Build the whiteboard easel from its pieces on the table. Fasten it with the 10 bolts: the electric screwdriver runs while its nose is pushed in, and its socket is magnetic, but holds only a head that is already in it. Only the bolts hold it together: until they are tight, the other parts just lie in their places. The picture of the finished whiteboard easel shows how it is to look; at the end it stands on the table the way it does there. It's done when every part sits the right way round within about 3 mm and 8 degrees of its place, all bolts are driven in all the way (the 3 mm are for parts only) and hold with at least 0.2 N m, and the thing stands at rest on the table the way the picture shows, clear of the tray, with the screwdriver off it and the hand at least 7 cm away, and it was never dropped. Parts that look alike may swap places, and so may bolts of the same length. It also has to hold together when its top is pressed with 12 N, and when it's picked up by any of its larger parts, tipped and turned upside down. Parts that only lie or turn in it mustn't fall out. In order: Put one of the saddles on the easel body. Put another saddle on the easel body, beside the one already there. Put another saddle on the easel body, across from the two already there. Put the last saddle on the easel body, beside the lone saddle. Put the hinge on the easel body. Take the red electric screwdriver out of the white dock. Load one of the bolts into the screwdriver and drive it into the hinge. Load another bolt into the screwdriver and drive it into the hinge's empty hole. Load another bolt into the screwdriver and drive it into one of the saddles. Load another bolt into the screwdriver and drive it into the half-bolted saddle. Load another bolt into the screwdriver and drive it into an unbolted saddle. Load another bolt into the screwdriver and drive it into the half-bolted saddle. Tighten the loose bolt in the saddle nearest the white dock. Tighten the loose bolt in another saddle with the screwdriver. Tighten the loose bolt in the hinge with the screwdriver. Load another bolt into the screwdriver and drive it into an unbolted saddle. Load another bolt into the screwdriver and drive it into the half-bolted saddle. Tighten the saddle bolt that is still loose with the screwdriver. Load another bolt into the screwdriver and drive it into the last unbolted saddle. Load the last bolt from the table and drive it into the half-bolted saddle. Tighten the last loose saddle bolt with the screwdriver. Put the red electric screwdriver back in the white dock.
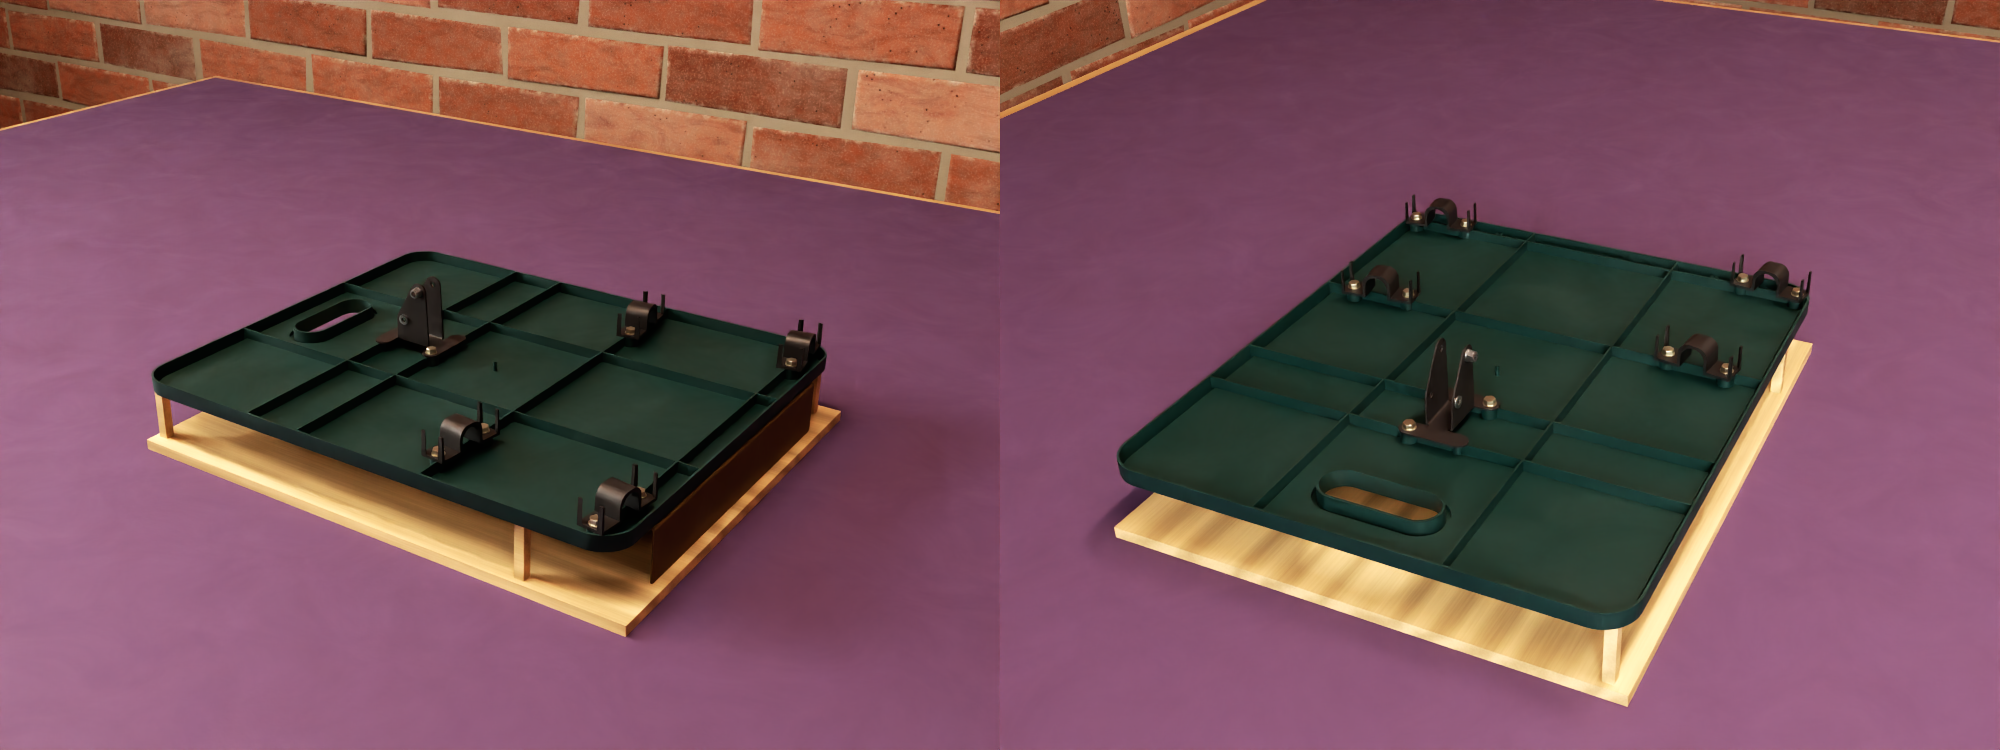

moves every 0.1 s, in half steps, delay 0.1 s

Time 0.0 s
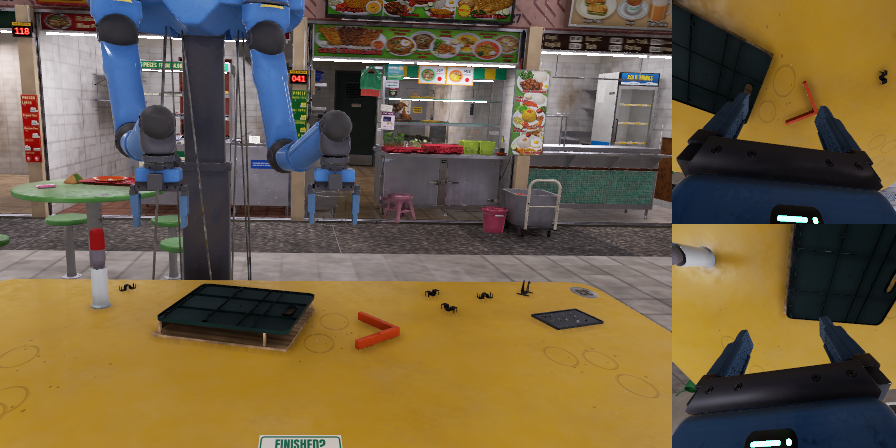C511 R404567560500600500600500507094e366523629 L502567583500600500600500507094e466532650

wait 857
R491500506500510500500 L508500503501490498500
R478500514501526498500 L520500507501474496500
R464502524501544496500 L533500509500456493500
R451502532502558494500 L542500513500442490500
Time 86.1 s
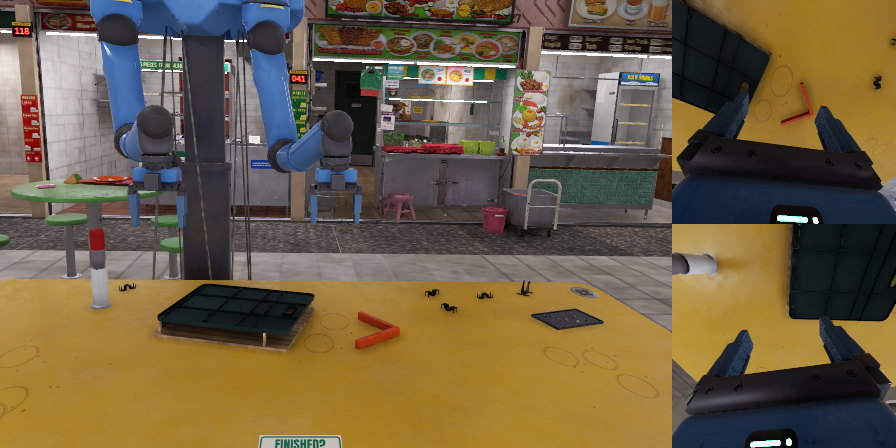C511 R402567561500600500600500498094e365525630 L504567583501600500599498516094e466532650

R443502536502566494500 L548500514501436488500
R442502537502568494500 L550500516502434487500
R444502539503566495500 L550500516502434487500
R445502537503566495500 L549502517501434488500
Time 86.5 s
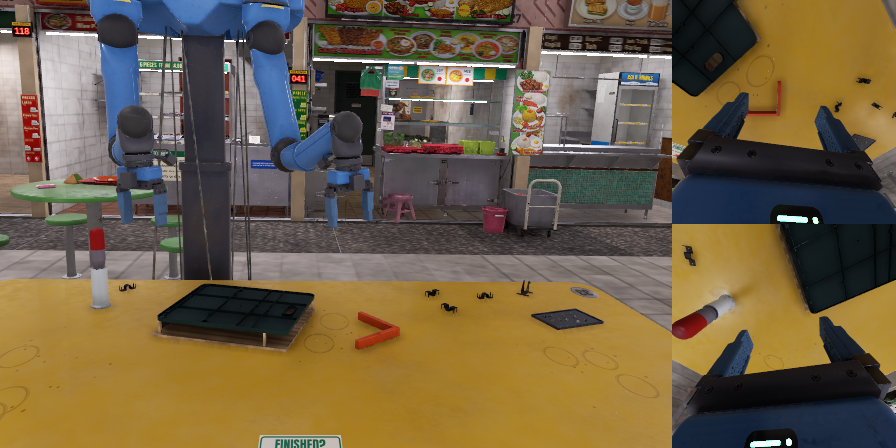C511 R390567569505600499587495452094e356531639 L514567586509600504580491559094e469531649

R443502536503568495500 L549502517499434487500
R443502536503568495500 L549500517499434487500
R443502536502568494500 L549500517501434488500
R443502536502566494500 L549500517501432488500
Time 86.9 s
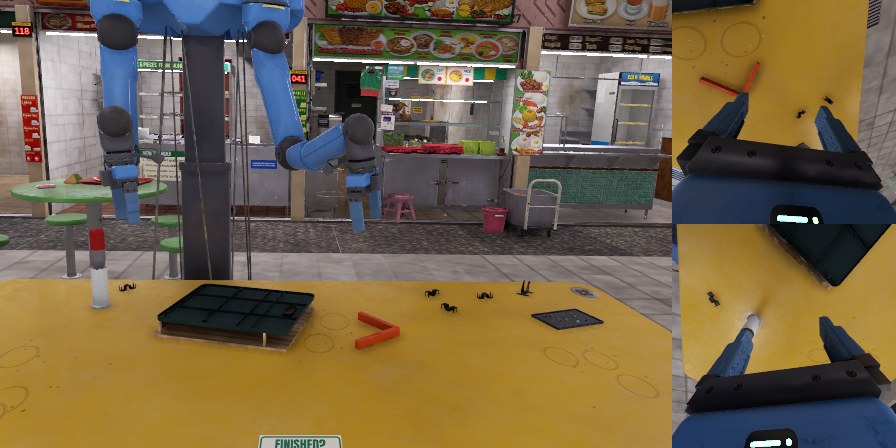C511 R376568578510600497546493412094e347537652 L526568590515598511534484593094e474529647

R444502534503566495500 L547500516501434488500
R444502534503568495500 L547500516501434488500
R444502534502568497500 L547500516502434487500
R444502534502566497500 L547500516502434487500
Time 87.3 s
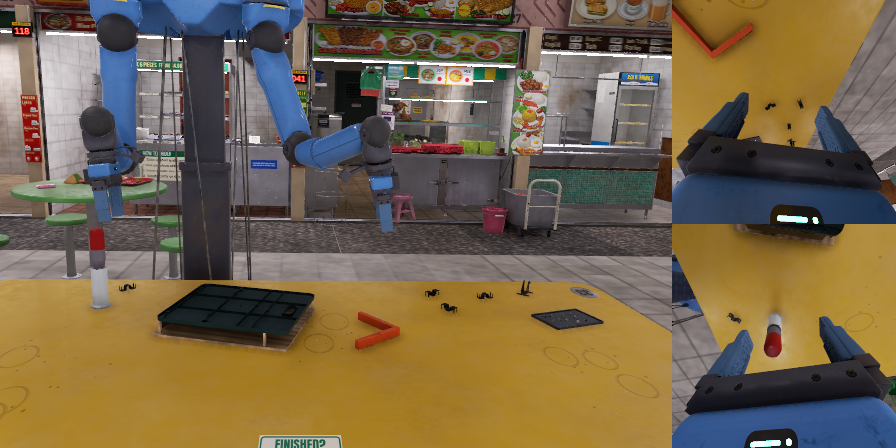C511 R365568584512599494503494400094e344539661 L536568594515597519489483598094e478526644

R441502535502566494500 L546500515501434488500
R441502535502568494500 L546500515499434487500
R443502533503568495500 L545500517499434487500
R443502533503566495500 L545500517501432488500
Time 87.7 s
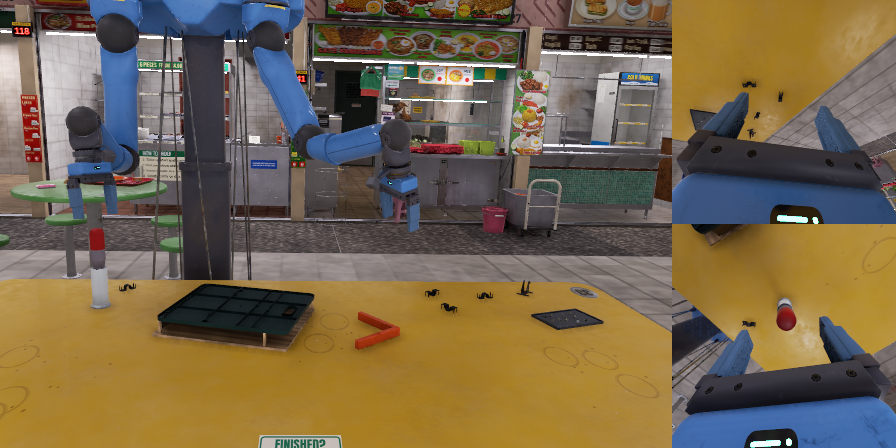C511 R351568593512599489447497415094e341541675 L547568597512595528436486575094e488519640

R451502529501558496500 L546500515501434488500
R461502524501544498500 L546500515501434488500
R477502516501528498500 L545500517499434487500
R491500506 L543500515499434487500
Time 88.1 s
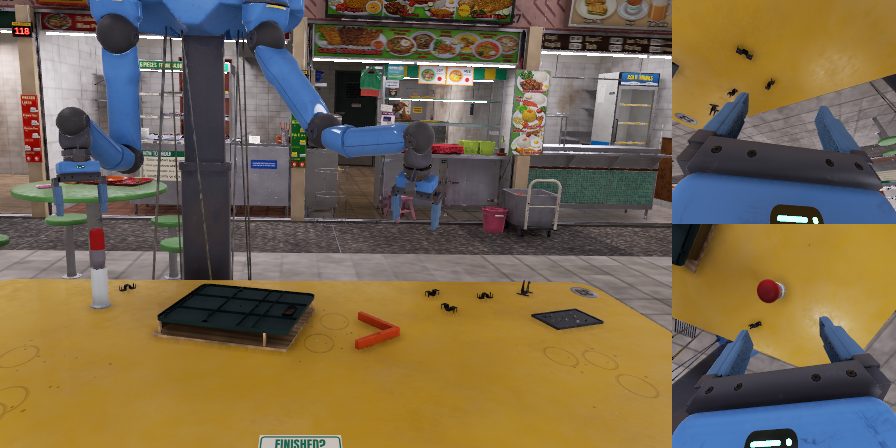C511 R341569599510598486418500442094e341540682 L557568601504594533406492534094e498509636

L538500512501442488500
L529498508501456491500
R500500500 L518500505501474496500
L506500502500490497500
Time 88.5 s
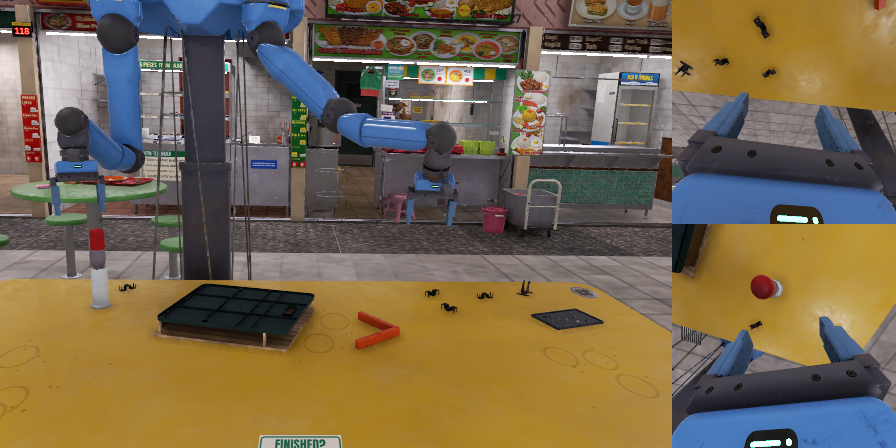C511 R340569599510598485417500444094e341540682 L565569604498594535400499495094e506499634

hold
hold
L500498500500500500500
hold
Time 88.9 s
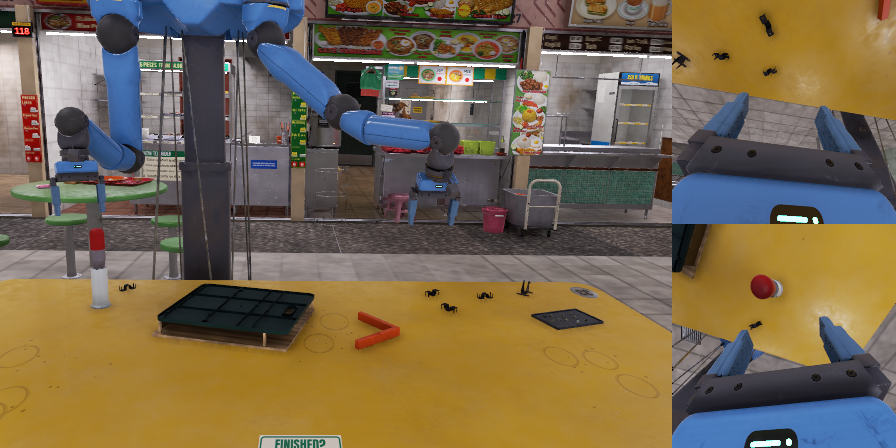C511 R340569599510598485417500444094e341540682 L565569604498594534400500493094e506500634

hold
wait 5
L500500500
hold
hold
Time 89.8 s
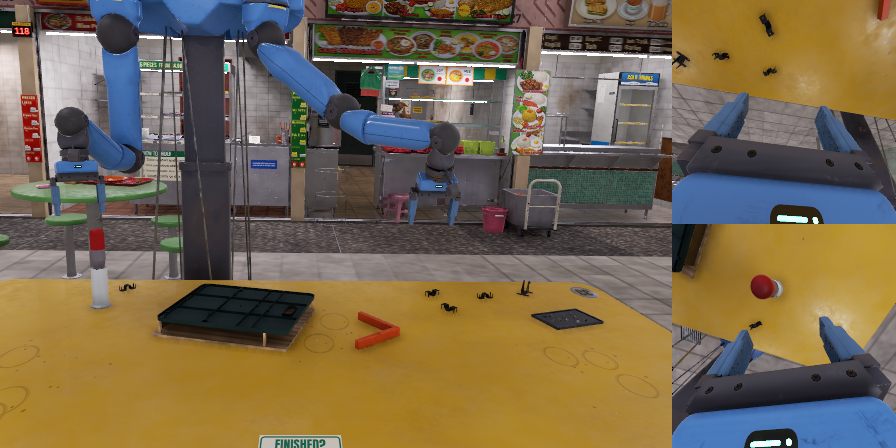C511 R340569599510598485417500444094e341540682 L565569604498594534400500493094e506500634

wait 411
B500503500
B500510500
B500518500
B500525500
B500532500
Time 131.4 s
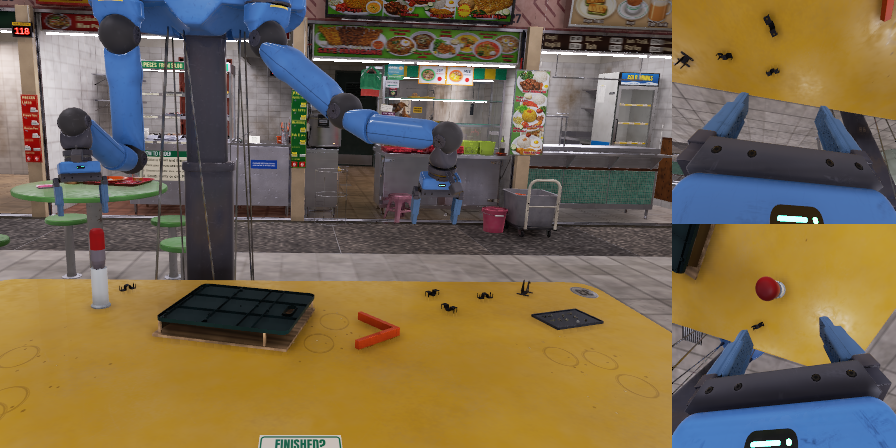C511 R345569599511598485417501444094e348540682 L569568604498594534400501493094e513500635

B500539500
B500544501
B500548501
B500550500
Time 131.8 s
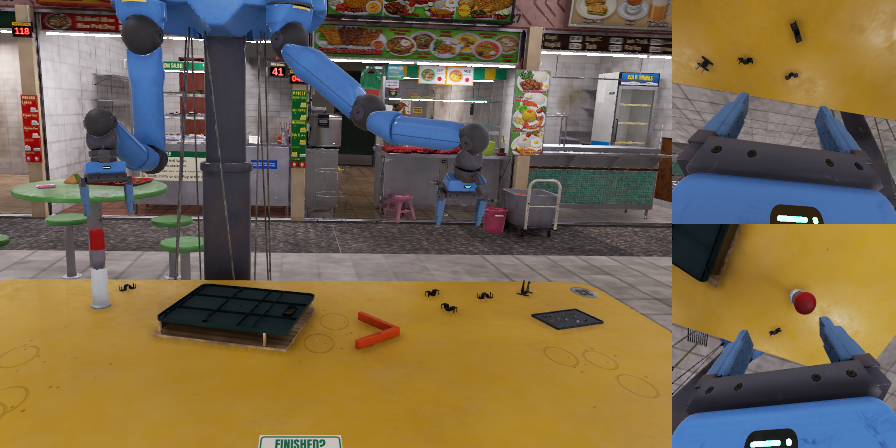C511 R361569600510598485417500444094e362540683 L585568605498594534400500493094e527500636

B500552500
B500553500
B500552500
B500550500
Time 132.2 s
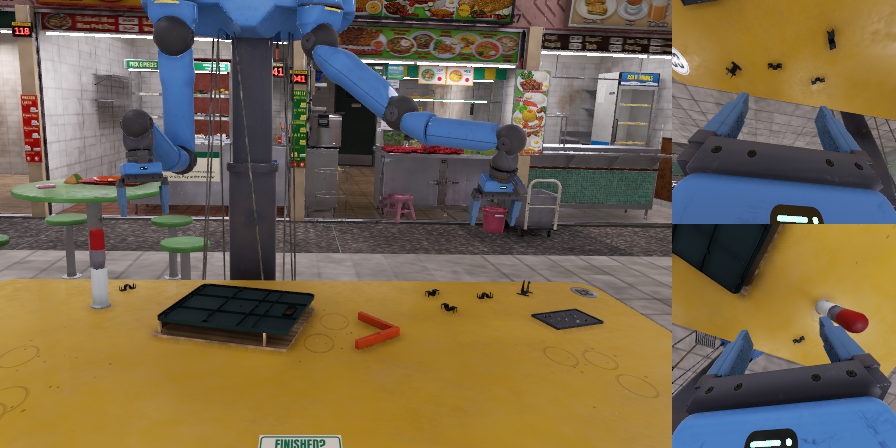C511 R384569602510598485417500444094e384540685 L608568607498594534400500493094e549500638

B500546501
B500542500
B500537500
B500530500
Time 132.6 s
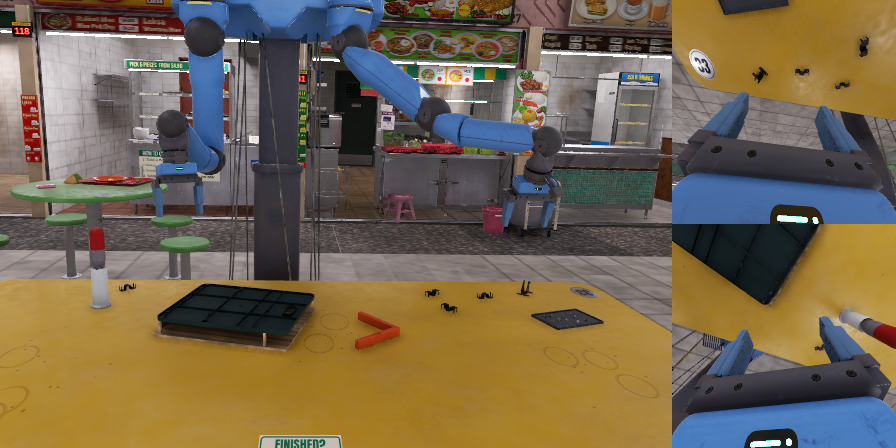C511 R405569603510598485417500444094e405540686 L629569609497594534400500492094e570500639

B500522500
B500515500
B500508500
hold
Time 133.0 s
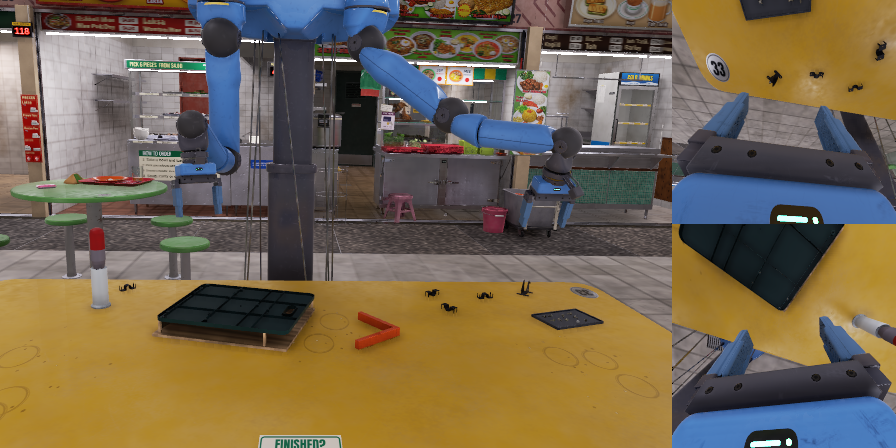C511 R416569604510598485417500444094e415540687 L640569609497594534400500492094e581500640

hold
hold
hold
hold
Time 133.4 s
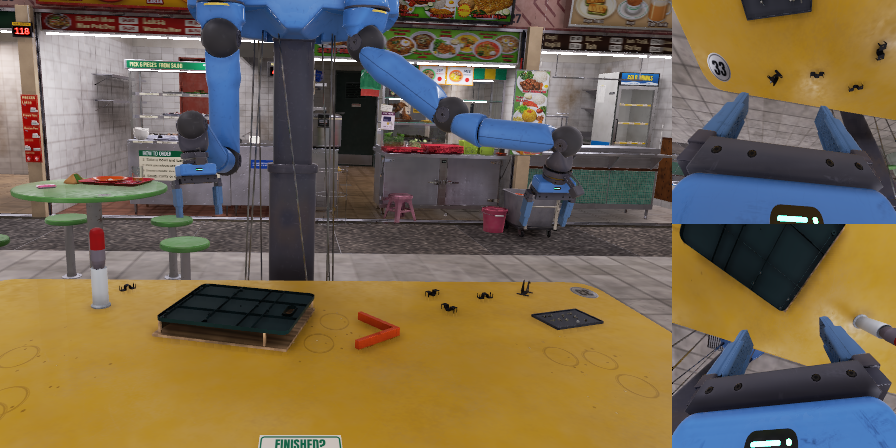C511 R415569604510598485417500444094e416540687 L640568609498594534400500492094e581500640

hold
hold
hold
hold
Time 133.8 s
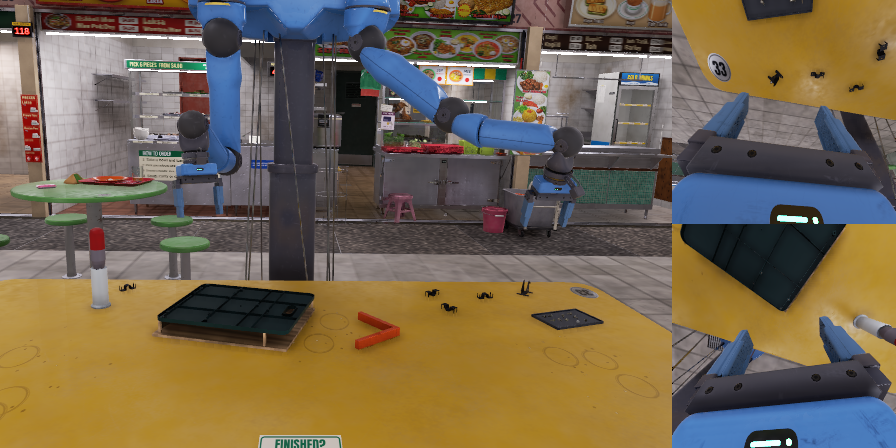C511 R416569604510598485417500444094e416540687 L640569609497594534400500492094e581500640

hold
hold
hold
hold
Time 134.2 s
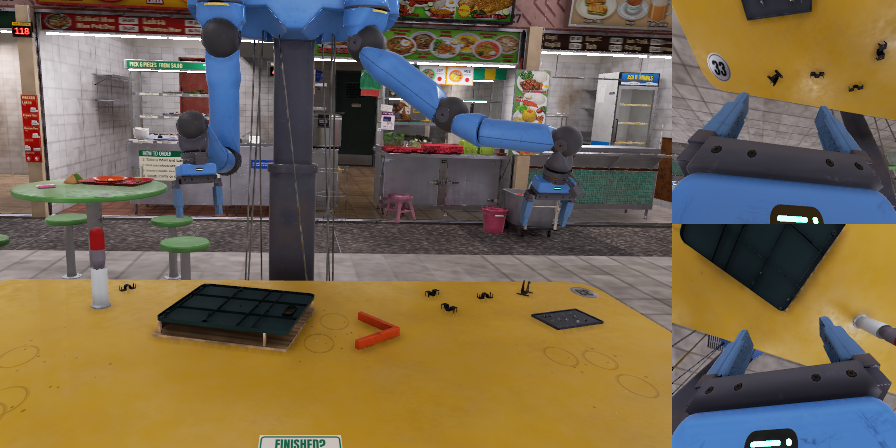C511 R415569604510598485417500444094e416540687 L640568609497594534400500492094e581500640

R500500500
R500510500e500510500 L500510500e500510500
R500526500e500526500 L499526502e500526500
R499540502e500542500 L499540502e500544500
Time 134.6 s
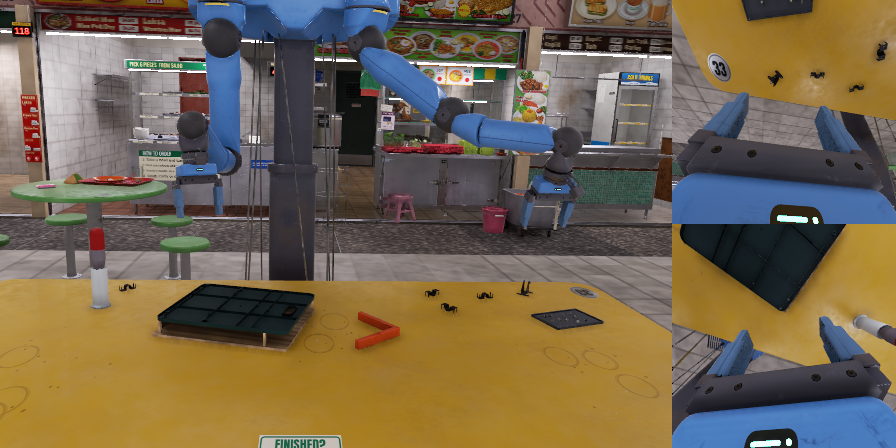C511 R416570604510598485417500444094e416541687 L640569609498594534400500492094e581500640

R500548500e500550500 L500548500e500552500
R500548500e500554497 L501548498e500552500
R500540500e500548497 L501540498e501546498
R500528500e500536497 L500528500e501534498
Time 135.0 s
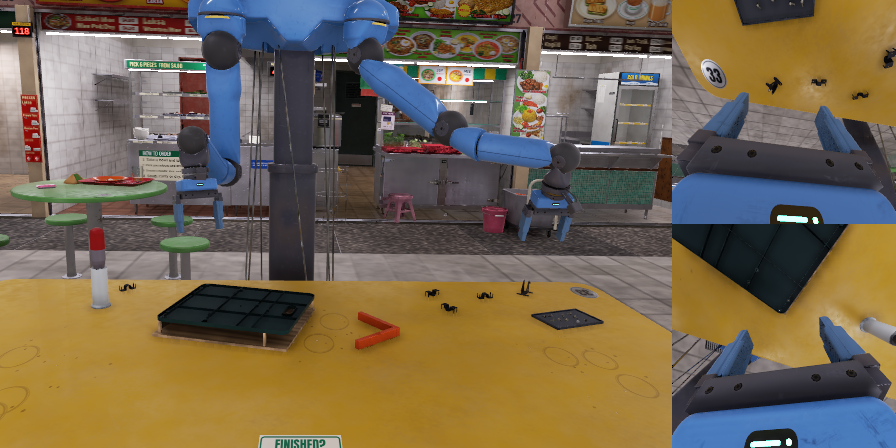C511 R415580604510598485417500444094e416550687 L640580609498594534400500493094e581510640

hold
hold
hold
hold
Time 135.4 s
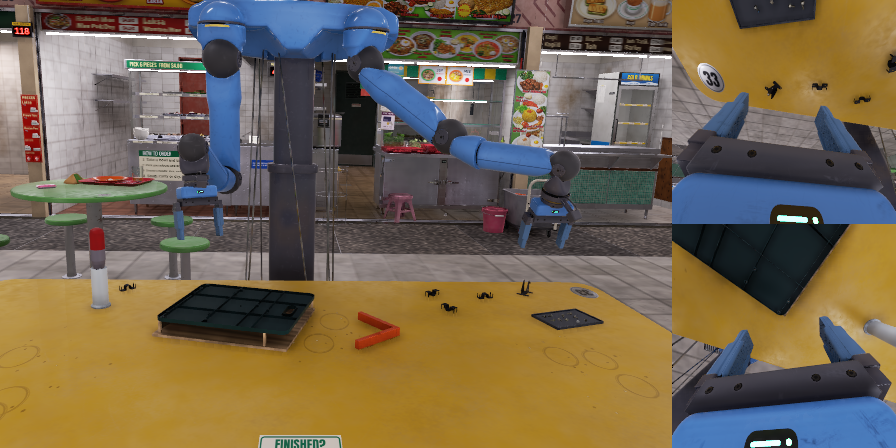C511 R416583604510598485417500444094e416555687 L640583609497594534400500492094e581514640

hold
hold
hold
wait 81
L490504498499504502463
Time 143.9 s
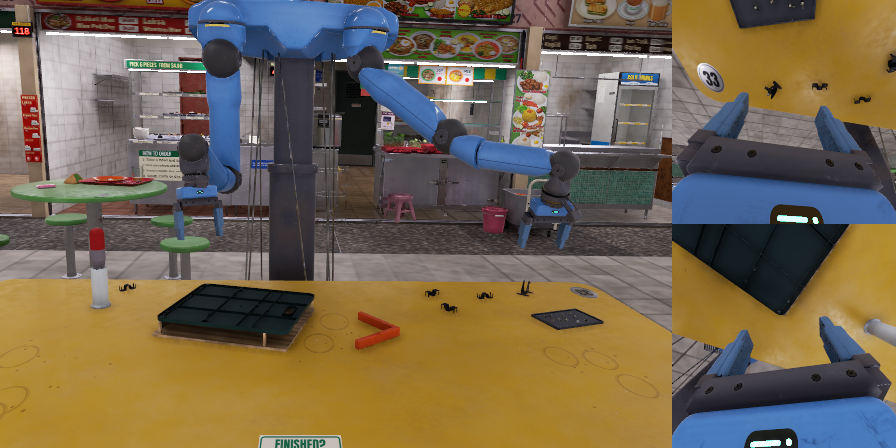C511 R416583604510598485417500444094e416555687 L640583609497594534400500492094e581514640

L469514495496514502500
L445526491490524503500
L426536487487532505500
L414542486487538505500
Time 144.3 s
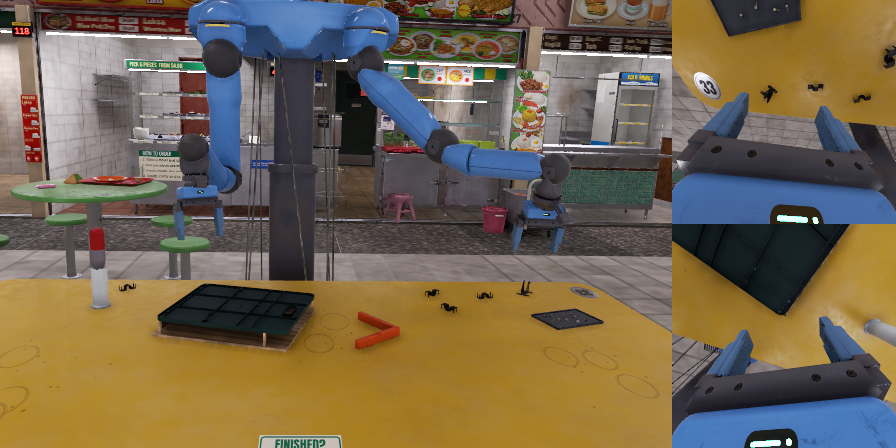C511 R416583604510598485417500444094e416555687 L634586608499595531400499503094e574524643

L410546486487540505500
L411548484485540507500
L411546484487540508500
L410546486487540508500
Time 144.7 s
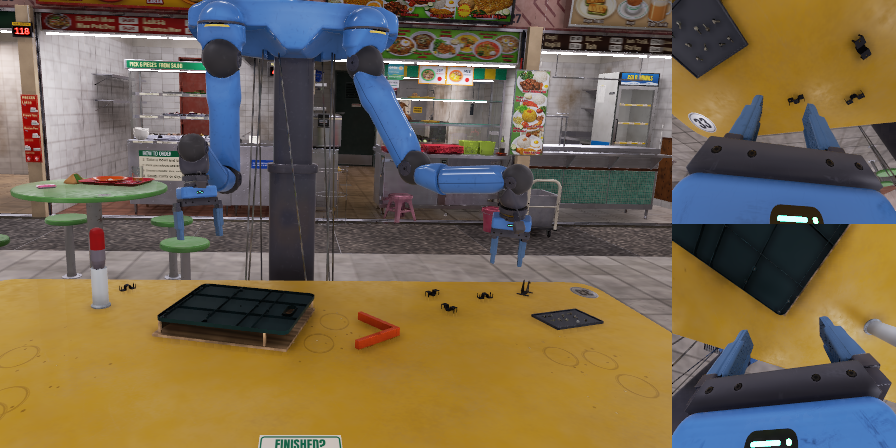C511 R415583604510598485417500444094e416555687 L615596605503598520405496532057e558539651

L410546486485540507500
L411544484485540507500
L411544484485540507500
L419542487487536505500
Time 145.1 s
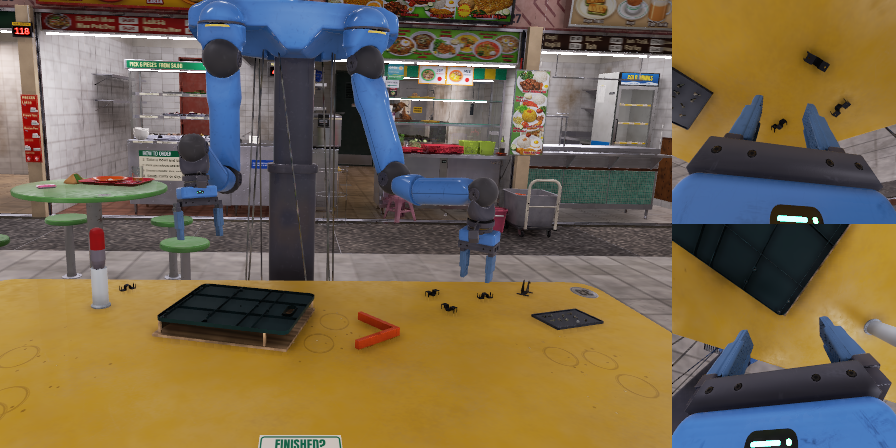C511 R416583604510598485417500444094e416555687 L595606601503600509420497560057e545547660

L435534488489528505500
L457522492492518504500
hold
L497502500
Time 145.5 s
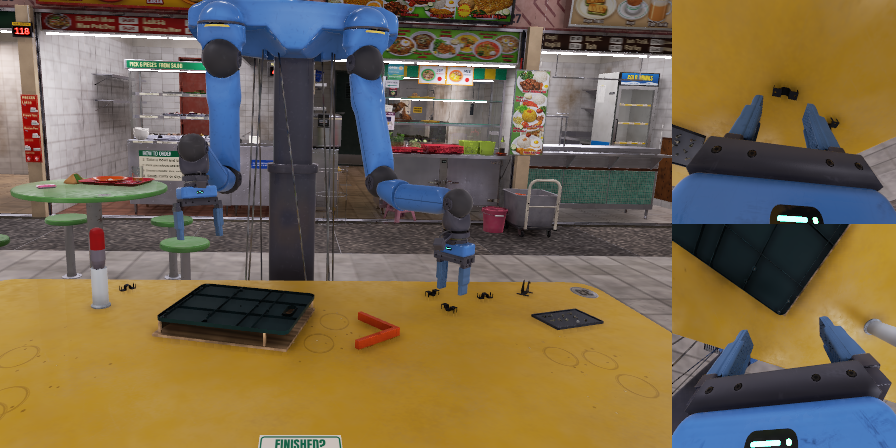C511 R415583604510598485417500444094e416555687 L580614599500600500436500577057e537551666

hold
hold
hold
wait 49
L500504500
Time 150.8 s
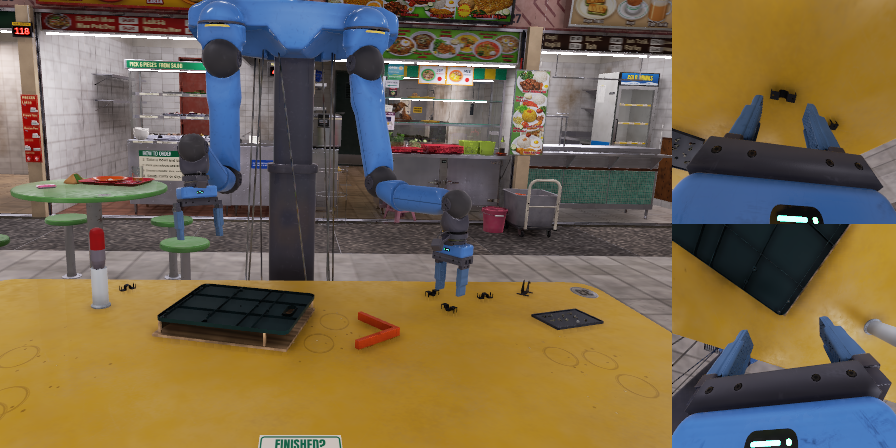C511 R415583604510598485417500444094e416555687 L580614599500600500435500576057e537551666

L500518500500502500500
L501534498
L501542498501500498500
L501544498
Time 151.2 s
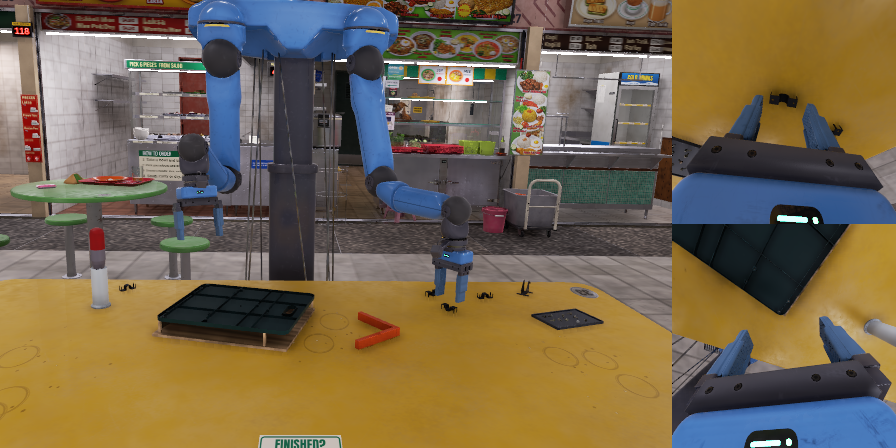C511 R415583604510598485417500444094e416555687 L580619598500600500436500577057e538551666

L500534500
L500522500
L500510500
hold
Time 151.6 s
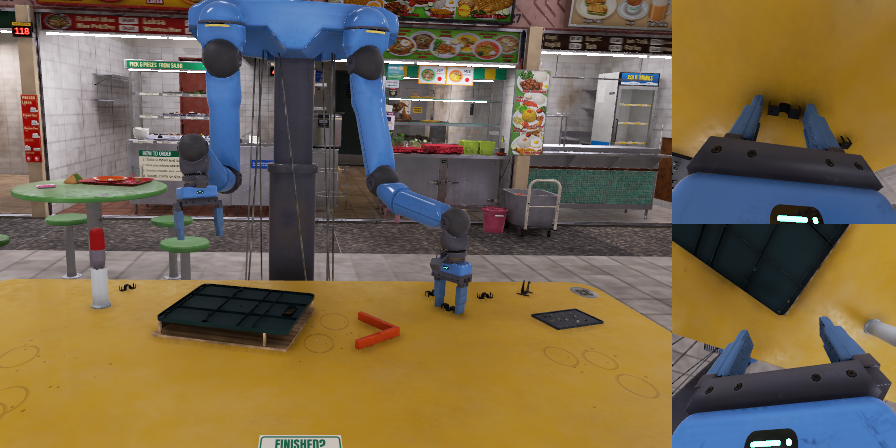C511 R416583604510598485417500444094e416555687 L580626598501600501436500577057e538550664

L500500503500500500460
L500500503502500501460
L500500500500500500460
hold
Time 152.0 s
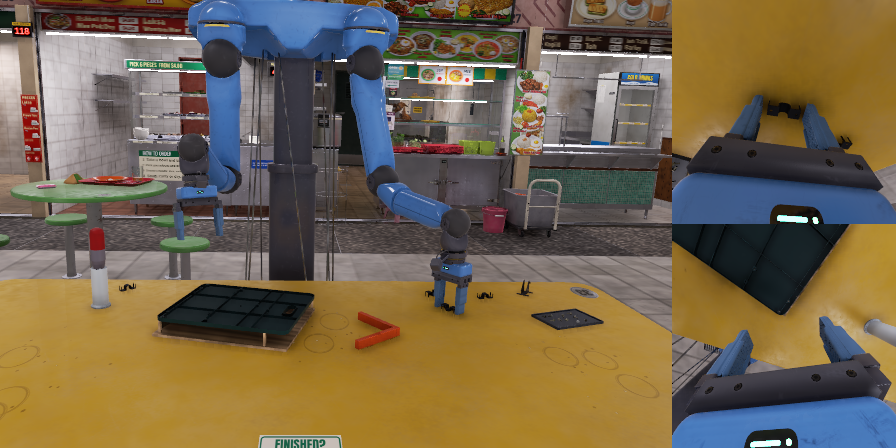C511 R416583604510598485417500444094e416555687 L580626598501600501436500577053e538550664

L500500500500500500460
L500498500500500500460
L500498500500500500490
L500500500500500500490
L500500500500500500490
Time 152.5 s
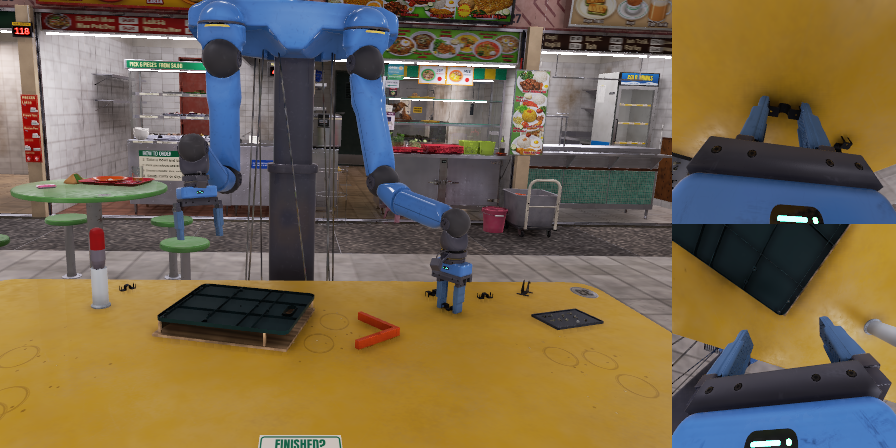C511 R415583604510598485417500444094e416555687 L580626598501600501436500577042e538550664

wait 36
R500500500500500500460
R514502500500498490460 L499484502500502500500
R536502501498494474460 L496462502499502502500
R558504501497488459500 L483454500494506505500
R576506500498486444460 L467456499490510510500
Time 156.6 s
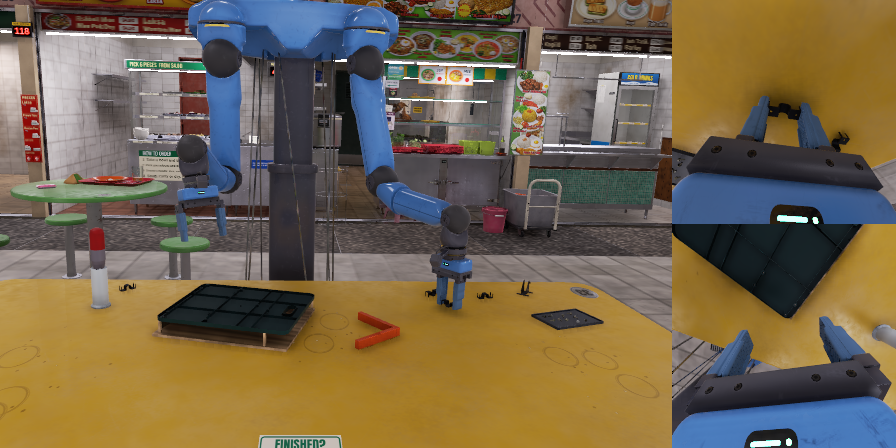C511 R419584604519597485419507442088e416555687 L580622598500600500437500577042e538551665

R586504499499484438460 L444464500482518519500
R588502501498484437473 L420470500473526528500
R586500499496484436500 L405472499467530533500
R587500502496484436500 L397470501463532535500
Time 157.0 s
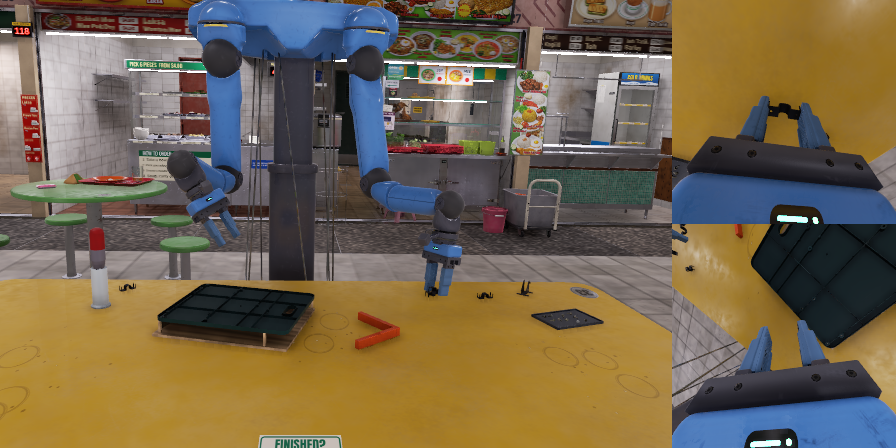C511 R440585604564576489439542432033e417555687 L565613598483597485450505586042e531554676

R585498504496484436500 L394468501462534537500
R583496504497484434500 L393468503462536537500
R579494502499484436500 L393468506463536535500
R577496502498484437500 L394466508464534538500
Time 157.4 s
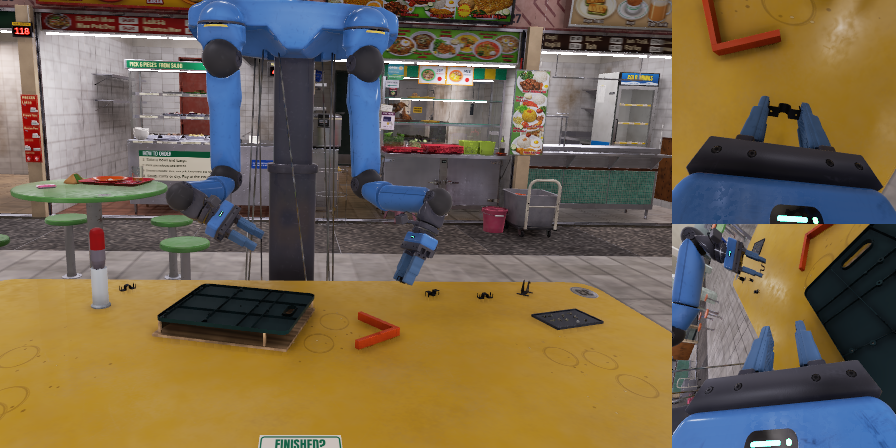C511 R456585605590542497469560426033e416555685 L545607598457585469468517593042e527555683

R562496502498488447500 L394466508464534538500
R545496502499492460500 L394466508462534537500
R528498502497494476500 L395464510462534537500
L397462511462536537500
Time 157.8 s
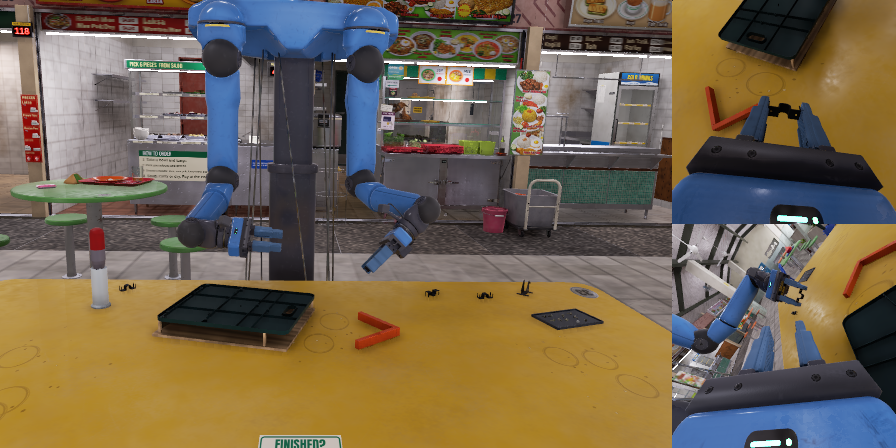C511 R470584605600504505501565424033e415555677 L522600600428560464485537592042e523555689

L397462511462536537500
R500500500 L399462512465534536500
L400462513465534536500
L403464513463534535500
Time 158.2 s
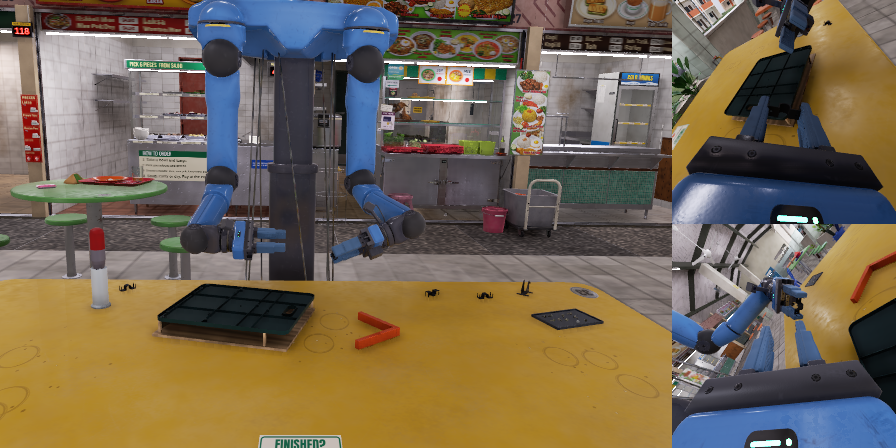C511 R471584605600501507505565424033e415555676 L499591603408529473495559581042e523555689

L419470511468528531500
L437476509476522524500
L463486508485514514500
L485494504
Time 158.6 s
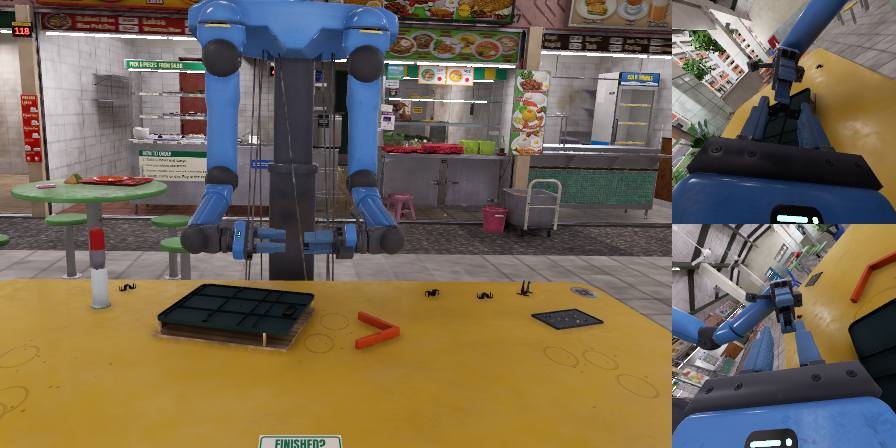C511 R471584605600501507504565424033e415555676 L482585605400502491496575566042e524555684

hold
hold
R500500500501500498500
hold
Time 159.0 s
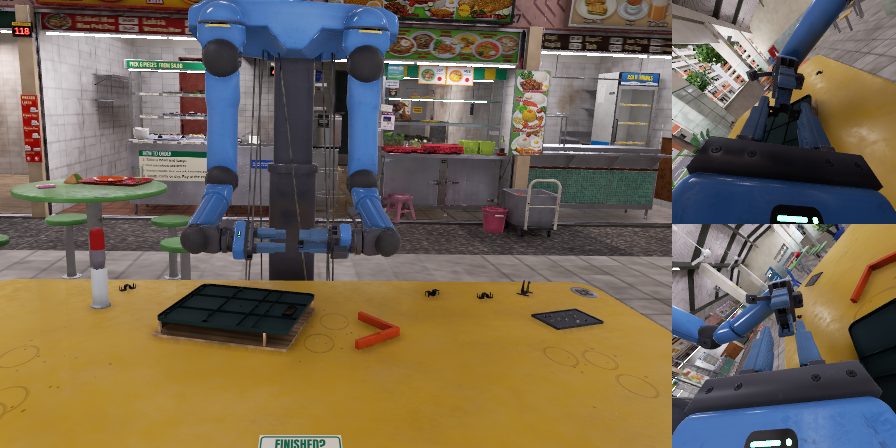C511 R471584605600501507504565424033e415555676 L480584606400500493496577564042e524555683

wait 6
L500500500
hold
hold
hold
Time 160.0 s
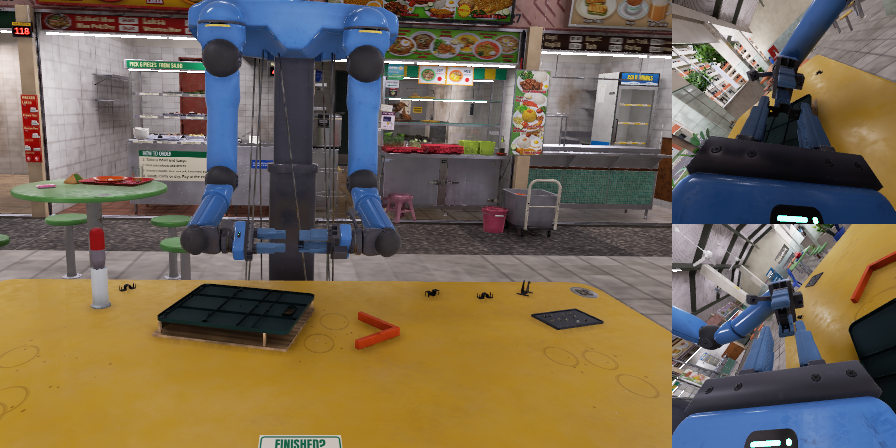C511 R471584605600500507505565424033e415555676 L480584606400500493496577564042e524555683

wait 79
R506498502
R522498503499500502500
R535500503496498502500
R542500503
R540498502
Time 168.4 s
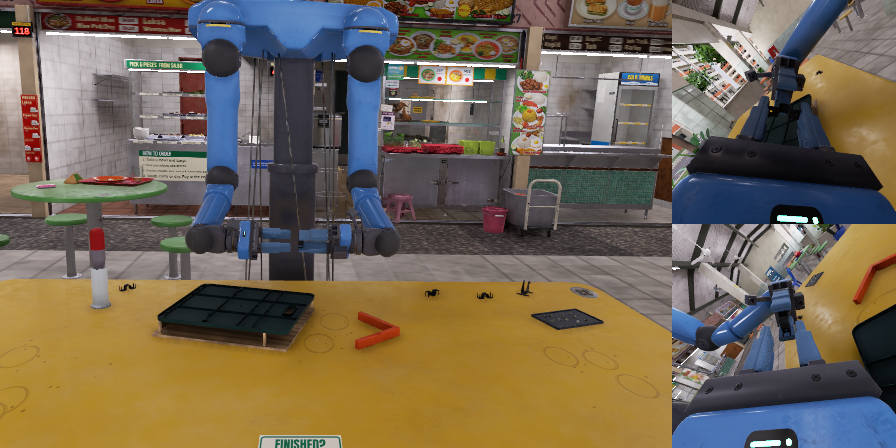C511 R475584606600501507505564423033e415555676 L480584606400500493496577564042e524555683

R530500502
R518500503
hold
hold
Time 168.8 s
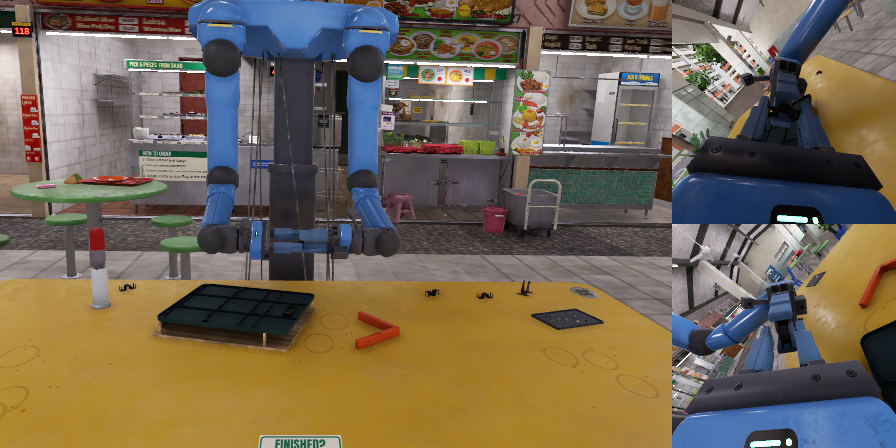C511 R482584606600501508505564423033e416555676 L480584606400500493496577564042e524555683

R500500500499500502467
hold
hold
hold
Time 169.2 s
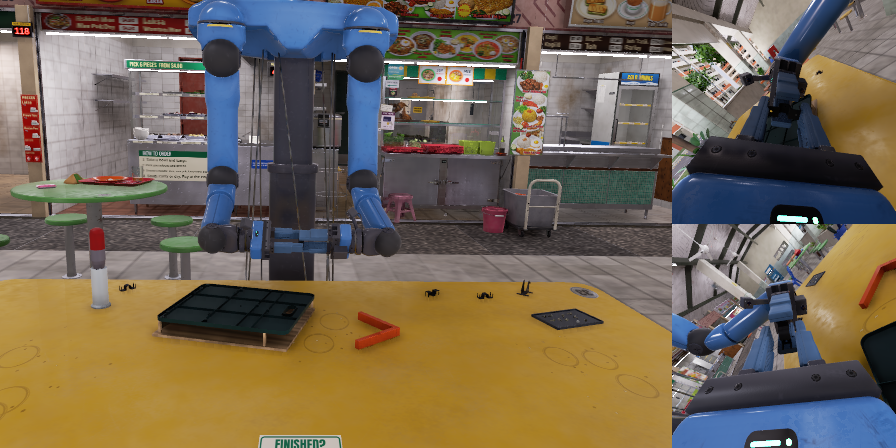C511 R482584606600502508505563423033e416555676 L480584606400500493496577564042e524555683

hold
hold
hold
hold
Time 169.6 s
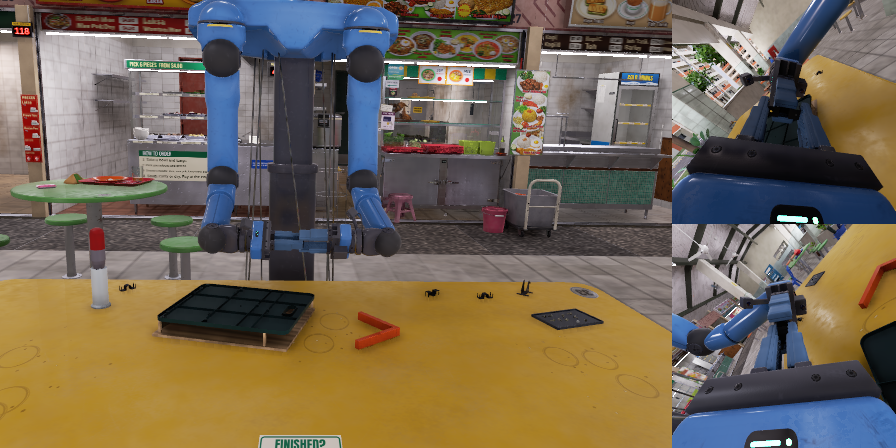C511 R482584606600502507504563423013e416555676 L480584606400500493495577564042e524555683

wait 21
L500500500500500500516
hold
hold
hold
hold
hold
R498498499 L503500500
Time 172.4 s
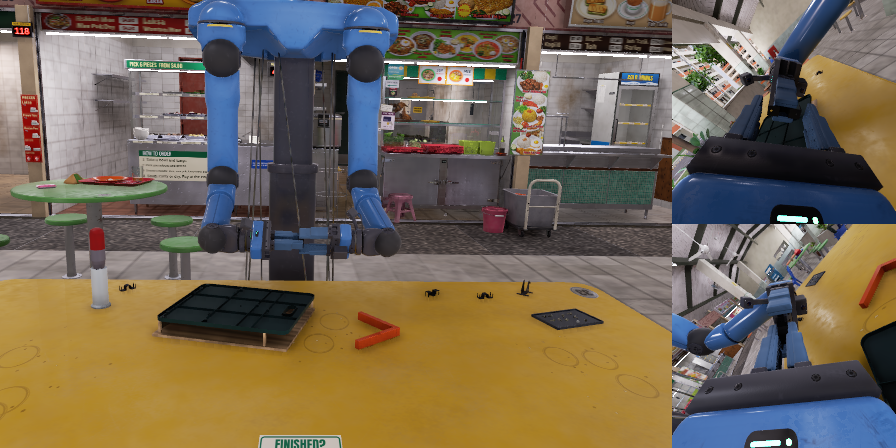C511 R482584606600502508505563423013e416555676 L480584606400500493496577564058e524555683

R482498495500498500500 L522502501500500497500
R462500488496496502500 L544508504499500494500
R457502477488488506500 L554524504495500482500
R464502465478478511500 L555542502491498467500
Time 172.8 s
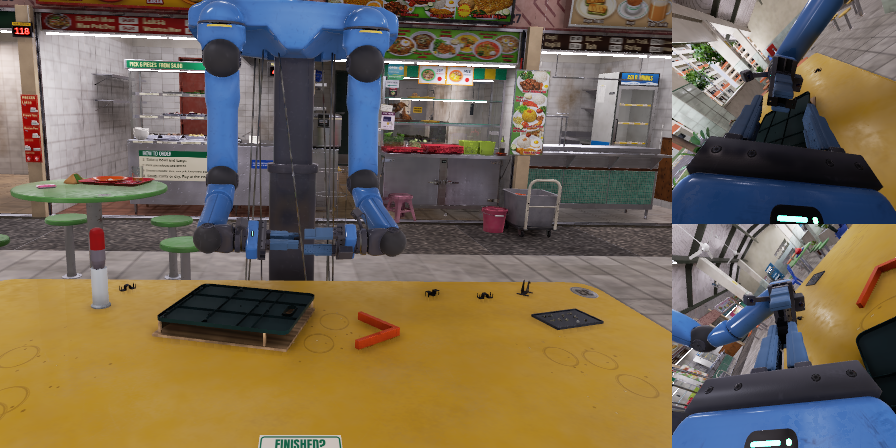C511 R478584605600503509505562422013e416555674 L485585606400502493497577564058e525555682

R465504449467468516500 L560562501489498453500
R463506437459460520500 L572576502489498443500
R462508432457456523500 L583574504489498439500
R458508431457456523500 L590566507491500440500
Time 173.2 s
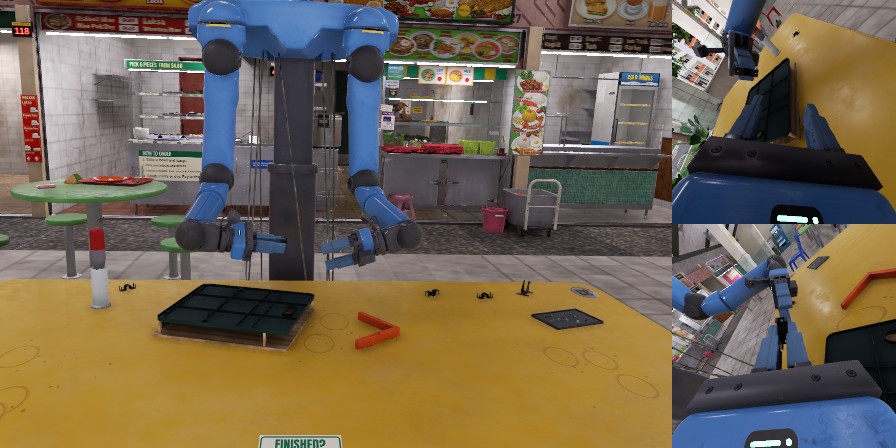C511 R469585592593521532521541411013e415548647 L501599606408538489526578557058e525555684

R454510433455456522500 L597558512494500442500
R453512435454456524500 L602550515495500445500
R448514439454456524500 L605540520498500447500
R442516440454456524500 L608532524501500450500
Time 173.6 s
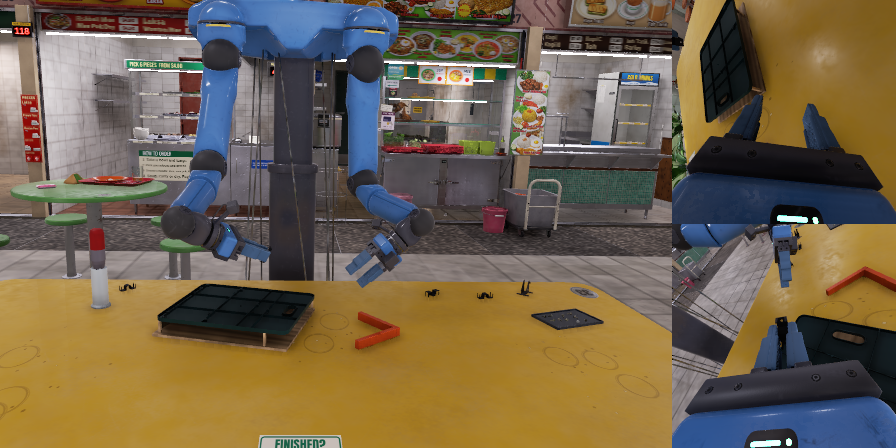C511 R460587580576545547543519412013e415539629 L520610609428569487553566554058e525555686

R436520445452456523500 L608524527503500451500
R431524449452456523500 L607518532506500450500
R423528453455458522500 L607510536509500453500
R419530455455456522500 L604502539509500455500
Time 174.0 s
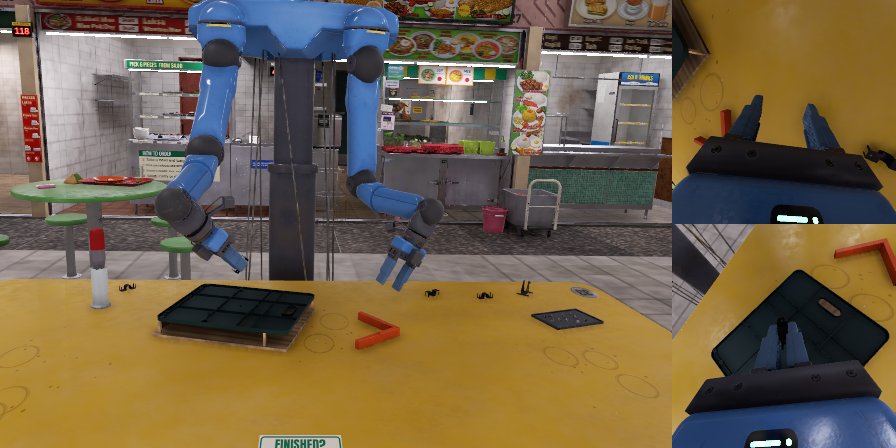C511 R444592566546576546572498431013e416528616 L546617616462592489574537556058e524555688

R414532462452456523500 L602494543511500456500
R412532465452456523500 L595488545512500459500
R412534465454456524500 L579486541511500466500
R413532463455458522500 L560488533510500475500
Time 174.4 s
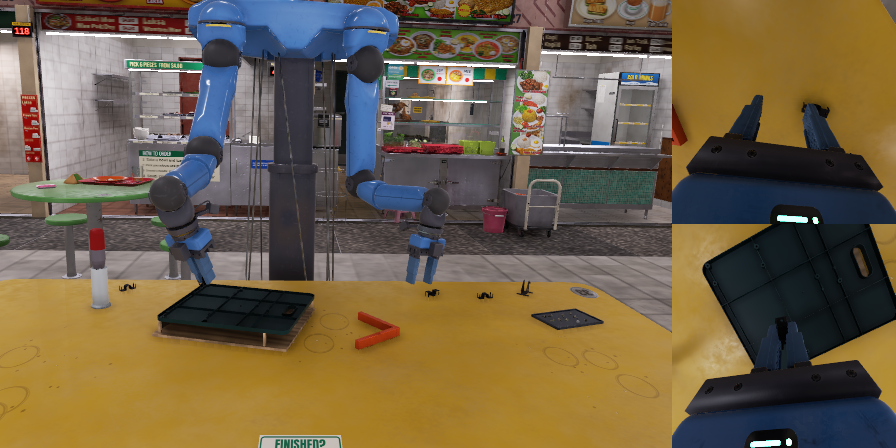C511 R427598558522593531590493457013e415531619 L566615624488599496581512557058e523555689

R424528469459464520500 L533494519506500485500
R438524473464470516500 L511498505
R458526483476478510500
R479530492487488505500
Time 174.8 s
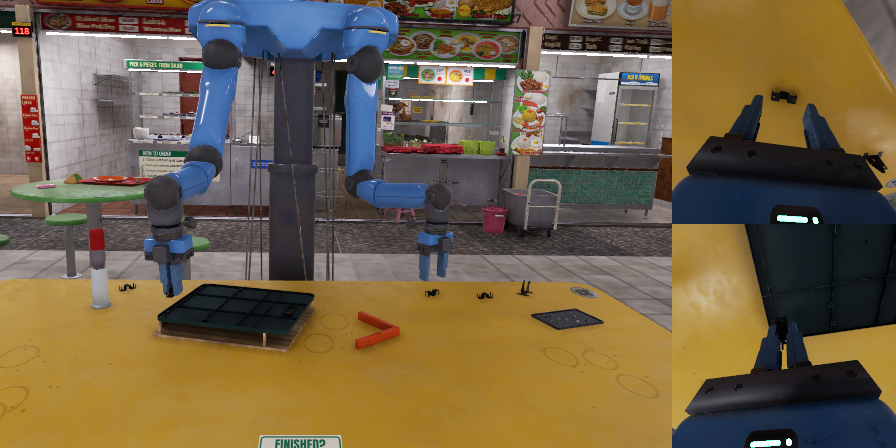C511 R411604551502600505599499485013e413538627 L574614629500600500582500558058e522555690

R492522497
R500508500
hold
hold
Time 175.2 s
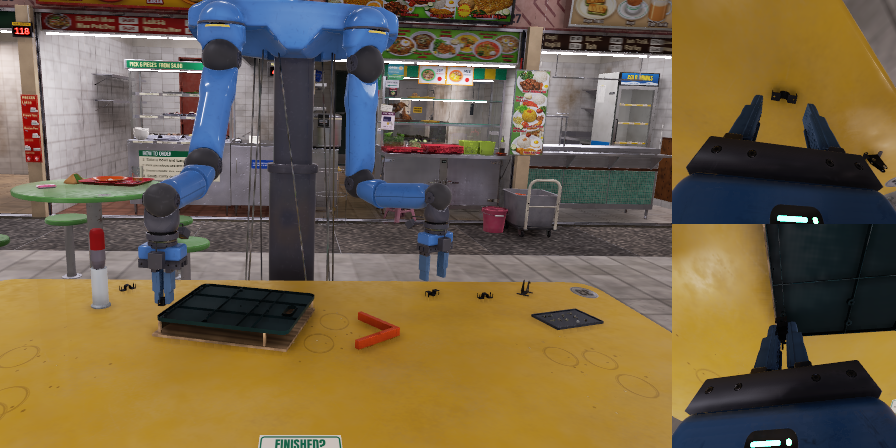C511 R408608550500600500600500491013e412539629 L574614628500600500582500558058e522555690

hold
hold
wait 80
R500500500
R500512497
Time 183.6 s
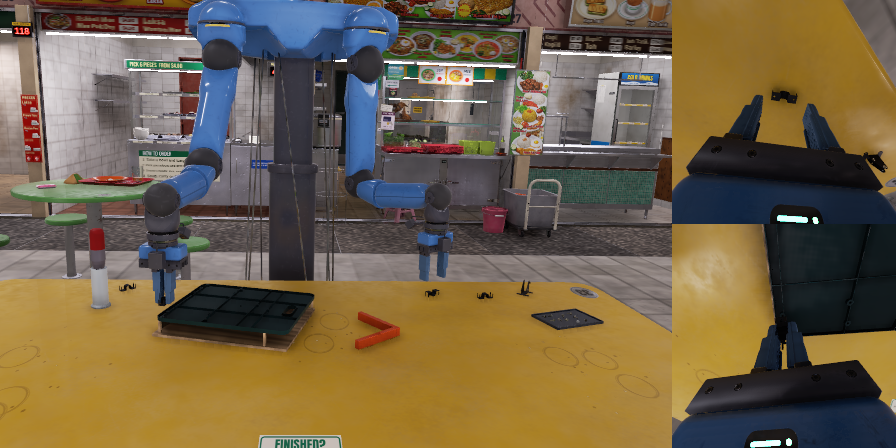C511 R408608550500600499600500491013e412539629 L574614628500600500582500558058e522555690

R501526496503498500500
R501530496501496498500
R501524496
R500514500500500500500
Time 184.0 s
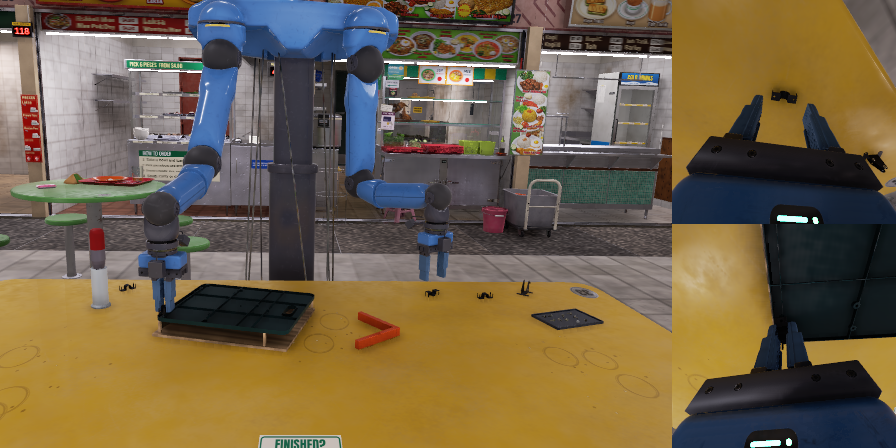C511 R408614549501600501600499492013e412537627 L574614628500600500582500558058e522555690

hold
hold
R500502500
hold
hold
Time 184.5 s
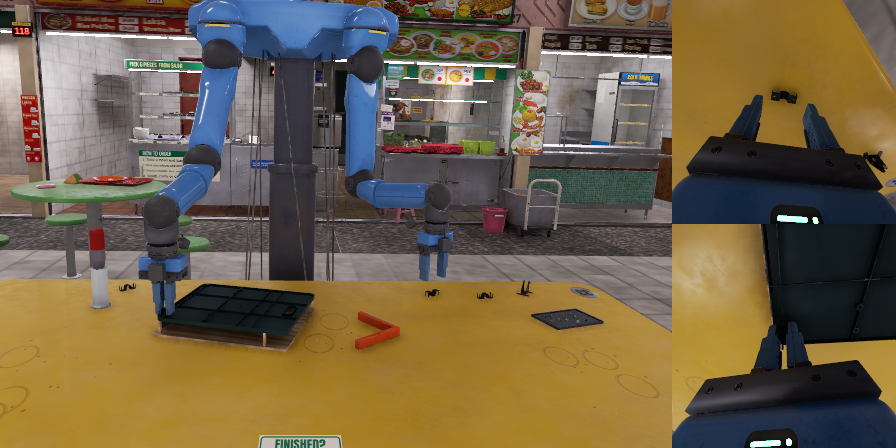C511 R408614549500600501600500492013e412537626 L574614628500600500582500558058e522555690

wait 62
R500498500
R498496499
R500496497490500500500
R500498497482500502500
R500502500487500501500
R500502500494500501500
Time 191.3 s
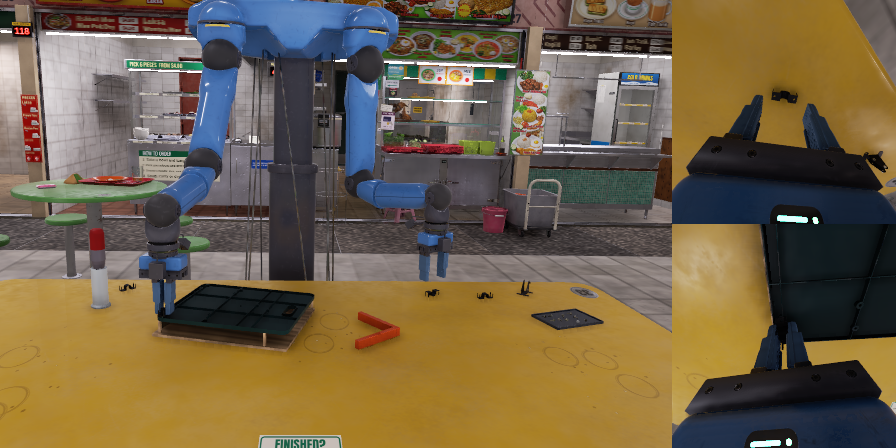C511 R408614549500600493600500492013e412540631 L574614628500600500582500558058e522555690

hold
hold
hold
hold
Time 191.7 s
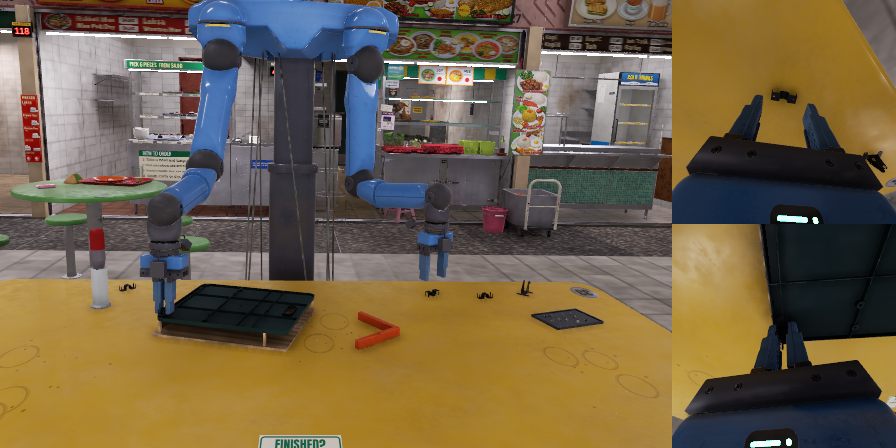C511 R408614549499600492600500492013e412540632 L574614628500600500582500558058e522555690

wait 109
R499500502
R499502502508500499500
R500502503518500498500
R500504503517500500500
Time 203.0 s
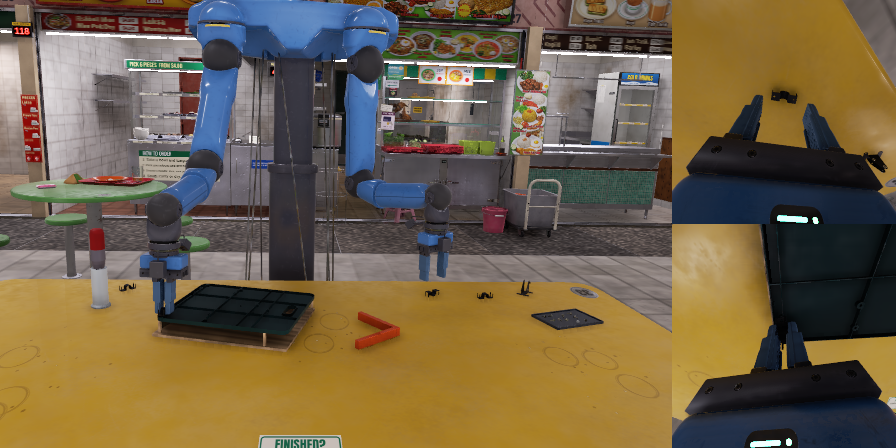C511 R408614549500600494600500492013e412540630 L574614628500600500582500558058e522555690

R500504500
hold
hold
hold
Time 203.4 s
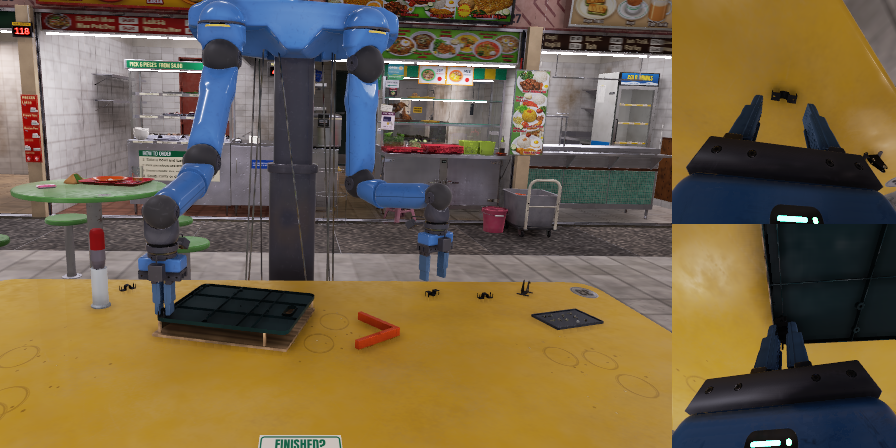C511 R408614549500600501600500492013e412536625 L574614628500600500582500558058e522555690

hold
hold
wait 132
R499504502501500498514
R499504502501500498512
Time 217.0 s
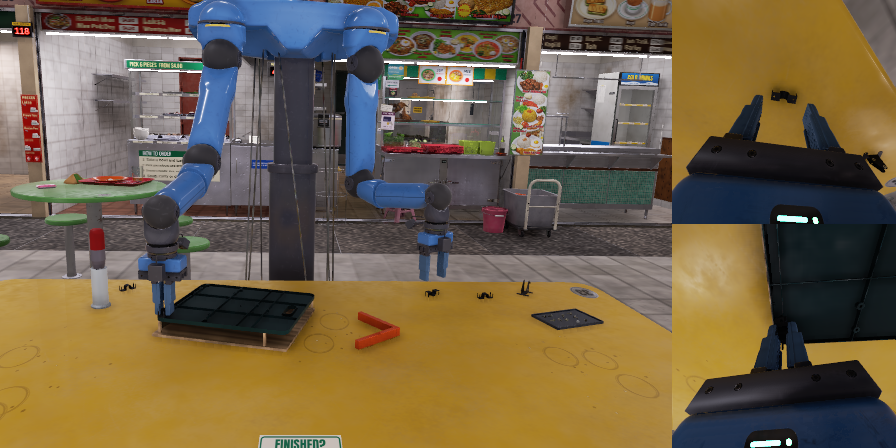C511 R408614549500600501600500492013e412536625 L574614628500600500582500558058e522555690

hold
hold
R500494500 L500502500
R499476502499498502500 L502518501
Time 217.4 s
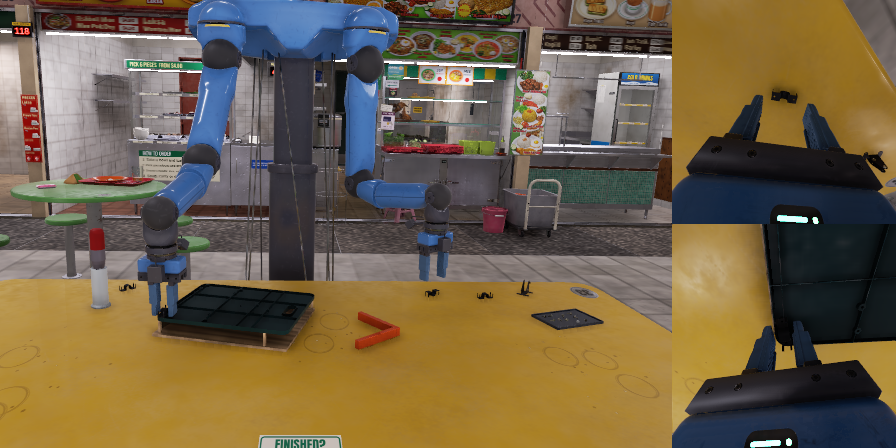C511 R408615549501600502600500492026e412536625 L574614628500600500582500558058e522555690

R494460505499496502500 L503534500
R482458515497488500500 L501542498498498499500
R470464525496478502500 L501542498
R454468538494468505500 L500534500
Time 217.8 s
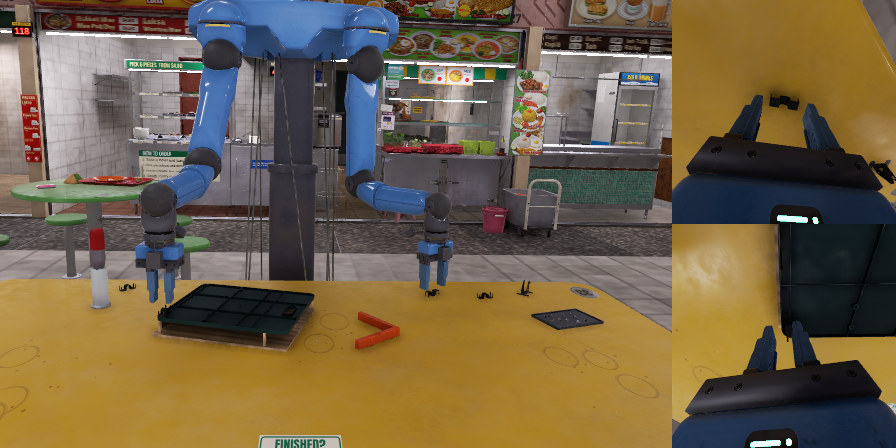C511 R405607551499600500600501499025e412539629 L574622628500600500581500558058e523555689

R441470549491458506500 L500522500
R434472556491452506500 L500510500
R431472557490450508500
R431470557490450508500
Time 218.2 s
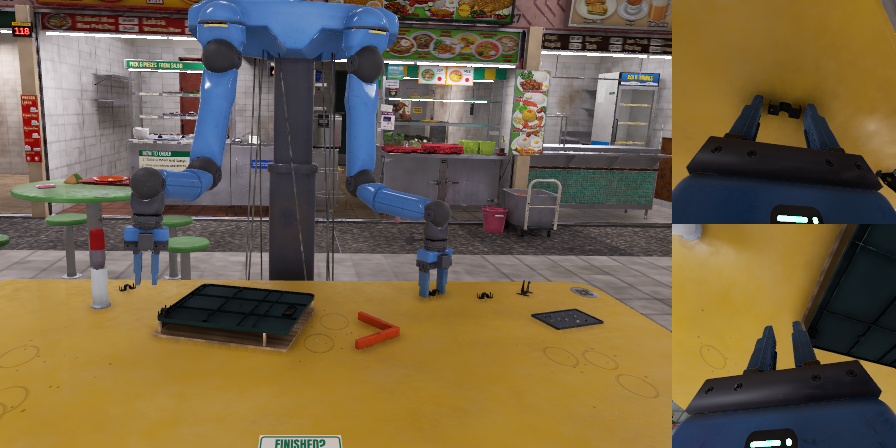C511 R392600562496600492595506530025e409546643 L574626628501600500581500558058e523555689

R431470557491450509500
R433472553491452509500
R438474549490454508500
R451478541494464505500
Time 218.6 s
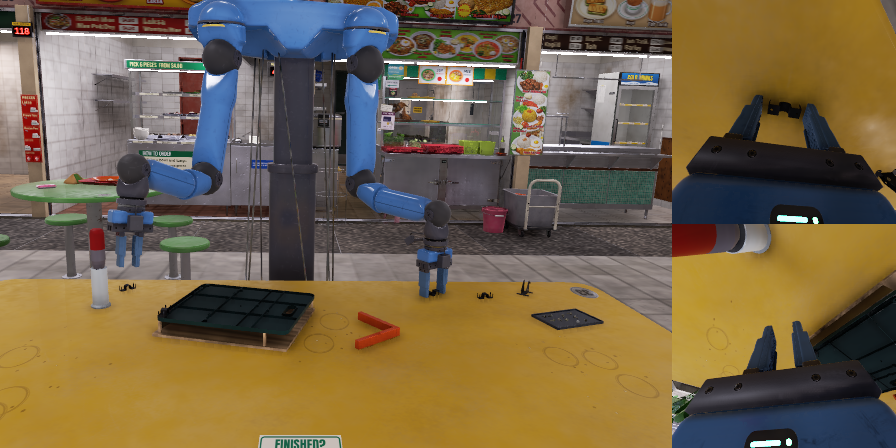C511 R377594574495598483577515562025e407551656 L574626628501600500581500559058e523555689

R464486531497474505500 L499500502500500500460
R482494515498486503500 L500500500500500500460
R495498504 L500500500500500500460
hold
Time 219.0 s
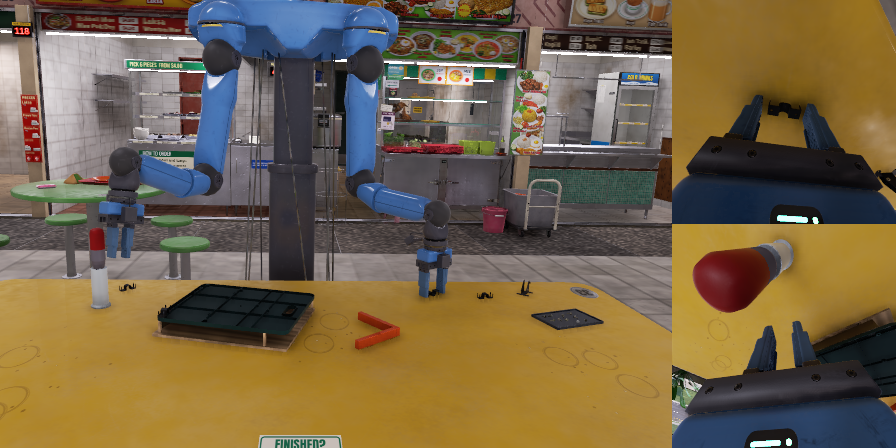C511 R371591579496598479565519574025e406553662 L574626628501600500581500559050e523555689

L500500500500500500460
L500500500500500500490
L500500500498500499490
L500500500500500500490
hold
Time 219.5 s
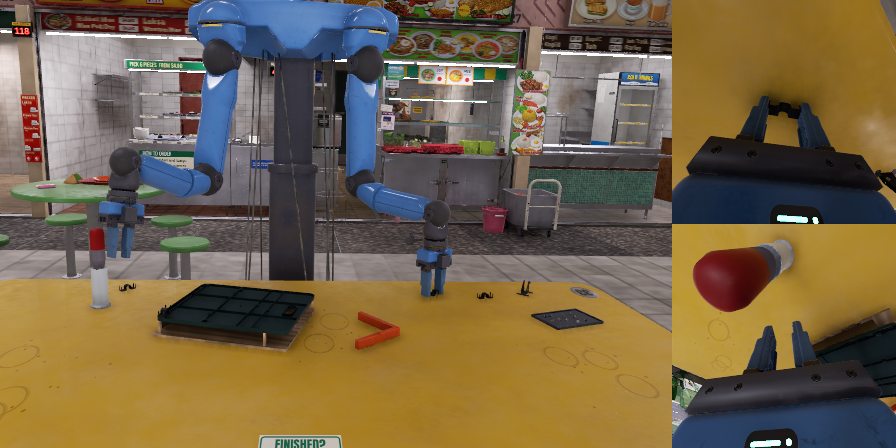C511 R371591579496598479565519573025e406553662 L574626628501600499581499559042e523555689

hold
hold
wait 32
R500500500500500500507
R516500502502500494500 L500486500
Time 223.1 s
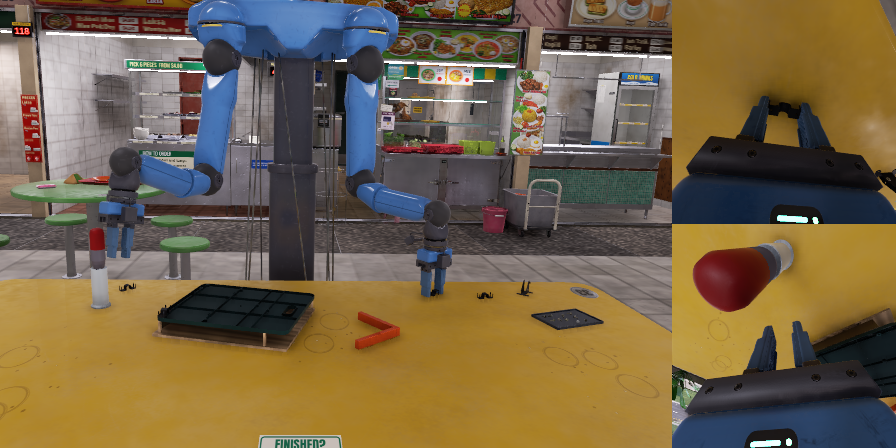C511 R371591579496598479565519573025e406553661 L574626628501600500581499559042e523555689

R541498504506498485500 L498466499499500502500
R570498505511496474500 L486456495500498507500
R594498510517496465500 L472456490501494516500
R605500510518498461500 L452460481502490528500
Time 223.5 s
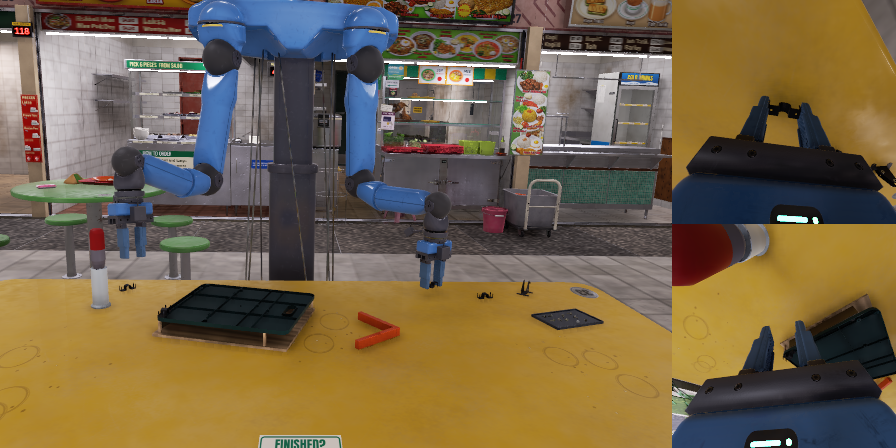C511 R382591580510598485566505575032e406552660 L572619627497600500580503560042e523555689

R608500510519496459500 L430466470501486540500
R610498511519496459500 L415468465503484548500
R610496511517496458500 L406466460502482553500
R607494512517496458500 L401464460502480556500
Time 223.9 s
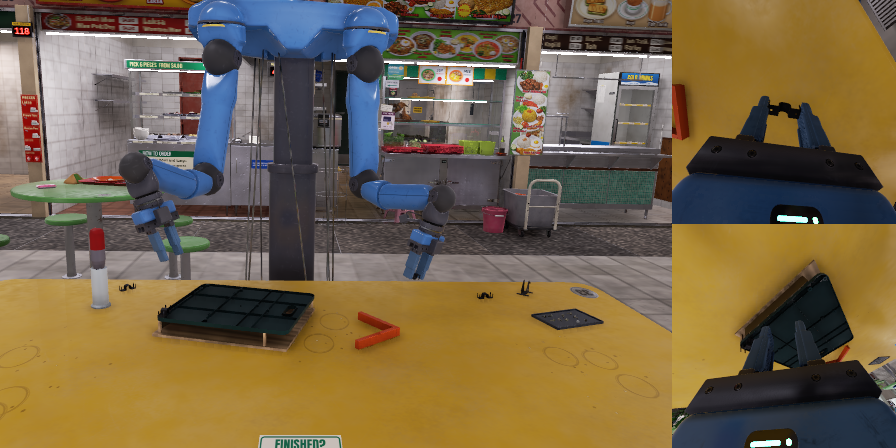C511 R406591582539592499561475575032e407552658 L556611621468595499569524568042e526555685

R607492512517496458500 L401464460501480557500
R607492512517496458500 L404462459501480557500
R607492512520496458500 L407460459502480556500
R605492510520498458500 L408460457502480556500
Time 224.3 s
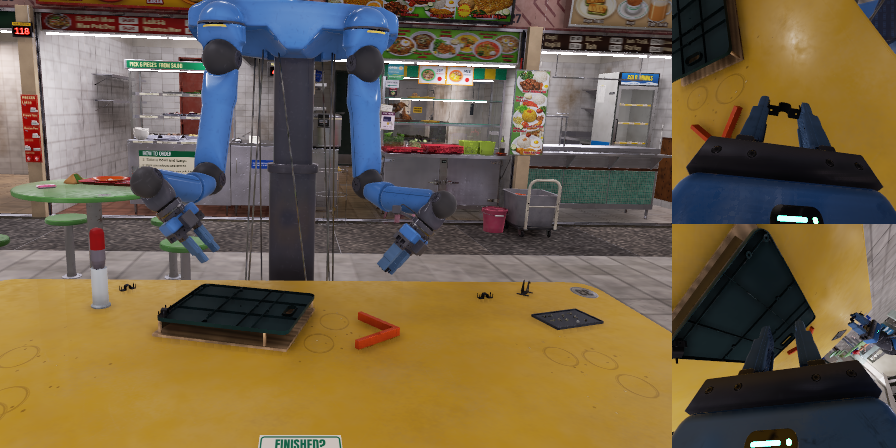C511 R430590585564576512547449572032e409551655 L535603612433574493543546577042e528555681

R605492510517498458500 L408460457501478557500
R605490510517496458500 L410458458503478558500
R604488509517496458500 L411456459501480557500
R604488509517498458500 L414458459502480556500
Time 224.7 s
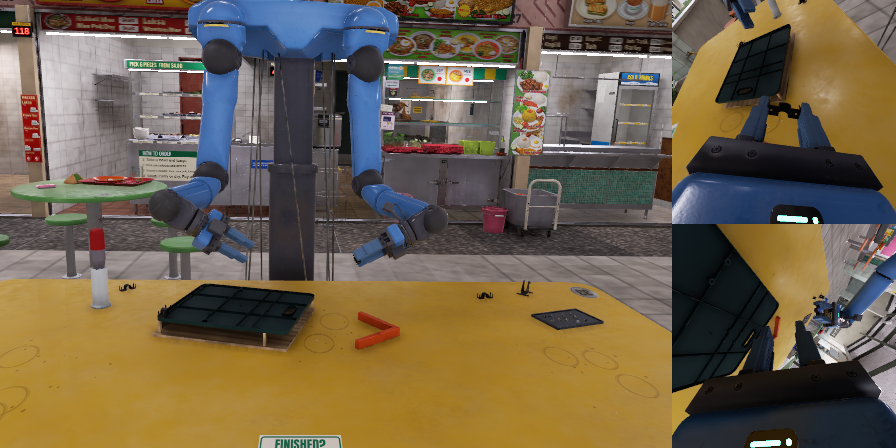C511 R453588587583550523525428564032e412551653 L515594603410541483510556582042e528555680

R602488508519498459500 L417460458504478554500
R602488508519498459500 L429464465503480548500
R601490510518498461500 L446472472502484538500
R586492507514498466500 L468484483501490523500
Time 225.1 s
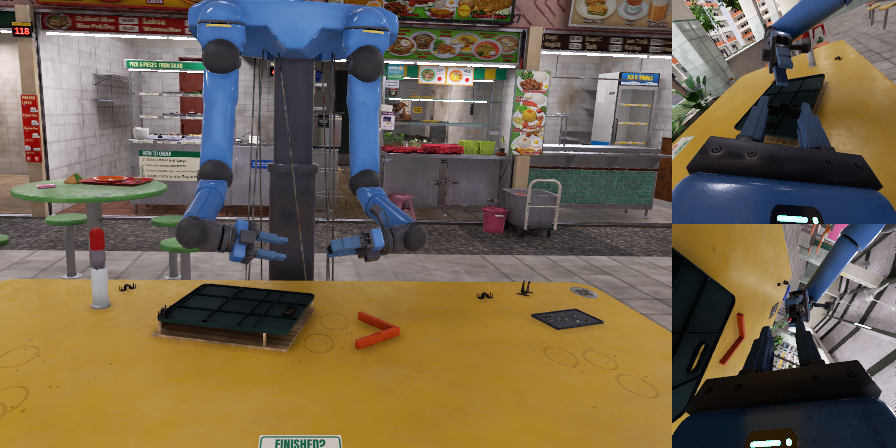C511 R475585589593519530500416554032e416549648 L498585594405507470478552583042e526555682

R565494504512500472500 L487494494500496510500
R540496502507500483500
R514498500503500492500
hold
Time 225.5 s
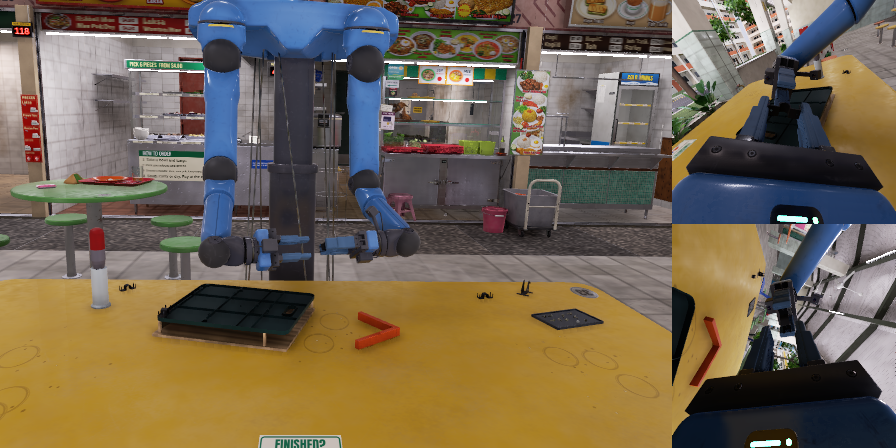C511 R488584590595501532485413547032e421545640 L496584593405500468472550582042e525555682

R499500502
hold
hold
hold
hold
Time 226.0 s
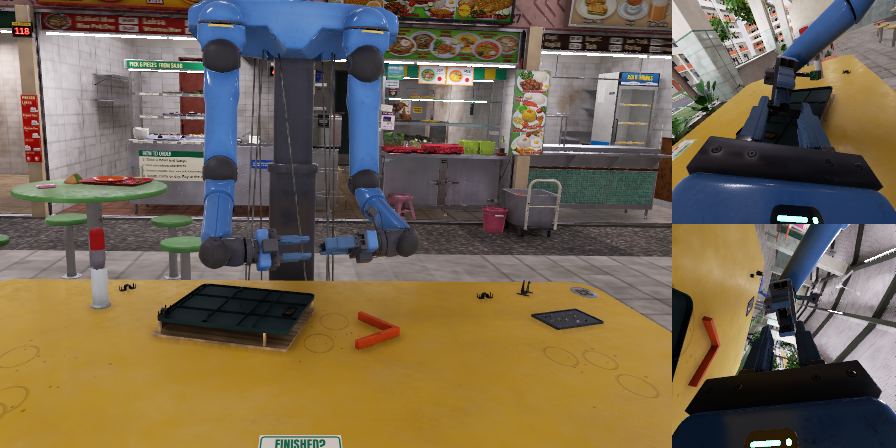C511 R487584590595500532484413547032e421545640 L496584593405500468472550582042e525555682

hold
hold
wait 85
R512498504499500502500
R528498510497498500500
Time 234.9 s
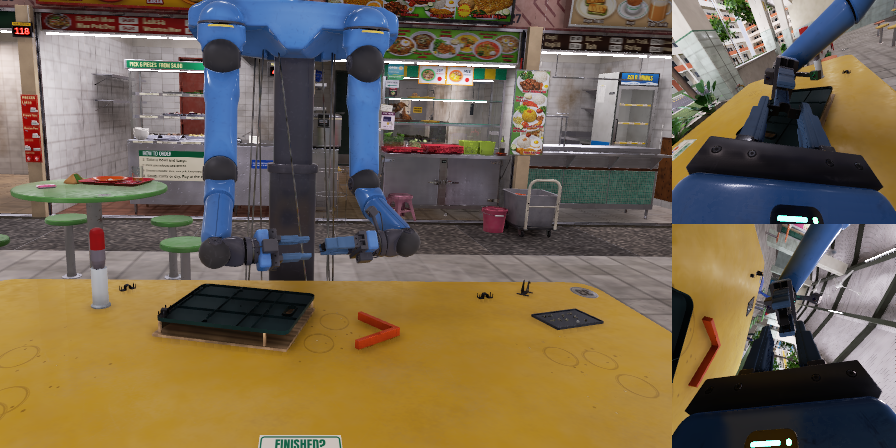C511 R488584590595501532485413547032e422545640 L496584593405500468472550582042e525555682

R537498514
R541496514
R537498514499500502500
R528500510
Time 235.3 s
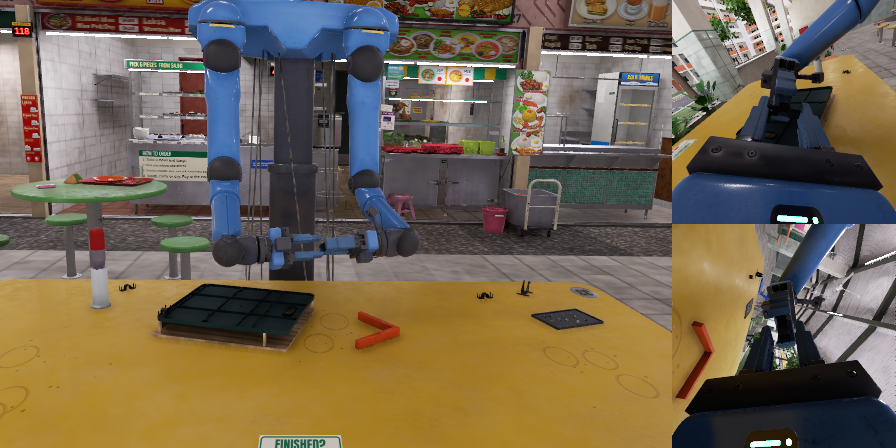C511 R496584593594501533484414548032e424546642 L496584593405500468472550582042e525555682

R514500505
hold
hold
R499500502500500500468
hold
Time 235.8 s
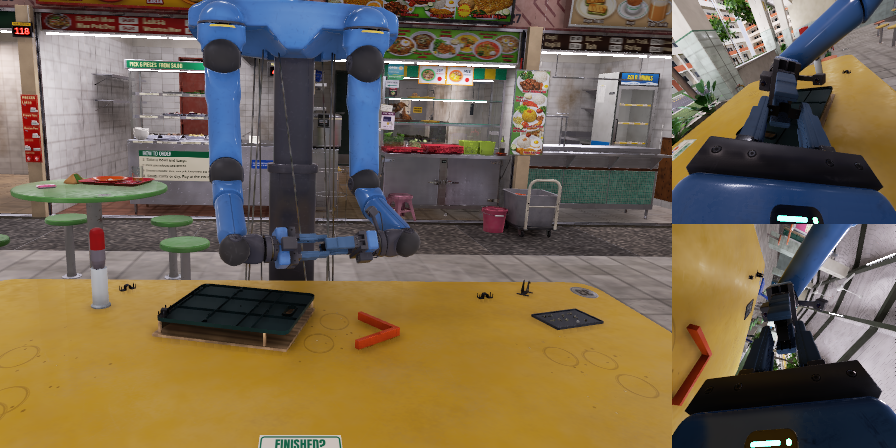C511 R498584594594502533485414548032e425546643 L496584593405500468472550582042e525555682

hold
hold
hold
R500498500
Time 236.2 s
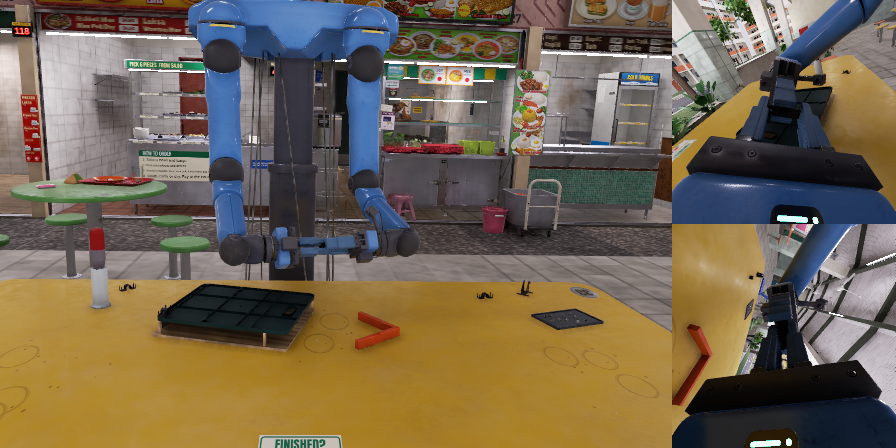C511 R498584594594502533485414548014e425546643 L496584593405500468472550582042e525555682

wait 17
L500500500500500500516
hold
hold
hold
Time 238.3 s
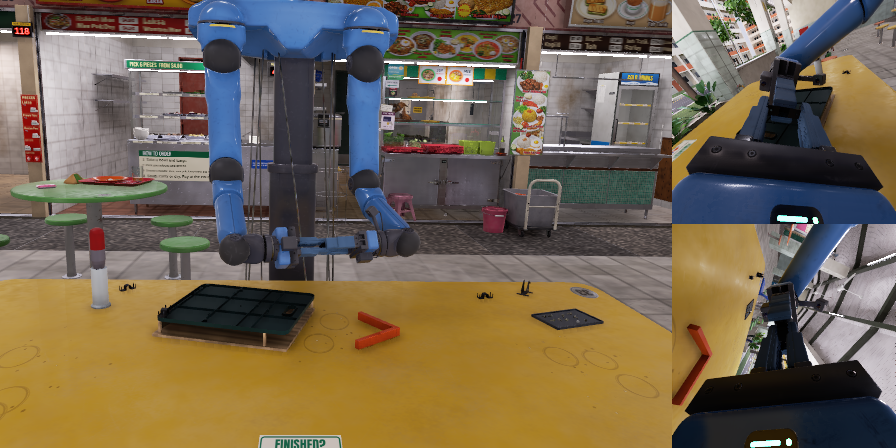C511 R498584594594502533485414548014e425546643 L496584593405500468472550582050e526555682

L502500501
R481502492500502503500 L517500507
R459504481501504506500 L537500514502498497472
R443512467504510522500 L561508518505496489500
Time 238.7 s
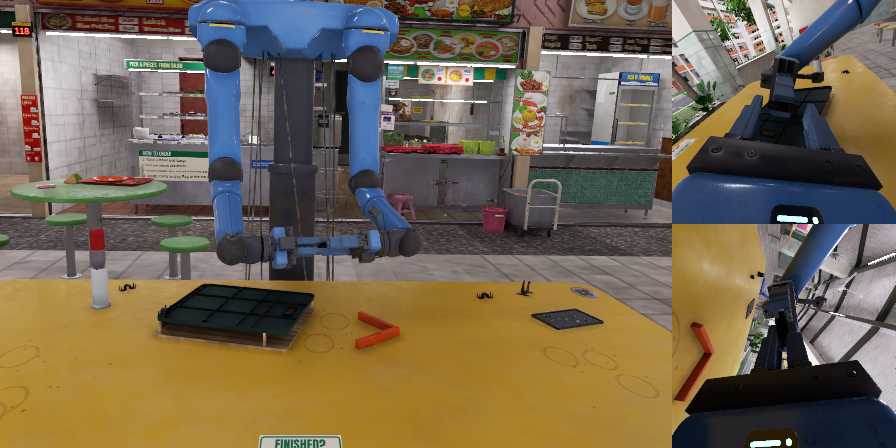C511 R494584592595503531487413548014e423546643 L500584594406501467472550582058e526555682

R434522451504518542500 L579516524511496481500
R429530440508526555500 L588522525518494474500
R427532437509528560500 L590528524520492468500
R426532435508528562500 L590532524523490465500
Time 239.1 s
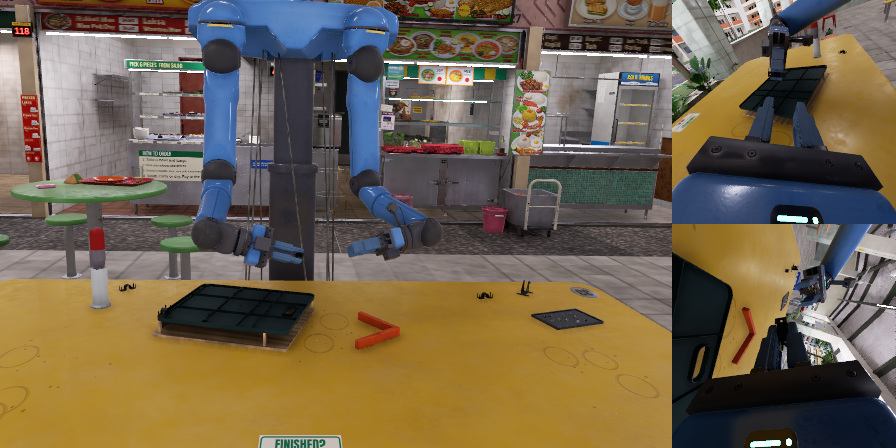C511 R479590580591538517528414542014e418548647 L518589600409522464477545586030e527555684

R424532437508528562500 L593532524523490465500
R422532438508530562500 L595530525523492465500
R419530438509530563500 L595530525523492465500
R417528441509528563500 L595530525523492465500
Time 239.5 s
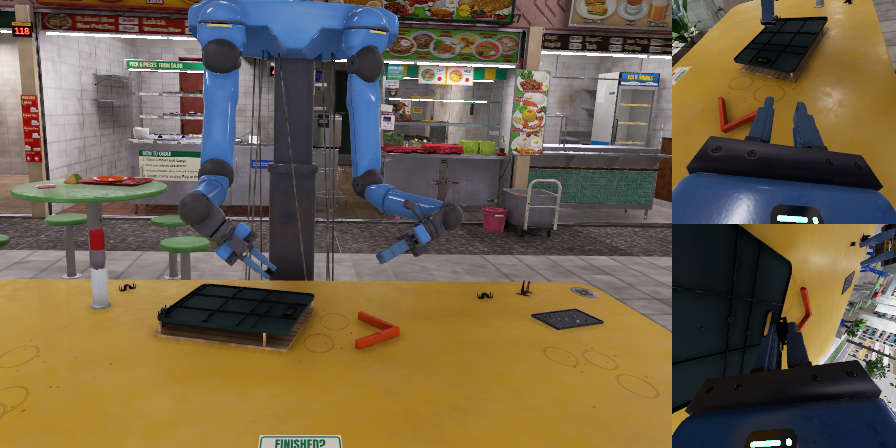C511 R461597566567574503571435525014e417547644 L539596605422551464481535592030e529555683

R415526443510528563500 L596528526521492466500
R415526443508528565500 L596528526521490466500
R417524444507528563500 L595526525523490465500
R425520450507524556500 L596526526524492463500
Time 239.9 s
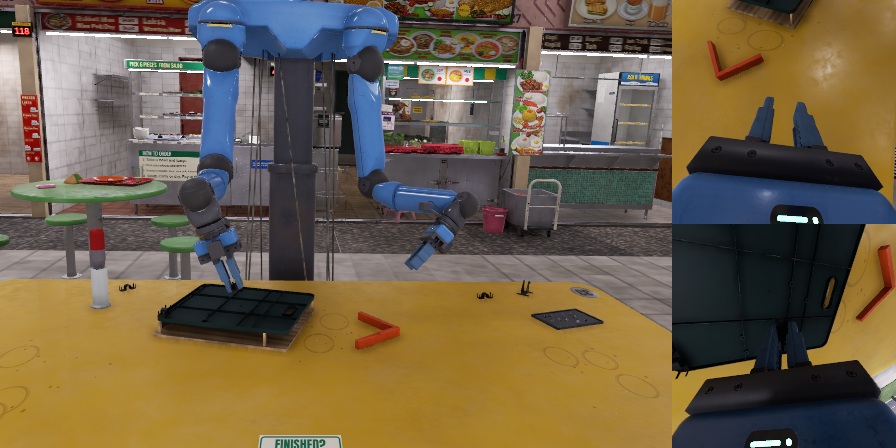C511 R445602555532595499595468506014e419544637 L557601610437571468481526595030e532554681

R438516459507520546500 L598526527523492465500
R460520474504514532500 L600524529523490465500
R480526486502508518500 L600524529523490465500
R493520495501502508500 L599524530523492465500
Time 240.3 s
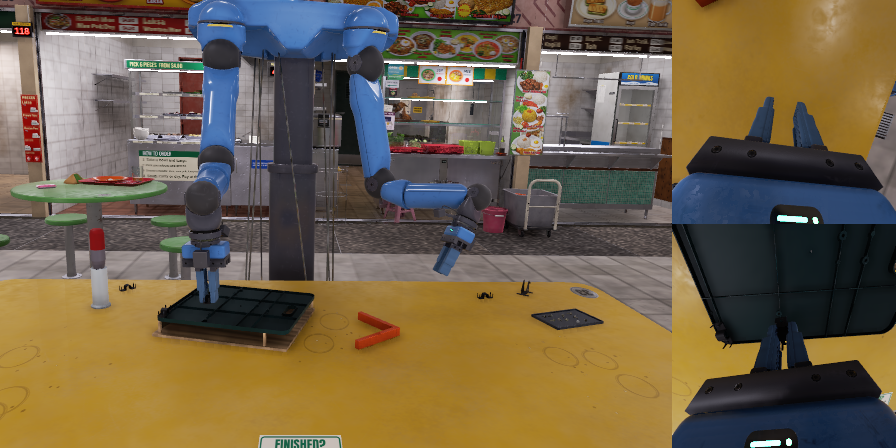C511 R433607548503600500600498492014e422537626 L579607616460589478480515597030e537553678

R498508499 L600524531523492465500
L600522529523490465500
L596520526521492463500
L582516523517494468500
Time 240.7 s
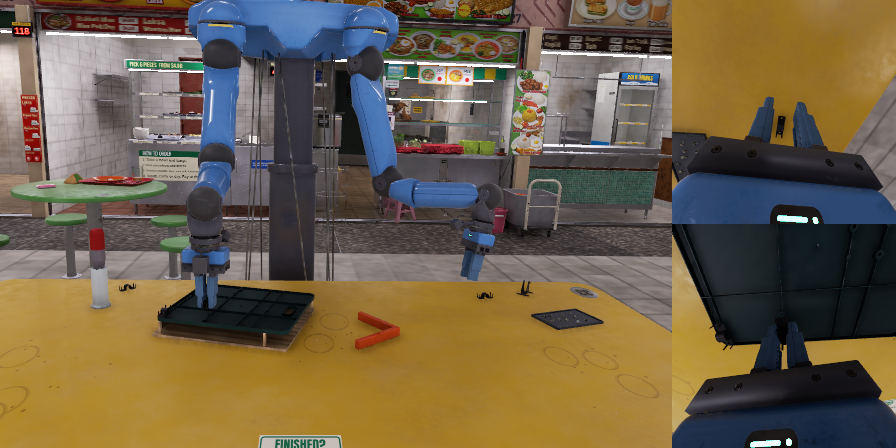C511 R432609547500600501600500492014e422535624 L603613624489599494476503597030e544551674

L561512518513494478500
L535506510509496487500
L512500504
L502500501
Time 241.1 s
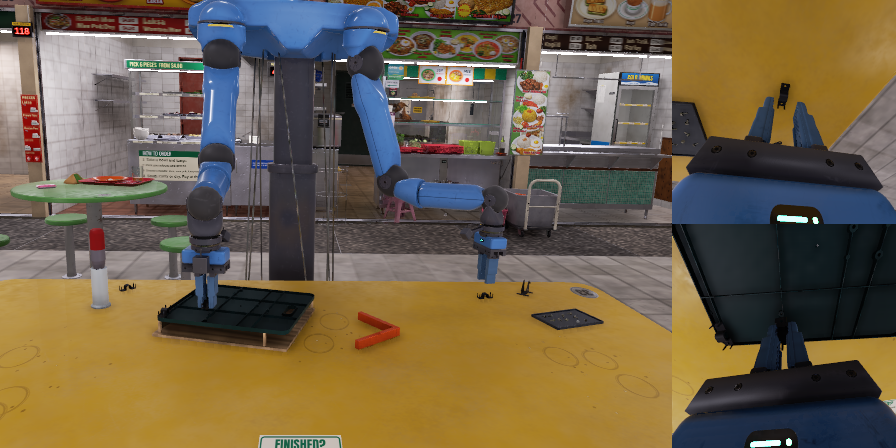C511 R433609547500600501600500492014e422535624 L611614626499600500473499596030e547550672

hold
hold
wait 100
R500502500
R500516500
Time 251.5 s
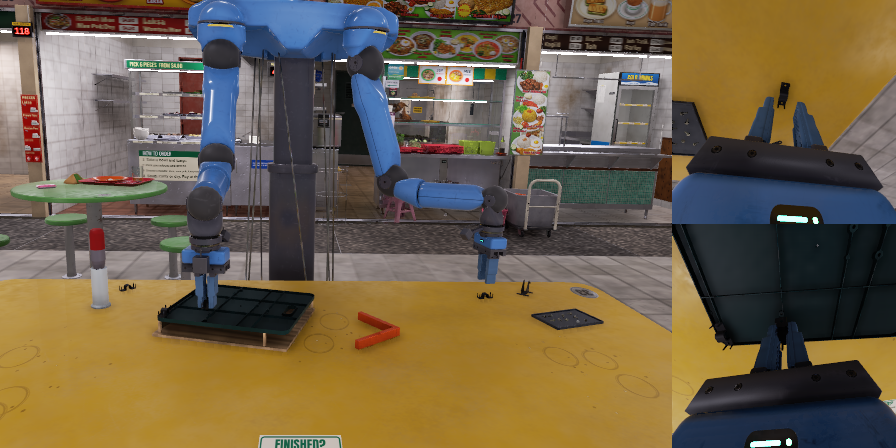C511 R432609547500600501600500492014e422535624 L611614626499600500473499596030e547550672

R500528500
R500526500
R500518500
R499510502
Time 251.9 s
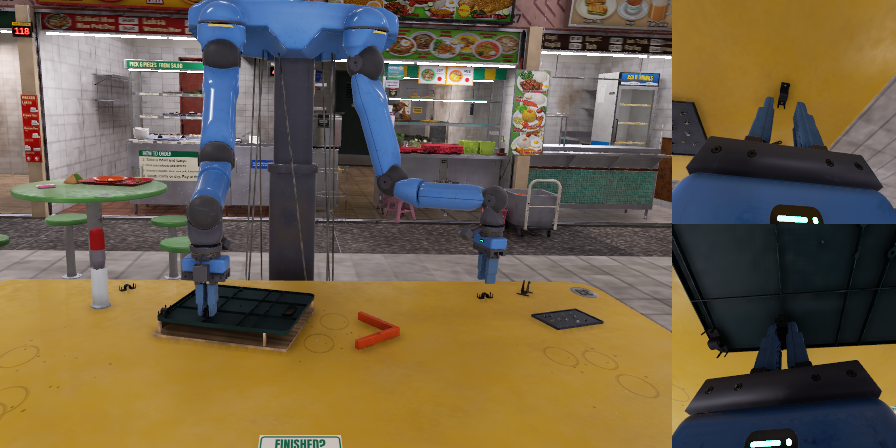C511 R433614547500600501600500492014e423534623 L611614626499600500473499596030e547550672

hold
hold
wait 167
R500500500500500500514
R500500500500500500511
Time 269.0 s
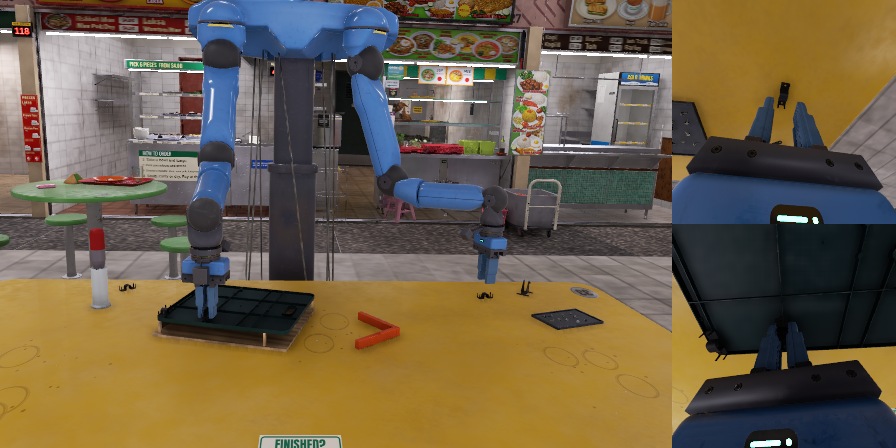C511 R432615547500600501600500492014e423534623 L611614626499600500473499596030e547550672

hold
hold
R500498500
R499484502 L500510500
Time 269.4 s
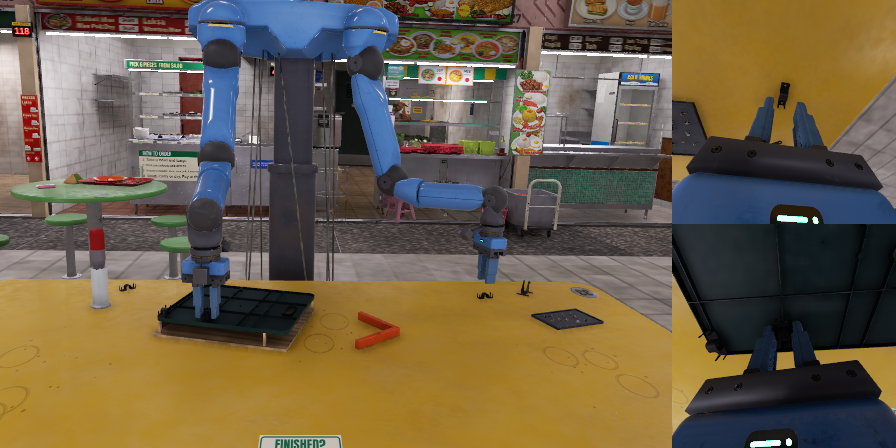C511 R432615547500600501600500492025e423534623 L611614626499600500473499596030e547550672

R497466505500502500504 L500528500
R488464514500504500500 L502540501
R478472524500506500500 L502544501
R462484540500510500500 L502536501
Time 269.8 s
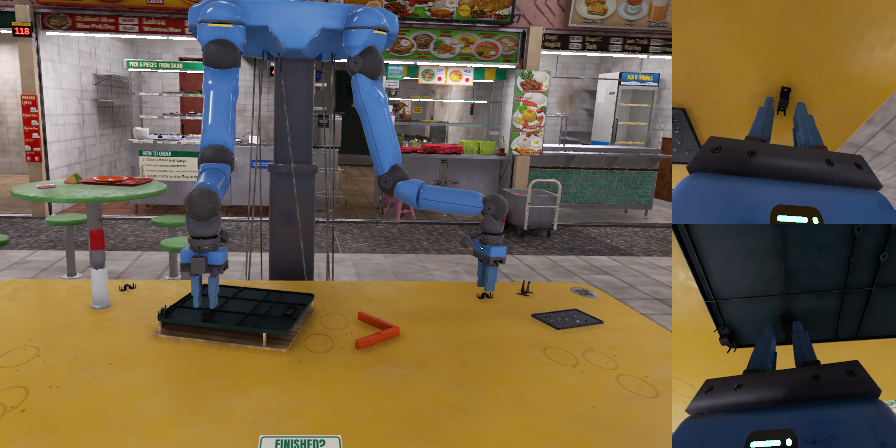C511 R431609549500600500600500490029e422536626 L612621626499600501473499596030e547550672

R445494554500514500500 L500524500500500500470
R437500566502516501500 L500512500
R433502570502518501500
R432502572500518500500 L500500500
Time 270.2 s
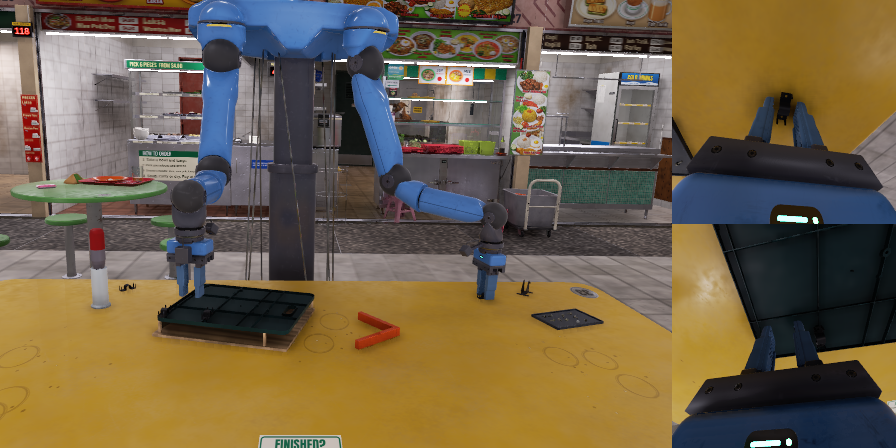C511 R419607561500600500598500479029e417545639 L612626626499600501473499596030e548550671

R432502572500518500500
R433502570502518501500
R434504569500518503500
R433506570499518502500
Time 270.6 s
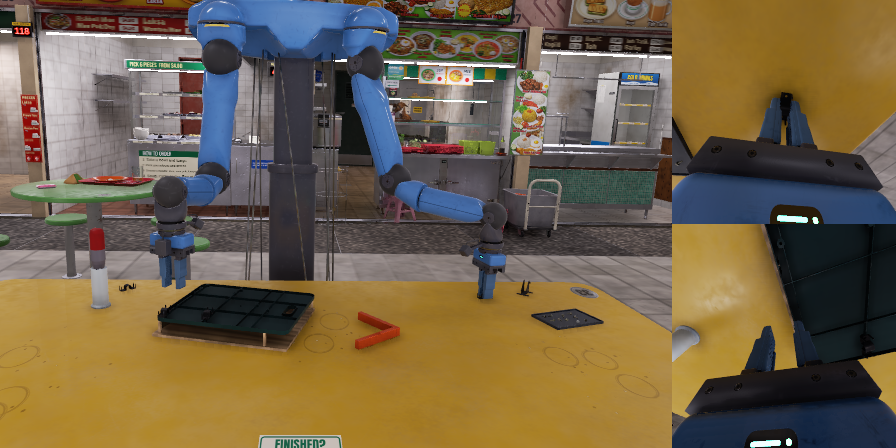C511 R404608577500600500594500466029e413551654 L612626626499600501473499596013e548550671

R432506569500516500500
R432506569502516501500
R432506569502518501500
R432508569500518500500
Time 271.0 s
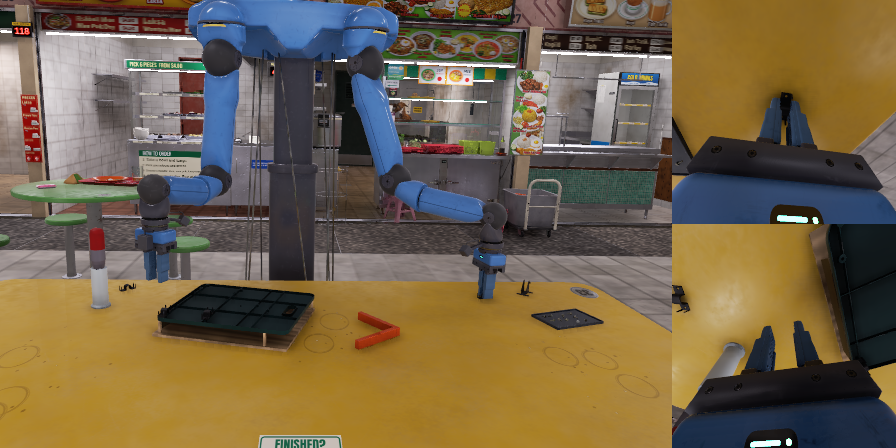C511 R389609592500600500589500454029e412554667 L612626626499600501473499596013e548550671

R433510570500518500500
R433510570500518503500
R432510569500518503500
R433512568502518501500
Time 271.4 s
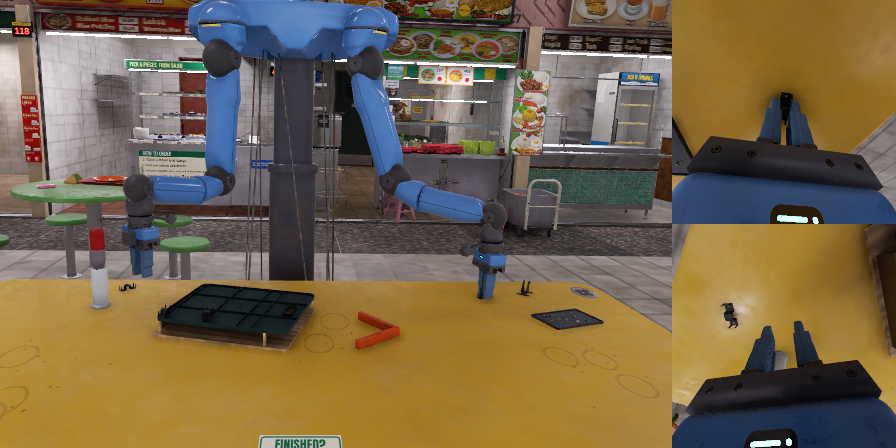C511 R374611608500600499582500442029e413555676 L612626626499600501473499596013e548550671

R436512567502516501500
R444510559500514503500
R457508543500512503500
R476504524
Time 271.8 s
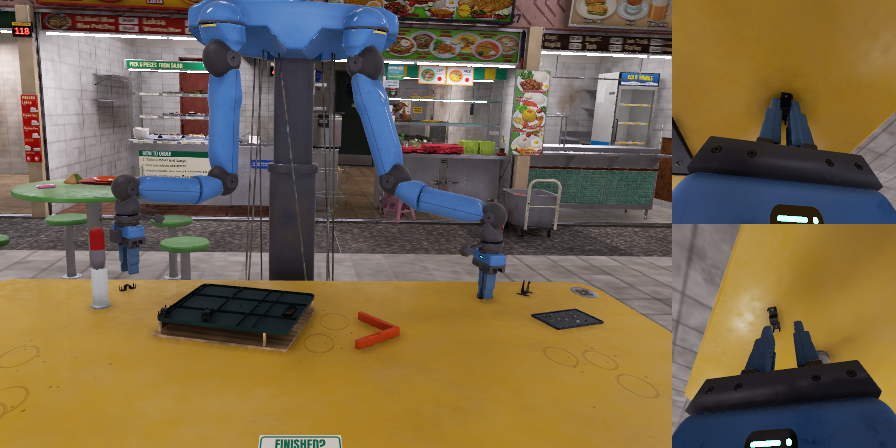C511 R361613621500600499574500433029e415555680 L612626626499600501473499596013e548550671

R490502510500502500500
hold
hold
hold
hold
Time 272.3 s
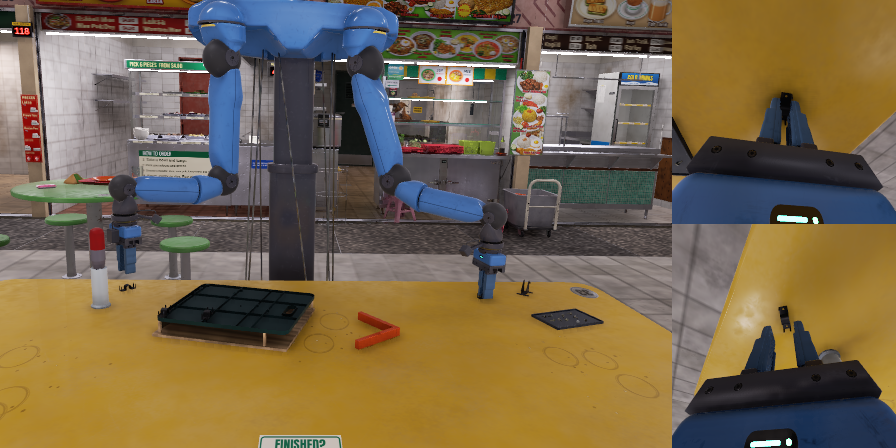C511 R359614624500600499573500431029e415555681 L612626626499600501473499596013e548550671

hold
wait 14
L500486500
L498466499
L488456496500504500500
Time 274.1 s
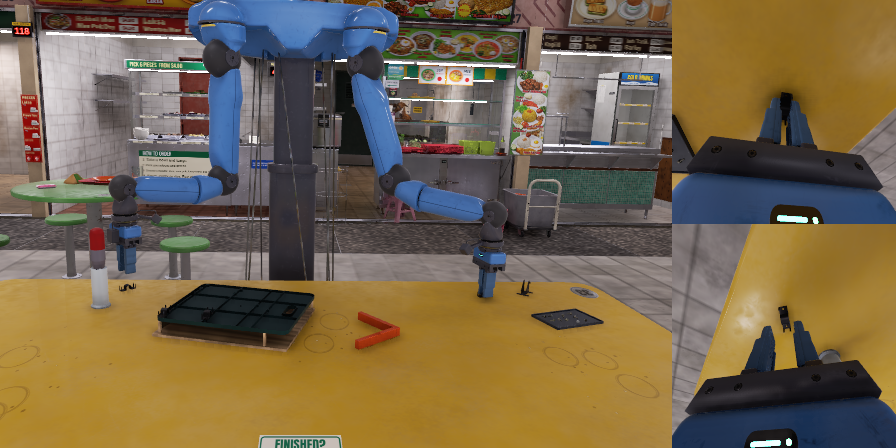C511 R359614623499600499573500432029e415555681 L612623626499600501473499596013e548550671

L475462494500510500500
R500500500 L454474492500516500500
L433484487500524500500
L417492483500530500500
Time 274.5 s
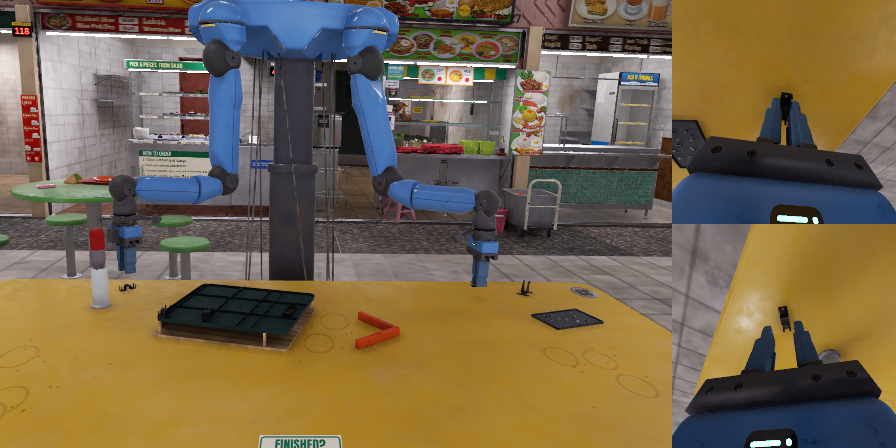C511 R359614623499600499573500432029e415555681 L604616625500600500482500598013e543551673

L408494482502534501500
L405492482500536503500
L405492482499536502500
L405494482499534502500
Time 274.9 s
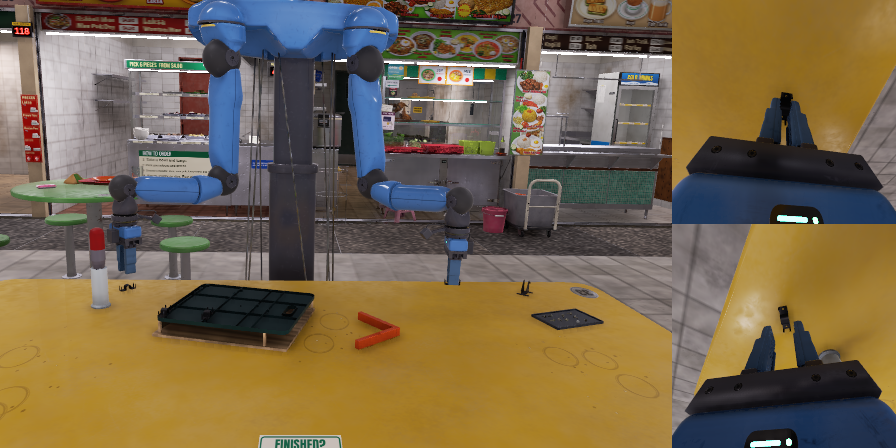C511 R359614623499600500573500432029e415555681 L584615621500600501508499600013e532554679

L404494484499534502500
L402494483499536502500
L403494481499536502500
L405494479500536503500
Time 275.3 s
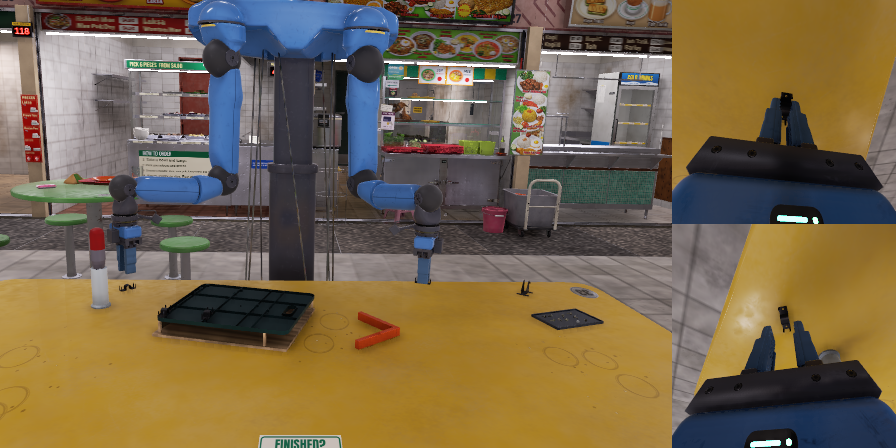C511 R359614623499600499573500432029e415555681 L563613617500600501535499594013e525555686

L406494478500536503500
L405494479499536502500
L402494480499534502500
L402494480499534502500
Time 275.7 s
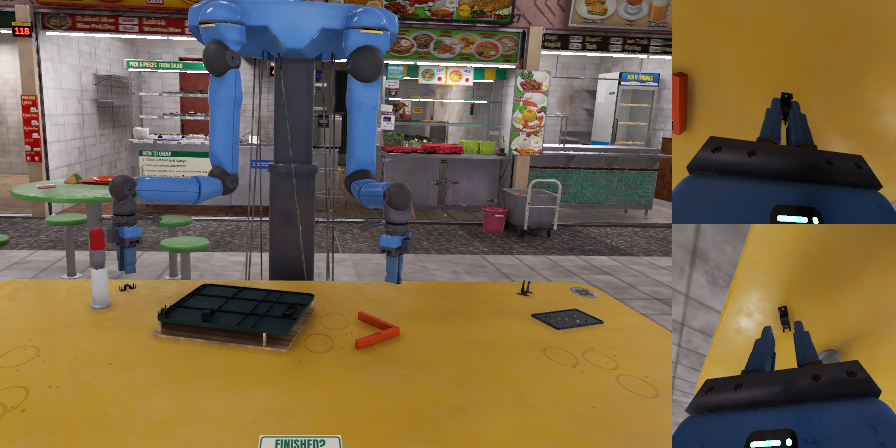C511 R359614623499600500573500432029e415555681 L542612612500600501559499581013e523555690

L405492479499536502500
L405492479500536503500
L403492478500536503500
L402492480499536502500
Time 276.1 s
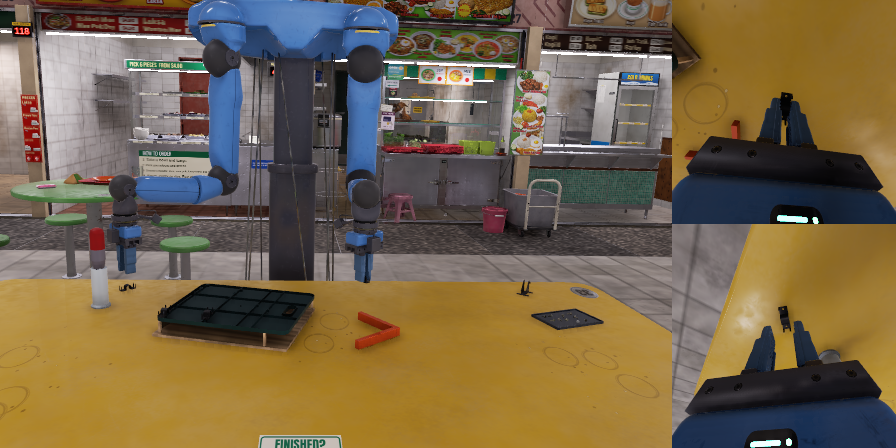C511 R359614623499600499573500432029e415555681 L520610608500600501578500562013e523555688

L401492481499536502500
L401492481500536503500
L402494480500534503500
L403494478499534502500
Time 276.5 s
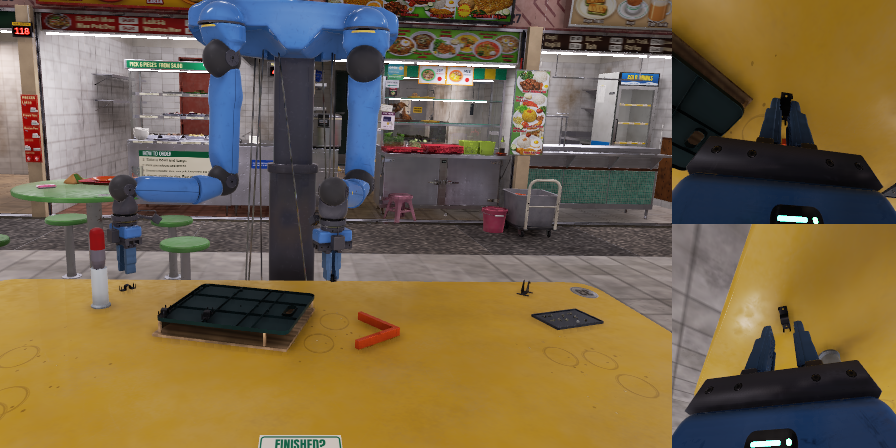C511 R359614623499600499573500432029e415555681 L499609604500600500592500538013e521555682

L401490477499536502500
L401490477502536501500
L402492480502536501500
L403492481499536502500
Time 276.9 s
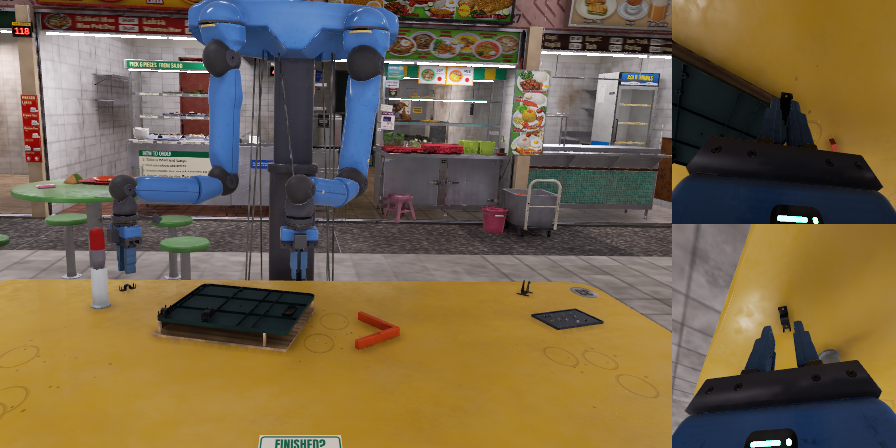C511 R359614623499600499573500432029e415555681 L477607600500600501599500512013e515553672

L403492481499536502500
L403492481499534502500
L405492479499534502500
L415494482500532503500
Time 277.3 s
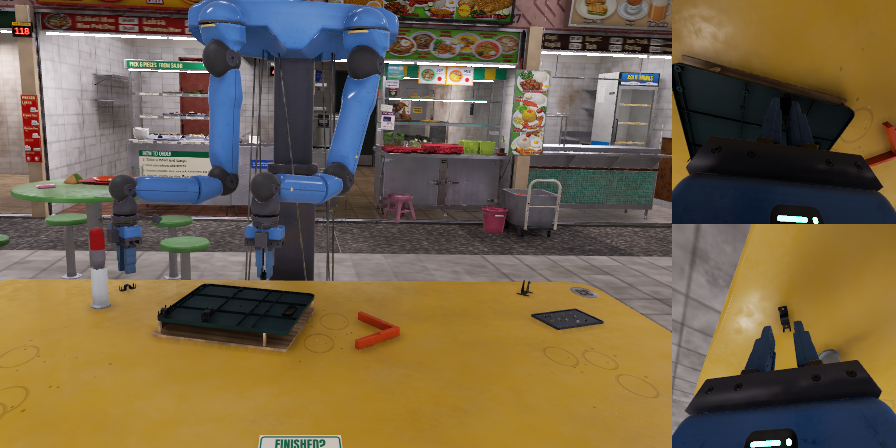C511 R359614623499600499573500432029e415555681 L456606595500600500599500485013e504549662

L430496485500526503500
L453504491500516500500
L475516494500510500500
L490518498
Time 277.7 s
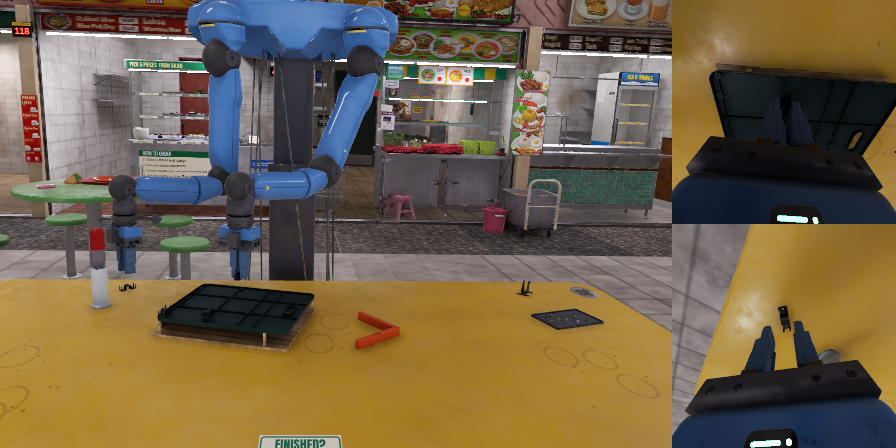C511 R359614623500600499573500432029e415555681 L442607593500600501595501468013e493543653

hold
hold
hold
hold
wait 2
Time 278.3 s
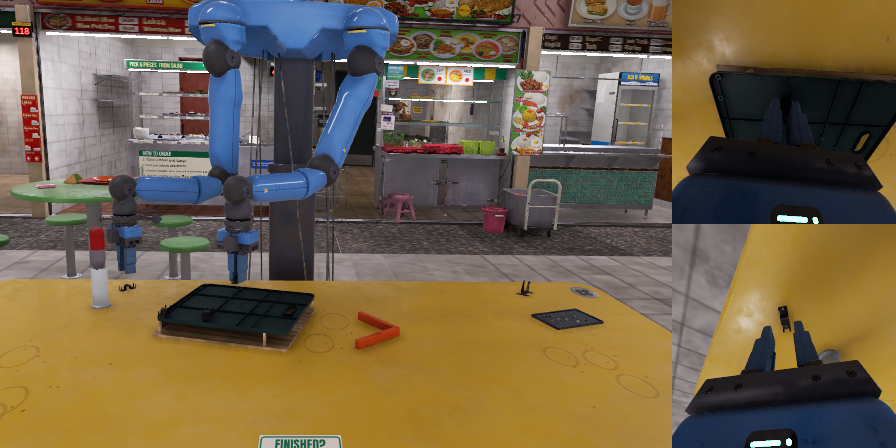C511 R359614623500600499573500432029e415555681 L442608592499600501595501468013e493542653

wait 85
L500512500
L499526502
L499530502
L498524499
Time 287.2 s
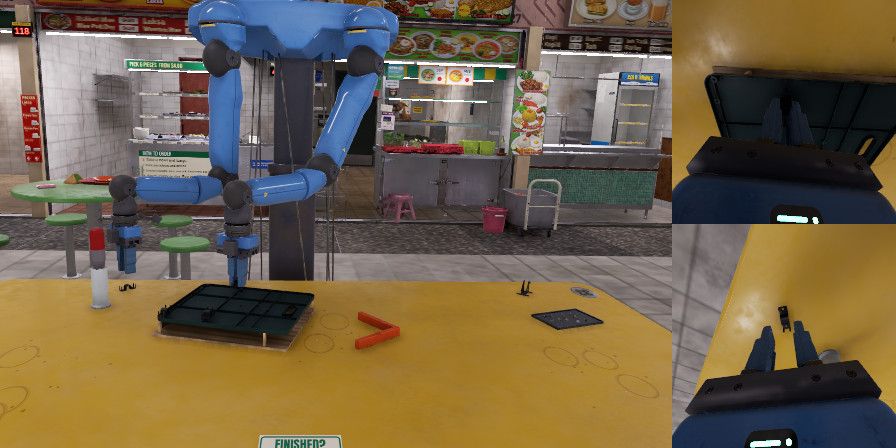C511 R359614623500600499573500432029e415555681 L441612593499600501595501468013e493542653

L498514499
hold
hold
hold
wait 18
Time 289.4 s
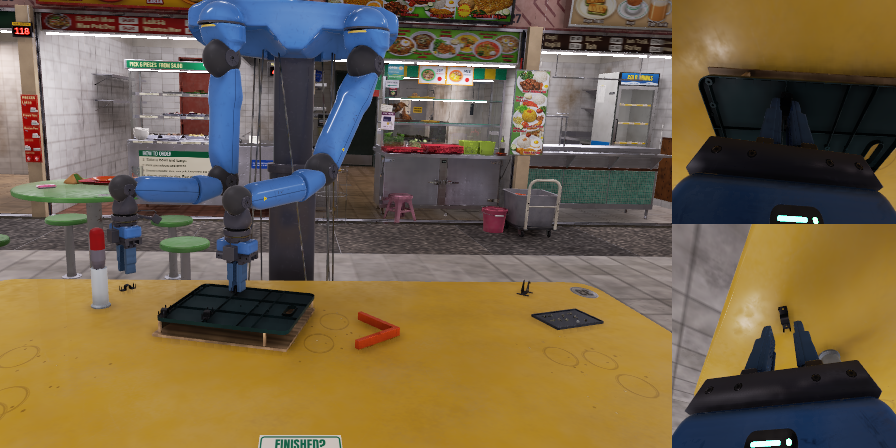C511 R359614623500600499573500432029e415555681 L441614592499600501595501468013e492542652

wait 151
L502500501500500500514
L502500501500500500512
hold
hold
hold
hold
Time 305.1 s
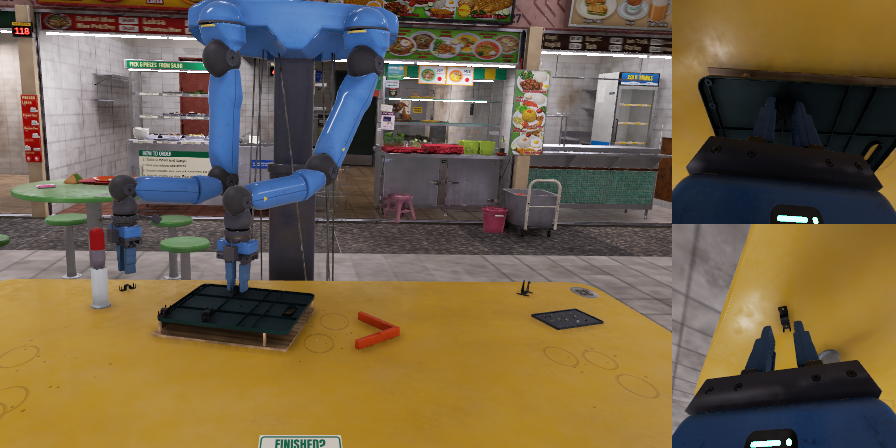C511 R359614623500600499573500432029e415555681 L441614592499600501595501468025e492542652

hold
R500510500 L500488500
R500526500502500501500 L503468500500500500512
R501540498 L517462504500498500500
R501546498503500500500 L533470509500494500500
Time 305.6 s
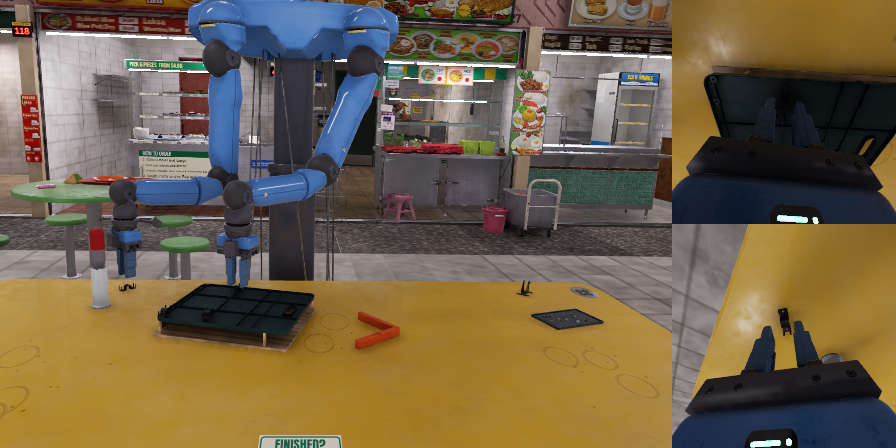C511 R359618623499600500573501432029e415555680 L442610592499600501595501468025e493542653

R500540500 L555482512500490500500
R500528500502500501471 L576492517500486500500
R500514500 L591498520500484500500
R500504500 L596500524500482500500
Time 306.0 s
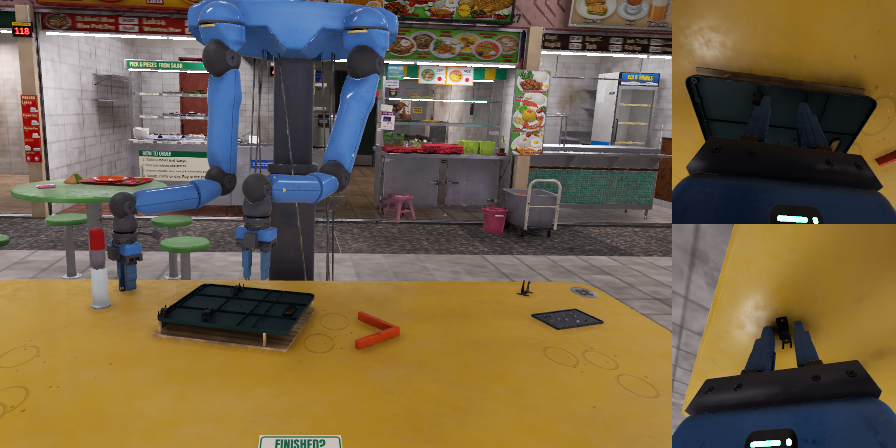C511 R359626623499600502573502432029e414555679 L458607596498600500597502477037e504549662

L596500524501482498500
L596502524501484498500
R500500500 L597502522500484497500
L599502523500482497500
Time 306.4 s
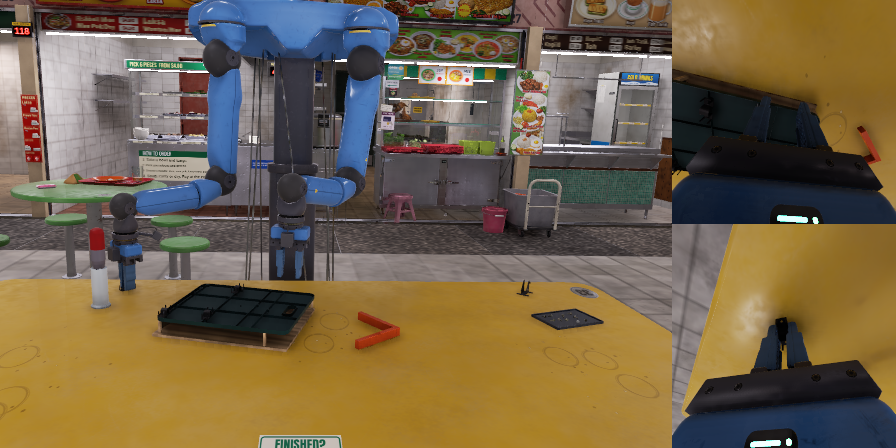C511 R359626623499600502573502432014e414555679 L477607601498600500599502489037e513553670

L597500522500482500500
L597500522500482500500
L597500522501482498500
L597502522501484498500
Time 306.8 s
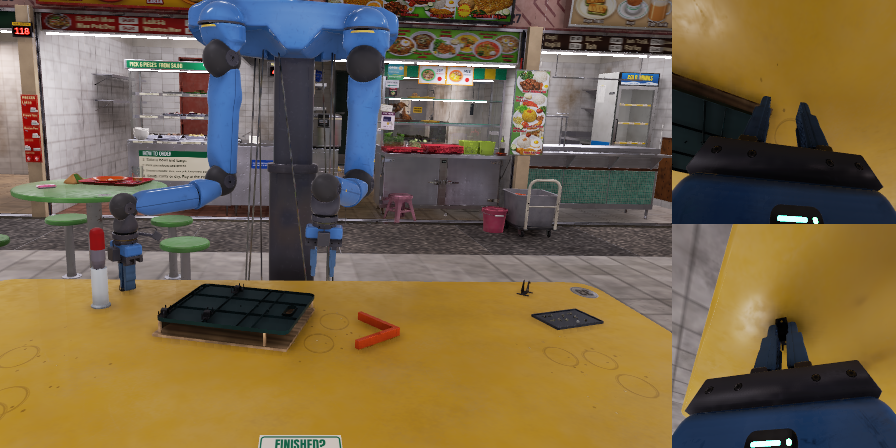C511 R359626623499600502573502432014e414555679 L498607606498600500600502502037e520555681

L597502522500484497500
L597500522500482497500
L597500522501482498500
L596502524501482498500
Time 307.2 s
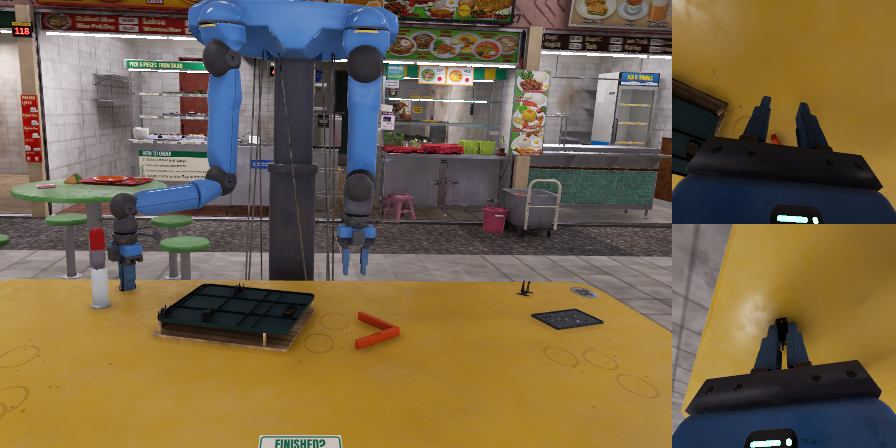C511 R359626623499600502573502432014e414555679 L520607610499600500599501516037e523555689

L596502524500482497500
L597502522500484497500
L598502520501484498500
L599504523501482498500
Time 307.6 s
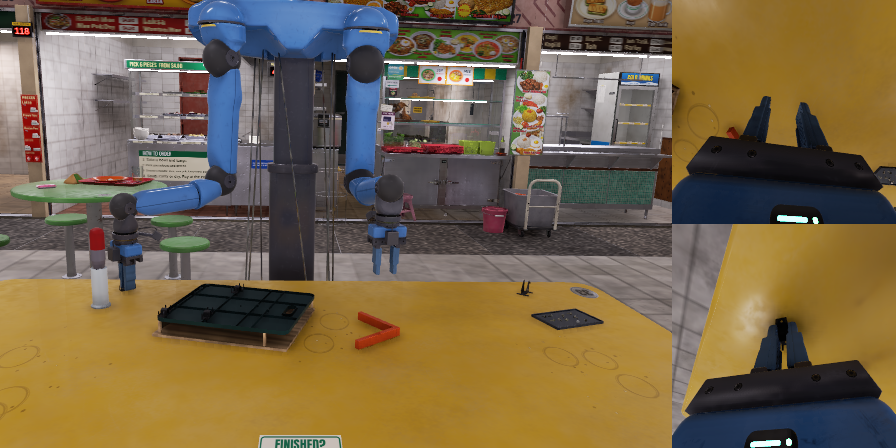C511 R359626623499600502573502432014e414555679 L541607616499600500596501528037e522555693

L599506523501482498500
L600506521501482498500
L601506520500482497500
L600506521500484497500
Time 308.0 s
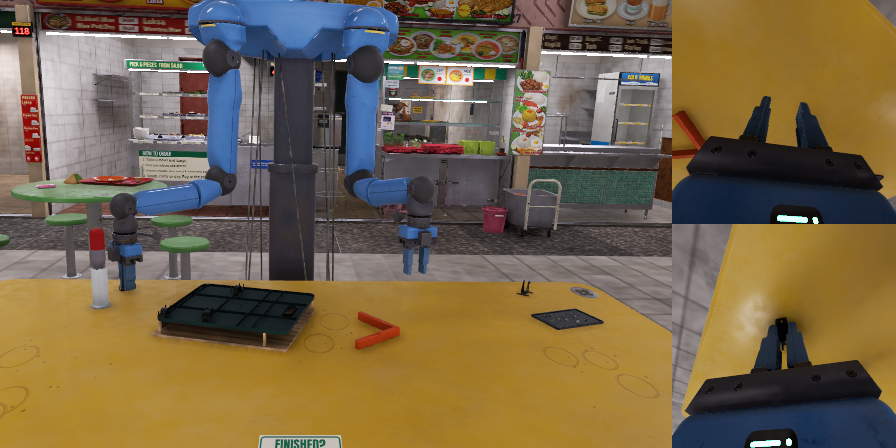C511 R359626623499600502573502432014e414555679 L562608621499600500591501541037e522555690

L600504521501484498500
L599504523501482498500
L600506521501482498500
L598506520501484498500
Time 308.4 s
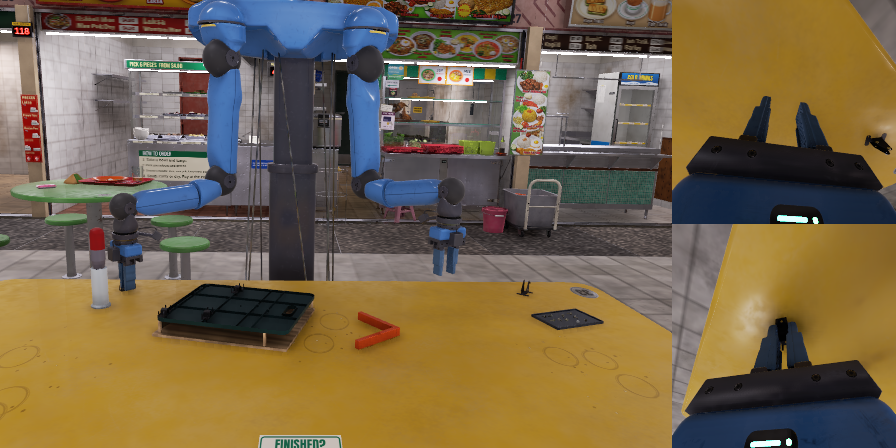C511 R359626623499600502573502432014e414555679 L584610626499600500585501553037e527555684

L598506520501484498500
L599506519500482497500
L599506519500482497500
L597506522500482500500
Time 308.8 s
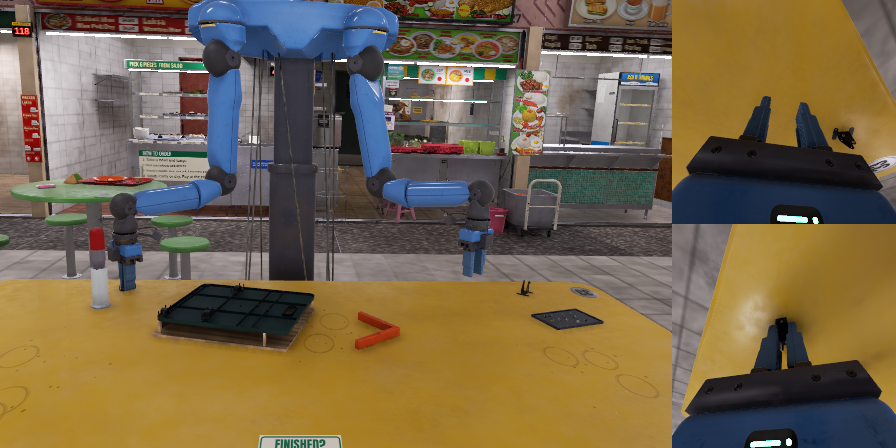C511 R359626623499600502573502432014e414555679 L605611631499600500577501564037e539553677

L597504522500482500500
L600504521501484498500
L599506523501484498500
L597504522500482497500
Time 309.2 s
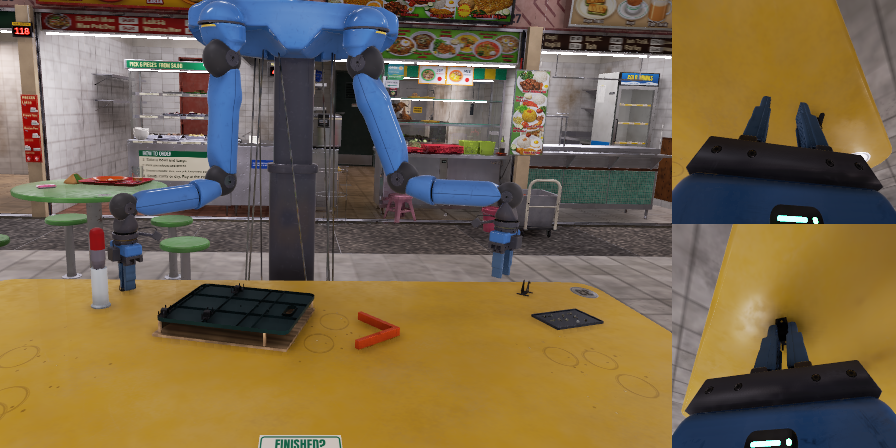C511 R359626623499600502573502432014e414555679 L627613636499600500568501573037e554548672

L583502517500484497500
L566502514501490498500
L540502509500494500500
L515498503
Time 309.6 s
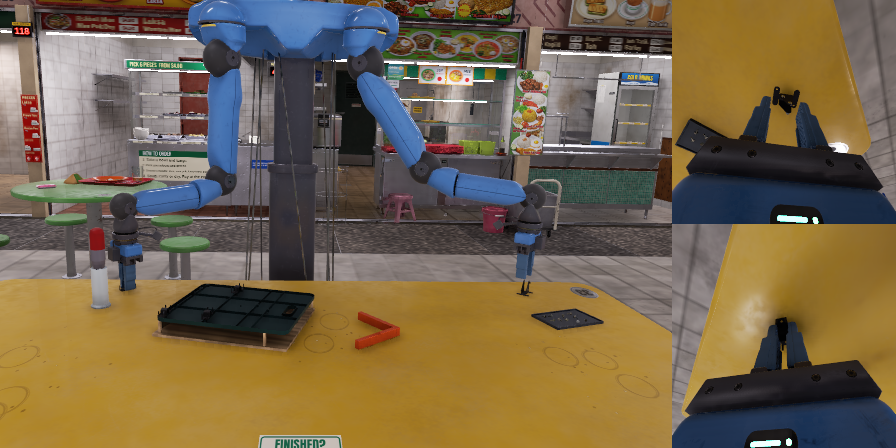C511 R359626623499600502573502432014e414555679 L643614639499600500560500580037e570539669

hold
L500498500
hold
hold
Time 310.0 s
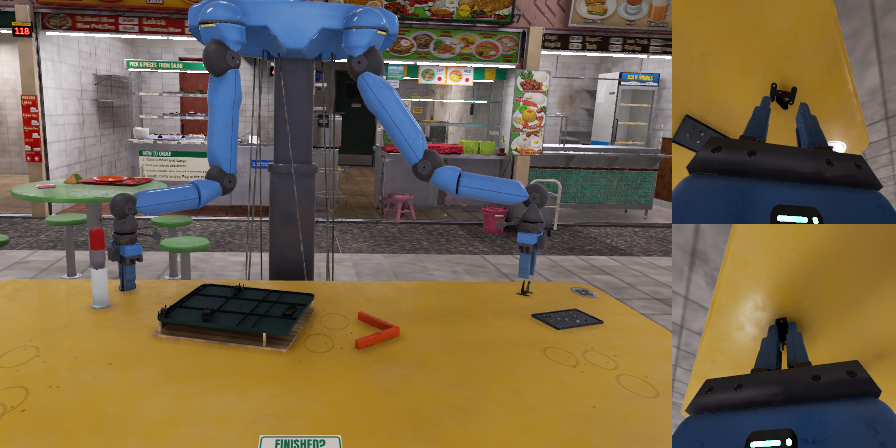C511 R359626623499600502573502432014e414555679 L644614640499600500560501580037e572538669

hold
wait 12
R500498500
R500484500
R503464500
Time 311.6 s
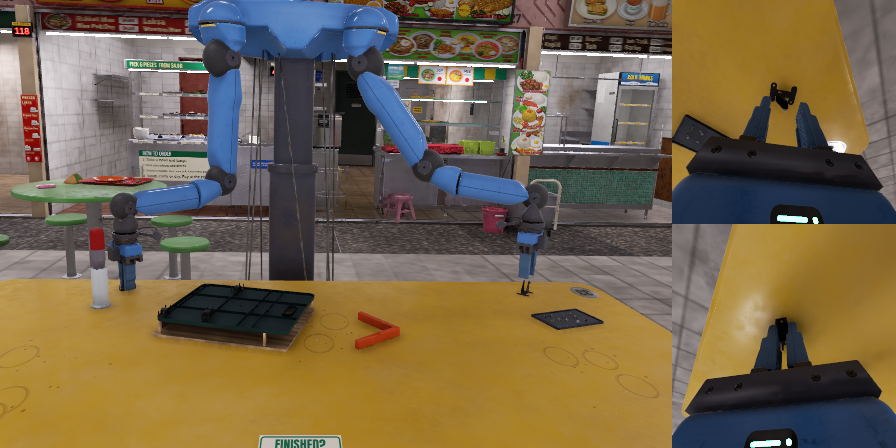C511 R359625623499600502573502432014e414555679 L644614640499600500560501580037e572538669

R512456496500496500500
R524460490498494499500 L500500500
R544470482500490497500
R566478476500486497500
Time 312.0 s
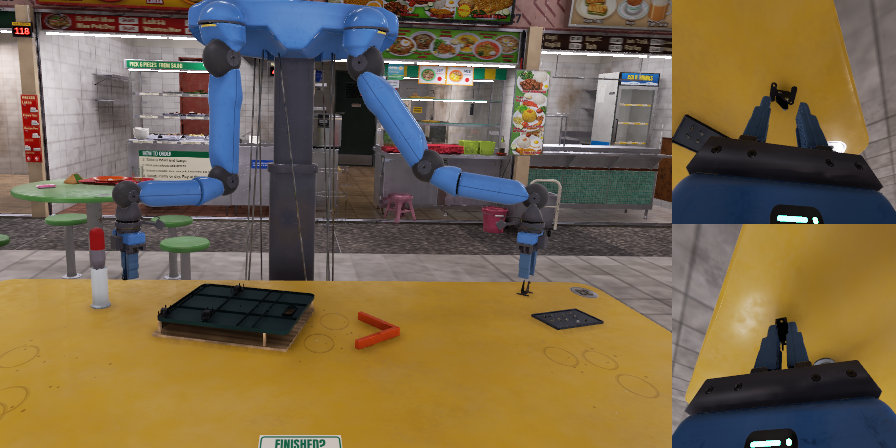C511 R365616621499600501576501435014e416555681 L644614640499600500560501580037e572538669

R580482470500484497500
R589482467500482497500
R592482467500482497500
R592482467497482498500
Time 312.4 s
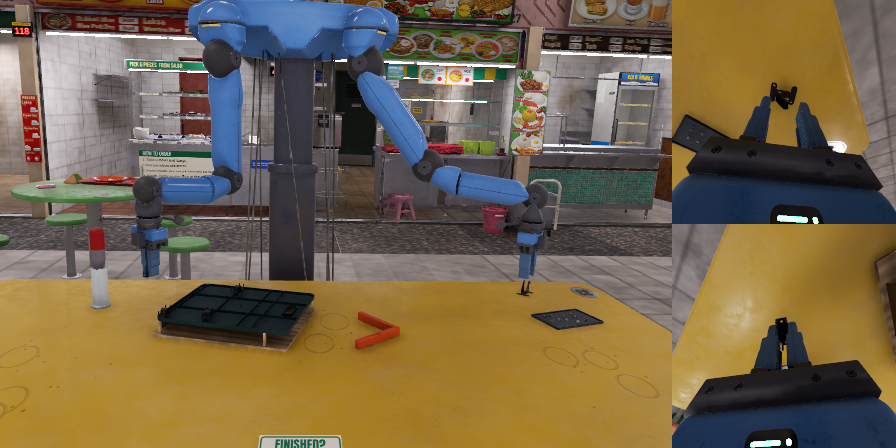C511 R381612615500600501583501444014e417555684 L644614639499600500560501580037e572538669

R592482467498482496500
R590482466498482496500
R590480466498480496500
R592480467500480497500
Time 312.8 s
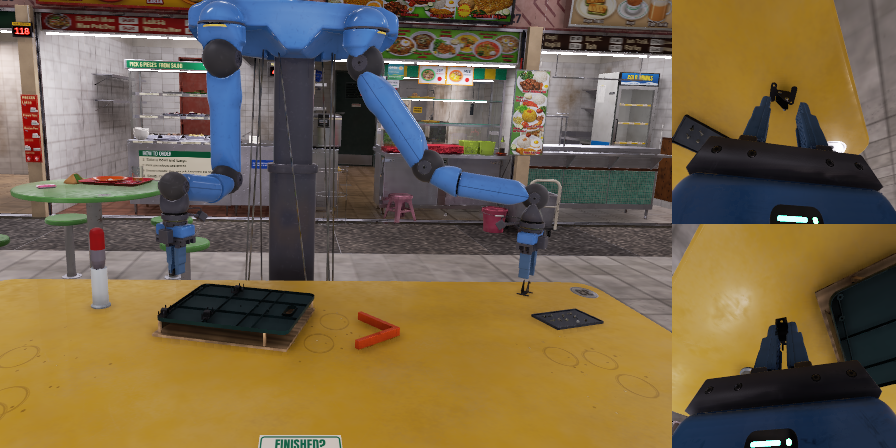C511 R401608607501600500590499456014e417555686 L644614640499600500560501580037e572538669

R581484469500484497500
R563488476500488497500
R541502483500492497500
R522516489500496497500
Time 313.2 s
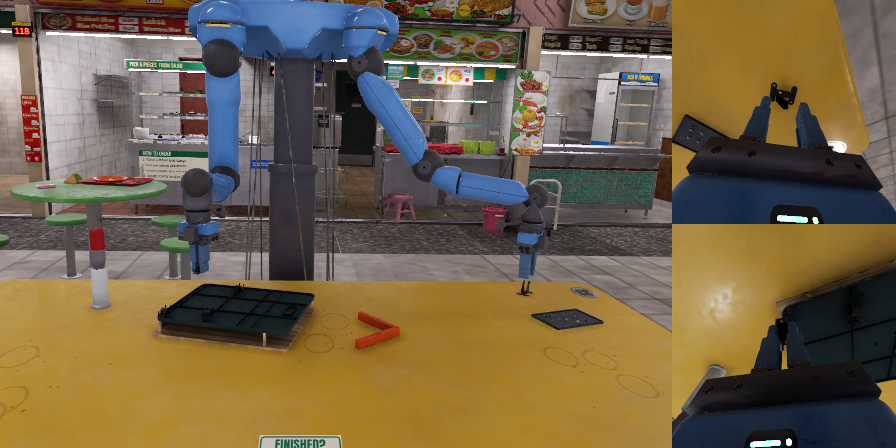C511 R417605602502600500594498466014e415555682 L644614639499600500560501580037e572538669

R510516497
R503506500498498499500
hold
hold
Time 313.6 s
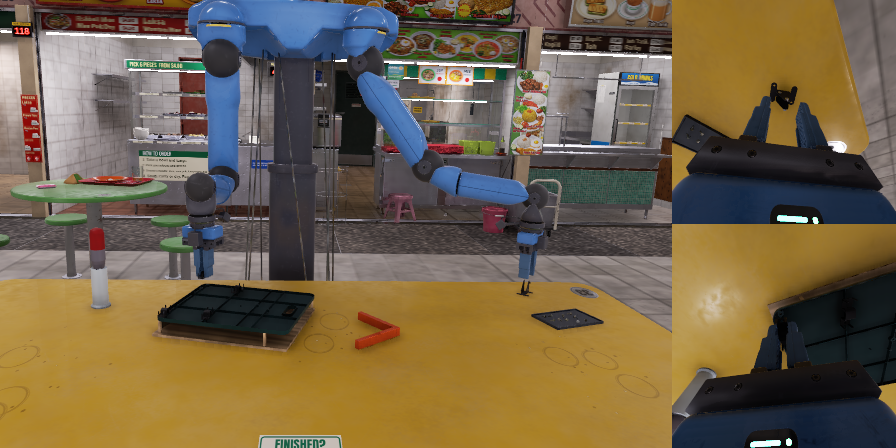C511 R419608601503600499595497468014e415555681 L644614639499600500560501580037e572538669

hold
hold
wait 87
R500506500
R500522500
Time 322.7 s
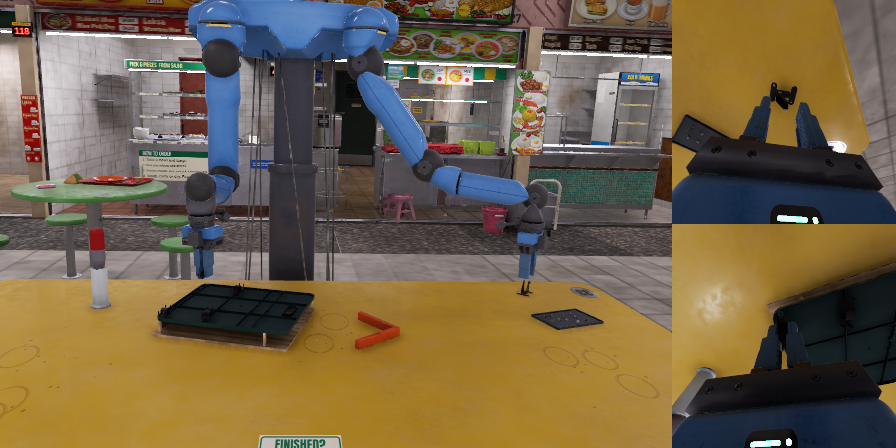C511 R419608601503600499595497468014e415555681 L644614639499600500560501580037e572538669

R499532502
R499530502
R499520502
R500510500
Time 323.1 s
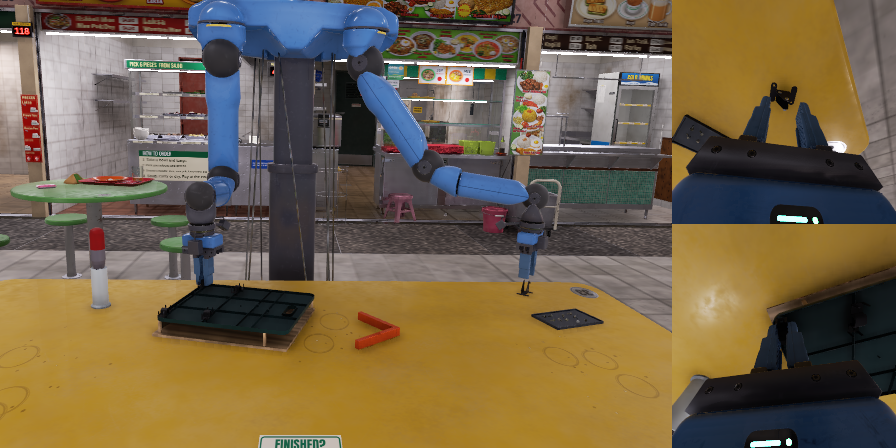C511 R419614601503600499595497468014e415555681 L644614639499600500560501580037e572538669

hold
hold
hold
hold
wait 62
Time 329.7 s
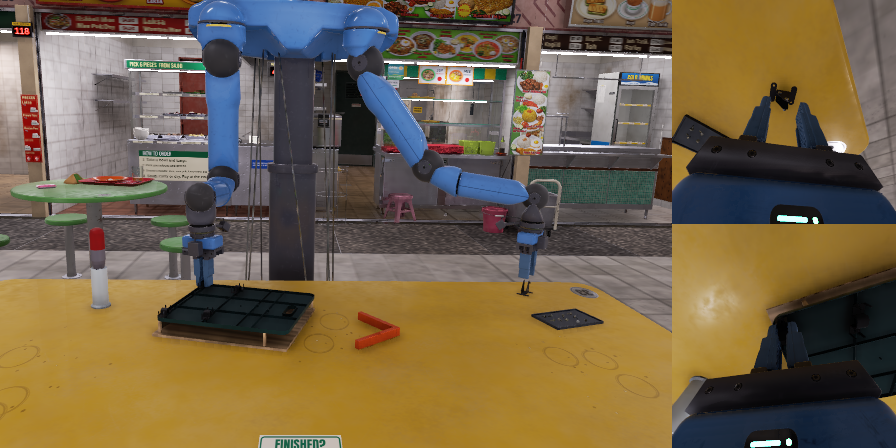C511 R419615601503600499595497468014e415555681 L644614640499600500560501580037e572538669

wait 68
R500502500500500500515
R500502500500500500512
hold
hold
R500494500 L500502500
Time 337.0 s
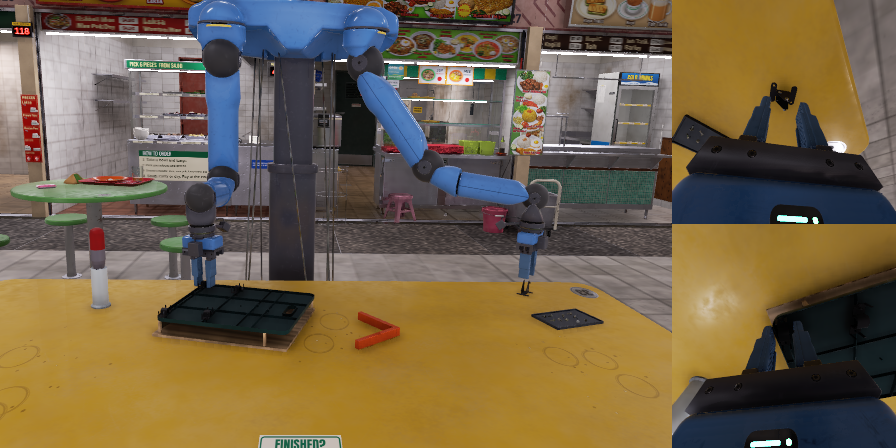C511 R419615601503600499595497468029e415555681 L644614639499600500560501580037e572538669

R498472496 L501518498501500498500
R494452488496498502500 L502532497
R485444472492494504500 L500542497
R477442457487492505500 L500542497
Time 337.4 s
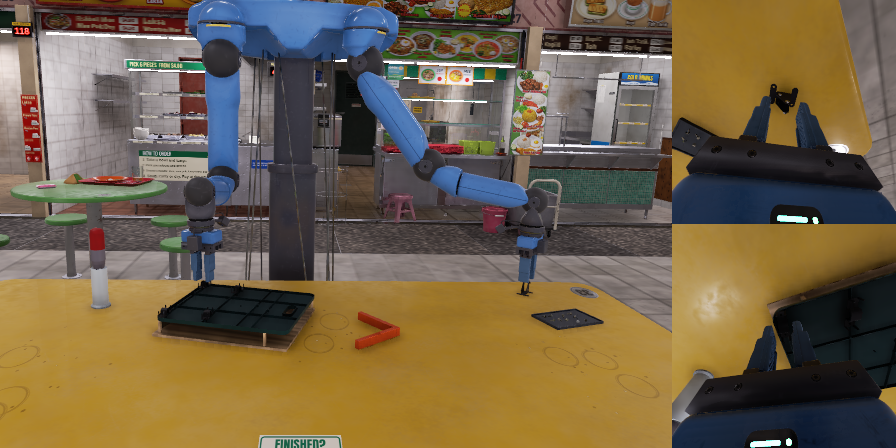C511 R418609600502600498595497469026e415555680 L644617639500600500560500580037e573537668

R468438438481488509500 L501532498
R463440430479486509500 L500520500
R469452439483488507500 L499510502
R477464457487492505500
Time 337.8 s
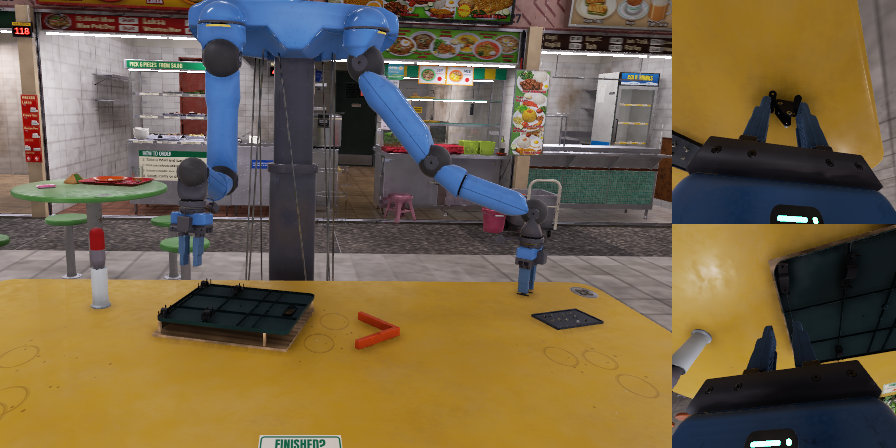C511 R411595586497599484598499478026e415555672 L644625639500600500560500580037e577534667

R487480476
hold
hold
L500500500500498500463
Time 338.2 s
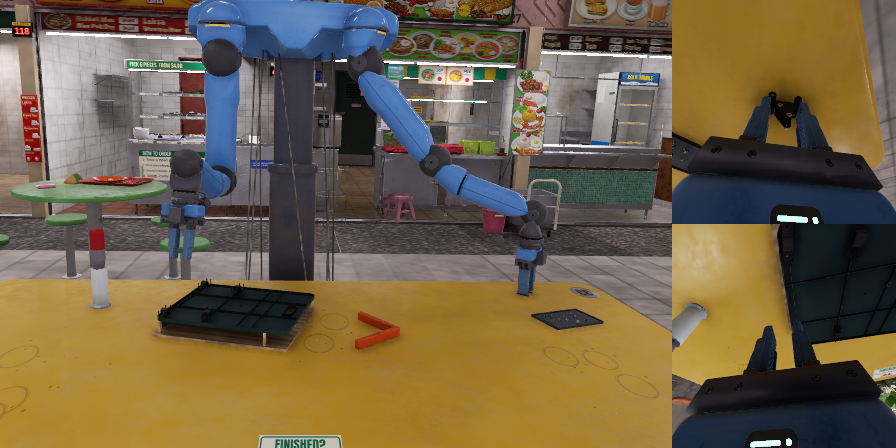C511 R408591581496598479598500481026e415554670 L644625639500600500560500580037e577534667

hold
hold
hold
hold
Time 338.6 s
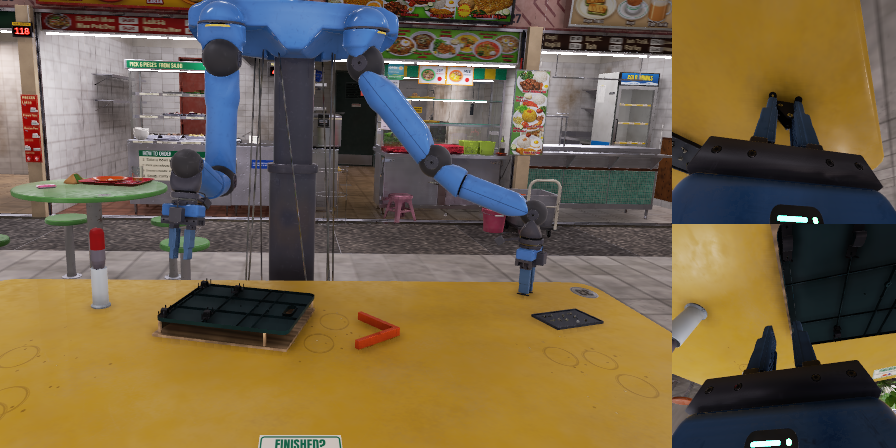C511 R409591581496598479598500481026e415554670 L644625639500600500559500581022e577534667

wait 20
L500496500
L500478497500502500500
L499460494500504500500
L494458484500510500500
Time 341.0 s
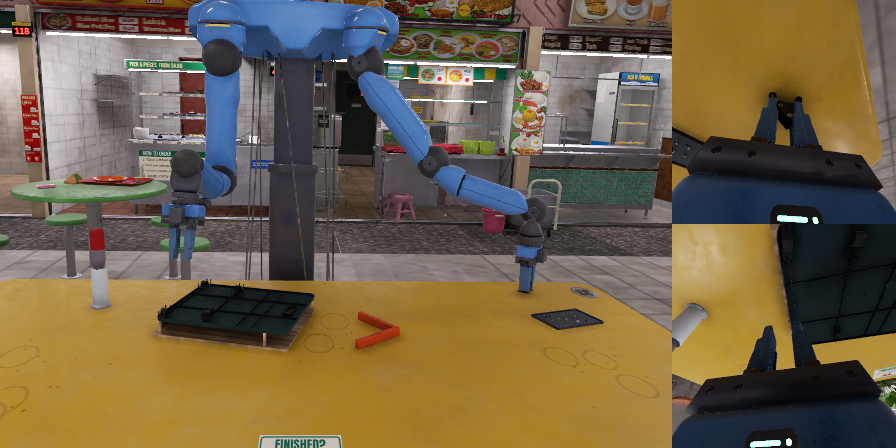C511 R409591581496598479598500481026e415554670 L645621638500600500561500580022e574536667

L486468468500520500500
L476480447500532500500
L467490428500544500500
L458494417500552500500
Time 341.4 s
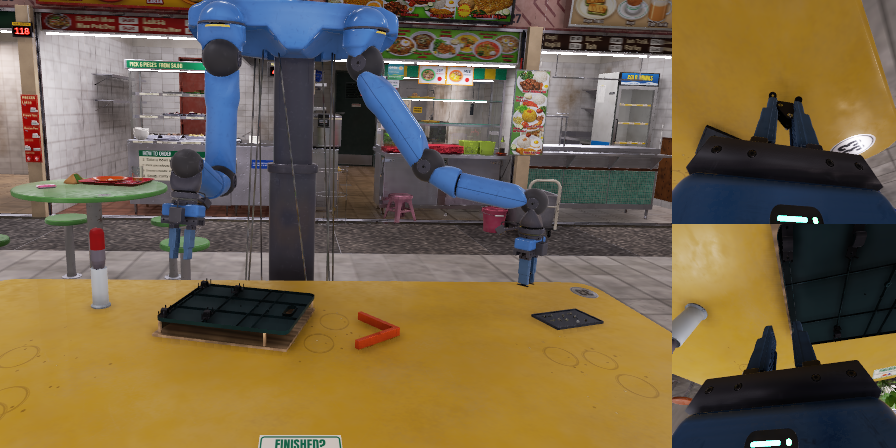C511 R408591581496598479598500481026e415554670 L641616629500600500574500567022e572537665

L452494415500556500500
L447494416500556500500
L444494416500556500500
L442494420500556500500
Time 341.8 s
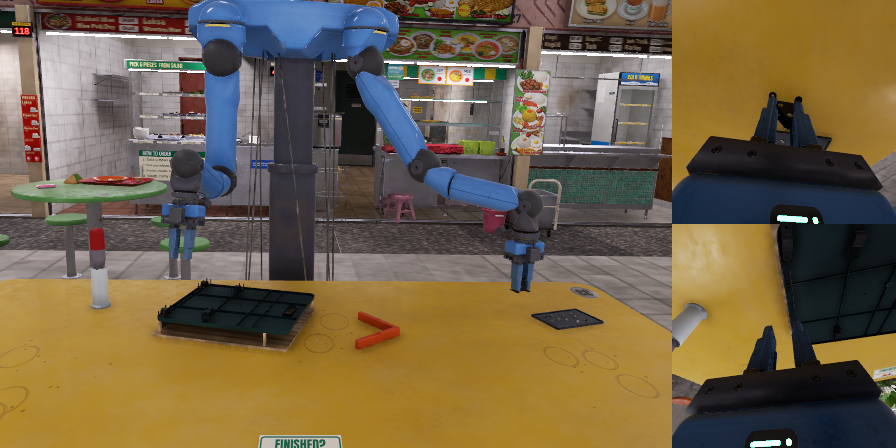C511 R409591581496598479598500481026e415554670 L630615611501600501595499530022e567537658

L440494421499556502500
L438492425499556502500
L433492428500556500500
L429492430500556500500
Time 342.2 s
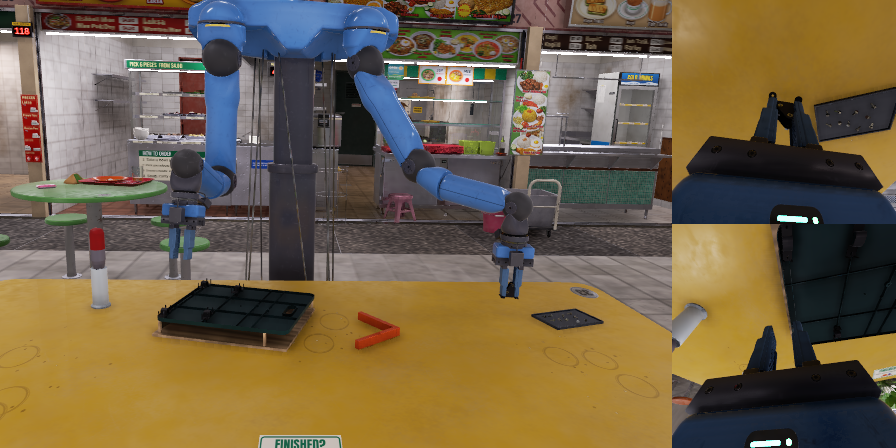C511 R409591581496598479598500481026e415554670 L614613592501600500598499482022e561536649

L425494433500556500500
L424492437499554502500
L422492440499554502500
L421492442500556500500
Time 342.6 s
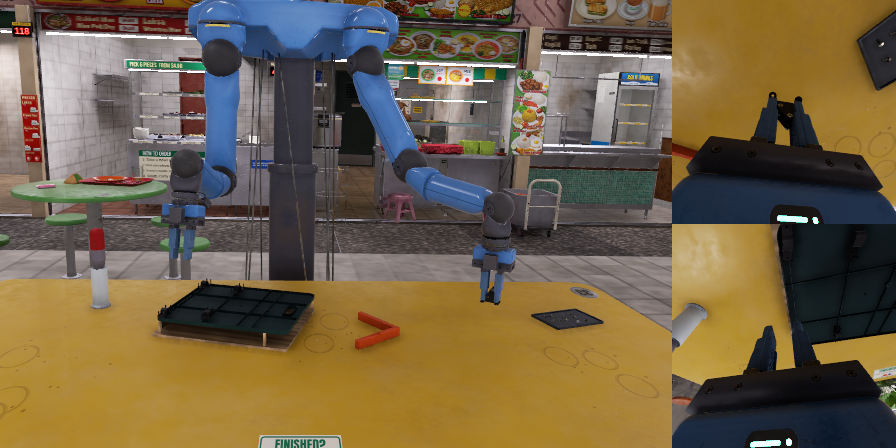C511 R408591581496598479598500481026e415554670 L600612579500600500585500448022e556536644

L417492444500556500500
L414494449499554502500
L410494454497554500500
L408494457498556499500
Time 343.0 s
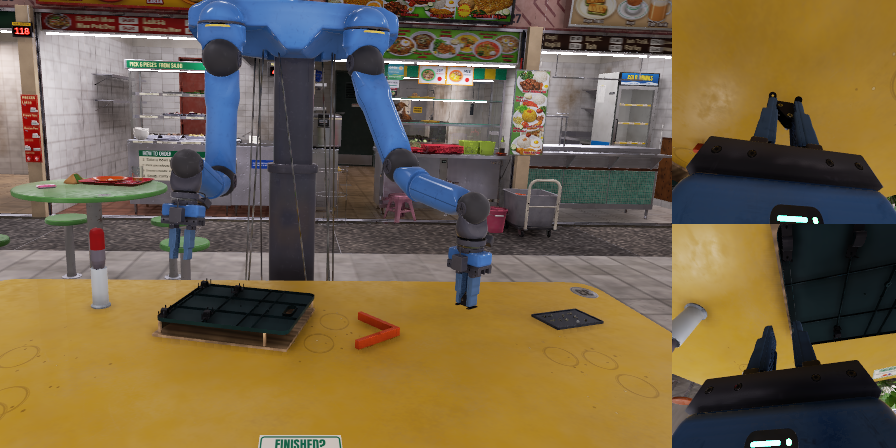C511 R409591581496598479598500481026e415554670 L581611567500600500556500417022e548536639

L406494460500556500500
L406494463500554500500
L407494469500554500500
L406494473500554500500
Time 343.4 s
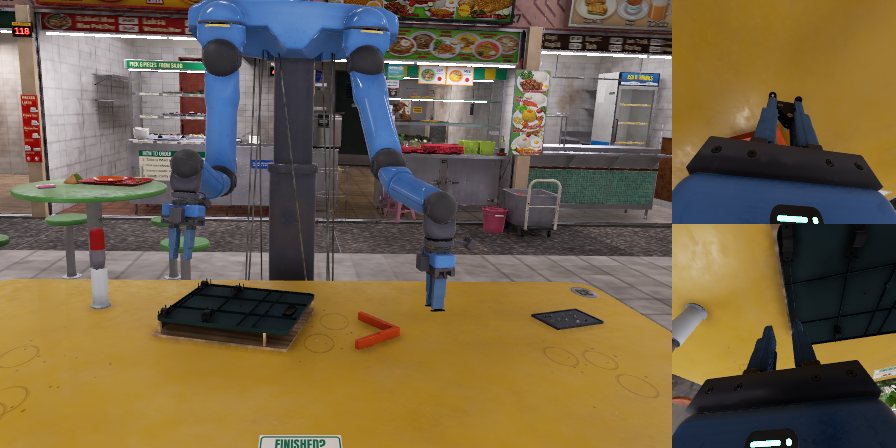C511 R409591581496598479598500481026e415554670 L560610559501600499516499401022e539536635

L404494476500554503500
L401494481500554503500
L398494485500554500500
L399494487500556500500
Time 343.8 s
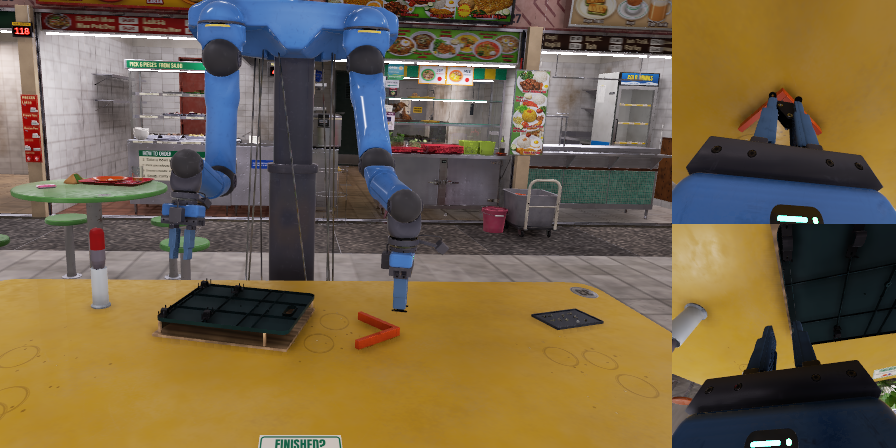C511 R409591581496598479598500481026e415554670 L539608554500600500475500403022e531535633

L401494491500556500500
L402494497499554502500
L401492501499554502500
L399492507500554500500
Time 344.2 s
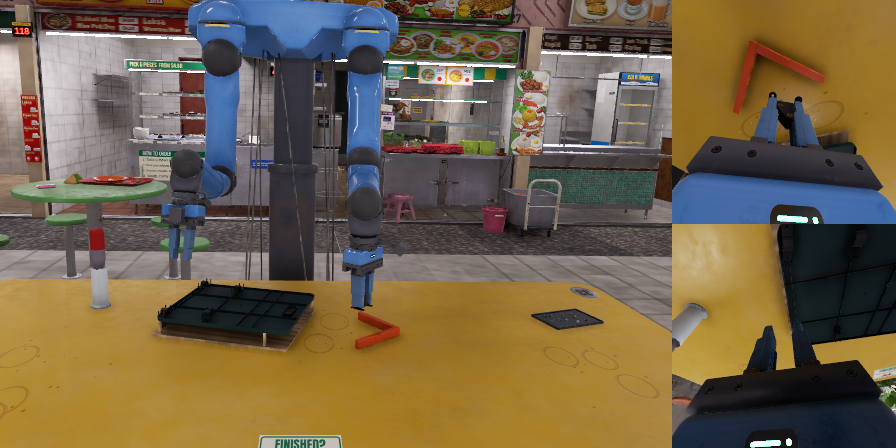C511 R408591581496598479598500481026e415554670 L514607553500600499433499426022e519535632

L400494510500554500500
L400494513499554502500
L401494516499554502500
L403494520500554500500
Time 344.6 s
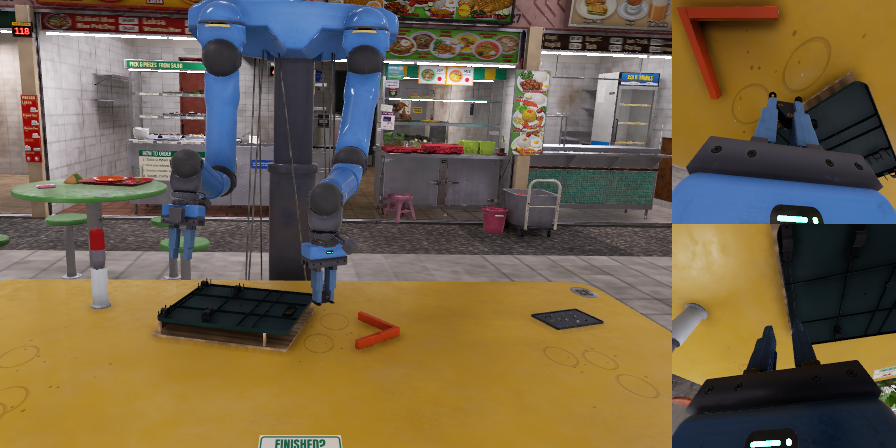C511 R408591581496598479598500481026e415554670 L495606555500600499411499455022e512535633

L405494524500554500500
L406494529500554500500
L409494532500552500500
L419494528500544500500
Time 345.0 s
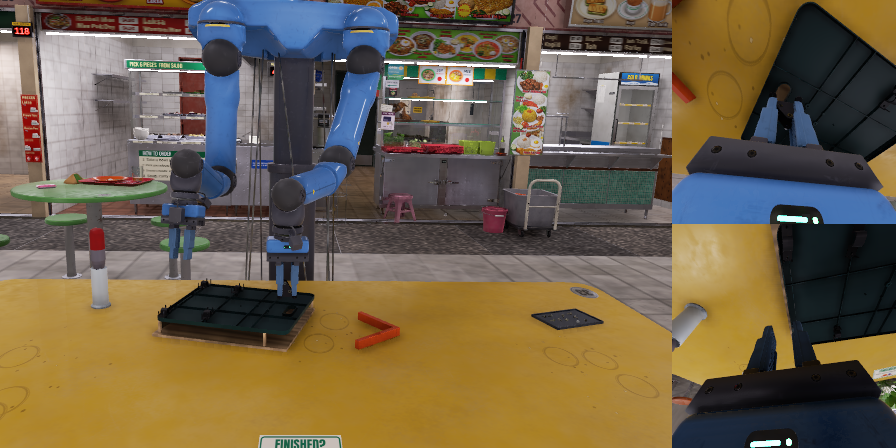C511 R408591581496598479598500481026e415554670 L474605560500600499400500495022e503535635

L434498524502536501500
L459510517500524503500
L480522511499512502500
L494518505500506500500
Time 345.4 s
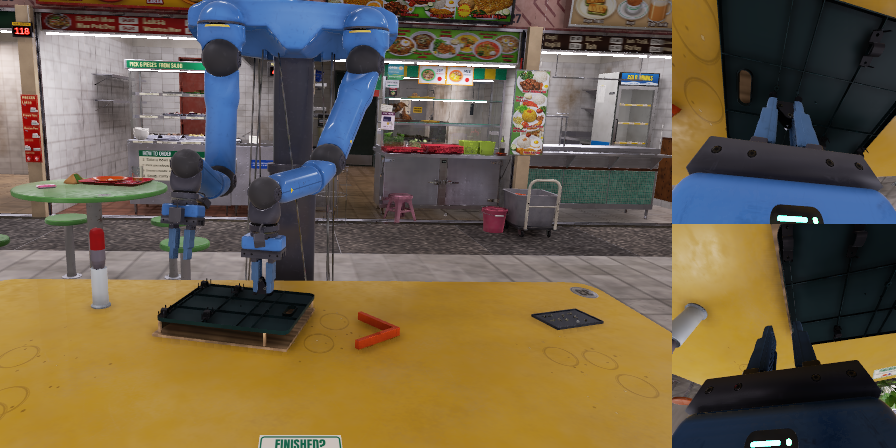C511 R408591581496598479598500481026e415554670 L461606565499600499402499519022e497534636

hold
L500498500
hold
hold
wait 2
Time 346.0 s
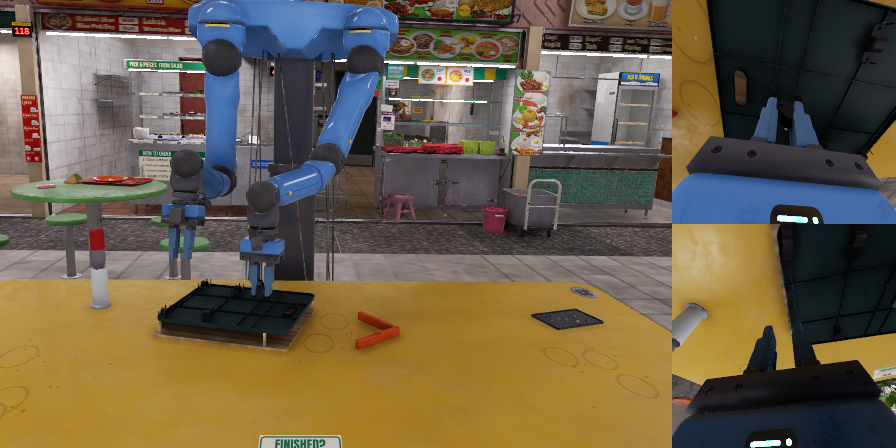C511 R408591581496598479598500481026e415554670 L461607565499600499402499520022e496533636

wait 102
L500504500
L500520500
L500532500
L502528501
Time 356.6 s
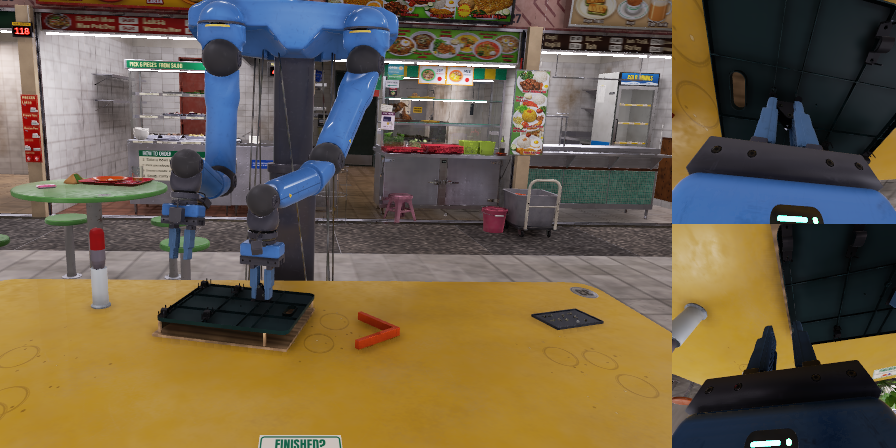C511 R409591581496598479598500481026e415554670 L461611566499600499402500520022e496533636

L502518501
L502510501
hold
hold
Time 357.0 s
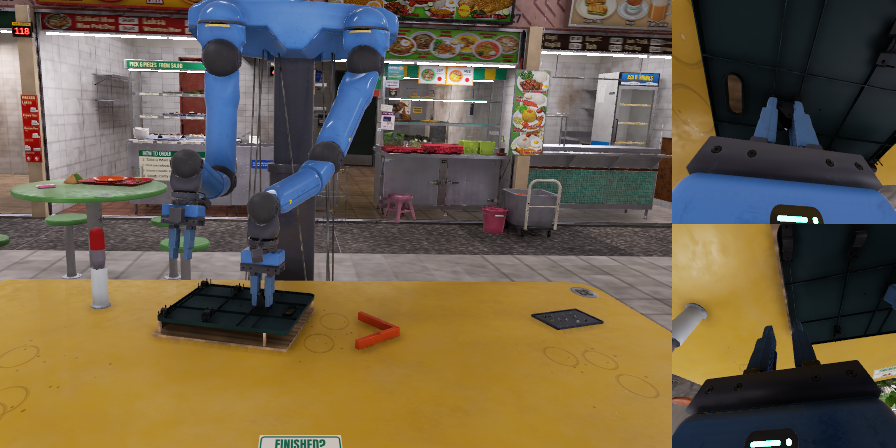C511 R409591581496598479598500481026e415554670 L461614566499600499402499520022e496532634

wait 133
L500502500500500500514
L500502500500500500512
hold
hold
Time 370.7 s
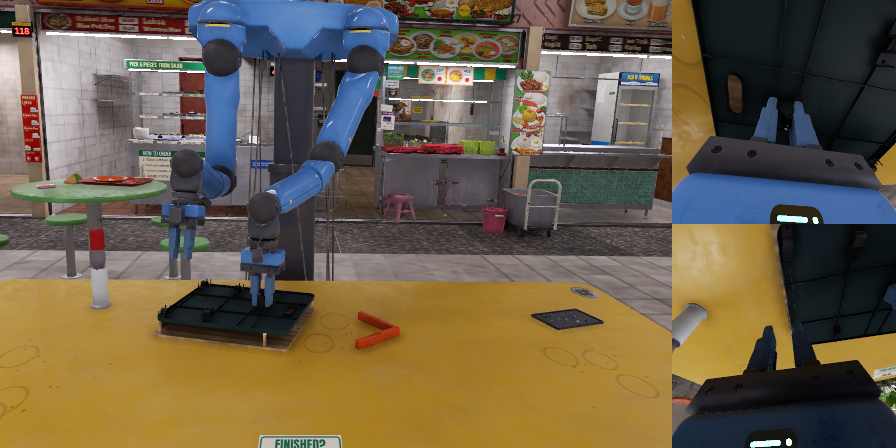C511 R409591581496598479598500481026e415554670 L461614566499600499402499520027e496532634

L500494500
L500480500
L500462500
L500446500
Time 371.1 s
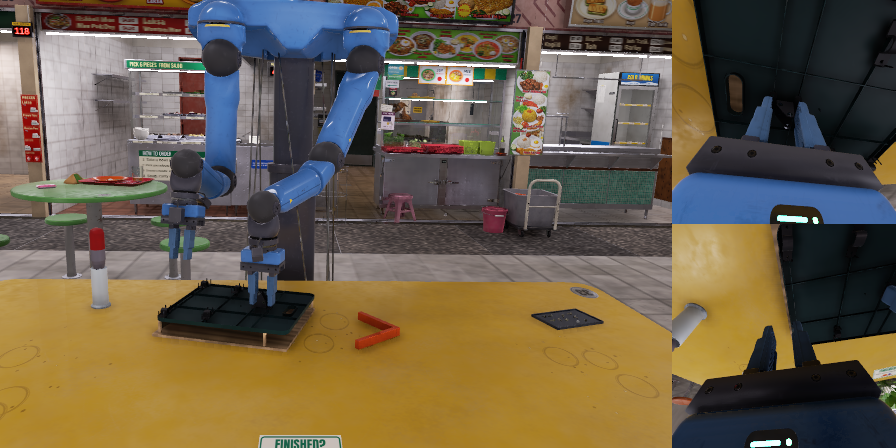C511 R408591581496598479598500481026e415554670 L461612565499600499402499520034e496532635

L500438500
L502448501
L500462500
L500480500
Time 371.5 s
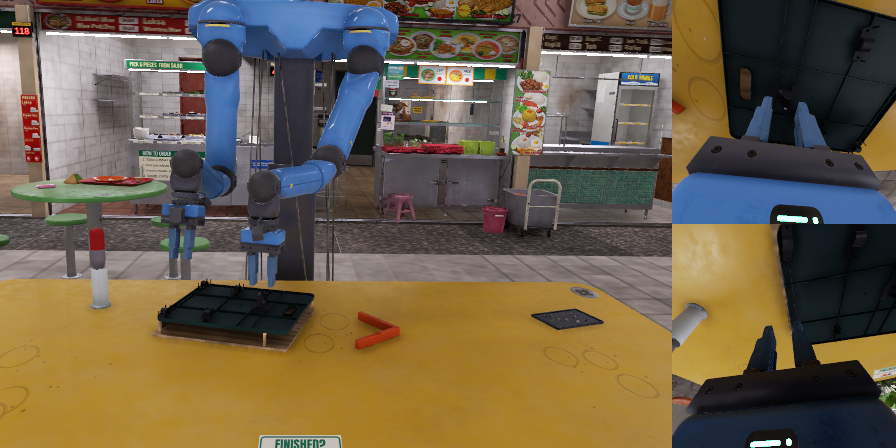C511 R409591581496598479598500481026e415554670 L461601565499600499402499520034e497535637

hold
hold
L500498500
L500498500
hold
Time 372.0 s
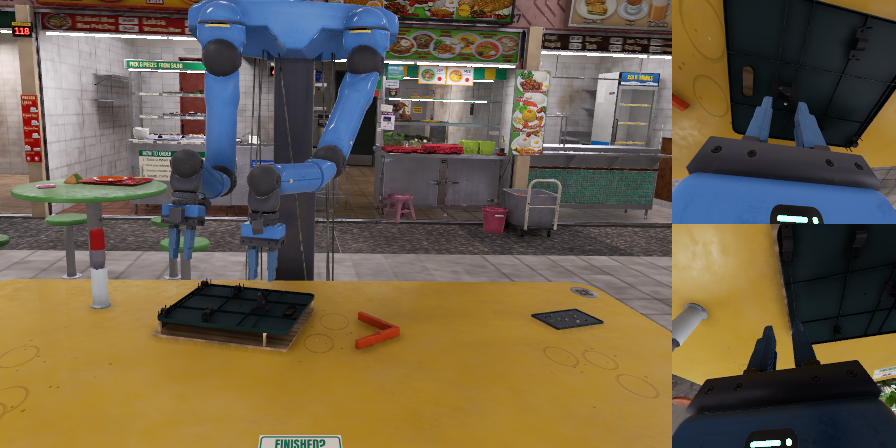C511 R408591581496598479598500481026e415554670 L461598565499600499402499520034e497535637

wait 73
B500501500
B500507500
B500516500
B500527500
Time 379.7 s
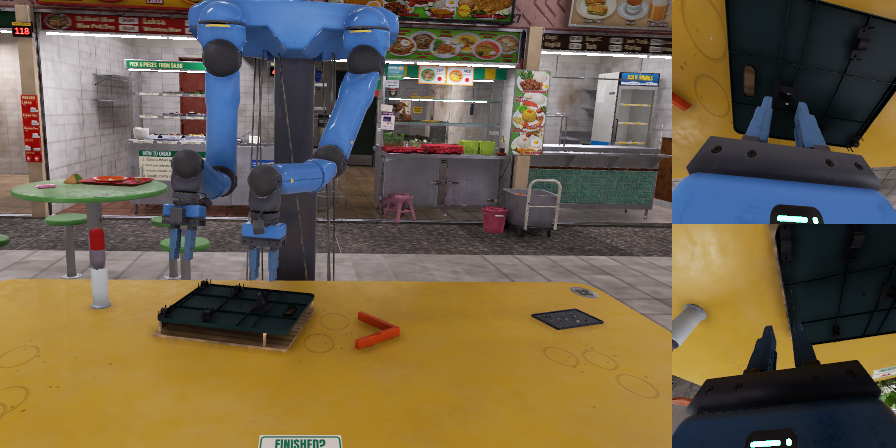C511 R410592581496598479598499481026e416554670 L462598565500600499402500520034e498535637

B500537500
B500546500
B500552500
B500557500
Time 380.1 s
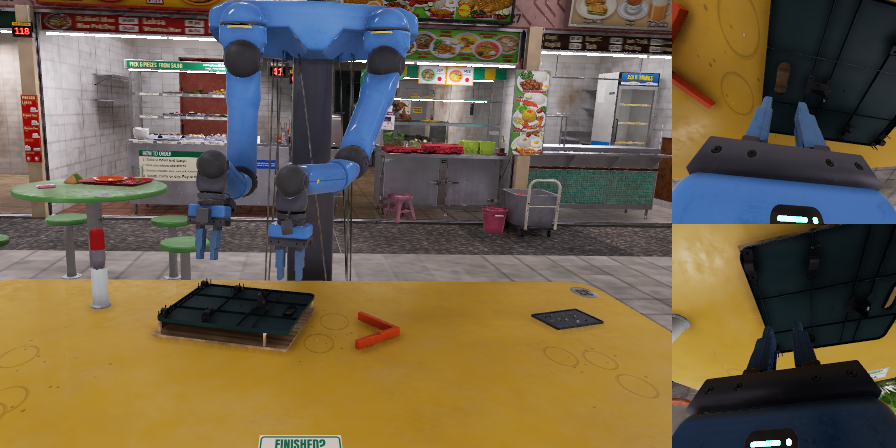C511 R428592583496598479598500481026e431554672 L480598567499600499402499520034e514535639

B500560500
B500561500
B500560500
B501558500
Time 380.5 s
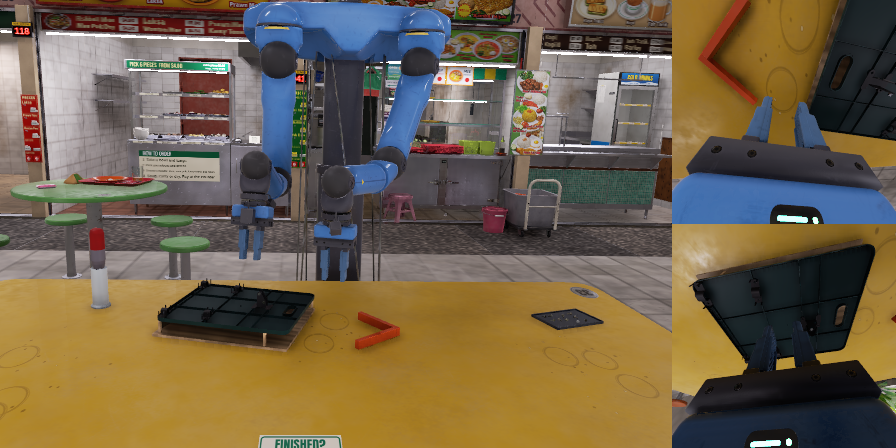C511 R454591585496598479598500481026e457554673 L507598569499600499402499520034e540535640

B501553500
B500546500
R496502499500500500500 B500537500
B500528500
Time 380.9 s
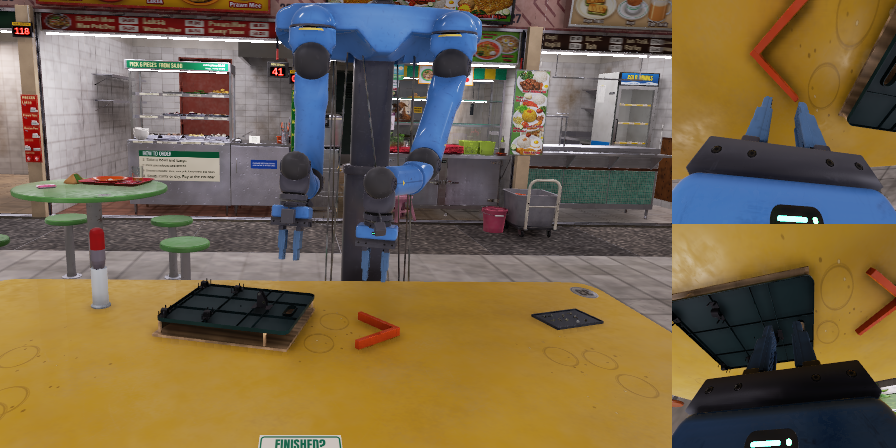C511 R477591586496598479598500481026e480554675 L530598570499600499402499520034e563535642

B500517500
R494500501 B500507500
hold
hold
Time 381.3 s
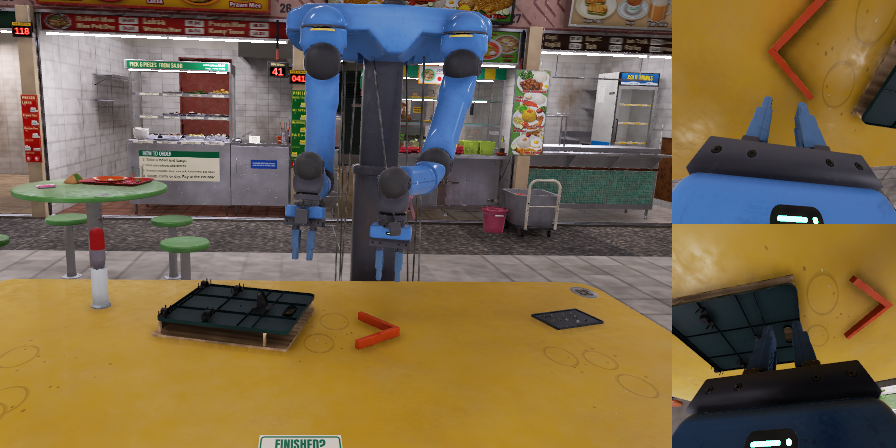C511 R483591587495598479598500481026e489554676 L536598571499600499402499520034e571535643

hold
hold
hold
hold
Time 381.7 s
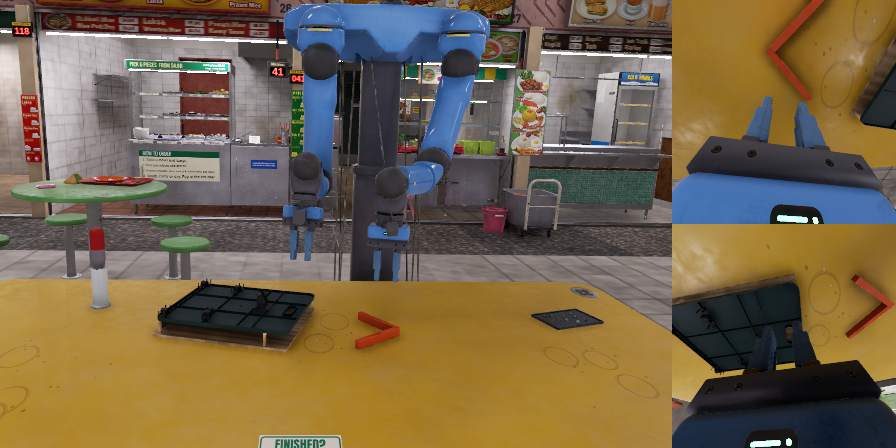C511 R482591586496598479598500481026e489554676 L535598571499600499402499520034e571535643

hold
hold
hold
hold
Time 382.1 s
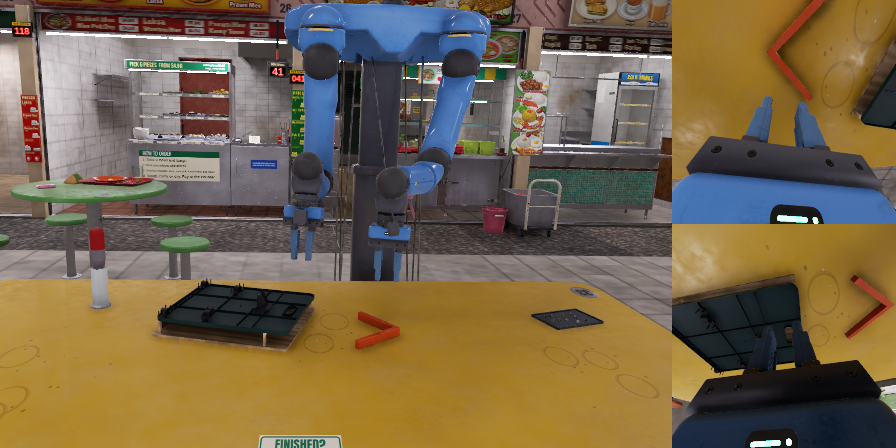C511 R482591586496598479598500481026e489554676 L535598571499600499402499520034e571535643

hold
R502500501 L502500501
R500510500e500510500 L500510500e500510500
R500526500e500528500 L500526500e500526500
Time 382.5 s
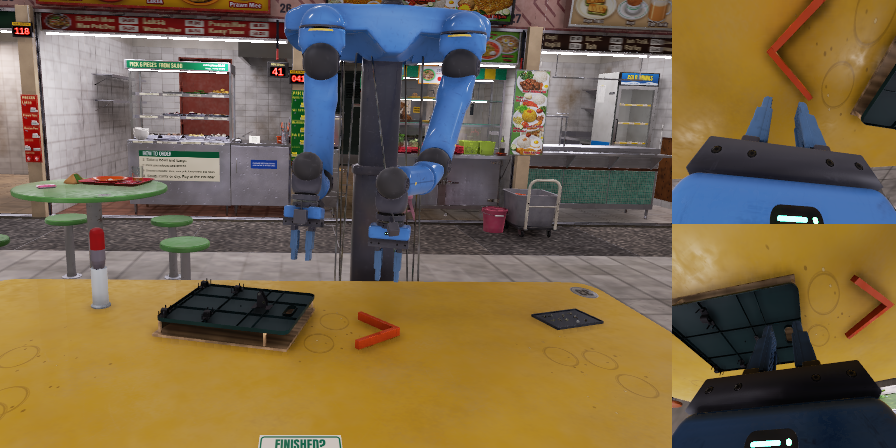C511 R483592587496598479598500481026e489554676 L535598571499600499402499520034e571535643

R500540500e500542500 L500540500e500542500
R500546500e500550500 L500546500e500550500
R500544500e500548500 L500544500e500548500
R500534500e500538500 L500534500e500538500
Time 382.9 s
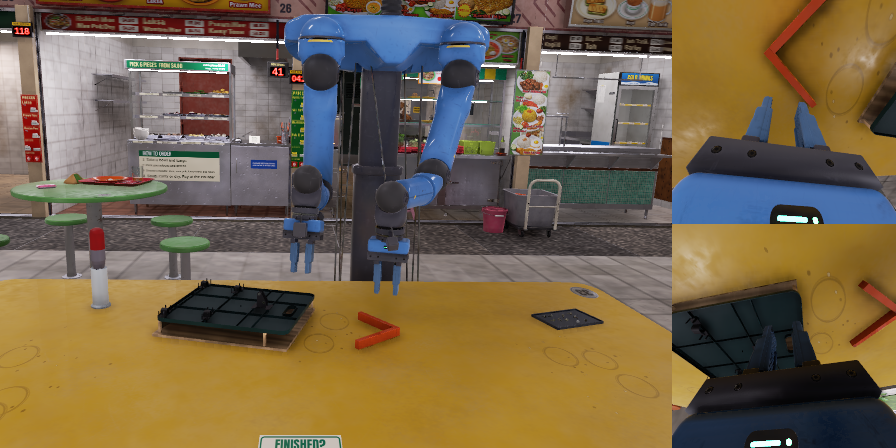C511 R482601587496598479598500481026e489562676 L535608571499600499402499520034e571542643

R500516500 L500516500
hold
hold
hold
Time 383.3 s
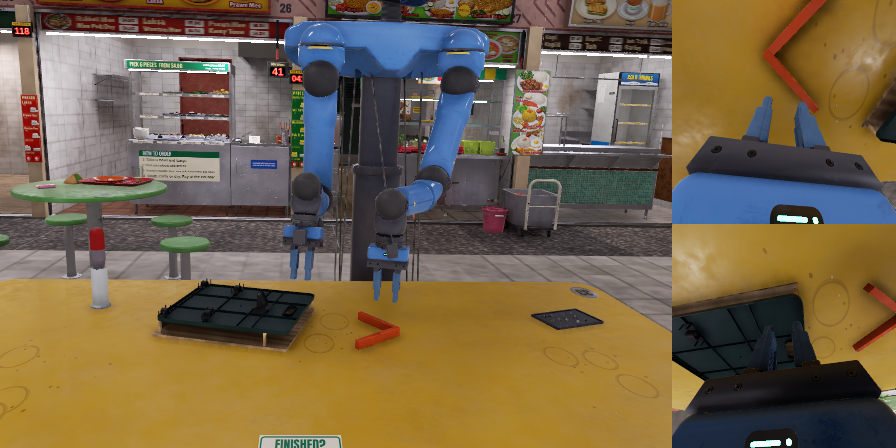C511 R482604586496598479598500481026e489567676 L535611570499600499402499520034e571547642

hold
hold
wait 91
R496498499500500500539 L503500500500498500474
R480490491500504500500 L517498493500484500500
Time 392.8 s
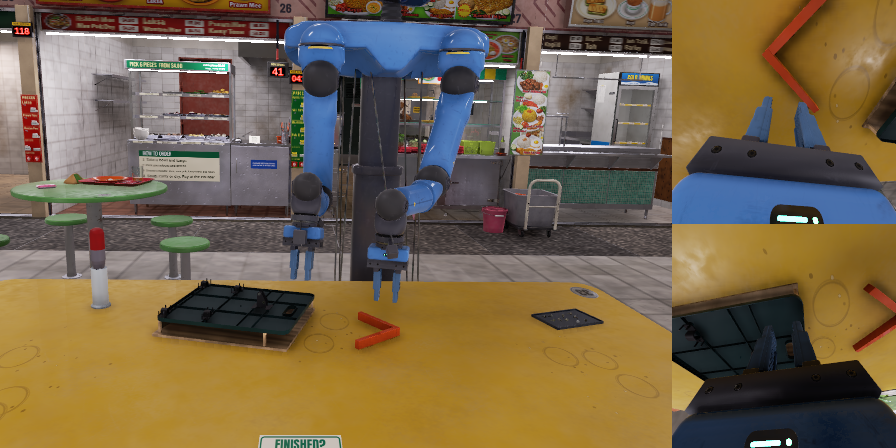C511 R482604586496598479598500481026e489567676 L535611571499600499402499520034e571547642

R459478478500508500500 L539496483500468500500
R438468466500510500500 L559494478500452500500
R426462460501514498500 L574492474500440500500
R417458458503514500500 L581492476500434500500
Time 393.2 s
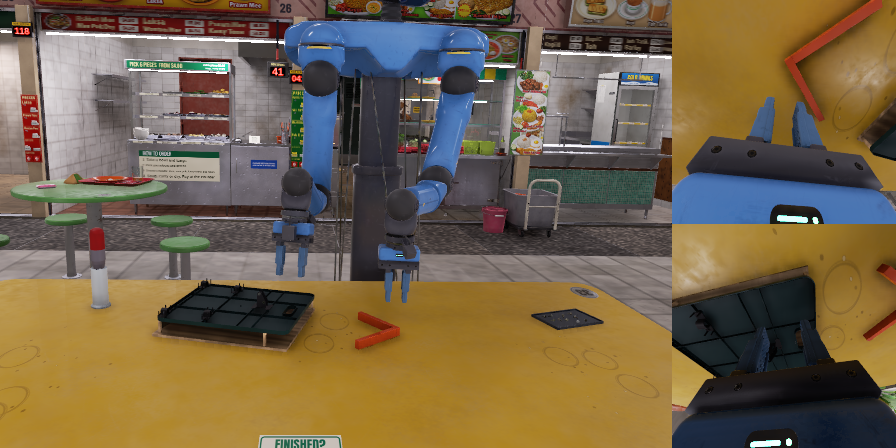C511 R474600582495598479597500476053e487566670 L543610567499600499400499497021e575548642

R415456457502514501500 L581492479502434501500
R417456458500514500500 L580492483503434500500
R417454458500516500500 L582490484501434498500
R417454458502516501500 L584490485500434500500
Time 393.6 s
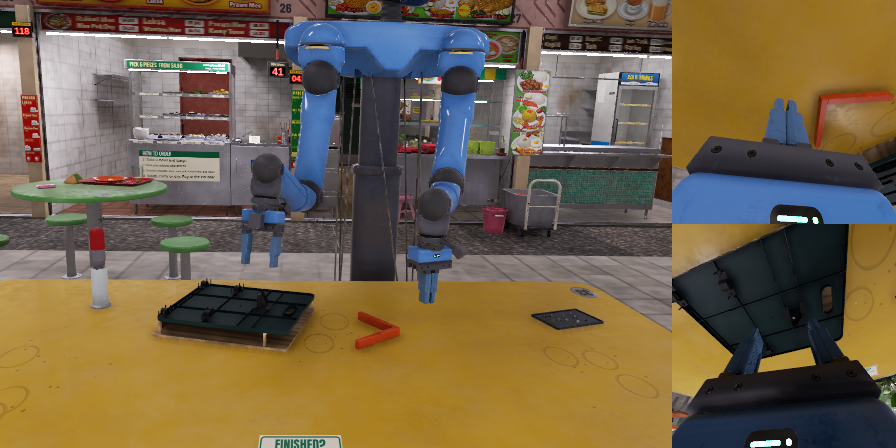C511 R456591573494598481594499466065e480562655 L561608563499600500414499449005e582548640

R418454460502514501500 L586492489500434500500
R418454460500514500500 L585492494501434498500
R417456461500514500500 L583492497501434498500
R413460471500516500500 L582492499500434500500
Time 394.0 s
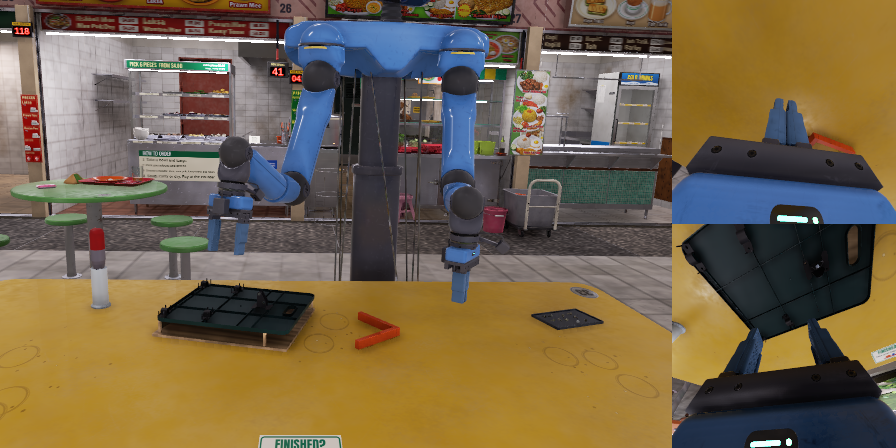C511 R437581563492598483589499455065e471554642 L579606560499600500449499414005e590549640

R409464480500516500500 L579492502500434500500
R406468495500518500500 L580492505501434498500
R403474510500518500500 L581490506501434498500
R402482524502518501500 L581490510500434500500
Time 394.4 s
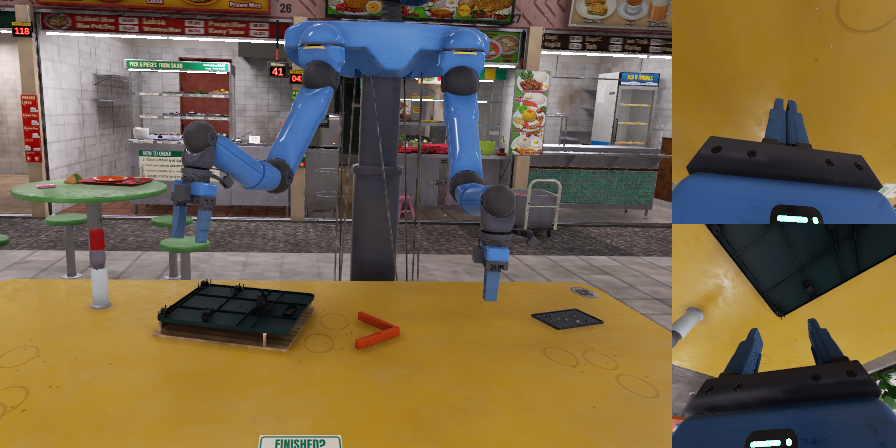C511 R417573559491598485583499444065e459544633 L597605560500600500498500400005e597550640

R404488535502516501500 L580492515500434500500
R409494546500516500500 L579492516500434500500
R412498553500516500500 L578492518500434500500
R413500554500516500500 L577492520501436498500
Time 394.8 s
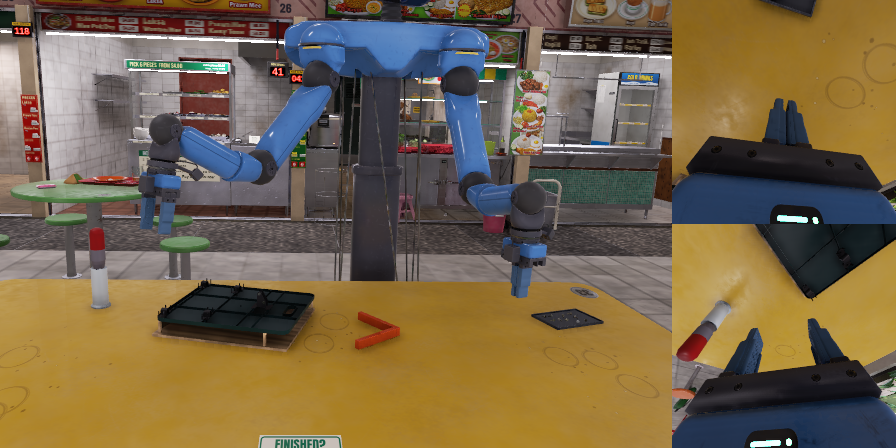C511 R396571566489599487575499434065e449539634 L615603563500600500547500412005e604551642

R414500552500516500500 L576492524501436498500
R412500553502516501500 L576492527500434500500
R412500553502516501500 L574492530500434500500
R412498553500516500500 L573492532500434500500
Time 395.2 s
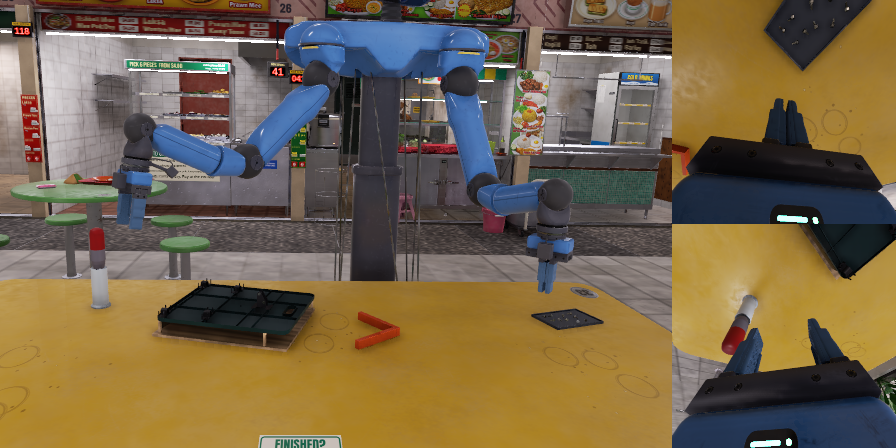C511 R377571578488599489566500425065e439535638 L632601568500600500584500445005e611552645

R415498551500516500500 L572492536500434500500
R430498541502512501500 L570490537500434500500
R449498530502510501500 L565492536503438500500
R473498518 L554494531503450500500
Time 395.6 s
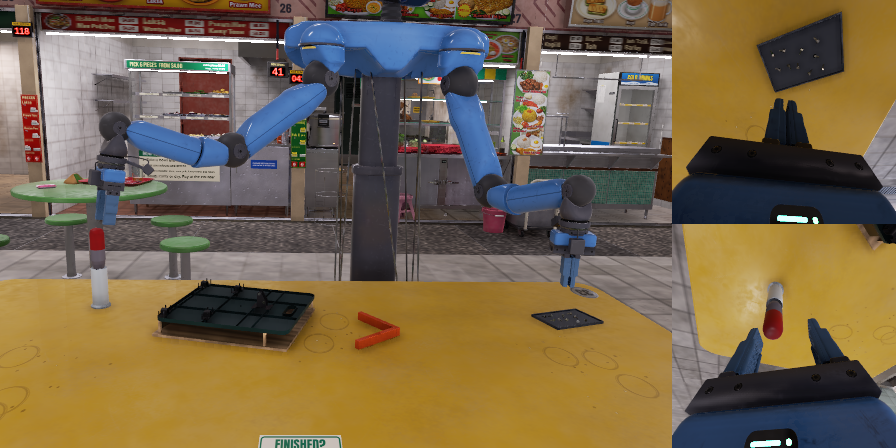C511 R358571589487599491557500418065e428526641 L649599576500600500600500499005e618553649

L540496523500462500500
L521498512500480500500
L507498505500494500500
hold
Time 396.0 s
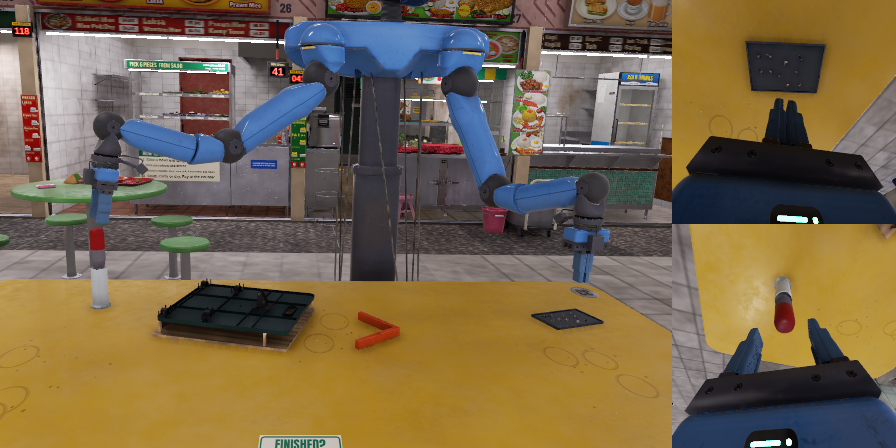C511 R356571590487599491556500417065e427526641 L657598581500600500597500522005e620553650

hold
hold
hold
hold
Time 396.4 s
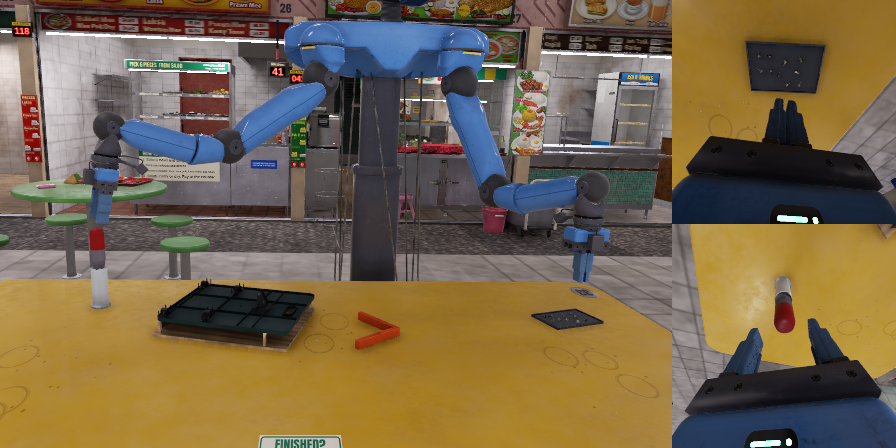C511 R356571590486599491556500417065e427526641 L657598581500600500597500522005e620553650

hold
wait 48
R500502500
R497522498
R493546495501500498500
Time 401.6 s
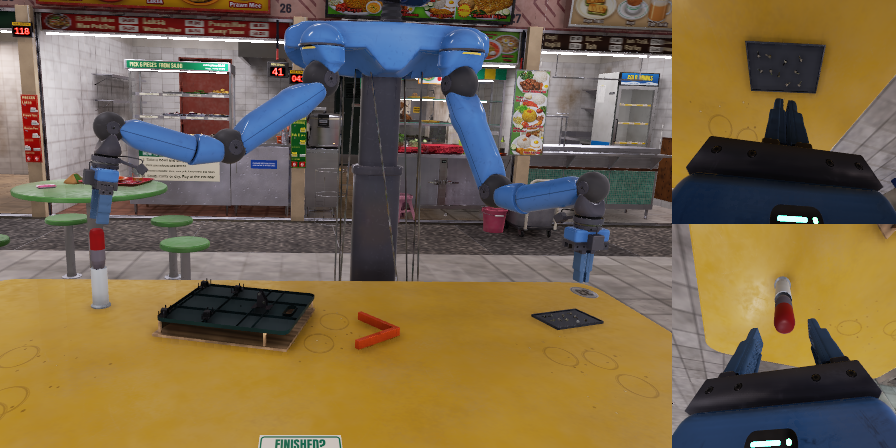C511 R355572590486599491556500417065e427526641 L657598581500600500597500522005e620553650

R490564493
R489572492
R492566494
R495550497
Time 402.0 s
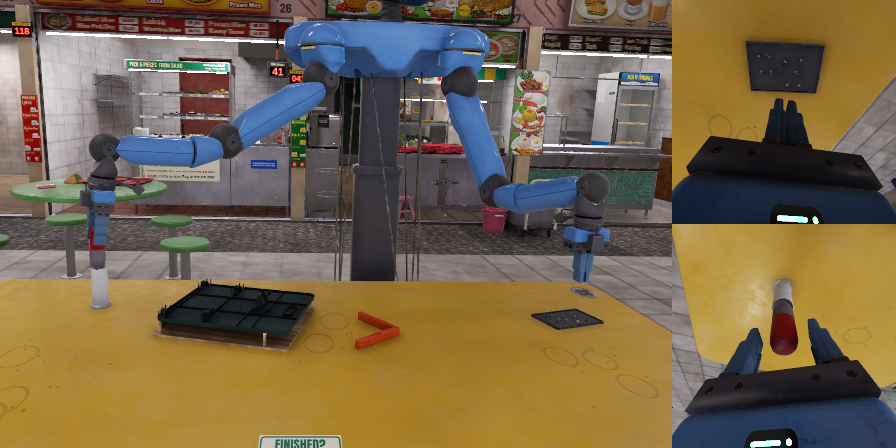C511 R353586589488599492556500417065e426522640 L657598581500600500597500522005e620553650

R497526498
R498508499
R500500500
R500498500498500499460
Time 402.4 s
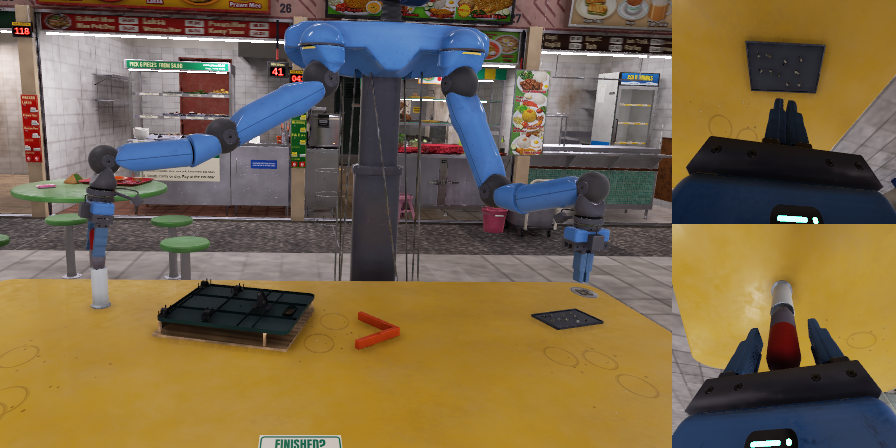C511 R353591588487599492556500417065e424519639 L657598581500600500597500522005e620553650

R500498500498500499460
R500500500500500500460
hold
R500498500500500500460
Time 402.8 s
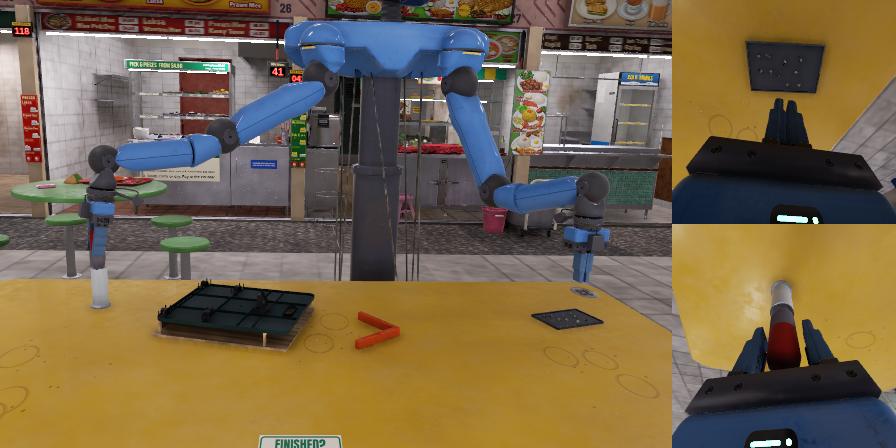C511 R353591588488599492556500417043e424519639 L657598581500600500597500522005e620553650

R500498500500500500464
hold
hold
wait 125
R500480500
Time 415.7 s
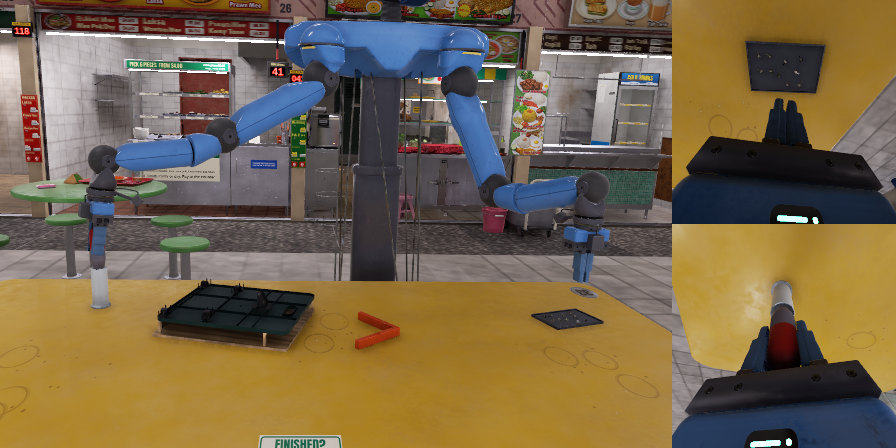C511 R353591588488599492556500417036e424518639 L656598581500600500597500522005e620553650

R501458498
R500432500
R502414501
R502406501
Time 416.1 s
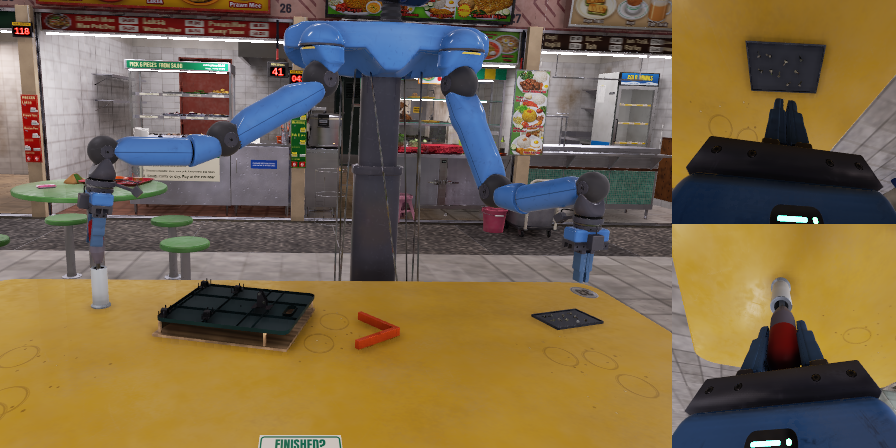C511 R353583588488599492556500417036e425521640 L656598580500600500597500522005e620553650

R500408500
R498422499
R497440500
R499466502
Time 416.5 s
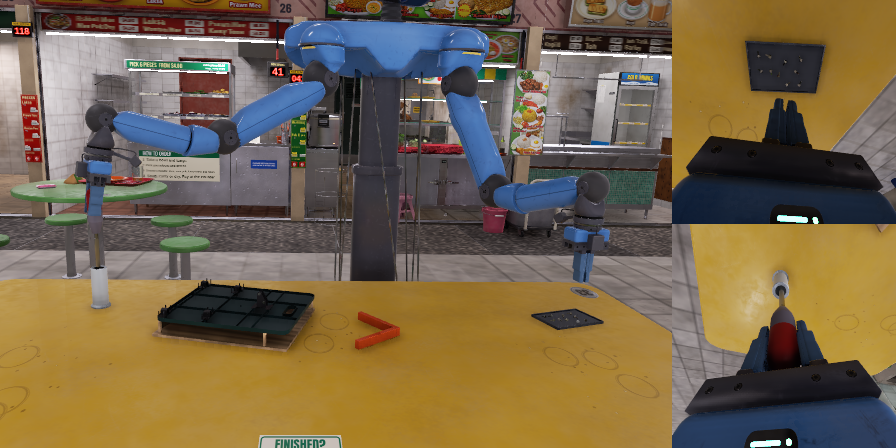C511 R353565588488599492556500417036e424519639 L657598581500600500597500522005e620553650

hold
R502496501
hold
hold
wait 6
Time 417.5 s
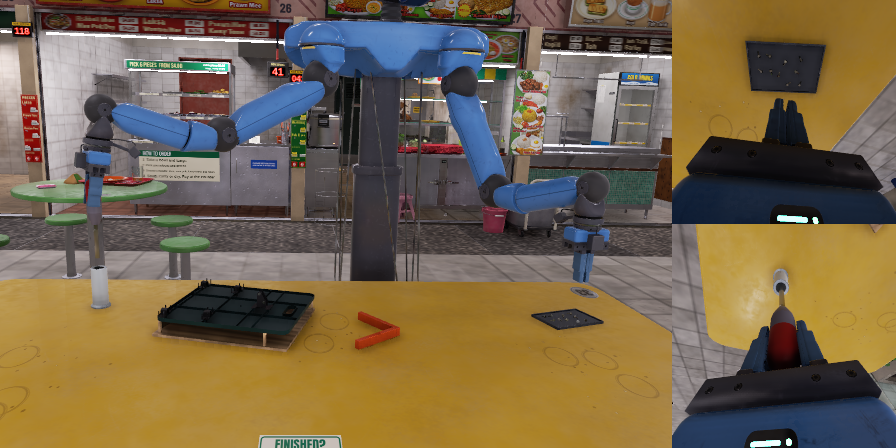C511 R353561588488599492556500417036e423518639 L656598581500600500597500522005e620553650

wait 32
R502488501 L502492501
R502474501e500480500 L502478501e500480500
R500458500e500460500 L500462500e500460500
R500448503e500448500 L500450500e500448500
R500444503e500446500 L500446503e500444500
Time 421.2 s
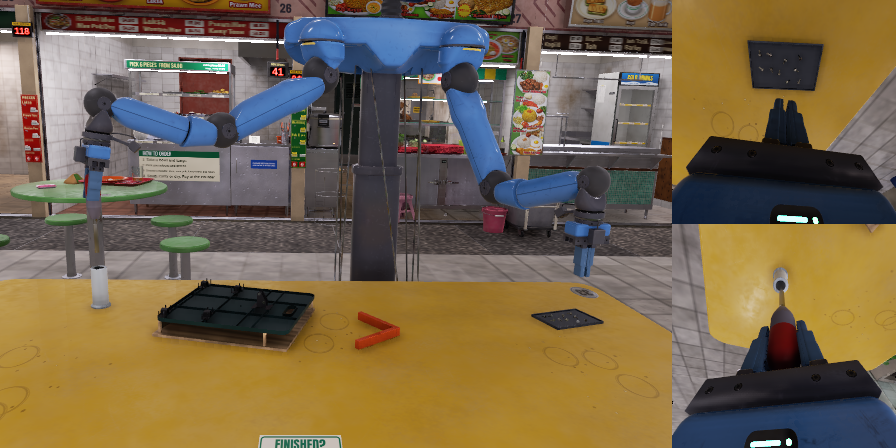C511 R353554588488599492556500417036e423510639 L656592580500600500597500522005e620546650

R502444501e502446501 L500448503e499444502
R502452501e502452501 L502458501e499448502
R502468501e503466502 L500472500e499460502
R502486501 L500486500
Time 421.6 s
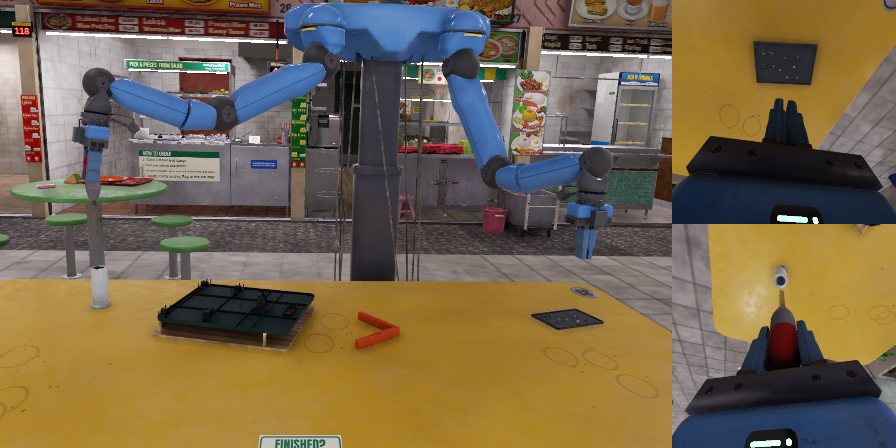C511 R353544588488599492556500417036e423503638 L656582581500600500597500522005e620538650

hold
L502500501
hold
R500494500
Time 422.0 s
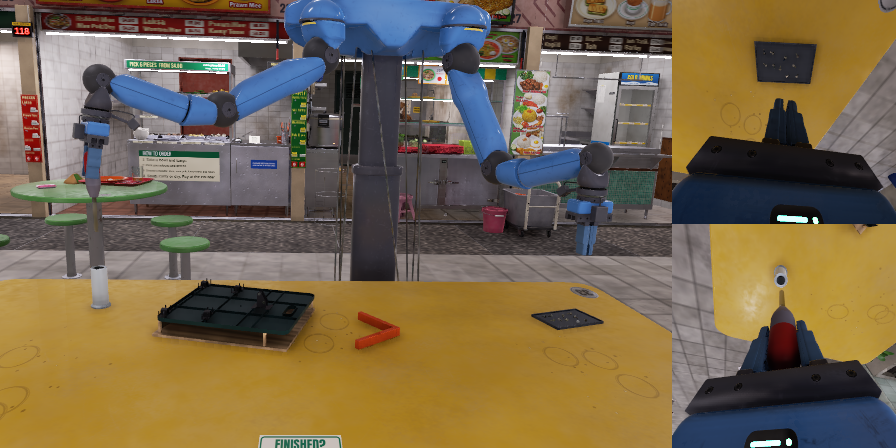C511 R353543588488599492556500417036e423501639 L656581581500600500597500522005e620536650

hold
hold
hold
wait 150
R510498492500498500500 L502510504500488497500
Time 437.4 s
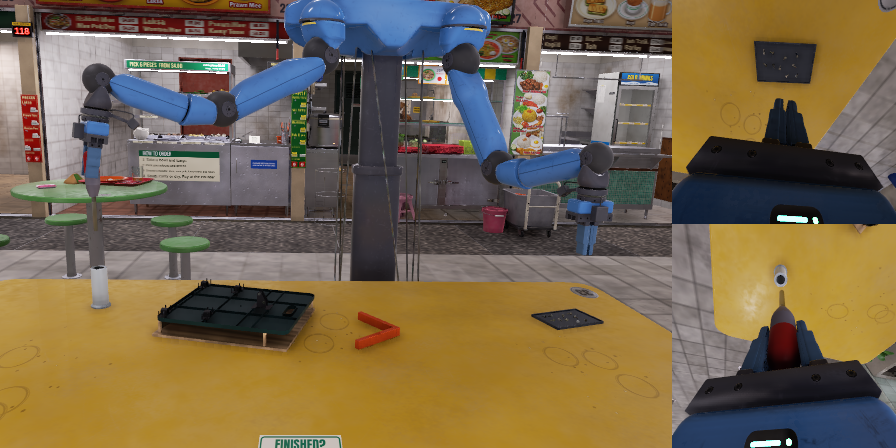C511 R353543588488599492556500417036e423500639 L657581581500600500597500522005e620536650

R526500474500492500500 L507530507495470494500
R544502455500486500500 L513554509490448490500
R560504439500482500500 L518574513488430486500
R570506435500480500500 L520584517486420485500
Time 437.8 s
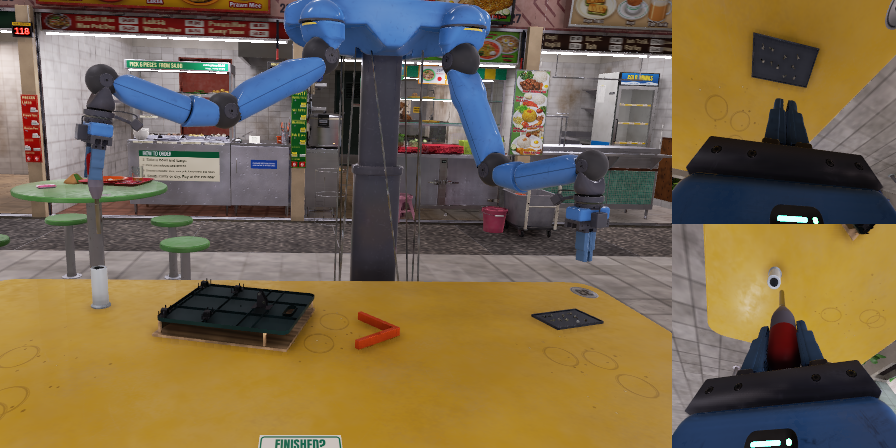C511 R358544582488599491560500420036e426502636 L658587582504600497590497544005e618538654

R576506434500480500500 L521588519484416484500
R577508436500480500500 L521586519484418484500
R577506439498478499500 L521582519486422485500
R580506442498478499500 L516572516489438488500
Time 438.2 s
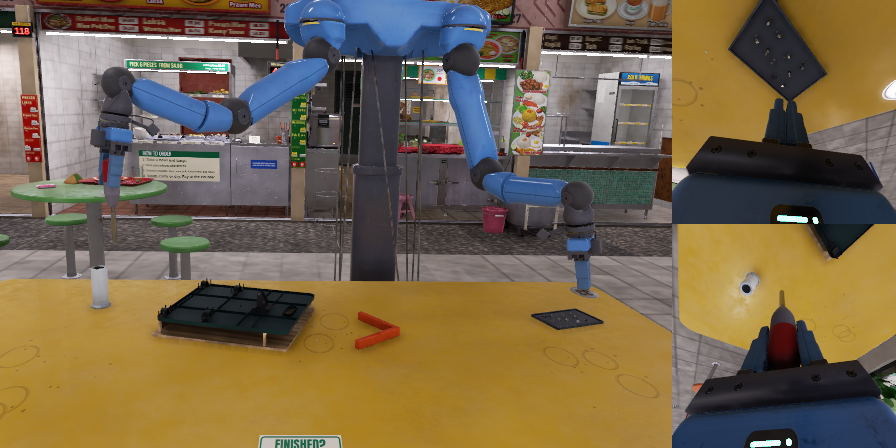C511 R374546568489599490572500431036e434505630 L662606586519598494547496588005e614542660

R582506446500478500500 L508560510493464493500
R585506449500478500500 L502540504496486495500
R587508453500478500500 L500516500
R587506456500478500500 L500502500500500500500
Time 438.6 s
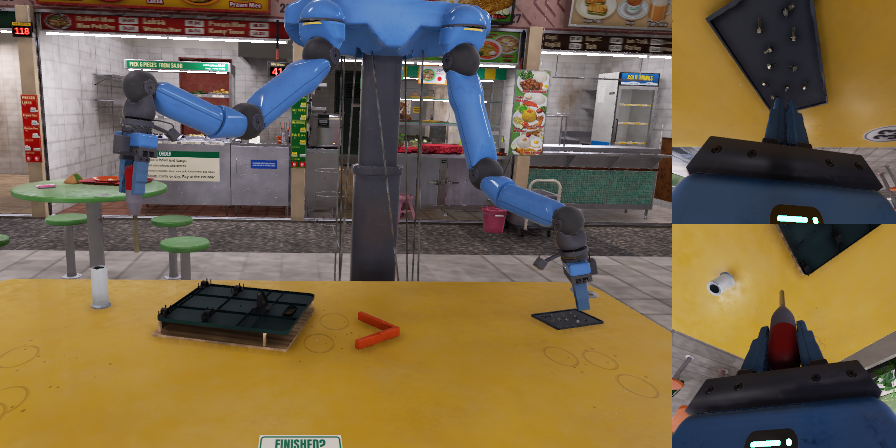C511 R394548554492599487584500445036e445509624 L664620588527596496518499598005e614542660

R586504461500478500500
R589504465498478499500
R591504464498478499500
R593504465500478500500
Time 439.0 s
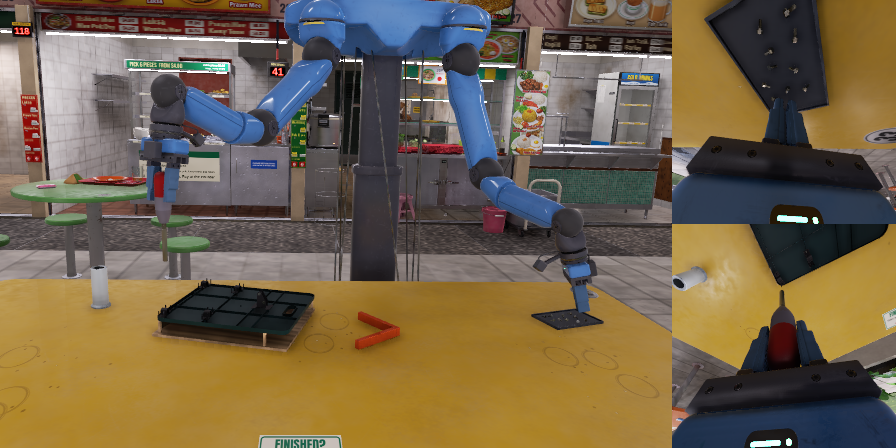C511 R411550546494599486591500458036e453512622 L664620588527596496518499598005e614542659

R597504470500478500500
R598504476500478500500
R597504480500478500500
R595504484500478500500
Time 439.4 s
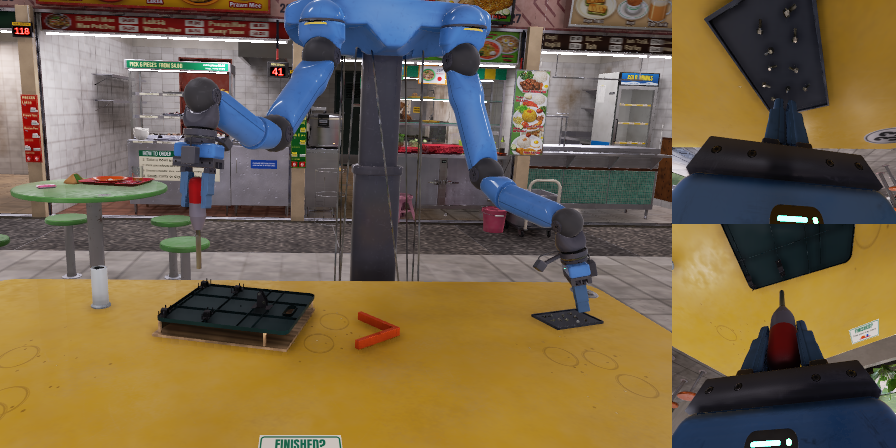C511 R432551539496599485597500474036e463515619 L664620588527596496518499598005e614542659

R596504485498478499500
R599506489498478499500
R598506493500476500500
R598504496500476500500
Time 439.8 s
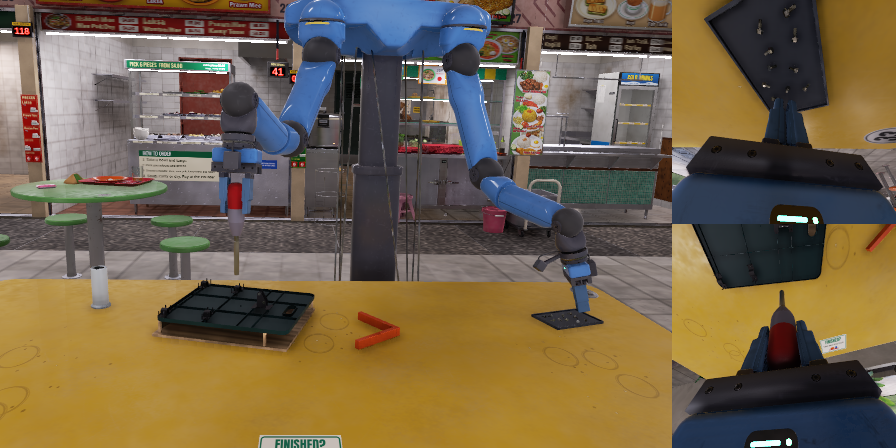C511 R456554535499599484600500493036e475519619 L664620588527596496518499598005e614542659

R600506500500478500500
R601506505500478500500
R599504509500476500500
R598504513501476498500
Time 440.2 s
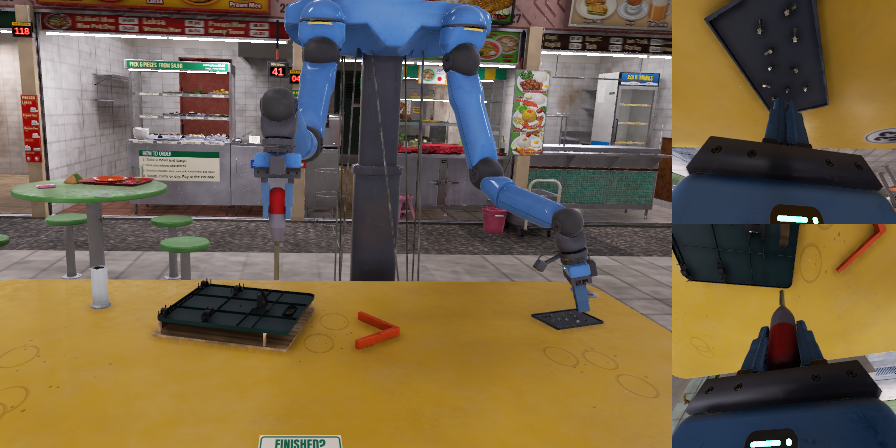C511 R478555536501599484599501511036e485523621 L664620588527596496518499598005e614542659

R596504516500476497500
R594504520498476499500
R593504524500476500500
R595504528500476500500
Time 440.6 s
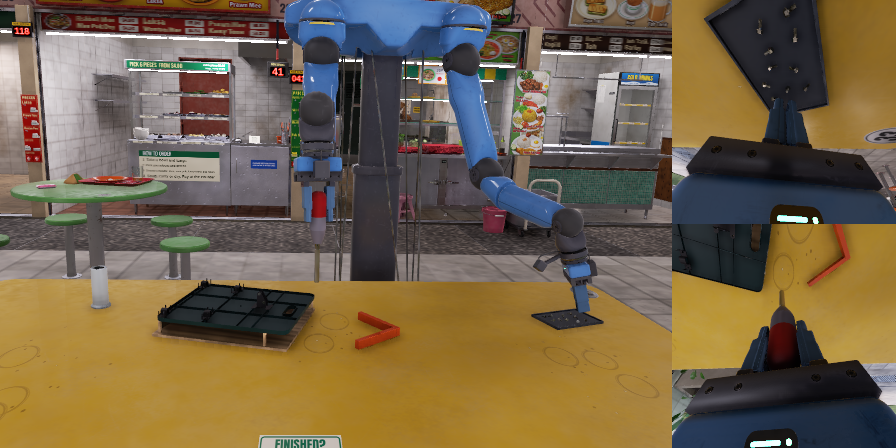C511 R497557538504599484596500527036e491525623 L664620588527596496518499598005e614542659

R594504530500476500500
R592502533500476500500
R590504536500476500500
R581504535500478500500
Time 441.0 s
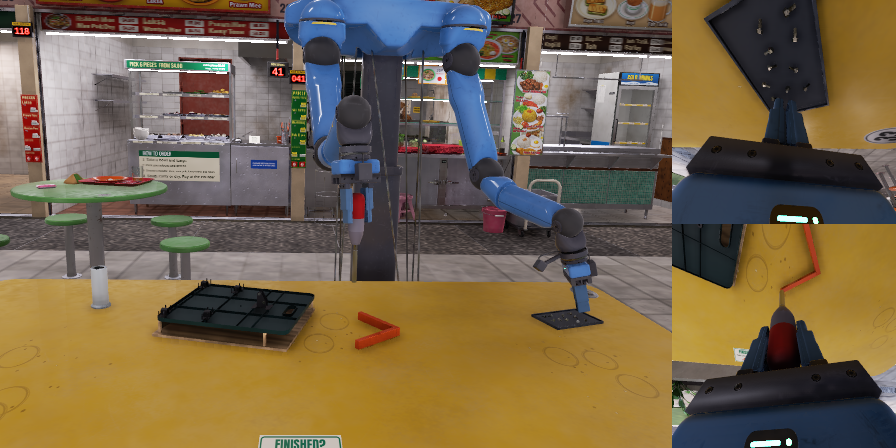C511 R520558546507599486589500546036e502529628 L664620588527596496518499598005e614542659

R563500529500484500500
R538498519500490500500
R515500510
hold
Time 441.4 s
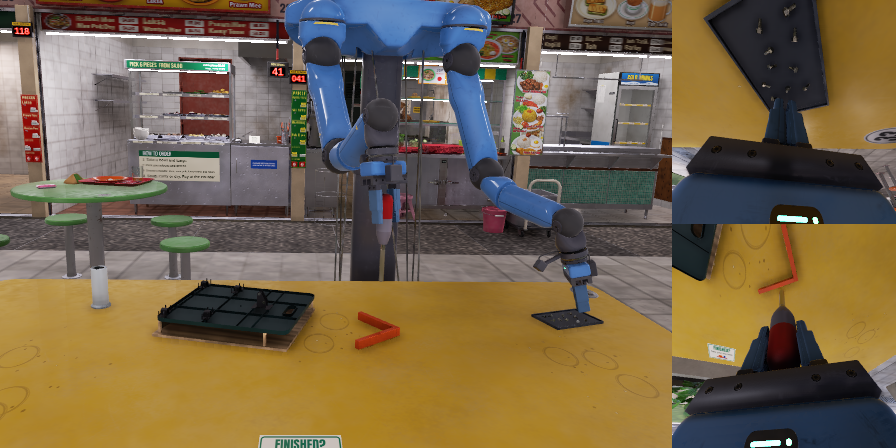C511 R532559551508599486583501555036e506530630 L664620588527596496518499598005e614542659

hold
R500496500
hold
hold
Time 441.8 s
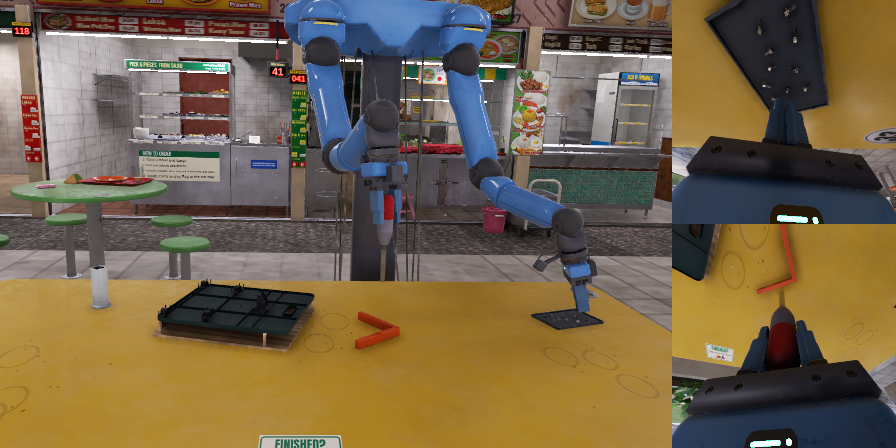C511 R532559551508599486583501555036e506530631 L664620588527596496518499598005e614542659

hold
hold
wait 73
L500504503
L500516503
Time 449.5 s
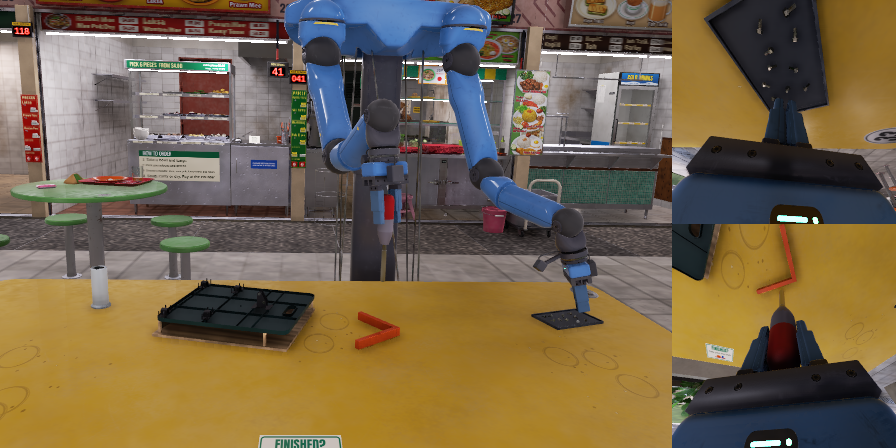C511 R532559551508599486583501555036e506530630 L664620588527596496518499598005e614542659

L500526503
L499524502
L500514500
L500506500
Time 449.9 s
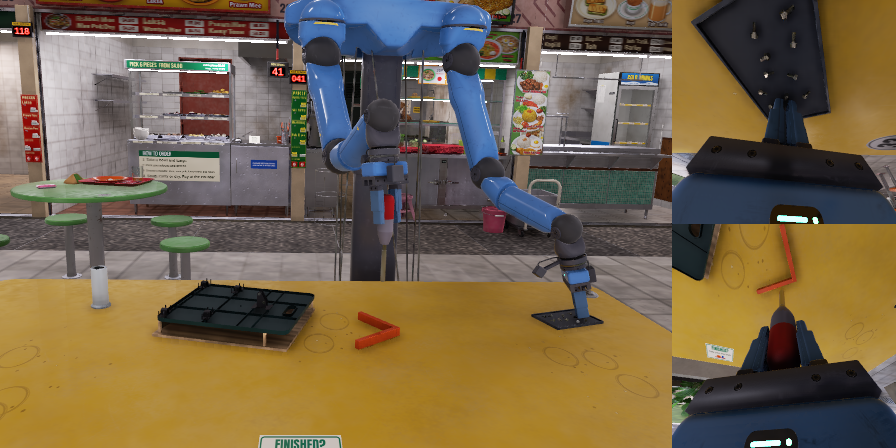C511 R532559551508599486583501555036e506530630 L664625588527596496518499598005e615541658

hold
hold
hold
hold
hold
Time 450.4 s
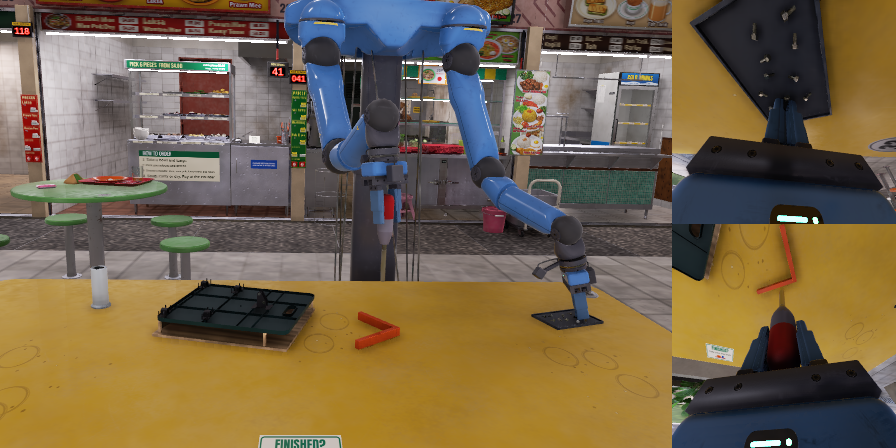C511 R532559551508599486583501555036e506530630 L664625588527596496518499598005e615541658

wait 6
L499502502
hold
L497500500
hold
L499500502500500500495
hold
hold
hold
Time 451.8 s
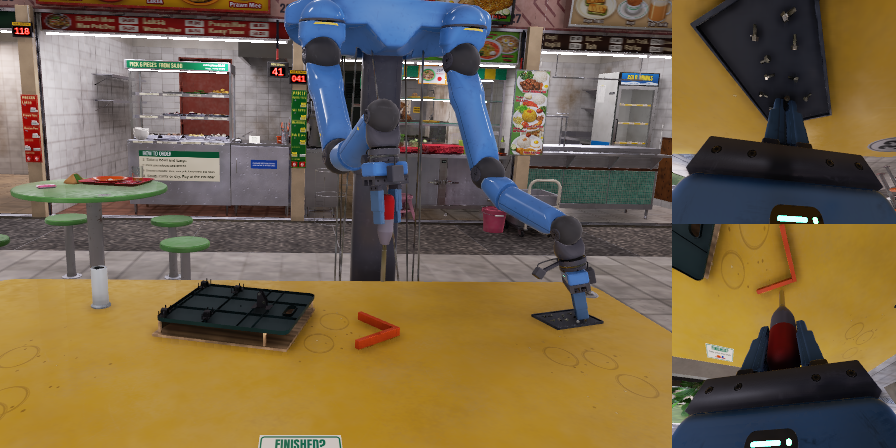C511 R532559551508599486583501555036e506530630 L664625588527596496518499598005e615541658

hold
hold
hold
hold
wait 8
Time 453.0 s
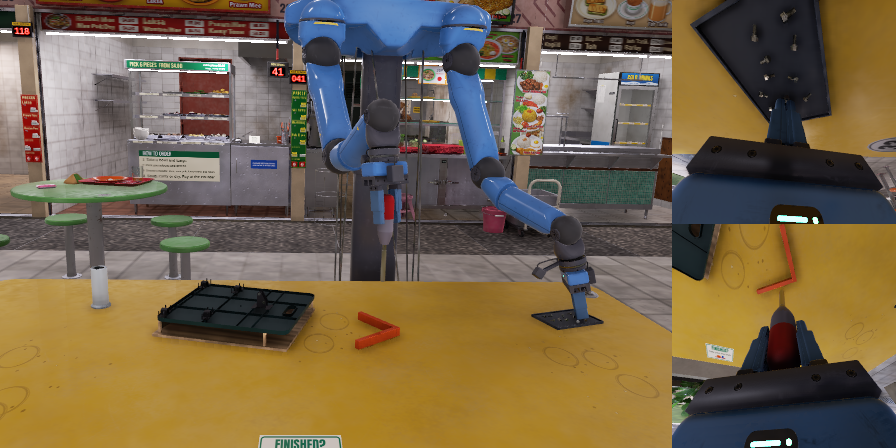C511 R532559551508599486583501555036e506530630 L664625588527596496518499598002e615541658

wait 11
R510498500 L497490500
R524502497 L494474501499498502500
R541506494 L483468496498496506500
R552510492 L467474491496492512500
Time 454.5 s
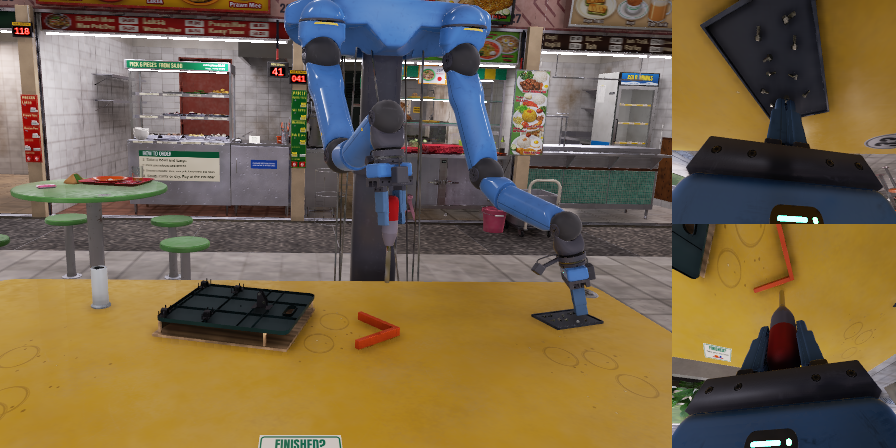C511 R535560550508599487583501556036e507529630 L663621588526596495517500599002e614542659

R551508494 L445484484493488517500
R541506494 L425492479491484523500
R527502497 L409494473489482529500
L400494471490480532500
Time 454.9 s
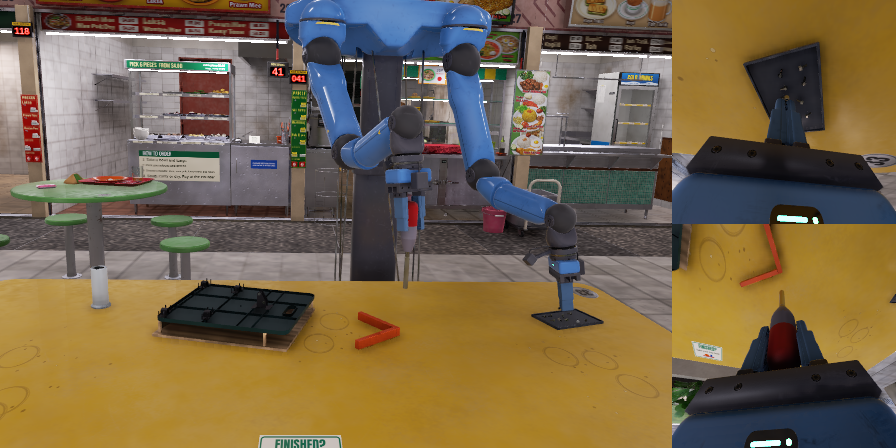C511 R546562549508599486583501555036e512526628 L647618583510599491504508600002e611543660

L399494470489480534500
L400492471489480534500
L402492473489478534500
L402492473487478532500
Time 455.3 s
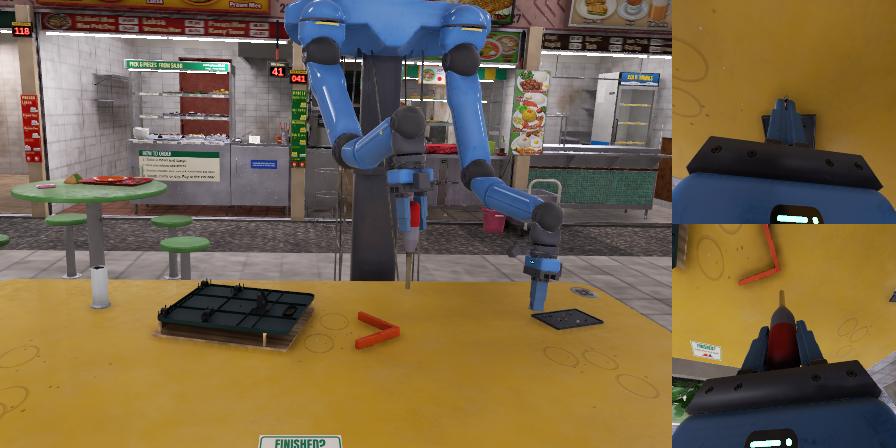C511 R546562549508599486583501555036e513526628 L627617577490598484488514598002e608544661

L400490471487480532500
L400490469488480531500
L400488469490478532500
L400490469489478534500
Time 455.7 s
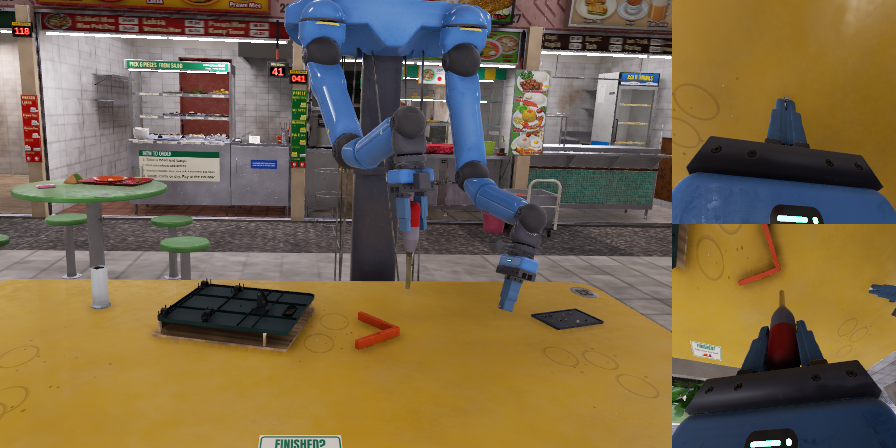C511 R546562549508599486583501555036e513526628 L603615570469591472466517593002e604545663

L401490467487480532500
L403492468487480532500
L404490469487478532500
L404488469487478532500
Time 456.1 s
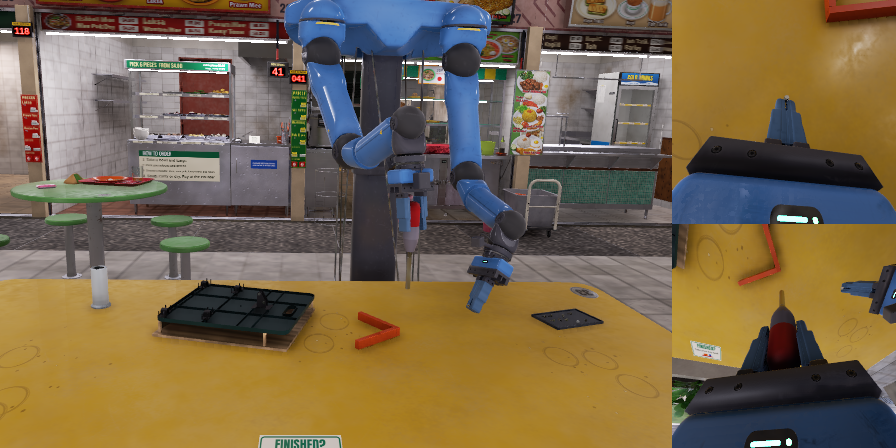C511 R546562549508599486583501555036e512526628 L584613564456580460451515586002e601545664

L404486469487478532500
L405486468487478532500
L407488469490480532500
L409490470488480531500
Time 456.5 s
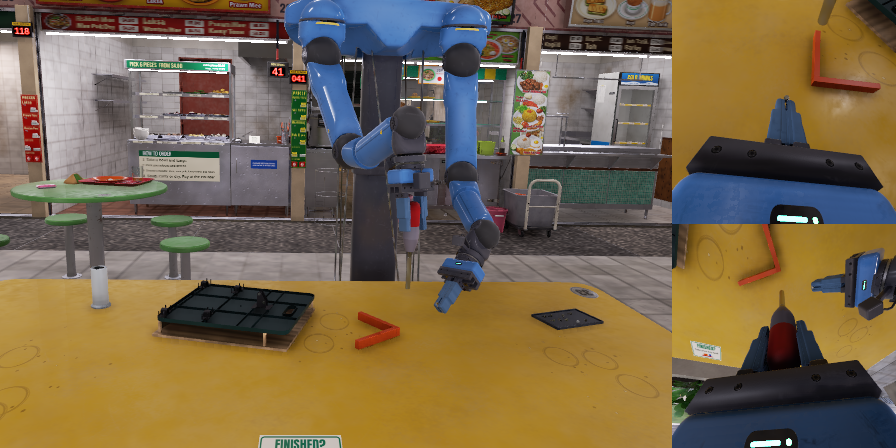C511 R546562549508599486583501555036e513526628 L563611557446564446435508575002e597546664

L421490474489480526500
L438490481492484521500
L462492488495492514500
L486496495497496505500
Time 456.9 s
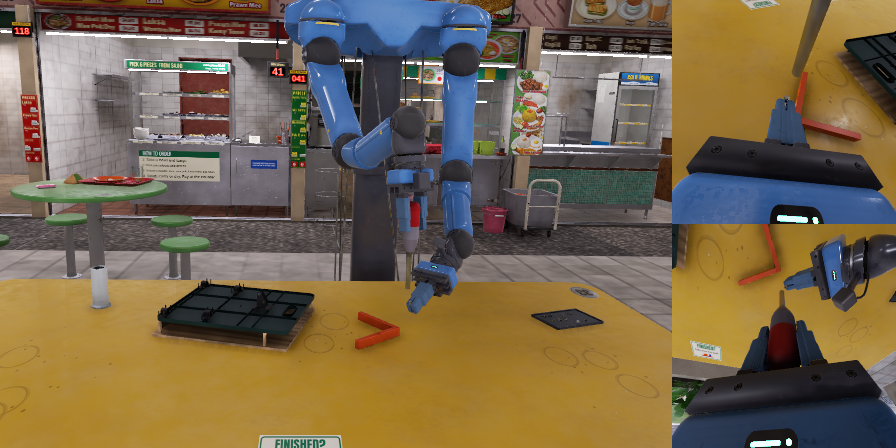C511 R546562549508599486583501555036e513526628 L547609551443550435425500566002e592544661

hold
hold
hold
hold
hold
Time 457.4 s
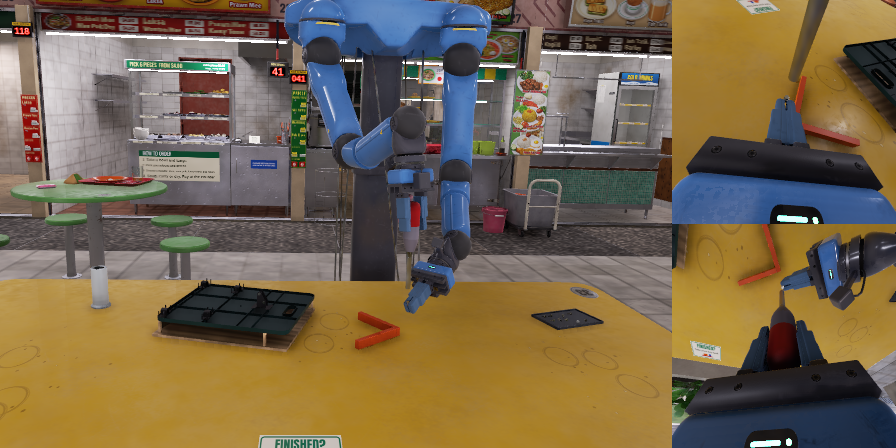C511 R546562549508599486583501556036e512526628 L546609551443549434424500565002e591544661

hold
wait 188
R499498502
R502504501
R502512501
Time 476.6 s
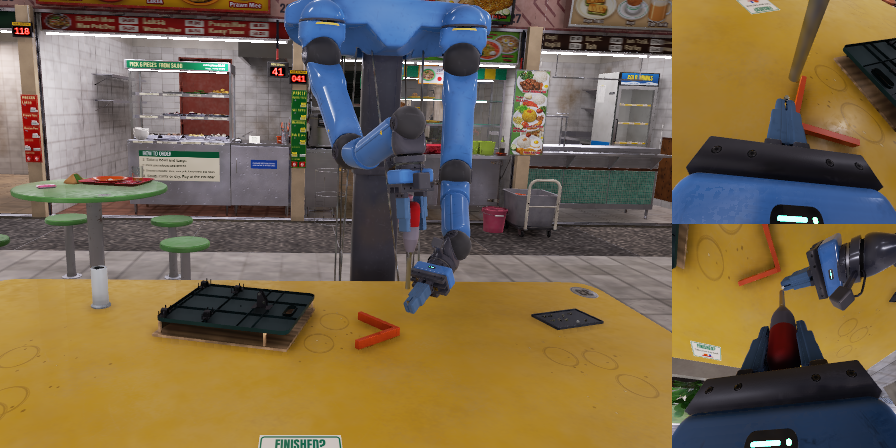C511 R546563549508599486583501555036e512526628 L546609551443549434424500565002e591544661

R502516501
R502516501
R503516502
R503516502
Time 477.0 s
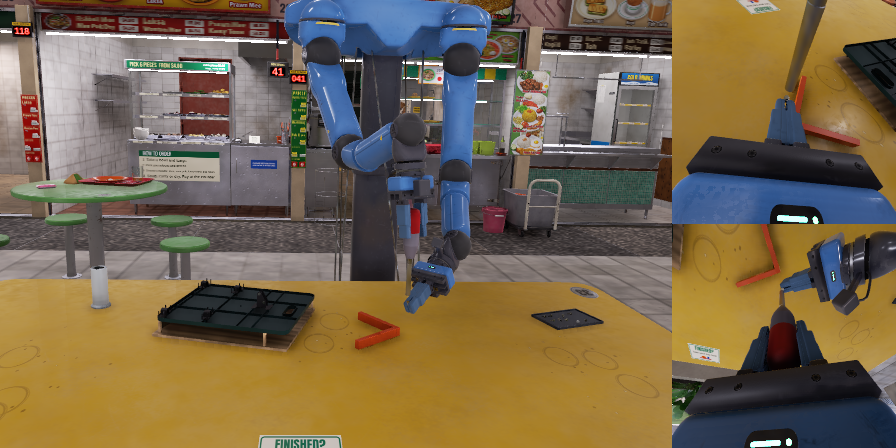C511 R546567549508599487583501556036e512527629 L546609551443549434424500565002e591544661

R500512503
R500506503
R500504503
R499504502
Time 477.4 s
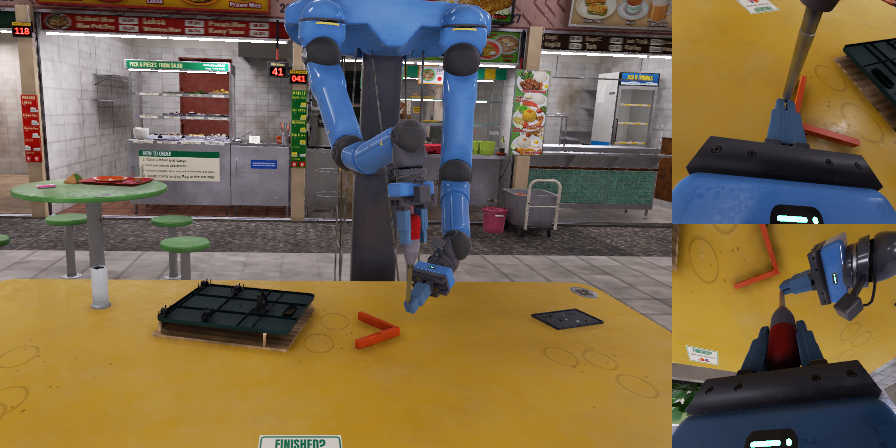C511 R547570549508599486583501556036e512527630 L546609551443549434424500565002e591544661

R496502499
R494500498
R497500498
R502500497
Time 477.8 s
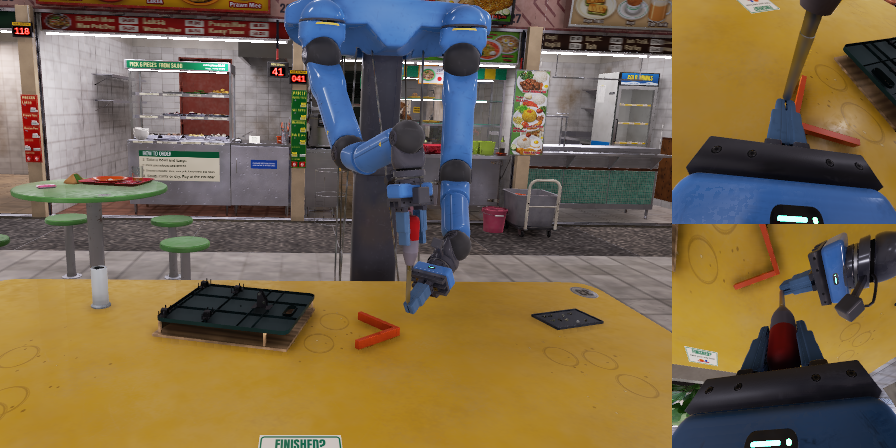C511 R546570549509599487583500556036e512527629 L546609551443549434424500565002e591544660

R506500499
R508498503
R505498506
R503498507
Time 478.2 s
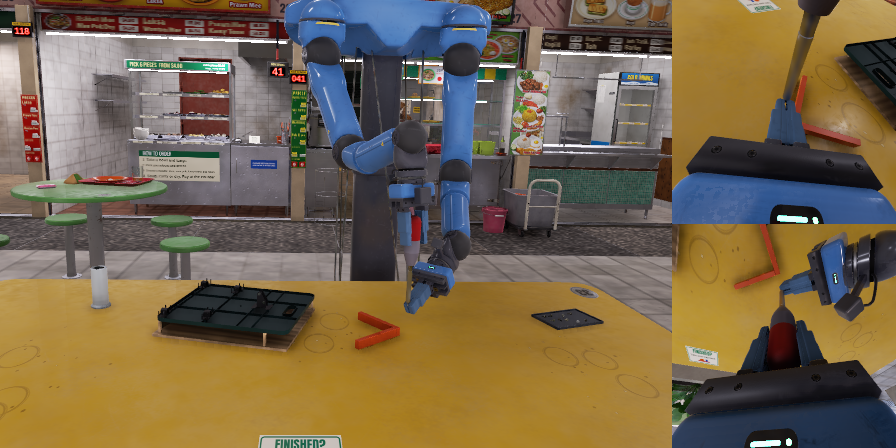C511 R547570549507599487583501555036e513527629 L546609551443549434424500565002e591544660

R498500506
R497500505
R495500504
R497500500
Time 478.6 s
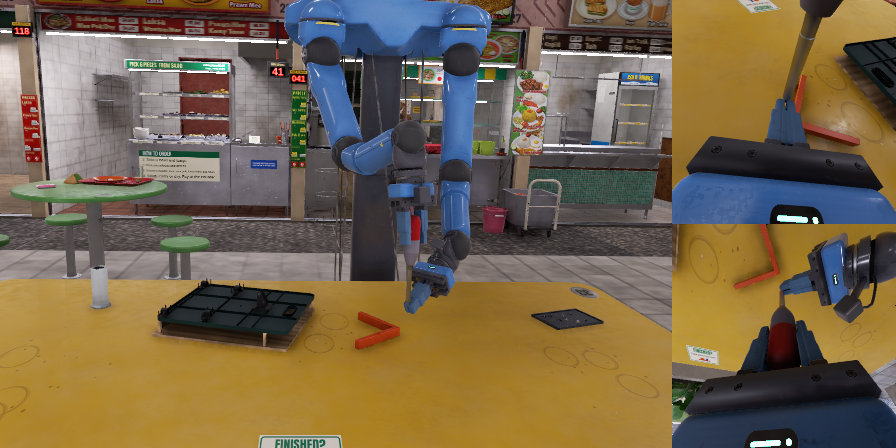C511 R547570550508599485583501555036e512528630 L546609551443549434424500565002e591544661

R498500499 L500496500499500502500
R500498497
R501500498
R503500500
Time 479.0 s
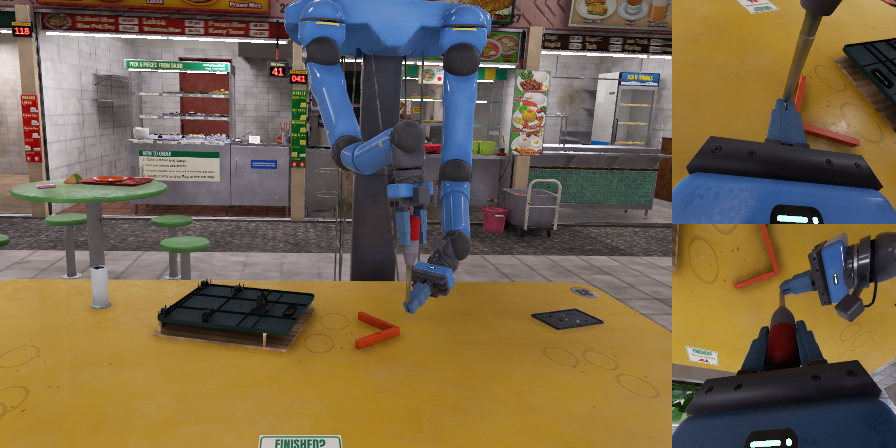C511 R546570549508599487583500556036e512527630 L546609551443549434424500565002e591544660

hold
R503500502
hold
R500500503
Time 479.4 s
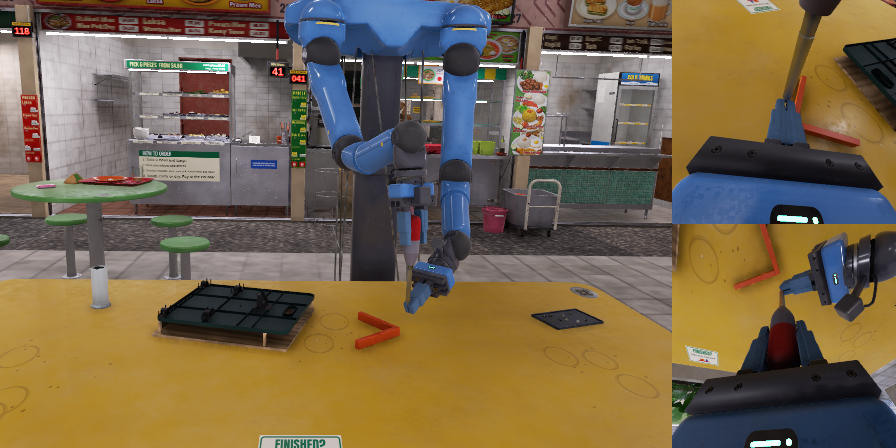C511 R547570549508599487583501555036e512527630 L546609551443549434424500565002e591544660

R499500502500500497500
R499500502500498497500
R499498502500486497500
R500498503501472498500
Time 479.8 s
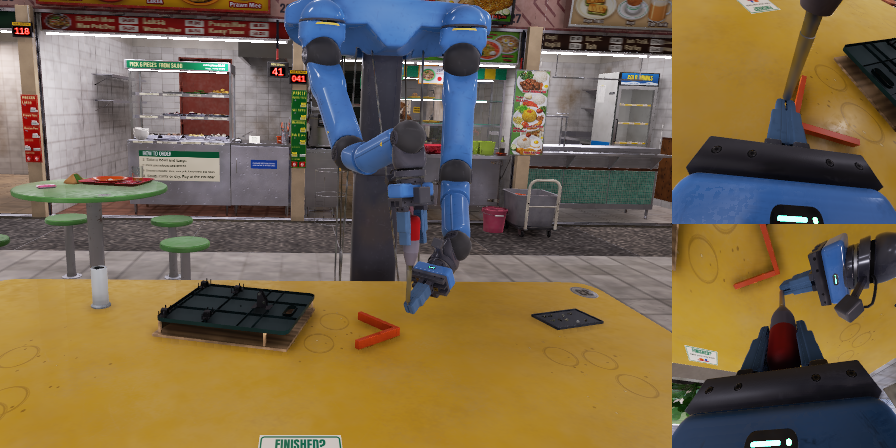C511 R547570549509599486582501557036e512527630 L546609551443549434424500565001e591544660

R503500502500466500500
R503500502500466500500
R502500501501466498500
R500498503501466498500
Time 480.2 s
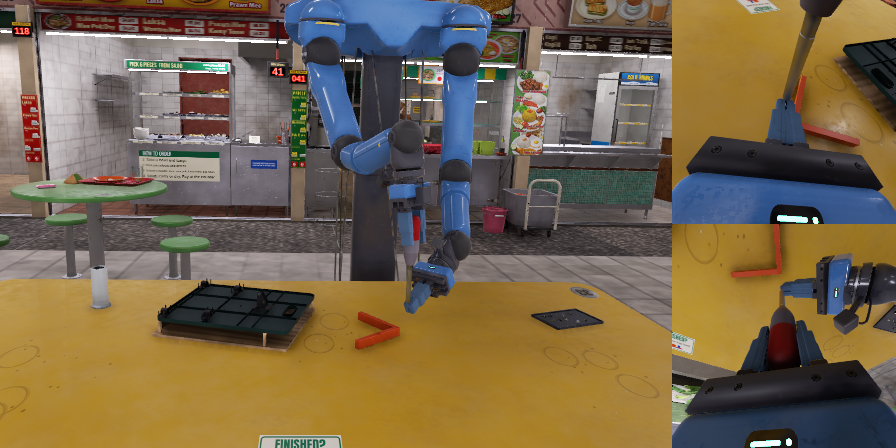C511 R547570550511599489565501576036e512527629 L546609551443549434424500565001e591544660

R500498503498466499500
R500498503500466500500
R500498503501466498500
R500500503501466498500
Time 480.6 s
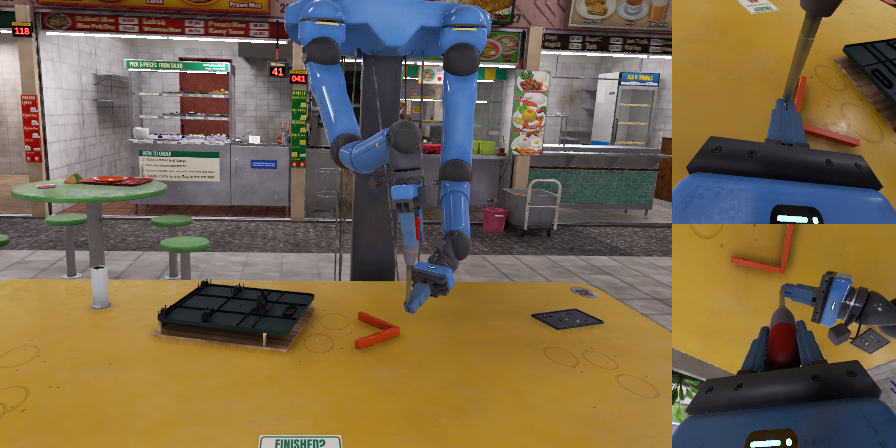C511 R547570550514599493543501590036e511526628 L546609551443549434424500565002e591544660

R502500504500468500500
R502498504500468500500
R500498503501466498500
R500498503501468498500
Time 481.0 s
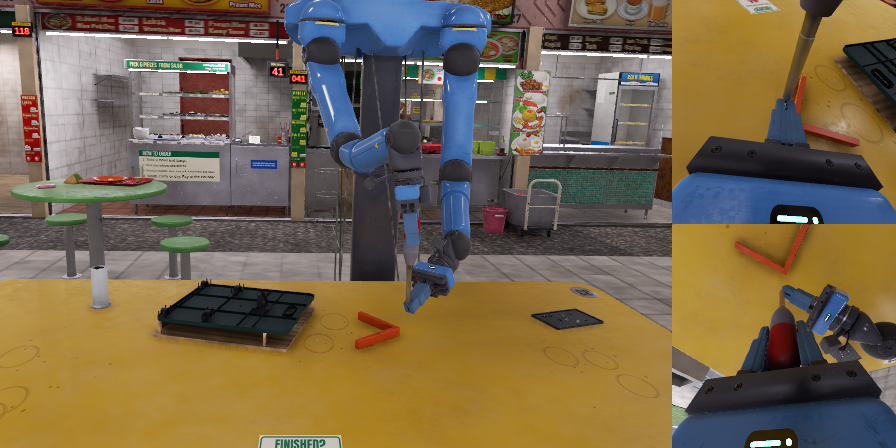C511 R547570550515599496519501598036e511525627 L546609551443549434424500565002e591544661

R502500501500492500500
R500500500500520500500
R500500500501532498500
R500500500501534498500
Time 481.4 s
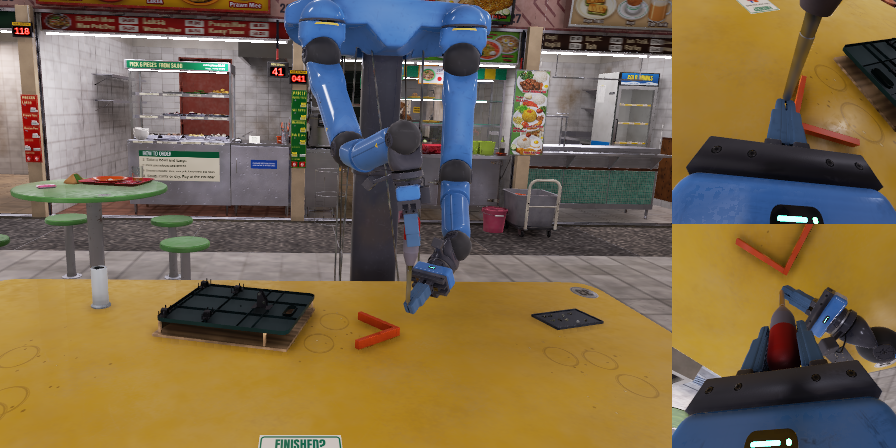C511 R547570550515599496520500598036e511524626 L546609551443549434424500566002e591544660

R500500500500534500500
R500500500498534499500
R500500500498534499500
R500500500501532498500
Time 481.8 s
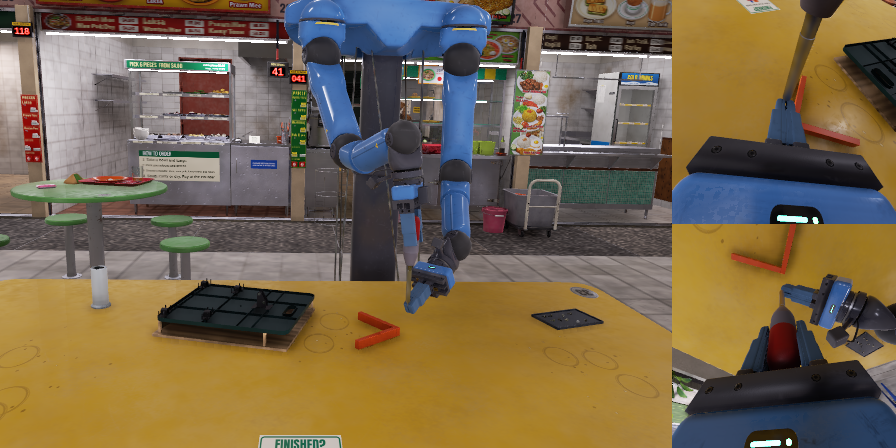C511 R547570550514599492544501590036e511526628 L546609551443549434424500565001e591544660

R500500500501522498500
hold
hold
hold
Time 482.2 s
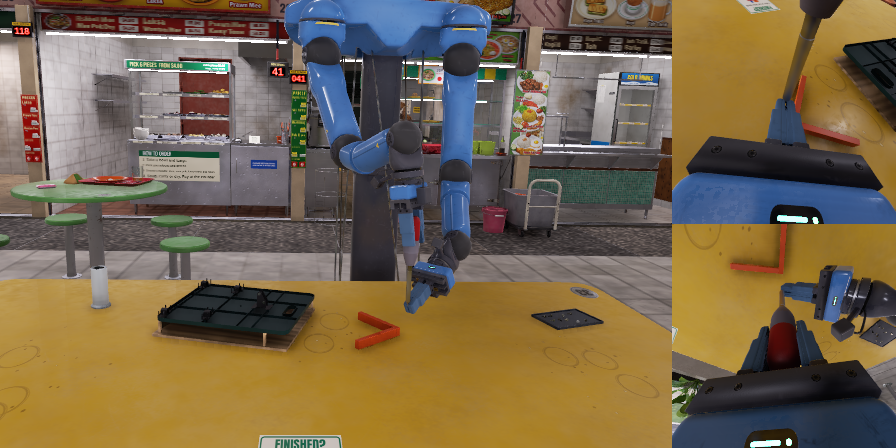C511 R547570550513599491556500583036e511527628 L546609551443549434424500565001e591544660

hold
hold
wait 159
R502500501500508500500
R500498500500522500500
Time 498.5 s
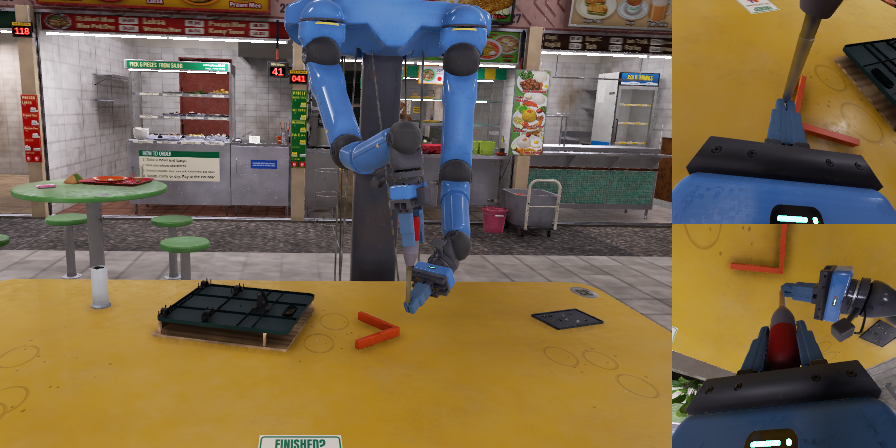C511 R547570550513599491556501583036e511527628 L546609551443549434424500565002e591544660

R500498500500532497500
R500498500500534497500
R500498500500534500500
R500498500501534498500
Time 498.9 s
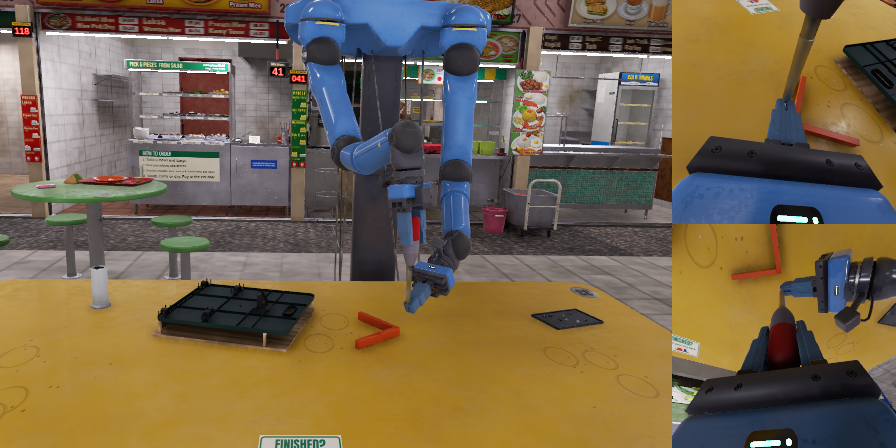C511 R547570549510599488574501568036e512527629 L546609551443549434424500565002e591544660

R499498502501534498500
R500498500500534500500
R500498500500534500500
R500496500500534497500
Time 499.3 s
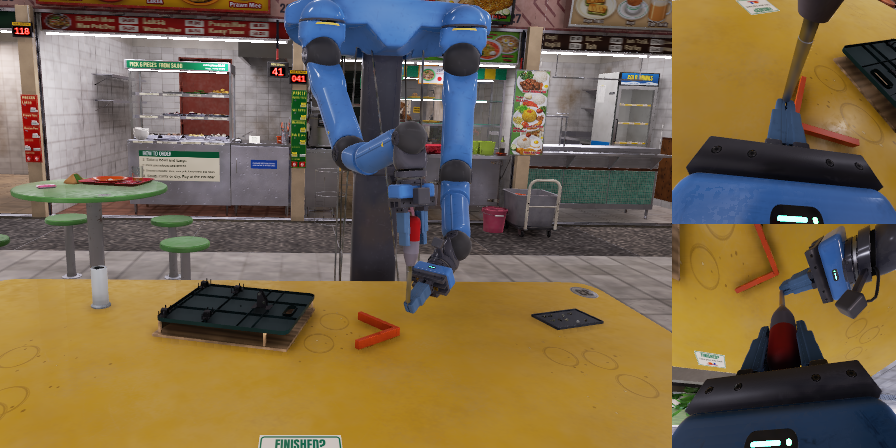C511 R547571549506599486589501546036e512528630 L546609551443549434424500565001e591544661

R499496502500534497500
R499496502500532497500
R498496499501532498500
R498496499500534500500
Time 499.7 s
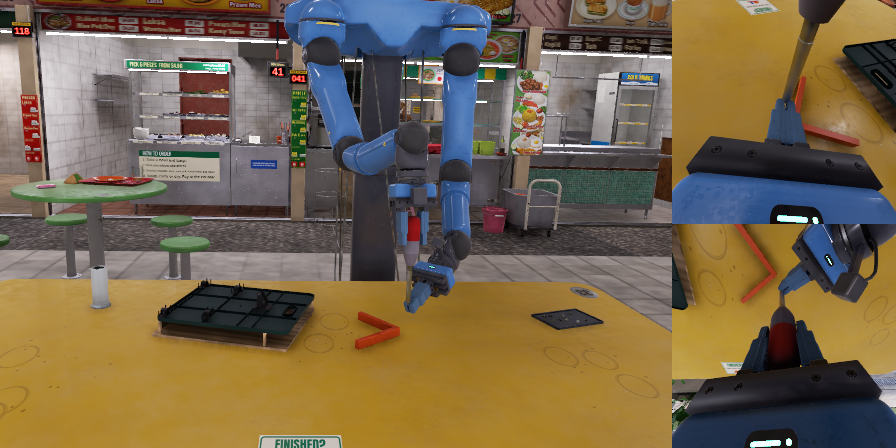C511 R546571549503599484598500522036e513528631 L546609551443549434424500565001e591544661

hold
R502498501498490499500
R502498501498472499500
R502496501498466499500
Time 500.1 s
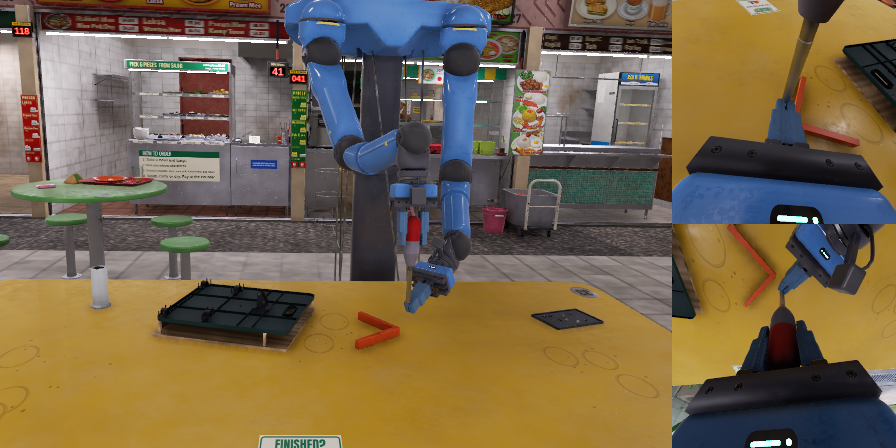C511 R546571549502599484598501518036e514527630 L546609551443549434424500565001e591544661

R502496501498466499500
R502498501500466500500
R502498501501466498500
R502498501500466497500
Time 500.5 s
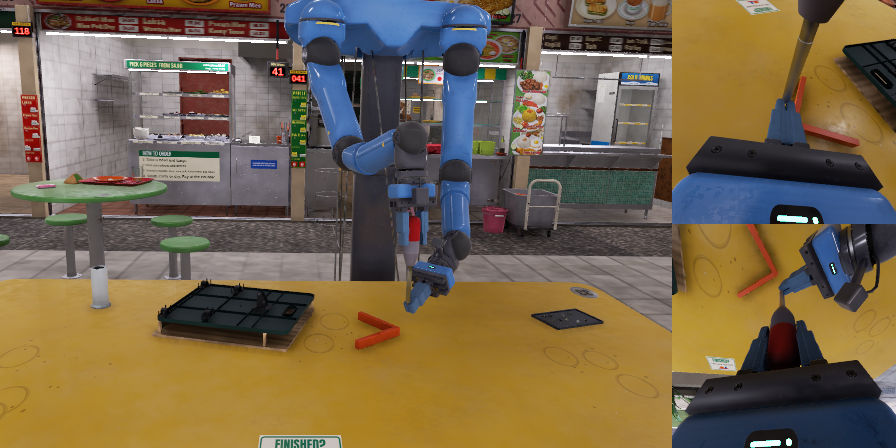C511 R546571549506599485591501542036e513528630 L546609551443549434424500565002e591544661

R502498501498472499500
hold
hold
hold
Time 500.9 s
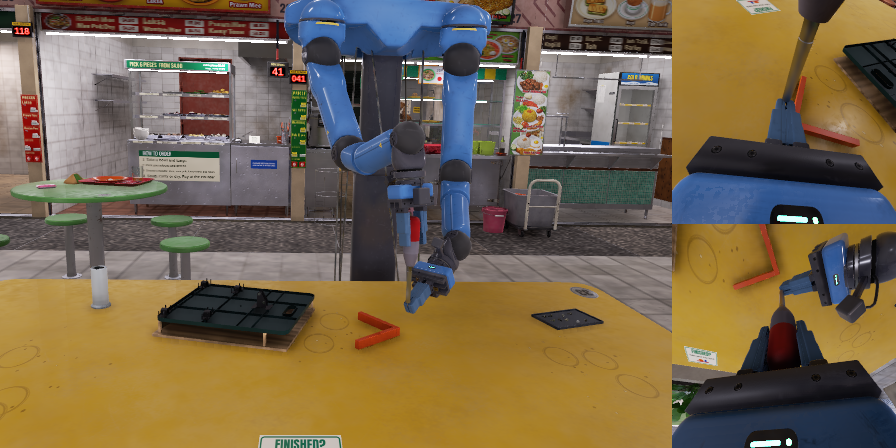C511 R546571549509599487583500556036e512527630 L546609551443549434424500565001e591544661

R502498501
hold
hold
hold
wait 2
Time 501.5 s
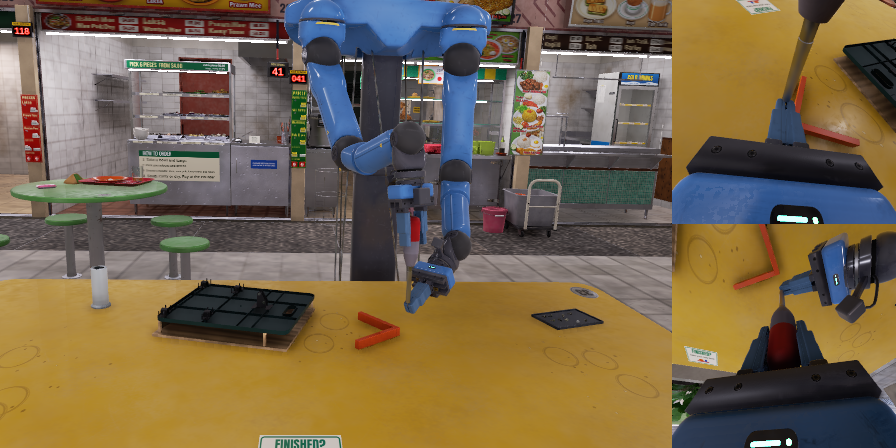C511 R547571549508599486583500556036e512528630 L546609551443549434424500565001e591544661

hold
hold
hold
hold
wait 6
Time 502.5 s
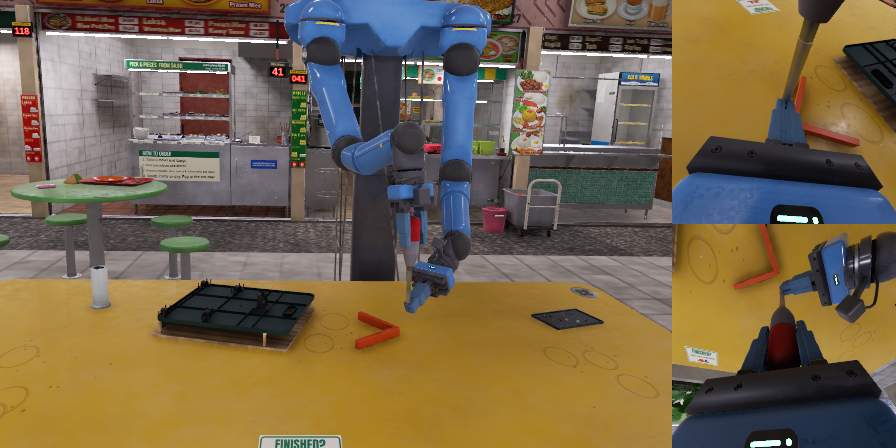C511 R547571549508599486583500556036e512528630 L546609551443549434424500565001e591544661

hold
hold
hold
hold
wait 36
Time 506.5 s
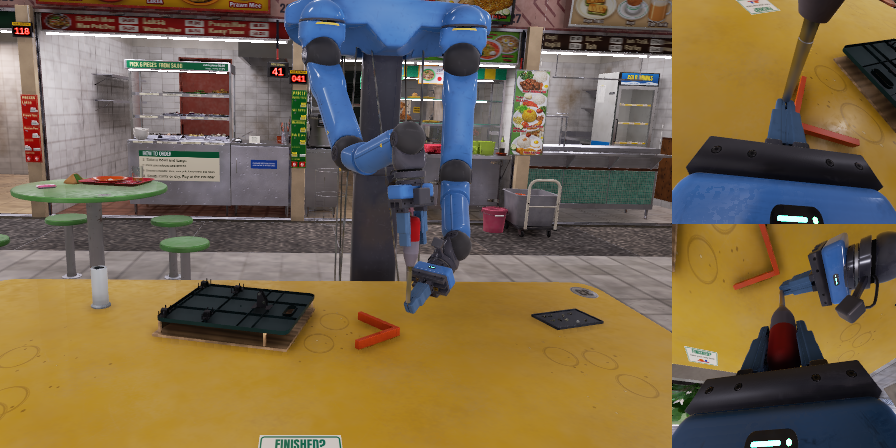C511 R547571549508599486583501556036e512528630 L546609551443549434424500565001e591544661

hold
hold
hold
hold
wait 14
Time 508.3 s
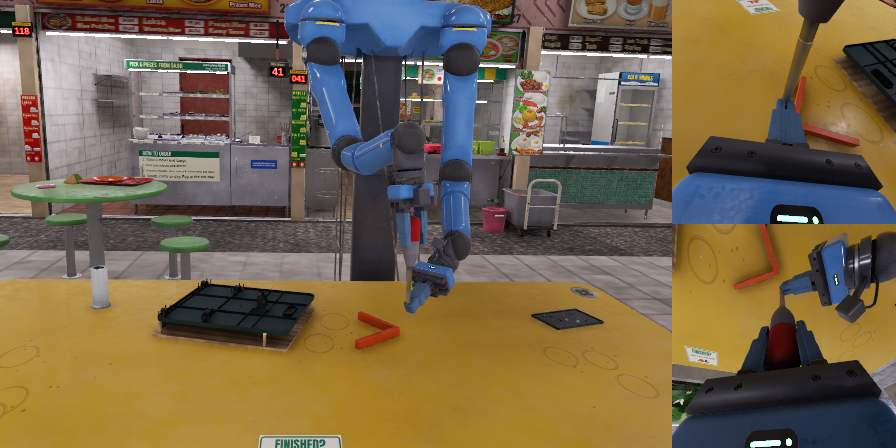C511 R547571549508599486583501556036e512528630 L546609551443549434424500565001e591544661

hold
hold
hold
hold
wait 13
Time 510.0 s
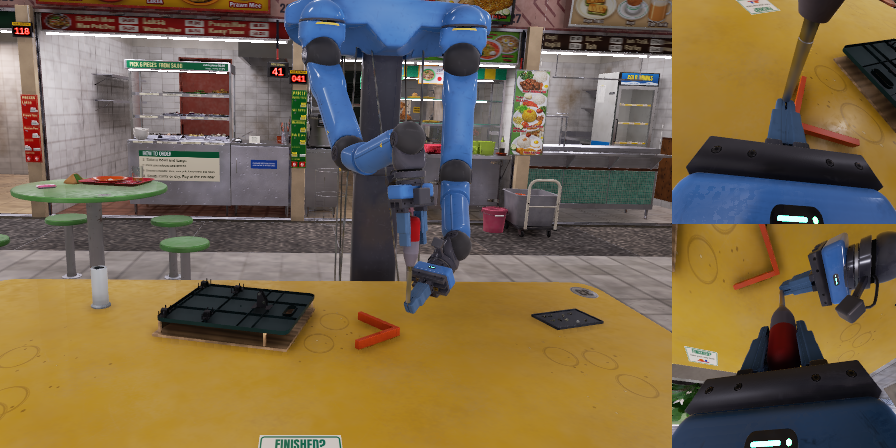C511 R547571549508599486583501556036e512528630 L546609551443549434424500565001e591544661

hold
hold
hold
hold
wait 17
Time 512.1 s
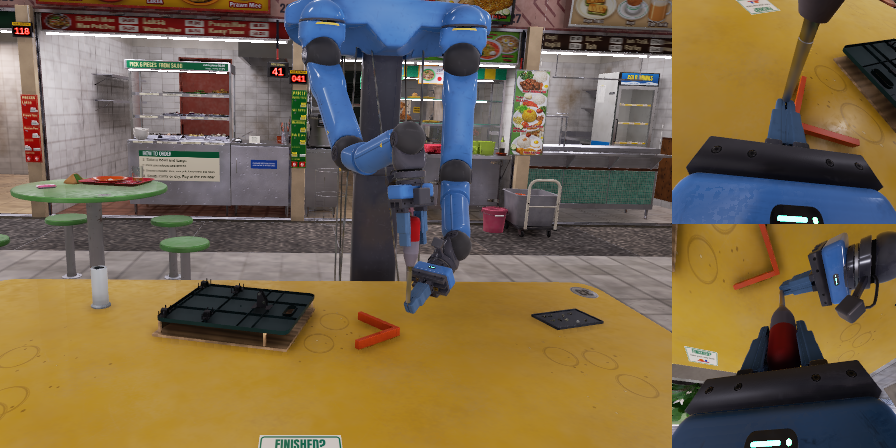C511 R547571549508599486583501556036e512528630 L546609551443549434424500565001e591544661

hold
hold
hold
hold
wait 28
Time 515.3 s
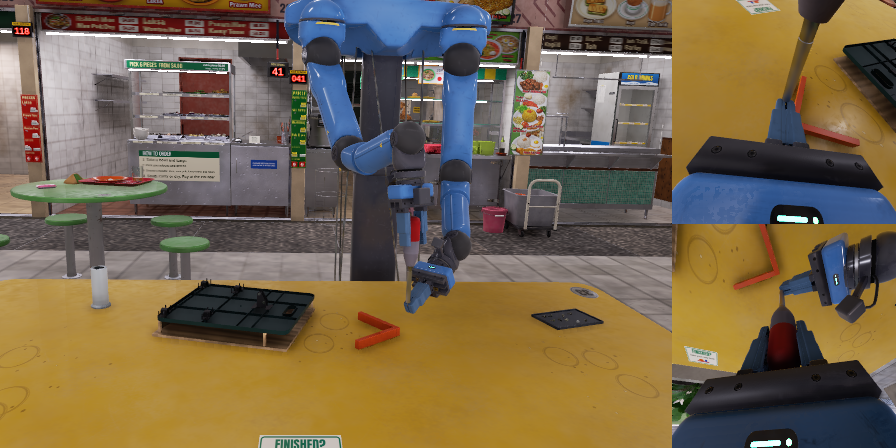C511 R547571549508599486583501556036e512528630 L546609551443549434424500565001e591544661

hold
hold
hold
hold
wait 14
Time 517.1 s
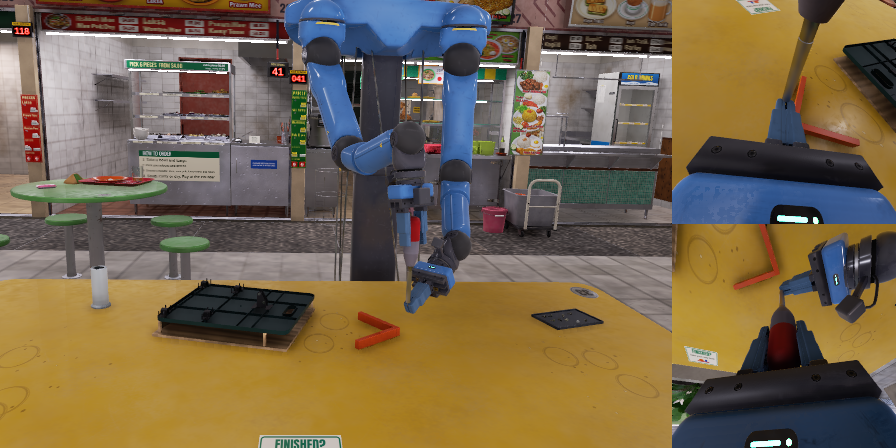C511 R547571549508599486583501556036e512528630 L546609551443549434424500565001e591544661

hold
hold
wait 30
L500500500500500500514
L500500500500500500509
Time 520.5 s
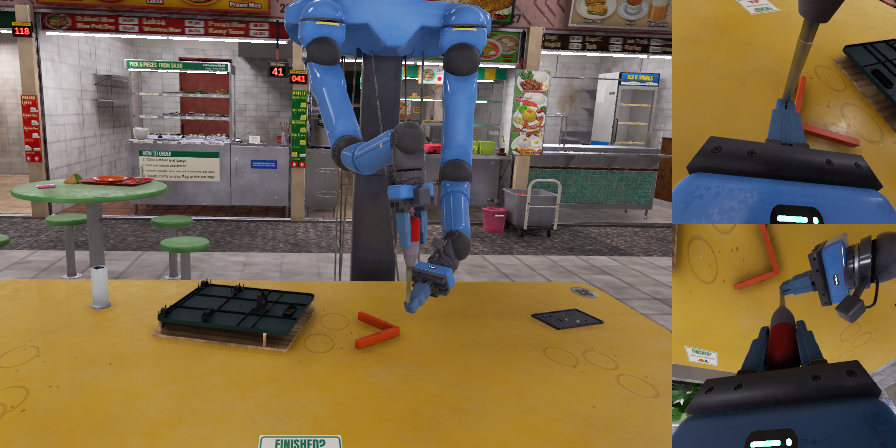C511 R547571549508599486583501556036e512528630 L546609551443549434424500565001e591544660

hold
L499498502
hold
hold
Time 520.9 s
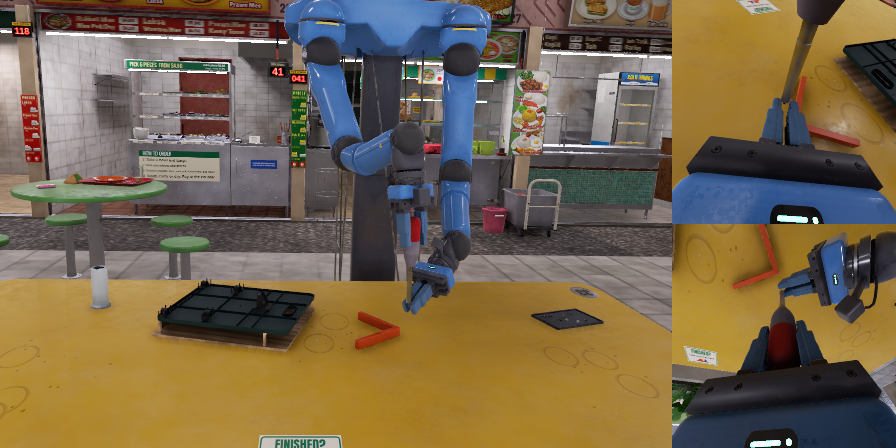C511 R547571549509599486583500556036e512528630 L546609551443549434424500565010e591544660

hold
R496486502 L512494514500502497500
R493470503 L529490528498506496500
R480468508500502500500 L547490533492518487503
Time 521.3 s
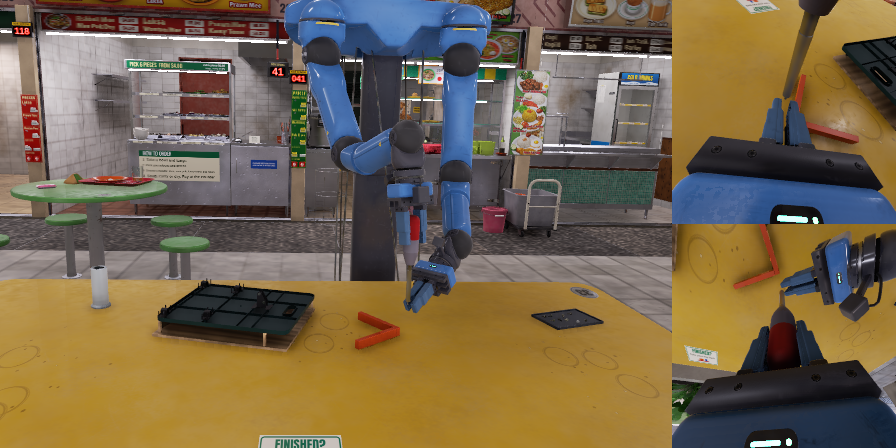C511 R546569549509599486583500556036e512528630 L548608553443550435425501566010e592545662

R464480513500504500500 L563496532486532475503
R439494518498506499500 L577502532483544466503
R416498522498510499500 L587508532481554457495
R404498525498512499500 L593510531479558453500
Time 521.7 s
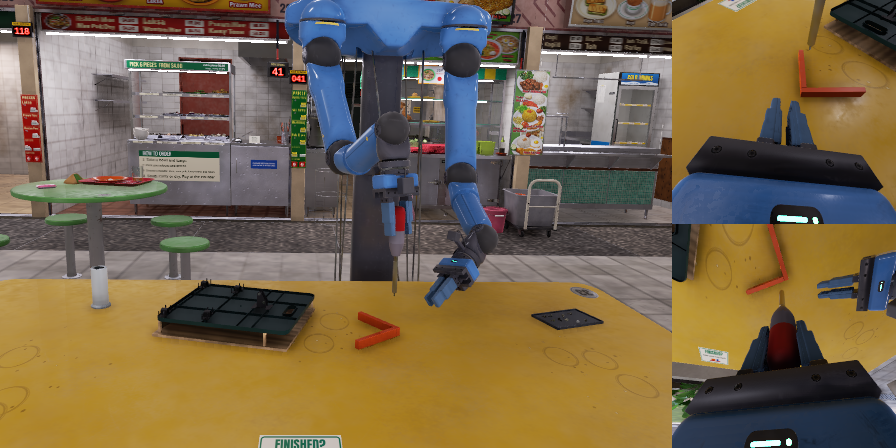C511 R533566553509598485586500551036e505533634 L566608561437557448453526585013e598546667

R403496527497510500500 L595510532478558455500
R404496528497510500500 L596510534478558455504
R404496528498512499500 L598510535479558453500
R404498528498512499500 L597510532479558453500
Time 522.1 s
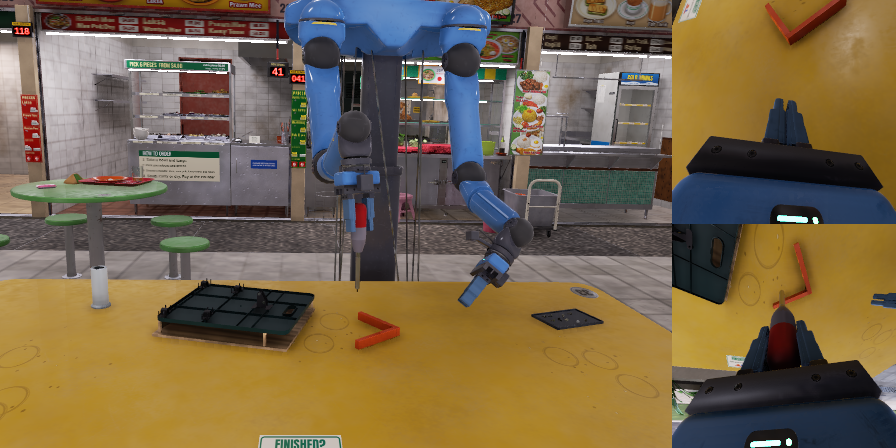C511 R515565558509598482589500545036e498538640 L584610567439569462498547588005e603546665

R403498530500510500500 L599508530478558455500
R402498529499510502500 L600508531479558453500
R401498526497512500500 L601508530477558452500
R404498525498512499500 L602508528477558452500
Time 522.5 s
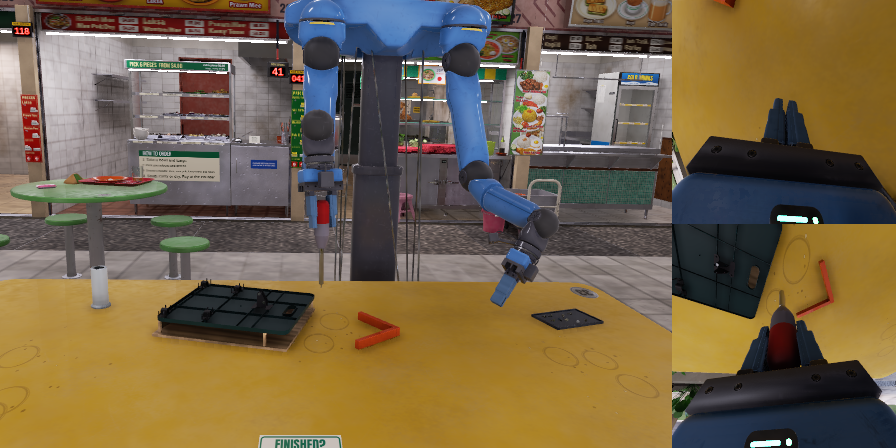C511 R493565564507598480593500538036e490542647 L606612574451583474551552569007e608545663

R403496527498510499500 L602508528479558453500
R404496528497510500500 L602506528479558453500
R406496526497512500500 L602504528479558453500
R415498523498510499500 L602504525478558455500
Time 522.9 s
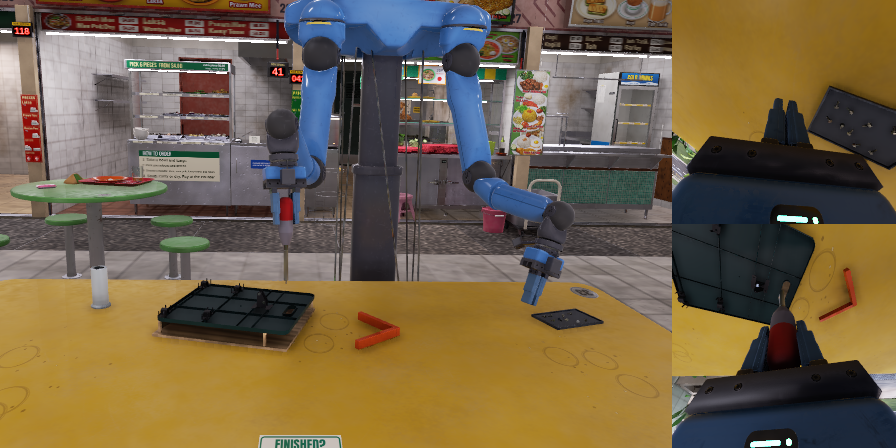C511 R472565570507597478595500530036e483544652 L628614581471593476588536530007e611545665

R430502519500508500500 L600506524478558455500
R453510511502506501500 L585506521482548460500
R477522501505504503500 L567506516486538468500
R492534494509502504500 L543516508491526479500
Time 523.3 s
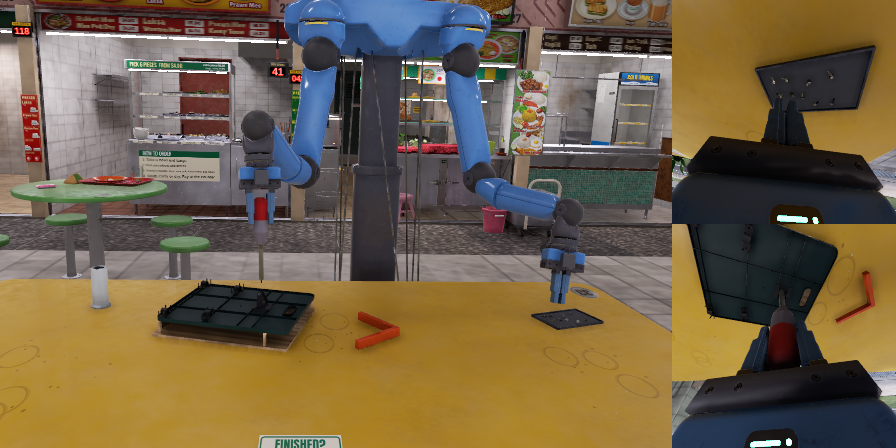C511 R458567573506597478597500524036e479544654 L648615586489595470599509490007e612546670

R501540488510500502500 L522528503494512488500
R502530490506500502500 L510522500496504495500
hold
R502498501500500500500
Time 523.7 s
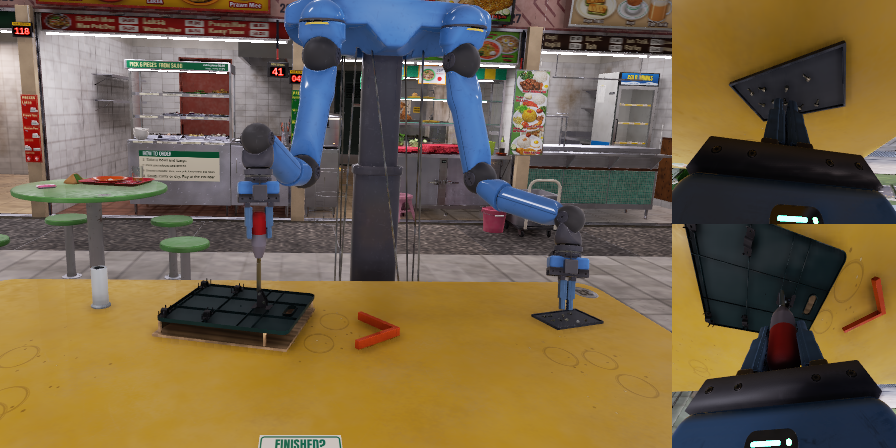C511 R458575571504599484597500524036e479543652 L652619586493594467598500480007e613546671

R500494503
hold
hold
hold
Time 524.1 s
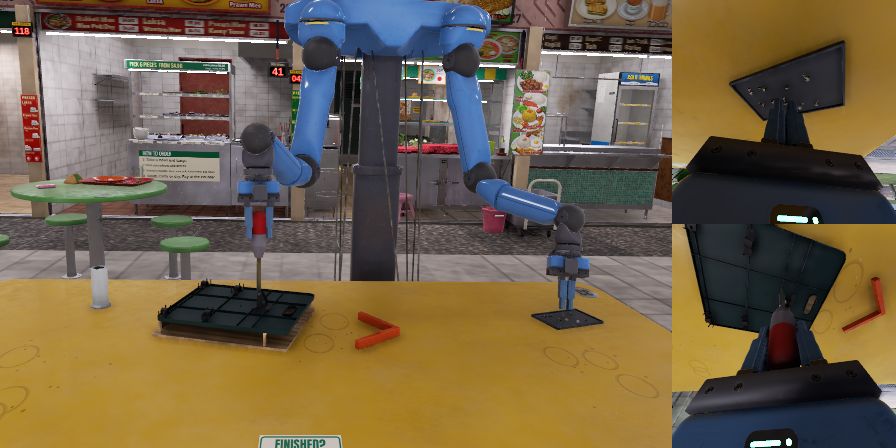C511 R458574572504599484597500524036e479543652 L652619587493594467598500480007e613546671

hold
hold
hold
hold
hold
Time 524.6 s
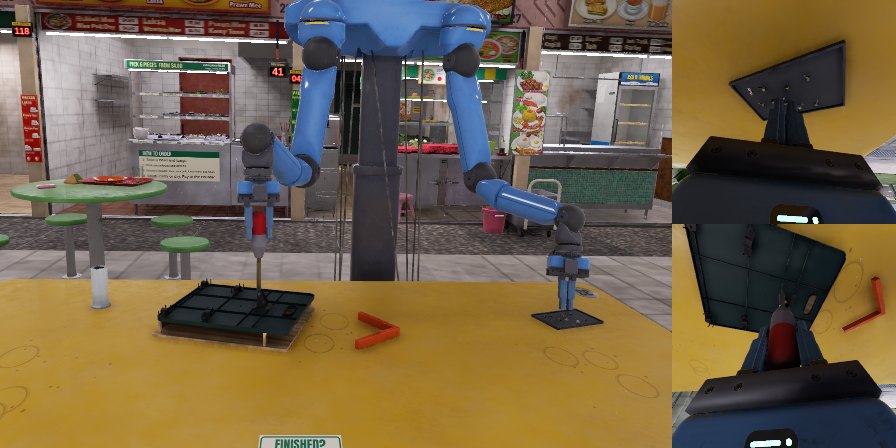C511 R458574571504599484597500524036e479543652 L652619586493594467598500480007e613546671

hold
hold
hold
hold
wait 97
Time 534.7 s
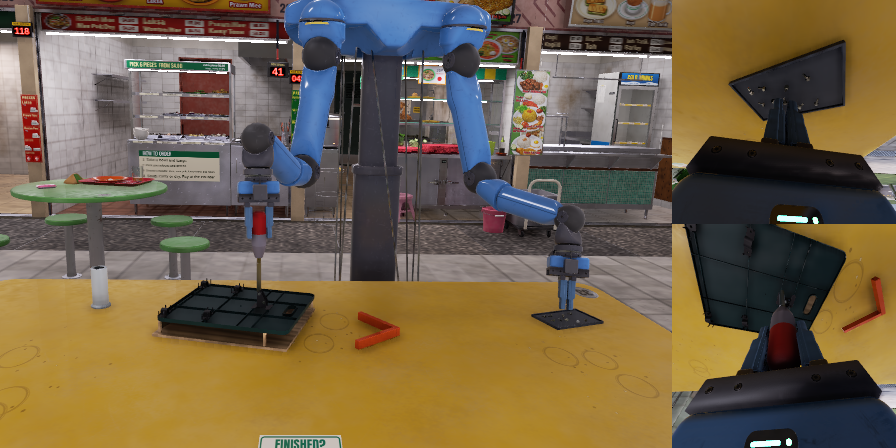C511 R458574571504599484597500524036e479543652 L652619586493594467598500480007e613546671

hold
hold
hold
hold
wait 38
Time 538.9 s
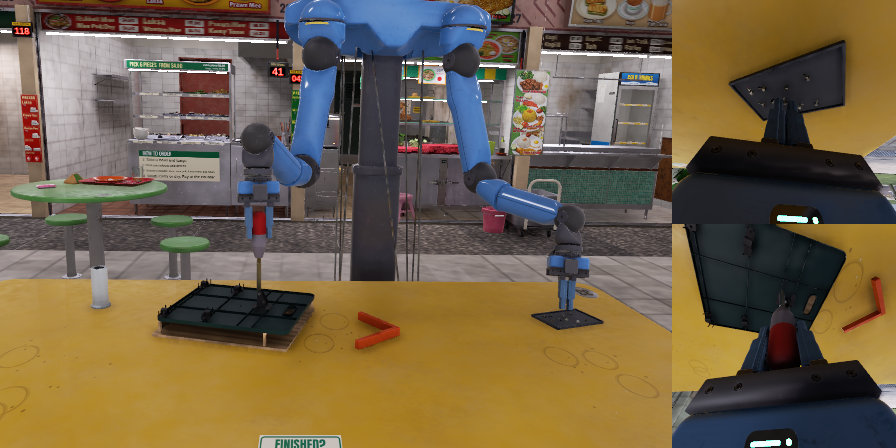C511 R458574571504599484597500524036e479543652 L652619586493594467598500480007e613546671

hold
hold
hold
hold
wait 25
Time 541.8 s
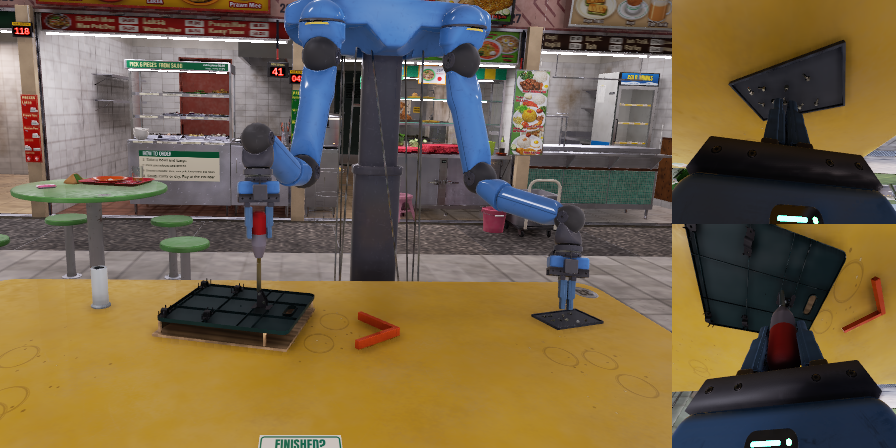C511 R458574571504599484597500524036e479543652 L652619586493594467598500480007e613546671

hold
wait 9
R500498500 L500502500
R500500497 L499514502
R499504494 L499526502
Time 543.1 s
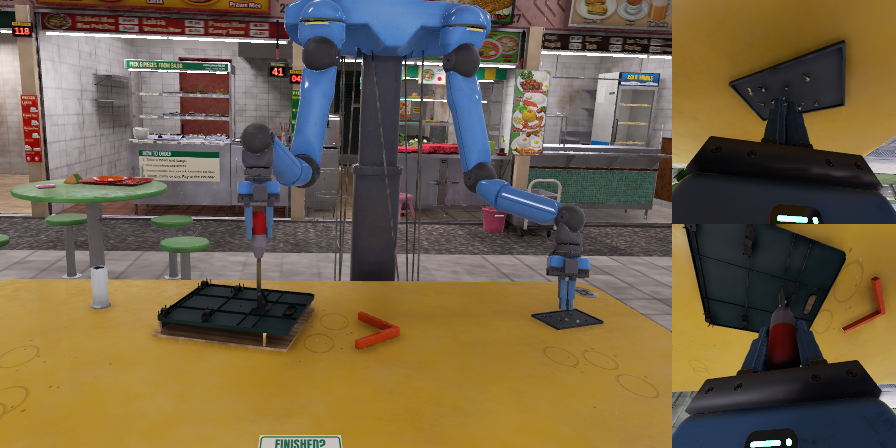C511 R458575571504599484597500524036e479543652 L652620586493594467598500480007e613546671

R500504493 L499526502
R499504492 L500518500
R497504493
R499506494 L499502502
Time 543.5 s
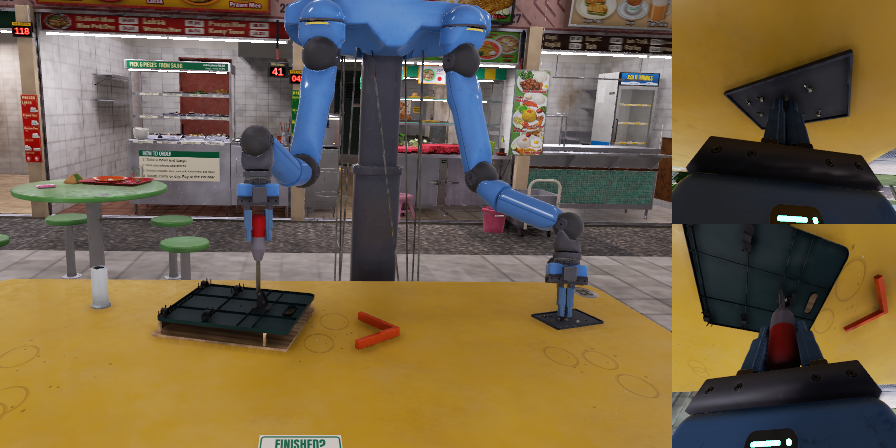C511 R458576570504599484597500524036e478543651 L652625586493594467598500480006e613546670

R500506497 L499502502
R500504497
R500504500
R500504500
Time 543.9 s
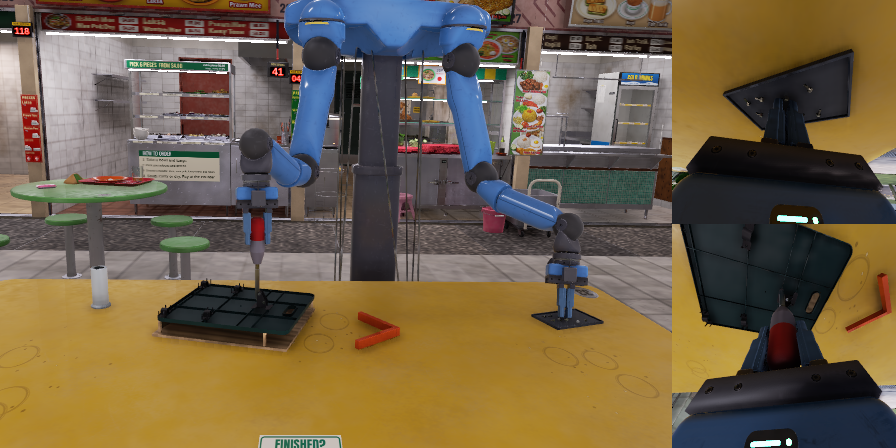C511 R458578569504599484597500524036e478543651 L652625586493594466598500480007e613546670

R500502500
hold
hold
hold
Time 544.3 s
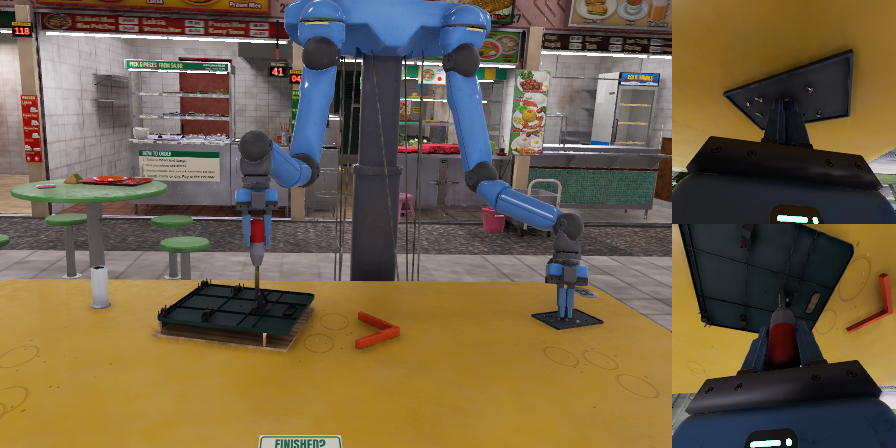C511 R458579568504599484597500524036e478543651 L652625586493594467598500480007e613546670

hold
hold
hold
hold
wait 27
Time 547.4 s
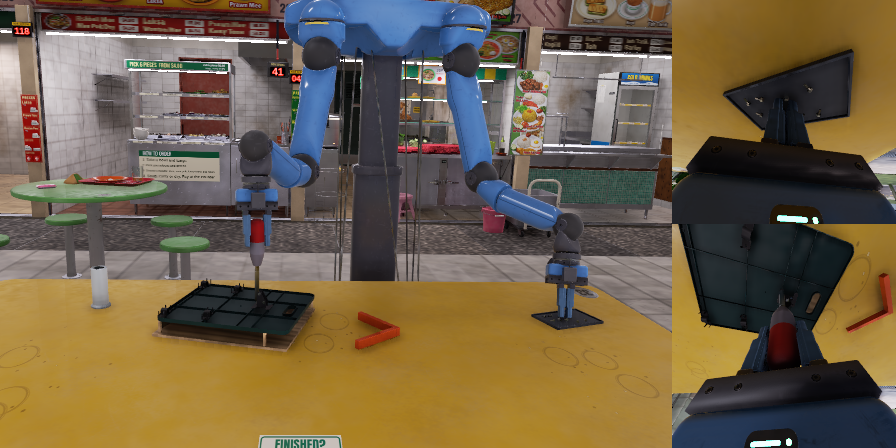C511 R458579568504599484597500524036e478543651 L652625586493594467598500480007e613546670

hold
hold
hold
hold
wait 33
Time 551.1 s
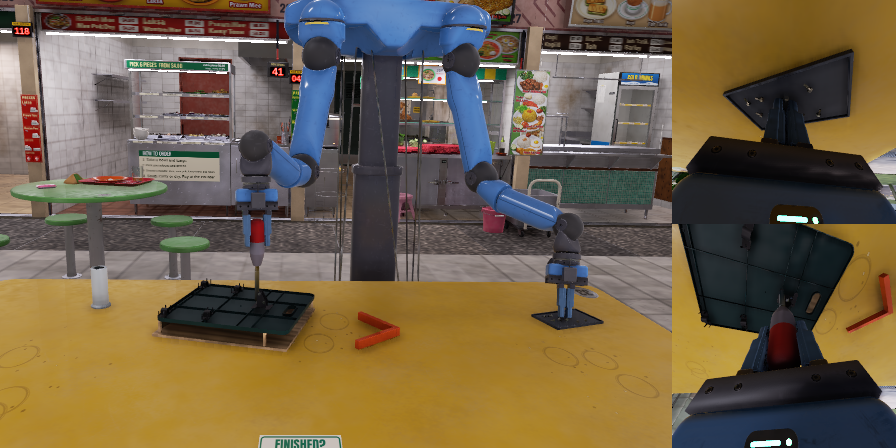C511 R458579568504599484597500524036e478543651 L652625586493594467598500480007e613546670

hold
hold
hold
hold
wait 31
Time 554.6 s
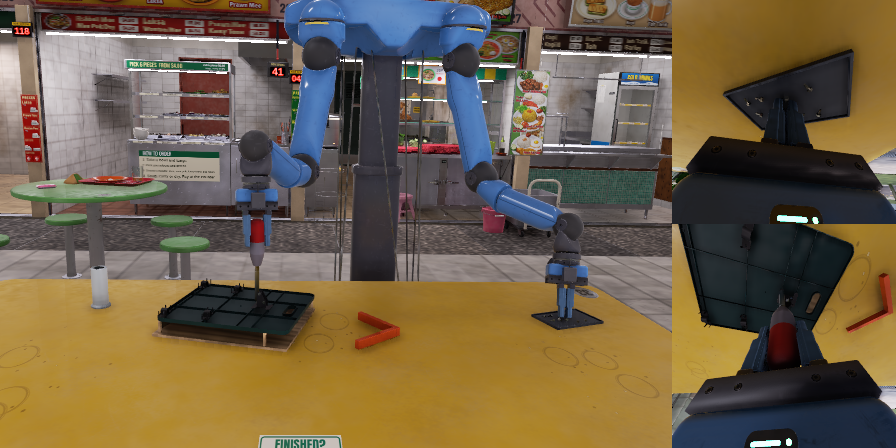C511 R458579568504599484597500524036e478543651 L652625586493594467598500480007e613546670

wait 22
L499502502500500500493
R501500498
R502504497
hold
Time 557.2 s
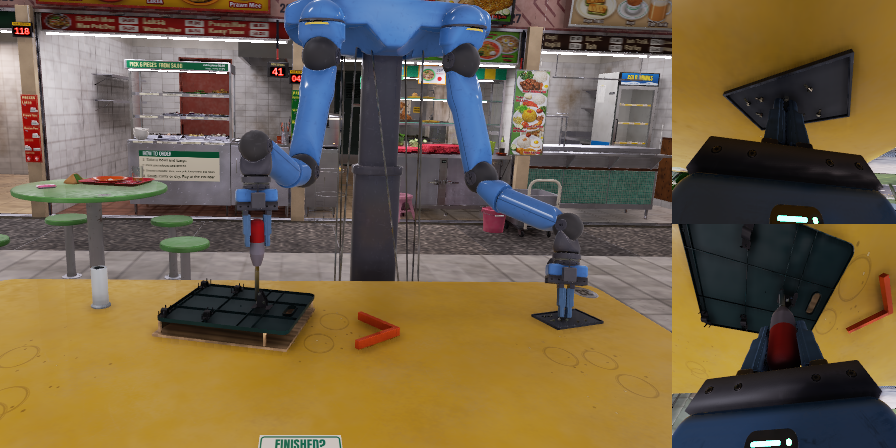C511 R458579568504599484597500524036e478543651 L652625586493594466598500480002e613546670

R502500501
R500498503
hold
hold
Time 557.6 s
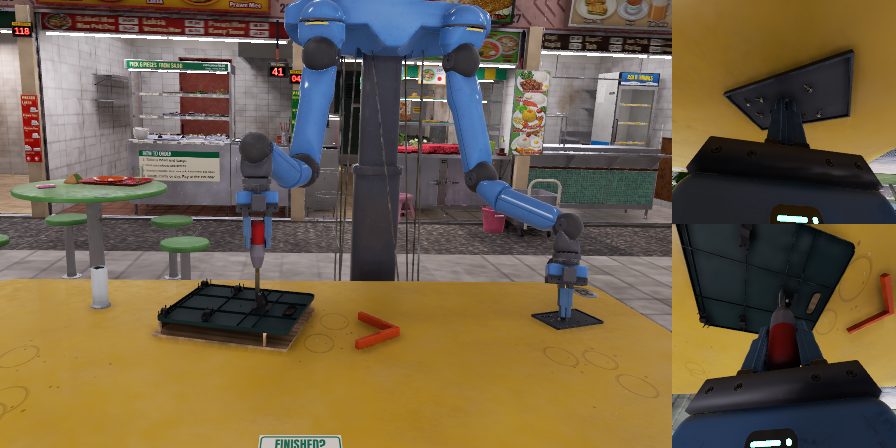C511 R458580568504599484597500524036e478543651 L652625586493594466598500480002e613546670

hold
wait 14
L499496502
R500498500 L496478499502498501500
L486464495504492505500
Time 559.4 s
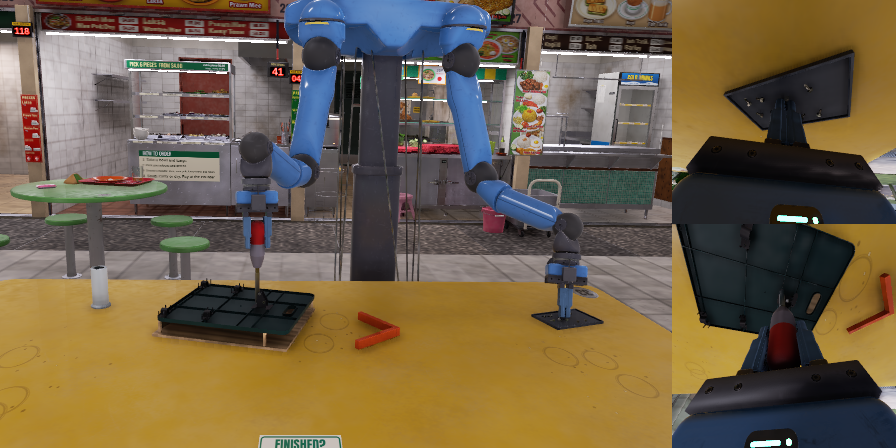C511 R458580568504599484597500524036e478543651 L652624587493594467598500480002e613546670

R497498500 L470470494506484512500
L452482488509474521500
R500498500 L429488479513460531500
L414490473518452537500
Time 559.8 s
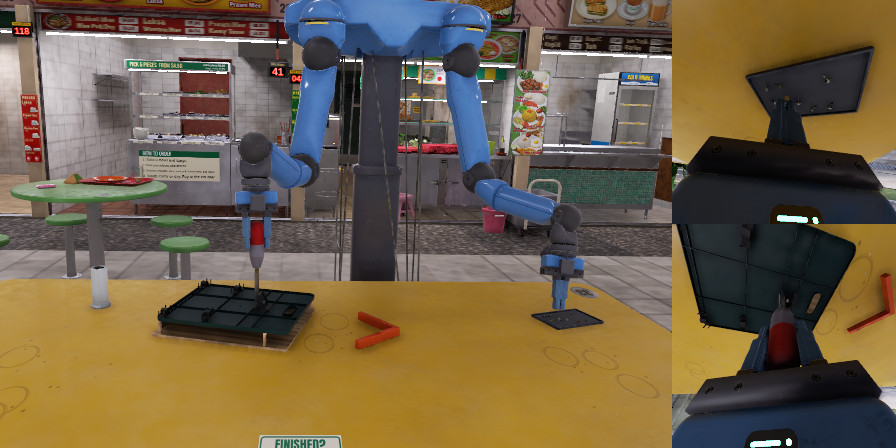C511 R457580568504599484597500524036e478543651 L645619585489595470599509493002e612546670

R503498500 L405494472520448541500
R502498501 L403492471520446541500
R503498502 L402490473520444541500
R502498504 L400490471519444543500
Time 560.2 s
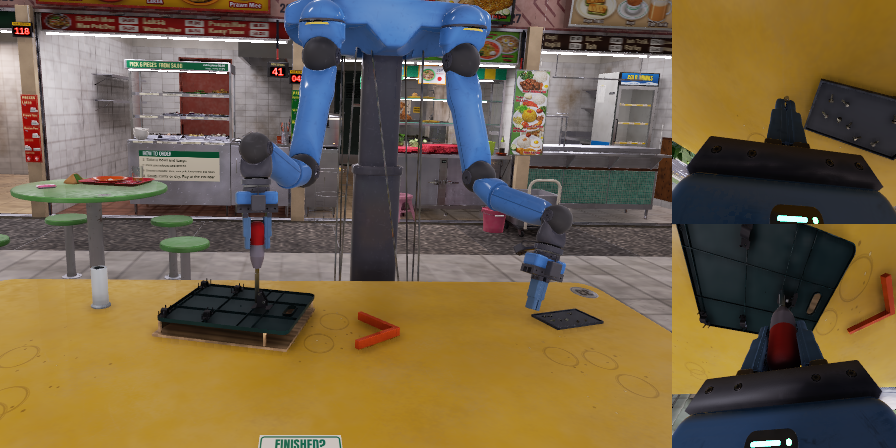C511 R458580568503599484597500524036e478543651 L625617579472593476588535534002e610545664

R499498504 L401488470519444543500
L403488468520444541500
R498498503 L403488468520444541500
R497500500 L401488467519444543500
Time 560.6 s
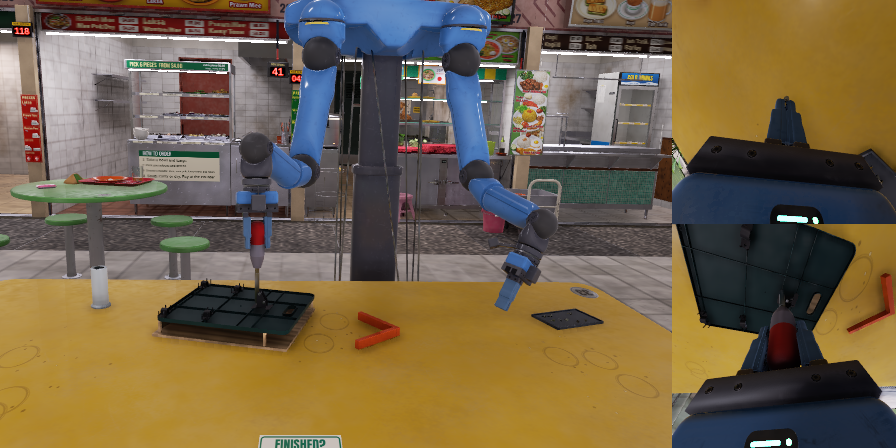C511 R458580568504599483597500524036e478543651 L603615572455586474551548571002e607544661

R498500499 L404488466517444542500
L407488466517442542500
L407488466519442543500
R502500501 L408490464519444543500
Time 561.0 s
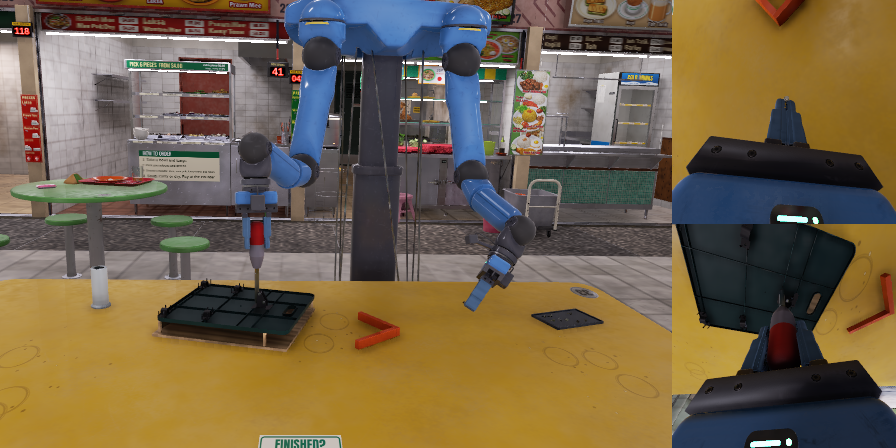C511 R457580568504599484597500524036e478543651 L582612565443574464501545590002e603544661

L408490464520444541500
L408488464518444540500
L409490466518444540500
L418490467517448539500
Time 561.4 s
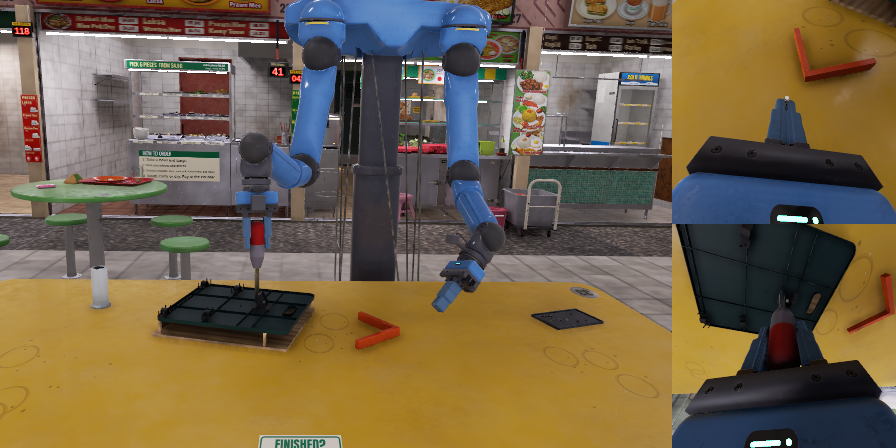C511 R458580568504599484597500524036e478543651 L561610557440563450453523585002e597544661

L436490472513458531500
L457492482508470520500
L481496492
L497498498500496503500
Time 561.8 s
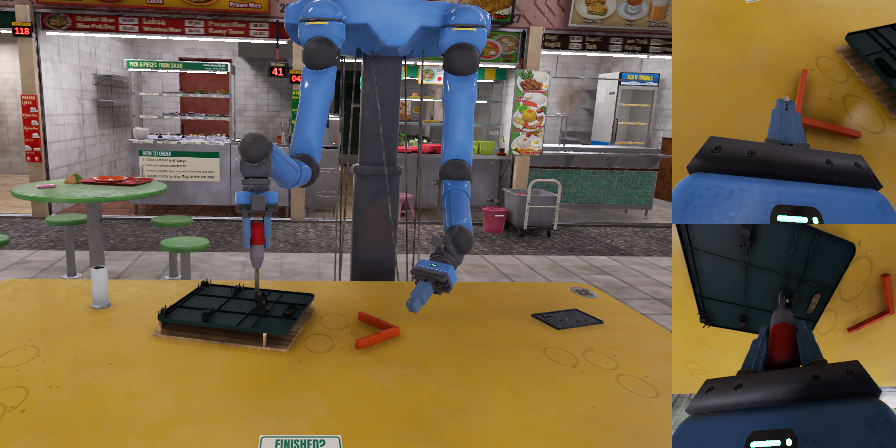C511 R458580568504599484597500524036e478543651 L547609551445555438426501567002e591544660

hold
hold
R500500500
hold
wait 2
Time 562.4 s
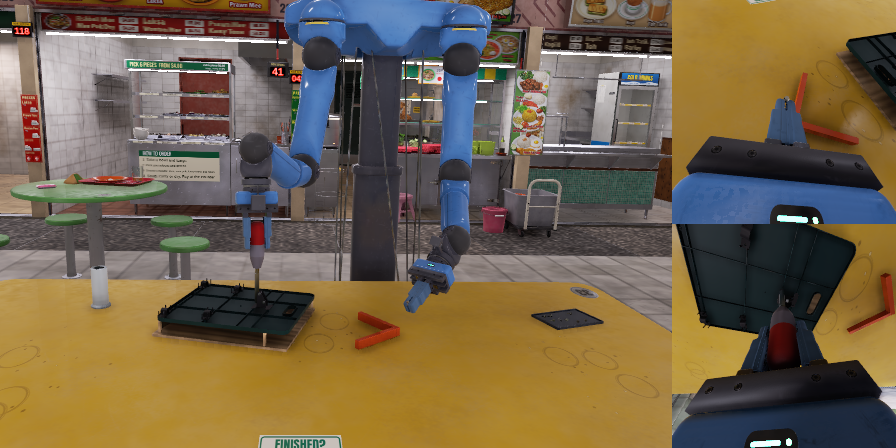C511 R458580568504599484597500524036e478543651 L546609551445555437424500566002e591544660

hold
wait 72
R500502500
R502506501
R502508501
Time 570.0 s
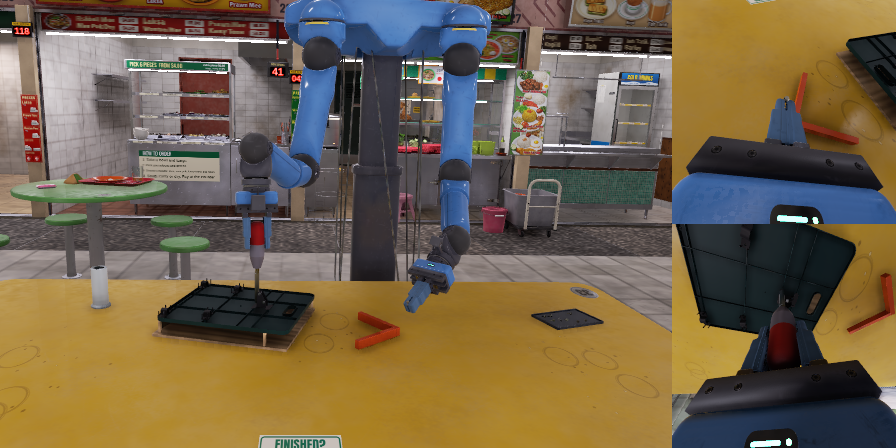C511 R458580568504599484597500524036e478543651 L546608551445555437424500566002e591544660

R502508501
R502508501
hold
hold
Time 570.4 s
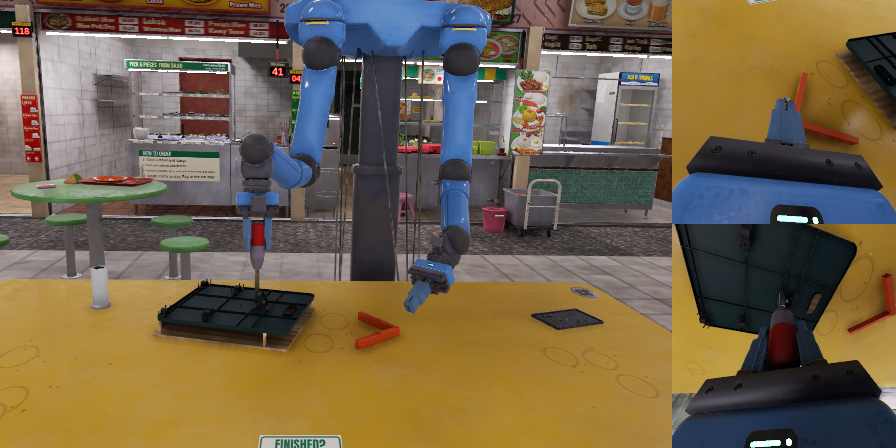C511 R458581568503599484597501524036e479543651 L546608551445555437424500566002e591544660

hold
hold
hold
hold
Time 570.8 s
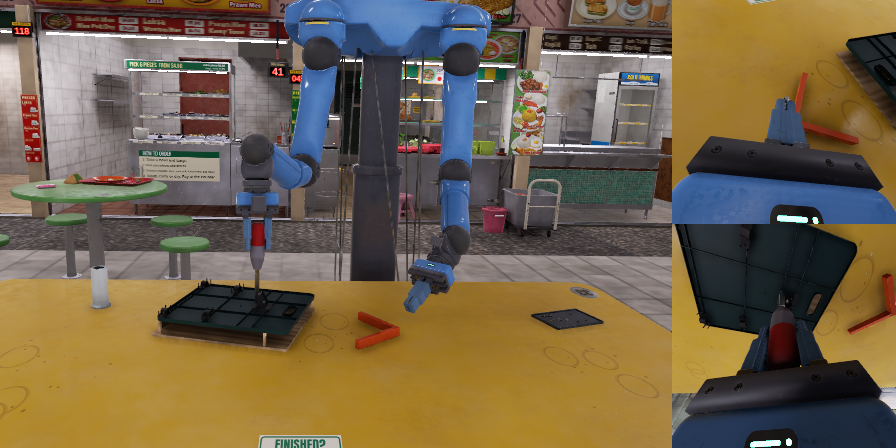C511 R458581568503599484597501524036e479543651 L546608551445555437424500566002e591544660

R503508500
hold
hold
R500502500
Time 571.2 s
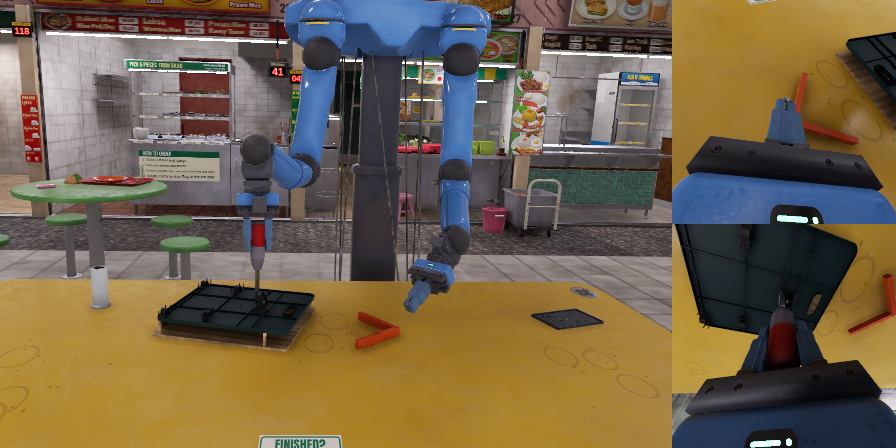C511 R458581568503599484597501524036e479543651 L546608551445555437424500566002e591544660

R500498500
R500498500
R502496501
R502494501
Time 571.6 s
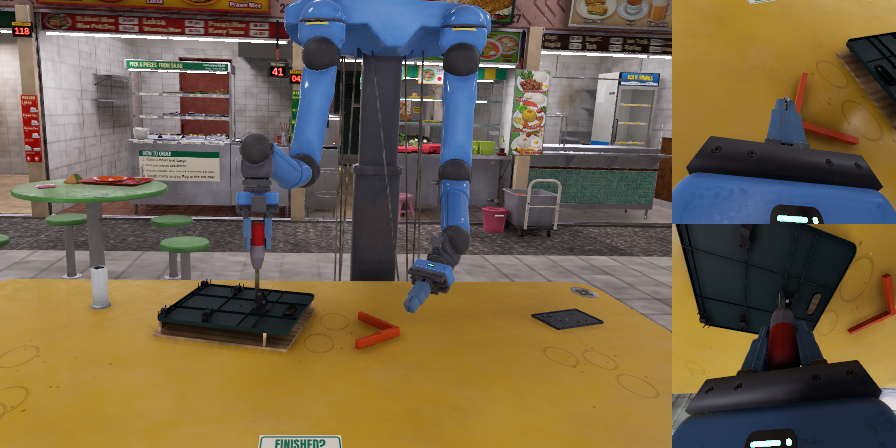C511 R458580568503599484597501524036e479543651 L546609551445555437424500566002e591544660

R502492501
R502490501
R502488501
hold
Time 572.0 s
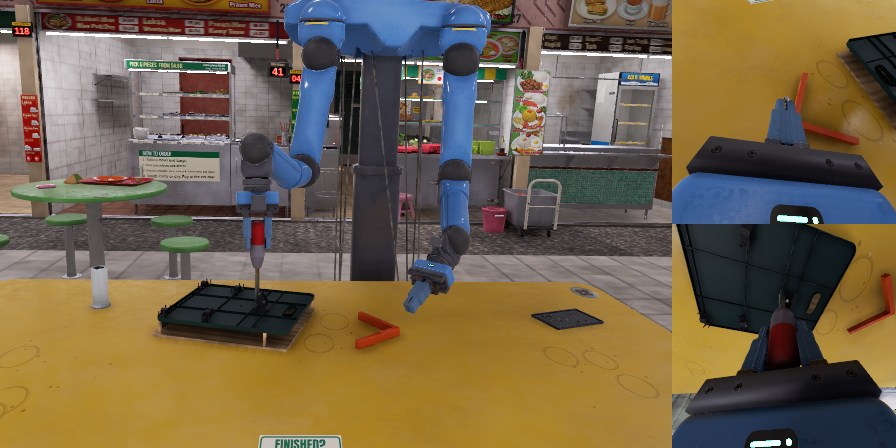C511 R458579568504599484597500524036e479543651 L546609551445555437424500566002e591544660

hold
hold
hold
hold
hold
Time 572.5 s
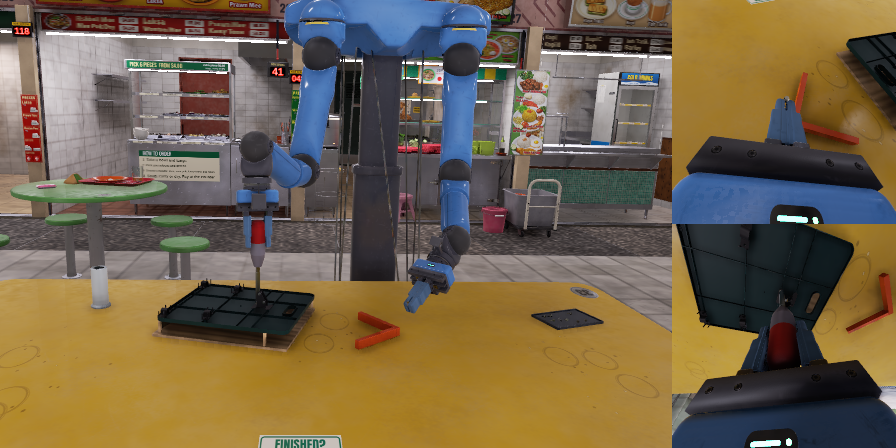C511 R458579568504599484597500524036e478543651 L546609551445555437424500566002e591544660

hold
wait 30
R499492502
R495472507
R493452510497500500500
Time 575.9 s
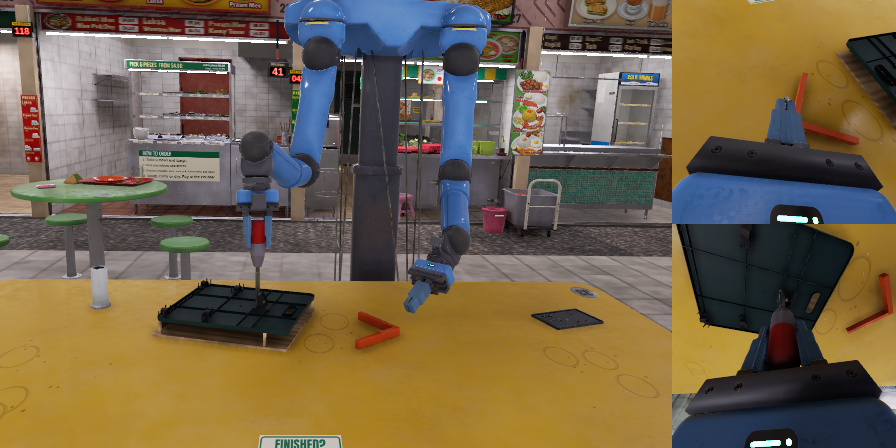C511 R458579568504599484597500524036e478543651 L546609551445555437424500566002e591544660

R498444510
R503448510498498499500
R522464501498496499500
R545482492498496499500
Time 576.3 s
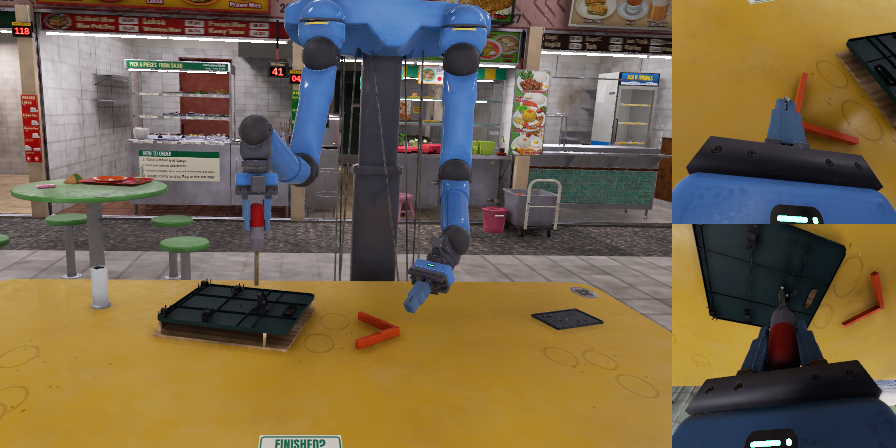C511 R457568570504598482597500524036e478542650 L546609551445555437424500566002e591544660

R570492483500492500500
R590494480502490501500
R599494477500490500500
R601494475500488500500
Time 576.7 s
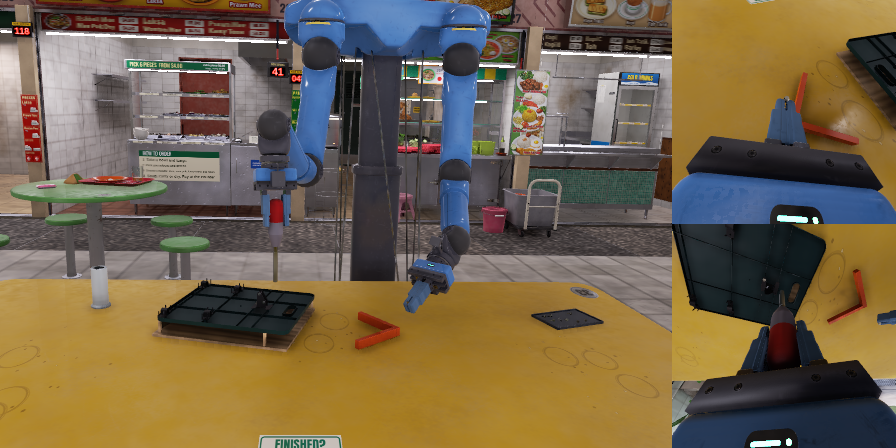C511 R471566567505598483595501530036e482542648 L546609551445555437424500566002e591544660

R601494475500488500500
R602494477501488498500
R604494478501488498500
R604494478500490500500
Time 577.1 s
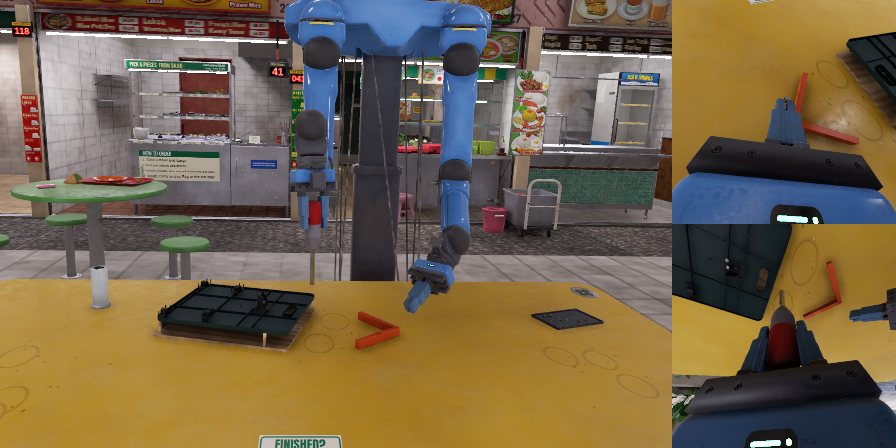C511 R494565561506598484592500538036e490540644 L546609551445555437424500566002e591544660

R601492478500490500500
R598492479500488500500
R598492479500488500500
R598492479500488500500
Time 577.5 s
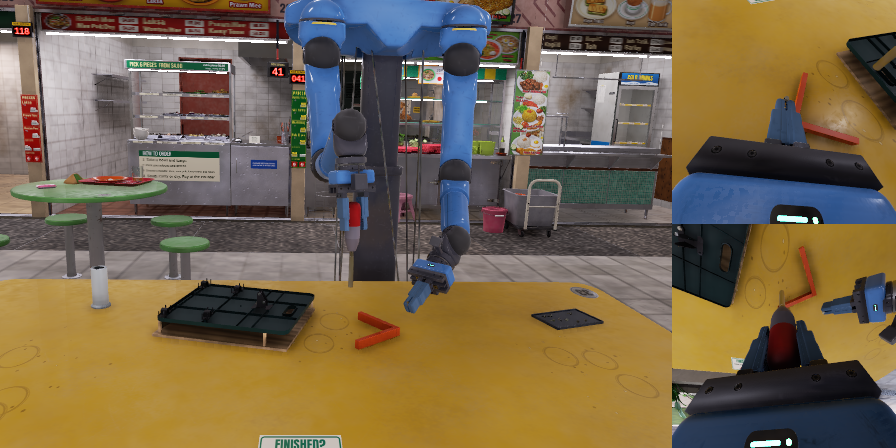C511 R516565556507599485589501546036e498536638 L546609551445555437424500566002e591544660

R598494476500488500500
R595494476501490498500
R579494482501492498500
R558494487498494499500
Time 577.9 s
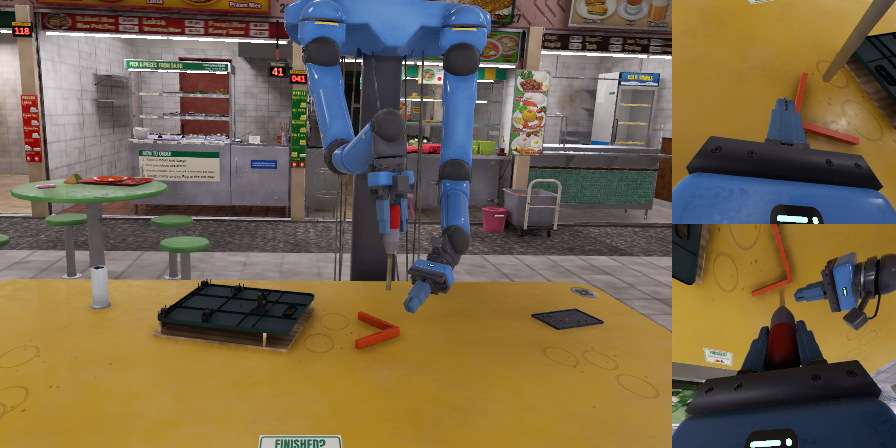C511 R538564551508599486585500553036e508530631 L546609551445555437424500566002e591544660

R531494495498496499500
R507496500
hold
hold
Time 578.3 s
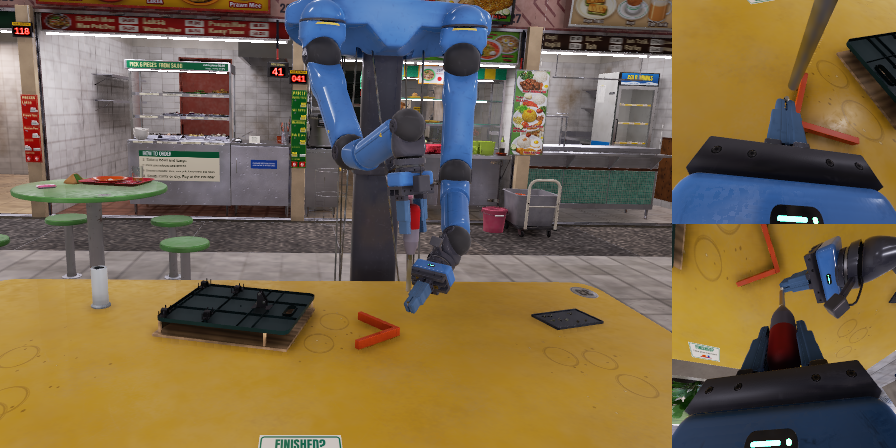C511 R546564549509599487583500556036e512527629 L546609551445555437424500566002e591544660

hold
hold
hold
hold
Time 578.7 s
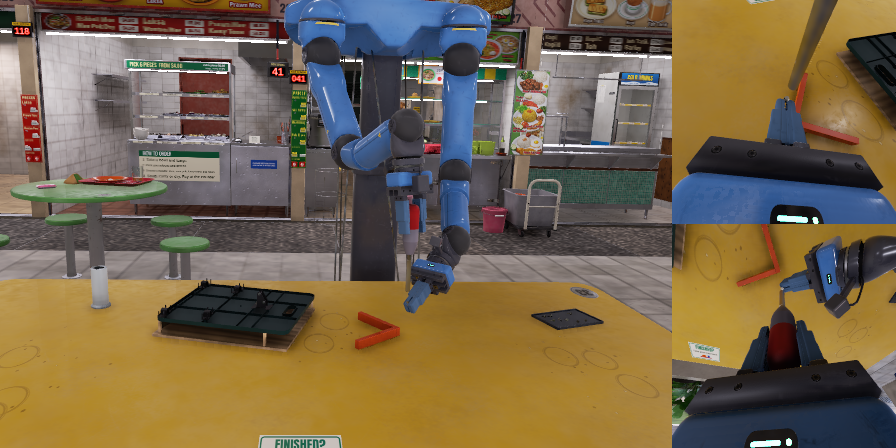C511 R546564549509599487583500556036e512527629 L546609551445555437424500566002e591544660

hold
hold
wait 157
R502498501
R500504500
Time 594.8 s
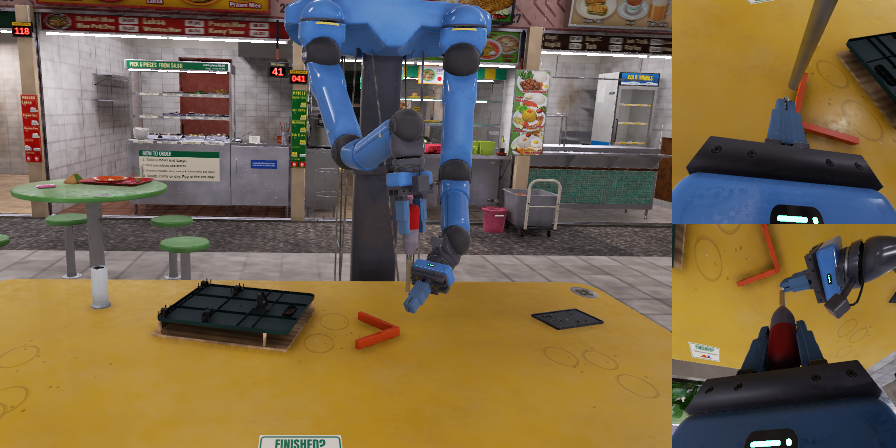C511 R546564549509599486583500556036e512527629 L546609551445555437424500566002e591544660

R501510498
R501512498
R502510501
R500508503
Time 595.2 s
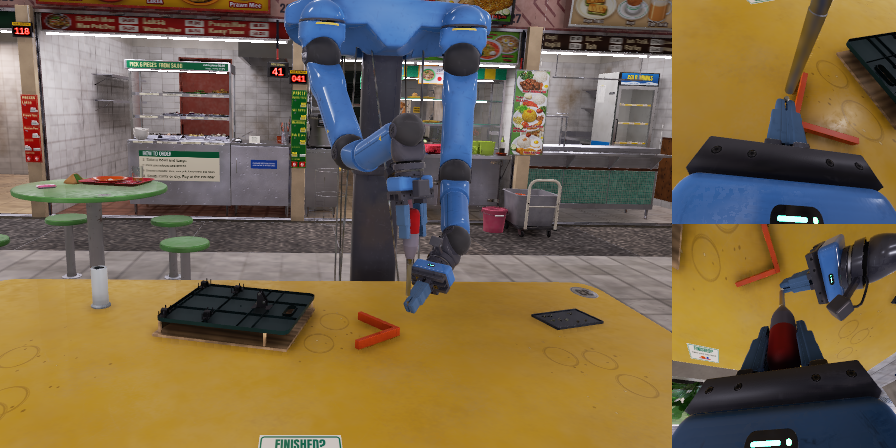C511 R546567549509599487583500556036e512527629 L546609551445555437424500566002e591544660

R500504503
R500502500 L500496503
hold
hold
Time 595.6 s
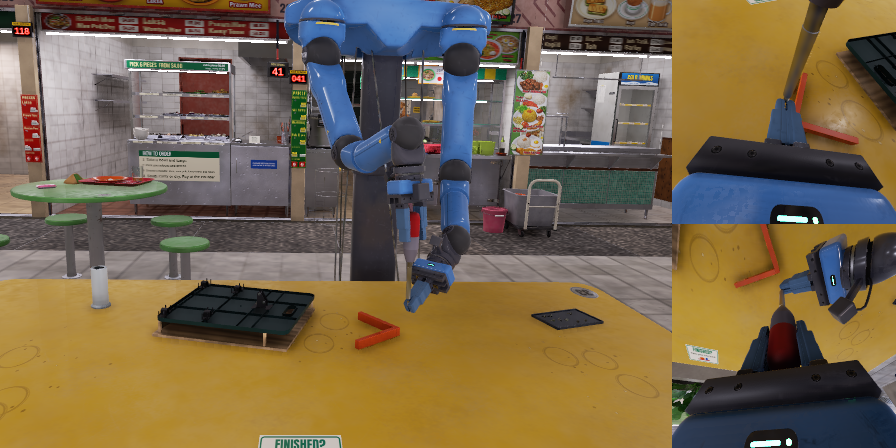C511 R546568549509599487583500556036e512527629 L546608551445555437424500566002e591544660

L500500500
hold
hold
hold
R500498503
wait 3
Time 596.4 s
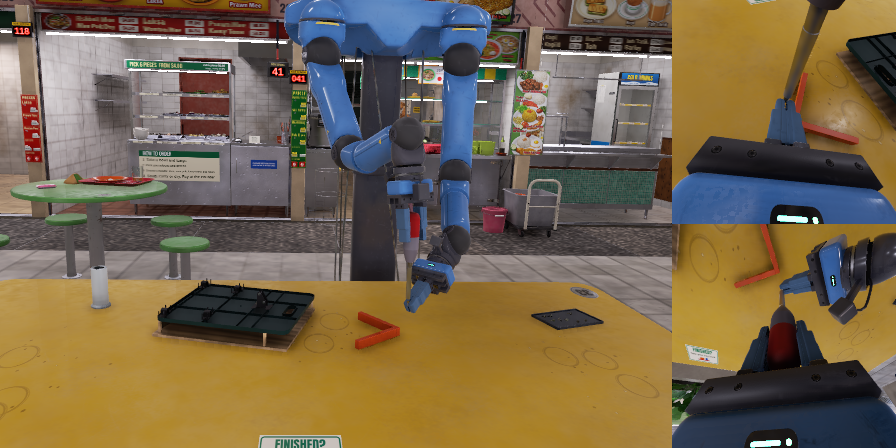C511 R546568549509599486583500556036e512527629 L546608551445555437424500566002e591544660

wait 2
R500498500
R500500500
R499502502
R499504502
R499504502
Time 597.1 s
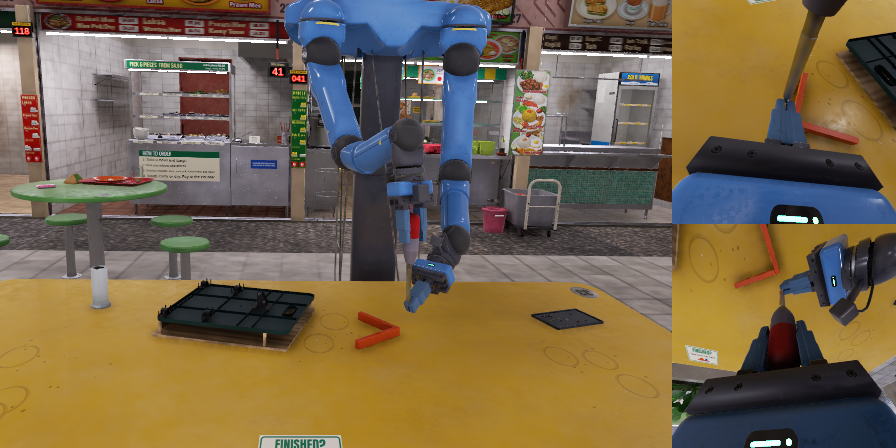C511 R546569549509599487583500556036e512527629 L546608551445555437424500566002e591544660

R500504500
R501504498
R501502496
R504500498
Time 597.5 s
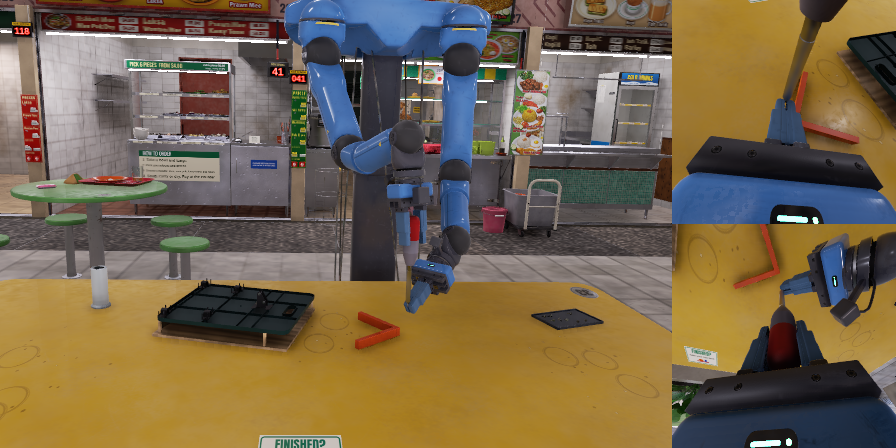C511 R546570549509599487583500556036e512527629 L547609551445555437424500565002e591544660

R503500502
R504500505
R501500508
R500500507
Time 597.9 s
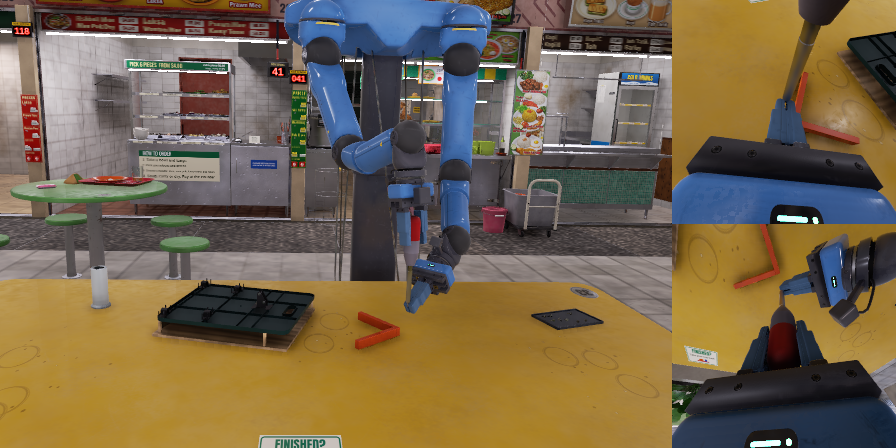C511 R547570549508599486583501556036e512527630 L546609551445555437424500565002e591544660

R498500506
R496500502
R496500499
R495500497
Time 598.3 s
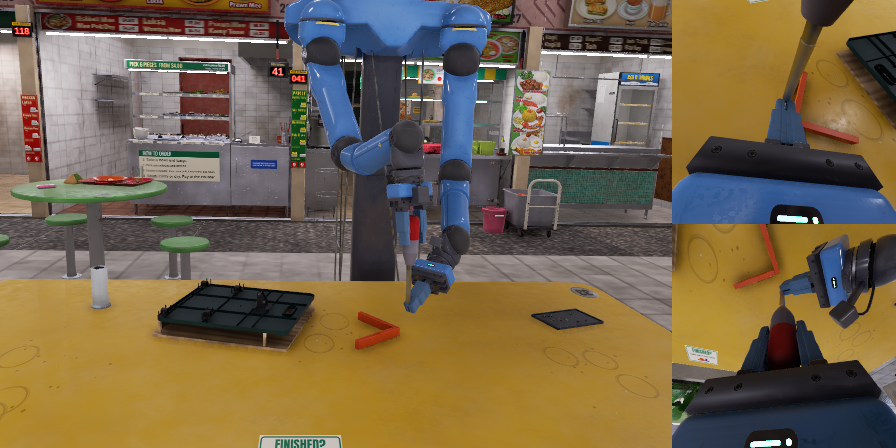C511 R546570549509599486583500556036e512528630 L546609551445555437425500566002e591544660

R498500496
R500500497
R503500500
hold
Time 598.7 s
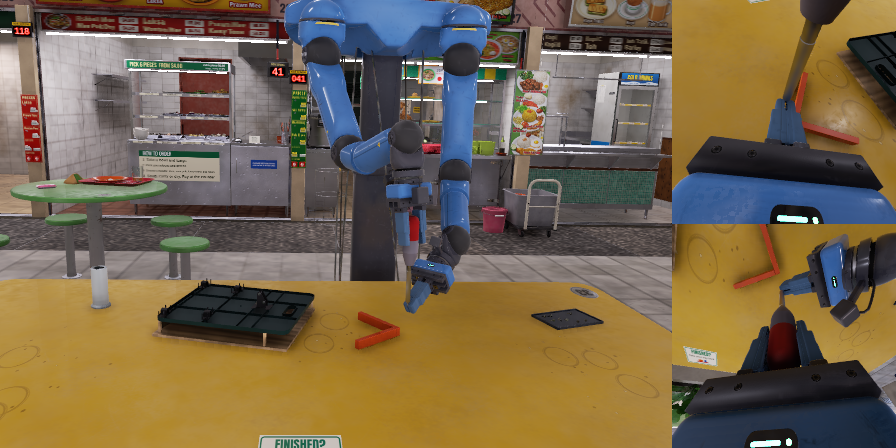C511 R546570549509599487583499556036e512527629 L546609551445555437424500566002e591544660

R503500502
hold
R502500504
R499500504
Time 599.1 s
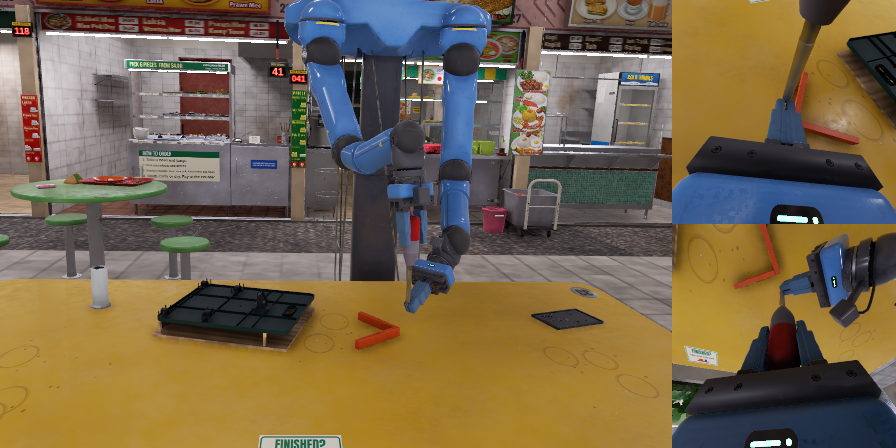C511 R546570549509599487583500556036e512527629 L546609551445555437424500565002e591544660

hold
R499500502
R500500500500498500500
R500498500500486500500
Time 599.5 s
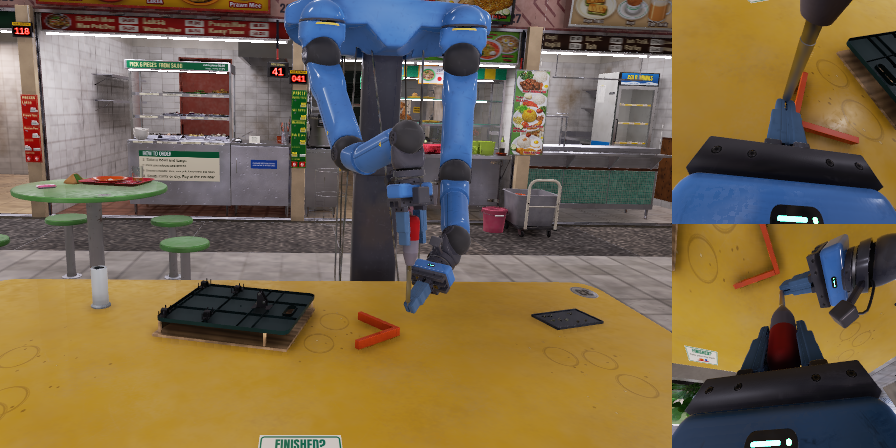C511 R546570549509599486583500556036e512528630 L546609551445555437424500566002e591544660

R500498500500474500500
R502500501500468500500
R500500503500466500500
R500498503500466500500
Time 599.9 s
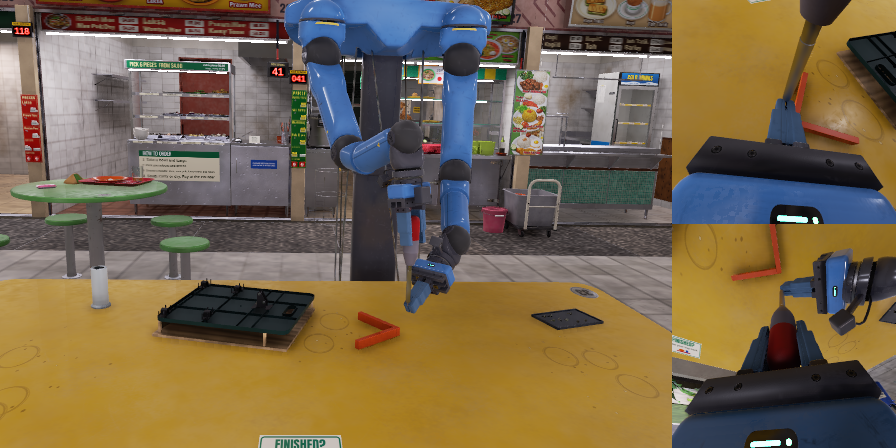C511 R547570549511599488570500571036e512527629 L546609551445555437424500566001e591544660

R500498503500466500500
R500500503500466500500
R502500501500466500500
R502498501500466500500
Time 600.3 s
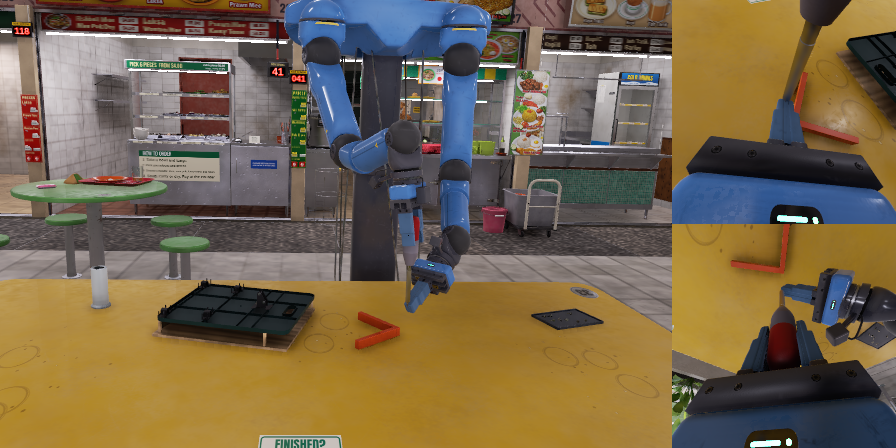C511 R547570549514599492549500587036e511526628 L546609551445555437424500566000e591544660

R500498503500466500500
R499498504500466500500
R500498503500466500500
R500498503500466500500
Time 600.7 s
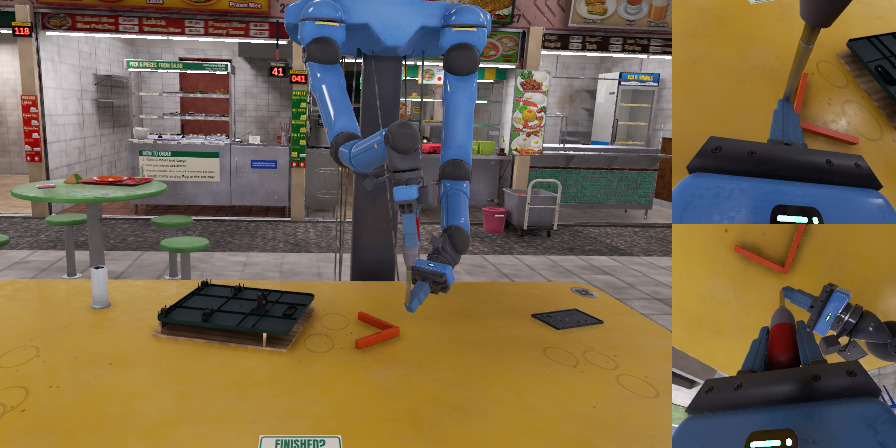C511 R547570550515599495525501597036e511525627 L546608551445555437424500566000e591544660

R500498503500470500500
R499498502501494498500
R500498500501520498500
R500498500500532500500
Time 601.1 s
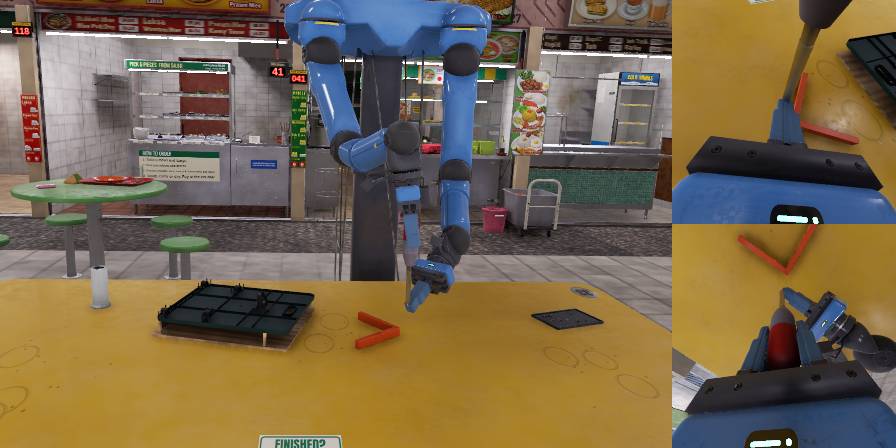C511 R547570550516599497514500599036e511524625 L547608551445555437424500566000e591544660

R500498500500534500500
R500498500500534500500 L499500502
R500498500500534500500
R499496502500492500500 L500498500
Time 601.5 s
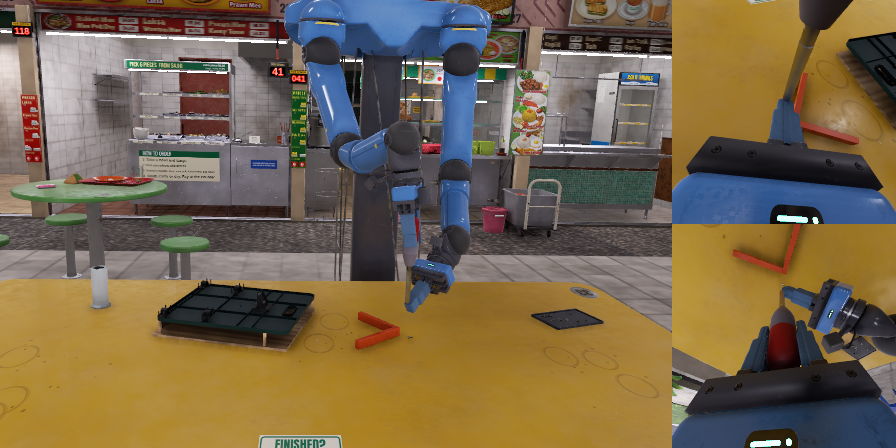C511 R547571549514599493542500591036e511526627 L546609551445555437424500566000e591544660

R499496502
hold
hold
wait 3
L500500503500500500514
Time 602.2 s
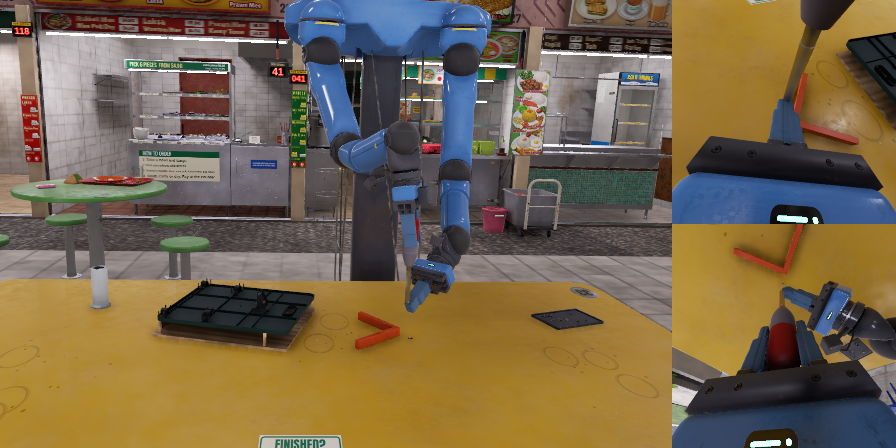C511 R546570549515599494532501595036e511525627 L546608551445555437424500566000e591544660

L500500503500500500510
hold
L500498500
hold
L507496507
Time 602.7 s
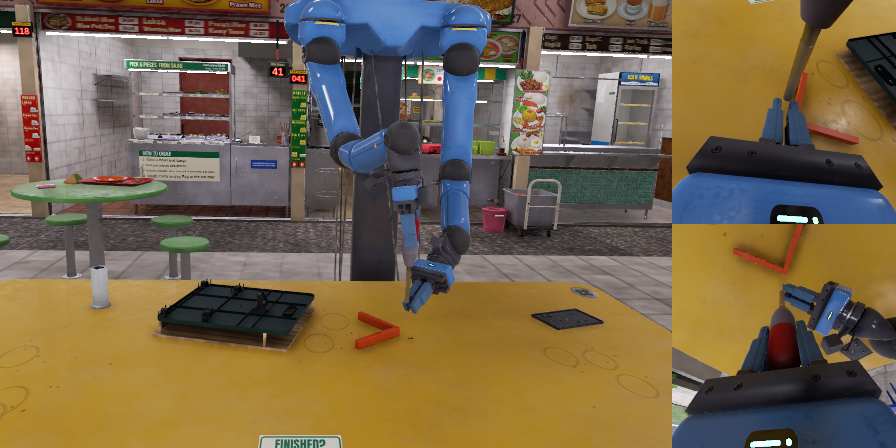C511 R546570550515599494532500595036e511525627 L546608551445555437424500566010e591544660

L515496518
L513508516
L504522508
L502520501
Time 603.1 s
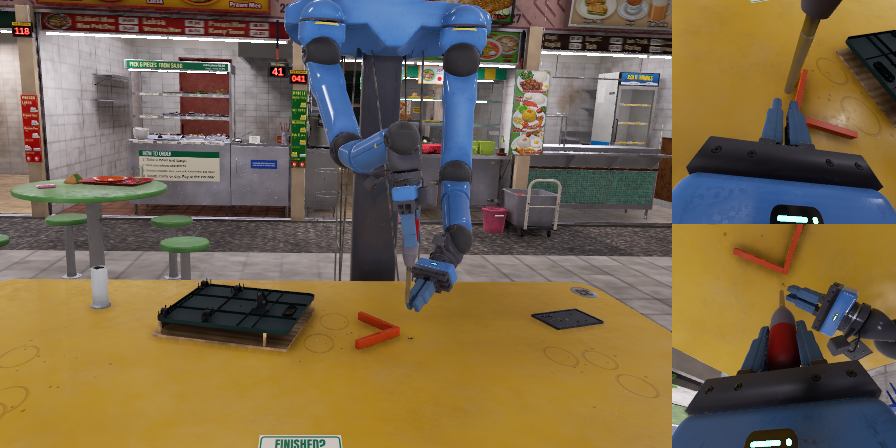C511 R546570550515599494532500595036e511525627 L549610553445555437425500566010e592545662

R500498500 L500508500
hold
hold
hold
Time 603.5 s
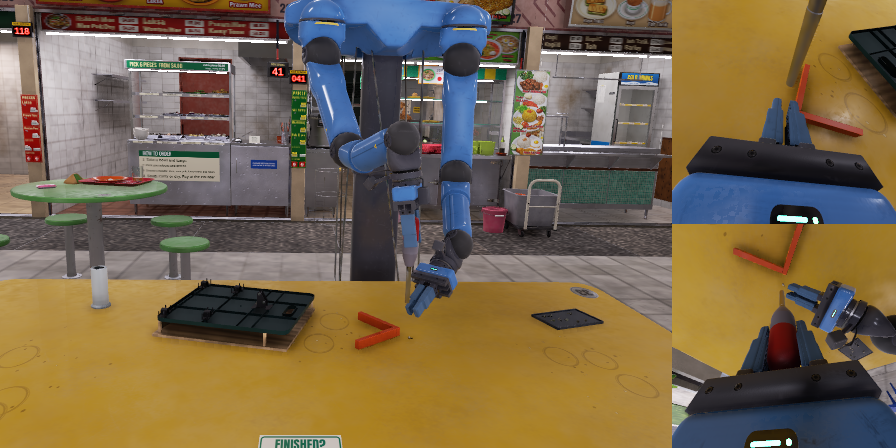C511 R546571549515599495532500595036e511525627 L549612553445555437424500566010e592545662

hold
hold
hold
hold
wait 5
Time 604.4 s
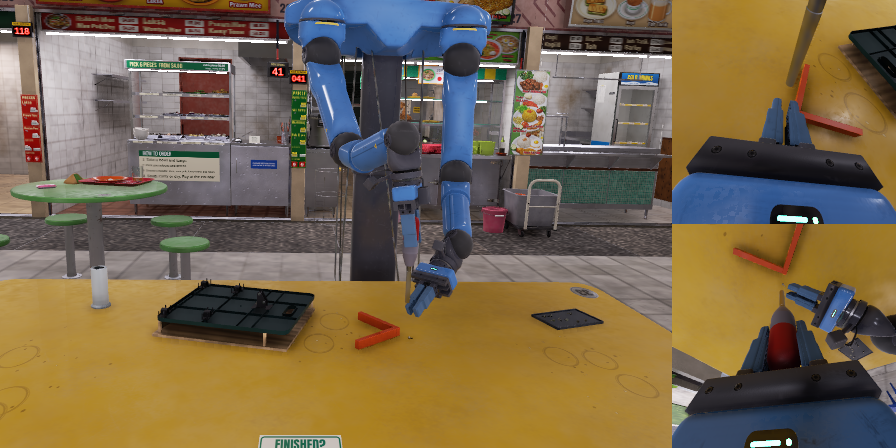C511 R547570549515599494532500595036e511525627 L549612553445555437424500566010e592545662

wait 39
R499496502 L506500502501498498503
R492488501500502500500 L526502508508494499500
R478482504500506500500 L552504517517488497500
R457486506500510500500 L578504525523482494500
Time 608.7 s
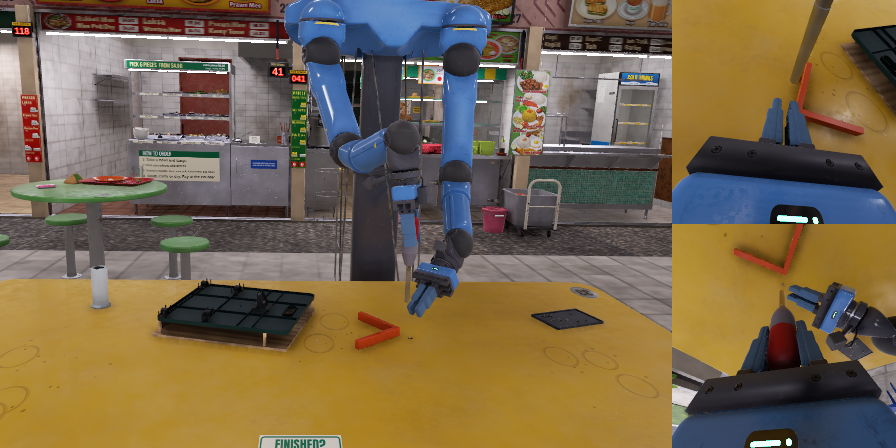C511 R546570550515599494533500594036e511525627 L551612554447557437423498564010e593545663

R434492510500514500500 L594504530530478492503
R418494508500518500500 L599504530533476491495
R407496510500522500500 L601504530533476491500
R404498511500522500500 L601506530531476490500
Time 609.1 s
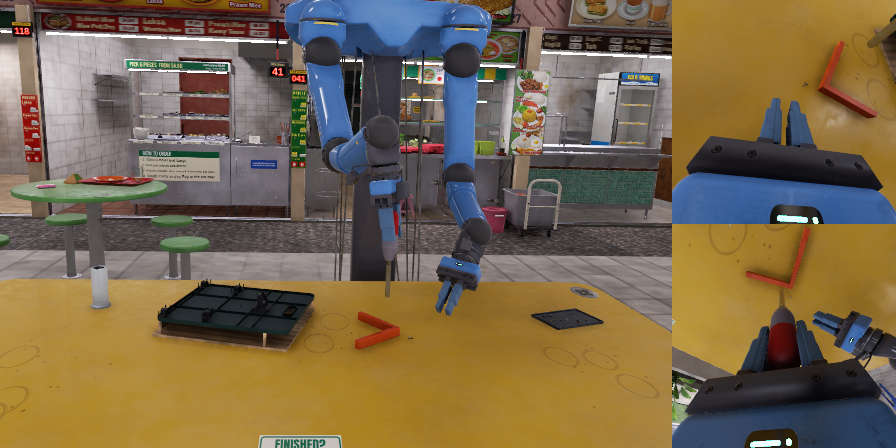C511 R533568551514599493542500591036e504530630 L570613560459572444414490550013e596547670

R404498511500522500500 L602508533533476491500
R407496510500522500500 L601506534533476491500
R406496512502522501500 L601504534533476491500
R406496512502522501500 L602504535533476491500
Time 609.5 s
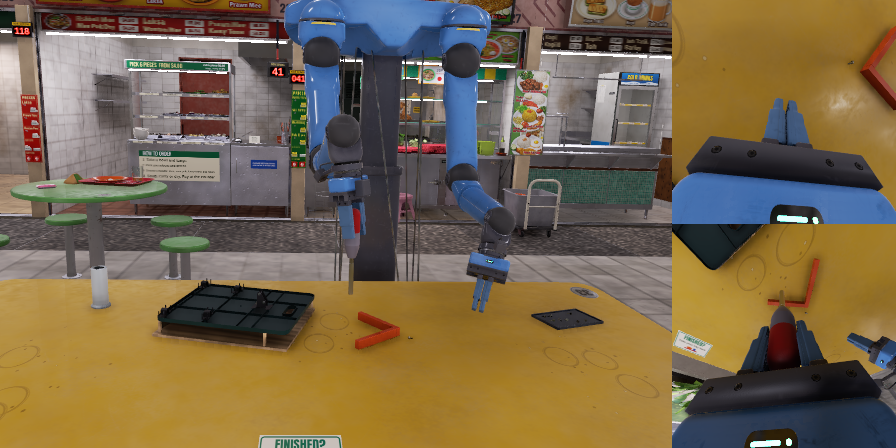C511 R509568554513599490559500581036e493535635 L595614568475588459405486528006e601547670

R406496512500522500500 L601502534533476491500
R406496512499522502500 L600502536533476491500
R406496512500520503500 L601502537533476491500
R406496512500520500500 L601502537533476491500
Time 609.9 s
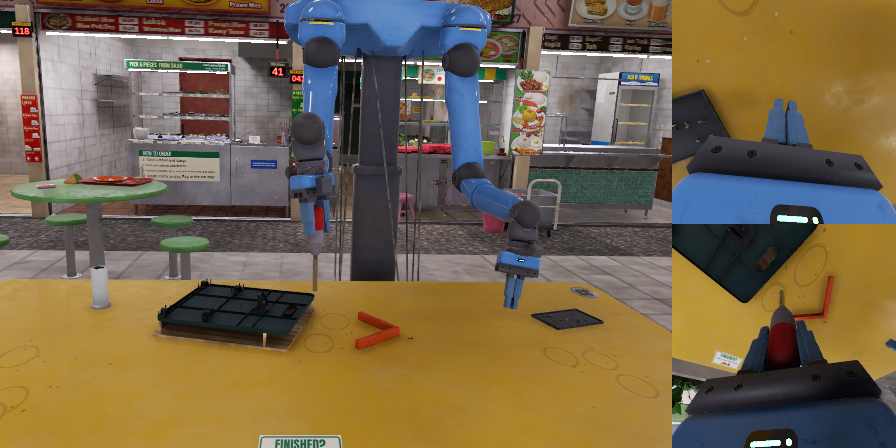C511 R491567556511599488570500571036e487537638 L615615575485596475401487509006e604546666

R410496513500522500500 L601500534533476491500
R420498512500520500500 L599500533533478491500
R437500509502514501500 L595502532530478492500
R459512506502508501500 L579504526526482494500
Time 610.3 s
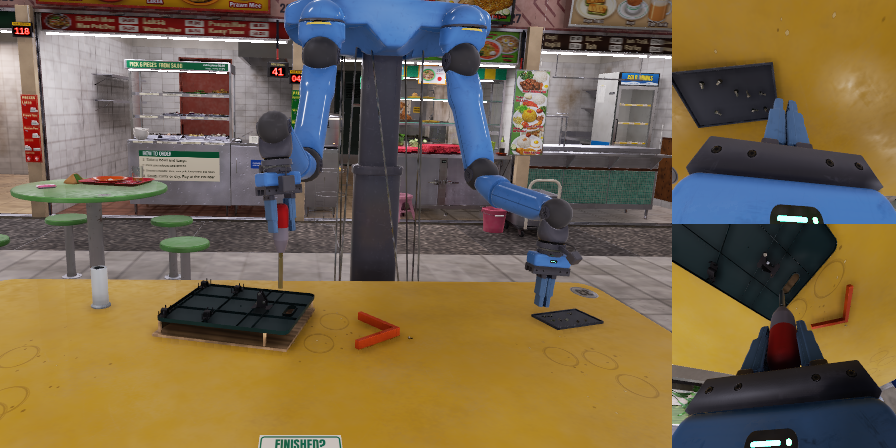C511 R471567558510599487580500559036e480537639 L637615583493600497401493488006e612542657

R479524502499504502500 L559506520521486495500
R492536501 L535516513512492496500
R500536503 L516524509
R500522503 L505516503501500498500
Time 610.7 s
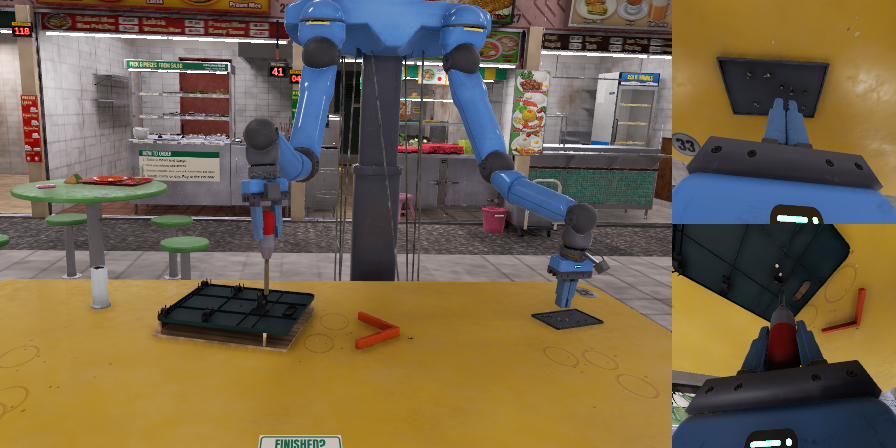C511 R465573559508599486583501556036e478538641 L650618587496599512403499476006e619536649

hold
hold
hold
R502496501
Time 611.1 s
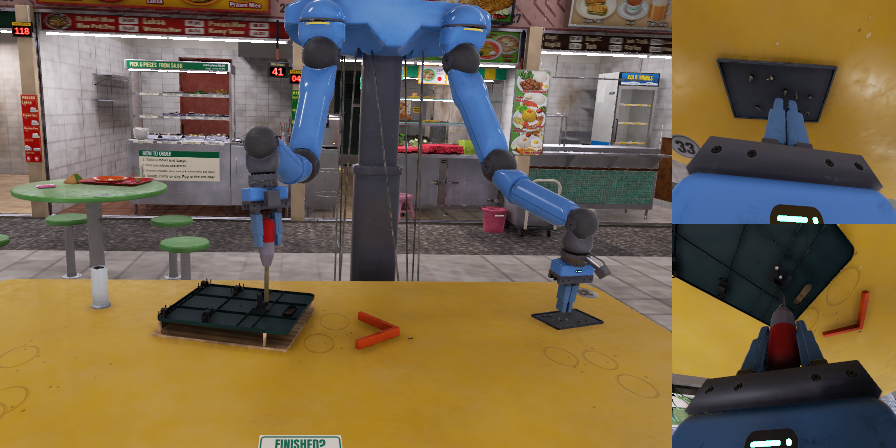C511 R465576559508599486583501556036e478538642 L651620587497599513403500476006e620535648

hold
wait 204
R500498503 L502506501
R499502504 L502520504
R501504506 L504528505
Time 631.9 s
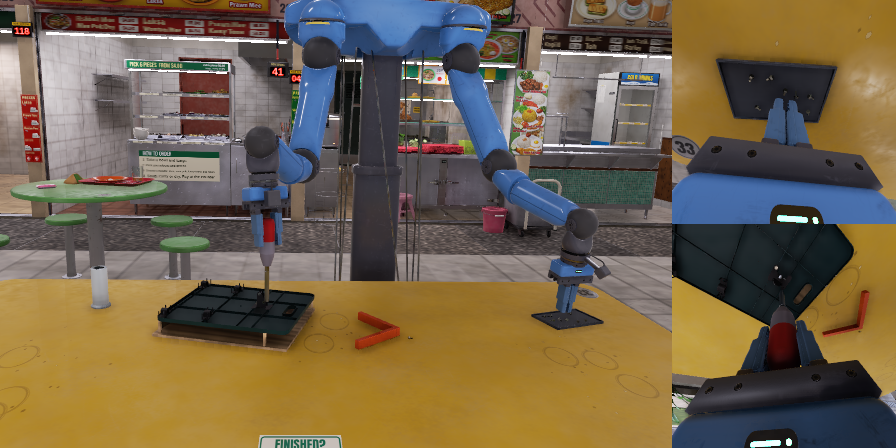C511 R465576559508599486583501556036e479538642 L651620587497599512403500476006e620535648

R503504507 L502524504
R502504504 L500514500
R500506503
R500506503 L499502502
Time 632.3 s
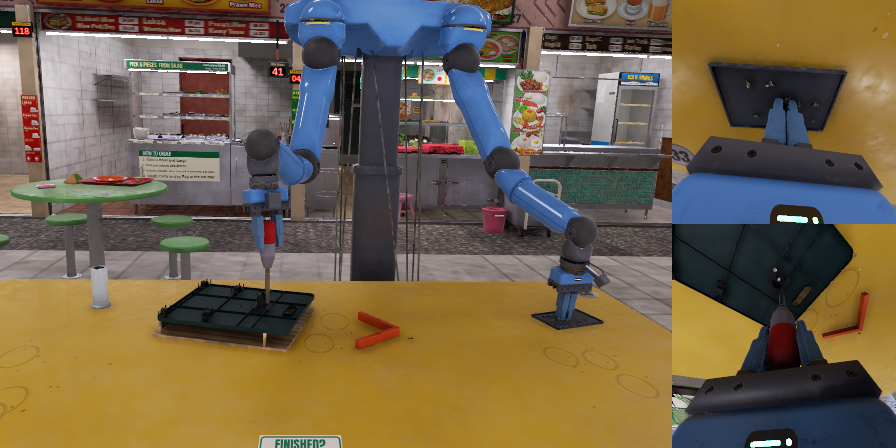C511 R465577560508599486583501556036e479539643 L651625588497599513403500476006e621533645

hold
hold
hold
hold
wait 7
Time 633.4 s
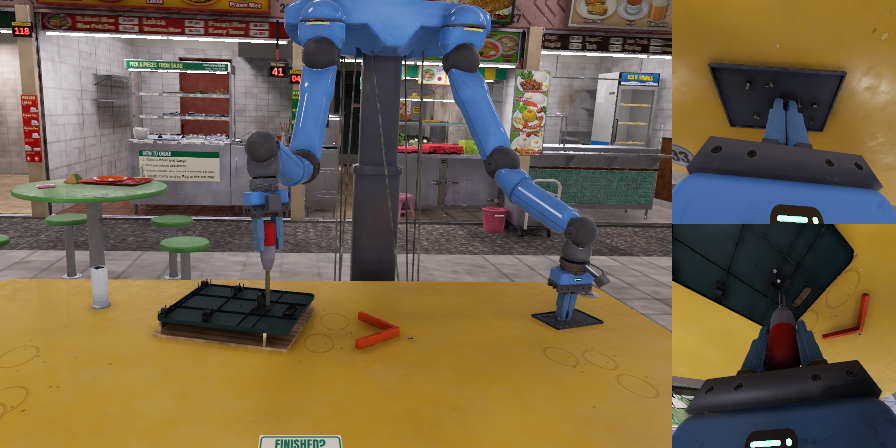C511 R465578560508599486583501556036e479539644 L651625588497599512403500476006e621533645

hold
hold
hold
hold
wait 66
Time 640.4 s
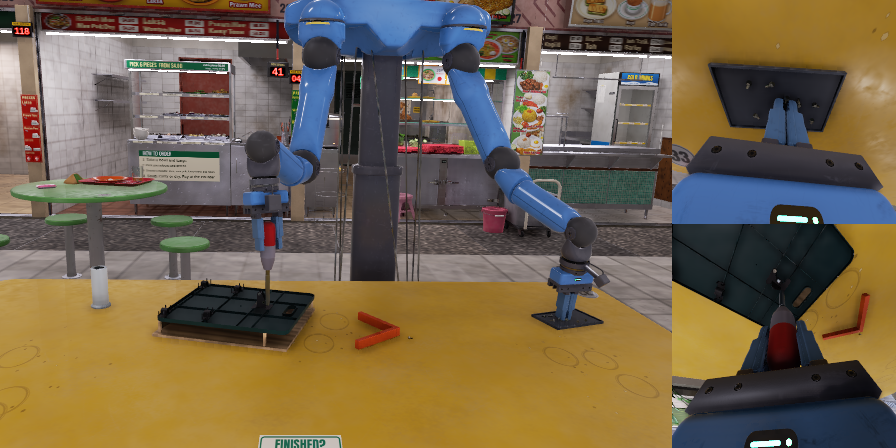C511 R465578560508599486583501556036e479539644 L651625588497599512403500476006e621533645

hold
hold
hold
hold
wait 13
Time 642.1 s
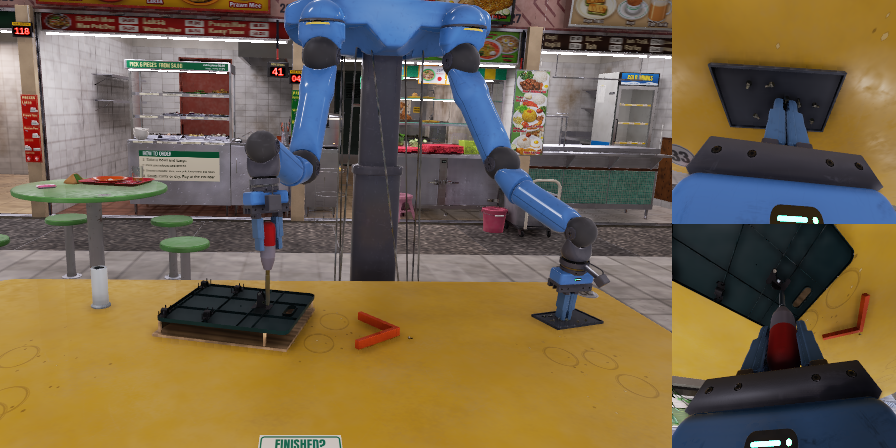C511 R465578560508599486583501556036e479539644 L651625588497599512403500476006e621533645

hold
hold
hold
hold
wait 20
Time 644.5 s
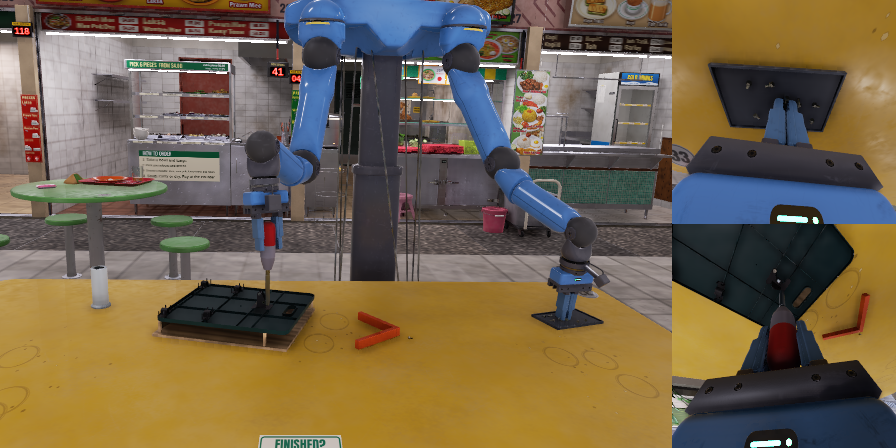C511 R465578560508599486583501556036e479539644 L651625588497599512403500476006e621533645

hold
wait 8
L499502502502500501494
R501502498
R501506496
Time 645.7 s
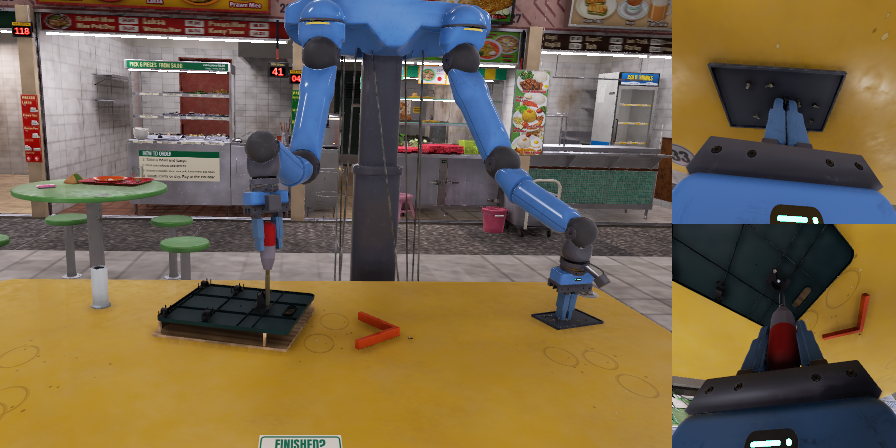C511 R465579560508599486583501556036e479539644 L651625588497599513403500476006e621532645

hold
R499498502
hold
hold
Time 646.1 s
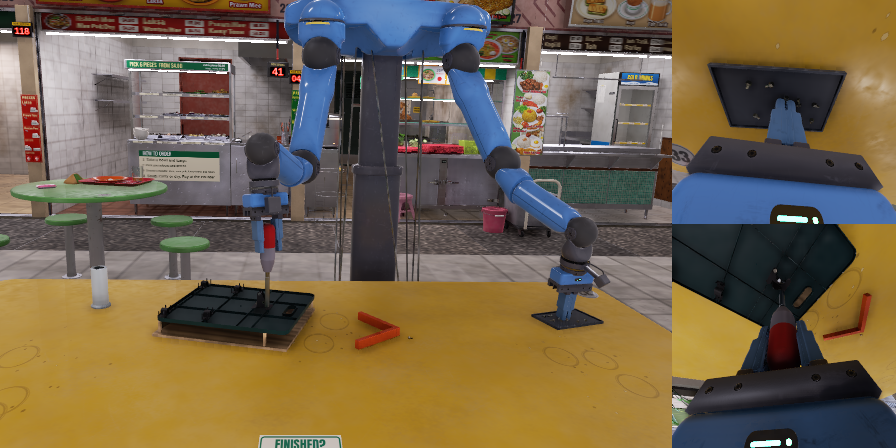C511 R465580560508599486583501556036e479539643 L651625588497599513403500476002e621532645

hold
hold
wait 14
R502498501 L497490500
L493472500497502500500
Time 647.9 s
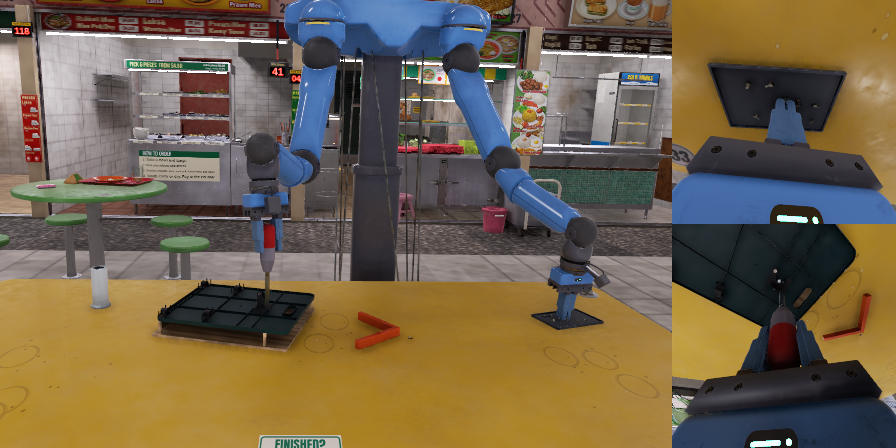C511 R465580560508599486583501556036e479539643 L651625588497599513403500476002e621532645

R500498503 L482466495492504501500
R499498504 L466474489488508504500
R498498503 L445482481479512505500
L425488471473516508500
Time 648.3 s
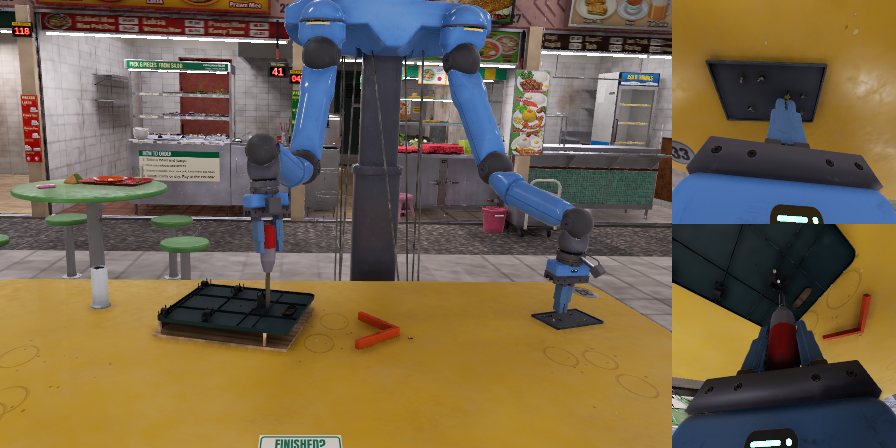C511 R466580560508599486583501556036e479540644 L647620586496600508402498480002e617537651

R498498499 L411492467467520509500
R501498498 L408494464464520509500
L405494465464520509500
R503496500 L403490464464522509500
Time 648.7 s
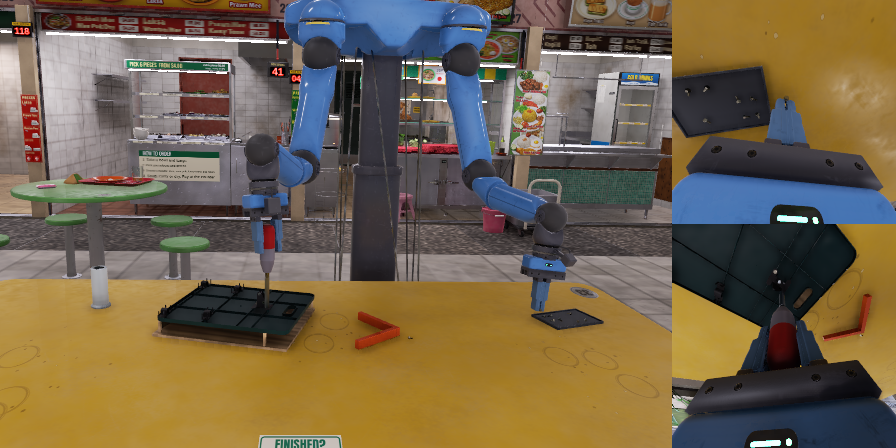C511 R465580560508599487583501556036e479539644 L629618579490598485401489495002e608544662

L403490464464522509500
R503498502 L403490464463520511500
R502498504 L403490464463520511500
R499498504 L404488466464522509500
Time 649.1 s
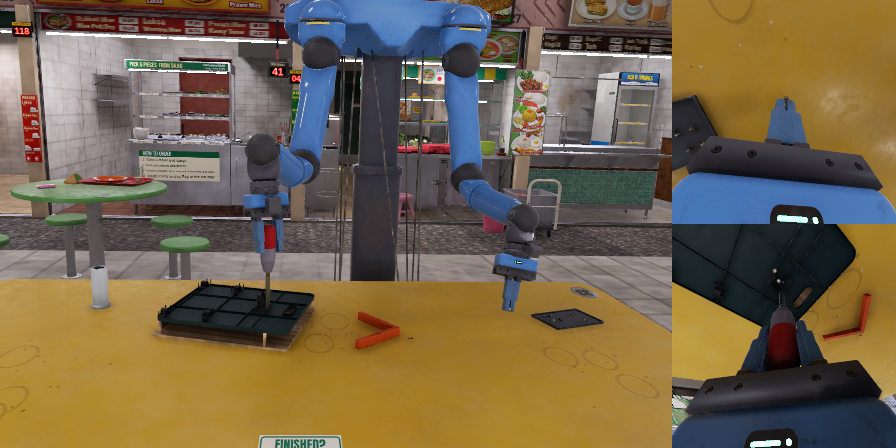C511 R466580560508599486583501556036e479539644 L608616571480590463402484514002e602547670

R498498503 L404488466464522509500
R498498503 L403488464463522511500
L402490465463522511500
R501498498 L403488468463520511500
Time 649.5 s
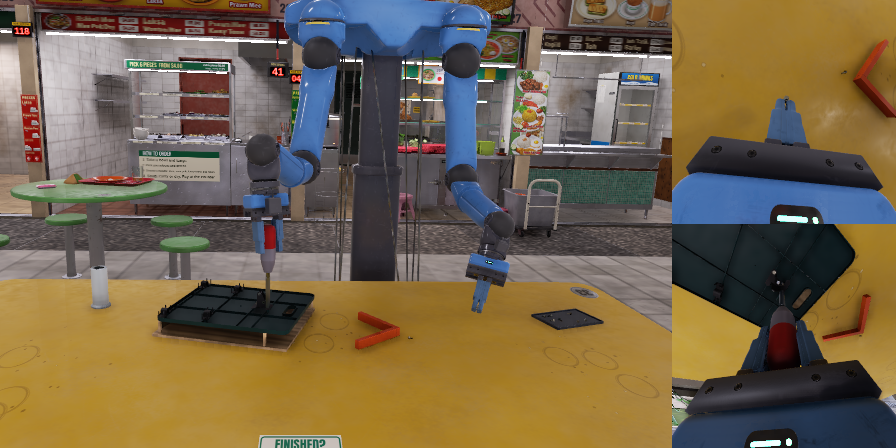C511 R465580561508599486583501556036e479540644 L583613562464574443408485537002e598548673

L404486469464520509500
L404486469464522509500
L407486469464522509500
L410488471466520510500
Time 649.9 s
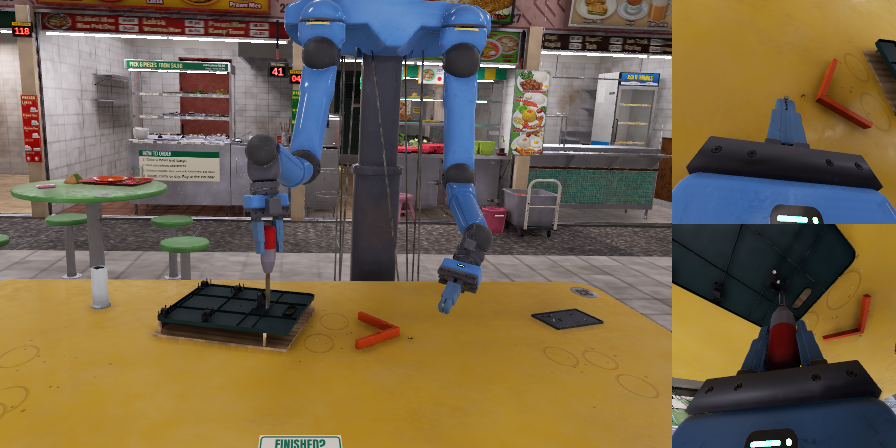C511 R466580560508599486583501556036e479540644 L562611556450554433417491555002e595547668

L421488476470516508500
L439490482477512506500
L462494488486508502500
L485496494494504501500
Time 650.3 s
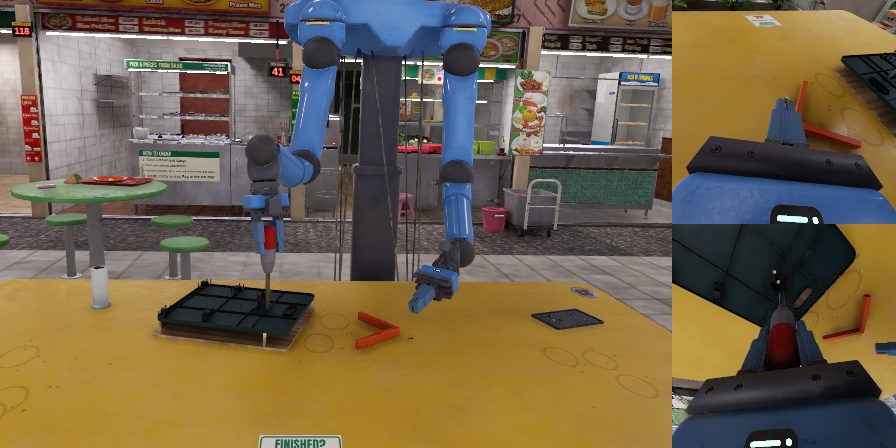C511 R466580560508599486583501556036e479540644 L548609551440538430423498564002e592544660

L497498500
hold
hold
hold
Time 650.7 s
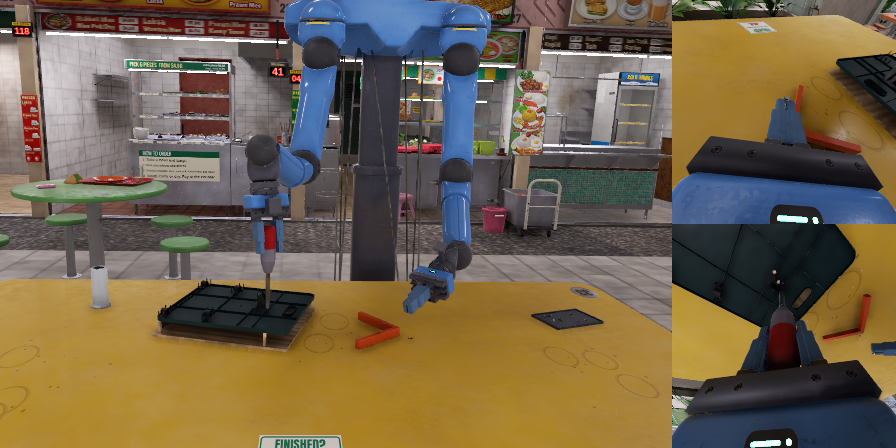C511 R466580560508599486583501556036e479540644 L545608550439536430424499565002e591543658

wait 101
R500496500
hold
R500496497
hold
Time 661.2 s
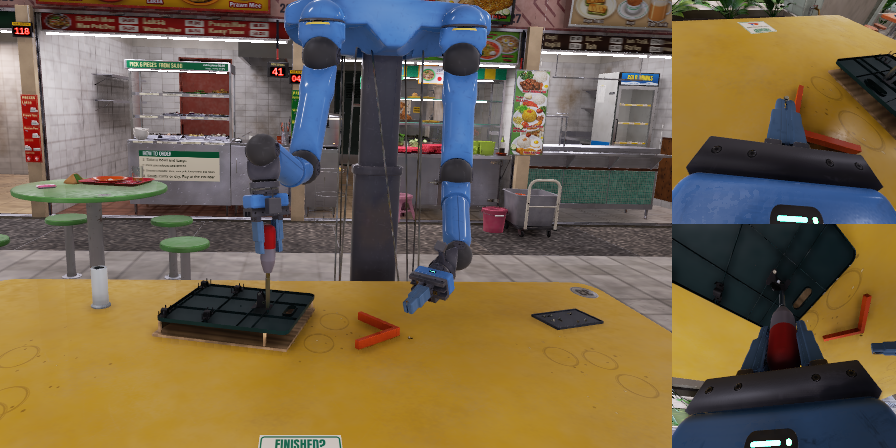C511 R466580560508599486583501556036e479540644 L546608550439536430424499565002e591543658

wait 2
R502498501
R502498504
hold
R500498503
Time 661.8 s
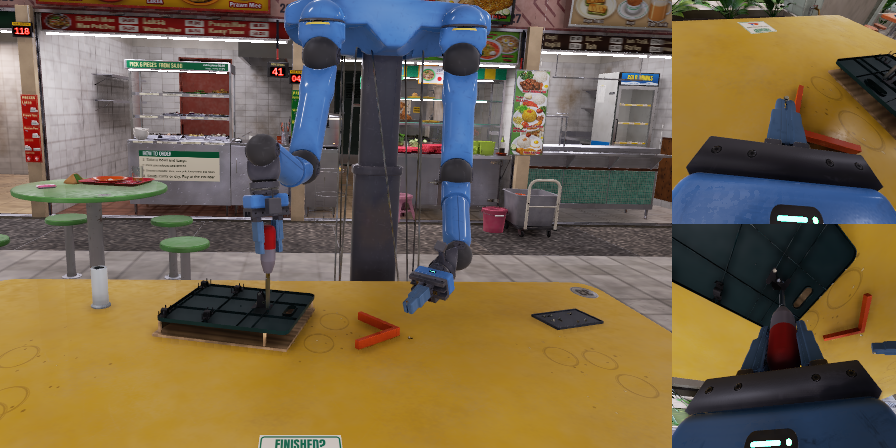C511 R466580560508599486583501556036e479539644 L546608550439536430424499565002e591543658

R499498502
hold
R497496500
hold
R498496499
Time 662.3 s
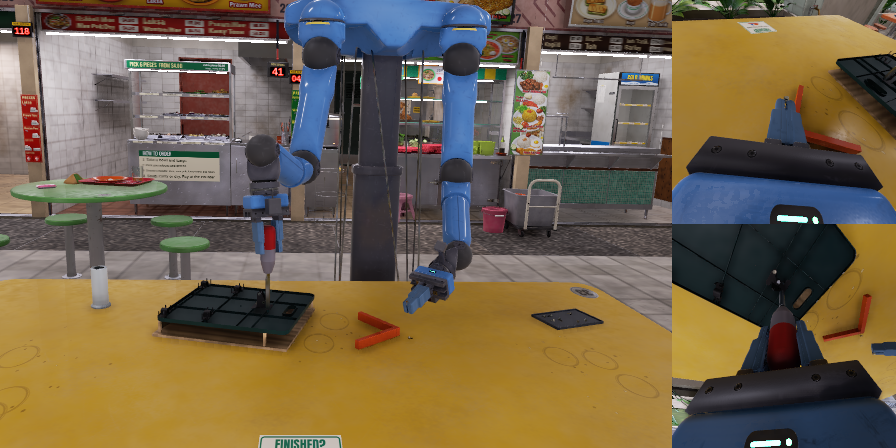C511 R465580560508599486583501556036e479540644 L546608550439536430424499565002e591543658

R501498498
hold
R503498500
R503498502
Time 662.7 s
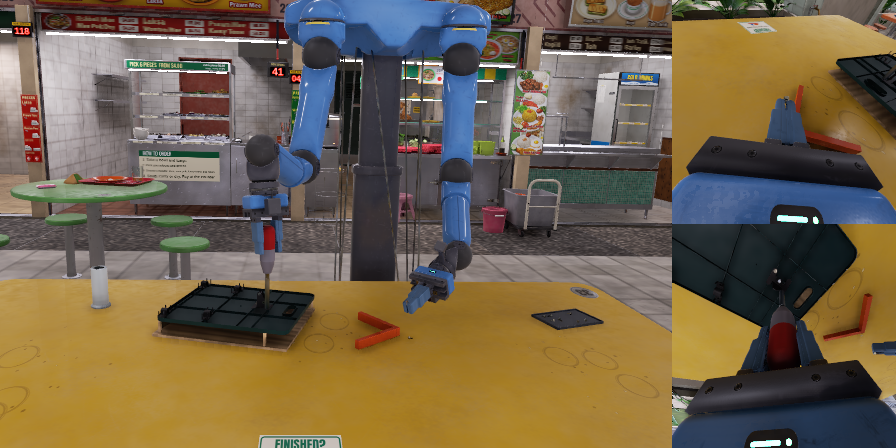C511 R465580560508599486583501556036e479539643 L546608550439536430424499565002e591543658

hold
R502496504
R499496504
hold
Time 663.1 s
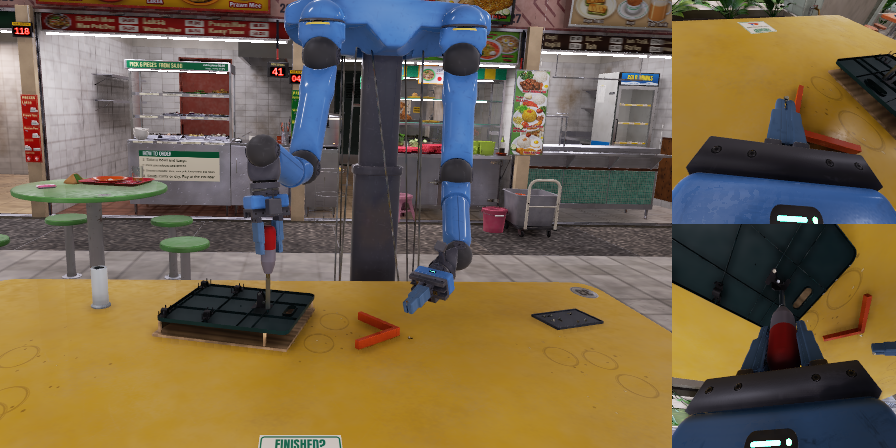C511 R466580560508599486583501556036e479540644 L546608550439536430424499565002e591543658

R496498502
hold
R498496499
R500496497
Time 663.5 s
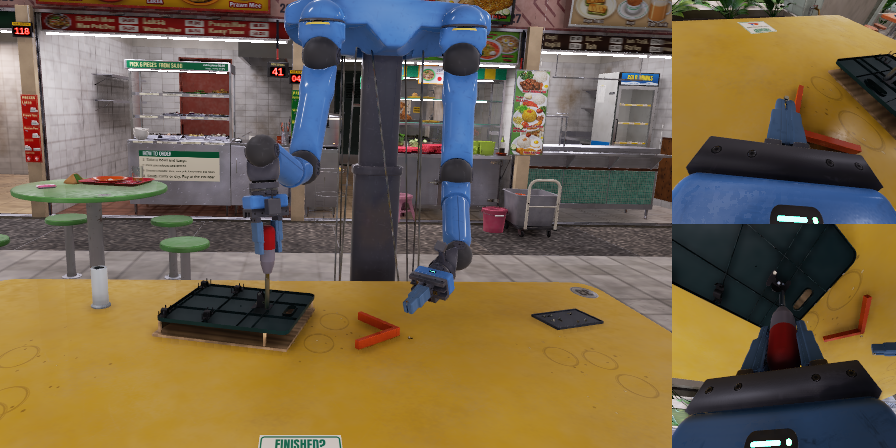C511 R465581561508599486583501556036e479540644 L546608550439536430424499565002e591543658

hold
R502498501
R503498502
hold
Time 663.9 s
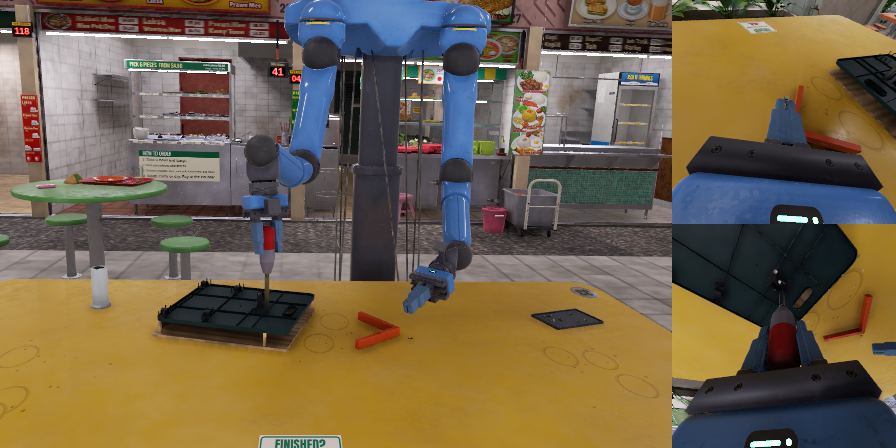C511 R465581560508599486583501556036e479539644 L546608550439536430424499565002e591543658

hold
hold
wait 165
R500482500
R500460500
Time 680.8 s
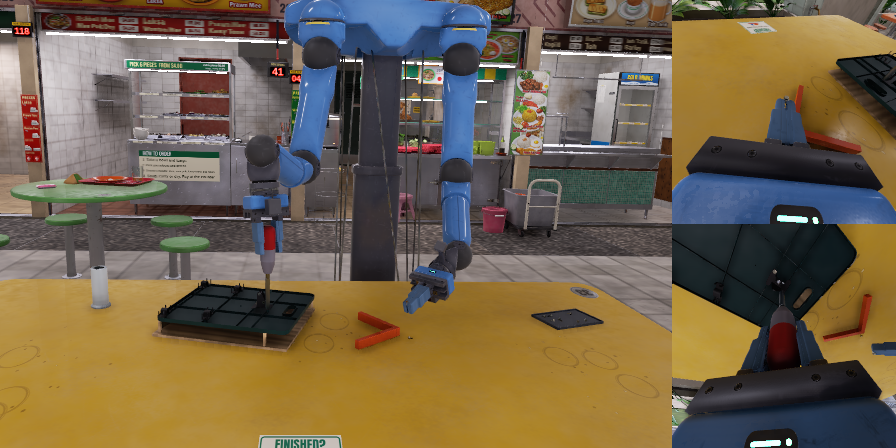C511 R465580560508599487583501556036e479540644 L546608550439536430424499565002e591543658

R502444501
R503442502
R513452499
R525470496
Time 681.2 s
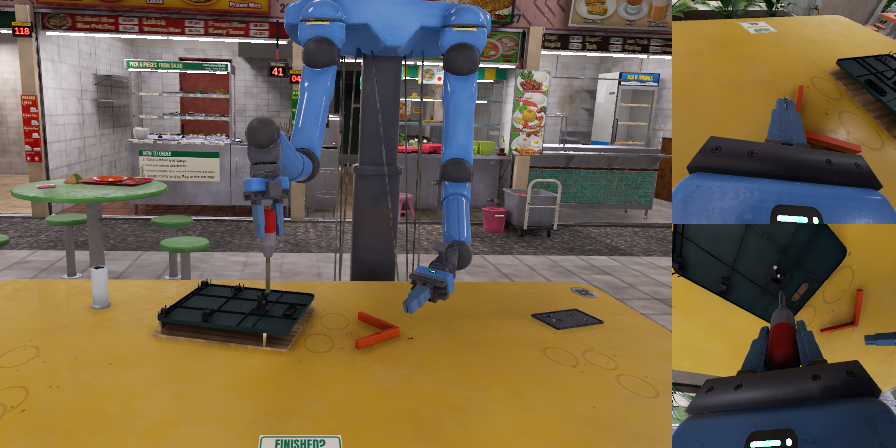C511 R466569560508599486583501556036e479538642 L545608550439536430424499565002e591543658

R546484493
R567492491
R583494490
R590494490
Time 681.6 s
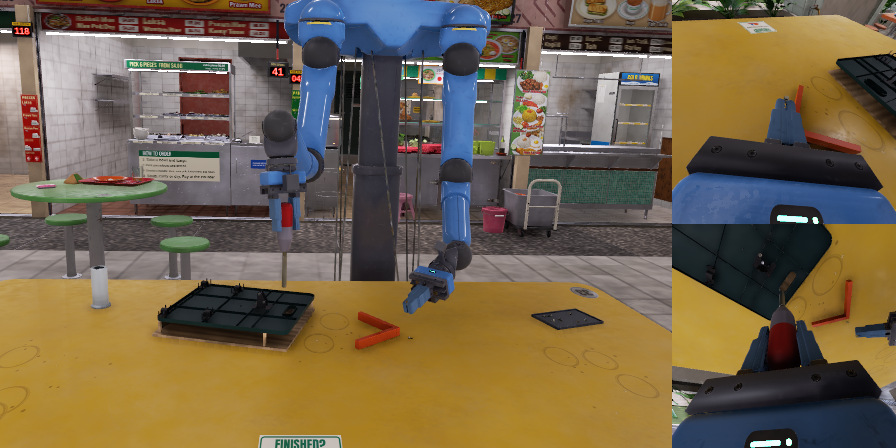C511 R478567558508599486583501556036e482538640 L545608550439536430424499565002e591543658

R593494490
R594494488
R594492488
R594492488
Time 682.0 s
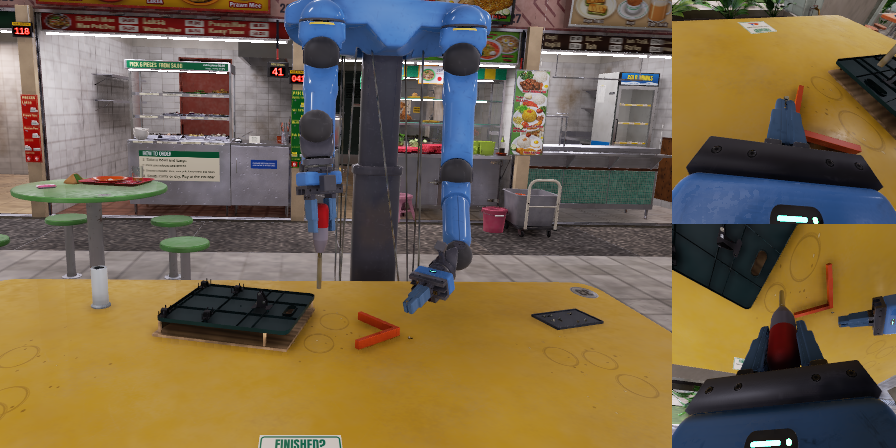C511 R498566556508599487583501556036e490537638 L546608550439536430424499565002e591543658

R592494487
R591494488
R593492490
R595492491
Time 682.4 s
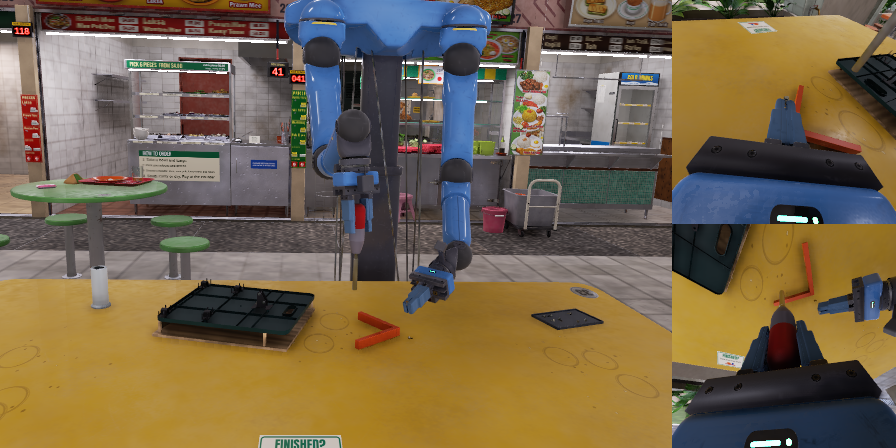C511 R519565553508599487583501556036e498534635 L546608550439536430424499565002e591543658

R592492491
R590494490
R579494489
R560494491
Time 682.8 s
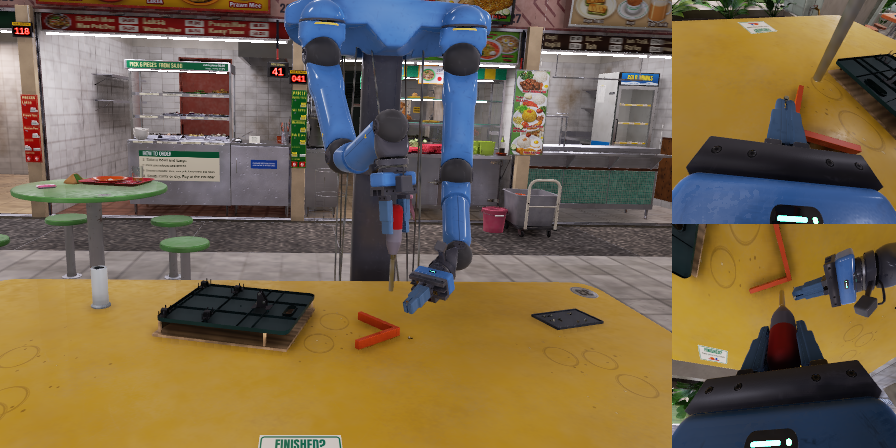C511 R541564550508599487583501556036e510528630 L546608550439536430424499565002e591543658

R535494495
R514496500
R502496501
hold
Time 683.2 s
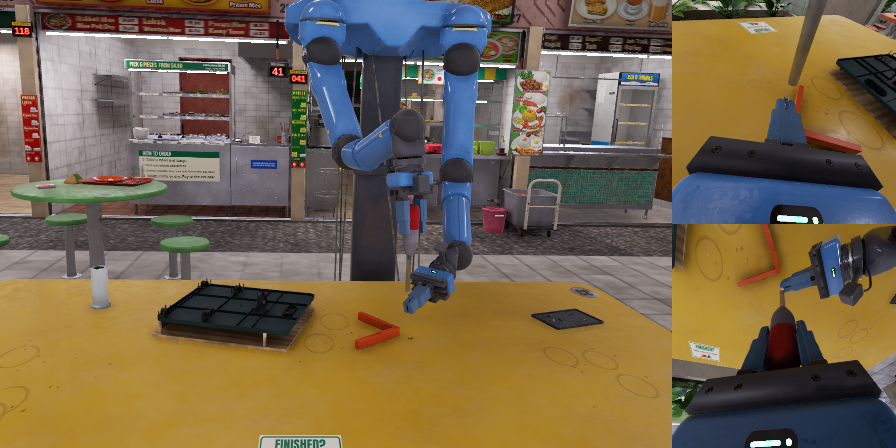C511 R546564549509599486583501556036e512527629 L546608550439536430424499565002e591543658

hold
hold
hold
hold
hold
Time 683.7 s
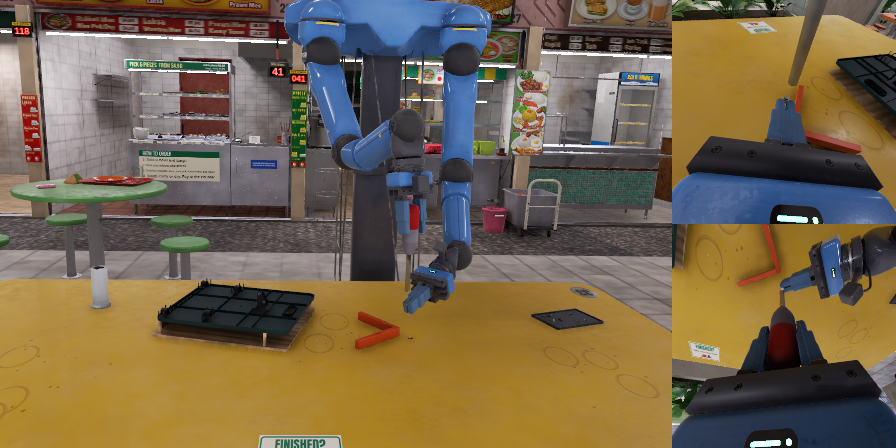C511 R546564549509599486583501556036e512527629 L546608550439536430424499565002e591543658

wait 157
R500504500
R502512501
R502516501
R503516500
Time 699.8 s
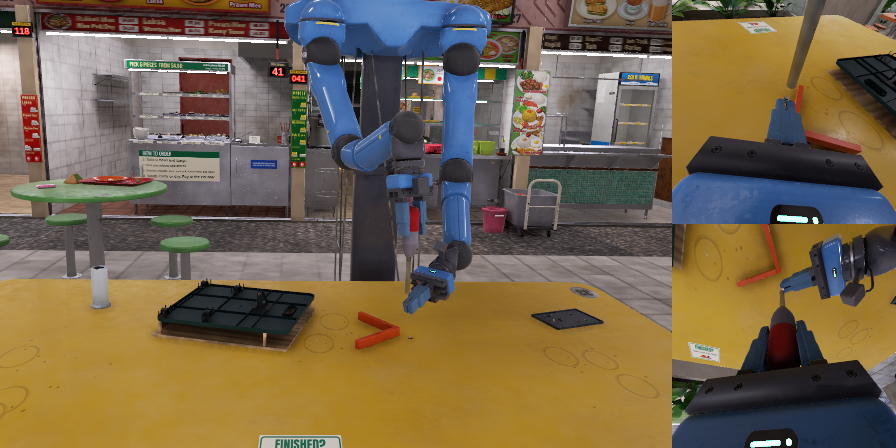C511 R546566549509599486583501556036e512527629 L546608550439536430424499565002e591543658

R501514498
R500510500 L502498501
R499506502
R499504502
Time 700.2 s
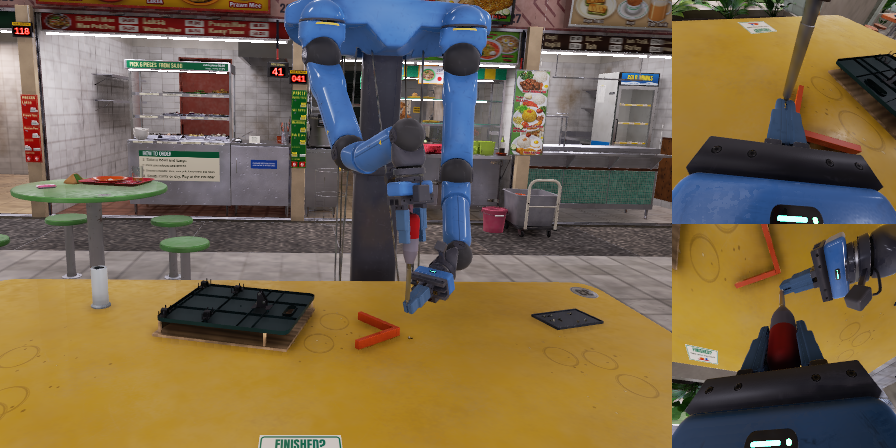C511 R546569549509599486583501556036e512527629 L546608550439536430424499565002e592543658

R498502503
R495500504
hold
R497502498 L500496500497500500500
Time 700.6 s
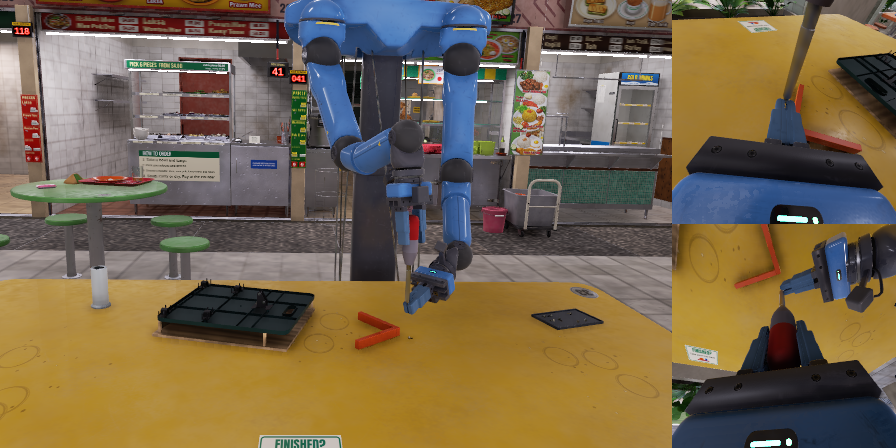C511 R546570549509599486583500556036e511528630 L546609550439537430424499565002e592543658

R501502496
R505500496
R507500500
R507500505
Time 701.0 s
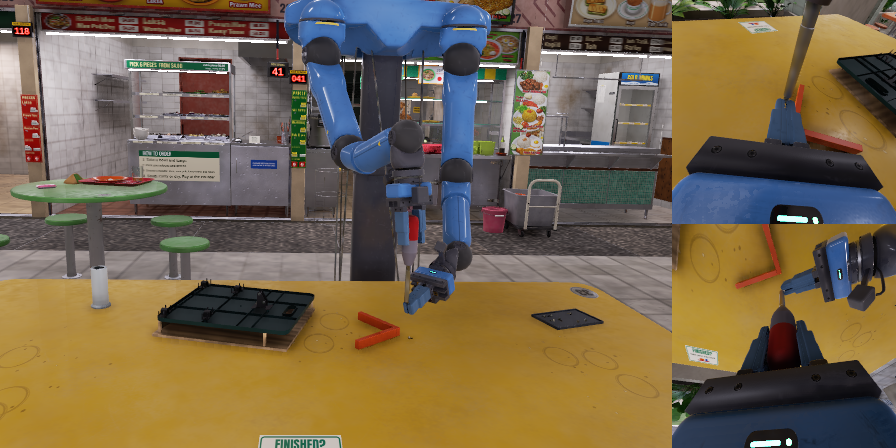C511 R546570548508599487583501556036e512527629 L546609550439536430424500565002e591543658

hold
R503500507
R500500507
R497502505
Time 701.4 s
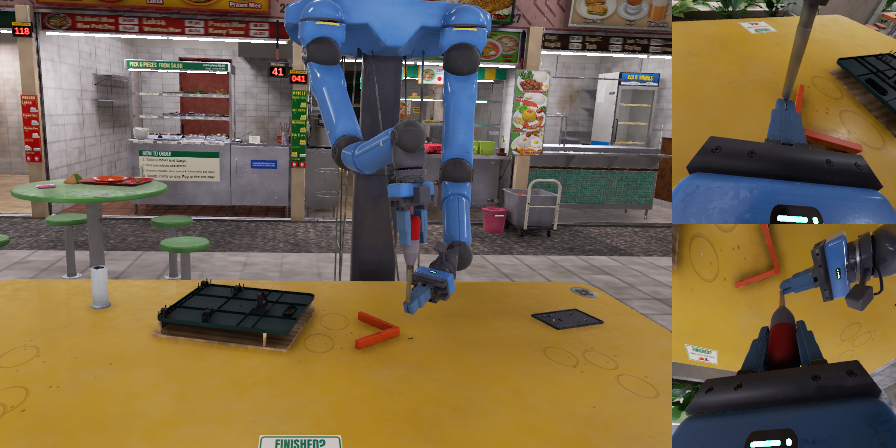C511 R547570549508599486583501556036e512527630 L546609550439536430424500565002e592543658

R496500502
R494500501
R496500499
R497500498
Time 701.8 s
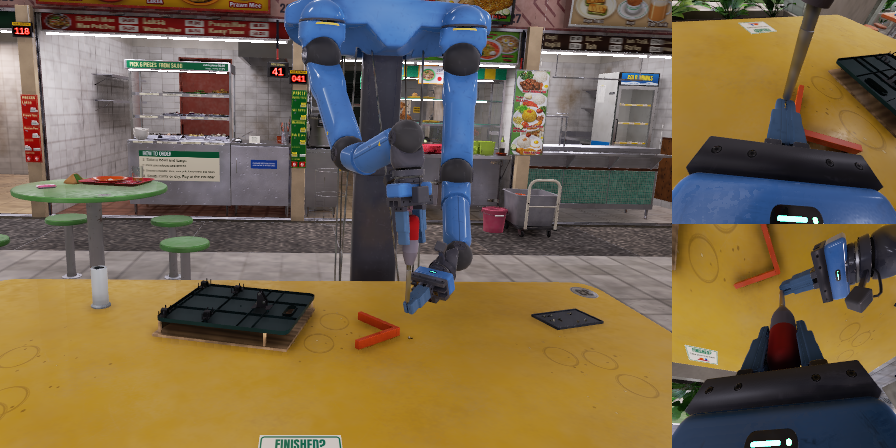C511 R546570549509599486583500556036e512528630 L546609550439536430424500566002e591543658

R500500497
R501500498
R503500500
hold
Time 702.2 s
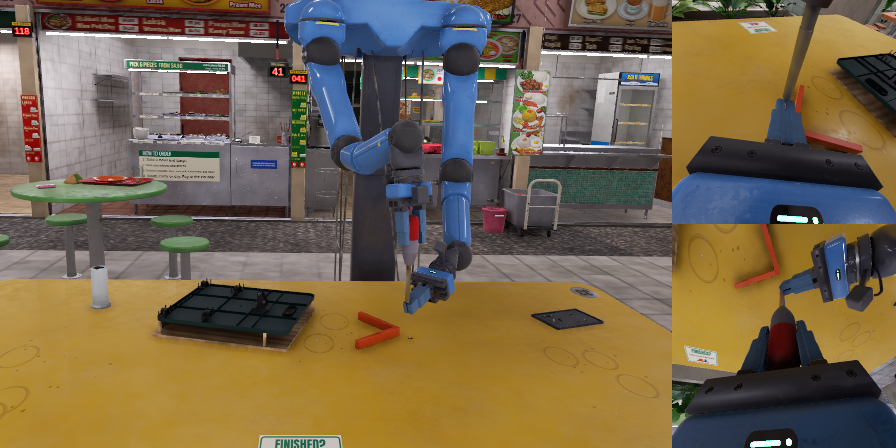C511 R546570549509599487583500556036e512527629 L546609550439536430424500565002e591543658

R500500503
hold
R499500502500490500500
R499500502500476500500
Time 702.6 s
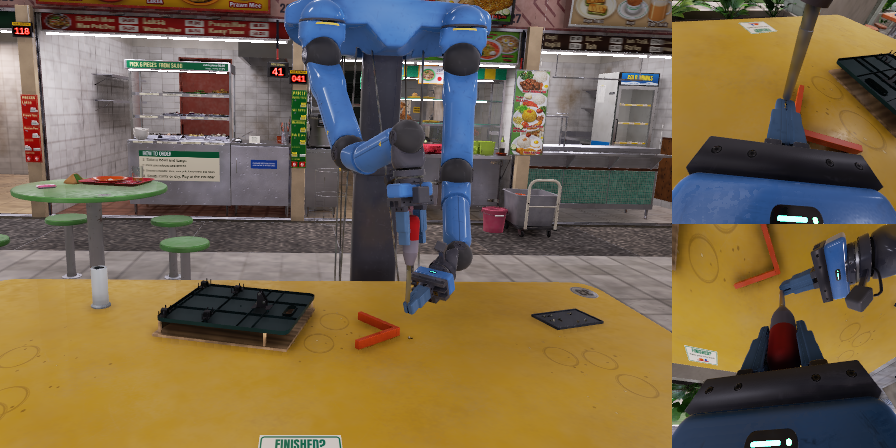C511 R546570549509599487583500556036e512527630 L546609550439536430424500565002e591543658

R500500503500468500500
R500500503500466500500
R500500503500466500500
R500500503500466500500
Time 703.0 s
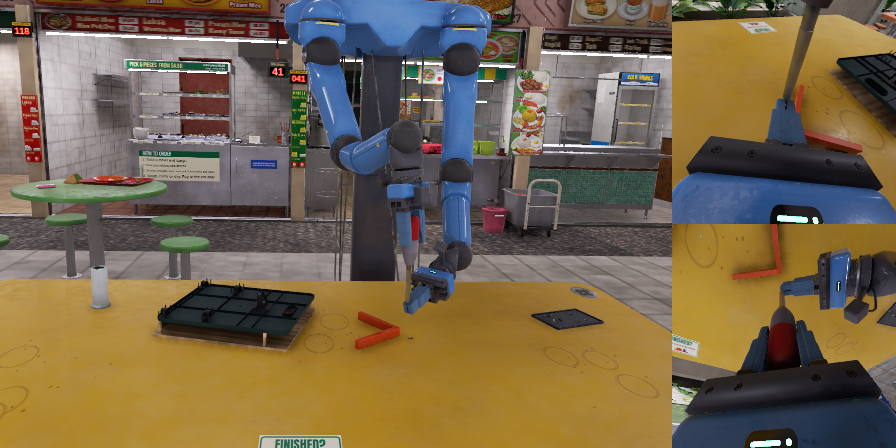C511 R546570549512599489569500573036e511527629 L546609550439536430424500565001e591543658

R502498501499466502500
R502498501499466502500
R500498503500466500500
R500500503500466500500
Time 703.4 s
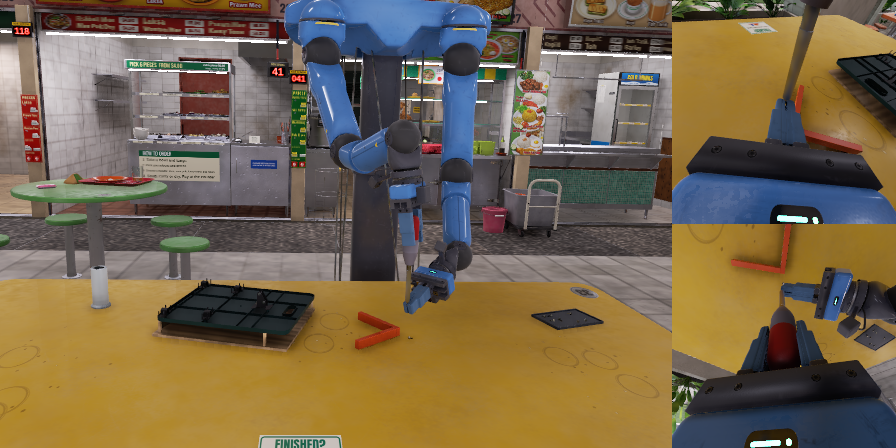C511 R546570549514599492547500588036e511526628 L546608550439536430424500565001e591543658

R502500504500466500500
R500498503499466502500 L499496502
R500498503500466500500
R500500503500468500500
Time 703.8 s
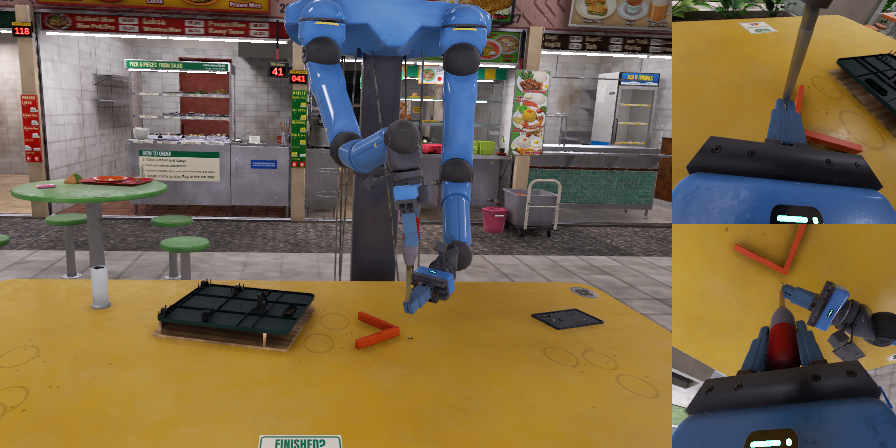C511 R547570550515599496520500598036e511524626 L546608550439536429424500565002e591543658

R500500503500488500500
R500500500500516500500
R500500500500530500500
R500500500500534500500
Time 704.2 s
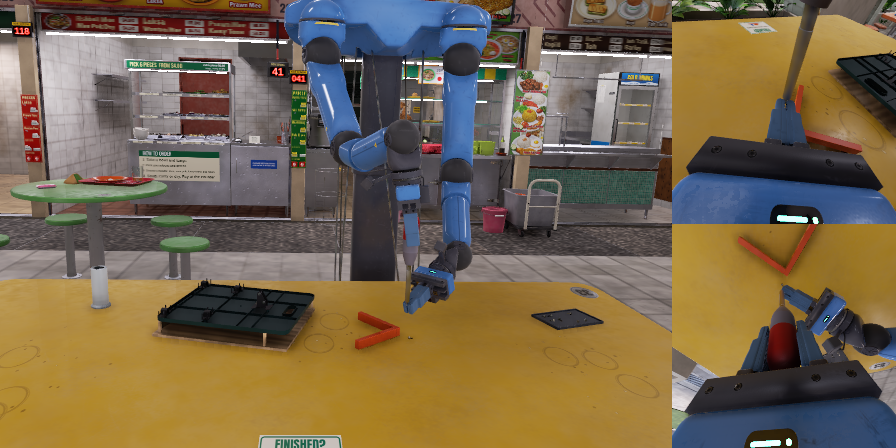C511 R547570550515599497515500599036e511524626 L546609550439536430424500565002e591543658

R500500500500534500500
R498502499500534500500
R498502499500534500500
R498500499500534500500
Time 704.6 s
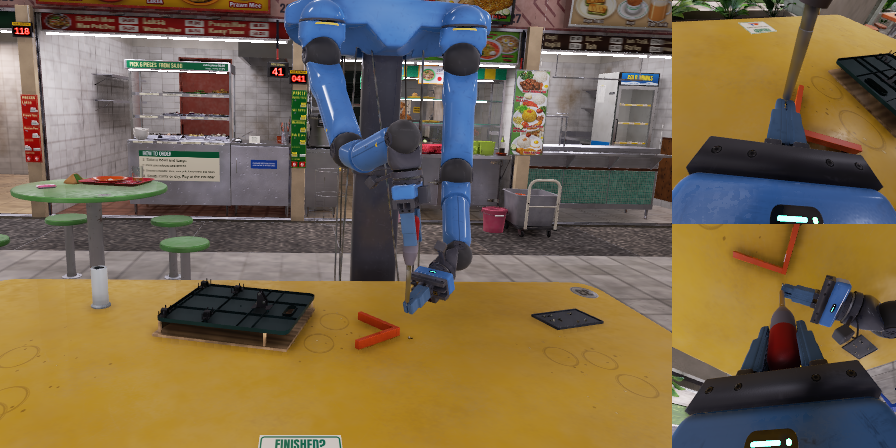C511 R546570550514599494540500592036e511525627 L546609550439536430424500565002e591543658

R500500500500524500500
R499502502500510500500
hold
hold
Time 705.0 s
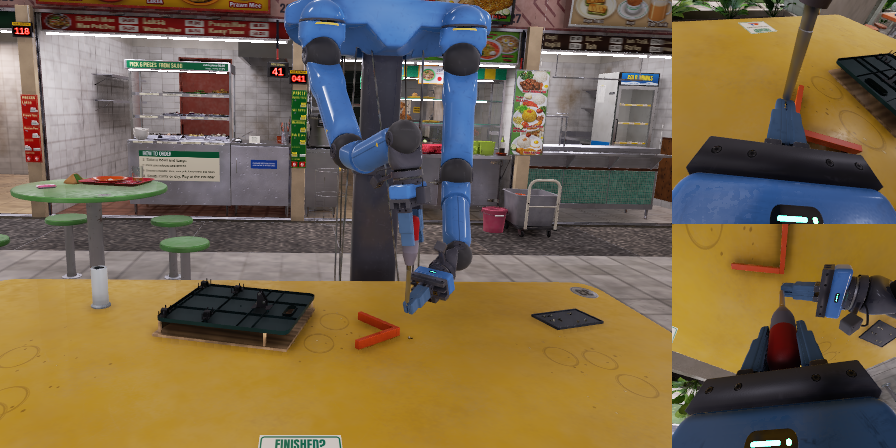C511 R546570549513599491555500583036e511526628 L546609550439536430424500565002e591543658

hold
hold
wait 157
R500500500500510500500
R500498500500524500500
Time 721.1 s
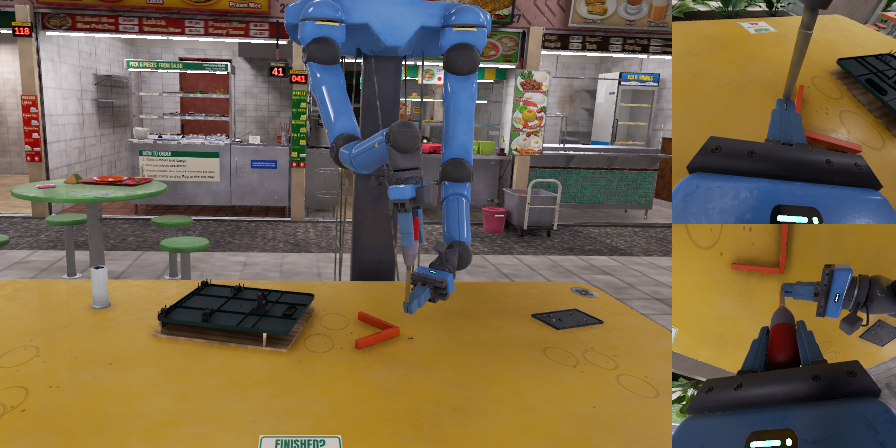C511 R546570549513599491555500583036e511526628 L546609550439536430424500565002e591543658

R500498500500532500500
R499496502500534500500
R499496502500534500500
R500498500500534500500
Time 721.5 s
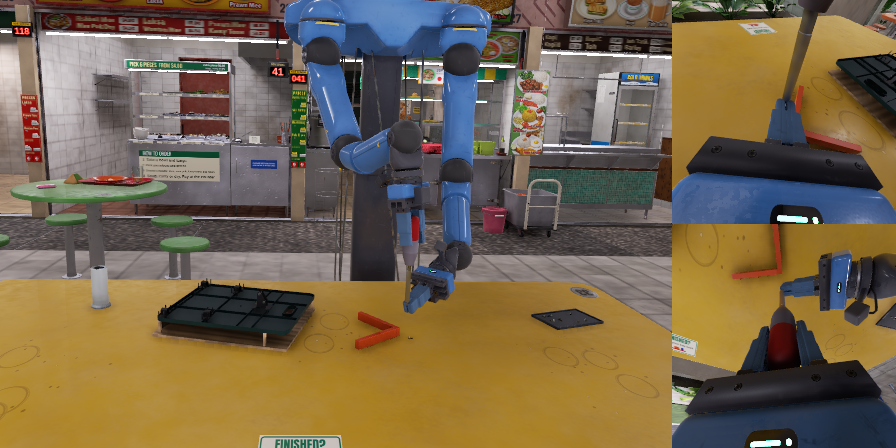C511 R546570549511599488572500569036e511527629 L546608550439536429424500565001e592543658

R498498499500534500500
R498496499500534500500
R499496502500534500500
R499498502500534500500
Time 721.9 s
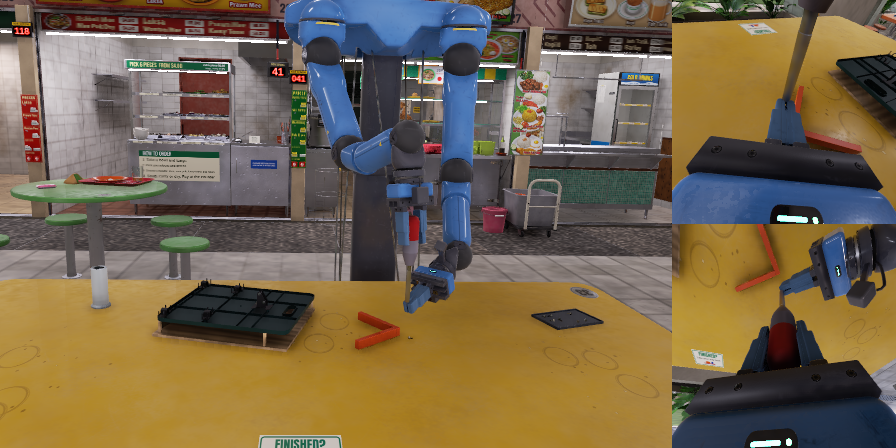C511 R546570549507599486588500548036e512527630 L546608550439536429424500565001e591543658

R499496502500534500500
R497496500500534500500
R497496500500534500500
R497496500500532500500
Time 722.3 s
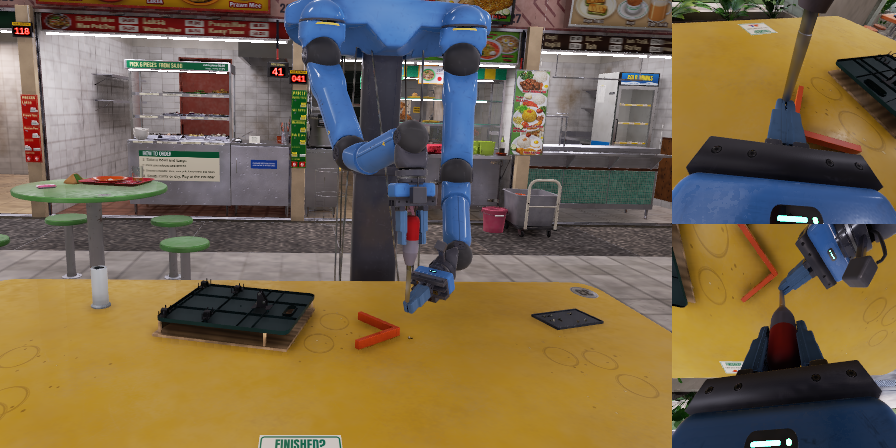C511 R546570549503599484597500524036e513527630 L546608550439536429424500565001e592543658

R500496500500512500500
R500498500500486500500
R502498501500470500500
R502498501500466500500
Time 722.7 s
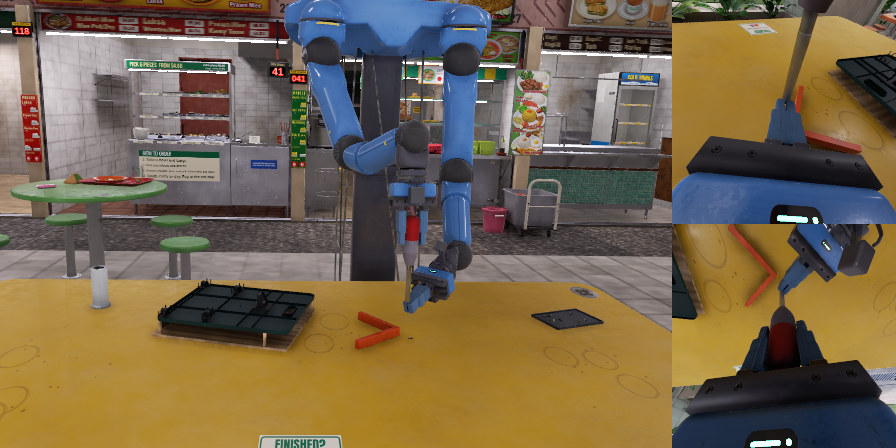C511 R546570549502599484599500516036e513527630 L546608550439536429424500565002e592543658

R500496503500466500500
R500496503500466500500
R500498503500466500500
R502498501500466500500
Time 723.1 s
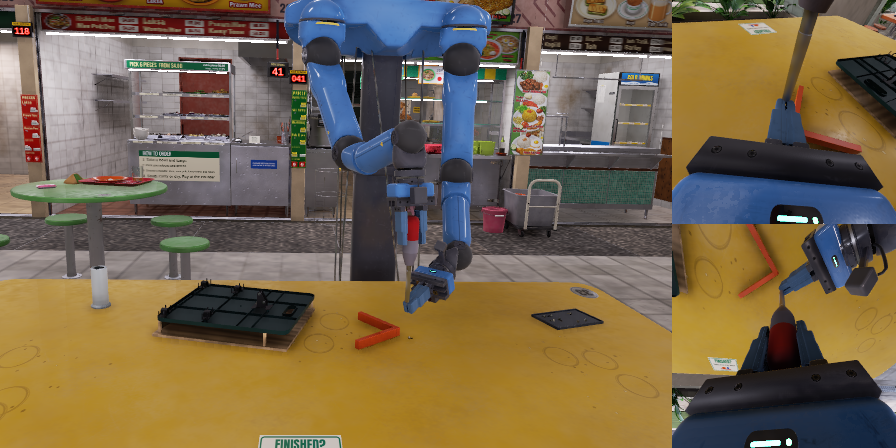C511 R546570549506599485591500540036e512527630 L546608550439536429424500565001e591543658

R502498501500476500500
hold
hold
hold
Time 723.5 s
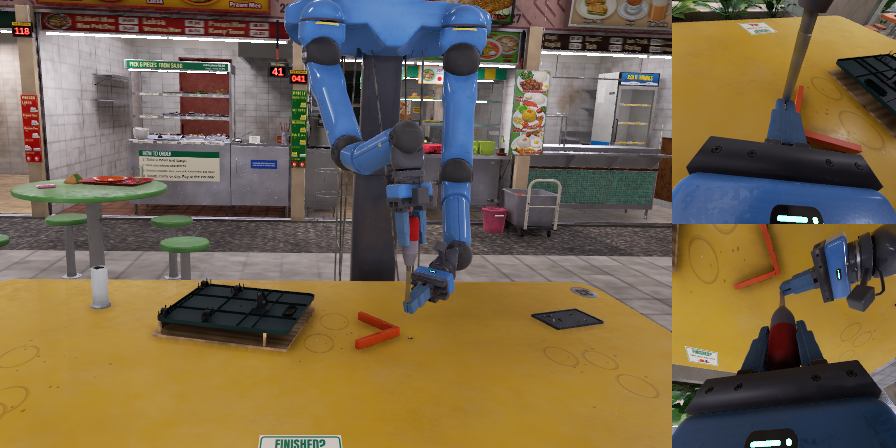C511 R546570549509599487583500556036e512527629 L546608550439536429424500565002e591543658

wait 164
L500500500500500500514
L500500500500500500508
hold
hold
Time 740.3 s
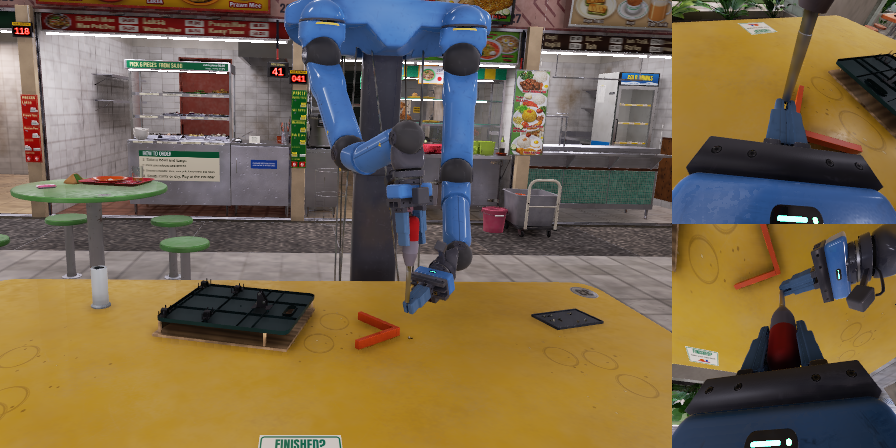C511 R546570549509599487583500555036e512527630 L546608550439536429424500565010e591543658

R499488502 L509496511
R496472502 L522490528
R485468504 L531484539
R467478506 L533480540
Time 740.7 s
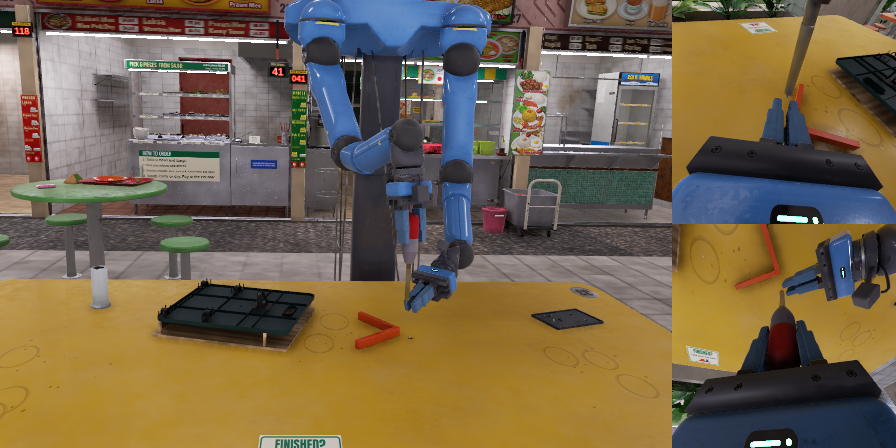C511 R546568549509599487583500555036e512527629 L548608553439536430424500565009e593545662

R443492509 L525484530
R421498511 L510492514
R405500509
R401500509
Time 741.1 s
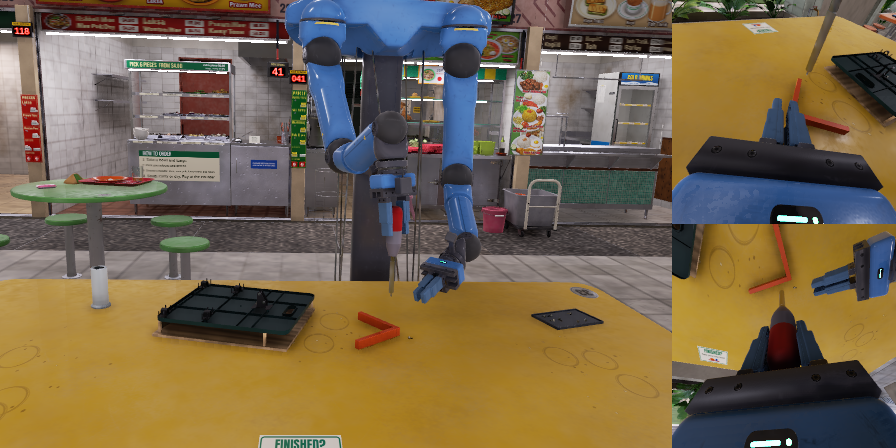C511 R531566551509599487583500555036e504532632 L553605559439536429424500565009e595548672

R401500511
R403500513
R404500515
R402498514
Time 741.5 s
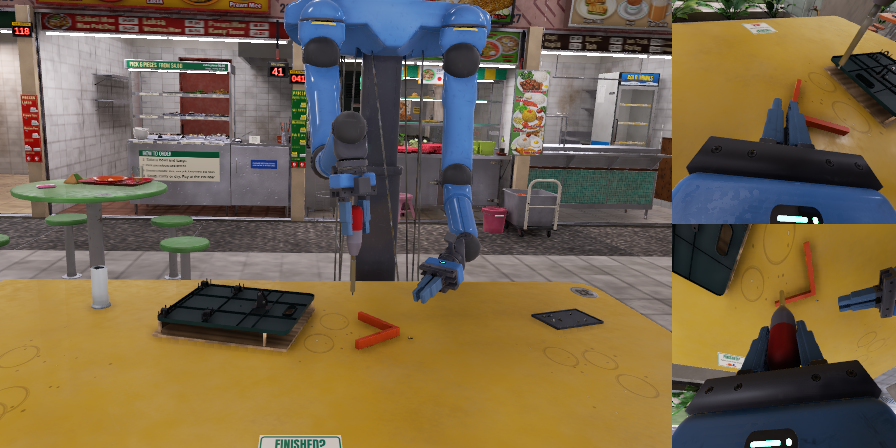C511 R512566553509599487583500555036e496535635 L553605559439536430424500565009e595548672

R401498511
R403500513
R404500511
R404500511
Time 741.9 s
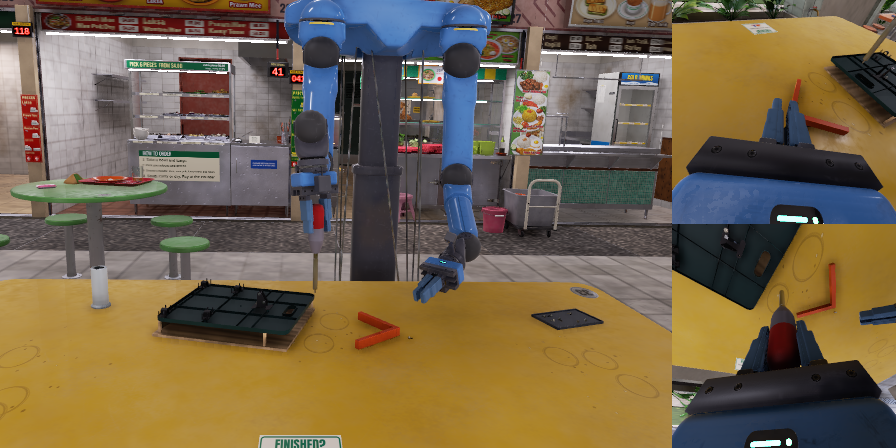C511 R491566556509599487583500555036e488537638 L553605559439536430424500565009e595548672

R409498512
R419498511
R440506509
R464518506
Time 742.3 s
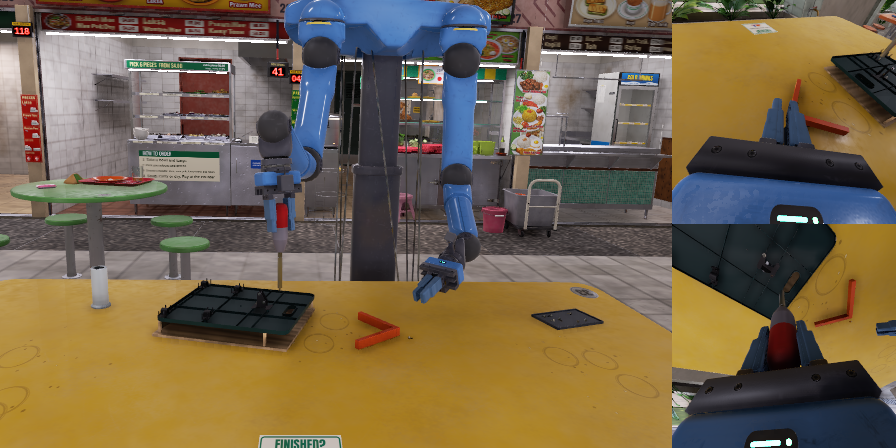C511 R469567558509599487583500555036e479537639 L553605559439536429424500565009e595548672

R483530503
R494538501
R500532503
R502514501
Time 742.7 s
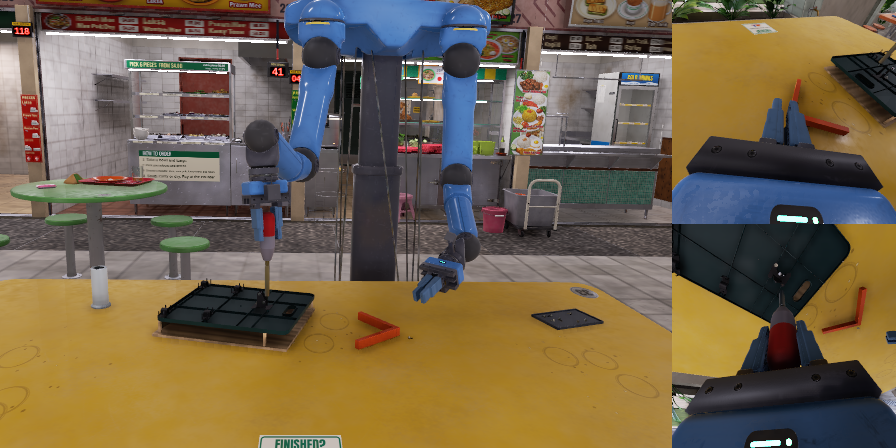C511 R465575558509599487583500555036e478538641 L553605559439536429424500565009e595548672

hold
hold
hold
hold
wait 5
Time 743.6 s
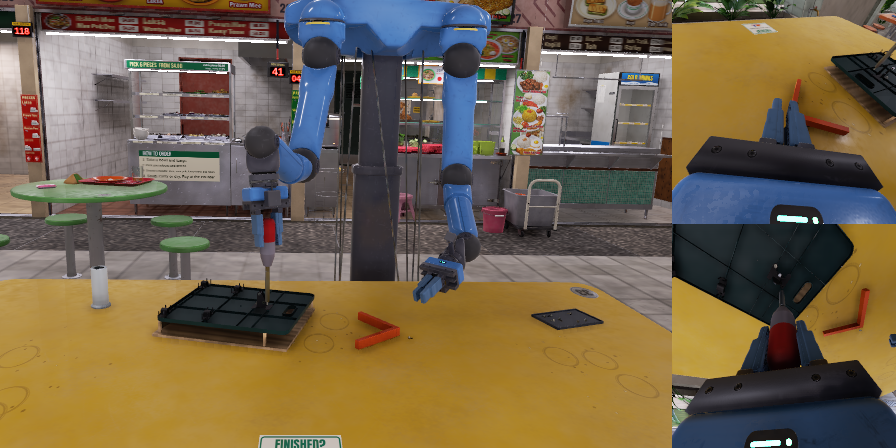C511 R465576558509599487583500555036e478538641 L553605559439536429424500565009e595548672

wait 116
R499500504
R500504507
R500504507
R498504506
R499506504
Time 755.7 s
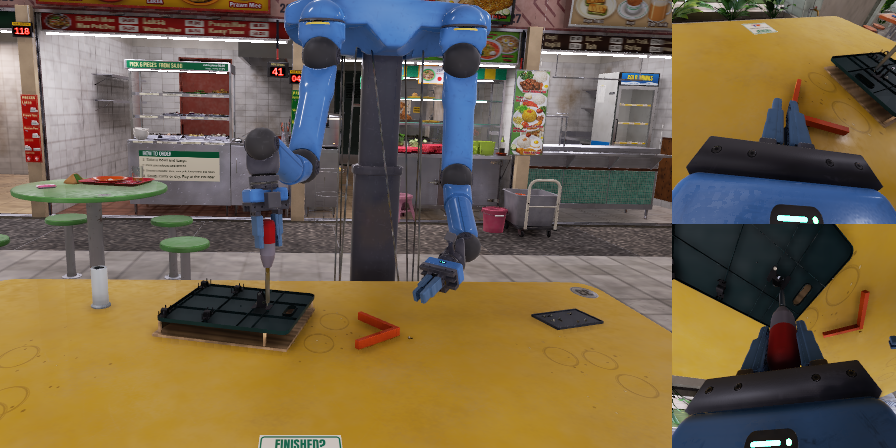C511 R465577559509599487583500555036e479539642 L553605559439536429424500565009e595548672

R500506503
R500504503
hold
hold
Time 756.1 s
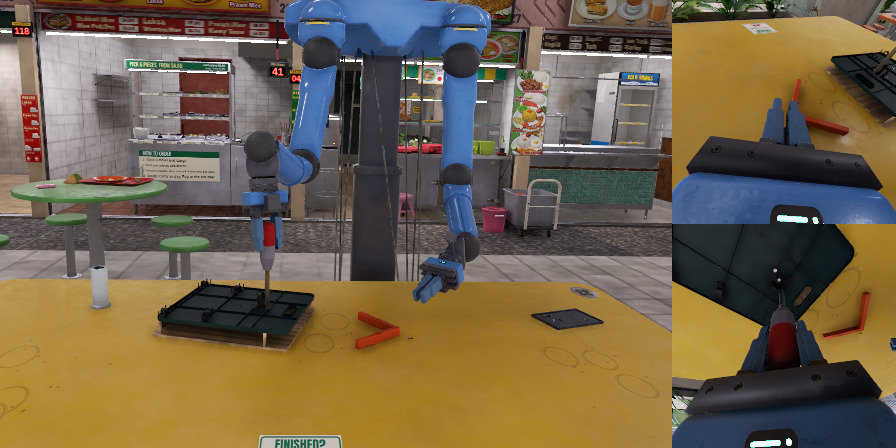C511 R465579560509599487583500555036e479539643 L553605559439536429424500565009e595548672

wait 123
R503500500
R504504501
R502502501
R499500502
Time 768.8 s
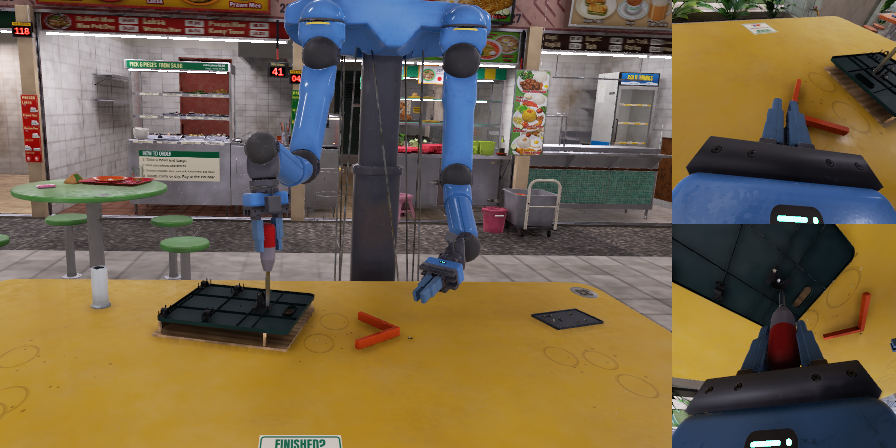C511 R466579560509599487583500555036e479539643 L553605559439536429424500565009e595548672

hold
hold
hold
hold
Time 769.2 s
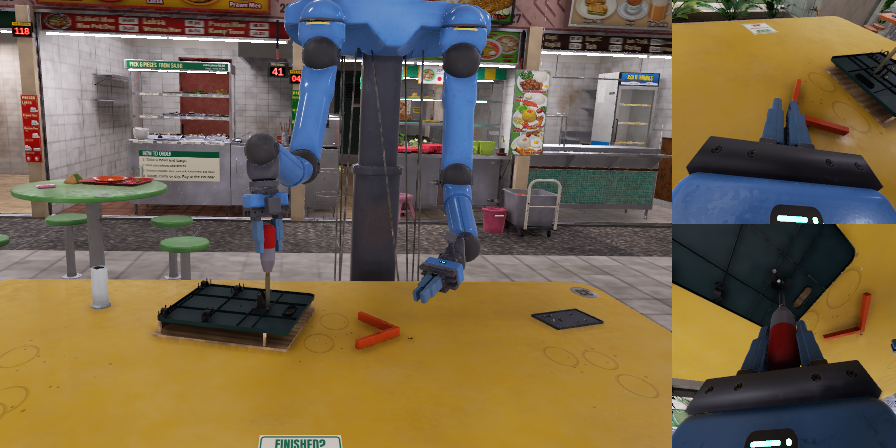C511 R465580560509599487583500555036e479539643 L553605559439536429424500565009e595548672

hold
hold
hold
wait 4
R500498503
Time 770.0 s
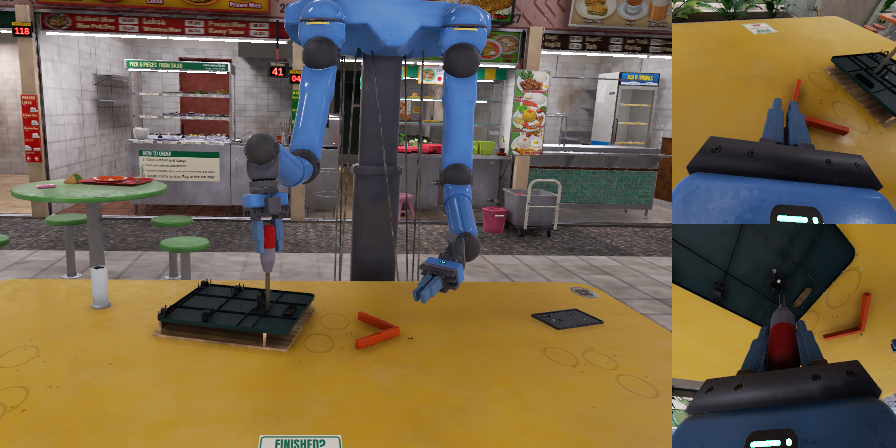C511 R465580560509599487583500555036e479539643 L553605559439536429424500565009e595548672

R500500503
hold
R497498500
L500500500
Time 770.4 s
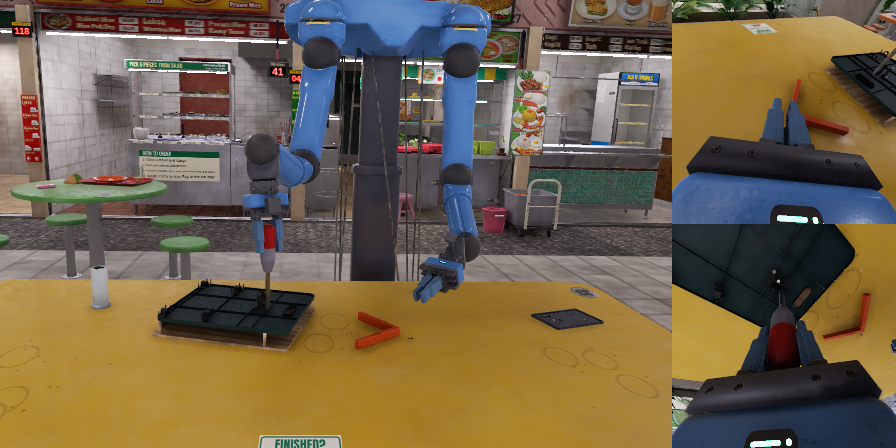C511 R465580560509599487583500555036e479539643 L553605559439536429424500565009e595548672

R498498499
R501498498
R501498498
R503498500499498502500
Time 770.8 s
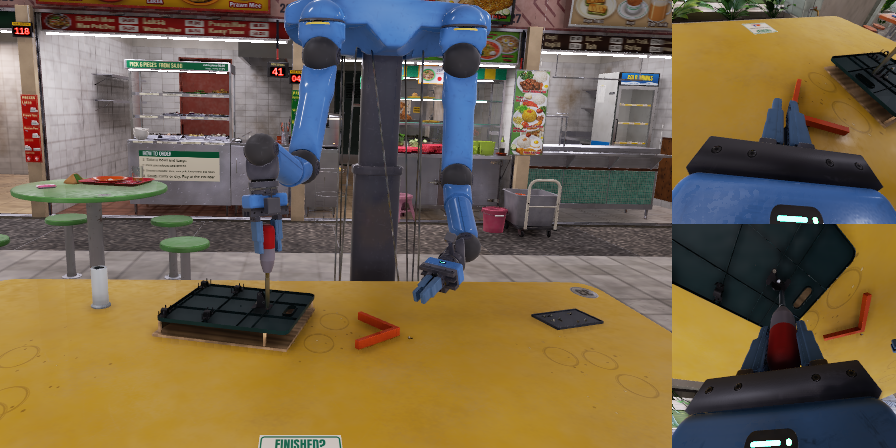C511 R465580560509599487583500555036e479539643 L553605559439536429424500565009e595548672

hold
R503498502
R500498503
R499498504
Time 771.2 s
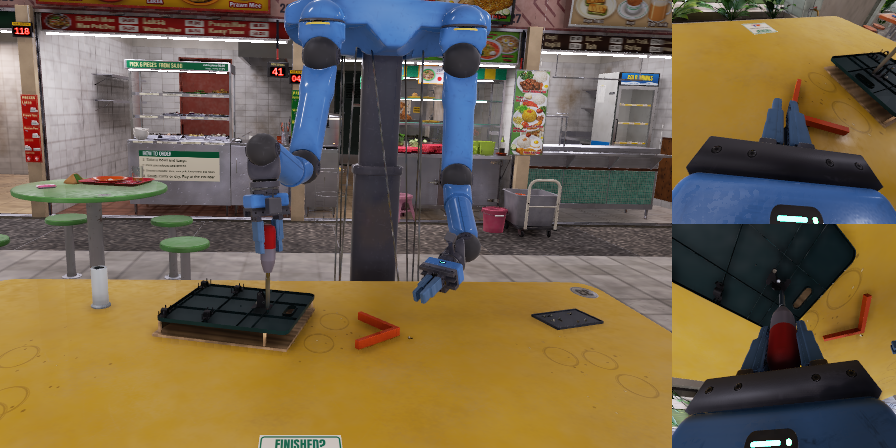C511 R466580560508599487583501556036e479539643 L553605559439536429424500565009e595548672

R498498503
R499500502
R500500500
hold
hold
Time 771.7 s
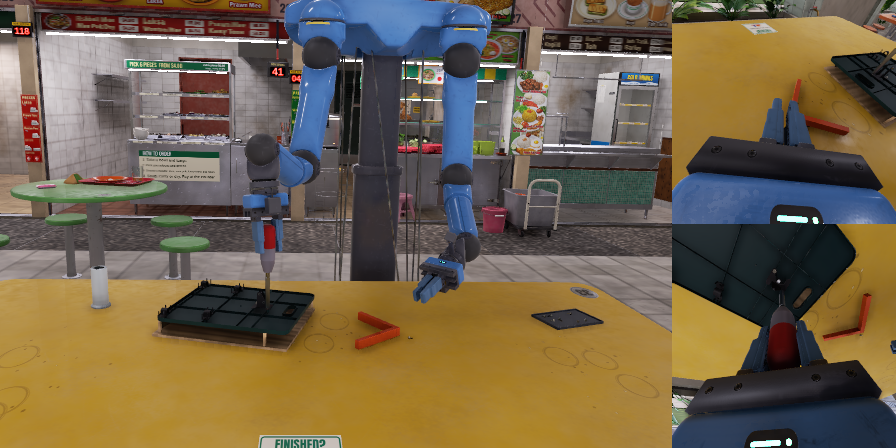C511 R465580560508599486583501556036e479539644 L553605559439536429424500565009e595548672

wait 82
R500502500
R500504500
R500506500
R500510500
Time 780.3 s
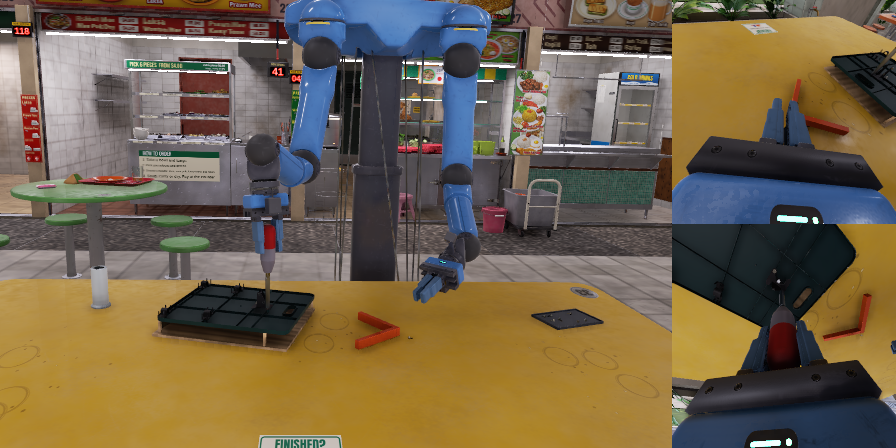C511 R465580560508599486583501556036e479539644 L553605559439536429424500565009e595548672

R500510500
hold
hold
hold
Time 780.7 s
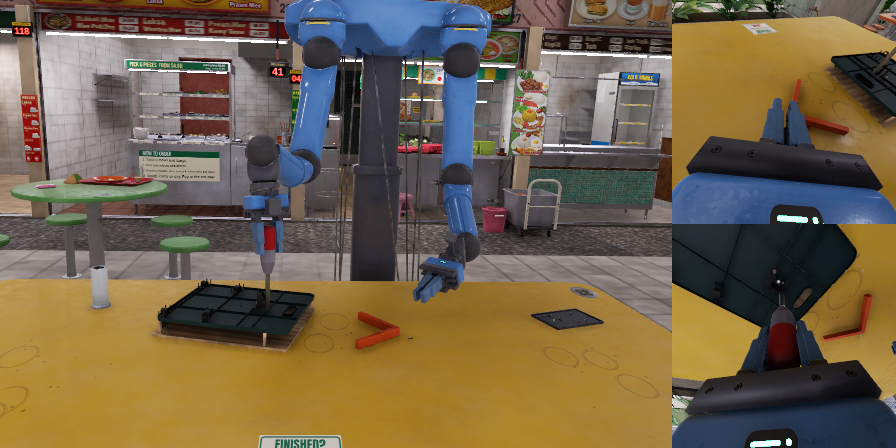C511 R466581560508599486583501556036e479539644 L553605559439536429424500565009e595548672

R500508500
hold
hold
hold
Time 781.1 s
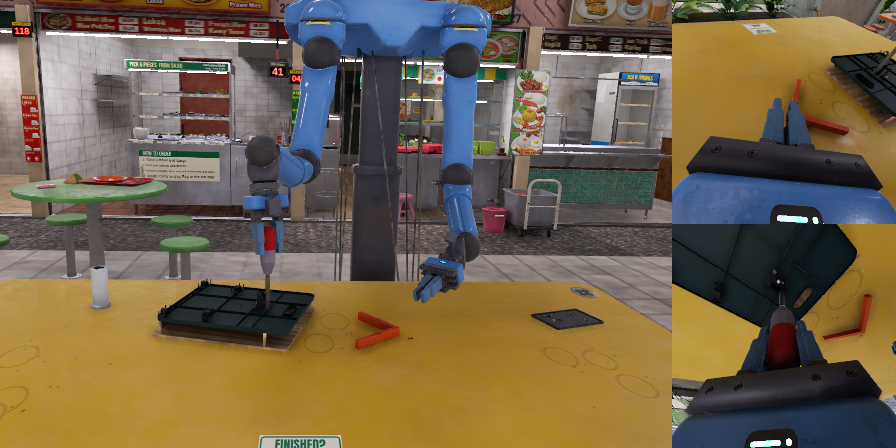C511 R466581560508599487583501556036e479539644 L553605559439536429424500565009e595548672

hold
hold
hold
hold
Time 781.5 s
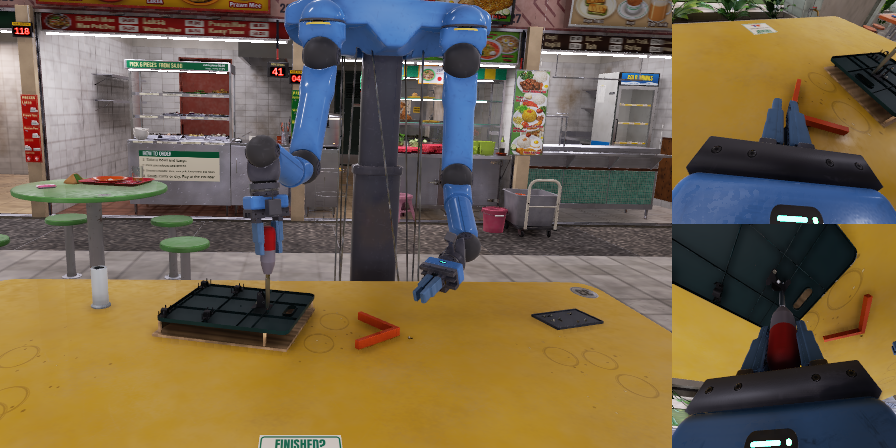C511 R466581560508599487583501556036e479539644 L553605559439536429424500565009e595548672

R500508500
hold
hold
hold
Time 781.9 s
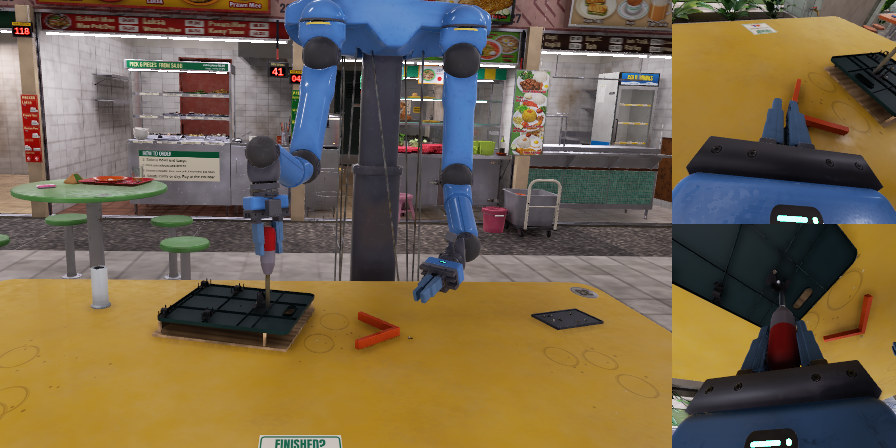C511 R466581560508599487583501556036e479539644 L553605559439536429424500565009e595548672

hold
hold
hold
R500508500
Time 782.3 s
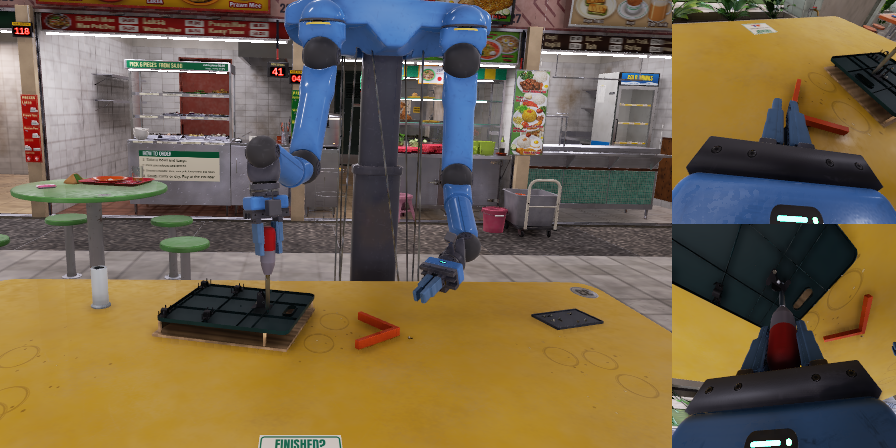C511 R466581560508599487583501556036e479539644 L553605559439536429424500565009e595548672

hold
hold
hold
hold
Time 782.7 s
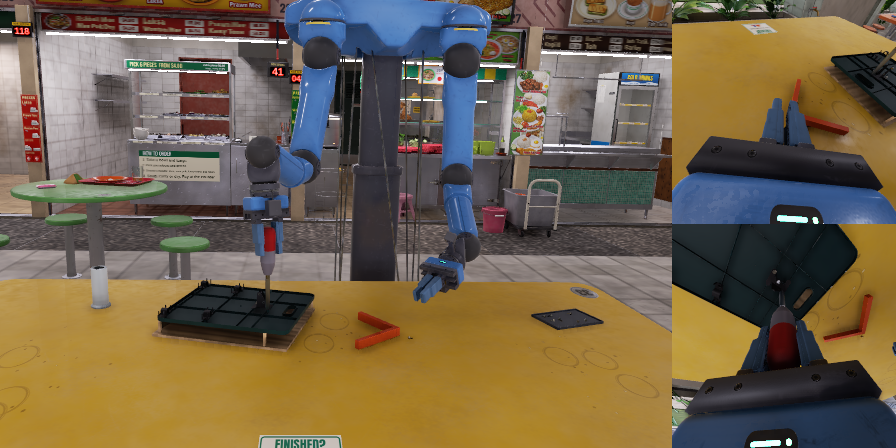C511 R466581560508599487583501556036e479539644 L553605559439536429424500565009e595548672

hold
hold
hold
hold
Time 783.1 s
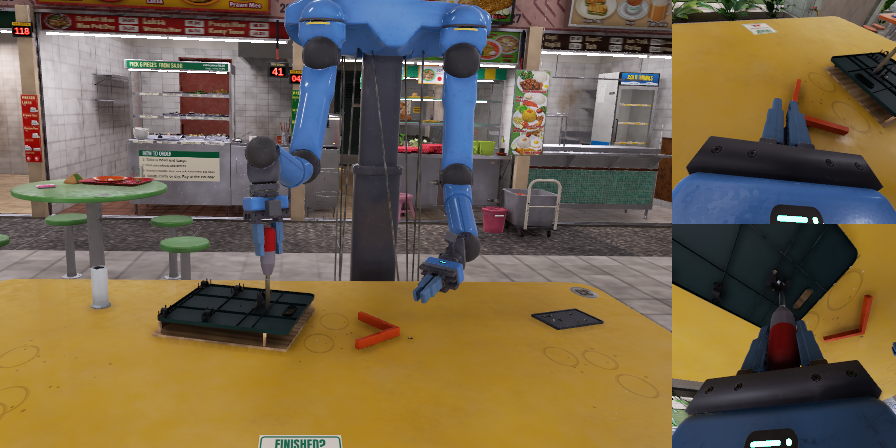C511 R465581560508599487583501556036e479539643 L553605559439536429424500565009e595548672

hold
hold
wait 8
R500502500
R500498500
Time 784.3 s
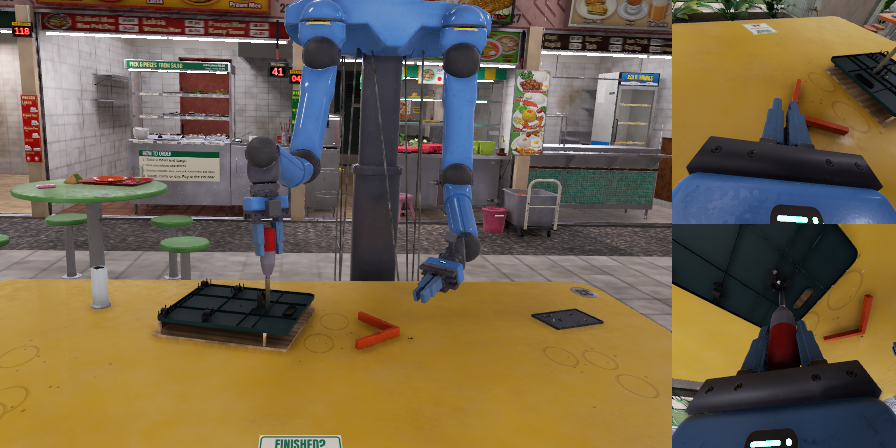C511 R466581560508599487583501556036e479539644 L553605559439536429424500565009e595548672

R500498500500494500500
R500500500500490500500
R500498500
hold
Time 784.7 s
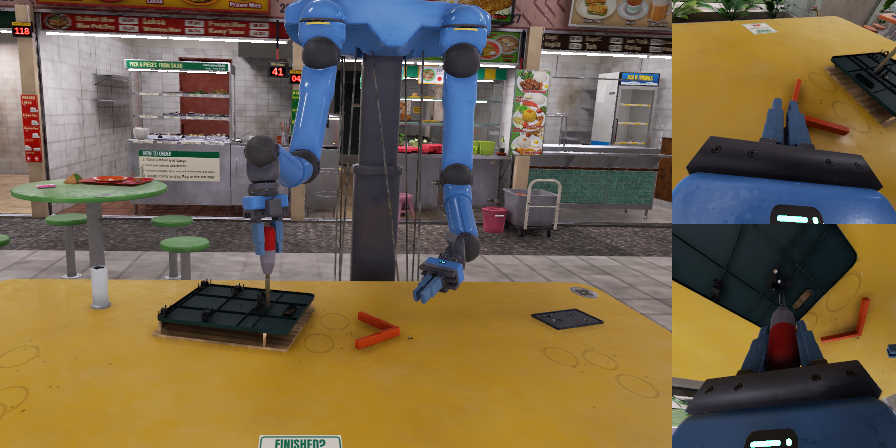C511 R466581560509599487580500560036e479539643 L553605559439536429424500565009e595548672

R500496500
R500494500
R499492502
R500490503
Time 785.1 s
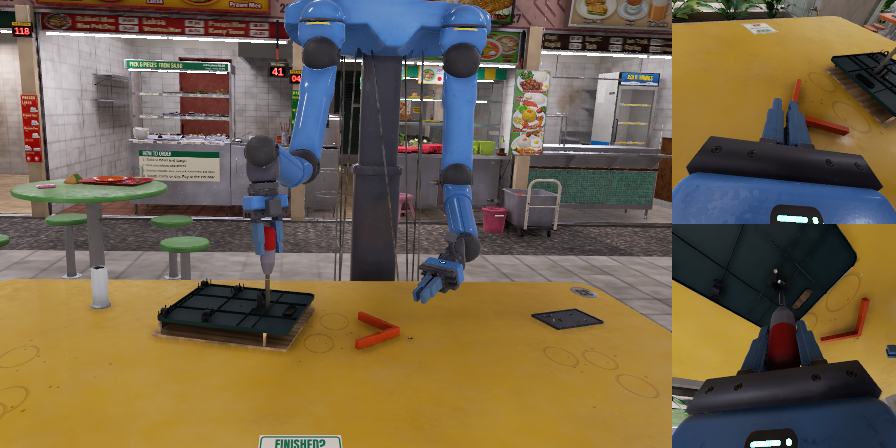C511 R465581560509599487580500560036e479539643 L553605559439536429424500565009e595548672

hold
R502494501
hold
hold
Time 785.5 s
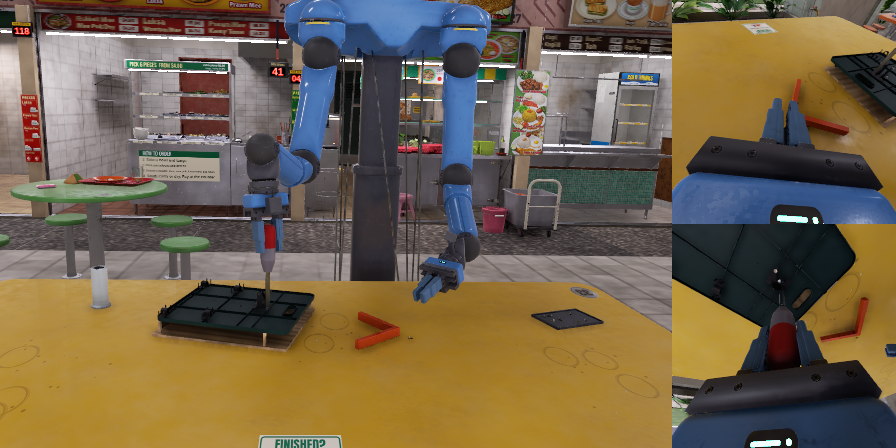C511 R466580560509599487580501560036e479539643 L553605559439536429424500565009e595548672

hold
hold
hold
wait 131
R500488500 L510500502501506496500
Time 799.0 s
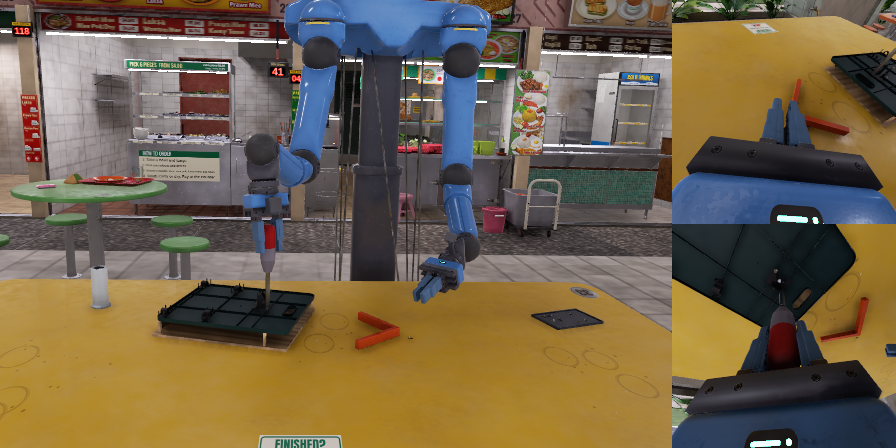C511 R466580560509599487580501560036e479539643 L553605559439536429424500565009e595548672

R502466497 L533504509499518484500
R509450494 L558508514498530472500
R517446493 L582510523498538462500
R529452491 L596512526498546454500
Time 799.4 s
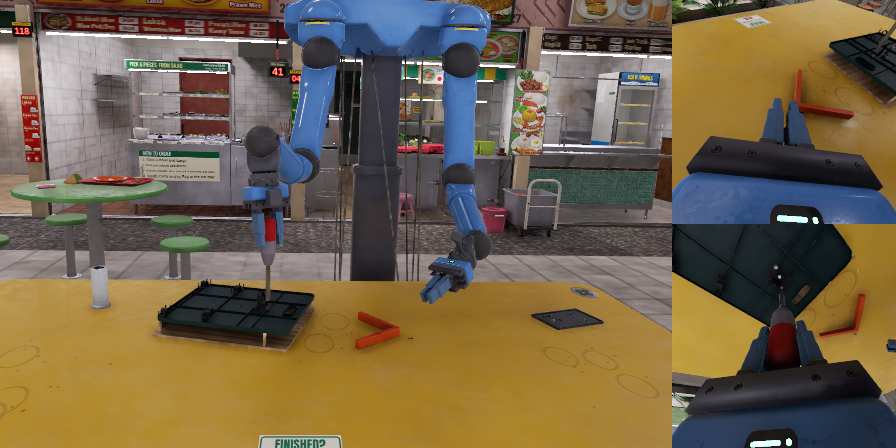C511 R467573559509599487580501560036e479538641 L562606561434545439437511577009e599547670

R545466492 L602516528497548452500
R562478492 L602516528497548452500
R577484491500502500500 L604516529498550450500
R589486489 L605512528498550450500
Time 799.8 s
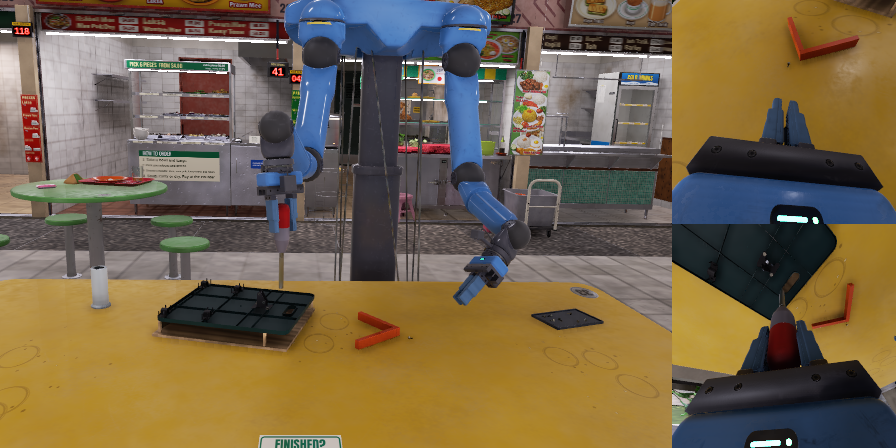C511 R476567557509599487580501560036e482537639 L581609566436564459469528591009e603546665

R593486490500502500500 L606512526497550452500
R593486492 L609514526497550452500
R593486492500502497500 L610514524497550452500
R593488492 L610512524498548450500
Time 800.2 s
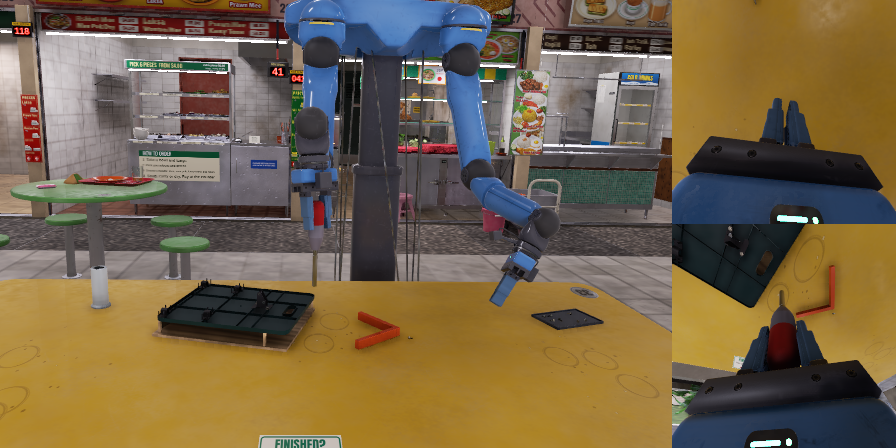C511 R496564555508599487581501558036e490536637 L605612572452585478516533593009e609543659

R595488491500502500500 L610510524499548450500
R593486490500502500500 L612508522497550452500
R589486492500502500500 L613508521497550452500
R581488493500502500500 L603506517498546454500
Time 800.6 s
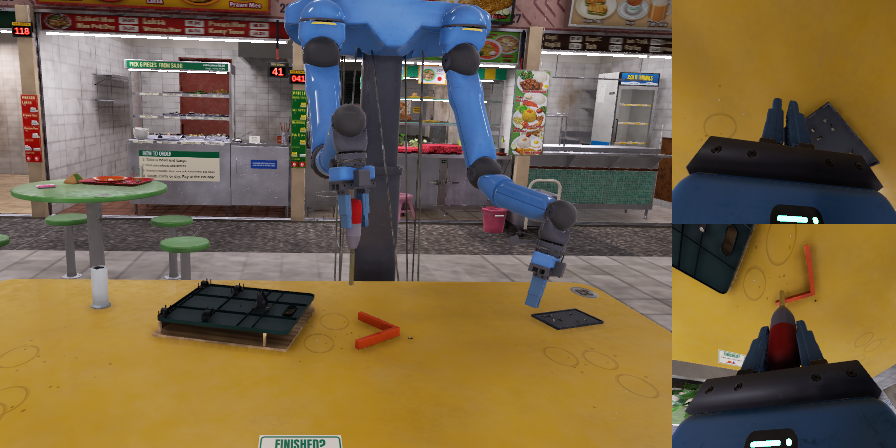C511 R517562553509599487582500557036e499533633 L629614577479597489558521578009e612541656

R565490494 L585506515498538462500
R544492497 L561514511498526472500
L535524505500516483500
R502496501 L513524502499508492500
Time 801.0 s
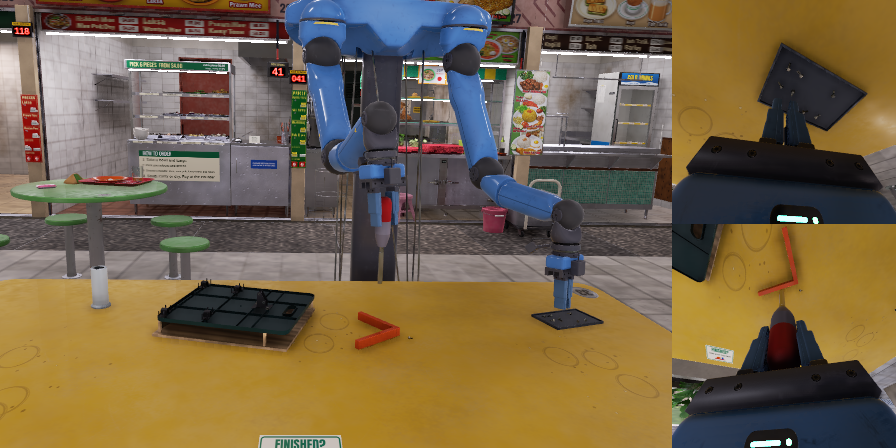C511 R531560551508599487583500556036e505530631 L648617580504599490581503559009e614541658

L504512501
L500504500
hold
hold
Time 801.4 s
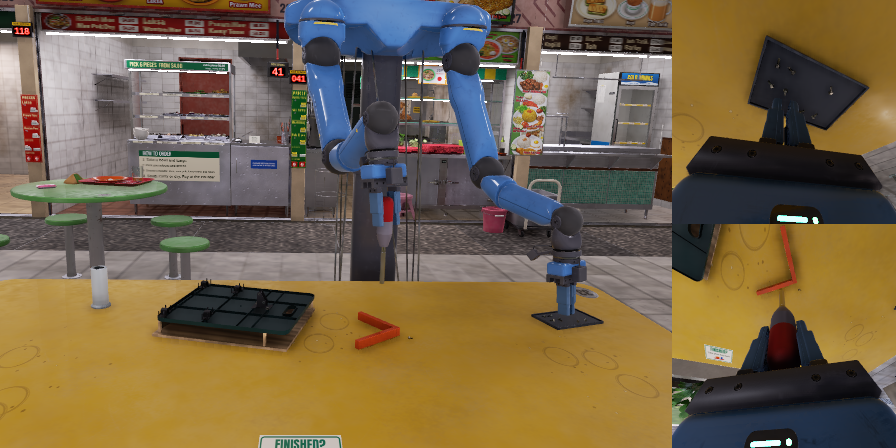C511 R531560551509599487583500556036e505530631 L650620581507599490583500556009e614541657

hold
hold
hold
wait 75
L500512500
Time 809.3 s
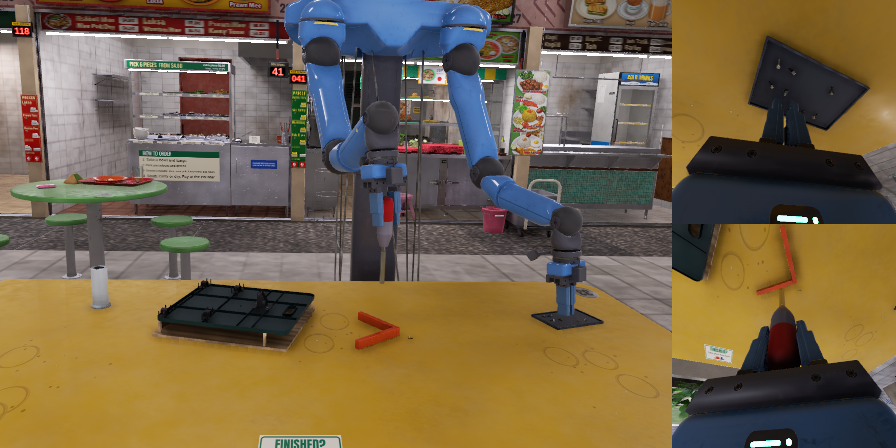C511 R531560551508599487583500556036e505530631 L650620581507599490583500556009e614541657

L501524498
L501524498
L501516498
L500508500
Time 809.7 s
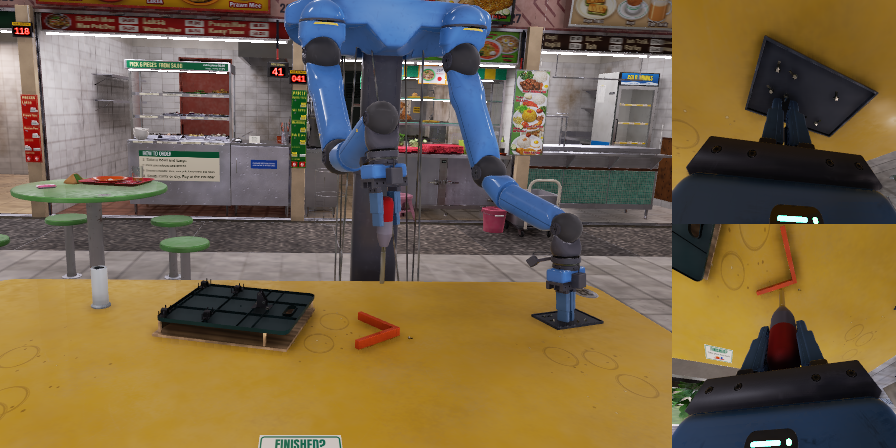C511 R531560551508599487583500556036e505530631 L650625580507599490583500556009e615540655

hold
L499500502
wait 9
L502500501500500500491
hold
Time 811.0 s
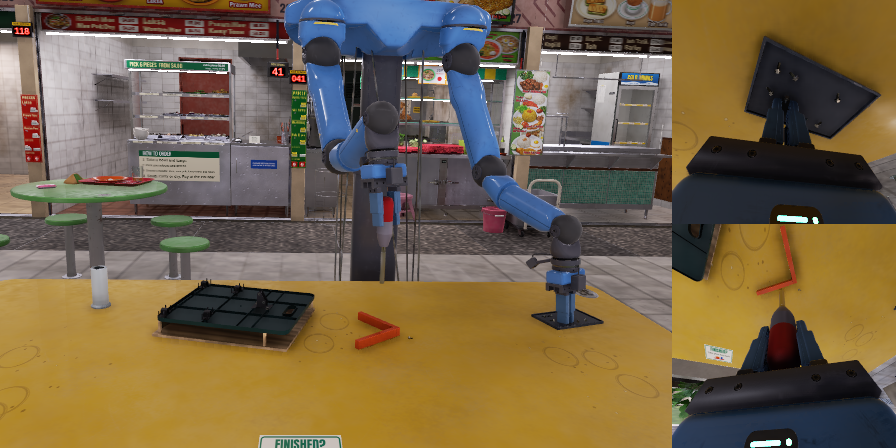C511 R531560551508599487583500556036e505530631 L650625580507599490583500556009e615540655

hold
L500500500
hold
hold
hold
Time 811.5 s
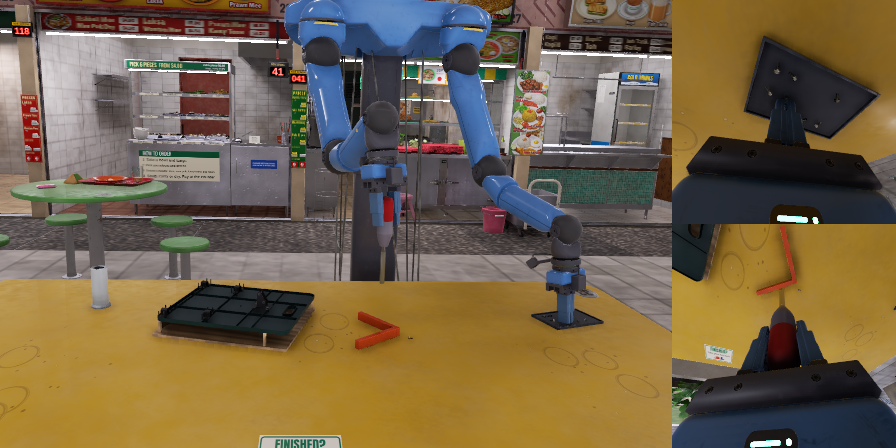C511 R531560551508599487583500556036e505530631 L650625580507599490583500556002e615540655

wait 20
R503498500 L499496502
R517502497 L494480501502498501500
R534504497 L487466498501494506500
R549506496 L469470493501488513500
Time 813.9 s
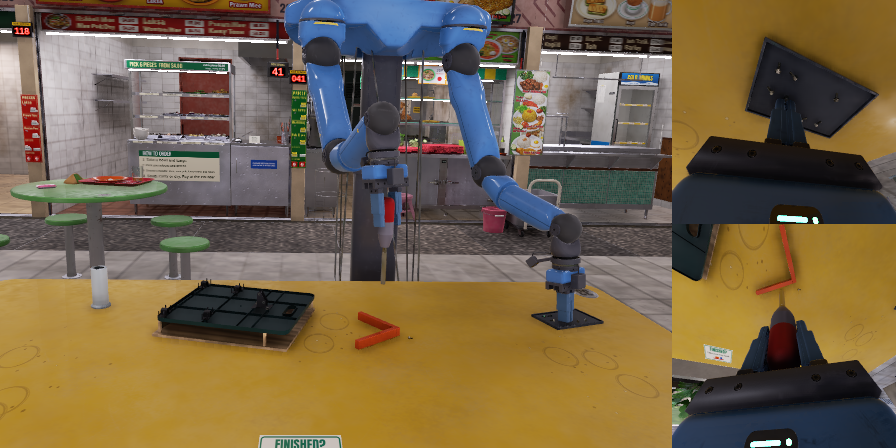C511 R533561551509599487583500556036e506530630 L650624580507599490583500556002e614540655

R555510495 L448480488502480521500
R548508495 L423486480503468531500
R534504497 L404490476502460538500
R516500499 L392490476502458543500
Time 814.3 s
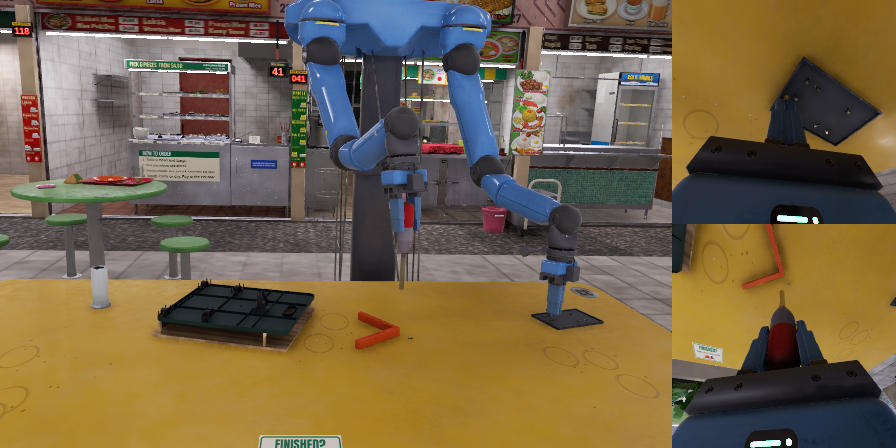C511 R544563550508599487583500556036e511527629 L639619577493599491572511569002e613540654

L391488474501456544500
L389488473502456546500
L389486473502456546500
L391486470501456544500
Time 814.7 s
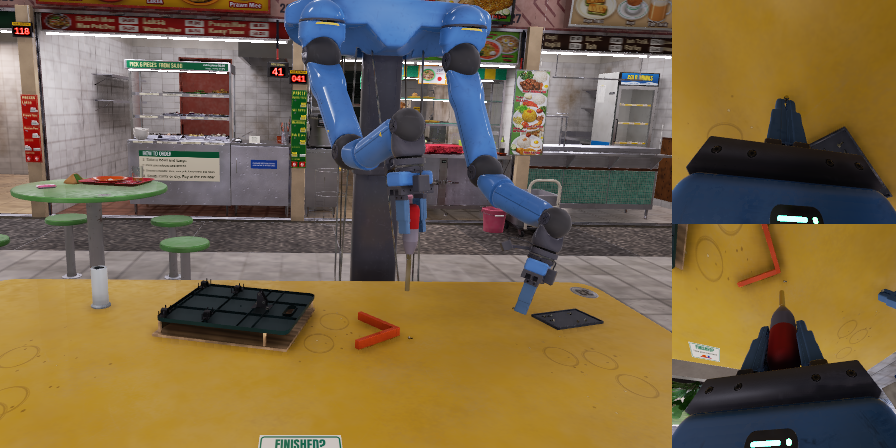C511 R546564549508599487583500556036e512526629 L615617572465593486539528588002e611539653

L394488470501456544500
L394488470502454546500
L394488470503454544500
L394488470502456543500
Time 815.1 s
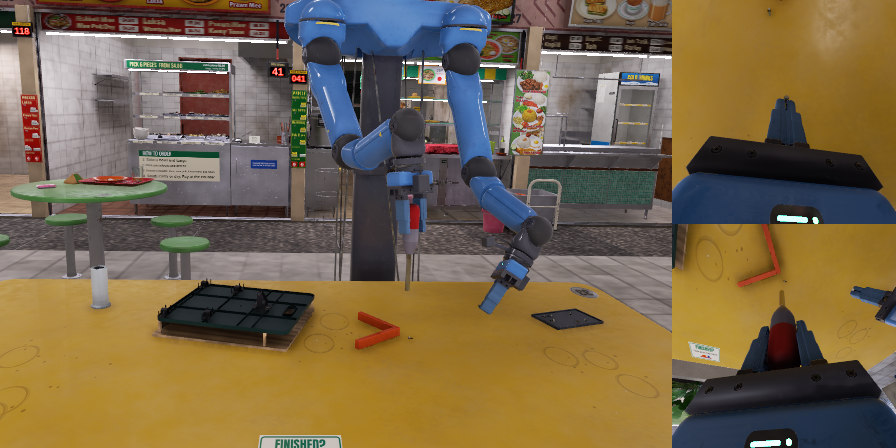C511 R546564549508599487583500556036e512526629 L591614565444578472498532595002e607541655

L396488471501456544500
L400488469501454544500
L401486467501454544500
L403486468501454544500
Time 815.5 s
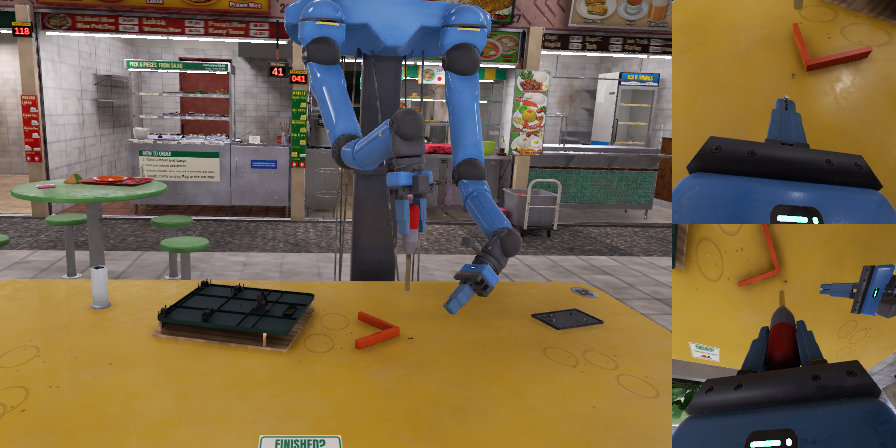C511 R546564549508599487583500556036e512526629 L566611557434556450453521586002e599543658

L410486471500458542500
L428490477501466533500
L448494483503474524500
L474498492501484513500
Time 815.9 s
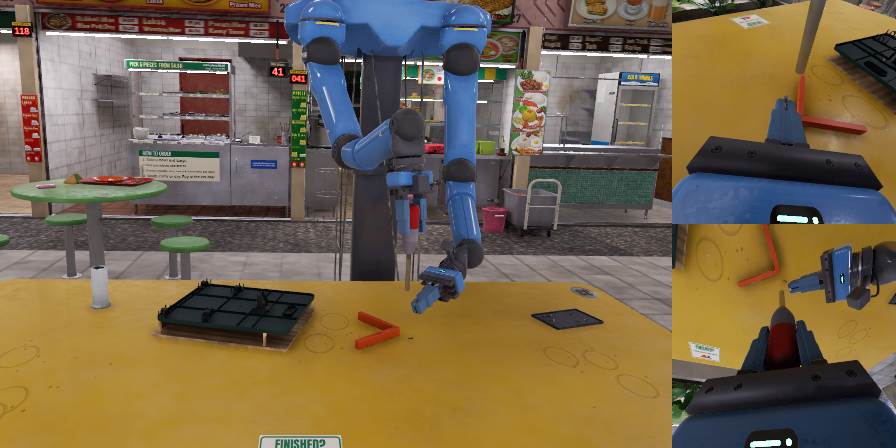C511 R546564549508599487583500556036e512526629 L549609551436539434429504570002e593543658

L493500500
hold
hold
hold
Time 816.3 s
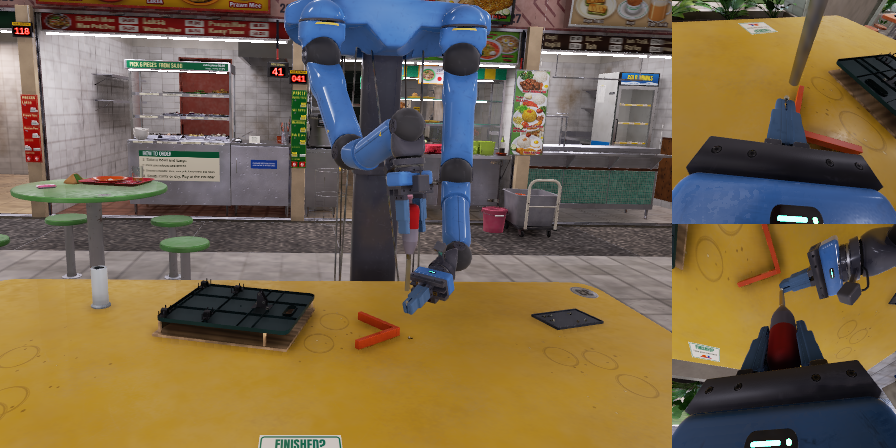C511 R546564549508599487583500556036e512526629 L545609550439536429424500565002e591543658

hold
hold
hold
hold
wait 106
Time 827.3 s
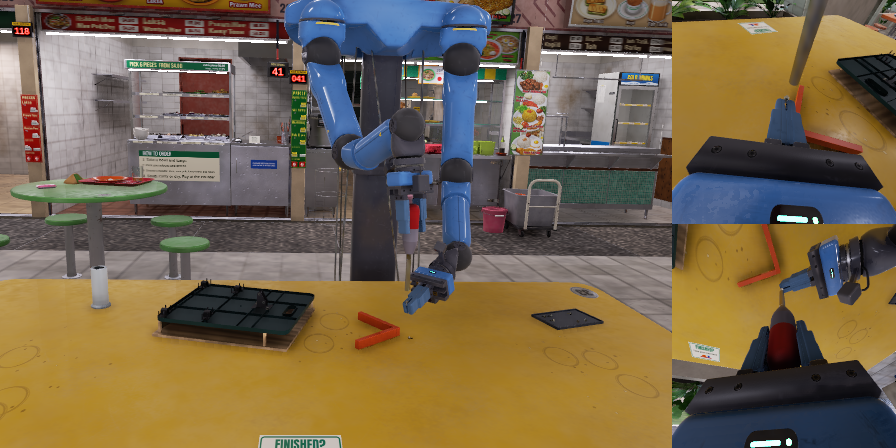C511 R546564549508599487583500556036e512526629 L545609550439536429424500565002e591543658

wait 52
R502502501
R500508500
R501512498
R501512498
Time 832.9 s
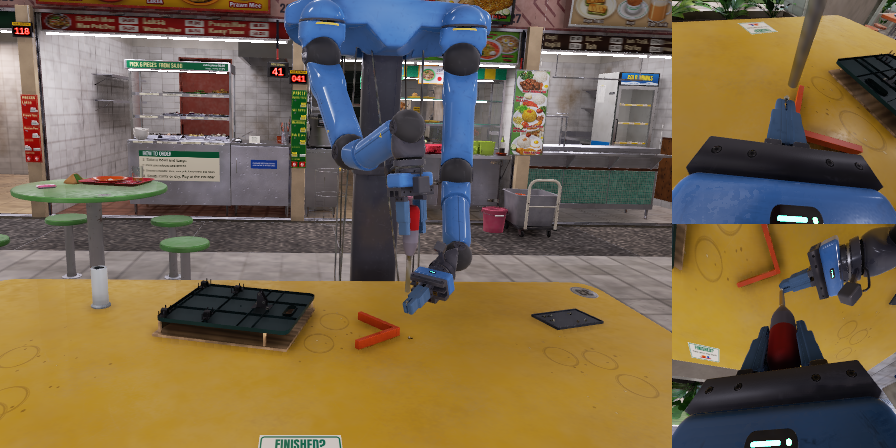C511 R546565549508599487583500556036e512526629 L545609550439536429424500565002e591543658

R500512500
R500512500
R501508498
R500506500
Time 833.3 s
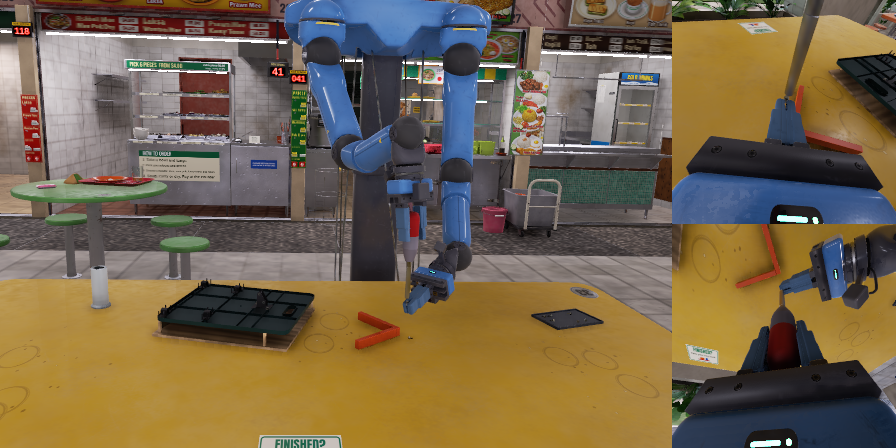C511 R546568549508599487583500556036e512527629 L545609550439536429424500565002e591543658

R500506500 L500498500
R499506502
R499502504
R498500506
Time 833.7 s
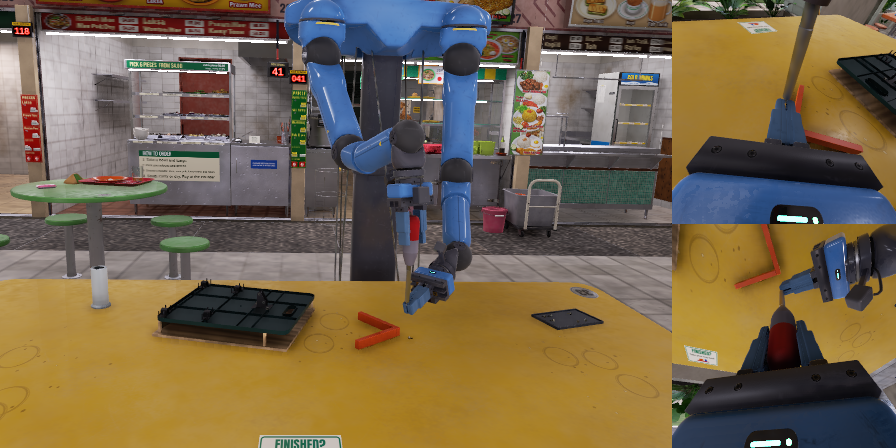C511 R546570549509599487583500556036e512527629 L545609550439536430424500565002e591543657

R497500505
R496500502
R497500498
R499500494
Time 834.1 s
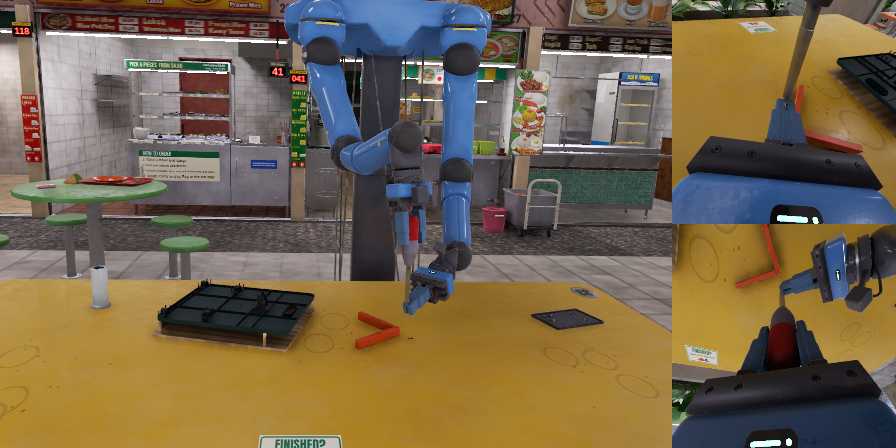C511 R546570549509599486583500556036e512528630 L545609550439536430424500566002e591543657

R501500496 L502496501
R504500498
R504500501497502500500
R505500503
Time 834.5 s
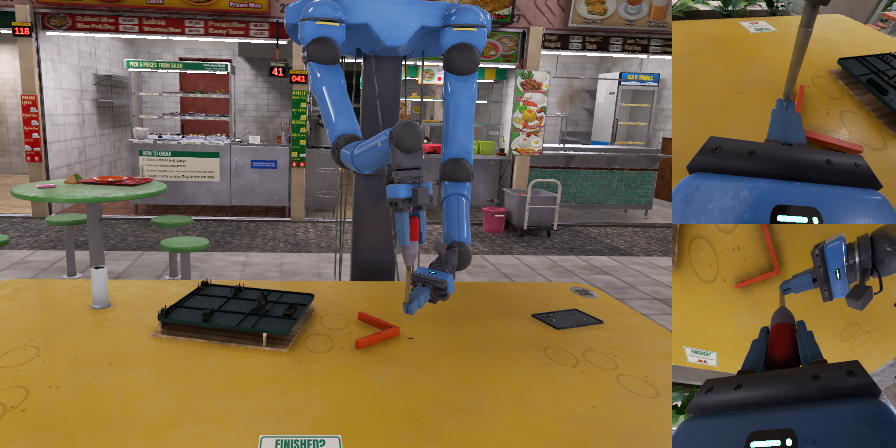C511 R546570548509599488583500556036e512526628 L546609550439537430424500565002e591543657

R504500505
R501500506
R499500504
R498502503
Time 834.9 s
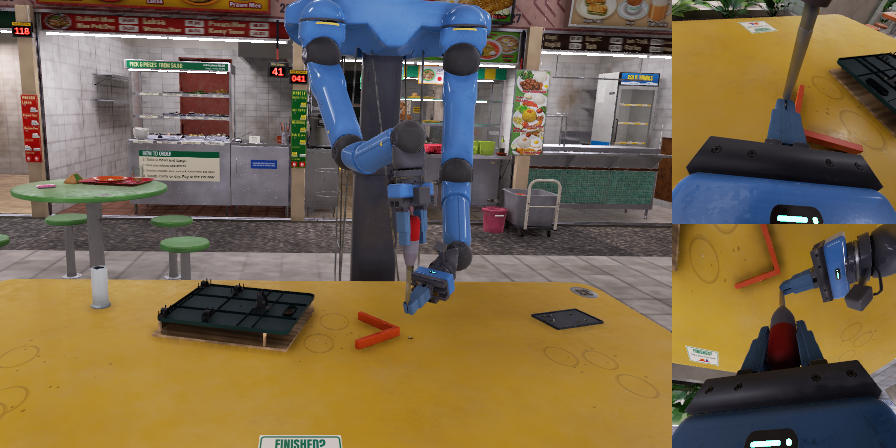C511 R546570549508599486583501556036e512527630 L546609550439536430424500565001e591543658

R497502500
R497500500
R498500499
R500500497
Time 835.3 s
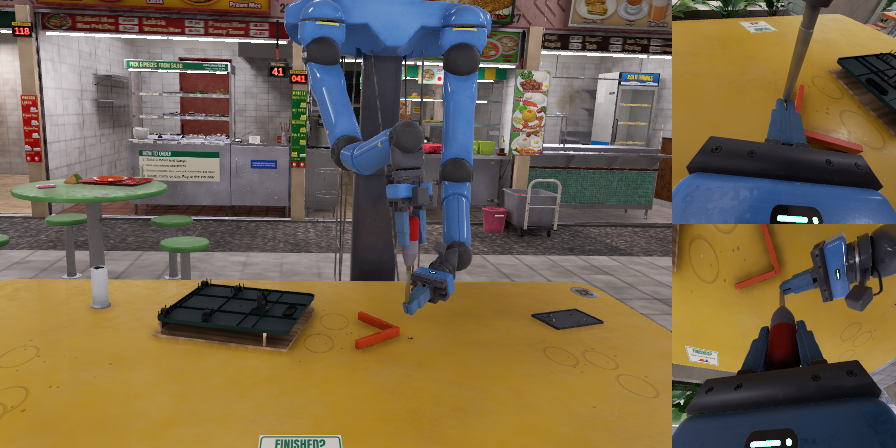C511 R546570549509599487583500556036e512527630 L545609550439537430424500565002e591543657

R501500498
hold
R502500501
hold
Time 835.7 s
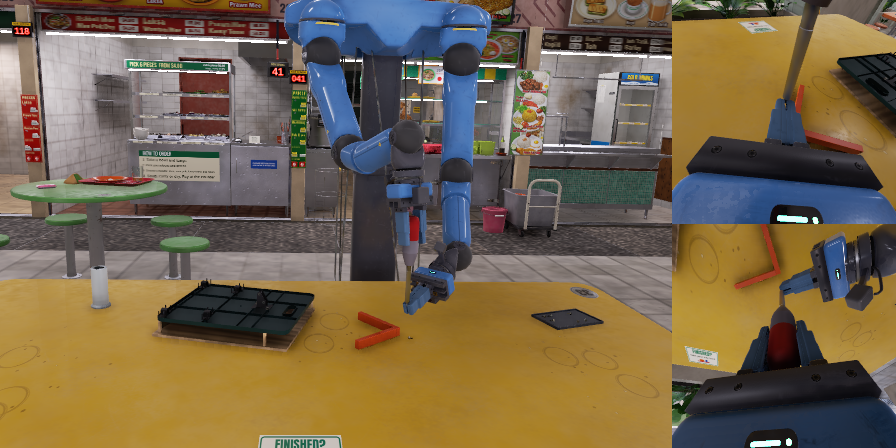C511 R546570548509599487583500556036e512527629 L546609550439537430424500565002e591543657

R500500503500488500500
R500500503498474499500
R500500503498468499500
R502500501500466500500
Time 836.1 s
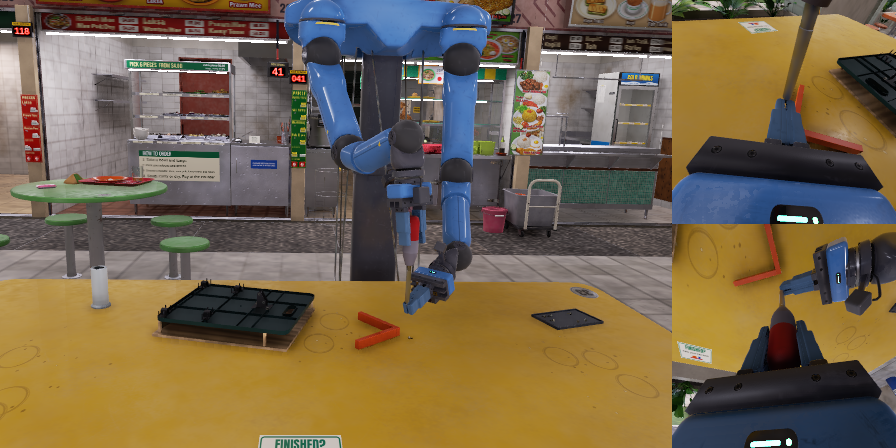C511 R546570549510599488576500566036e511527629 L546609550439536430424500565002e591543658

R502500501500466500500
R502500501500466500500
R502498501500466500500
R500496503500466500500
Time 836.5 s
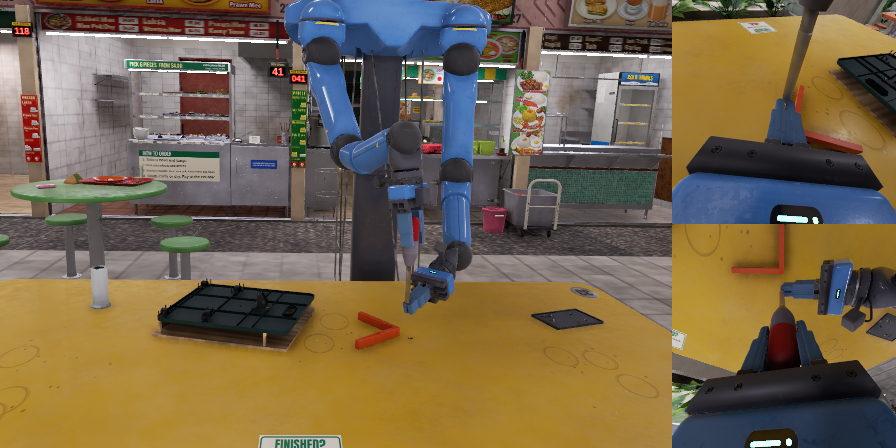C511 R546570549513599491559500581036e511526628 L546609550439536430424500565002e591543658

R500498503500466500500
R500498503500466500500
R500498503500466500500
R500498503500466500500
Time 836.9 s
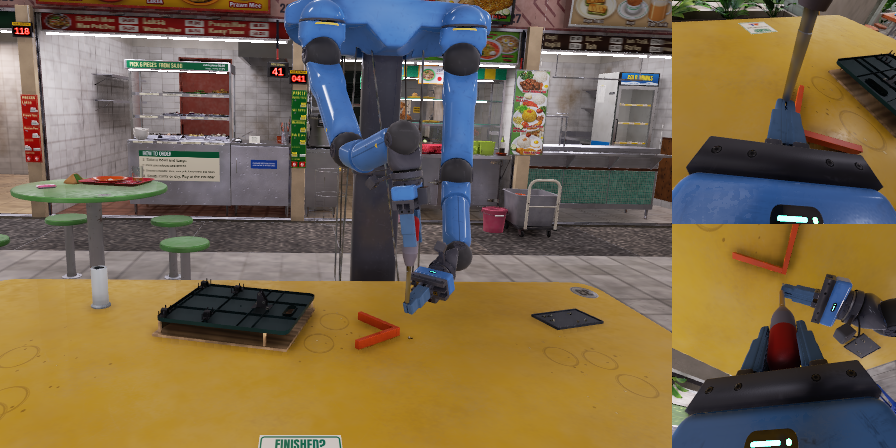C511 R546570549515599495533500594036e511525626 L546609550439536429424500565001e591543658

R500498503500466500500
R500496503500468500500
R499498502500488500500
R500498500500514500500
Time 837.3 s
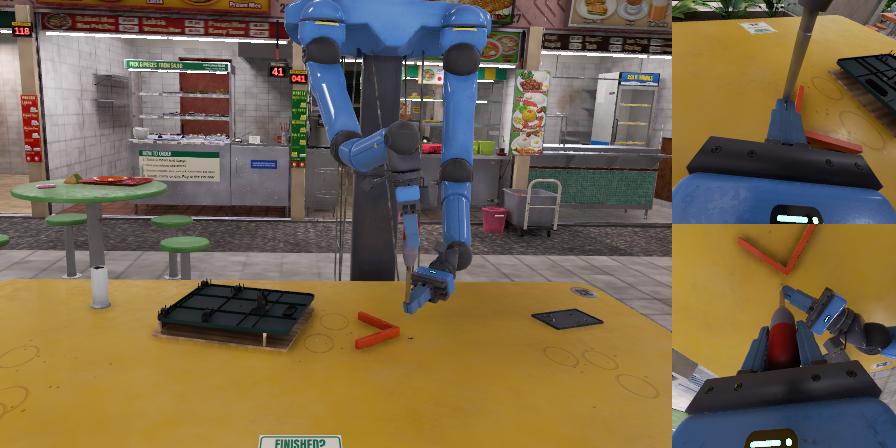C511 R547570550516599499510500600036e511523625 L546608550439536429424500565002e591543658

R500498500500530500500
R500498500500534500500
R498498499500534500500
R498498499500534500500
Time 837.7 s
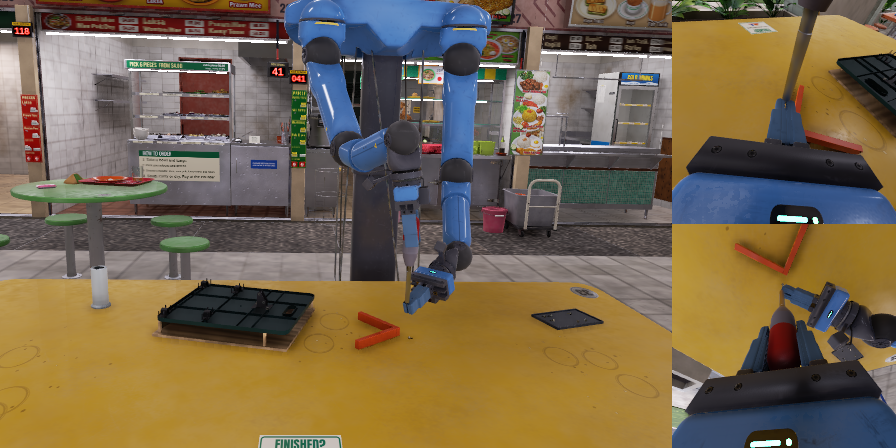C511 R546570549515599496528500596036e511525626 L546609550439536430424500565002e591543658

R500498500499536502500
R500500500499534502500
R500500500500524500500
hold
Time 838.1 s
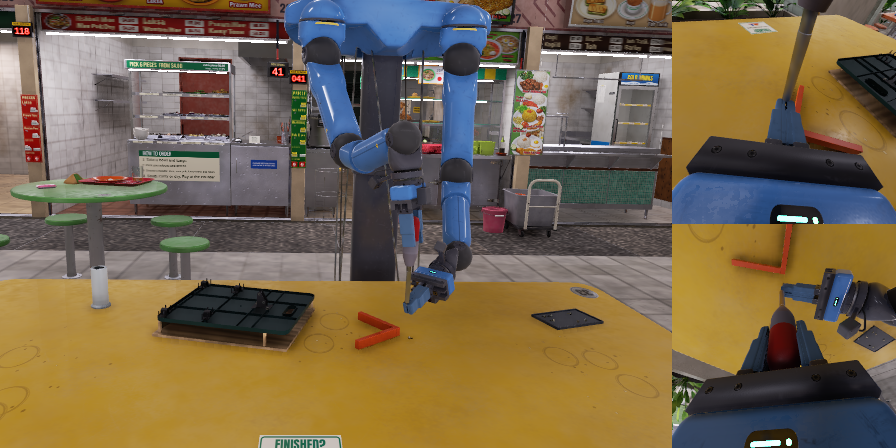C511 R546570549513599492552500586036e511526627 L546609550439536430424500565001e591543658

hold
hold
hold
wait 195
L500498500499500502514
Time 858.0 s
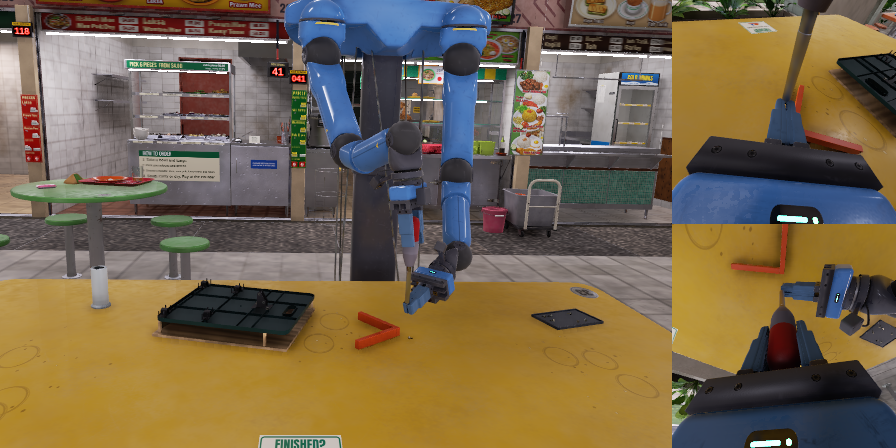C511 R546571549513599491555500583036e511526628 L546609550439536430424500565002e591543658

L500498500500500500508
hold
hold
L500500503500500500495
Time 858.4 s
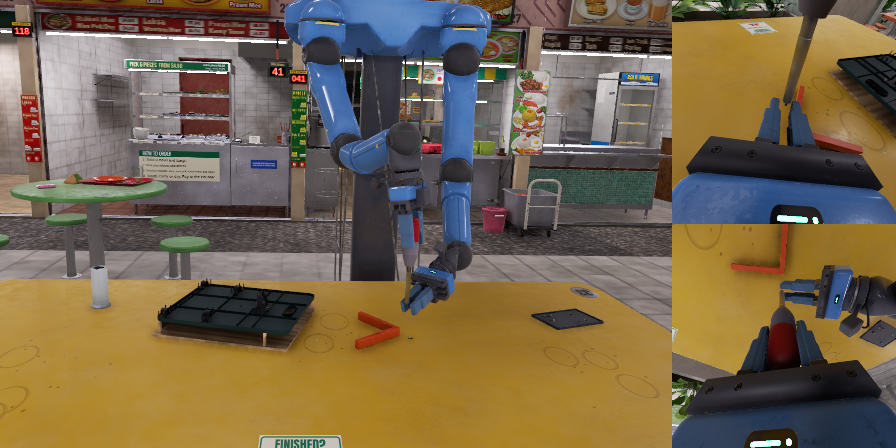C511 R546571549513599491555500583036e511526628 L546609550439536430424500565009e591543657

R498486503 L508496510497502498500
R495472504 L522492521495506494500
R483470507500504500500 L528492522487512484500
R466480513498510499500 L526494511476520468500
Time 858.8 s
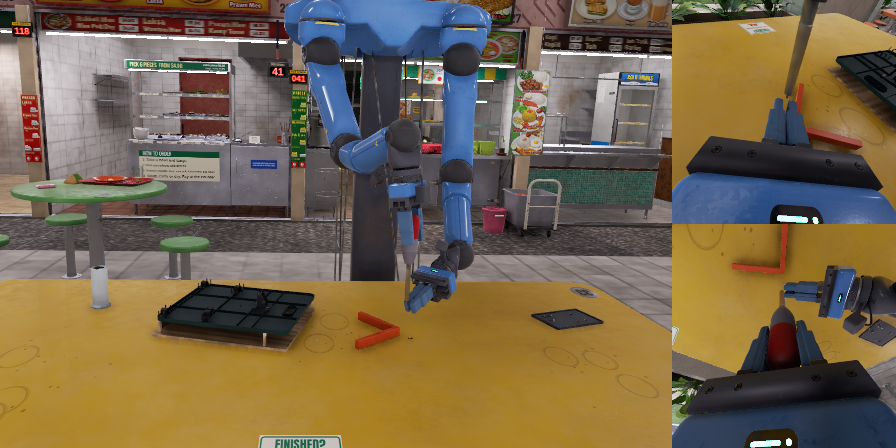C511 R546568549513599492555500583036e511526628 L548608552438536430426503567006e593544661

R442492523498514499500 L526498501466528454500
R419498528500520500500 L530502499460536445500
R408502533500522500500 L533504499455542442500
R406504536500522500500 L537504499455544439500
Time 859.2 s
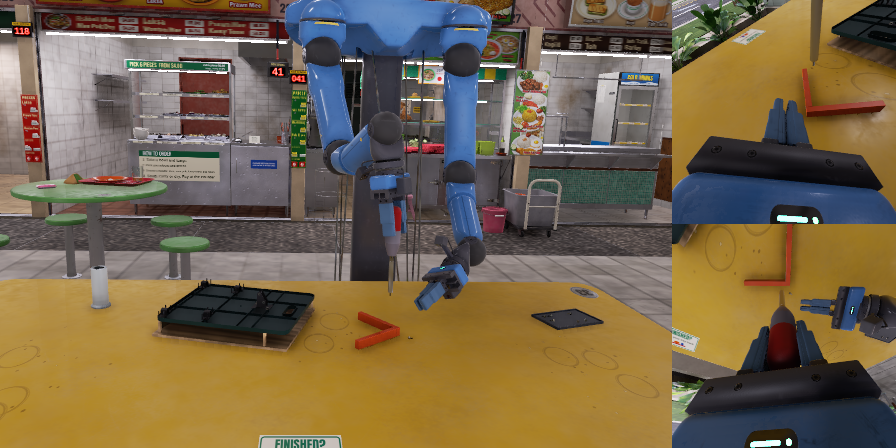C511 R534566554513599489564500577036e505532633 L554608553437540434448541575006e595545662

R405504538500524500500 L542506500455546439500
R405502538497524500500 L545508502457546440500
R405502538497524500500 L547512503458548441500
R406500536500524500500 L550512506460550442500
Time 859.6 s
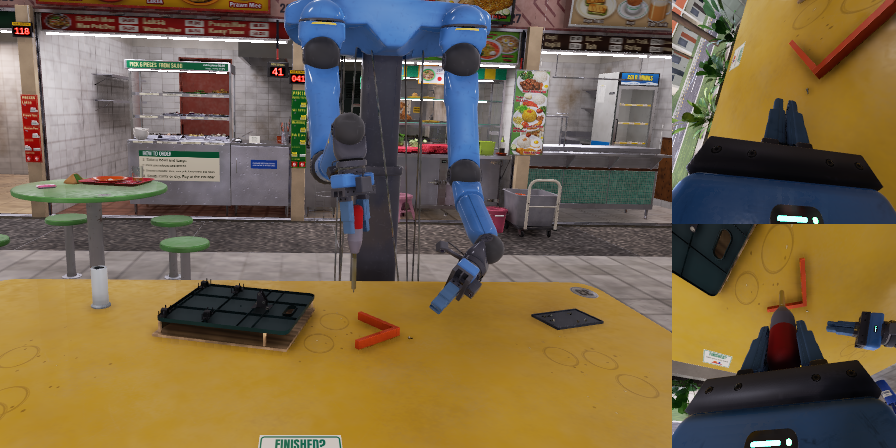C511 R513567561511598486577501564036e496539643 L563609553435548441501578563006e598544659

R404500535500524500500 L553512508460552442500
R404502535500524500500 L556514510461554444500
R406502536500522500500 L561516511463556445500
R406500536500522500500 L565516516463558445500
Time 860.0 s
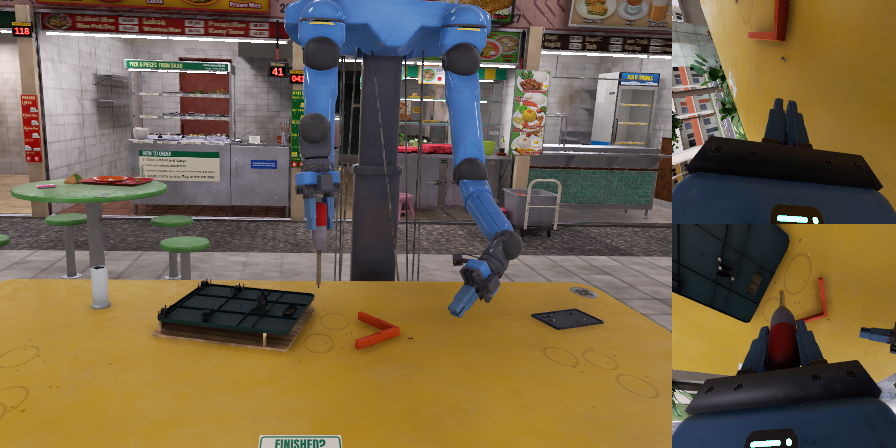C511 R492568569509598483587501549036e489544651 L575612555437560450555580526006e602542656

R405502538498524499500 L568516521465562446500
R405502538497524500500 L572514523468564448500
R406502536499524502500 L576512524471566450500
R404502535500524500500 L581512528473568452500
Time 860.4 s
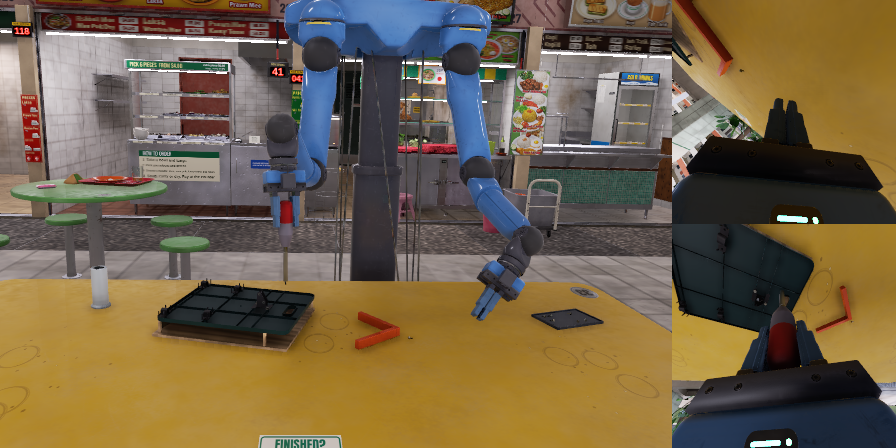C511 R471568577506598481594500533036e483546658 L590616559443572460582551475006e606541653

R404504535500524500500 L585512533476570454500
R406502536500522500500 L586510538478572458500
R419502531500520500500 L588508542482576460500
R437502524500516500500 L590506546485576462500
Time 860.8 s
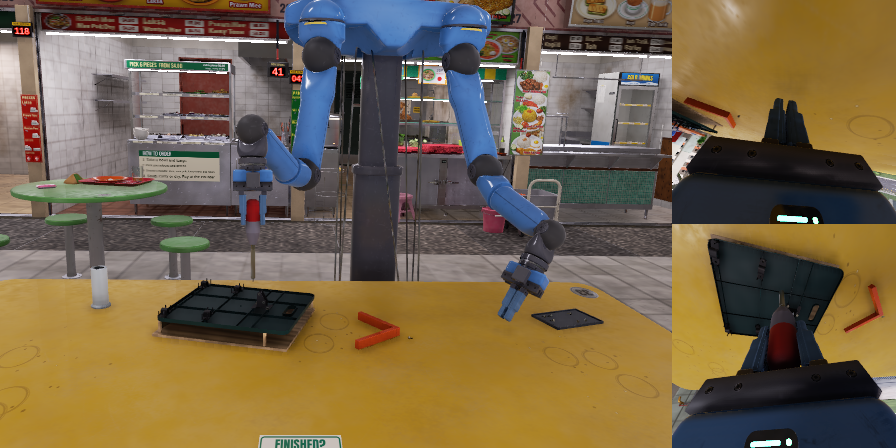C511 R450570585503598480599500516036e478547662 L608618566452584473567515427006e612539652

R459510513503510502500 L591502547489576468500
R478518499508506503500 L590500549492576473500
R493516493509504501500 L590498553494574477500
R499506494 L587494557498572479500
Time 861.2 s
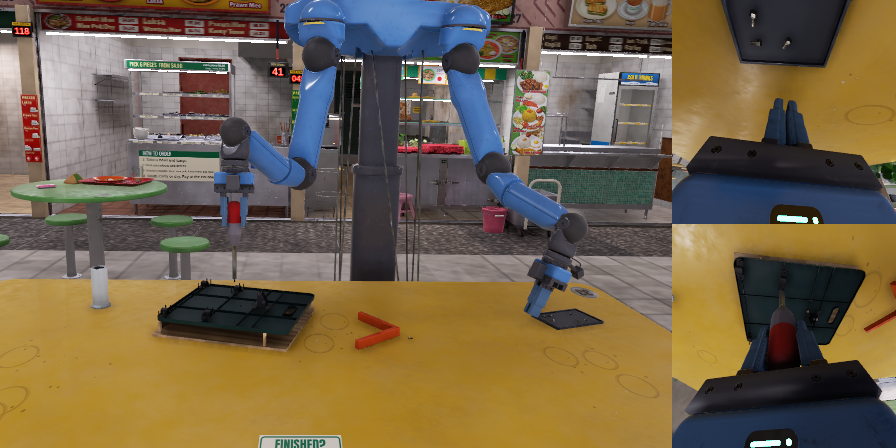C511 R440572588501598482600500507036e476546662 L628619577463592490516495401006e618537651

L585490557502572484500
L582486560504570488500
L571488555506560492500
L555492546505548496500
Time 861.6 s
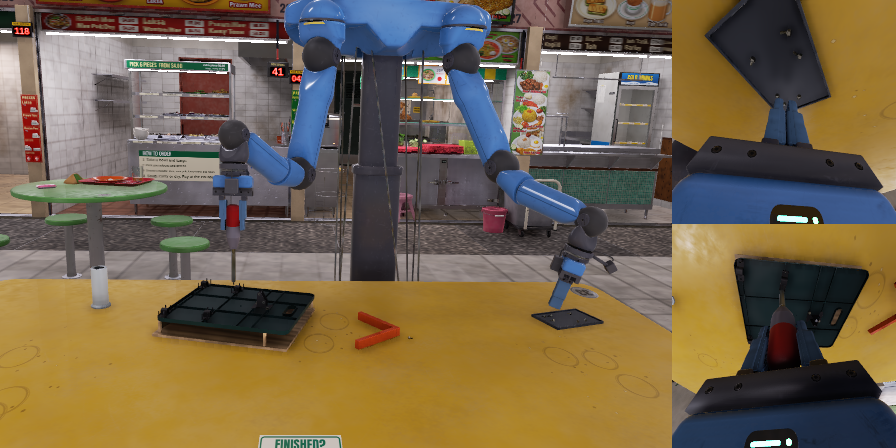C511 R440574587501599484600500506036e475546661 L647617589474596507462496408006e623535651

L537504531506532499500
L521520519504518498500
L509520509501508498500
hold
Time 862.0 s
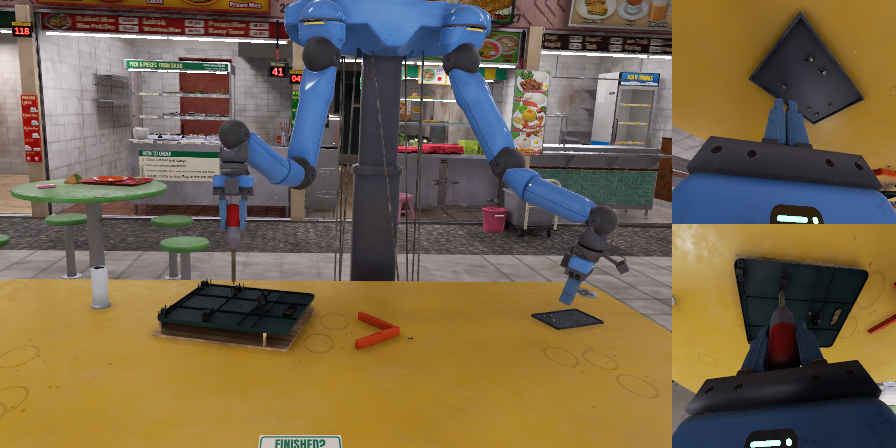C511 R440573588501599484600500506036e475546661 L656619597479596516439500420006e627533650

L500500500500500500500
hold
hold
hold
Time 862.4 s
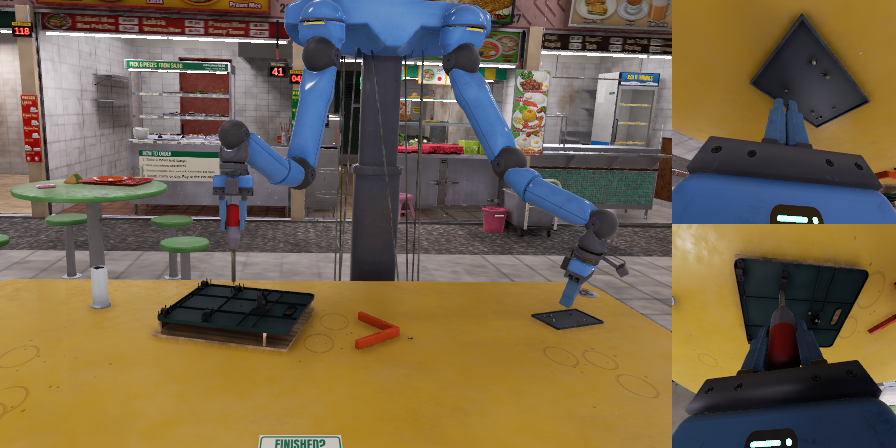C511 R440574588501599484600500506036e475546661 L656620597479596517438500421006e627533649

hold
hold
hold
hold
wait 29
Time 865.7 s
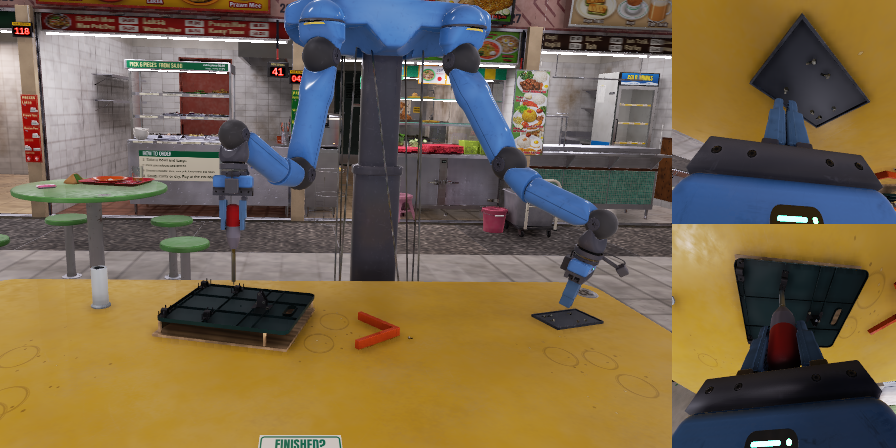C511 R440574587501599484600500506036e475546661 L656620597479596517439500421006e627533649

hold
hold
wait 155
L502504501
R502500501 L500516503
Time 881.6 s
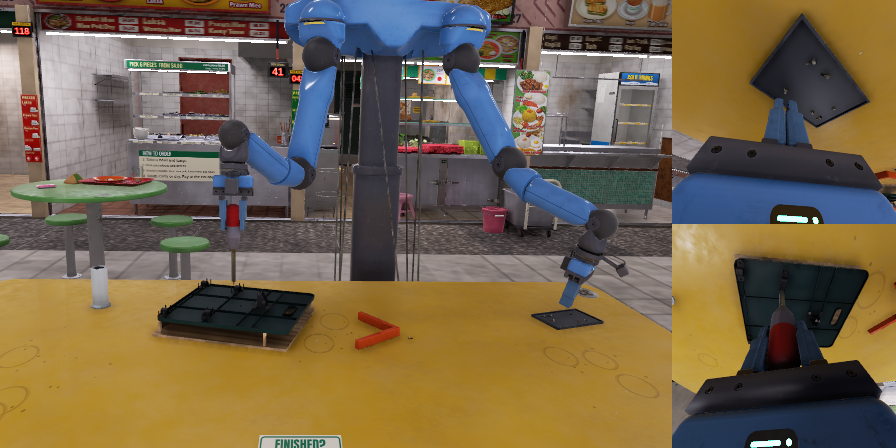C511 R440574587501599484600500506036e475546661 L656620597479596517439500421006e627533649

R503504502 L498524503
R503506502 L498522503
R502504501 L500514500
R502504501 L500508500
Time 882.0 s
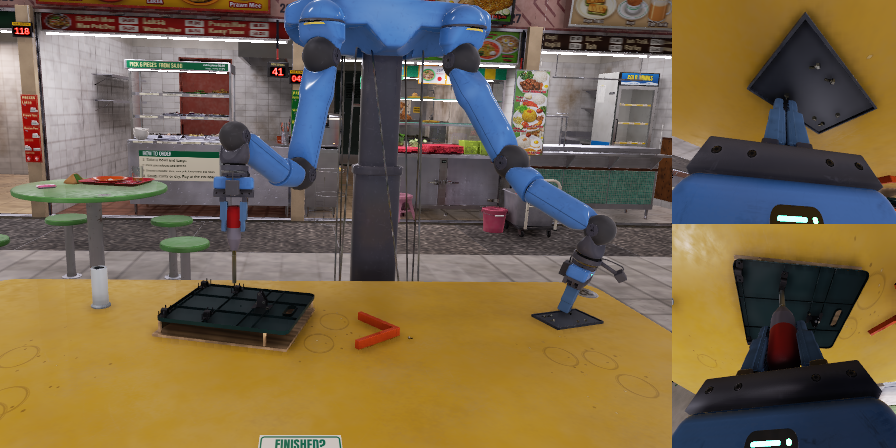C511 R440575588501599484600500506036e476546662 L656624598479596517439500421006e628531647

R502504501
R500506500
R500506500
R502504501
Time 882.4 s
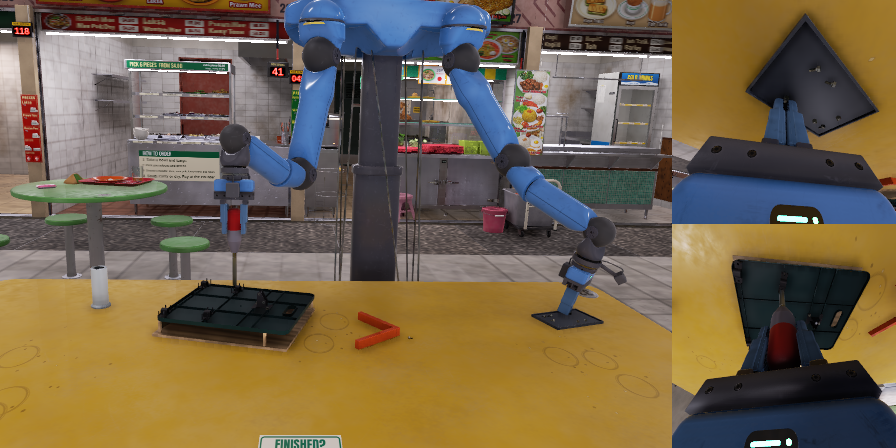C511 R440576588501599484600500506036e476546662 L656625598479596516439500421006e629530647

R500504500
R498504499
R500502497
hold
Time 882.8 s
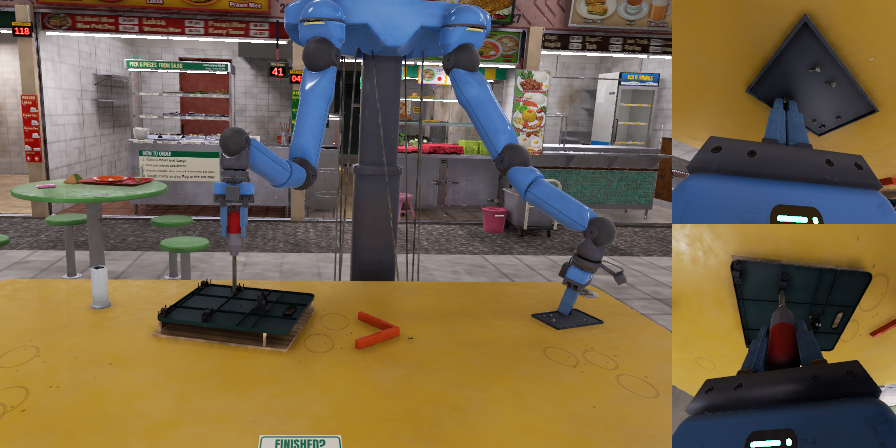C511 R440578588501599484600500506036e476546662 L656625598479596516439500421006e629531647

hold
hold
hold
hold
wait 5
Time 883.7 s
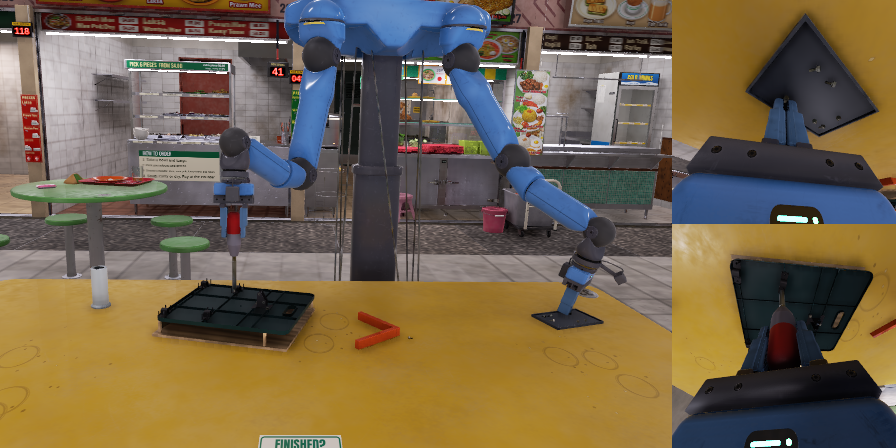C511 R440578587501599484600500506036e476546662 L656625598479596516439500421006e629531647

hold
hold
hold
hold
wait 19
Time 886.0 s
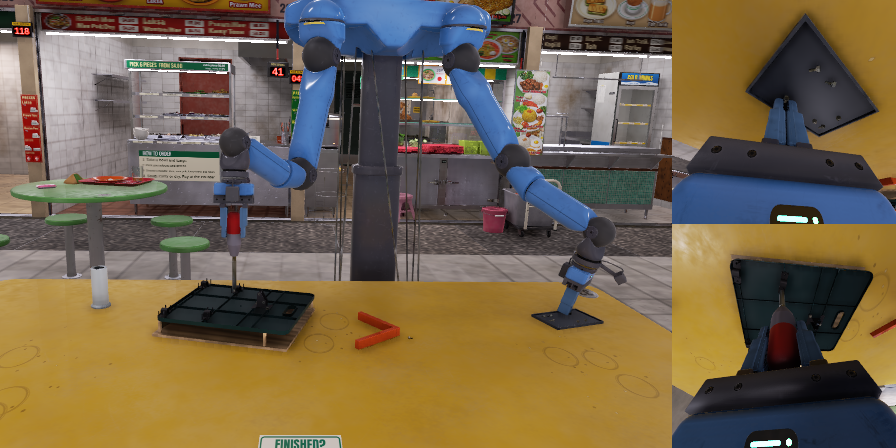C511 R440578587501599484600500506036e476546662 L656625598479596516439500421006e629531647

hold
hold
hold
hold
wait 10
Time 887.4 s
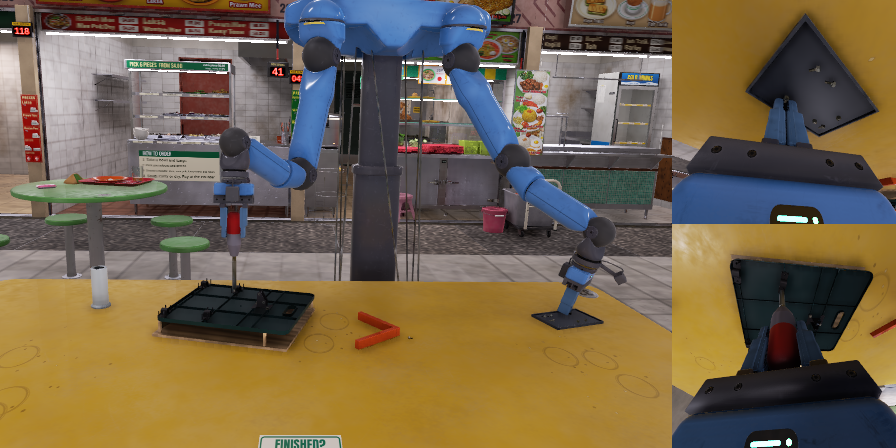C511 R440578587501599484600500506036e476546662 L656625598479596516439500421006e629531647

hold
hold
hold
hold
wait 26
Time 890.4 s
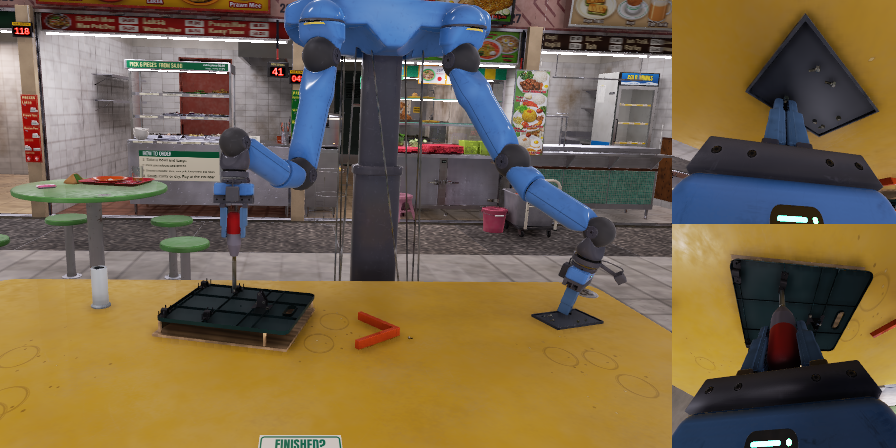C511 R440578587501599484600500506036e476546662 L656625598479596516439500421006e629531647

hold
hold
hold
hold
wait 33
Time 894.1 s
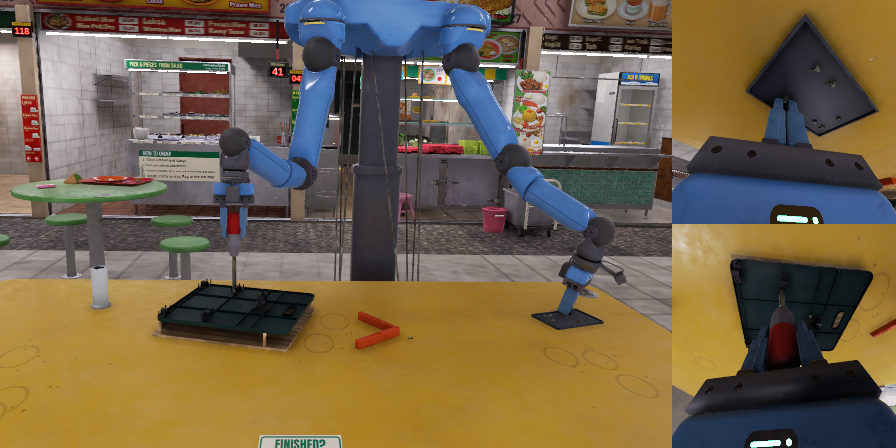C511 R440578587501599484600500506036e476546662 L656625598479596516439500421006e629531647

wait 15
L500500500500500500494
R500500503
R501504506
R502504504
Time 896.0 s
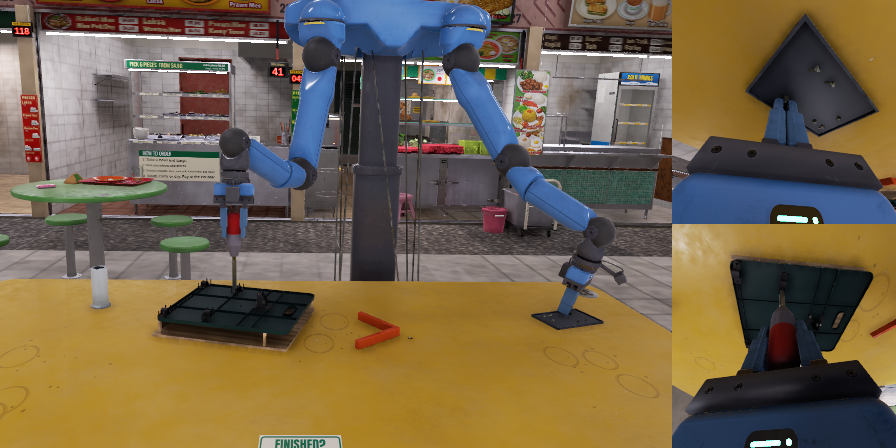C511 R440579588501599484600500506036e476547662 L656625598479596517439500421004e629531647

R500500500
hold
hold
hold
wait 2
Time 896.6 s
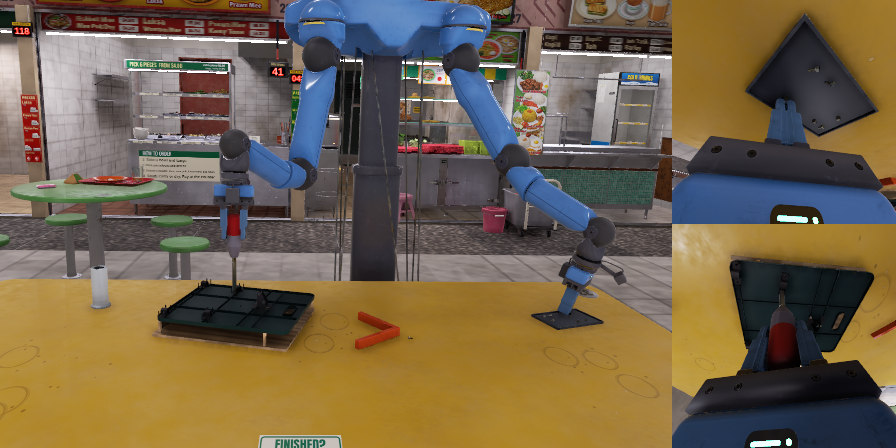C511 R440579588501599484600500506036e476547663 L656625598479596516439500421002e629531647

hold
hold
hold
hold
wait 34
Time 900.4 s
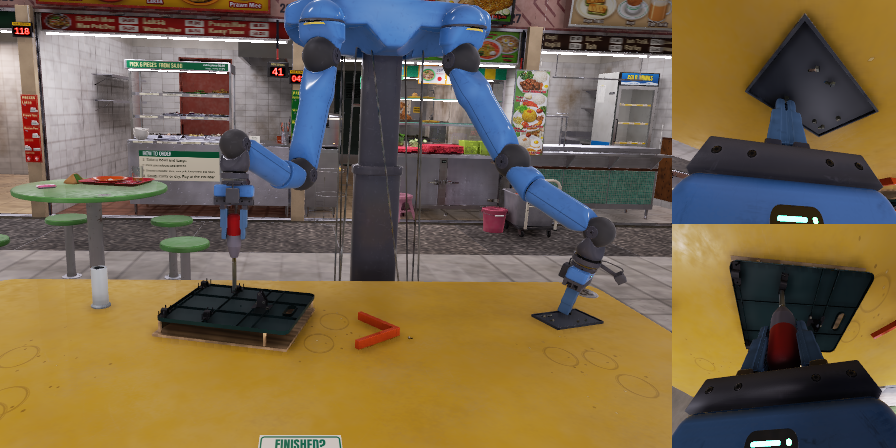C511 R440579588501599484600500506036e476547663 L656625598479596516439500421002e629531647

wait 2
L500494500
R502498501 L496478499498502499500
R502500501 L488464496496506499500
R503500502 L471462489488512499500
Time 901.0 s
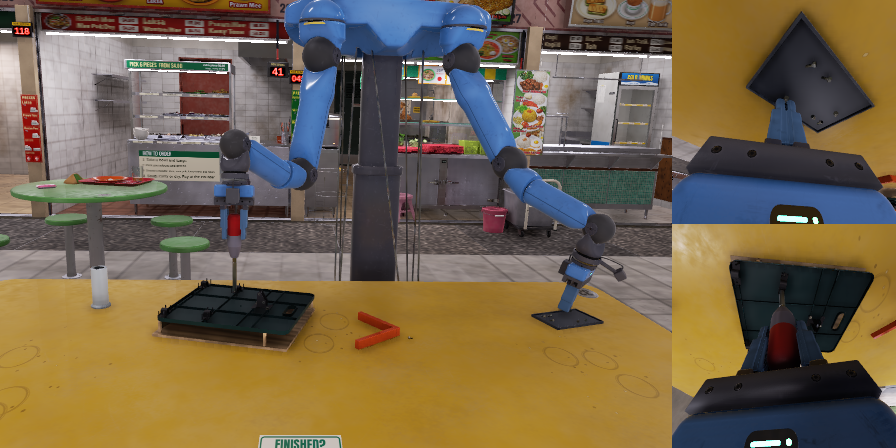C511 R441579587501599484600500506036e476547663 L655622597480597516438500422002e627533649

L452466478481516499500
R499498502 L430470468474520499500
R498498503 L418474460471514499500
R497498500 L420482458476492500500
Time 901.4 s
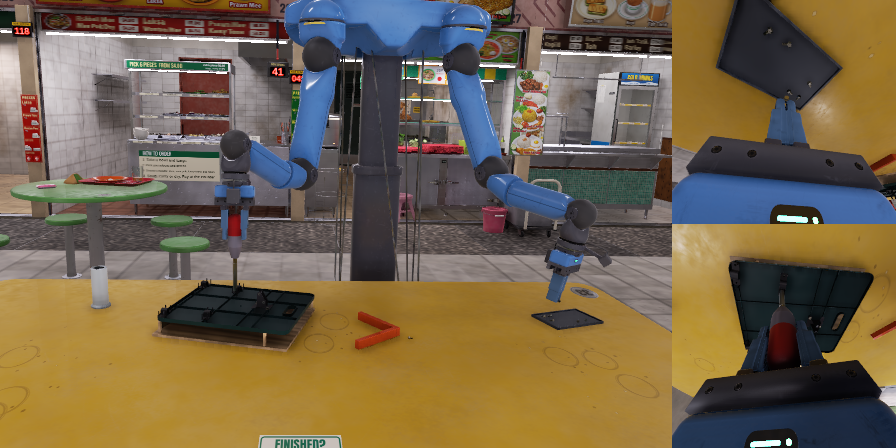C511 R441580588501599484600500506036e477547663 L643615592483598503428489431002e617541658

L430490460483466503500
L445498466491442509500
R501500498 L456502469499426512500
R502500497 L462504471502418514500
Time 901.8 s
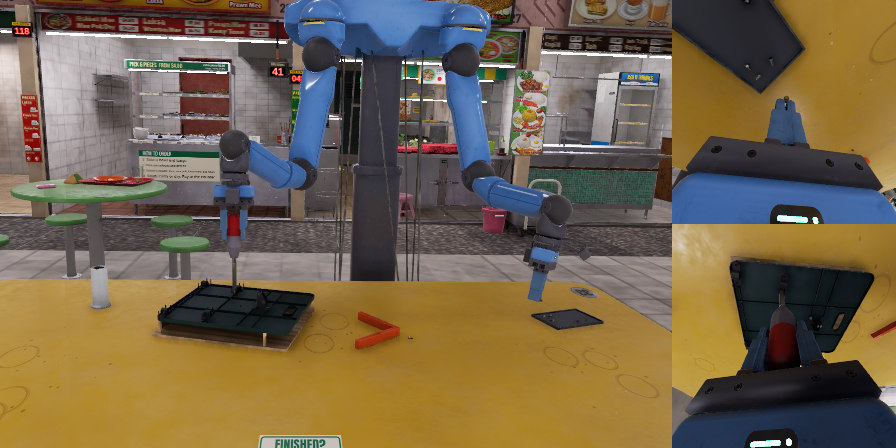C511 R440580588501599484600500506036e477547663 L629613584482598487454480413002e610545664

L461504472505414518500
R503498500 L460504474505412521500
R503498502 L460504474506414523500
R502498504 L458502476508414527500
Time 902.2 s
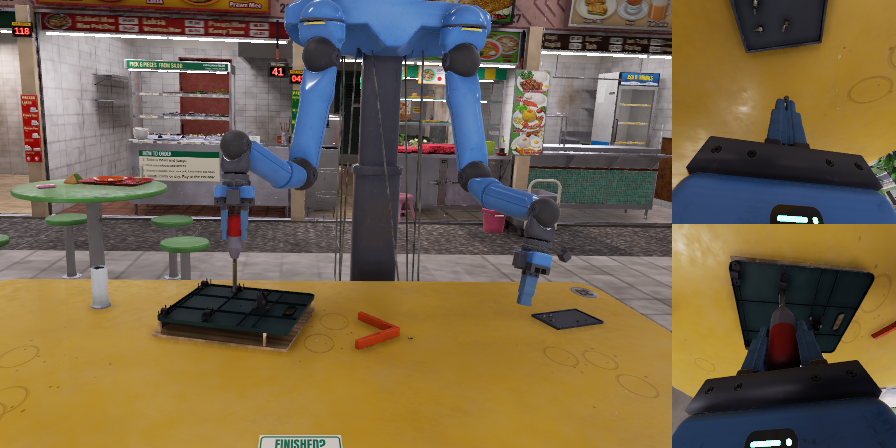C511 R441580587500599485600501506036e477547663 L620614577480596478519482403002e607545665

L460500477509414529500
R500500503 L460500477509416529500
R500500500 L461498480510416531500
L459498481510416534500
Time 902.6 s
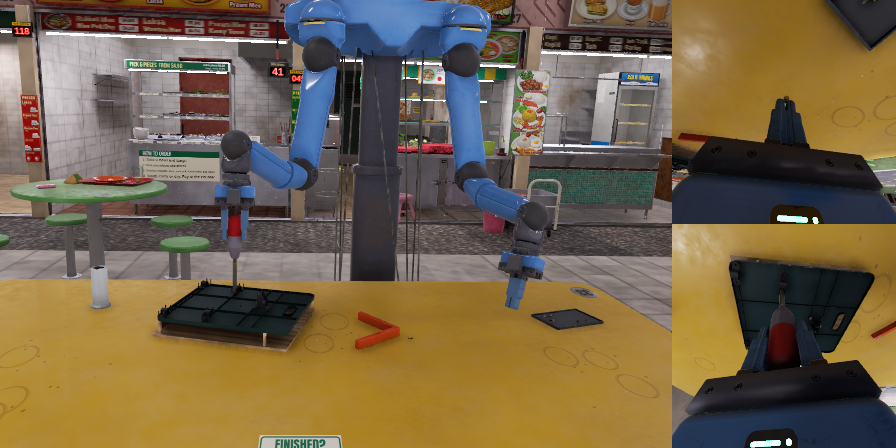C511 R441580588500599484600501506036e477547663 L611614572476593470575498434002e605546665

L459498481512418535500
L458498483512420538500
L460498484514420539500
L461498482514420542500
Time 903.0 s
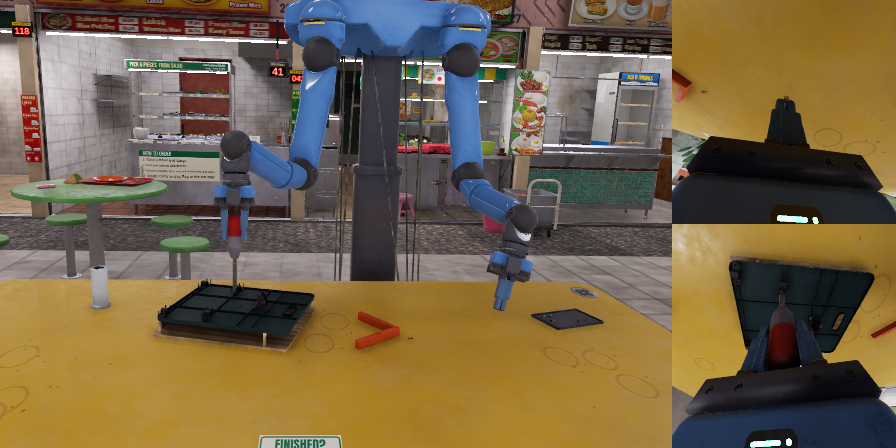C511 R441580588500599484600501506036e477547663 L602614568473589463596526491002e603546666

L461496482516422543500
L462496485518422544500
L460496487517424546500
L462494488518426547500
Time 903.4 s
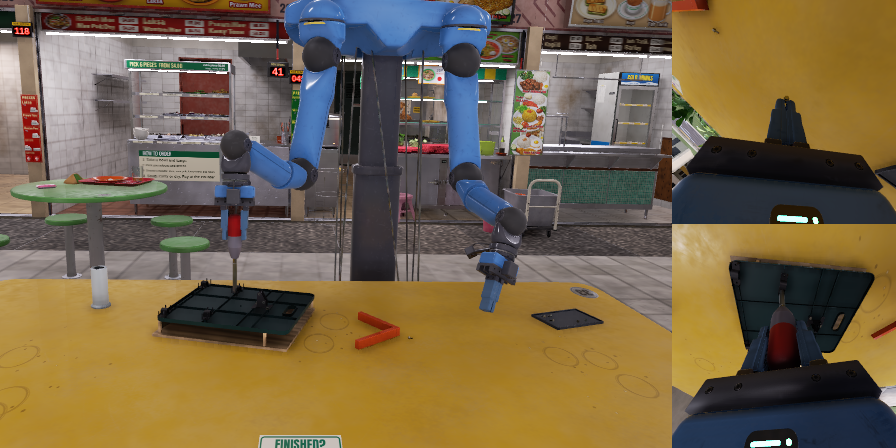C511 R441580588500599484600501506036e477547663 L594614564469584456570552549002e601546667

L461494490520426548500
L461494490520426551500
L463494491520428551500
L464494492522430552500
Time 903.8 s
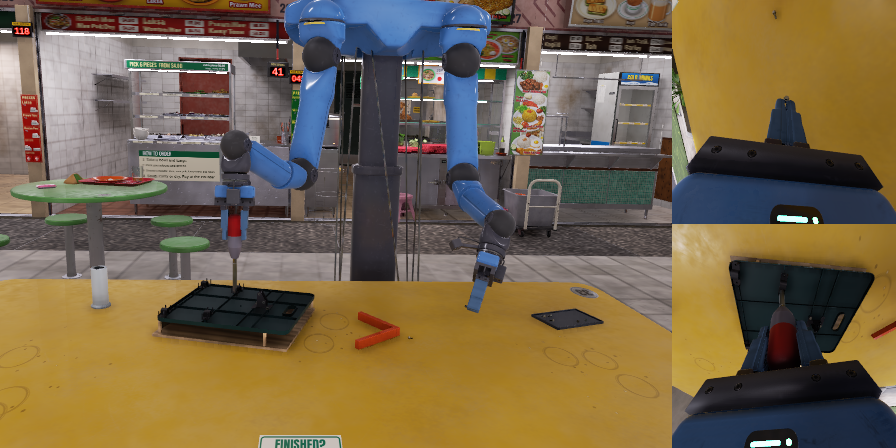C511 R441580588500599484600501506036e477547663 L585612562465579449511557581002e599547669

L463492491522432555500
L464494492522434555500
L463494494524436556500
L460492494524438556500
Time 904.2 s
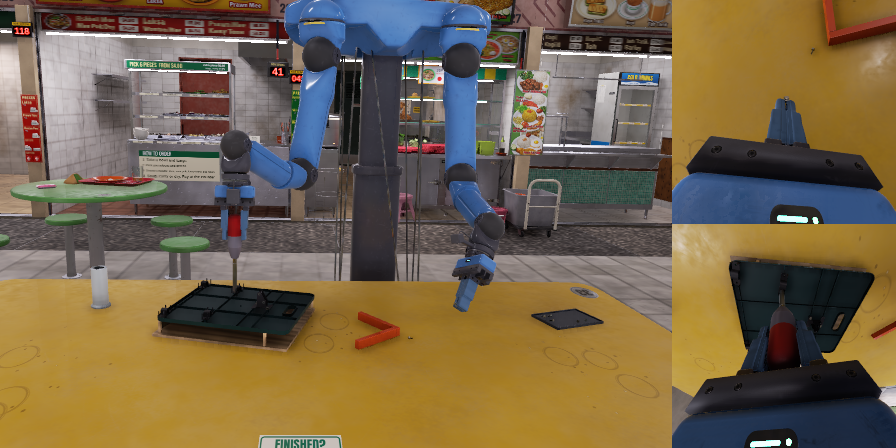C511 R441580588500599484600501506036e477547663 L577611560461573444449534579002e598547670

L453492491521446554500
L440492487513460548500
L426492480501478540500
L414492473489498529500
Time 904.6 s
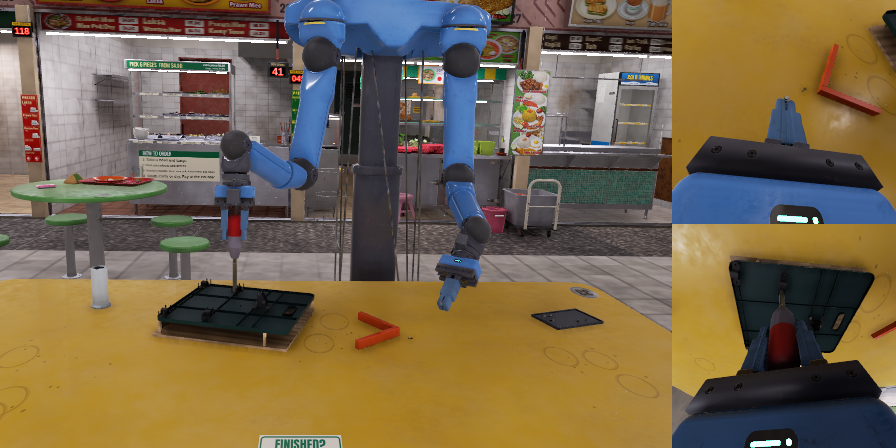C511 R441580588500599484600501506036e477547663 L565610557456564438418498557002e596547670

L410492471480510518500
L425494474478516507500
L449496482481516499500
L475496490488510499500
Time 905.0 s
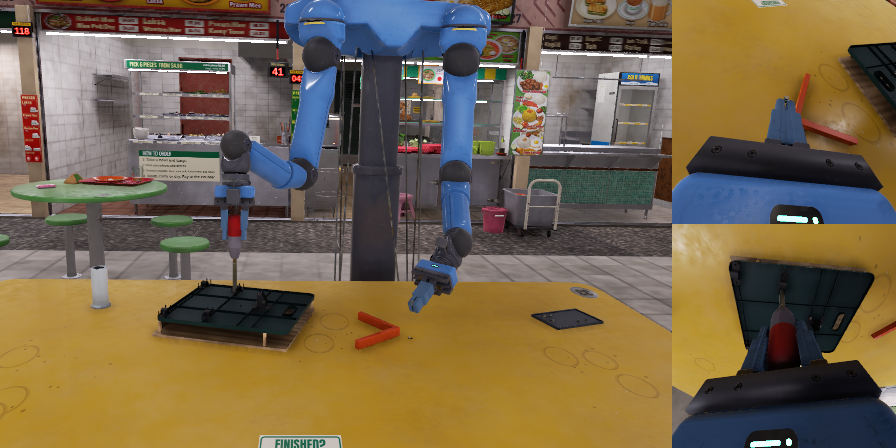C511 R441580588501599484600501506036e477547663 L547609551444550434423498564002e591544661

hold
hold
hold
hold
hold
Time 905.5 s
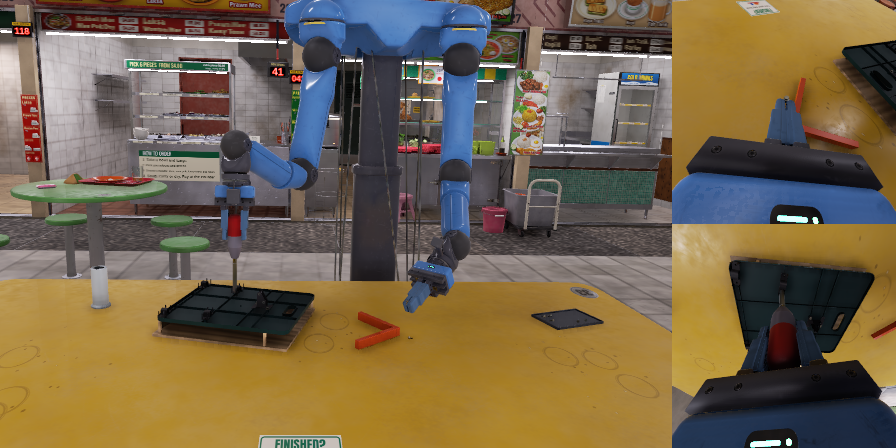C511 R441580588500599484600501506036e477547663 L546608551443548434424499565002e591544660

hold
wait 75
R500502500
R500504500
R500508500
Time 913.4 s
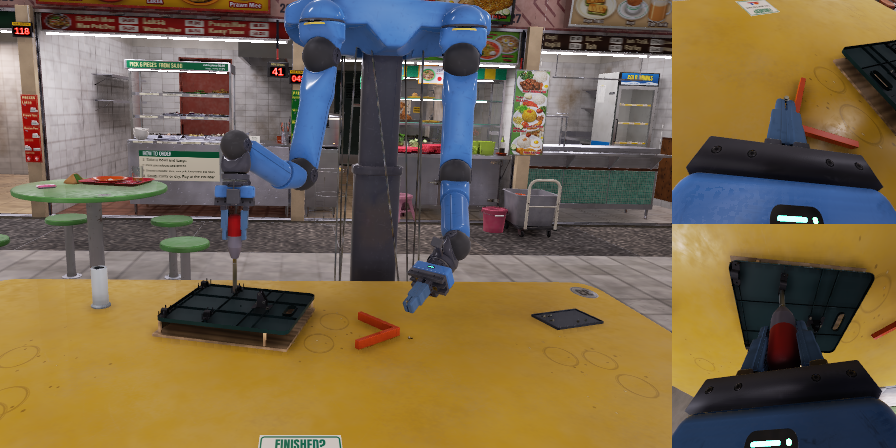C511 R441580588500599484600501506036e477547663 L546608551443548434424499565002e591544660

R500510500
hold
hold
hold
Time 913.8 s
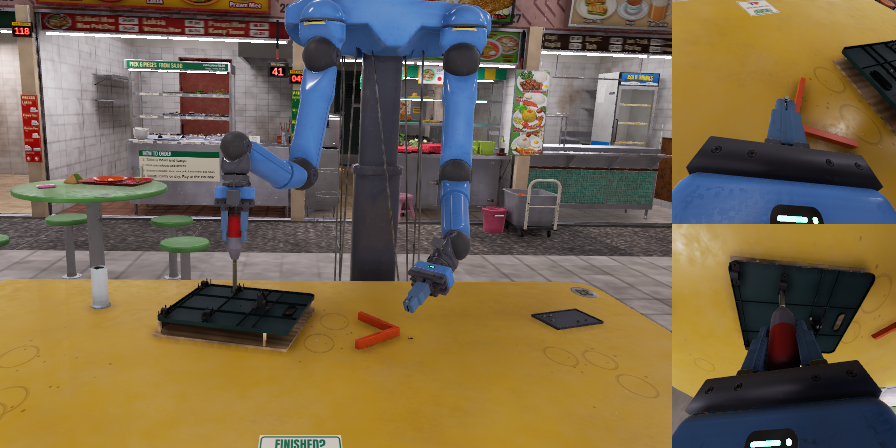C511 R441580588500599484600501506036e477547663 L546608551443548434424499565002e591544660

hold
hold
R500506500
hold
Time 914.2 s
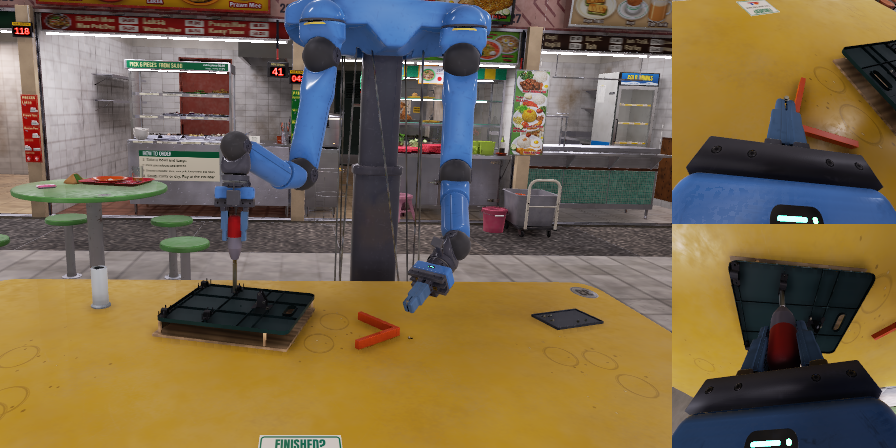C511 R441581588500599484600501506036e477547663 L546608551443548434424499565002e591544660

R500508500
hold
hold
R500504500
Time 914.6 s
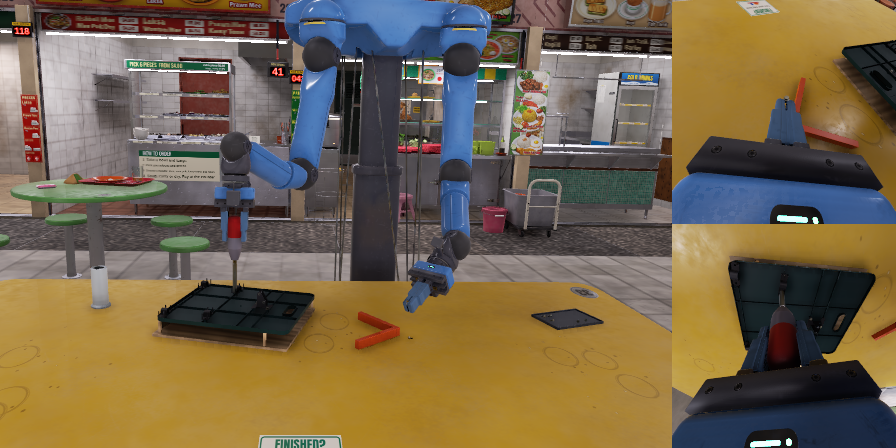C511 R441581588500599484600501506036e477547663 L546608551443548434424499565002e591544660

R500500500
R500498500
R500496500
R500496500
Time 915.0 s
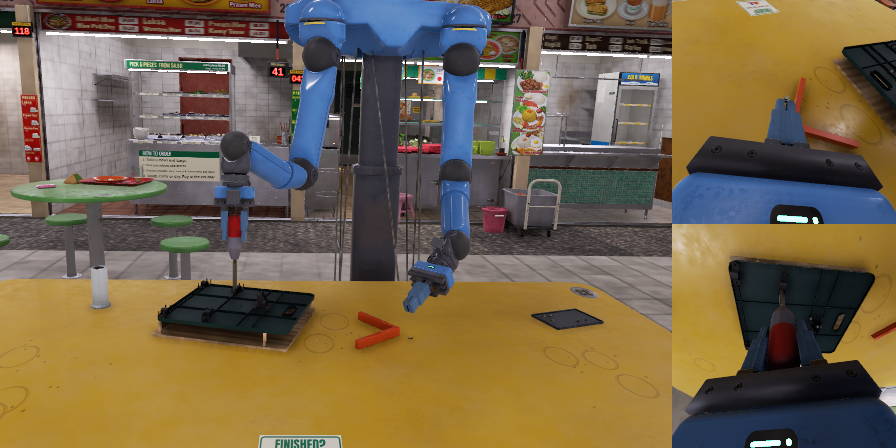C511 R441580588501599484600501506036e477547663 L546608551443548434424499565002e591544660

R500494500
R500490500
R500488500
hold
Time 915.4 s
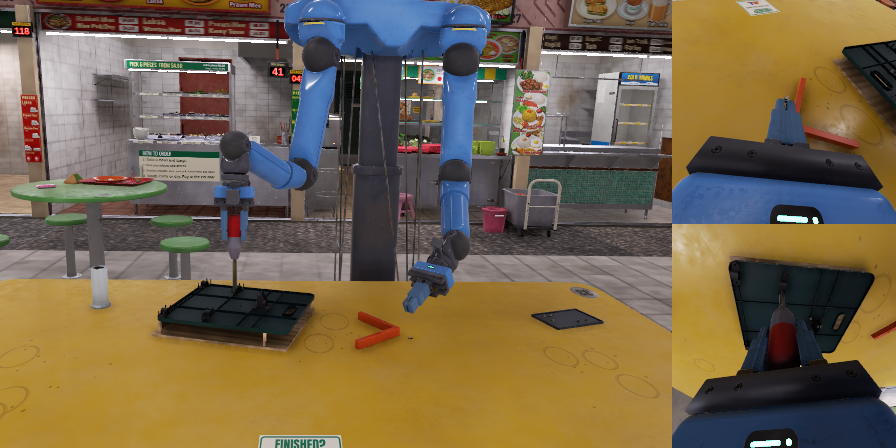C511 R441580587501599485600500506036e477547663 L546608550443548434424499565002e591544660

hold
hold
hold
hold
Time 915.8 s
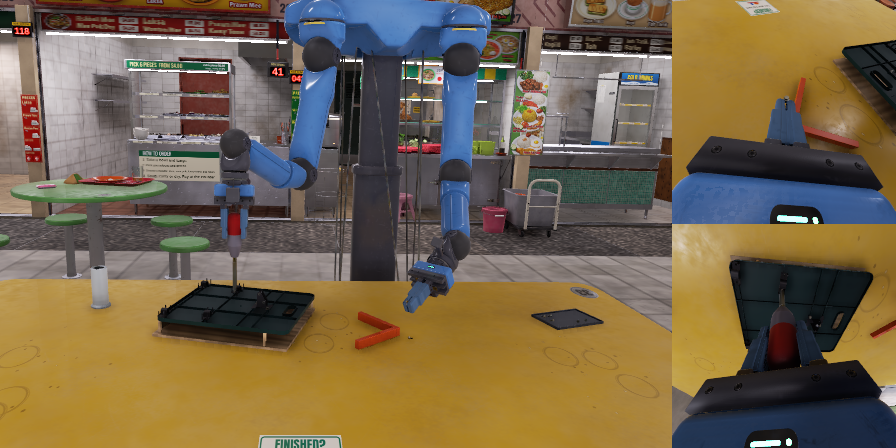C511 R441579587501599484600500506036e476547663 L546608551443548434424499565002e591544660

hold
hold
hold
hold
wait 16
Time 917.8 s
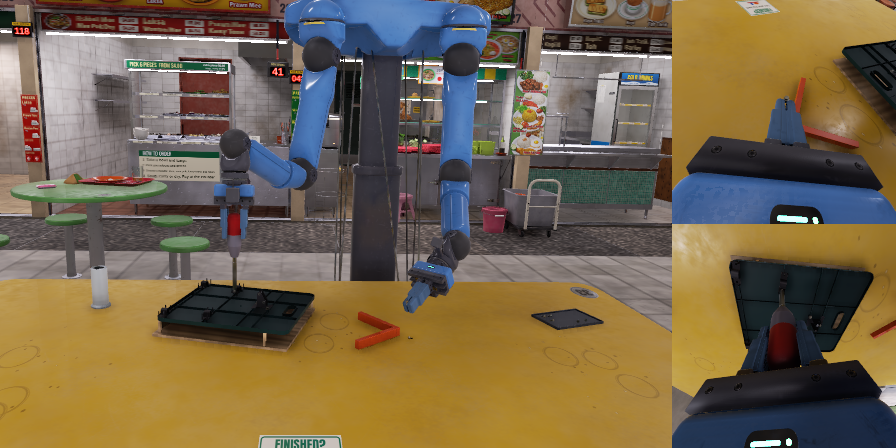C511 R441579587501599484600500506036e476547663 L546608551443548434424499565002e591544660

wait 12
R502496501
R503482502
R505464503
R516462499500496500500
R532472493500494500500
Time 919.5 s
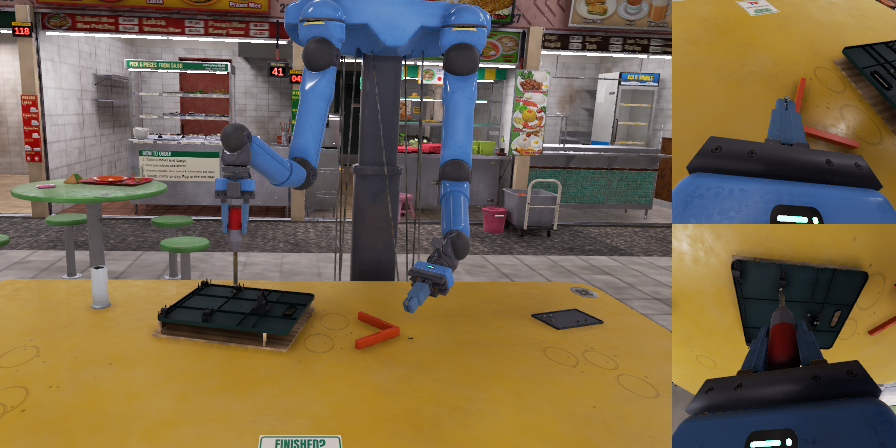C511 R441574588501599484600500507036e476546662 L546608551443548434424499565002e591544660

R554482482500492500500
R576488473500490500500
R589490467500488500500
R596490465500486500500
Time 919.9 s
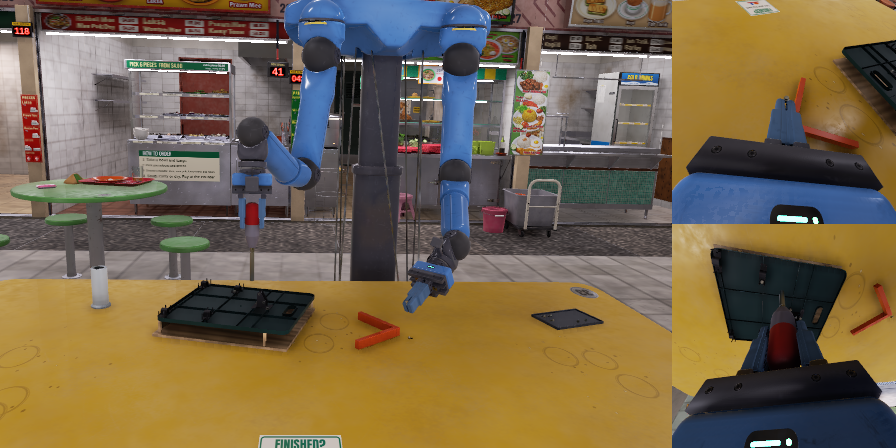C511 R455571583502599485599501514036e479546660 L546608551443548434424499565002e591544660

R597490466498486499500
R597490466498486499500
R597488466500486500500
R597488466501486498500
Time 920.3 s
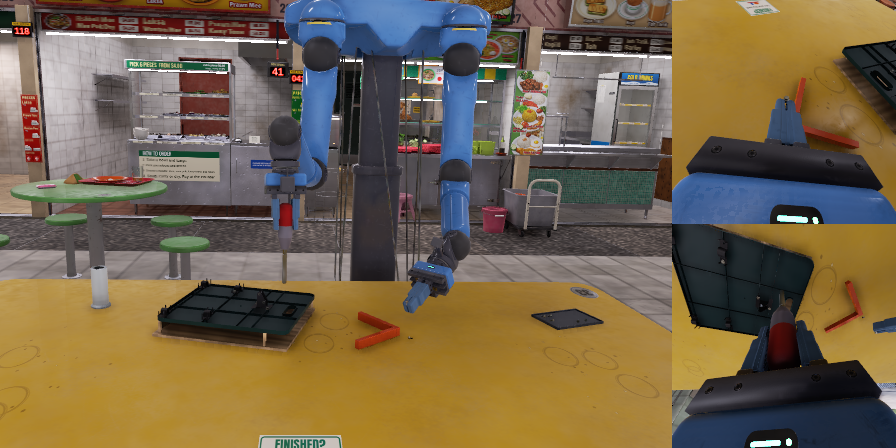C511 R476570575503599484597501524036e484546657 L546608551443548434424499565002e591544660

R596490465500486497500
R596488465498486499500
R596488467500486500500
R595488466500486500500
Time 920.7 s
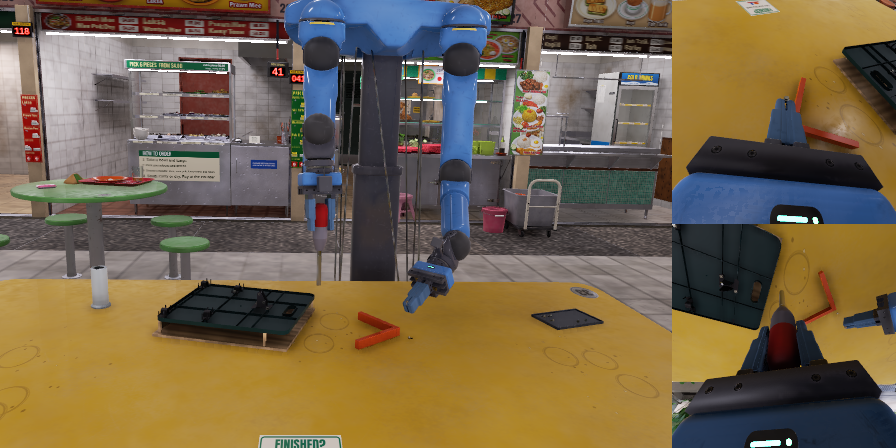C511 R498568567505599485594500534036e490543650 L546608551443548434424499565002e591544660

R595488466498486499500
R596488465498486499500
R596490465500486500500
R596490465500486500500
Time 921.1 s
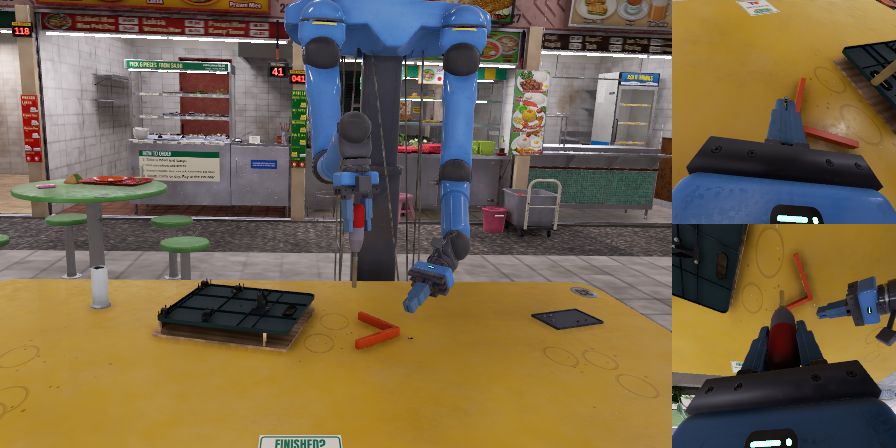C511 R521566558506599486589501545036e500537639 L546608551443548434424499565002e591544660

R593488465498486499500
R593488465500486497500
R581488472501488498500
R562490478500492500500
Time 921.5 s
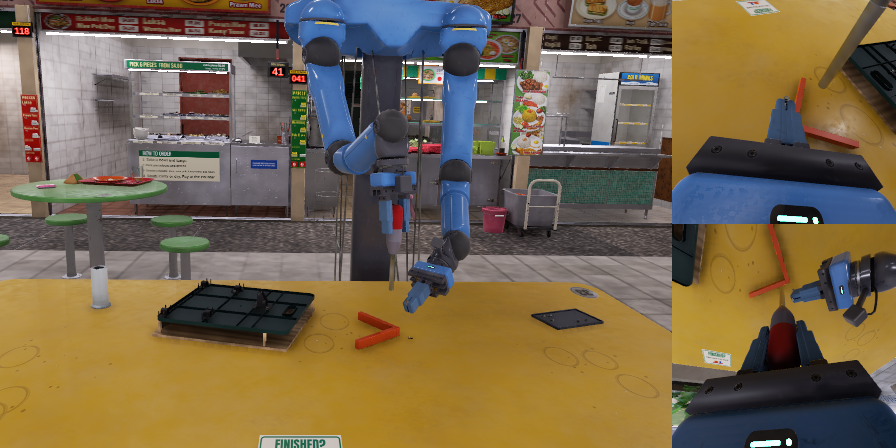C511 R539564552508599487585500553036e508531632 L546608551443548434424499565002e591544660

R535492485498496499500
R511494495498498499500
R500496500
hold
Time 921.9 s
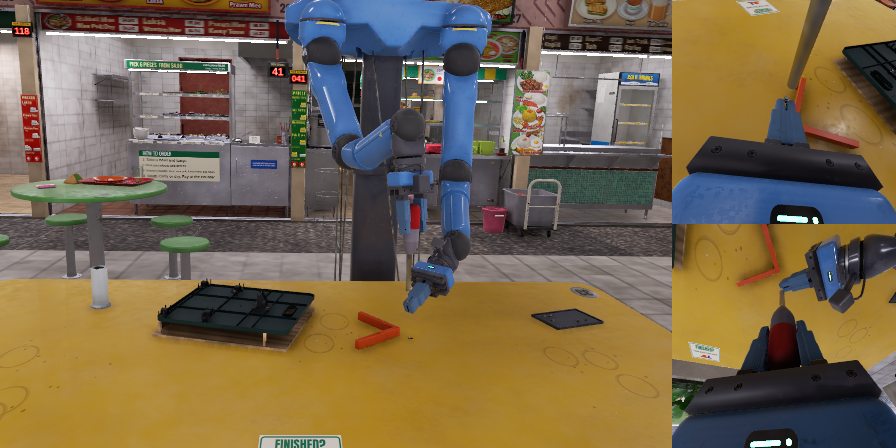C511 R546564549509599487583500556036e512526629 L546608551443548434424499565002e591544660

hold
hold
hold
hold
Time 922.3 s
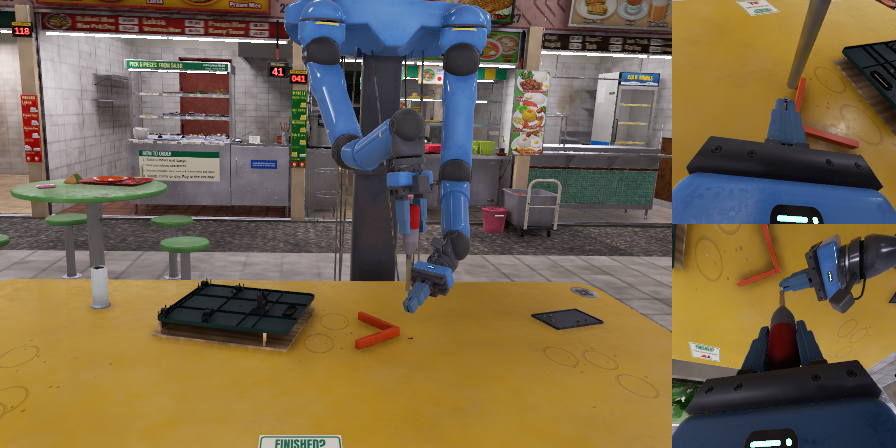C511 R546564549509599487583500556036e512526629 L546608551443548434424499565002e591544660

hold
hold
hold
hold
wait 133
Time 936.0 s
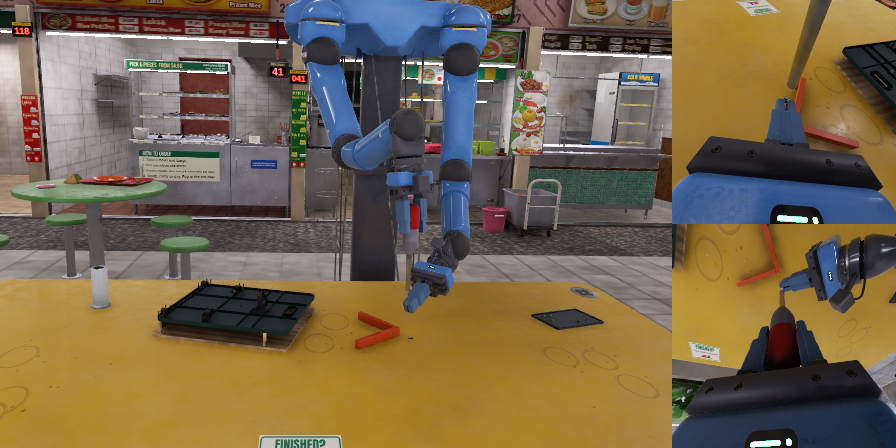C511 R546564549509599487583500556036e512526629 L546608551443548434424499565002e591544660

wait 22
R500500503
R500508500
R500514500
R500518500
R500518500
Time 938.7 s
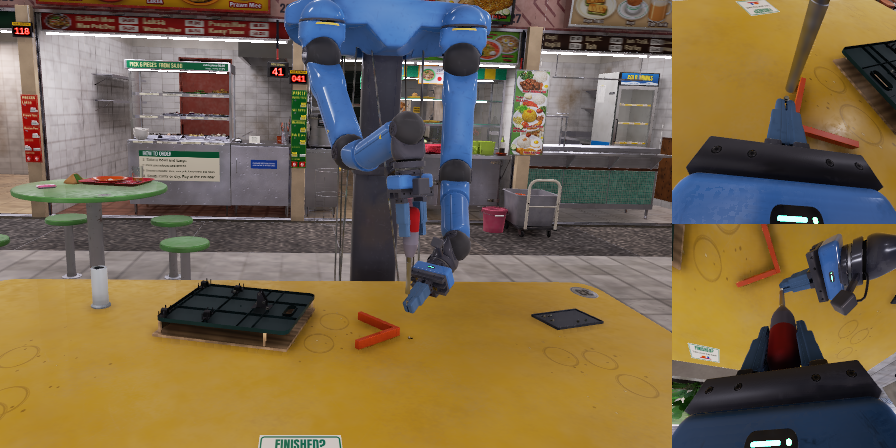C511 R546566549509599487583500556036e512527629 L546608551443548434424499565002e591544660

R500512500
R499506502
R499504502
R500504503
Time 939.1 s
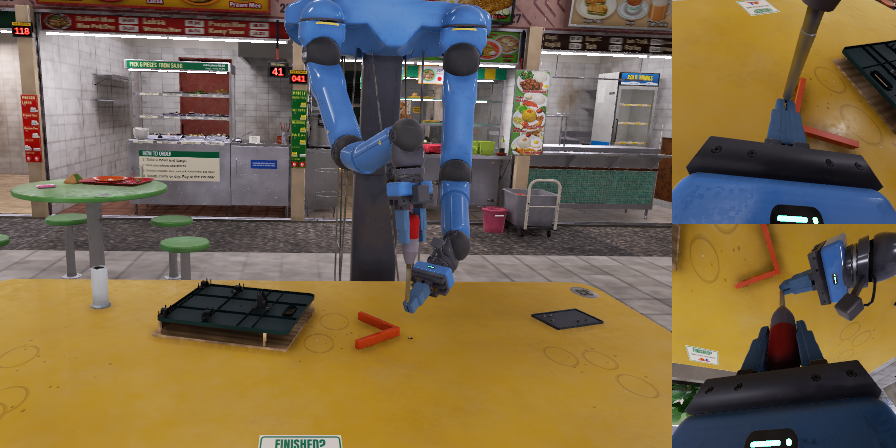C511 R546569549509599487583500556036e512527629 L546608551443548434424499565002e591544660

R501502506
L500496500
R498498503
R494498501
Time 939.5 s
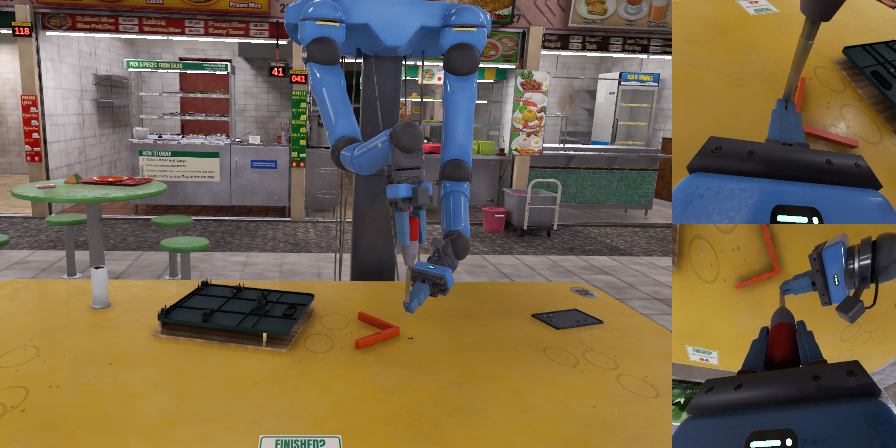C511 R546570549509599486583501556036e512528630 L546608551443549434424499565001e591544660

R497498498
R498498496
R501498496
R502498497
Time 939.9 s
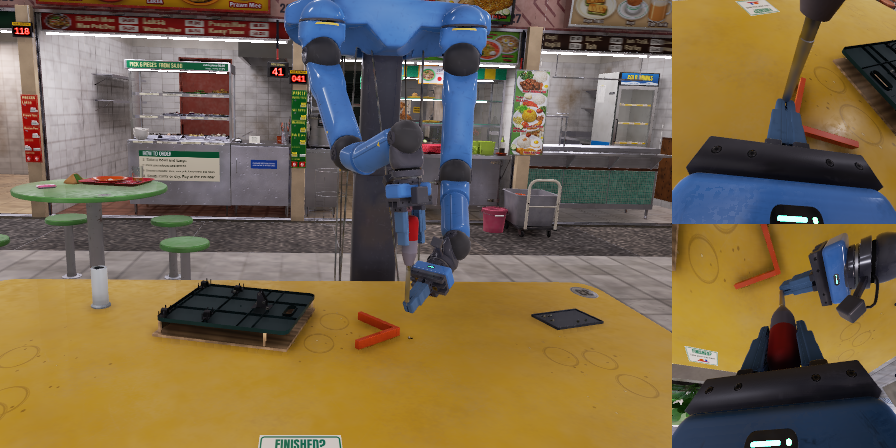C511 R546570549509599487583500556036e512527629 L546608550443549434424499565001e591544660

R504498501 L500498503
R505498503
hold
R502498504
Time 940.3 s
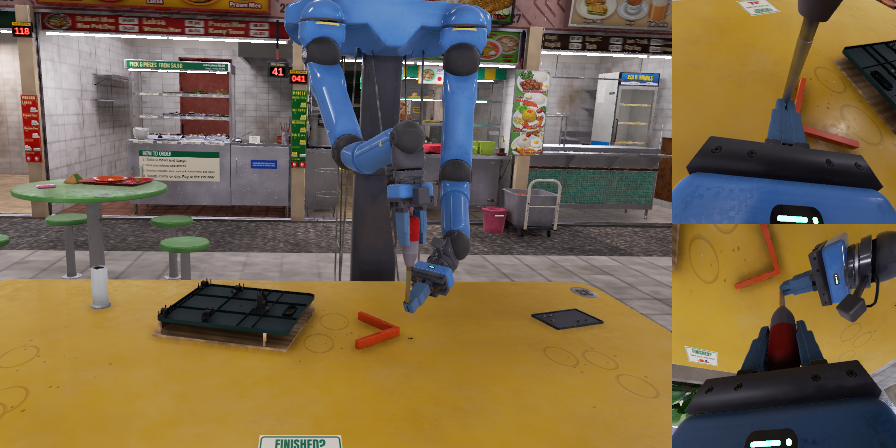C511 R546570549508599487583500556036e512527629 L546608550443549434424499565001e591544660

R499498504
R499498504
R498498503
R497498500
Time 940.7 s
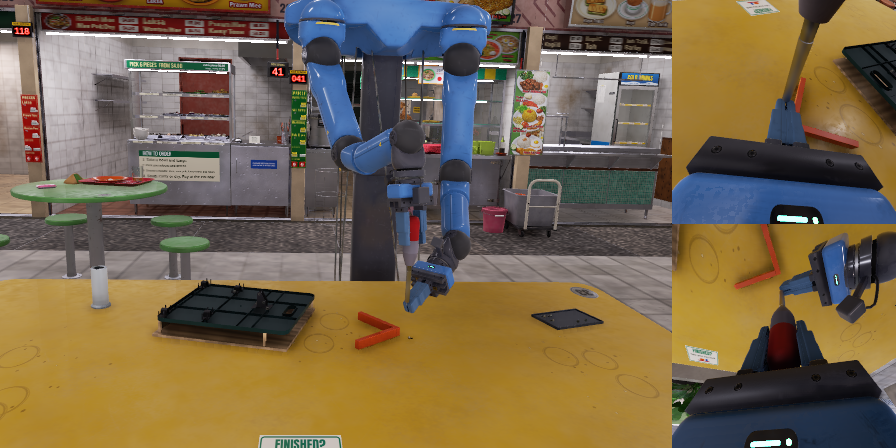C511 R546570549508599486583501556036e512528630 L546608551443549434424499565001e591544660

R497498498
hold
R501498498
hold
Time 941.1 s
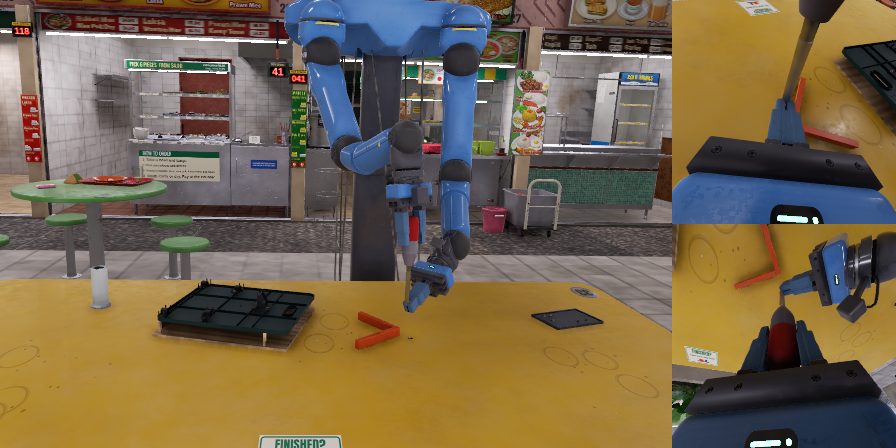C511 R546570549509599487583500556036e512527629 L546608551443549434424499565001e591544660

hold
R500496503498496499500
R500496503500484500500
R502496501500472500500
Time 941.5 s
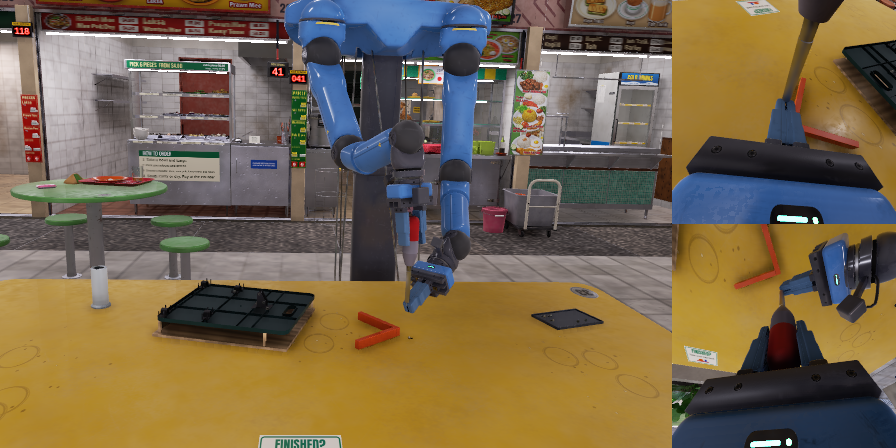C511 R546570549509599487582500557036e512527629 L546608550443548434424499565001e591544660

R502496501500468500500
R500496503500466500500
R500496503500466500500
R500498503500466500500
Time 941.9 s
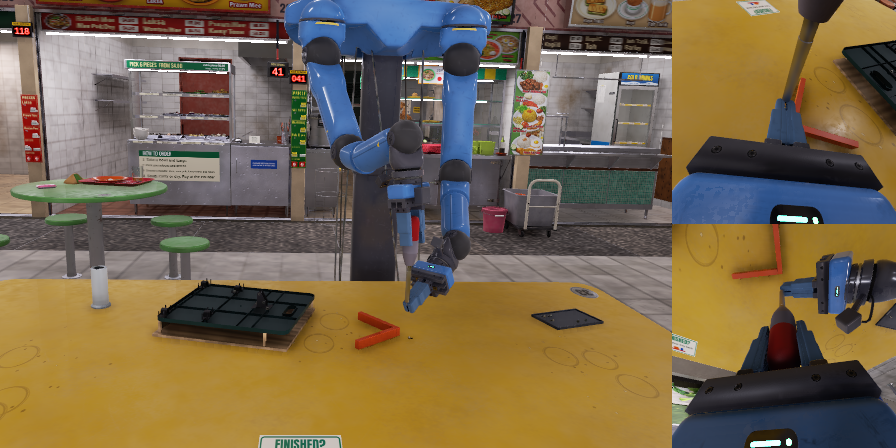C511 R546570549512599490564500576036e511526628 L546608551443548434424499565002e591544660

R500498503500466500500
R500496503500466500500
R500496503500466500500
R500498503500466500500
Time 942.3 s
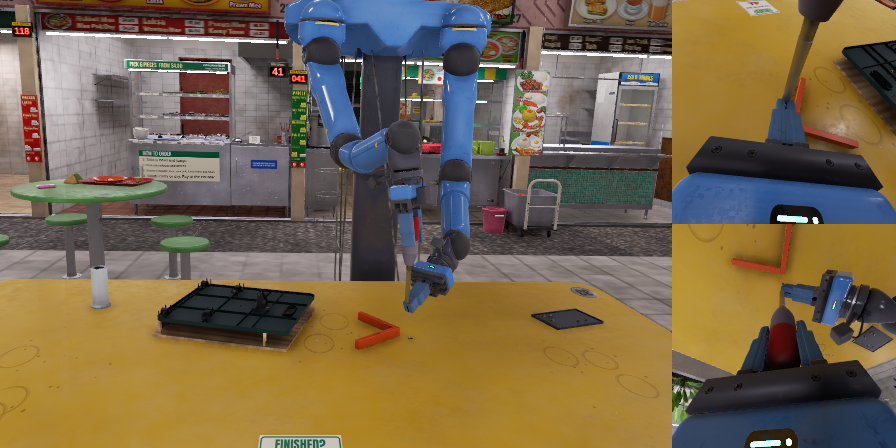C511 R546570549514599493546500589036e511526627 L546608551443548434424499565001e591544660

R500498503499466502500
R500496503499466502500
R500496503500466500500
R499498502500472500500
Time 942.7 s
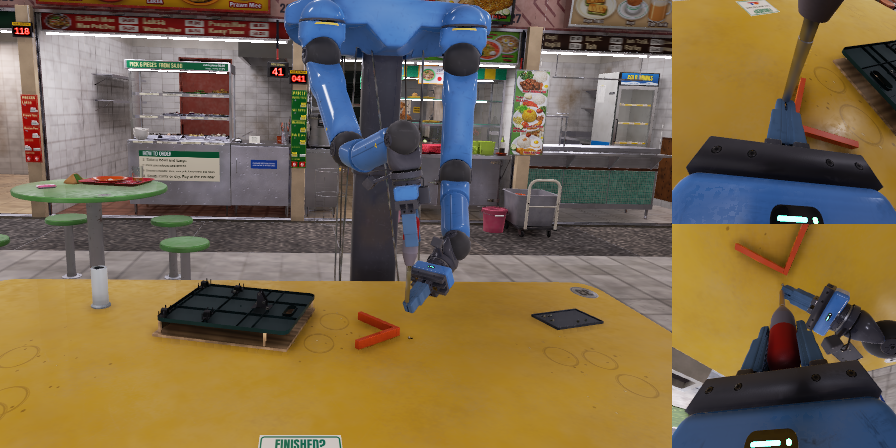C511 R547570550515599497521500598036e511524626 L546608551443548434424499565001e591544660

R500498500500498500500
R498498499500524500500
R500498500499534502500
R500498500499534502500
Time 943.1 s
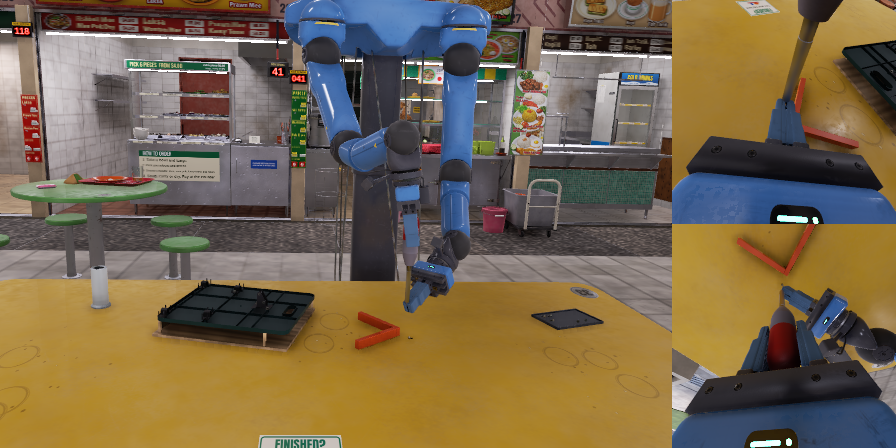C511 R546570549515599497518500598036e511524625 L546608551443548434424499565001e591544660

R498498499498534499500
R498498499498534499500
R500498500500534500500
R500498500499530502500
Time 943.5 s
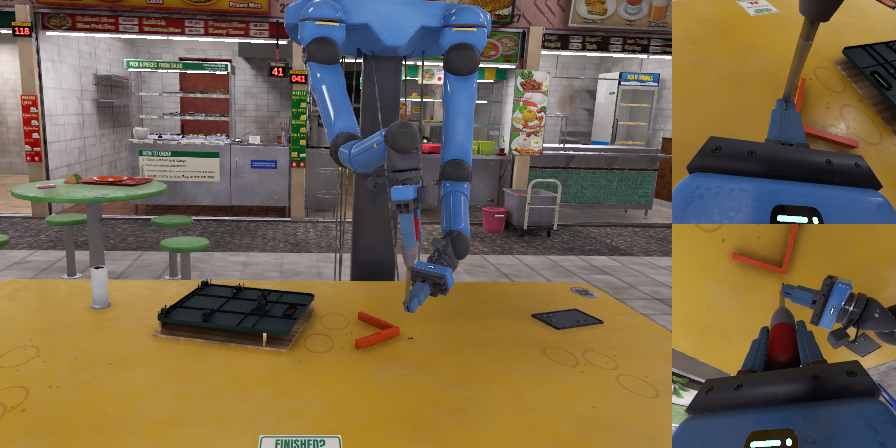C511 R546570549514599493543500590036e511526627 L546608551443549434424499565002e591544660

R500500500500518500500
R499500502500506500500
R499498502
hold
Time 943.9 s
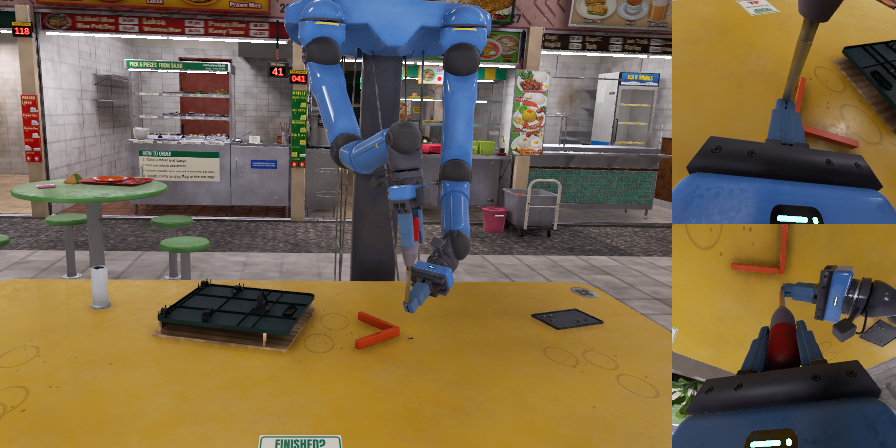C511 R546570549513599491555500583036e511526628 L546608551443549434424499565001e591544660

hold
hold
hold
hold
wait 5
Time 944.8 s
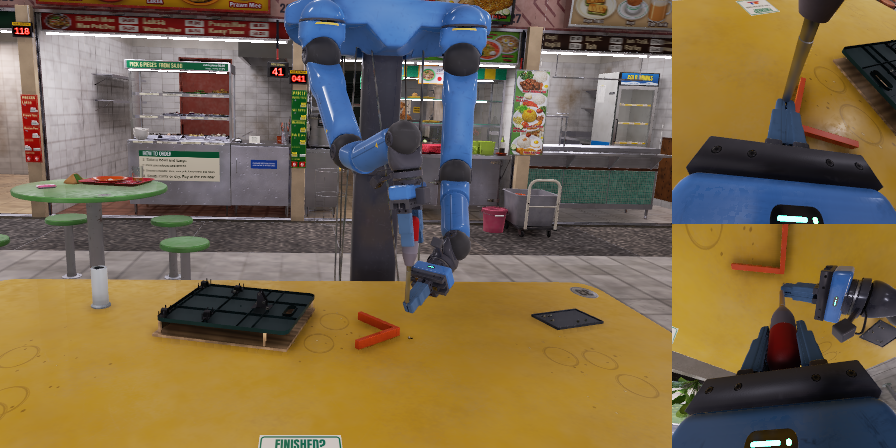C511 R546570549513599491555500583036e511526628 L546608551443549434424499565001e591544660

hold
hold
hold
hold
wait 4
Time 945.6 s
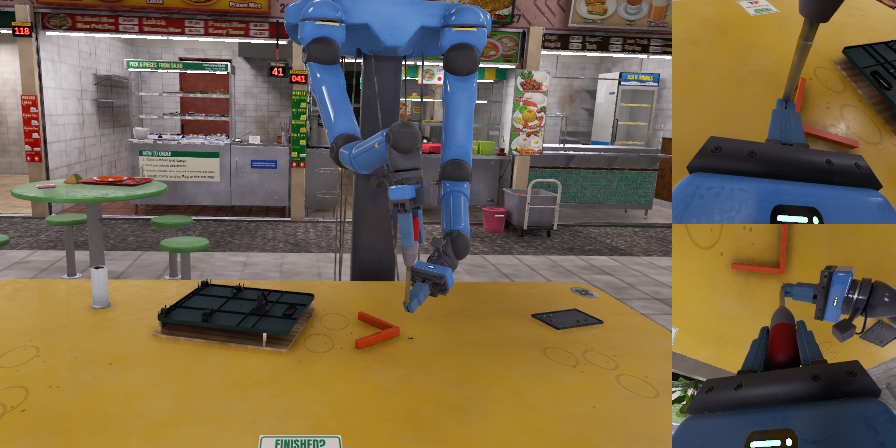C511 R546570549513599491555500583036e511526628 L546608551443549434424499565001e591544660

hold
hold
hold
hold
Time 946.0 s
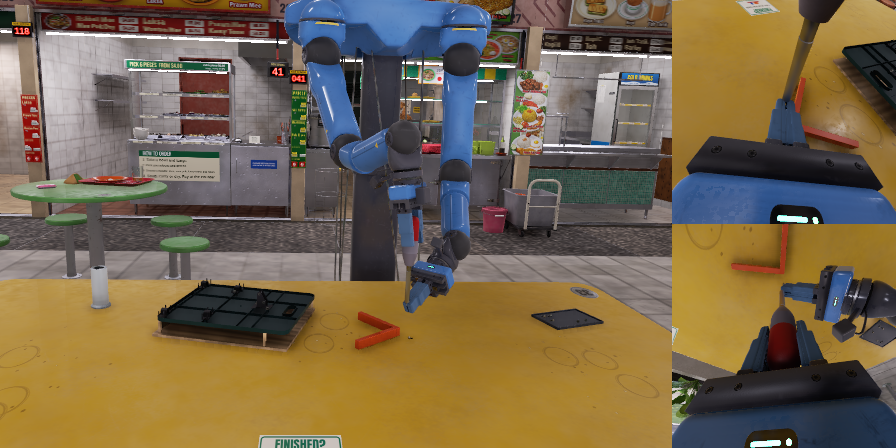C511 R546570549513599491555500583036e511526628 L546608551443549434424499565001e591544660

hold
hold
hold
hold
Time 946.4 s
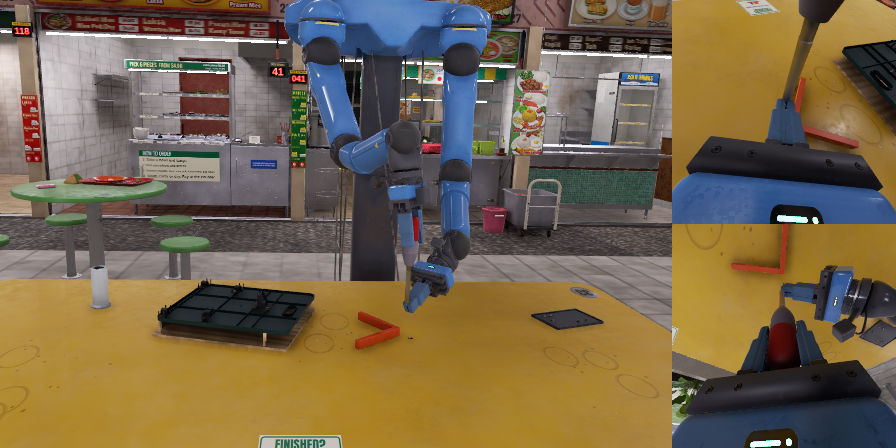C511 R546570549513599491555500583036e511526628 L546608551443549434424499565001e591544660

hold
hold
hold
hold
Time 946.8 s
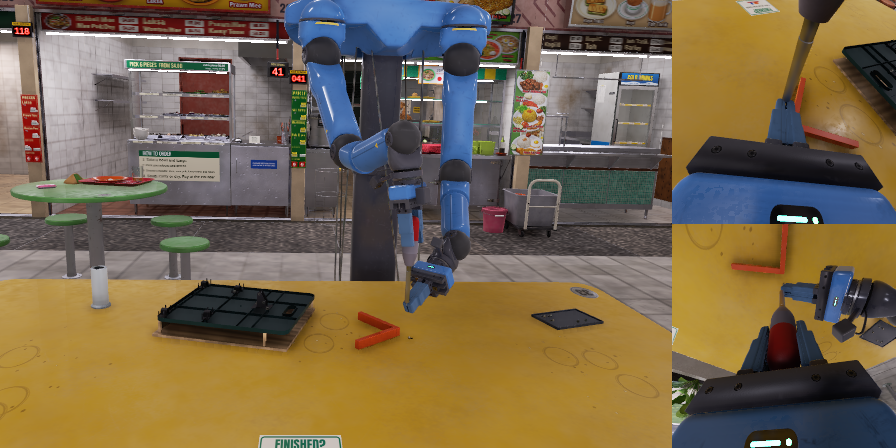C511 R546570549513599491555500583036e511526628 L546608551443549434424499565001e591544660

hold
hold
hold
hold
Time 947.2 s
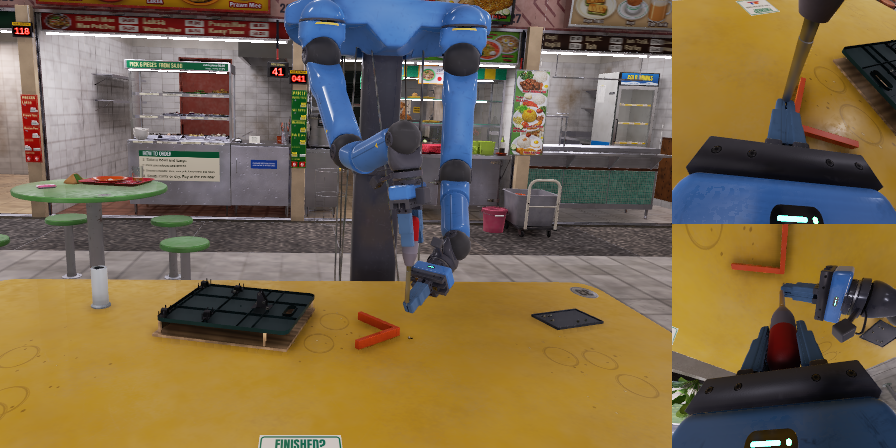C511 R546570549513599491555500583036e511526628 L546608551443549434424499565001e591544660

hold
hold
hold
hold
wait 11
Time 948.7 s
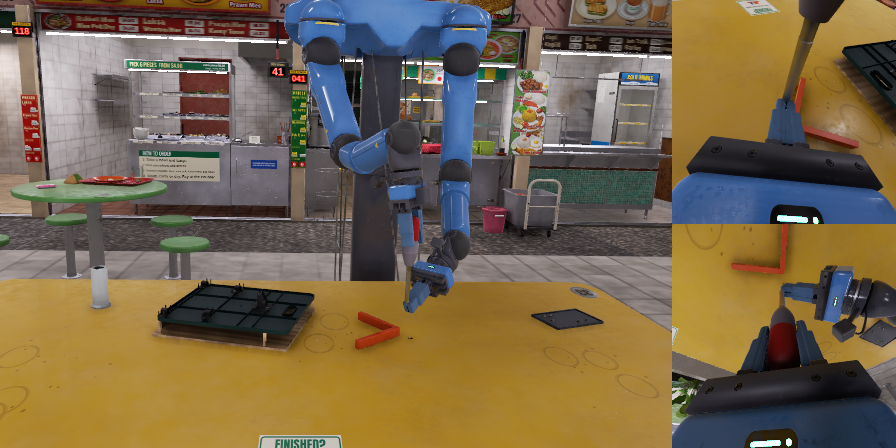C511 R546570549513599491555500583036e511526628 L546608551443549434424499565001e591544660

hold
hold
hold
hold
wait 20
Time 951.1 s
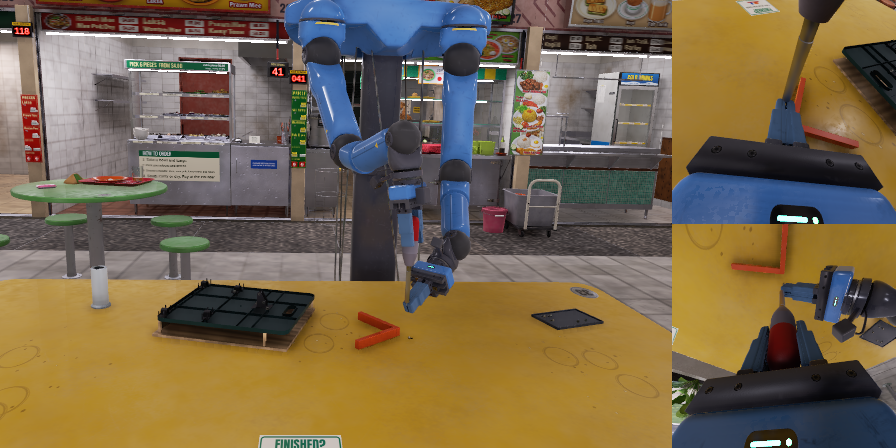C511 R546570549513599491555500583036e511526628 L546608551443549434424499565001e591544660

hold
hold
hold
hold
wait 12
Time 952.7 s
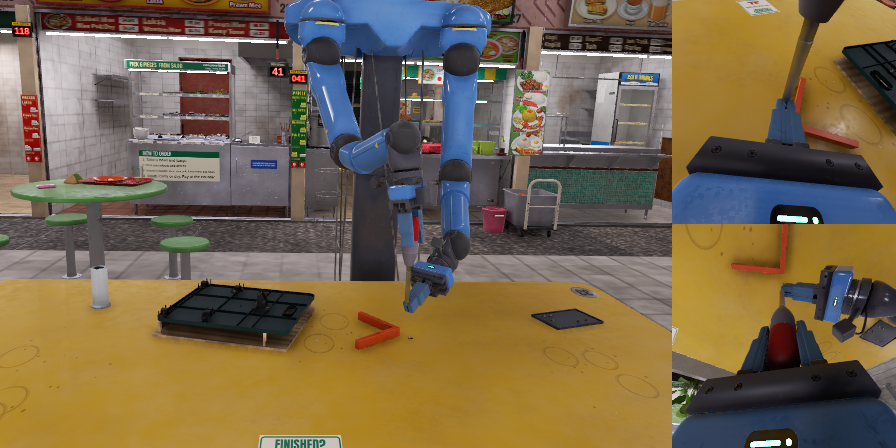C511 R546570549513599491555500583036e511526628 L546608551443549434424499565001e591544660

hold
hold
hold
hold
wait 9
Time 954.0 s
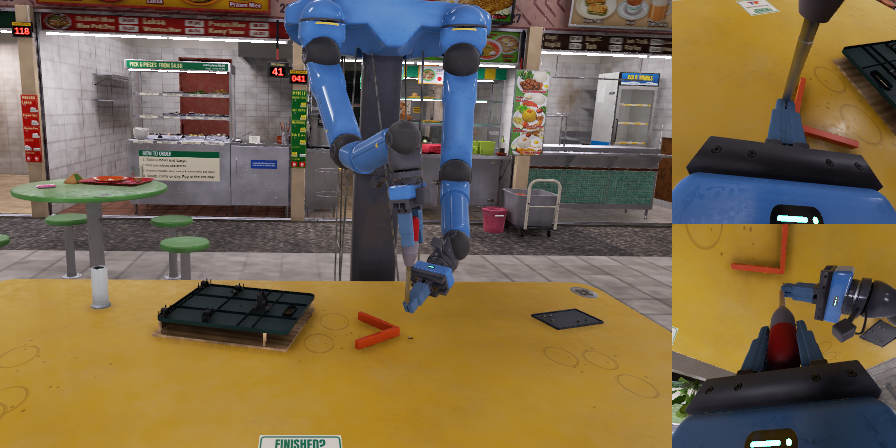C511 R546570549513599491555500583036e511526628 L546608551443549434424499565001e591544660

hold
hold
hold
hold
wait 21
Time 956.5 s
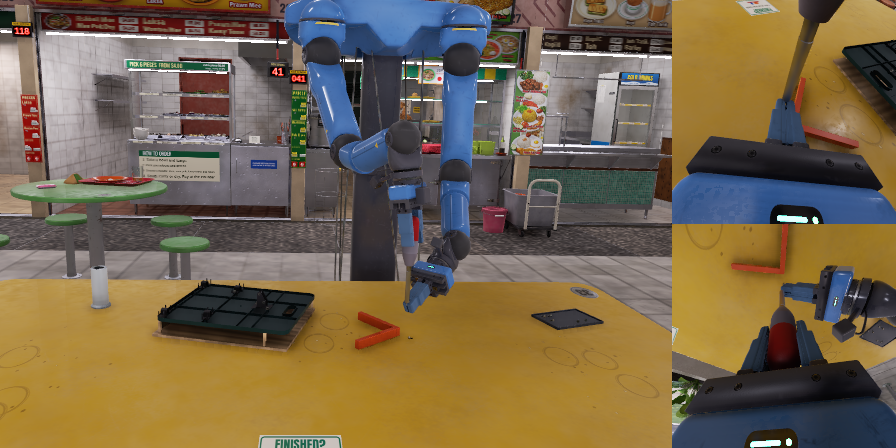C511 R546570549513599491555500583036e511526628 L546608551443549434424499565001e591544660

hold
hold
hold
hold
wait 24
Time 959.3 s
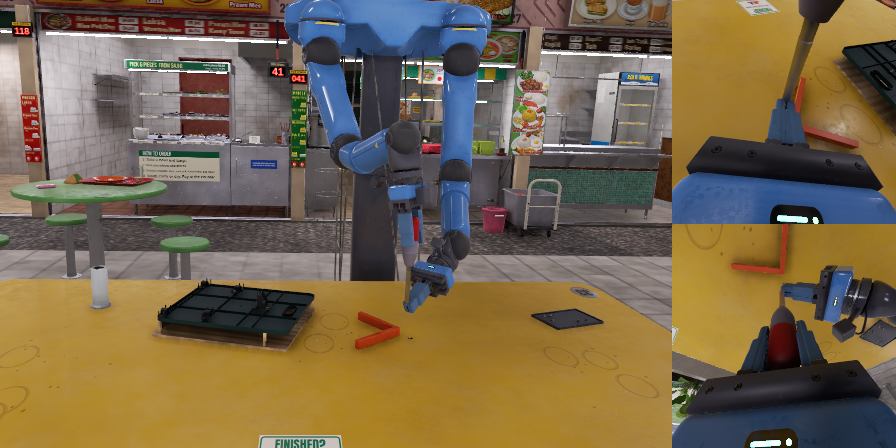C511 R546570549513599491555500583036e511526628 L546608551443549434424499565001e591544660

hold
hold
hold
hold
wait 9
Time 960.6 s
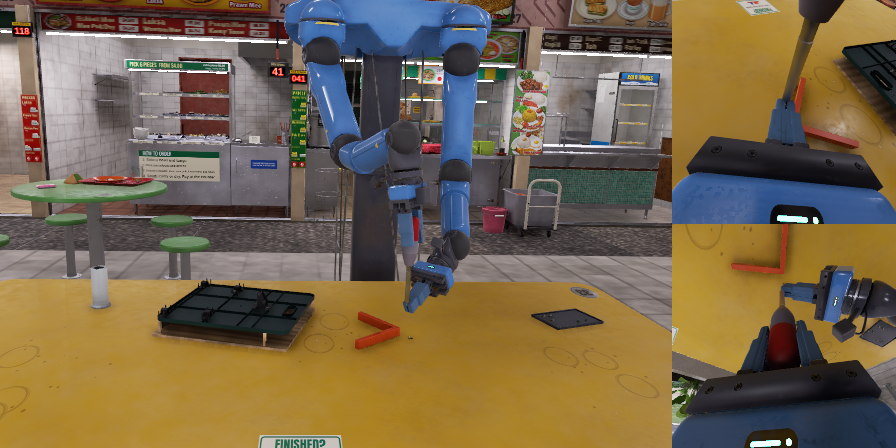C511 R546570549513599491555500583036e511526628 L546608551443549434424499565001e591544660

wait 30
L500498500500500500514
L500498500500500500509
hold
hold
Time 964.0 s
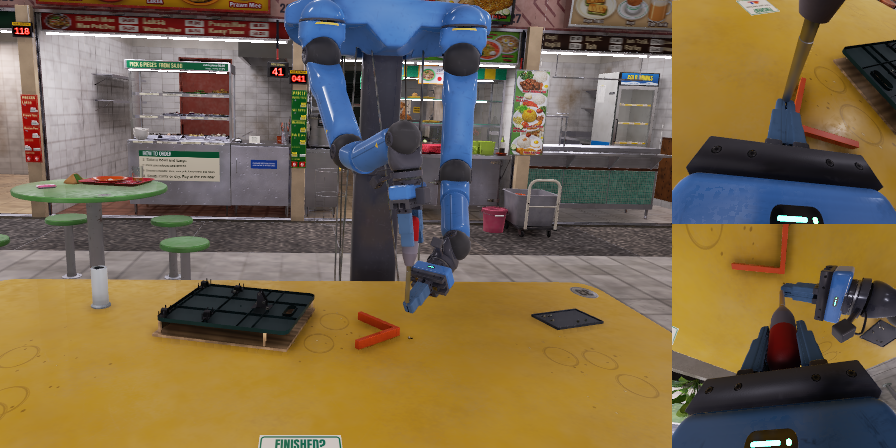C511 R546570549513599491555500583036e511526628 L546608550443549434424499565001e591544660

hold
hold
R499490502 L505498506498502499500
R496476502500502500500 L517492517496504495500
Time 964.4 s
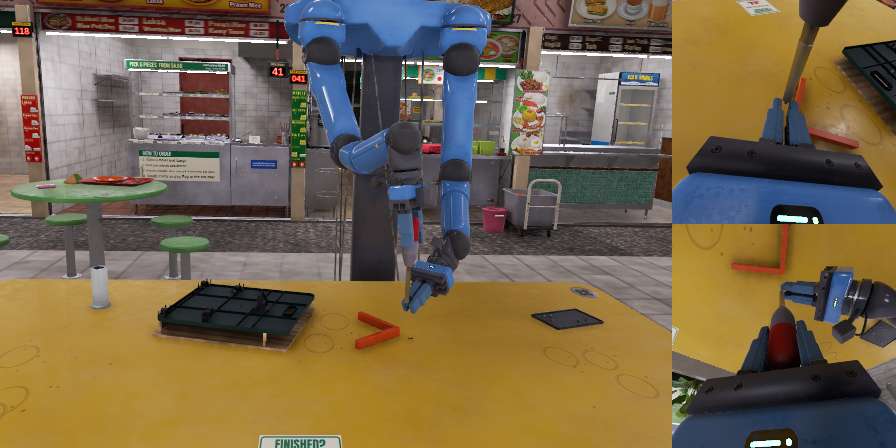C511 R546570549513599491555500583036e511526628 L546608551443549434425500566010e591544661

R488468506500504500500 L528490522492510487500
R472476515500510500500 L531494515484520474503
R453490525500516500500 L531502505474532460503
R428500533498522499500 L537508499468542448503
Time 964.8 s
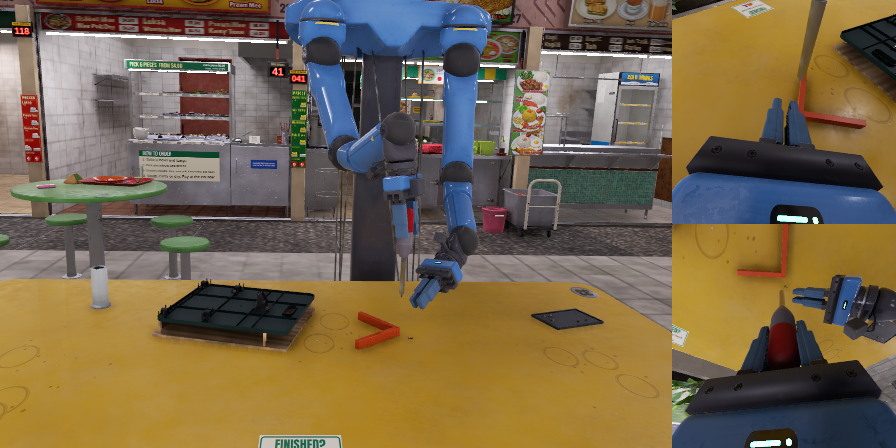C511 R542566551512599490560500580036e510528629 L552607554443551436434517573011e593546665

R413504537498526499500 L541512497465548441495
R407504542500530500500 L546512498464552440500
R408502543500530500500 L549512500465556441500
R410502544498530499500 L551514504467558443500
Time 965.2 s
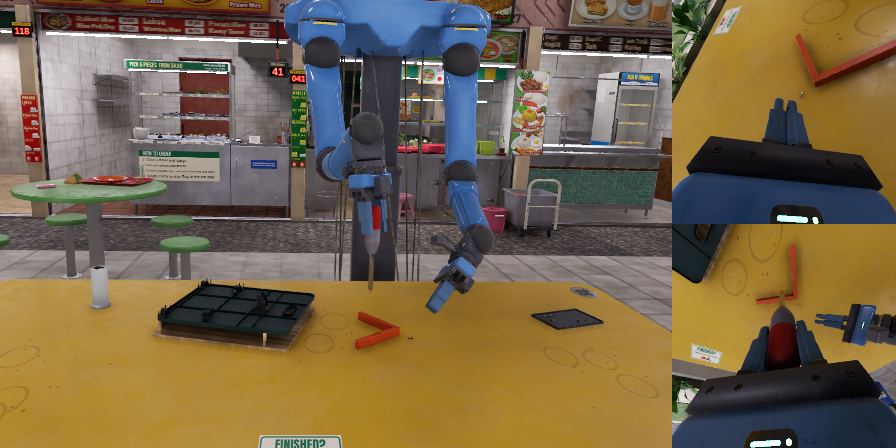C511 R523567560511599487575501566036e501536639 L561610553444560443480557580005e596545662

R410504544499530502500 L555514505466558444500
R408504543499530502500 L559514507468560445500
R408504543500532500500 L560514508469564447500
R408504543500532500500 L562512509471566448500
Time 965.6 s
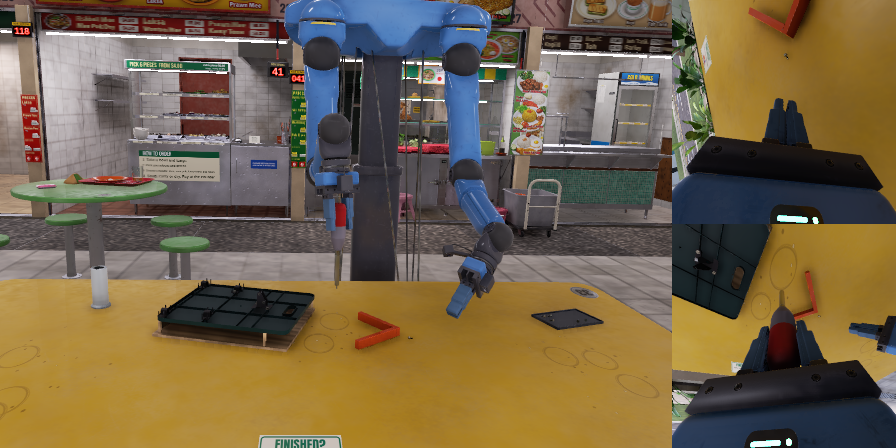C511 R503568569508598483588501547036e493543650 L574613554447570451541571558005e599543658

R408504543500530500500 L564512513472566449500
R407502545498530499500 L566512514474568450500
R407502545497530500500 L568510518475572453500
R407502545499530502500 L570510522477574457500
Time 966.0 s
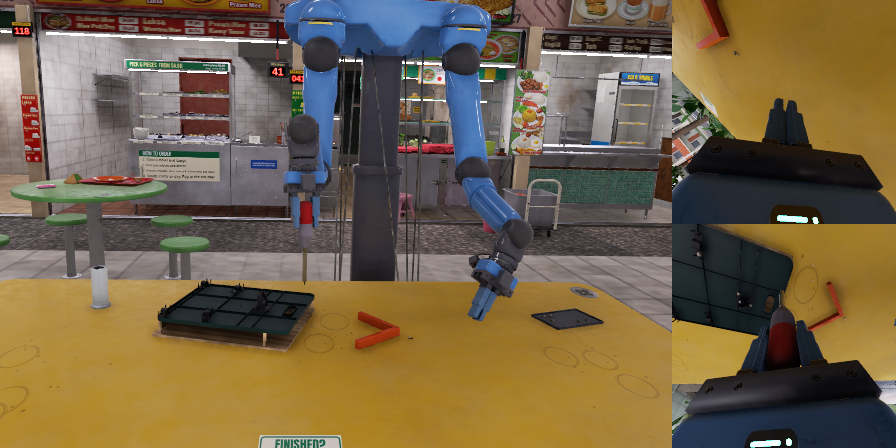C511 R483569579505598481597500526036e487547660 L588616557453580462583554510005e603541654

R407502545500530500500 L573508525480576459500
R407502545500530500500 L575506529482576460500
R407502542499530502500 L577504530484578464500
R407504542499530502500 L577502532486582468500
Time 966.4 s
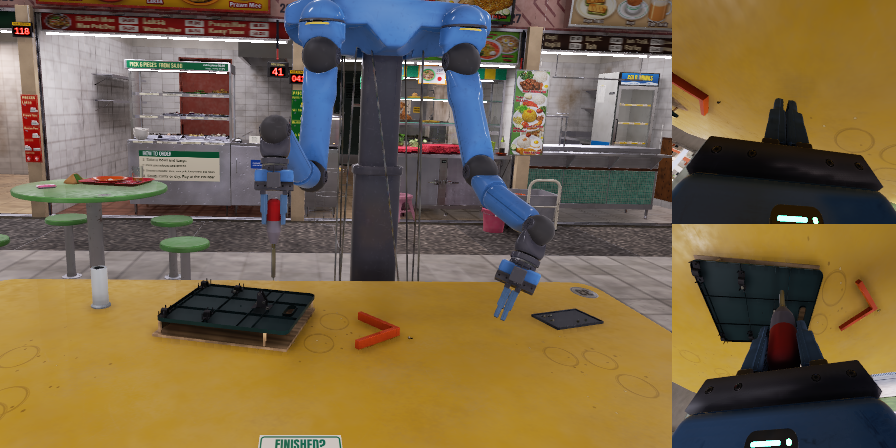C511 R463570588500598480600500503036e484548667 L604618563460588474585525453005e608539652

R415504538500528500500 L578500538487584469500
R432506530500524500500 L580498542490584473500
R450508519502516501500 L581494545493584478500
R470518504507510500500 L581492548495584482500
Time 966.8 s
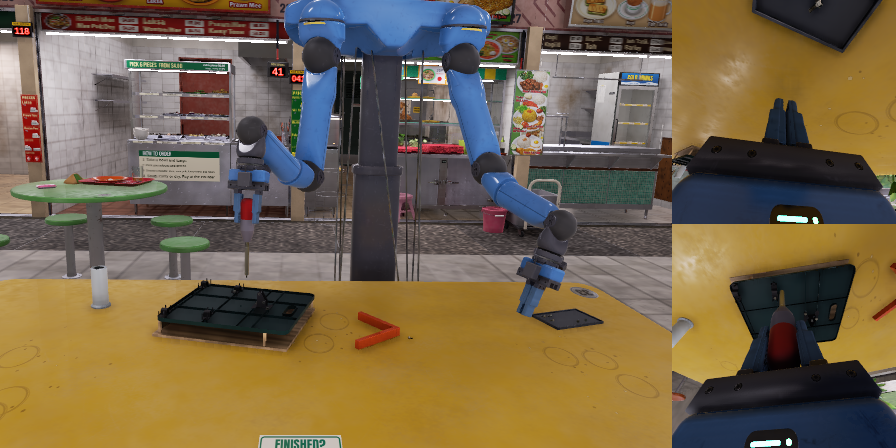C511 R446571596497598480599500484036e481549671 L622617572468594489542504410005e613537649

R486520495510504500500 L575492546496578488500
L558496539499564492500
L541504529501546496500
R500496500 L523514516500528497500
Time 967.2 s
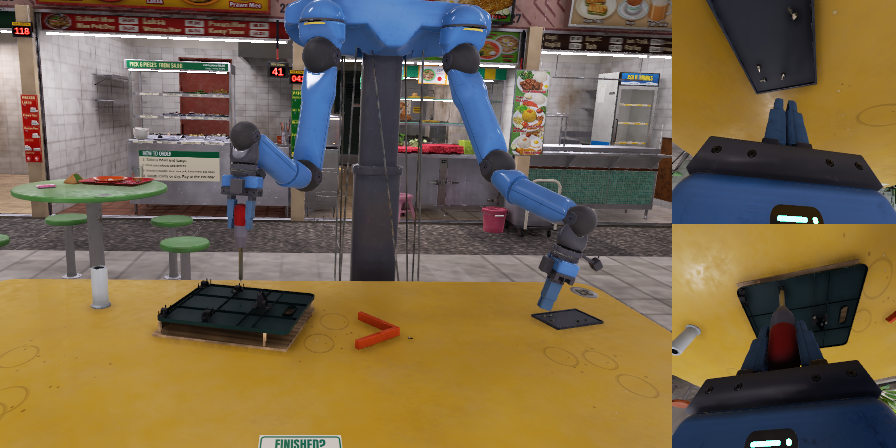C511 R443574595496599485598501481036e480548669 L636617581473596503491501400005e619535648

L509520509500512500500
L502514504500504500500
hold
hold
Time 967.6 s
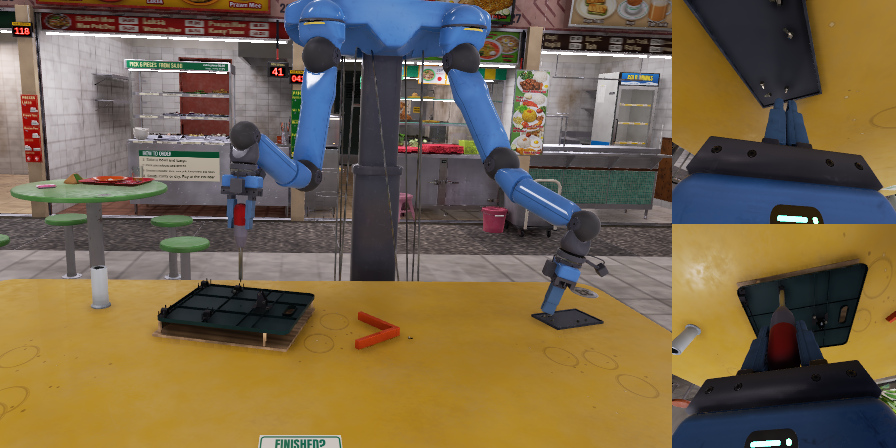C511 R443574595496599484598501481036e480548669 L638620583474596505481501402005e621533646

hold
hold
hold
hold
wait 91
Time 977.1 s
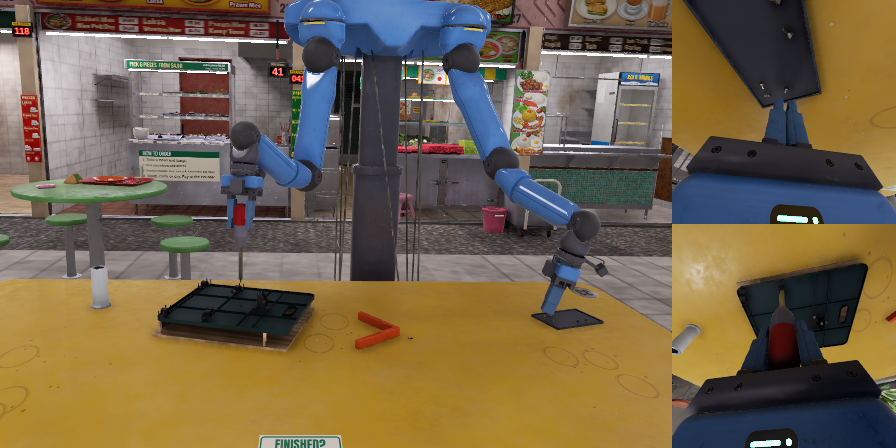C511 R443574595496599484598501481036e480548669 L638620583474596505482501402005e621533646

hold
hold
hold
hold
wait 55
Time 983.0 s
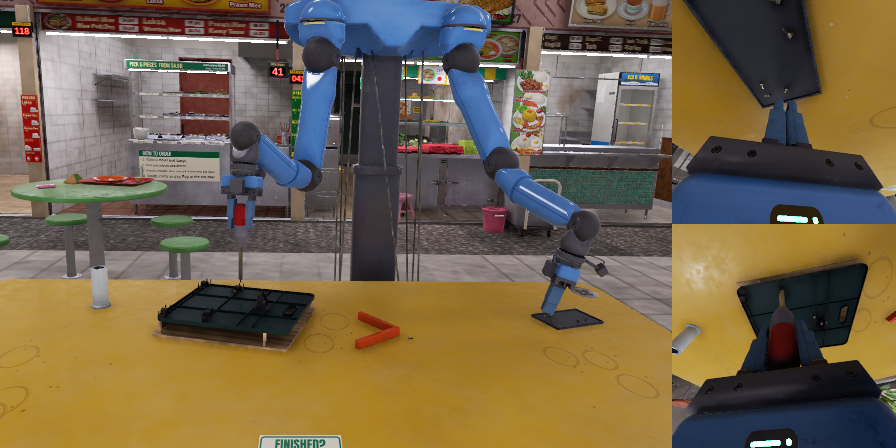C511 R443574595496599484598501481036e480548669 L638620583474596505482501402005e621533646

hold
hold
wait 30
R502500501 L502504501
R502504501 L500518503
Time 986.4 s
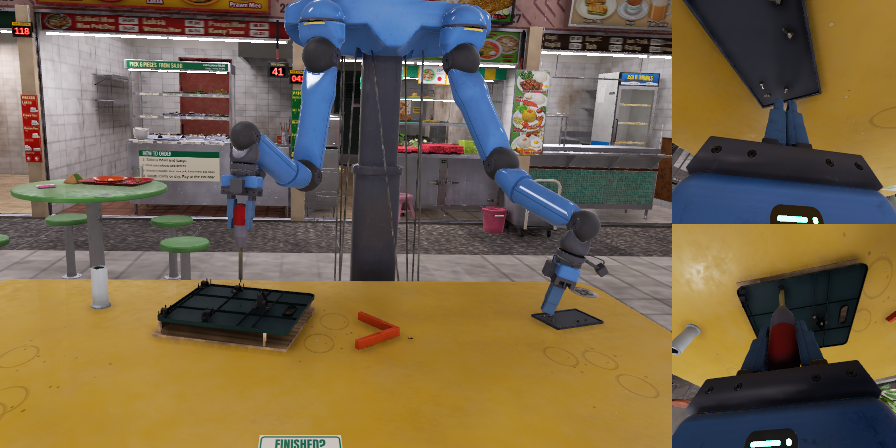C511 R443574595496599484598501481036e480548669 L638620583474596505482501402005e621533646

R500508500 L500526503
R500508500 L499522502
R500506500 L500512500
R500506500
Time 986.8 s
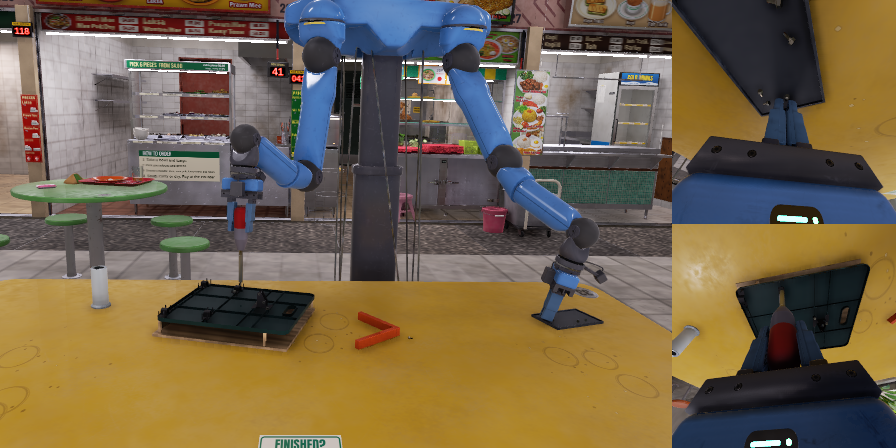C511 R443577595496599484598501481036e480549669 L638624583474596505482501402005e622531644

R500506503
hold
R500500503
hold
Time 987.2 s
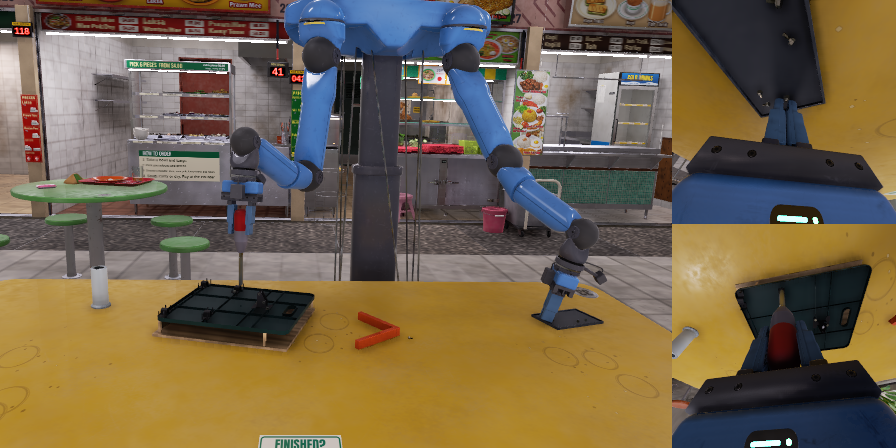C511 R443578595496599484598501481036e481549670 L638625583474596505482500402005e622531643

L500500500
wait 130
R502498501
R502502501 L500502500
R499504502
R499504502
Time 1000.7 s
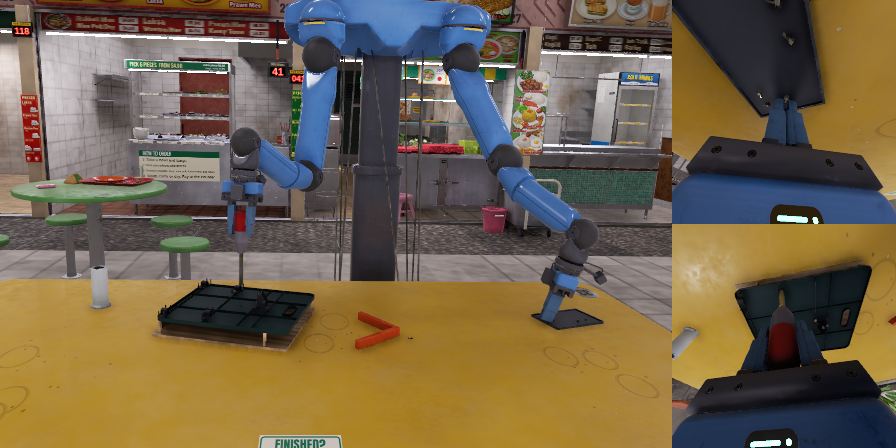C511 R443579596496599484598501481036e481549670 L638625583474596505482501402005e622531643

hold
R503498500
L500502500500500500495
R500496500
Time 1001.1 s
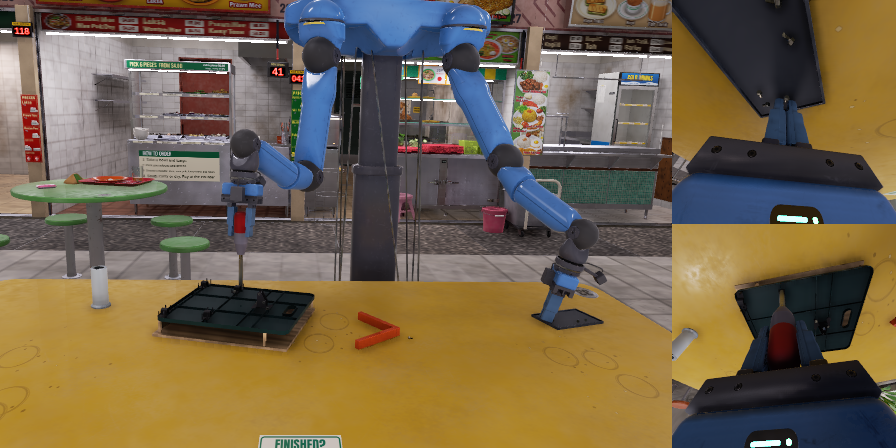C511 R443579596496599484598501481036e481549671 L638625583474596505482500402005e622531643

hold
hold
L500502503
hold
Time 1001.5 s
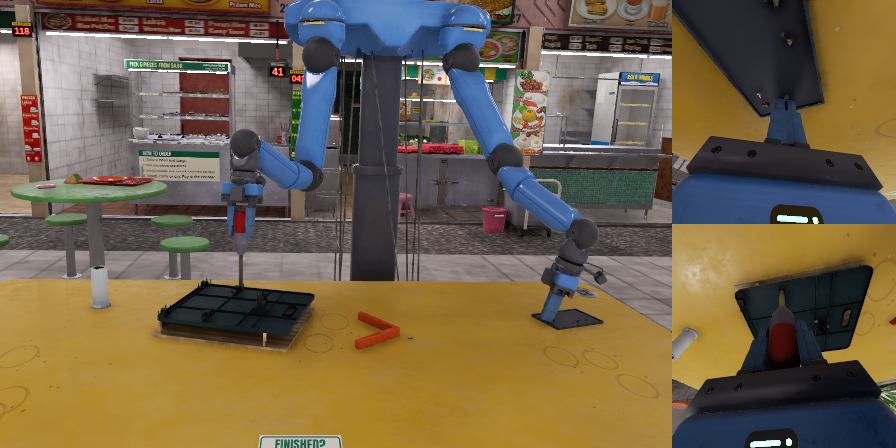C511 R443579596496599484598501481036e481549670 L638625583474596505482500402002e622531643

hold
hold
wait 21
L499498502
R503498500 L496482499500496500500
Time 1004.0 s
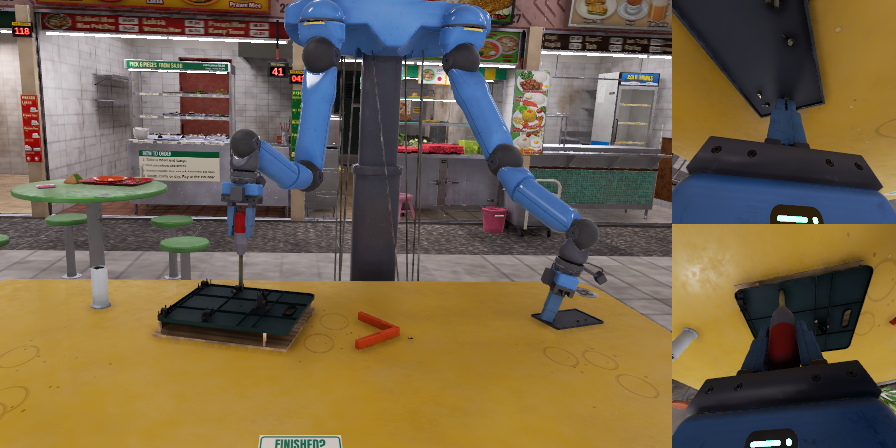C511 R443579596496599484598501481036e481549670 L638625583474596505482500402002e622531643

R503500500 L490468493500490500500
R502500501 L475472483500476503500
L459486471501458506500
R500498503 L439498457501438508500
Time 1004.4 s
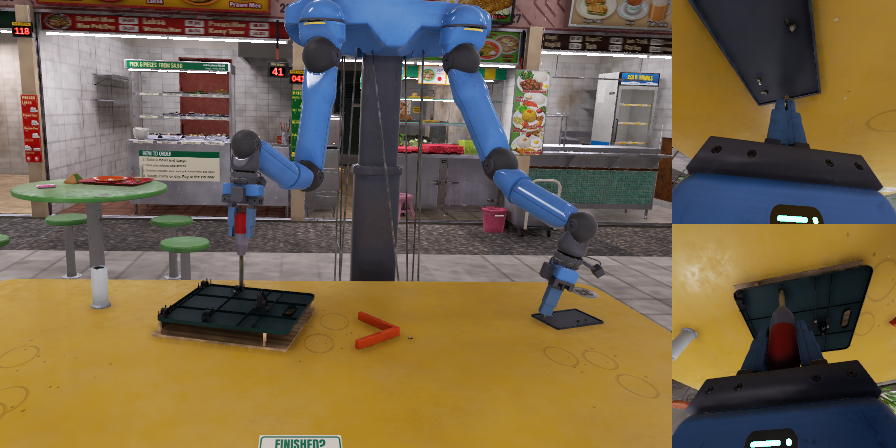C511 R443580595496599484598501481036e481549670 L636620581473596503491501400002e620534646

L424506449502422514500
L416506446505414518500
R499498502 L415500447507412522500
L414496452510414527500
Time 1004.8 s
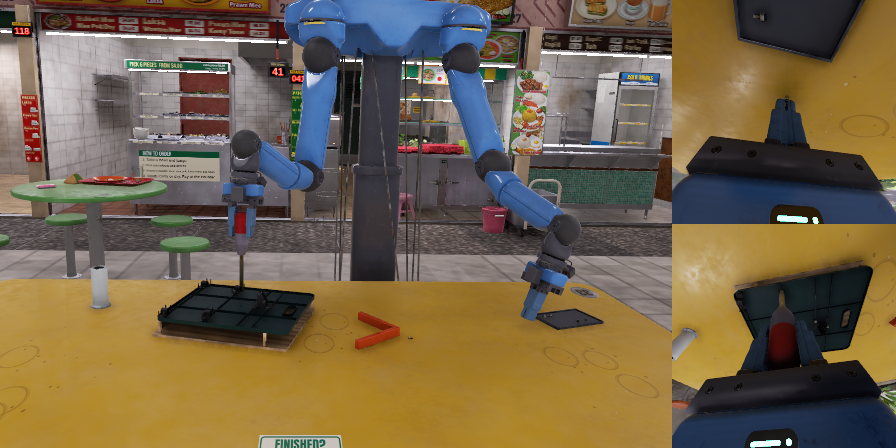C511 R443580596496599484598501481036e481549671 L620621570467594489544505411002e614535647

R497500500 L415494457513416531500
L416492463515416535500
L418492467517418539500
R501498498 L421490469519422543500
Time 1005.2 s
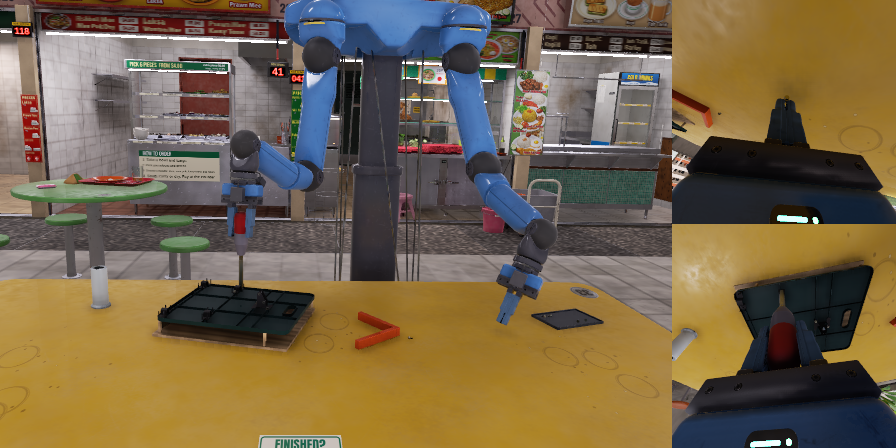C511 R443580596496599484598500481036e481549671 L601620561459587474586527456002e608537648

L424488473521424544500
R503498500 L426486477524424546500
R504498501 L428484481527426548500
R502500501 L431484483528430551500
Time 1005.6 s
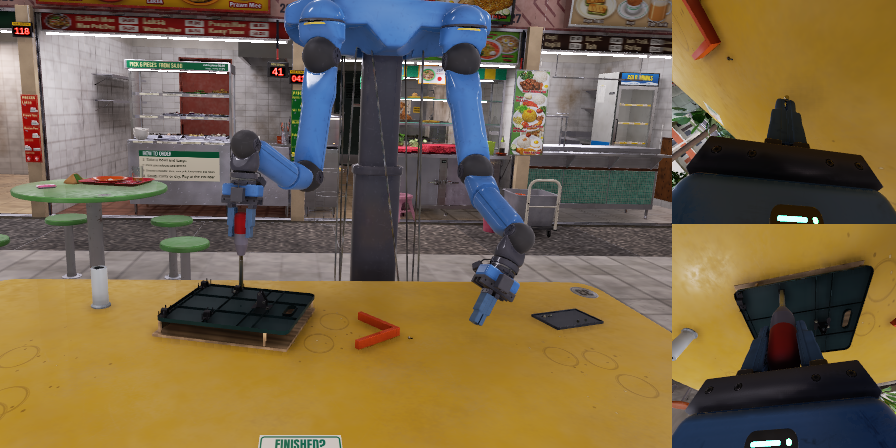C511 R443580595496599485598501481036e481549670 L584617554452578461580557515002e603539650

L434486486529432552500
R499500502 L438486488531434553500
L438486491532436555500
L440484492533438557500
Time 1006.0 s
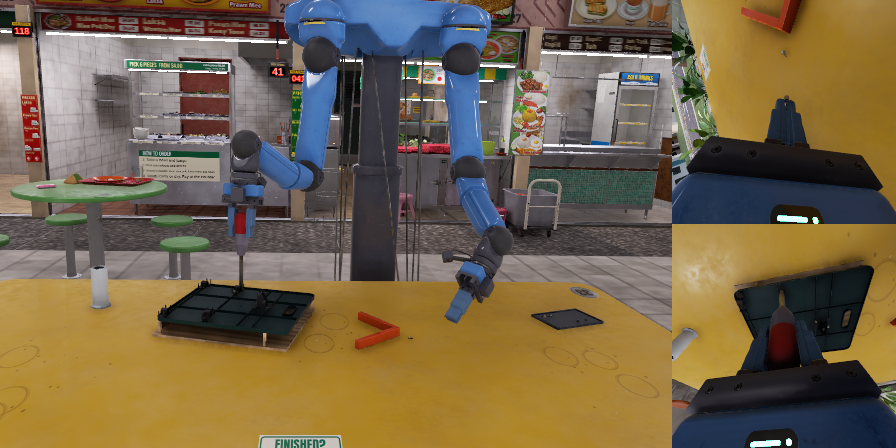C511 R443580596496599484598501481036e481549671 L568614551446567449526571566002e597541654

L443484494535440559500
L447486499538444561500
L450486501538444561500
L453486501538446561500
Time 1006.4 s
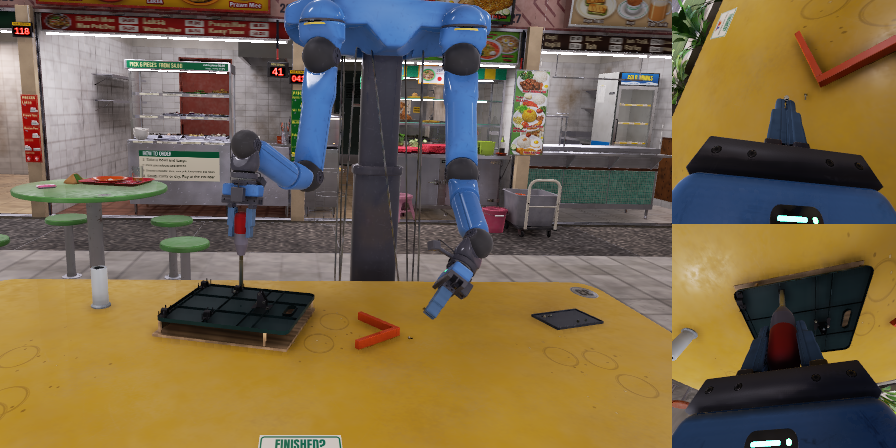C511 R443580596496599484598501481036e481549671 L557611550443558442471552580002e595542656

L456488503536450560500
L468490504531460549500
L478492504522472535500
L489496502511486520500
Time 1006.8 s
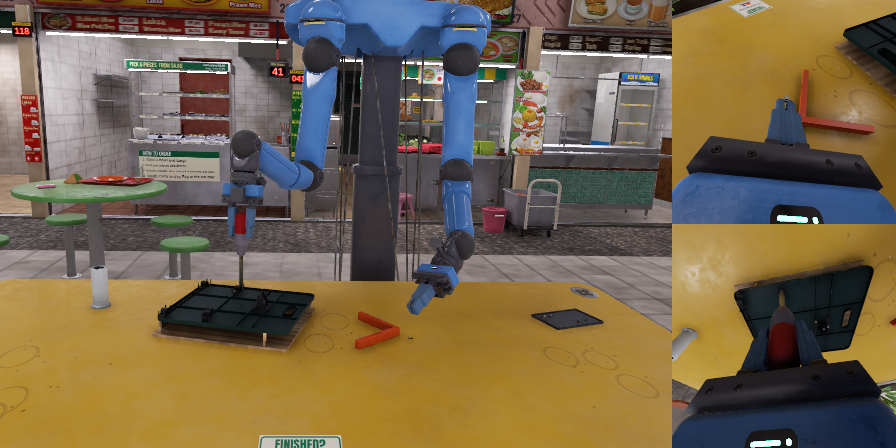C511 R443580596496599484598501481036e481549671 L548609550443550435429509570002e592544659

L497500500
hold
hold
hold
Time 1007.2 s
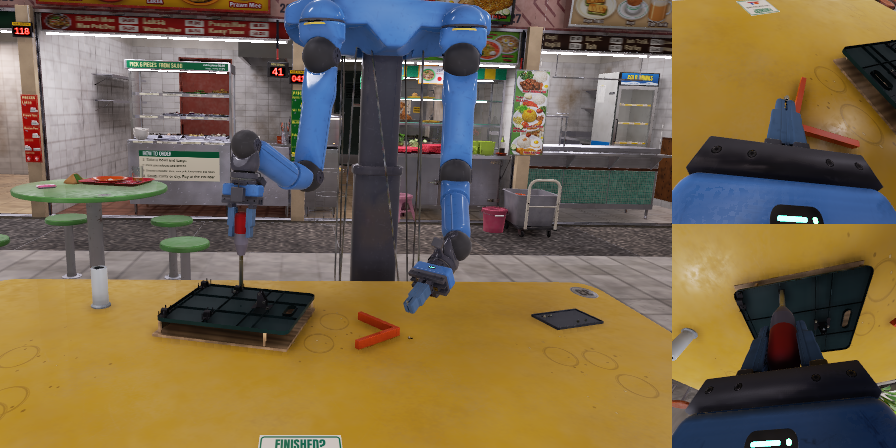C511 R443580596496599484598501481036e481549671 L546609551443548434424499565002e591544660

hold
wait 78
R500502500
R500506500
R498508499
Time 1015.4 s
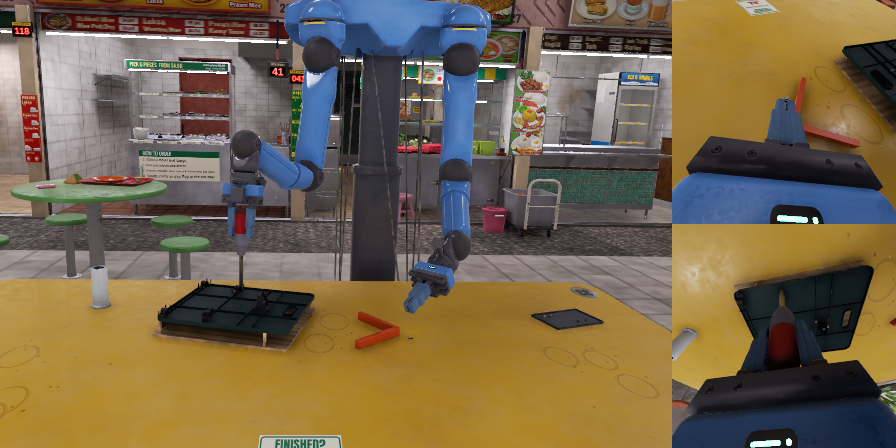C511 R443580596496599484598501481036e481549671 L546609551442548434425500566002e591544660

R498508499
R498508499
hold
hold
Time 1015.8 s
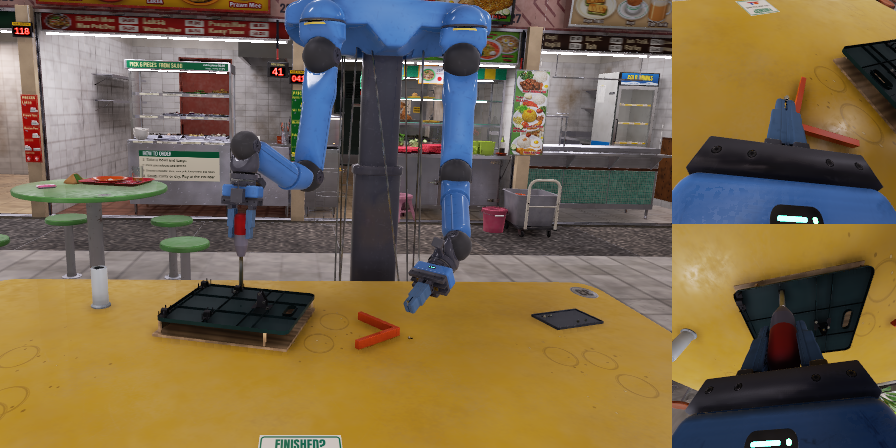C511 R443581595496599485598501481036e481549670 L546608551442548434424500566002e591544660

hold
R500506500
hold
hold
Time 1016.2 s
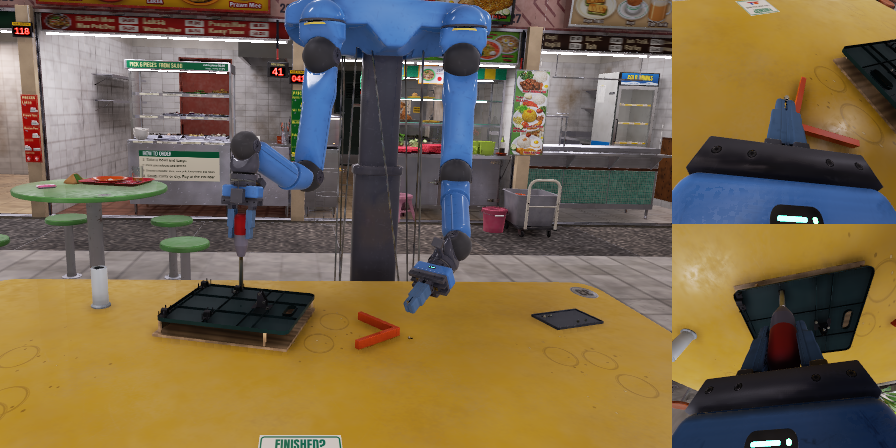C511 R443581595496599484598501481036e481549671 L546608551442548434425500566002e591544660

hold
hold
R498506499
hold
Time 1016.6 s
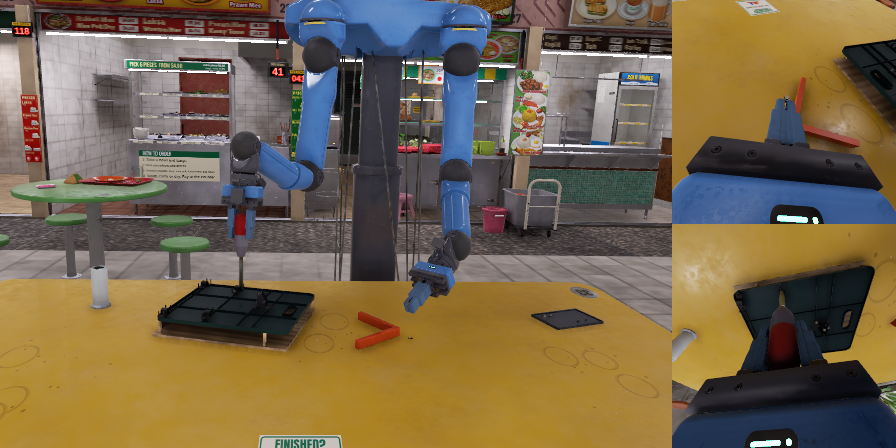C511 R443581595496599484598501481036e481549671 L546608551442548434425500566002e591544660

R498506499
hold
R500506500
hold
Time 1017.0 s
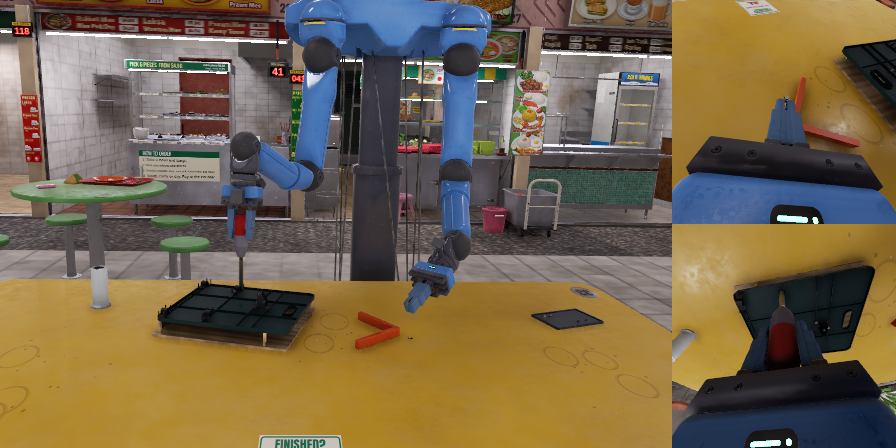C511 R443581595496599485598501481036e481549670 L546608551442548434424500566002e591544660

R500506500
hold
hold
R498506499
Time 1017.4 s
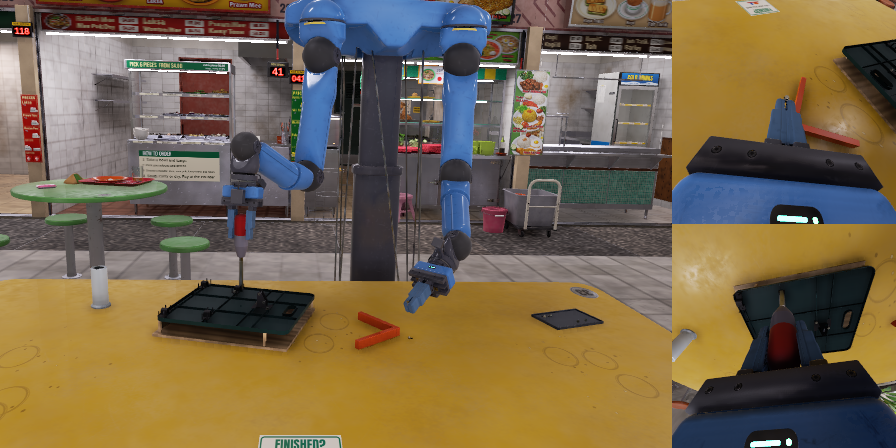C511 R443581595496599484598501481036e481549671 L546608551442548434424500566002e591544660

hold
hold
R500506500
hold
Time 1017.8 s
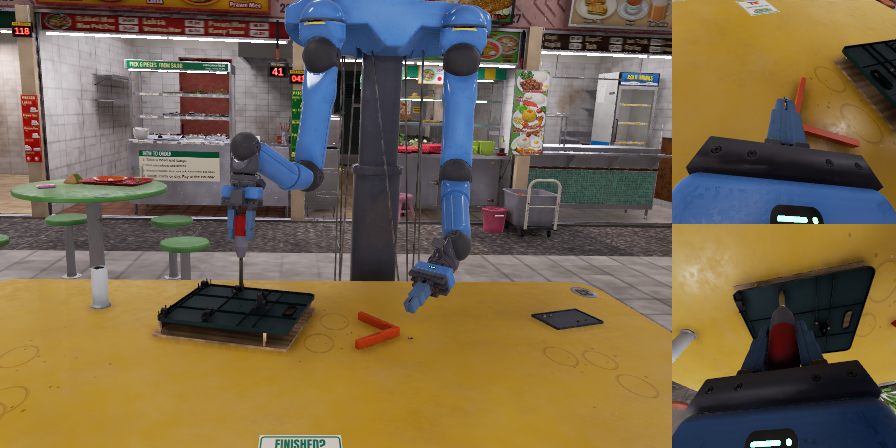C511 R443581595496599485598501481036e481549671 L546608551442548434424500566002e591544660

hold
hold
R498506499
hold
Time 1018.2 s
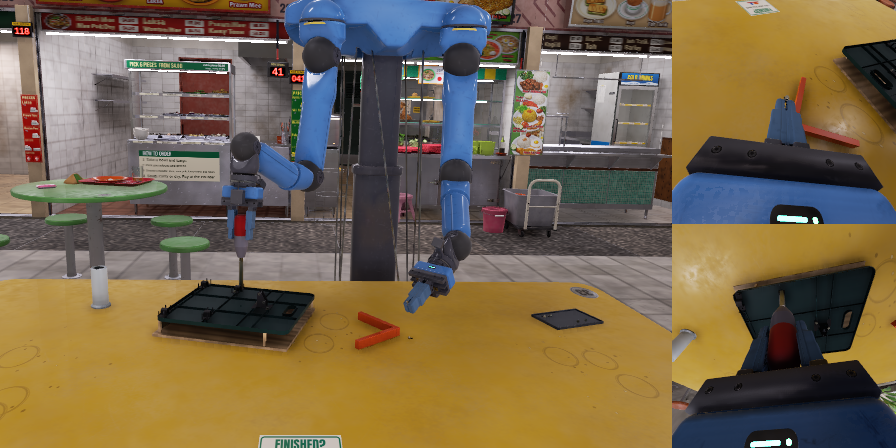C511 R443581595496599485598501481036e481549671 L546608551442548434424500566002e591544660

hold
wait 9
R500500500
R500496500
R500496500500496500500
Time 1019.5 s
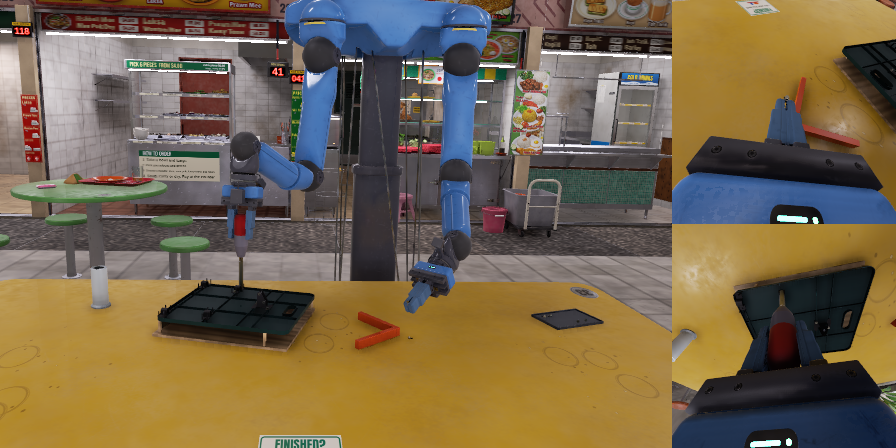C511 R443581595496599485598501481036e481549671 L546608551442548434424500566002e591544660

R500498500500490500500
R500498500500486500500
R500498500500490500500
R500496500500498500500
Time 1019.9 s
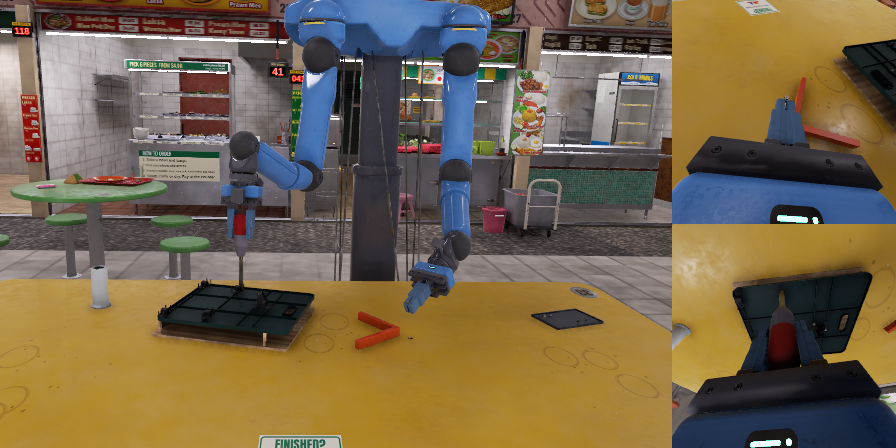C511 R443581595498599485599500489036e481549670 L546609550442548434425500566002e591544660

R500496500500506500500
R500496500500510500500
R500494500500510500500
R502494501498502499500
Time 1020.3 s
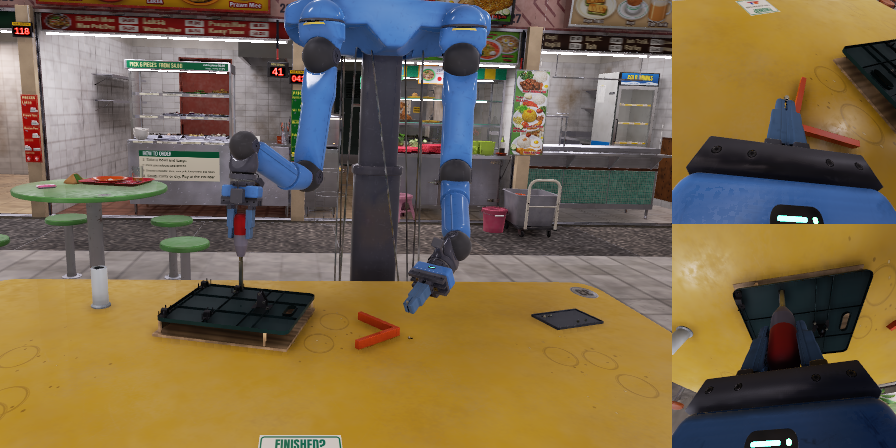C511 R443581595497599485599500484036e481549670 L546609550443549434425500566002e591544660

R502494501497494500500
R502494501500490500500
R500492500500490500500
R500494500500498500500
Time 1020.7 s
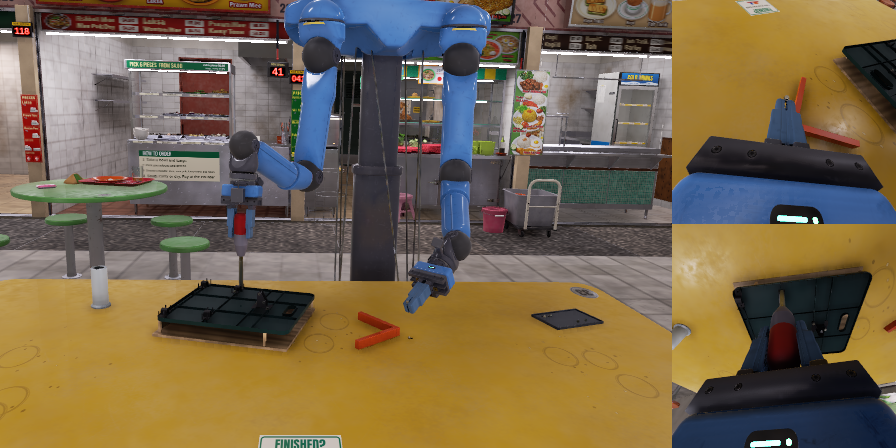C511 R443580595498599485599500488036e481549670 L546609551443548434425500566002e591544660

R502498501500506500500
R502498501500510500500
R499496502500510500500
R499496502500502500500
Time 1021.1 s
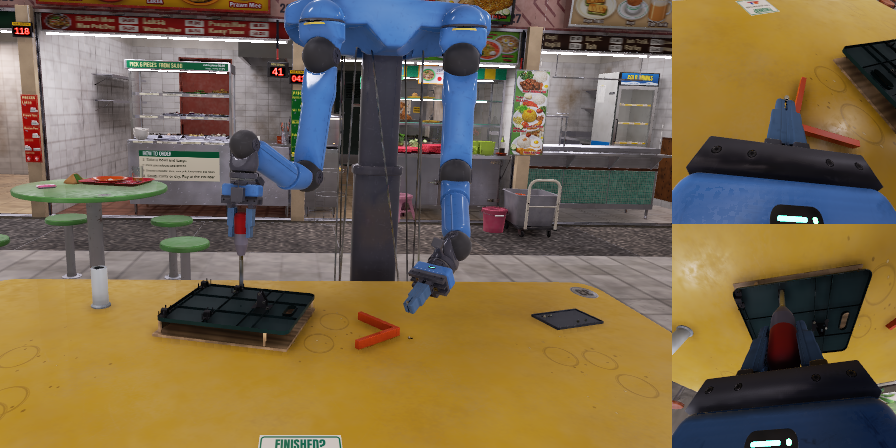C511 R443580595497599485599500484036e481549670 L546609550443549434424500566002e591544660

R502496501500494500500
R502496501
hold
R500496500
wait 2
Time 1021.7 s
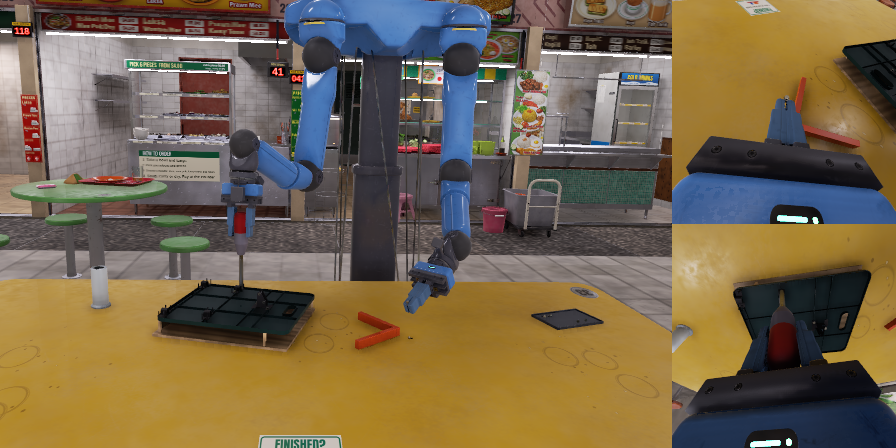C511 R443579595498599485599500486036e480549670 L546609551443548434424500566002e591544660

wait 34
R500494503
R502476501497500500500
R506462499494498501500
R519464494496496499500
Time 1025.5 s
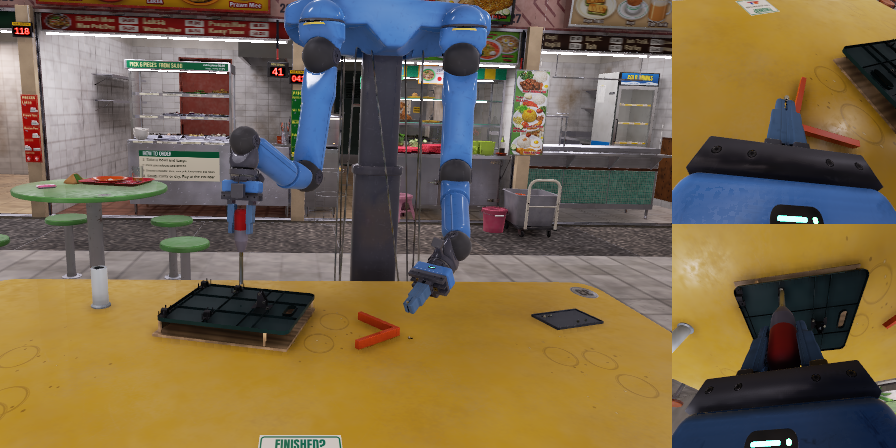C511 R443576595497599483599500486036e480549670 L546609550443549434425500566002e591544660

R536474484497492500500
R558484473500488500500
R577488464500484500500
R591490461500482500500
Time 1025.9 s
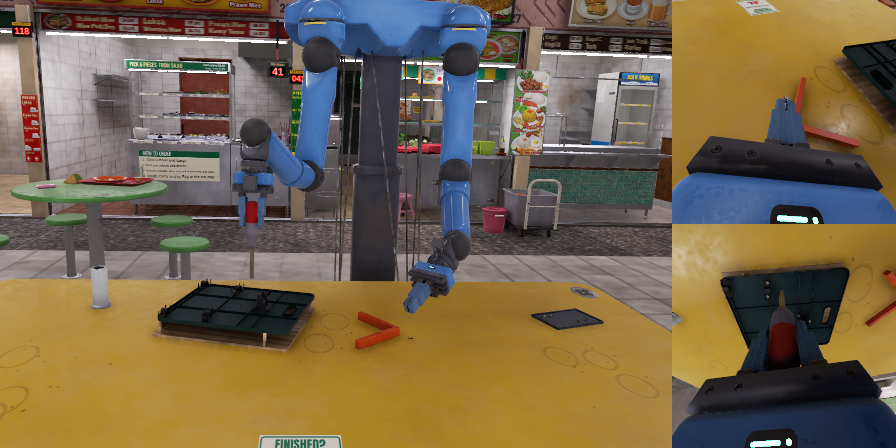C511 R453572591498598482600500493036e481548668 L546609551443549434424500566002e591544660

R596490460500480500500
R596490460501480498500
R595490459501482498500
R593490458500480500500
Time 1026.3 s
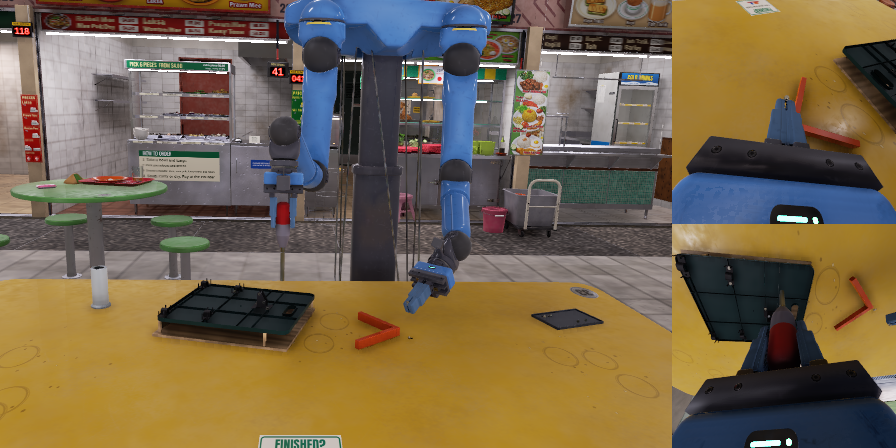C511 R474570582501598482600500508036e485548664 L546609550443549434424500566002e591544660

R593490458500480500500
R595488459501480498500
R595486459501480498500
R593488458500482500500
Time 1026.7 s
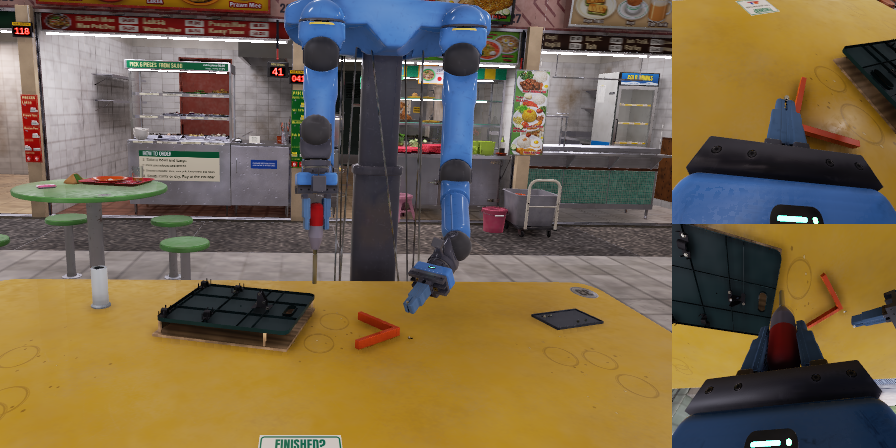C511 R495568572503599483597500523036e490545655 L546609550443549434424500566002e591544660

R594488456500482500500
R595488459500480500500
R593486458498480499500
R592486460498480499500
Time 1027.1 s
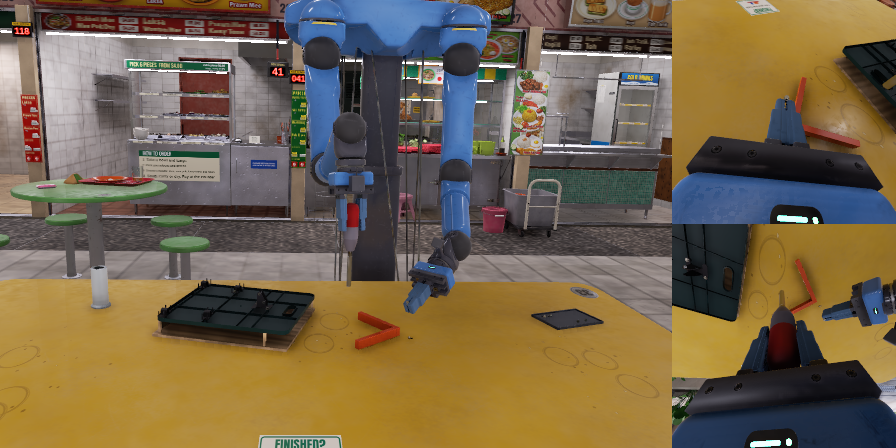C511 R515567563505599485593501537036e497541645 L546609550443549434424500566002e591544660

R592486460501480498500
R592488460501482498500
R589488460500482500500
R575490467500484500500
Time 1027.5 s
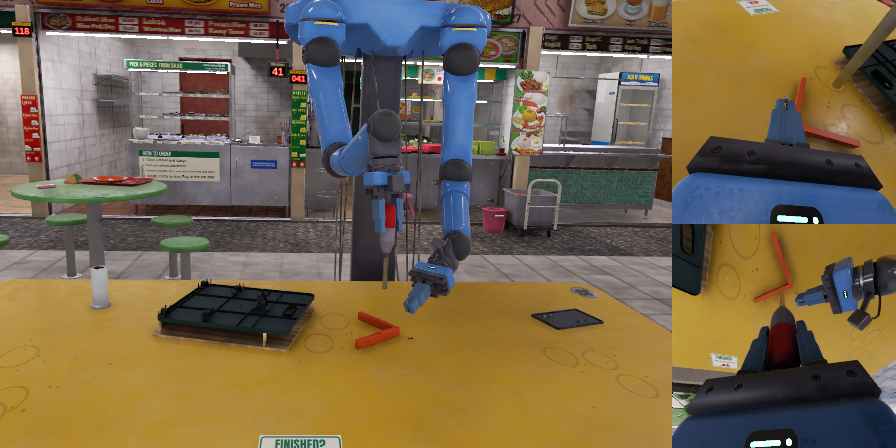C511 R536565554508599486587500550036e506533635 L546609550443549434424500566002e591544660

R556492476498488499500
R530494489
hold
R497496500500500500500
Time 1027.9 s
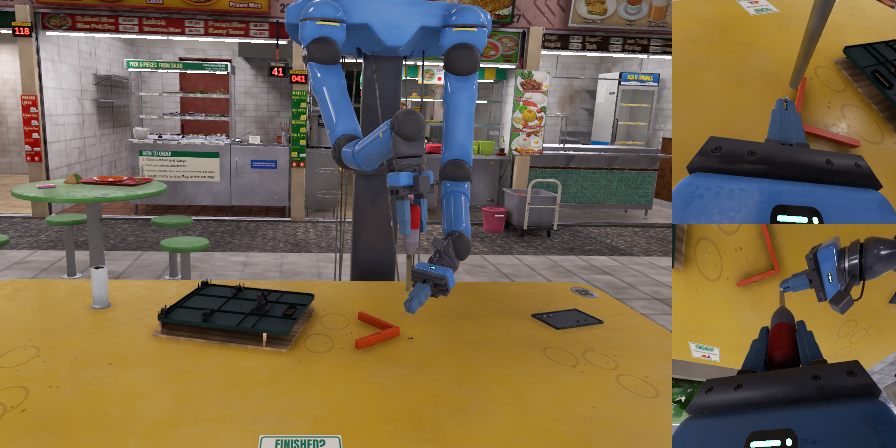C511 R546564549509599486583500556036e512527629 L546609550442548434425499566002e591544660

hold
hold
hold
hold
hold
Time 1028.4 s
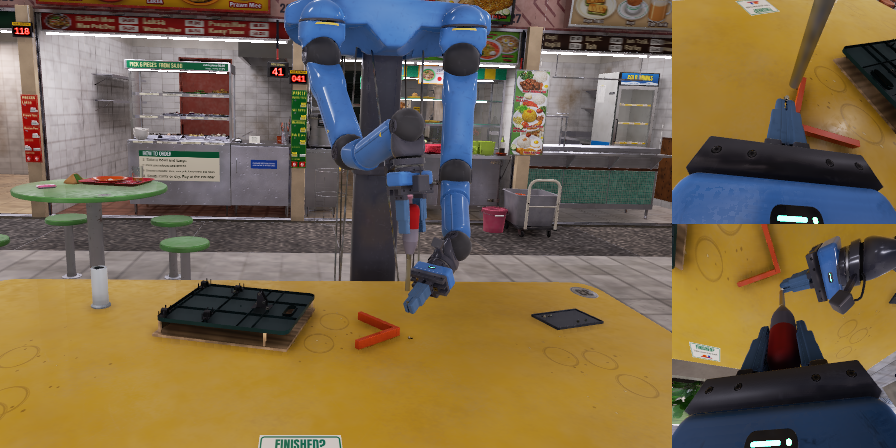C511 R546564549509599487583500556036e512527629 L546609550442549434424500566002e591544660

hold
hold
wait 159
R500504500
R501512498
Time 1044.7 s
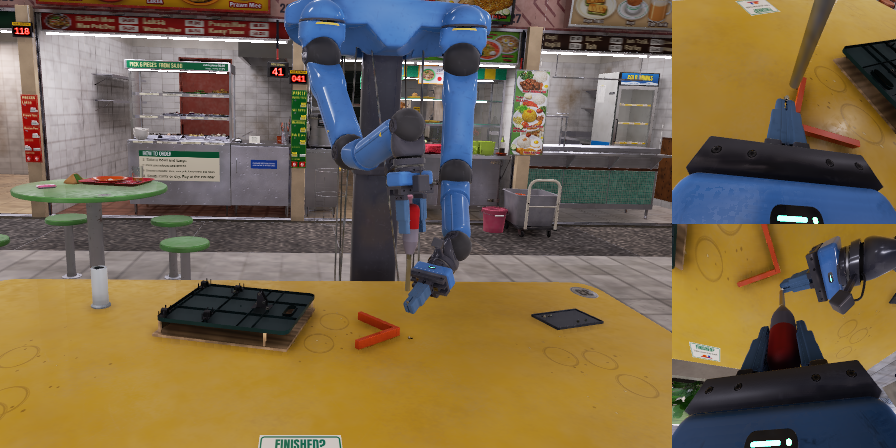C511 R546564549509599487583500556036e512527629 L546609550442548434424500566002e591544660

R503518500
R503518500
R503516500
R502510501
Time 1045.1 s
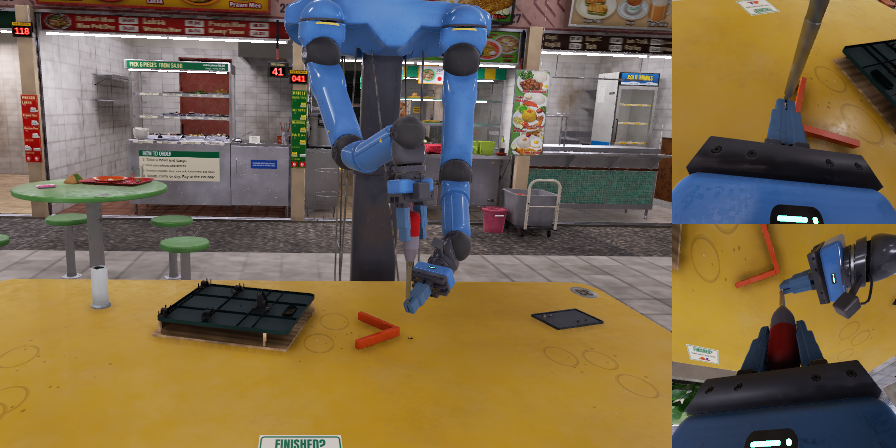C511 R546568549509599487583500556036e512527629 L546609550443549434424500566002e591544660

R500504503
R499504502
R498502503
R497500505 L500496500
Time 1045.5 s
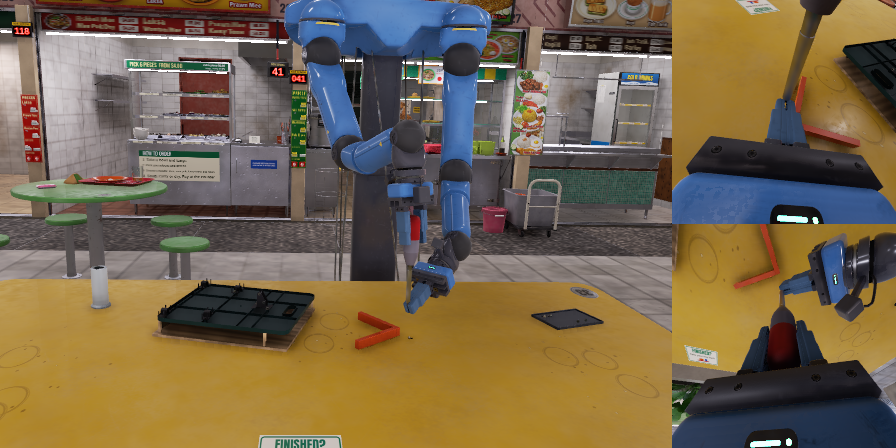C511 R546570549509599487583500556036e512527629 L546609551443549434425500566002e591544660

R497500505
R496500499
R498502496
R501502496
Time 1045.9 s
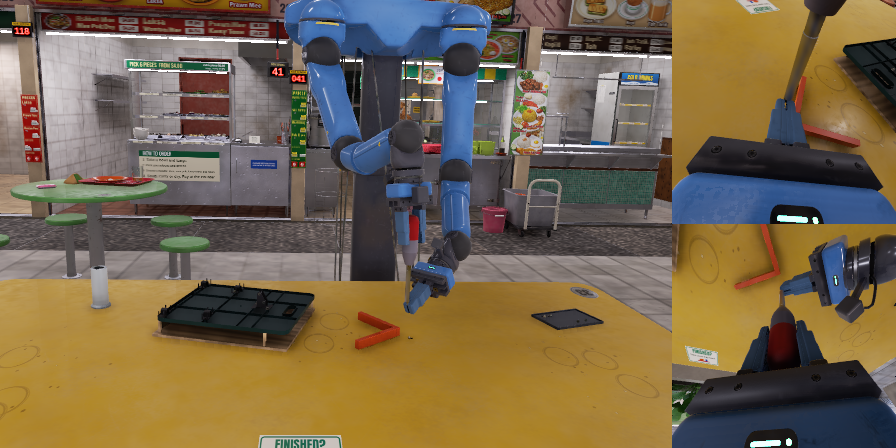C511 R546570549509599487583500556036e512528630 L546609551443549434425500566002e591544660

R504500498
R506500499
R506500502
R504500505
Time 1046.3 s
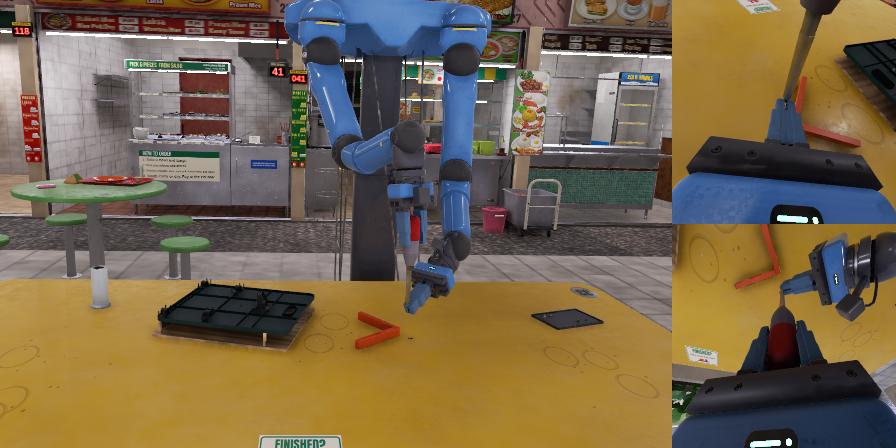C511 R546570548508599487583500556036e512527629 L546609550443549434424500565002e591544660

R503500507
R500502507
R498502506
R498502503
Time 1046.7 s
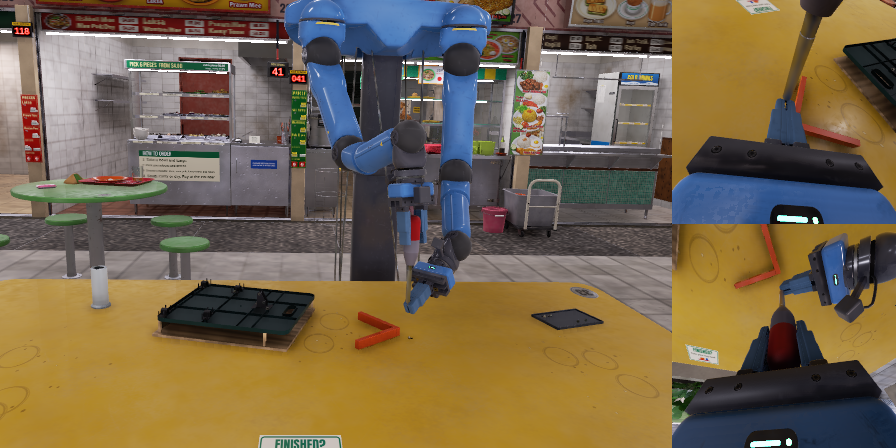C511 R546570549508599486583501556036e512527630 L546609551443549434425500566002e591544660

R497500500
R497500500
R498500499
hold
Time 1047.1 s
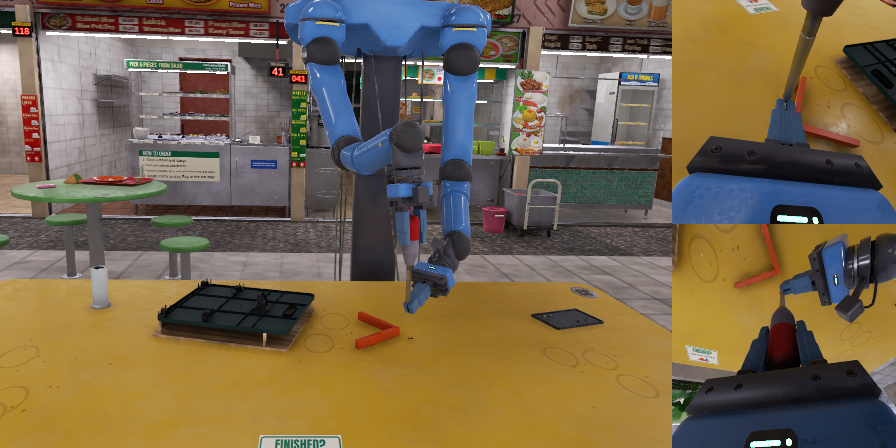C511 R546570549509599486583500556036e512528630 L546609551443549434425500566002e591544660

R503500500
hold
hold
R500500503
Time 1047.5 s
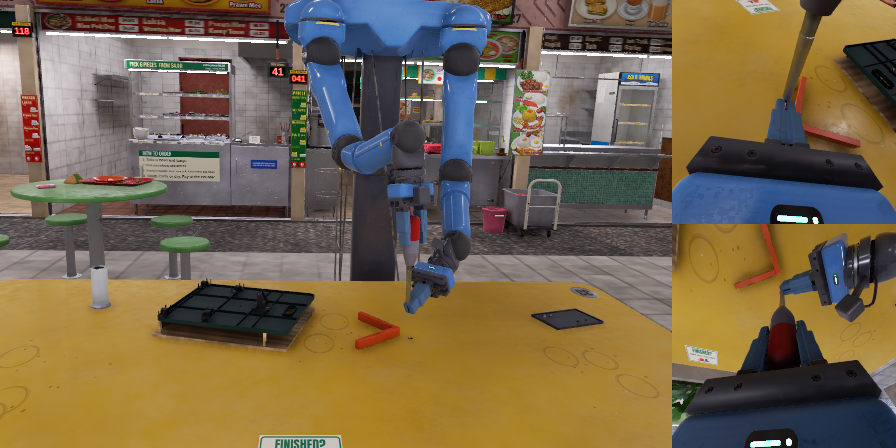C511 R546570549508599487583501556036e512527629 L546609550443549434424500566002e591544660

R499500504500490500500
R500500503500476500500
R500500503501468498500
R500500503501466498500
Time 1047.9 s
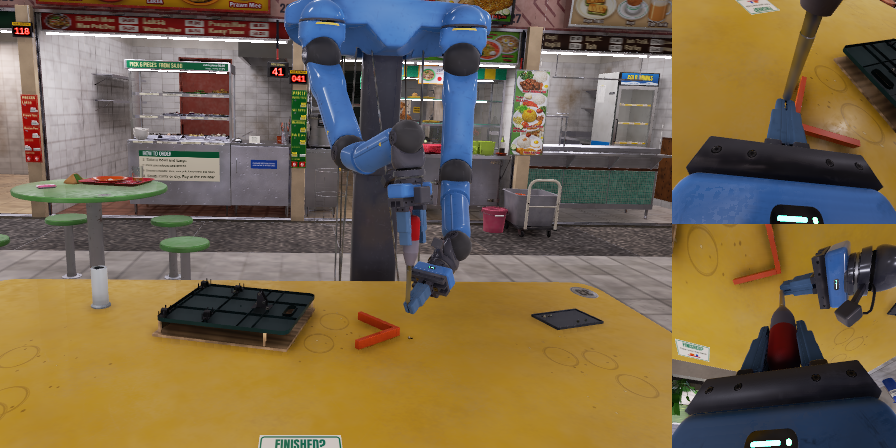C511 R546570549510599487576501565036e512527629 L546609551443549434424500566002e591544660

R500500503500466500500
R502500504500466500500
R500500503500466500500
R502500501502466501500
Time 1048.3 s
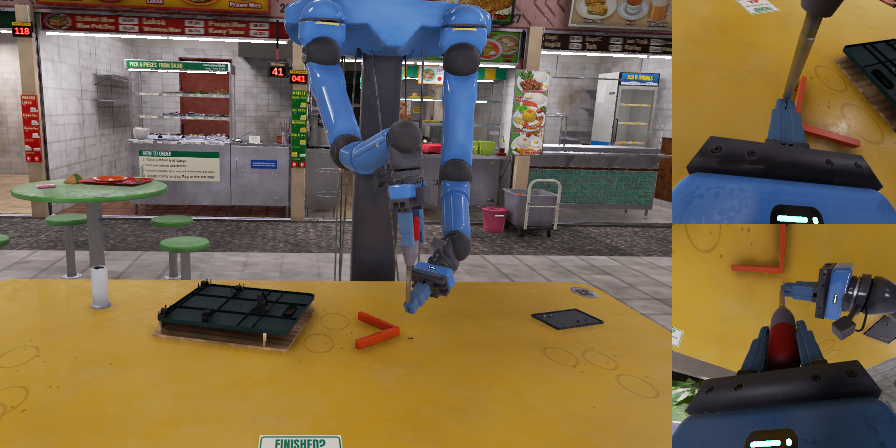C511 R547570549513599490556501583036e511527629 L546609550443549434425500566001e591544660

R502500501502466501500
R500500503500466500500
R499500504500466500500
R500498503500466500500
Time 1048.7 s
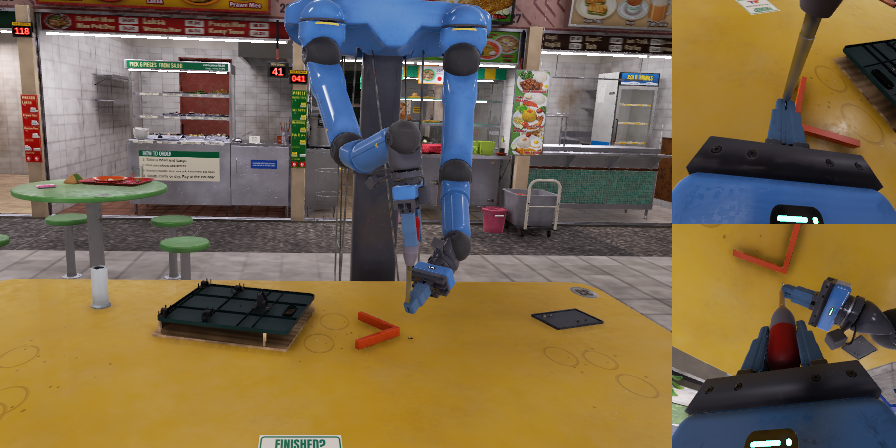C511 R547570549515599495530501595036e511525627 L546609550443549434425500566001e591544660

R500498503500466500500
R500498503500466500500
R500500503501488498500
R500500500501516498500
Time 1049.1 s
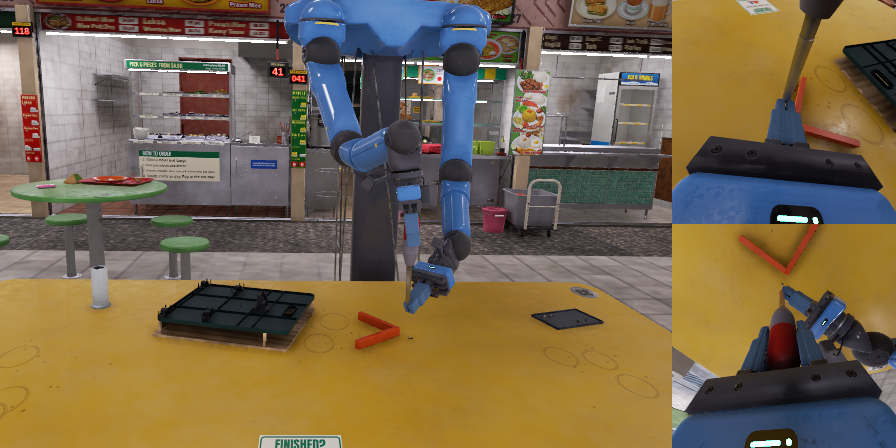C511 R547570550515599498509501600036e511524625 L546608550443549434424500566002e591544660

R500498500500530500500
R500496500500534500500
R500498500500534500500
R499498502501534498500
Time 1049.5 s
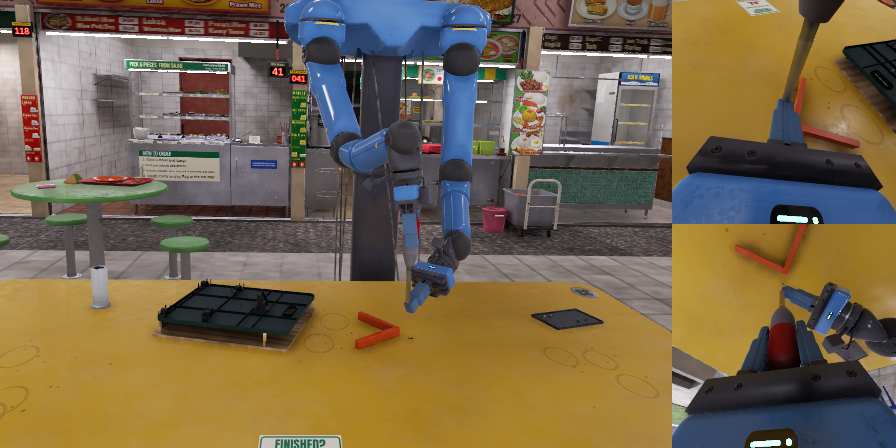C511 R547570549515599494531501595036e511525627 L546608550443549434424500566000e591544660

R500498500501534498500
R500498500500534500500
R500498500500524500500
R500498500501510498500
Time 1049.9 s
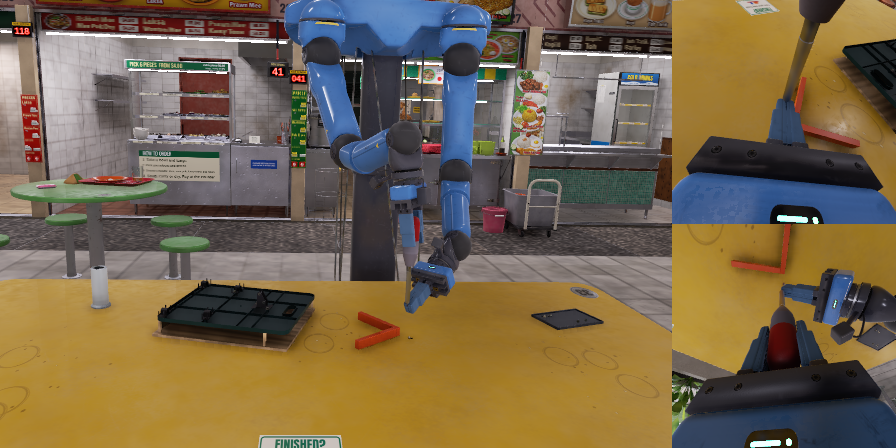C511 R547570549512599491554501584036e511526628 L546609550443549434424500565000e591544660

hold
hold
hold
R500498503
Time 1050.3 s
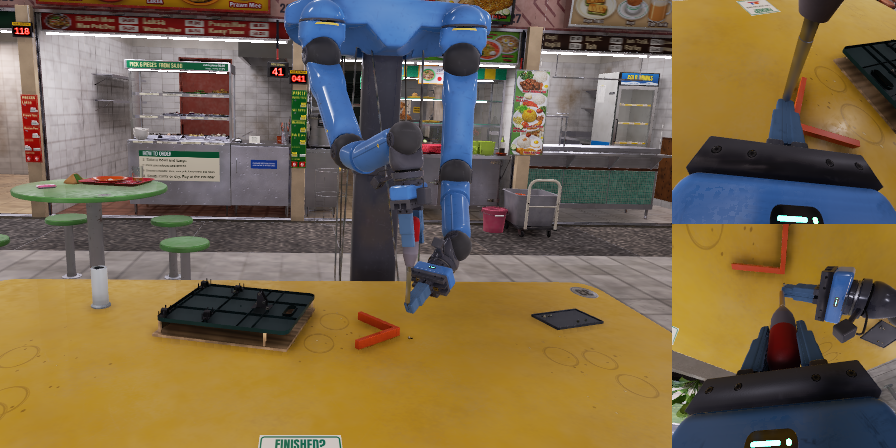C511 R547571549513599491555501583036e511526628 L546609550443549434424500565000e591544660

hold
hold
hold
hold
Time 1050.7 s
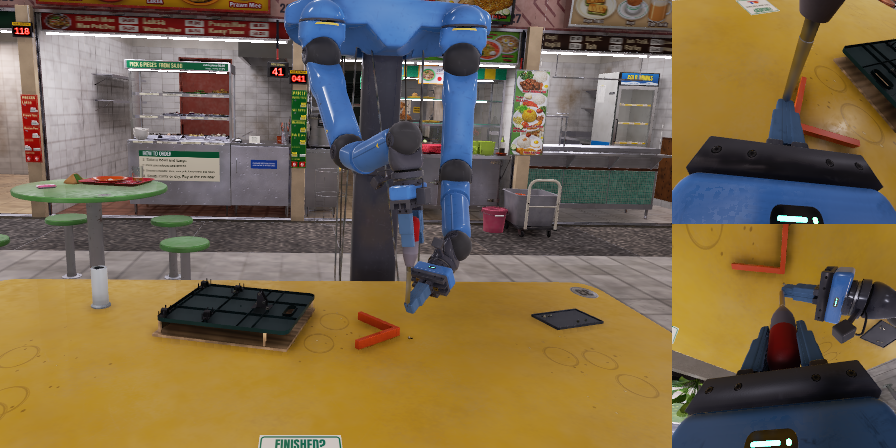C511 R546571549513599491555501583036e511526628 L546609551443549434424500566000e591544660

hold
hold
hold
hold
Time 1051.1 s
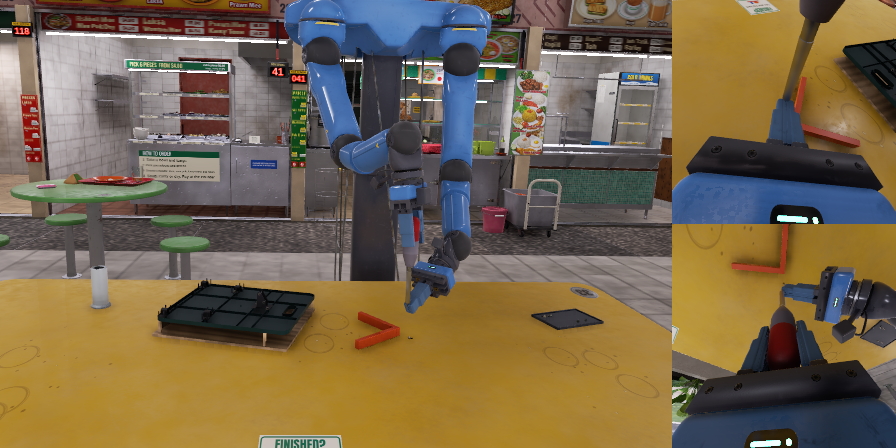C511 R546571549513599491555501583036e511526628 L546609551443549434425500566000e591544660

hold
hold
hold
hold
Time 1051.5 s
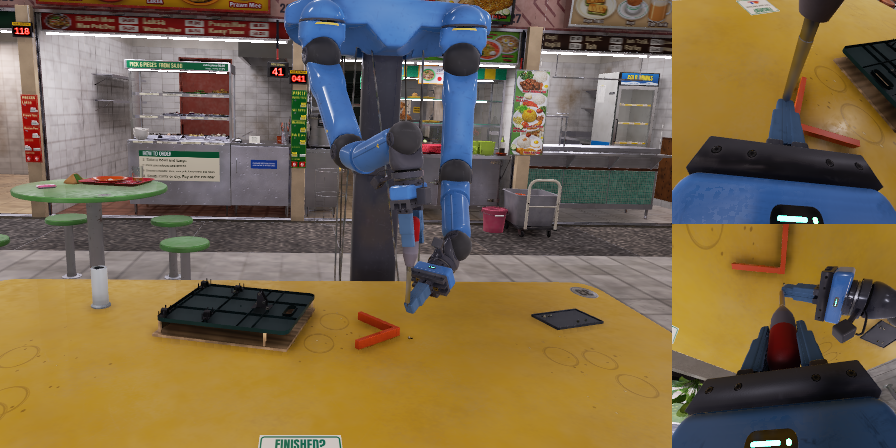C511 R547570549512599491555501583036e511526628 L546609551443549434424500565000e591544660

hold
hold
hold
hold
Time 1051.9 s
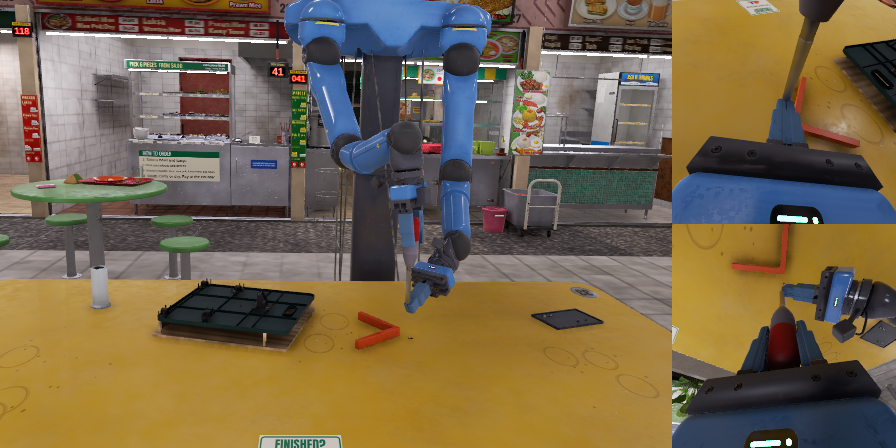C511 R547570549512599491555501583036e511526628 L546609551443549434424500565000e591544660

hold
hold
hold
hold
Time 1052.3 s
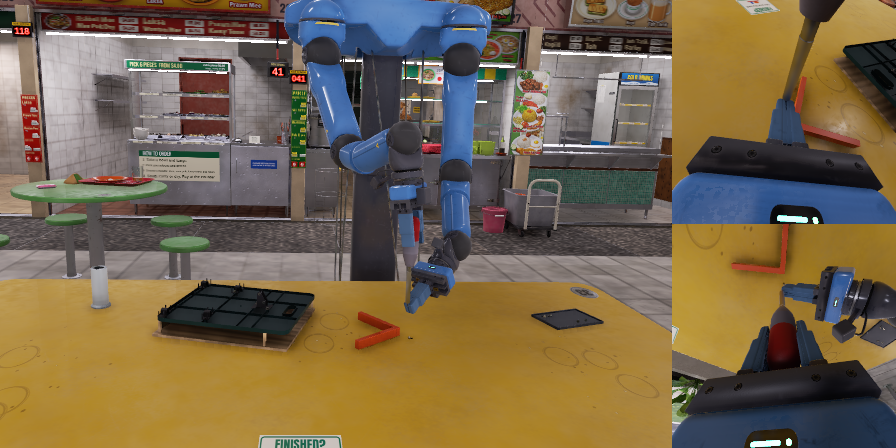C511 R546571549512599490555501583036e511526628 L546609551443549434424500565000e591544660

hold
hold
hold
hold
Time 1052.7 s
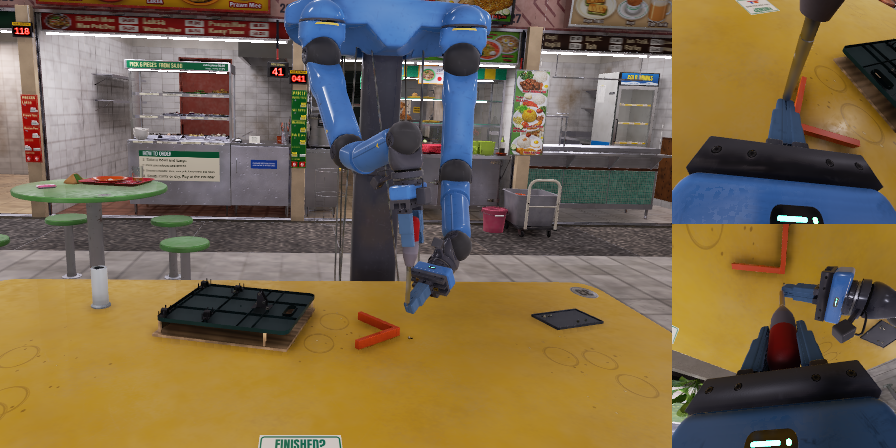C511 R546570549513599490555501583036e511526628 L546609551443549434425500566000e591544660

hold
hold
hold
hold
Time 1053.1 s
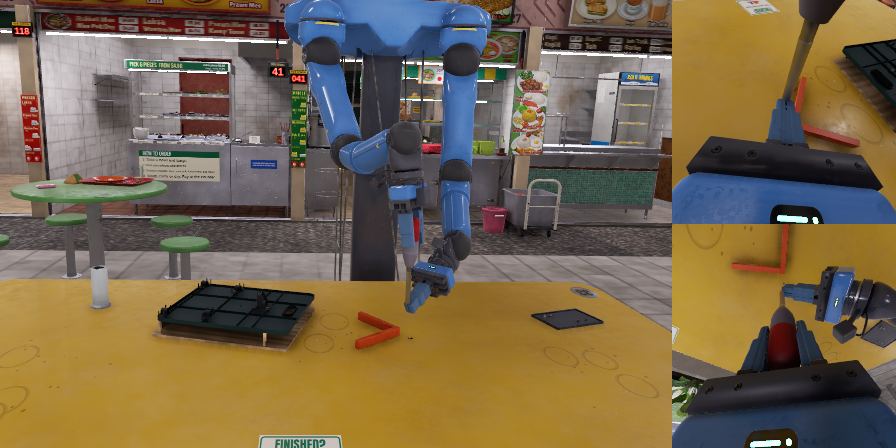C511 R546571549512599490555501583036e511526628 L546609551443549434425500566000e591544660

hold
hold
hold
hold
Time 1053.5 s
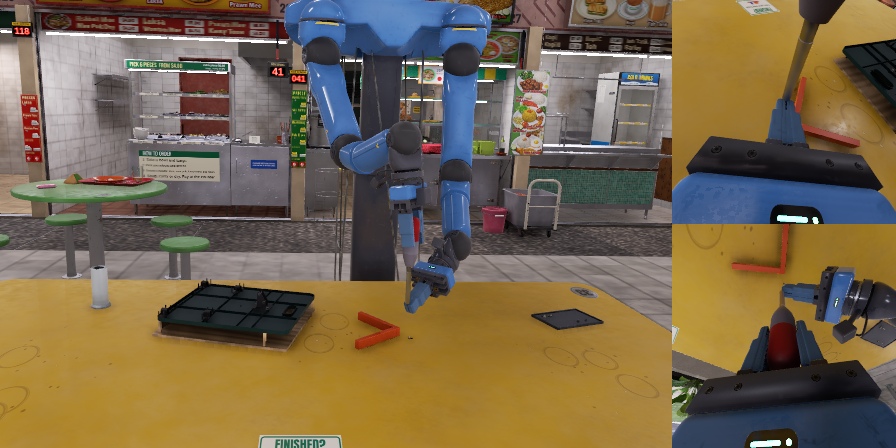C511 R546571549512599490555501583036e511526628 L546609551443549434425500566000e591544660

hold
hold
hold
hold
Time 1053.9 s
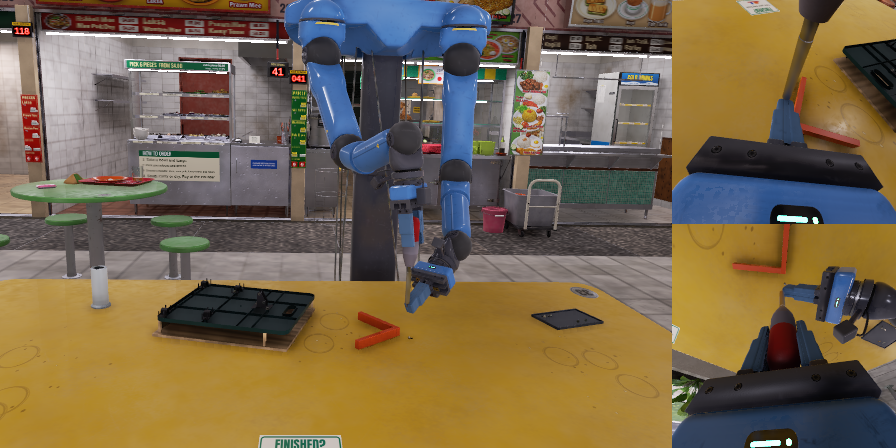C511 R546571549512599490555502583036e511526628 L546609551443549434424500566000e591544660

hold
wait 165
L497500500500500500514
L497500500500500500510
hold
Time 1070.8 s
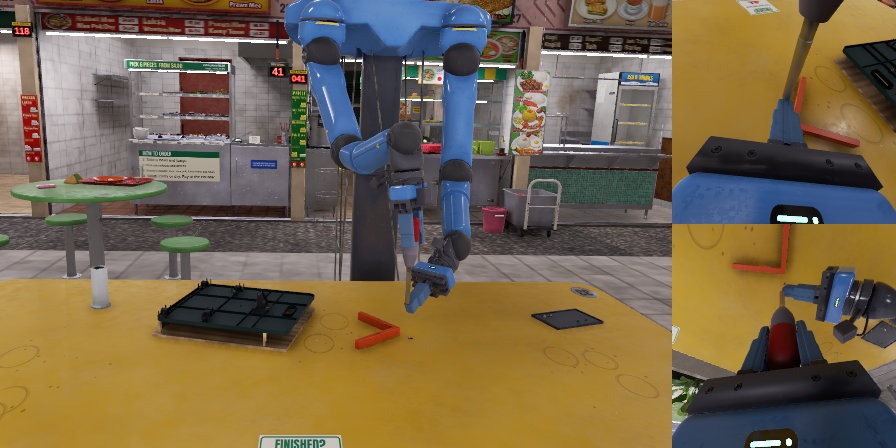C511 R546571549512599490555502583036e511526628 L546609551443549434424500565000e591544660

L500498500
R498490499 L504498505500502497494
R496476502 L516494516497504493500
R489466502500502500500 L525490523494510488500
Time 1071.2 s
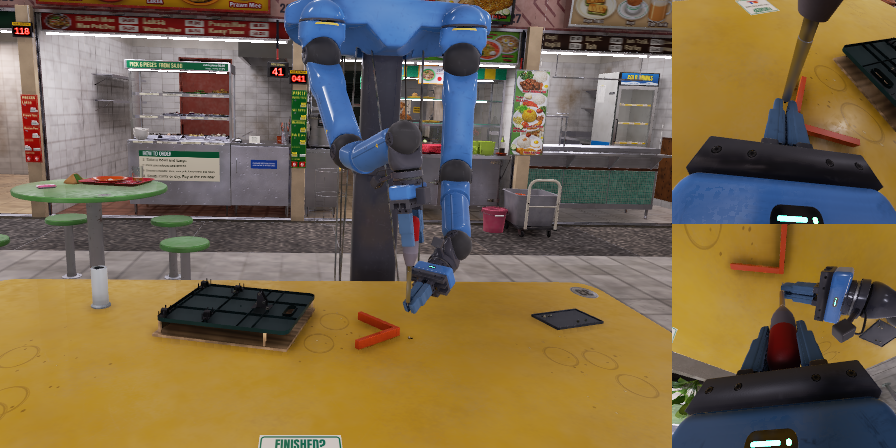C511 R546570549513599491555500583036e511526628 L547608551443549435425501566006e591544660

R471472506499506502500 L527494517484520477500
R453482508497510500500 L526504508477530464500
R428488508498514499500 L528510502470540452500
R408490509501516498500 L529514501466550444500
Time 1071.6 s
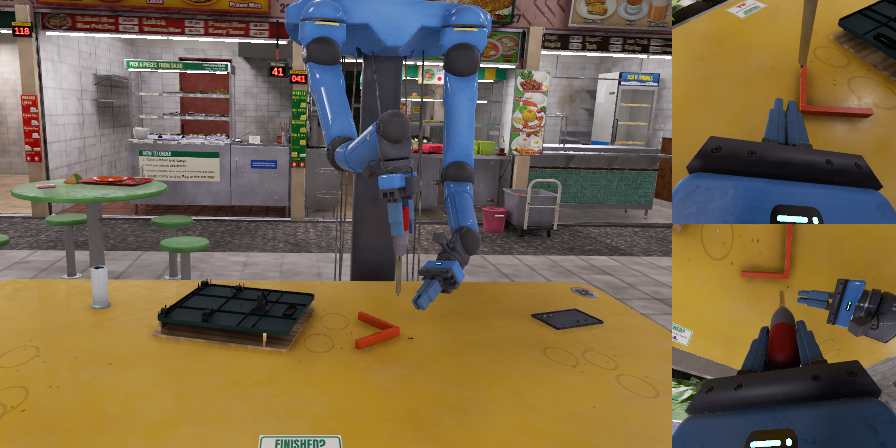C511 R539565551513599489560501580036e508528629 L553608554442553438441525577006e594546664

R401490509500516500500 L533514501464554443500
R403490510500518500500 L537516504464556443500
R405490514500518500500 L541516507464558443500
R406490512499518502500 L543514508465560446500
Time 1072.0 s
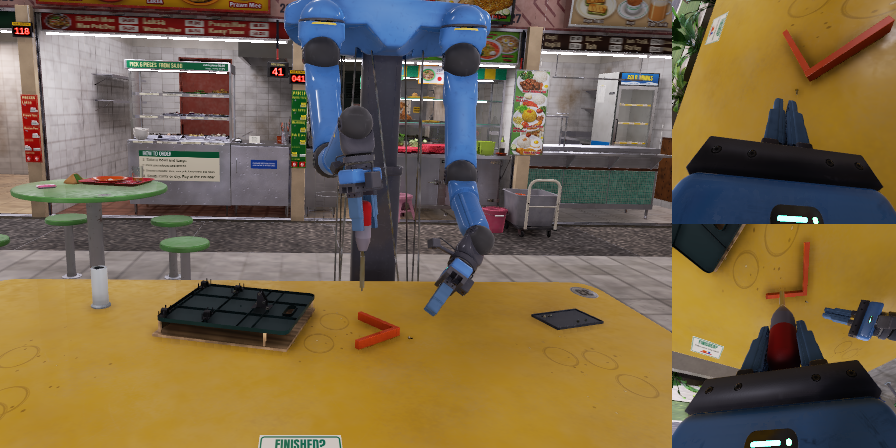C511 R517563552512598488570500571036e499533633 L560612555443562446494562578006e596544661

R403490513499518502500 L545514509468562448500
R402488514500518500500 L546516511470564449500
R404492515498518499500 L548514512469566451500
R405494516498518499500 L551514514470566452500
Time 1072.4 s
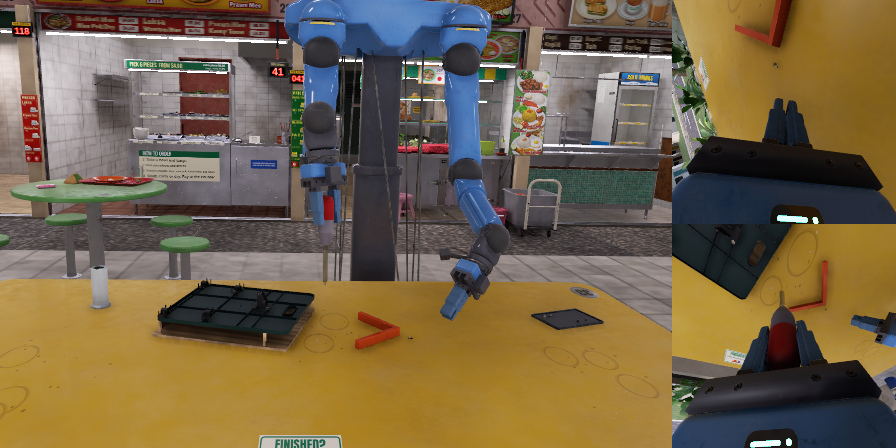C511 R496561555510598485579501561036e491536636 L571615557446572456552570549006e598543657

R405496524500520500500 L553514518473568454500
R406496529500520500500 L555512519474572457500
R410500534499518502500 L558510521474574460500
R412504541499518502500 L560510523476576461500
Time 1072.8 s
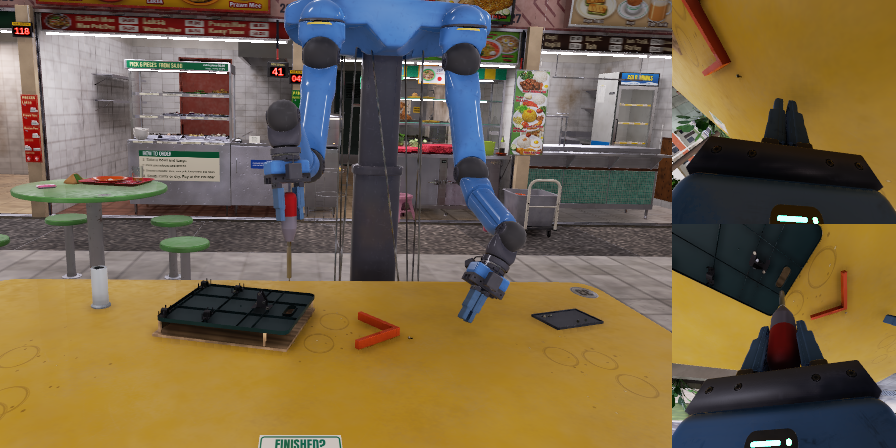C511 R475561560509598483587500549036e483538640 L582618560451581467586551497006e602541654

R413508547500518500500 L562508524479576463500
R415510551500518500500 L562506527480578466500
R419510553498518499500 L563504529482580470500
R422512555498518499500 L566502532485582472500
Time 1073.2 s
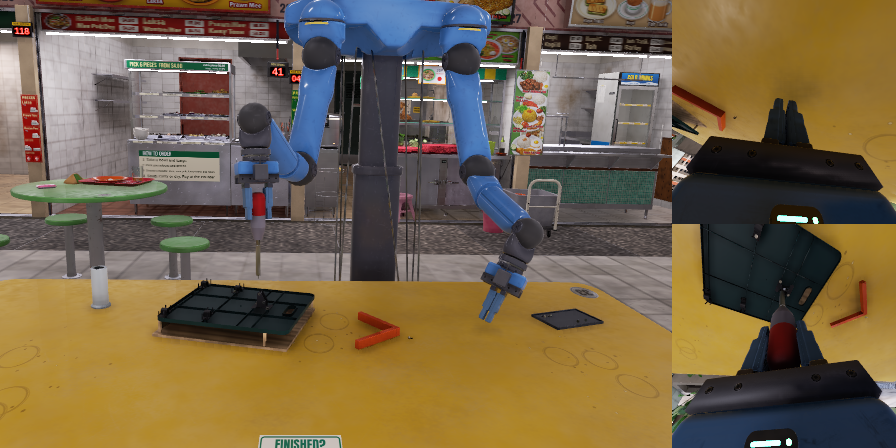C511 R456563571506598482593501536036e477541647 L596620566458589480577523441006e605540651

R421512557500518500500 L567500533487584476500
R421510557500518500500 L570498537489584480500
R421512557500518500500 L570496540490586483500
R422514555499518502500 L569494541491588489500
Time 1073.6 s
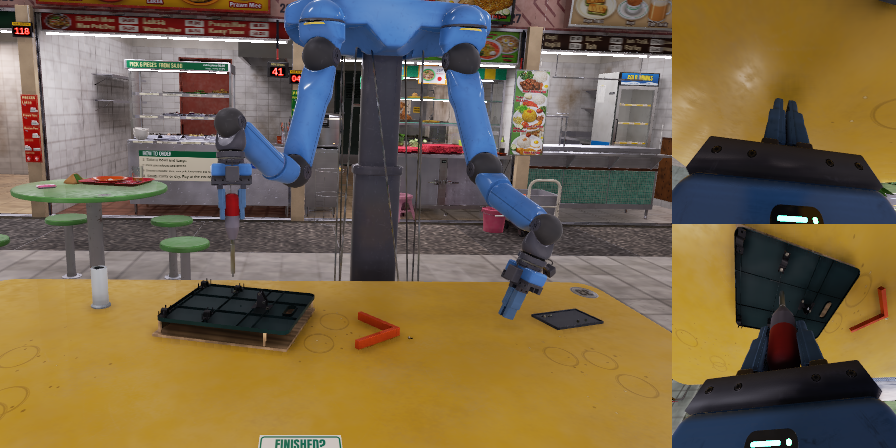C511 R438566583505598480597500523036e472544656 L611620574466594496529506404006e610537649

R425512555499518502500 L569490544495588494500
R430510551500516500500 L570488547498586496500
R442510540502514501500 L569486548498586499500
R457512526504510501500 L564486545499580504500
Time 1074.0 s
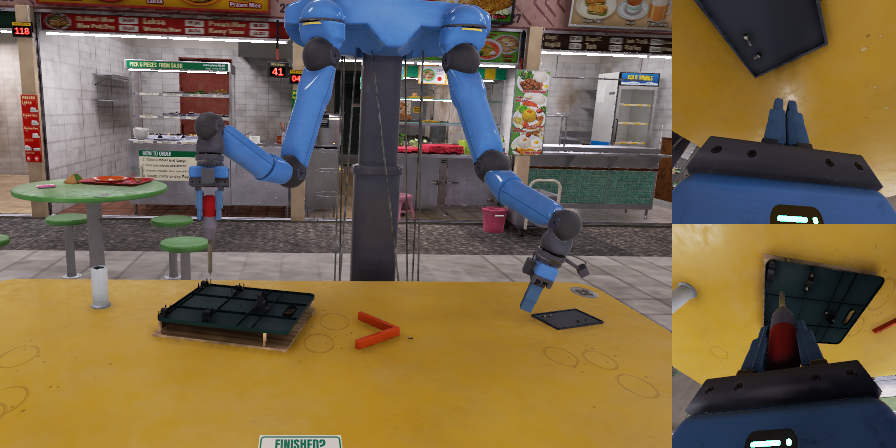C511 R422569594502598479599500511036e469545661 L626618584473595513464502407006e615535647

R477518508507506500500 L552488537501564506500
R491520496509502501500 L536498528504546505500
R497512493 L521514519502528504500
L509520509500514503500
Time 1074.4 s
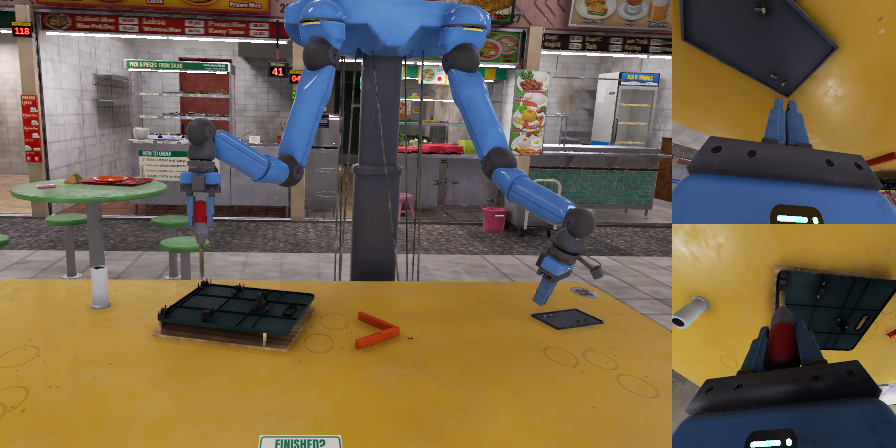C511 R418574596501599484600500507036e467544661 L636617591477594524428500431006e619533645

L504514505
hold
hold
hold
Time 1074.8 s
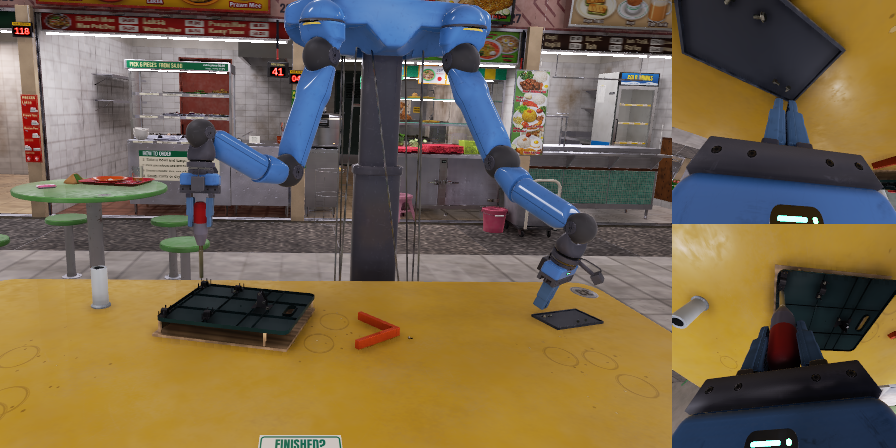C511 R418574596501599484600500507036e467544661 L637619592477594525425500434006e620532644

hold
hold
hold
hold
hold
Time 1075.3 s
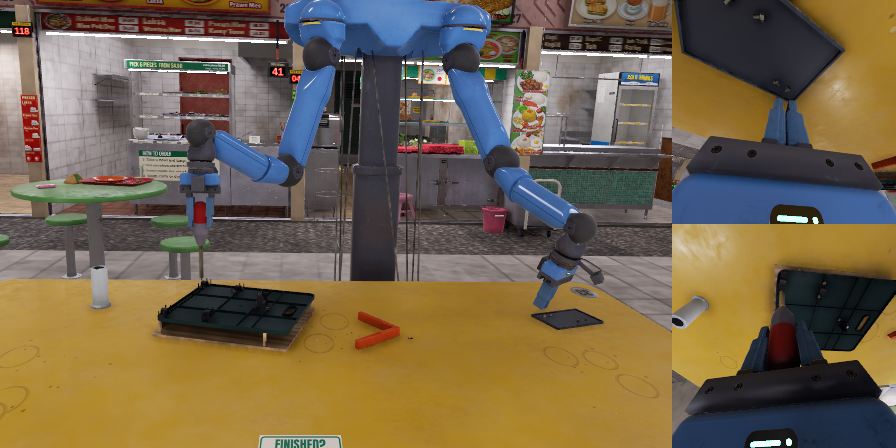C511 R418574596501599484600500507036e467544661 L637619592477594525425500433006e620532644

hold
hold
hold
hold
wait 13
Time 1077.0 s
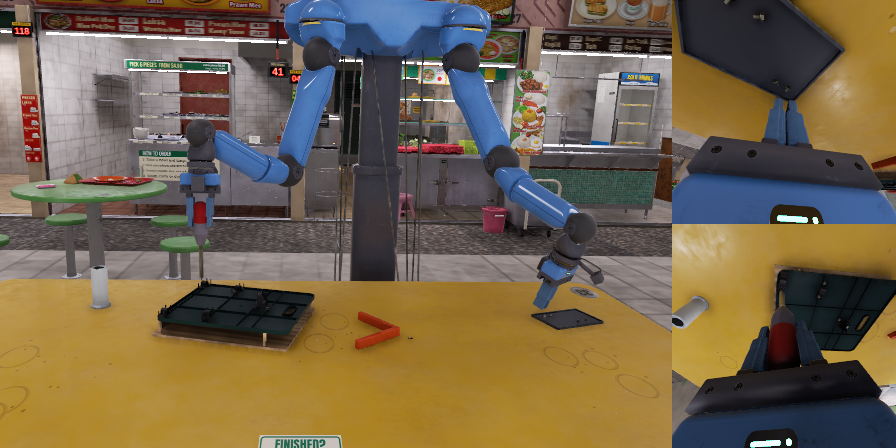C511 R418574596501599484600500507036e467544661 L637619592477594525425500433006e620532644

hold
hold
hold
hold
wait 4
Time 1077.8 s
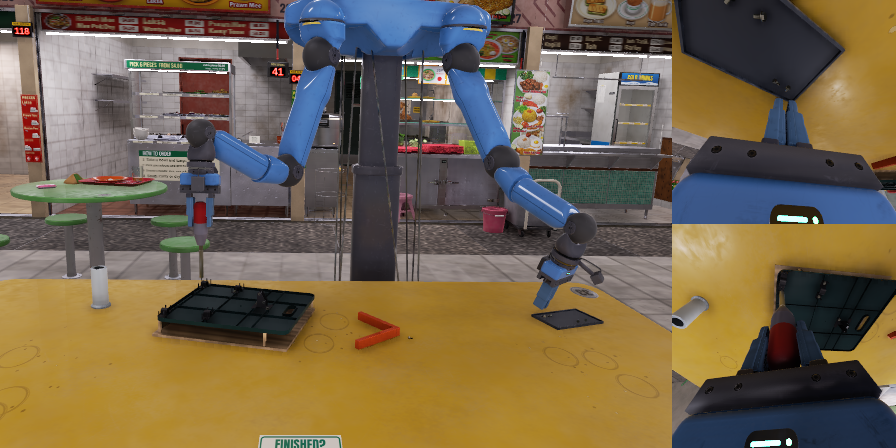C511 R418574596501599484600500507036e467544661 L637619592477594525425500433006e620532644

hold
hold
hold
hold
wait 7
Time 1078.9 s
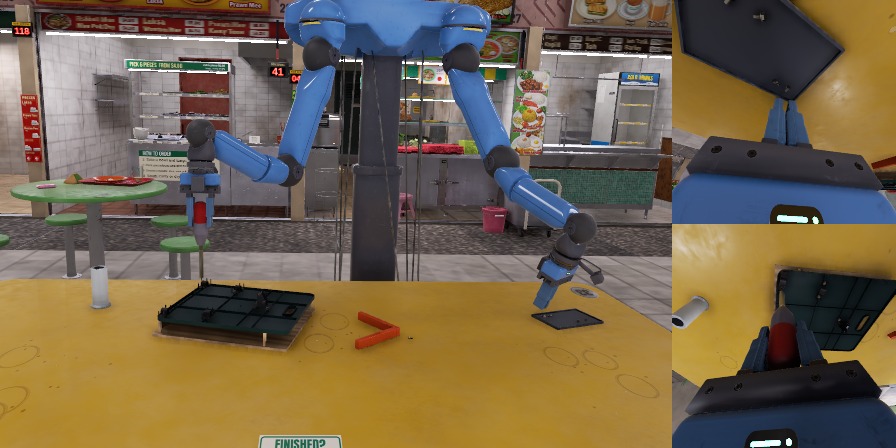C511 R418574596501599484600500507036e467544661 L637619592477594525425500433006e620532644

hold
hold
hold
hold
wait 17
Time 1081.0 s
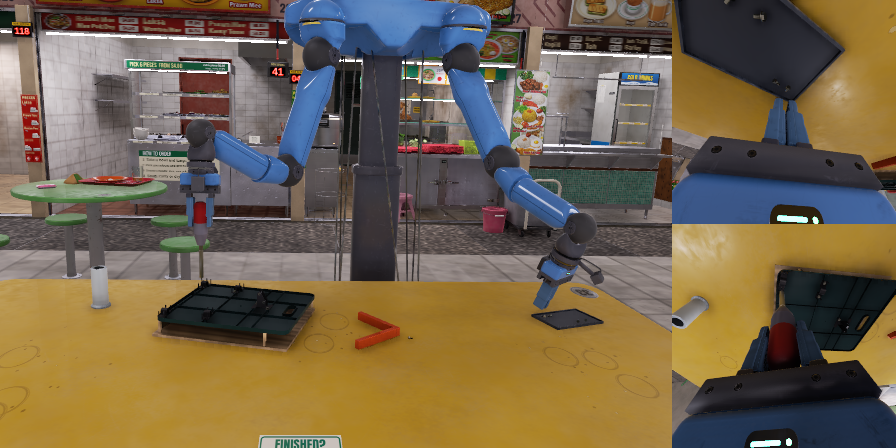C511 R418574596501599484600500507036e467544661 L637619592477594525425500433006e620532644

hold
hold
hold
hold
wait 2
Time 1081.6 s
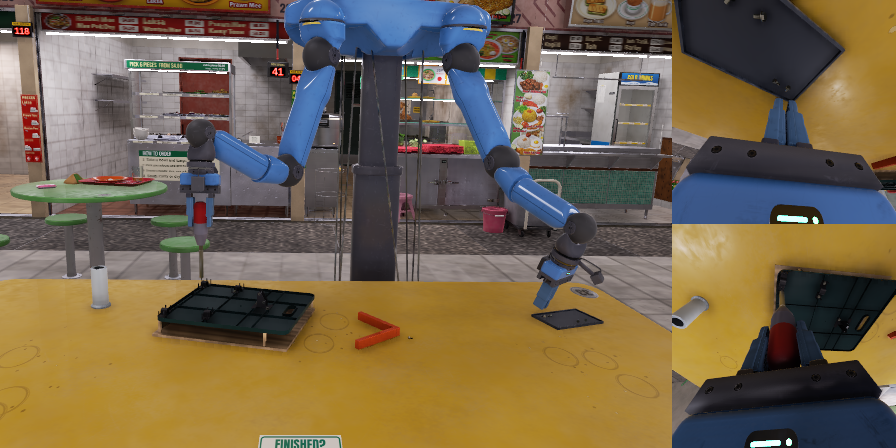C511 R418574596501599484600500507036e467544661 L637619592477594525425500433006e620532644

hold
hold
hold
hold
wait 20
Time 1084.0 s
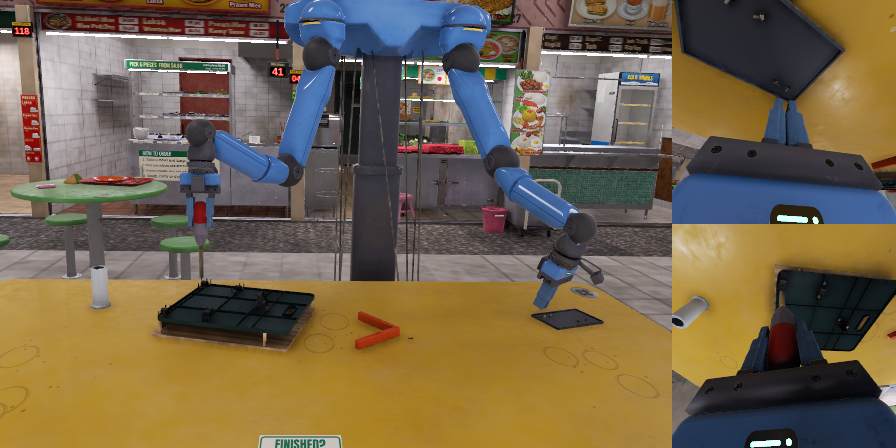C511 R418574596501599484600500507036e467544661 L637619592477594525425500433006e620532644

hold
hold
hold
hold
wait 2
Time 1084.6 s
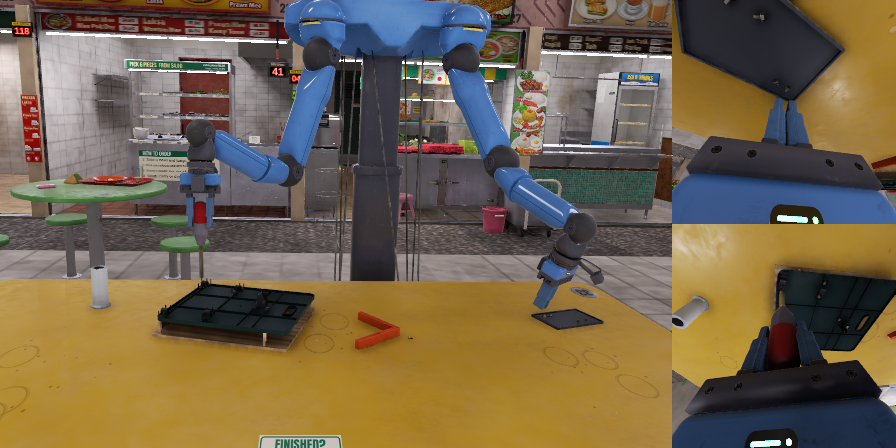C511 R418574596501599484600500507036e467544661 L637619592477594525425500433006e620532644

hold
hold
hold
hold
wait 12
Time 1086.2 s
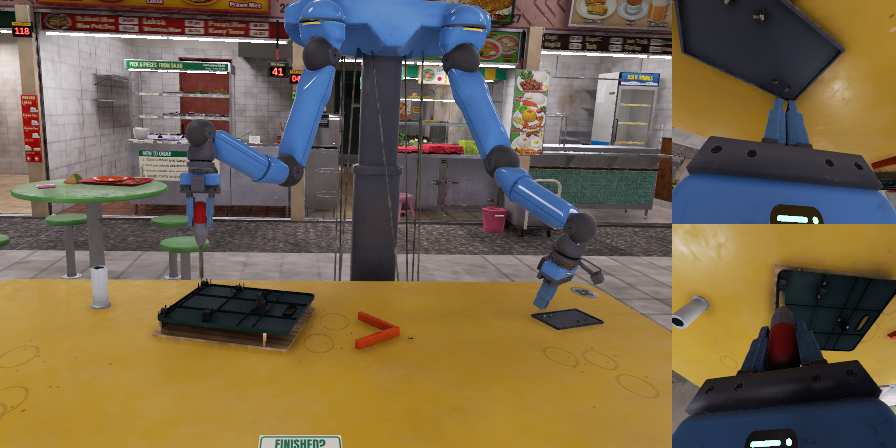C511 R418574596501599484600500507036e467544661 L637619592477594525425500433006e620532644

hold
hold
hold
hold
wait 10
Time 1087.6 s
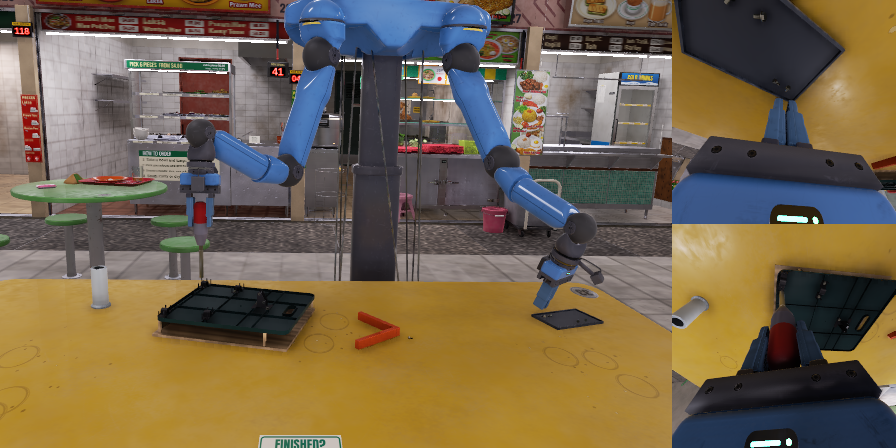C511 R418574596501599484600500507036e467544661 L637619592477594525425500433006e620532644

hold
hold
hold
hold
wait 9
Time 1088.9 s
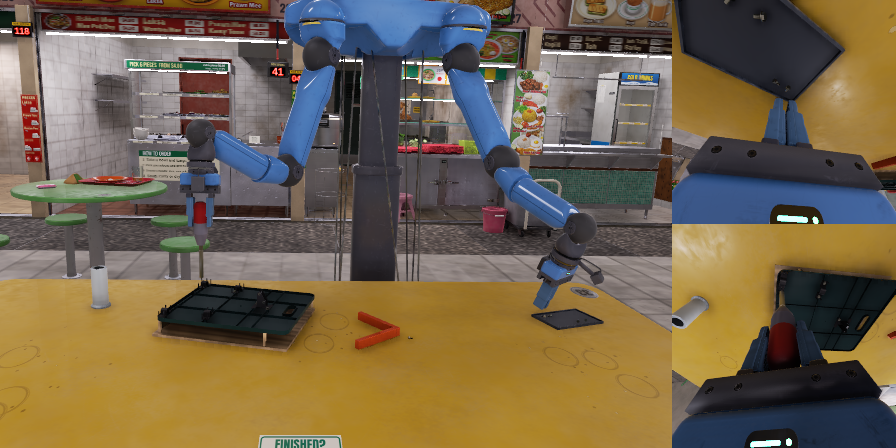C511 R418574596501599484600500507036e467544661 L637619592477594525425500433006e620532644

hold
hold
hold
hold
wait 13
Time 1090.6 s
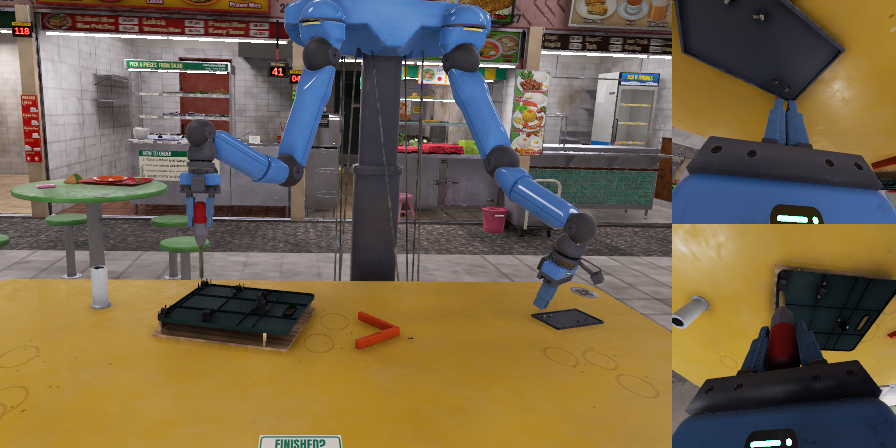C511 R418574596501599484600500507036e467544661 L637619592477594525425500433006e620532644

hold
hold
hold
hold
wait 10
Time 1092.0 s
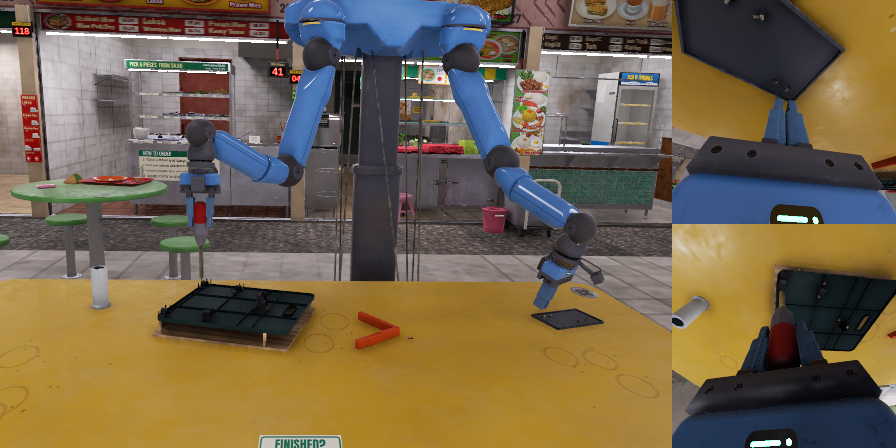C511 R418574596501599484600500507036e467544661 L637619592477594525425500433006e620532644

hold
hold
hold
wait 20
R500500503 L500506500
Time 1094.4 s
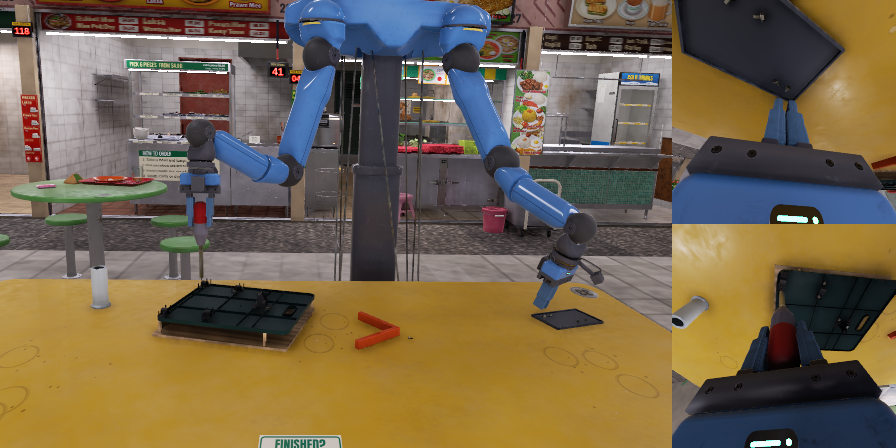C511 R418574596501599484600500507036e467544661 L637619592477594525425500433006e620532644

R500506503 L498520499
R500510503 L497526500
R499510502 L499522502
R499510502 L502512501
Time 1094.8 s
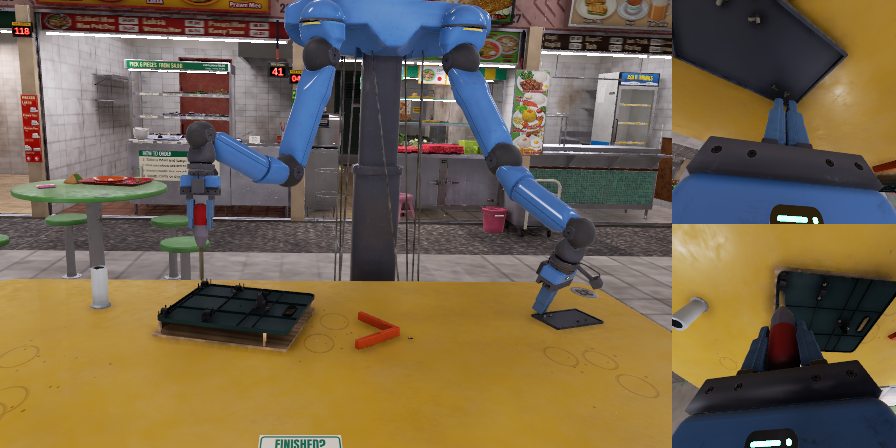C511 R418576596501599484600500507036e467544661 L637623592477594526425500433006e621529641

R500508503 L502504501
R500504503
R500502500
hold
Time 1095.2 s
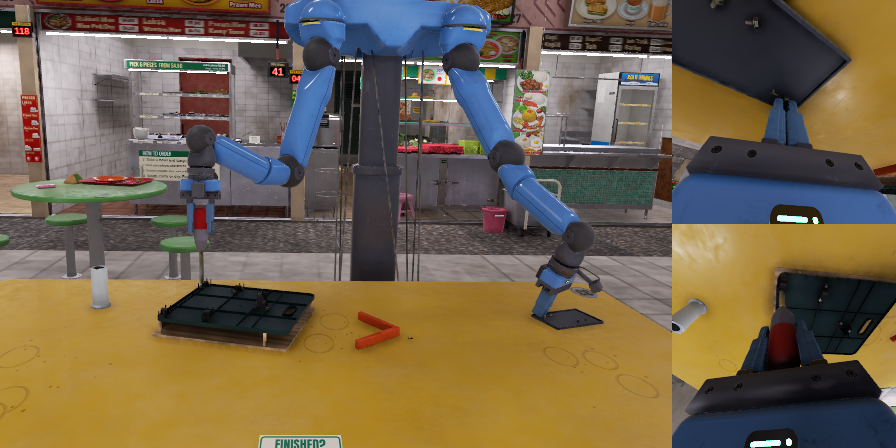C511 R417578596501599484600500507036e468545662 L637625592477594525425500433006e622528639

hold
hold
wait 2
L499500502
R500498500
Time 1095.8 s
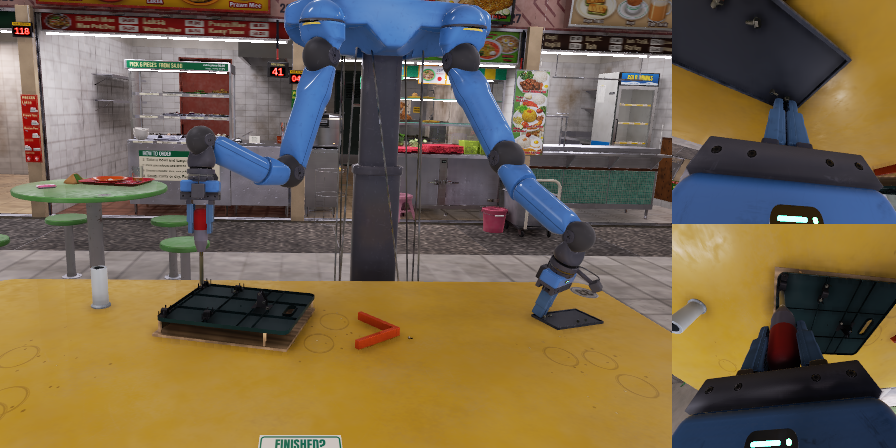C511 R417578596501599484600500507036e468545662 L637625592477594525425500433006e622528639

hold
hold
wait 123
R498500499 L502500501
R497504498 L502502501
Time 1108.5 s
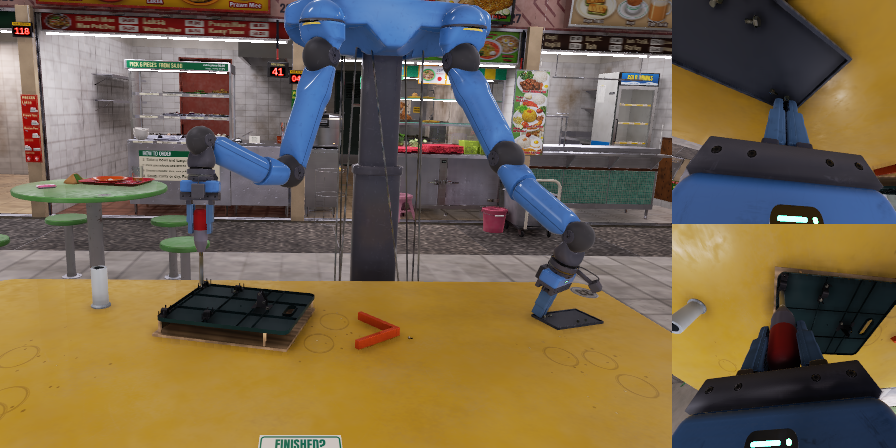C511 R417578596501599484600500507036e468545662 L637625592477594525425500433006e622528640

R500502500
hold
hold
L500502500500500500494
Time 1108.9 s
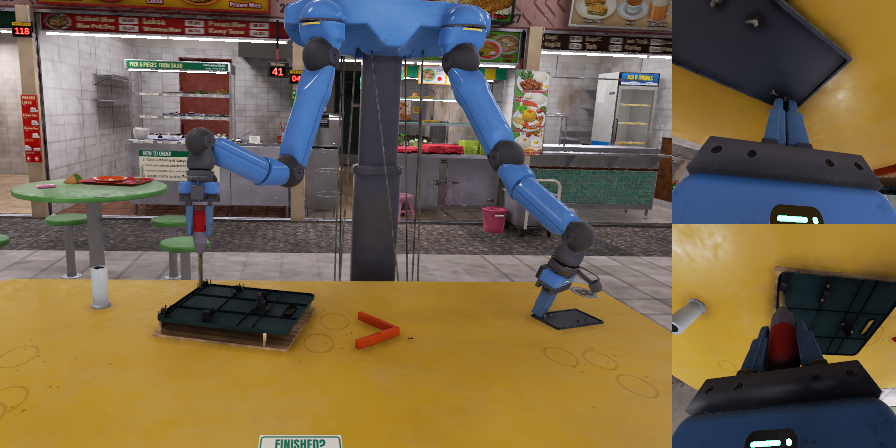C511 R417579596501599484600500507036e468545662 L637625592477594525425500433006e622528639

hold
hold
hold
hold
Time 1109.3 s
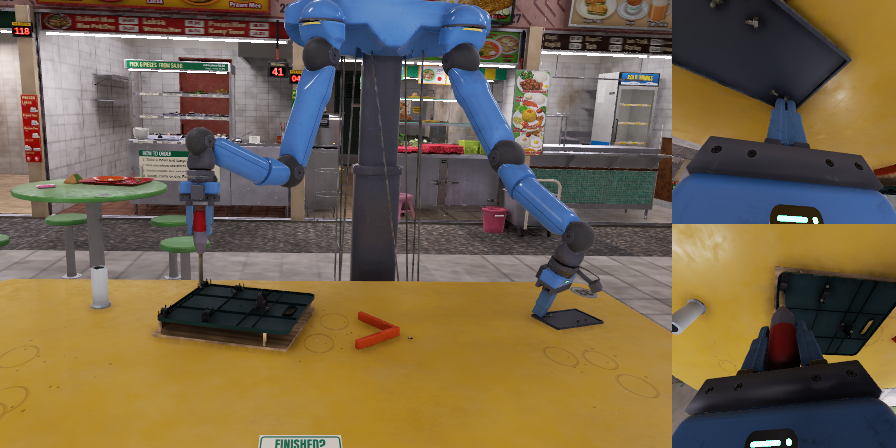C511 R417579596501599484600500507036e468545662 L637625592477594525425500433002e622528639

hold
hold
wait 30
L500494500500502500500
R502498501 L496474499497502500500
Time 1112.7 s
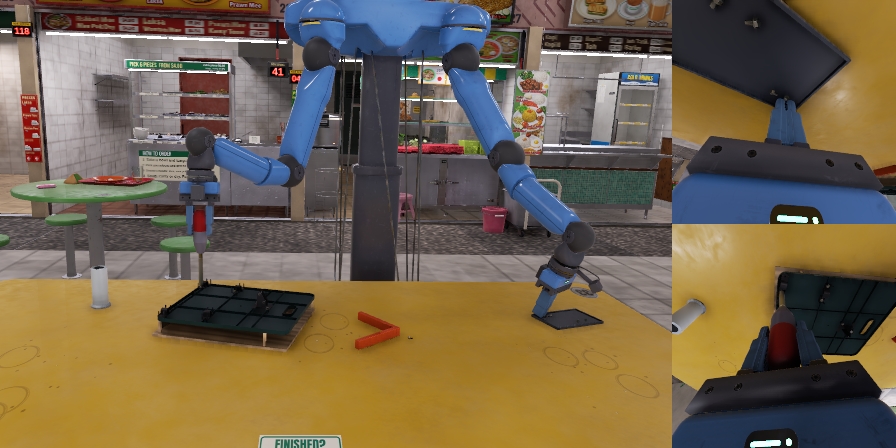C511 R417579596501599484600500507036e468545662 L637624592477594525425500434002e622528640

R500500503 L487454494493506500500
L468450487486512500500
L447450478478516499500
R499498502 L433450470473516500500
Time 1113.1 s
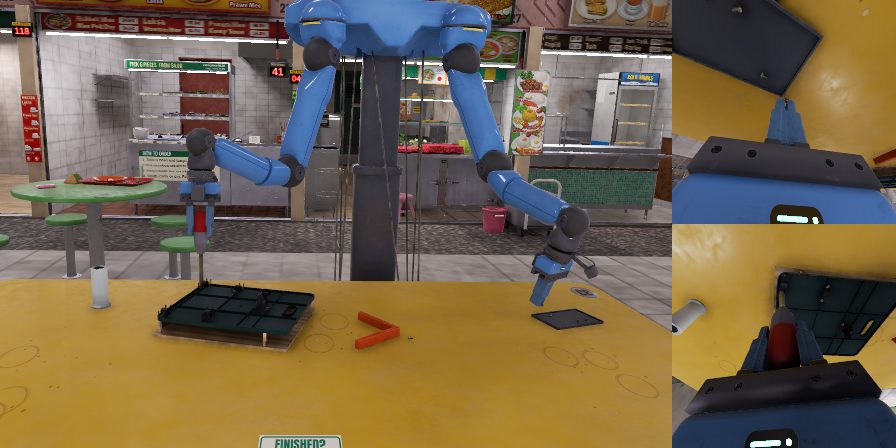C511 R417580596501599484600500507036e468545662 L630614588480597517420494440002e614538651

L431454466473506500500
R500498497 L439468469481482499500
L452482471490458500500
R503498500 L464494475498436503500
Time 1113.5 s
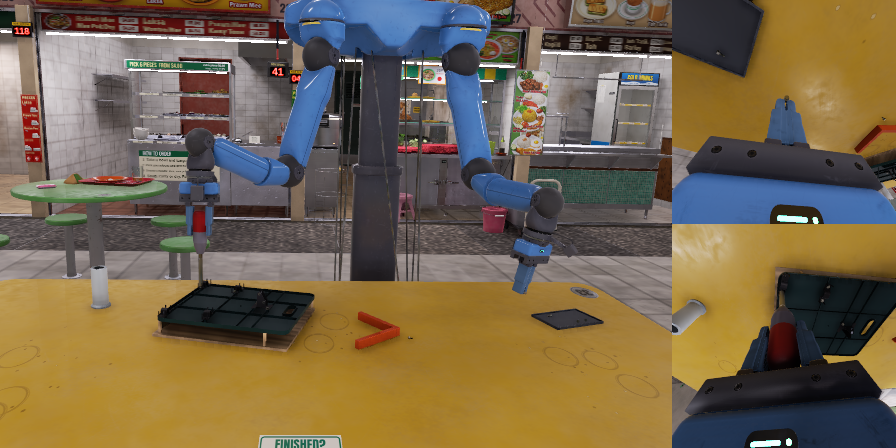C511 R417580596501599484600500507036e467544662 L618607582481598502424486436002e608542657

R504498501 L469502478502422504500
L468506480505416506500
R503498502 L469506481508412510500
R502500504 L469504481509410511500
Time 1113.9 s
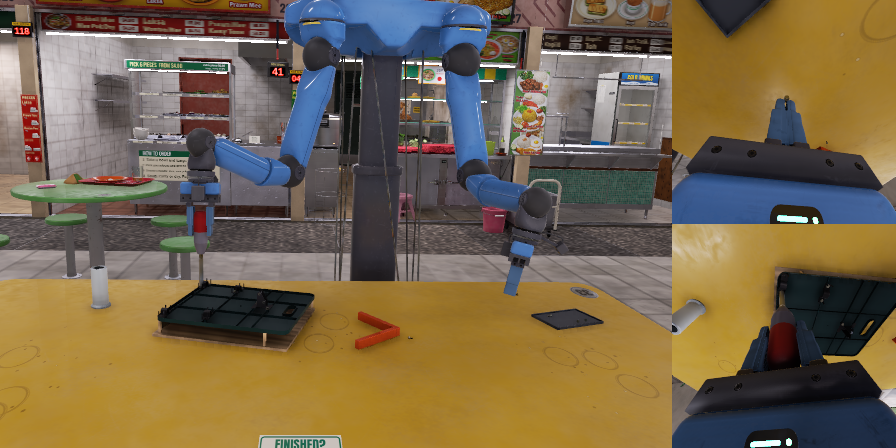C511 R418580596500599484600501507036e468545662 L611607577479597492474486405002e605543659

R499500504 L469504481510410514500
L469504481508412516500
R499498502 L467502481510412517500
R500498500 L467500481511412520500
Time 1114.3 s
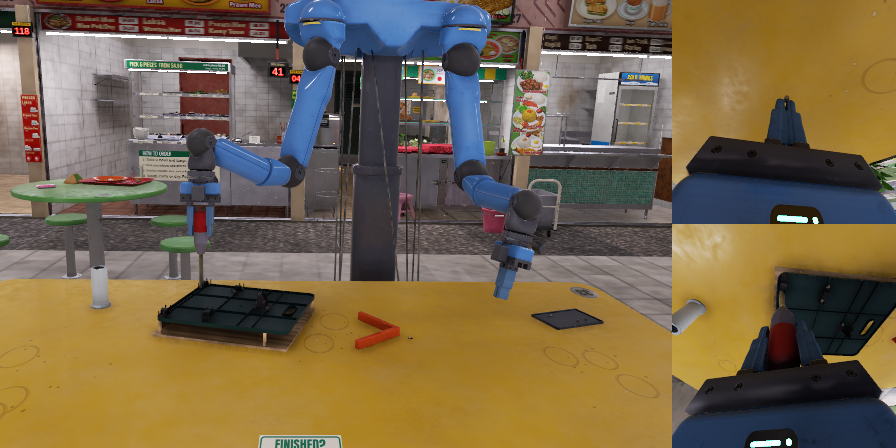C511 R417580596500599484600501507036e468545662 L604608573477596484541494409002e603544660

L468500483511412522500
L469500485512414525500
R502500501 L467498484513414526500
L467498484512414528500
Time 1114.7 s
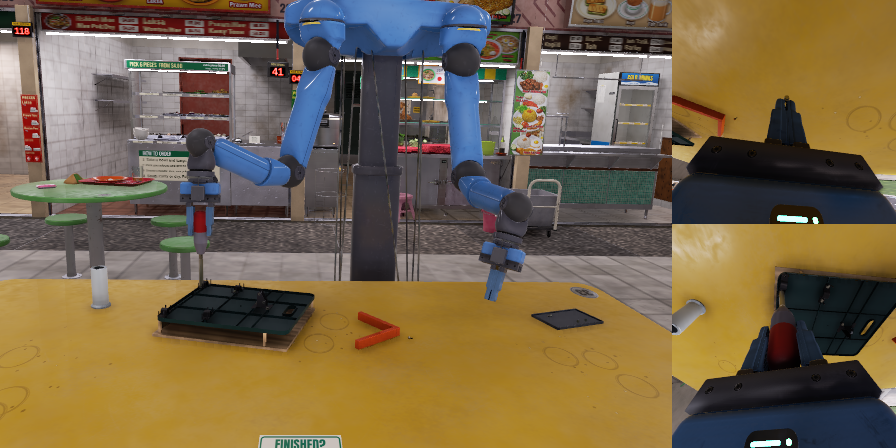C511 R417580596501599484600501507036e468545662 L596608568474593475591515461002e601545662

L469498485514416529500
R500500500 L468498487514416532500
L468498487515418535500
L468496487516418536500
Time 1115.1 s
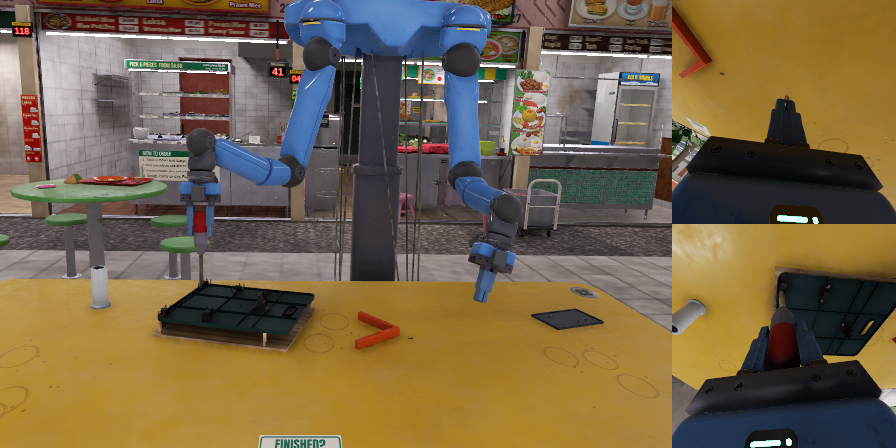C511 R417580596500599484600501507036e468545662 L590608565471590468592535516002e600545663

L468494487518418537500
L466494489517420539500
L468496490517422541500
L468494490519422543500
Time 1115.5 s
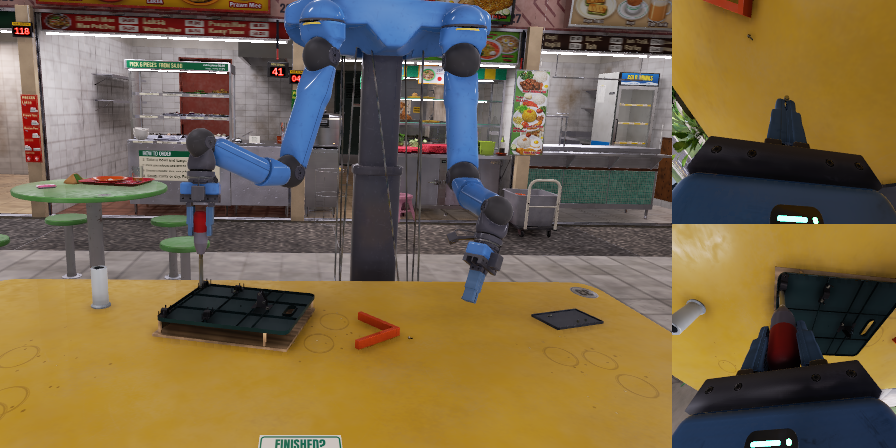C511 R417580596500599484600501507036e468545662 L583607563468586461552551569002e598546665

L470494491521424544500
L470494491522424545500
L470494491523426548500
L470492491523428548500
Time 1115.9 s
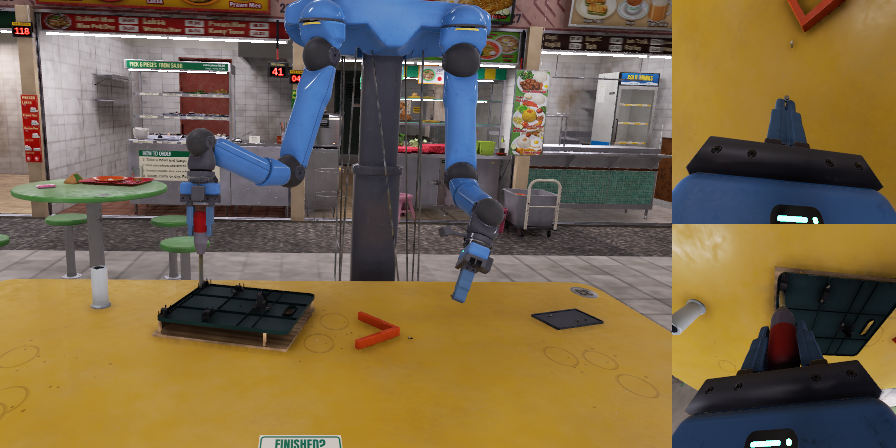C511 R417580596501599484600501507036e468545662 L576606561464581454488544589002e597546666

L470492494521428549500
L467492494523430551500
L464496492520438551500
L456498486512452545500
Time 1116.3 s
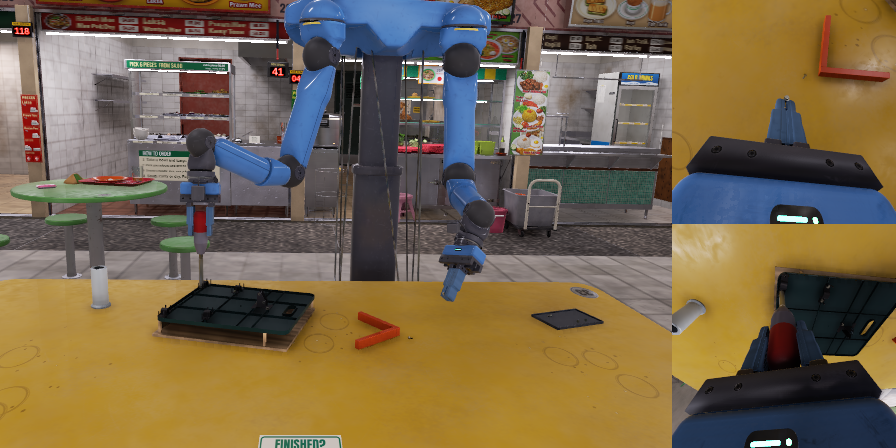C511 R417580596500599484600501507036e468545662 L569605559461576448432514572002e596547668

L442504481502470538500
L425512474489490529500
L420516471479506519500
L431514476476514510500
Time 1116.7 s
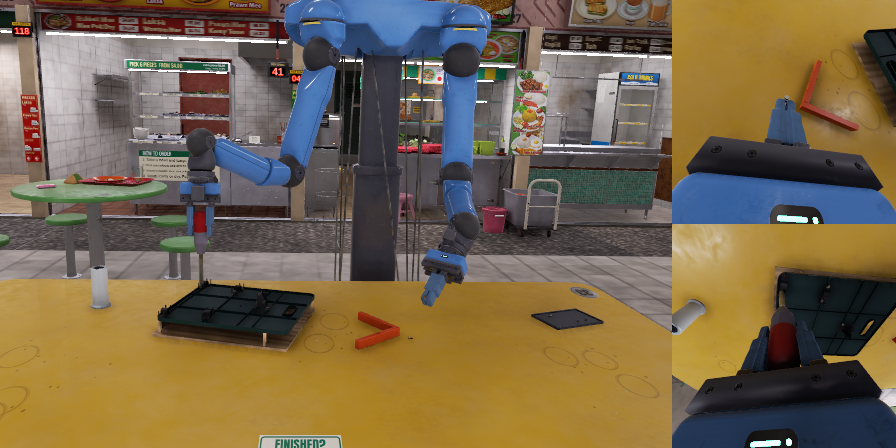C511 R417580596501599484600501507036e468545662 L552607553450561439420495560002e593546664

L454512485480516503500
L479506492
hold
L502498501498500499500
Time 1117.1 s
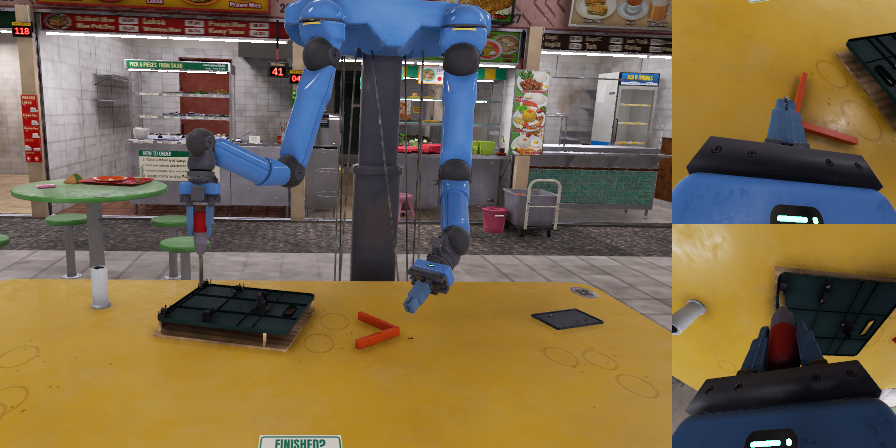C511 R417580596501599484600501507036e468545662 L546609551445555437424499565002e591544660

hold
hold
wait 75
R500504500
R500506500
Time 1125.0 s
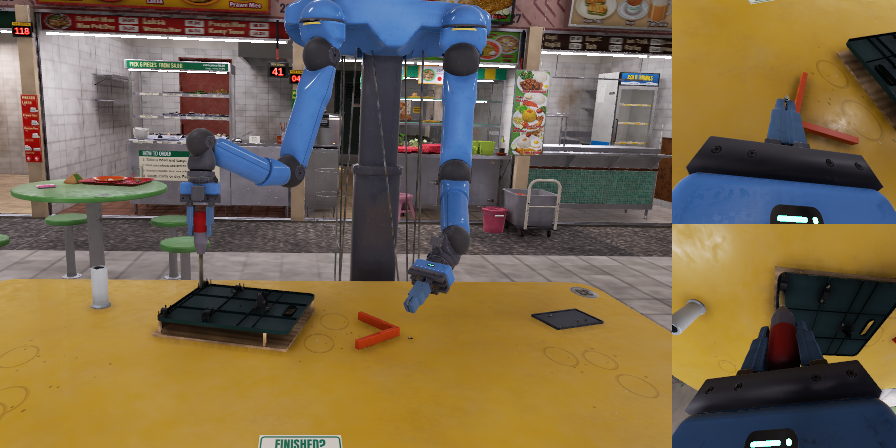C511 R417580596501599484600501507036e468545662 L546609551445555437424500565002e591544660

R500508500
R500508500
L498500499
hold
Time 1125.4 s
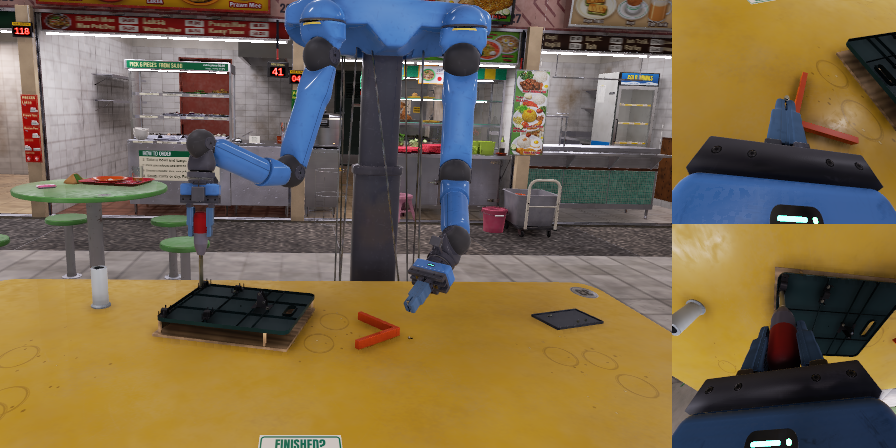C511 R417580596500599484600501507036e468545662 L546609551445555437424500565002e591544660

R499506502
hold
R500508500
hold
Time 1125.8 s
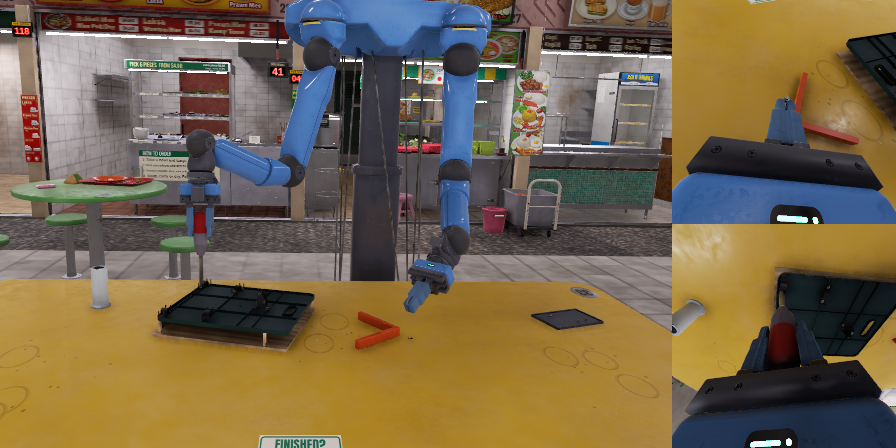C511 R417580596501599484600500507036e468545662 L546609551445555437424500565002e591544660

hold
hold
hold
R499504502
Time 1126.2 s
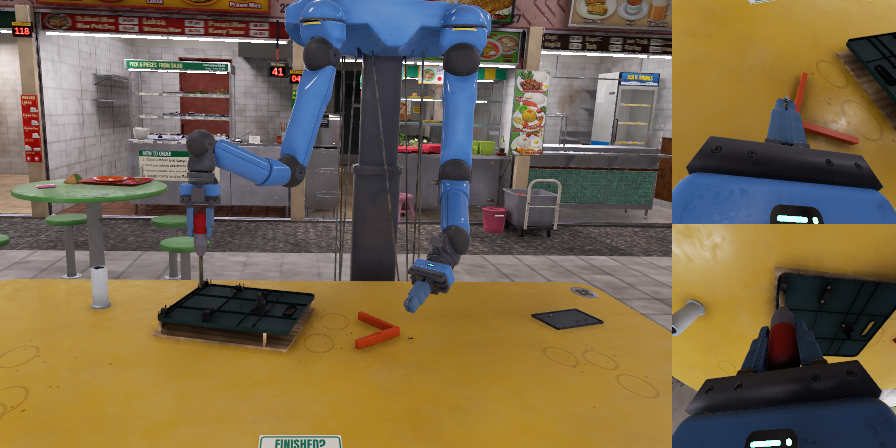C511 R417581596501599484600501507036e468545662 L546609551445555437424500565002e591544660

R499500502
R500498500
R500498500
R500496500
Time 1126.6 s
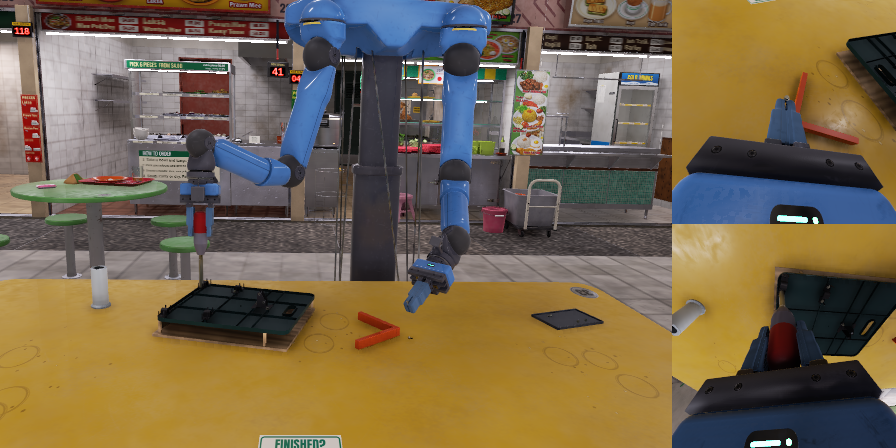C511 R417580596501599484600500507036e468545662 L546609551445555437424500565002e591544660

R500494500
R500492500
R500488500
hold
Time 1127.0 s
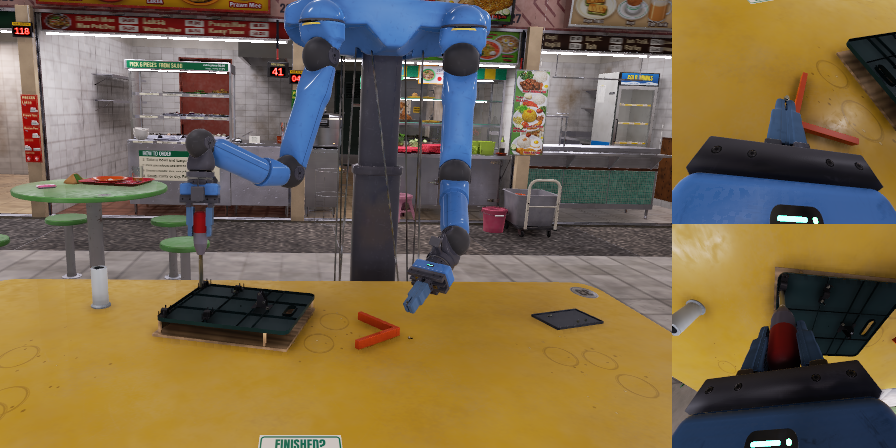C511 R417580596501599484600500507036e468545662 L546609551445555437424500565002e591544660

hold
hold
hold
hold
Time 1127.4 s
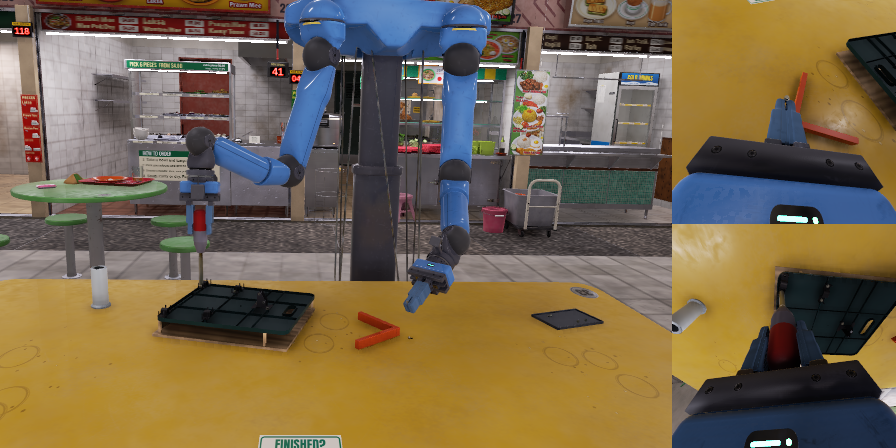C511 R417579596501599484600500507036e467544662 L546609551445555437424500565002e591544660

hold
hold
hold
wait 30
R502486504
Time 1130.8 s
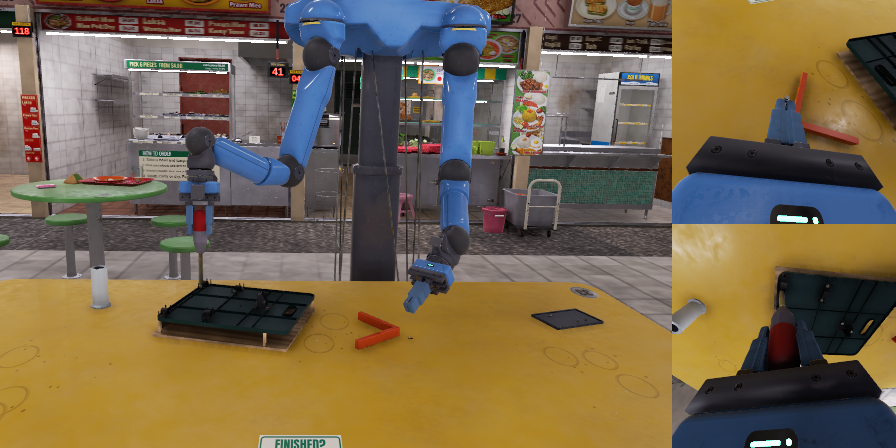C511 R417579596501599484600500507036e467544662 L546609551445555437424500565002e591544660

R504468505
R511460498
R522468489500498500500
R540478474500494500500
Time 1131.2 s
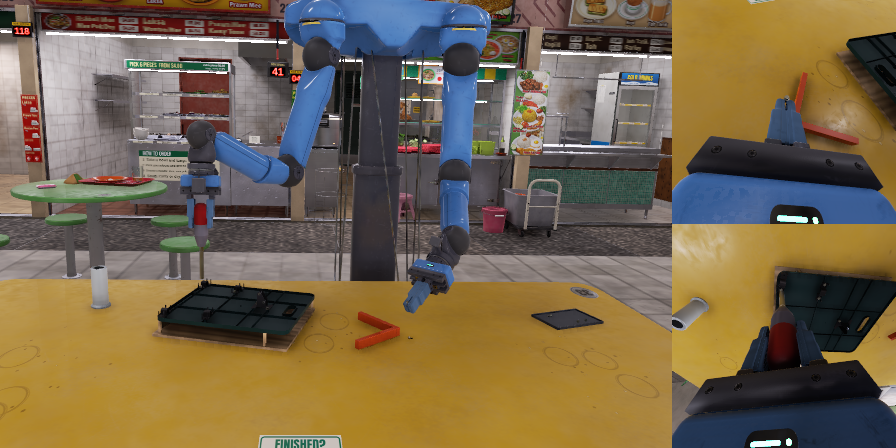C511 R419573595501599484600501507036e467544660 L546609551445555437424500565002e591544660

R559484461500492500500
R573486451500490500500
R580486446500490500500
R581484444500490500500
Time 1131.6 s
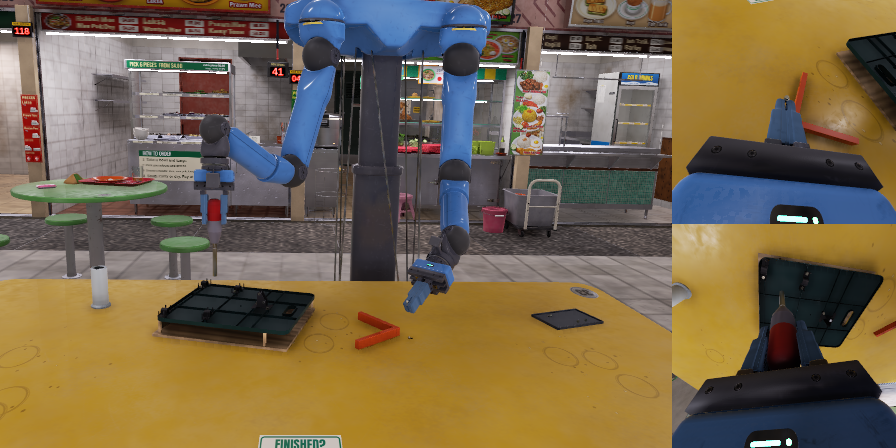C511 R430570588501599484599501513036e470544658 L546609551445555437424500565002e591544660

R582484446498490499500
R581484444498490499500
R579486443500488500500
R580486446500488500500
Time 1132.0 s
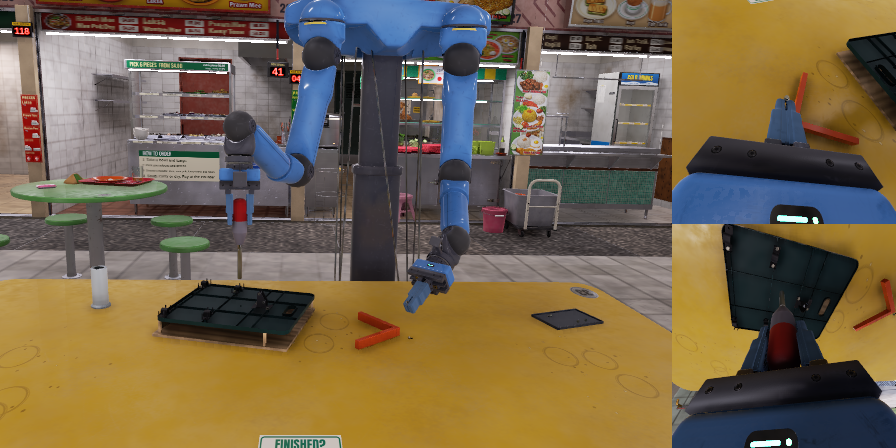C511 R448568575502599484598501520036e475543652 L546609551445555437424500565002e591544660

R583486448498490499500
R585486452498490499500
R589488457500488500500
R591488461500488500500
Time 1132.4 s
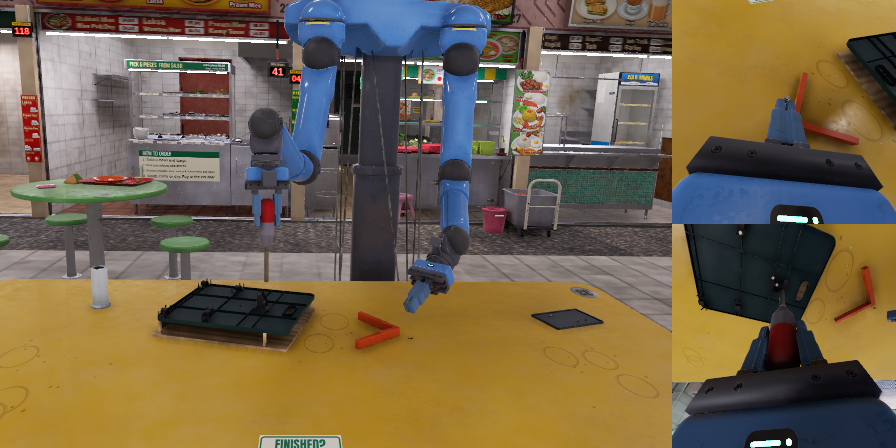C511 R466565564504599485596501528036e480540644 L546609551445555437424500565002e591544660

R593490468501490498500
R594490474501490498500
R597494480498488499500
R598494483498488499500
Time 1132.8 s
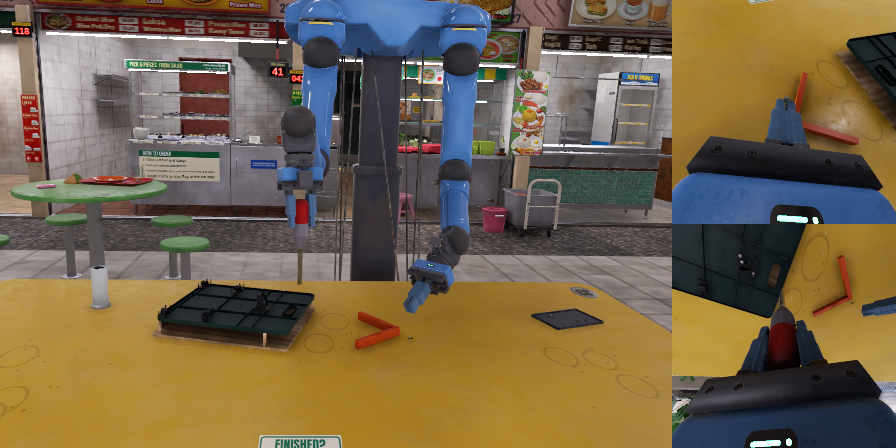C511 R489564555505599486593500537036e489536637 L546609551445555437424500565002e591544660

R599496489500490500500
R599496491500490500500
R599498494500490500500
R599498494500490500500
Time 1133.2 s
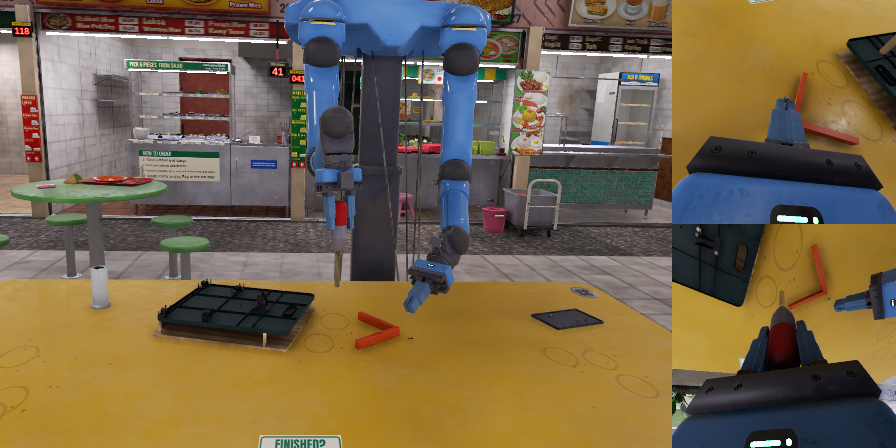C511 R509564553506599486590501544036e496535635 L546609551445555437424500565002e591544660

R599496491498490499500
R597494490498488499500
R597496490501488498500
R588496493501490498500
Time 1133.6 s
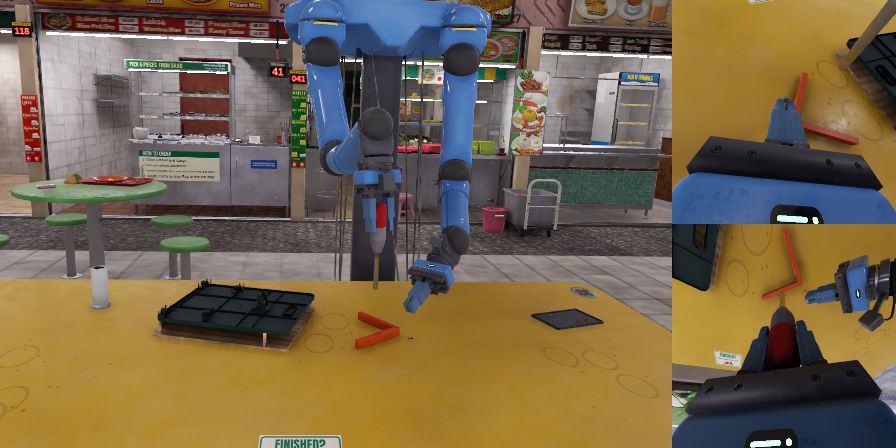C511 R530564551507599486586501551036e505531632 L546609551445555437424500565002e591544660

R568496494500494500500
R541496497498496499500
R517496500
hold
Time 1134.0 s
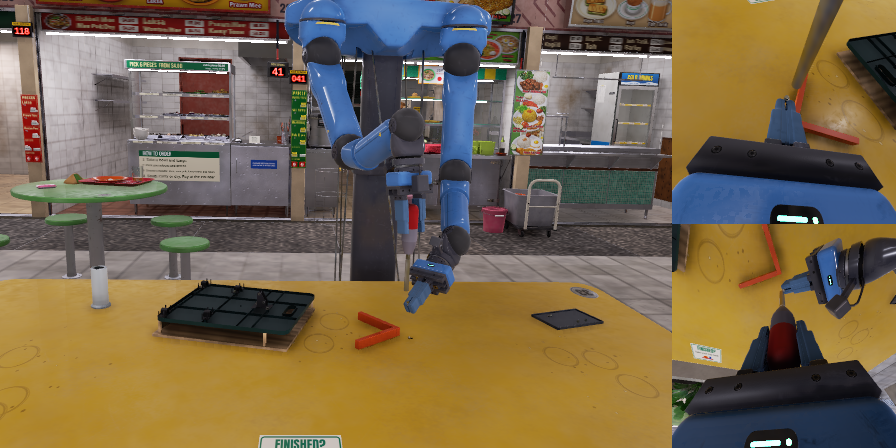C511 R546564549508599487583500556036e512526629 L546609551445555437424500565002e591544660

R499496502500500500500
hold
hold
hold
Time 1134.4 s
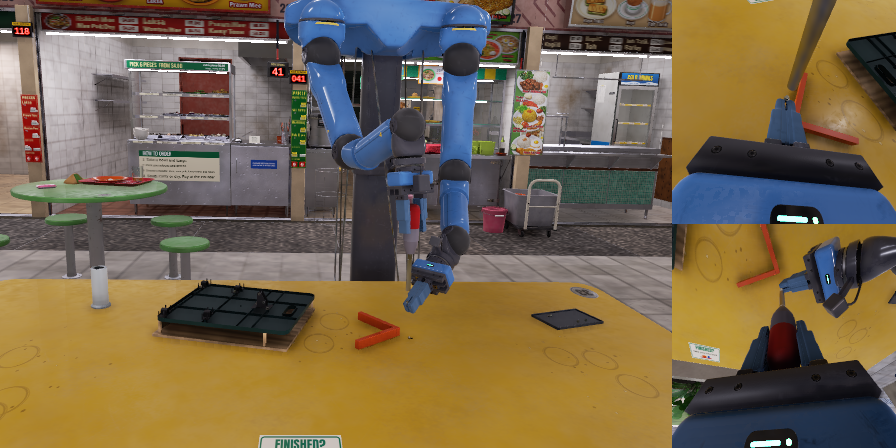C511 R546564550509599487583500556036e512526629 L546609551445555437424500565002e591544660

hold
hold
hold
hold
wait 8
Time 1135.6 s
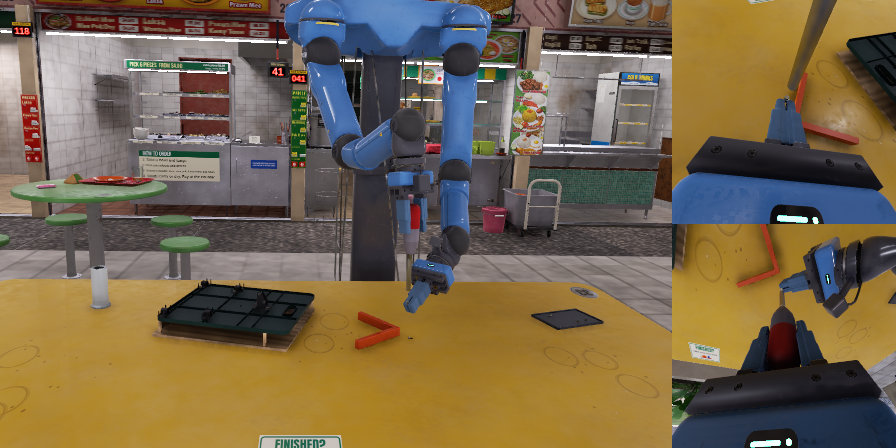C511 R546564549509599487583500556036e512526629 L546609551445555437424500565002e591544660

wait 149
R500500500
R498506499
R498512499
R501514498
R501510498
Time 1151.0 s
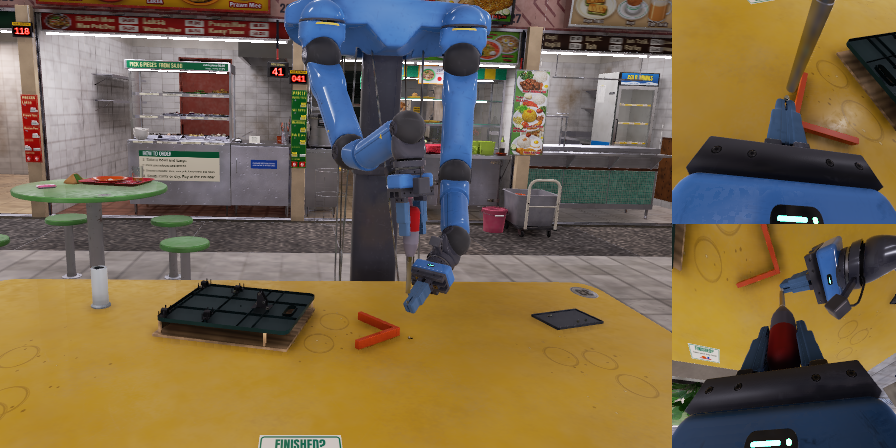C511 R546565549509599487583500556036e512526629 L546609551445555437424500565002e591544660

R500504500
R499502502
R500502503
hold
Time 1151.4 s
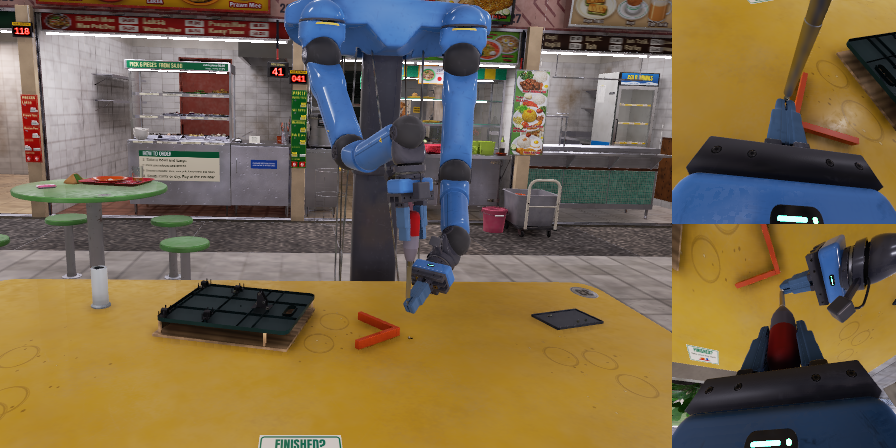C511 R546568549509599487583500556036e512527629 L546609551445555437424500565002e591544660

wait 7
R500498500
hold
hold
hold
hold
R499498502
R499500502
R499504502
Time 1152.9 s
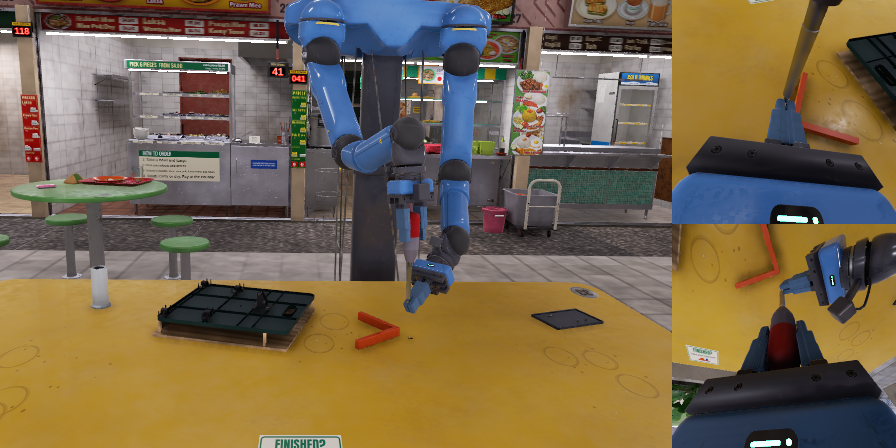C511 R546568549509599487583500556036e512527629 L546609551445555437424500565002e591544660

R500506503
R500506503
R500504500
R500502497
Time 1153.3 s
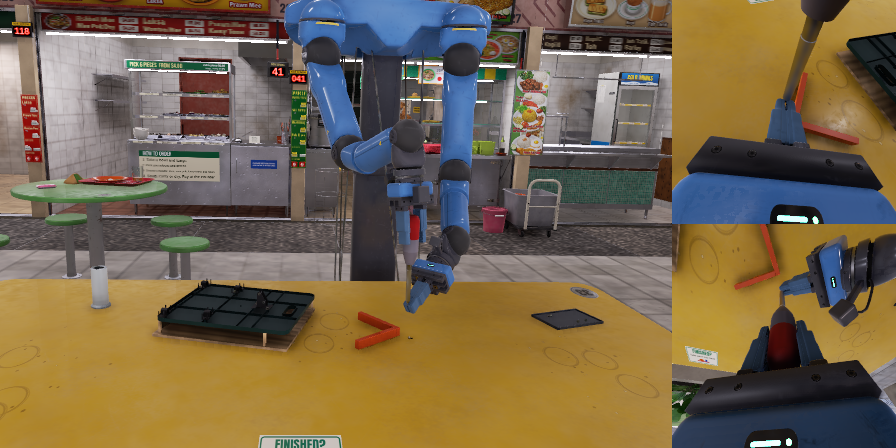C511 R546570549509599487583500556036e512527629 L546609551445555437424500565002e591544660

R501500496
R503498500
R503500502
R503500507 L500496503
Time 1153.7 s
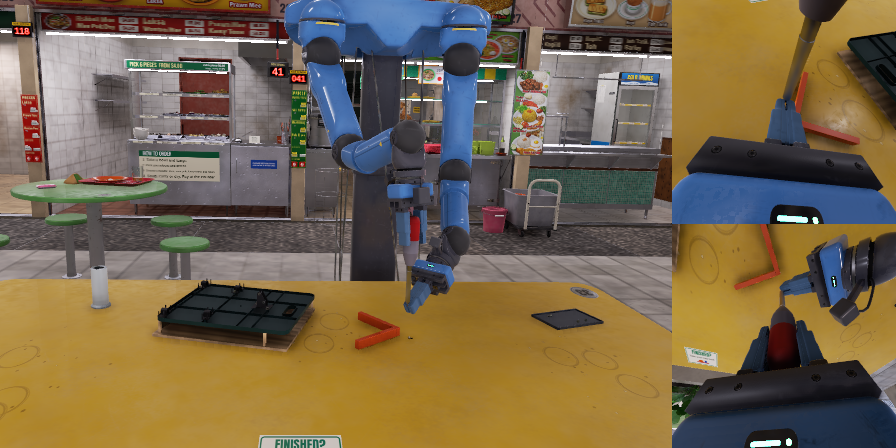C511 R546570549508599488583500556036e512526629 L546609551445555437424500565002e591544660

R500500507
R498500506
R497500505
R496502502
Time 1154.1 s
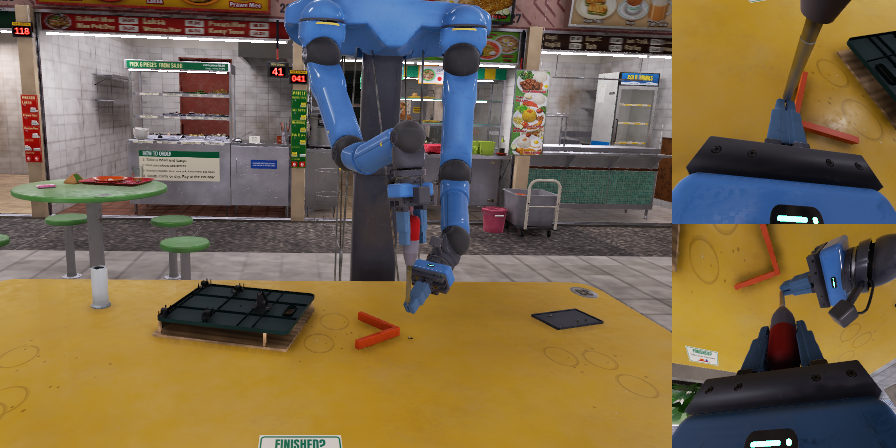C511 R546570549508599487583501556036e512527630 L546609551445555437424500565002e591544660

R496502499
R497500498
R500500497
R501500498
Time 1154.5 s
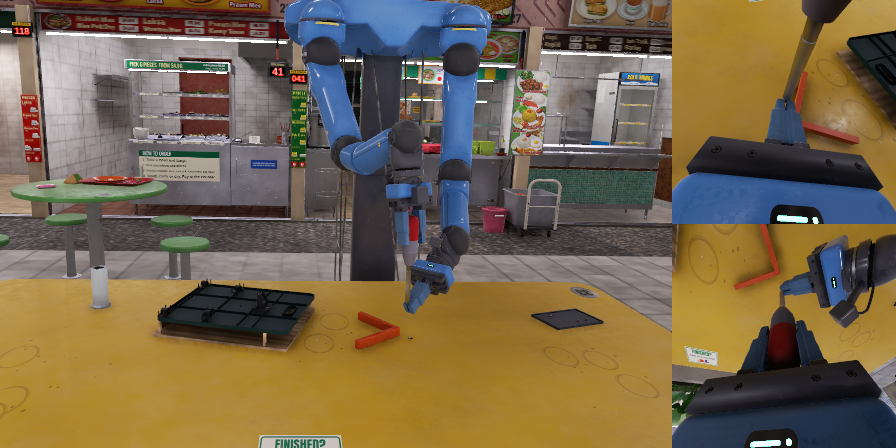C511 R546570549509599487583500556036e512527630 L546609551445555437424500565002e591544660

R503500500
R504500501
R503500502
R502500504
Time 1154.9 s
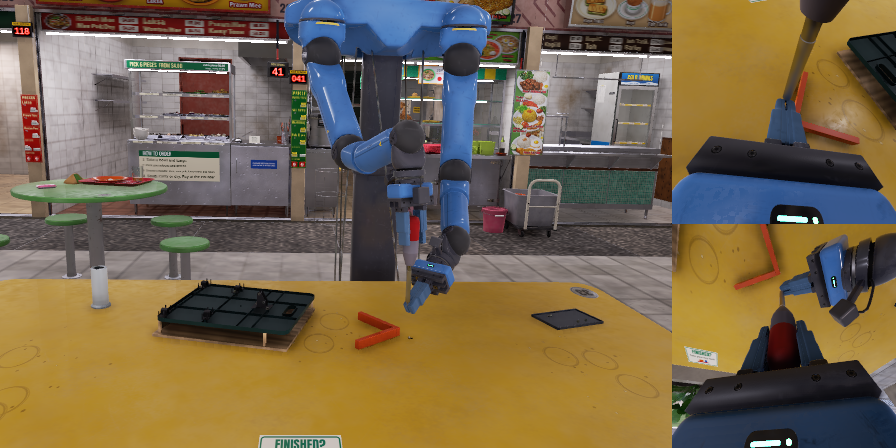C511 R546570549508599487583500556036e512527629 L546609551445555437424500565002e591544660

L499496502
R499500504
R498500503
R499500502
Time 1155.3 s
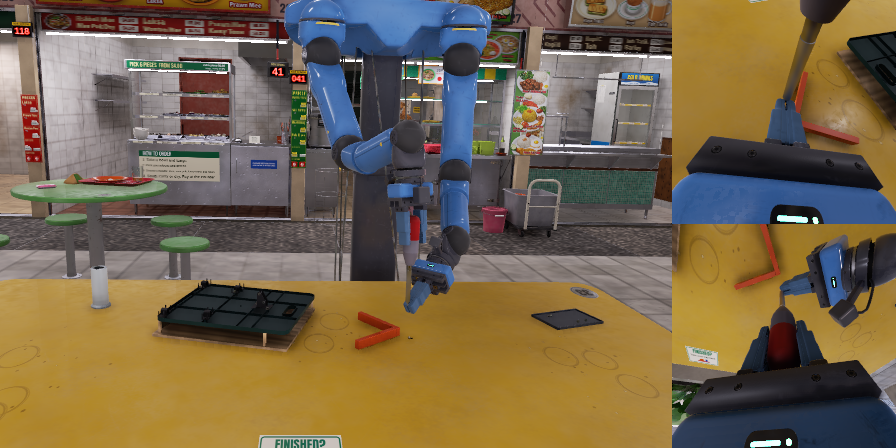C511 R546570549508599487583501556036e512527630 L546609551445555437424500565002e591544660

R500500500500494500500
R500500500500480500500
R502498501500470500500
R502498501500468500500
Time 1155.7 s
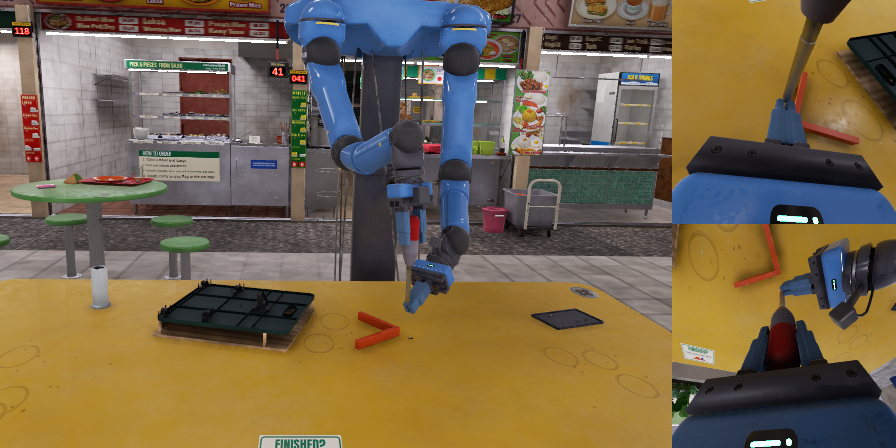C511 R546570549509599487579500561036e512527629 L546609551445555437424500565002e591544660

R500500503500466500500
R500500503500466500500
R500500503500466500500
R502498501500466500500
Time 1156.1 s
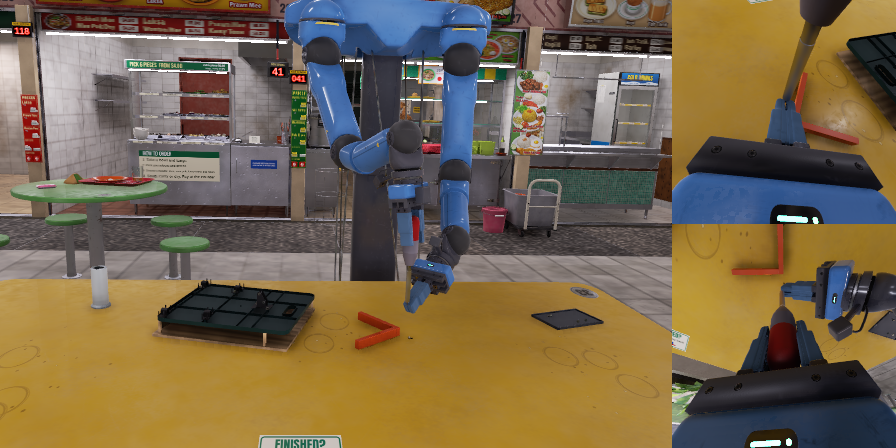C511 R546570549512599490561501579036e511527629 L546609551445555437424500565002e591544660

R502498501500466500500
R500498503500466500500
R500498503500466500500
R500496503500466500500
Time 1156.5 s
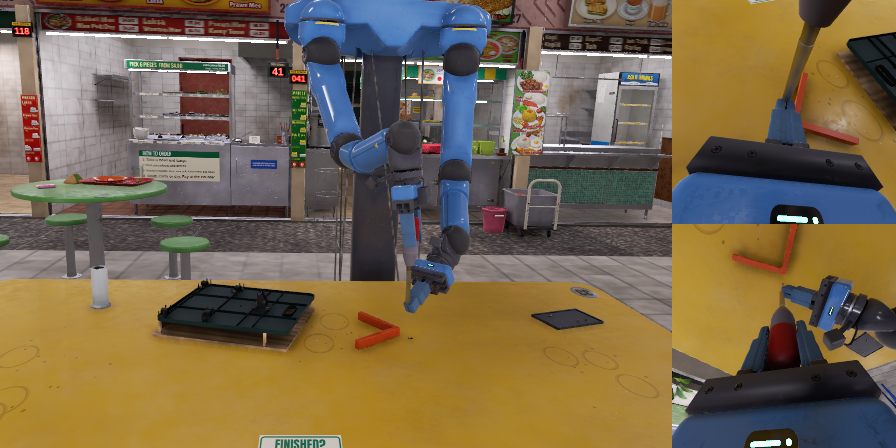C511 R547570550514599494538500592036e511525627 L546609551445555437424500565001e591544660

R500496503500466500500
R500496503500466500500
R499496502500478500500
R498498499500504500500
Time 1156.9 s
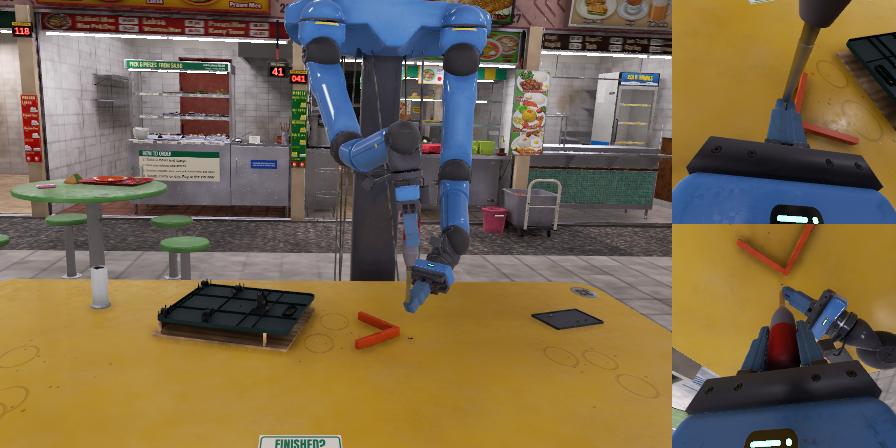C511 R547570550515599498513500599036e511524626 L546609551445555437424500565001e591544660

R498498499500526500500
R498498499500534500500
R500498500499534502500
R500498500499534502500
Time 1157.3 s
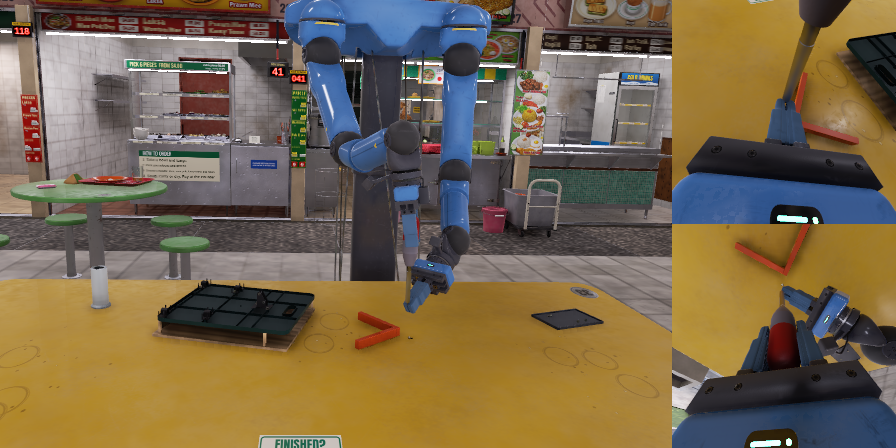C511 R546570550515599496525500597036e511525626 L546609551445555437424500565002e591544660

R500498500500534500500
R498498499500534500500
R499498502499530502500
R499498502
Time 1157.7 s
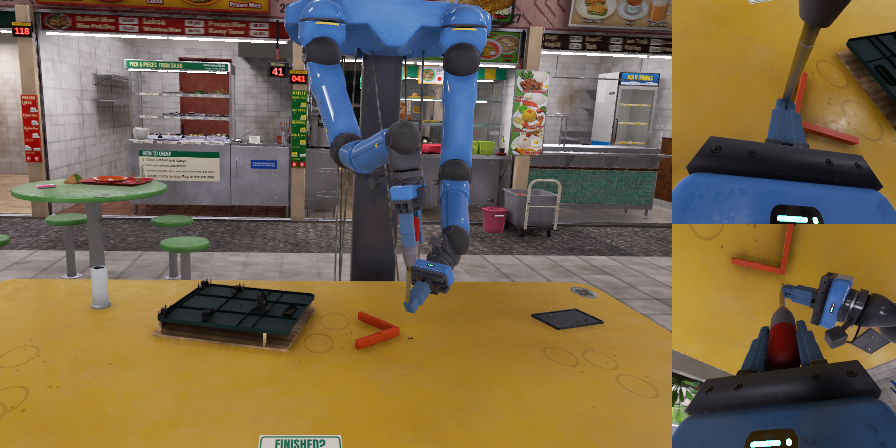C511 R546570549513599492549500587036e511526628 L546609551445555437424500565001e591544660

R499498502500504500500
hold
hold
R500498500
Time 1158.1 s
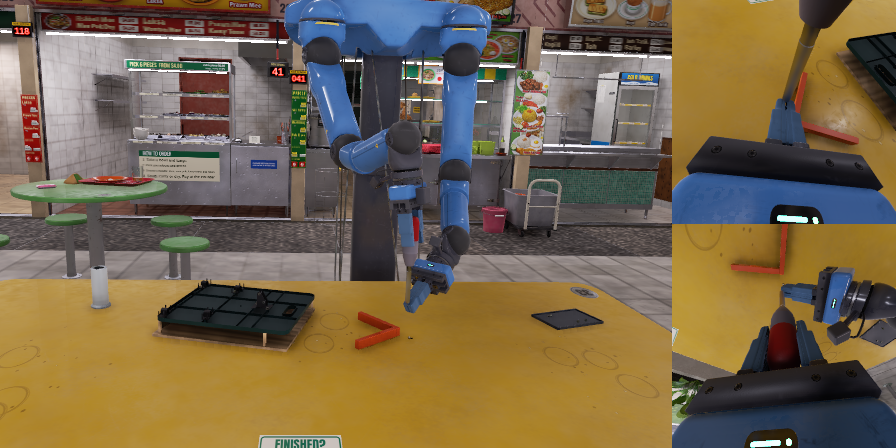C511 R546570549513599491556500583036e511526628 L546609551445555437424500565001e591544660

hold
hold
hold
hold
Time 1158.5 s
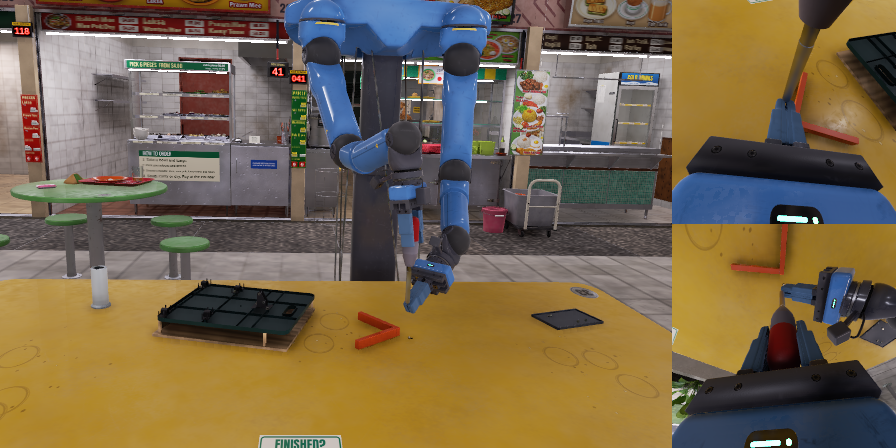C511 R546571549513599491556500583036e511526628 L546609551445555437424500565001e591544660

hold
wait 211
L500500500500500500514
L500500500500500500508
hold
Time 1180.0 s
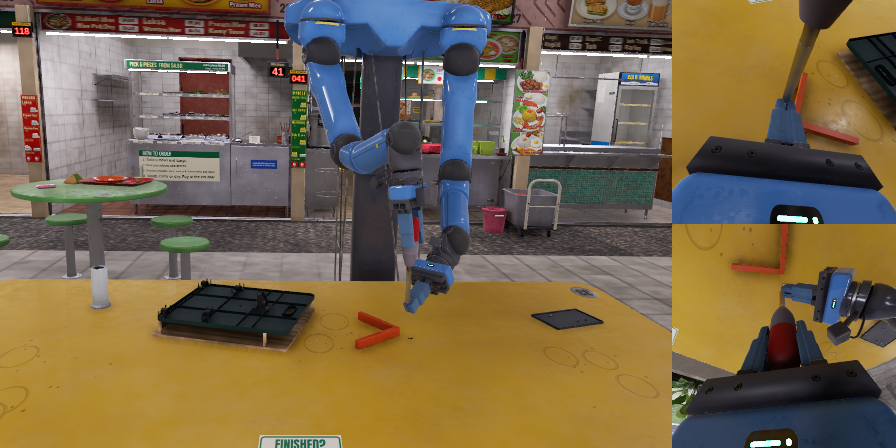C511 R546571549513599491555500583036e511526628 L546609551445555437424500565002e591544660

hold
R499488502 L509494509500502497493
R496472502 L524488522496506492500
R484466501500504500500 L534488524490514483500
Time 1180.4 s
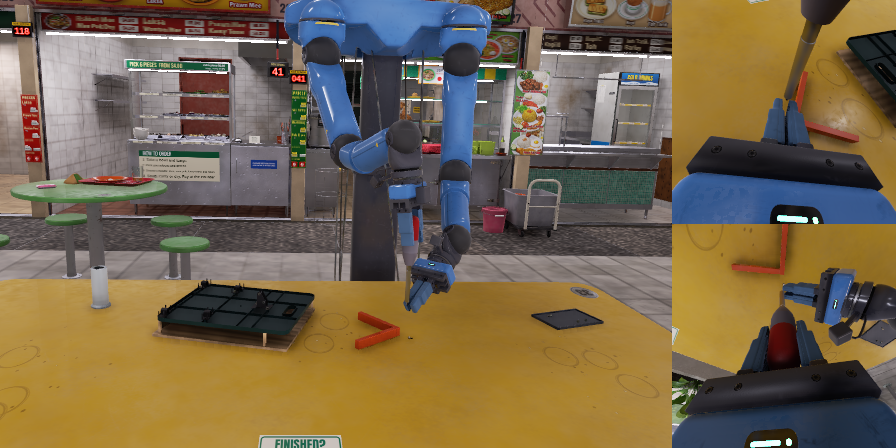C511 R546569549513599491555500583036e511526628 L548608552445555437425501566007e591544661

R468474500500508500500 L538496515482526470500
R445484498500512500500 L541504504474538457500
R420490495500516500500 L549510500469548447500
R407492493500520500500 L555512502467554440500
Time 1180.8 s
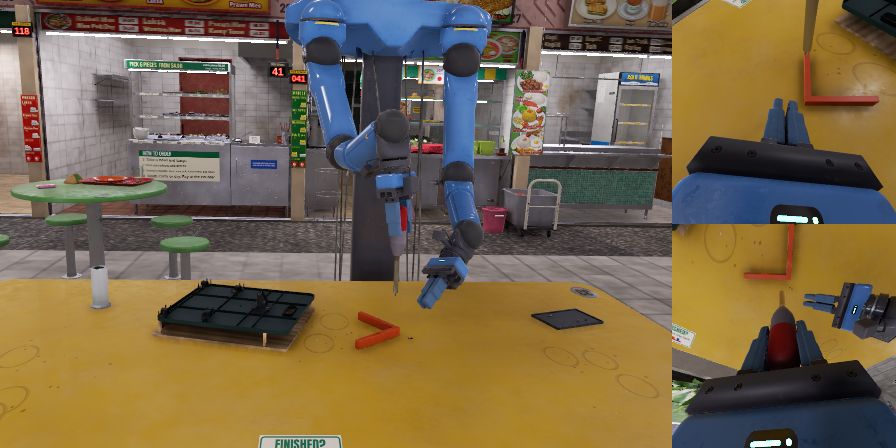C511 R537564549512599490561500579036e508527628 L557608555446560441446530579007e594546665

R401492494498522499500 L560514505467558440500
R401488494497522500500 L563512508468560441500
R402488497499520502500 L566512510468564441500
R403486498500520500500 L567512513470566442500
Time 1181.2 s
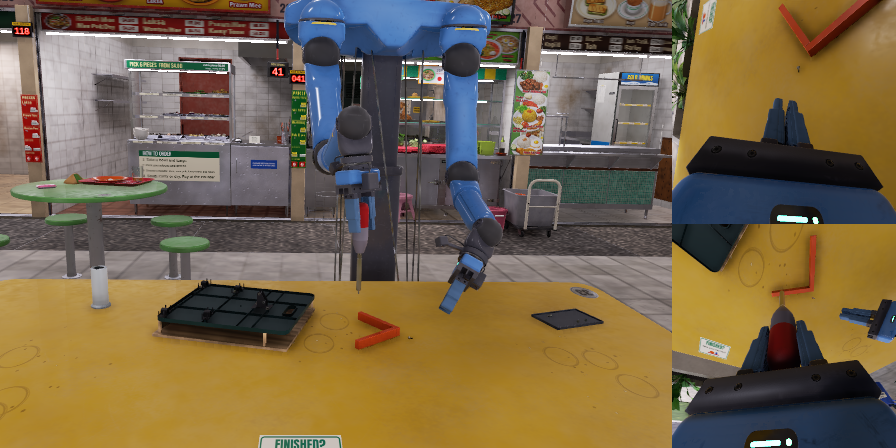C511 R515563547511599487573501568036e499530630 L570611556451569447505562578007e597545663

R402488497500522500500 L569514517473566444500
R403492495500522500500 L569514520475568446500
R402494497500522500500 L573512522476572447500
R403492503497522500500 L573510525480574449500
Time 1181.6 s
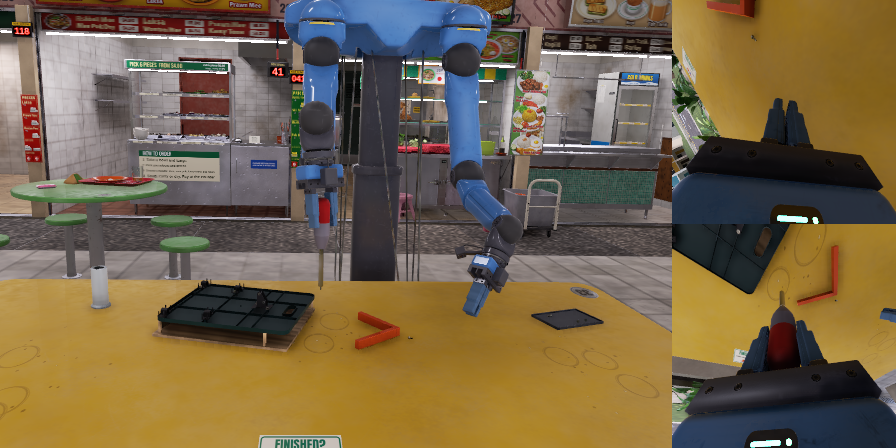C511 R494561546509599486583500555036e490531630 L585614560457579456565561546007e601545662

R405492509497522500500 L575508529480574452500
R407496520500522500500 L579506531482576456500
R408500533500524500500 L579506534484580457500
R415502545499524502500 L580504536487582459500
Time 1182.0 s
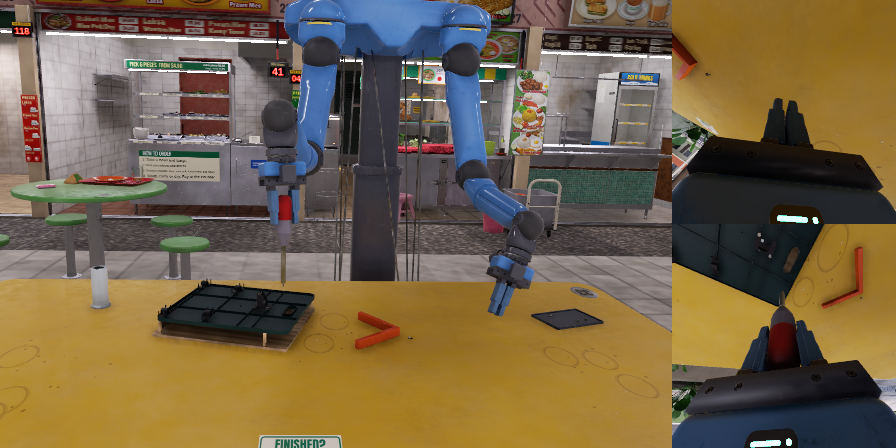C511 R473561549507598484592501540036e482532632 L602616566464587467593535491007e605544661

R421506557499524502500 L579504541490582461500
R428508564498522499500 L579502544491584467500
R433510570498522499500 L580500549494586471500
R437510573500522500500 L580498554497588473500
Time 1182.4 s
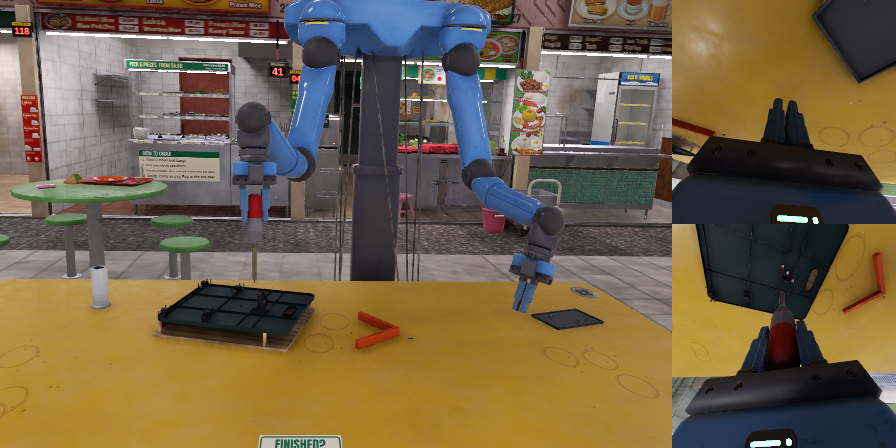C511 R456563562504598481597501523036e476537641 L620617575472594480574508433007e609543660

R438510574500520500500 L579496558499588477500
R440512575500520500500 L570496554500580483500
R440514575500522500500 L555498544501564491500
R439514577500522500500 L539506532502544494500
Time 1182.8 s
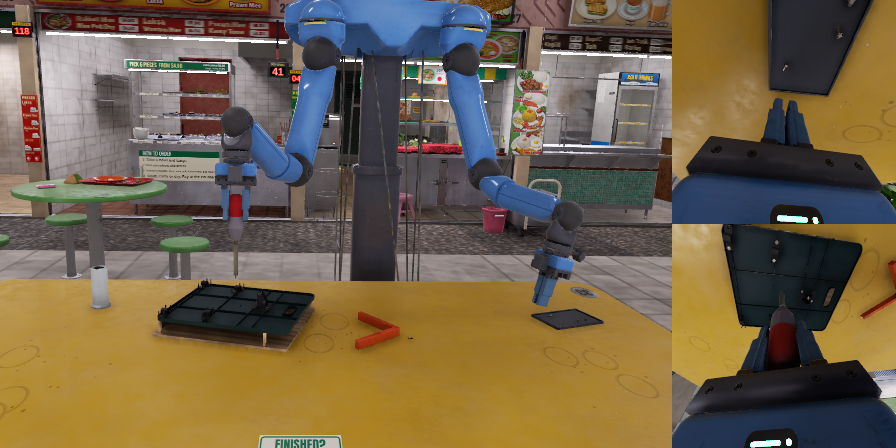C511 R442566578501598480600500507036e473543652 L636616587478597495522500402007e613542660

R439512577500522500500 L522520518501524496500
R438512574500520500500 L509522509501512498500
R440512571500520500500
R448512564500518500500 L500502500
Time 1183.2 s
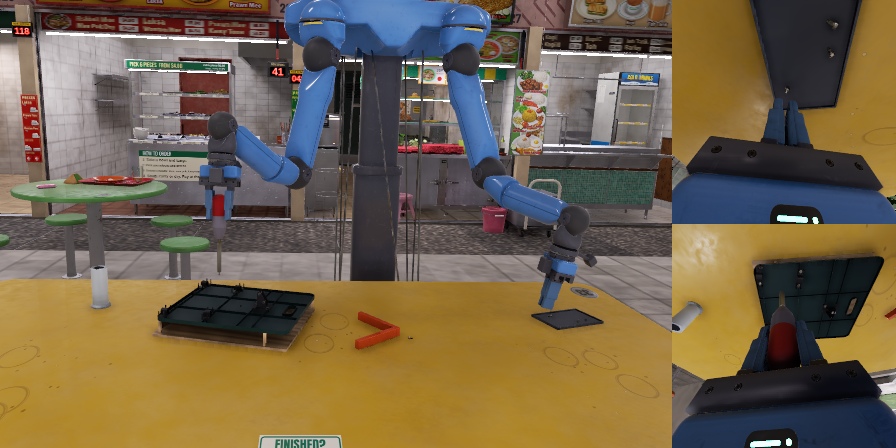C511 R428569595498598480600500491036e473546663 L640620590479598500505501400007e616541659

R460510550502514501500
R474514530504510501500
R484520508508506499500
R492518497508502499500
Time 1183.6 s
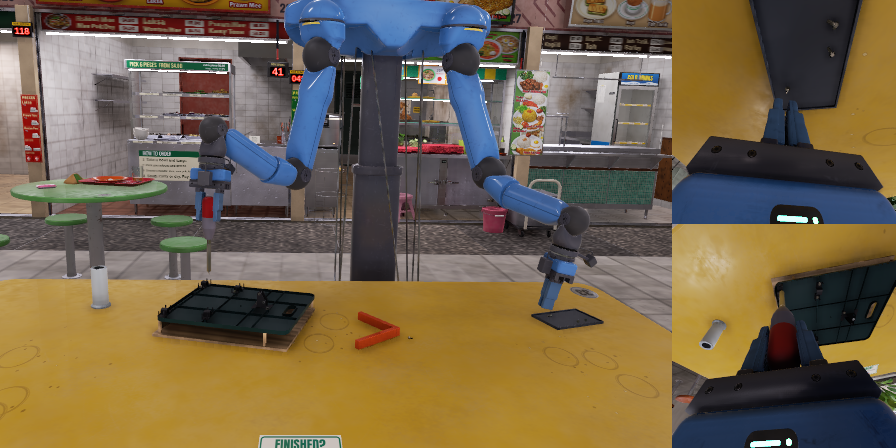C511 R420573604497598482598500481036e472547668 L640620590479598499505500400007e616541659

hold
hold
hold
hold
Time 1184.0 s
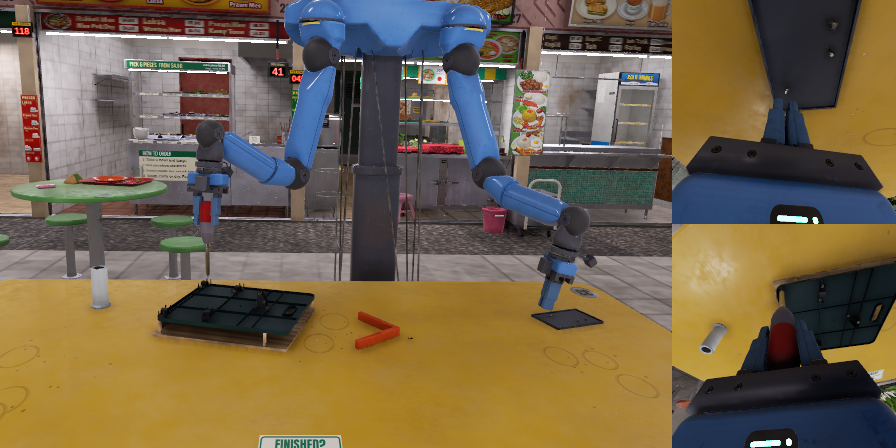C511 R420574603497599485598500481036e471547667 L640620590479598500505501400007e616541659

hold
R500498500
hold
hold
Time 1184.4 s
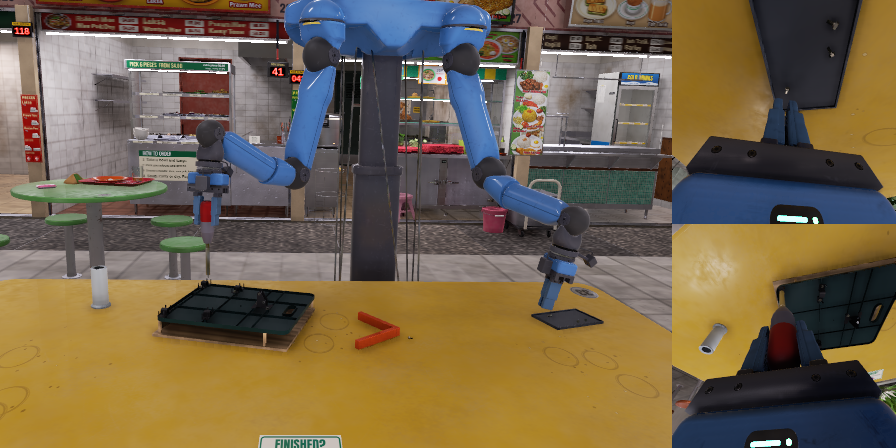C511 R420574603497599485598500481036e471547667 L640620590479598500505501400007e616541659

hold
hold
hold
hold
hold
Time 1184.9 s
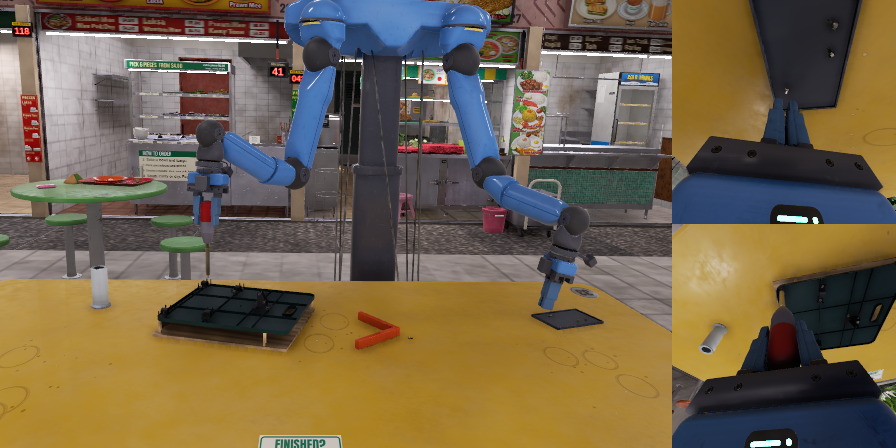C511 R420574603497599485598500481036e471547666 L640620590479598499505501400007e616541659

hold
hold
hold
hold
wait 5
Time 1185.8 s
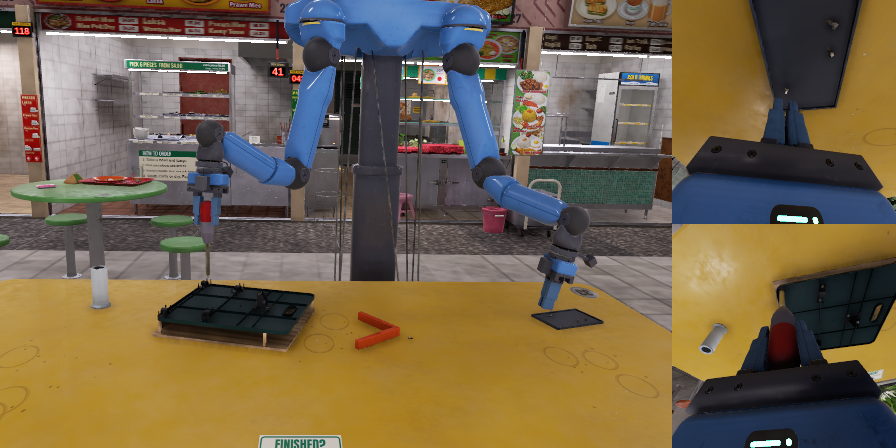C511 R420574603497599485598500481036e471547666 L640620590479598500505501400007e616541659

hold
hold
hold
hold
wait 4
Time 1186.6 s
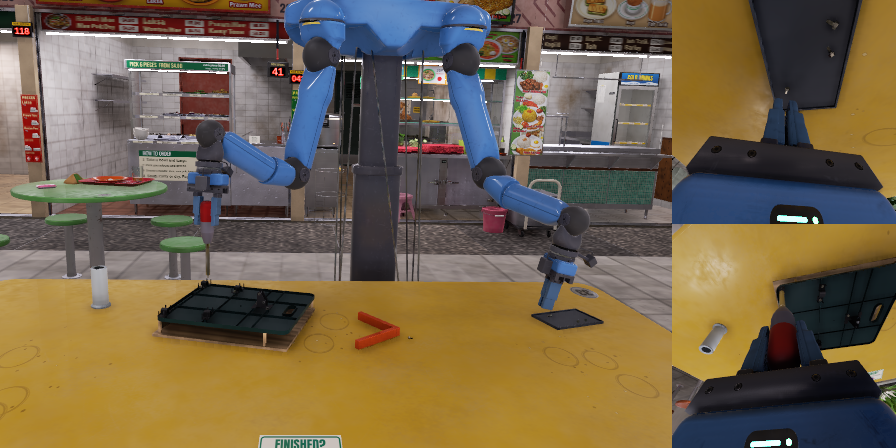C511 R420574603497599485598500481036e471547666 L640620590479598500505501400007e616541659

hold
hold
hold
hold
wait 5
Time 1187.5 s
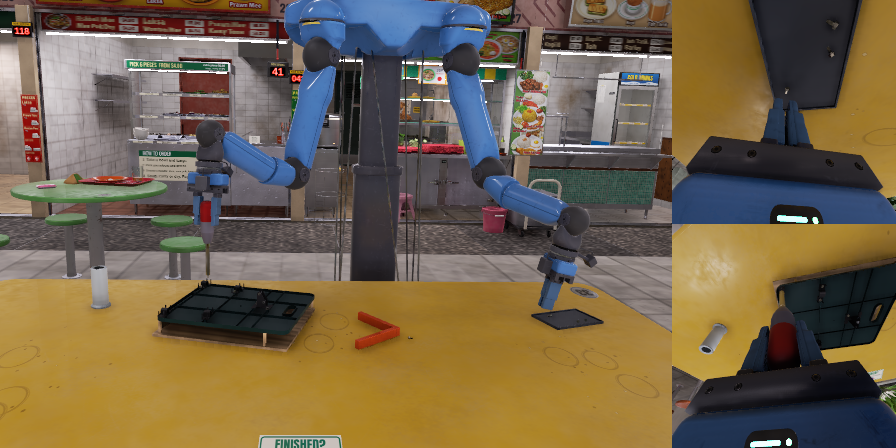C511 R420574603497599485598500481036e471547666 L640620590479598500505501400007e616541659

hold
hold
hold
hold
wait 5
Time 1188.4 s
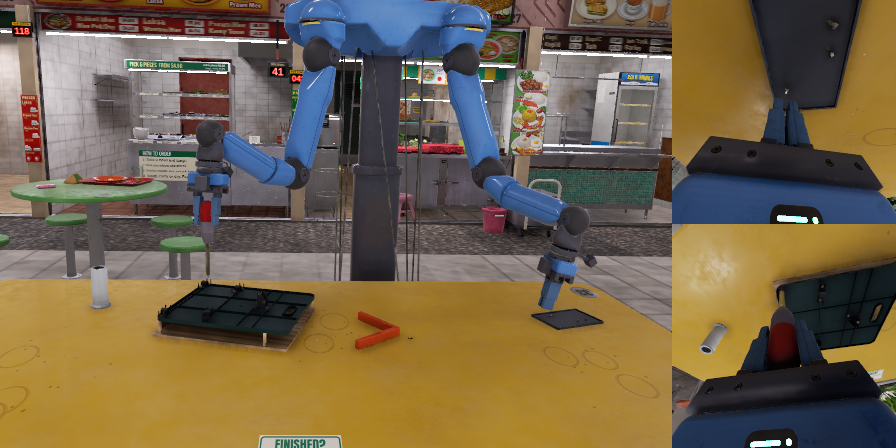C511 R420574603497599485598500481036e471547666 L640620590479598500505501400007e616541659

hold
hold
hold
hold
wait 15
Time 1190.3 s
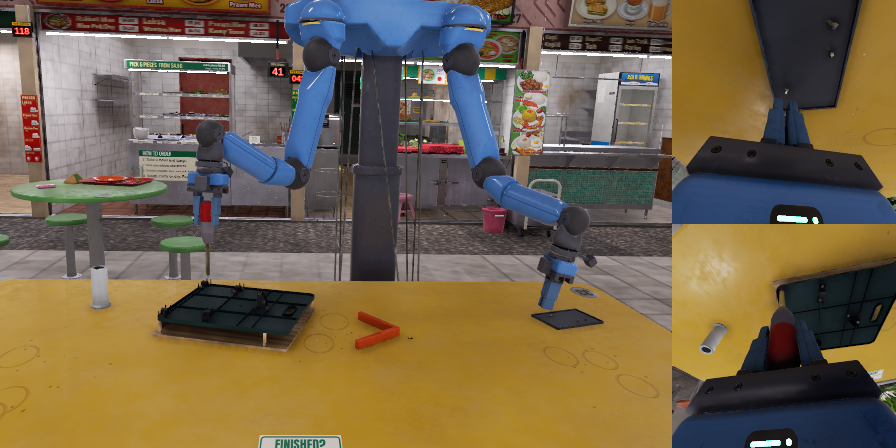C511 R420574603497599485598500481036e471547666 L640620590479598500505501400007e616541659

hold
hold
hold
hold
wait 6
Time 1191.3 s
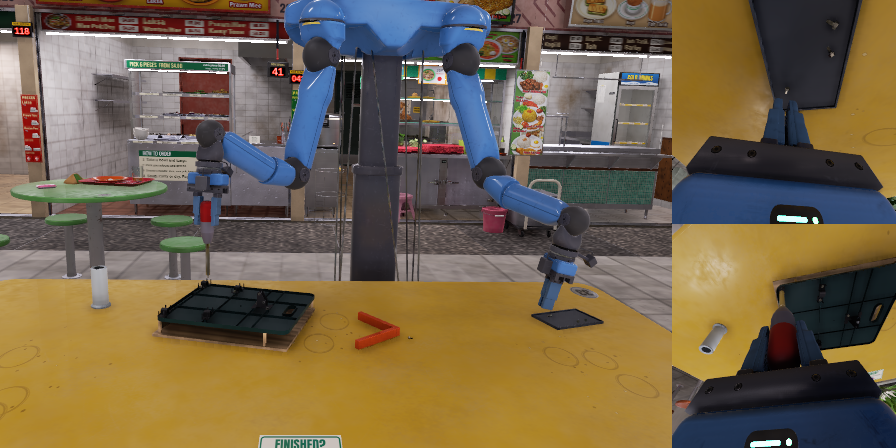C511 R420574603497599485598500481036e471547666 L640620590479598500505501400007e616541659

hold
hold
hold
hold
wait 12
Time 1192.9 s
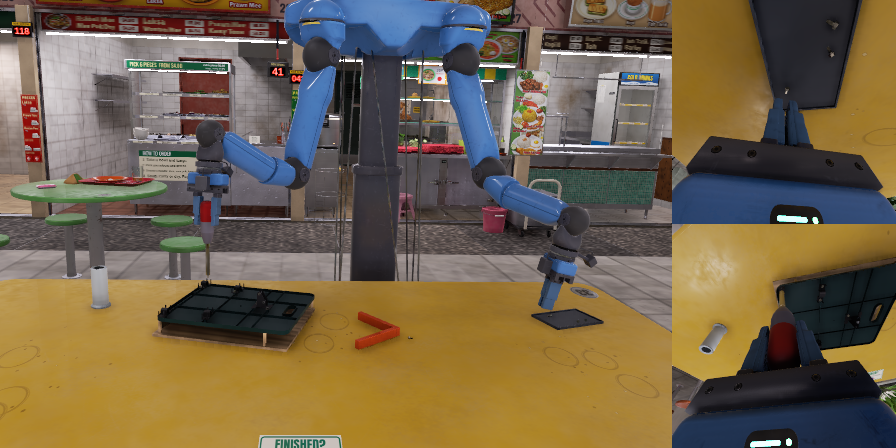C511 R420574603497599485598500481036e471547666 L640620590479598500505501400007e616541659

hold
hold
hold
hold
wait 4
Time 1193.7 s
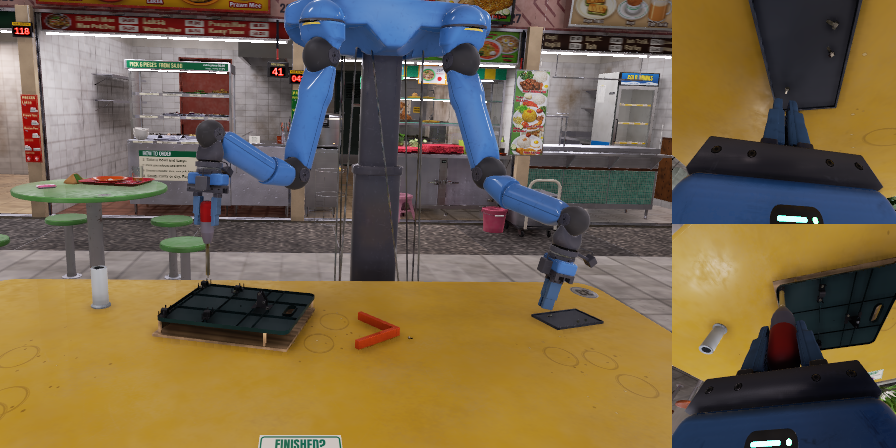C511 R420574603497599485598500481036e471547666 L640620590479598500505501400007e616541659

hold
hold
hold
hold
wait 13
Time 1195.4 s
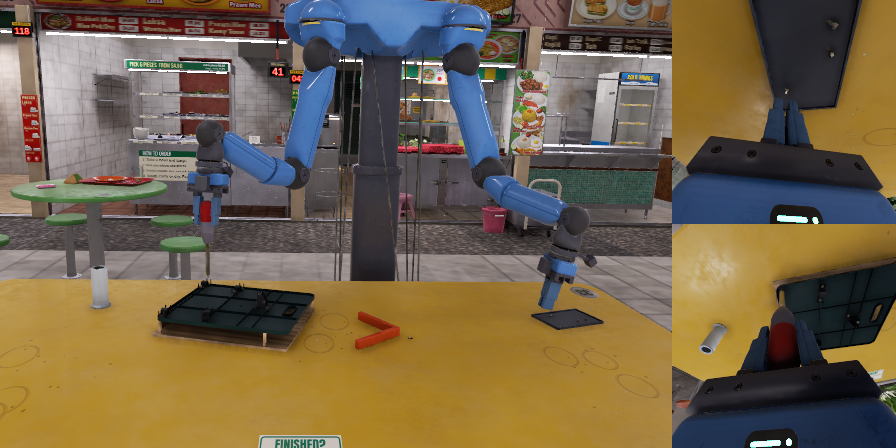C511 R420574603497599485598500481036e471547666 L640620590479598500505501400007e616541659

hold
hold
hold
hold
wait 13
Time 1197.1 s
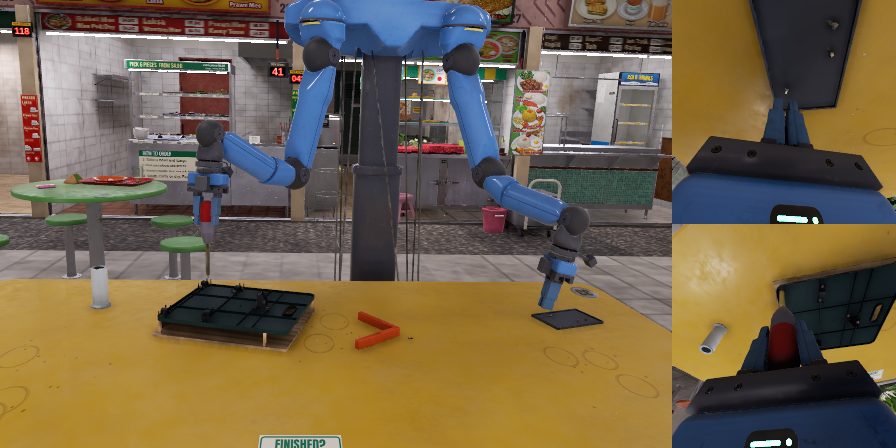C511 R420574603497599485598500481036e471547666 L640620590479598500505501400007e616541659

hold
hold
hold
hold
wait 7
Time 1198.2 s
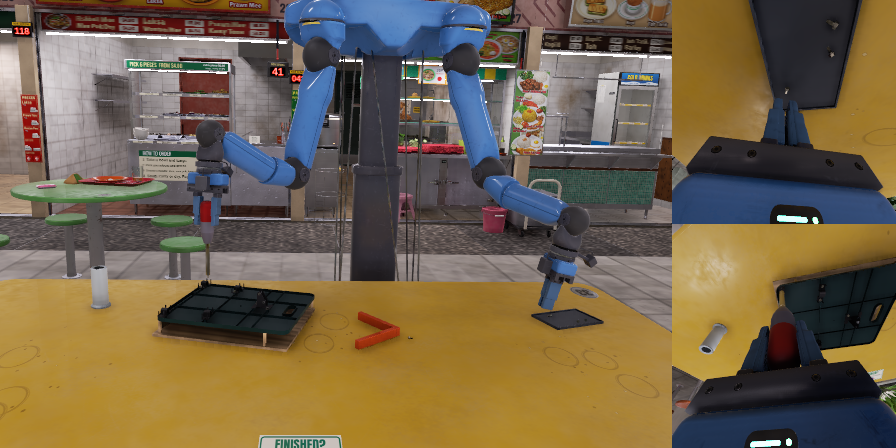C511 R420574603497599485598500481036e471547666 L640620590479598500505501400007e616541659

hold
hold
hold
hold
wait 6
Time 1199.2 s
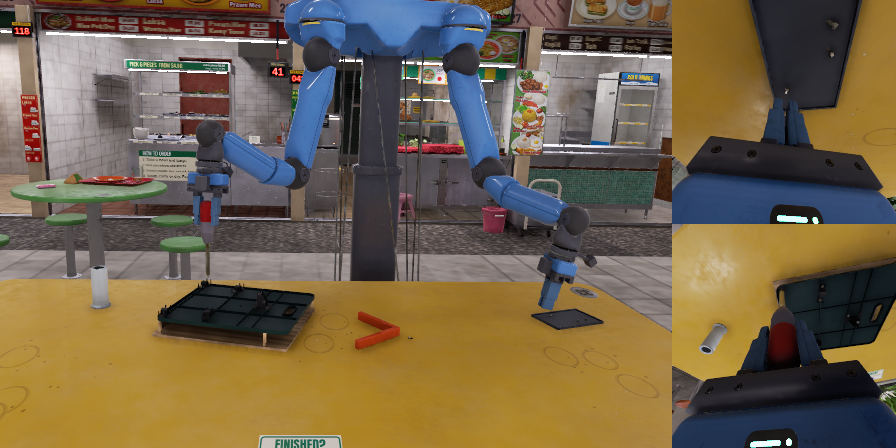C511 R420574603497599485598500481036e471547666 L640620590479598500505501400007e616541659

hold
hold
hold
hold
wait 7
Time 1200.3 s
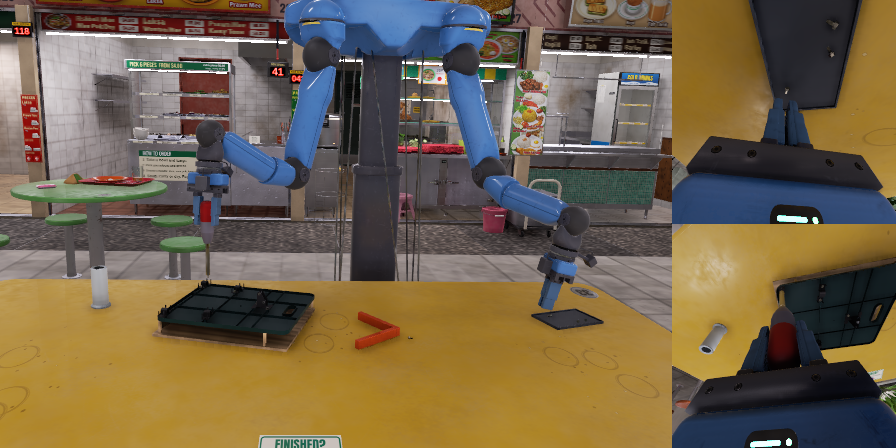C511 R420574603497599485598500481036e471547666 L640620590479598500505501400007e616541659

hold
hold
hold
hold
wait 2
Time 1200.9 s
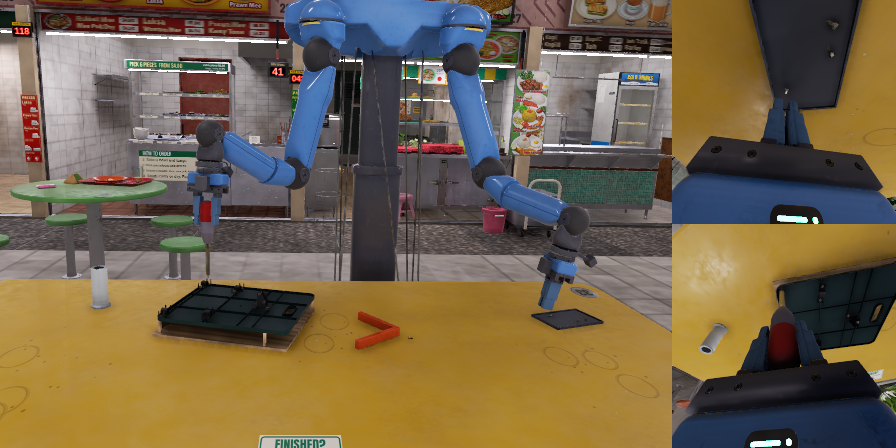C511 R420574603497599485598500481036e471547666 L640620590479598500505501400007e616541659

hold
hold
hold
hold
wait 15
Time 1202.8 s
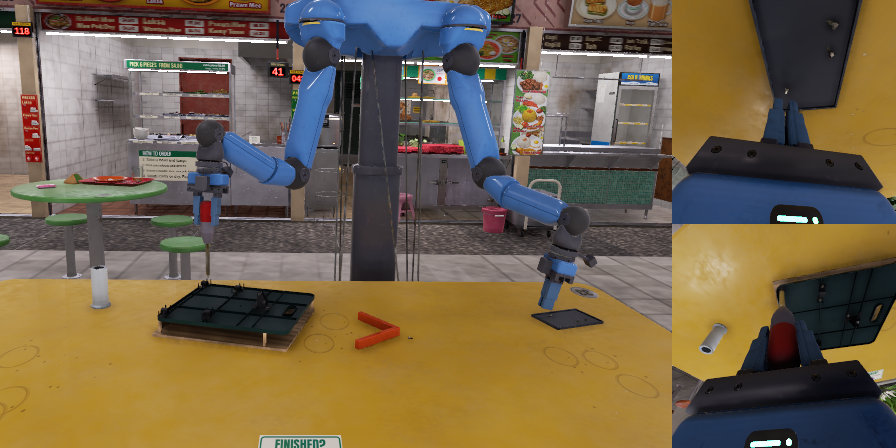C511 R420574603497599485598500481036e471547666 L640620590479598500505501400007e616541659

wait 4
L499502502
R500502500 L500516500
R500506500 L500528500
R502508501 L500524500
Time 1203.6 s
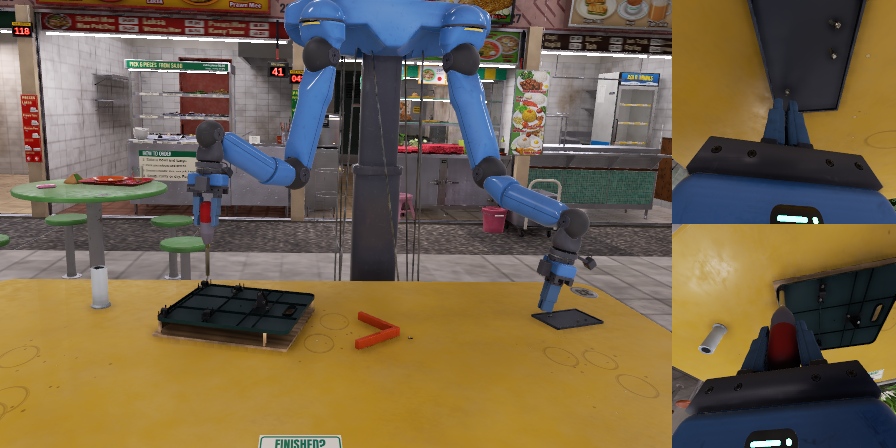C511 R420575603497599485598500481036e471547667 L640623590479598500505501400007e616541658

R502508501 L500516500
R502508501 L500508500
R500506503
R500502503
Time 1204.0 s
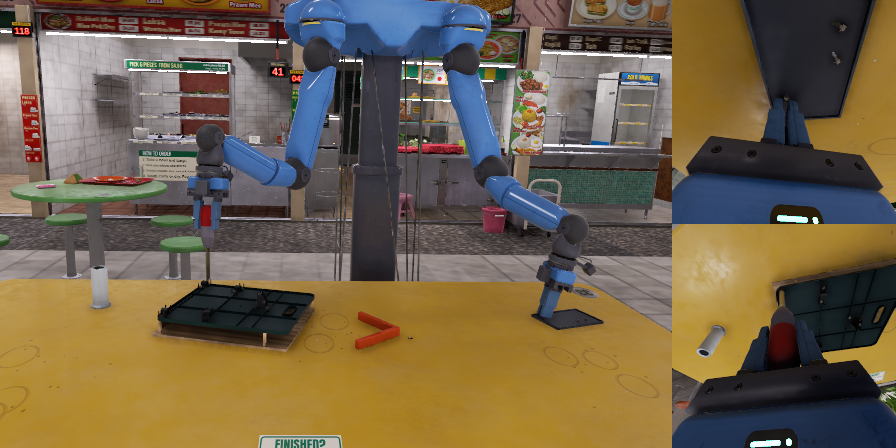C511 R420578603497599485598500481036e472547667 L640625590479598499505501400007e617540657

R500500503
hold
hold
hold
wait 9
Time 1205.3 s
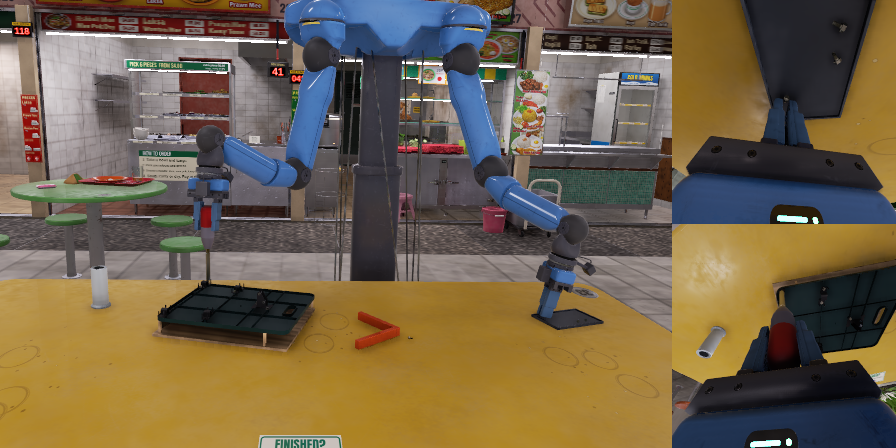C511 R420578604497599485598500481036e472547668 L640625590479598499505500400007e617540657

hold
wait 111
R500500500 L500502500500500500493
R500504500
R500504500
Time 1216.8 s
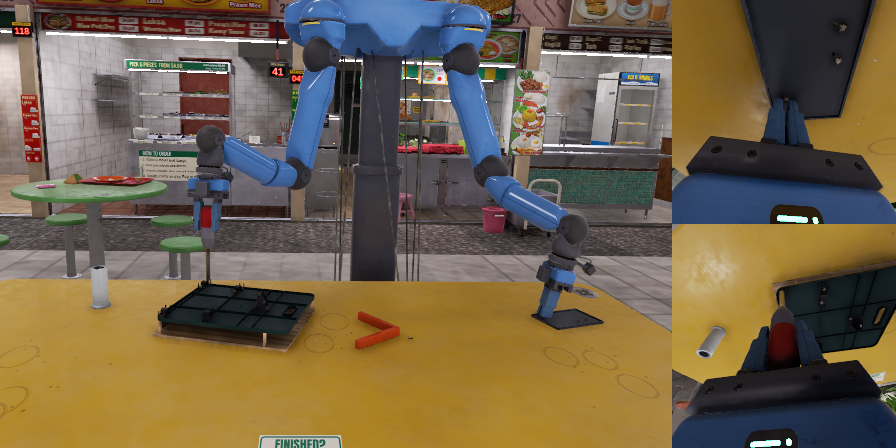C511 R420578604497599485598500481036e472547668 L640625590479598500505501400007e617540657

hold
hold
hold
hold
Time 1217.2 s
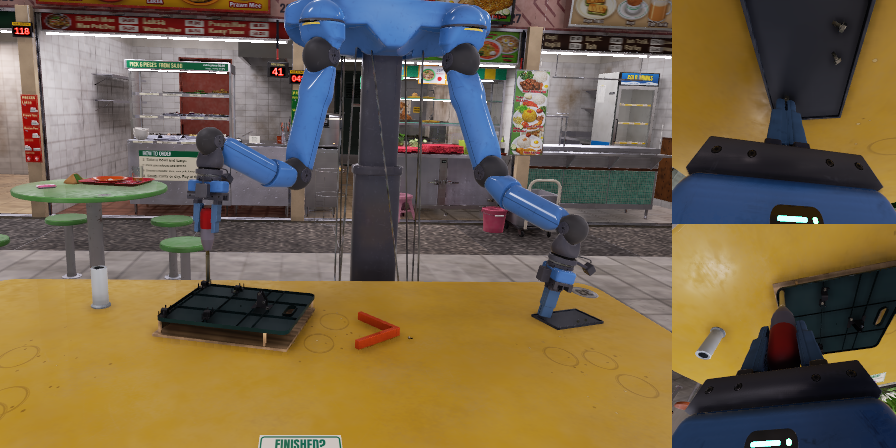C511 R420579604497599485598500481036e472547668 L640625590480598499505501400002e617540657

hold
hold
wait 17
R502498501 L500494500500498500500
R502500501 L495478497499496502500
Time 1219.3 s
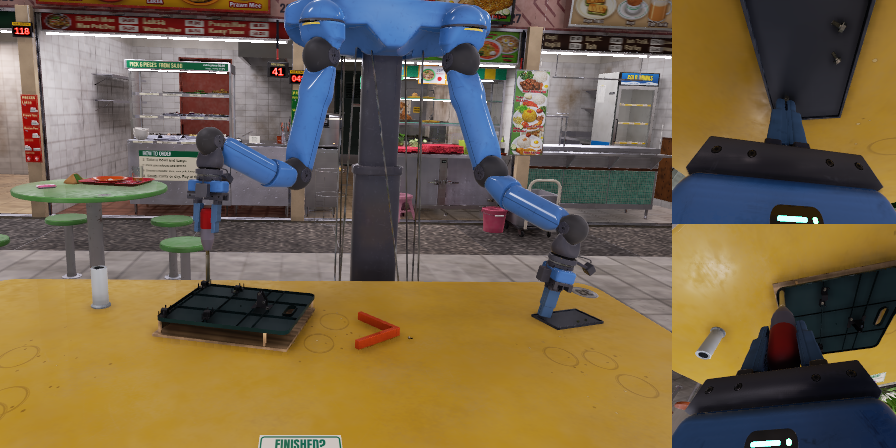C511 R420579604497599485598500481036e472547668 L640625590480598499505500400002e617540657

L488468489498490503500
R499500502 L473474479498478506500
L454486465498462510500
L434494451496446517500
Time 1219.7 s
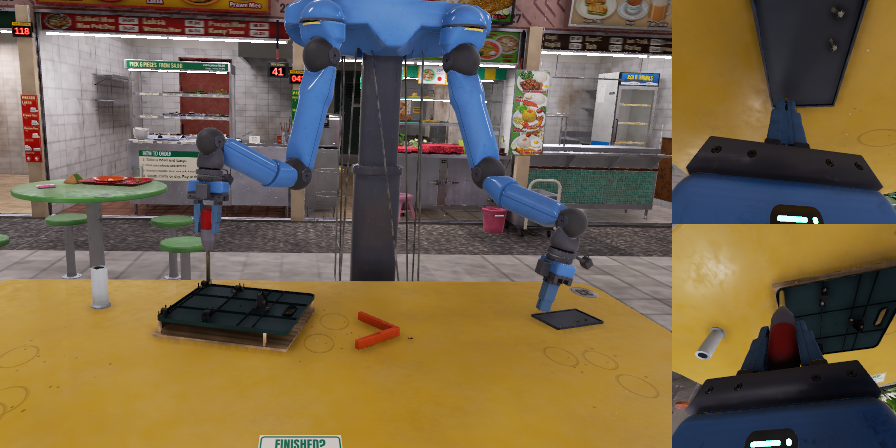C511 R420580604497599485598500481036e473547668 L637620587477597496514500401002e615541658

R498498499 L420498444497436522500
L415498443500430527500
R501498498 L412496445504426532500
R503498500 L410494447506424536500
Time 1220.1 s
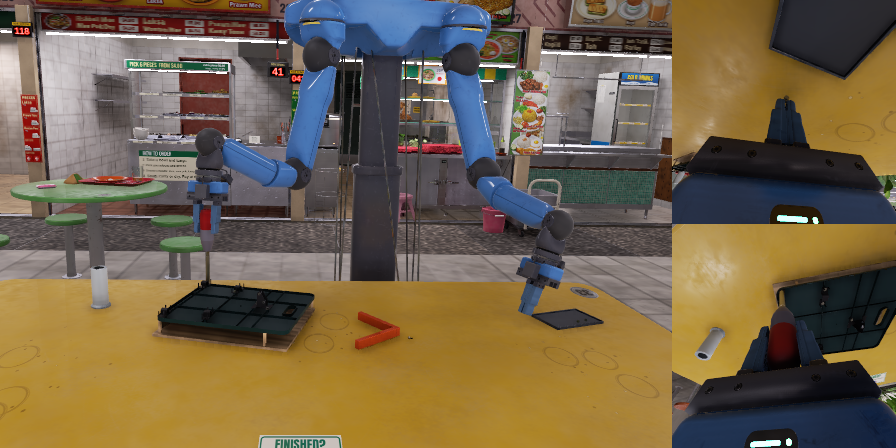C511 R419580603497599485598500481036e472547668 L620619576468593483557505418002e611542657

R504498501 L408492450510424541500
L410490454514426546500
R502500504 L412488458517426549500
L414484462522428549500
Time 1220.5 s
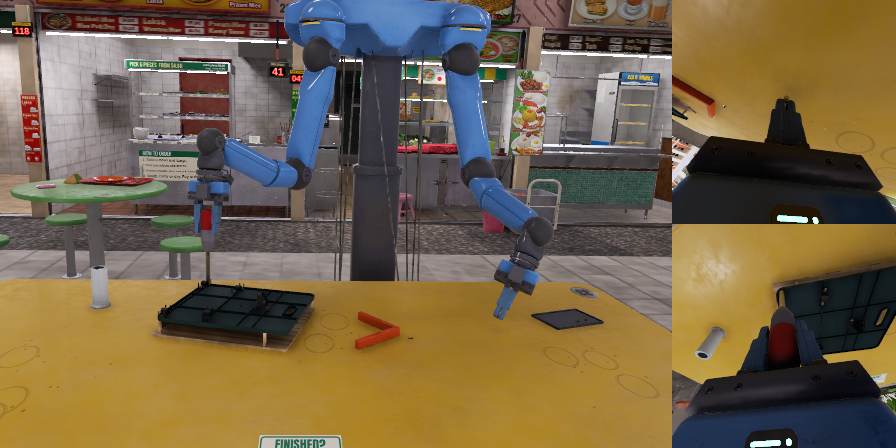C511 R420580603496599485598501481036e473547668 L600618565455583468587532462002e607542656

R499500504 L417484468525432552500
R498500503 L422482472526434553500
L425482474530436555500
R500500500 L430482478531438556500
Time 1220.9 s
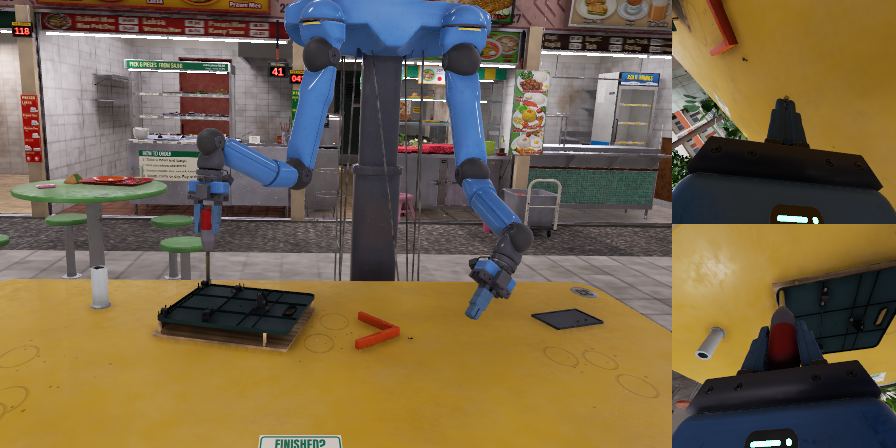C511 R420580604497599484598500481036e473547668 L582615557446572456574566516002e603542656

R501500498 L433482480533440557500
L435484484535442559500
L440486487537444558500
L444488490539446559500
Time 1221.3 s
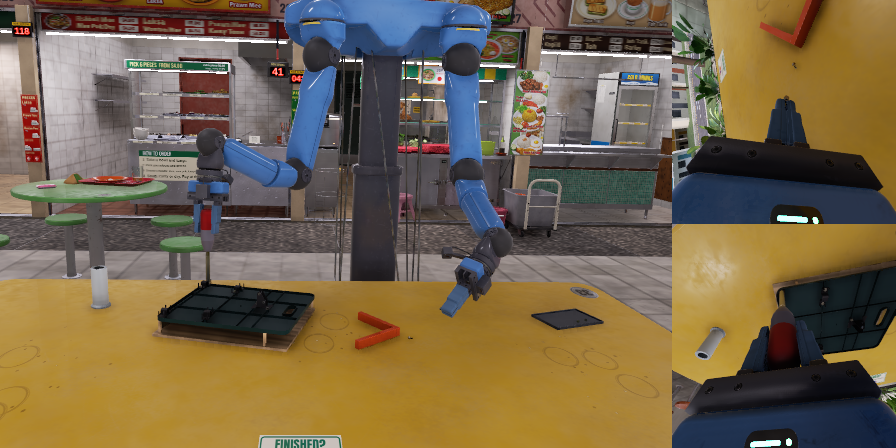C511 R420580604497599485598500481036e473547668 L567611553440559446524577559002e599543657

L447490492541448560500
L450492494542450562500
L455492495542452562500
L458494497542452559500
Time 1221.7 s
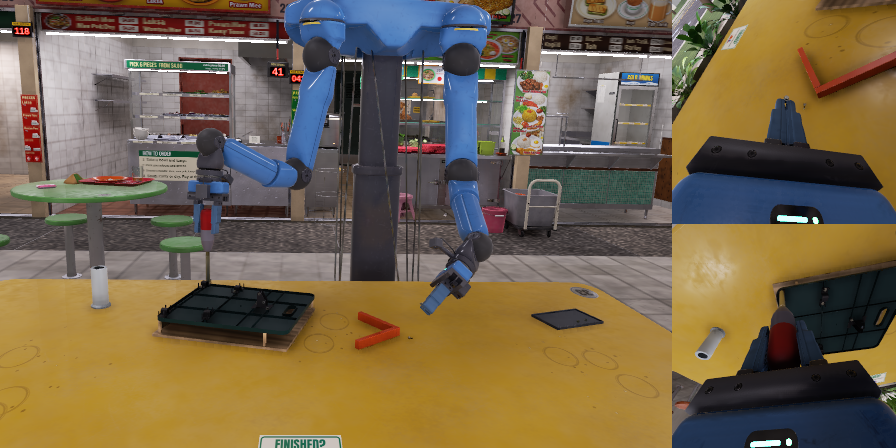C511 R420580604497599485598500481036e473547668 L554609551438548438458547578002e594543658

L463496501540456555500
L470498501532466545500
L483498500521478532500
L493498500511490515500
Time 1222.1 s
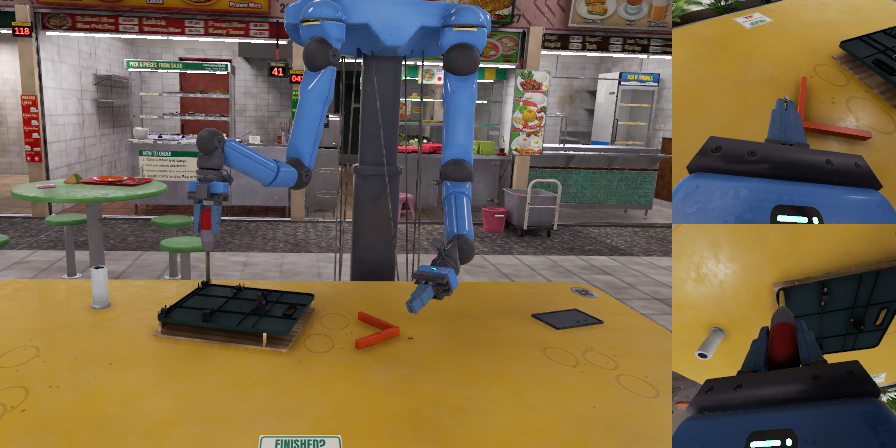C511 R420580604497599485598500481036e473547668 L547609550440543433428508569002e592544659

hold
L500500500
hold
hold
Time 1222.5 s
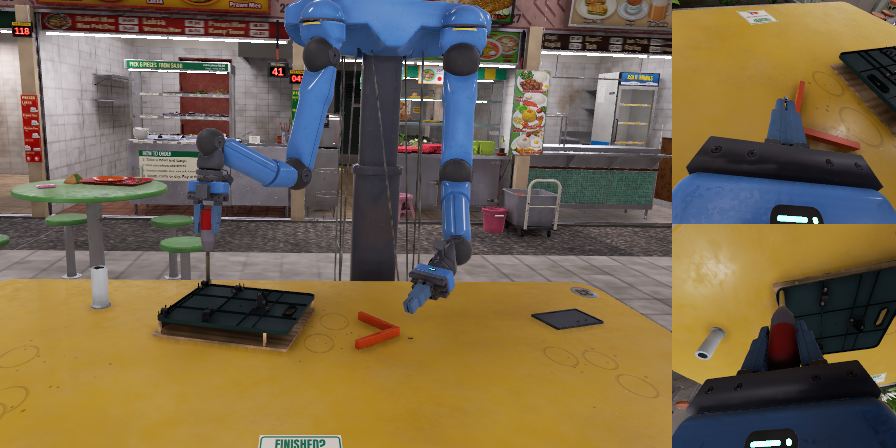C511 R420580604497599485598500481036e473547668 L546608550440543432425499566002e591543659

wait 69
R500502500
R500504500
R499508502
R499510502
hold
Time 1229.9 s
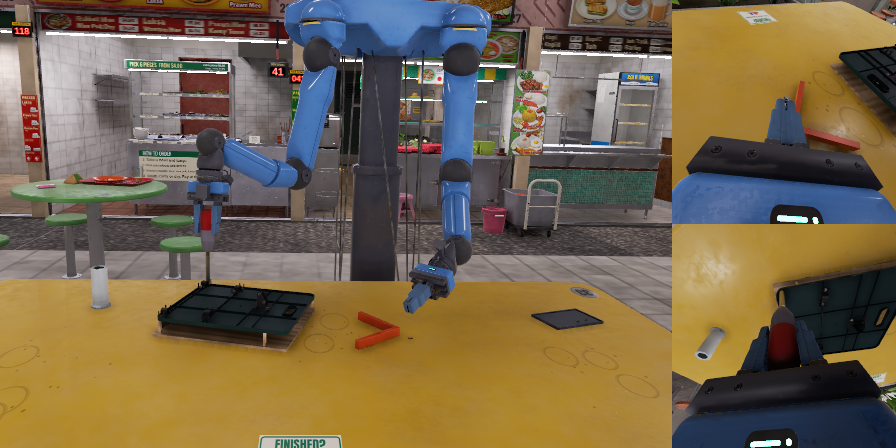C511 R420580604497599484598500481036e473547668 L546608550440543432425499566002e592543659

hold
hold
hold
hold
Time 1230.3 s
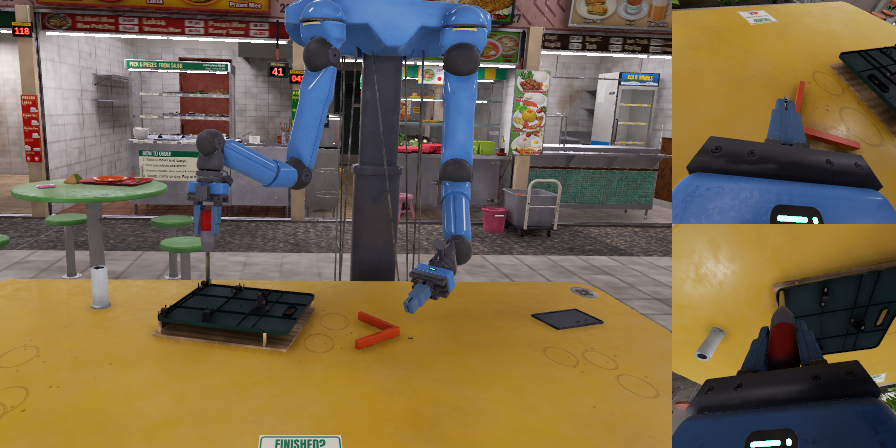C511 R420580604497599484598500481036e473547668 L546608550440543432425499566002e592543659

hold
R500506503
hold
hold
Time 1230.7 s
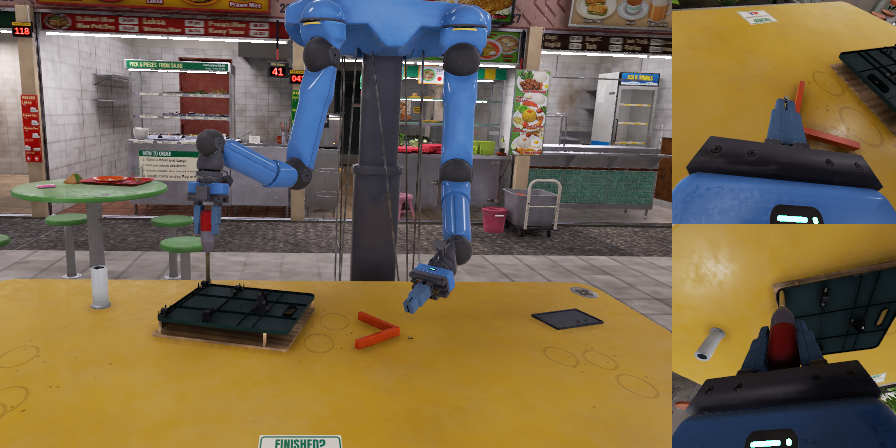C511 R420581604497599484598500481036e473547668 L546608550440543432425499566002e591543659

R500506500
hold
hold
hold
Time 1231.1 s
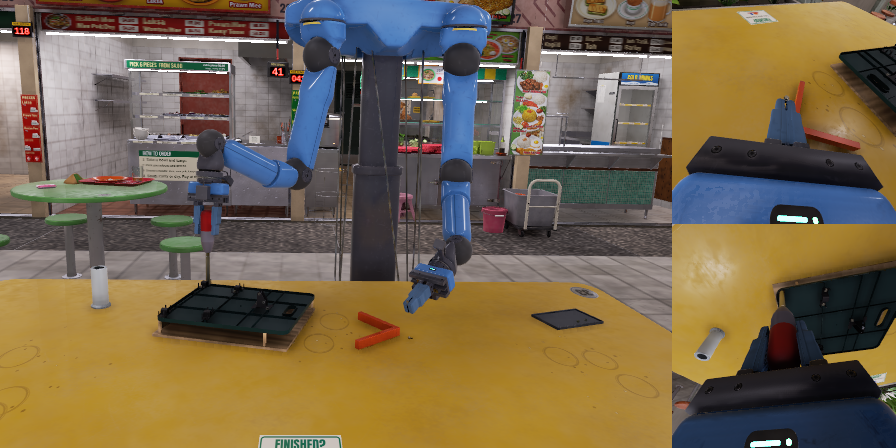C511 R420581604497599484598500481036e473547668 L546608550440543432425499566002e591543659

R499508502
hold
hold
hold
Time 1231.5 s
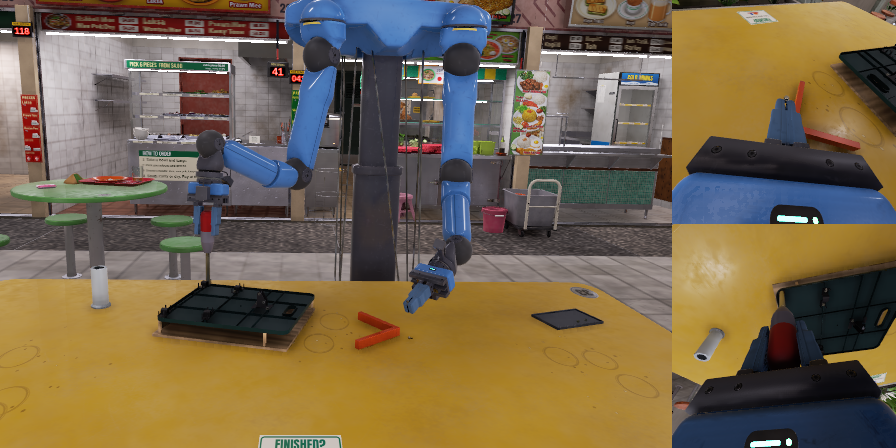C511 R420581604497599484598500481036e473547668 L546608550440543432425499566002e591543659

hold
R500506500
hold
hold
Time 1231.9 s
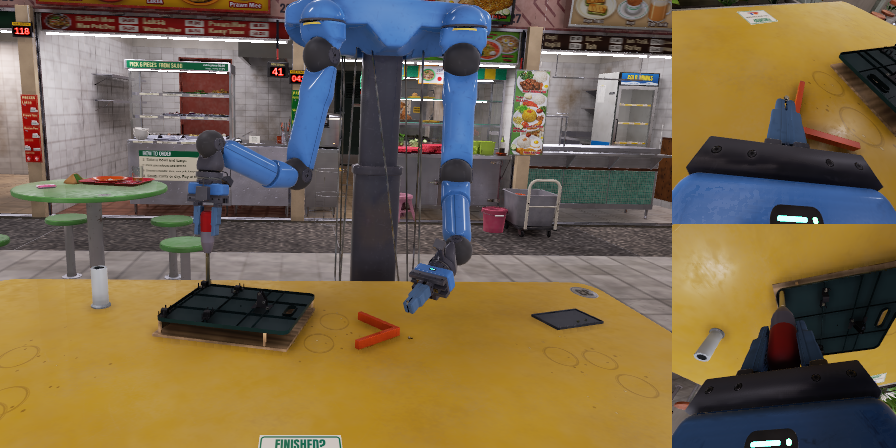C511 R420581604497599484598500481036e473547668 L546608550440543432425499566002e592543659

hold
R502506501
hold
hold
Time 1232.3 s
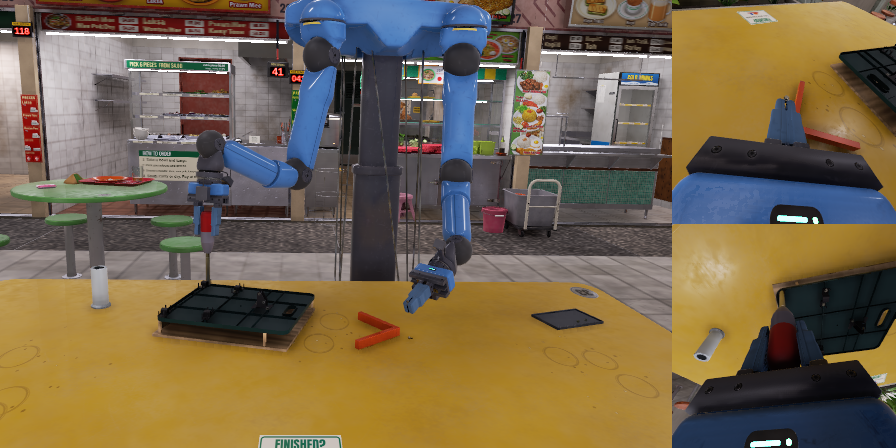C511 R420581604497599485598500481036e473547668 L546608550440543432425499566002e591543659

hold
hold
hold
hold
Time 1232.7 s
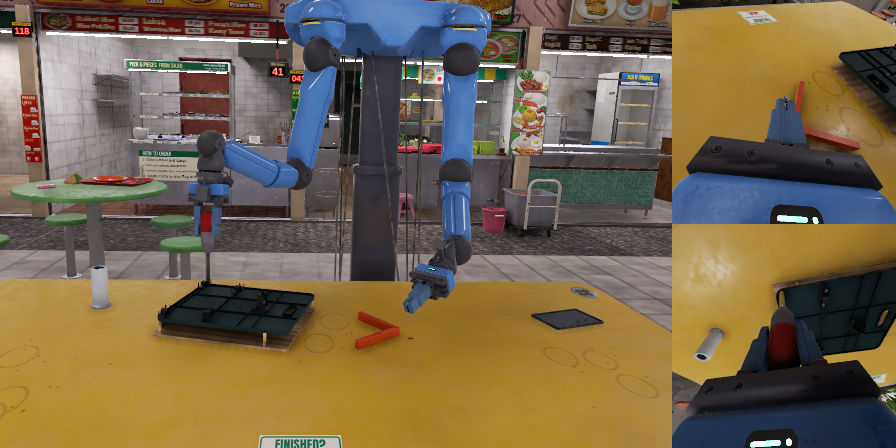C511 R420581604496599484598501481036e473547668 L546608550440543432425499566002e591543659

hold
hold
hold
hold
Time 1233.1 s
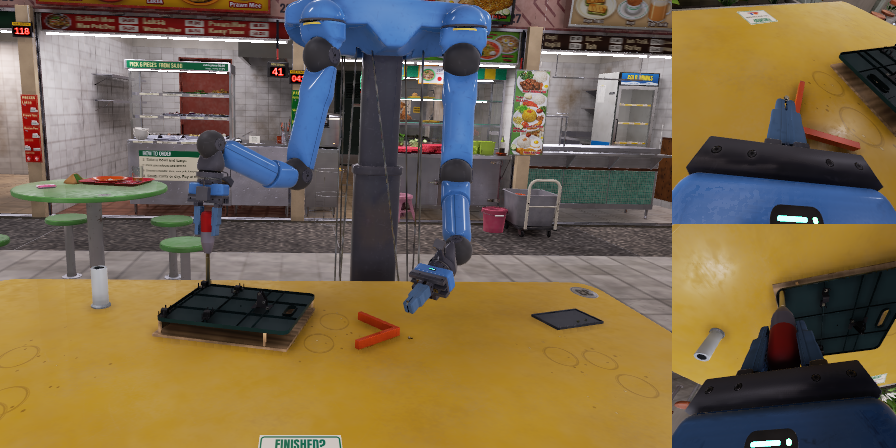C511 R420581604496599484598501481036e473547668 L546608550440543432425499566002e591543659

hold
hold
hold
hold
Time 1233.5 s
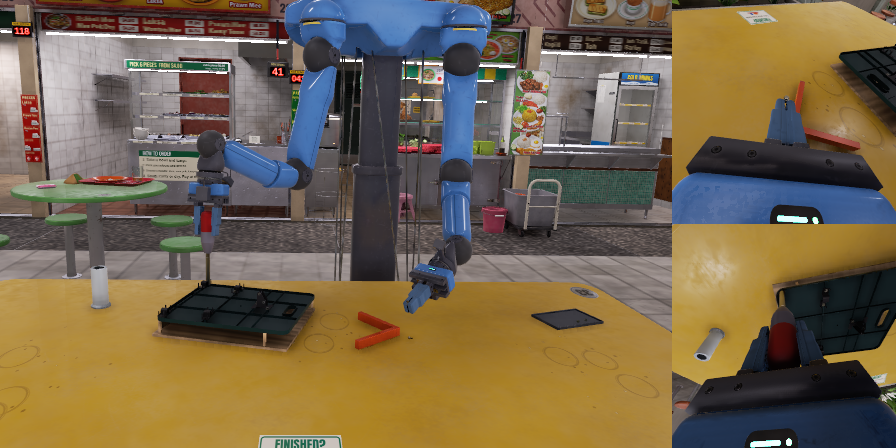C511 R420581604496599484598501481036e473547668 L546608550440543432425499566002e592543659

hold
R499500502
R499496502
R500498500502494501500
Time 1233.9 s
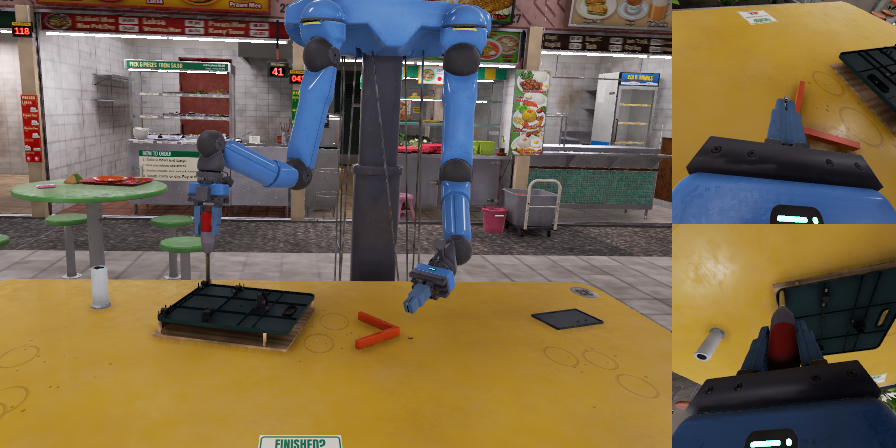C511 R420581604497599484598500481036e473547668 L546608550440543432425499566002e592543659

R500500500502488501500
R500498500500486500500
hold
R500498500502502501500
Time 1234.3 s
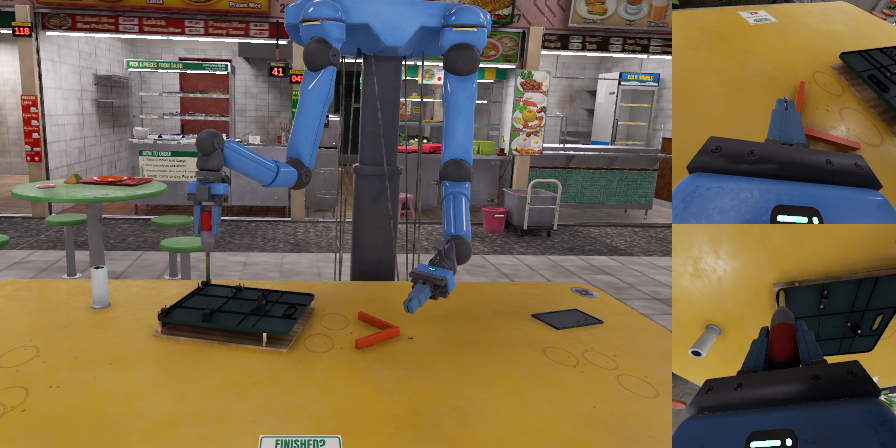C511 R420581604498599484599500488036e473547668 L546608550440543432425499566002e592543659

R500498500502508501500
R499496502500510500500
R499496502500508500500
R499496502500500500500
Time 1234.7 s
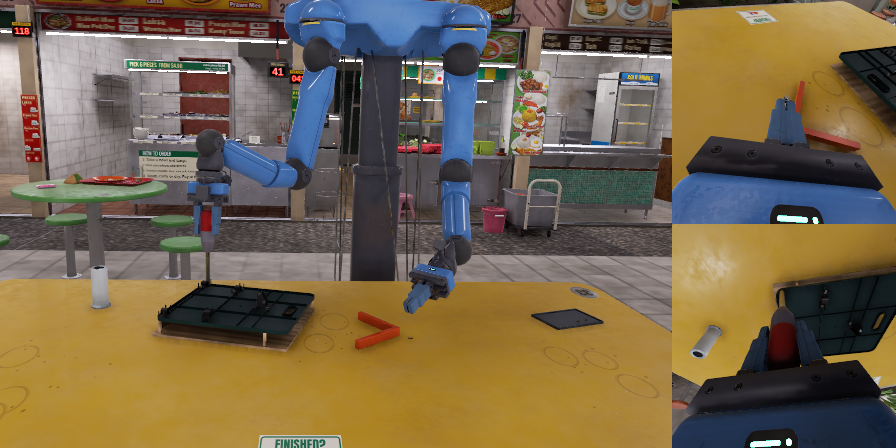C511 R420581604497599485599500483036e473547668 L546609550440543432425499566002e592543659

R500494500502492501500
R500494500502488501500
hold
R500492503499502502500
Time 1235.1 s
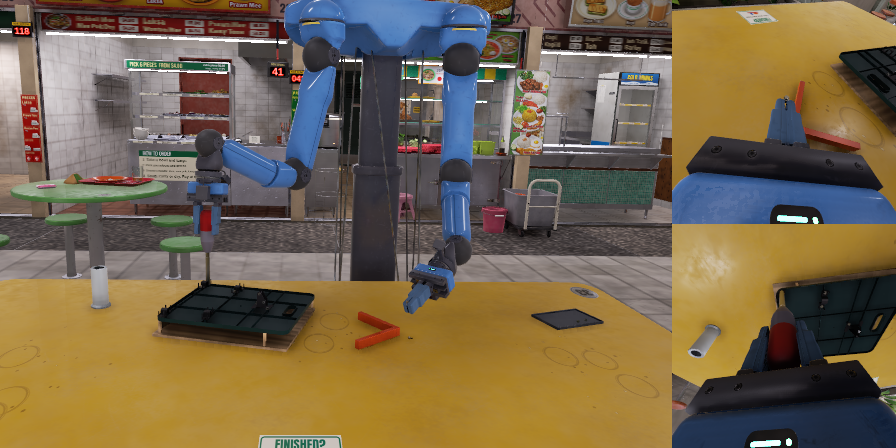C511 R420581603498599485599500488036e472547668 L546609550440543432425499566002e592543659

R500492503499508502500
R499494502500510500500
R500496500500508500500
R502498501500500500500
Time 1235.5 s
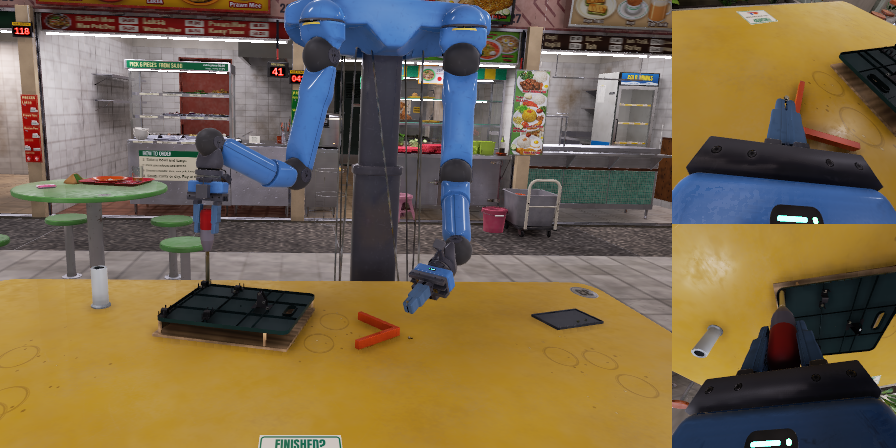C511 R419580604497599485599500484036e472547668 L546608550440543432425499566002e591543659

R502498501500494500500
R502496501500494500500
hold
hold
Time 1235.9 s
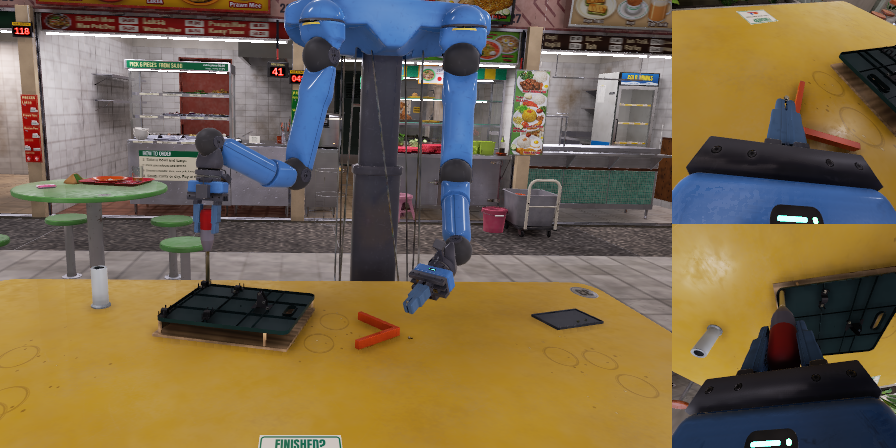C511 R420580604497599485599500486036e472547668 L546609550440543432425499566002e591543659

hold
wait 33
R499488502
R499474502497500500500
R498466499497498500500
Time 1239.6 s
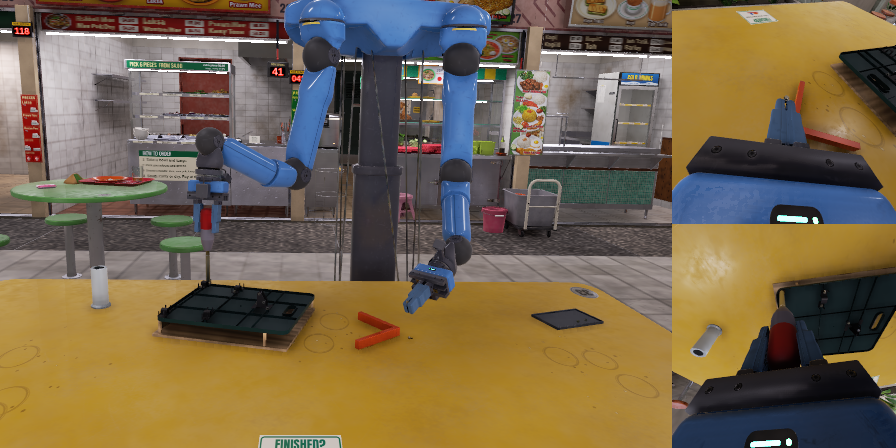C511 R419578604497599485599500486036e472547668 L546609550440543432425499566002e592543659

R497470490497492500500
R495480479500484500500
R492492470503476500500
R491504467503474500500
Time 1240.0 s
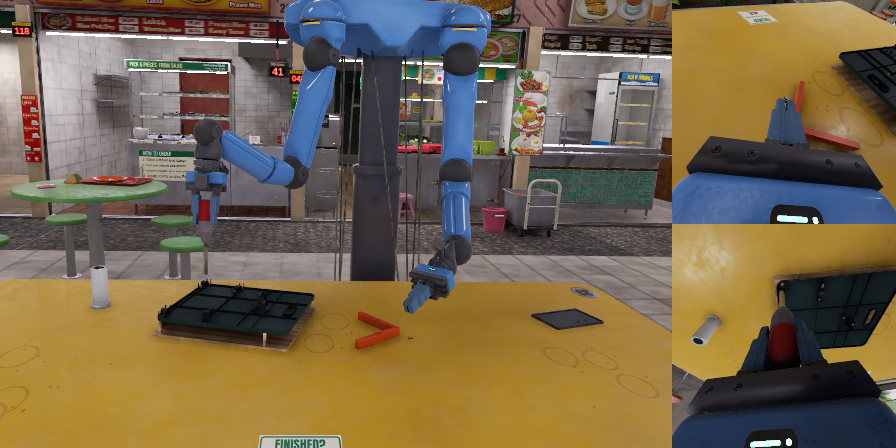C511 R419573601498599483600500492036e470546665 L546608550440543432425499566002e592543659

R493512475502482501500
R498512489500490500500
R501506498
hold
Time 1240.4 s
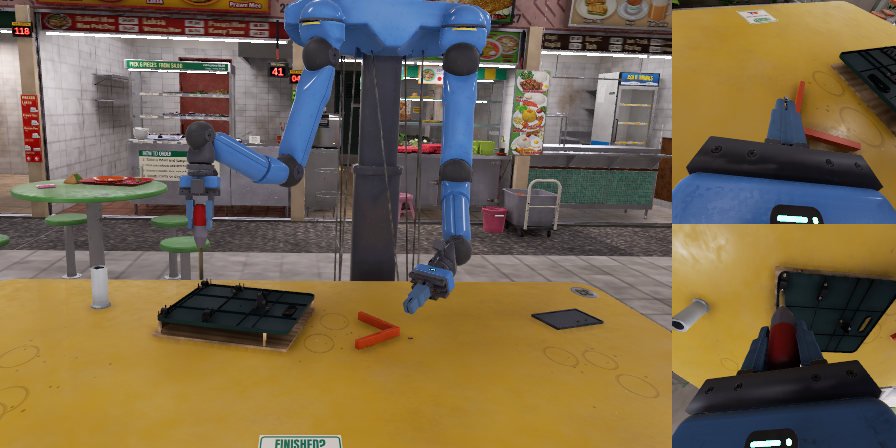C511 R417576596501599485600500507036e467544661 L546609550440543432425499566002e591543659

R500496503
hold
hold
R500498500
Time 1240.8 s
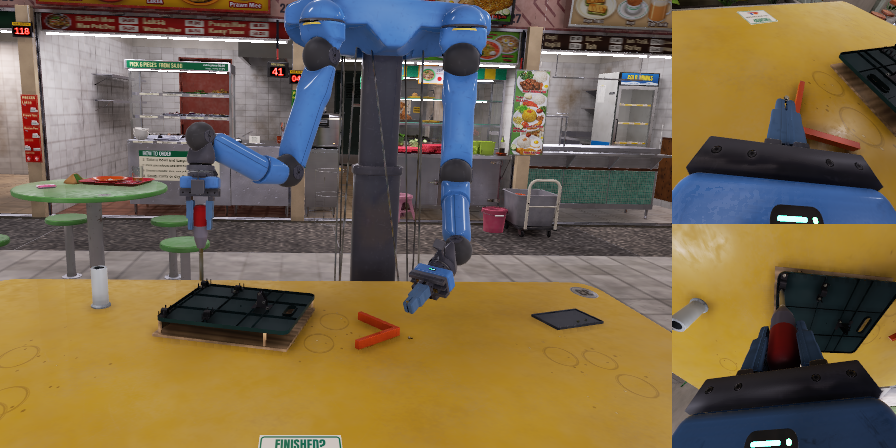C511 R417576596501599485600500507036e467544661 L546608550440543432425499566002e592543659

hold
hold
hold
hold
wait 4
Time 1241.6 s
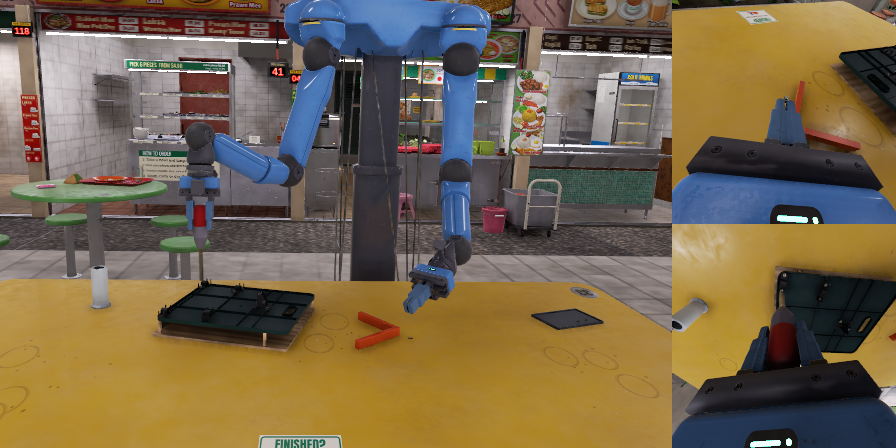C511 R417576596501599485600500507036e467544661 L546609550440543432425499566002e591543659

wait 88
R500498500
R500502500
R500504503
R500506503
R500506500
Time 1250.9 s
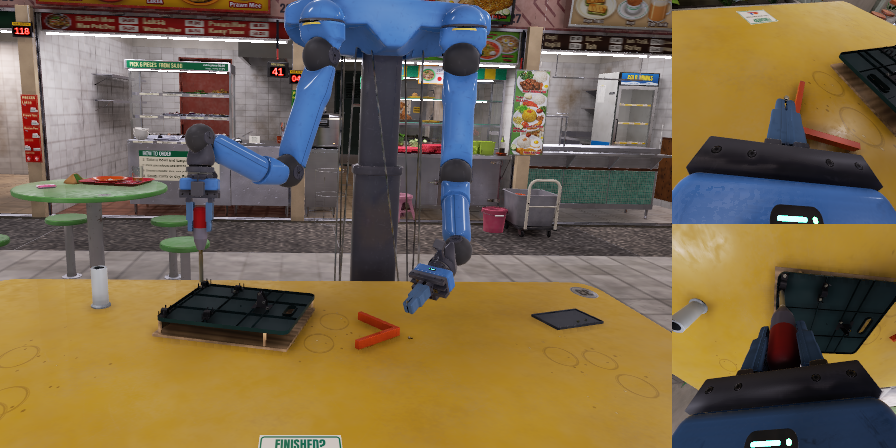C511 R417577596501599485600500507036e467544661 L546609550440543432425499566002e592543659

R500506500
R500504500
R500502500
R500500500
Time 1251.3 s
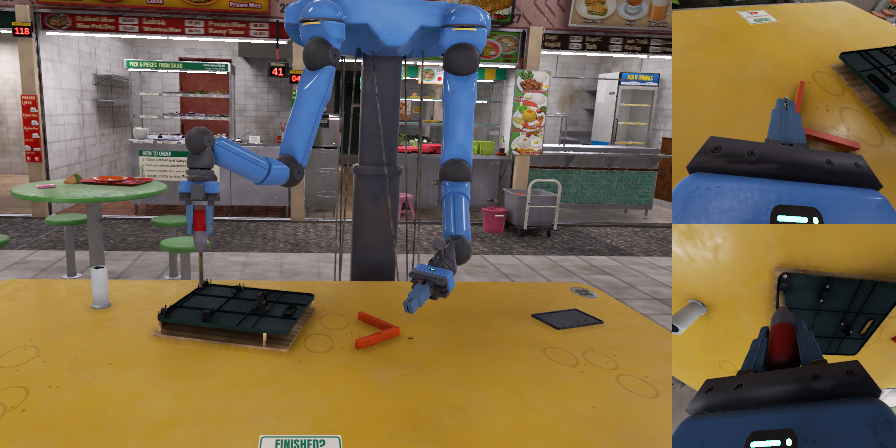C511 R417579596501599485600500507036e467544662 L546609550440543432425499566002e592543659

R502500501
R502500501
R501500498
hold
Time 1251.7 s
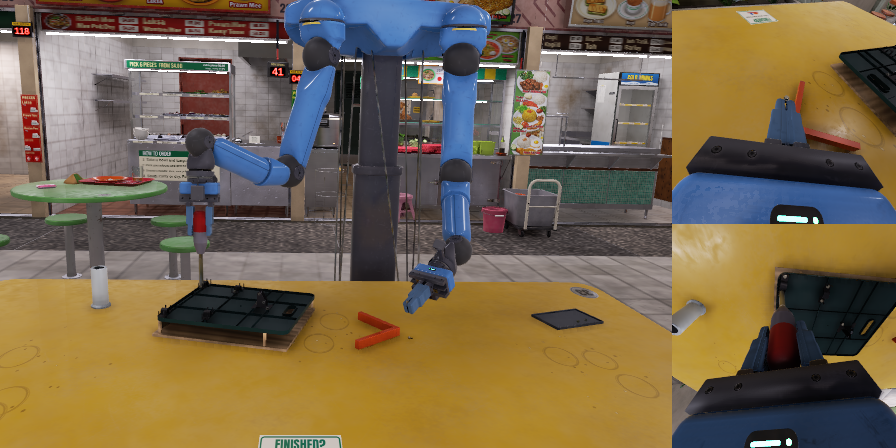C511 R417580596501599485600500507036e468545662 L546609550440543432425499566002e592543659

hold
R502496501
R502496504
hold
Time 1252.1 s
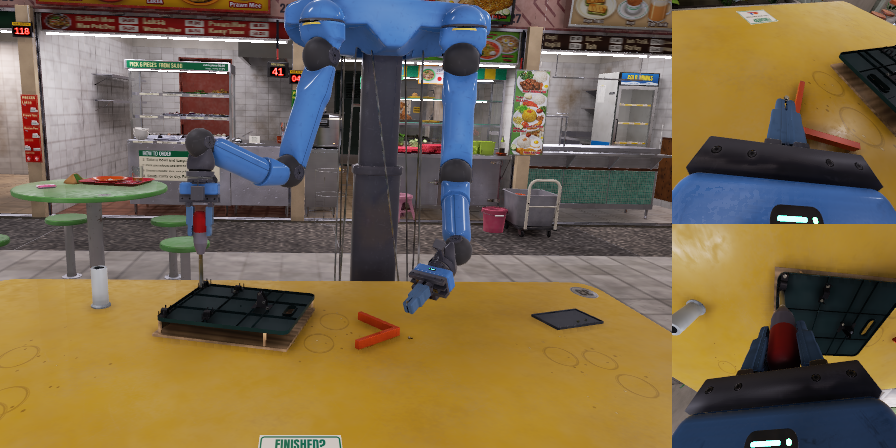C511 R417580596501599485600500507036e467544662 L546609550440543432425499566002e591543659

R500498503
R499500502
hold
R497498500
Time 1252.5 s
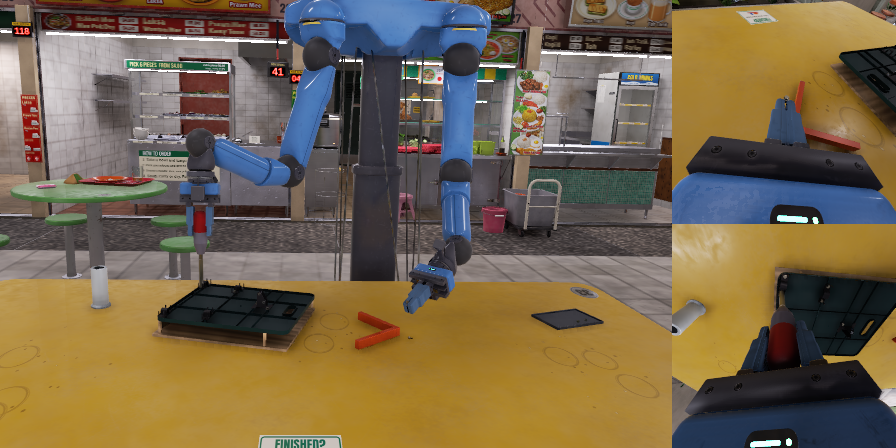C511 R417580596501599484600500507036e468545662 L546609550440543432425499566002e592543659

R500498500
R502500501502500501500
R502504501
R502506501
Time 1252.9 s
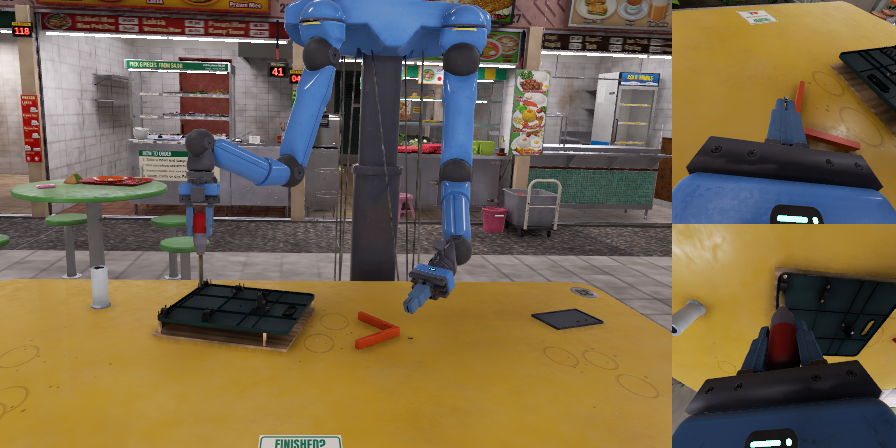C511 R417580596501599485600500507036e468544662 L546608550440543432425499566002e592543659

R500508500
R500508500
R499508502
hold
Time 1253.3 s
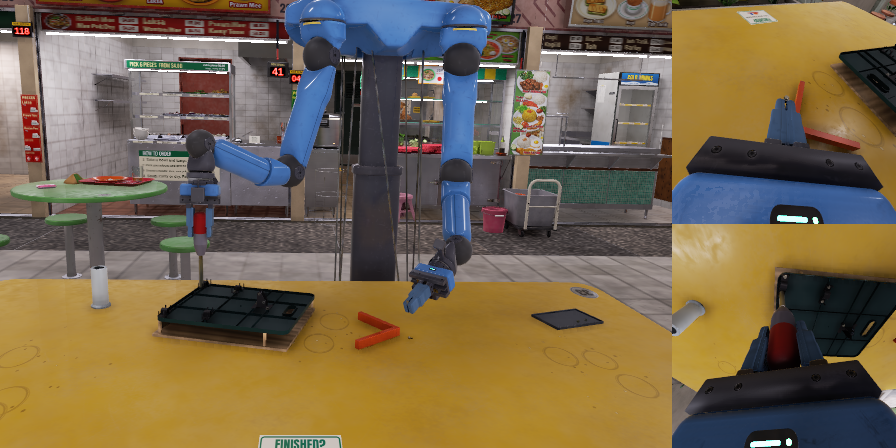C511 R417581596501599485600500507036e468544662 L546608551440543432425499566002e592543659

hold
R502508501
hold
hold
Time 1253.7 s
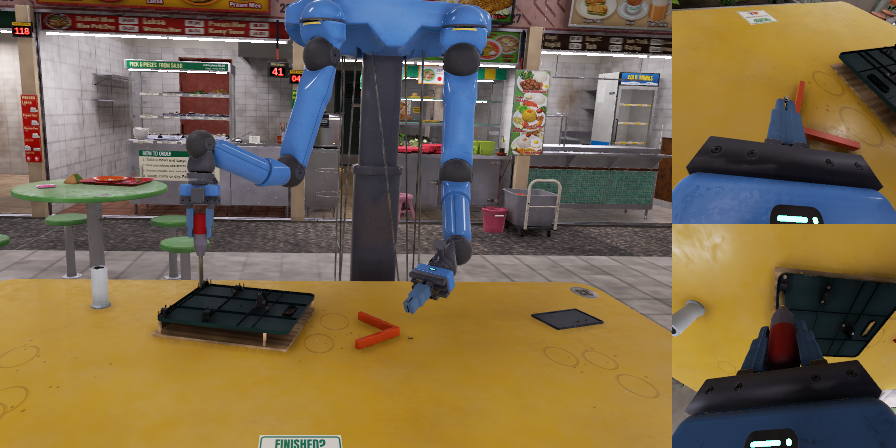C511 R417581596500599485600501507036e468545662 L546608550440543432425499566002e591543659

hold
hold
hold
hold
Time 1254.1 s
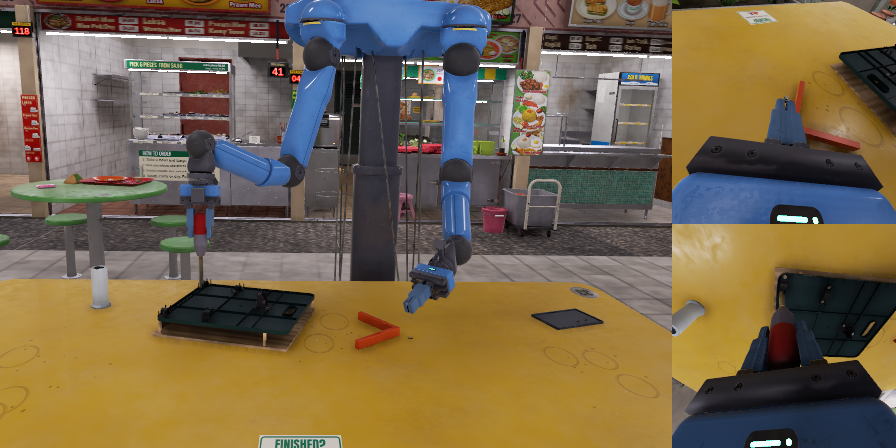C511 R417581596501599485600501507036e468545662 L546608550440543432425499566002e591543659

hold
hold
hold
R499508502
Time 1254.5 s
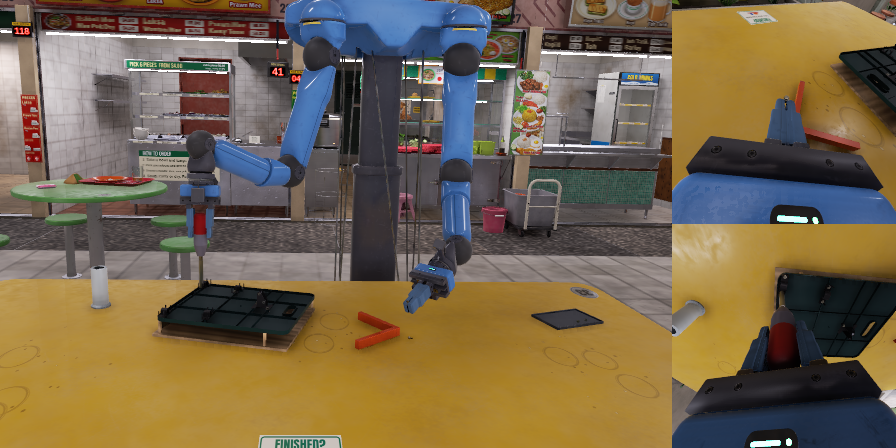C511 R417581596500599485600501508036e468545662 L546608550440543432425499566002e591543659

hold
hold
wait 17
R502504501
R502500501
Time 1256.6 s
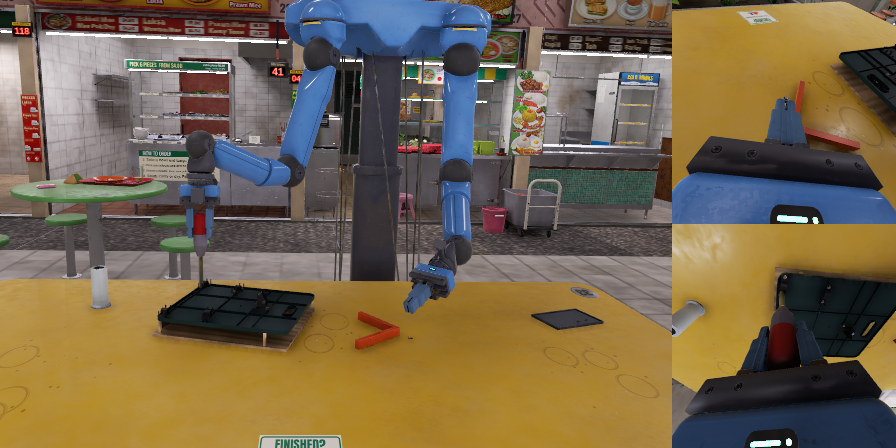C511 R417581596501599485600500507036e468545662 L546608550440543432425499566002e592543659

R502498501500496500500
R502500501500490500500
R502500501500488500500
R500500500501488498500
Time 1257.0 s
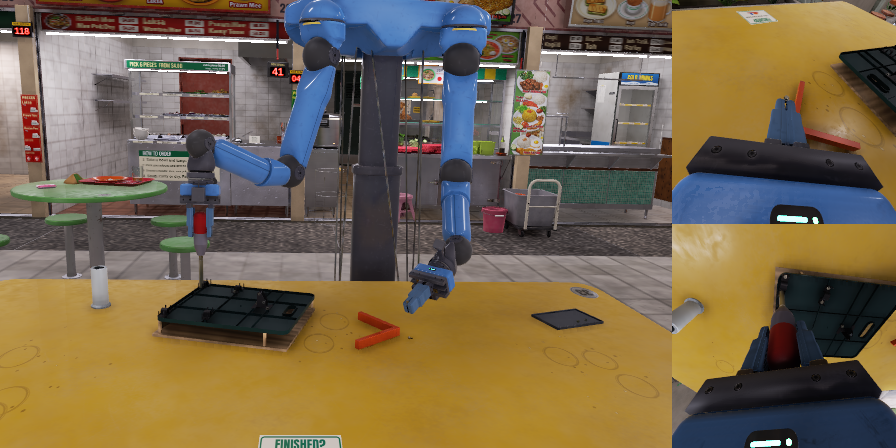C511 R417581596501599485599501511036e468545662 L546608550440543432425499566002e591543659

R500498500501496498500
R499498502500506500500
R500498503500510500500
R500496500500510500500
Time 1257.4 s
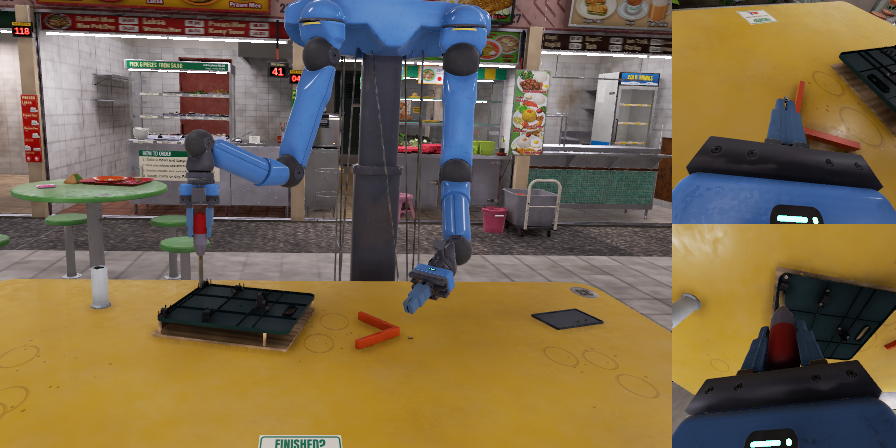C511 R417581596502599485599500513036e467544662 L546609550440543432425499566002e592543659

hold
R502496501500496500500
R502494501500488500500
R502494501500488500500
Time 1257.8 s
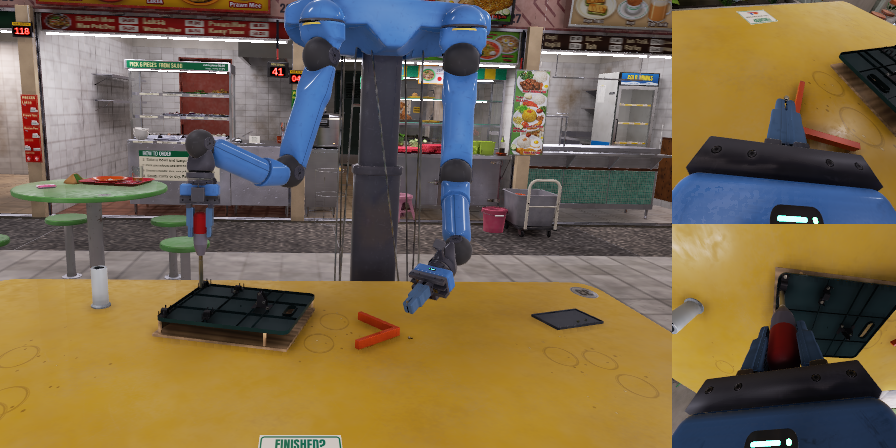C511 R417581596501599485599500510036e468545662 L546609550440543432425499566002e592543659

R500494500500496500500
R500494500500506500500
R502492501500510500500
R500492503500512500500
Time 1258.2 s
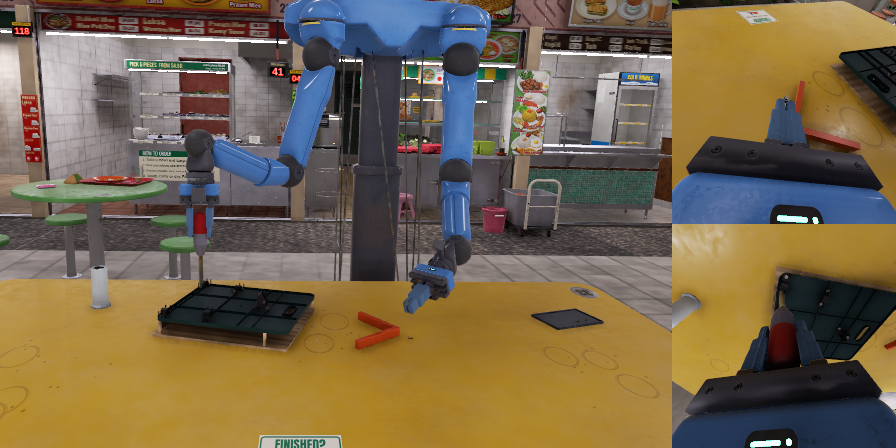C511 R417581596502599485599500513036e467544661 L546609550440543432425499566002e592543659

R500494503500504500500
R502498501500494500500
R500498500
R500496500500498500500
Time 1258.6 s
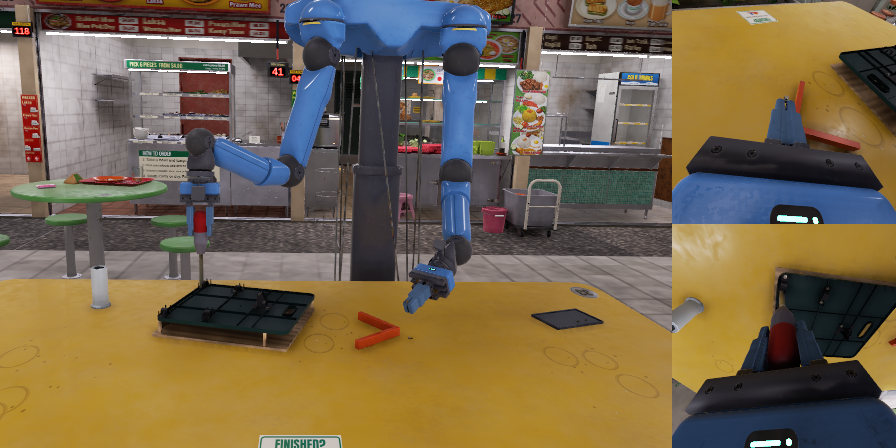C511 R417580596501599485599500511036e467544662 L546608550440543432425499566002e592543659

hold
hold
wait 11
R500496500
R500480503
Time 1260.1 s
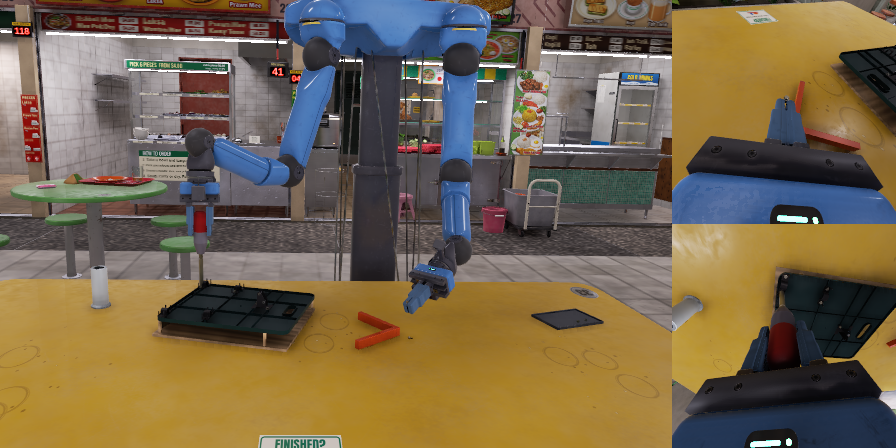C511 R417580596501599485599500512036e467544661 L546609550440543432425499566002e592543659

R504464505
R514464500
R529476494500502500500
R551488482500504500500
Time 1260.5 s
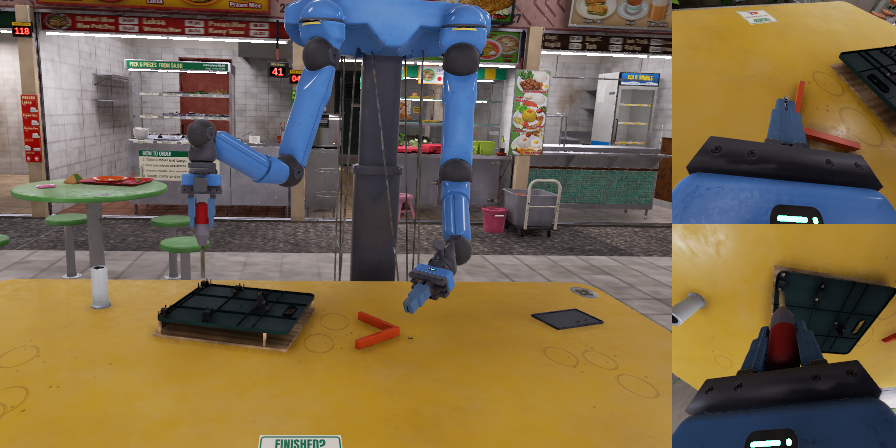C511 R419574596501599485599500511036e467544661 L546608550440543432425499566002e591543659

R573496473500504500500
R580498470500504500500
R574500474500504500500
R554506482498504499500
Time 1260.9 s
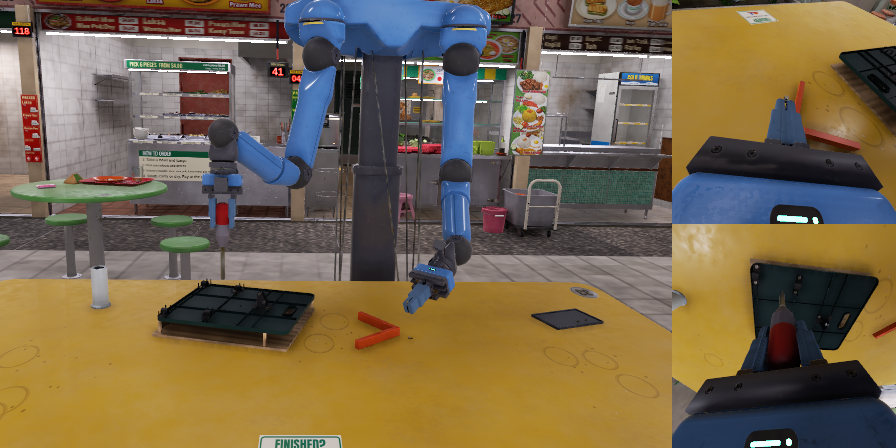C511 R435573590500599485600501508036e473545661 L546609550440543432425499566002e591543659

R531512490
R512510496
R503504500
hold
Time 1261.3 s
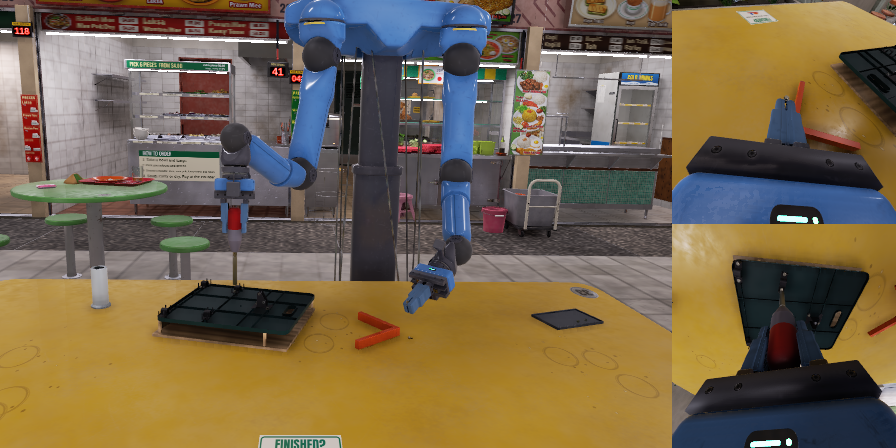C511 R441576588501599484600500507036e476546662 L546608550440543432425499566002e592543659

hold
hold
hold
hold
hold
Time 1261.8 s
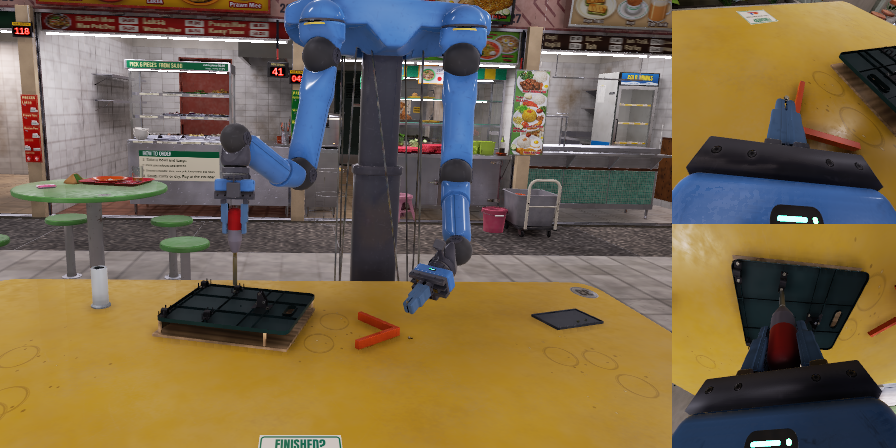C511 R441576588501599484600500507036e476546662 L546609550440543432425499566002e591543659

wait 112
R500498503
R499502504
R499506504
R502508504
R502508501
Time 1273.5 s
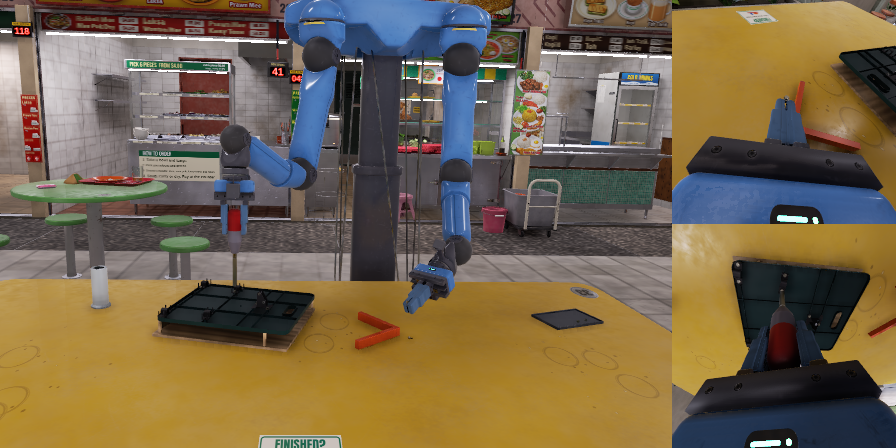C511 R441577588501599484600500507036e476547663 L546609550440543432425499566002e592543659

R501506498
R501504498
R500502500
R499502502
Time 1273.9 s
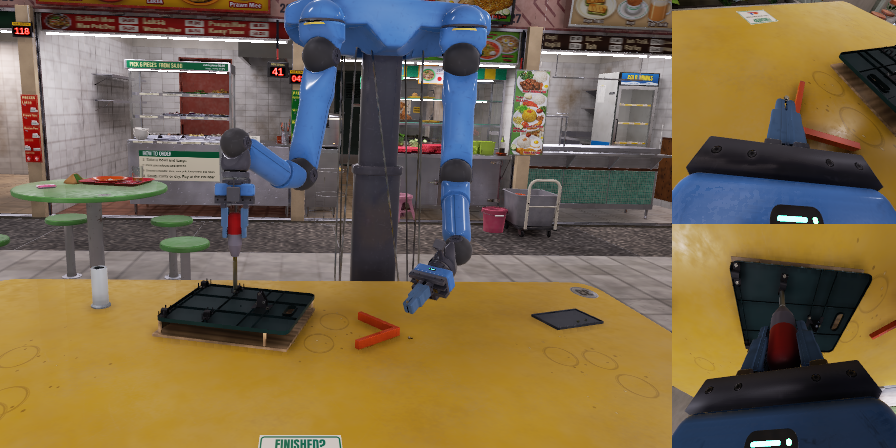C511 R441579588501599484600500507036e477547663 L546609550440543432425499566002e592543659

hold
R502498501
R502498501
hold
R502498501
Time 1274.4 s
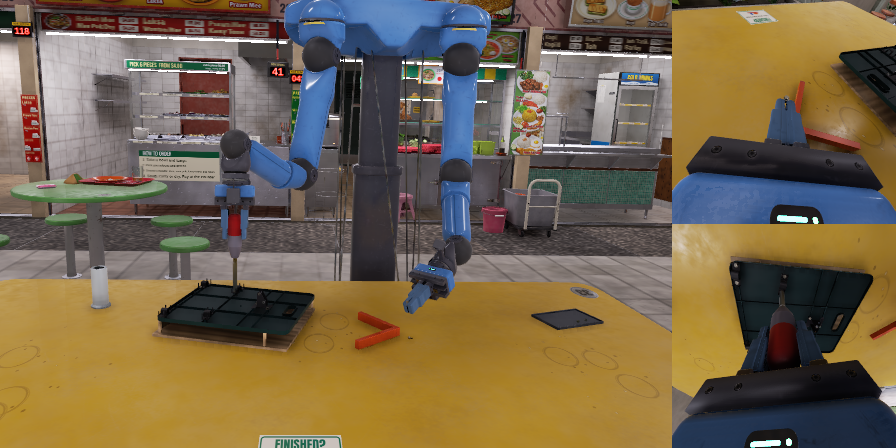C511 R441579588501599484600500507036e477547663 L546609550440543432425499566002e591543659

hold
R502498501
R500498503
hold
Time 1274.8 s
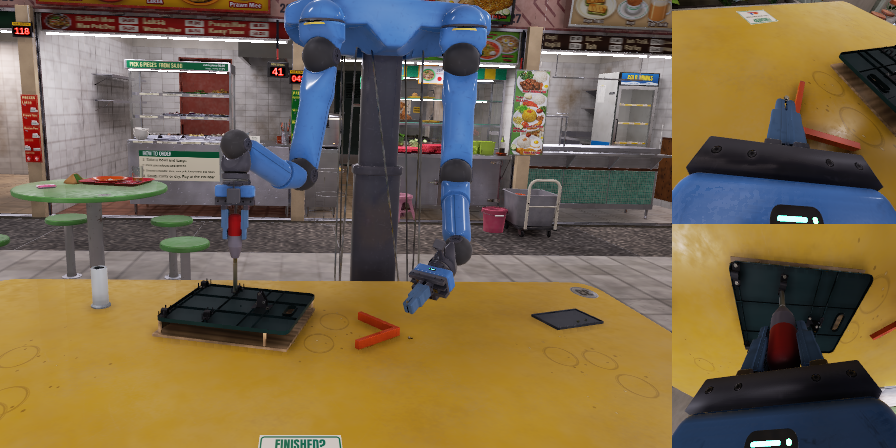C511 R441580588501599484600500507036e477547663 L546609550440543432425499566002e591543659

R498500503
R497500500
hold
R500502500
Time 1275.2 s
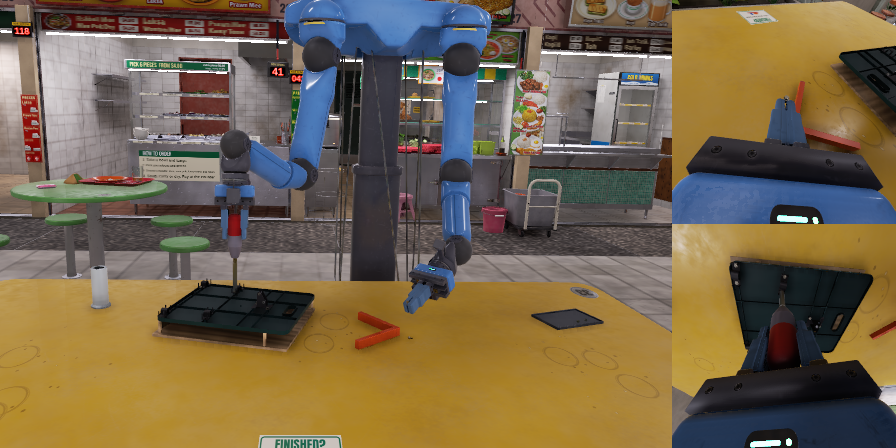C511 R441580588501599484600500507036e477547664 L546608550440543432425499566002e592543659

R502504501
R502506501
R502510501
R502510501
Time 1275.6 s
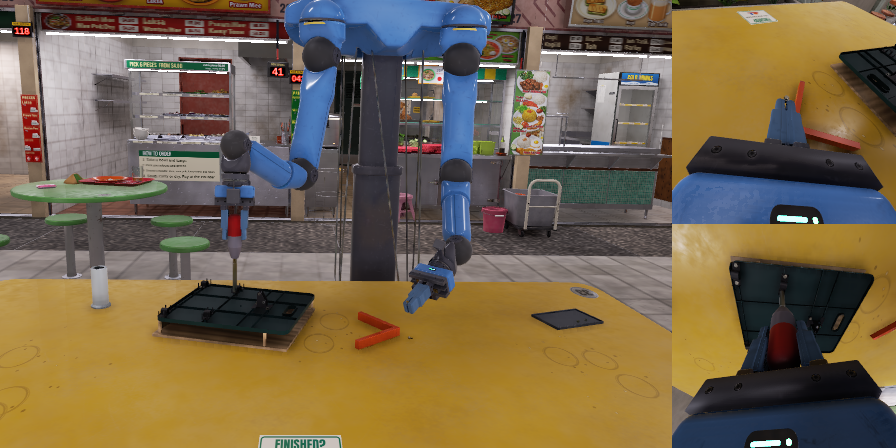C511 R441580588500599484600501507036e477547664 L546608550440543432425499566002e591543659

R499510502
hold
R500506500
hold
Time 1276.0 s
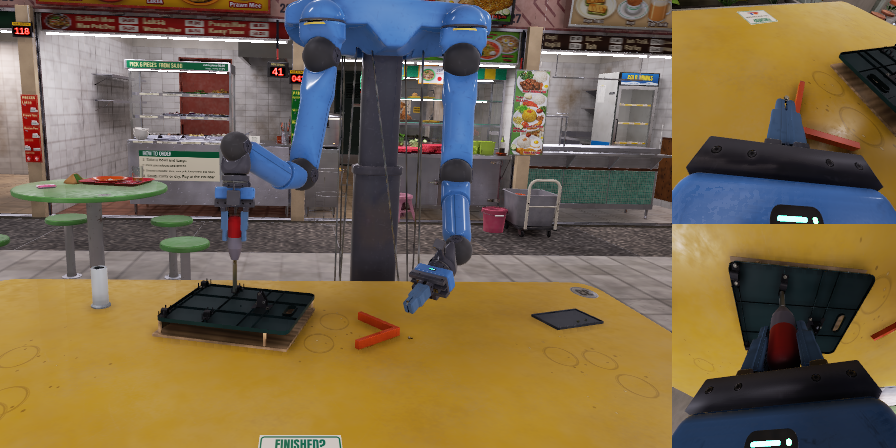C511 R441581588501599484600500507036e477547664 L546608550440543432425499566002e591543659

hold
hold
hold
R500506500
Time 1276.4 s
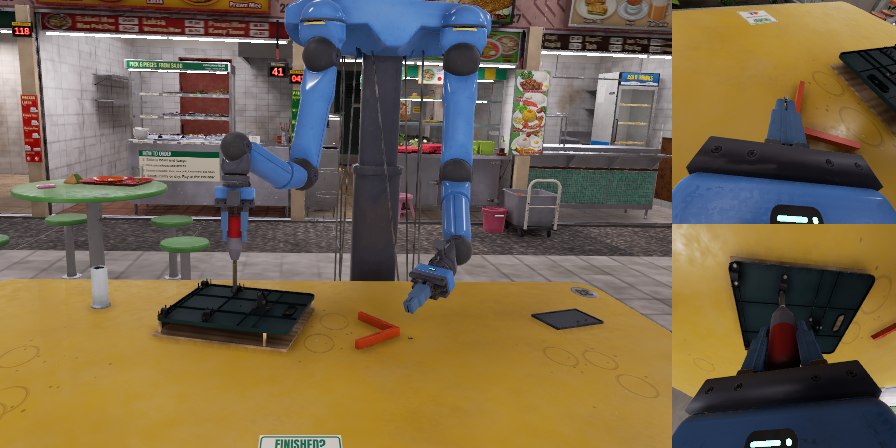C511 R441581588501599484600501507036e477547664 L546608550440543432425499566002e591543659

hold
R502506501
hold
hold
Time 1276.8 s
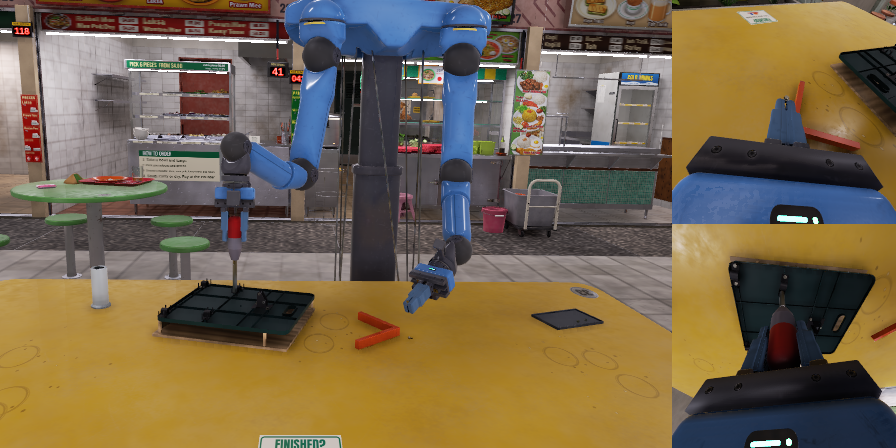C511 R441581588500599484600501507036e477547664 L546608550440543432425499566002e591543659

R500506500
hold
hold
hold
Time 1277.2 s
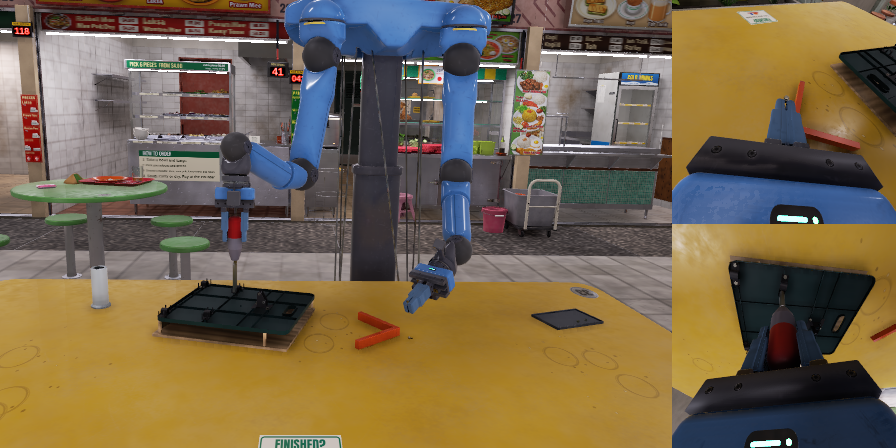C511 R441581588500599484600501508036e477547664 L546608550440543432425499566002e591543659

hold
hold
R500508500
hold
hold
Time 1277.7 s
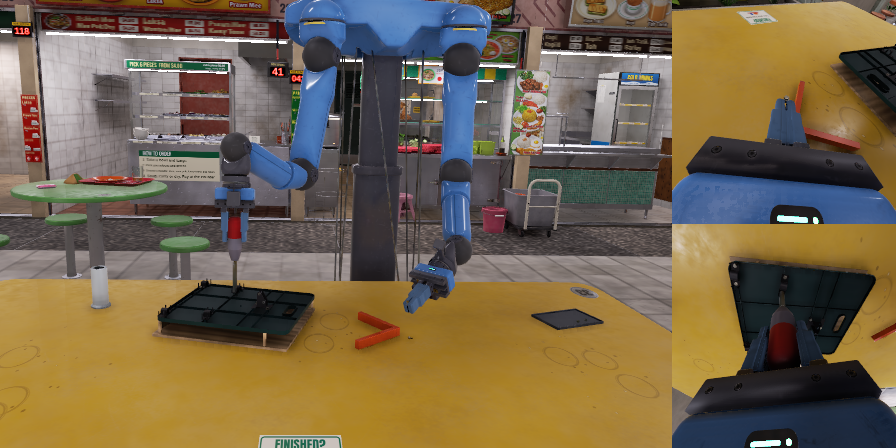C511 R441581588501599484600501507036e477547664 L546608550440543432425499566002e591543659

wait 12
R502504501
R500500503
R500498503501498498500
R502498501501494498500
R502498501503488500500
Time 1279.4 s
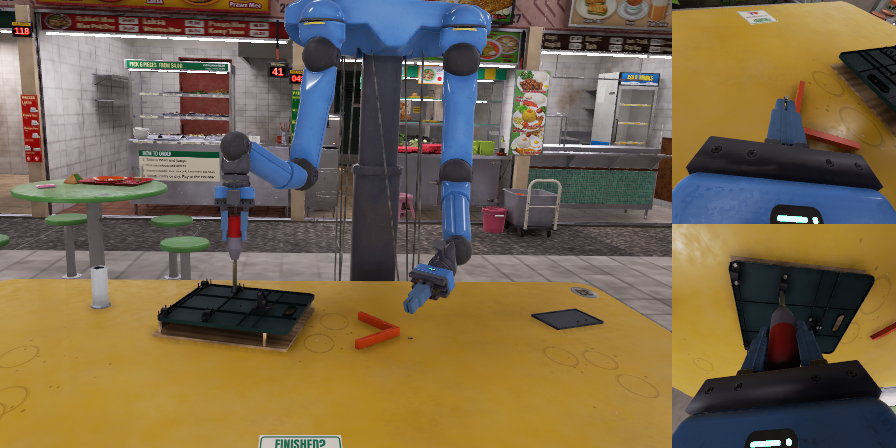C511 R441581588501599484600500508036e477547664 L546608550440543432425499566002e592543659

R502498501503486500500
hold
R500498503500502500500
R500496503500508500500
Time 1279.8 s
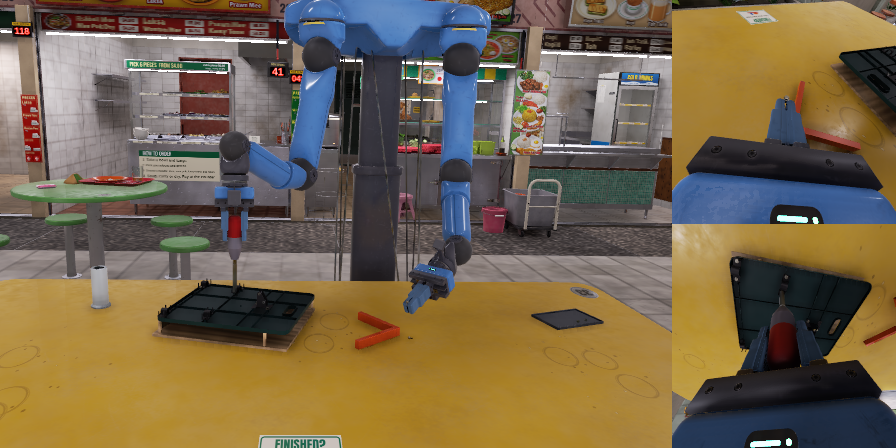C511 R441581588502599484599501514036e477547664 L546609550440543432425499566002e592543659

R500496503501510498500
R500496503501508498500
R502494501503500500500
R502494501502492501500
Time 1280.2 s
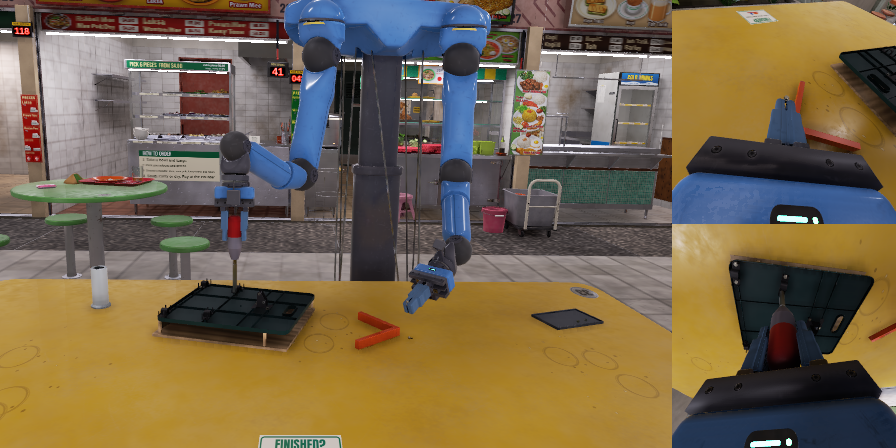C511 R441581588501599484600500509036e477547664 L546609550440543432425499566002e592543659

R502494501500488500500
R500492503
R500492503501502498500
R500494503501508498500
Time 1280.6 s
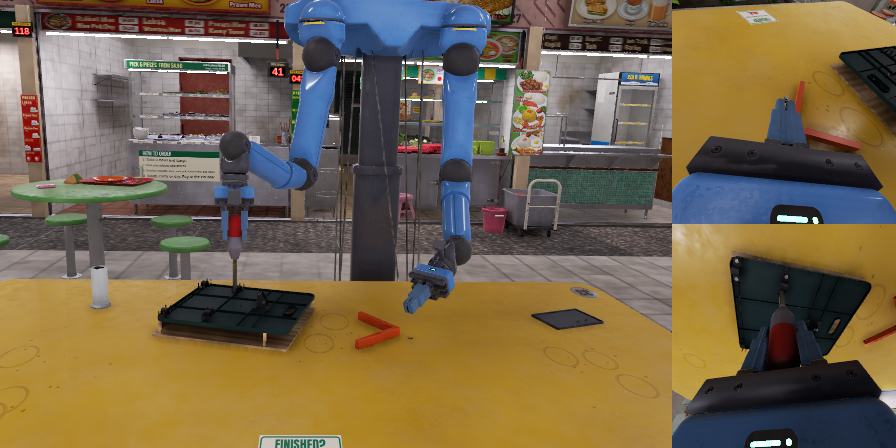C511 R441580588502599484599500515036e477547664 L546609550440543432425499566002e592543659

R500496500500510500500
R500496500499508502500
R500496500500500500500
R502496501500494500500
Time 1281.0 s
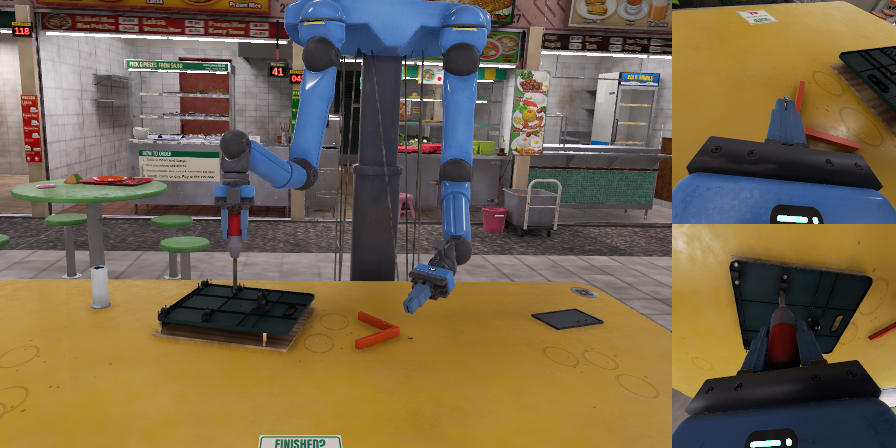C511 R441580588501599484600500509036e477547663 L546609550440543432425499566002e592543659

hold
R500496500500498500500
R500496500
hold
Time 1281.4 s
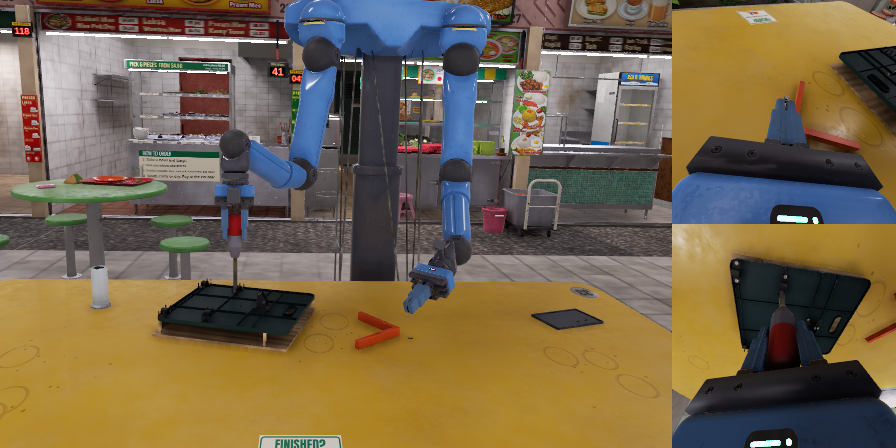C511 R441579588502599485599500512036e477547663 L546608550440543432425499566002e592543659

hold
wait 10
R501484506
R500466510497500500500
R507464505496498499500
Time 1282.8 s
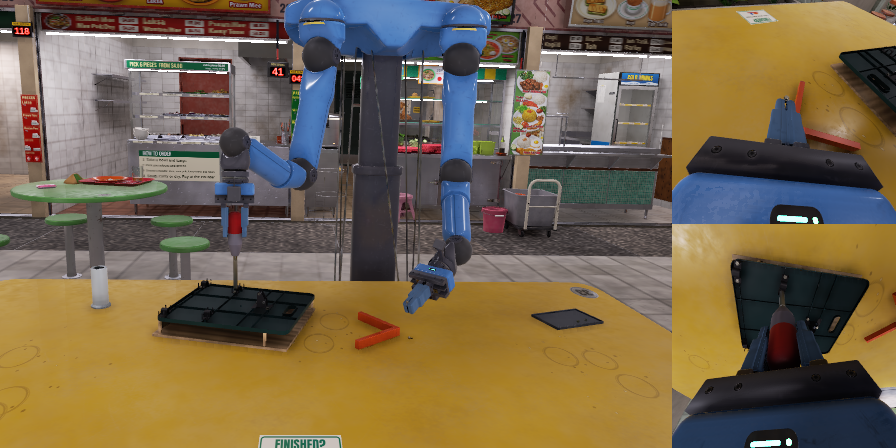C511 R441577589502599484599500512036e476547663 L546609550440543432425499566002e592543659

R513472495497496500500
R524480476500492500500
R536484457500488500500
R546486442502484501500
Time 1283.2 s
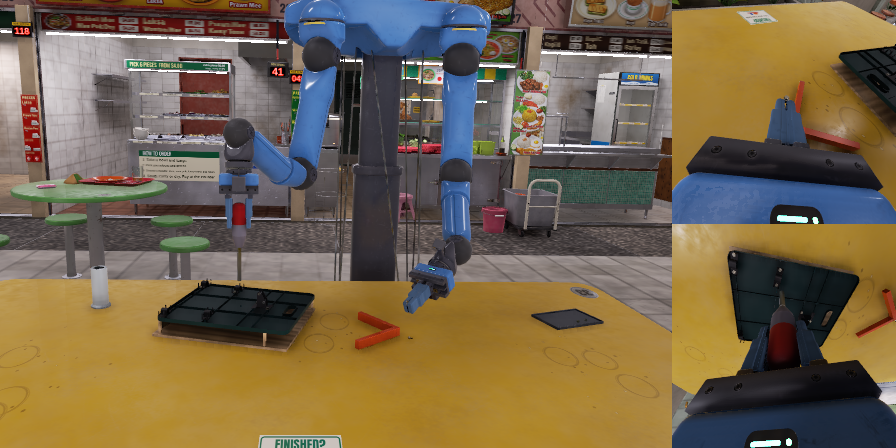C511 R445572586503598483599500516036e476546661 L546608550440543432425499566002e591543659

R552486436503480500500
R548486443503482500500
R538490456502486501500
R527504472500492500500
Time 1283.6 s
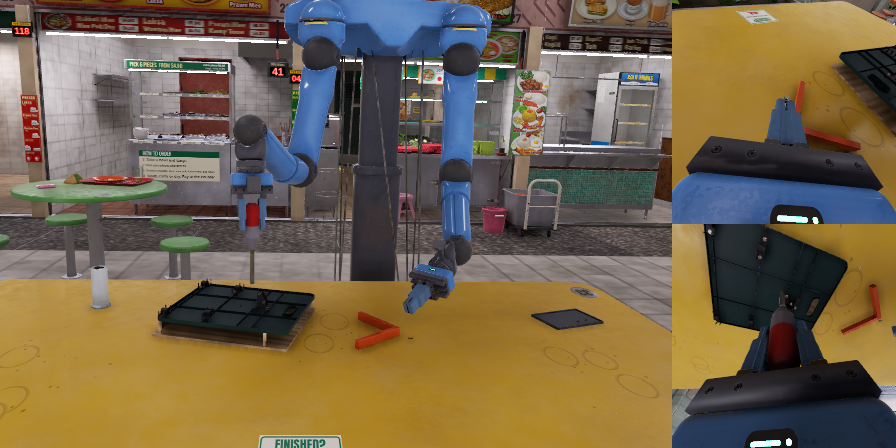C511 R455570572504599486596500529036e477543651 L546609550440543432425499566002e591543659

R515516486498496499500
R505528496
R500536500500498500500
R500526500
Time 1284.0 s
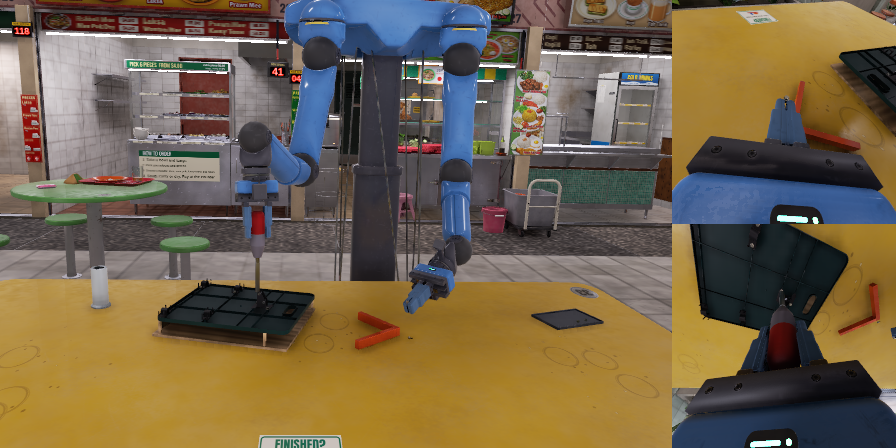C511 R458576570505599486595500533036e478542650 L546608550440543432425499566002e592543659

hold
hold
hold
hold
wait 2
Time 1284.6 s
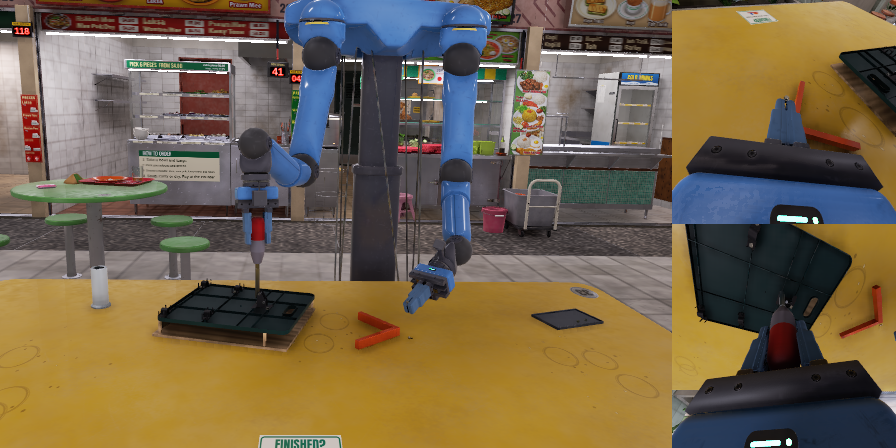C511 R458577569505599486595500533036e478543650 L546609550440543432425499566002e592543659

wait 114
R500500500
R501502498
R500502497
R501502496
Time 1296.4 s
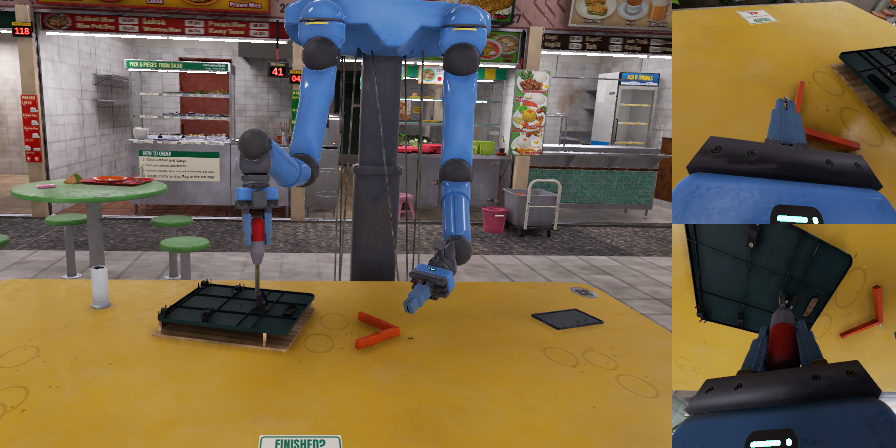C511 R458578569505599486595500533036e478543650 L546609550440543432425499566002e592543659

R502502497
R501500498
R500500500
R500500500
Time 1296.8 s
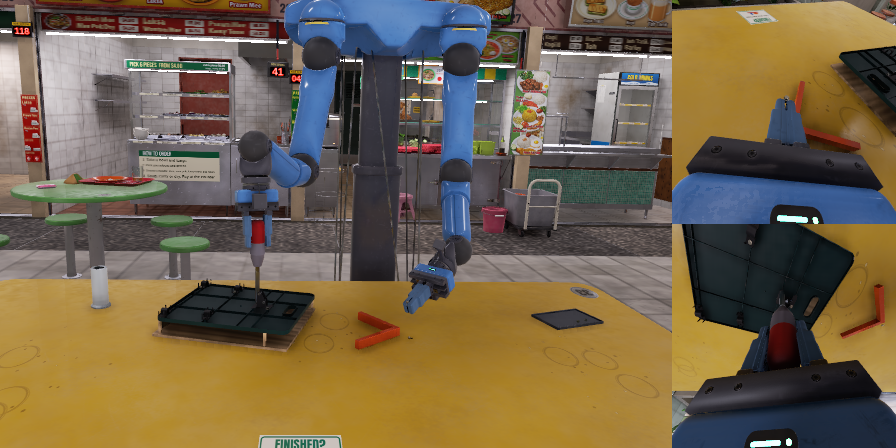C511 R458579568505599486595500533036e478542650 L546609550440543432425499566002e591543659

R500500500
R499500502
R500500500
hold
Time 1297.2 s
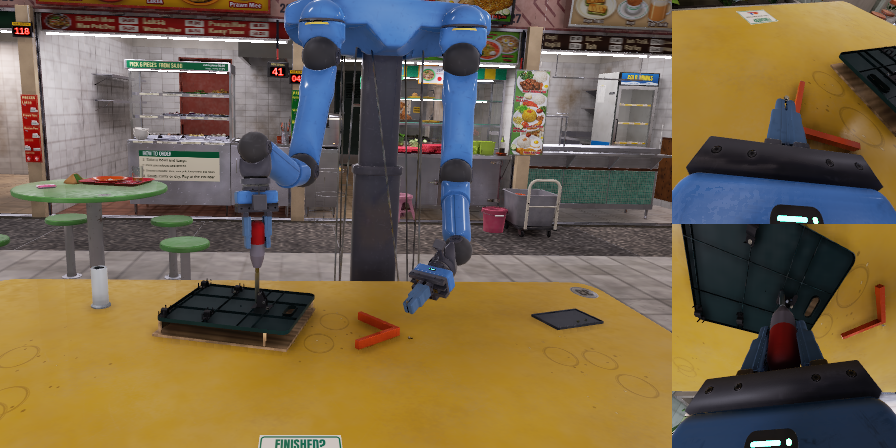C511 R458580568505599486595500533036e478542650 L546609550440543432425499566002e592543659

R502500501
R503498502
hold
R500498503
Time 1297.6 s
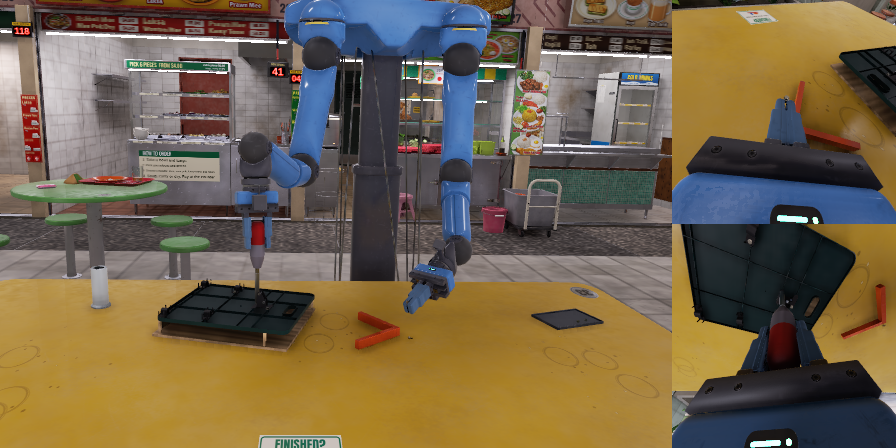C511 R458580568504599485595501533036e478542650 L546609550440543432425499566002e591543659

hold
R499498504
R498498503
R499500502
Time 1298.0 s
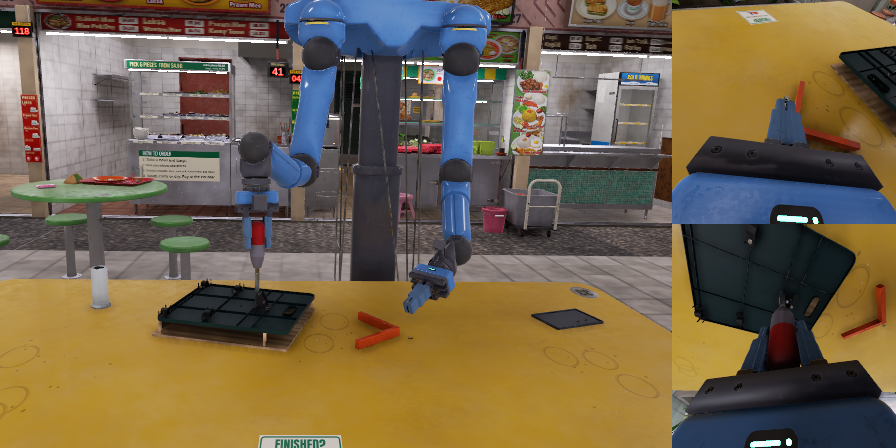C511 R458580568505599485595501533036e478543651 L546609550440543432425499566002e591543659

hold
R502502501
R502506501
R502504501
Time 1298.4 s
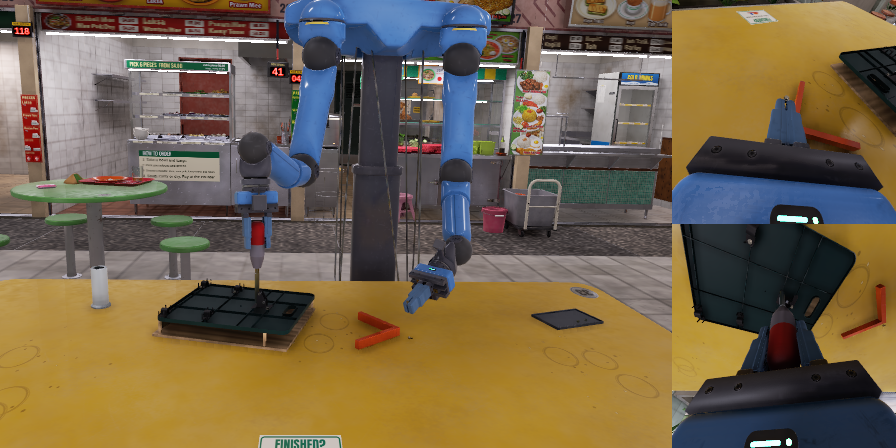C511 R458580568505599485595501533036e478543650 L546609550440543432425499566002e592543659

R502506501
R500508500
R499508502
hold
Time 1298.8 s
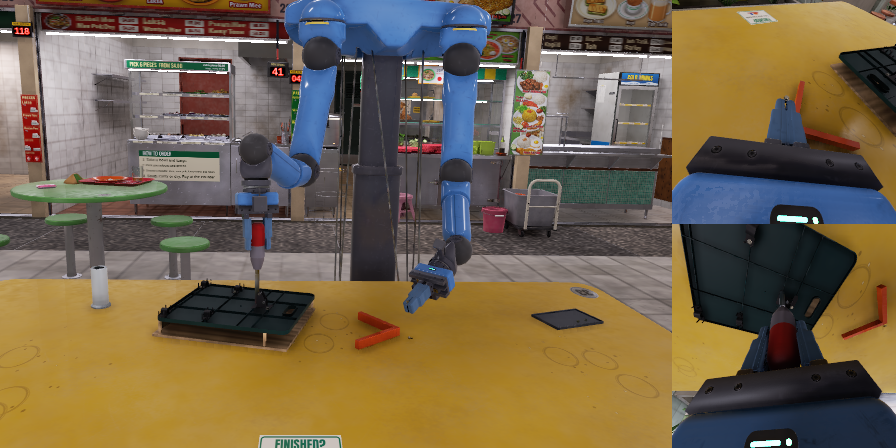C511 R458581568504599485595501533036e478543650 L546608551440543432425499566002e591543659

hold
R500508500
hold
hold
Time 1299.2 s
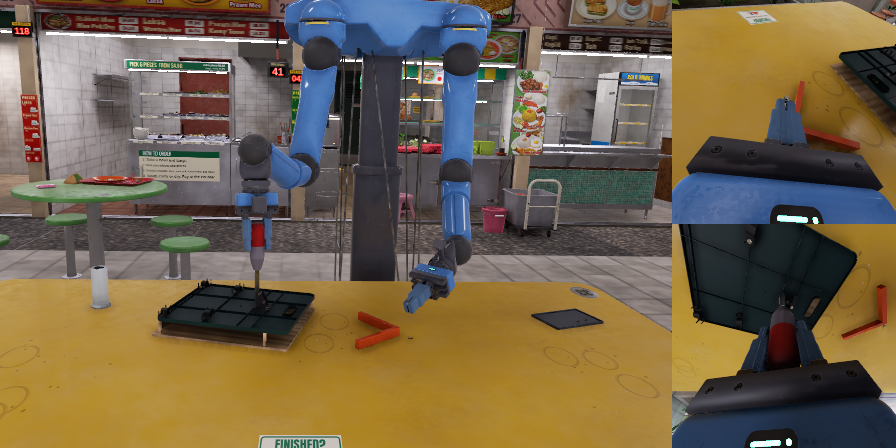C511 R458581568505599485595500533036e478543650 L546608550440543432425499566002e591543659

hold
R500506503
hold
hold
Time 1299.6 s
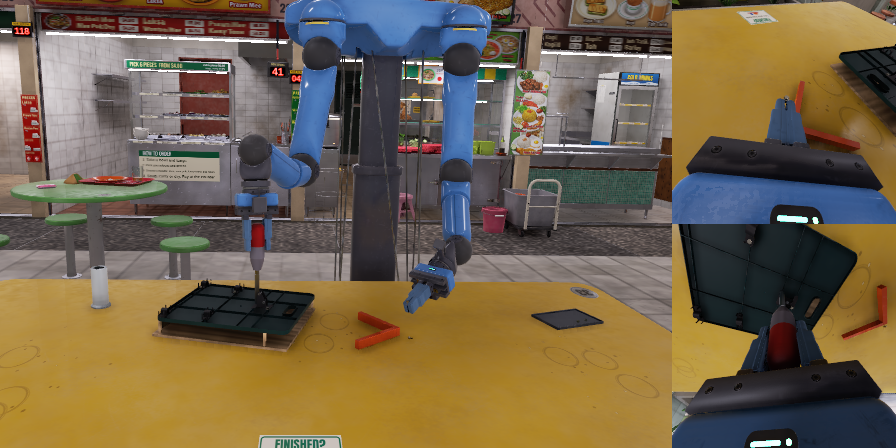C511 R458581568505599485595500533036e478543650 L546608550440543432425499566002e591543659

R500506500
hold
hold
hold
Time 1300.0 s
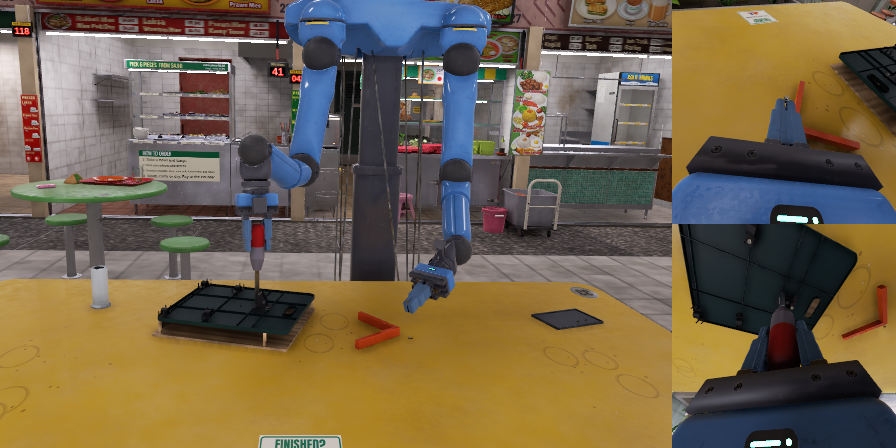C511 R458581568505599485595500533036e478543650 L546608551440543432425499566002e591543659

R499506502
hold
R500508503
hold
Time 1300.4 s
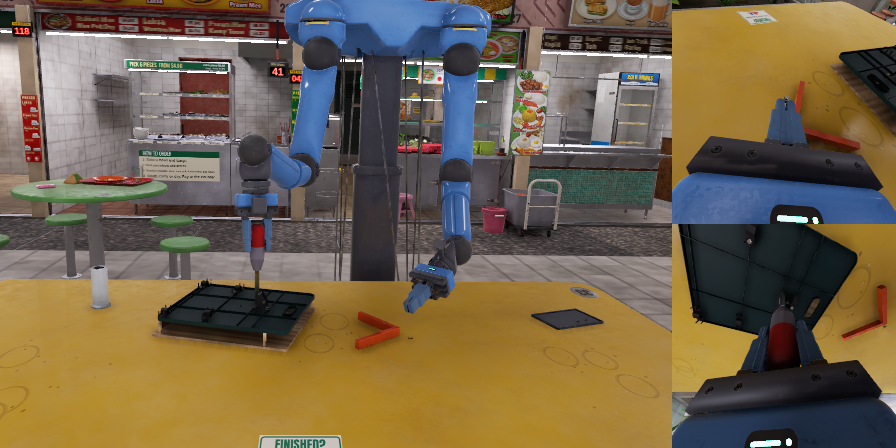C511 R458581568505599485594500533036e478543650 L546608550440543432425499566002e592543659

hold
hold
hold
hold
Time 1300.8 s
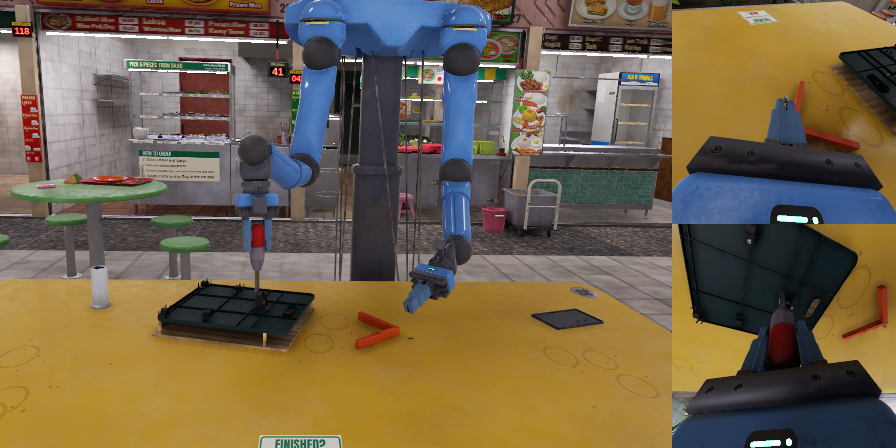C511 R458581568505599485595501533036e478543651 L546608551440543432425499566002e591543659

hold
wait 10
R502502501
R502498501
R500496500501496498500
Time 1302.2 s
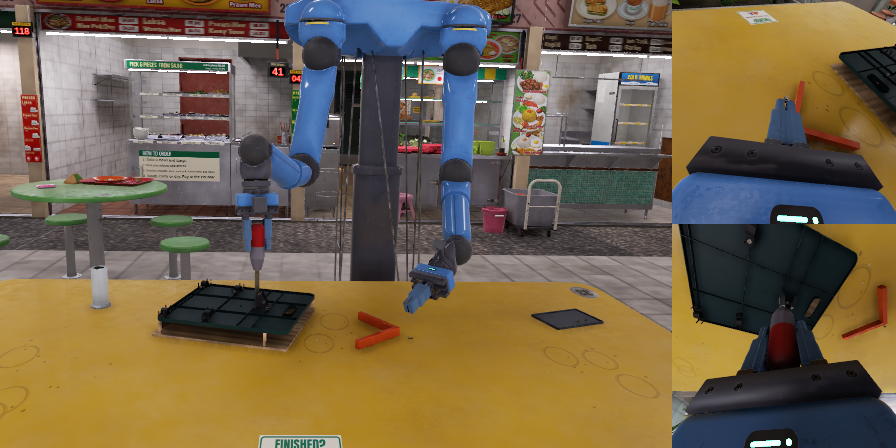C511 R458581568504599485595501533036e478543651 L546608550440543432425499566002e591543659

R500498500501492498500
R500496500500492500500
hold
R502494501500498500500
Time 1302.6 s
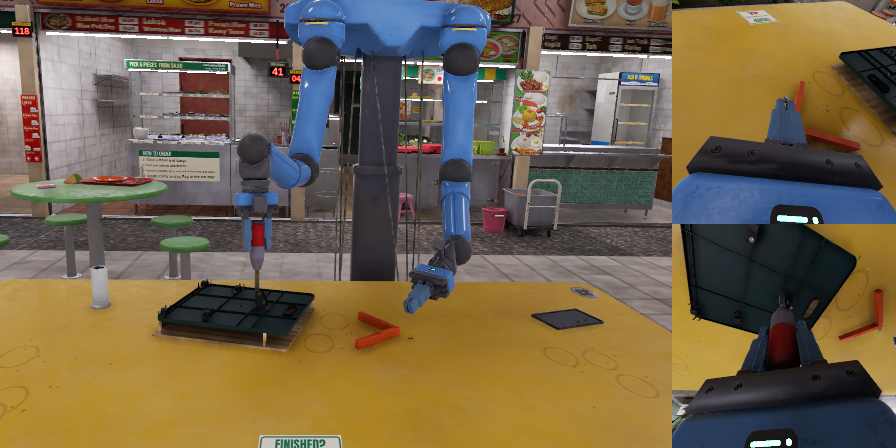C511 R458581568505599486593500537036e478542650 L546609550440543432425499566002e591544659

R499492502
R499490502
R500490500
R502492501
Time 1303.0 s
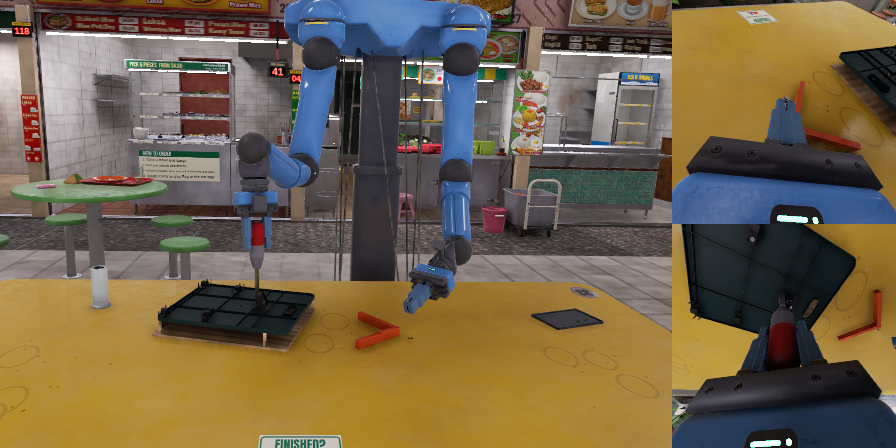C511 R458580568506599486593500537036e478542650 L546609550440543432425499566002e592543659

hold
hold
hold
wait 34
R498490503 L500492500
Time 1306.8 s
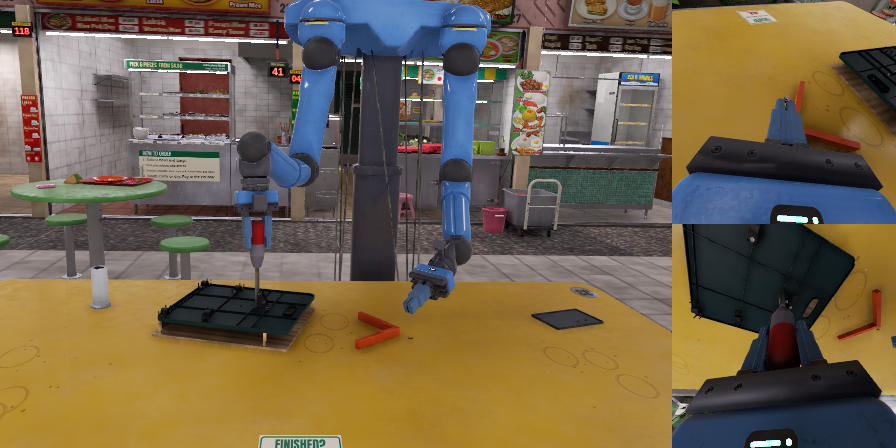C511 R458580568506599486593500537036e478542650 L546609550440543432425499566002e592543659

R494470508497500500500 L500474500
R491454513494502498500 L502466501
R486446517491504496500 L500478503
R475448519488510496500
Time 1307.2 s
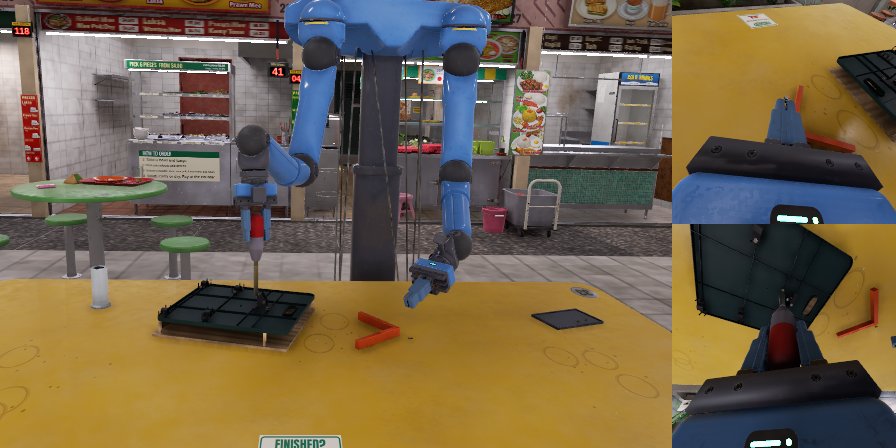C511 R456573570506598483593500536036e477543651 L546604550440543432425499566002e592545662

R460460518484518498500
R444472517477528498500
R429478518471538496500
R418478523468544497500
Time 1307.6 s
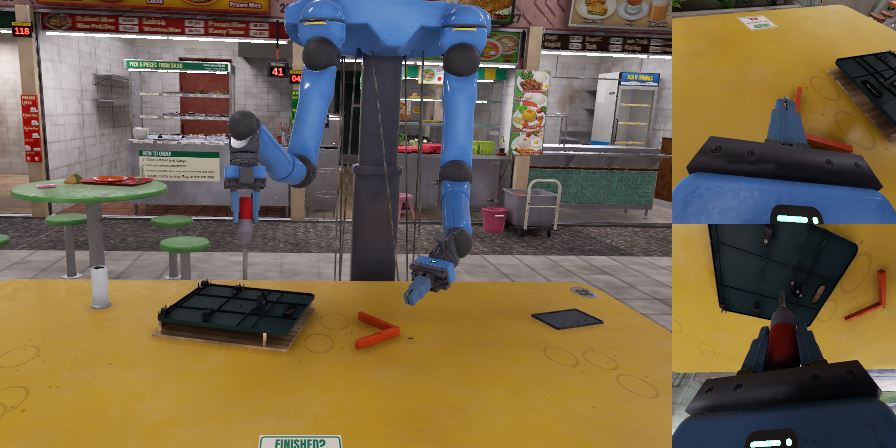C511 R448565573505595470597503524036e475544656 L546604550440543432425499566002e592545662

R415478523465544497500
R422478521468540497500
R436482518476534500500
R456488513483522500500
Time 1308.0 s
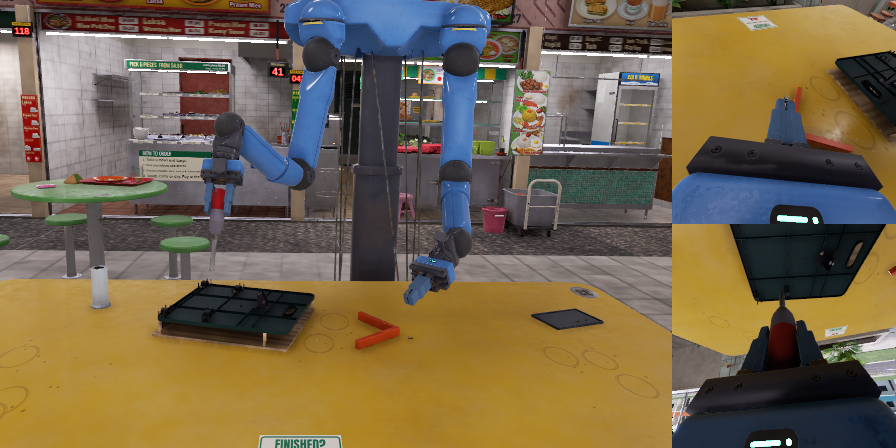C511 R430561578494585447600501491036e475547666 L546603550440543432425499566002e592545662

R481494506493510500500
hold
hold
hold
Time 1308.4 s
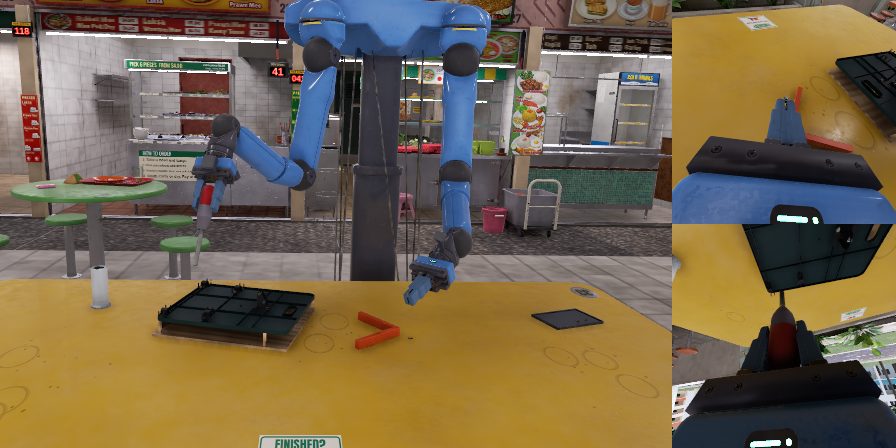C511 R424560579488581442598500481036e476548669 L546604550440543432425499566002e592545662

hold
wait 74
R502504501 L502506501e499508502
R502518501e502522501 L502520501e499522502
R502530501e502534501 L502532501e499534502
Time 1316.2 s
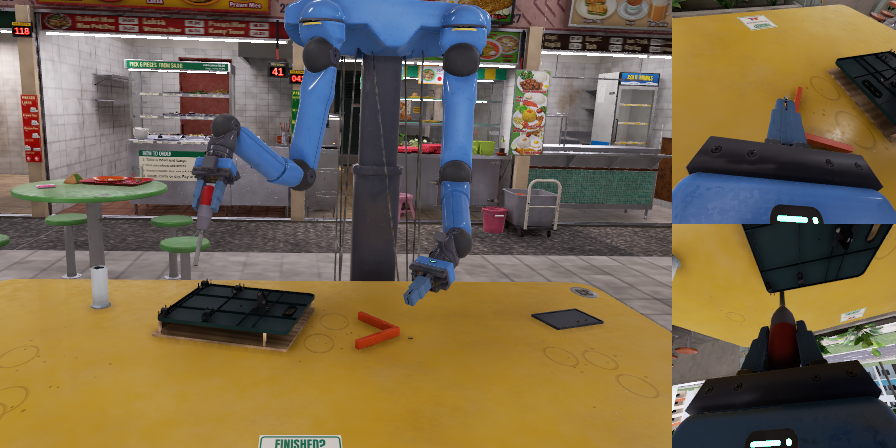C511 R424560579488581442598500481036e476548669 L546604550440543432425499566002e592545662

R500532500e500536500 L500534500e499536502
R500522500 L500524500e499528502
L500510500
hold
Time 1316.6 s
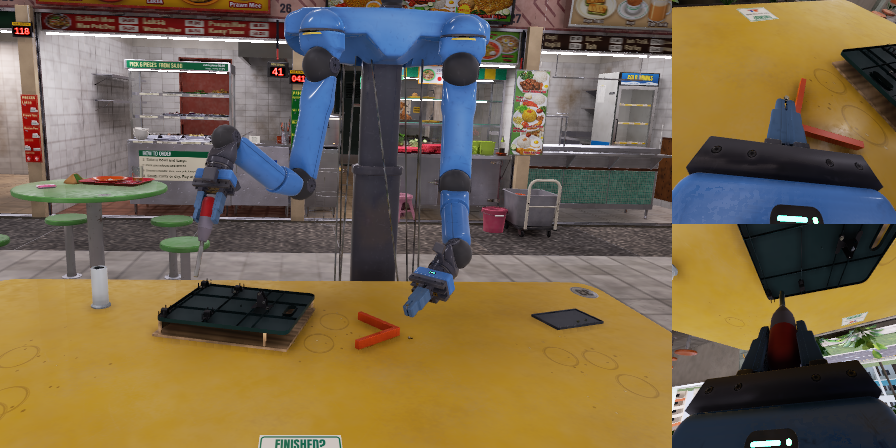C511 R425567579488581442598500481036e476555669 L546611550440543432425499566002e592552662

hold
hold
hold
hold
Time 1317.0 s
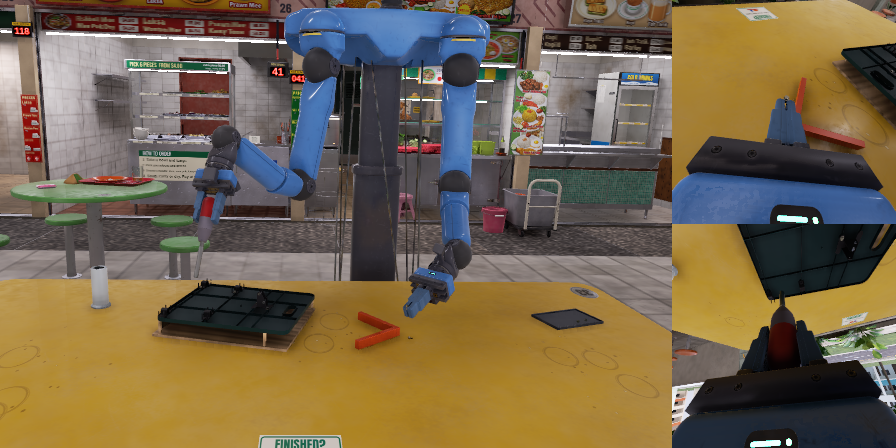C511 R425567579488581442598500481036e476555669 L546611550440543432425499566002e592552662

hold
hold
hold
hold
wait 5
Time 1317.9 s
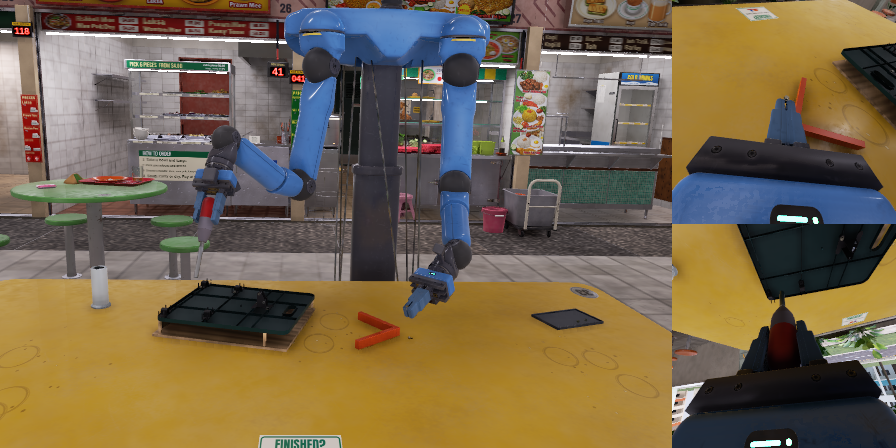C511 R425567579488581442598500481036e476555669 L546611550440543432425499566002e592552662

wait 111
R517496497500498500500 L512502501
R543496491502494501500 L525506503
R569492485506488502500 L534508504
R590490483509484501500 L535508503498498499500
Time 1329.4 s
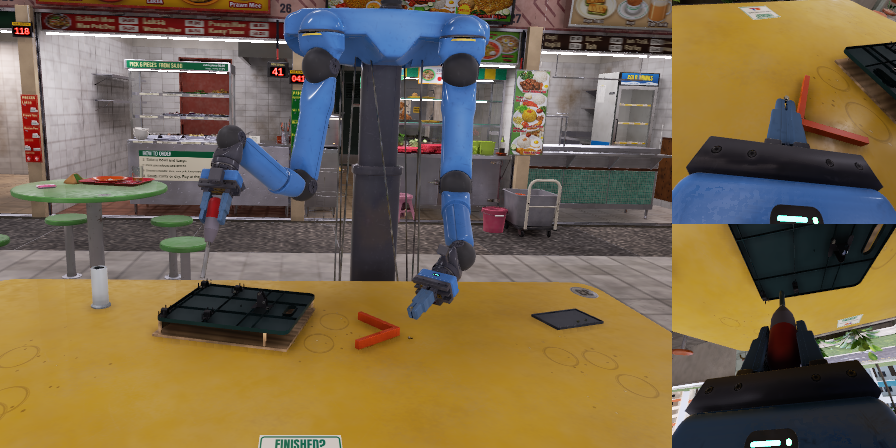C511 R430567578490582443599501484036e477556669 L549612551440543432425499566002e593552662

R597488480510484502500 L524506500
R598490479510484502500
R597488478509484501500 L502500501
R595488476510482500500
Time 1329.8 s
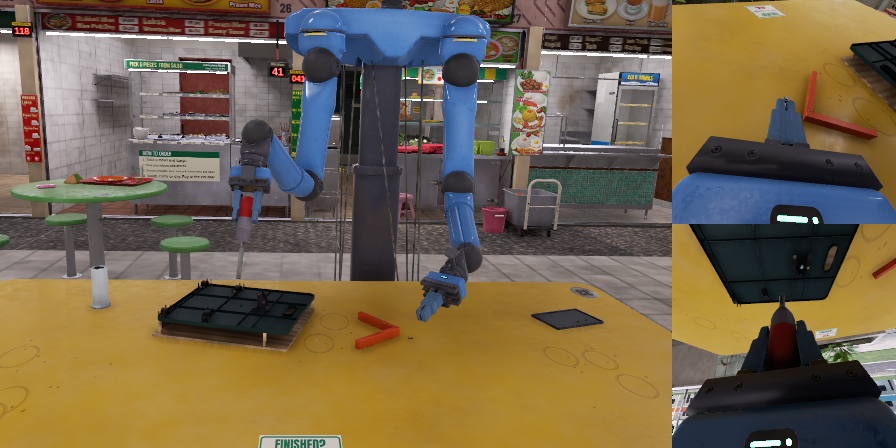C511 R452565573495586449600504496036e481556667 L553613551441543431424500565002e594553663

R595488479510482500500
R598490479509484501500 L500498500
R598490479510484502500
R597490477510482502500
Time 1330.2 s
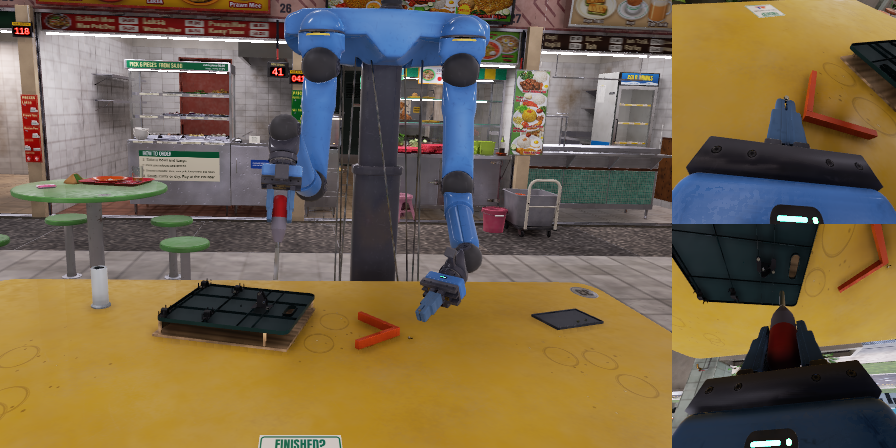C511 R473563568500590455599505509036e484555661 L553613551441543431424500565002e594553663

R595494479509482501500
R597498480510484500500
R598500479510484500500
R598500479509482501500
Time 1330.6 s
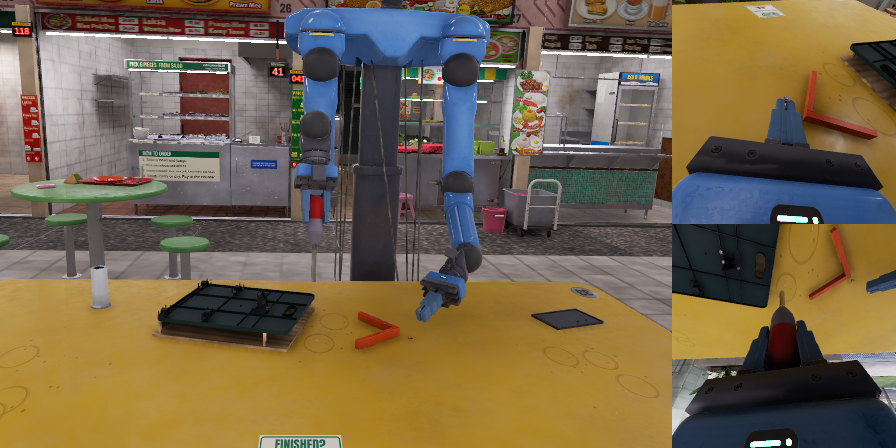C511 R494563563504593463597505522036e490552653 L553613551441543431424500565002e594553663

R597502477509482501500
R595504479510484502500
R594506481510484502500
R596506482509482501500
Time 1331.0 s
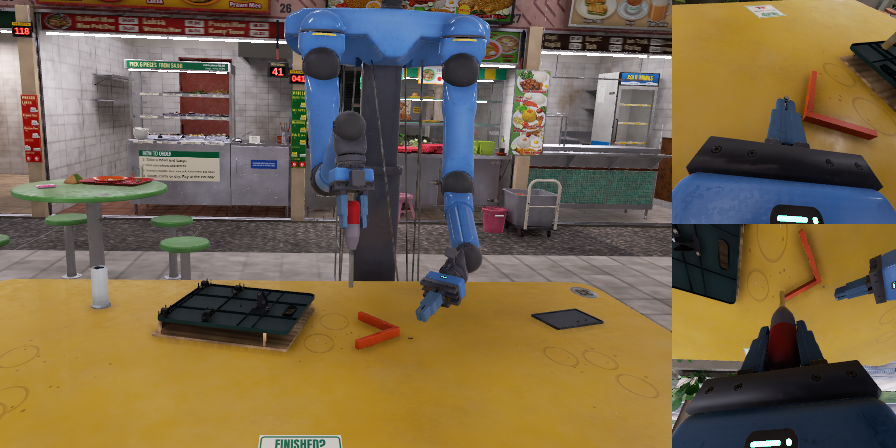C511 R516564558506596471594505535036e497548644 L553613551441543431424500565002e594553663

R596506482510482500500
R595506479510484500500
R594506478509484501500
R593506480509484501500
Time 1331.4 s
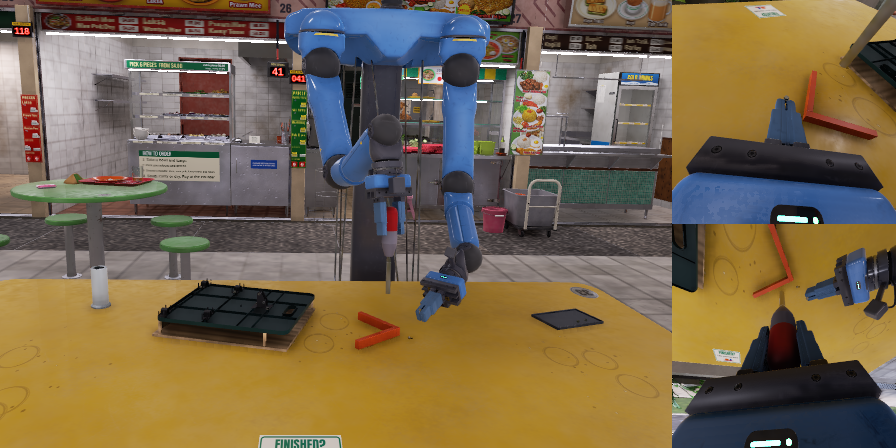C511 R540567553508598481588502548036e509539634 L553613551441543431424500565002e594553663

R579504482507486500500
R561502487506490502500
R535500493503494500500
hold
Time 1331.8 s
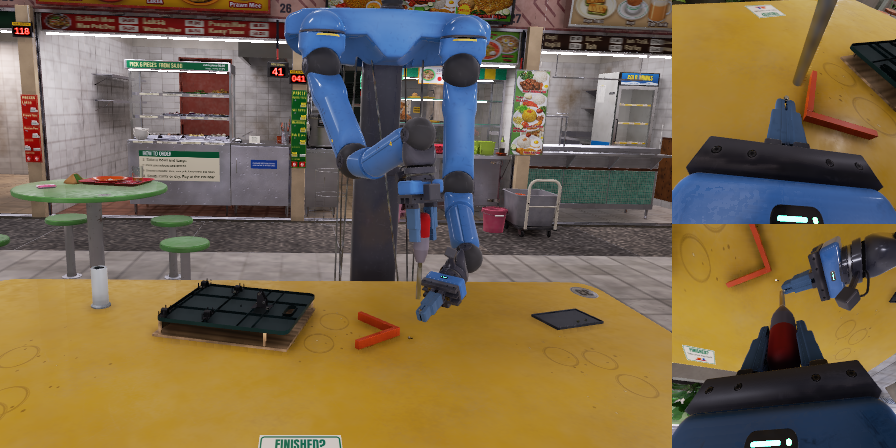C511 R553568550508599487584501555036e515532628 L553613551441543431424500565002e594553663

R497496500500498500500
hold
hold
hold
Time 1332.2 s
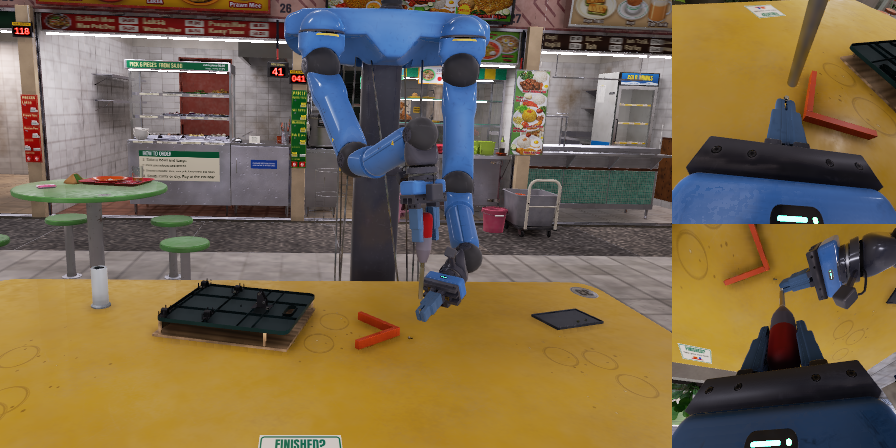C511 R553568550509599487583500556036e516531627 L553613551441543431424500565002e594553663

hold
hold
hold
hold
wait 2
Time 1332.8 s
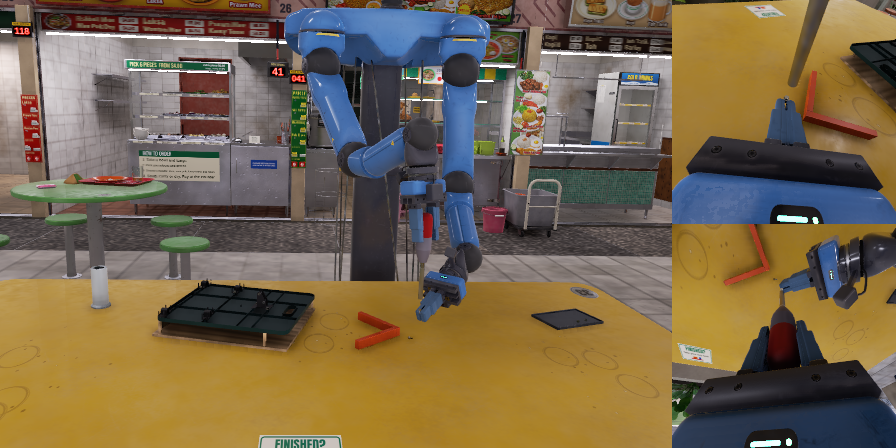C511 R553568550509599487583500556036e516531627 L553613551441543431424500565002e594553663

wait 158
R502502501
R500512500
R500518500
R500518500
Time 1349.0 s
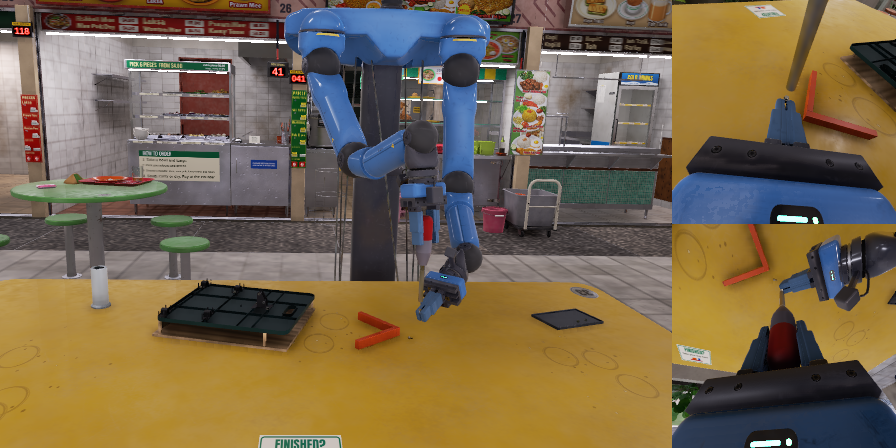C511 R553571550508599487583500556036e516532628 L553613551441543431424500565002e594553663

R500514500
R500510500
R500506500
R500504503
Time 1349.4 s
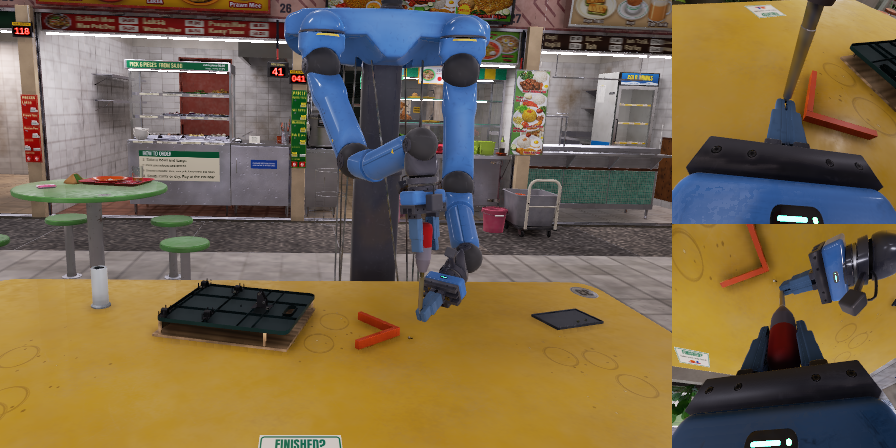C511 R554574549509599487583500556036e516532628 L553613551441543431424500565002e594553663

R499502504
R500500507
R498500506 L500496500
R496500502
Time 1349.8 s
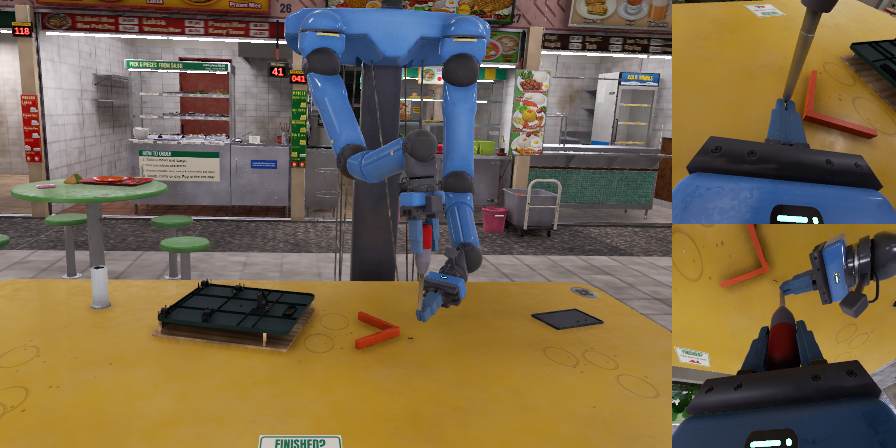C511 R553575550508599486583501556036e516533629 L553614551441543431424500565002e594553663

R496500499
R498500496 L501496498499500502500
R501500496
R502500497
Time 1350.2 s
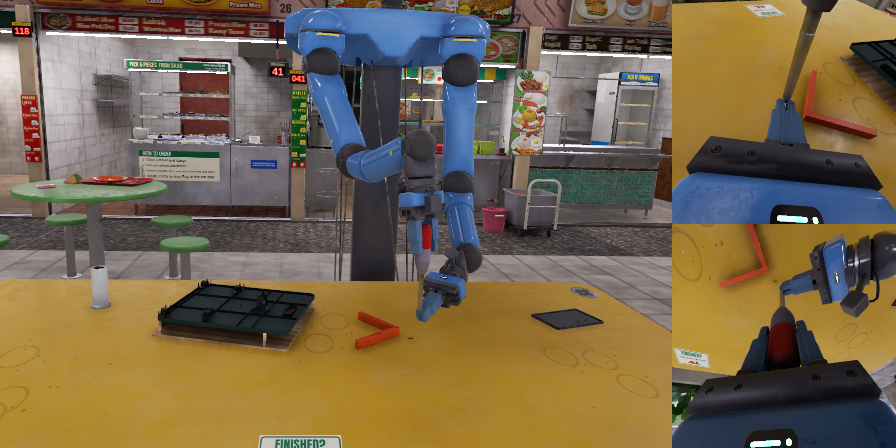C511 R553575549509599487583500556036e515533628 L553614551441543431424500565002e594553663

R504500501
R505498503
R504498505
R501498506
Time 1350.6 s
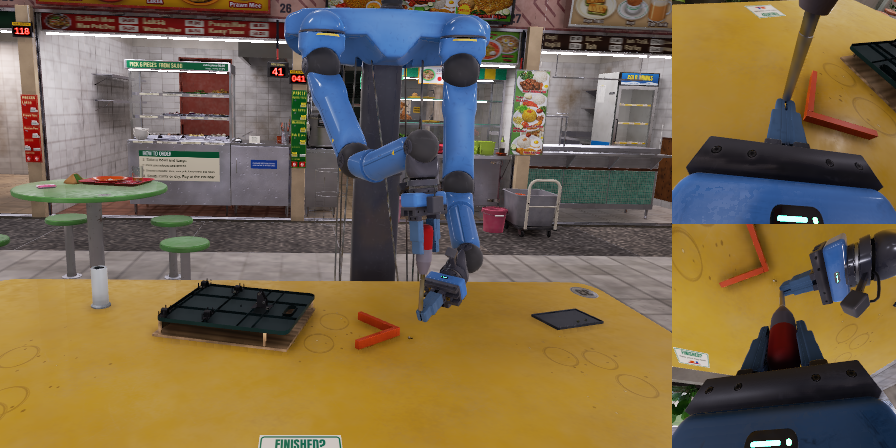C511 R554575549508599487583501556036e516532628 L554613551441543431424500565002e594553663

R498498506
hold
R496500502
R496500499
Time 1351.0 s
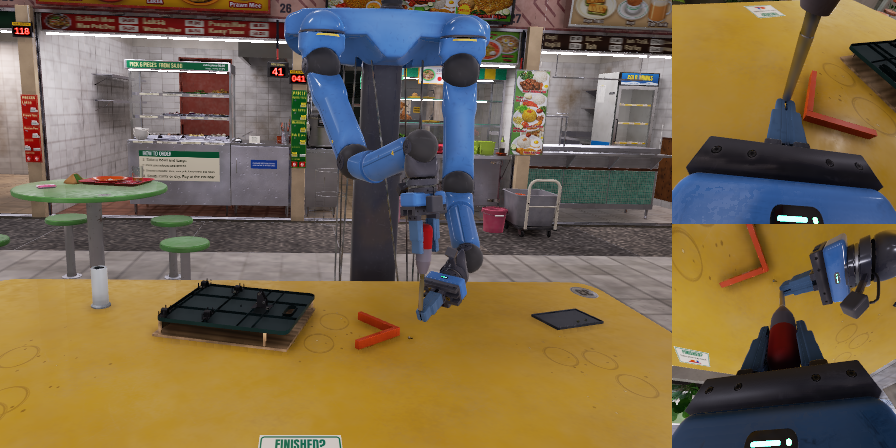C511 R554575550508599486583501556036e516533629 L554613551441543431424500565002e594553663

hold
R498498499
R500498500
R503498500
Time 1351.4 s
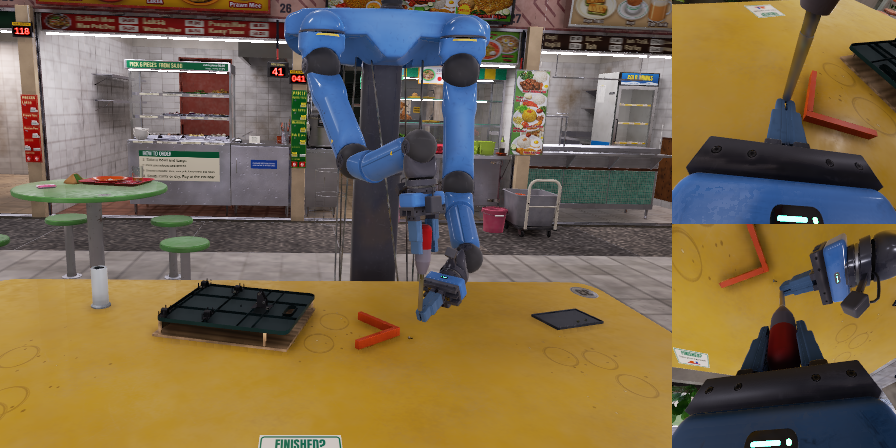C511 R553575549509599487583500556036e516533628 L553613551441543431424500565002e594553663

hold
R500498503
R499498504500494500500
R500498503500480500500
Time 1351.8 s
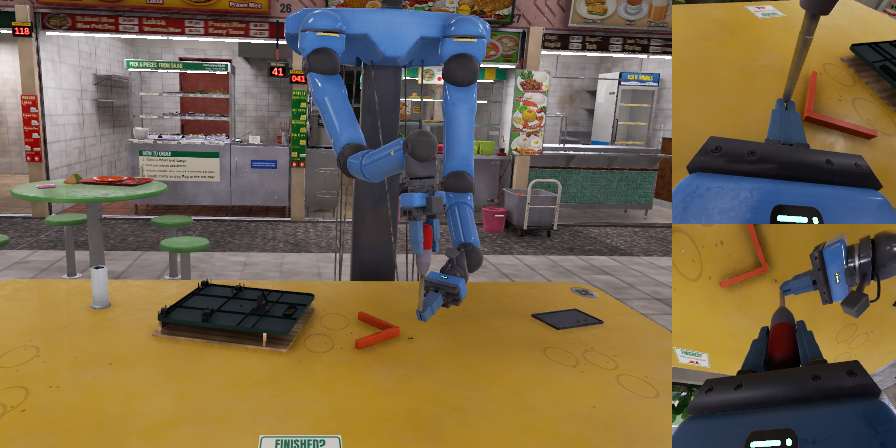C511 R554575549509599487583500556036e516532628 L554613551441543431424500565002e594553663

R500498503500468500500 L499498502
R500498503500466500500
R500498503500466500500
R502498501500466500500
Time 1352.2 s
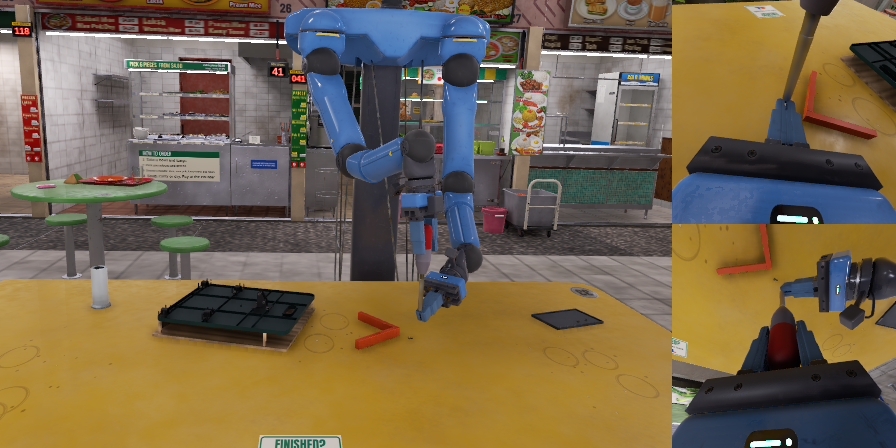C511 R554575550511599489568501573036e515532628 L553613551441543431424500565001e594553663

R502498501502466501500
R500498503500466500500
R500498503501466498500
R500498503500466500500
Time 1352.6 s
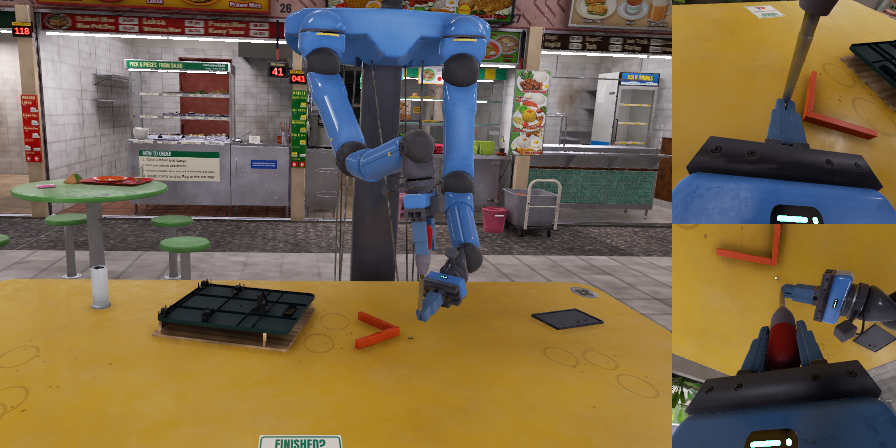C511 R554575550514599492546501589036e515531627 L553613551441543431424500565002e594553663

R500498503500466500500
R500498503500466500500
R500496503500466500500
R500496503500466500500
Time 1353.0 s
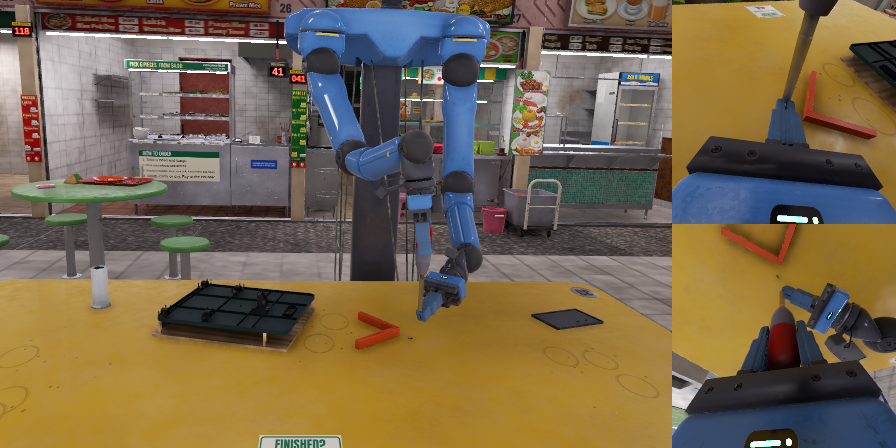C511 R554575550515599496522501598036e515530625 L553613551441542431424500565001e594553663

hold
R500498500501510498500
R500498500501530498500
R500498500500534500500
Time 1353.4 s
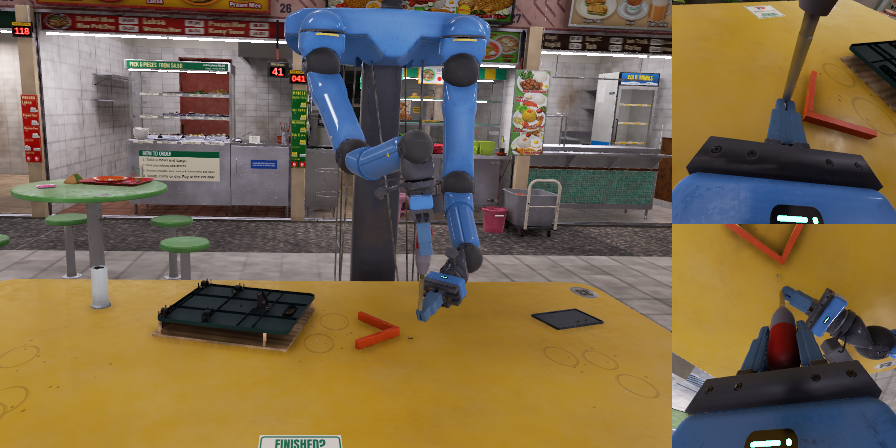C511 R554575550515599497517500599036e515529625 L553613551441543431424500565002e594553663

R500498500500534500500
R500498500500534500500
R498498499500534500500
R498498499500534500500
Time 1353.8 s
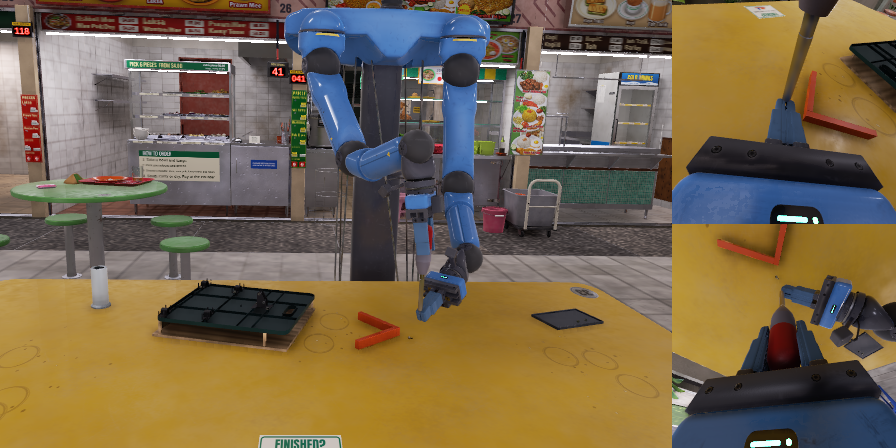C511 R554575550514599493542501591036e515531626 L553613551441542431424500565001e594553663

R499498502500526500500
R499500502500512500500
hold
hold
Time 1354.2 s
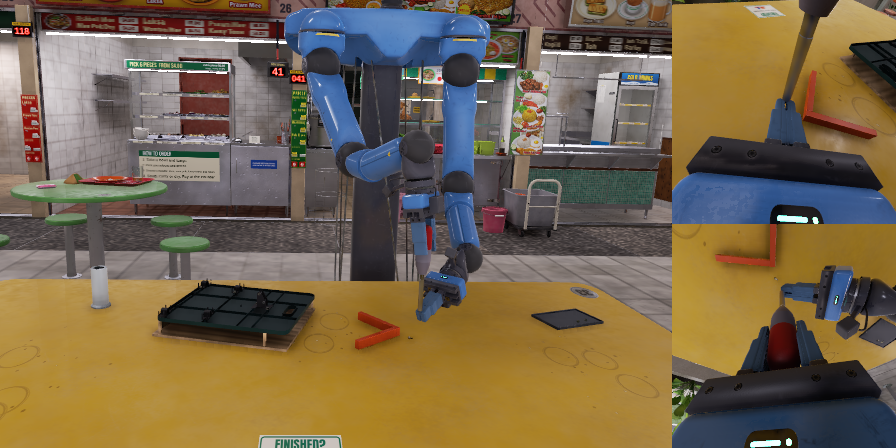C511 R554575550513599491555500583036e515531627 L553613551441543431424500565002e594553663

R500498503500500500500
hold
hold
hold
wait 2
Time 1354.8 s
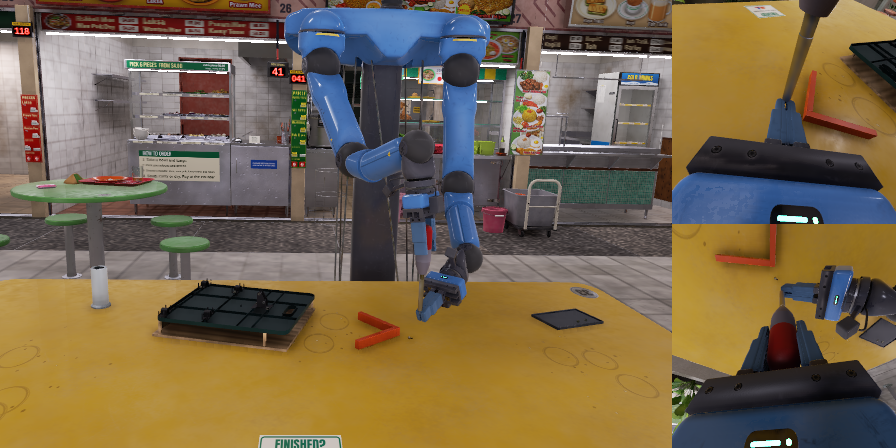C511 R554575550513599491555501583036e515532627 L553613551441543431424500565002e594553663

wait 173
L500498500500500500515
L500498500500500500508
hold
hold
R500498500
hold
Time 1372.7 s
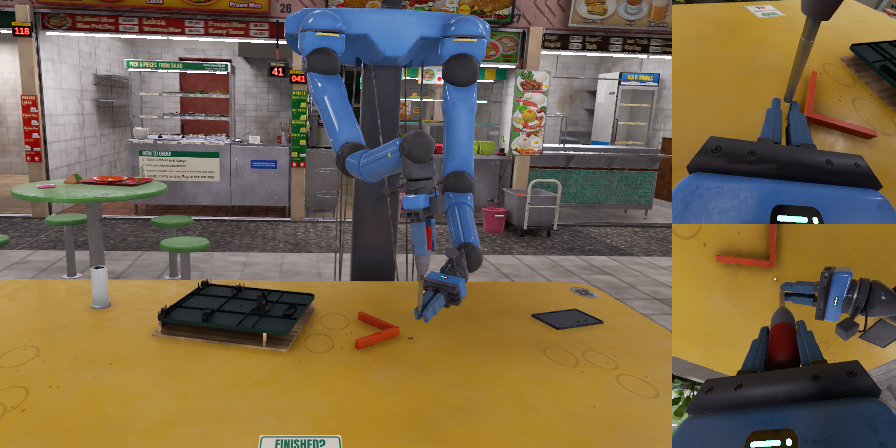C511 R554575550513599491555500583036e515532627 L553613551441543431424500565009e594553663

R499496502 L502498504
R497482500 L516494516501500498500
R494470501 L535492530504498498500
R479470502499502502500 L557494533513494495500
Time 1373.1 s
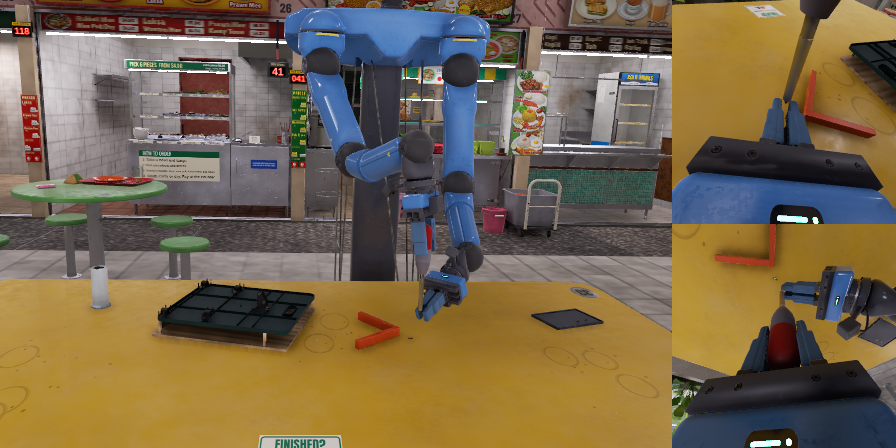C511 R554574550513599491555500583036e515532627 L555613552441543432424500565009e595553665

R461482504500504500500 L579498531521490491500
R436490501500506500500 L591502527526488487500
R417494500500508500500 L596508526531488487500
R405498499500510500500 L600508524532486486500
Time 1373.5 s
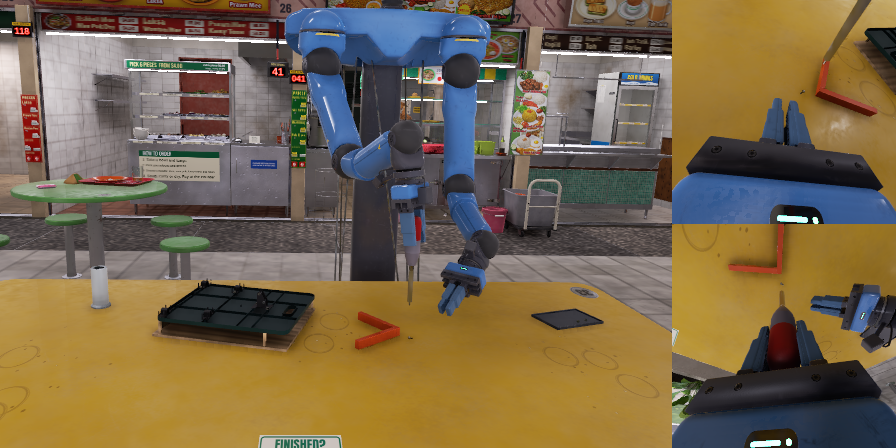C511 R545570550512599491558500582036e511533628 L571612559449556435420496560009e598556673

R404498501500510500500 L601506527533486484500
R403496503500508500500 L601506530533486484500
R403496503500508500500 L604506529532486486500
R402496500502510501500 L603504531532486486500
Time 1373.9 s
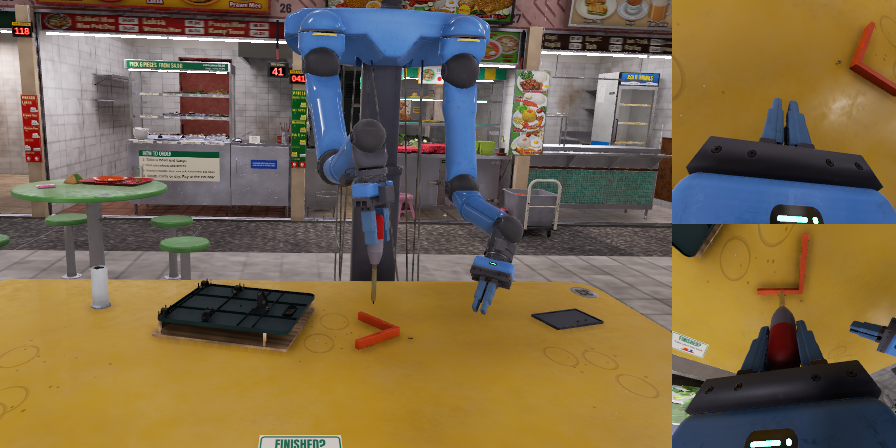C511 R524570550512599490563500578036e501538630 L593614565462576447414492550009e601556674

R404496501500510503500 L602504533533486484500
R404496501499510502500 L605504532533486484500
R403496503500508500500 L605502532535488485500
R403496503500508500500 L605500532535488485500
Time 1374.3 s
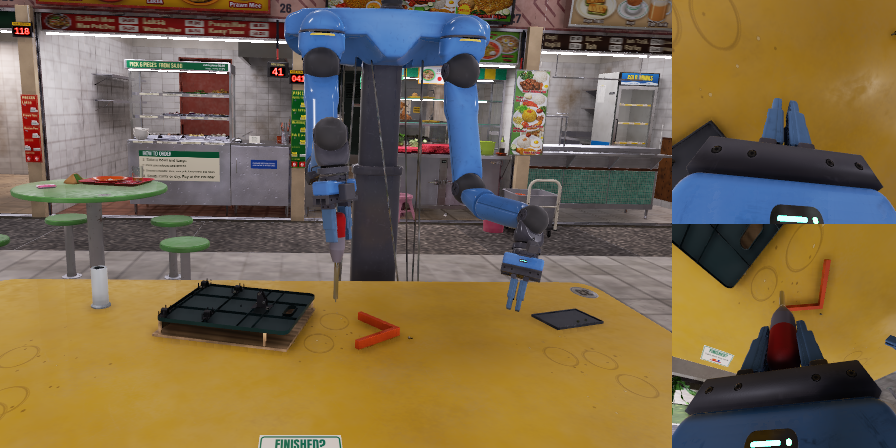C511 R503570550511599489569501573036e492540631 L616615572476590463408491538009e605554669

R404496501500510500500 L605502532533486484500
R405494499500510500500 L602502533532486486500
R404494501500510500500 L602500533532488486500
R403496503499510502500 L602500533533488484500
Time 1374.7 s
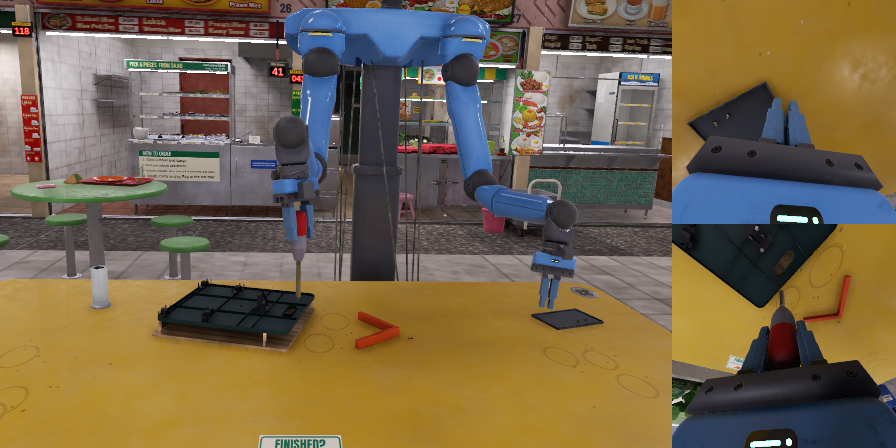C511 R481569550511599488574500568036e483539631 L638615579488598485404493526009e612550661

R401498501499508502500 L597500532533488484500
R403496503500508500500 L581500528528490488500
R403496503502510501500 L564504520521492491500
R403496503500510503500 L540514513512494494500
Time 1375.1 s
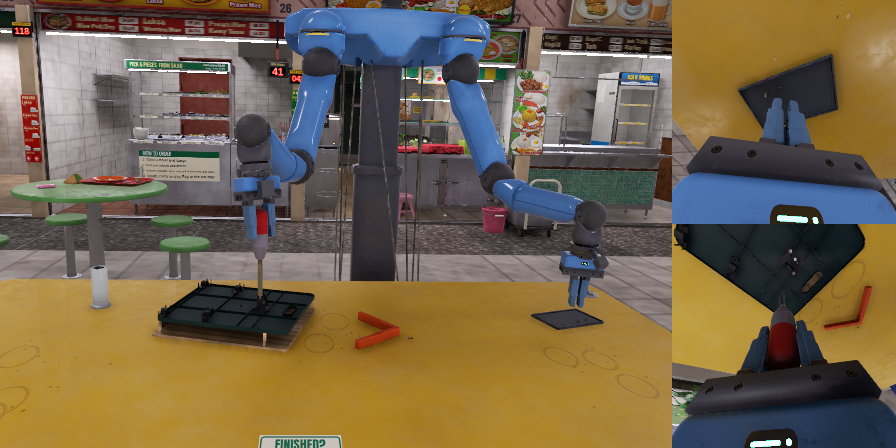C511 R460569551510599488578500563036e474537630 L659616586499600507401498516009e621543650

R406496502499508502500 L520524507505498496500
R418496501500508500500 L507518505
R437500502500506500500 L502506501501500498500
R460508501499504502500 L500500500
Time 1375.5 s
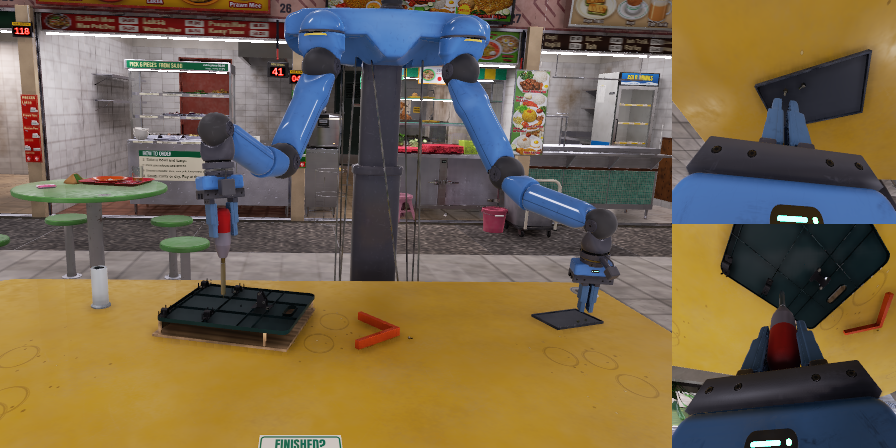C511 R439569551509599488582500557036e465533628 L665620588502599513401500513009e625540646

R480518501
R493514500
R499502502
hold
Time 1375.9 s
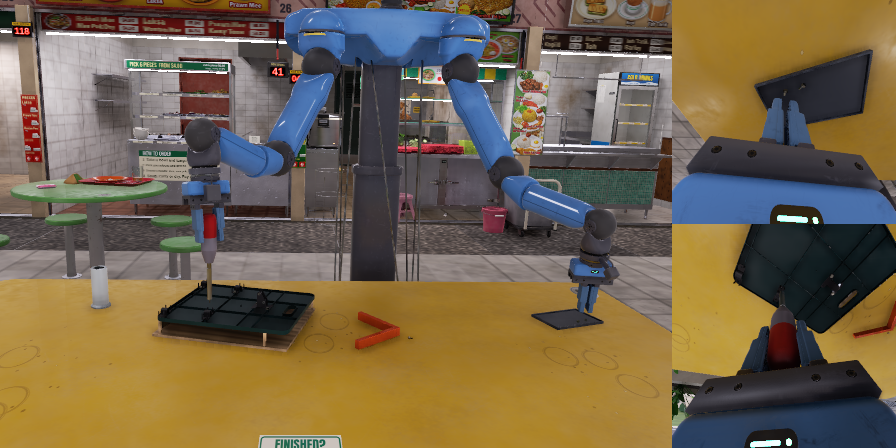C511 R433573551508599487583501556036e462532629 L665620588502599514401500513009e625539646

hold
hold
hold
hold
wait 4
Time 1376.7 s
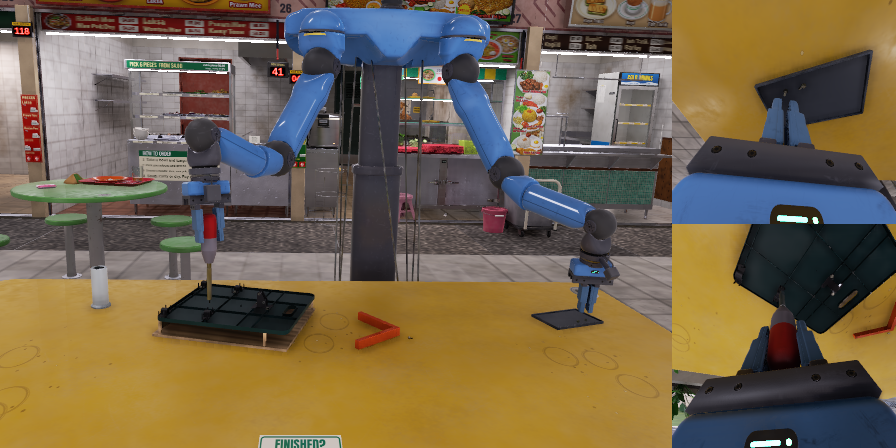C511 R434572551508599487583501556036e462532629 L665620588502599514401500513009e625539646

hold
hold
hold
hold
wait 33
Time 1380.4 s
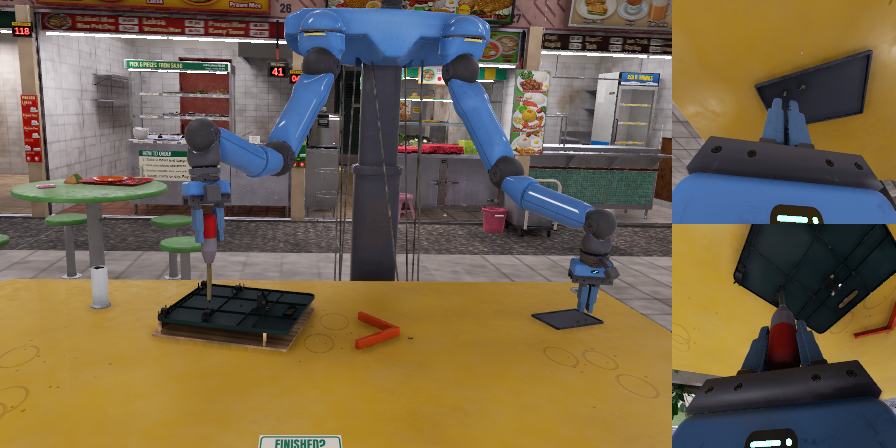C511 R434572551508599487583501556036e462532629 L665620588502599514401500513009e625539646

hold
hold
hold
hold
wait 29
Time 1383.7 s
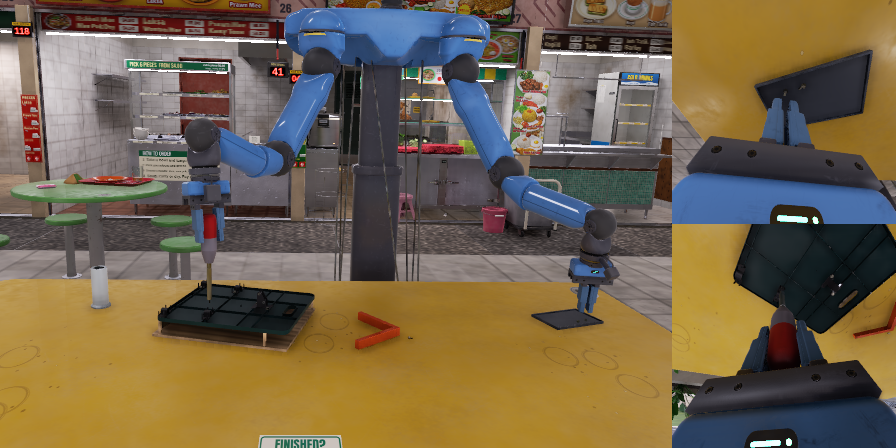C511 R434572551508599487583501556036e462532629 L665620588502599514401500513009e625539646

hold
hold
hold
hold
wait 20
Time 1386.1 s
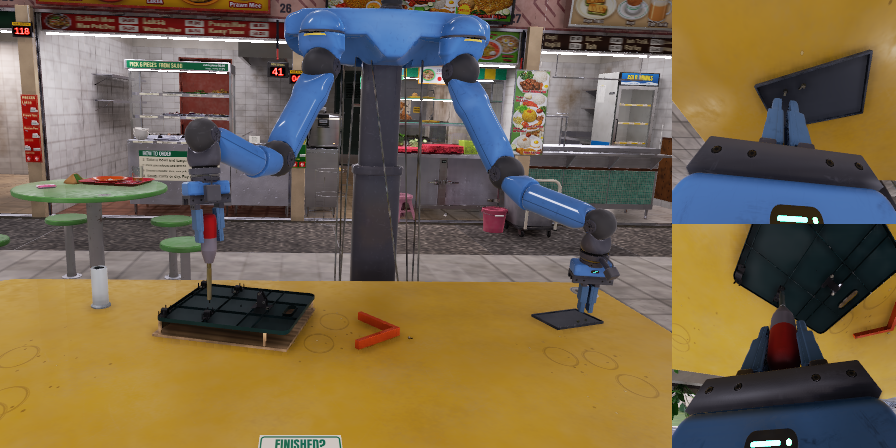C511 R434572551508599487583501556036e462532629 L665620588502599514401500513009e625539646

hold
hold
hold
hold
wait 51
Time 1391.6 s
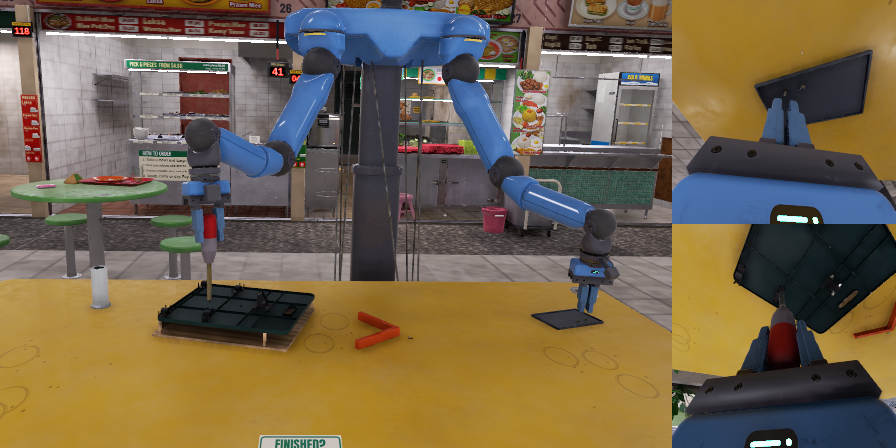C511 R434572551508599487583501556036e462532629 L665620588502599514401500513009e625539646

hold
hold
hold
hold
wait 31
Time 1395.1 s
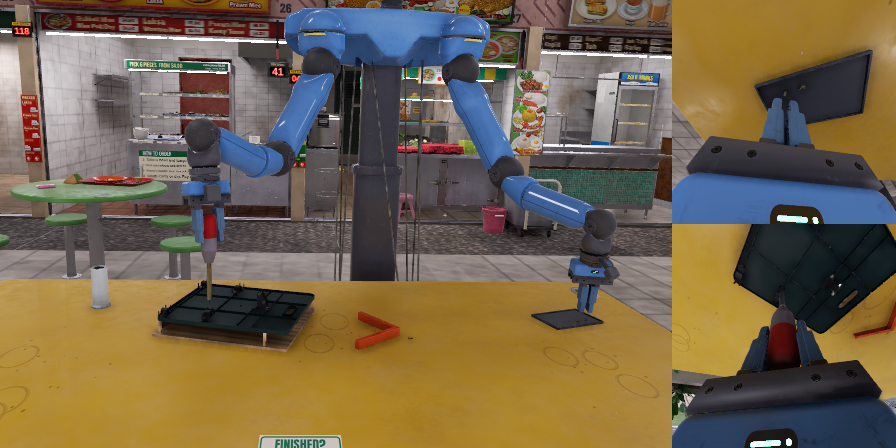C511 R434572551508599487583501556036e462532629 L665620588502599514401500513009e625539646

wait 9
L502502501
R500502500 L502514504
R502508501 L503526507
R502510501 L501526506
R502508501 L502518501
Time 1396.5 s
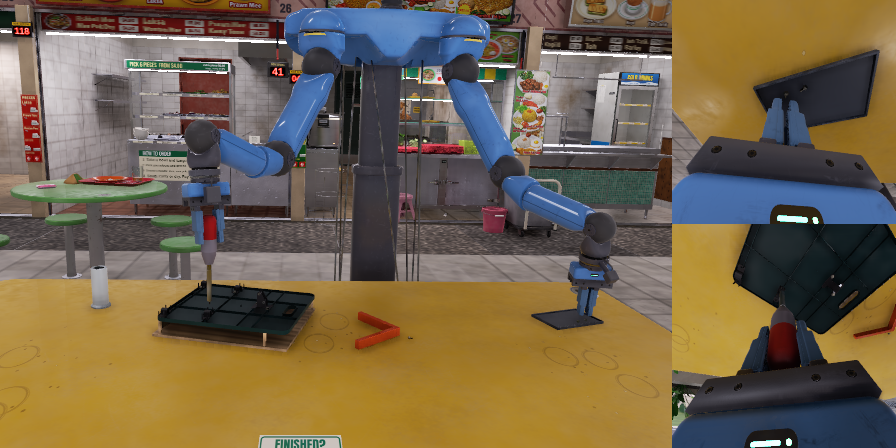C511 R434574551508599487583501556036e462532629 L665623588502599514401500513009e625539646

R500508500 L500510500
R499508502
hold
R502498501
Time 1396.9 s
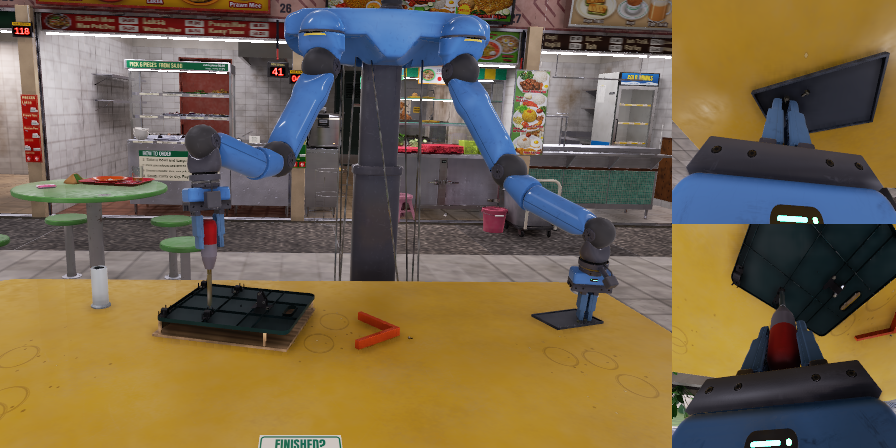C511 R434576551508599487583501556036e462533629 L665625588502599514401500513009e626538644

hold
hold
hold
hold
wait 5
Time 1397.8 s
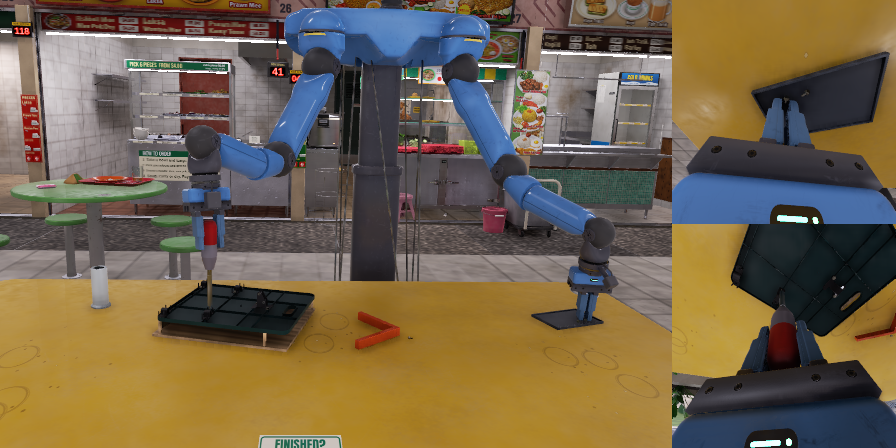C511 R434576551508599487583501556036e463533629 L665625588502599514401500513009e626538645

hold
hold
hold
hold
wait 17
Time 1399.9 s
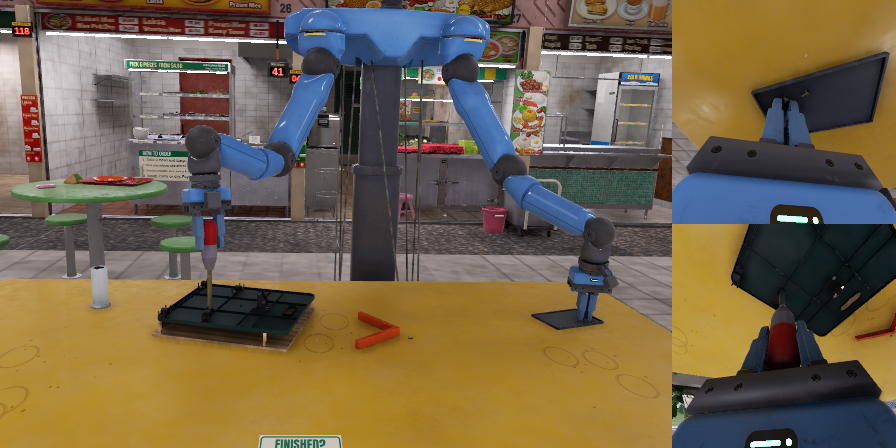C511 R434576551508599487583501556036e462533629 L665625588502599514401500513009e626538645

hold
hold
hold
hold
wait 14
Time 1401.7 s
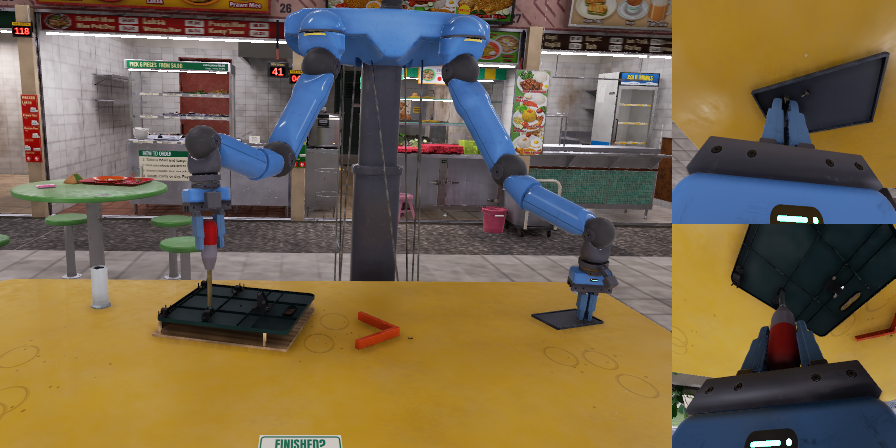C511 R434576551508599487583501556036e462533629 L665625588502599514401500513009e626538645

hold
hold
hold
hold
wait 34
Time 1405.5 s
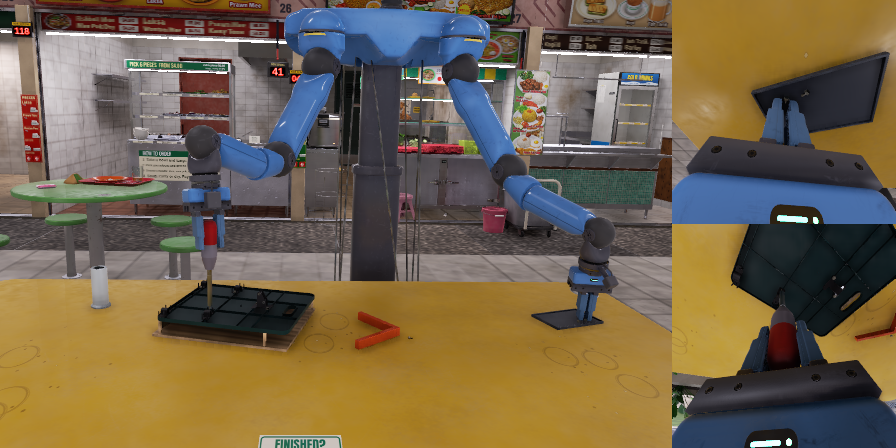C511 R434576551508599487583501556036e462533629 L665625588502599514401500513009e626538645

hold
hold
hold
hold
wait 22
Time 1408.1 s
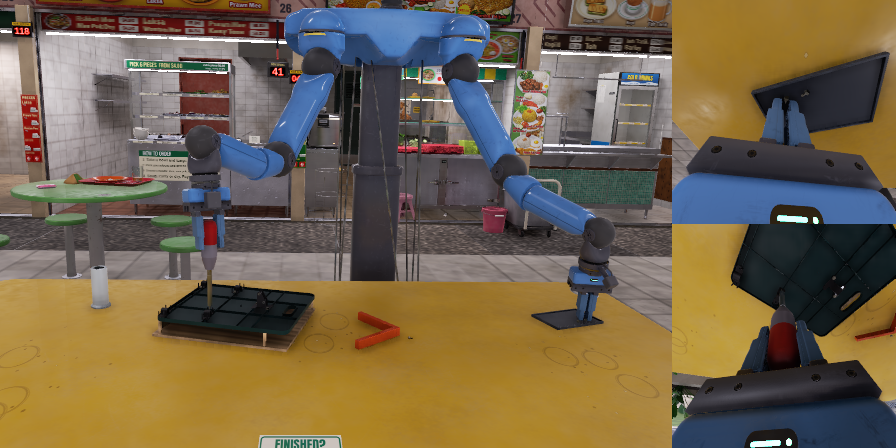C511 R434576551508599487583501556036e462533629 L665625588502599514401500513009e626538645

hold
hold
hold
hold
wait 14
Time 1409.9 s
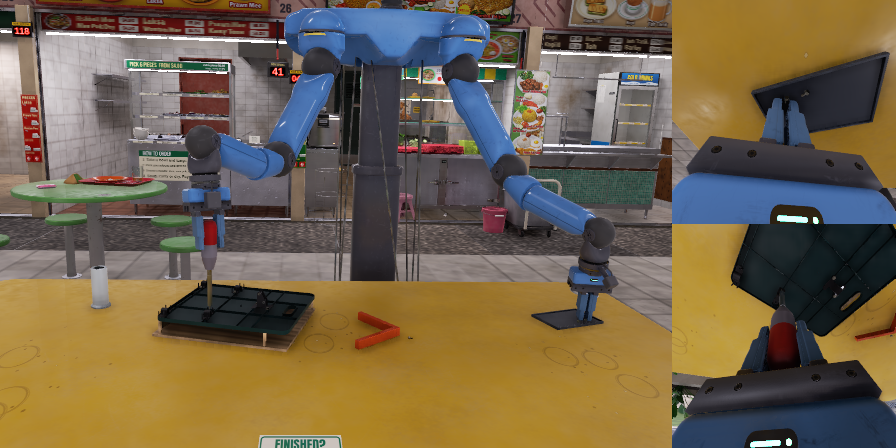C511 R434576551508599487583501556036e462533629 L665625588502599514401500513009e626538645

hold
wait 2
R500498500 L500500503500500500491
R501500498
R500502497
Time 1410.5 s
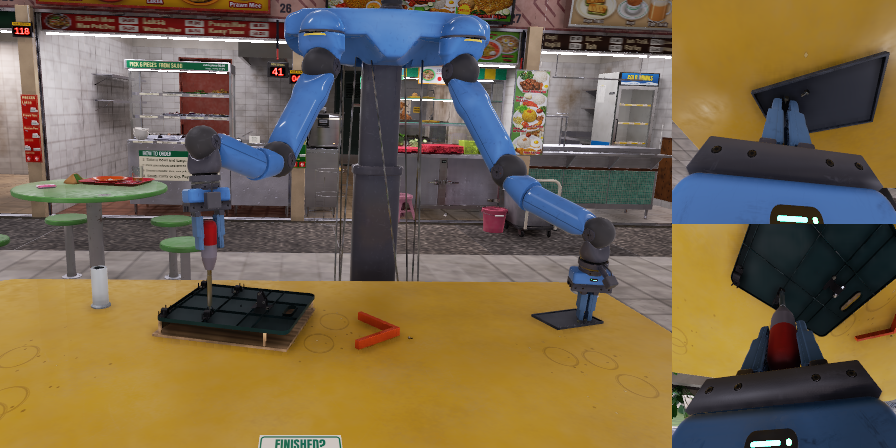C511 R434576551508599487583501556036e462533629 L665625588502599514401500513009e626538645

R500502500
R502502501
R500502503
R500502503
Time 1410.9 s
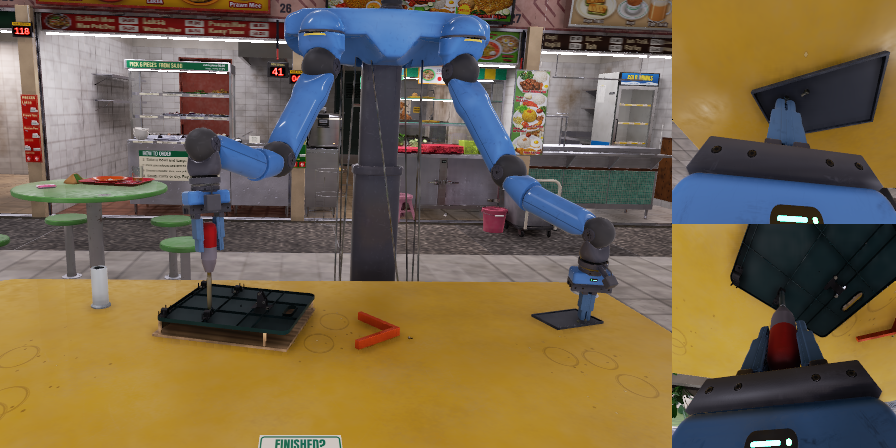C511 R434578550508599487583501556036e462533629 L665625588502599514401500513002e626538645

L500500500
hold
hold
hold
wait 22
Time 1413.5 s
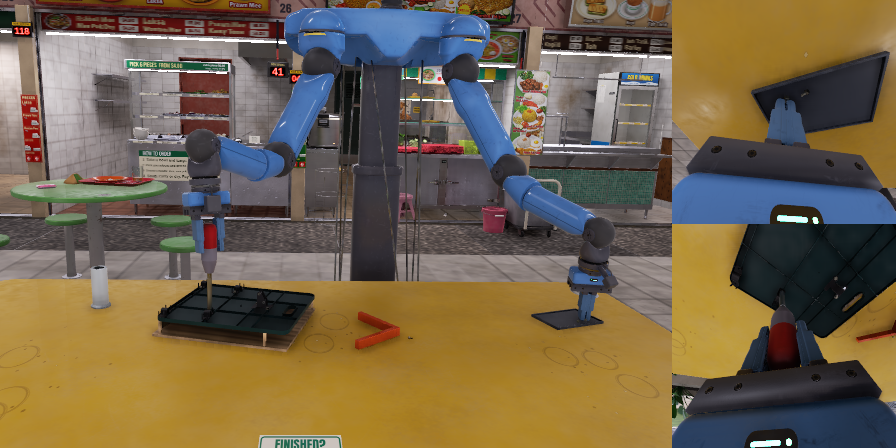C511 R434578551508599487583501556036e463533629 L665625588502599514401500513002e626538645

hold
hold
hold
hold
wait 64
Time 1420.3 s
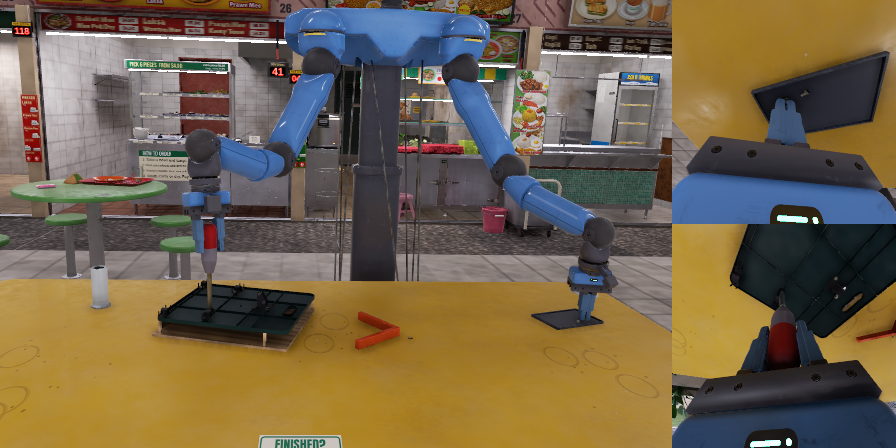C511 R434578551508599487583501556036e463533629 L665625588502599514401500513002e626538645

hold
hold
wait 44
R500500503 L498488499
R500504503 L496470499499502502500
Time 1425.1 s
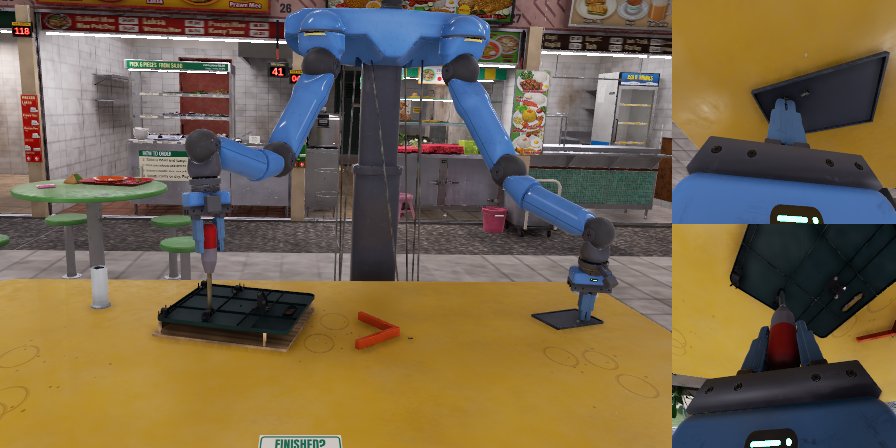C511 R434578551508599487583501556036e463533629 L665625588502599514401500513002e626538645

L482468495493502503500
L464476489488504506500
L439488482481508509500
R500498500 L419496472475510512500
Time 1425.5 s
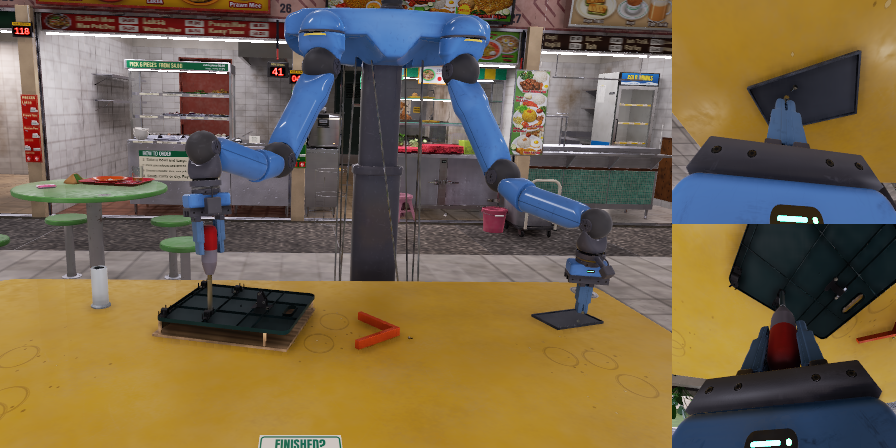C511 R434579551508599487583501556036e463533630 L661620587500600509401499515002e622542649

L405498468471512514500
L400498464467514516500
L398498465467512516500
L399496466467512516500
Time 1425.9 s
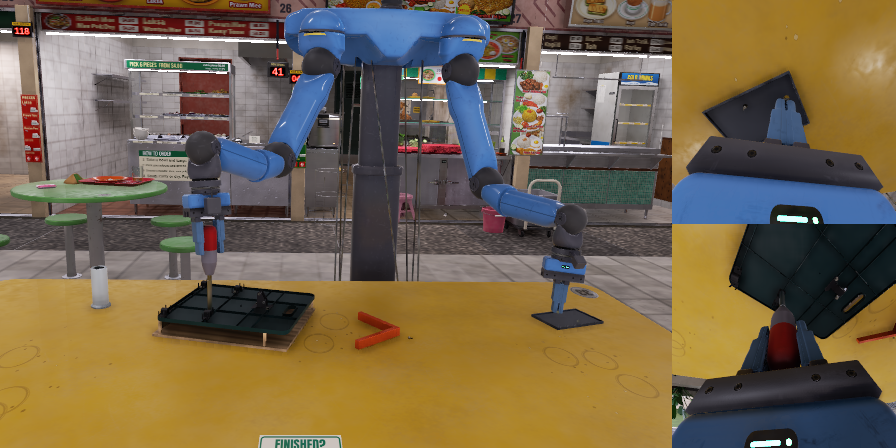C511 R434579551508599487583501556036e463533629 L641619580491599488403494525002e613549659

L399496466467512516500
L399496466467512516500
L399496466467514516500
L398494465467514516500
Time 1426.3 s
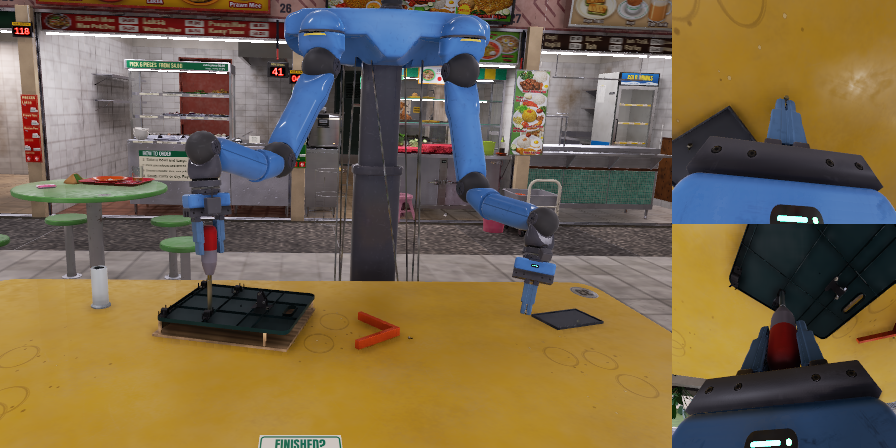C511 R434579551508599487583501556036e463533629 L619618572478591466407490535002e606554667

L398494465467512516500
L398494467467512516500
L398492467465512515500
L400492469465512515500
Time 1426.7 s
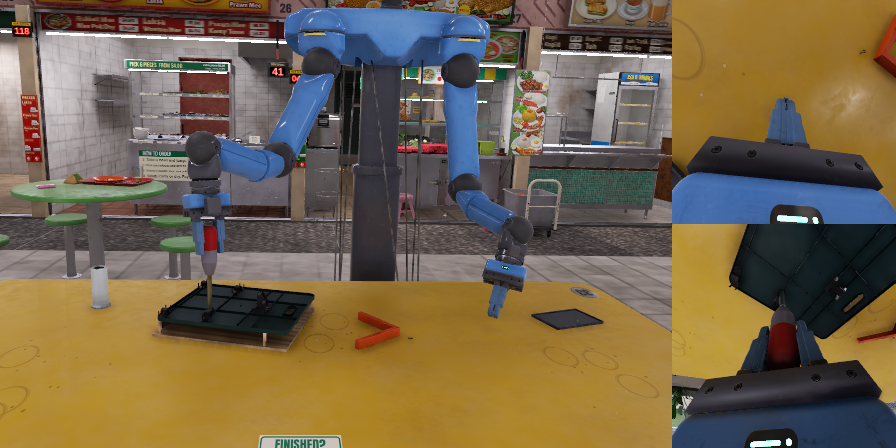C511 R434579551508599487583501556036e463533629 L596617564464578448412490547002e602555672

L401492467467514516500
L401492467467514516500
L401490467467512516500
L401490470467512516500
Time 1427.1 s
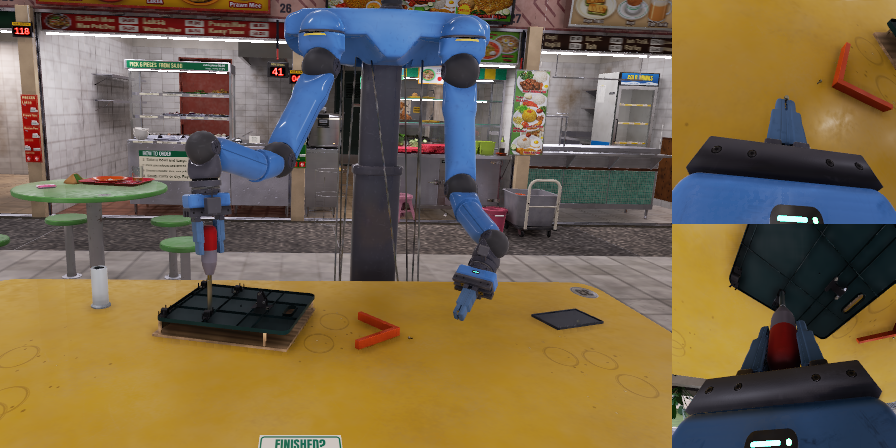C511 R434579551508599487583501556036e463533629 L574615557450558436418494557002e598555671

L414492473472512512500
L433492480479508509500
L459494488485506507500
L485498497493502503500
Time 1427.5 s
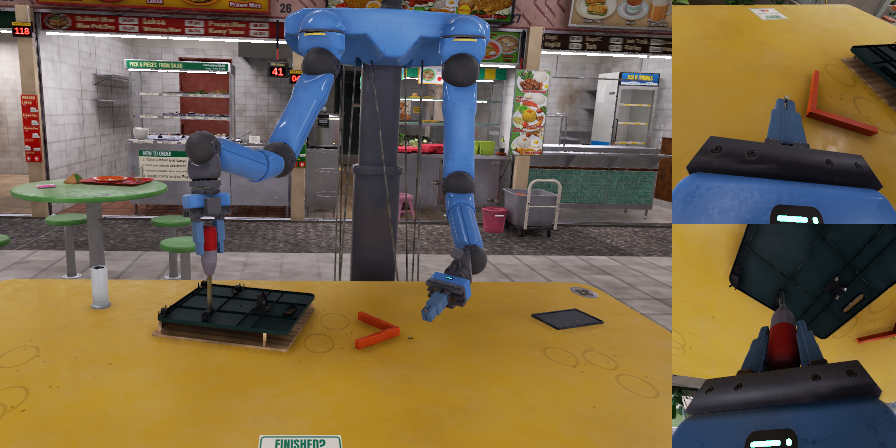C511 R434579551508599487583501556036e463533629 L554613551440538430424499565002e595552662

hold
hold
hold
L500500500
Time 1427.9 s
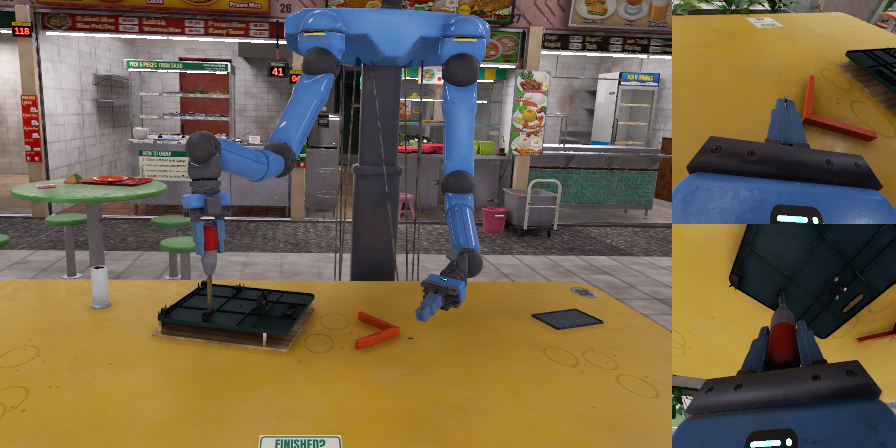C511 R434579551508599487583501556036e463533629 L553613551439536429424500565002e594552662

hold
hold
hold
hold
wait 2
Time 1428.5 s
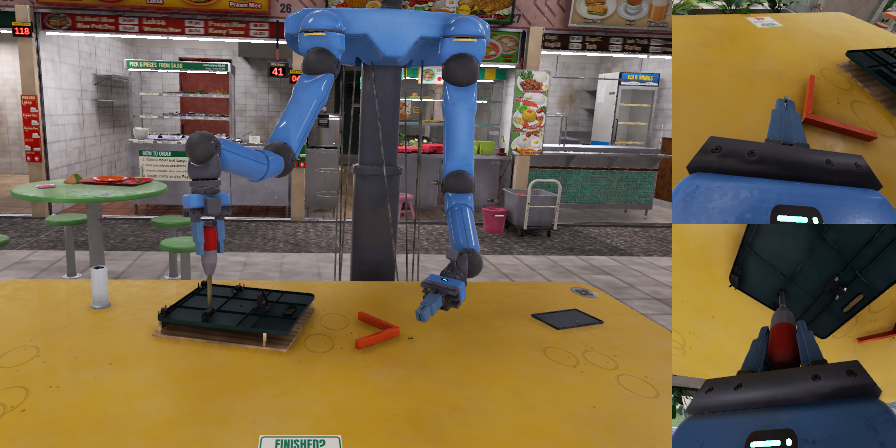C511 R434579551508599487583501556036e463533629 L553613551439536429424500565002e594552662

R500500500
hold
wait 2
R502498501
R503498502
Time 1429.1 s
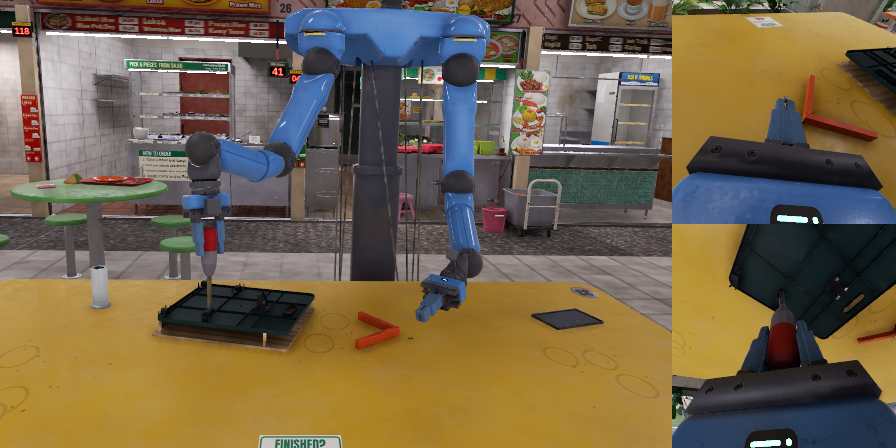C511 R434580550508599487583501556036e463533629 L553613551439536429424500565002e594552662

R502498504
R499498504500500497500
hold
R499498502
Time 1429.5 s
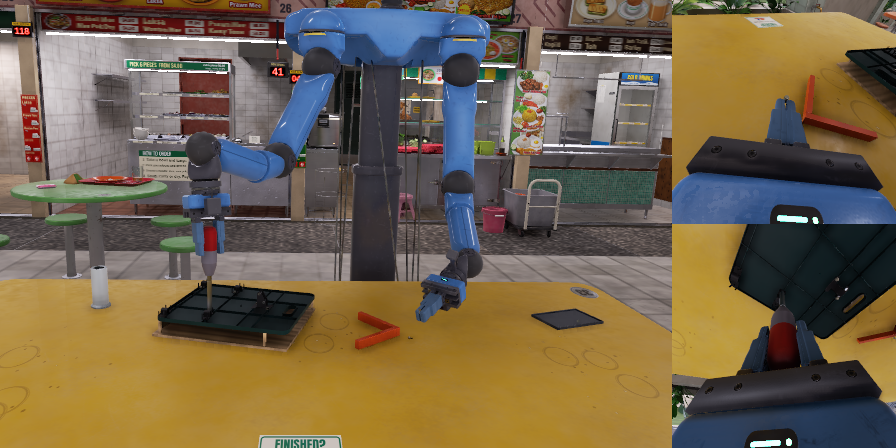C511 R433580551508599486583501556036e463534630 L553613551439536429424500565002e594552662

hold
R500498500
hold
R501498498
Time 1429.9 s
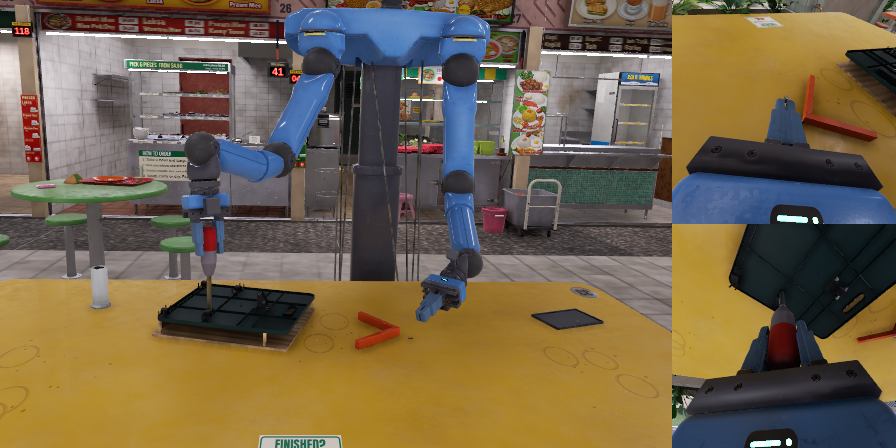C511 R433580551508599487583500556036e462533630 L553613551439536429424500565002e594552662

hold
R503500500
R503500502
hold
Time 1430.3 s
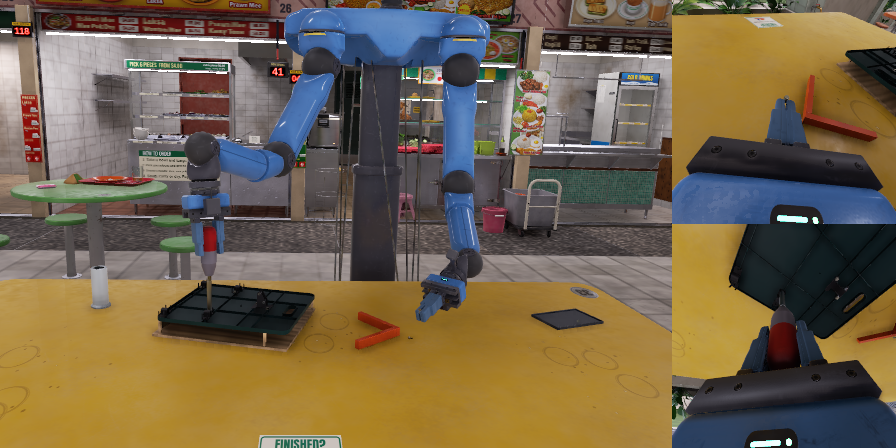C511 R433580550508599487583501556036e462533629 L553613551439536429424500565002e594552662

hold
hold
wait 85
R500502500
R500504500
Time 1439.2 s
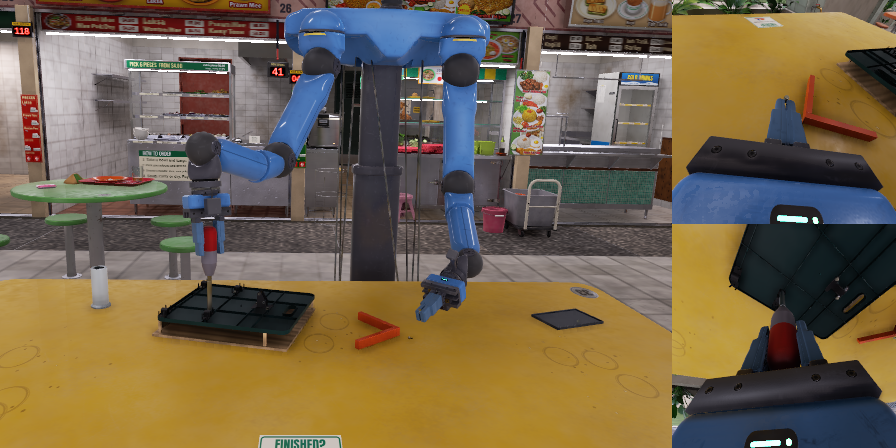C511 R434580551508599487583501556036e463533630 L553613551439536429424500565002e594552662

R500506500
R498510499
hold
hold
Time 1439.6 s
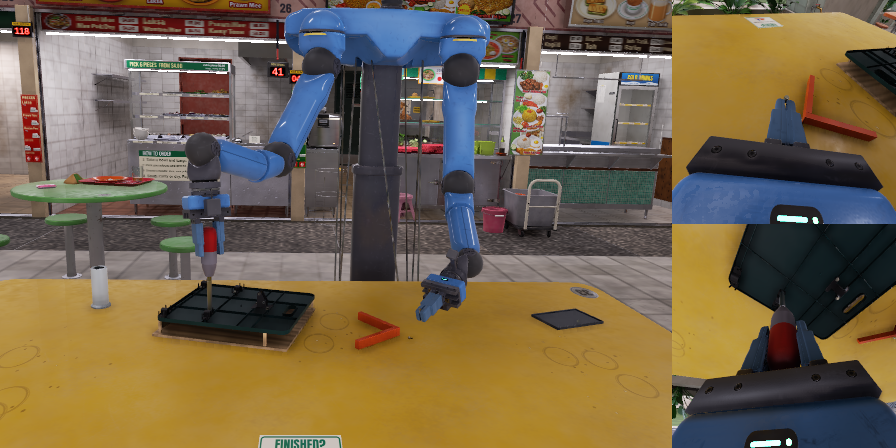C511 R433580551508599487583501556036e462533629 L553613551439536429424500565002e594552662

R499506502
hold
hold
R500508500
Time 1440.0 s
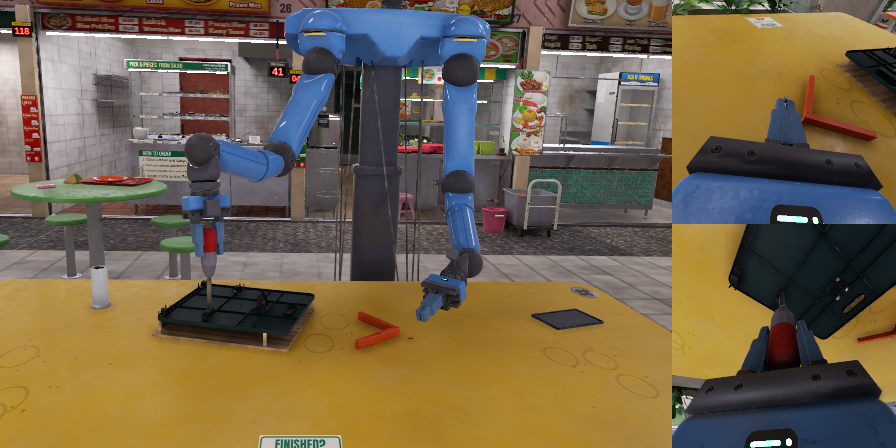C511 R433580551508599487583500556036e462533630 L553613551439536429424500565002e594552662

hold
hold
hold
hold
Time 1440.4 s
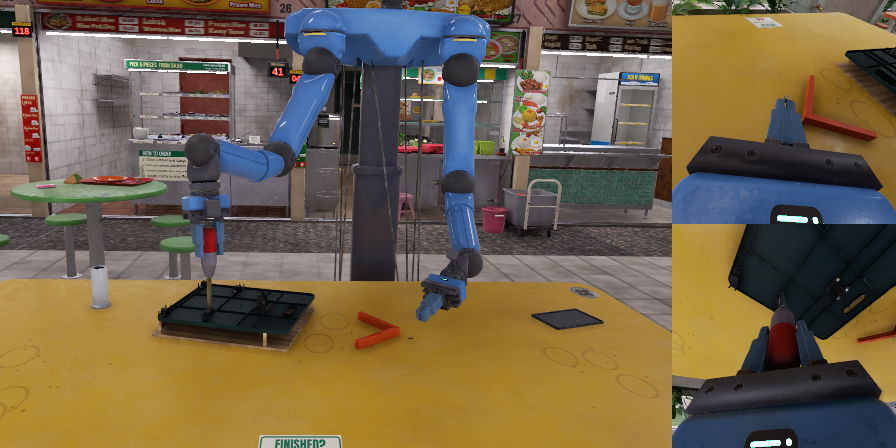C511 R433581551508599487583501556036e462533630 L553613551439536429424500565002e594552662

hold
R500502500
R500498500
R500498500
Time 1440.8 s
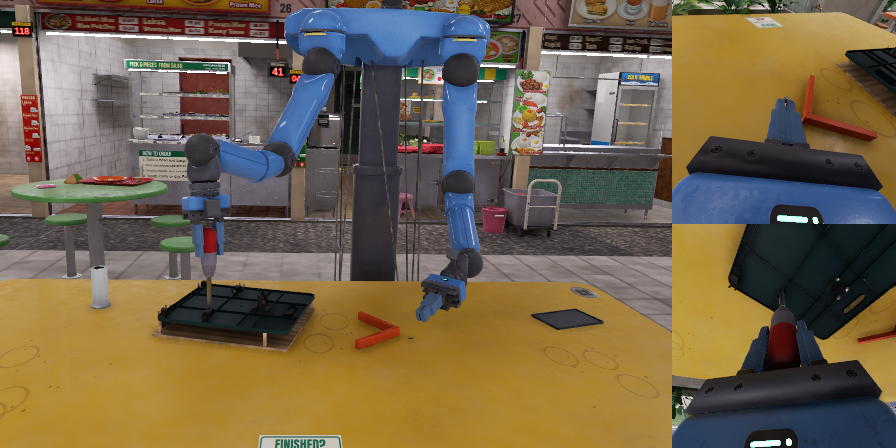C511 R433580551508599487583500556036e462533629 L553613551439536429424500565002e594552662

R500496500
R499494502
R499492502
R500490500
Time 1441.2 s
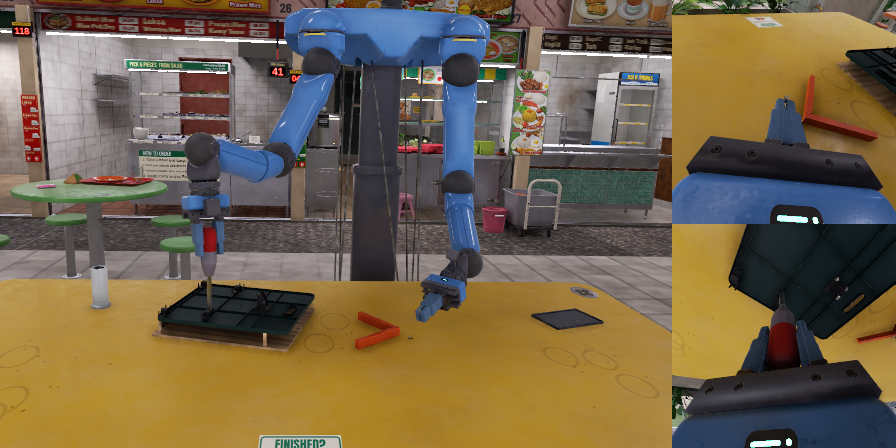C511 R433580551509599487583500556036e462533630 L553613551439536429424500565002e594552662

R500488500
hold
hold
hold
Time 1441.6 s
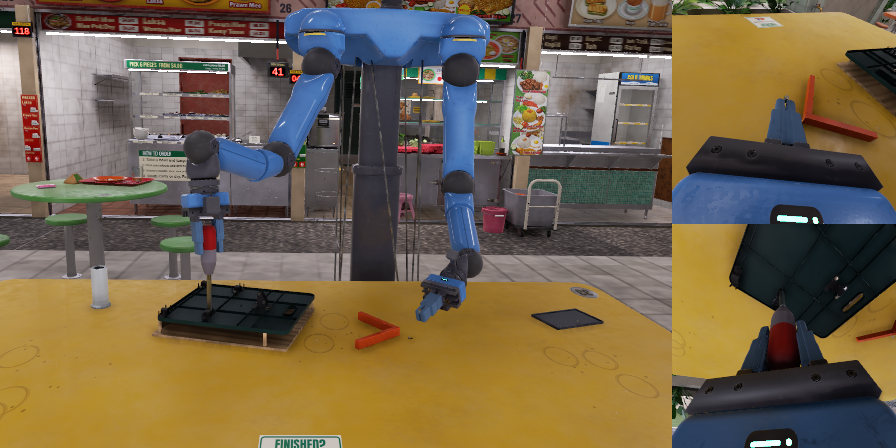C511 R433579550509599487583500556036e462533629 L553613551439536429424500565002e594552662

hold
hold
hold
hold
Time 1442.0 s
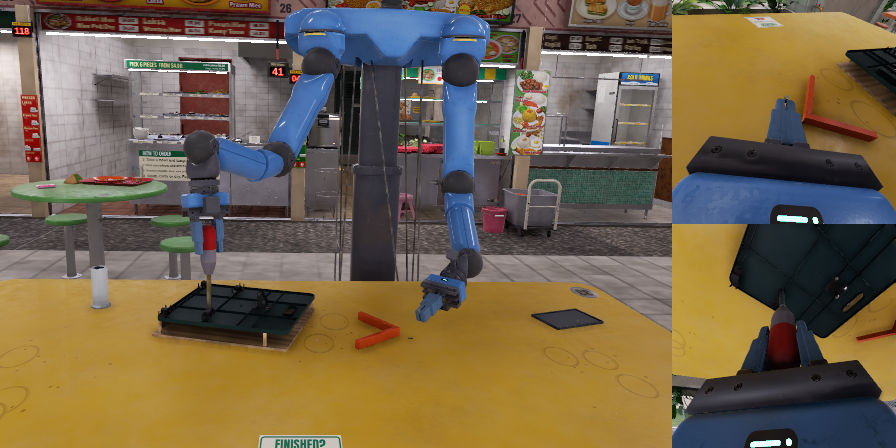C511 R433579550509599487583500556036e462533629 L553613551439536429424500565002e594552662

hold
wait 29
R501484498
R504466498
R514462498
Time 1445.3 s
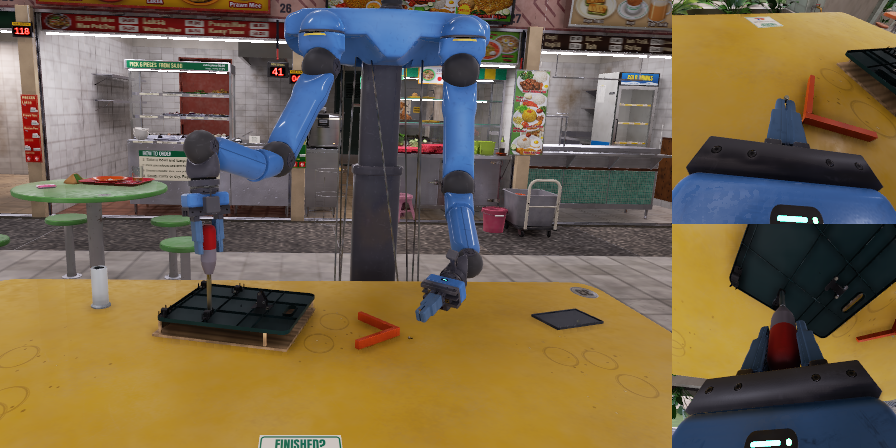C511 R433578550509599487583500556036e462533629 L553613551439536429424500565002e594552662

R531472497
R554484499
R578492501
R591496503
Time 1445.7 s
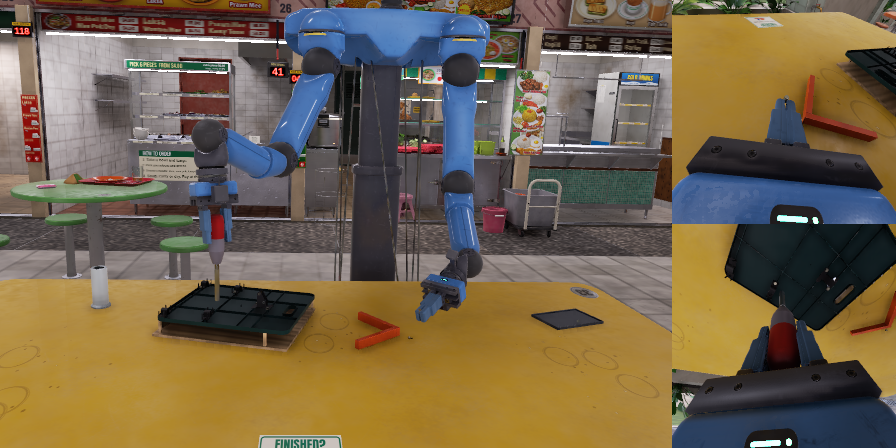C511 R440572550509599487583500556036e465533629 L553613551439536429424500565002e594552662

R598494503
R601494503
R604494502
R602494501
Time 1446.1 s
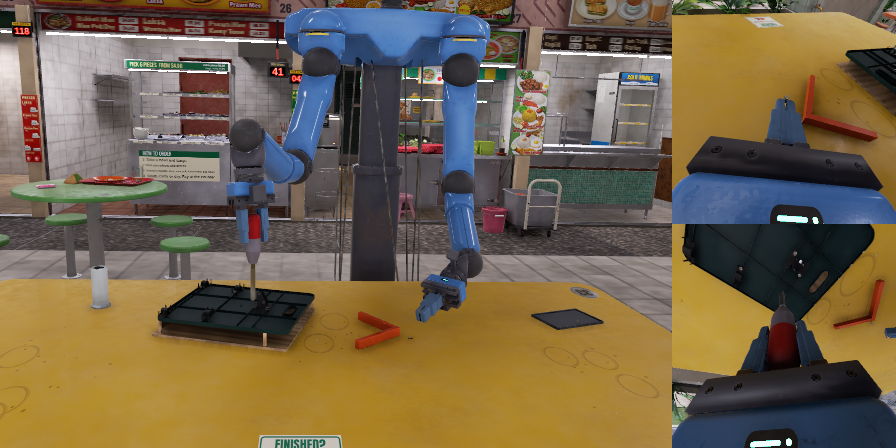C511 R461572550508599487583500556036e475538631 L553613551439536429424500565002e594552662

R599494501
R599494501
R599494501
R600494500
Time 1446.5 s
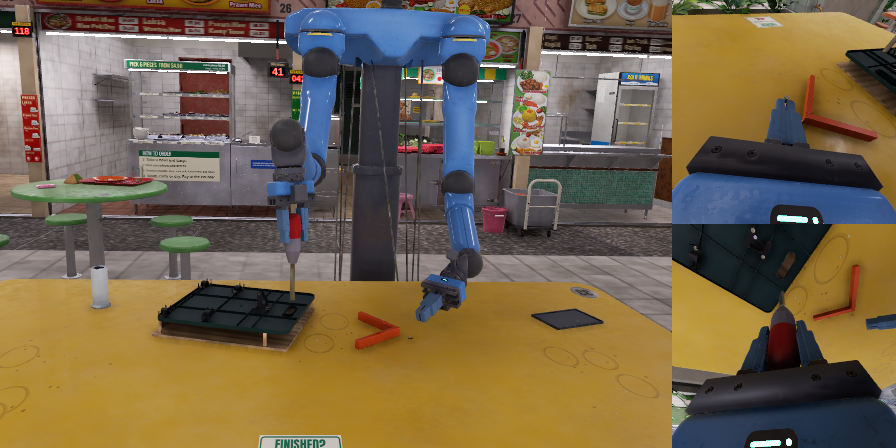C511 R486571550508599487583500556036e487541632 L553613551439536429424500565002e594552662

R600492500
R599492501
R599492501
R599492501
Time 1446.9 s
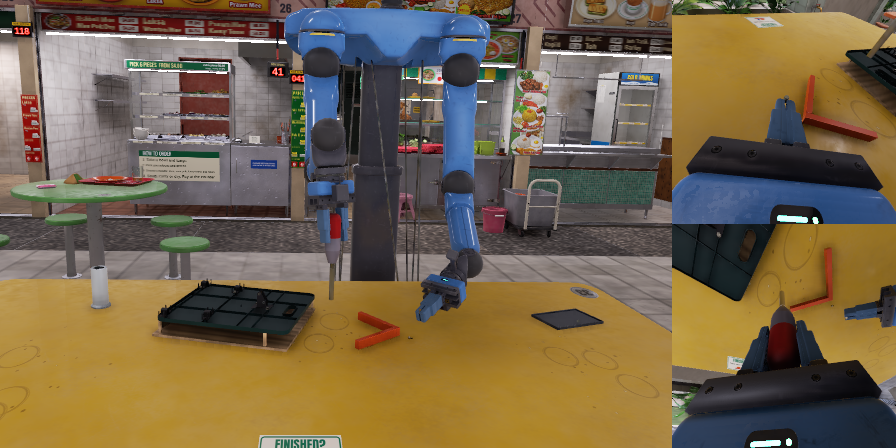C511 R505570550509599487583500556036e494540632 L553613551439536429424500565002e594552662

R599492501
R599492501
R601492503
R599494501
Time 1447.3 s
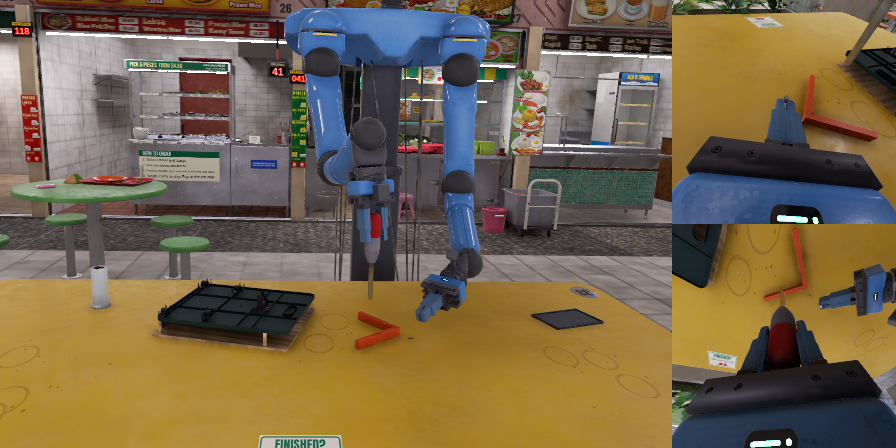C511 R530569550509599487583500556036e506537630 L553613551439536429424500565002e594552662

R597494502
R582494502
R564496503
R538496502
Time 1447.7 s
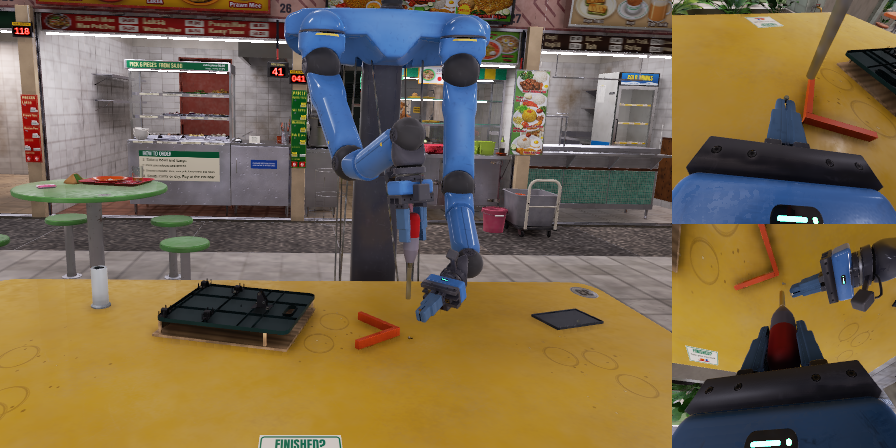C511 R548569550508599487583500556036e513533628 L553613551439536429424500565002e594552662

R513496502
hold
hold
hold
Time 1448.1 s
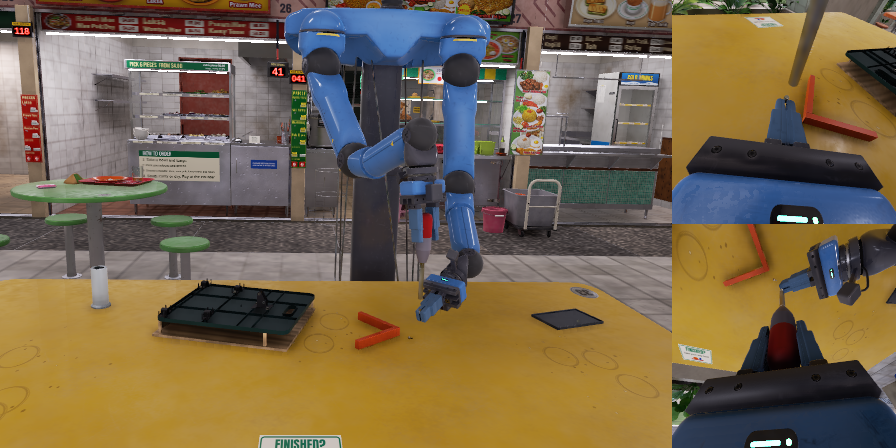C511 R553568550509599487583500556036e516532628 L553613551439536429424500565002e594552662

hold
hold
hold
hold
hold
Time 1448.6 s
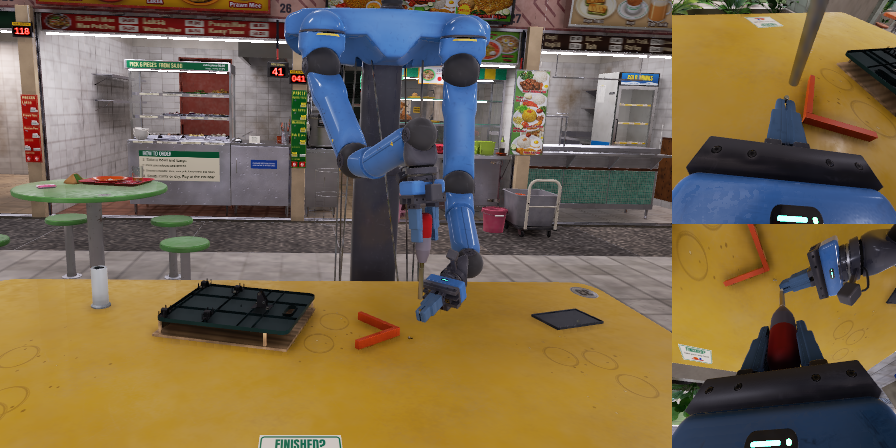C511 R553568550509599487583500556036e516532628 L553613551439536429424500565002e594552662

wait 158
R500504500
R501512498
R501518498
R501518498
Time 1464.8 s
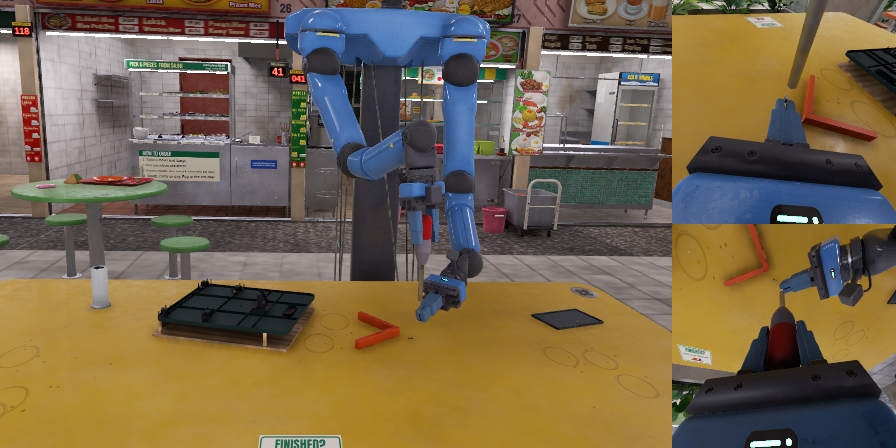C511 R553570550509599487583500556036e516532628 L553613551439536429424500565002e594552662

R501514498
R500510500
R499506502
R500504503
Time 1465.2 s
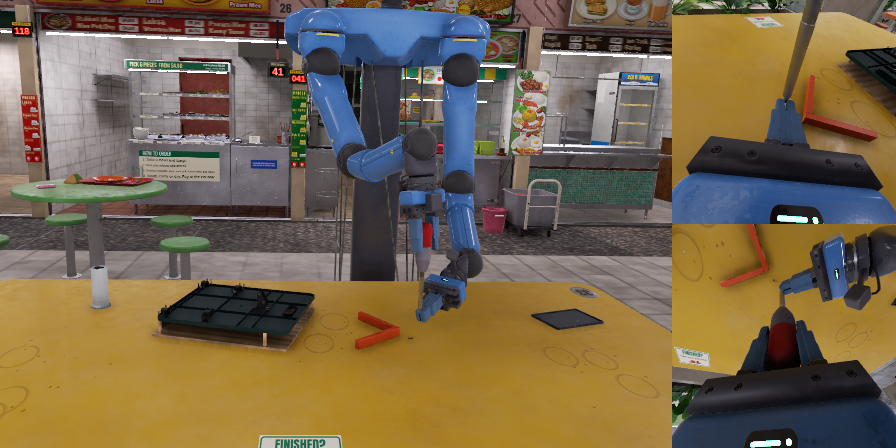C511 R553574550509599487583500556036e516532628 L553613551439536429424500565002e594552662

R500502503
R498502506 L500496500
R497500505
R496500502
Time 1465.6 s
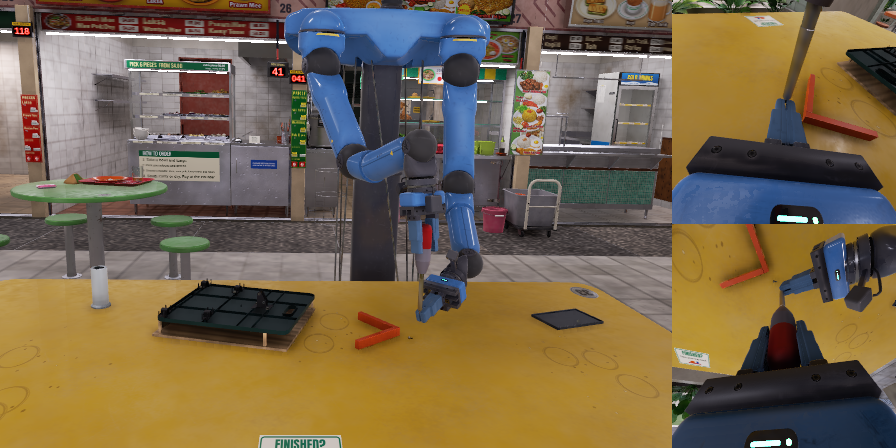C511 R553575550509599486583500556036e515533629 L553614551439536429424500565002e594552662

R497500498
R498502496
R502502497
R504500498
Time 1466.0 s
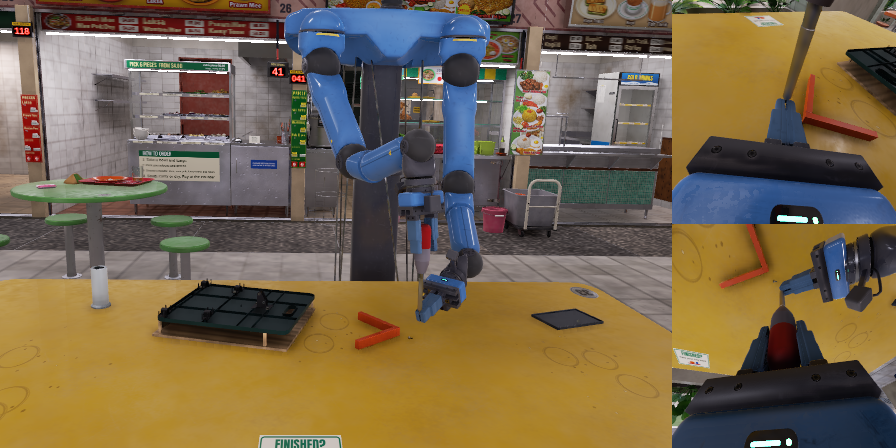C511 R553575549510599487583499556036e515532628 L553614551439537429424500565002e594552661

R504500501
R505500503
R504500505
R503500507
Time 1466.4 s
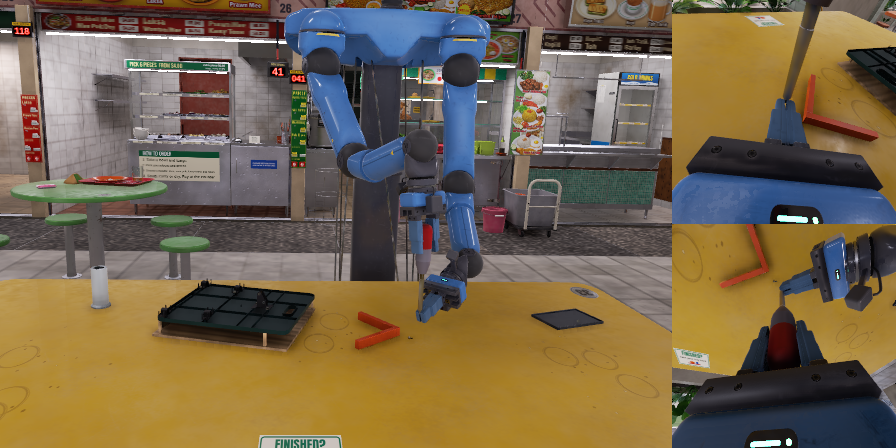C511 R554575549508599487583500556036e516532628 L553614551439537429424500565002e594552662

R499502504
R498502503
R496500502
hold
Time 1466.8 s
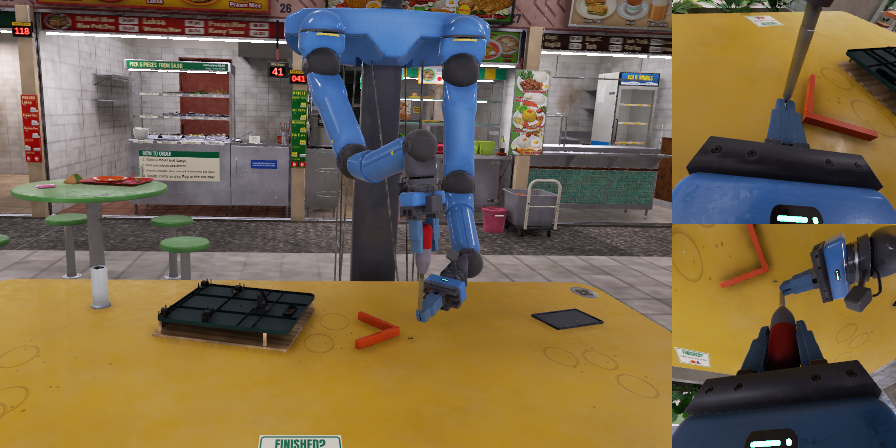C511 R553575550509599486583501556036e516533629 L553614551439537429424500565002e594552662

R497502500
R498502499
R501502498
R503502500
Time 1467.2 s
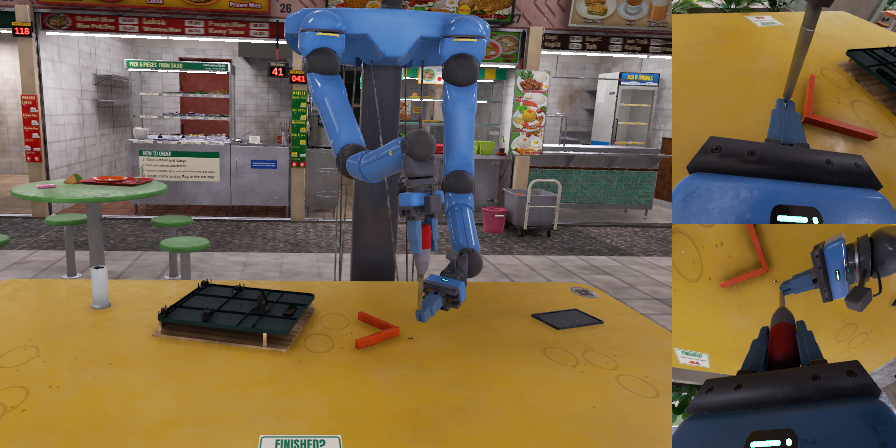C511 R553575550509599487583500556036e515533629 L553614551439537429424500565002e594552662

hold
R500500503
R500500503500490500500
R500500503500476500500
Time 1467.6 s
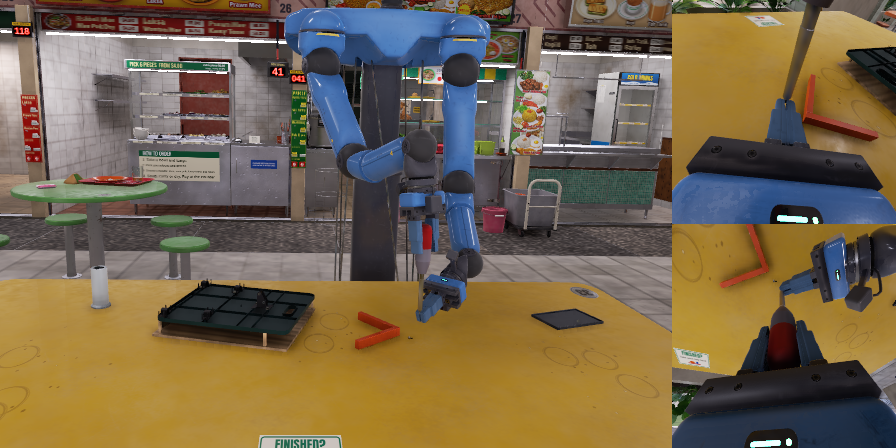C511 R553575549509599487583500556036e516533628 L553614551439537429424500565002e594552662

R500500503500468500500
R502500501500466500500
R503500502500464500500
R502500504500464500500
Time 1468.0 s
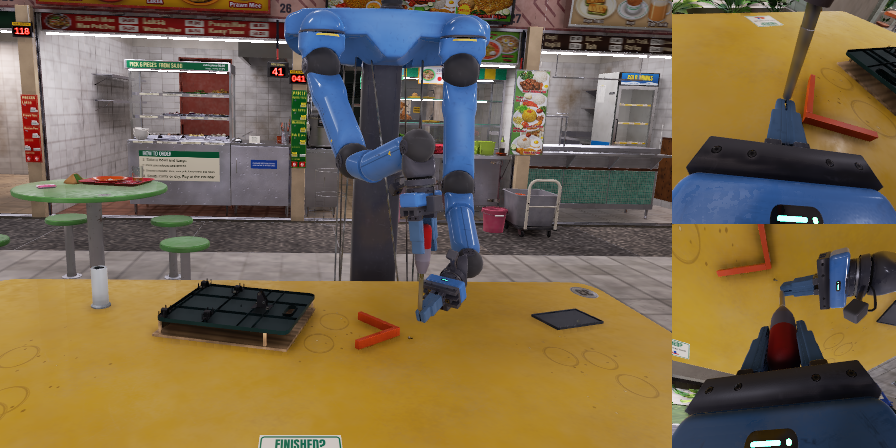C511 R553575550512599489570500572036e515532628 L553614551439537429424500565001e594552662

R502500504500466500500
R500500503500466500500
R500500503500466500500
R500500503500466500500
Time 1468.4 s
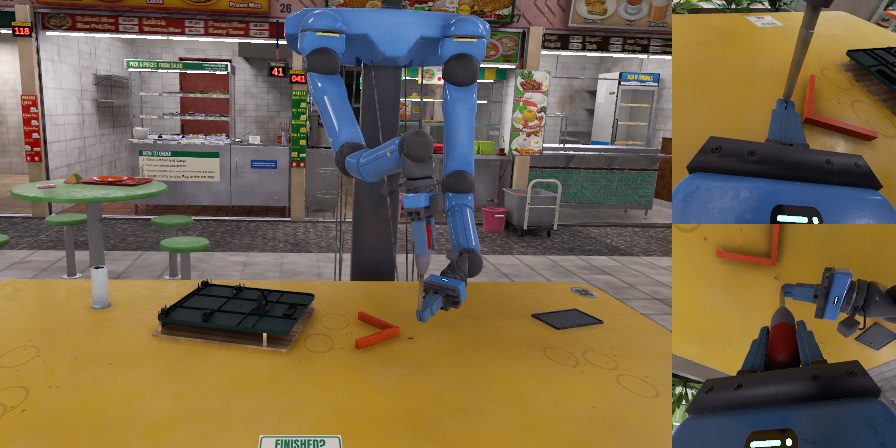C511 R554575550514599492548501588036e515531627 L553614551439537429424500565001e594552662

R500500503500466500500
R500500503501466498500
R500500503500466500500
R500500503500466500500
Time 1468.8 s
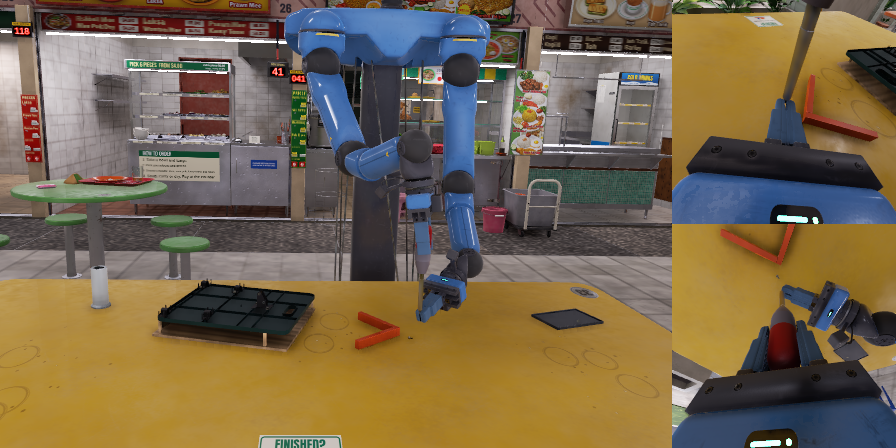C511 R554575550515599495524501597036e515530626 L553614551439537429424500565002e594552662

R500500503502486501500
R500500500500514500500
R500498500501532498500
R500498500501536498500
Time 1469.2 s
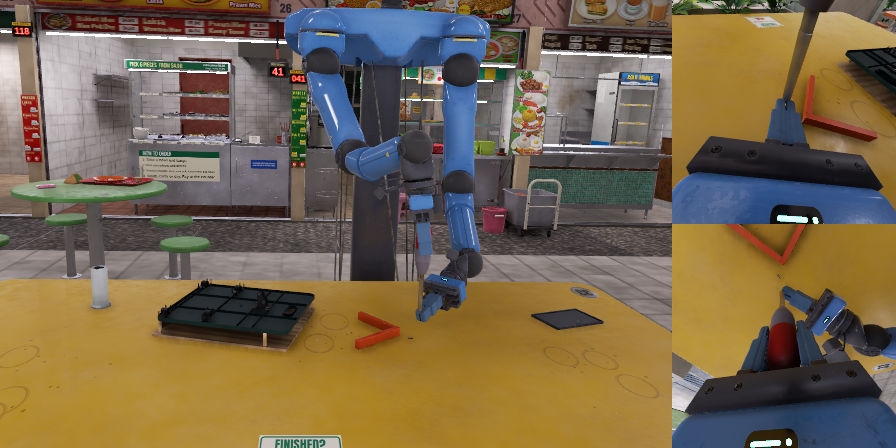C511 R554575550515599496518501598036e515530625 L553613551439536429424500565001e594552662

R500498500500534500500
R500498500500534500500
R500498500501534498500
R500500500500534500500
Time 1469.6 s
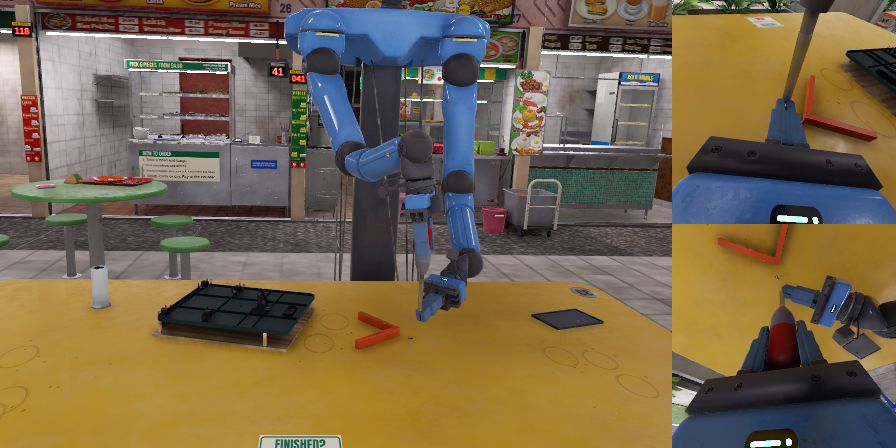C511 R554575550514599492544501590036e515531627 L553613551439536429424500565002e594552662

R500500500500524500500
hold
hold
hold
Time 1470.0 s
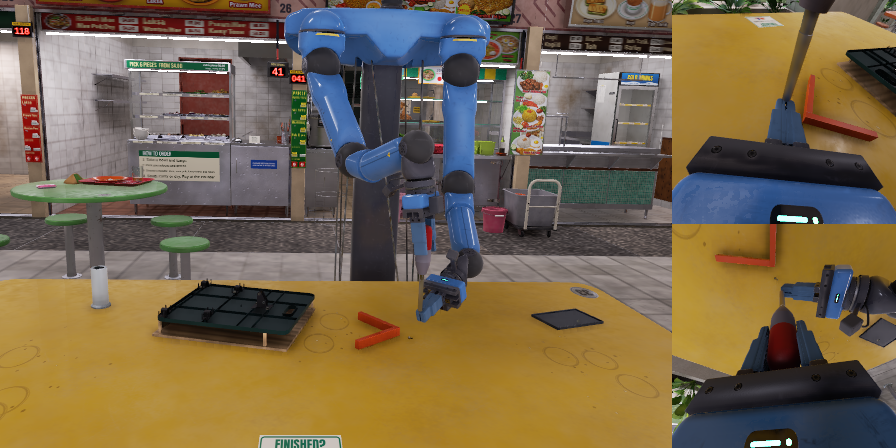C511 R554575550513599491556500583036e515532627 L553613551439536429424500565001e594552662

hold
hold
R499498502
hold
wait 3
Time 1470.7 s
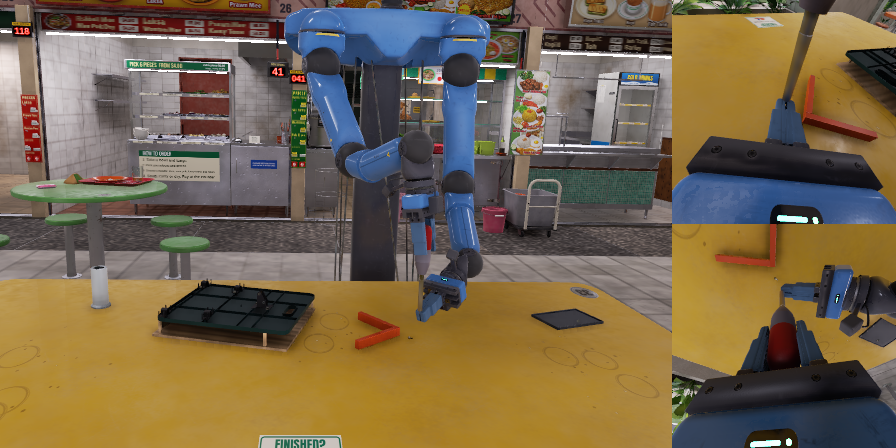C511 R554575550513599491555500583036e515532627 L553613551439536429424500565001e594552662

hold
hold
hold
hold
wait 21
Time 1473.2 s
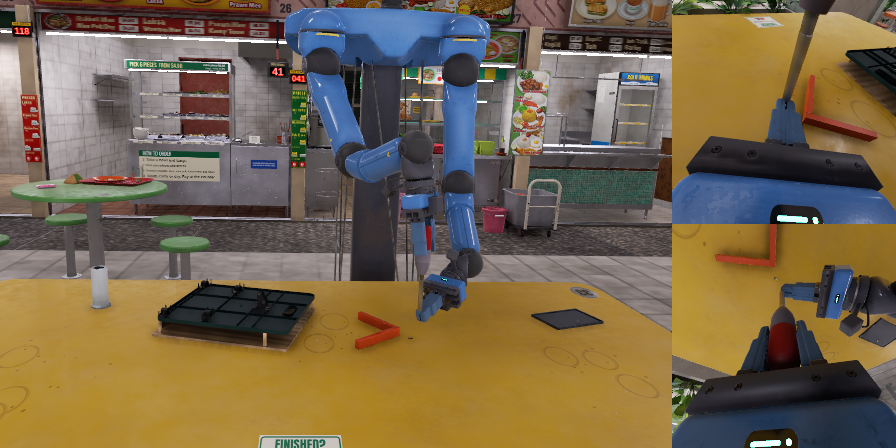C511 R554575550513599491555500583036e515532627 L553613551439536429424500565001e594552662

hold
hold
hold
hold
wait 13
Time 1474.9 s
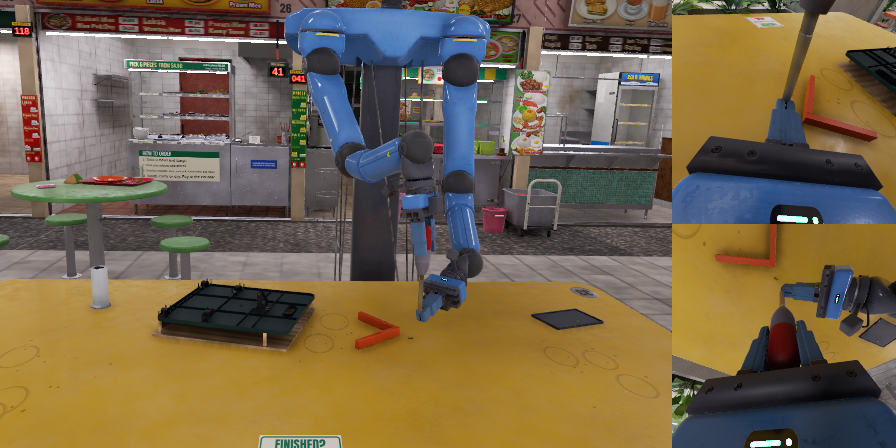C511 R554575550513599491555500583036e515532627 L553613551439536429424500565001e594552662

hold
hold
hold
hold
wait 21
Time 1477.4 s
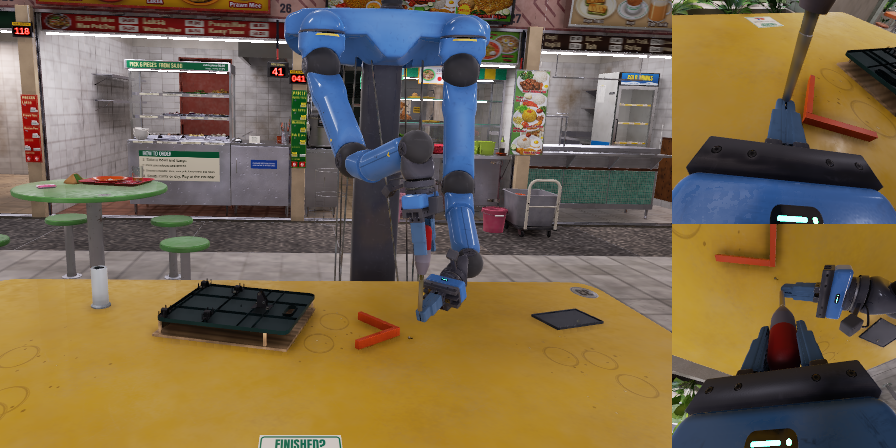C511 R554575550513599491555500583036e515532627 L553613551439536429424500565001e594552662

hold
hold
hold
hold
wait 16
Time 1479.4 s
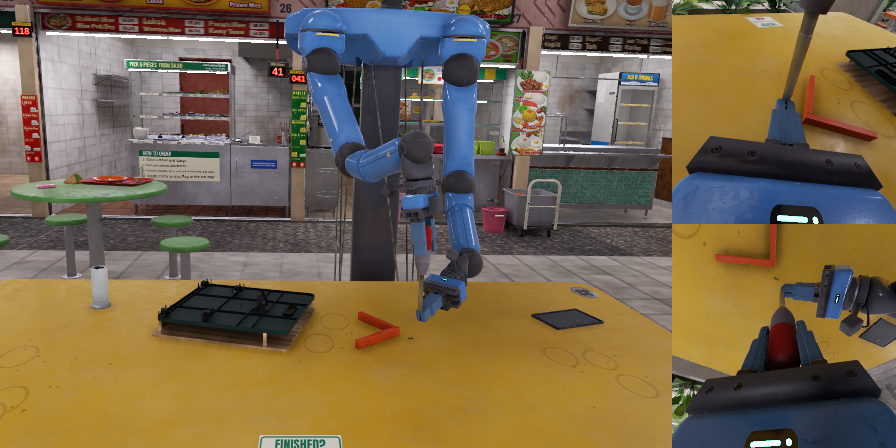C511 R554575550513599491555500583036e515532627 L553613551439536429424500565001e594552662

hold
hold
hold
hold
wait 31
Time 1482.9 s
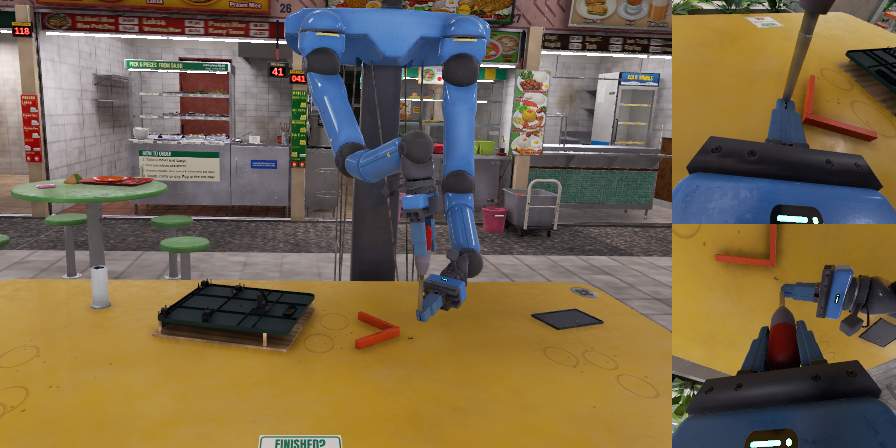C511 R554575550513599491555500583036e515532627 L553613551439536429424500565001e594552662

hold
hold
hold
hold
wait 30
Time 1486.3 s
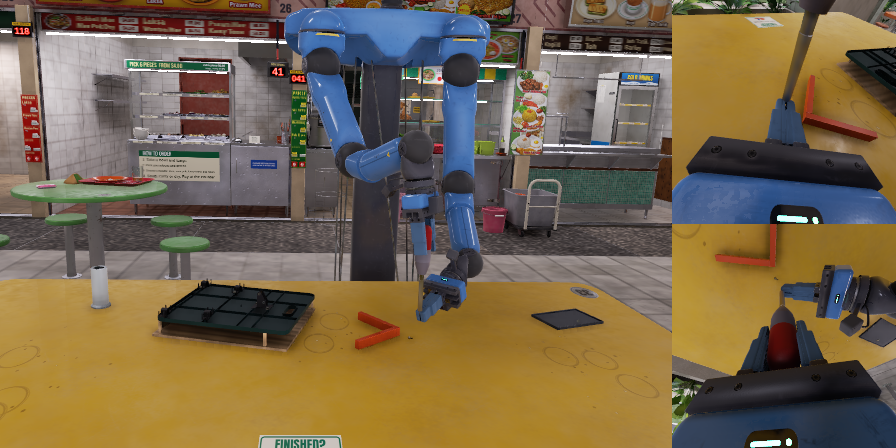C511 R554575550513599491555500583036e515532627 L553613551439536429424500565001e594552662

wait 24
L500498500500500500514
L500498500500500500509
hold
hold
hold
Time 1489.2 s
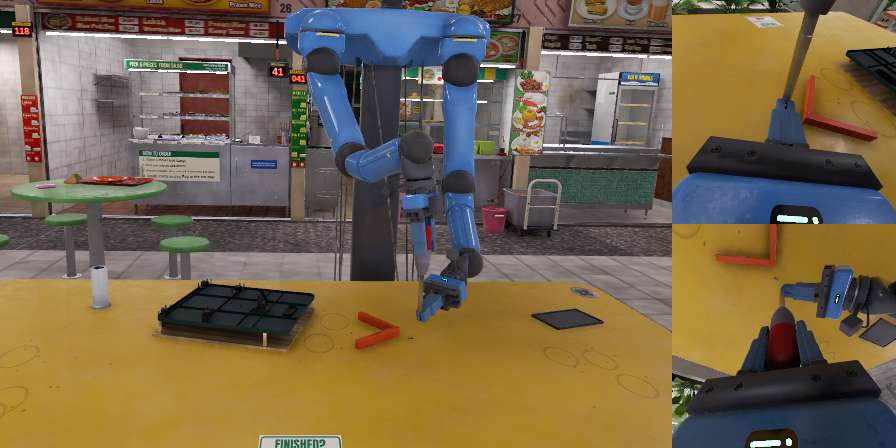C511 R554575550513599491555501583036e515532627 L553613551439536429424500565008e594552662

hold
R499494502 L504500505
R497480500 L519496518501500498500
R490468500500502500500 L537494531505500496500
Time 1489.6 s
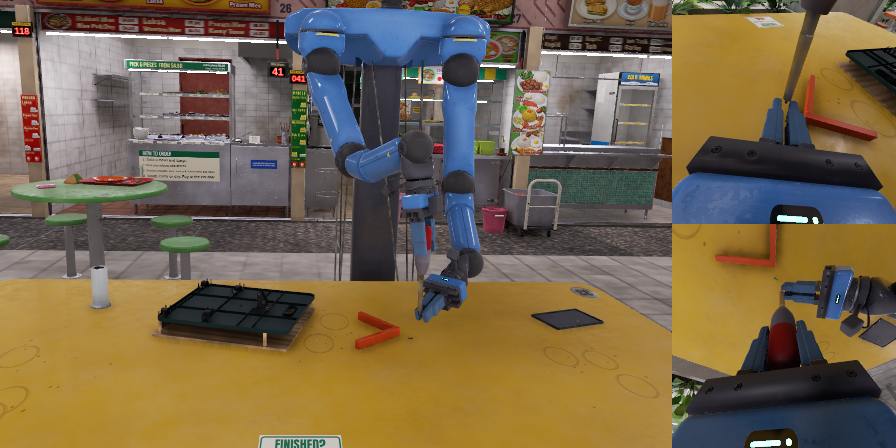C511 R553575550513599491555500583036e515532627 L554613551439536429424500565010e594552662

R476472500 L559496531511500491500
R454486499500504500500 L575500529520500485500
R431496498500506500500 L589504526527498480500
R413498495500508500500 L595508525528498478500
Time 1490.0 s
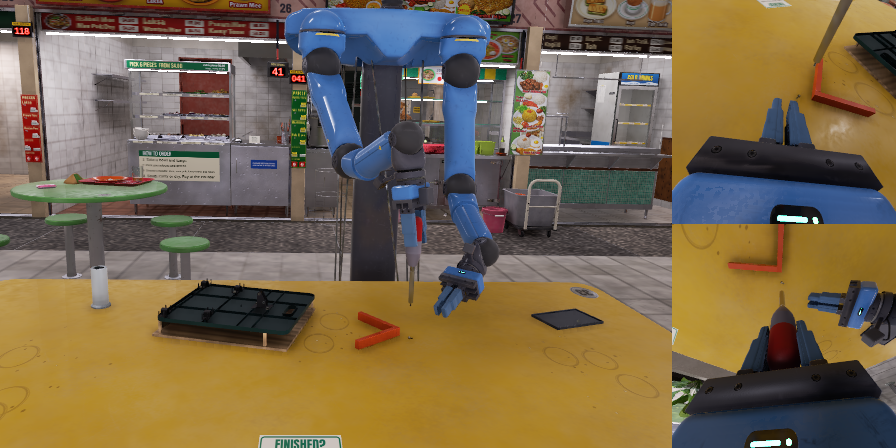C511 R546570550513599490557501582036e512533627 L568613558443549434424499565010e598555671

R404500494500510500500 L598508525529498476500
R403498493500510500500 L599506526529498476500
R403498495502510501500 L601504527529498476500
R404496494502508501500 L600504529531498477500
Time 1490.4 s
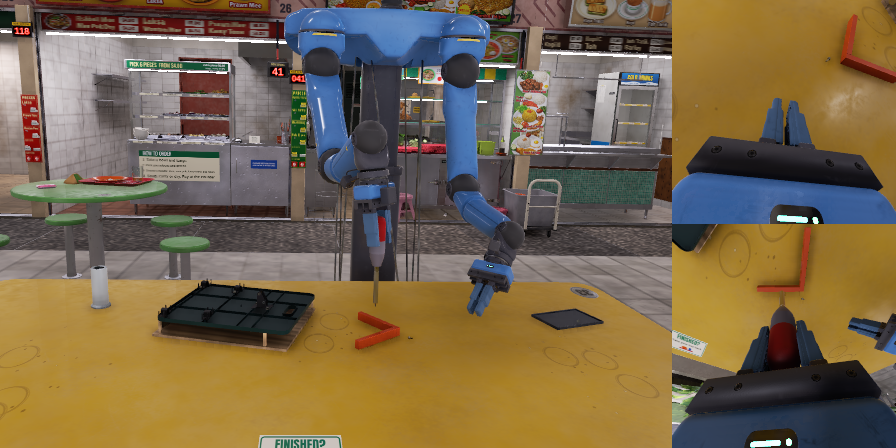C511 R522571548512599490564500577036e501537628 L593615565456574448423499563010e602555672

R401496494500508500500 L600502529531498477500
R401496494500510500500 L600502529529498476500
R403496495499510502500 L600500529529498476500
R403496495499508502500 L598502527532498476500
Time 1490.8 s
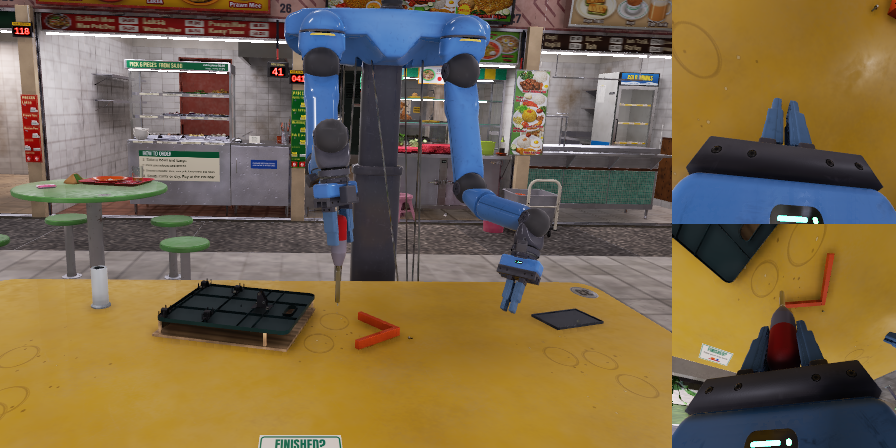C511 R504570547512599489568500573036e494538629 L612615570469588463421498561010e605554668

R403498495500508500500 L598502527530500475500
R404500494500510500500 L600502529529500476500
R406500495500510500500 L600502529531498477500
R406500495500510500500 L600500529531498477500
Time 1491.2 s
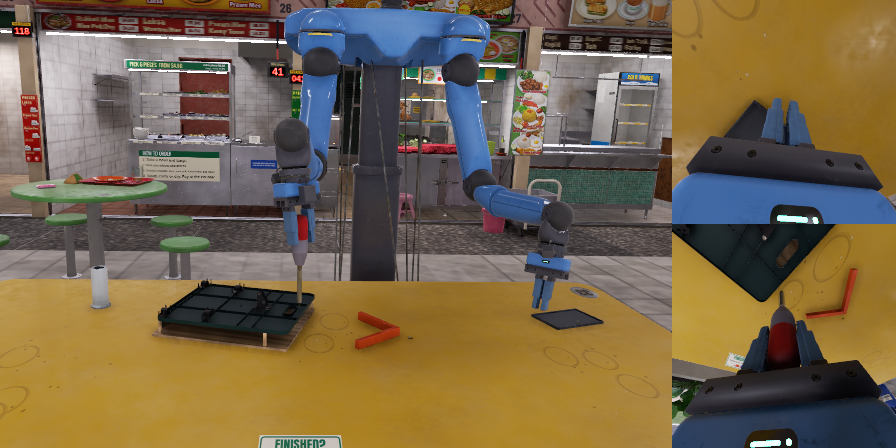C511 R482571545511599488573500568036e485537628 L634616577486598484420499560010e610551661

R404498494499510502500 L599498530529500476500
R403496495500508503500 L594498530528500478500
R403496495502508501500 L577500523523500482500
R404498494500510500500 L555506516516500487500
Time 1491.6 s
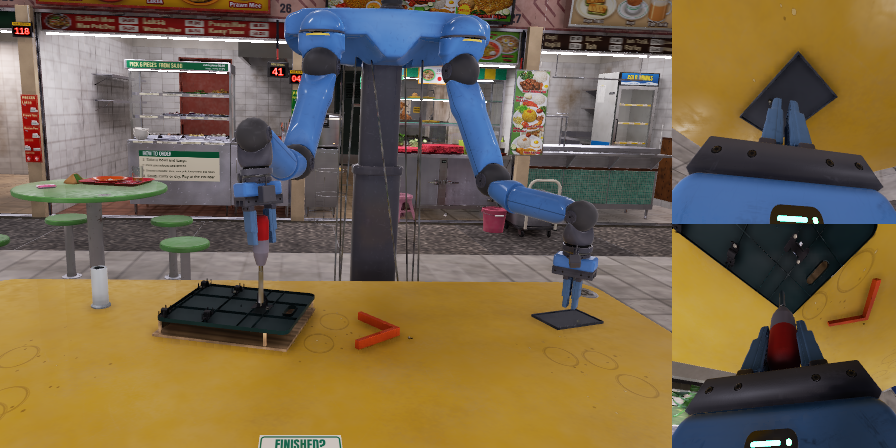C511 R461571544510599488577500563036e475534626 L655616583502600504419499558010e617545652

R401498494499510502500 L532518510510500492500
R406498495499508502500 L515524506505500496500
R422498496500508500500 L506516502
R441500497500506500500
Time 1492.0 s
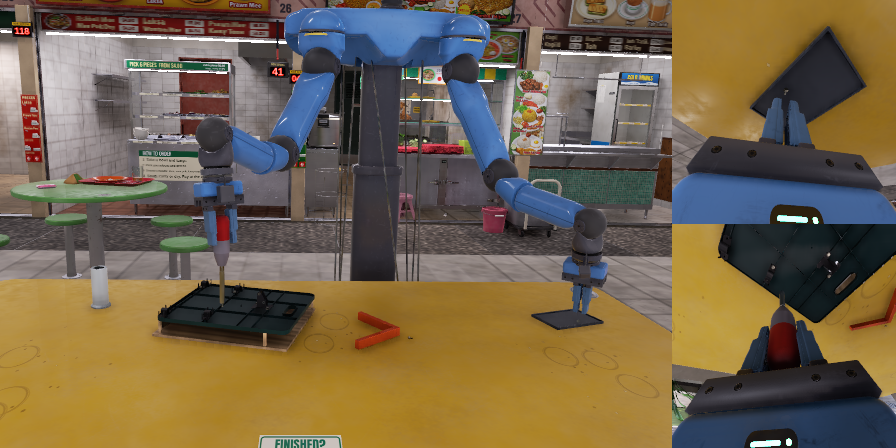C511 R440572542509599487582500558036e465528623 L661620585507599511419499558010e621541647

R463510501
R483516500499502502500
R494510501
hold
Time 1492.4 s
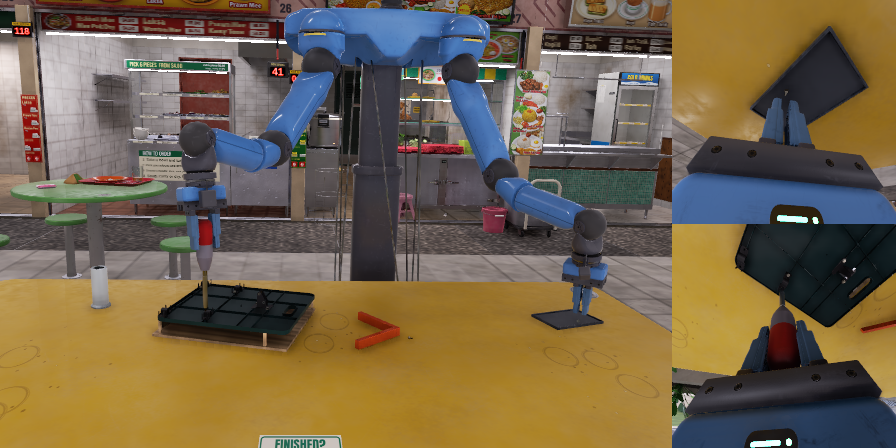C511 R433574542508599487583500556036e461525622 L661620585507599511419499558010e621541647

R500498503
hold
hold
hold
hold
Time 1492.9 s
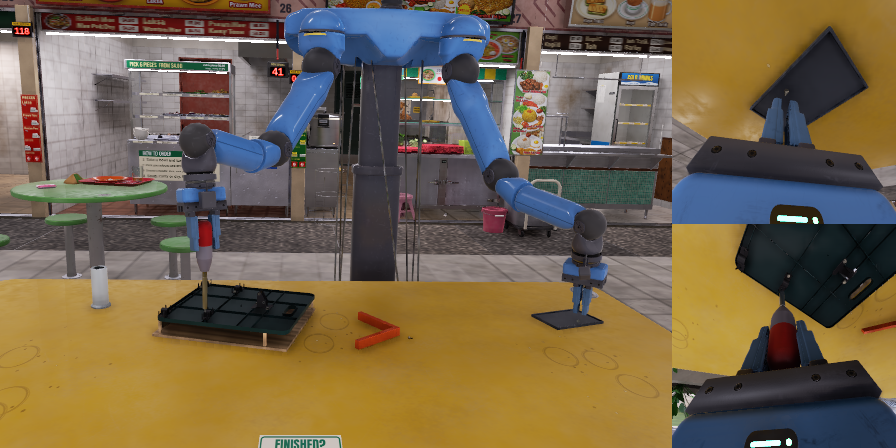C511 R433575542508599487583500556036e461525622 L661620585507599511419499558010e621541647

hold
hold
hold
hold
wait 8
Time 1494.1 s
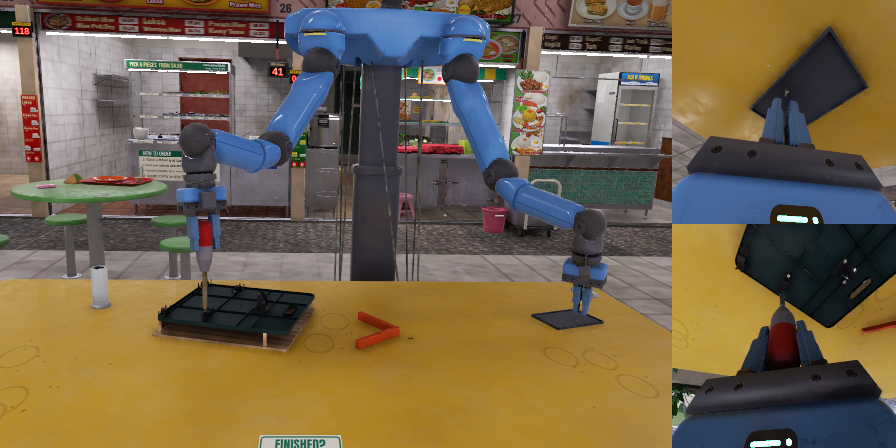C511 R433575542508599487583500556036e461525622 L661620585507599511419499558010e621541647

hold
hold
hold
hold
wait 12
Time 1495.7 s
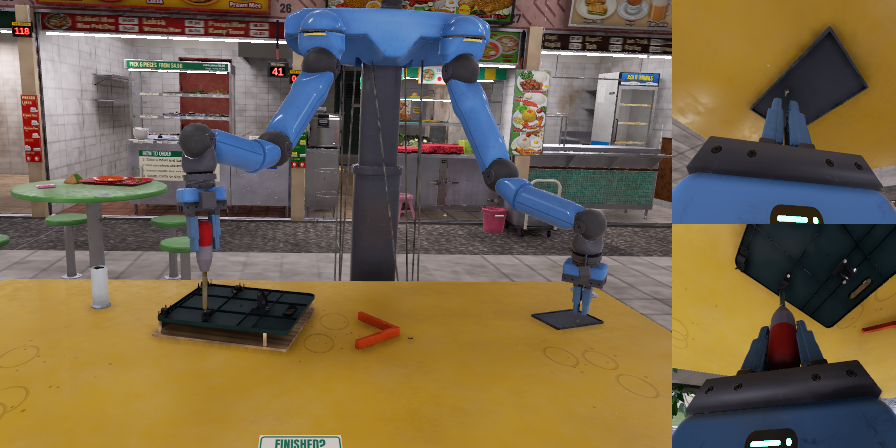C511 R433575542508599487583500556036e461525622 L661620585507599511419499558010e621541647

hold
hold
hold
hold
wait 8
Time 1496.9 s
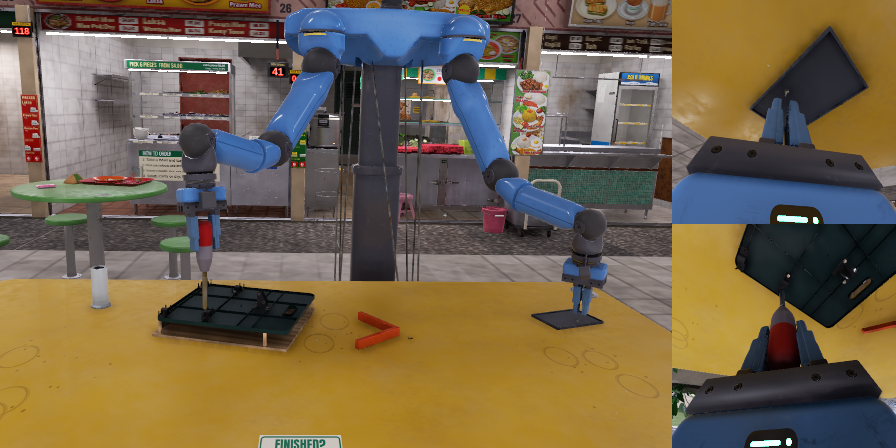C511 R433575542508599487583500556036e461525622 L661620585507599511419499558010e621541647

hold
hold
hold
hold
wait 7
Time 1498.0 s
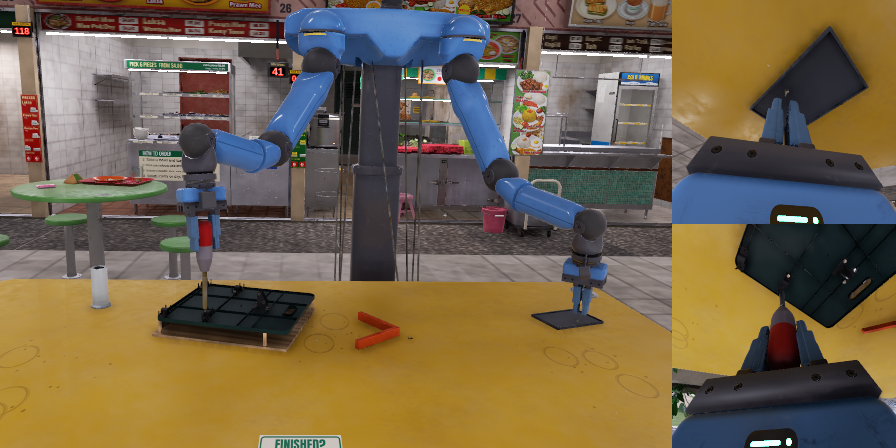C511 R433575542508599487583500556036e461525622 L661620585507599511419499558010e621541647

hold
hold
hold
hold
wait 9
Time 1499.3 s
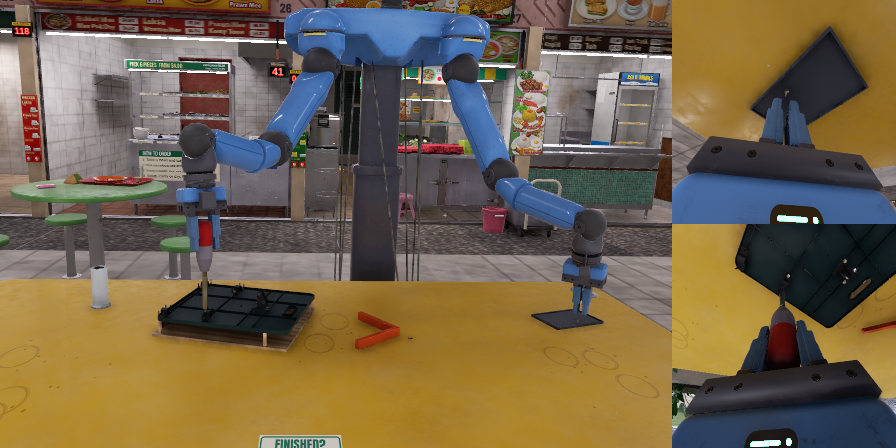C511 R433575542508599487583500556036e461525622 L661620585507599511419499558010e621541647

hold
hold
hold
hold
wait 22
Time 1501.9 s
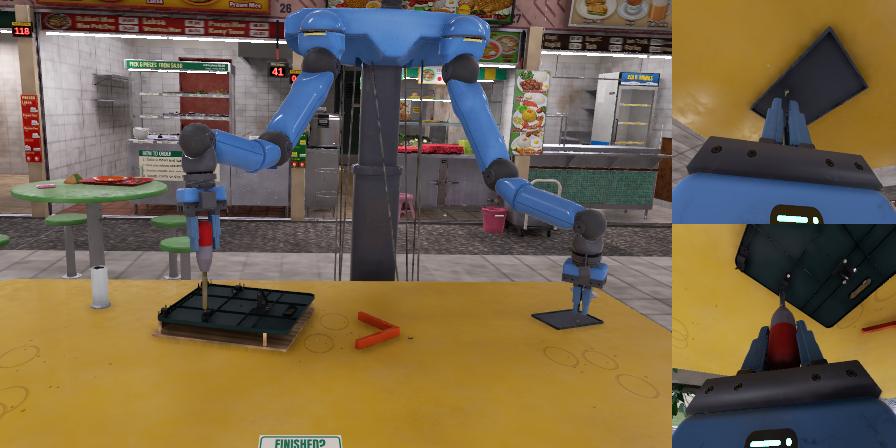C511 R433575542508599487583500556036e461525622 L661620585507599511419499558010e621541647

hold
hold
hold
hold
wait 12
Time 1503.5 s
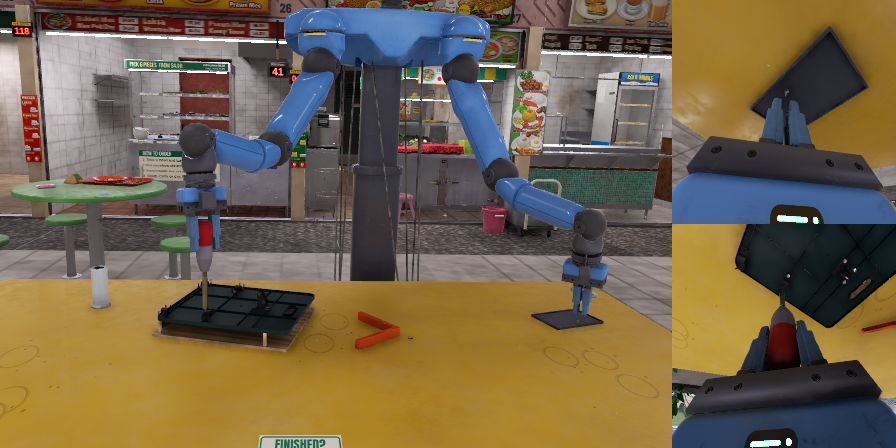C511 R433575542508599487583500556036e461525622 L661620585507599511419499558010e621541647

hold
hold
hold
hold
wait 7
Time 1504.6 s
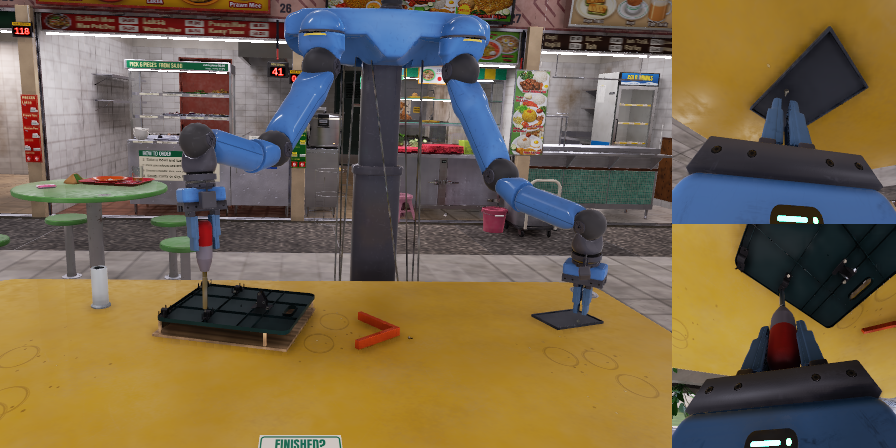C511 R433575542508599487583500556036e461525622 L661620585507599511419499558010e621541647

hold
hold
hold
hold
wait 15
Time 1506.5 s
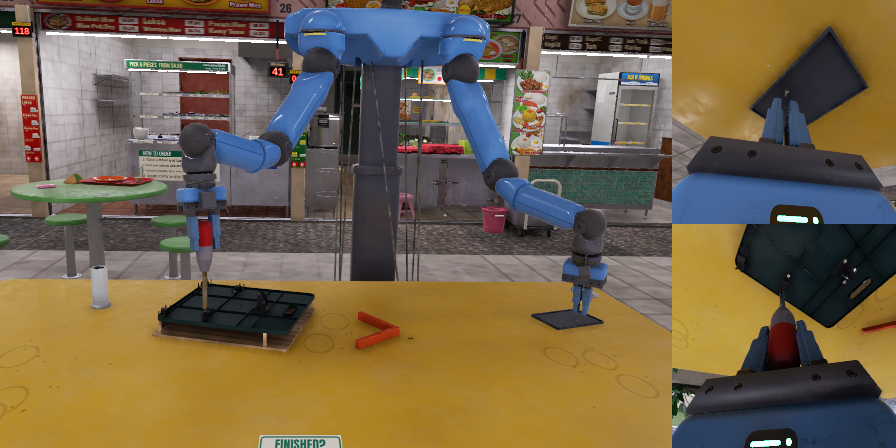C511 R433575542508599487583500556036e461525622 L661620585507599511419499558010e621541647

hold
hold
hold
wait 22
R502500501 L502510501
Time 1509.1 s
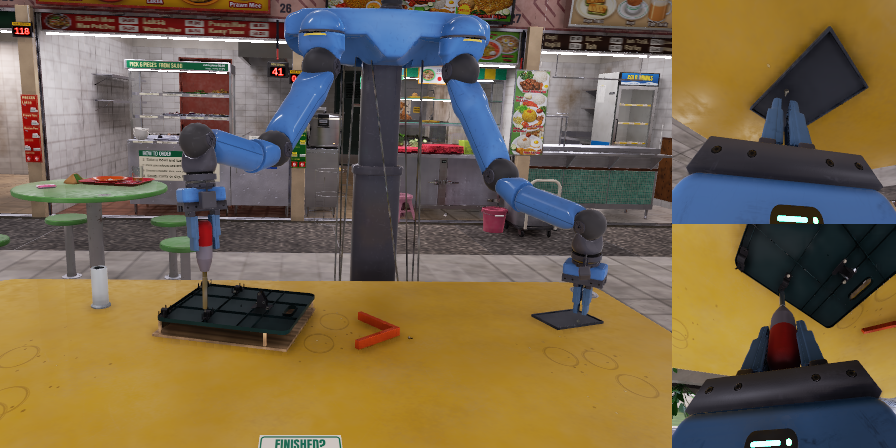C511 R433575542508599487583500556036e461525622 L661620585507599511419499558010e621541647

R500502503 L502524504
R500506503 L502526504
R499506502 L502520504
R499506502 L500510503
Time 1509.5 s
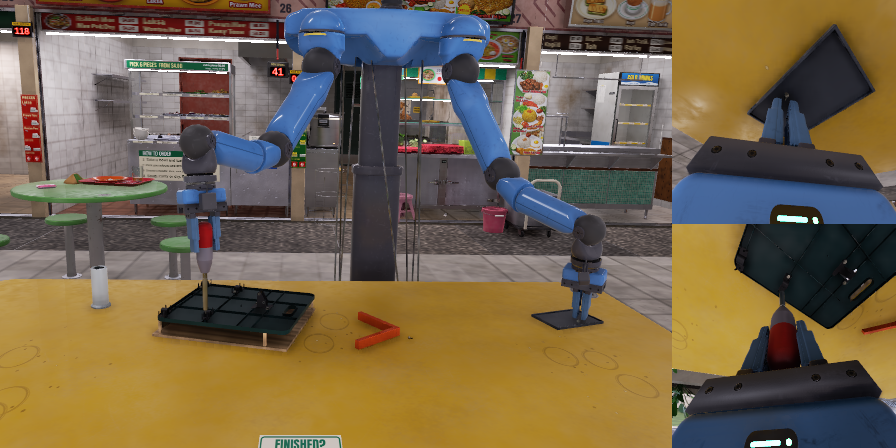C511 R433576542508599487583500556036e461526622 L661624585507599511419499558010e622540646

R499504502
R500502503
R500500500
R501500498
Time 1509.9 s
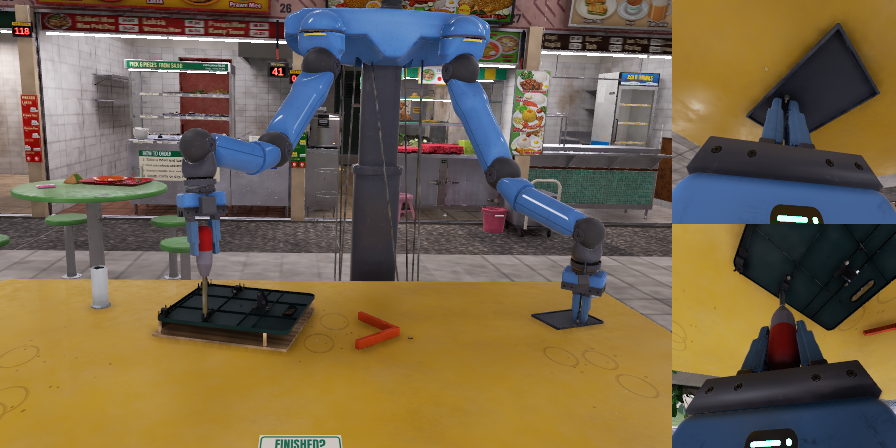C511 R433578543508599487583500556036e461526623 L661625585507599511419499558010e622540646

hold
hold
R499496502
hold
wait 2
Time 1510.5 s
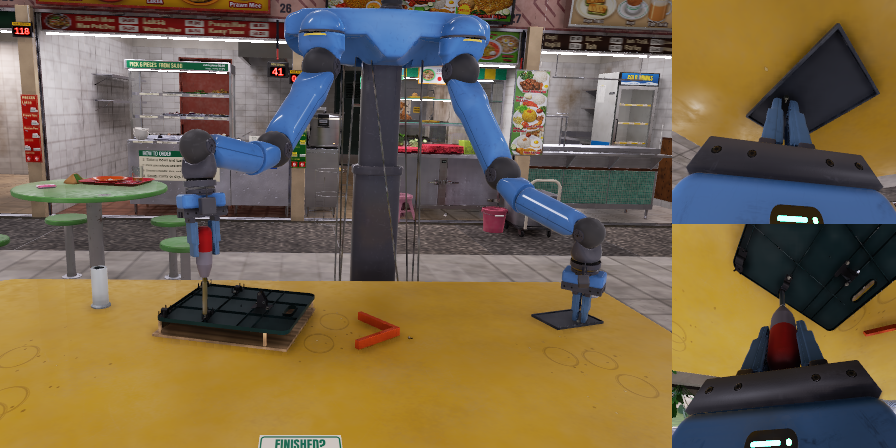C511 R433578542508599487583500556036e461526623 L661625585507599511419499558010e622540646

hold
hold
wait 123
R502498501 L500500500500500500490
R501502498
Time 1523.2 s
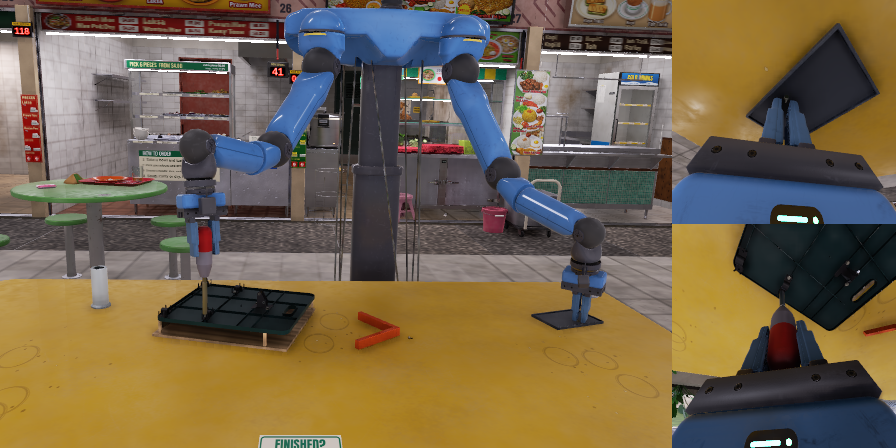C511 R433578542508599487583500556036e461526623 L661625585507599511419499558010e622540646

R502506497
R501502498
R499498502
hold
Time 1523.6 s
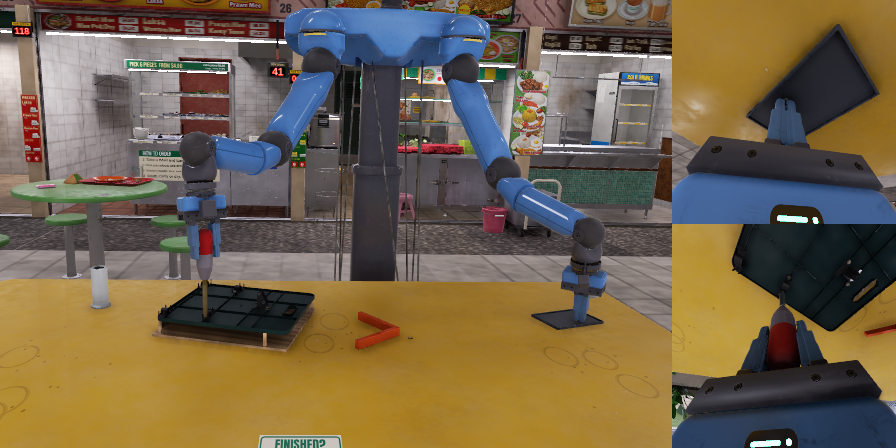C511 R433579542508599487583500556036e461525622 L661625585507599511419499558002e622540646

hold
hold
R502496501
hold
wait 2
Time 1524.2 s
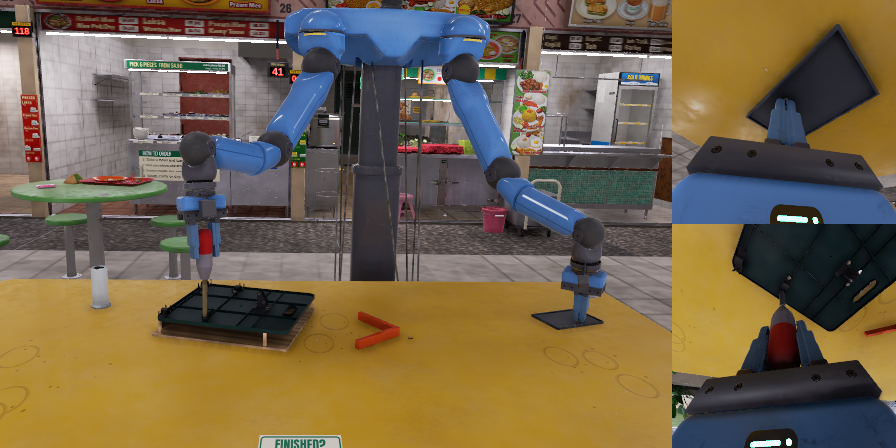C511 R433579542508599487583500556036e461526622 L661625585507599511419499558002e622540646

hold
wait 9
L500496500
L497480500
R500498503 L488468496496500502500
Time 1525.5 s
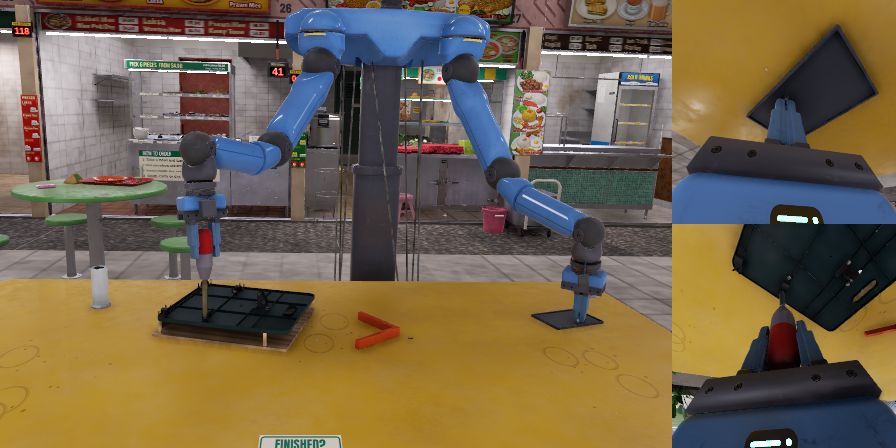C511 R433579542508599487583500556036e461526622 L661625585507599511419499558002e622540646

R500500503 L471472492493502507500
L454482485488502511500
R499498502 L432492479481502516500
L415496472476502520500
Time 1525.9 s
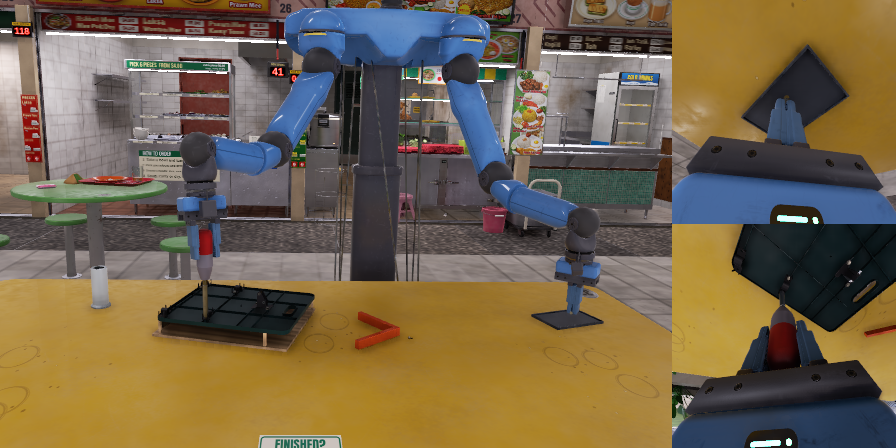C511 R433580542508599487583500556036e461526623 L651619582500600501420499559002e617545652

L405498468473500520500
R500498500 L403498468472500522500
R501498498 L400496469472502522500
L401494467471502524500
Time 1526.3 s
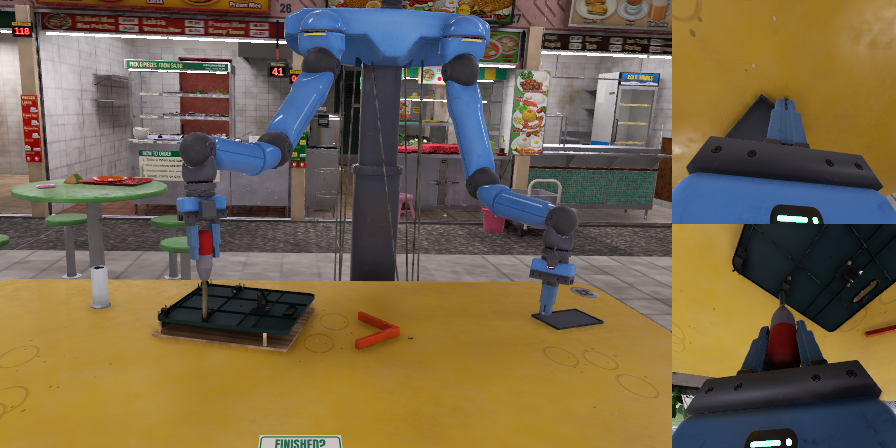C511 R433580542508599487583500556036e461526623 L632619576486598484420498560002e612549658

R503498500 L401496467471502524500
R504498501498500499500 L401496470471502524500
R503498502 L401494470471502521500
R502498504 L401494470471502521500
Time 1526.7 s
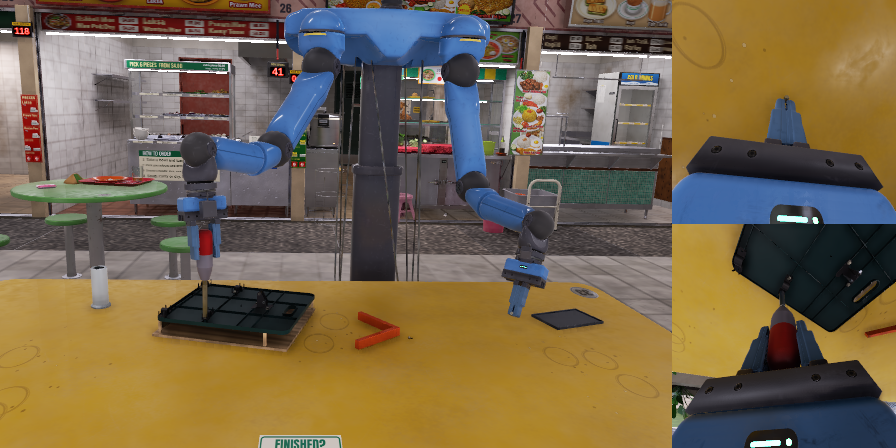C511 R433580542508599487583501556036e461526622 L610618569470589465421498562002e606553664

R500500503 L403494468471502524500
R499500502 L404494466471502524500
L405492468471502524500
L403494471472500522500
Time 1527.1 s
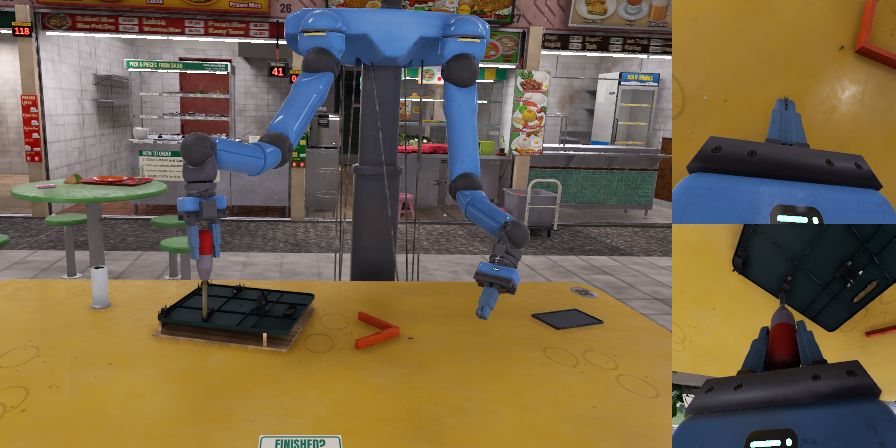C511 R433580542508599486583501556036e461526623 L589617561456573448423499564002e602554668

L403494471472500522500
L403492471469502523500
L404488469469502523500
L411490474473502520500
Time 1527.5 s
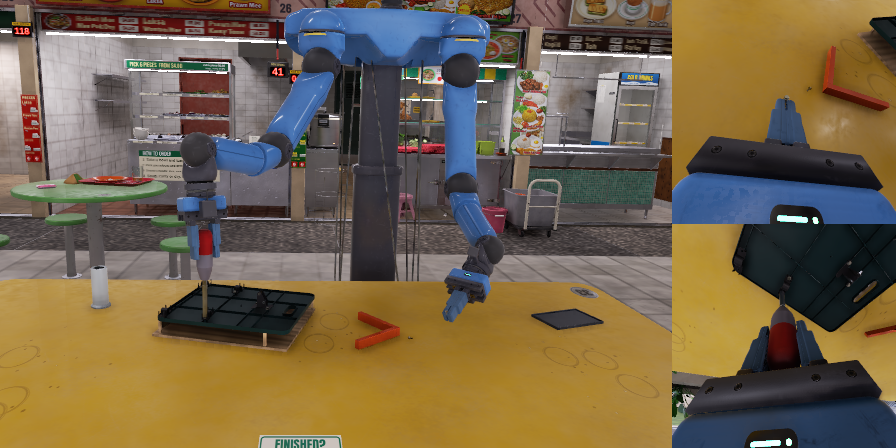C511 R433580542508599486583501556036e461526623 L567615555444552435424499565002e598554668

L429492479480502515500
L452496485488500511500
L477498491493500507500
L494498498
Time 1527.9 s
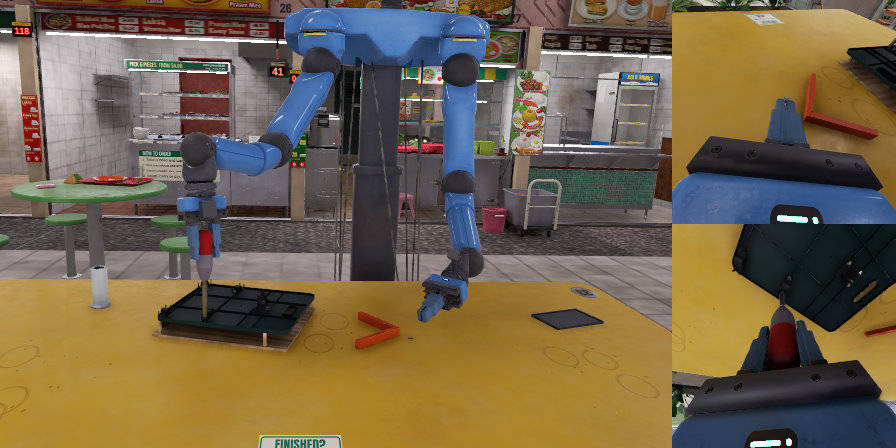C511 R433580542508599486583501556036e461526623 L553614551439537430424500565002e595552662

L500498500
hold
hold
hold
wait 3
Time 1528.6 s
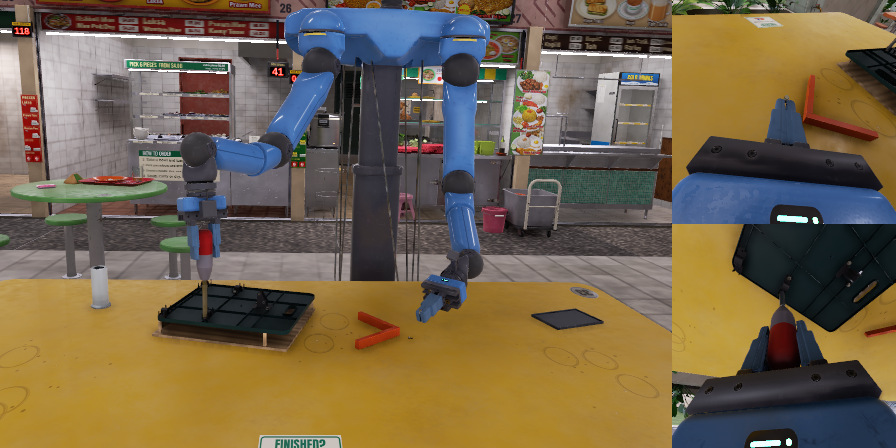C511 R433580542508599486583501556036e461526623 L553614551439536429424500565002e594552661

hold
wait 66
R500500500
R500504500
R502506501
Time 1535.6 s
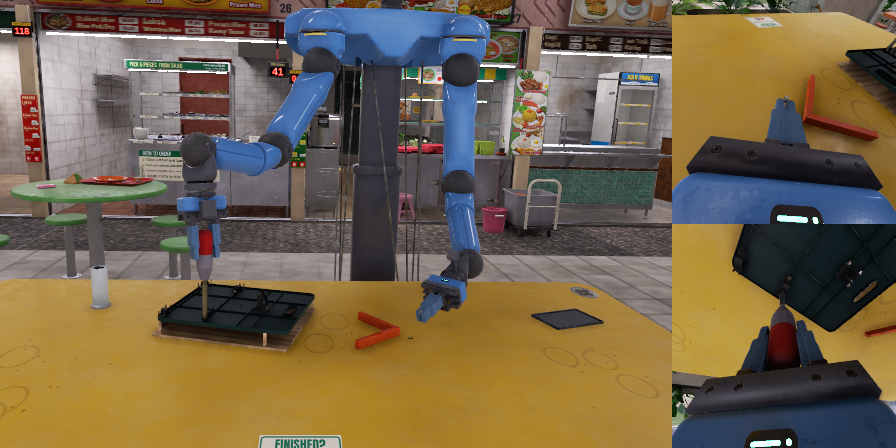C511 R433580542508599487583501556036e461526623 L553614551439536429424500565002e594552661

R500508503
R500510503
hold
hold
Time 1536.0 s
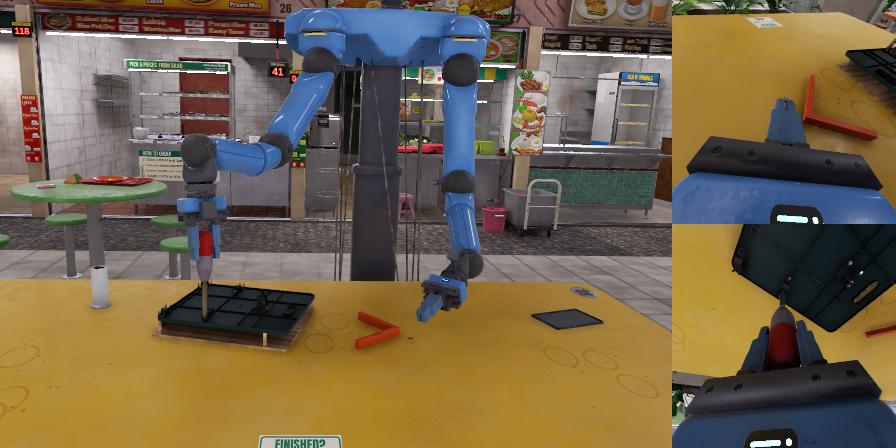C511 R433580543508599486583501556036e461526623 L553613551439536429424500565002e594552661

hold
R502508501
hold
hold
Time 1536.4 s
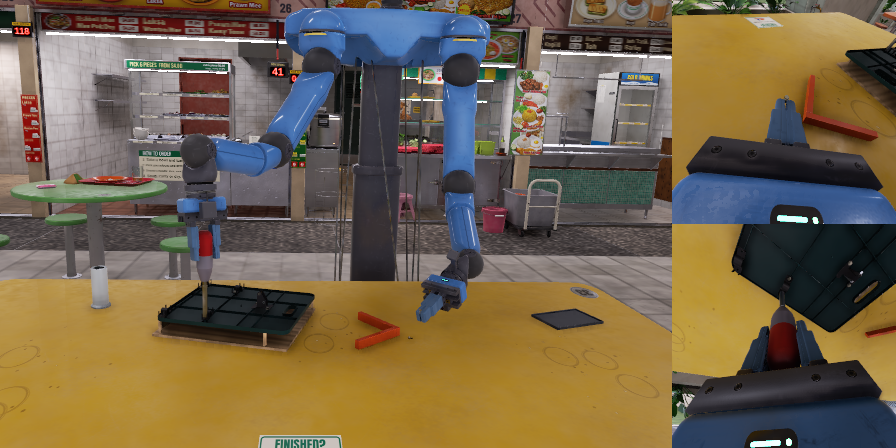C511 R433580543508599486583501556036e461526623 L553613551439536429424500565002e594552661

hold
hold
hold
hold
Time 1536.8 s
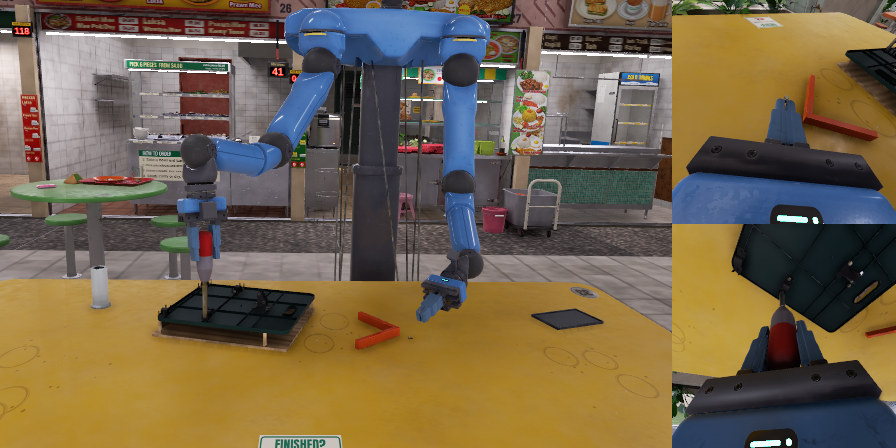C511 R433581543508599486583501556036e461526623 L553613551439536429424500565002e594552661

R499508502
hold
hold
R502506501
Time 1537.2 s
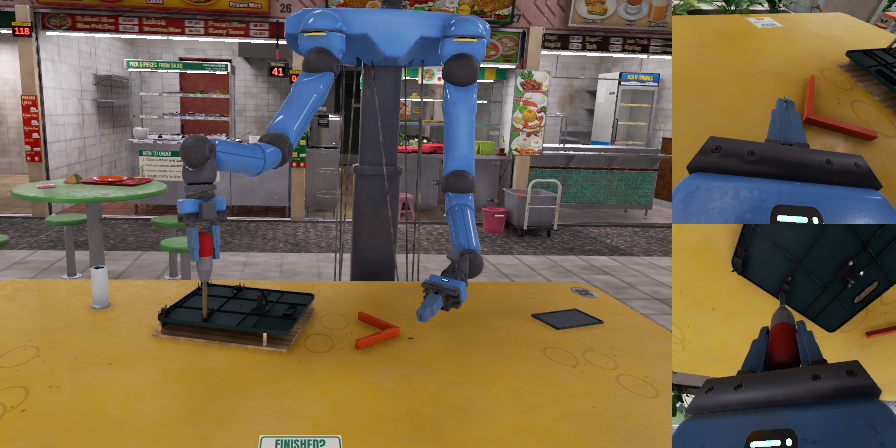C511 R433581543508599486583501556036e461526623 L553613551439536429424500565002e594552661

hold
R502508501
hold
hold
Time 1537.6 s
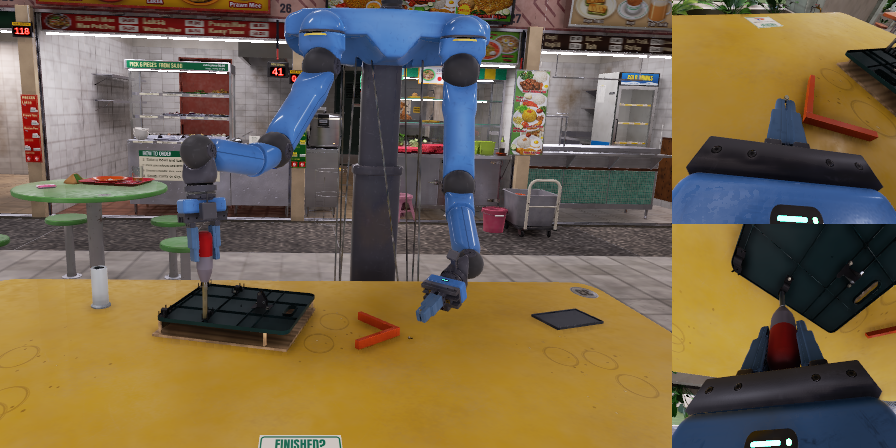C511 R433581543508599486583501556036e461526623 L553614551439536429424500565002e594552661

hold
hold
R500508503
hold
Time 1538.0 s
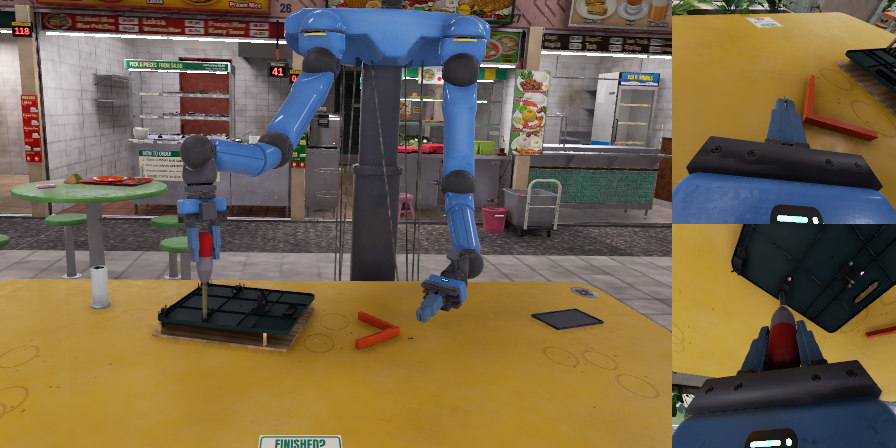C511 R433581543508599486583501556036e461526623 L553614551439536429424500565002e594552661

hold
hold
hold
hold
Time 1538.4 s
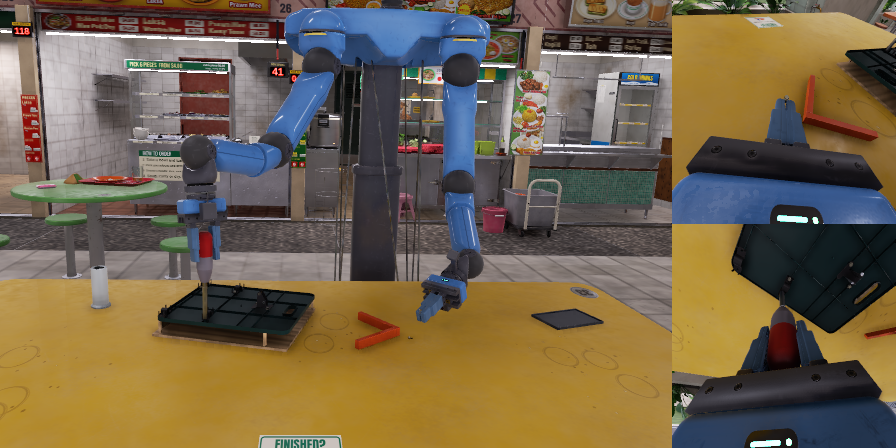C511 R433581543508599486583501556036e461526623 L553614551439536429424500565002e594552661

R502508501
hold
hold
hold
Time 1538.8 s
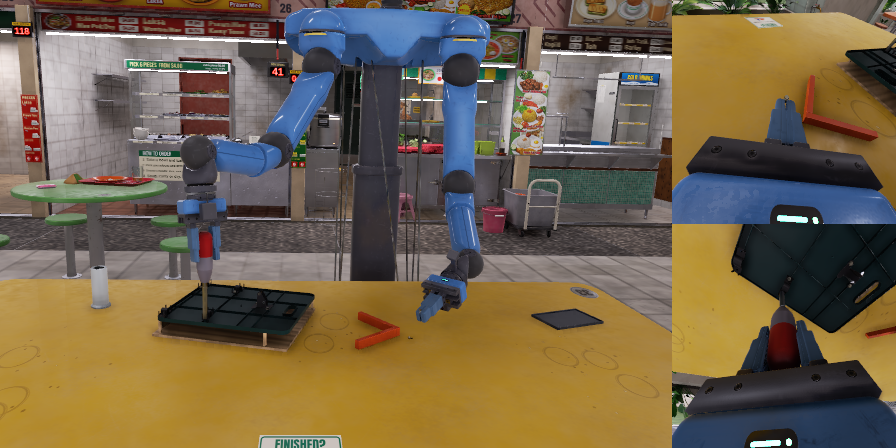C511 R433581543508599486583501556036e461526623 L553613551439536429424500565002e594552661

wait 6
R500506503
R502502501
R502498501
R500498500501494498500
R499500502501488498500
R499498502501488498500
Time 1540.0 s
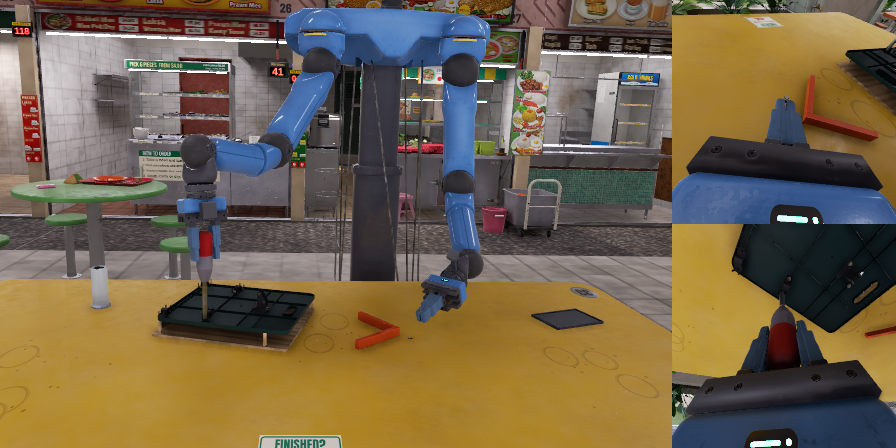C511 R433581542508599486582501557036e461526623 L553614551439536429424500565002e594552661

R502498501500490500500
R502498501500498500500
R500496500500508500500
R500496500500512500500
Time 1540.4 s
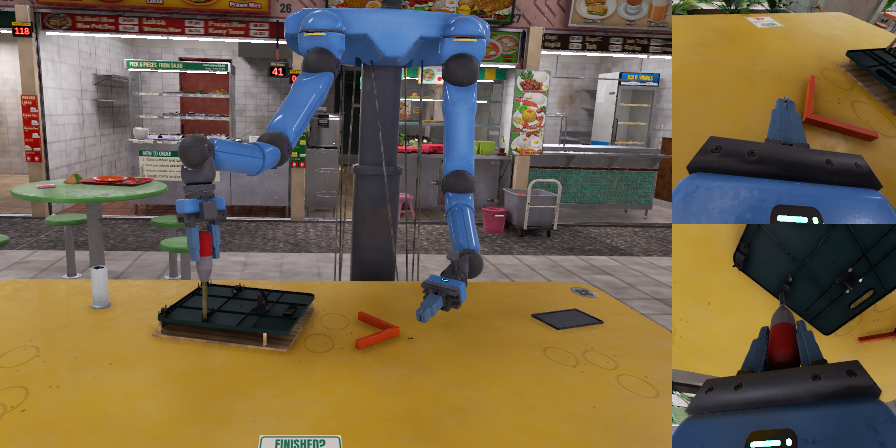C511 R433581543509599487578501562036e460526623 L553614550439536429424500565002e594552661

R500496500500510500500
R502494501500500500500
R500494503500492500500
R500494503500488500500
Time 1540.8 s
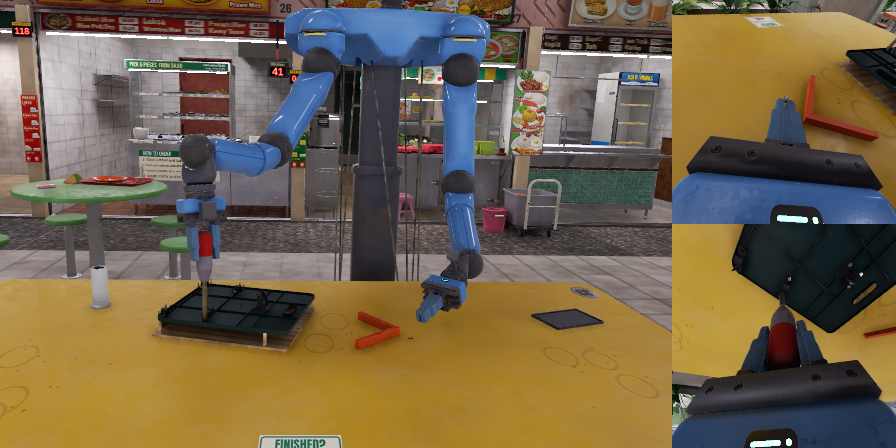C511 R433581542509599487581501559036e461526623 L553614550439536429424500565002e594552661

R499494502501490498500
R500492500501500498500
R502492501502508501500
R502492501502510501500
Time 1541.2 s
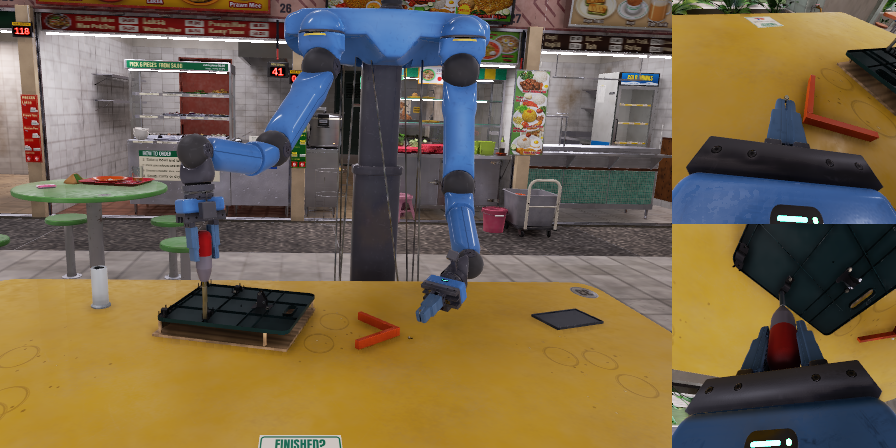C511 R433580542510599487579500561036e460525622 L553614550439536429424500565002e594552661

R500494503500510500500
R499496502498502499500
R499496502500494500500
hold
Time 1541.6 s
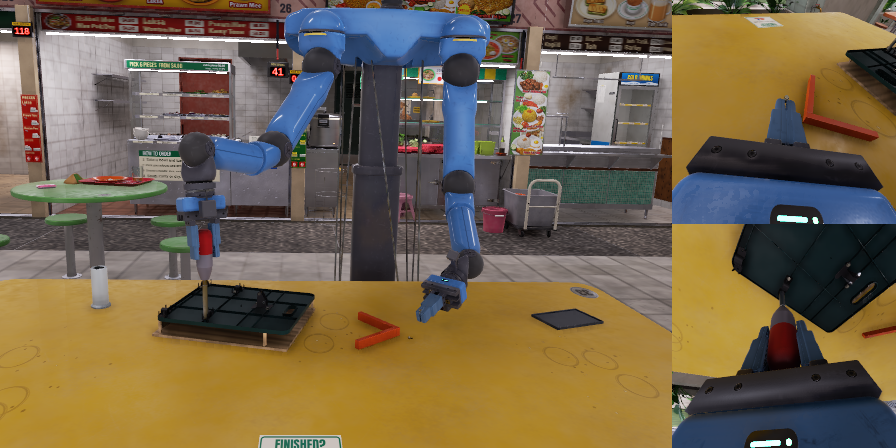C511 R433580543509599487581500558036e460525622 L553614551439536429424500565002e594552661

hold
hold
hold
hold
hold
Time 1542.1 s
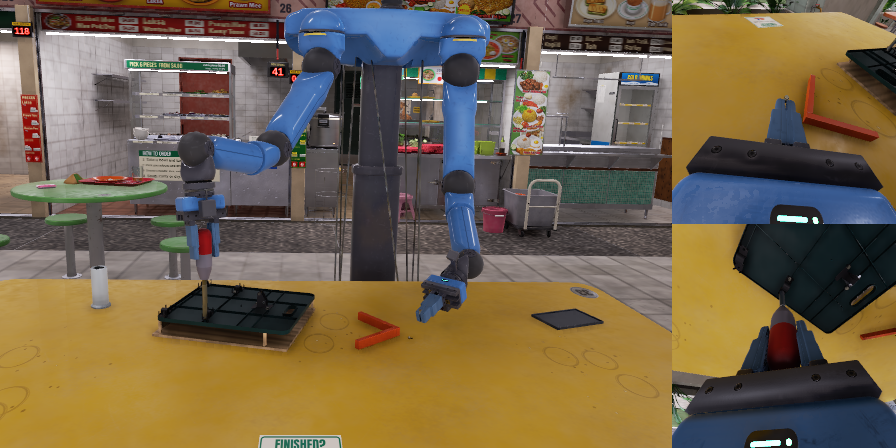C511 R433579542509599488580500559036e460525622 L553614550439536429424500565002e594552661

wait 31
R500490503
R501474506
R501466508
R502468514
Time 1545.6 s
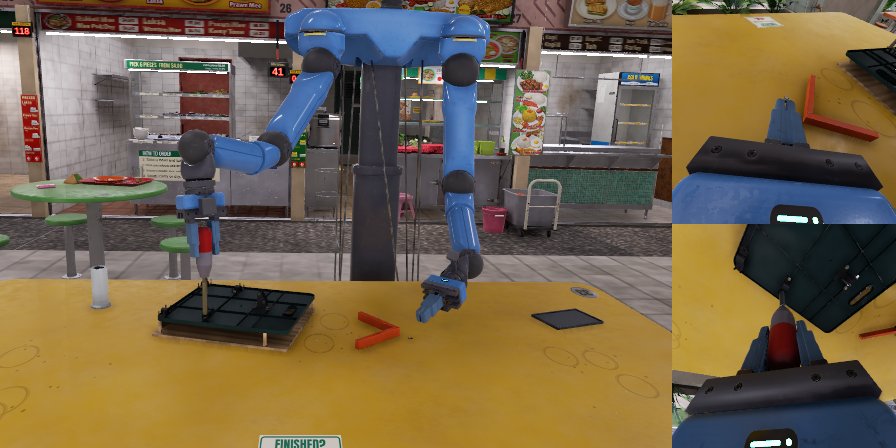C511 R433577543509599487580500559036e460526623 L553614550439536429424500565002e594552661

R502478521500502500500
R503490531500506500500
R506502533500506500500
R504510525500504500500
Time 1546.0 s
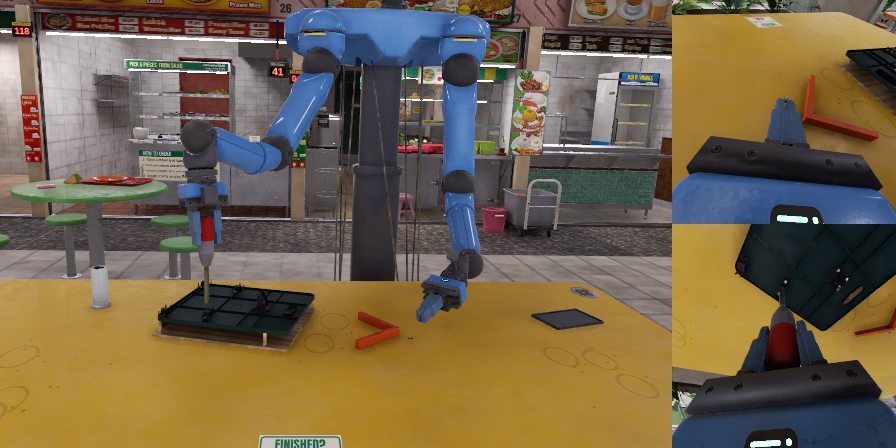C511 R433573548509599487582500557036e462531628 L553614550439536429424500565002e594552661

R502514514500504500500
hold
R500500500500500500500
hold
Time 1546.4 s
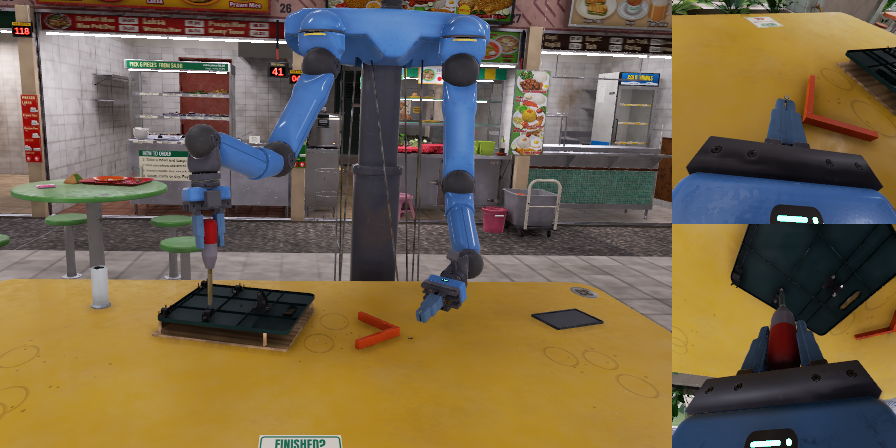C511 R434576551508599487583500555036e462533629 L553614551439536429424500565002e594552661

hold
hold
hold
hold
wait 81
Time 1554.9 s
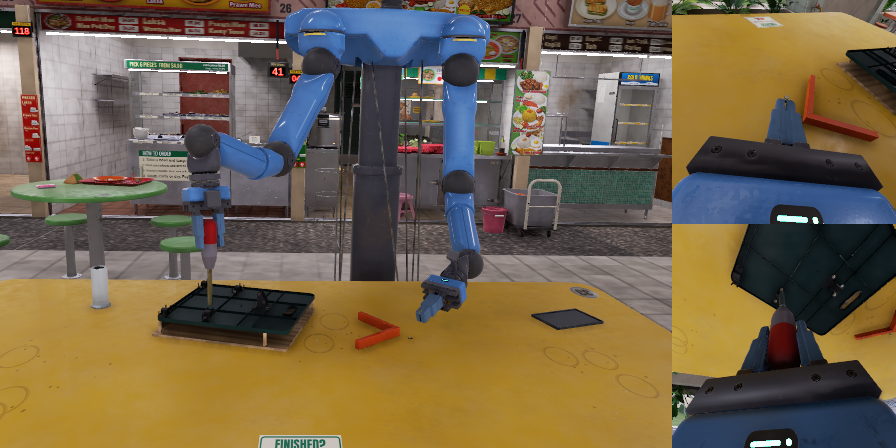C511 R434576551508599487583500556036e462533629 L553614550439536429424500565002e594552661

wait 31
R499502502
R498506499
R500506500
R500504500
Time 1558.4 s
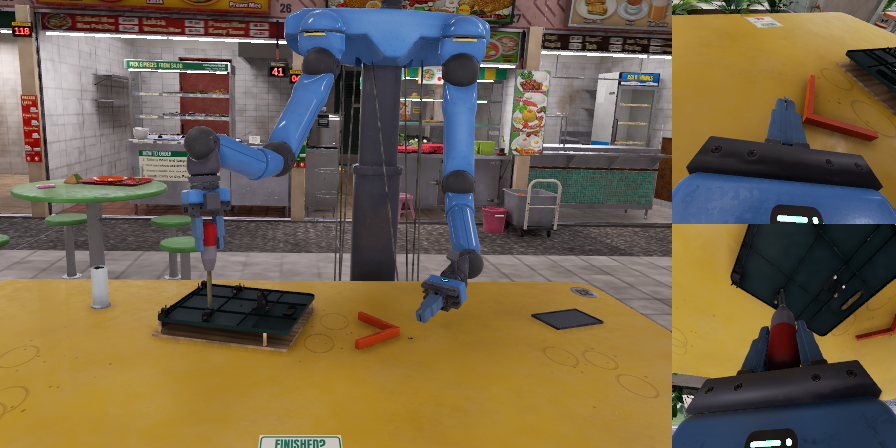C511 R433577550508599487583500555036e462533629 L553614550439536429424500565002e594552661

R500506503
R502506504
R500504503
hold
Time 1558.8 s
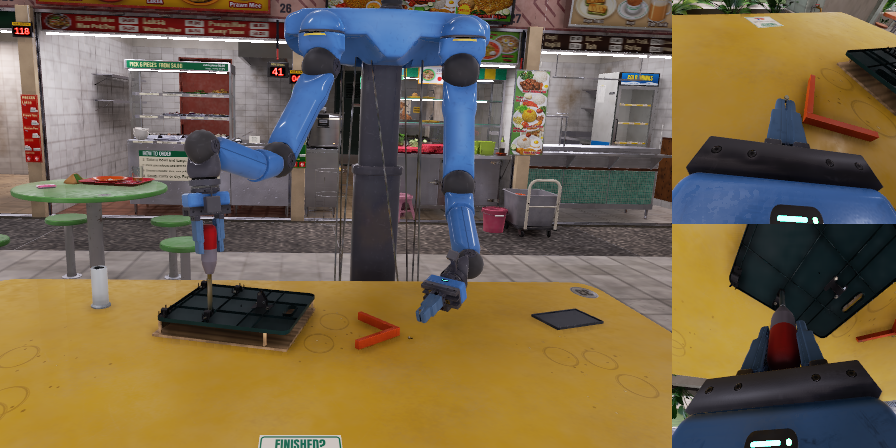C511 R434579551508599487583500556036e462533630 L553614550439536429424500565002e594552661

R500500500
R502500501
R502500501
hold
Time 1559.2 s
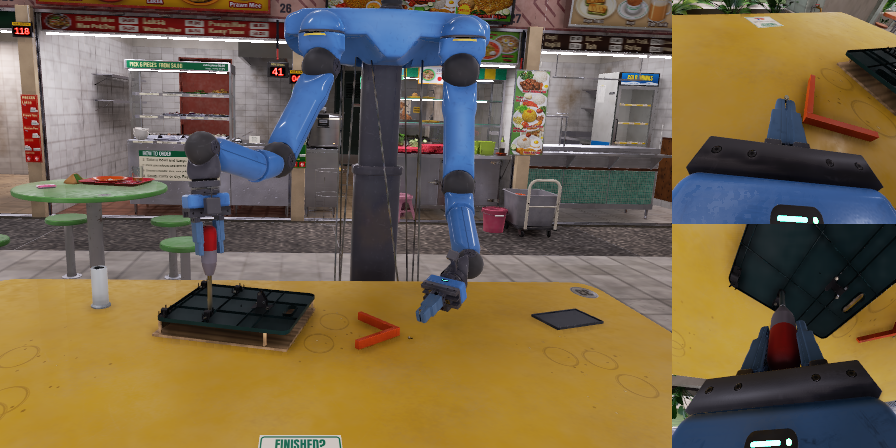C511 R434579551508599487583500556036e462533630 L553614550439536429424500565002e594552661

hold
hold
hold
R502498504
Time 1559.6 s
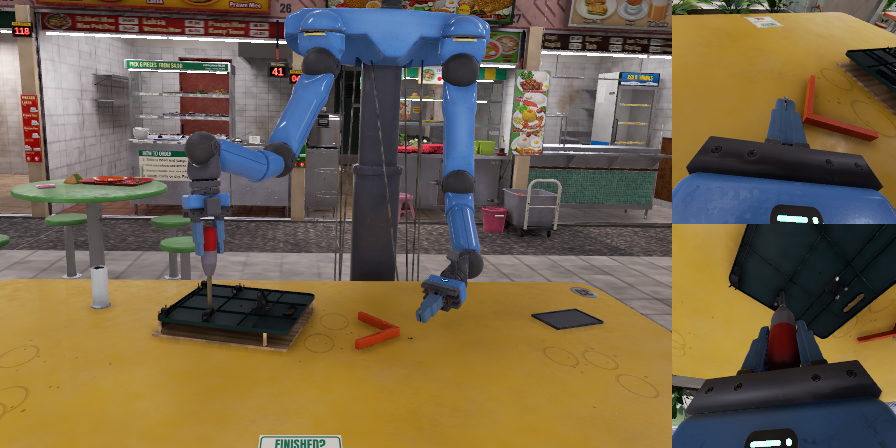C511 R434580551508599487583501556036e463533630 L553614550439536429424500565002e594552661

hold
R500498503
R499498502
R497500500
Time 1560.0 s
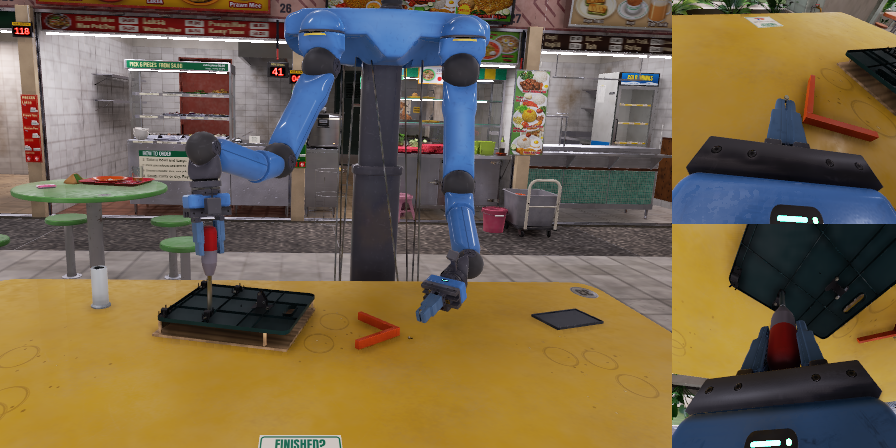C511 R434580551508599486583501556036e463534630 L553614551439536429424500565002e594552661

hold
R502502501
R502506501
R502508501
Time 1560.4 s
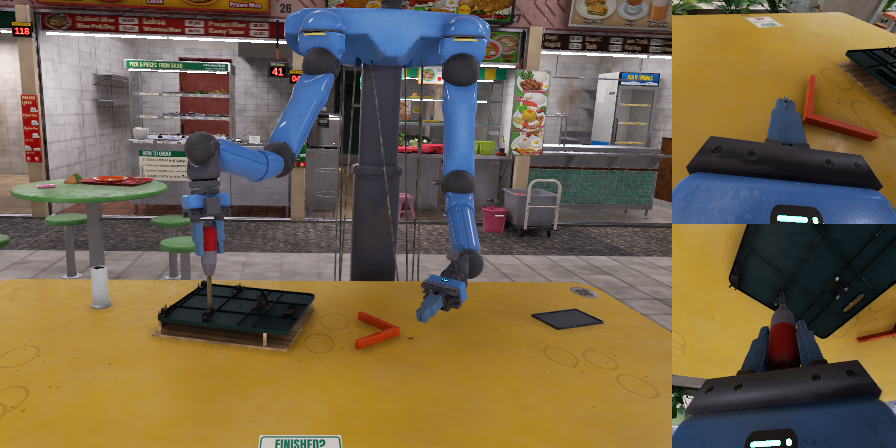C511 R434580551508599486583501556036e462533630 L553614551439536429424500565002e594552661

R500510500
R500512500
hold
hold
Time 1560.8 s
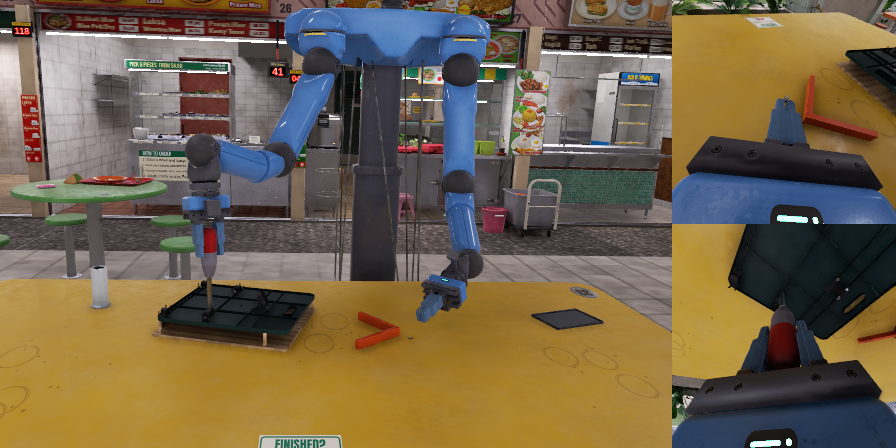C511 R434581551508599486583501556036e462533630 L553614551439536429424500565002e594552661

R500506503
hold
hold
hold
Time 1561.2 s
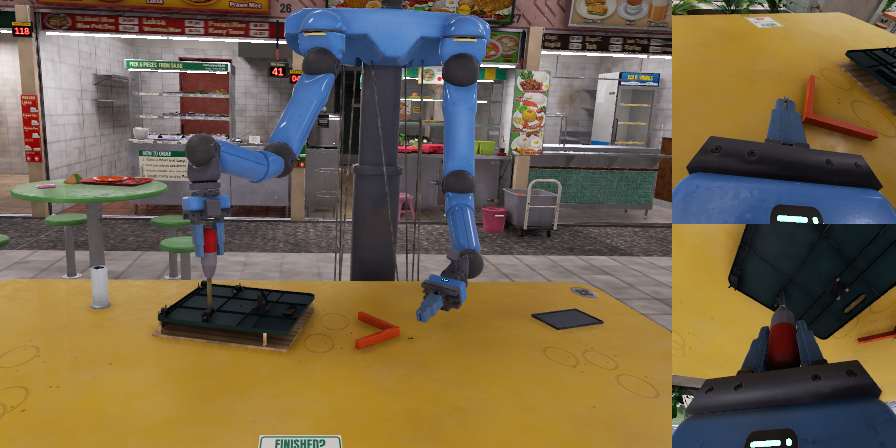C511 R434581551508599486583501556036e463534630 L553614551439536429424500565002e594552661

R500508500
hold
hold
hold
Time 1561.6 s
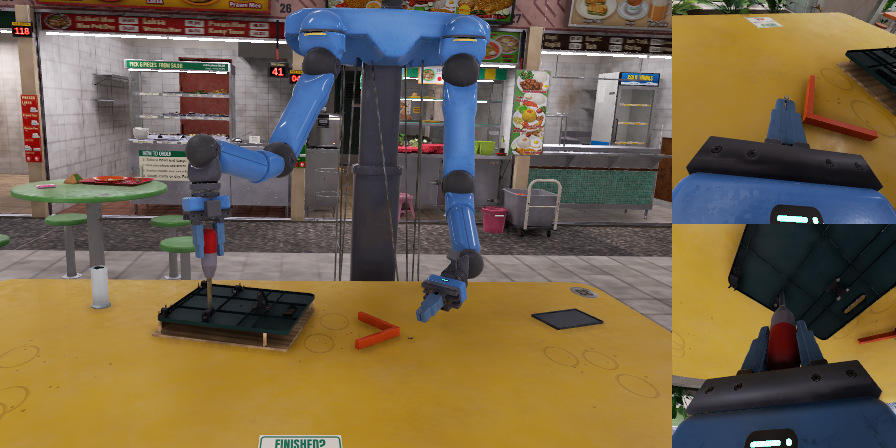C511 R434581551508599486583501556036e463533630 L553613551439536429424500565002e594552661

hold
hold
hold
hold
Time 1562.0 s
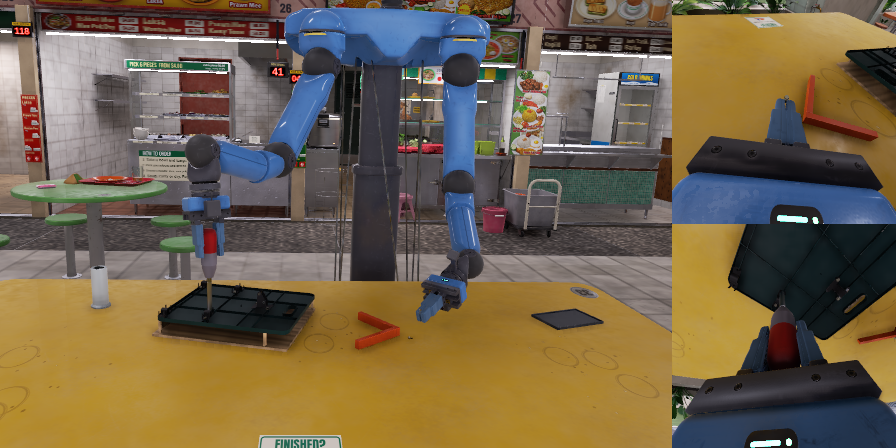C511 R434581551508599487583501556036e462533630 L553614551439536429424500565002e594552661

hold
hold
hold
hold
hold
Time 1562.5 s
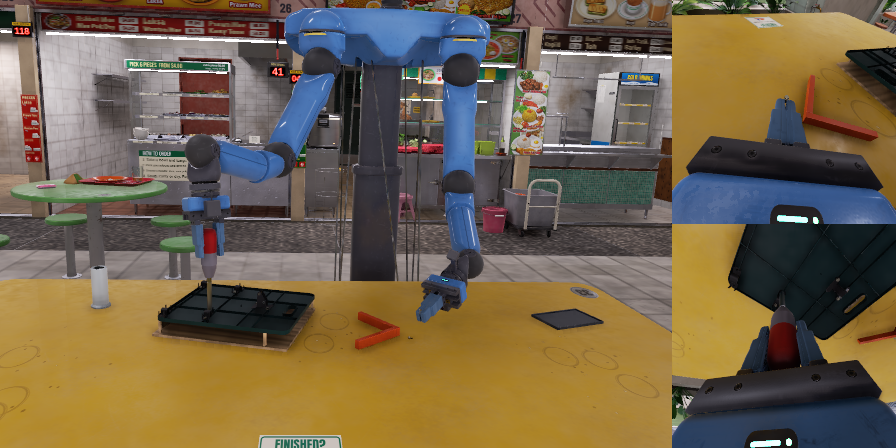C511 R434581551508599486583501556036e462533630 L553614551439536429424500565002e594552661

R502508501
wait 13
R499502502
R499498502
R500498500501496498500
R500500500501490498500
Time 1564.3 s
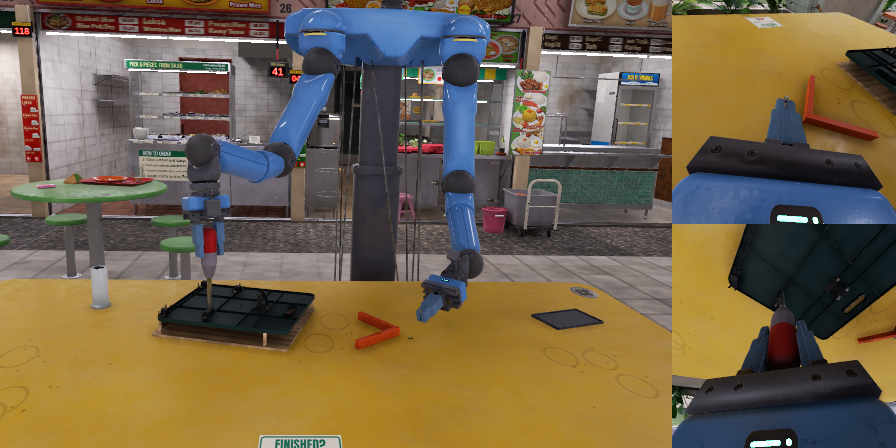C511 R433581551508599486583501556036e462533630 L553614551439536429424500565002e594552661

R502498501500488500500
R502498501500488500500
R502498501500496500500
R499498502500506500500
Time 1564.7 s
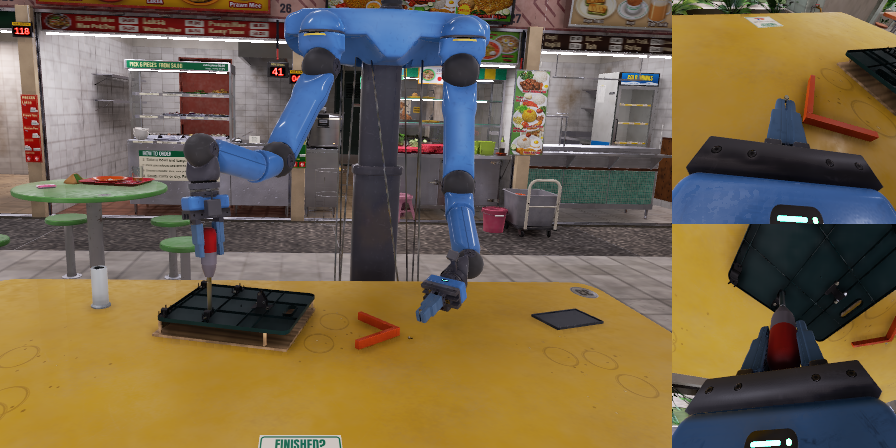C511 R434581551510599487578500562036e462533629 L553614550439536429424500565002e594552661

R499496502500510500500
R499496502500510500500
R502496501500504500500
R502496501500494500500
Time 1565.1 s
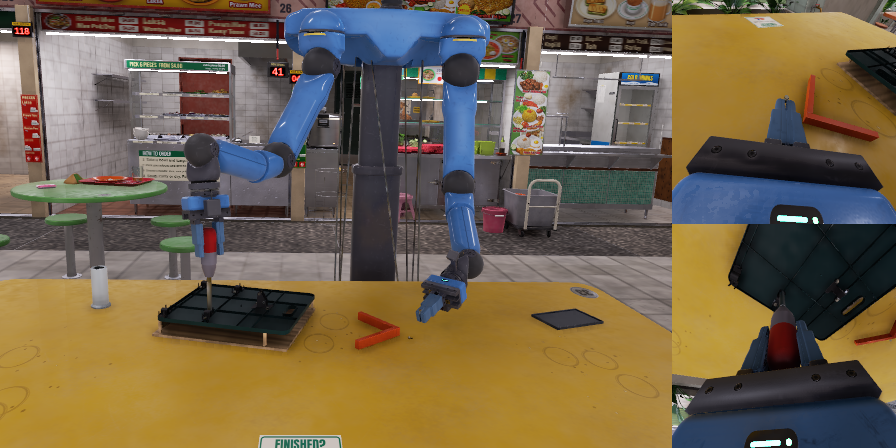C511 R433581551509599487582500558036e462533630 L553614550439536429424500565002e594552661

R502494501500490500500
R502494501501490498500
R500494500501496498500
R502492501500506500500
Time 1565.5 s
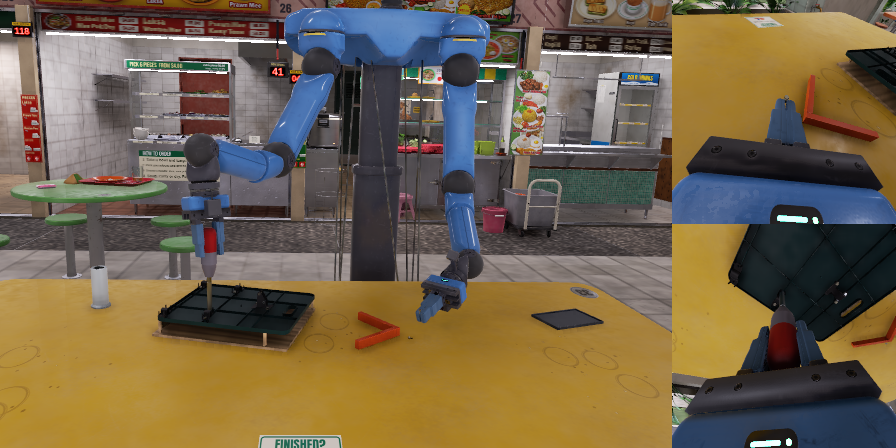C511 R433581551510599487578500562036e462533629 L553614550439536429424500565002e594552661

R500492503500510500500
R500492503500510500500
R500494503500504500500
R500496500500496500500
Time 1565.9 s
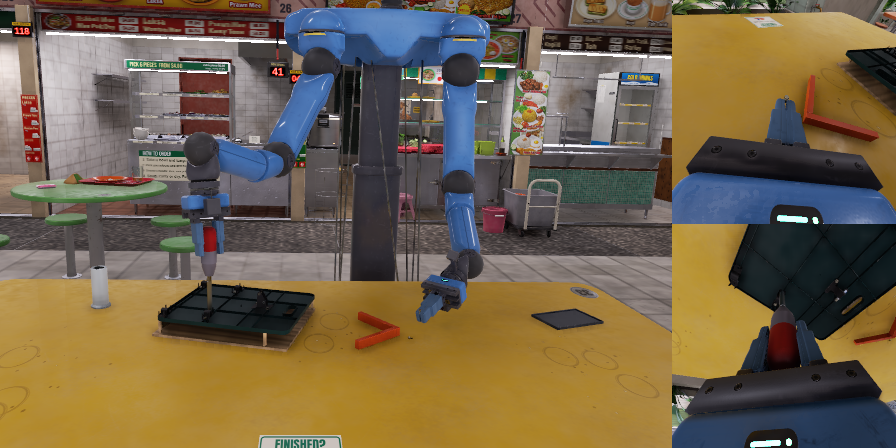C511 R433580551509599487582500558036e462533629 L553614550439536429424500565002e594552661

R500496500500494500500
hold
hold
hold
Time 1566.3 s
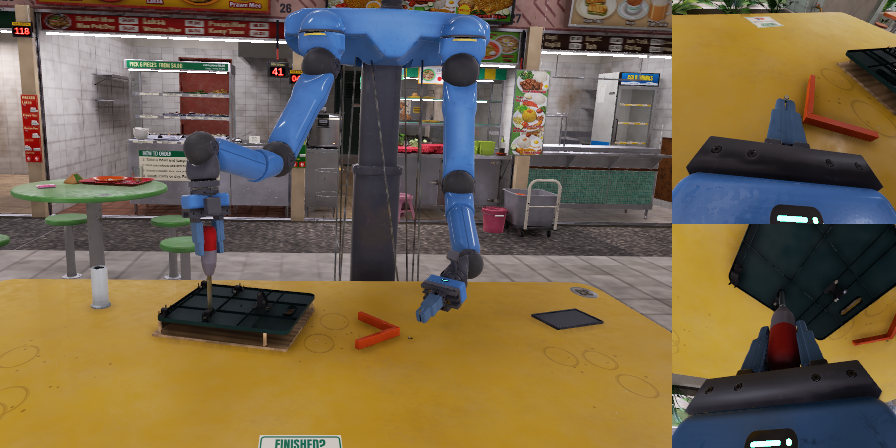C511 R433579551509599487580500560036e462533629 L553614550439536429424500565002e594552661

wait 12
R500494500
R501478498
R505462496
R520464497
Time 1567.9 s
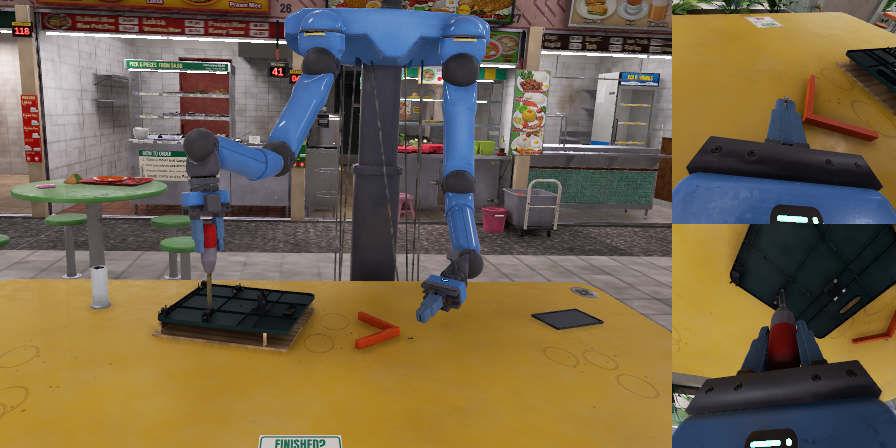C511 R434576550509599487580500560036e462532629 L553614550439536429424500565002e594552661

R536474498
R559486500
R580492500
R594496502
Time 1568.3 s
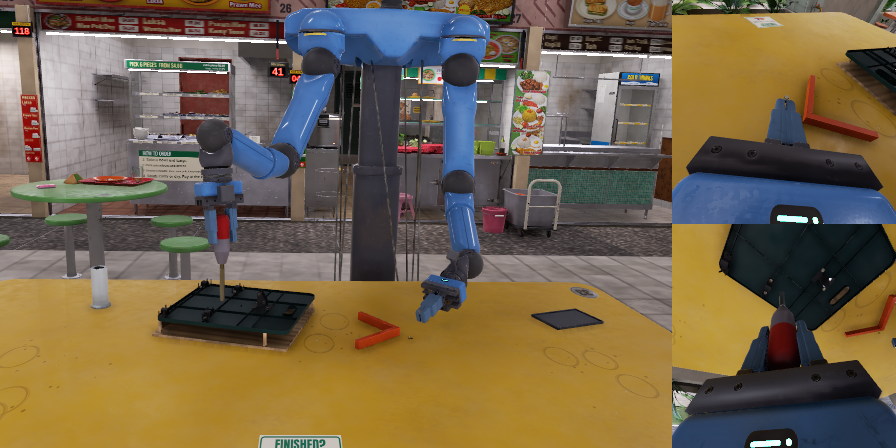C511 R443572550509599487580500560036e465534629 L553614550439536429424500565002e594552661

R599494501500502500500
R600494500
R600494500
R599494501
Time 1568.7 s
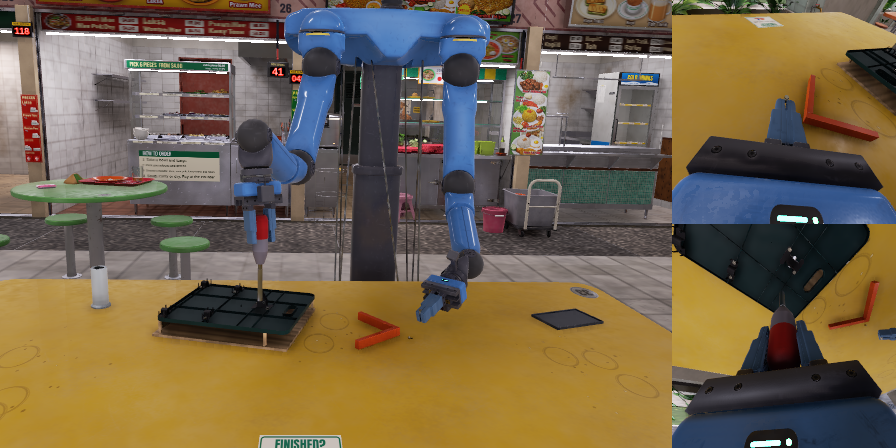C511 R465572550509599487581501559036e476538631 L553614550439536429424500565002e594552661

R601494503
R604494502500502500500
R601492503
R599492501
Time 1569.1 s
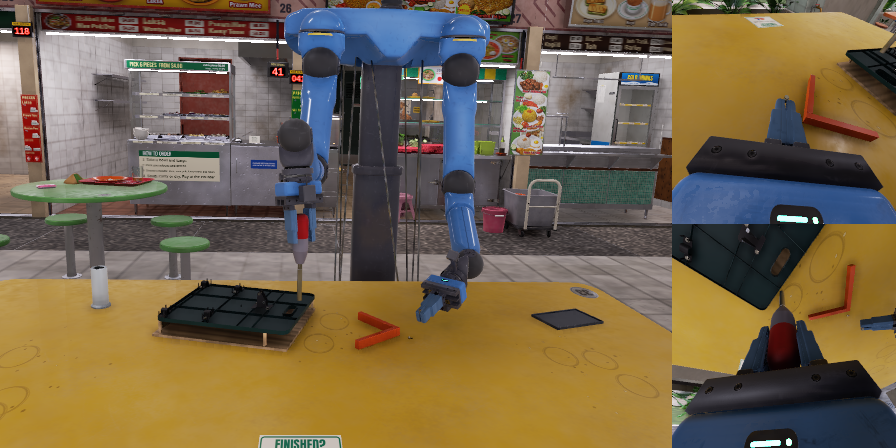C511 R488571550508599487582501558036e485540632 L553614550439536429424500565002e594552661

R599492501500502497500
R599492501
R599492501
R599494501500500500500
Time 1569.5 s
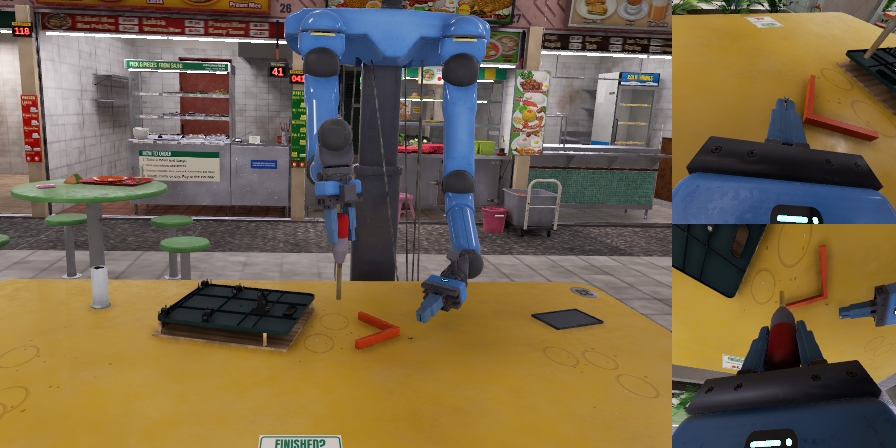C511 R510570550509599487582500557036e494540632 L553614550439536429424500565002e594552661

R598494503
R599492501500502500500
R599492501
R598492500
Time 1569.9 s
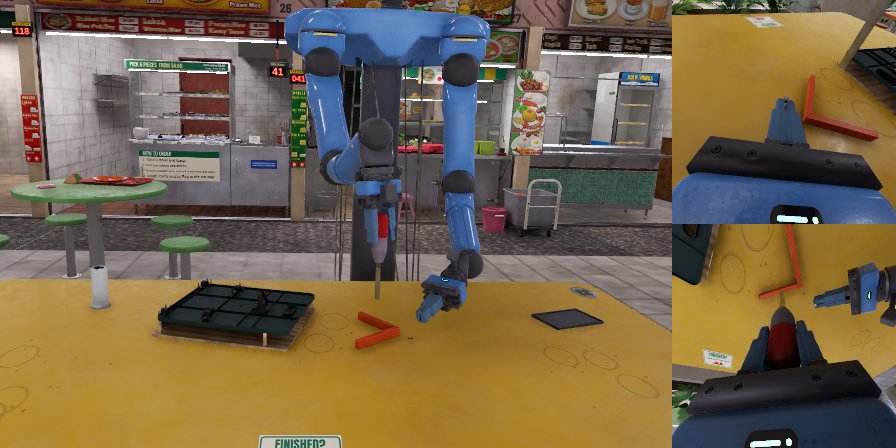C511 R532569550508599487583500556036e504538630 L553614550439536429424500565002e594552661

R595494501
R579494502
R559494503
R532496500498502499500
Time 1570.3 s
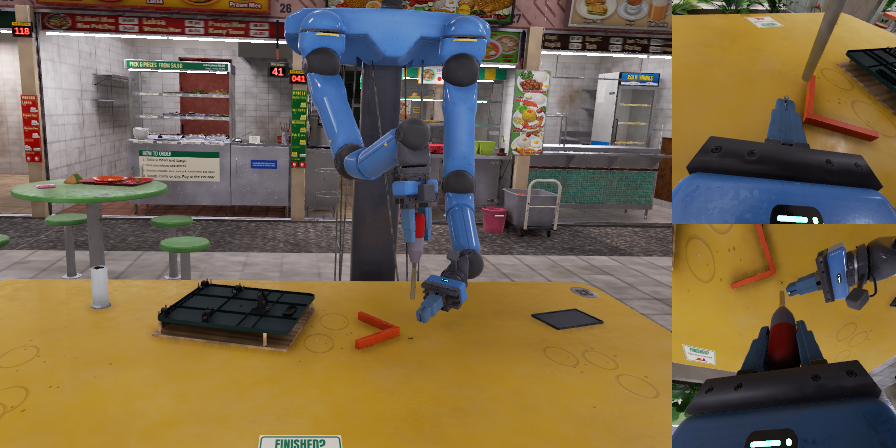C511 R551569550508599487583500556036e514533628 L553614550439536429424500565002e594552661

R509496501
R499496502
hold
hold
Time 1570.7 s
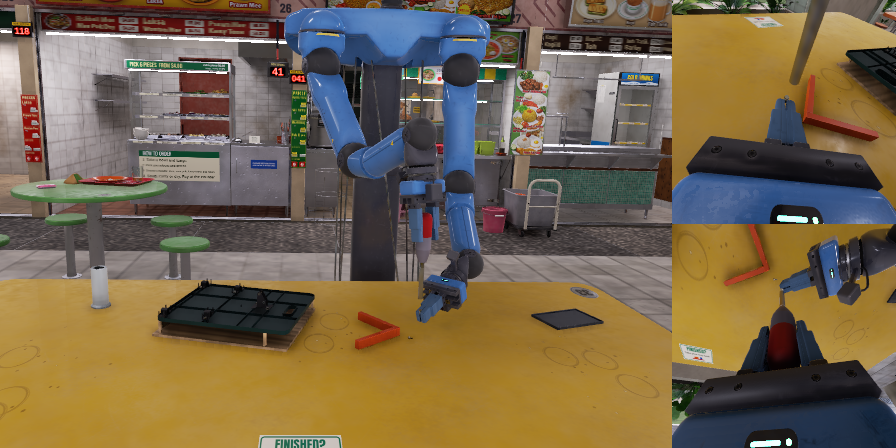C511 R553568550509599486583500555036e516532628 L553614550439536429424500565002e594552661

hold
hold
hold
hold
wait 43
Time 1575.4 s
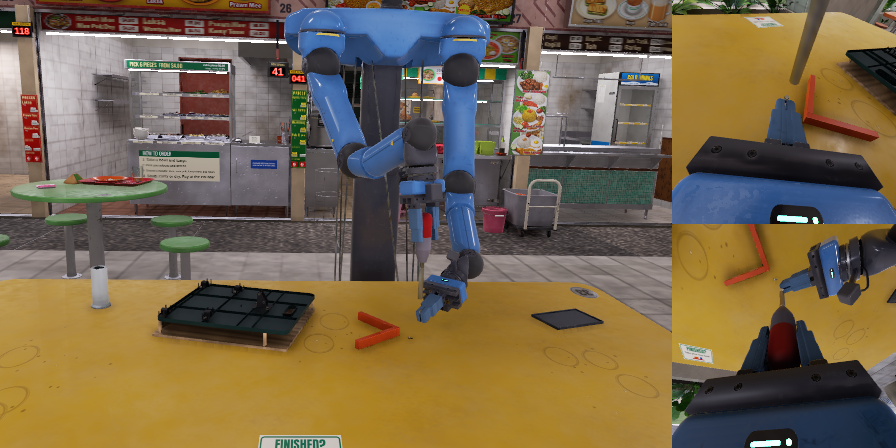C511 R553568550509599486583500555036e516532628 L553614550439536429424500565002e594552661

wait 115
R500500500
R500506500
R500510500
R500512500
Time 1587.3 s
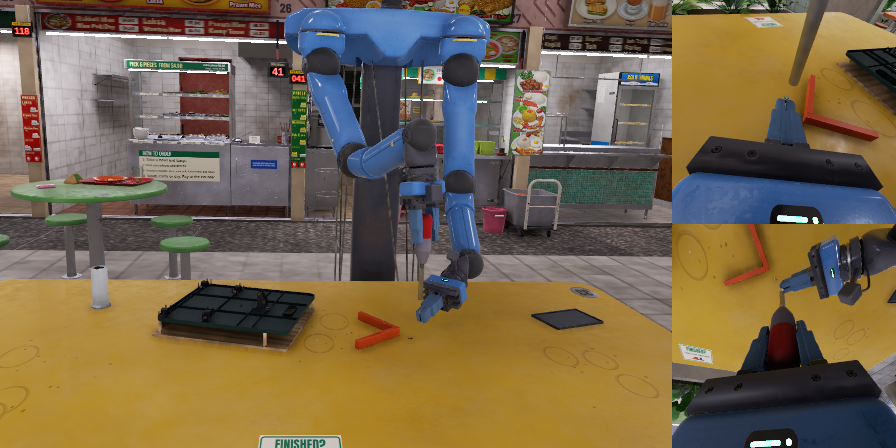C511 R553569550509599486583500555036e516532628 L553614550439536429424500565002e594552661

R503514500
R503514500
R500510500
R500508500
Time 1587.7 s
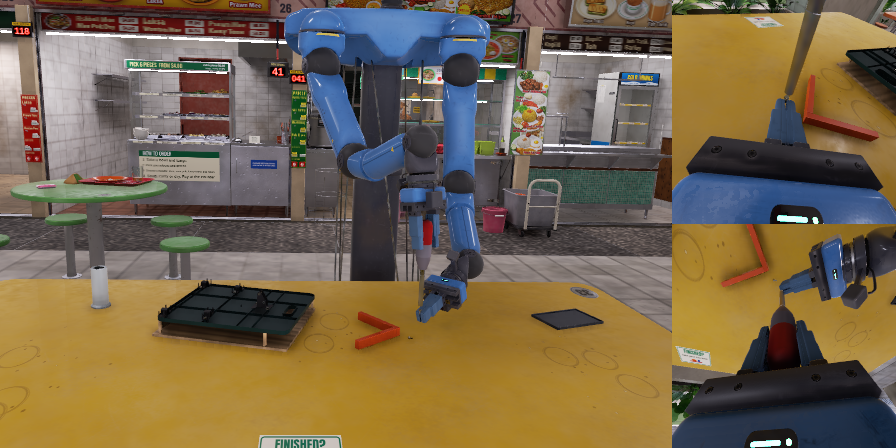C511 R554573550509599486583500555036e516532628 L553614550439536429424500565002e594552661

R500506500
R500504503
R499502504
R498502506
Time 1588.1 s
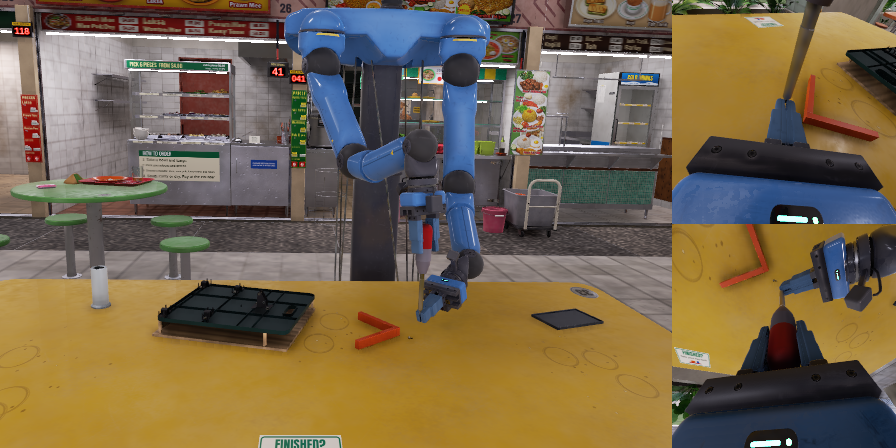C511 R554575550509599486583501555036e516533629 L553614551439536429424500565002e594552661

R497500505
R496500502 L500496500
R497500498
R498500496
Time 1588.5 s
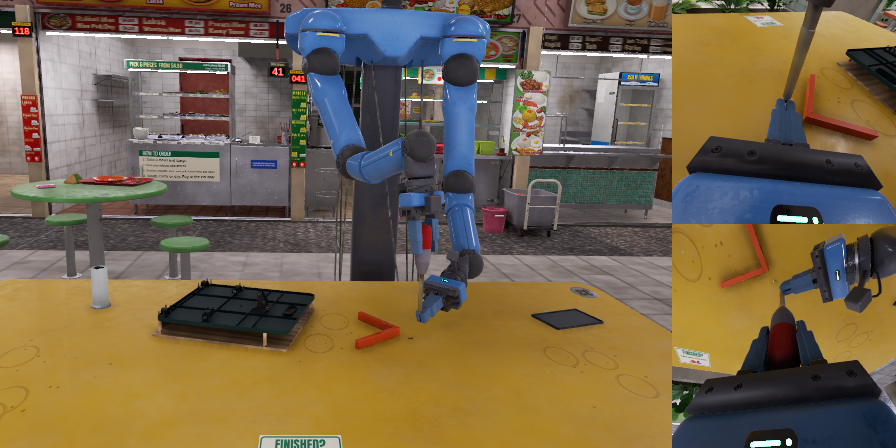C511 R553575550509599486583500556036e515533629 L553614551439536430424500565002e594552661

R501500496
R504500498
R506500502
R505500503
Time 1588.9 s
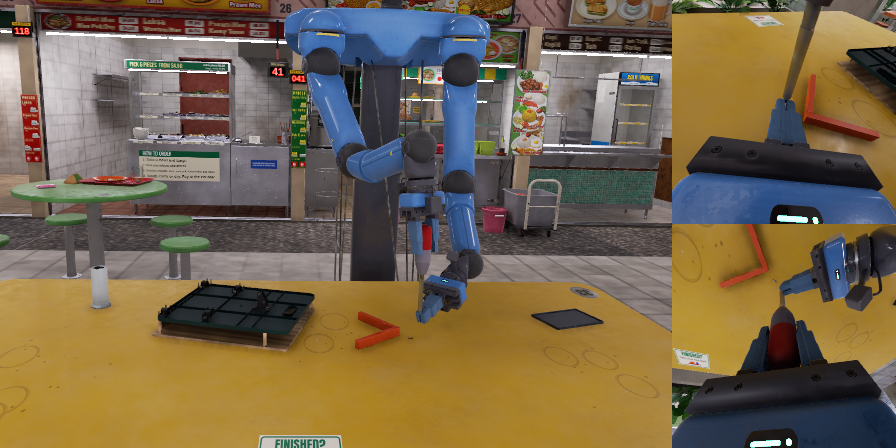C511 R554575549509599487583500555036e516532628 L553614550439536430424500565001e594552661

R504500505
R501500506
R498500506
R497500505
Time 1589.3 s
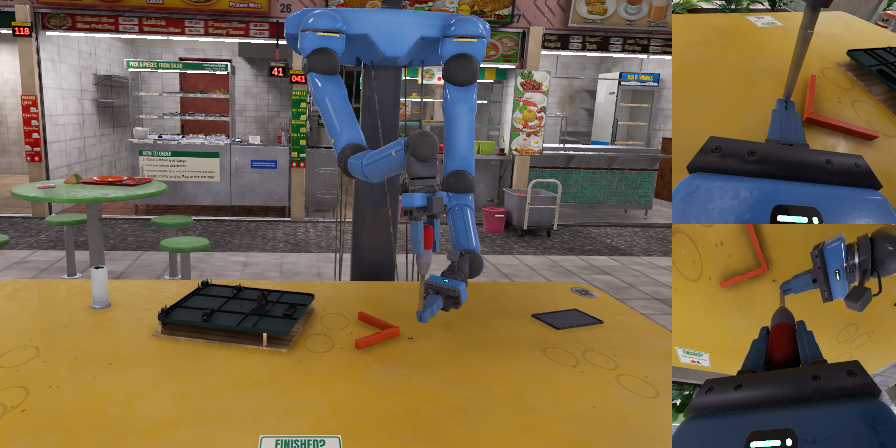C511 R554575550508599486583501555036e516533629 L553614551439536429424500565001e594552661

R496500502
R497500500
R498500499503500500500 L500496500
R500500497
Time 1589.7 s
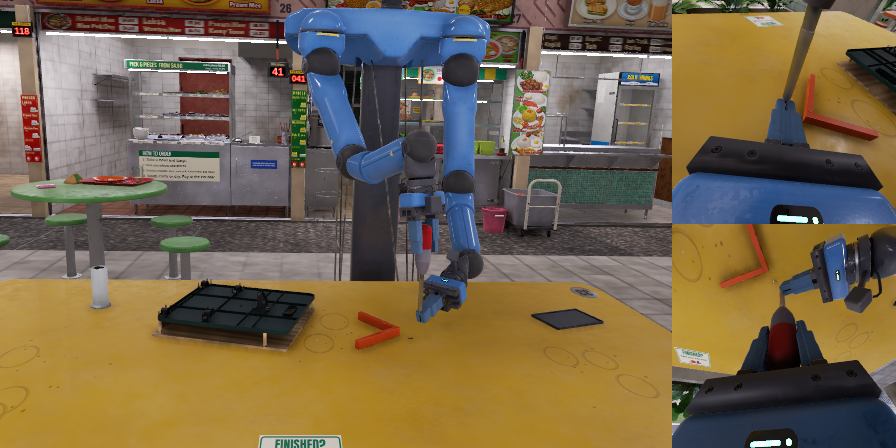C511 R553575550509599486583501556036e515533629 L553614551439536430424500565002e594552661

R501500498
hold
R503500502
R502500504
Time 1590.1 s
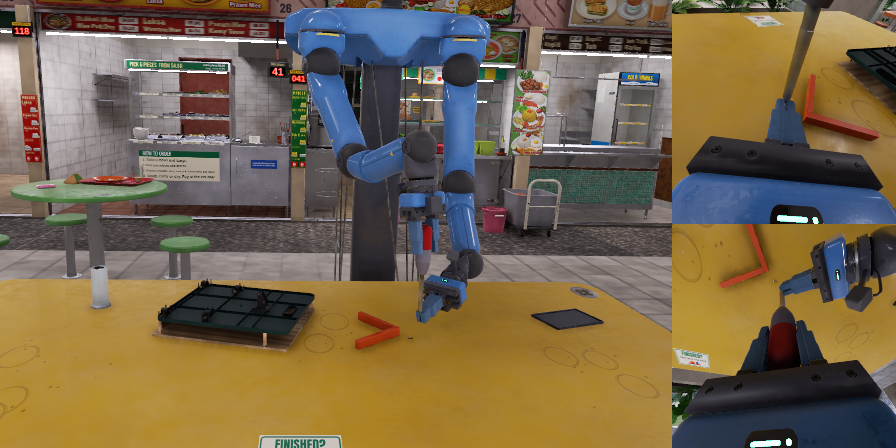C511 R553575549509599487583500556036e516532628 L553614550439536430424500565002e594552661

R500500503500494500500
R500500503501480498500
R500498503501470498500
R500498503500466500500
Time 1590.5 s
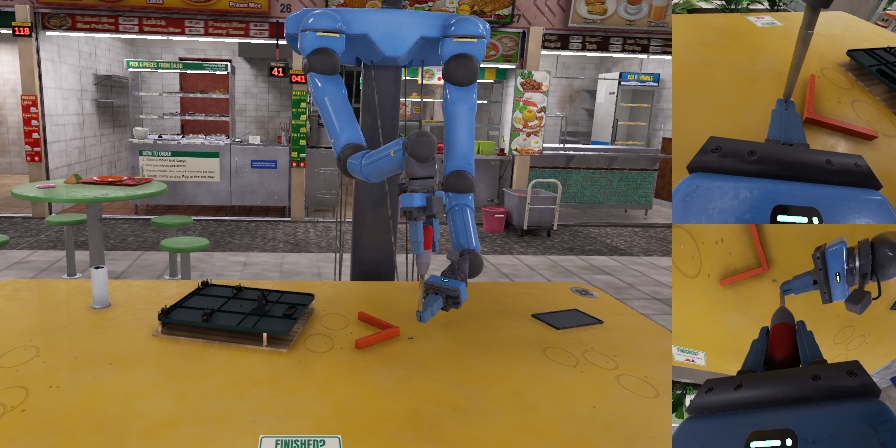C511 R554575550509599487579500561036e516533628 L553614551439536430424500565002e594552661

R502498504501466498500
R502498501503466500500
R503498502502466501500
R502496504500466500500
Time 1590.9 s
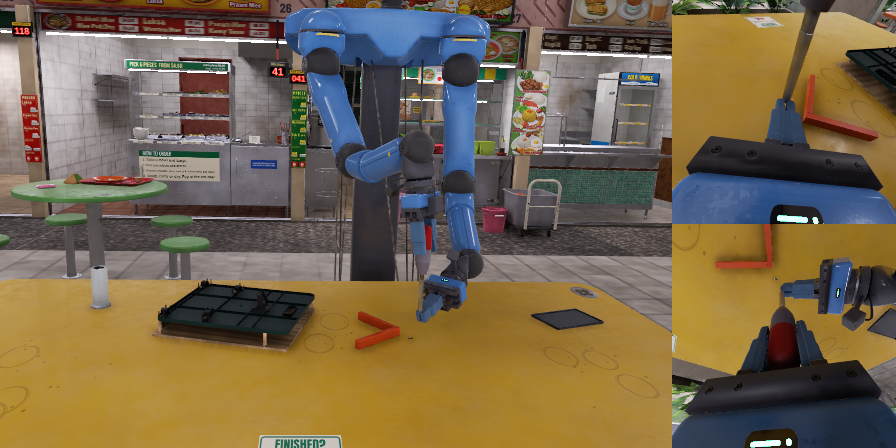C511 R554575550512599490561500579036e515532627 L553614551439536429424500565002e594552661

R499496504501466498500
R500498503501466498500
R500498503501466498500
R500498503500466500500
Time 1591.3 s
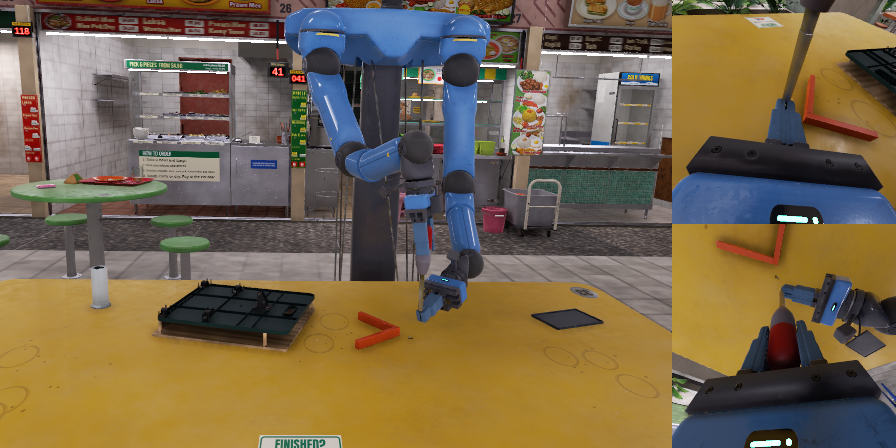C511 R554575550515599493538501592036e515531626 L553614551439536429424500565001e594552661

R500496503500466500500
R500496503500466500500
R499496502503478500500
R500498500503504500500
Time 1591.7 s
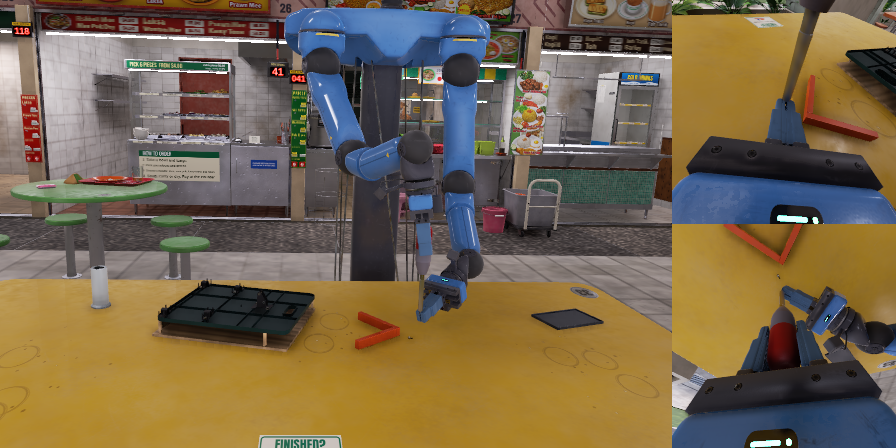C511 R554575550515599497513501599036e515530625 L553613551439536429424500565001e594552661

R500498500500526500500
R499498502500534500500
R499498502500536500500
R500498500500534500500
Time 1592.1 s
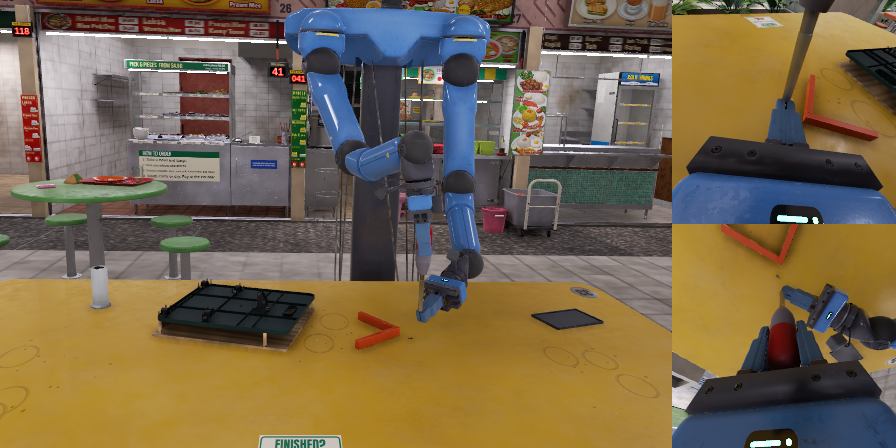C511 R554575550515599495525501597036e515530626 L553614551439536429424500565001e594552661

R500498500500534500500
R498498499501534498500
R500498500501528498500
R500498500500516500500
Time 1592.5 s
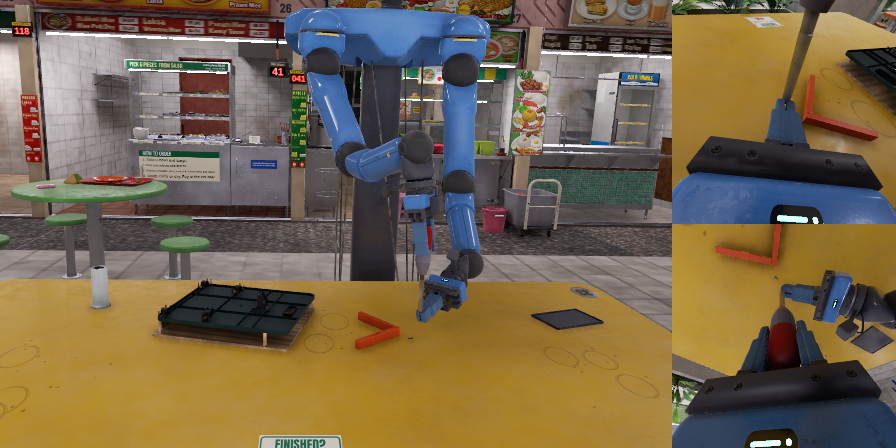C511 R554575550514599492550500587036e515532627 L553614551439536429424500565001e594552661

hold
hold
hold
hold
hold
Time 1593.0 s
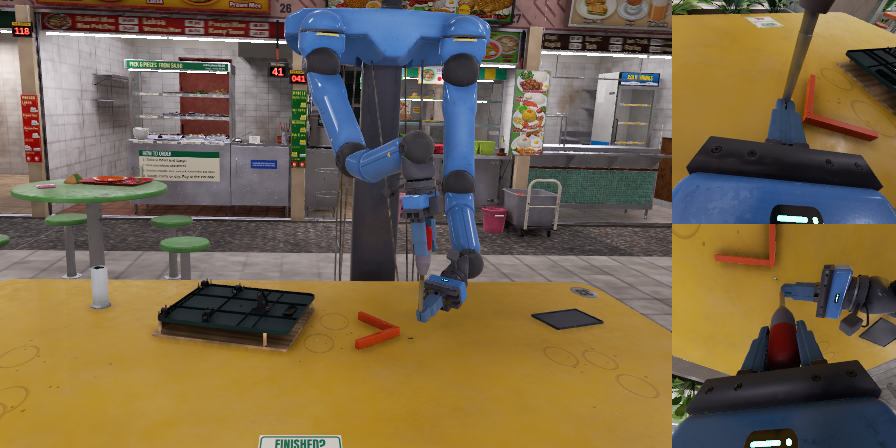C511 R554575550513599491556500583036e515532627 L553614551439536429424500565001e594552661

hold
hold
hold
hold
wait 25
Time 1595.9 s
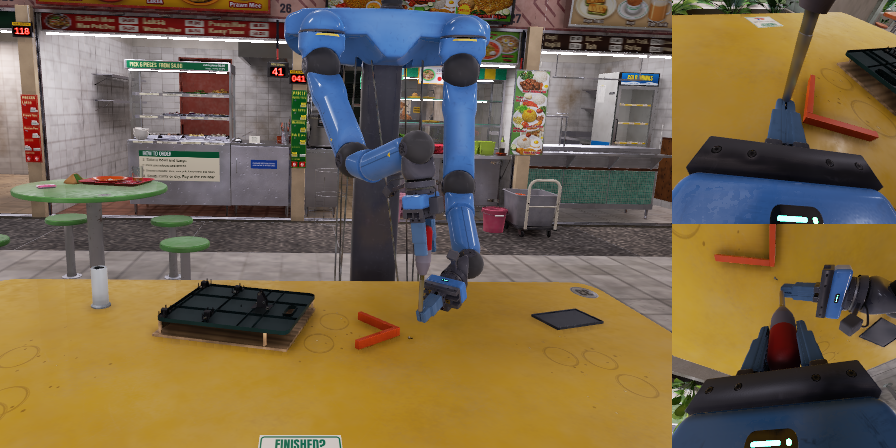C511 R554575550513599491556500583036e515532627 L553614551439536429424500565001e594552661

hold
hold
hold
hold
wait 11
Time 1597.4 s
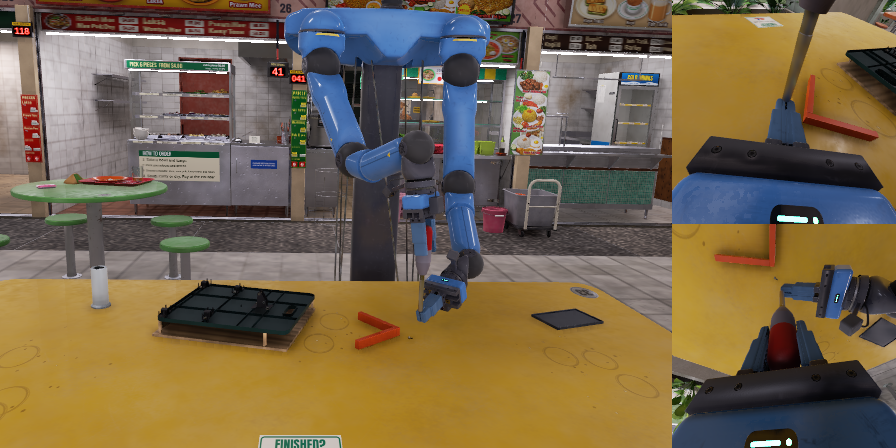C511 R554575550513599491556500583036e515532627 L553614551439536429424500565001e594552661

hold
hold
hold
hold
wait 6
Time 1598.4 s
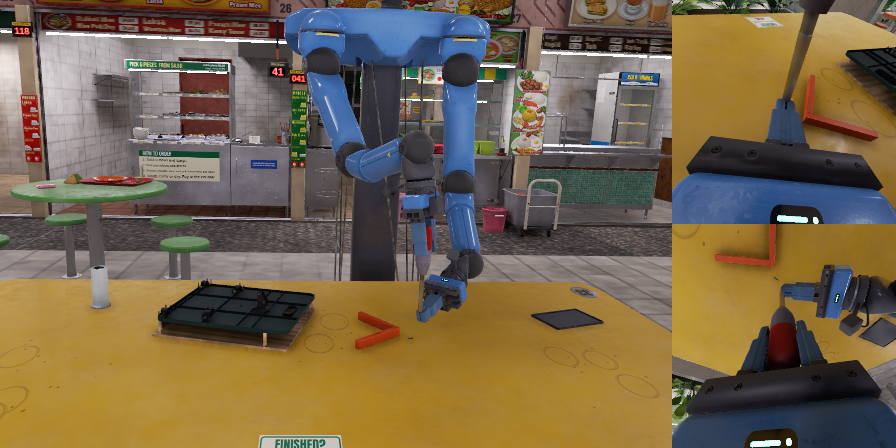C511 R554575550513599491556500583036e515532627 L553614551439536429424500565001e594552661

hold
hold
hold
hold
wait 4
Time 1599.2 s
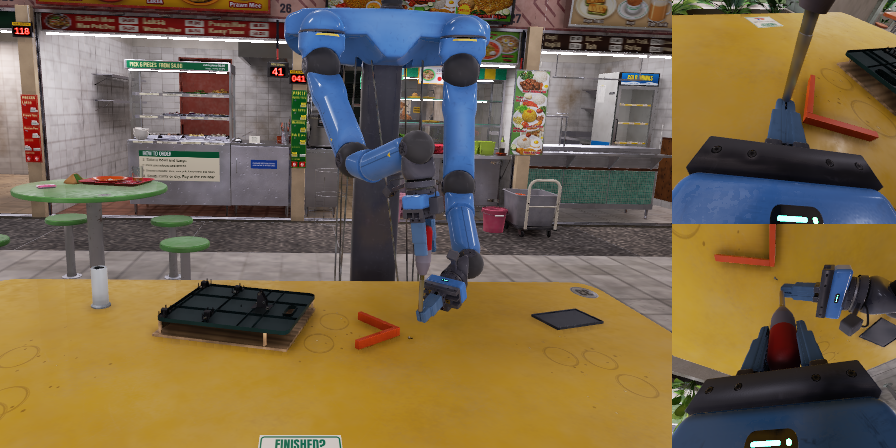C511 R554575550513599491556500583036e515532627 L553614551439536429424500565001e594552661

hold
hold
hold
hold
hold
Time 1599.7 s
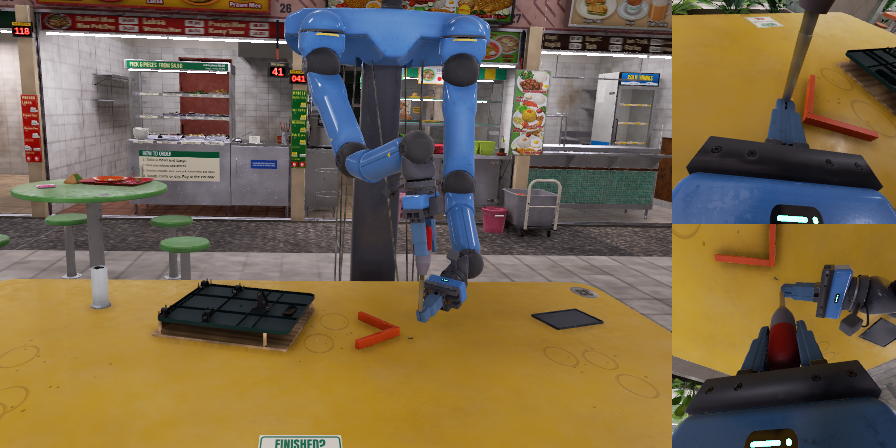C511 R554575550513599491556500583036e515532627 L553614551439536429424500565001e594552661

hold
hold
hold
hold
hold
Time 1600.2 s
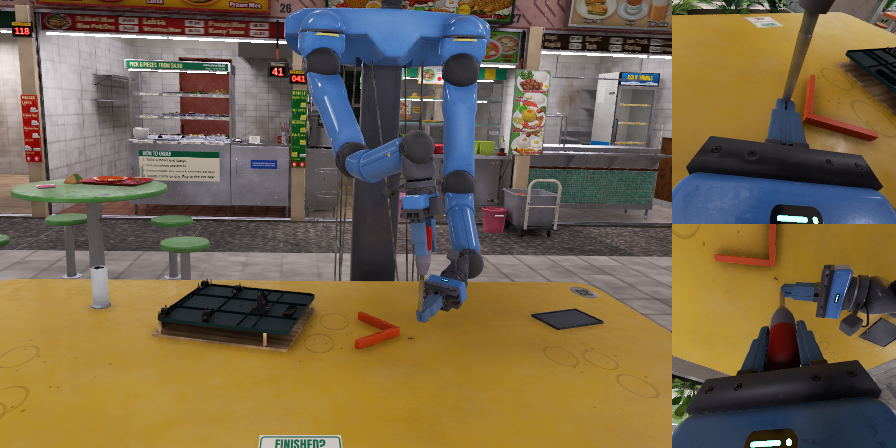C511 R554575550513599491556500583036e515532627 L553614551439536429424500565001e594552661

hold
hold
hold
hold
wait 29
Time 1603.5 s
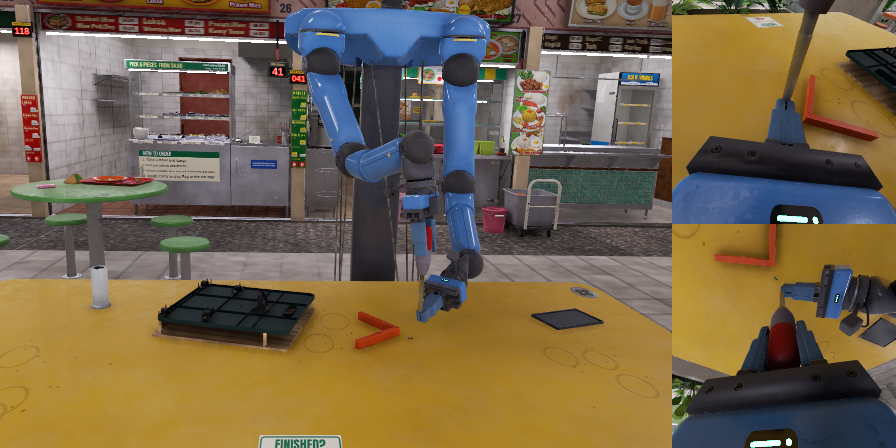C511 R554575550513599491556500583036e515532627 L553614551439536429424500565001e594552661

hold
hold
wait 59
L500498500500500500514
L500500500500500500509
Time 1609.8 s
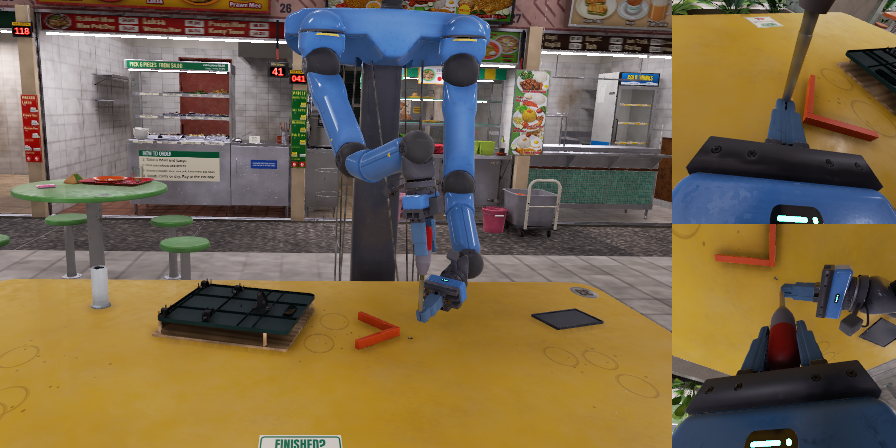C511 R554575550513599491556500583036e515532627 L553614551439536429424500565001e594552661

hold
hold
hold
R499488502 L510494514
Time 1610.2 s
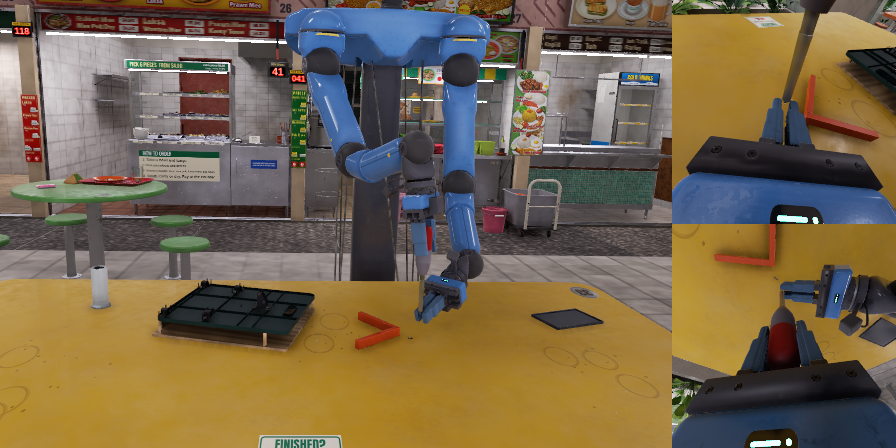C511 R554575550513599491556500583036e515532627 L553614550439536429424500565010e594552661

R495472504 L524490529
R482468505 L534486539
R463478503500502500500 L533482540
R440490502500506500500 L523486531
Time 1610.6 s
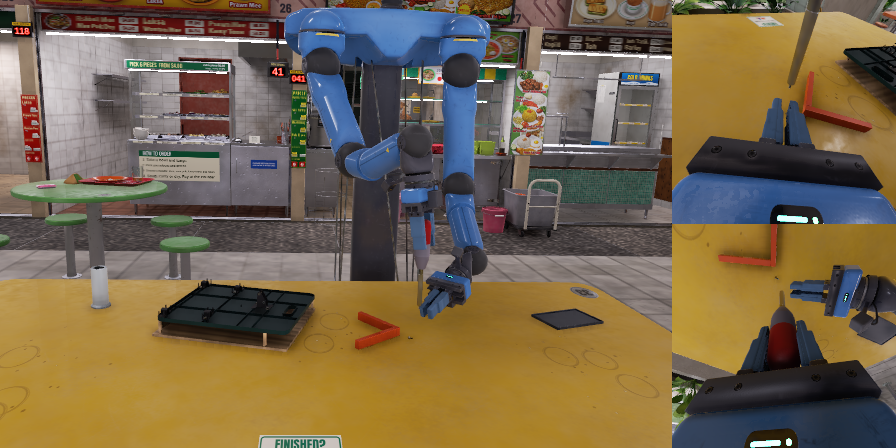C511 R551571550513599491556500583036e513533627 L559611557439536429424500565010e597555672

R418494501500508500500
R406498502500508500500
R401498501500506500500
R401498501502508501500
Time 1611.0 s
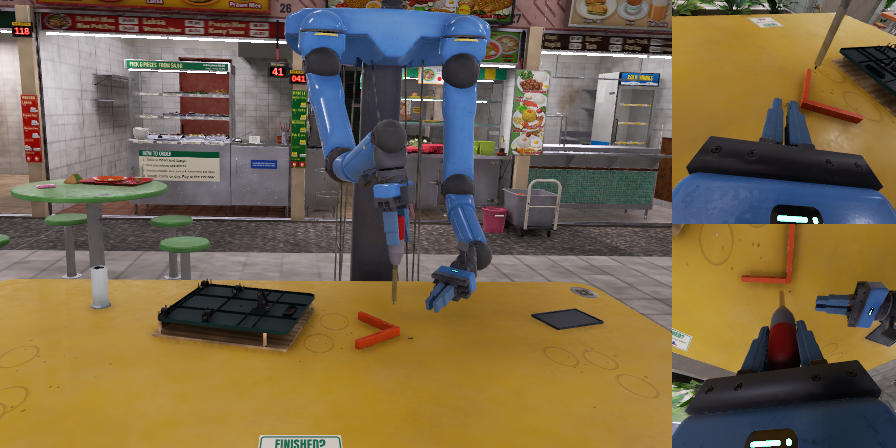C511 R536570551513599490560500580036e506536629 L561610559439536429424500565010e597556674

R400498503502508501500
R401498501500508500500
R403498503500508500500
R403498503499508502500
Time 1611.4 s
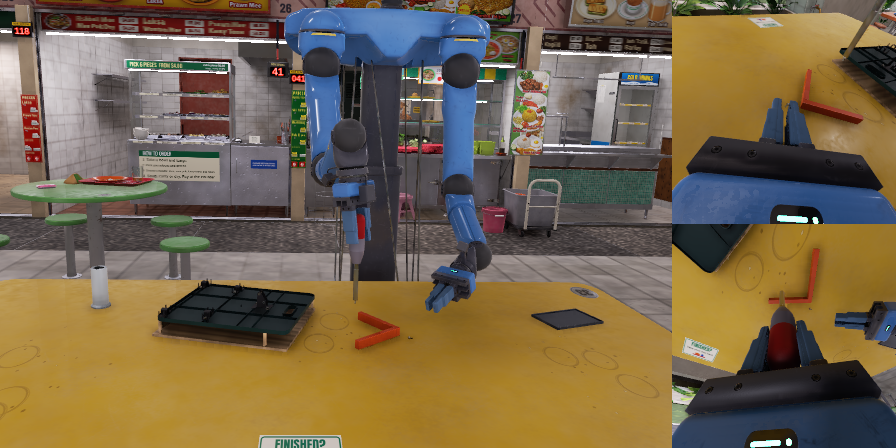C511 R514570551513599490564500577036e497539631 L561610559439536429424500565010e597556674

R401496501499508502500
R403496503500508500500
R403496503500508500500
R402498504502508501500
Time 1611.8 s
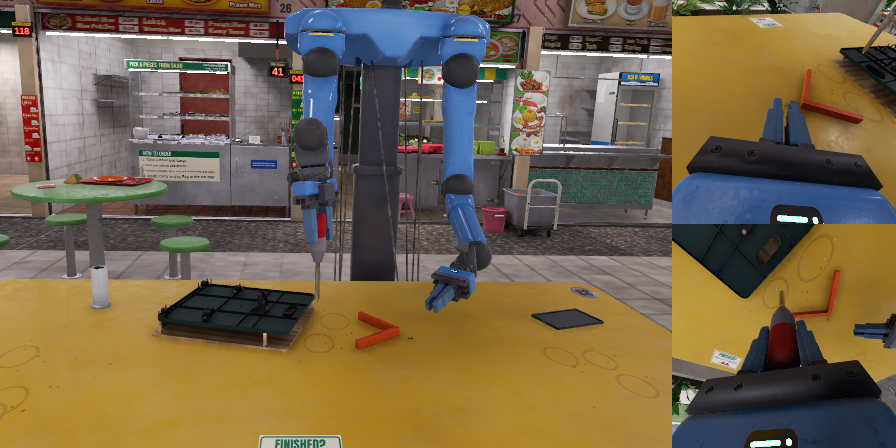C511 R492570551512599489569500573036e488540632 L561610559439536429424500565010e597556674

R402498504502506501500
R400498503499506502500
R400496503499508502500
R400496503500508500500
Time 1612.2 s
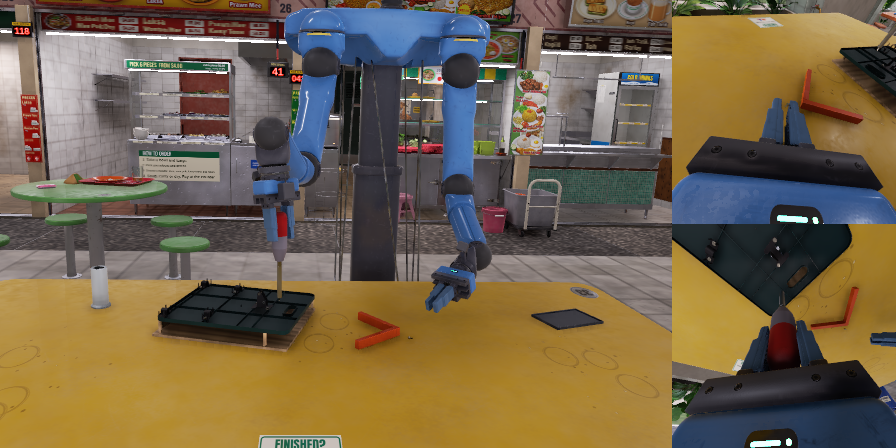C511 R470570551511599488572500569036e479539632 L561610559439536429424500565010e597556674

R401496506500508500500
R402496504500508500500
R403494503499508502500
R404496501499508502500
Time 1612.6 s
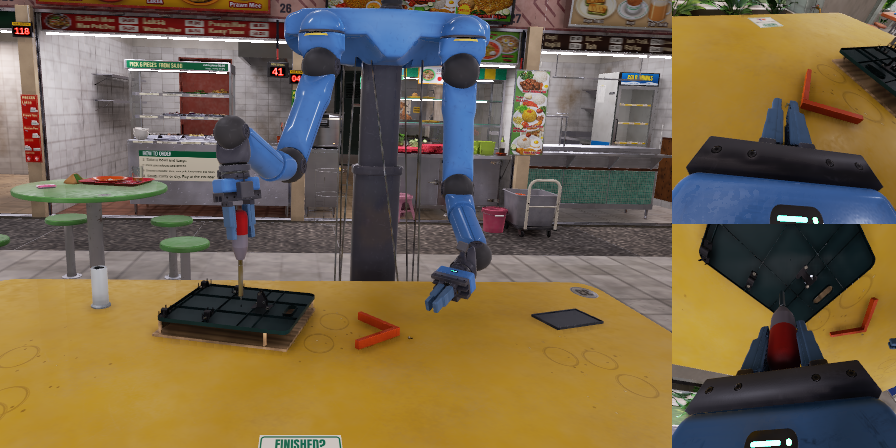C511 R448570552511599488577500564036e469536630 L561610559439536429424500565010e597556674

R402496500500508500500
R401496501500508500500
R403496503499508502500
R413498502499508502500
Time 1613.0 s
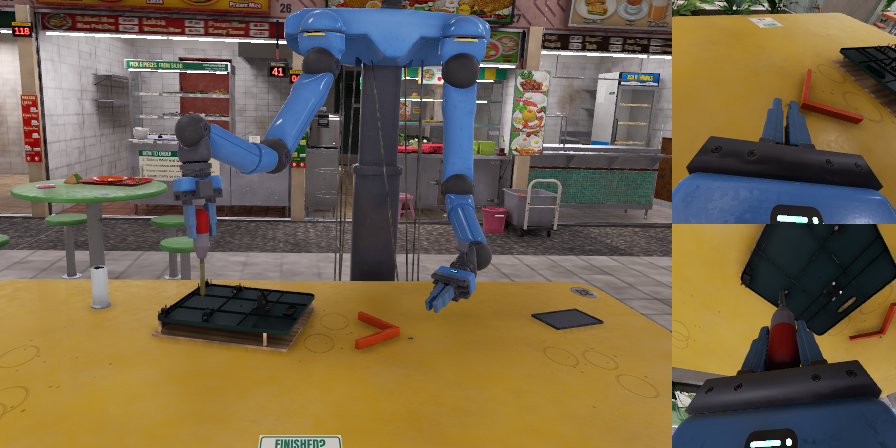C511 R426570552510599487580500560036e458530628 L561610559439536429424500565010e597556674

R428498501
R452504503502504501500
R473516503
R490516500499502502500
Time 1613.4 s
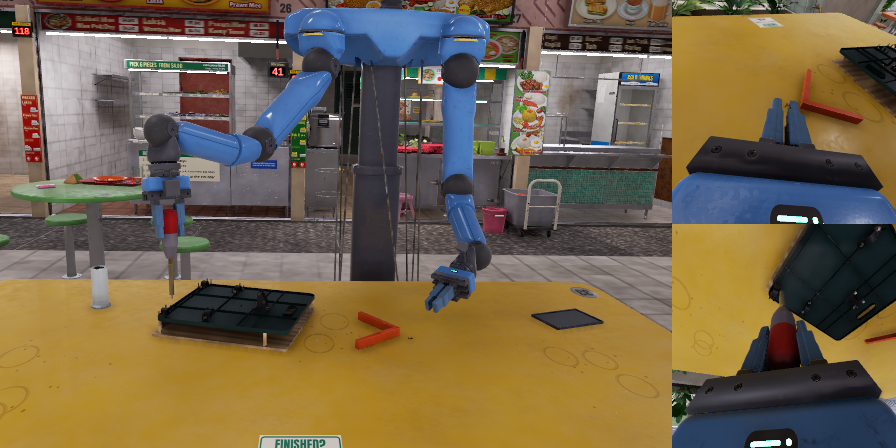C511 R410571553509599487583500556036e449522626 L560610559439536429424500565010e597556674

R497506500
hold
hold
hold
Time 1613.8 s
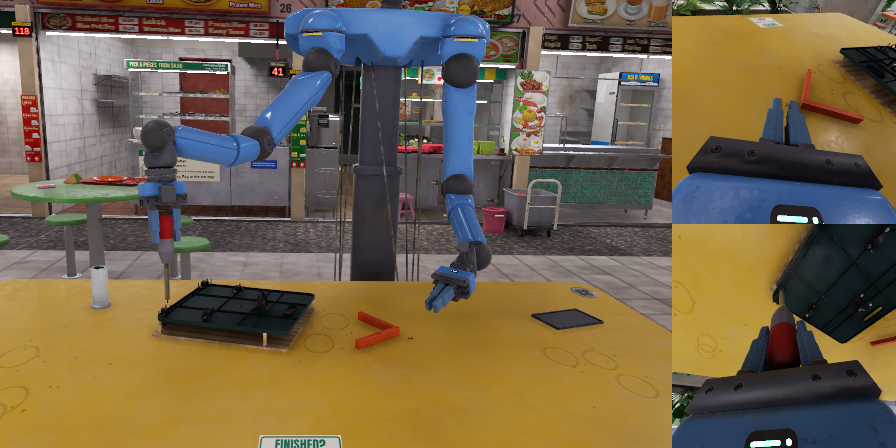C511 R409574553508599487583501555036e449522626 L561610559439536429424500565010e597556674

hold
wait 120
R500502500
R501508498
R501508498
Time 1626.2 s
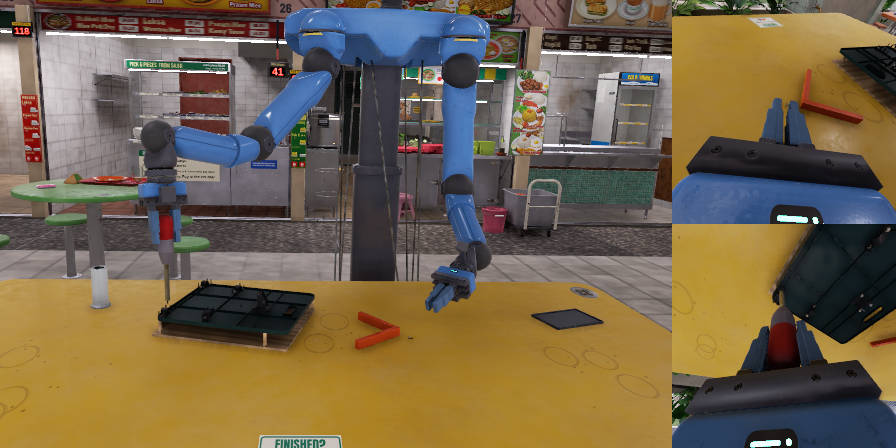C511 R409575553508599487583500555036e449522626 L561610559439536429424500565010e597556674

R500508500
R500508500
R500506500
R502502501
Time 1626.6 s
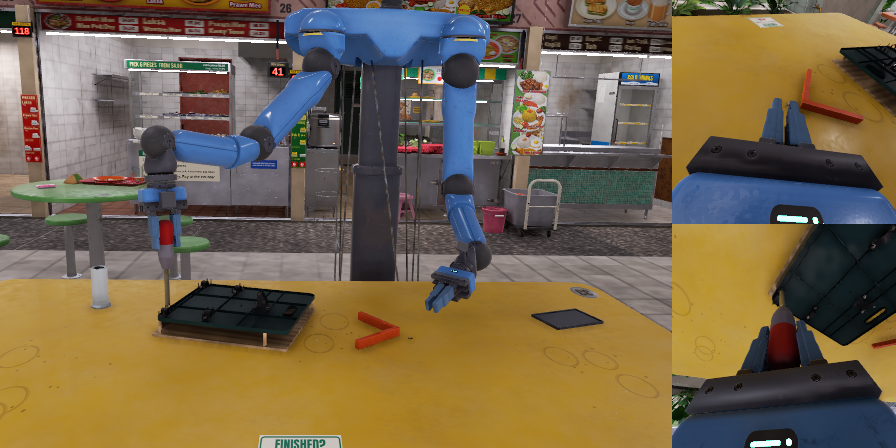C511 R409577552508599487583500555036e449522626 L561610559439536429424500565010e597556674

R502502504
hold
hold
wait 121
R497500500
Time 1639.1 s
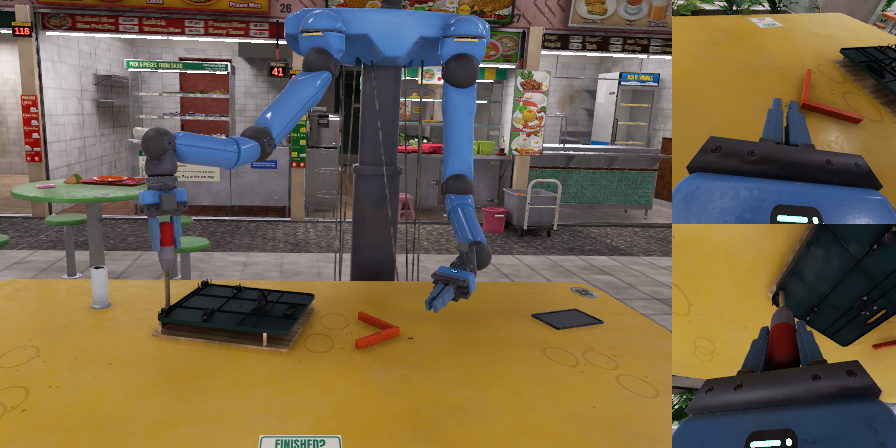C511 R409578552508599487583501555036e449523626 L561610559439536429424500565010e597556674

R496504502
R499504502
R502500501
hold
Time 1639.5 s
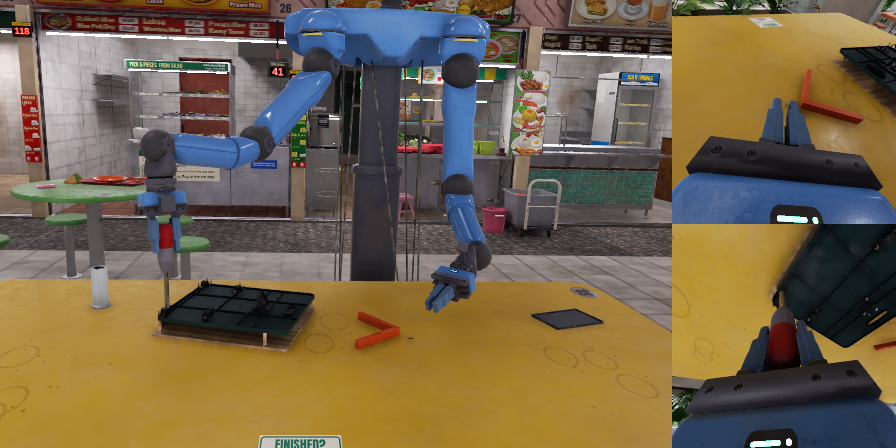C511 R409579552508599487583500555036e449522626 L561610559439536429424500565010e597556674

R502496501
hold
hold
hold
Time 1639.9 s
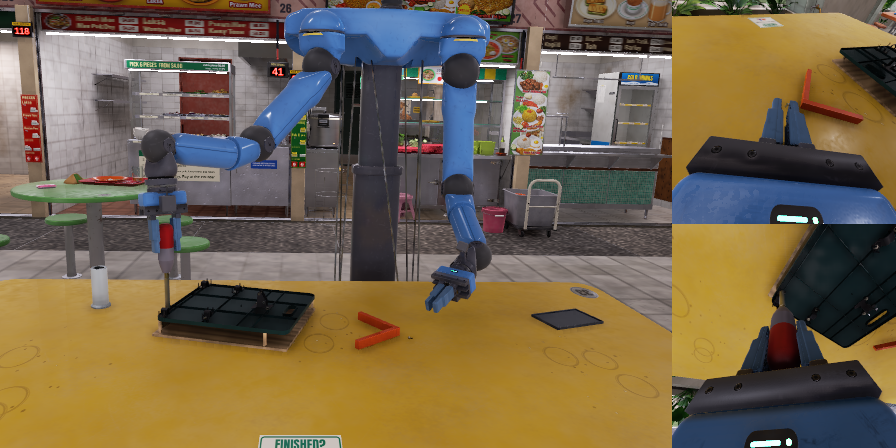C511 R409579552508599487583500555036e449522626 L561610559439536429424500565010e597556674

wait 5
R500498503
hold
R503498502
R503498502
R500498503
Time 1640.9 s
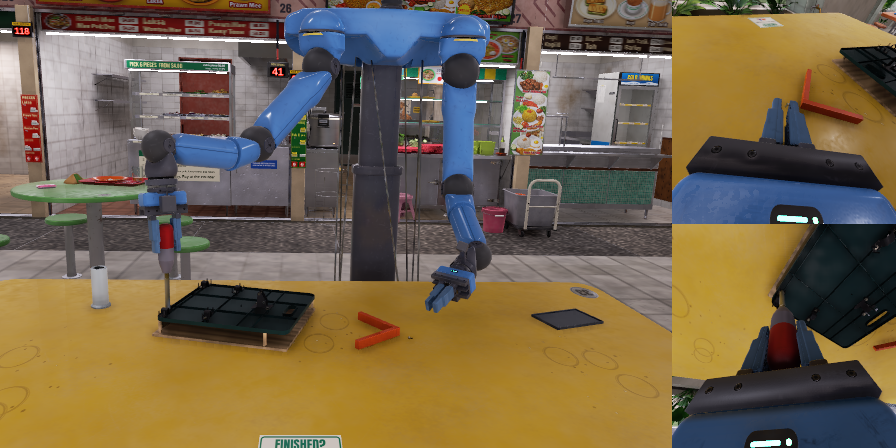C511 R409579553508599487583501555036e449523627 L561610559439536429424500565010e597556674

R499498502
R497498500
R498498499
R500500497
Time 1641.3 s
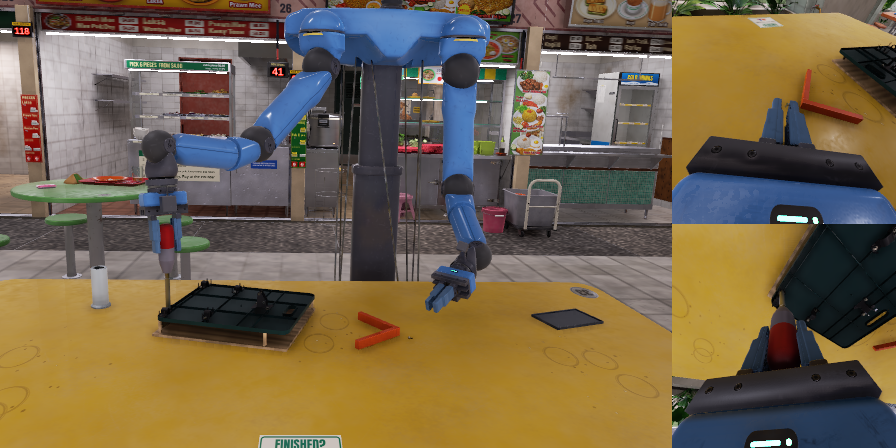C511 R409580553508599487583500555036e449523626 L561610559439536429424500565010e597556674

hold
R503500500
hold
R504500501
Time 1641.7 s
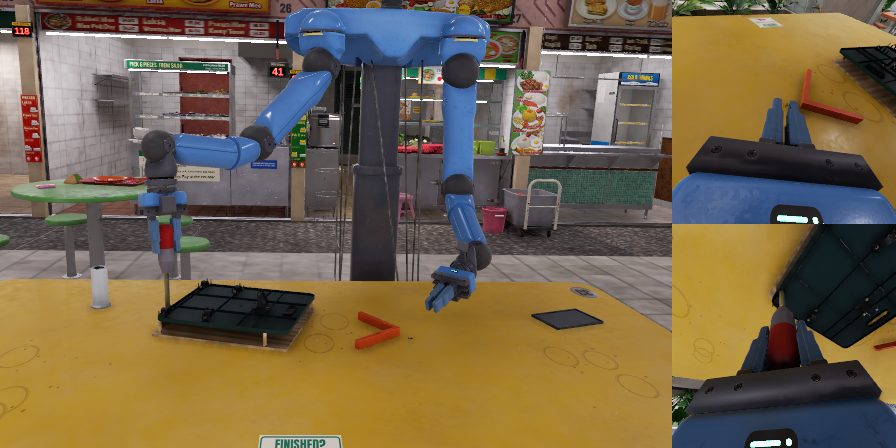C511 R409580553508599487583501555036e449522626 L561610559439536429424500565010e597556674

R503498502
R502500504
hold
R499500502
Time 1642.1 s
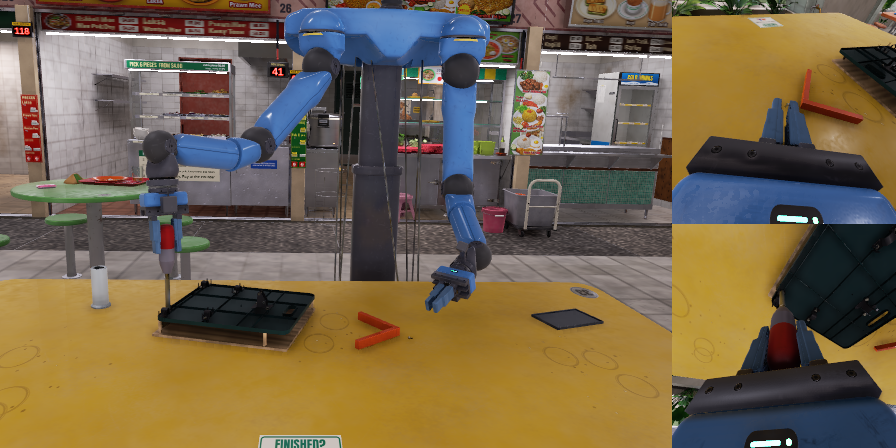C511 R409580553508599486583501555036e449523627 L561610559439536429424500565010e597556674

hold
hold
hold
hold
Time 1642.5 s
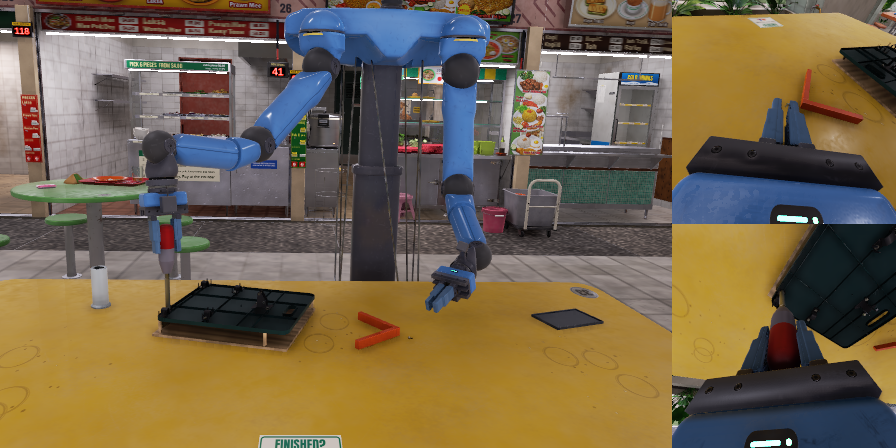C511 R409580553508599486583501555036e449523627 L561610559439536429424500565010e597556674

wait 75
R500502500
R500504500
R500508500
R500510500
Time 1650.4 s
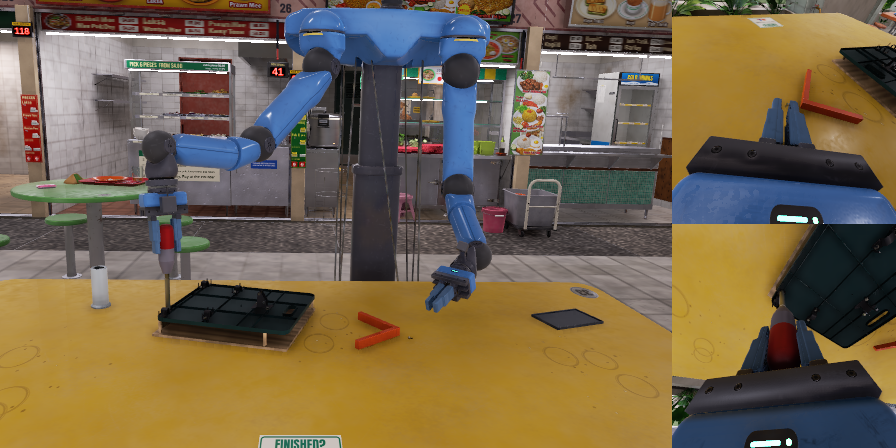C511 R409580553508599486583501555036e449523626 L561610559439536429424500565010e597556674

hold
R498508499
hold
hold
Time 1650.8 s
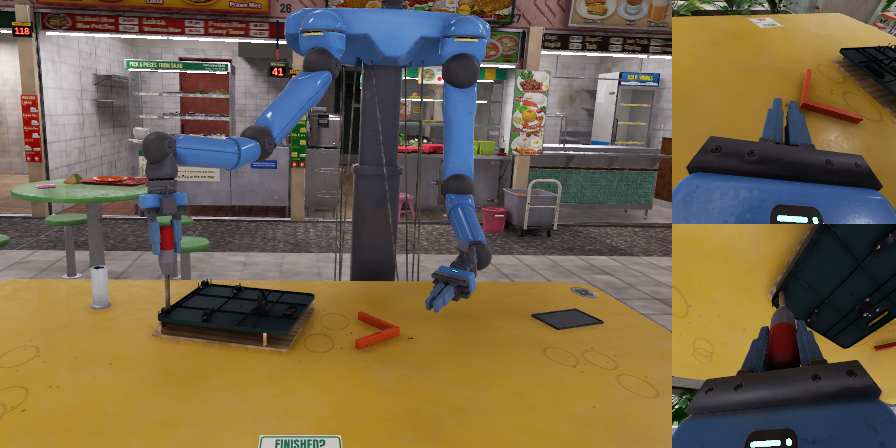C511 R409580553508599487583501555036e449522626 L561610559439536429424500565010e597556674

R500508500
hold
hold
hold
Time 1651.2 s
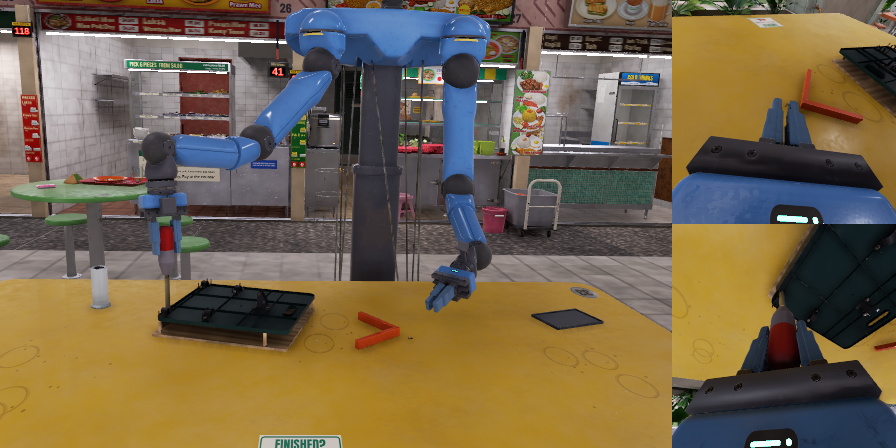C511 R409581553508599487583500555036e449522626 L561610559439536429424500565010e597556674

hold
hold
R500506500
R500502500
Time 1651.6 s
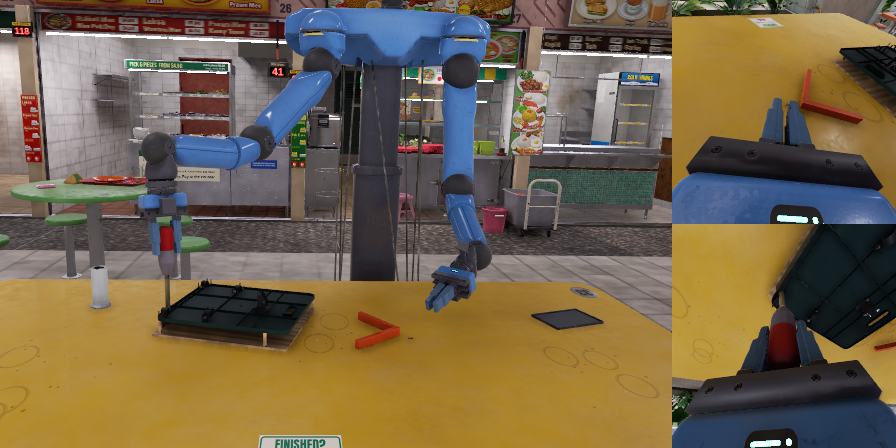C511 R409581553508599487583500555036e449522626 L561610559439536429424500565010e597556674

R500498500
R500498500
R500498500
R500494500
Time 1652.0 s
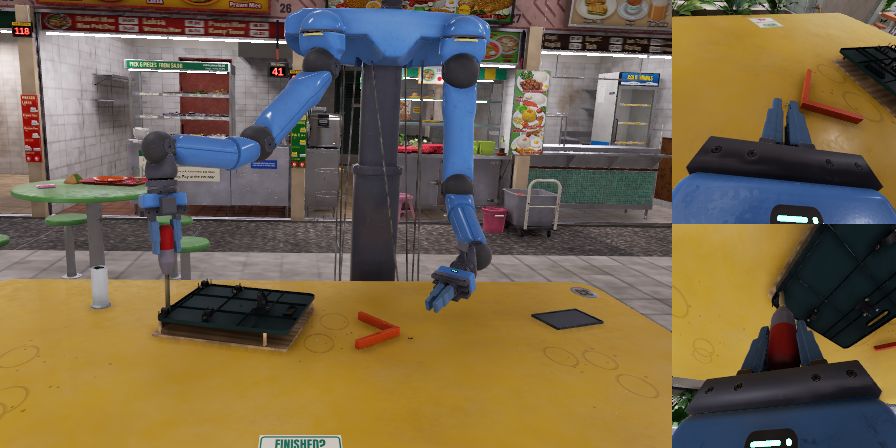C511 R409580553508599487583500555036e449522626 L561610559439536429424500565010e597556674

R500492500
R500490500
R499488502
hold
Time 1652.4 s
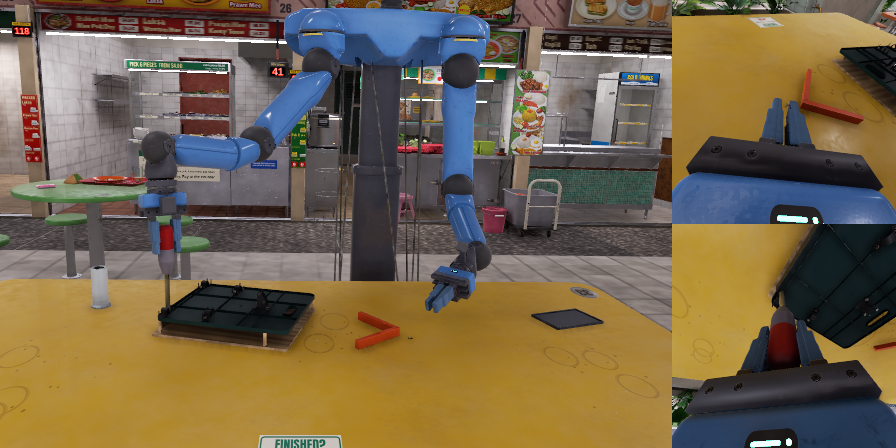C511 R409580552508599487583500555036e449523626 L560610559439536429424500565010e597556674

hold
hold
hold
hold
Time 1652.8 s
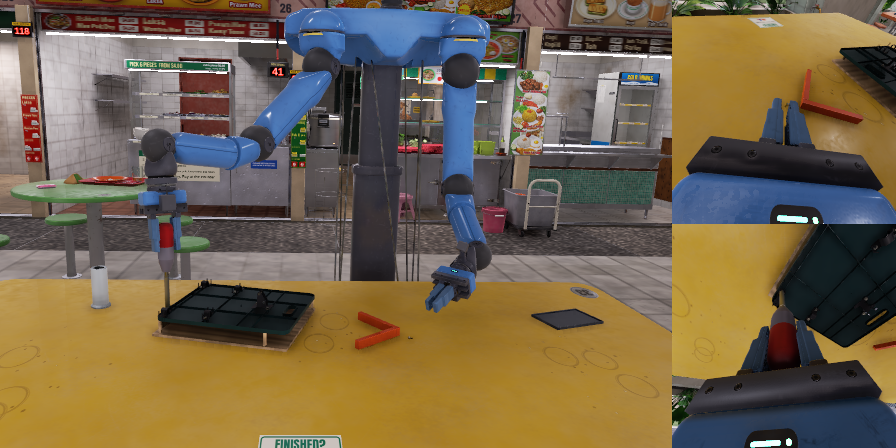C511 R409579553508599487583501555036e449522626 L561610559439536429424500565010e597556674

hold
hold
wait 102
R500492500 L502496501
R501472498 L502482501
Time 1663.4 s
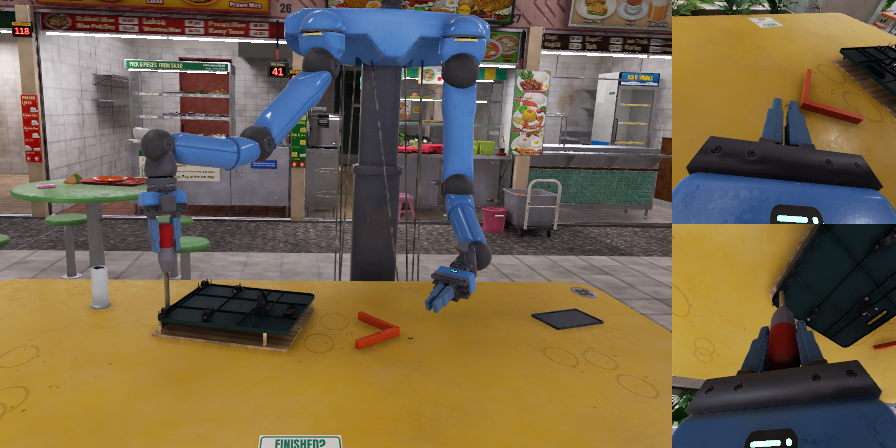C511 R409579553508599487583501555036e449522626 L561610559439536429424500565010e597556674

R501452496 L502464501
R501444496 L502448501
R501450498 L502442501
R500470500 L502450501
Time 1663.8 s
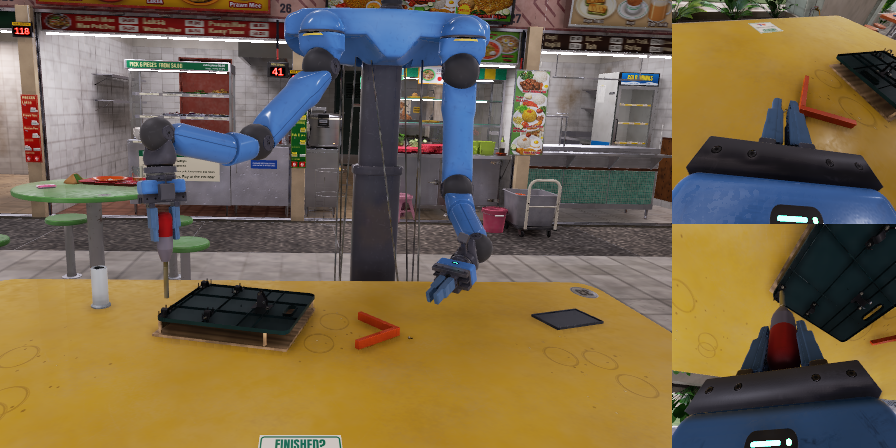C511 R409570552508599487583501555036e448521625 L561602559439536429424500565010e597557678

R500490500 L500464500
L500482500
L500494500
hold
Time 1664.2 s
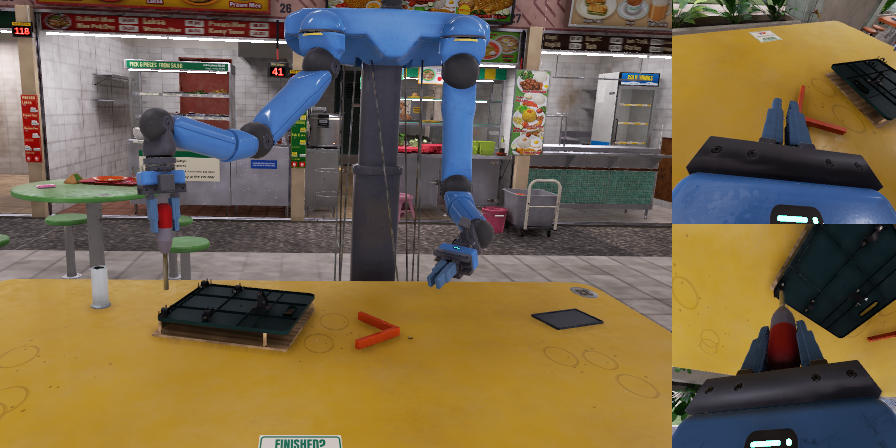C511 R409568551508599487583500555036e448520625 L561595559439536429424500565010e597557679

hold
hold
hold
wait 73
B500495500
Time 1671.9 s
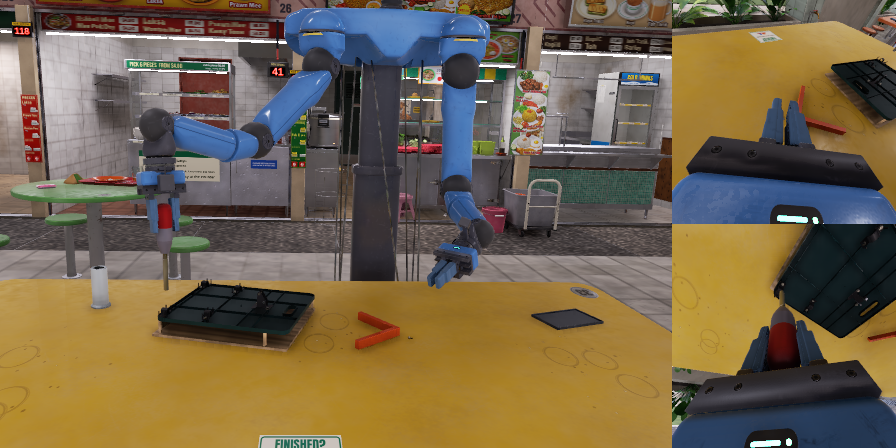C511 R409568551508599487583500555036e448520625 L561595559439536429424500565010e597557679

B500485500
B500473500
B500463500
B500456500
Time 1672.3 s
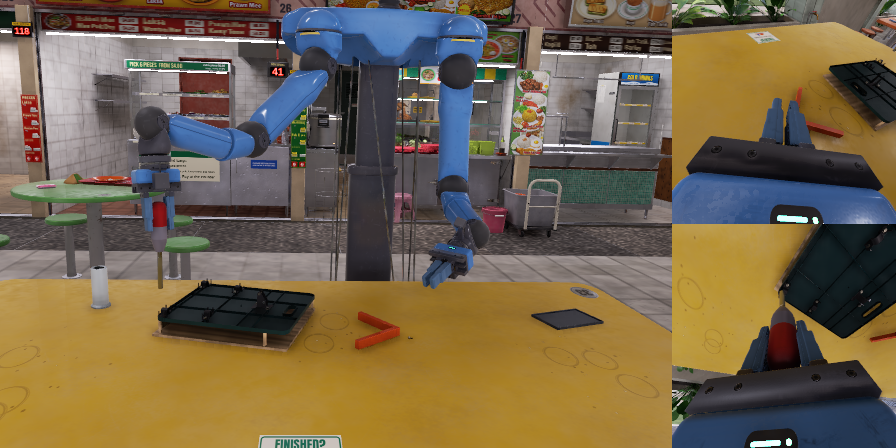C511 R404567551507599487583501555036e442520624 L556595559439536429424499565010e591557678

B500455500
B500459500
B500466500
B500477500
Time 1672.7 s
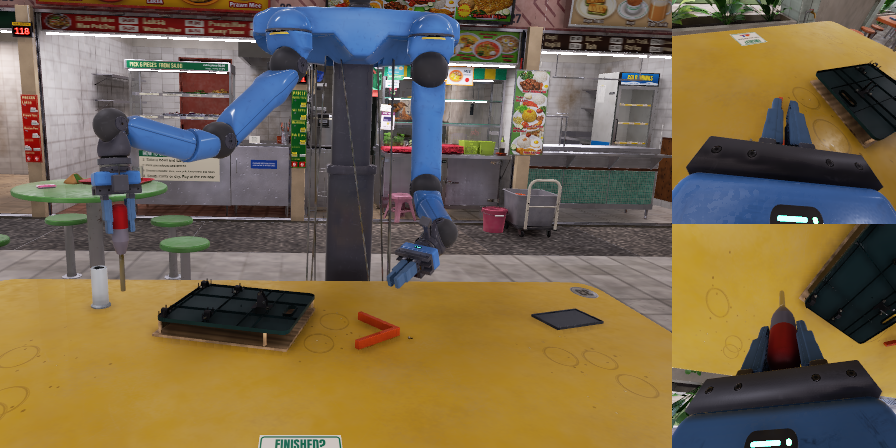C511 R382569550509599487583500555036e423520623 L535595557439536429424500565010e572557677

B500491500
hold
hold
hold
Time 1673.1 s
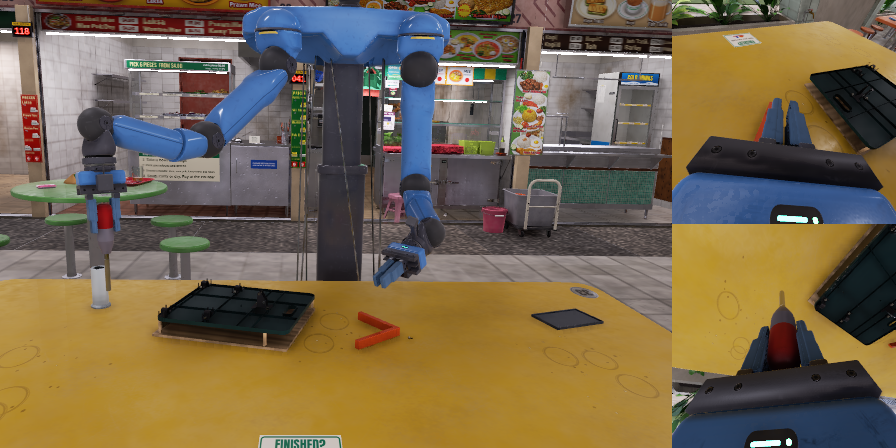C511 R377568549509599487583500555036e417520622 L529595557439536429424500565010e566557677

hold
hold
hold
hold
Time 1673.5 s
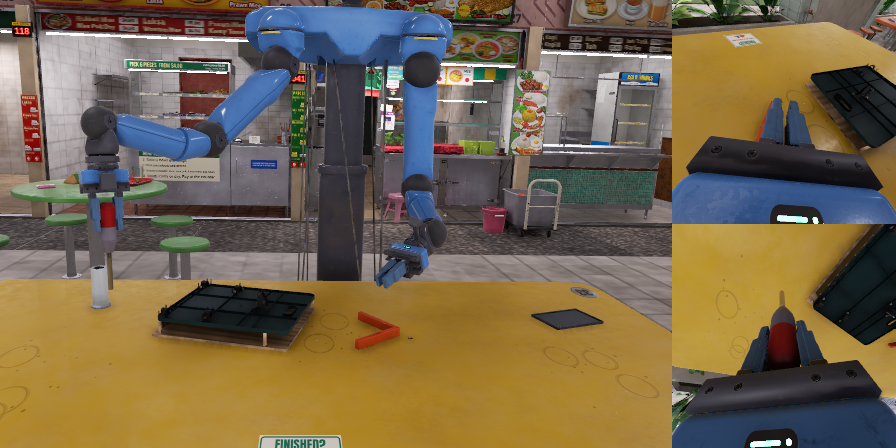C511 R378568549508599487583501555036e417520622 L530595557439536429424500565010e566557677

hold
hold
hold
hold
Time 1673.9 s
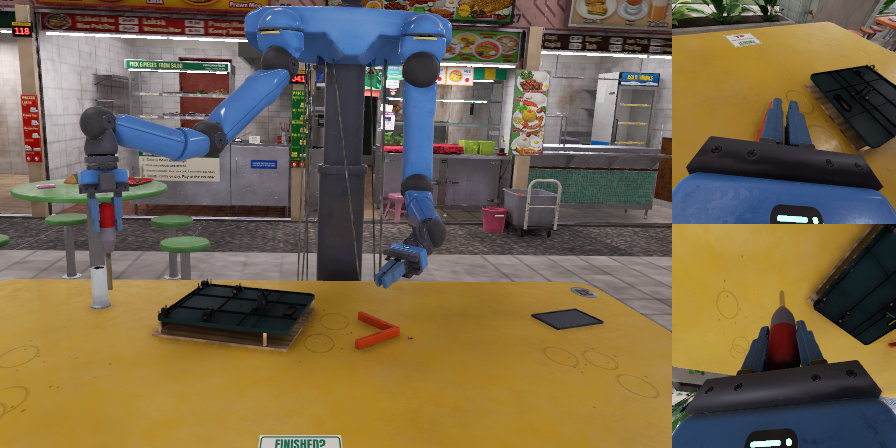C511 R378568549508599487583501555036e417520622 L530595557439536429424500565010e566557677

hold
R499506502 L500508500e500508500
R502522501e500524500 L502524501e500526500
R502538501e500542500 L502540501e500542500
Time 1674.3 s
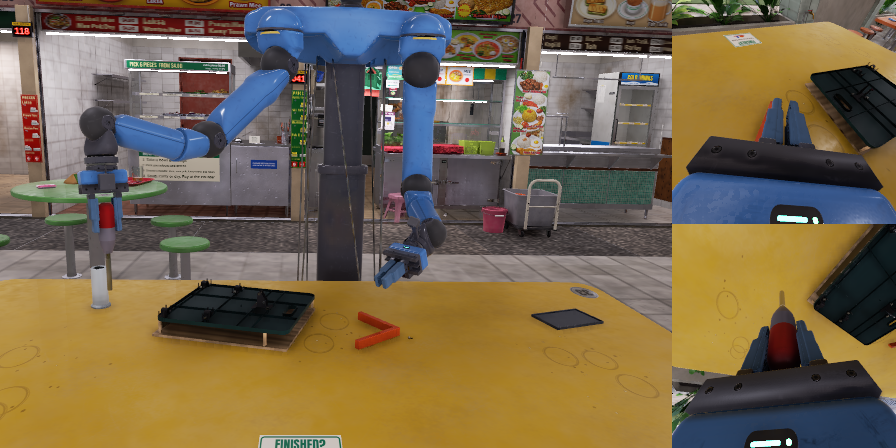C511 R378568549508599487583501555036e417521623 L530596557439536429424500565010e566557676

R502546501e500550500 L500548500e500552500
R500546500e500552500 L500548500e500552500
R500540500e498546499 L500542500e499548502
R499526502e498534499 L502528501e500538503
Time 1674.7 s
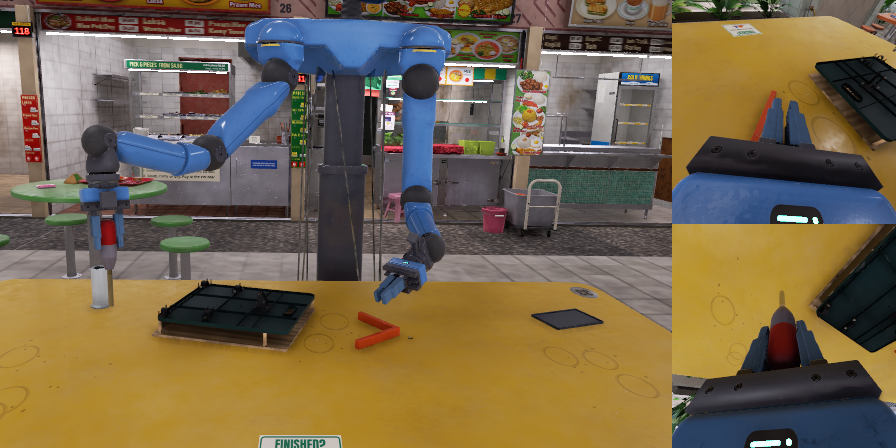C511 R378579549508599487583501555036e417531623 L530606557439536429424500565010e566567676

L502512501
R502496501
R502496501
L500500503
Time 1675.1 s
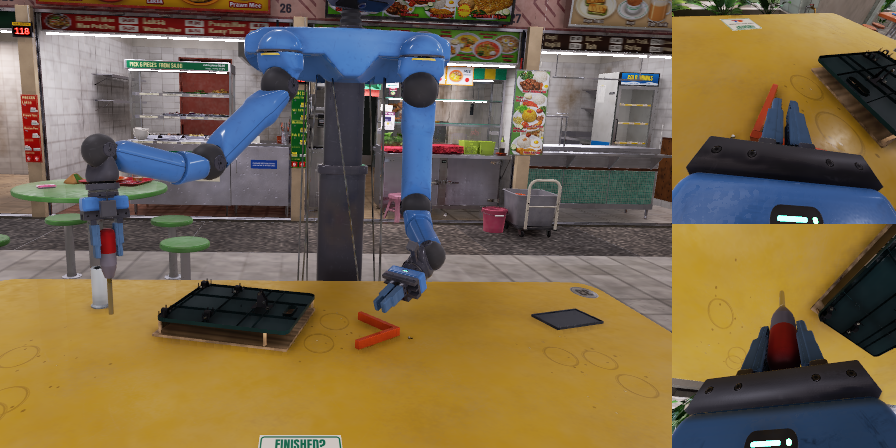C511 R378582549508599487583501555036e417535623 L530610557439536429424500565010e566572676

hold
hold
hold
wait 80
R502490501 L500492500
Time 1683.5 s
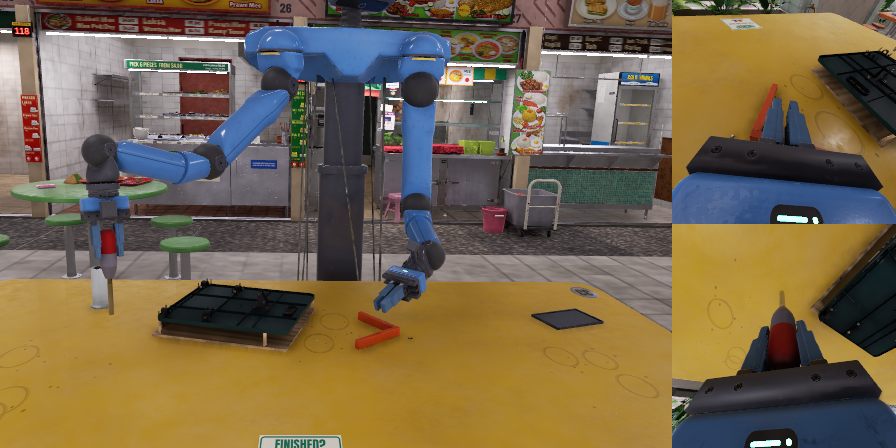C511 R378583549508599487583500555036e417535623 L530610557439536429424500565010e566572677

R502474501 L500476500
R502458501 L500468500
R500452503 L502478501
R499458502
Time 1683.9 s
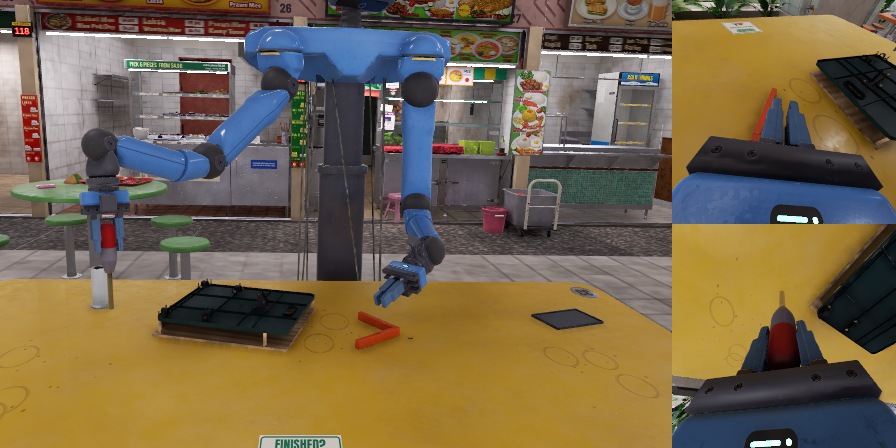C511 R378578549508599487583501555036e417534622 L530606557439536429424500565010e566572677

R500476500
L500498500
hold
hold
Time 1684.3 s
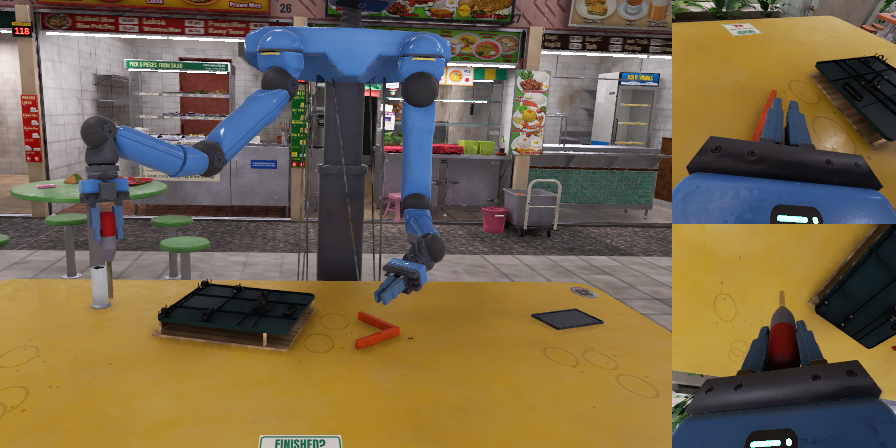C511 R378573549508599487583501555036e416533621 L530605557439536429424500565010e566572677

hold
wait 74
R502500501 L500502500
R502512501e500516500 L500516500e500516500
R499526502e498532499 L502530501e500534500
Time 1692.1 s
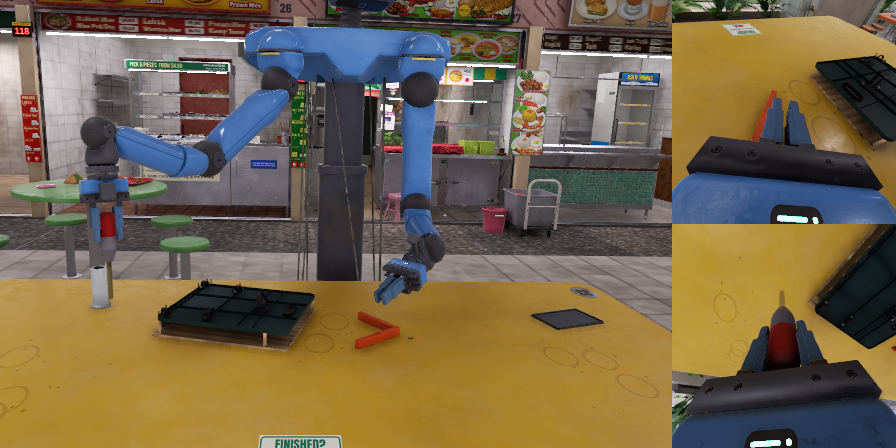C511 R378573549508599487583501555036e416534621 L530606557439536429424500565010e566573677

R499532502e498538499 L502534501e500540503
R500522500 L500526500e500530500
R502510501
R502498501
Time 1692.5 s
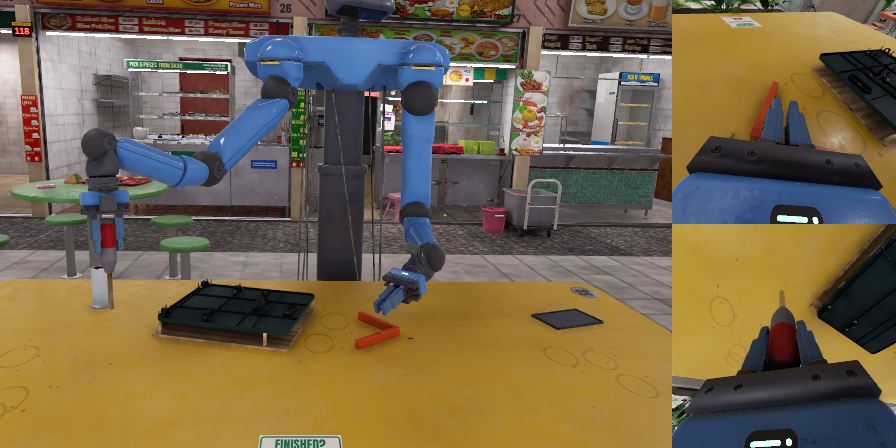C511 R378580549508599487583500555036e416540621 L530612557439536429424500565010e566579677

hold
L502500501
hold
hold
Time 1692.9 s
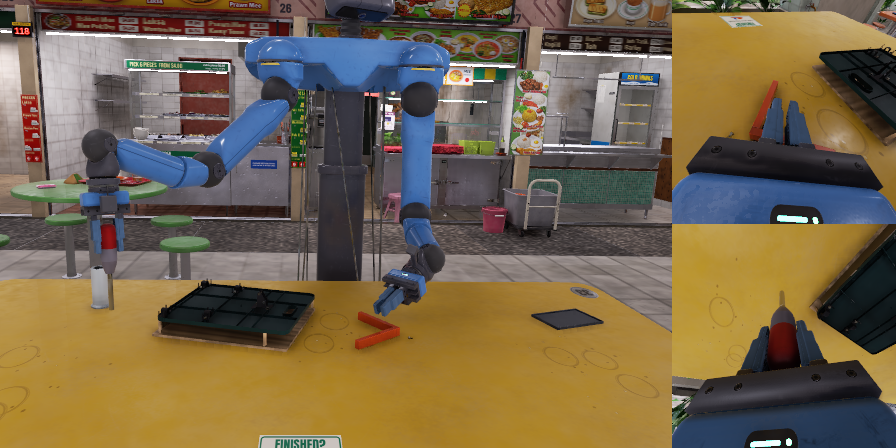C511 R378580549508599487583501555036e416540621 L530613557439536429424500565010e566579677

hold
hold
hold
hold
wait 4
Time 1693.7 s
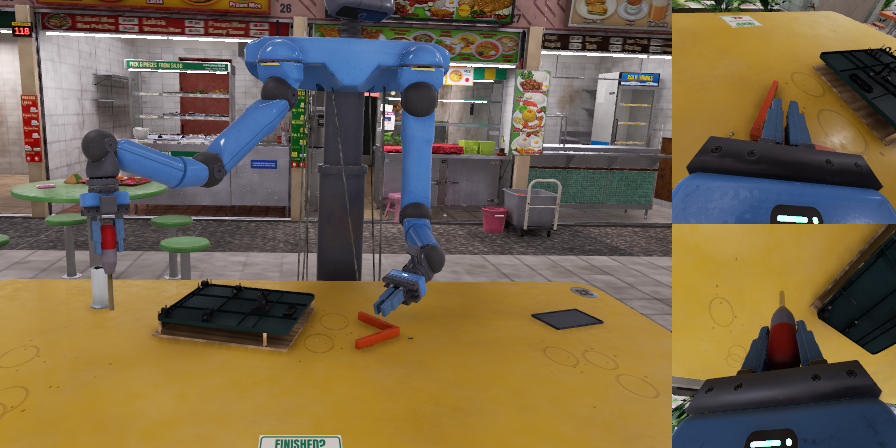C511 R378580549508599487583500555036e416540621 L530613557439536429424500565010e566579677

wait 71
L503500500504506491500
L510504497512514476500
L520508492520522461500
R500498500 L530510489526528445500
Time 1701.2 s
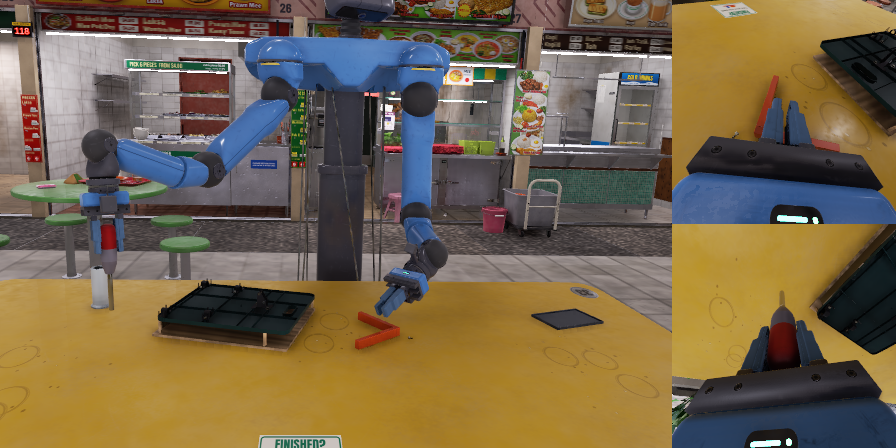C511 R378580549508599487583501555036e416540621 L532614556440552439432506573010e566578672

L537512489531532439500
L539510490533534435500
L540508492533536433500
L543506491533536433500
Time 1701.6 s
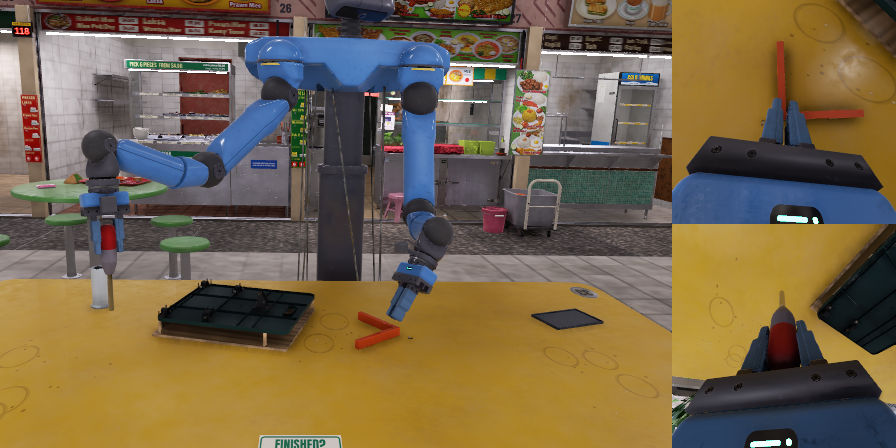C511 R378580549508599487583501555036e416540621 L540616554458584464454514588010e566573657

L541502490533536435500
L539500490532534437500
L535500493527528448500
L526502494520522461500
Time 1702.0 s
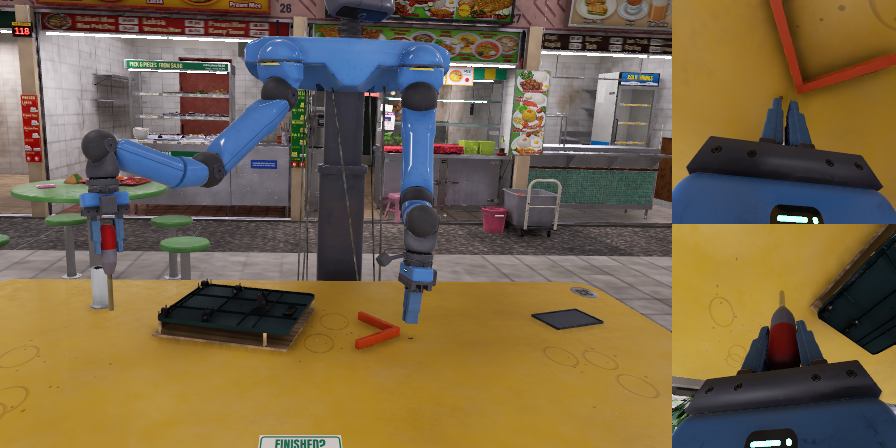C511 R378580549508599487583501555036e416540621 L549617551497600493483507598010e560562637

L517510497513516475500
L510522500508508486500
L504522501
L502510501500502497500
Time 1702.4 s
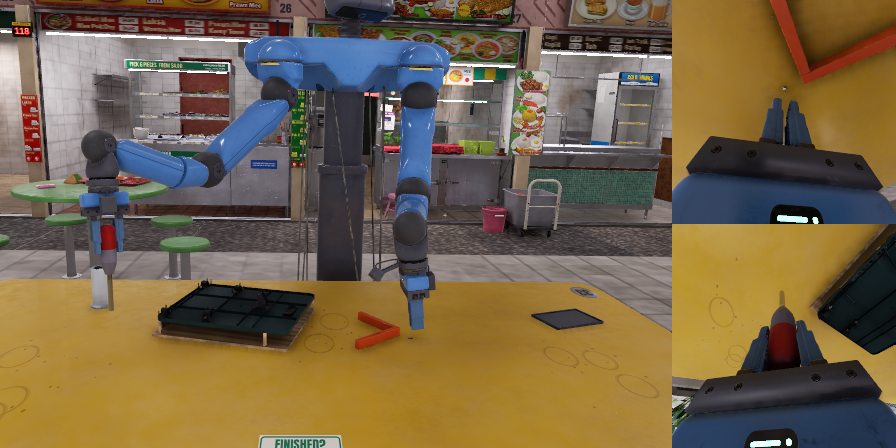C511 R378580549508599487583500555036e416540621 L552620551513599502493499600010e556554629

hold
hold
hold
hold
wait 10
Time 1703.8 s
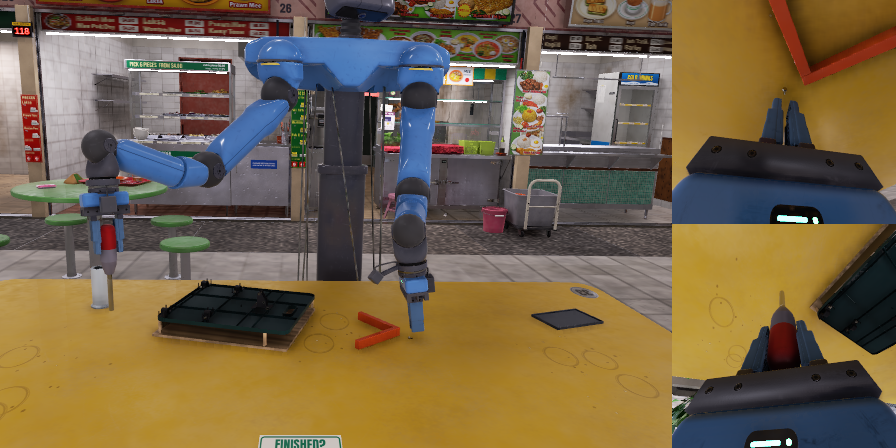C511 R378580549508599487583500555036e416540621 L552621551514599501494500600010e556554629

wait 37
L500500500500498500500
L500504500500492500500
L500508500500486500500
L500510500500484500500
L500510500499488502500
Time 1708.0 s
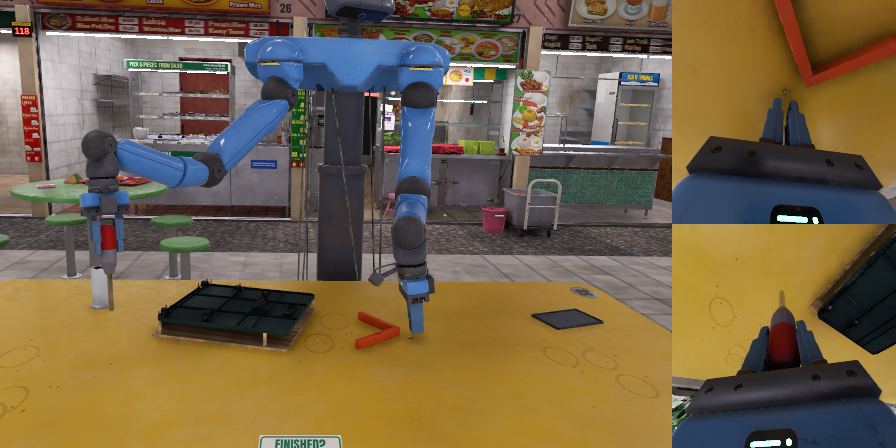C511 R378580549508599487583500555036e416540621 L552622551514599502488500599010e556553628

L502510501499492502500
L502510501500496500500
L500510500500496500500
L500510500
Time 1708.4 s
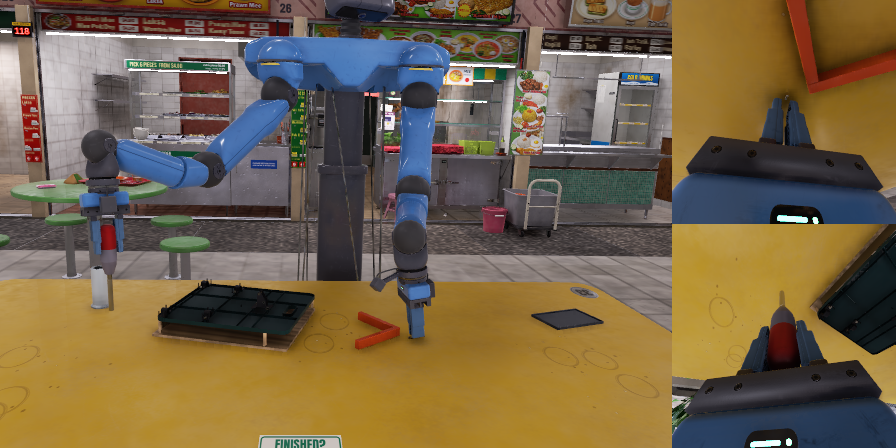C511 R378580549508599487583500555036e416540621 L552625550514599503481500598010e556552627

L502508501
L502504501
hold
hold
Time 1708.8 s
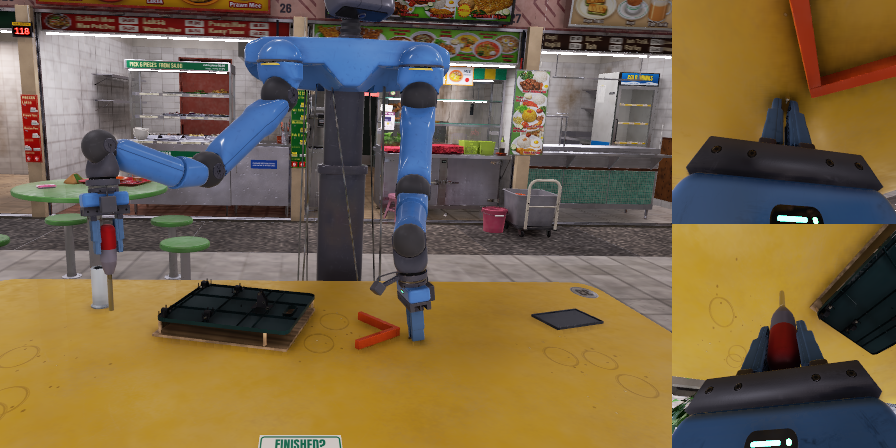C511 R378580549508599487583500555036e416540621 L552626550513599503480500598010e556552626

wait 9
L500502503500500500490
hold
hold
hold
hold
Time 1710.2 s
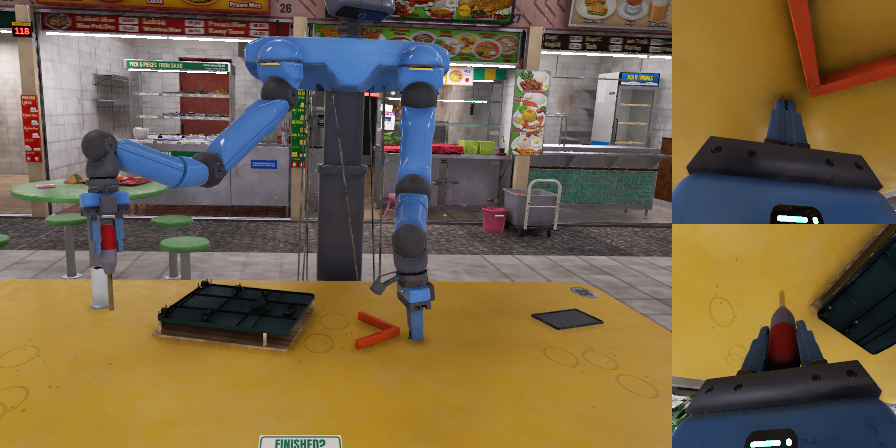C511 R378580549508599487583501555036e416540621 L552626551513599503480500598002e556552627

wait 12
L500498500
L501488498
L501474498
L502470501
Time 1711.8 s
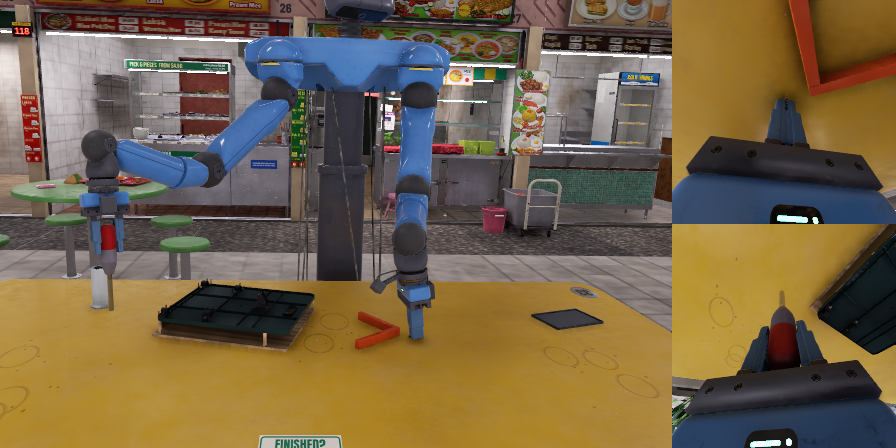C511 R378580549508599487583500555036e416540621 L552624550513599503480500598002e556552627

L500474503
L500486503
hold
hold
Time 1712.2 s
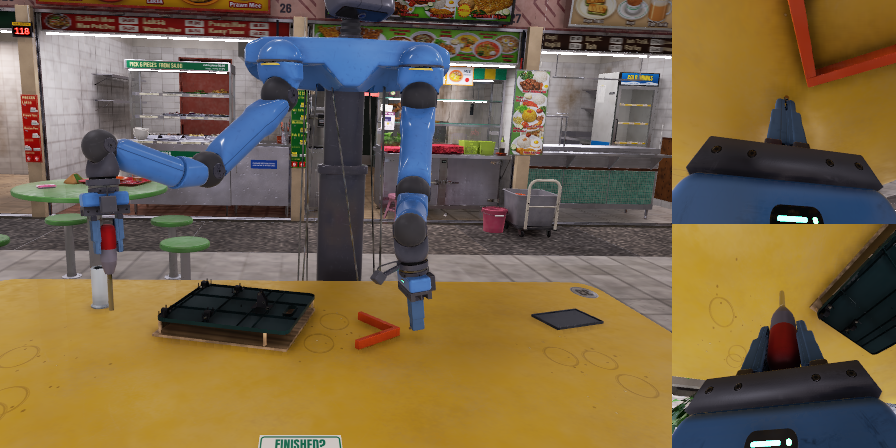C511 R378580549508599487583500555036e416540621 L552620550513599503480500598002e556553628

hold
hold
hold
hold
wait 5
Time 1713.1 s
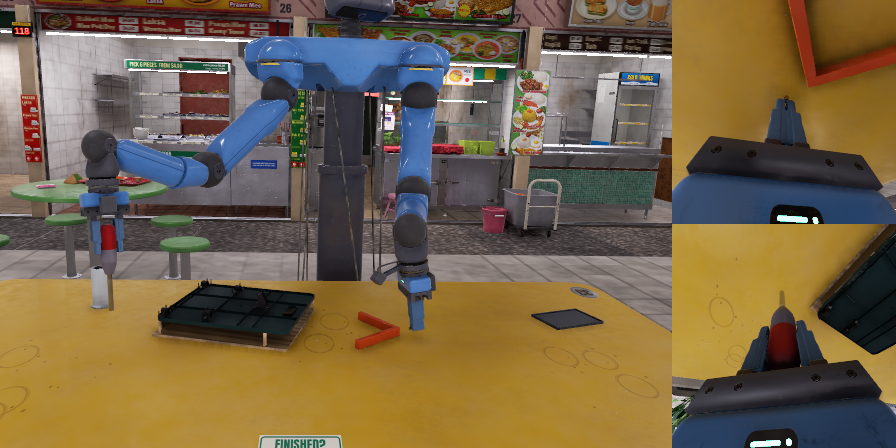C511 R378580549508599487583500555036e416540621 L552620550513599503480500598002e556553628

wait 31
R500488503 L502490501e500492500
R500474503e500478500 L502476501e500478500
R500458500e500462500 L500462503e498462499
R502448501e500450500 L500450503e498450499
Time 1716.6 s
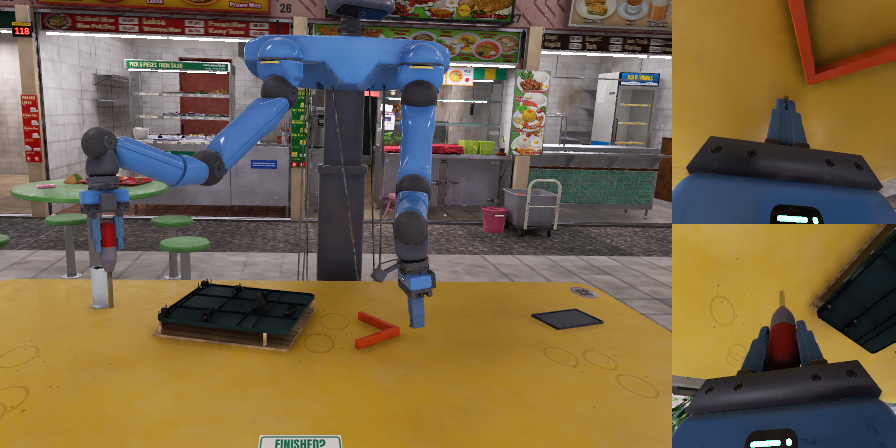C511 R378578549508599487583500555036e416538621 L552618550513599503480500598002e556551628

R502440501e500442500 L499442502e498440499
R500436503e500436500 L500438500e498434499
R500436503e500432503 L502438501e500428500
R502440501e502432504 L500442503e500426503
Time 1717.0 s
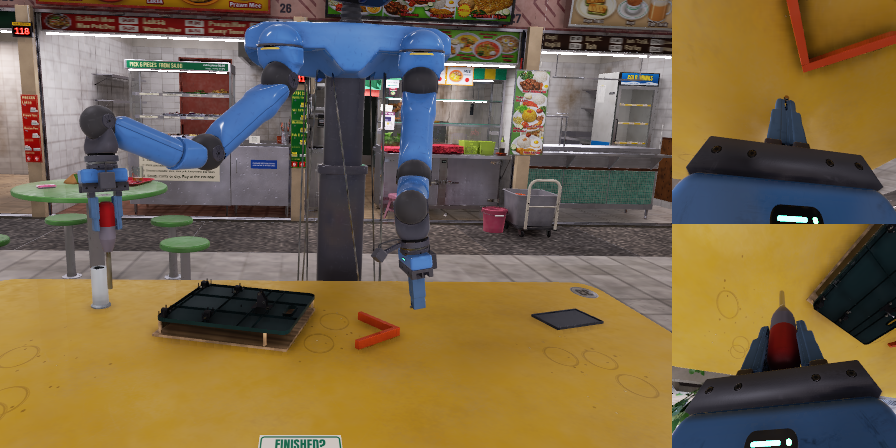C511 R378565549508599487583500555036e416527621 L552606550513599503480500598002e556541627

R502446501e504434505 L500448503e500428503
R502458501e505442506 L500460503e500434503
R500472503e504456508 L502474504e500448503
Re503474507 Le499468504
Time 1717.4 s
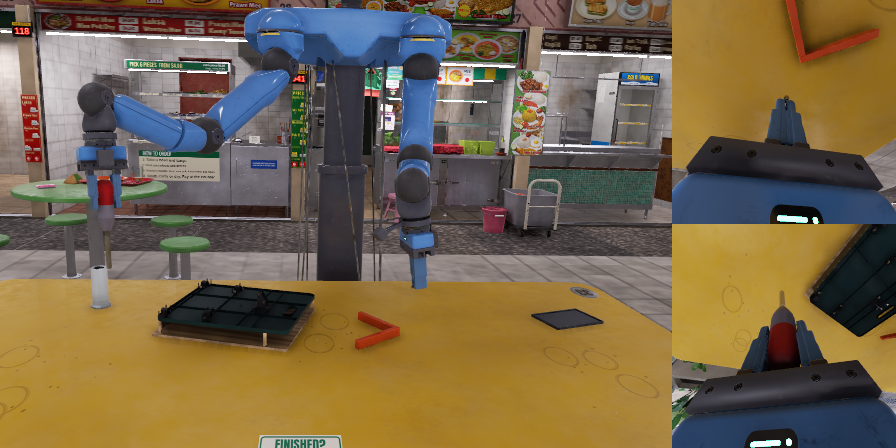C511 R378554549508599487583500555036e416515621 L552594550514599504480499598002e556528627

hold
hold
hold
hold
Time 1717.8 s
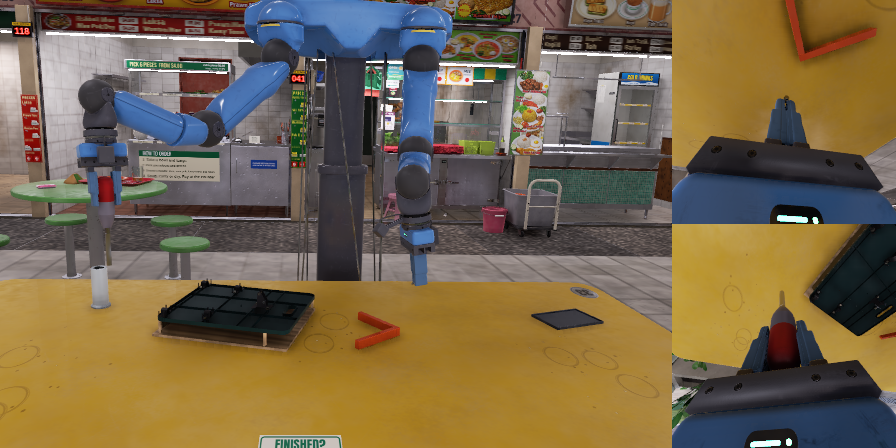C511 R378554549508599487583500555036e416514622 L552594551513599503480500598002e556526628

hold
hold
hold
hold
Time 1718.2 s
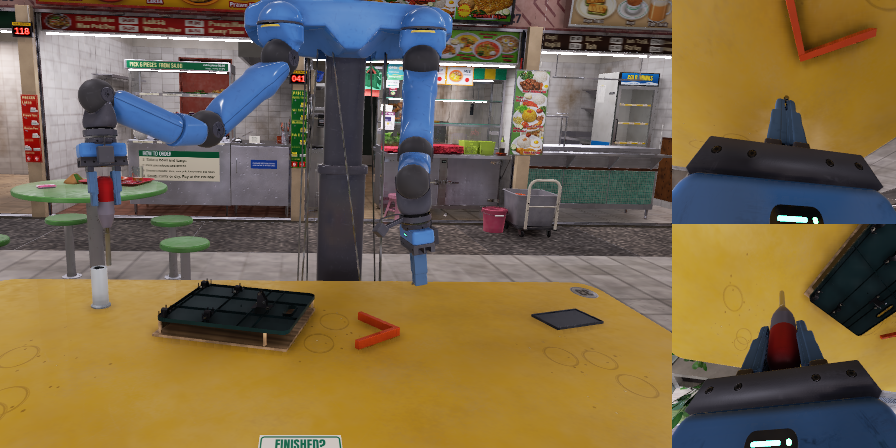C511 R378553549508599487583500555036e416514621 L552593551513599503480500598002e556526628

hold
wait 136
R506496499 L497502500498498503500
R522500489 L486514500490492518500
R546502476500498500500 L474528499479482537500
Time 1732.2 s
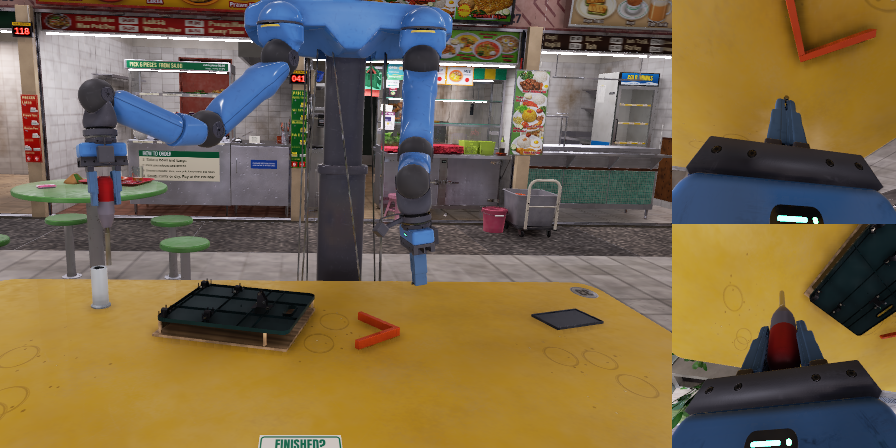C511 R378553549508599487583500555036e417514621 L552594550513599502480500598002e556527628

R570504466500496500500 L462540498467474557500
R588502462500494500500 L454544499459468569500
R597504463502494501500 L450544499456466577500
R592506467 L449540496456466577500
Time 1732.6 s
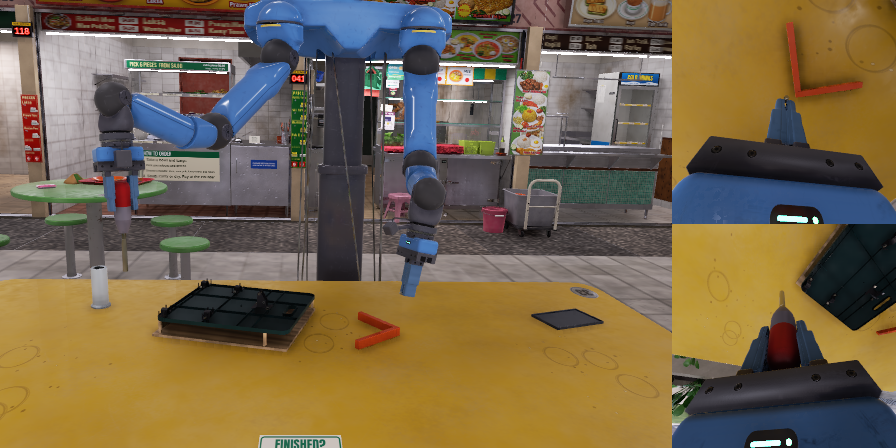C511 R392555542509599487582500558036e423515618 L544602550477595480460510591002e563538642

R579508475500496500500 L459532496462468564500
R565506480 L470524498469474551500
R559504483 L473520500472478546500
R561504482500496500500 L477518501476480542500
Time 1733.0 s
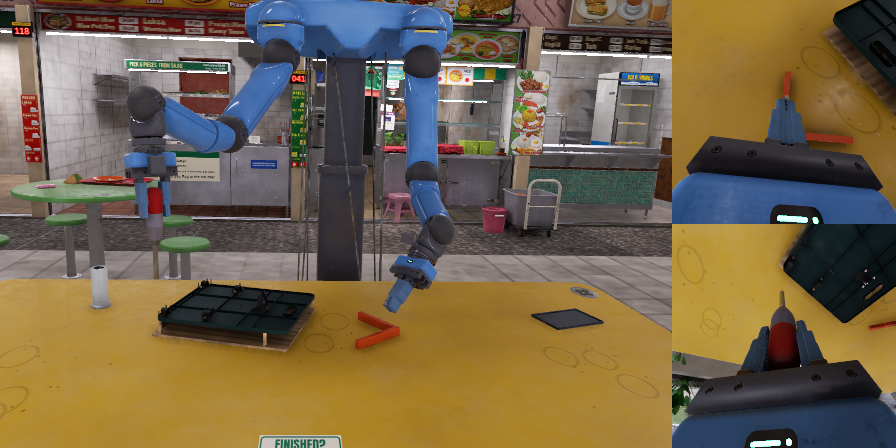C511 R410557536508599488580500560036e432517616 L534609549445565448437508577002e566546656

R570504483 L483516500477482536500
R578502484500496500500 L487514501482484529500
R586504485500496500500 L497508500490490518500
R595508486500494500500 L500502500
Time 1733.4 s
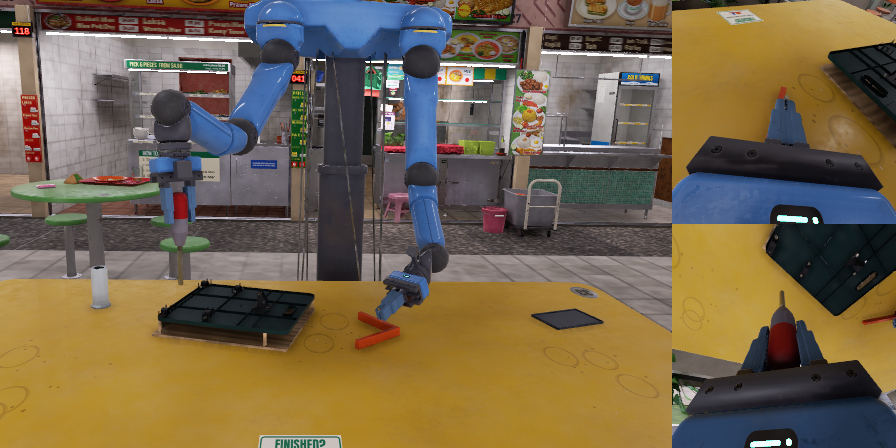C511 R425558532509599488579500562036e440518614 L530613549439539431426501567002e566546657

R600508490500494500500
R601506493500496500500
R601504495498496499500
R604504498498494499500
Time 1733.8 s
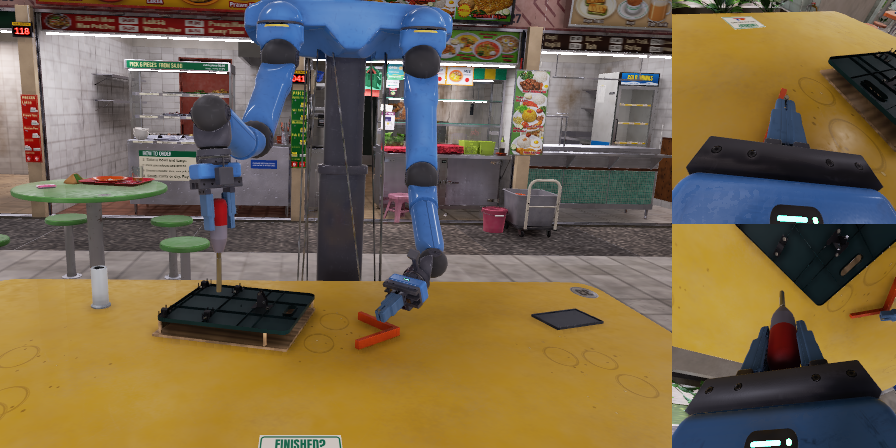C511 R447561529509599489576501565036e450519613 L530613549439537430425500566002e566546656

R604506502500494500500
R602508508501496498500
R600506511501496498500
R600504514500494500500
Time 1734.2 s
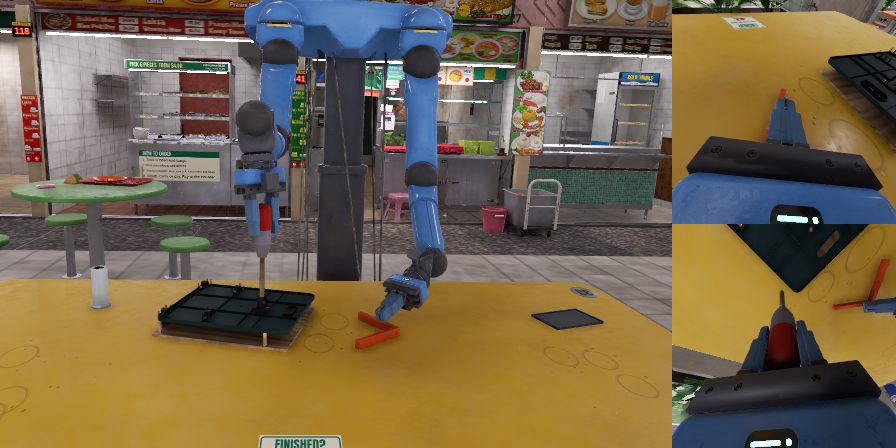C511 R469563529510599489574500567036e461520614 L530613549439537430425500566002e566546656

R599504519500494500500
R600506521498496499500
R599506526498496499500
R597508529500494500500
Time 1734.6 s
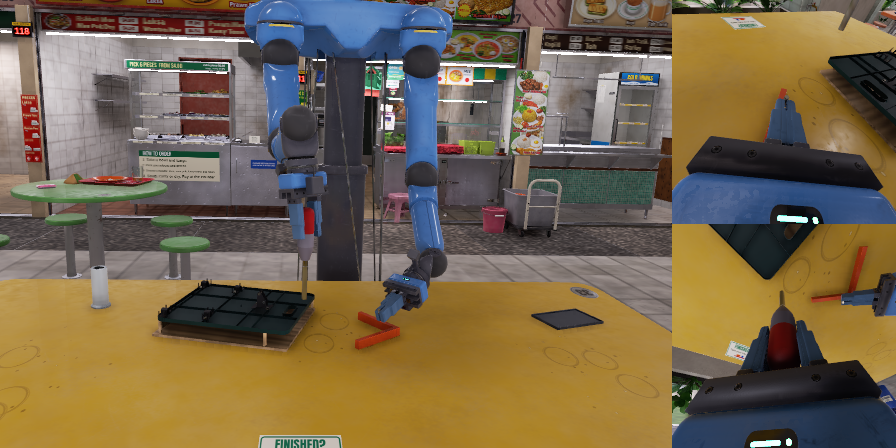C511 R491564533510599489571500570036e471522616 L530613549439537430425500566002e566546656

R597506532500494500500
R595506535500494500500
R593506538500494497500
R587506539500496497500
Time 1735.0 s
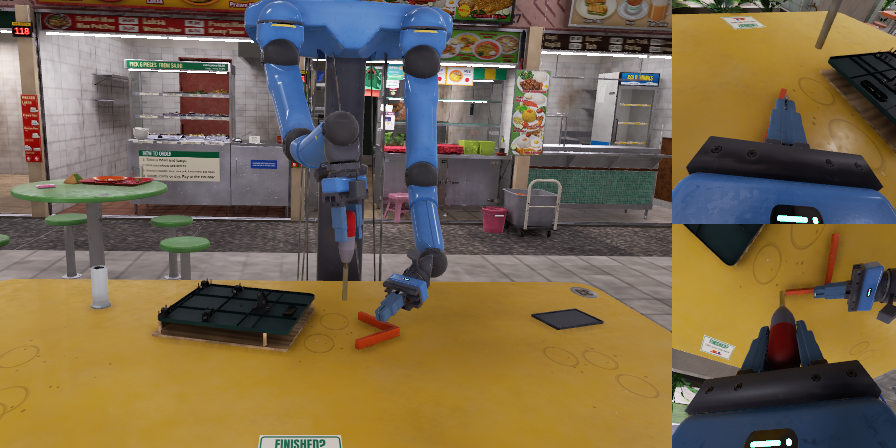C511 R513567540510599489568501573036e481523620 L530613549439537430425500566002e566546656

R571504535500496500500
R553502530
R527500517
R508498506
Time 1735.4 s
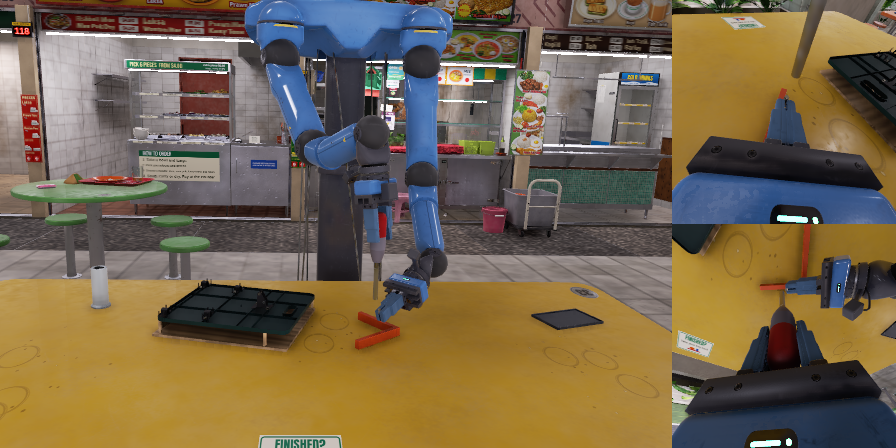C511 R529568547511599490566501575036e488524624 L530613549439537430425500566002e566546656

hold
hold
hold
hold
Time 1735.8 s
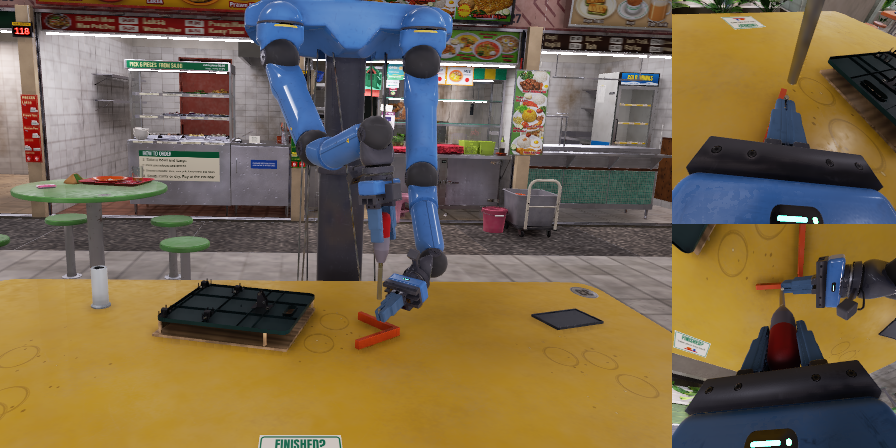C511 R530568548511599490566500575036e488524624 L530613549439537430425500566002e566546656

hold
hold
hold
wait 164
R500500500
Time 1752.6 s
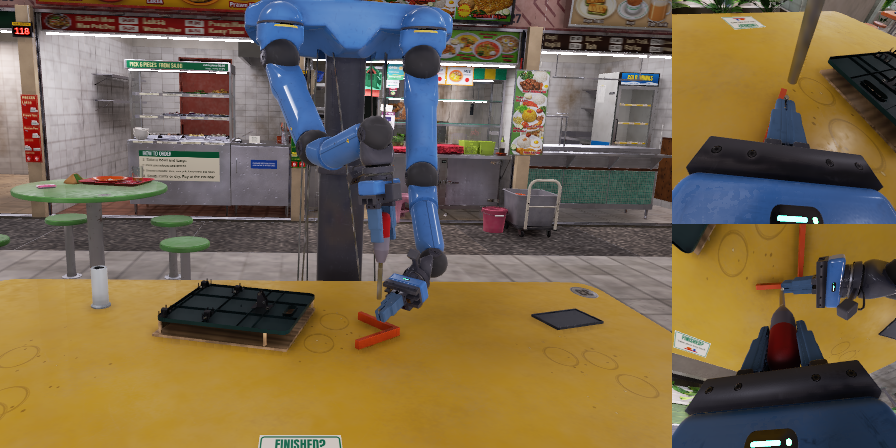C511 R530568548511599490566500575036e488524624 L530613549439537430425500566002e566546656

R502508501
R502516501
R500518503
R502516501
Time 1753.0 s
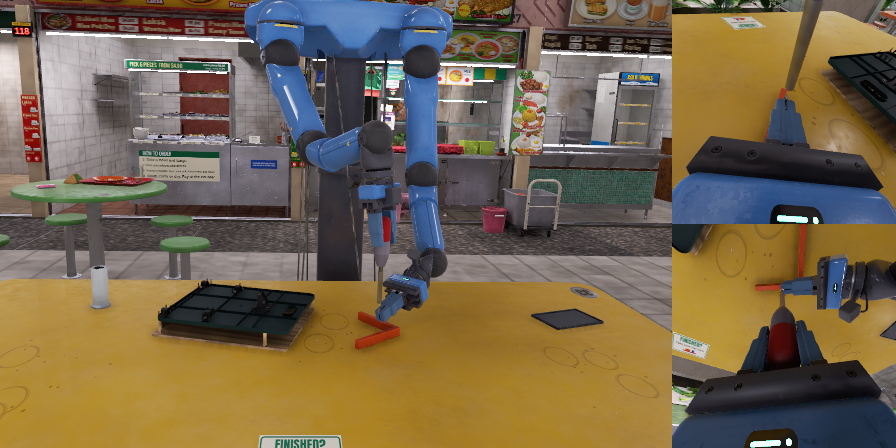C511 R530571548511599490566500575036e488524624 L530613549439537430425500566002e566546656

R502512501
R502506501
R500504503
R499502502
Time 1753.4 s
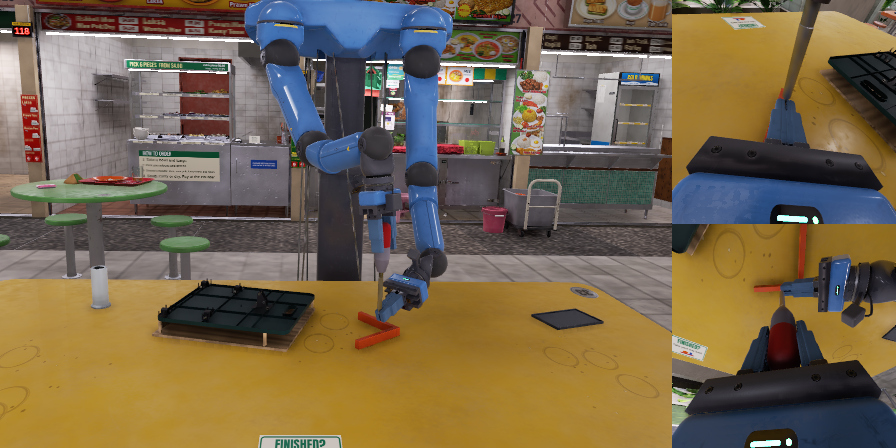C511 R531574548511599490566500575036e488525624 L530613549439537430425500566002e566546656

R494502501
L500496500
R498498499
R501498498
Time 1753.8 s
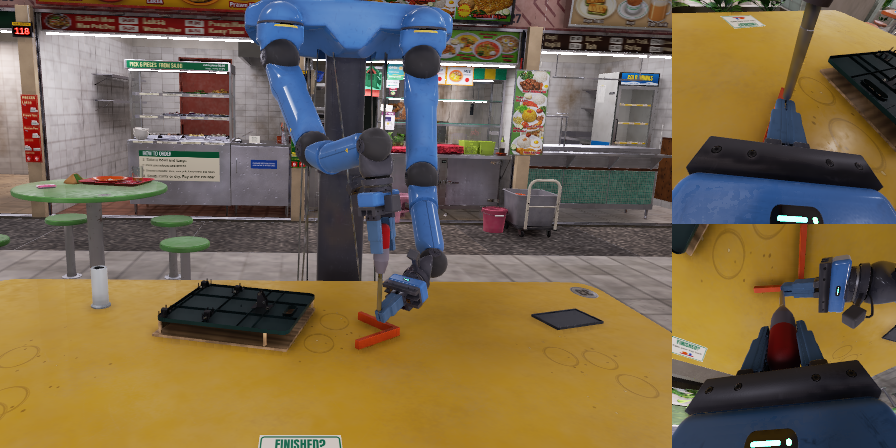C511 R530575548512599490566500575036e488525625 L530614549439537430425500566002e566546656

R504500498
R504500501
R505498503
R504500505
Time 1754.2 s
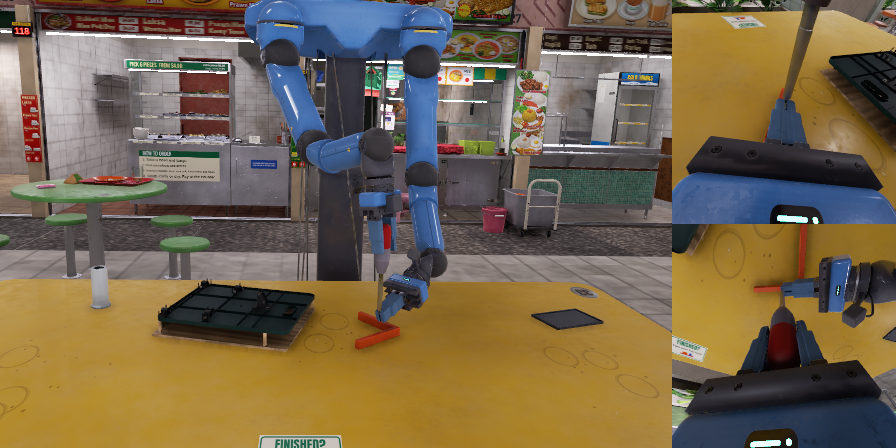C511 R531574547511599490566500575036e488524624 L530613549439537430424500566002e566546656

R501500506
R498500506 L499496502
R497500505
R496500502
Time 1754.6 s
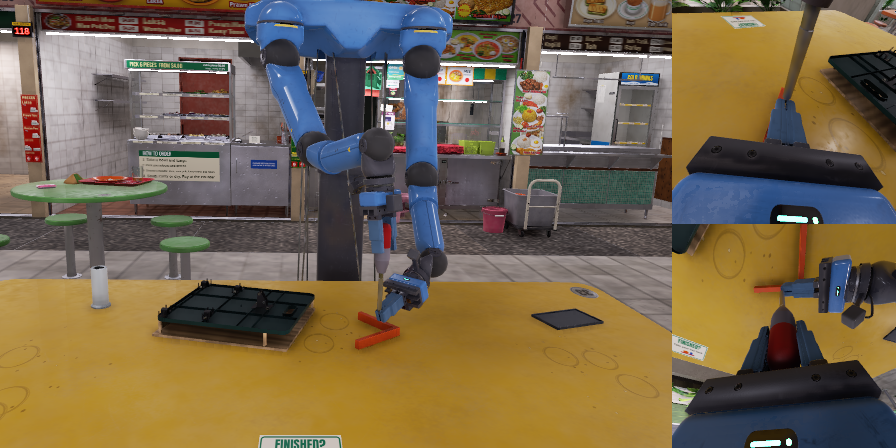C511 R531575548511599489566501575036e488525625 L530613549439537430425500566002e566546656

R496500499
R497500498
R500500497500500500500
R501500498
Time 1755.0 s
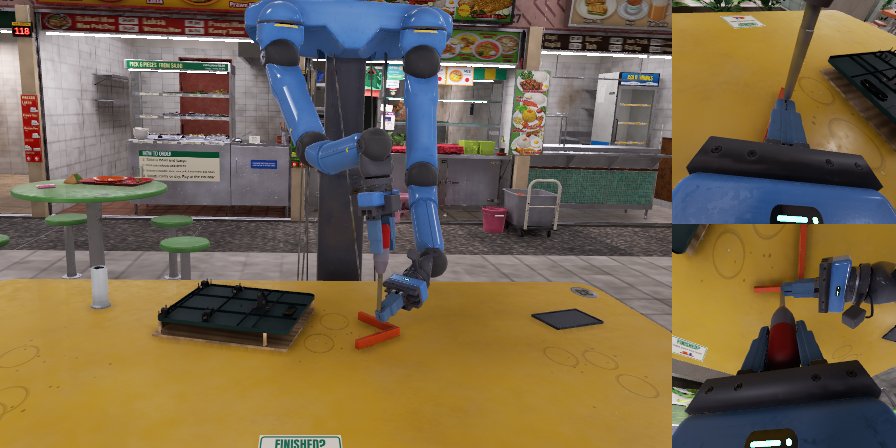C511 R530574548512599490566500575036e488525625 L530613549439537430425500566002e566546656

R503500500
hold
R503500502
hold
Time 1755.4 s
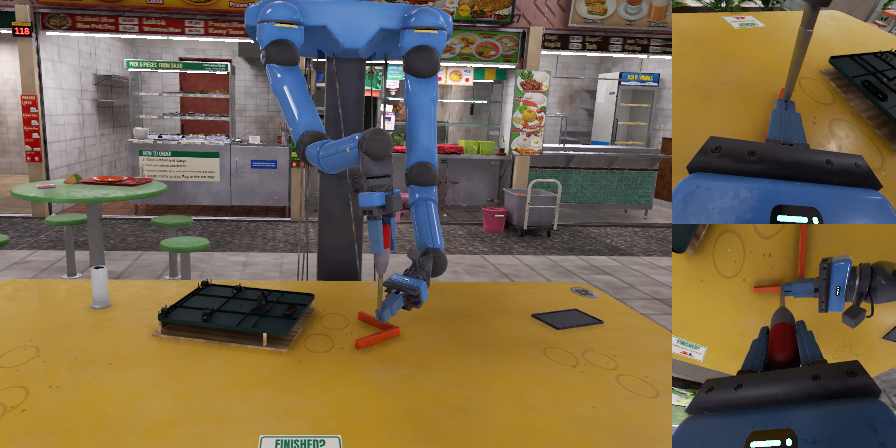C511 R531574548511599490566500575036e488525624 L530613549439537430425500566002e566546656

R500500503
R499498502500494497500
R500500503501480498500
R500500503500470500500
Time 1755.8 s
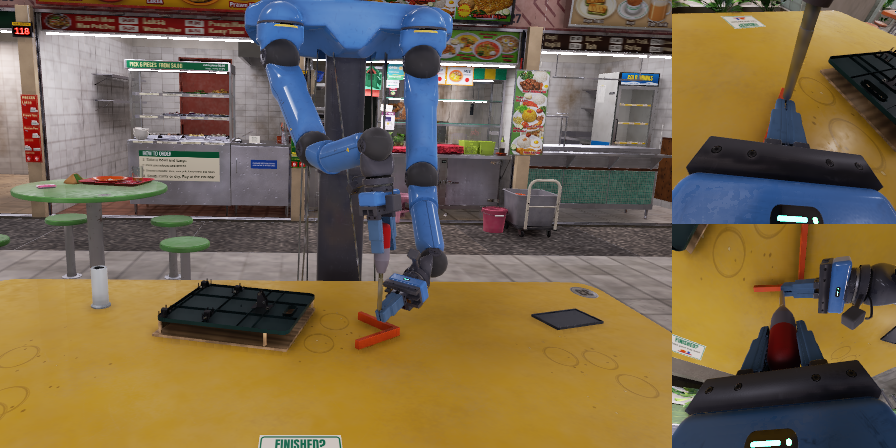C511 R530574548512599490563500578036e488525625 L530613549439537430425500566002e566546656

R500498503500466500500
R502498501501466498500
R502498501501466498500
R500496503500466500500
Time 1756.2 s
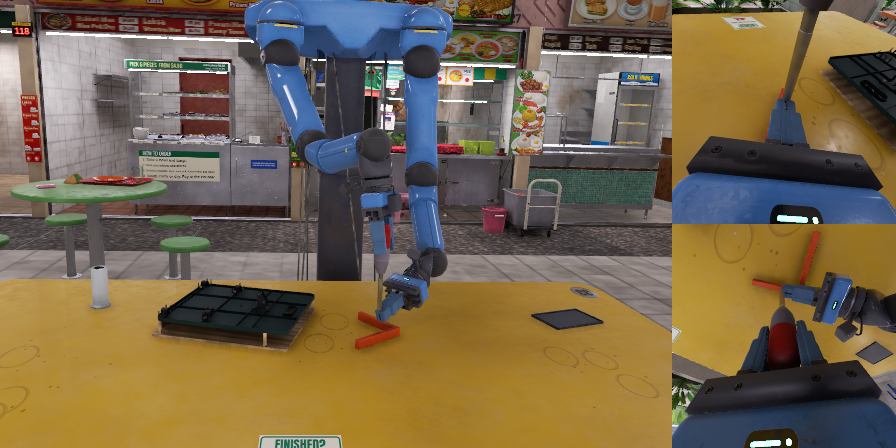C511 R531575548514599493541500591036e488524624 L530613549439537430425500566001e566546656

R500496503500466500500
R500496503500466500500
R500496503501466498500
R500498503501466498500
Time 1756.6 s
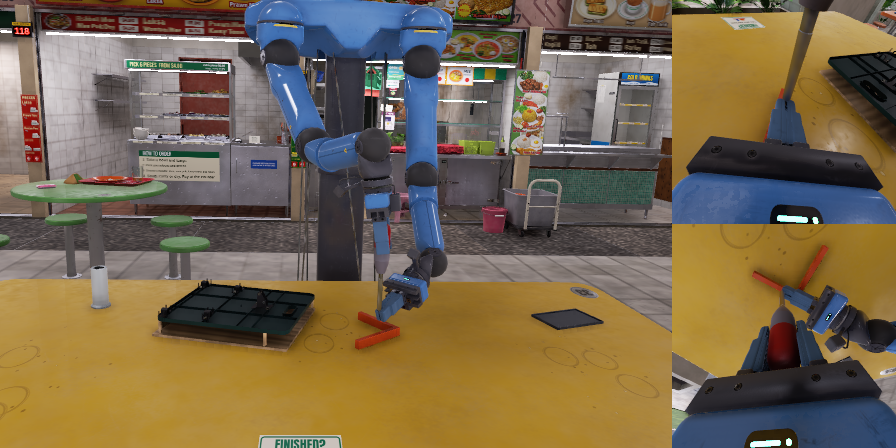C511 R531575548515599497516500599036e488522622 L530613549439537430425500566001e566546656

R500498503500466500500
R500498503500466500500
R499496502500468500500
R499496502501478498500
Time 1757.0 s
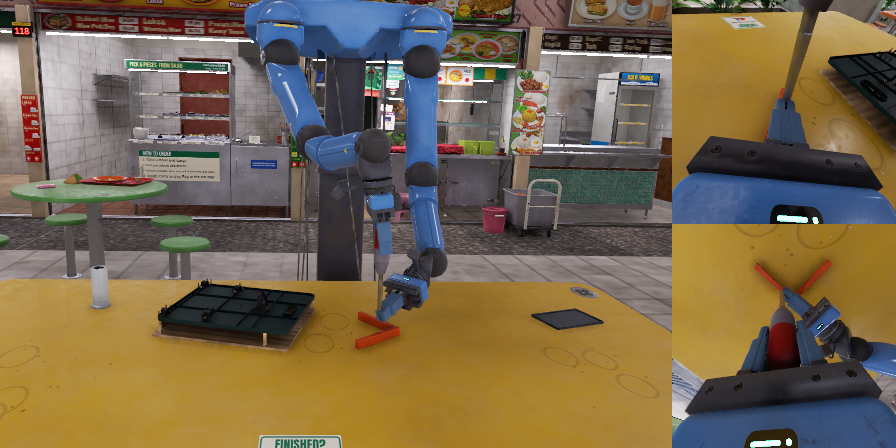C511 R531575549515599501490500599036e488520620 L530613549439537430425500566001e566546656

R499498502500504500500
R500498500500526500500
R500498500500534500500
R500498500500534500500
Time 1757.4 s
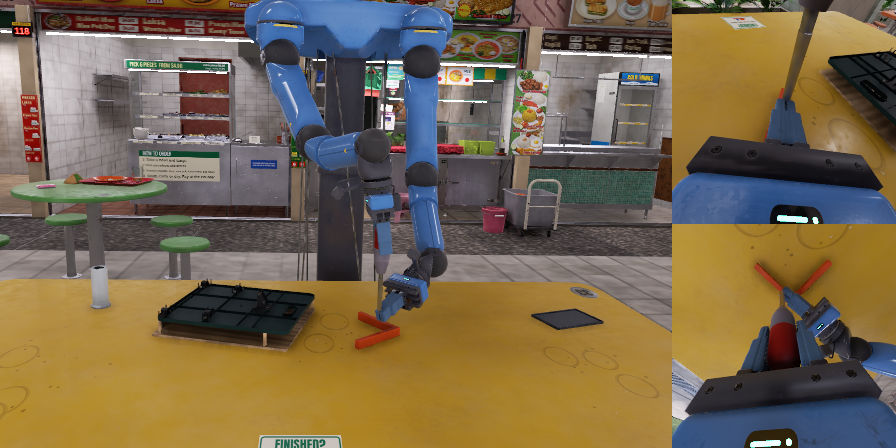C511 R531575549515599501496500600036e488520620 L530613549439537430425500566001e566546656

R500498500498534499500
R500498500500534500500
R500498500500534500500
R500498500500528500500
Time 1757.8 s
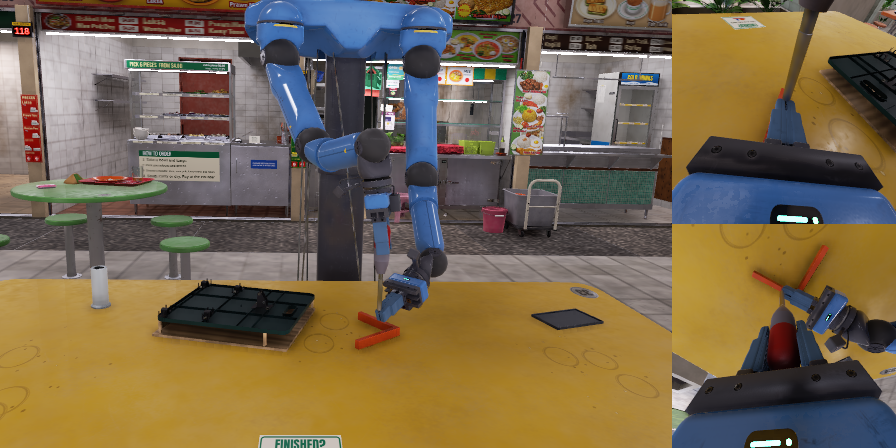C511 R531575548515599496522500598036e488523622 L530613549439537430425500566002e566546656

R500498500500516500500
hold
hold
hold
hold
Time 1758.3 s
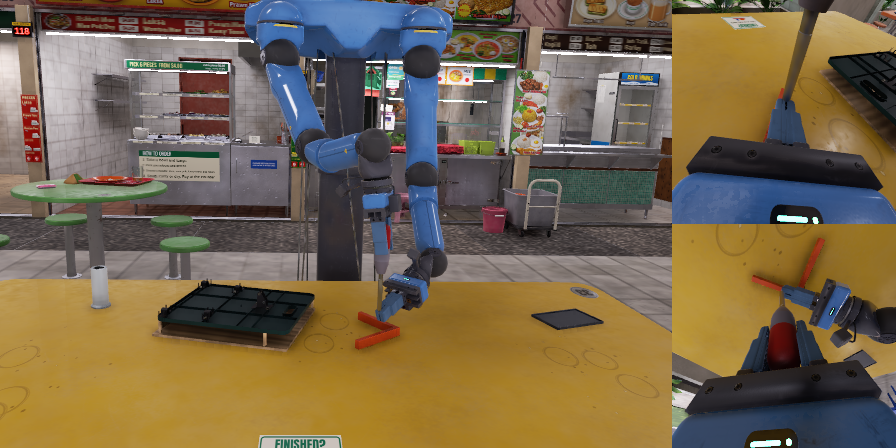C511 R531575548514599495532500595036e488523623 L530613549439537430425500566001e566546656

hold
hold
hold
hold
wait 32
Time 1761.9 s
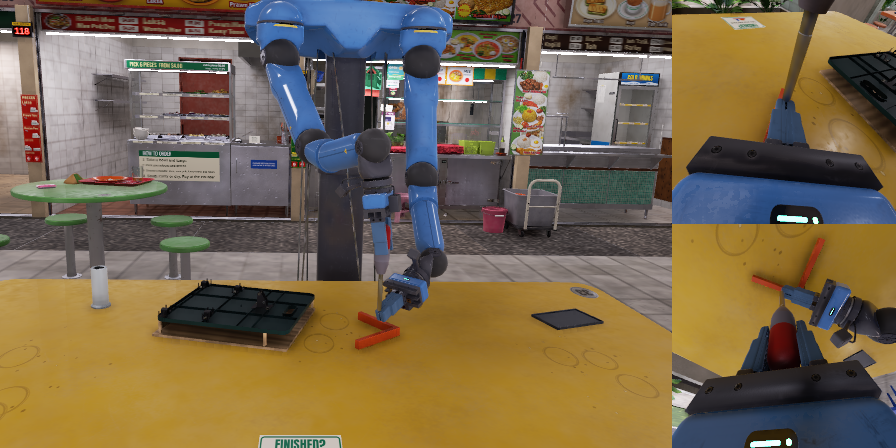C511 R531575548514599495532500595036e488523623 L530613549439537430425500566001e566546656

hold
hold
hold
hold
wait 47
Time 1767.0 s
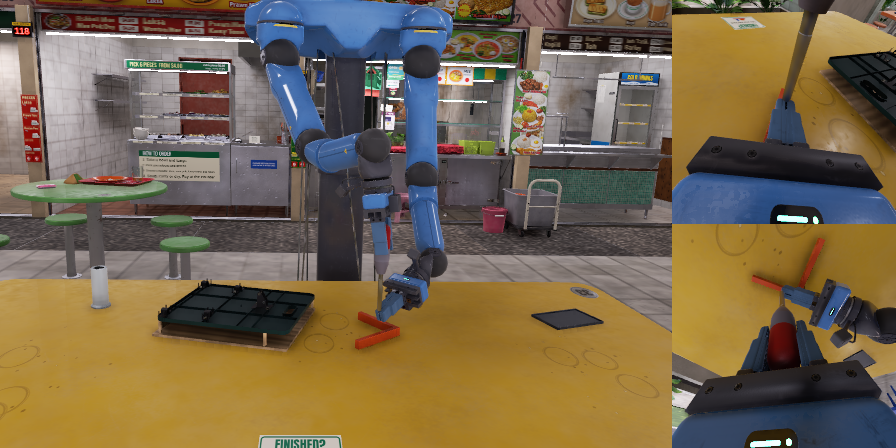C511 R531575548514599495532500595036e488523623 L530613549439537430425500566001e566546656

hold
hold
hold
hold
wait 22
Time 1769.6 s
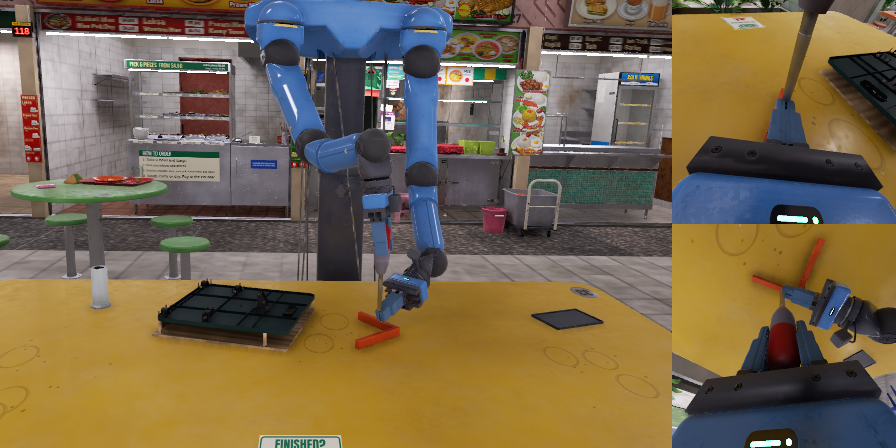C511 R531575548514599495532500595036e488523623 L530613549439537430425500566001e566546656

hold
hold
hold
hold
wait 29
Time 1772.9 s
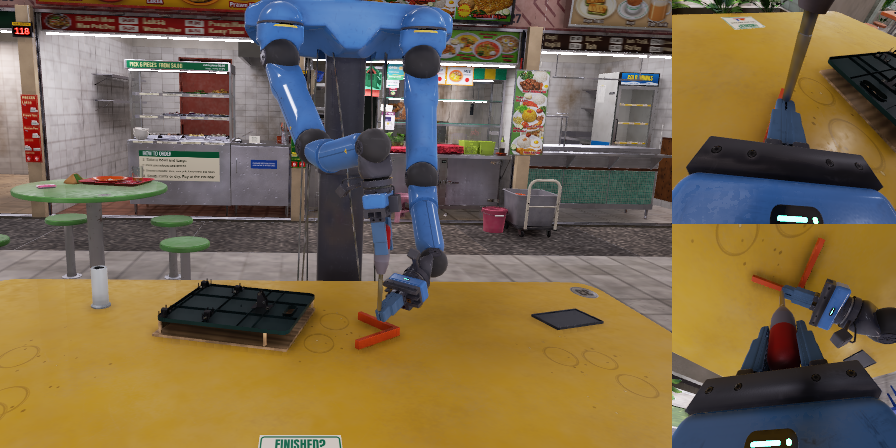C511 R531575548514599495532500595036e488523623 L530613549439537430425500566001e566546656

hold
hold
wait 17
L500500500500500500514
L500500500500500500509
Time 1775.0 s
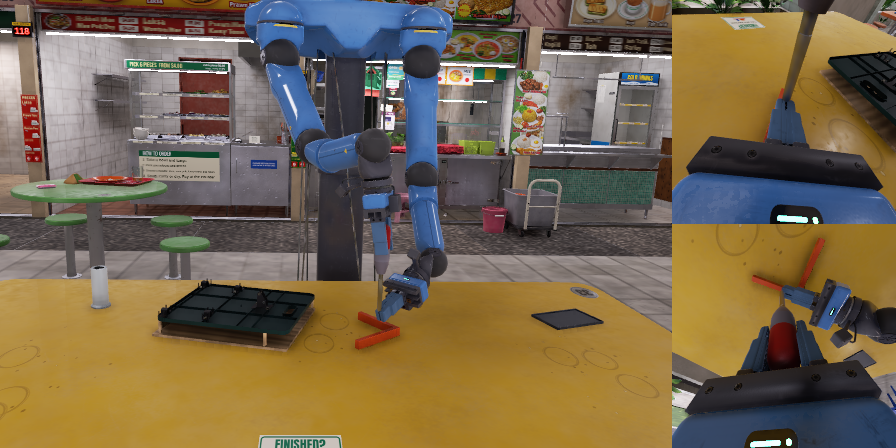C511 R531575548514599495532500595036e488523623 L530613549439537430425500566001e566546656

hold
hold
R499492502 L504496508
R496476502 L520490524
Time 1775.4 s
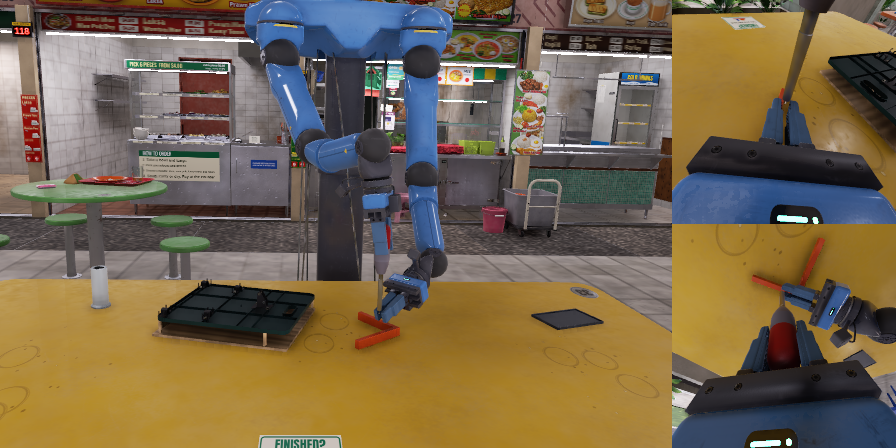C511 R531575548514599495532500595036e488523623 L530613549439536430425500566010e566546656

R487468501 L531486536
R470474501500502500500 L533482540
R448486500500506500500 L527484531
R425494499500508500500 L513492516
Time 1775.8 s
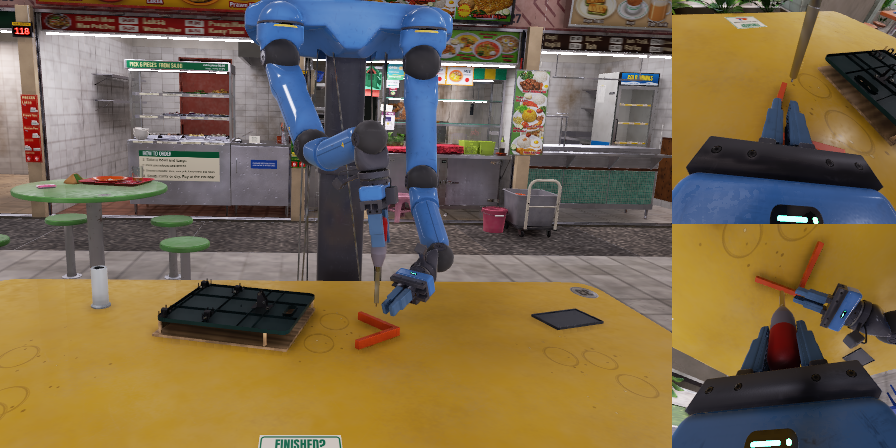C511 R526570548514599495533500594036e484525623 L536610556439537430425500566010e568550668

R409498497500508500500
R400500496500508500500
R400498496500508500500
R403494498500510500500
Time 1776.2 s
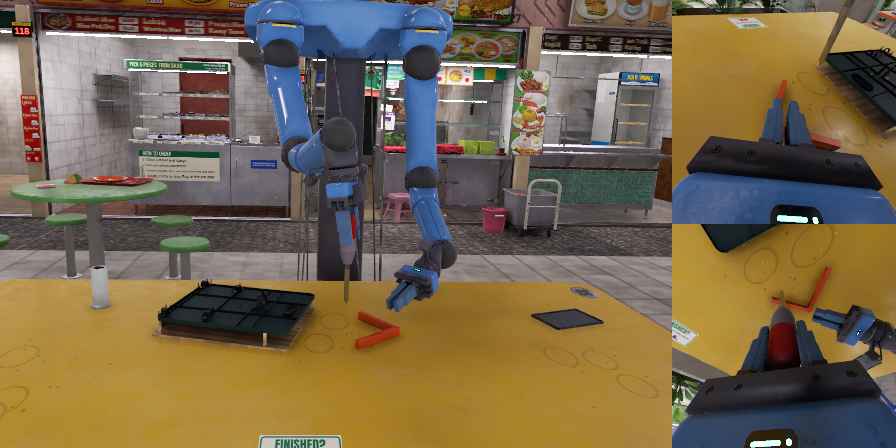C511 R506570547514599493539500592036e474531626 L537610557439537430425500566010e568550669

R404494501500510500500
R402496500500508500500
R400498496502508501500
R400498496502510501500
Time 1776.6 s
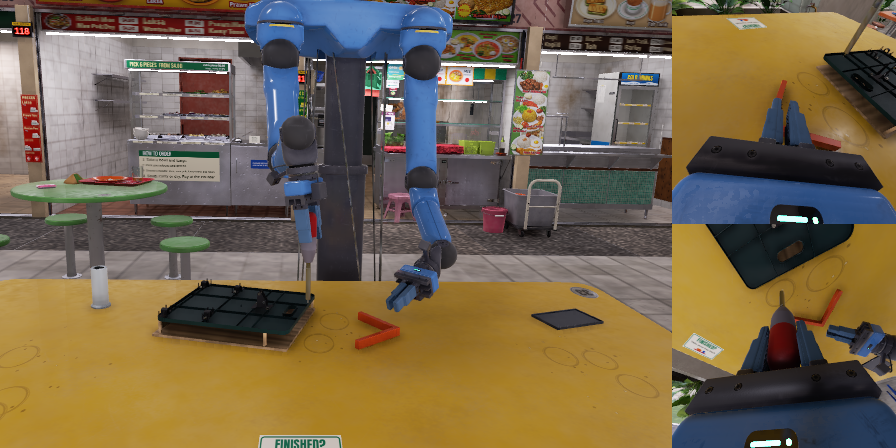C511 R487569547514599493545500589036e467533627 L537610557439537430425500566010e568550669

R400498496499510502500
R402498497499510502500
R403496498500508500500
R405496499500508500500
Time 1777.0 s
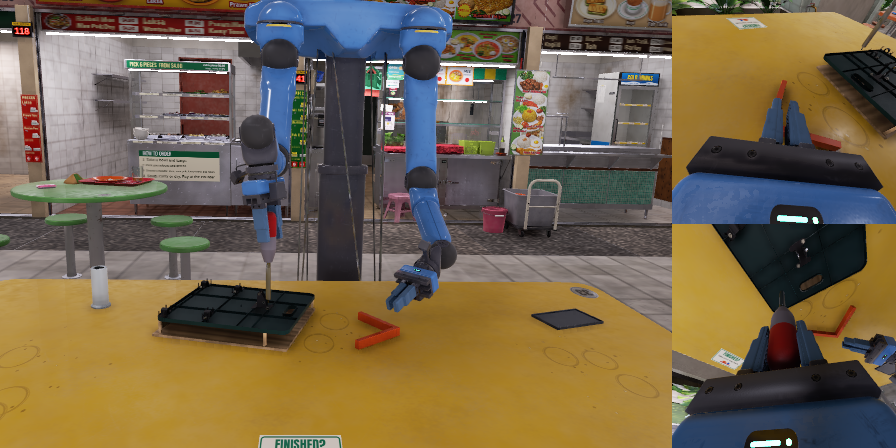C511 R465569546513599492551500586036e458534627 L537610557439537430425500566010e568550669

R403496498500510500500
R403496498499510502500
R402496497499510502500
R401496499500510500500
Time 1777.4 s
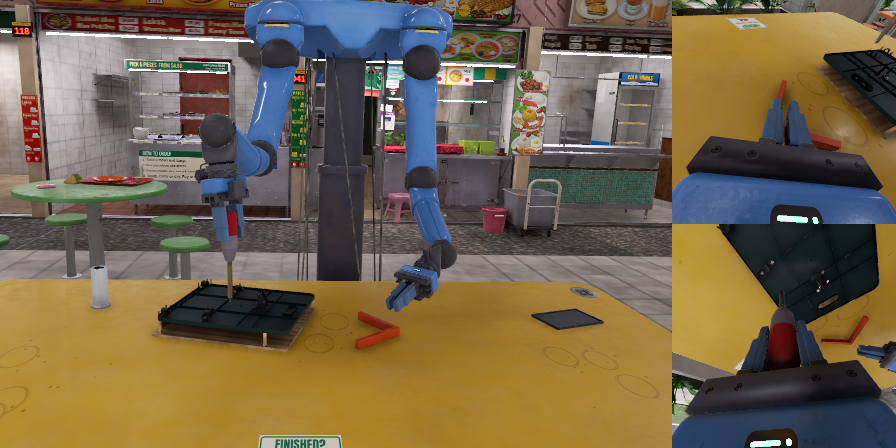C511 R444569545513599491557500582036e449532627 L537610557439537430425500566010e568550669

R401494499500508500500
R403494498500508500500
R411496498500508500500
R423496498499508502500
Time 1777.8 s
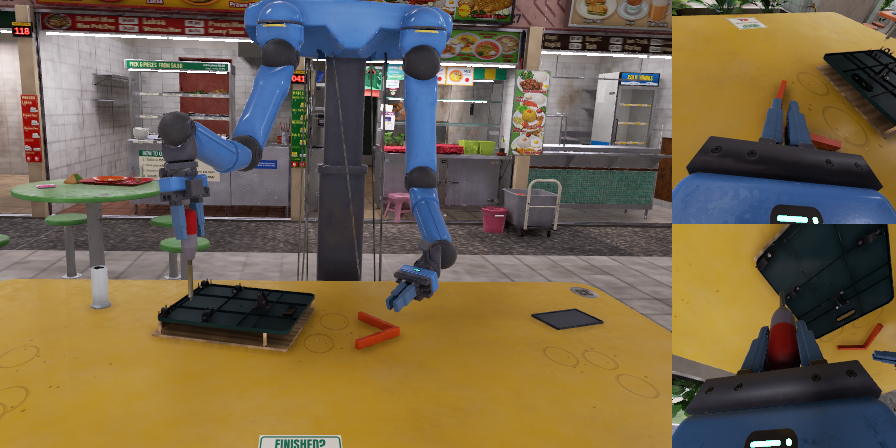C511 R422569545513599490562500578036e439528624 L537610557439537430425500566010e568550669

R444502500499506502500
R467512501
R484516501
R497508500
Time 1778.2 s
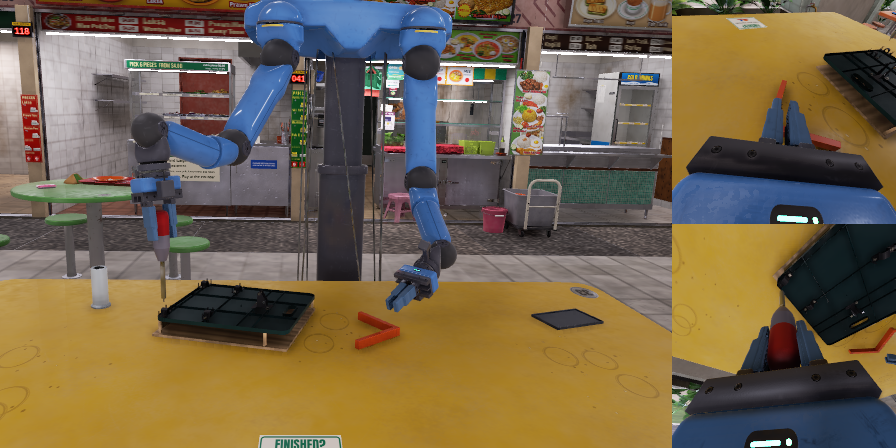C511 R409571545512599489566500576036e433525623 L537610557439537430425500566010e568550669

R502500501
hold
hold
hold
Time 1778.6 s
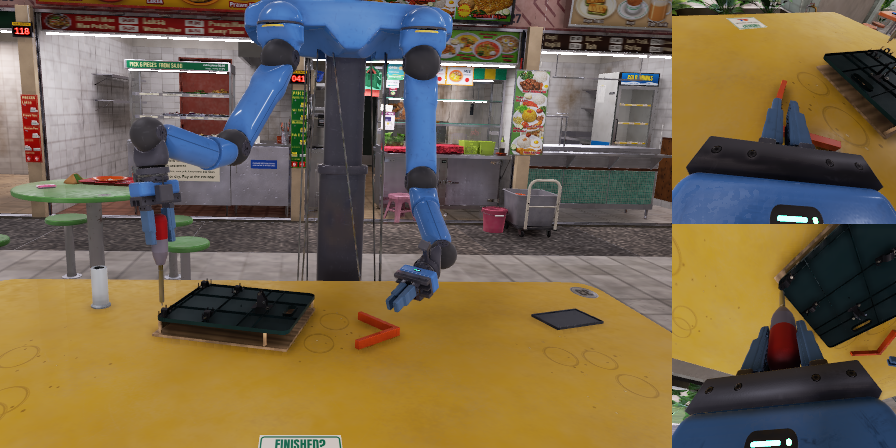C511 R408572545512599489565500576036e433525623 L537610557439537430425500566010e568550669

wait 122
R500500500
R500504500
R499508502
R499510502
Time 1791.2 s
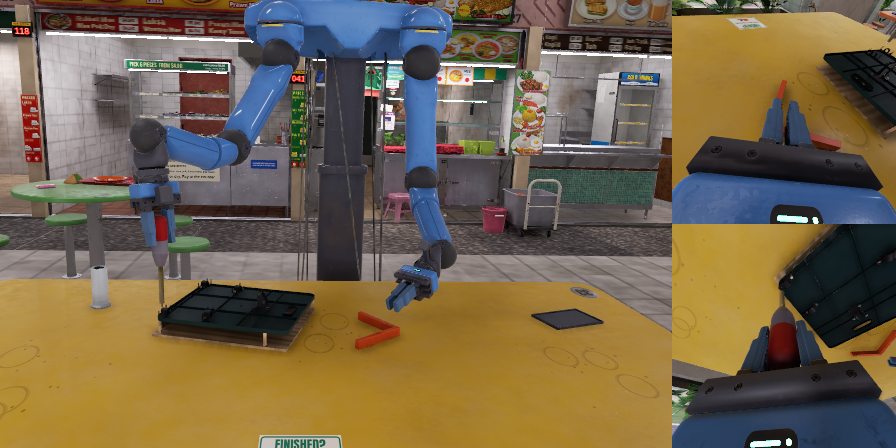C511 R408573544512599489565500576036e433525623 L537610557439537430425500566010e568550669

R499508502
R500508503
R500506503
hold
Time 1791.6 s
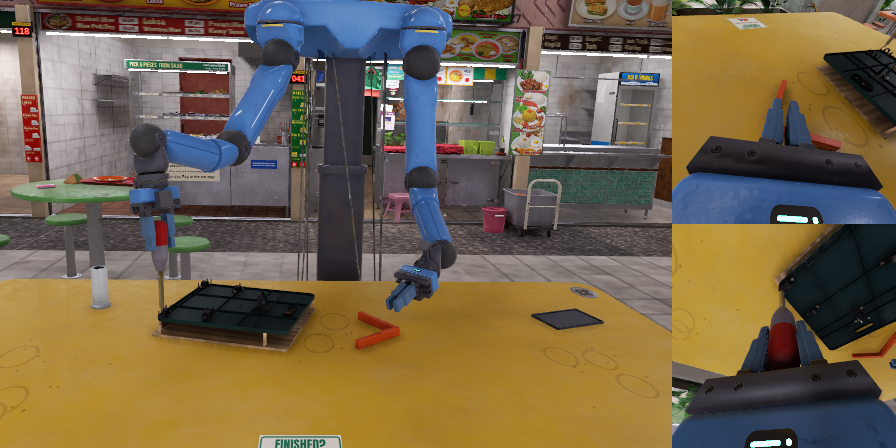C511 R408576545512599489565500576036e433526624 L537610557439537430425500566010e568550669

hold
hold
hold
hold
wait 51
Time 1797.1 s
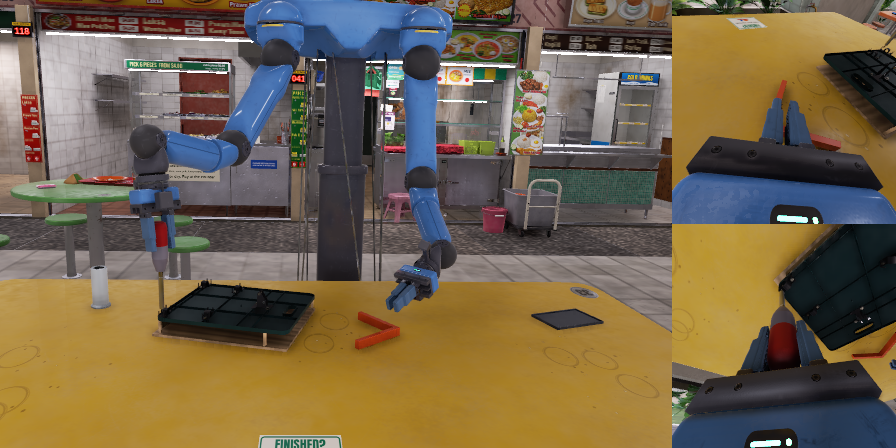C511 R408576545512599489565500576036e433526624 L537610557439537430425500566010e568550669

hold
hold
hold
hold
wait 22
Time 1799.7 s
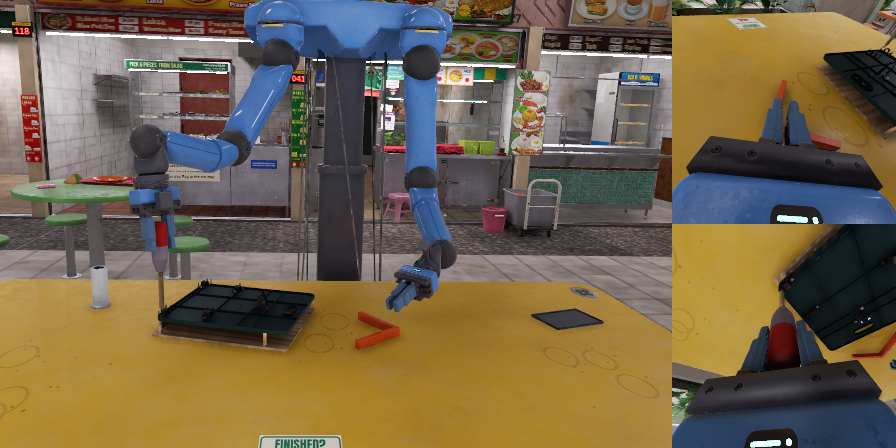C511 R408576545512599489565500576036e433526624 L537610557439537430425500566010e568550669

hold
hold
hold
hold
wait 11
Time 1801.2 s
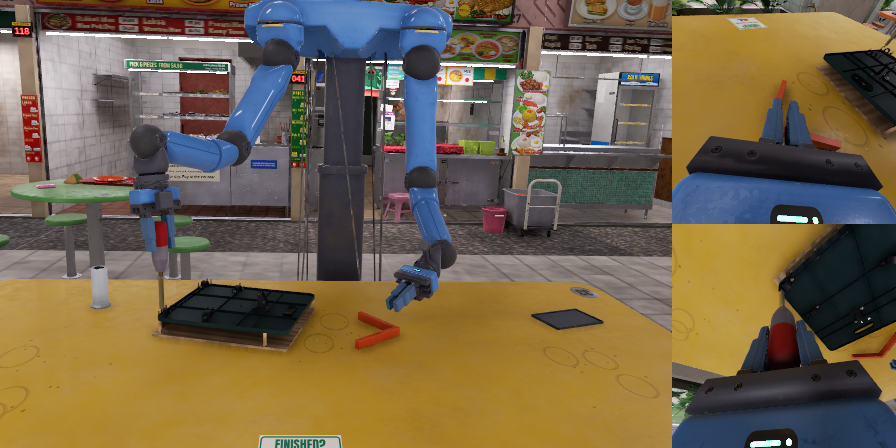C511 R408576545512599489565500576036e433526624 L537610557439537430425500566010e568550669

hold
hold
hold
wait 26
R502498501
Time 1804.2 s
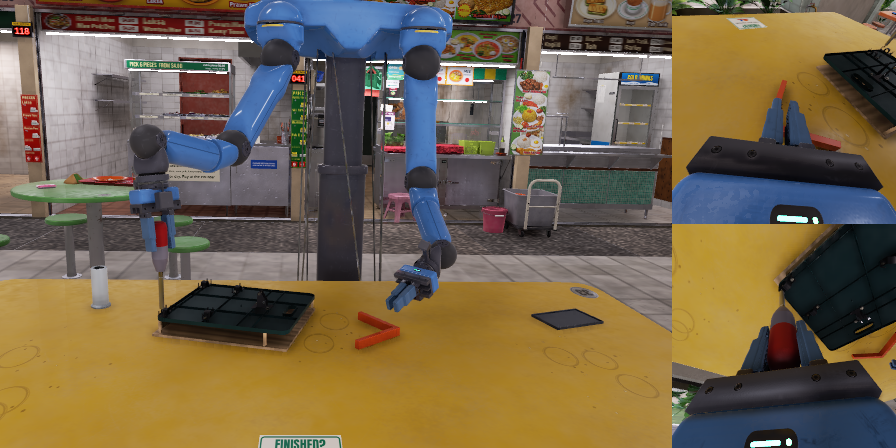C511 R408576545512599489565500576036e433526624 L537610557439537430425500566010e568550669

R502500501
R500502503
R500502503
R499504502
R500504500
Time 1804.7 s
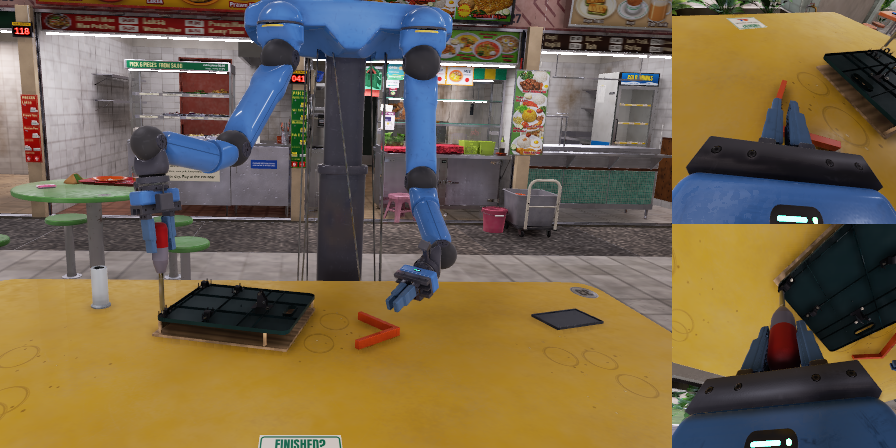C511 R408577545512599489565501576036e433526624 L537610557439537430425500566010e568550669

hold
R501498498
hold
hold
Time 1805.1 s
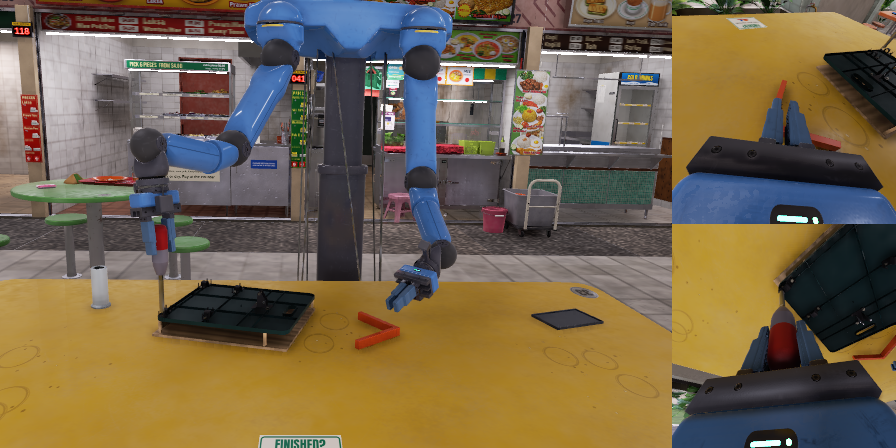C511 R408578545512599489565500576036e433526624 L537610557439537430425500566010e568550669

R499496502
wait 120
R502498501
R503502502
R503504502
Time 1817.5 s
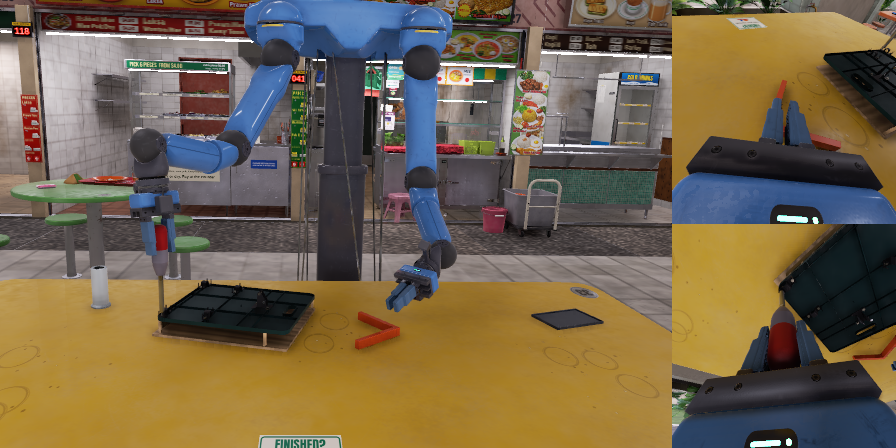C511 R408578545512599489565500576036e433526624 L537610557439537430425500566010e568550669

hold
R499498502
hold
hold
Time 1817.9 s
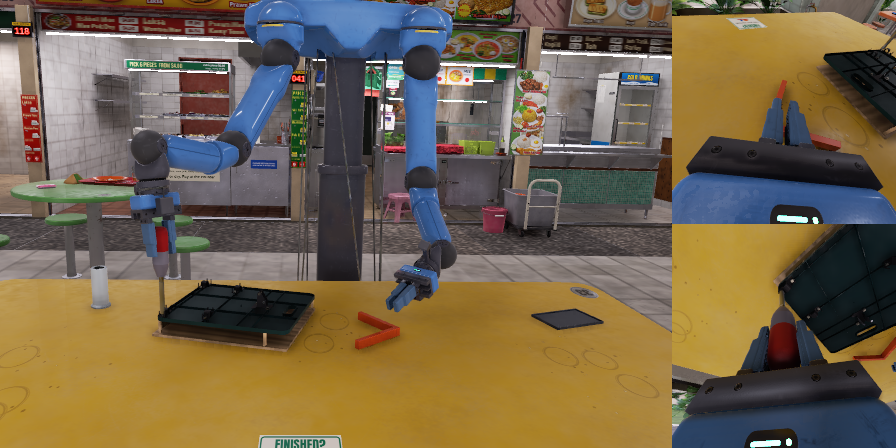C511 R408579545512599489565501576036e433526624 L537610557439537430425500566010e568550669

R500496500
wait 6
R502498501
hold
R502498501
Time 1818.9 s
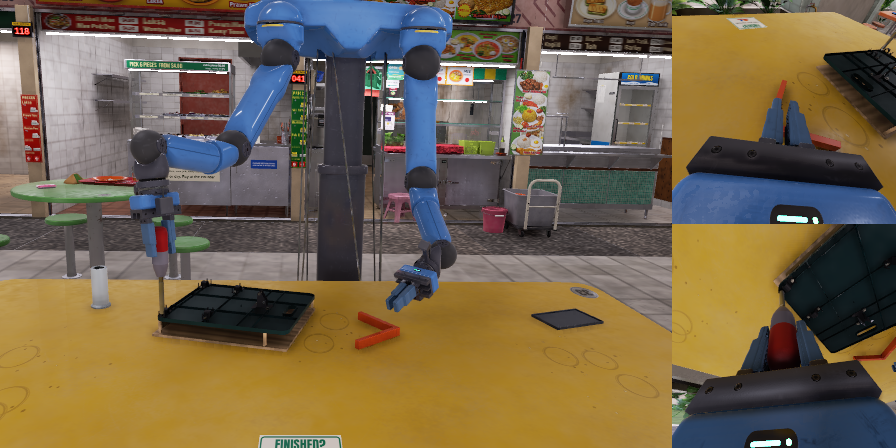C511 R408579545512599489565500576036e433526624 L537610557439537430425500566010e568550669

R502498501
hold
R500498503
R498496503
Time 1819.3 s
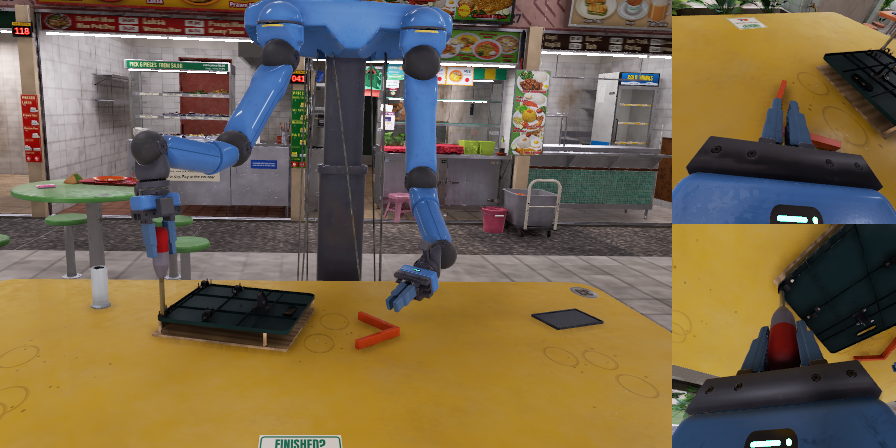C511 R409580545512599489565500576036e433526624 L537610557439537430425500566010e568550669

hold
R497498500
R498498499502500501500
hold
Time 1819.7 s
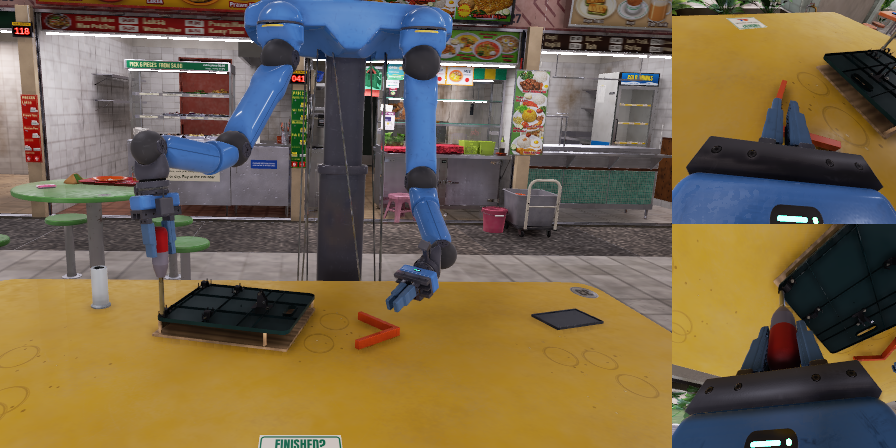C511 R408580545512599489565501576036e433526624 L537610557439537430425500566010e568550669

R501498498
hold
R503498500
R503498502
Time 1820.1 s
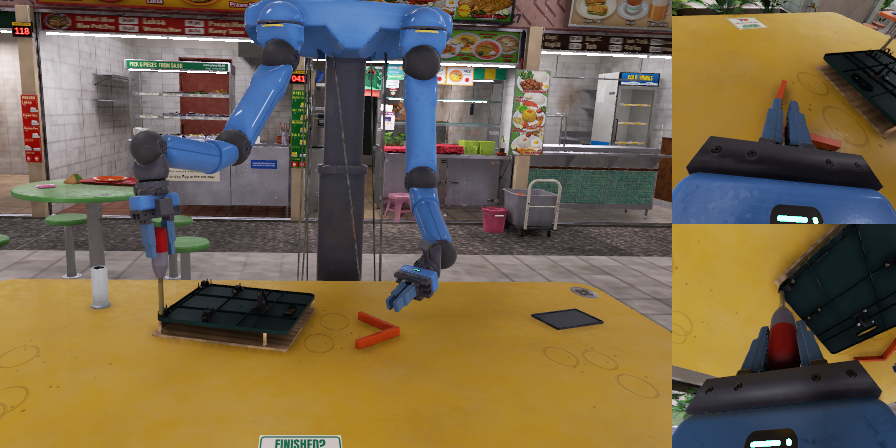C511 R408580544511599490565500576036e433526624 L537610557439537430425500566010e568550669

hold
R500500503
R499500502
hold
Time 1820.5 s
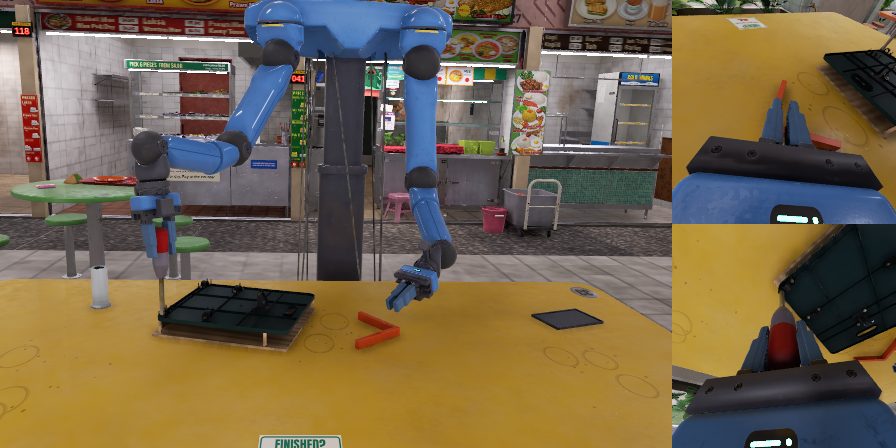C511 R409580545511599490565501576036e433526624 L537610557439537430425500566010e568550669

hold
hold
hold
hold
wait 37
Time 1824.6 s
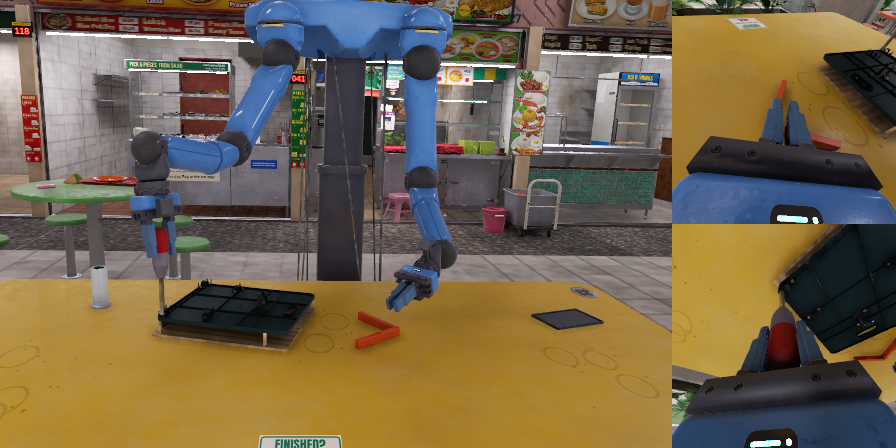C511 R409580545511599489565501576036e433526624 L537610557439537430425500566010e568550669

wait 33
R500502500
R502506501
R502508501
R502510501
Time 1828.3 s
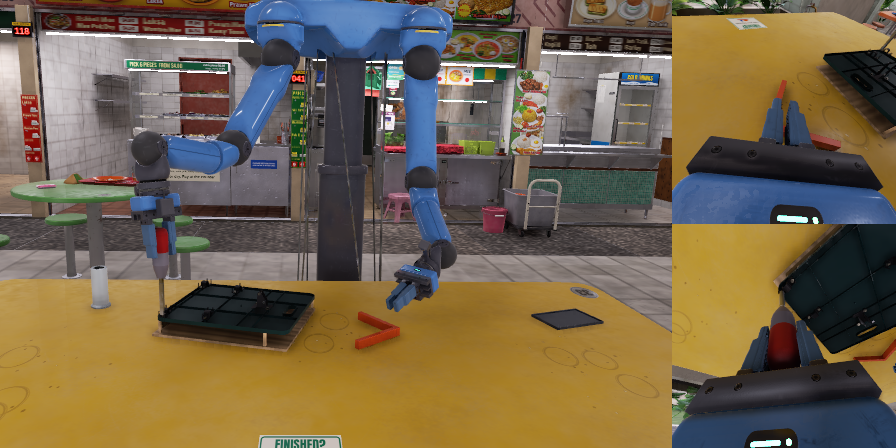C511 R409580545511599489565501576036e433526624 L537610557439537430425500566010e568550669

R500508500
hold
hold
hold
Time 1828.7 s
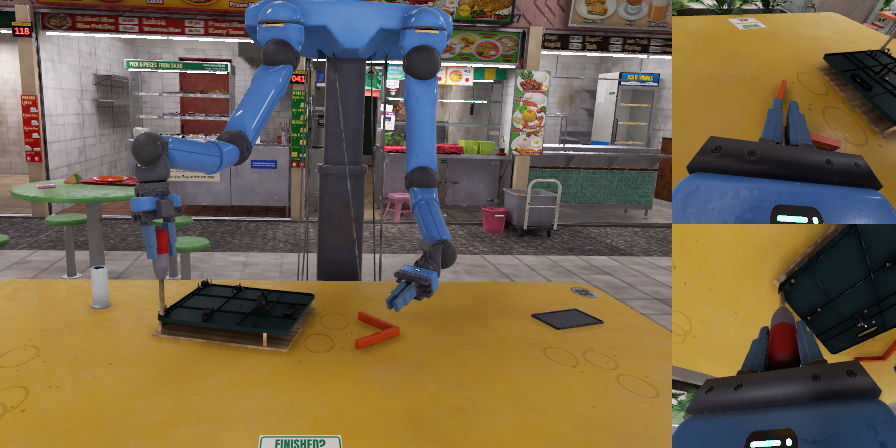C511 R409580544511599489565501576036e433526624 L537610557439536430425500566010e568550669

hold
hold
hold
hold
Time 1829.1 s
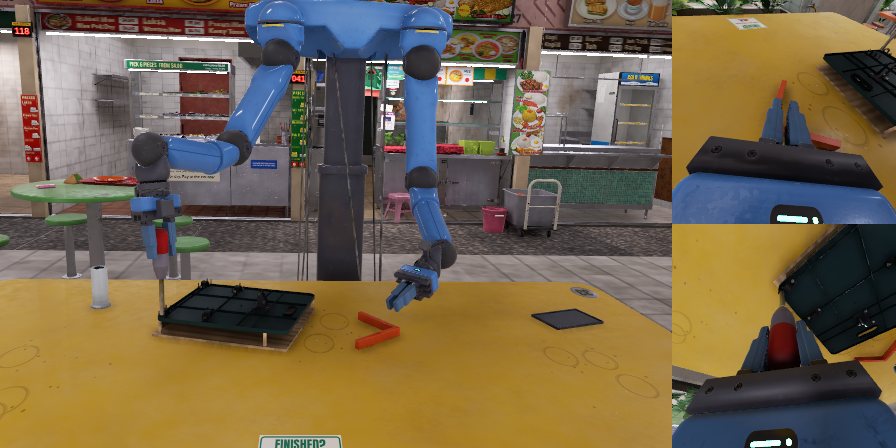C511 R409580545511599489565501576036e433526624 L537610557439536430425500566010e568550669

hold
hold
hold
R499508502
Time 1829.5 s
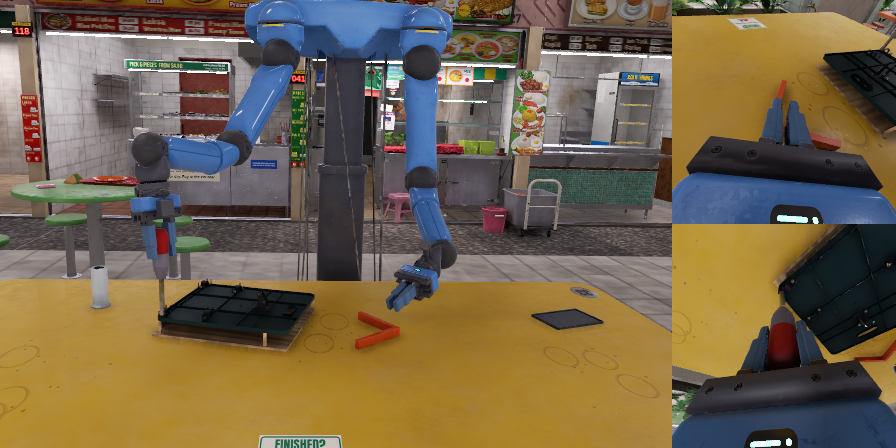C511 R409580544511599490565501576036e433526624 L537610557439536430425500566010e568550669

hold
hold
hold
hold
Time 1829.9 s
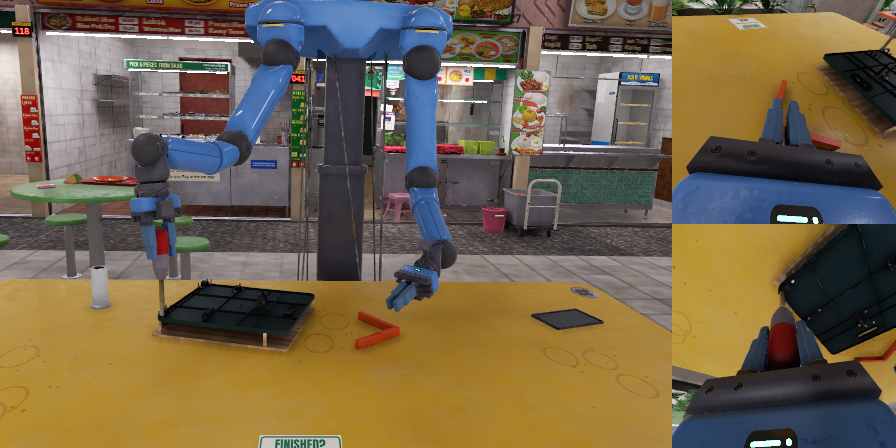C511 R409581545511599489565501576036e433526624 L537610557439536430425500566010e568550669

hold
hold
R502506501
hold
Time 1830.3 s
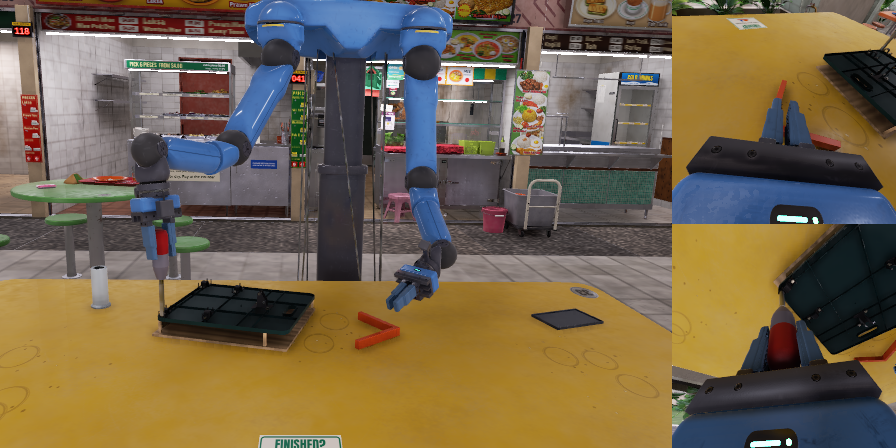C511 R409581545511599489565501576036e433526624 L537610557439537430425500566010e568550669

hold
R500508500
hold
hold
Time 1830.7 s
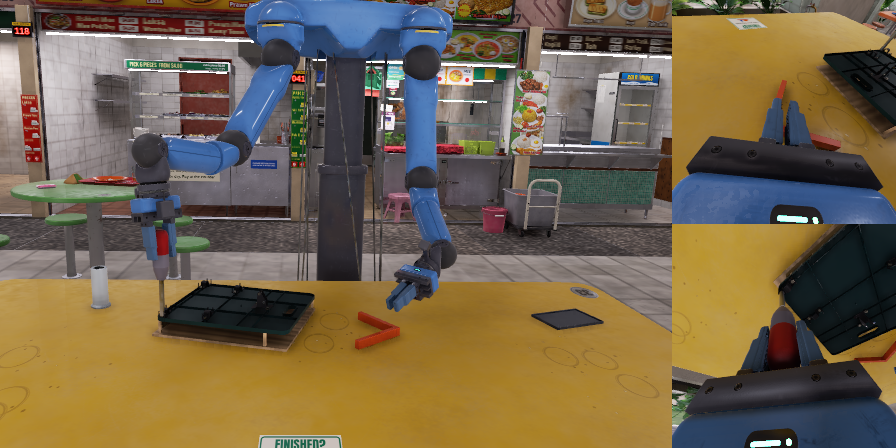C511 R409581544511599490565501576036e433526624 L537610557439536430425500566010e568550669

hold
hold
hold
hold
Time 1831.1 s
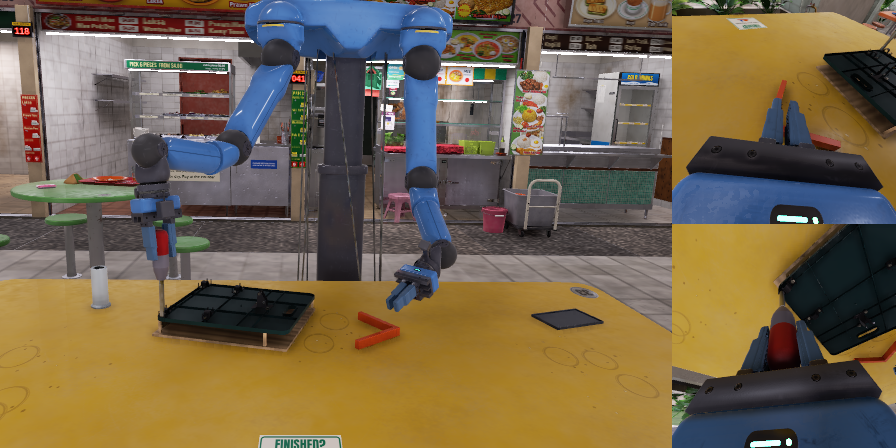C511 R409581544511599490565501576036e433526624 L537610557439537430425500566010e568550669

hold
hold
hold
hold
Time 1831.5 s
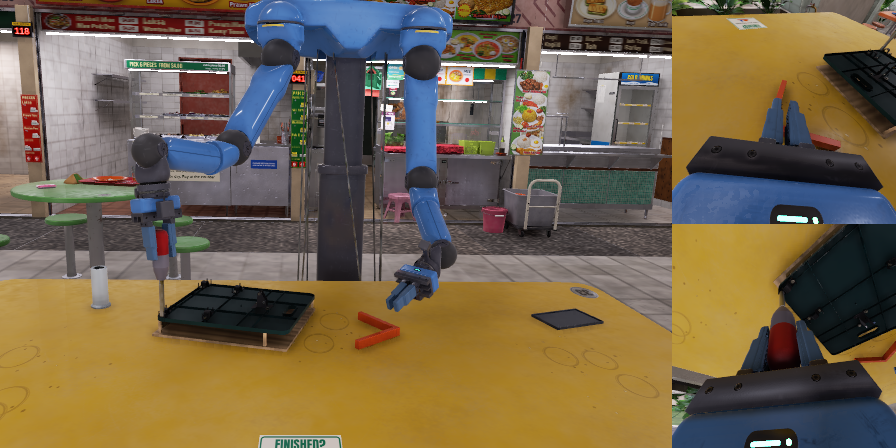C511 R409581544511599490565501576036e433526624 L537610557439536430425500566010e568550669

hold
hold
hold
hold
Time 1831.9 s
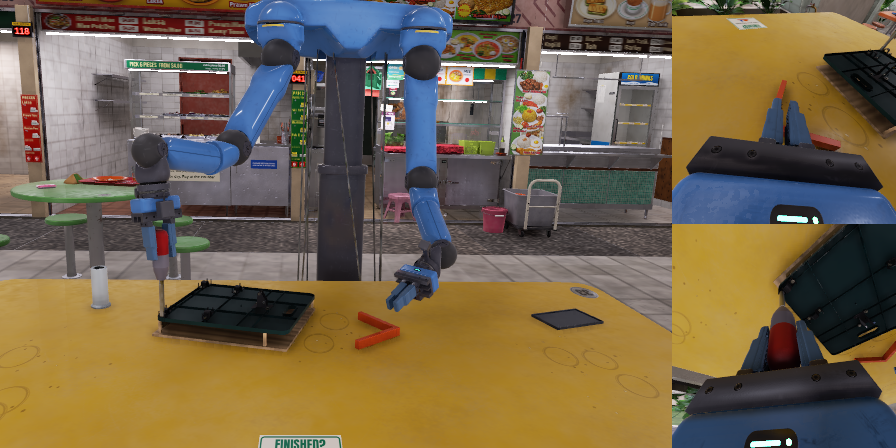C511 R409581544511599490565501576036e433526624 L537610557439536430425500566010e568550669

hold
R502502501
R502498501
R499500502500496500500
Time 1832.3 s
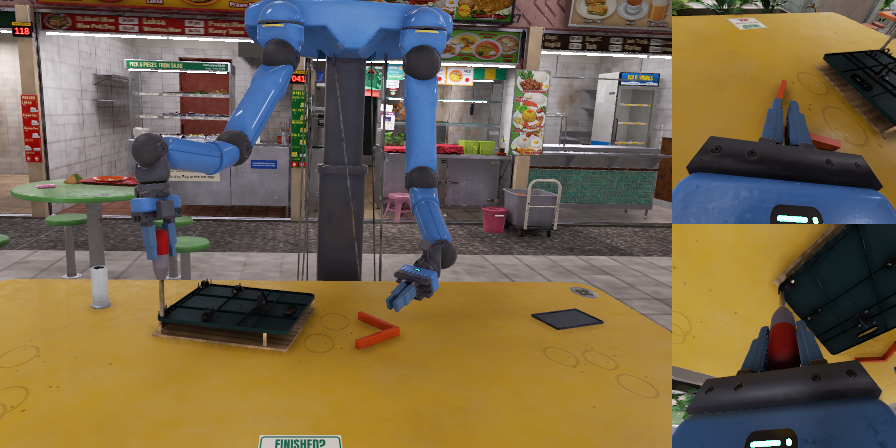C511 R409580544511599490565501576036e433526624 L537610557439537430425500566010e568550669

R499500502501490498500
R499500502501488498500
R502500501500490500500
R502498501500498500500
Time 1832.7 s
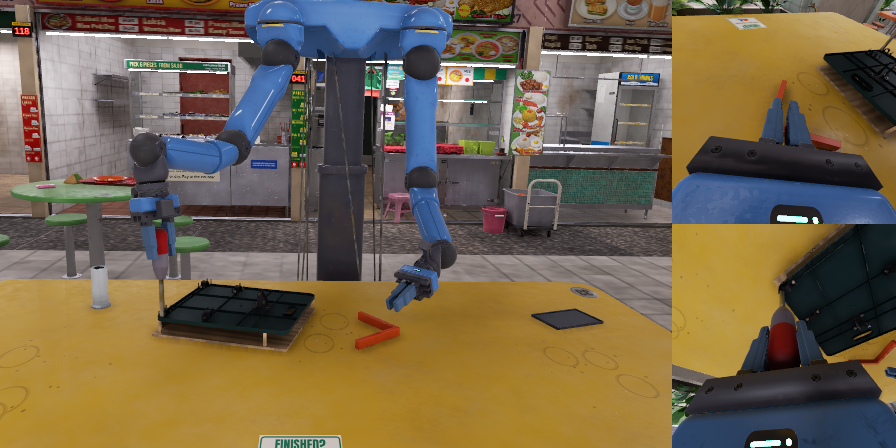C511 R408580545512599490560500580036e433525623 L537610557439537430425500566010e568550669

R500498500500506500500
R500498500500510500500
R500496500500510500500
R500496500500502500500
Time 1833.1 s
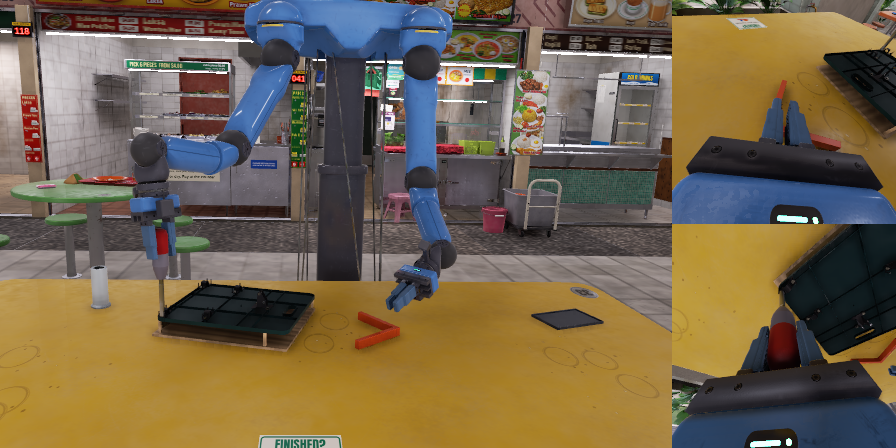C511 R409580545512599490564501577036e433526624 L537610557439537430425500566010e568550669

R502496501500492500500
R502494501500488500500
R500494500500490500500
R500492500500500500500
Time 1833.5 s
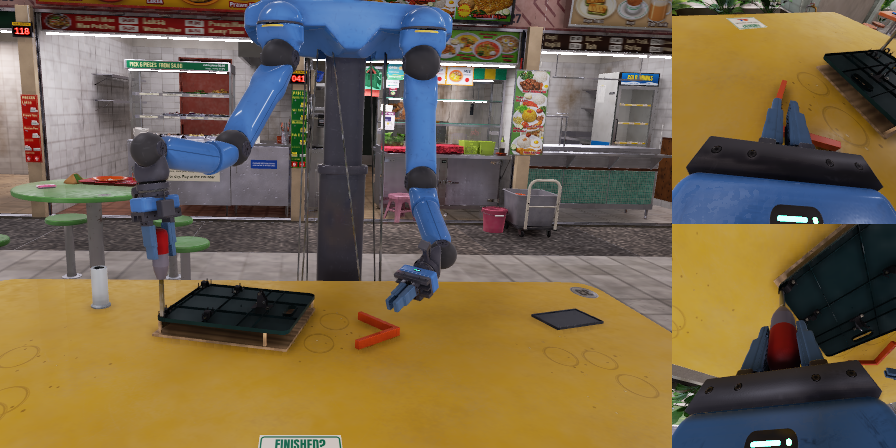C511 R409580545512599490560501580036e433526624 L537610557439537430425500566010e568550669

R499492502500508500500
R499492502500510500500
R500494500500510500500
R502496501500502500500
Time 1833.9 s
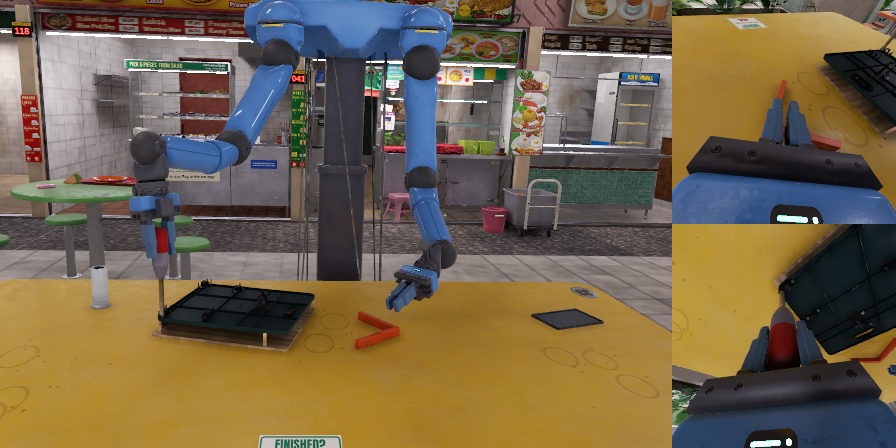C511 R408580545512599490564500577036e433525624 L537610557439537430425500566010e568550669

R502496501500494500500
R500496500500494500500
R500496500
hold
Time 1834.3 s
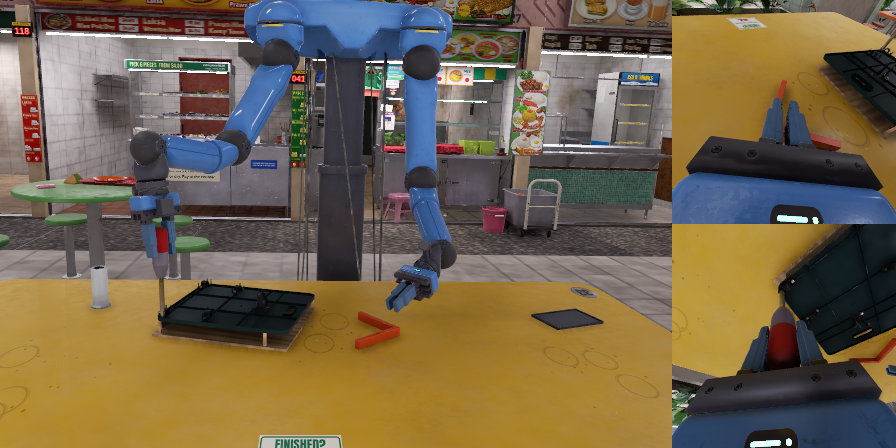C511 R409580544512599491562500579036e433525623 L537610557439537430425500566010e568550669

hold
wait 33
R500492503
R500478503
R501466506
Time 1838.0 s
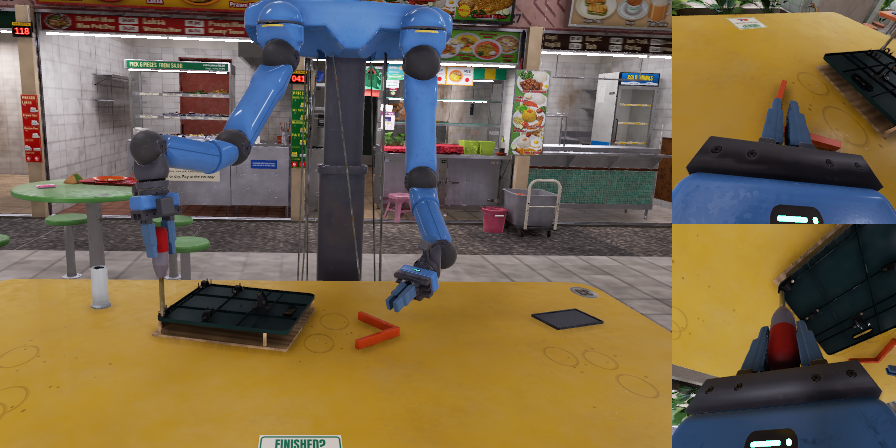C511 R409579545512599490562500579036e433525623 L537610557439537430425500566010e568550669

R501468513
R501476523500502500500
R503488531500506500500
R502498536500508500500
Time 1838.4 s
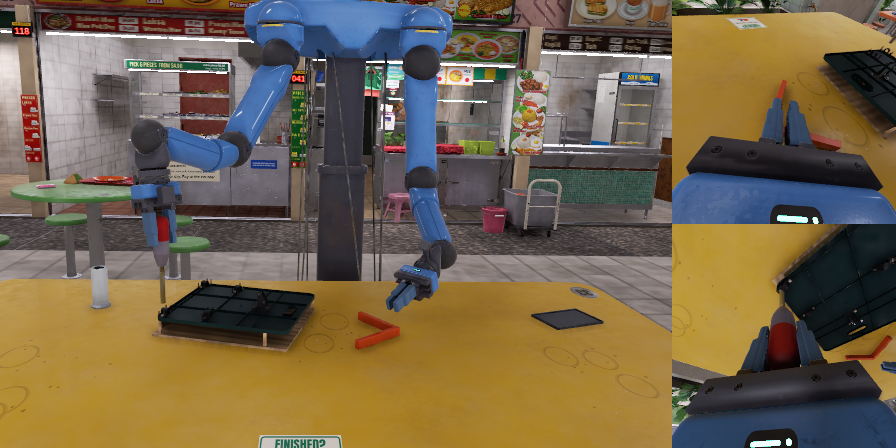C511 R409573547512599490562500578036e433527625 L537610557439537430425500566010e568550669

R502508528
R501512516500502500500
R501508506500502500500
hold
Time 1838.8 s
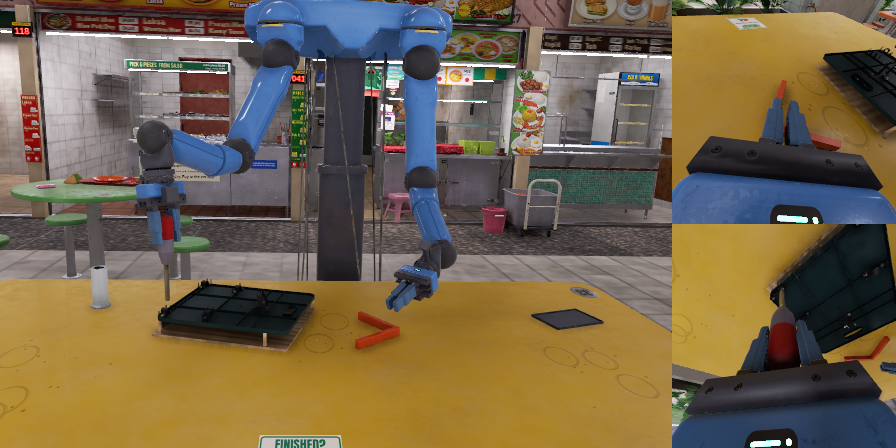C511 R409575553511599490565501576036e435532630 L537610557439537430425500566010e568550669

hold
hold
hold
hold
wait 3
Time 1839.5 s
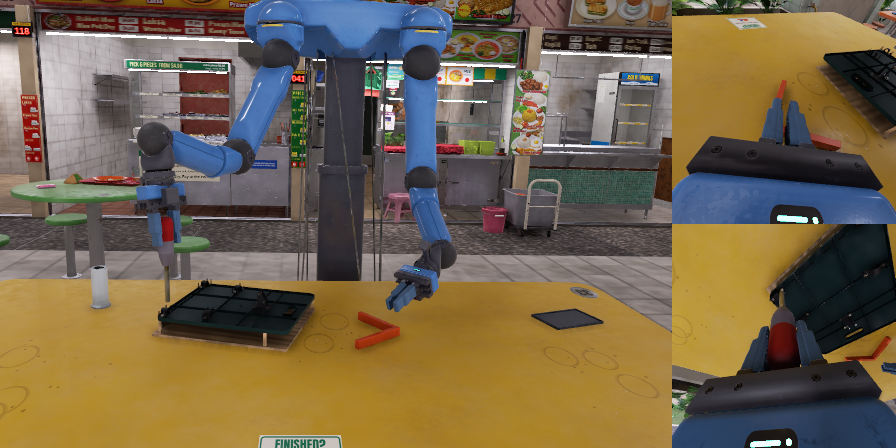C511 R409575553511599490566501575036e435532630 L537610557439537430425500566010e568550669

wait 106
R499498502
R500500500
R500502500
R501504498
R500504500
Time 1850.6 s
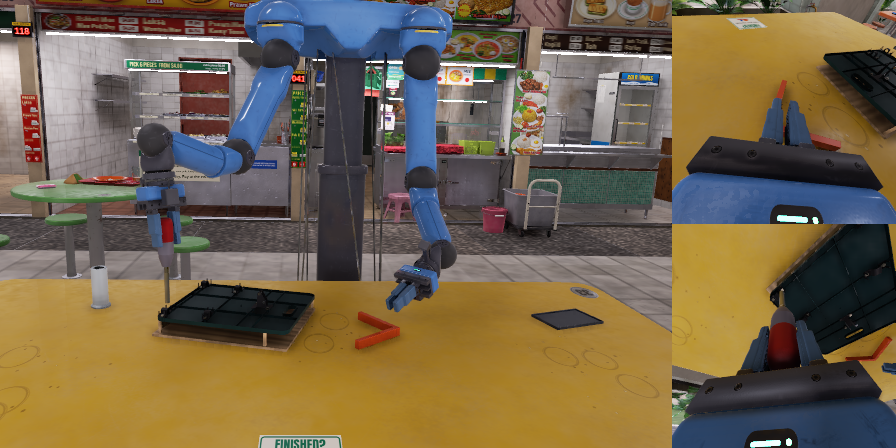C511 R409576553511599490566500575036e435532630 L537610557439537430425500566010e568550669

R500504500
R502506501
R500506503
R500506503
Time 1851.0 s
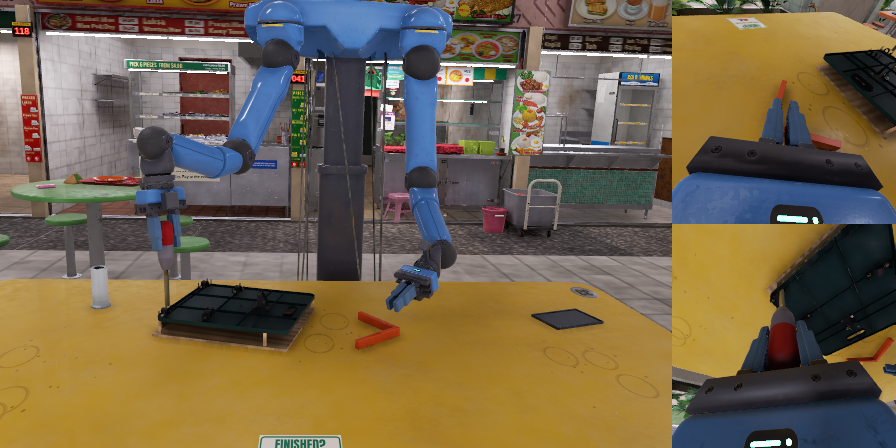C511 R409578552511599490566500575036e435532630 L537610557439537430425500566010e568550669

R500504503
hold
R500500503
hold
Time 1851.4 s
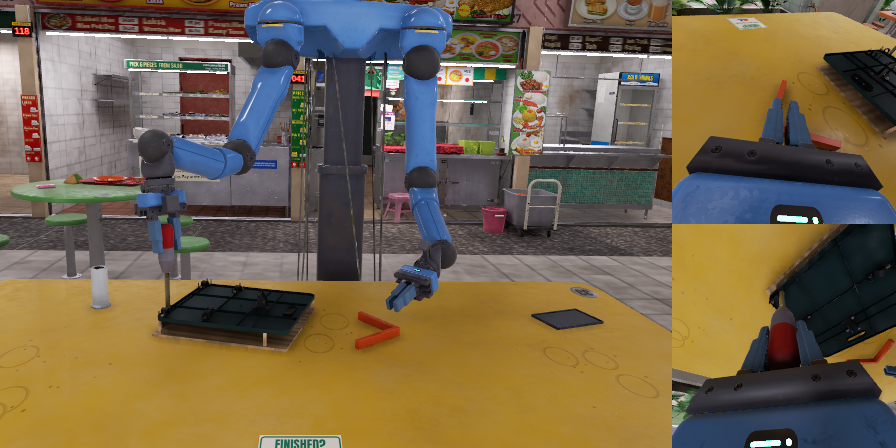C511 R409579553511599490566500575036e435533631 L537610557439537430425500566010e568550669

R500498500
hold
hold
R502498501
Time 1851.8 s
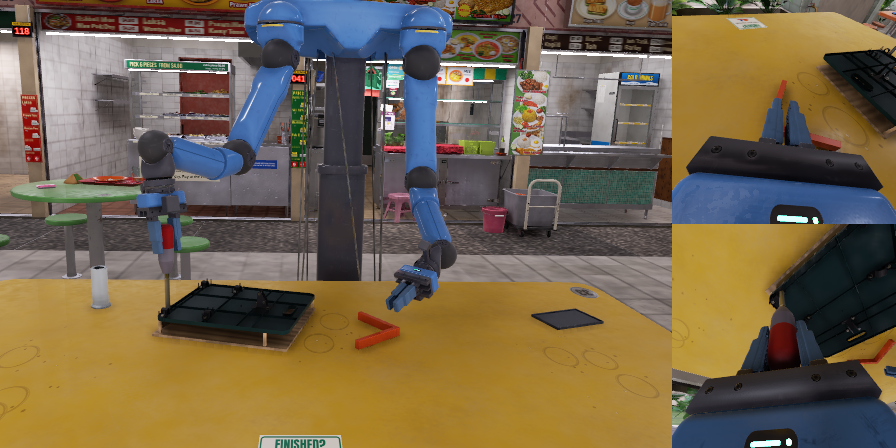C511 R409580553511599490566501575036e435532631 L537610557439537430425500566010e568550669

R503498502
R502498504
hold
R498498503
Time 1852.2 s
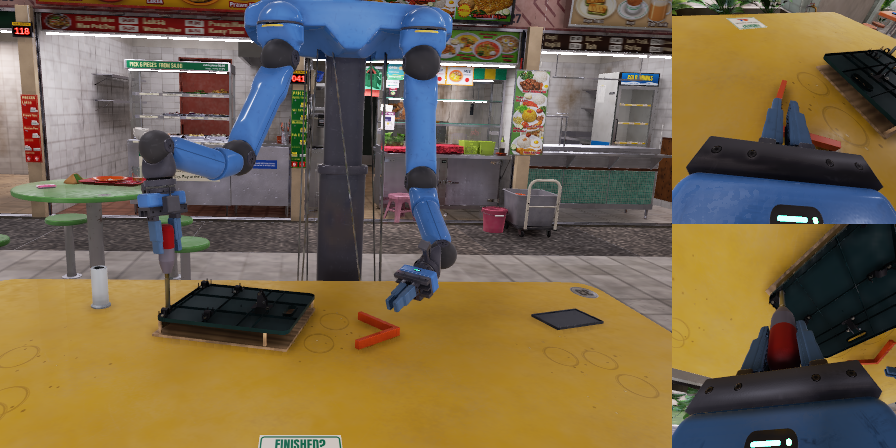C511 R409580553511599489566501575036e435533631 L537610557439537430425500566010e568550669

hold
R499498502
R500500500
R502502501
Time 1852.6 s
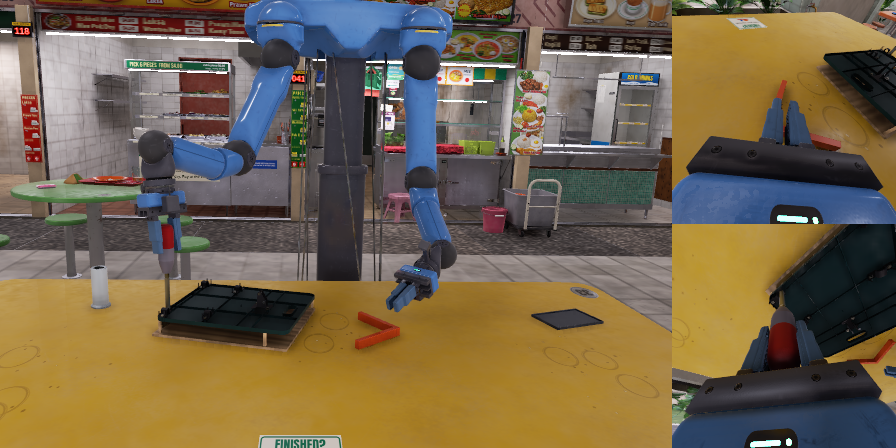C511 R409580553511599489566501575036e435533631 L537610557439537430425500566010e568550669

R502504501
R500506500
R500506500
R500508503
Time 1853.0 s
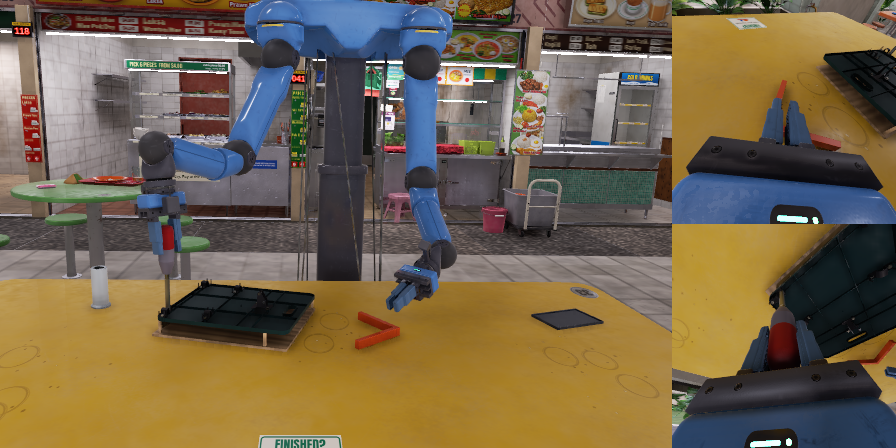C511 R409580553511599489566501575036e435533631 L537610557439537430425500566010e568550669

hold
R500506500
R500506500
hold
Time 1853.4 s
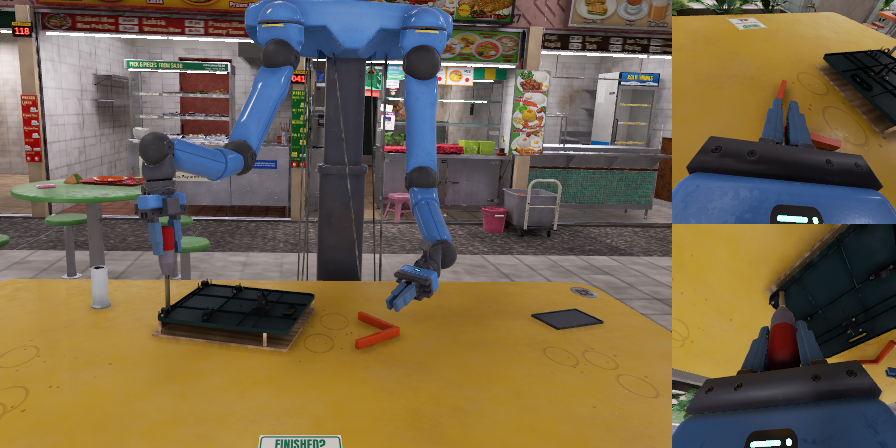C511 R409581553511599489566501575036e435533631 L537610557439536430425500566010e568550669

hold
hold
R499506502
hold
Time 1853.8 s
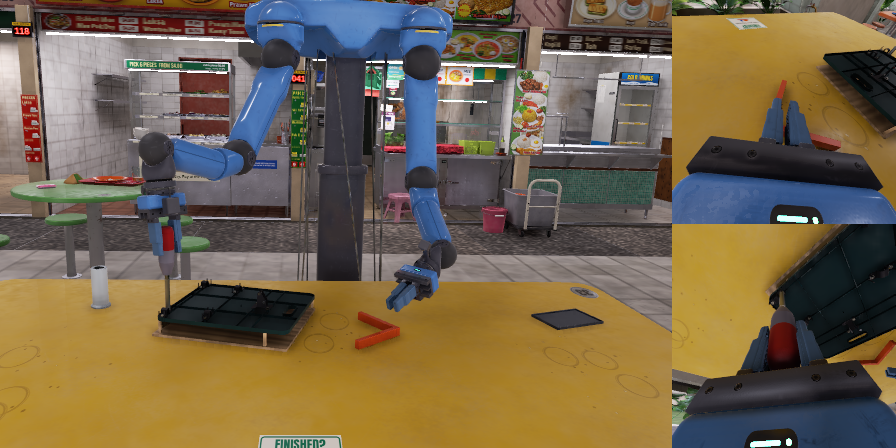C511 R409581553511599489566501575036e435533631 L537610557439537430425500566010e568550669

hold
R502506501
hold
hold
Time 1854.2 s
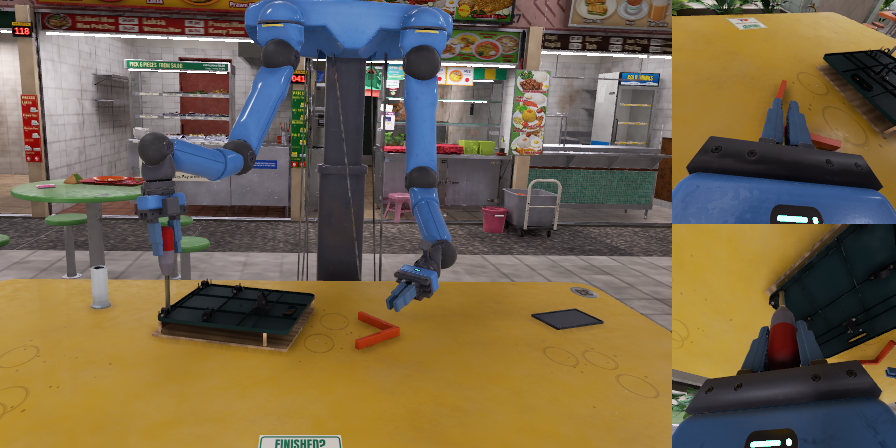C511 R409581553511599489566501575036e435533631 L537610557439537430425500566010e568550669

R499506502
hold
hold
R500506500
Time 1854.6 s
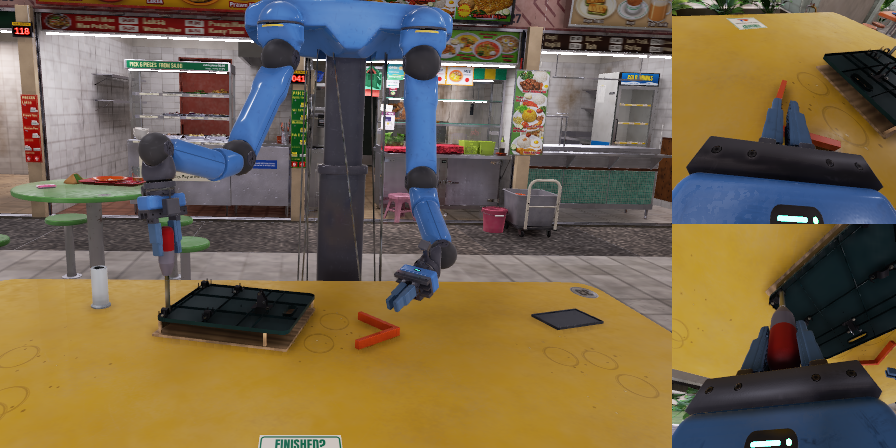C511 R409581553511599489565501576036e435533631 L537610557439537430425500566010e568550669

hold
hold
hold
R499508502
hold
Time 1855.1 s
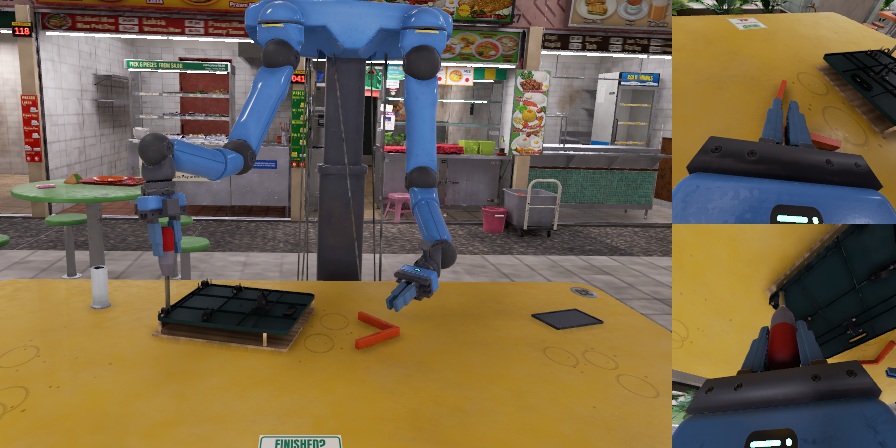C511 R409581553511599489566501575036e435533631 L537610557439536430425500566010e568550669

hold
hold
hold
hold
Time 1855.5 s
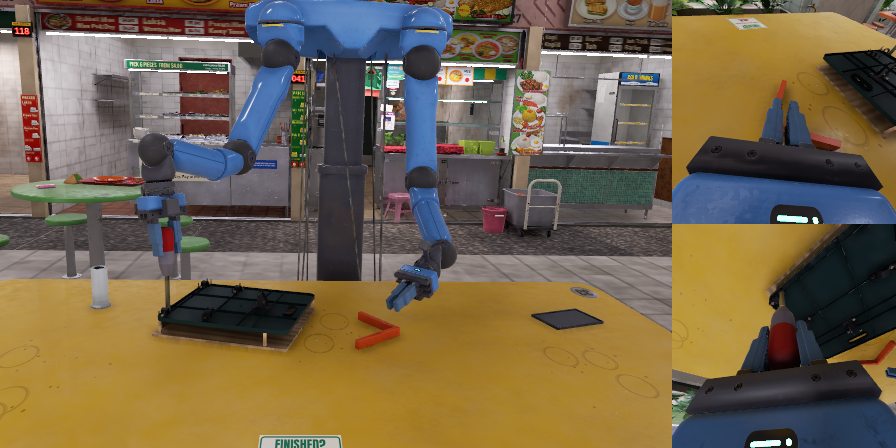C511 R409581553511599489566501575036e435533631 L537610557439536430425500566010e568550669

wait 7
R502506501
R502502501
R502498501
R502498501501496498500
R502500501501490498500
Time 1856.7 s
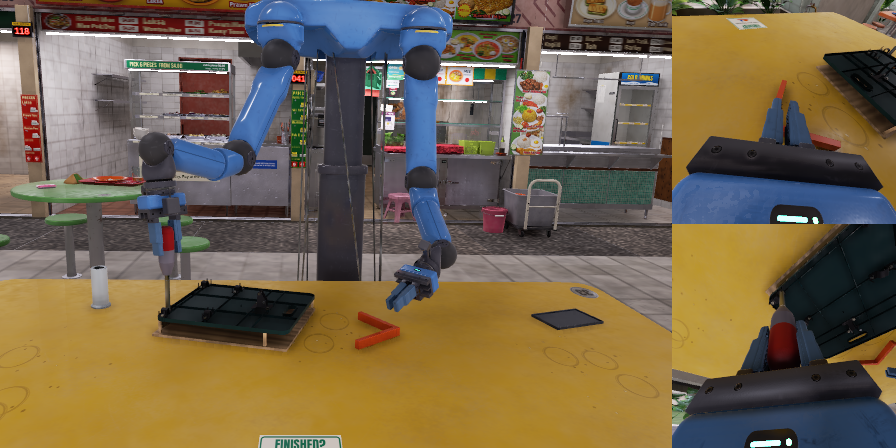C511 R409580553511599489565501576036e435533631 L537610557439537430425500566010e568550669

R502498501501488498500
R502498501500488500500
R502498501500496500500
R502498501501506498500
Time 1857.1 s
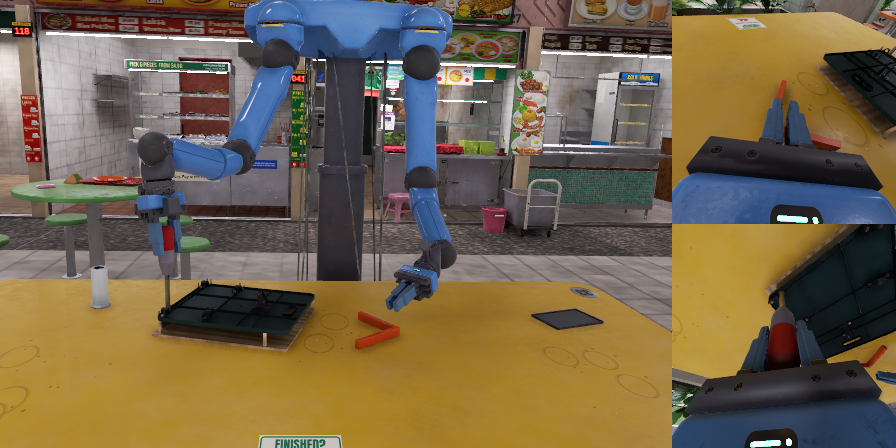C511 R409580553512599490559501580036e435532631 L537610557439537430425500566010e568550669

R502496501501510498500
R502496501501510498500
R502496501501504498500
R500494503501494498500
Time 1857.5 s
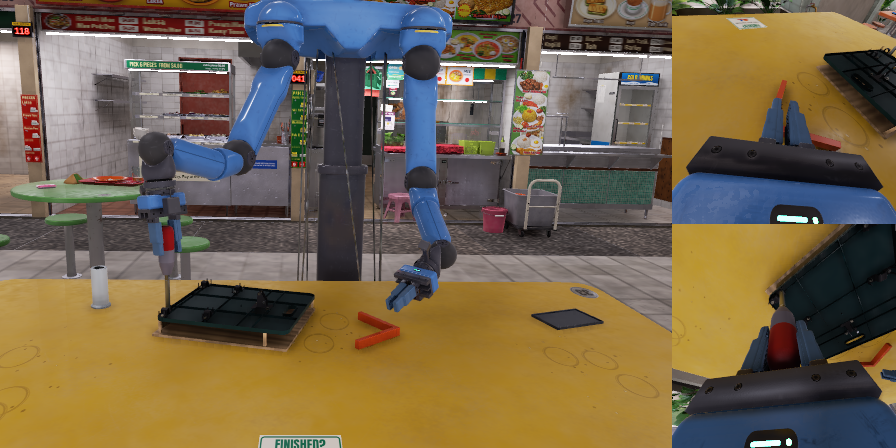C511 R409580553511599490564501577036e435533631 L537610557439537430425500566010e568550669

R500494503500490500500
R500494503500490500500
R502494501501496498500
R500492500501506498500
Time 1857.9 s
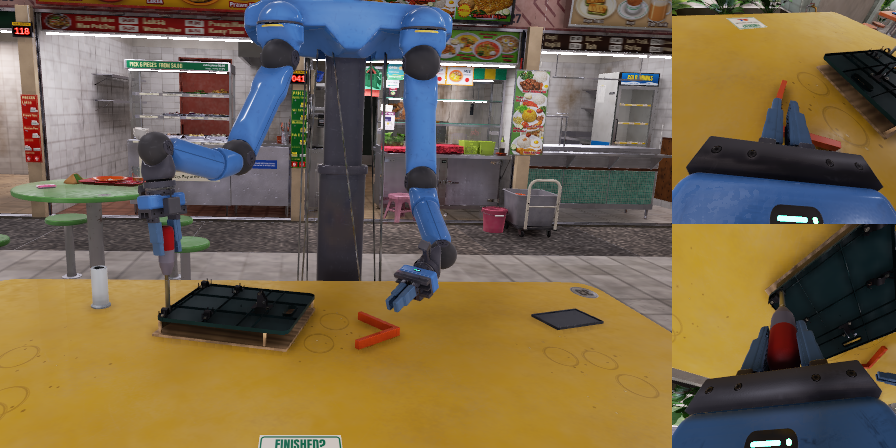C511 R409580553511599490559501580036e435533631 L537610557439537430425500566010e568550669

R502492501500510500500
R502492501498510499500
R500494503498504499500
R500496503500496500500
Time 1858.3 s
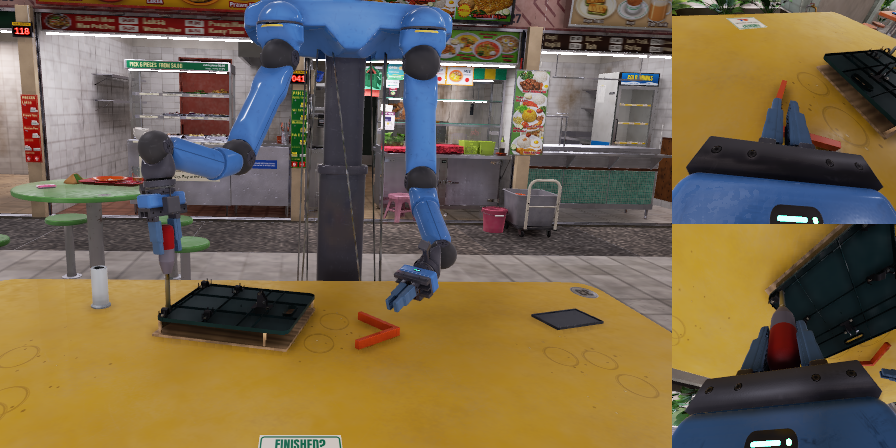C511 R409580553512599490564501577036e435533631 L537610557439537430425500566010e568550669

R502498501500494500500
R500496500
hold
hold
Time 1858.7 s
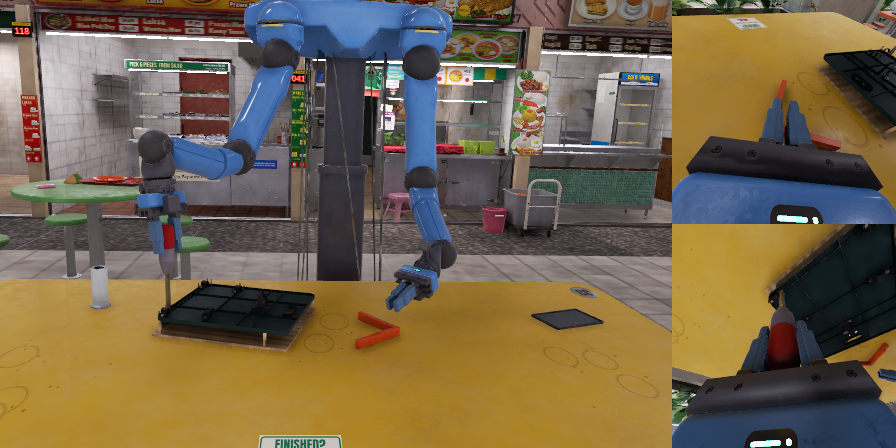C511 R409580553512599490562501578036e435533631 L537610557439537430425500566010e568550669

hold
hold
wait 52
R499486502
R496468502500502500500
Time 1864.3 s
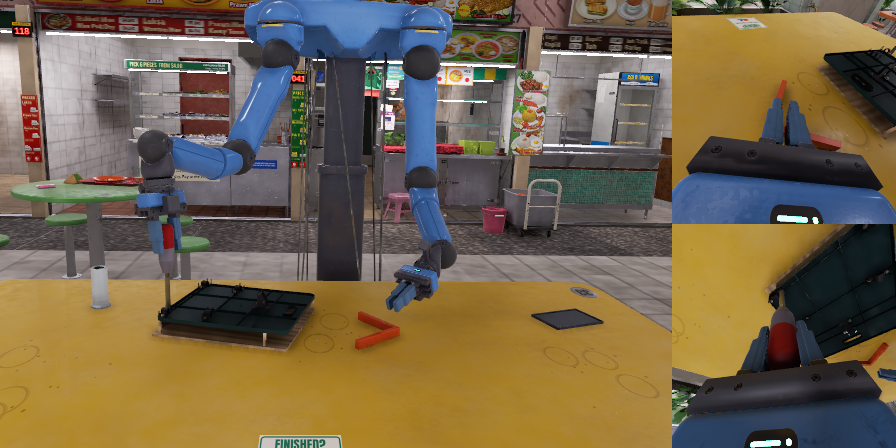C511 R409579553512599490562501578036e435532631 L537610557439537430425500566010e568550669

R485460507500510500500
R472464515500520500500
R453472528500534500500
R434478542500546500500
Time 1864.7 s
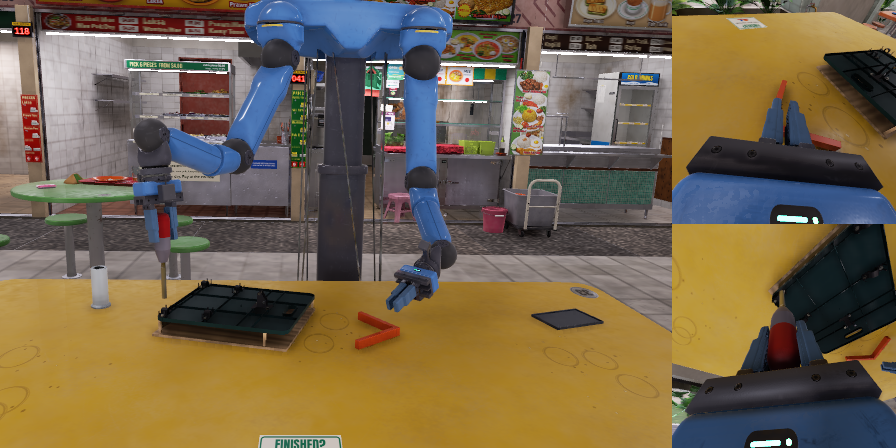C511 R406573554511599489568501573036e433532631 L537610557439537430425500566010e568550669

R422480552501554498500
R418478555500558500500
R418478555502558501500
R418480555502558501500
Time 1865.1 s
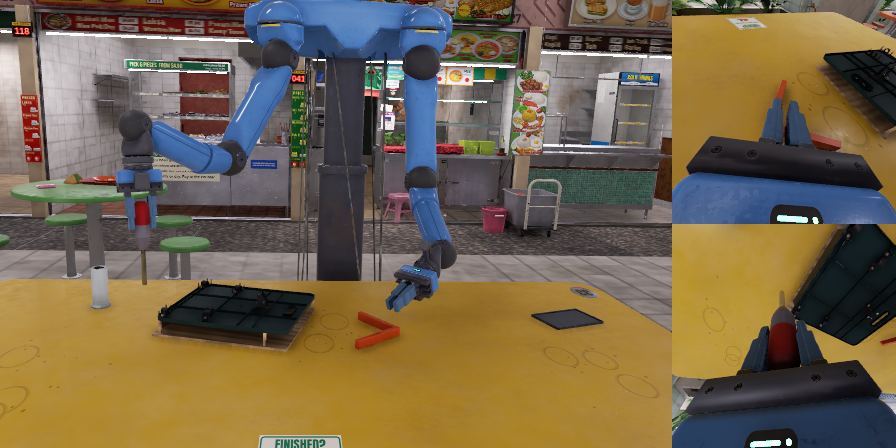C511 R390568564506599485591500541036e428534637 L537610557439537430425500566010e568550669

R417478552500558500500
R416478553500558500500
R416478556500558500500
R418480557500558500500
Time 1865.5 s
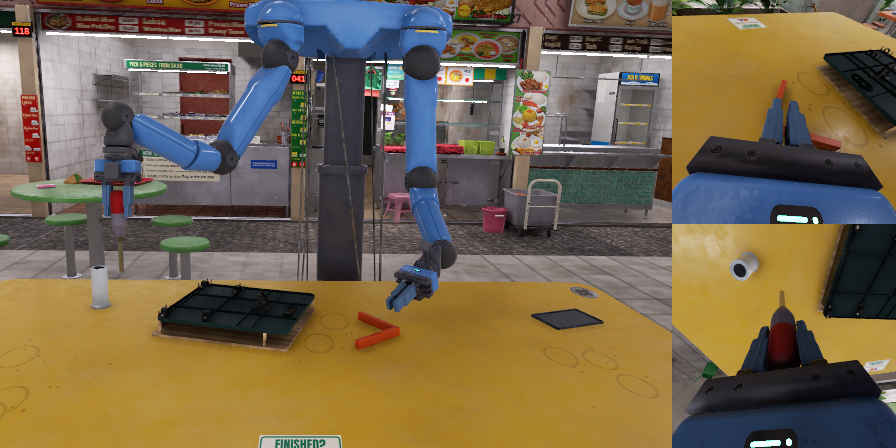C511 R371564576500599484600500498036e421534641 L537610557439537430425500566010e568550669

R428480550502552501500
R444482539502540501500
R466488525500526500500
R485494511
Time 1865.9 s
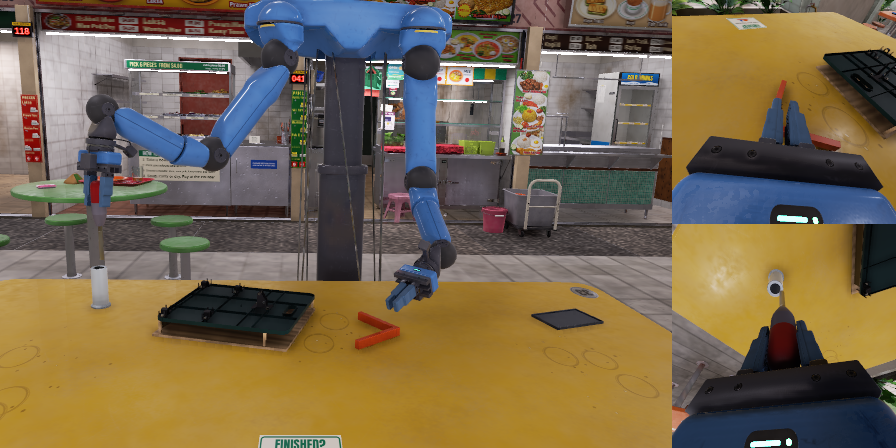C511 R356561587494599486592500460036e414532645 L537610557439537430425500566010e568550669

hold
hold
hold
hold
hold
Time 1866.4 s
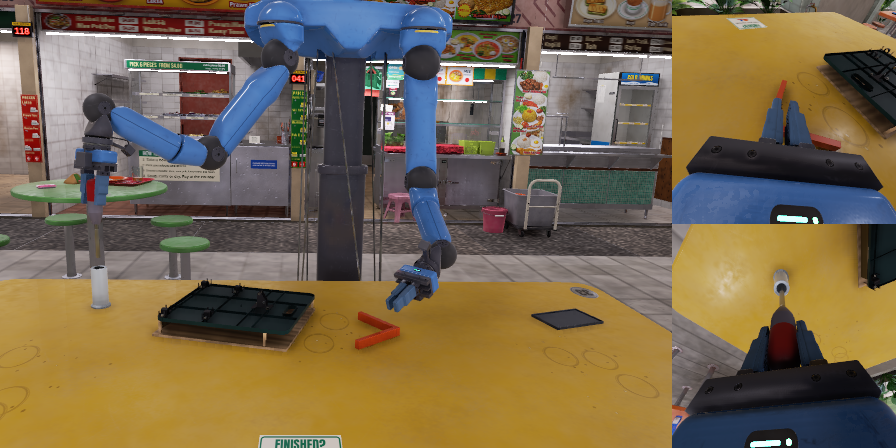C511 R354560588493599486590500456036e413531645 L537610557439537430425500566010e568550669

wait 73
R502510501499500502500
R503532502
R503552502
R500562503
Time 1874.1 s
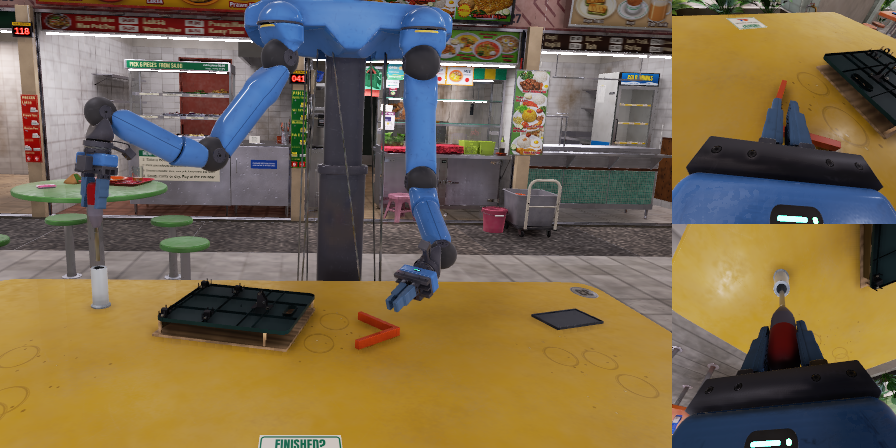C511 R354565588493599486590500456036e415533647 L537610557439537430425500566010e568550669

R499568502499500502500
R500570500
R503564500
R502556501
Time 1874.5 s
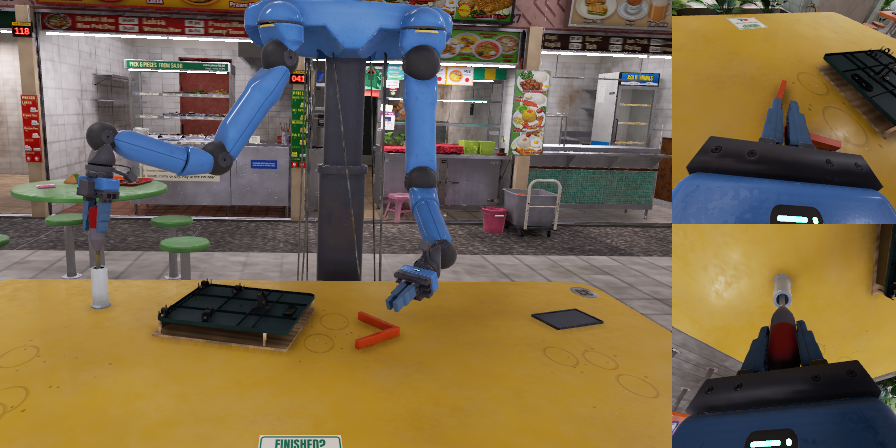C511 R354579588492599485590500456036e417535648 L537610557439537430425500566010e568550669

R502546501
R500530503
R500514503
hold
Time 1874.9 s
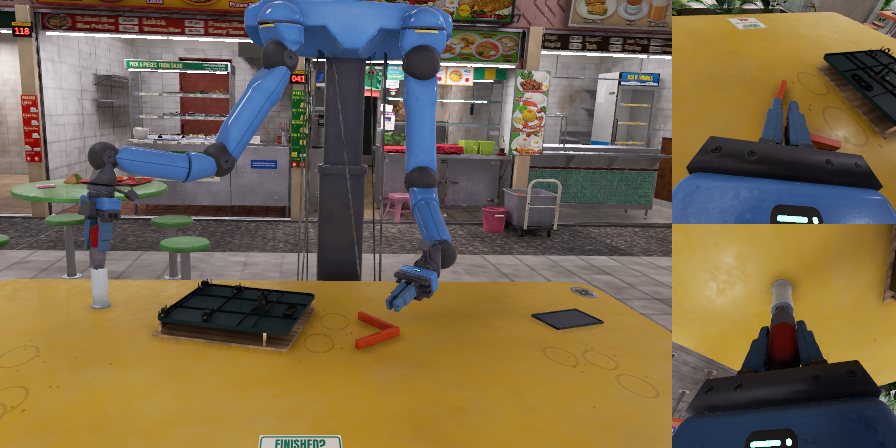C511 R354590588492599485590501456036e419537649 L537610557439537430425500566010e568550669

R502498501
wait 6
R502500501501500498529
hold
hold
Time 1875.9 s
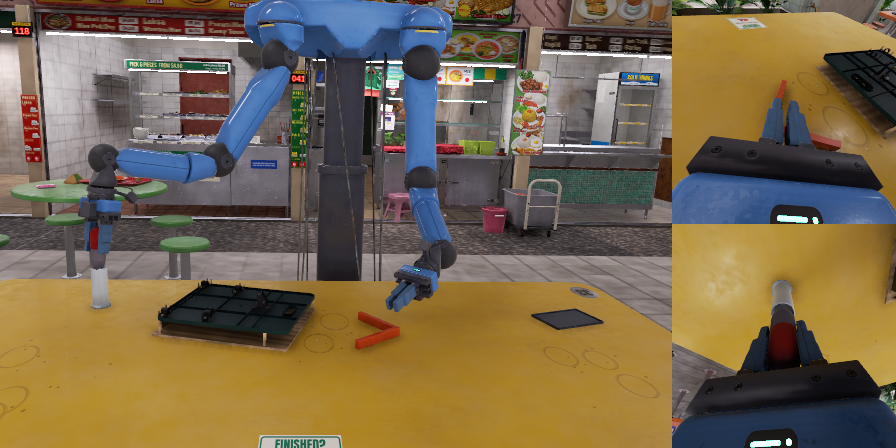C511 R354591588492599485590501456036e418536649 L537610557439537430425500566010e568550669

hold
hold
hold
R499492502
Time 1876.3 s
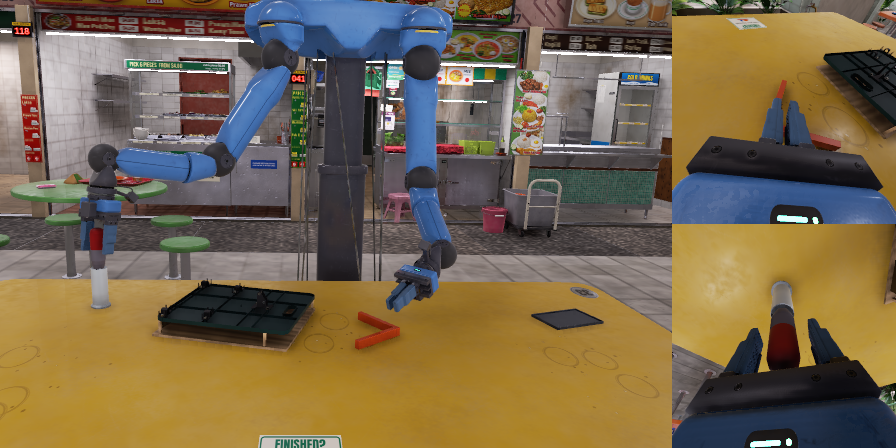C511 R354591589493599486590500456065e418536649 L537610557439537430425500566010e568550669

R500472503
R503450507
R505428511
R507420515
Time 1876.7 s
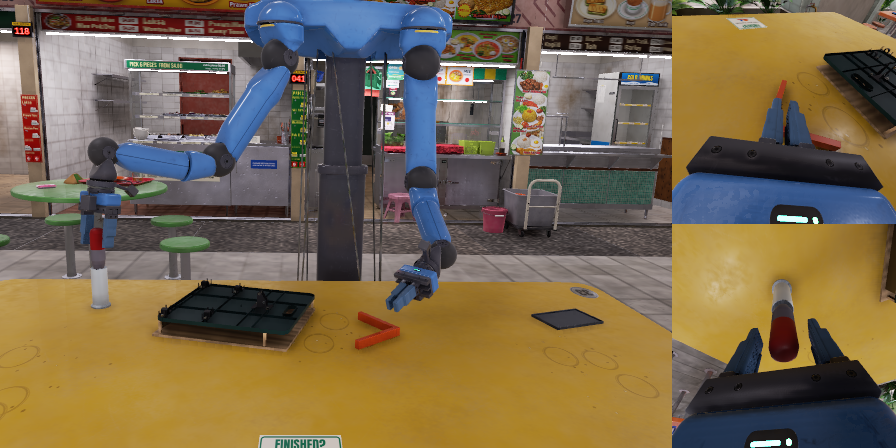C511 R354583590493599486590500456065e418536649 L537610557439537430425500566010e568550669

R506430512
R504452508
R502476501
hold
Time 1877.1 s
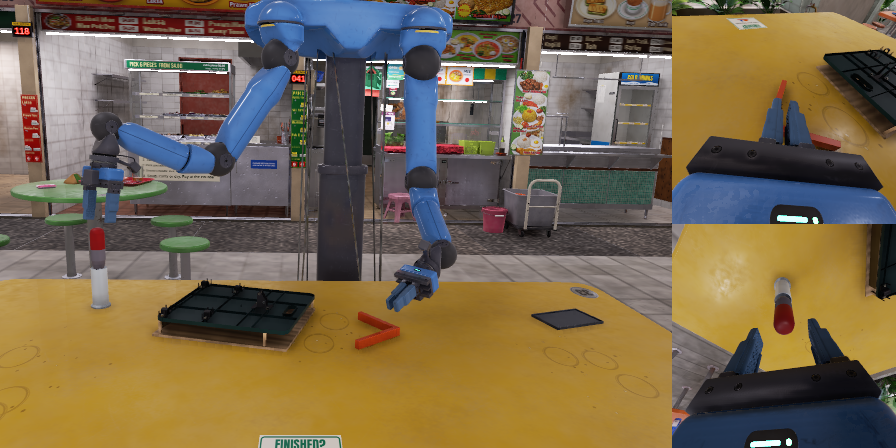C511 R355570592492599485590500456065e418536649 L537610557439537430425500566010e568550669

R500500500
hold
hold
hold
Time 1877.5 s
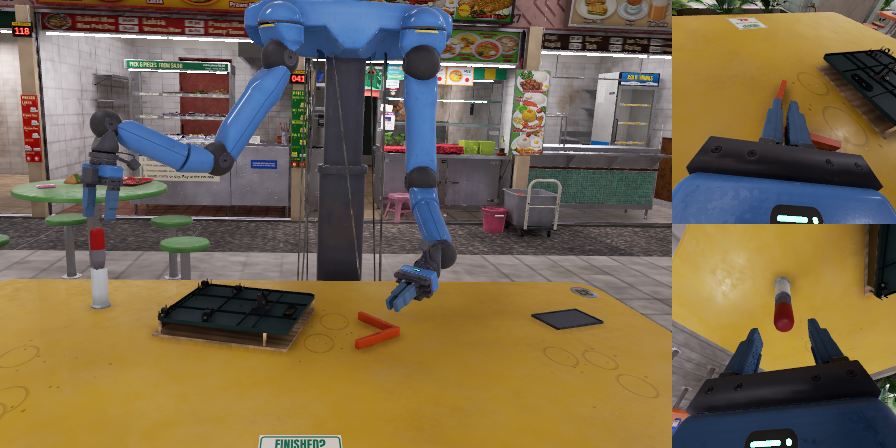C511 R355570591493599486590500456065e417536649 L537610557439537430425500566010e568550669

hold
hold
hold
hold
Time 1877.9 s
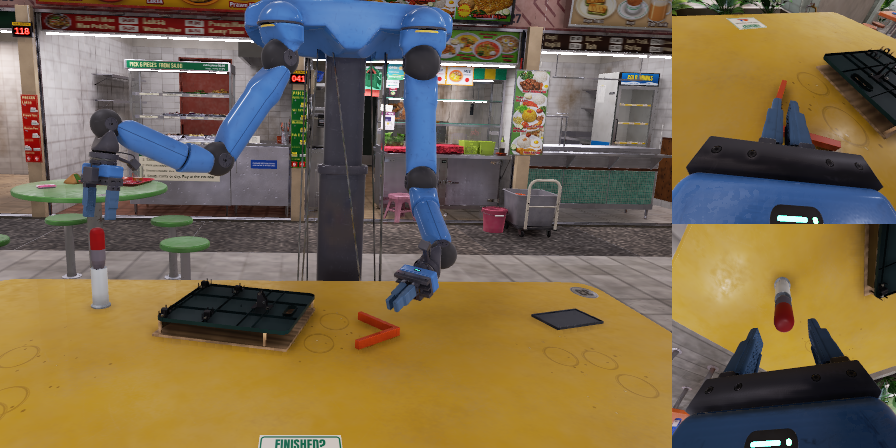C511 R355570592493599486590500456065e417536649 L537610557439537430425500566010e568550669

hold
hold
hold
hold
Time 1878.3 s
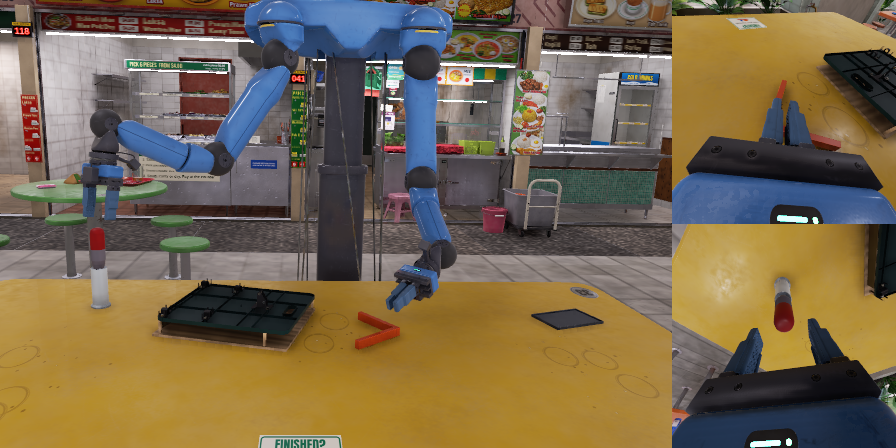C511 R355570591493599486590500456065e417536649 L537610557439537430425500566010e568550669

done
